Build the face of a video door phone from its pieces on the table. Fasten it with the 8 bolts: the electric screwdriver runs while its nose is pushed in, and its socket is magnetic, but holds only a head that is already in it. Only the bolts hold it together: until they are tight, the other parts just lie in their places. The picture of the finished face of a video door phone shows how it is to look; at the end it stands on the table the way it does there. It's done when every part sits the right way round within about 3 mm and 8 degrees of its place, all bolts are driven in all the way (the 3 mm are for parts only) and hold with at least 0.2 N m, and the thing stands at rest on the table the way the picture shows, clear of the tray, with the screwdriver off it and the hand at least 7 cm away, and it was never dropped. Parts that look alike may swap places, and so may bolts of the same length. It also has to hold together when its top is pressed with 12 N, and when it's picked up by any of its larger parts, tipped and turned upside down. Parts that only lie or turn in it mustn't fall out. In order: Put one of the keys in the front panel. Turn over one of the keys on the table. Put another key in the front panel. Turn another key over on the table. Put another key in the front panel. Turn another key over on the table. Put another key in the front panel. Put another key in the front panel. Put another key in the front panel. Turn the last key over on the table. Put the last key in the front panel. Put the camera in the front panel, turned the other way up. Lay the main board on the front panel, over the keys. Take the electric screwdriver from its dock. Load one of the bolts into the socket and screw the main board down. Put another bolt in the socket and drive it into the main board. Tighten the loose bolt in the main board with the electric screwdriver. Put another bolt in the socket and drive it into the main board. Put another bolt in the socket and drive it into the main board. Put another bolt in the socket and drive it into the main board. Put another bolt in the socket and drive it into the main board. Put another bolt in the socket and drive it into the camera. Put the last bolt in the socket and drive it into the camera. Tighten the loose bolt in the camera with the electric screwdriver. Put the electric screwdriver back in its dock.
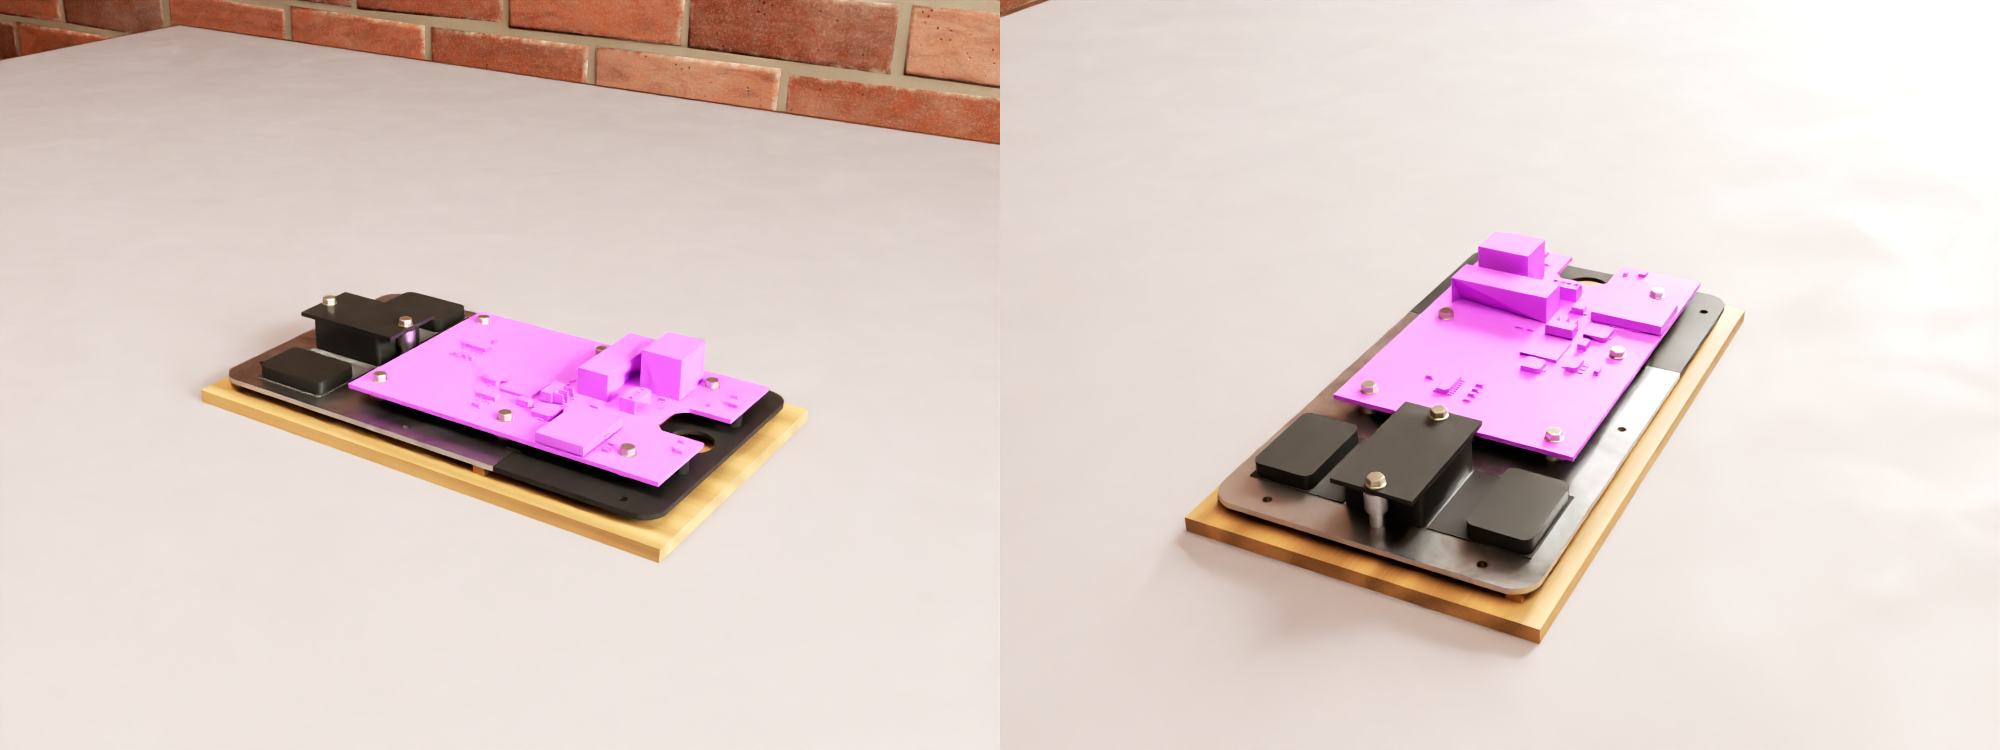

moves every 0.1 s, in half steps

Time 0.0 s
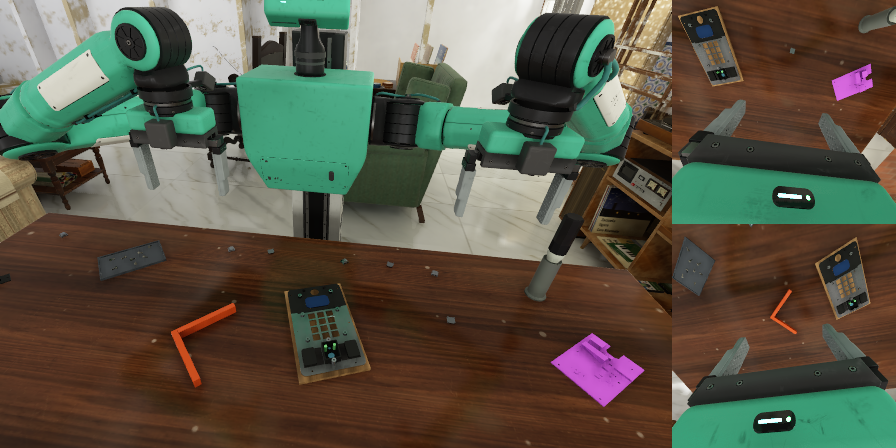C534 R446568375500600501599500489110e366553402 L567564355500600500599500489110e631549409

R498498502 L498498502
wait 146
R498492504 L498490504
R498480504e500484500 L498480504e498482498
R500468502e500470500 L498468502e498468498
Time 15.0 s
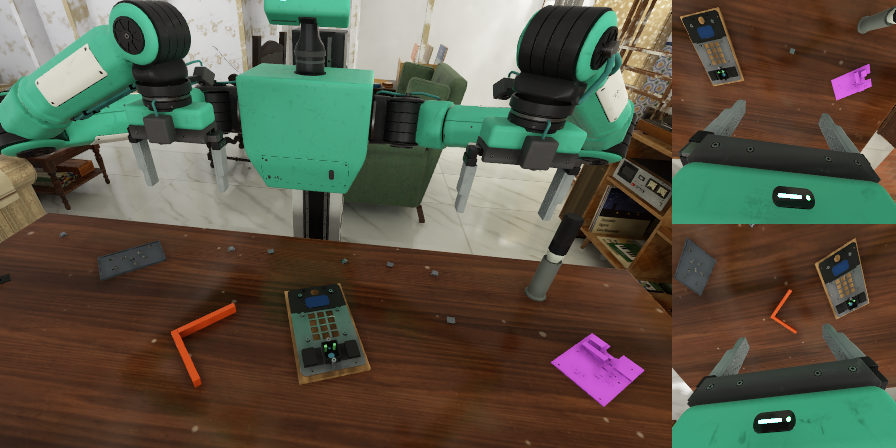C534 R445565375500600501599500489110e366551402 L567561355500600500599500489110e631548409

R500458502e500458498 L500456502e500456498
R498450502e500452498 L500446502e498450496
R498440502e500444498 L498440504e498442496
R498432504e500436498 L498434504e500434496
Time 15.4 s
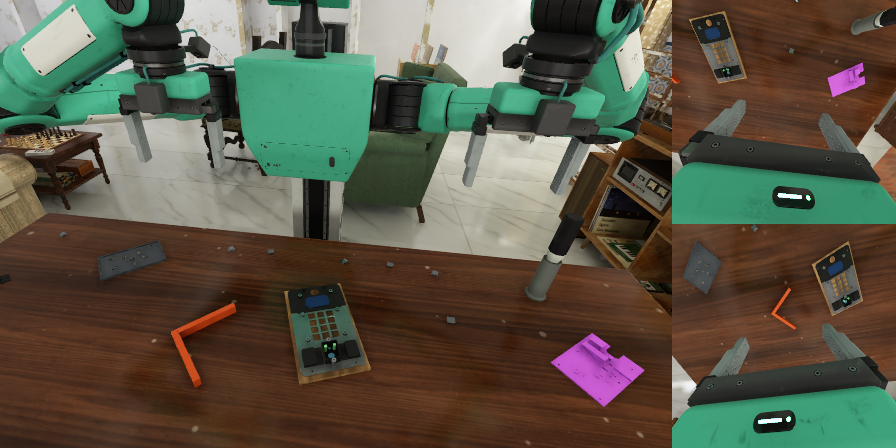C534 R446554375500600501599500489110e366541402 L567550355500600500599500489110e631537409

R498428504e500430498 L498428502e500428496
R498426502e498428496 L498424502e500426494
R498426502e498428496 L498424502e502426492
R498430502e498430494 L498428504e504428492
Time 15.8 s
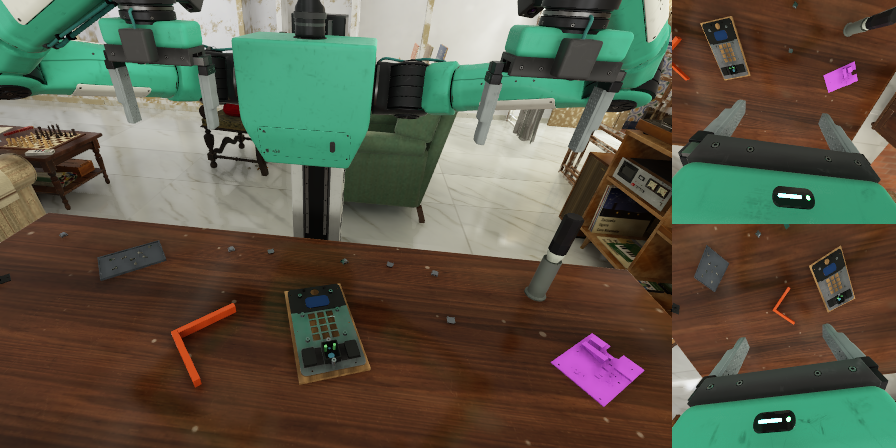C534 R446538375500600501599500489110e367526403 L567535355500600500599500489110e630522410

R498432502e498432492 L498432504e506430490
R500438504e496438490 L498438502e506436490
R500446504e496446488 L498444502e508442488
R498456502e496456488 L498454502e508452488
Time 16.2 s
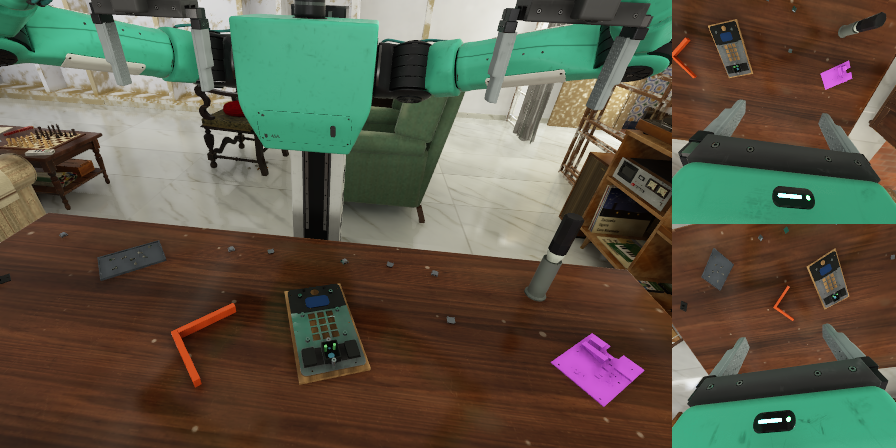C534 R446526375500600501599500489110e367513404 L567522355500600500599500489110e630509410

R498468502e494468488 L498466502e510464488
R498480502e494480488 L498480502e510478488
Le508490488
Re496498492
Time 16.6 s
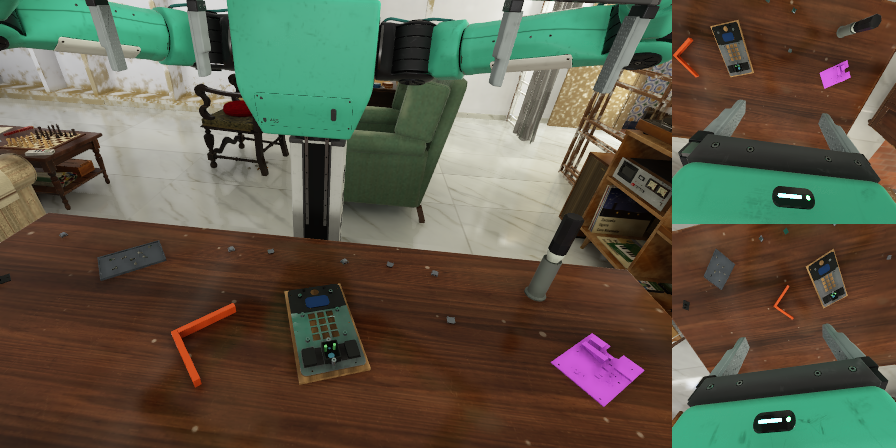C534 R446522375500600500599500489110e366507403 L567519355500600500599500489110e631504409

R498500504 Le504500494
hold
hold
hold
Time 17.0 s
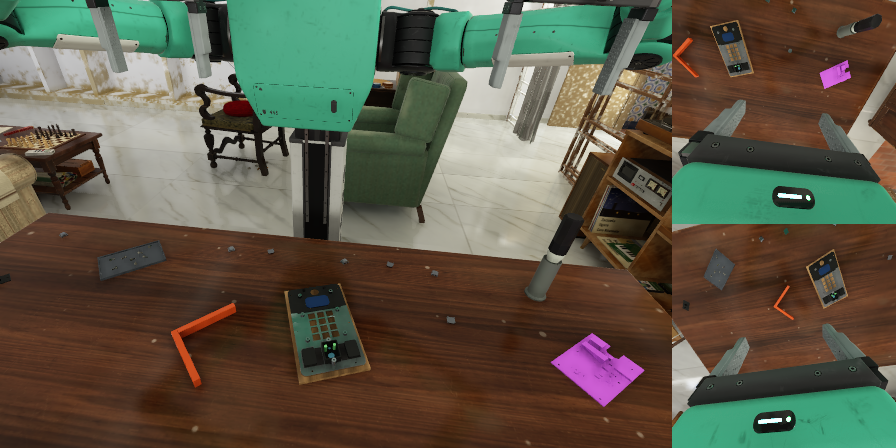C534 R446523375500600501599500489110e366507403 L567519355500600500599500489110e632504409

B499500500
B491500500
B476500500
B460499501
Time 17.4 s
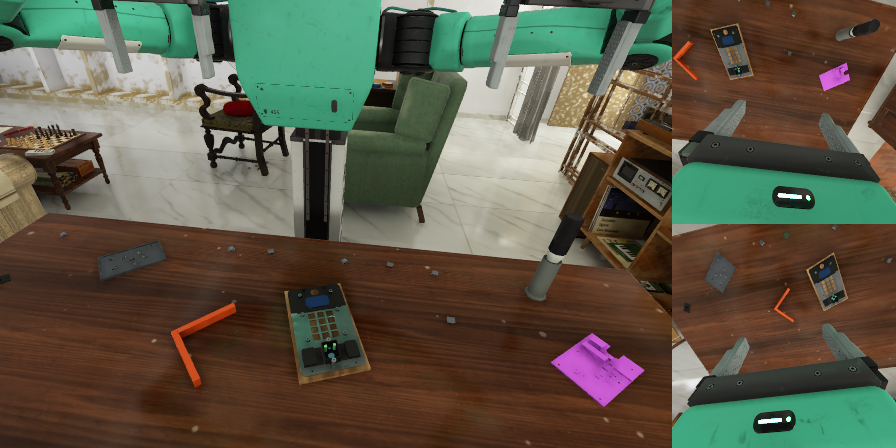C534 R446524379500600501599500489110e366507407 L567520360500600501599500489110e632504413

B450499501
B447499501
B450499501
B462499501
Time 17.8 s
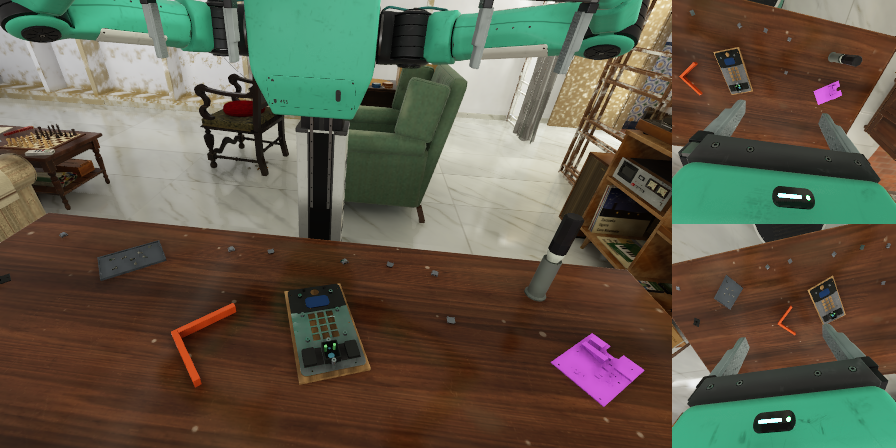C534 R449522404500600500599500489110e369507428 L570518385500600500599500489110e634504435

B478500500
hold
hold
hold
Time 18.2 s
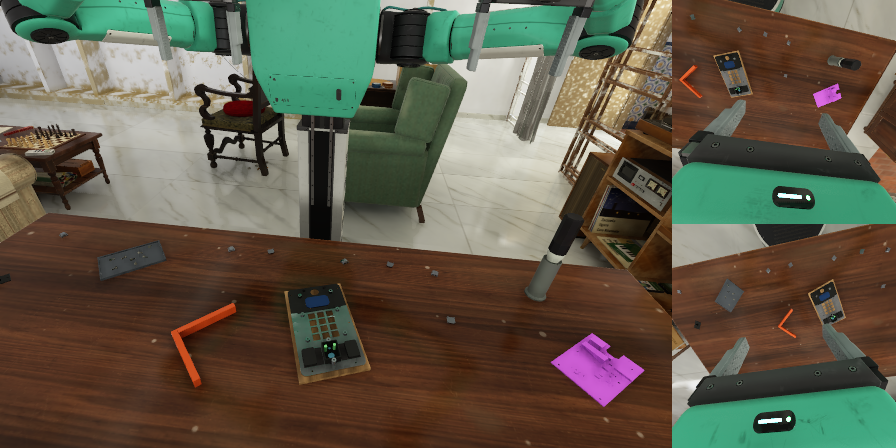C534 R449523404500600501599500489110e369507433 L570520385500600501599500489110e634504440

hold
hold
hold
L498498502
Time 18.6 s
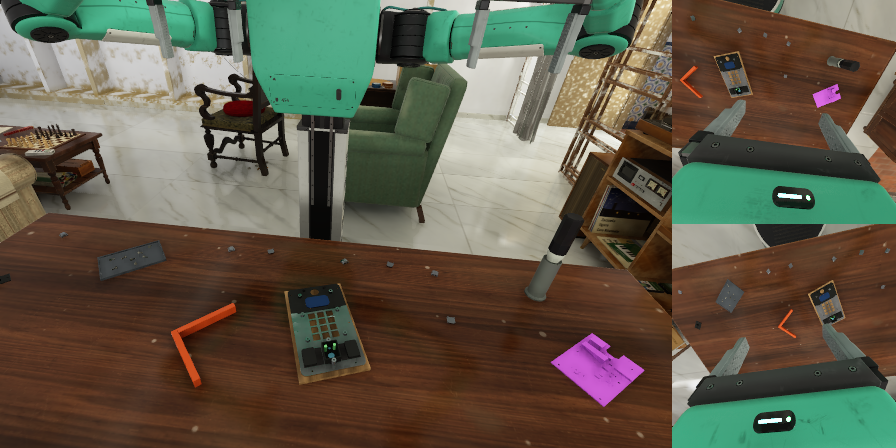C534 R449522406500600500599500489110e369507433 L571519387500600500599500489110e635504441

hold
hold
hold
hold
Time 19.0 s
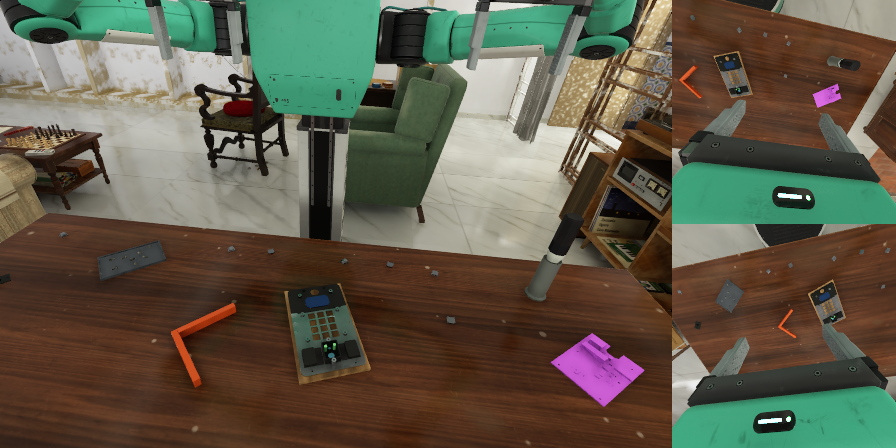C534 R449523405500600501599500489110e369507433 L570519387500600500599500489110e635504441

hold
R498504504500502500460
R504528508500508500460e490492510
R508556516500516500460e480480518
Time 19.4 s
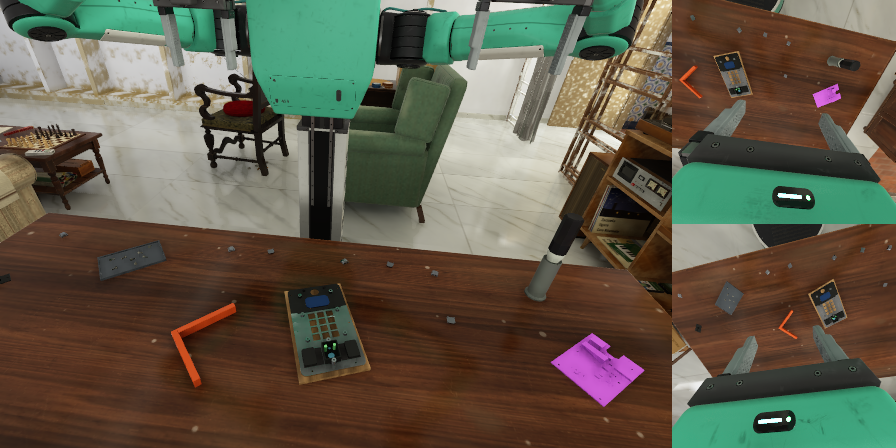C534 R450525406500600501599500487083e368506434 L571519387500600500599500489110e635505440

R512578522500524500460e476474522
R512590524500528498465e482486516
R511600528500530498500
R509596526498530500500
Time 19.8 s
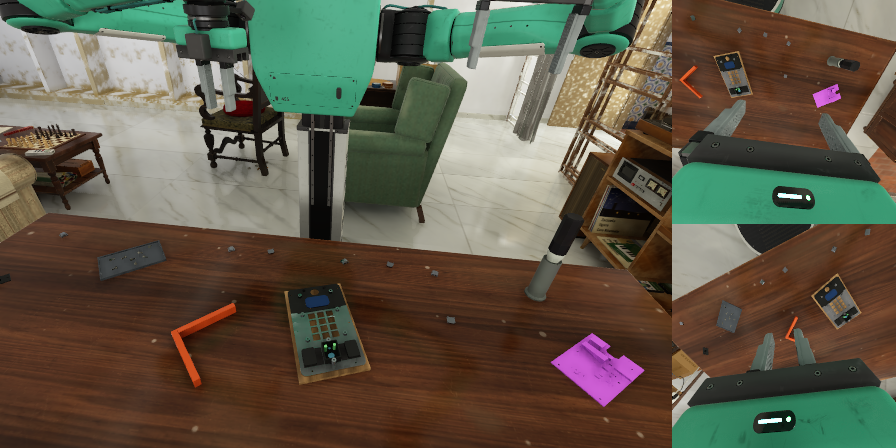C534 R453546411500600501594500465029e365504437 L571519387500600500599500489110e635504441

R511596526500530500500
R513596526500530498500e500542496
R513596526500530498500 Le496504494
R515596526498530500500
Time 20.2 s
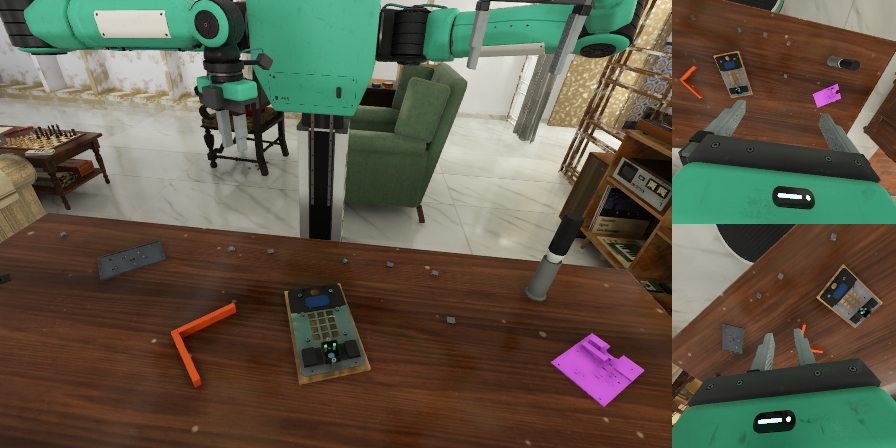C534 R455567416500600501584500445029e364514437 L571519387500600500599500489110e635504441

R514598524500530500500
R514592522500530500500
R514596524500530500500e510568496
R513596526498530500500
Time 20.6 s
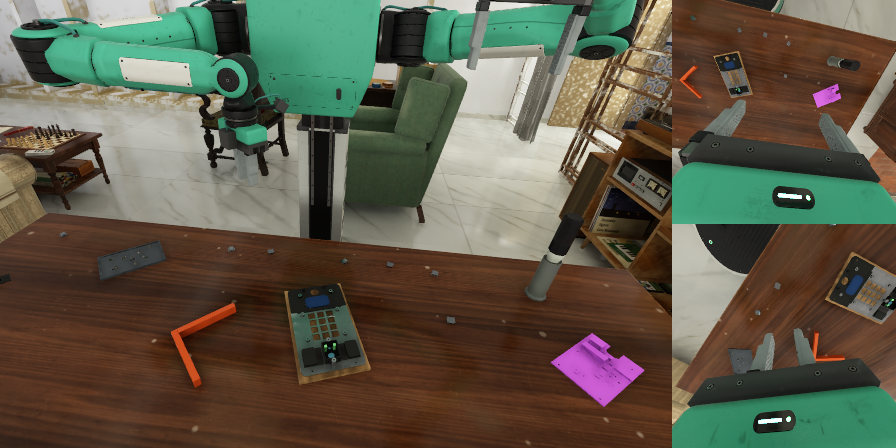C534 R459588421500600501569501428029e367527435 L571519387500600500599500489110e635504440

R510594524498530498500
R510592522500530498500
R510592524500530500500
R511594526498530500500
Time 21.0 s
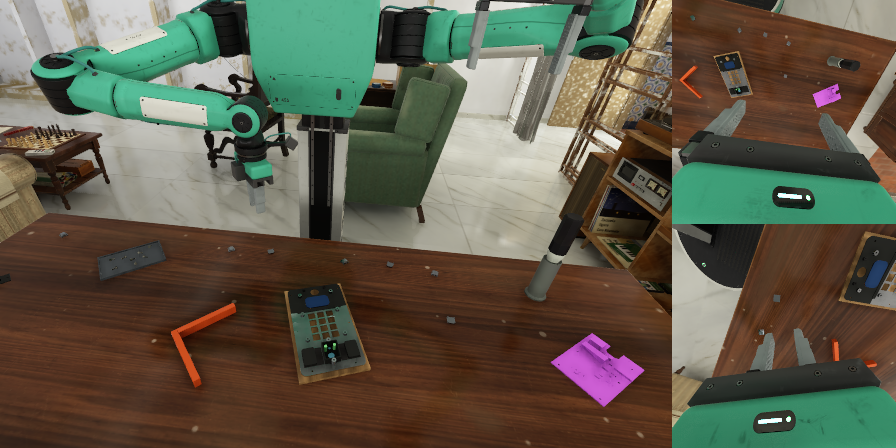C534 R461608425500600501552501414029e369540436 L570519387500600500599500489110e635504440

R511596526498530500500
R508594524500528500500
R512590524500526500500
R514584524500524498500
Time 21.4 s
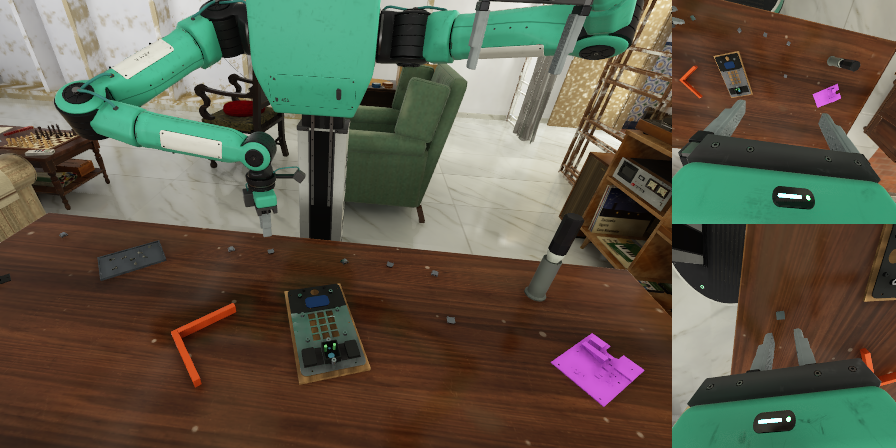C534 R464628430500600501533501406029e373554438 L571519387500600500599500489110e635504440

R508568518498516498500
R500548510498508500500
R498524504
R498508502
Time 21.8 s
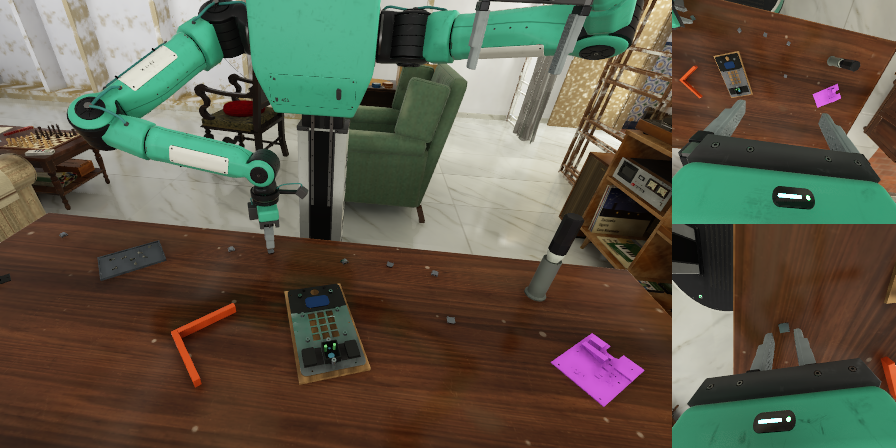C534 R465637432500600500528500404029e375561441 L571519387500600500599500489110e635504440

Re500494496
hold
hold
hold
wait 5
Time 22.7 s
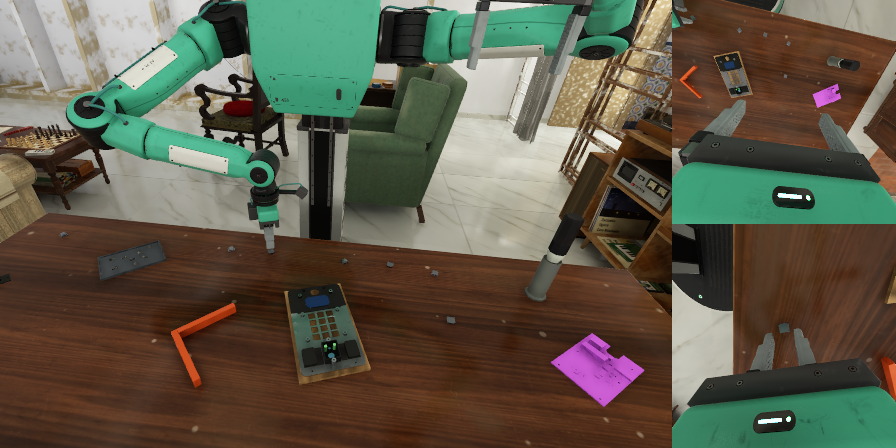C534 R465637432500600500528500404029e375561440 L571519387500600500599500489110e635504440

R500508502
R502528504500502500500
R502538504
R500532504
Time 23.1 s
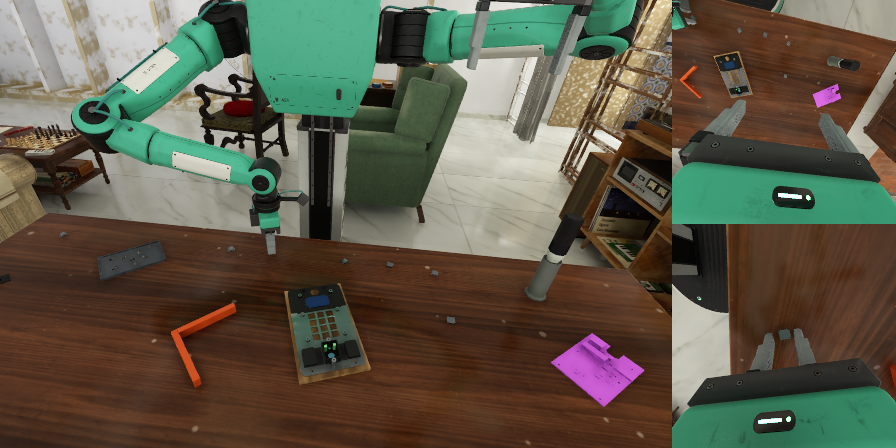C534 R465643432500600501527501404029e376563441 L571519387500600500599500489110e635504440

R496520502
hold
hold
hold
R500498502500500500478
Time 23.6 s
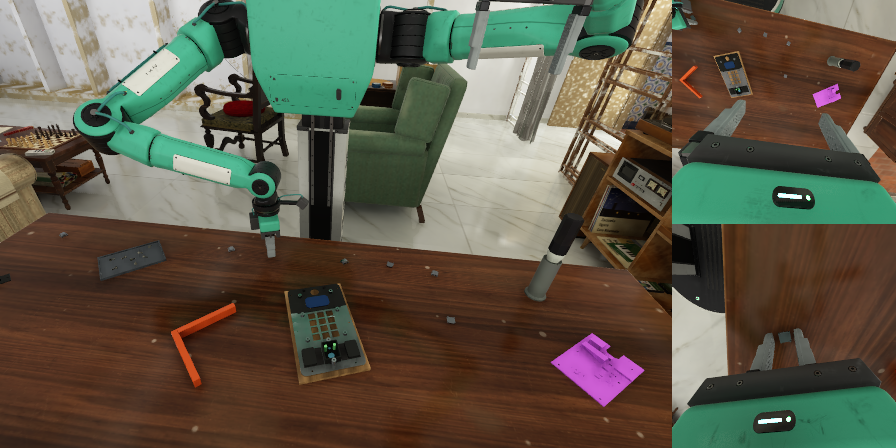C534 R465645432500600501527500404029e376564442 L571519387500600500599500489110e635504440

hold
hold
R498500502
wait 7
R498498502
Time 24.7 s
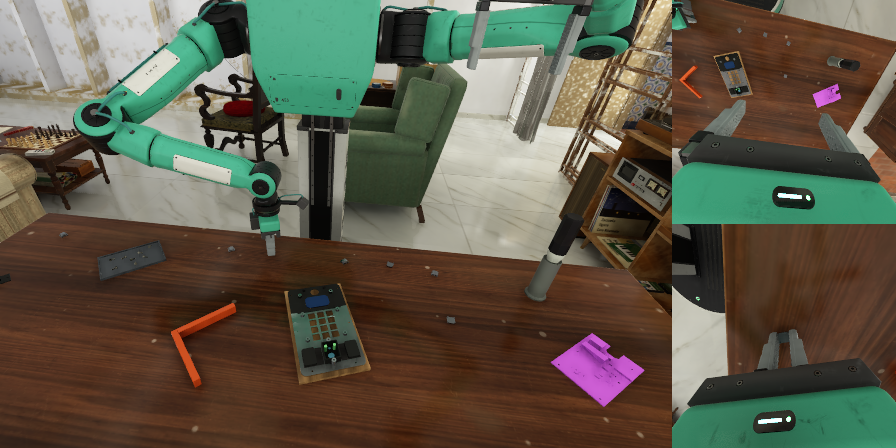C534 R465645432500600501527501404016e376564442 L571519387500600500599500489110e635504440

R500480500
R502454498
R514444476
R533456443
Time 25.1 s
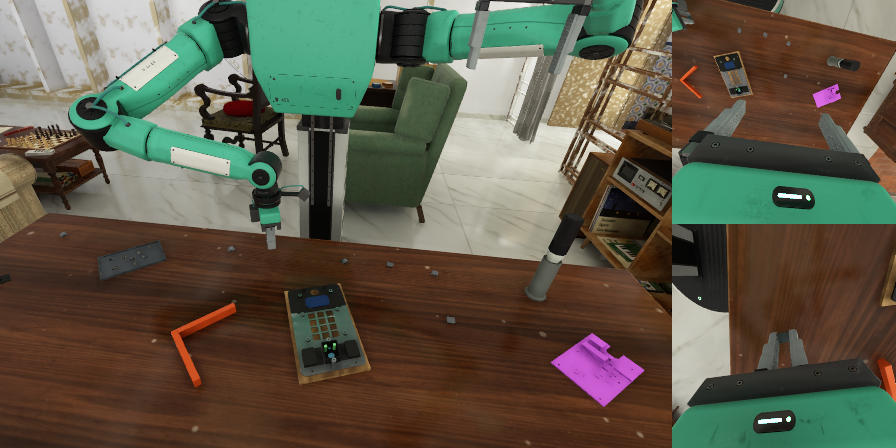C534 R467636428500600500527500404016e376561440 L570519387500600500599500489110e635504440

R546474421500502500500
R550486411
R550494411
R550498411
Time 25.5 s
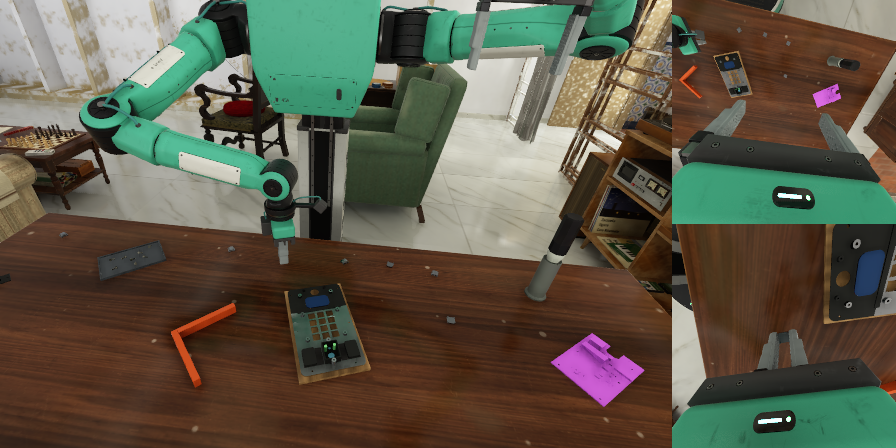C534 R478634409500600501526501403016e388559431 L571519387500600500599500489110e635504440

R548500415498502498500
R548498413
R550498413498502500500
R550500415
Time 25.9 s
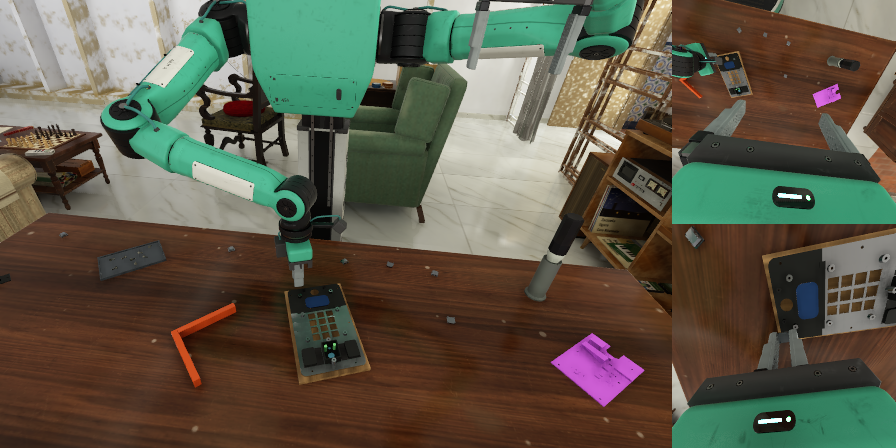C534 R489635391500600501525501403016e402559425 L571519387500600500599500489110e635504440

R552500415
R552496413498502500500
R550498417
R545502425
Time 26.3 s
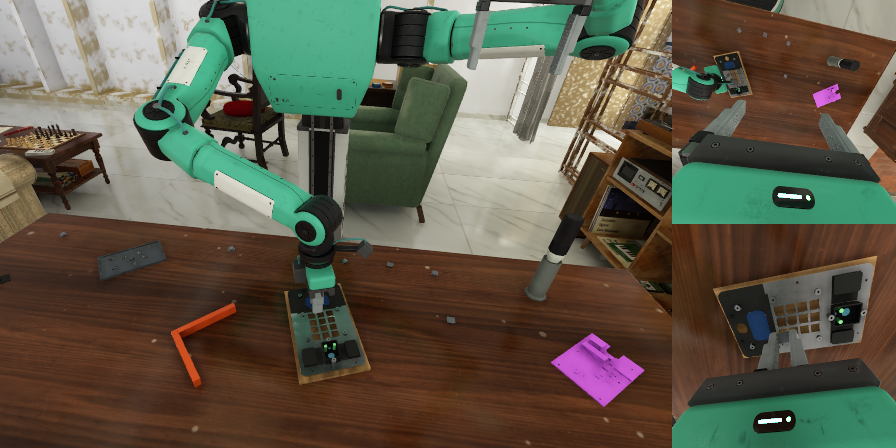C534 R500635372500600501524501403016e421557420 L571519387500600500599500489110e635504440

R531516447
R513528472
R502528492
hold
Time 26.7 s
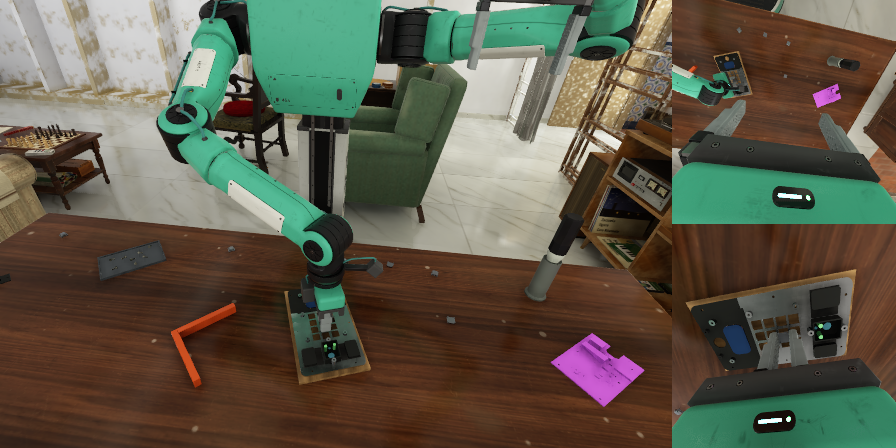C534 R503639366500600500524500403016e431558421 L571519387500600500599500489110e635504440

hold
hold
hold
hold
hold
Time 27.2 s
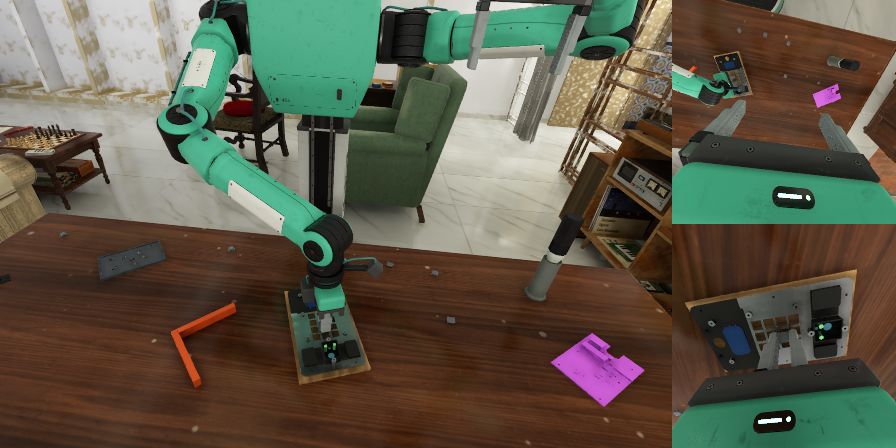C534 R503640367500600500524500403016e431559421 L571519387500600500599500489110e635504440

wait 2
R498498502
R498504502
R496510504
R498512506
R498508504
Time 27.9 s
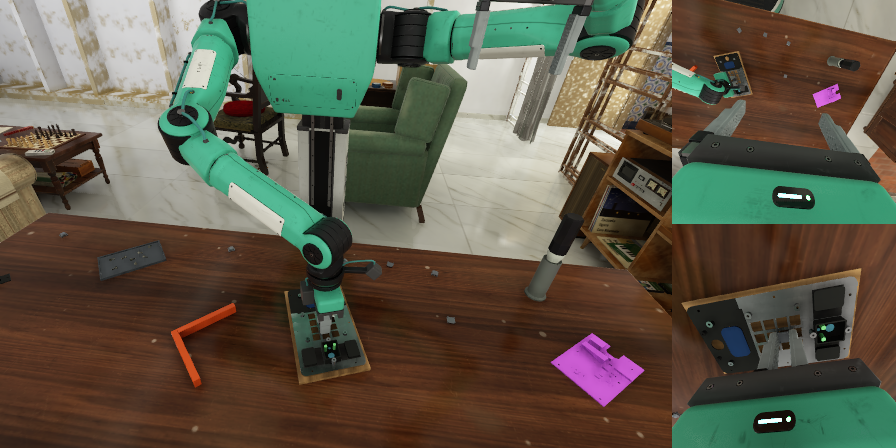C534 R503642367500600500524500403016e431560421 L571519387500600500599500489110e635504440

R500504504
R498502504500502500515
R498500504500500500506
R498500504500500500500
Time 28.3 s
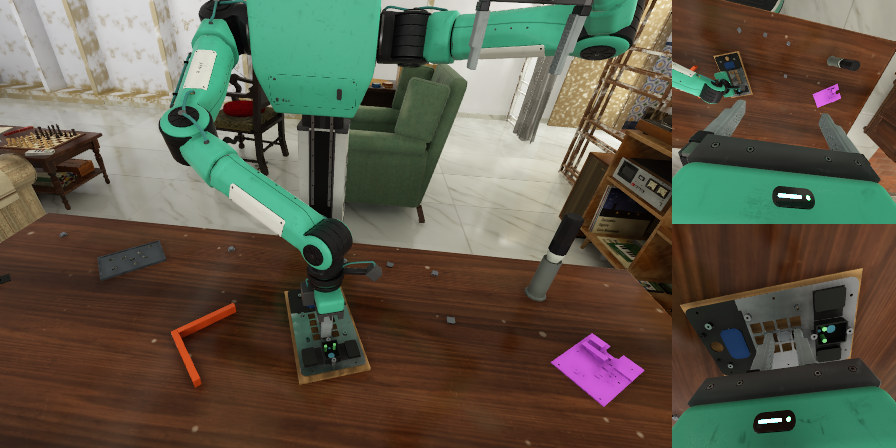C534 R503642367500600500524500403026e431560421 L571519387500600500599500489110e635504440

hold
hold
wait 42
R500498502
R500486502
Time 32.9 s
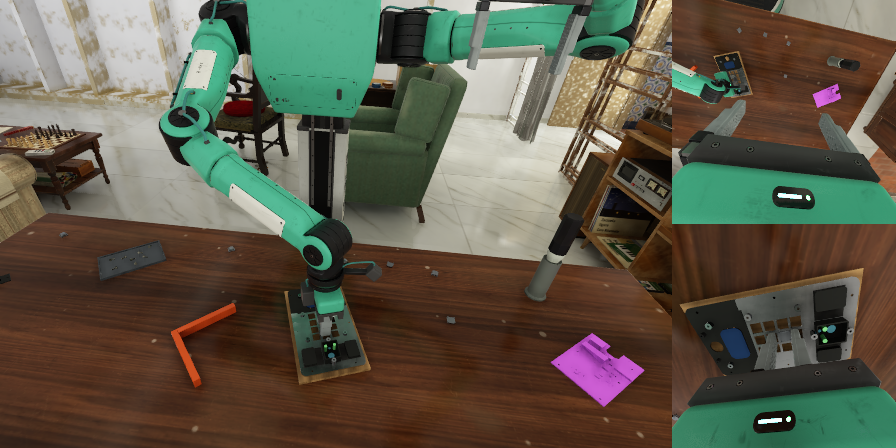C534 R503642367500600500523500403022e432560421 L571519387500600500599500489110e635504440

R498472504500500500508
R490456510500498496500
R480450520502496492500
R457466541506494482500
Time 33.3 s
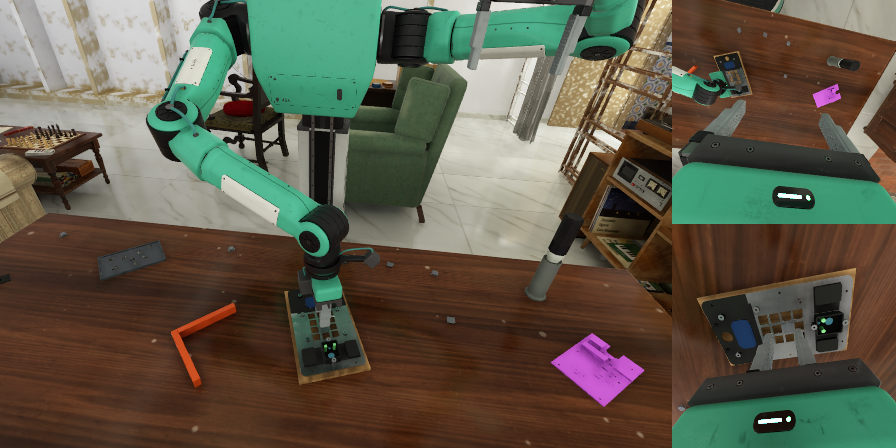C534 R502635369502600500525500403030e425557420 L571519387500600500599500489110e635504440

R437484561507492474500
R425496573509490470500
R425498575511490468500
R426498577511490468500
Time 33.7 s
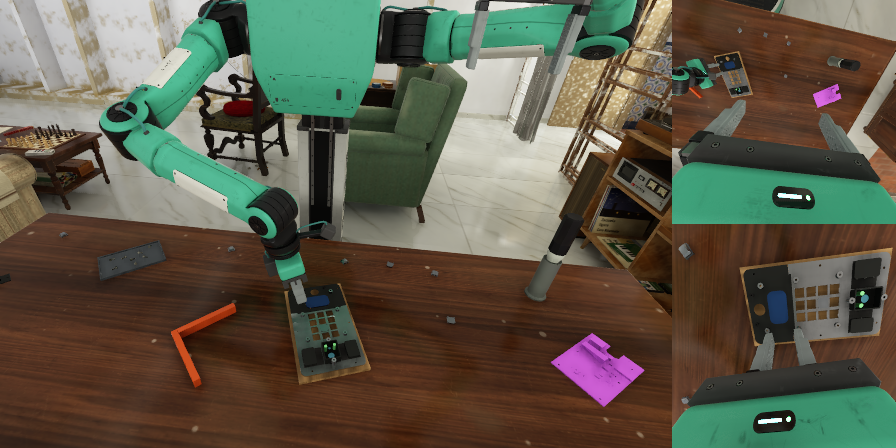C534 R488633383522597507531500405030e398561427 L570519387500600500599500489110e635504440

R426498579511490468500
R426498581513490468500
R426500581513488468500
R426500579513488470500
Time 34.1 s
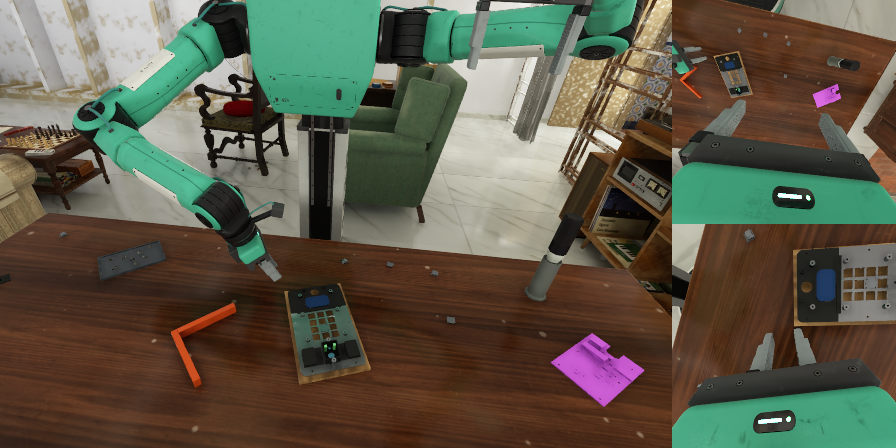C534 R472632399543589517538499408030e374565443 L571519387500600500599500489110e635504440

R425498577515490470500
R421496578515490470500
R420496580515488470500
R422496580515488472500
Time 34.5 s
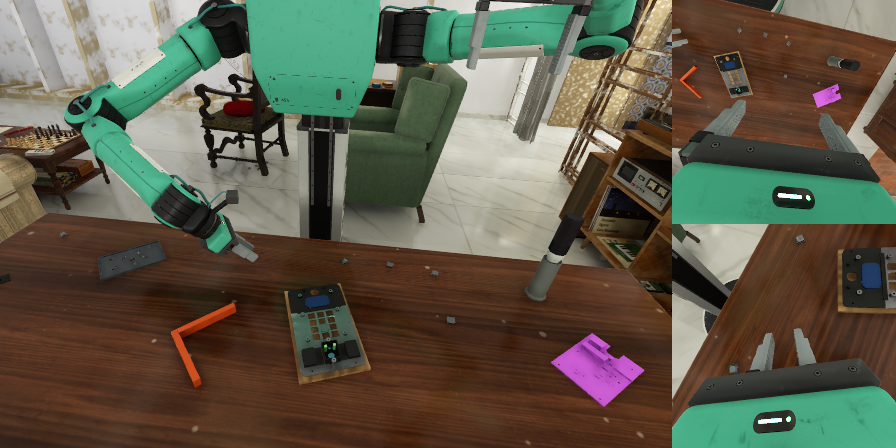C534 R456632415559575530545499411030e358566461 L570519387500600500599500489110e635504440

R424496580517490472500
R425498577517490472500
R431504567515490474500
R453518545510492484500
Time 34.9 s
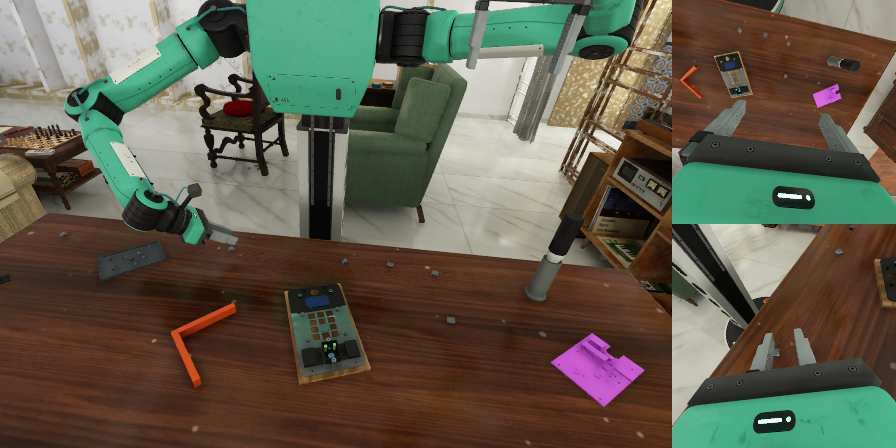C534 R440632431570558541551500414030e349565477 L570519387500600500599500489110e635504440

R476530524506496492500
R492526510
hold
hold
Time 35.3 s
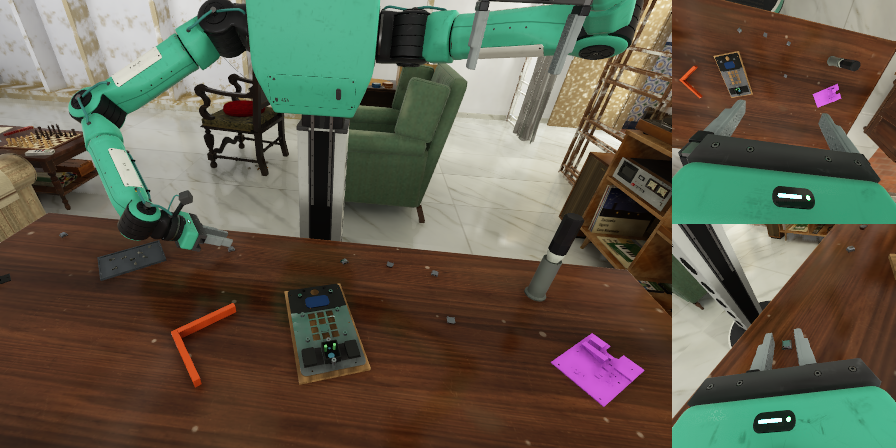C534 R437636434572554544553500415030e349567479 L570519387500600500599500489110e635504440

hold
hold
hold
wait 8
R500502502500502500500
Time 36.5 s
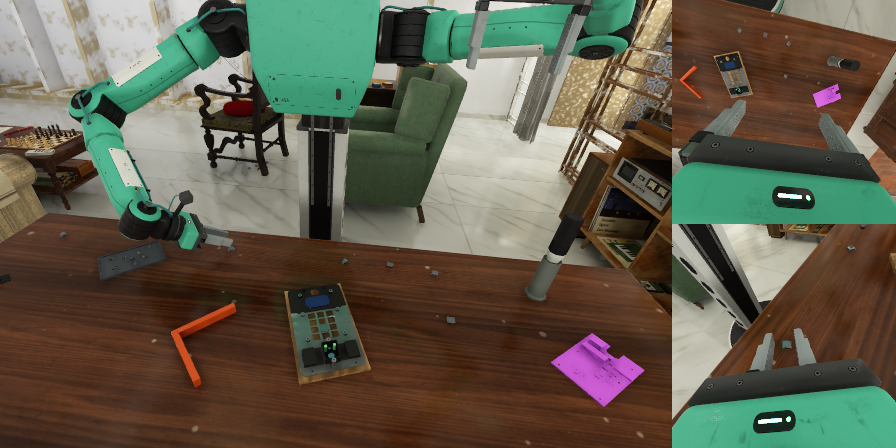C534 R437636434571554544553500415030e349567479 L570519387500600500599500489110e635504440

R502508502500508500500
R502516502500514500500
R502522502500516500500
R500524502500512500500
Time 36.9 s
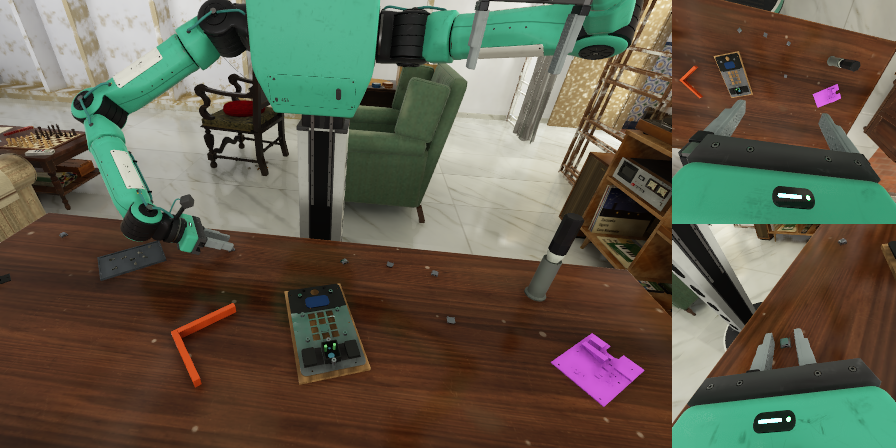C534 R438640434575554538544500410030e349568481 L570519387500600500599500489110e635504440

R500524504500508500500
R502516502
hold
R500502502
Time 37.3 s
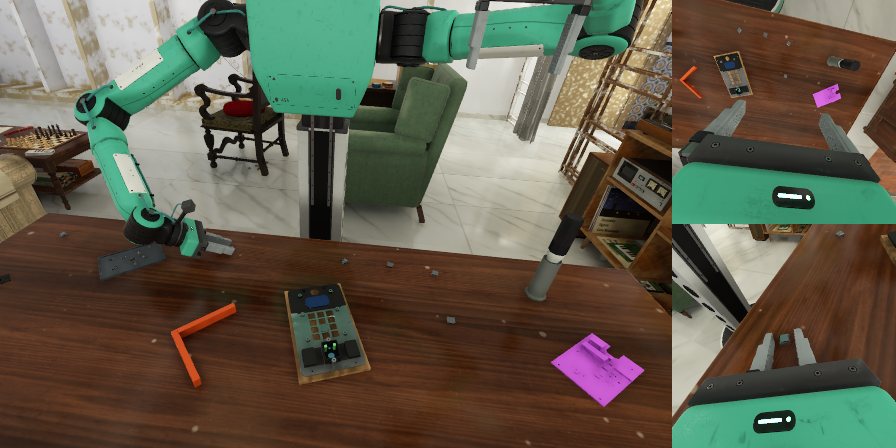C534 R438643434576554536542500409030e349569482 L570519387500600500599500489110e635504440

R500500502500500500477
hold
hold
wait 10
R500496502
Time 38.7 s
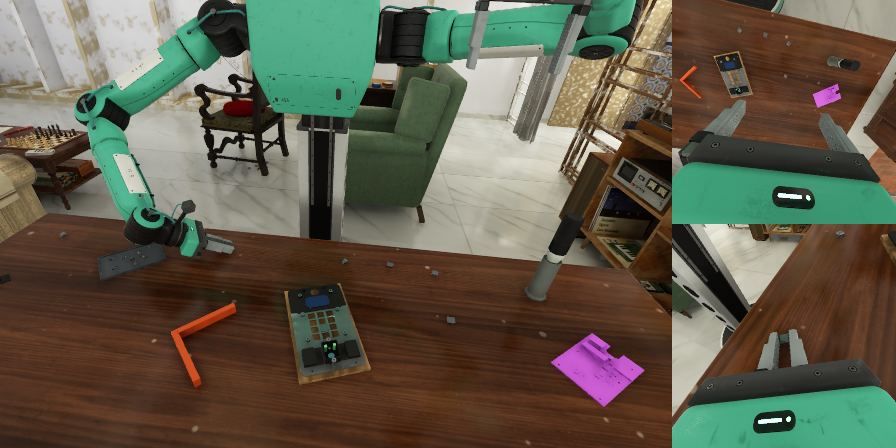C534 R438643434576554536542500409016e349569482 L570519387500600500599500489110e635504440

R498476502
R498450502
R504442498494500510500
R512450494488498522500e484462482
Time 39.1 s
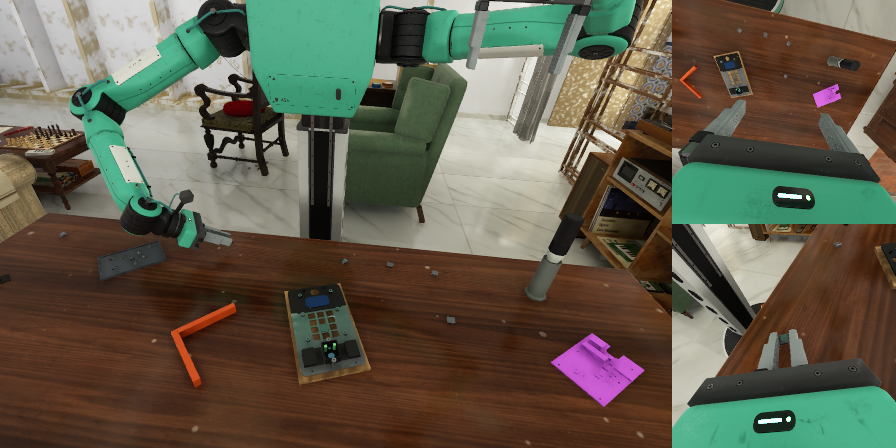C534 R438636434574557535542500409016e346565483 L570519387500600500599500489110e635504440

R516470490487498530500
R518490486485500532500
R516502486485500532500
R514504486483500532500
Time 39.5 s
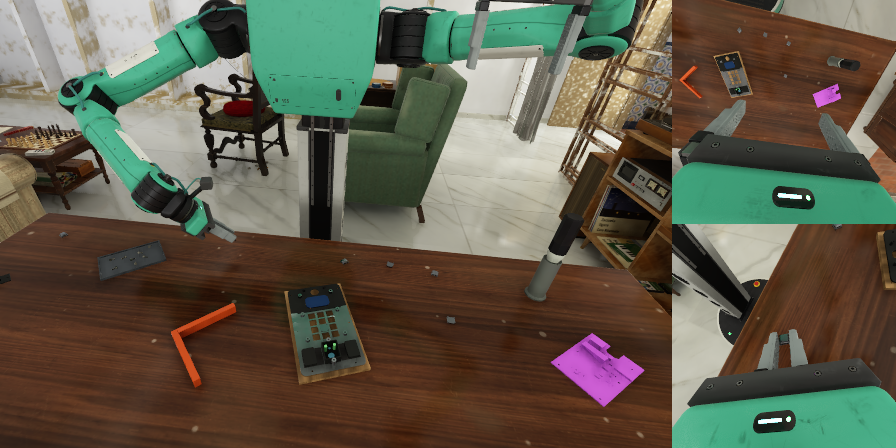C534 R441632431561573529543500410016e346560477 L570519387500600500599500489110e635505440

R514504488483500534500
R514504486483500534500
R514502486485500532500
R512502486485500532500
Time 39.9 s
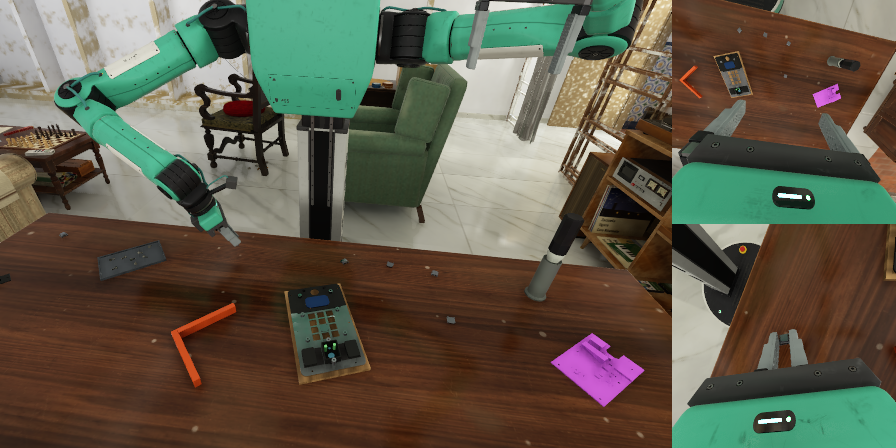C534 R444634428539590519543500410016e349560470 L570519387500600500599500489110e635505440

R514502486485500534500
R514502486483500534500
R514502486483500534500
R512500486483500534500
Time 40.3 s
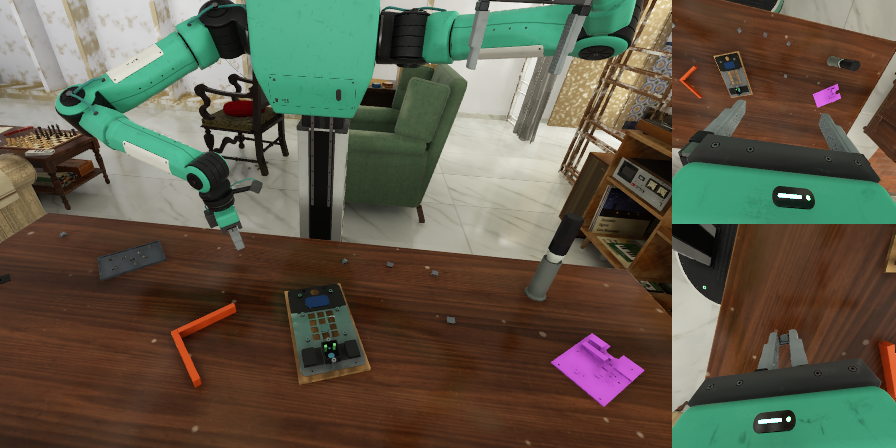C534 R447634424515599507543500410016e356562460 L570519387500600500599500489110e635505440

R512500488485500534500
R514498486485500534500
R516498486485500534500
R514498486485500532500
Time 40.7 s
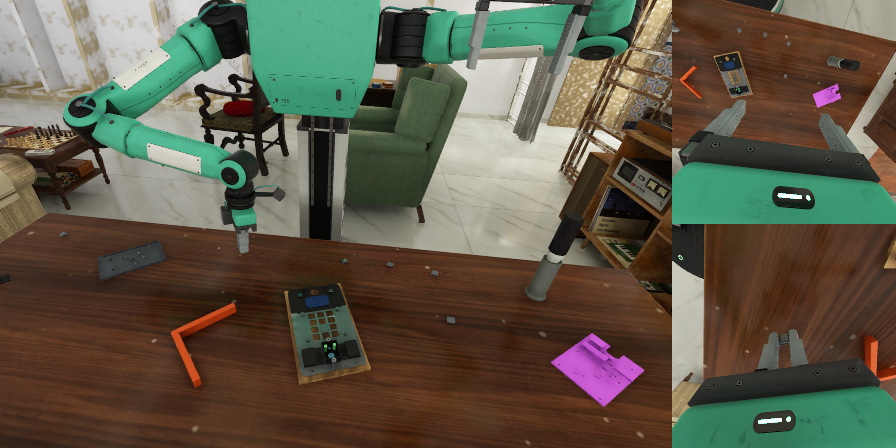C534 R450635421490599496543501410016e367564449 L570519387500600500599500489110e635505440

R512496486485500532500
R512496486483500534500e565502449
R514496486483500534500e571492445
R512494486485500534500e575482441
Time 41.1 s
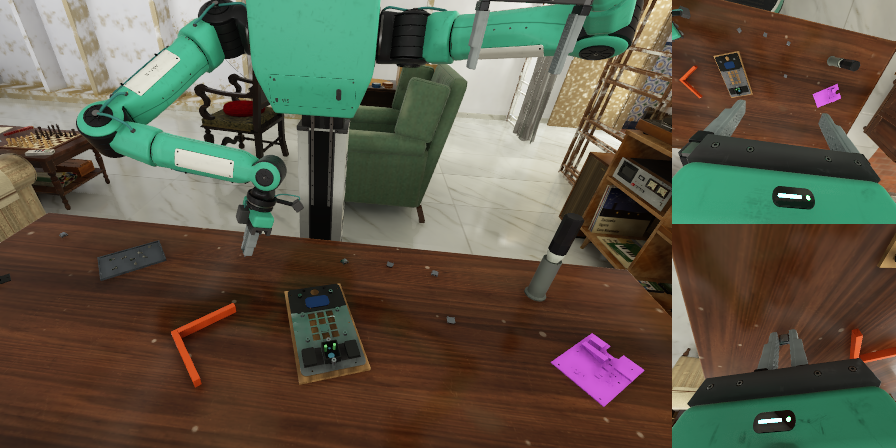C534 R453634417467593485543500410016e381565438 L571519387500600500599500489110e635504440

R512498488485500534500e579476440
R512504488485500532500e581476446
R510520490487500526500e577478454
R508540494492498518500e569480465
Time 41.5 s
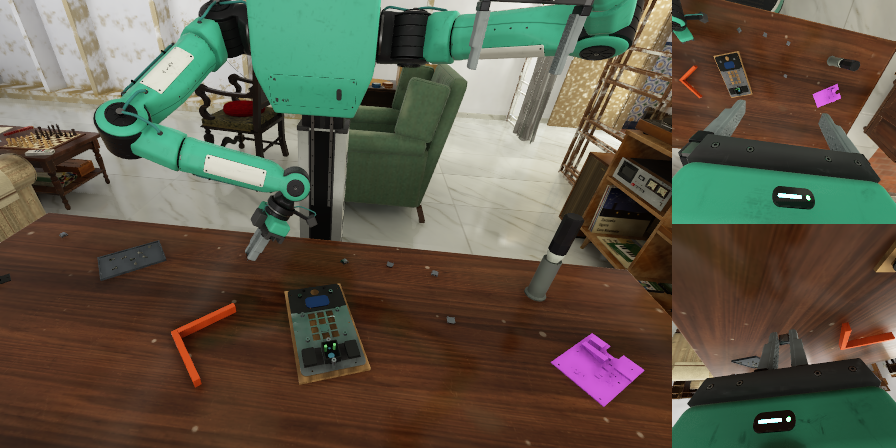C534 R455636415446581475543501410016e397560427 L571519387500600500599500489110e635505440

R504546500496500508500e554482475
R500536502498500502500
R498522504
R498508502500500498515
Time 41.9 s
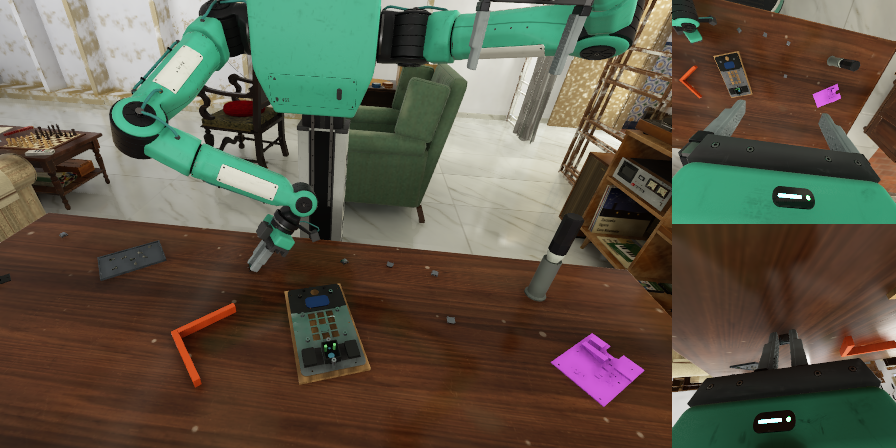C534 R456644414443578474543501410016e405559424 L571519387500600500599500489110e635504440

R498500502500500498514
hold
hold
hold
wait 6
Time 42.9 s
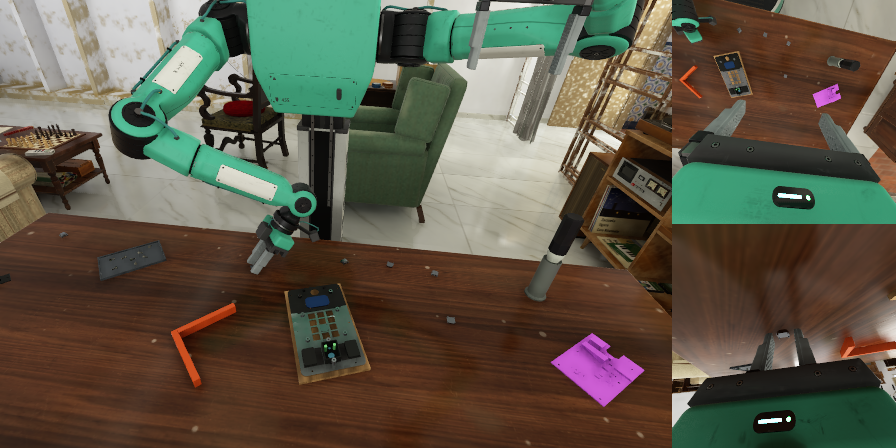C534 R456644414444578474543500410030e404559424 L571519387500600500599500489110e635504440

R498488502502500498500
R496470502504500492500
R496468502508500482500
R500480502511500474500
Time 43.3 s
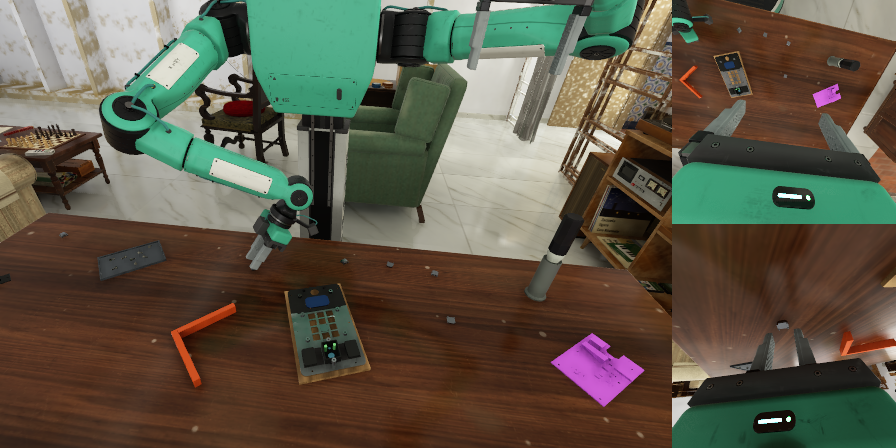C534 R456640414449582476543500410030e399555424 L571519387500600500599500489110e635504440

R500492504515500468500
R502496502517500464500
R502498502517500464500
R502498502517500466500
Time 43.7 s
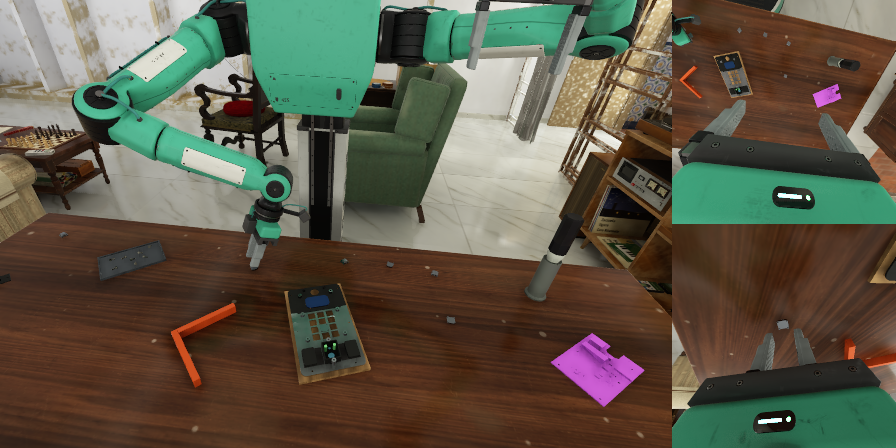C534 R456639415471595487543501410030e386553429 L570519387500600500599500489110e635504440

R500496504515500466500
R500496502515500466500
R500496502513500470500
R500496502512500478500
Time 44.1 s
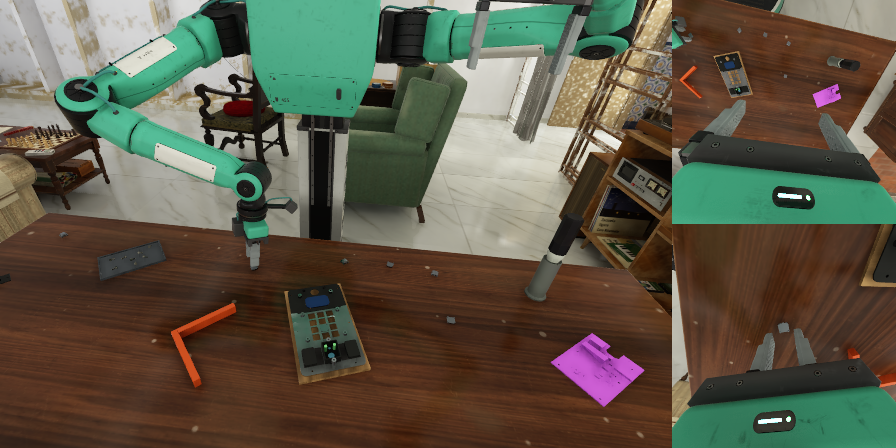C534 R457638415494600498543501410030e375552436 L571519387500600500599500489110e635504440

R500496502506500486500
R500498502502500492500
hold
hold
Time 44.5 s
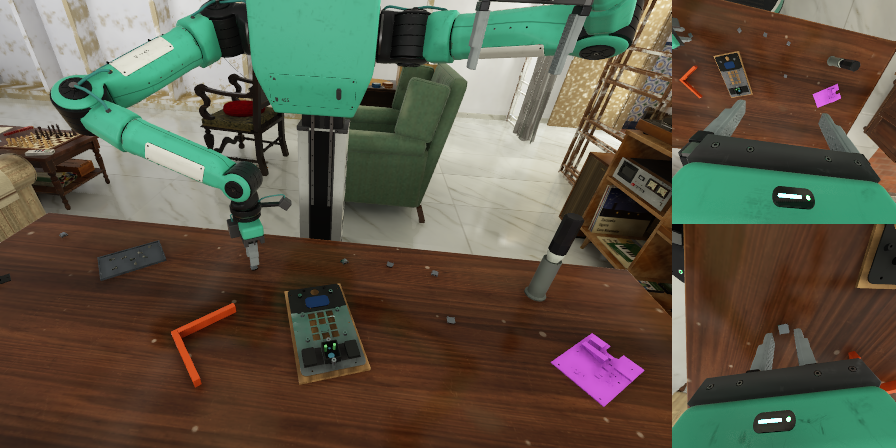C534 R457638415501600500543500410030e372552438 L571519387500600500599500489110e635504440

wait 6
R500504502
R504518504
R504532506
R502534504
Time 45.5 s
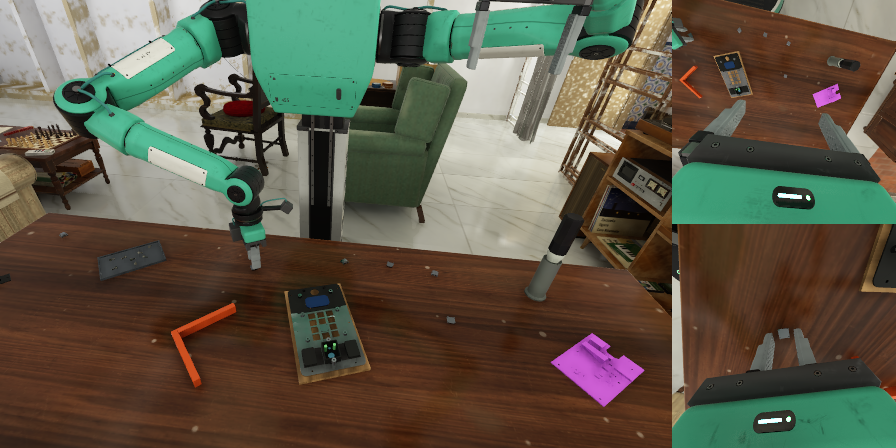C534 R458641415501600500543500410030e373554438 L571519387500600500599500489110e635504440

R498526502
R498512500
hold
hold
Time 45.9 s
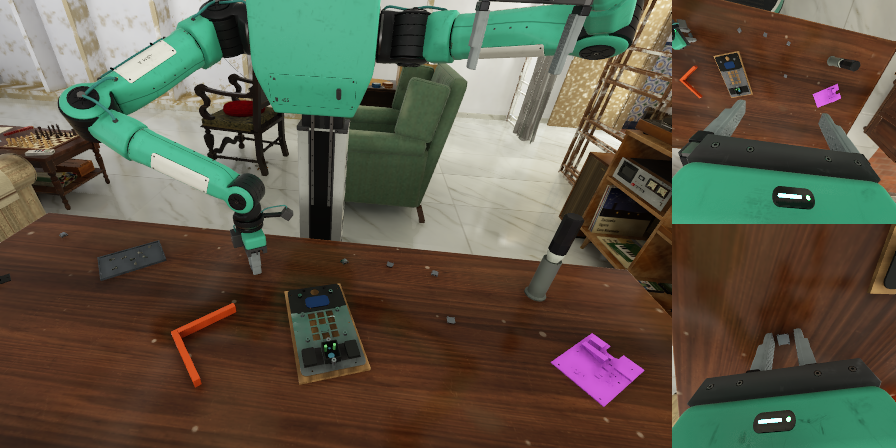C534 R458645415501600500543500410030e374556438 L571519387500600500599500489110e635504440

R498498502500500500478
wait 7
R500500502
hold
hold
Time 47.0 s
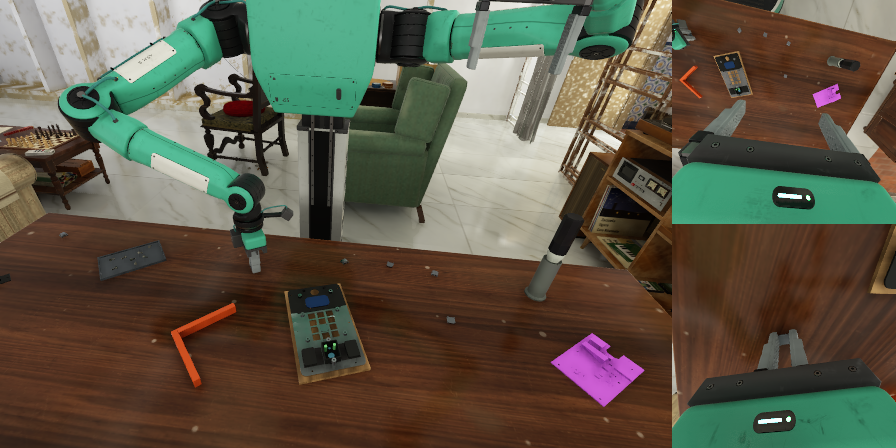C534 R458645415500600500543500410016e374556438 L571519387500600500599500489110e635504440

hold
R500494502
R500472500500502500500
R502448496500506500500
R514448484500516500500
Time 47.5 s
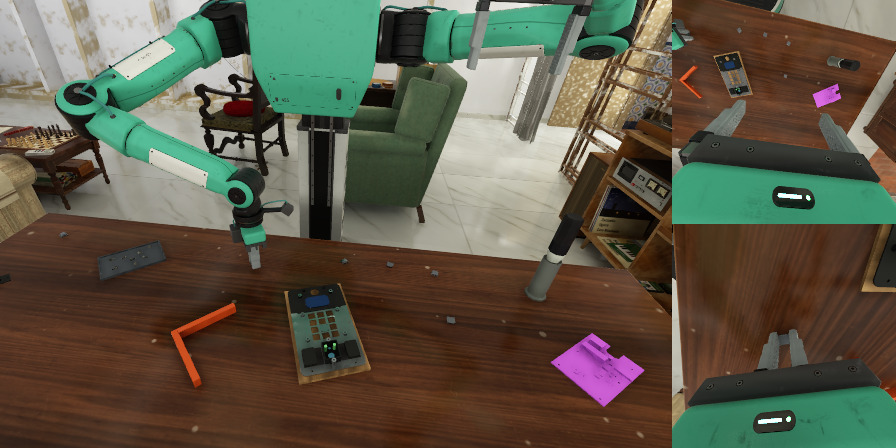C534 R458640414501600500541500409016e373553438 L571519387500600500599500489110e635504440

R525462473500528500500
R533480463500536500500e534500475
R533490461500538500500
R533496461500538500500
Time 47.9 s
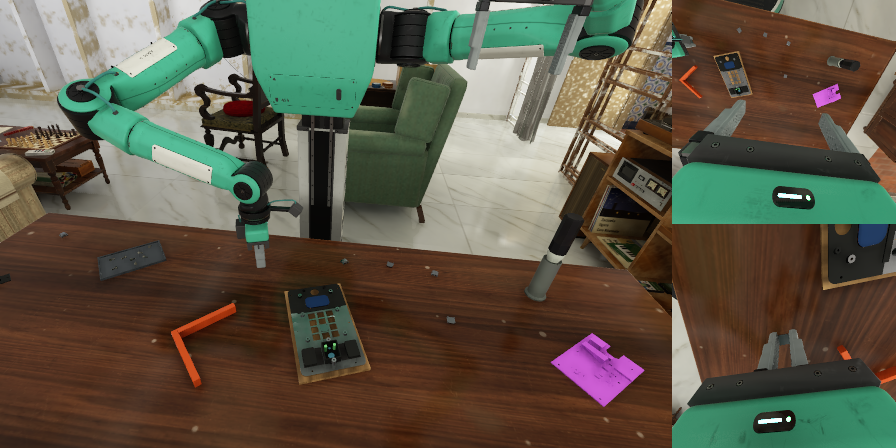C534 R464635407500600501519501402016e379553433 L571519387500600500599500489110e635505440

R531498465498536500500
R533498465498536500500
R533498463498536500500
R533498463500536500500
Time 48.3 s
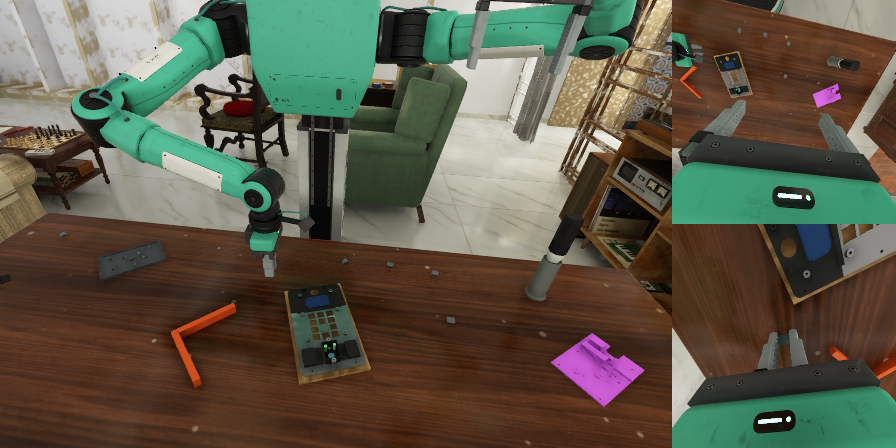C534 R472634399500600501492501400016e387556430 L571519387500600500599500489110e635504440

R533498465500536500500
R533498467498536500500
R533498467498536500500
R531498463498538500500
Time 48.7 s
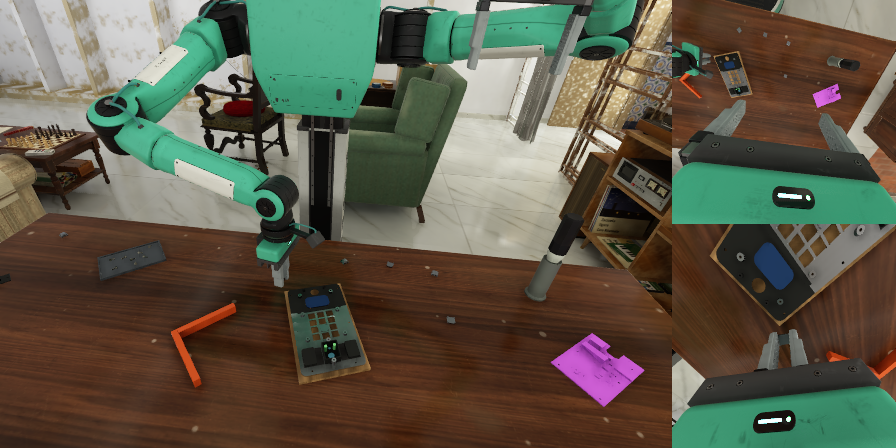C534 R479634391500600501466501406016e396558427 L571519387500600500599500489110e635504440

R531498461498538500500
R531496461498536498500
R531496463500536498500
R533498463500536500500
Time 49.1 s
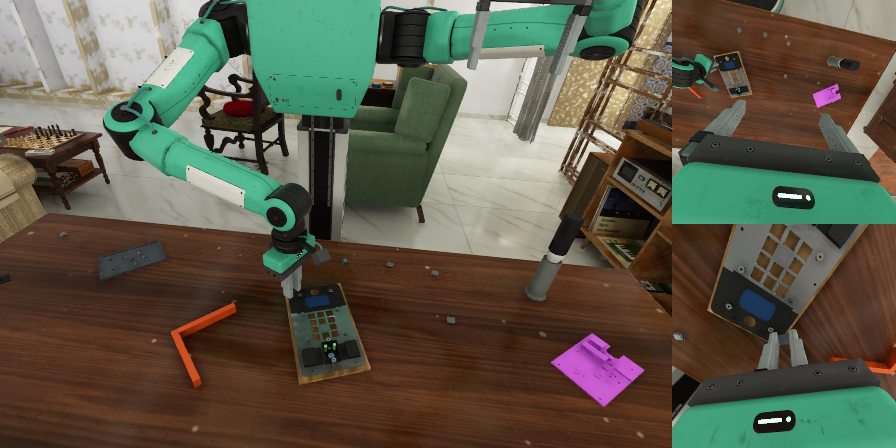C534 R486634383500600501442501419016e404560425 L571519387500600500599500489110e635504440

R535498463498536500500
R533498463498536500500
R533500463498538500500
R531500465498536500500
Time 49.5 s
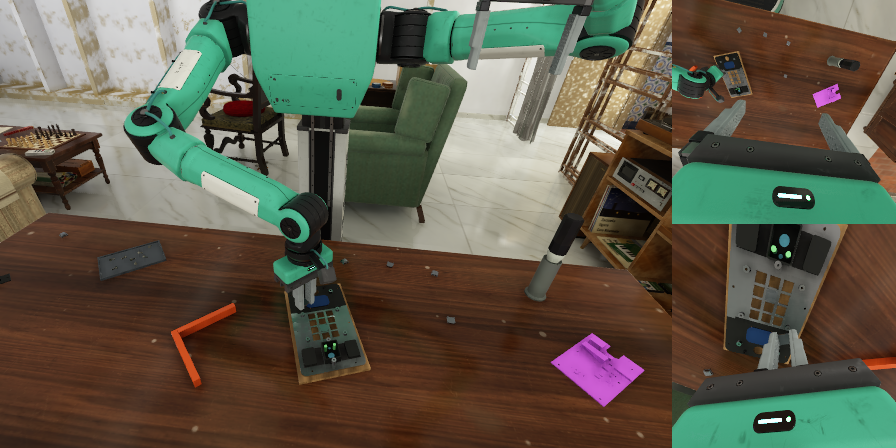C534 R493634375500600501422500437016e415561423 L571519387500600500599500489110e635504440

R531498465498536500500
R531496463500538500500
R533496465500536500500
R531500467498534500500
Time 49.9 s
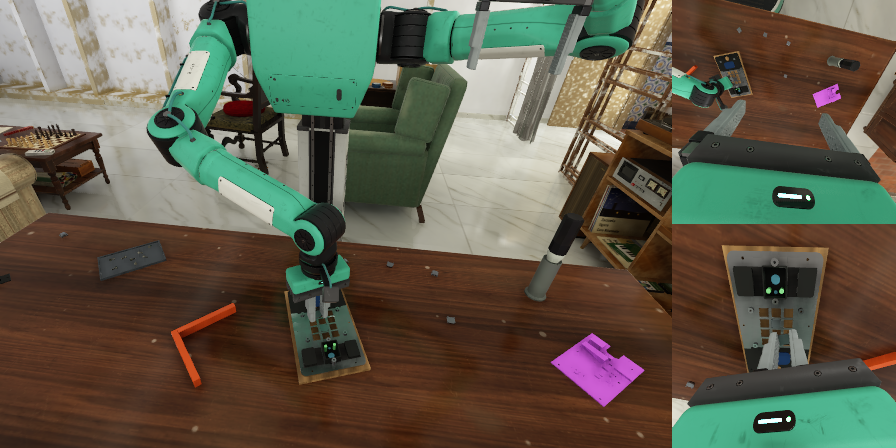C534 R501635367500600501408500461016e427561421 L571519387500600500599500489110e635504440

R527506471498530500500
R516522482498520500500
R506532490498510500500
R500522498498504500500
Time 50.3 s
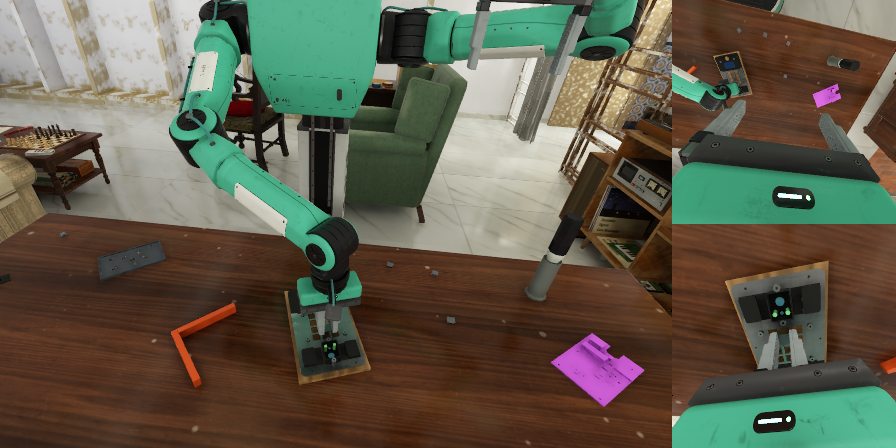C534 R505639362500600501403500476016e437562422 L571519387500600500599500489110e635504440

hold
hold
R498498502
hold
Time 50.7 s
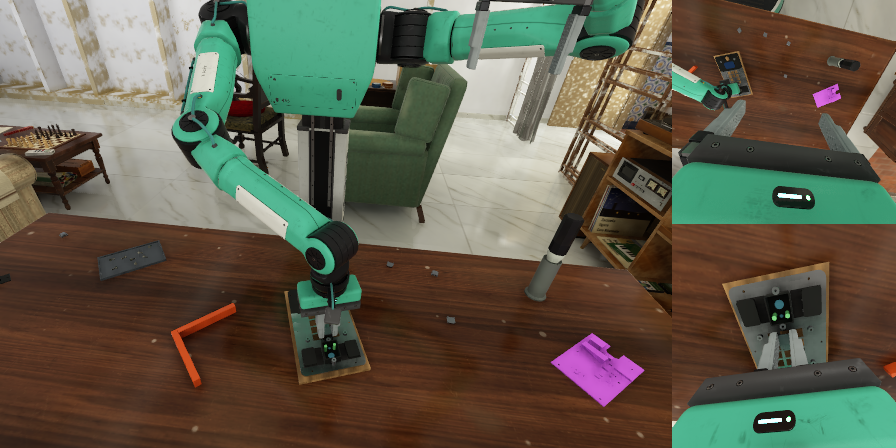C534 R505640361500600500403500476016e437562422 L571519387500600500599500489110e635504440

hold
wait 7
R498500502
R498508504
R498512504
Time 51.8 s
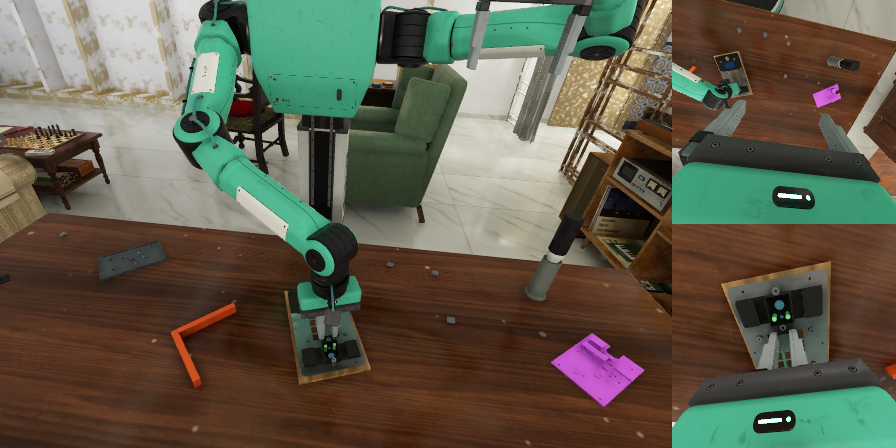C534 R505641362500600500403500476016e438562423 L571519387500600500599500489110e635504440

R498510502
R498504500
R498502502
R498500504500500498514
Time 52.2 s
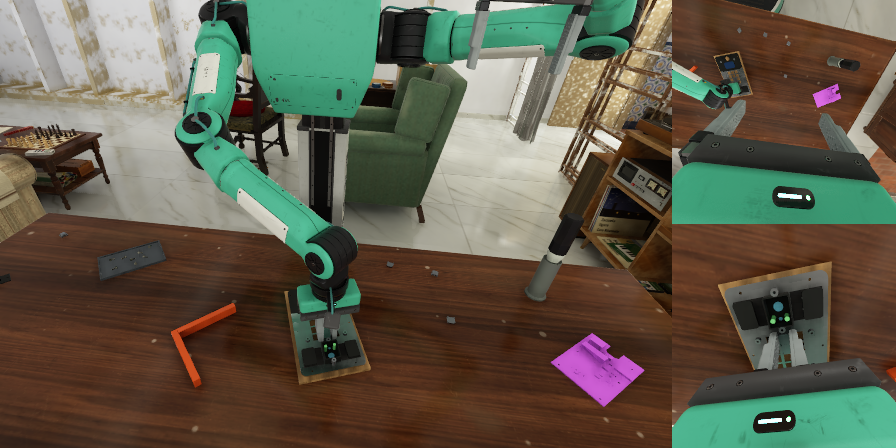C534 R505642361500600500403500476016e438563423 L571519387500600500599500489110e635504440

R498500504500500500506
R498500502500500500500
R498500502
hold
hold
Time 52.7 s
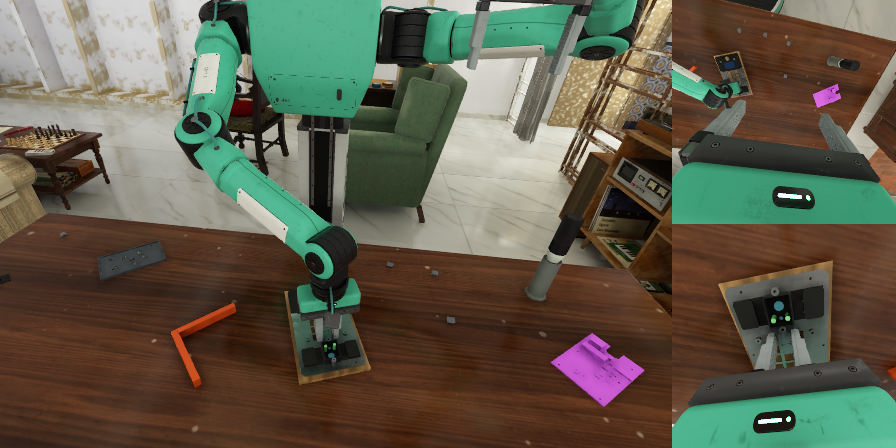C534 R505642362500600500403500476022e438563423 L571519387500600500599500489110e635504440

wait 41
R498496502
R498484502
R494468504500502500508
R484454508498506500500
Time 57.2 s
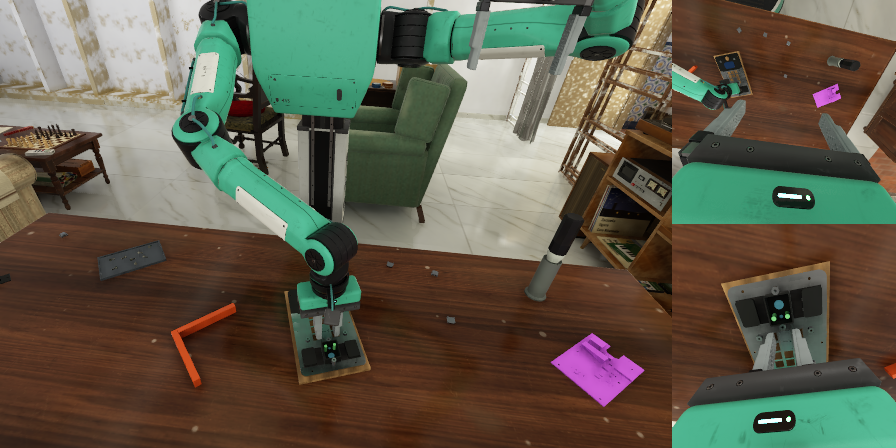C534 R505640362500600500403500477030e436562422 L571519387500600500599500489110e635504440

R466454517496512498500
R439468527490522498500
R415486536488532498500
R403496538486536498500
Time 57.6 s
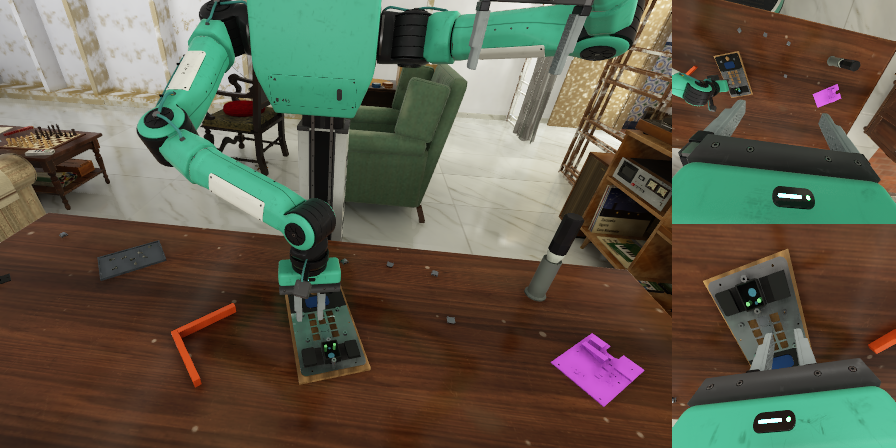C534 R493633367500600494400500492030e417561423 L571519387500600500599500489110e635504440

R399498538486536500500
R399498538486534500500
R401498538486534502500
R401500538486536502500
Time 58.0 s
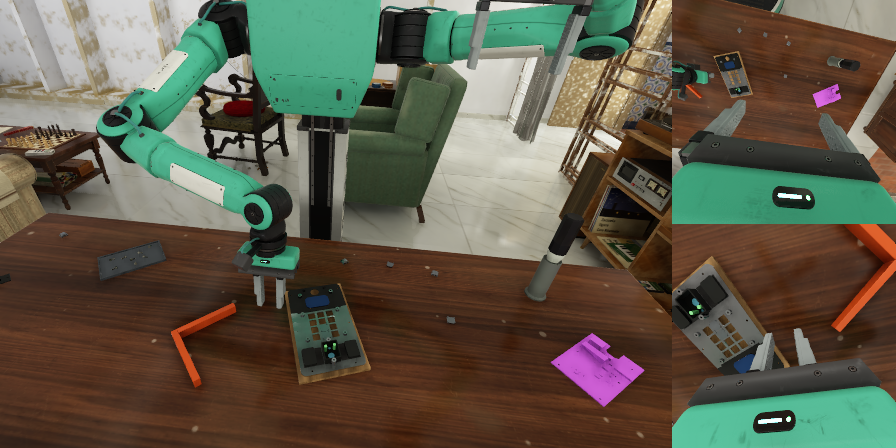C534 R475633373498599484401500514030e394563430 L571519387500600500599500489110e635504440

R399500538486536504500
R399502538488536504500
R401500540488536506500
R403500540488536506500
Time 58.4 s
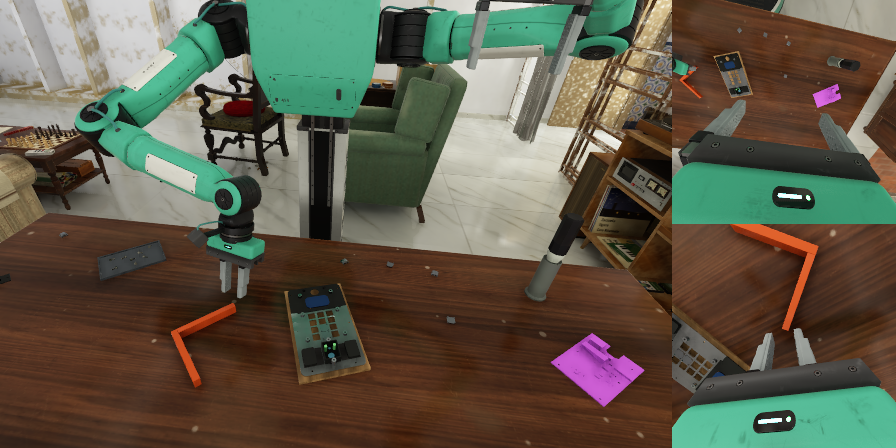C534 R454633381490597476408500540030e377564440 L571519387500600500599500489110e635504440

R403500540488536508500
R403498540488534508500
R401498540488534510500
R401498540488536510500
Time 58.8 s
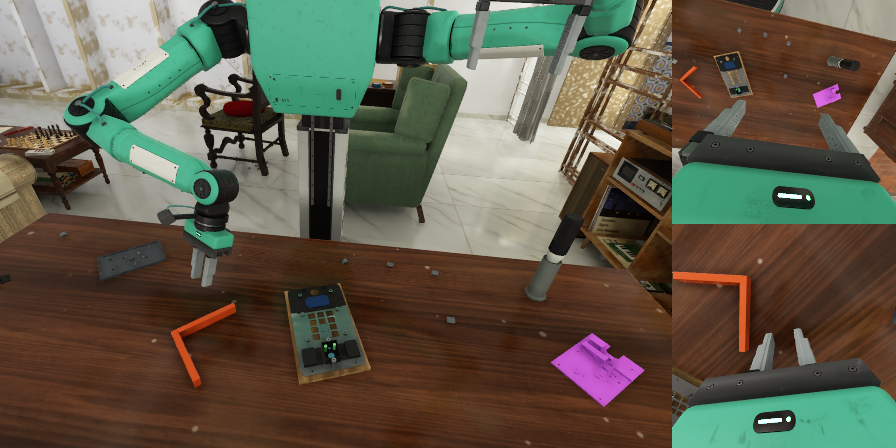C534 R434633389478593472421500562030e365564452 L571519387500600500599500489110e635504440

R401498542490536512500e455490545
R399498544490536512500
R397498544492536512500
R397498544492536512500
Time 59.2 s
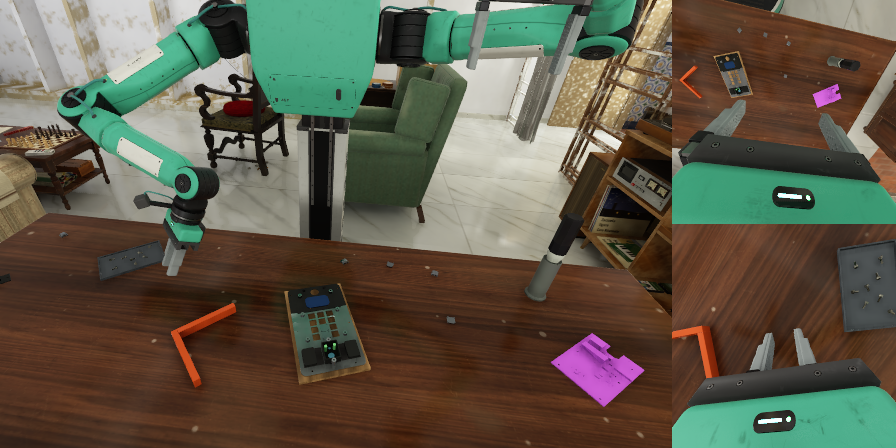C534 R412633398463589473440500580030e355562462 L570519387500600500599500489110e635505440

R397496544492536514500e463482545
R399496544494536514500
R403496544494534514500
R399500546494536514500
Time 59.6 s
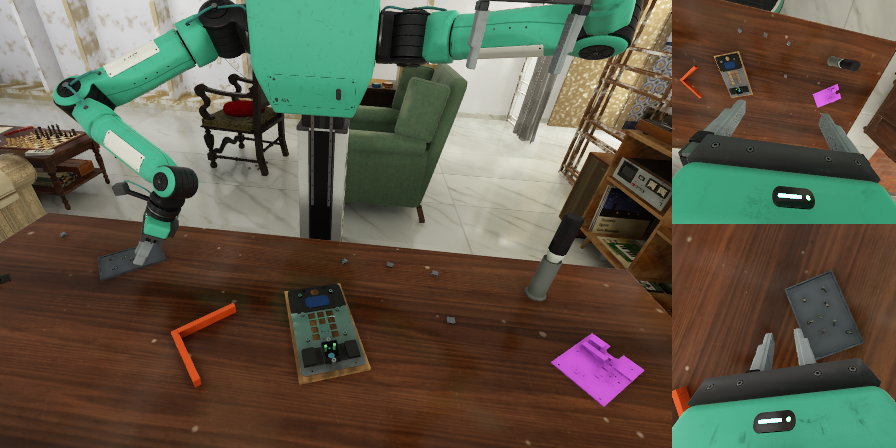C534 R388632408447583481466500594030e347558473 L570519387500600500599500489110e635504440

R397500546496536516500
R397498548498536516500
R397498550498536516500e477478534
R401498550498536514500
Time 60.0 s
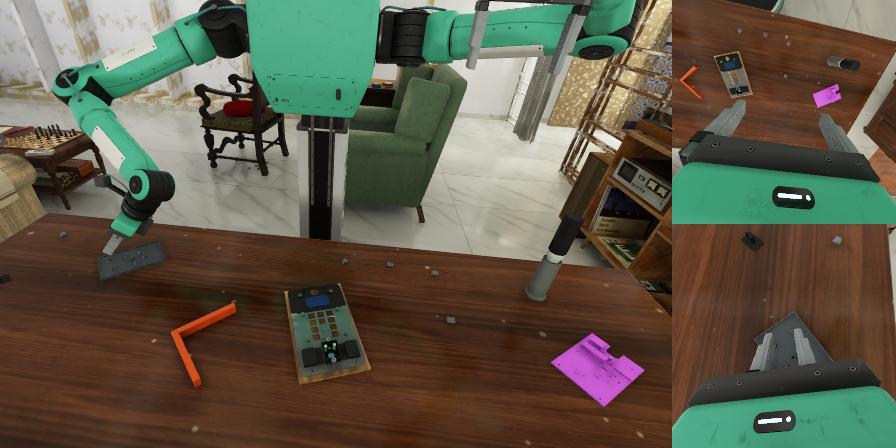C534 R367633417435576495492500600030e342554481 L570519387500600500599500489110e635505440

R403496550500536514500
R403494552502536516500
R407494550502534516500
R407492550502534516500
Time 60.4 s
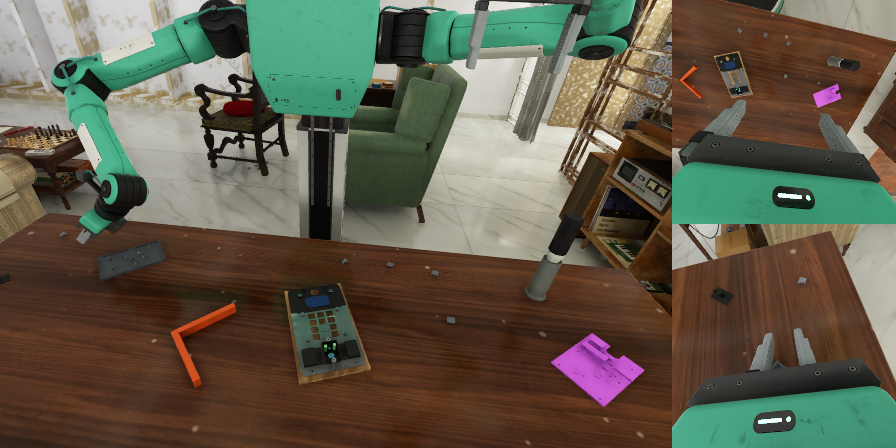C534 R346632428428568513518499598030e338551488 L570519387500600500599500489110e635505440

R407494550502536514500
R405496550504536514500
R409498550506534514500e494488506
R415500546506532512500
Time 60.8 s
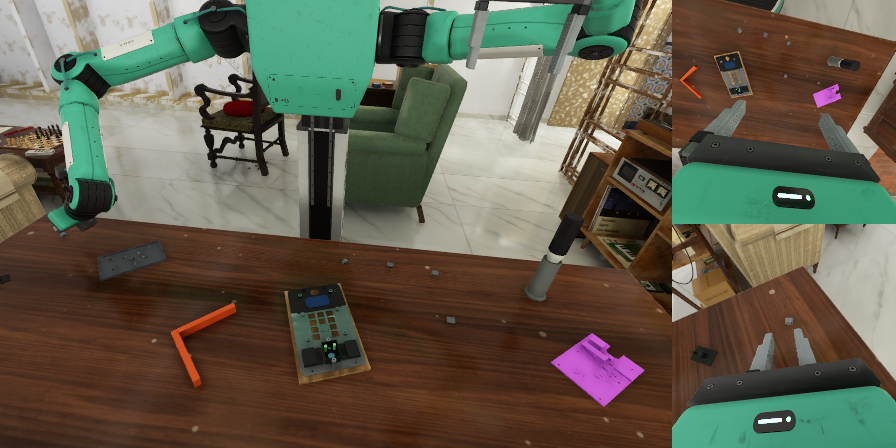C534 R326631438428560534543499590030e336548492 L570519387500600500599500489110e635505440

R429508539504528510500
R456524525504518506500
R480532510502508504500
R494520504
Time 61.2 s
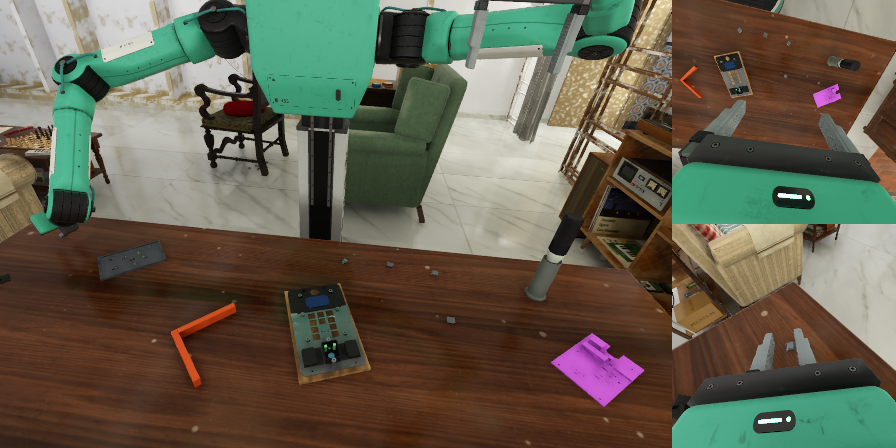C534 R315636443431555546555499583030e337550491 L570519387500600500599500489110e635505440

R500506502
hold
hold
hold
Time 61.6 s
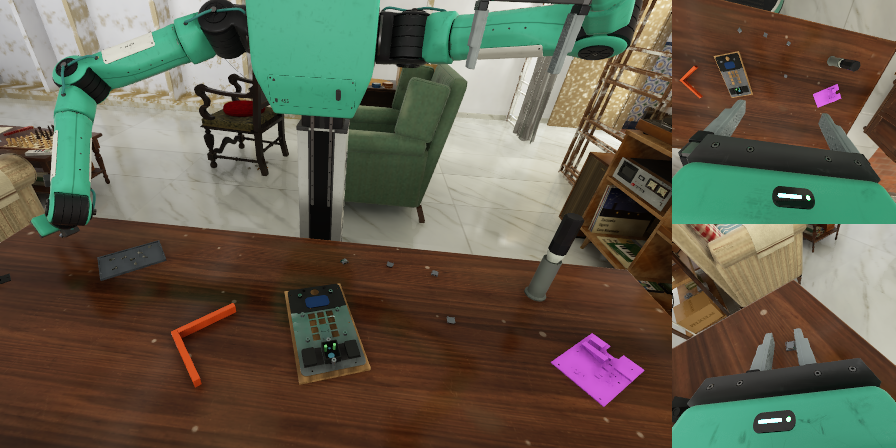C534 R315637443431555546555500583030e337550491 L570519387500600500599500489110e635505440

hold
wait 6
R504510506
R510526510500498500500
R508534510500496500500
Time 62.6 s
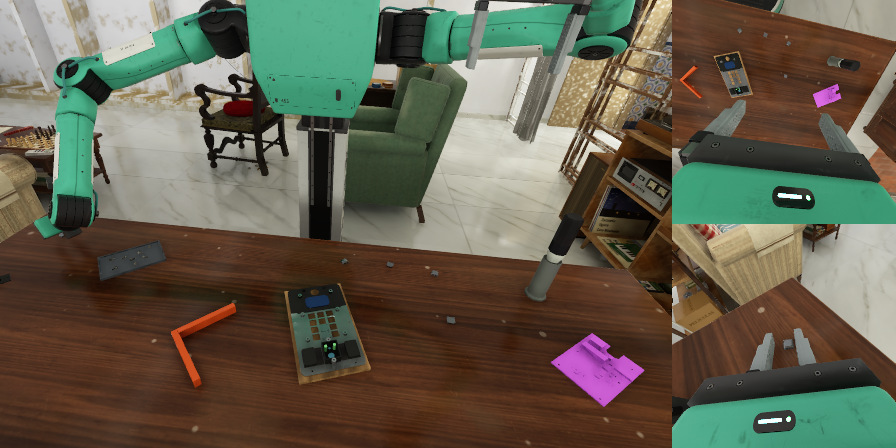C534 R316639444431555546555500583030e338552491 L570519387500600500599500489110e635505440

R504528506
R500518502
hold
hold
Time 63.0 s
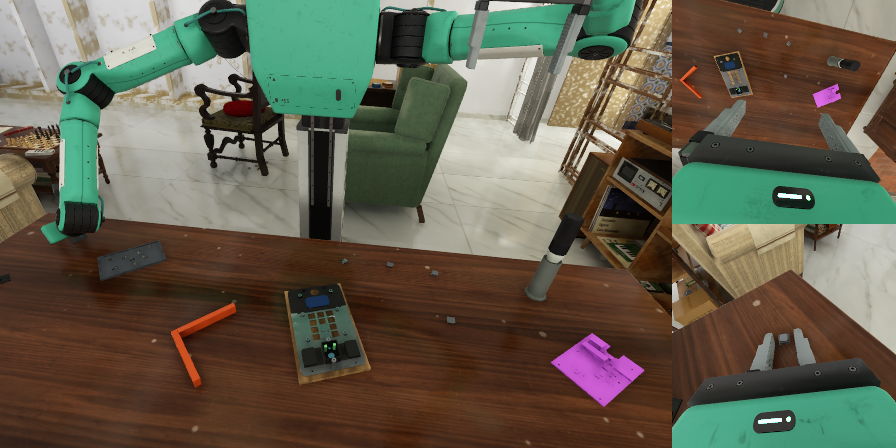C534 R316644445430555545554500584029e339554490 L570519387500600500599500489110e635505440

hold
R500502502500500500478
hold
hold
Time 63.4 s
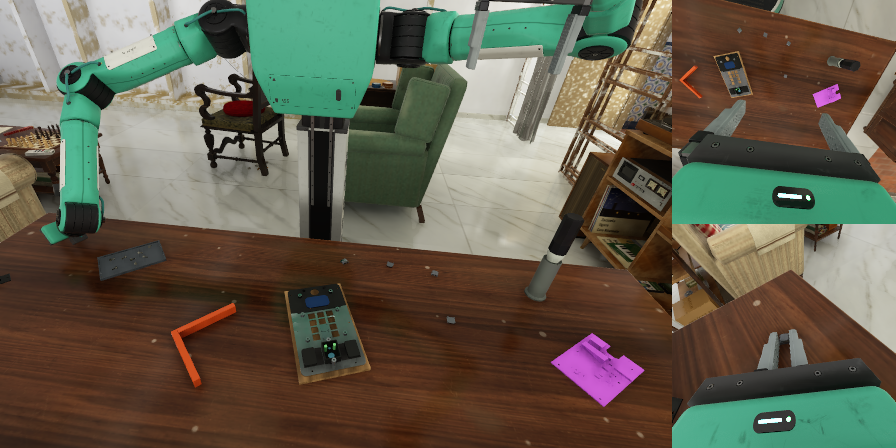C534 R317644445429554545554500584016e339554490 L570519387500600500599500489110e635505440

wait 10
R500498502
R500472502
R504444498498498496500
R522440486492494486500
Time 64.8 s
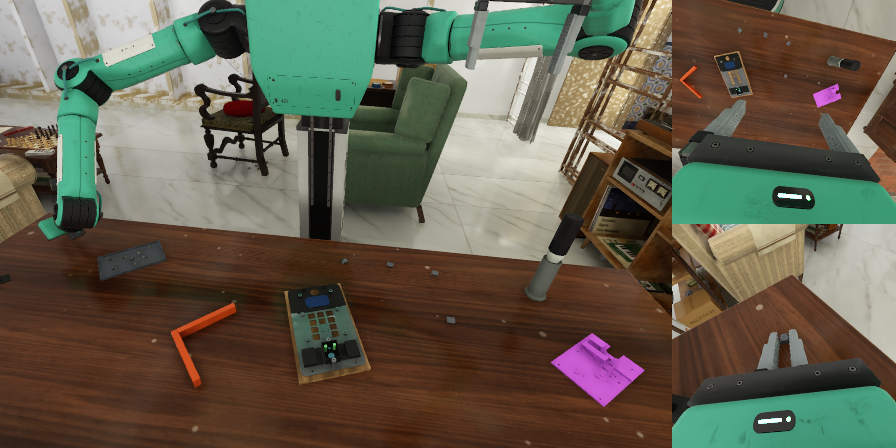C534 R317638444430556544553500585016e337551492 L570519387500600500599500489110e635505440

R539456473486490476500
R551478467483488470500
R551492465483488468500
R553502465483488466500
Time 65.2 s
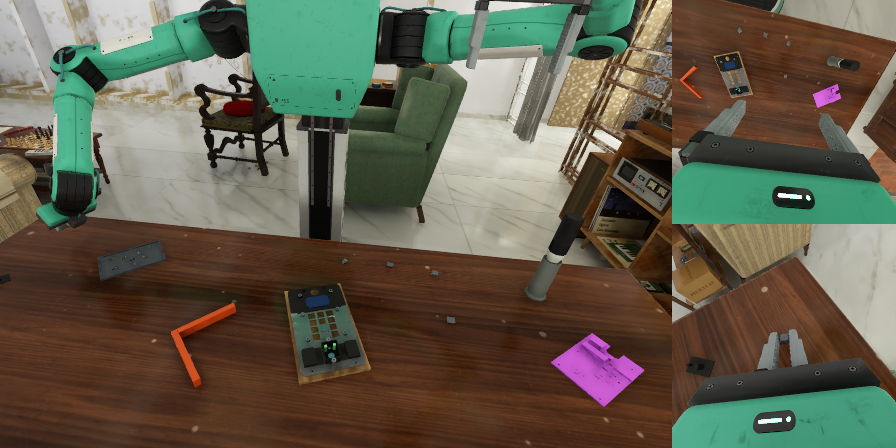C534 R326633438440573532546499589016e334545496 L570519387500600500599500489110e635505440

R551504465483488466500
R553504465483486466500
R555502465485486466500
R555502465485486466500
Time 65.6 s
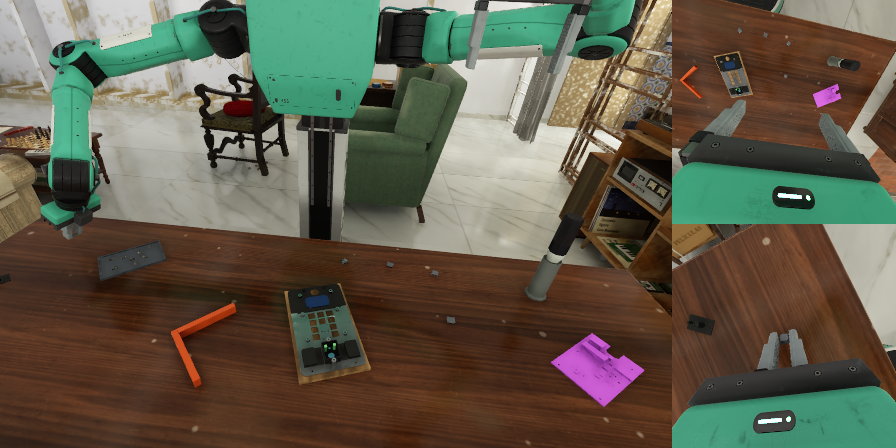C534 R338634430457589518537499593016e334542499 L570519387500600500599500489110e635505440

R555504465487488466500
R553502467487488464500
R555500467487486464500e500492498
R555500467489486464500
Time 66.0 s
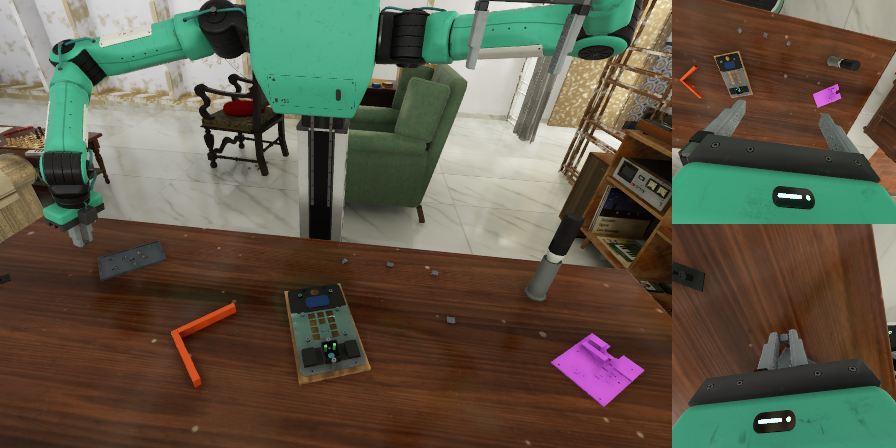C534 R348634423477597508530500596016e333541499 L570519387500600500599500489110e635504440

R557500465489486464500
R555500469491488464500
R555498469491488464500
R557498469493486462500
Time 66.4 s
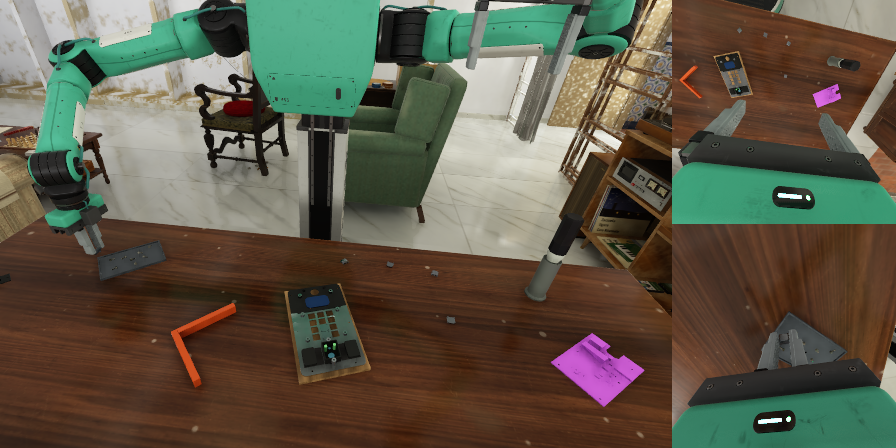C534 R361635415505600499519500598016e334542498 L570519387500600500599500489110e635504440

R557496467493486462500
R557496469495488464500
R557496471495488464500
R559494473497486464500
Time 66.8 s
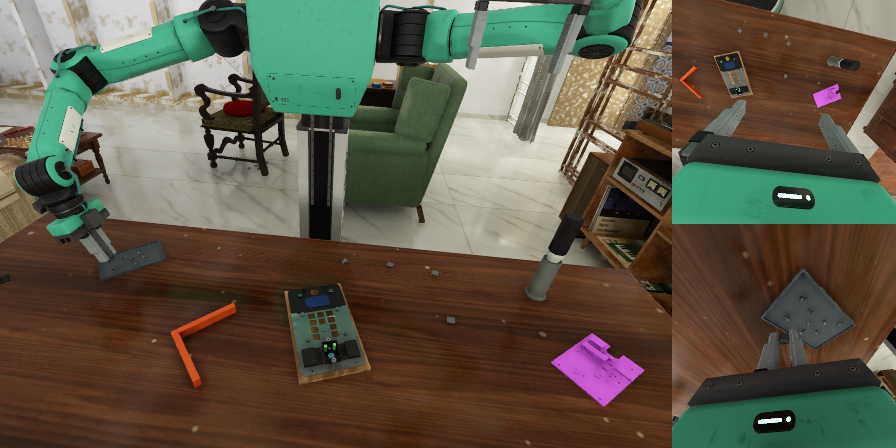C534 R373634408532595497509500600016e336547494 L570519387500600500599500489110e635504440

R555494473497486464500
R555498473497488464500
R553506473499488464500
R544524479499490472500
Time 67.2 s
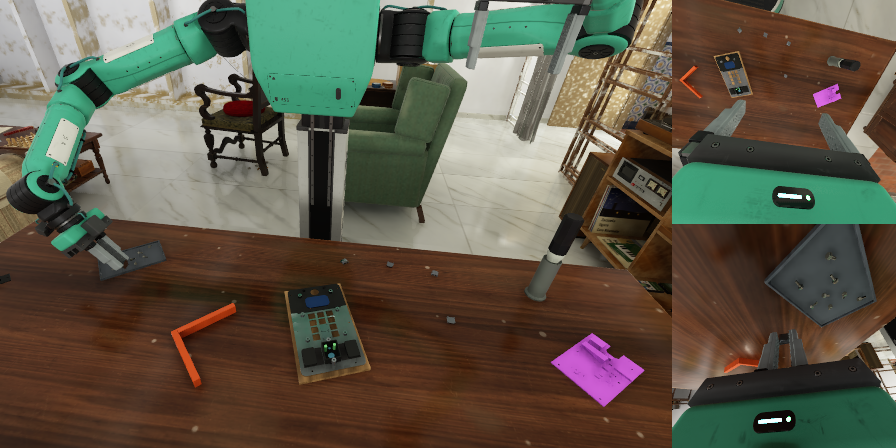C534 R385634402556583500500500600016e340554488 L570519387500600500599500489110e635504440

R532540485500492480500
R518544494500496490500
R506536498
R500520502
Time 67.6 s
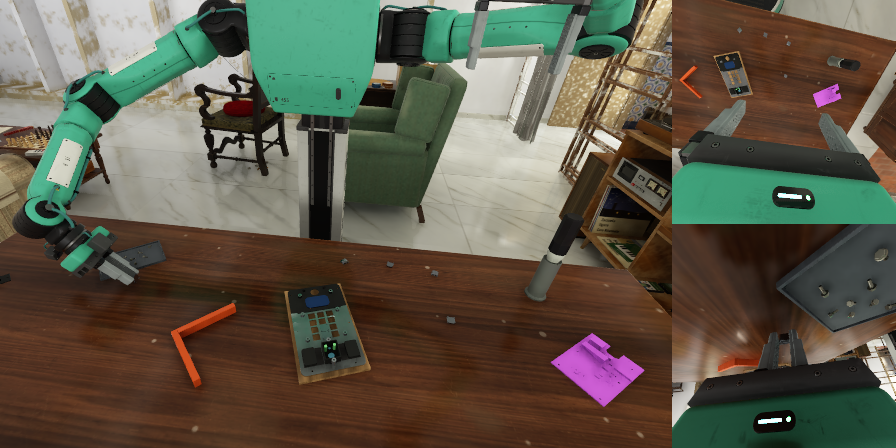C534 R389643399564577503496500600016e345562483 L570519387500600500599500489110e635504440

R498504502500500500514
R498498502
hold
hold
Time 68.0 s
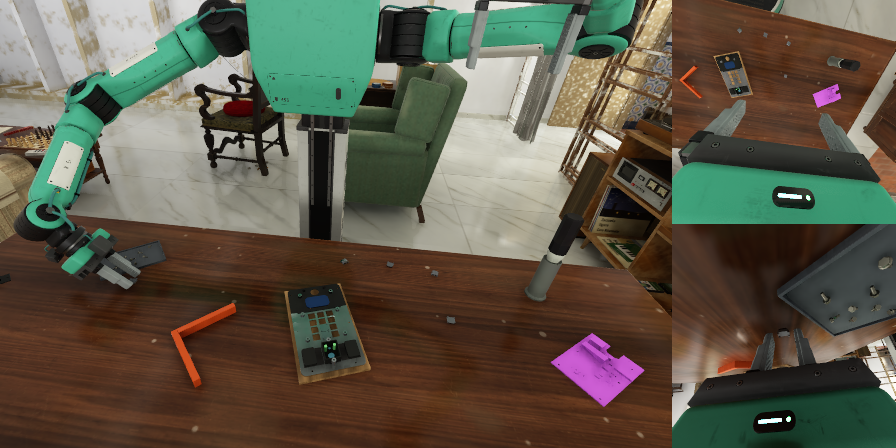C534 R389644399564577503496500600030e345562483 L570519387500600500599500489110e635504440

hold
hold
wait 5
R500486502500500504500
R500468502498500510500
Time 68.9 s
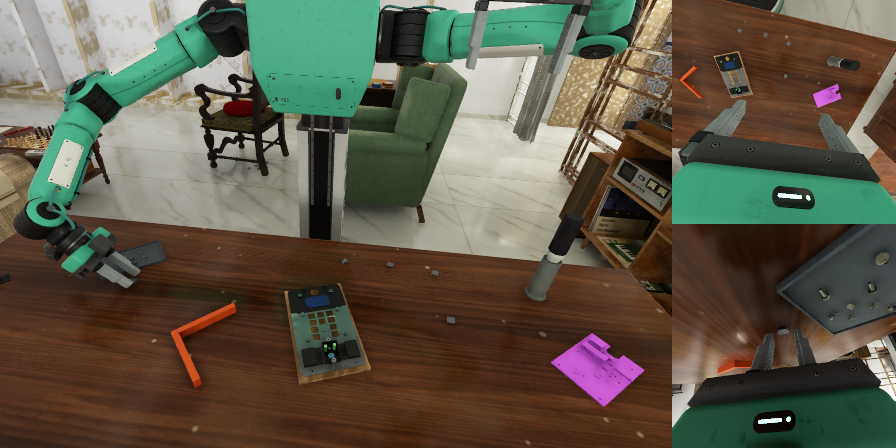C534 R389642399562578503496500600030e345562483 L570519387500600500599500489110e635504440

R500466502498500520500
R500480502499500532500
R500496502499500538500
R500498500499500538500
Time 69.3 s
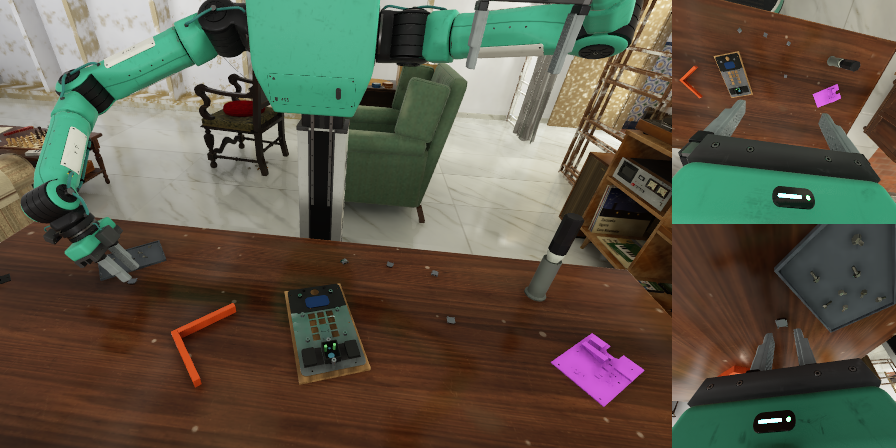C534 R389639400543590502496500600030e342556483 L570519387500600500599500489110e635504440

R498498500499500538500
R498496502497500540500
R500496502497500538500
R500496502499500536500
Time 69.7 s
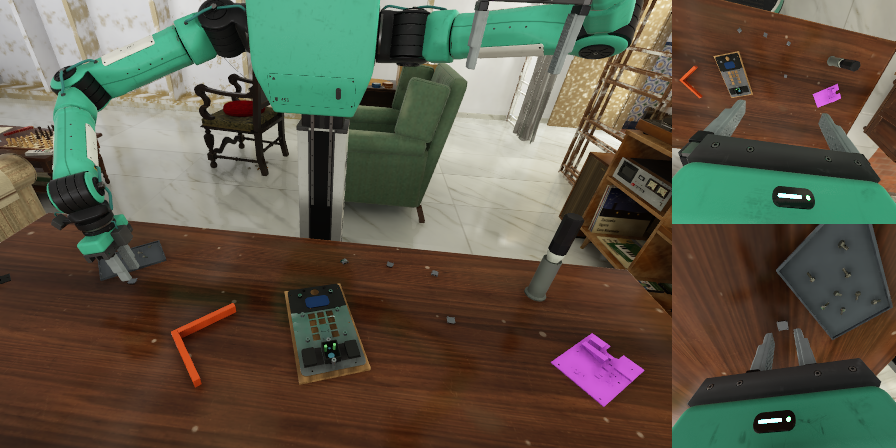C534 R388638400519598500496500600030e342554481 L570519387500600500599500489110e635504440

R498496502501500530500e507496474
R498496502498500524500
R498496502498500516500
hold
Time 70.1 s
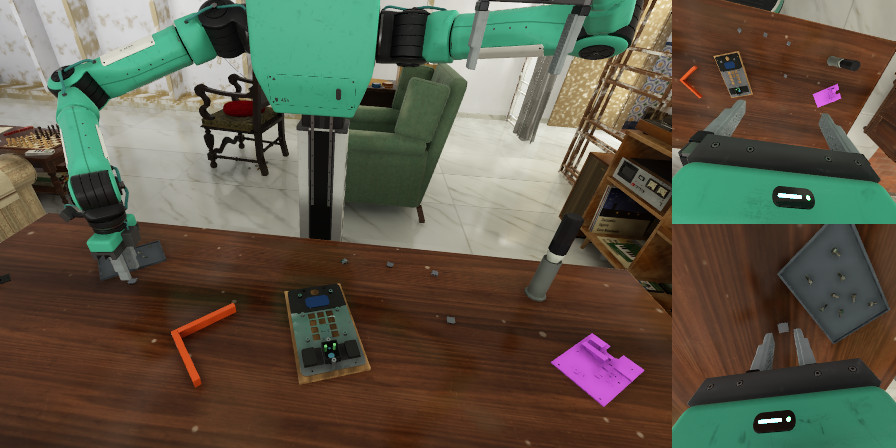C534 R388638400501600500496500600030e343553477 L570519387500600500599500489110e635504440

hold
hold
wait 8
R498508502
R498526500
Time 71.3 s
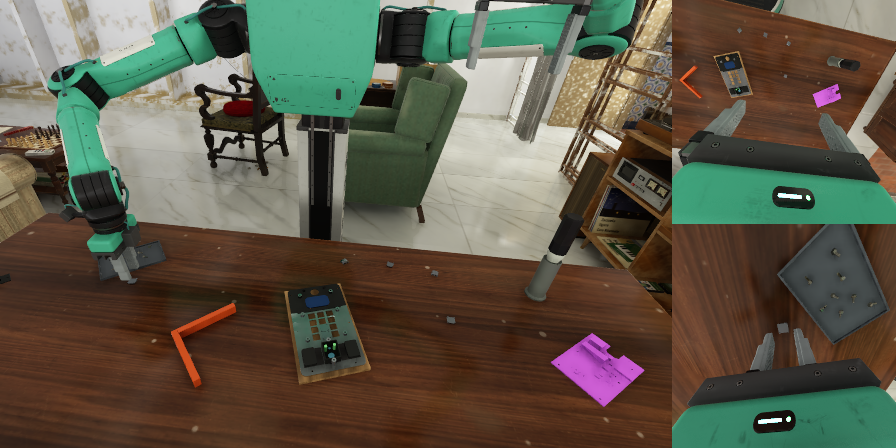C534 R388639400501600500496500600030e343553477 L570519387500600500599500489110e635504440

R500534500
R502528500
R500516500
hold
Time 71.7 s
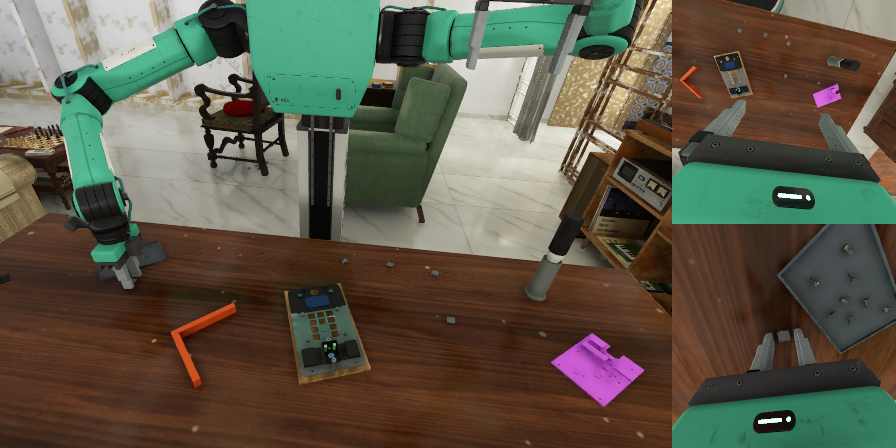C534 R388645399501600500496500600030e345556476 L570519387500600500599500489110e635504440

hold
R500498502500500500478
hold
hold
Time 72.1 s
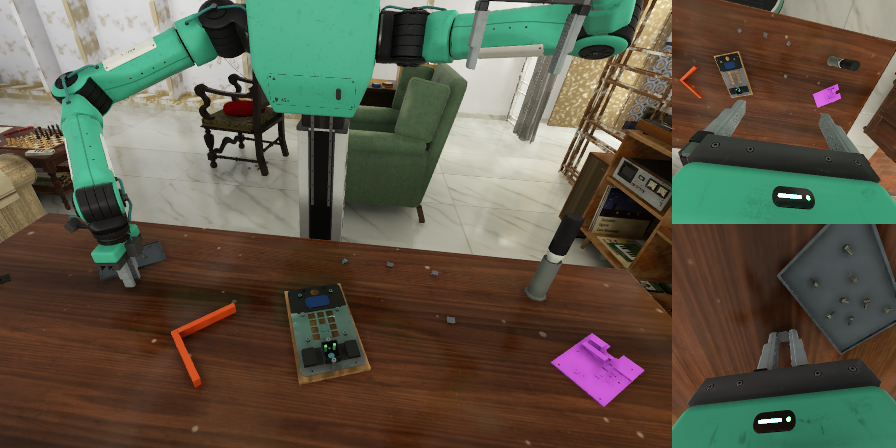C534 R388645400501600500496500600016e345556476 L570519387500600500599500489110e635504440

hold
hold
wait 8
R500478502
R504448502500498500500
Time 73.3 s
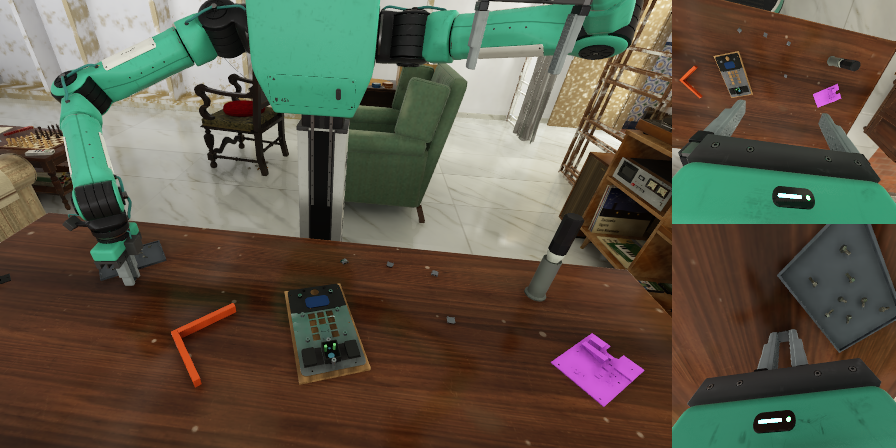C534 R388642399501600500496500600016e344556476 L570519387500600500599500489110e635504440

R516442498500486500500
R534458491500470500500
R546478487500462500500
R548492487500460500500
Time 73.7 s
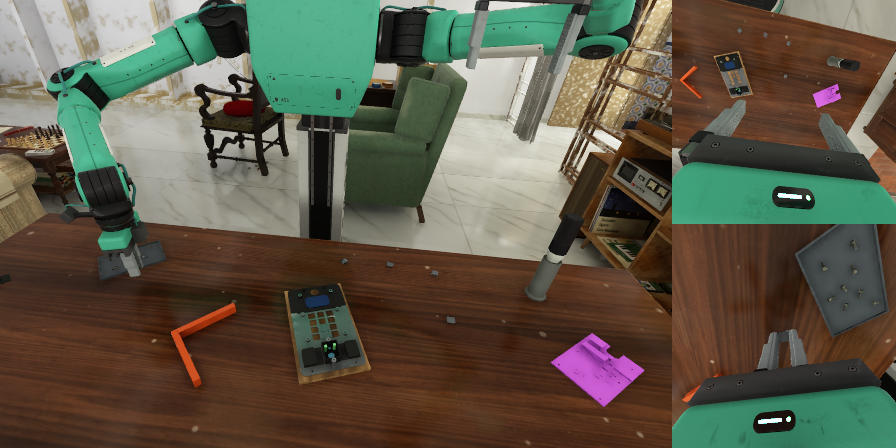C534 R395635397501600500475500597016e345554474 L570519387500600500599500489110e635504440

R544498487500462500500
R544496489500462500500
R544496489500460500500
R546498487500460500500e521504464
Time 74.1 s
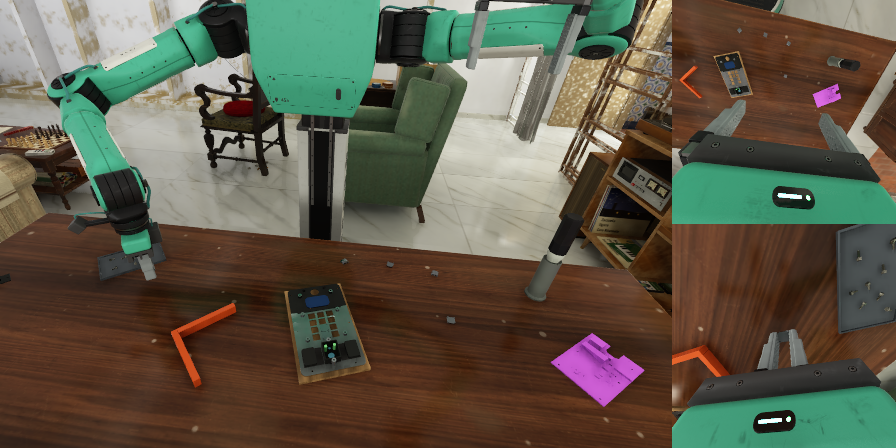C534 R404634395501600501448500585016e348556468 L570519387500600500599500489110e635504440

R546500487500462500500
R548498485498462500500
R548498487500460500500
R544496487500462500500
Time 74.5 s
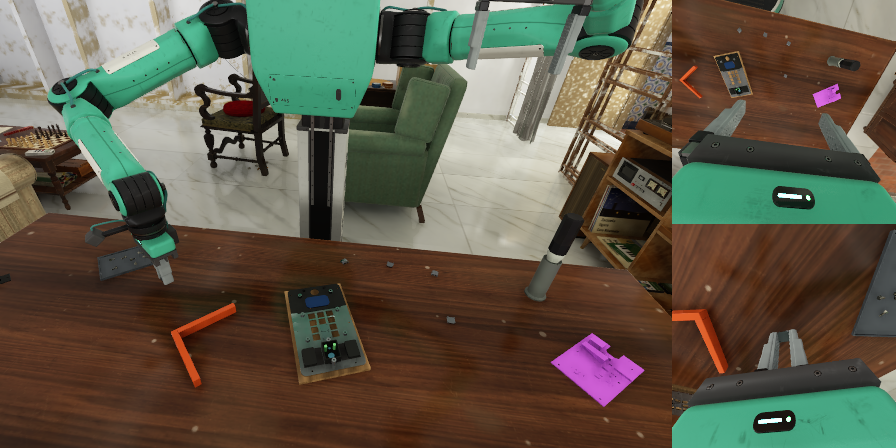C534 R413635392501600501428500570016e353557460 L570519387500600500599500489110e635505440

R542496487500462500500
R544498487500462500500
R546500489500460500500
R544500489498460498500
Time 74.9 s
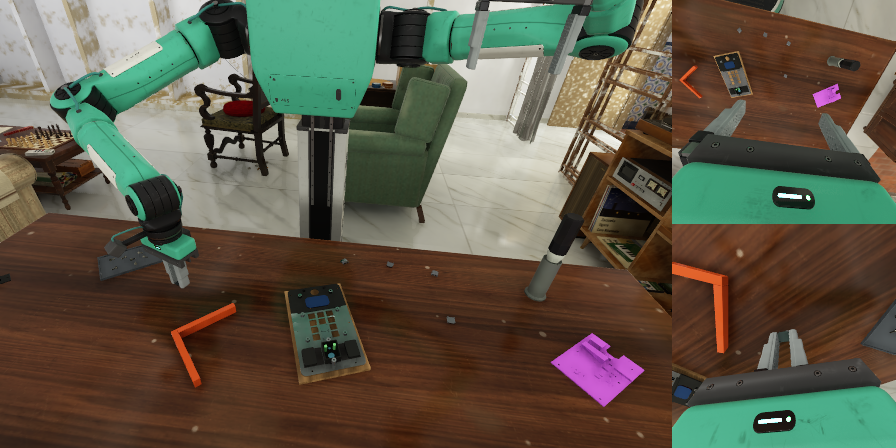C534 R424634389501600501410500543016e359558454 L570519387500600500599500489110e635505440

R544498489498460498500
R544498489500462500500
R546498489500462500500
R546498489500462500500
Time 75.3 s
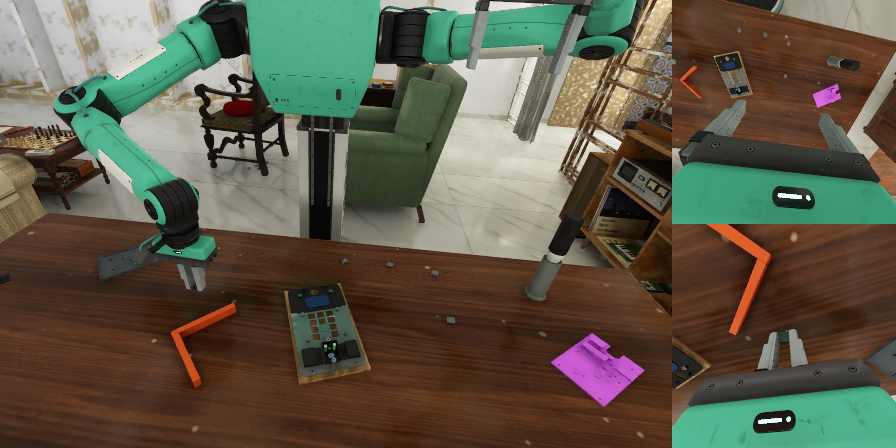C534 R433635386501600501401501516016e365558448 L570519387500600500599500489110e635505440

R544496489500462500500
R544496487500462500500
R546496487500460500500e535494465
R544498489500460500500
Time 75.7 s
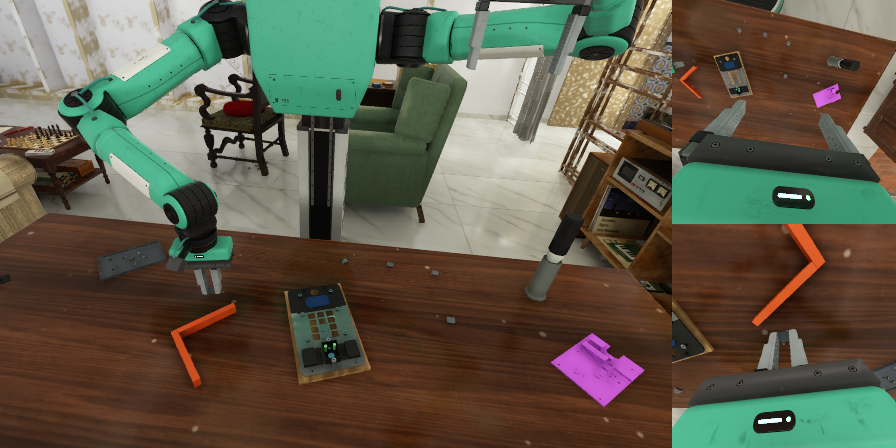C534 R443634383500600501401500487016e371558441 L570519387500600500599500489110e635505440

R544498487498462500500
R544500489500462498500
R542498489500462498500
R542496487500460500500
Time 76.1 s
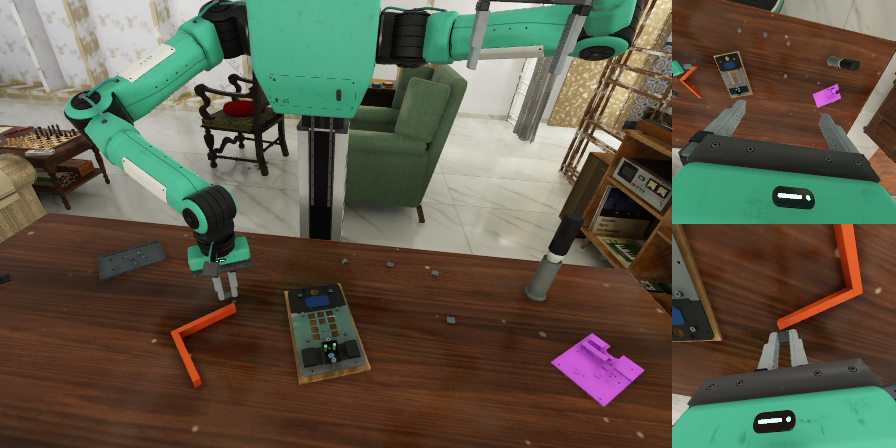C534 R452634380501600501408501460016e379558436 L571519387500600500599500489110e635505440

R544496487498460500500
R546498489498462500500
R544500489500462500500
R542498487500462500500
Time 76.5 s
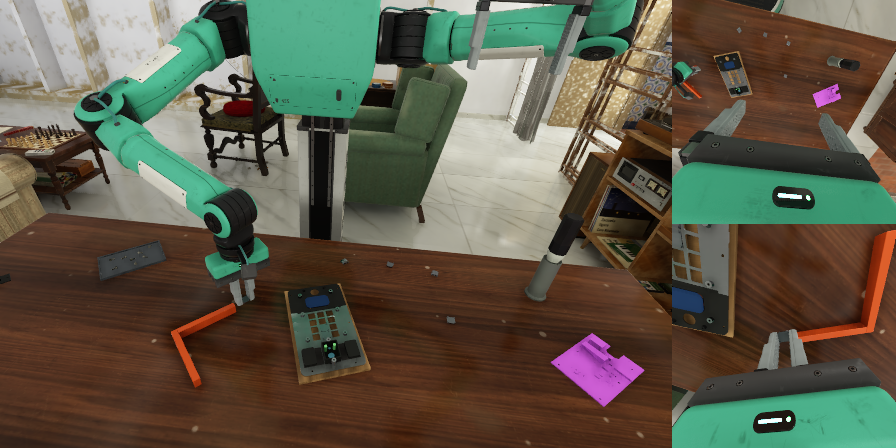C534 R462634377500600501424501435016e387557430 L571519387500600500599500489110e635505440

R542498487500460498500
R542500487500460498500
R542500487500462500500
R544498487498462500500
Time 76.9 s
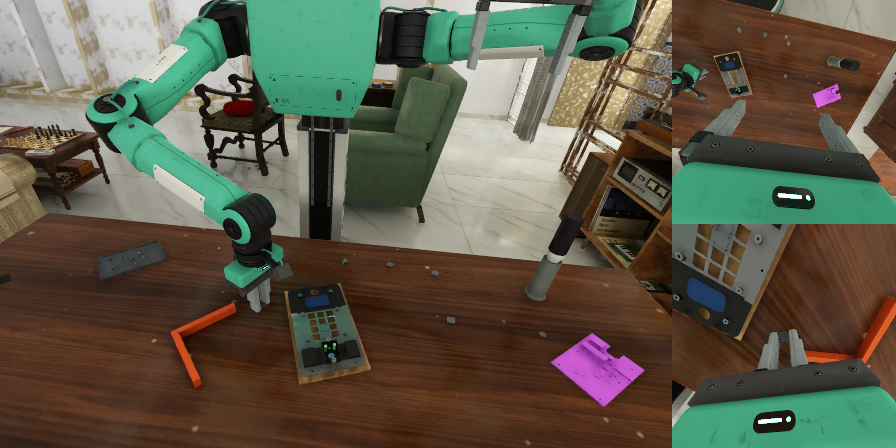C534 R471635374500600501445501416016e395556426 L571519387500600500599500489110e635505440

R546498489498460500500
R544498489500462500500
R544496489500462500500
R542496487500462500500
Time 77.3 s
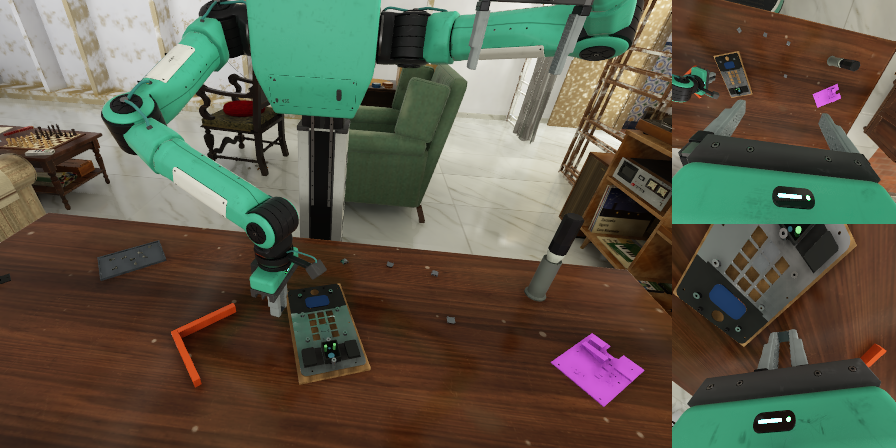C534 R481634371500600501471501404016e405555422 L571519387500600500599500489110e635505440

R544498487500462500500
R546498489500460500500
R546498489498460498500
R542498489498462498500
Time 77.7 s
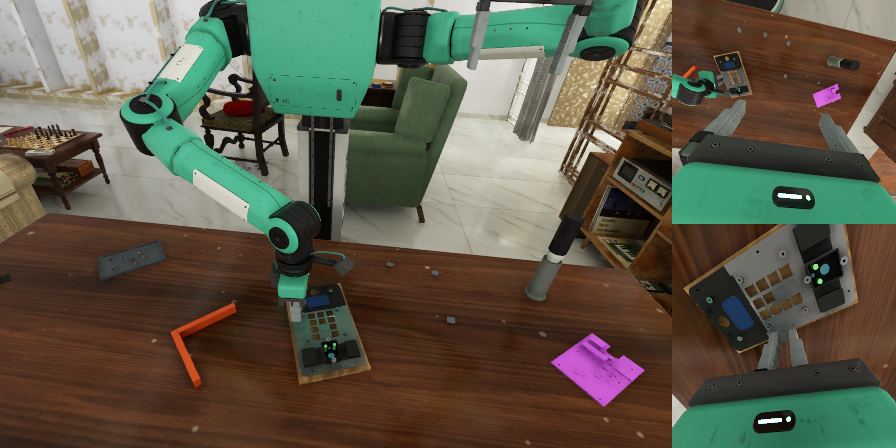C534 R490635368500600500500500400016e415555420 L571519387500600500599500489110e635505440

R540500489500462500500
R540502489500466500500
R530514493498474500500
R516528498498486500500
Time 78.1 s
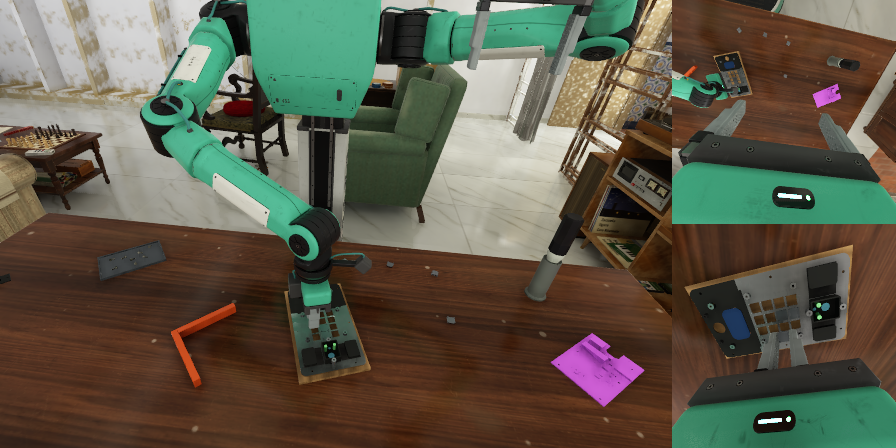C534 R497636366500600500521500402016e425555419 L571519387500600500599500489110e635505440

R504526500500494500500
hold
R498500502
hold
hold
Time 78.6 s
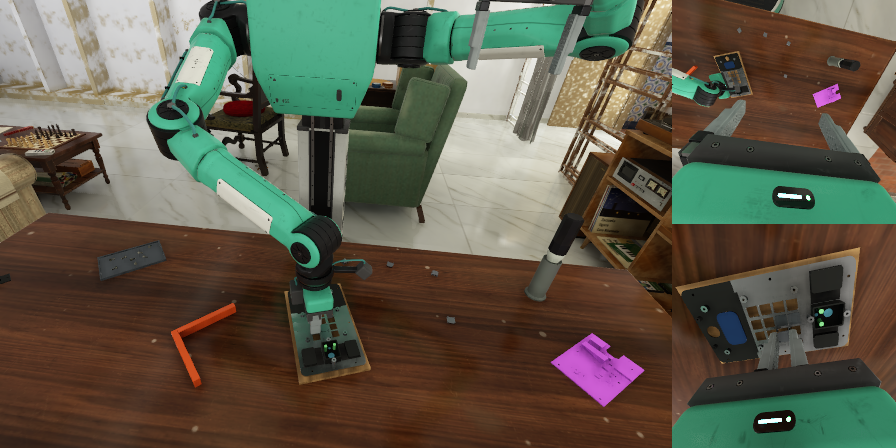C534 R498640365500600500523500403016e427556419 L571519387500600500599500489110e635505440

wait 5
R498500502
R498508502
R500512502
R500512502
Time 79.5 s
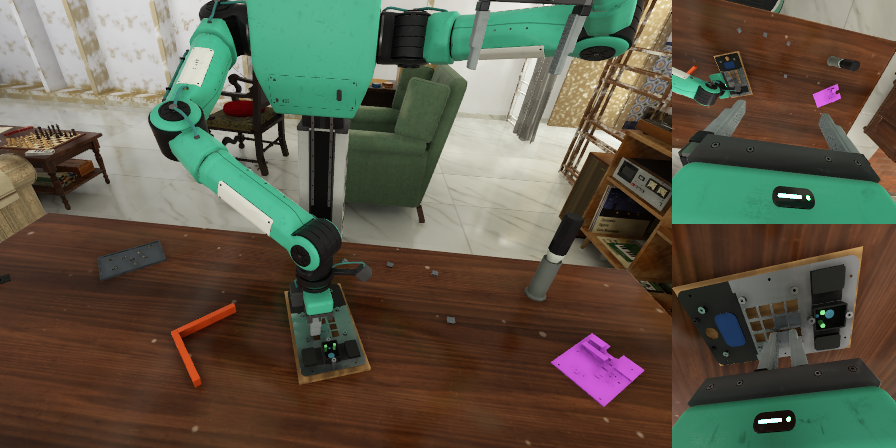C534 R498641365500600500523501403016e428557420 L571519387500600500599500489110e635505440

hold
R498502502
R498500502500500498514
R498500502500500498506
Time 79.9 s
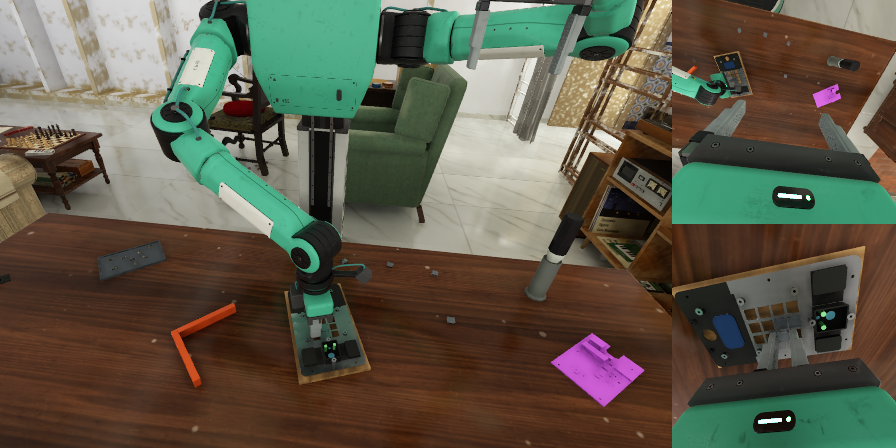C534 R498642365500600500523500403028e428558420 L571519387500600500599500489110e635505440

hold
hold
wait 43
R498496504
R498484502
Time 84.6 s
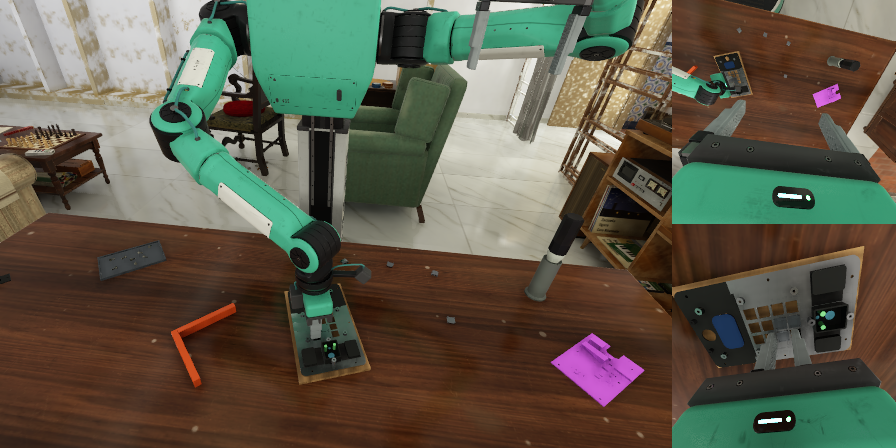C534 R498642365500600500523500403022e428558420 L571519387500600500599500489110e635505440

R496468502
R486450504
R468444507
R434448509
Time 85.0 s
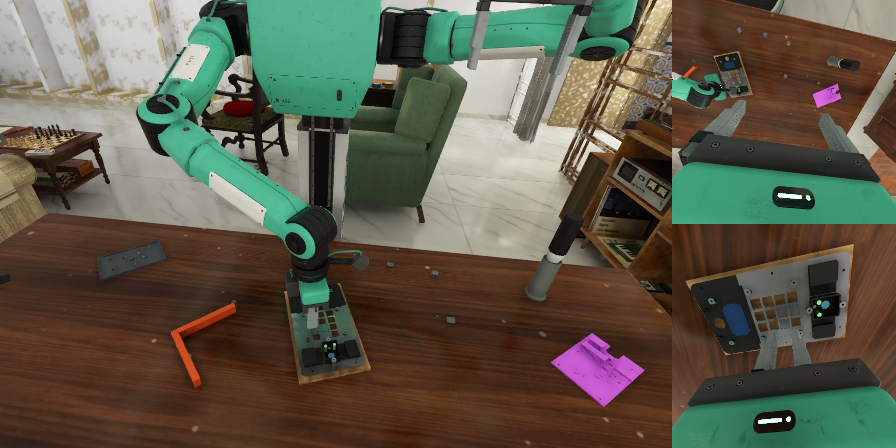C534 R495634366500600500523500403022e422553419 L571519387500600500599500489110e635505440

R408456512
R394460516
R396460520
R394460522
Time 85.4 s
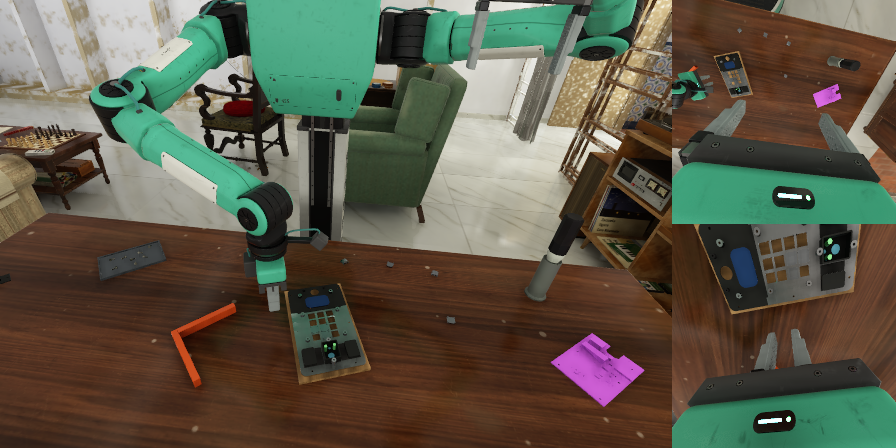C534 R475625369500600500523500403022e400548421 L570519387500600500599500489110e635505440

R396458522
R396458520
R400460518
R398458518
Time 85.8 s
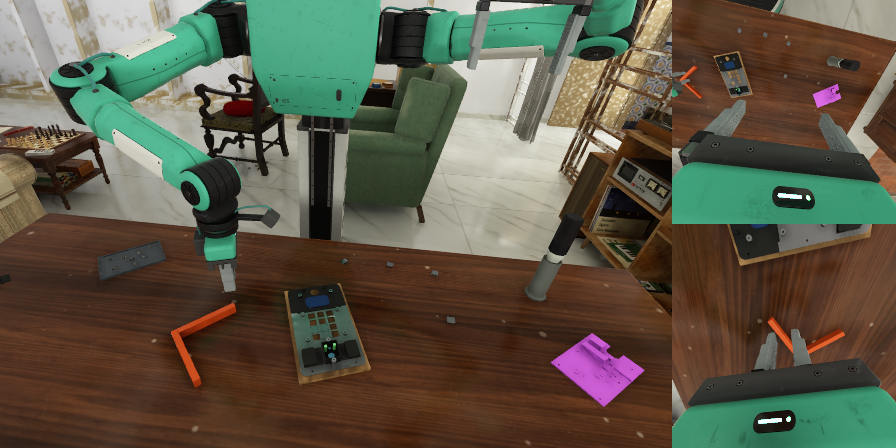C534 R454617372500600500523500403022e381542428 L571519387500600500599500489110e635505440

R400458520
R402460520
R410464520
R422470518
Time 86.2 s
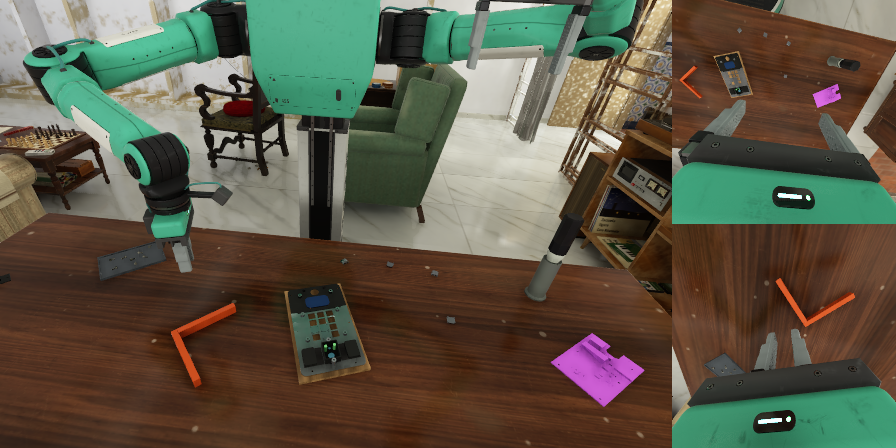C534 R434608376500600500523500403022e365536438 L570519387500600500599500489110e635505440

R440478513
R468486507
hold
hold
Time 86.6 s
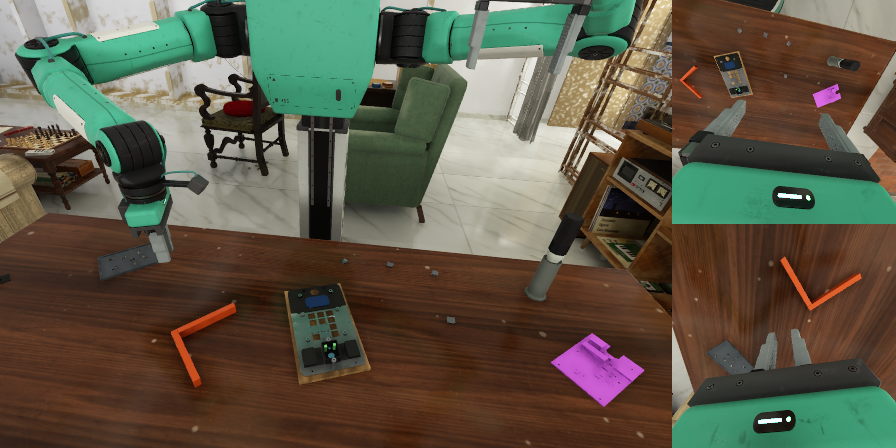C534 R426606378501600500524500403022e360534442 L570519387500600500599500489110e635505440

R500500502
hold
hold
hold
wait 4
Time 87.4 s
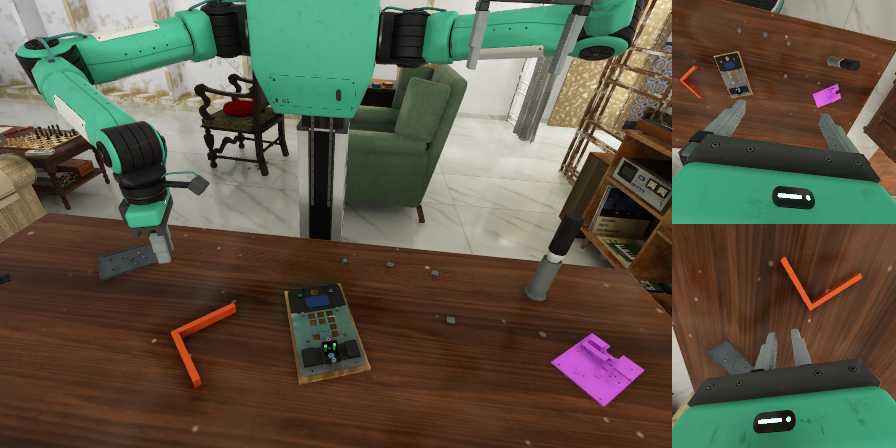C534 R426606378500600501523500403022e360534442 L570519387500600500599500489110e635505440

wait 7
L498500500
L498506496496502498500
L496512488492506498500
L494518482488510498500e500500498
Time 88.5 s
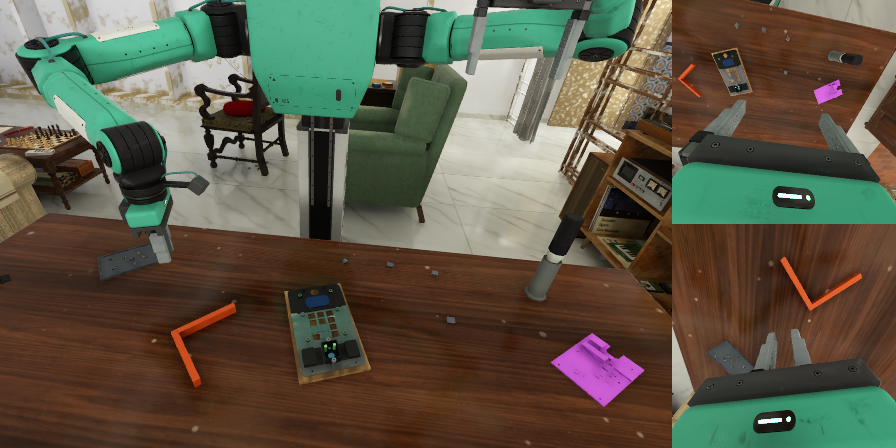C534 R426606378500600501523500403022e360535442 L570521385501600497599499486110e635505440

L493522474486512496500
L493528468482516494500
L491534460478520492500
L489536454474524491500e498508498
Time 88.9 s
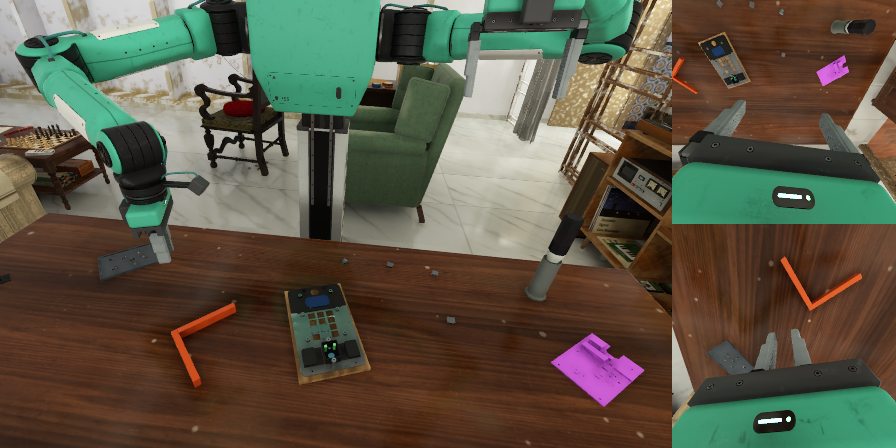C534 R426606378500600501523500403022e360534442 L569528377504598483596491474110e635507440

L487538450470530487500
L485536448466536485500
L481534444464542481500e502510498
L479534444462546477500
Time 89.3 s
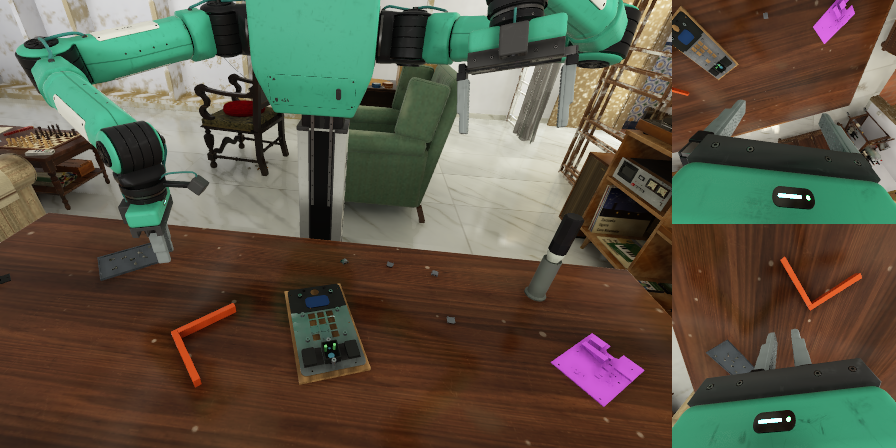C534 R426605378500600500523500403022e360534442 L565536365508590458584471454110e635509440

L471530447457554473500
L461528449455560471500e502518500
Re502502498 L449516453453564467500
L435508459451568465500e498516498
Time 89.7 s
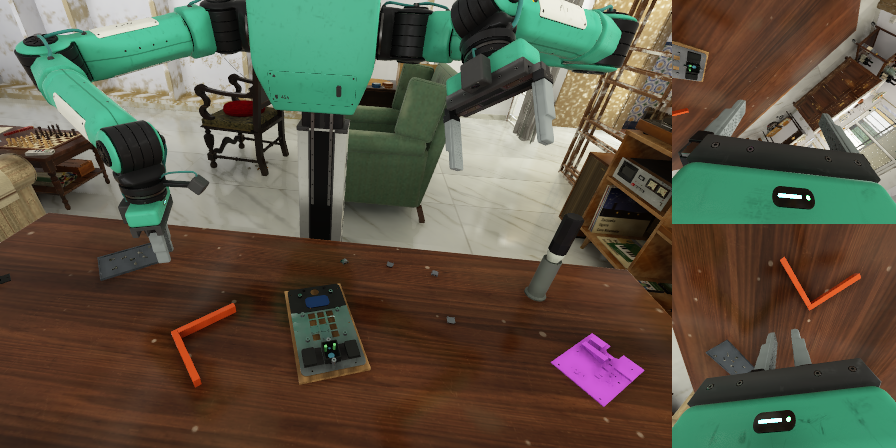C534 R426606378500600500523500403022e360533442 L556541354501571429548438438110e635512440

Re500510498 L421500468447572463500
L406484480441576461500
L392482504439578459500
L380484526437580459500
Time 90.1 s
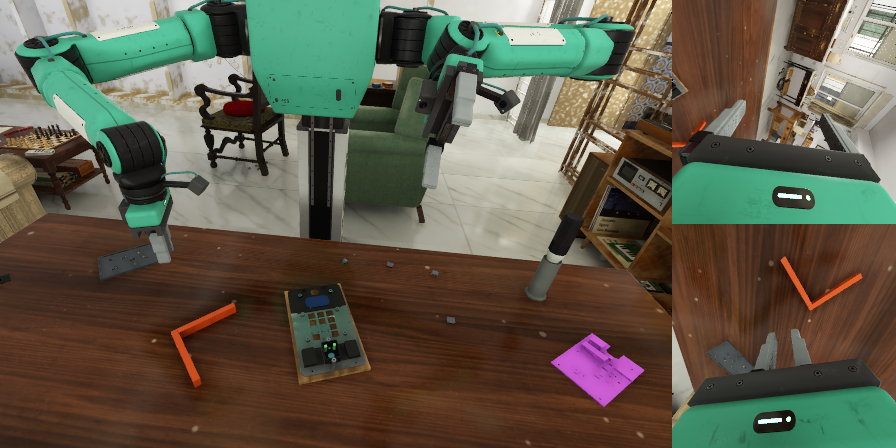C534 R426606378500600501523500403022e360534442 L536539351473541413495409459110e635515439

L371480545435584459500
L365476565431586461500
L372472579431582469500
L380476592433580473500
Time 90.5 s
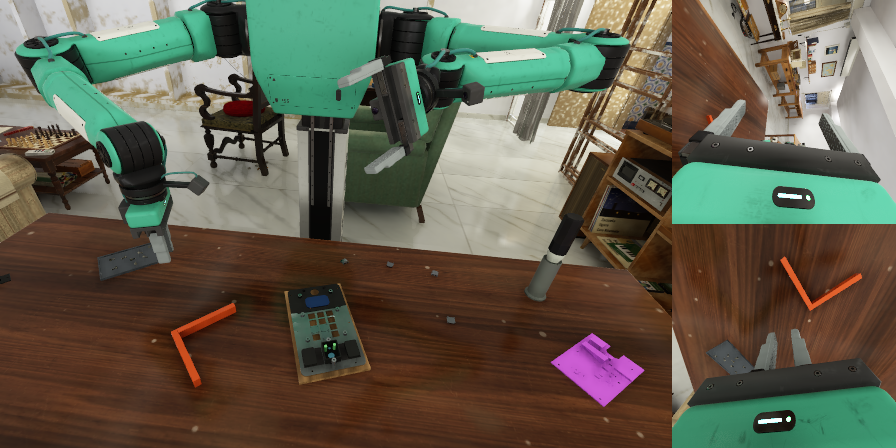C534 R426606378500600501523500403022e360534442 L509535364431513429463409519110e634520438

L394486600438578475500
L410502610439576473500
L428522615441574473500
L444540621441574471500e486524484
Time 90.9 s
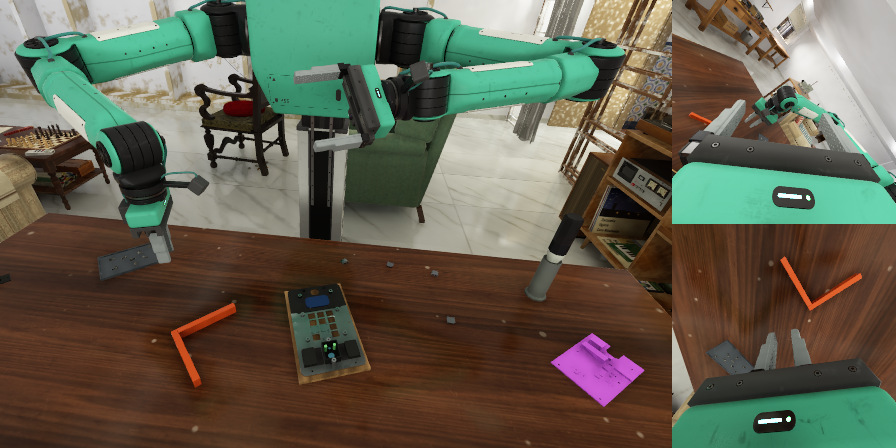C534 R426606378500600501523500403022e360534442 L491537386405508471473437573110e631524435

L462556619443572469500
L480572612445568467500e484526486
R500496502 L498582602449566467500e486528488
L514592590453562465500e486528488
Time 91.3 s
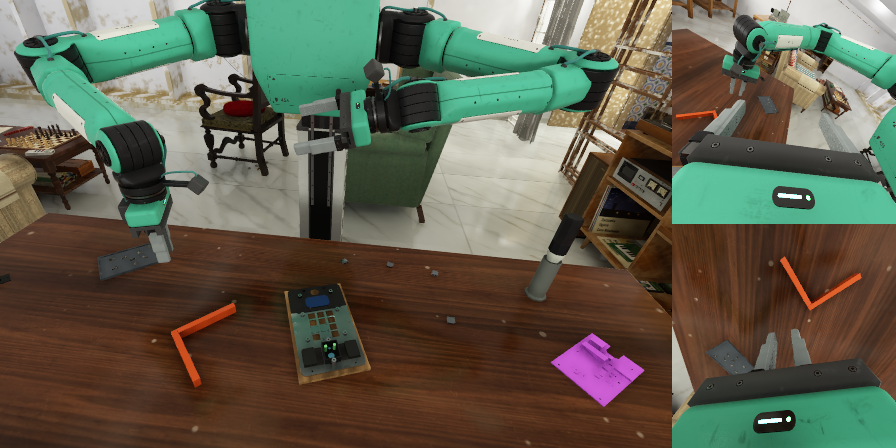C534 R426606378500600500523500403022e360534442 L488553409405527512504474596110e629528432

L525594574455558465500e486526488
L535594561457556465500e486522488
L545590547463552467500e486520488
L551584537467546467500e486518488
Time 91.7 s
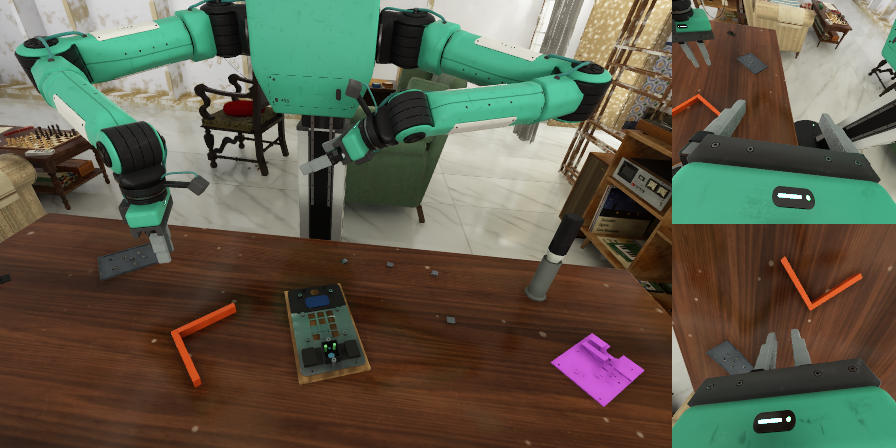C534 R426606378500600501523500403022e360534442 L495570419421552532535495594110e627533431

L552578525469542467500e488516490
L552568515471538469500e488516490
L552560507475534470500
L548552503481528474500e490514492
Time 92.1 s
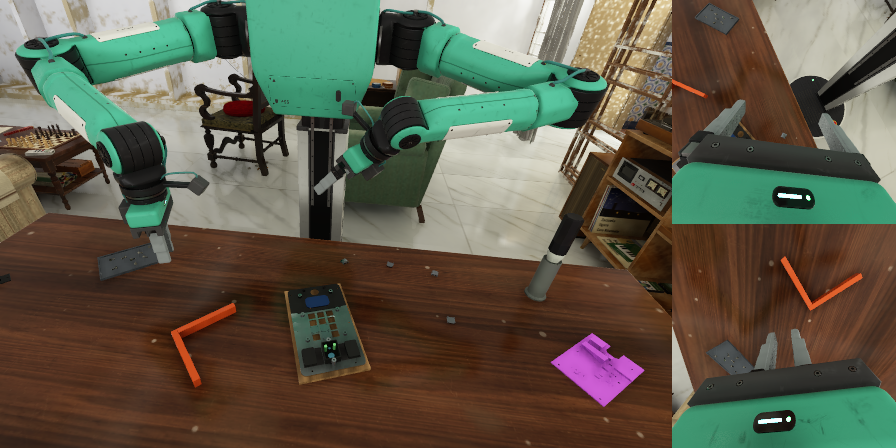C534 R426606378500600500523500403022e360534442 L507587423448577538562503579110e625536429

L544540499484524476500e490514496
L538534499486520480500
L530524497488516484500e492508494
L524520498492512486500
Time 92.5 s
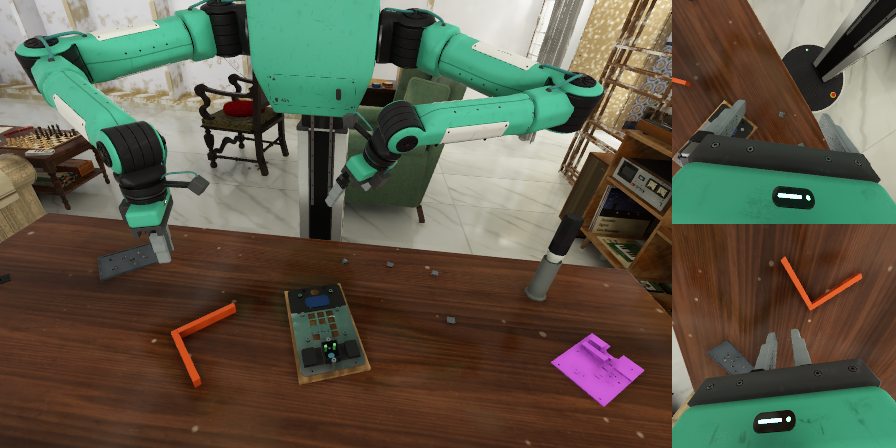C534 R426606378500600501523500403022e360534442 L515594422464586536572501569110e624538429

L516510498494508490500
L510504500
L504500502498502498500
hold
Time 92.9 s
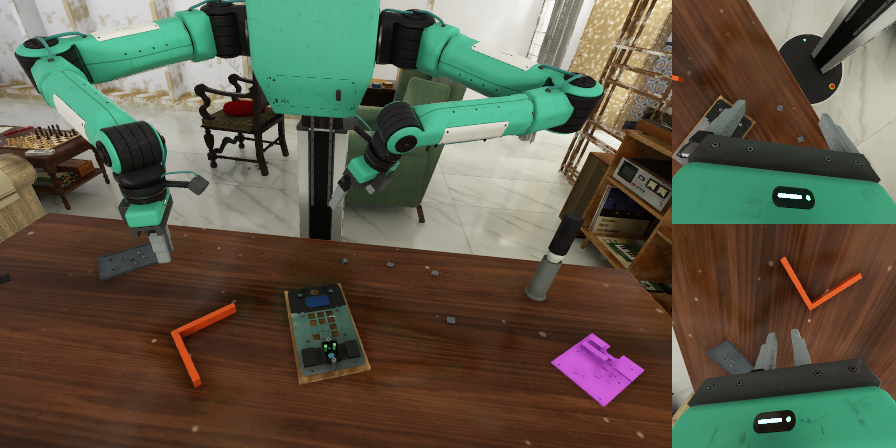C534 R426606378500600500523500403022e360534442 L517595422468588535574500567110e623538429

hold
hold
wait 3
L500500504500500500460
L498522504506500506460
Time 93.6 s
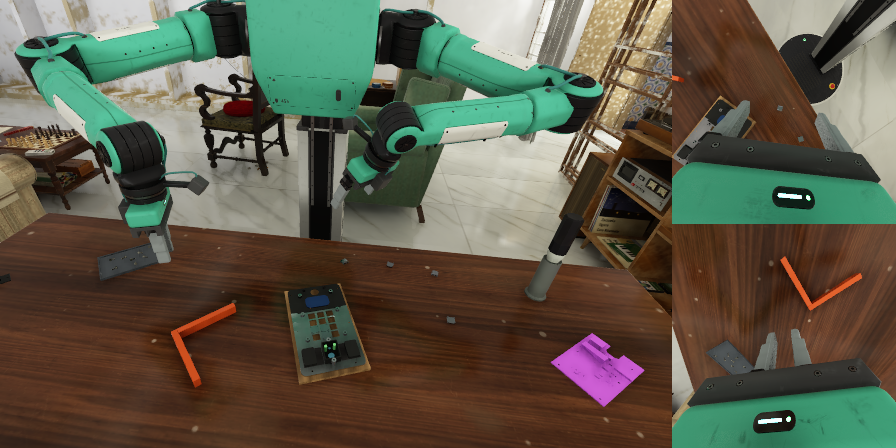C534 R426606378500600501523500403022e360534442 L517595422468588536574500567087e623538428

L496550504514500512460
L496576504520500520460
L494590506524498524472
L494596508527498525500
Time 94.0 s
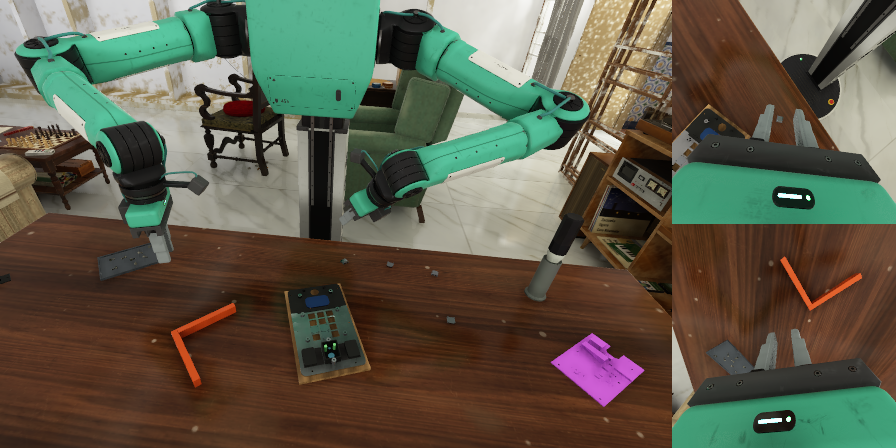C534 R426606378500600500523500403022e360534442 L516612422456575549574500567030e623548432

L494596510527500525500
L496590512524500524500
L498584510522500520500
L500572508516500514500
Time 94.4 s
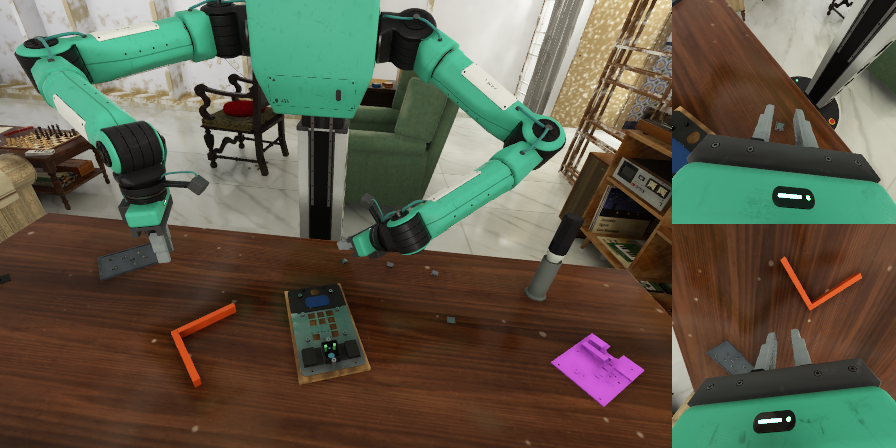C534 R426606378500600500523500403022e360534442 L515629424446559560574500567030e619562436

L500554506508500508500
L500530504
L498510502
L500500500
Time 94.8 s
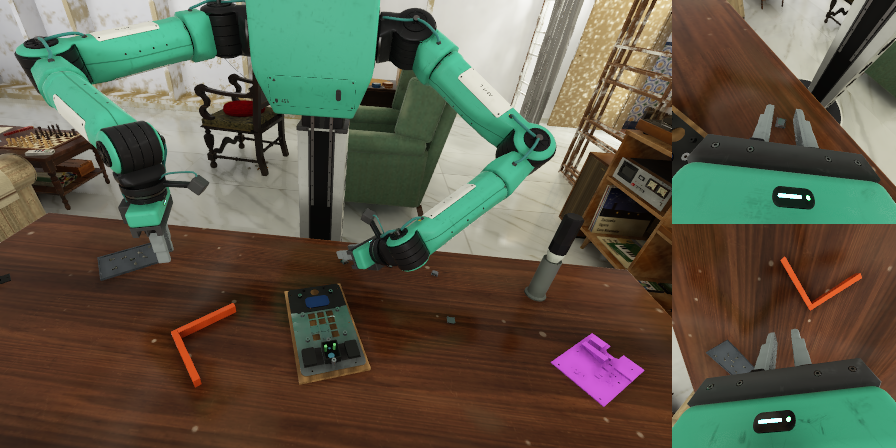C534 R426606378500600500523500403022e360534442 L515637425444554562574500567030e616567437

L500498502500498500500
hold
L500498502500500500500
hold
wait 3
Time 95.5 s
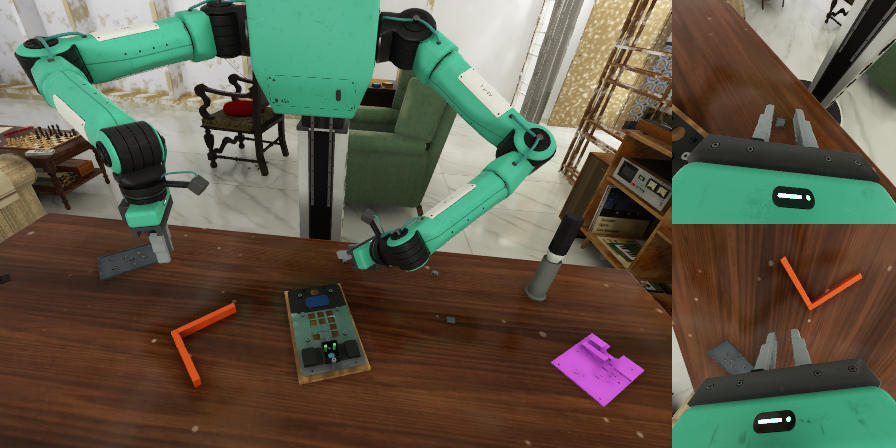C534 R426606378500600501523500403022e360534442 L515637425443554562574500568030e617567437

hold
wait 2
L502510500500504500500
L502526500500510500500
L502532500500512500500
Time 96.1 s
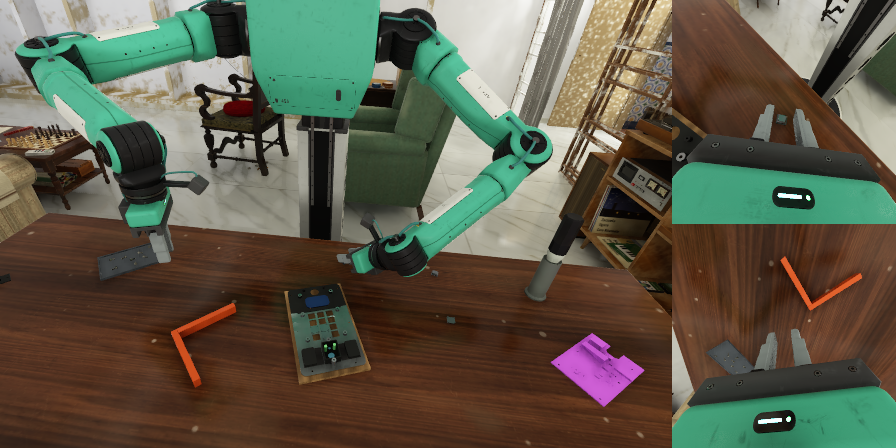C534 R426606378500600500523500403022e360534442 L515641424446554565577500564030e615569436

L500528500
L502518502
hold
L500500502
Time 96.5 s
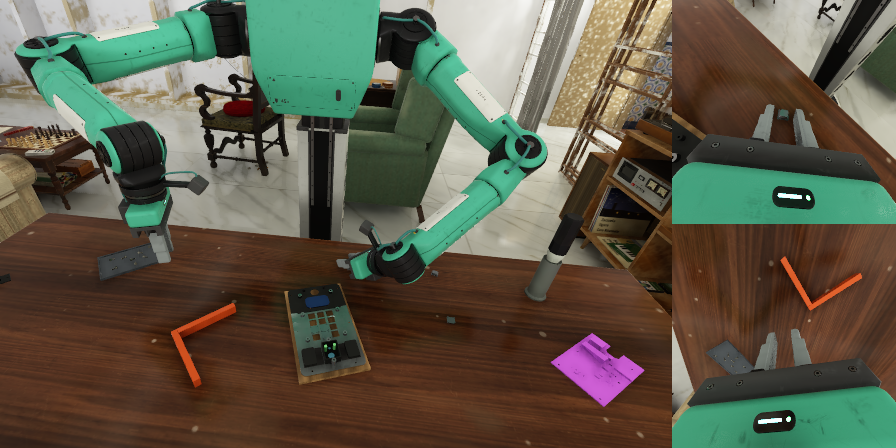C534 R426606378500600500523500403022e360534442 L515644424447554565578500563030e612571435

L500500502500500500478
hold
hold
hold
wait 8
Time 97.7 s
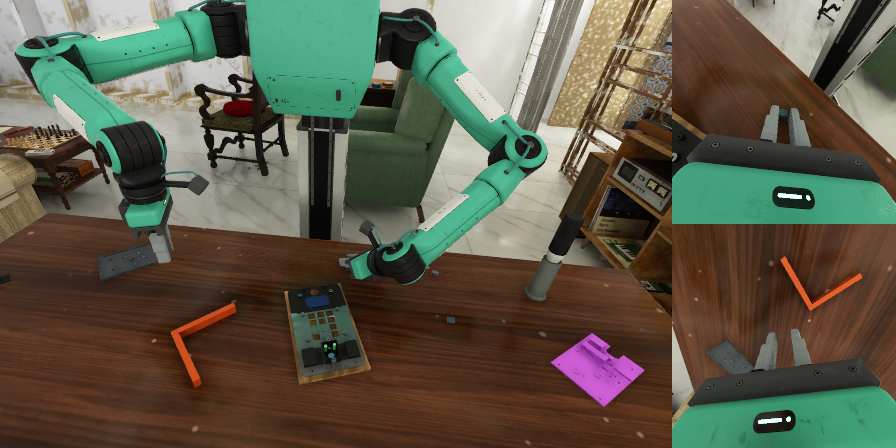C534 R426606378500600501523500403022e360534442 L515644424447554566578500563016e612571435

L500492502498500498500
L498474502494500494500
L498466502488500490500e514466488
L500478504480500484500
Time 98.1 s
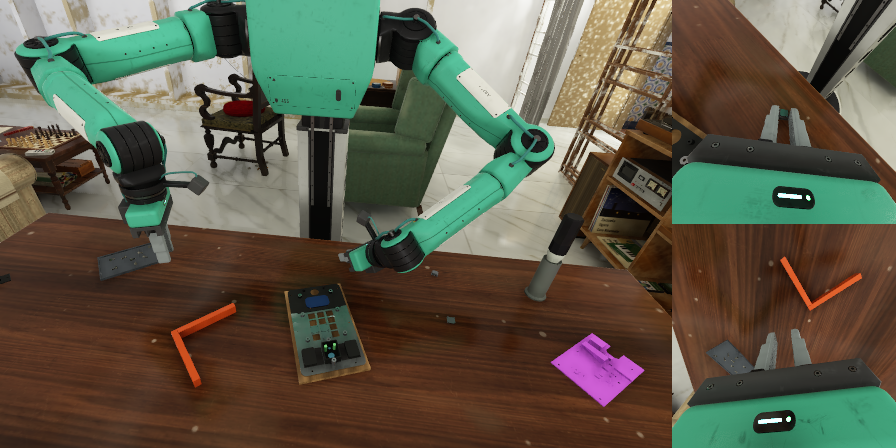C534 R426606378500600501523500403022e360534442 L515639424450561562578500563016e614567434

L500494502474500479500
L498502502470500477500
L500504500470500477500
L502504502472500477500
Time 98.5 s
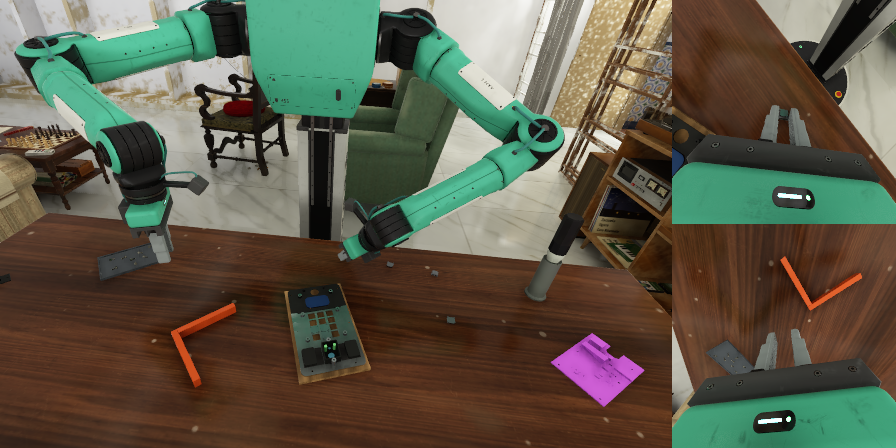C534 R426606378500600501523500403022e360534442 L515640424462580547578500563016e616561432

L502504500472500477500
L500502500470500477500
L500502502470500477500
L500502502472500477500
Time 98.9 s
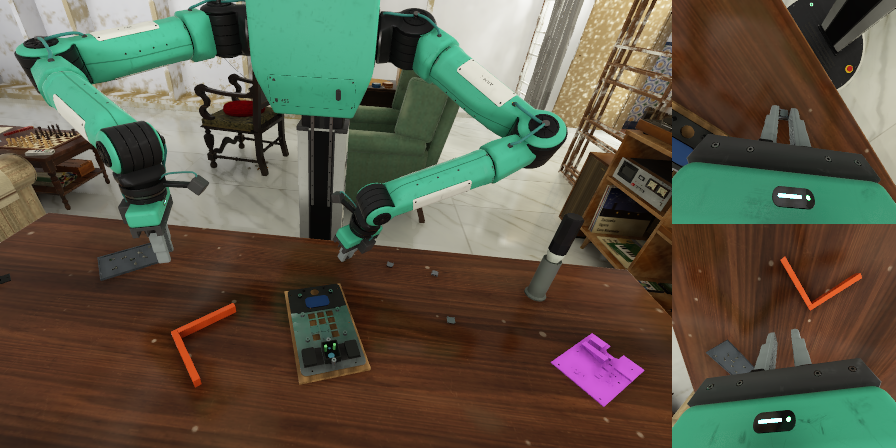C534 R426606378500600501523500403022e360534442 L515641424475592531578500563016e614558428

L502502500472500477500
L502500498472500477500
L500500500470502477500
L500500500469502475500
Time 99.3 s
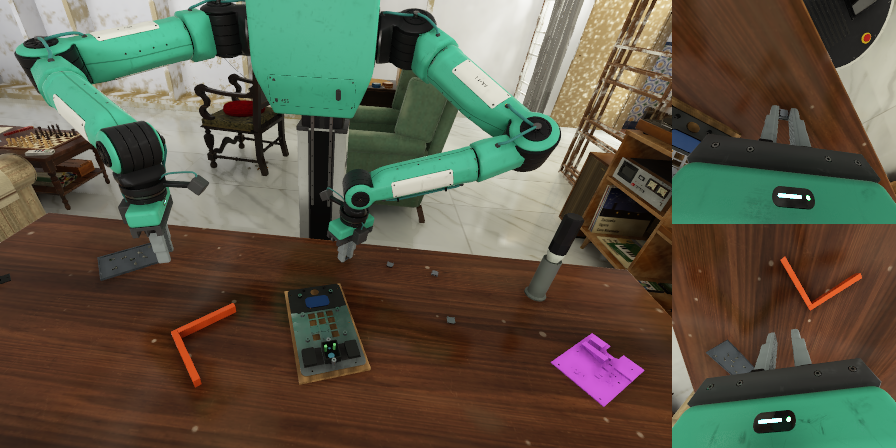C534 R426606378500600501523500403022e360534442 L515641424494600508578500562016e608558424

L500500500470500477500
L502498500472500477500
L502498500472500477500
L502496500470500477500
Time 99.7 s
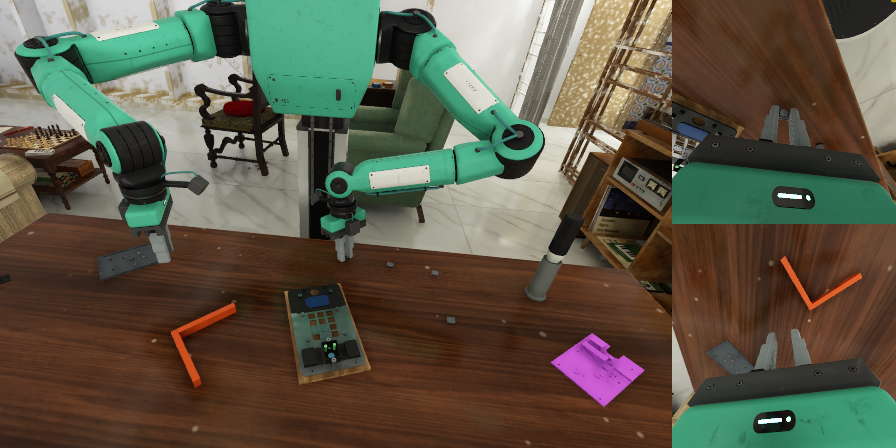C534 R426606378500600501523500403022e360534442 L516641423511599486578500562016e599561420

L502496502470500477500
L502496502469500475500
L502496502471500475500e432510477
L500494500472500477500e425498471
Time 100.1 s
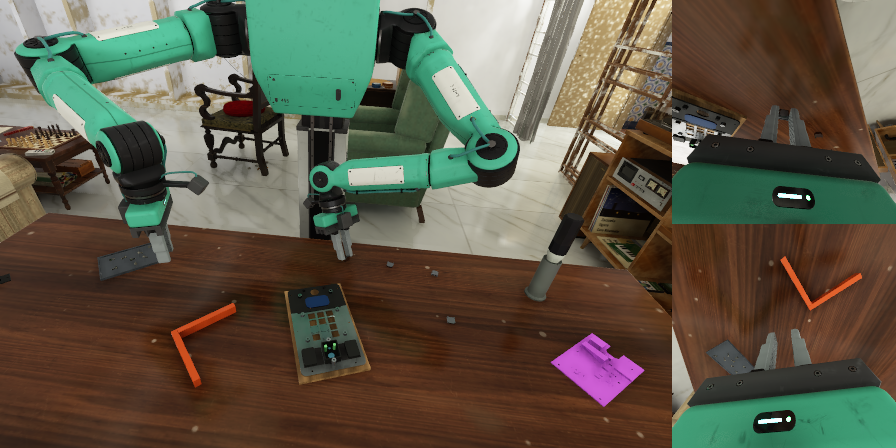C534 R426606378500600501523500403022e360534442 L516641423527590466578500562016e587564415

L500494498472500479500e421490470
L500498502474500481500e421488472
L500504502480500484500e430486475
L502516502490500490500e446486483
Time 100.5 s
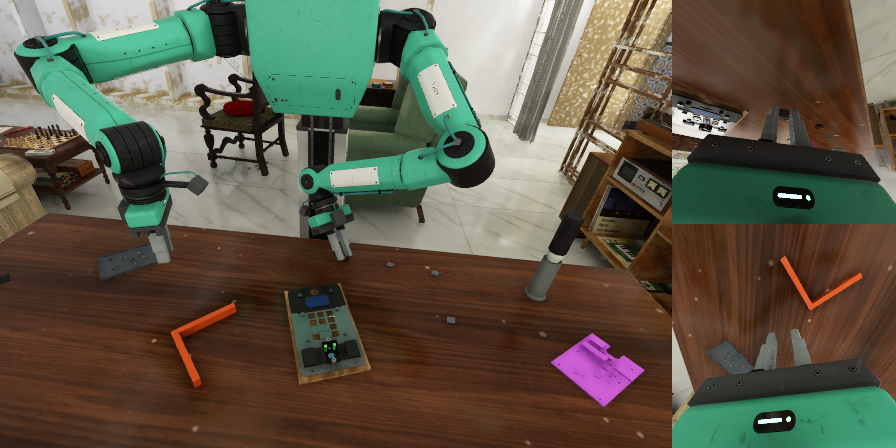C534 R426606378500600501523500403022e360534442 L516641423537580452578501562016e571562410

L502520500e464488487
L502514500
L502504502500498500515
L502498502500498500514
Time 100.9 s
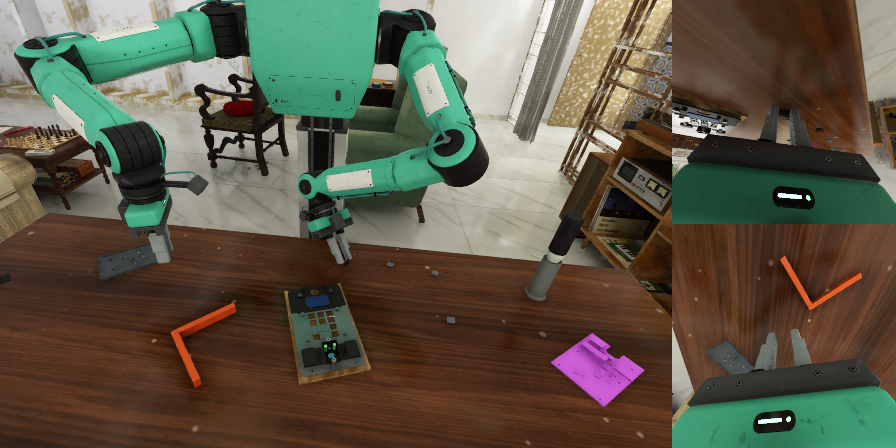C534 R426606378500600500523500403022e360534442 L516644423539578451578500563028e567561408

L500498502500500500500
hold
L502500502
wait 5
L500496502
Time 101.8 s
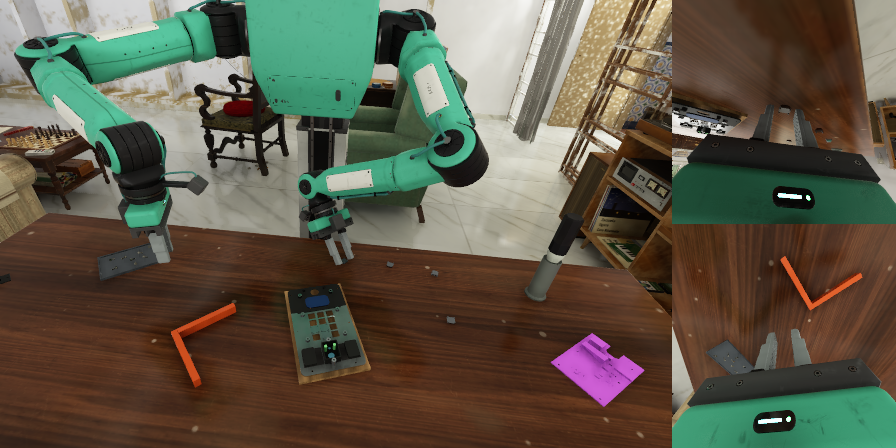C534 R426606378500600501523500403022e360534442 L516644423539578451578500563030e567561408

L500480502504500504500
L502466502510500508500
L502470500518500516500
L500486502524500522500
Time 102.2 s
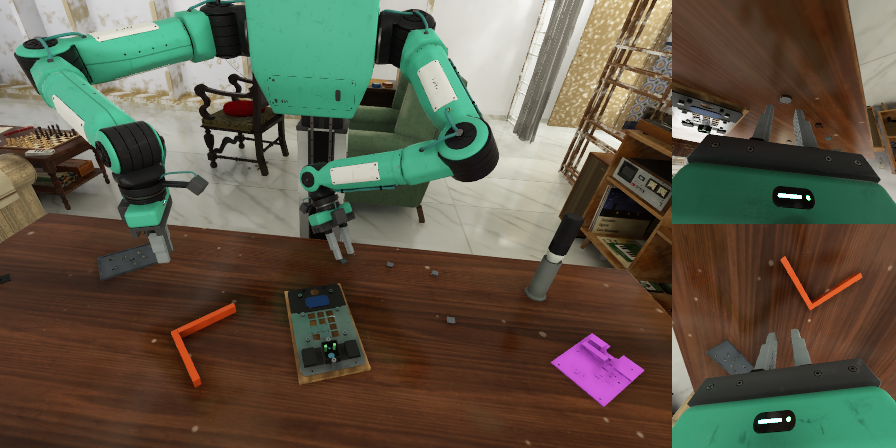C534 R426606378500600500523500403022e360534442 L516639423535583457578500563030e572556407

L500496502528500523500
L500498504531500525500
L500498502531500525500
L500496504531500525500
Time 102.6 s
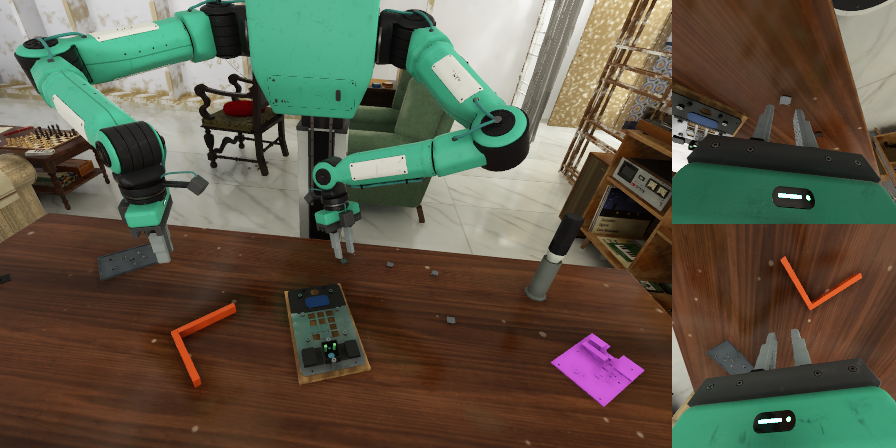C534 R426606378500600501523500403022e360534442 L516639423519595477578500563030e587551409

L500496504528500523500
L500496504528500521500
L500498504522500518500
L500496502516500514500
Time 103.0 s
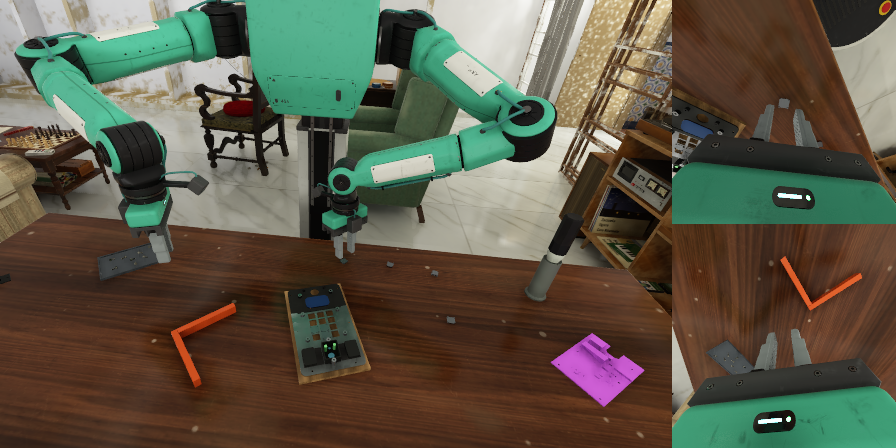C534 R426606378500600500523500403022e360534442 L516638423504600496578500563030e598548413

L498496502510500508500
L500498502504500504500
hold
hold
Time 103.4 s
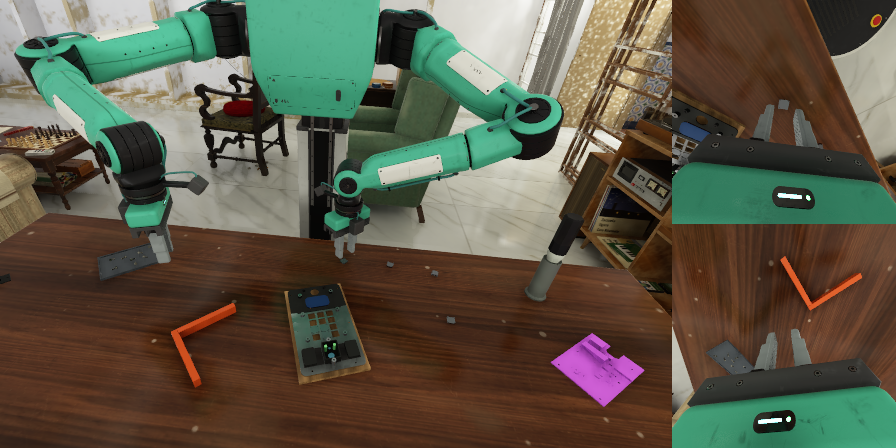C534 R426606378500600501523500403022e360534442 L515638424500600500578500563030e601547414

L500498502
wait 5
L500504500
L500520500
L500532502
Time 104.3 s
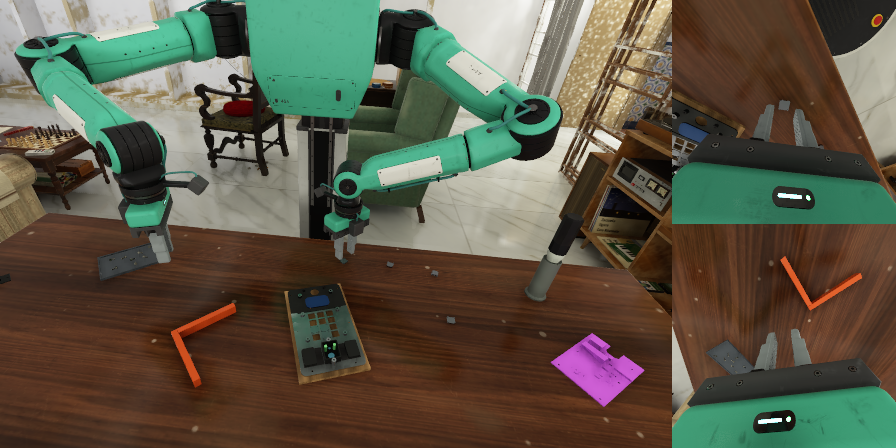C534 R426606378500600500523500403022e360534442 L515640423500600500578500563030e600548414

L500532502
L500522502
L500510502
hold
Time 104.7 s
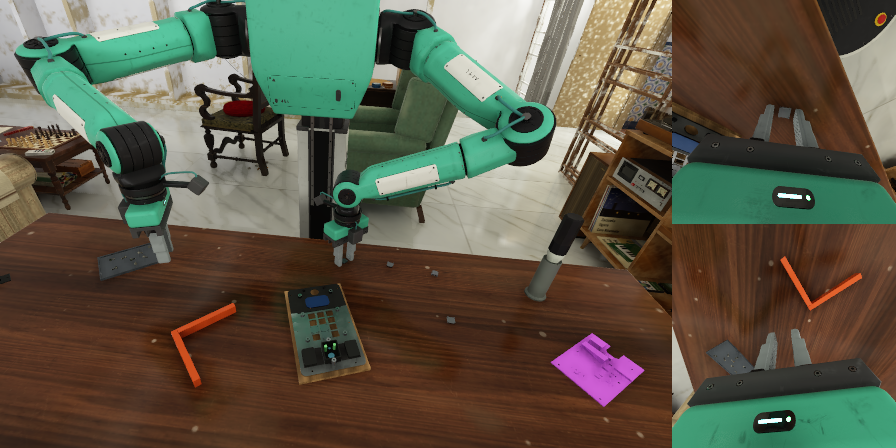C534 R426606378500600501523500403022e360534442 L515645424500600500578500563030e599551415

hold
L502498502500498500478
hold
hold
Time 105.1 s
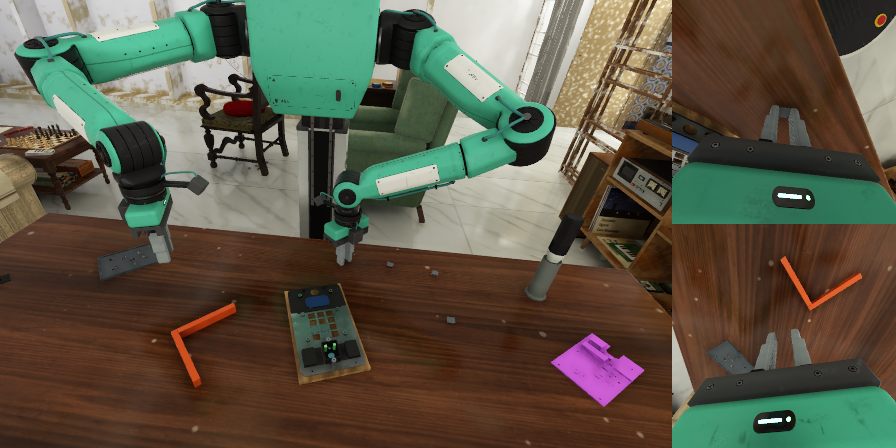C534 R426606378500600501523500403022e360534442 L515645424500600500577500563016e599551415

hold
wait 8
L500488500e498488496
L500462498
L498446486500492500500
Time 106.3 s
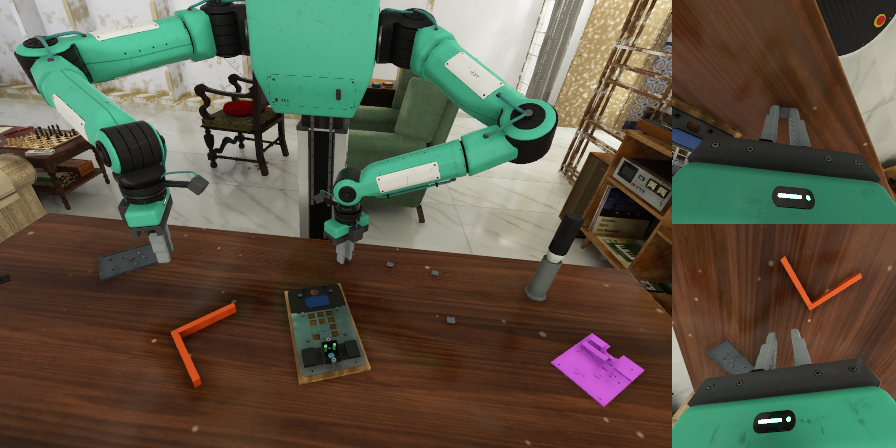C534 R426606378500600501523500403022e360534442 L515641423500600500577500563016e600549414

L495452464500478500500
L493470446500468500500
L491486438500462500500
L491494436498462500500
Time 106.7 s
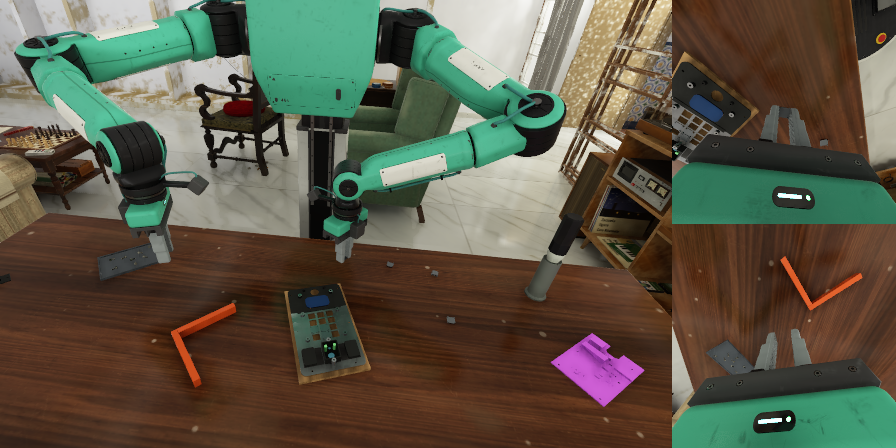C534 R426606378500600501523500403022e360534442 L514635413500600501562500578016e600545414

L491498436498462500500
L491498438498462500500
L493500438500462500500e482500490
L493500436500464500500
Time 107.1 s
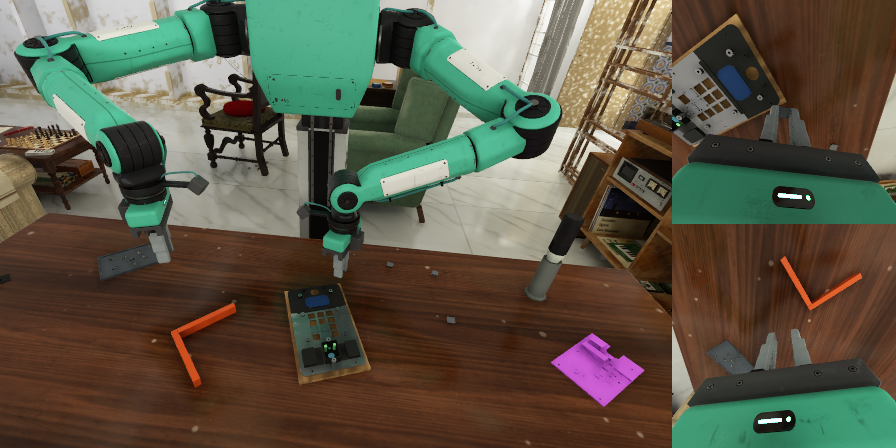C534 R426606378500600500523500403022e360534442 L512635400500600500539500592016e598546412

L493498434498462500500
L493496438498462500500
L495496438500464500500
L493496436500464502500
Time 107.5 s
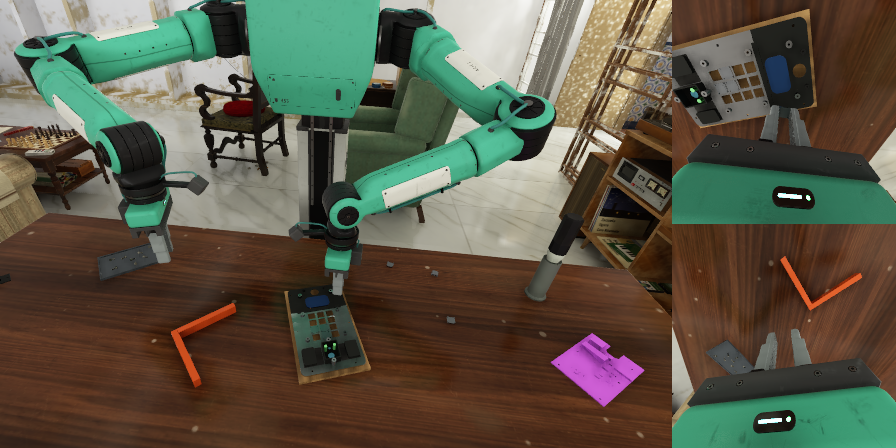C534 R426606378500600500523500403022e360534442 L510634385500600500512500599016e594547411

L491498438498462500500
L491500438498462500500
L491502442498466500500
L495510452498472500500
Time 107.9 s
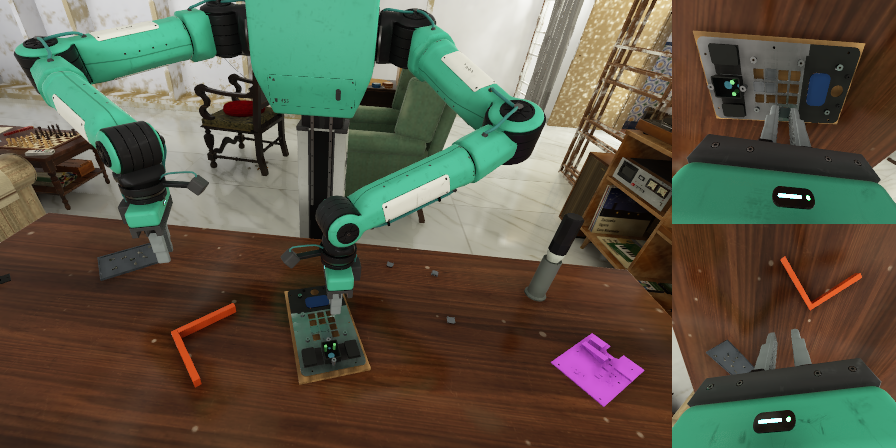C534 R426606378500600500523500403022e360534442 L508635372500600500485500599016e588548409

L499526472498482500500
L502532490498490500500
L502518498
hold
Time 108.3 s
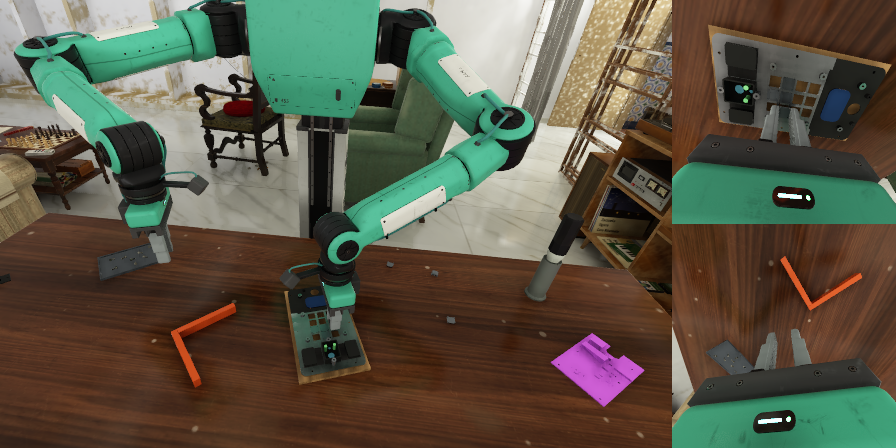C534 R426606378500600501523500403022e360534442 L508640368500600499476501597016e585551409

hold
hold
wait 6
L500502502
L502506502502500500500
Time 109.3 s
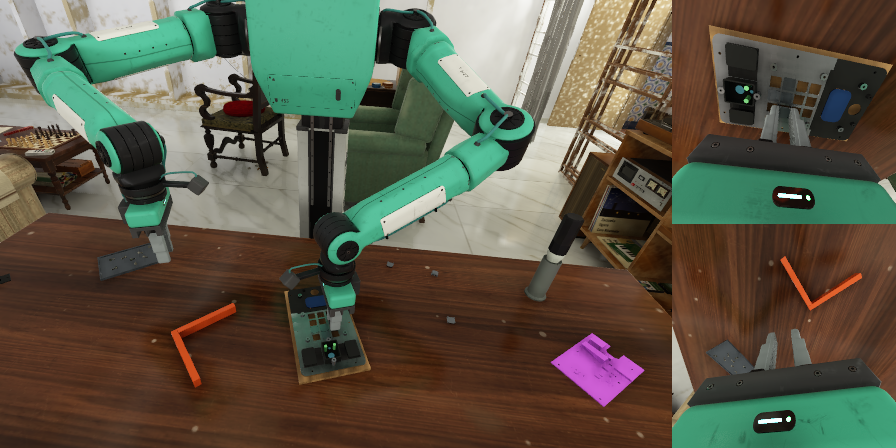C534 R426606378500600501523500403022e360534442 L508640368500600499476501597016e585551409

L502510502
L502510500
L500508502
hold
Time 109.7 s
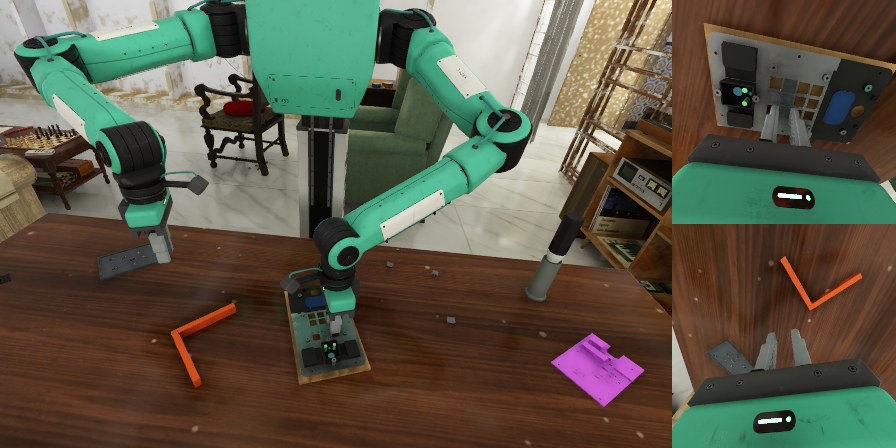C534 R426606378500600500523500403022e360534442 L508642368500600500476500597016e584552409

L500500502500500500515
L502500502500500500506
L502500502
hold
hold
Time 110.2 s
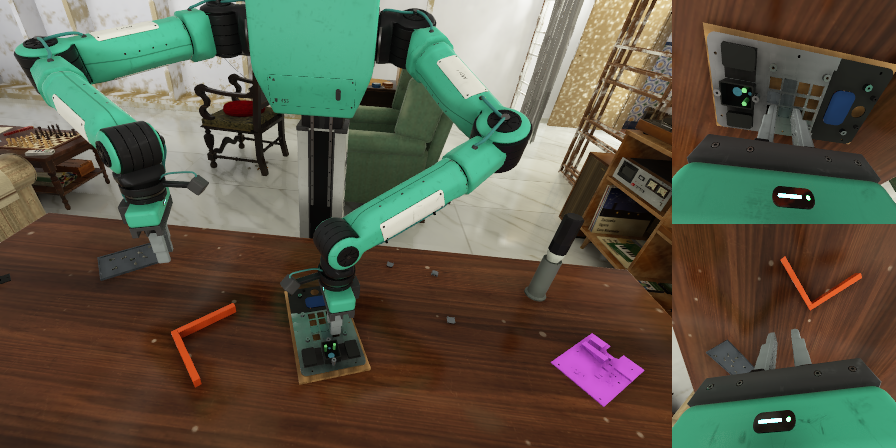C534 R426606378500600501523500403022e360534442 L508642368500600500476500597022e584552409

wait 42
L500496502
L500486502
L502470502500502500508
L506456510500504500500
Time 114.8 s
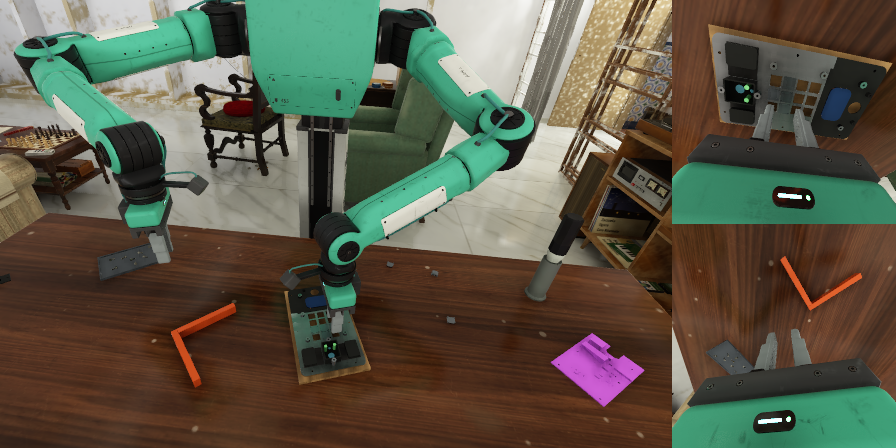C534 R426606378500600501523500403022e360534442 L509639368500600500477500597030e585551409

L514452524500506500500
L533464547500514500500e546474509
L551484569500524500500
L560498579500528500500
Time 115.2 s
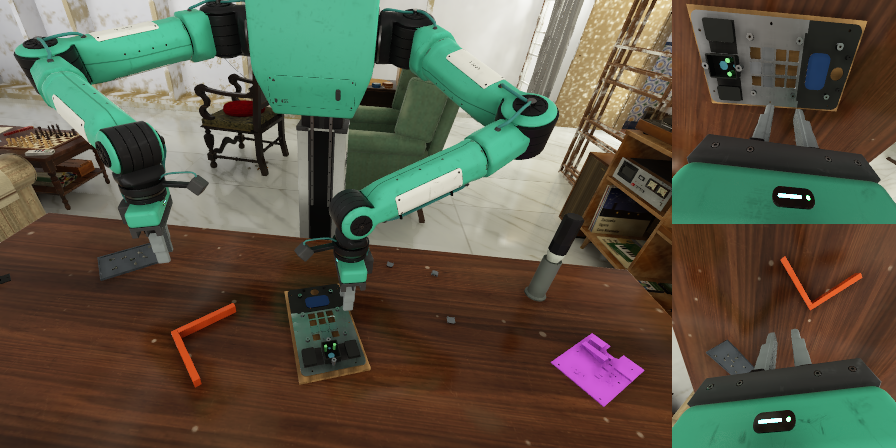C534 R426606378500600501523500403022e360534442 L516633379500600499489501599030e595546411

L558502581502528500500
L558502583502528500500
L556500581500528500500
L558500583500528500500
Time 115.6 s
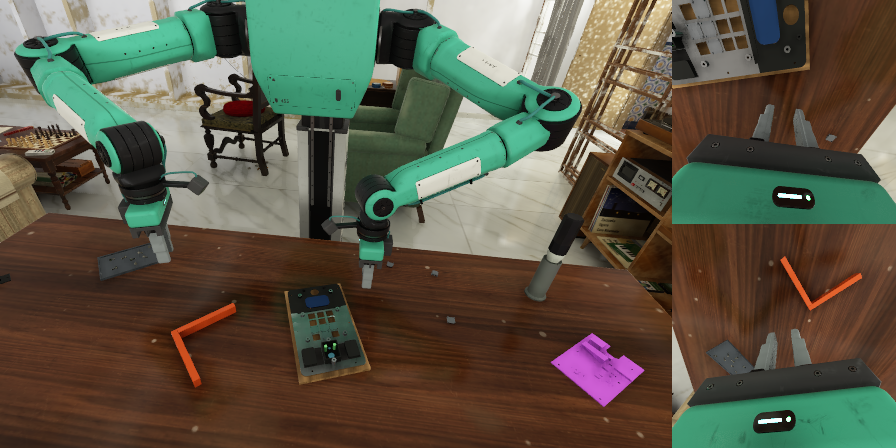C534 R426606378500600501523500403022e360534442 L527633394500600500508500600030e610544419

L556500585502528500500
L558500585502528500500e555484541
L556500583500528500500
L549502575500526500500
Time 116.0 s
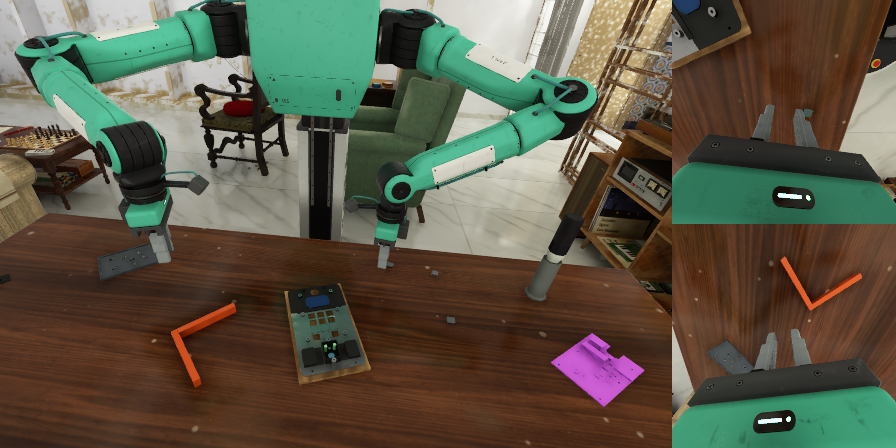C534 R426606378500600501523500403022e360534442 L540634413500600500530501595030e622541428

L541506567502522500500
L529516547502516500500
L517524526500508500500
L508518510500504498500
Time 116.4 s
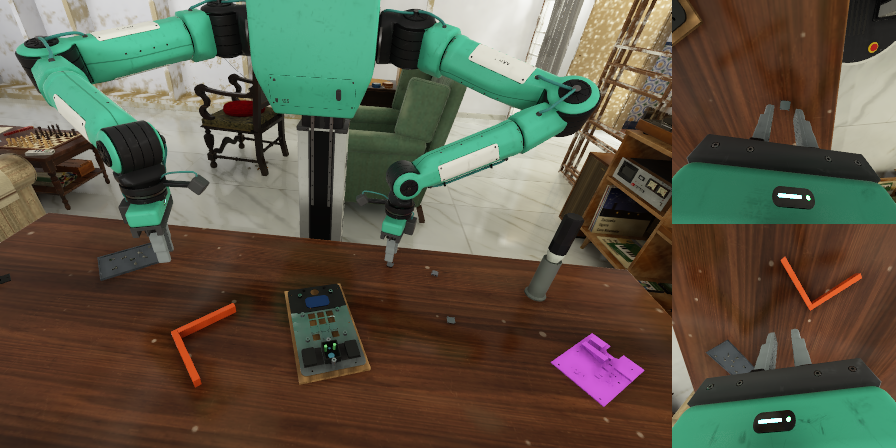C534 R426606378500600500523500403022e360534442 L545637421499600500540500592030e628542435

hold
L500498502500500500500
hold
hold
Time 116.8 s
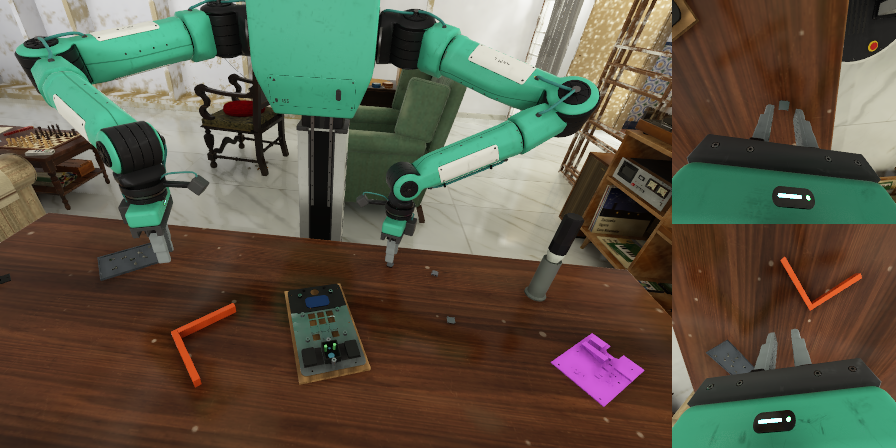C534 R426606378500600501523500403022e360534442 L546638421500600500540500592030e628542435

hold
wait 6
L498504502
L498522504500496500500
L498536504500494500500
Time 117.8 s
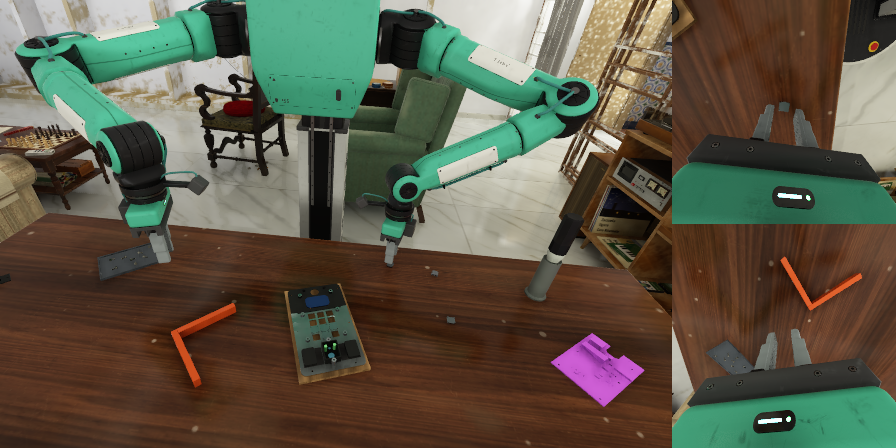C534 R426606378500600500523500403022e360534442 L545640421500600500539500592030e628543435

L498534502
L498524502500498500500e488508492
L500510502
hold
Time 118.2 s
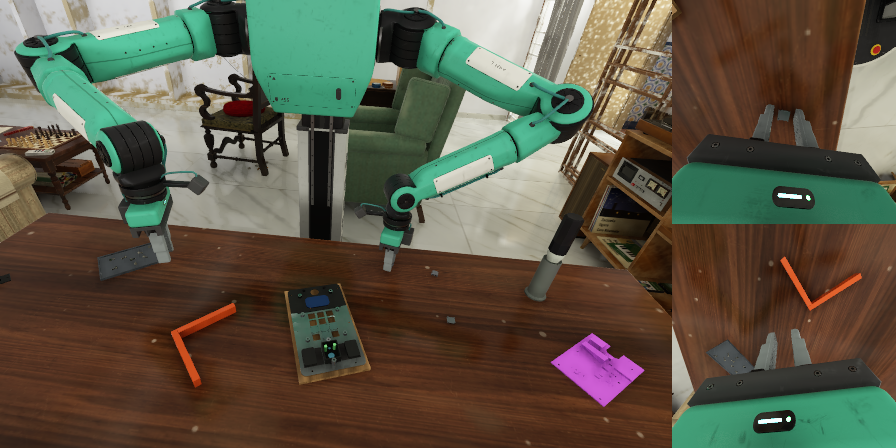C534 R426606378500600501523500403022e360533442 L545645422500600500537500593030e626545434

hold
L500498502500500500478
hold
hold
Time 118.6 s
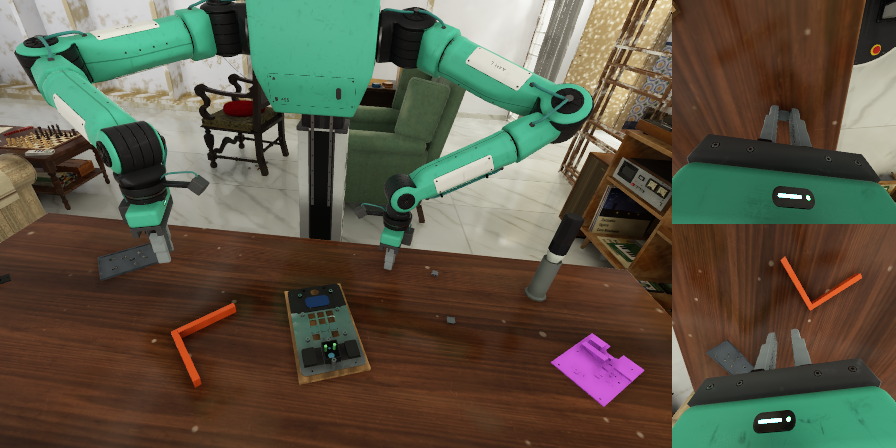C534 R426606378500600501523500403022e360534442 L545645422500600500537500593016e626545434

hold
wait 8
L498492502
L498468500
L492446492500504500500
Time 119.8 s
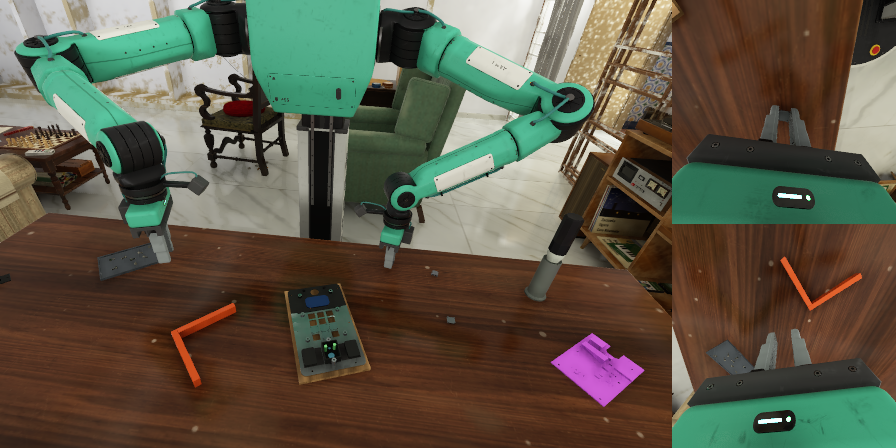C534 R426606378500600501523500403022e360534442 L545643422500600501537500593016e626544434

L469446469500518500500
L449460447500530500500
L437478435500536500500
L435492433500536500500e435494437
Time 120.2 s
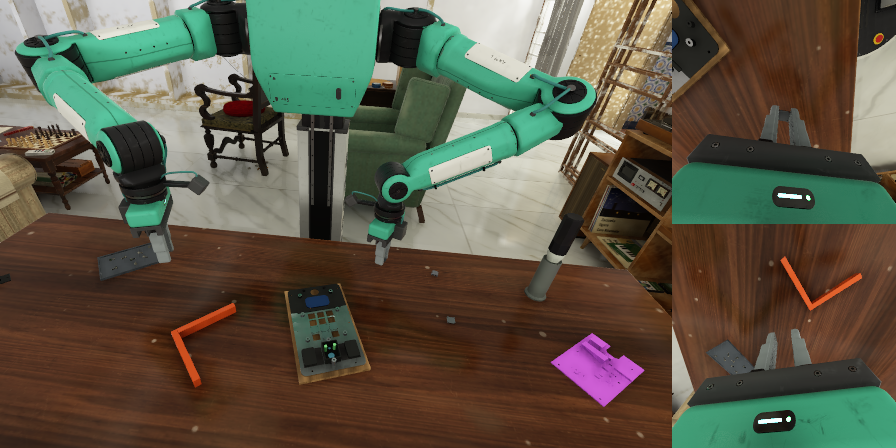C534 R426606378500600501523500403022e360534442 L536634412500600501553500585016e620541426

L435496433498538500500
L437496433498536500500
L437496433498536500500
L437498435500536500500
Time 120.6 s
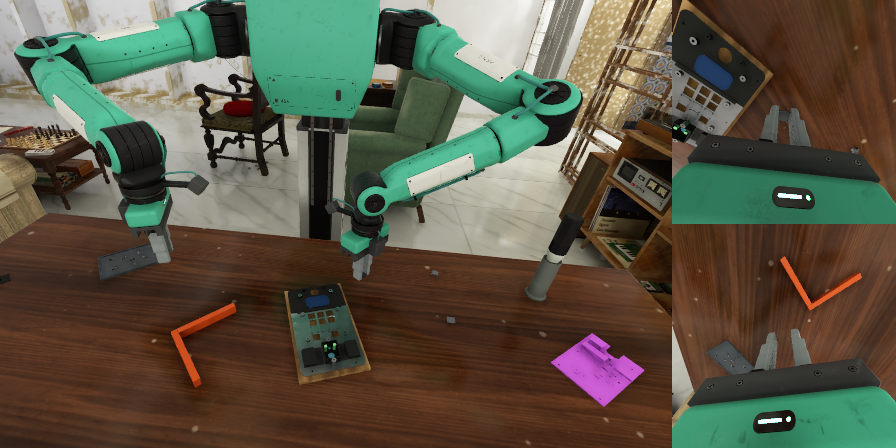C534 R426606378500600500523500403022e360534442 L522634397500600500574500567016e605540415

L437498433500538500500
L435500433500538500500
L435500433498536502500
L435498433498536502500
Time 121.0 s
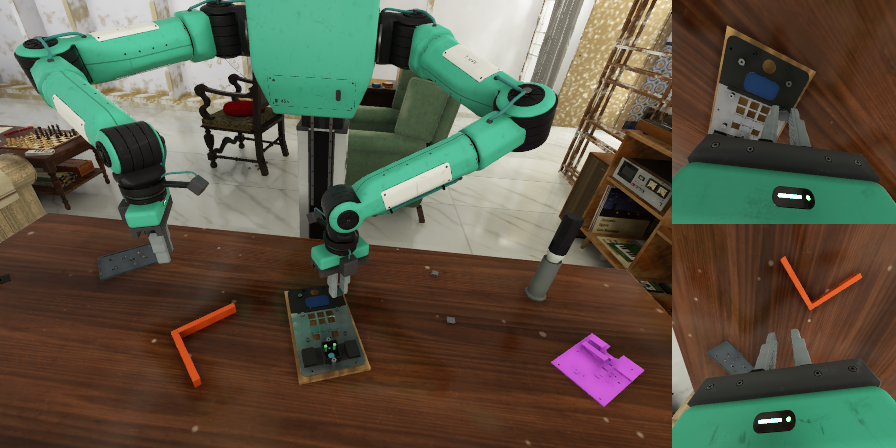C534 R426606378500600501523500403022e360534442 L509634383500600501590500545016e590541407

L439500435498534500500
L447508445498530500500
L465522465498520500500
L486530484
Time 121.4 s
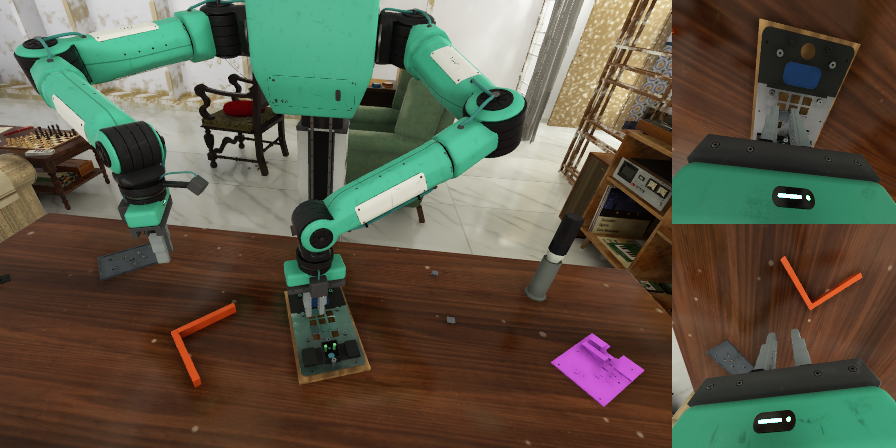C534 R426606378500600501523500403022e360534442 L497637371500600500597500525016e576543404

L498520498500502500500
L502506502
hold
hold
hold
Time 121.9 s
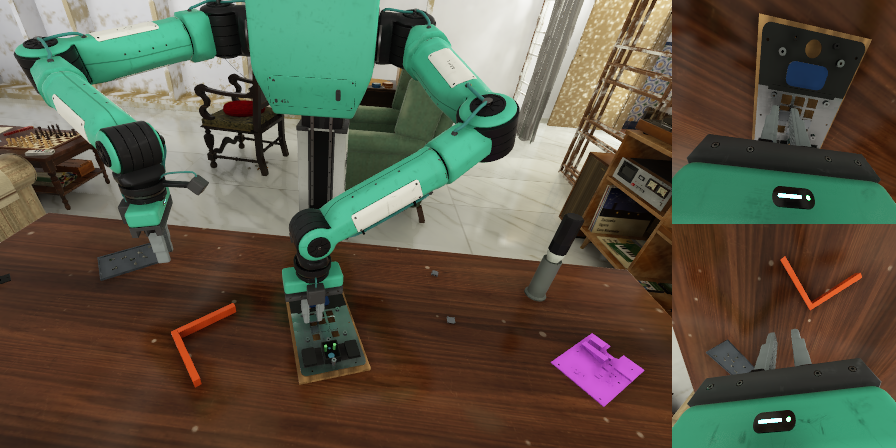C534 R426606378500600501523500403022e360534442 L497640370500600500597500524016e575545404

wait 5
L502500502
L502508504
L502512504
L500512504498500502500
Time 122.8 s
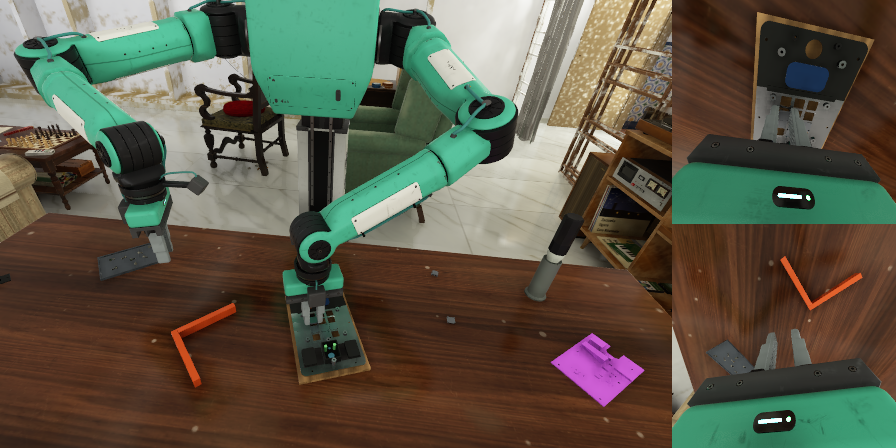C534 R426606378500600501523500403022e360534442 L497642371500600500597500524016e574546404

L500508502
hold
L502500502500500500514
L502500502500500500506
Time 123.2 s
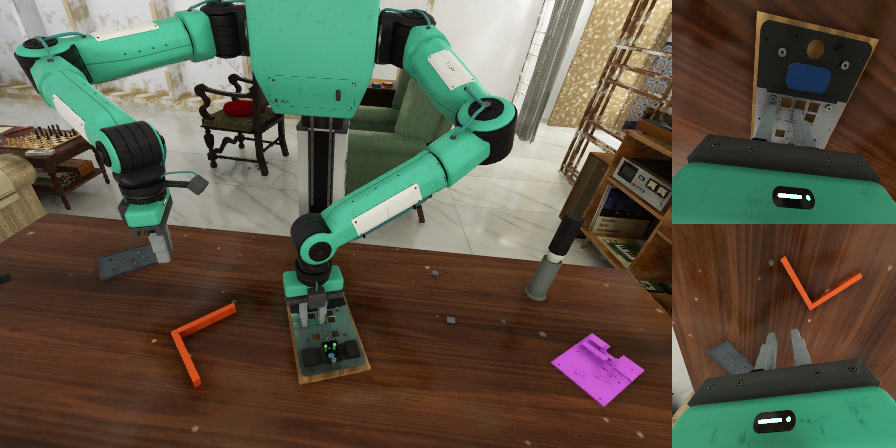C534 R426606378500600500523500403022e360534442 L497642371500600500597500524029e575546404

hold
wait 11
L500498502
L500488502
L500474502500500500508
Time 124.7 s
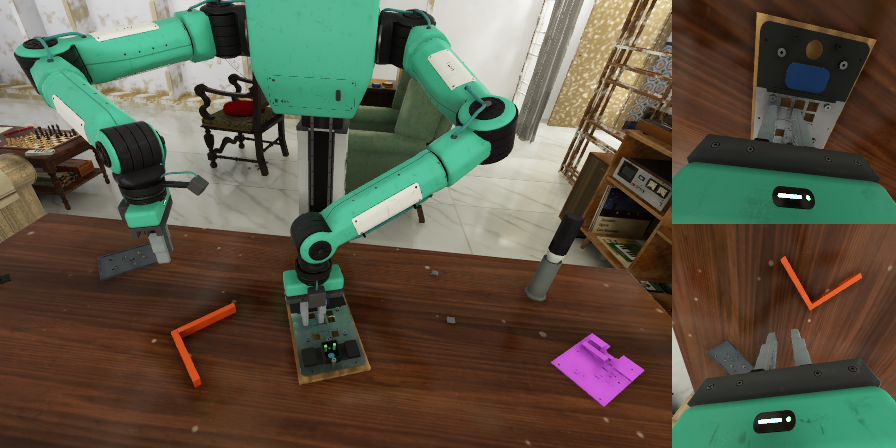C534 R426606378500600501523500403022e360534442 L497641371500600500597500524022e575546404

L510458502500498500500e510472496
L522452504500492500500
L546460503500482500500
L570482507500470500500
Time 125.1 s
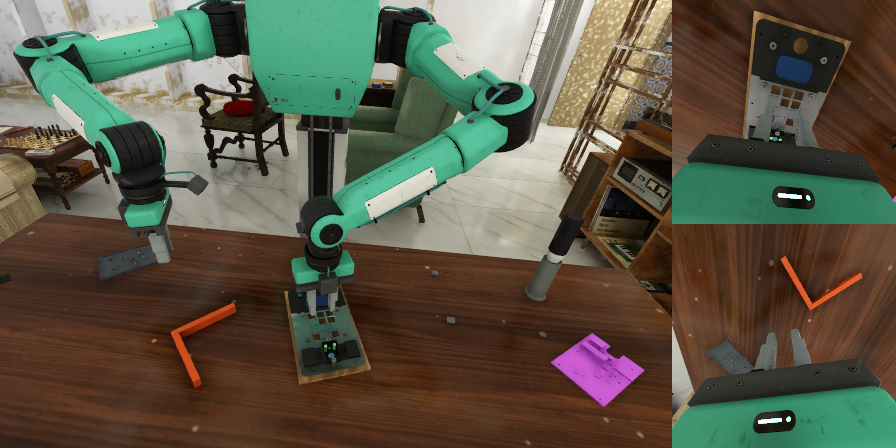C534 R426606378500600501523500403022e360534442 L504633371500600500594500533030e581540404

L586494506500464500500
L588500508500464500500
L586500508500464500500
L584498508500462500500
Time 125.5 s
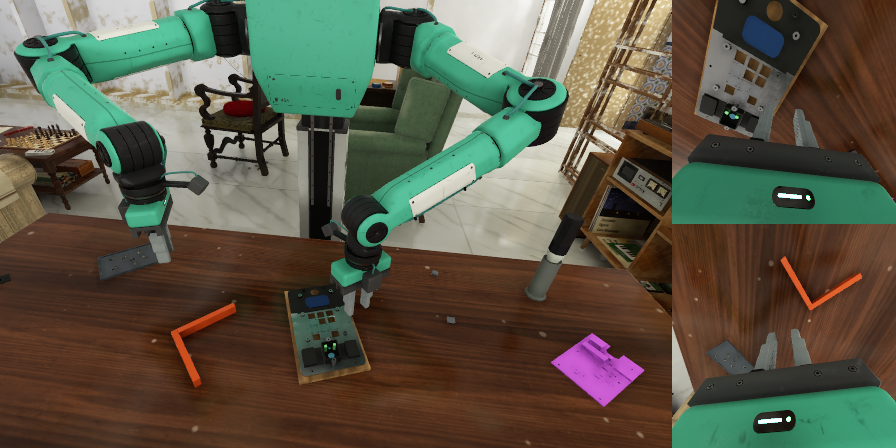C534 R426606378500600501523500403022e360534442 L522633372500600500582500557030e596539410

L584496506500462500500
L584498506500464500500
L586500508500464500500
L588500508500464500500
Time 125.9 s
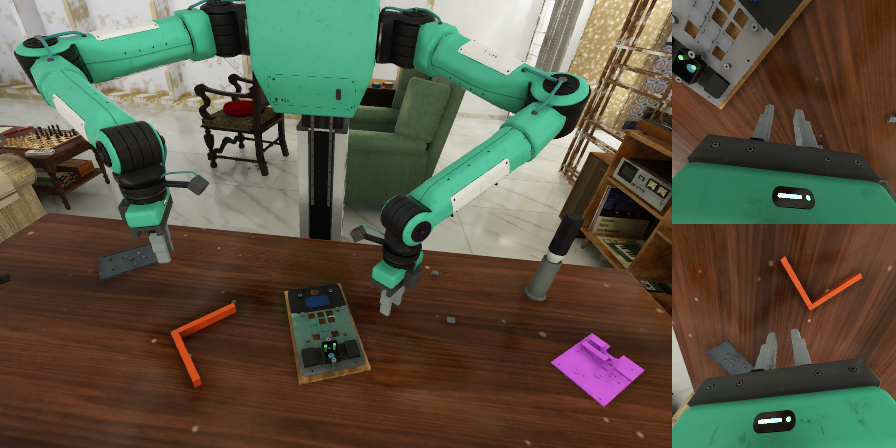C534 R426606378500600501523500403022e360534442 L540633374500600499564501577030e610537417

L588498508500462500500e553488535
L584498508502462500500
L582498506500464500500
L582500504500464500500
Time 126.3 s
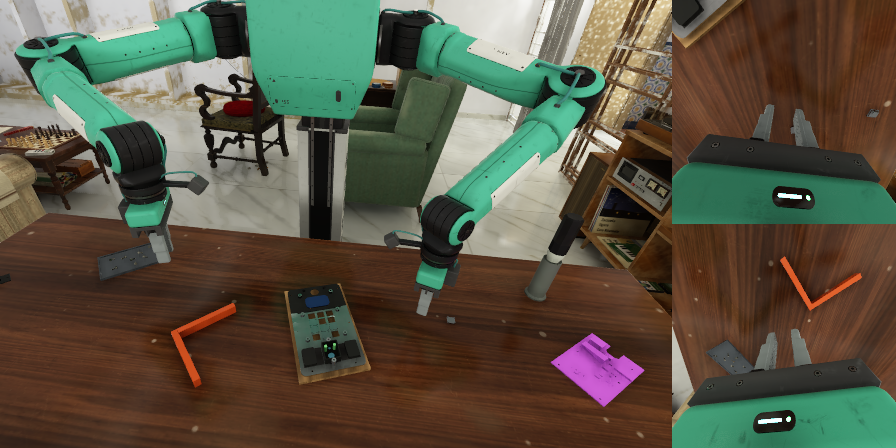C534 R426606377500600500523500403022e360534442 L558633375499600500541501591030e622535426

L580502506500464500500
L574502507500468500500
L556512505500476498500
L534522503500486498500
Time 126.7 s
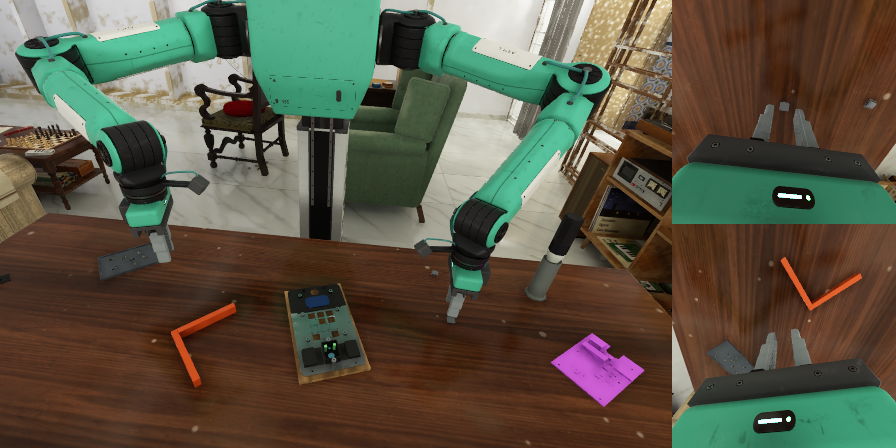C534 R426606378500600500523500403022e360534442 L572635375500600500521500598030e629535434

L514520504500494500500
L504506502500498500500
hold
hold
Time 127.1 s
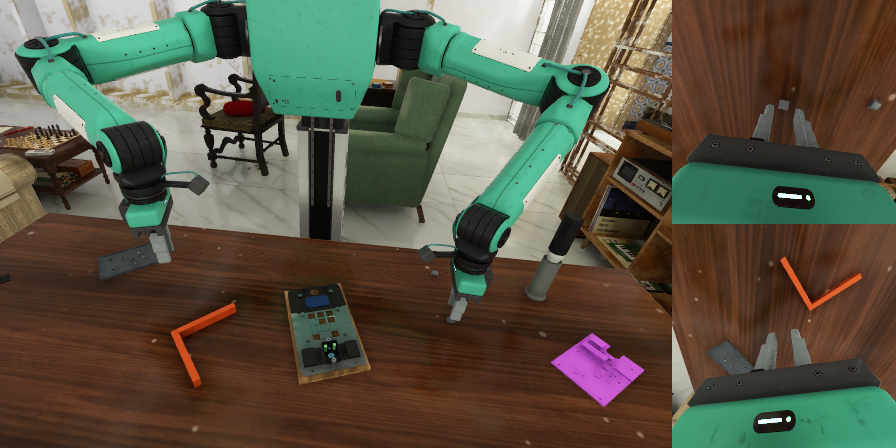C534 R426606378500600501523500403022e360534442 L573637376500600500519500598030e629536434

hold
L498498502
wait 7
L498510502
L498530504
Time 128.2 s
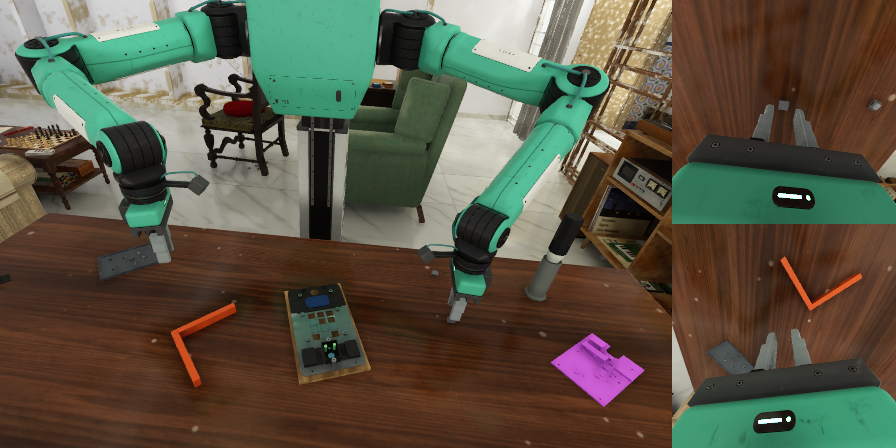C534 R426606378500600500523500403022e360534442 L573638376500600500519500598030e629536434

L498538504500498500500
L500532502
L500518500
L498506502e492500492
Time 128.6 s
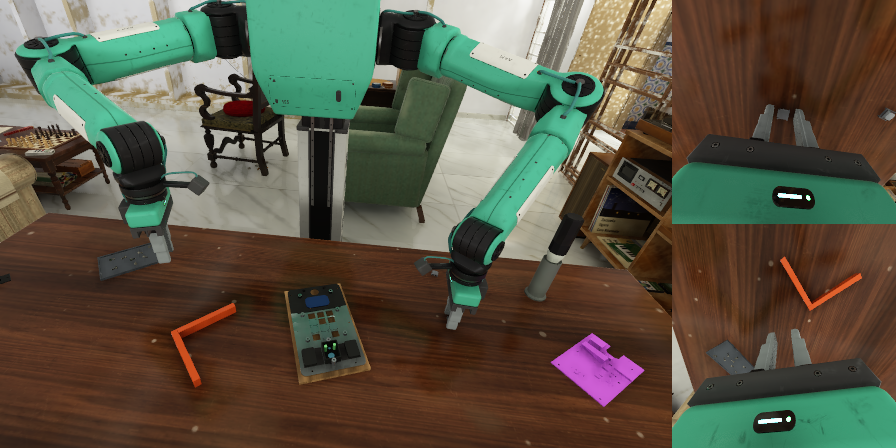C534 R426606378500600501523500403022e360534442 L573645376500600500518500598030e627539433

hold
hold
L500498502500500500477
L500498502
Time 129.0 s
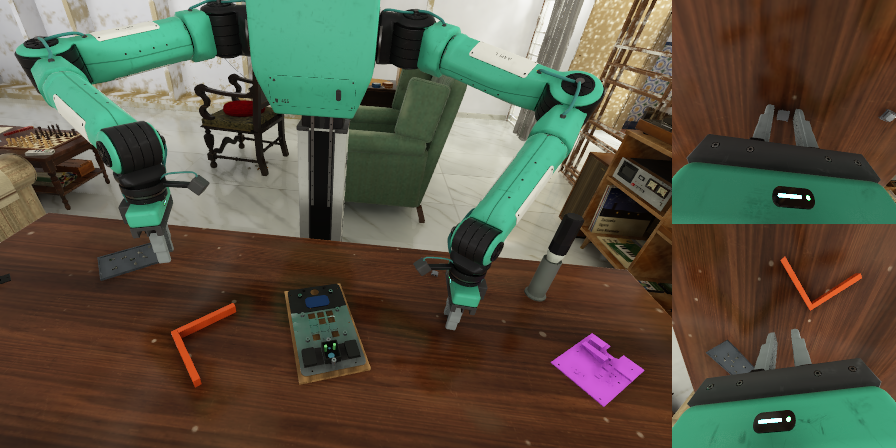C534 R426606378500600501523500403022e360534442 L573645376500600500518500598020e627539432

hold
hold
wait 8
L500498502
L498480502
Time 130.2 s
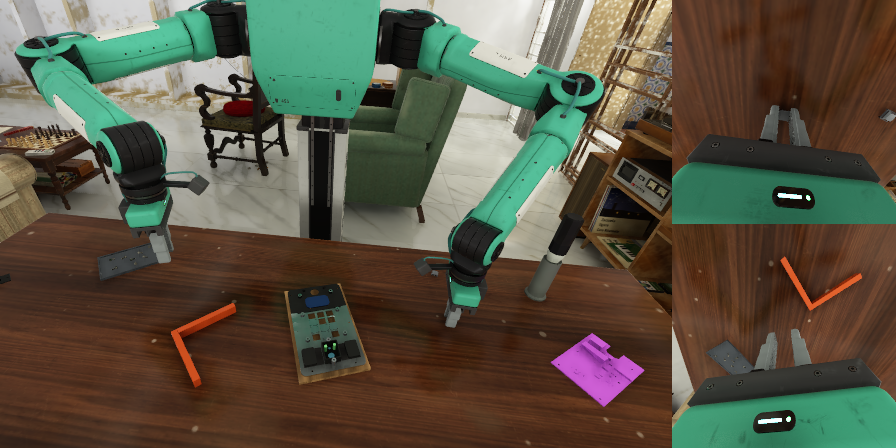C534 R426606378500600501523500403022e360534442 L573645376500600500518500598016e627539432

L496452500500502500500
L476442498500512500500
L448454499500528500500
L426474499500536500500
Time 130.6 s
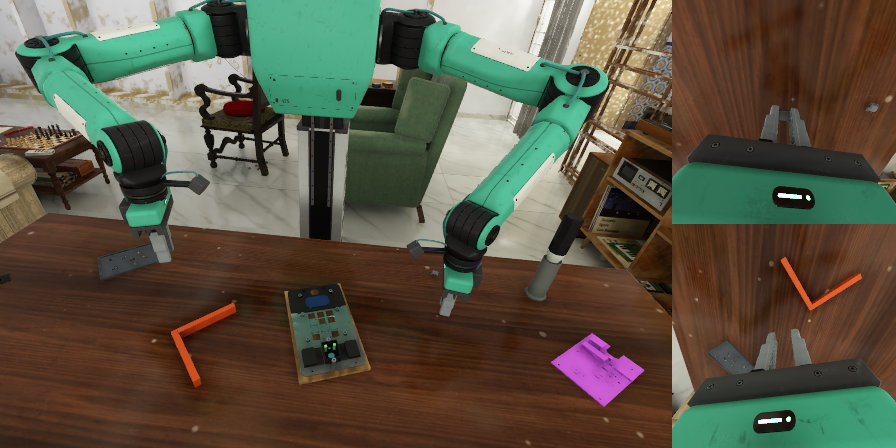C534 R426606378500600500523500403022e360534442 L566635375500600500531500595016e627535432

L420488498500538500500
L422498500500538500500
L424500501500538500500e451504457
L424498501500538500500
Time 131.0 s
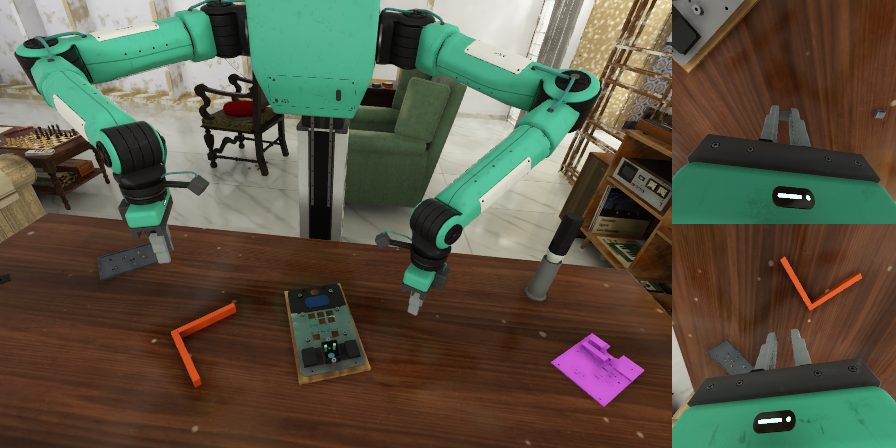C534 R426606378500600501523500403022e360534442 L551635375500600500553500585016e618537424

L422496500498538500500
L422496502500540500500
L424496501500538500500
L424496499500538500500
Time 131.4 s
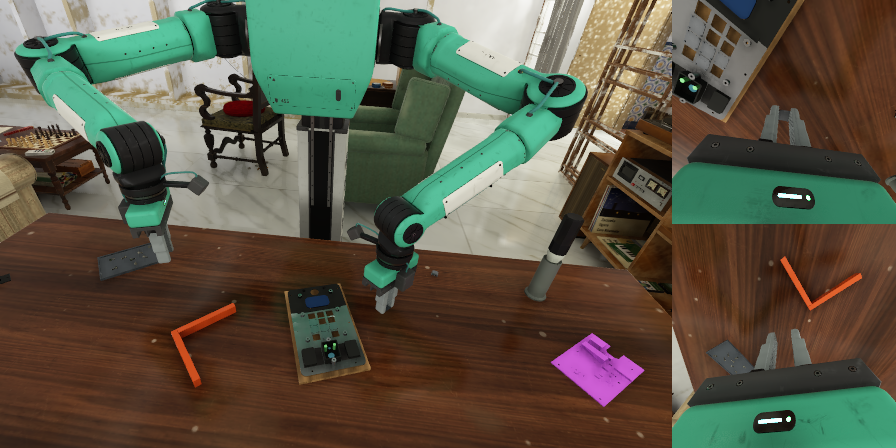C534 R426606378500600501523500403022e360534442 L533635375500600500577500564016e608538416

L424498497498538500500
L422498498500538502500
L424498495500538502500
L424498495500538500500
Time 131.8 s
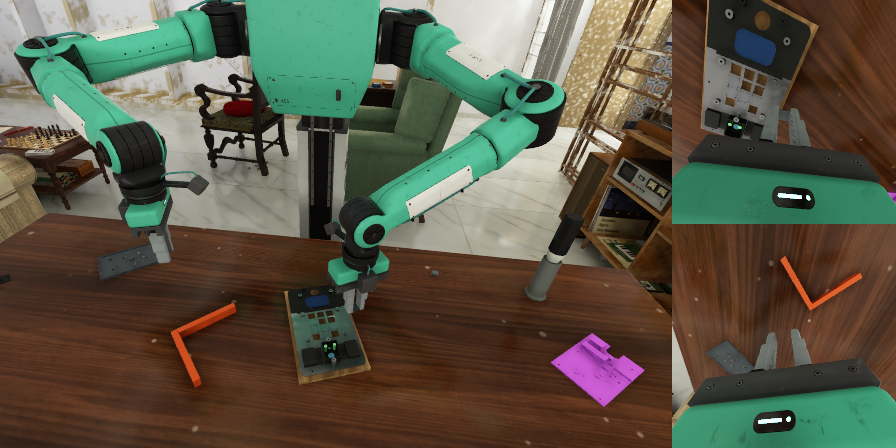C534 R426606378500600501523500403022e360534442 L517635373499600500592500539016e596540409

L426500499498536500500e431504473
L442512503498526500500
L468528503500514500500
L490530504500506500500
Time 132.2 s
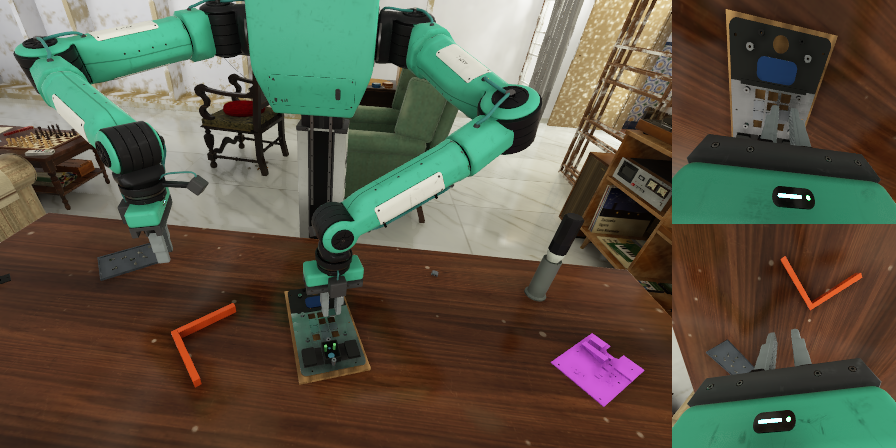C534 R426606378500600501523500403022e360534442 L506639373500600500597500524016e584542406

hold
hold
hold
L500498500
hold
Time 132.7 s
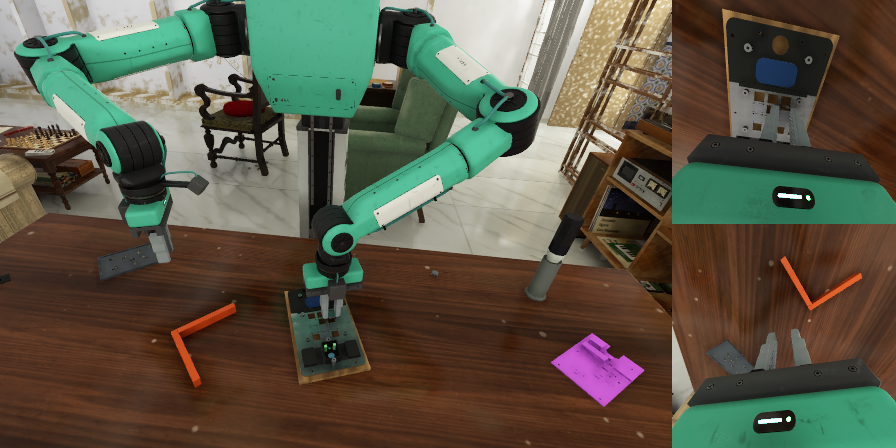C534 R426606378500600500523500403022e360534442 L507640373500600500597500524016e584543406

hold
hold
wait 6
L502504502
L502510500
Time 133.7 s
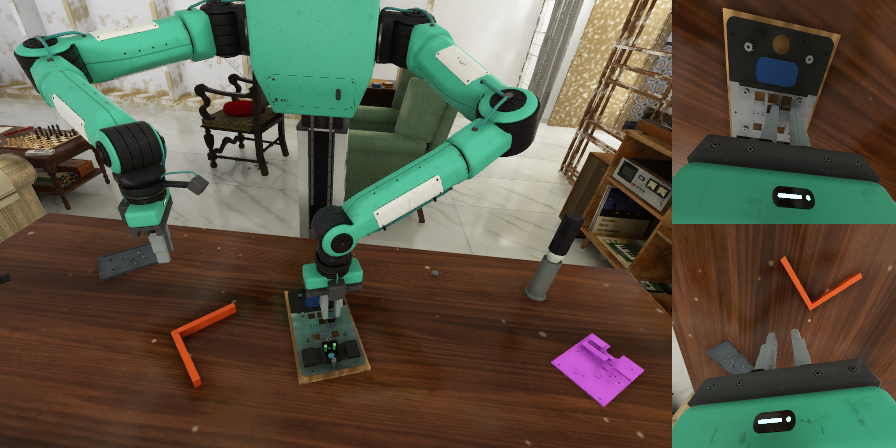C534 R426606378500600501523500403022e360534442 L507640373500600500597500524016e584543406

L502514500
L502510500
hold
L500500502500500500515
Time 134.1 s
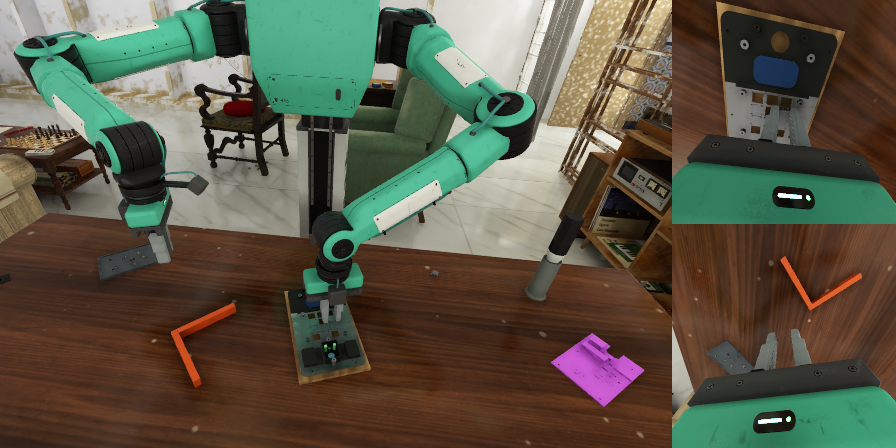C534 R426606378500600501523500403022e360534442 L507642373500600500597500524016e583544406

L500500502500500500506
hold
hold
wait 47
L502494502
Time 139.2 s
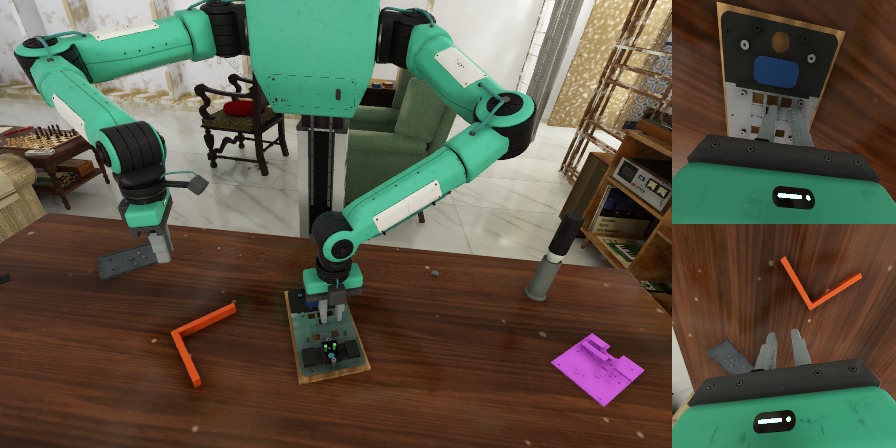C534 R426606378500600501523500403022e360534442 L507642373500600500597500524022e583544406

L500482502
L504466504502502500508
L512452510506504502500
L530454521512508504500
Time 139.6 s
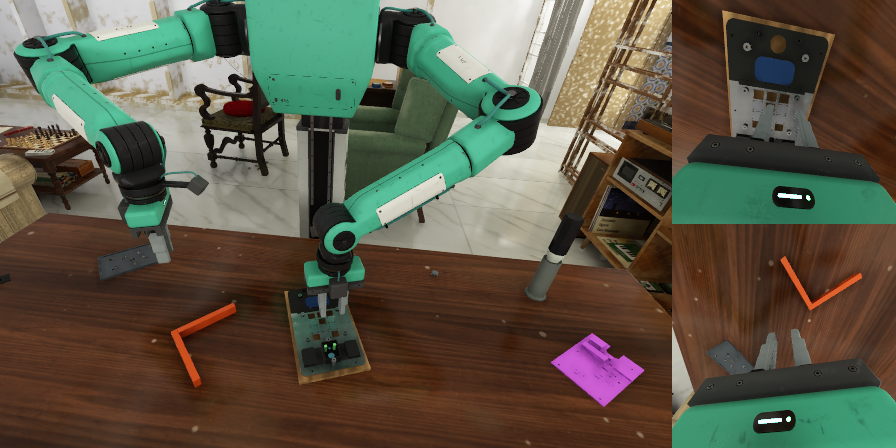C534 R426606378500600501523500403022e360534442 L508636374500600502597500522030e586541406

L551472537522516504500
L569490547528520503500
L575498551532522503500
L575500551534522503500
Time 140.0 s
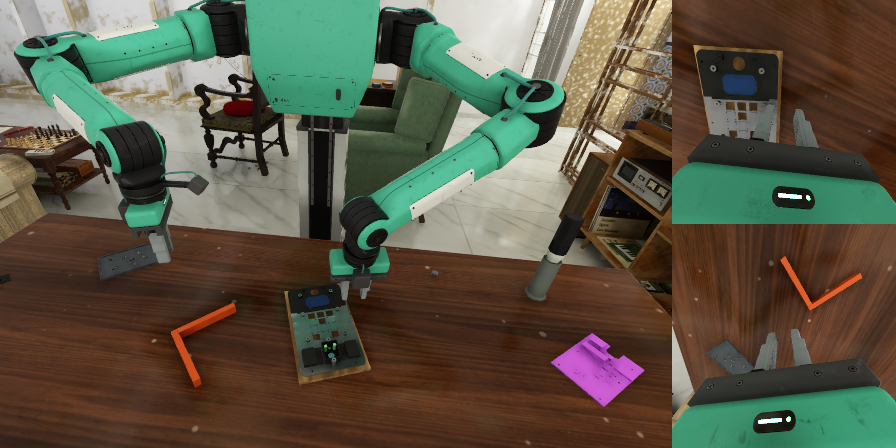C534 R426606378500600500523500403022e360534442 L521633382498598520600500509030e597539410

L573500551534522501500
L577500553534522499500
L577500550532522499500
L579498548532522497500
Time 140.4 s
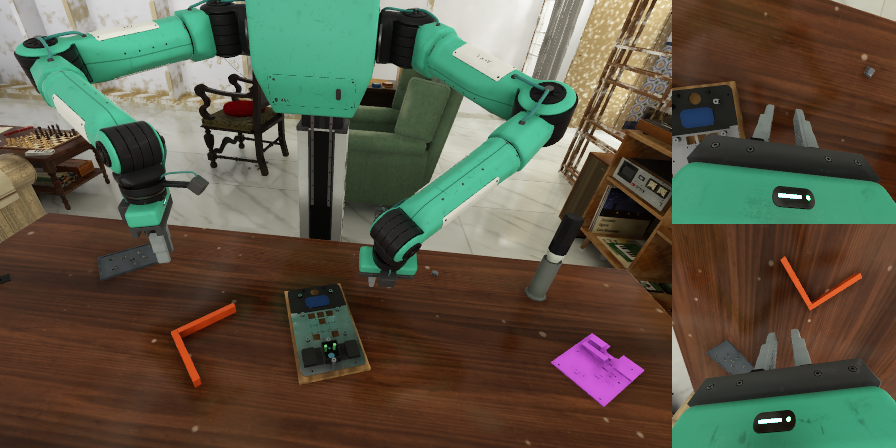C534 R426606378500600501523500403022e360534442 L537633393503590543600500493030e605541415

L577496548532522495500e512500508
L575496551532522493500
L579496548532522491500
L579496548532522491500
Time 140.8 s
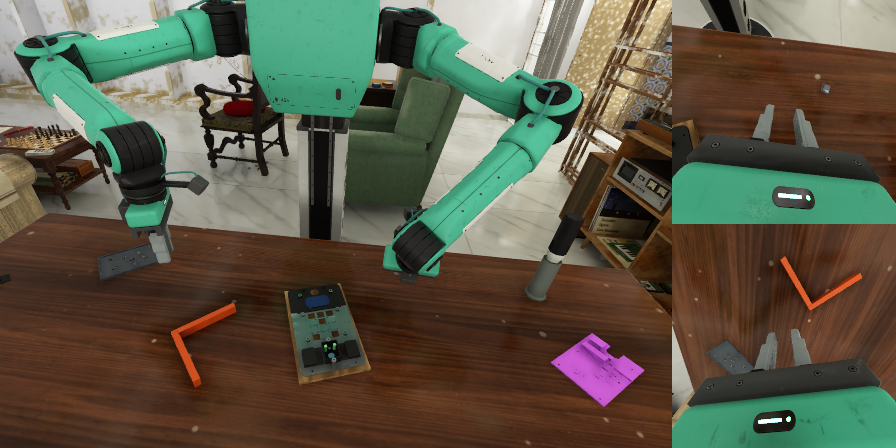C534 R426606378500600501523500403022e360534442 L553633403514578561597500477030e608541417

L579494546532522491500
L577494547532522489500
L575498545528522487500
L563508537524518490500
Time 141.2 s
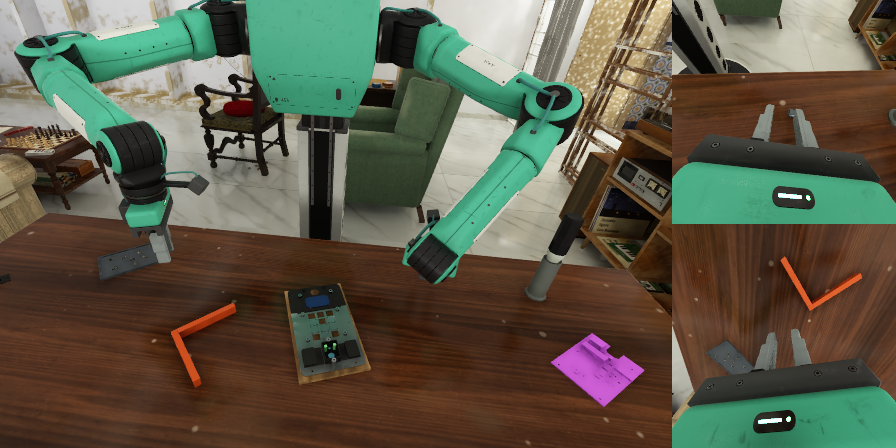C534 R426606378500600501523500403022e360534442 L569632412530561573592500462030e611542419

L538524523514510494500e486518494
L518530512506506496500
L506518504
hold
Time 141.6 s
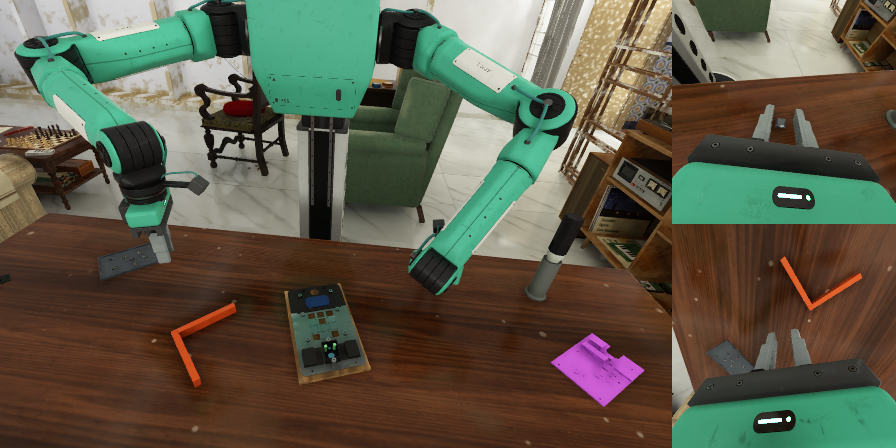C534 R426606377500600501523500403022e360534442 L575637415536555576590500457030e609545419

L498500502500500500500
hold
L500498502
hold
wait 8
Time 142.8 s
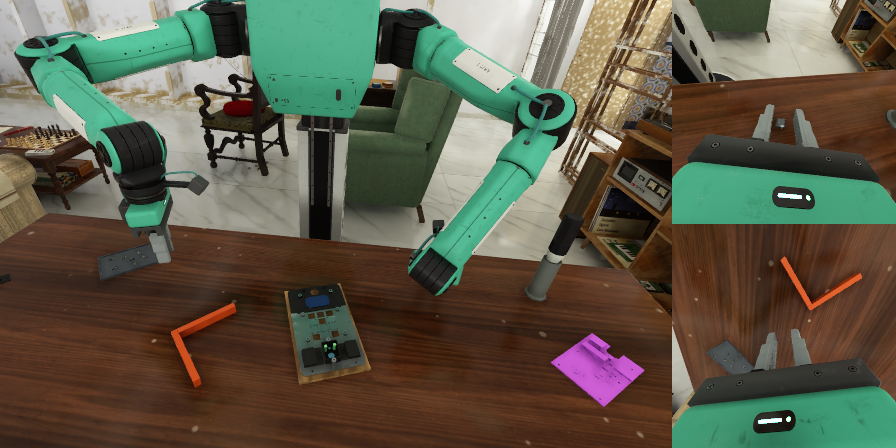C534 R426606378500600501523500403022e360534442 L575637415536554576590500457030e609545419

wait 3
L498504502
L498518498
L498530498
L498528500
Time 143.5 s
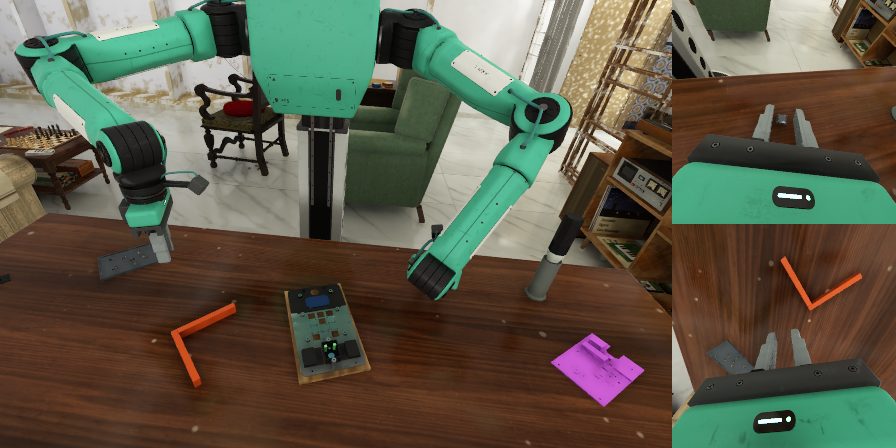C534 R426606378500600500523500403022e360534442 L575641415536554576590500457030e607548418

L498520500
hold
L500502502
L500500504500500500477
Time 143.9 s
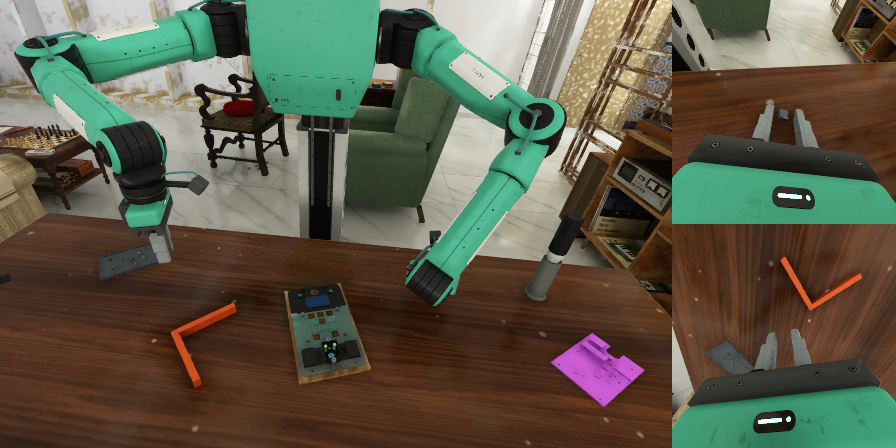C534 R426606378500600500523500403022e360534442 L574644415536554576590500457030e605549418

hold
hold
hold
hold
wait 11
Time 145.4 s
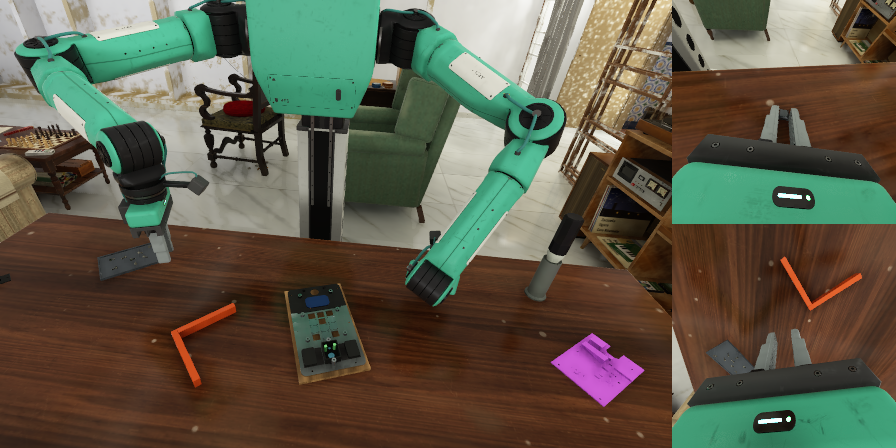C534 R426606378500600501523500403022e360534442 L574644415536554576590500457016e605550418

L498490502496498502500
L494472502494496502500
L490468500488490506500
L484482496480482508500
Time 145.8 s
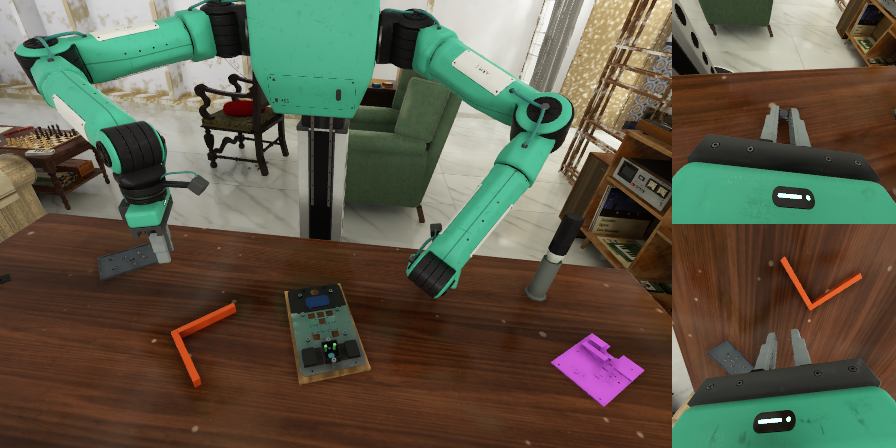C534 R426606378500600501523500403022e360534442 L573640414532559574592500460016e609546419

L482496494474478511500
L482500492470478511500
L482502492470478509500
L482502492470478507500
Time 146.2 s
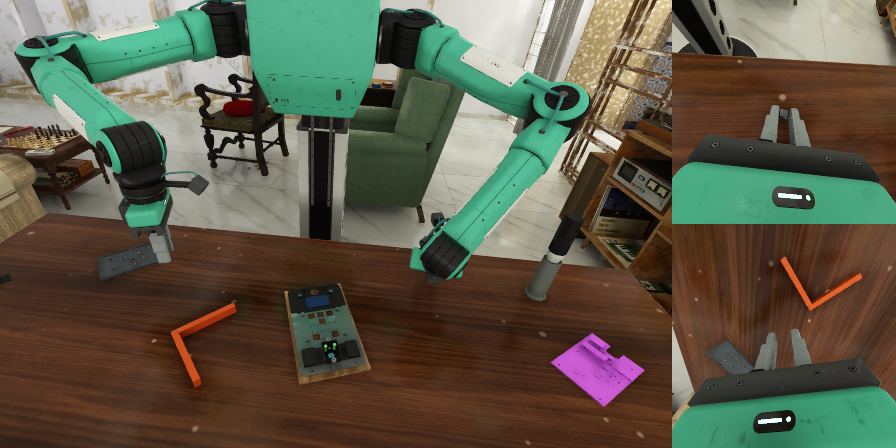C534 R426606378500600501523500403022e360534442 L569640413517575565597500475016e618542425

L482502492472478507500
L482502492470478505500e526484521
L482504492470478505500
L482502490470478503500
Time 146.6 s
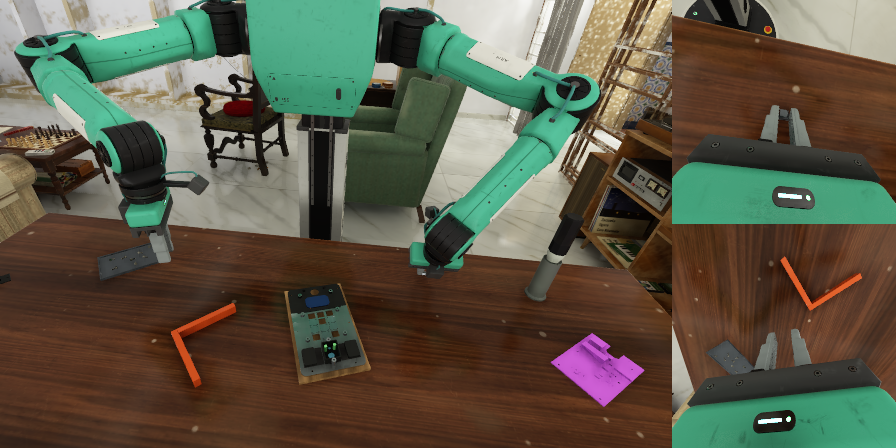C534 R426606378500600501523500403022e360534442 L566641411505587549600500491016e624539430

L484502490470478503500
L484502490470478501500
L484502490470478499500
L482500490470478499500
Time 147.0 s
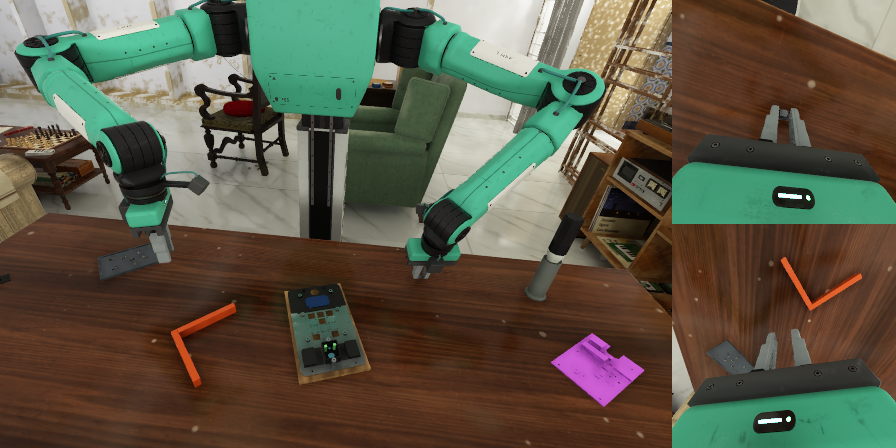C534 R426606378500600501523500403022e360534442 L562642408498596529600500507016e629538435

L484498490468478497500
L486498492470480495500
L488498492470480495500
L488500490470478495500
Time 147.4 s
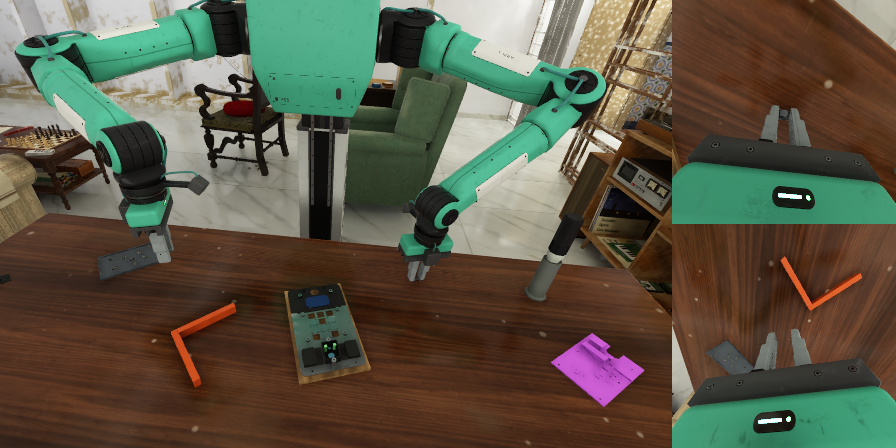C534 R426606378500600501523500403022e360534442 L559642406498600510598500521016e631538437

L488500490472478493500
L486498490472478491500e488510488
L488496490472478489500
L490496492472478487500
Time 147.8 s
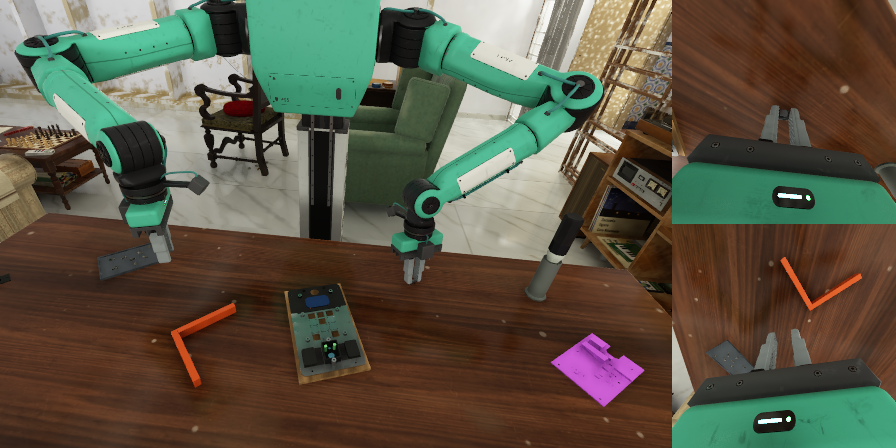C534 R426606378500600501523500403022e360534442 L557641403506599486592500538016e630540436

L490498494472478487500
L490496492472478487500
L488496492474478485500
L490494492474478483500
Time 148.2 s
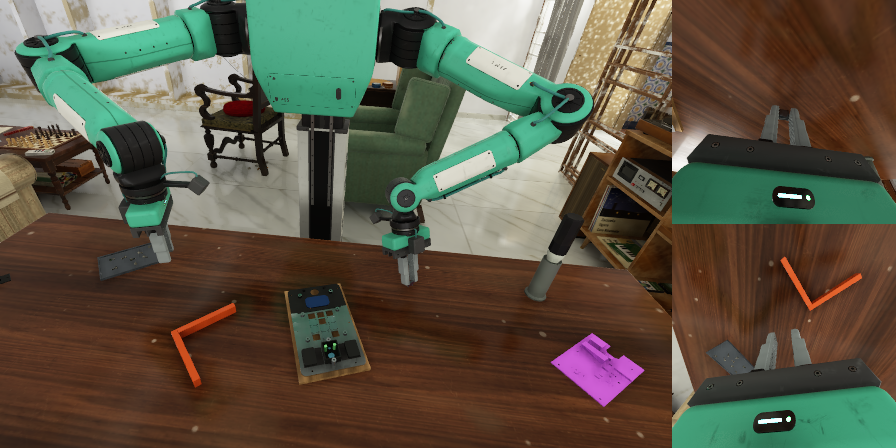C534 R426606378500600501523500403022e360534442 L554641401519593469585500553016e625546433

L490494492476480482500
L490494492476480482500
L492496494478480482500
L492498498480482484500
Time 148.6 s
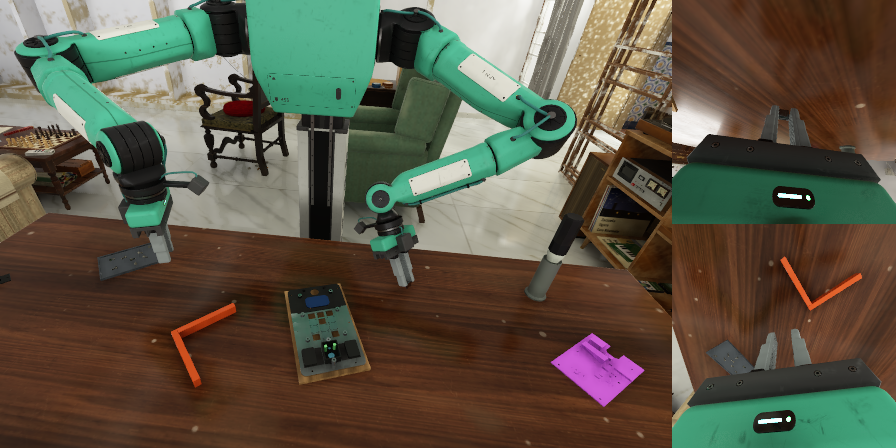C534 R426606378500600501523500403022e360534442 L553640400534585459577500564016e616553428

L494506500486486488500
L498520500492492492500
L502522500
hold
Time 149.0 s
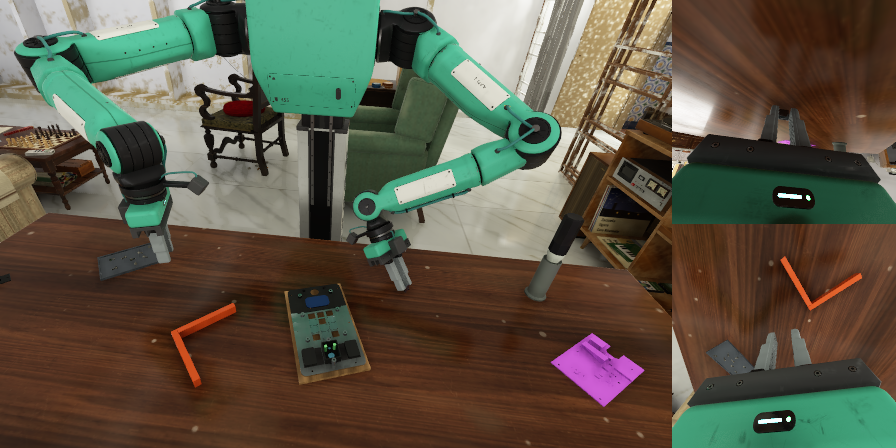C534 R426606378500600501523500403022e360534442 L552644399544578455571500570016e610558426

L500502504500500500514
hold
L500498502
hold
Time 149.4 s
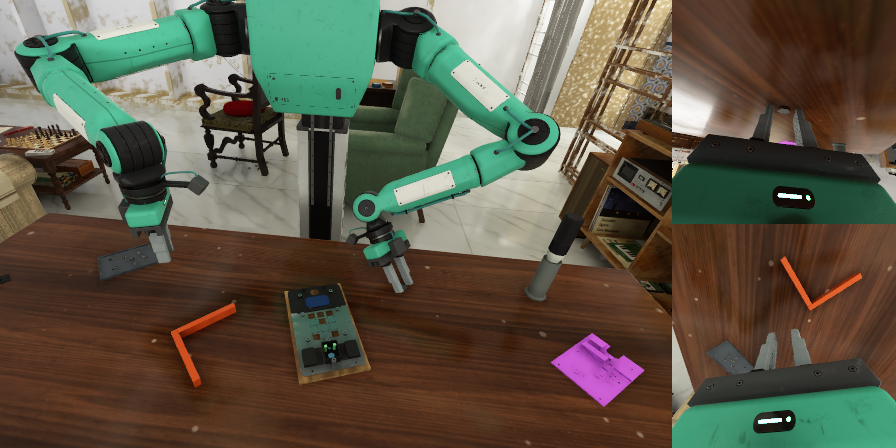C534 R426606378500600501523500403022e360534442 L552644399544578455571500570030e610558426

hold
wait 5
L500494502500500502500
L500478502504500506500
L500466502510500510500
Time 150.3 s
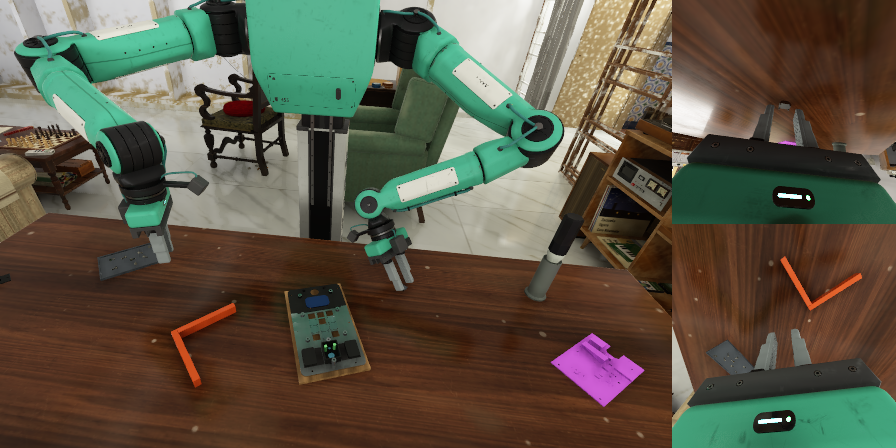C534 R426606378500600501523500403022e360534442 L552641399542580457571500570030e611557426

L500474502518500518500
L500488502524500524500
L500496502529500527500
L500496502529500527500
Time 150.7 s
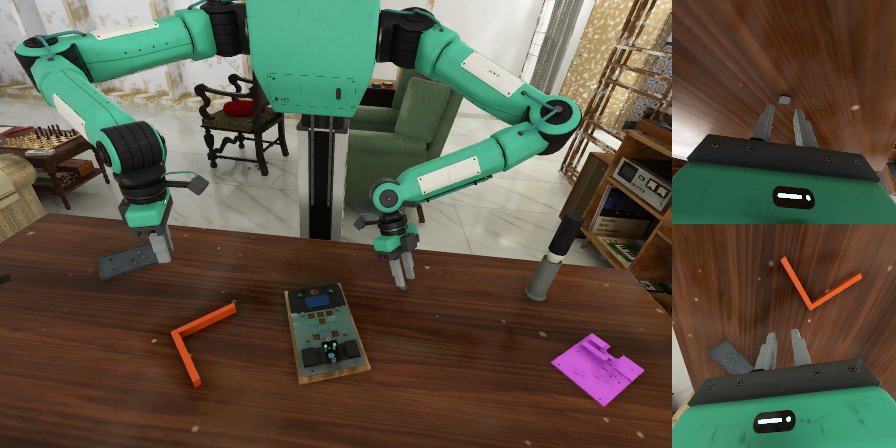C534 R426606378500600501523500403022e360534442 L552639399527592473571500570030e619550430

L500496502527500527500
L498496504527500527500
L498496504527500525500
L498496502524500524500
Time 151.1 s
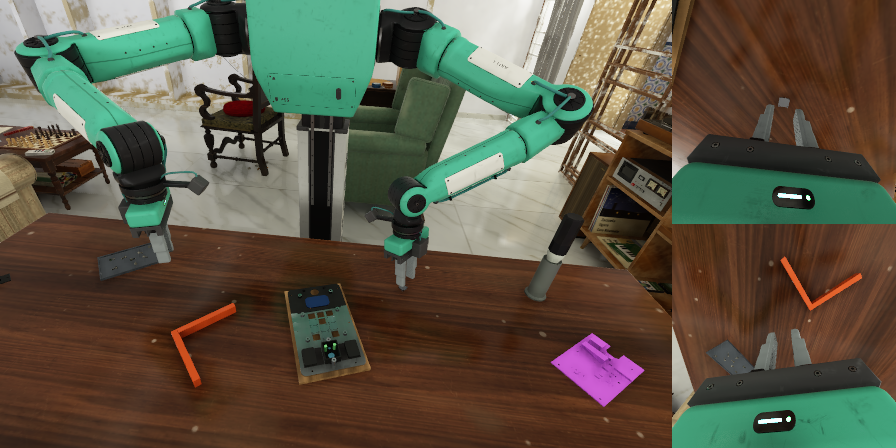C534 R426606378500600501523500403022e360534442 L552638400509599491571500570030e626546434

L498496502520500520500
L498496502514500514500
L498496504508500508500
hold
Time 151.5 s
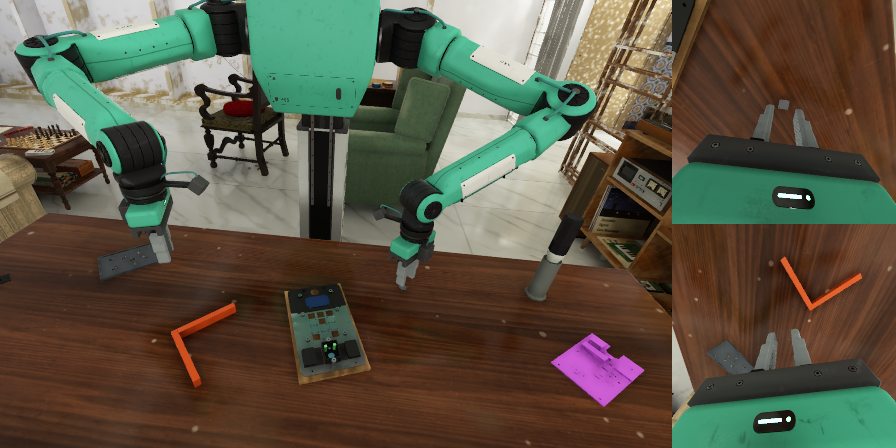C534 R426606378500600501523500403022e360534442 L551638400500600500571500570030e628544436

L500498502
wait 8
L500500502
L498514502
L498532502
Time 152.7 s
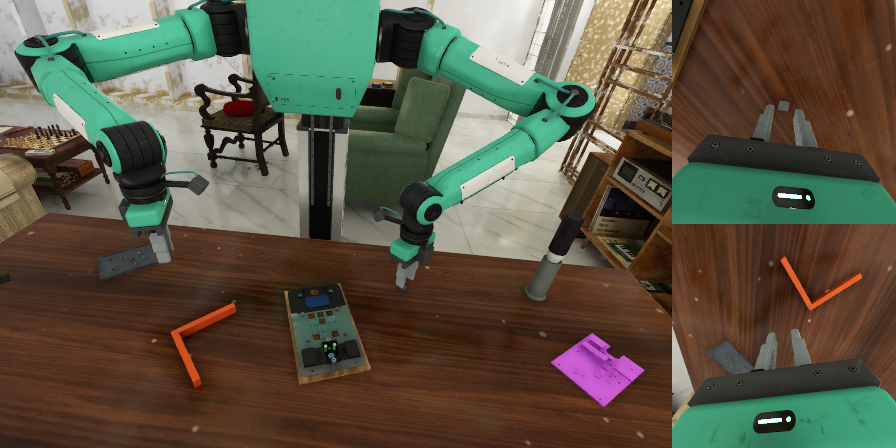C534 R426606378500600500523500403022e360534442 L551639400500600500571500570030e628545436

L498534502
L498524502e490508490
L500512502498500500500
hold
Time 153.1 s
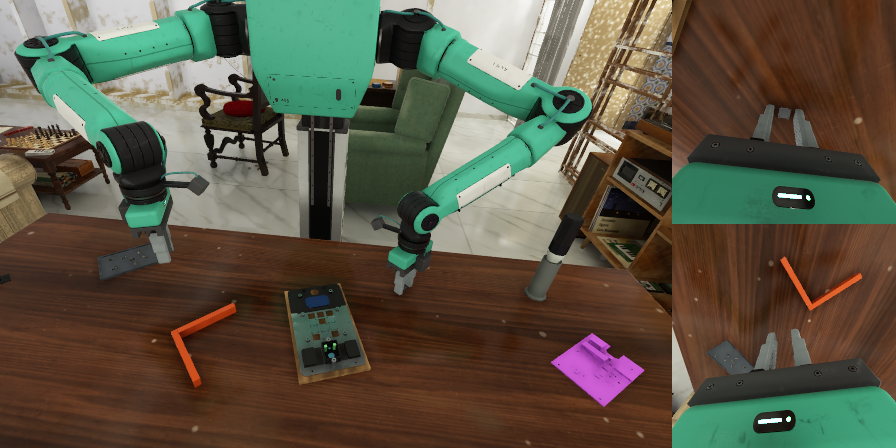C534 R426606378500600501523500403022e360534442 L551645400500600500571500570030e626547435

hold
hold
L500498502500500500478
hold
hold
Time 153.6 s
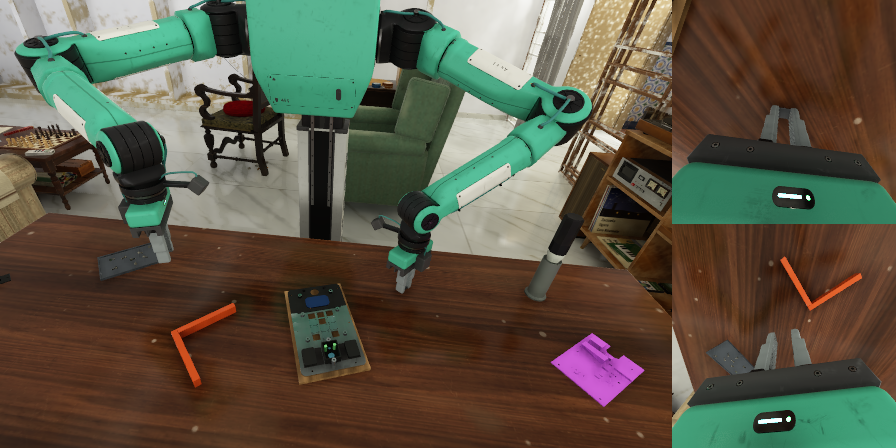C534 R426606378500600500523500403022e360534442 L551645400500600500571500570016e626547435

hold
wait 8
L498480502
L494454502
L474446489500508500500
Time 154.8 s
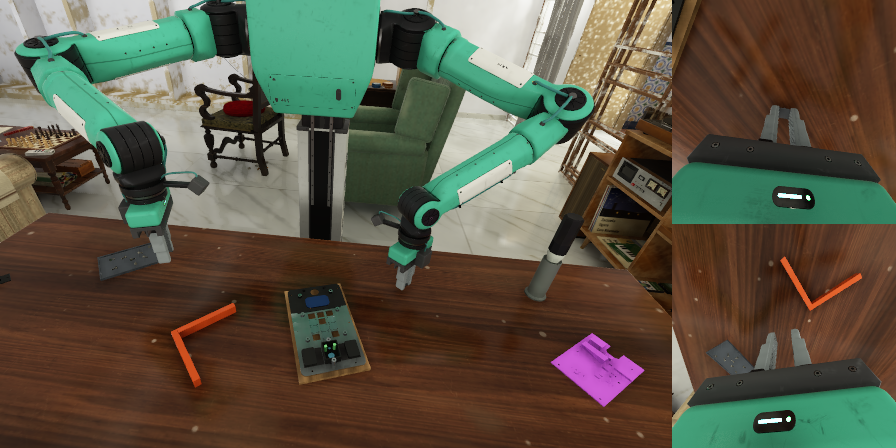C534 R426606378500600501523500403022e360534442 L551641400500600500571500570016e627545435

L441458465500520500500
L415476450500526498500
L407490444500528498500
L407496446500528500500
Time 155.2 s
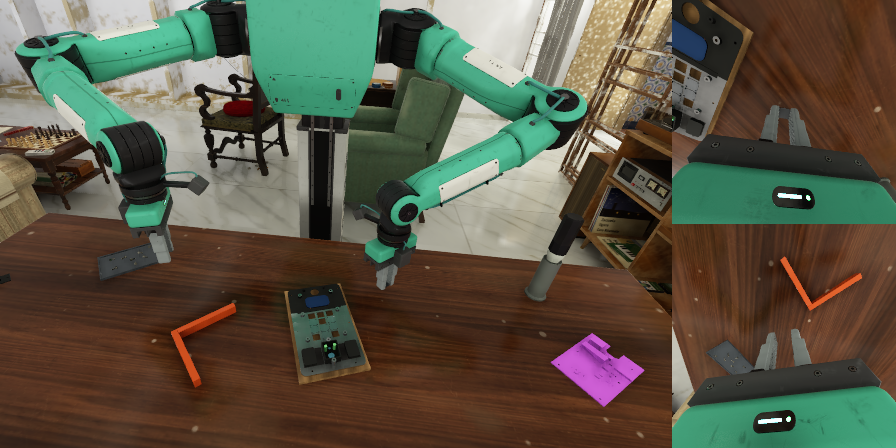C534 R426606377500600501523500403022e360534442 L535635391501600500582499557016e615546424

L409496450500530502500
L409496450498530500500e411506446
L411496450498528500500
L411498450498528500500
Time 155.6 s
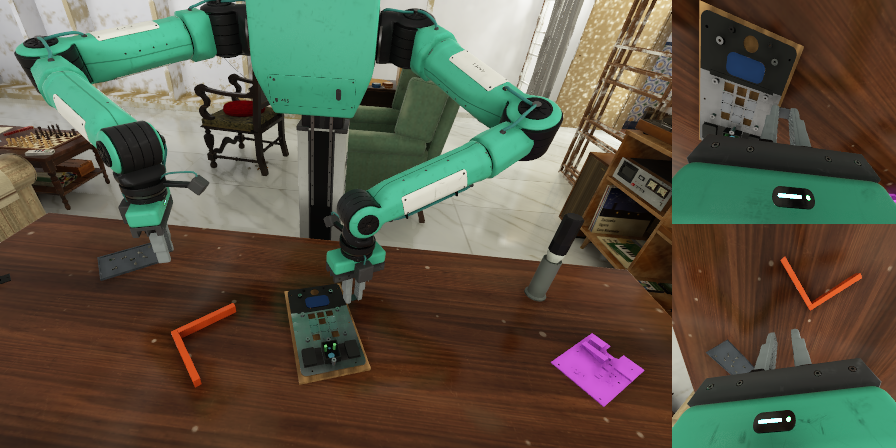C534 R426606378500600500523500403022e360534442 L516635379500600500593500538016e597548412

L415500452500526500500
L435512463500520500500
L468526481498510502500
L490528496498504502500
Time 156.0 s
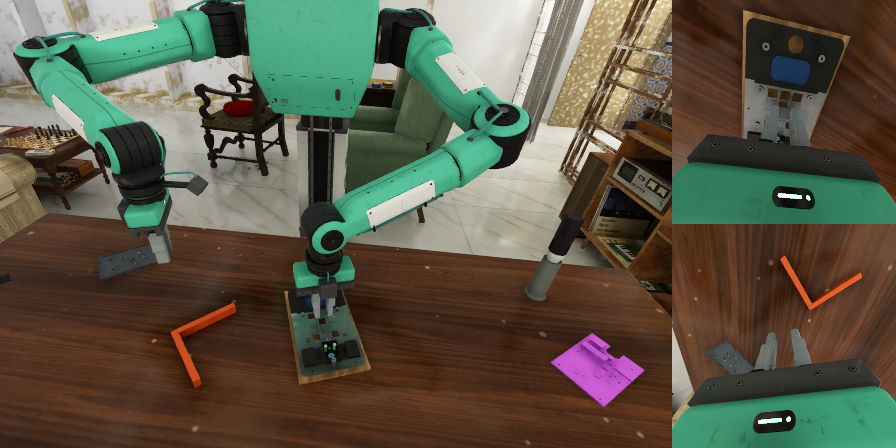C534 R426606377500600501523500403022e360534442 L502638371500600500597499524016e582550407

L500514502
hold
hold
hold
hold
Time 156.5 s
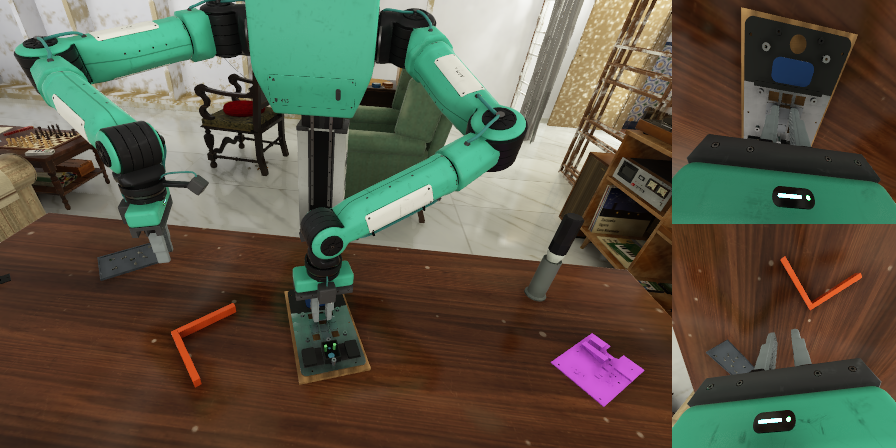C534 R426606378500600501523500403022e360534442 L502640371500600500597500524016e581551408

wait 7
L500500500
L502506500
L504512502
L504510502
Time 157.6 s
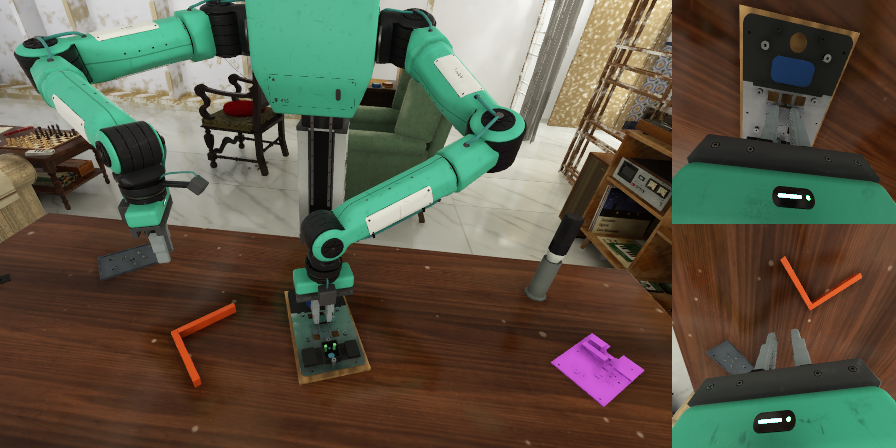C534 R426606378500600501523500403022e360534442 L502641371500600500597500524016e581552408

hold
hold
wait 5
L500498504
hold
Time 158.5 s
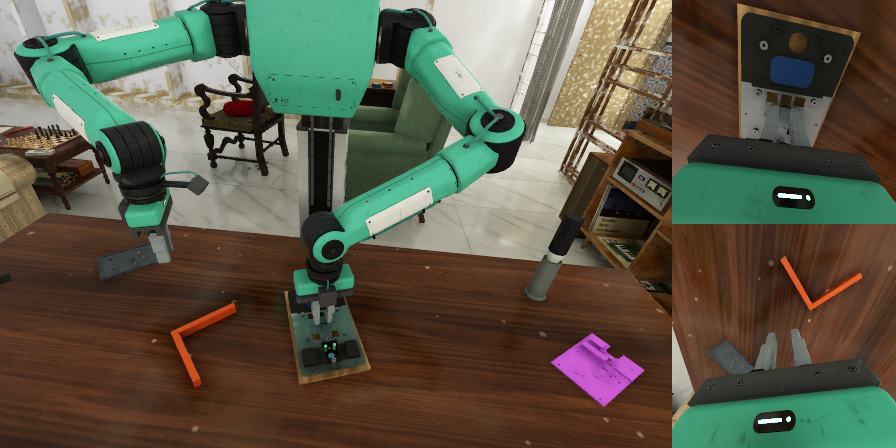C534 R426606378500600501523500403022e360534442 L502642371500600500597500524016e581552408

hold
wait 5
L500498502500500500515
L500498502500500500506
hold
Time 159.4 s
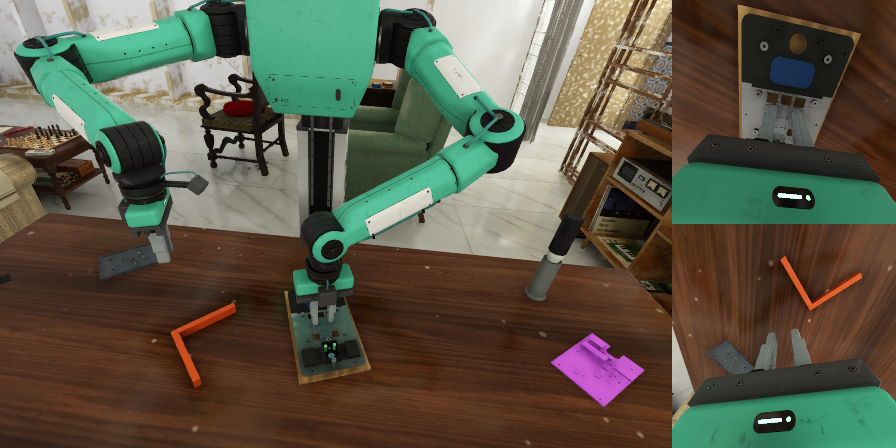C534 R426606378500600500523500403022e360534442 L502642371500600500597500524022e581552408

hold
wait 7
L502488502
L502474502500500500522
L500466502
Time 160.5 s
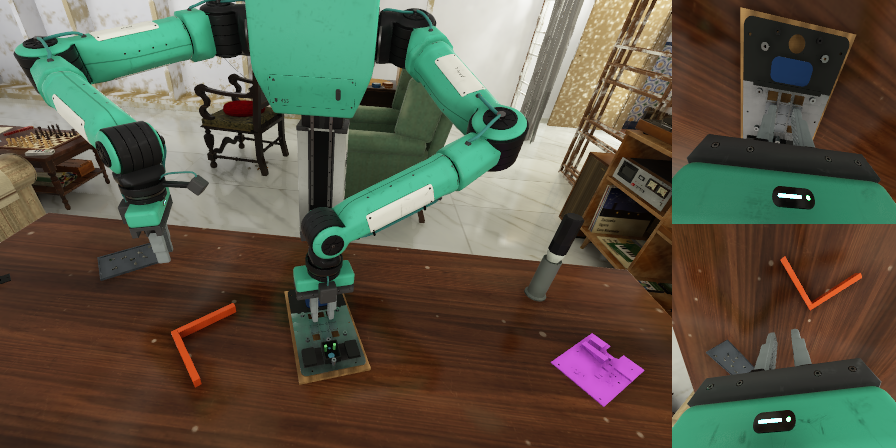C534 R426606378500600501523500403022e360534442 L502638371500600500597500524034e582551408

L500466502500500500537
L500472504
L502474502
L500482502
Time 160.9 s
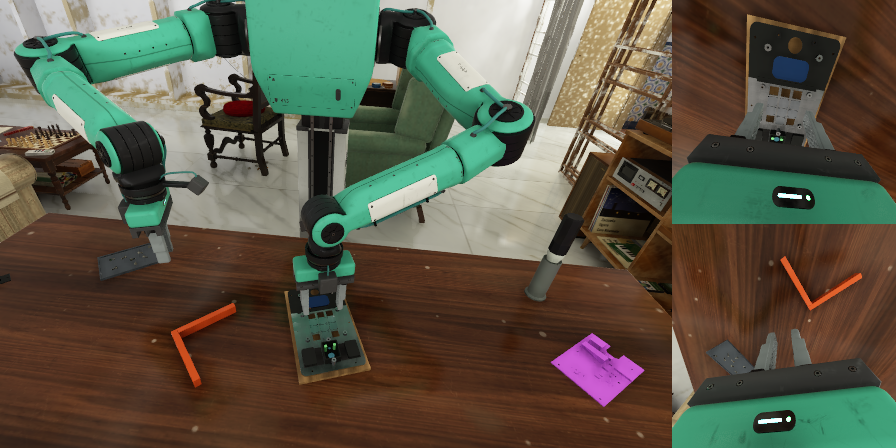C534 R426606378500600501523500403022e360534442 L502633371500600500597500524060e583548407

hold
hold
L502498502
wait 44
R498498502500500500505
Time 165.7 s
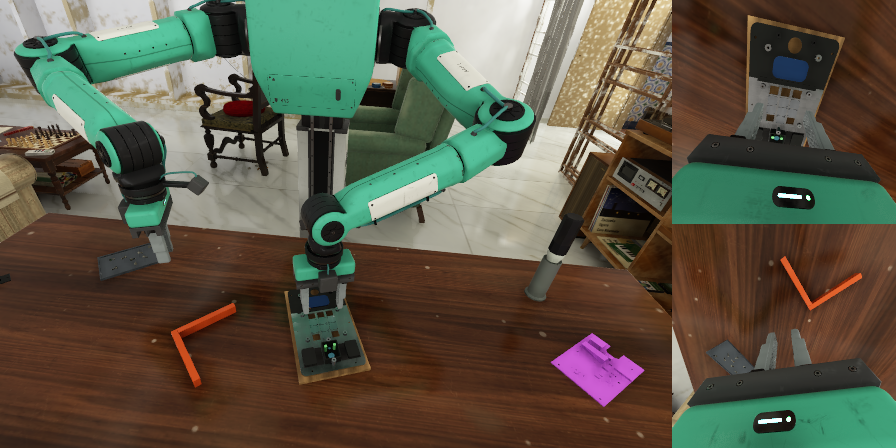C534 R426606378500600501523500403022e360534442 L502632371500600500597500524060e583548407

R474504507500496500500
R442510511500492500500
R414516516500488500500
R402518516500486500500
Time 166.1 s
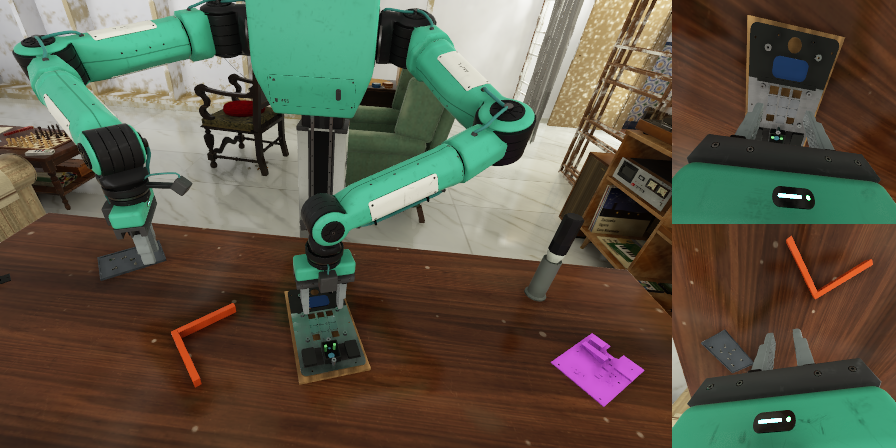C534 R418607379500600501527501404027e355534448 L502633371500600500597500524060e583548407

R396520516500486500500
R398520518500486500500
R398522520500486500500
R398524522500486502500
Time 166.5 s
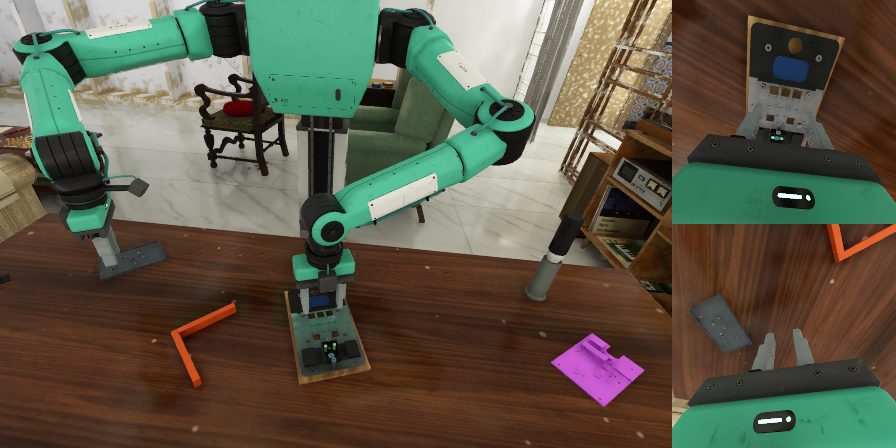C534 R393613382501600501538500408027e346534460 L502632371500600500597500524060e583548407

R398524522500486502500
R398520522500488502500e477494540
R400518520498488500500
R402516520498486500500
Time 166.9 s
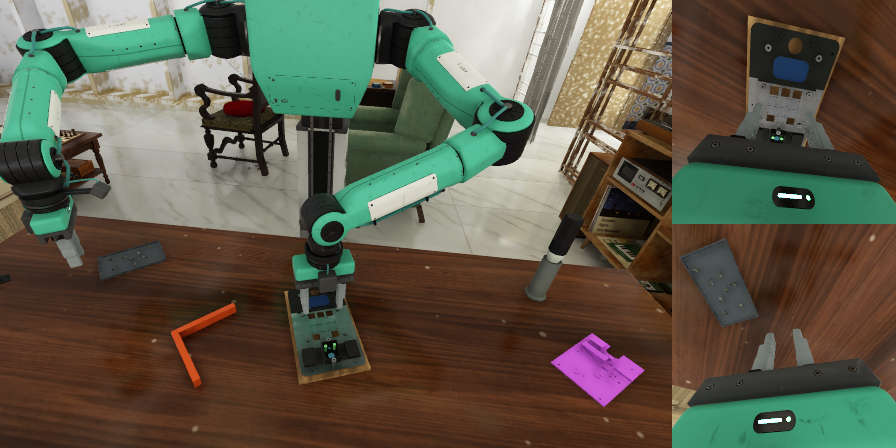C534 R374617386500600500546500411027e340533470 L502633372500600500597500524060e583548407

R400520520500486500500
R400522518500486502500
R400522520500486502500
R400518522500486502500
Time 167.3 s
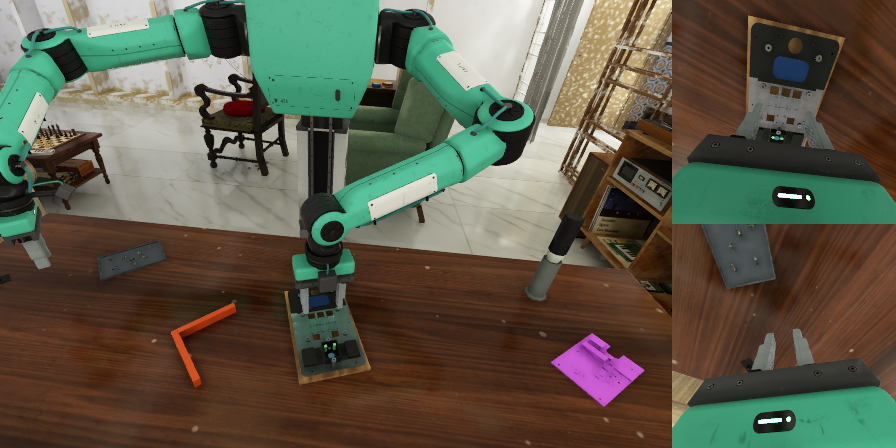C534 R350623390500600500556500417027e337533477 L502632371500600500597500524060e583548407

R400520522500486500500
R400520520500486500500e500502504
R400518520500486502500
R400518518500486502500
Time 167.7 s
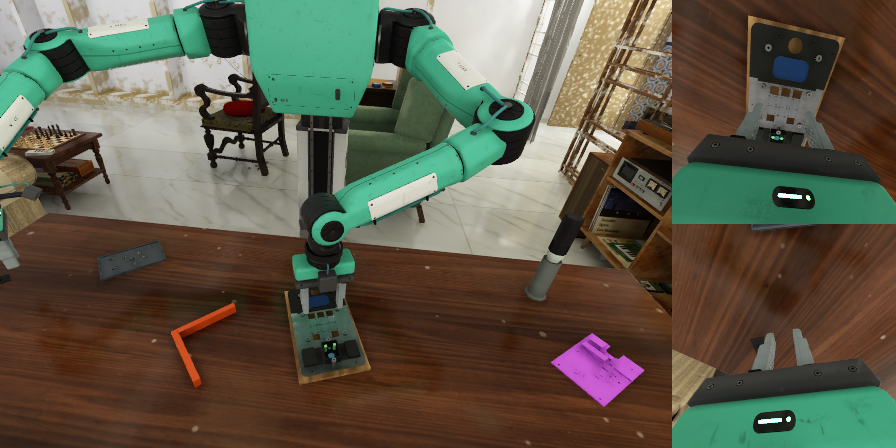C534 R328627394500600500565500424027e336534480 L502632371500600500597500524060e583548407

R406520518500488502500
R416522518498488502500
R442530513
R472536507500496500500
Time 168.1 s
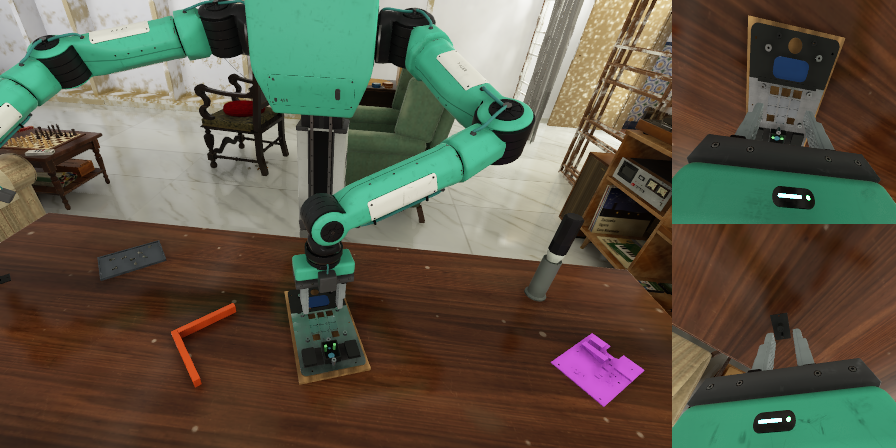C534 R310633397500600499570500429027e338538478 L502632371500600500597500524060e583548407

R494526502
R500508502
R502498502
hold
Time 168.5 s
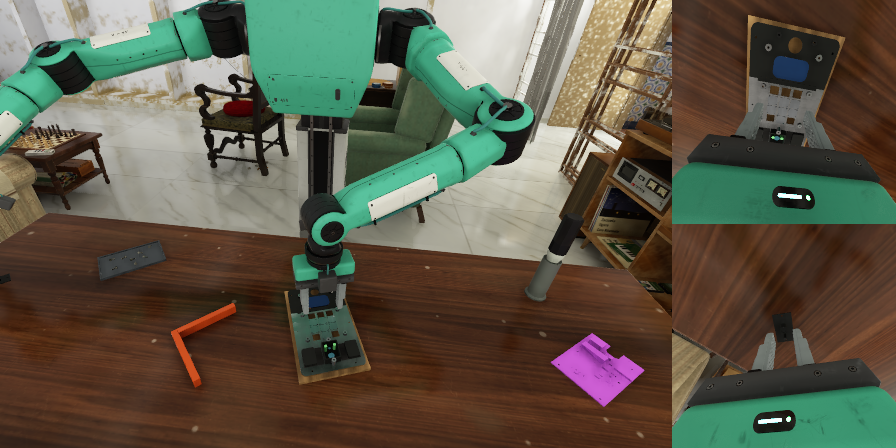C534 R309637397500600500571500429027e339540476 L502633371500600500597500524060e583548407

hold
hold
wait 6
R502500502
R504514504500502500500
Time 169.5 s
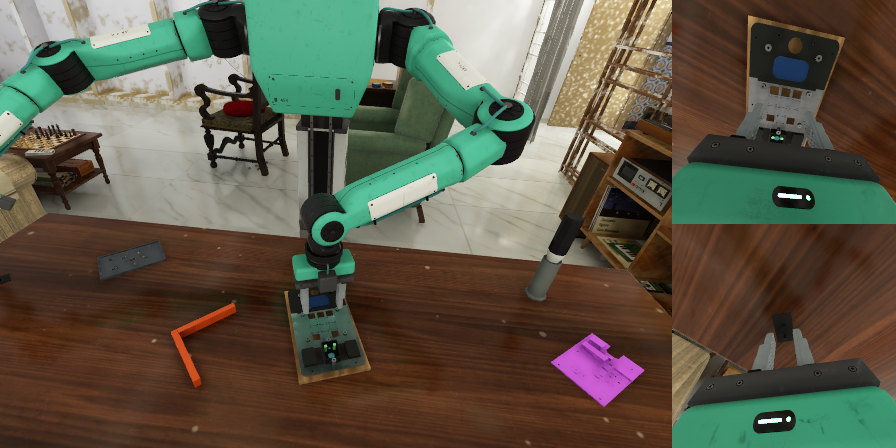C534 R309637397500600500571500429027e339540476 L502632371500600500597500524060e583548407

R506528504500504500500
R504528504
R502518504498502502500
R502508504
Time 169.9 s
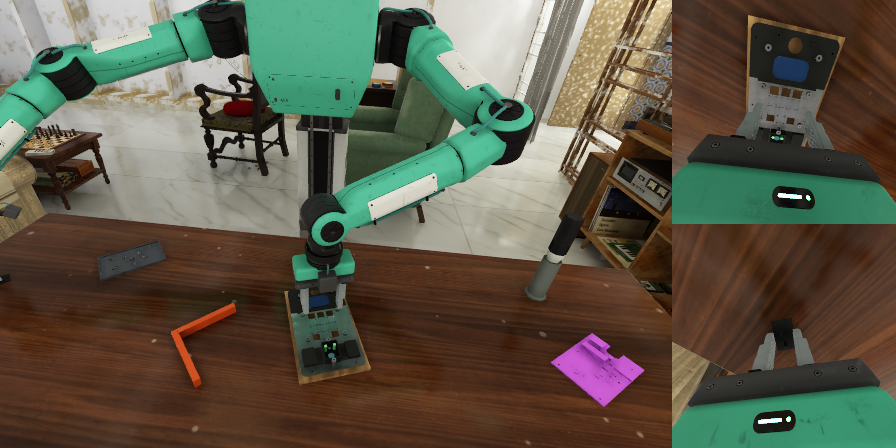C534 R309643398500600500569500428027e340543475 L502633371500600500597500524060e583548407

L502498502
R502496502500500500500
R502496500500500500473
hold
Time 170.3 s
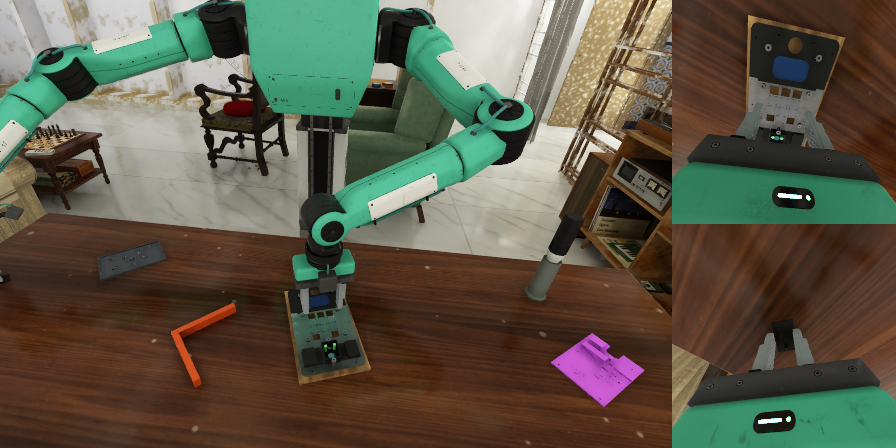C534 R309643398499600499569500428021e340543475 L502632371500600500597500524060e583548407

hold
hold
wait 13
R504494502 L502496502500500500488
R506470502502502498500 L498476504504498502500
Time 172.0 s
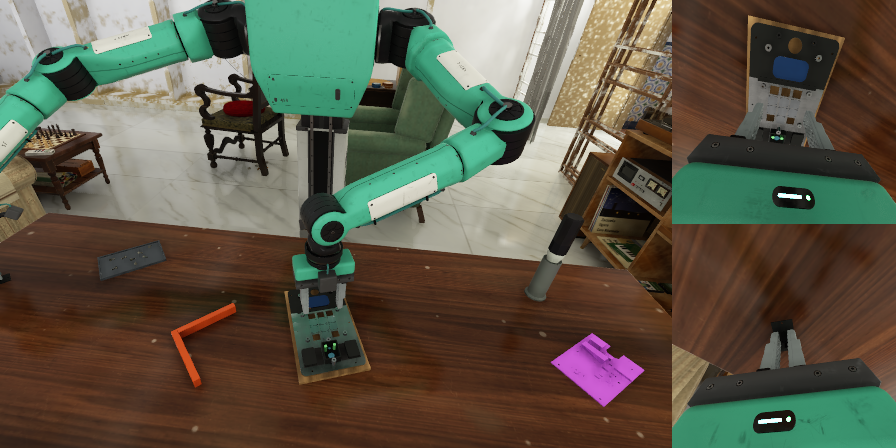C534 R310643398499600500569500428011e340543475 L502632372500600501597500524051e583548407

R514442500504502496500 L492454504508494504500
R542434497510508490500 L478456506516486506500
R574448495518514480500 L466474511524480508500
R590464490521518474500 L458486511528476509500
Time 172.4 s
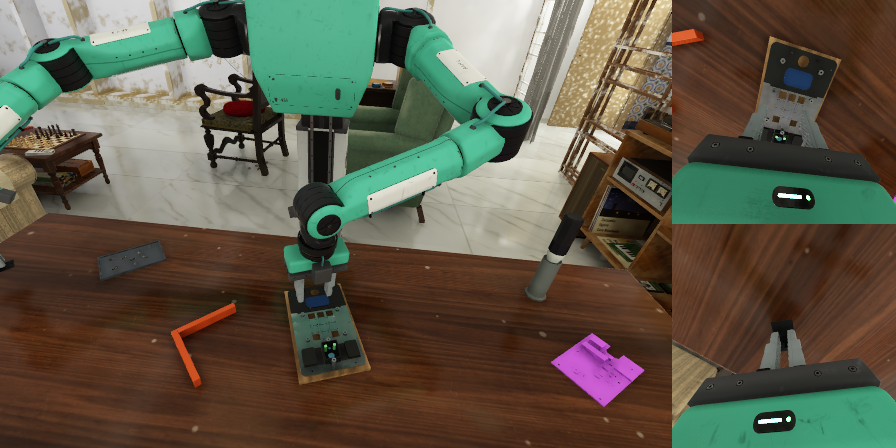C534 R320631397510599508564500423011e339539476 L496625373495599514594500535048e581546406

R596474486521520472500 L456488511530476511500
R594478490521520472500e519506460 L458486511528476513500
R596478494519518472500 L458484513526476515500e472518501
R594474492517518470500e519512468 L458484513526476515500
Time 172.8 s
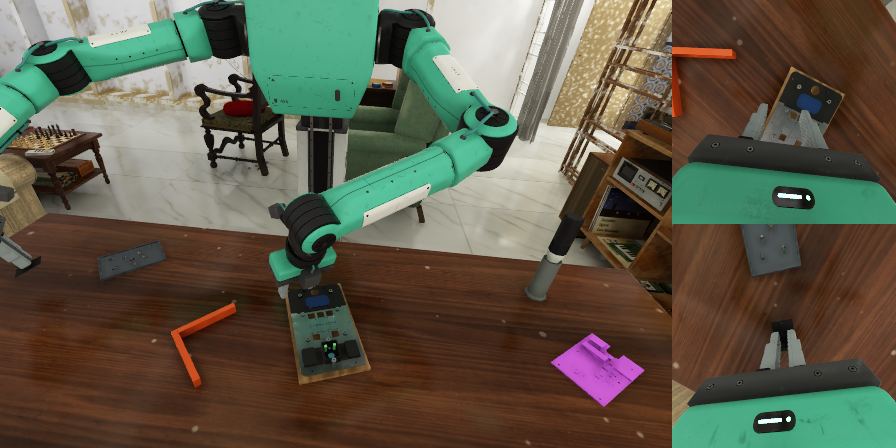C534 R339627394531593519552500415011e342539469 L487622375481593532586500551048e576550406

R592474490517520470500 L456484511526476517500
R592476490517520470500 L456488509524476518500
R594470486515518470500 L454484505524476520500
R594474486513518468500 L458486507522476520500
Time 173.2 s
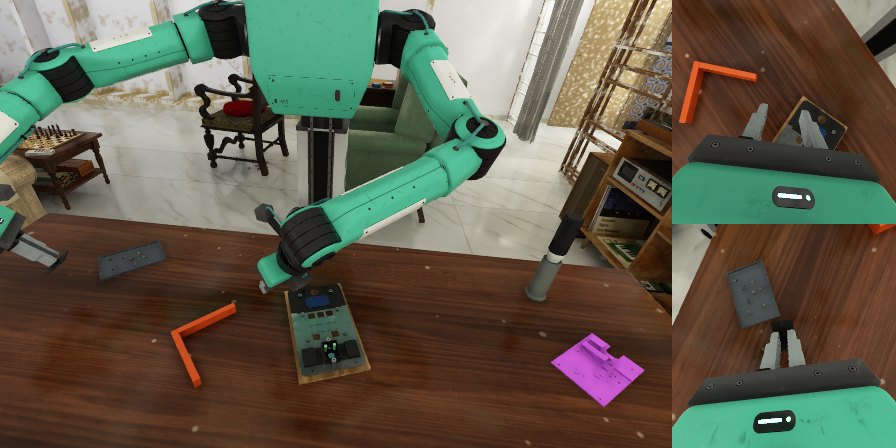C534 R359622391554581524540500408011e345542465 L477619376463582543576500565048e572556407

R594474486511520468500 L458484507522476522500
R592476486511520468500 L456482505520476524500
R592476486509520466500 L456484505520476524500
R592476484509520466500 L456484505520476524500
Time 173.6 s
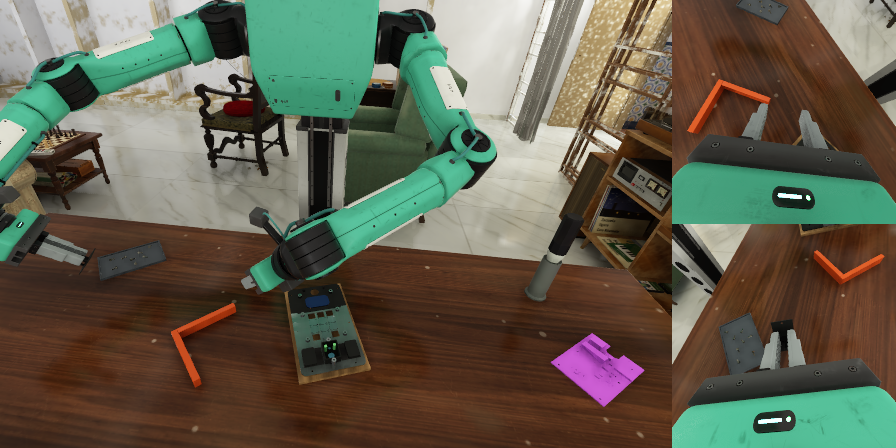C534 R378617388575563520526500403011e347547464 L468616377443568547563500577048e570562409

R592476482507520466500e516524492 L454484505519476526500
R592476482507518466500 L456482503517476526500
R590474482505518466500 L458482503517476526500
R590474484503520466500 L458482505515476528500
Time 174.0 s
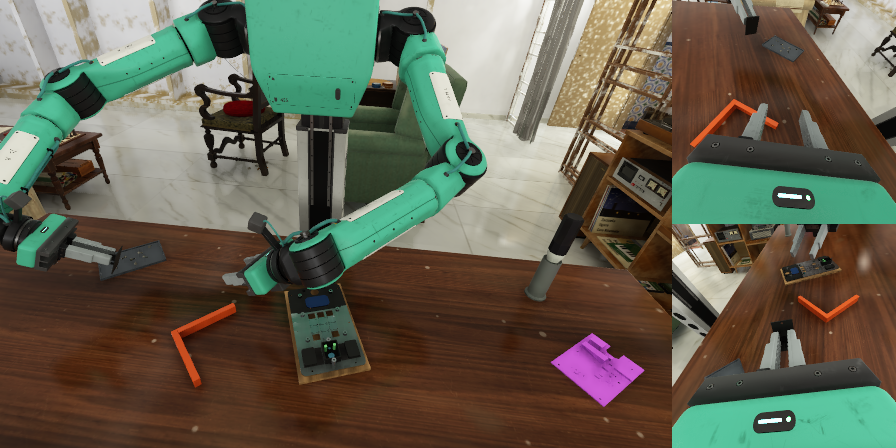C534 R397612384590542512513500401011e349552464 L458613377424549543549499587048e569569414

R588470484503520466500 L456480505513476528500
R588468484501520466500 L456480503513476530500
R588470484501520466500e512532504 L458480499513474530500
R584474482499518466500 L458482499511474530500
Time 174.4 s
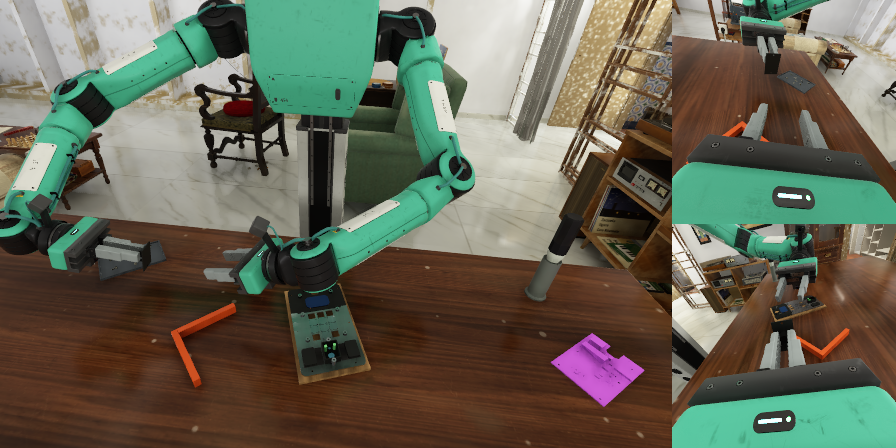C534 R415607380598518499499501400011e350558466 L448609377409528531532500595048e568579420

R580476482499518468500 L460480499509476530500
R564478485497516474500 L462482499507478530500
R552480491498512480500 L462482501507478528500
R530486497498506488500 L470484501504480524500
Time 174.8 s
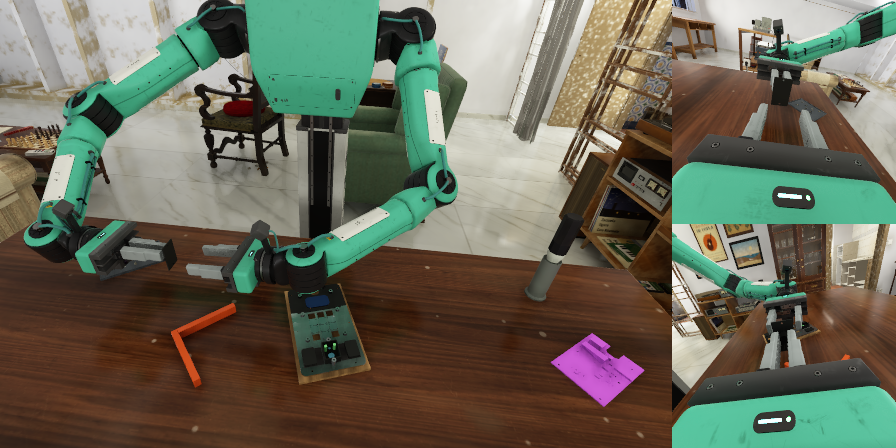C534 R427603377599501489489500401011e354565467 L440606376402508517517500599048e564589428

L478486498502484520500
R502498500 L490494498502490512500
R502498500500500500500
R502498502 L502498502
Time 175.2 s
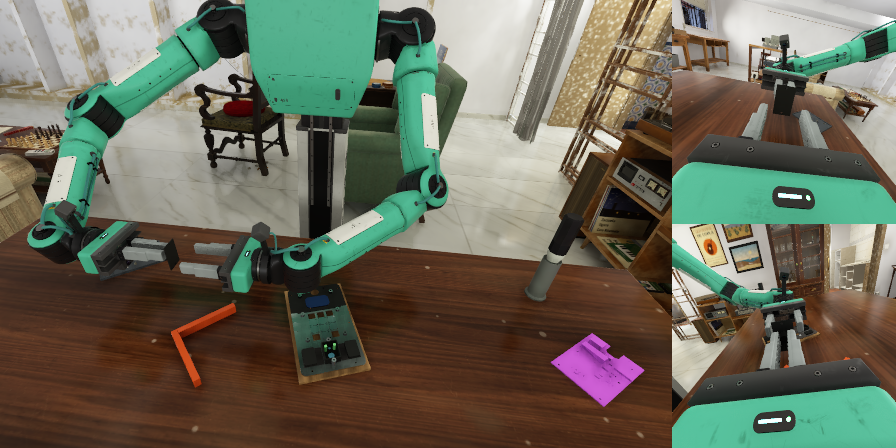C534 R427602377599500489489500401011e354566468 L437605376401501511511499599048e561593432

hold
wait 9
L500496502
L488494504
L474492505498500498500
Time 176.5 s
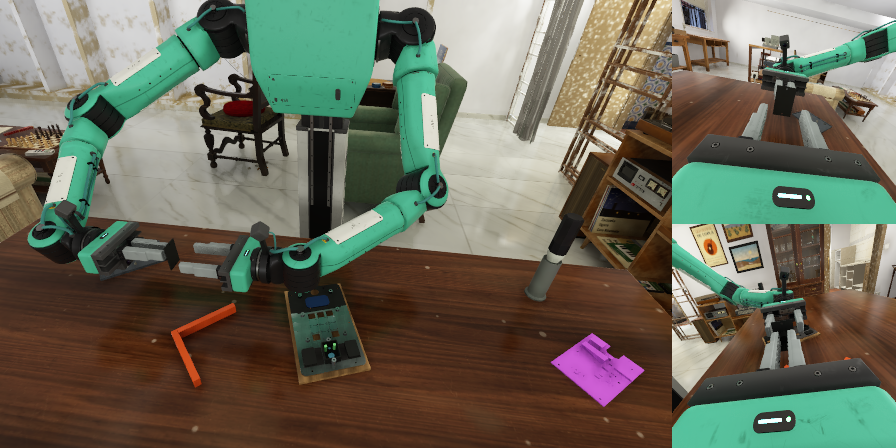C534 R427602377599500489489500401011e354566468 L437604376401501511511499599048e560593432

L470492505
L472494505500500498500
L478498504
L484498502
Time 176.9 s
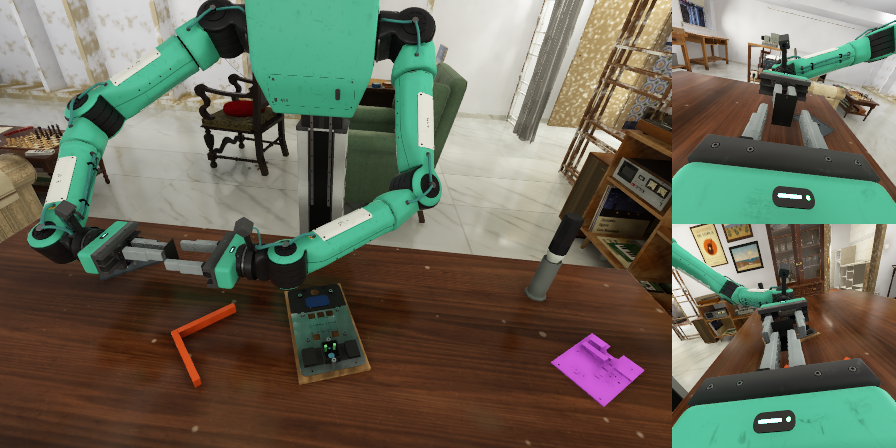C534 R427603377599500489489500401011e354566468 L430604377401502511511500599048e556592431

L490498502
hold
hold
L504498502500500500472
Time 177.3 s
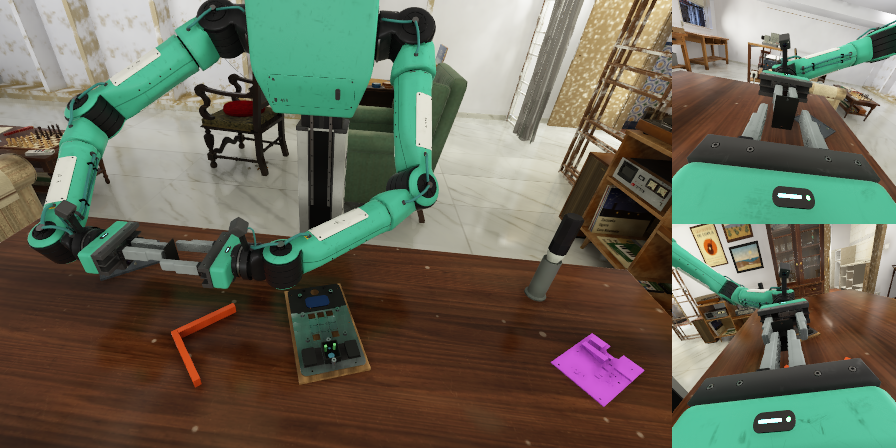C534 R427603377599500489489500401011e354566468 L428604377401502511511500599048e554592431

hold
hold
hold
hold
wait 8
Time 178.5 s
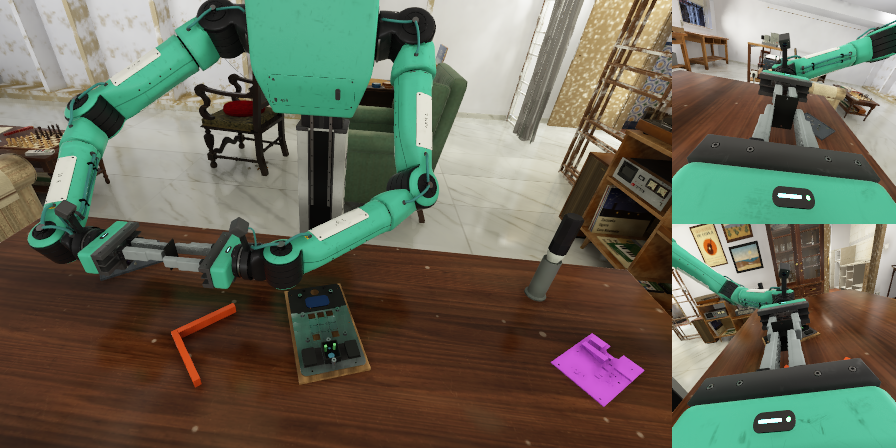C534 R427603377599500489489500401011e354566468 L429604377401502511511499599031e554592431

R502498502500500500514
R502498502500500500512
hold
hold
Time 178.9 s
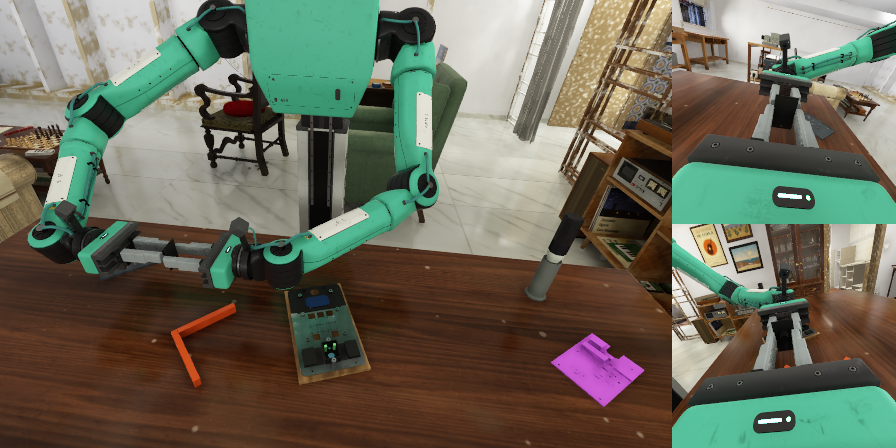C534 R427603377599500489489500401023e354566468 L429604377401502511511499599031e554592431

R494498502
R476498504
R458498509
R448498509
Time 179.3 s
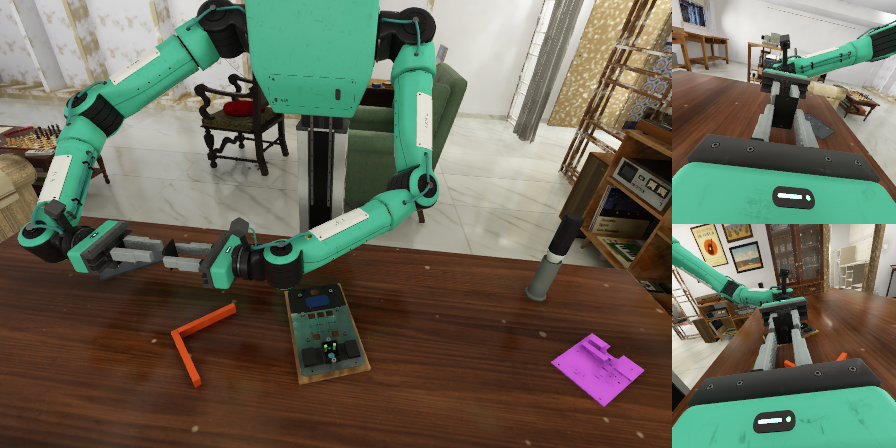C534 R422603377599500489489500401023e353566469 L429604377401502511511499599031e554592431

R458498507
R480498504
hold
hold
hold
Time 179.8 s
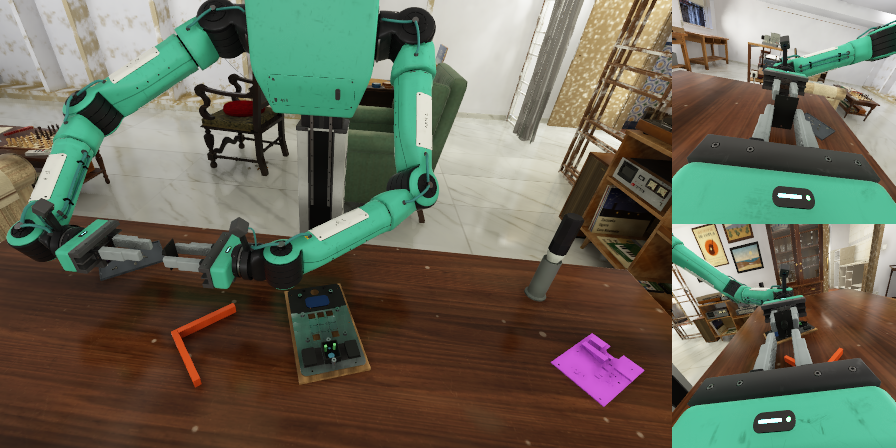C534 R416603378599500489489500401023e352565470 L429604377401502511511499599031e554592431

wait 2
L502496502
L502480500
L502452498498498498500
L510450494498494488500
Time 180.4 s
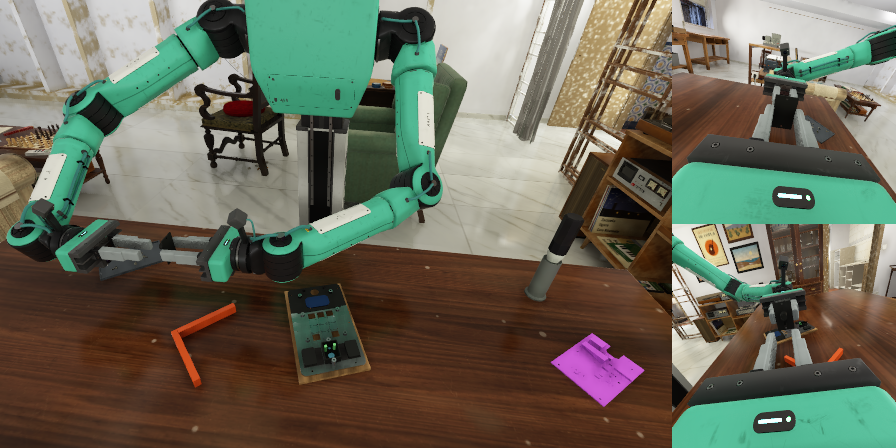C534 R416603378599500489489500401023e352565470 L429598376401504510510500599031e556591429

L522470492498488476500
L532496487499484470500e565436449
L534510487499482468500
L536516487499482468500
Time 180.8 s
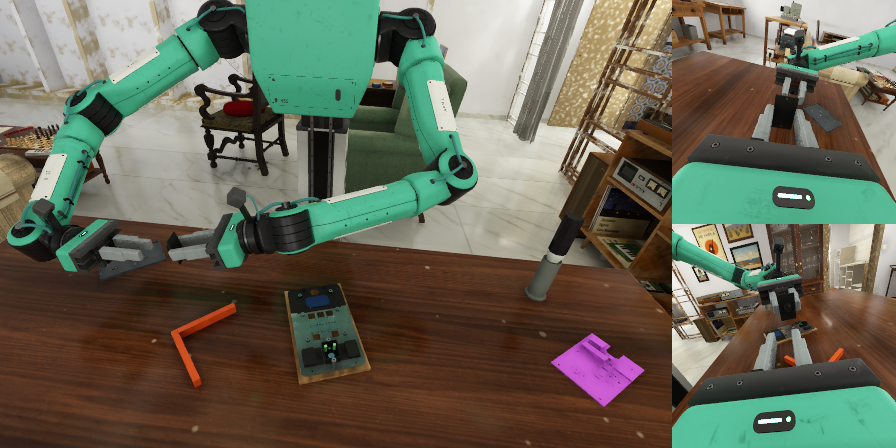C534 R417603378599500489489500401023e352565470 L435598373403526498498500600031e569578419

L536516487501482468500
L536516487503482466500
L538518489503482466500
L538518489505484468500e481336442
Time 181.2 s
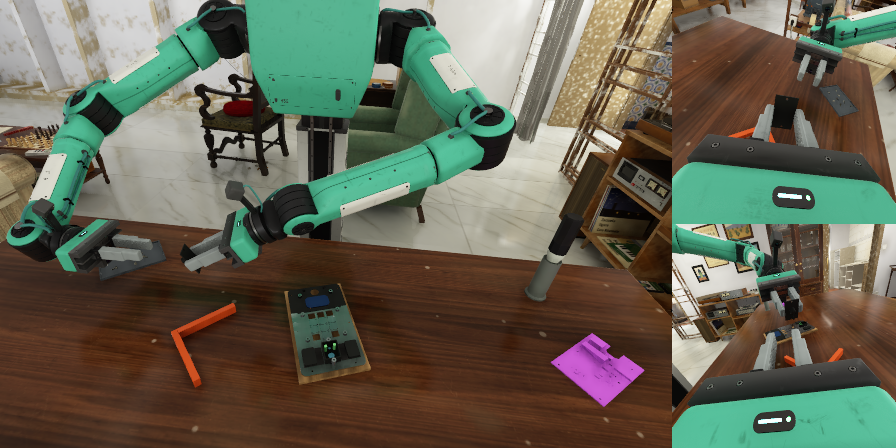C534 R416603378599500489489500401023e352565470 L442602370413547486485500599031e575550405

L538518491507484470500e475376464
L536516491507484470500
L538518493507482470500
L540516491509482468500e494480496
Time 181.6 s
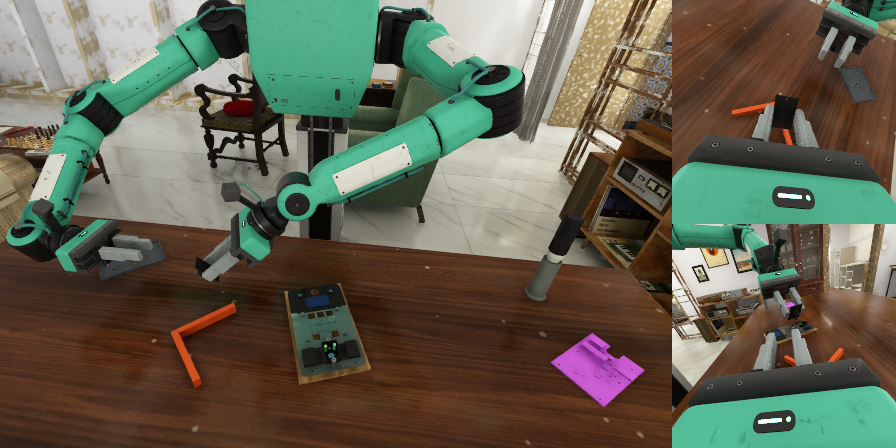C534 R417603378599500489489500401023e352565470 L449606368427565480473499596031e572533401

Re502496492 L540516491509482468500
L540516491509480468500
L540516491511480470500
L542516491513480470500
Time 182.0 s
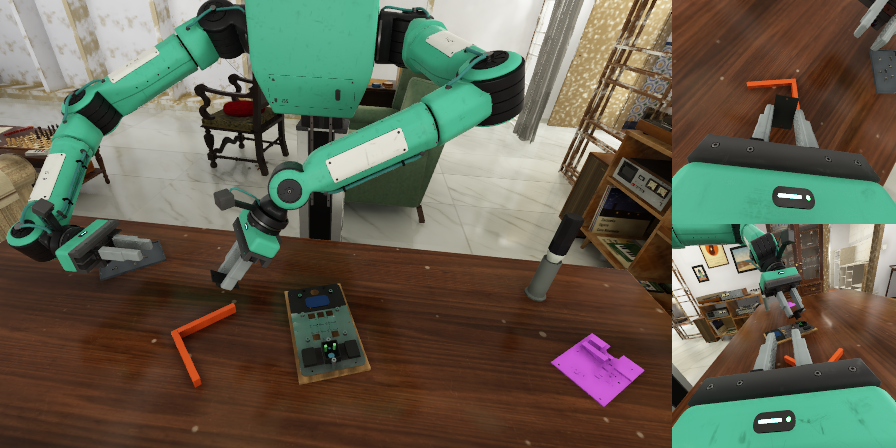C534 R416603378599500489489500401023e352564470 L458610365447582477460499592031e570528400

L544516491513478472500
L544514491513476474500
L546514493514476476500e478482496
L546514493514474476500
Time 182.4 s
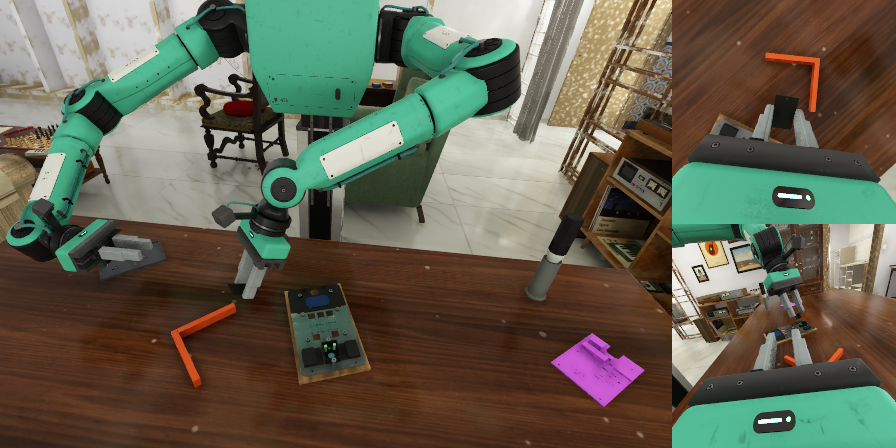C534 R416603378599500489489500401023e352564470 L467613363467592478444500583031e566523399

L546514491514472480500
L546518491514470482500
L546516489514468484500
L546516489514468486500
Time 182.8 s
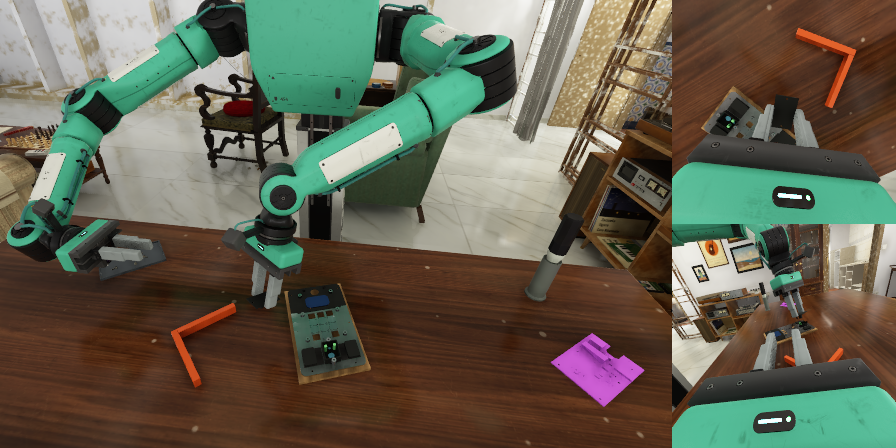C534 R417603378599500489489500401023e352564469 L476617360484597483427500568031e564522399

L546514491512468490500
L546514493510464492500
L544512491508464494500
L542510489508464496500
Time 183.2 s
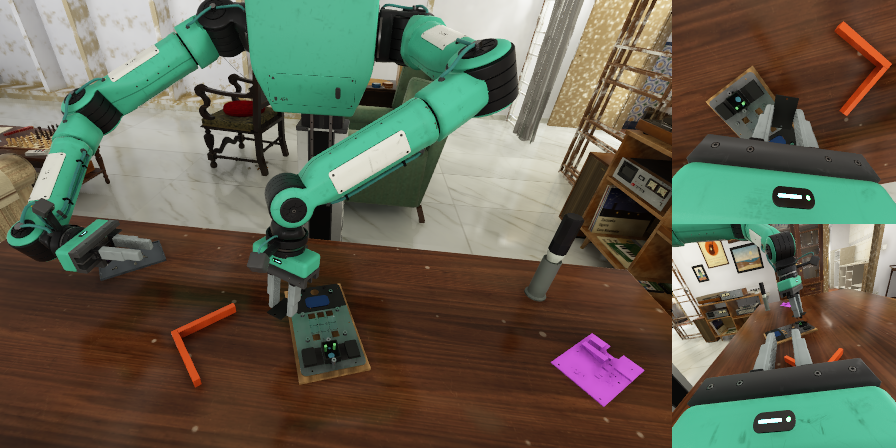C534 R417603378599500489489500401023e352564469 L485620358493599487412500548031e565524399

L540512489506464498500
L540512491506464498500
L542512491506464498500e504506500
L540512489508464498500
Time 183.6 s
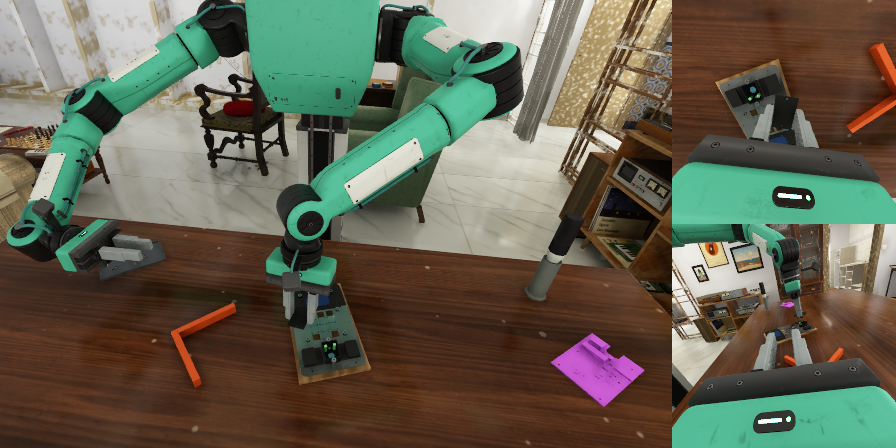C534 R417603378599500489489500401023e352564469 L493623356498600491403500523031e568525399

L540514489508462498500
L540514489506462498500
L540514489506464500500
L540514489506464500500
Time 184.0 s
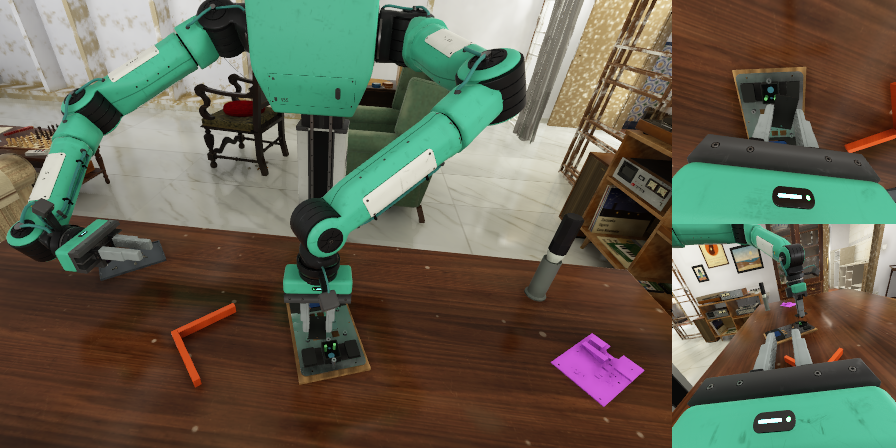C534 R417603378599500489489500401023e352564469 L501626353500600496400500495031e570527400

L538516493506466502500
L532522495506472502500
L522532498504482500500
L510532500502490500500
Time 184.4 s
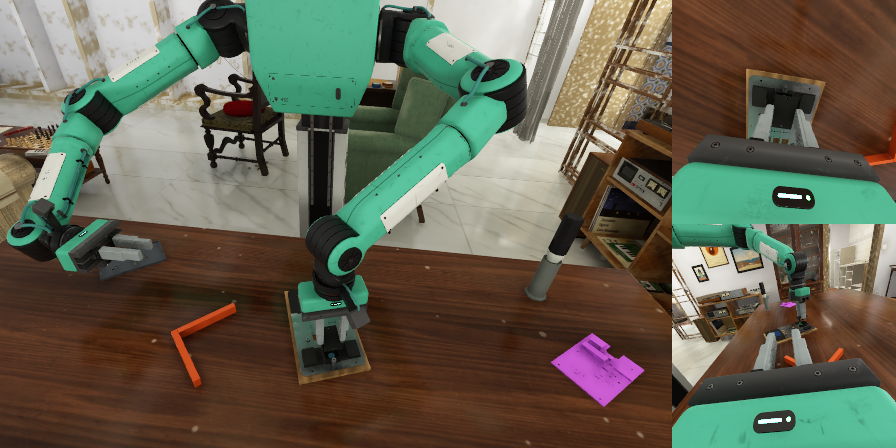C534 R417603378599500489489500401023e352564470 L507632352500600500403500478031e572531401

L504520502
hold
L502498502
hold
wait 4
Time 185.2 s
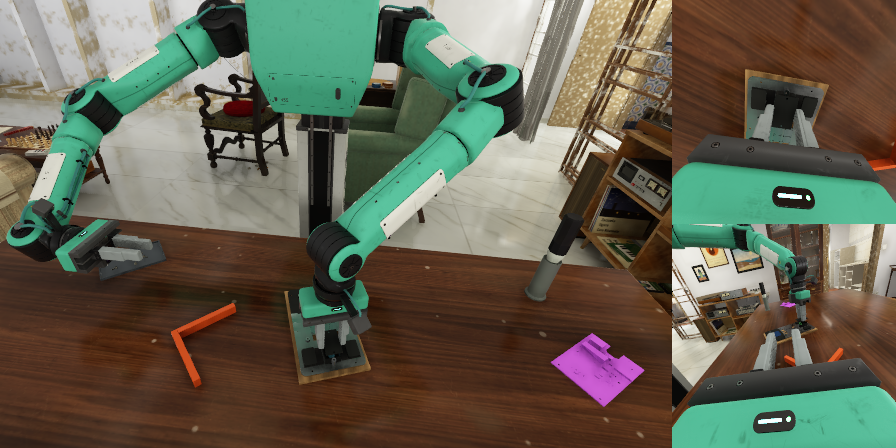C534 R417603378599500489489500401023e352564470 L507634352500600500403500477031e572533401

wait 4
L502502502
L502510502498500500500
L504518502
L504518500
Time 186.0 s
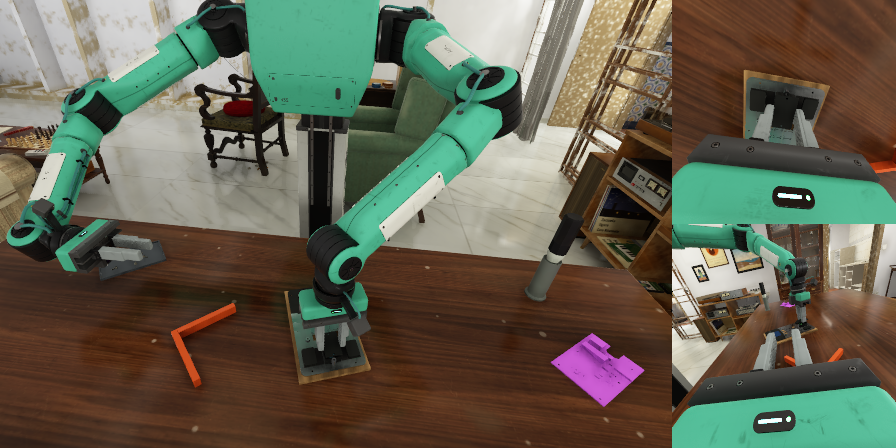C534 R417603378599500489489500401023e352564470 L507636352500600499403500476031e571534401

L502514500
L500506502
hold
hold
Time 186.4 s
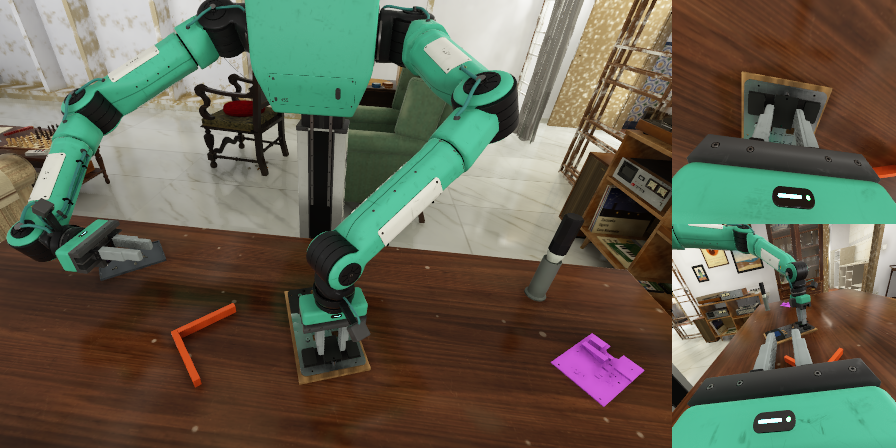C534 R417603378599500489489500401023e352564469 L507638352500600499403500477031e571535401

hold
hold
hold
hold
L504498502
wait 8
L502500502
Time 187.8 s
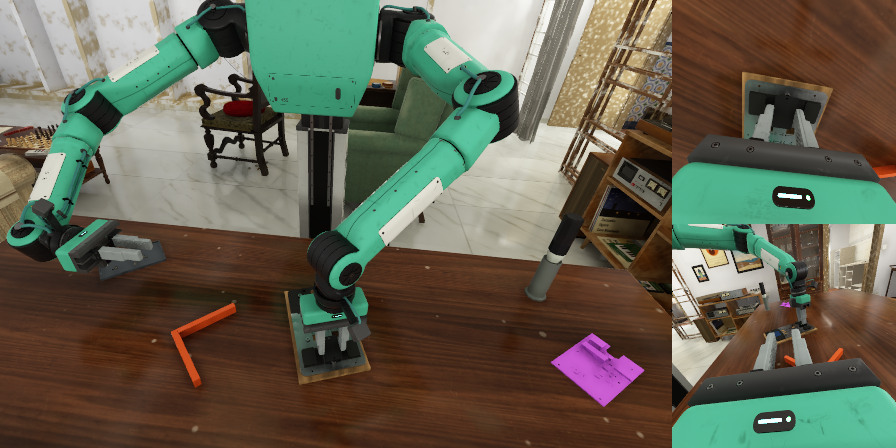C534 R417603378599500489489500401023e352564470 L507638351500600499403500477031e571535401

L502504502
L502504502
hold
L502502502498500500514
L502502502500500500509
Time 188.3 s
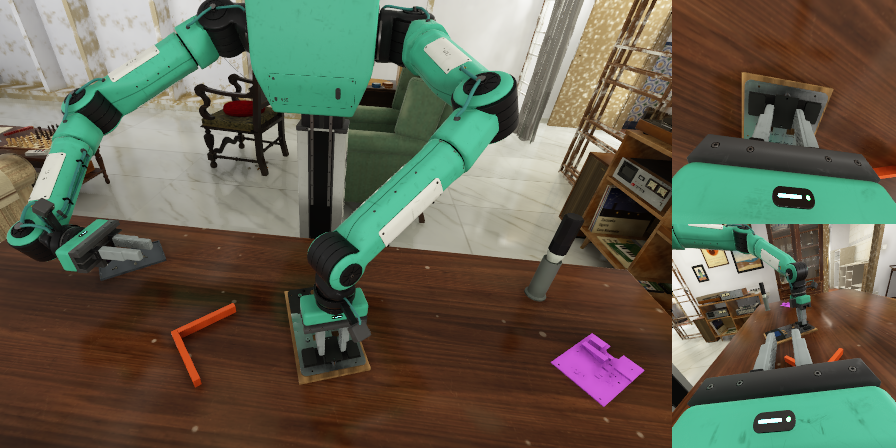C534 R417603378599500489489500401023e352564469 L507639352500600499403500477038e571536401

L502502502500500500500
hold
hold
hold
hold
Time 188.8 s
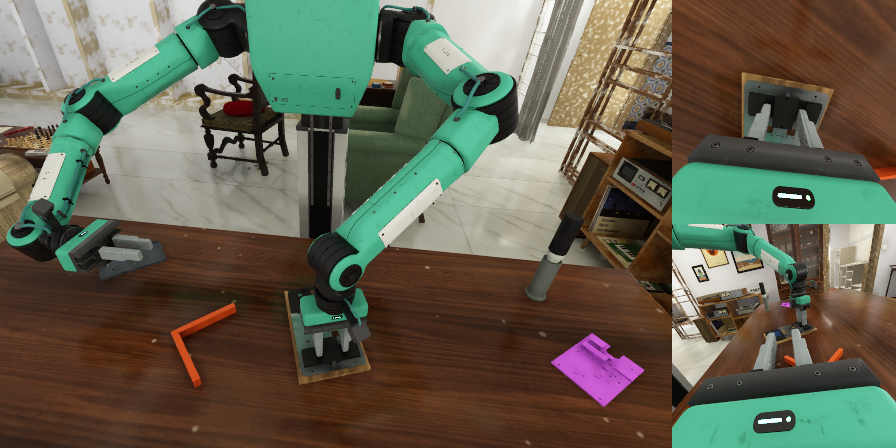C534 R417603378599500489489500401023e352564470 L507639352500600499403500477040e571536401

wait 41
L502496502
L502486502
L500472502
L500460502
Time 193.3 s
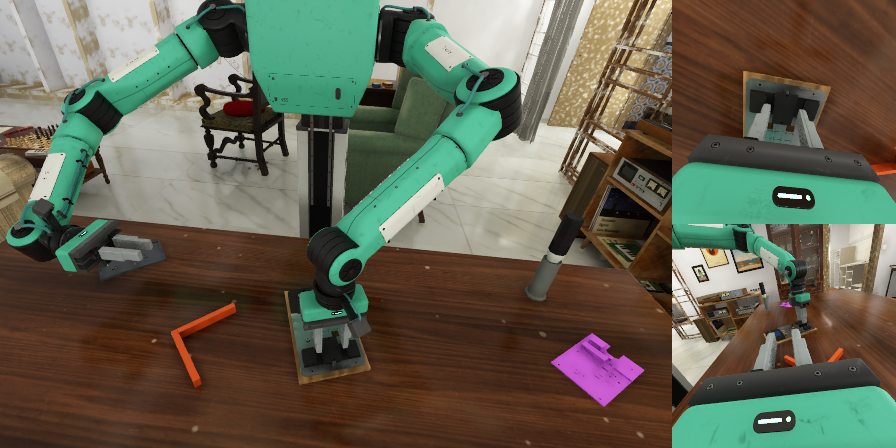C534 R417603378599500489489500401023e352564469 L507636351500600499403500477040e572534401

L502458502
L504460502
L502464502
L502478502
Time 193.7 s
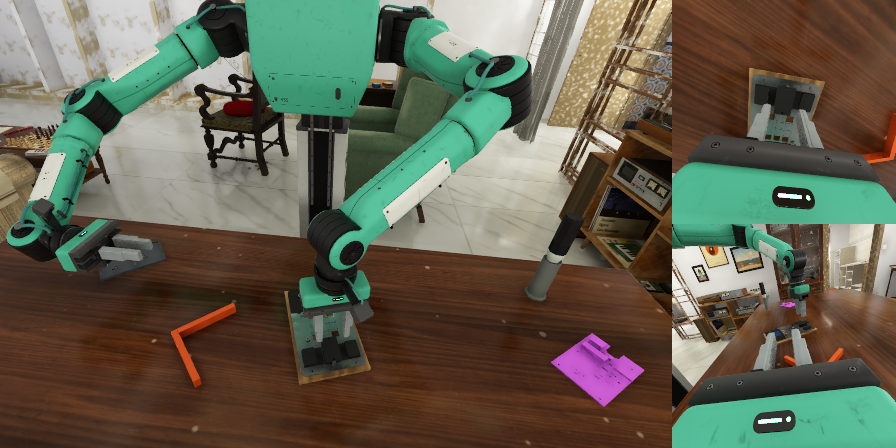C534 R417603378599500489489500401023e352564470 L507628352500600499403500477040e574529401

hold
L502498502
hold
hold
B501501500
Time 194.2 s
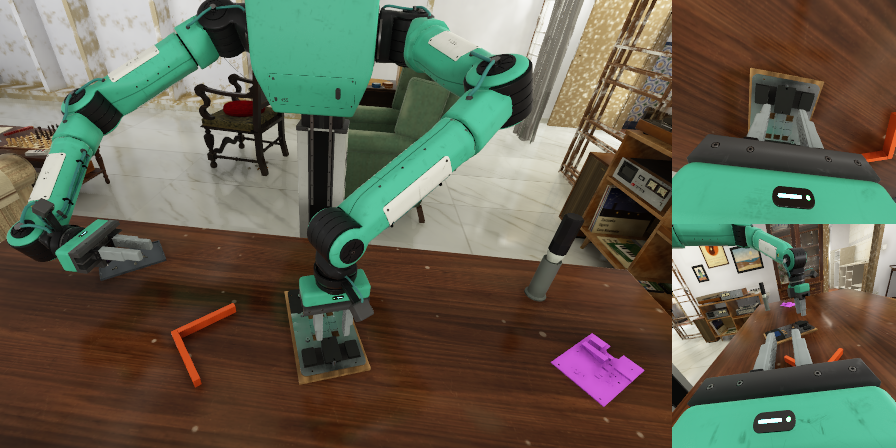C534 R417603378599500489489500401023e352564469 L507628352500600499403500477040e574529401

B507507500
B516517500
B524525500
B525526500
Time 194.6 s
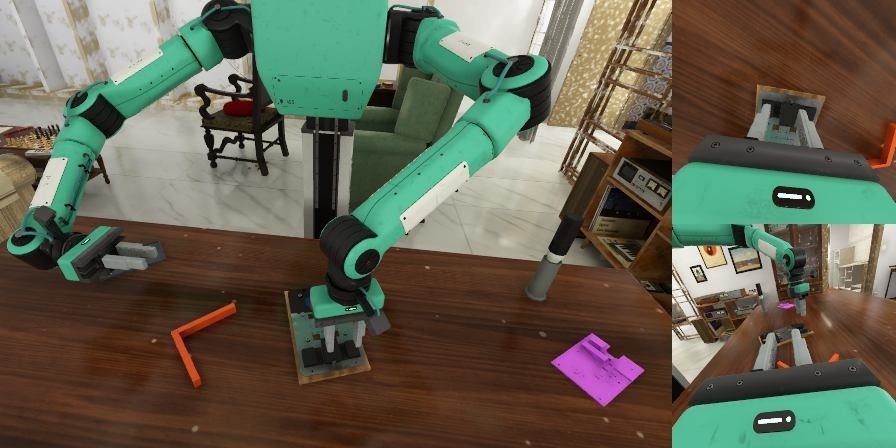C534 R423603370599500489489500401023e358564463 L514628343500600499403500477040e580529394

B517518500
hold
hold
hold
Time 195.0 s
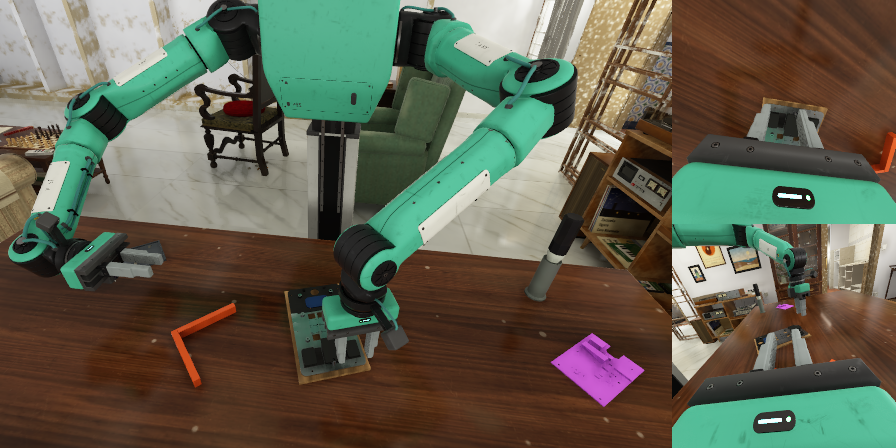C534 R426602368599500489489500401023e361564459 L516627341500600499403500477040e584528389

hold
hold
hold
hold
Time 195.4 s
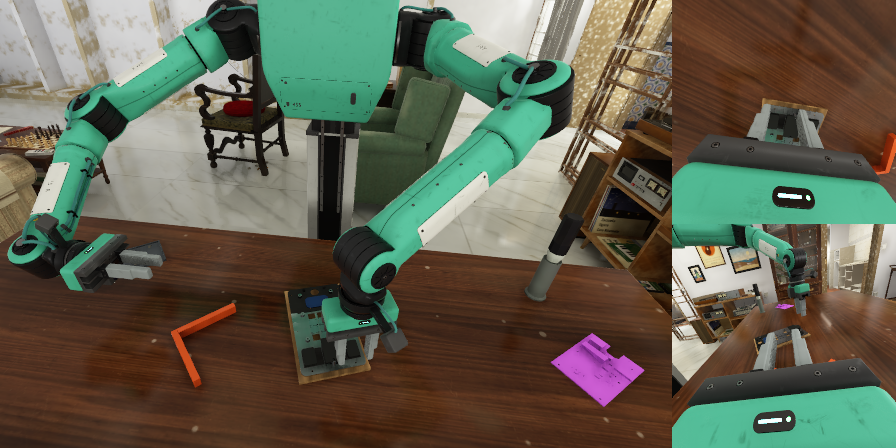C534 R426603366599500489489501401023e362564458 L517628340500600499403500477040e584529390

hold
hold
hold
hold
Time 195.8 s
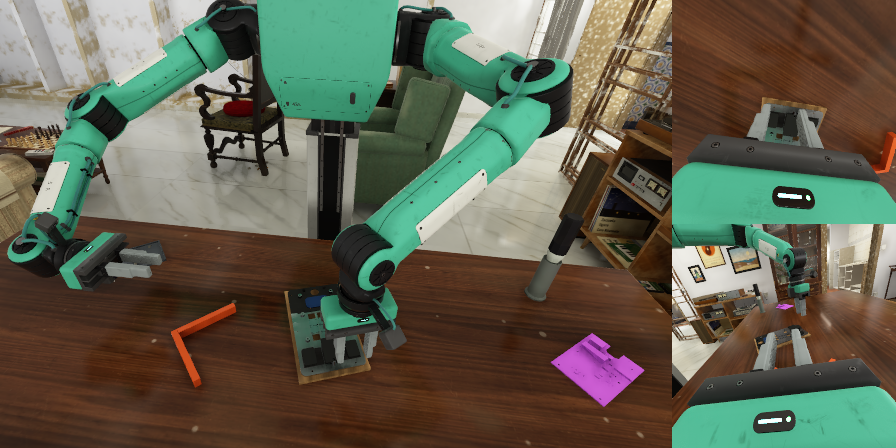C534 R426603367599500489489500401023e361564458 L516628340500600499403500477040e584529389

hold
L502496502
L512480504500504500500
L526462505500508500500
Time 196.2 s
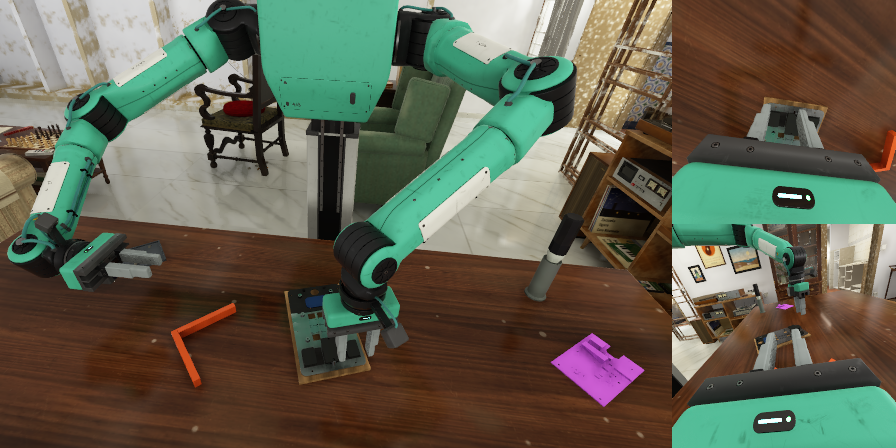C534 R426603367599500489489500401023e361564458 L518625340500600499402500478040e584528390

L556466509500516500500
L586484514500524500500
L606498520500530500500
L610502520500530500500
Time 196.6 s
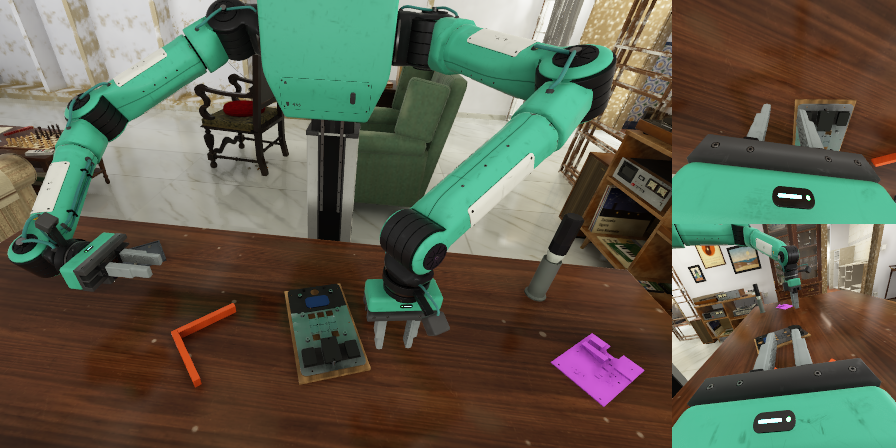C534 R426603367599500489489500401023e361564458 L536622344500600499400500496040e599524394

L608504520502530500500
L610506518502532500500e573496537
L608506520502532500500
L606504520500530500500
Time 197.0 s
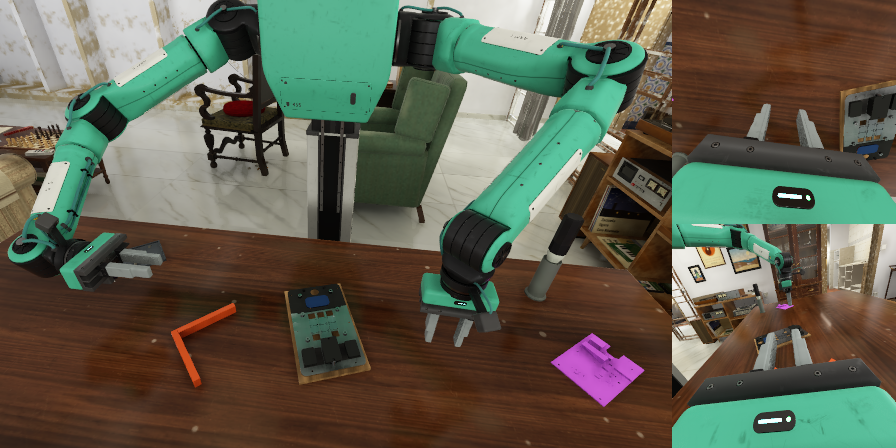C534 R426603367599500489489500401023e361564458 L559624347500600500402500519040e616523402

L606502522500530500500
L604502522500530500500
L606504520500530500500e553494545
Re504502494 L608504518500532500500
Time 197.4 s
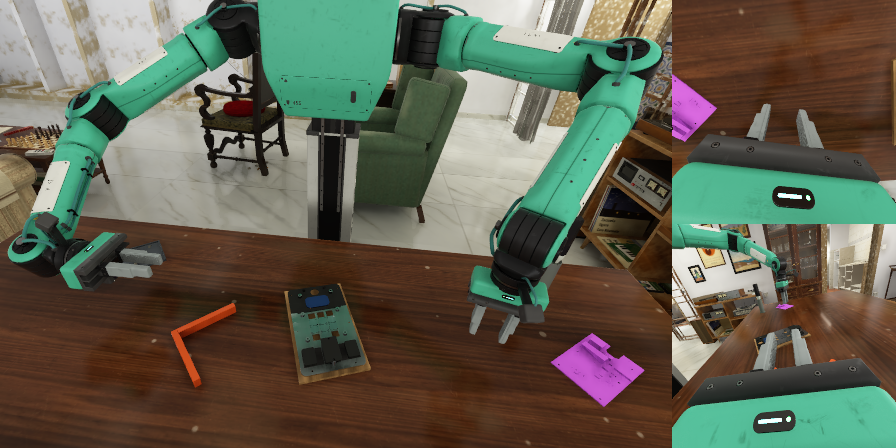C534 R426602367599500489489500401023e362563458 L581624351499600500409500541040e630522413

L610502516500532498500e547498545
L610506520502530498500
L608498516500530500500
L606504520500532500500
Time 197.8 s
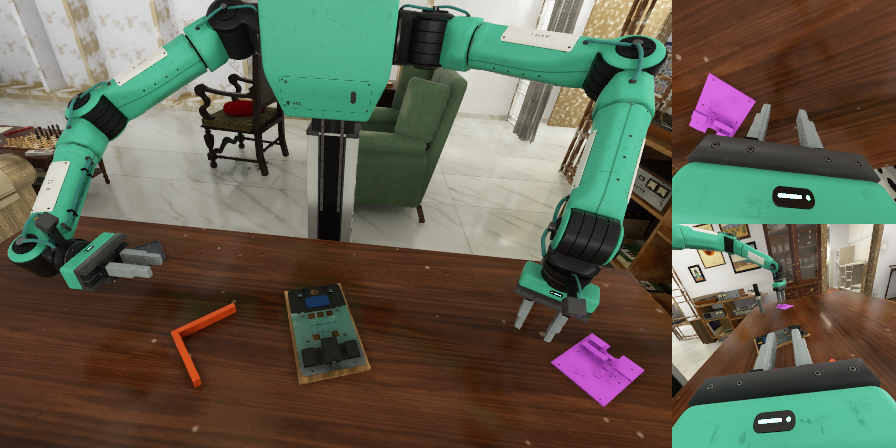C534 R426603367599500489489500401023e362564458 L604626355500600500420500560040e641522424

L604502518500532500500
L606502520500530498500
L604504520500530498500e525498536
L604504518500532500500
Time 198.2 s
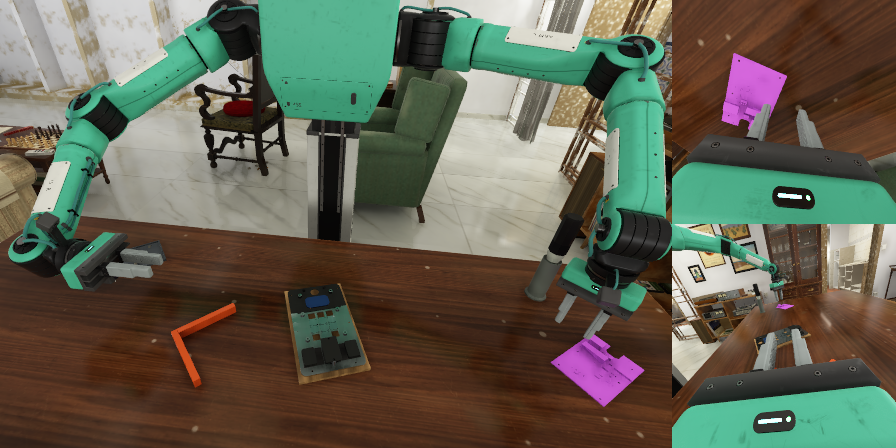C534 R426603367599500489489500401023e361564458 L626627358500600500436500577040e648522433

L600504516500530500500
L594508518500528500500
L568520515500520498500
L538530507500510498500
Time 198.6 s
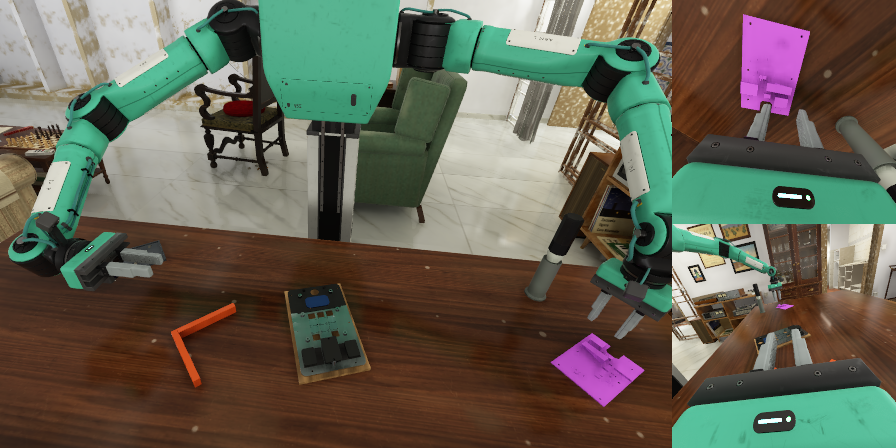C534 R426602367599500489489500401023e361564458 L644630361500600500450500587040e651524439

L512524502
L502508502500502500500
hold
hold
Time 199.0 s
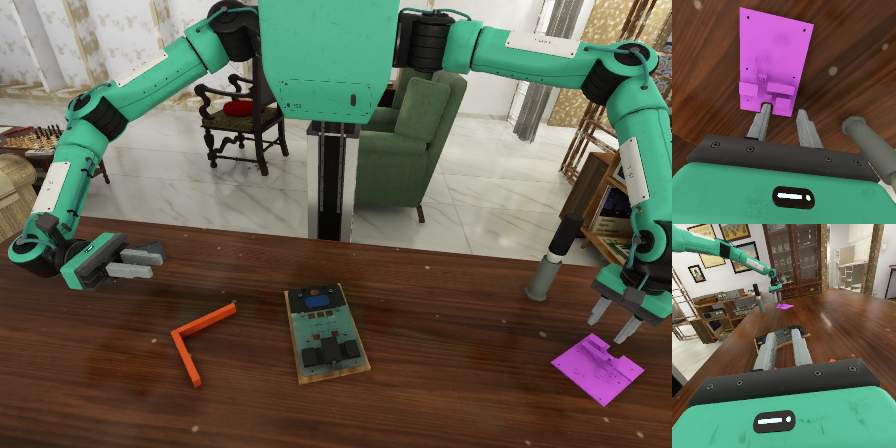C534 R426603367599500489489500401023e361565458 L645633361500600500451500587040e651525438

hold
hold
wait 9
L500504500
L498526498
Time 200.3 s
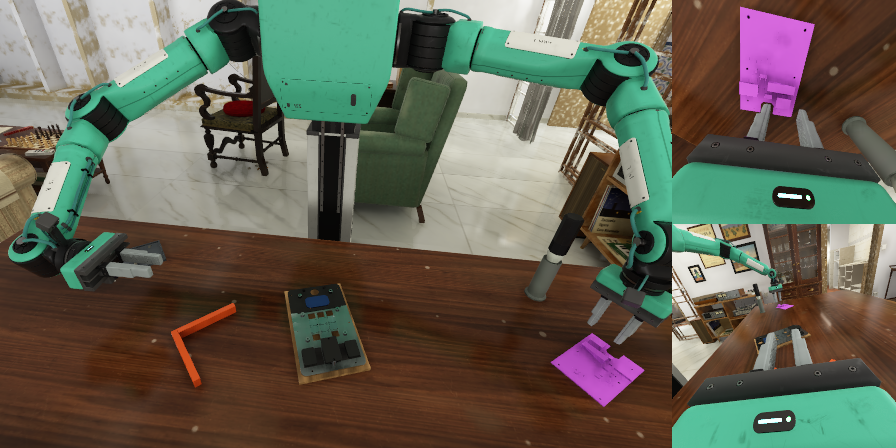C534 R426603367599500489489500401023e361565458 L645634361500600500451500587040e651525438

L498544498
L498544498
L500532498
L498514500
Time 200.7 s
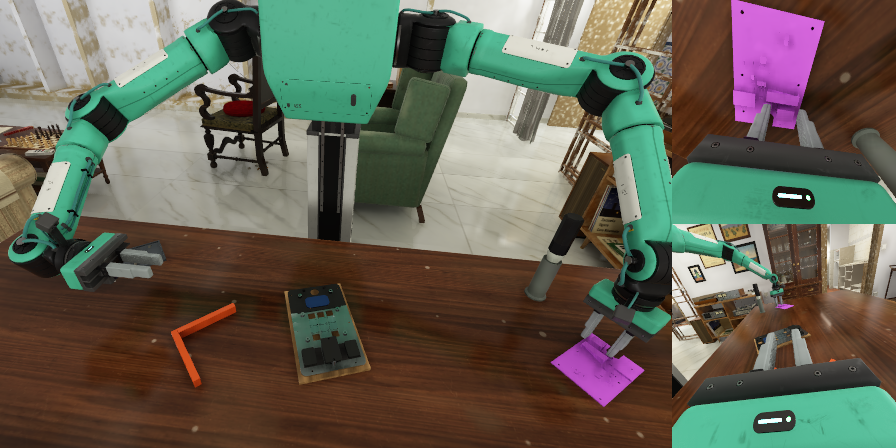C534 R426603367599500489489500401023e361565458 L645643360500600500451500587040e648530434

hold
hold
hold
L500498502500500500473
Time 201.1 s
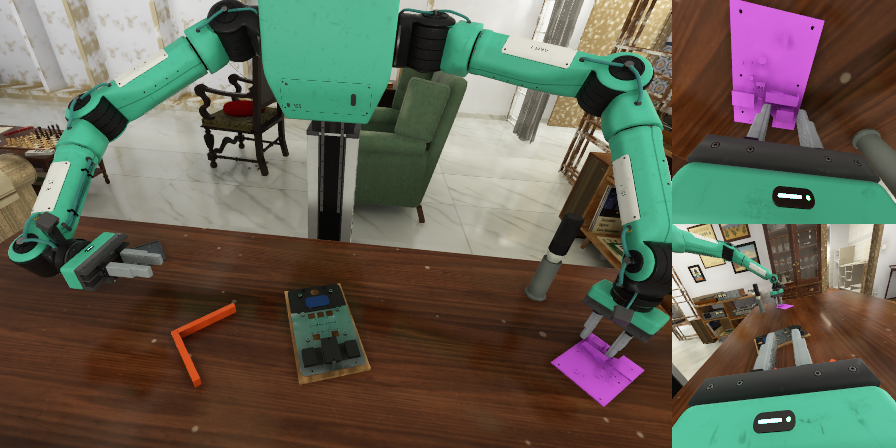C534 R426603367599500489489500401023e361564458 L645643360500600500451500587040e647530434

hold
hold
hold
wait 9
L498486502
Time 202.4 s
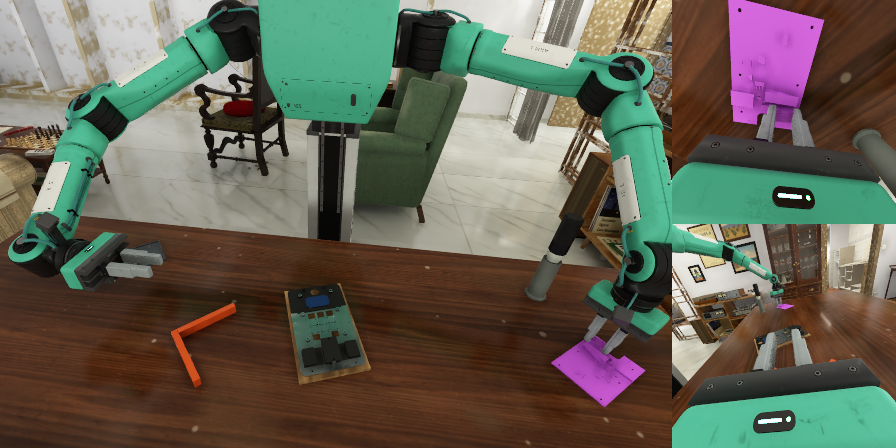C534 R426603367599500489489500401023e361565458 L645643360500600500451500587023e647530434

L494458502
L478442506498494500500
L444448513500486500500
L414468518500480500500
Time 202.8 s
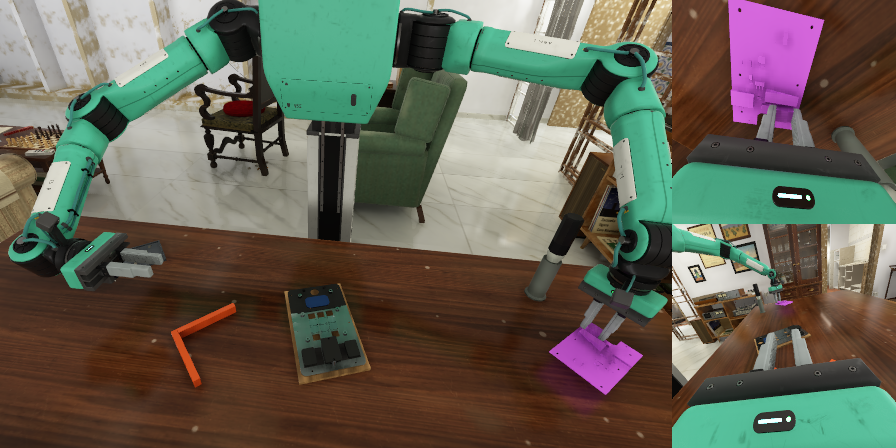C534 R426602367599500489489500401023e361565458 L637633361500600500445500584023e650525438

L398484518500476500500e494486486
L394492520500474500500
L394494520500474500500
L396494520500476502500
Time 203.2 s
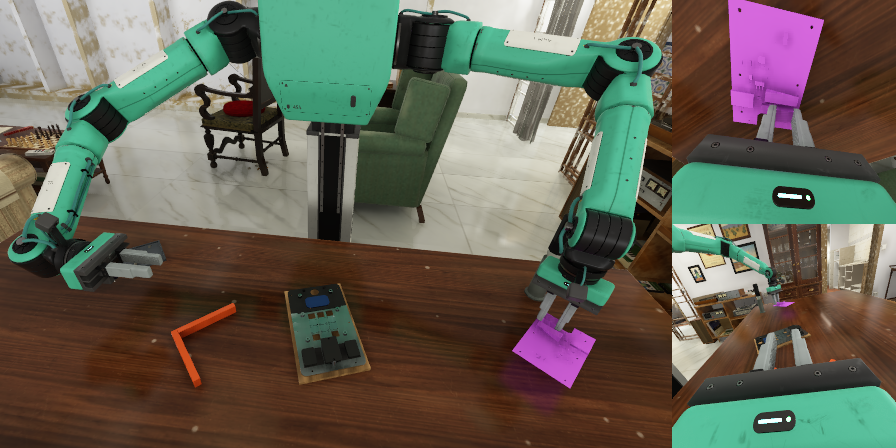C534 R426603367599500489489500401023e361565458 L615631365501600500431501572023e649523435

L398492522500476502500
L400492520500474500500
L396494522500474500500e469498457
L394494520500476500500
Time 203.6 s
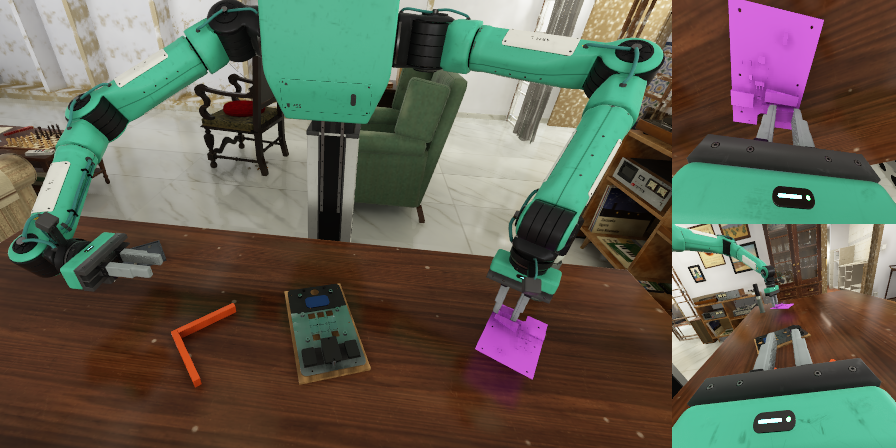C534 R426602367599500489489500401023e361564458 L594630369501600500419501559023e645523429

L392494516500474502500
L394496516500474502500
L398494516500474500500e453506447
L398496520500476500500
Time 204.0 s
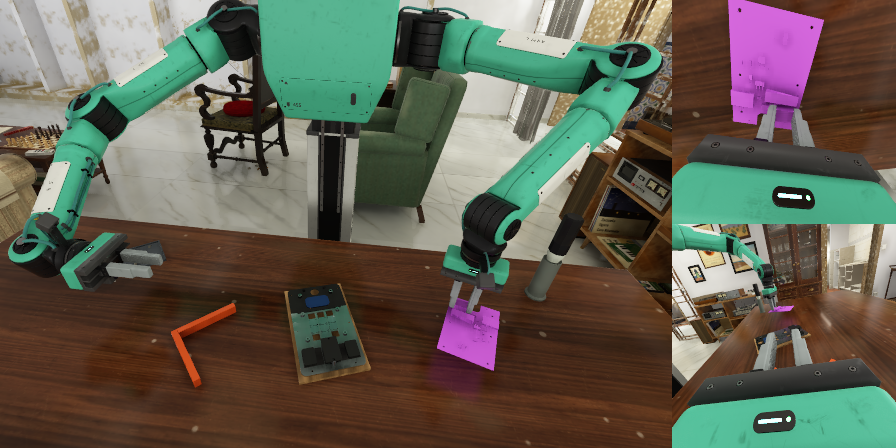C534 R426603367599500489489500401023e361564458 L571630372501600500409501542023e637524419

L398494518500476500500
L396494520500474502500e441510447
L396494518500474502500
L396494518500476500500
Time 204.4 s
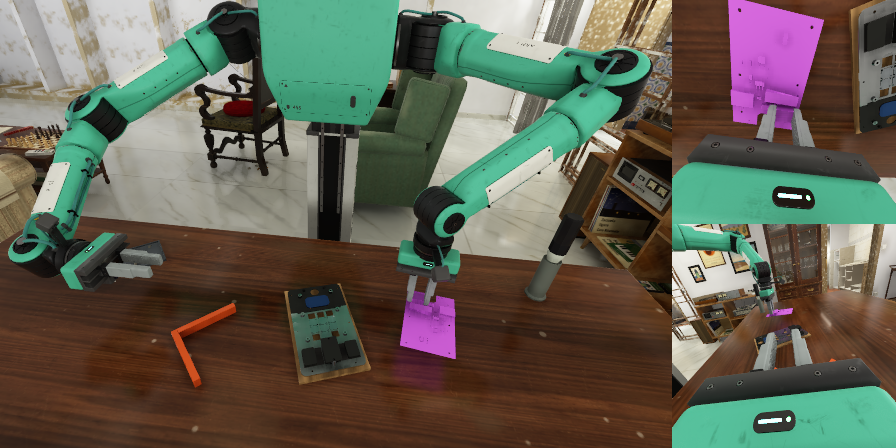C534 R426603367599500489489500401023e361565459 L549629376500600500403500525023e625526408

L398496520500476500500
L400498522500474500500
L400498520500474502500e423518459
L400500520498476500500
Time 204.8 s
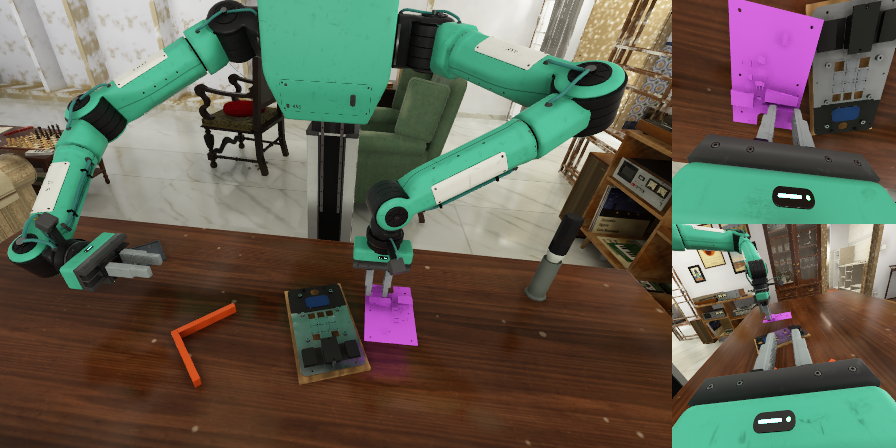C534 R426603367599500489489500401023e361565458 L528629380500600501400500507023e610530399

L398498518498476500500
L398498520500474500500
L400494518500474502500e413516472
L402496518500476502500
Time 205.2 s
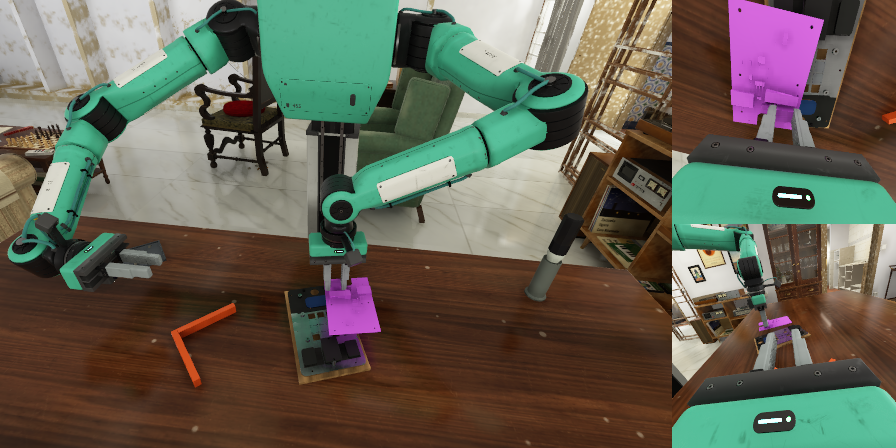C534 R426603367599500489489500401023e361564458 L506629383500600500401500488023e592534392

L408500516498478500500
L424508513498482500500
L456524509500488502500
L484528504
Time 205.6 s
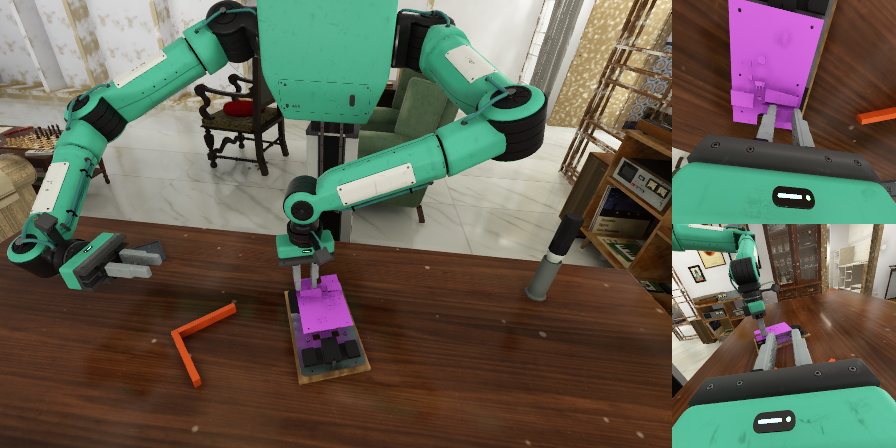C534 R426603367599500489489500401023e361565458 L492632386500600500403500476023e578539390

L500518502
L502504502498500500500
hold
hold
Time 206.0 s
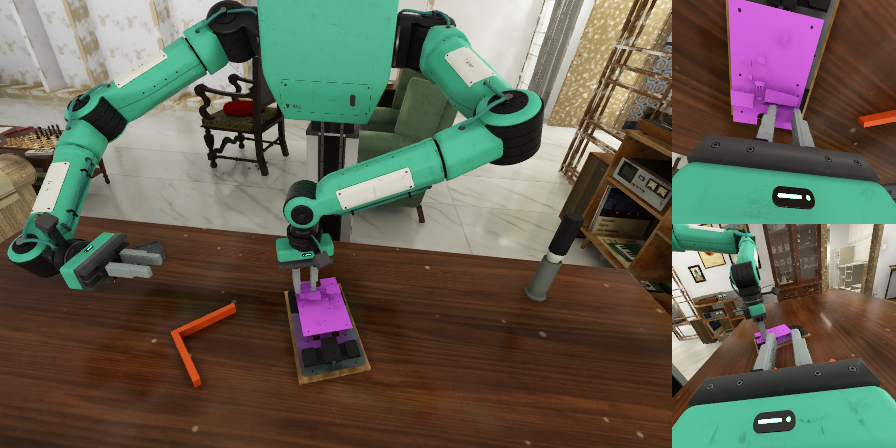C534 R426603367599500489489500401023e361565458 L492634386500600500403500476023e577540390

hold
hold
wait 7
L500504500
L498514500
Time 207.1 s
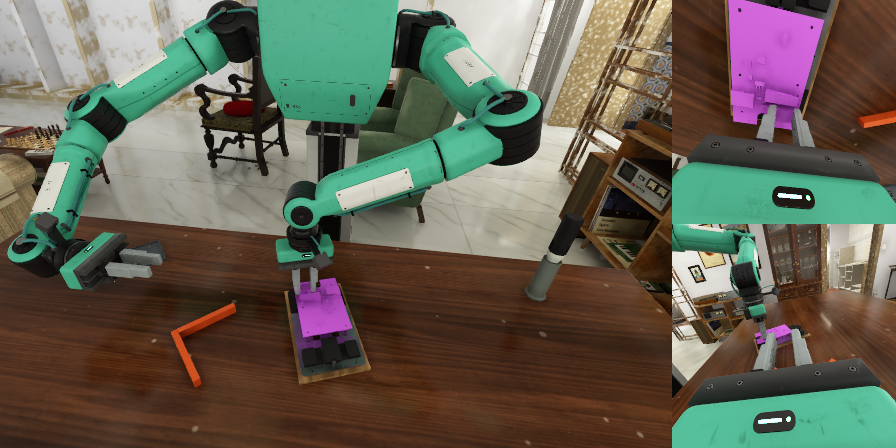C534 R426603367599500489489500401023e361565458 L492634385500600500403500476023e577541390

L498518500
L500518500
L500510502
hold
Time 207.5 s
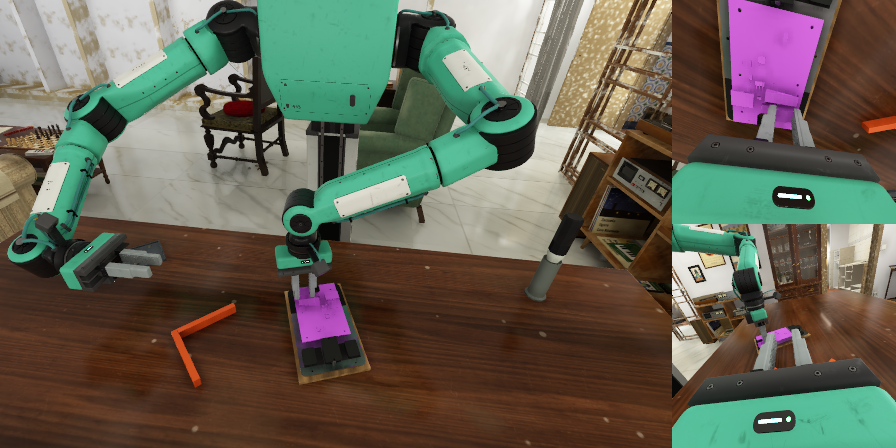C534 R426603367599500489489500401023e361565458 L491638385500600500403500476023e576543391

L502498502
hold
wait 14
L502502500
L500504500
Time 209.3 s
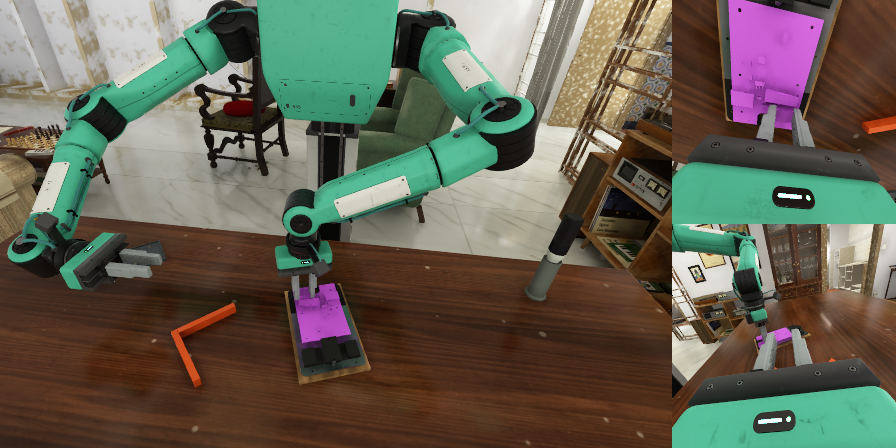C534 R426603367599500489489500401023e361565458 L492638385500600500403500476023e576543391

hold
L502502502500500500515
L502502502500500500509
hold
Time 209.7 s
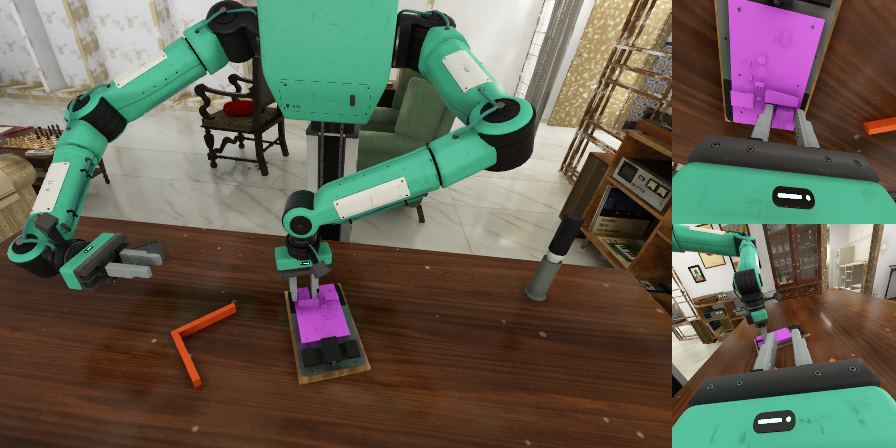C534 R426603367599500489489500401023e361565458 L491639385500600500403500476033e576544391

L502498502
hold
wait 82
L502498502500500500480
hold
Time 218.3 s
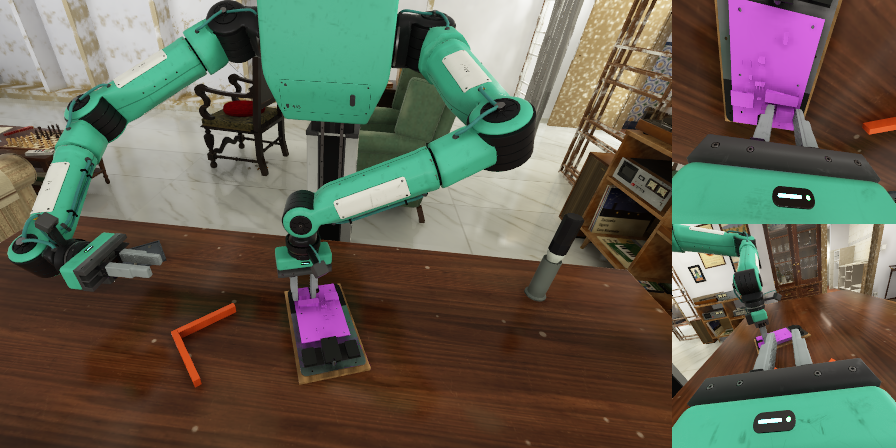C534 R426603367599500489489500401023e361565458 L491639385500600500403500476024e576544391

hold
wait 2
L502498502500498500500
L504498502
L506498500
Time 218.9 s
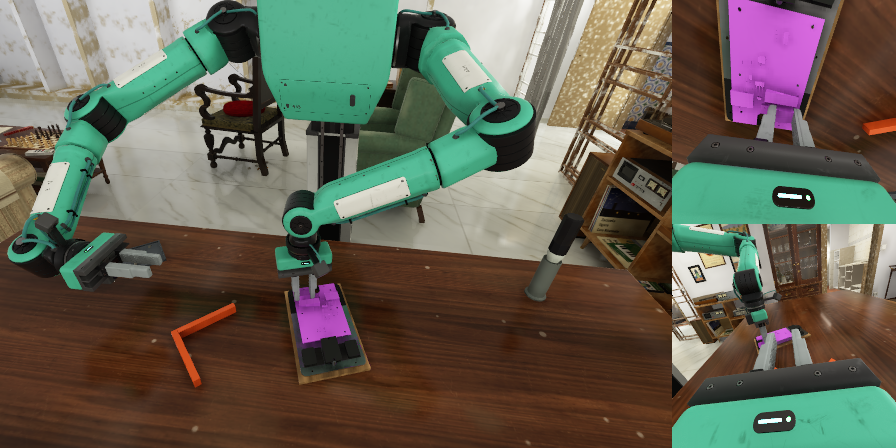C534 R426603367599500489489500401023e361565458 L492639385500600500403500476023e576544391

hold
L502498502
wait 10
L500498502
hold
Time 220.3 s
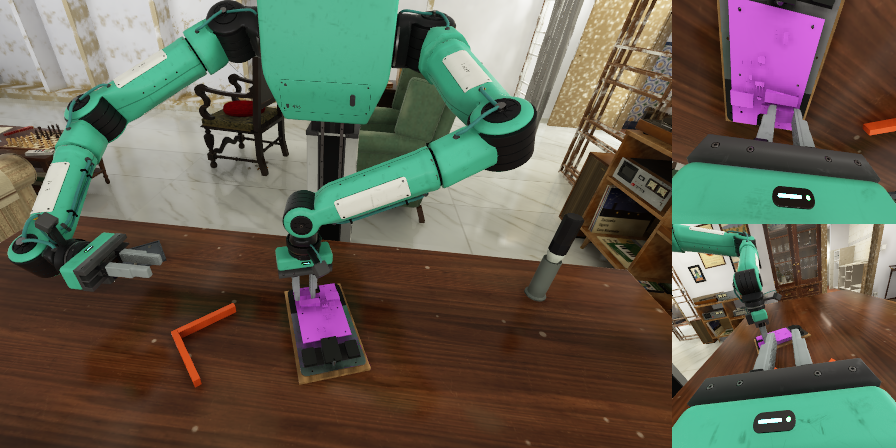C534 R426603367599500489489500401023e361565458 L492639385500600500403500476023e576544391

hold
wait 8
L502498502500500500515
L502498502500500500509
hold
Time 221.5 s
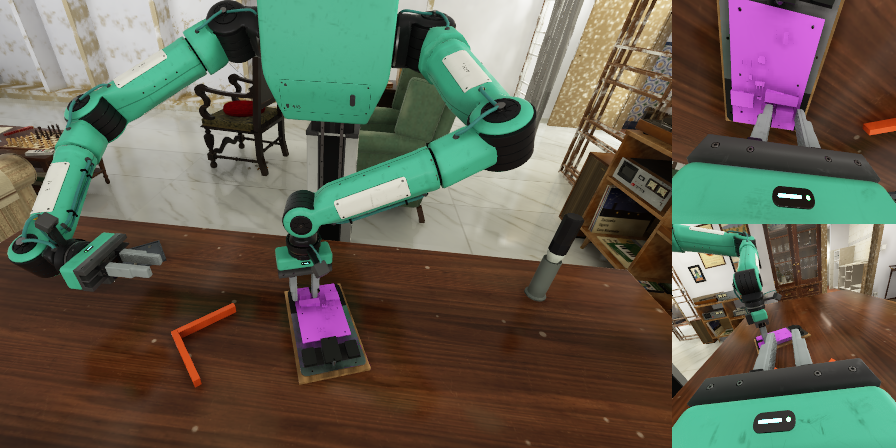C534 R426603367599500489489500401023e361565458 L492639385500600500403500476032e576544391

hold
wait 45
L502494502
L502480502
L504464502500500500538
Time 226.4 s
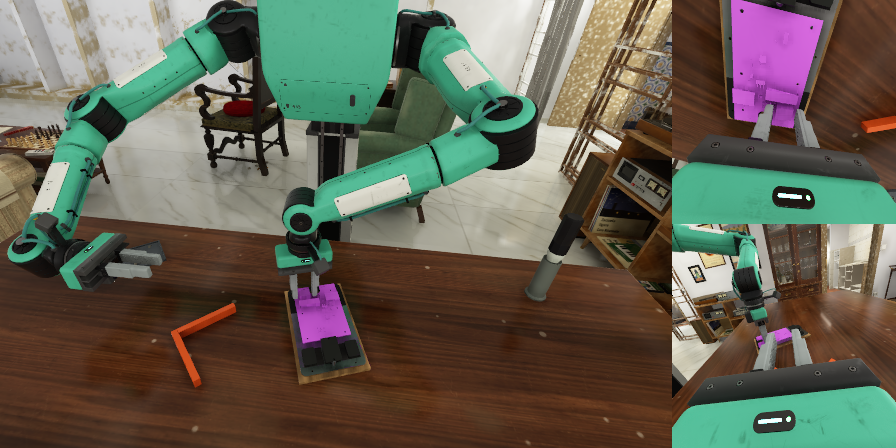C534 R426603367599500489489500401023e361565458 L492636385500600500403500476032e576543390

L512448504500504500500e514464494
L530442505500508500500
L562448507500516500500
L588458508500524500500
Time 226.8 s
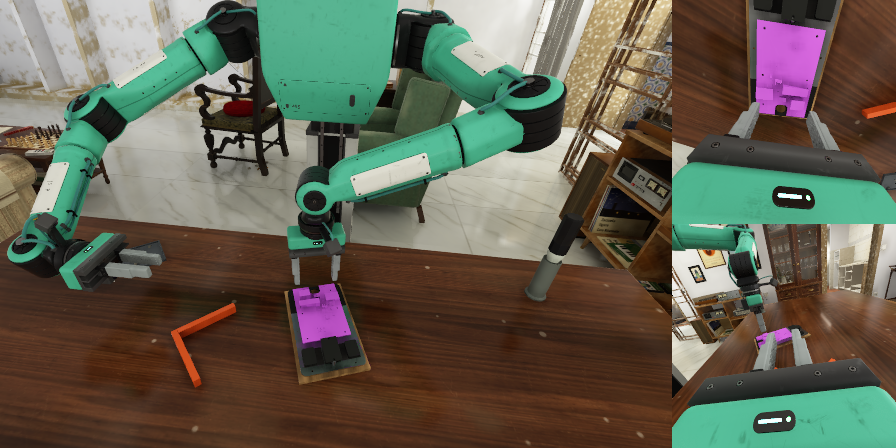C534 R426603367599500489489500401023e361565458 L500625386500600500401500484070e584535390

L600462508500528500500
L600464510500528500500e591460526
L600464512502528500500
L602464514500530500500
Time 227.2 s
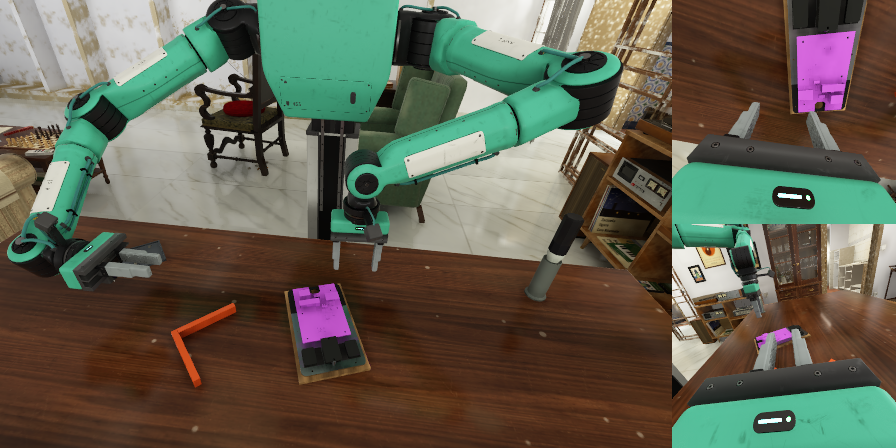C534 R426603367599500489489500401023e361564458 L522618388500600500400500505070e604526396

L602468514500530500500
L602466510500528500500
L604466510502528498500e587466558
Re500506496 L604468510502528498500
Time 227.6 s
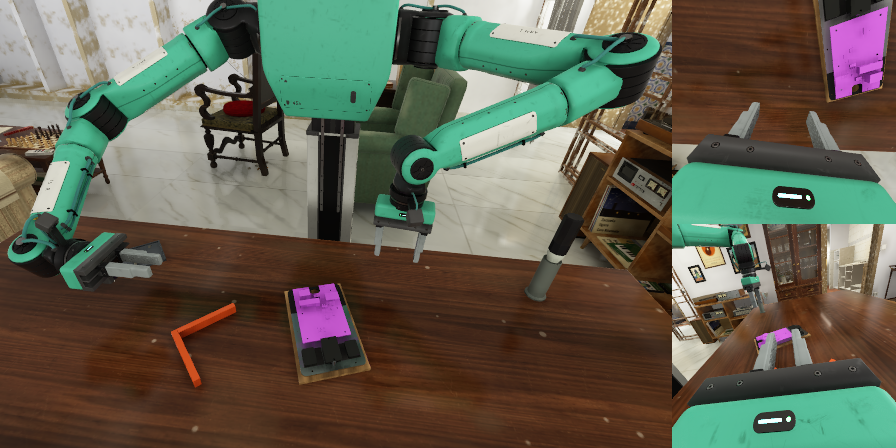C534 R426602367599500489489500401023e362564458 L543611390500600500403500526070e624520408

L602466510500528500500e581472572
Re498510498 L600466512500528500500
L600458512500528500500e572474583
Re502508498 L600466516500528498500
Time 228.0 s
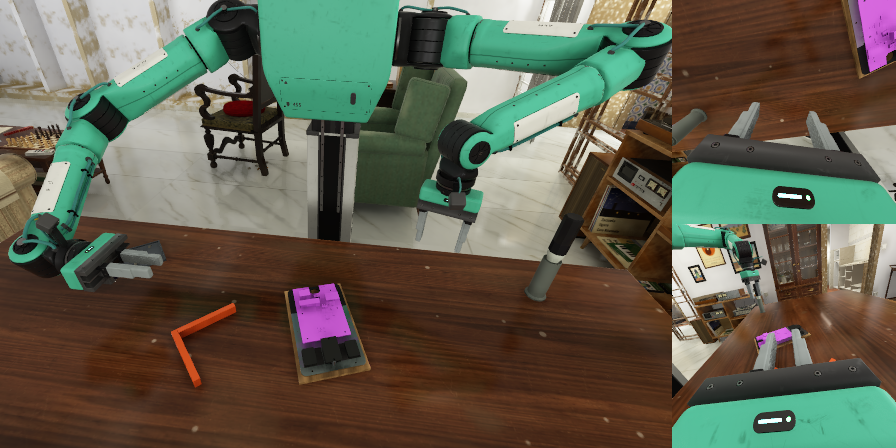C534 R426602367599500489489500401023e361564458 L564603392499600500411499545070e642515425

L598462512500528498500e560488591
L598468514502528498500
L598460508500528500500
L600464510500528500500e544506597
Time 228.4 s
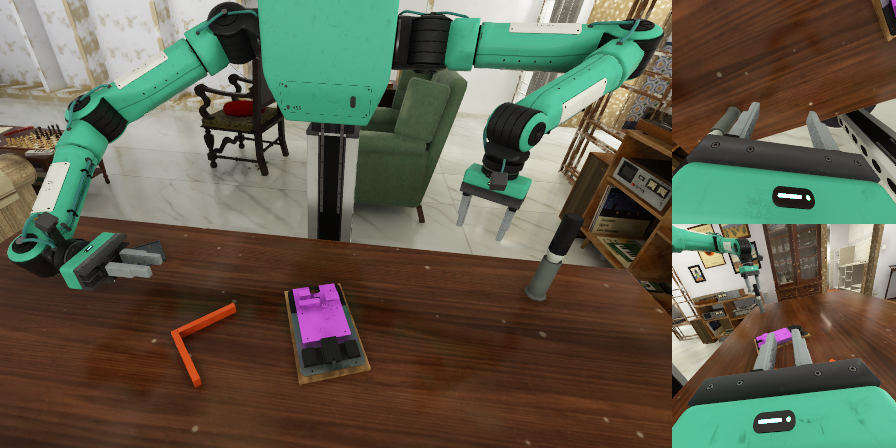C534 R426603367599500489489500401023e361565459 L585596394499600500422499563070e655515447

L600466510500530498500
L598466510500530498500
L596466512500528498500
L598462512500528500500
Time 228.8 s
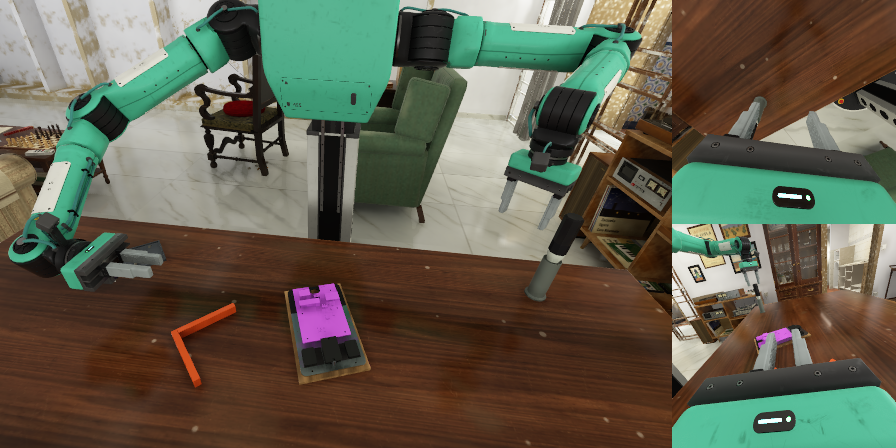C534 R426603367599500489489500401023e362564458 L606589396500600500437500578070e662518467

L600464512500528500500e511526574
L598464510500528498500
L594464510500528498500
L580470510500524498500e501518540
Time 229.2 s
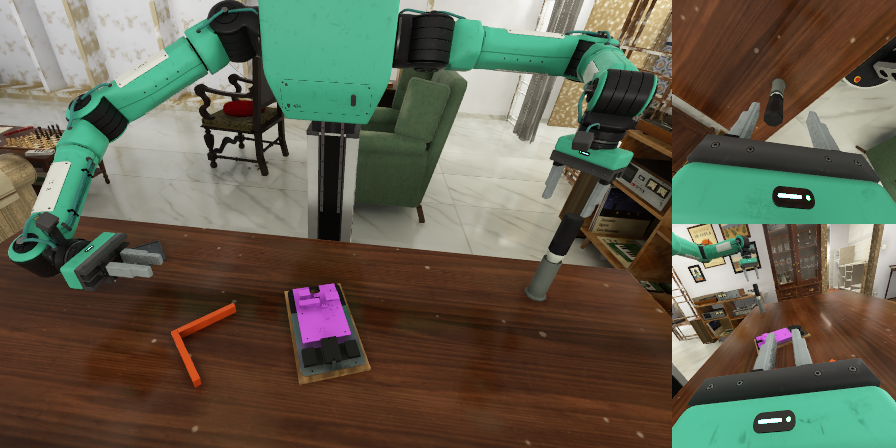C534 R426603367599500489489500401023e361565458 L627582398499600500454500589070e663523483

L558488509500516498500
L534502507500510500500
L514504504
hold
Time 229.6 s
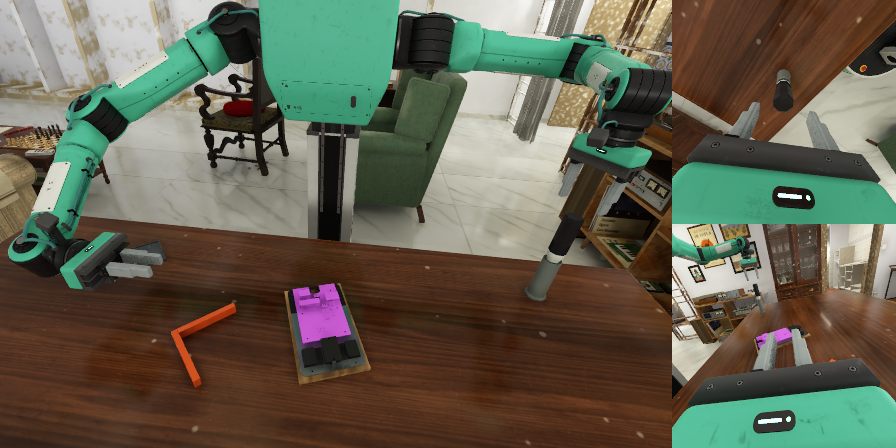C534 R426603367599500489489500401023e361565458 L633582399499600500460500592070e663525488

L498500502500500498500
hold
hold
hold
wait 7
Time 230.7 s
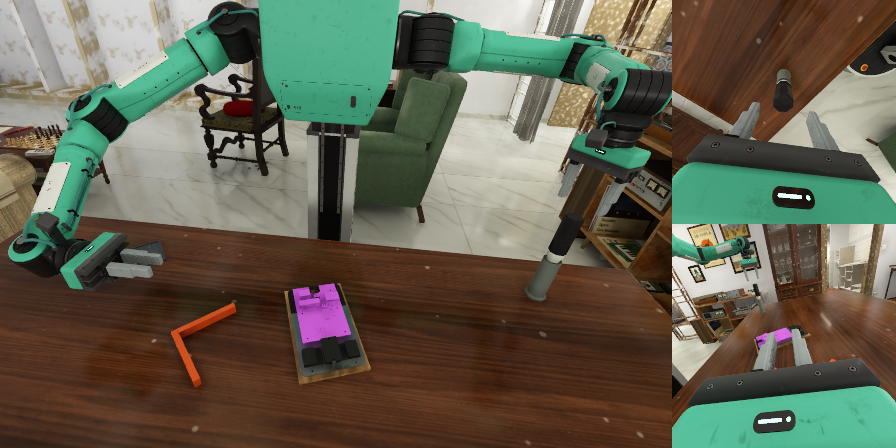C534 R426603367599500489489500401023e361565458 L633582399500600500460500592070e663525488

L500502502500498500490
L498516500500488500500
L498534500500482500493
L498552500500484498500
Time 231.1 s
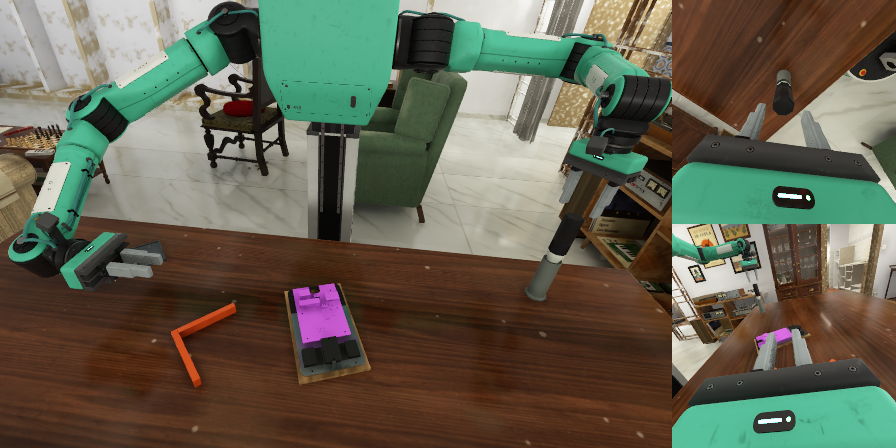C534 R426603367599500489489500401023e361565458 L633586399500600500454500589053e663525487

L498562502500488498495
L498568504
L498566504500498500500
L498554504
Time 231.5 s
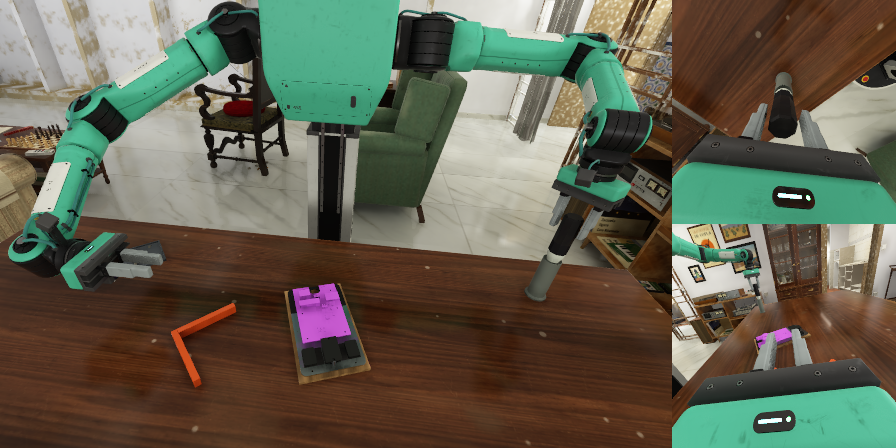C534 R426603367599500489489500401023e361565458 L633600399501600501449500586048e664523484

L498538502
L500518502
L500504502500500500503
hold
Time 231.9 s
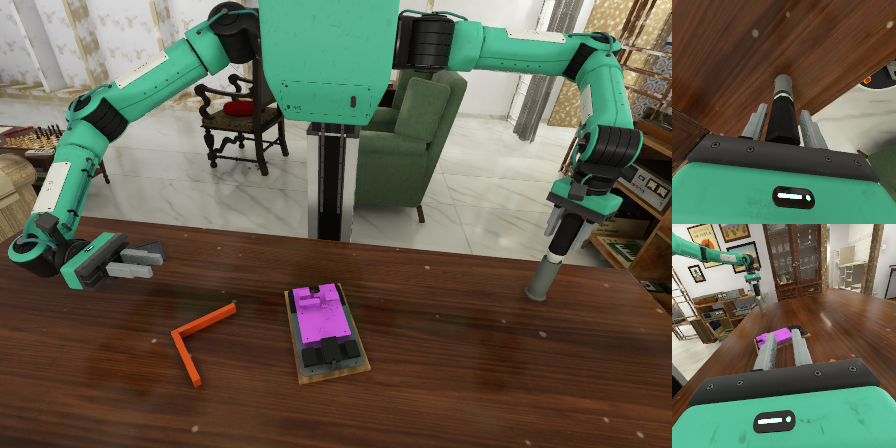C534 R426603367599500489489500401023e361565458 L633605399501600501449500586051e663523482

L498498502500500500495
L498498502498500500460
L500498502498500500460
L498498506500500500490
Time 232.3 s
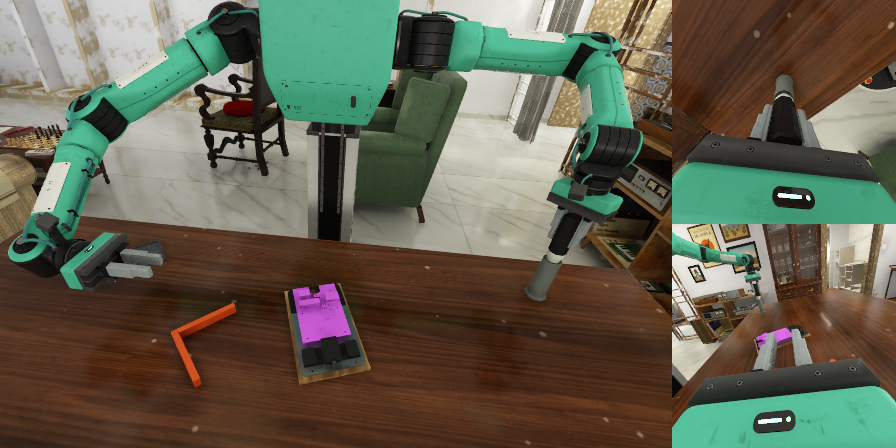C534 R426603367599500489489500401023e361565458 L633605399501600500449501586034e663523483

L498498506502500500490
L498498504502500500490
hold
hold
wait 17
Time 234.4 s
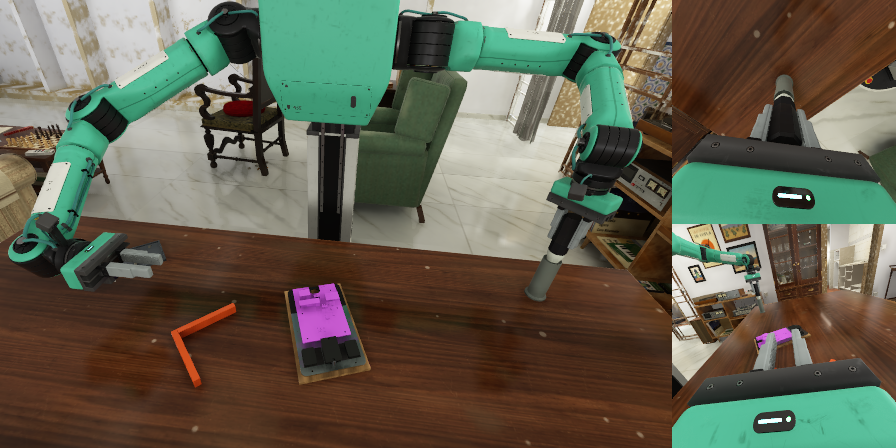C534 R426603367599500489489500401023e361565458 L633605399501600500449501586034e663523483

R492502508500500506517 L498488504
R480508522502500516500 L498470504
R467516535503500526500 L500448504
R457522543503500532500 L500428502e500508512
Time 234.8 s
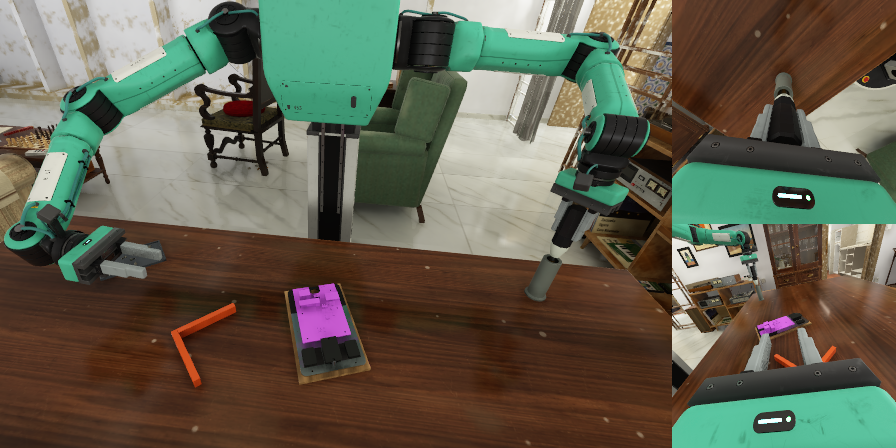C534 R422605372598513489489500401040e357561462 L633599399501600501449500586034e664523484

R453524545503500536500 L498418500
R451522545505500538500 L498408498
R455520547505500538500 L500404498
R455522547505500538500 L498400500
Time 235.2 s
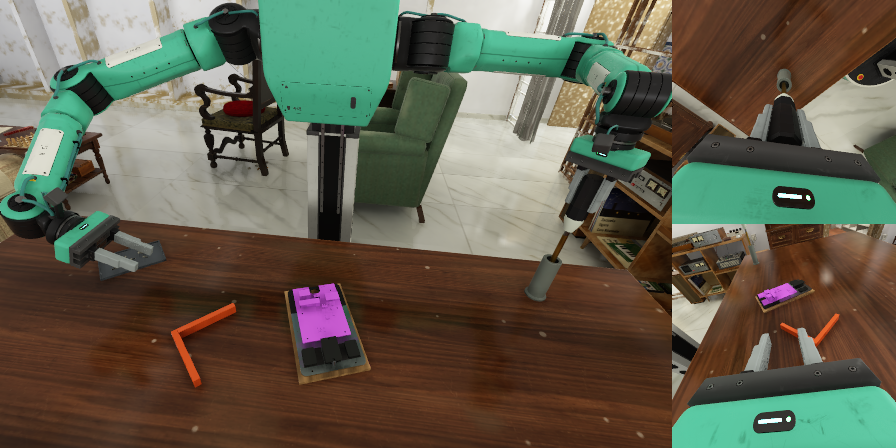C534 R412610381591540489488500401040e349552471 L633580399501600500449500586034e664524486

R455524549505500540500 L498414502
R455524549505500538500e479454530 L498456504
R453522547503498538500 L498486502
R453524547505498538500
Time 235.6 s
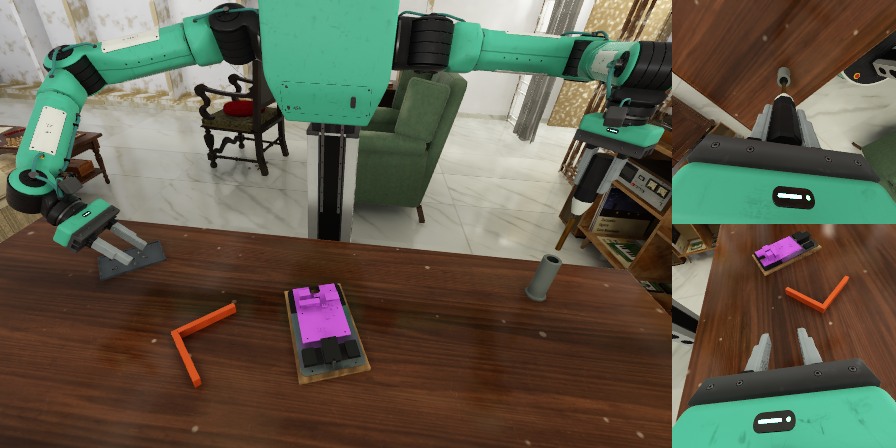C534 R402616391576564491489500401040e344542478 L633572399501600500449500586034e664524486

R451524549505500538500
R449524549505500538500
R447522549505500538500
R449520547505500538500
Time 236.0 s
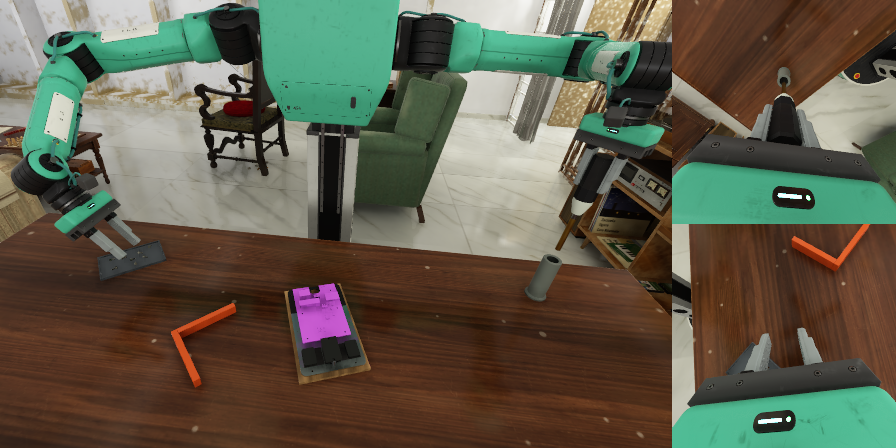C534 R392621401556583494488500401040e342536486 L633572399501600500449500586034e664524486

R447518547505500538500 L500496502
R449516547505500538500
R449518549505500538500
R449516547503500538500
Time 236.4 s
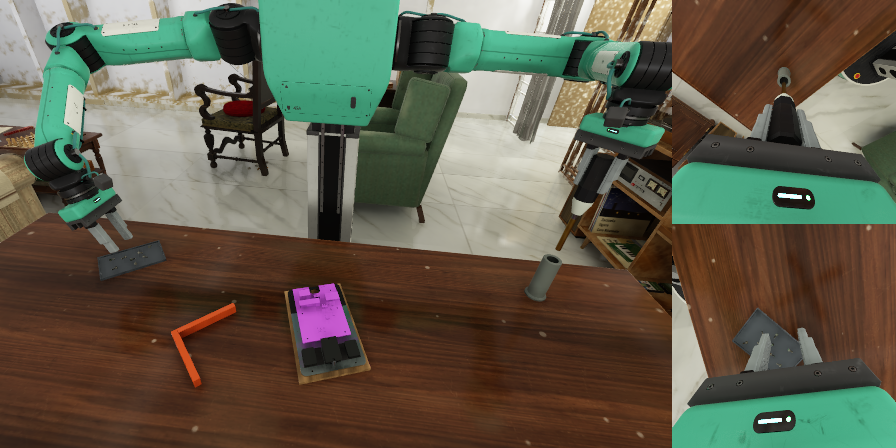C534 R381625410531595496488500401040e340532492 L633572399501600500449500586034e664524486

R449516547505500538500
R451516545505500538500
R457514537505500534500
R463512531503500526500
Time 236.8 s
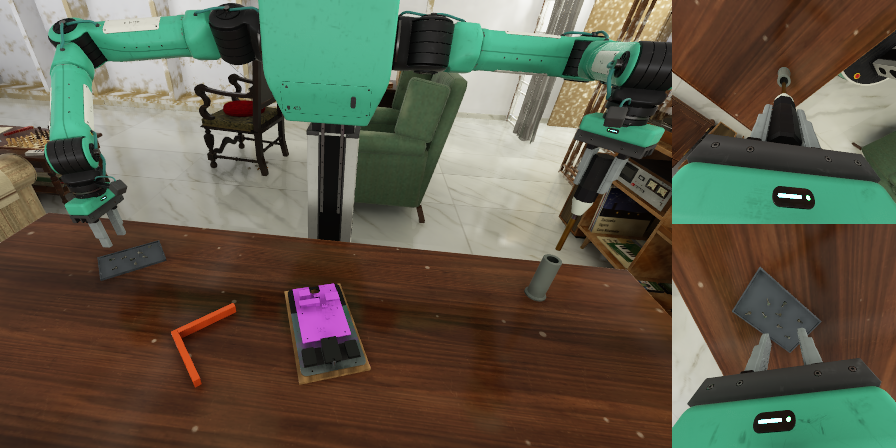C534 R372628418509600499488500401040e340529496 L633572399501600500449500586034e664524486

R474508523502500518500
hold
R498500504
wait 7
R498498502
hold
hold
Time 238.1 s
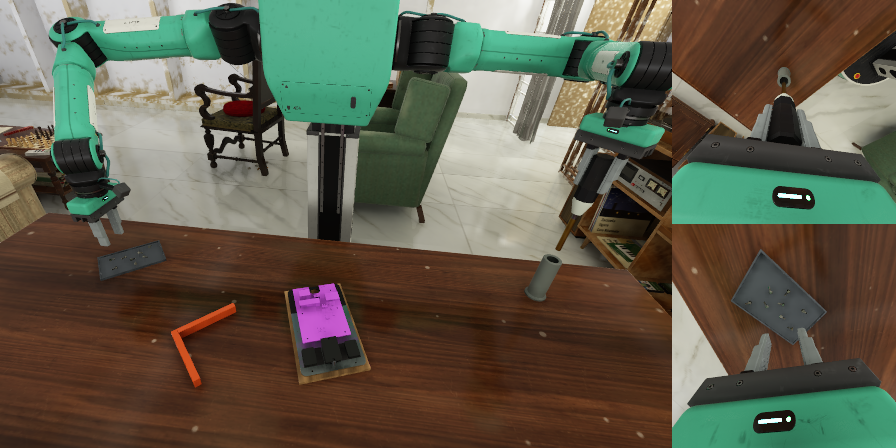C534 R369629421501600500488500401040e340529497 L633572399501600500449500586034e664524486

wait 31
R500500502500498500469
R500502498500492500500
R500506492500484500500
R500508488500476500500
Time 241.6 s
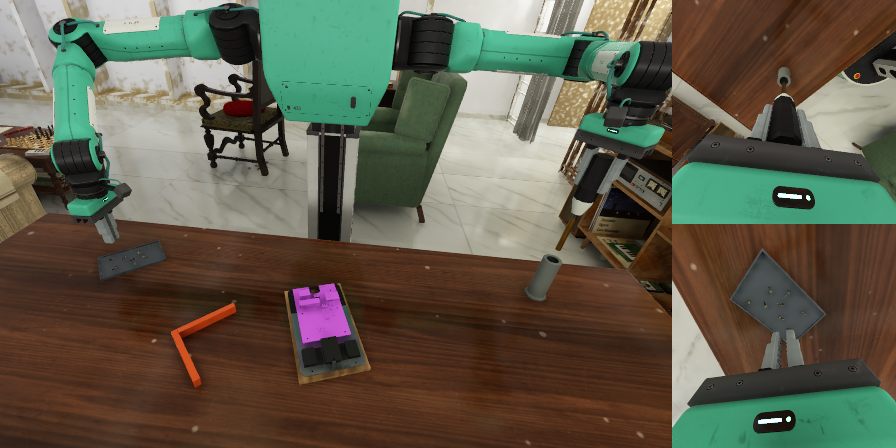C534 R369630420501600500492500400009e340530496 L633572399501600500449500586034e664524486

R502510484500470500500
R502512482500466500500
R500512482500464500500e504506476
R498512482498464500500 Le500508498
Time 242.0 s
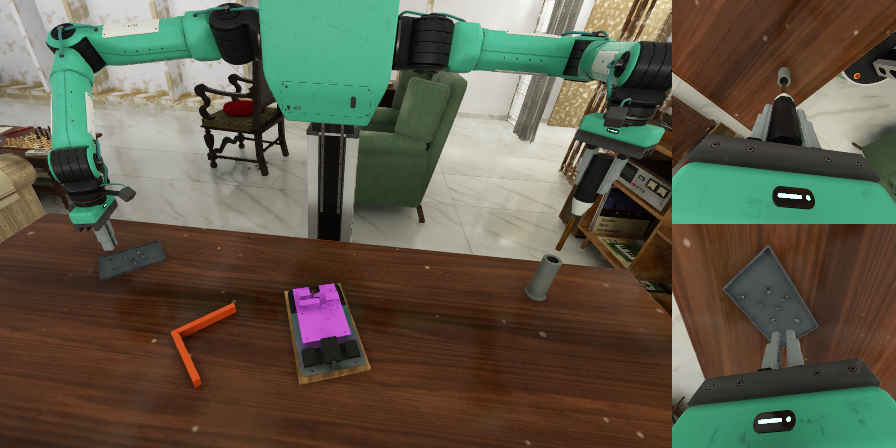C534 R369632416501600501518500402009e340532492 L633572399501600500449500586034e664523486

R500514482498466500500e504508476
R500514482500466500500 Le500510498
R500510480500466502500
R500516484500466502500
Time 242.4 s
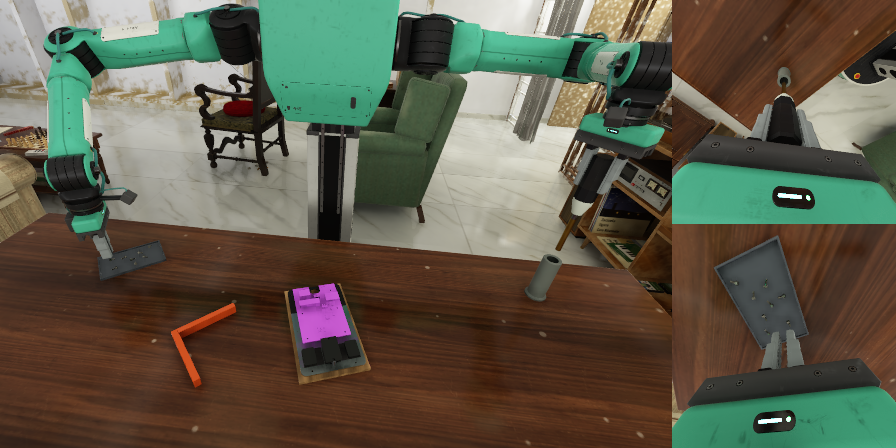C534 R369636412500600500542500409009e341534488 L633572399501600500449500586034e664525486

R500512484500468500500
R498518490500478500500
R500526496500486500500
R500522500
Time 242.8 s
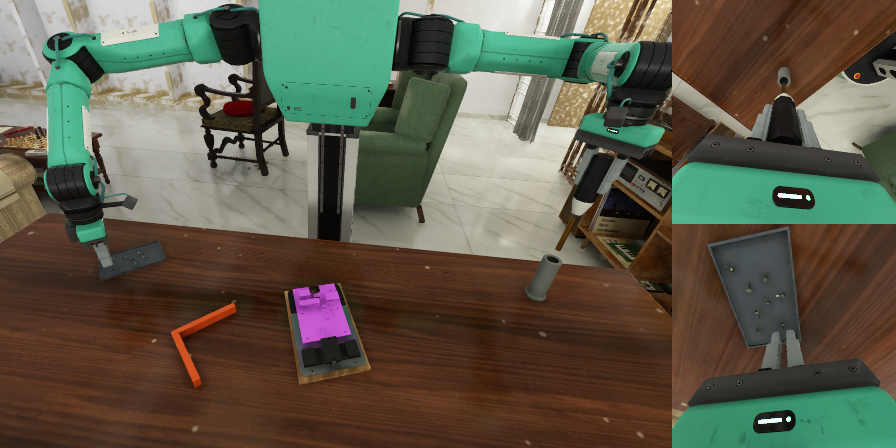C534 R369640409500600500557500418009e342537484 L633572399501600500449500586034e664525486

R500510500498498500500
hold
R500498504
hold
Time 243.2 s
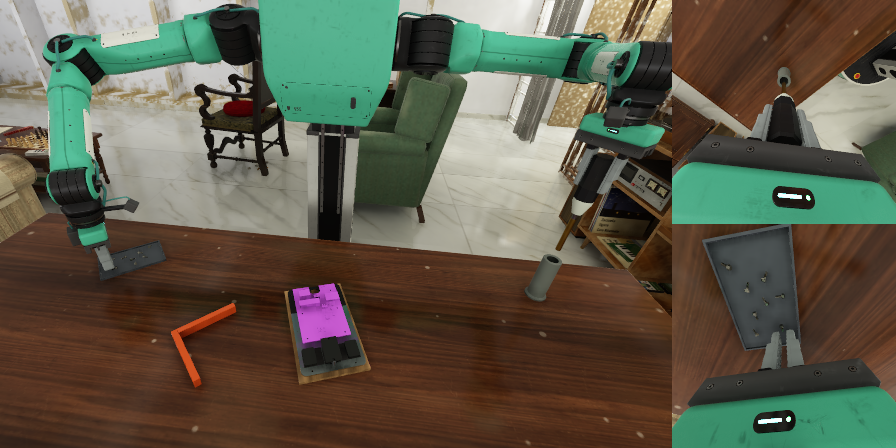C534 R369641409500600500558500419009e342537484 L633572399501600500449500586034e664525486

hold
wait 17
R498504502
R498512502
R498516502
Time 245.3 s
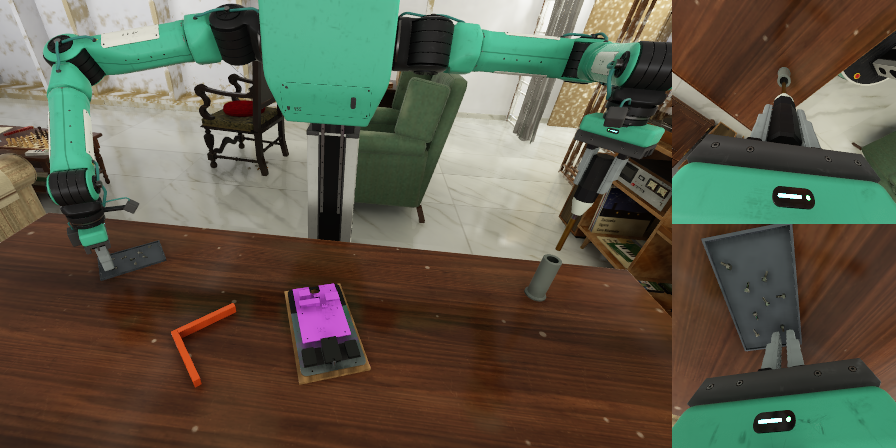C534 R369642409500600500558500419009e342538484 L633572399501600500449500586034e664525486

R500516502500498500500
R500512502
hold
hold
hold
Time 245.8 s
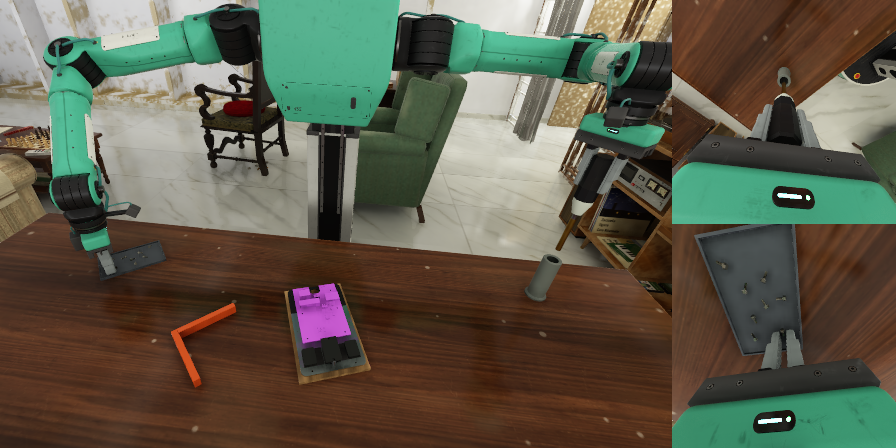C534 R369645409500600500559500419009e342539483 L633572399501600500449500586034e664525486

R498498502500500500497
hold
R498498502500500500497
hold
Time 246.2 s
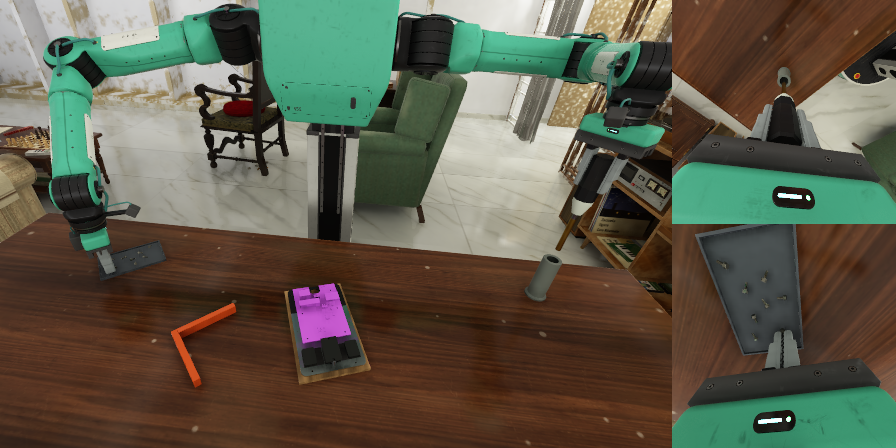C534 R369645409500600500559500419002e342539483 L633572399501600500449500586034e664525486

hold
R500500500500500500507
hold
hold
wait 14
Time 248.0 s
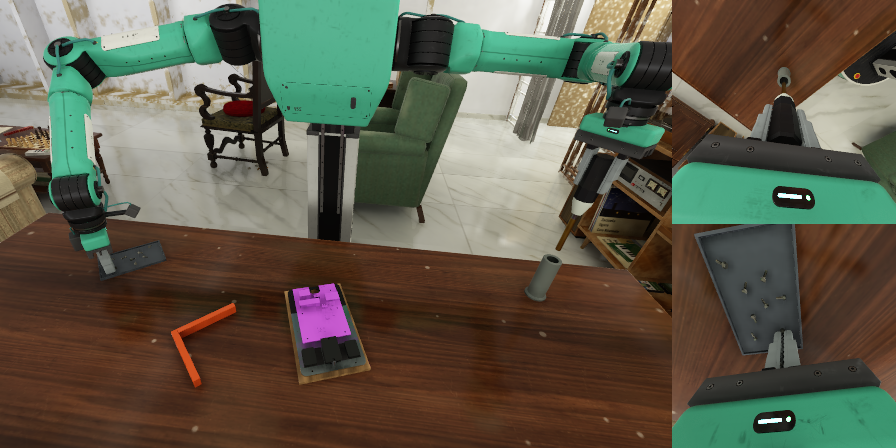C534 R369645409500600500559500419002e343539483 L633572399501600500449500586034e664525486

R500488502500502498490 L490492502
R504460502e496478508 L470482503500502500500
R516442502504504494500 L444478501500506500500e499490472
R540448501510510484500 L418486500500510500500
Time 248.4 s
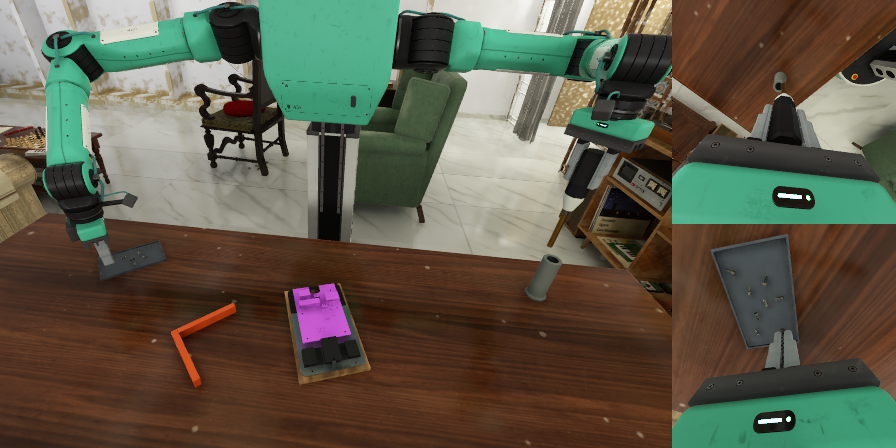C534 R372637409503600502557500418002e342536484 L625569399501600500451500587034e663523483

R560466499517516474500 L400496498500510500500
R568480493519520470500 L396496498500510502500
R570490491517520468500 L394498500500510502500
R570492493515520470500 L392498502500512500500
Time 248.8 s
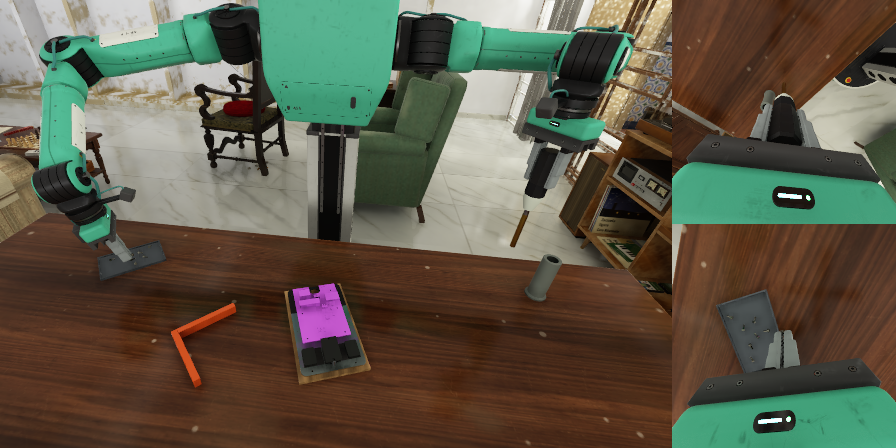C534 R386633407526596513545500410002e343538480 L603570398501600500458500591034e662520471

R572490493513518468500e509514472 L388498504500512500500e480468414
R570490491513518468500 L388498504500510502500
R568490489511520468500 L392496500498510502500
R572490491511520466500 L390498502500510500500
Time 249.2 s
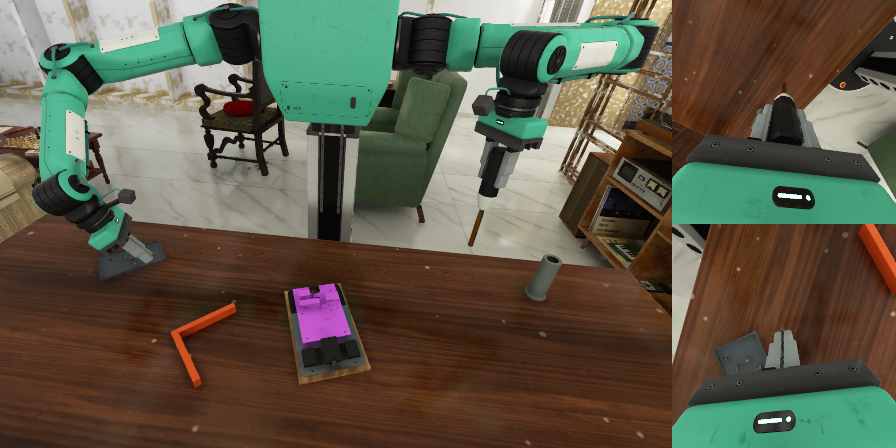C534 R401631405549586516531500405002e345541475 L579570398501600500465500594034e657514453

R574488491509520466500 L390496502500510500500
R570488489509518468500 L392496502500510502500
R572488489507518466500 L392496502500512502500e434470397
R568486489505520466500 L394498500500512500500
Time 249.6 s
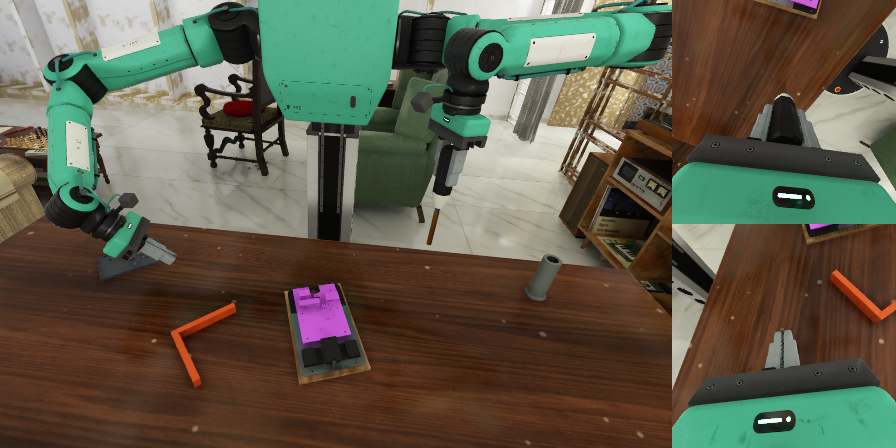C534 R416629402570570513518500402002e347546472 L557570398501600501473500596034e646508431

R568486491505520466500 L394498498500510500500
R568486489503520466500 L392498498500510502500e412482410
R566484487501520466500 L396498498500510502500
R568484487501520464500 L394498502498510500500
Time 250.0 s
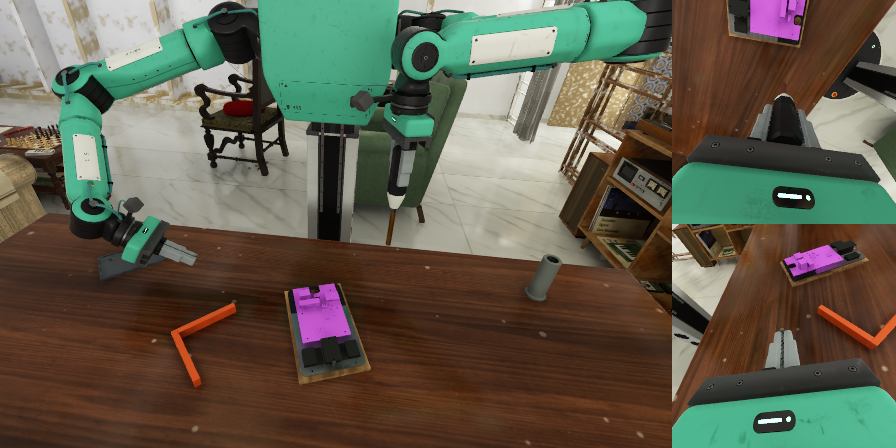C534 R430626399587550503504500400002e349553473 L534571397501600501480499598034e627504412

R566486487499518466500 L394500502498510500500e399488430
R562486487499518468500e518540498 L394500500500512502500
R558486487499516470500 L392500498500512502500
R544486491498514476500 L392498496500510502500
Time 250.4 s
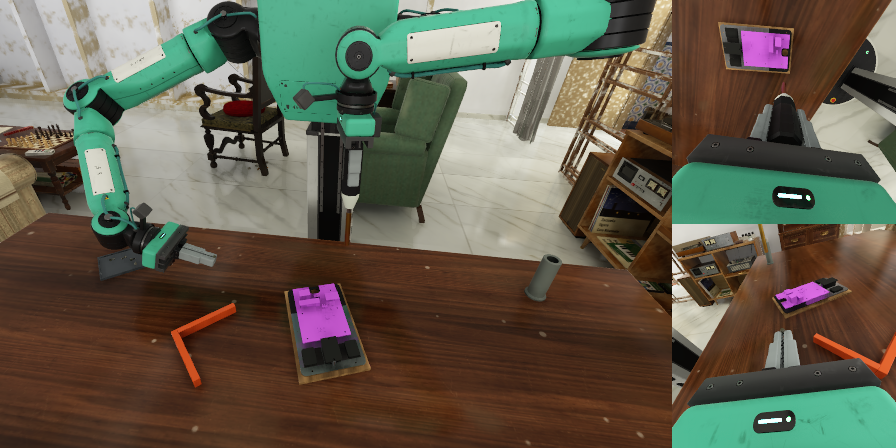C534 R442623396595529492492501400002e352561473 L511572397501600501488500599034e605501398

R534492495498510482500 L392500496500510500500
L394496498498510500500
L396496500498512502500
L398498498500512502500e398504482
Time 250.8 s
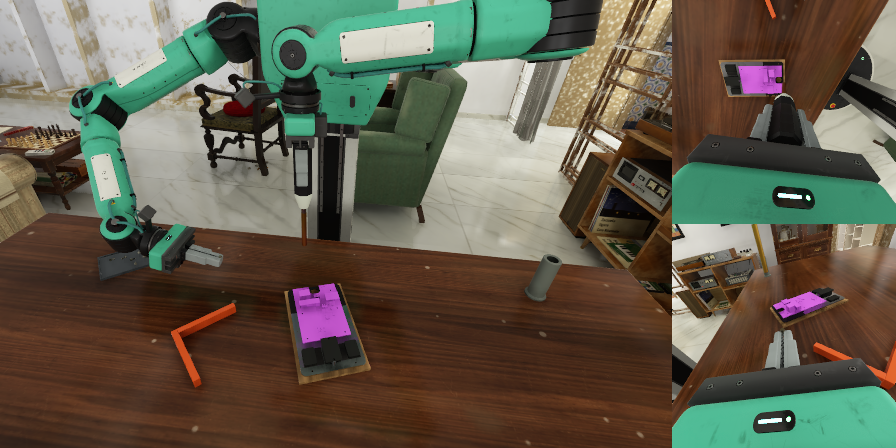C534 R445623395597524489488501401002e354564474 L488572396501600500496500600034e582502390

R504498504500500500500 L398500498500510502500
L396496496500510500500
L396494498500510500500
L396498500498510502500
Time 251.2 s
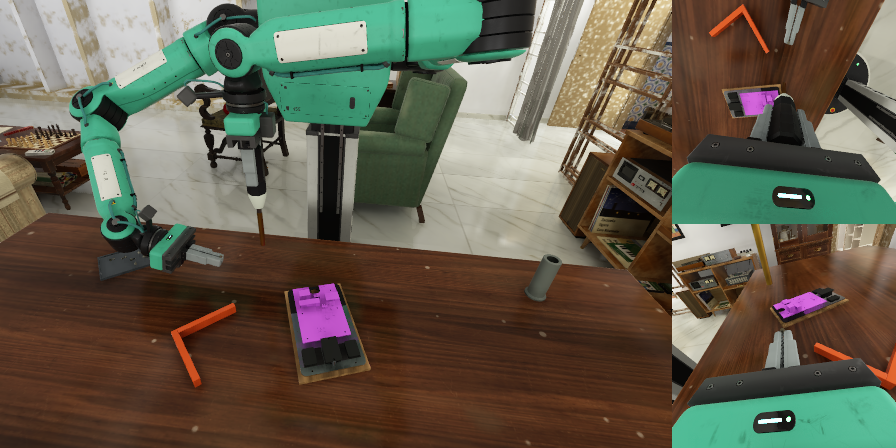C534 R445623395597524489488501401002e354565474 L468572395502600501503499600034e559503388

L400500500498510502500
R502498502 L406500498500510502500
L420506498500510502500
L450518499
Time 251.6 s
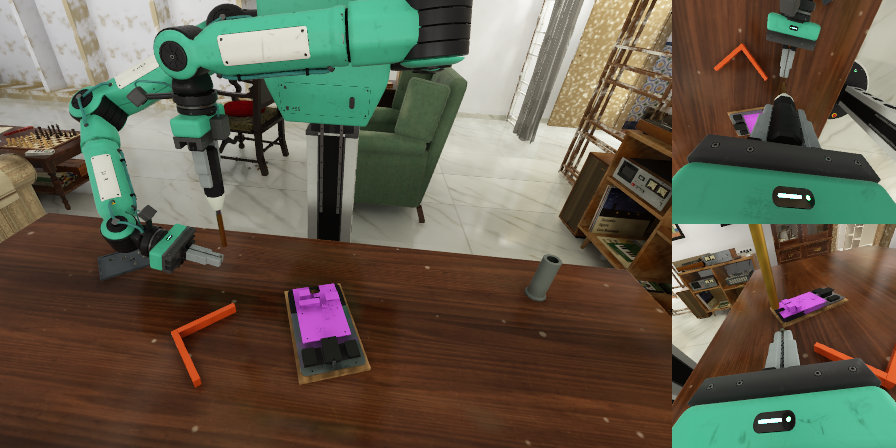C534 R445623395597523489488501401002e354565474 L446574395501600501511499599034e540506391

L480522500
L498512500
hold
hold
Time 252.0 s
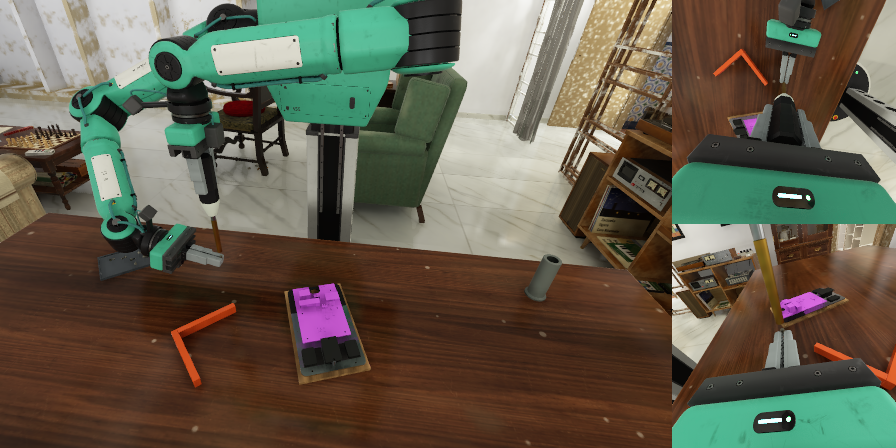C534 R445623395597524489488501401002e354565474 L445577395500600500511499599034e537509391

hold
hold
hold
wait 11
L504500502
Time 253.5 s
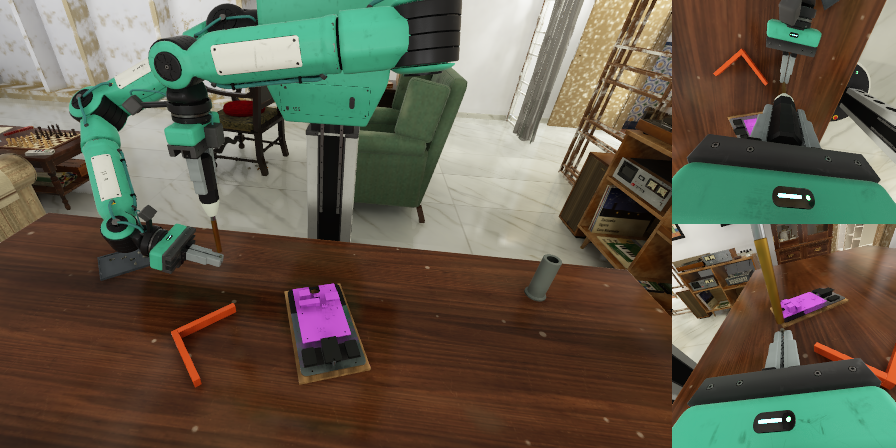C534 R445623395597524489488501401002e354565474 L445577395500600500511500599034e537509391

L504506502
L502508502
R502496502 L502506502
L502502502
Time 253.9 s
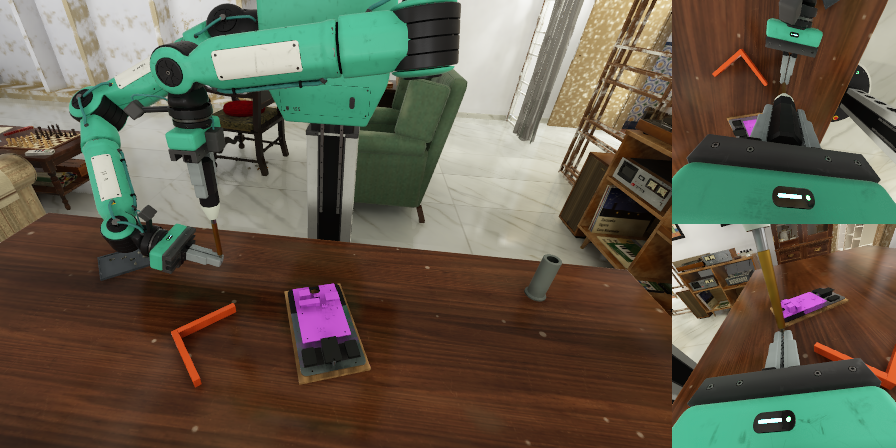C534 R445623395597524489488501401002e354565474 L445579395500600500511499599034e537510391

hold
L504498502
hold
L500498502
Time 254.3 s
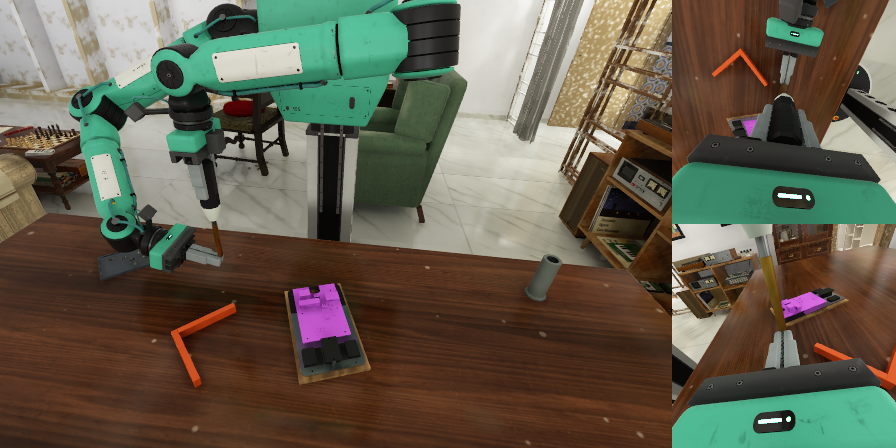C534 R445623395597524489488501401002e354565474 L445580395500600500511500599034e537510391

L496498502
L498498502
L504498498
L510496498
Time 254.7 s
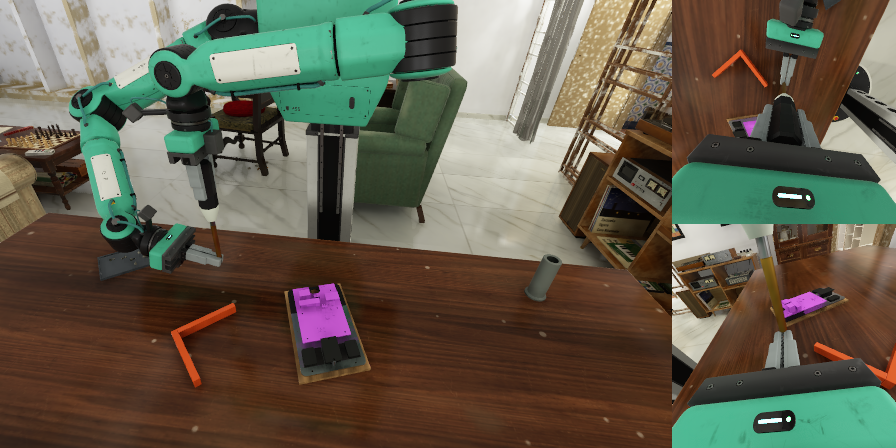C534 R445623395597524489488501401002e354565474 L444580395501600500511499599034e536510391

L510496502
L508498506
L504498508
L500496508
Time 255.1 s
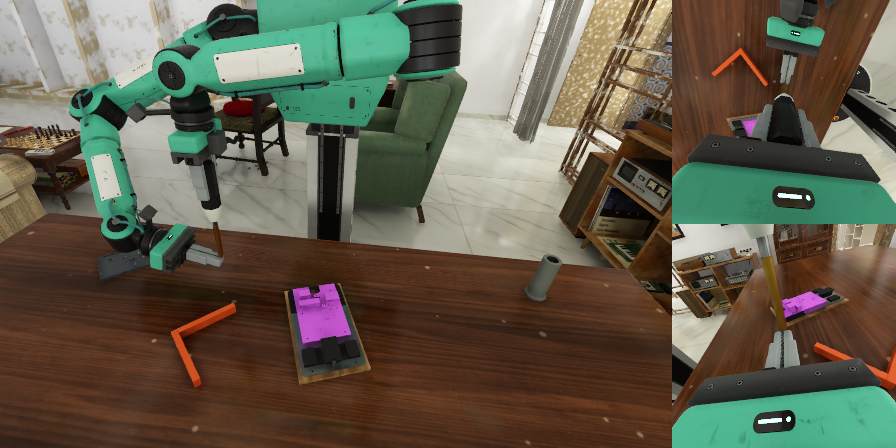C534 R445623395596524489488501401002e354565474 L445580395500600500511500599034e537510391

L498496508
L498498504
L498498498
L500496496
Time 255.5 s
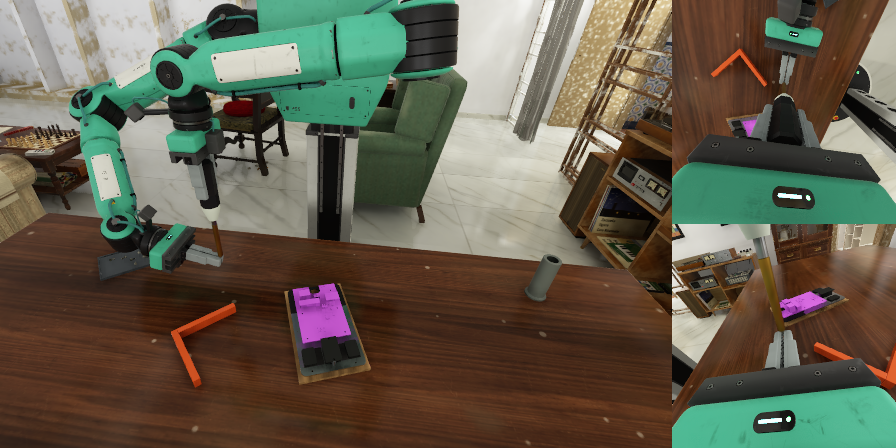C534 R445623395597524489488501401002e354565474 L444580395501600500511500599034e536510391

L504496498
L506496500
L508496502
hold
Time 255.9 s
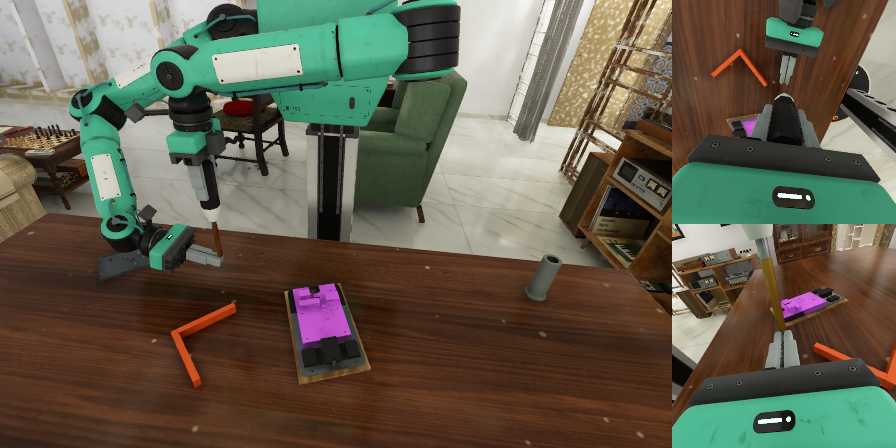C534 R445623395597524489488501401002e354565474 L445580395500600501511499599034e537511391

L504498504
L500498506498486498500
L500498506498470498500
L498494504500462500500
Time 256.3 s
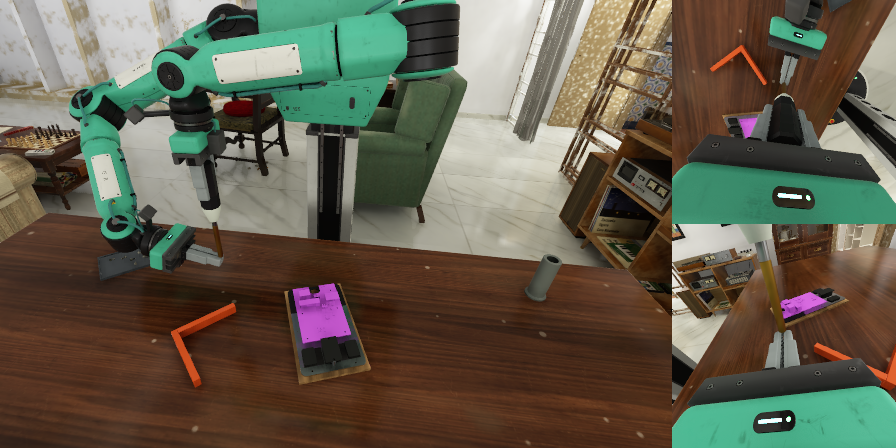C534 R445623395597523489489501401002e354565474 L445581395501600500504500600034e536510391

L500494500500462500500
L500496500500462500500
L502498498500462502500
L504498500500460502500
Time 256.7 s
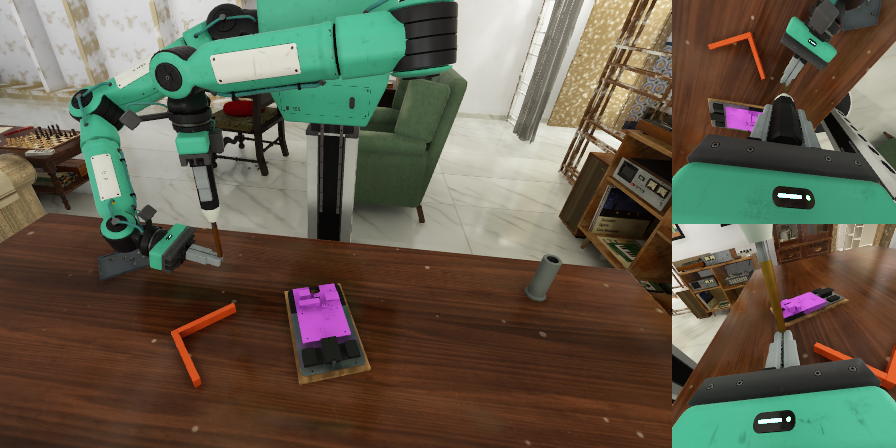C534 R445623395597524489488501401002e354565474 L444581395501600501472499596034e536510391

L504498502498460500500
L502496504498462500500
L502496504498462500500
L500496502500462500500
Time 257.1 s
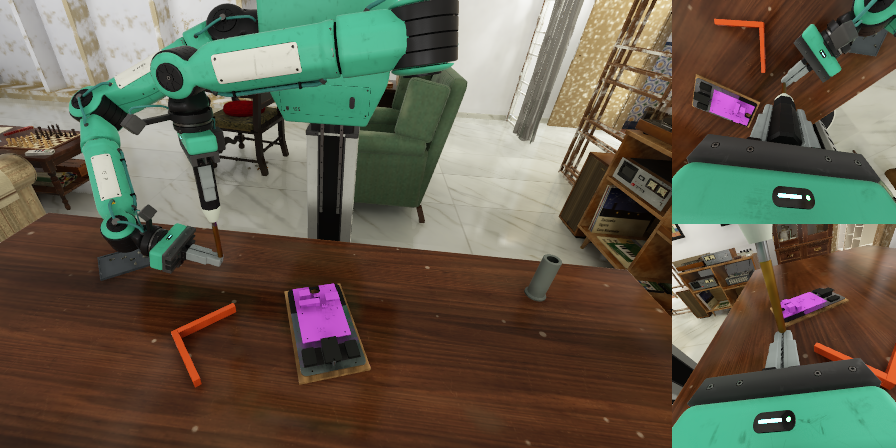C534 R445623395597524489488501401001e354565474 L445581395501600501446500584034e536509391

L502498502500460500500
L502498502498460502500
L502498504498462502500
L502496502500462500500
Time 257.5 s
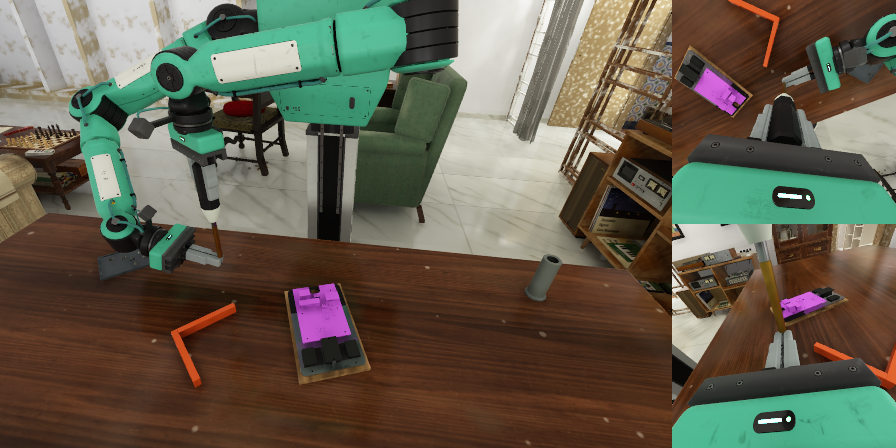C534 R445623395597524489488501401001e354565474 L445581395500600501424500565034e536508391

L502496502500464500500
L502496502500476502500
L502496502500490502500
hold
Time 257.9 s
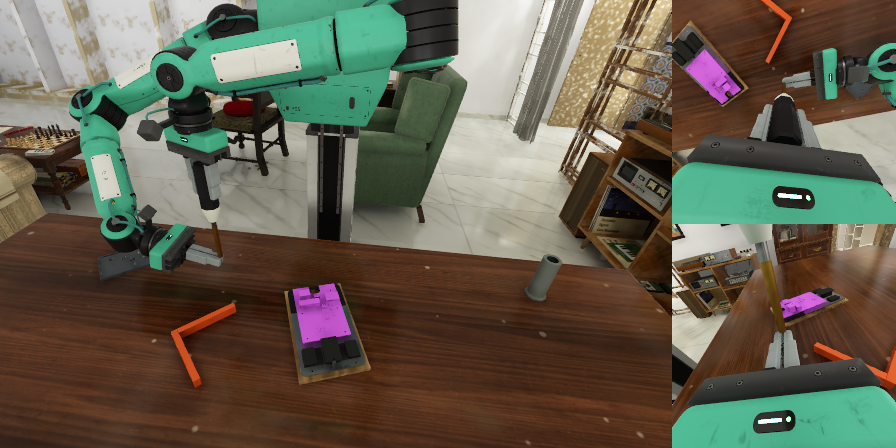C534 R445623395597524489488501401002e354565474 L445581395500600501414500550034e536508392

hold
Le504542494
L502498504500504502500
L502498502500518502500
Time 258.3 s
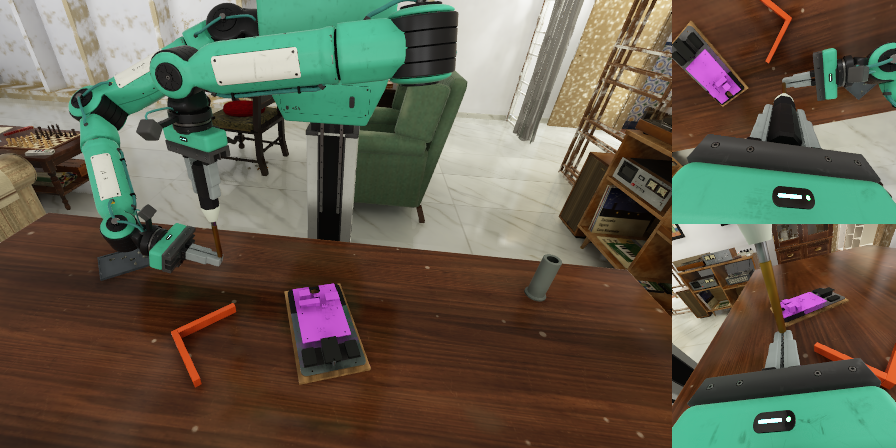C534 R445623395596524489488501401002e354564474 L444581395501600501414500551034e537512391

L502496502500532502500
L502496504500540500500
L502496504500540502500
L502498502500540502500
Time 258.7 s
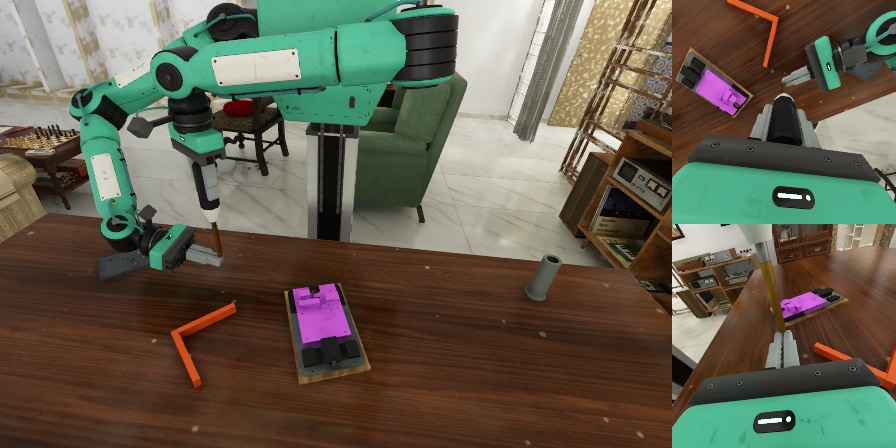C534 R445623395597524489488501401001e354564474 L444581395501600500430500572034e537513391

L502498502500540502500
L502496502500540500500
L502496502500540500500
L502498502500540502500
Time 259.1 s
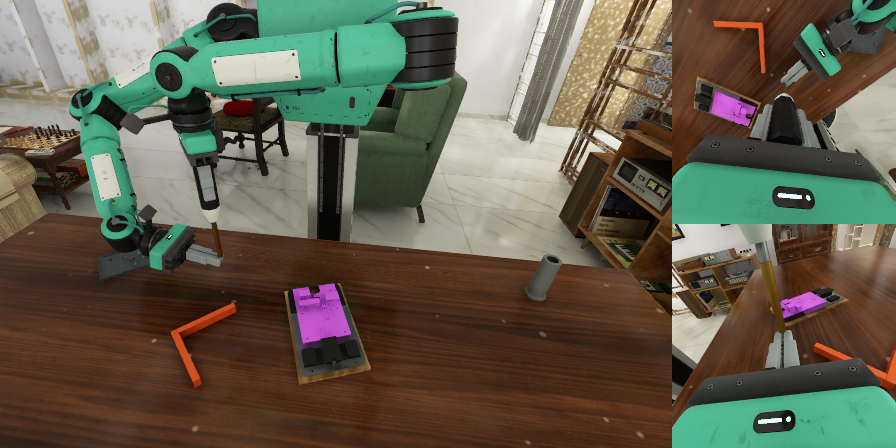C534 R445623395597524489488501401001e354564474 L444581395501600500454500589034e536514391

L502498502500538502500
L502498502500538500500
L502496504500540500500
L502496504500540502500
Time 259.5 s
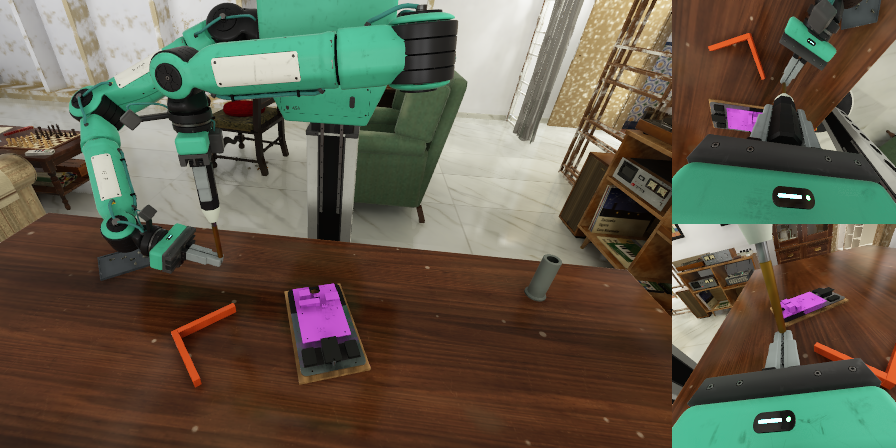C534 R445623395597524489488501401002e354564474 L444581395501600500481500598034e536514391

L502496504500536502500
L502498502500522500500
hold
hold
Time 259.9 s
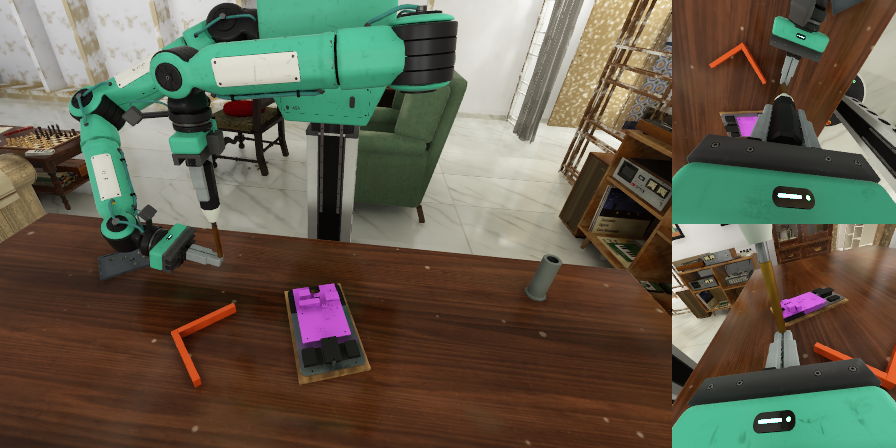C534 R445623395597524489488501401001e354564474 L444581395501600500499500600034e536514391

hold
L504496502500500502500
hold
hold
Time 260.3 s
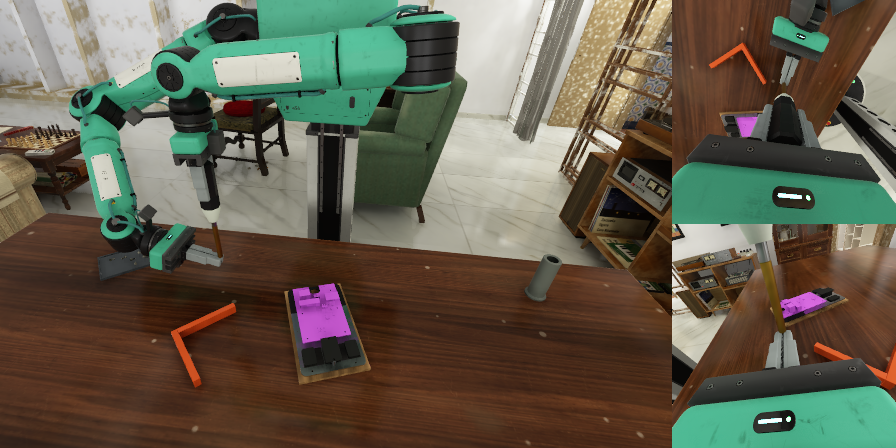C534 R445623395597524489488501401001e354564474 L445581395501600500499500600034e537515391

hold
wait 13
R502498502500500500514
R502498502500500500508
hold
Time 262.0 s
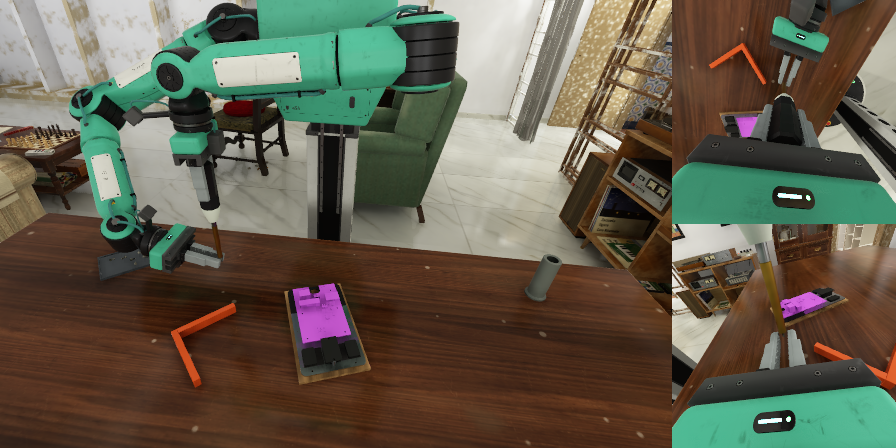C534 R445623395597524489488501401012e354564474 L444581395500600500499500600034e537515391

L502496502
hold
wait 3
R494498502 L502490502
R476494504 L504478502
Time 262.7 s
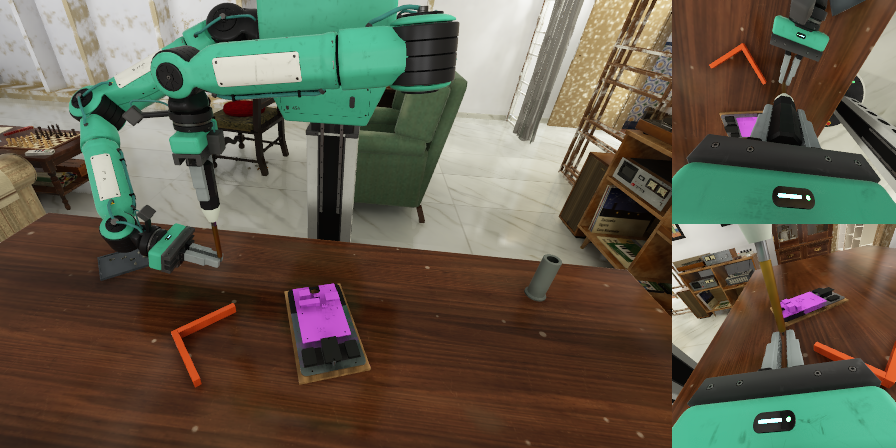C534 R444623395597524489489501401009e354564474 L444580395500600500499500600034e537514391

R476494502500500502500 L512474496
R514500490500500508500 L534488479
R560506475500500514500 L559506463
R587512460500500520500e529506435 L579516446
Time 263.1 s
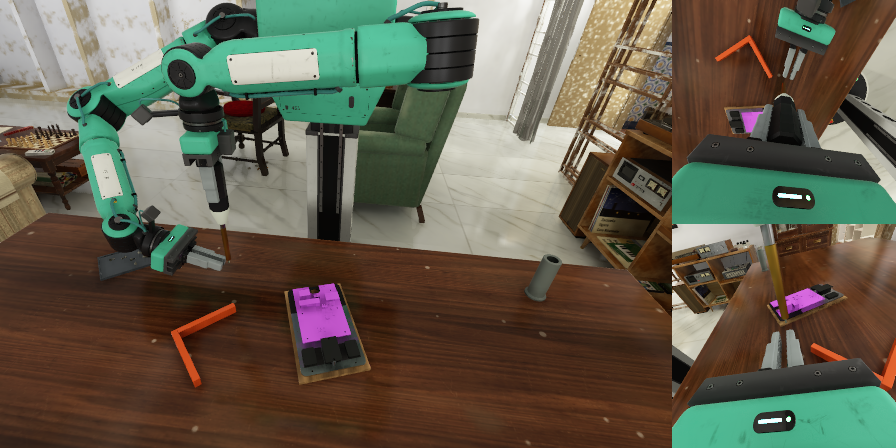C534 R449624392595530489488500401009e354564471 L453580389500600500499500600034e543513389

R593514456502500522500 L587518440
R593514458502500522500 L587518442
R595514462502502522491 L585520444
R595512460502502522500e550482403 L585520444
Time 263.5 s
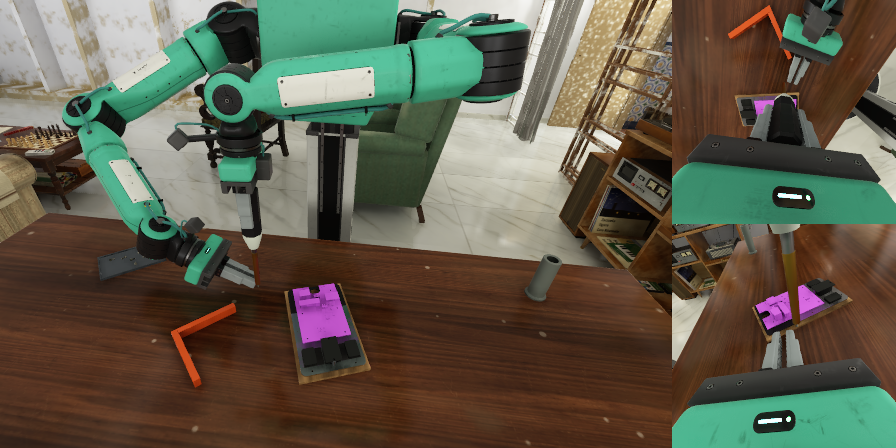C534 R469627383589544490488501401000e362564455 L470585377500600500499500600034e560516387

R597510460502500524500 L589522442
R597510458500500524500 L591520442
R593512460500500522500 L587520444
R589514464502500520500 L579520446
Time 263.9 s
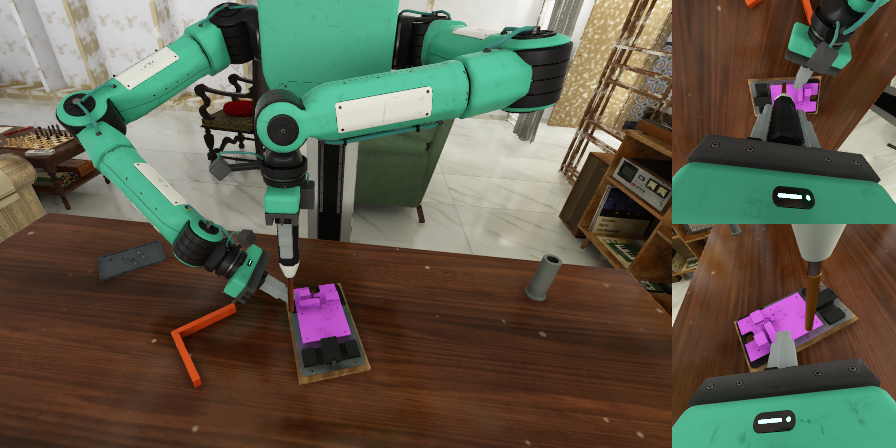C534 R489630374581558491489500401000e376558433 L489590364500600501499499600034e576519388

R573520471502500518500 L563526455
R548530483500500512500 L539534473
R520532494 L516534492
R504518502 L500516502
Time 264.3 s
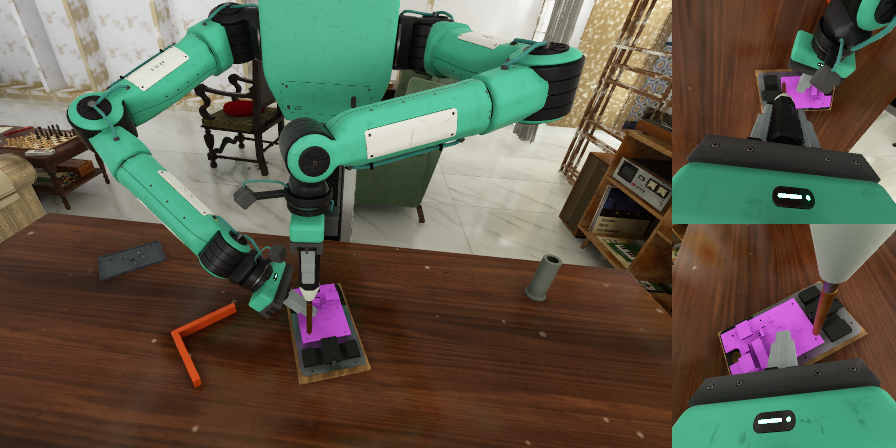C534 R498636370577564492489501401000e388556423 L496597358500600500499500600034e582523389

hold
hold
R502498502 L502496502
hold
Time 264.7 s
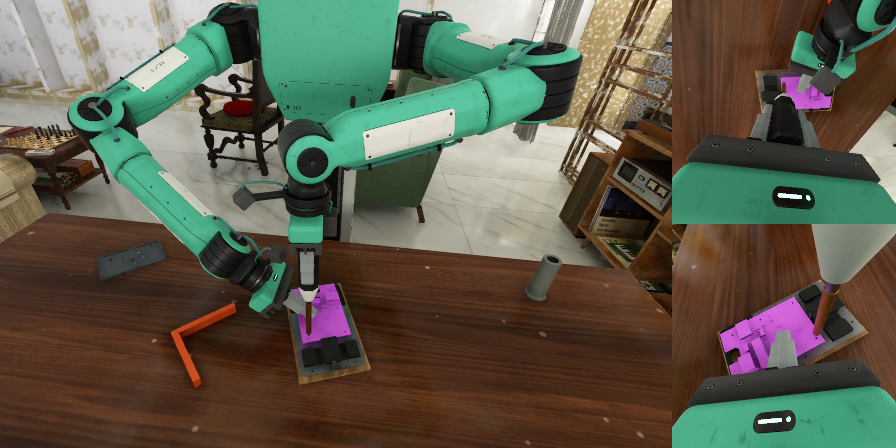C534 R498637370577564491489500401000e389557423 L496597359500600500499500600034e582523389

hold
R500498502
hold
hold
hold
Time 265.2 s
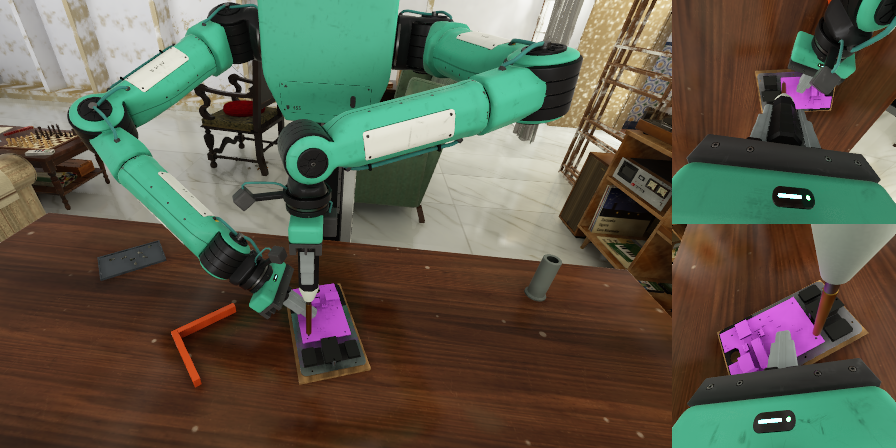C534 R498637370577564491489500401000e389557423 L496597359500600500499500600034e582523389

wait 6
L500498502
L496502500
L496504500
L498504502
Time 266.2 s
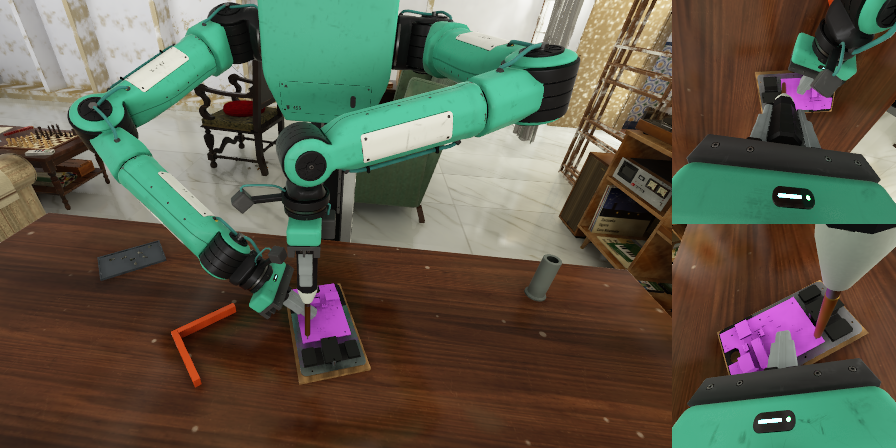C534 R498637370577564491489500401000e389557423 L495598358500600500499500600034e581524388

L500502502
L500500504
L502498502
L502500502
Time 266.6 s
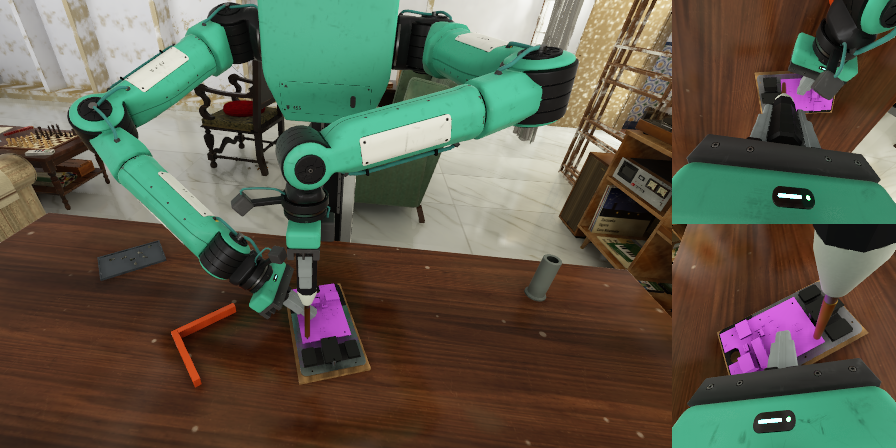C534 R498637370577564491489500401000e389557423 L495600358500600500499500600034e581524388

hold
L500498502
hold
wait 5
L500498504
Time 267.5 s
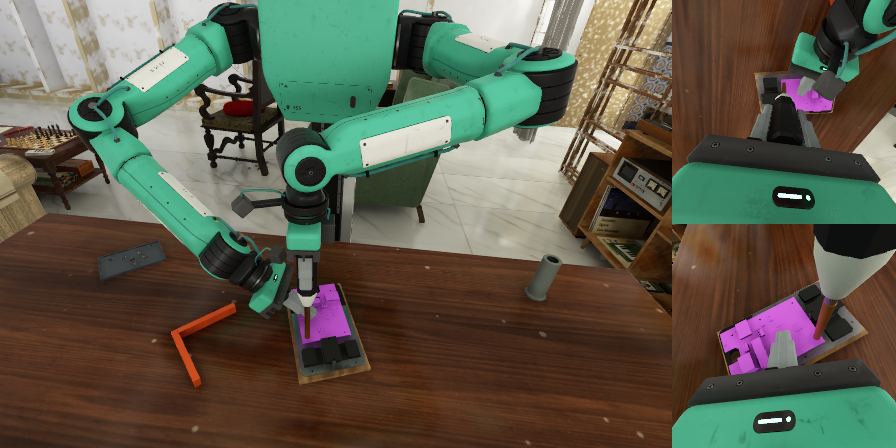C534 R498637370577564491489500401000e389557423 L495600358500600500499500600034e581524388

L500498506
L500500506
hold
hold
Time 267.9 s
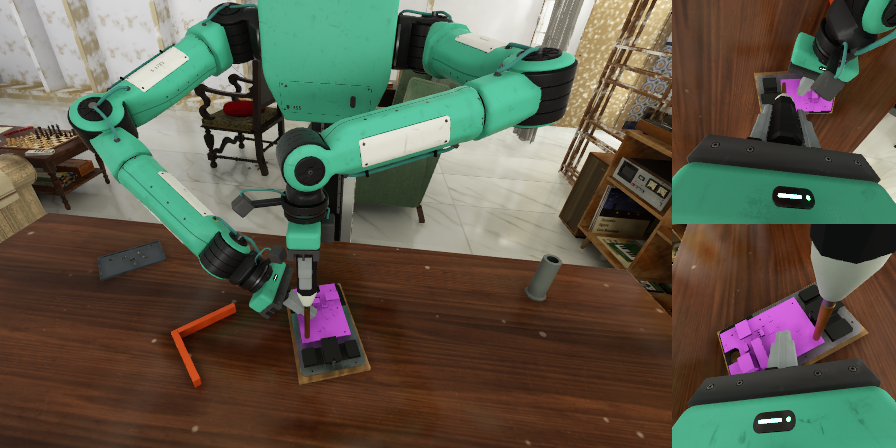C534 R498637370577564491489500401000e389557423 L495600359500600500499500600034e581524388

L502498500
hold
L504498502
L504498504
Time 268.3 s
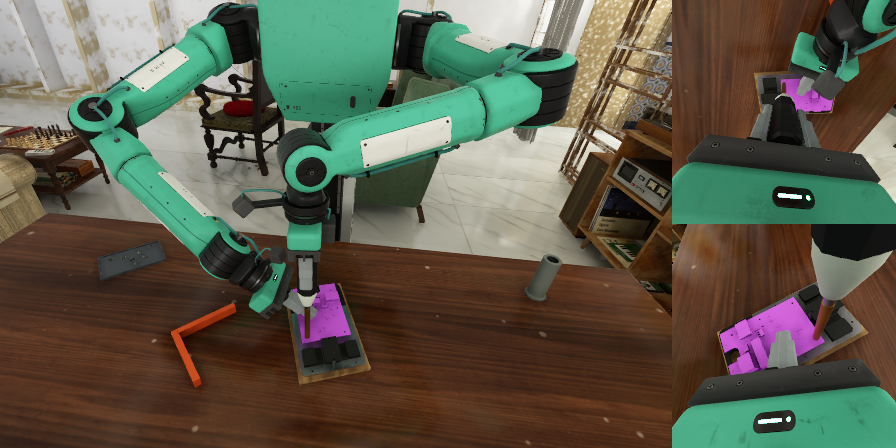C534 R498637370577564491489500401000e389557423 L495600359500600500499500600034e581525388

L504498506
L500498506500500500500
hold
L498496504
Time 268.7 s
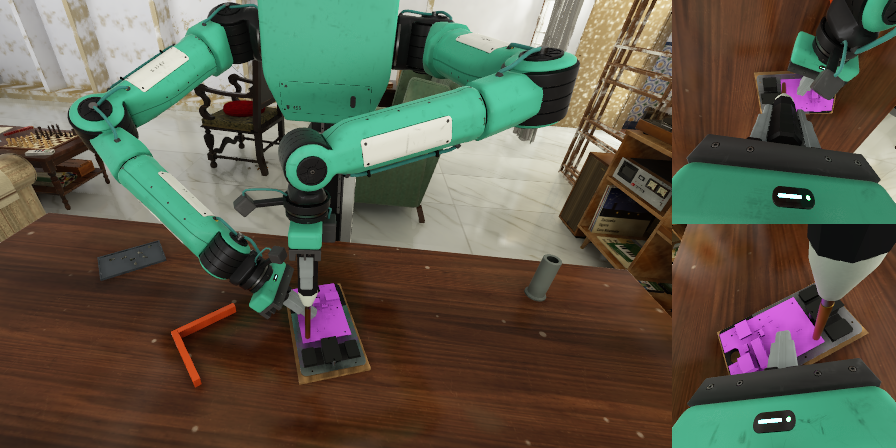C534 R498637370577564491489500401000e389557423 L495601359500600499499501600034e582525389

L496498502
hold
L498498502
L500498500
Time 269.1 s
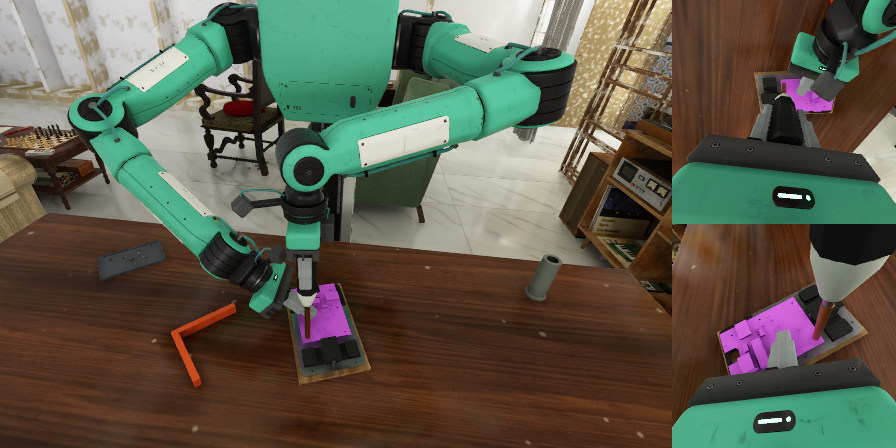C534 R498637370577564491489500401000e389557423 L495601359501600500499500600034e581524388

L502496500
hold
L502498502
L500498504
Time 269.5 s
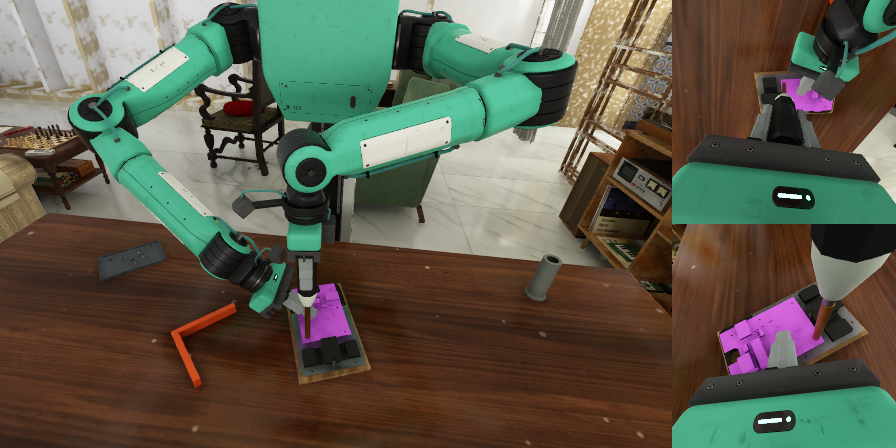C534 R498637370577564491489500401000e389557423 L495601359500600500499500600034e581525388

hold
hold
hold
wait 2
Le506568508
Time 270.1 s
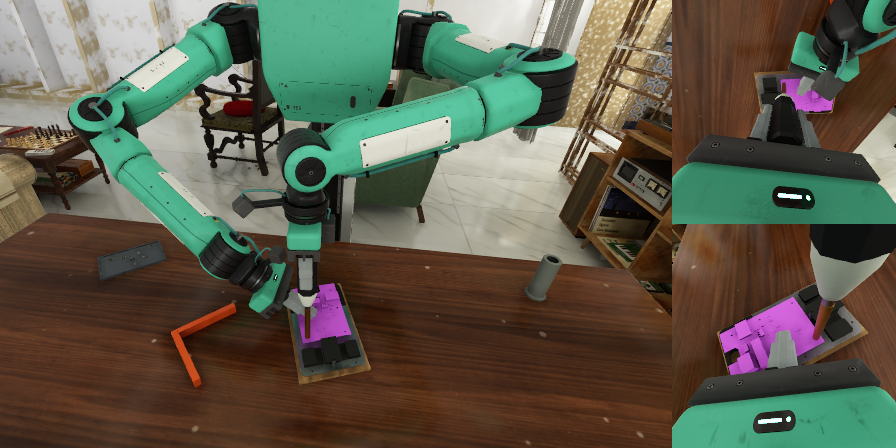C534 R498637370577564491489500401000e389557423 L495601359500600500499500600034e581525388

hold
L502502502
L500504502
L500506504
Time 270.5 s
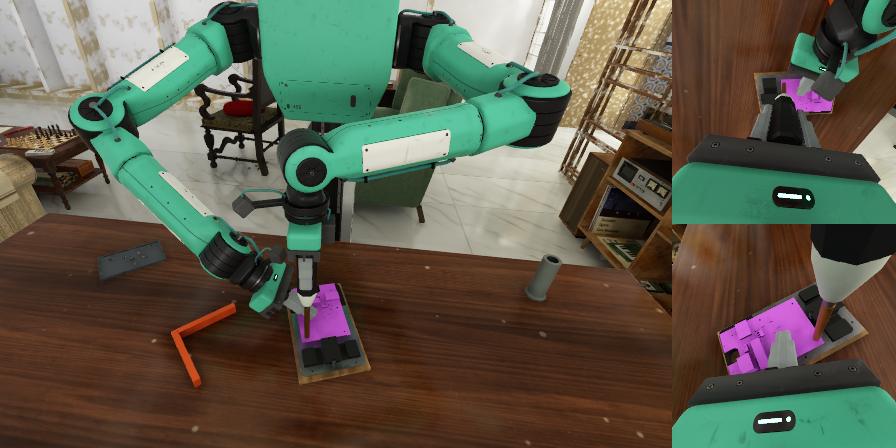C534 R498637370577564491489500401000e389557423 L495601359500600500499500600034e582533389

L500508502
L502508502
L502506502
hold
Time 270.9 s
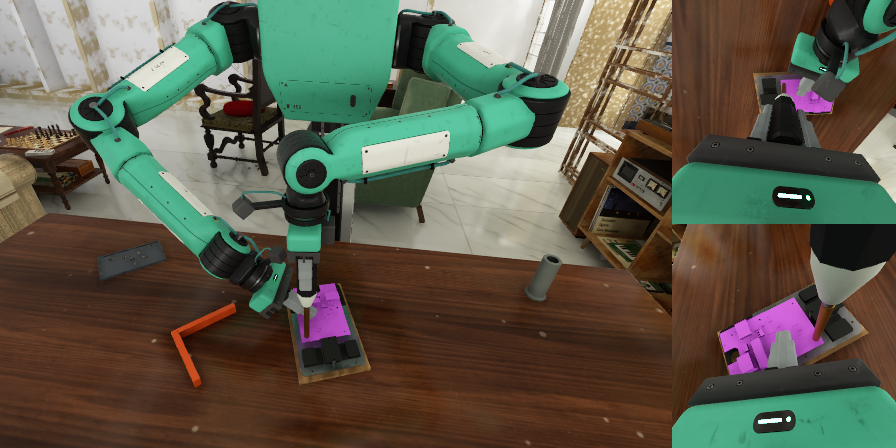C534 R498637370577564491489500401000e389557423 L495601359500600501499499600034e582533390

hold
hold
hold
hold
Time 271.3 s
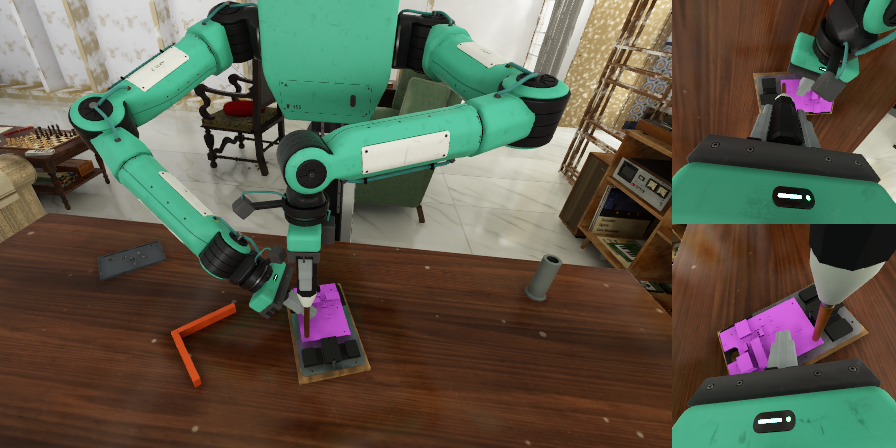C534 R498637370577564491489500401000e389557423 L495601359500600501499499600034e582533390

hold
hold
hold
hold
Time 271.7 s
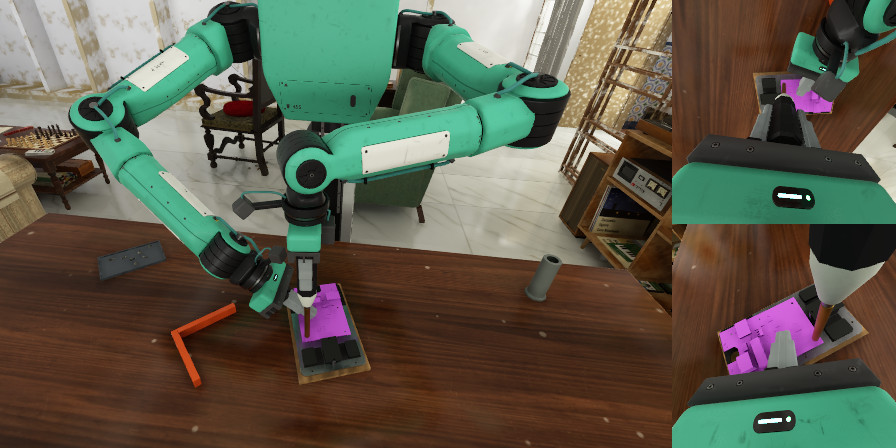C534 R498637370577564491489500401000e389557423 L495601359500600501499499600034e582533390

hold
hold
hold
hold
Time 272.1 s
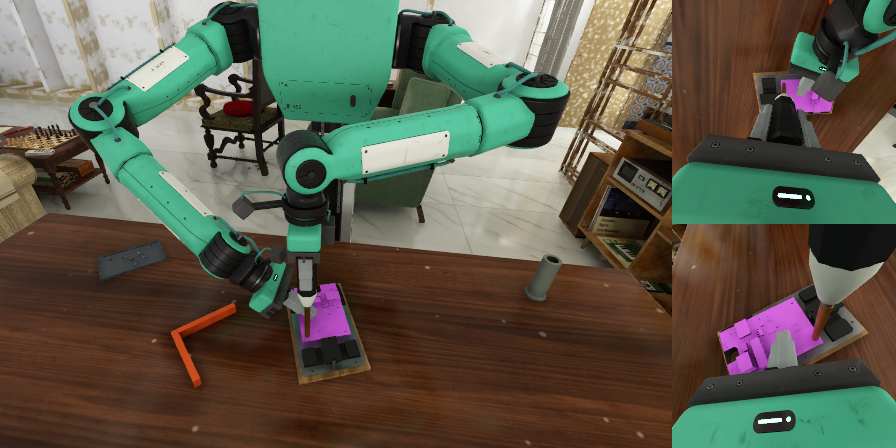C534 R498636370577564491489500401000e389557423 L495601359500600501499499600034e582533390

hold
hold
hold
hold
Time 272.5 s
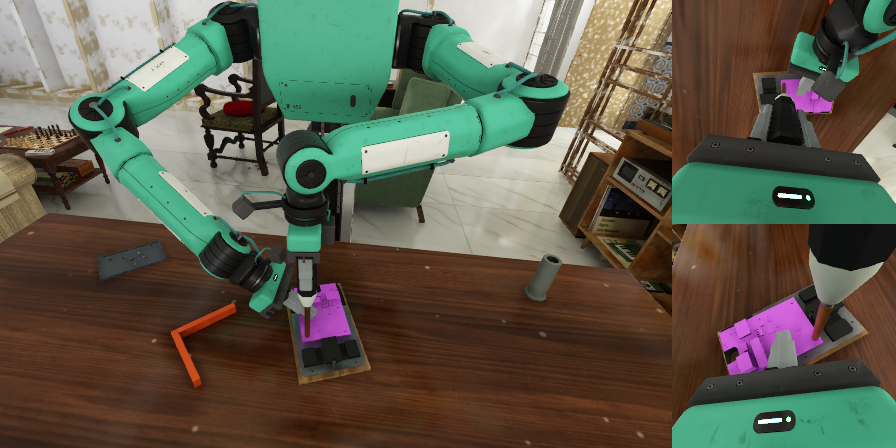C534 R498636370577564491489500401000e389557423 L495601359500600501499499600034e582533389

L500502500
L500500496
L502498494
L504498496
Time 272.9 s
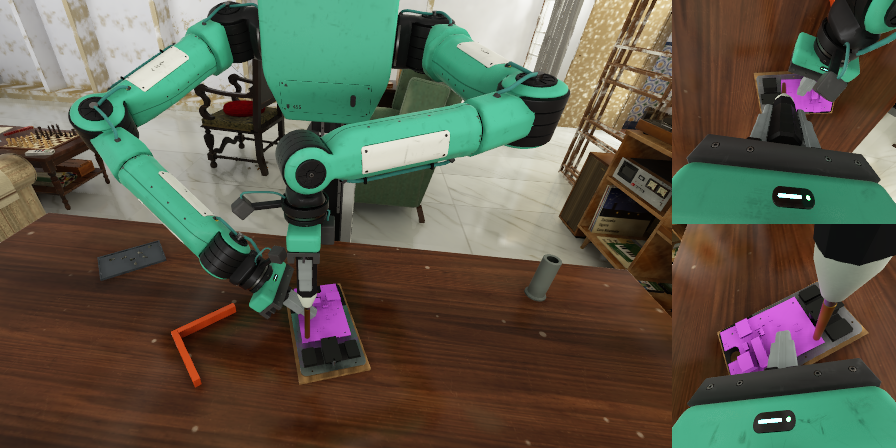C534 R498637370577564491489500401000e389557423 L495601358500600501499499600034e582533389

L504498502
L504498504
L502498506
L500498506
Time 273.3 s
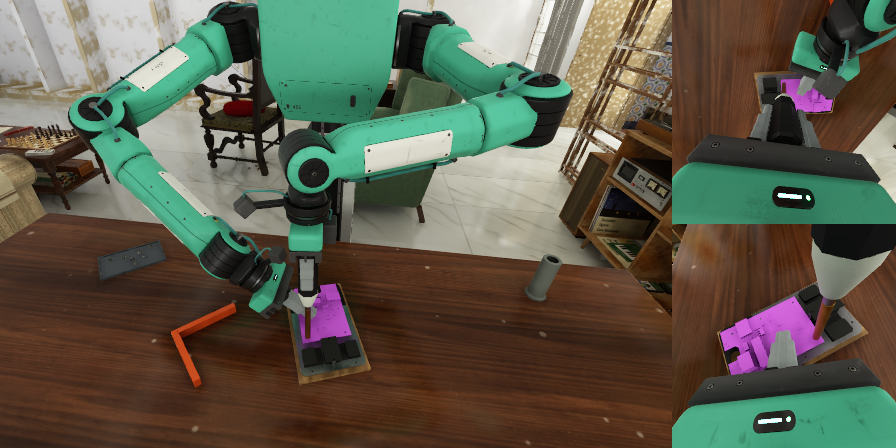C534 R498637370577564491489500401000e389557423 L496600358499600501499499600034e583533390

L498498504
L496498502
L496498500
L496498500
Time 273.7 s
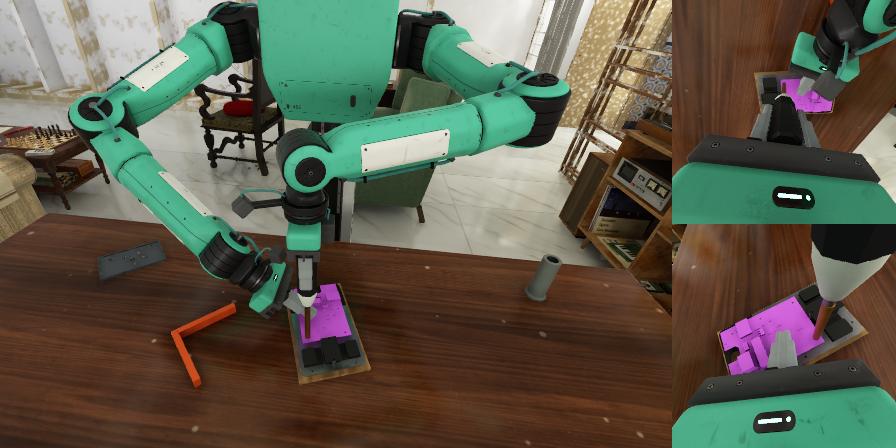C534 R498637370577564491489500401000e389557423 L495600359500600500499500600034e582533389

L498498498
L500498498
L502496500
L504498500
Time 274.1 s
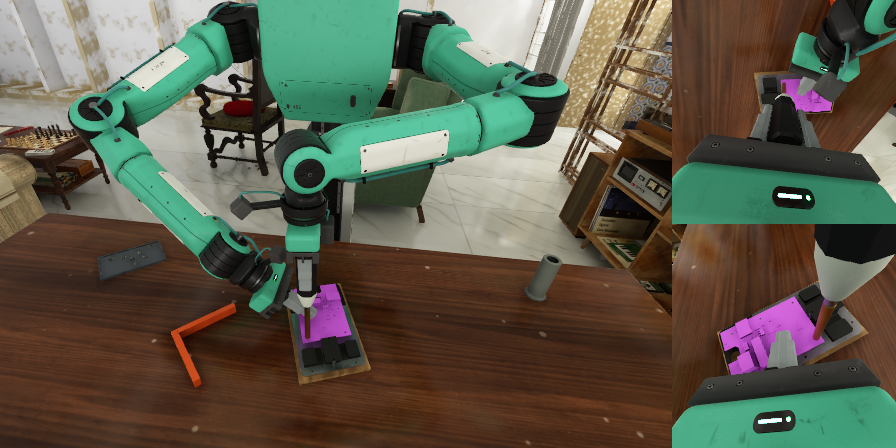C534 R498637370577564491489500401000e389557423 L495600358501600501499499600034e581533389

L504498502
L502498504
hold
L500498504
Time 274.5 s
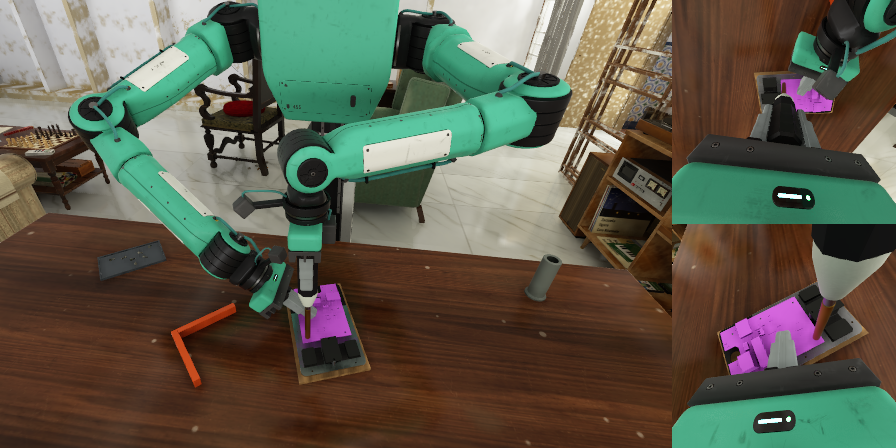C534 R498637370577564491489500401000e389557423 L495600358500600501499499600034e582533390

L498498504
L498498502
hold
hold
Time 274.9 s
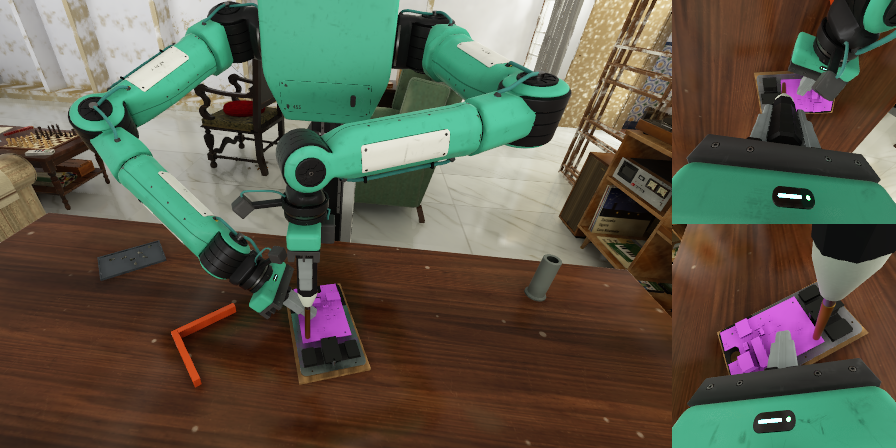C534 R498637370577564491489500401000e389557423 L495600358500600500499500600034e582533389

hold
hold
L500496500
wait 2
Le500528504
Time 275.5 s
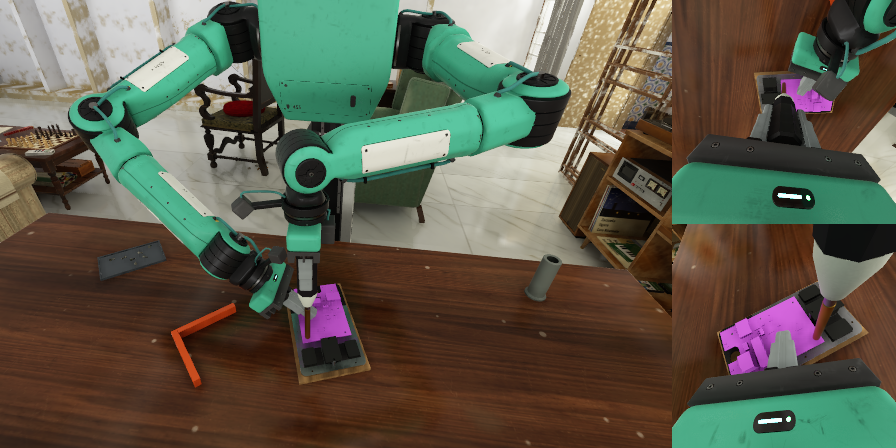C534 R498637370577564491489500401000e389557423 L495600358500600501499499600034e582533389

L500498502
L502502502
L500504502
L500506502
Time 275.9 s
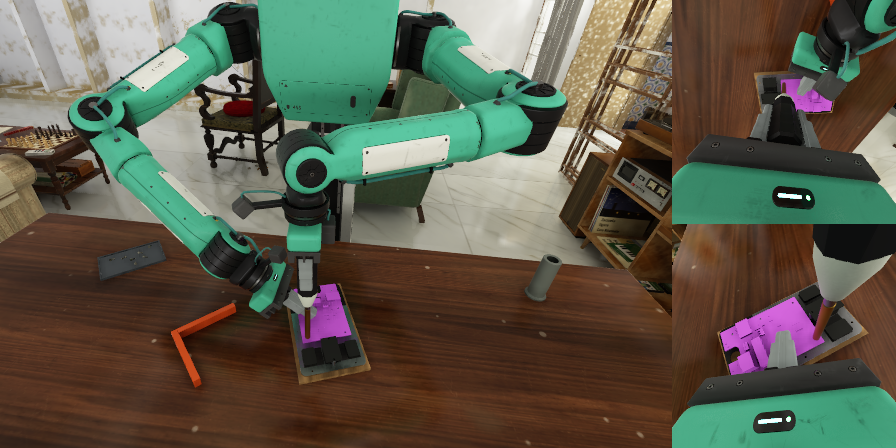C534 R498636370577564491489500401000e389557423 L495601358500600501499499600034e582536390

L498506502
hold
hold
hold
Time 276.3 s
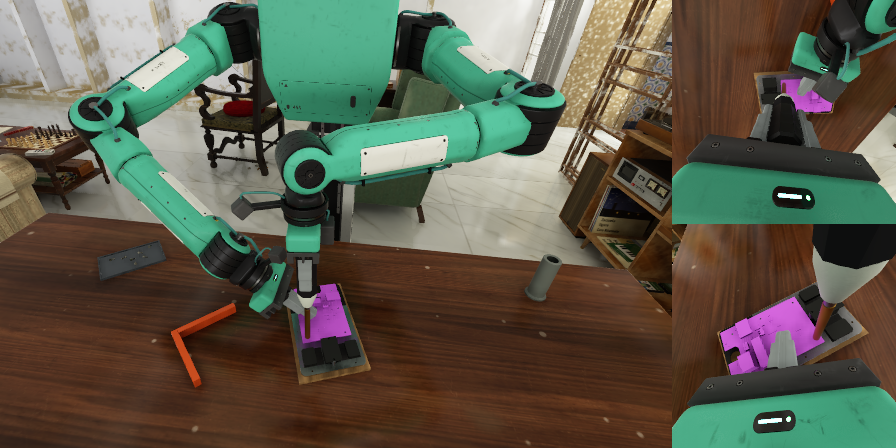C534 R498637370577564491489500401000e389557423 L495601358501600501499499600034e582536390

L500504502
hold
hold
hold
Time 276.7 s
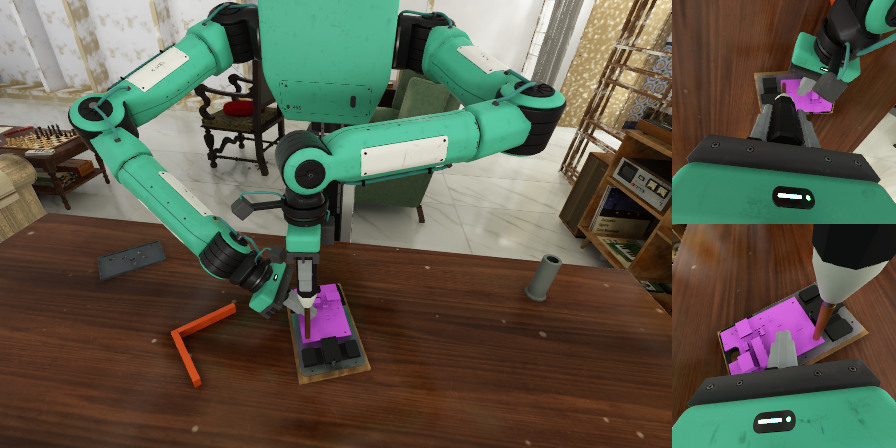C534 R498637370577564491489500401000e389557423 L495601358501600501499499600034e582537390

hold
hold
hold
hold
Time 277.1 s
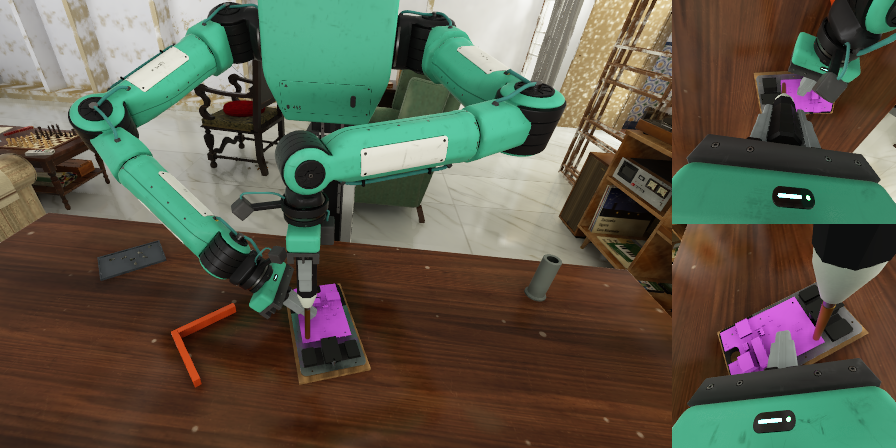C534 R498637370577564491489500401000e389557423 L495601358501600501499499600034e582537390

hold
hold
hold
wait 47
R500504504
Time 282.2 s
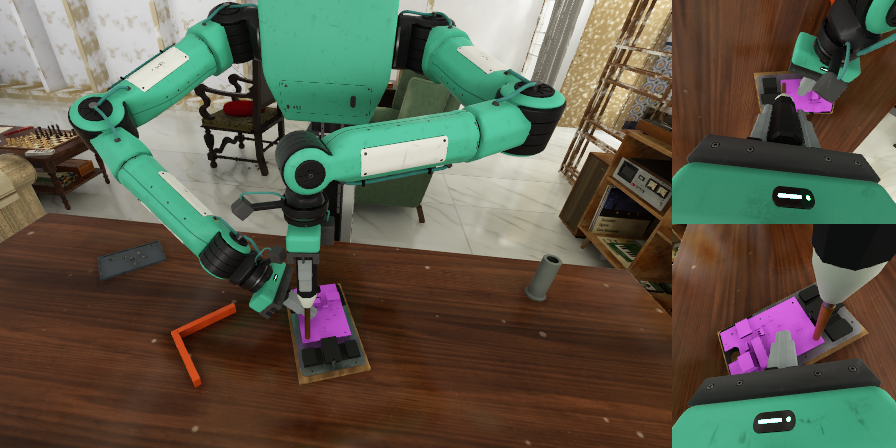C534 R498637370577564491489500401000e389557423 L495601358501600501499499600034e582537390

R498508508
R498510508 L500500502
R498506506 L500496502
R500502502 L500492500
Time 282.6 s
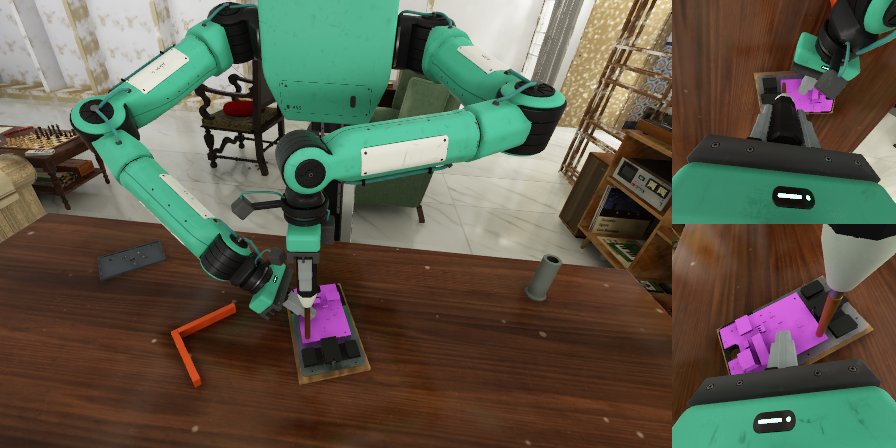C534 R497639371577564491489500401000e389558424 L495601358501600501499499600034e582536390

L502490500
L502484500
L500478500
L500478502
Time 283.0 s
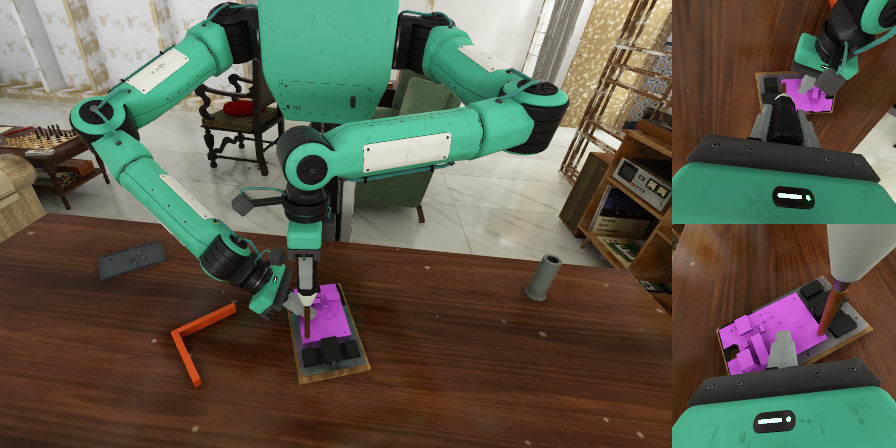C534 R497639371577564491489500401000e389558424 L495599358500600500499500600034e582535390

L500480504
L500476504
L500474502
L500472502
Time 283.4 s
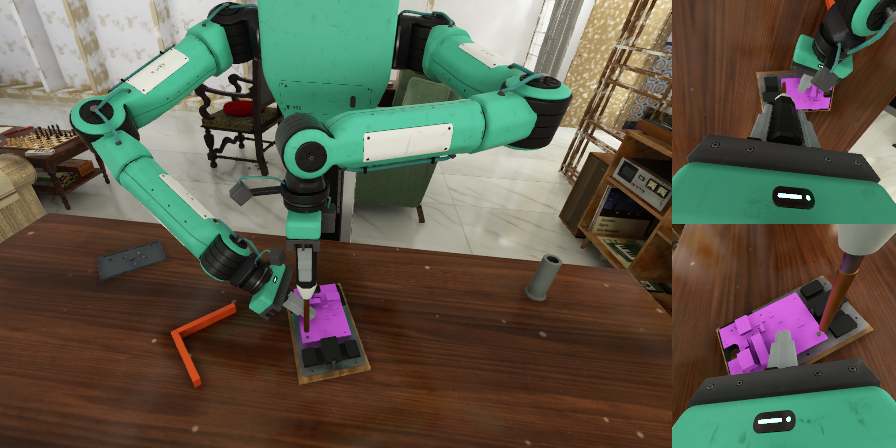C534 R497639371577564491489500401000e389558424 L495595358500600500499500600034e583533390

L500474502
R500492502 L502476502
R500482502 L502484502
R502470502 L502490504
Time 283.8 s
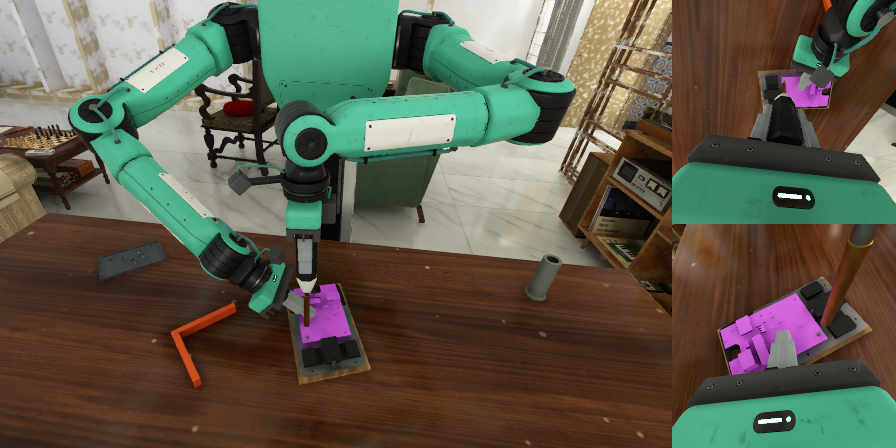C534 R497637371577564491489500401000e388557423 L495591358500600500499500600034e583532389

R500464504500500502514e496466488 L500494504
R478470512500498506510
R450482523500494510500
R425496533502490514500
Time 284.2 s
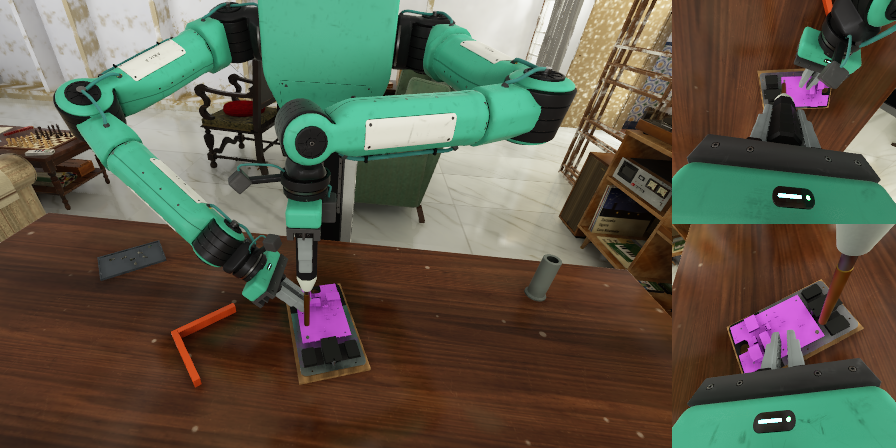C534 R492632373574567493490500400010e384549423 L495591358500600500499500600034e583531389

R409498540502488518500
R401500544500488520500
R397504544500488522500e453456527
R397504542500486522500
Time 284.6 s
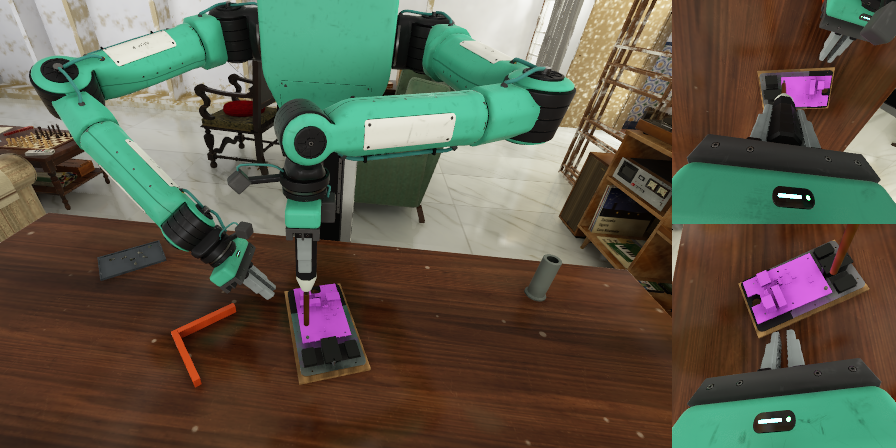C534 R475632381566575498497500400010e373540429 L495591358500600500499500600034e583531389

R397502542500486522500
R395502542500486522500e459464537
R395502542498486520500
R393502542498486522500 L502496502
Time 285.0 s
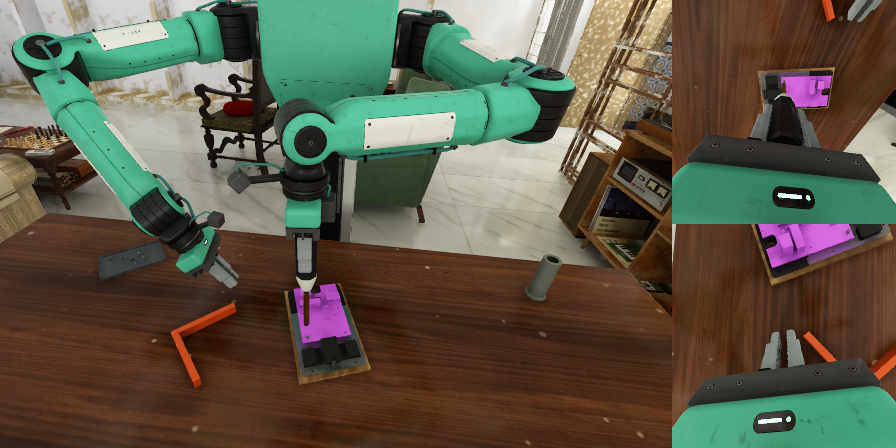C534 R449633390552585504508500400010e363532438 L495590358500600500499500600034e583531389

R395504544498488522500
R395500542498488520500
R393498542496486522500e459488561
R395498542496486522500
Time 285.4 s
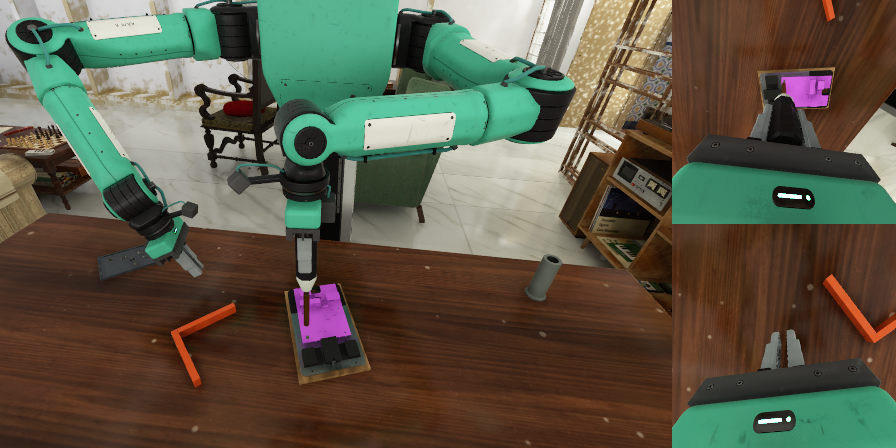C534 R427633399539592506517500402010e354527450 L495591358500600500499500600034e583531389

R393500544496486522500e461502571
R397502540496488520500
R395502538494488520500
R399498536494486520500e475496564
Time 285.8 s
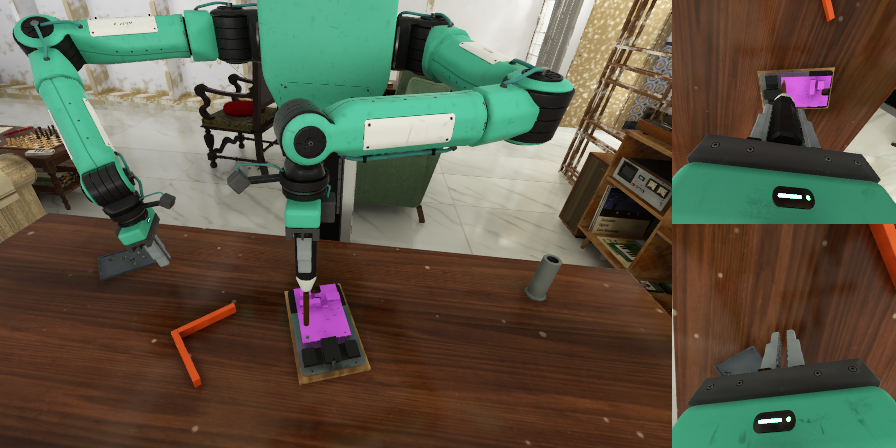C534 R404634407524597506527499404010e346526465 L495590358500600500499500600034e583532389

R399498540494486520500
R399498542494488520500
R397498540492488520500
R403504538492488520500
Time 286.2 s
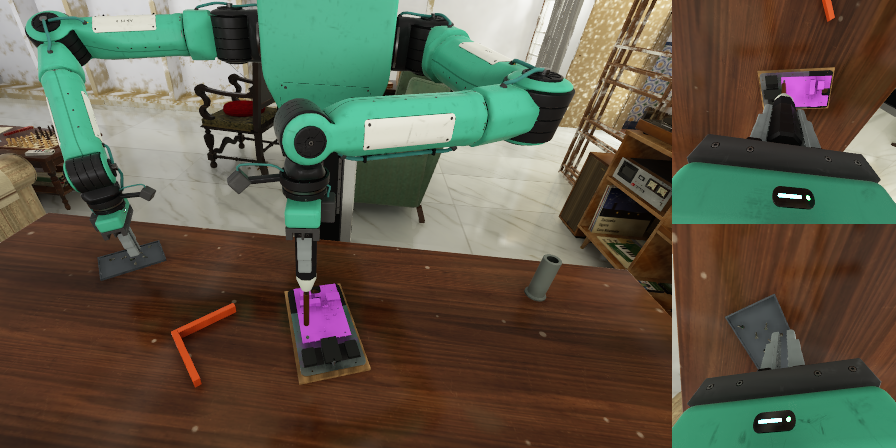C534 R382634415510599503536499407010e341525481 L495591358500600500499500600034e583532389

R413510534494490518500
R440524523496492512500
R470536513498496506500
R492528504498498504500
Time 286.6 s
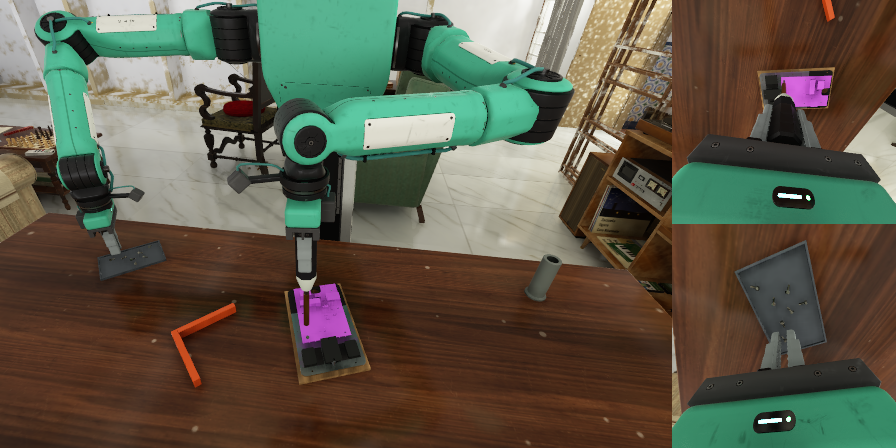C534 R369639420501600500541499409010e340526488 L495591358500600500499500600034e583532389

R500510502
hold
hold
hold
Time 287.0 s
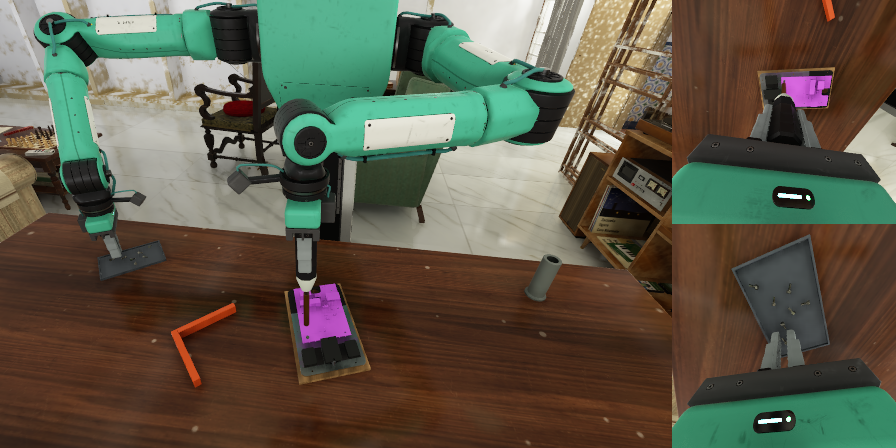C534 R368641420500600499542499409010e340526487 L495591358500600500499500600034e583532389

hold
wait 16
R502500502
R504508500500498500500
R506516500
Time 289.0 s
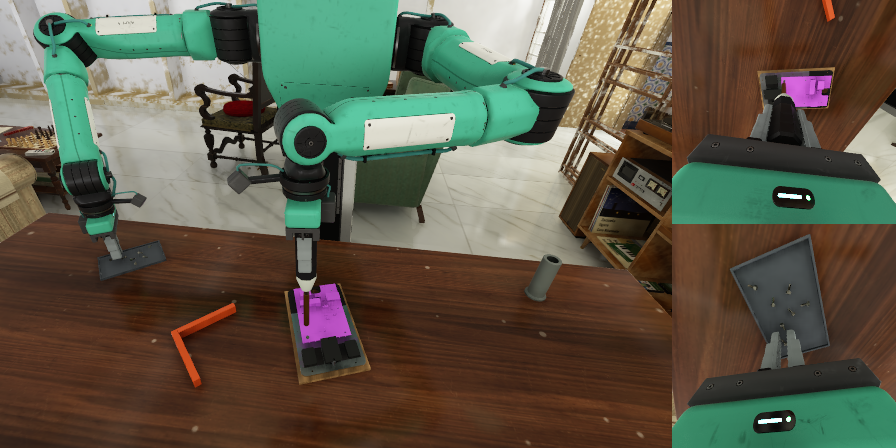C534 R369642420500600499542499409010e340527486 L495591358500600500499500600034e583532389

R506518500500498500500
R504514500
hold
hold
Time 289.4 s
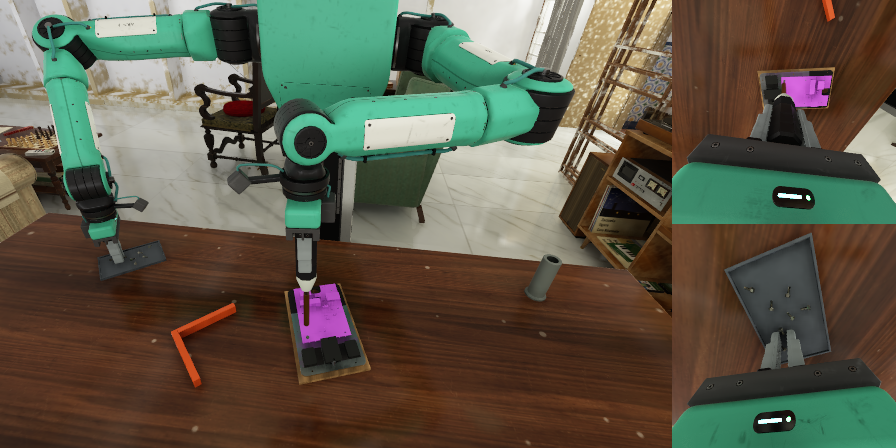C534 R369645420500600499543499410010e341528484 L495591358500600500499500600034e583532389

hold
R502500502500500500497
R502500502500500500507
R502500500498500500497
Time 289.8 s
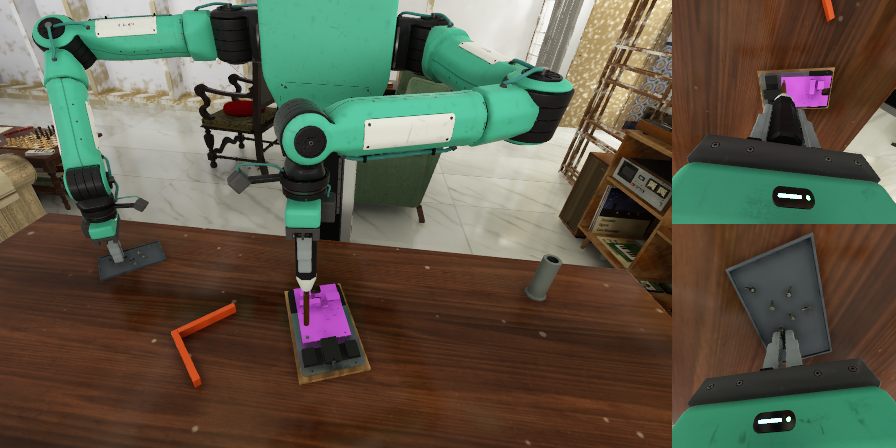C534 R369645420500600500543500410006e341528484 L495591358500600500499500600034e583532389

hold
hold
hold
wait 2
R502500500500500500507
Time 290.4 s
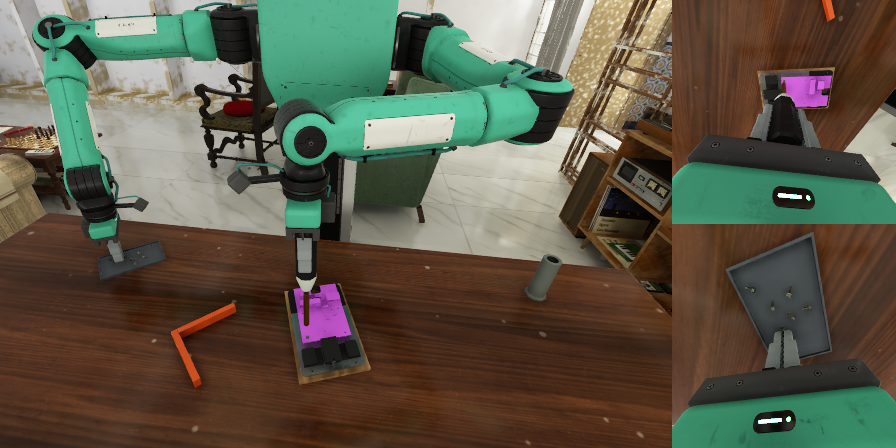C534 R369645420500600500543500410002e341528484 L495591358500600500499500600034e583532389

hold
hold
hold
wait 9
R504490500500500500490 L498490506
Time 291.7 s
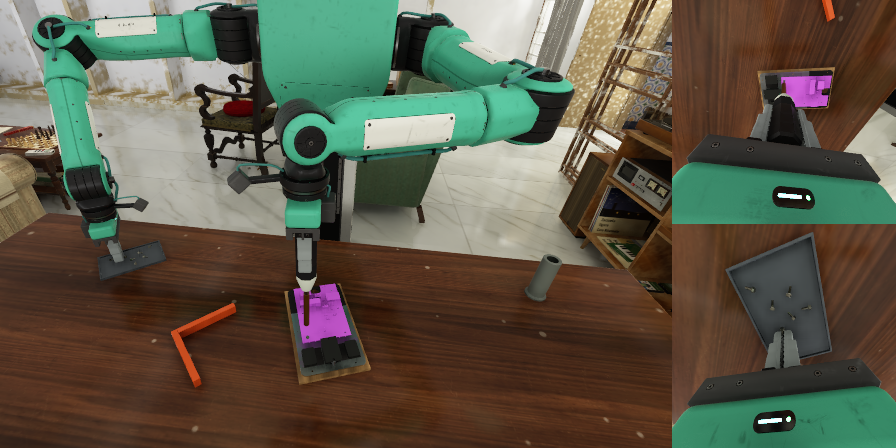C534 R369645420500600500543500410002e341528484 L495591358500600500499500600034e583532389

R504466500500500498500 L482478516500502500500
R514444498502502494500 L463466531
R538444493506508484500 L441462551498504500500
R562458487511512474500 L425464565498506500500
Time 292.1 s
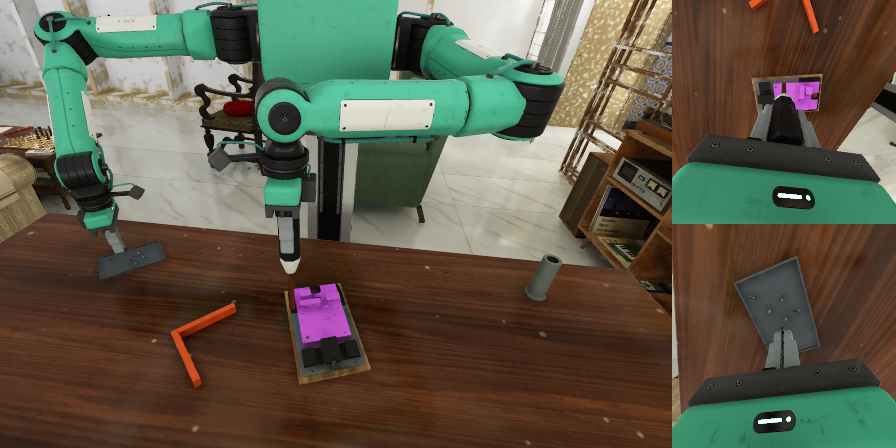C534 R372636419506600501540499409002e340526487 L487586364500600500500500600034e578530388

R572474485513514468500 L417470568500508500500
R574484483513514468500 L417472566502506500500
R572490485511514468500 L417472564500506500500
R576488483509514466500 L415468564500506500500
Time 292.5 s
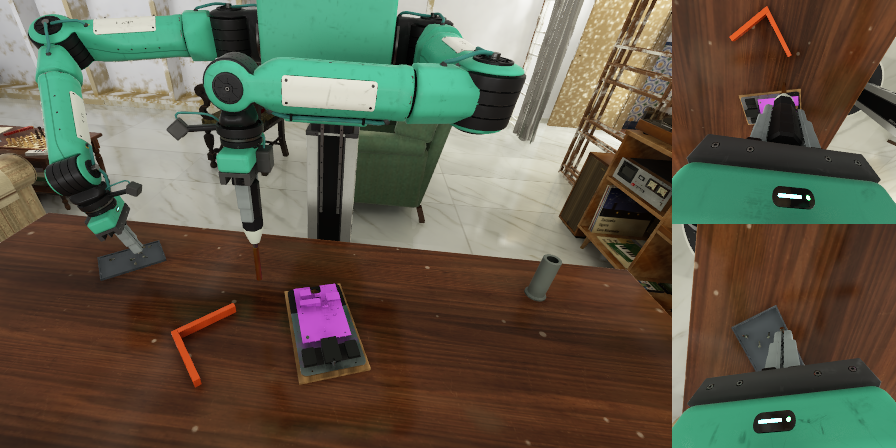C534 R389633414532594510529500404002e341527481 L467579379501600500506500600034e562527387

R574488483509514466500 L415468566500506502500
R574488479509514466500 L415470566500506502500
R572488479507516466500 L423474562500506500500
R572488481505516466500 L437482551500506500500
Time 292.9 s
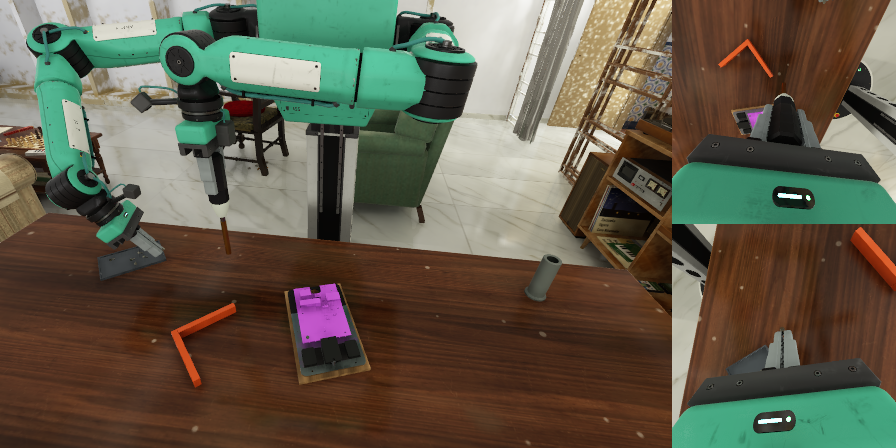C534 R402631410553584511520500402002e343531475 L451575391501600500510500600034e544524389

R572488481505514466500 L459502535
R574486479505514466500 L480516518
R574486479503514466500e514528476 L496514508
R572484479503514466500 L502502504
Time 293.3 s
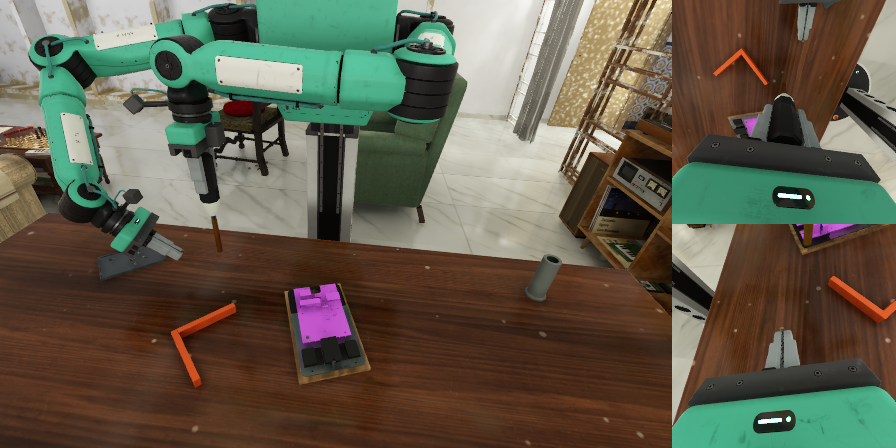C534 R419628405575566507509500400002e345536471 L445577395500600500511500599034e538525390

R570486479501516466500
R570486479501516464500
R570484479499516464500
R568484477499514466500
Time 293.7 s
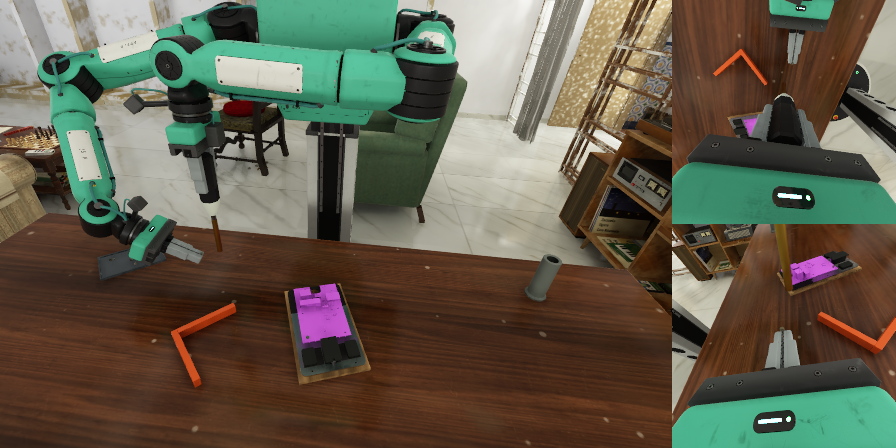C534 R432626400588547499499501400002e348545468 L445577396500600500511500599034e538525390

R562486481497514468500e518544488
R558486483497514470500
R548488485498512476500
R534490489498508482500
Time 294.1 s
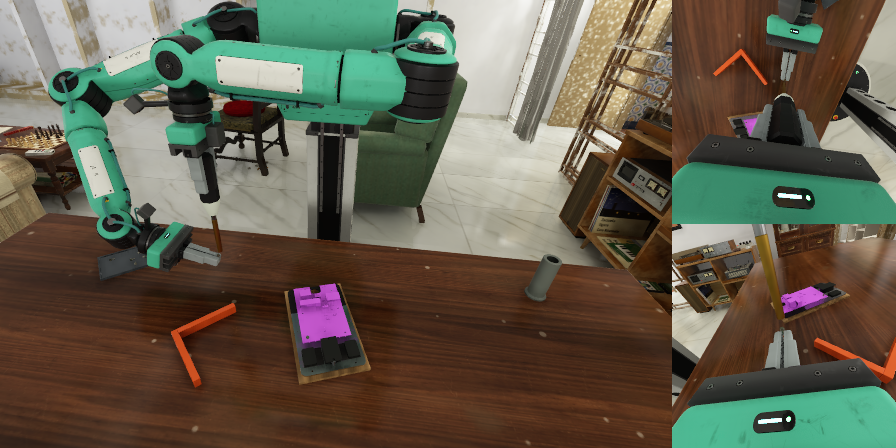C534 R444623396596526489489501401002e351553467 L445577395500600500511500599034e538525390

R518492496
hold
hold
hold
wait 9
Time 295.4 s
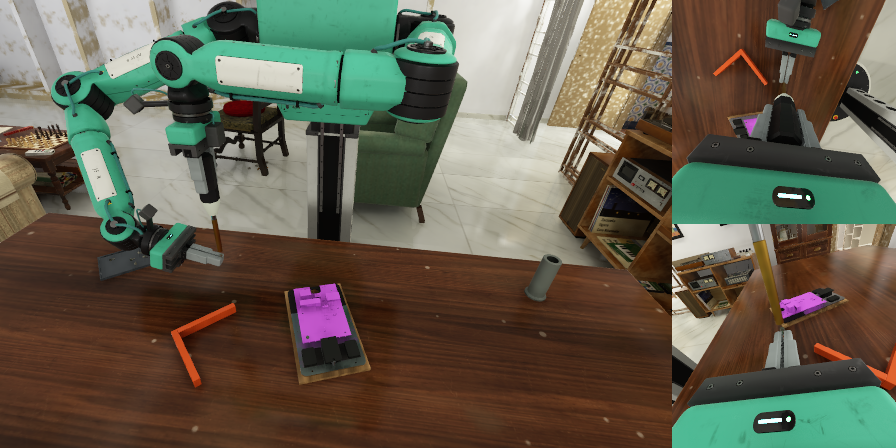C534 R445622395596524489488501401002e352555467 L445577395500600500511500599034e538525390

L502500502
L502504500
L504504500
L504504500
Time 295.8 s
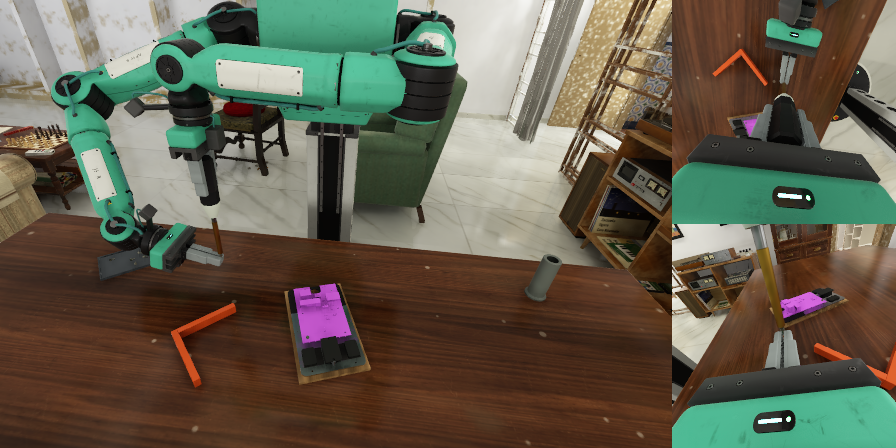C534 R445622395596524489488501401002e352555467 L445578395500600500511500599034e538526390

L502502502
hold
L502496502
L504498502
L502498502
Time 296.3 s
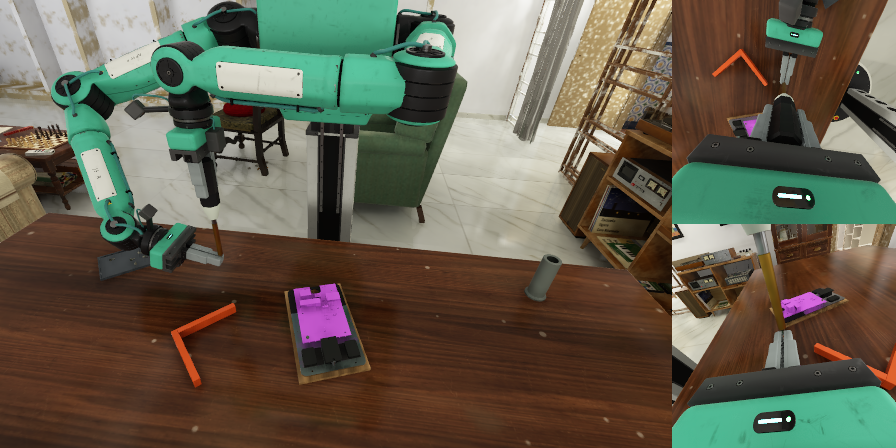C534 R445622395596524489488501401002e352555467 L445579395500600500511500599034e538526390

L498498502
hold
L502496498
L506496498
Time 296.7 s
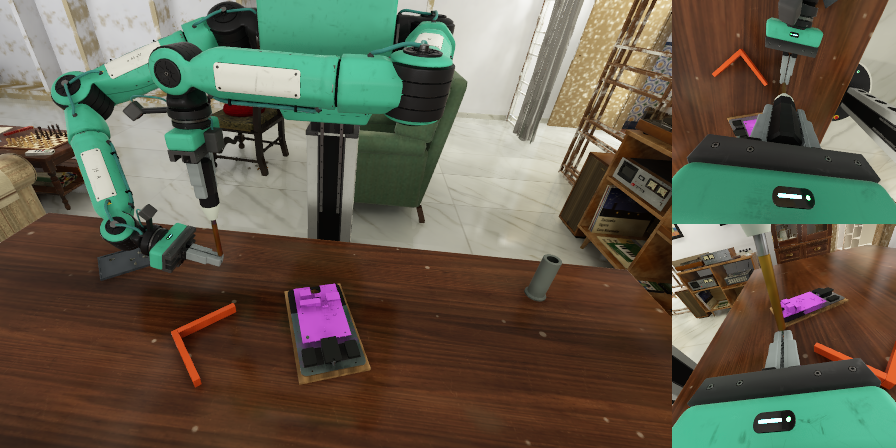C534 R445623395596524488488501401002e352555467 L444579395501600500511499599034e537526391

L510498500498500502500
L508498506
L506496508
L500496508
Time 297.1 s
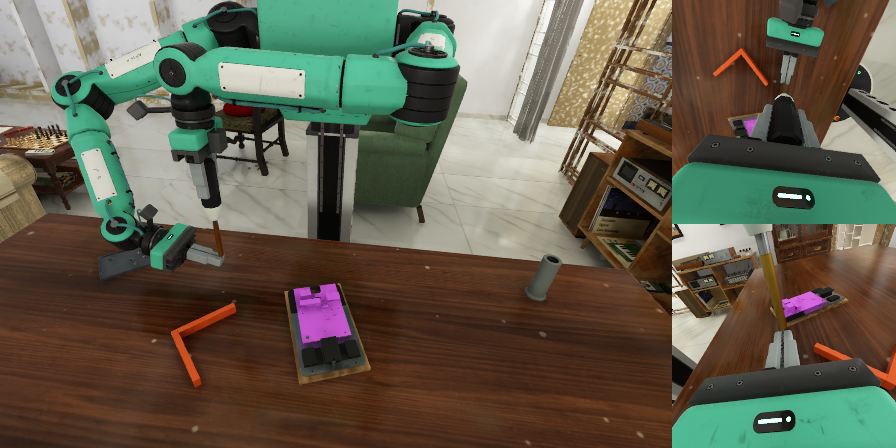C534 R445623395596524489488501401002e352555466 L446579395500600499511501599034e539526390

L498498506
L496498502
L498496500
L500496498
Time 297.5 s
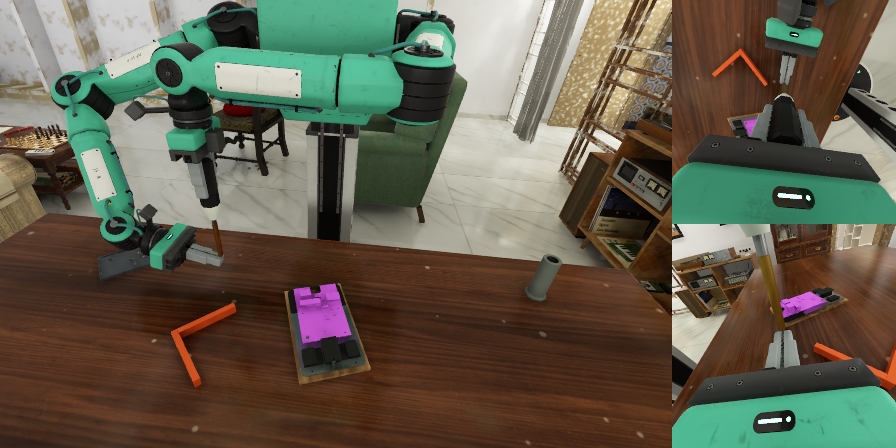C534 R445623395596524489488501401002e352555467 L445579395501600500511500599034e537526391

L504496498
L506496498
L508498500
L506498504
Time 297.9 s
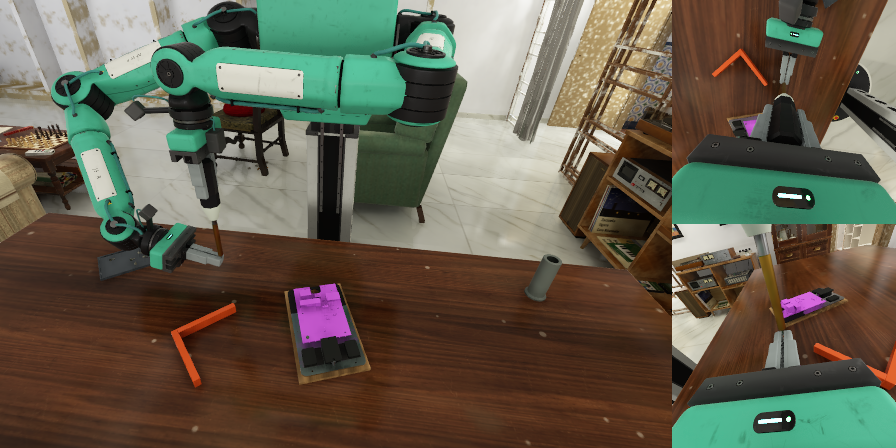C534 R445623395596524488488501401002e352555467 L445579395500600501511499599034e538526390

L504496506
L502496506498488498500
L498496504500472498500
L498498502500462500500
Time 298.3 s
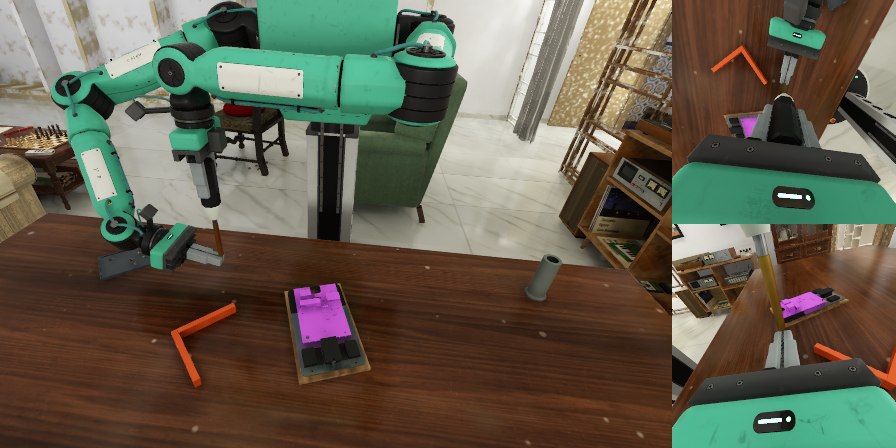C534 R445622395596524489488501401002e352555467 L445579395501600500502500600034e538526390

L498498500500460500500
L502496500500460502500
L502496500500460502500
L504496500500462502500
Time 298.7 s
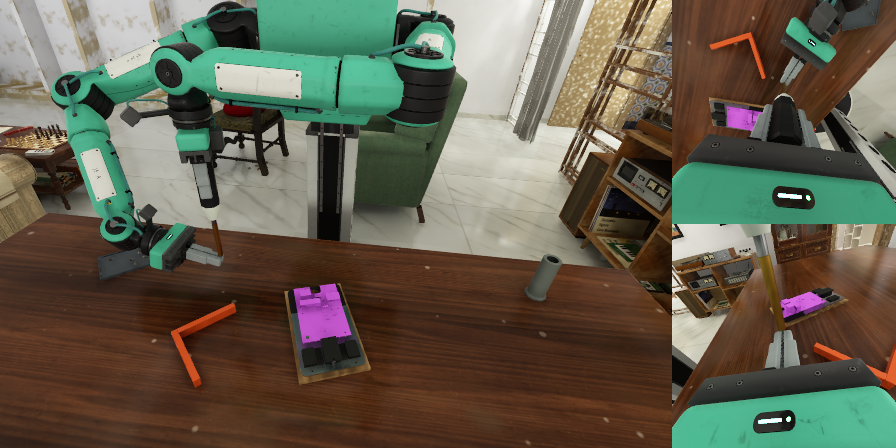C534 R445622395596524489488501401002e352555467 L445580395501600500472500596034e537527391

L504496502498462500500
L502496502498462500500
R502498502 L502496504498462500500
R502498502500500500500 L502496502500460500500
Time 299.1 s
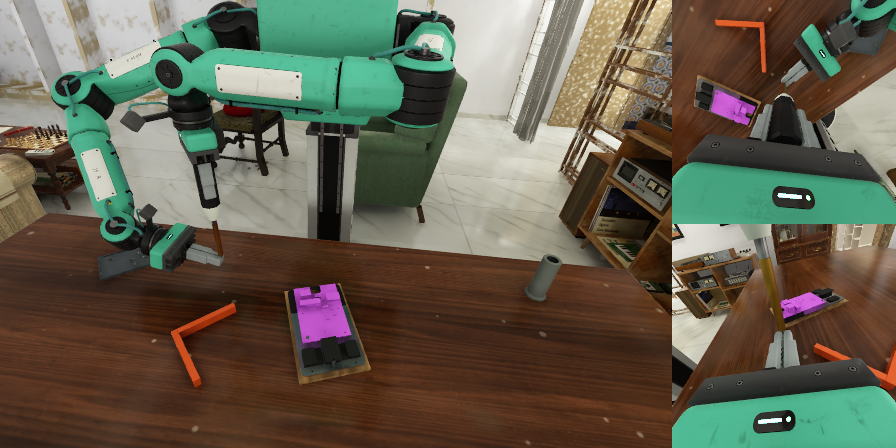C534 R445622395596524489488501401001e352555467 L445580395501600500447500585034e537527391

L502498502500460500500
L502498502500462500500
L502498504498462500500
L502498504500462502500
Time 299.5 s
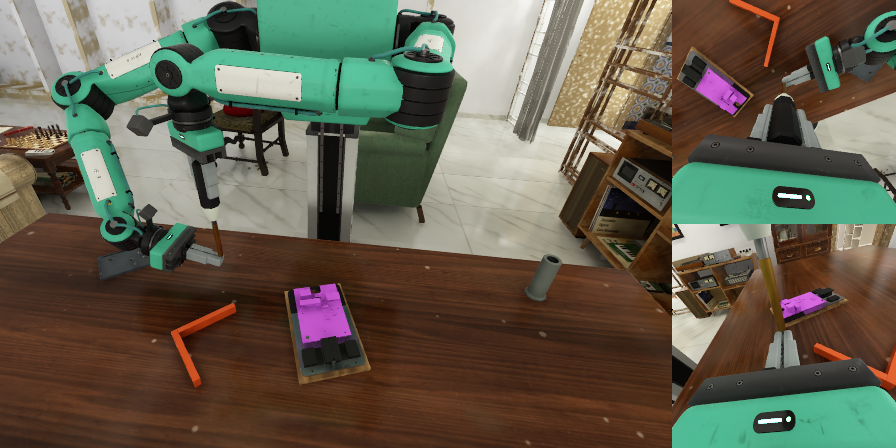C534 R445622395596524489488501401001e352555466 L445580395501600500427501569034e537528391

L502496502500462502500
L502496502500474502500
hold
hold
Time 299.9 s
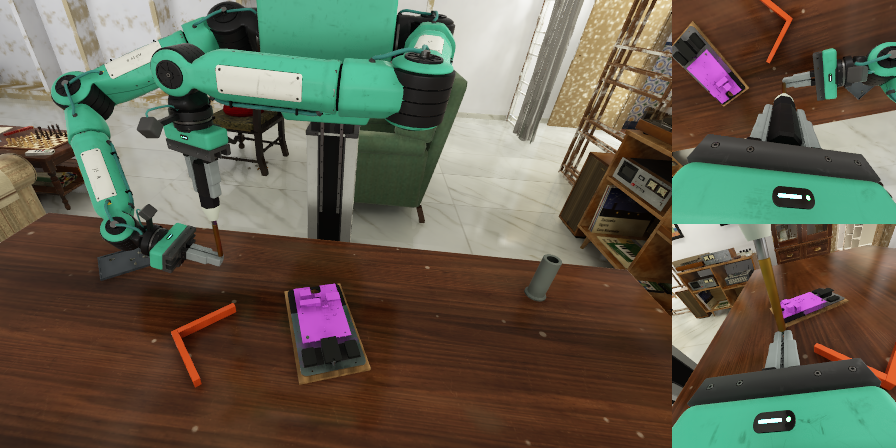C534 R445622395596524489488501401002e352555467 L445580395501600500414501551034e537528391

hold
Le498454498
L502496502500504500500
L502496502500518500500
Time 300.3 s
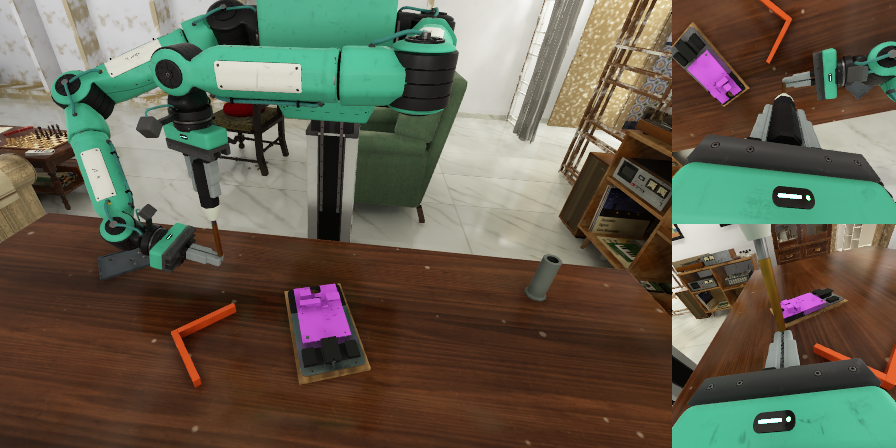C534 R445622395596524488488500401002e353554466 L445580395501600500414501552034e537522390

L502500504500532502500
L502496502500538502500
L502496502500540502500
L502496504500540500500
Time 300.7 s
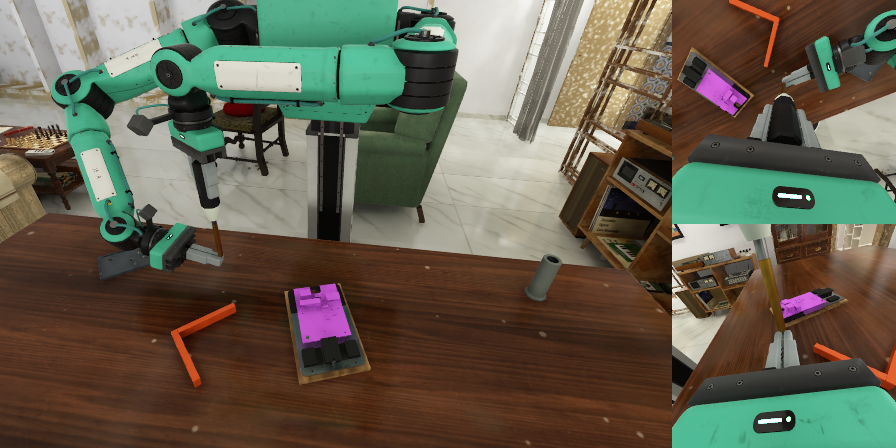C534 R445622395596524489488501401001e353554466 L445580395501600500430501572034e537522390

L502496504500540500500
L502496502500540502500
L504498502502540502500
L504498502500538500500
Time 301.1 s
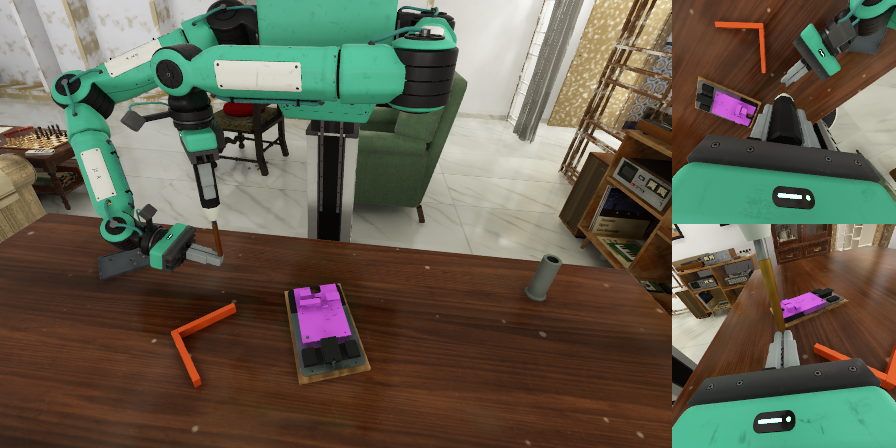C534 R445622395596524489488501401001e353554466 L445580395501600500454500589034e538521390

L502496504500538500500
L502496504500540500500
L502496502500540500500
L504498502500540500500
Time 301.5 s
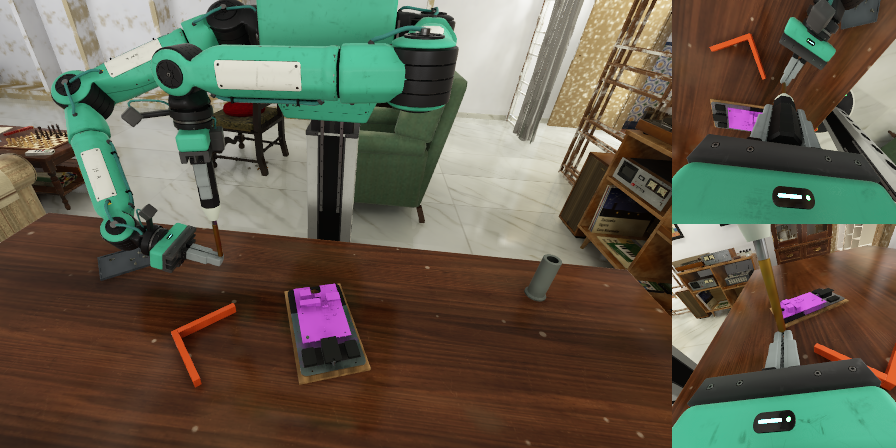C534 R445622395596524489488501401002e353554466 L445580395501600500478501598034e537521390

R502498502 L504498502500536500500
L504496502500522500500
hold
hold
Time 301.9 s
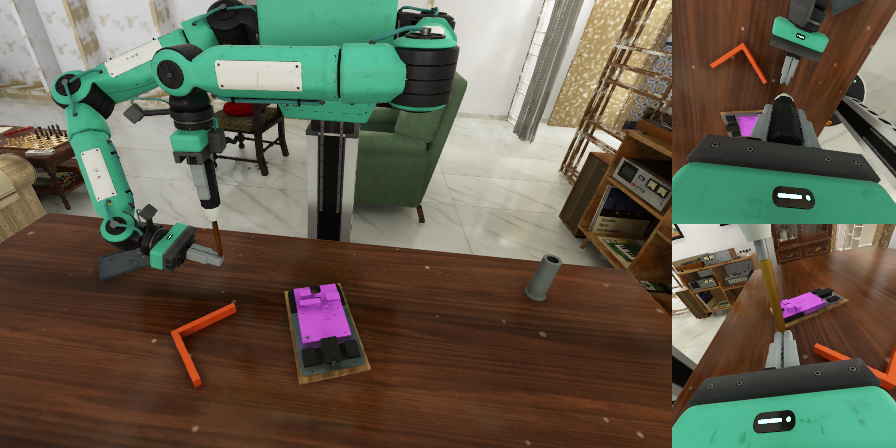C534 R445622395596524489488501401001e353554466 L445580395501600500499500600034e538521390

hold
hold
hold
hold
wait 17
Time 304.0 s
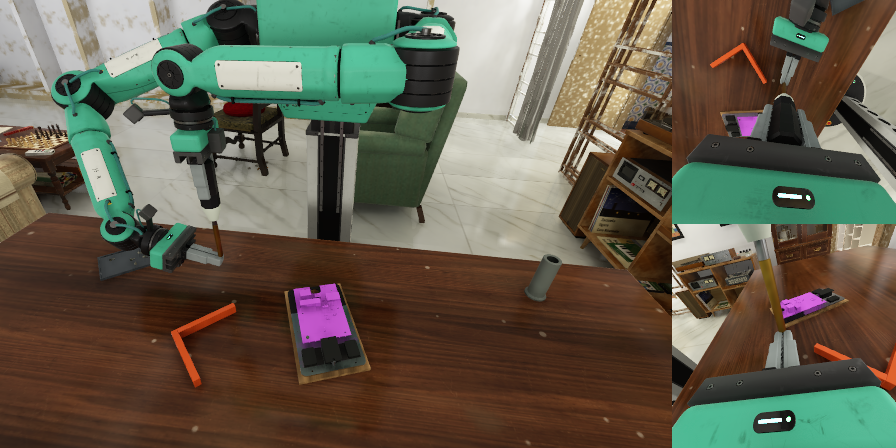C534 R445622395596524489488501401001e353554466 L445580395501600500499500600034e538521390

hold
hold
hold
hold
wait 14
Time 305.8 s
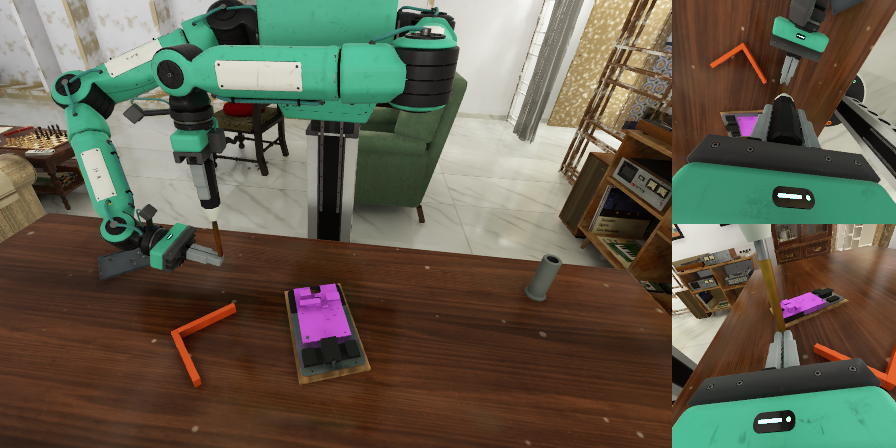C534 R445622395596524489488501401001e353554466 L445580395501600500499500600034e538521390

R502498502500500500514
R502498502500500500508
hold
hold
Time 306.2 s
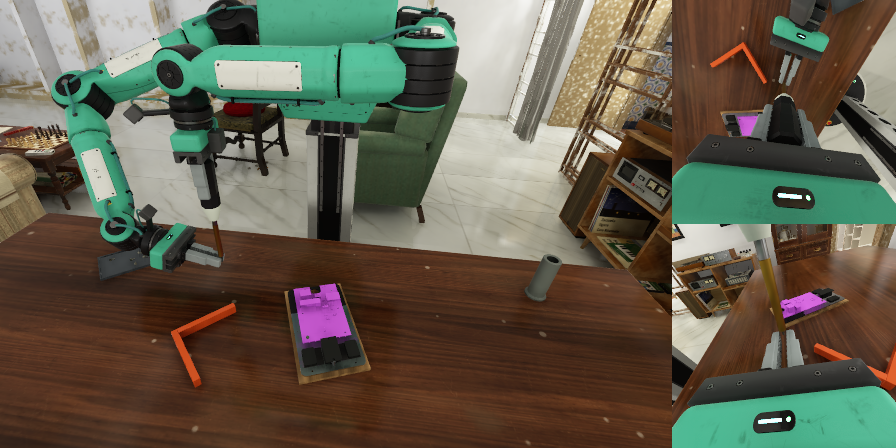C534 R445622395597524489488501401009e353555466 L445580395501600500499500600034e538521390

hold
hold
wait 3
R490498502 L502488504
R470496505 L502474504
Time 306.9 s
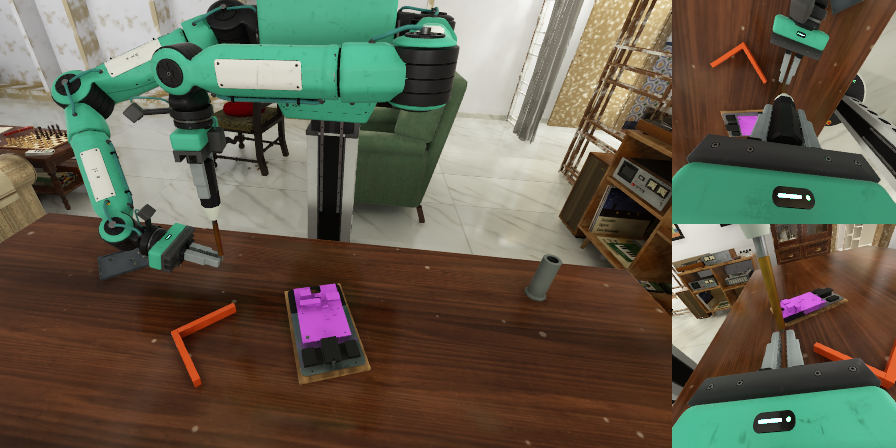C534 R444622395597524489488501401009e353554466 L445579395501600500499500600034e538521390

R484496500500504504500 L520476504
R526500493500510510500 L548494501
R572504485502518516500 L576512499
R596504476504522520500 L598518496
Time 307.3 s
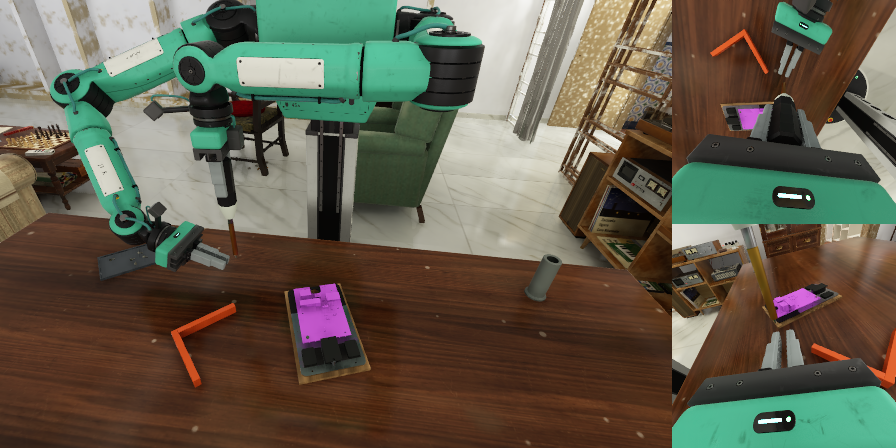C534 R451623393593532480479501402009e352554466 L456579395501600499499501600034e546520388

R601506472504524522500e525500446 L606518496
R602510474506526522491 L604518496
R602510476506526522500 L604520496
R602508478508526520500 L606520496e602506506
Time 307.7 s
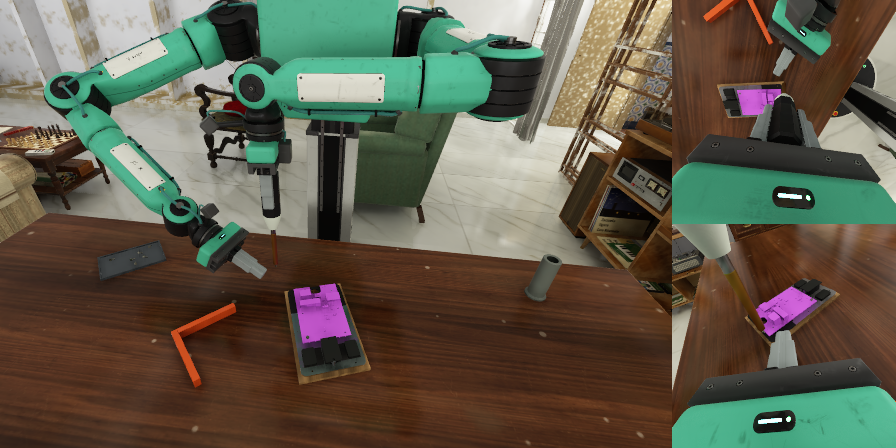C534 R469625388584545468464501407000e359553452 L475583394500600499499501600034e567522387

R600506478508526520500 L608522496
R600508478508526520500e588462374 L606524498
R592514478510524520500e598468380 L600528500e594514520
R586512478510522520500 L592526498
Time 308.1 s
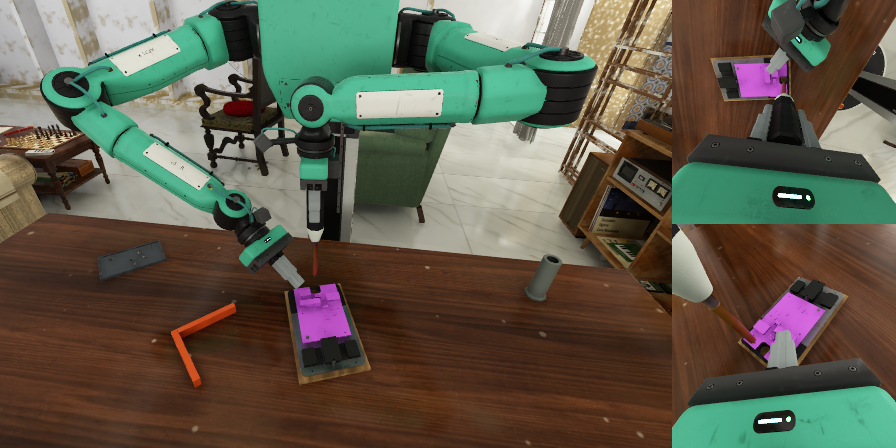C534 R492628382568560457446501416000e376546428 L499590393500600500499500600034e589525390

R566514483508518516500 L568528499
R538530493504510508500 L536538503502500500500
R514528498502504502500 L510530502
L498512502
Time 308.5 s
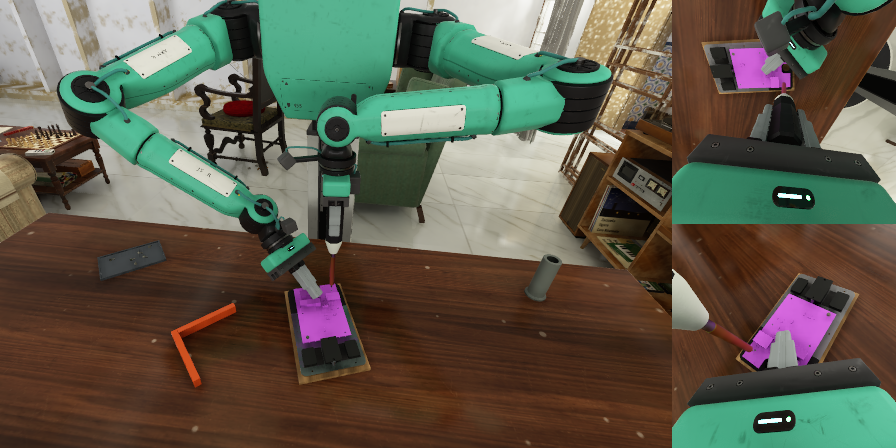C534 R499633380562564455440501420000e389546419 L507597393500600500499500600034e598528393

hold
R500498502
hold
L500496502
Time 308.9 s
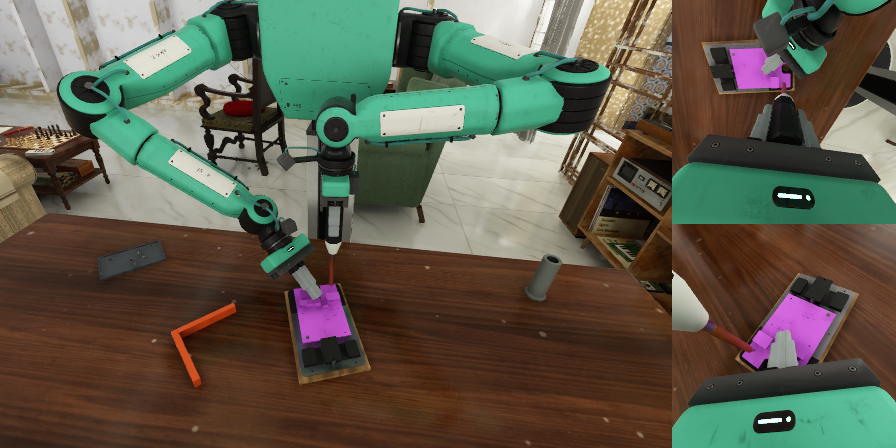C534 R500633380562564455440501420000e390546418 L506597393500600500499500600034e598528393

hold
hold
hold
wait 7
L502498502
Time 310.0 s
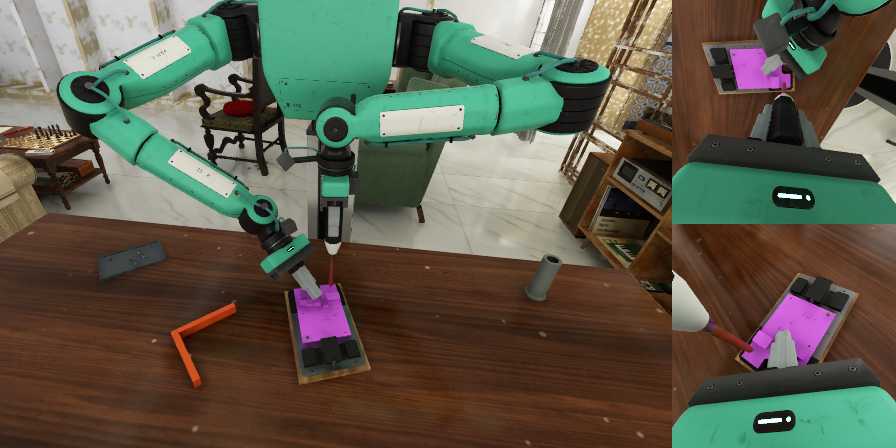C534 R499633380562564455440501420000e390546418 L506597393500600500499500600034e598528393

L504500500
L506504498
L504504500
L502504502
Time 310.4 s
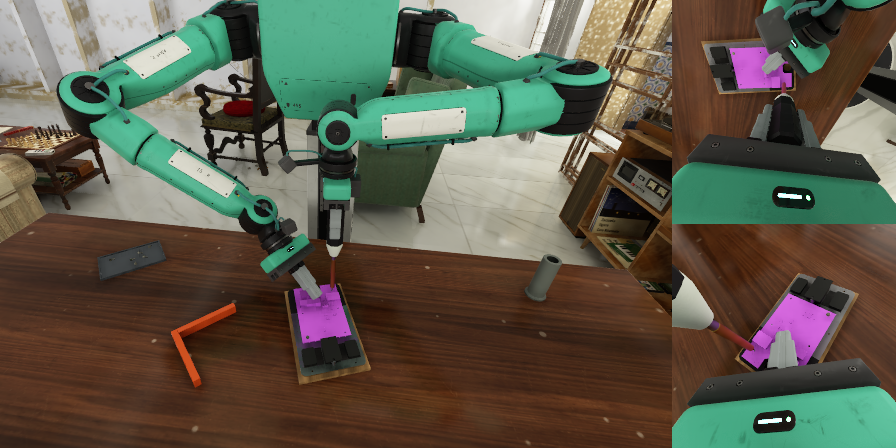C534 R499633380562564455440501420000e390546419 L507599392500600500499500600034e599529394

L500502502
L500500502
L500500502
hold
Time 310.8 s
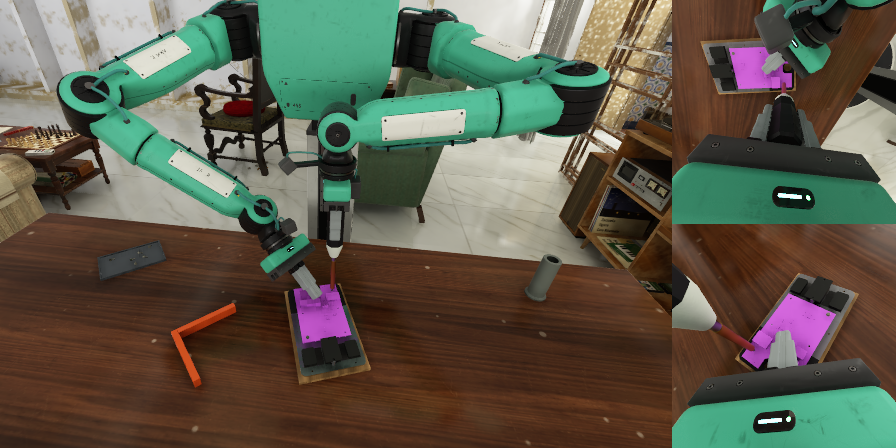C534 R499633380562564455440501420000e390546419 L507599392500600500499500600034e598529394

hold
L500498502
hold
hold
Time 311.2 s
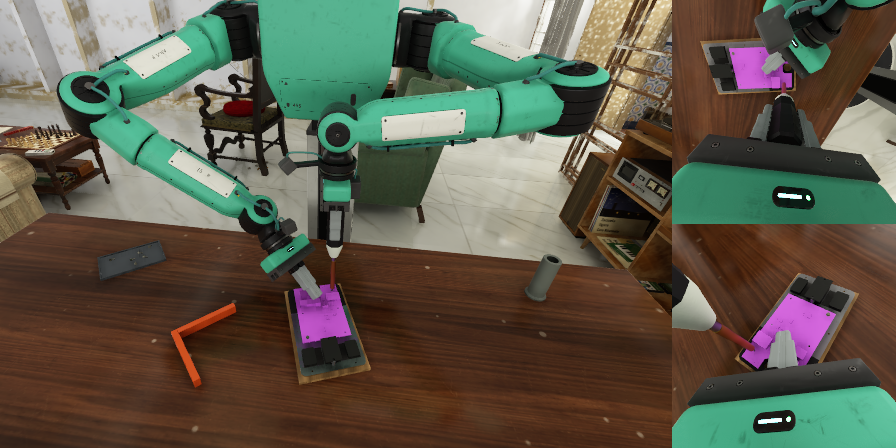C534 R499633380562564455440501420000e390546418 L507599392500600500499500600034e598529394

hold
hold
Le504534506
hold
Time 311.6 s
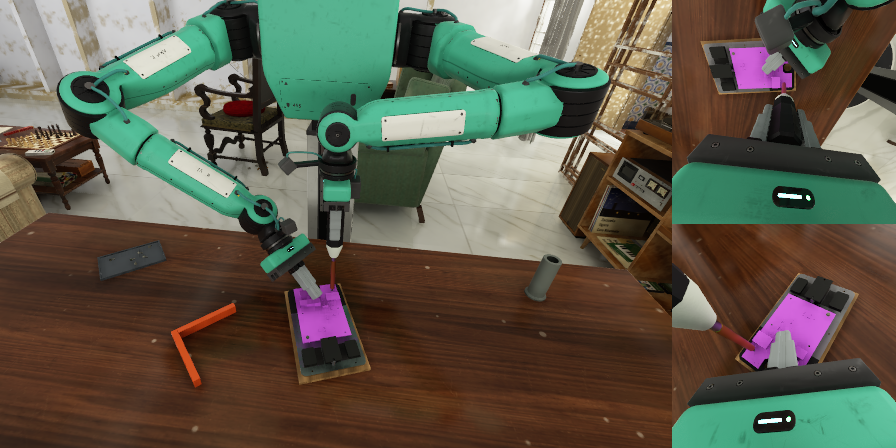C534 R499633380562564455440501420000e390546418 L507599392500600500499500600034e599532394

L502498500
L502498498
L502498500
L504498502
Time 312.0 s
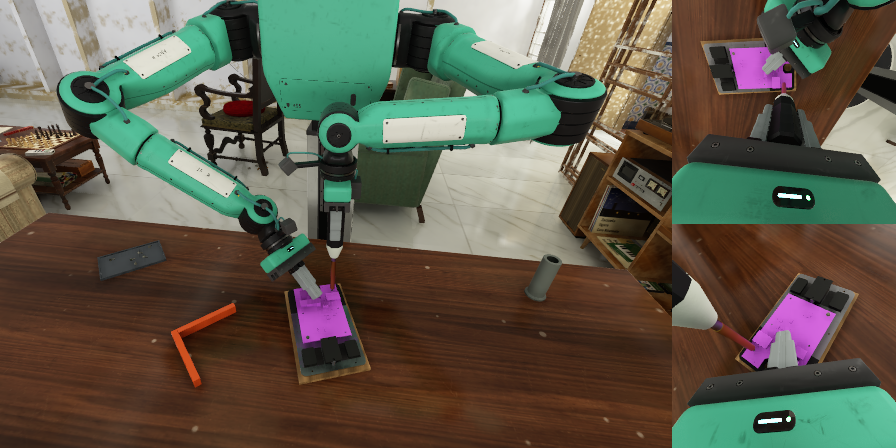C534 R499633380562564455440501420000e390546418 L507599392500600501499499600034e599533395

L504498506
L502498506
L498498506
L496498506
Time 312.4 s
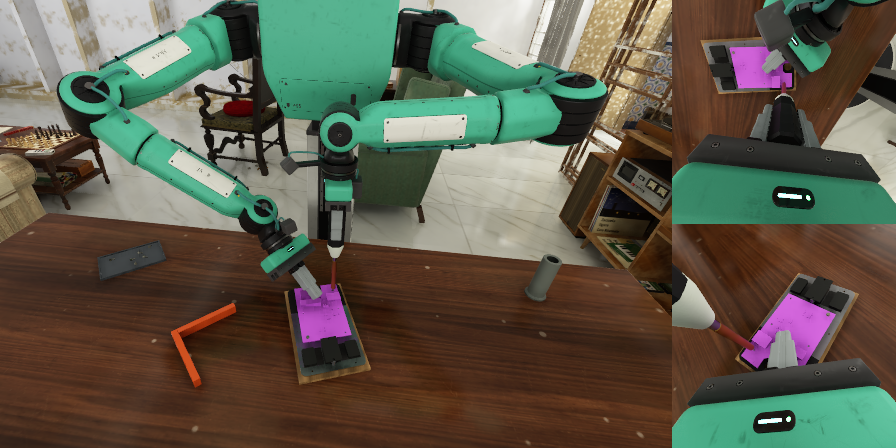C534 R499633380562564455440501420000e390546418 L508599392500600500499500600034e600533395

L496498504
L496498502
L498498500
L498498498
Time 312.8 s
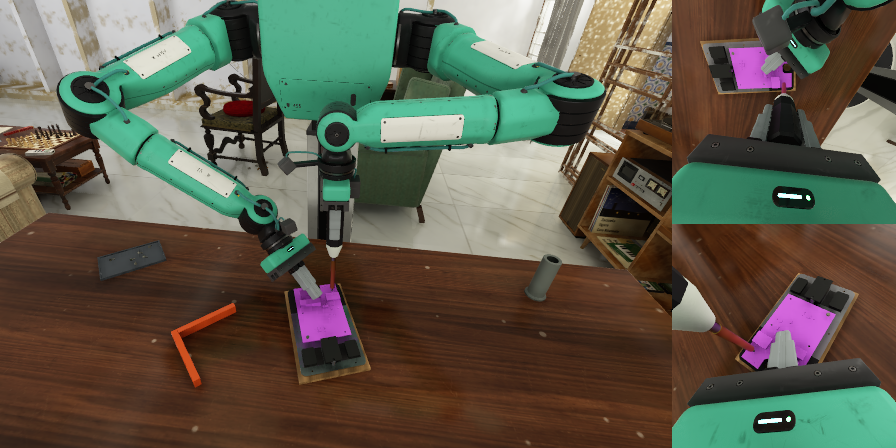C534 R499633380562564455440501420000e390546418 L507599392501600500499500600034e599533394

L500498498
L502498498
L504498502
hold
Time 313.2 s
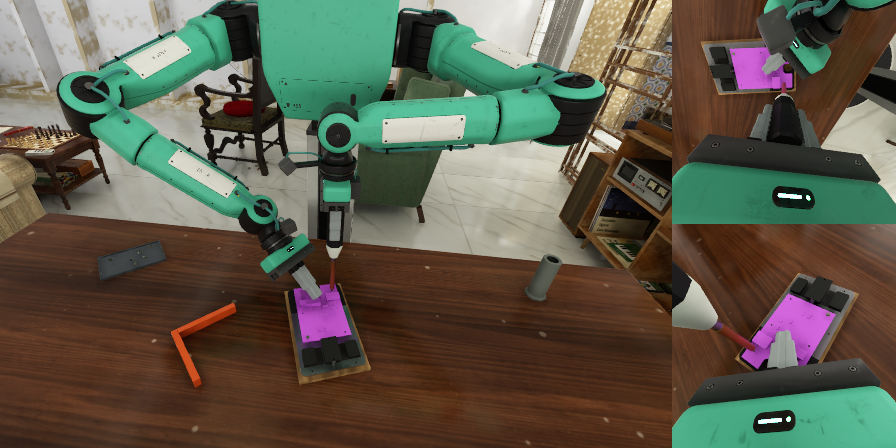C534 R499633380562564455440501420000e390546418 L507599392500600501499499600034e599533395

L502498504
L502498504
L500498504
hold
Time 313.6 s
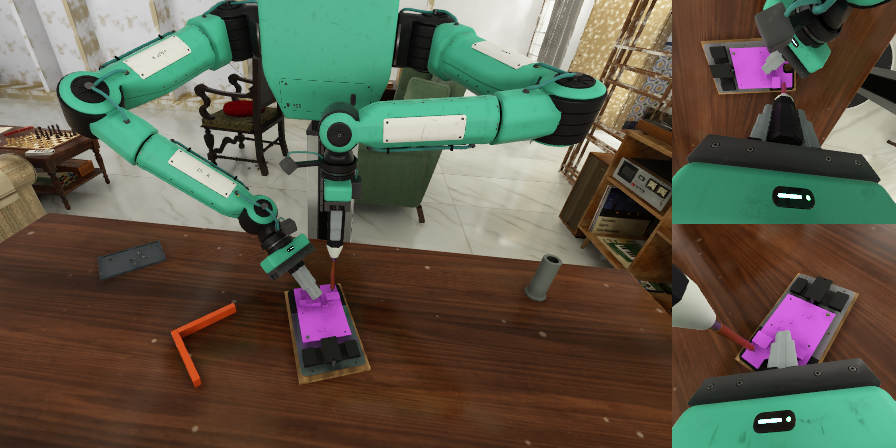C534 R499633380562564455440501420000e390546418 L507599392500600500499500600034e600533395

L498498504
hold
L500498502
hold
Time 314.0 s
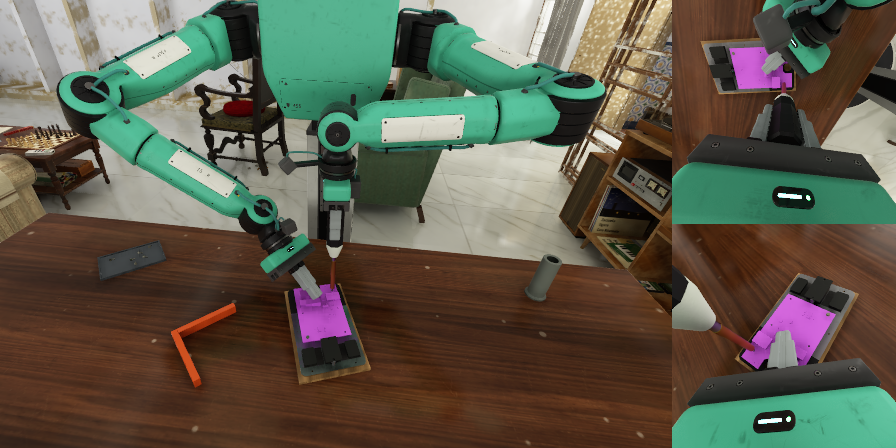C534 R499633380562564455440501420000e390546418 L507599392501600500499500600034e599533394

hold
hold
hold
hold
hold
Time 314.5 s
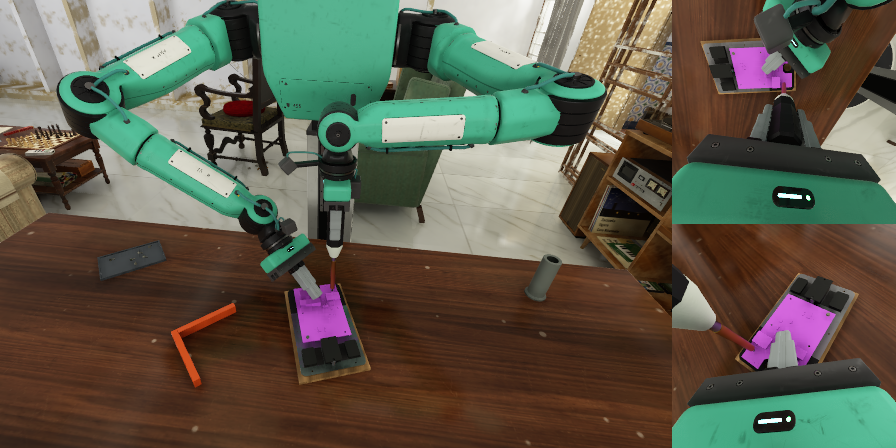C534 R499633380562564455440501420000e390546418 L507599392500600500499500600034e599533395

hold
Le504568516
L500498500
L500498498
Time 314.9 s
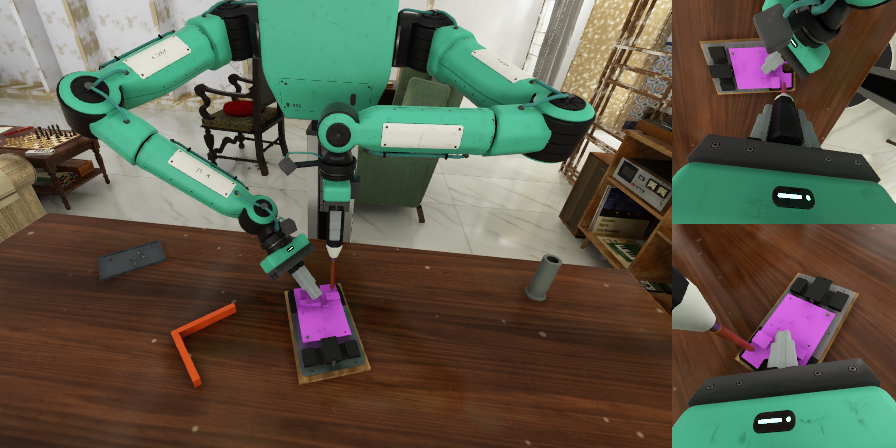C534 R499633380562564455440501420000e390546419 L507599392500600501499499600034e600542397

L500498496
L502498500
L504498504
L504498508
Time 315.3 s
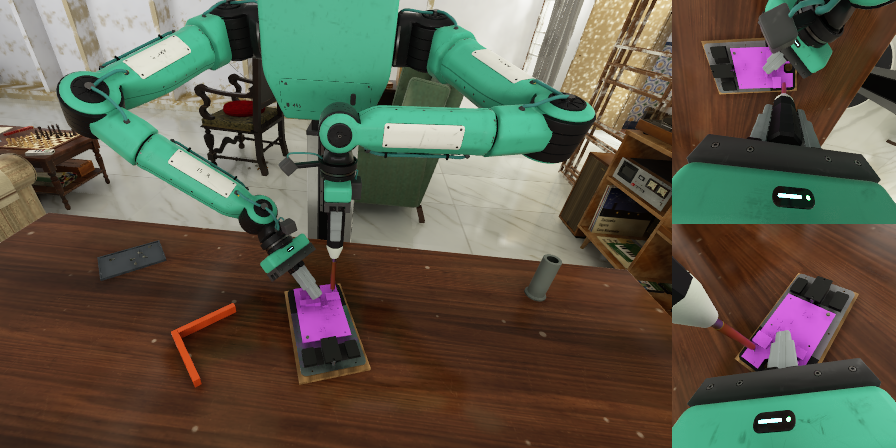C534 R499633380562564455440501420000e390546418 L507599391500600501499499600034e600542397

L502498508
L498498508
L494498506
L494498504
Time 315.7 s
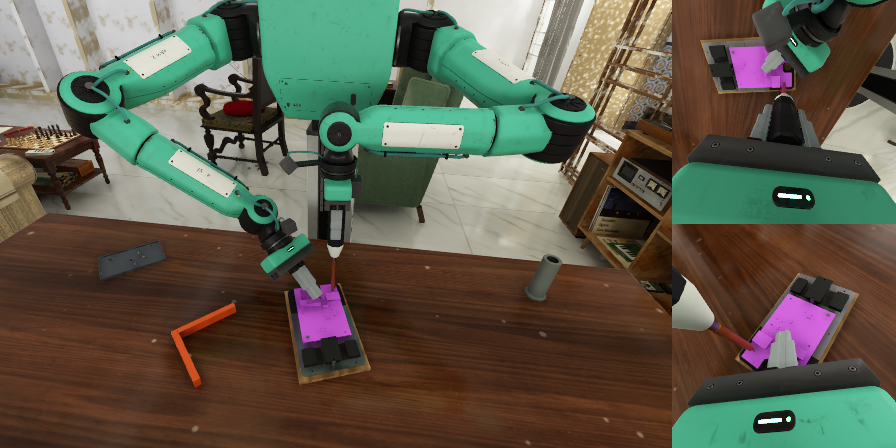C534 R499633380562564455440501420000e390546418 L507599393501600500499500600034e600542397

L496498500
L498498498
L498498496
L502498498
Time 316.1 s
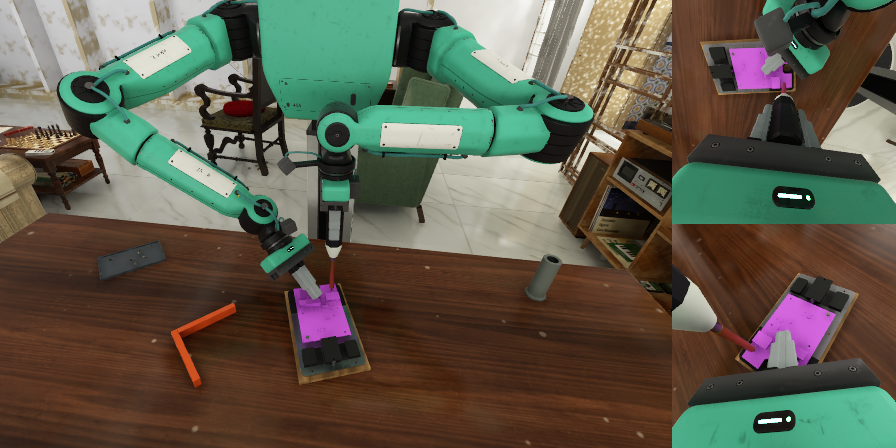C534 R499633380562564455440501420000e390546418 L507599392501600501499499600034e599542396

L504498500
hold
L504498504
hold
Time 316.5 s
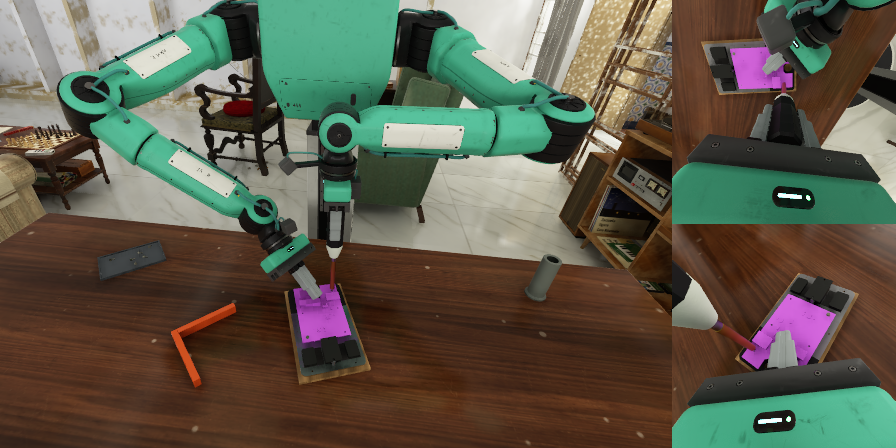C534 R499633380562564455440501420000e390546418 L507599392500600500499500600034e600542397

L500498506
hold
L498498504
L498498502
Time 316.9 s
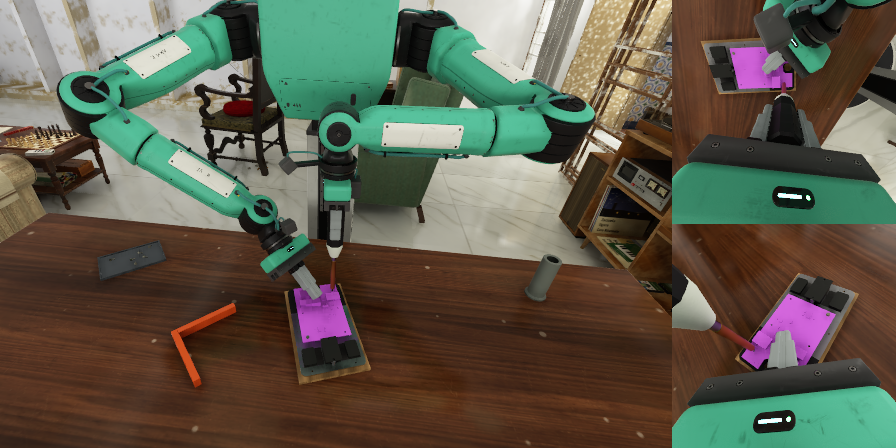C534 R499633380562564455440501420000e390546418 L507599392500600500499500600034e600542397

hold
hold
hold
hold
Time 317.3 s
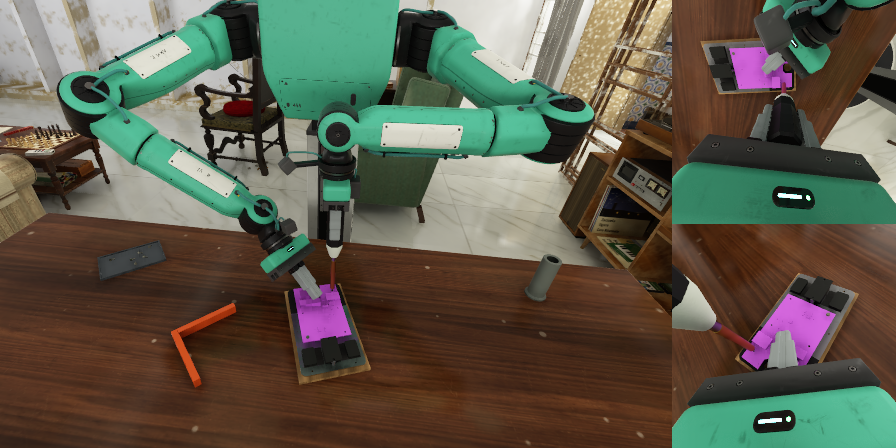C534 R499633380562564455440501420000e390546418 L507599392501600500499500600034e599542396

hold
hold
hold
hold
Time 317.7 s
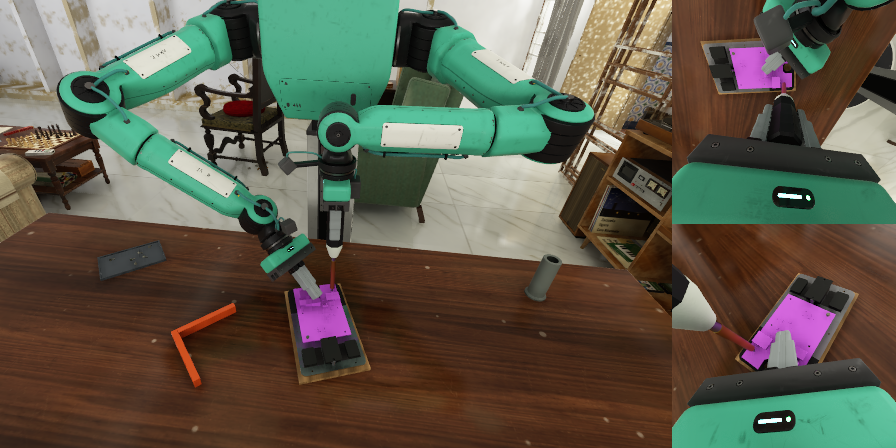C534 R499633380562564455440501420000e390546418 L507599392501600500499500600034e599542396

hold
Le500540512
hold
L500500502
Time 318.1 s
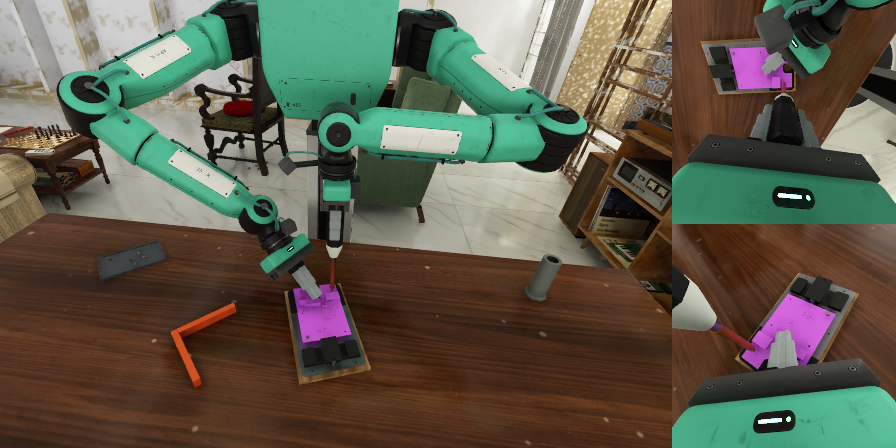C534 R499633380562564455440501420000e390546419 L507599392500600500499500600034e599547398

L500498502
L500498502
hold
hold
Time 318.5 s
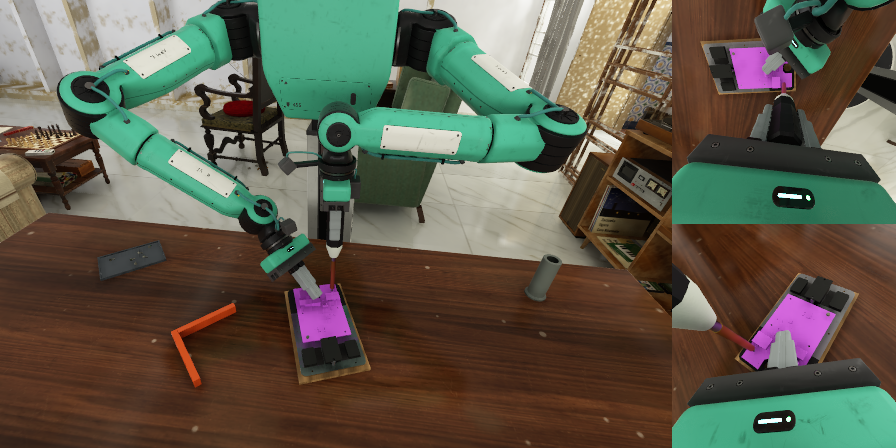C534 R499633380562564455440501420000e390546419 L507599392500600500499500600034e599547398

hold
hold
hold
hold
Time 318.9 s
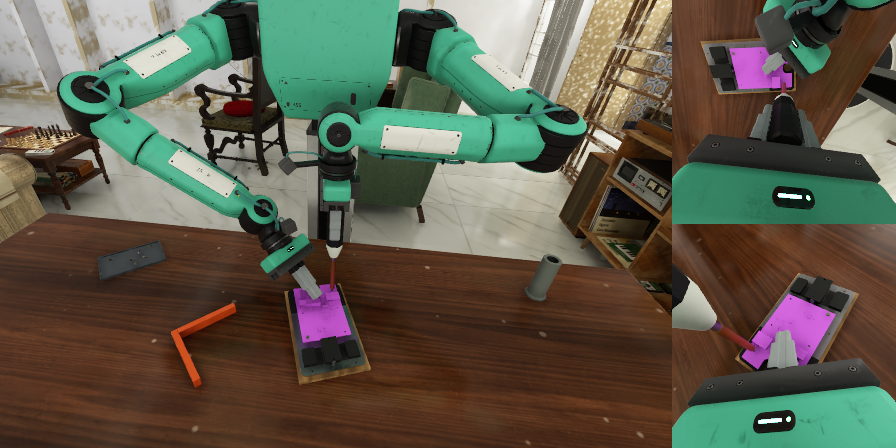C534 R499633380562564455440501420000e390546419 L507599392500600500499500600034e599547398

hold
hold
hold
hold
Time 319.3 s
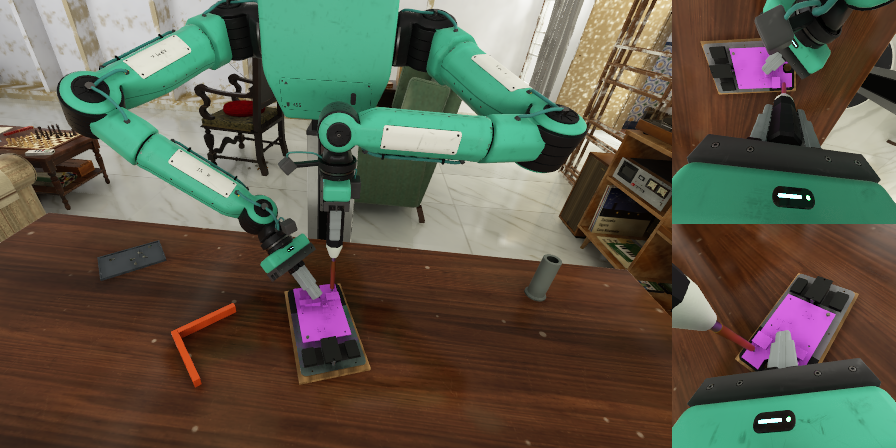C534 R499633380562564455440501420000e390546419 L507599392500600500499500600034e599547398

hold
hold
hold
hold
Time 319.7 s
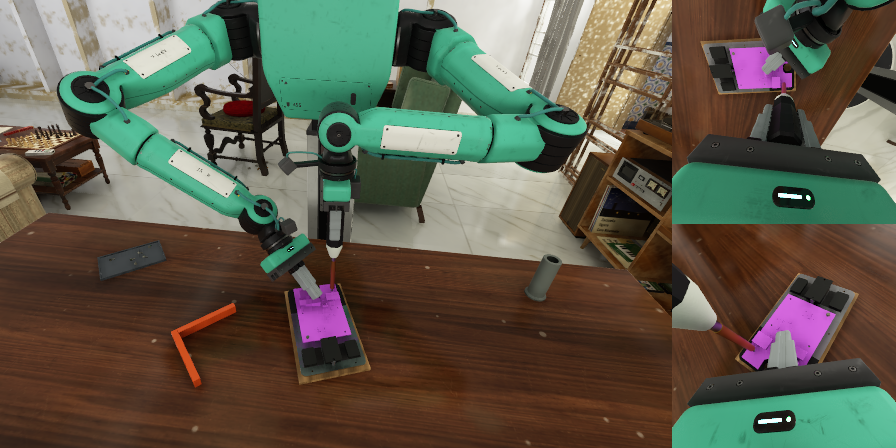C534 R499633380562564455440501420000e390546419 L507599392500600500499500600034e599547398

hold
hold
hold
hold
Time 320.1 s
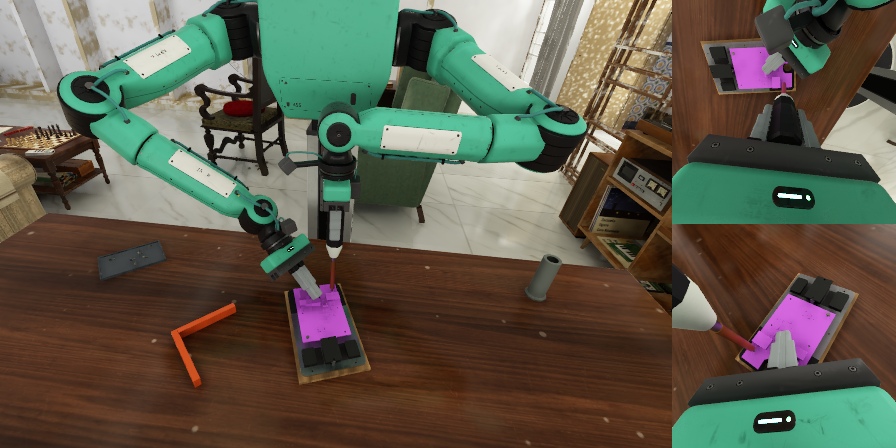C534 R499633380562564455440501420000e390546419 L507599392500600500499500600034e599547398

hold
hold
hold
hold
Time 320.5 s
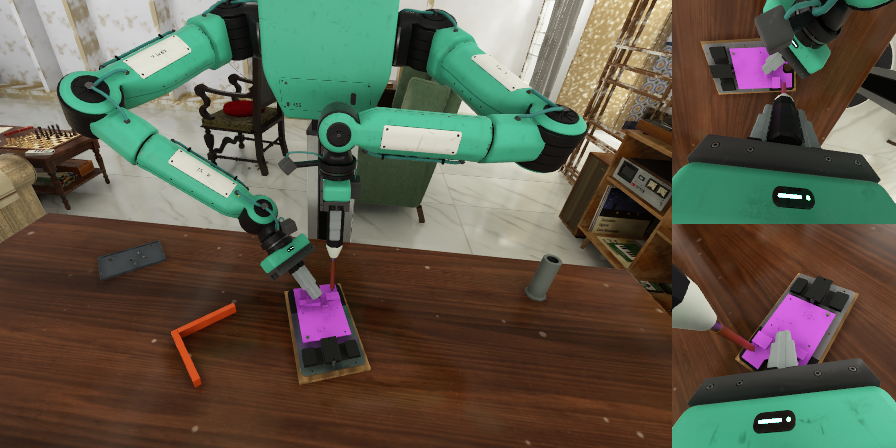C534 R499633380562564455440501420000e390546419 L507599392500600500499500600034e599547398

hold
hold
hold
hold
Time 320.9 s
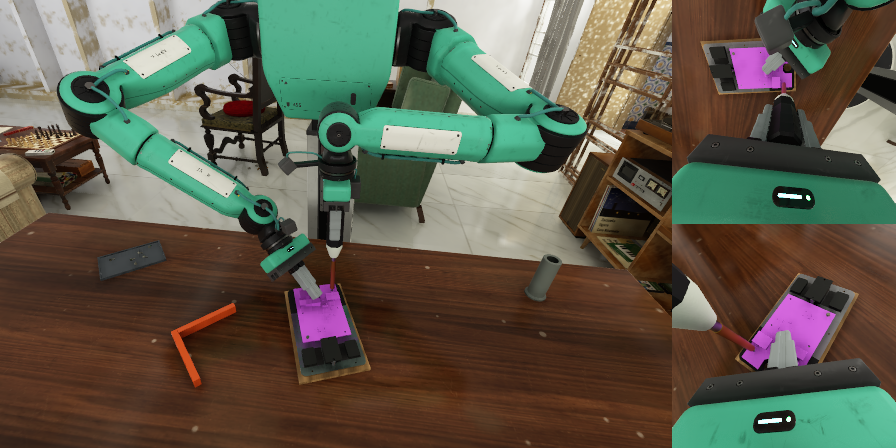C534 R499633380562564455440501420000e390546419 L507599392500600500499500600034e599547398

hold
hold
hold
hold
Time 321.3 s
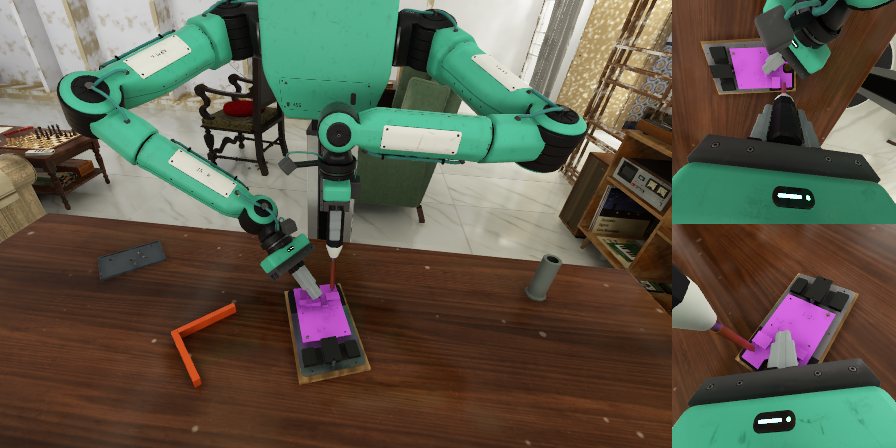C534 R499633380562564455440501420000e390546419 L507599392500600500499500600034e599547398

hold
hold
hold
hold
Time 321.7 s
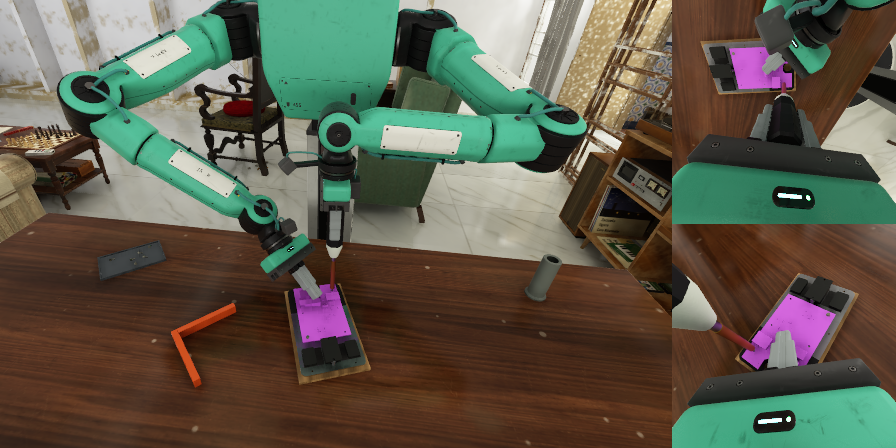C534 R499633380562564455440501420000e390546419 L507599392500600500499500600034e599547398

hold
hold
hold
hold
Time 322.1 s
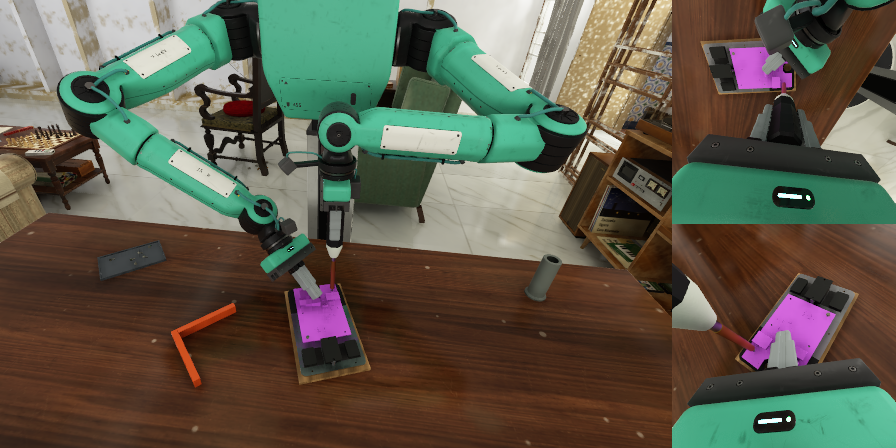C534 R499633380562564455440501420000e390546419 L507599392501600500499500600034e599547398

hold
hold
hold
hold
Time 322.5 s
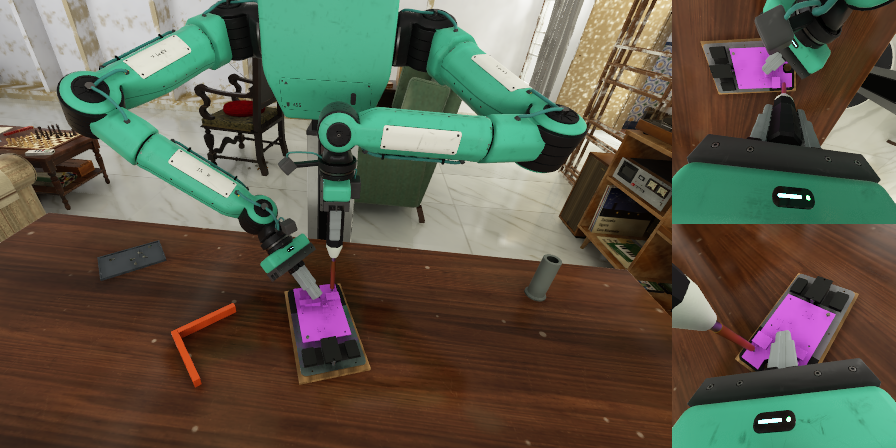C534 R499633380562564455440501420000e390546419 L507599392500600500499500600034e599547398

hold
hold
hold
hold
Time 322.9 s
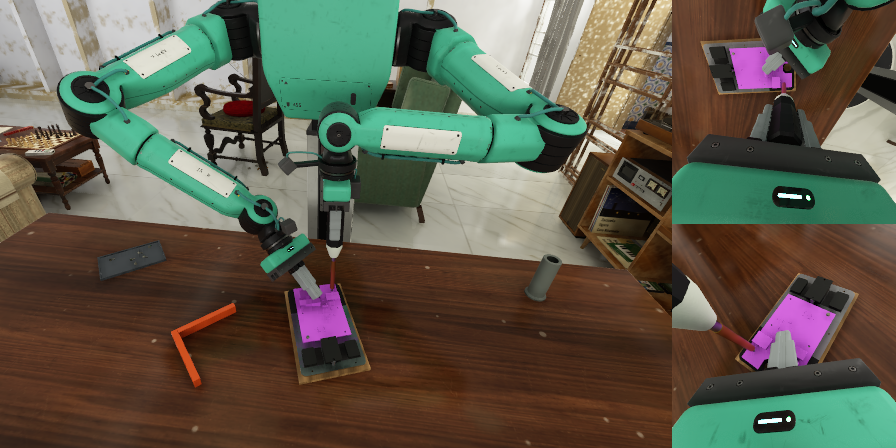C534 R499633380562564455440501420000e390546419 L507599392500600500499500600034e599547398

hold
hold
hold
hold
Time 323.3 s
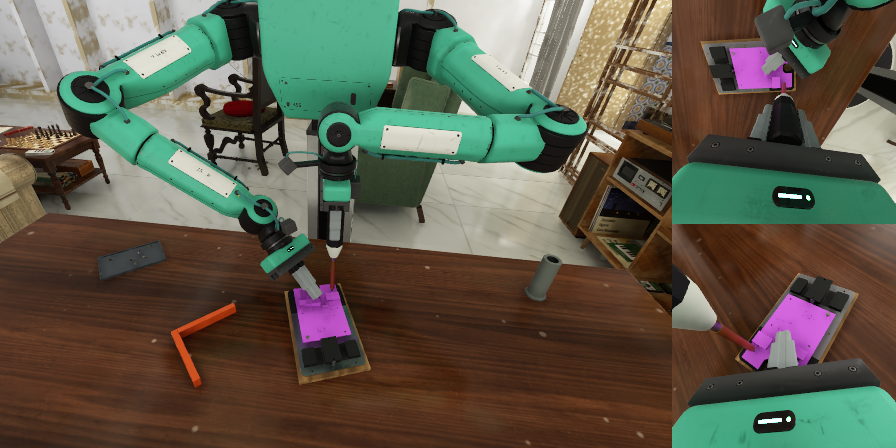C534 R499633380562564455440501420000e390546419 L507599392500600500499500600034e599547398

hold
hold
hold
hold
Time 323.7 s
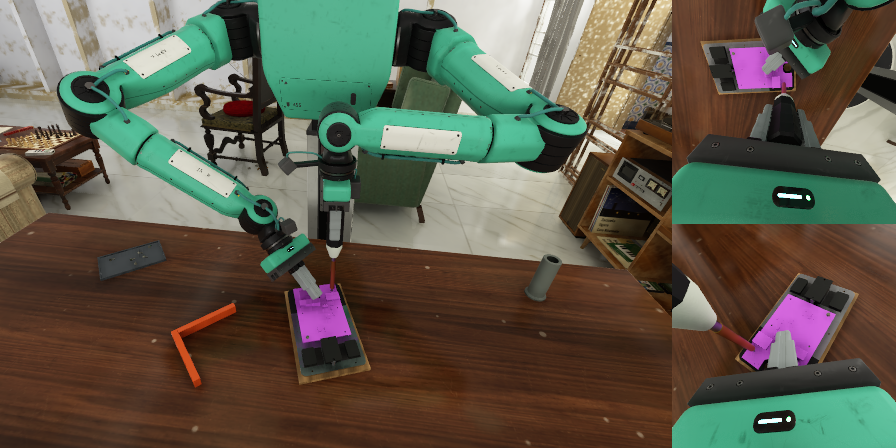C534 R499633380562564455440501420000e390546419 L507599392500600500499500600034e599547398

hold
hold
hold
hold
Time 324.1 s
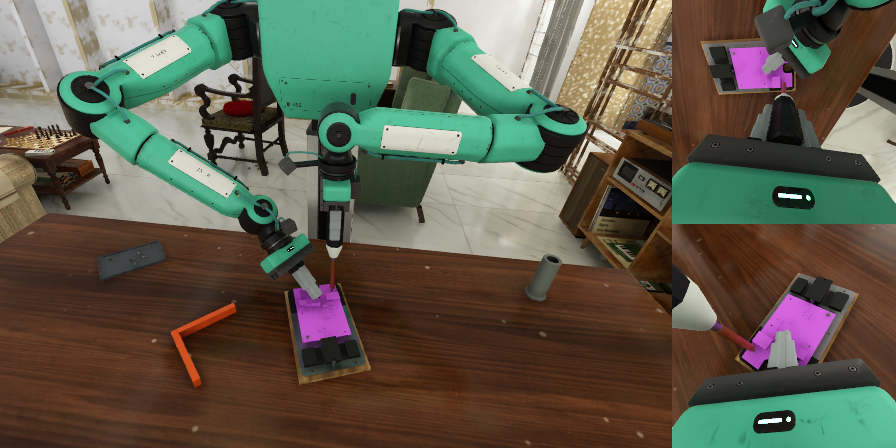C534 R499633380562564455440501420000e390546419 L507599392500600500499500600034e599547398

hold
hold
hold
hold
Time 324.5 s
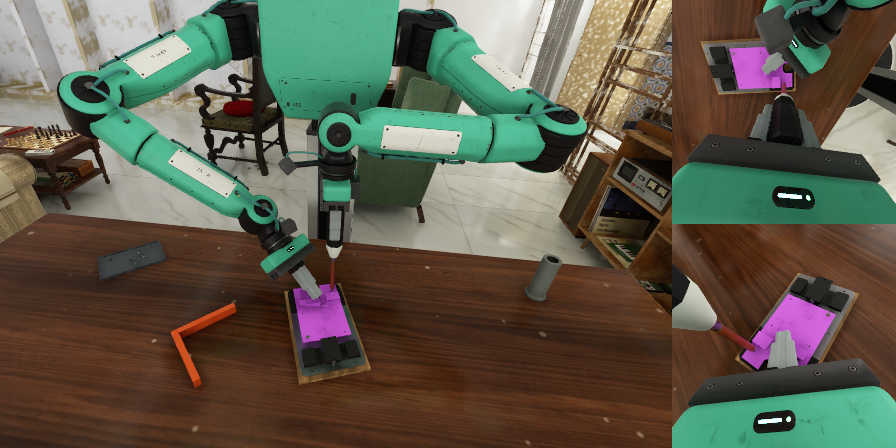C534 R499633380562564455440501420000e390546419 L507599392500600500499500600034e599547398

hold
hold
hold
hold
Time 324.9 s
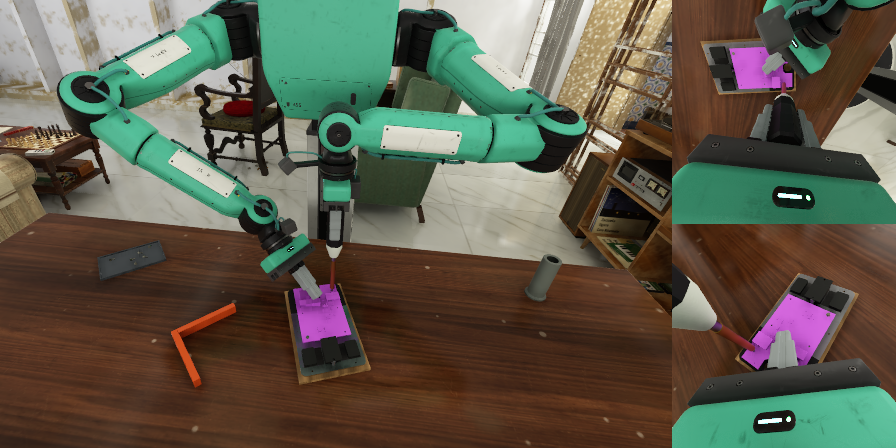C534 R499633380562564455440501420000e390546419 L507599392500600500499500600034e599547398

hold
hold
hold
hold
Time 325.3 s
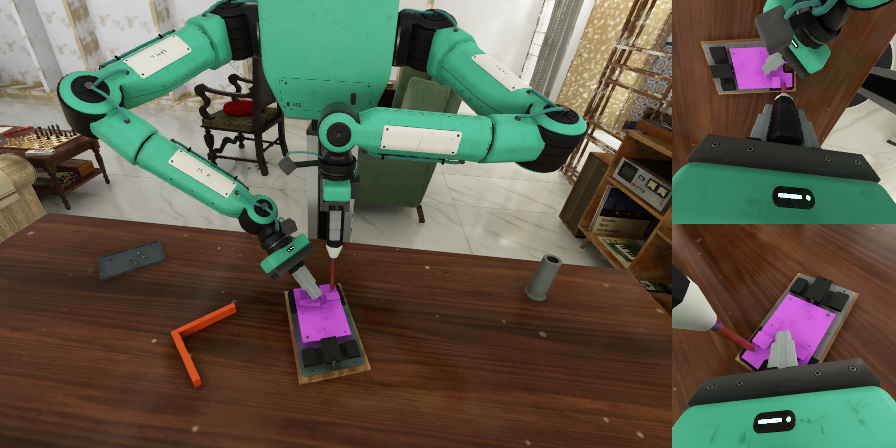C534 R499633380562564455440501420000e390546419 L507599392500600500499500600034e599547398

hold
hold
hold
hold
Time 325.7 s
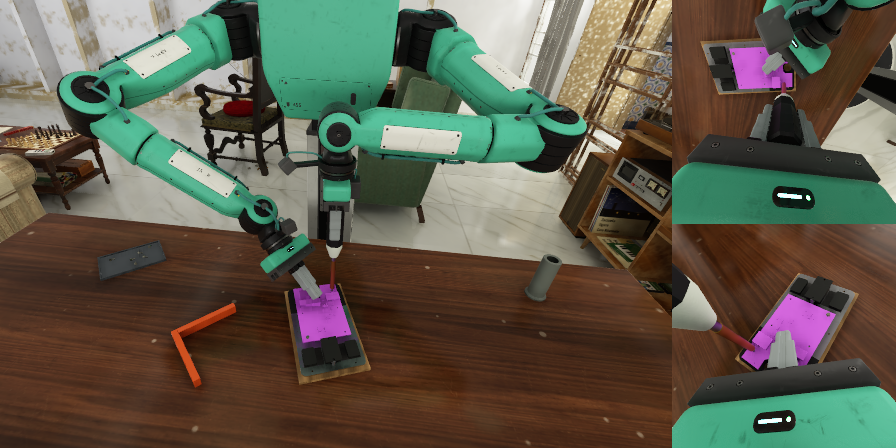C534 R499633380562564455440501420000e390546419 L507599392500600500499500600034e599547398

hold
hold
hold
hold
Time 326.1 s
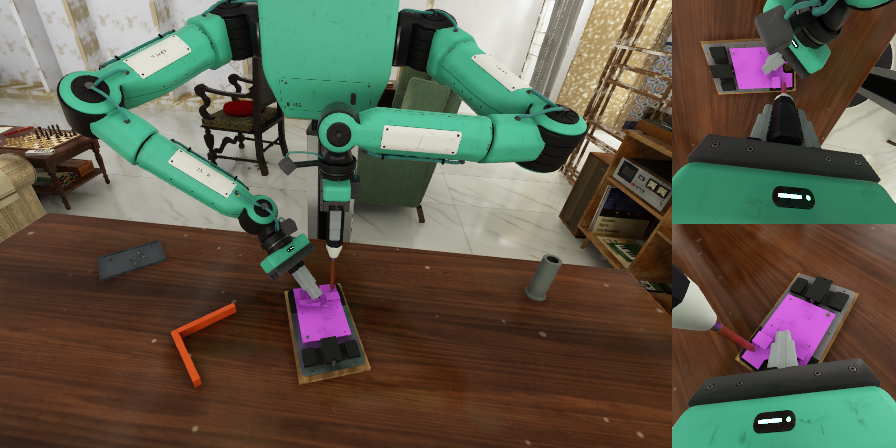C534 R499633380562564455440501420000e390546419 L507599392500600500499500600034e599547398

hold
hold
hold
hold
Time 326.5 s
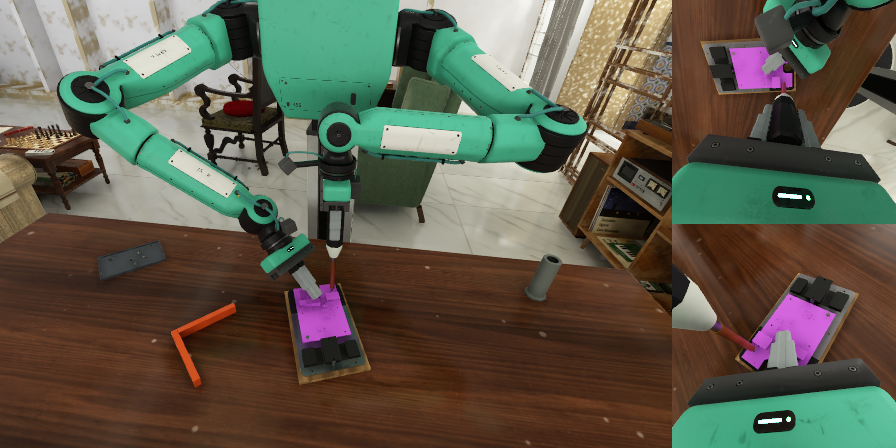C534 R499633380562564455440501420000e390546419 L507599392500600500499500600034e599547398

hold
hold
hold
hold
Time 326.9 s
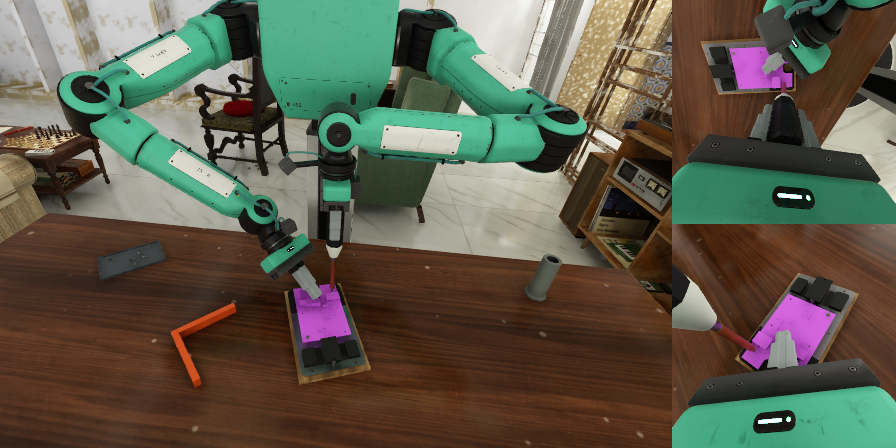C534 R499633380562564455440501420000e390546419 L507599392500600500499500600034e599547398

hold
hold
hold
hold
L500496502
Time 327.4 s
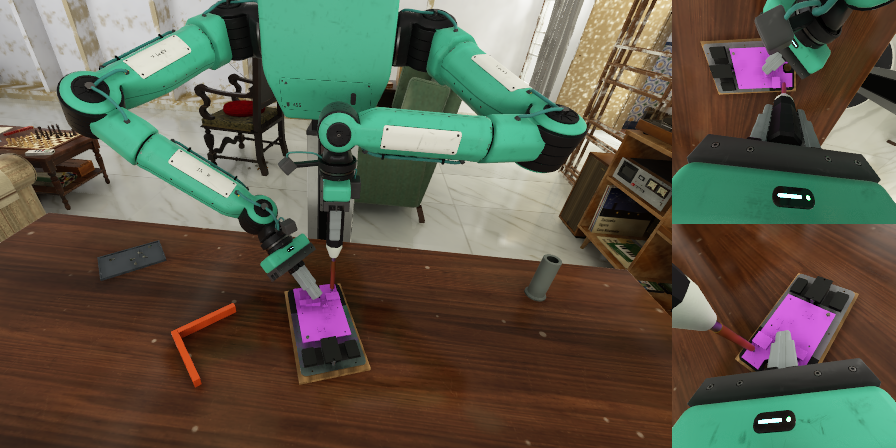C534 R499633380562564455440501420000e390546419 L507599392500600500499500600034e599547398

L500492502
L500490502
L498492504
hold
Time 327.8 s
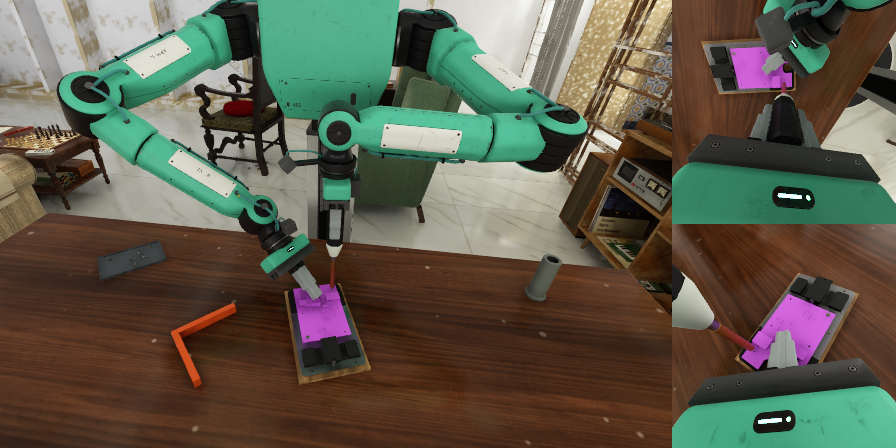C534 R499633380562564455440501420000e390546419 L507598392500600500499500600034e599546398

L498496504
hold
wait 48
L498498502
hold
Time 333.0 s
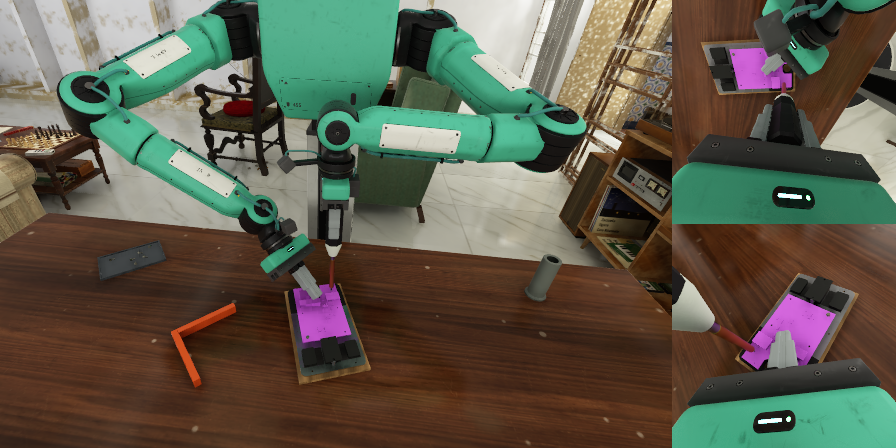C534 R499633380562564455440501420000e390546419 L506599392500600500499500600034e599547398

L500500504
L500500504
L500500502
L500500502
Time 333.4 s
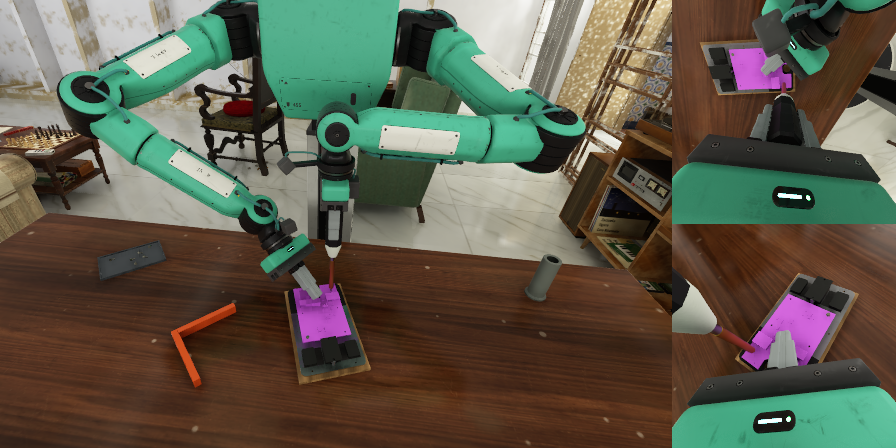C534 R499633380562564455440501420000e390546419 L506599392500600500499500600034e599547398

hold
L500498502
L500498502
hold
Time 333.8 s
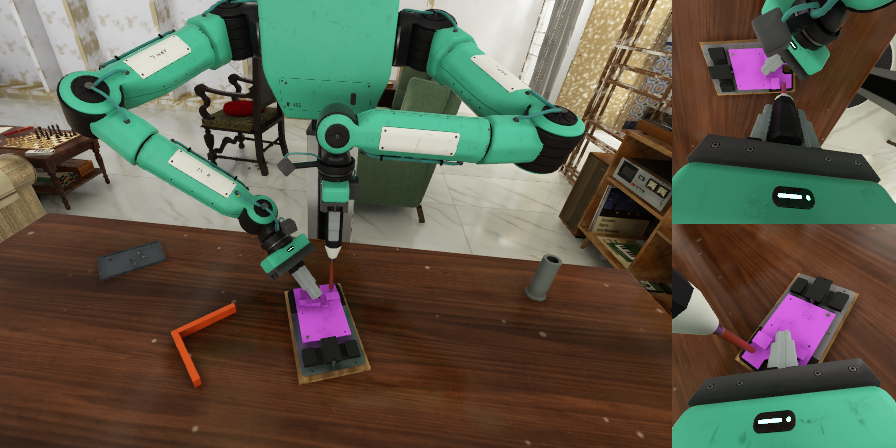C534 R499633380562564455440501420000e390546419 L506600392500600500499500600034e599547398

hold
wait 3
Le498510502
hold
hold
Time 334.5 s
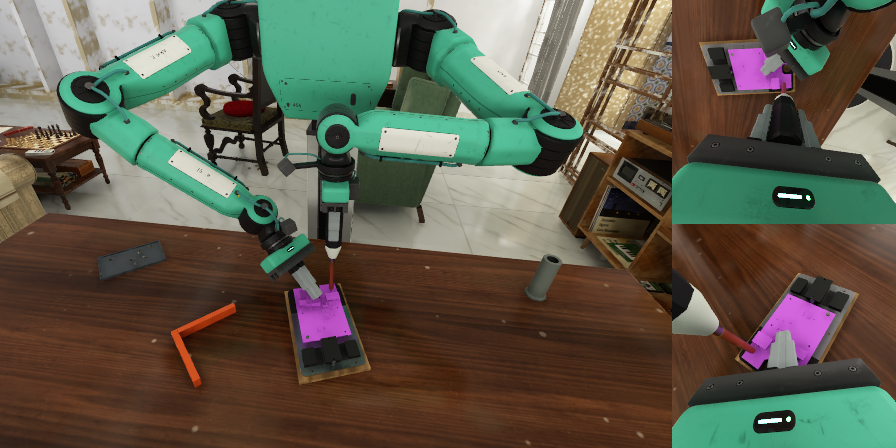C534 R499633380562564455440501420000e390546419 L506600393500600500499500600034e599549398

hold
L500496502
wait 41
L498498502
hold
L498500502
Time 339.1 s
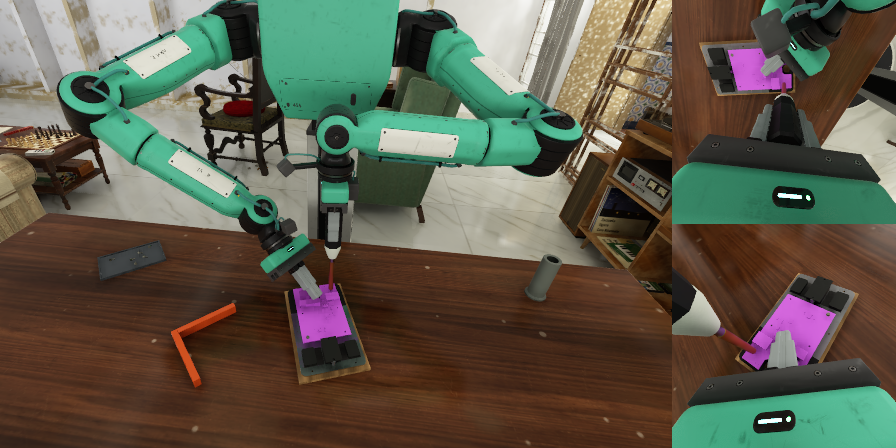C534 R499633380562564455440501420000e390546419 L506600392500600500499500600034e599549398

hold
L500498500
hold
L502498500
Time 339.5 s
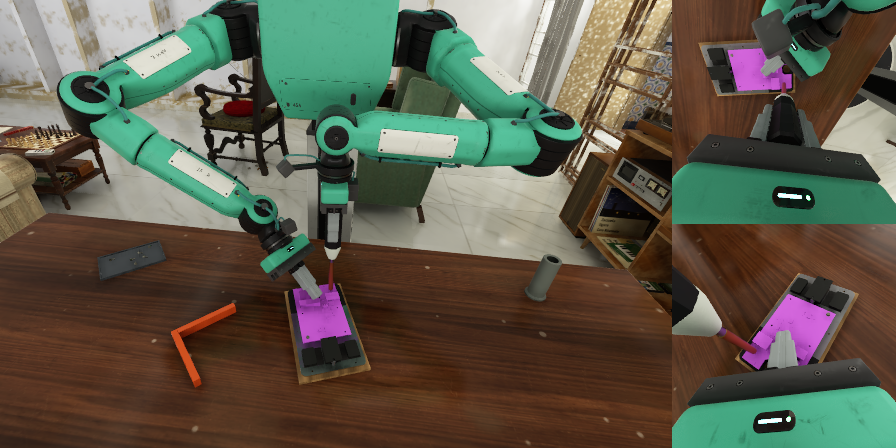C534 R499633380562564455440501420000e390546419 L506600392501600501499499600034e598549398

L504498502
L502498504
hold
L498498504
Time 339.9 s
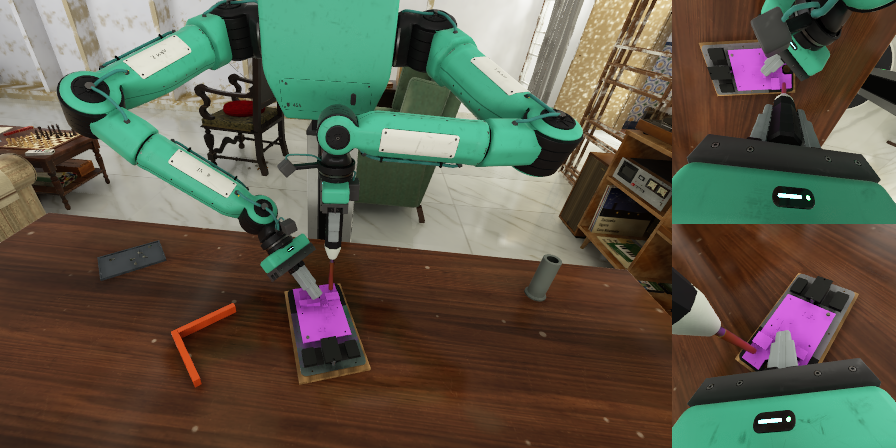C534 R499633380562564455440501420000e390546419 L506600392500600500499500600034e599549398

L498498504
hold
L498498502
L498498500
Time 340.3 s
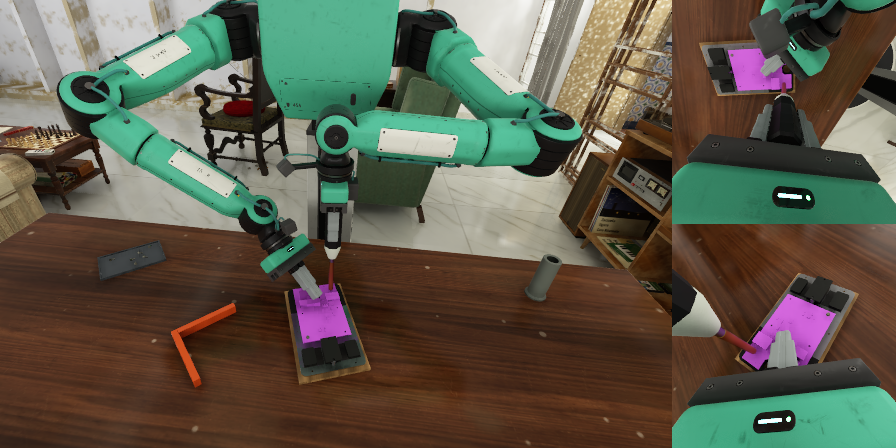C534 R499633380562564455440501420000e390546419 L506600393501600500499500600034e598549398

hold
L500498500
L502498500
hold
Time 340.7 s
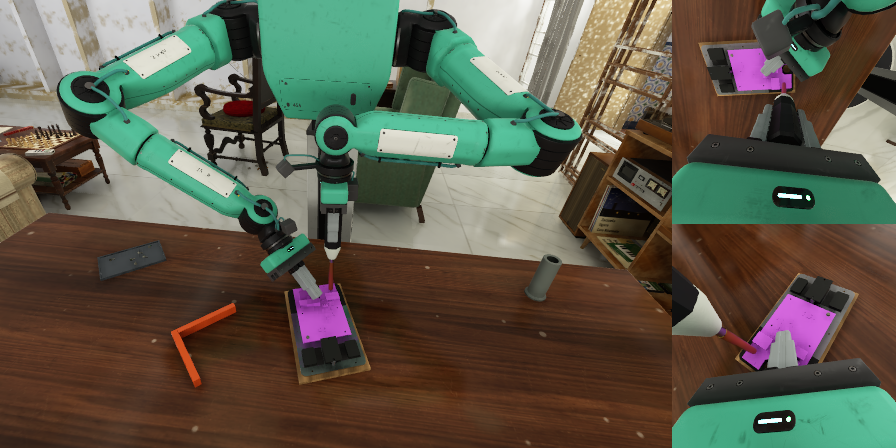C534 R499633380562564455440501420000e390546419 L506600392501600501499499600034e598549398

L502498502
L500498504
hold
hold
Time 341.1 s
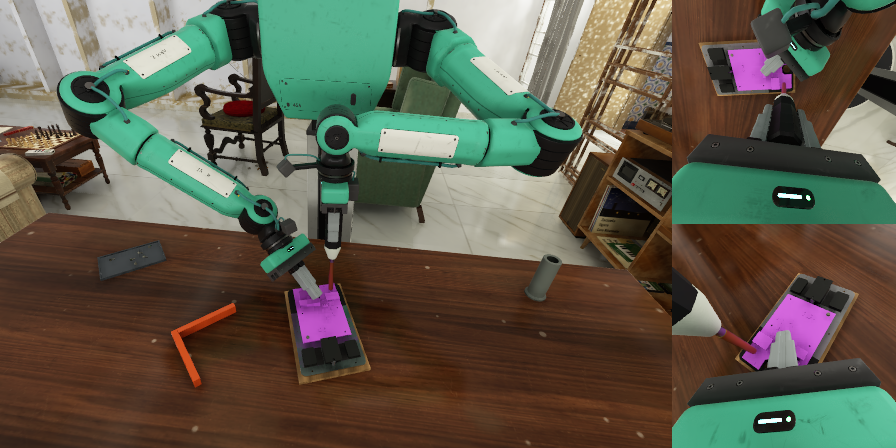C534 R499633380562564455440501420000e390546419 L506600392500600500499500600034e599549398

hold
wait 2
Le498514504
hold
L500500502
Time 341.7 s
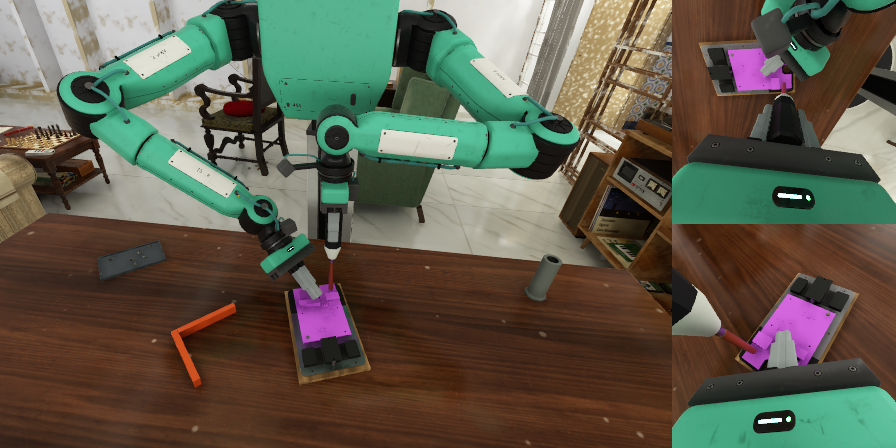C534 R499633380562564455440501420000e390546418 L506600392500600500499500600034e598551399

L500506502
L500508502
R500500502 L500508502
hold
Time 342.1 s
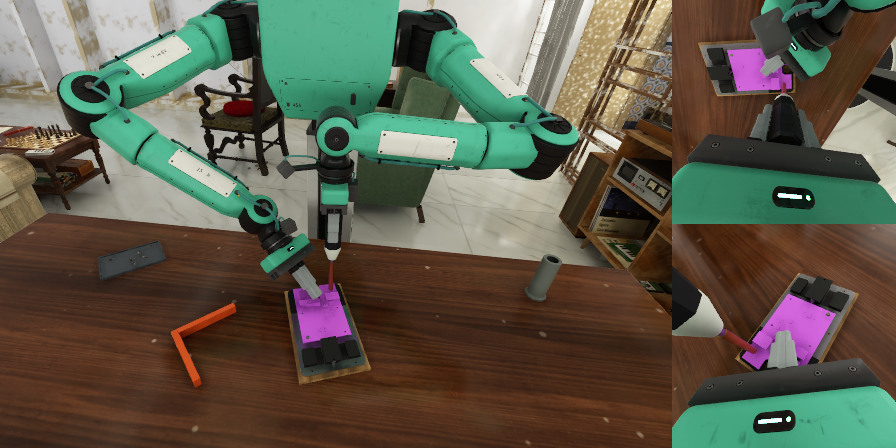C534 R499633380562564455440501420000e390546419 L506601392500600500499500600034e598551399

L500506502
L500506502
hold
L500506502
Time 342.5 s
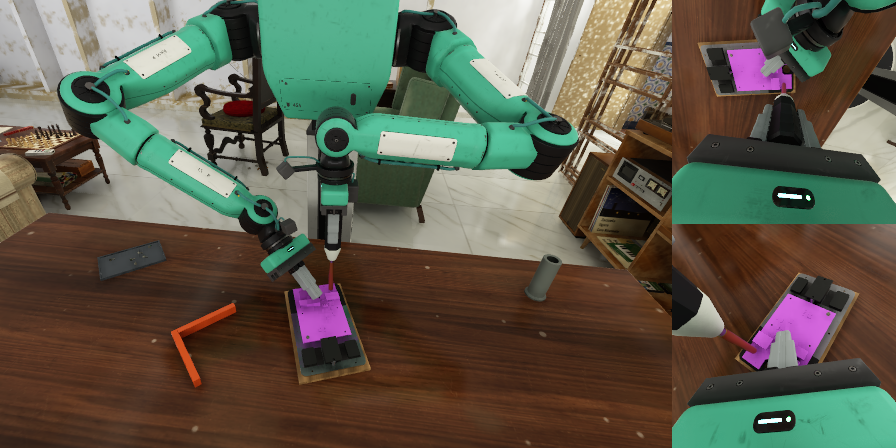C534 R499633380562564455440501420000e390546419 L506601392501600500499500600034e598551399

hold
L500506502
L500506502
hold
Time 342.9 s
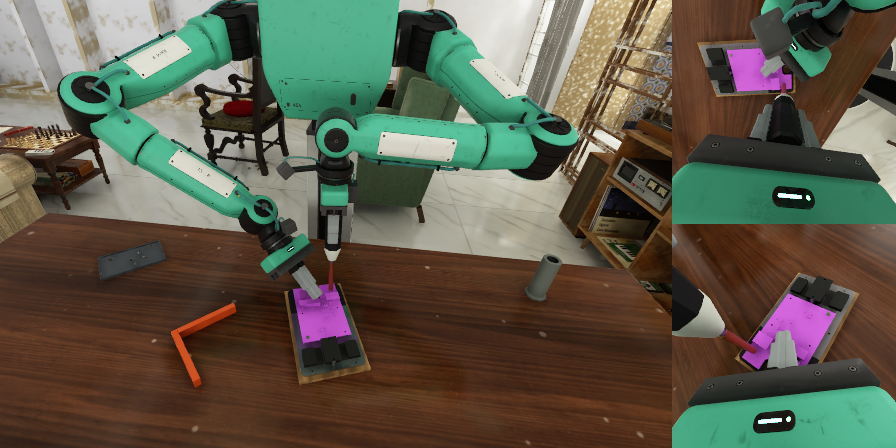C534 R499633380562564455440501420000e390546419 L506602392501600501499499600034e598551399

L500506502
L500508502
hold
L500506502
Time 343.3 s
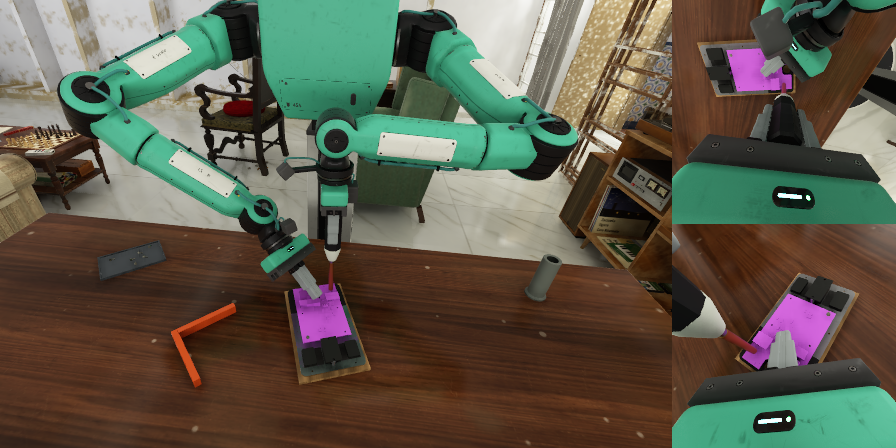C534 R499633380562564455440501420000e390546419 L506602392501600501499499600034e598551399

hold
hold
L500506502
hold
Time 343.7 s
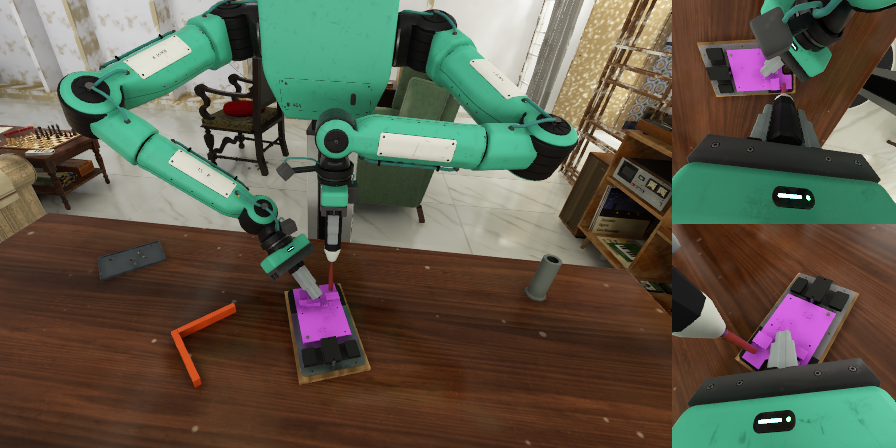C534 R499633380562564455440501420000e390546419 L506602392501600501499499600034e598551399

hold
L500508502
hold
L500506502
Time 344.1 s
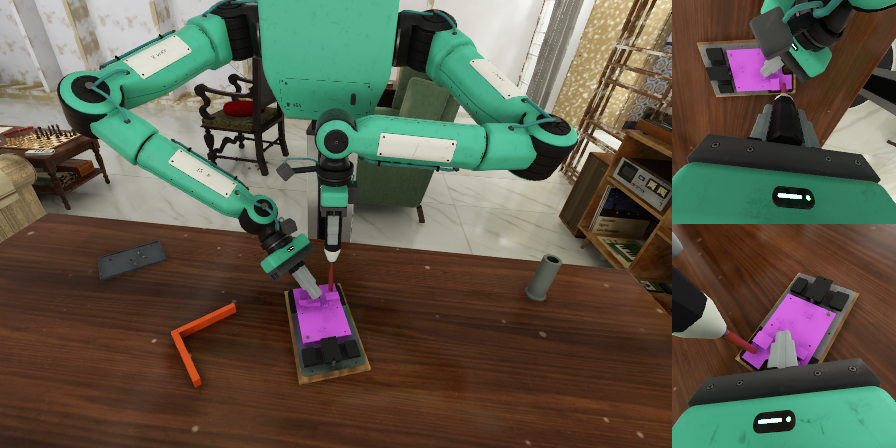C534 R499633380562564455440501420000e390546419 L506602392501600501499499600034e598551399

hold
hold
L500506502
hold
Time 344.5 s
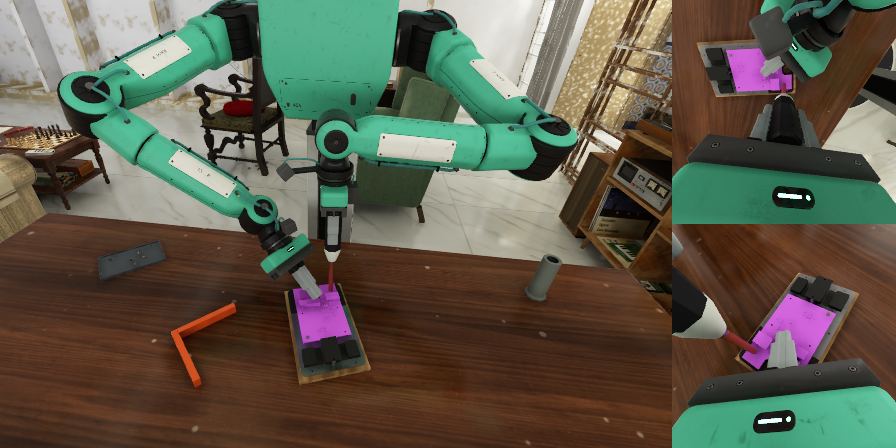C534 R499633380562564455440501420000e390546419 L506602392501600501499499600034e598551399

L500508502
hold
L500506502
hold
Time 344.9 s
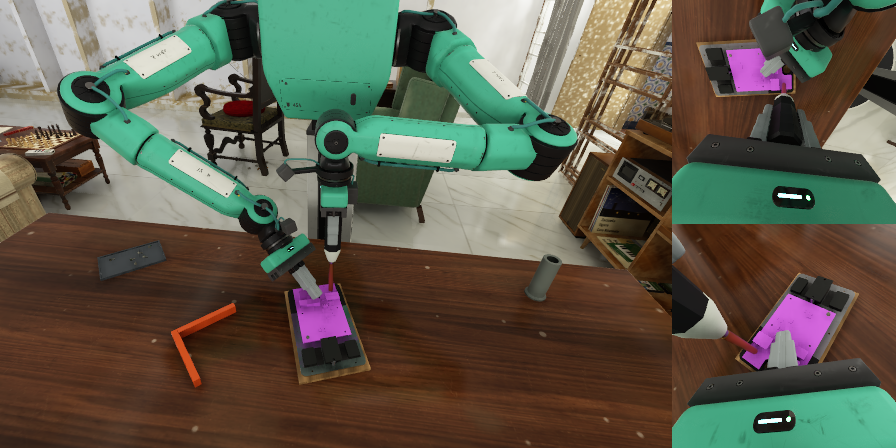C534 R499633380562564455440501420000e390546419 L506602392501600501498499600034e598551399

hold
hold
hold
hold
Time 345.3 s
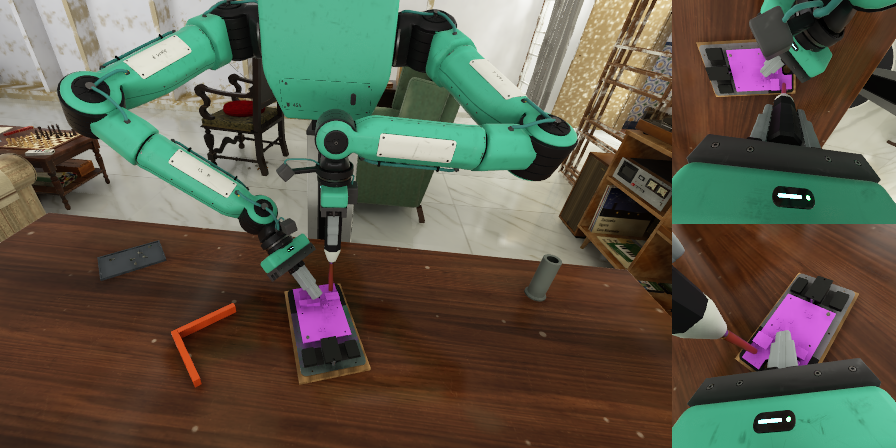C534 R499633380562564455440501420000e390546419 L506602392501600501499499600034e598551399

Le500514506
hold
hold
hold
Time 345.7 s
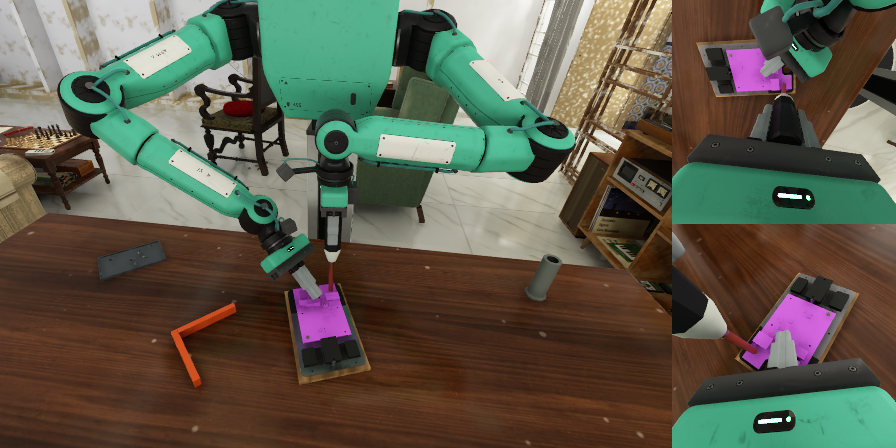C534 R499633380562564455440501420000e390546419 L506602392501600501499499600034e598553400

hold
hold
hold
hold
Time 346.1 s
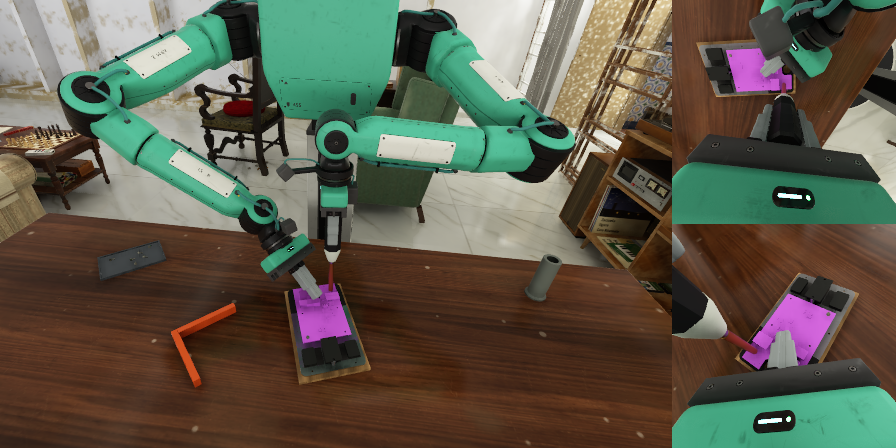C534 R499633380562564455440501420000e390546419 L506602392501600501499499600034e598553400

hold
hold
hold
hold
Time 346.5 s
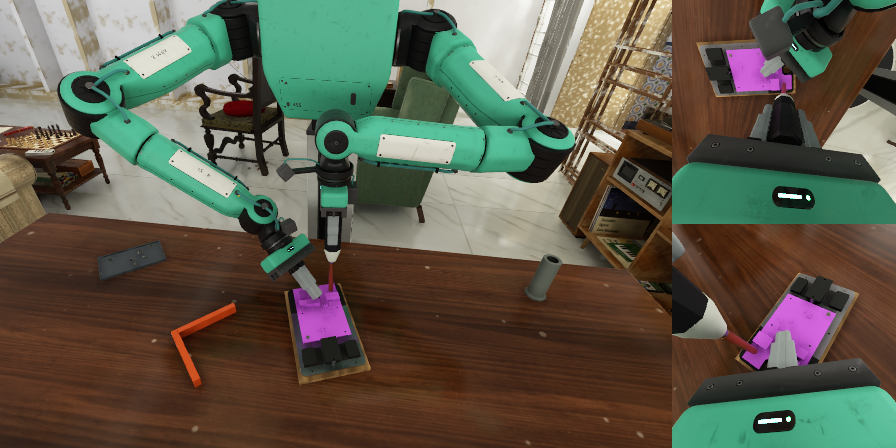C534 R499633380562564455440501420000e390546419 L506602392501600501499499600034e598553400

hold
hold
hold
hold
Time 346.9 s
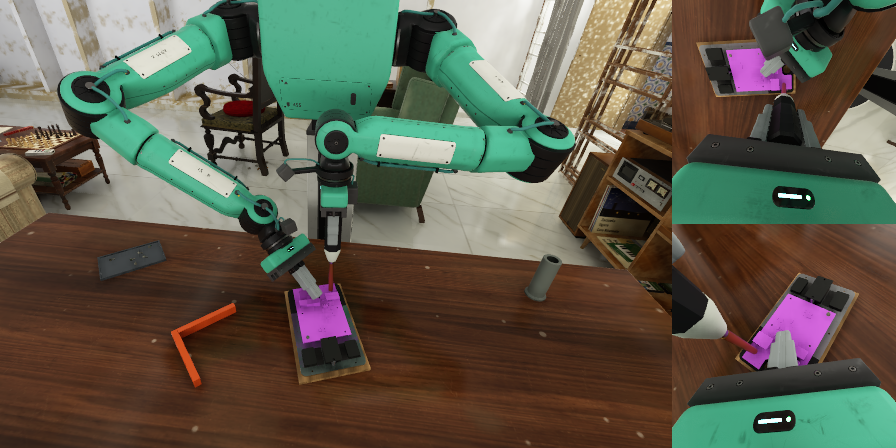C534 R499633380562564455440501420000e390546419 L506602392501600501499499600034e598553400

hold
hold
hold
hold
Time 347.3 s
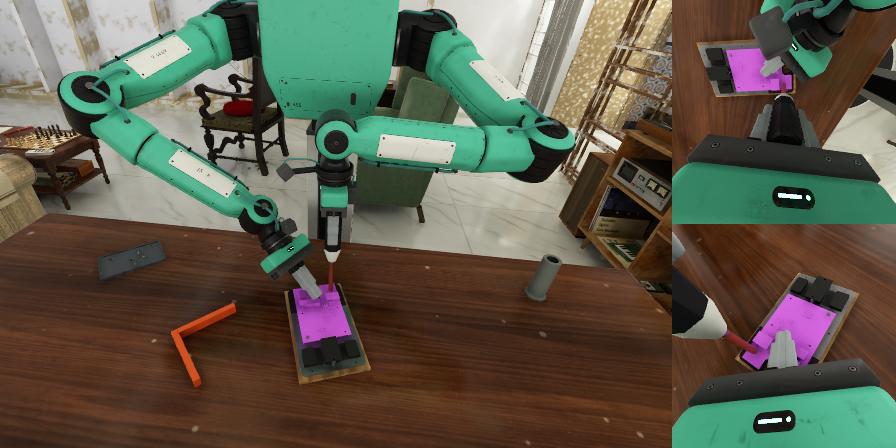C534 R499633380562564455440501420000e390546419 L506602392501600501499499600034e598553400

hold
hold
hold
hold
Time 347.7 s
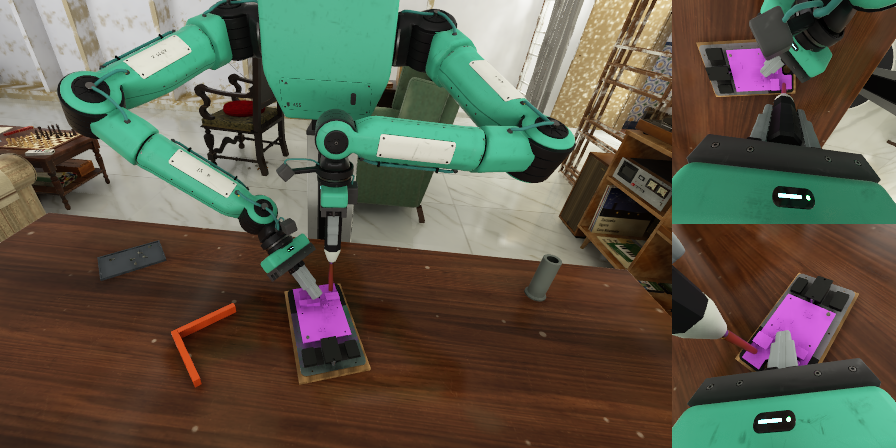C534 R499633380562564455440501420000e390546419 L506602392501600501499499600034e598553400

hold
hold
hold
hold
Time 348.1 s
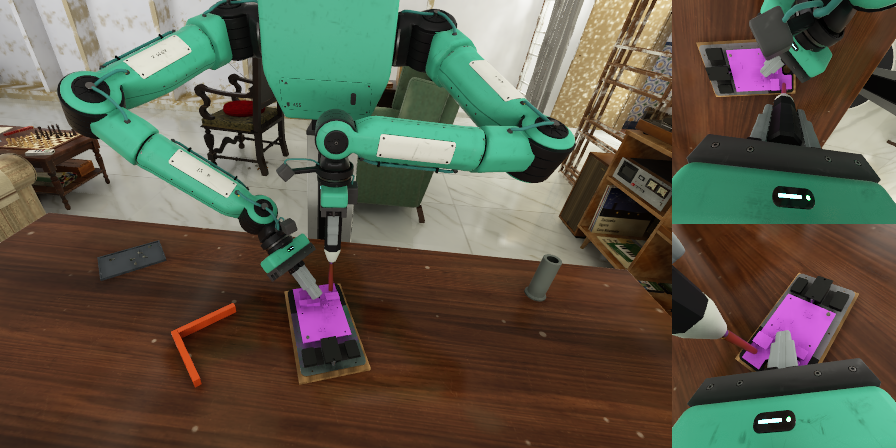C534 R499633380562564455440501420000e390546419 L506602392501600501499499600034e598553400

hold
hold
hold
hold
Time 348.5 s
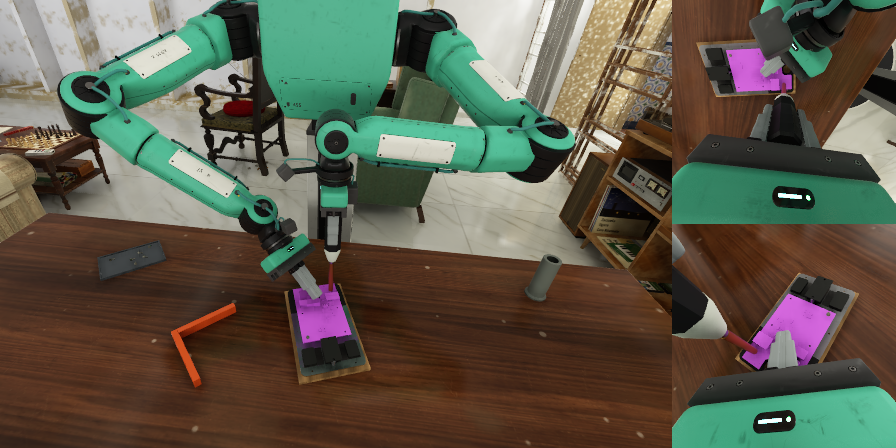C534 R499633380562564455440501420000e390546419 L506602392501600501499499600034e598553400

hold
hold
hold
hold
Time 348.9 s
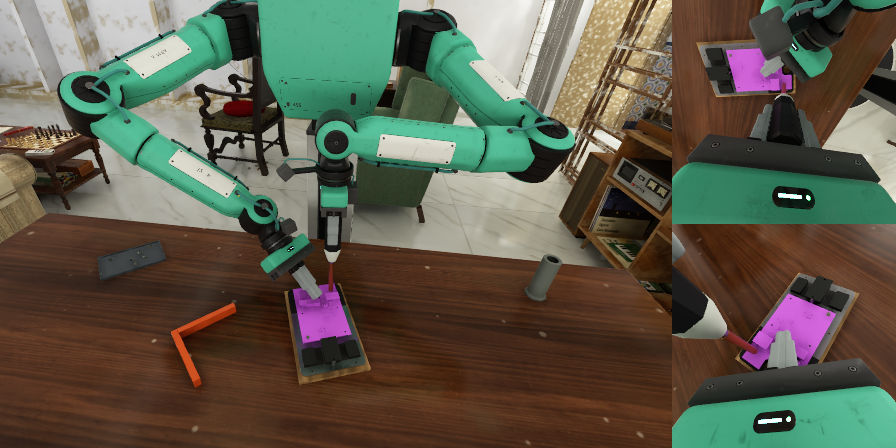C534 R499633380562564455440501420000e390546419 L506602392501600501499499600034e598553400

hold
hold
hold
hold
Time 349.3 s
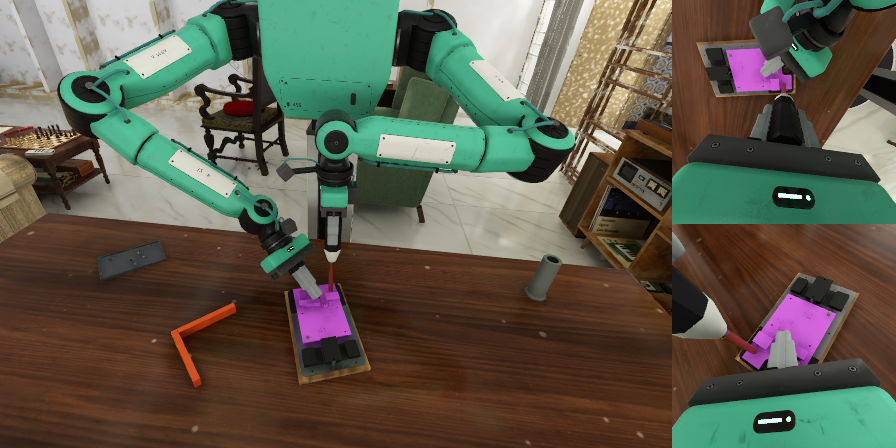C534 R499633380562564455440501420000e390546419 L506602392501600501499499600034e598553400

hold
hold
hold
R498504500
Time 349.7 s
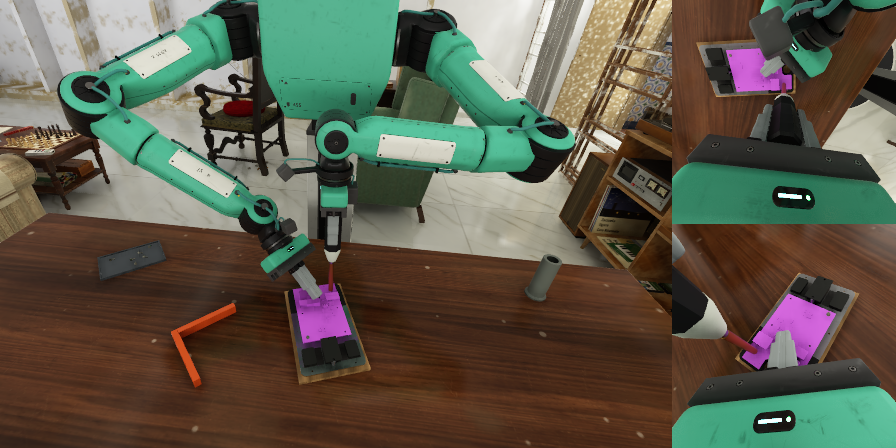C534 R499633380562564455440501420000e390546419 L506602392501600501499499600034e598553400

R496510498
R498510498 L500502502
R498506500 L500500502
R500502502 L500496502
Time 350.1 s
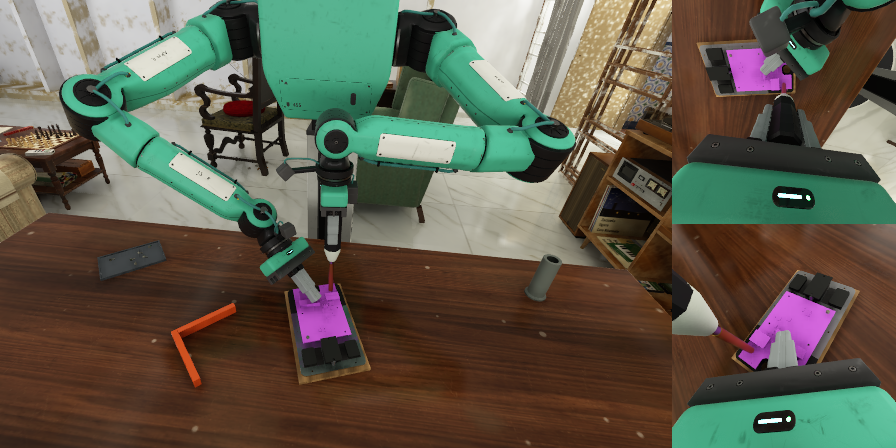C534 R499635380562564455440501420000e390548419 L506602392501600501499499600034e598553399

L500490502
L500488502
L500484502
R500500502 L498478502
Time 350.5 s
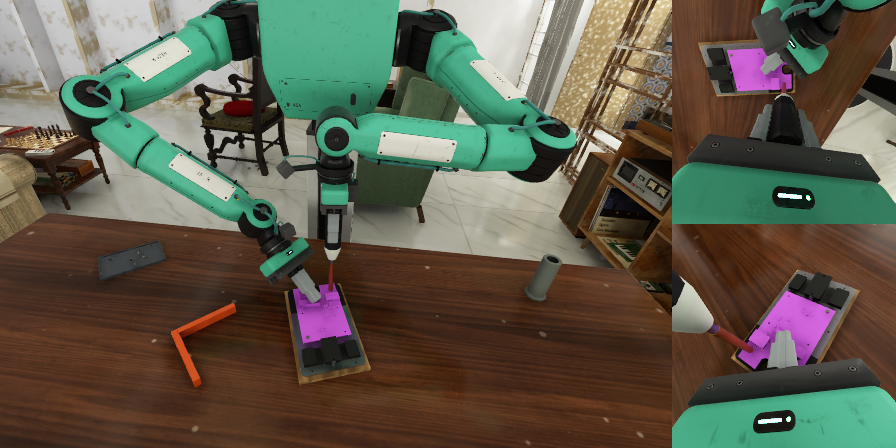C534 R499636380562564455440501420000e389548419 L506600392501600501499499600034e598552399

L498478502
L500478502
L502474502
L502474502
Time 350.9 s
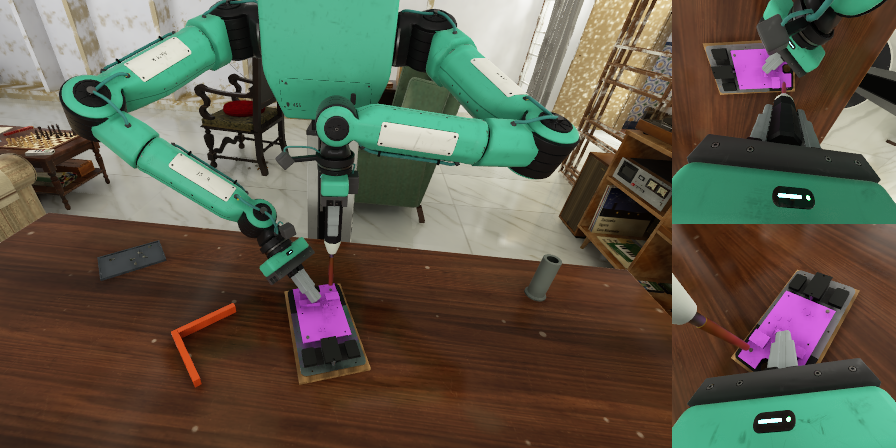C534 R499636380562564455440501420000e389548419 L506596392500600500499500600034e598550398

R500498502 L502474502
R500492502 L500478502
R500482500 L500484502
R500470500
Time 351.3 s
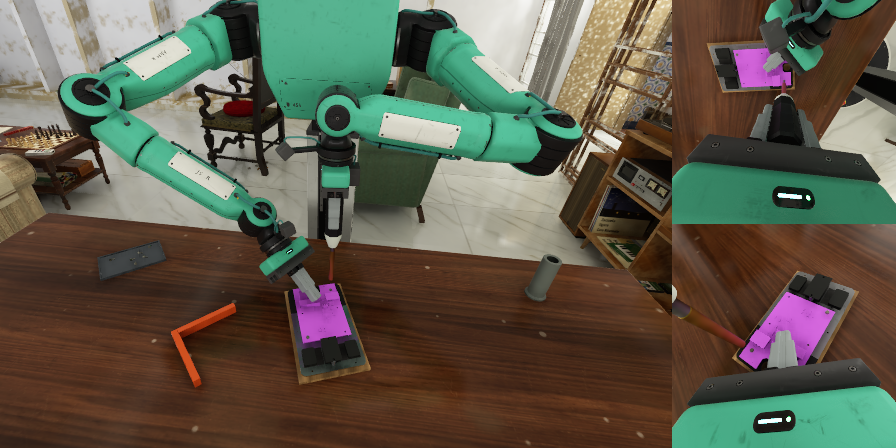C534 R499634380562564455440501420000e389546419 L506592392500600500499500600034e598548398

R500464500
R498466498500496502500
R498472490500490500500 L500496500
R500492478500480500500 L494488486
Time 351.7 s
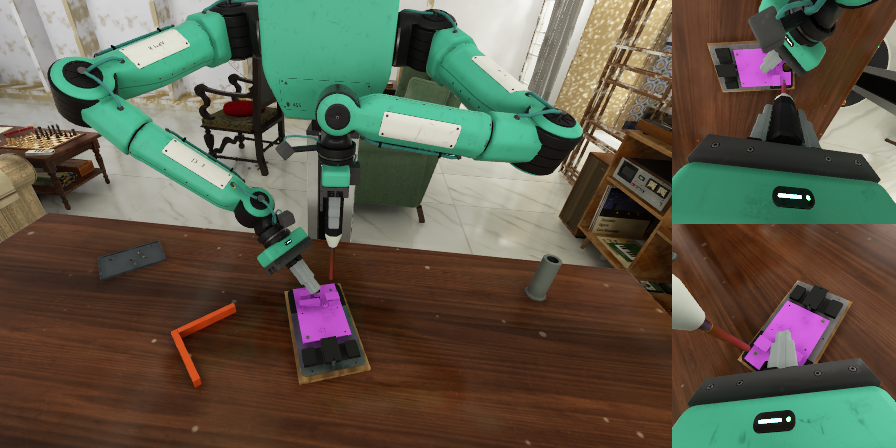C534 R499627378563565457443500418000e389539417 L506592392500600500499500600034e598548398

R497512468500474500500 L487478466
R495524468500472500500 L479484438
R493530470500474500500 L472496417
R496534482500482500500 L468504407
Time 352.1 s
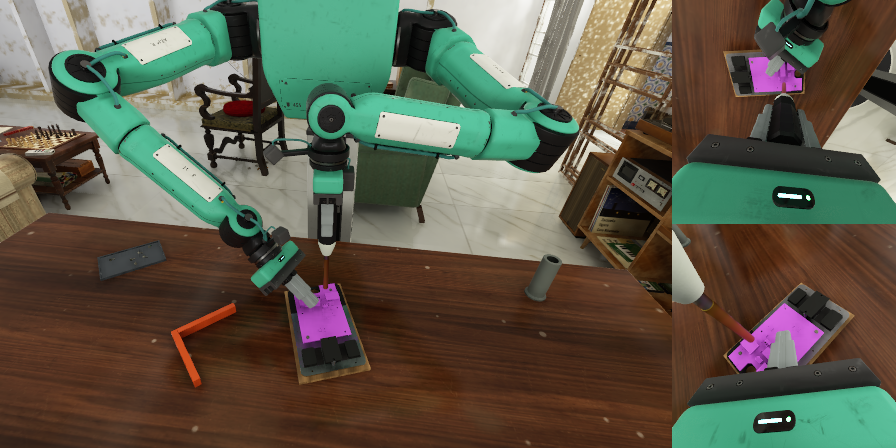C534 R498632372570564469459501409000e392537414 L502590380501600501499499600034e593546395

R496534492 L468506405
R500522500 L470510415498500502500
L475514426496500502500
L485524452
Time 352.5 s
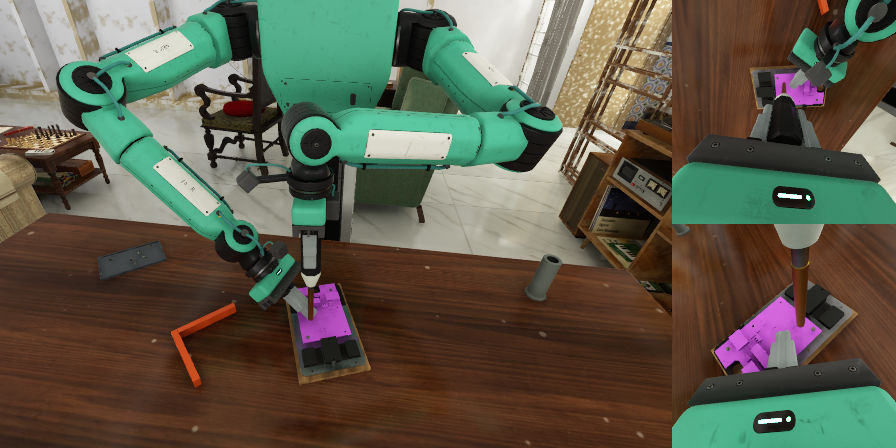C534 R497637370571564472463501407000e394541415 L496593361500600500499500600034e584544392

L496532480
L500524496
L502508500
hold
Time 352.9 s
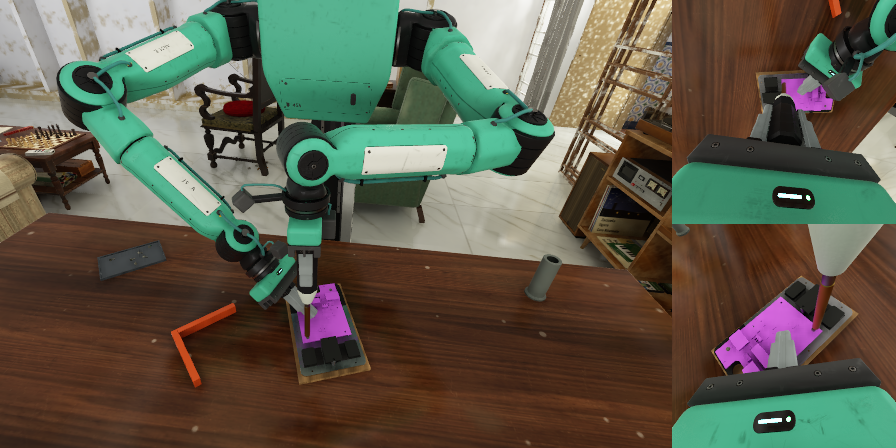C534 R498637370571564472463501407000e394541415 L495598358500600499499501600034e582546393

hold
hold
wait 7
L500502504
L500512508
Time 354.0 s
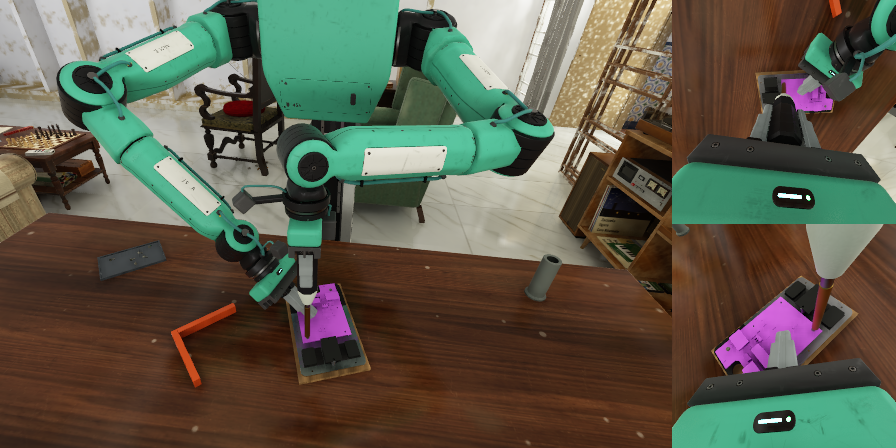C534 R498637370571564472463501407000e394541415 L495599359500600499499501600034e582546393

L502516508
L502516504
L502514502
hold
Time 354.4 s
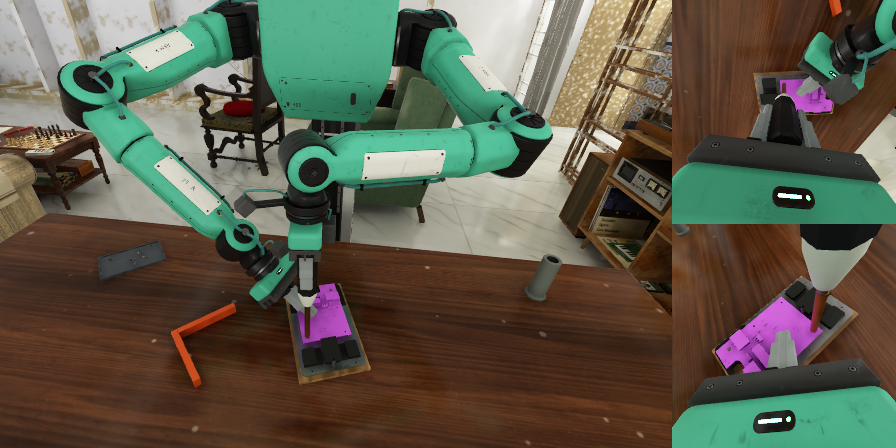C534 R498637370571564472463501407000e394541415 L495601359500600500499500600034e582548393

L502506500
L500506498
L502508500
R500498502 L506508500
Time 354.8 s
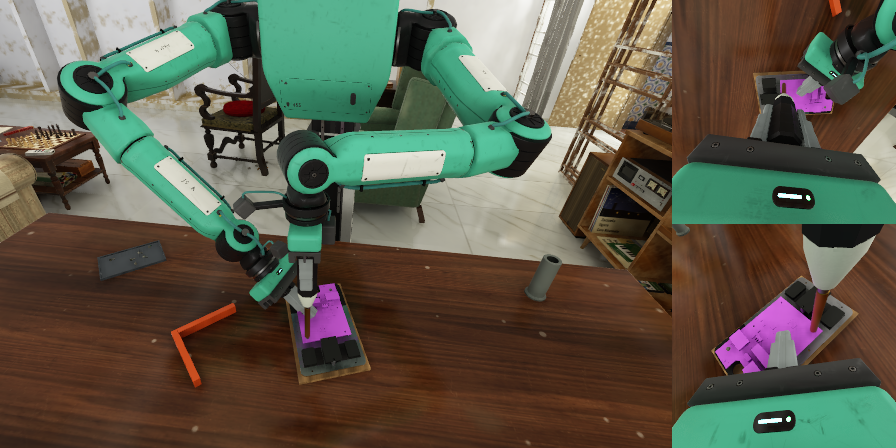C534 R498637370571564472463501407000e394541415 L495601359500600500499500600034e582548393

L504508504
L504506506
L502504506500500498500
L500506506
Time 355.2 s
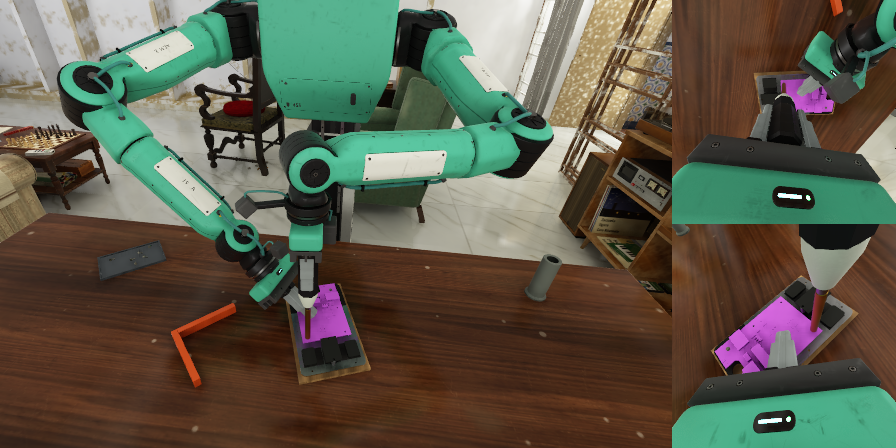C534 R497637370571564472463501407000e394541415 L495602359499600499499501600034e583548393

hold
L498506504
L498506502
L500508500
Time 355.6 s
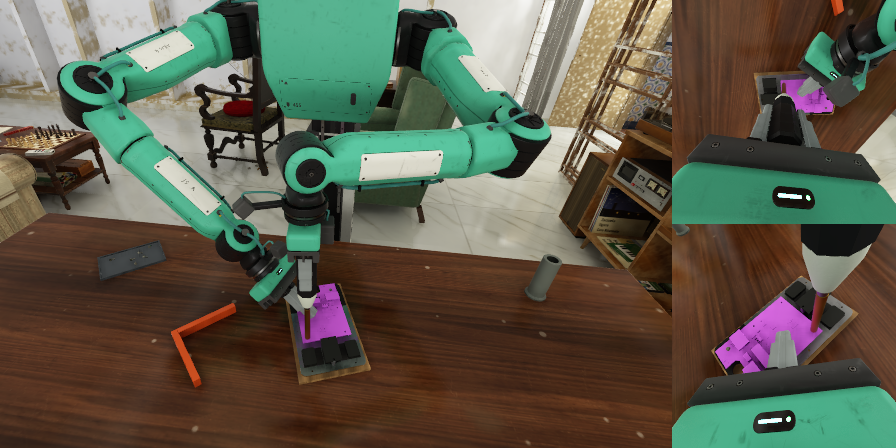C534 R498637370571564472463501407000e394541415 L495602359501600499499501600034e582548393

hold
L504506500
L504506502
hold
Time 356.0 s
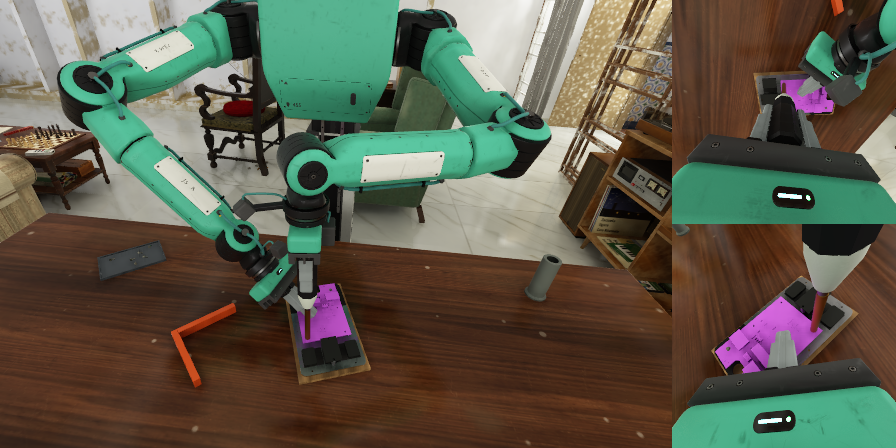C534 R497637370571564472463501407000e394541415 L495602359500600499499501600034e582548393

L504508504
hold
L502506504
hold
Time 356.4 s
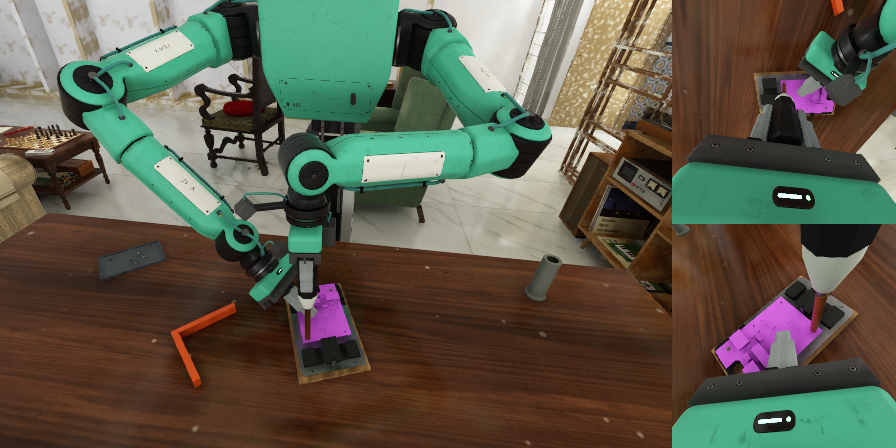C534 R497637370571564472463501407000e394541415 L495602359500600499499501600034e582548393

L500508504
hold
hold
L502508502
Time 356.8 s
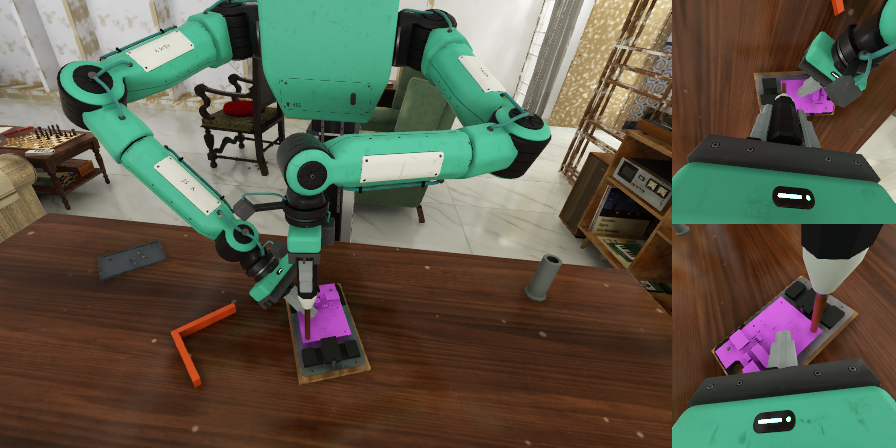C534 R498637370571564472463501407000e394541415 L495602359500600499499501600035e582548393

hold
hold
hold
hold
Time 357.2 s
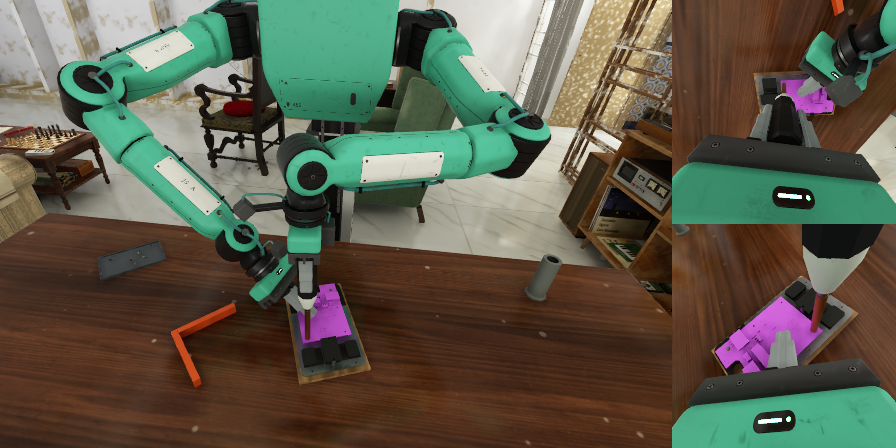C534 R497637370571564472463501407000e394541415 L495602359500600499499501600035e582548393

hold
Le502480494
hold
hold
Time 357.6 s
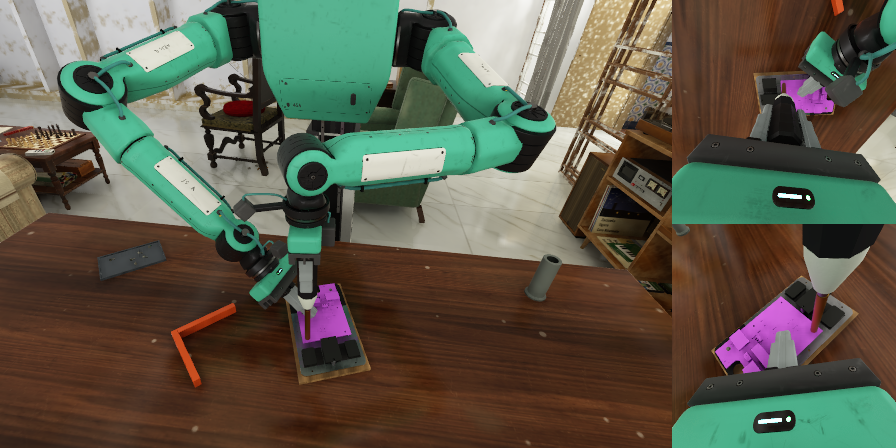C534 R498637370571564472463501407000e394541415 L495602359500600499499501600035e582545392

hold
hold
hold
hold
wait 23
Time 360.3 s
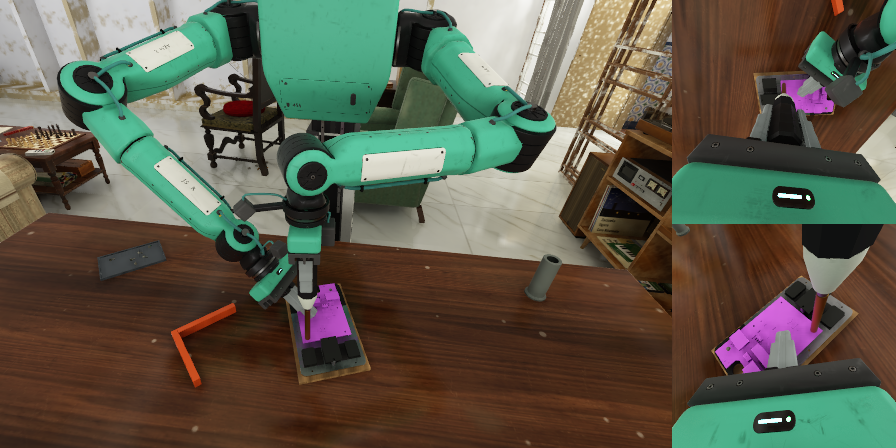C534 R497637370571564472463501407000e394541415 L495602359500600499499501600035e582545392

hold
hold
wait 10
R500502502
R500506504
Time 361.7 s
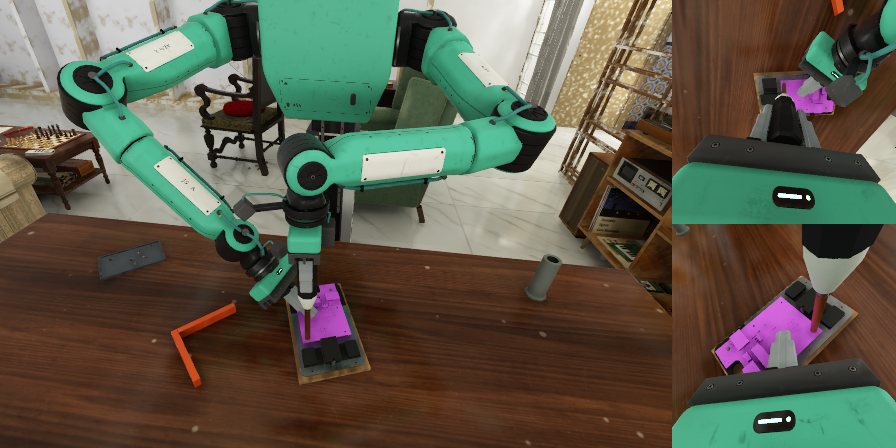C534 R497637370571564472463501407000e394541415 L495602359500600499499501600035e582545392

R500508504 L502506504
R500506502 L502502504
L502498504
R502500502 L502492504
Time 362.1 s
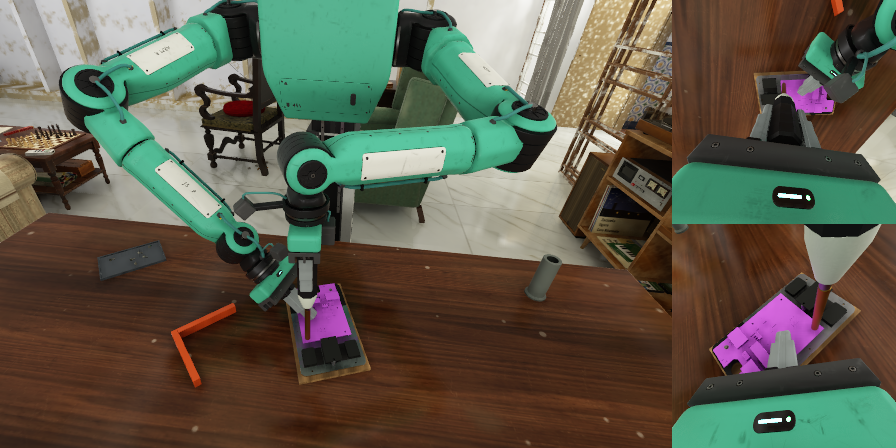C534 R497639371571564472463501407000e394543415 L495602359500600499499501600035e582545392

L502490504
L500488504
R500500502 L500480504
L500476504
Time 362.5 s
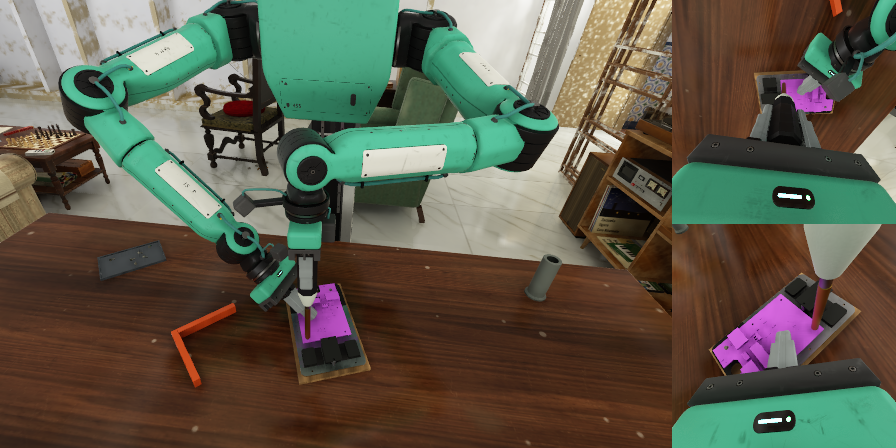C534 R498639370571564472463501407000e394543415 L495601359500600499499501600035e583544392

L502476502
L502476502
L502472502
L502472502
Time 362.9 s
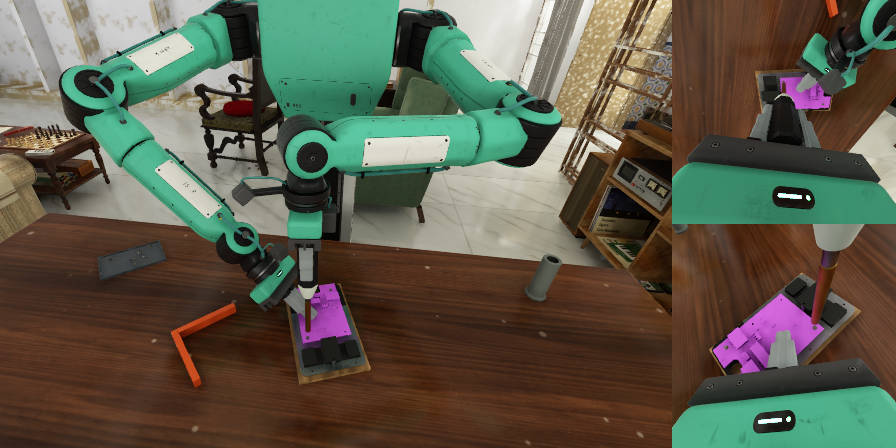C534 R498639371571564472463501407000e394543415 L495595359500600499499501600035e583542391

R500492502 L502476502
R500484502 L500484502
R500472502 L500490502
R498466502500500500514
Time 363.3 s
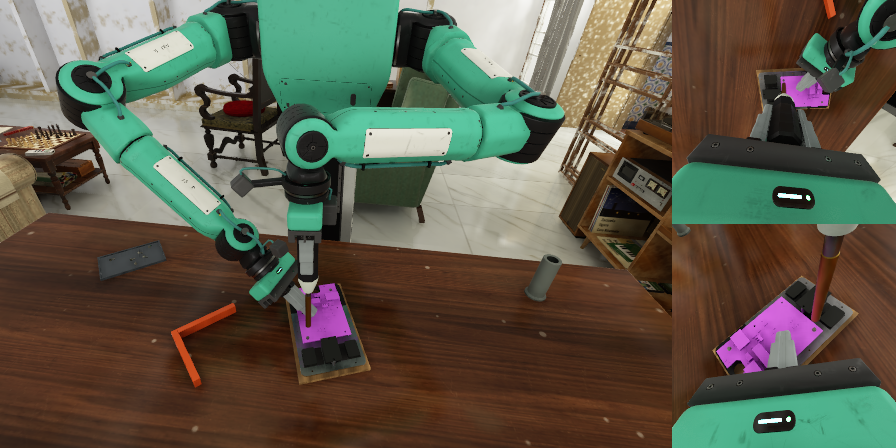C534 R497636371571564472463501407000e393540415 L495592359500600500499500600035e583540391

R486470506500508504510
R470484511502520506500
R456494517504530508500
R448500519506534510500e474492515
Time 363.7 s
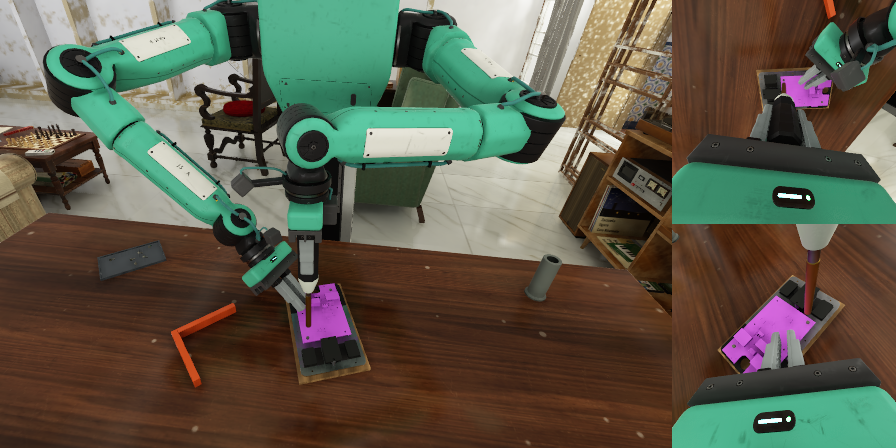C534 R492632372565567464451501413010e390534415 L496592359500600499499501600035e583540391

R446500519506536510500
R444502521506538510500
R444502523508538510500
R444500523508538510500
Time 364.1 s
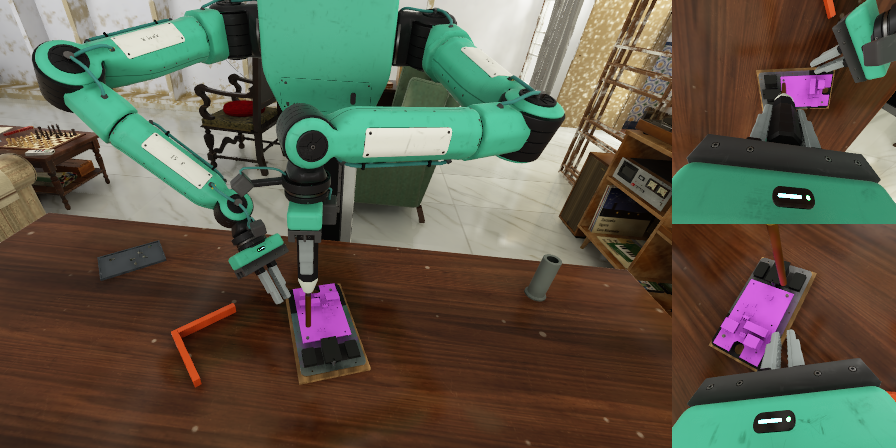C534 R480632377548574453430501429010e383533419 L495592359500600499499501600035e583540391

R444500523508538508500
R446502525510536506500
R446502523510536506500e474516523
R446502523510538508500
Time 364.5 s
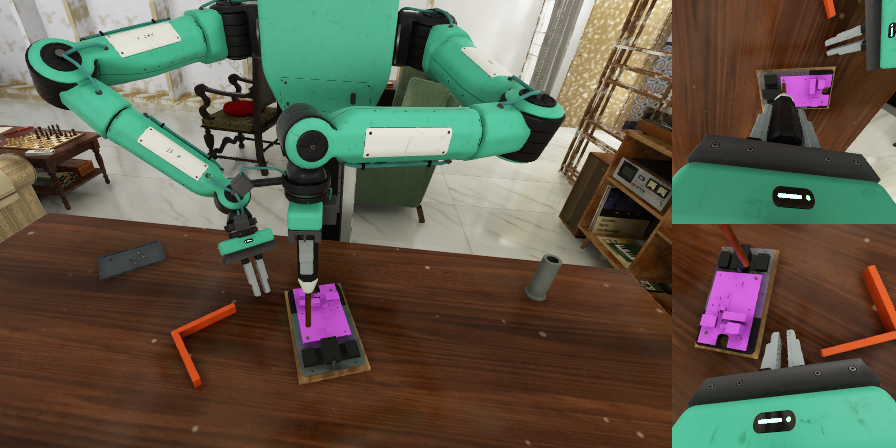C534 R468633381531579447413501450010e378534424 L495592359500600499499501600035e583540391

R444502525512538506500
R446496525510538504500
R443500527512538504500
R445502527512536504500
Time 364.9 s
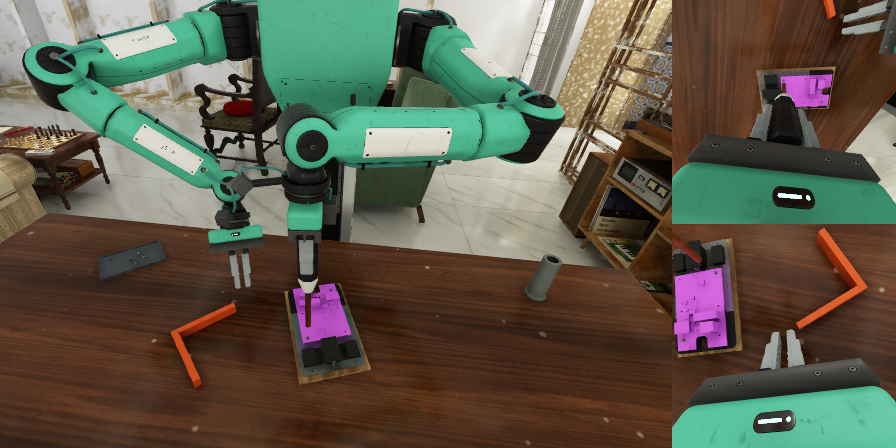C534 R456633386513585448403501476010e373535428 L495592359500600499499501600035e583540391

R444500525512538504500
R447500527512538502500
R447500529512538502500
R445500531512538500500
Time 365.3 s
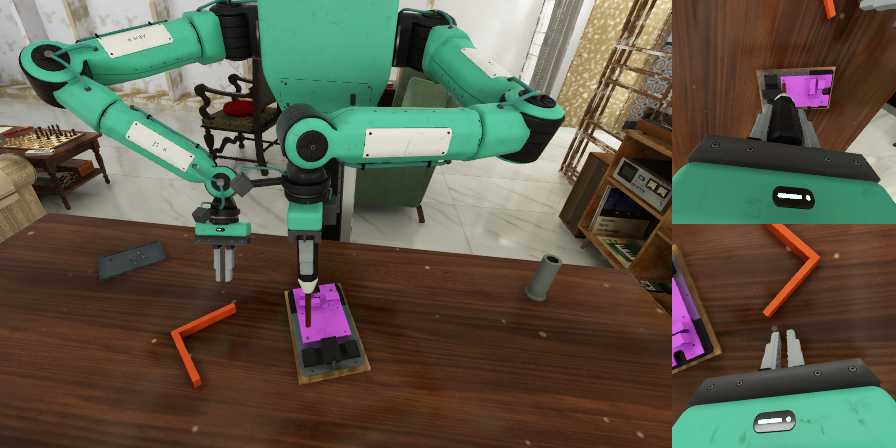C534 R446634391500588453400500500010e368535433 L495592359500600499499501600035e583540391

R447498531512536500500
R447500529512538498500
R449500527512538498500
R449500527512538498500
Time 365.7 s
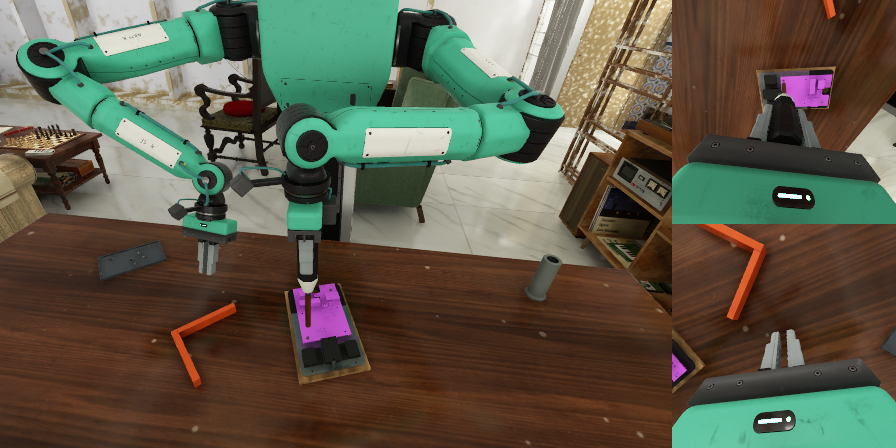C534 R433634398489593464405500531010e362535439 L495592359500600499499501600035e583540391

R449500529510536496500
R449500529510536496500
R449500531510538494500
R451500531510538494500
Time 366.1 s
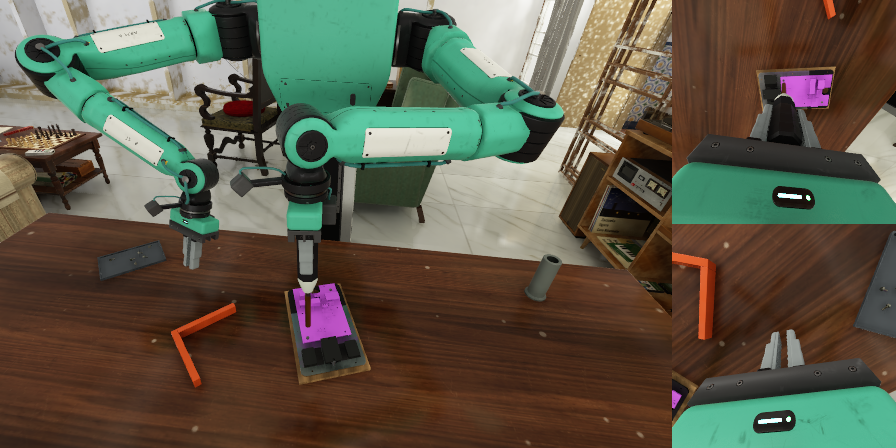C534 R422634403484596475417500555010e356534447 L495592359500600499499501600035e583540391

R451500531510538494500
R453500529510536492500
R453500529508536492500
R453498529508538492500
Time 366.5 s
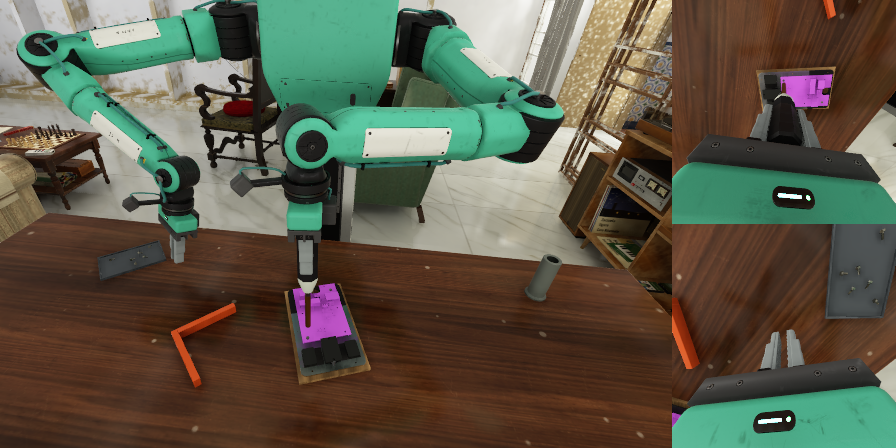C534 R411635410484598486435500576010e351533457 L495592359500600499499501600035e583540391

R453498527508538492500e479486540
R452498525506536490500
R453498527506536490500
R453498531506538490500
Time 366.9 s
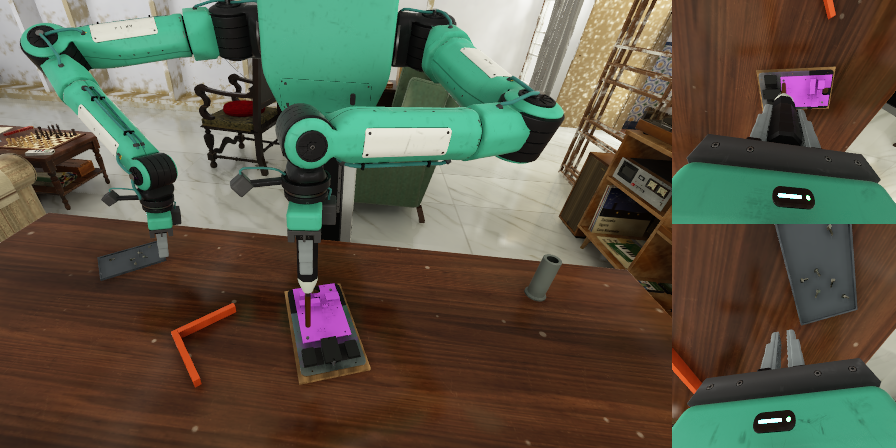C534 R401635415489599495458500591010e346530468 L495592359500600499499501600035e583540391

R455498529504538490500
R455498529502538488500
R457502527502536488500
R459508527502532490500
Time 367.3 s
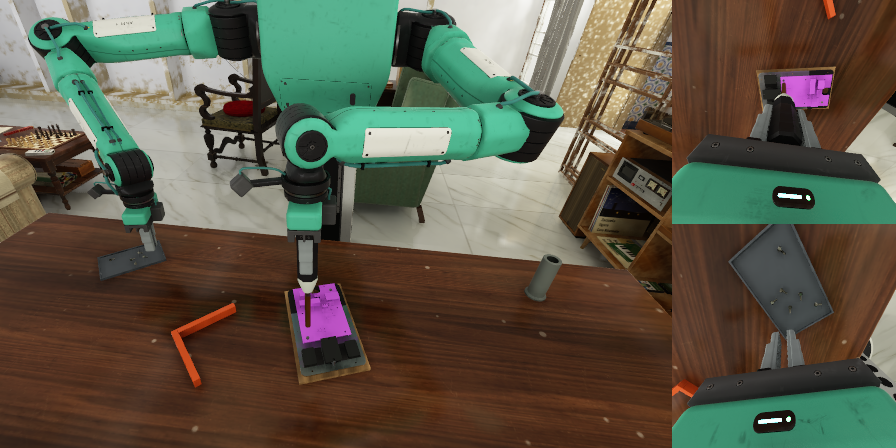C534 R391635421496600499484500599010e342528480 L495592359500600499499501600035e583540391

R472522519502522494500
R486536510500512496500
R496530502
hold
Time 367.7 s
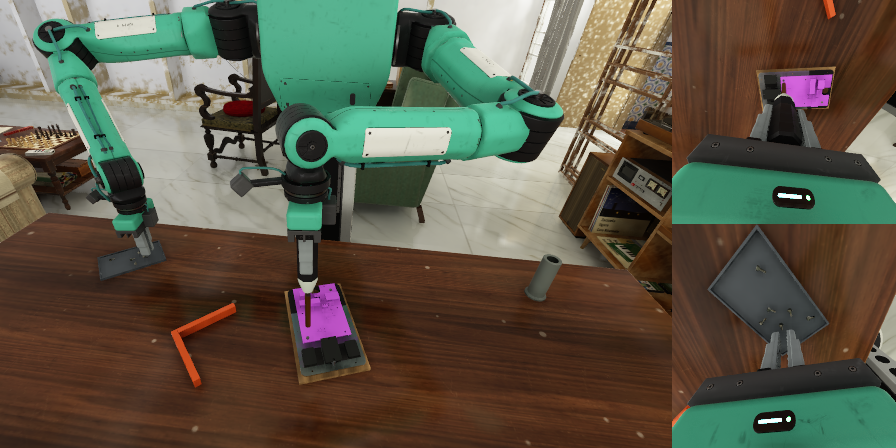C534 R387641423500600500495500600010e342530482 L495592359500600499499501600035e583540391

R502498502
hold
hold
hold
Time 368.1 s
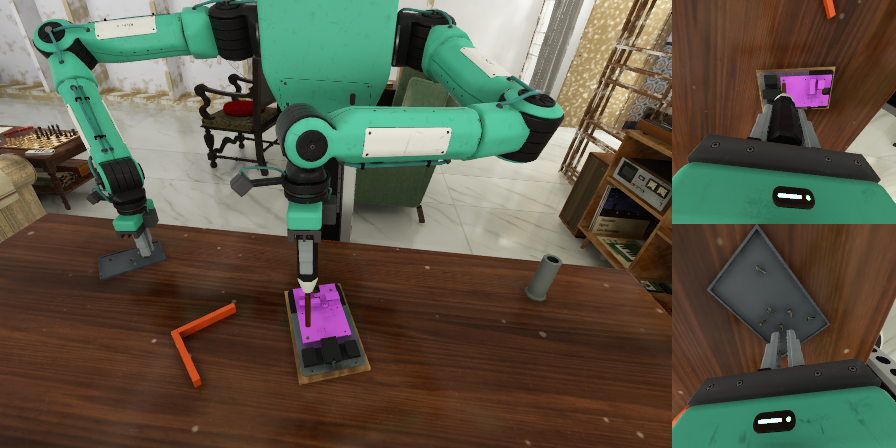C534 R387641423500600500495500600010e342530482 L495592359500600499499501600035e583540391

hold
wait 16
R502504500500502500500
R502512498502504500500
R502516498
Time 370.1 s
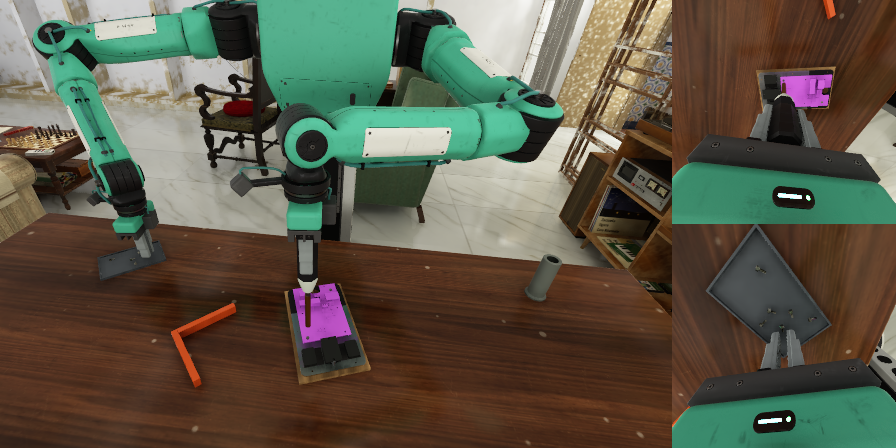C534 R387643422500600501497499600010e342530481 L495592359500600499499501600035e583540391

R504516500500502500500
R502512502e504502486
hold
hold
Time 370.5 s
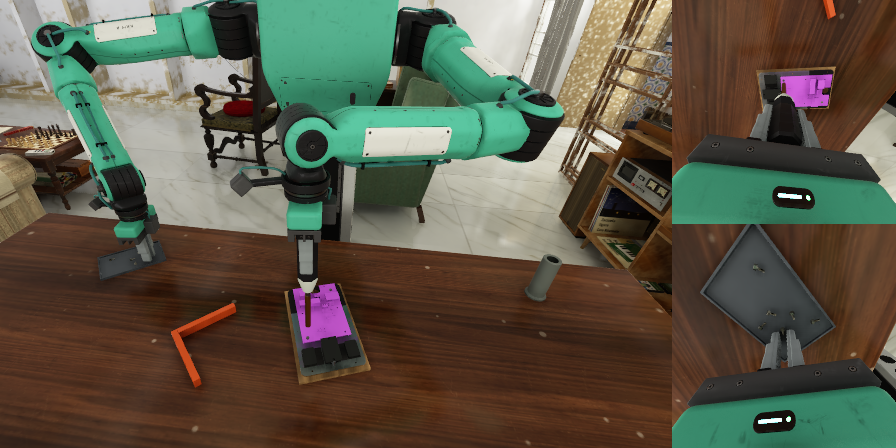C534 R387645422500600501498499600010e342531479 L495592359500600499499501600035e583540391

hold
R500500502500500500497
hold
R502500502500500500497
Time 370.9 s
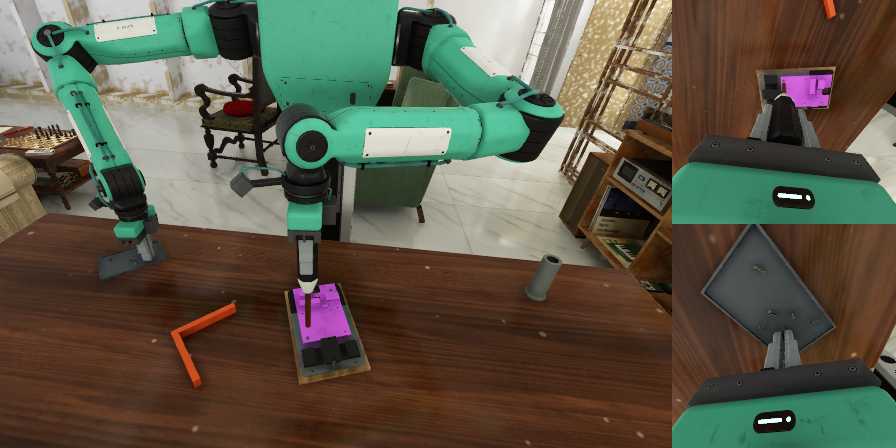C534 R387645422500600500498500600004e342531479 L495592359500600499499501600035e583540391

hold
R502500502
hold
hold
R502500502500500500507
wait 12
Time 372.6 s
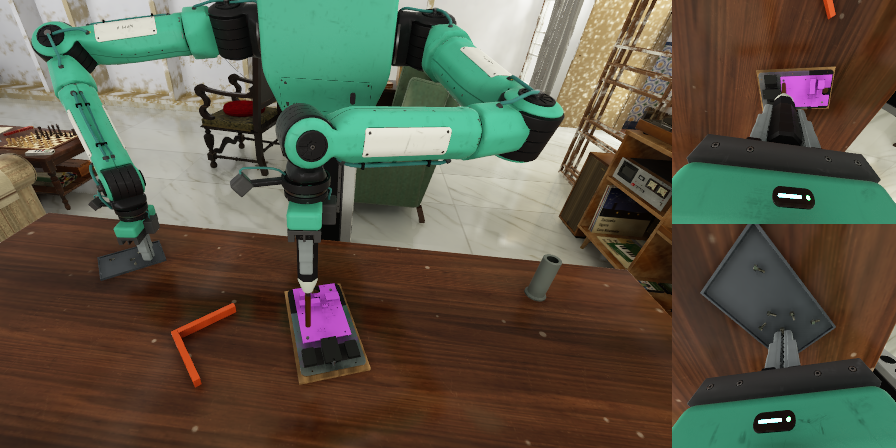C534 R387645422500600501498500600002e342531479 L495592359500600499499501600035e583540391

R502500502500500500490
R502478502500498500500 L490484510
R504448500500496502500 L472468525500502500500
R508440496500488506500 L449460541500504500500
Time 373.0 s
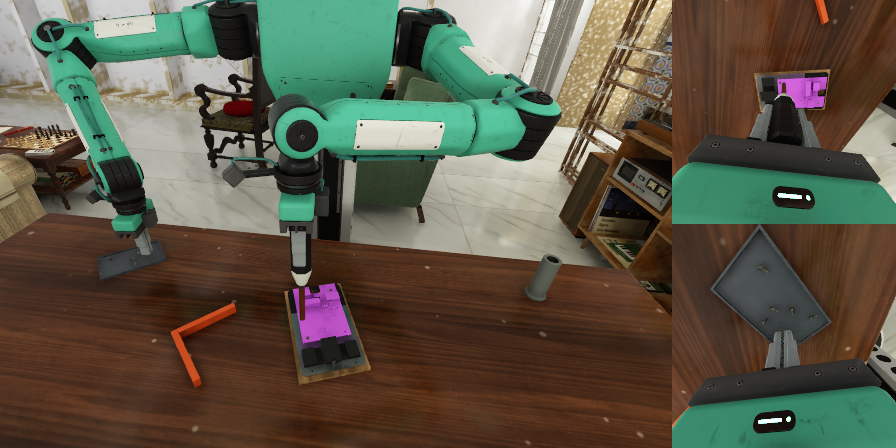C534 R387638422499600500495500600002e342529482 L491589362500600500500500600035e581539391

R514456494498474512500 L429462553500506500500
R518474492498466514500 L417466560500506500500
R522484488496464516500 L413466562500506500500
R522492488496464516500 L415464562500506500500
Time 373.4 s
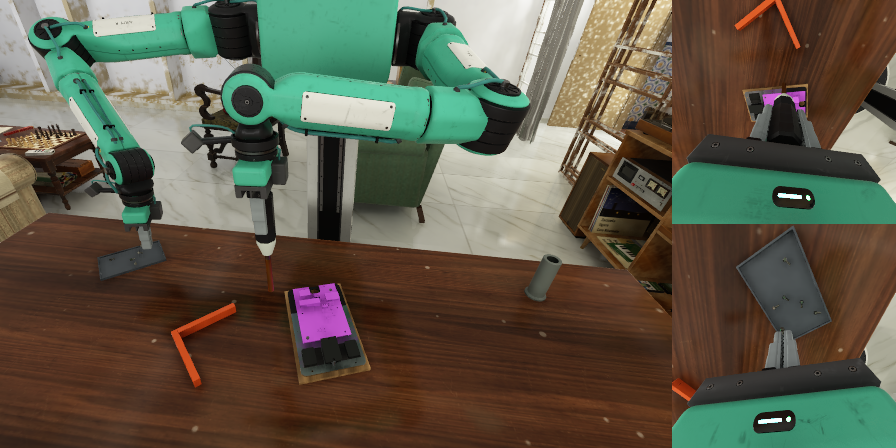C534 R390634420489599497472499596002e342528479 L473582374501600500504500600035e567536389

R522494490494464516500e509502464 L417464562500506502500
R522494490492464516500 L419466564500506502500
R522494488492464514500 L419468562500506500500
R522494488492464514500 L421468562500506500500
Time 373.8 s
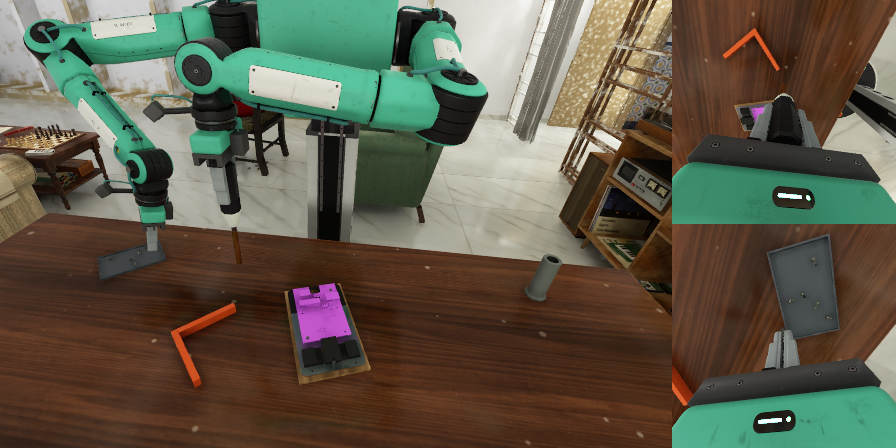C534 R394633417480597489447499585002e344529473 L456576387501600500508500600035e550533389

R522494486490464512500 L425470557500506500500
R526494485488464512500 L443488547500504502500
R524494488488464512500 L469512529
R524494488488464512500 L492520512500502500500
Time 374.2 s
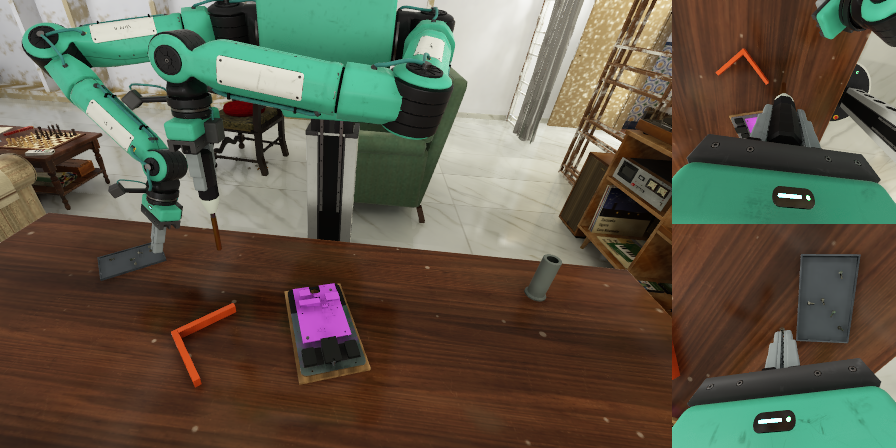C534 R399632414477594475427500568002e345531469 L445576395500600500511500599035e538532391

R522492486488466510500 L500508506
R522492486486466508500e504500490
R522494486486464508500
R524494486486464508500
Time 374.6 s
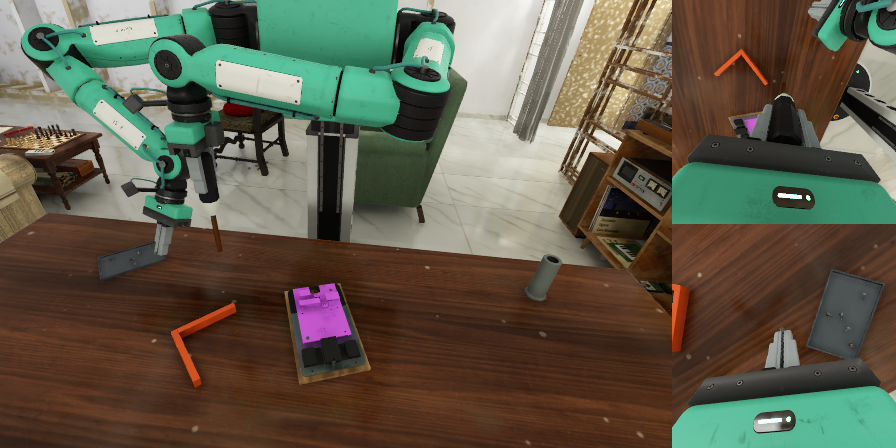C534 R403631410479589460412500547002e346531467 L445577395501600500512500599035e537533391

R528494487486464506500
R528494487484464506500e498516516
R526494485484464504500 Le498506502
R526494487484464504500
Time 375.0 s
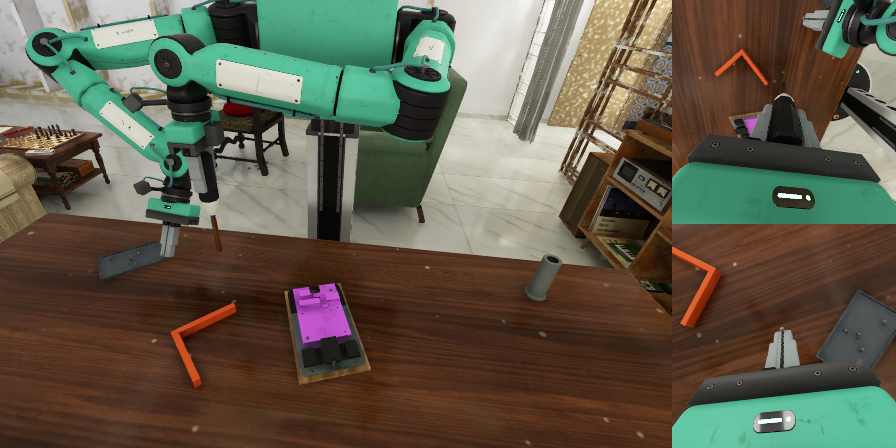C534 R408631407488584447402500522002e345533470 L445577395501600500511500599035e537533392

R528494485484464502500
R530492485484464500500
R530494487482464500500
R530494491482464500500
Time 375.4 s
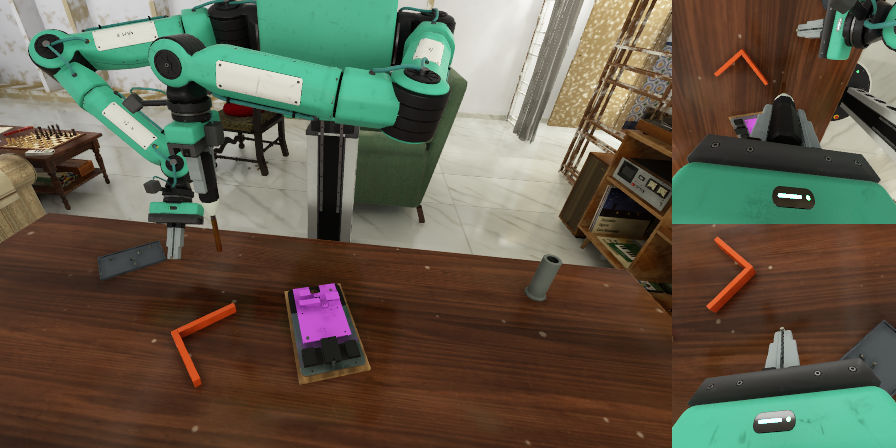C534 R414630403503576436400500496002e345534472 L445577395501600500512500599035e537534392

R530492491484464498500
R530492489484464496500
R532492489484464496500
R530492491484464496500
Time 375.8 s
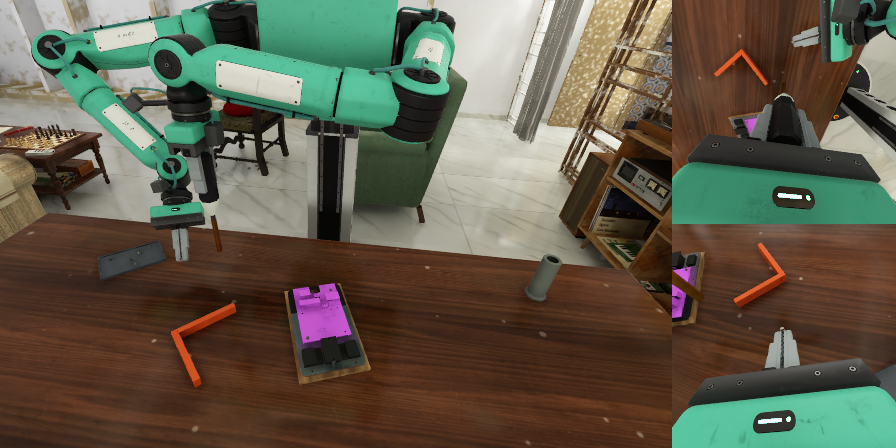C534 R421629401522568430405500470002e344535475 L445577395501600500512500599035e537534392

R530492493486464494500
R528492491486464492500
R530492491486464492500
R530490491486464490500
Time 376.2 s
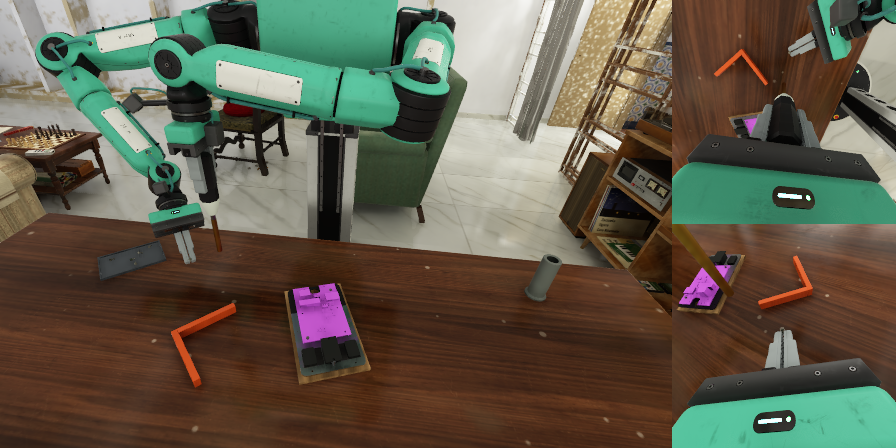C534 R426627399544559432416501446002e343536478 L445577395501600500512500599035e537534392

R532490493486464490500
R526492497490472492500
R516494500494482494500
R514494498496488496500
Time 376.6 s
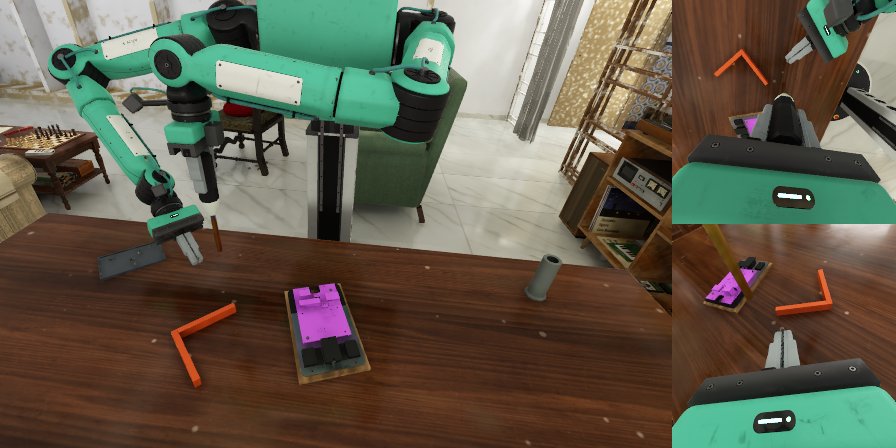C534 R430626398558553438426501432002e344543484 L445577395501600500512500599035e537534392

R514496498496488496500
R512496498496490498500
R508498502496490498500
R512492498496490496500e517558542
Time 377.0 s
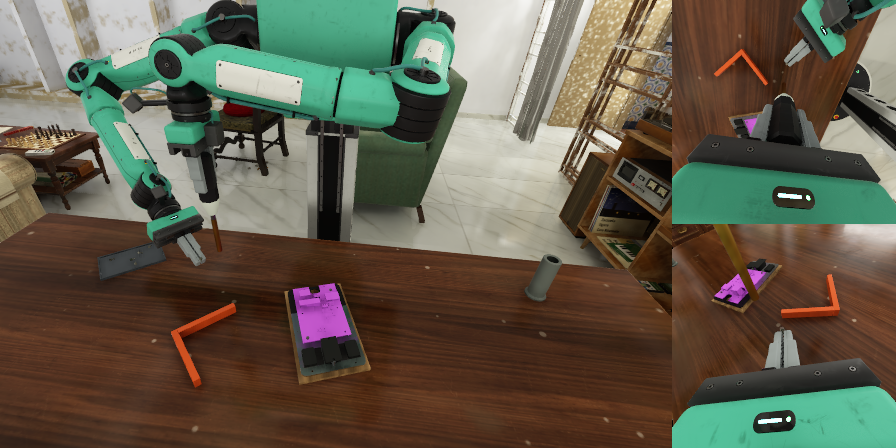C534 R433626397565549442433501426002e345552491 L445577395501600500512500599035e537533392

R518494498494482492500
R524490496492472490500
R530488497490466486500
R530486495490464486500
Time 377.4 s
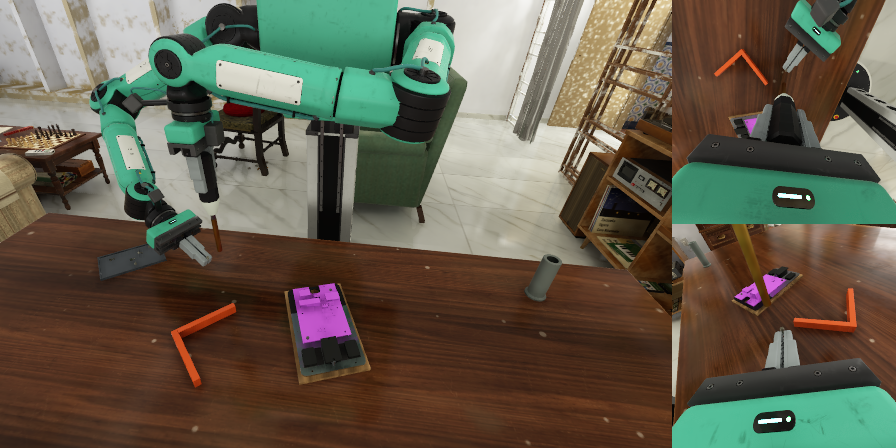C534 R437625396579541455450501413002e351566498 L445577395501600500512500599035e537534392

R530490495492464486500
R528490495494464486500
R528492497494466486500
R526492499496466486500
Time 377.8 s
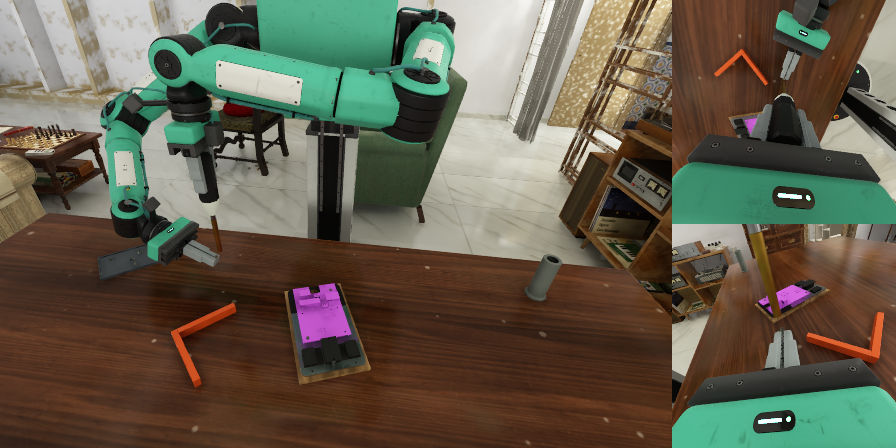C534 R443623395592530475474500404002e358576492 L445577395501600500512500599035e537534392

R524492502498470486500
R520492500498476490500
R512494500498486494500
R506496502500494498500
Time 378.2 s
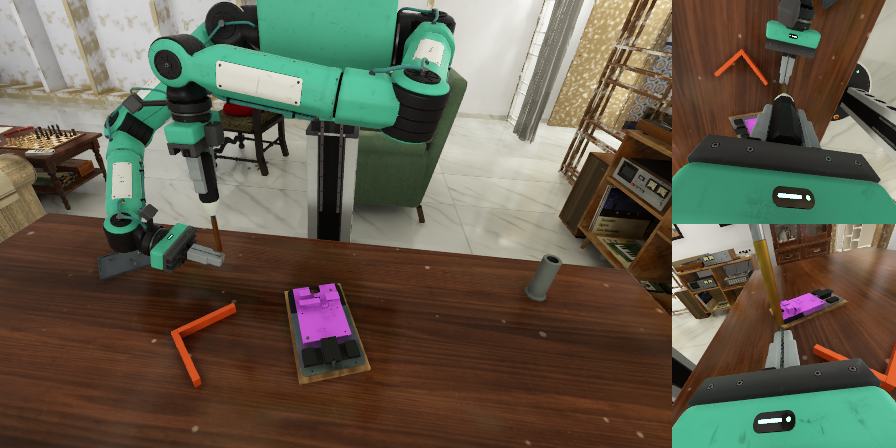C534 R446622395597523489488500401002e362581485 L445577395501600500512500599035e537534392

hold
hold
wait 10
L504498502
L506502500
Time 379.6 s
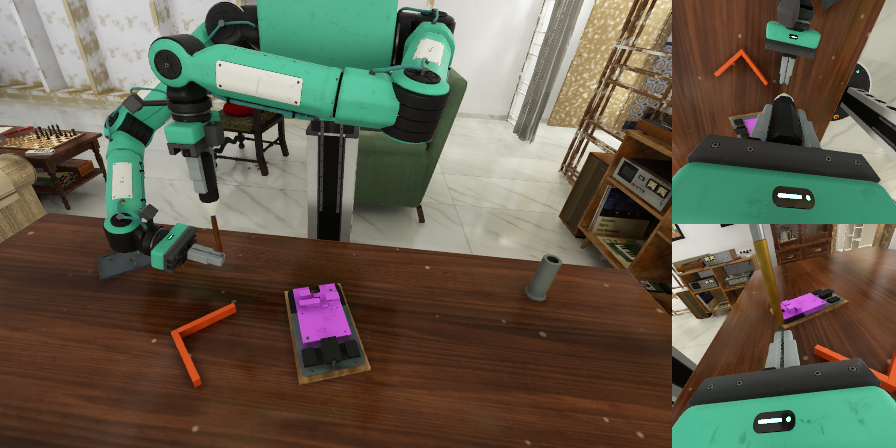C534 R446622395597523489488501401002e362581485 L445577395501600500512500599035e537534392

L506506500
L504504502
L502502504
L502500504
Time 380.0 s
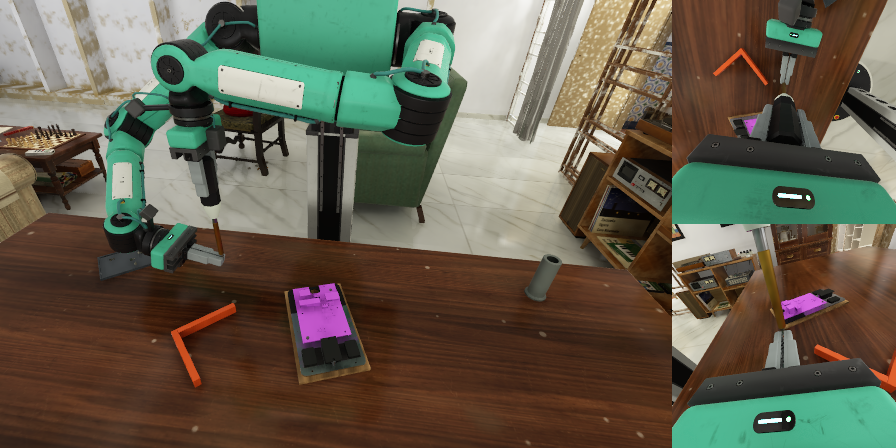C534 R446622395597523489488501401002e362581485 L445578395501600500511500599035e537535392

hold
L504498502
L502498502
L498498502
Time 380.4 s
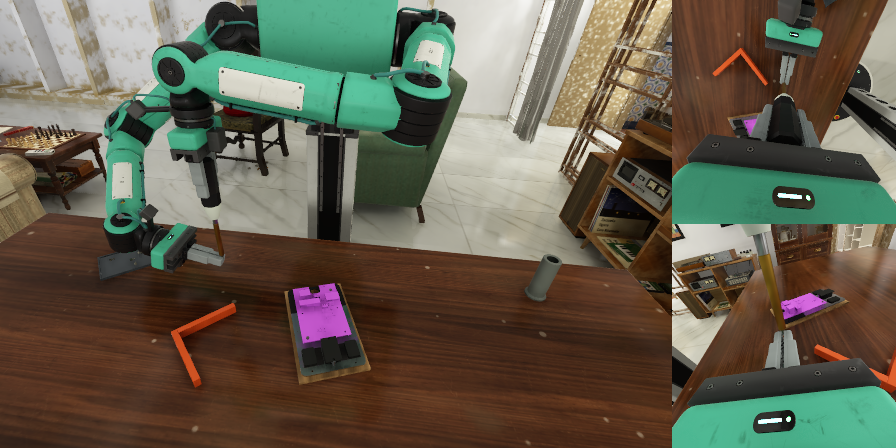C534 R446622395597523489488501401002e362581485 L445579395501600500511500599035e538535392

L496496502
L502496498
L506496498
L510498500
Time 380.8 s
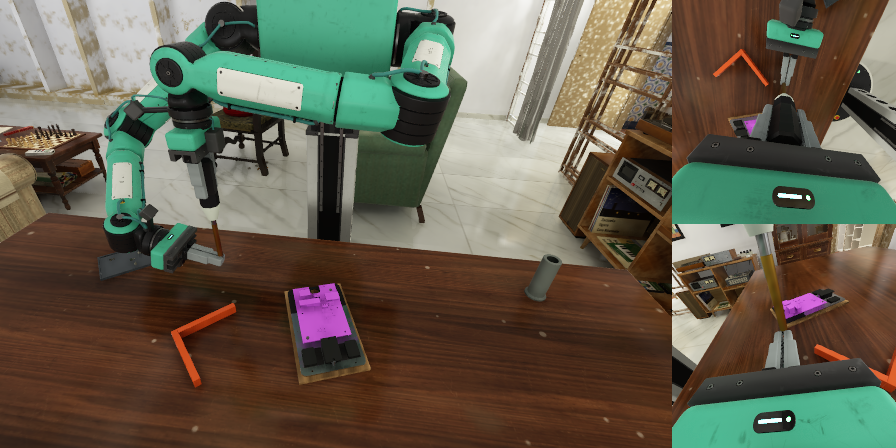C534 R446622395597523489488501401002e362581485 L445579395501600500511500599035e537535392

L508498504
L506496506
L502496508
L500496508
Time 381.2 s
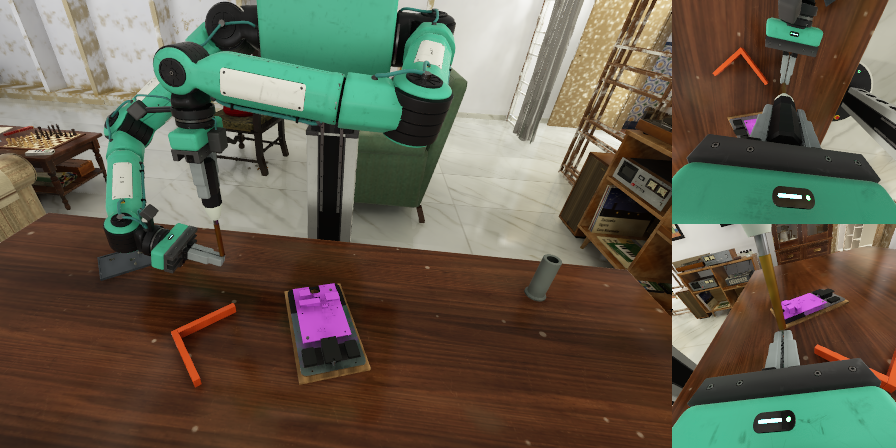C534 R446622395597523489488501401002e362581485 L446579395501600500512500599035e538535392

L498498506
L496496502
L498496498
L502496496
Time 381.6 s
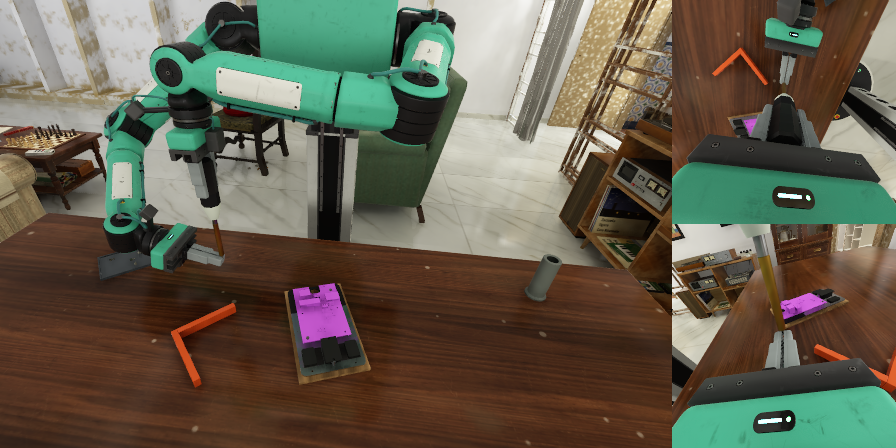C534 R446622395597523489488501401002e362581485 L445579395502600500512500599035e537535392

L506498498
R504496502
L506496502
L504496504
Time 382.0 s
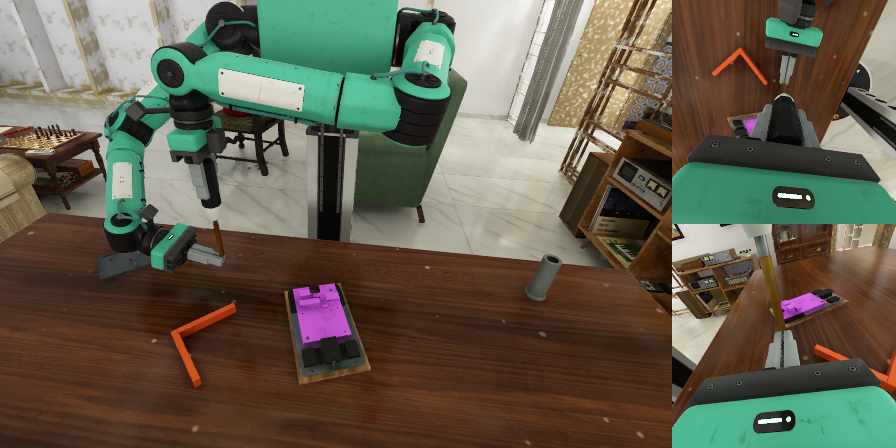C534 R446622395597524489488501401002e362581485 L445579395501600501511499599035e538535392

L502498506498492502500
L500498506498478500500
L498496504500466500500
L498496502500460502500
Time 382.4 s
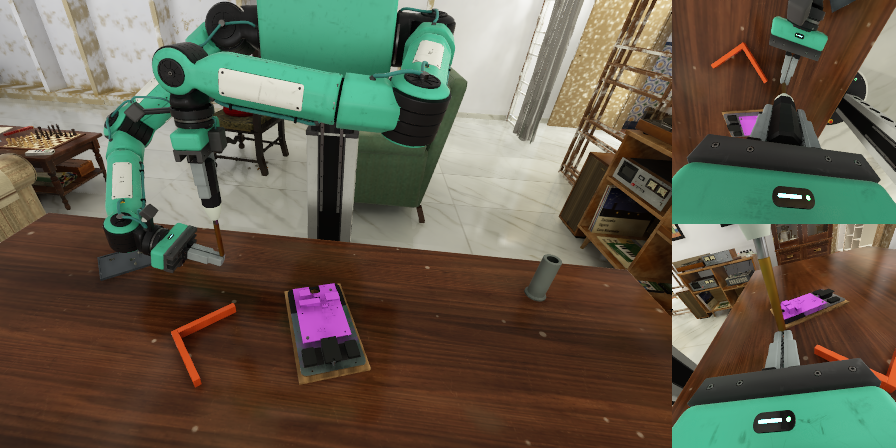C534 R446622395597523489488501401002e362581485 L445580395501600500497500600035e537535392

L498496500500460502500
L500496500500462502500
L502496500500460502500
L504496500500460504500
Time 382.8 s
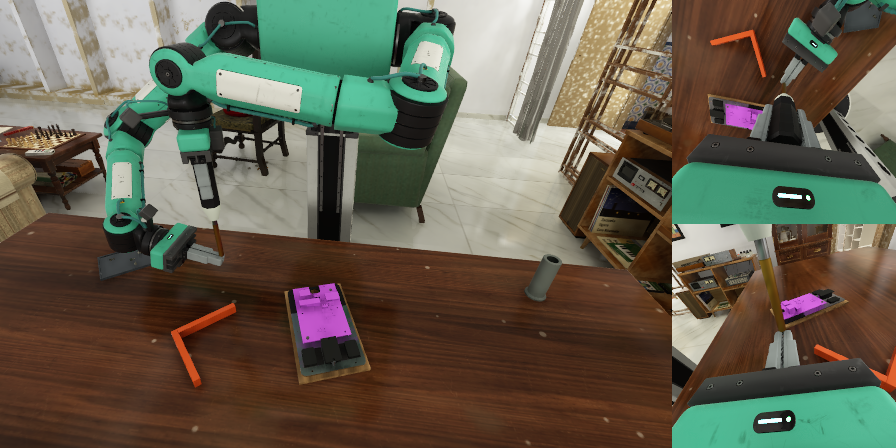C534 R446622395597523489488501401001e362581485 L445580395502600500469500595035e537536392

L504496502500462502500
L502496504498462502500
L500498504498462502500
L500496502500462502500
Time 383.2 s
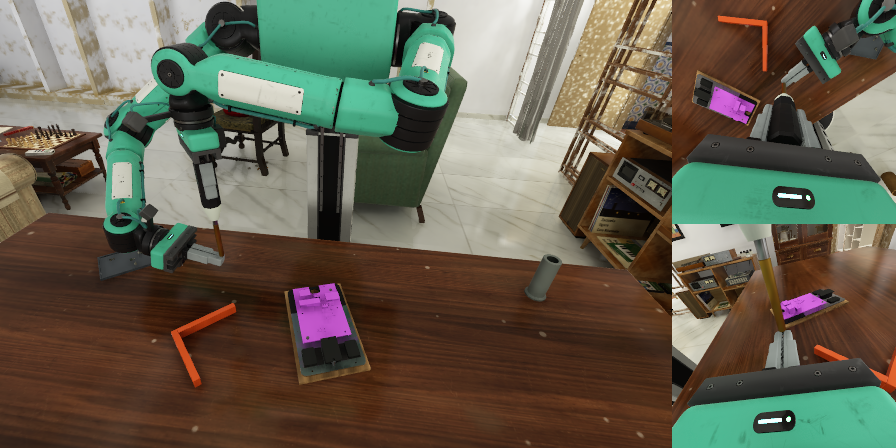C534 R446622395597523489488501401001e362581485 L445580395501600500443501582035e537537392

L500496502500460502500
L502496502500460502500
L502498502500462502500
L502498502500462502500
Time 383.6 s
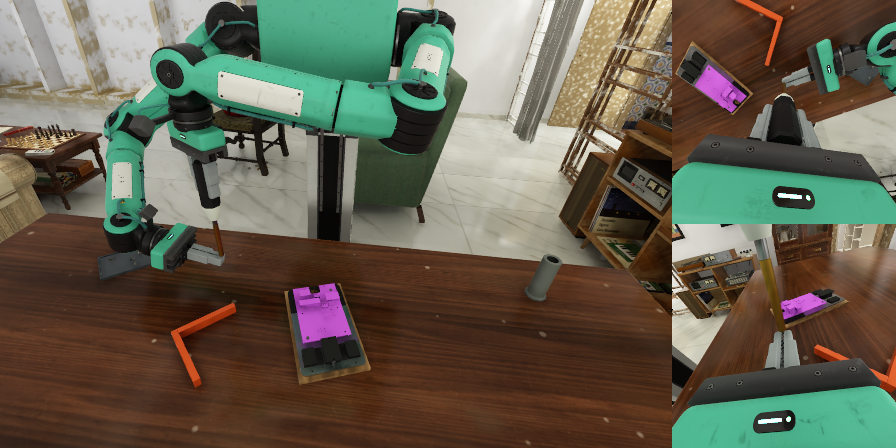C534 R446622395597523489488501401002e362581485 L445580395501600500424501565035e537539393

L500496502500468502500
hold
hold
L502496504
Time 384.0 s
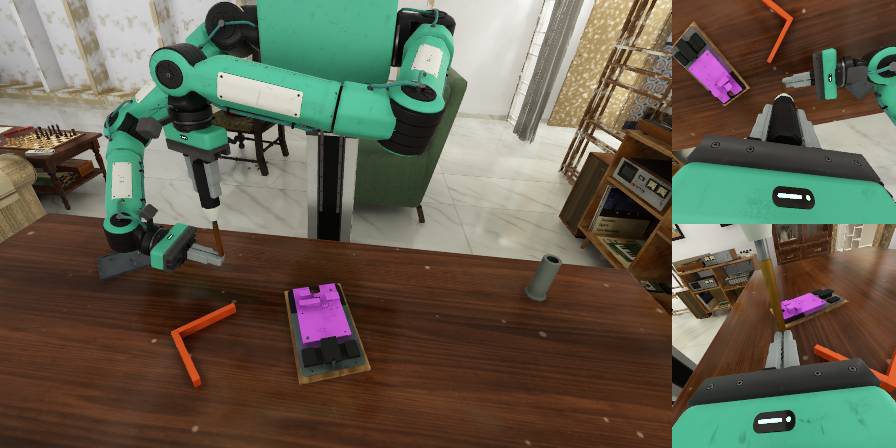C534 R446622395597523489488501401001e362580485 L445580395501600501414501551035e536539393

hold
hold
L502496502500510502500
L502498502500526502500
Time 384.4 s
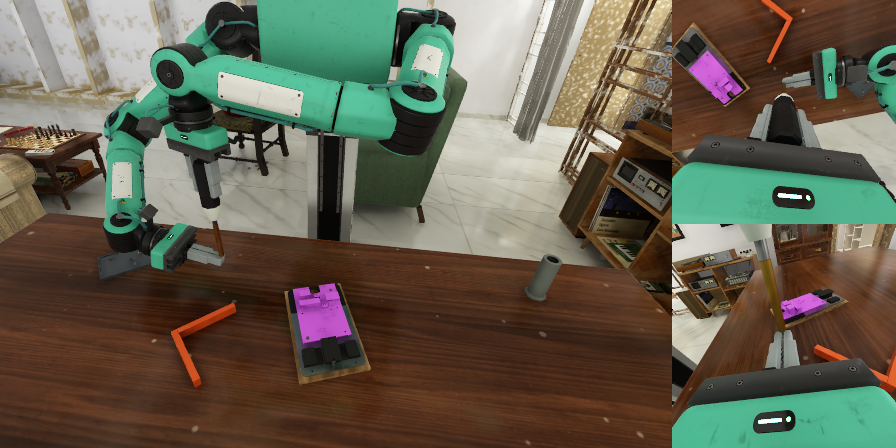C534 R446622395597523489488501401001e362581485 L445580395501600500415501553035e536539393

L502496504500538502500
L502496504500540502500
L502496504500540502500
L502498504500540502500
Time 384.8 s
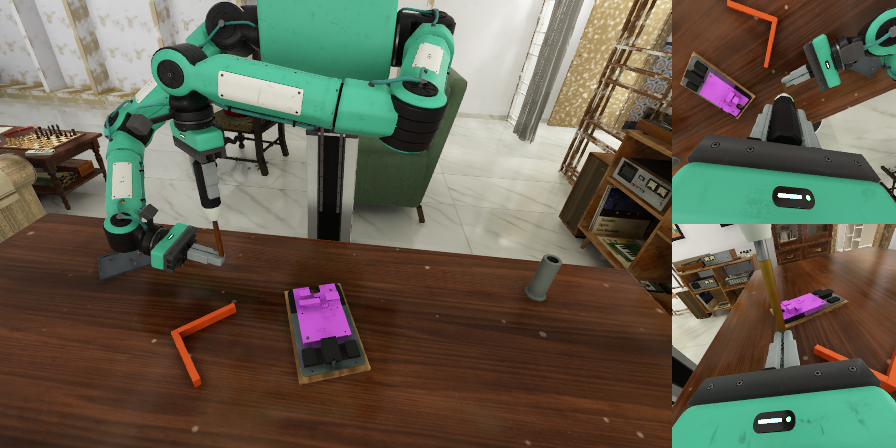C534 R446622395597523489488501401002e362581485 L445580395501600500434501575035e537537392

L502498504500540502500
L502496502500540502500
L502496502502540502500
L502496504502540502500
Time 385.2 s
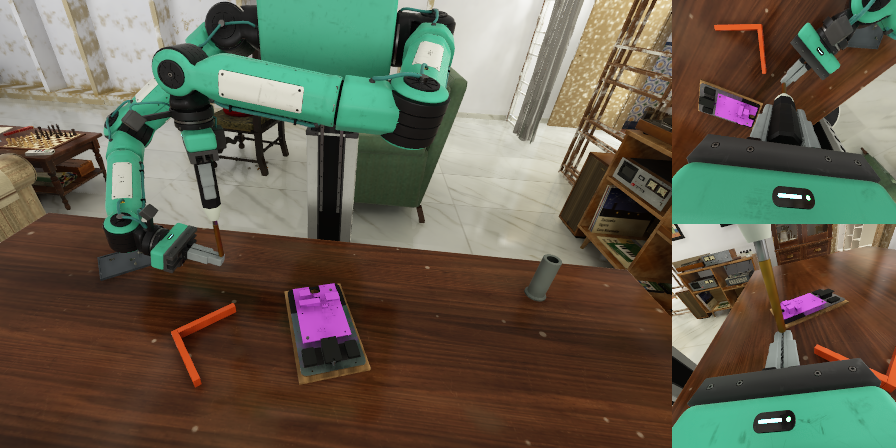C534 R446622395597523489488501401001e362581485 L445580395501600500458500591035e537536392

L502498504500540502500
L502496504500538500500
L502496504502538500500
L502498504502538502500
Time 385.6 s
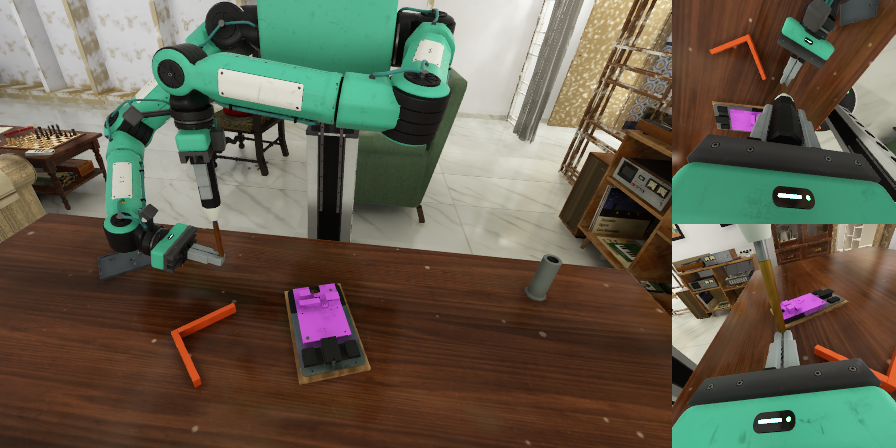C534 R446622395597523489488501401001e362581485 L445580395501600500486501599035e537534392

L504498504502528502500
hold
L502496504500504500500
hold
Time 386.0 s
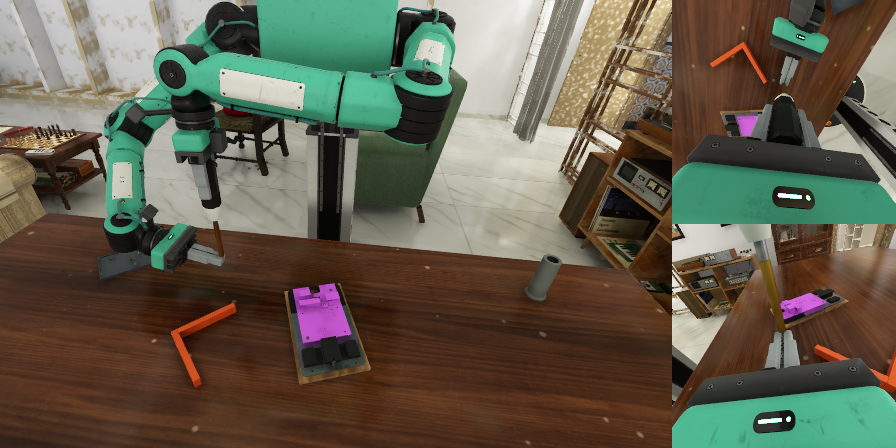C534 R446622395597524489488501401002e362581485 L445580395500600499499501600035e538534391

hold
hold
hold
Le502472496
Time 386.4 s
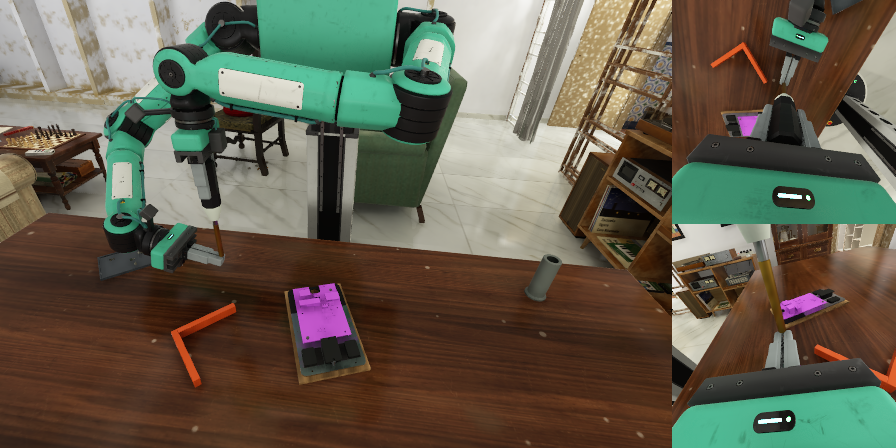C534 R446622395597524489488501401002e362581485 L445580396501600499499501600034e538534391

hold
L502496502
hold
hold
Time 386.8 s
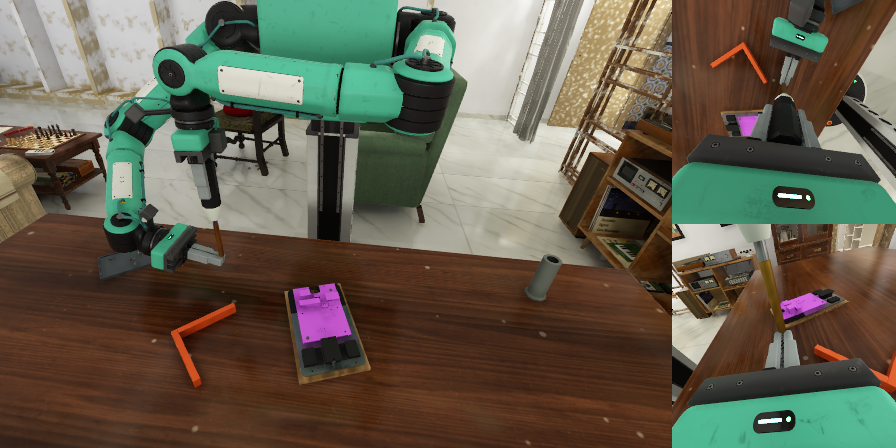C534 R446622395597523489488501401002e363580485 L445580395501600499499501600034e538530391

hold
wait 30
R502498502500500500514
R502498502500500500508
hold
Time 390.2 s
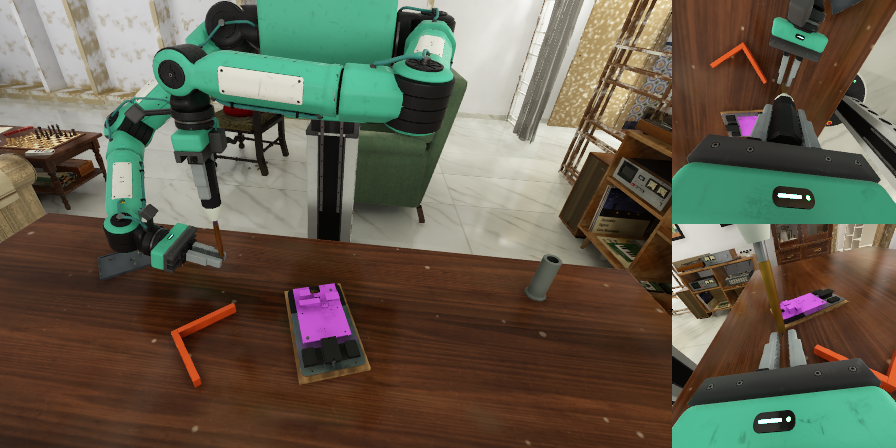C534 R446622395597523489488501401013e363580485 L445580396501600499499501600034e538530391

hold
hold
hold
hold
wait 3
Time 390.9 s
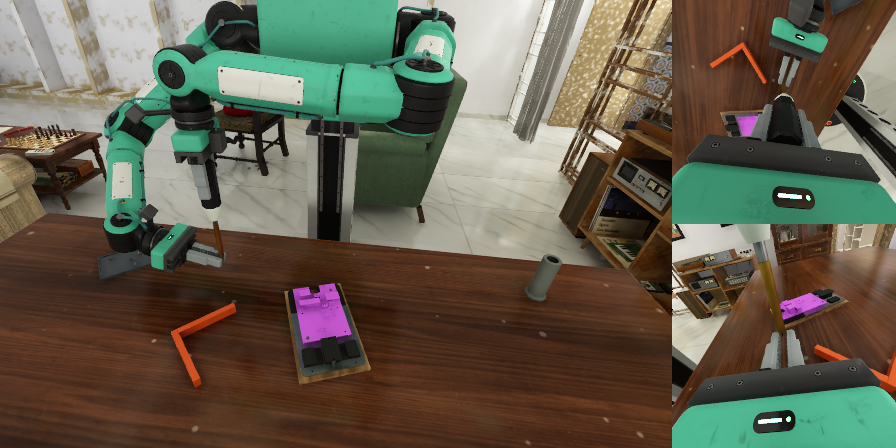C534 R446622395597523489488501401010e363580485 L445580395501600500499500600034e538530391

R498498502 L502492502
R480496504 L504480504
R470496505500498502500 L508474504
R502500492500496508500 L528486499
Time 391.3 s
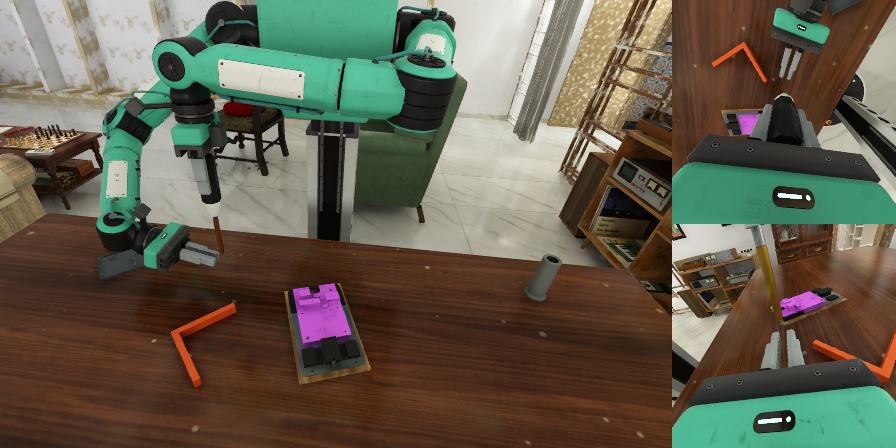C534 R442622395596524490489501401010e361579486 L446577396500600499499501600034e538529391

R548506475500492514500 L554506493
R581510460500490518500 L578518488502500500500
R593514452500488520500 L590522486
R597514450500488522500 L596524488
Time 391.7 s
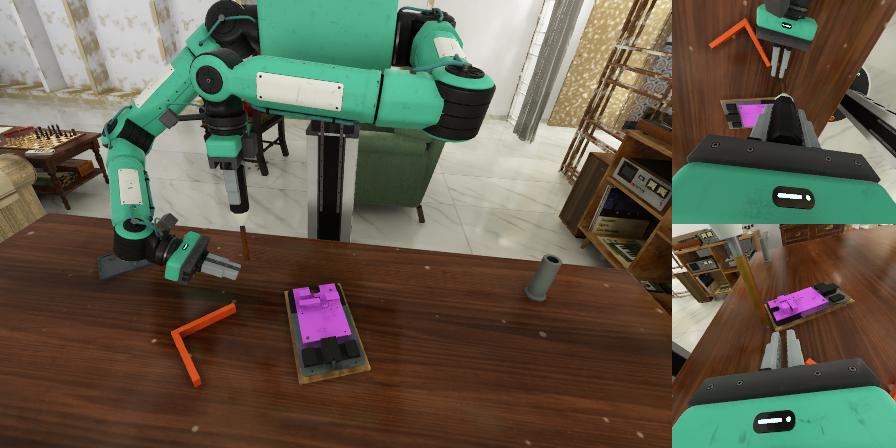C534 R458625386593536497497500400010e367582473 L462582393500600500499500600034e552531388

R595514452500488524490 L596524488
R593512454500488524500 L594524488
R591512454498488522500 L592526490502500500500
R589512452498488522500 L582528490
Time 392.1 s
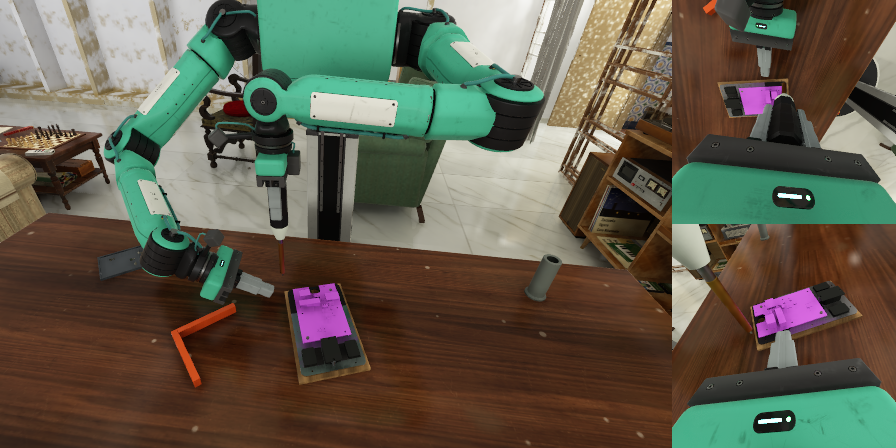C534 R478628376586551506506500400000e380583453 L481588390500600501499499600034e572535389

R589514452498488522500 L568532493
R585516456496490522500 L542534497
R575520463496492518500 L518532500
R548528477496494512500 L502518502
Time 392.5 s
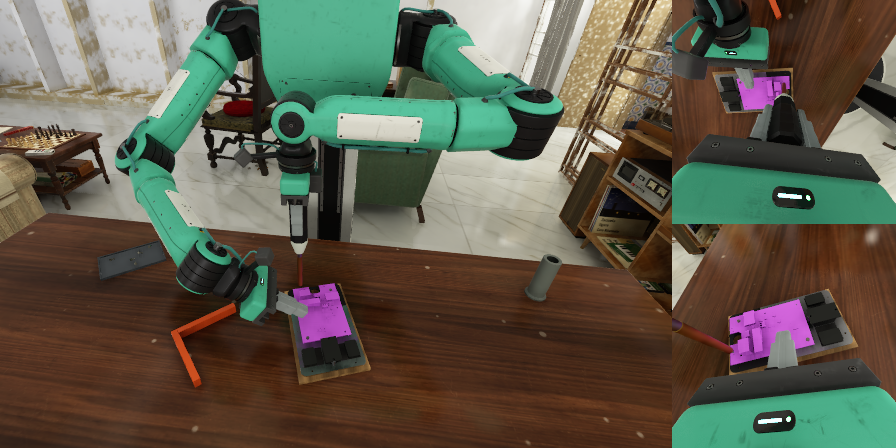C534 R495633367578562511514500401000e396581437 L489595389500600501499499600034e582538391

R522534490498496506500
R506522500
L500494502
R500498502
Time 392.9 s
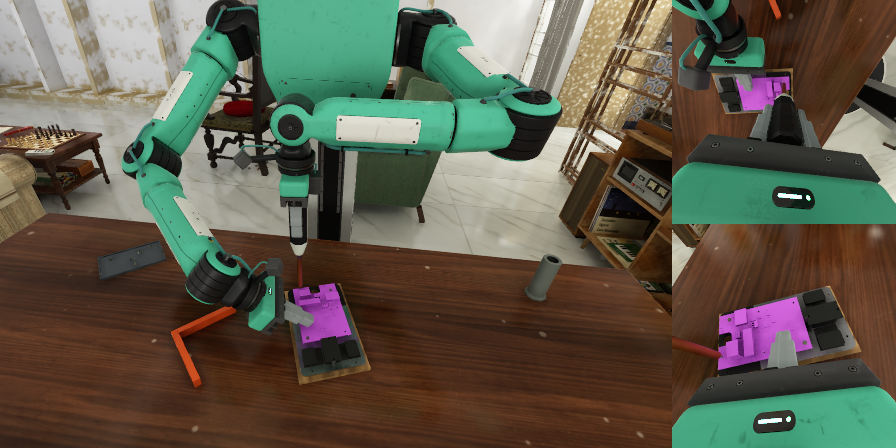C534 R496637366576564512515500401000e401582434 L489596389500600501499499600034e581539391

hold
hold
hold
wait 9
L500496500
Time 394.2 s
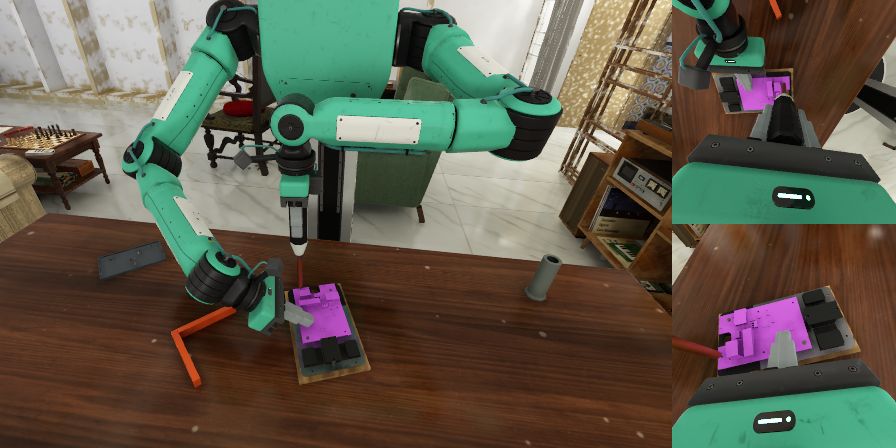C534 R496637366576564511515500401000e401582434 L489596389500600501499499600034e581539391

L500498498
L498502498
L500506500
L500508502
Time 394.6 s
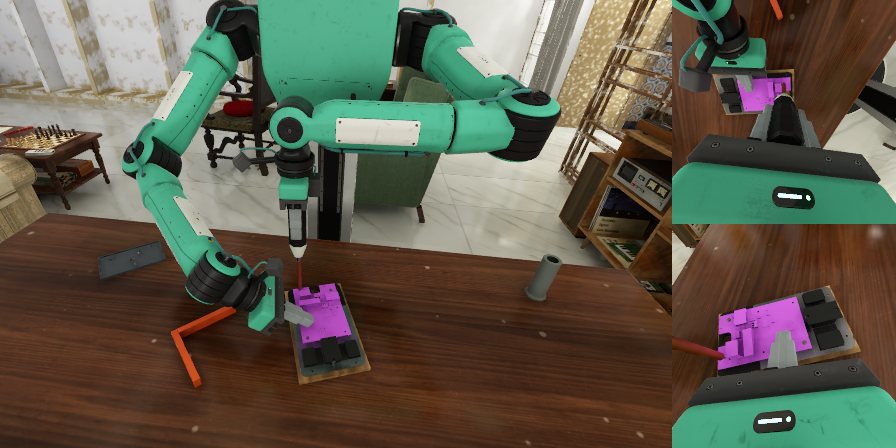C534 R496637366576564511515500401000e401582434 L488597388500600501499499600034e581539391

L502508504
L502504502
L502500500
L500498498
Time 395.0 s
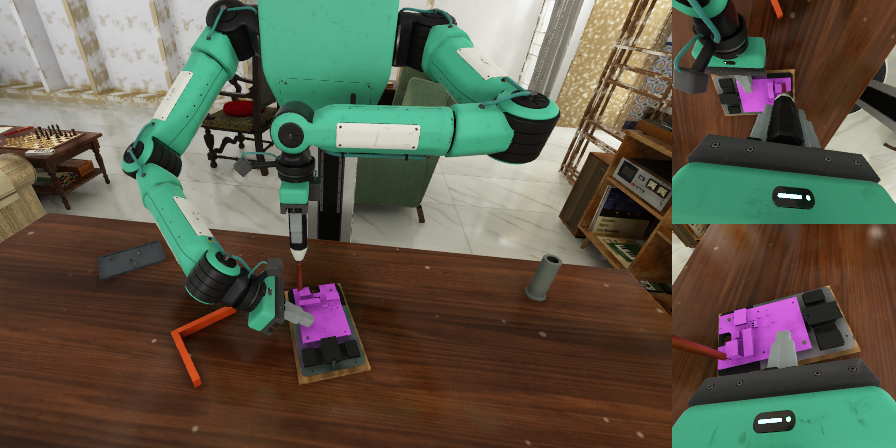C534 R496637366576564511515500401000e401582434 L489599388500600501499499600034e581540391

L500500500
hold
hold
L502498502
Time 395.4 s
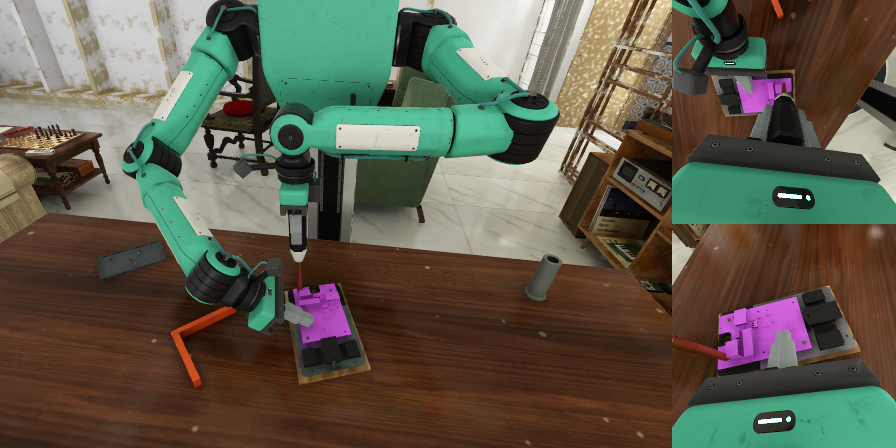C534 R496637366576564511515500401000e401582434 L489599388500600501499499600034e581540391

hold
hold
hold
Le498510502
hold
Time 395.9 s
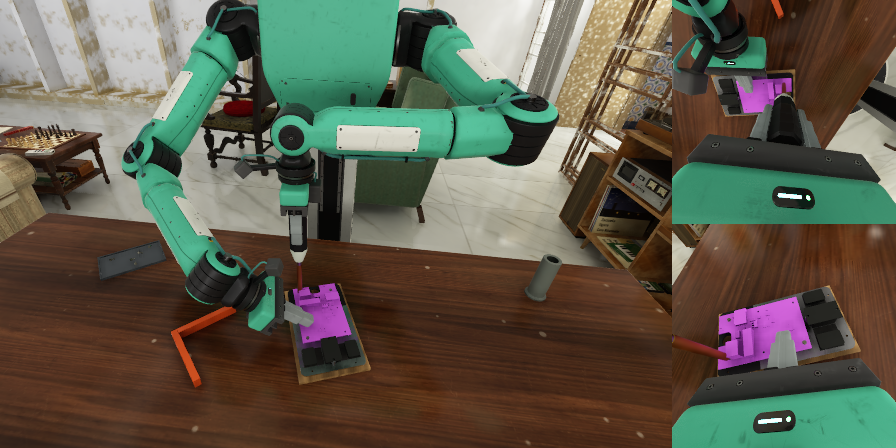C534 R496637366576564511515500401000e401582434 L489599388500600501499499600034e581541391

L500496500
L500496498
L502498500
L504500502
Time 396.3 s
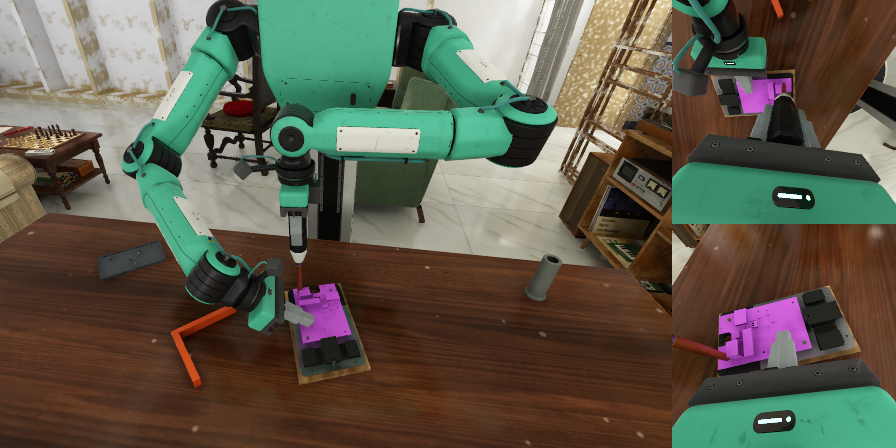C534 R496637366576564511515500401000e401582434 L489600388500600502499498600034e581542391

L504498504
L502498506
hold
L498498506
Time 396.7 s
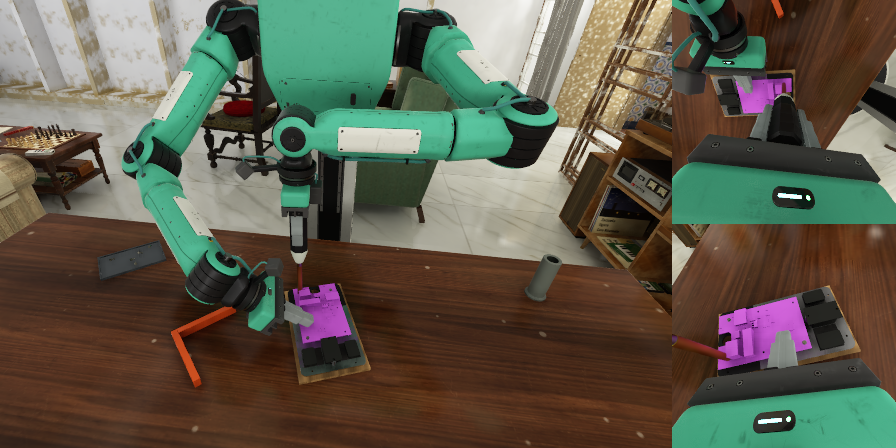C534 R496637366576564511515500401000e401582434 L489600388500600501499499600034e582542392

hold
L496498502
L498498500
L500498500
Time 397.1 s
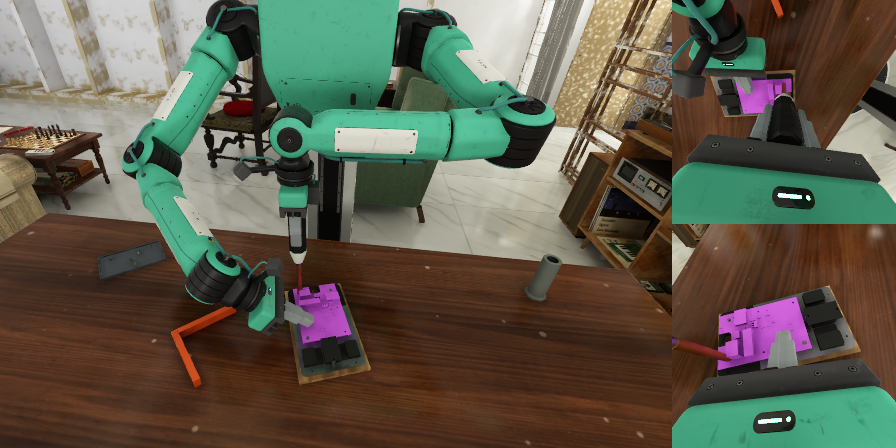C534 R496637366576564511515500401000e401582434 L488600388501600501499499600034e581542391

L502498500
L502498500
L504498500
L504498502
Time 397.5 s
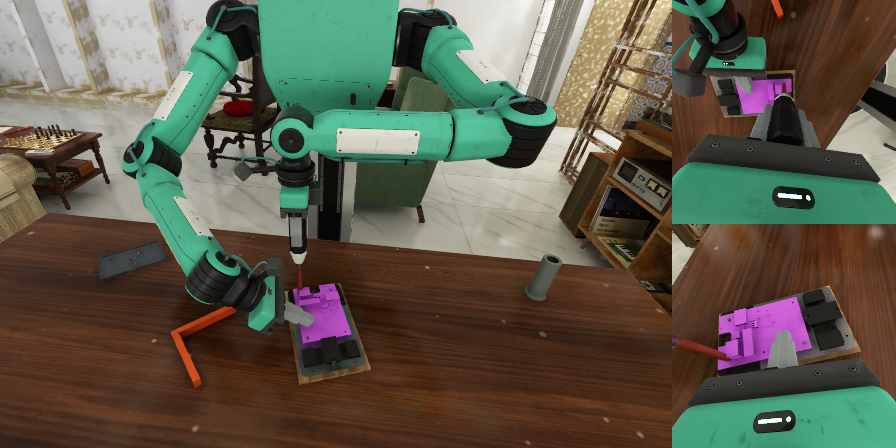C534 R496637366576564511515500401000e401582434 L489600388500600501499499600034e581542391

hold
L502498504
L500498504
hold
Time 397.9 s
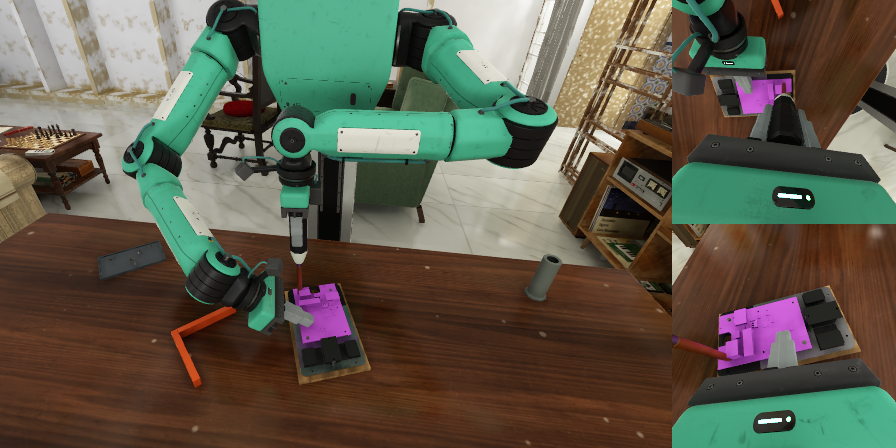C534 R496637366576564511515500401000e401582434 L489600388500600501499499600034e582542392

L498498504
hold
L500498502
hold
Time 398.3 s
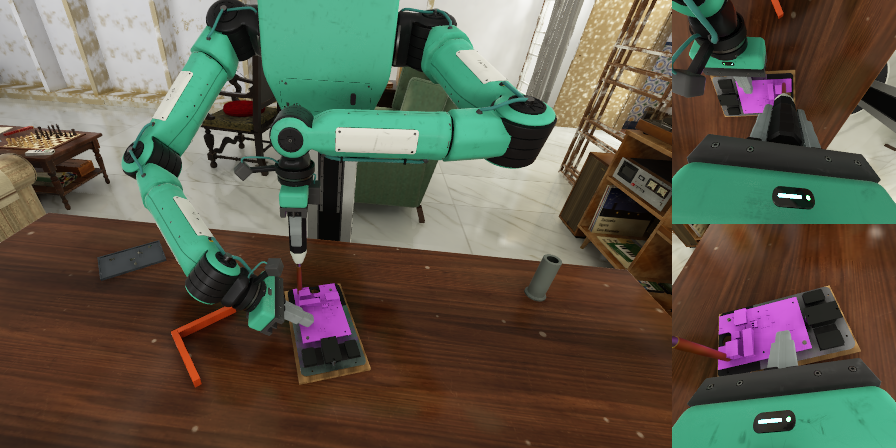C534 R496637366576564511515500401000e401582434 L488600388500600501499499600034e581542391

hold
L502498502
hold
hold
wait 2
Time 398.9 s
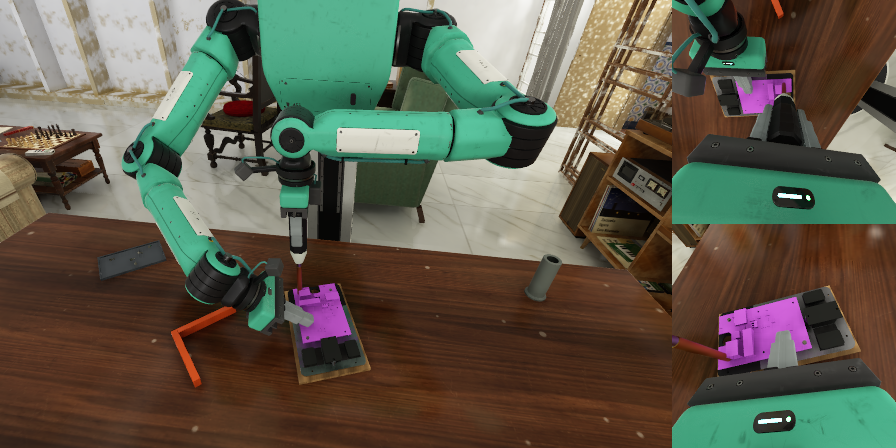C534 R496637366576564511515500401000e401582434 L489600388500600501499499600034e581542391

Le498512502
hold
L500504502
L500508502
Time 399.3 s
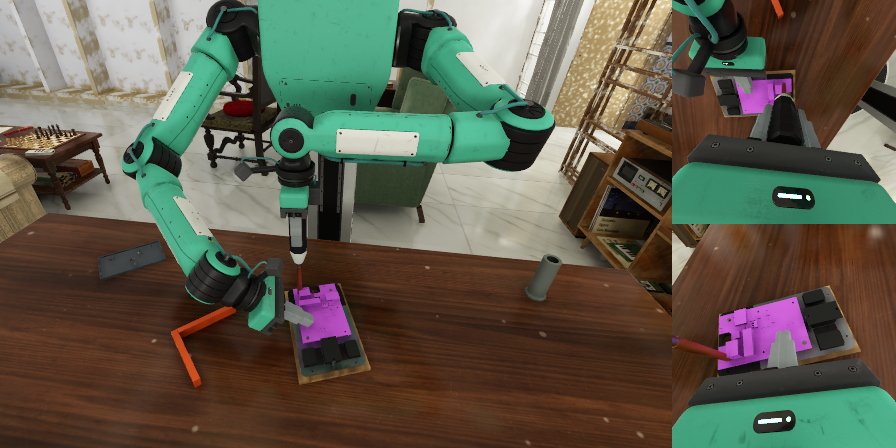C534 R496637366576564511515500401000e401582434 L489601388500600501499499600034e581544392

hold
L502506502
L502508502
hold
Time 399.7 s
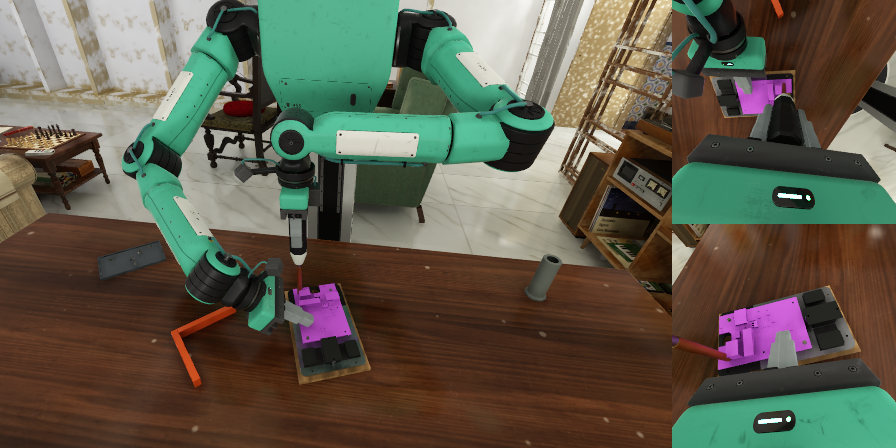C534 R496637366576564511515500401000e401582434 L489601388500600501499499600034e581544392

hold
hold
L502506502
L502508502
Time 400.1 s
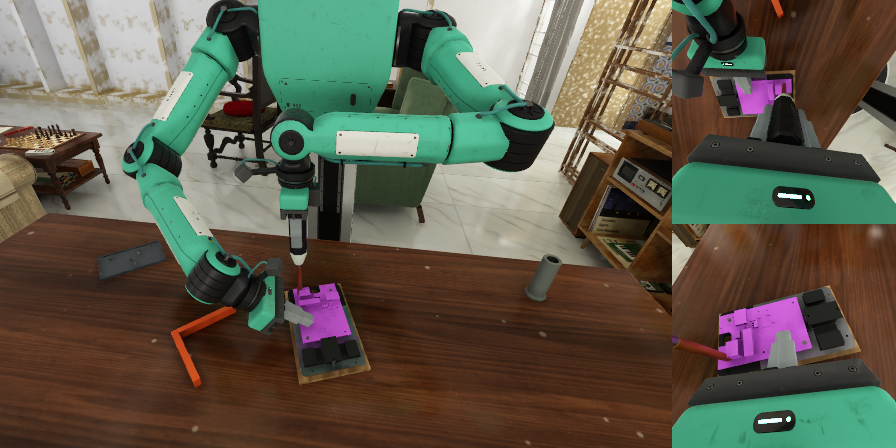C534 R496637366576564511515500401000e401582434 L489601388500600501499499600034e581544392

hold
hold
hold
hold
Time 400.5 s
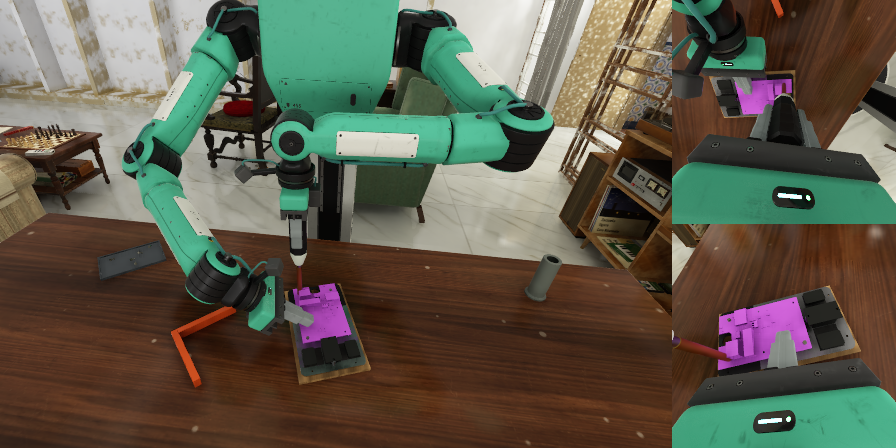C534 R496637366576564511515500401000e401582434 L489602388500600501499499600034e581544392

L502508502
hold
hold
hold
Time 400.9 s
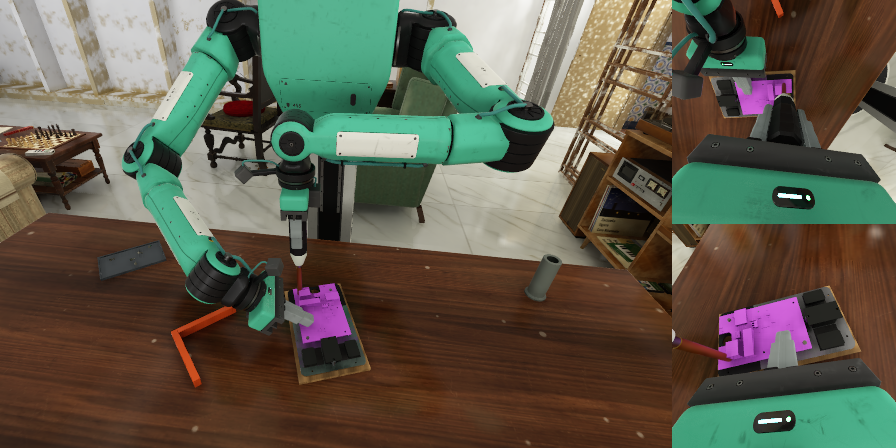C534 R496637366576564511515500401000e401582434 L489602388500600501499499600034e581545392

hold
hold
L500508502
hold
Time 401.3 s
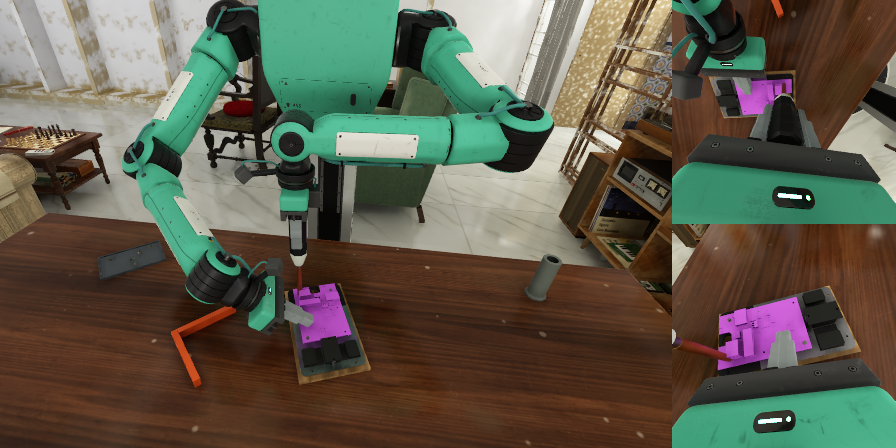C534 R496637366576564511515500401000e401582434 L488602388500600501499499600034e581545392

hold
hold
hold
hold
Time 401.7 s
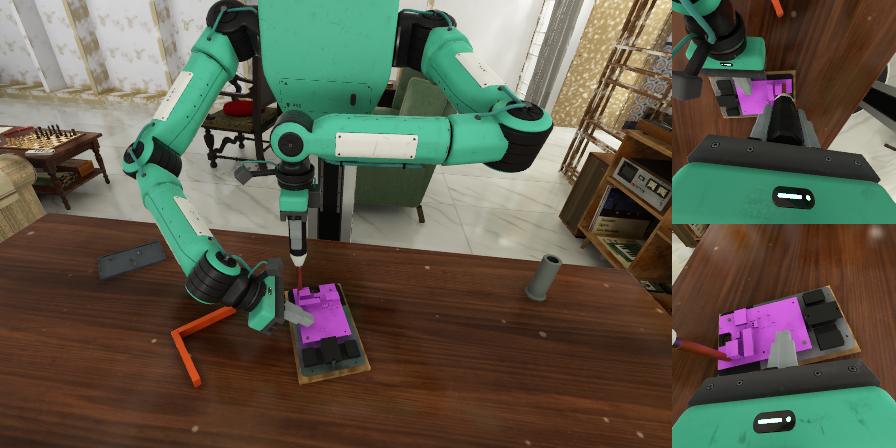C534 R496637366576564511515500401000e401582434 L488602388500600501499499600034e581545392

L502508502
hold
hold
hold
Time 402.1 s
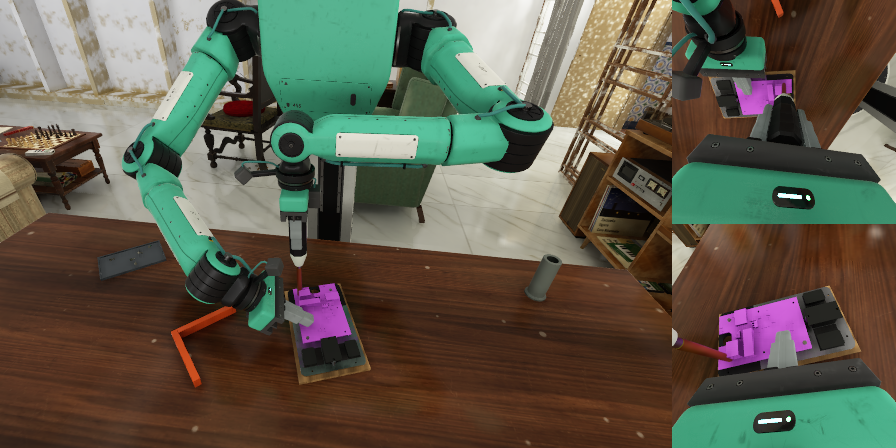C534 R496637366576564511515500401000e401582434 L488602388500600501499499600034e581545392

hold
hold
hold
hold
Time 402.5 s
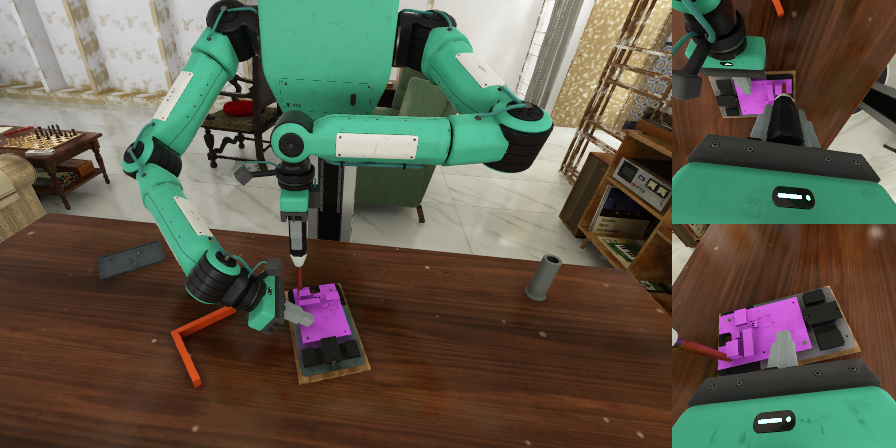C534 R496637366576564511515500401000e401582434 L488602388500600501499499600034e581545392

hold
hold
Le500514504
hold
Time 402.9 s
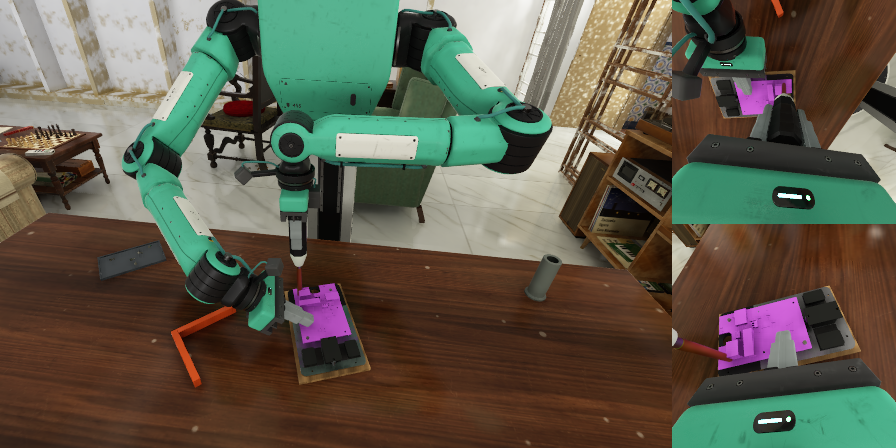C534 R496637366576564511515500401000e401582434 L488602388500600501499499600034e581545392

hold
hold
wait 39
R498502502
R496508504
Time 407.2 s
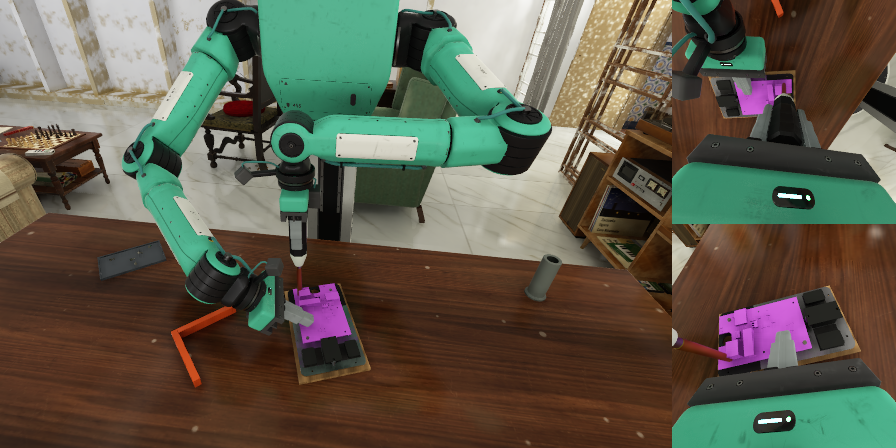C534 R496637366576564511515500401000e401582434 L488602388500600501499499600034e581546392

R496510504 L502504502
R498506502 L502500504
R500502502 L502496504
L502494502
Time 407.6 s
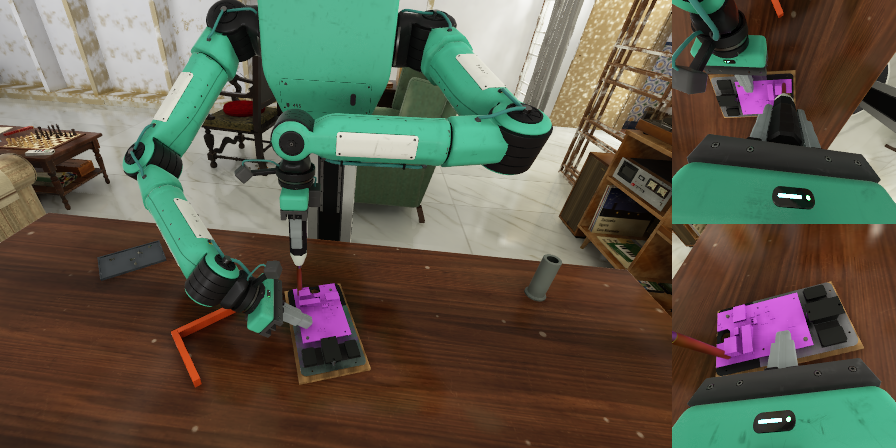C534 R496639367576563511515500401000e401583435 L489602388500600501499499600034e581546392

L502490502
L502486504
L500480504
L500476502
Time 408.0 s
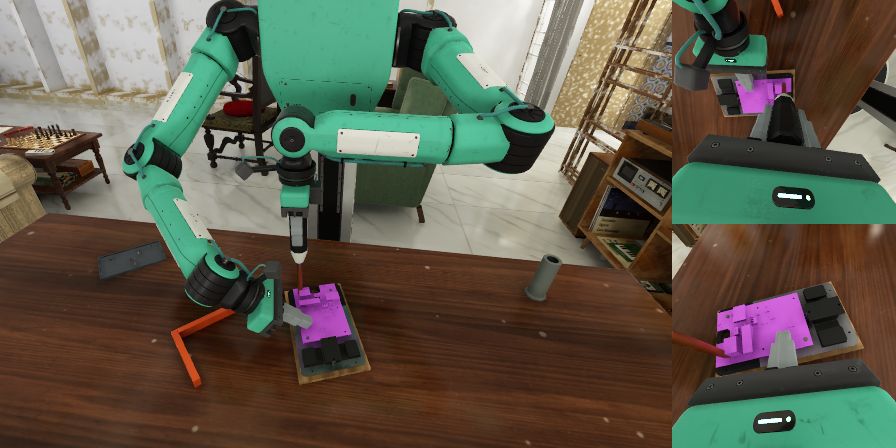C534 R496639367576563511515500401000e401583435 L489600388500600501499499600034e581545392

L500476502
L500474500
L500472500
L500472500
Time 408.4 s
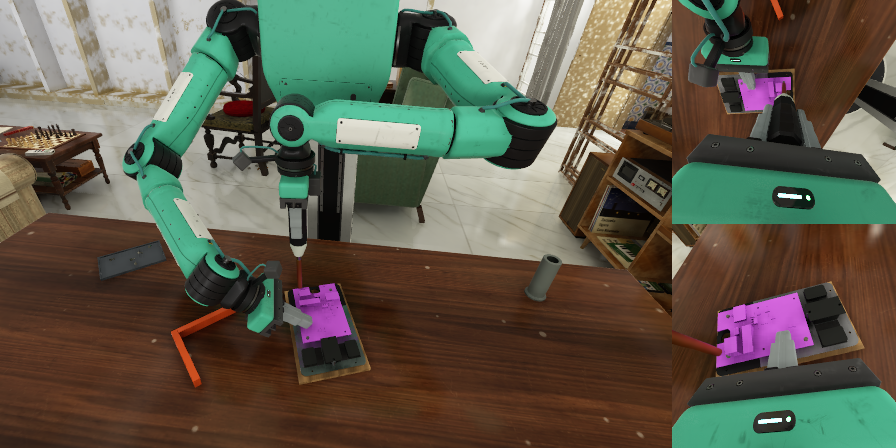C534 R496639367576563511515500401000e401583435 L489595388500600501499499600034e581542391

R500492502 L502476502
R500482502 L502482504
R500470502
R500464502500500502514
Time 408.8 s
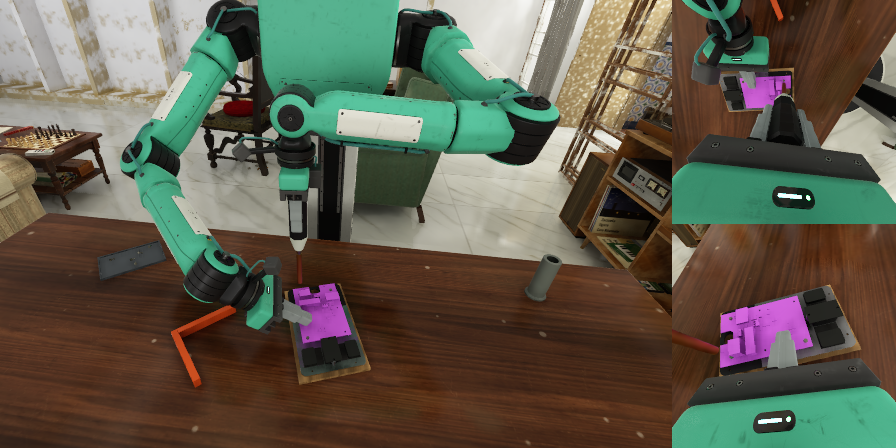C534 R495636367576564511515500401000e399582435 L489592388500600501499499600034e581541391

R488470506500508504510
R470482515500516506500
R450494521498526510500
R440498521498530512500
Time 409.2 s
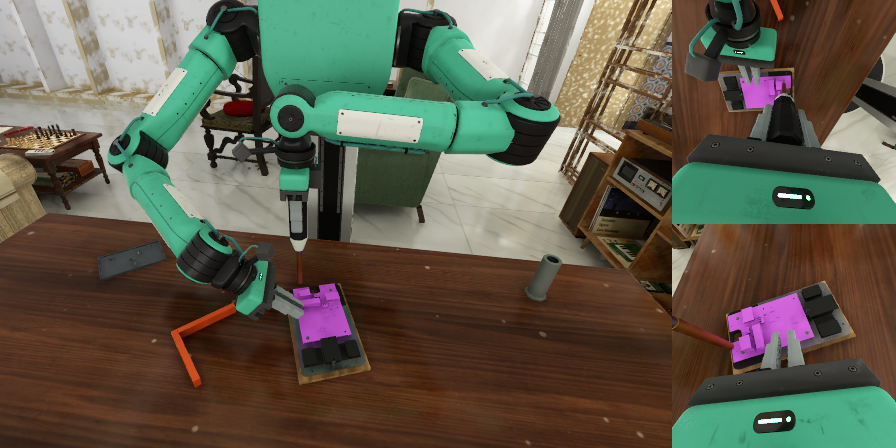C534 R490632369574567503504500400010e390579438 L489592388500600501499499600034e581541391

R432500523500534512500
R430500525502536512500
R431502527502534512500
R431502527502534514500
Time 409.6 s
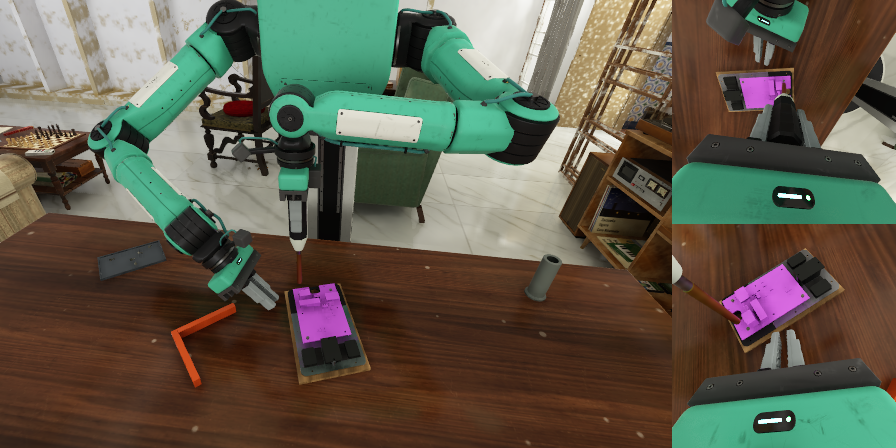C534 R475632374566574486479500402010e375575448 L489592388500600501499499600034e581541391

R431502527504534514500
R434500525506534512500
R432500525506536512500
R431498529506536512500
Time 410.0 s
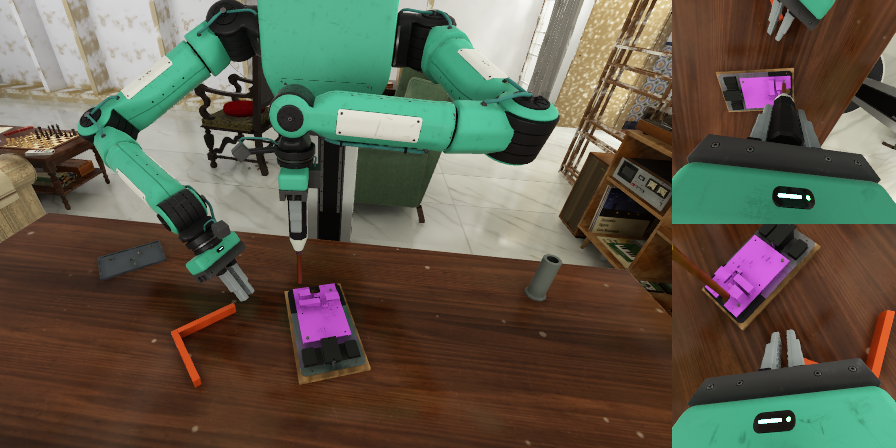C534 R460633379554580473455501411010e366571458 L489592388500600501499499600034e581541391

R431500529506534512500e465478539
R431500529508534512500
R429500529508536512500
R431500529508534510500
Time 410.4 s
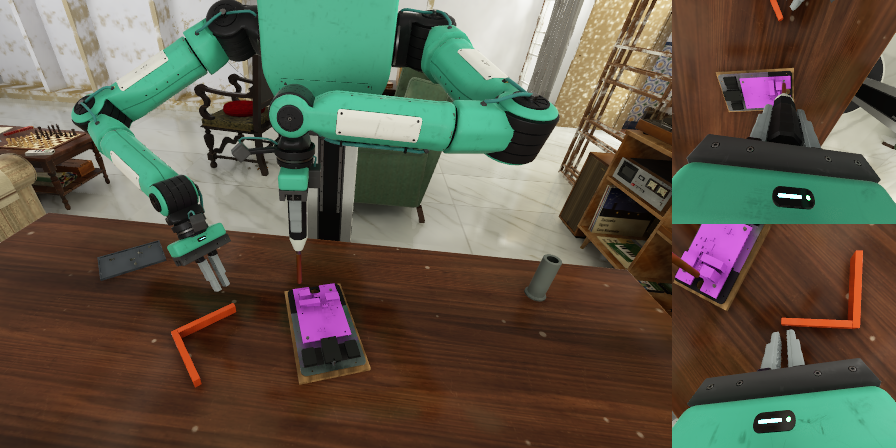C534 R445633385539586466433501425010e358567467 L489592388500600501499499600034e581541391

R431502529510534510500
R431502529510534510500
R431502531512536510500
R431500529512536508500
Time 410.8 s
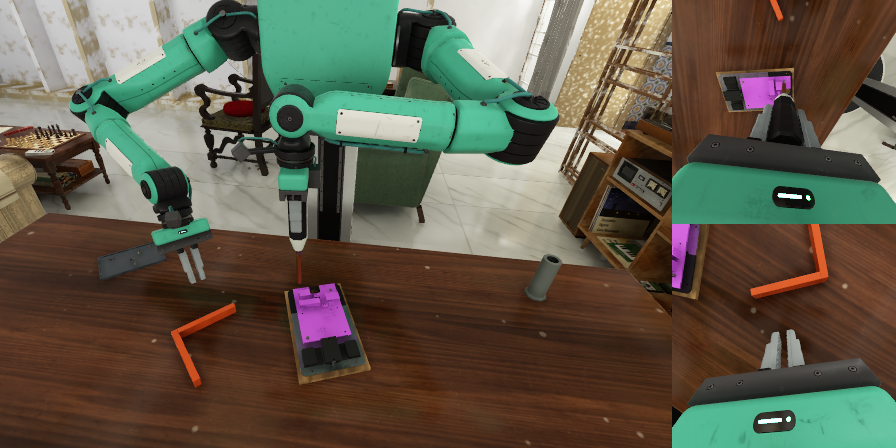C534 R430633391524591465417501445010e353563476 L488592388500600501499499600034e581541391

R433502531512534506500
R433500533512534506500
R431498533512536506500
R433498531512534506500
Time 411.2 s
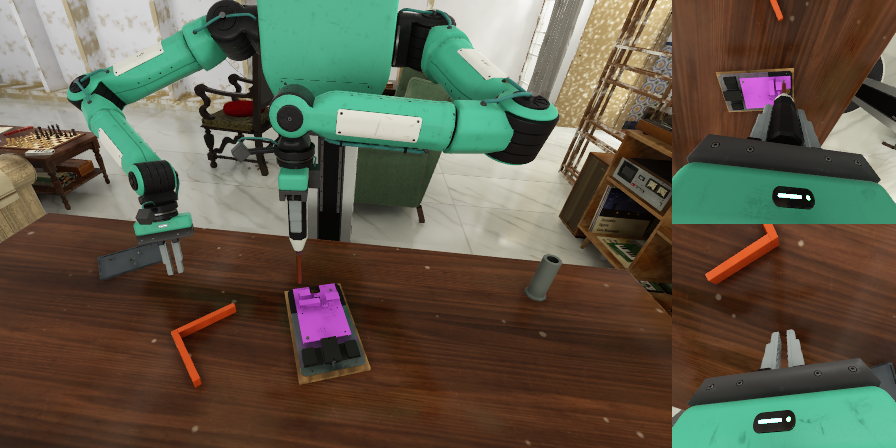C534 R415634397512594469405501468010e349558483 L488592388500600501499499600034e581541391

R433498531512534506500e484470518
R435498531514534504500
R435498533514534502500
R435500535514536502500
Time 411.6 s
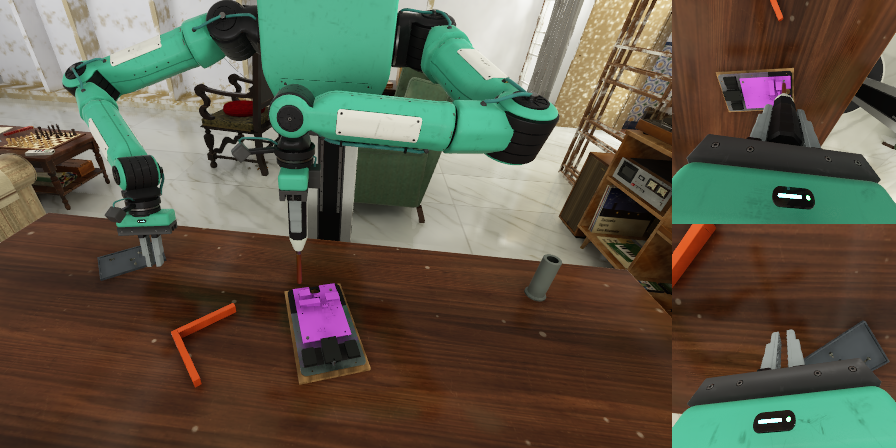C534 R400634404503597476400501493010e346551488 L489592388500600501499499600034e581541391

R433500537514536500500
R435500535514534500500
R435498533512534500500
R435498533512534498500
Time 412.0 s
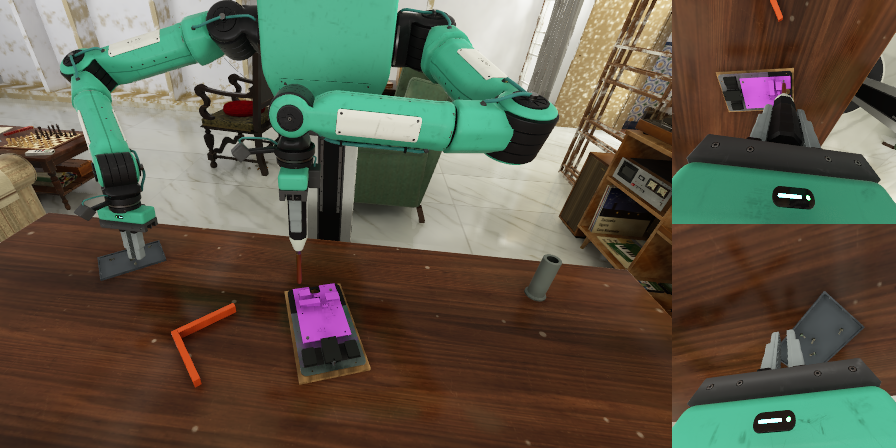C534 R386634411498599486402501519010e343545493 L488592388500600501499499600034e581541391

R433498533514536496500
R437498531514534496500
R441502531512532496500
R445508531510530496500
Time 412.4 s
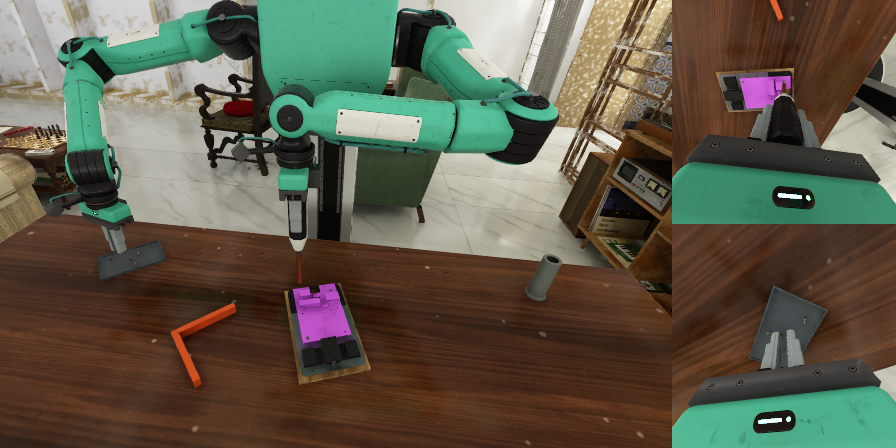C534 R372635417499600496409501542010e341539498 L488592388500600501499499600034e581541391

R460520525508524498500
R480534514
R494530506502504500500
hold
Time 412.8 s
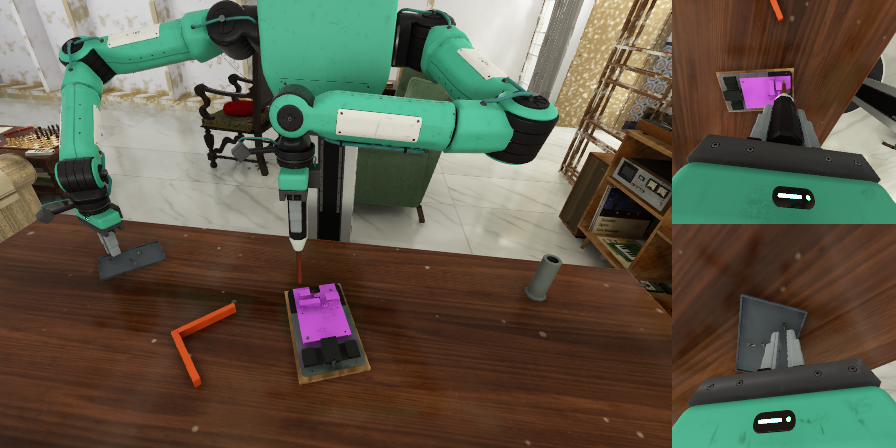C534 R366641420501600500415500552010e341540498 L489592388500600501499499600034e582541391

hold
hold
R502498502
hold
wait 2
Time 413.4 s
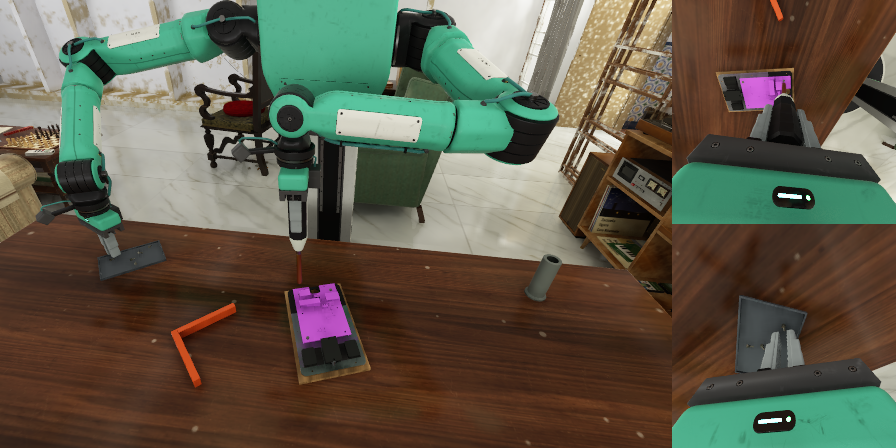C534 R366641420501600500415500553010e341540498 L489592388500600501499499600034e581541391

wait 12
R502500502
R502508504500506500500
R500516506500510500500
R500516504
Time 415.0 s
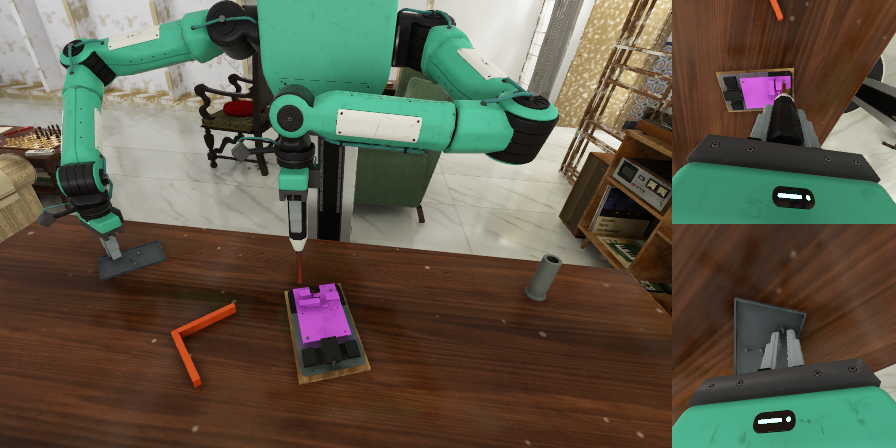C534 R366644421501600500417500556010e342541498 L489592388500600501499499600034e581541391

R502512502
hold
hold
hold
R502498502500500500497
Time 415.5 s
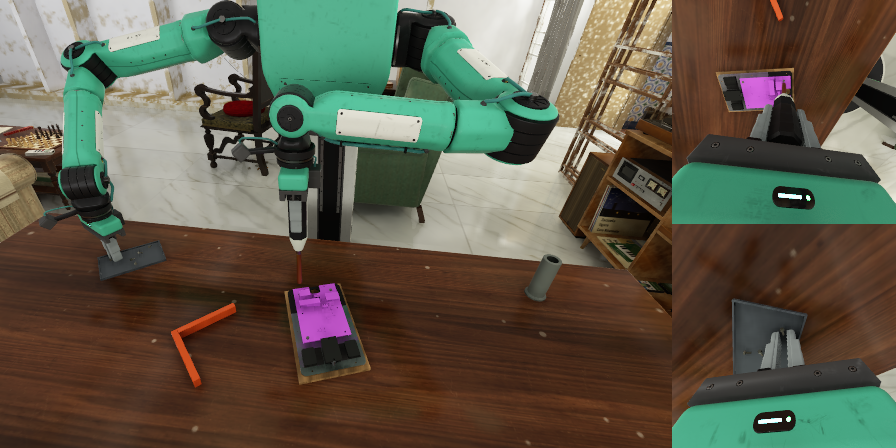C534 R366645421501600500417500556010e342542498 L489592388500600501499499600034e581541391

hold
R502498502500500500497
hold
hold
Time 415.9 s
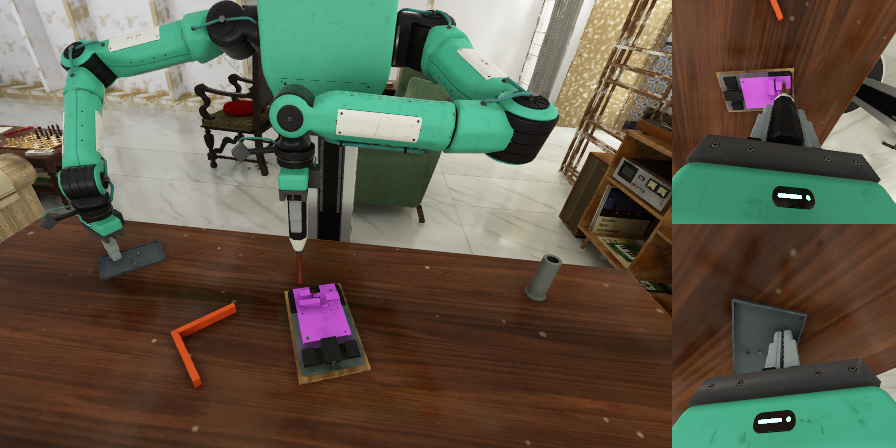C534 R366645421501600500417500556002e342542498 L489592388500600501499499600034e581541391

hold
hold
R502498502500500500507
hold
hold
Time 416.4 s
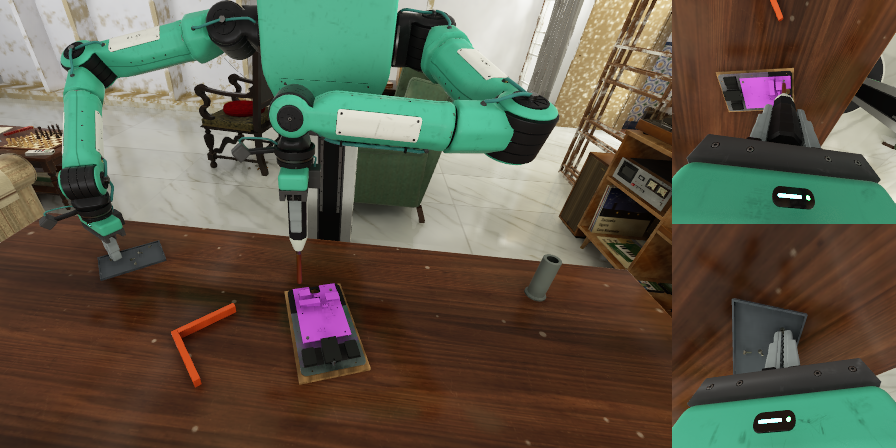C534 R366645421501600500417500556002e342542498 L489592388500600501499499600034e581541391

hold
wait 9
R502498502500500500490
hold
Re504514504
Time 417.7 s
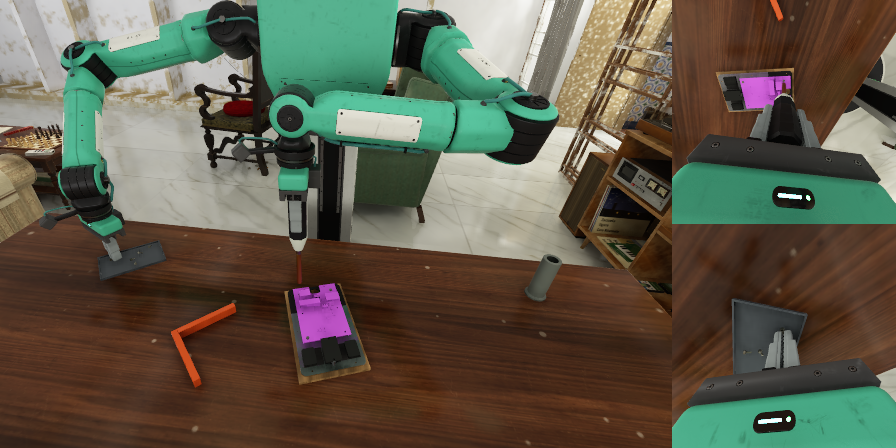C534 R366645421501600500417500556002e342542498 L489592388500600501499499600034e581541391

Re506524510
Re506528514
Re508528514
Re510530514 L502494502
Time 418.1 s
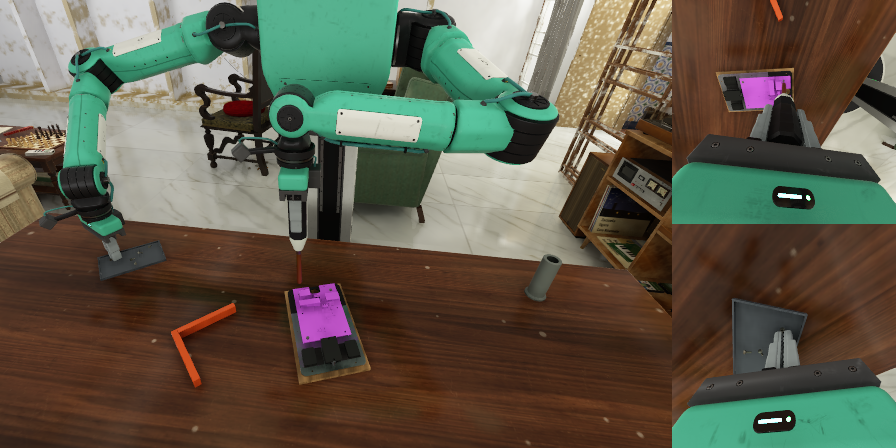C534 R366645421501600500417501556002e343546501 L489592388500600501499499600034e581541391

Re510532514
Re512536516
Re514538516
R502478500e508524516 L490484504
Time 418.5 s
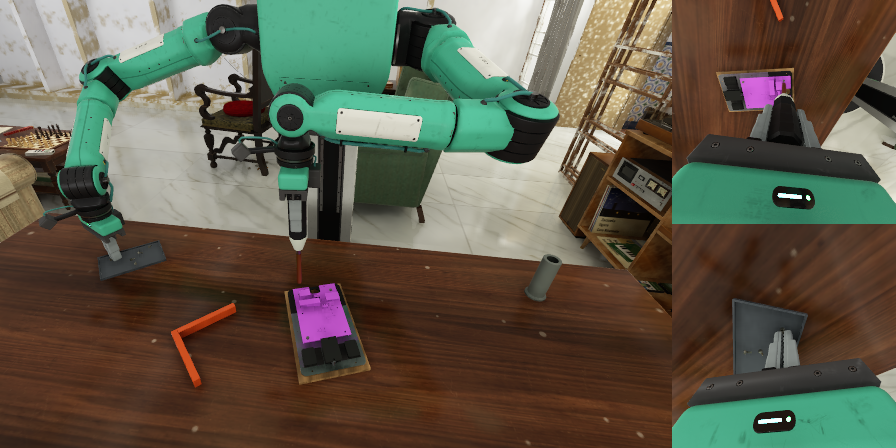C534 R366645421501600501417501556002e345552504 L488592388500600501499499600034e581540391

R504448500498498502500 L472470507500502500500
R514440496494490504500 L446458509498504500500
R528454489488478506500 L422456512498506500500
R536474485482470508500 L410456516500508500500
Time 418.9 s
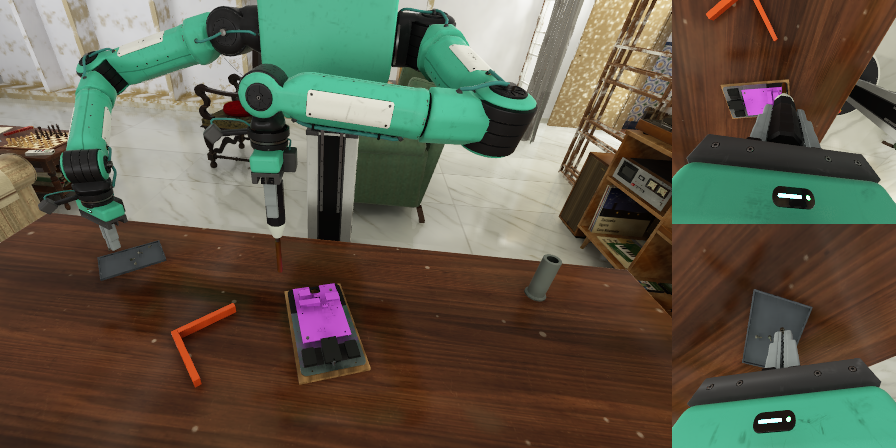C534 R369635420498600496413501549002e344548506 L478585389501600501502499600034e570537389

R538486483480468508500 L410456518500508502500
R540492483480468508500 L412456520498506502500
R542492485480468506500 L414458520498506502500
R542492485480468504500 L418462518498508500500
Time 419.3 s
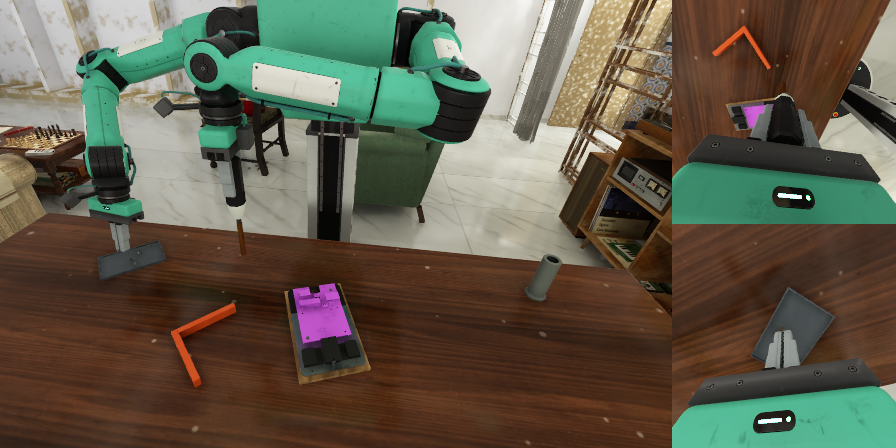C534 R378633415495598479403501525002e344548507 L456576393500600500507500600034e551532389

R544492483480468504500 L424468515498508500500
R546492483478468502500 L442486511
R544492485478470502500 L468508509500502502500
R544492485480470500500 L490516504
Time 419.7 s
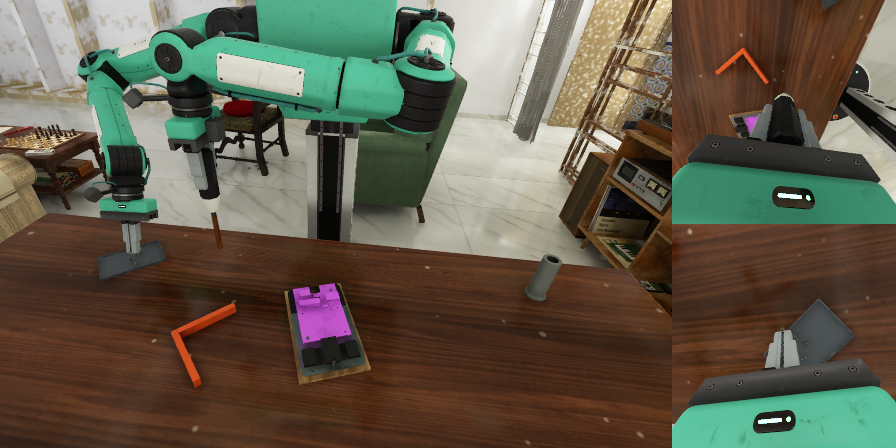C534 R387632412500593464400501502002e344548508 L445575395500600500511500599034e538530391

R546492483480468500500
R544494483478468498500
R544492483478468496500
R544492485480468494500
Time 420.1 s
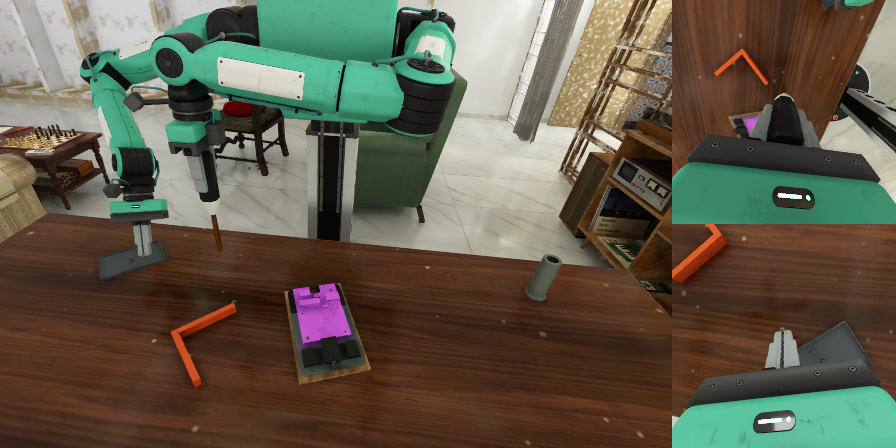C534 R396631408511587451402501479002e344549509 L445576395500600500511500599034e538530391

R546490485480468494500
R546492485480468492500
R548490485480468492500
R548490485480468490500
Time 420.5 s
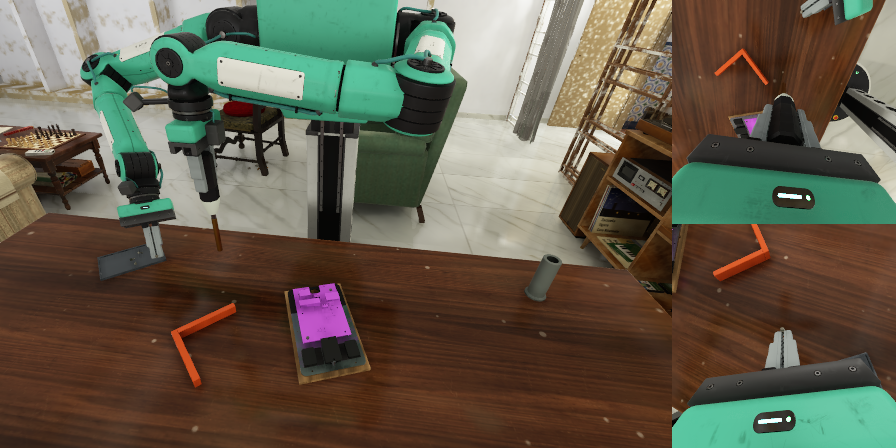C534 R405629404528578444410501456002e345550508 L445576395500600500511500599034e538530391

R548490487482468490500
R548490489484468488500
R548492491484468488500
R546492491484470488500
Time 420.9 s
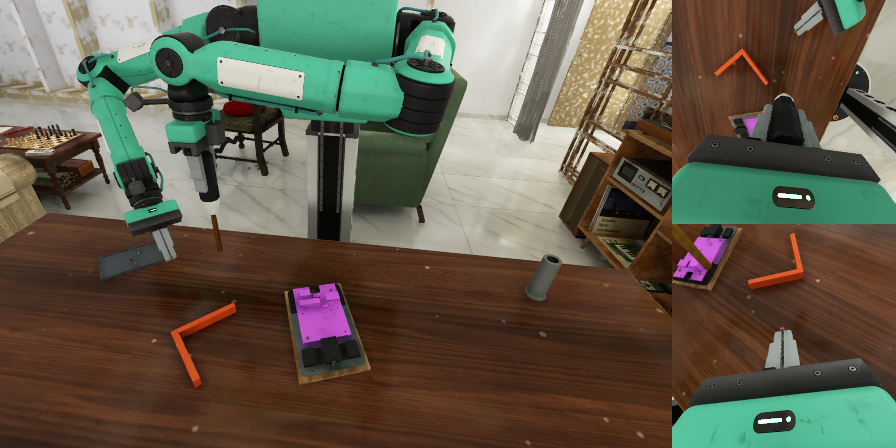C534 R415628401547568443422501437002e344550505 L445576395500600500511500599034e538530391

R548492491484470486500
R548490491486468486500
R546490491486468486500
R550490493486468484500
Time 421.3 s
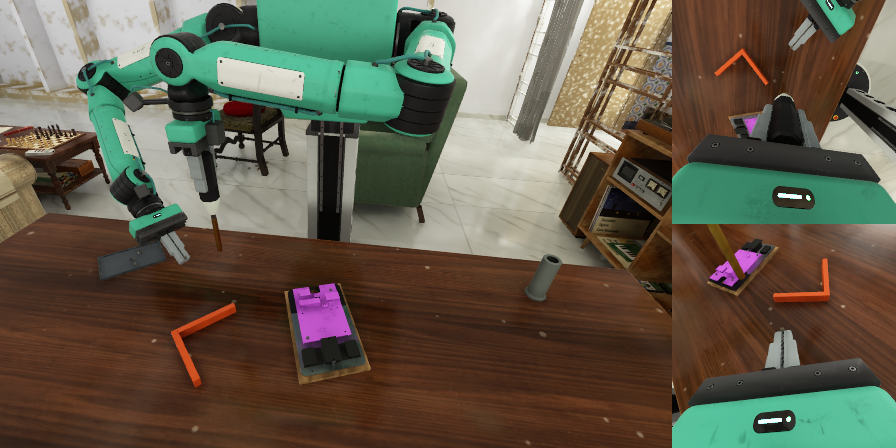C534 R422627399563558448436501423002e346554500 L445576395500600500511500599034e538530391

R550490495488468482500
R550488495488468482500
R548488493490468480500
R546490493492468480500
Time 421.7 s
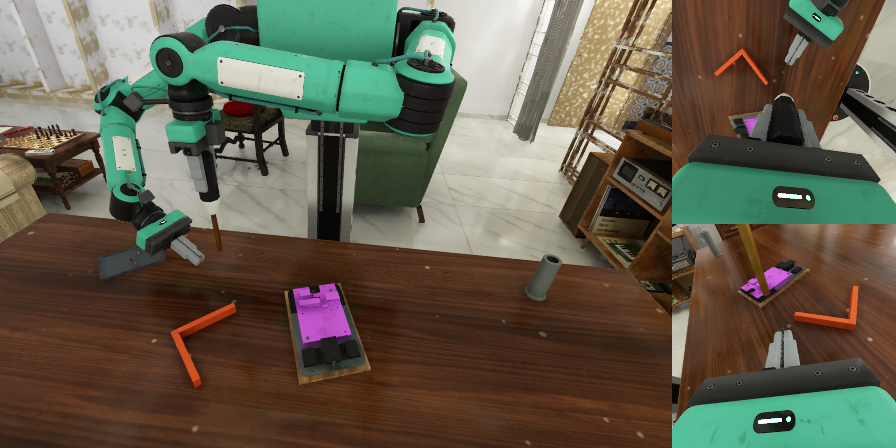C534 R433625397583543463458501409002e352568499 L445576395500600500511500599034e538530391

R546490493492468480500
R544492495492470482500
R542490497494470482500
R536490497496472484500
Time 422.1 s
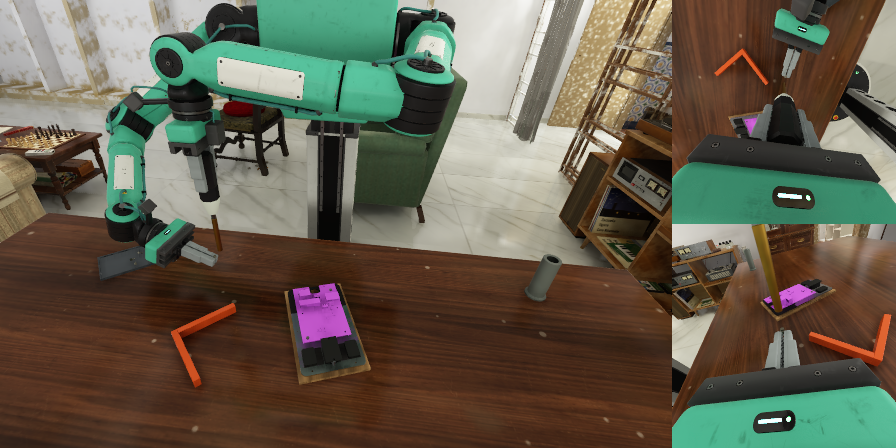C534 R442623396594529481480500402002e360579492 L445576395500600500511500599034e538530391

R530492497498478486500
R522494500500486492500
hold
R502496502498498500500
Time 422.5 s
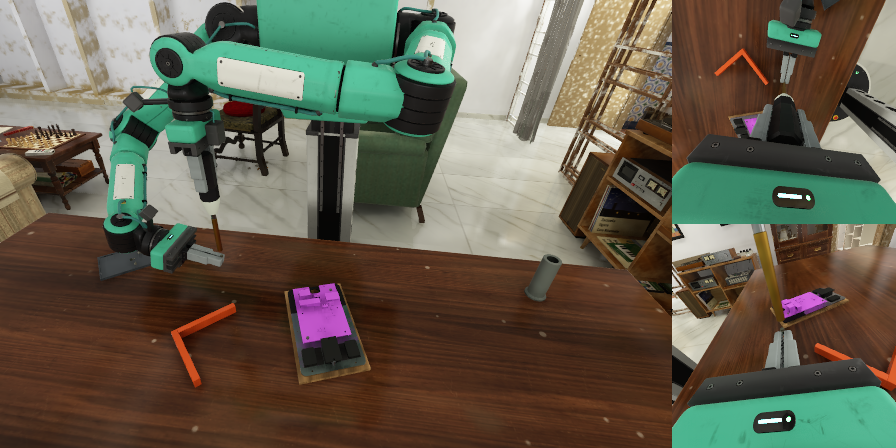C534 R445623395596524489488501401002e364583487 L445576395500600500511500599034e538530391

R500498502
R502498502500500500500
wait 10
L502498502
L504502504
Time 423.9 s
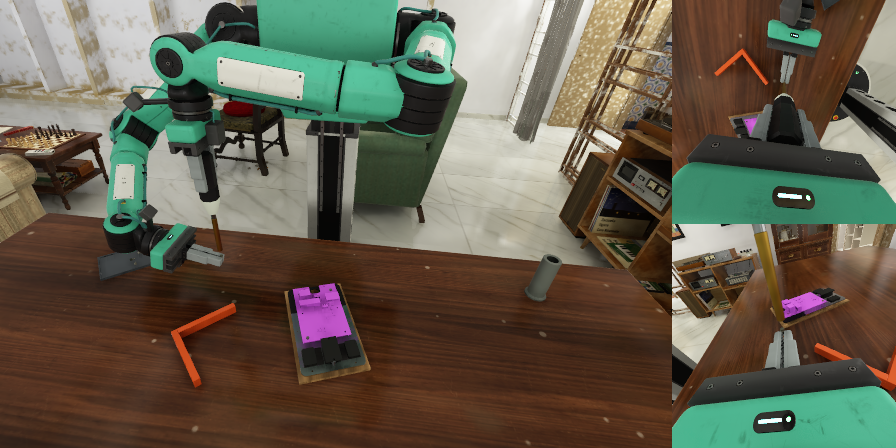C534 R445623395597524489488500401002e364583487 L445576395500600500511500599034e538530391

L504508506
L504508504
L502506502
L502502502
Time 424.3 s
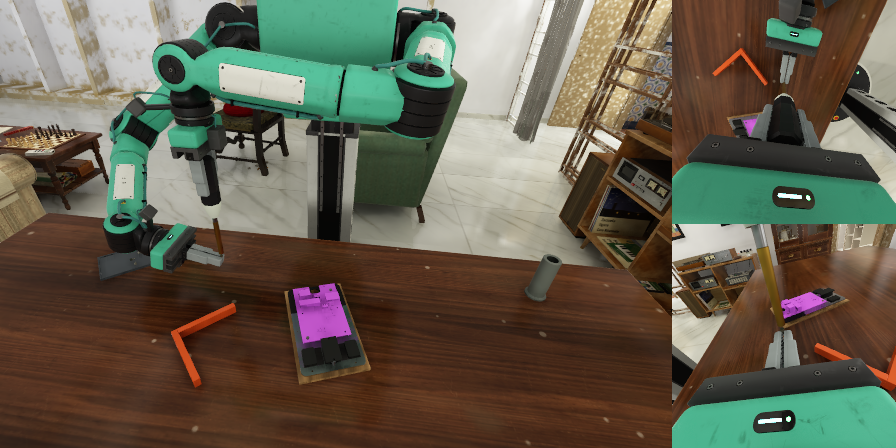C534 R445623395597524489488500401002e364583487 L445578395500600500511500599034e538532391

L502500504
hold
L502498502
L500498502
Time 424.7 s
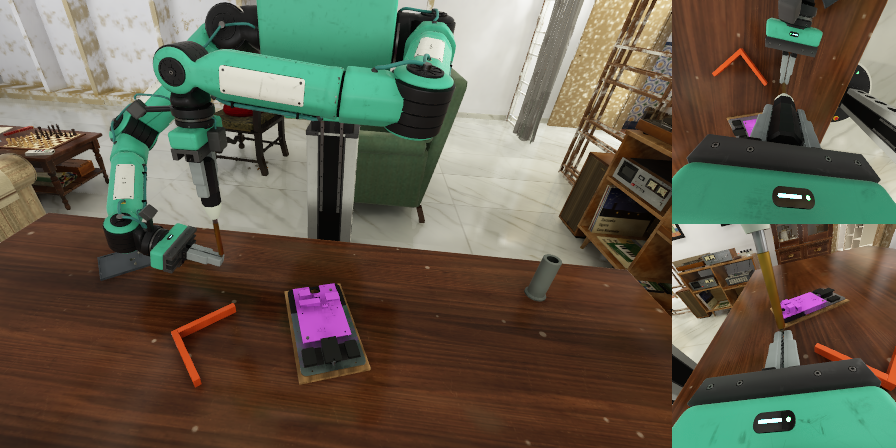C534 R445623395597524489488500401002e364583487 L445579395500600500511500599034e538532391

L498498502
L500496500
L504496498
L508496500
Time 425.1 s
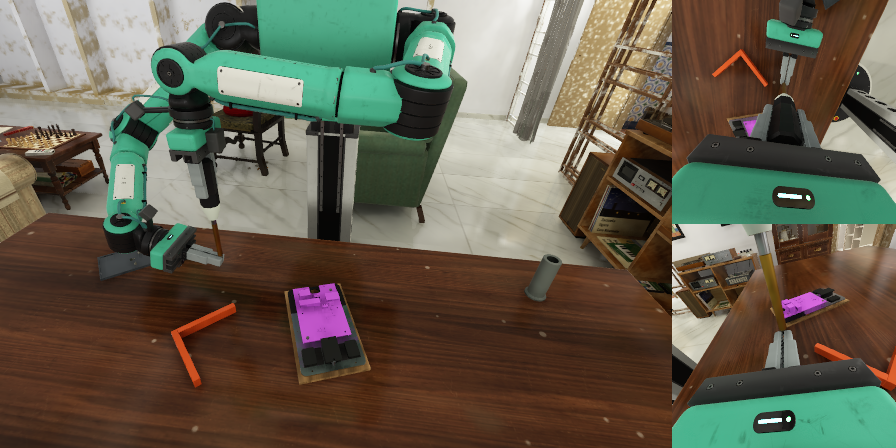C534 R445623395597524489488500401002e364583487 L445579395500600500511500599034e538532391

L510498502
L508498506
L504498508
L500498508
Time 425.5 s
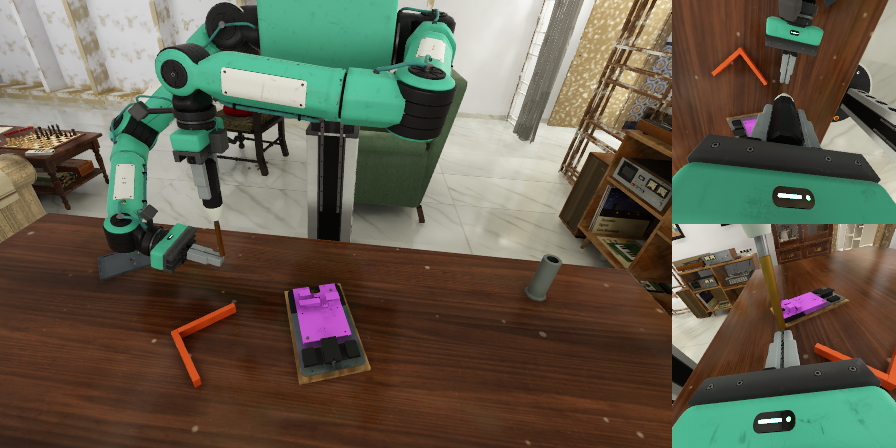C534 R445623395597524489488500401002e364583487 L446580395500600500511500599034e539532391

L496498506
L496496502
L498496498
L502498496
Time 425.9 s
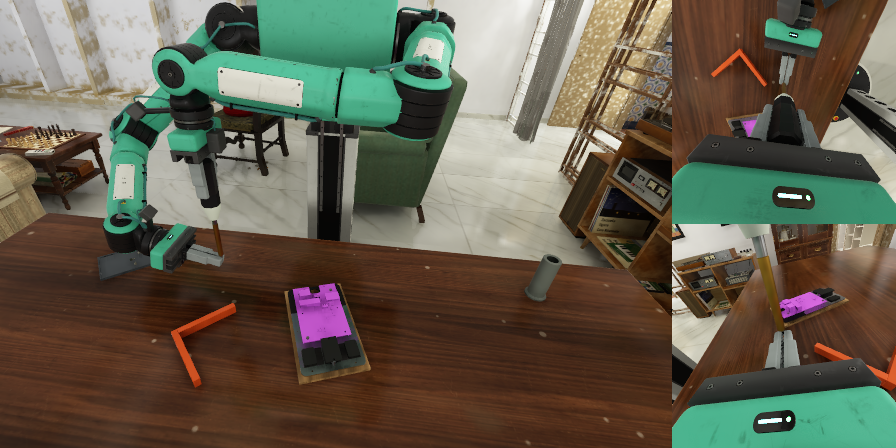C534 R445623395597524489488500401002e364583487 L445580396500600500511500599034e538532391

L506498498
L508496500
L508496502
L506496506
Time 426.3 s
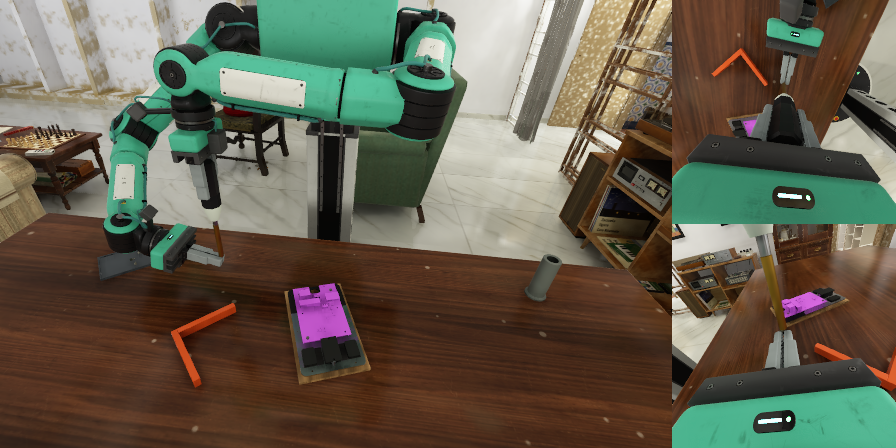C534 R445623395597524489488500401002e364583487 L445580395500600500511500599034e538532391

L502498508500496500500
L500498506500482500500
L498496504500470500500
L498496502500462500500
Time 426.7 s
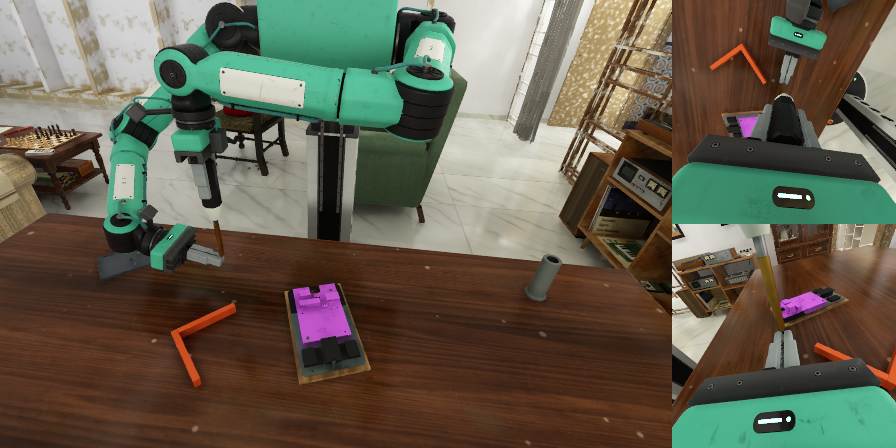C534 R445623395597524489488500401002e364583487 L445580396500600500499500600034e538533391

L498498500500460500500
L502498498500462500500
L504496498498462500500
L506496500498460500500
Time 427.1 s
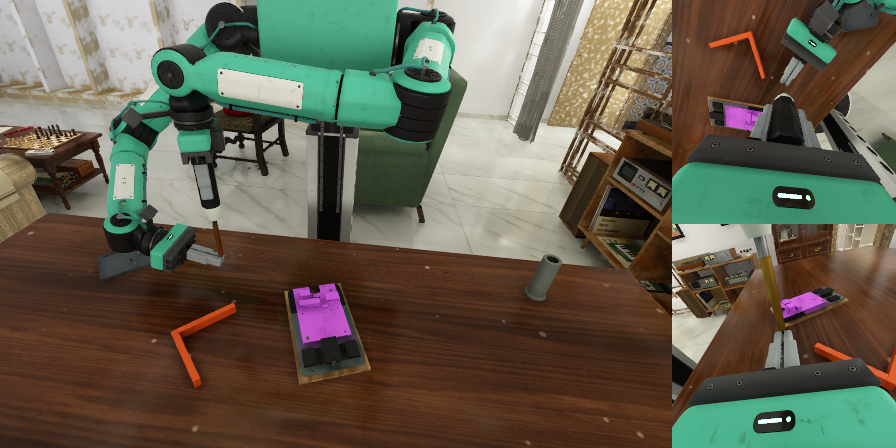C534 R445623395597524489488500401002e364583487 L445580395501600500471500596034e538533391

L504496502498460500500
L502496504500462500500
L502496504500462500500
L502496504500462500500
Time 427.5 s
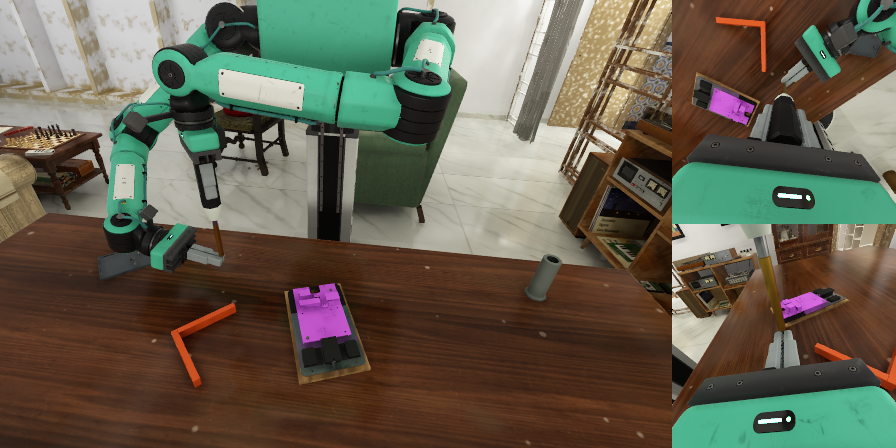C534 R445623395597524489489500401002e364583487 L445580395500600500444500583034e538534392

L502496502500462500500
L502496502500462500500
L502496502500460500500
L502498502500460500500
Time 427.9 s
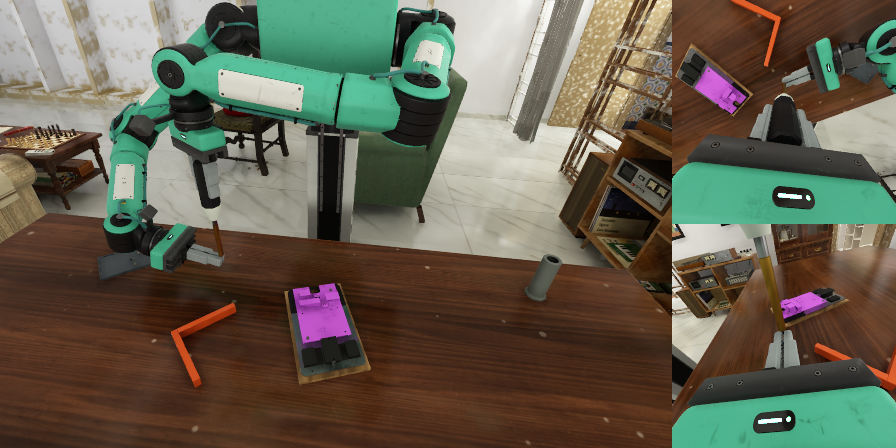C534 R445623395597524489488500401002e364583487 L445580395501600500423500564034e537535392

L502498502500464500500
L502496504500480502500
hold
L502496502
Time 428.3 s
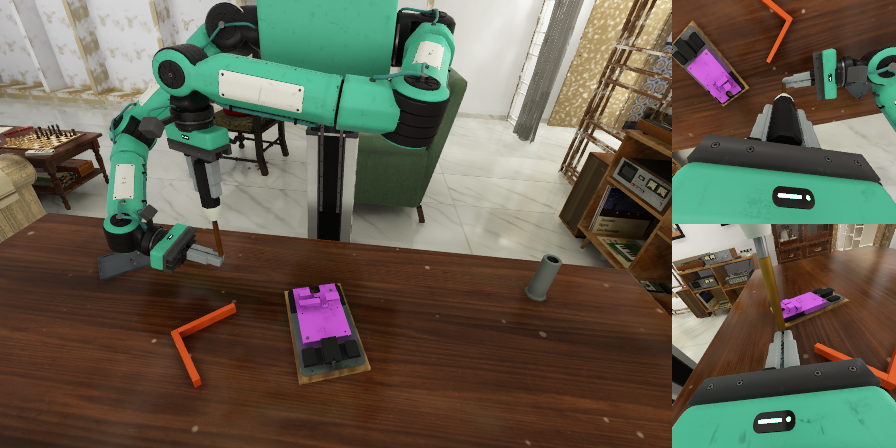C534 R445623395597524489489500401002e364583487 L445580395500600500414500550034e537536392

L502496502500500500500
hold
Le504422490
L502496502500506500500
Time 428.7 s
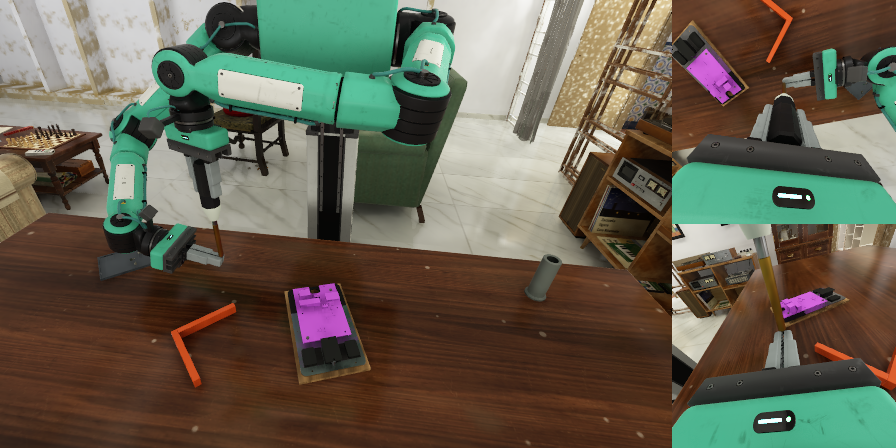C534 R445623396597524489488501401002e364583487 L445580395501600500414501550034e537530391

L504494502500520502500
L504500504500534500500
L502496500500540500500
L502496502500540500500
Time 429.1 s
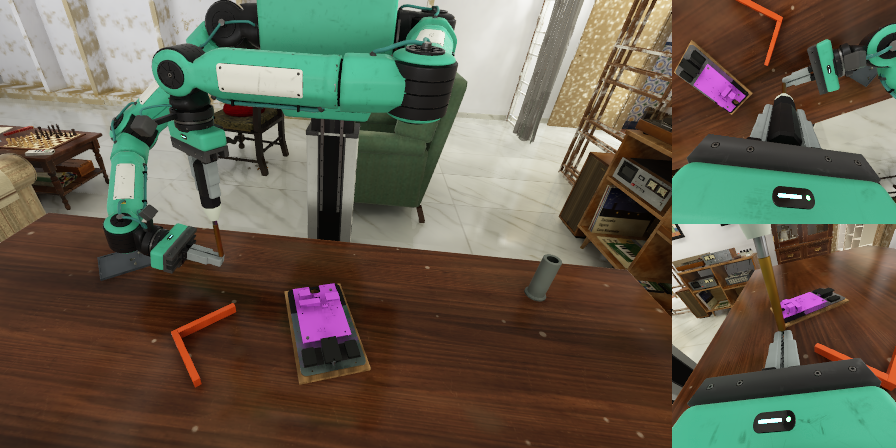C534 R445623395597524489488500401002e365582487 L445580395501600500426500567034e538525390

L502496504500540502500
L504496504500540502500
L504498502500540500500
L502498502500540500500
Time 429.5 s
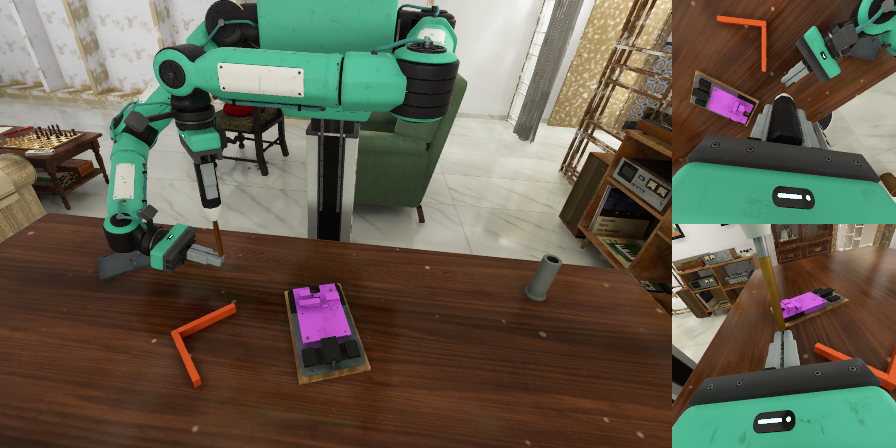C534 R445623395597524489488500401002e365582487 L445580396500600500446500584034e538525390

L502496502500540500500
L502496502500540500500
L502496502500538500500
L504496502500538500500
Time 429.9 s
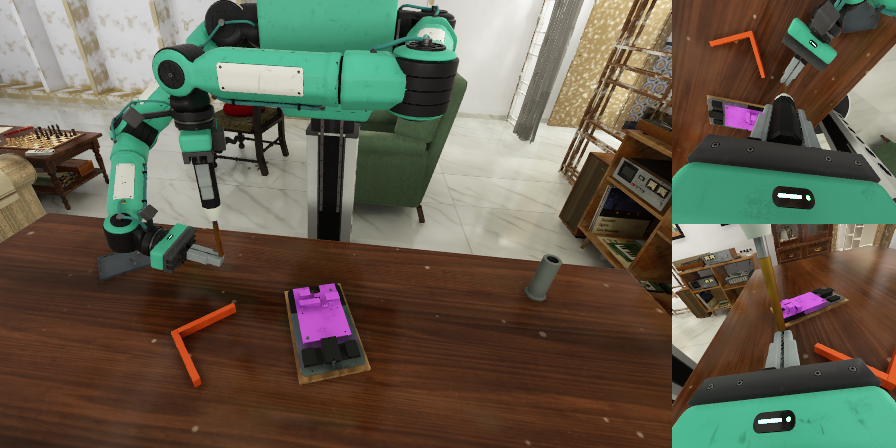C534 R445623395597524489488500401002e365582487 L445580395500600500476500597034e538524390

L504496502500538500500
L504498502500534500500
L502496502500520500500
hold
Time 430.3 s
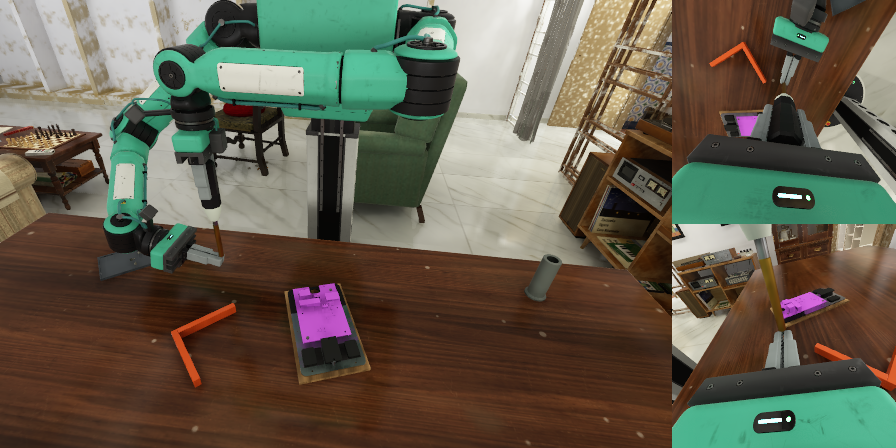C534 R445623395597524489488500401002e365582487 L445580395500600500498500600034e538524390

L502496504
hold
hold
hold
hold
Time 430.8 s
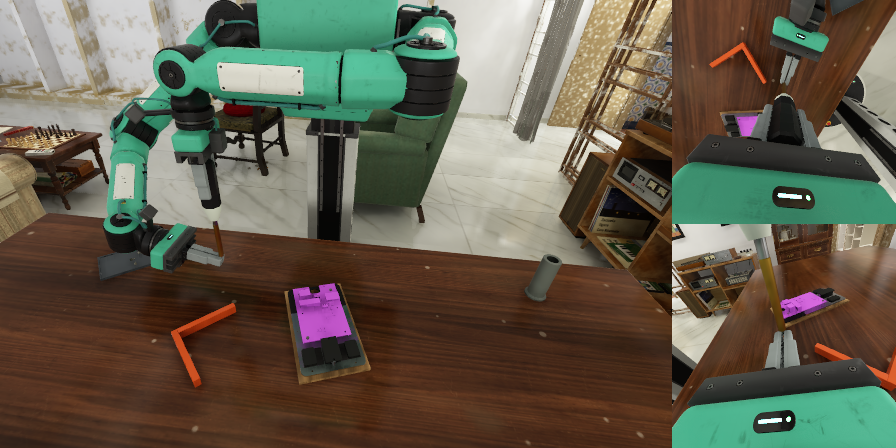C534 R445623395597524489488500401002e365582487 L445580396500600500499500600034e538524390

L502496502500490500500
L502498502500474500500
L502496502500462500500
L502496502500460500500
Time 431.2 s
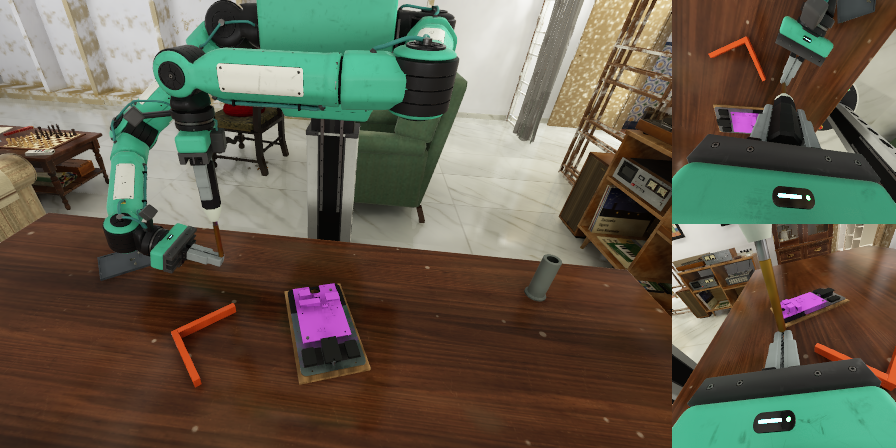C534 R445623395597524489489500401002e365582487 L445580395500600500482500598034e538524390

L502496502500460500500
L502498502500460500500
L502498502500460500500
L502496502500462500500
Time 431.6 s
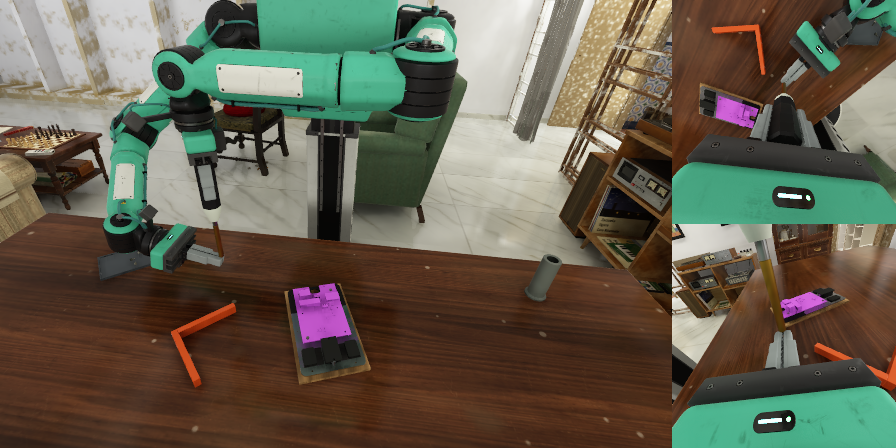C534 R445623395597524489488500401001e365582487 L445581395501600500458500591034e538525390

L504496502500460500500
L504496502500460502500
L502496502500460500500
L502498504500460500500
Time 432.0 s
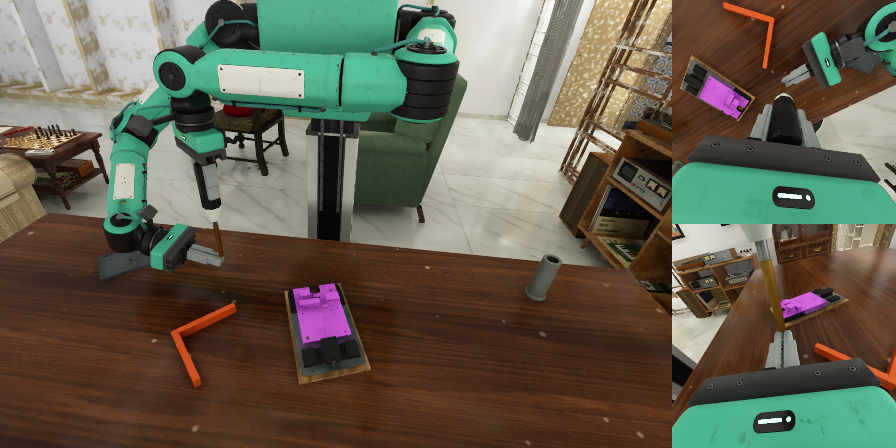C534 R445623395597524489489500401001e365582487 L445580395500600500431500572034e538525390

L502498504500460500500
L502496502500462500500
L502496502500472500500
L502496502500486500500
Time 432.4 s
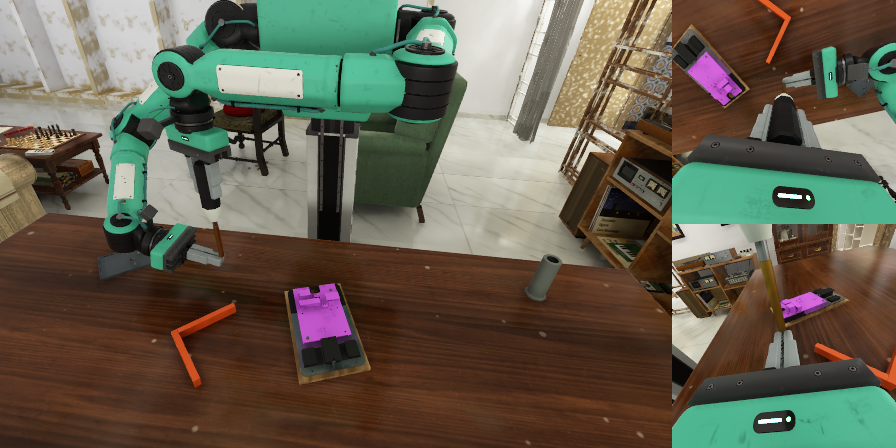C534 R445623395597524489489500401002e365582487 L445581395501600500414500552034e538525390

hold
hold
hold
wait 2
Le498478498
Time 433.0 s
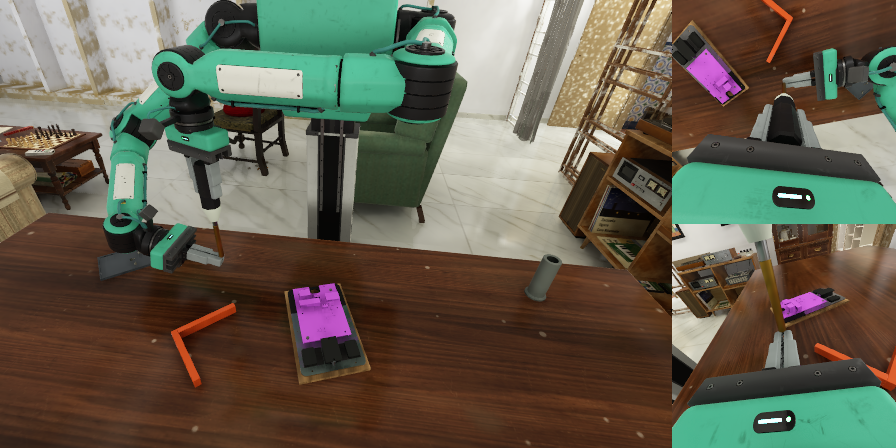C534 R445623395597524489489500401002e365582487 L445581395501600500414500550034e538525390

Re504502496
hold
hold
hold
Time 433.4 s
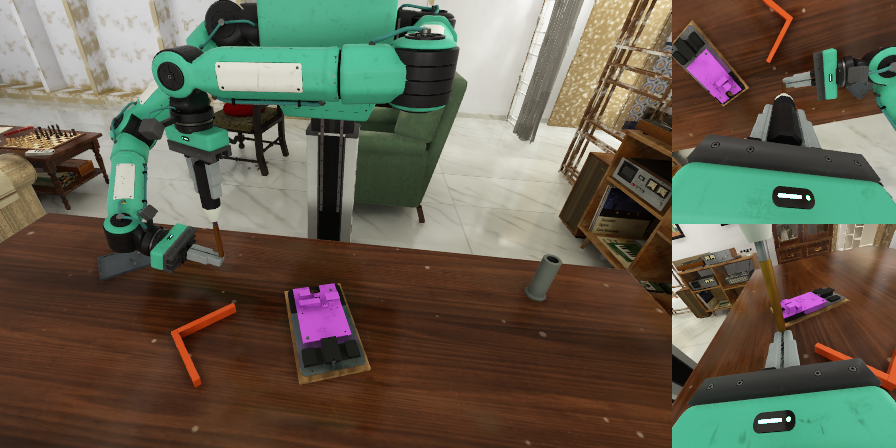C534 R445623396597524489489500401002e365582487 L445581395501600500414501550034e538521390

hold
L502496502
hold
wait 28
R502498502500500500514
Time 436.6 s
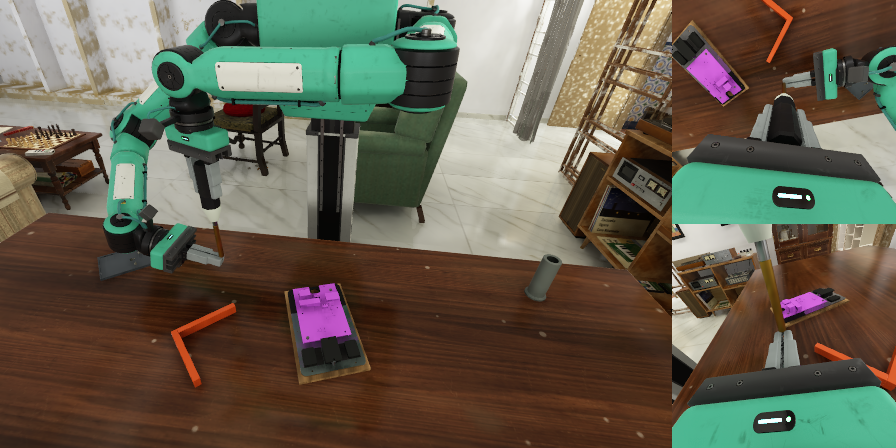C534 R445623395597524489488500401002e365583487 L445581395501600500414501550034e538521390

R502498502500500500508
hold
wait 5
R500498502
R484496502 L502484502
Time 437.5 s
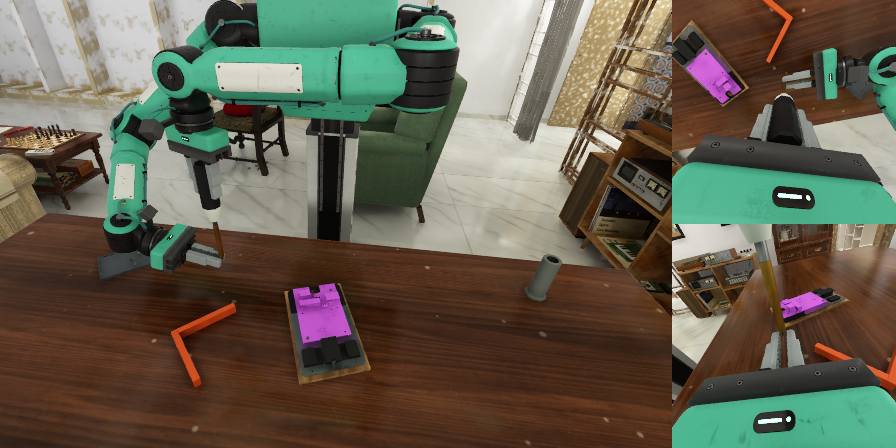C534 R445623395597524489489501401010e365583487 L445581395501600500414500550034e538521390

R468494505 L506472502
R498500504500504506500 L526482491
R546506503500508512500 L552502481
R588510500502510518500 L577516468500500502500
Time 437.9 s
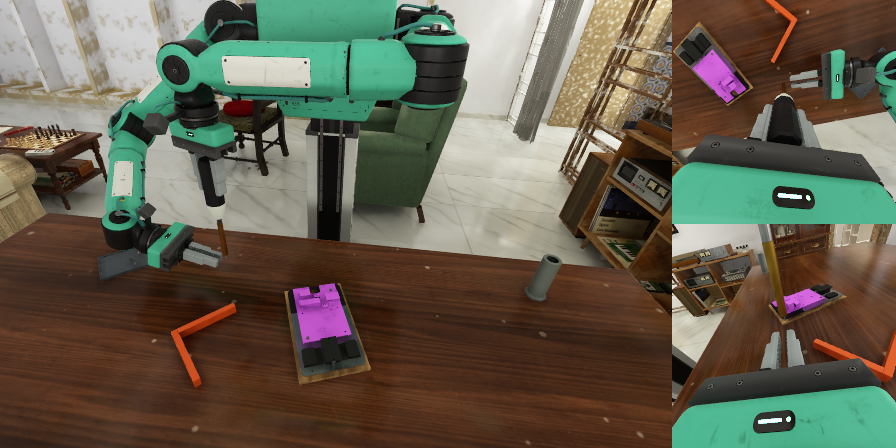C534 R445623396595527486486500401010e364581488 L450579393501600500414501550034e543520389

R604512496504510520500 L591522460
R610512496504512522500 L597524458
R606514498504514522490 L595526458
R602514500504514522500 L593526458
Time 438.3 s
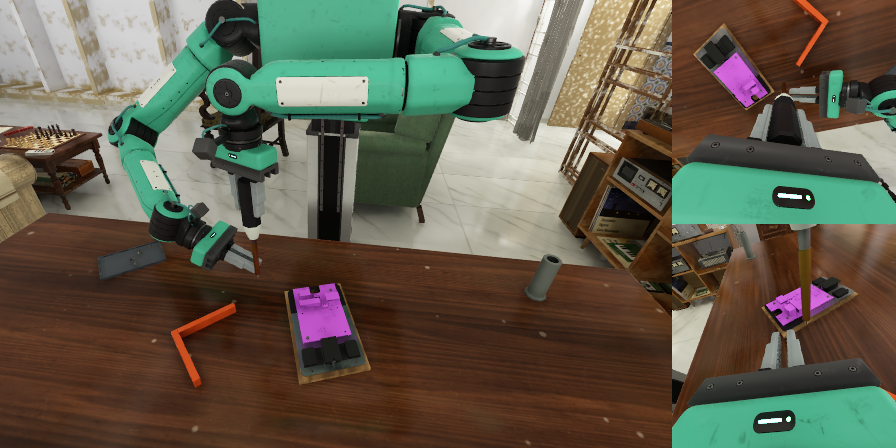C534 R468627395588542480477501403007e367583481 L469584384500600500414500550034e562523387

R604514500504512522500 L595528460
R606514498504512522500 L593530460
R602514498506512520500 L581532464
R596514498506512520500 L554534477
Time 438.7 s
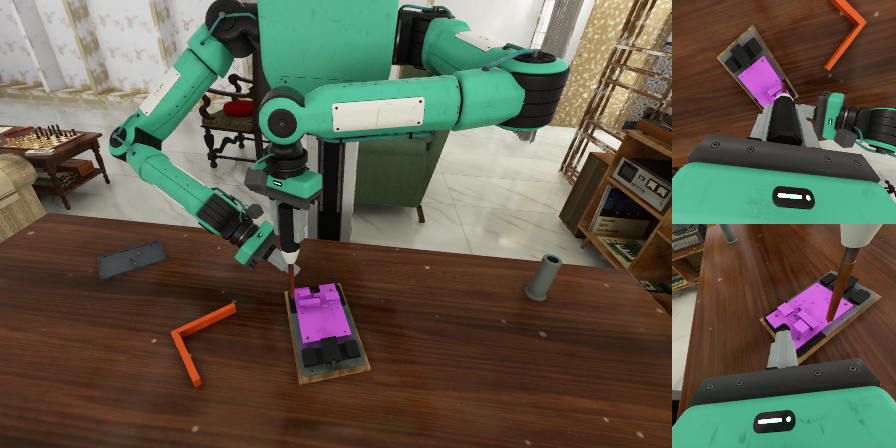C534 R490630394579555475469501405000e375586467 L488592375500600500414500551034e580526389

R586514498506512518500 L526536491
R560522501504510514500 L508522500
R534532503
R512524504 L500496502
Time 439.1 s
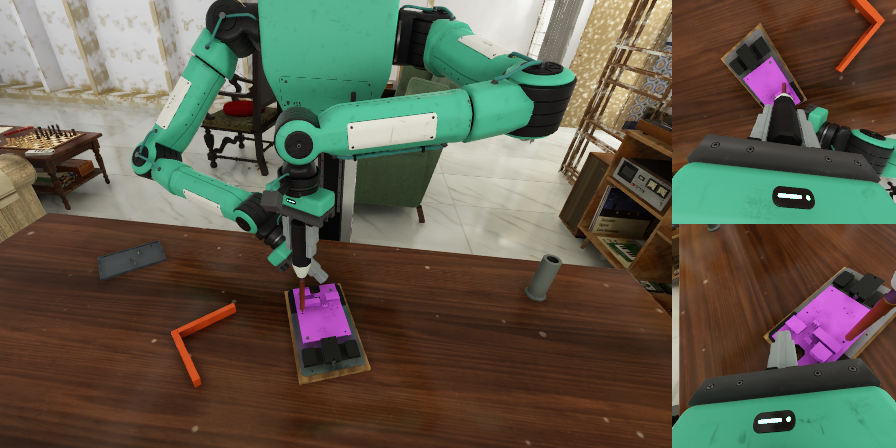C534 R503635394572564472464501407000e388595464 L491597374500600500414500551034e582529389

R502510502
hold
hold
hold
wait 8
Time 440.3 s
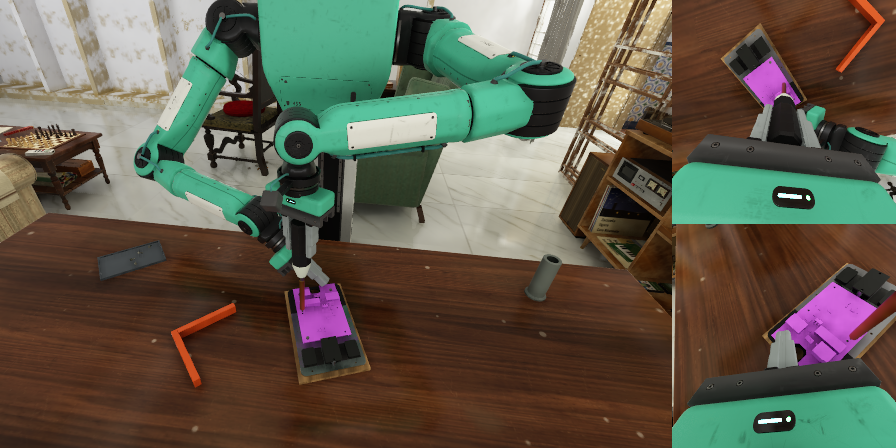C534 R504637394572564472464501407000e389595464 L491597374500600500414500551034e582529389

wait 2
L500498504
L500502506
L500504506
L500504504
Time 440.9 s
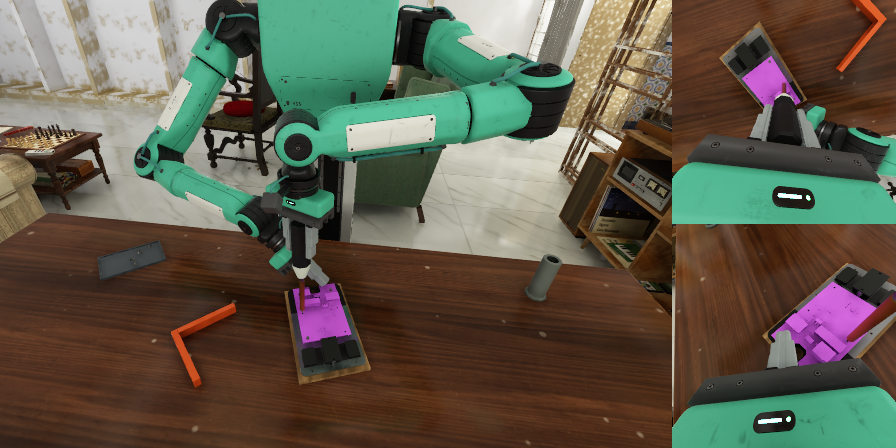C534 R503637394572564472464501407000e389595464 L491598375500600500414500551034e582530389

L500504502
L502502502
hold
L500498502
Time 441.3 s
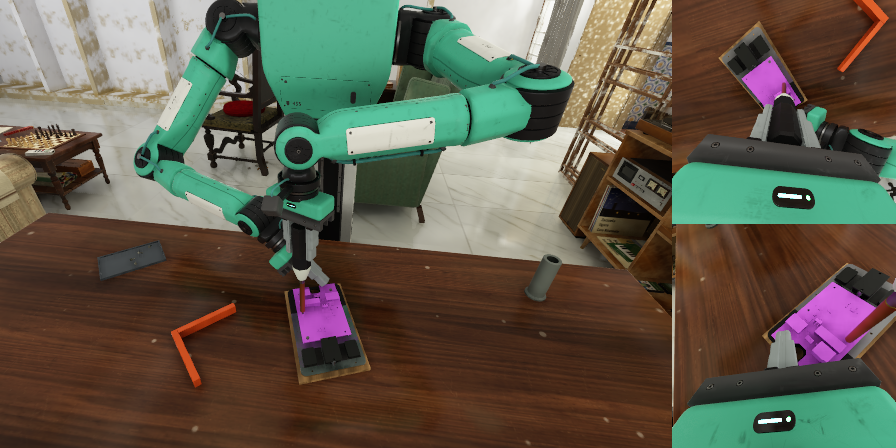C534 R503637394572564472464501407000e389595464 L491600374500600500414500551034e582530389

hold
L500498502
hold
hold
hold
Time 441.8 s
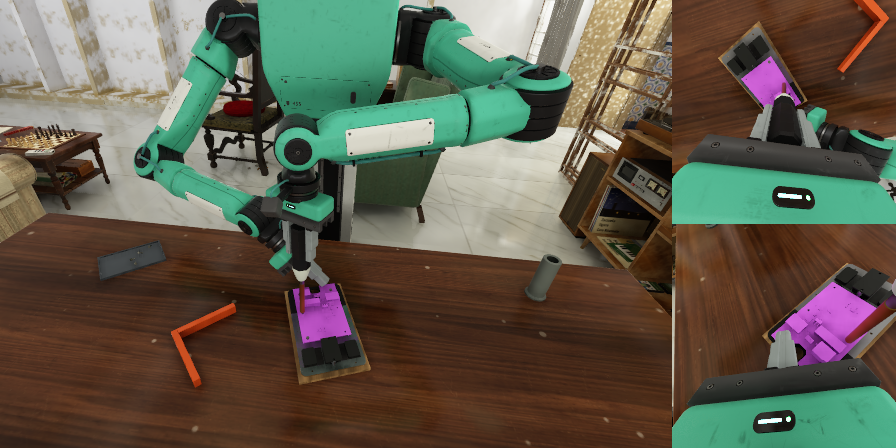C534 R503637394572564472464501407000e389595464 L491600374500600500414500551034e582530389

hold
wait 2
L500500504
L500506504
L500510502
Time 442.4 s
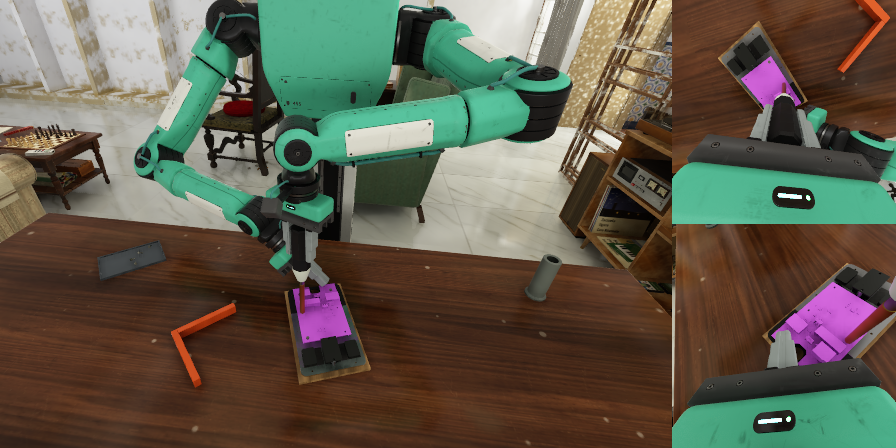C534 R504636394572564472464501407000e389595464 L491601375500600500414500551034e582531389

L502512502
hold
hold
hold
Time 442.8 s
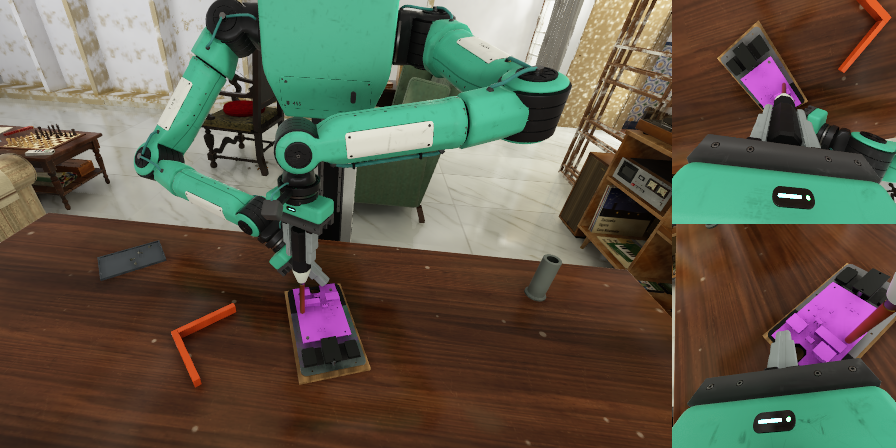C534 R504637394572564472464501407000e389595464 L491601374500600500414500551034e582531389

hold
L500508504
hold
hold
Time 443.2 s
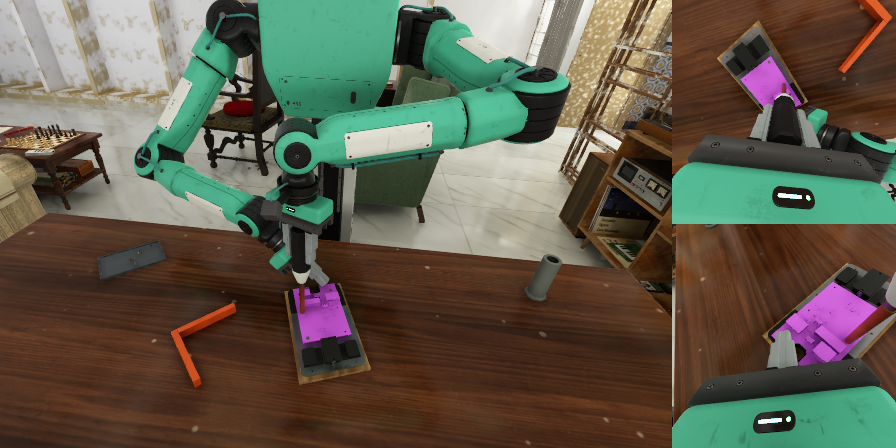C534 R504637394572564472464501407000e389595464 L491602375500600500414500550034e581531389

L502506502
L502508502
hold
hold
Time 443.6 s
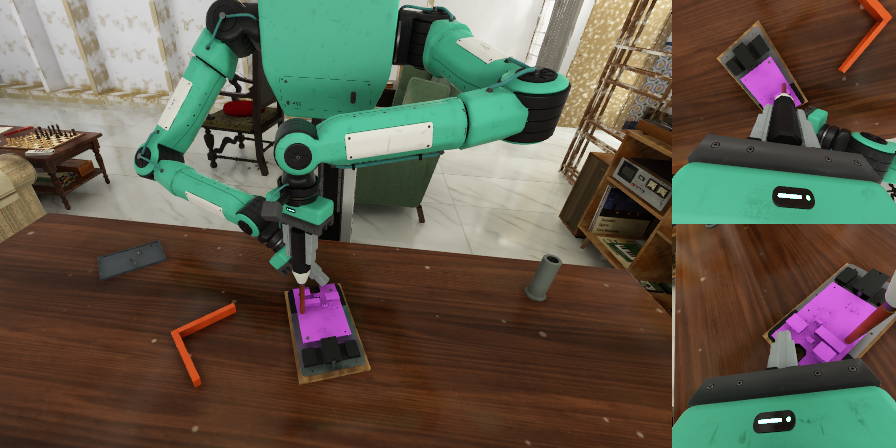C534 R504636394572564472464501407000e389595464 L491602374500600500414500551034e582532389

hold
hold
hold
L502508504
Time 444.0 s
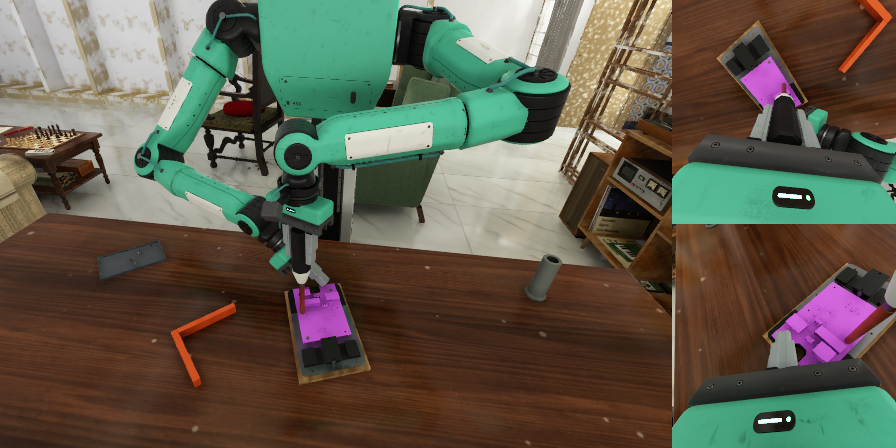C534 R504636394572564472464501407000e389595464 L491602374500600500414500551034e582532389

hold
hold
L500508502
hold
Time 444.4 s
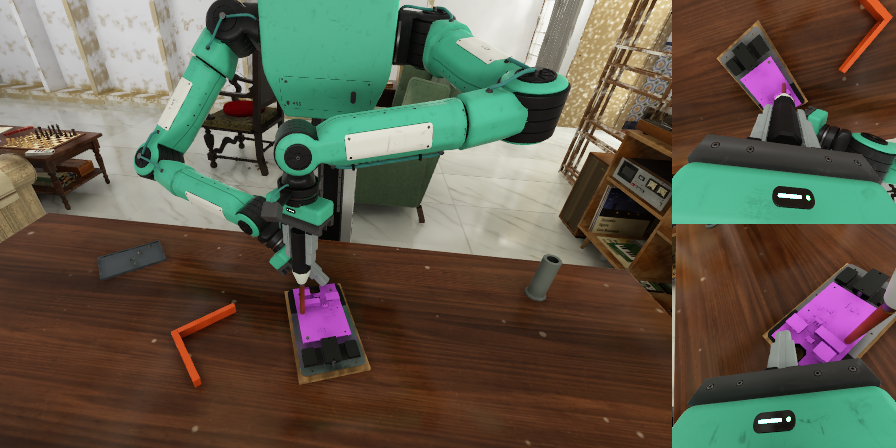C534 R504636394572564472464501407000e389595464 L491602374500600500414500550034e581532389

hold
L502508504
hold
hold
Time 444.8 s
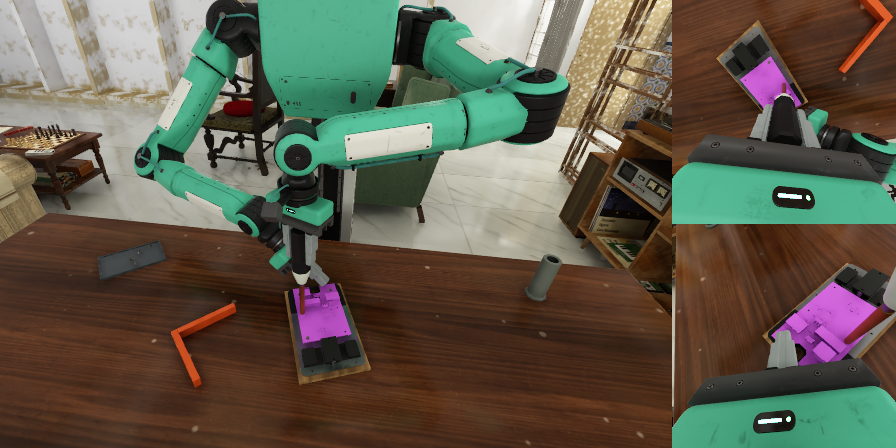C534 R504636394572564472464501407000e389595464 L491602375500600500414500550034e581532390

hold
L502508502
hold
hold
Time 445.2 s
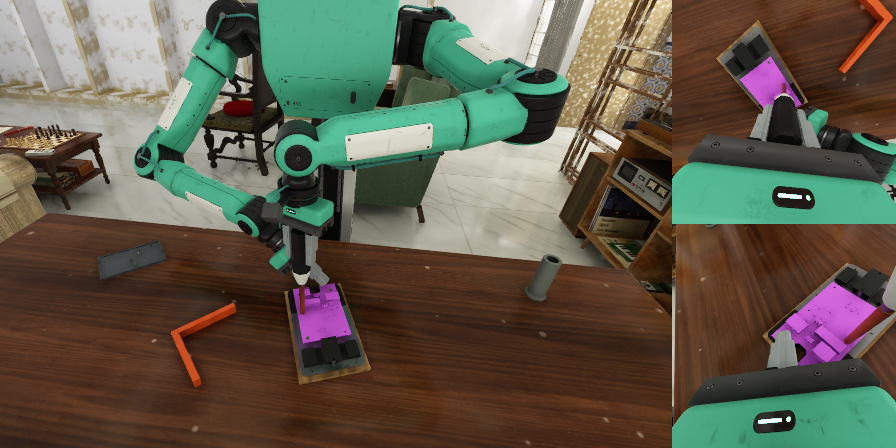C534 R504636394572564472464501407000e389595464 L491602374500600500413500550034e582532390

L500508504
hold
hold
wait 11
R500504502
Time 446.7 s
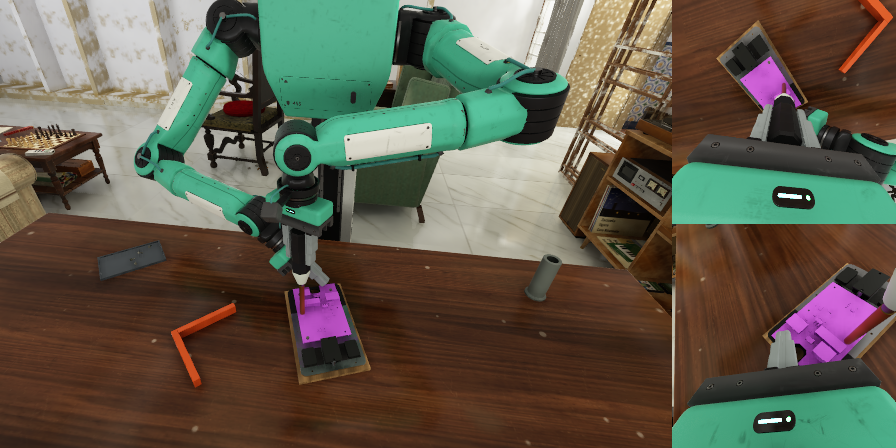C534 R504636394572564472464501407000e389595464 L491602374500600500414500550034e581532389

R500510504
R500510504 L502506502
R502506502 L502504502
R502504502 L502498504
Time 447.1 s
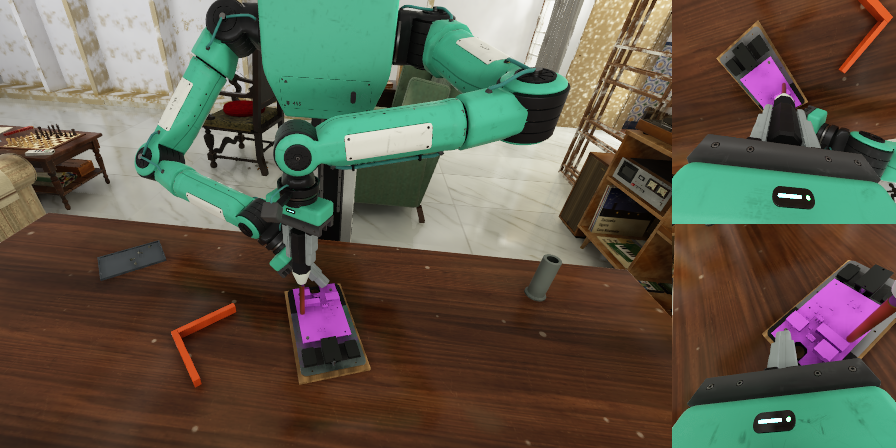C534 R503638395572563472463501407000e389596464 L491602374500600500414500551034e581532389

L502494504
L502490504
L502488502
L500482502
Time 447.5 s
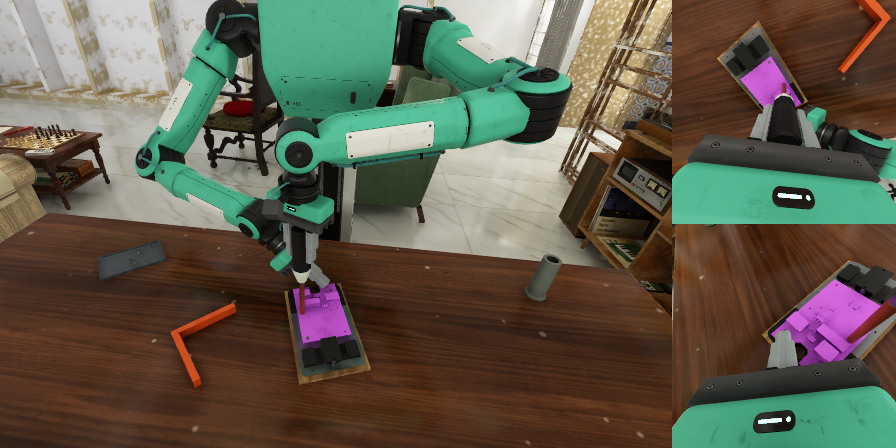C534 R504638394572563472464501407000e389596465 L491601375500600500414500551034e582531390

L500476502
L500474502
L502474502
L502474502
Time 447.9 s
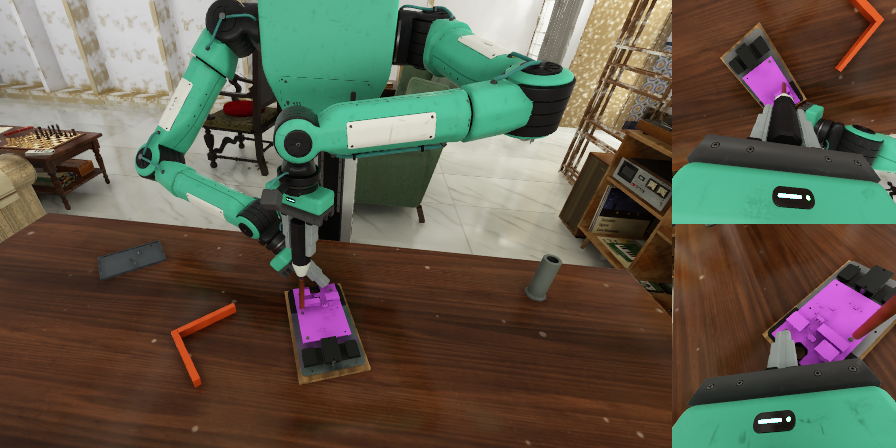C534 R504638395572563472463501407000e389596465 L491597375500600500414500551034e582529389

R500502502 L502474504
R500494502 L500478504
R500484502 L500482502
R500470500
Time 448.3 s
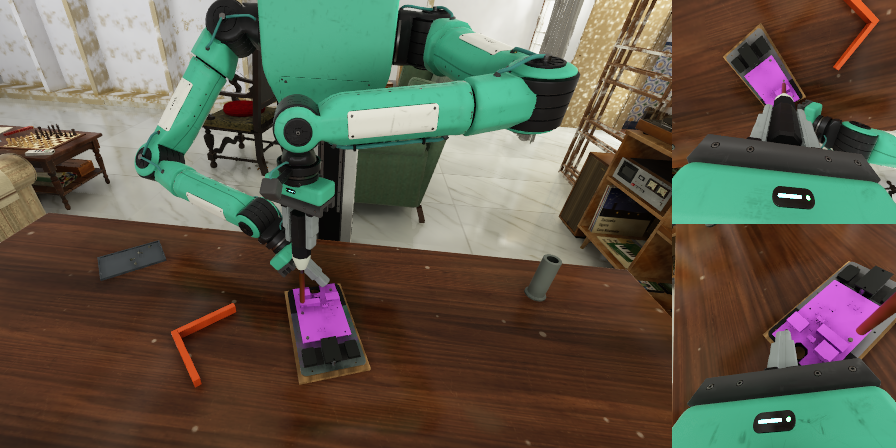C534 R504637395572564472464501407000e389596464 L491593375500600500414500550034e583527389

R500464502500500502514
R482472504502508504510
R458484509504516508500
R432496513506522512500
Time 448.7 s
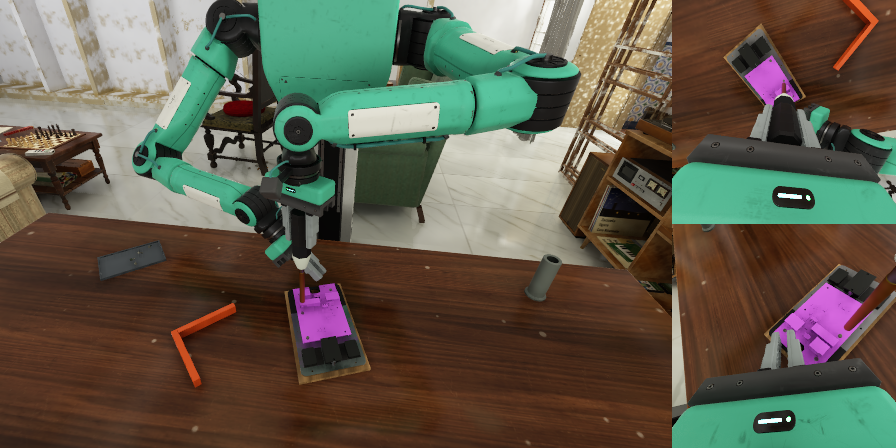C534 R499632395568566469458501409010e386595467 L491592375500600500414500551034e583527389

R414502516508528516500
R404504520508532516500
R404502522510532516500
R404502520512532516500
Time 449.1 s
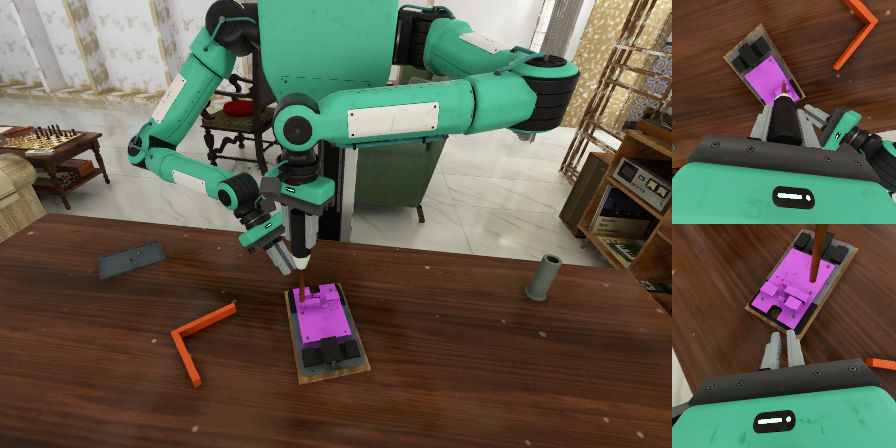C534 R480632399553575461440501420010e378593478 L491592375500600500414500551034e583527389

R404502518512532516500e461476533
R404502516512532514500
R404502518514532514500
R404500522514532512500
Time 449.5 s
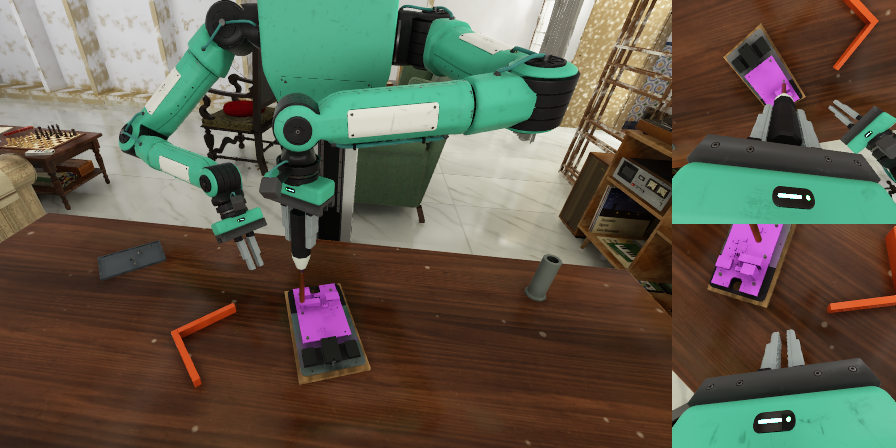C534 R460633402536584459423501436010e369587485 L491592375500600500414500551034e583527389

R402500526516532512500
R402500526516532512500
R408502522516530510500
R410502522516530510500
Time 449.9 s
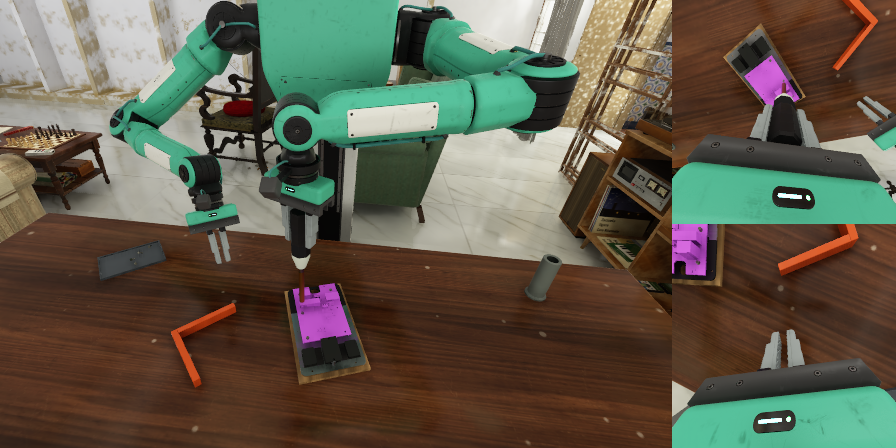C534 R439633407520591462410501456010e361580493 L491592375500600500414500551034e583527389

R408502522518532508500
R408502524518532508500
R406502524518532506500e468454515
R408500524518532506500
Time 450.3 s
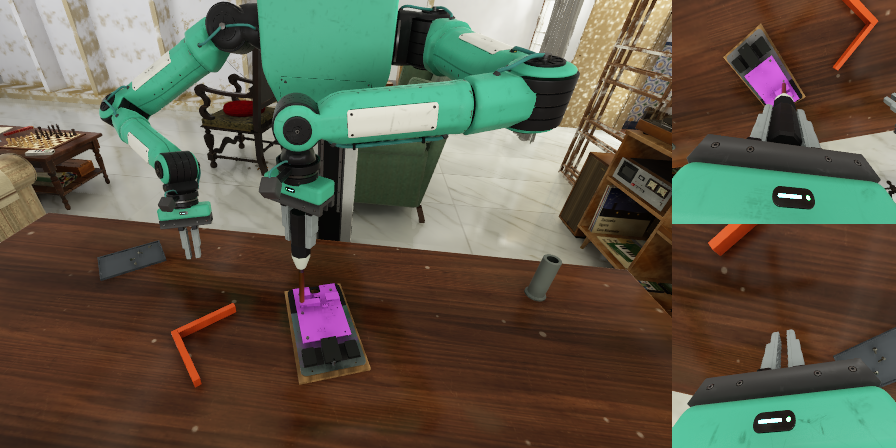C534 R419634412508596472403501478010e355571497 L491592375500600500414500551034e583527389

R406498524520532504500
R408500526520530502500
R408498526520530502500
R408498526518532502500
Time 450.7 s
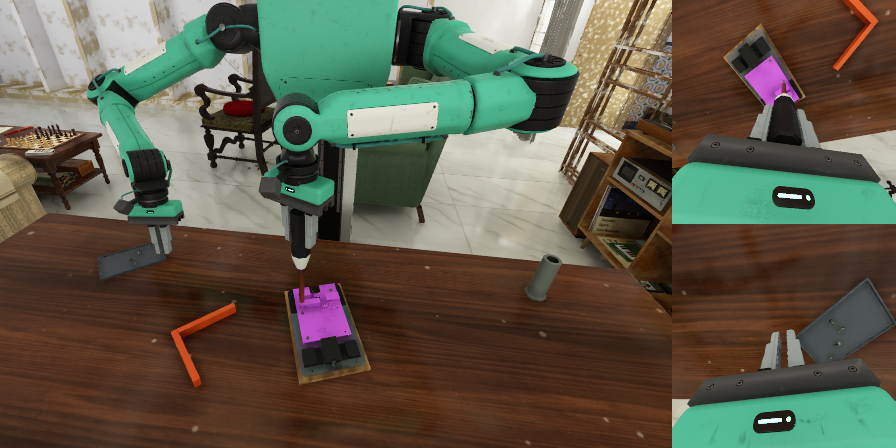C534 R399634416501599485400501501010e349560501 L491592375500600500414500551034e583527389

R410498526518532500500
R414504526518530498500
R424510523516526498500
R450524517512518500500
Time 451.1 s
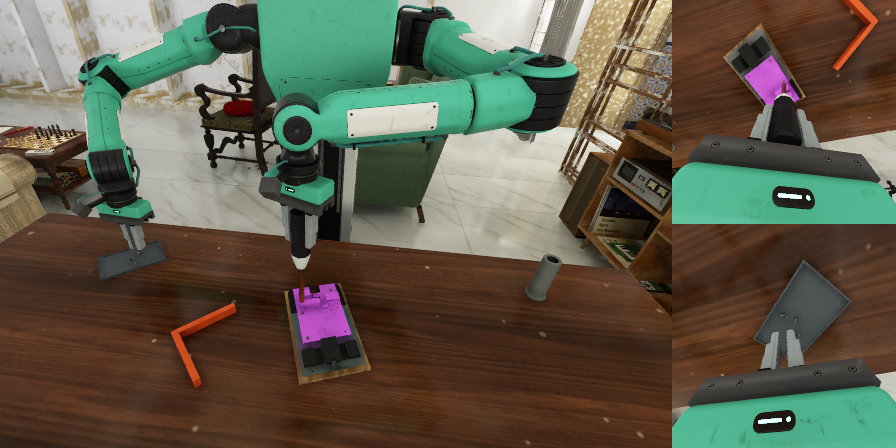C534 R381636421501600498403501523010e345551504 L491592375500600500414500551034e583527389

R478534508506510500500
R498528504
hold
hold
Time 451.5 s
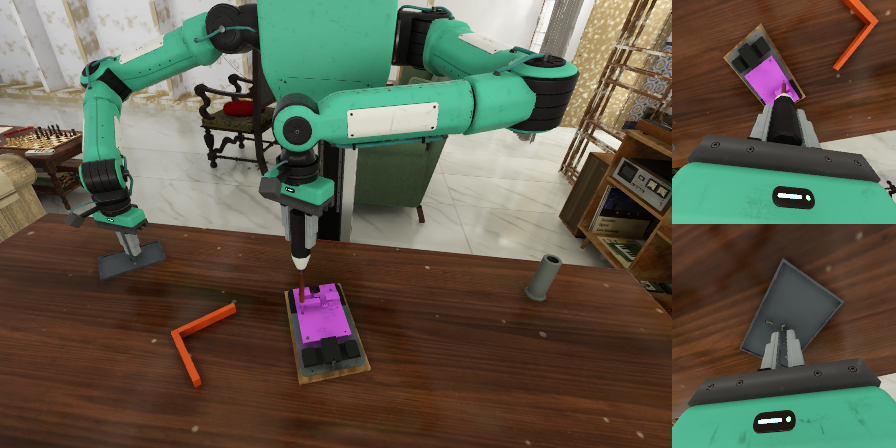C534 R378641422501600500404501527010e346553504 L491592375500600500414500551034e583527389

hold
hold
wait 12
R502502502
R502510502500502502500
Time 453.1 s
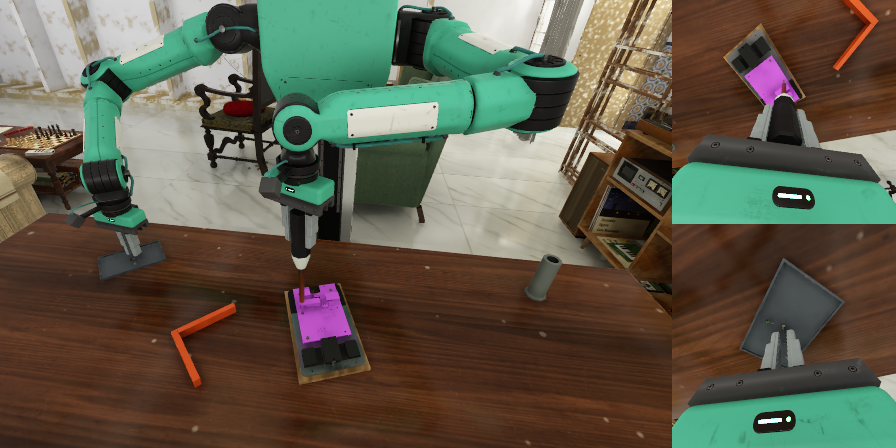C534 R378642422501600500404501527010e346554504 L491592375500600500414500551034e583527389

R502514502500504502500
R500514502
R500510502
hold
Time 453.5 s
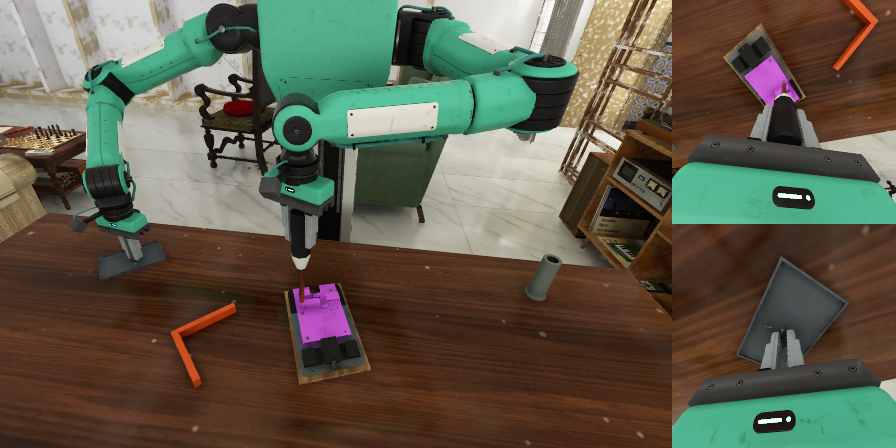C534 R378645422500600501404500529010e347556504 L491592375500600500414500551034e583527389

R502500502
hold
R502498502500500500497
R502498502500500500507
hold
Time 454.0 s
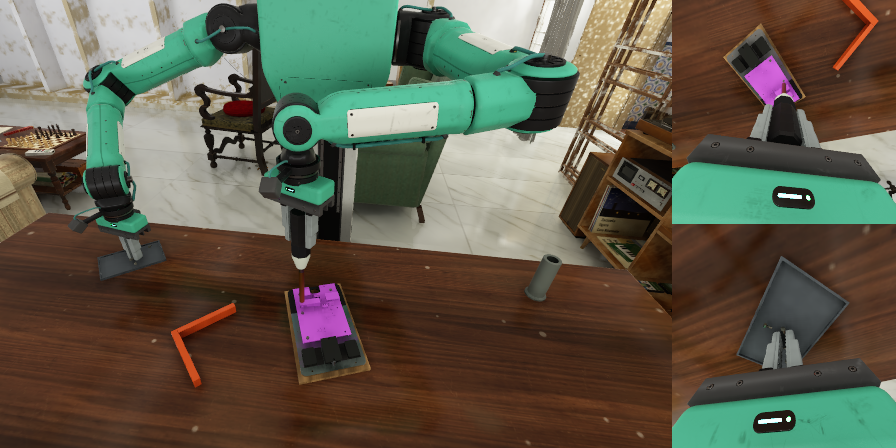C534 R378645422500600500404500529007e347556504 L491592375500600500414500551034e583527389

R502498502500500500497
hold
hold
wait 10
R502494500 L500492504
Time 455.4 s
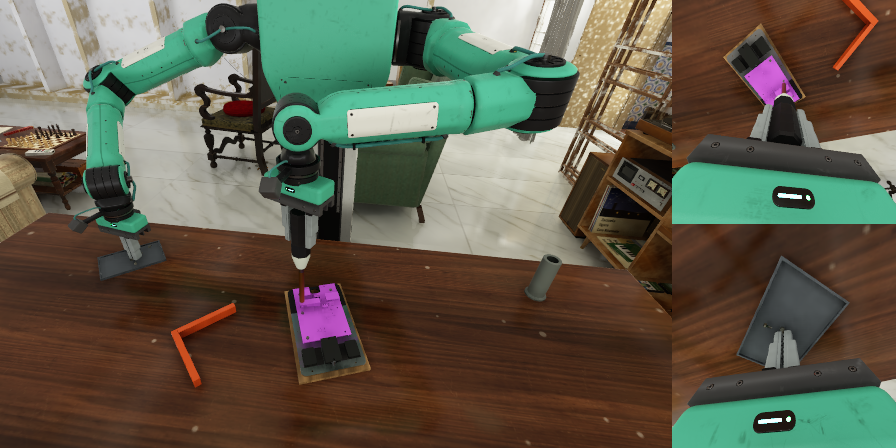C534 R378645422500600501404500529002e347556504 L491592375500600500414500551034e583527389

R502468500498500500500 L492482508500508500500
R506442498496496502500 L480470512500516500500
R518442494490486502500 L464470519500526500500
R532460487482476504500 L454474525500532500500
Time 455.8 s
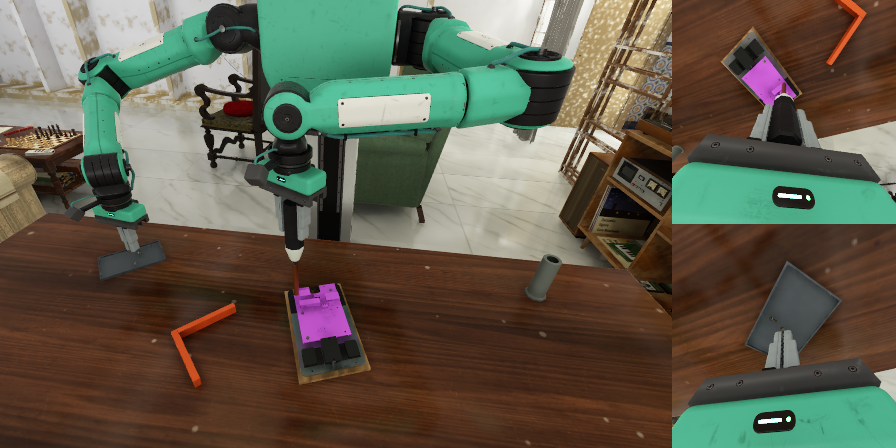C534 R380636421499600497403500525002e345551504 L487588377500600500420500559034e579525388

R538476483478470504500 L450476525500536502500
R540486479476468502500 L450476523500536502500
R540492479476468500500 L452476523500536500500
R540494479476470500500 L452476525500536500500
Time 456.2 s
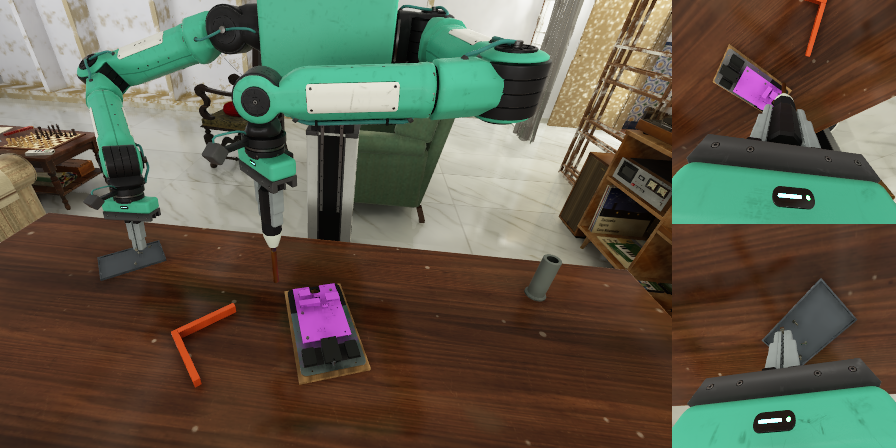C534 R387633417500598480400500502002e345550505 L476584381500600501438500578034e569523387

R542494481476470498500 L453476527500538500500
R544492479476470496500 L452476525500536502500
R542492479476470496500 L452474523500536502500
R542492479478470494500 L454474523498536500500
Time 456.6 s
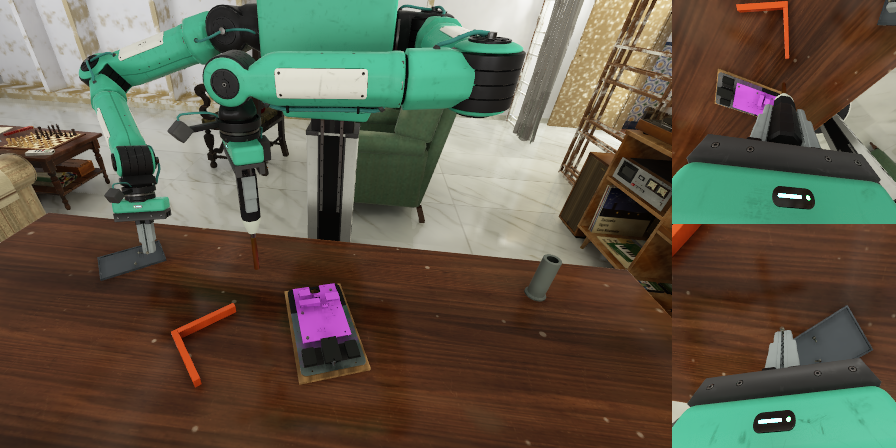C534 R396632412508593464402500480002e345550506 L465580386500600501461499592034e559521387

R544492481478468494500 L454474525498536500500
R546490481478470492500 L452476525500536500500
R546490483478470490500 L450476525500536500500
R544488483478470488500 L450476525500536502500
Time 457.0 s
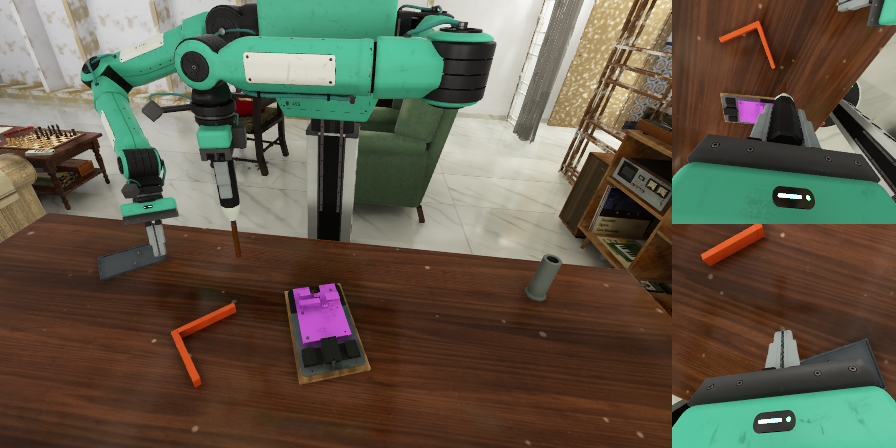C534 R405631408522586453409501459002e345551507 L455576391501600500487500599034e548518388

R542490485478470488500 L454478525500534502500
R542490485480470488500 L462484523500530500500
R544492487482470486500 L474502517500522500500
R548490487482468484500 L486518510500512500500
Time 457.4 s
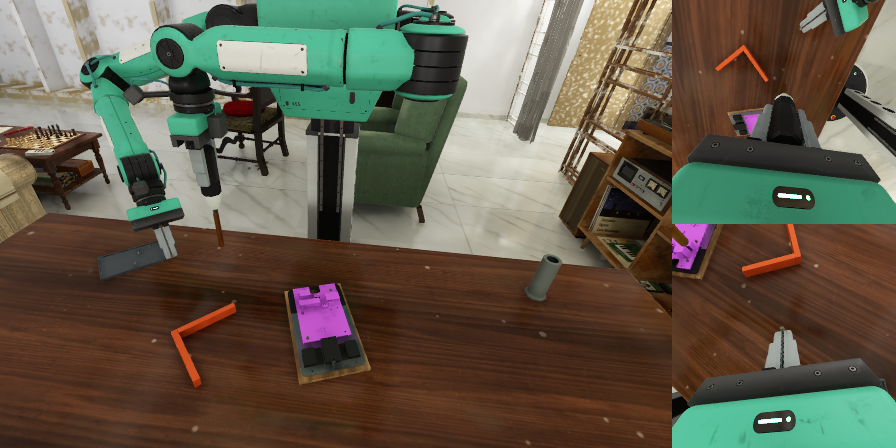C534 R413629404540575448420501440002e345551505 L446573395500600500509500600034e539517390

R548490489482468484500 L498516504500504500500
R548488489482470484500
R544488489484470484500
R546488491486468482500
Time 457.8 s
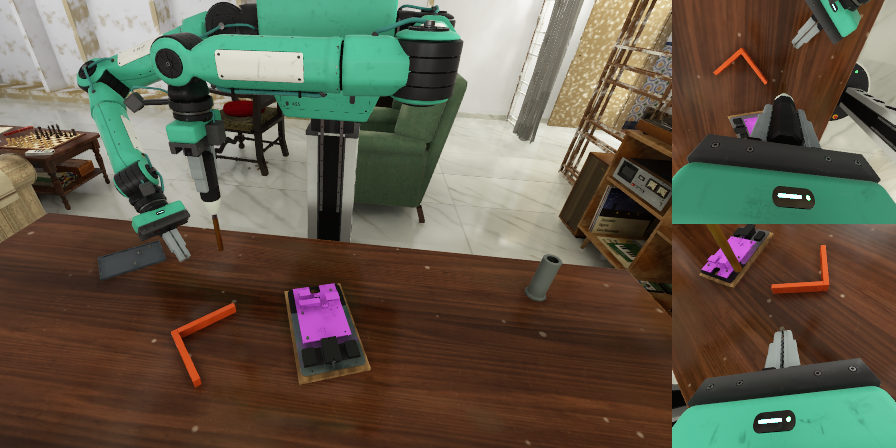C534 R423627401559563450435500424002e346553501 L445576395500600501511499599034e538519390

R546488489486468480500
R546490489488470480500
R546488491488470478500
R546488491488470478500
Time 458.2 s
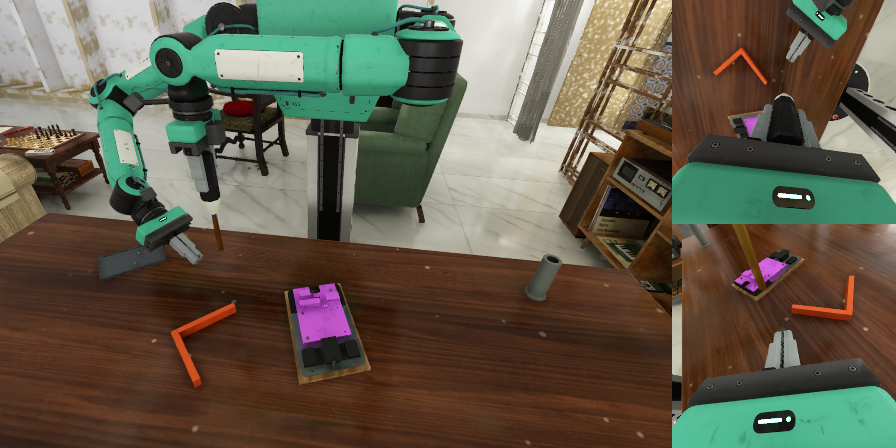C534 R432626399578549460454501411002e351566500 L445576395500600500511499599034e538519390

R546488493490470478500
R544488493492468478500
R542488493494470478500
R540490493496472480500
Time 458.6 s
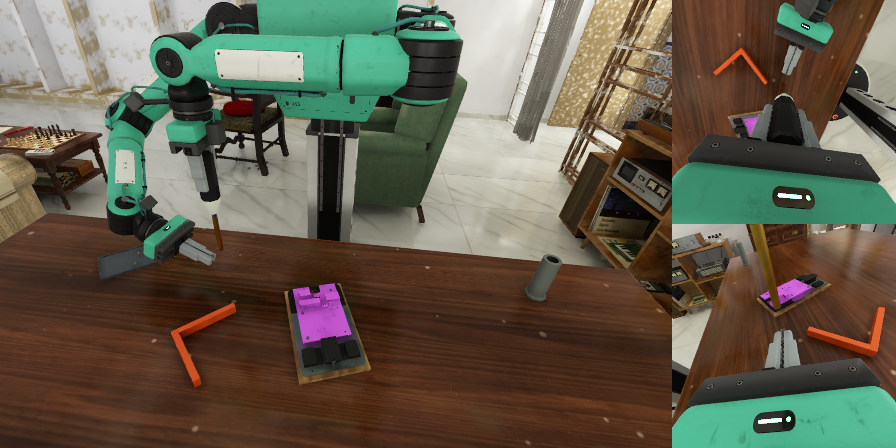C534 R440624397592533477475501403002e360578494 L445576395500600500511499599034e538519390

R532490495496476484500 L502496502
R526492495498482488500
R516496498498490494500
hold
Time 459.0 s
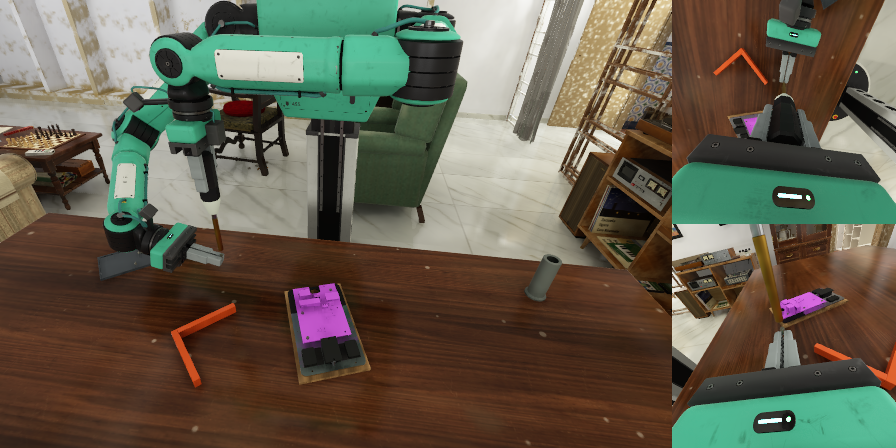C534 R445622395596524488488501401002e365584488 L445576395500600501511499599034e538519390

R502498502500500500500
hold
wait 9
L502498502
L504504500
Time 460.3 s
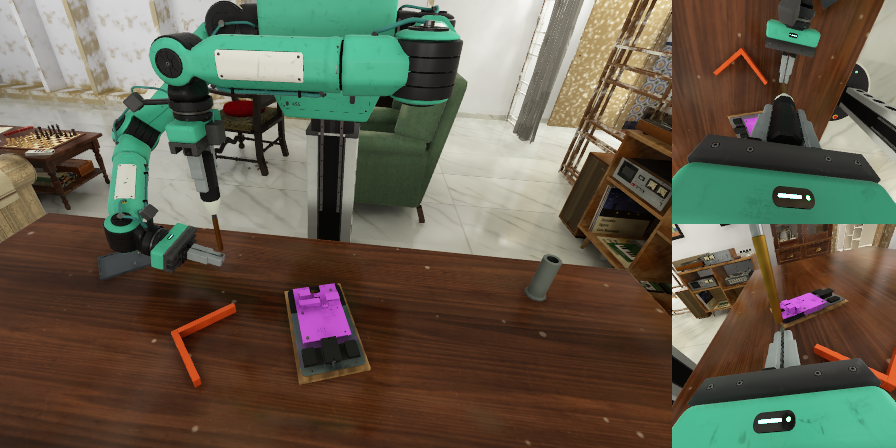C534 R446622395597524489488500401002e365584487 L445576395500600500511499599034e538519390

L504508500
R502496502 L502508500
L502504502
hold
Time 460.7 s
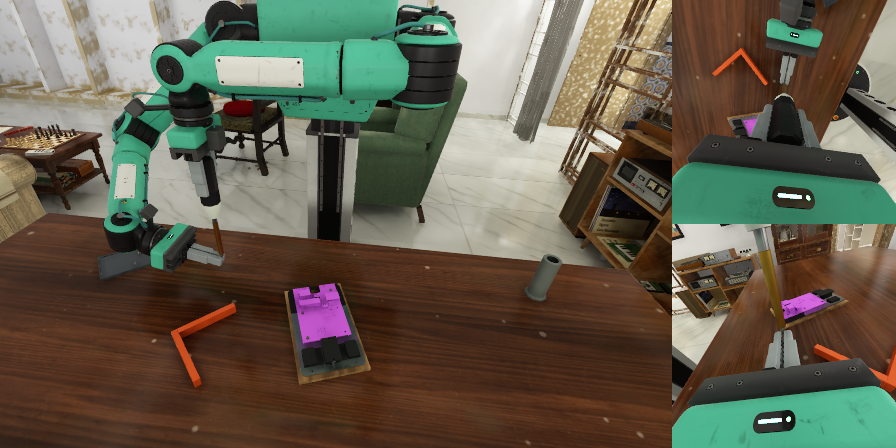C534 R446622395597524489488500401002e365584487 L445578395500600500511499599034e538520390

hold
L502498502
hold
L498498504
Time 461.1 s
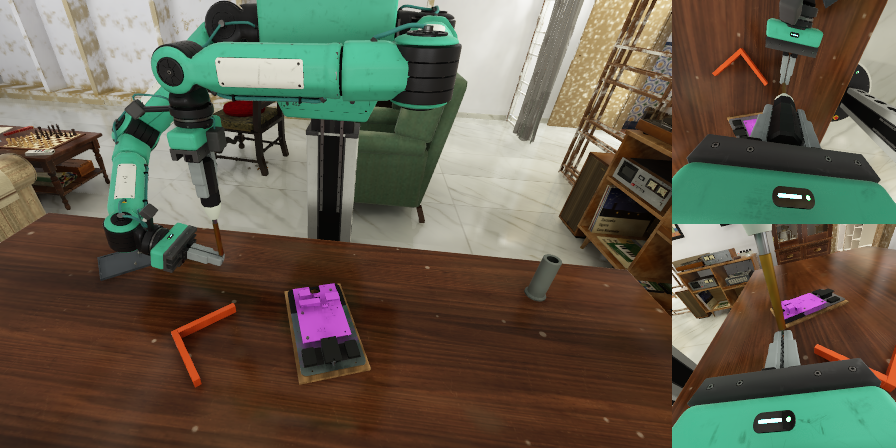C534 R446622395597524489488500401002e365584488 L445579395500600500511499599034e538520390

L498498502
L502498498
L508498498
L510496500
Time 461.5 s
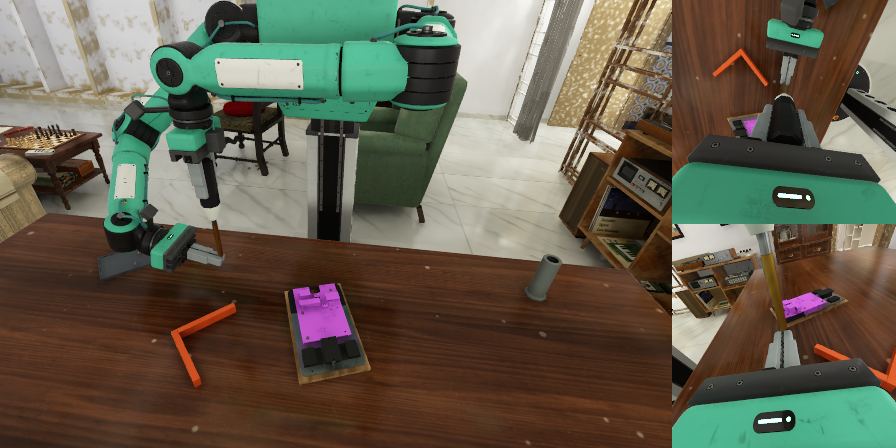C534 R446622395596524489488500401002e365584487 L445579395500600501511499599034e538520390

L508496504
L506496508
L502498510
R500498502 L498498506
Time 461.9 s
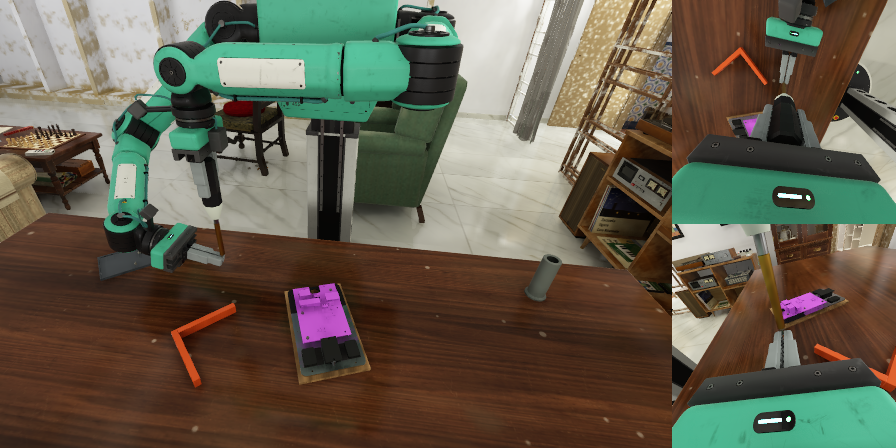C534 R446622395596524489488500401002e365584487 L446579395500600500511500599034e539520390

hold
L498496500
L498496500
L502496498
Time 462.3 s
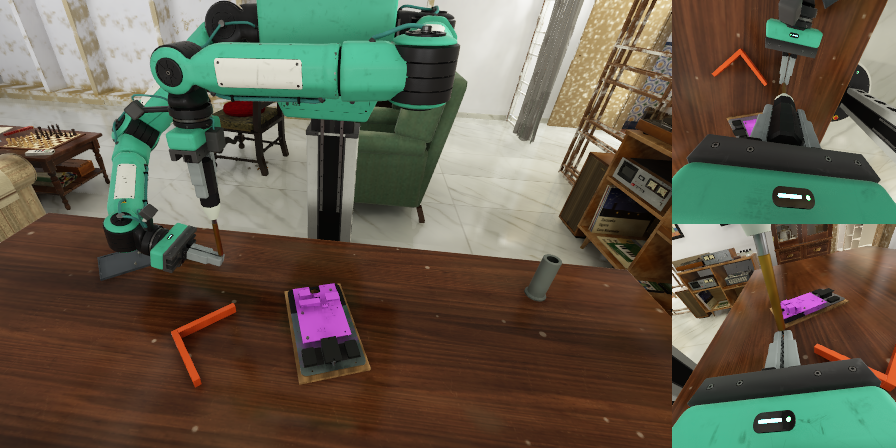C534 R445622395596524489488500401002e365584488 L445579395501600501511499599034e538520390

L506498498
L508496500
L508496504
hold
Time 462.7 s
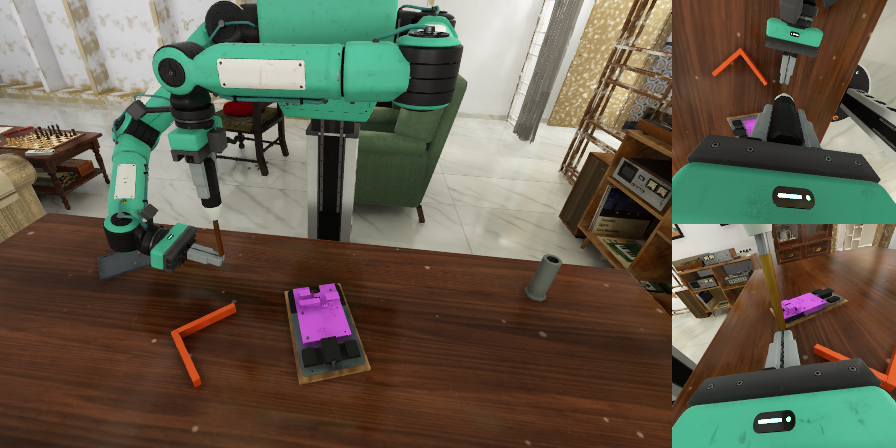C534 R446622395596524489488500401002e365584487 L446579395500600501511499599034e539520390

L502498506498492500500
L500498506500476500500
L498496504500466498500
L498496502500462500500
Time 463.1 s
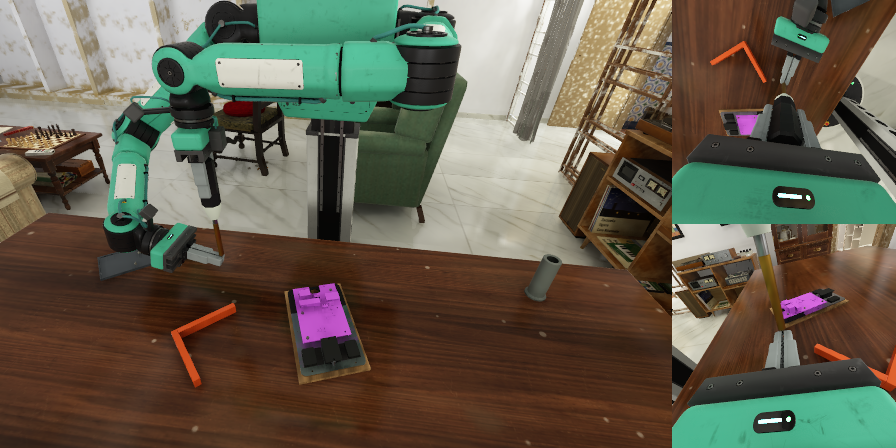C534 R445622395596524489488500401002e365584488 L445579395501600500493500600034e538520390

L500496500500462500500
L502498498500460502500
L504498500500460502500
L506496500500460502500
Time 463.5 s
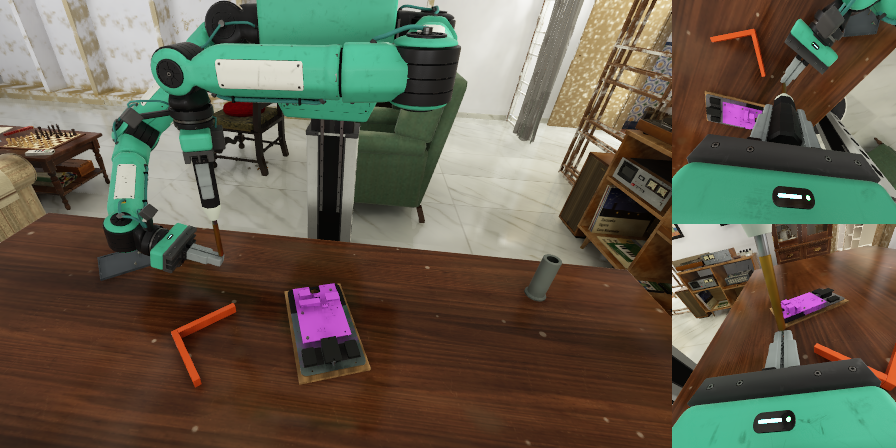C534 R445622395596524489488500401002e365584488 L445579395500600501468499595034e538521390

L504496502498462500500
L502496504498462500500
L500496504498462500500
L502496502500460500500
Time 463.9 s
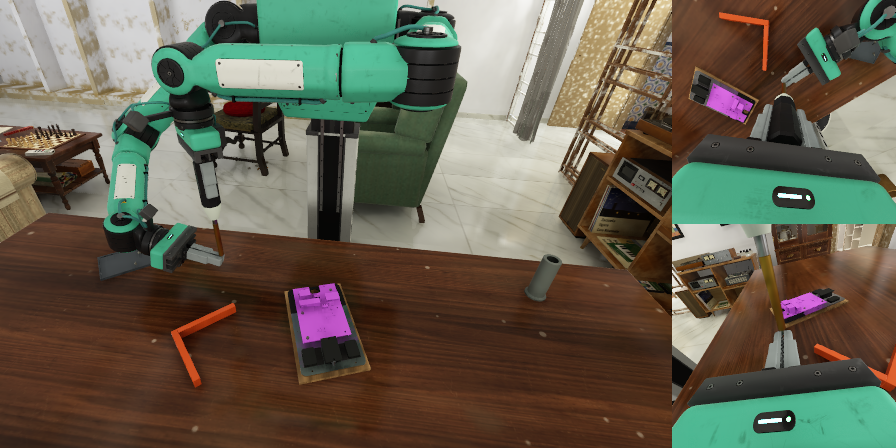C534 R445622395596524489488500401002e365584488 L445579395501600500440500580034e538521390

L502498502500460500500
L502498502500460502500
L502496502500462502500
L502496502500462500500
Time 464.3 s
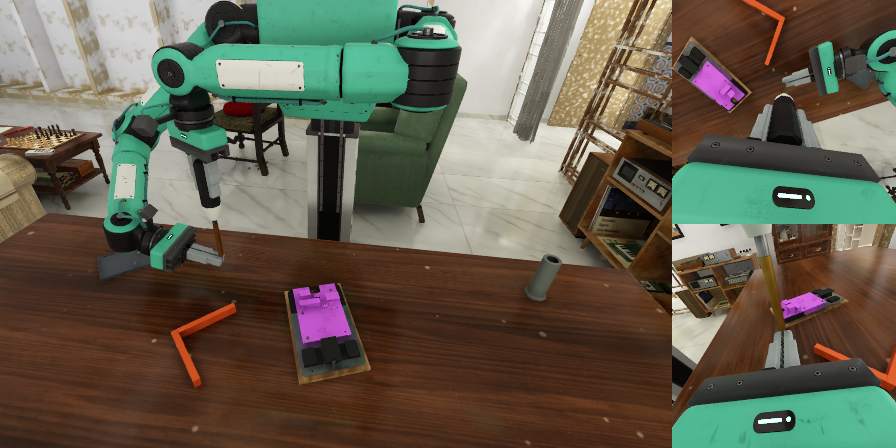C534 R445622395596524489488500401002e365584488 L445579395500600501419500559034e538521390

L502496502500470500500
hold
hold
hold
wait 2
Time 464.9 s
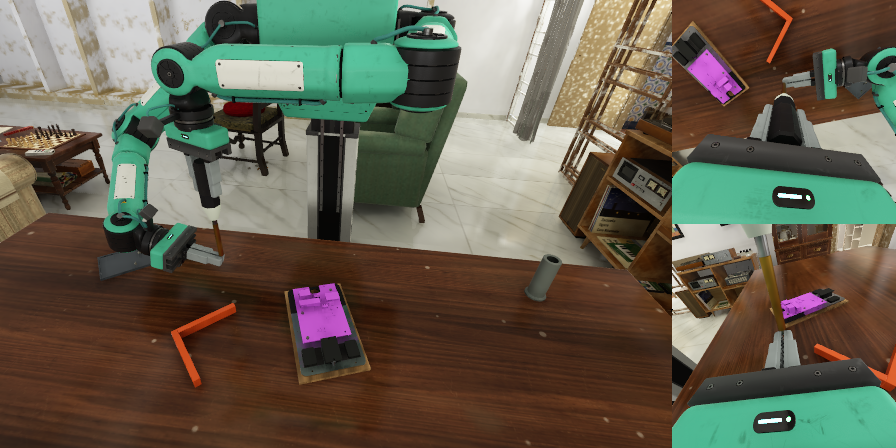C534 R445622395596524489488500401002e365584488 L445579395500600501414500551034e538521390

L502496504500512502500
L502496504500526502500
L502498502500536500500
L502498502500540500500
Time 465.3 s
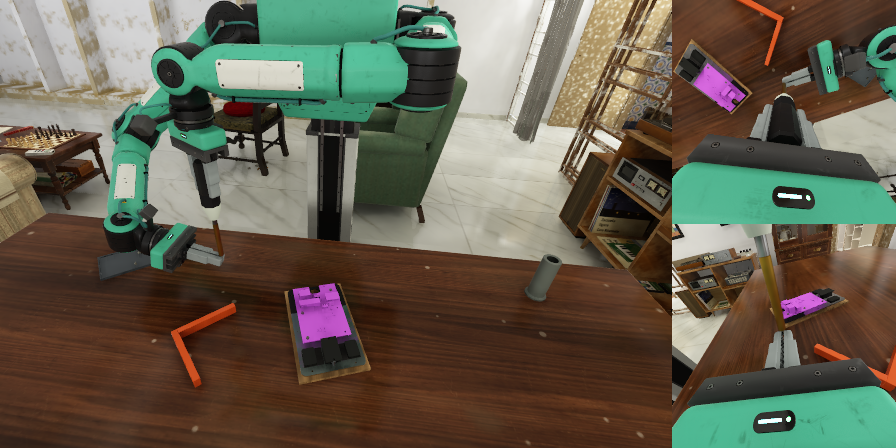C534 R445622395596524489488500401002e365584488 L445579395501600501426500567034e538521390

L502496504500540502500
L502496504500540502500
L502496502500540500500
L502498502500540500500
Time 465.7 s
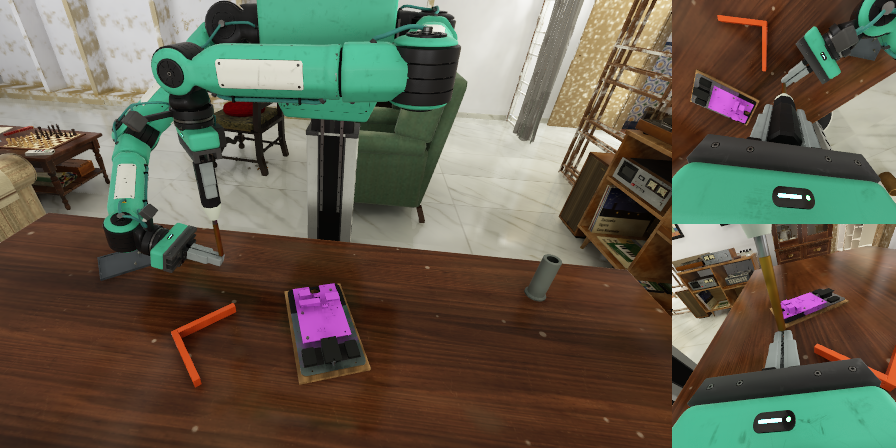C534 R446622395596524489488500401002e365584488 L445579395501600500448500585034e538521390

L502498502500540502500
L502496502500540502500
L502496504500538500500
L502498504500538500500
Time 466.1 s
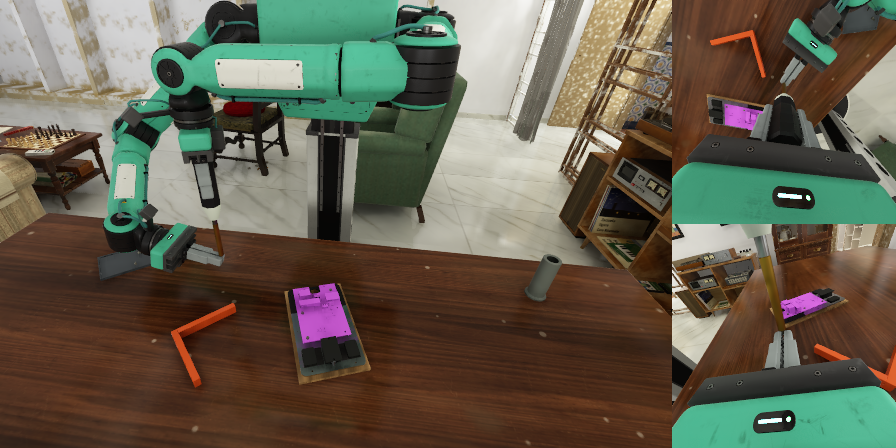C534 R446622395596524489488500401002e365584488 L445579395501600500471500596034e538520390

L502498504500540500500
L504496502500540502500
L504496502500528502500
L502496502500512500500
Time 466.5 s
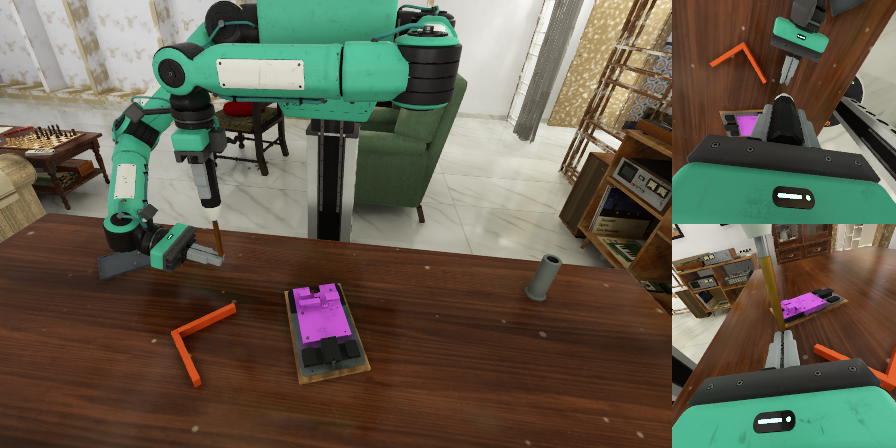C534 R446622395596524489488500401002e365584487 L445579395500600500498500600034e538520390

hold
hold
hold
L504498502
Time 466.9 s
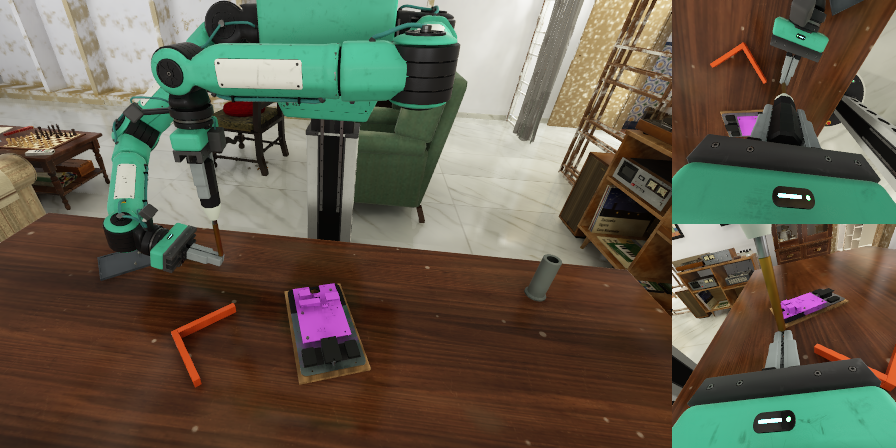C534 R445622395596524489488500401002e365584488 L445580395501600500499500600034e538520390

hold
hold
R502496502 L502496502500488500500
L502496502500472500500
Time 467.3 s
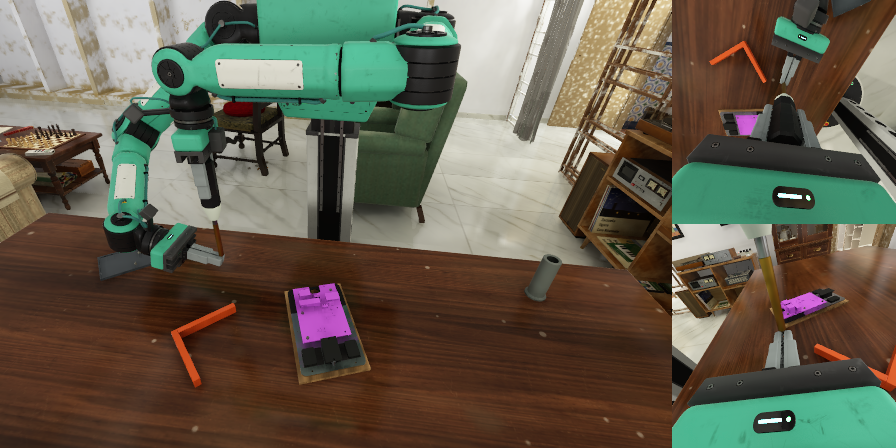C534 R446622395596524489488500401002e365584488 L445580395501600500493500600034e538520390

L502496502500462500500
L502496502500460500500
L502498502500460500500
L504498502500460502500
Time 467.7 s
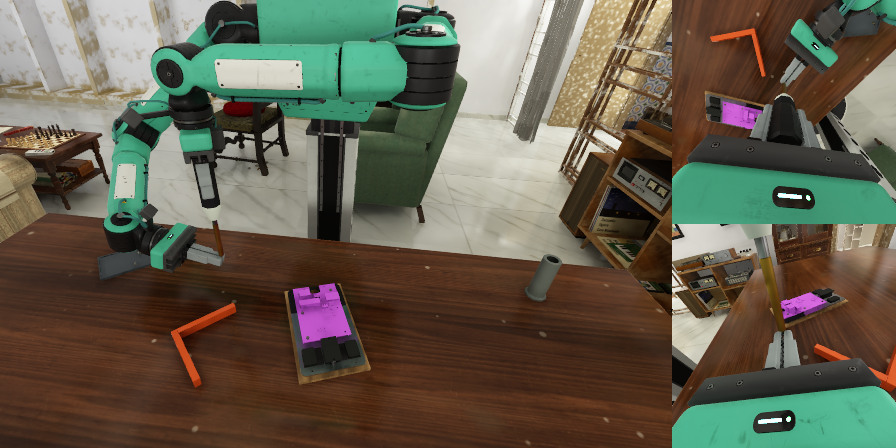C534 R446622395596524489488500401002e365584488 L445580395501600500464500593034e538520390

L504496502500460502500
L502496502500460500500
L502496504500462500500
L502496504500462500500
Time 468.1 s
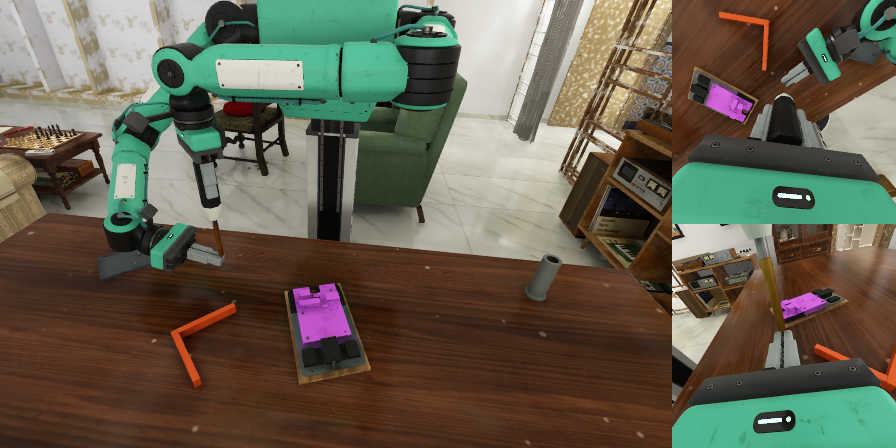C534 R446622395596524489488500401002e365584488 L445580395500600500442500581034e538520390

L502496502500460500500
L502498502500460500500
L504496502500460500500
L504496502500462500500
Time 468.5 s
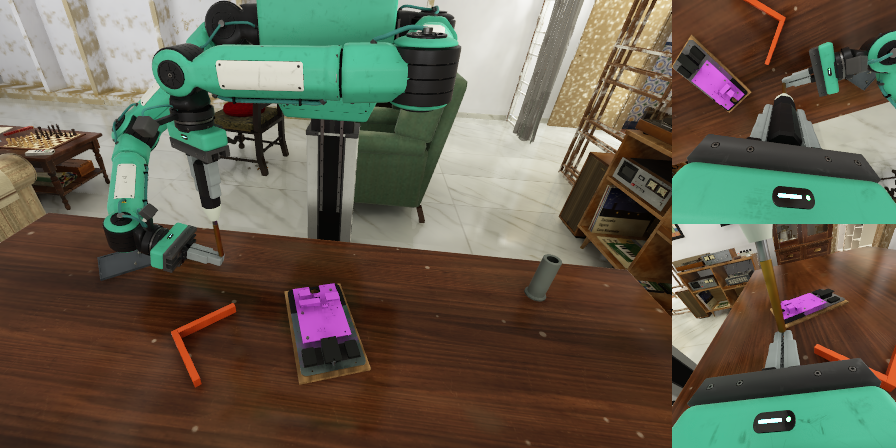C534 R446622395597524489488500401002e365584488 L445580395500600500419500558034e538521390

L502496502500472500500
hold
hold
hold
hold
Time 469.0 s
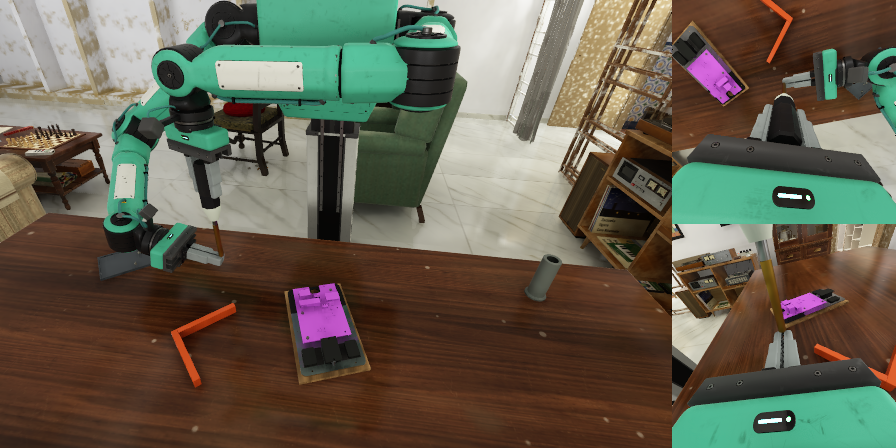C534 R445622395597524489488500401002e365584488 L445580395500600500414500551034e538521390

L504496502500500502500
hold
hold
Le494476500
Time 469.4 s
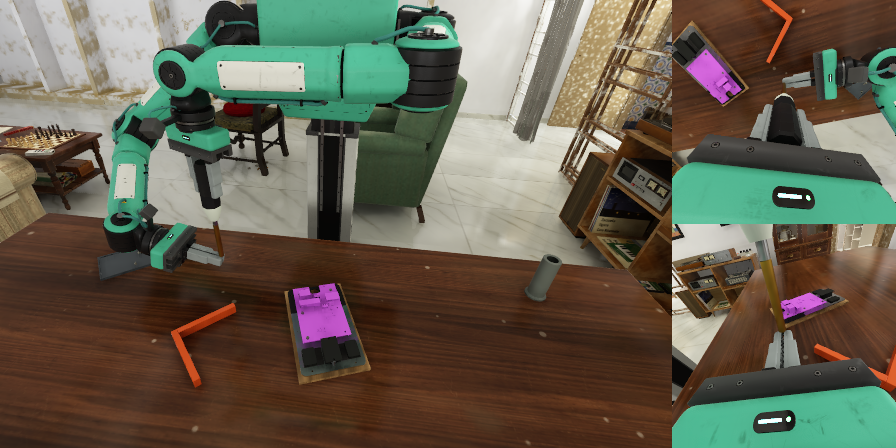C534 R446622395596524489488500401002e365584488 L445580395500600501414500550034e539521390

hold
hold
hold
L502496502
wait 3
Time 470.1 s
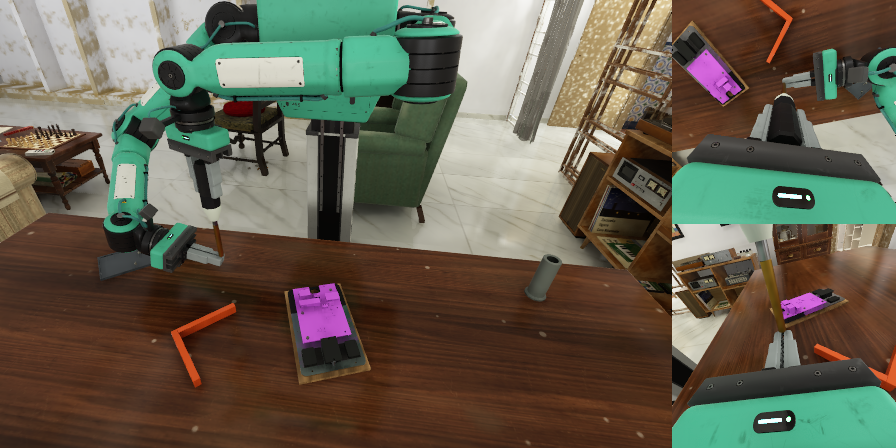C534 R445622395596524489488500401002e365584488 L445580395500600501414500551034e538518390

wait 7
R502498502500500500507
hold
hold
hold
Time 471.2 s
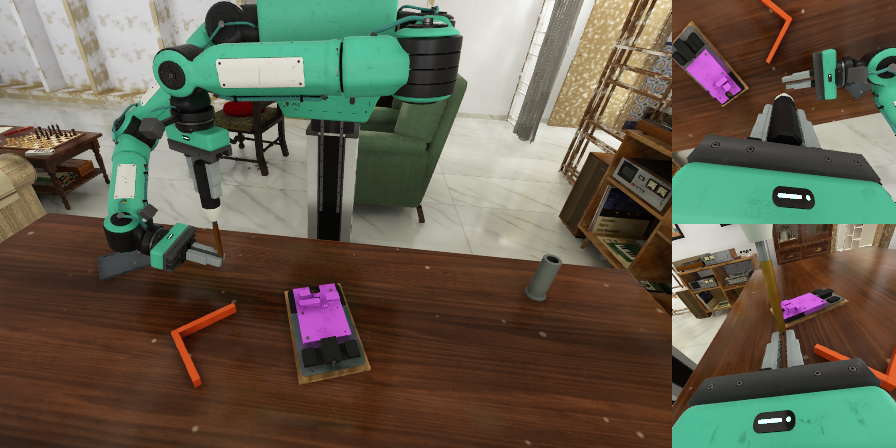C534 R446622395597524489488500401008e365584488 L445580395500600501414499551034e538518390

hold
hold
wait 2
R494498502 L502490502
R476496506 L502478502
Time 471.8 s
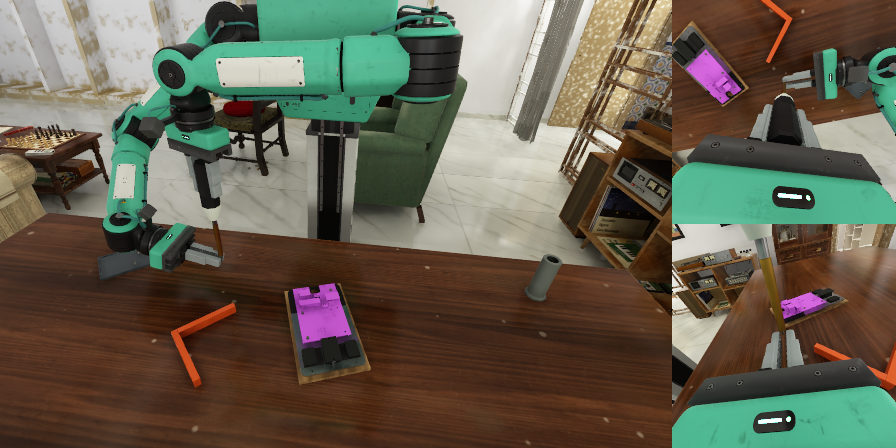C534 R444622395597524489488500401008e365584488 L445579395500600501414499551034e538518390

R476496508500500502500 L512474500
R516500506500500508500 L536488495
R564508503500500514500 L562504489
R596512500502500518500 L584514480
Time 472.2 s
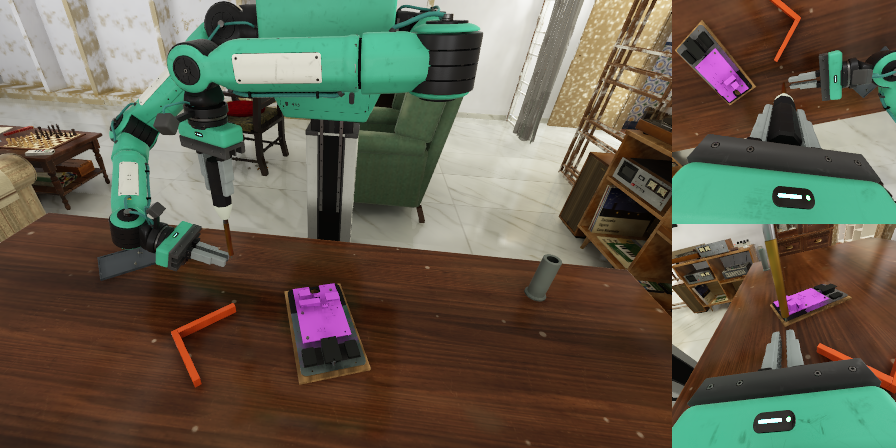C534 R450624396595530489488500401008e364583487 L454578393500600500414499551034e545517389

R606514500502500522500 L594516476
R608516500502500522500 L598518476
R606514498502500522491 L596516478
R606512498502500522500 L596516478
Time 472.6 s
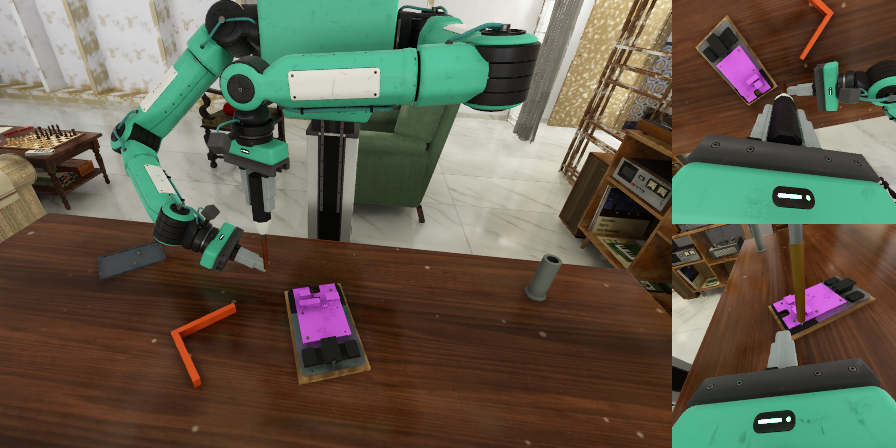C534 R473627396589545490489501401000e369585477 L474583388499600500414499551034e564519387

R604510498502500522500 L596516480
R604512498502500522500 L598518480
R604514498502500522500 L600518478
R600516496502500522500 L598518478
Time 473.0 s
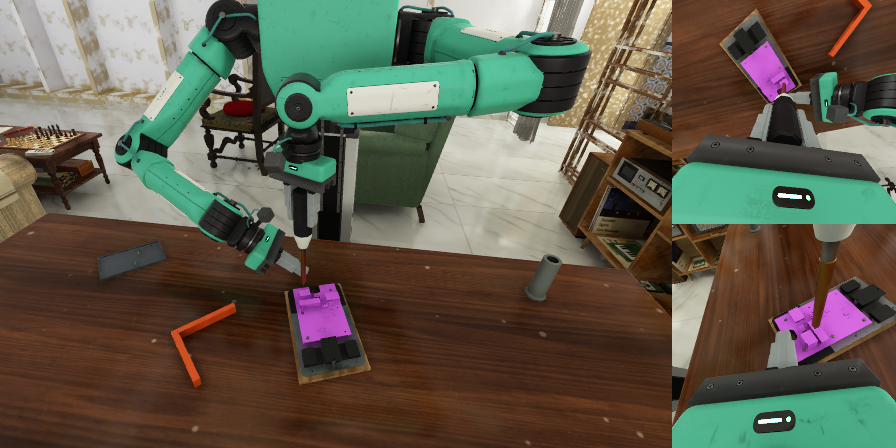C534 R492630395582557491489501401000e379588463 L491587383499600500414499551034e584521389

R582520496500500518500 L594520482
R552530499500500512500 L586524484
R522532504 L566528489e554508519
R506518504e512504500 L536534495
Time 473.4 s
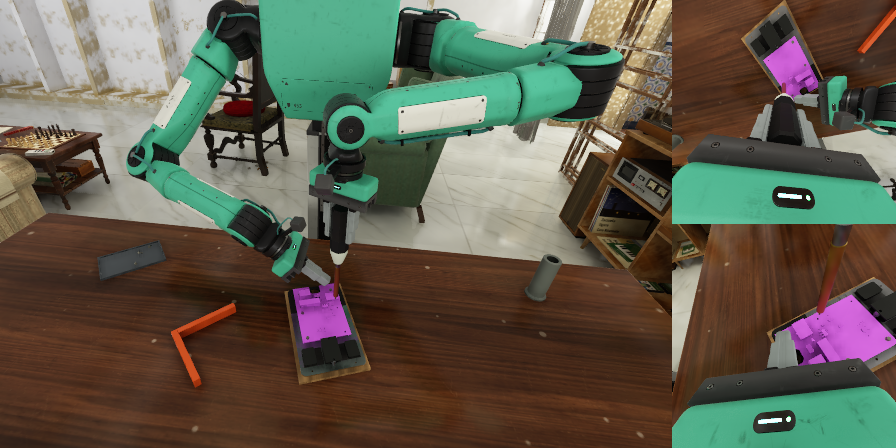C534 R505637395576564492489501401000e389592456 L510594379499600501414499550034e600523394

L512530500
hold
L500504504
R500498502
hold
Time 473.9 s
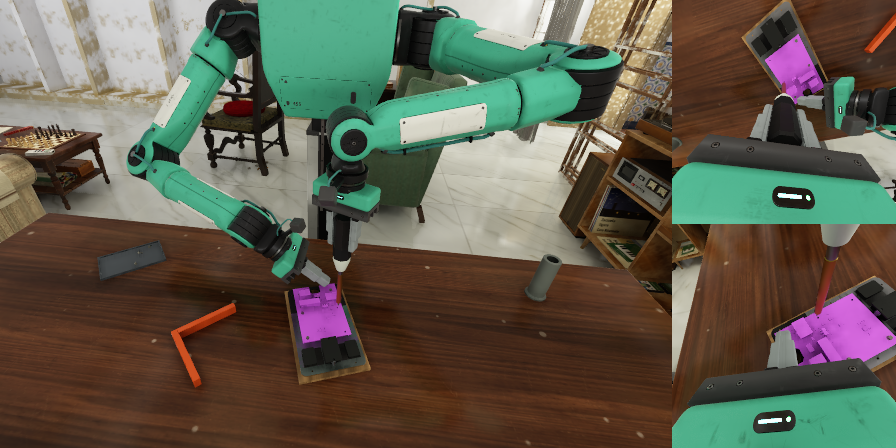C534 R504637394577564492489501401000e389591456 L511597379500600501414499551034e601524394

hold
hold
hold
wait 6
L498500500
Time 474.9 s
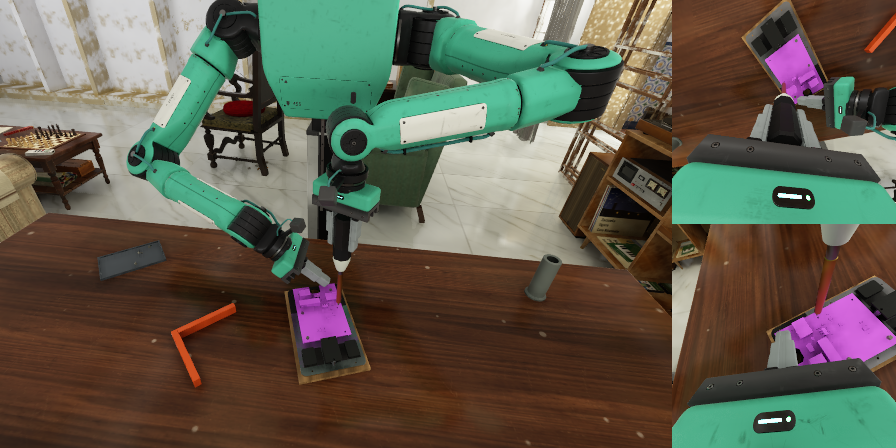C534 R504637394577564492489501401000e389592456 L511597379500600501414499551034e601524394

L496504498
L498504500
L500502502
L500500502
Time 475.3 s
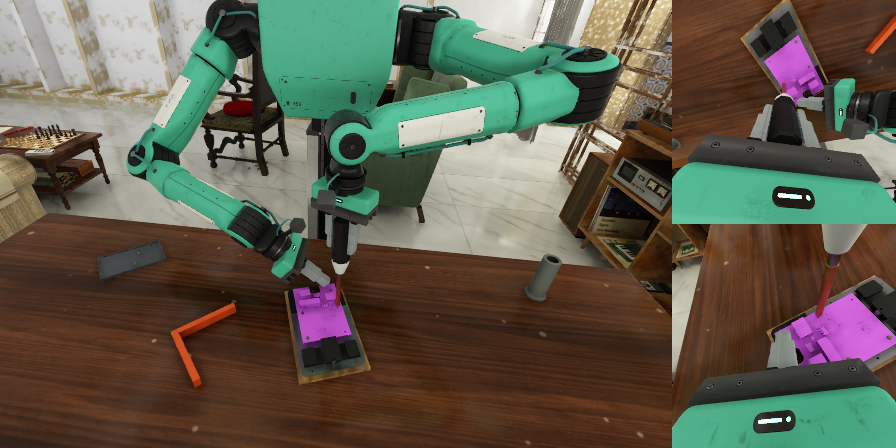C534 R504637394577564492489501401000e389592456 L510599379500600501414499551034e600524394

L500500502
hold
L500500504
hold
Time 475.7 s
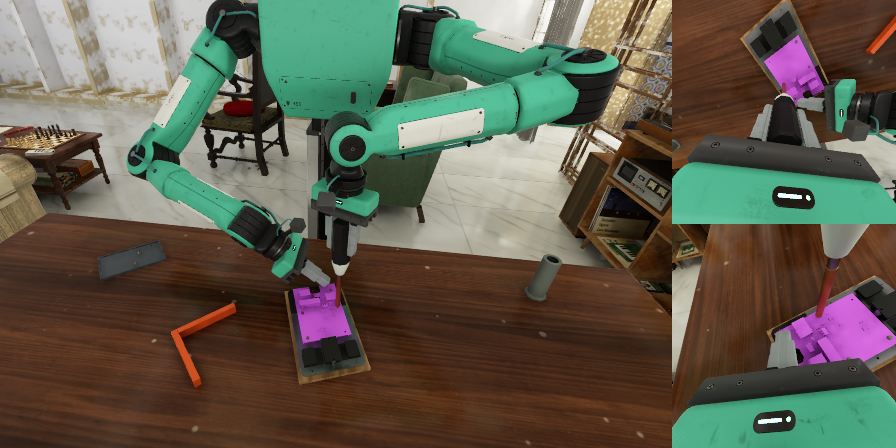C534 R504637394577564492489501401000e389591456 L510600379500600501414499551034e600525394

L500498502
hold
hold
hold
hold
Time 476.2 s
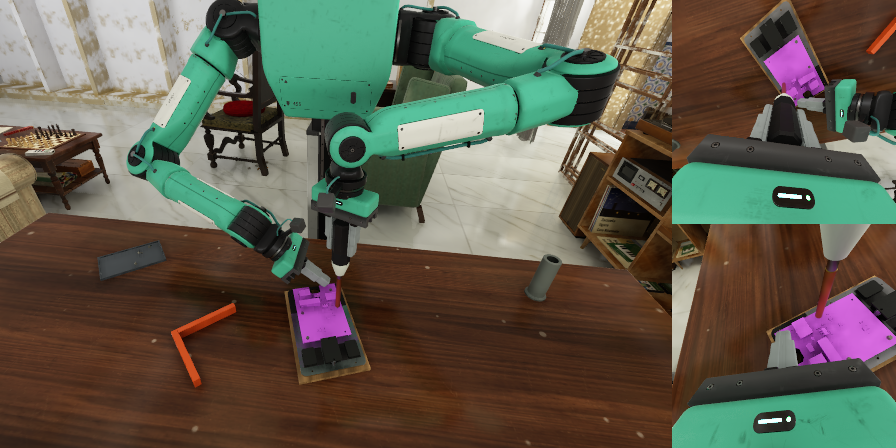C534 R504637394577564492489501401000e389591456 L510600379500600501414499551034e600525394

Le504548508
L500500502
L500508502
L500508504
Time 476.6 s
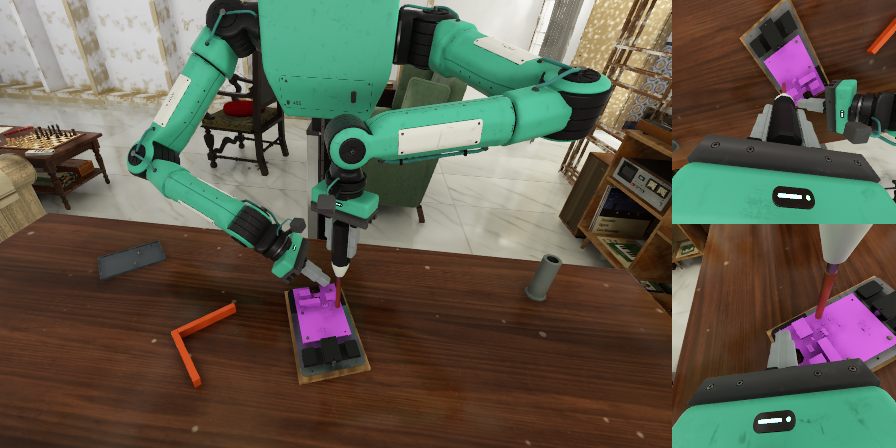C534 R504636394577564492489501401000e389591456 L510601379500600501414499550034e601531395

L500510504
L500510502
hold
hold
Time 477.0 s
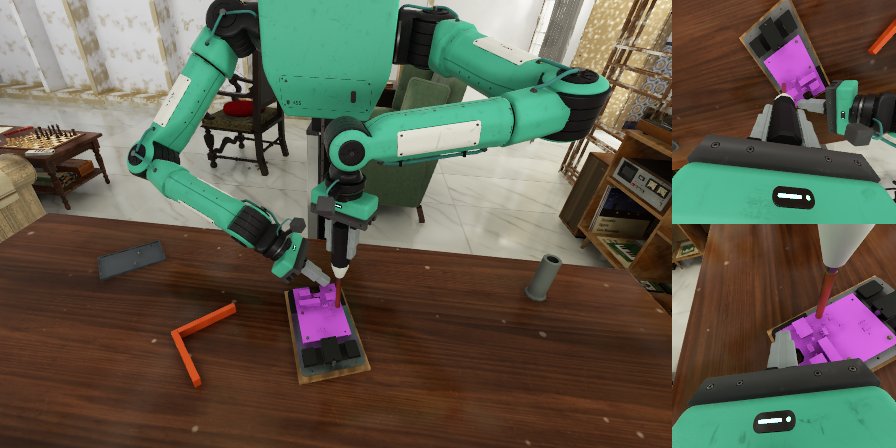C534 R504637395577564492489501401000e389591456 L510601379500600501414500550034e601532395

hold
hold
L500506504
hold
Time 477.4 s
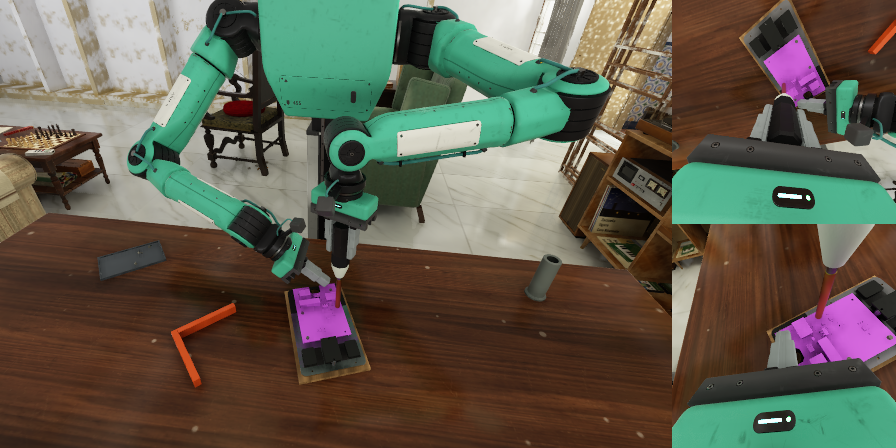C534 R504637395577564492489501401000e389591456 L510601379500600501414500550034e601532395

hold
L500506502
L500508502
hold
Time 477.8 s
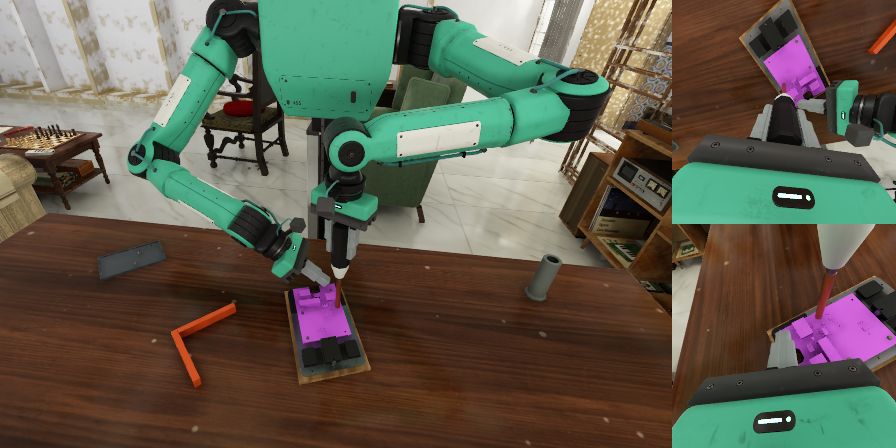C534 R504636395577564492489501401000e389591456 L510602379500600501414500550034e600532395

hold
hold
hold
hold
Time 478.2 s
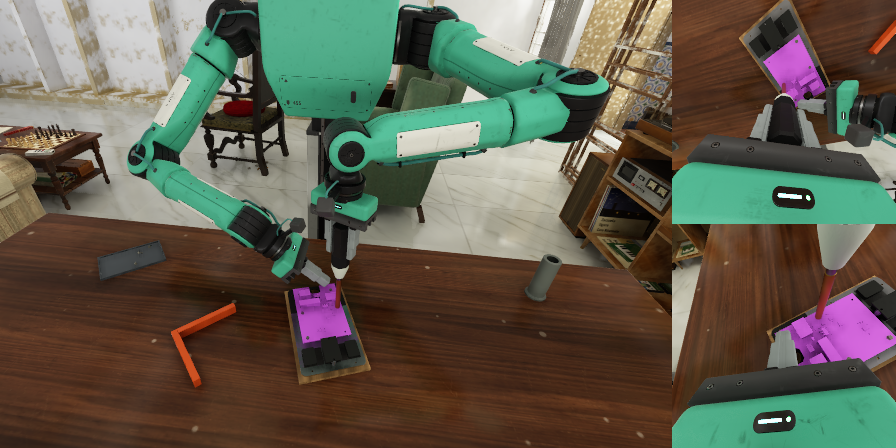C534 R504636394577564492489501401000e389591456 L510602379500600501414500550034e600532395

hold
hold
L500508502
hold
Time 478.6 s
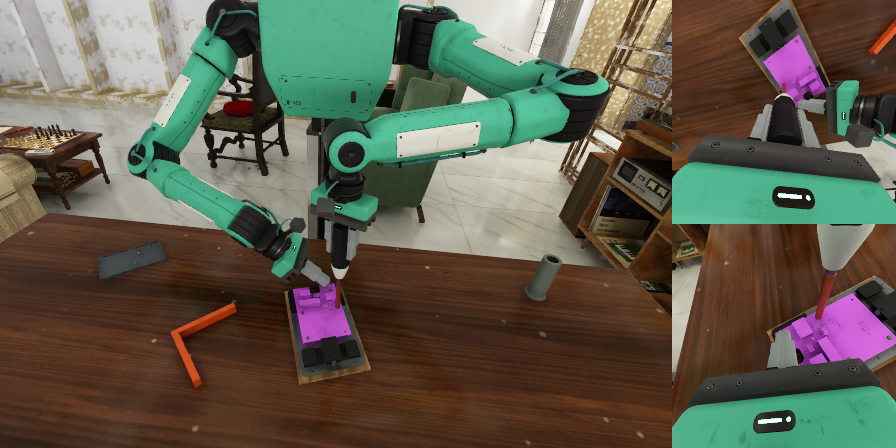C534 R504636395577564492489501401000e389591456 L510602379500600501414500550034e600532395

hold
hold
hold
hold
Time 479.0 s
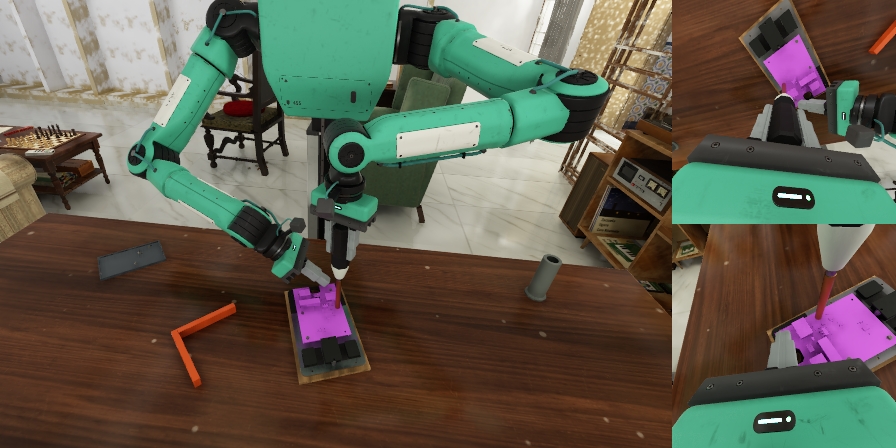C534 R504636394577564492489501401000e389591456 L510602379500600501414500550034e600532395

hold
hold
L500508504
hold
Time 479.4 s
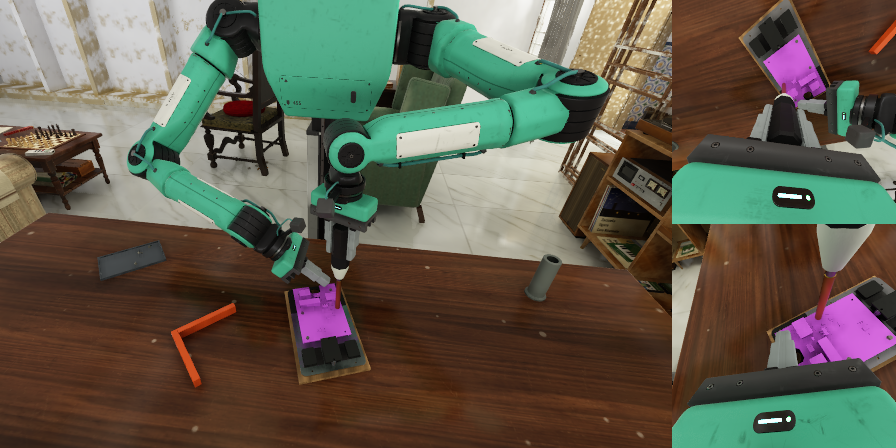C534 R504636395577564492489501401000e389591456 L510602379500600500414500550034e600532395

hold
L500506502
hold
hold
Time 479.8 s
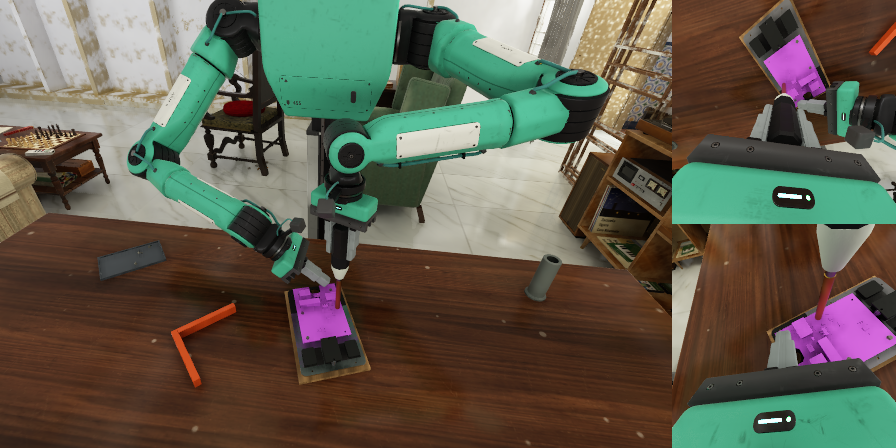C534 R504636395577564492489501401000e389591456 L510602379500600501413500550034e600532395

hold
hold
hold
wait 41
R500500502
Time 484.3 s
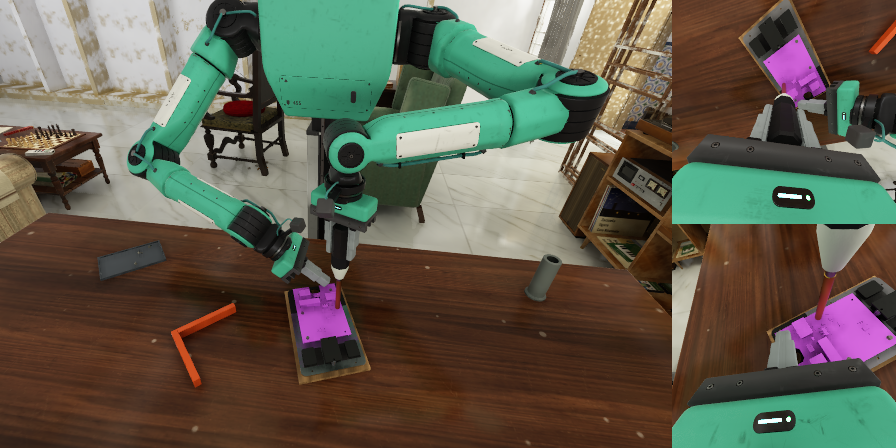C534 R504636395577564492489501401000e389591456 L510602379500600501414500550034e600532395

R496504502
R492510504
R494510502 L502502502
R498506502 L502498502
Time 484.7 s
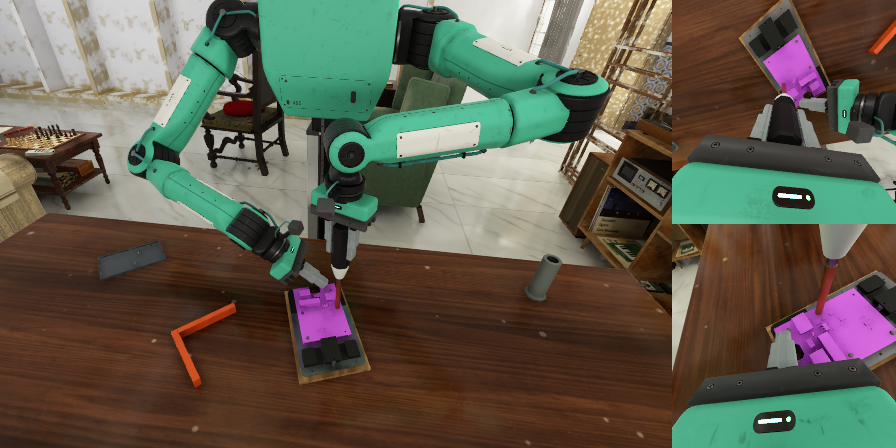C534 R503638395577564492489501401000e389591457 L510602379500600501414500550034e601532395

L502494502
L500492502
L500488502
L500482502
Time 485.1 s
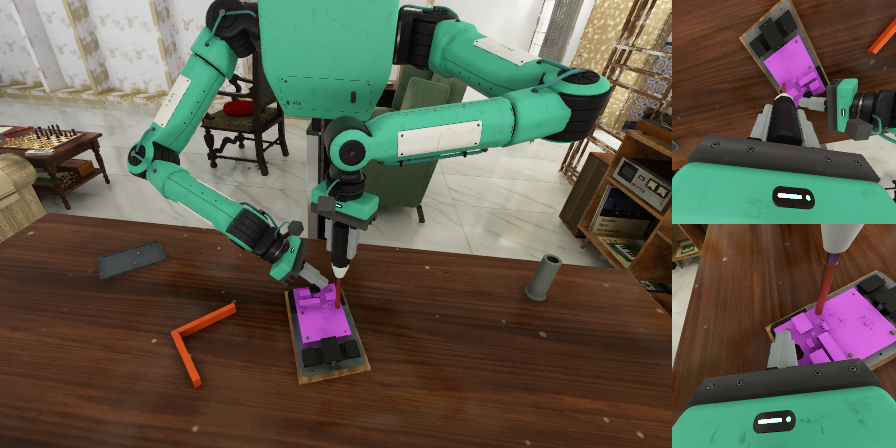C534 R503638395577564492489501401000e389592457 L510601379500600501414499551034e601532395

L500476502
L500478504
L500478504
L502474502
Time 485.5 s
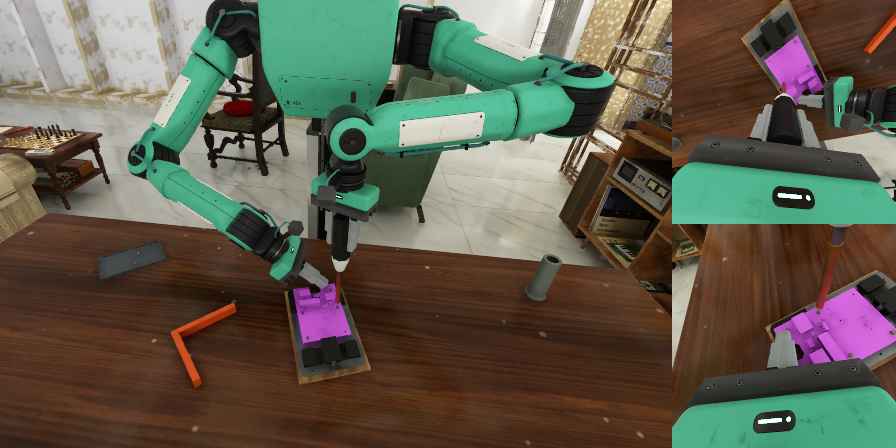C534 R503638395577564492489501401000e389591457 L510597379500600501414499551034e601530395

L500472502
R500496502 L500472502
R500488502 L498478502
R500478502 L500484502
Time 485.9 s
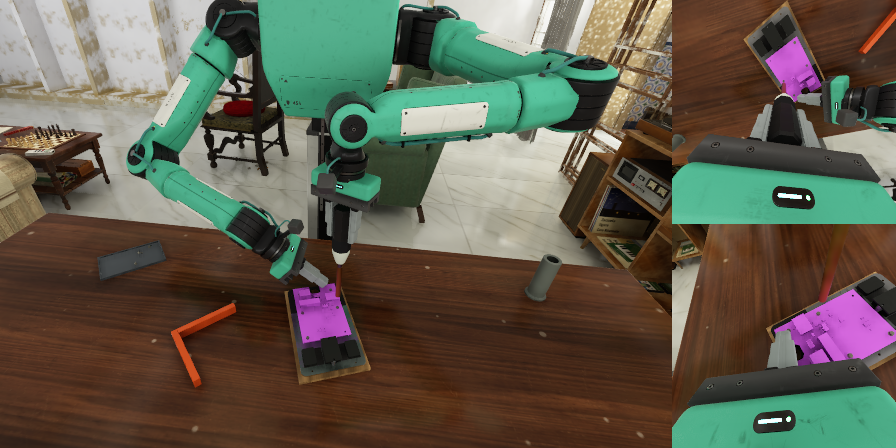C534 R503637395577564492489501401000e389591457 L510592379500600501414499551034e602528395

R500468502
R494464504500502502514
R470474507500508506510
R440488511502512512500
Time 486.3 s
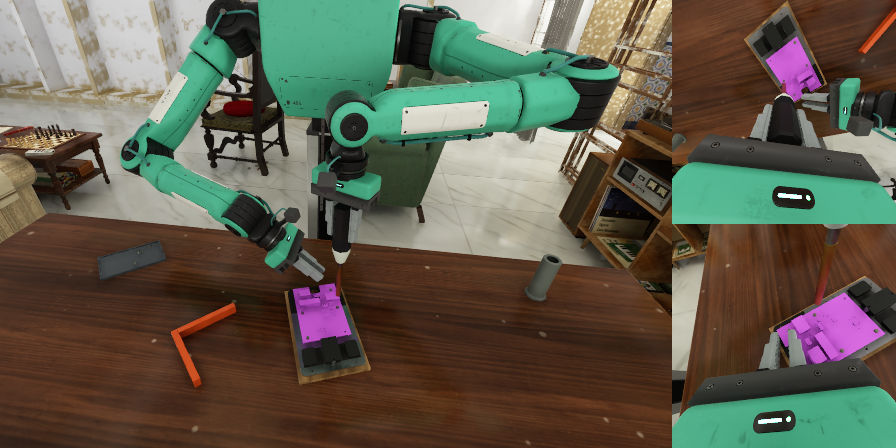C534 R499631395574566489485500401010e385589457 L510592379500600501414499551034e602527395

R412498518502518518500
R398502520504522522500
R392504520506522522500
R392504518506522522500
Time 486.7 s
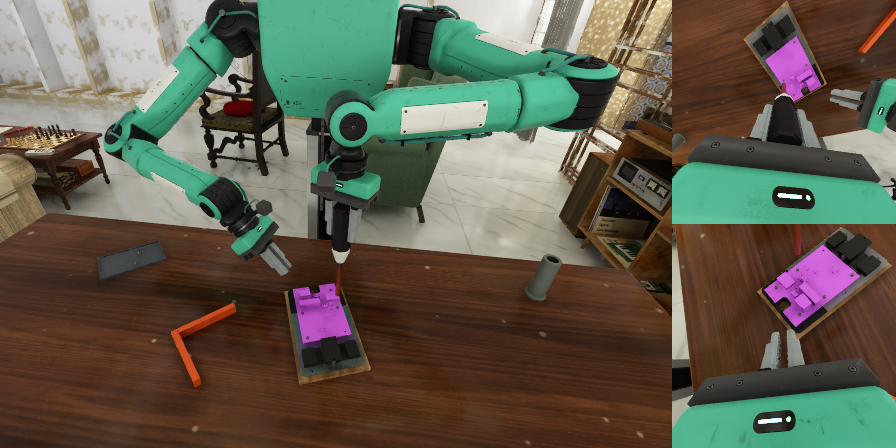C534 R477632399561577482470501405010e373583466 L510592379500600501414499551034e602527395

R390504518506522522500
R390502520508522520500
R388502520508524520500
R388504520508524520500
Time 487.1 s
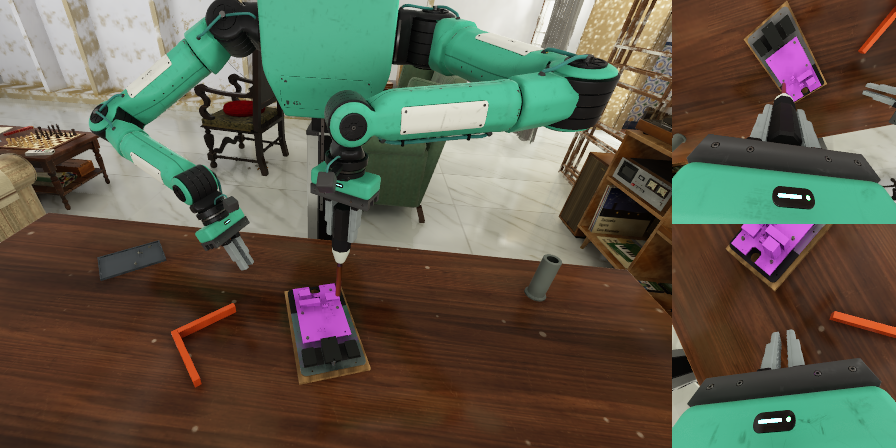C534 R454633403545586477454500411010e361574476 L510592379500600501414499551034e602527395

R388504522510522522500
R390500522512522520500
R392500522514524520500
R394500524514524520500
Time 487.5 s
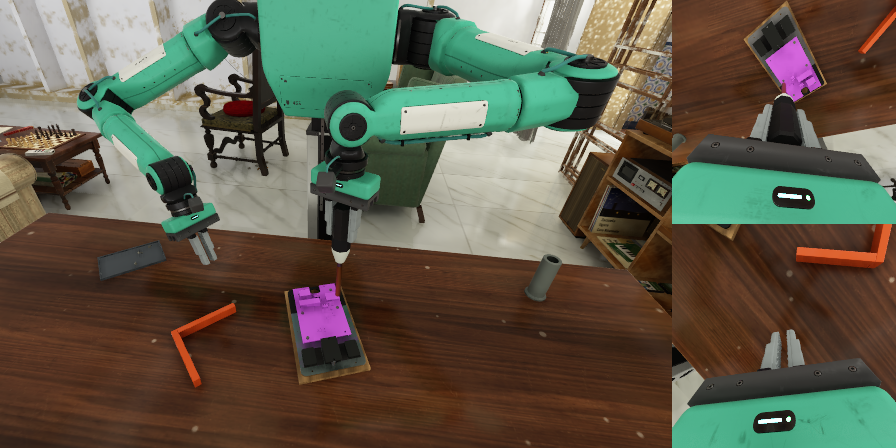C534 R430633407529594479440501420010e352563484 L510592379500600501414499551034e602527395

R392500526514522518500
R390500524514522518500
R390500522514522518500
R392500522516522518500e480454516
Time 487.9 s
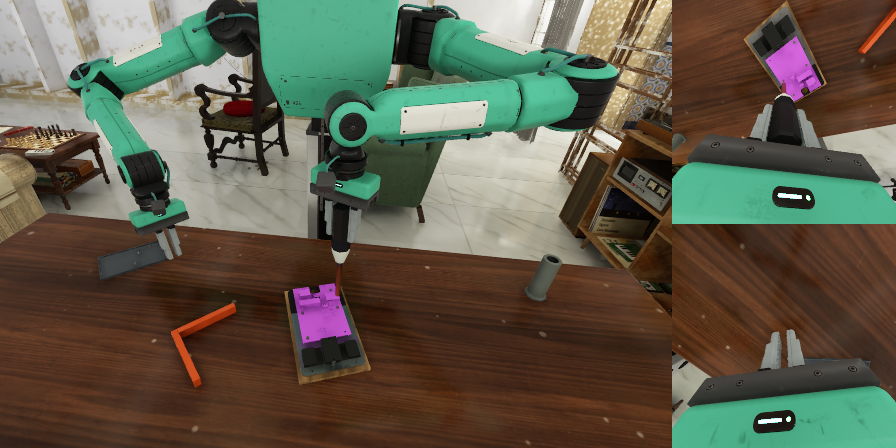C534 R407634412514598486427501431010e347553490 L510592379500600501414499551034e602527395

R392500522516524516500
R394500520516524514500
R398506522516522514500
R412512520514518512500
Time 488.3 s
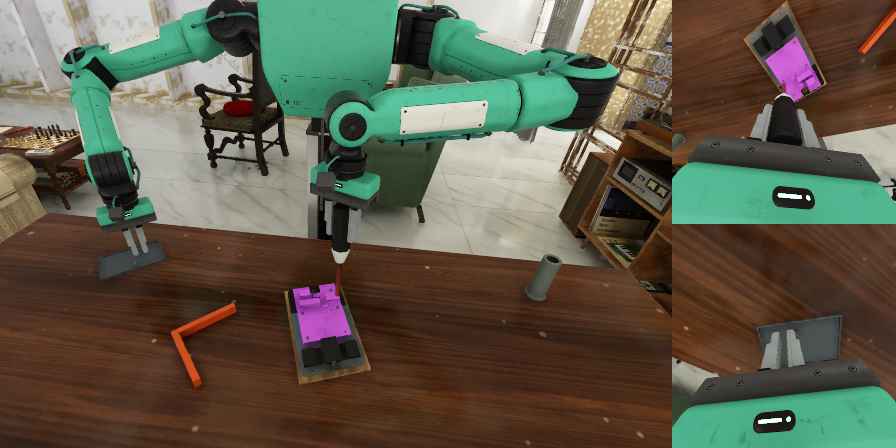C534 R387635416504600495418500443010e343545494 L510592379500600501414499551034e601527395

R446526515510510508500
R478532508
R498522506
hold
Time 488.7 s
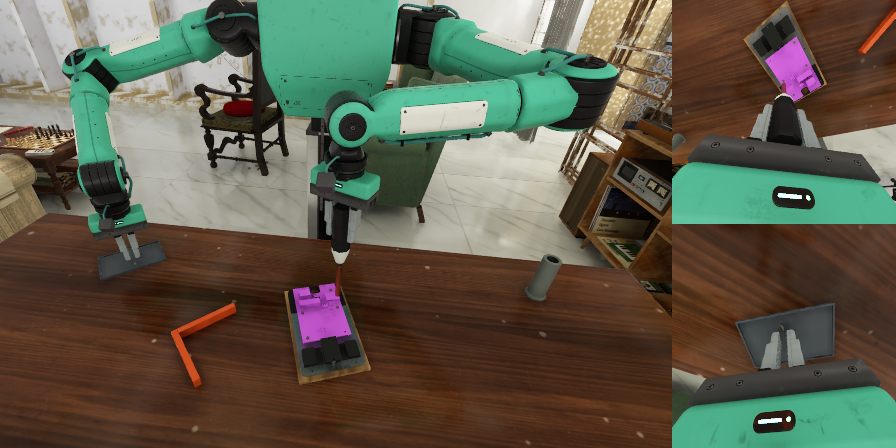C534 R380641418501600500416500446010e344546494 L510592379500600501414499551034e602527395

R502498502 L502496502
R502498500500502500500
hold
hold
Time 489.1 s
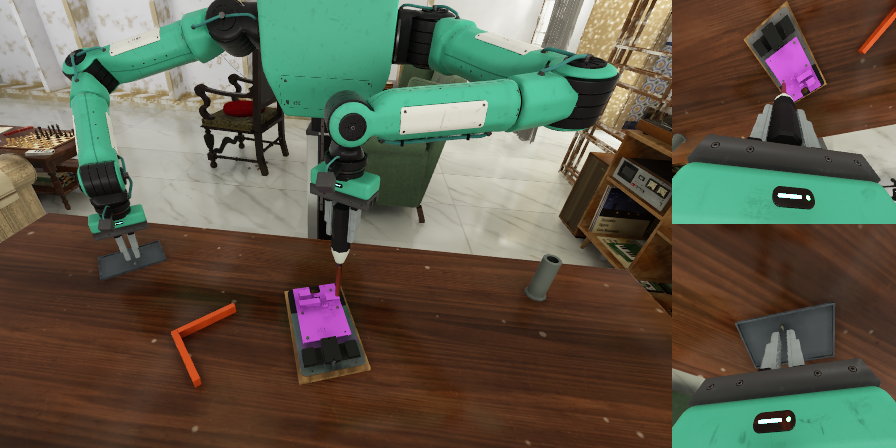C534 R380641417501600500415501447010e344546494 L510592379500600501414499551034e601527395

hold
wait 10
R500502502500498500500
R500510502500492500500
R500518502500492500500
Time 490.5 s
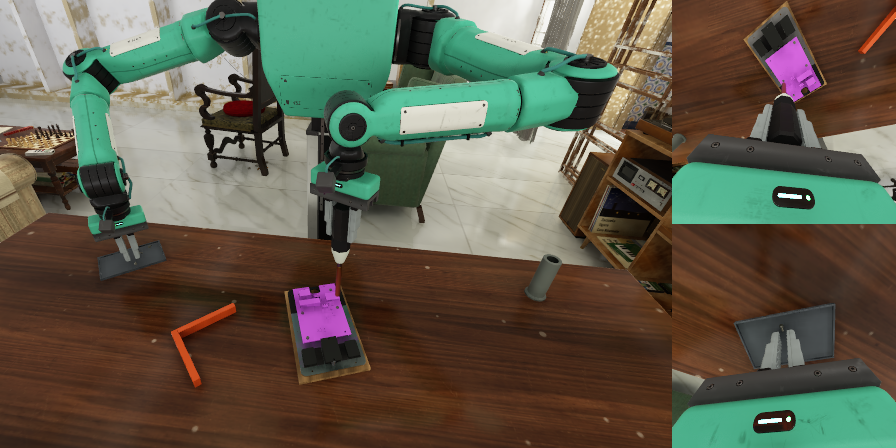C534 R380641417501600500416501446010e344546494 L510592379500600501414499551034e601527395

R502518502
R502512502500498500500
hold
R502500502
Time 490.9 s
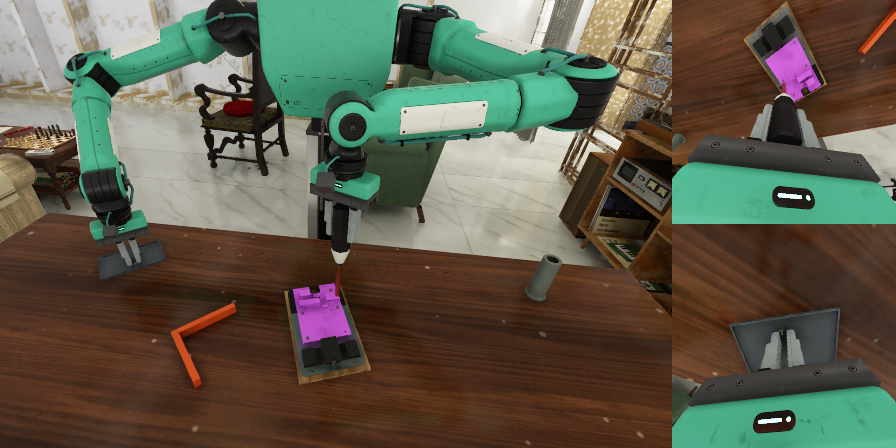C534 R379645417501600500418501443010e344548493 L510592379500600501414499551034e601527395

hold
R502498502500500500497
R502498502500500500507
R502498502500500500497
R500498502498500500497
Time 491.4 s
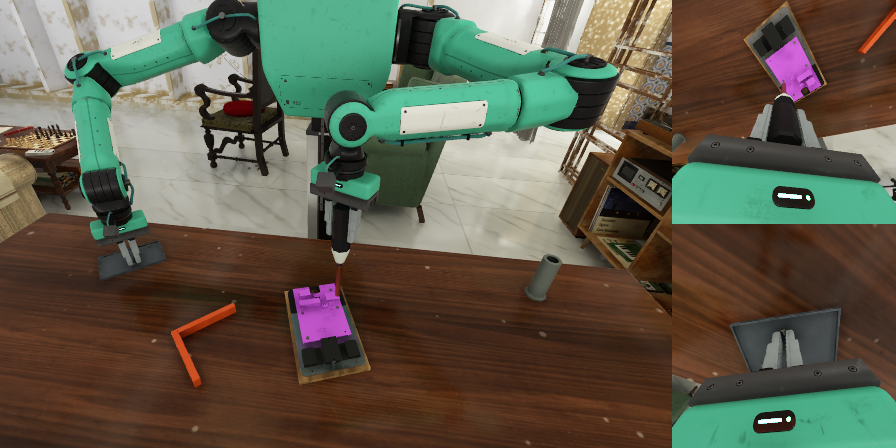C534 R380645417501600500418501443007e344548493 L510592379500600501414499551034e601527395

R502498502
R502498502500500500500
hold
hold
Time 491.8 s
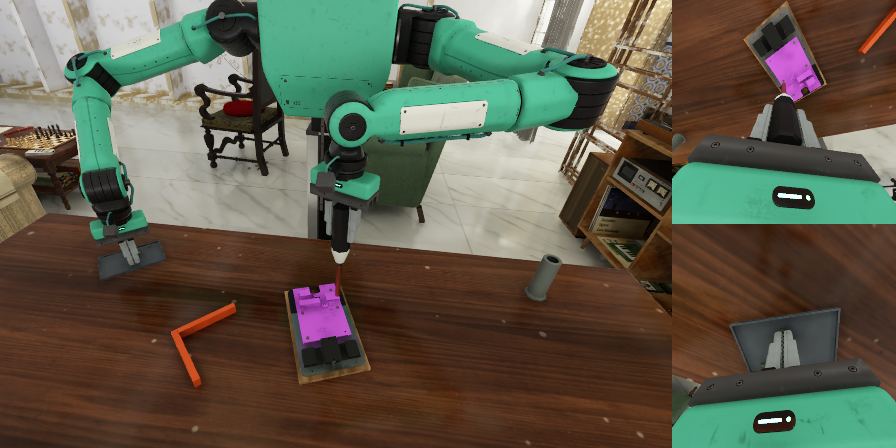C534 R380645417501600500418501443002e344548494 L510592379500600501414499551034e601527395

hold
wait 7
R502496502 L500494502
R504472500 L488484506500508500500
R508448498498498498500 L472472511500516500500
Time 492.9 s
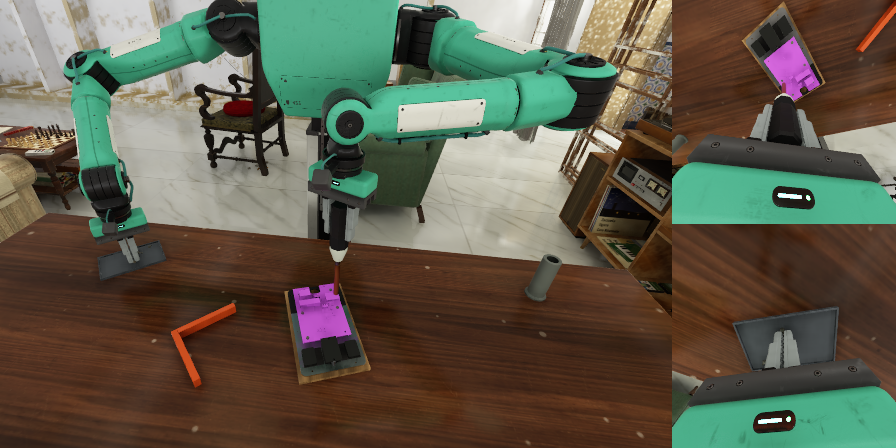C534 R380641417501600500418501443002e344547494 L508590379500600501416500554034e601527394

R522444492490492492500 L454468517500524500500
R540456483480486486500 L440472519498532500500
R552472481476482480500 L432476517498536500500
R556486481476480478500 L430478517500536500500
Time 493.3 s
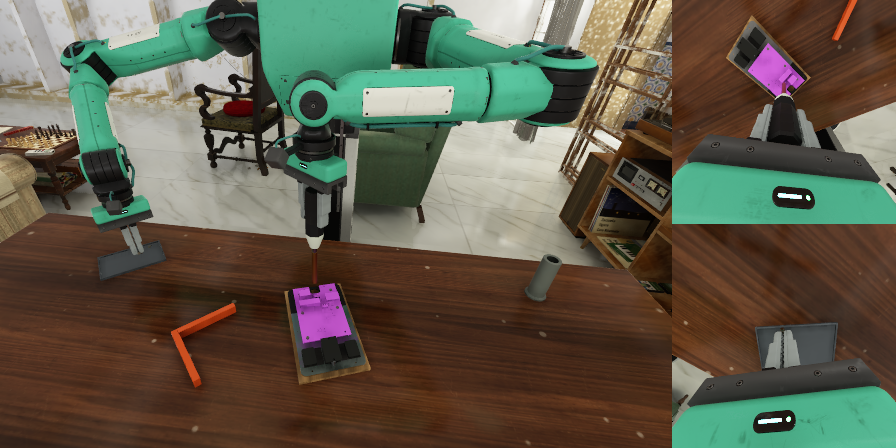C534 R388634414512598487424501435002e342542497 L495585383500600500430500572034e590525391

R558492479476480478500 L430476519500536500500
R558490479478480478500 L430474521500536502500
R558488479478480476500 L430476521500536502500
R560488481477478474500 L430478523500536500500
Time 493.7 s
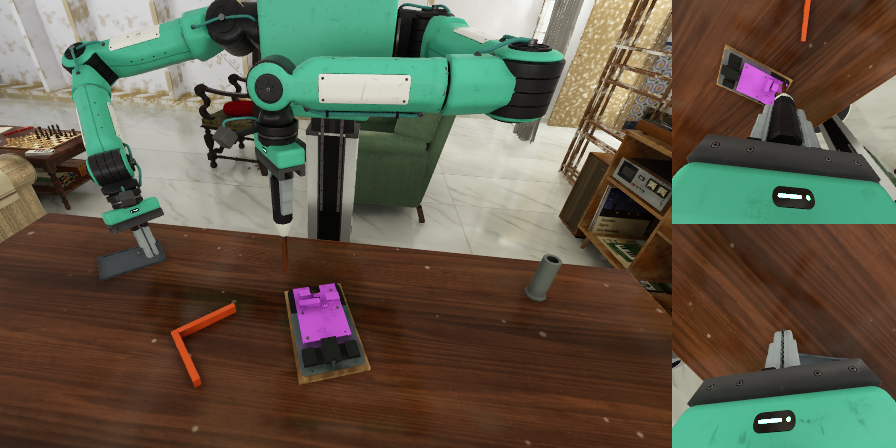C534 R398632409529593476434501425002e342542498 L482581386500600501449500586034e575523388

R560490483479478474500 L430478521498536500500
R558488483481480474500 L430476521498538500500
R558488483481480474500 L430476521500538502500
R558488485483480474500 L430476521500536502500
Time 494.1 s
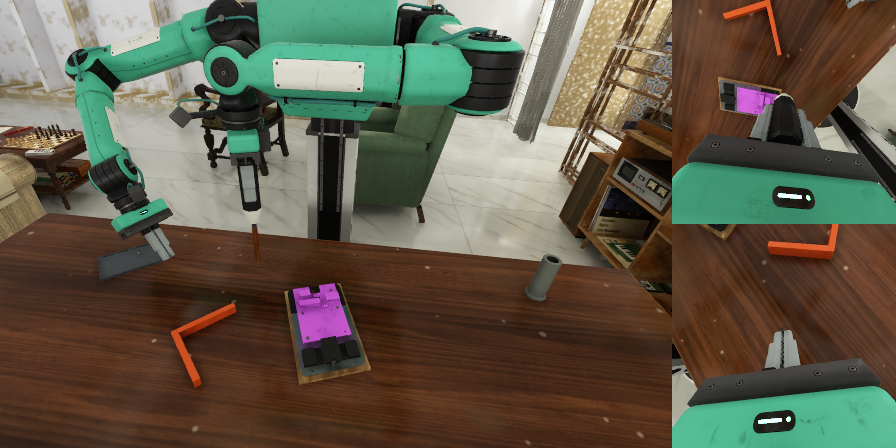C534 R412630405552580469448501415002e344546497 L464577391500600500477500597034e559521387

R558488485483480472500 L430476521500536500500
R558486487485480472500 L430476521500536500500
R558486487485480470500e518544486 L434480519500534500500
R558486487487480470500 L444486517498530502500
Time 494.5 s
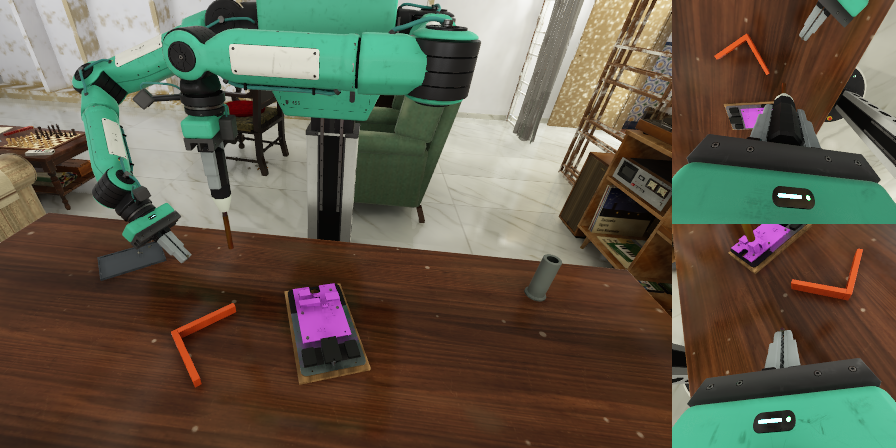C534 R423628402571564470460501408002e346553495 L450573394501600500502500600034e544518389

R558486485487480472500 L462502513498522502500
R560486485487480470500 L478516506500512502500
R556486485489480470500 L494516504500506500500
R556484487491480470500 L500504502500502500500
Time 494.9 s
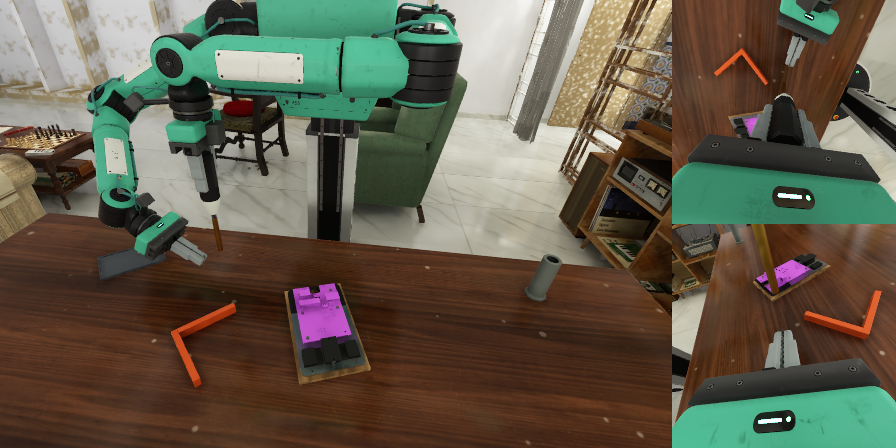C534 R433626398585547476473501404002e353566492 L445576395500600500511500599034e538520390

R552482487493482470500
R550484489493482472500
R540488491496486476500
R532490495498488482500
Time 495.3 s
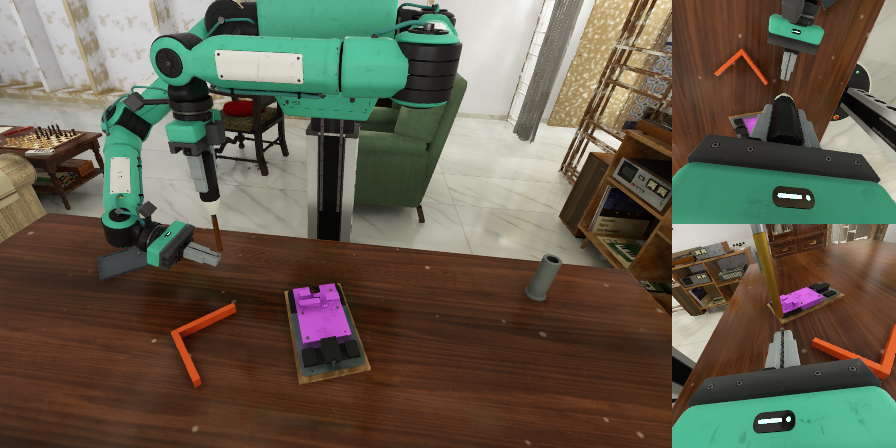C534 R444623396596526487486501401002e361577487 L445576395500600500511500599034e538519390

R520494500498492490500
hold
R502498502
hold
hold
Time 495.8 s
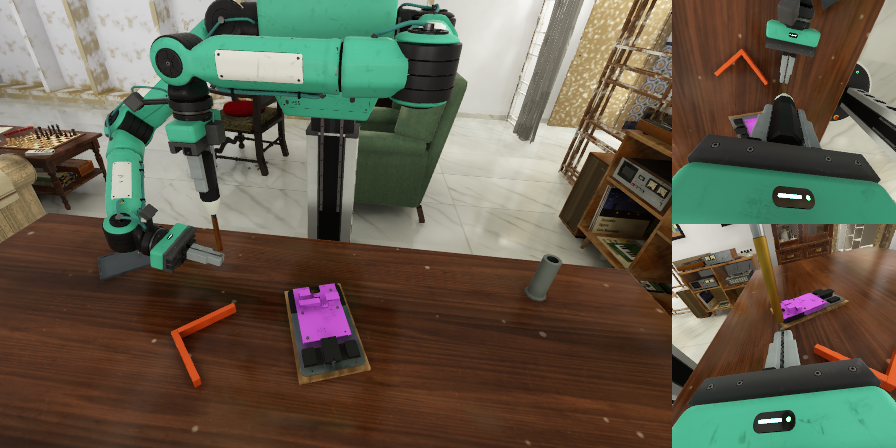C534 R445622395597523489489500401002e363580485 L445576395500600500511500599034e538519390

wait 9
L504498504
L504502502
L502506502
L502506502
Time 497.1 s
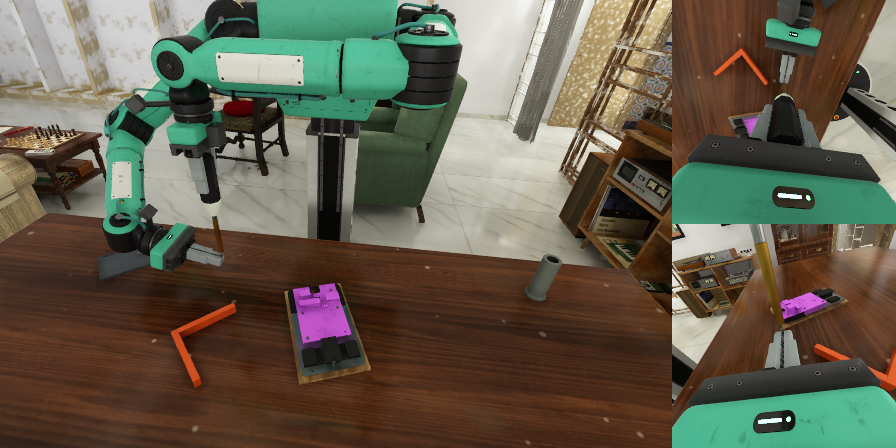C534 R445622395597524489489500401002e363579485 L445577395500600500511500599034e538520390

R502496502 L502504502
hold
L502498502
hold
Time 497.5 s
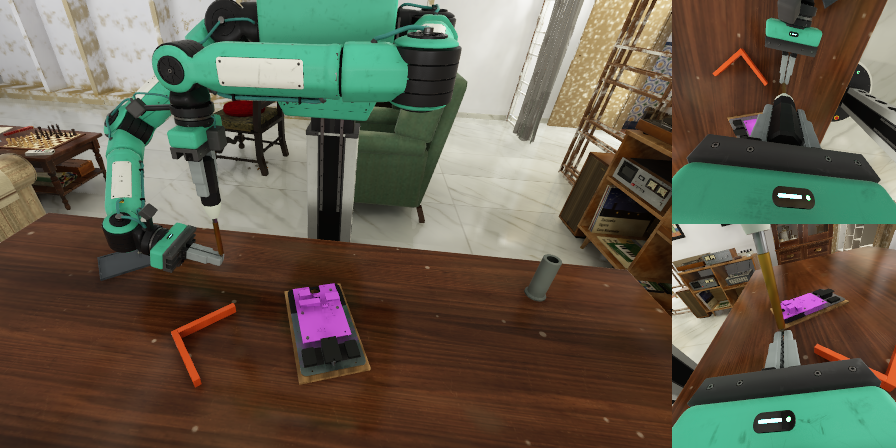C534 R445622395597524489489500401002e363579485 L445579395500600500511500599034e538521390

L502498502
L500498502
L498498502
L500496500
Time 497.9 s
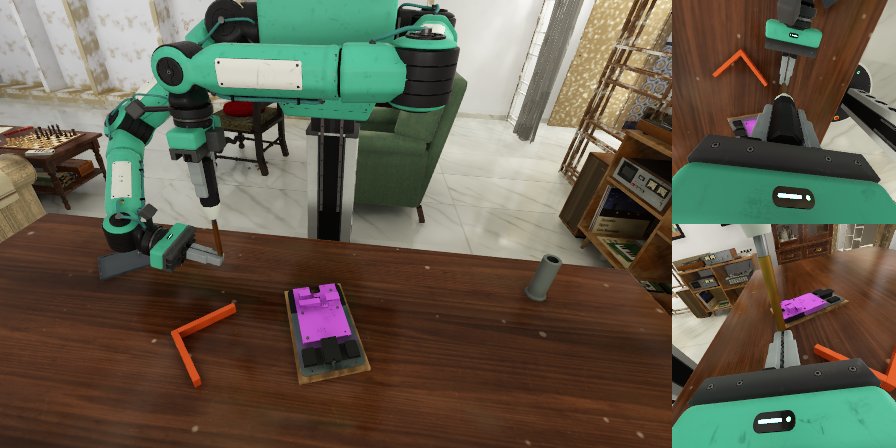C534 R445622395597524489489500401002e363579485 L445579395500600500511500599034e538521390

L504496498
L508498500
L510498502
L508498506
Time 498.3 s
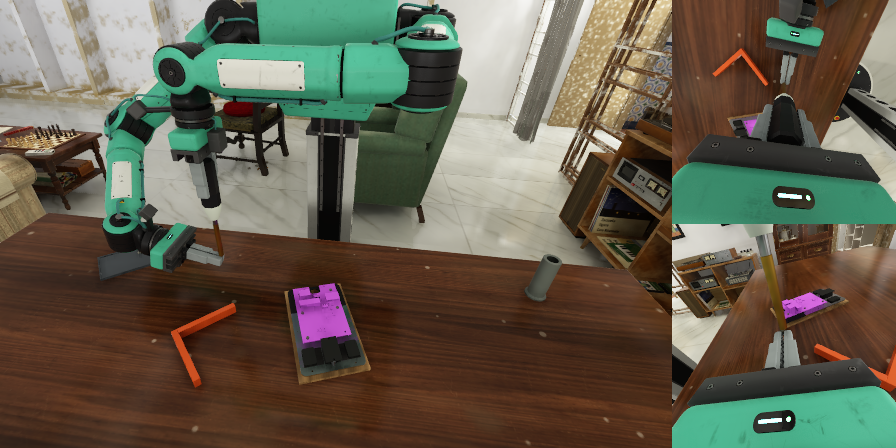C534 R445622395597524489489500401002e363579485 L446579395500600500511500599034e539521390

L504498508
L500498508
L498496506
L496496502
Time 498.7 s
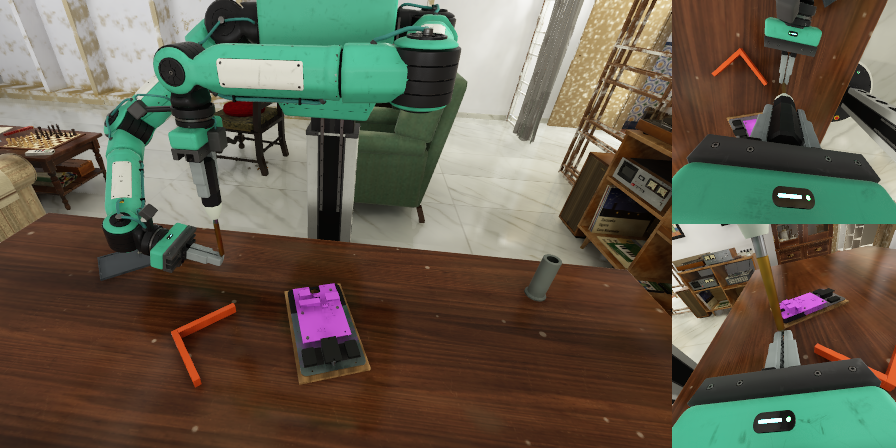C534 R445622395597524489489500401002e363579485 L445579396500600500511500599034e538521390

L498496500
L502498498
L504498498
L508496498
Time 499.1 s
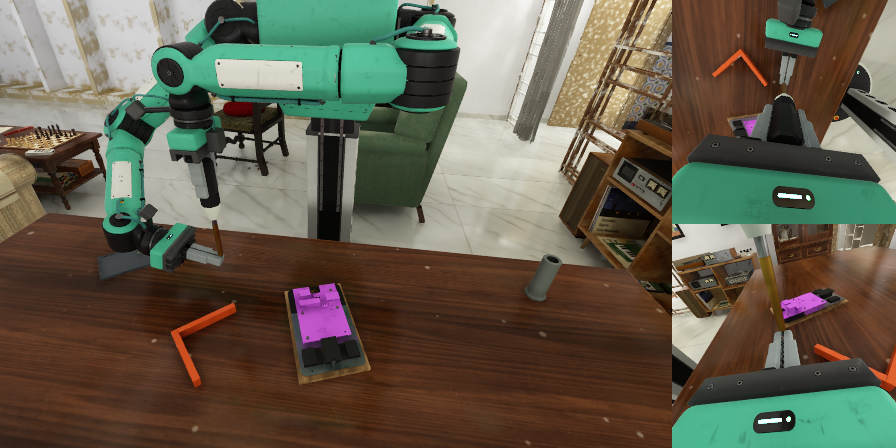C534 R445622395597524489489500401002e363579485 L445579395500600500511500599034e538521390

L508496502
L506496504
L504498506498496498500
L500496506500482498500
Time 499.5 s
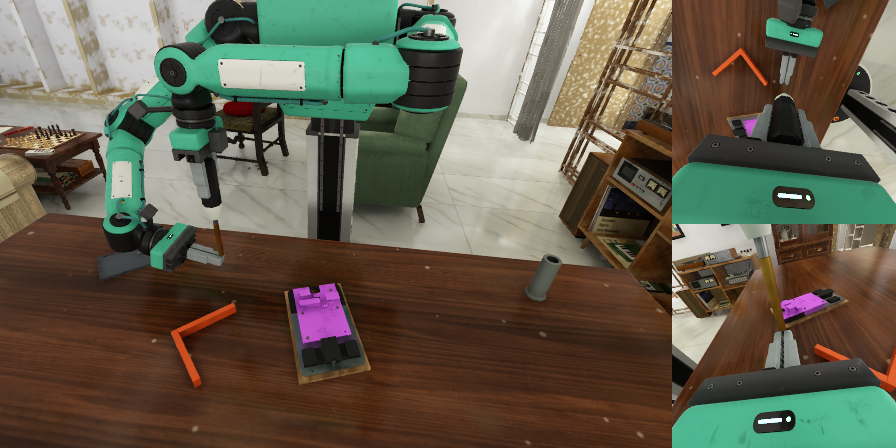C534 R446622395597524489489500401002e363579485 L445579396500600499509501600034e539521390

L498496504500468498500
L498496502500462500500
L500498502500462500500
L502496500500462500500
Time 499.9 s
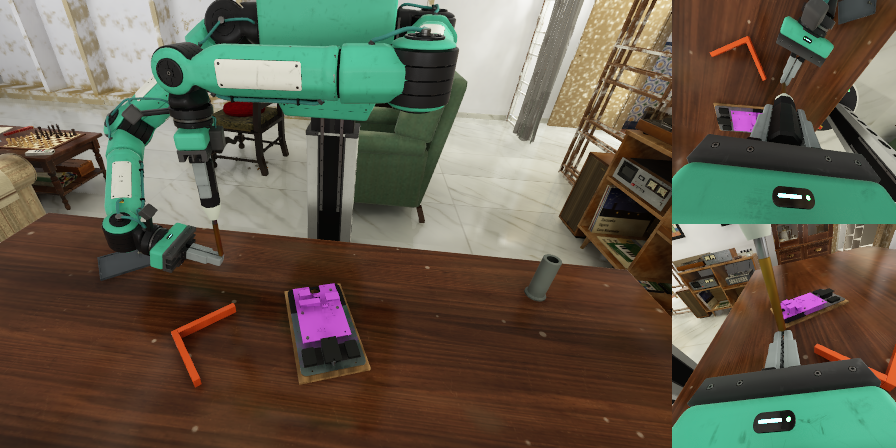C534 R445622395597524489489500401002e363579485 L445580396501600499481501598034e537521390

L504496500500460502500
L504496500500460502500
L504498502500460500500
L502496504500462500500
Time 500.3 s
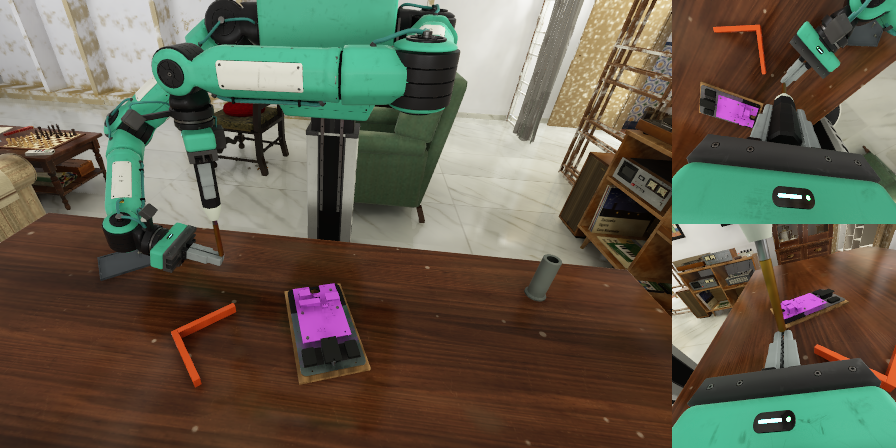C534 R445622395597524489489500401002e363579485 L445580395501600500454500589034e538522390

L500496504500462500500
L500496504500462500500
L502498504500460500500
L504498502500462500500
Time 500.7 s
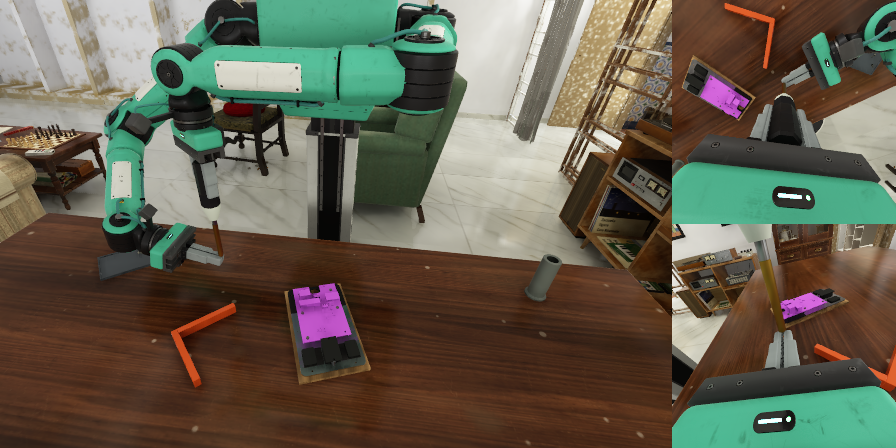C534 R445622395597524489489500401002e363579485 L445580395501600500431501572034e537522390

L504498502500462500500
L502498502500462500500
L502496502500464500500
L502496502500478500500
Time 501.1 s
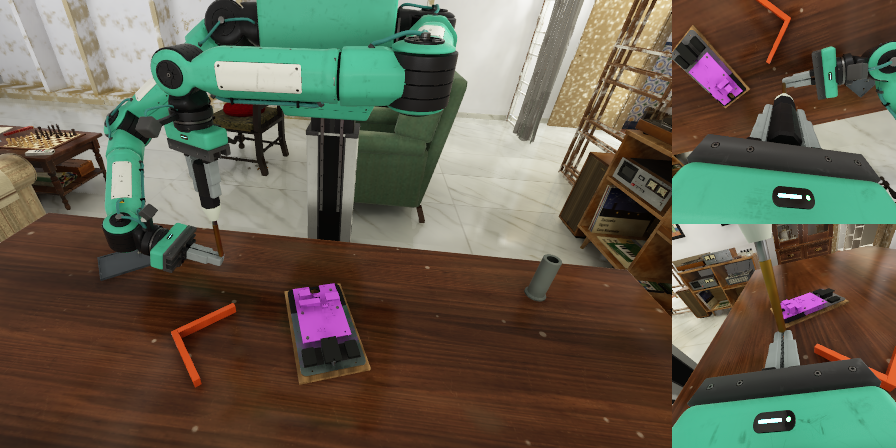C534 R445622395597524489489500401002e363579485 L445580395501600500414501551034e537522390

hold
hold
hold
Le498474500
L502498504500508502500
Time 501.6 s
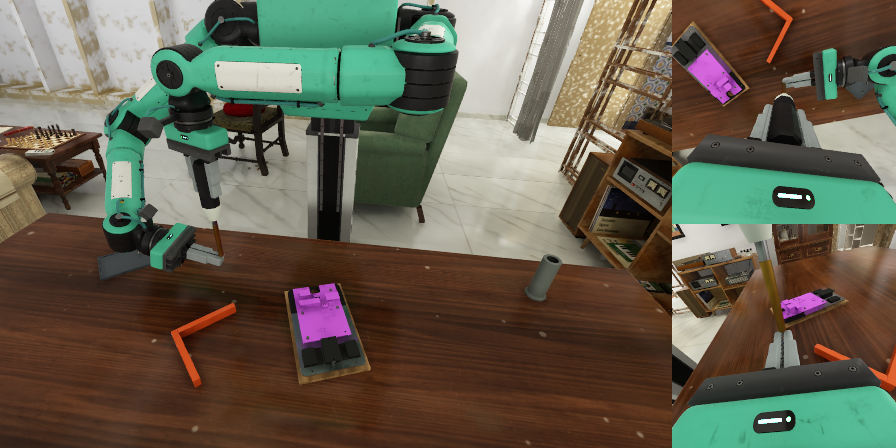C534 R445622395597524489489500401002e363579485 L445580395501600500414501551034e537521390

L502496504500522500500
L502498504502534500500
L502496502502540502500
L504496504502540502500
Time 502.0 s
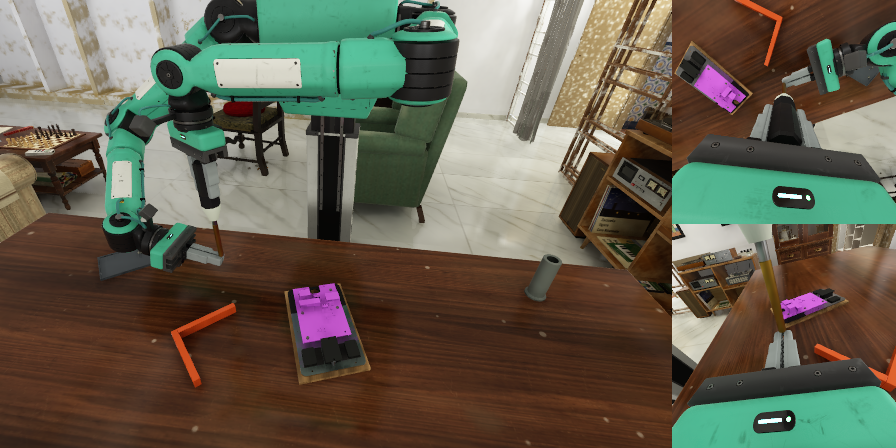C534 R445622395597524489489500401002e363579485 L445580395501600500427501568034e537519390

L504496504500540500500
L502496504500540500500
L502498504502540500500
L504498504502540500500
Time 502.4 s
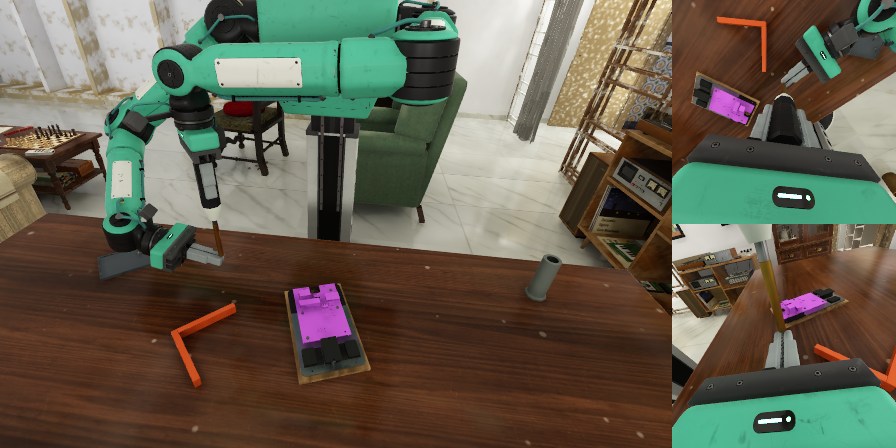C534 R445622395597524489489500401002e363579485 L445580396501600500450501586034e537519390

L504496504500540500500
L504496504500540500500
L504496504502540500500
L504498504502540500500
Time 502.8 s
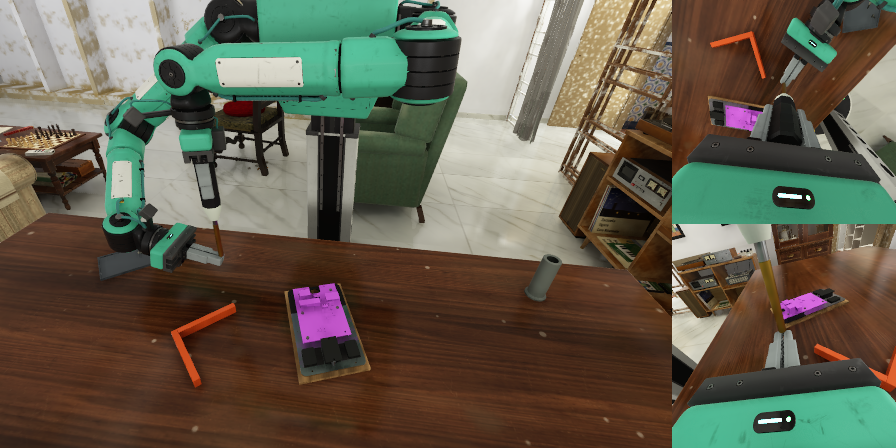C534 R445622395597524489489500401002e363579485 L445580396500600499477501597034e538518390

L504498504502538498500
L504498504502532498500
L504496502
hold
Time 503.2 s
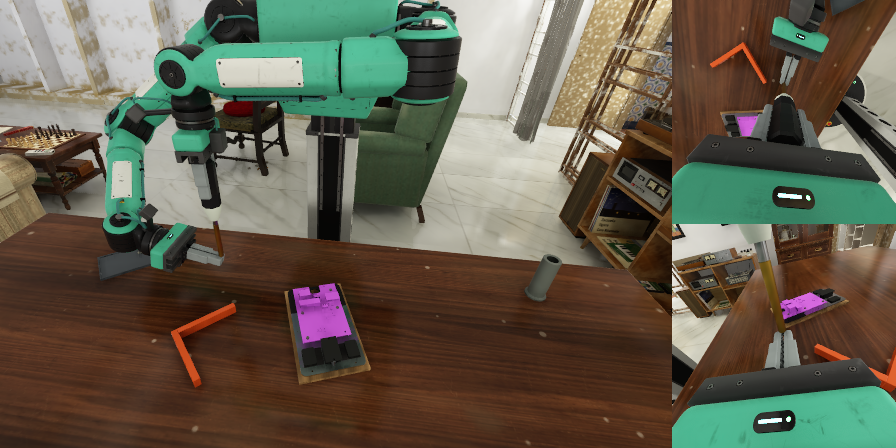C534 R445622395597524489489500401002e363579485 L445580396500600499499501600034e538518390

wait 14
R502498502500500500507
hold
hold
hold
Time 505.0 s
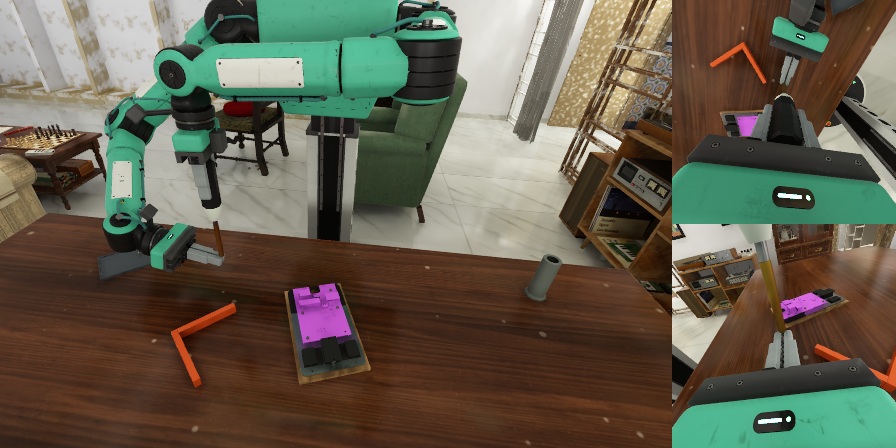C534 R446622395597524489489500401002e363579485 L445580396500600500498500600034e538518390

L502496504
hold
hold
hold
hold
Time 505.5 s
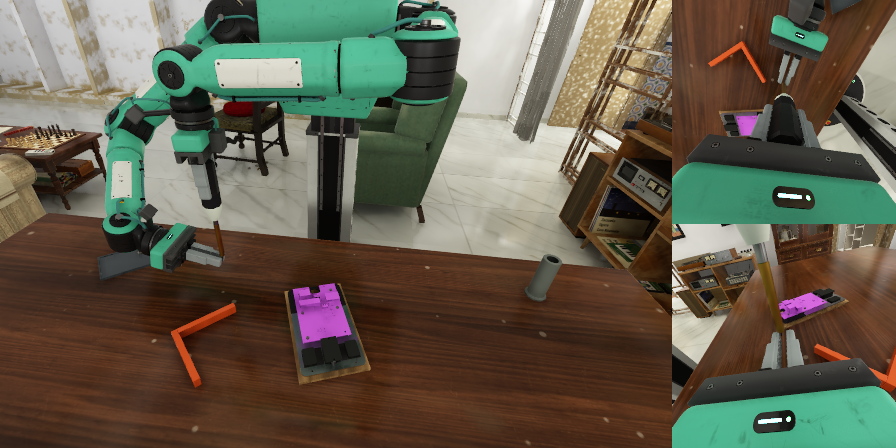C534 R445622395597524489489500401008e363579485 L445580396501600500498500600034e538518390

hold
R496498502 L504492502
R476496504 L504480502
R472496501 L512474498
R506500490500500506500 L534486487
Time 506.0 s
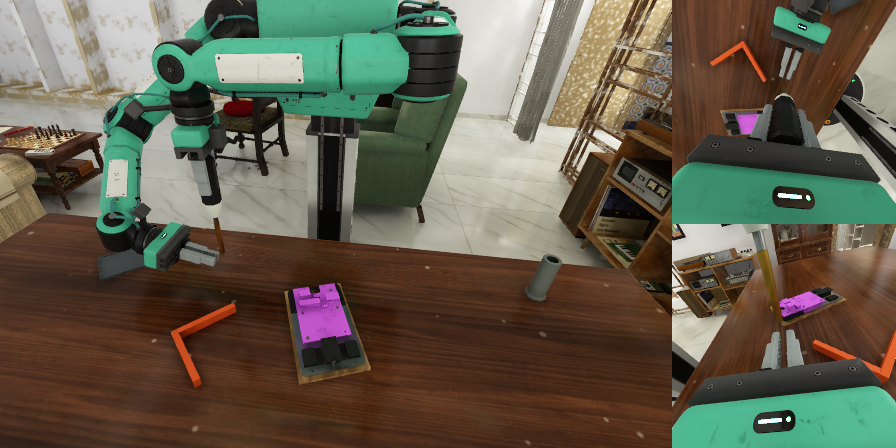C534 R441622395597524489489500401008e362577486 L446578396501600500498500600034e539517390

R552504477502500512500 L563504473
R583508466502500516500 L589514460
R591510460502500518500 L599516456
R593512460500500520500 L601516458
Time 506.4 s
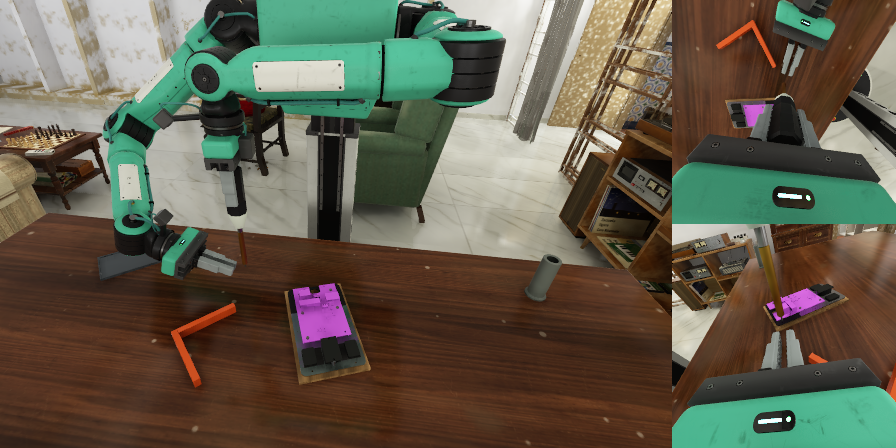C534 R453624390594532490489501401008e367580476 L459580389500600500498500600034e555518387

R589512462500502520491 L599516460
R589512464502502520500 L599516460
R591512464502500520500 L599518458
R593512462500500520500 L599518456
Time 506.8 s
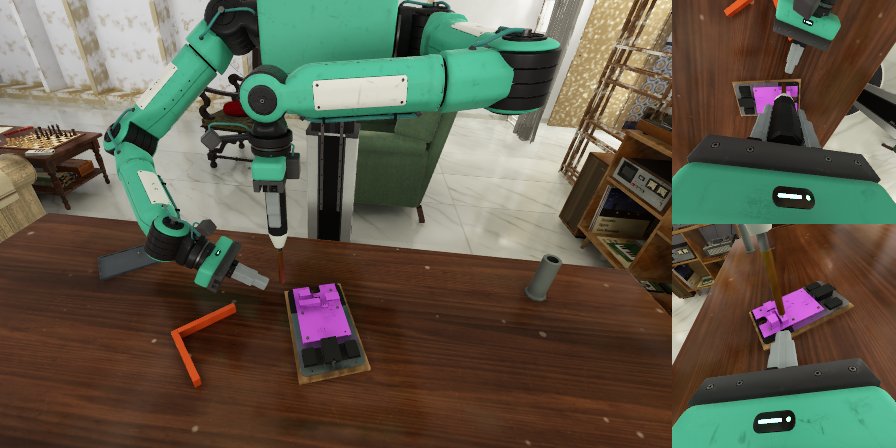C534 R474627381588546490489501401000e375582462 L483585379501600500498500600034e575520388

R593510460500500520500 L601518454
R593508460502500520500 L601516454e582502518
R589508462502502518500 L597518454
R583512464500502518500 L589522458
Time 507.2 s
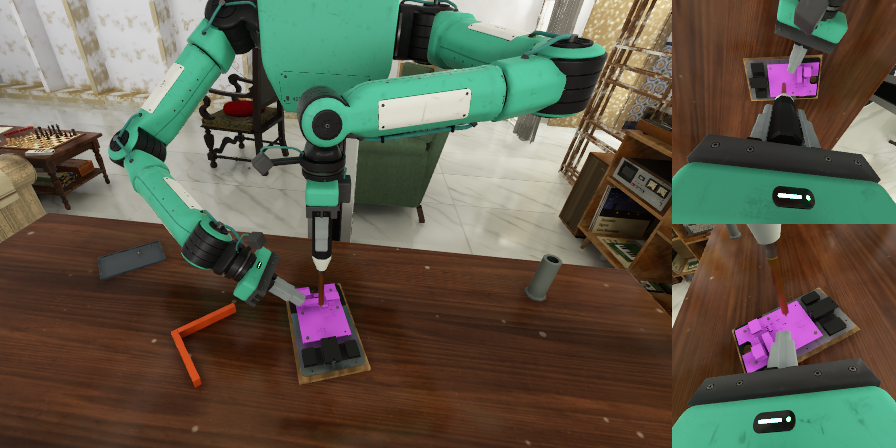C534 R494630372581558491489501401000e388580446 L503589369500600500498500600034e593521391

R569520471500500516500 L575528467
R542528481 L546532481
R516532494500500504500 L518532494
R502518502 L502518502
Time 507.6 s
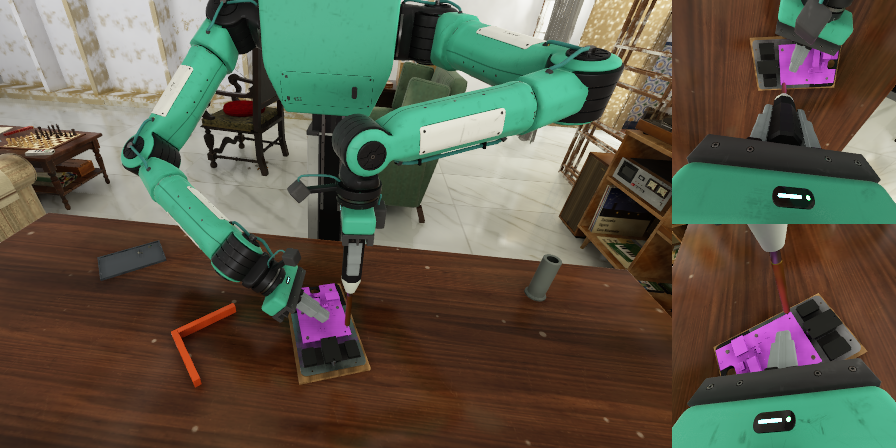C534 R504636367577564492489501401000e399581438 L515597363501600500498500600034e600524394

R498502502
hold
hold
hold
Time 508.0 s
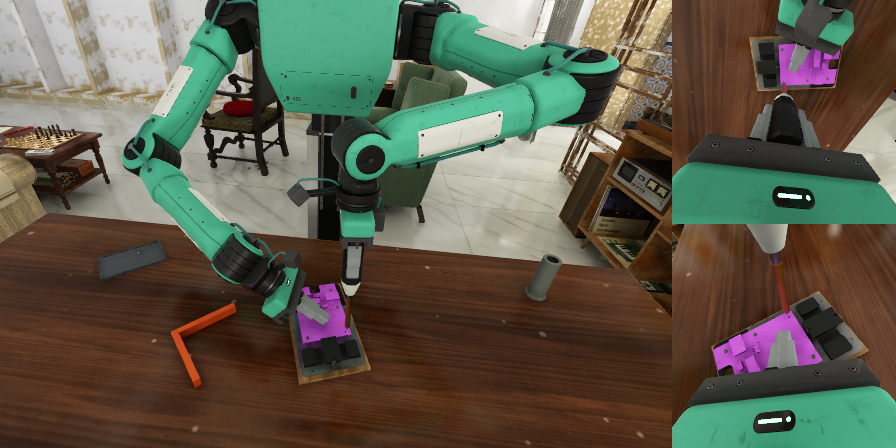C534 R504636367576564491489500401000e399581438 L515598363501600500498500600034e600525394

hold
hold
hold
hold
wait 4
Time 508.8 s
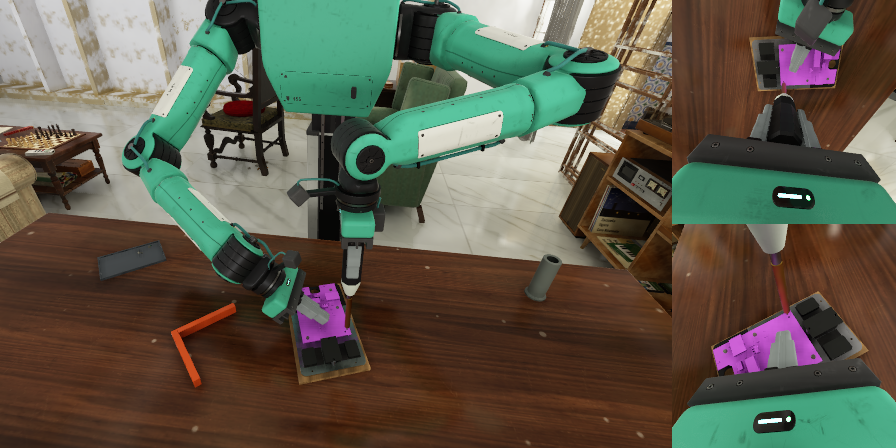C534 R504636367576564491489500401000e399581438 L515598363501600500498500600034e600525394

hold
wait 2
L498496502
L496498502
L494500500
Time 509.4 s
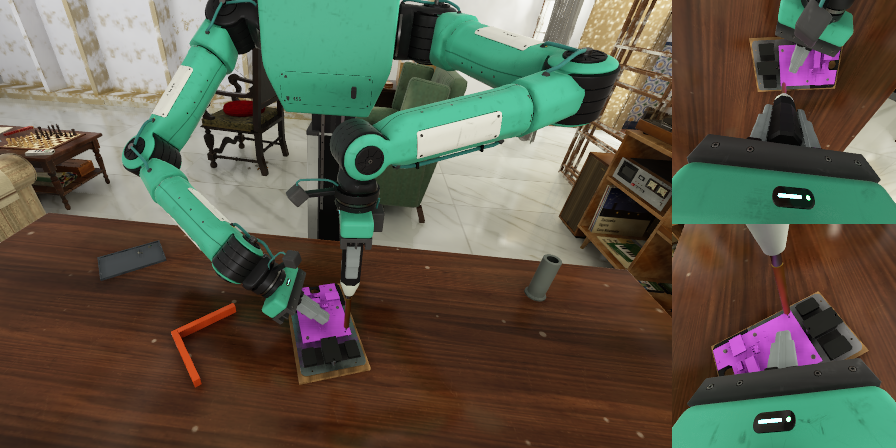C534 R504636367576564491489500401000e399581438 L514598363501600500498500600034e600525394

L494502500
L498502502
L500502502
hold
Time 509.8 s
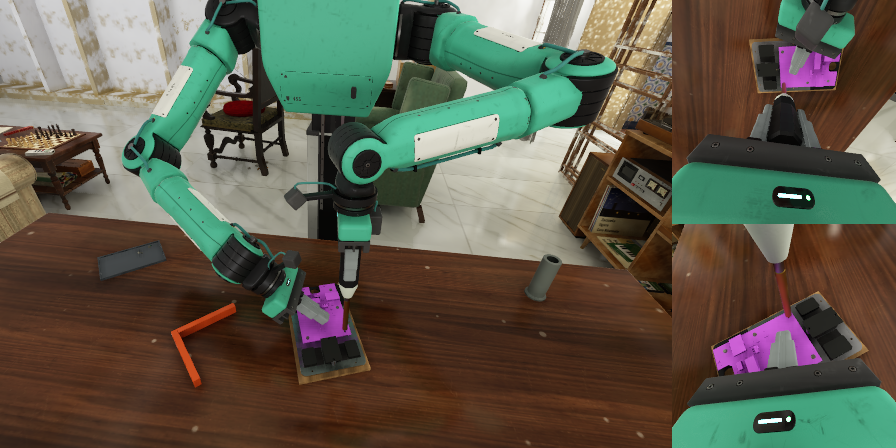C534 R504636367576564491489500401000e399581438 L513599363501600500498500600034e599525394

L500500502
hold
L500498502
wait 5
Le500530504
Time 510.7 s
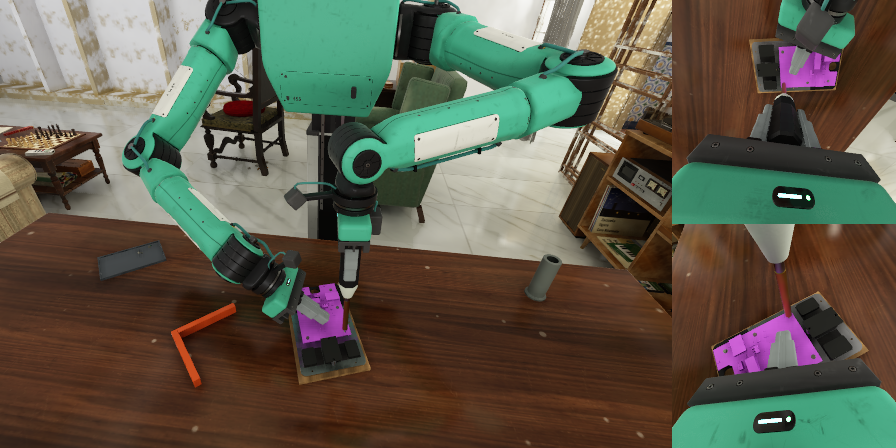C534 R504636367576564491489500401000e399581438 L513599363501600500498500600034e599525394

hold
L500498500
L502498500
L502498502
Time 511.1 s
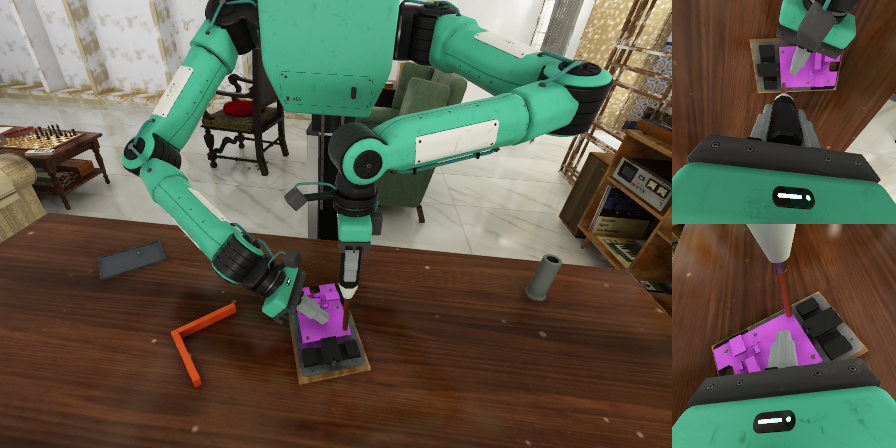C534 R504636367576564491489500401000e399581438 L514599363501600500498500600034e599529395

L504496504
L502498506
L500496506
L498496506
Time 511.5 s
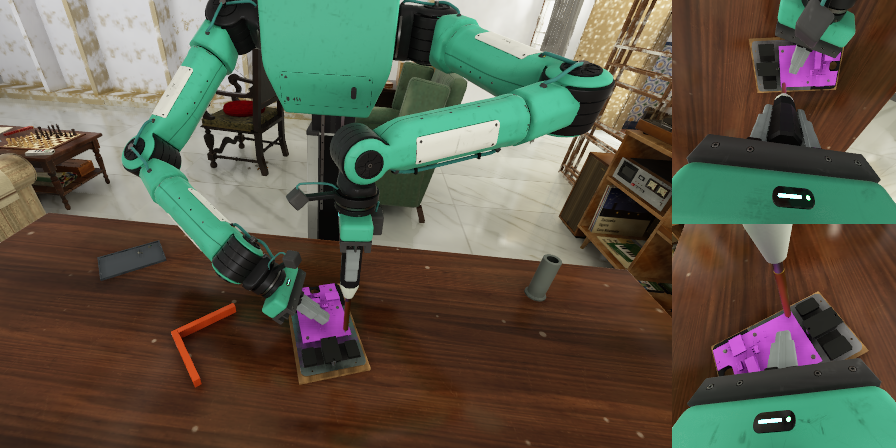C534 R504636367576564491489500401000e399581438 L514599363500600500498500600034e600529395

L496496504
hold
L496498502
L498498500
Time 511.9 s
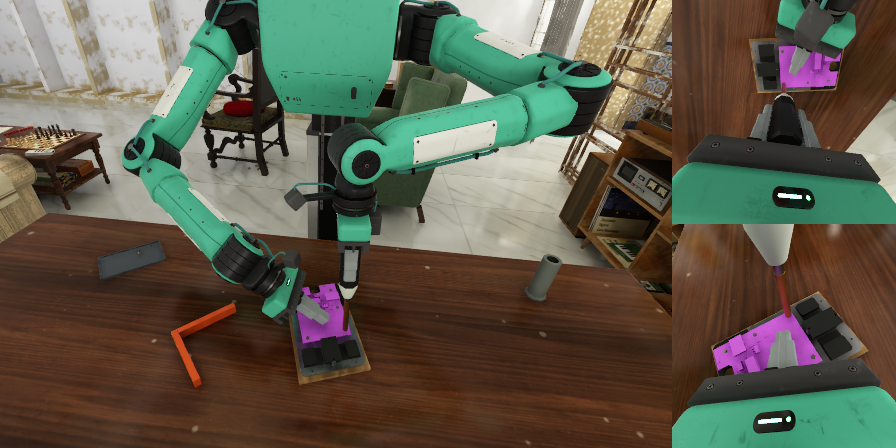C534 R504636367576564491489500401000e399581438 L513600363501600500498500600034e599529395

L498498500
L500498500
L502498500
L502498502
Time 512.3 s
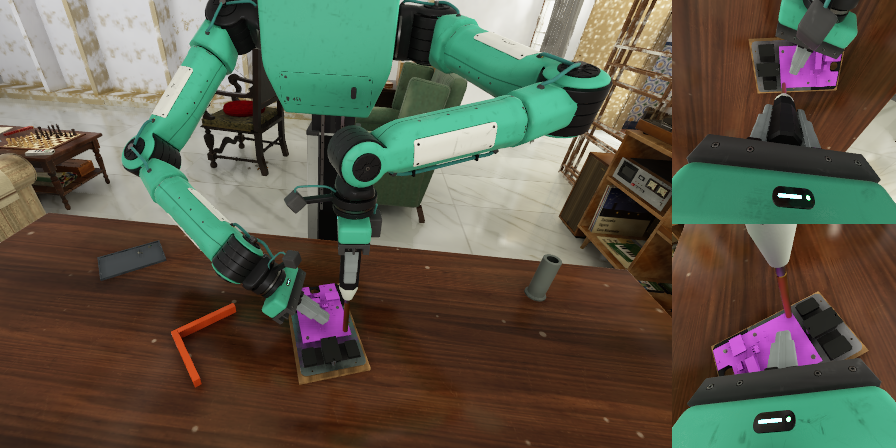C534 R504636367576564491489500401000e399581438 L514600363501600500498500600034e599530395

L502498504
L502498506
hold
L500500504
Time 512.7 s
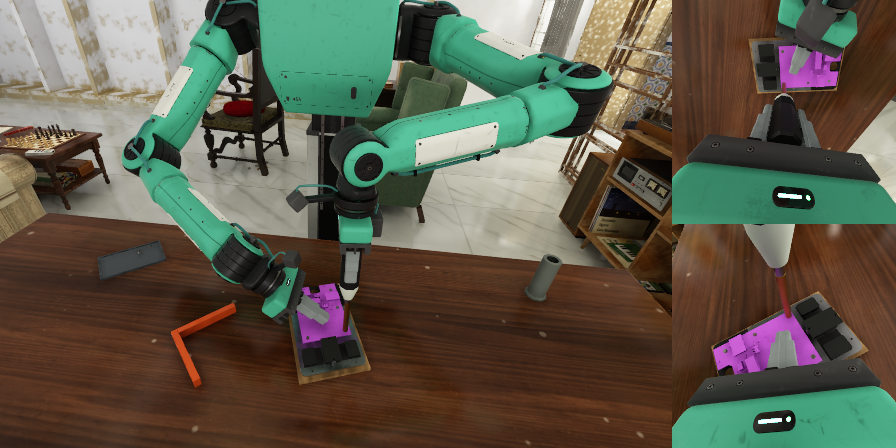C534 R504636367576564491489500401000e399581438 L514600363500600500498500600034e600530395

L498498504
L496498504
L498498502
hold
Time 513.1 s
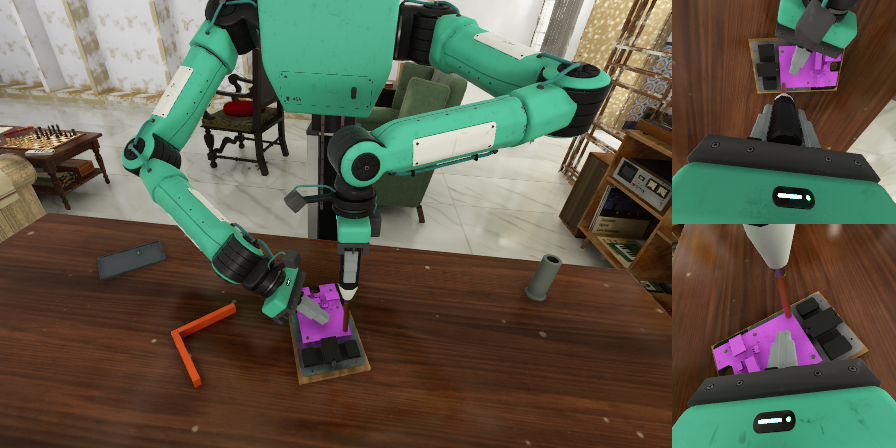C534 R504636367576564491489500401000e399581438 L514600363501600500498500600034e599530395

hold
L500498502
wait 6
L500502502
L500506502
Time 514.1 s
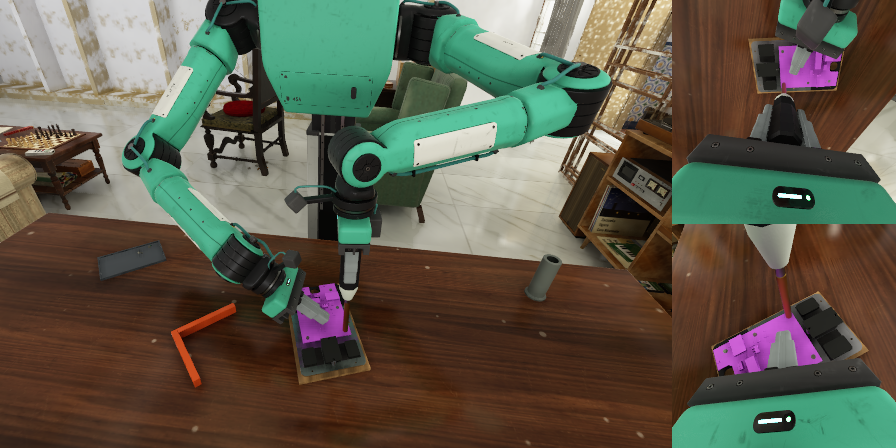C534 R504636367576564491489500401000e399581438 L514600363501600500498500600034e599530395

L500508502
L500508502
hold
L500506504
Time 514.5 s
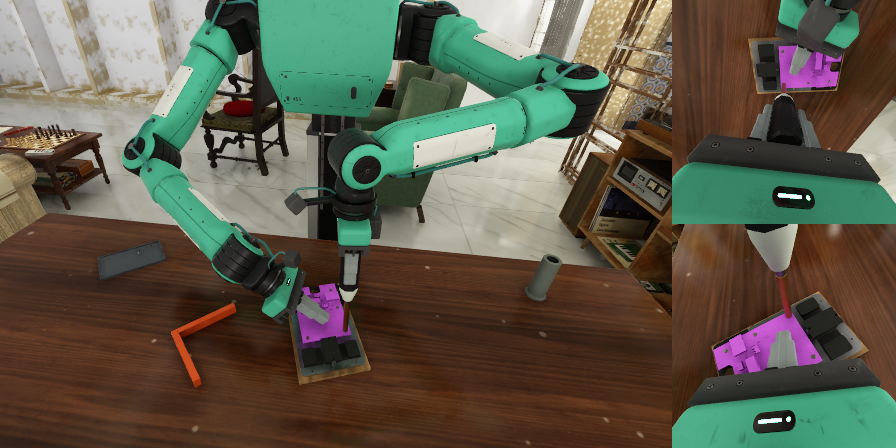C534 R504636367576564491489500401000e399581438 L514601363501600500498500600034e599530395

L500506504
hold
L500508502
hold
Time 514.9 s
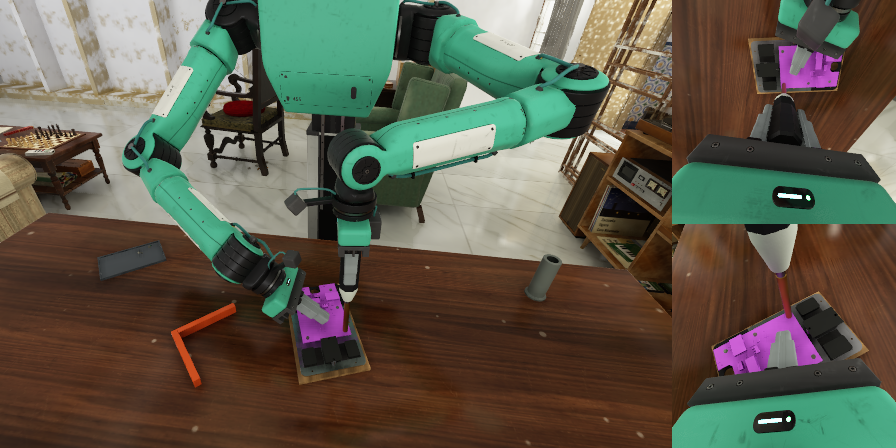C534 R504636367576564491489500401000e399581438 L514601363501600500498500600034e599530395

hold
hold
hold
hold
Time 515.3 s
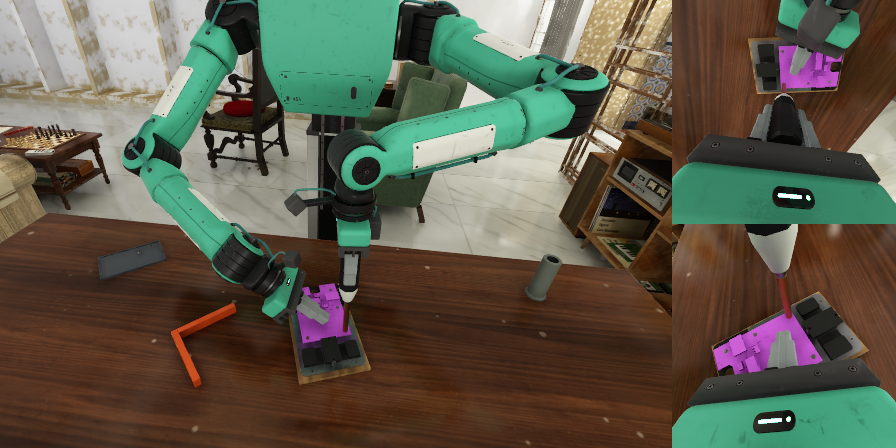C534 R504636367576564491489500401000e399581438 L514602363501600500498500600034e599530395

L500508504
hold
hold
hold
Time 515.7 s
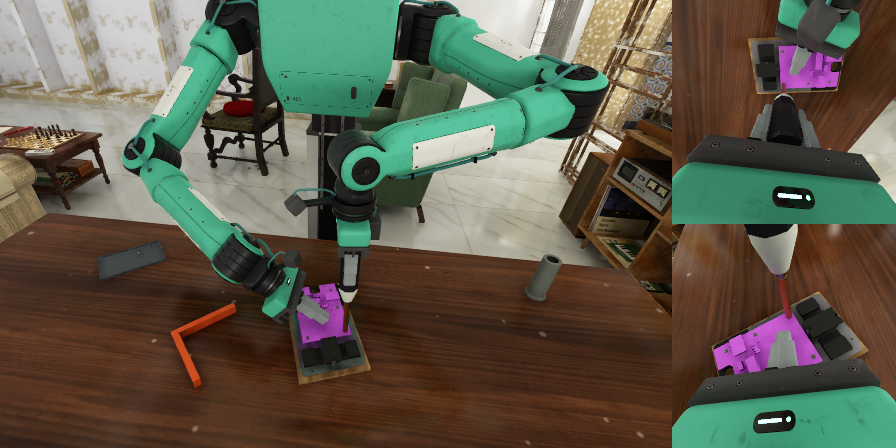C534 R504636367576564491489500401000e399581438 L514602363501600500498500600034e599530395

hold
hold
hold
L500508502
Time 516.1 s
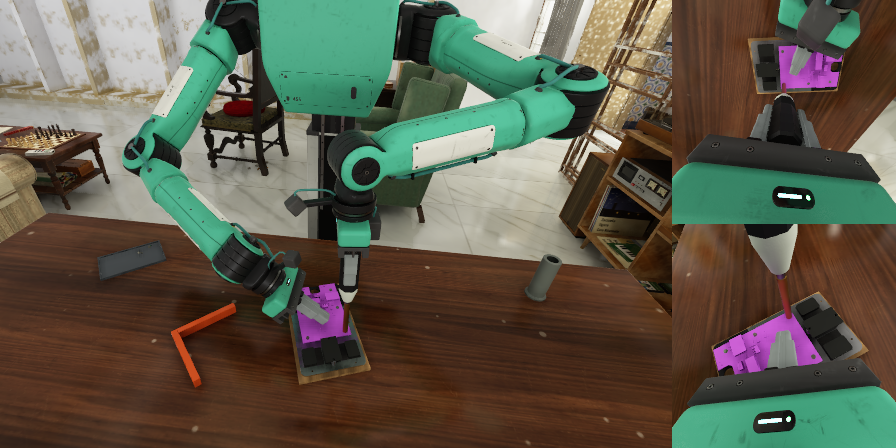C534 R504636367576564491489500401000e399581438 L514602363501600500498500600034e599530395

hold
hold
hold
hold
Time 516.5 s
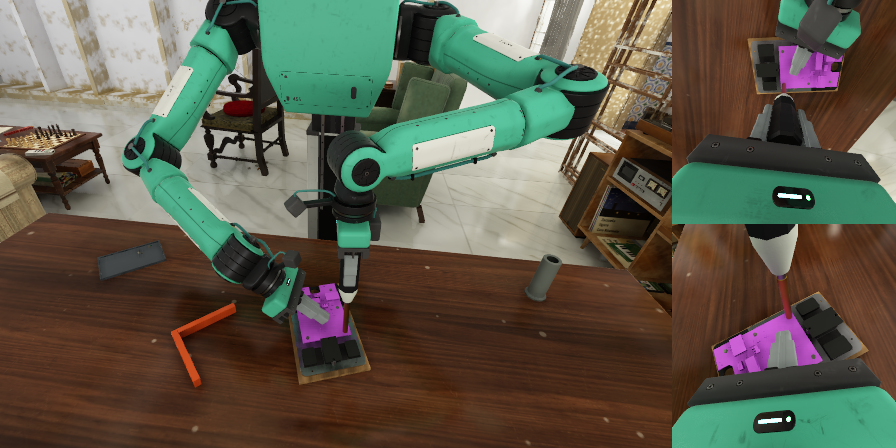C534 R504636367576564491489500401000e399581438 L514602363501600500498500600034e599531395

L500508504
hold
hold
hold
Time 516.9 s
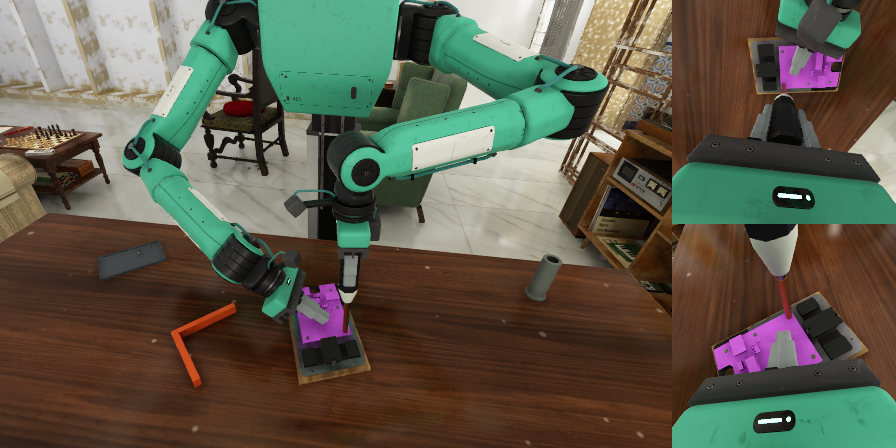C534 R504636367576564491489500401000e399581438 L513602363501600500498500600034e599531395

hold
hold
hold
hold
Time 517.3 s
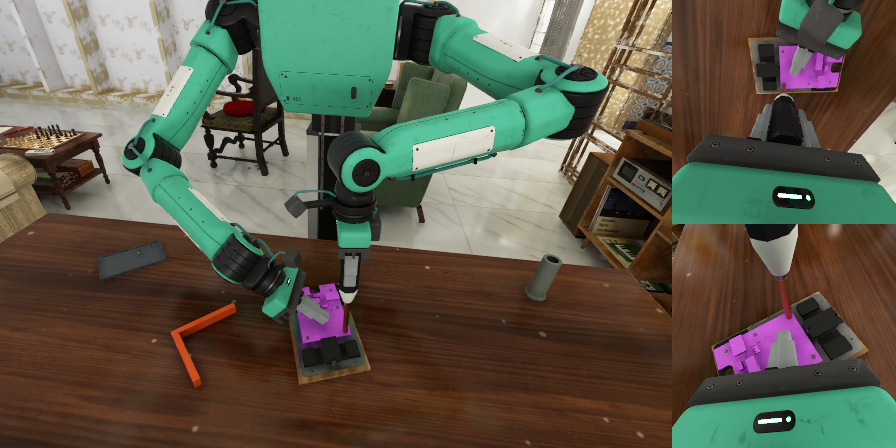C534 R504636367576564491489500401000e399581438 L514602363501600500497500600035e599531395

L500508504
hold
hold
hold
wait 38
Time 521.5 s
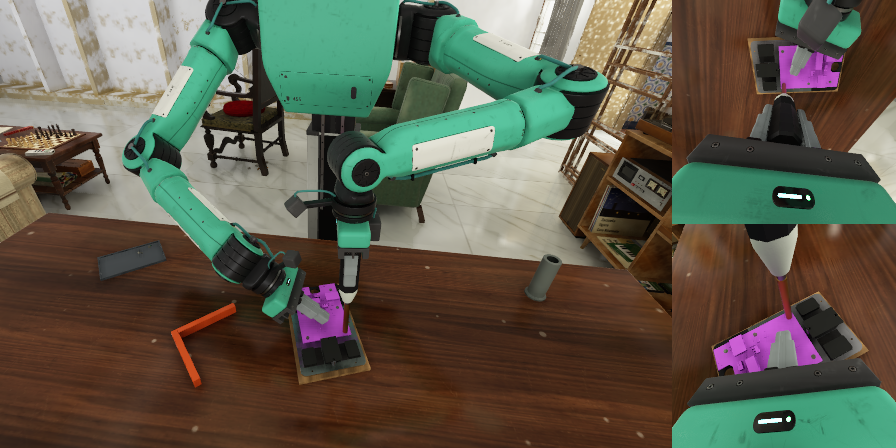C534 R504636367576564491489500401000e399581438 L514602363501600500498500600035e599531395

hold
hold
R500500502
R500504502
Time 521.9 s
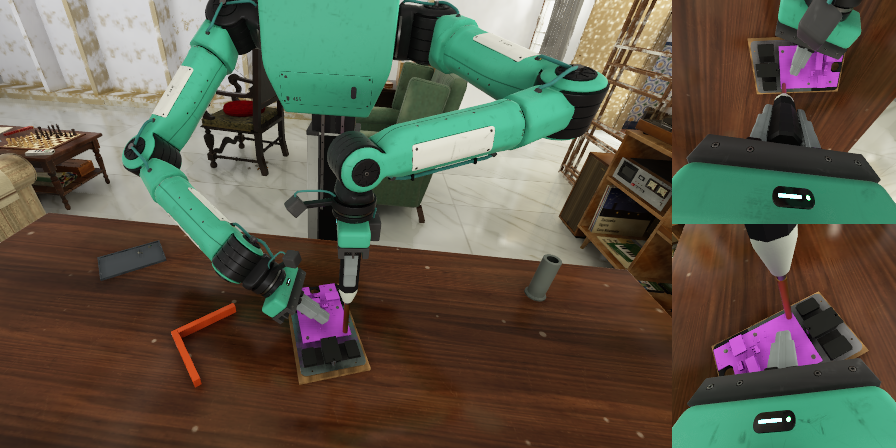C534 R504636367576564491489500401000e399581438 L514602363501600500498500600035e599531395

R500512502
R500512502 L500504504
R500510502 L500502504
L500498504
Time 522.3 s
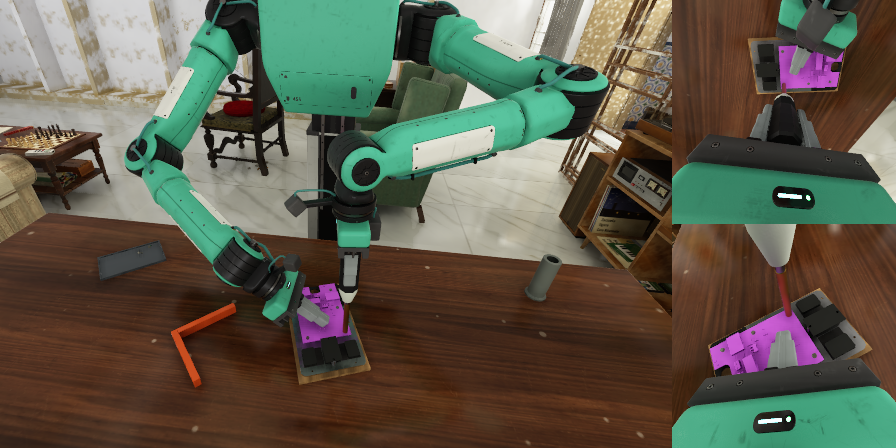C534 R504639367576564491489500401000e400582439 L514602363501600500498500600035e599531395

L500492502
L500490502
L500486504
R498502502 L500480504
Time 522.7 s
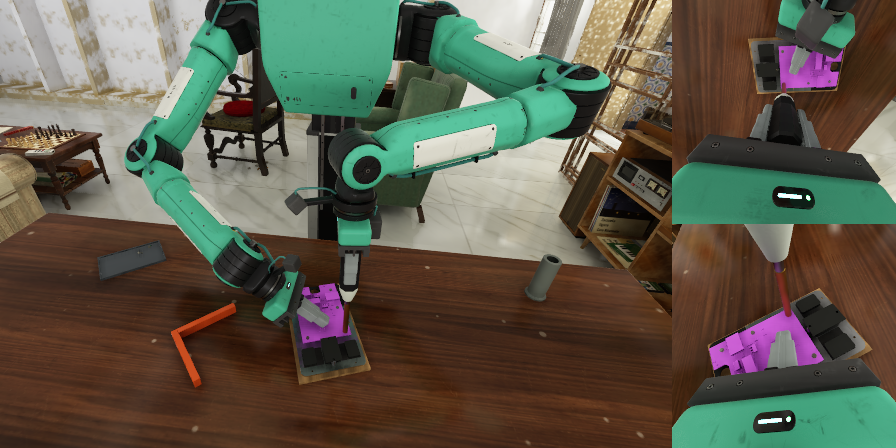C534 R504639367577564491489500401000e400582439 L514601363501600500498500600035e600530395

L498476504
L498476502
L500474502
L500472502
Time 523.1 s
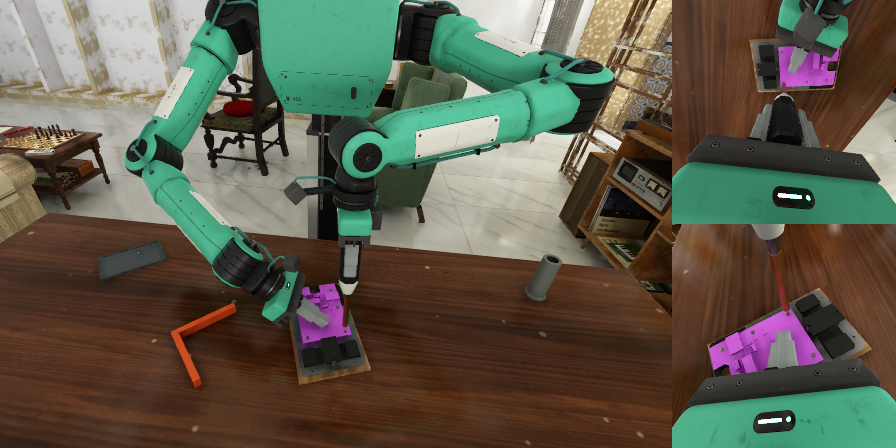C534 R504639367577564491489500401000e400582439 L513596363501600500498500600035e600528395

L500474502
R500494502 L500478502
R500484504 L500484502
R502470502 L498490502
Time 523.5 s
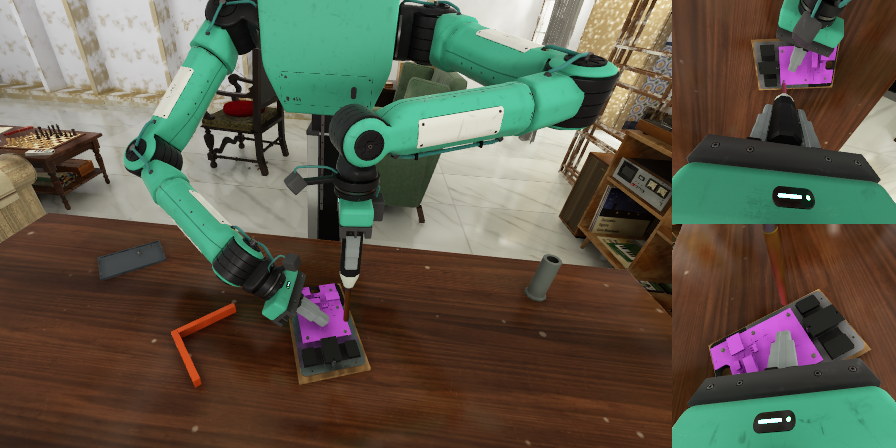C534 R504637367576564491489500401000e399582438 L514593363501600500498500600035e600526395

R500464502500500500514
R486470506500508504510 L500494502
R470482515502520506500
R456492519502528508500
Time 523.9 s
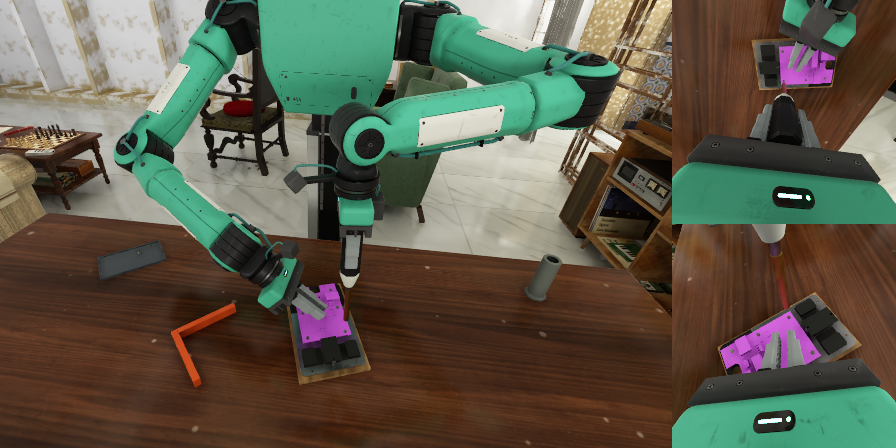C534 R502632368574566487482501402010e394579439 L514592363501600500498500600035e600526395

R446498521502534510500 L498496504
R442500523502536510500
R440502525504538510500
R440502525504538510500
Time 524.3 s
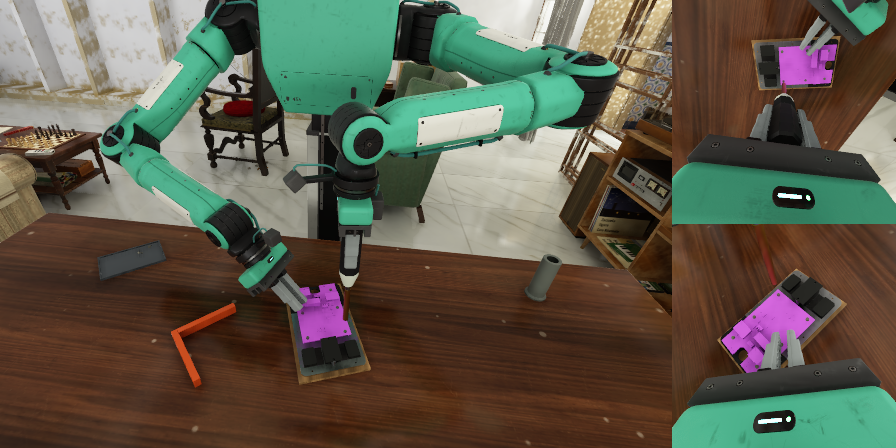C534 R490632373564571471458500409010e383577447 L513592363501600500498500600035e600526395

R442502525506538510500
R442502523506538510500
R442502523506536510500
R440502525508536508500
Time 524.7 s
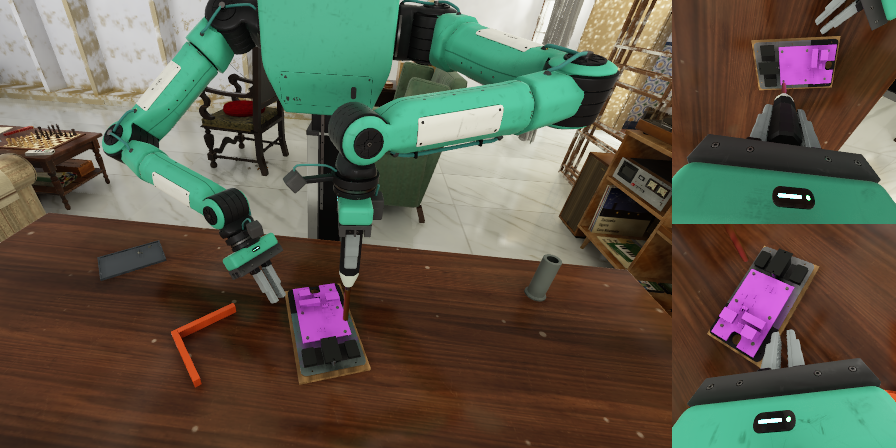C534 R477633378549577459435500424010e378580458 L513592363501600500498500600035e600526394

R441498527508538508500
R443500527508538508500
R443502527510536508500
R443502527510536508500
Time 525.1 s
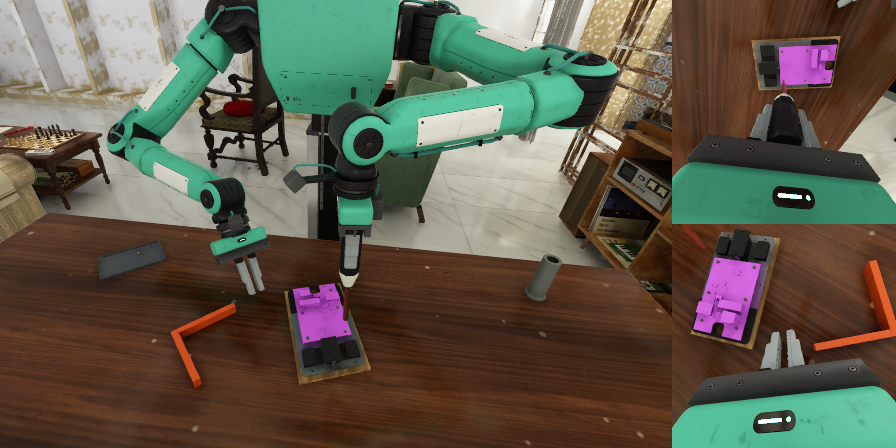C534 R465633383532582453417501445010e374582467 L513592363501600500498500600035e600526394

R444502525510538506500
R443502527510538506500
R443498529510536506500
R441498531510536504500e484494522
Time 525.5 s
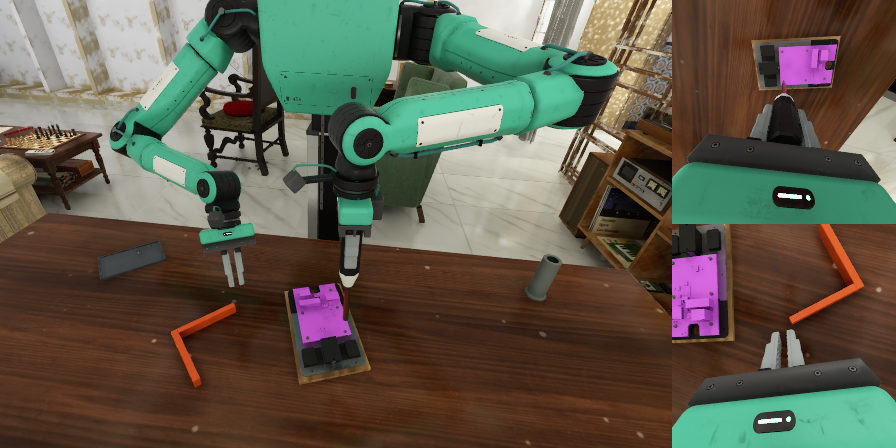C534 R454634387518586453406501466010e372583474 L513592363501600500498500600035e600526394

R441500533512538504500
R443502531512538502500
R445502529512538502500
R445500529512536502500
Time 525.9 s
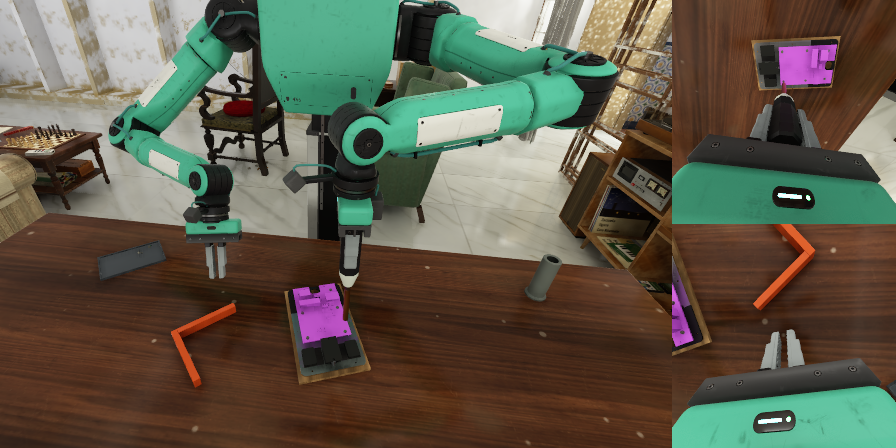C534 R441634394504590457400501493010e368582479 L513592363501600500498500600035e600526394

R445500531512536500500
R445500533510536500500
R445500535510538500500
R447498535512538498500
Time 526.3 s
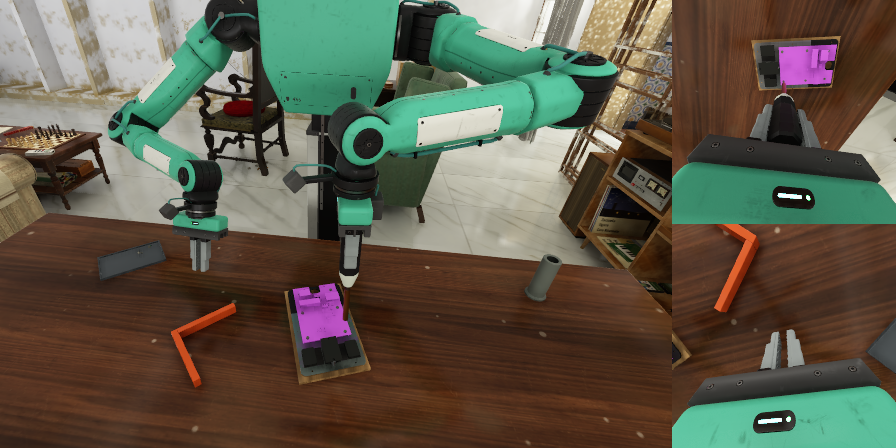C534 R428634401493594466403501523010e365580485 L513592363501600500498500600035e600526394

R447500533512538496500
R447500531512538496500
R445500531510536496500
R445498531510536496500
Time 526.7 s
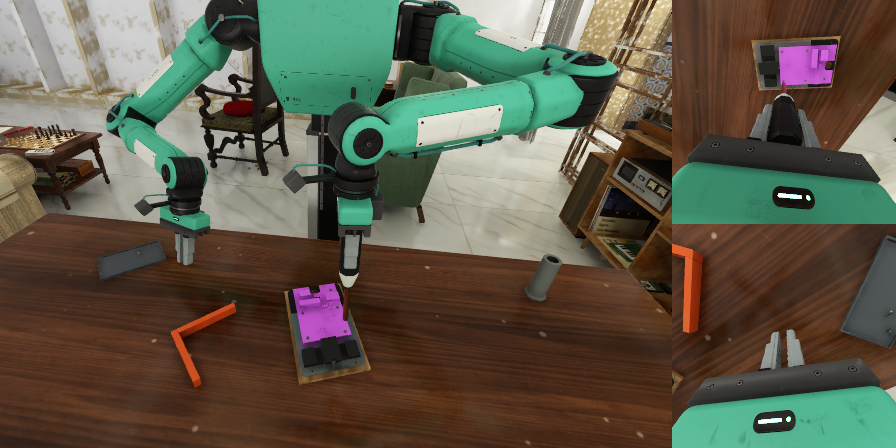C534 R418634407489596476411501546010e362577490 L513592363501600500498500600035e600526394

R445498533510538496500e478474522
R447498531510538494500
R449498529508536492500
R451498531508536492500
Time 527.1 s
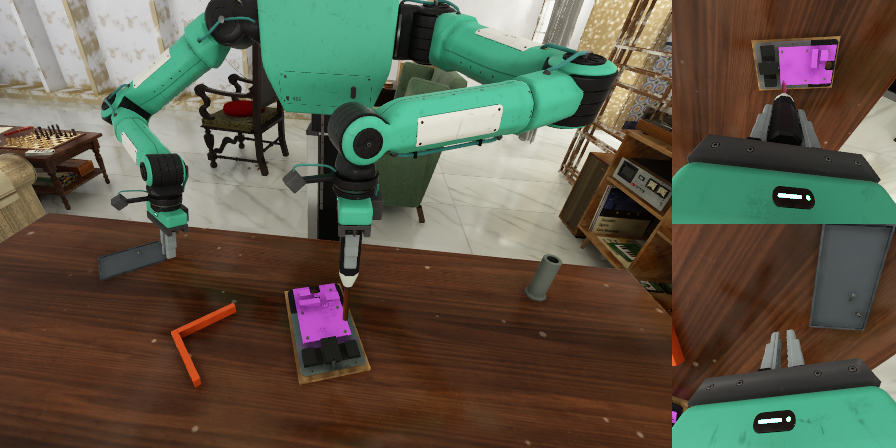C534 R405635414488599487429501571010e357571496 L513592363501600500498500600035e600526394

R453496531508536492500
R451496531508538492500
R449498531506538492500
R449498531506536490500
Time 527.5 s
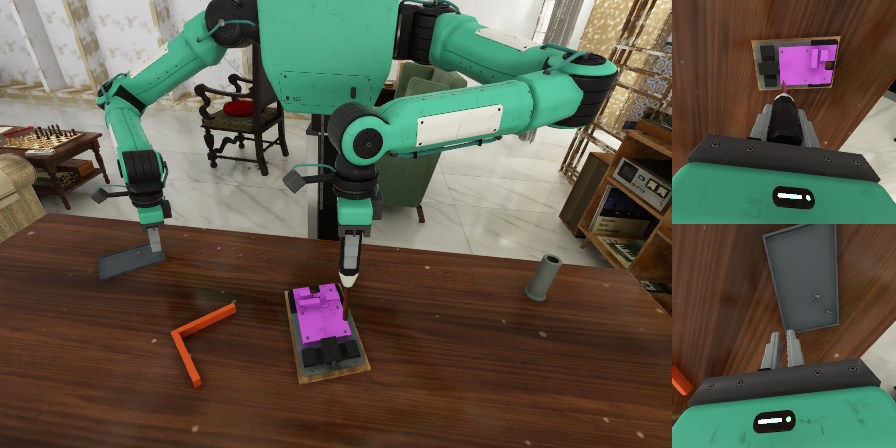C534 R396634419492600494448500585010e353564503 L513592363501600500498500600035e600526394

R447498531506536490500
R449502529504536490500
R455508527502534492500
R470522521502522494500
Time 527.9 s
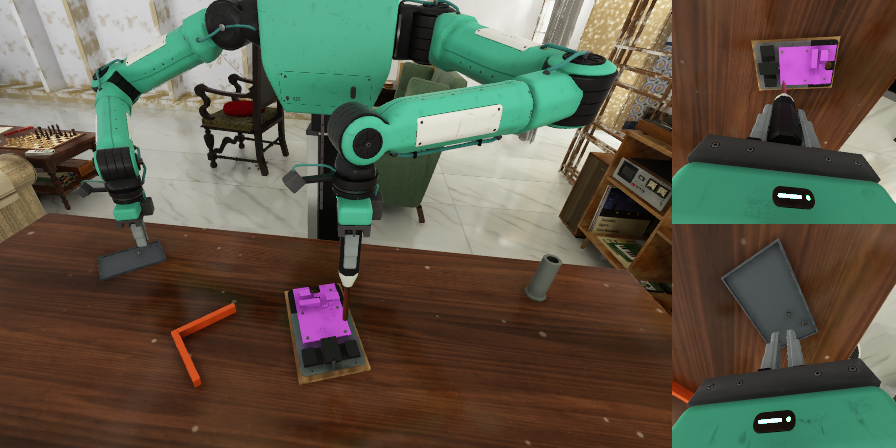C534 R383635425499600499475500597010e349556509 L513592363501600500498500600035e600526394

R486536510502512496500
R496530504
hold
hold
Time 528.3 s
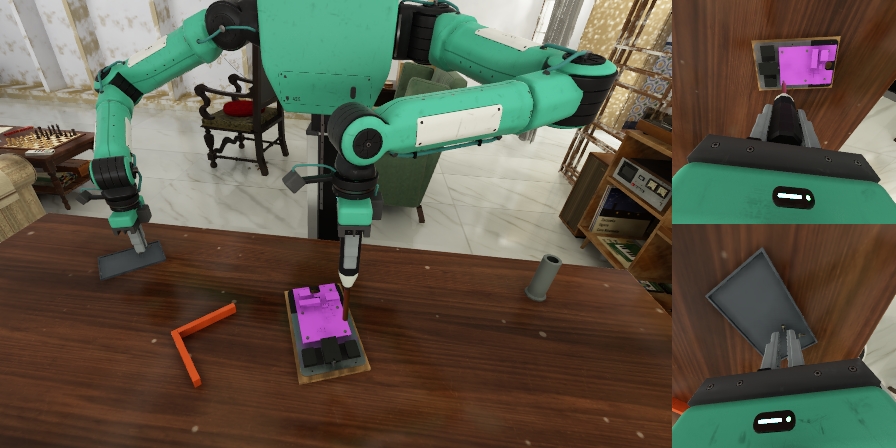C534 R381641427501600500481500598010e350558510 L513592363501600500498500600035e600526394

hold
R502498504
hold
hold
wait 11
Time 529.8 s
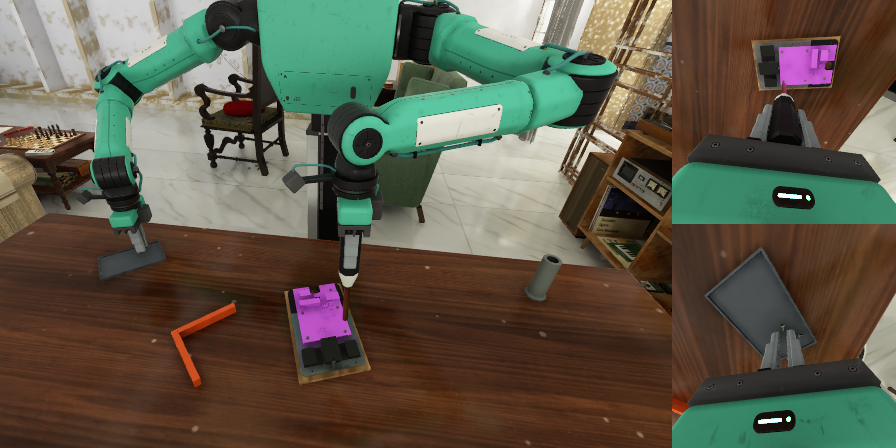C534 R381641427501600500480500598010e349557510 L513592363501600500498500600035e600526394

R502504502
R504514502500504500500
R504518502
R504516502500502502500
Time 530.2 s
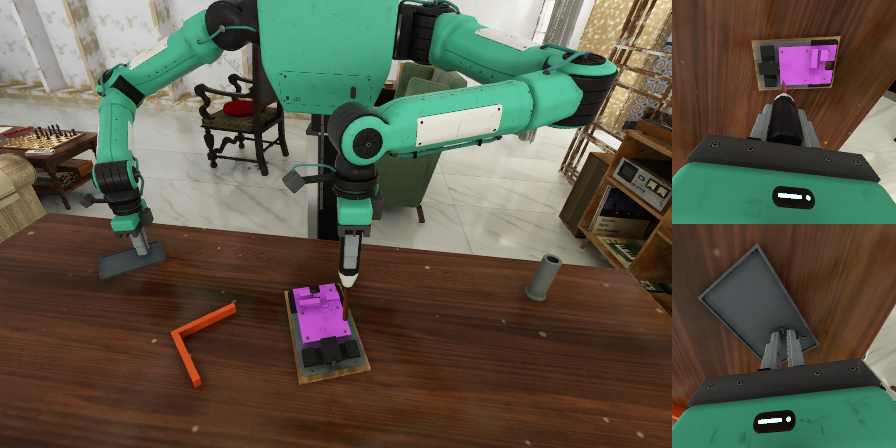C534 R382644427501600501482500598010e350560510 L513592363501600500498500600035e600526394

R502508502
R502502502
hold
R502500502500500500497
hold
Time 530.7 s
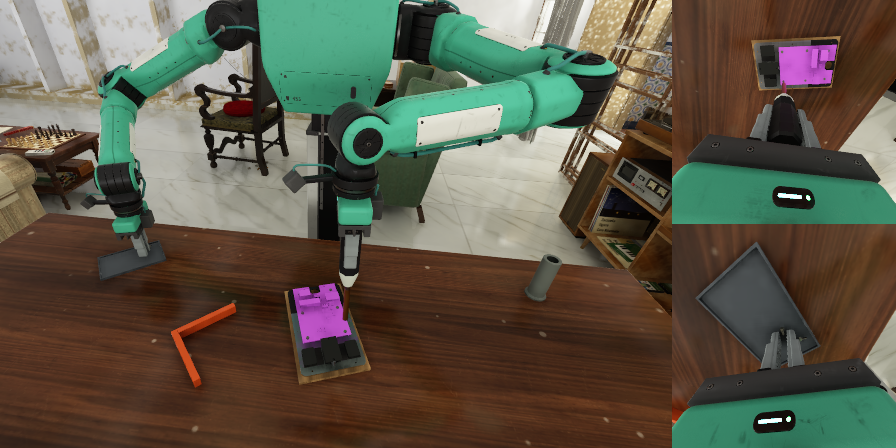C534 R382645427500600500482500598005e351561510 L513592363501600500498500600035e600526394

R502500502500500500497
hold
hold
hold
hold
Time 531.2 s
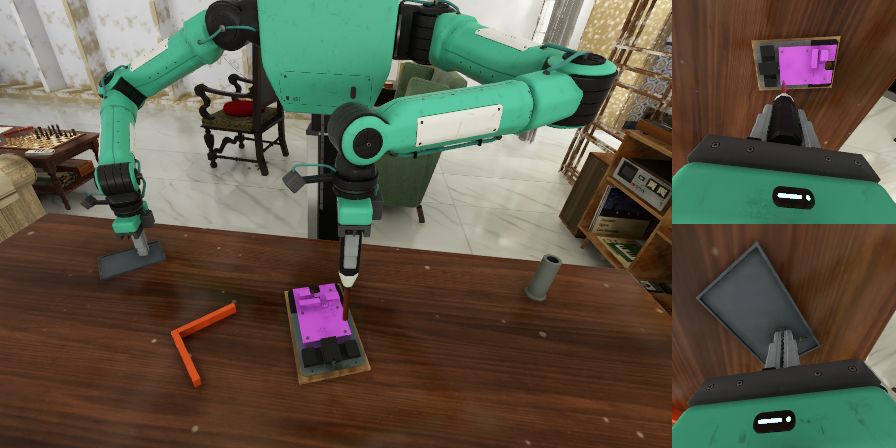C534 R382645427500600500482500598002e351561510 L513592363501600500498500600035e600526394

R500500502500500500507
hold
hold
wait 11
R502494502500500500490 L498492504
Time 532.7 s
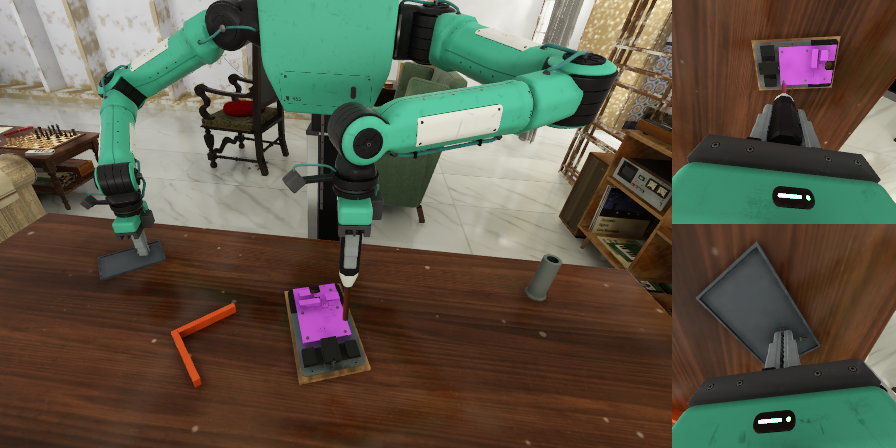C534 R382645427500600500482500598002e351561510 L513592363501600500498500600035e600526394

R502468502 L480480512500502500500
R504444500500494500500 L456468523500504500500
R512444496500480502500 L431464535500504500500
R518460494500468504500 L413464542500504500500
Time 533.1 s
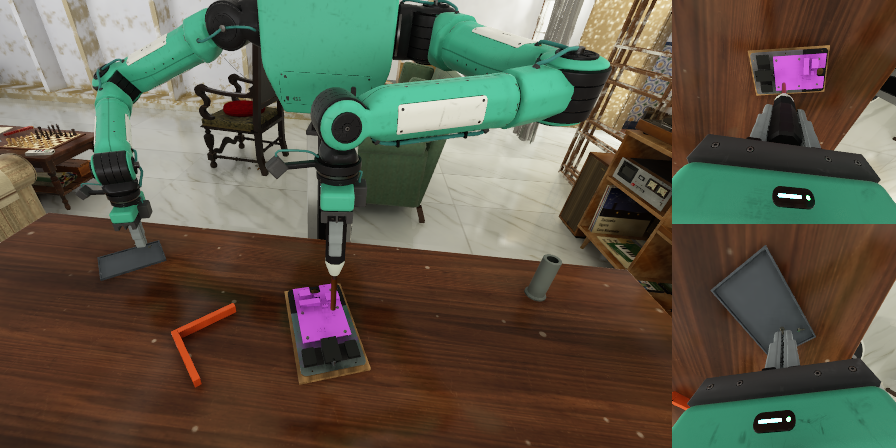C534 R383637426500600500476499597002e349556509 L505587367501600500500500600035e594524392

R520480490498464504500 L405468544500506500500
R522492490498462502500 L405470546500506502500
R522496490498462502500 L407470548500506502500
R522494490498464504500 L409470548
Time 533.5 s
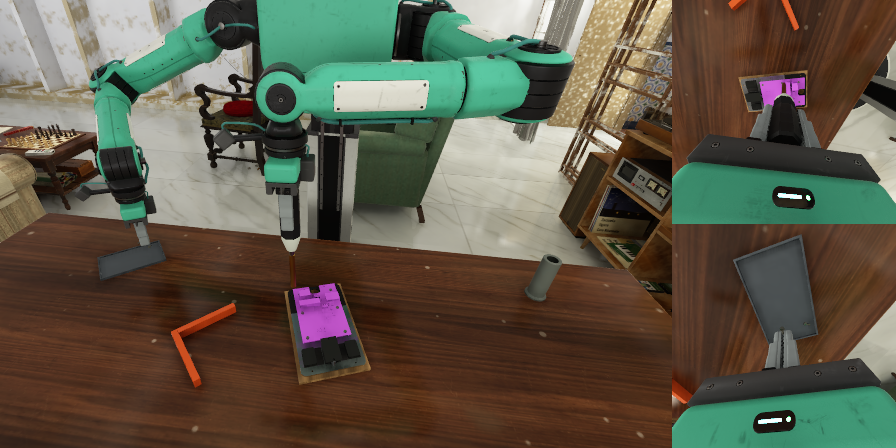C534 R386634424498600499454500589002e349557506 L487582375501600500504500600035e576523388

R524496490496462504500 L403470550500506500500
R522496490496462504500 L401472550
R522496490496462504500 L401470550498506502500
R520496488496462502500 L405470548498506502500
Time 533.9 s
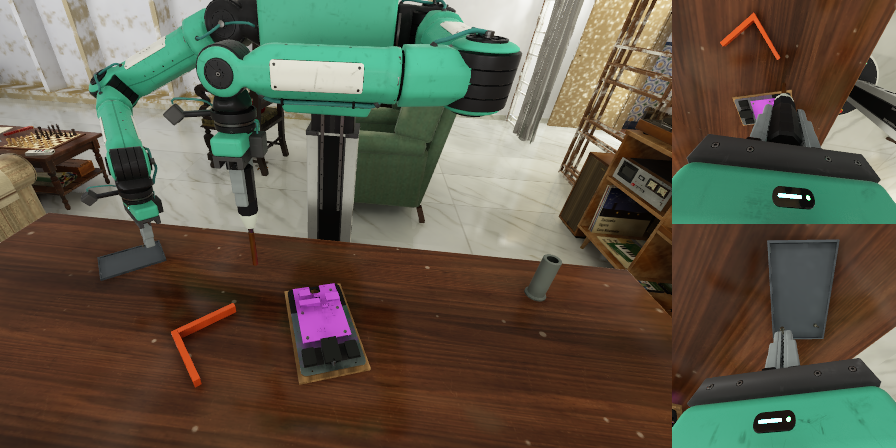C534 R391634421495600496429500570002e350559504 L463576387501600500508500600035e556520387

R524496488496462502500 L413472546500506502500
R524494488496464502500 L425480539500504502500
R526494487496462502500 L447500529
R526494487496462502500 L472518517500502500500
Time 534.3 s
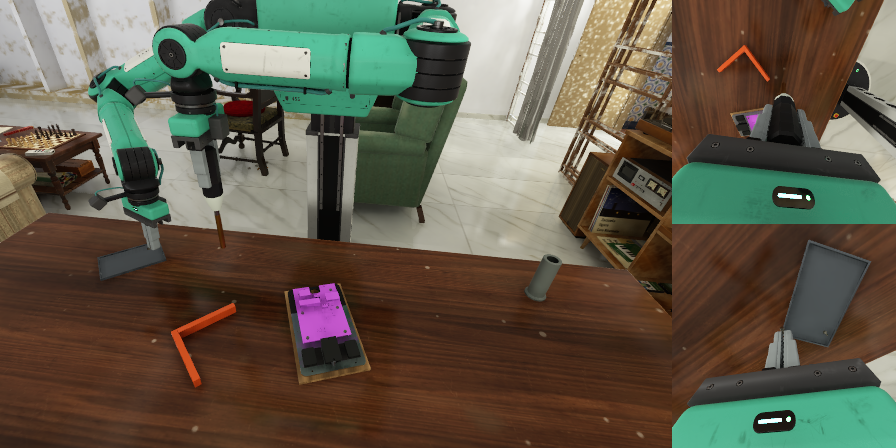C534 R395633418496600492412500548002e350560501 L447573394500600500511500599035e540519390

R526496487496462502500 L492516508
R526496489494464502500
R526494489492464502500
R526494489492462502500
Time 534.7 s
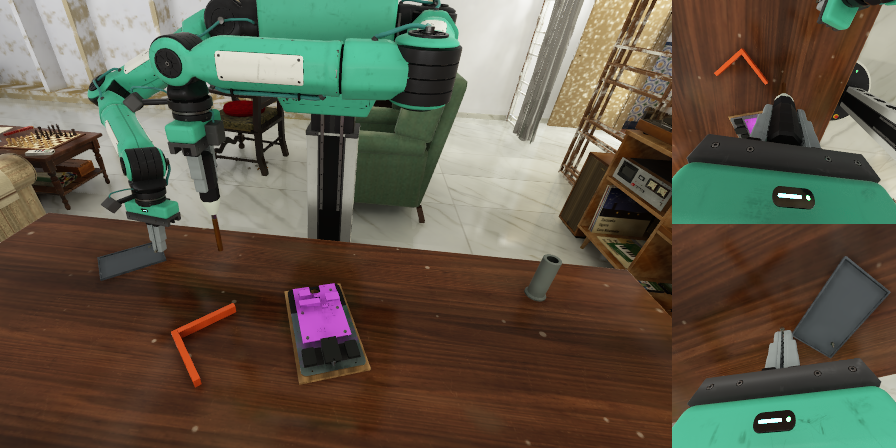C534 R400633416497599487403500526002e351561499 L445576395501600500512499599035e538520390

R526494487492462500500 L502496502
R526494485490464500500
R526494485488464500500
R528496487488464500500
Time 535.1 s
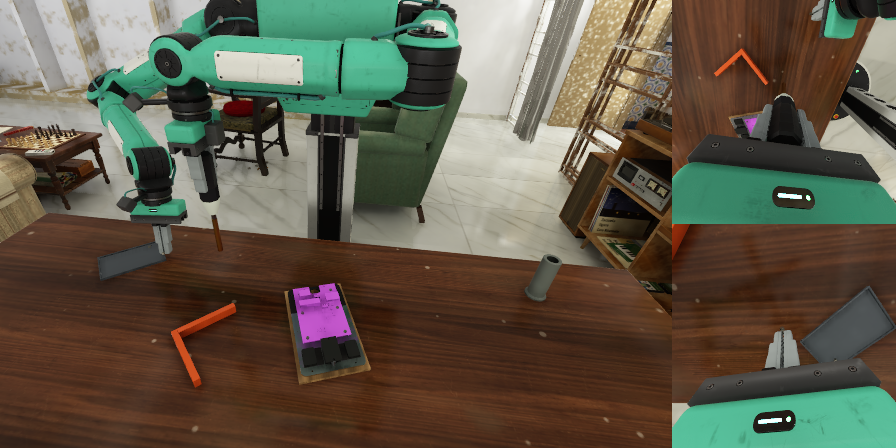C534 R405632413500598480400500499002e351561498 L445576395501600500512499599035e538520390

R530494487486464498500
R530492487486464496500
R528492489486466494500
R530494487484466494500
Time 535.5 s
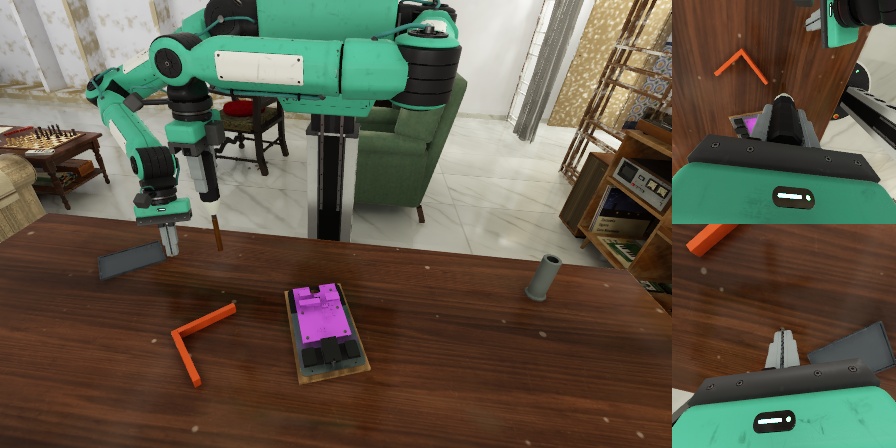C534 R411631409510595471405501470002e350560498 L445576395501600500512500599035e538520390

R530494487482468494500
R530494485482468492500
R530492485482468490500
R532492485482468488500
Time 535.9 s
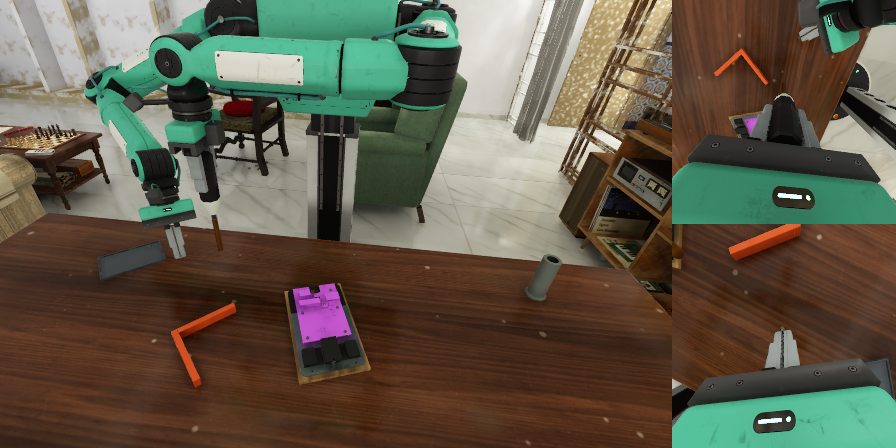C534 R417630406523590463415500448002e350559499 L445576395501600500512499599035e538520390

R532492485482470486500
R532492487482470484500
R532492487482472482500
R534492489482472480500
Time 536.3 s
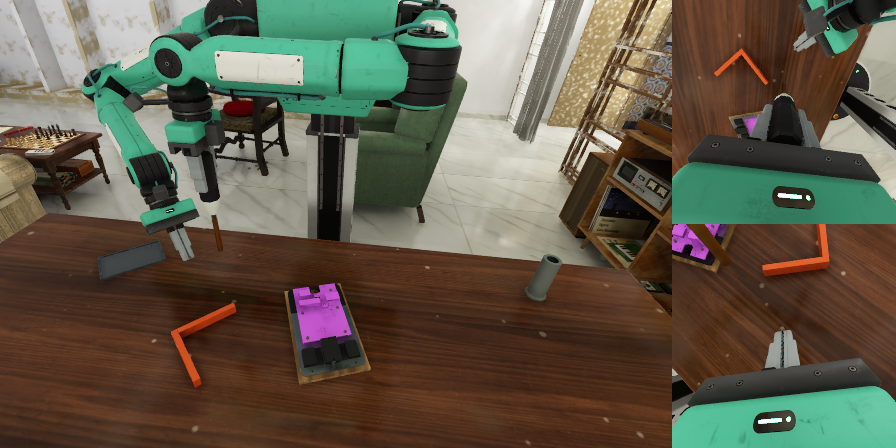C534 R424629403541581458428501431002e349557498 L445576395501600500512500599035e538520390

R534490489482472480500
R534488489482472480500
R534488489484474478500
R532490489486474476500
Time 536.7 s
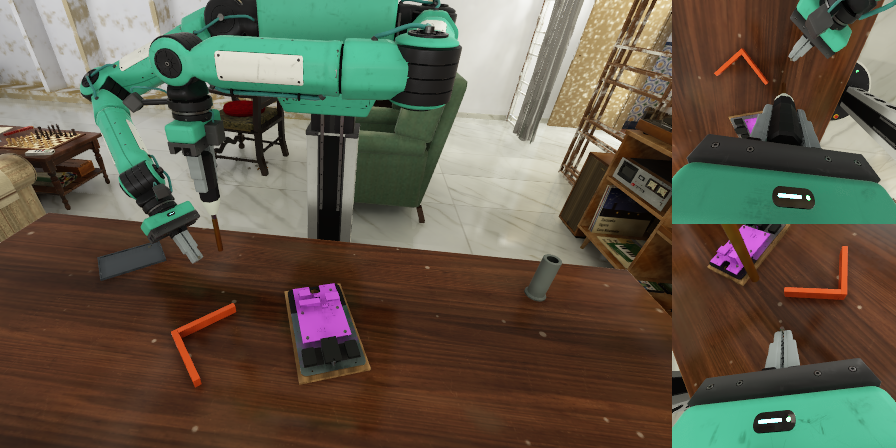C534 R430627400560568459443500418002e349557496 L445576395501600500512500599035e538520390

R534490491486474476500
R534490491486474476500
R534490493487474474500
R532488491487472474500
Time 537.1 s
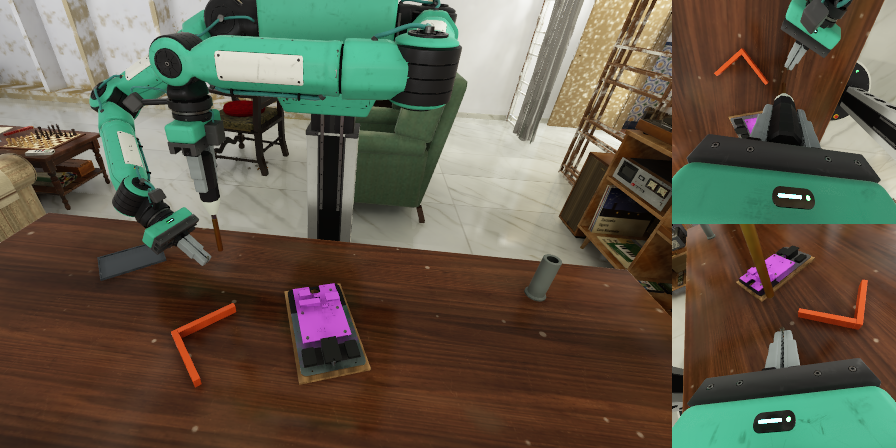C534 R436626398578552466460501409002e354566495 L445576395501600500512500599035e538520390

R532488493489472474500
R532488493491474474500
R530490493493476474500
R524492496496478478500
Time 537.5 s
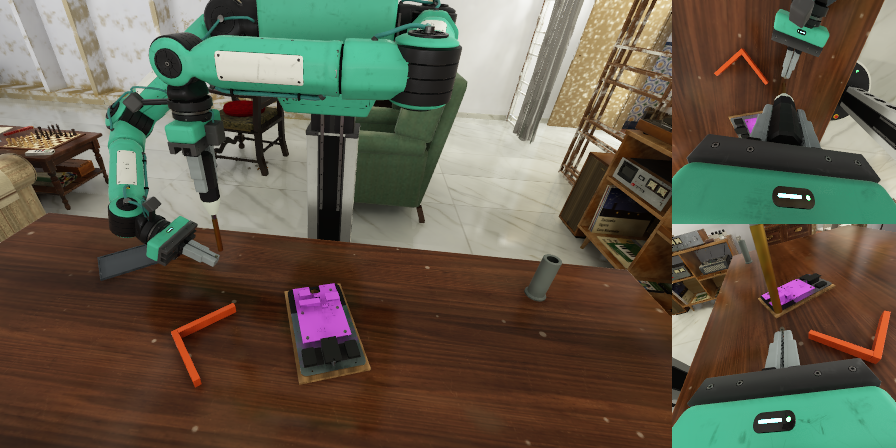C534 R442624396592534479478500403002e362577492 L445576395501600500512500599035e538520390

R520492498496480482500
R516492498498486486500
R510494500
R506496502500498498500
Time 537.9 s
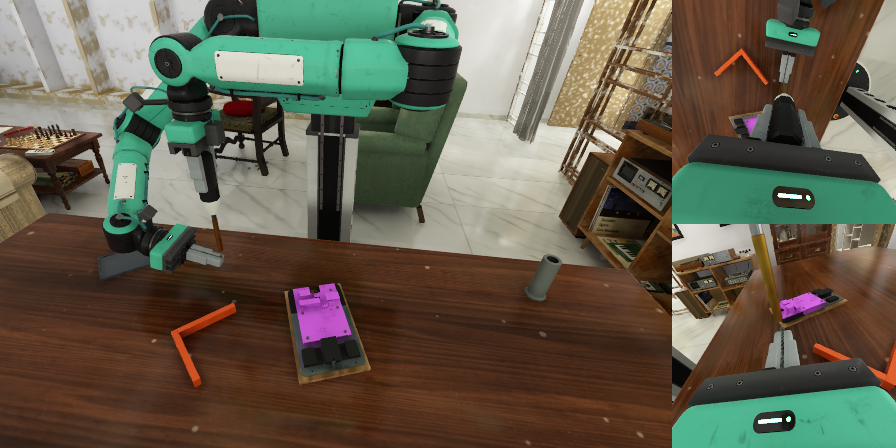C534 R445623395597523488488501401002e367582487 L445576395501600500512499599035e538520390

hold
R502498502
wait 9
L502498502
L502504500
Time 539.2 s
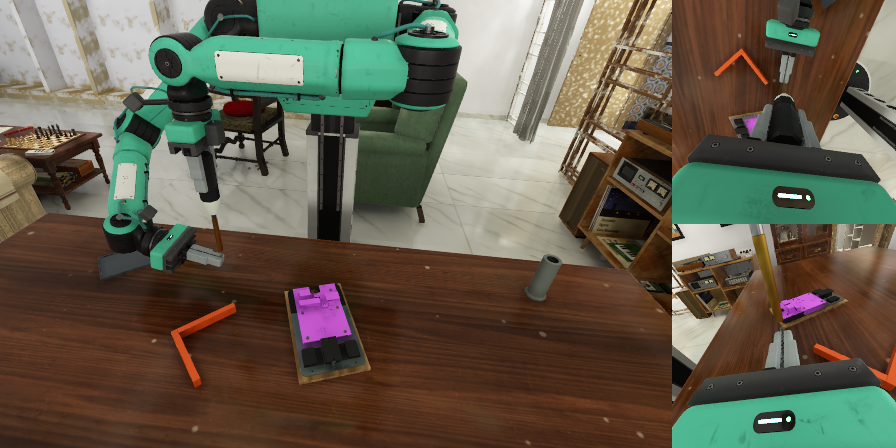C534 R445623395597523489488500401002e367582487 L445576395501600500512500599035e538520390

L502508500
L502508502
L502504502
hold
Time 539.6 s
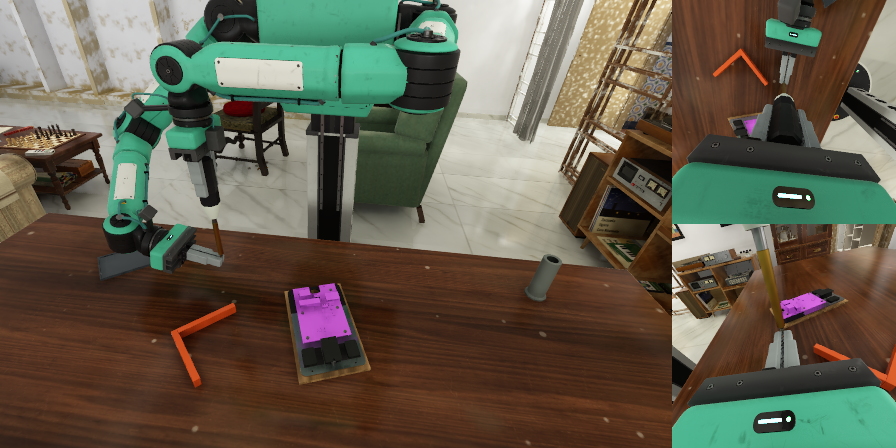C534 R445623395597523489488500401002e367582487 L445579395501600501512499599035e538522390

L502498502
hold
hold
L498496502
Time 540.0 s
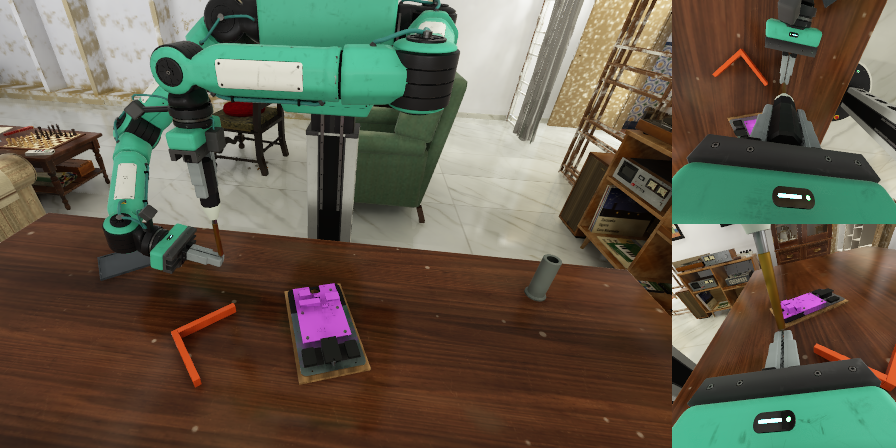C534 R445623395597523489488500401002e367582487 L445579395501600500512499599035e538522390

hold
L502498500
L506498498
L510498498
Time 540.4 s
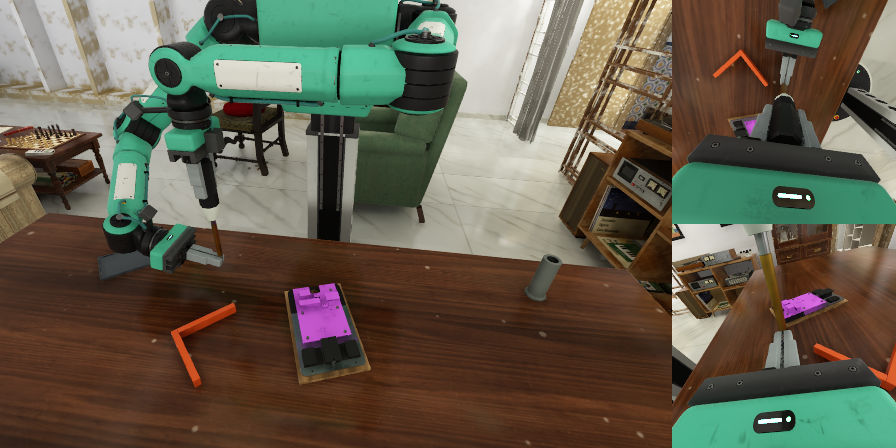C534 R445623395597523489488500401002e367582487 L445579394501600501512499599035e538522390

L510498502
L506496508
L502496510
L498498508
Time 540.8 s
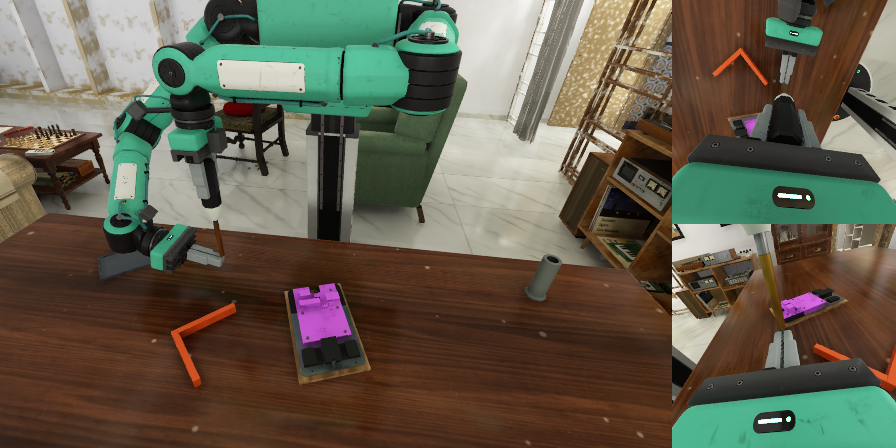C534 R446623395597523489488500401002e367582487 L446579395501600500512500599035e538522390

L496498504
L496496500
L500496498
L504496498
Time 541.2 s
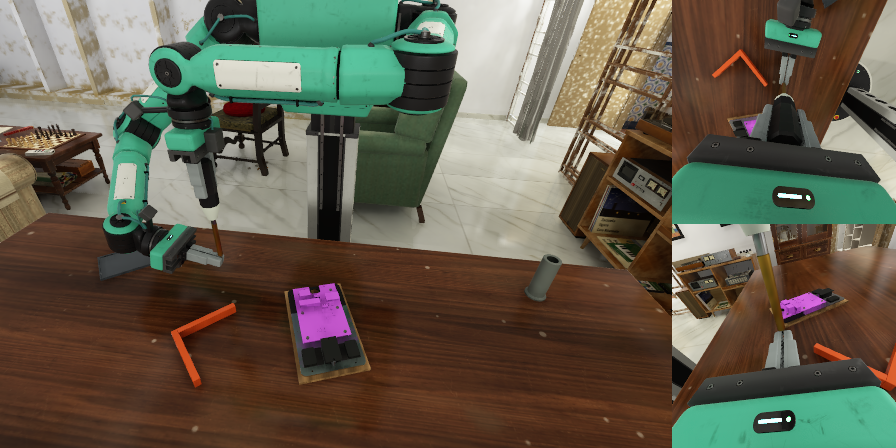C534 R445623395597523489488500401002e367582487 L444579395501600501512499599035e537522391

L506498498
L508498500
L506496502
L506496506
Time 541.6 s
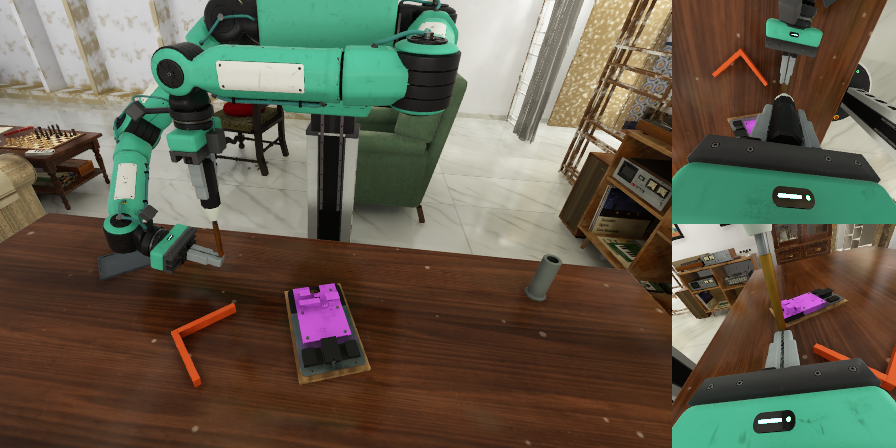C534 R446623395597523489488500401002e367582487 L445579395500600501512499599035e538522390

L502496506498492500500
L500498506498478500500
L498498504500466498500
L498496502500462500500
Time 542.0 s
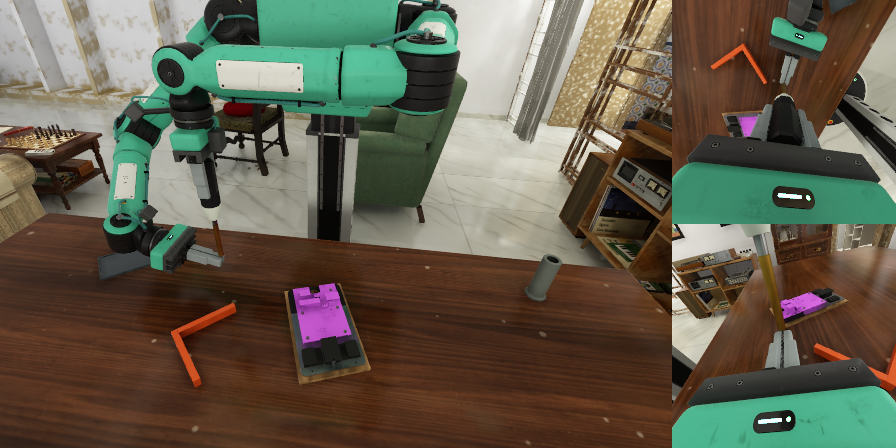C534 R445623395597524489488500401002e367582487 L445580395501600500498500600035e538522391

L500496500500460500500
L502496498500462502500
L504496498500462502500
L504496500500460502500
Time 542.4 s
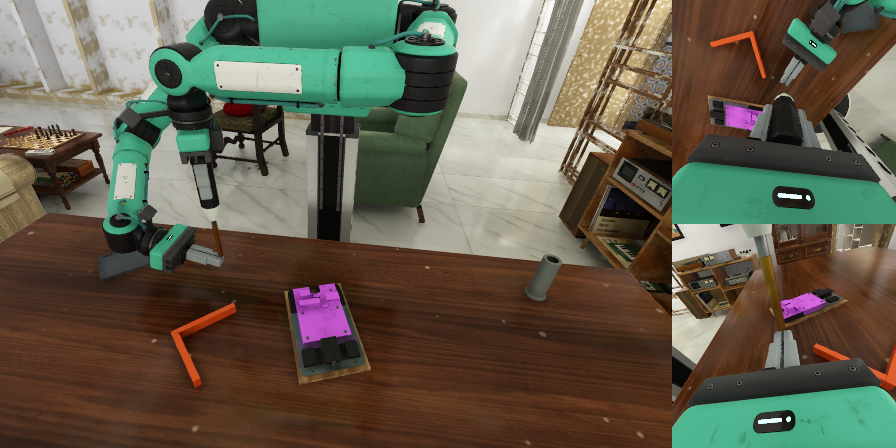C534 R445623395597523489488500401002e367582487 L445580395501600501470500595035e538523391

L504496502498460500500
L502496504498462500500
L502496504498462500500
L502498502500462500500
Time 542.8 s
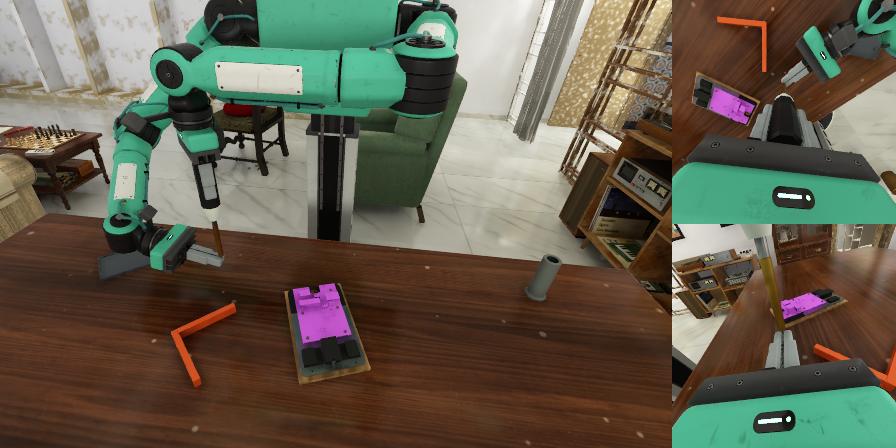C534 R445622395597523489488500401002e367582487 L445580395501600500443500583035e538523391

L502498502500460502500
L502498502500460502500
L502498502500462500500
L502498502500462500500
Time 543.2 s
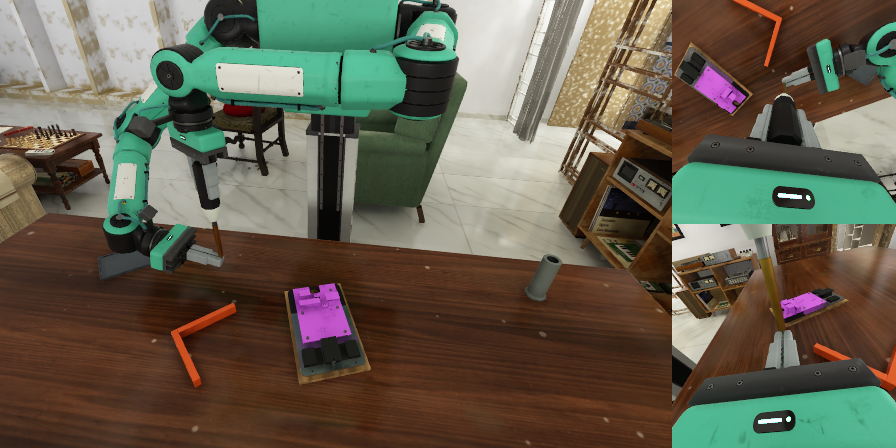C534 R445623395597524489488501401001e367582487 L445580395501600501422500563035e538524391

L502496502498468500500
L502496502498484502500
L502496502500496502500
hold
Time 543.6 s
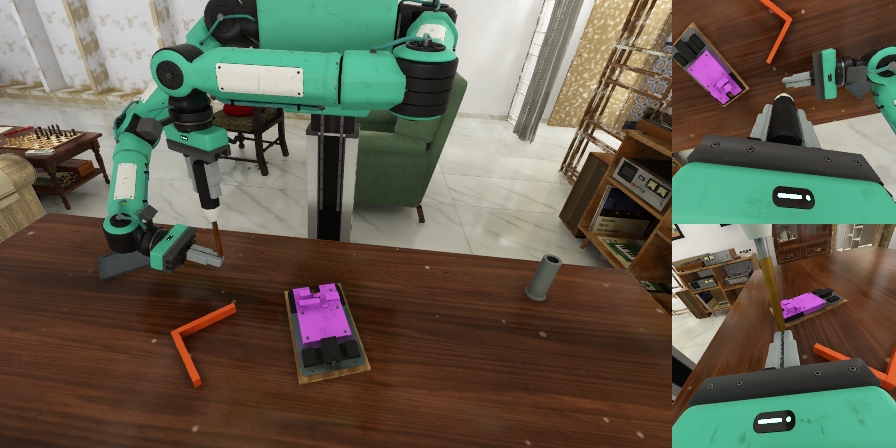C534 R445623395597523489488500401002e367582487 L445580395500600501414500551035e538524391

hold
hold
L502498502500512502500
L502496502500528502500
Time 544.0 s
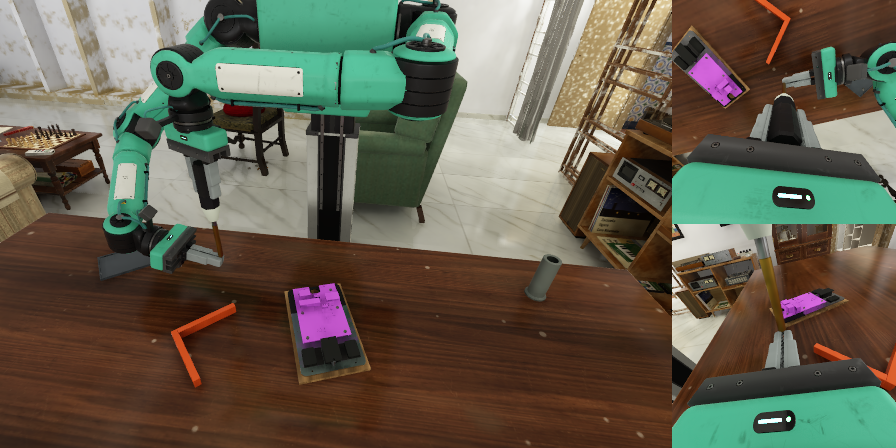C534 R445623395597524489488500401002e367582487 L445580395500600501417500556035e538524391

L502496502500538500500
L502496504500540500500
L502498504500540502500
L502498504500538502500
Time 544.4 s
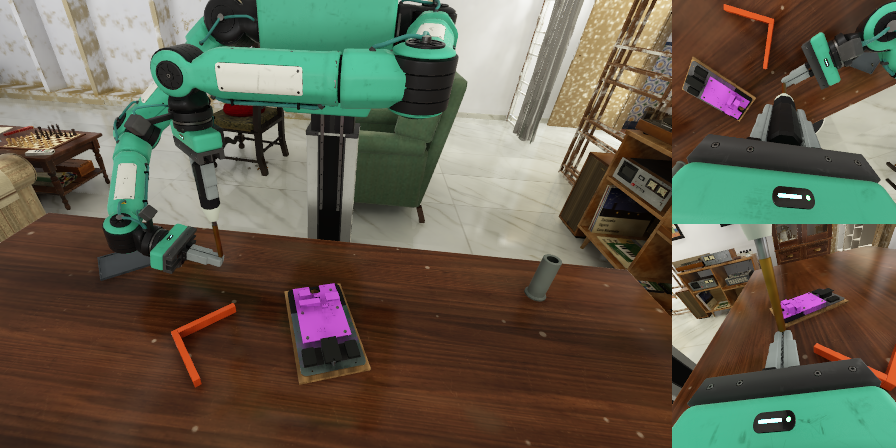C534 R445623395597523489488500401001e367582487 L445580395501600501437500578035e538523391

L502496502500538500500
L502496502500540500500
L502498502500540502500
L504498504500540502500
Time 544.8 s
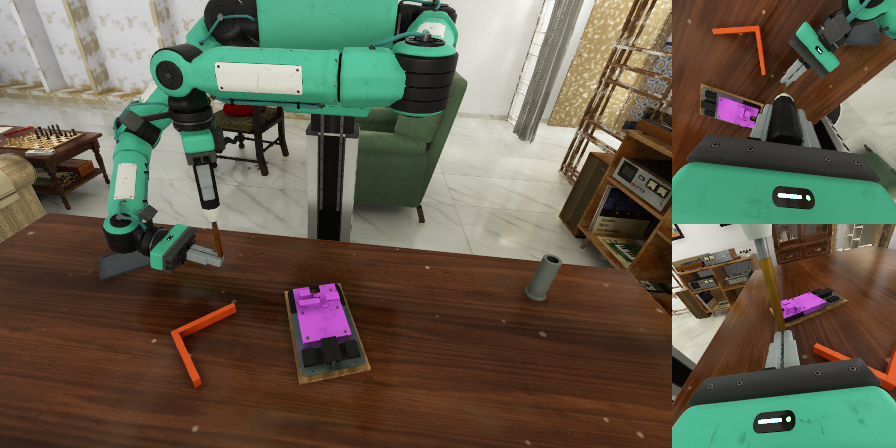C534 R445623395597523489488500401001e367582487 L445580395501600500462500592035e538523391

L504496504500540500500
R502496502 L502496504500540500500
L502496502500540500500
L502496502500538500500
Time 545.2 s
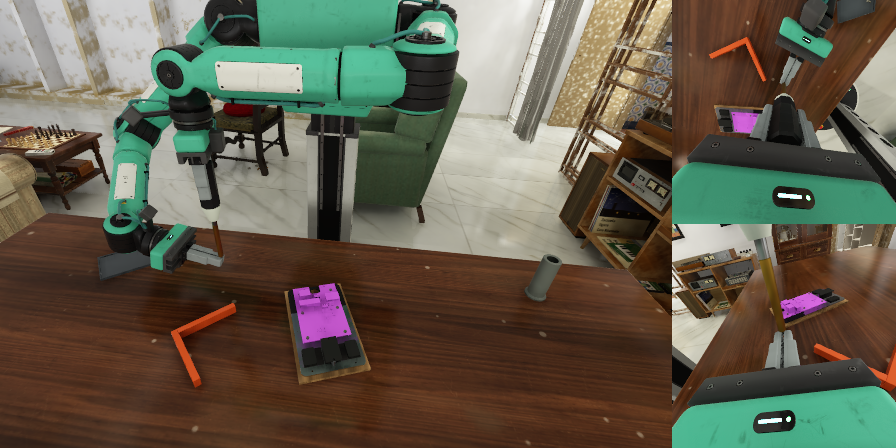C534 R445623395597523489488500401002e367582487 L445580395501600500490500600035e538522390

L502496502500528500500
hold
hold
hold
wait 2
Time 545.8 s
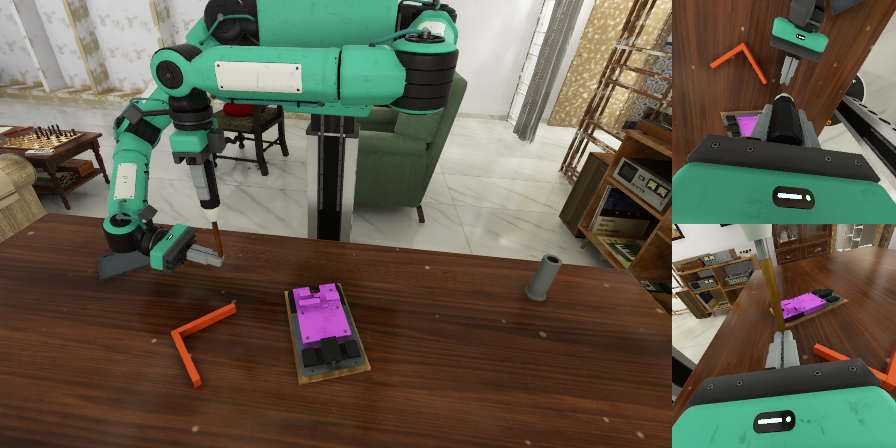C534 R445623395597523489488500401001e367582487 L445580395501600500499500600035e538522390

hold
Le498470498
Re502502496
hold
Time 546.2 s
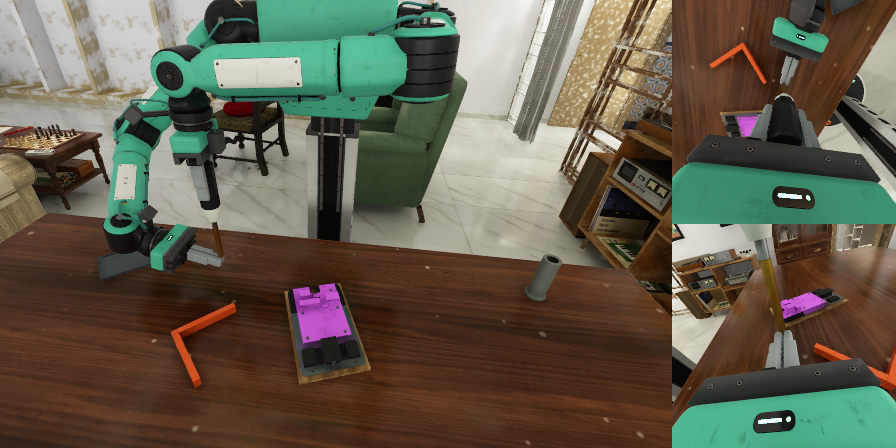C534 R445622395597523489488500401001e366583487 L445580395501600500499500600035e537518390

hold
hold
L504496502
hold
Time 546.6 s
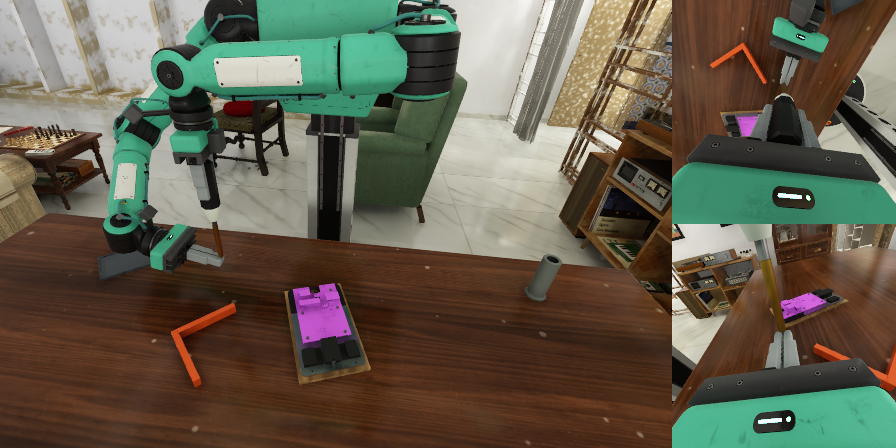C534 R445623395597523489488500401001e367582487 L445580395500600500499500600035e537517390

hold
L502496502
hold
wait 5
R502498502500500500514
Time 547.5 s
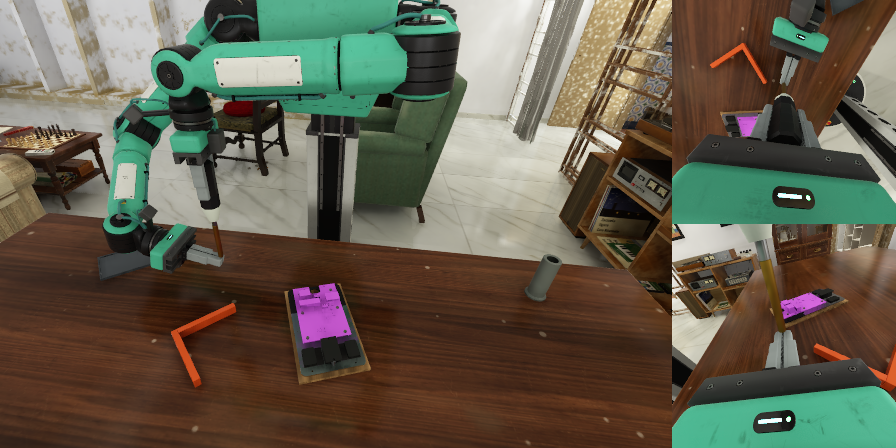C534 R445623395597523489488500401001e367582487 L445580395501600500499500600035e537517390

R502498502500500500508
hold
hold
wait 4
R498498502 L502494502
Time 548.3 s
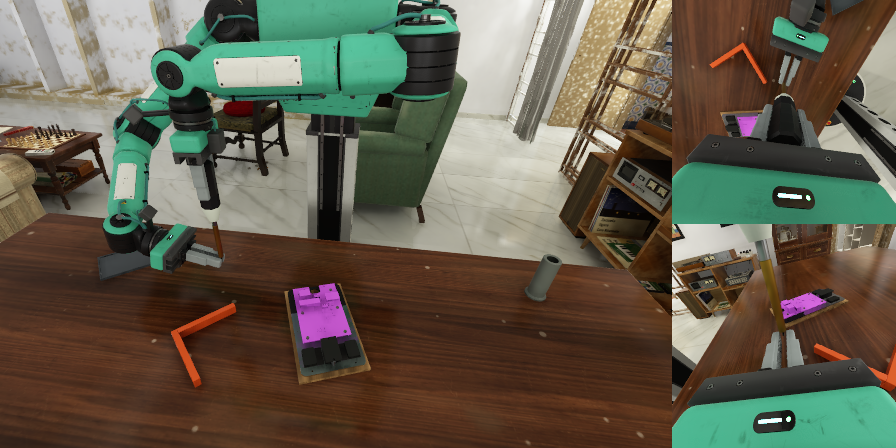C534 R445623395597523489488501401009e367582487 L445580395501600500499500600035e537517390

R482496504 L504482502
R466496505 L508472500
R474496505 L526482485
R496498500500500502500 L547498469
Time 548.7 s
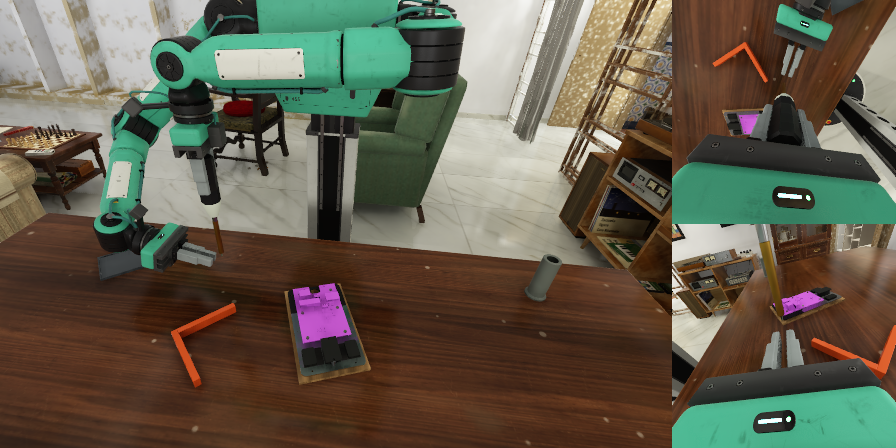C534 R440622396597523489488500401009e365581488 L447577394501600500499500600035e540515390

R526500481500500506500 L567508453
R549504463500500510500 L577510444
R569508447502500516500 L581510440
R581510438502500518500 L579510442
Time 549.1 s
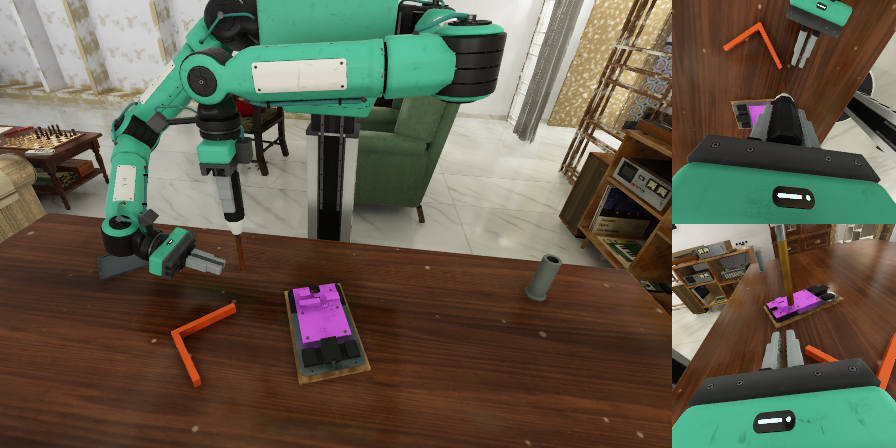C534 R449624388595530489488501401009e369583481 L462580382500600500499500600035e554516387

R585510436502500520500 L577510442
R583512436500500520491 L577512442
R581510434500500520500 L581512440
R581510436502500518500 L585512442
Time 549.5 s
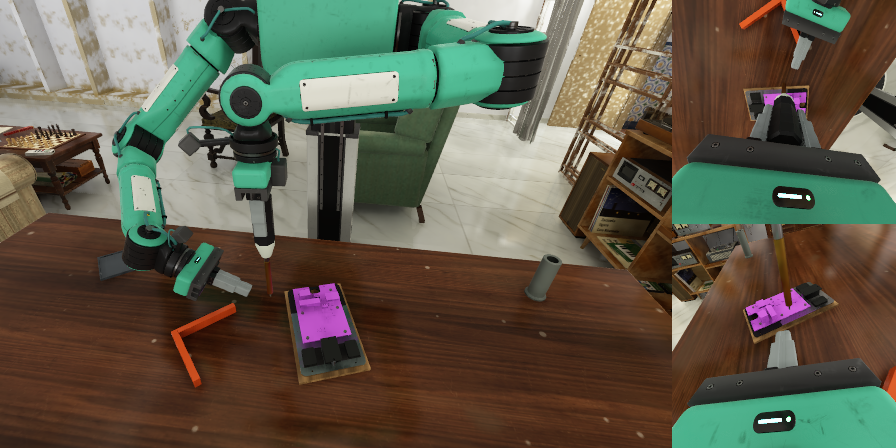C534 R464626376591541490489500401000e379584463 L476583371500600500499500600035e569518387

R581510436502500518500 L585512442
R583508434500502520500 L583514440
R581510436500502520500 L579514440
R579512438502500520500 L577514440
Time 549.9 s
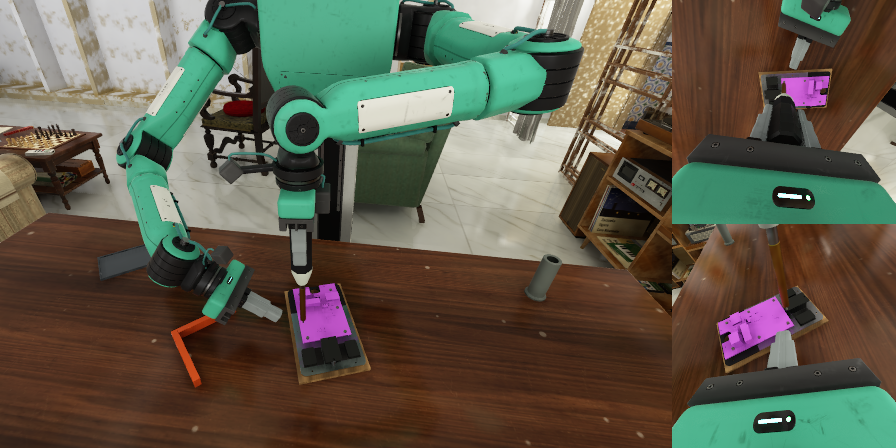C534 R483629360584554491489500401000e392583446 L495587356500600500499500600035e581519389

R579516440502500518500 L575516445
R573516445500500516500 L567520453
R547526467500502512500 L541528471
R520532486 L516530490
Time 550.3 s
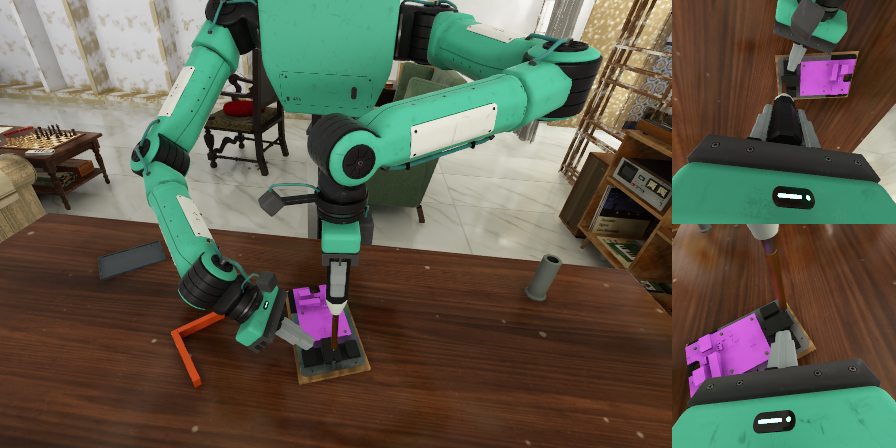C534 R498634349577563492489501401000e408580432 L508593346500600500499500600035e589522390

R502524498 L500518500
hold
L498496504
hold
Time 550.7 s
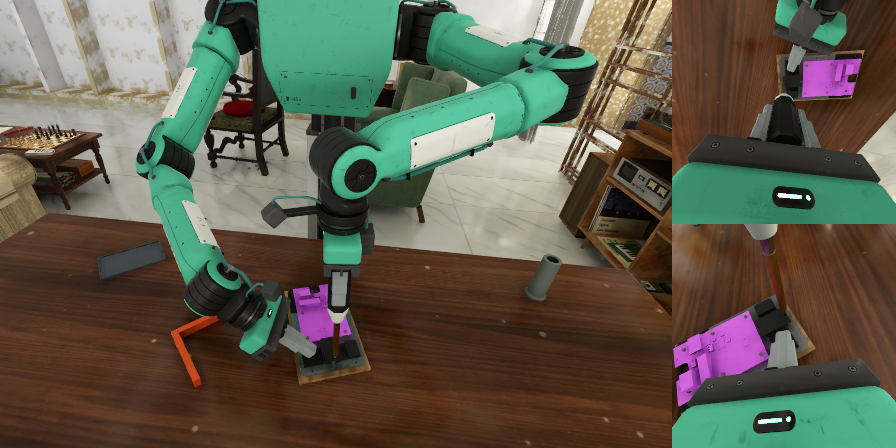C534 R498637348577564491488500401000e410581432 L508595346501600500499500600035e589524390

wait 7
R500498502
hold
hold
hold
hold
L498498502
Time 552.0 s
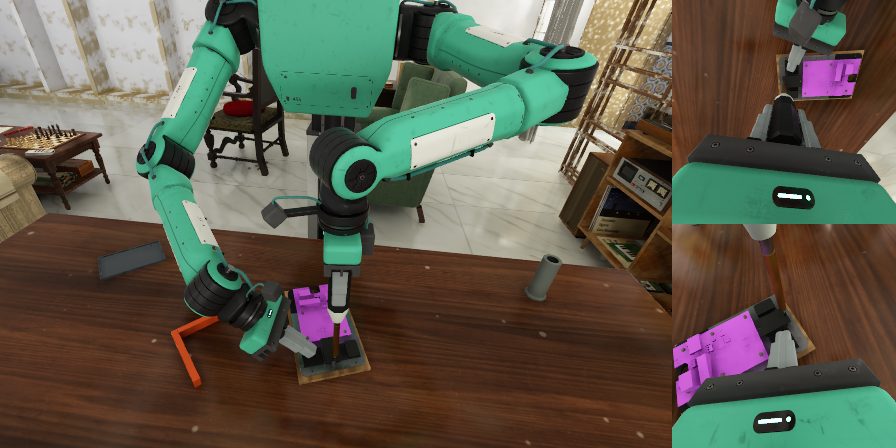C534 R498637348577564491488500401000e410581432 L508596346501600500499500600035e589524390

L494500502
L496502502
L498500502
L500500502
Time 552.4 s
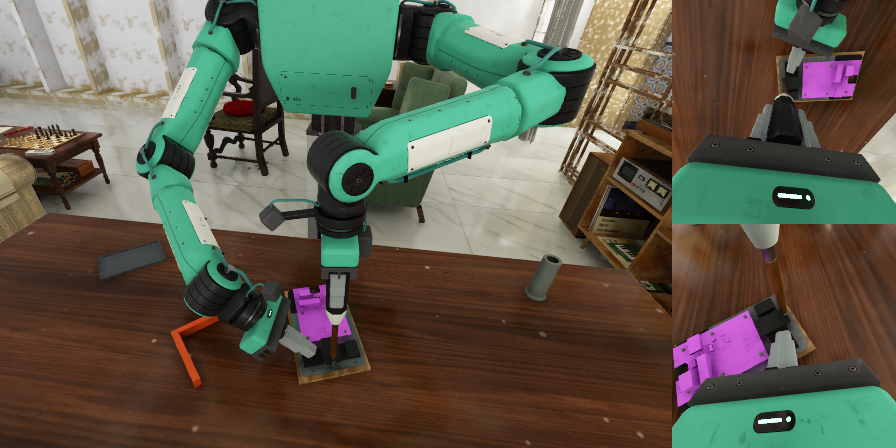C534 R498637348577564491488500401000e410581432 L508597346501600500499500600035e588524390

hold
L500498502
L500498502
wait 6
Le500522502
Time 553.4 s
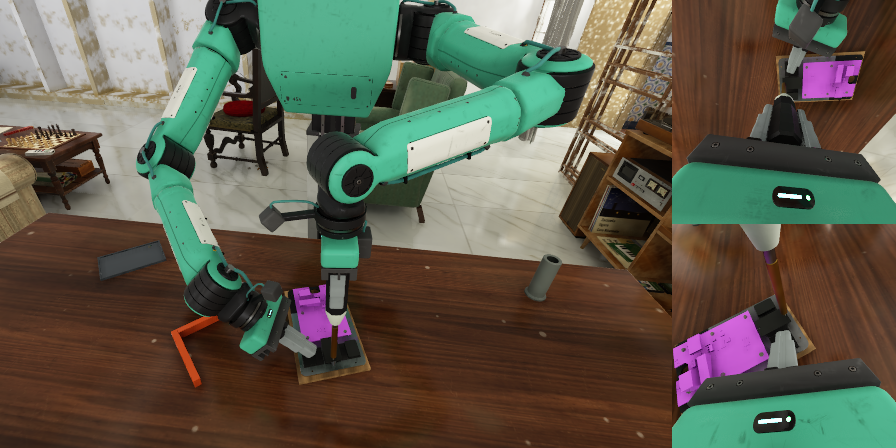C534 R498637348577564491488500401000e410581432 L508597346501600500499500600035e588524390

hold
L500498500
R500496502
L502496502
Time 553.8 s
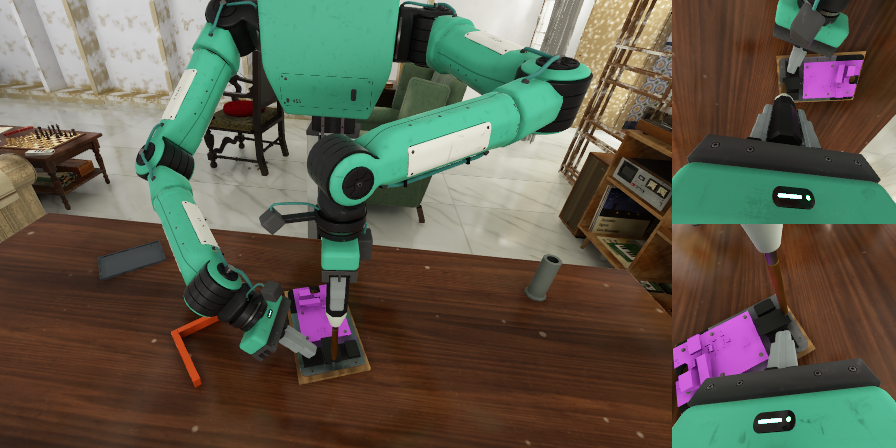C534 R498637348577564491488500401000e409581432 L508597345501600500499500600035e588527390

L504496504
L502496506
L500498508
L498498506
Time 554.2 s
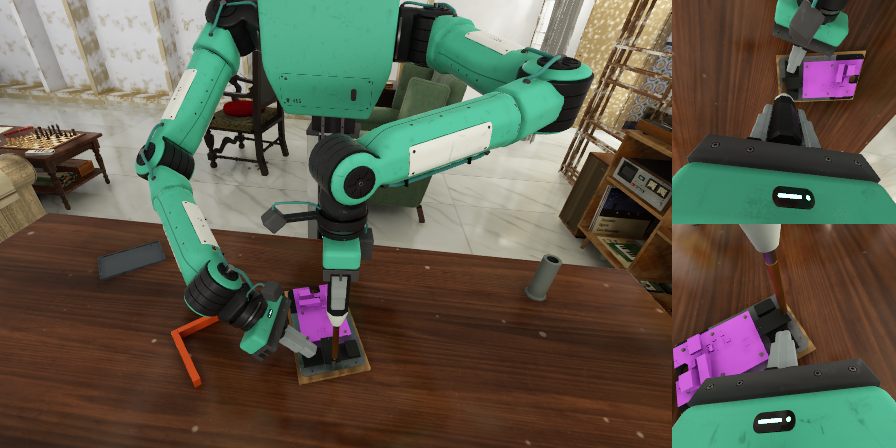C534 R499637348577564491488500401000e409581432 L508598346501600500499500600035e588527391

L496498506
L496498504
L496500502
L498498500
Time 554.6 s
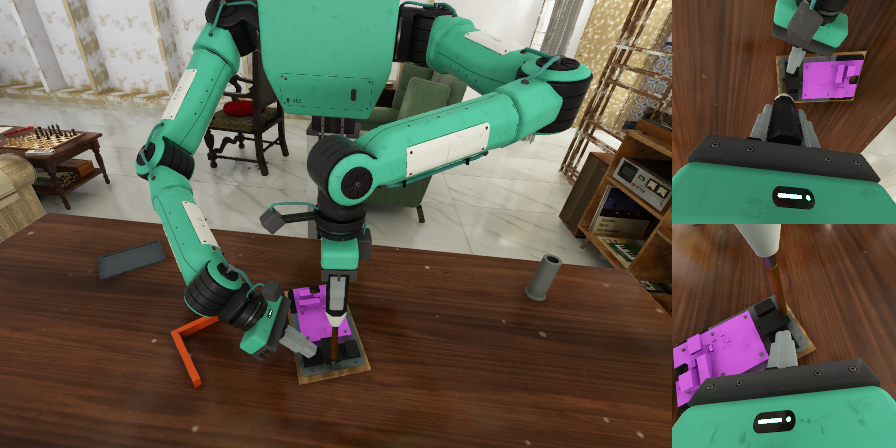C534 R499637348577564491488500401000e409581432 L508598346501600500499500600035e588527391

L498498500
L500498500
L502498500
L504498500
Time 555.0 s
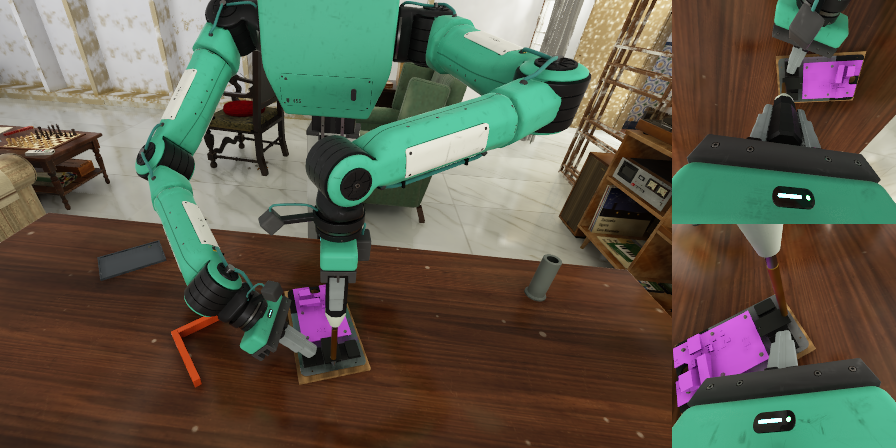C534 R499637348577564491488500401000e409581432 L508598346501600500499500600035e588527390

L504498502
L502498504
hold
L500496506
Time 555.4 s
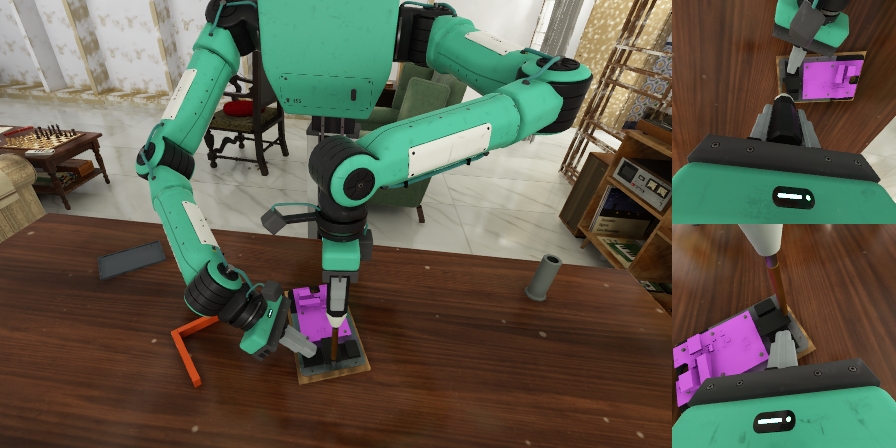C534 R498637348577564491488500401000e409581432 L508598346500600500499500600035e588528391

L498498506
L498496504
L498496502
hold
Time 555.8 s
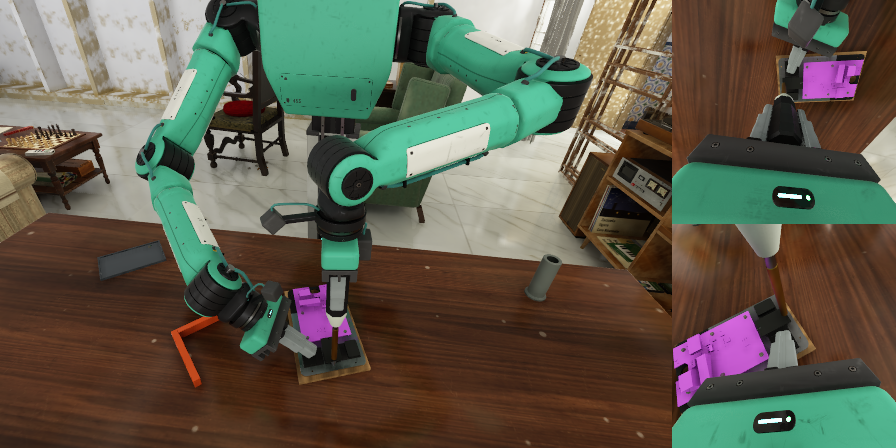C534 R499637348577564491488500401000e409581432 L508598346501600500499500600035e588527391

hold
L500498502
hold
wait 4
Le498536506
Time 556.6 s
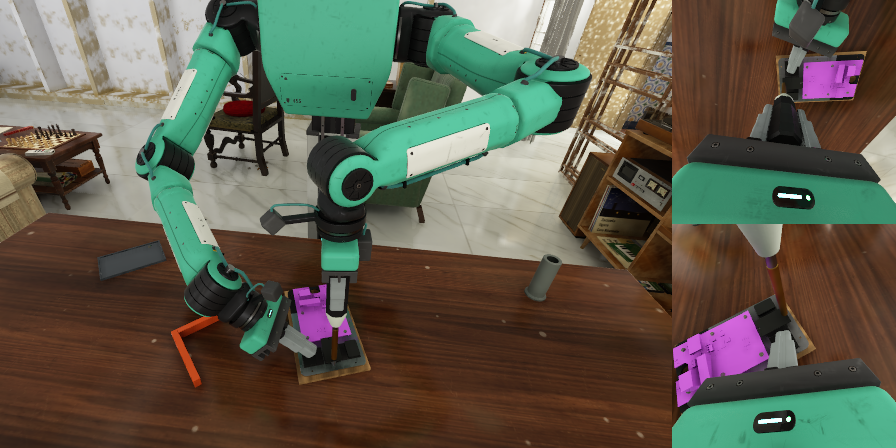C534 R498637348577564491488500401000e409581432 L508598346501600500499500600035e588528391

hold
L500498502500500502500
hold
hold
hold
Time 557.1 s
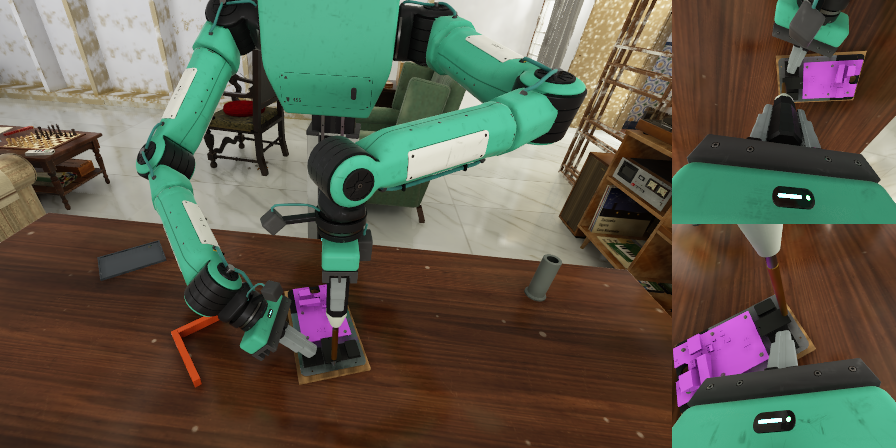C534 R499637348577564491488500401000e410581432 L508598346501600500499500600035e588532391

L498496500
hold
L500498502
L502498504
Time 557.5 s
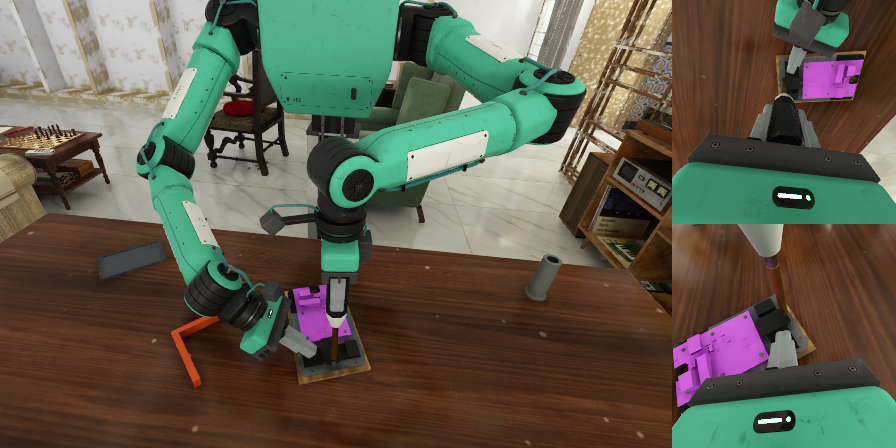C534 R499637348577564491488500401000e410581432 L508598346501600500499500600035e588532391

hold
L500496506
L498498506
hold
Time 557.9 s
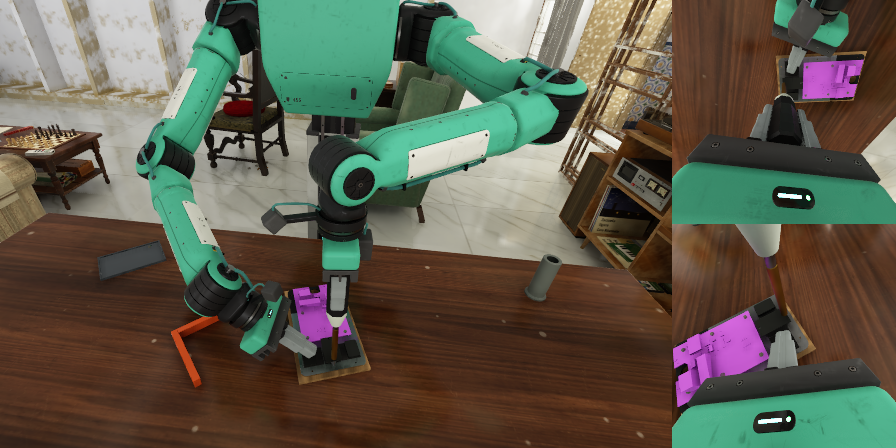C534 R499637348577564491488500401000e410581432 L508598346500600500499500600035e589532392

L496498504
L496498502
hold
L498496500
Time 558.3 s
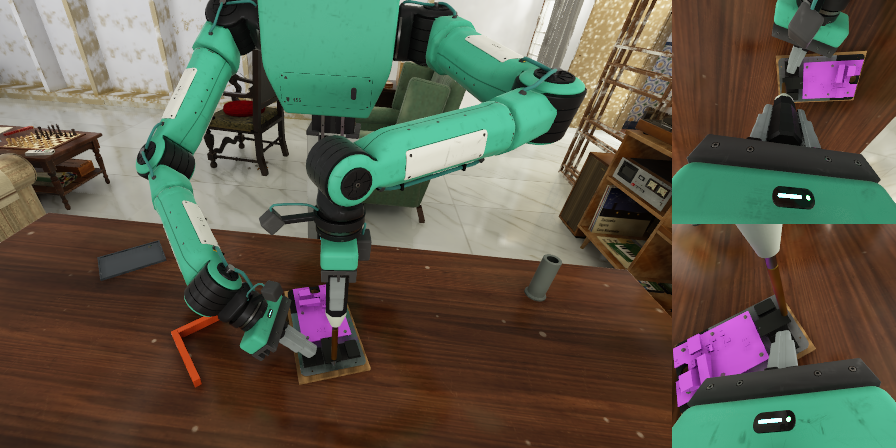C534 R499637348577564491488500401000e410581432 L508598346501600500499500600035e588532391

hold
L500498500
L502498502
hold
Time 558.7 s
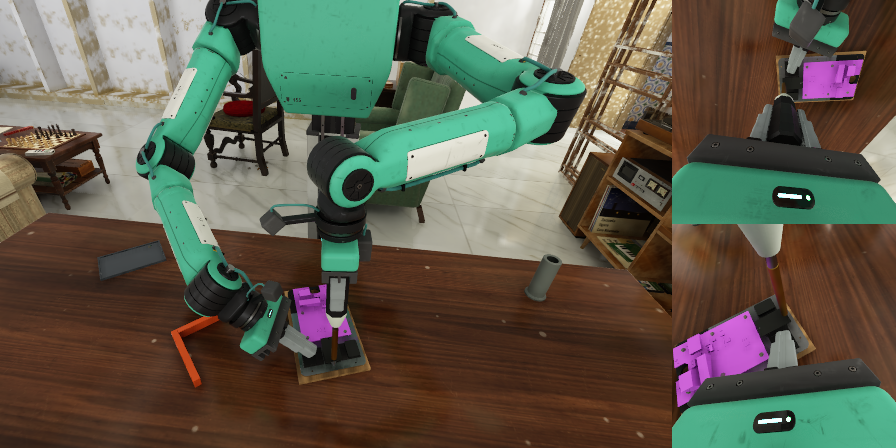C534 R499637348577564491488500401000e410581432 L508598346501600500499500600035e588532391

L500496504
hold
hold
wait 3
Le494518500
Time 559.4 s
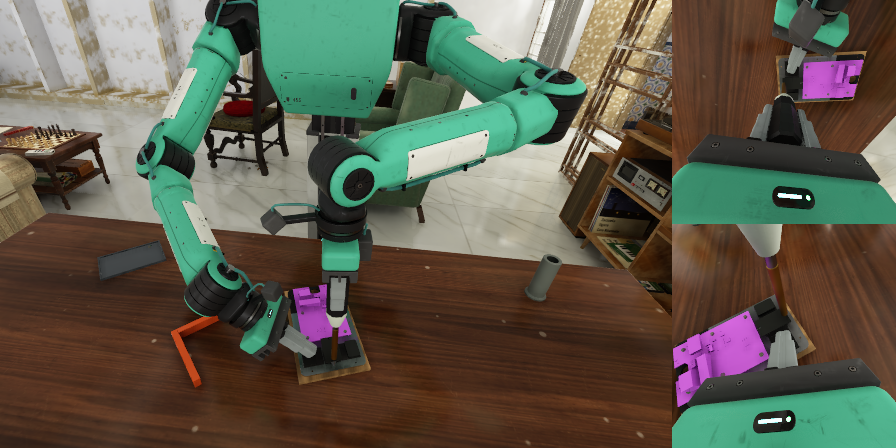C534 R499637348577564491488500401000e410581432 L508598346500600500499500600035e588532391

L498498502
L498500502
L498504502
L498506504
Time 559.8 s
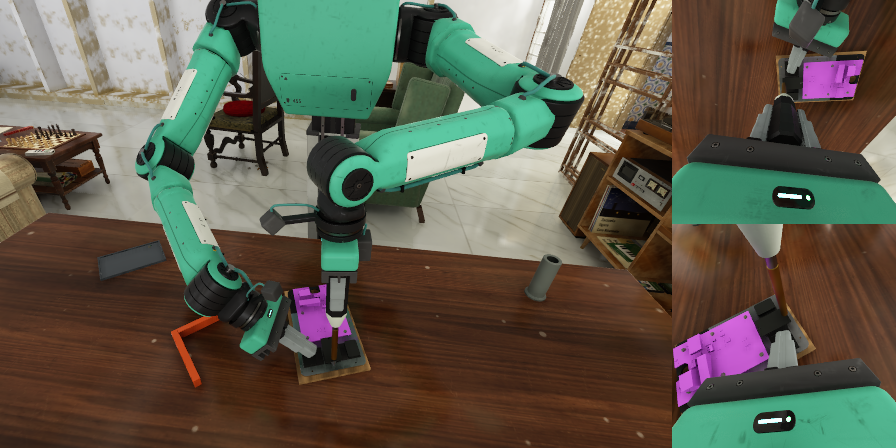C534 R498637348577564491488500401000e409581432 L508598346501600500499500600035e588534392

L500506502
hold
L500504502
hold
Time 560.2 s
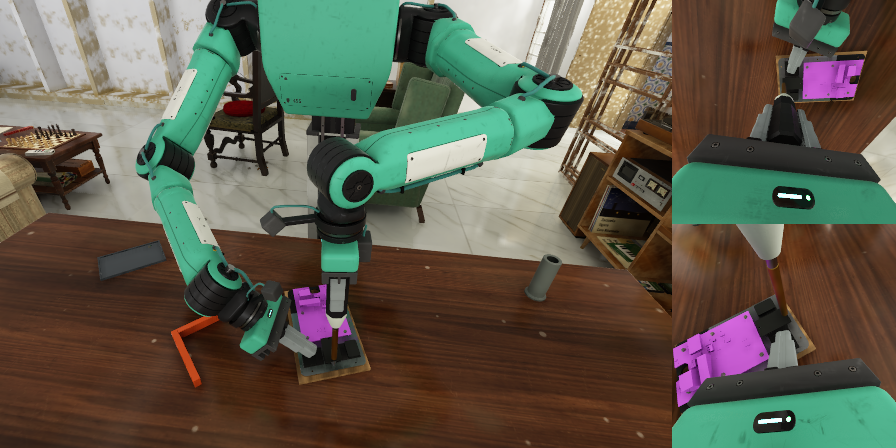C534 R499637348577564491488500401000e409582432 L508599346501600500499500600035e588534392

hold
hold
hold
hold
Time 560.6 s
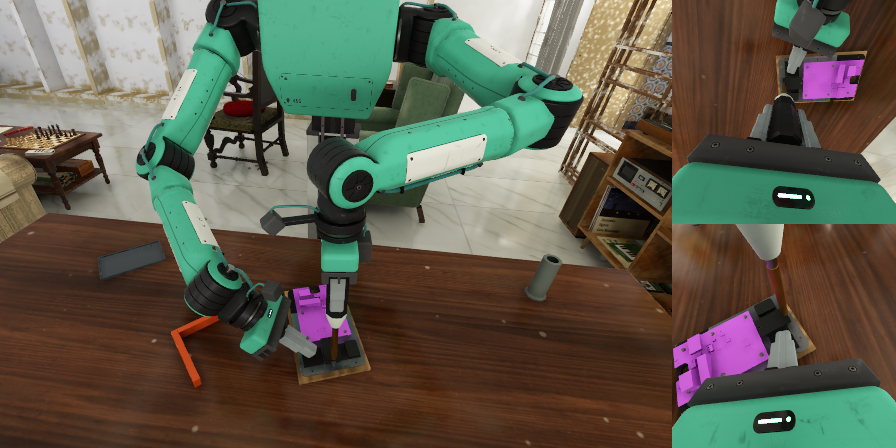C534 R499637348577564491488500401000e409582432 L508599346501600500499500600035e588534392

hold
hold
hold
hold
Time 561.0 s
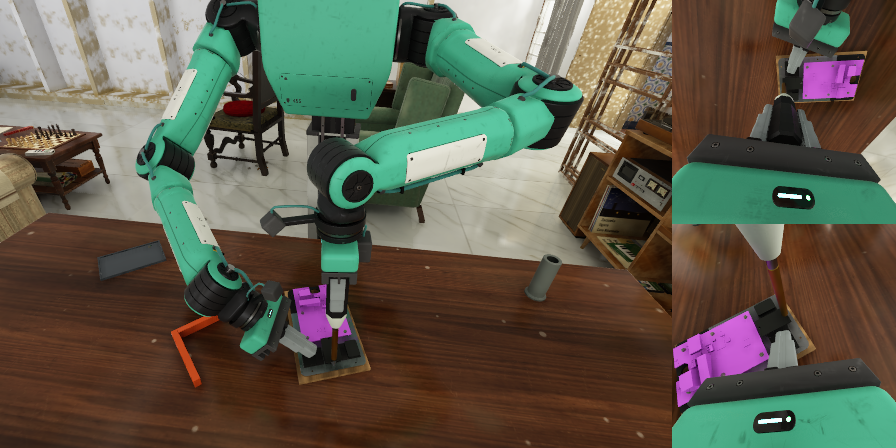C534 R499637348577564491488500401000e409582432 L508599346501600500499500600035e588534392

hold
hold
hold
hold
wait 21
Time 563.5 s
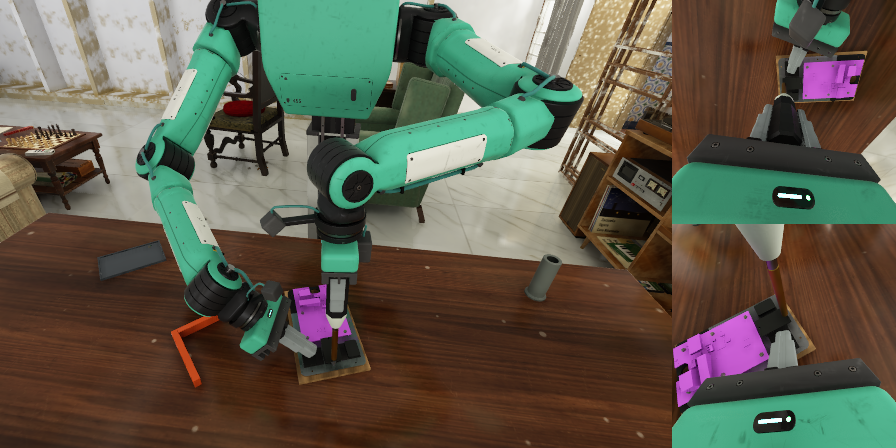C534 R499637348577564491488500401000e409582432 L508599346501600500499500600035e588534392

hold
hold
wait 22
R498502502
R498508504
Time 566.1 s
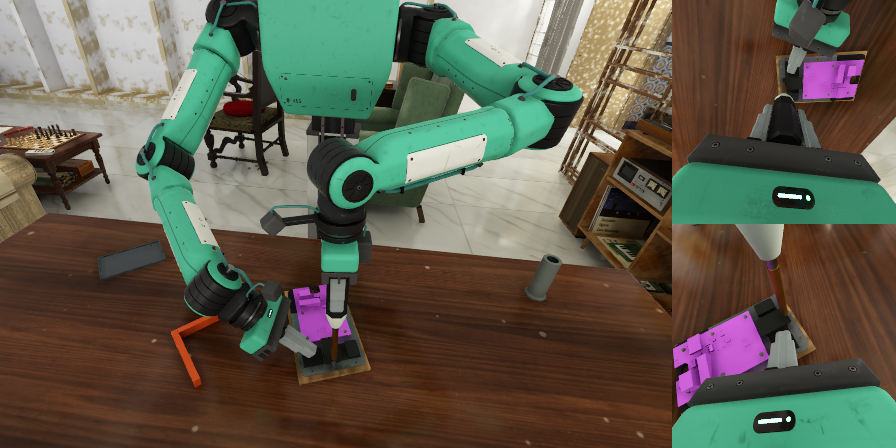C534 R498637348577564491488500401000e409582432 L508599346501600500499500600035e588534392

R498510504 L498500502
R500508504 L500498502
L500494502
L500490504
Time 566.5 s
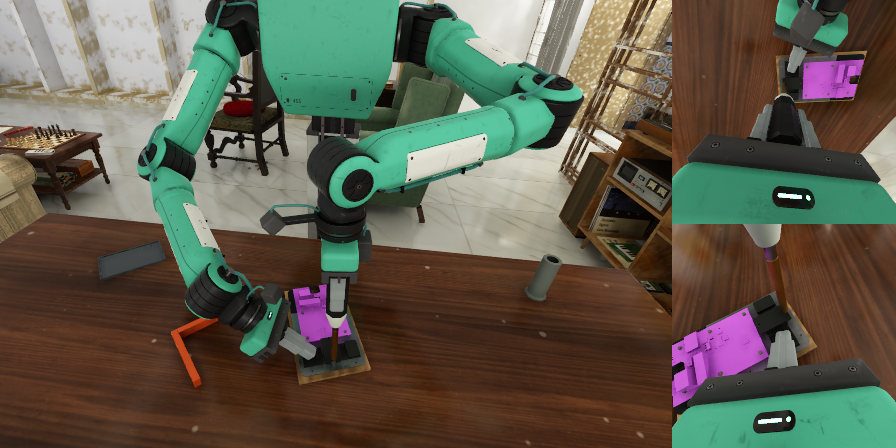C534 R498639349577564491488500401000e410582432 L508599346501600500499500600035e588534392

L500484502
L500478502
L500476502
L500480504
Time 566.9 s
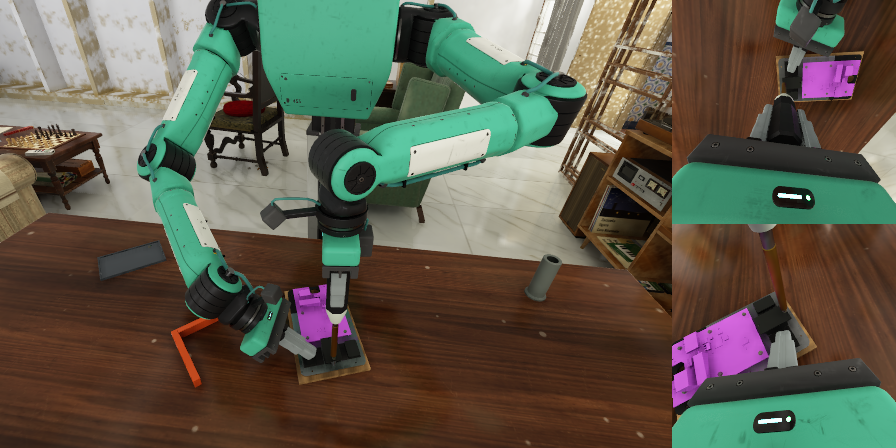C534 R498639349577563491488500401000e410582432 L508596346500600500499500600035e589533392

L500478502
L500476502
L500474502
L498472502
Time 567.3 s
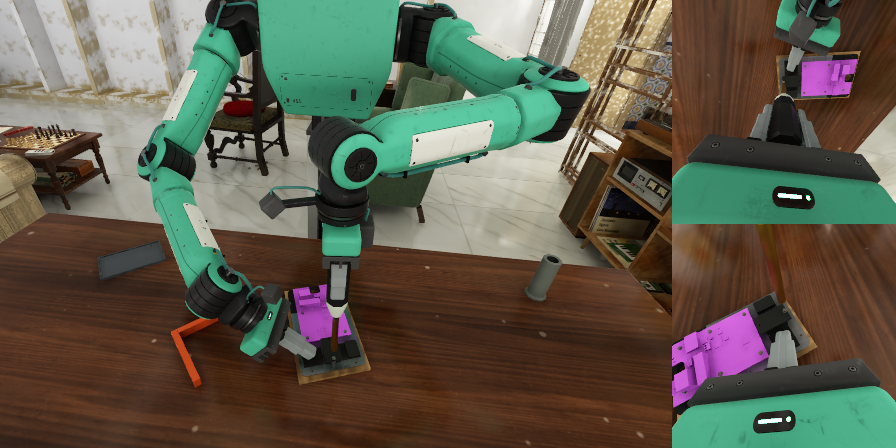C534 R498639349577563491488500401000e410582432 L508592346500600500499500600035e589531391

R500494502 L500474502
R500486502 L500480502
R500474502 L500488502
R498464502500500502514
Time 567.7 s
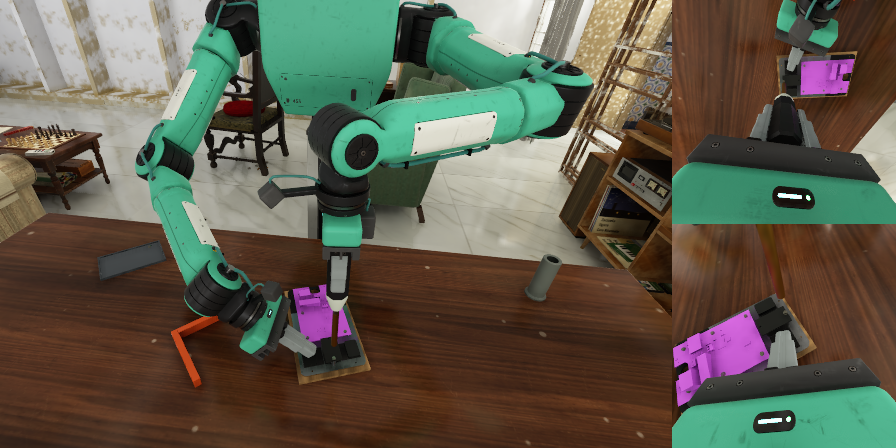C534 R498637349577564491488501401000e409581432 L508588346500600500499500600035e589529391

R486466510500504504513
R467476527500512508500
R441490543502520512500
R421498554504526514500
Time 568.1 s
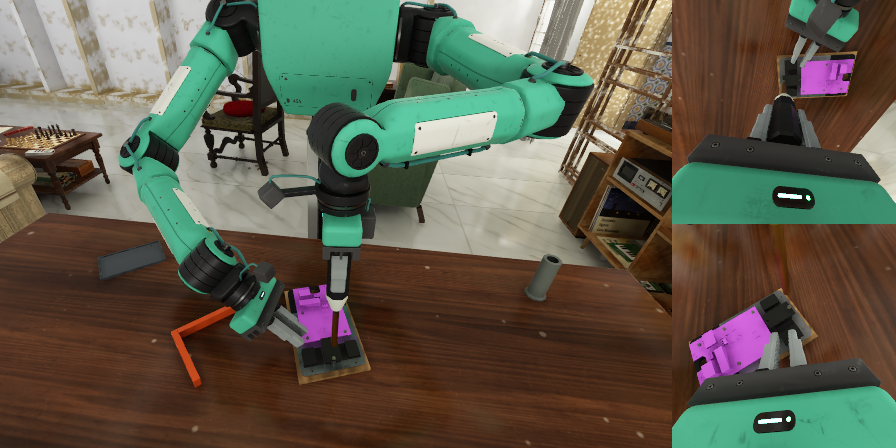C534 R492632353572568486480500402013e397579436 L508588346500600500499500600035e589529391

R413502560504530516500
R411504566506532518500
R413502566508532518500
R413502566508532518500 L502496502
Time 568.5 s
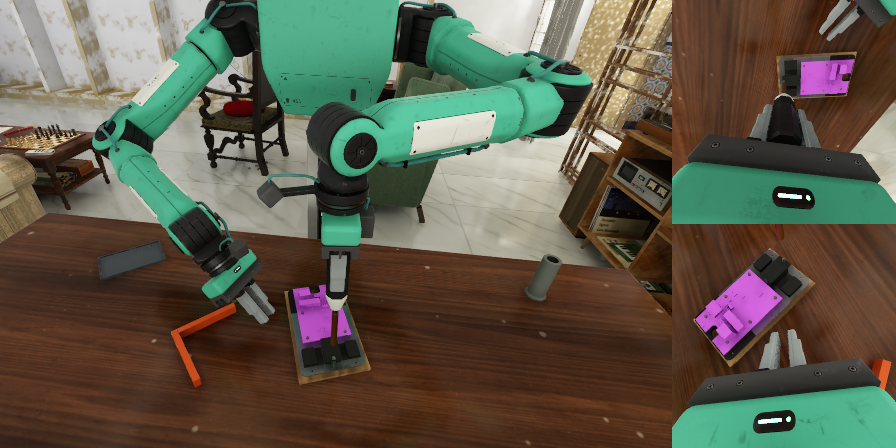C534 R473633366558577474458501409013e378575448 L508588346500600500499500600035e589529391

R411502566508532518500
R413502566510532516500
R413502564512532516500
R413502566512532516500
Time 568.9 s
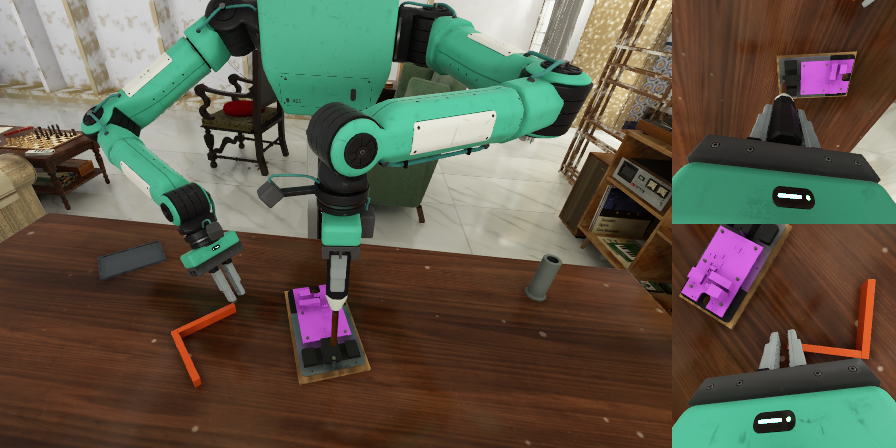C534 R454633380541585468438500422013e365571462 L508588346500600500499500600035e589529391

R413502566514532514500
R413500566514532514500
R413500566514532512500
R413500568516530512500
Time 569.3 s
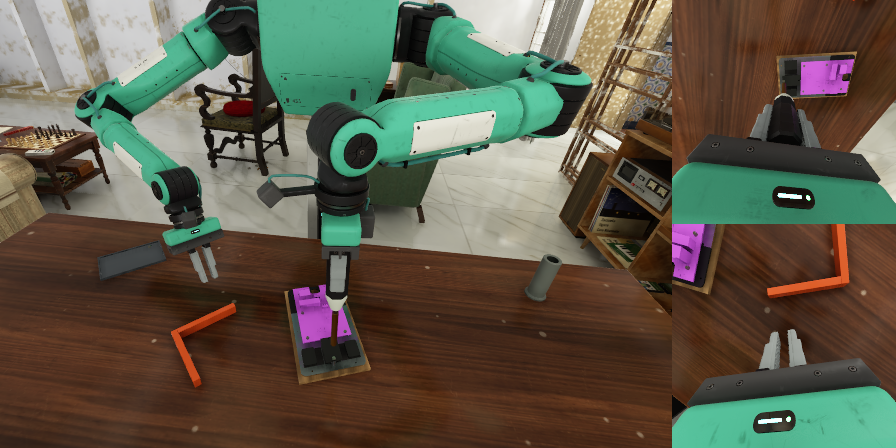C534 R438634392527591469423501436013e356564475 L508588346500600500499500600035e589529391

R411500568516532512500
R411500568516532512500
R415502570518532510500
R413502570518532508500
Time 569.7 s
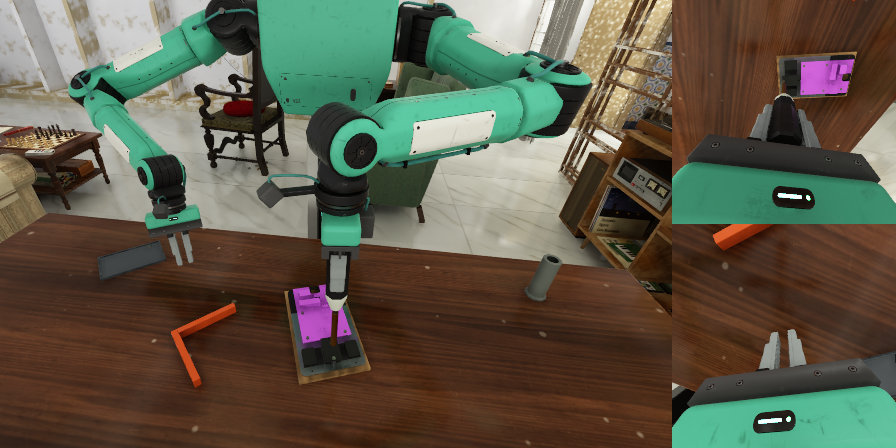C534 R416634408511597477409501459013e349555486 L507588346500600500499500600035e589529391

R415500568518530508500
R415500574520532506500
R417500572518532506500
R417500572518532504500
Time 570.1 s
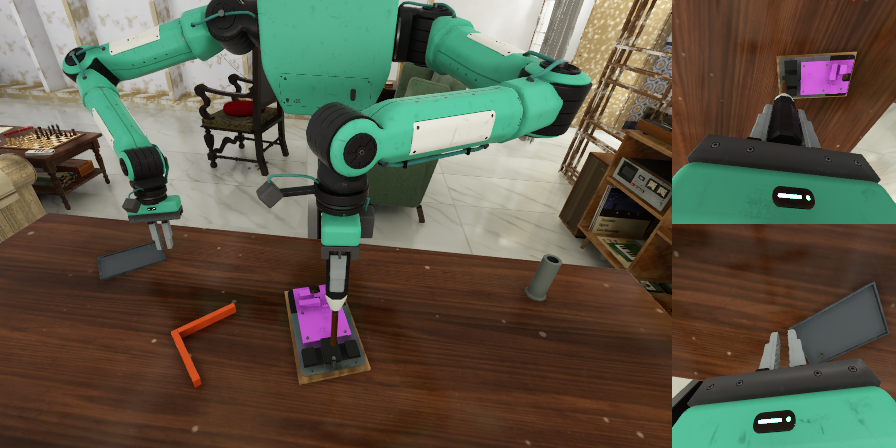C534 R398635422503599488402501481013e343543496 L507588346500600500499500600035e589529391

R421502570518530504500
R427506565518528502500
R447518549514520502500
R474532525506510500500
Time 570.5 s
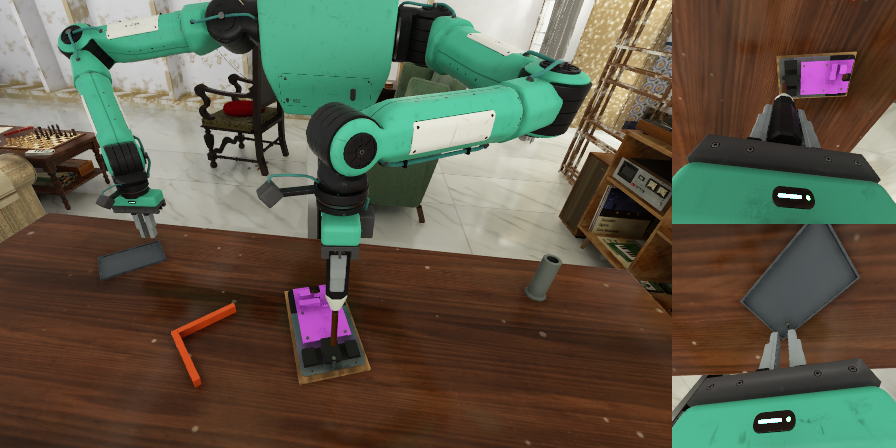C534 R383637435501600500400501501013e341533503 L507588346500600500499500600035e589529391

R492532508
R500514502
R502502502500500502500
hold
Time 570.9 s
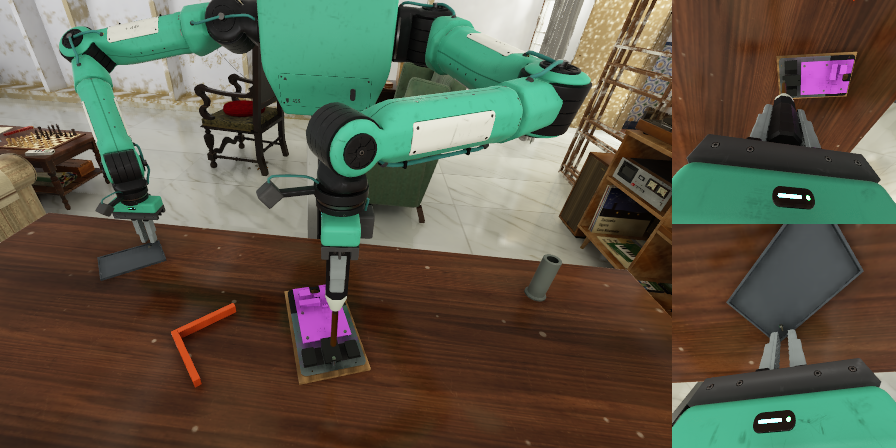C534 R382641436501600501400501502013e341535502 L507588346500600500499500600035e589529391

hold
hold
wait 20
R502498494500498500500
R504500482500492500500
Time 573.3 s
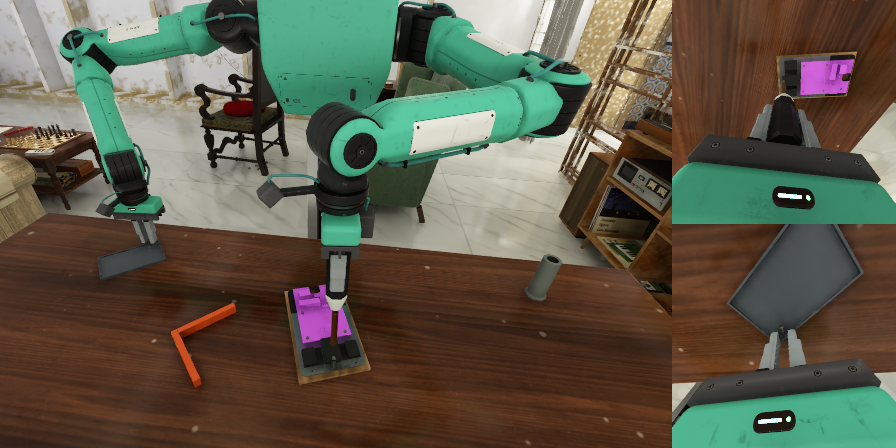C534 R382642435501600501400501501013e341535502 L507588346500600500499500600035e589529391

R504504478498490500500
R504508480498492500500
R502510488498494500500
R500514494
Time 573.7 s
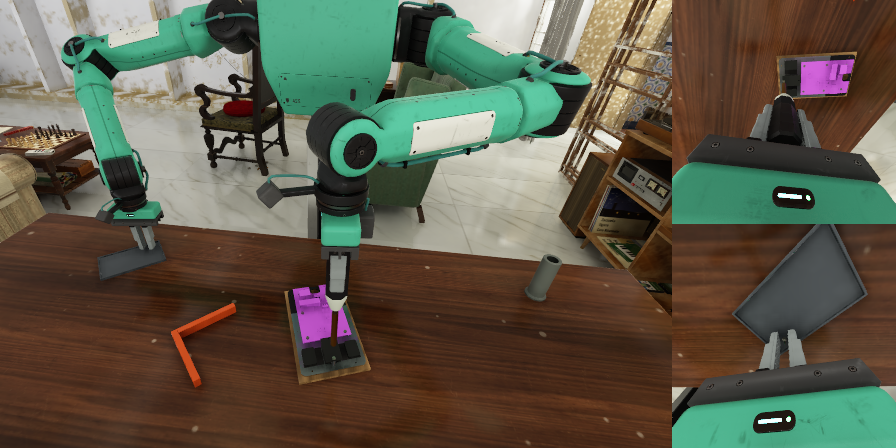C534 R382644431501600500400501495013e342539500 L507588346500600500499500600035e589529391

R500512500
hold
hold
R502500504500500500497
hold
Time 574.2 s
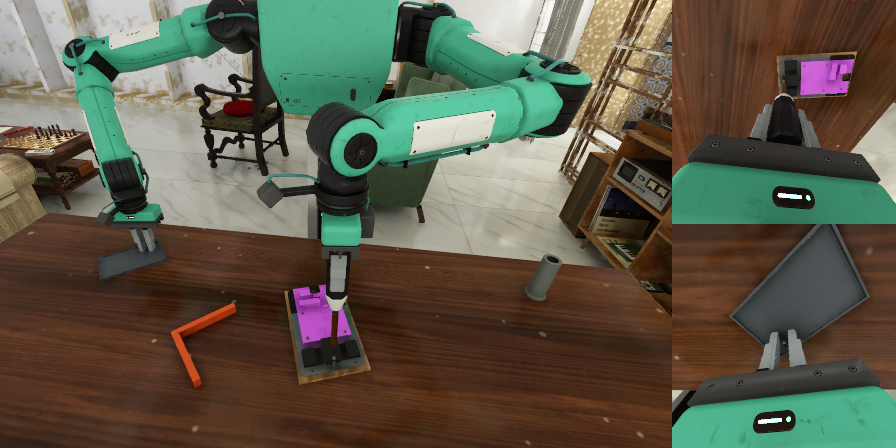C534 R382645431501600500400501495013e342540500 L508588346500600500499500600035e589529391

R504500504500500500497
hold
R504500502500500500497
hold
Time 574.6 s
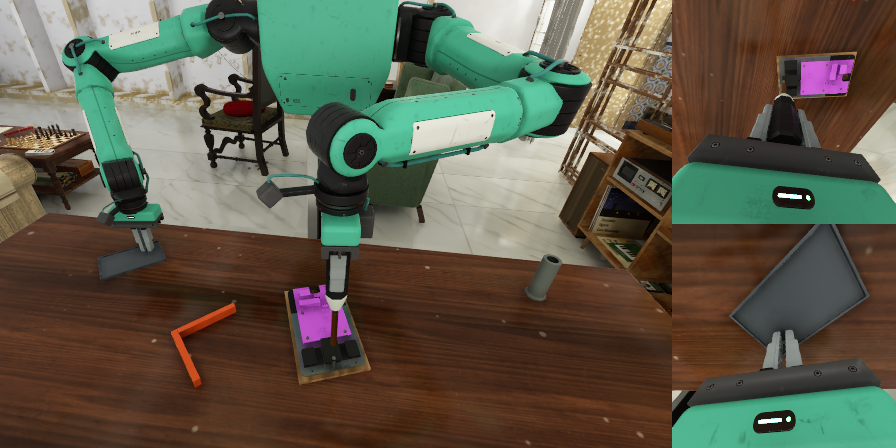C534 R382645431500600500400500495006e342540500 L507588346500600500499500600035e589529391

hold
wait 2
R502500502500500500507
hold
hold
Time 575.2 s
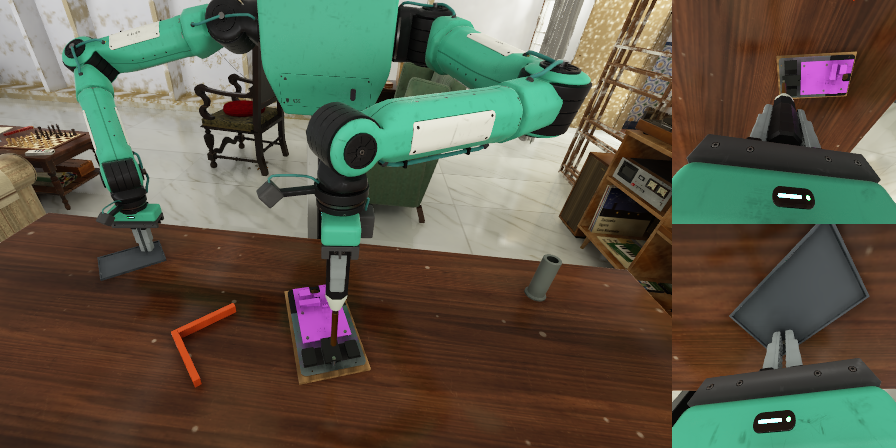C534 R382645431500600500400500495006e342540500 L508588346500600500499500600035e589529391

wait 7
R504496500500500500490
R506486494
R508484486
R510490478e504510482
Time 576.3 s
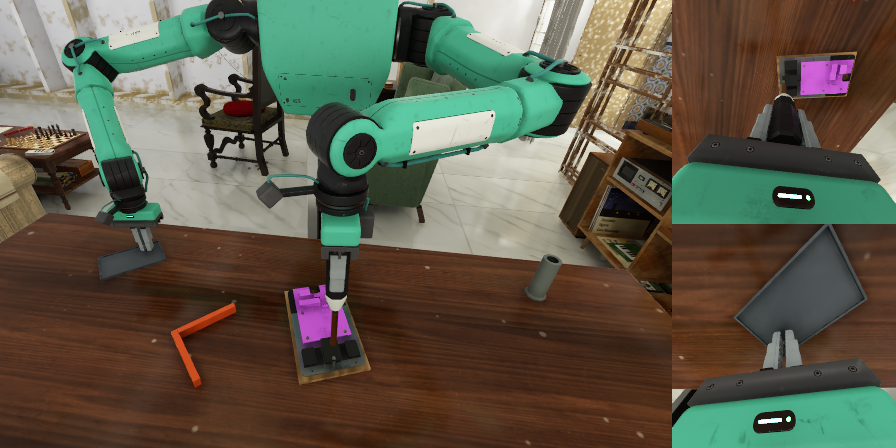C534 R383643429500600500400500495006e342540499 L507588346500600500499500600035e589529391

R508502480
R506508490
R504510498
hold
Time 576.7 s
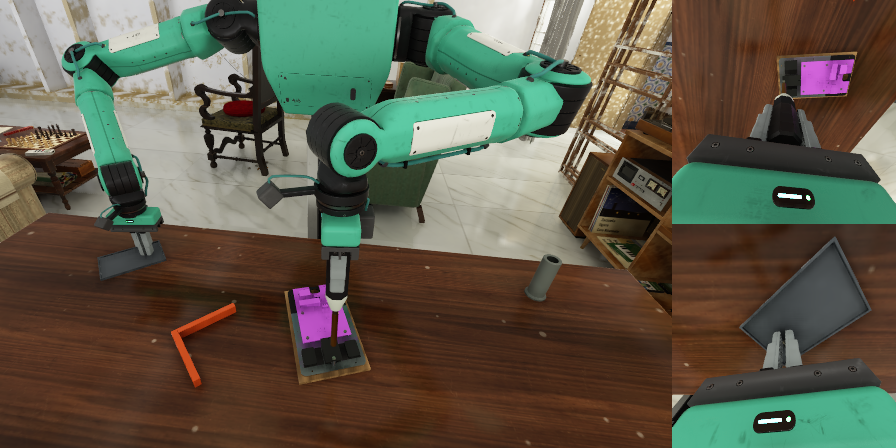C534 R384645426500600500400500495006e343543497 L507588346500600500499500600035e589529391

R502498502500500500514
R502498502500500500507
hold
hold
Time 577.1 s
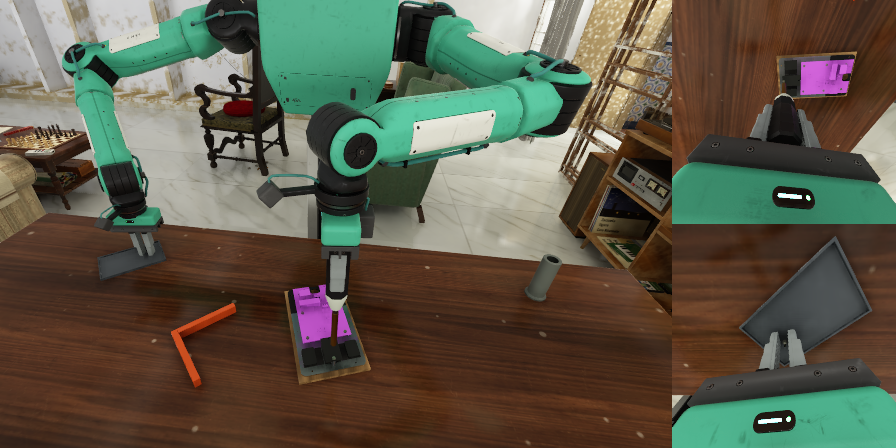C534 R384645427500600500400500495013e343543496 L507588346500600500499500600035e589529391

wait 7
R500490502
R500478502500500500497
R500468512
R501468526
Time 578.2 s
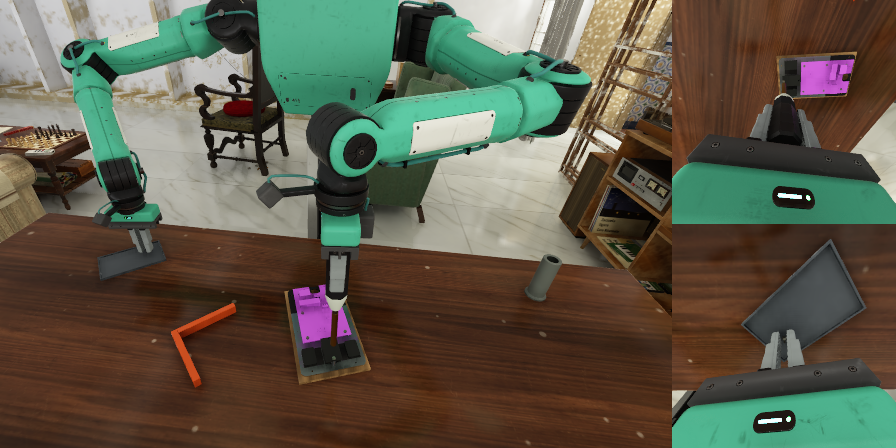C534 R383641427500600500400500495010e342540498 L507588346500600500499500600035e589529391

R501486528
R500506520
R500510510
R500504504
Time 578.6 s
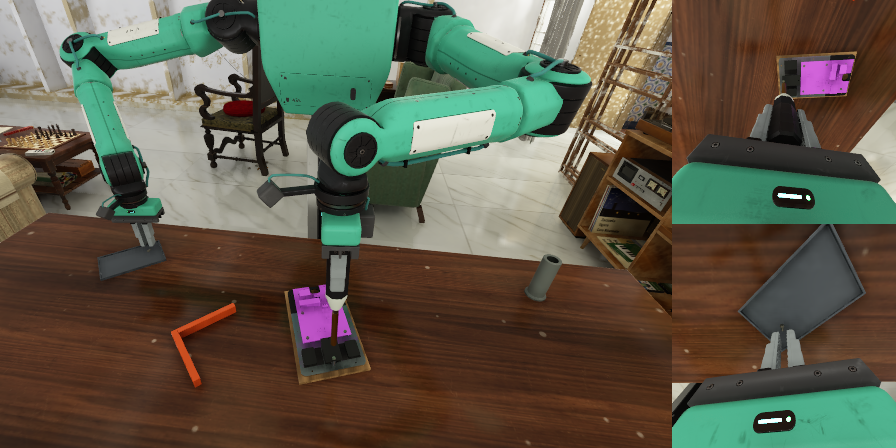C534 R383641431500600500400500495010e342537500 L508588346500600500499500600035e589529391

hold
hold
hold
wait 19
R502502502
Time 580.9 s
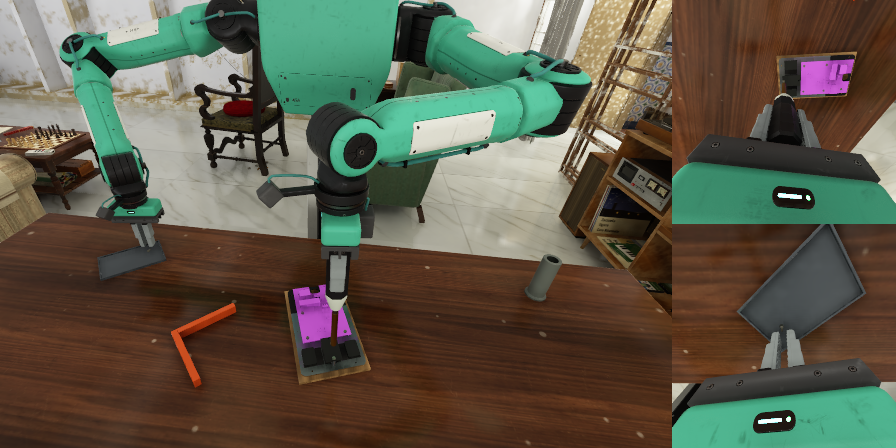C534 R383641431500600500400500495010e342538500 L507588346500600500499500600035e589529391

R502510502
R502516502
R502516502
R502512500
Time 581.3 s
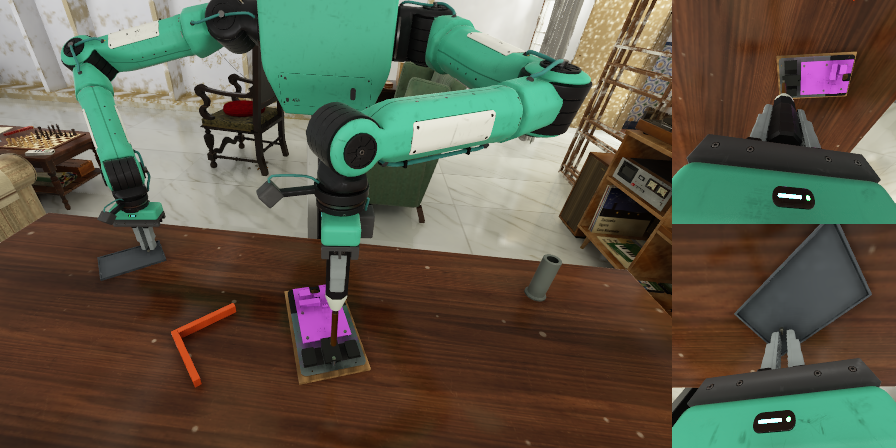C534 R383644431500600501400500495010e342539499 L507588346500600500499500600035e589529391

hold
hold
hold
R502500502498500500497
hold
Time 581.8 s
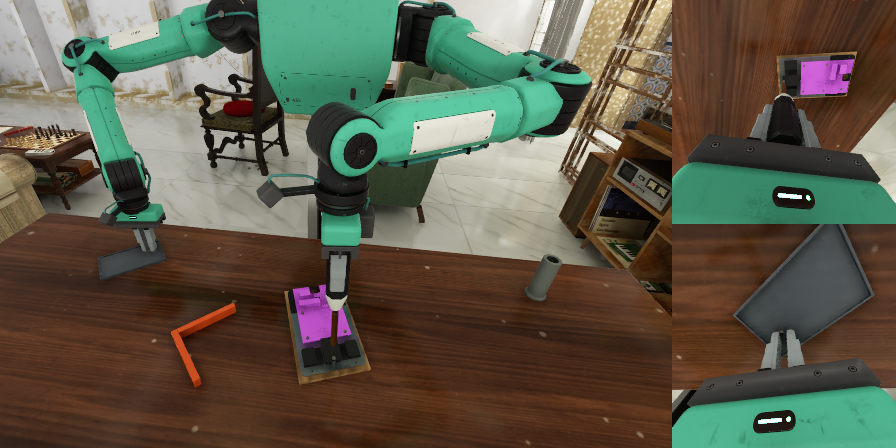C534 R383645431500600500400500495007e342540499 L508588346500600500499500600035e589529391

hold
R504500502500500500497
hold
hold
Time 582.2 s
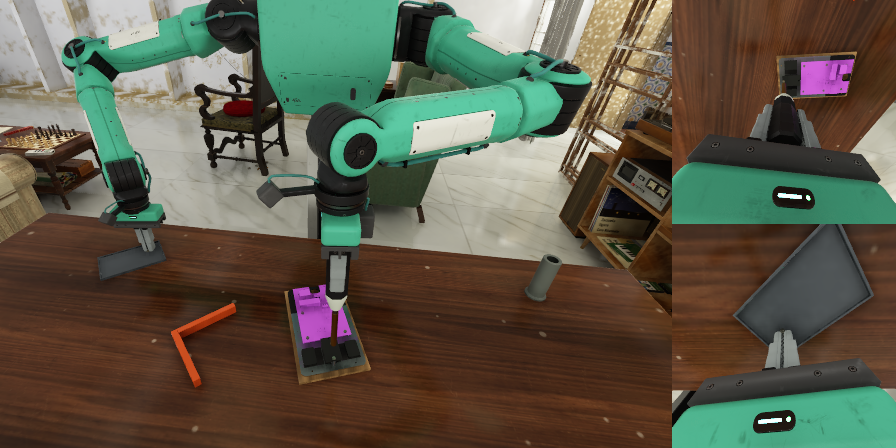C534 R383645431500600500400500495002e342540499 L507588346500600500499500600035e589529391

hold
hold
R502500502500500500507
hold
hold
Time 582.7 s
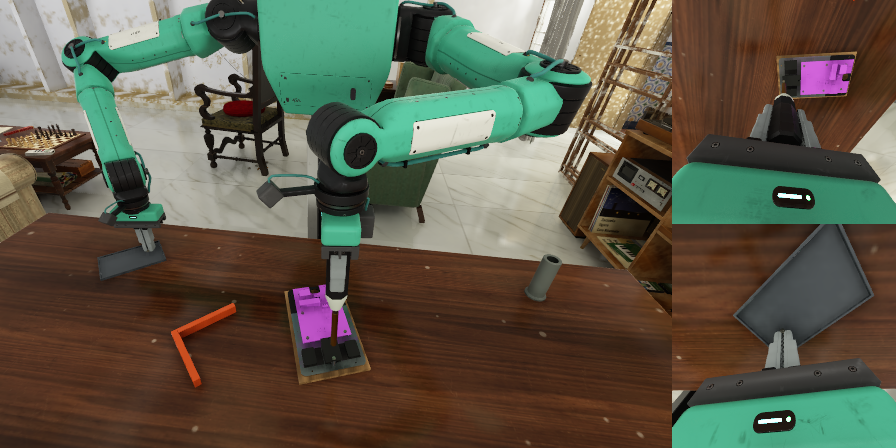C534 R383645431500600500400500495002e342540499 L508588346500600500499500600035e589529391

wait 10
R502496502500500500490 L500494504
R504472500 L488484514
R506444498498496500500 L471474529500502500500
R518440490488488498500 L451470545500504500500
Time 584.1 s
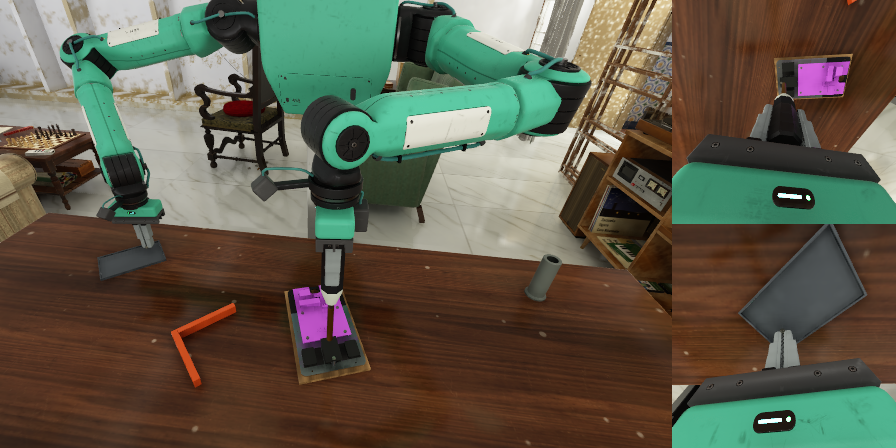C534 R384640431500600499400500494002e342537500 L505586348500600500499500600035e588528391

R534456479480478496500 L435472557500504500500
R543476471474472495500 L425476563500504500500
R541488469474472495500 L421480564500504500500
R543492471474472495500 L421480564500504500500
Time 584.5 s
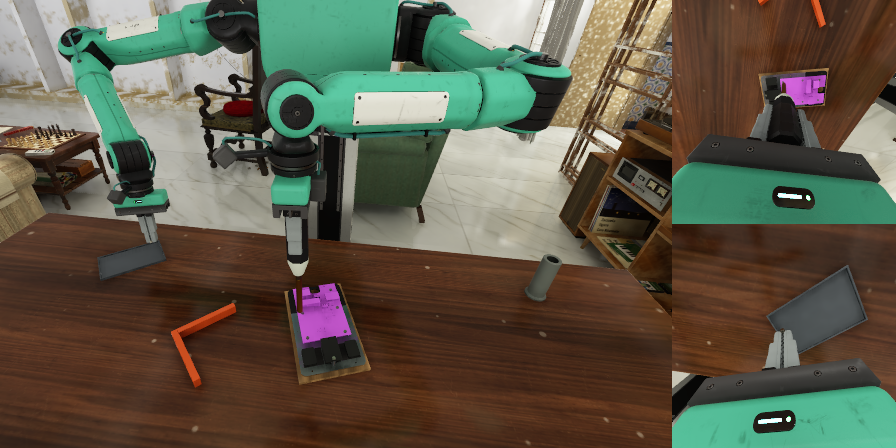C534 R391634425505598483403501476002e341534501 L489582360501600500502500600035e578527389

R543492471474472493500 L423476564500506500500
R543492471474472491500 L423476564
R543492473474472489500 L425476561500504502500
R545492473476472486500 L423476564500504502500
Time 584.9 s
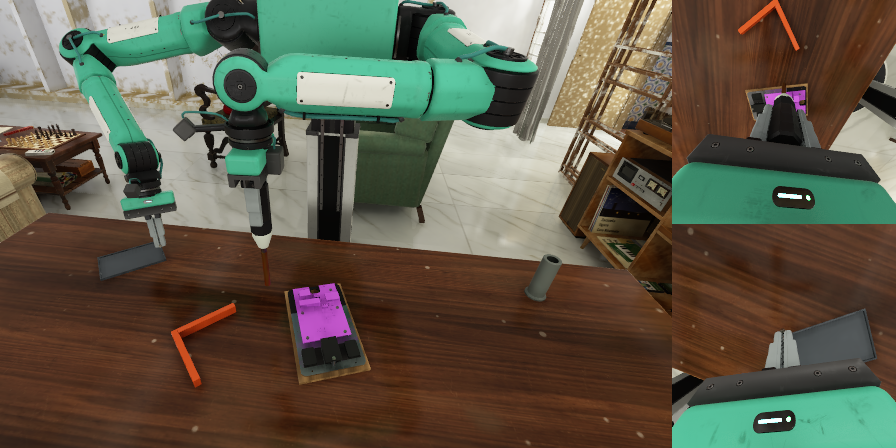C534 R400632419516593467410501457002e341536501 L472578373501600500506500600035e564525387

R547492473478472486500 L423476564500506500500
R547490473478472486500 L423478564
R548490475476472484500 L423478564498504500500
R546490477478472482500 L431480561498504502500
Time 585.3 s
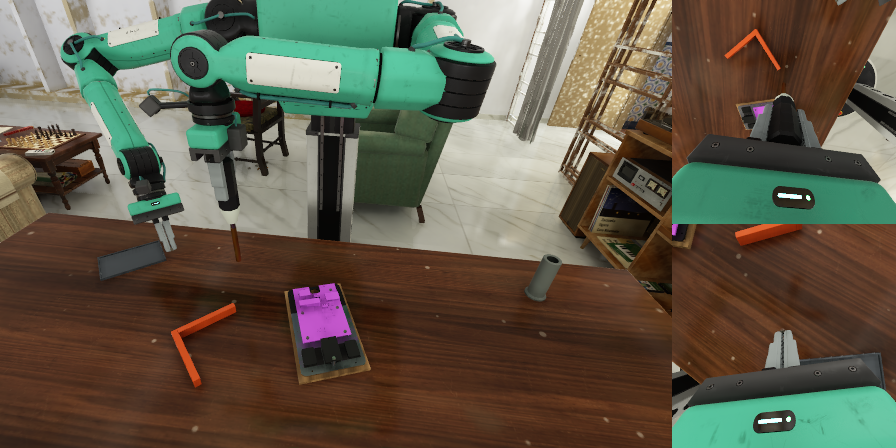C534 R409631413534584457421501439002e342538500 L456574386501600500509500600035e548523388

R548490477480472482500 L437484559500504502500
R550488477482472480500 L457502543
R548488477482472480500 L476520522500502500500
R546488479484472480500 L494518508
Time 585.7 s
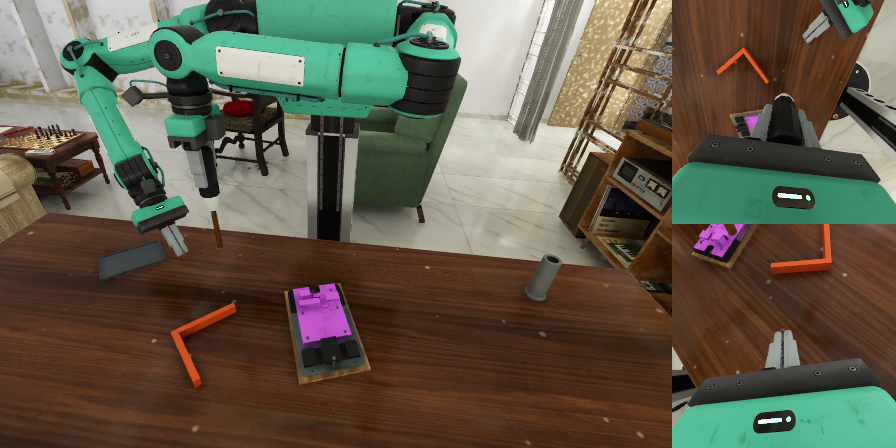C534 R419629407553572455435501424002e343541497 L445575395501600500511500599035e538524390

R548488481484472480500
R548486481484472480500e518558496
R550486481486472476500
R550486481488472476500 L502496502
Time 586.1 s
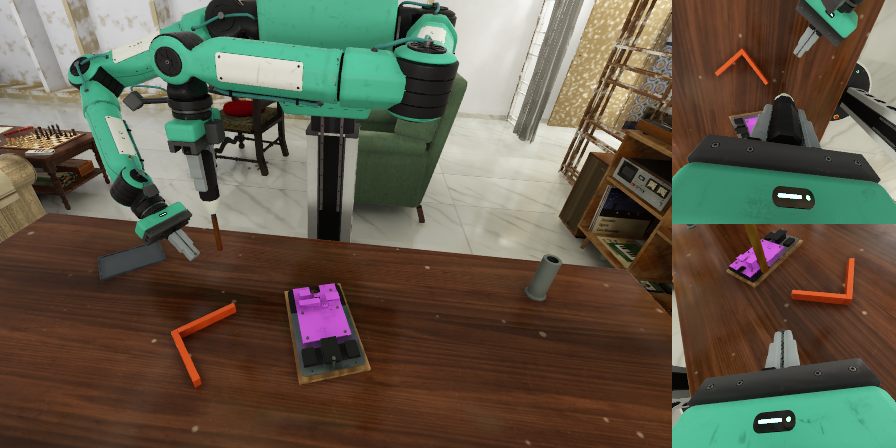C534 R428627403572558461451501413002e346551495 L445576395501600500511500599035e538525391

R548484481487472474500
R548486483487472474500
R548486483489472474500
R546488483492472476500
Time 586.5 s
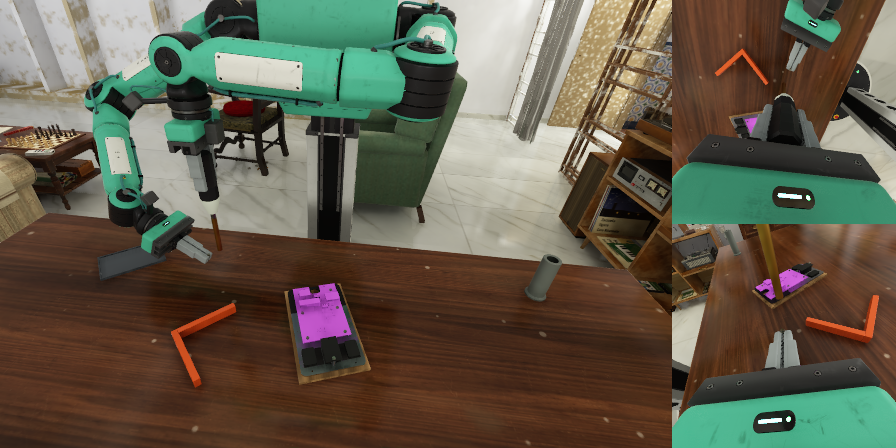C534 R436625399586542471468501405002e353565491 L445576395501600500511500599035e538525391

R542488485494474476500
R536490489496478480500
R528490491498482484500
R518494496498490490500
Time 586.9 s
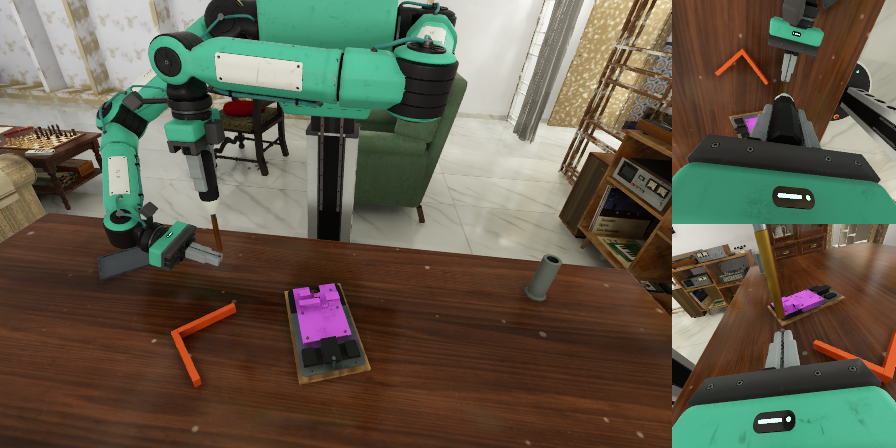C534 R445623396596525487487500401002e360575484 L445576395501600500511500599035e538525391

hold
hold
R500498502500500502500
R502498502
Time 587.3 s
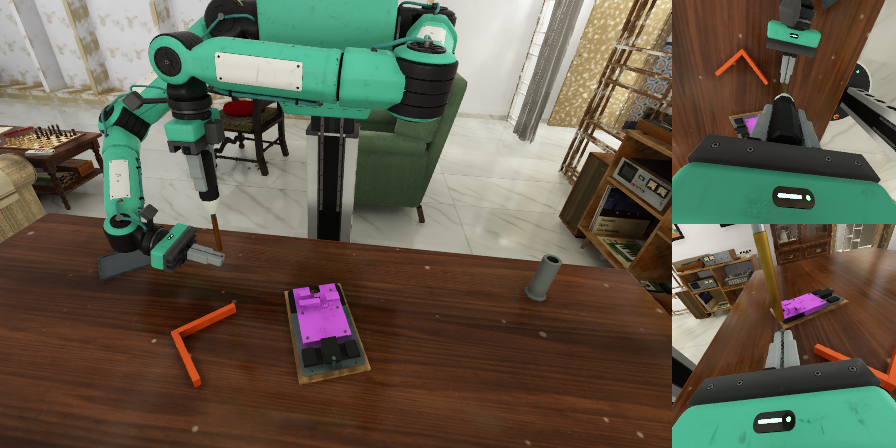C534 R445623395597523488488500401002e361576483 L445576395501600500511500599035e538525391

hold
hold
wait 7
L502498504
L502504504
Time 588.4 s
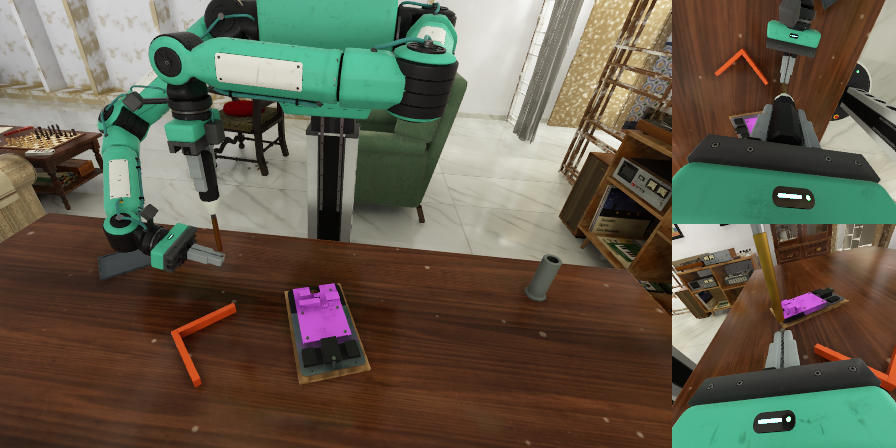C534 R446623395596524488488500401002e361576483 L445576395501600500511500599035e538525391

L502510504
L502510502
L502508502
R502496502
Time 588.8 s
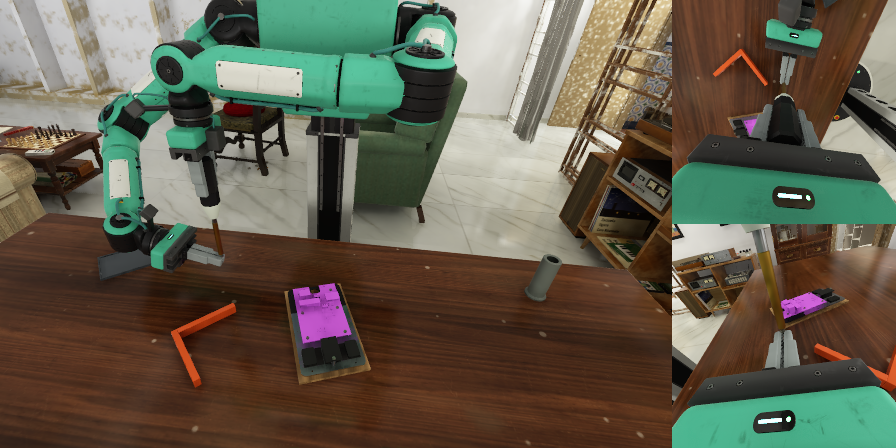C534 R446623395596524488488500401002e361576483 L445579395501600500511500599035e538526391

hold
L502496504
L502498504
L498498502
hold
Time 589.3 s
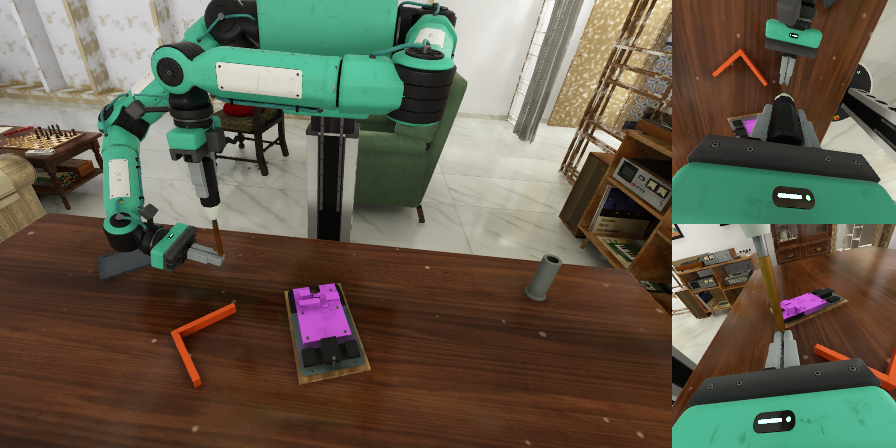C534 R446622395596524488488500401002e361576483 L445579396501600500511500599035e537526391

L502498500
L506498498
L508498498
L510496502
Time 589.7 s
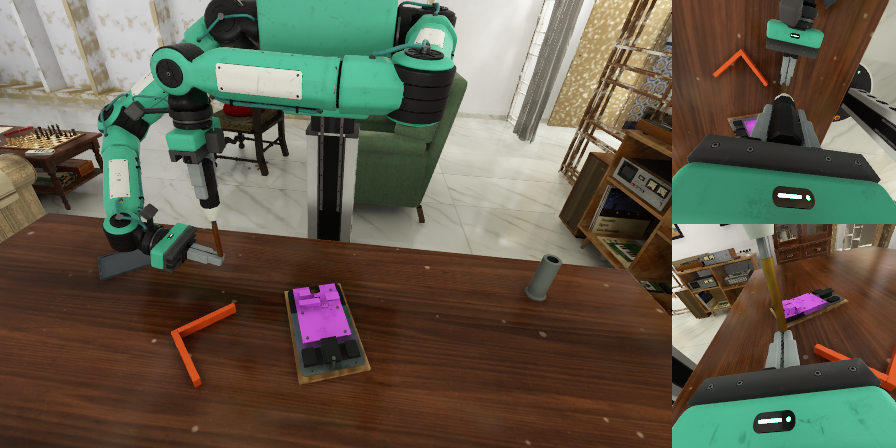C534 R446622395596524488488500401002e361576483 L445580395501600500511500599035e538527391

L506498508
L502498510
L498498508
L498496504
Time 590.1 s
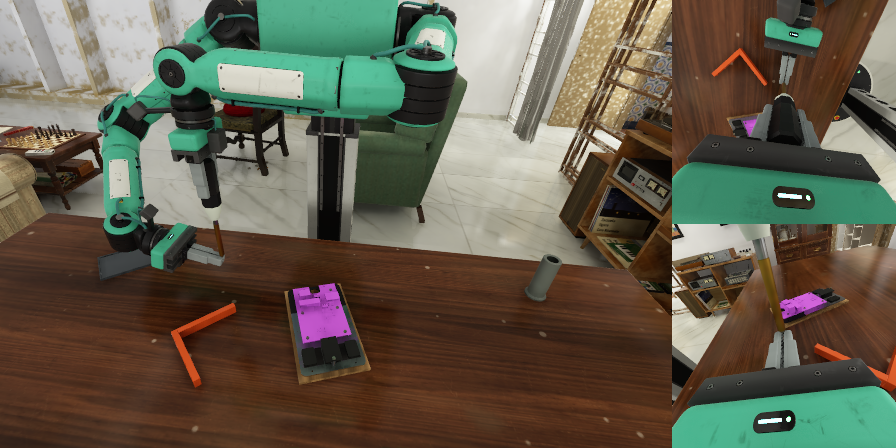C534 R446622395596524488488500401002e361576483 L445580396501600500511500599035e538527391

L498498502
L500498498
L502496496
L506496498
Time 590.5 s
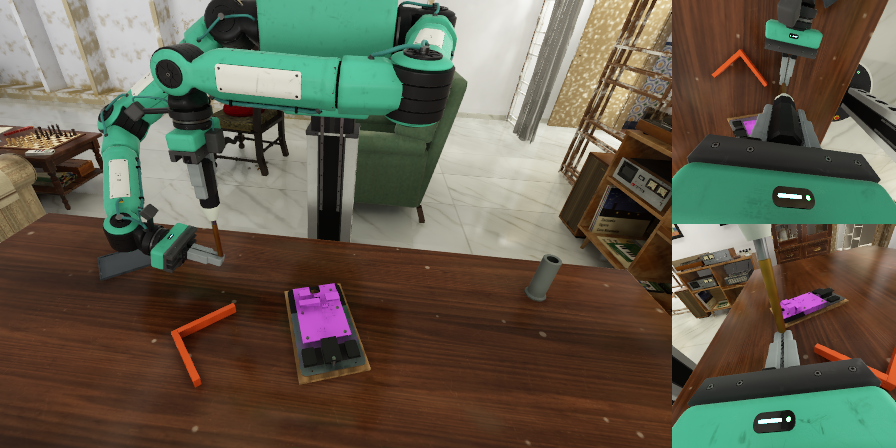C534 R446622395596524488488500401002e361576483 L444580396501600500512500599035e537527391

hold
L508498504
hold
L502496506500494500500
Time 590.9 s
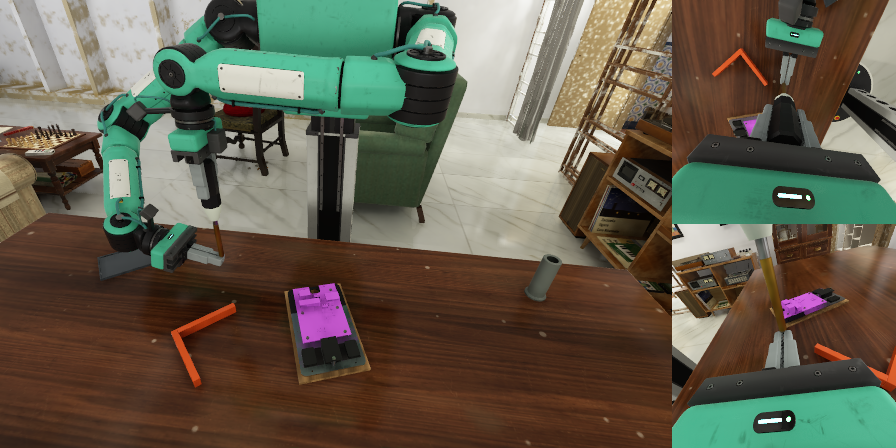C534 R446622395596524488488500401002e361576483 L445580395500600500511500599035e538527391

L500496506500480500500
L498498504500466500500
L498498502500462500500
L498496500500462502500
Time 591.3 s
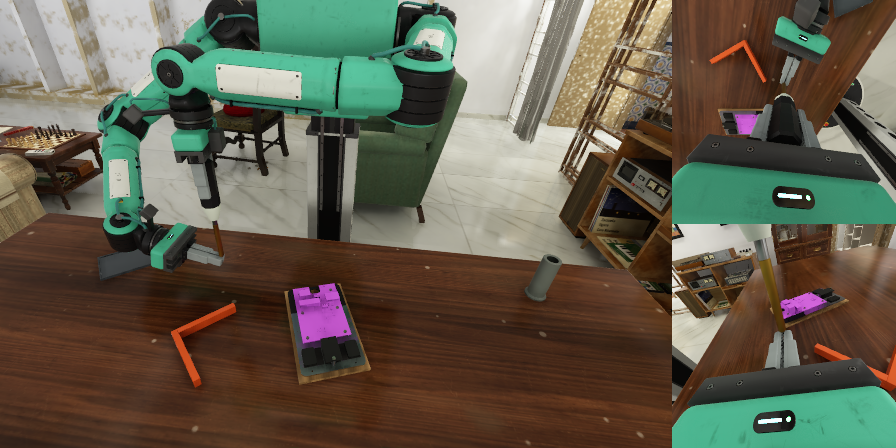C534 R446622395596524488488500401002e361576483 L445580396501600499491501600035e537527391

L500496500500460502500
L502496500500460502500
L504496500500462502500
L504496502500462502500
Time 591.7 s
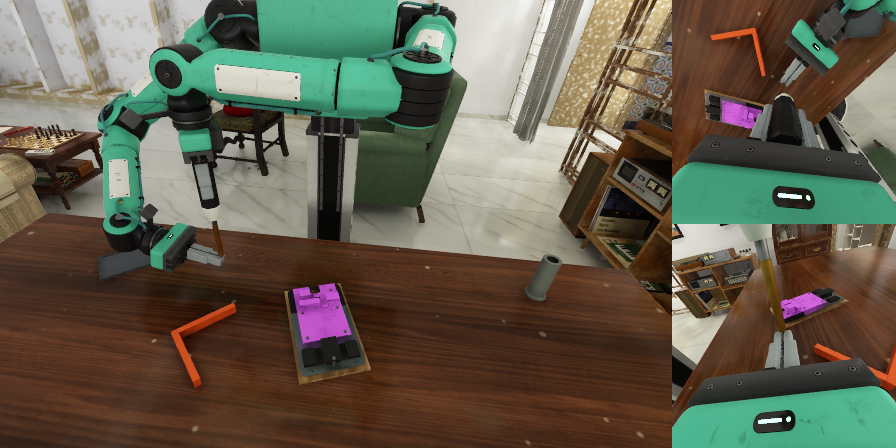C534 R445622395596524488488500401002e361576483 L445580395501600500463500593035e537528391

L502496502500462502500
L500496504500460502500
L500498502500460502500
L502496502500462502500
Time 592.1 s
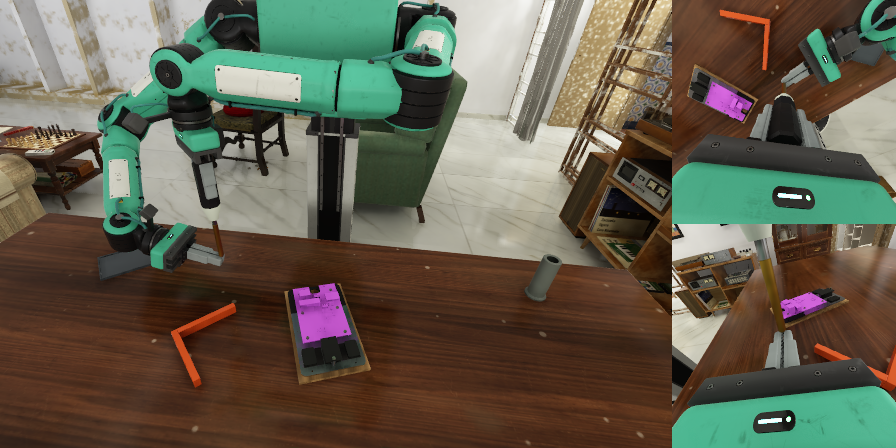C534 R445622395596524488488500401002e361576483 L445580395501600500438501578035e537528391

L502496502500462502500
L502496502500462502500
L502498502500460502500
L502498502500466502500
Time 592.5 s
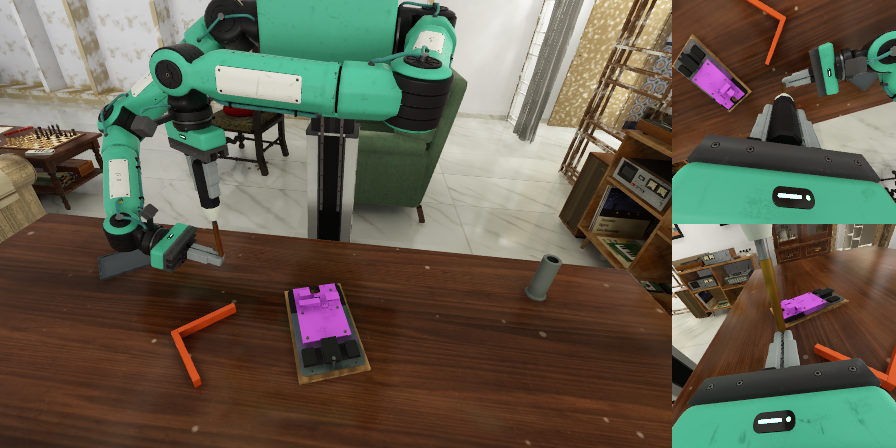C534 R446622395596524488488500401002e361576483 L445580395501600500418501557035e537529391

L502498504500482502500
hold
hold
hold
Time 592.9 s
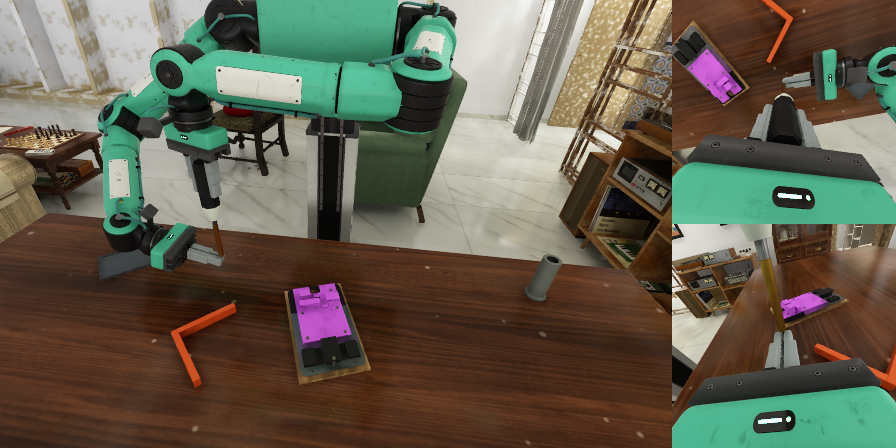C534 R446622395596524488488500401002e361576483 L445580395501600500414501550035e537529391

Le500444494
L500496502500508502500
L502496502500522502500
L502498504500536502500
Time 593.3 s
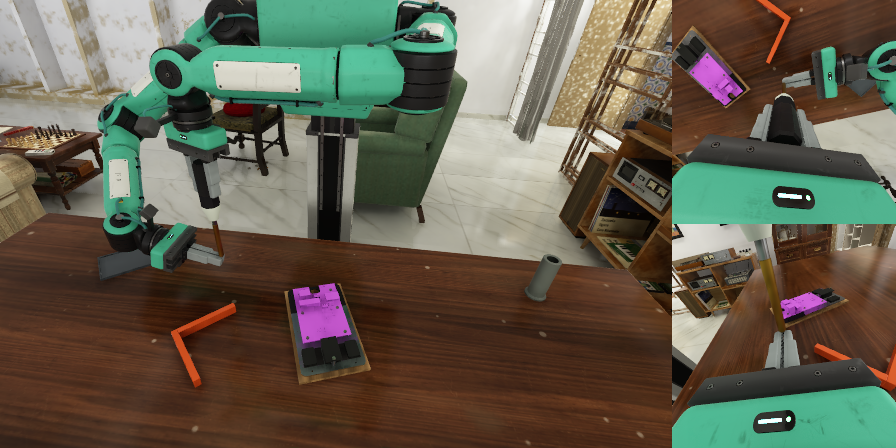C534 R445623395596524488488500401002e361576483 L445580395501600500418501557034e537522391

L502496502502540502500
L502496502502540502500
L502496504500540502500
L502496504500540502500
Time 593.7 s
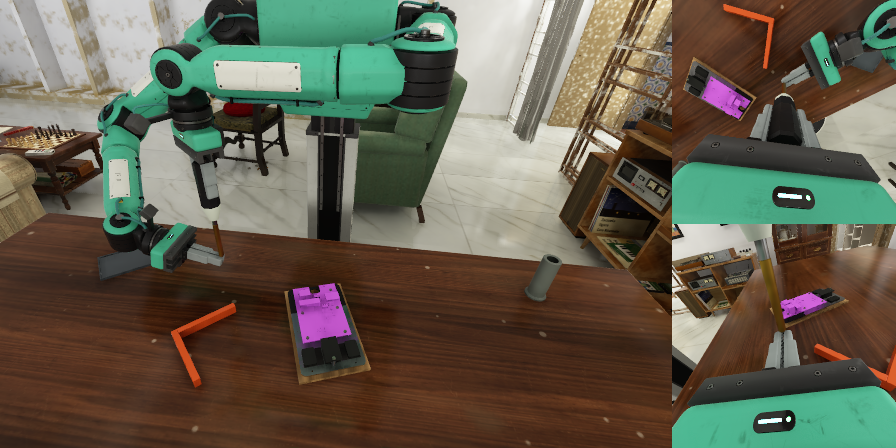C534 R446622395596524488488500401002e361576483 L445580395501600500438501578034e537521390

L502496504500538502500
L502496504502540502500
L502498504502540502500
L502498504500538502500
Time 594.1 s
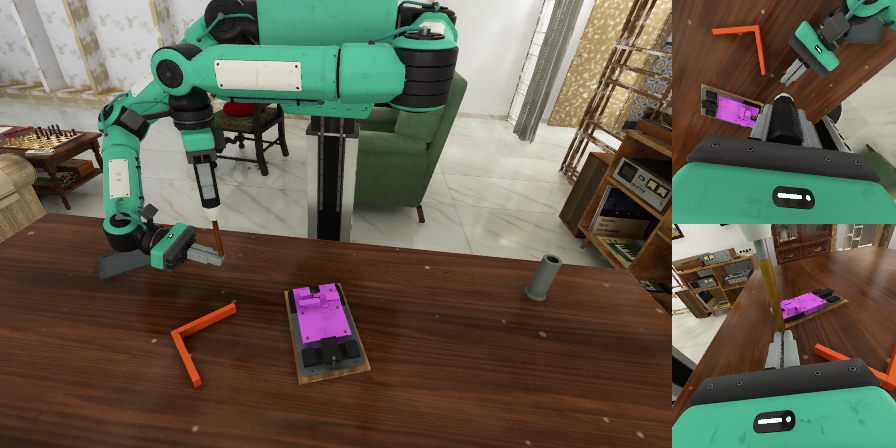C534 R446622395596524489488500401002e361576483 L445580396501600500463501593034e537521390

L502496504500540502500
L502496504502540502500
L504496502502540500500
L504498504500532500500
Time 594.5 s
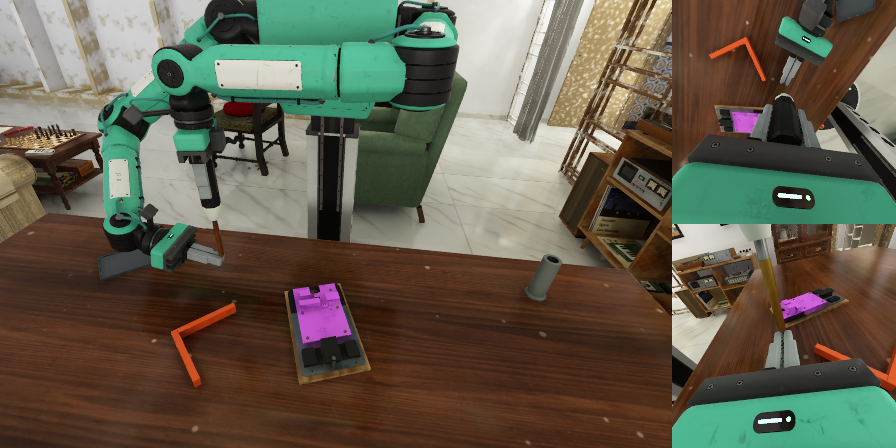C534 R446622395596524489488500401002e361576483 L445580396501600500491501600034e537521390

hold
L502496502502504500500
L502496502
hold
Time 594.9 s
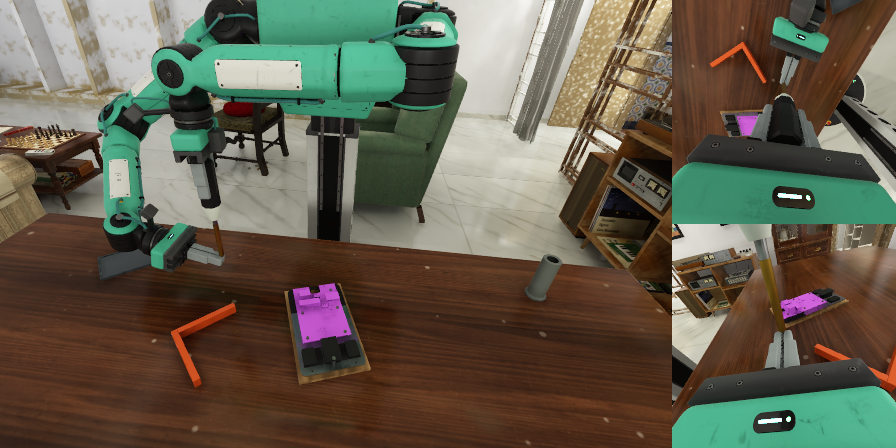C534 R446622395596524489488500401002e361576483 L445580396501600500499500600034e537520390

L502496504500500502500
hold
hold
hold
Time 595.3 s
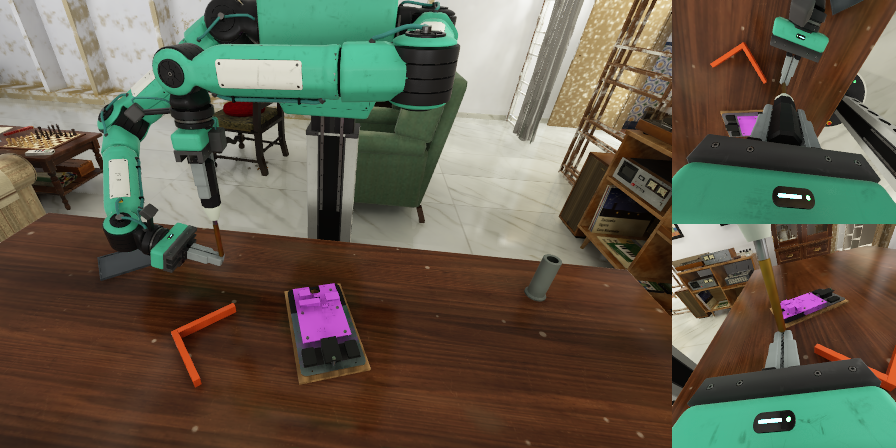C534 R446622395596524488488500401002e361576483 L445580396501600499499501600034e538520390

L502498502502488500500
L502498502502472500500
L502496504500462500500
L502496504500460502500
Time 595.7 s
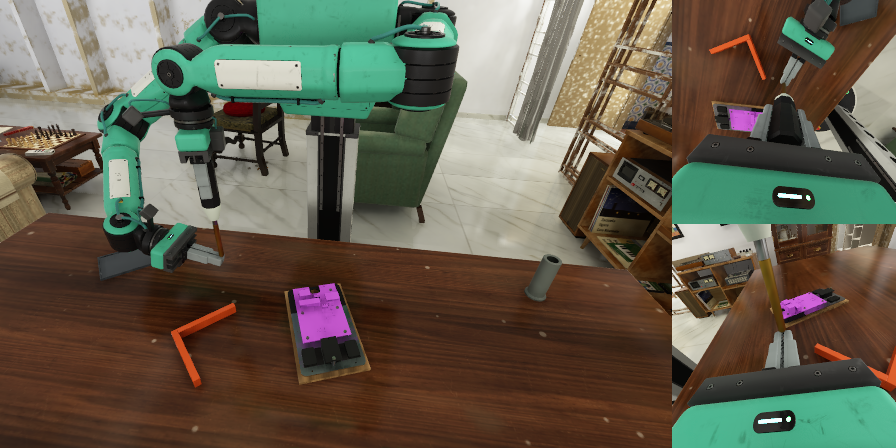C534 R446622395596524489488500401002e361576483 L445580396501600499478501598034e537521390

L502496502500460502500
L502498502502462502500
L502498502502462500500
L502496502500460500500
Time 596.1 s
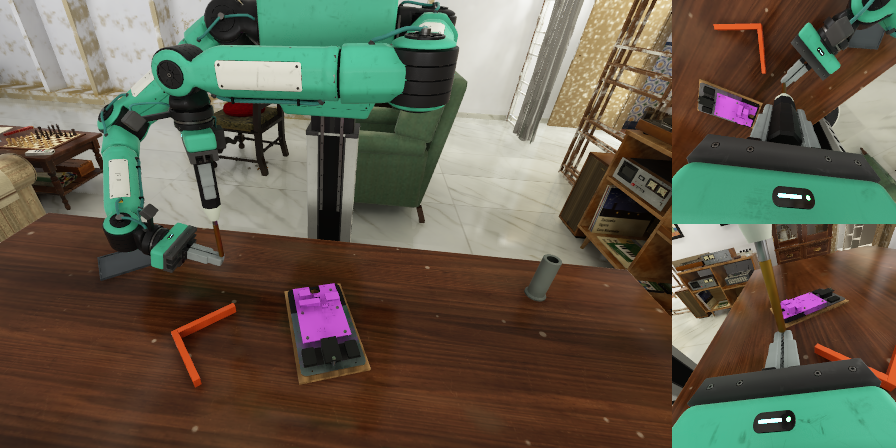C534 R446622395596524489488500401002e361576483 L445580395501600500451501587034e537521390

L502496502500460502500
L502496502500460502500
L502498502502460502500
L500496502500460500500
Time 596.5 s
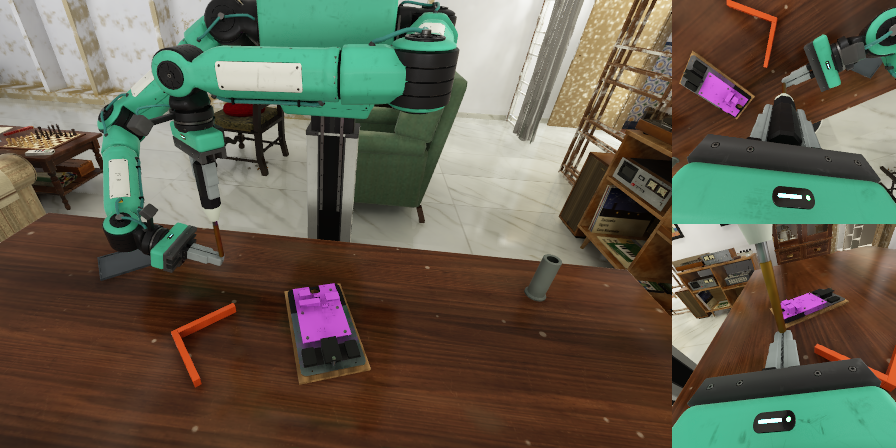C534 R446622395596524489488500401001e361576483 L445580395501600500428501569034e538521390

L500496502500462502500
L502496502500462502500
L502496502502472502500
L502498502
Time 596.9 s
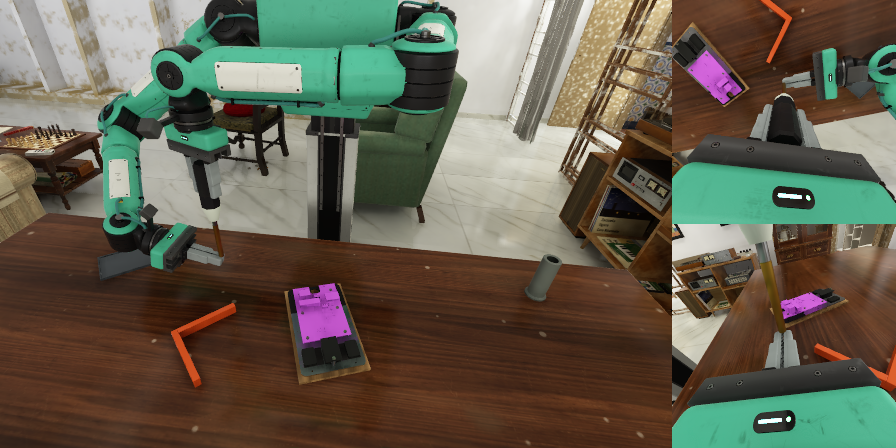C534 R446622395596524489488500401002e361576483 L445580395501600500414501551034e538522390

L502498504500498502500
hold
L502496502
hold
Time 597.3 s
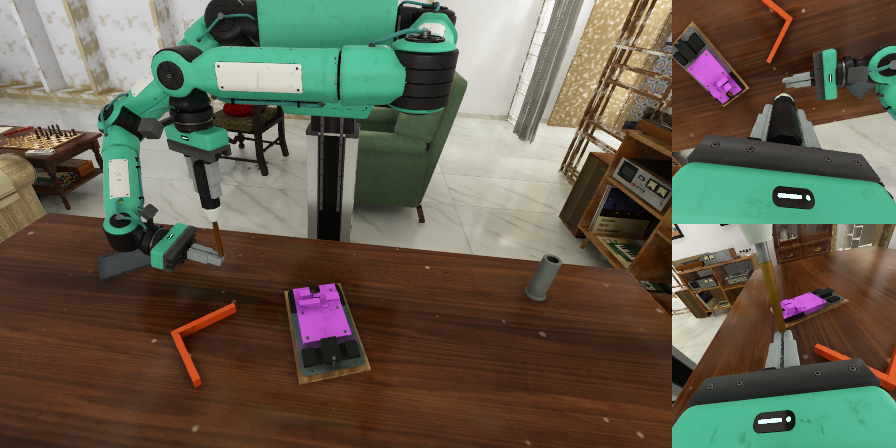C534 R445622395596524488488500401002e361576483 L445580395501600500414501551034e538522390

hold
Le496486500
hold
hold
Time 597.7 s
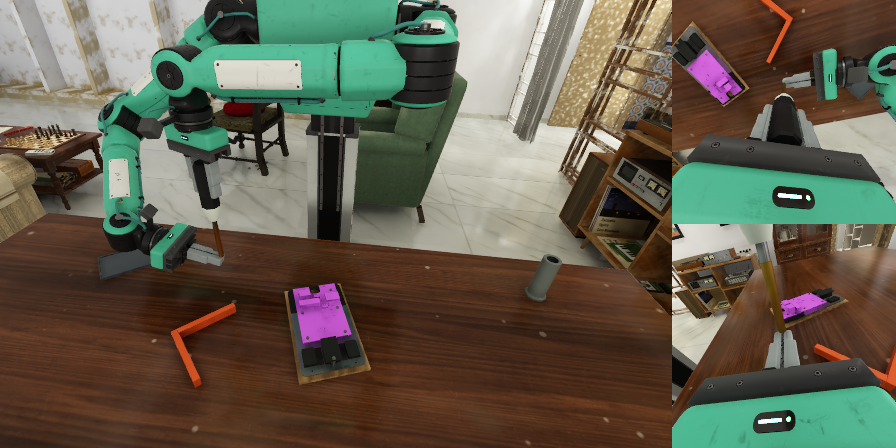C534 R446622395596524488488500401002e361575483 L445580395501600500414501551034e537520390

hold
hold
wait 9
R502498502500500500514
R502498502500500500508
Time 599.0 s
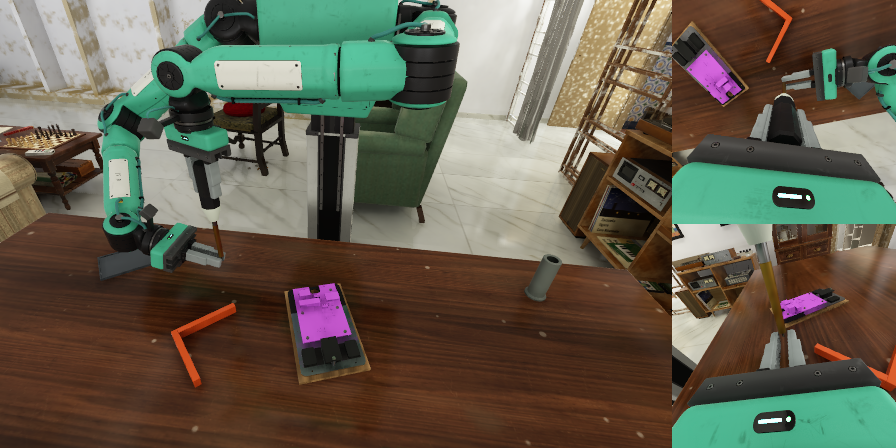C534 R446622395596524489488500401012e361575483 L445580395501600500414500551034e537520390

hold
hold
R502498502500500500497
hold
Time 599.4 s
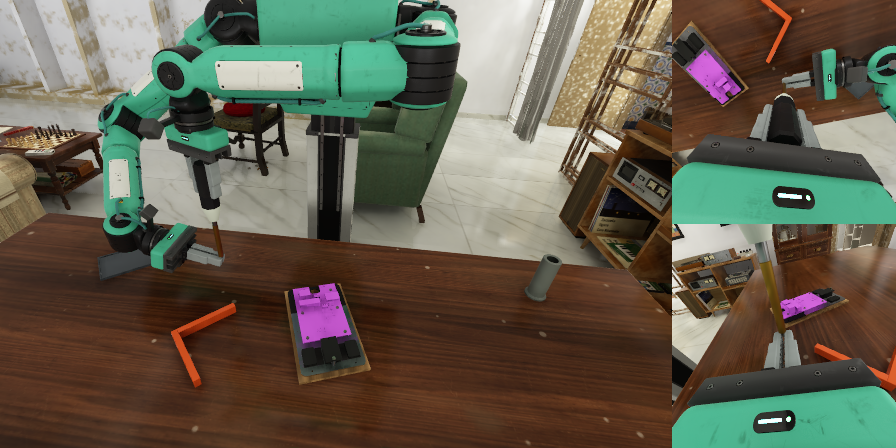C534 R446622395597524489488501401003e361575483 L445580395500600500414500551034e538520390

R502498502500500500506
R490496502 L502488504
R468494505 L502474504
R466494507 L518476494
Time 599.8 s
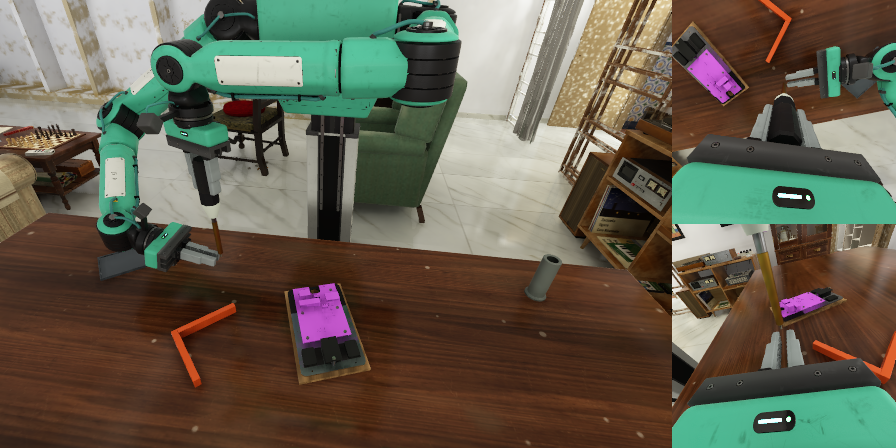C534 R441622396596524488488500401009e361574484 L445578395500600500414500551034e538519390

L542490477
R518500494500500504500 L567506461
R548506475500500510500 L585510446
R571510463502498516500 L589512442
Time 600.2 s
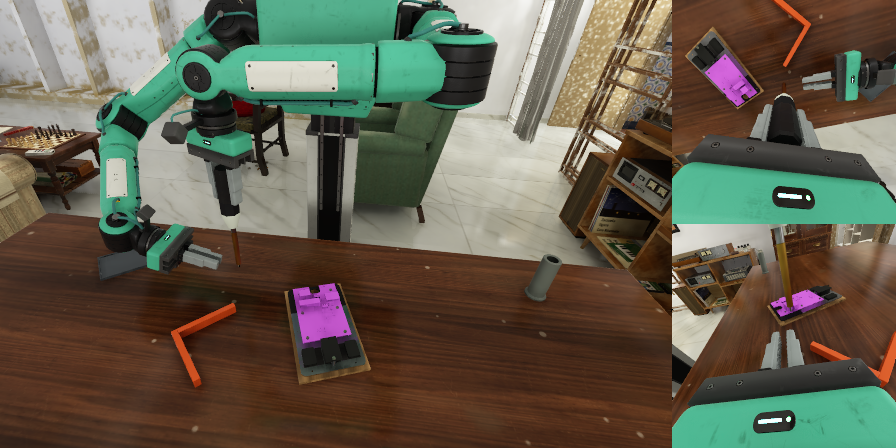C534 R446623393595528489488500401009e361575482 L459579386500600500414500551034e550519388

R583512454502500520500 L589512442
R589512452502500522500 L587512448
R591510452502500522491 L589510450
R593510450502500522500e540500411 L589510450
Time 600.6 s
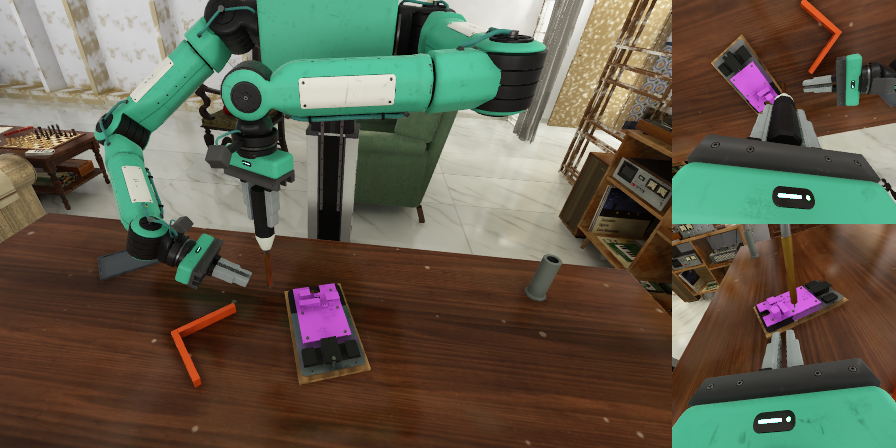C534 R465626382590542490489501401000e368577467 L477583374500600500414500551034e567520387

R593514450500500524500 L589512448
R593516452500500524500 L587514448
R595514452502502522500 L589514446
R591514454502502522500 L585518450
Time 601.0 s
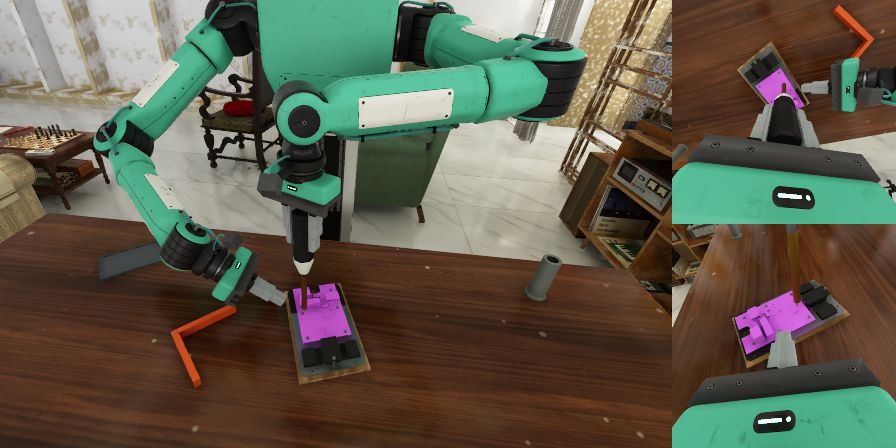C534 R482629373583554491489501401000e379576449 L493586364500600500414500551034e583522389

R585514456500500520500 L577520456
R565522469500500516500 L555526467500500500500
R536532485500500510500 L530534481
R512528496 L508530496
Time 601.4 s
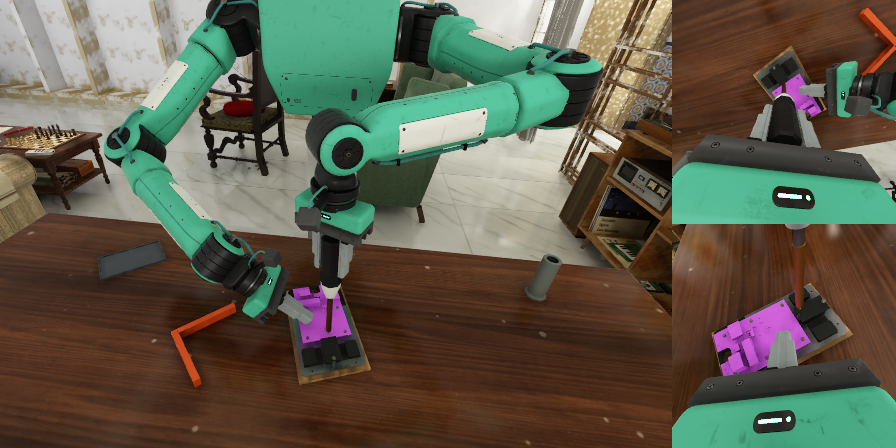C534 R496636366576564492489500401000e392576437 L506594357500600501414499551034e591525391

hold
R498500502
hold
hold
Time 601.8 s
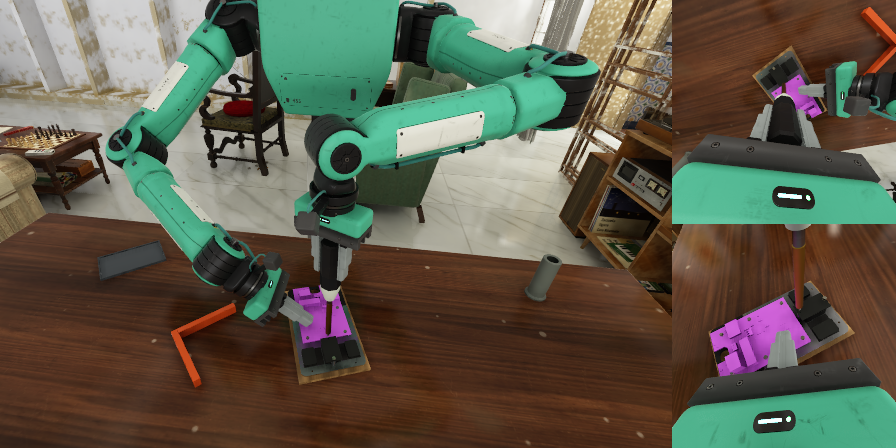C534 R496636366577564492489500401000e393576437 L505595357500600501414500551034e591526391

hold
L500496502
hold
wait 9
L502500502
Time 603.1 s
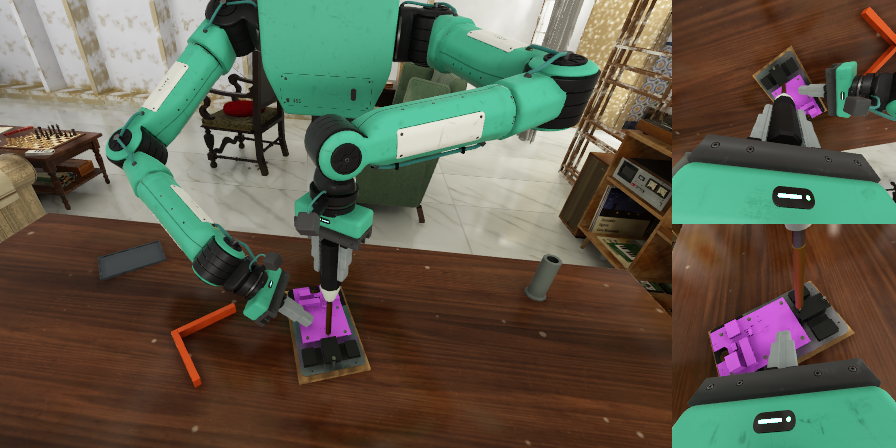C534 R496636365577564491489500401000e393576437 L505595357500600501414500551034e591526391

L502504504
L502508504
L500506502
L500504502
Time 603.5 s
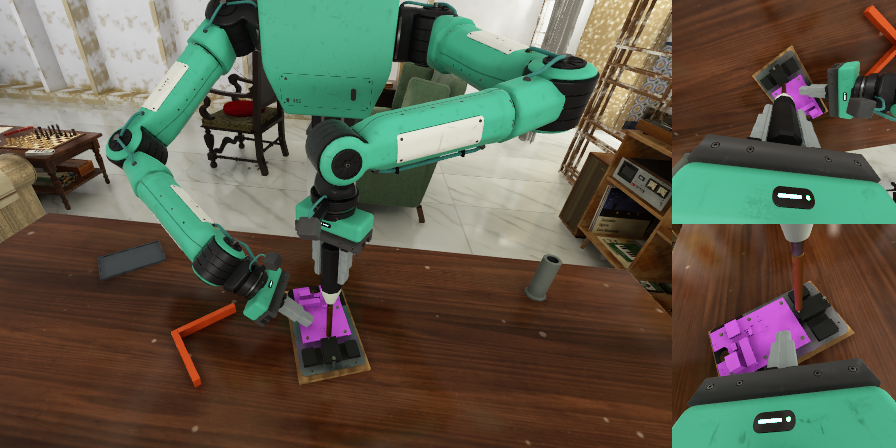C534 R496636365577564491489500401000e393576437 L506597357500600501414500551034e591527391

hold
L500498504
L500498502
L500500502
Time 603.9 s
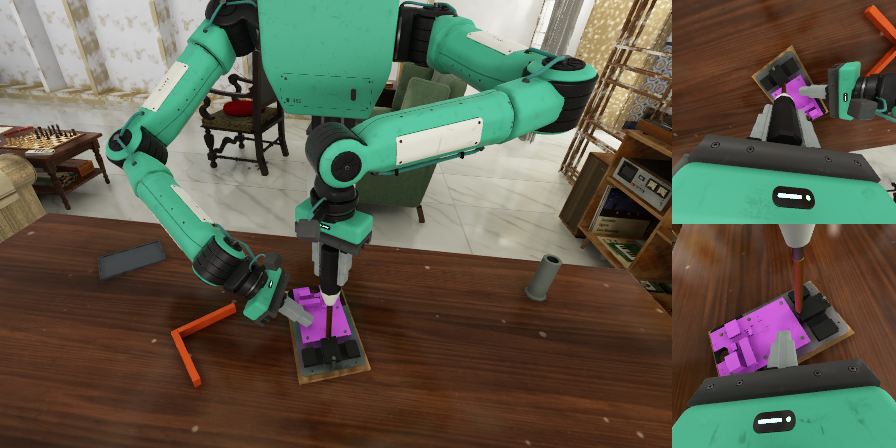C534 R496636365577564491489500401000e393576437 L505597357500600500414500551034e591527391

hold
hold
hold
hold
hold
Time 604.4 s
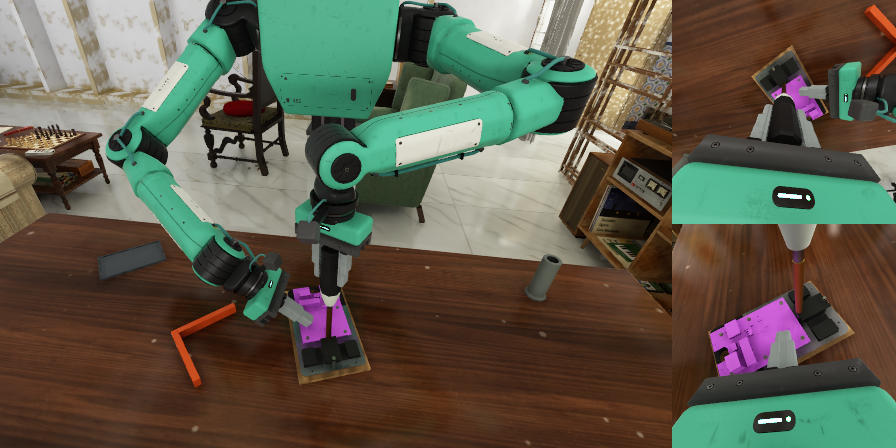C534 R496636365577564491489500401000e393576437 L505598357500600501414500551034e591528391

Le498520502
hold
L500498502
L500498502
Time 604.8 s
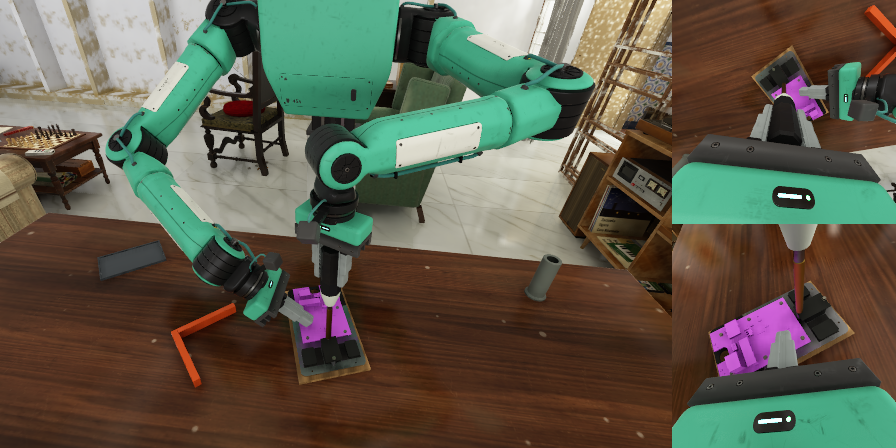C534 R496636365577564491489500401000e393576437 L505598357500600501414500551034e591530392

hold
L500498502
L500500500
hold
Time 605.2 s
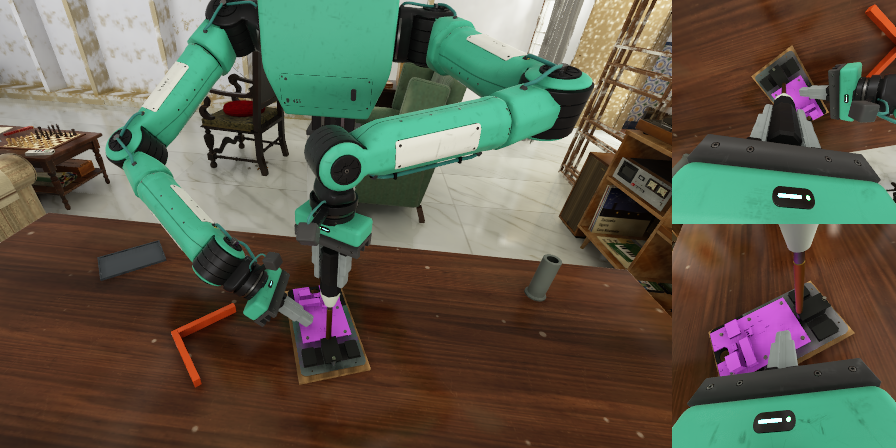C534 R496636366577564491489500401000e393576437 L505598356500600501414500551034e591530392

L502500500
L504498502
L504498504
R502498502 L502498506
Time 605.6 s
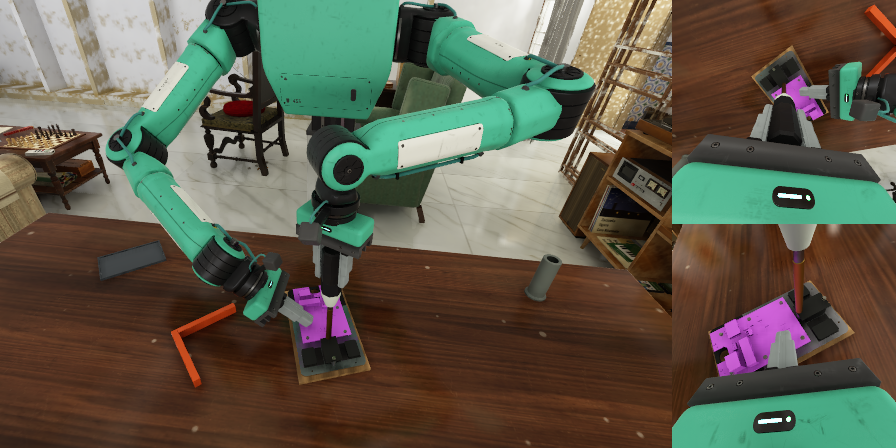C534 R496636365577564491489500401000e393576437 L506598357499600501414499551034e591530392

L500498506
L498498504
hold
L498496502
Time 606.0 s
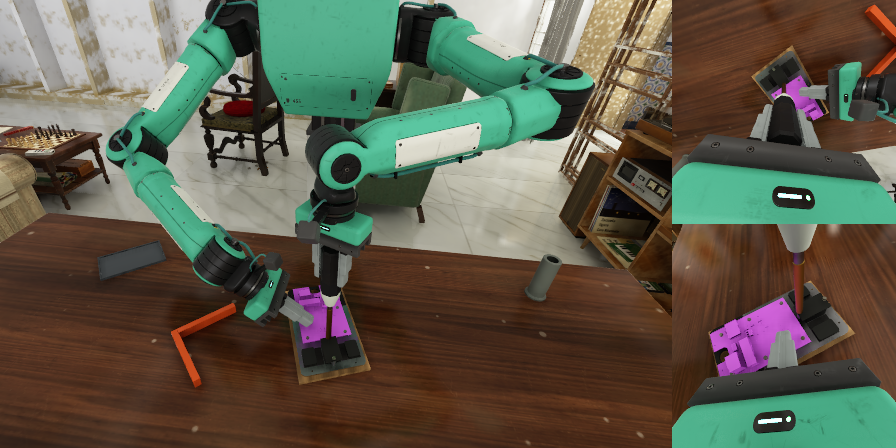C534 R496636365577564491489500401000e393577437 L505598357500600500414500551034e591530392

L498498500
hold
L500496500
L502498500
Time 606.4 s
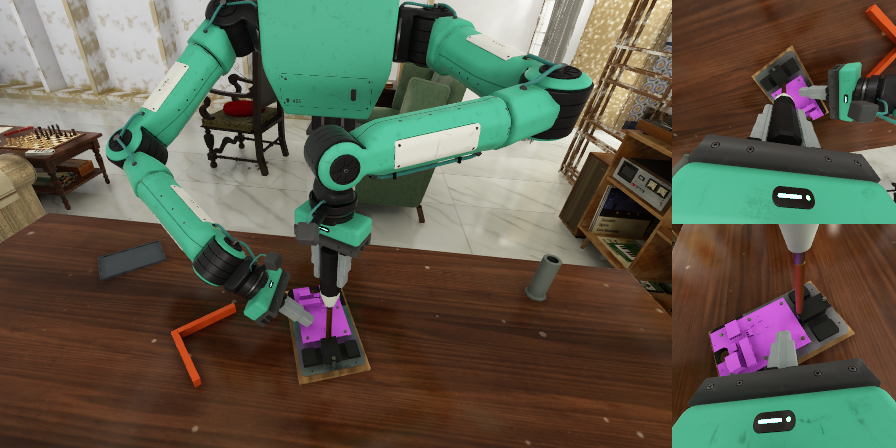C534 R496636365577564491489500401000e393576437 L505598357500600501414500551034e590530392

L502498502
hold
hold
L500496502
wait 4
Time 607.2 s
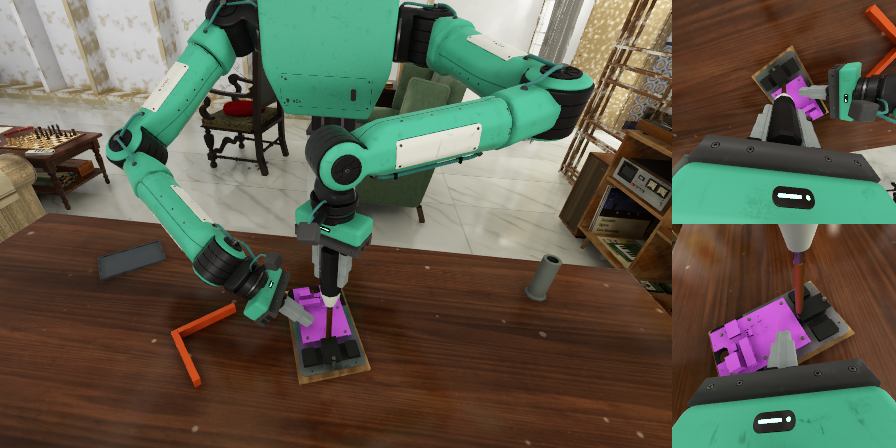C534 R496636365577564491489500401000e393576437 L506598357500600501414500551034e591530392

Le498538506
L500500502
L502508504
L500510502
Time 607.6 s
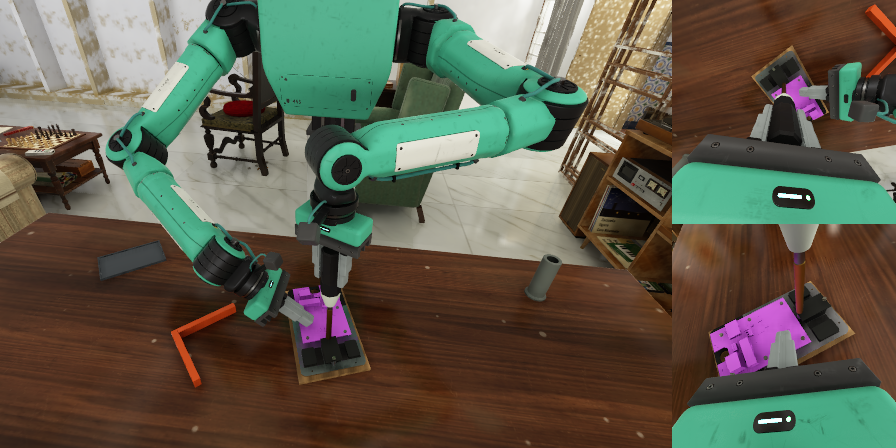C534 R496636366577564491489500401000e393577437 L506598357500600501414500551034e591535393

hold
L500508502
hold
hold
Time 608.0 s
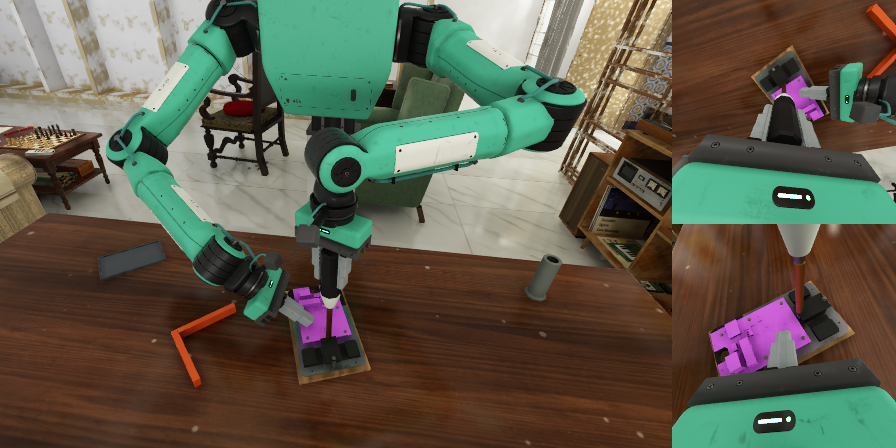C534 R496636366577564491489500401000e393577436 L505599357500600501414500551034e591535393

L500508502
hold
hold
hold
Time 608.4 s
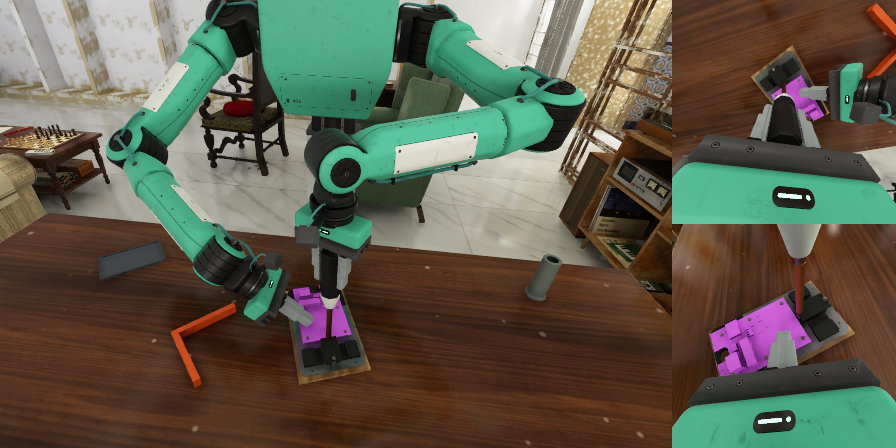C534 R496636366577564491489500401000e393577436 L505599357500600501414500551034e591536393

hold
L502508504
hold
hold
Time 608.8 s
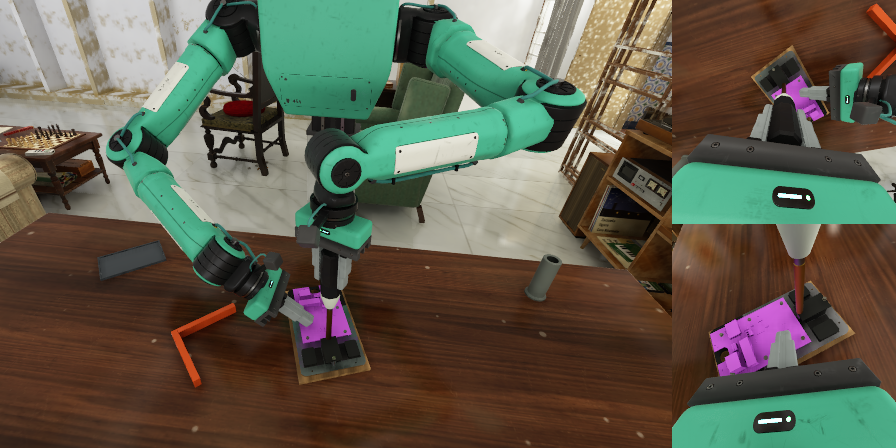C534 R496636366577564491489500401000e393577436 L506599357500600501414500551034e591536393

L500508502
hold
hold
hold
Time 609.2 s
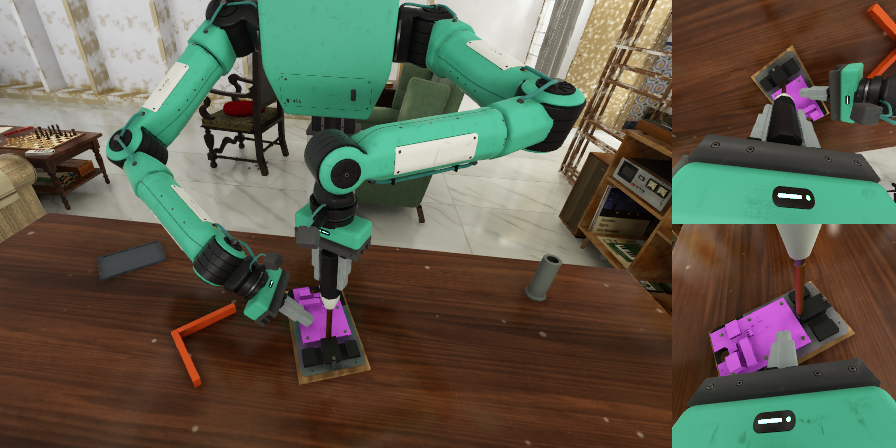C534 R496636366577564491489500401000e393577436 L505600357500600501414500551034e591536393

hold
hold
L500508502
hold
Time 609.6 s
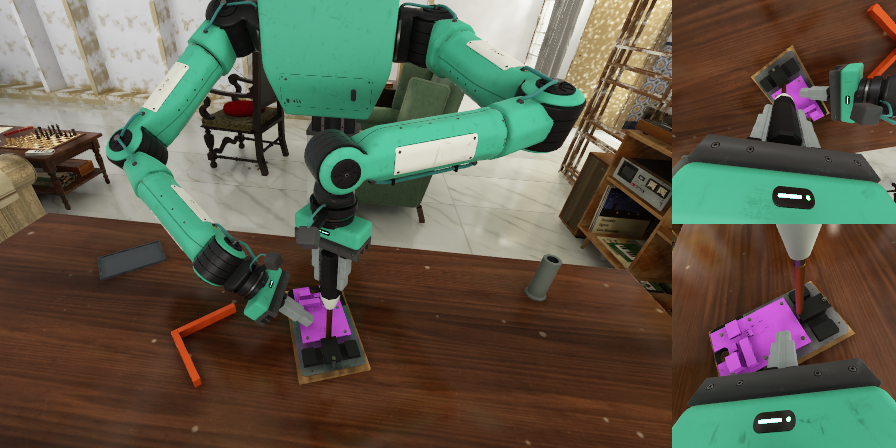C534 R496636366577564491489500401000e393577436 L505600357500600501414500551034e591536393

hold
L502508504
hold
hold
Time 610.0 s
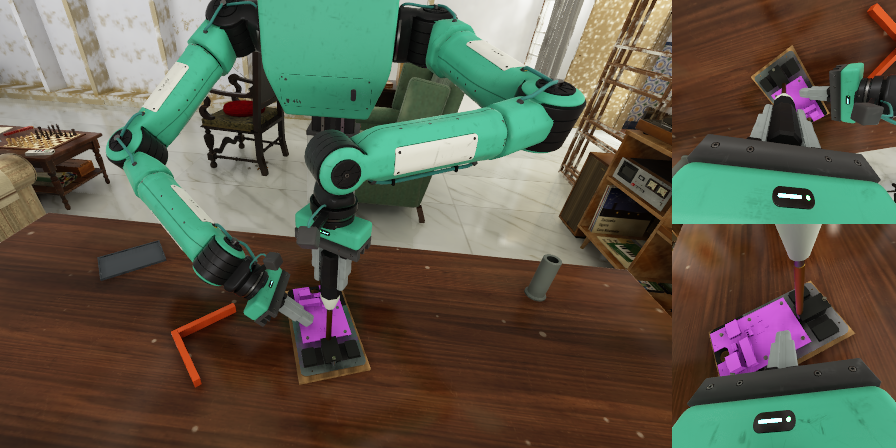C534 R496636366577564491489500401000e393577436 L506600357500600500414500551034e591536393

L500508502
hold
hold
hold
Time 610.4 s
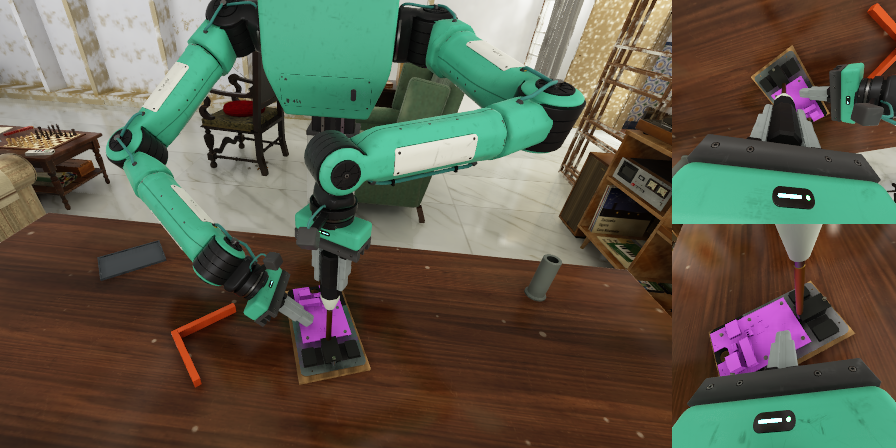C534 R496636366577564491489500401000e393577436 L505600357500600501414500551034e591536393

L500508502
hold
hold
L500508502500502502500
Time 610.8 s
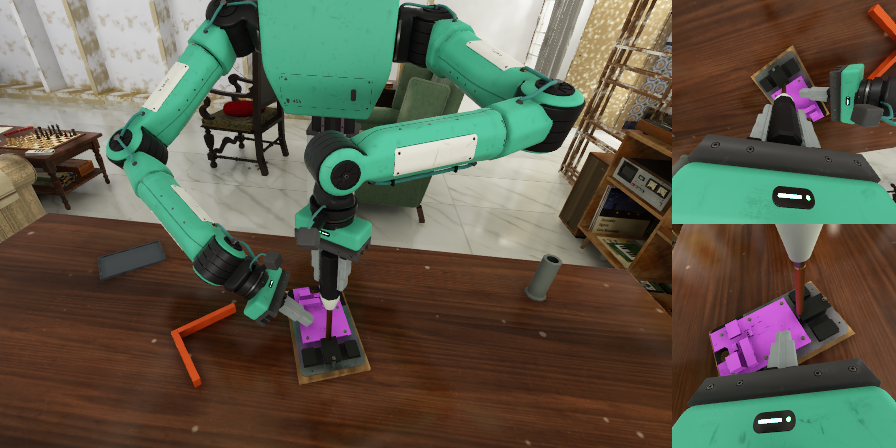C534 R496636366577564491489500401000e393577436 L505600357500600501414500551035e590536393

hold
hold
L500508504e498540510
hold
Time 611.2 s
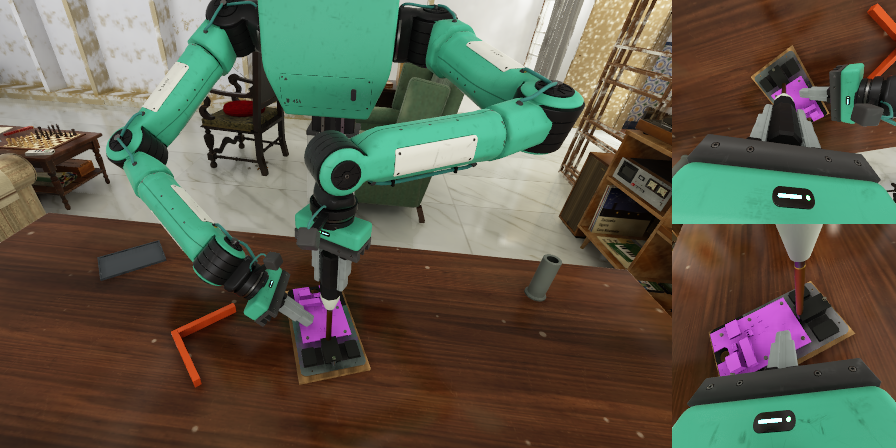C534 R496636366577564491489500401000e393577436 L505600357500600501414500551034e590538393

hold
hold
hold
hold
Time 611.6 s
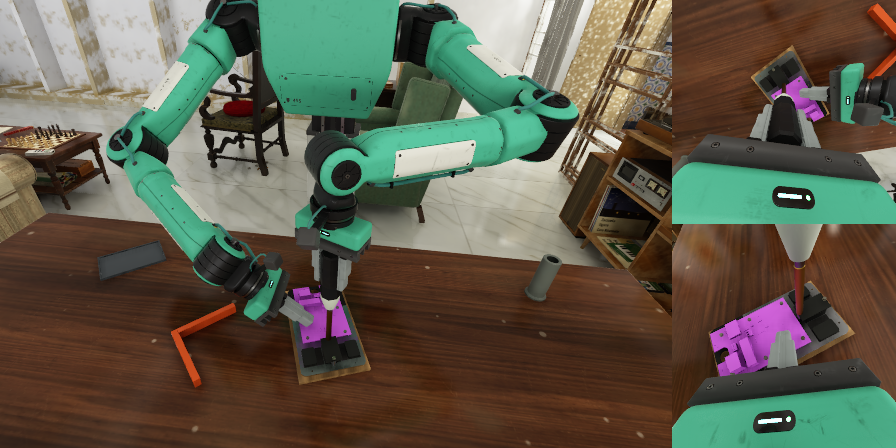C534 R496636366577564491489500401000e393576437 L505600357500600501414500551035e590540394

hold
hold
hold
hold
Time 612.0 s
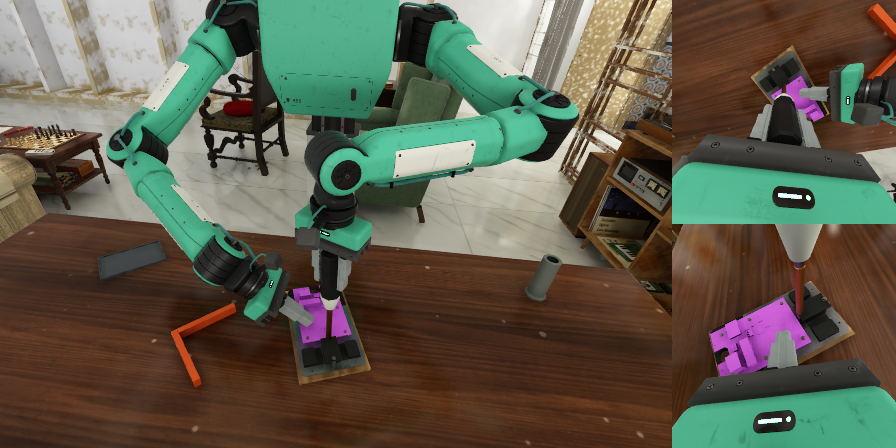C534 R496636366577564491489500401000e393576437 L505600357500600501414500551035e590540394

hold
hold
hold
hold
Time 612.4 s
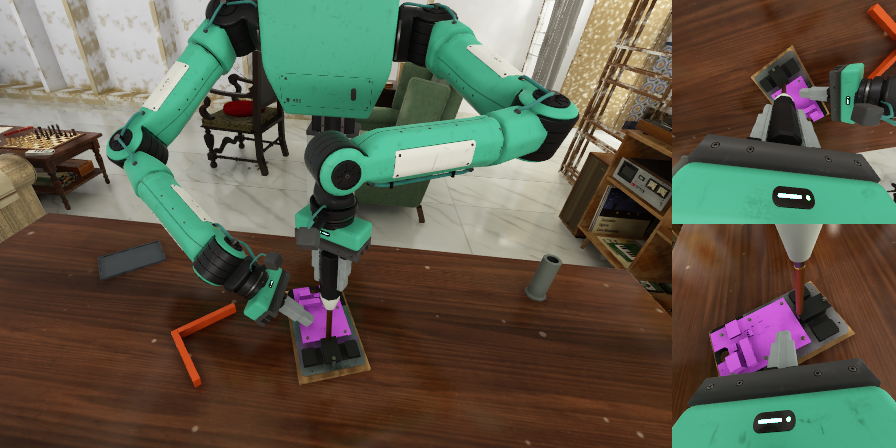C534 R496636366577564491489500401000e393576437 L505600357500600501414500551035e590540394

hold
hold
hold
hold
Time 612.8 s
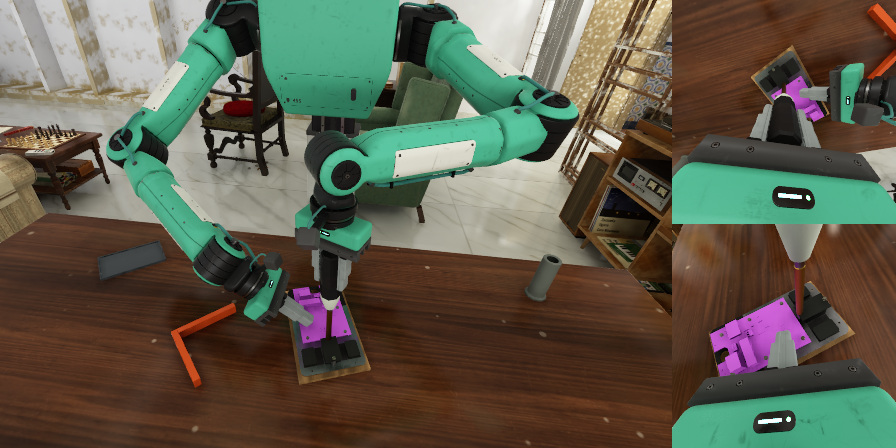C534 R496636366577564491489500401000e393576437 L505600357500600501414500551035e590540394

hold
hold
hold
hold
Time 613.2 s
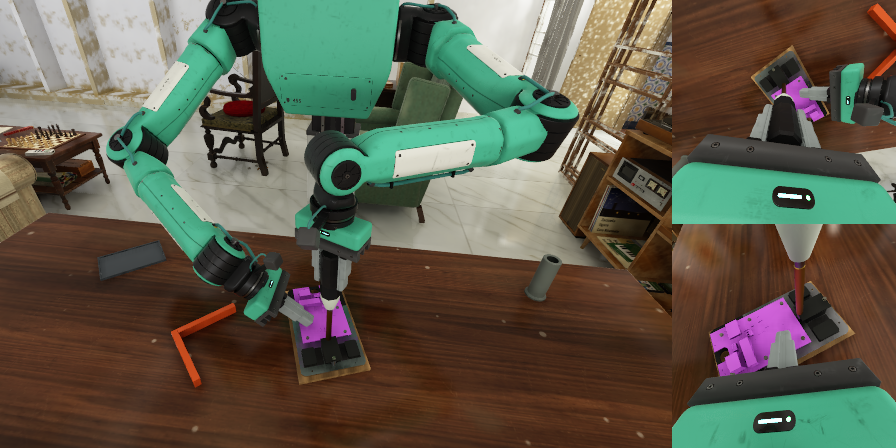C534 R496636366577564491489500401000e393576437 L505600357500600501414500551035e590540394

hold
hold
hold
hold
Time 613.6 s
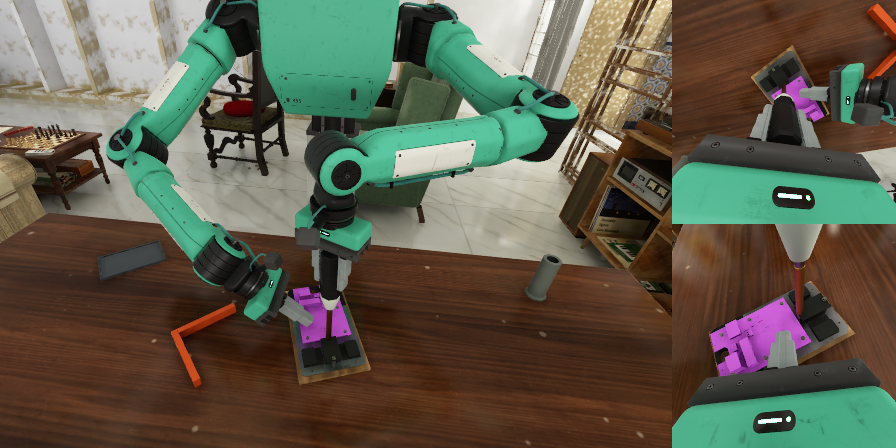C534 R496636366577564491489500401000e393576437 L505600357500600501414500551035e590540394

hold
hold
hold
hold
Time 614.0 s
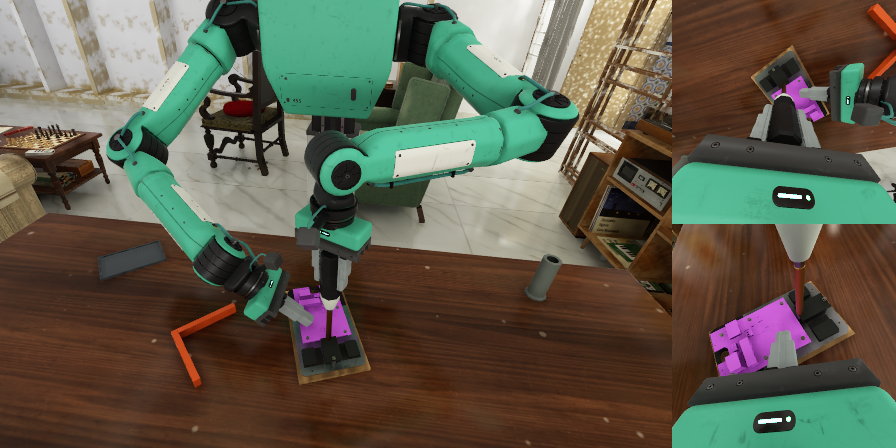C534 R496636366577564491489500401000e393576437 L505600357500600501414500551035e590540394

hold
hold
hold
hold
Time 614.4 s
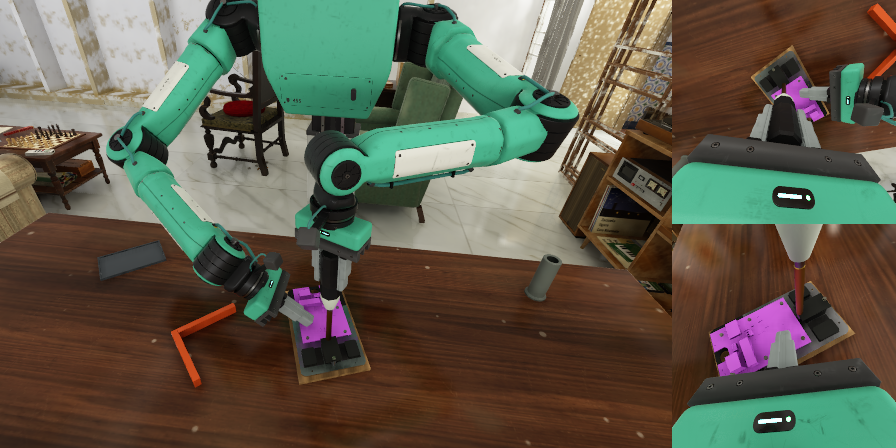C534 R496636366577564491489500401000e393576437 L505600357500600501414500551035e590540394

hold
hold
hold
hold
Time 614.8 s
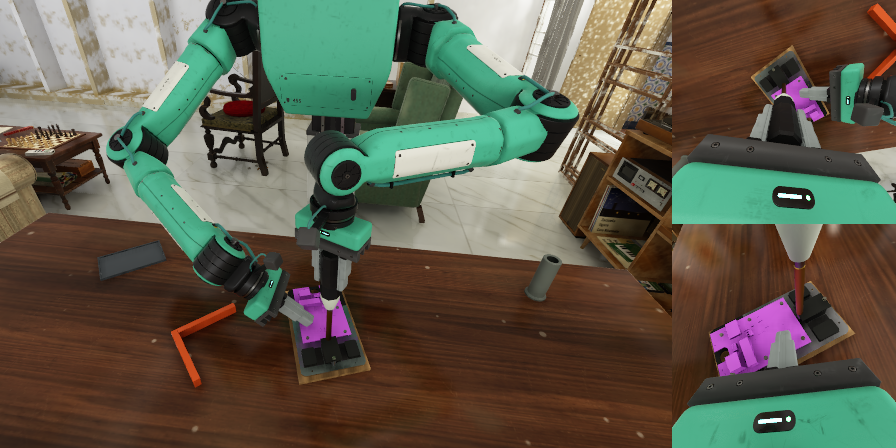C534 R496636366577564491489500401000e393576437 L505600357500600501414500551035e590540394

hold
hold
hold
hold
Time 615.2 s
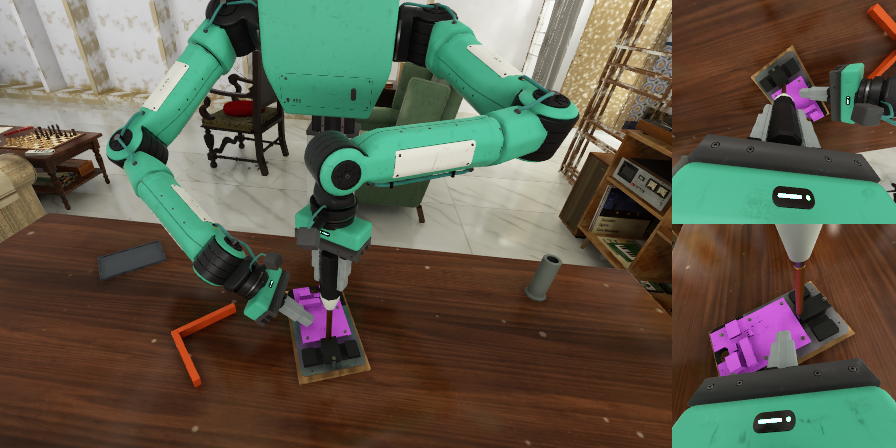C534 R496636366577564491489500401000e393576437 L505600357500600501414500551035e590540394

R498502502
R496508504
R494512506
R496508506 L500504502
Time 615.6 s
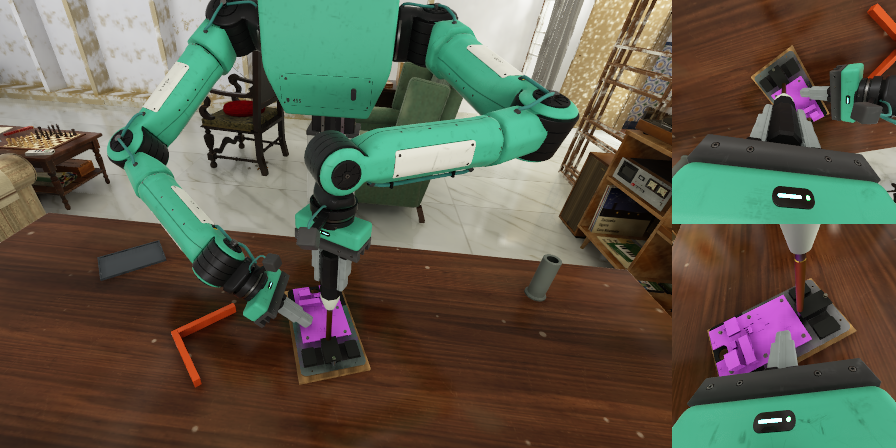C534 R496638366577564491489500401000e393577437 L505600357500600501414500551035e590540394

R498504504 L502500504
R500502502 L502496504
L500492504
L500490504
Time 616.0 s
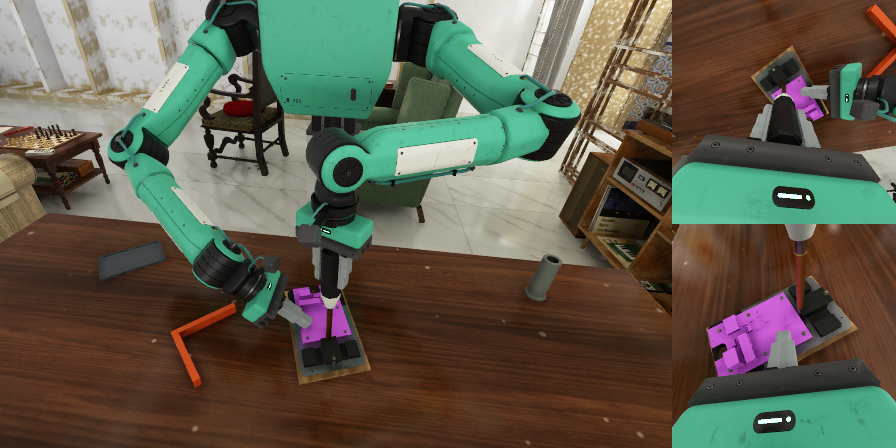C534 R495639366577564491489500401000e393577438 L506599357500600501414499551035e591540394

L500486504
L500478504
L500474504
L500476502
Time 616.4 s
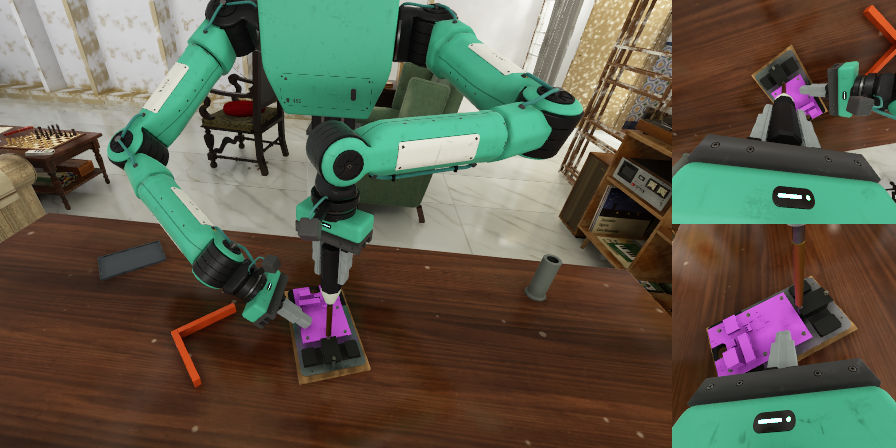C534 R495639366577564491489500401000e393577438 L506596357499600501414499551035e592539394

L500474500
L500472500
R500496502 L500474502
R500488502 L500480504
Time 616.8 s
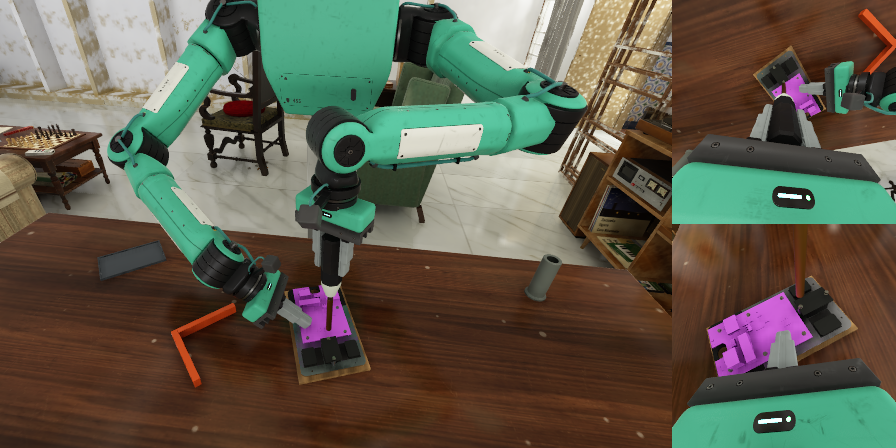C534 R495639366577564491489500401000e393577438 L506592357499600501414499551035e592536393

R500476502 L502484496
R500466502 L506482480
R500464498 L509488464
R504464486 L511504450
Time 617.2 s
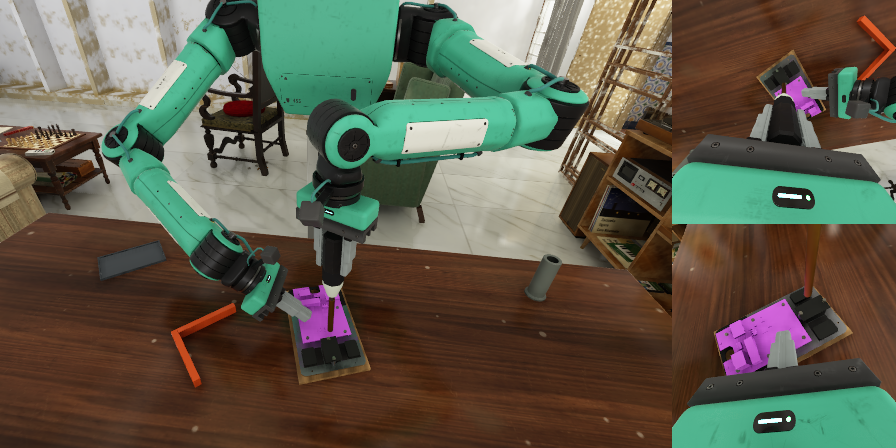C534 R495633366576564491489500401000e391575437 L507589352499600501414499551035e591535393

R507474468 L511524452498500500500
R513492446 L507536472
R515508432 L504532492
R515516436 L502516502
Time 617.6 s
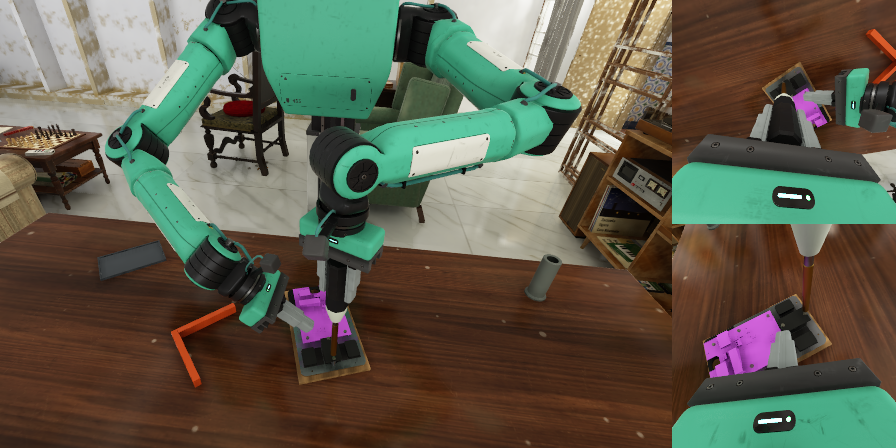C534 R497631355577564492489500401000e398574431 L508596345499600500414499551035e589537393

R509520450
R503528472
R502526490
R500514500 L498496502
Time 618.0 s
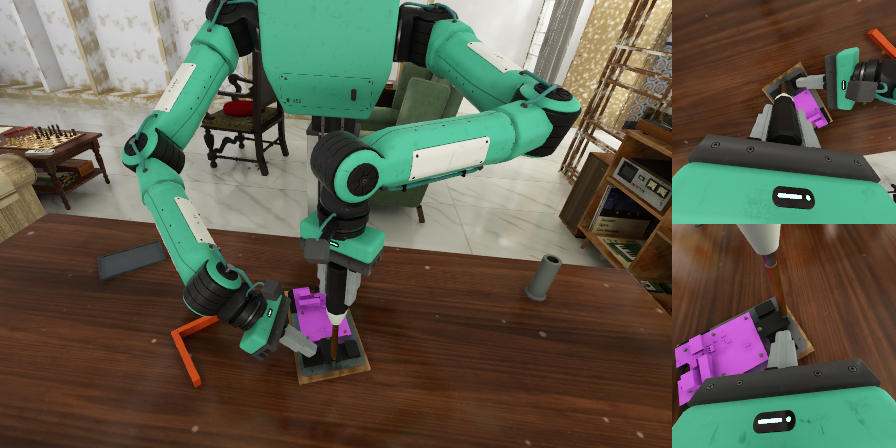C534 R499637348577564492489500401000e407575428 L508596345499600500414499551035e589537393

hold
hold
hold
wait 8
L500500504
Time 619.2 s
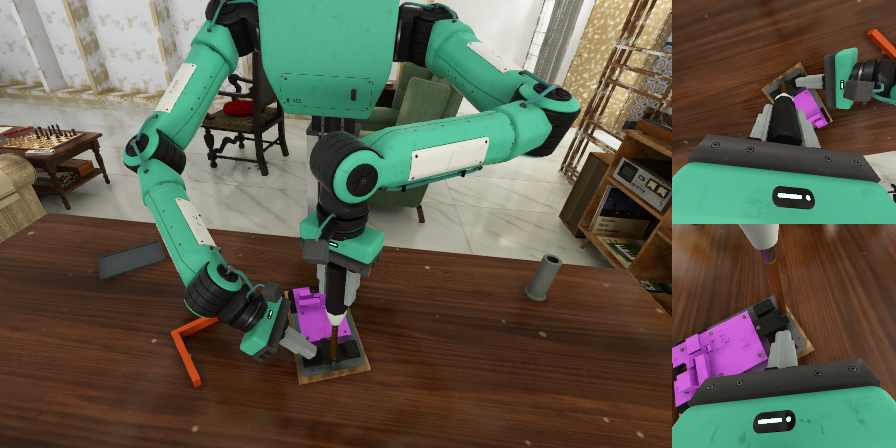C534 R499637348576564491489500401000e407576428 L508597345499600500414499551035e589537393

L502508504
L504514504
L502514502
L502514502
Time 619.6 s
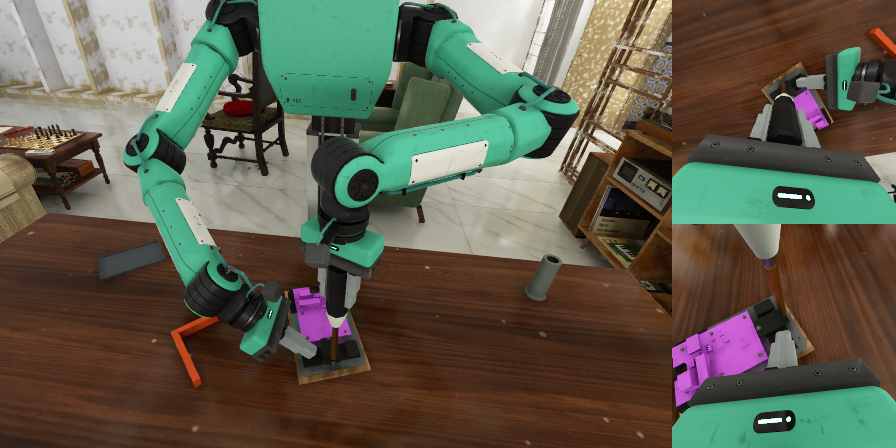C534 R499637348576564491489500401000e407576428 L508599346499600500414499551035e589539393

R500500502 L500508502
L500506500
L500508498
hold
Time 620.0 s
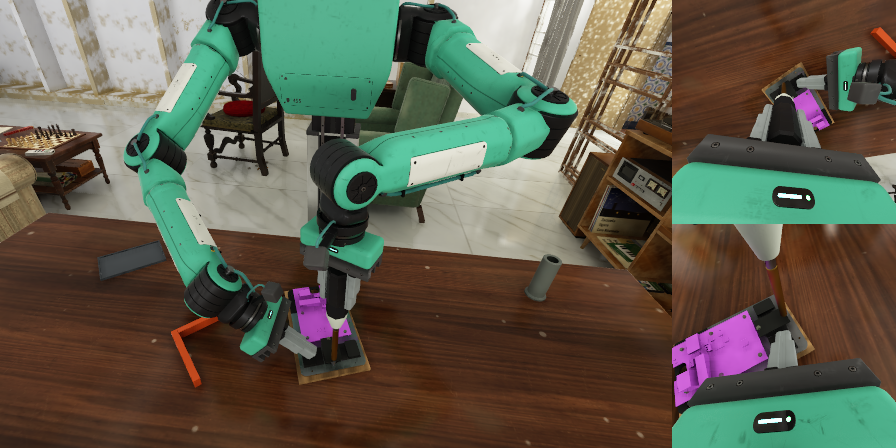C534 R499637348576564491489500401000e407576428 L508599345500600500414499551034e589539393

L502504502
L504506504
hold
L502506506
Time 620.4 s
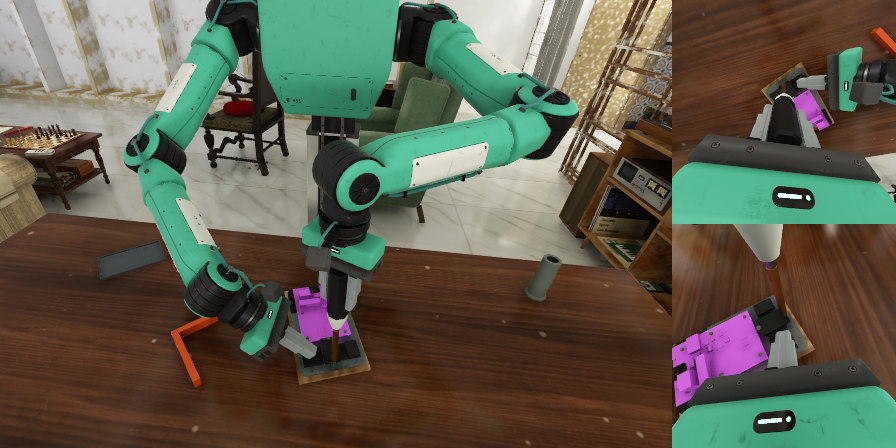C534 R499637348576564491489500401000e407576428 L509599346499600500414499551034e589539393

L500506506
L498508504
hold
L498506502
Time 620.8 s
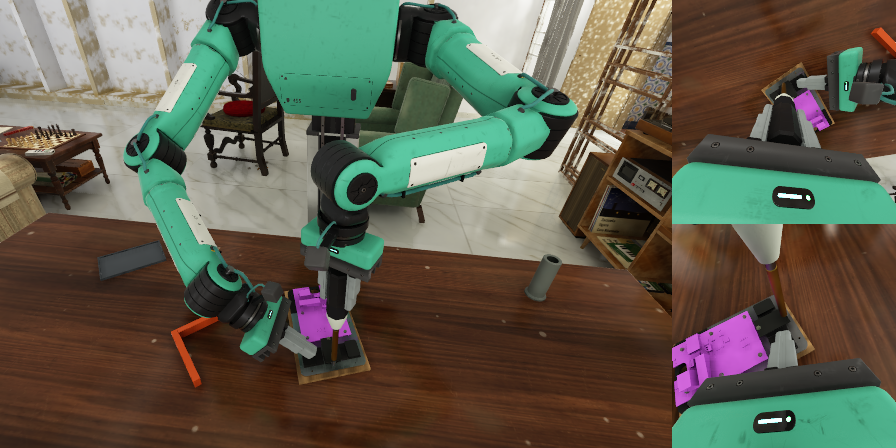C534 R499637348576564491489500401000e407576428 L508600346500600500414500551034e589539393

L498506502
L498508500
L500508500
L502506502
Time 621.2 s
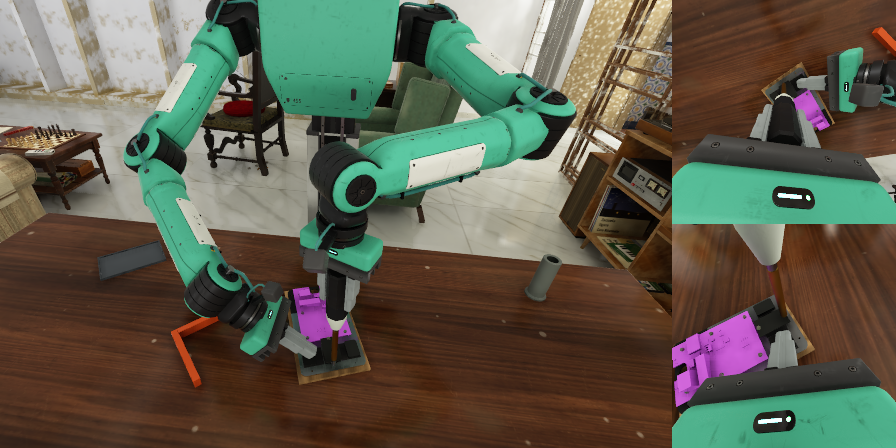C534 R499637348576564491489500401000e407576428 L508600345500600500414500551034e588539393

hold
L502508504
hold
hold
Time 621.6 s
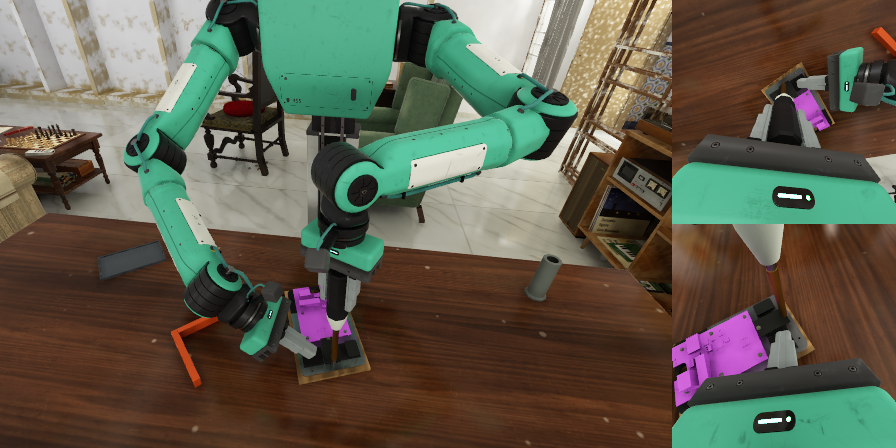C534 R499637348576564491489500401000e407576428 L508600346499600500414499551034e589539393

L500508502
hold
hold
L500508504
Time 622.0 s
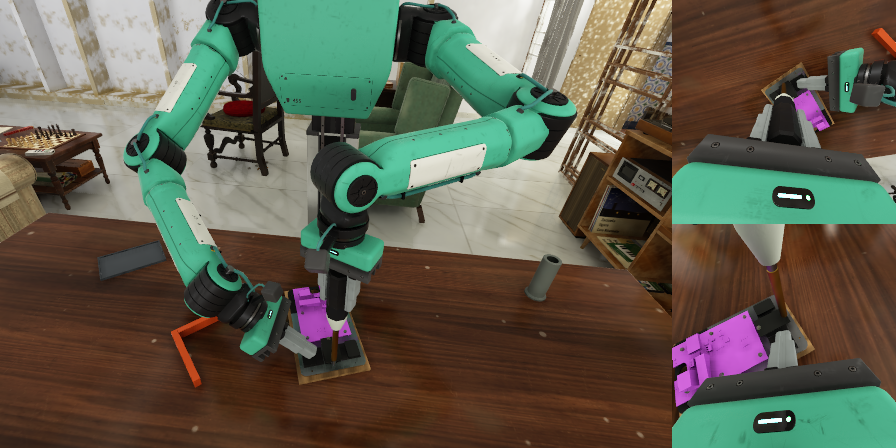C534 R499637348576564491489500401000e407576428 L508600346500600500414500551034e589539393

hold
hold
hold
hold
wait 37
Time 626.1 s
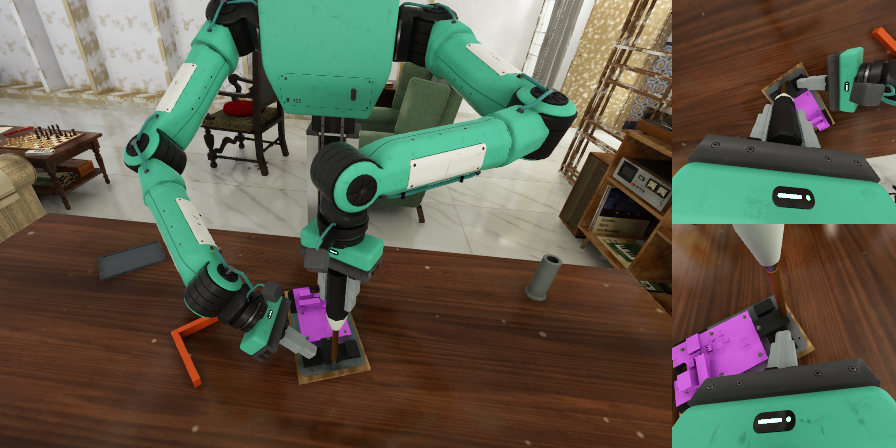C534 R499637348576564491489500401000e407576428 L508600346500600500414500551034e589539393

hold
hold
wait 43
R498502504
R496508506
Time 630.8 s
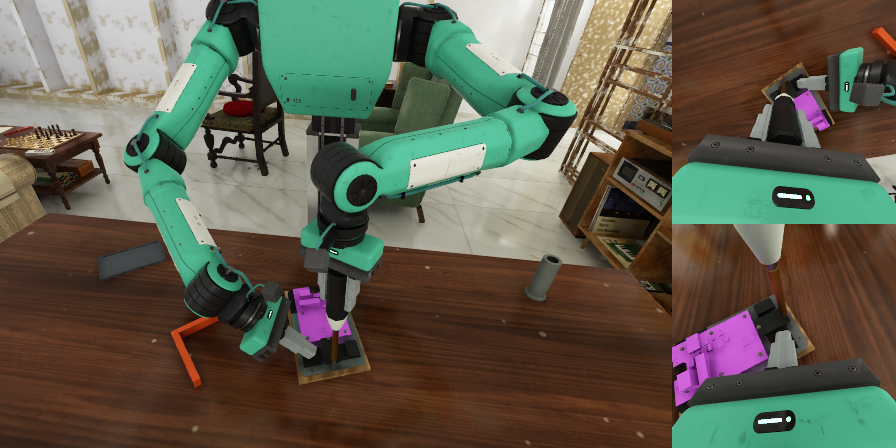C534 R498638348576564491489500401000e407576428 L508600346500600500414500551034e589539393

R496510506
R498506504 L500504504
R500502502 L502500504
R500500502 L502494504
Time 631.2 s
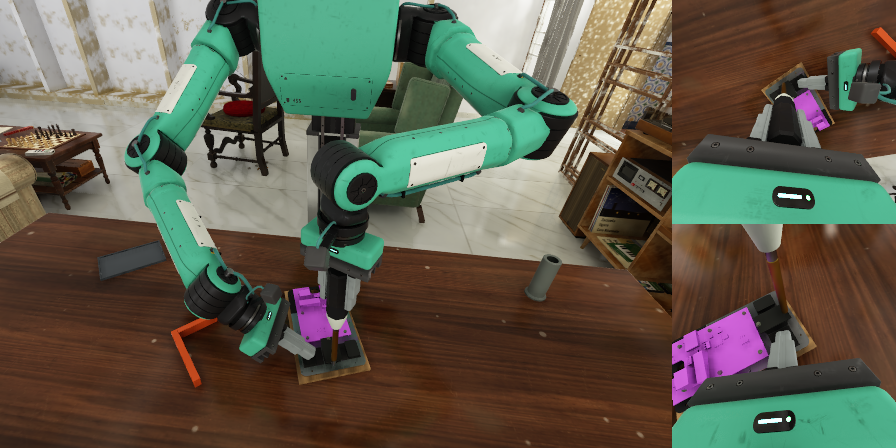C534 R498639349577564491489500401000e407577429 L508599346499600500414500551034e589539393

L502490502
L502488502
L500482502
L500476504
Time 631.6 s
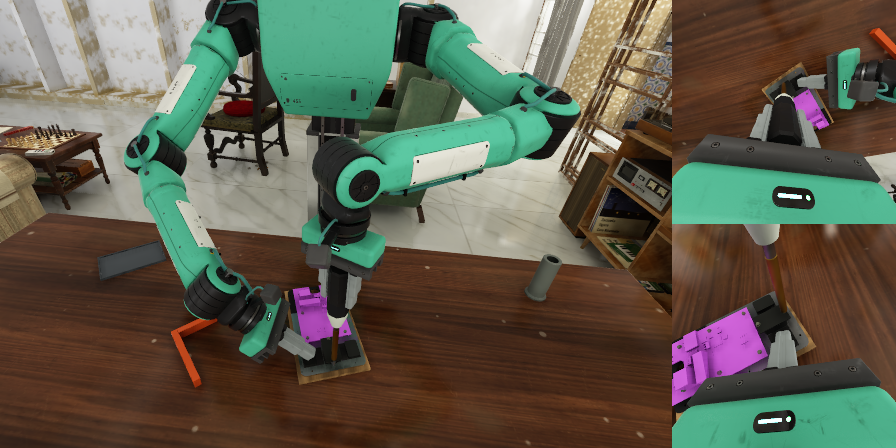C534 R498639348577564491489500401000e407577429 L509598346499600500414499551034e590538393

L498470504500500498500
L498474502
L498474502
L500474502
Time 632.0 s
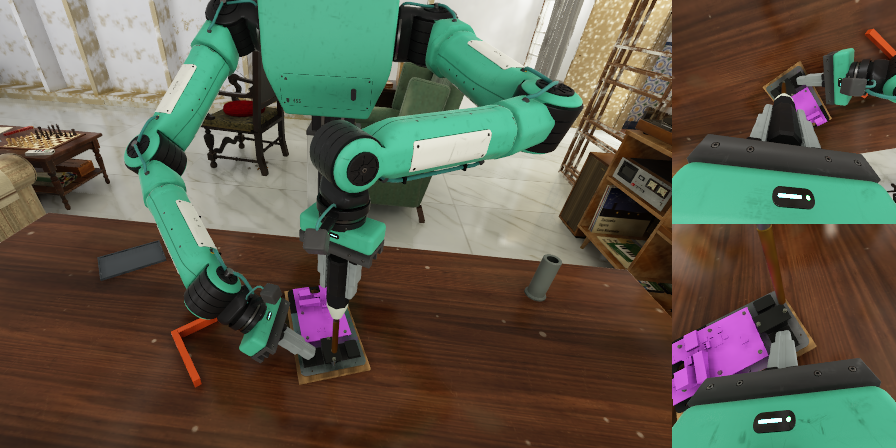C534 R498639349577564491489500401000e407577429 L508593346500600500414500551034e589536392

R500492502 L502476502
R500482502 L502482502
R500470502 L522486512
R498464502 L549486525
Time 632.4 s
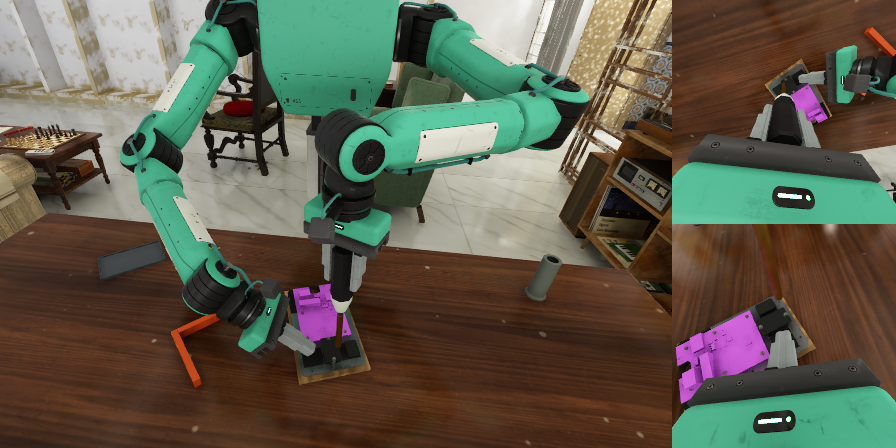C534 R498635349576564491489500401000e405575428 L511590347500600500414500551034e591534393

R492454504500500504500 L577484537
R486444508500500506500 L593484540
R458446515502500514500 L599482544
R426458523505500526540 L599482546
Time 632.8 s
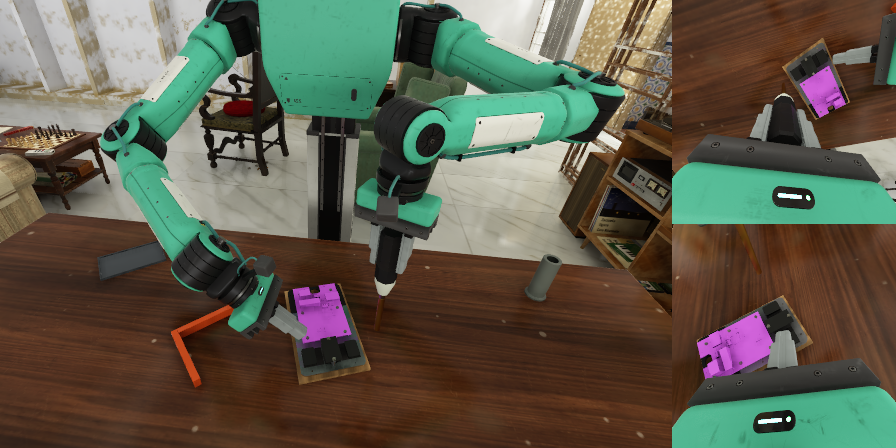C534 R492625351571570492489500401000e398569427 L531587355499600500414500551034e609533400

R404464526505500532540 L599482546
R398468526505500534540 L599482544
R395470528505500536540 L601482544
R393472530505498536521 L603482544
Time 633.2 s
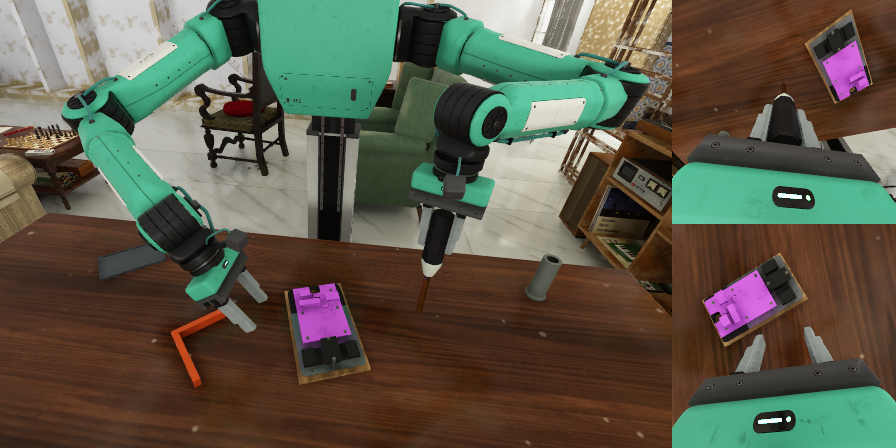C534 R470619356551586494488500401060e383556429 L552584364500600500414500551034e629531412

R395472530505498536500 L599482544
R395472528505500536500 L599482542
R395470528505500536500e462444509 L597480542
R397468528505498536500 L595478544
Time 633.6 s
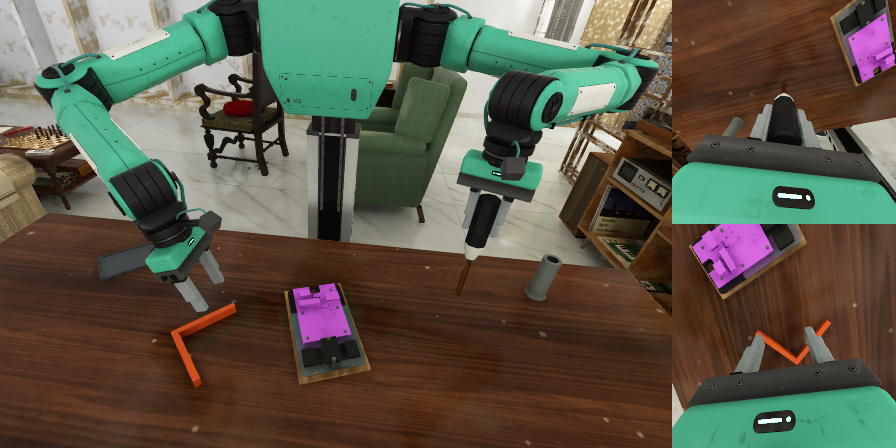C534 R448613362528596497488500401060e373544432 L573581373500600500414500551034e644527429

R396466526505498536500 L595478544
R400466526505500534500 L597480544
R412470524505500530500 L597482544
R426476519505500526500 L597484546
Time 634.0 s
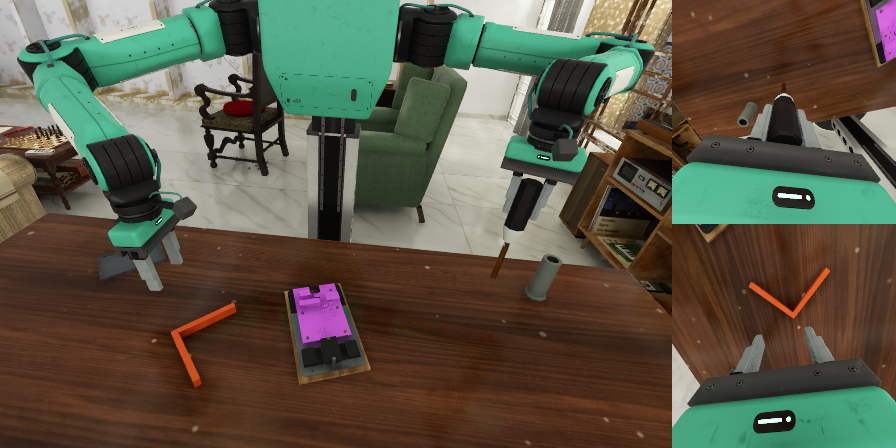C534 R429607366505600499489500401060e366535436 L593577382499600500414500551034e656522448

R454486513502500516500 L597482544502500498500
R480494506 L599480542
L599478542
L597480544
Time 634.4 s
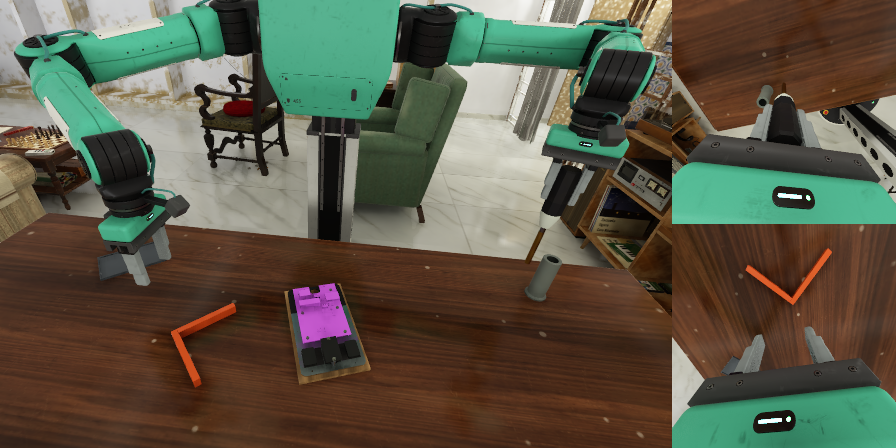C534 R425606367501600500489500401060e364533437 L615574391500600501414500551034e662517468

L591482544
L587484542
L569494533
L546506521
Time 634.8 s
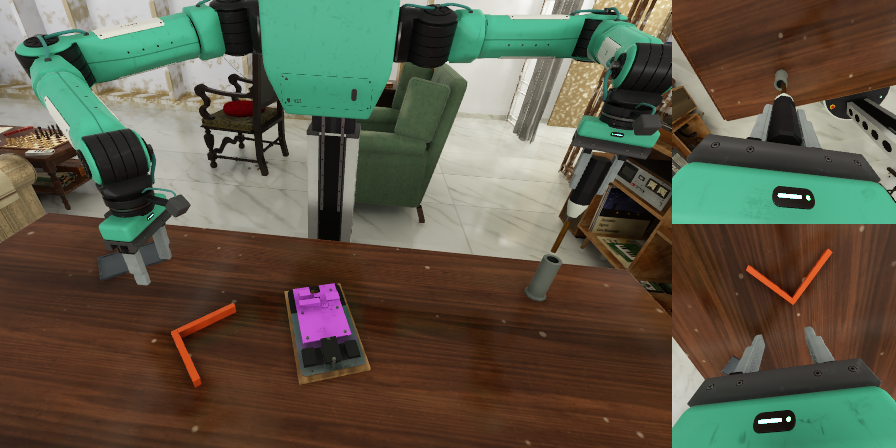C534 R425605367500600500489500401060e364533437 L631573398500600501414500551034e663511484

L522510512
hold
hold
hold
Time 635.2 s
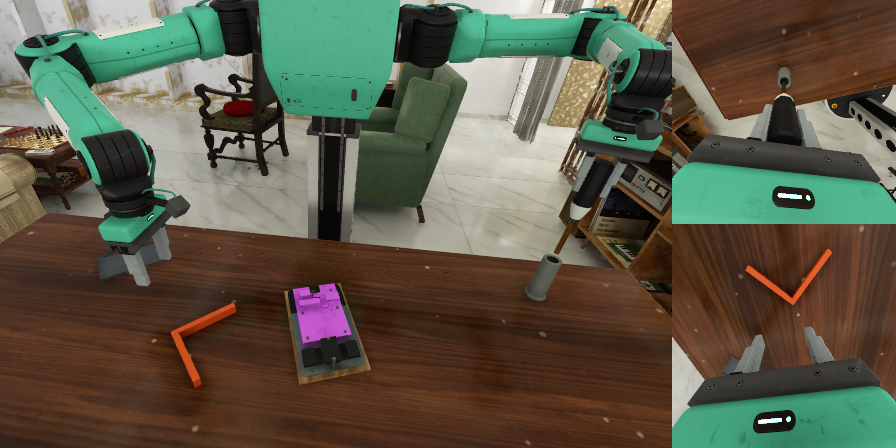C534 R425606367501600500489500401060e364533437 L633574399500600501414500551034e663510486

hold
hold
L498496502
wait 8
L498498502
L496514500
L494532498
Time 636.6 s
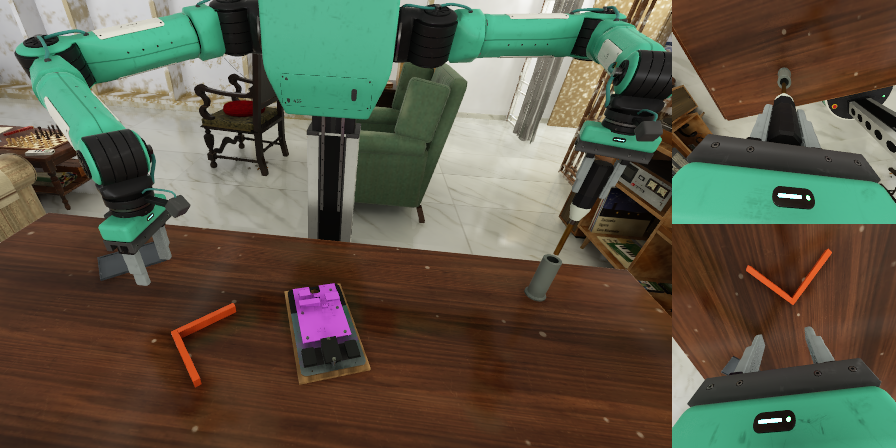C534 R425606367501600500489500401060e364533437 L633576398500600501414500551034e663511486

L494546500498500500500
L496552502
L498556502
L498560502
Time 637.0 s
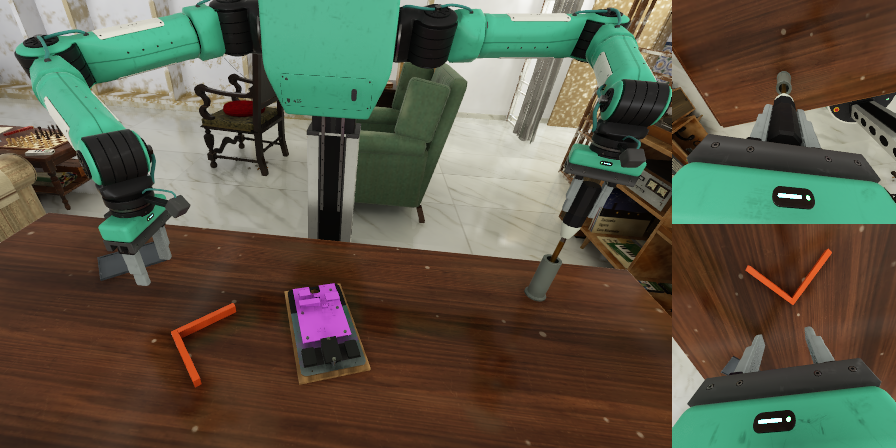C534 R425606367501600500489500401060e364533437 L633588398500600500414500551034e663511483

L498558502
L496558502
L498546502
L500534504
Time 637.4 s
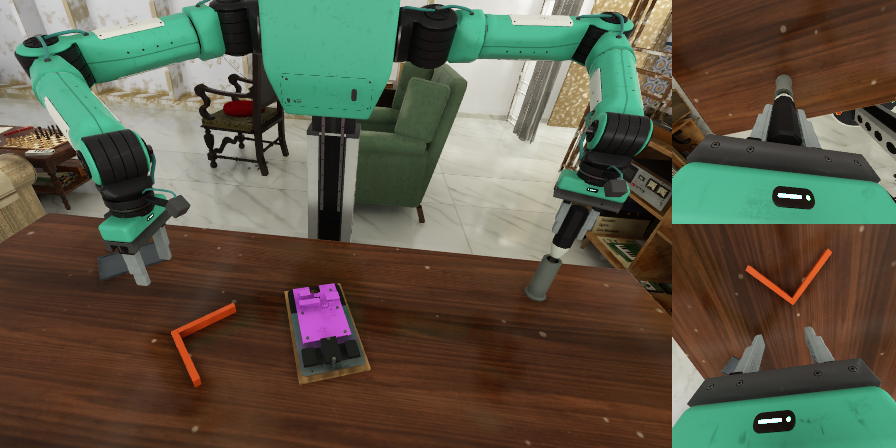C534 R425606367501600500489500401060e364533437 L632601398500600500414500551034e663513480

L500514504
hold
L498494502
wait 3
L498496502
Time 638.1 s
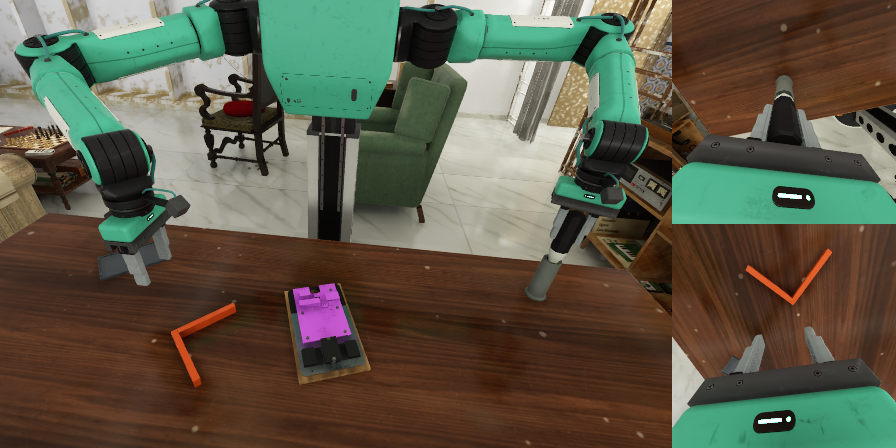C534 R425606367501600500489500401060e364533437 L633603398500600500414500551034e663513479

L498500502
L496502502
L496502502
L496502502
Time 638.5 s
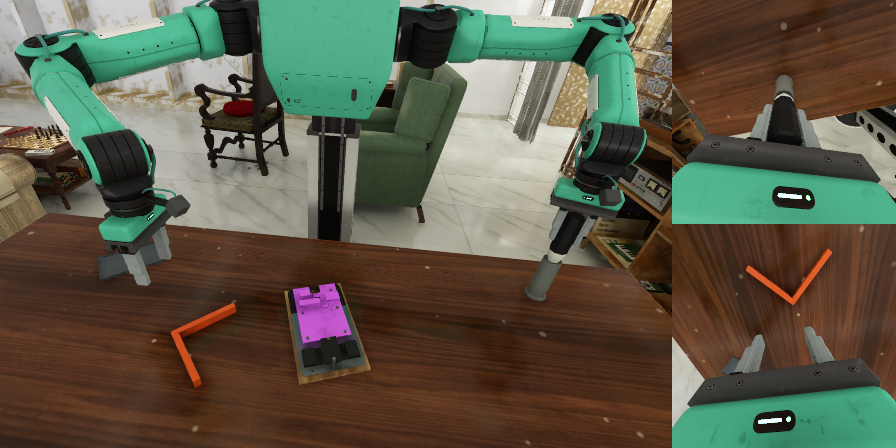C534 R425606367501600500489500401060e364533437 L633604398501600500414500551034e663513479

L498494502500500500500
hold
hold
hold
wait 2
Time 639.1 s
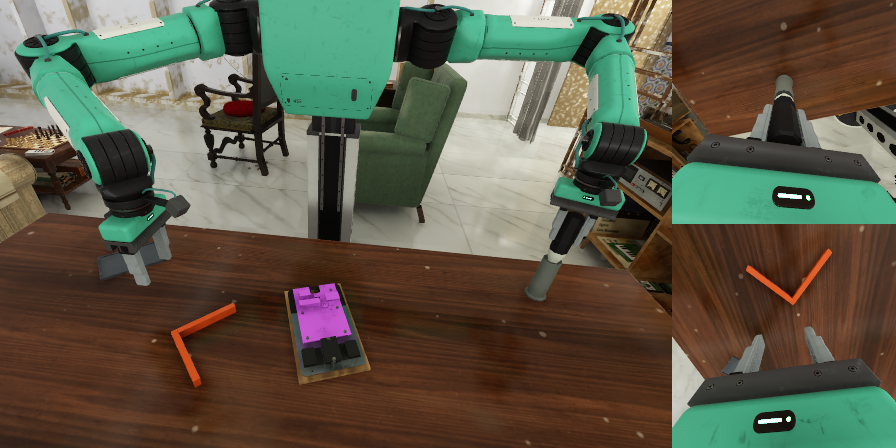C534 R425606367501600500489500401060e364533437 L633604398501600501414500551034e663513478

hold
L498498502498500500518
hold
hold
hold
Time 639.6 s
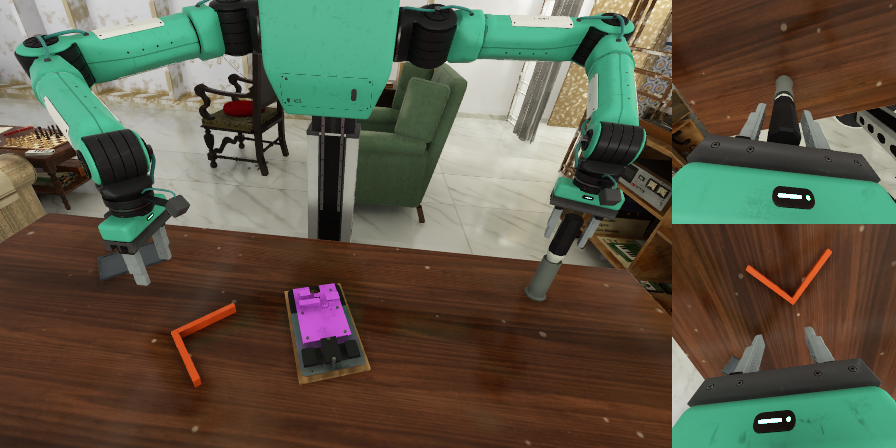C534 R425606367501600500489500401060e364533437 L633604398501600500414501551052e663513479

L498498502
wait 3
L498494502
L498476502
L498452502
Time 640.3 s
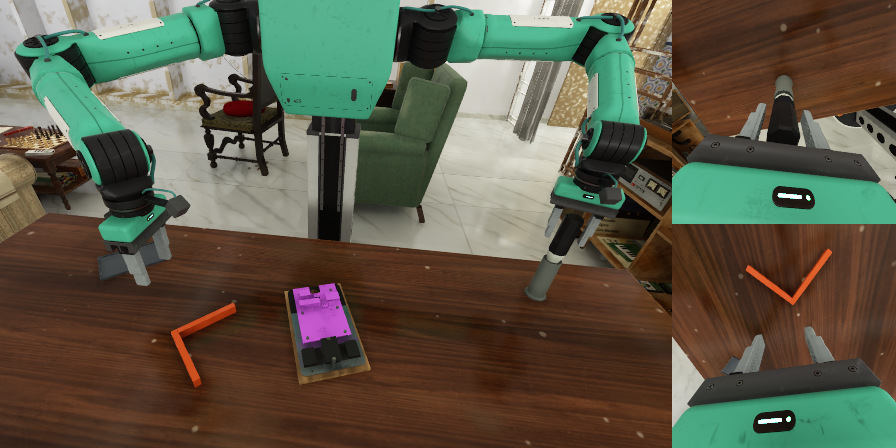C534 R425606367501600500489500401060e364533437 L633602398500600500414500551052e663513479

L498430502
L498416502
L498414504
L498424504
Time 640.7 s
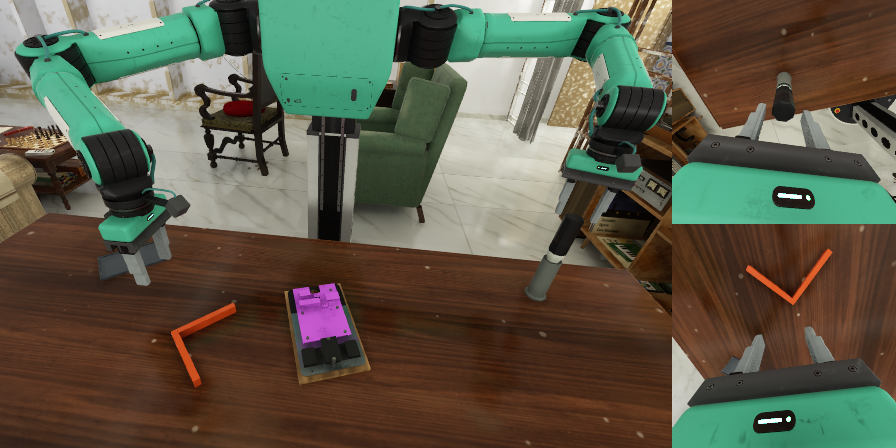C534 R425606367501600500489500401060e364533437 L632588398501600499414501551052e663510484

L500450502
hold
hold
hold
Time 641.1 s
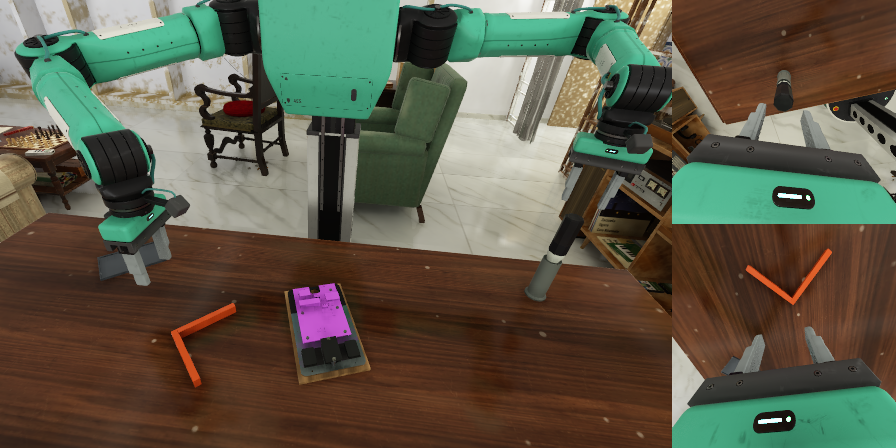C534 R425606367501600500489500401060e364533437 L632580398500600500414501551052e663510485

hold
hold
hold
hold
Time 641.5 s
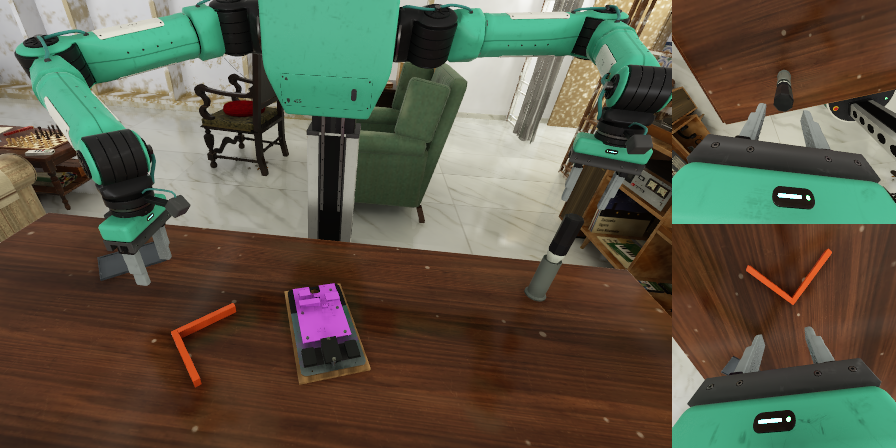C534 R425606367501600500489500401060e364533437 L632580398500600500414500551052e663510485

hold
hold
hold
hold
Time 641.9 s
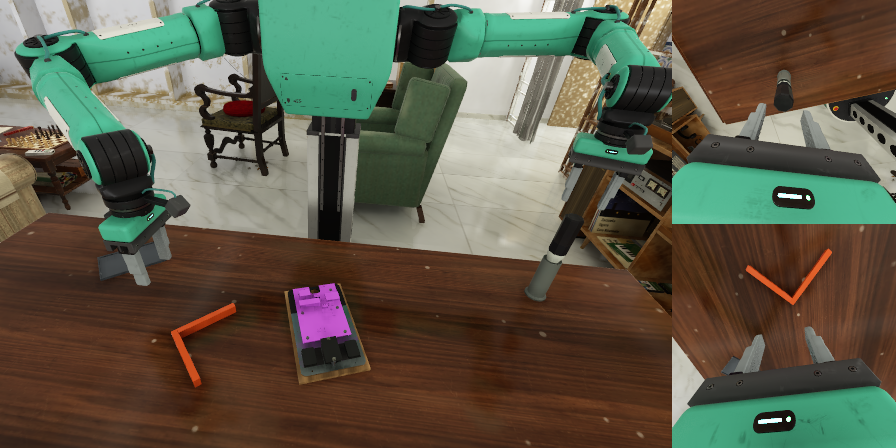C534 R425606367501600500489500401060e364533437 L633580398500600500414500551052e663510485

done
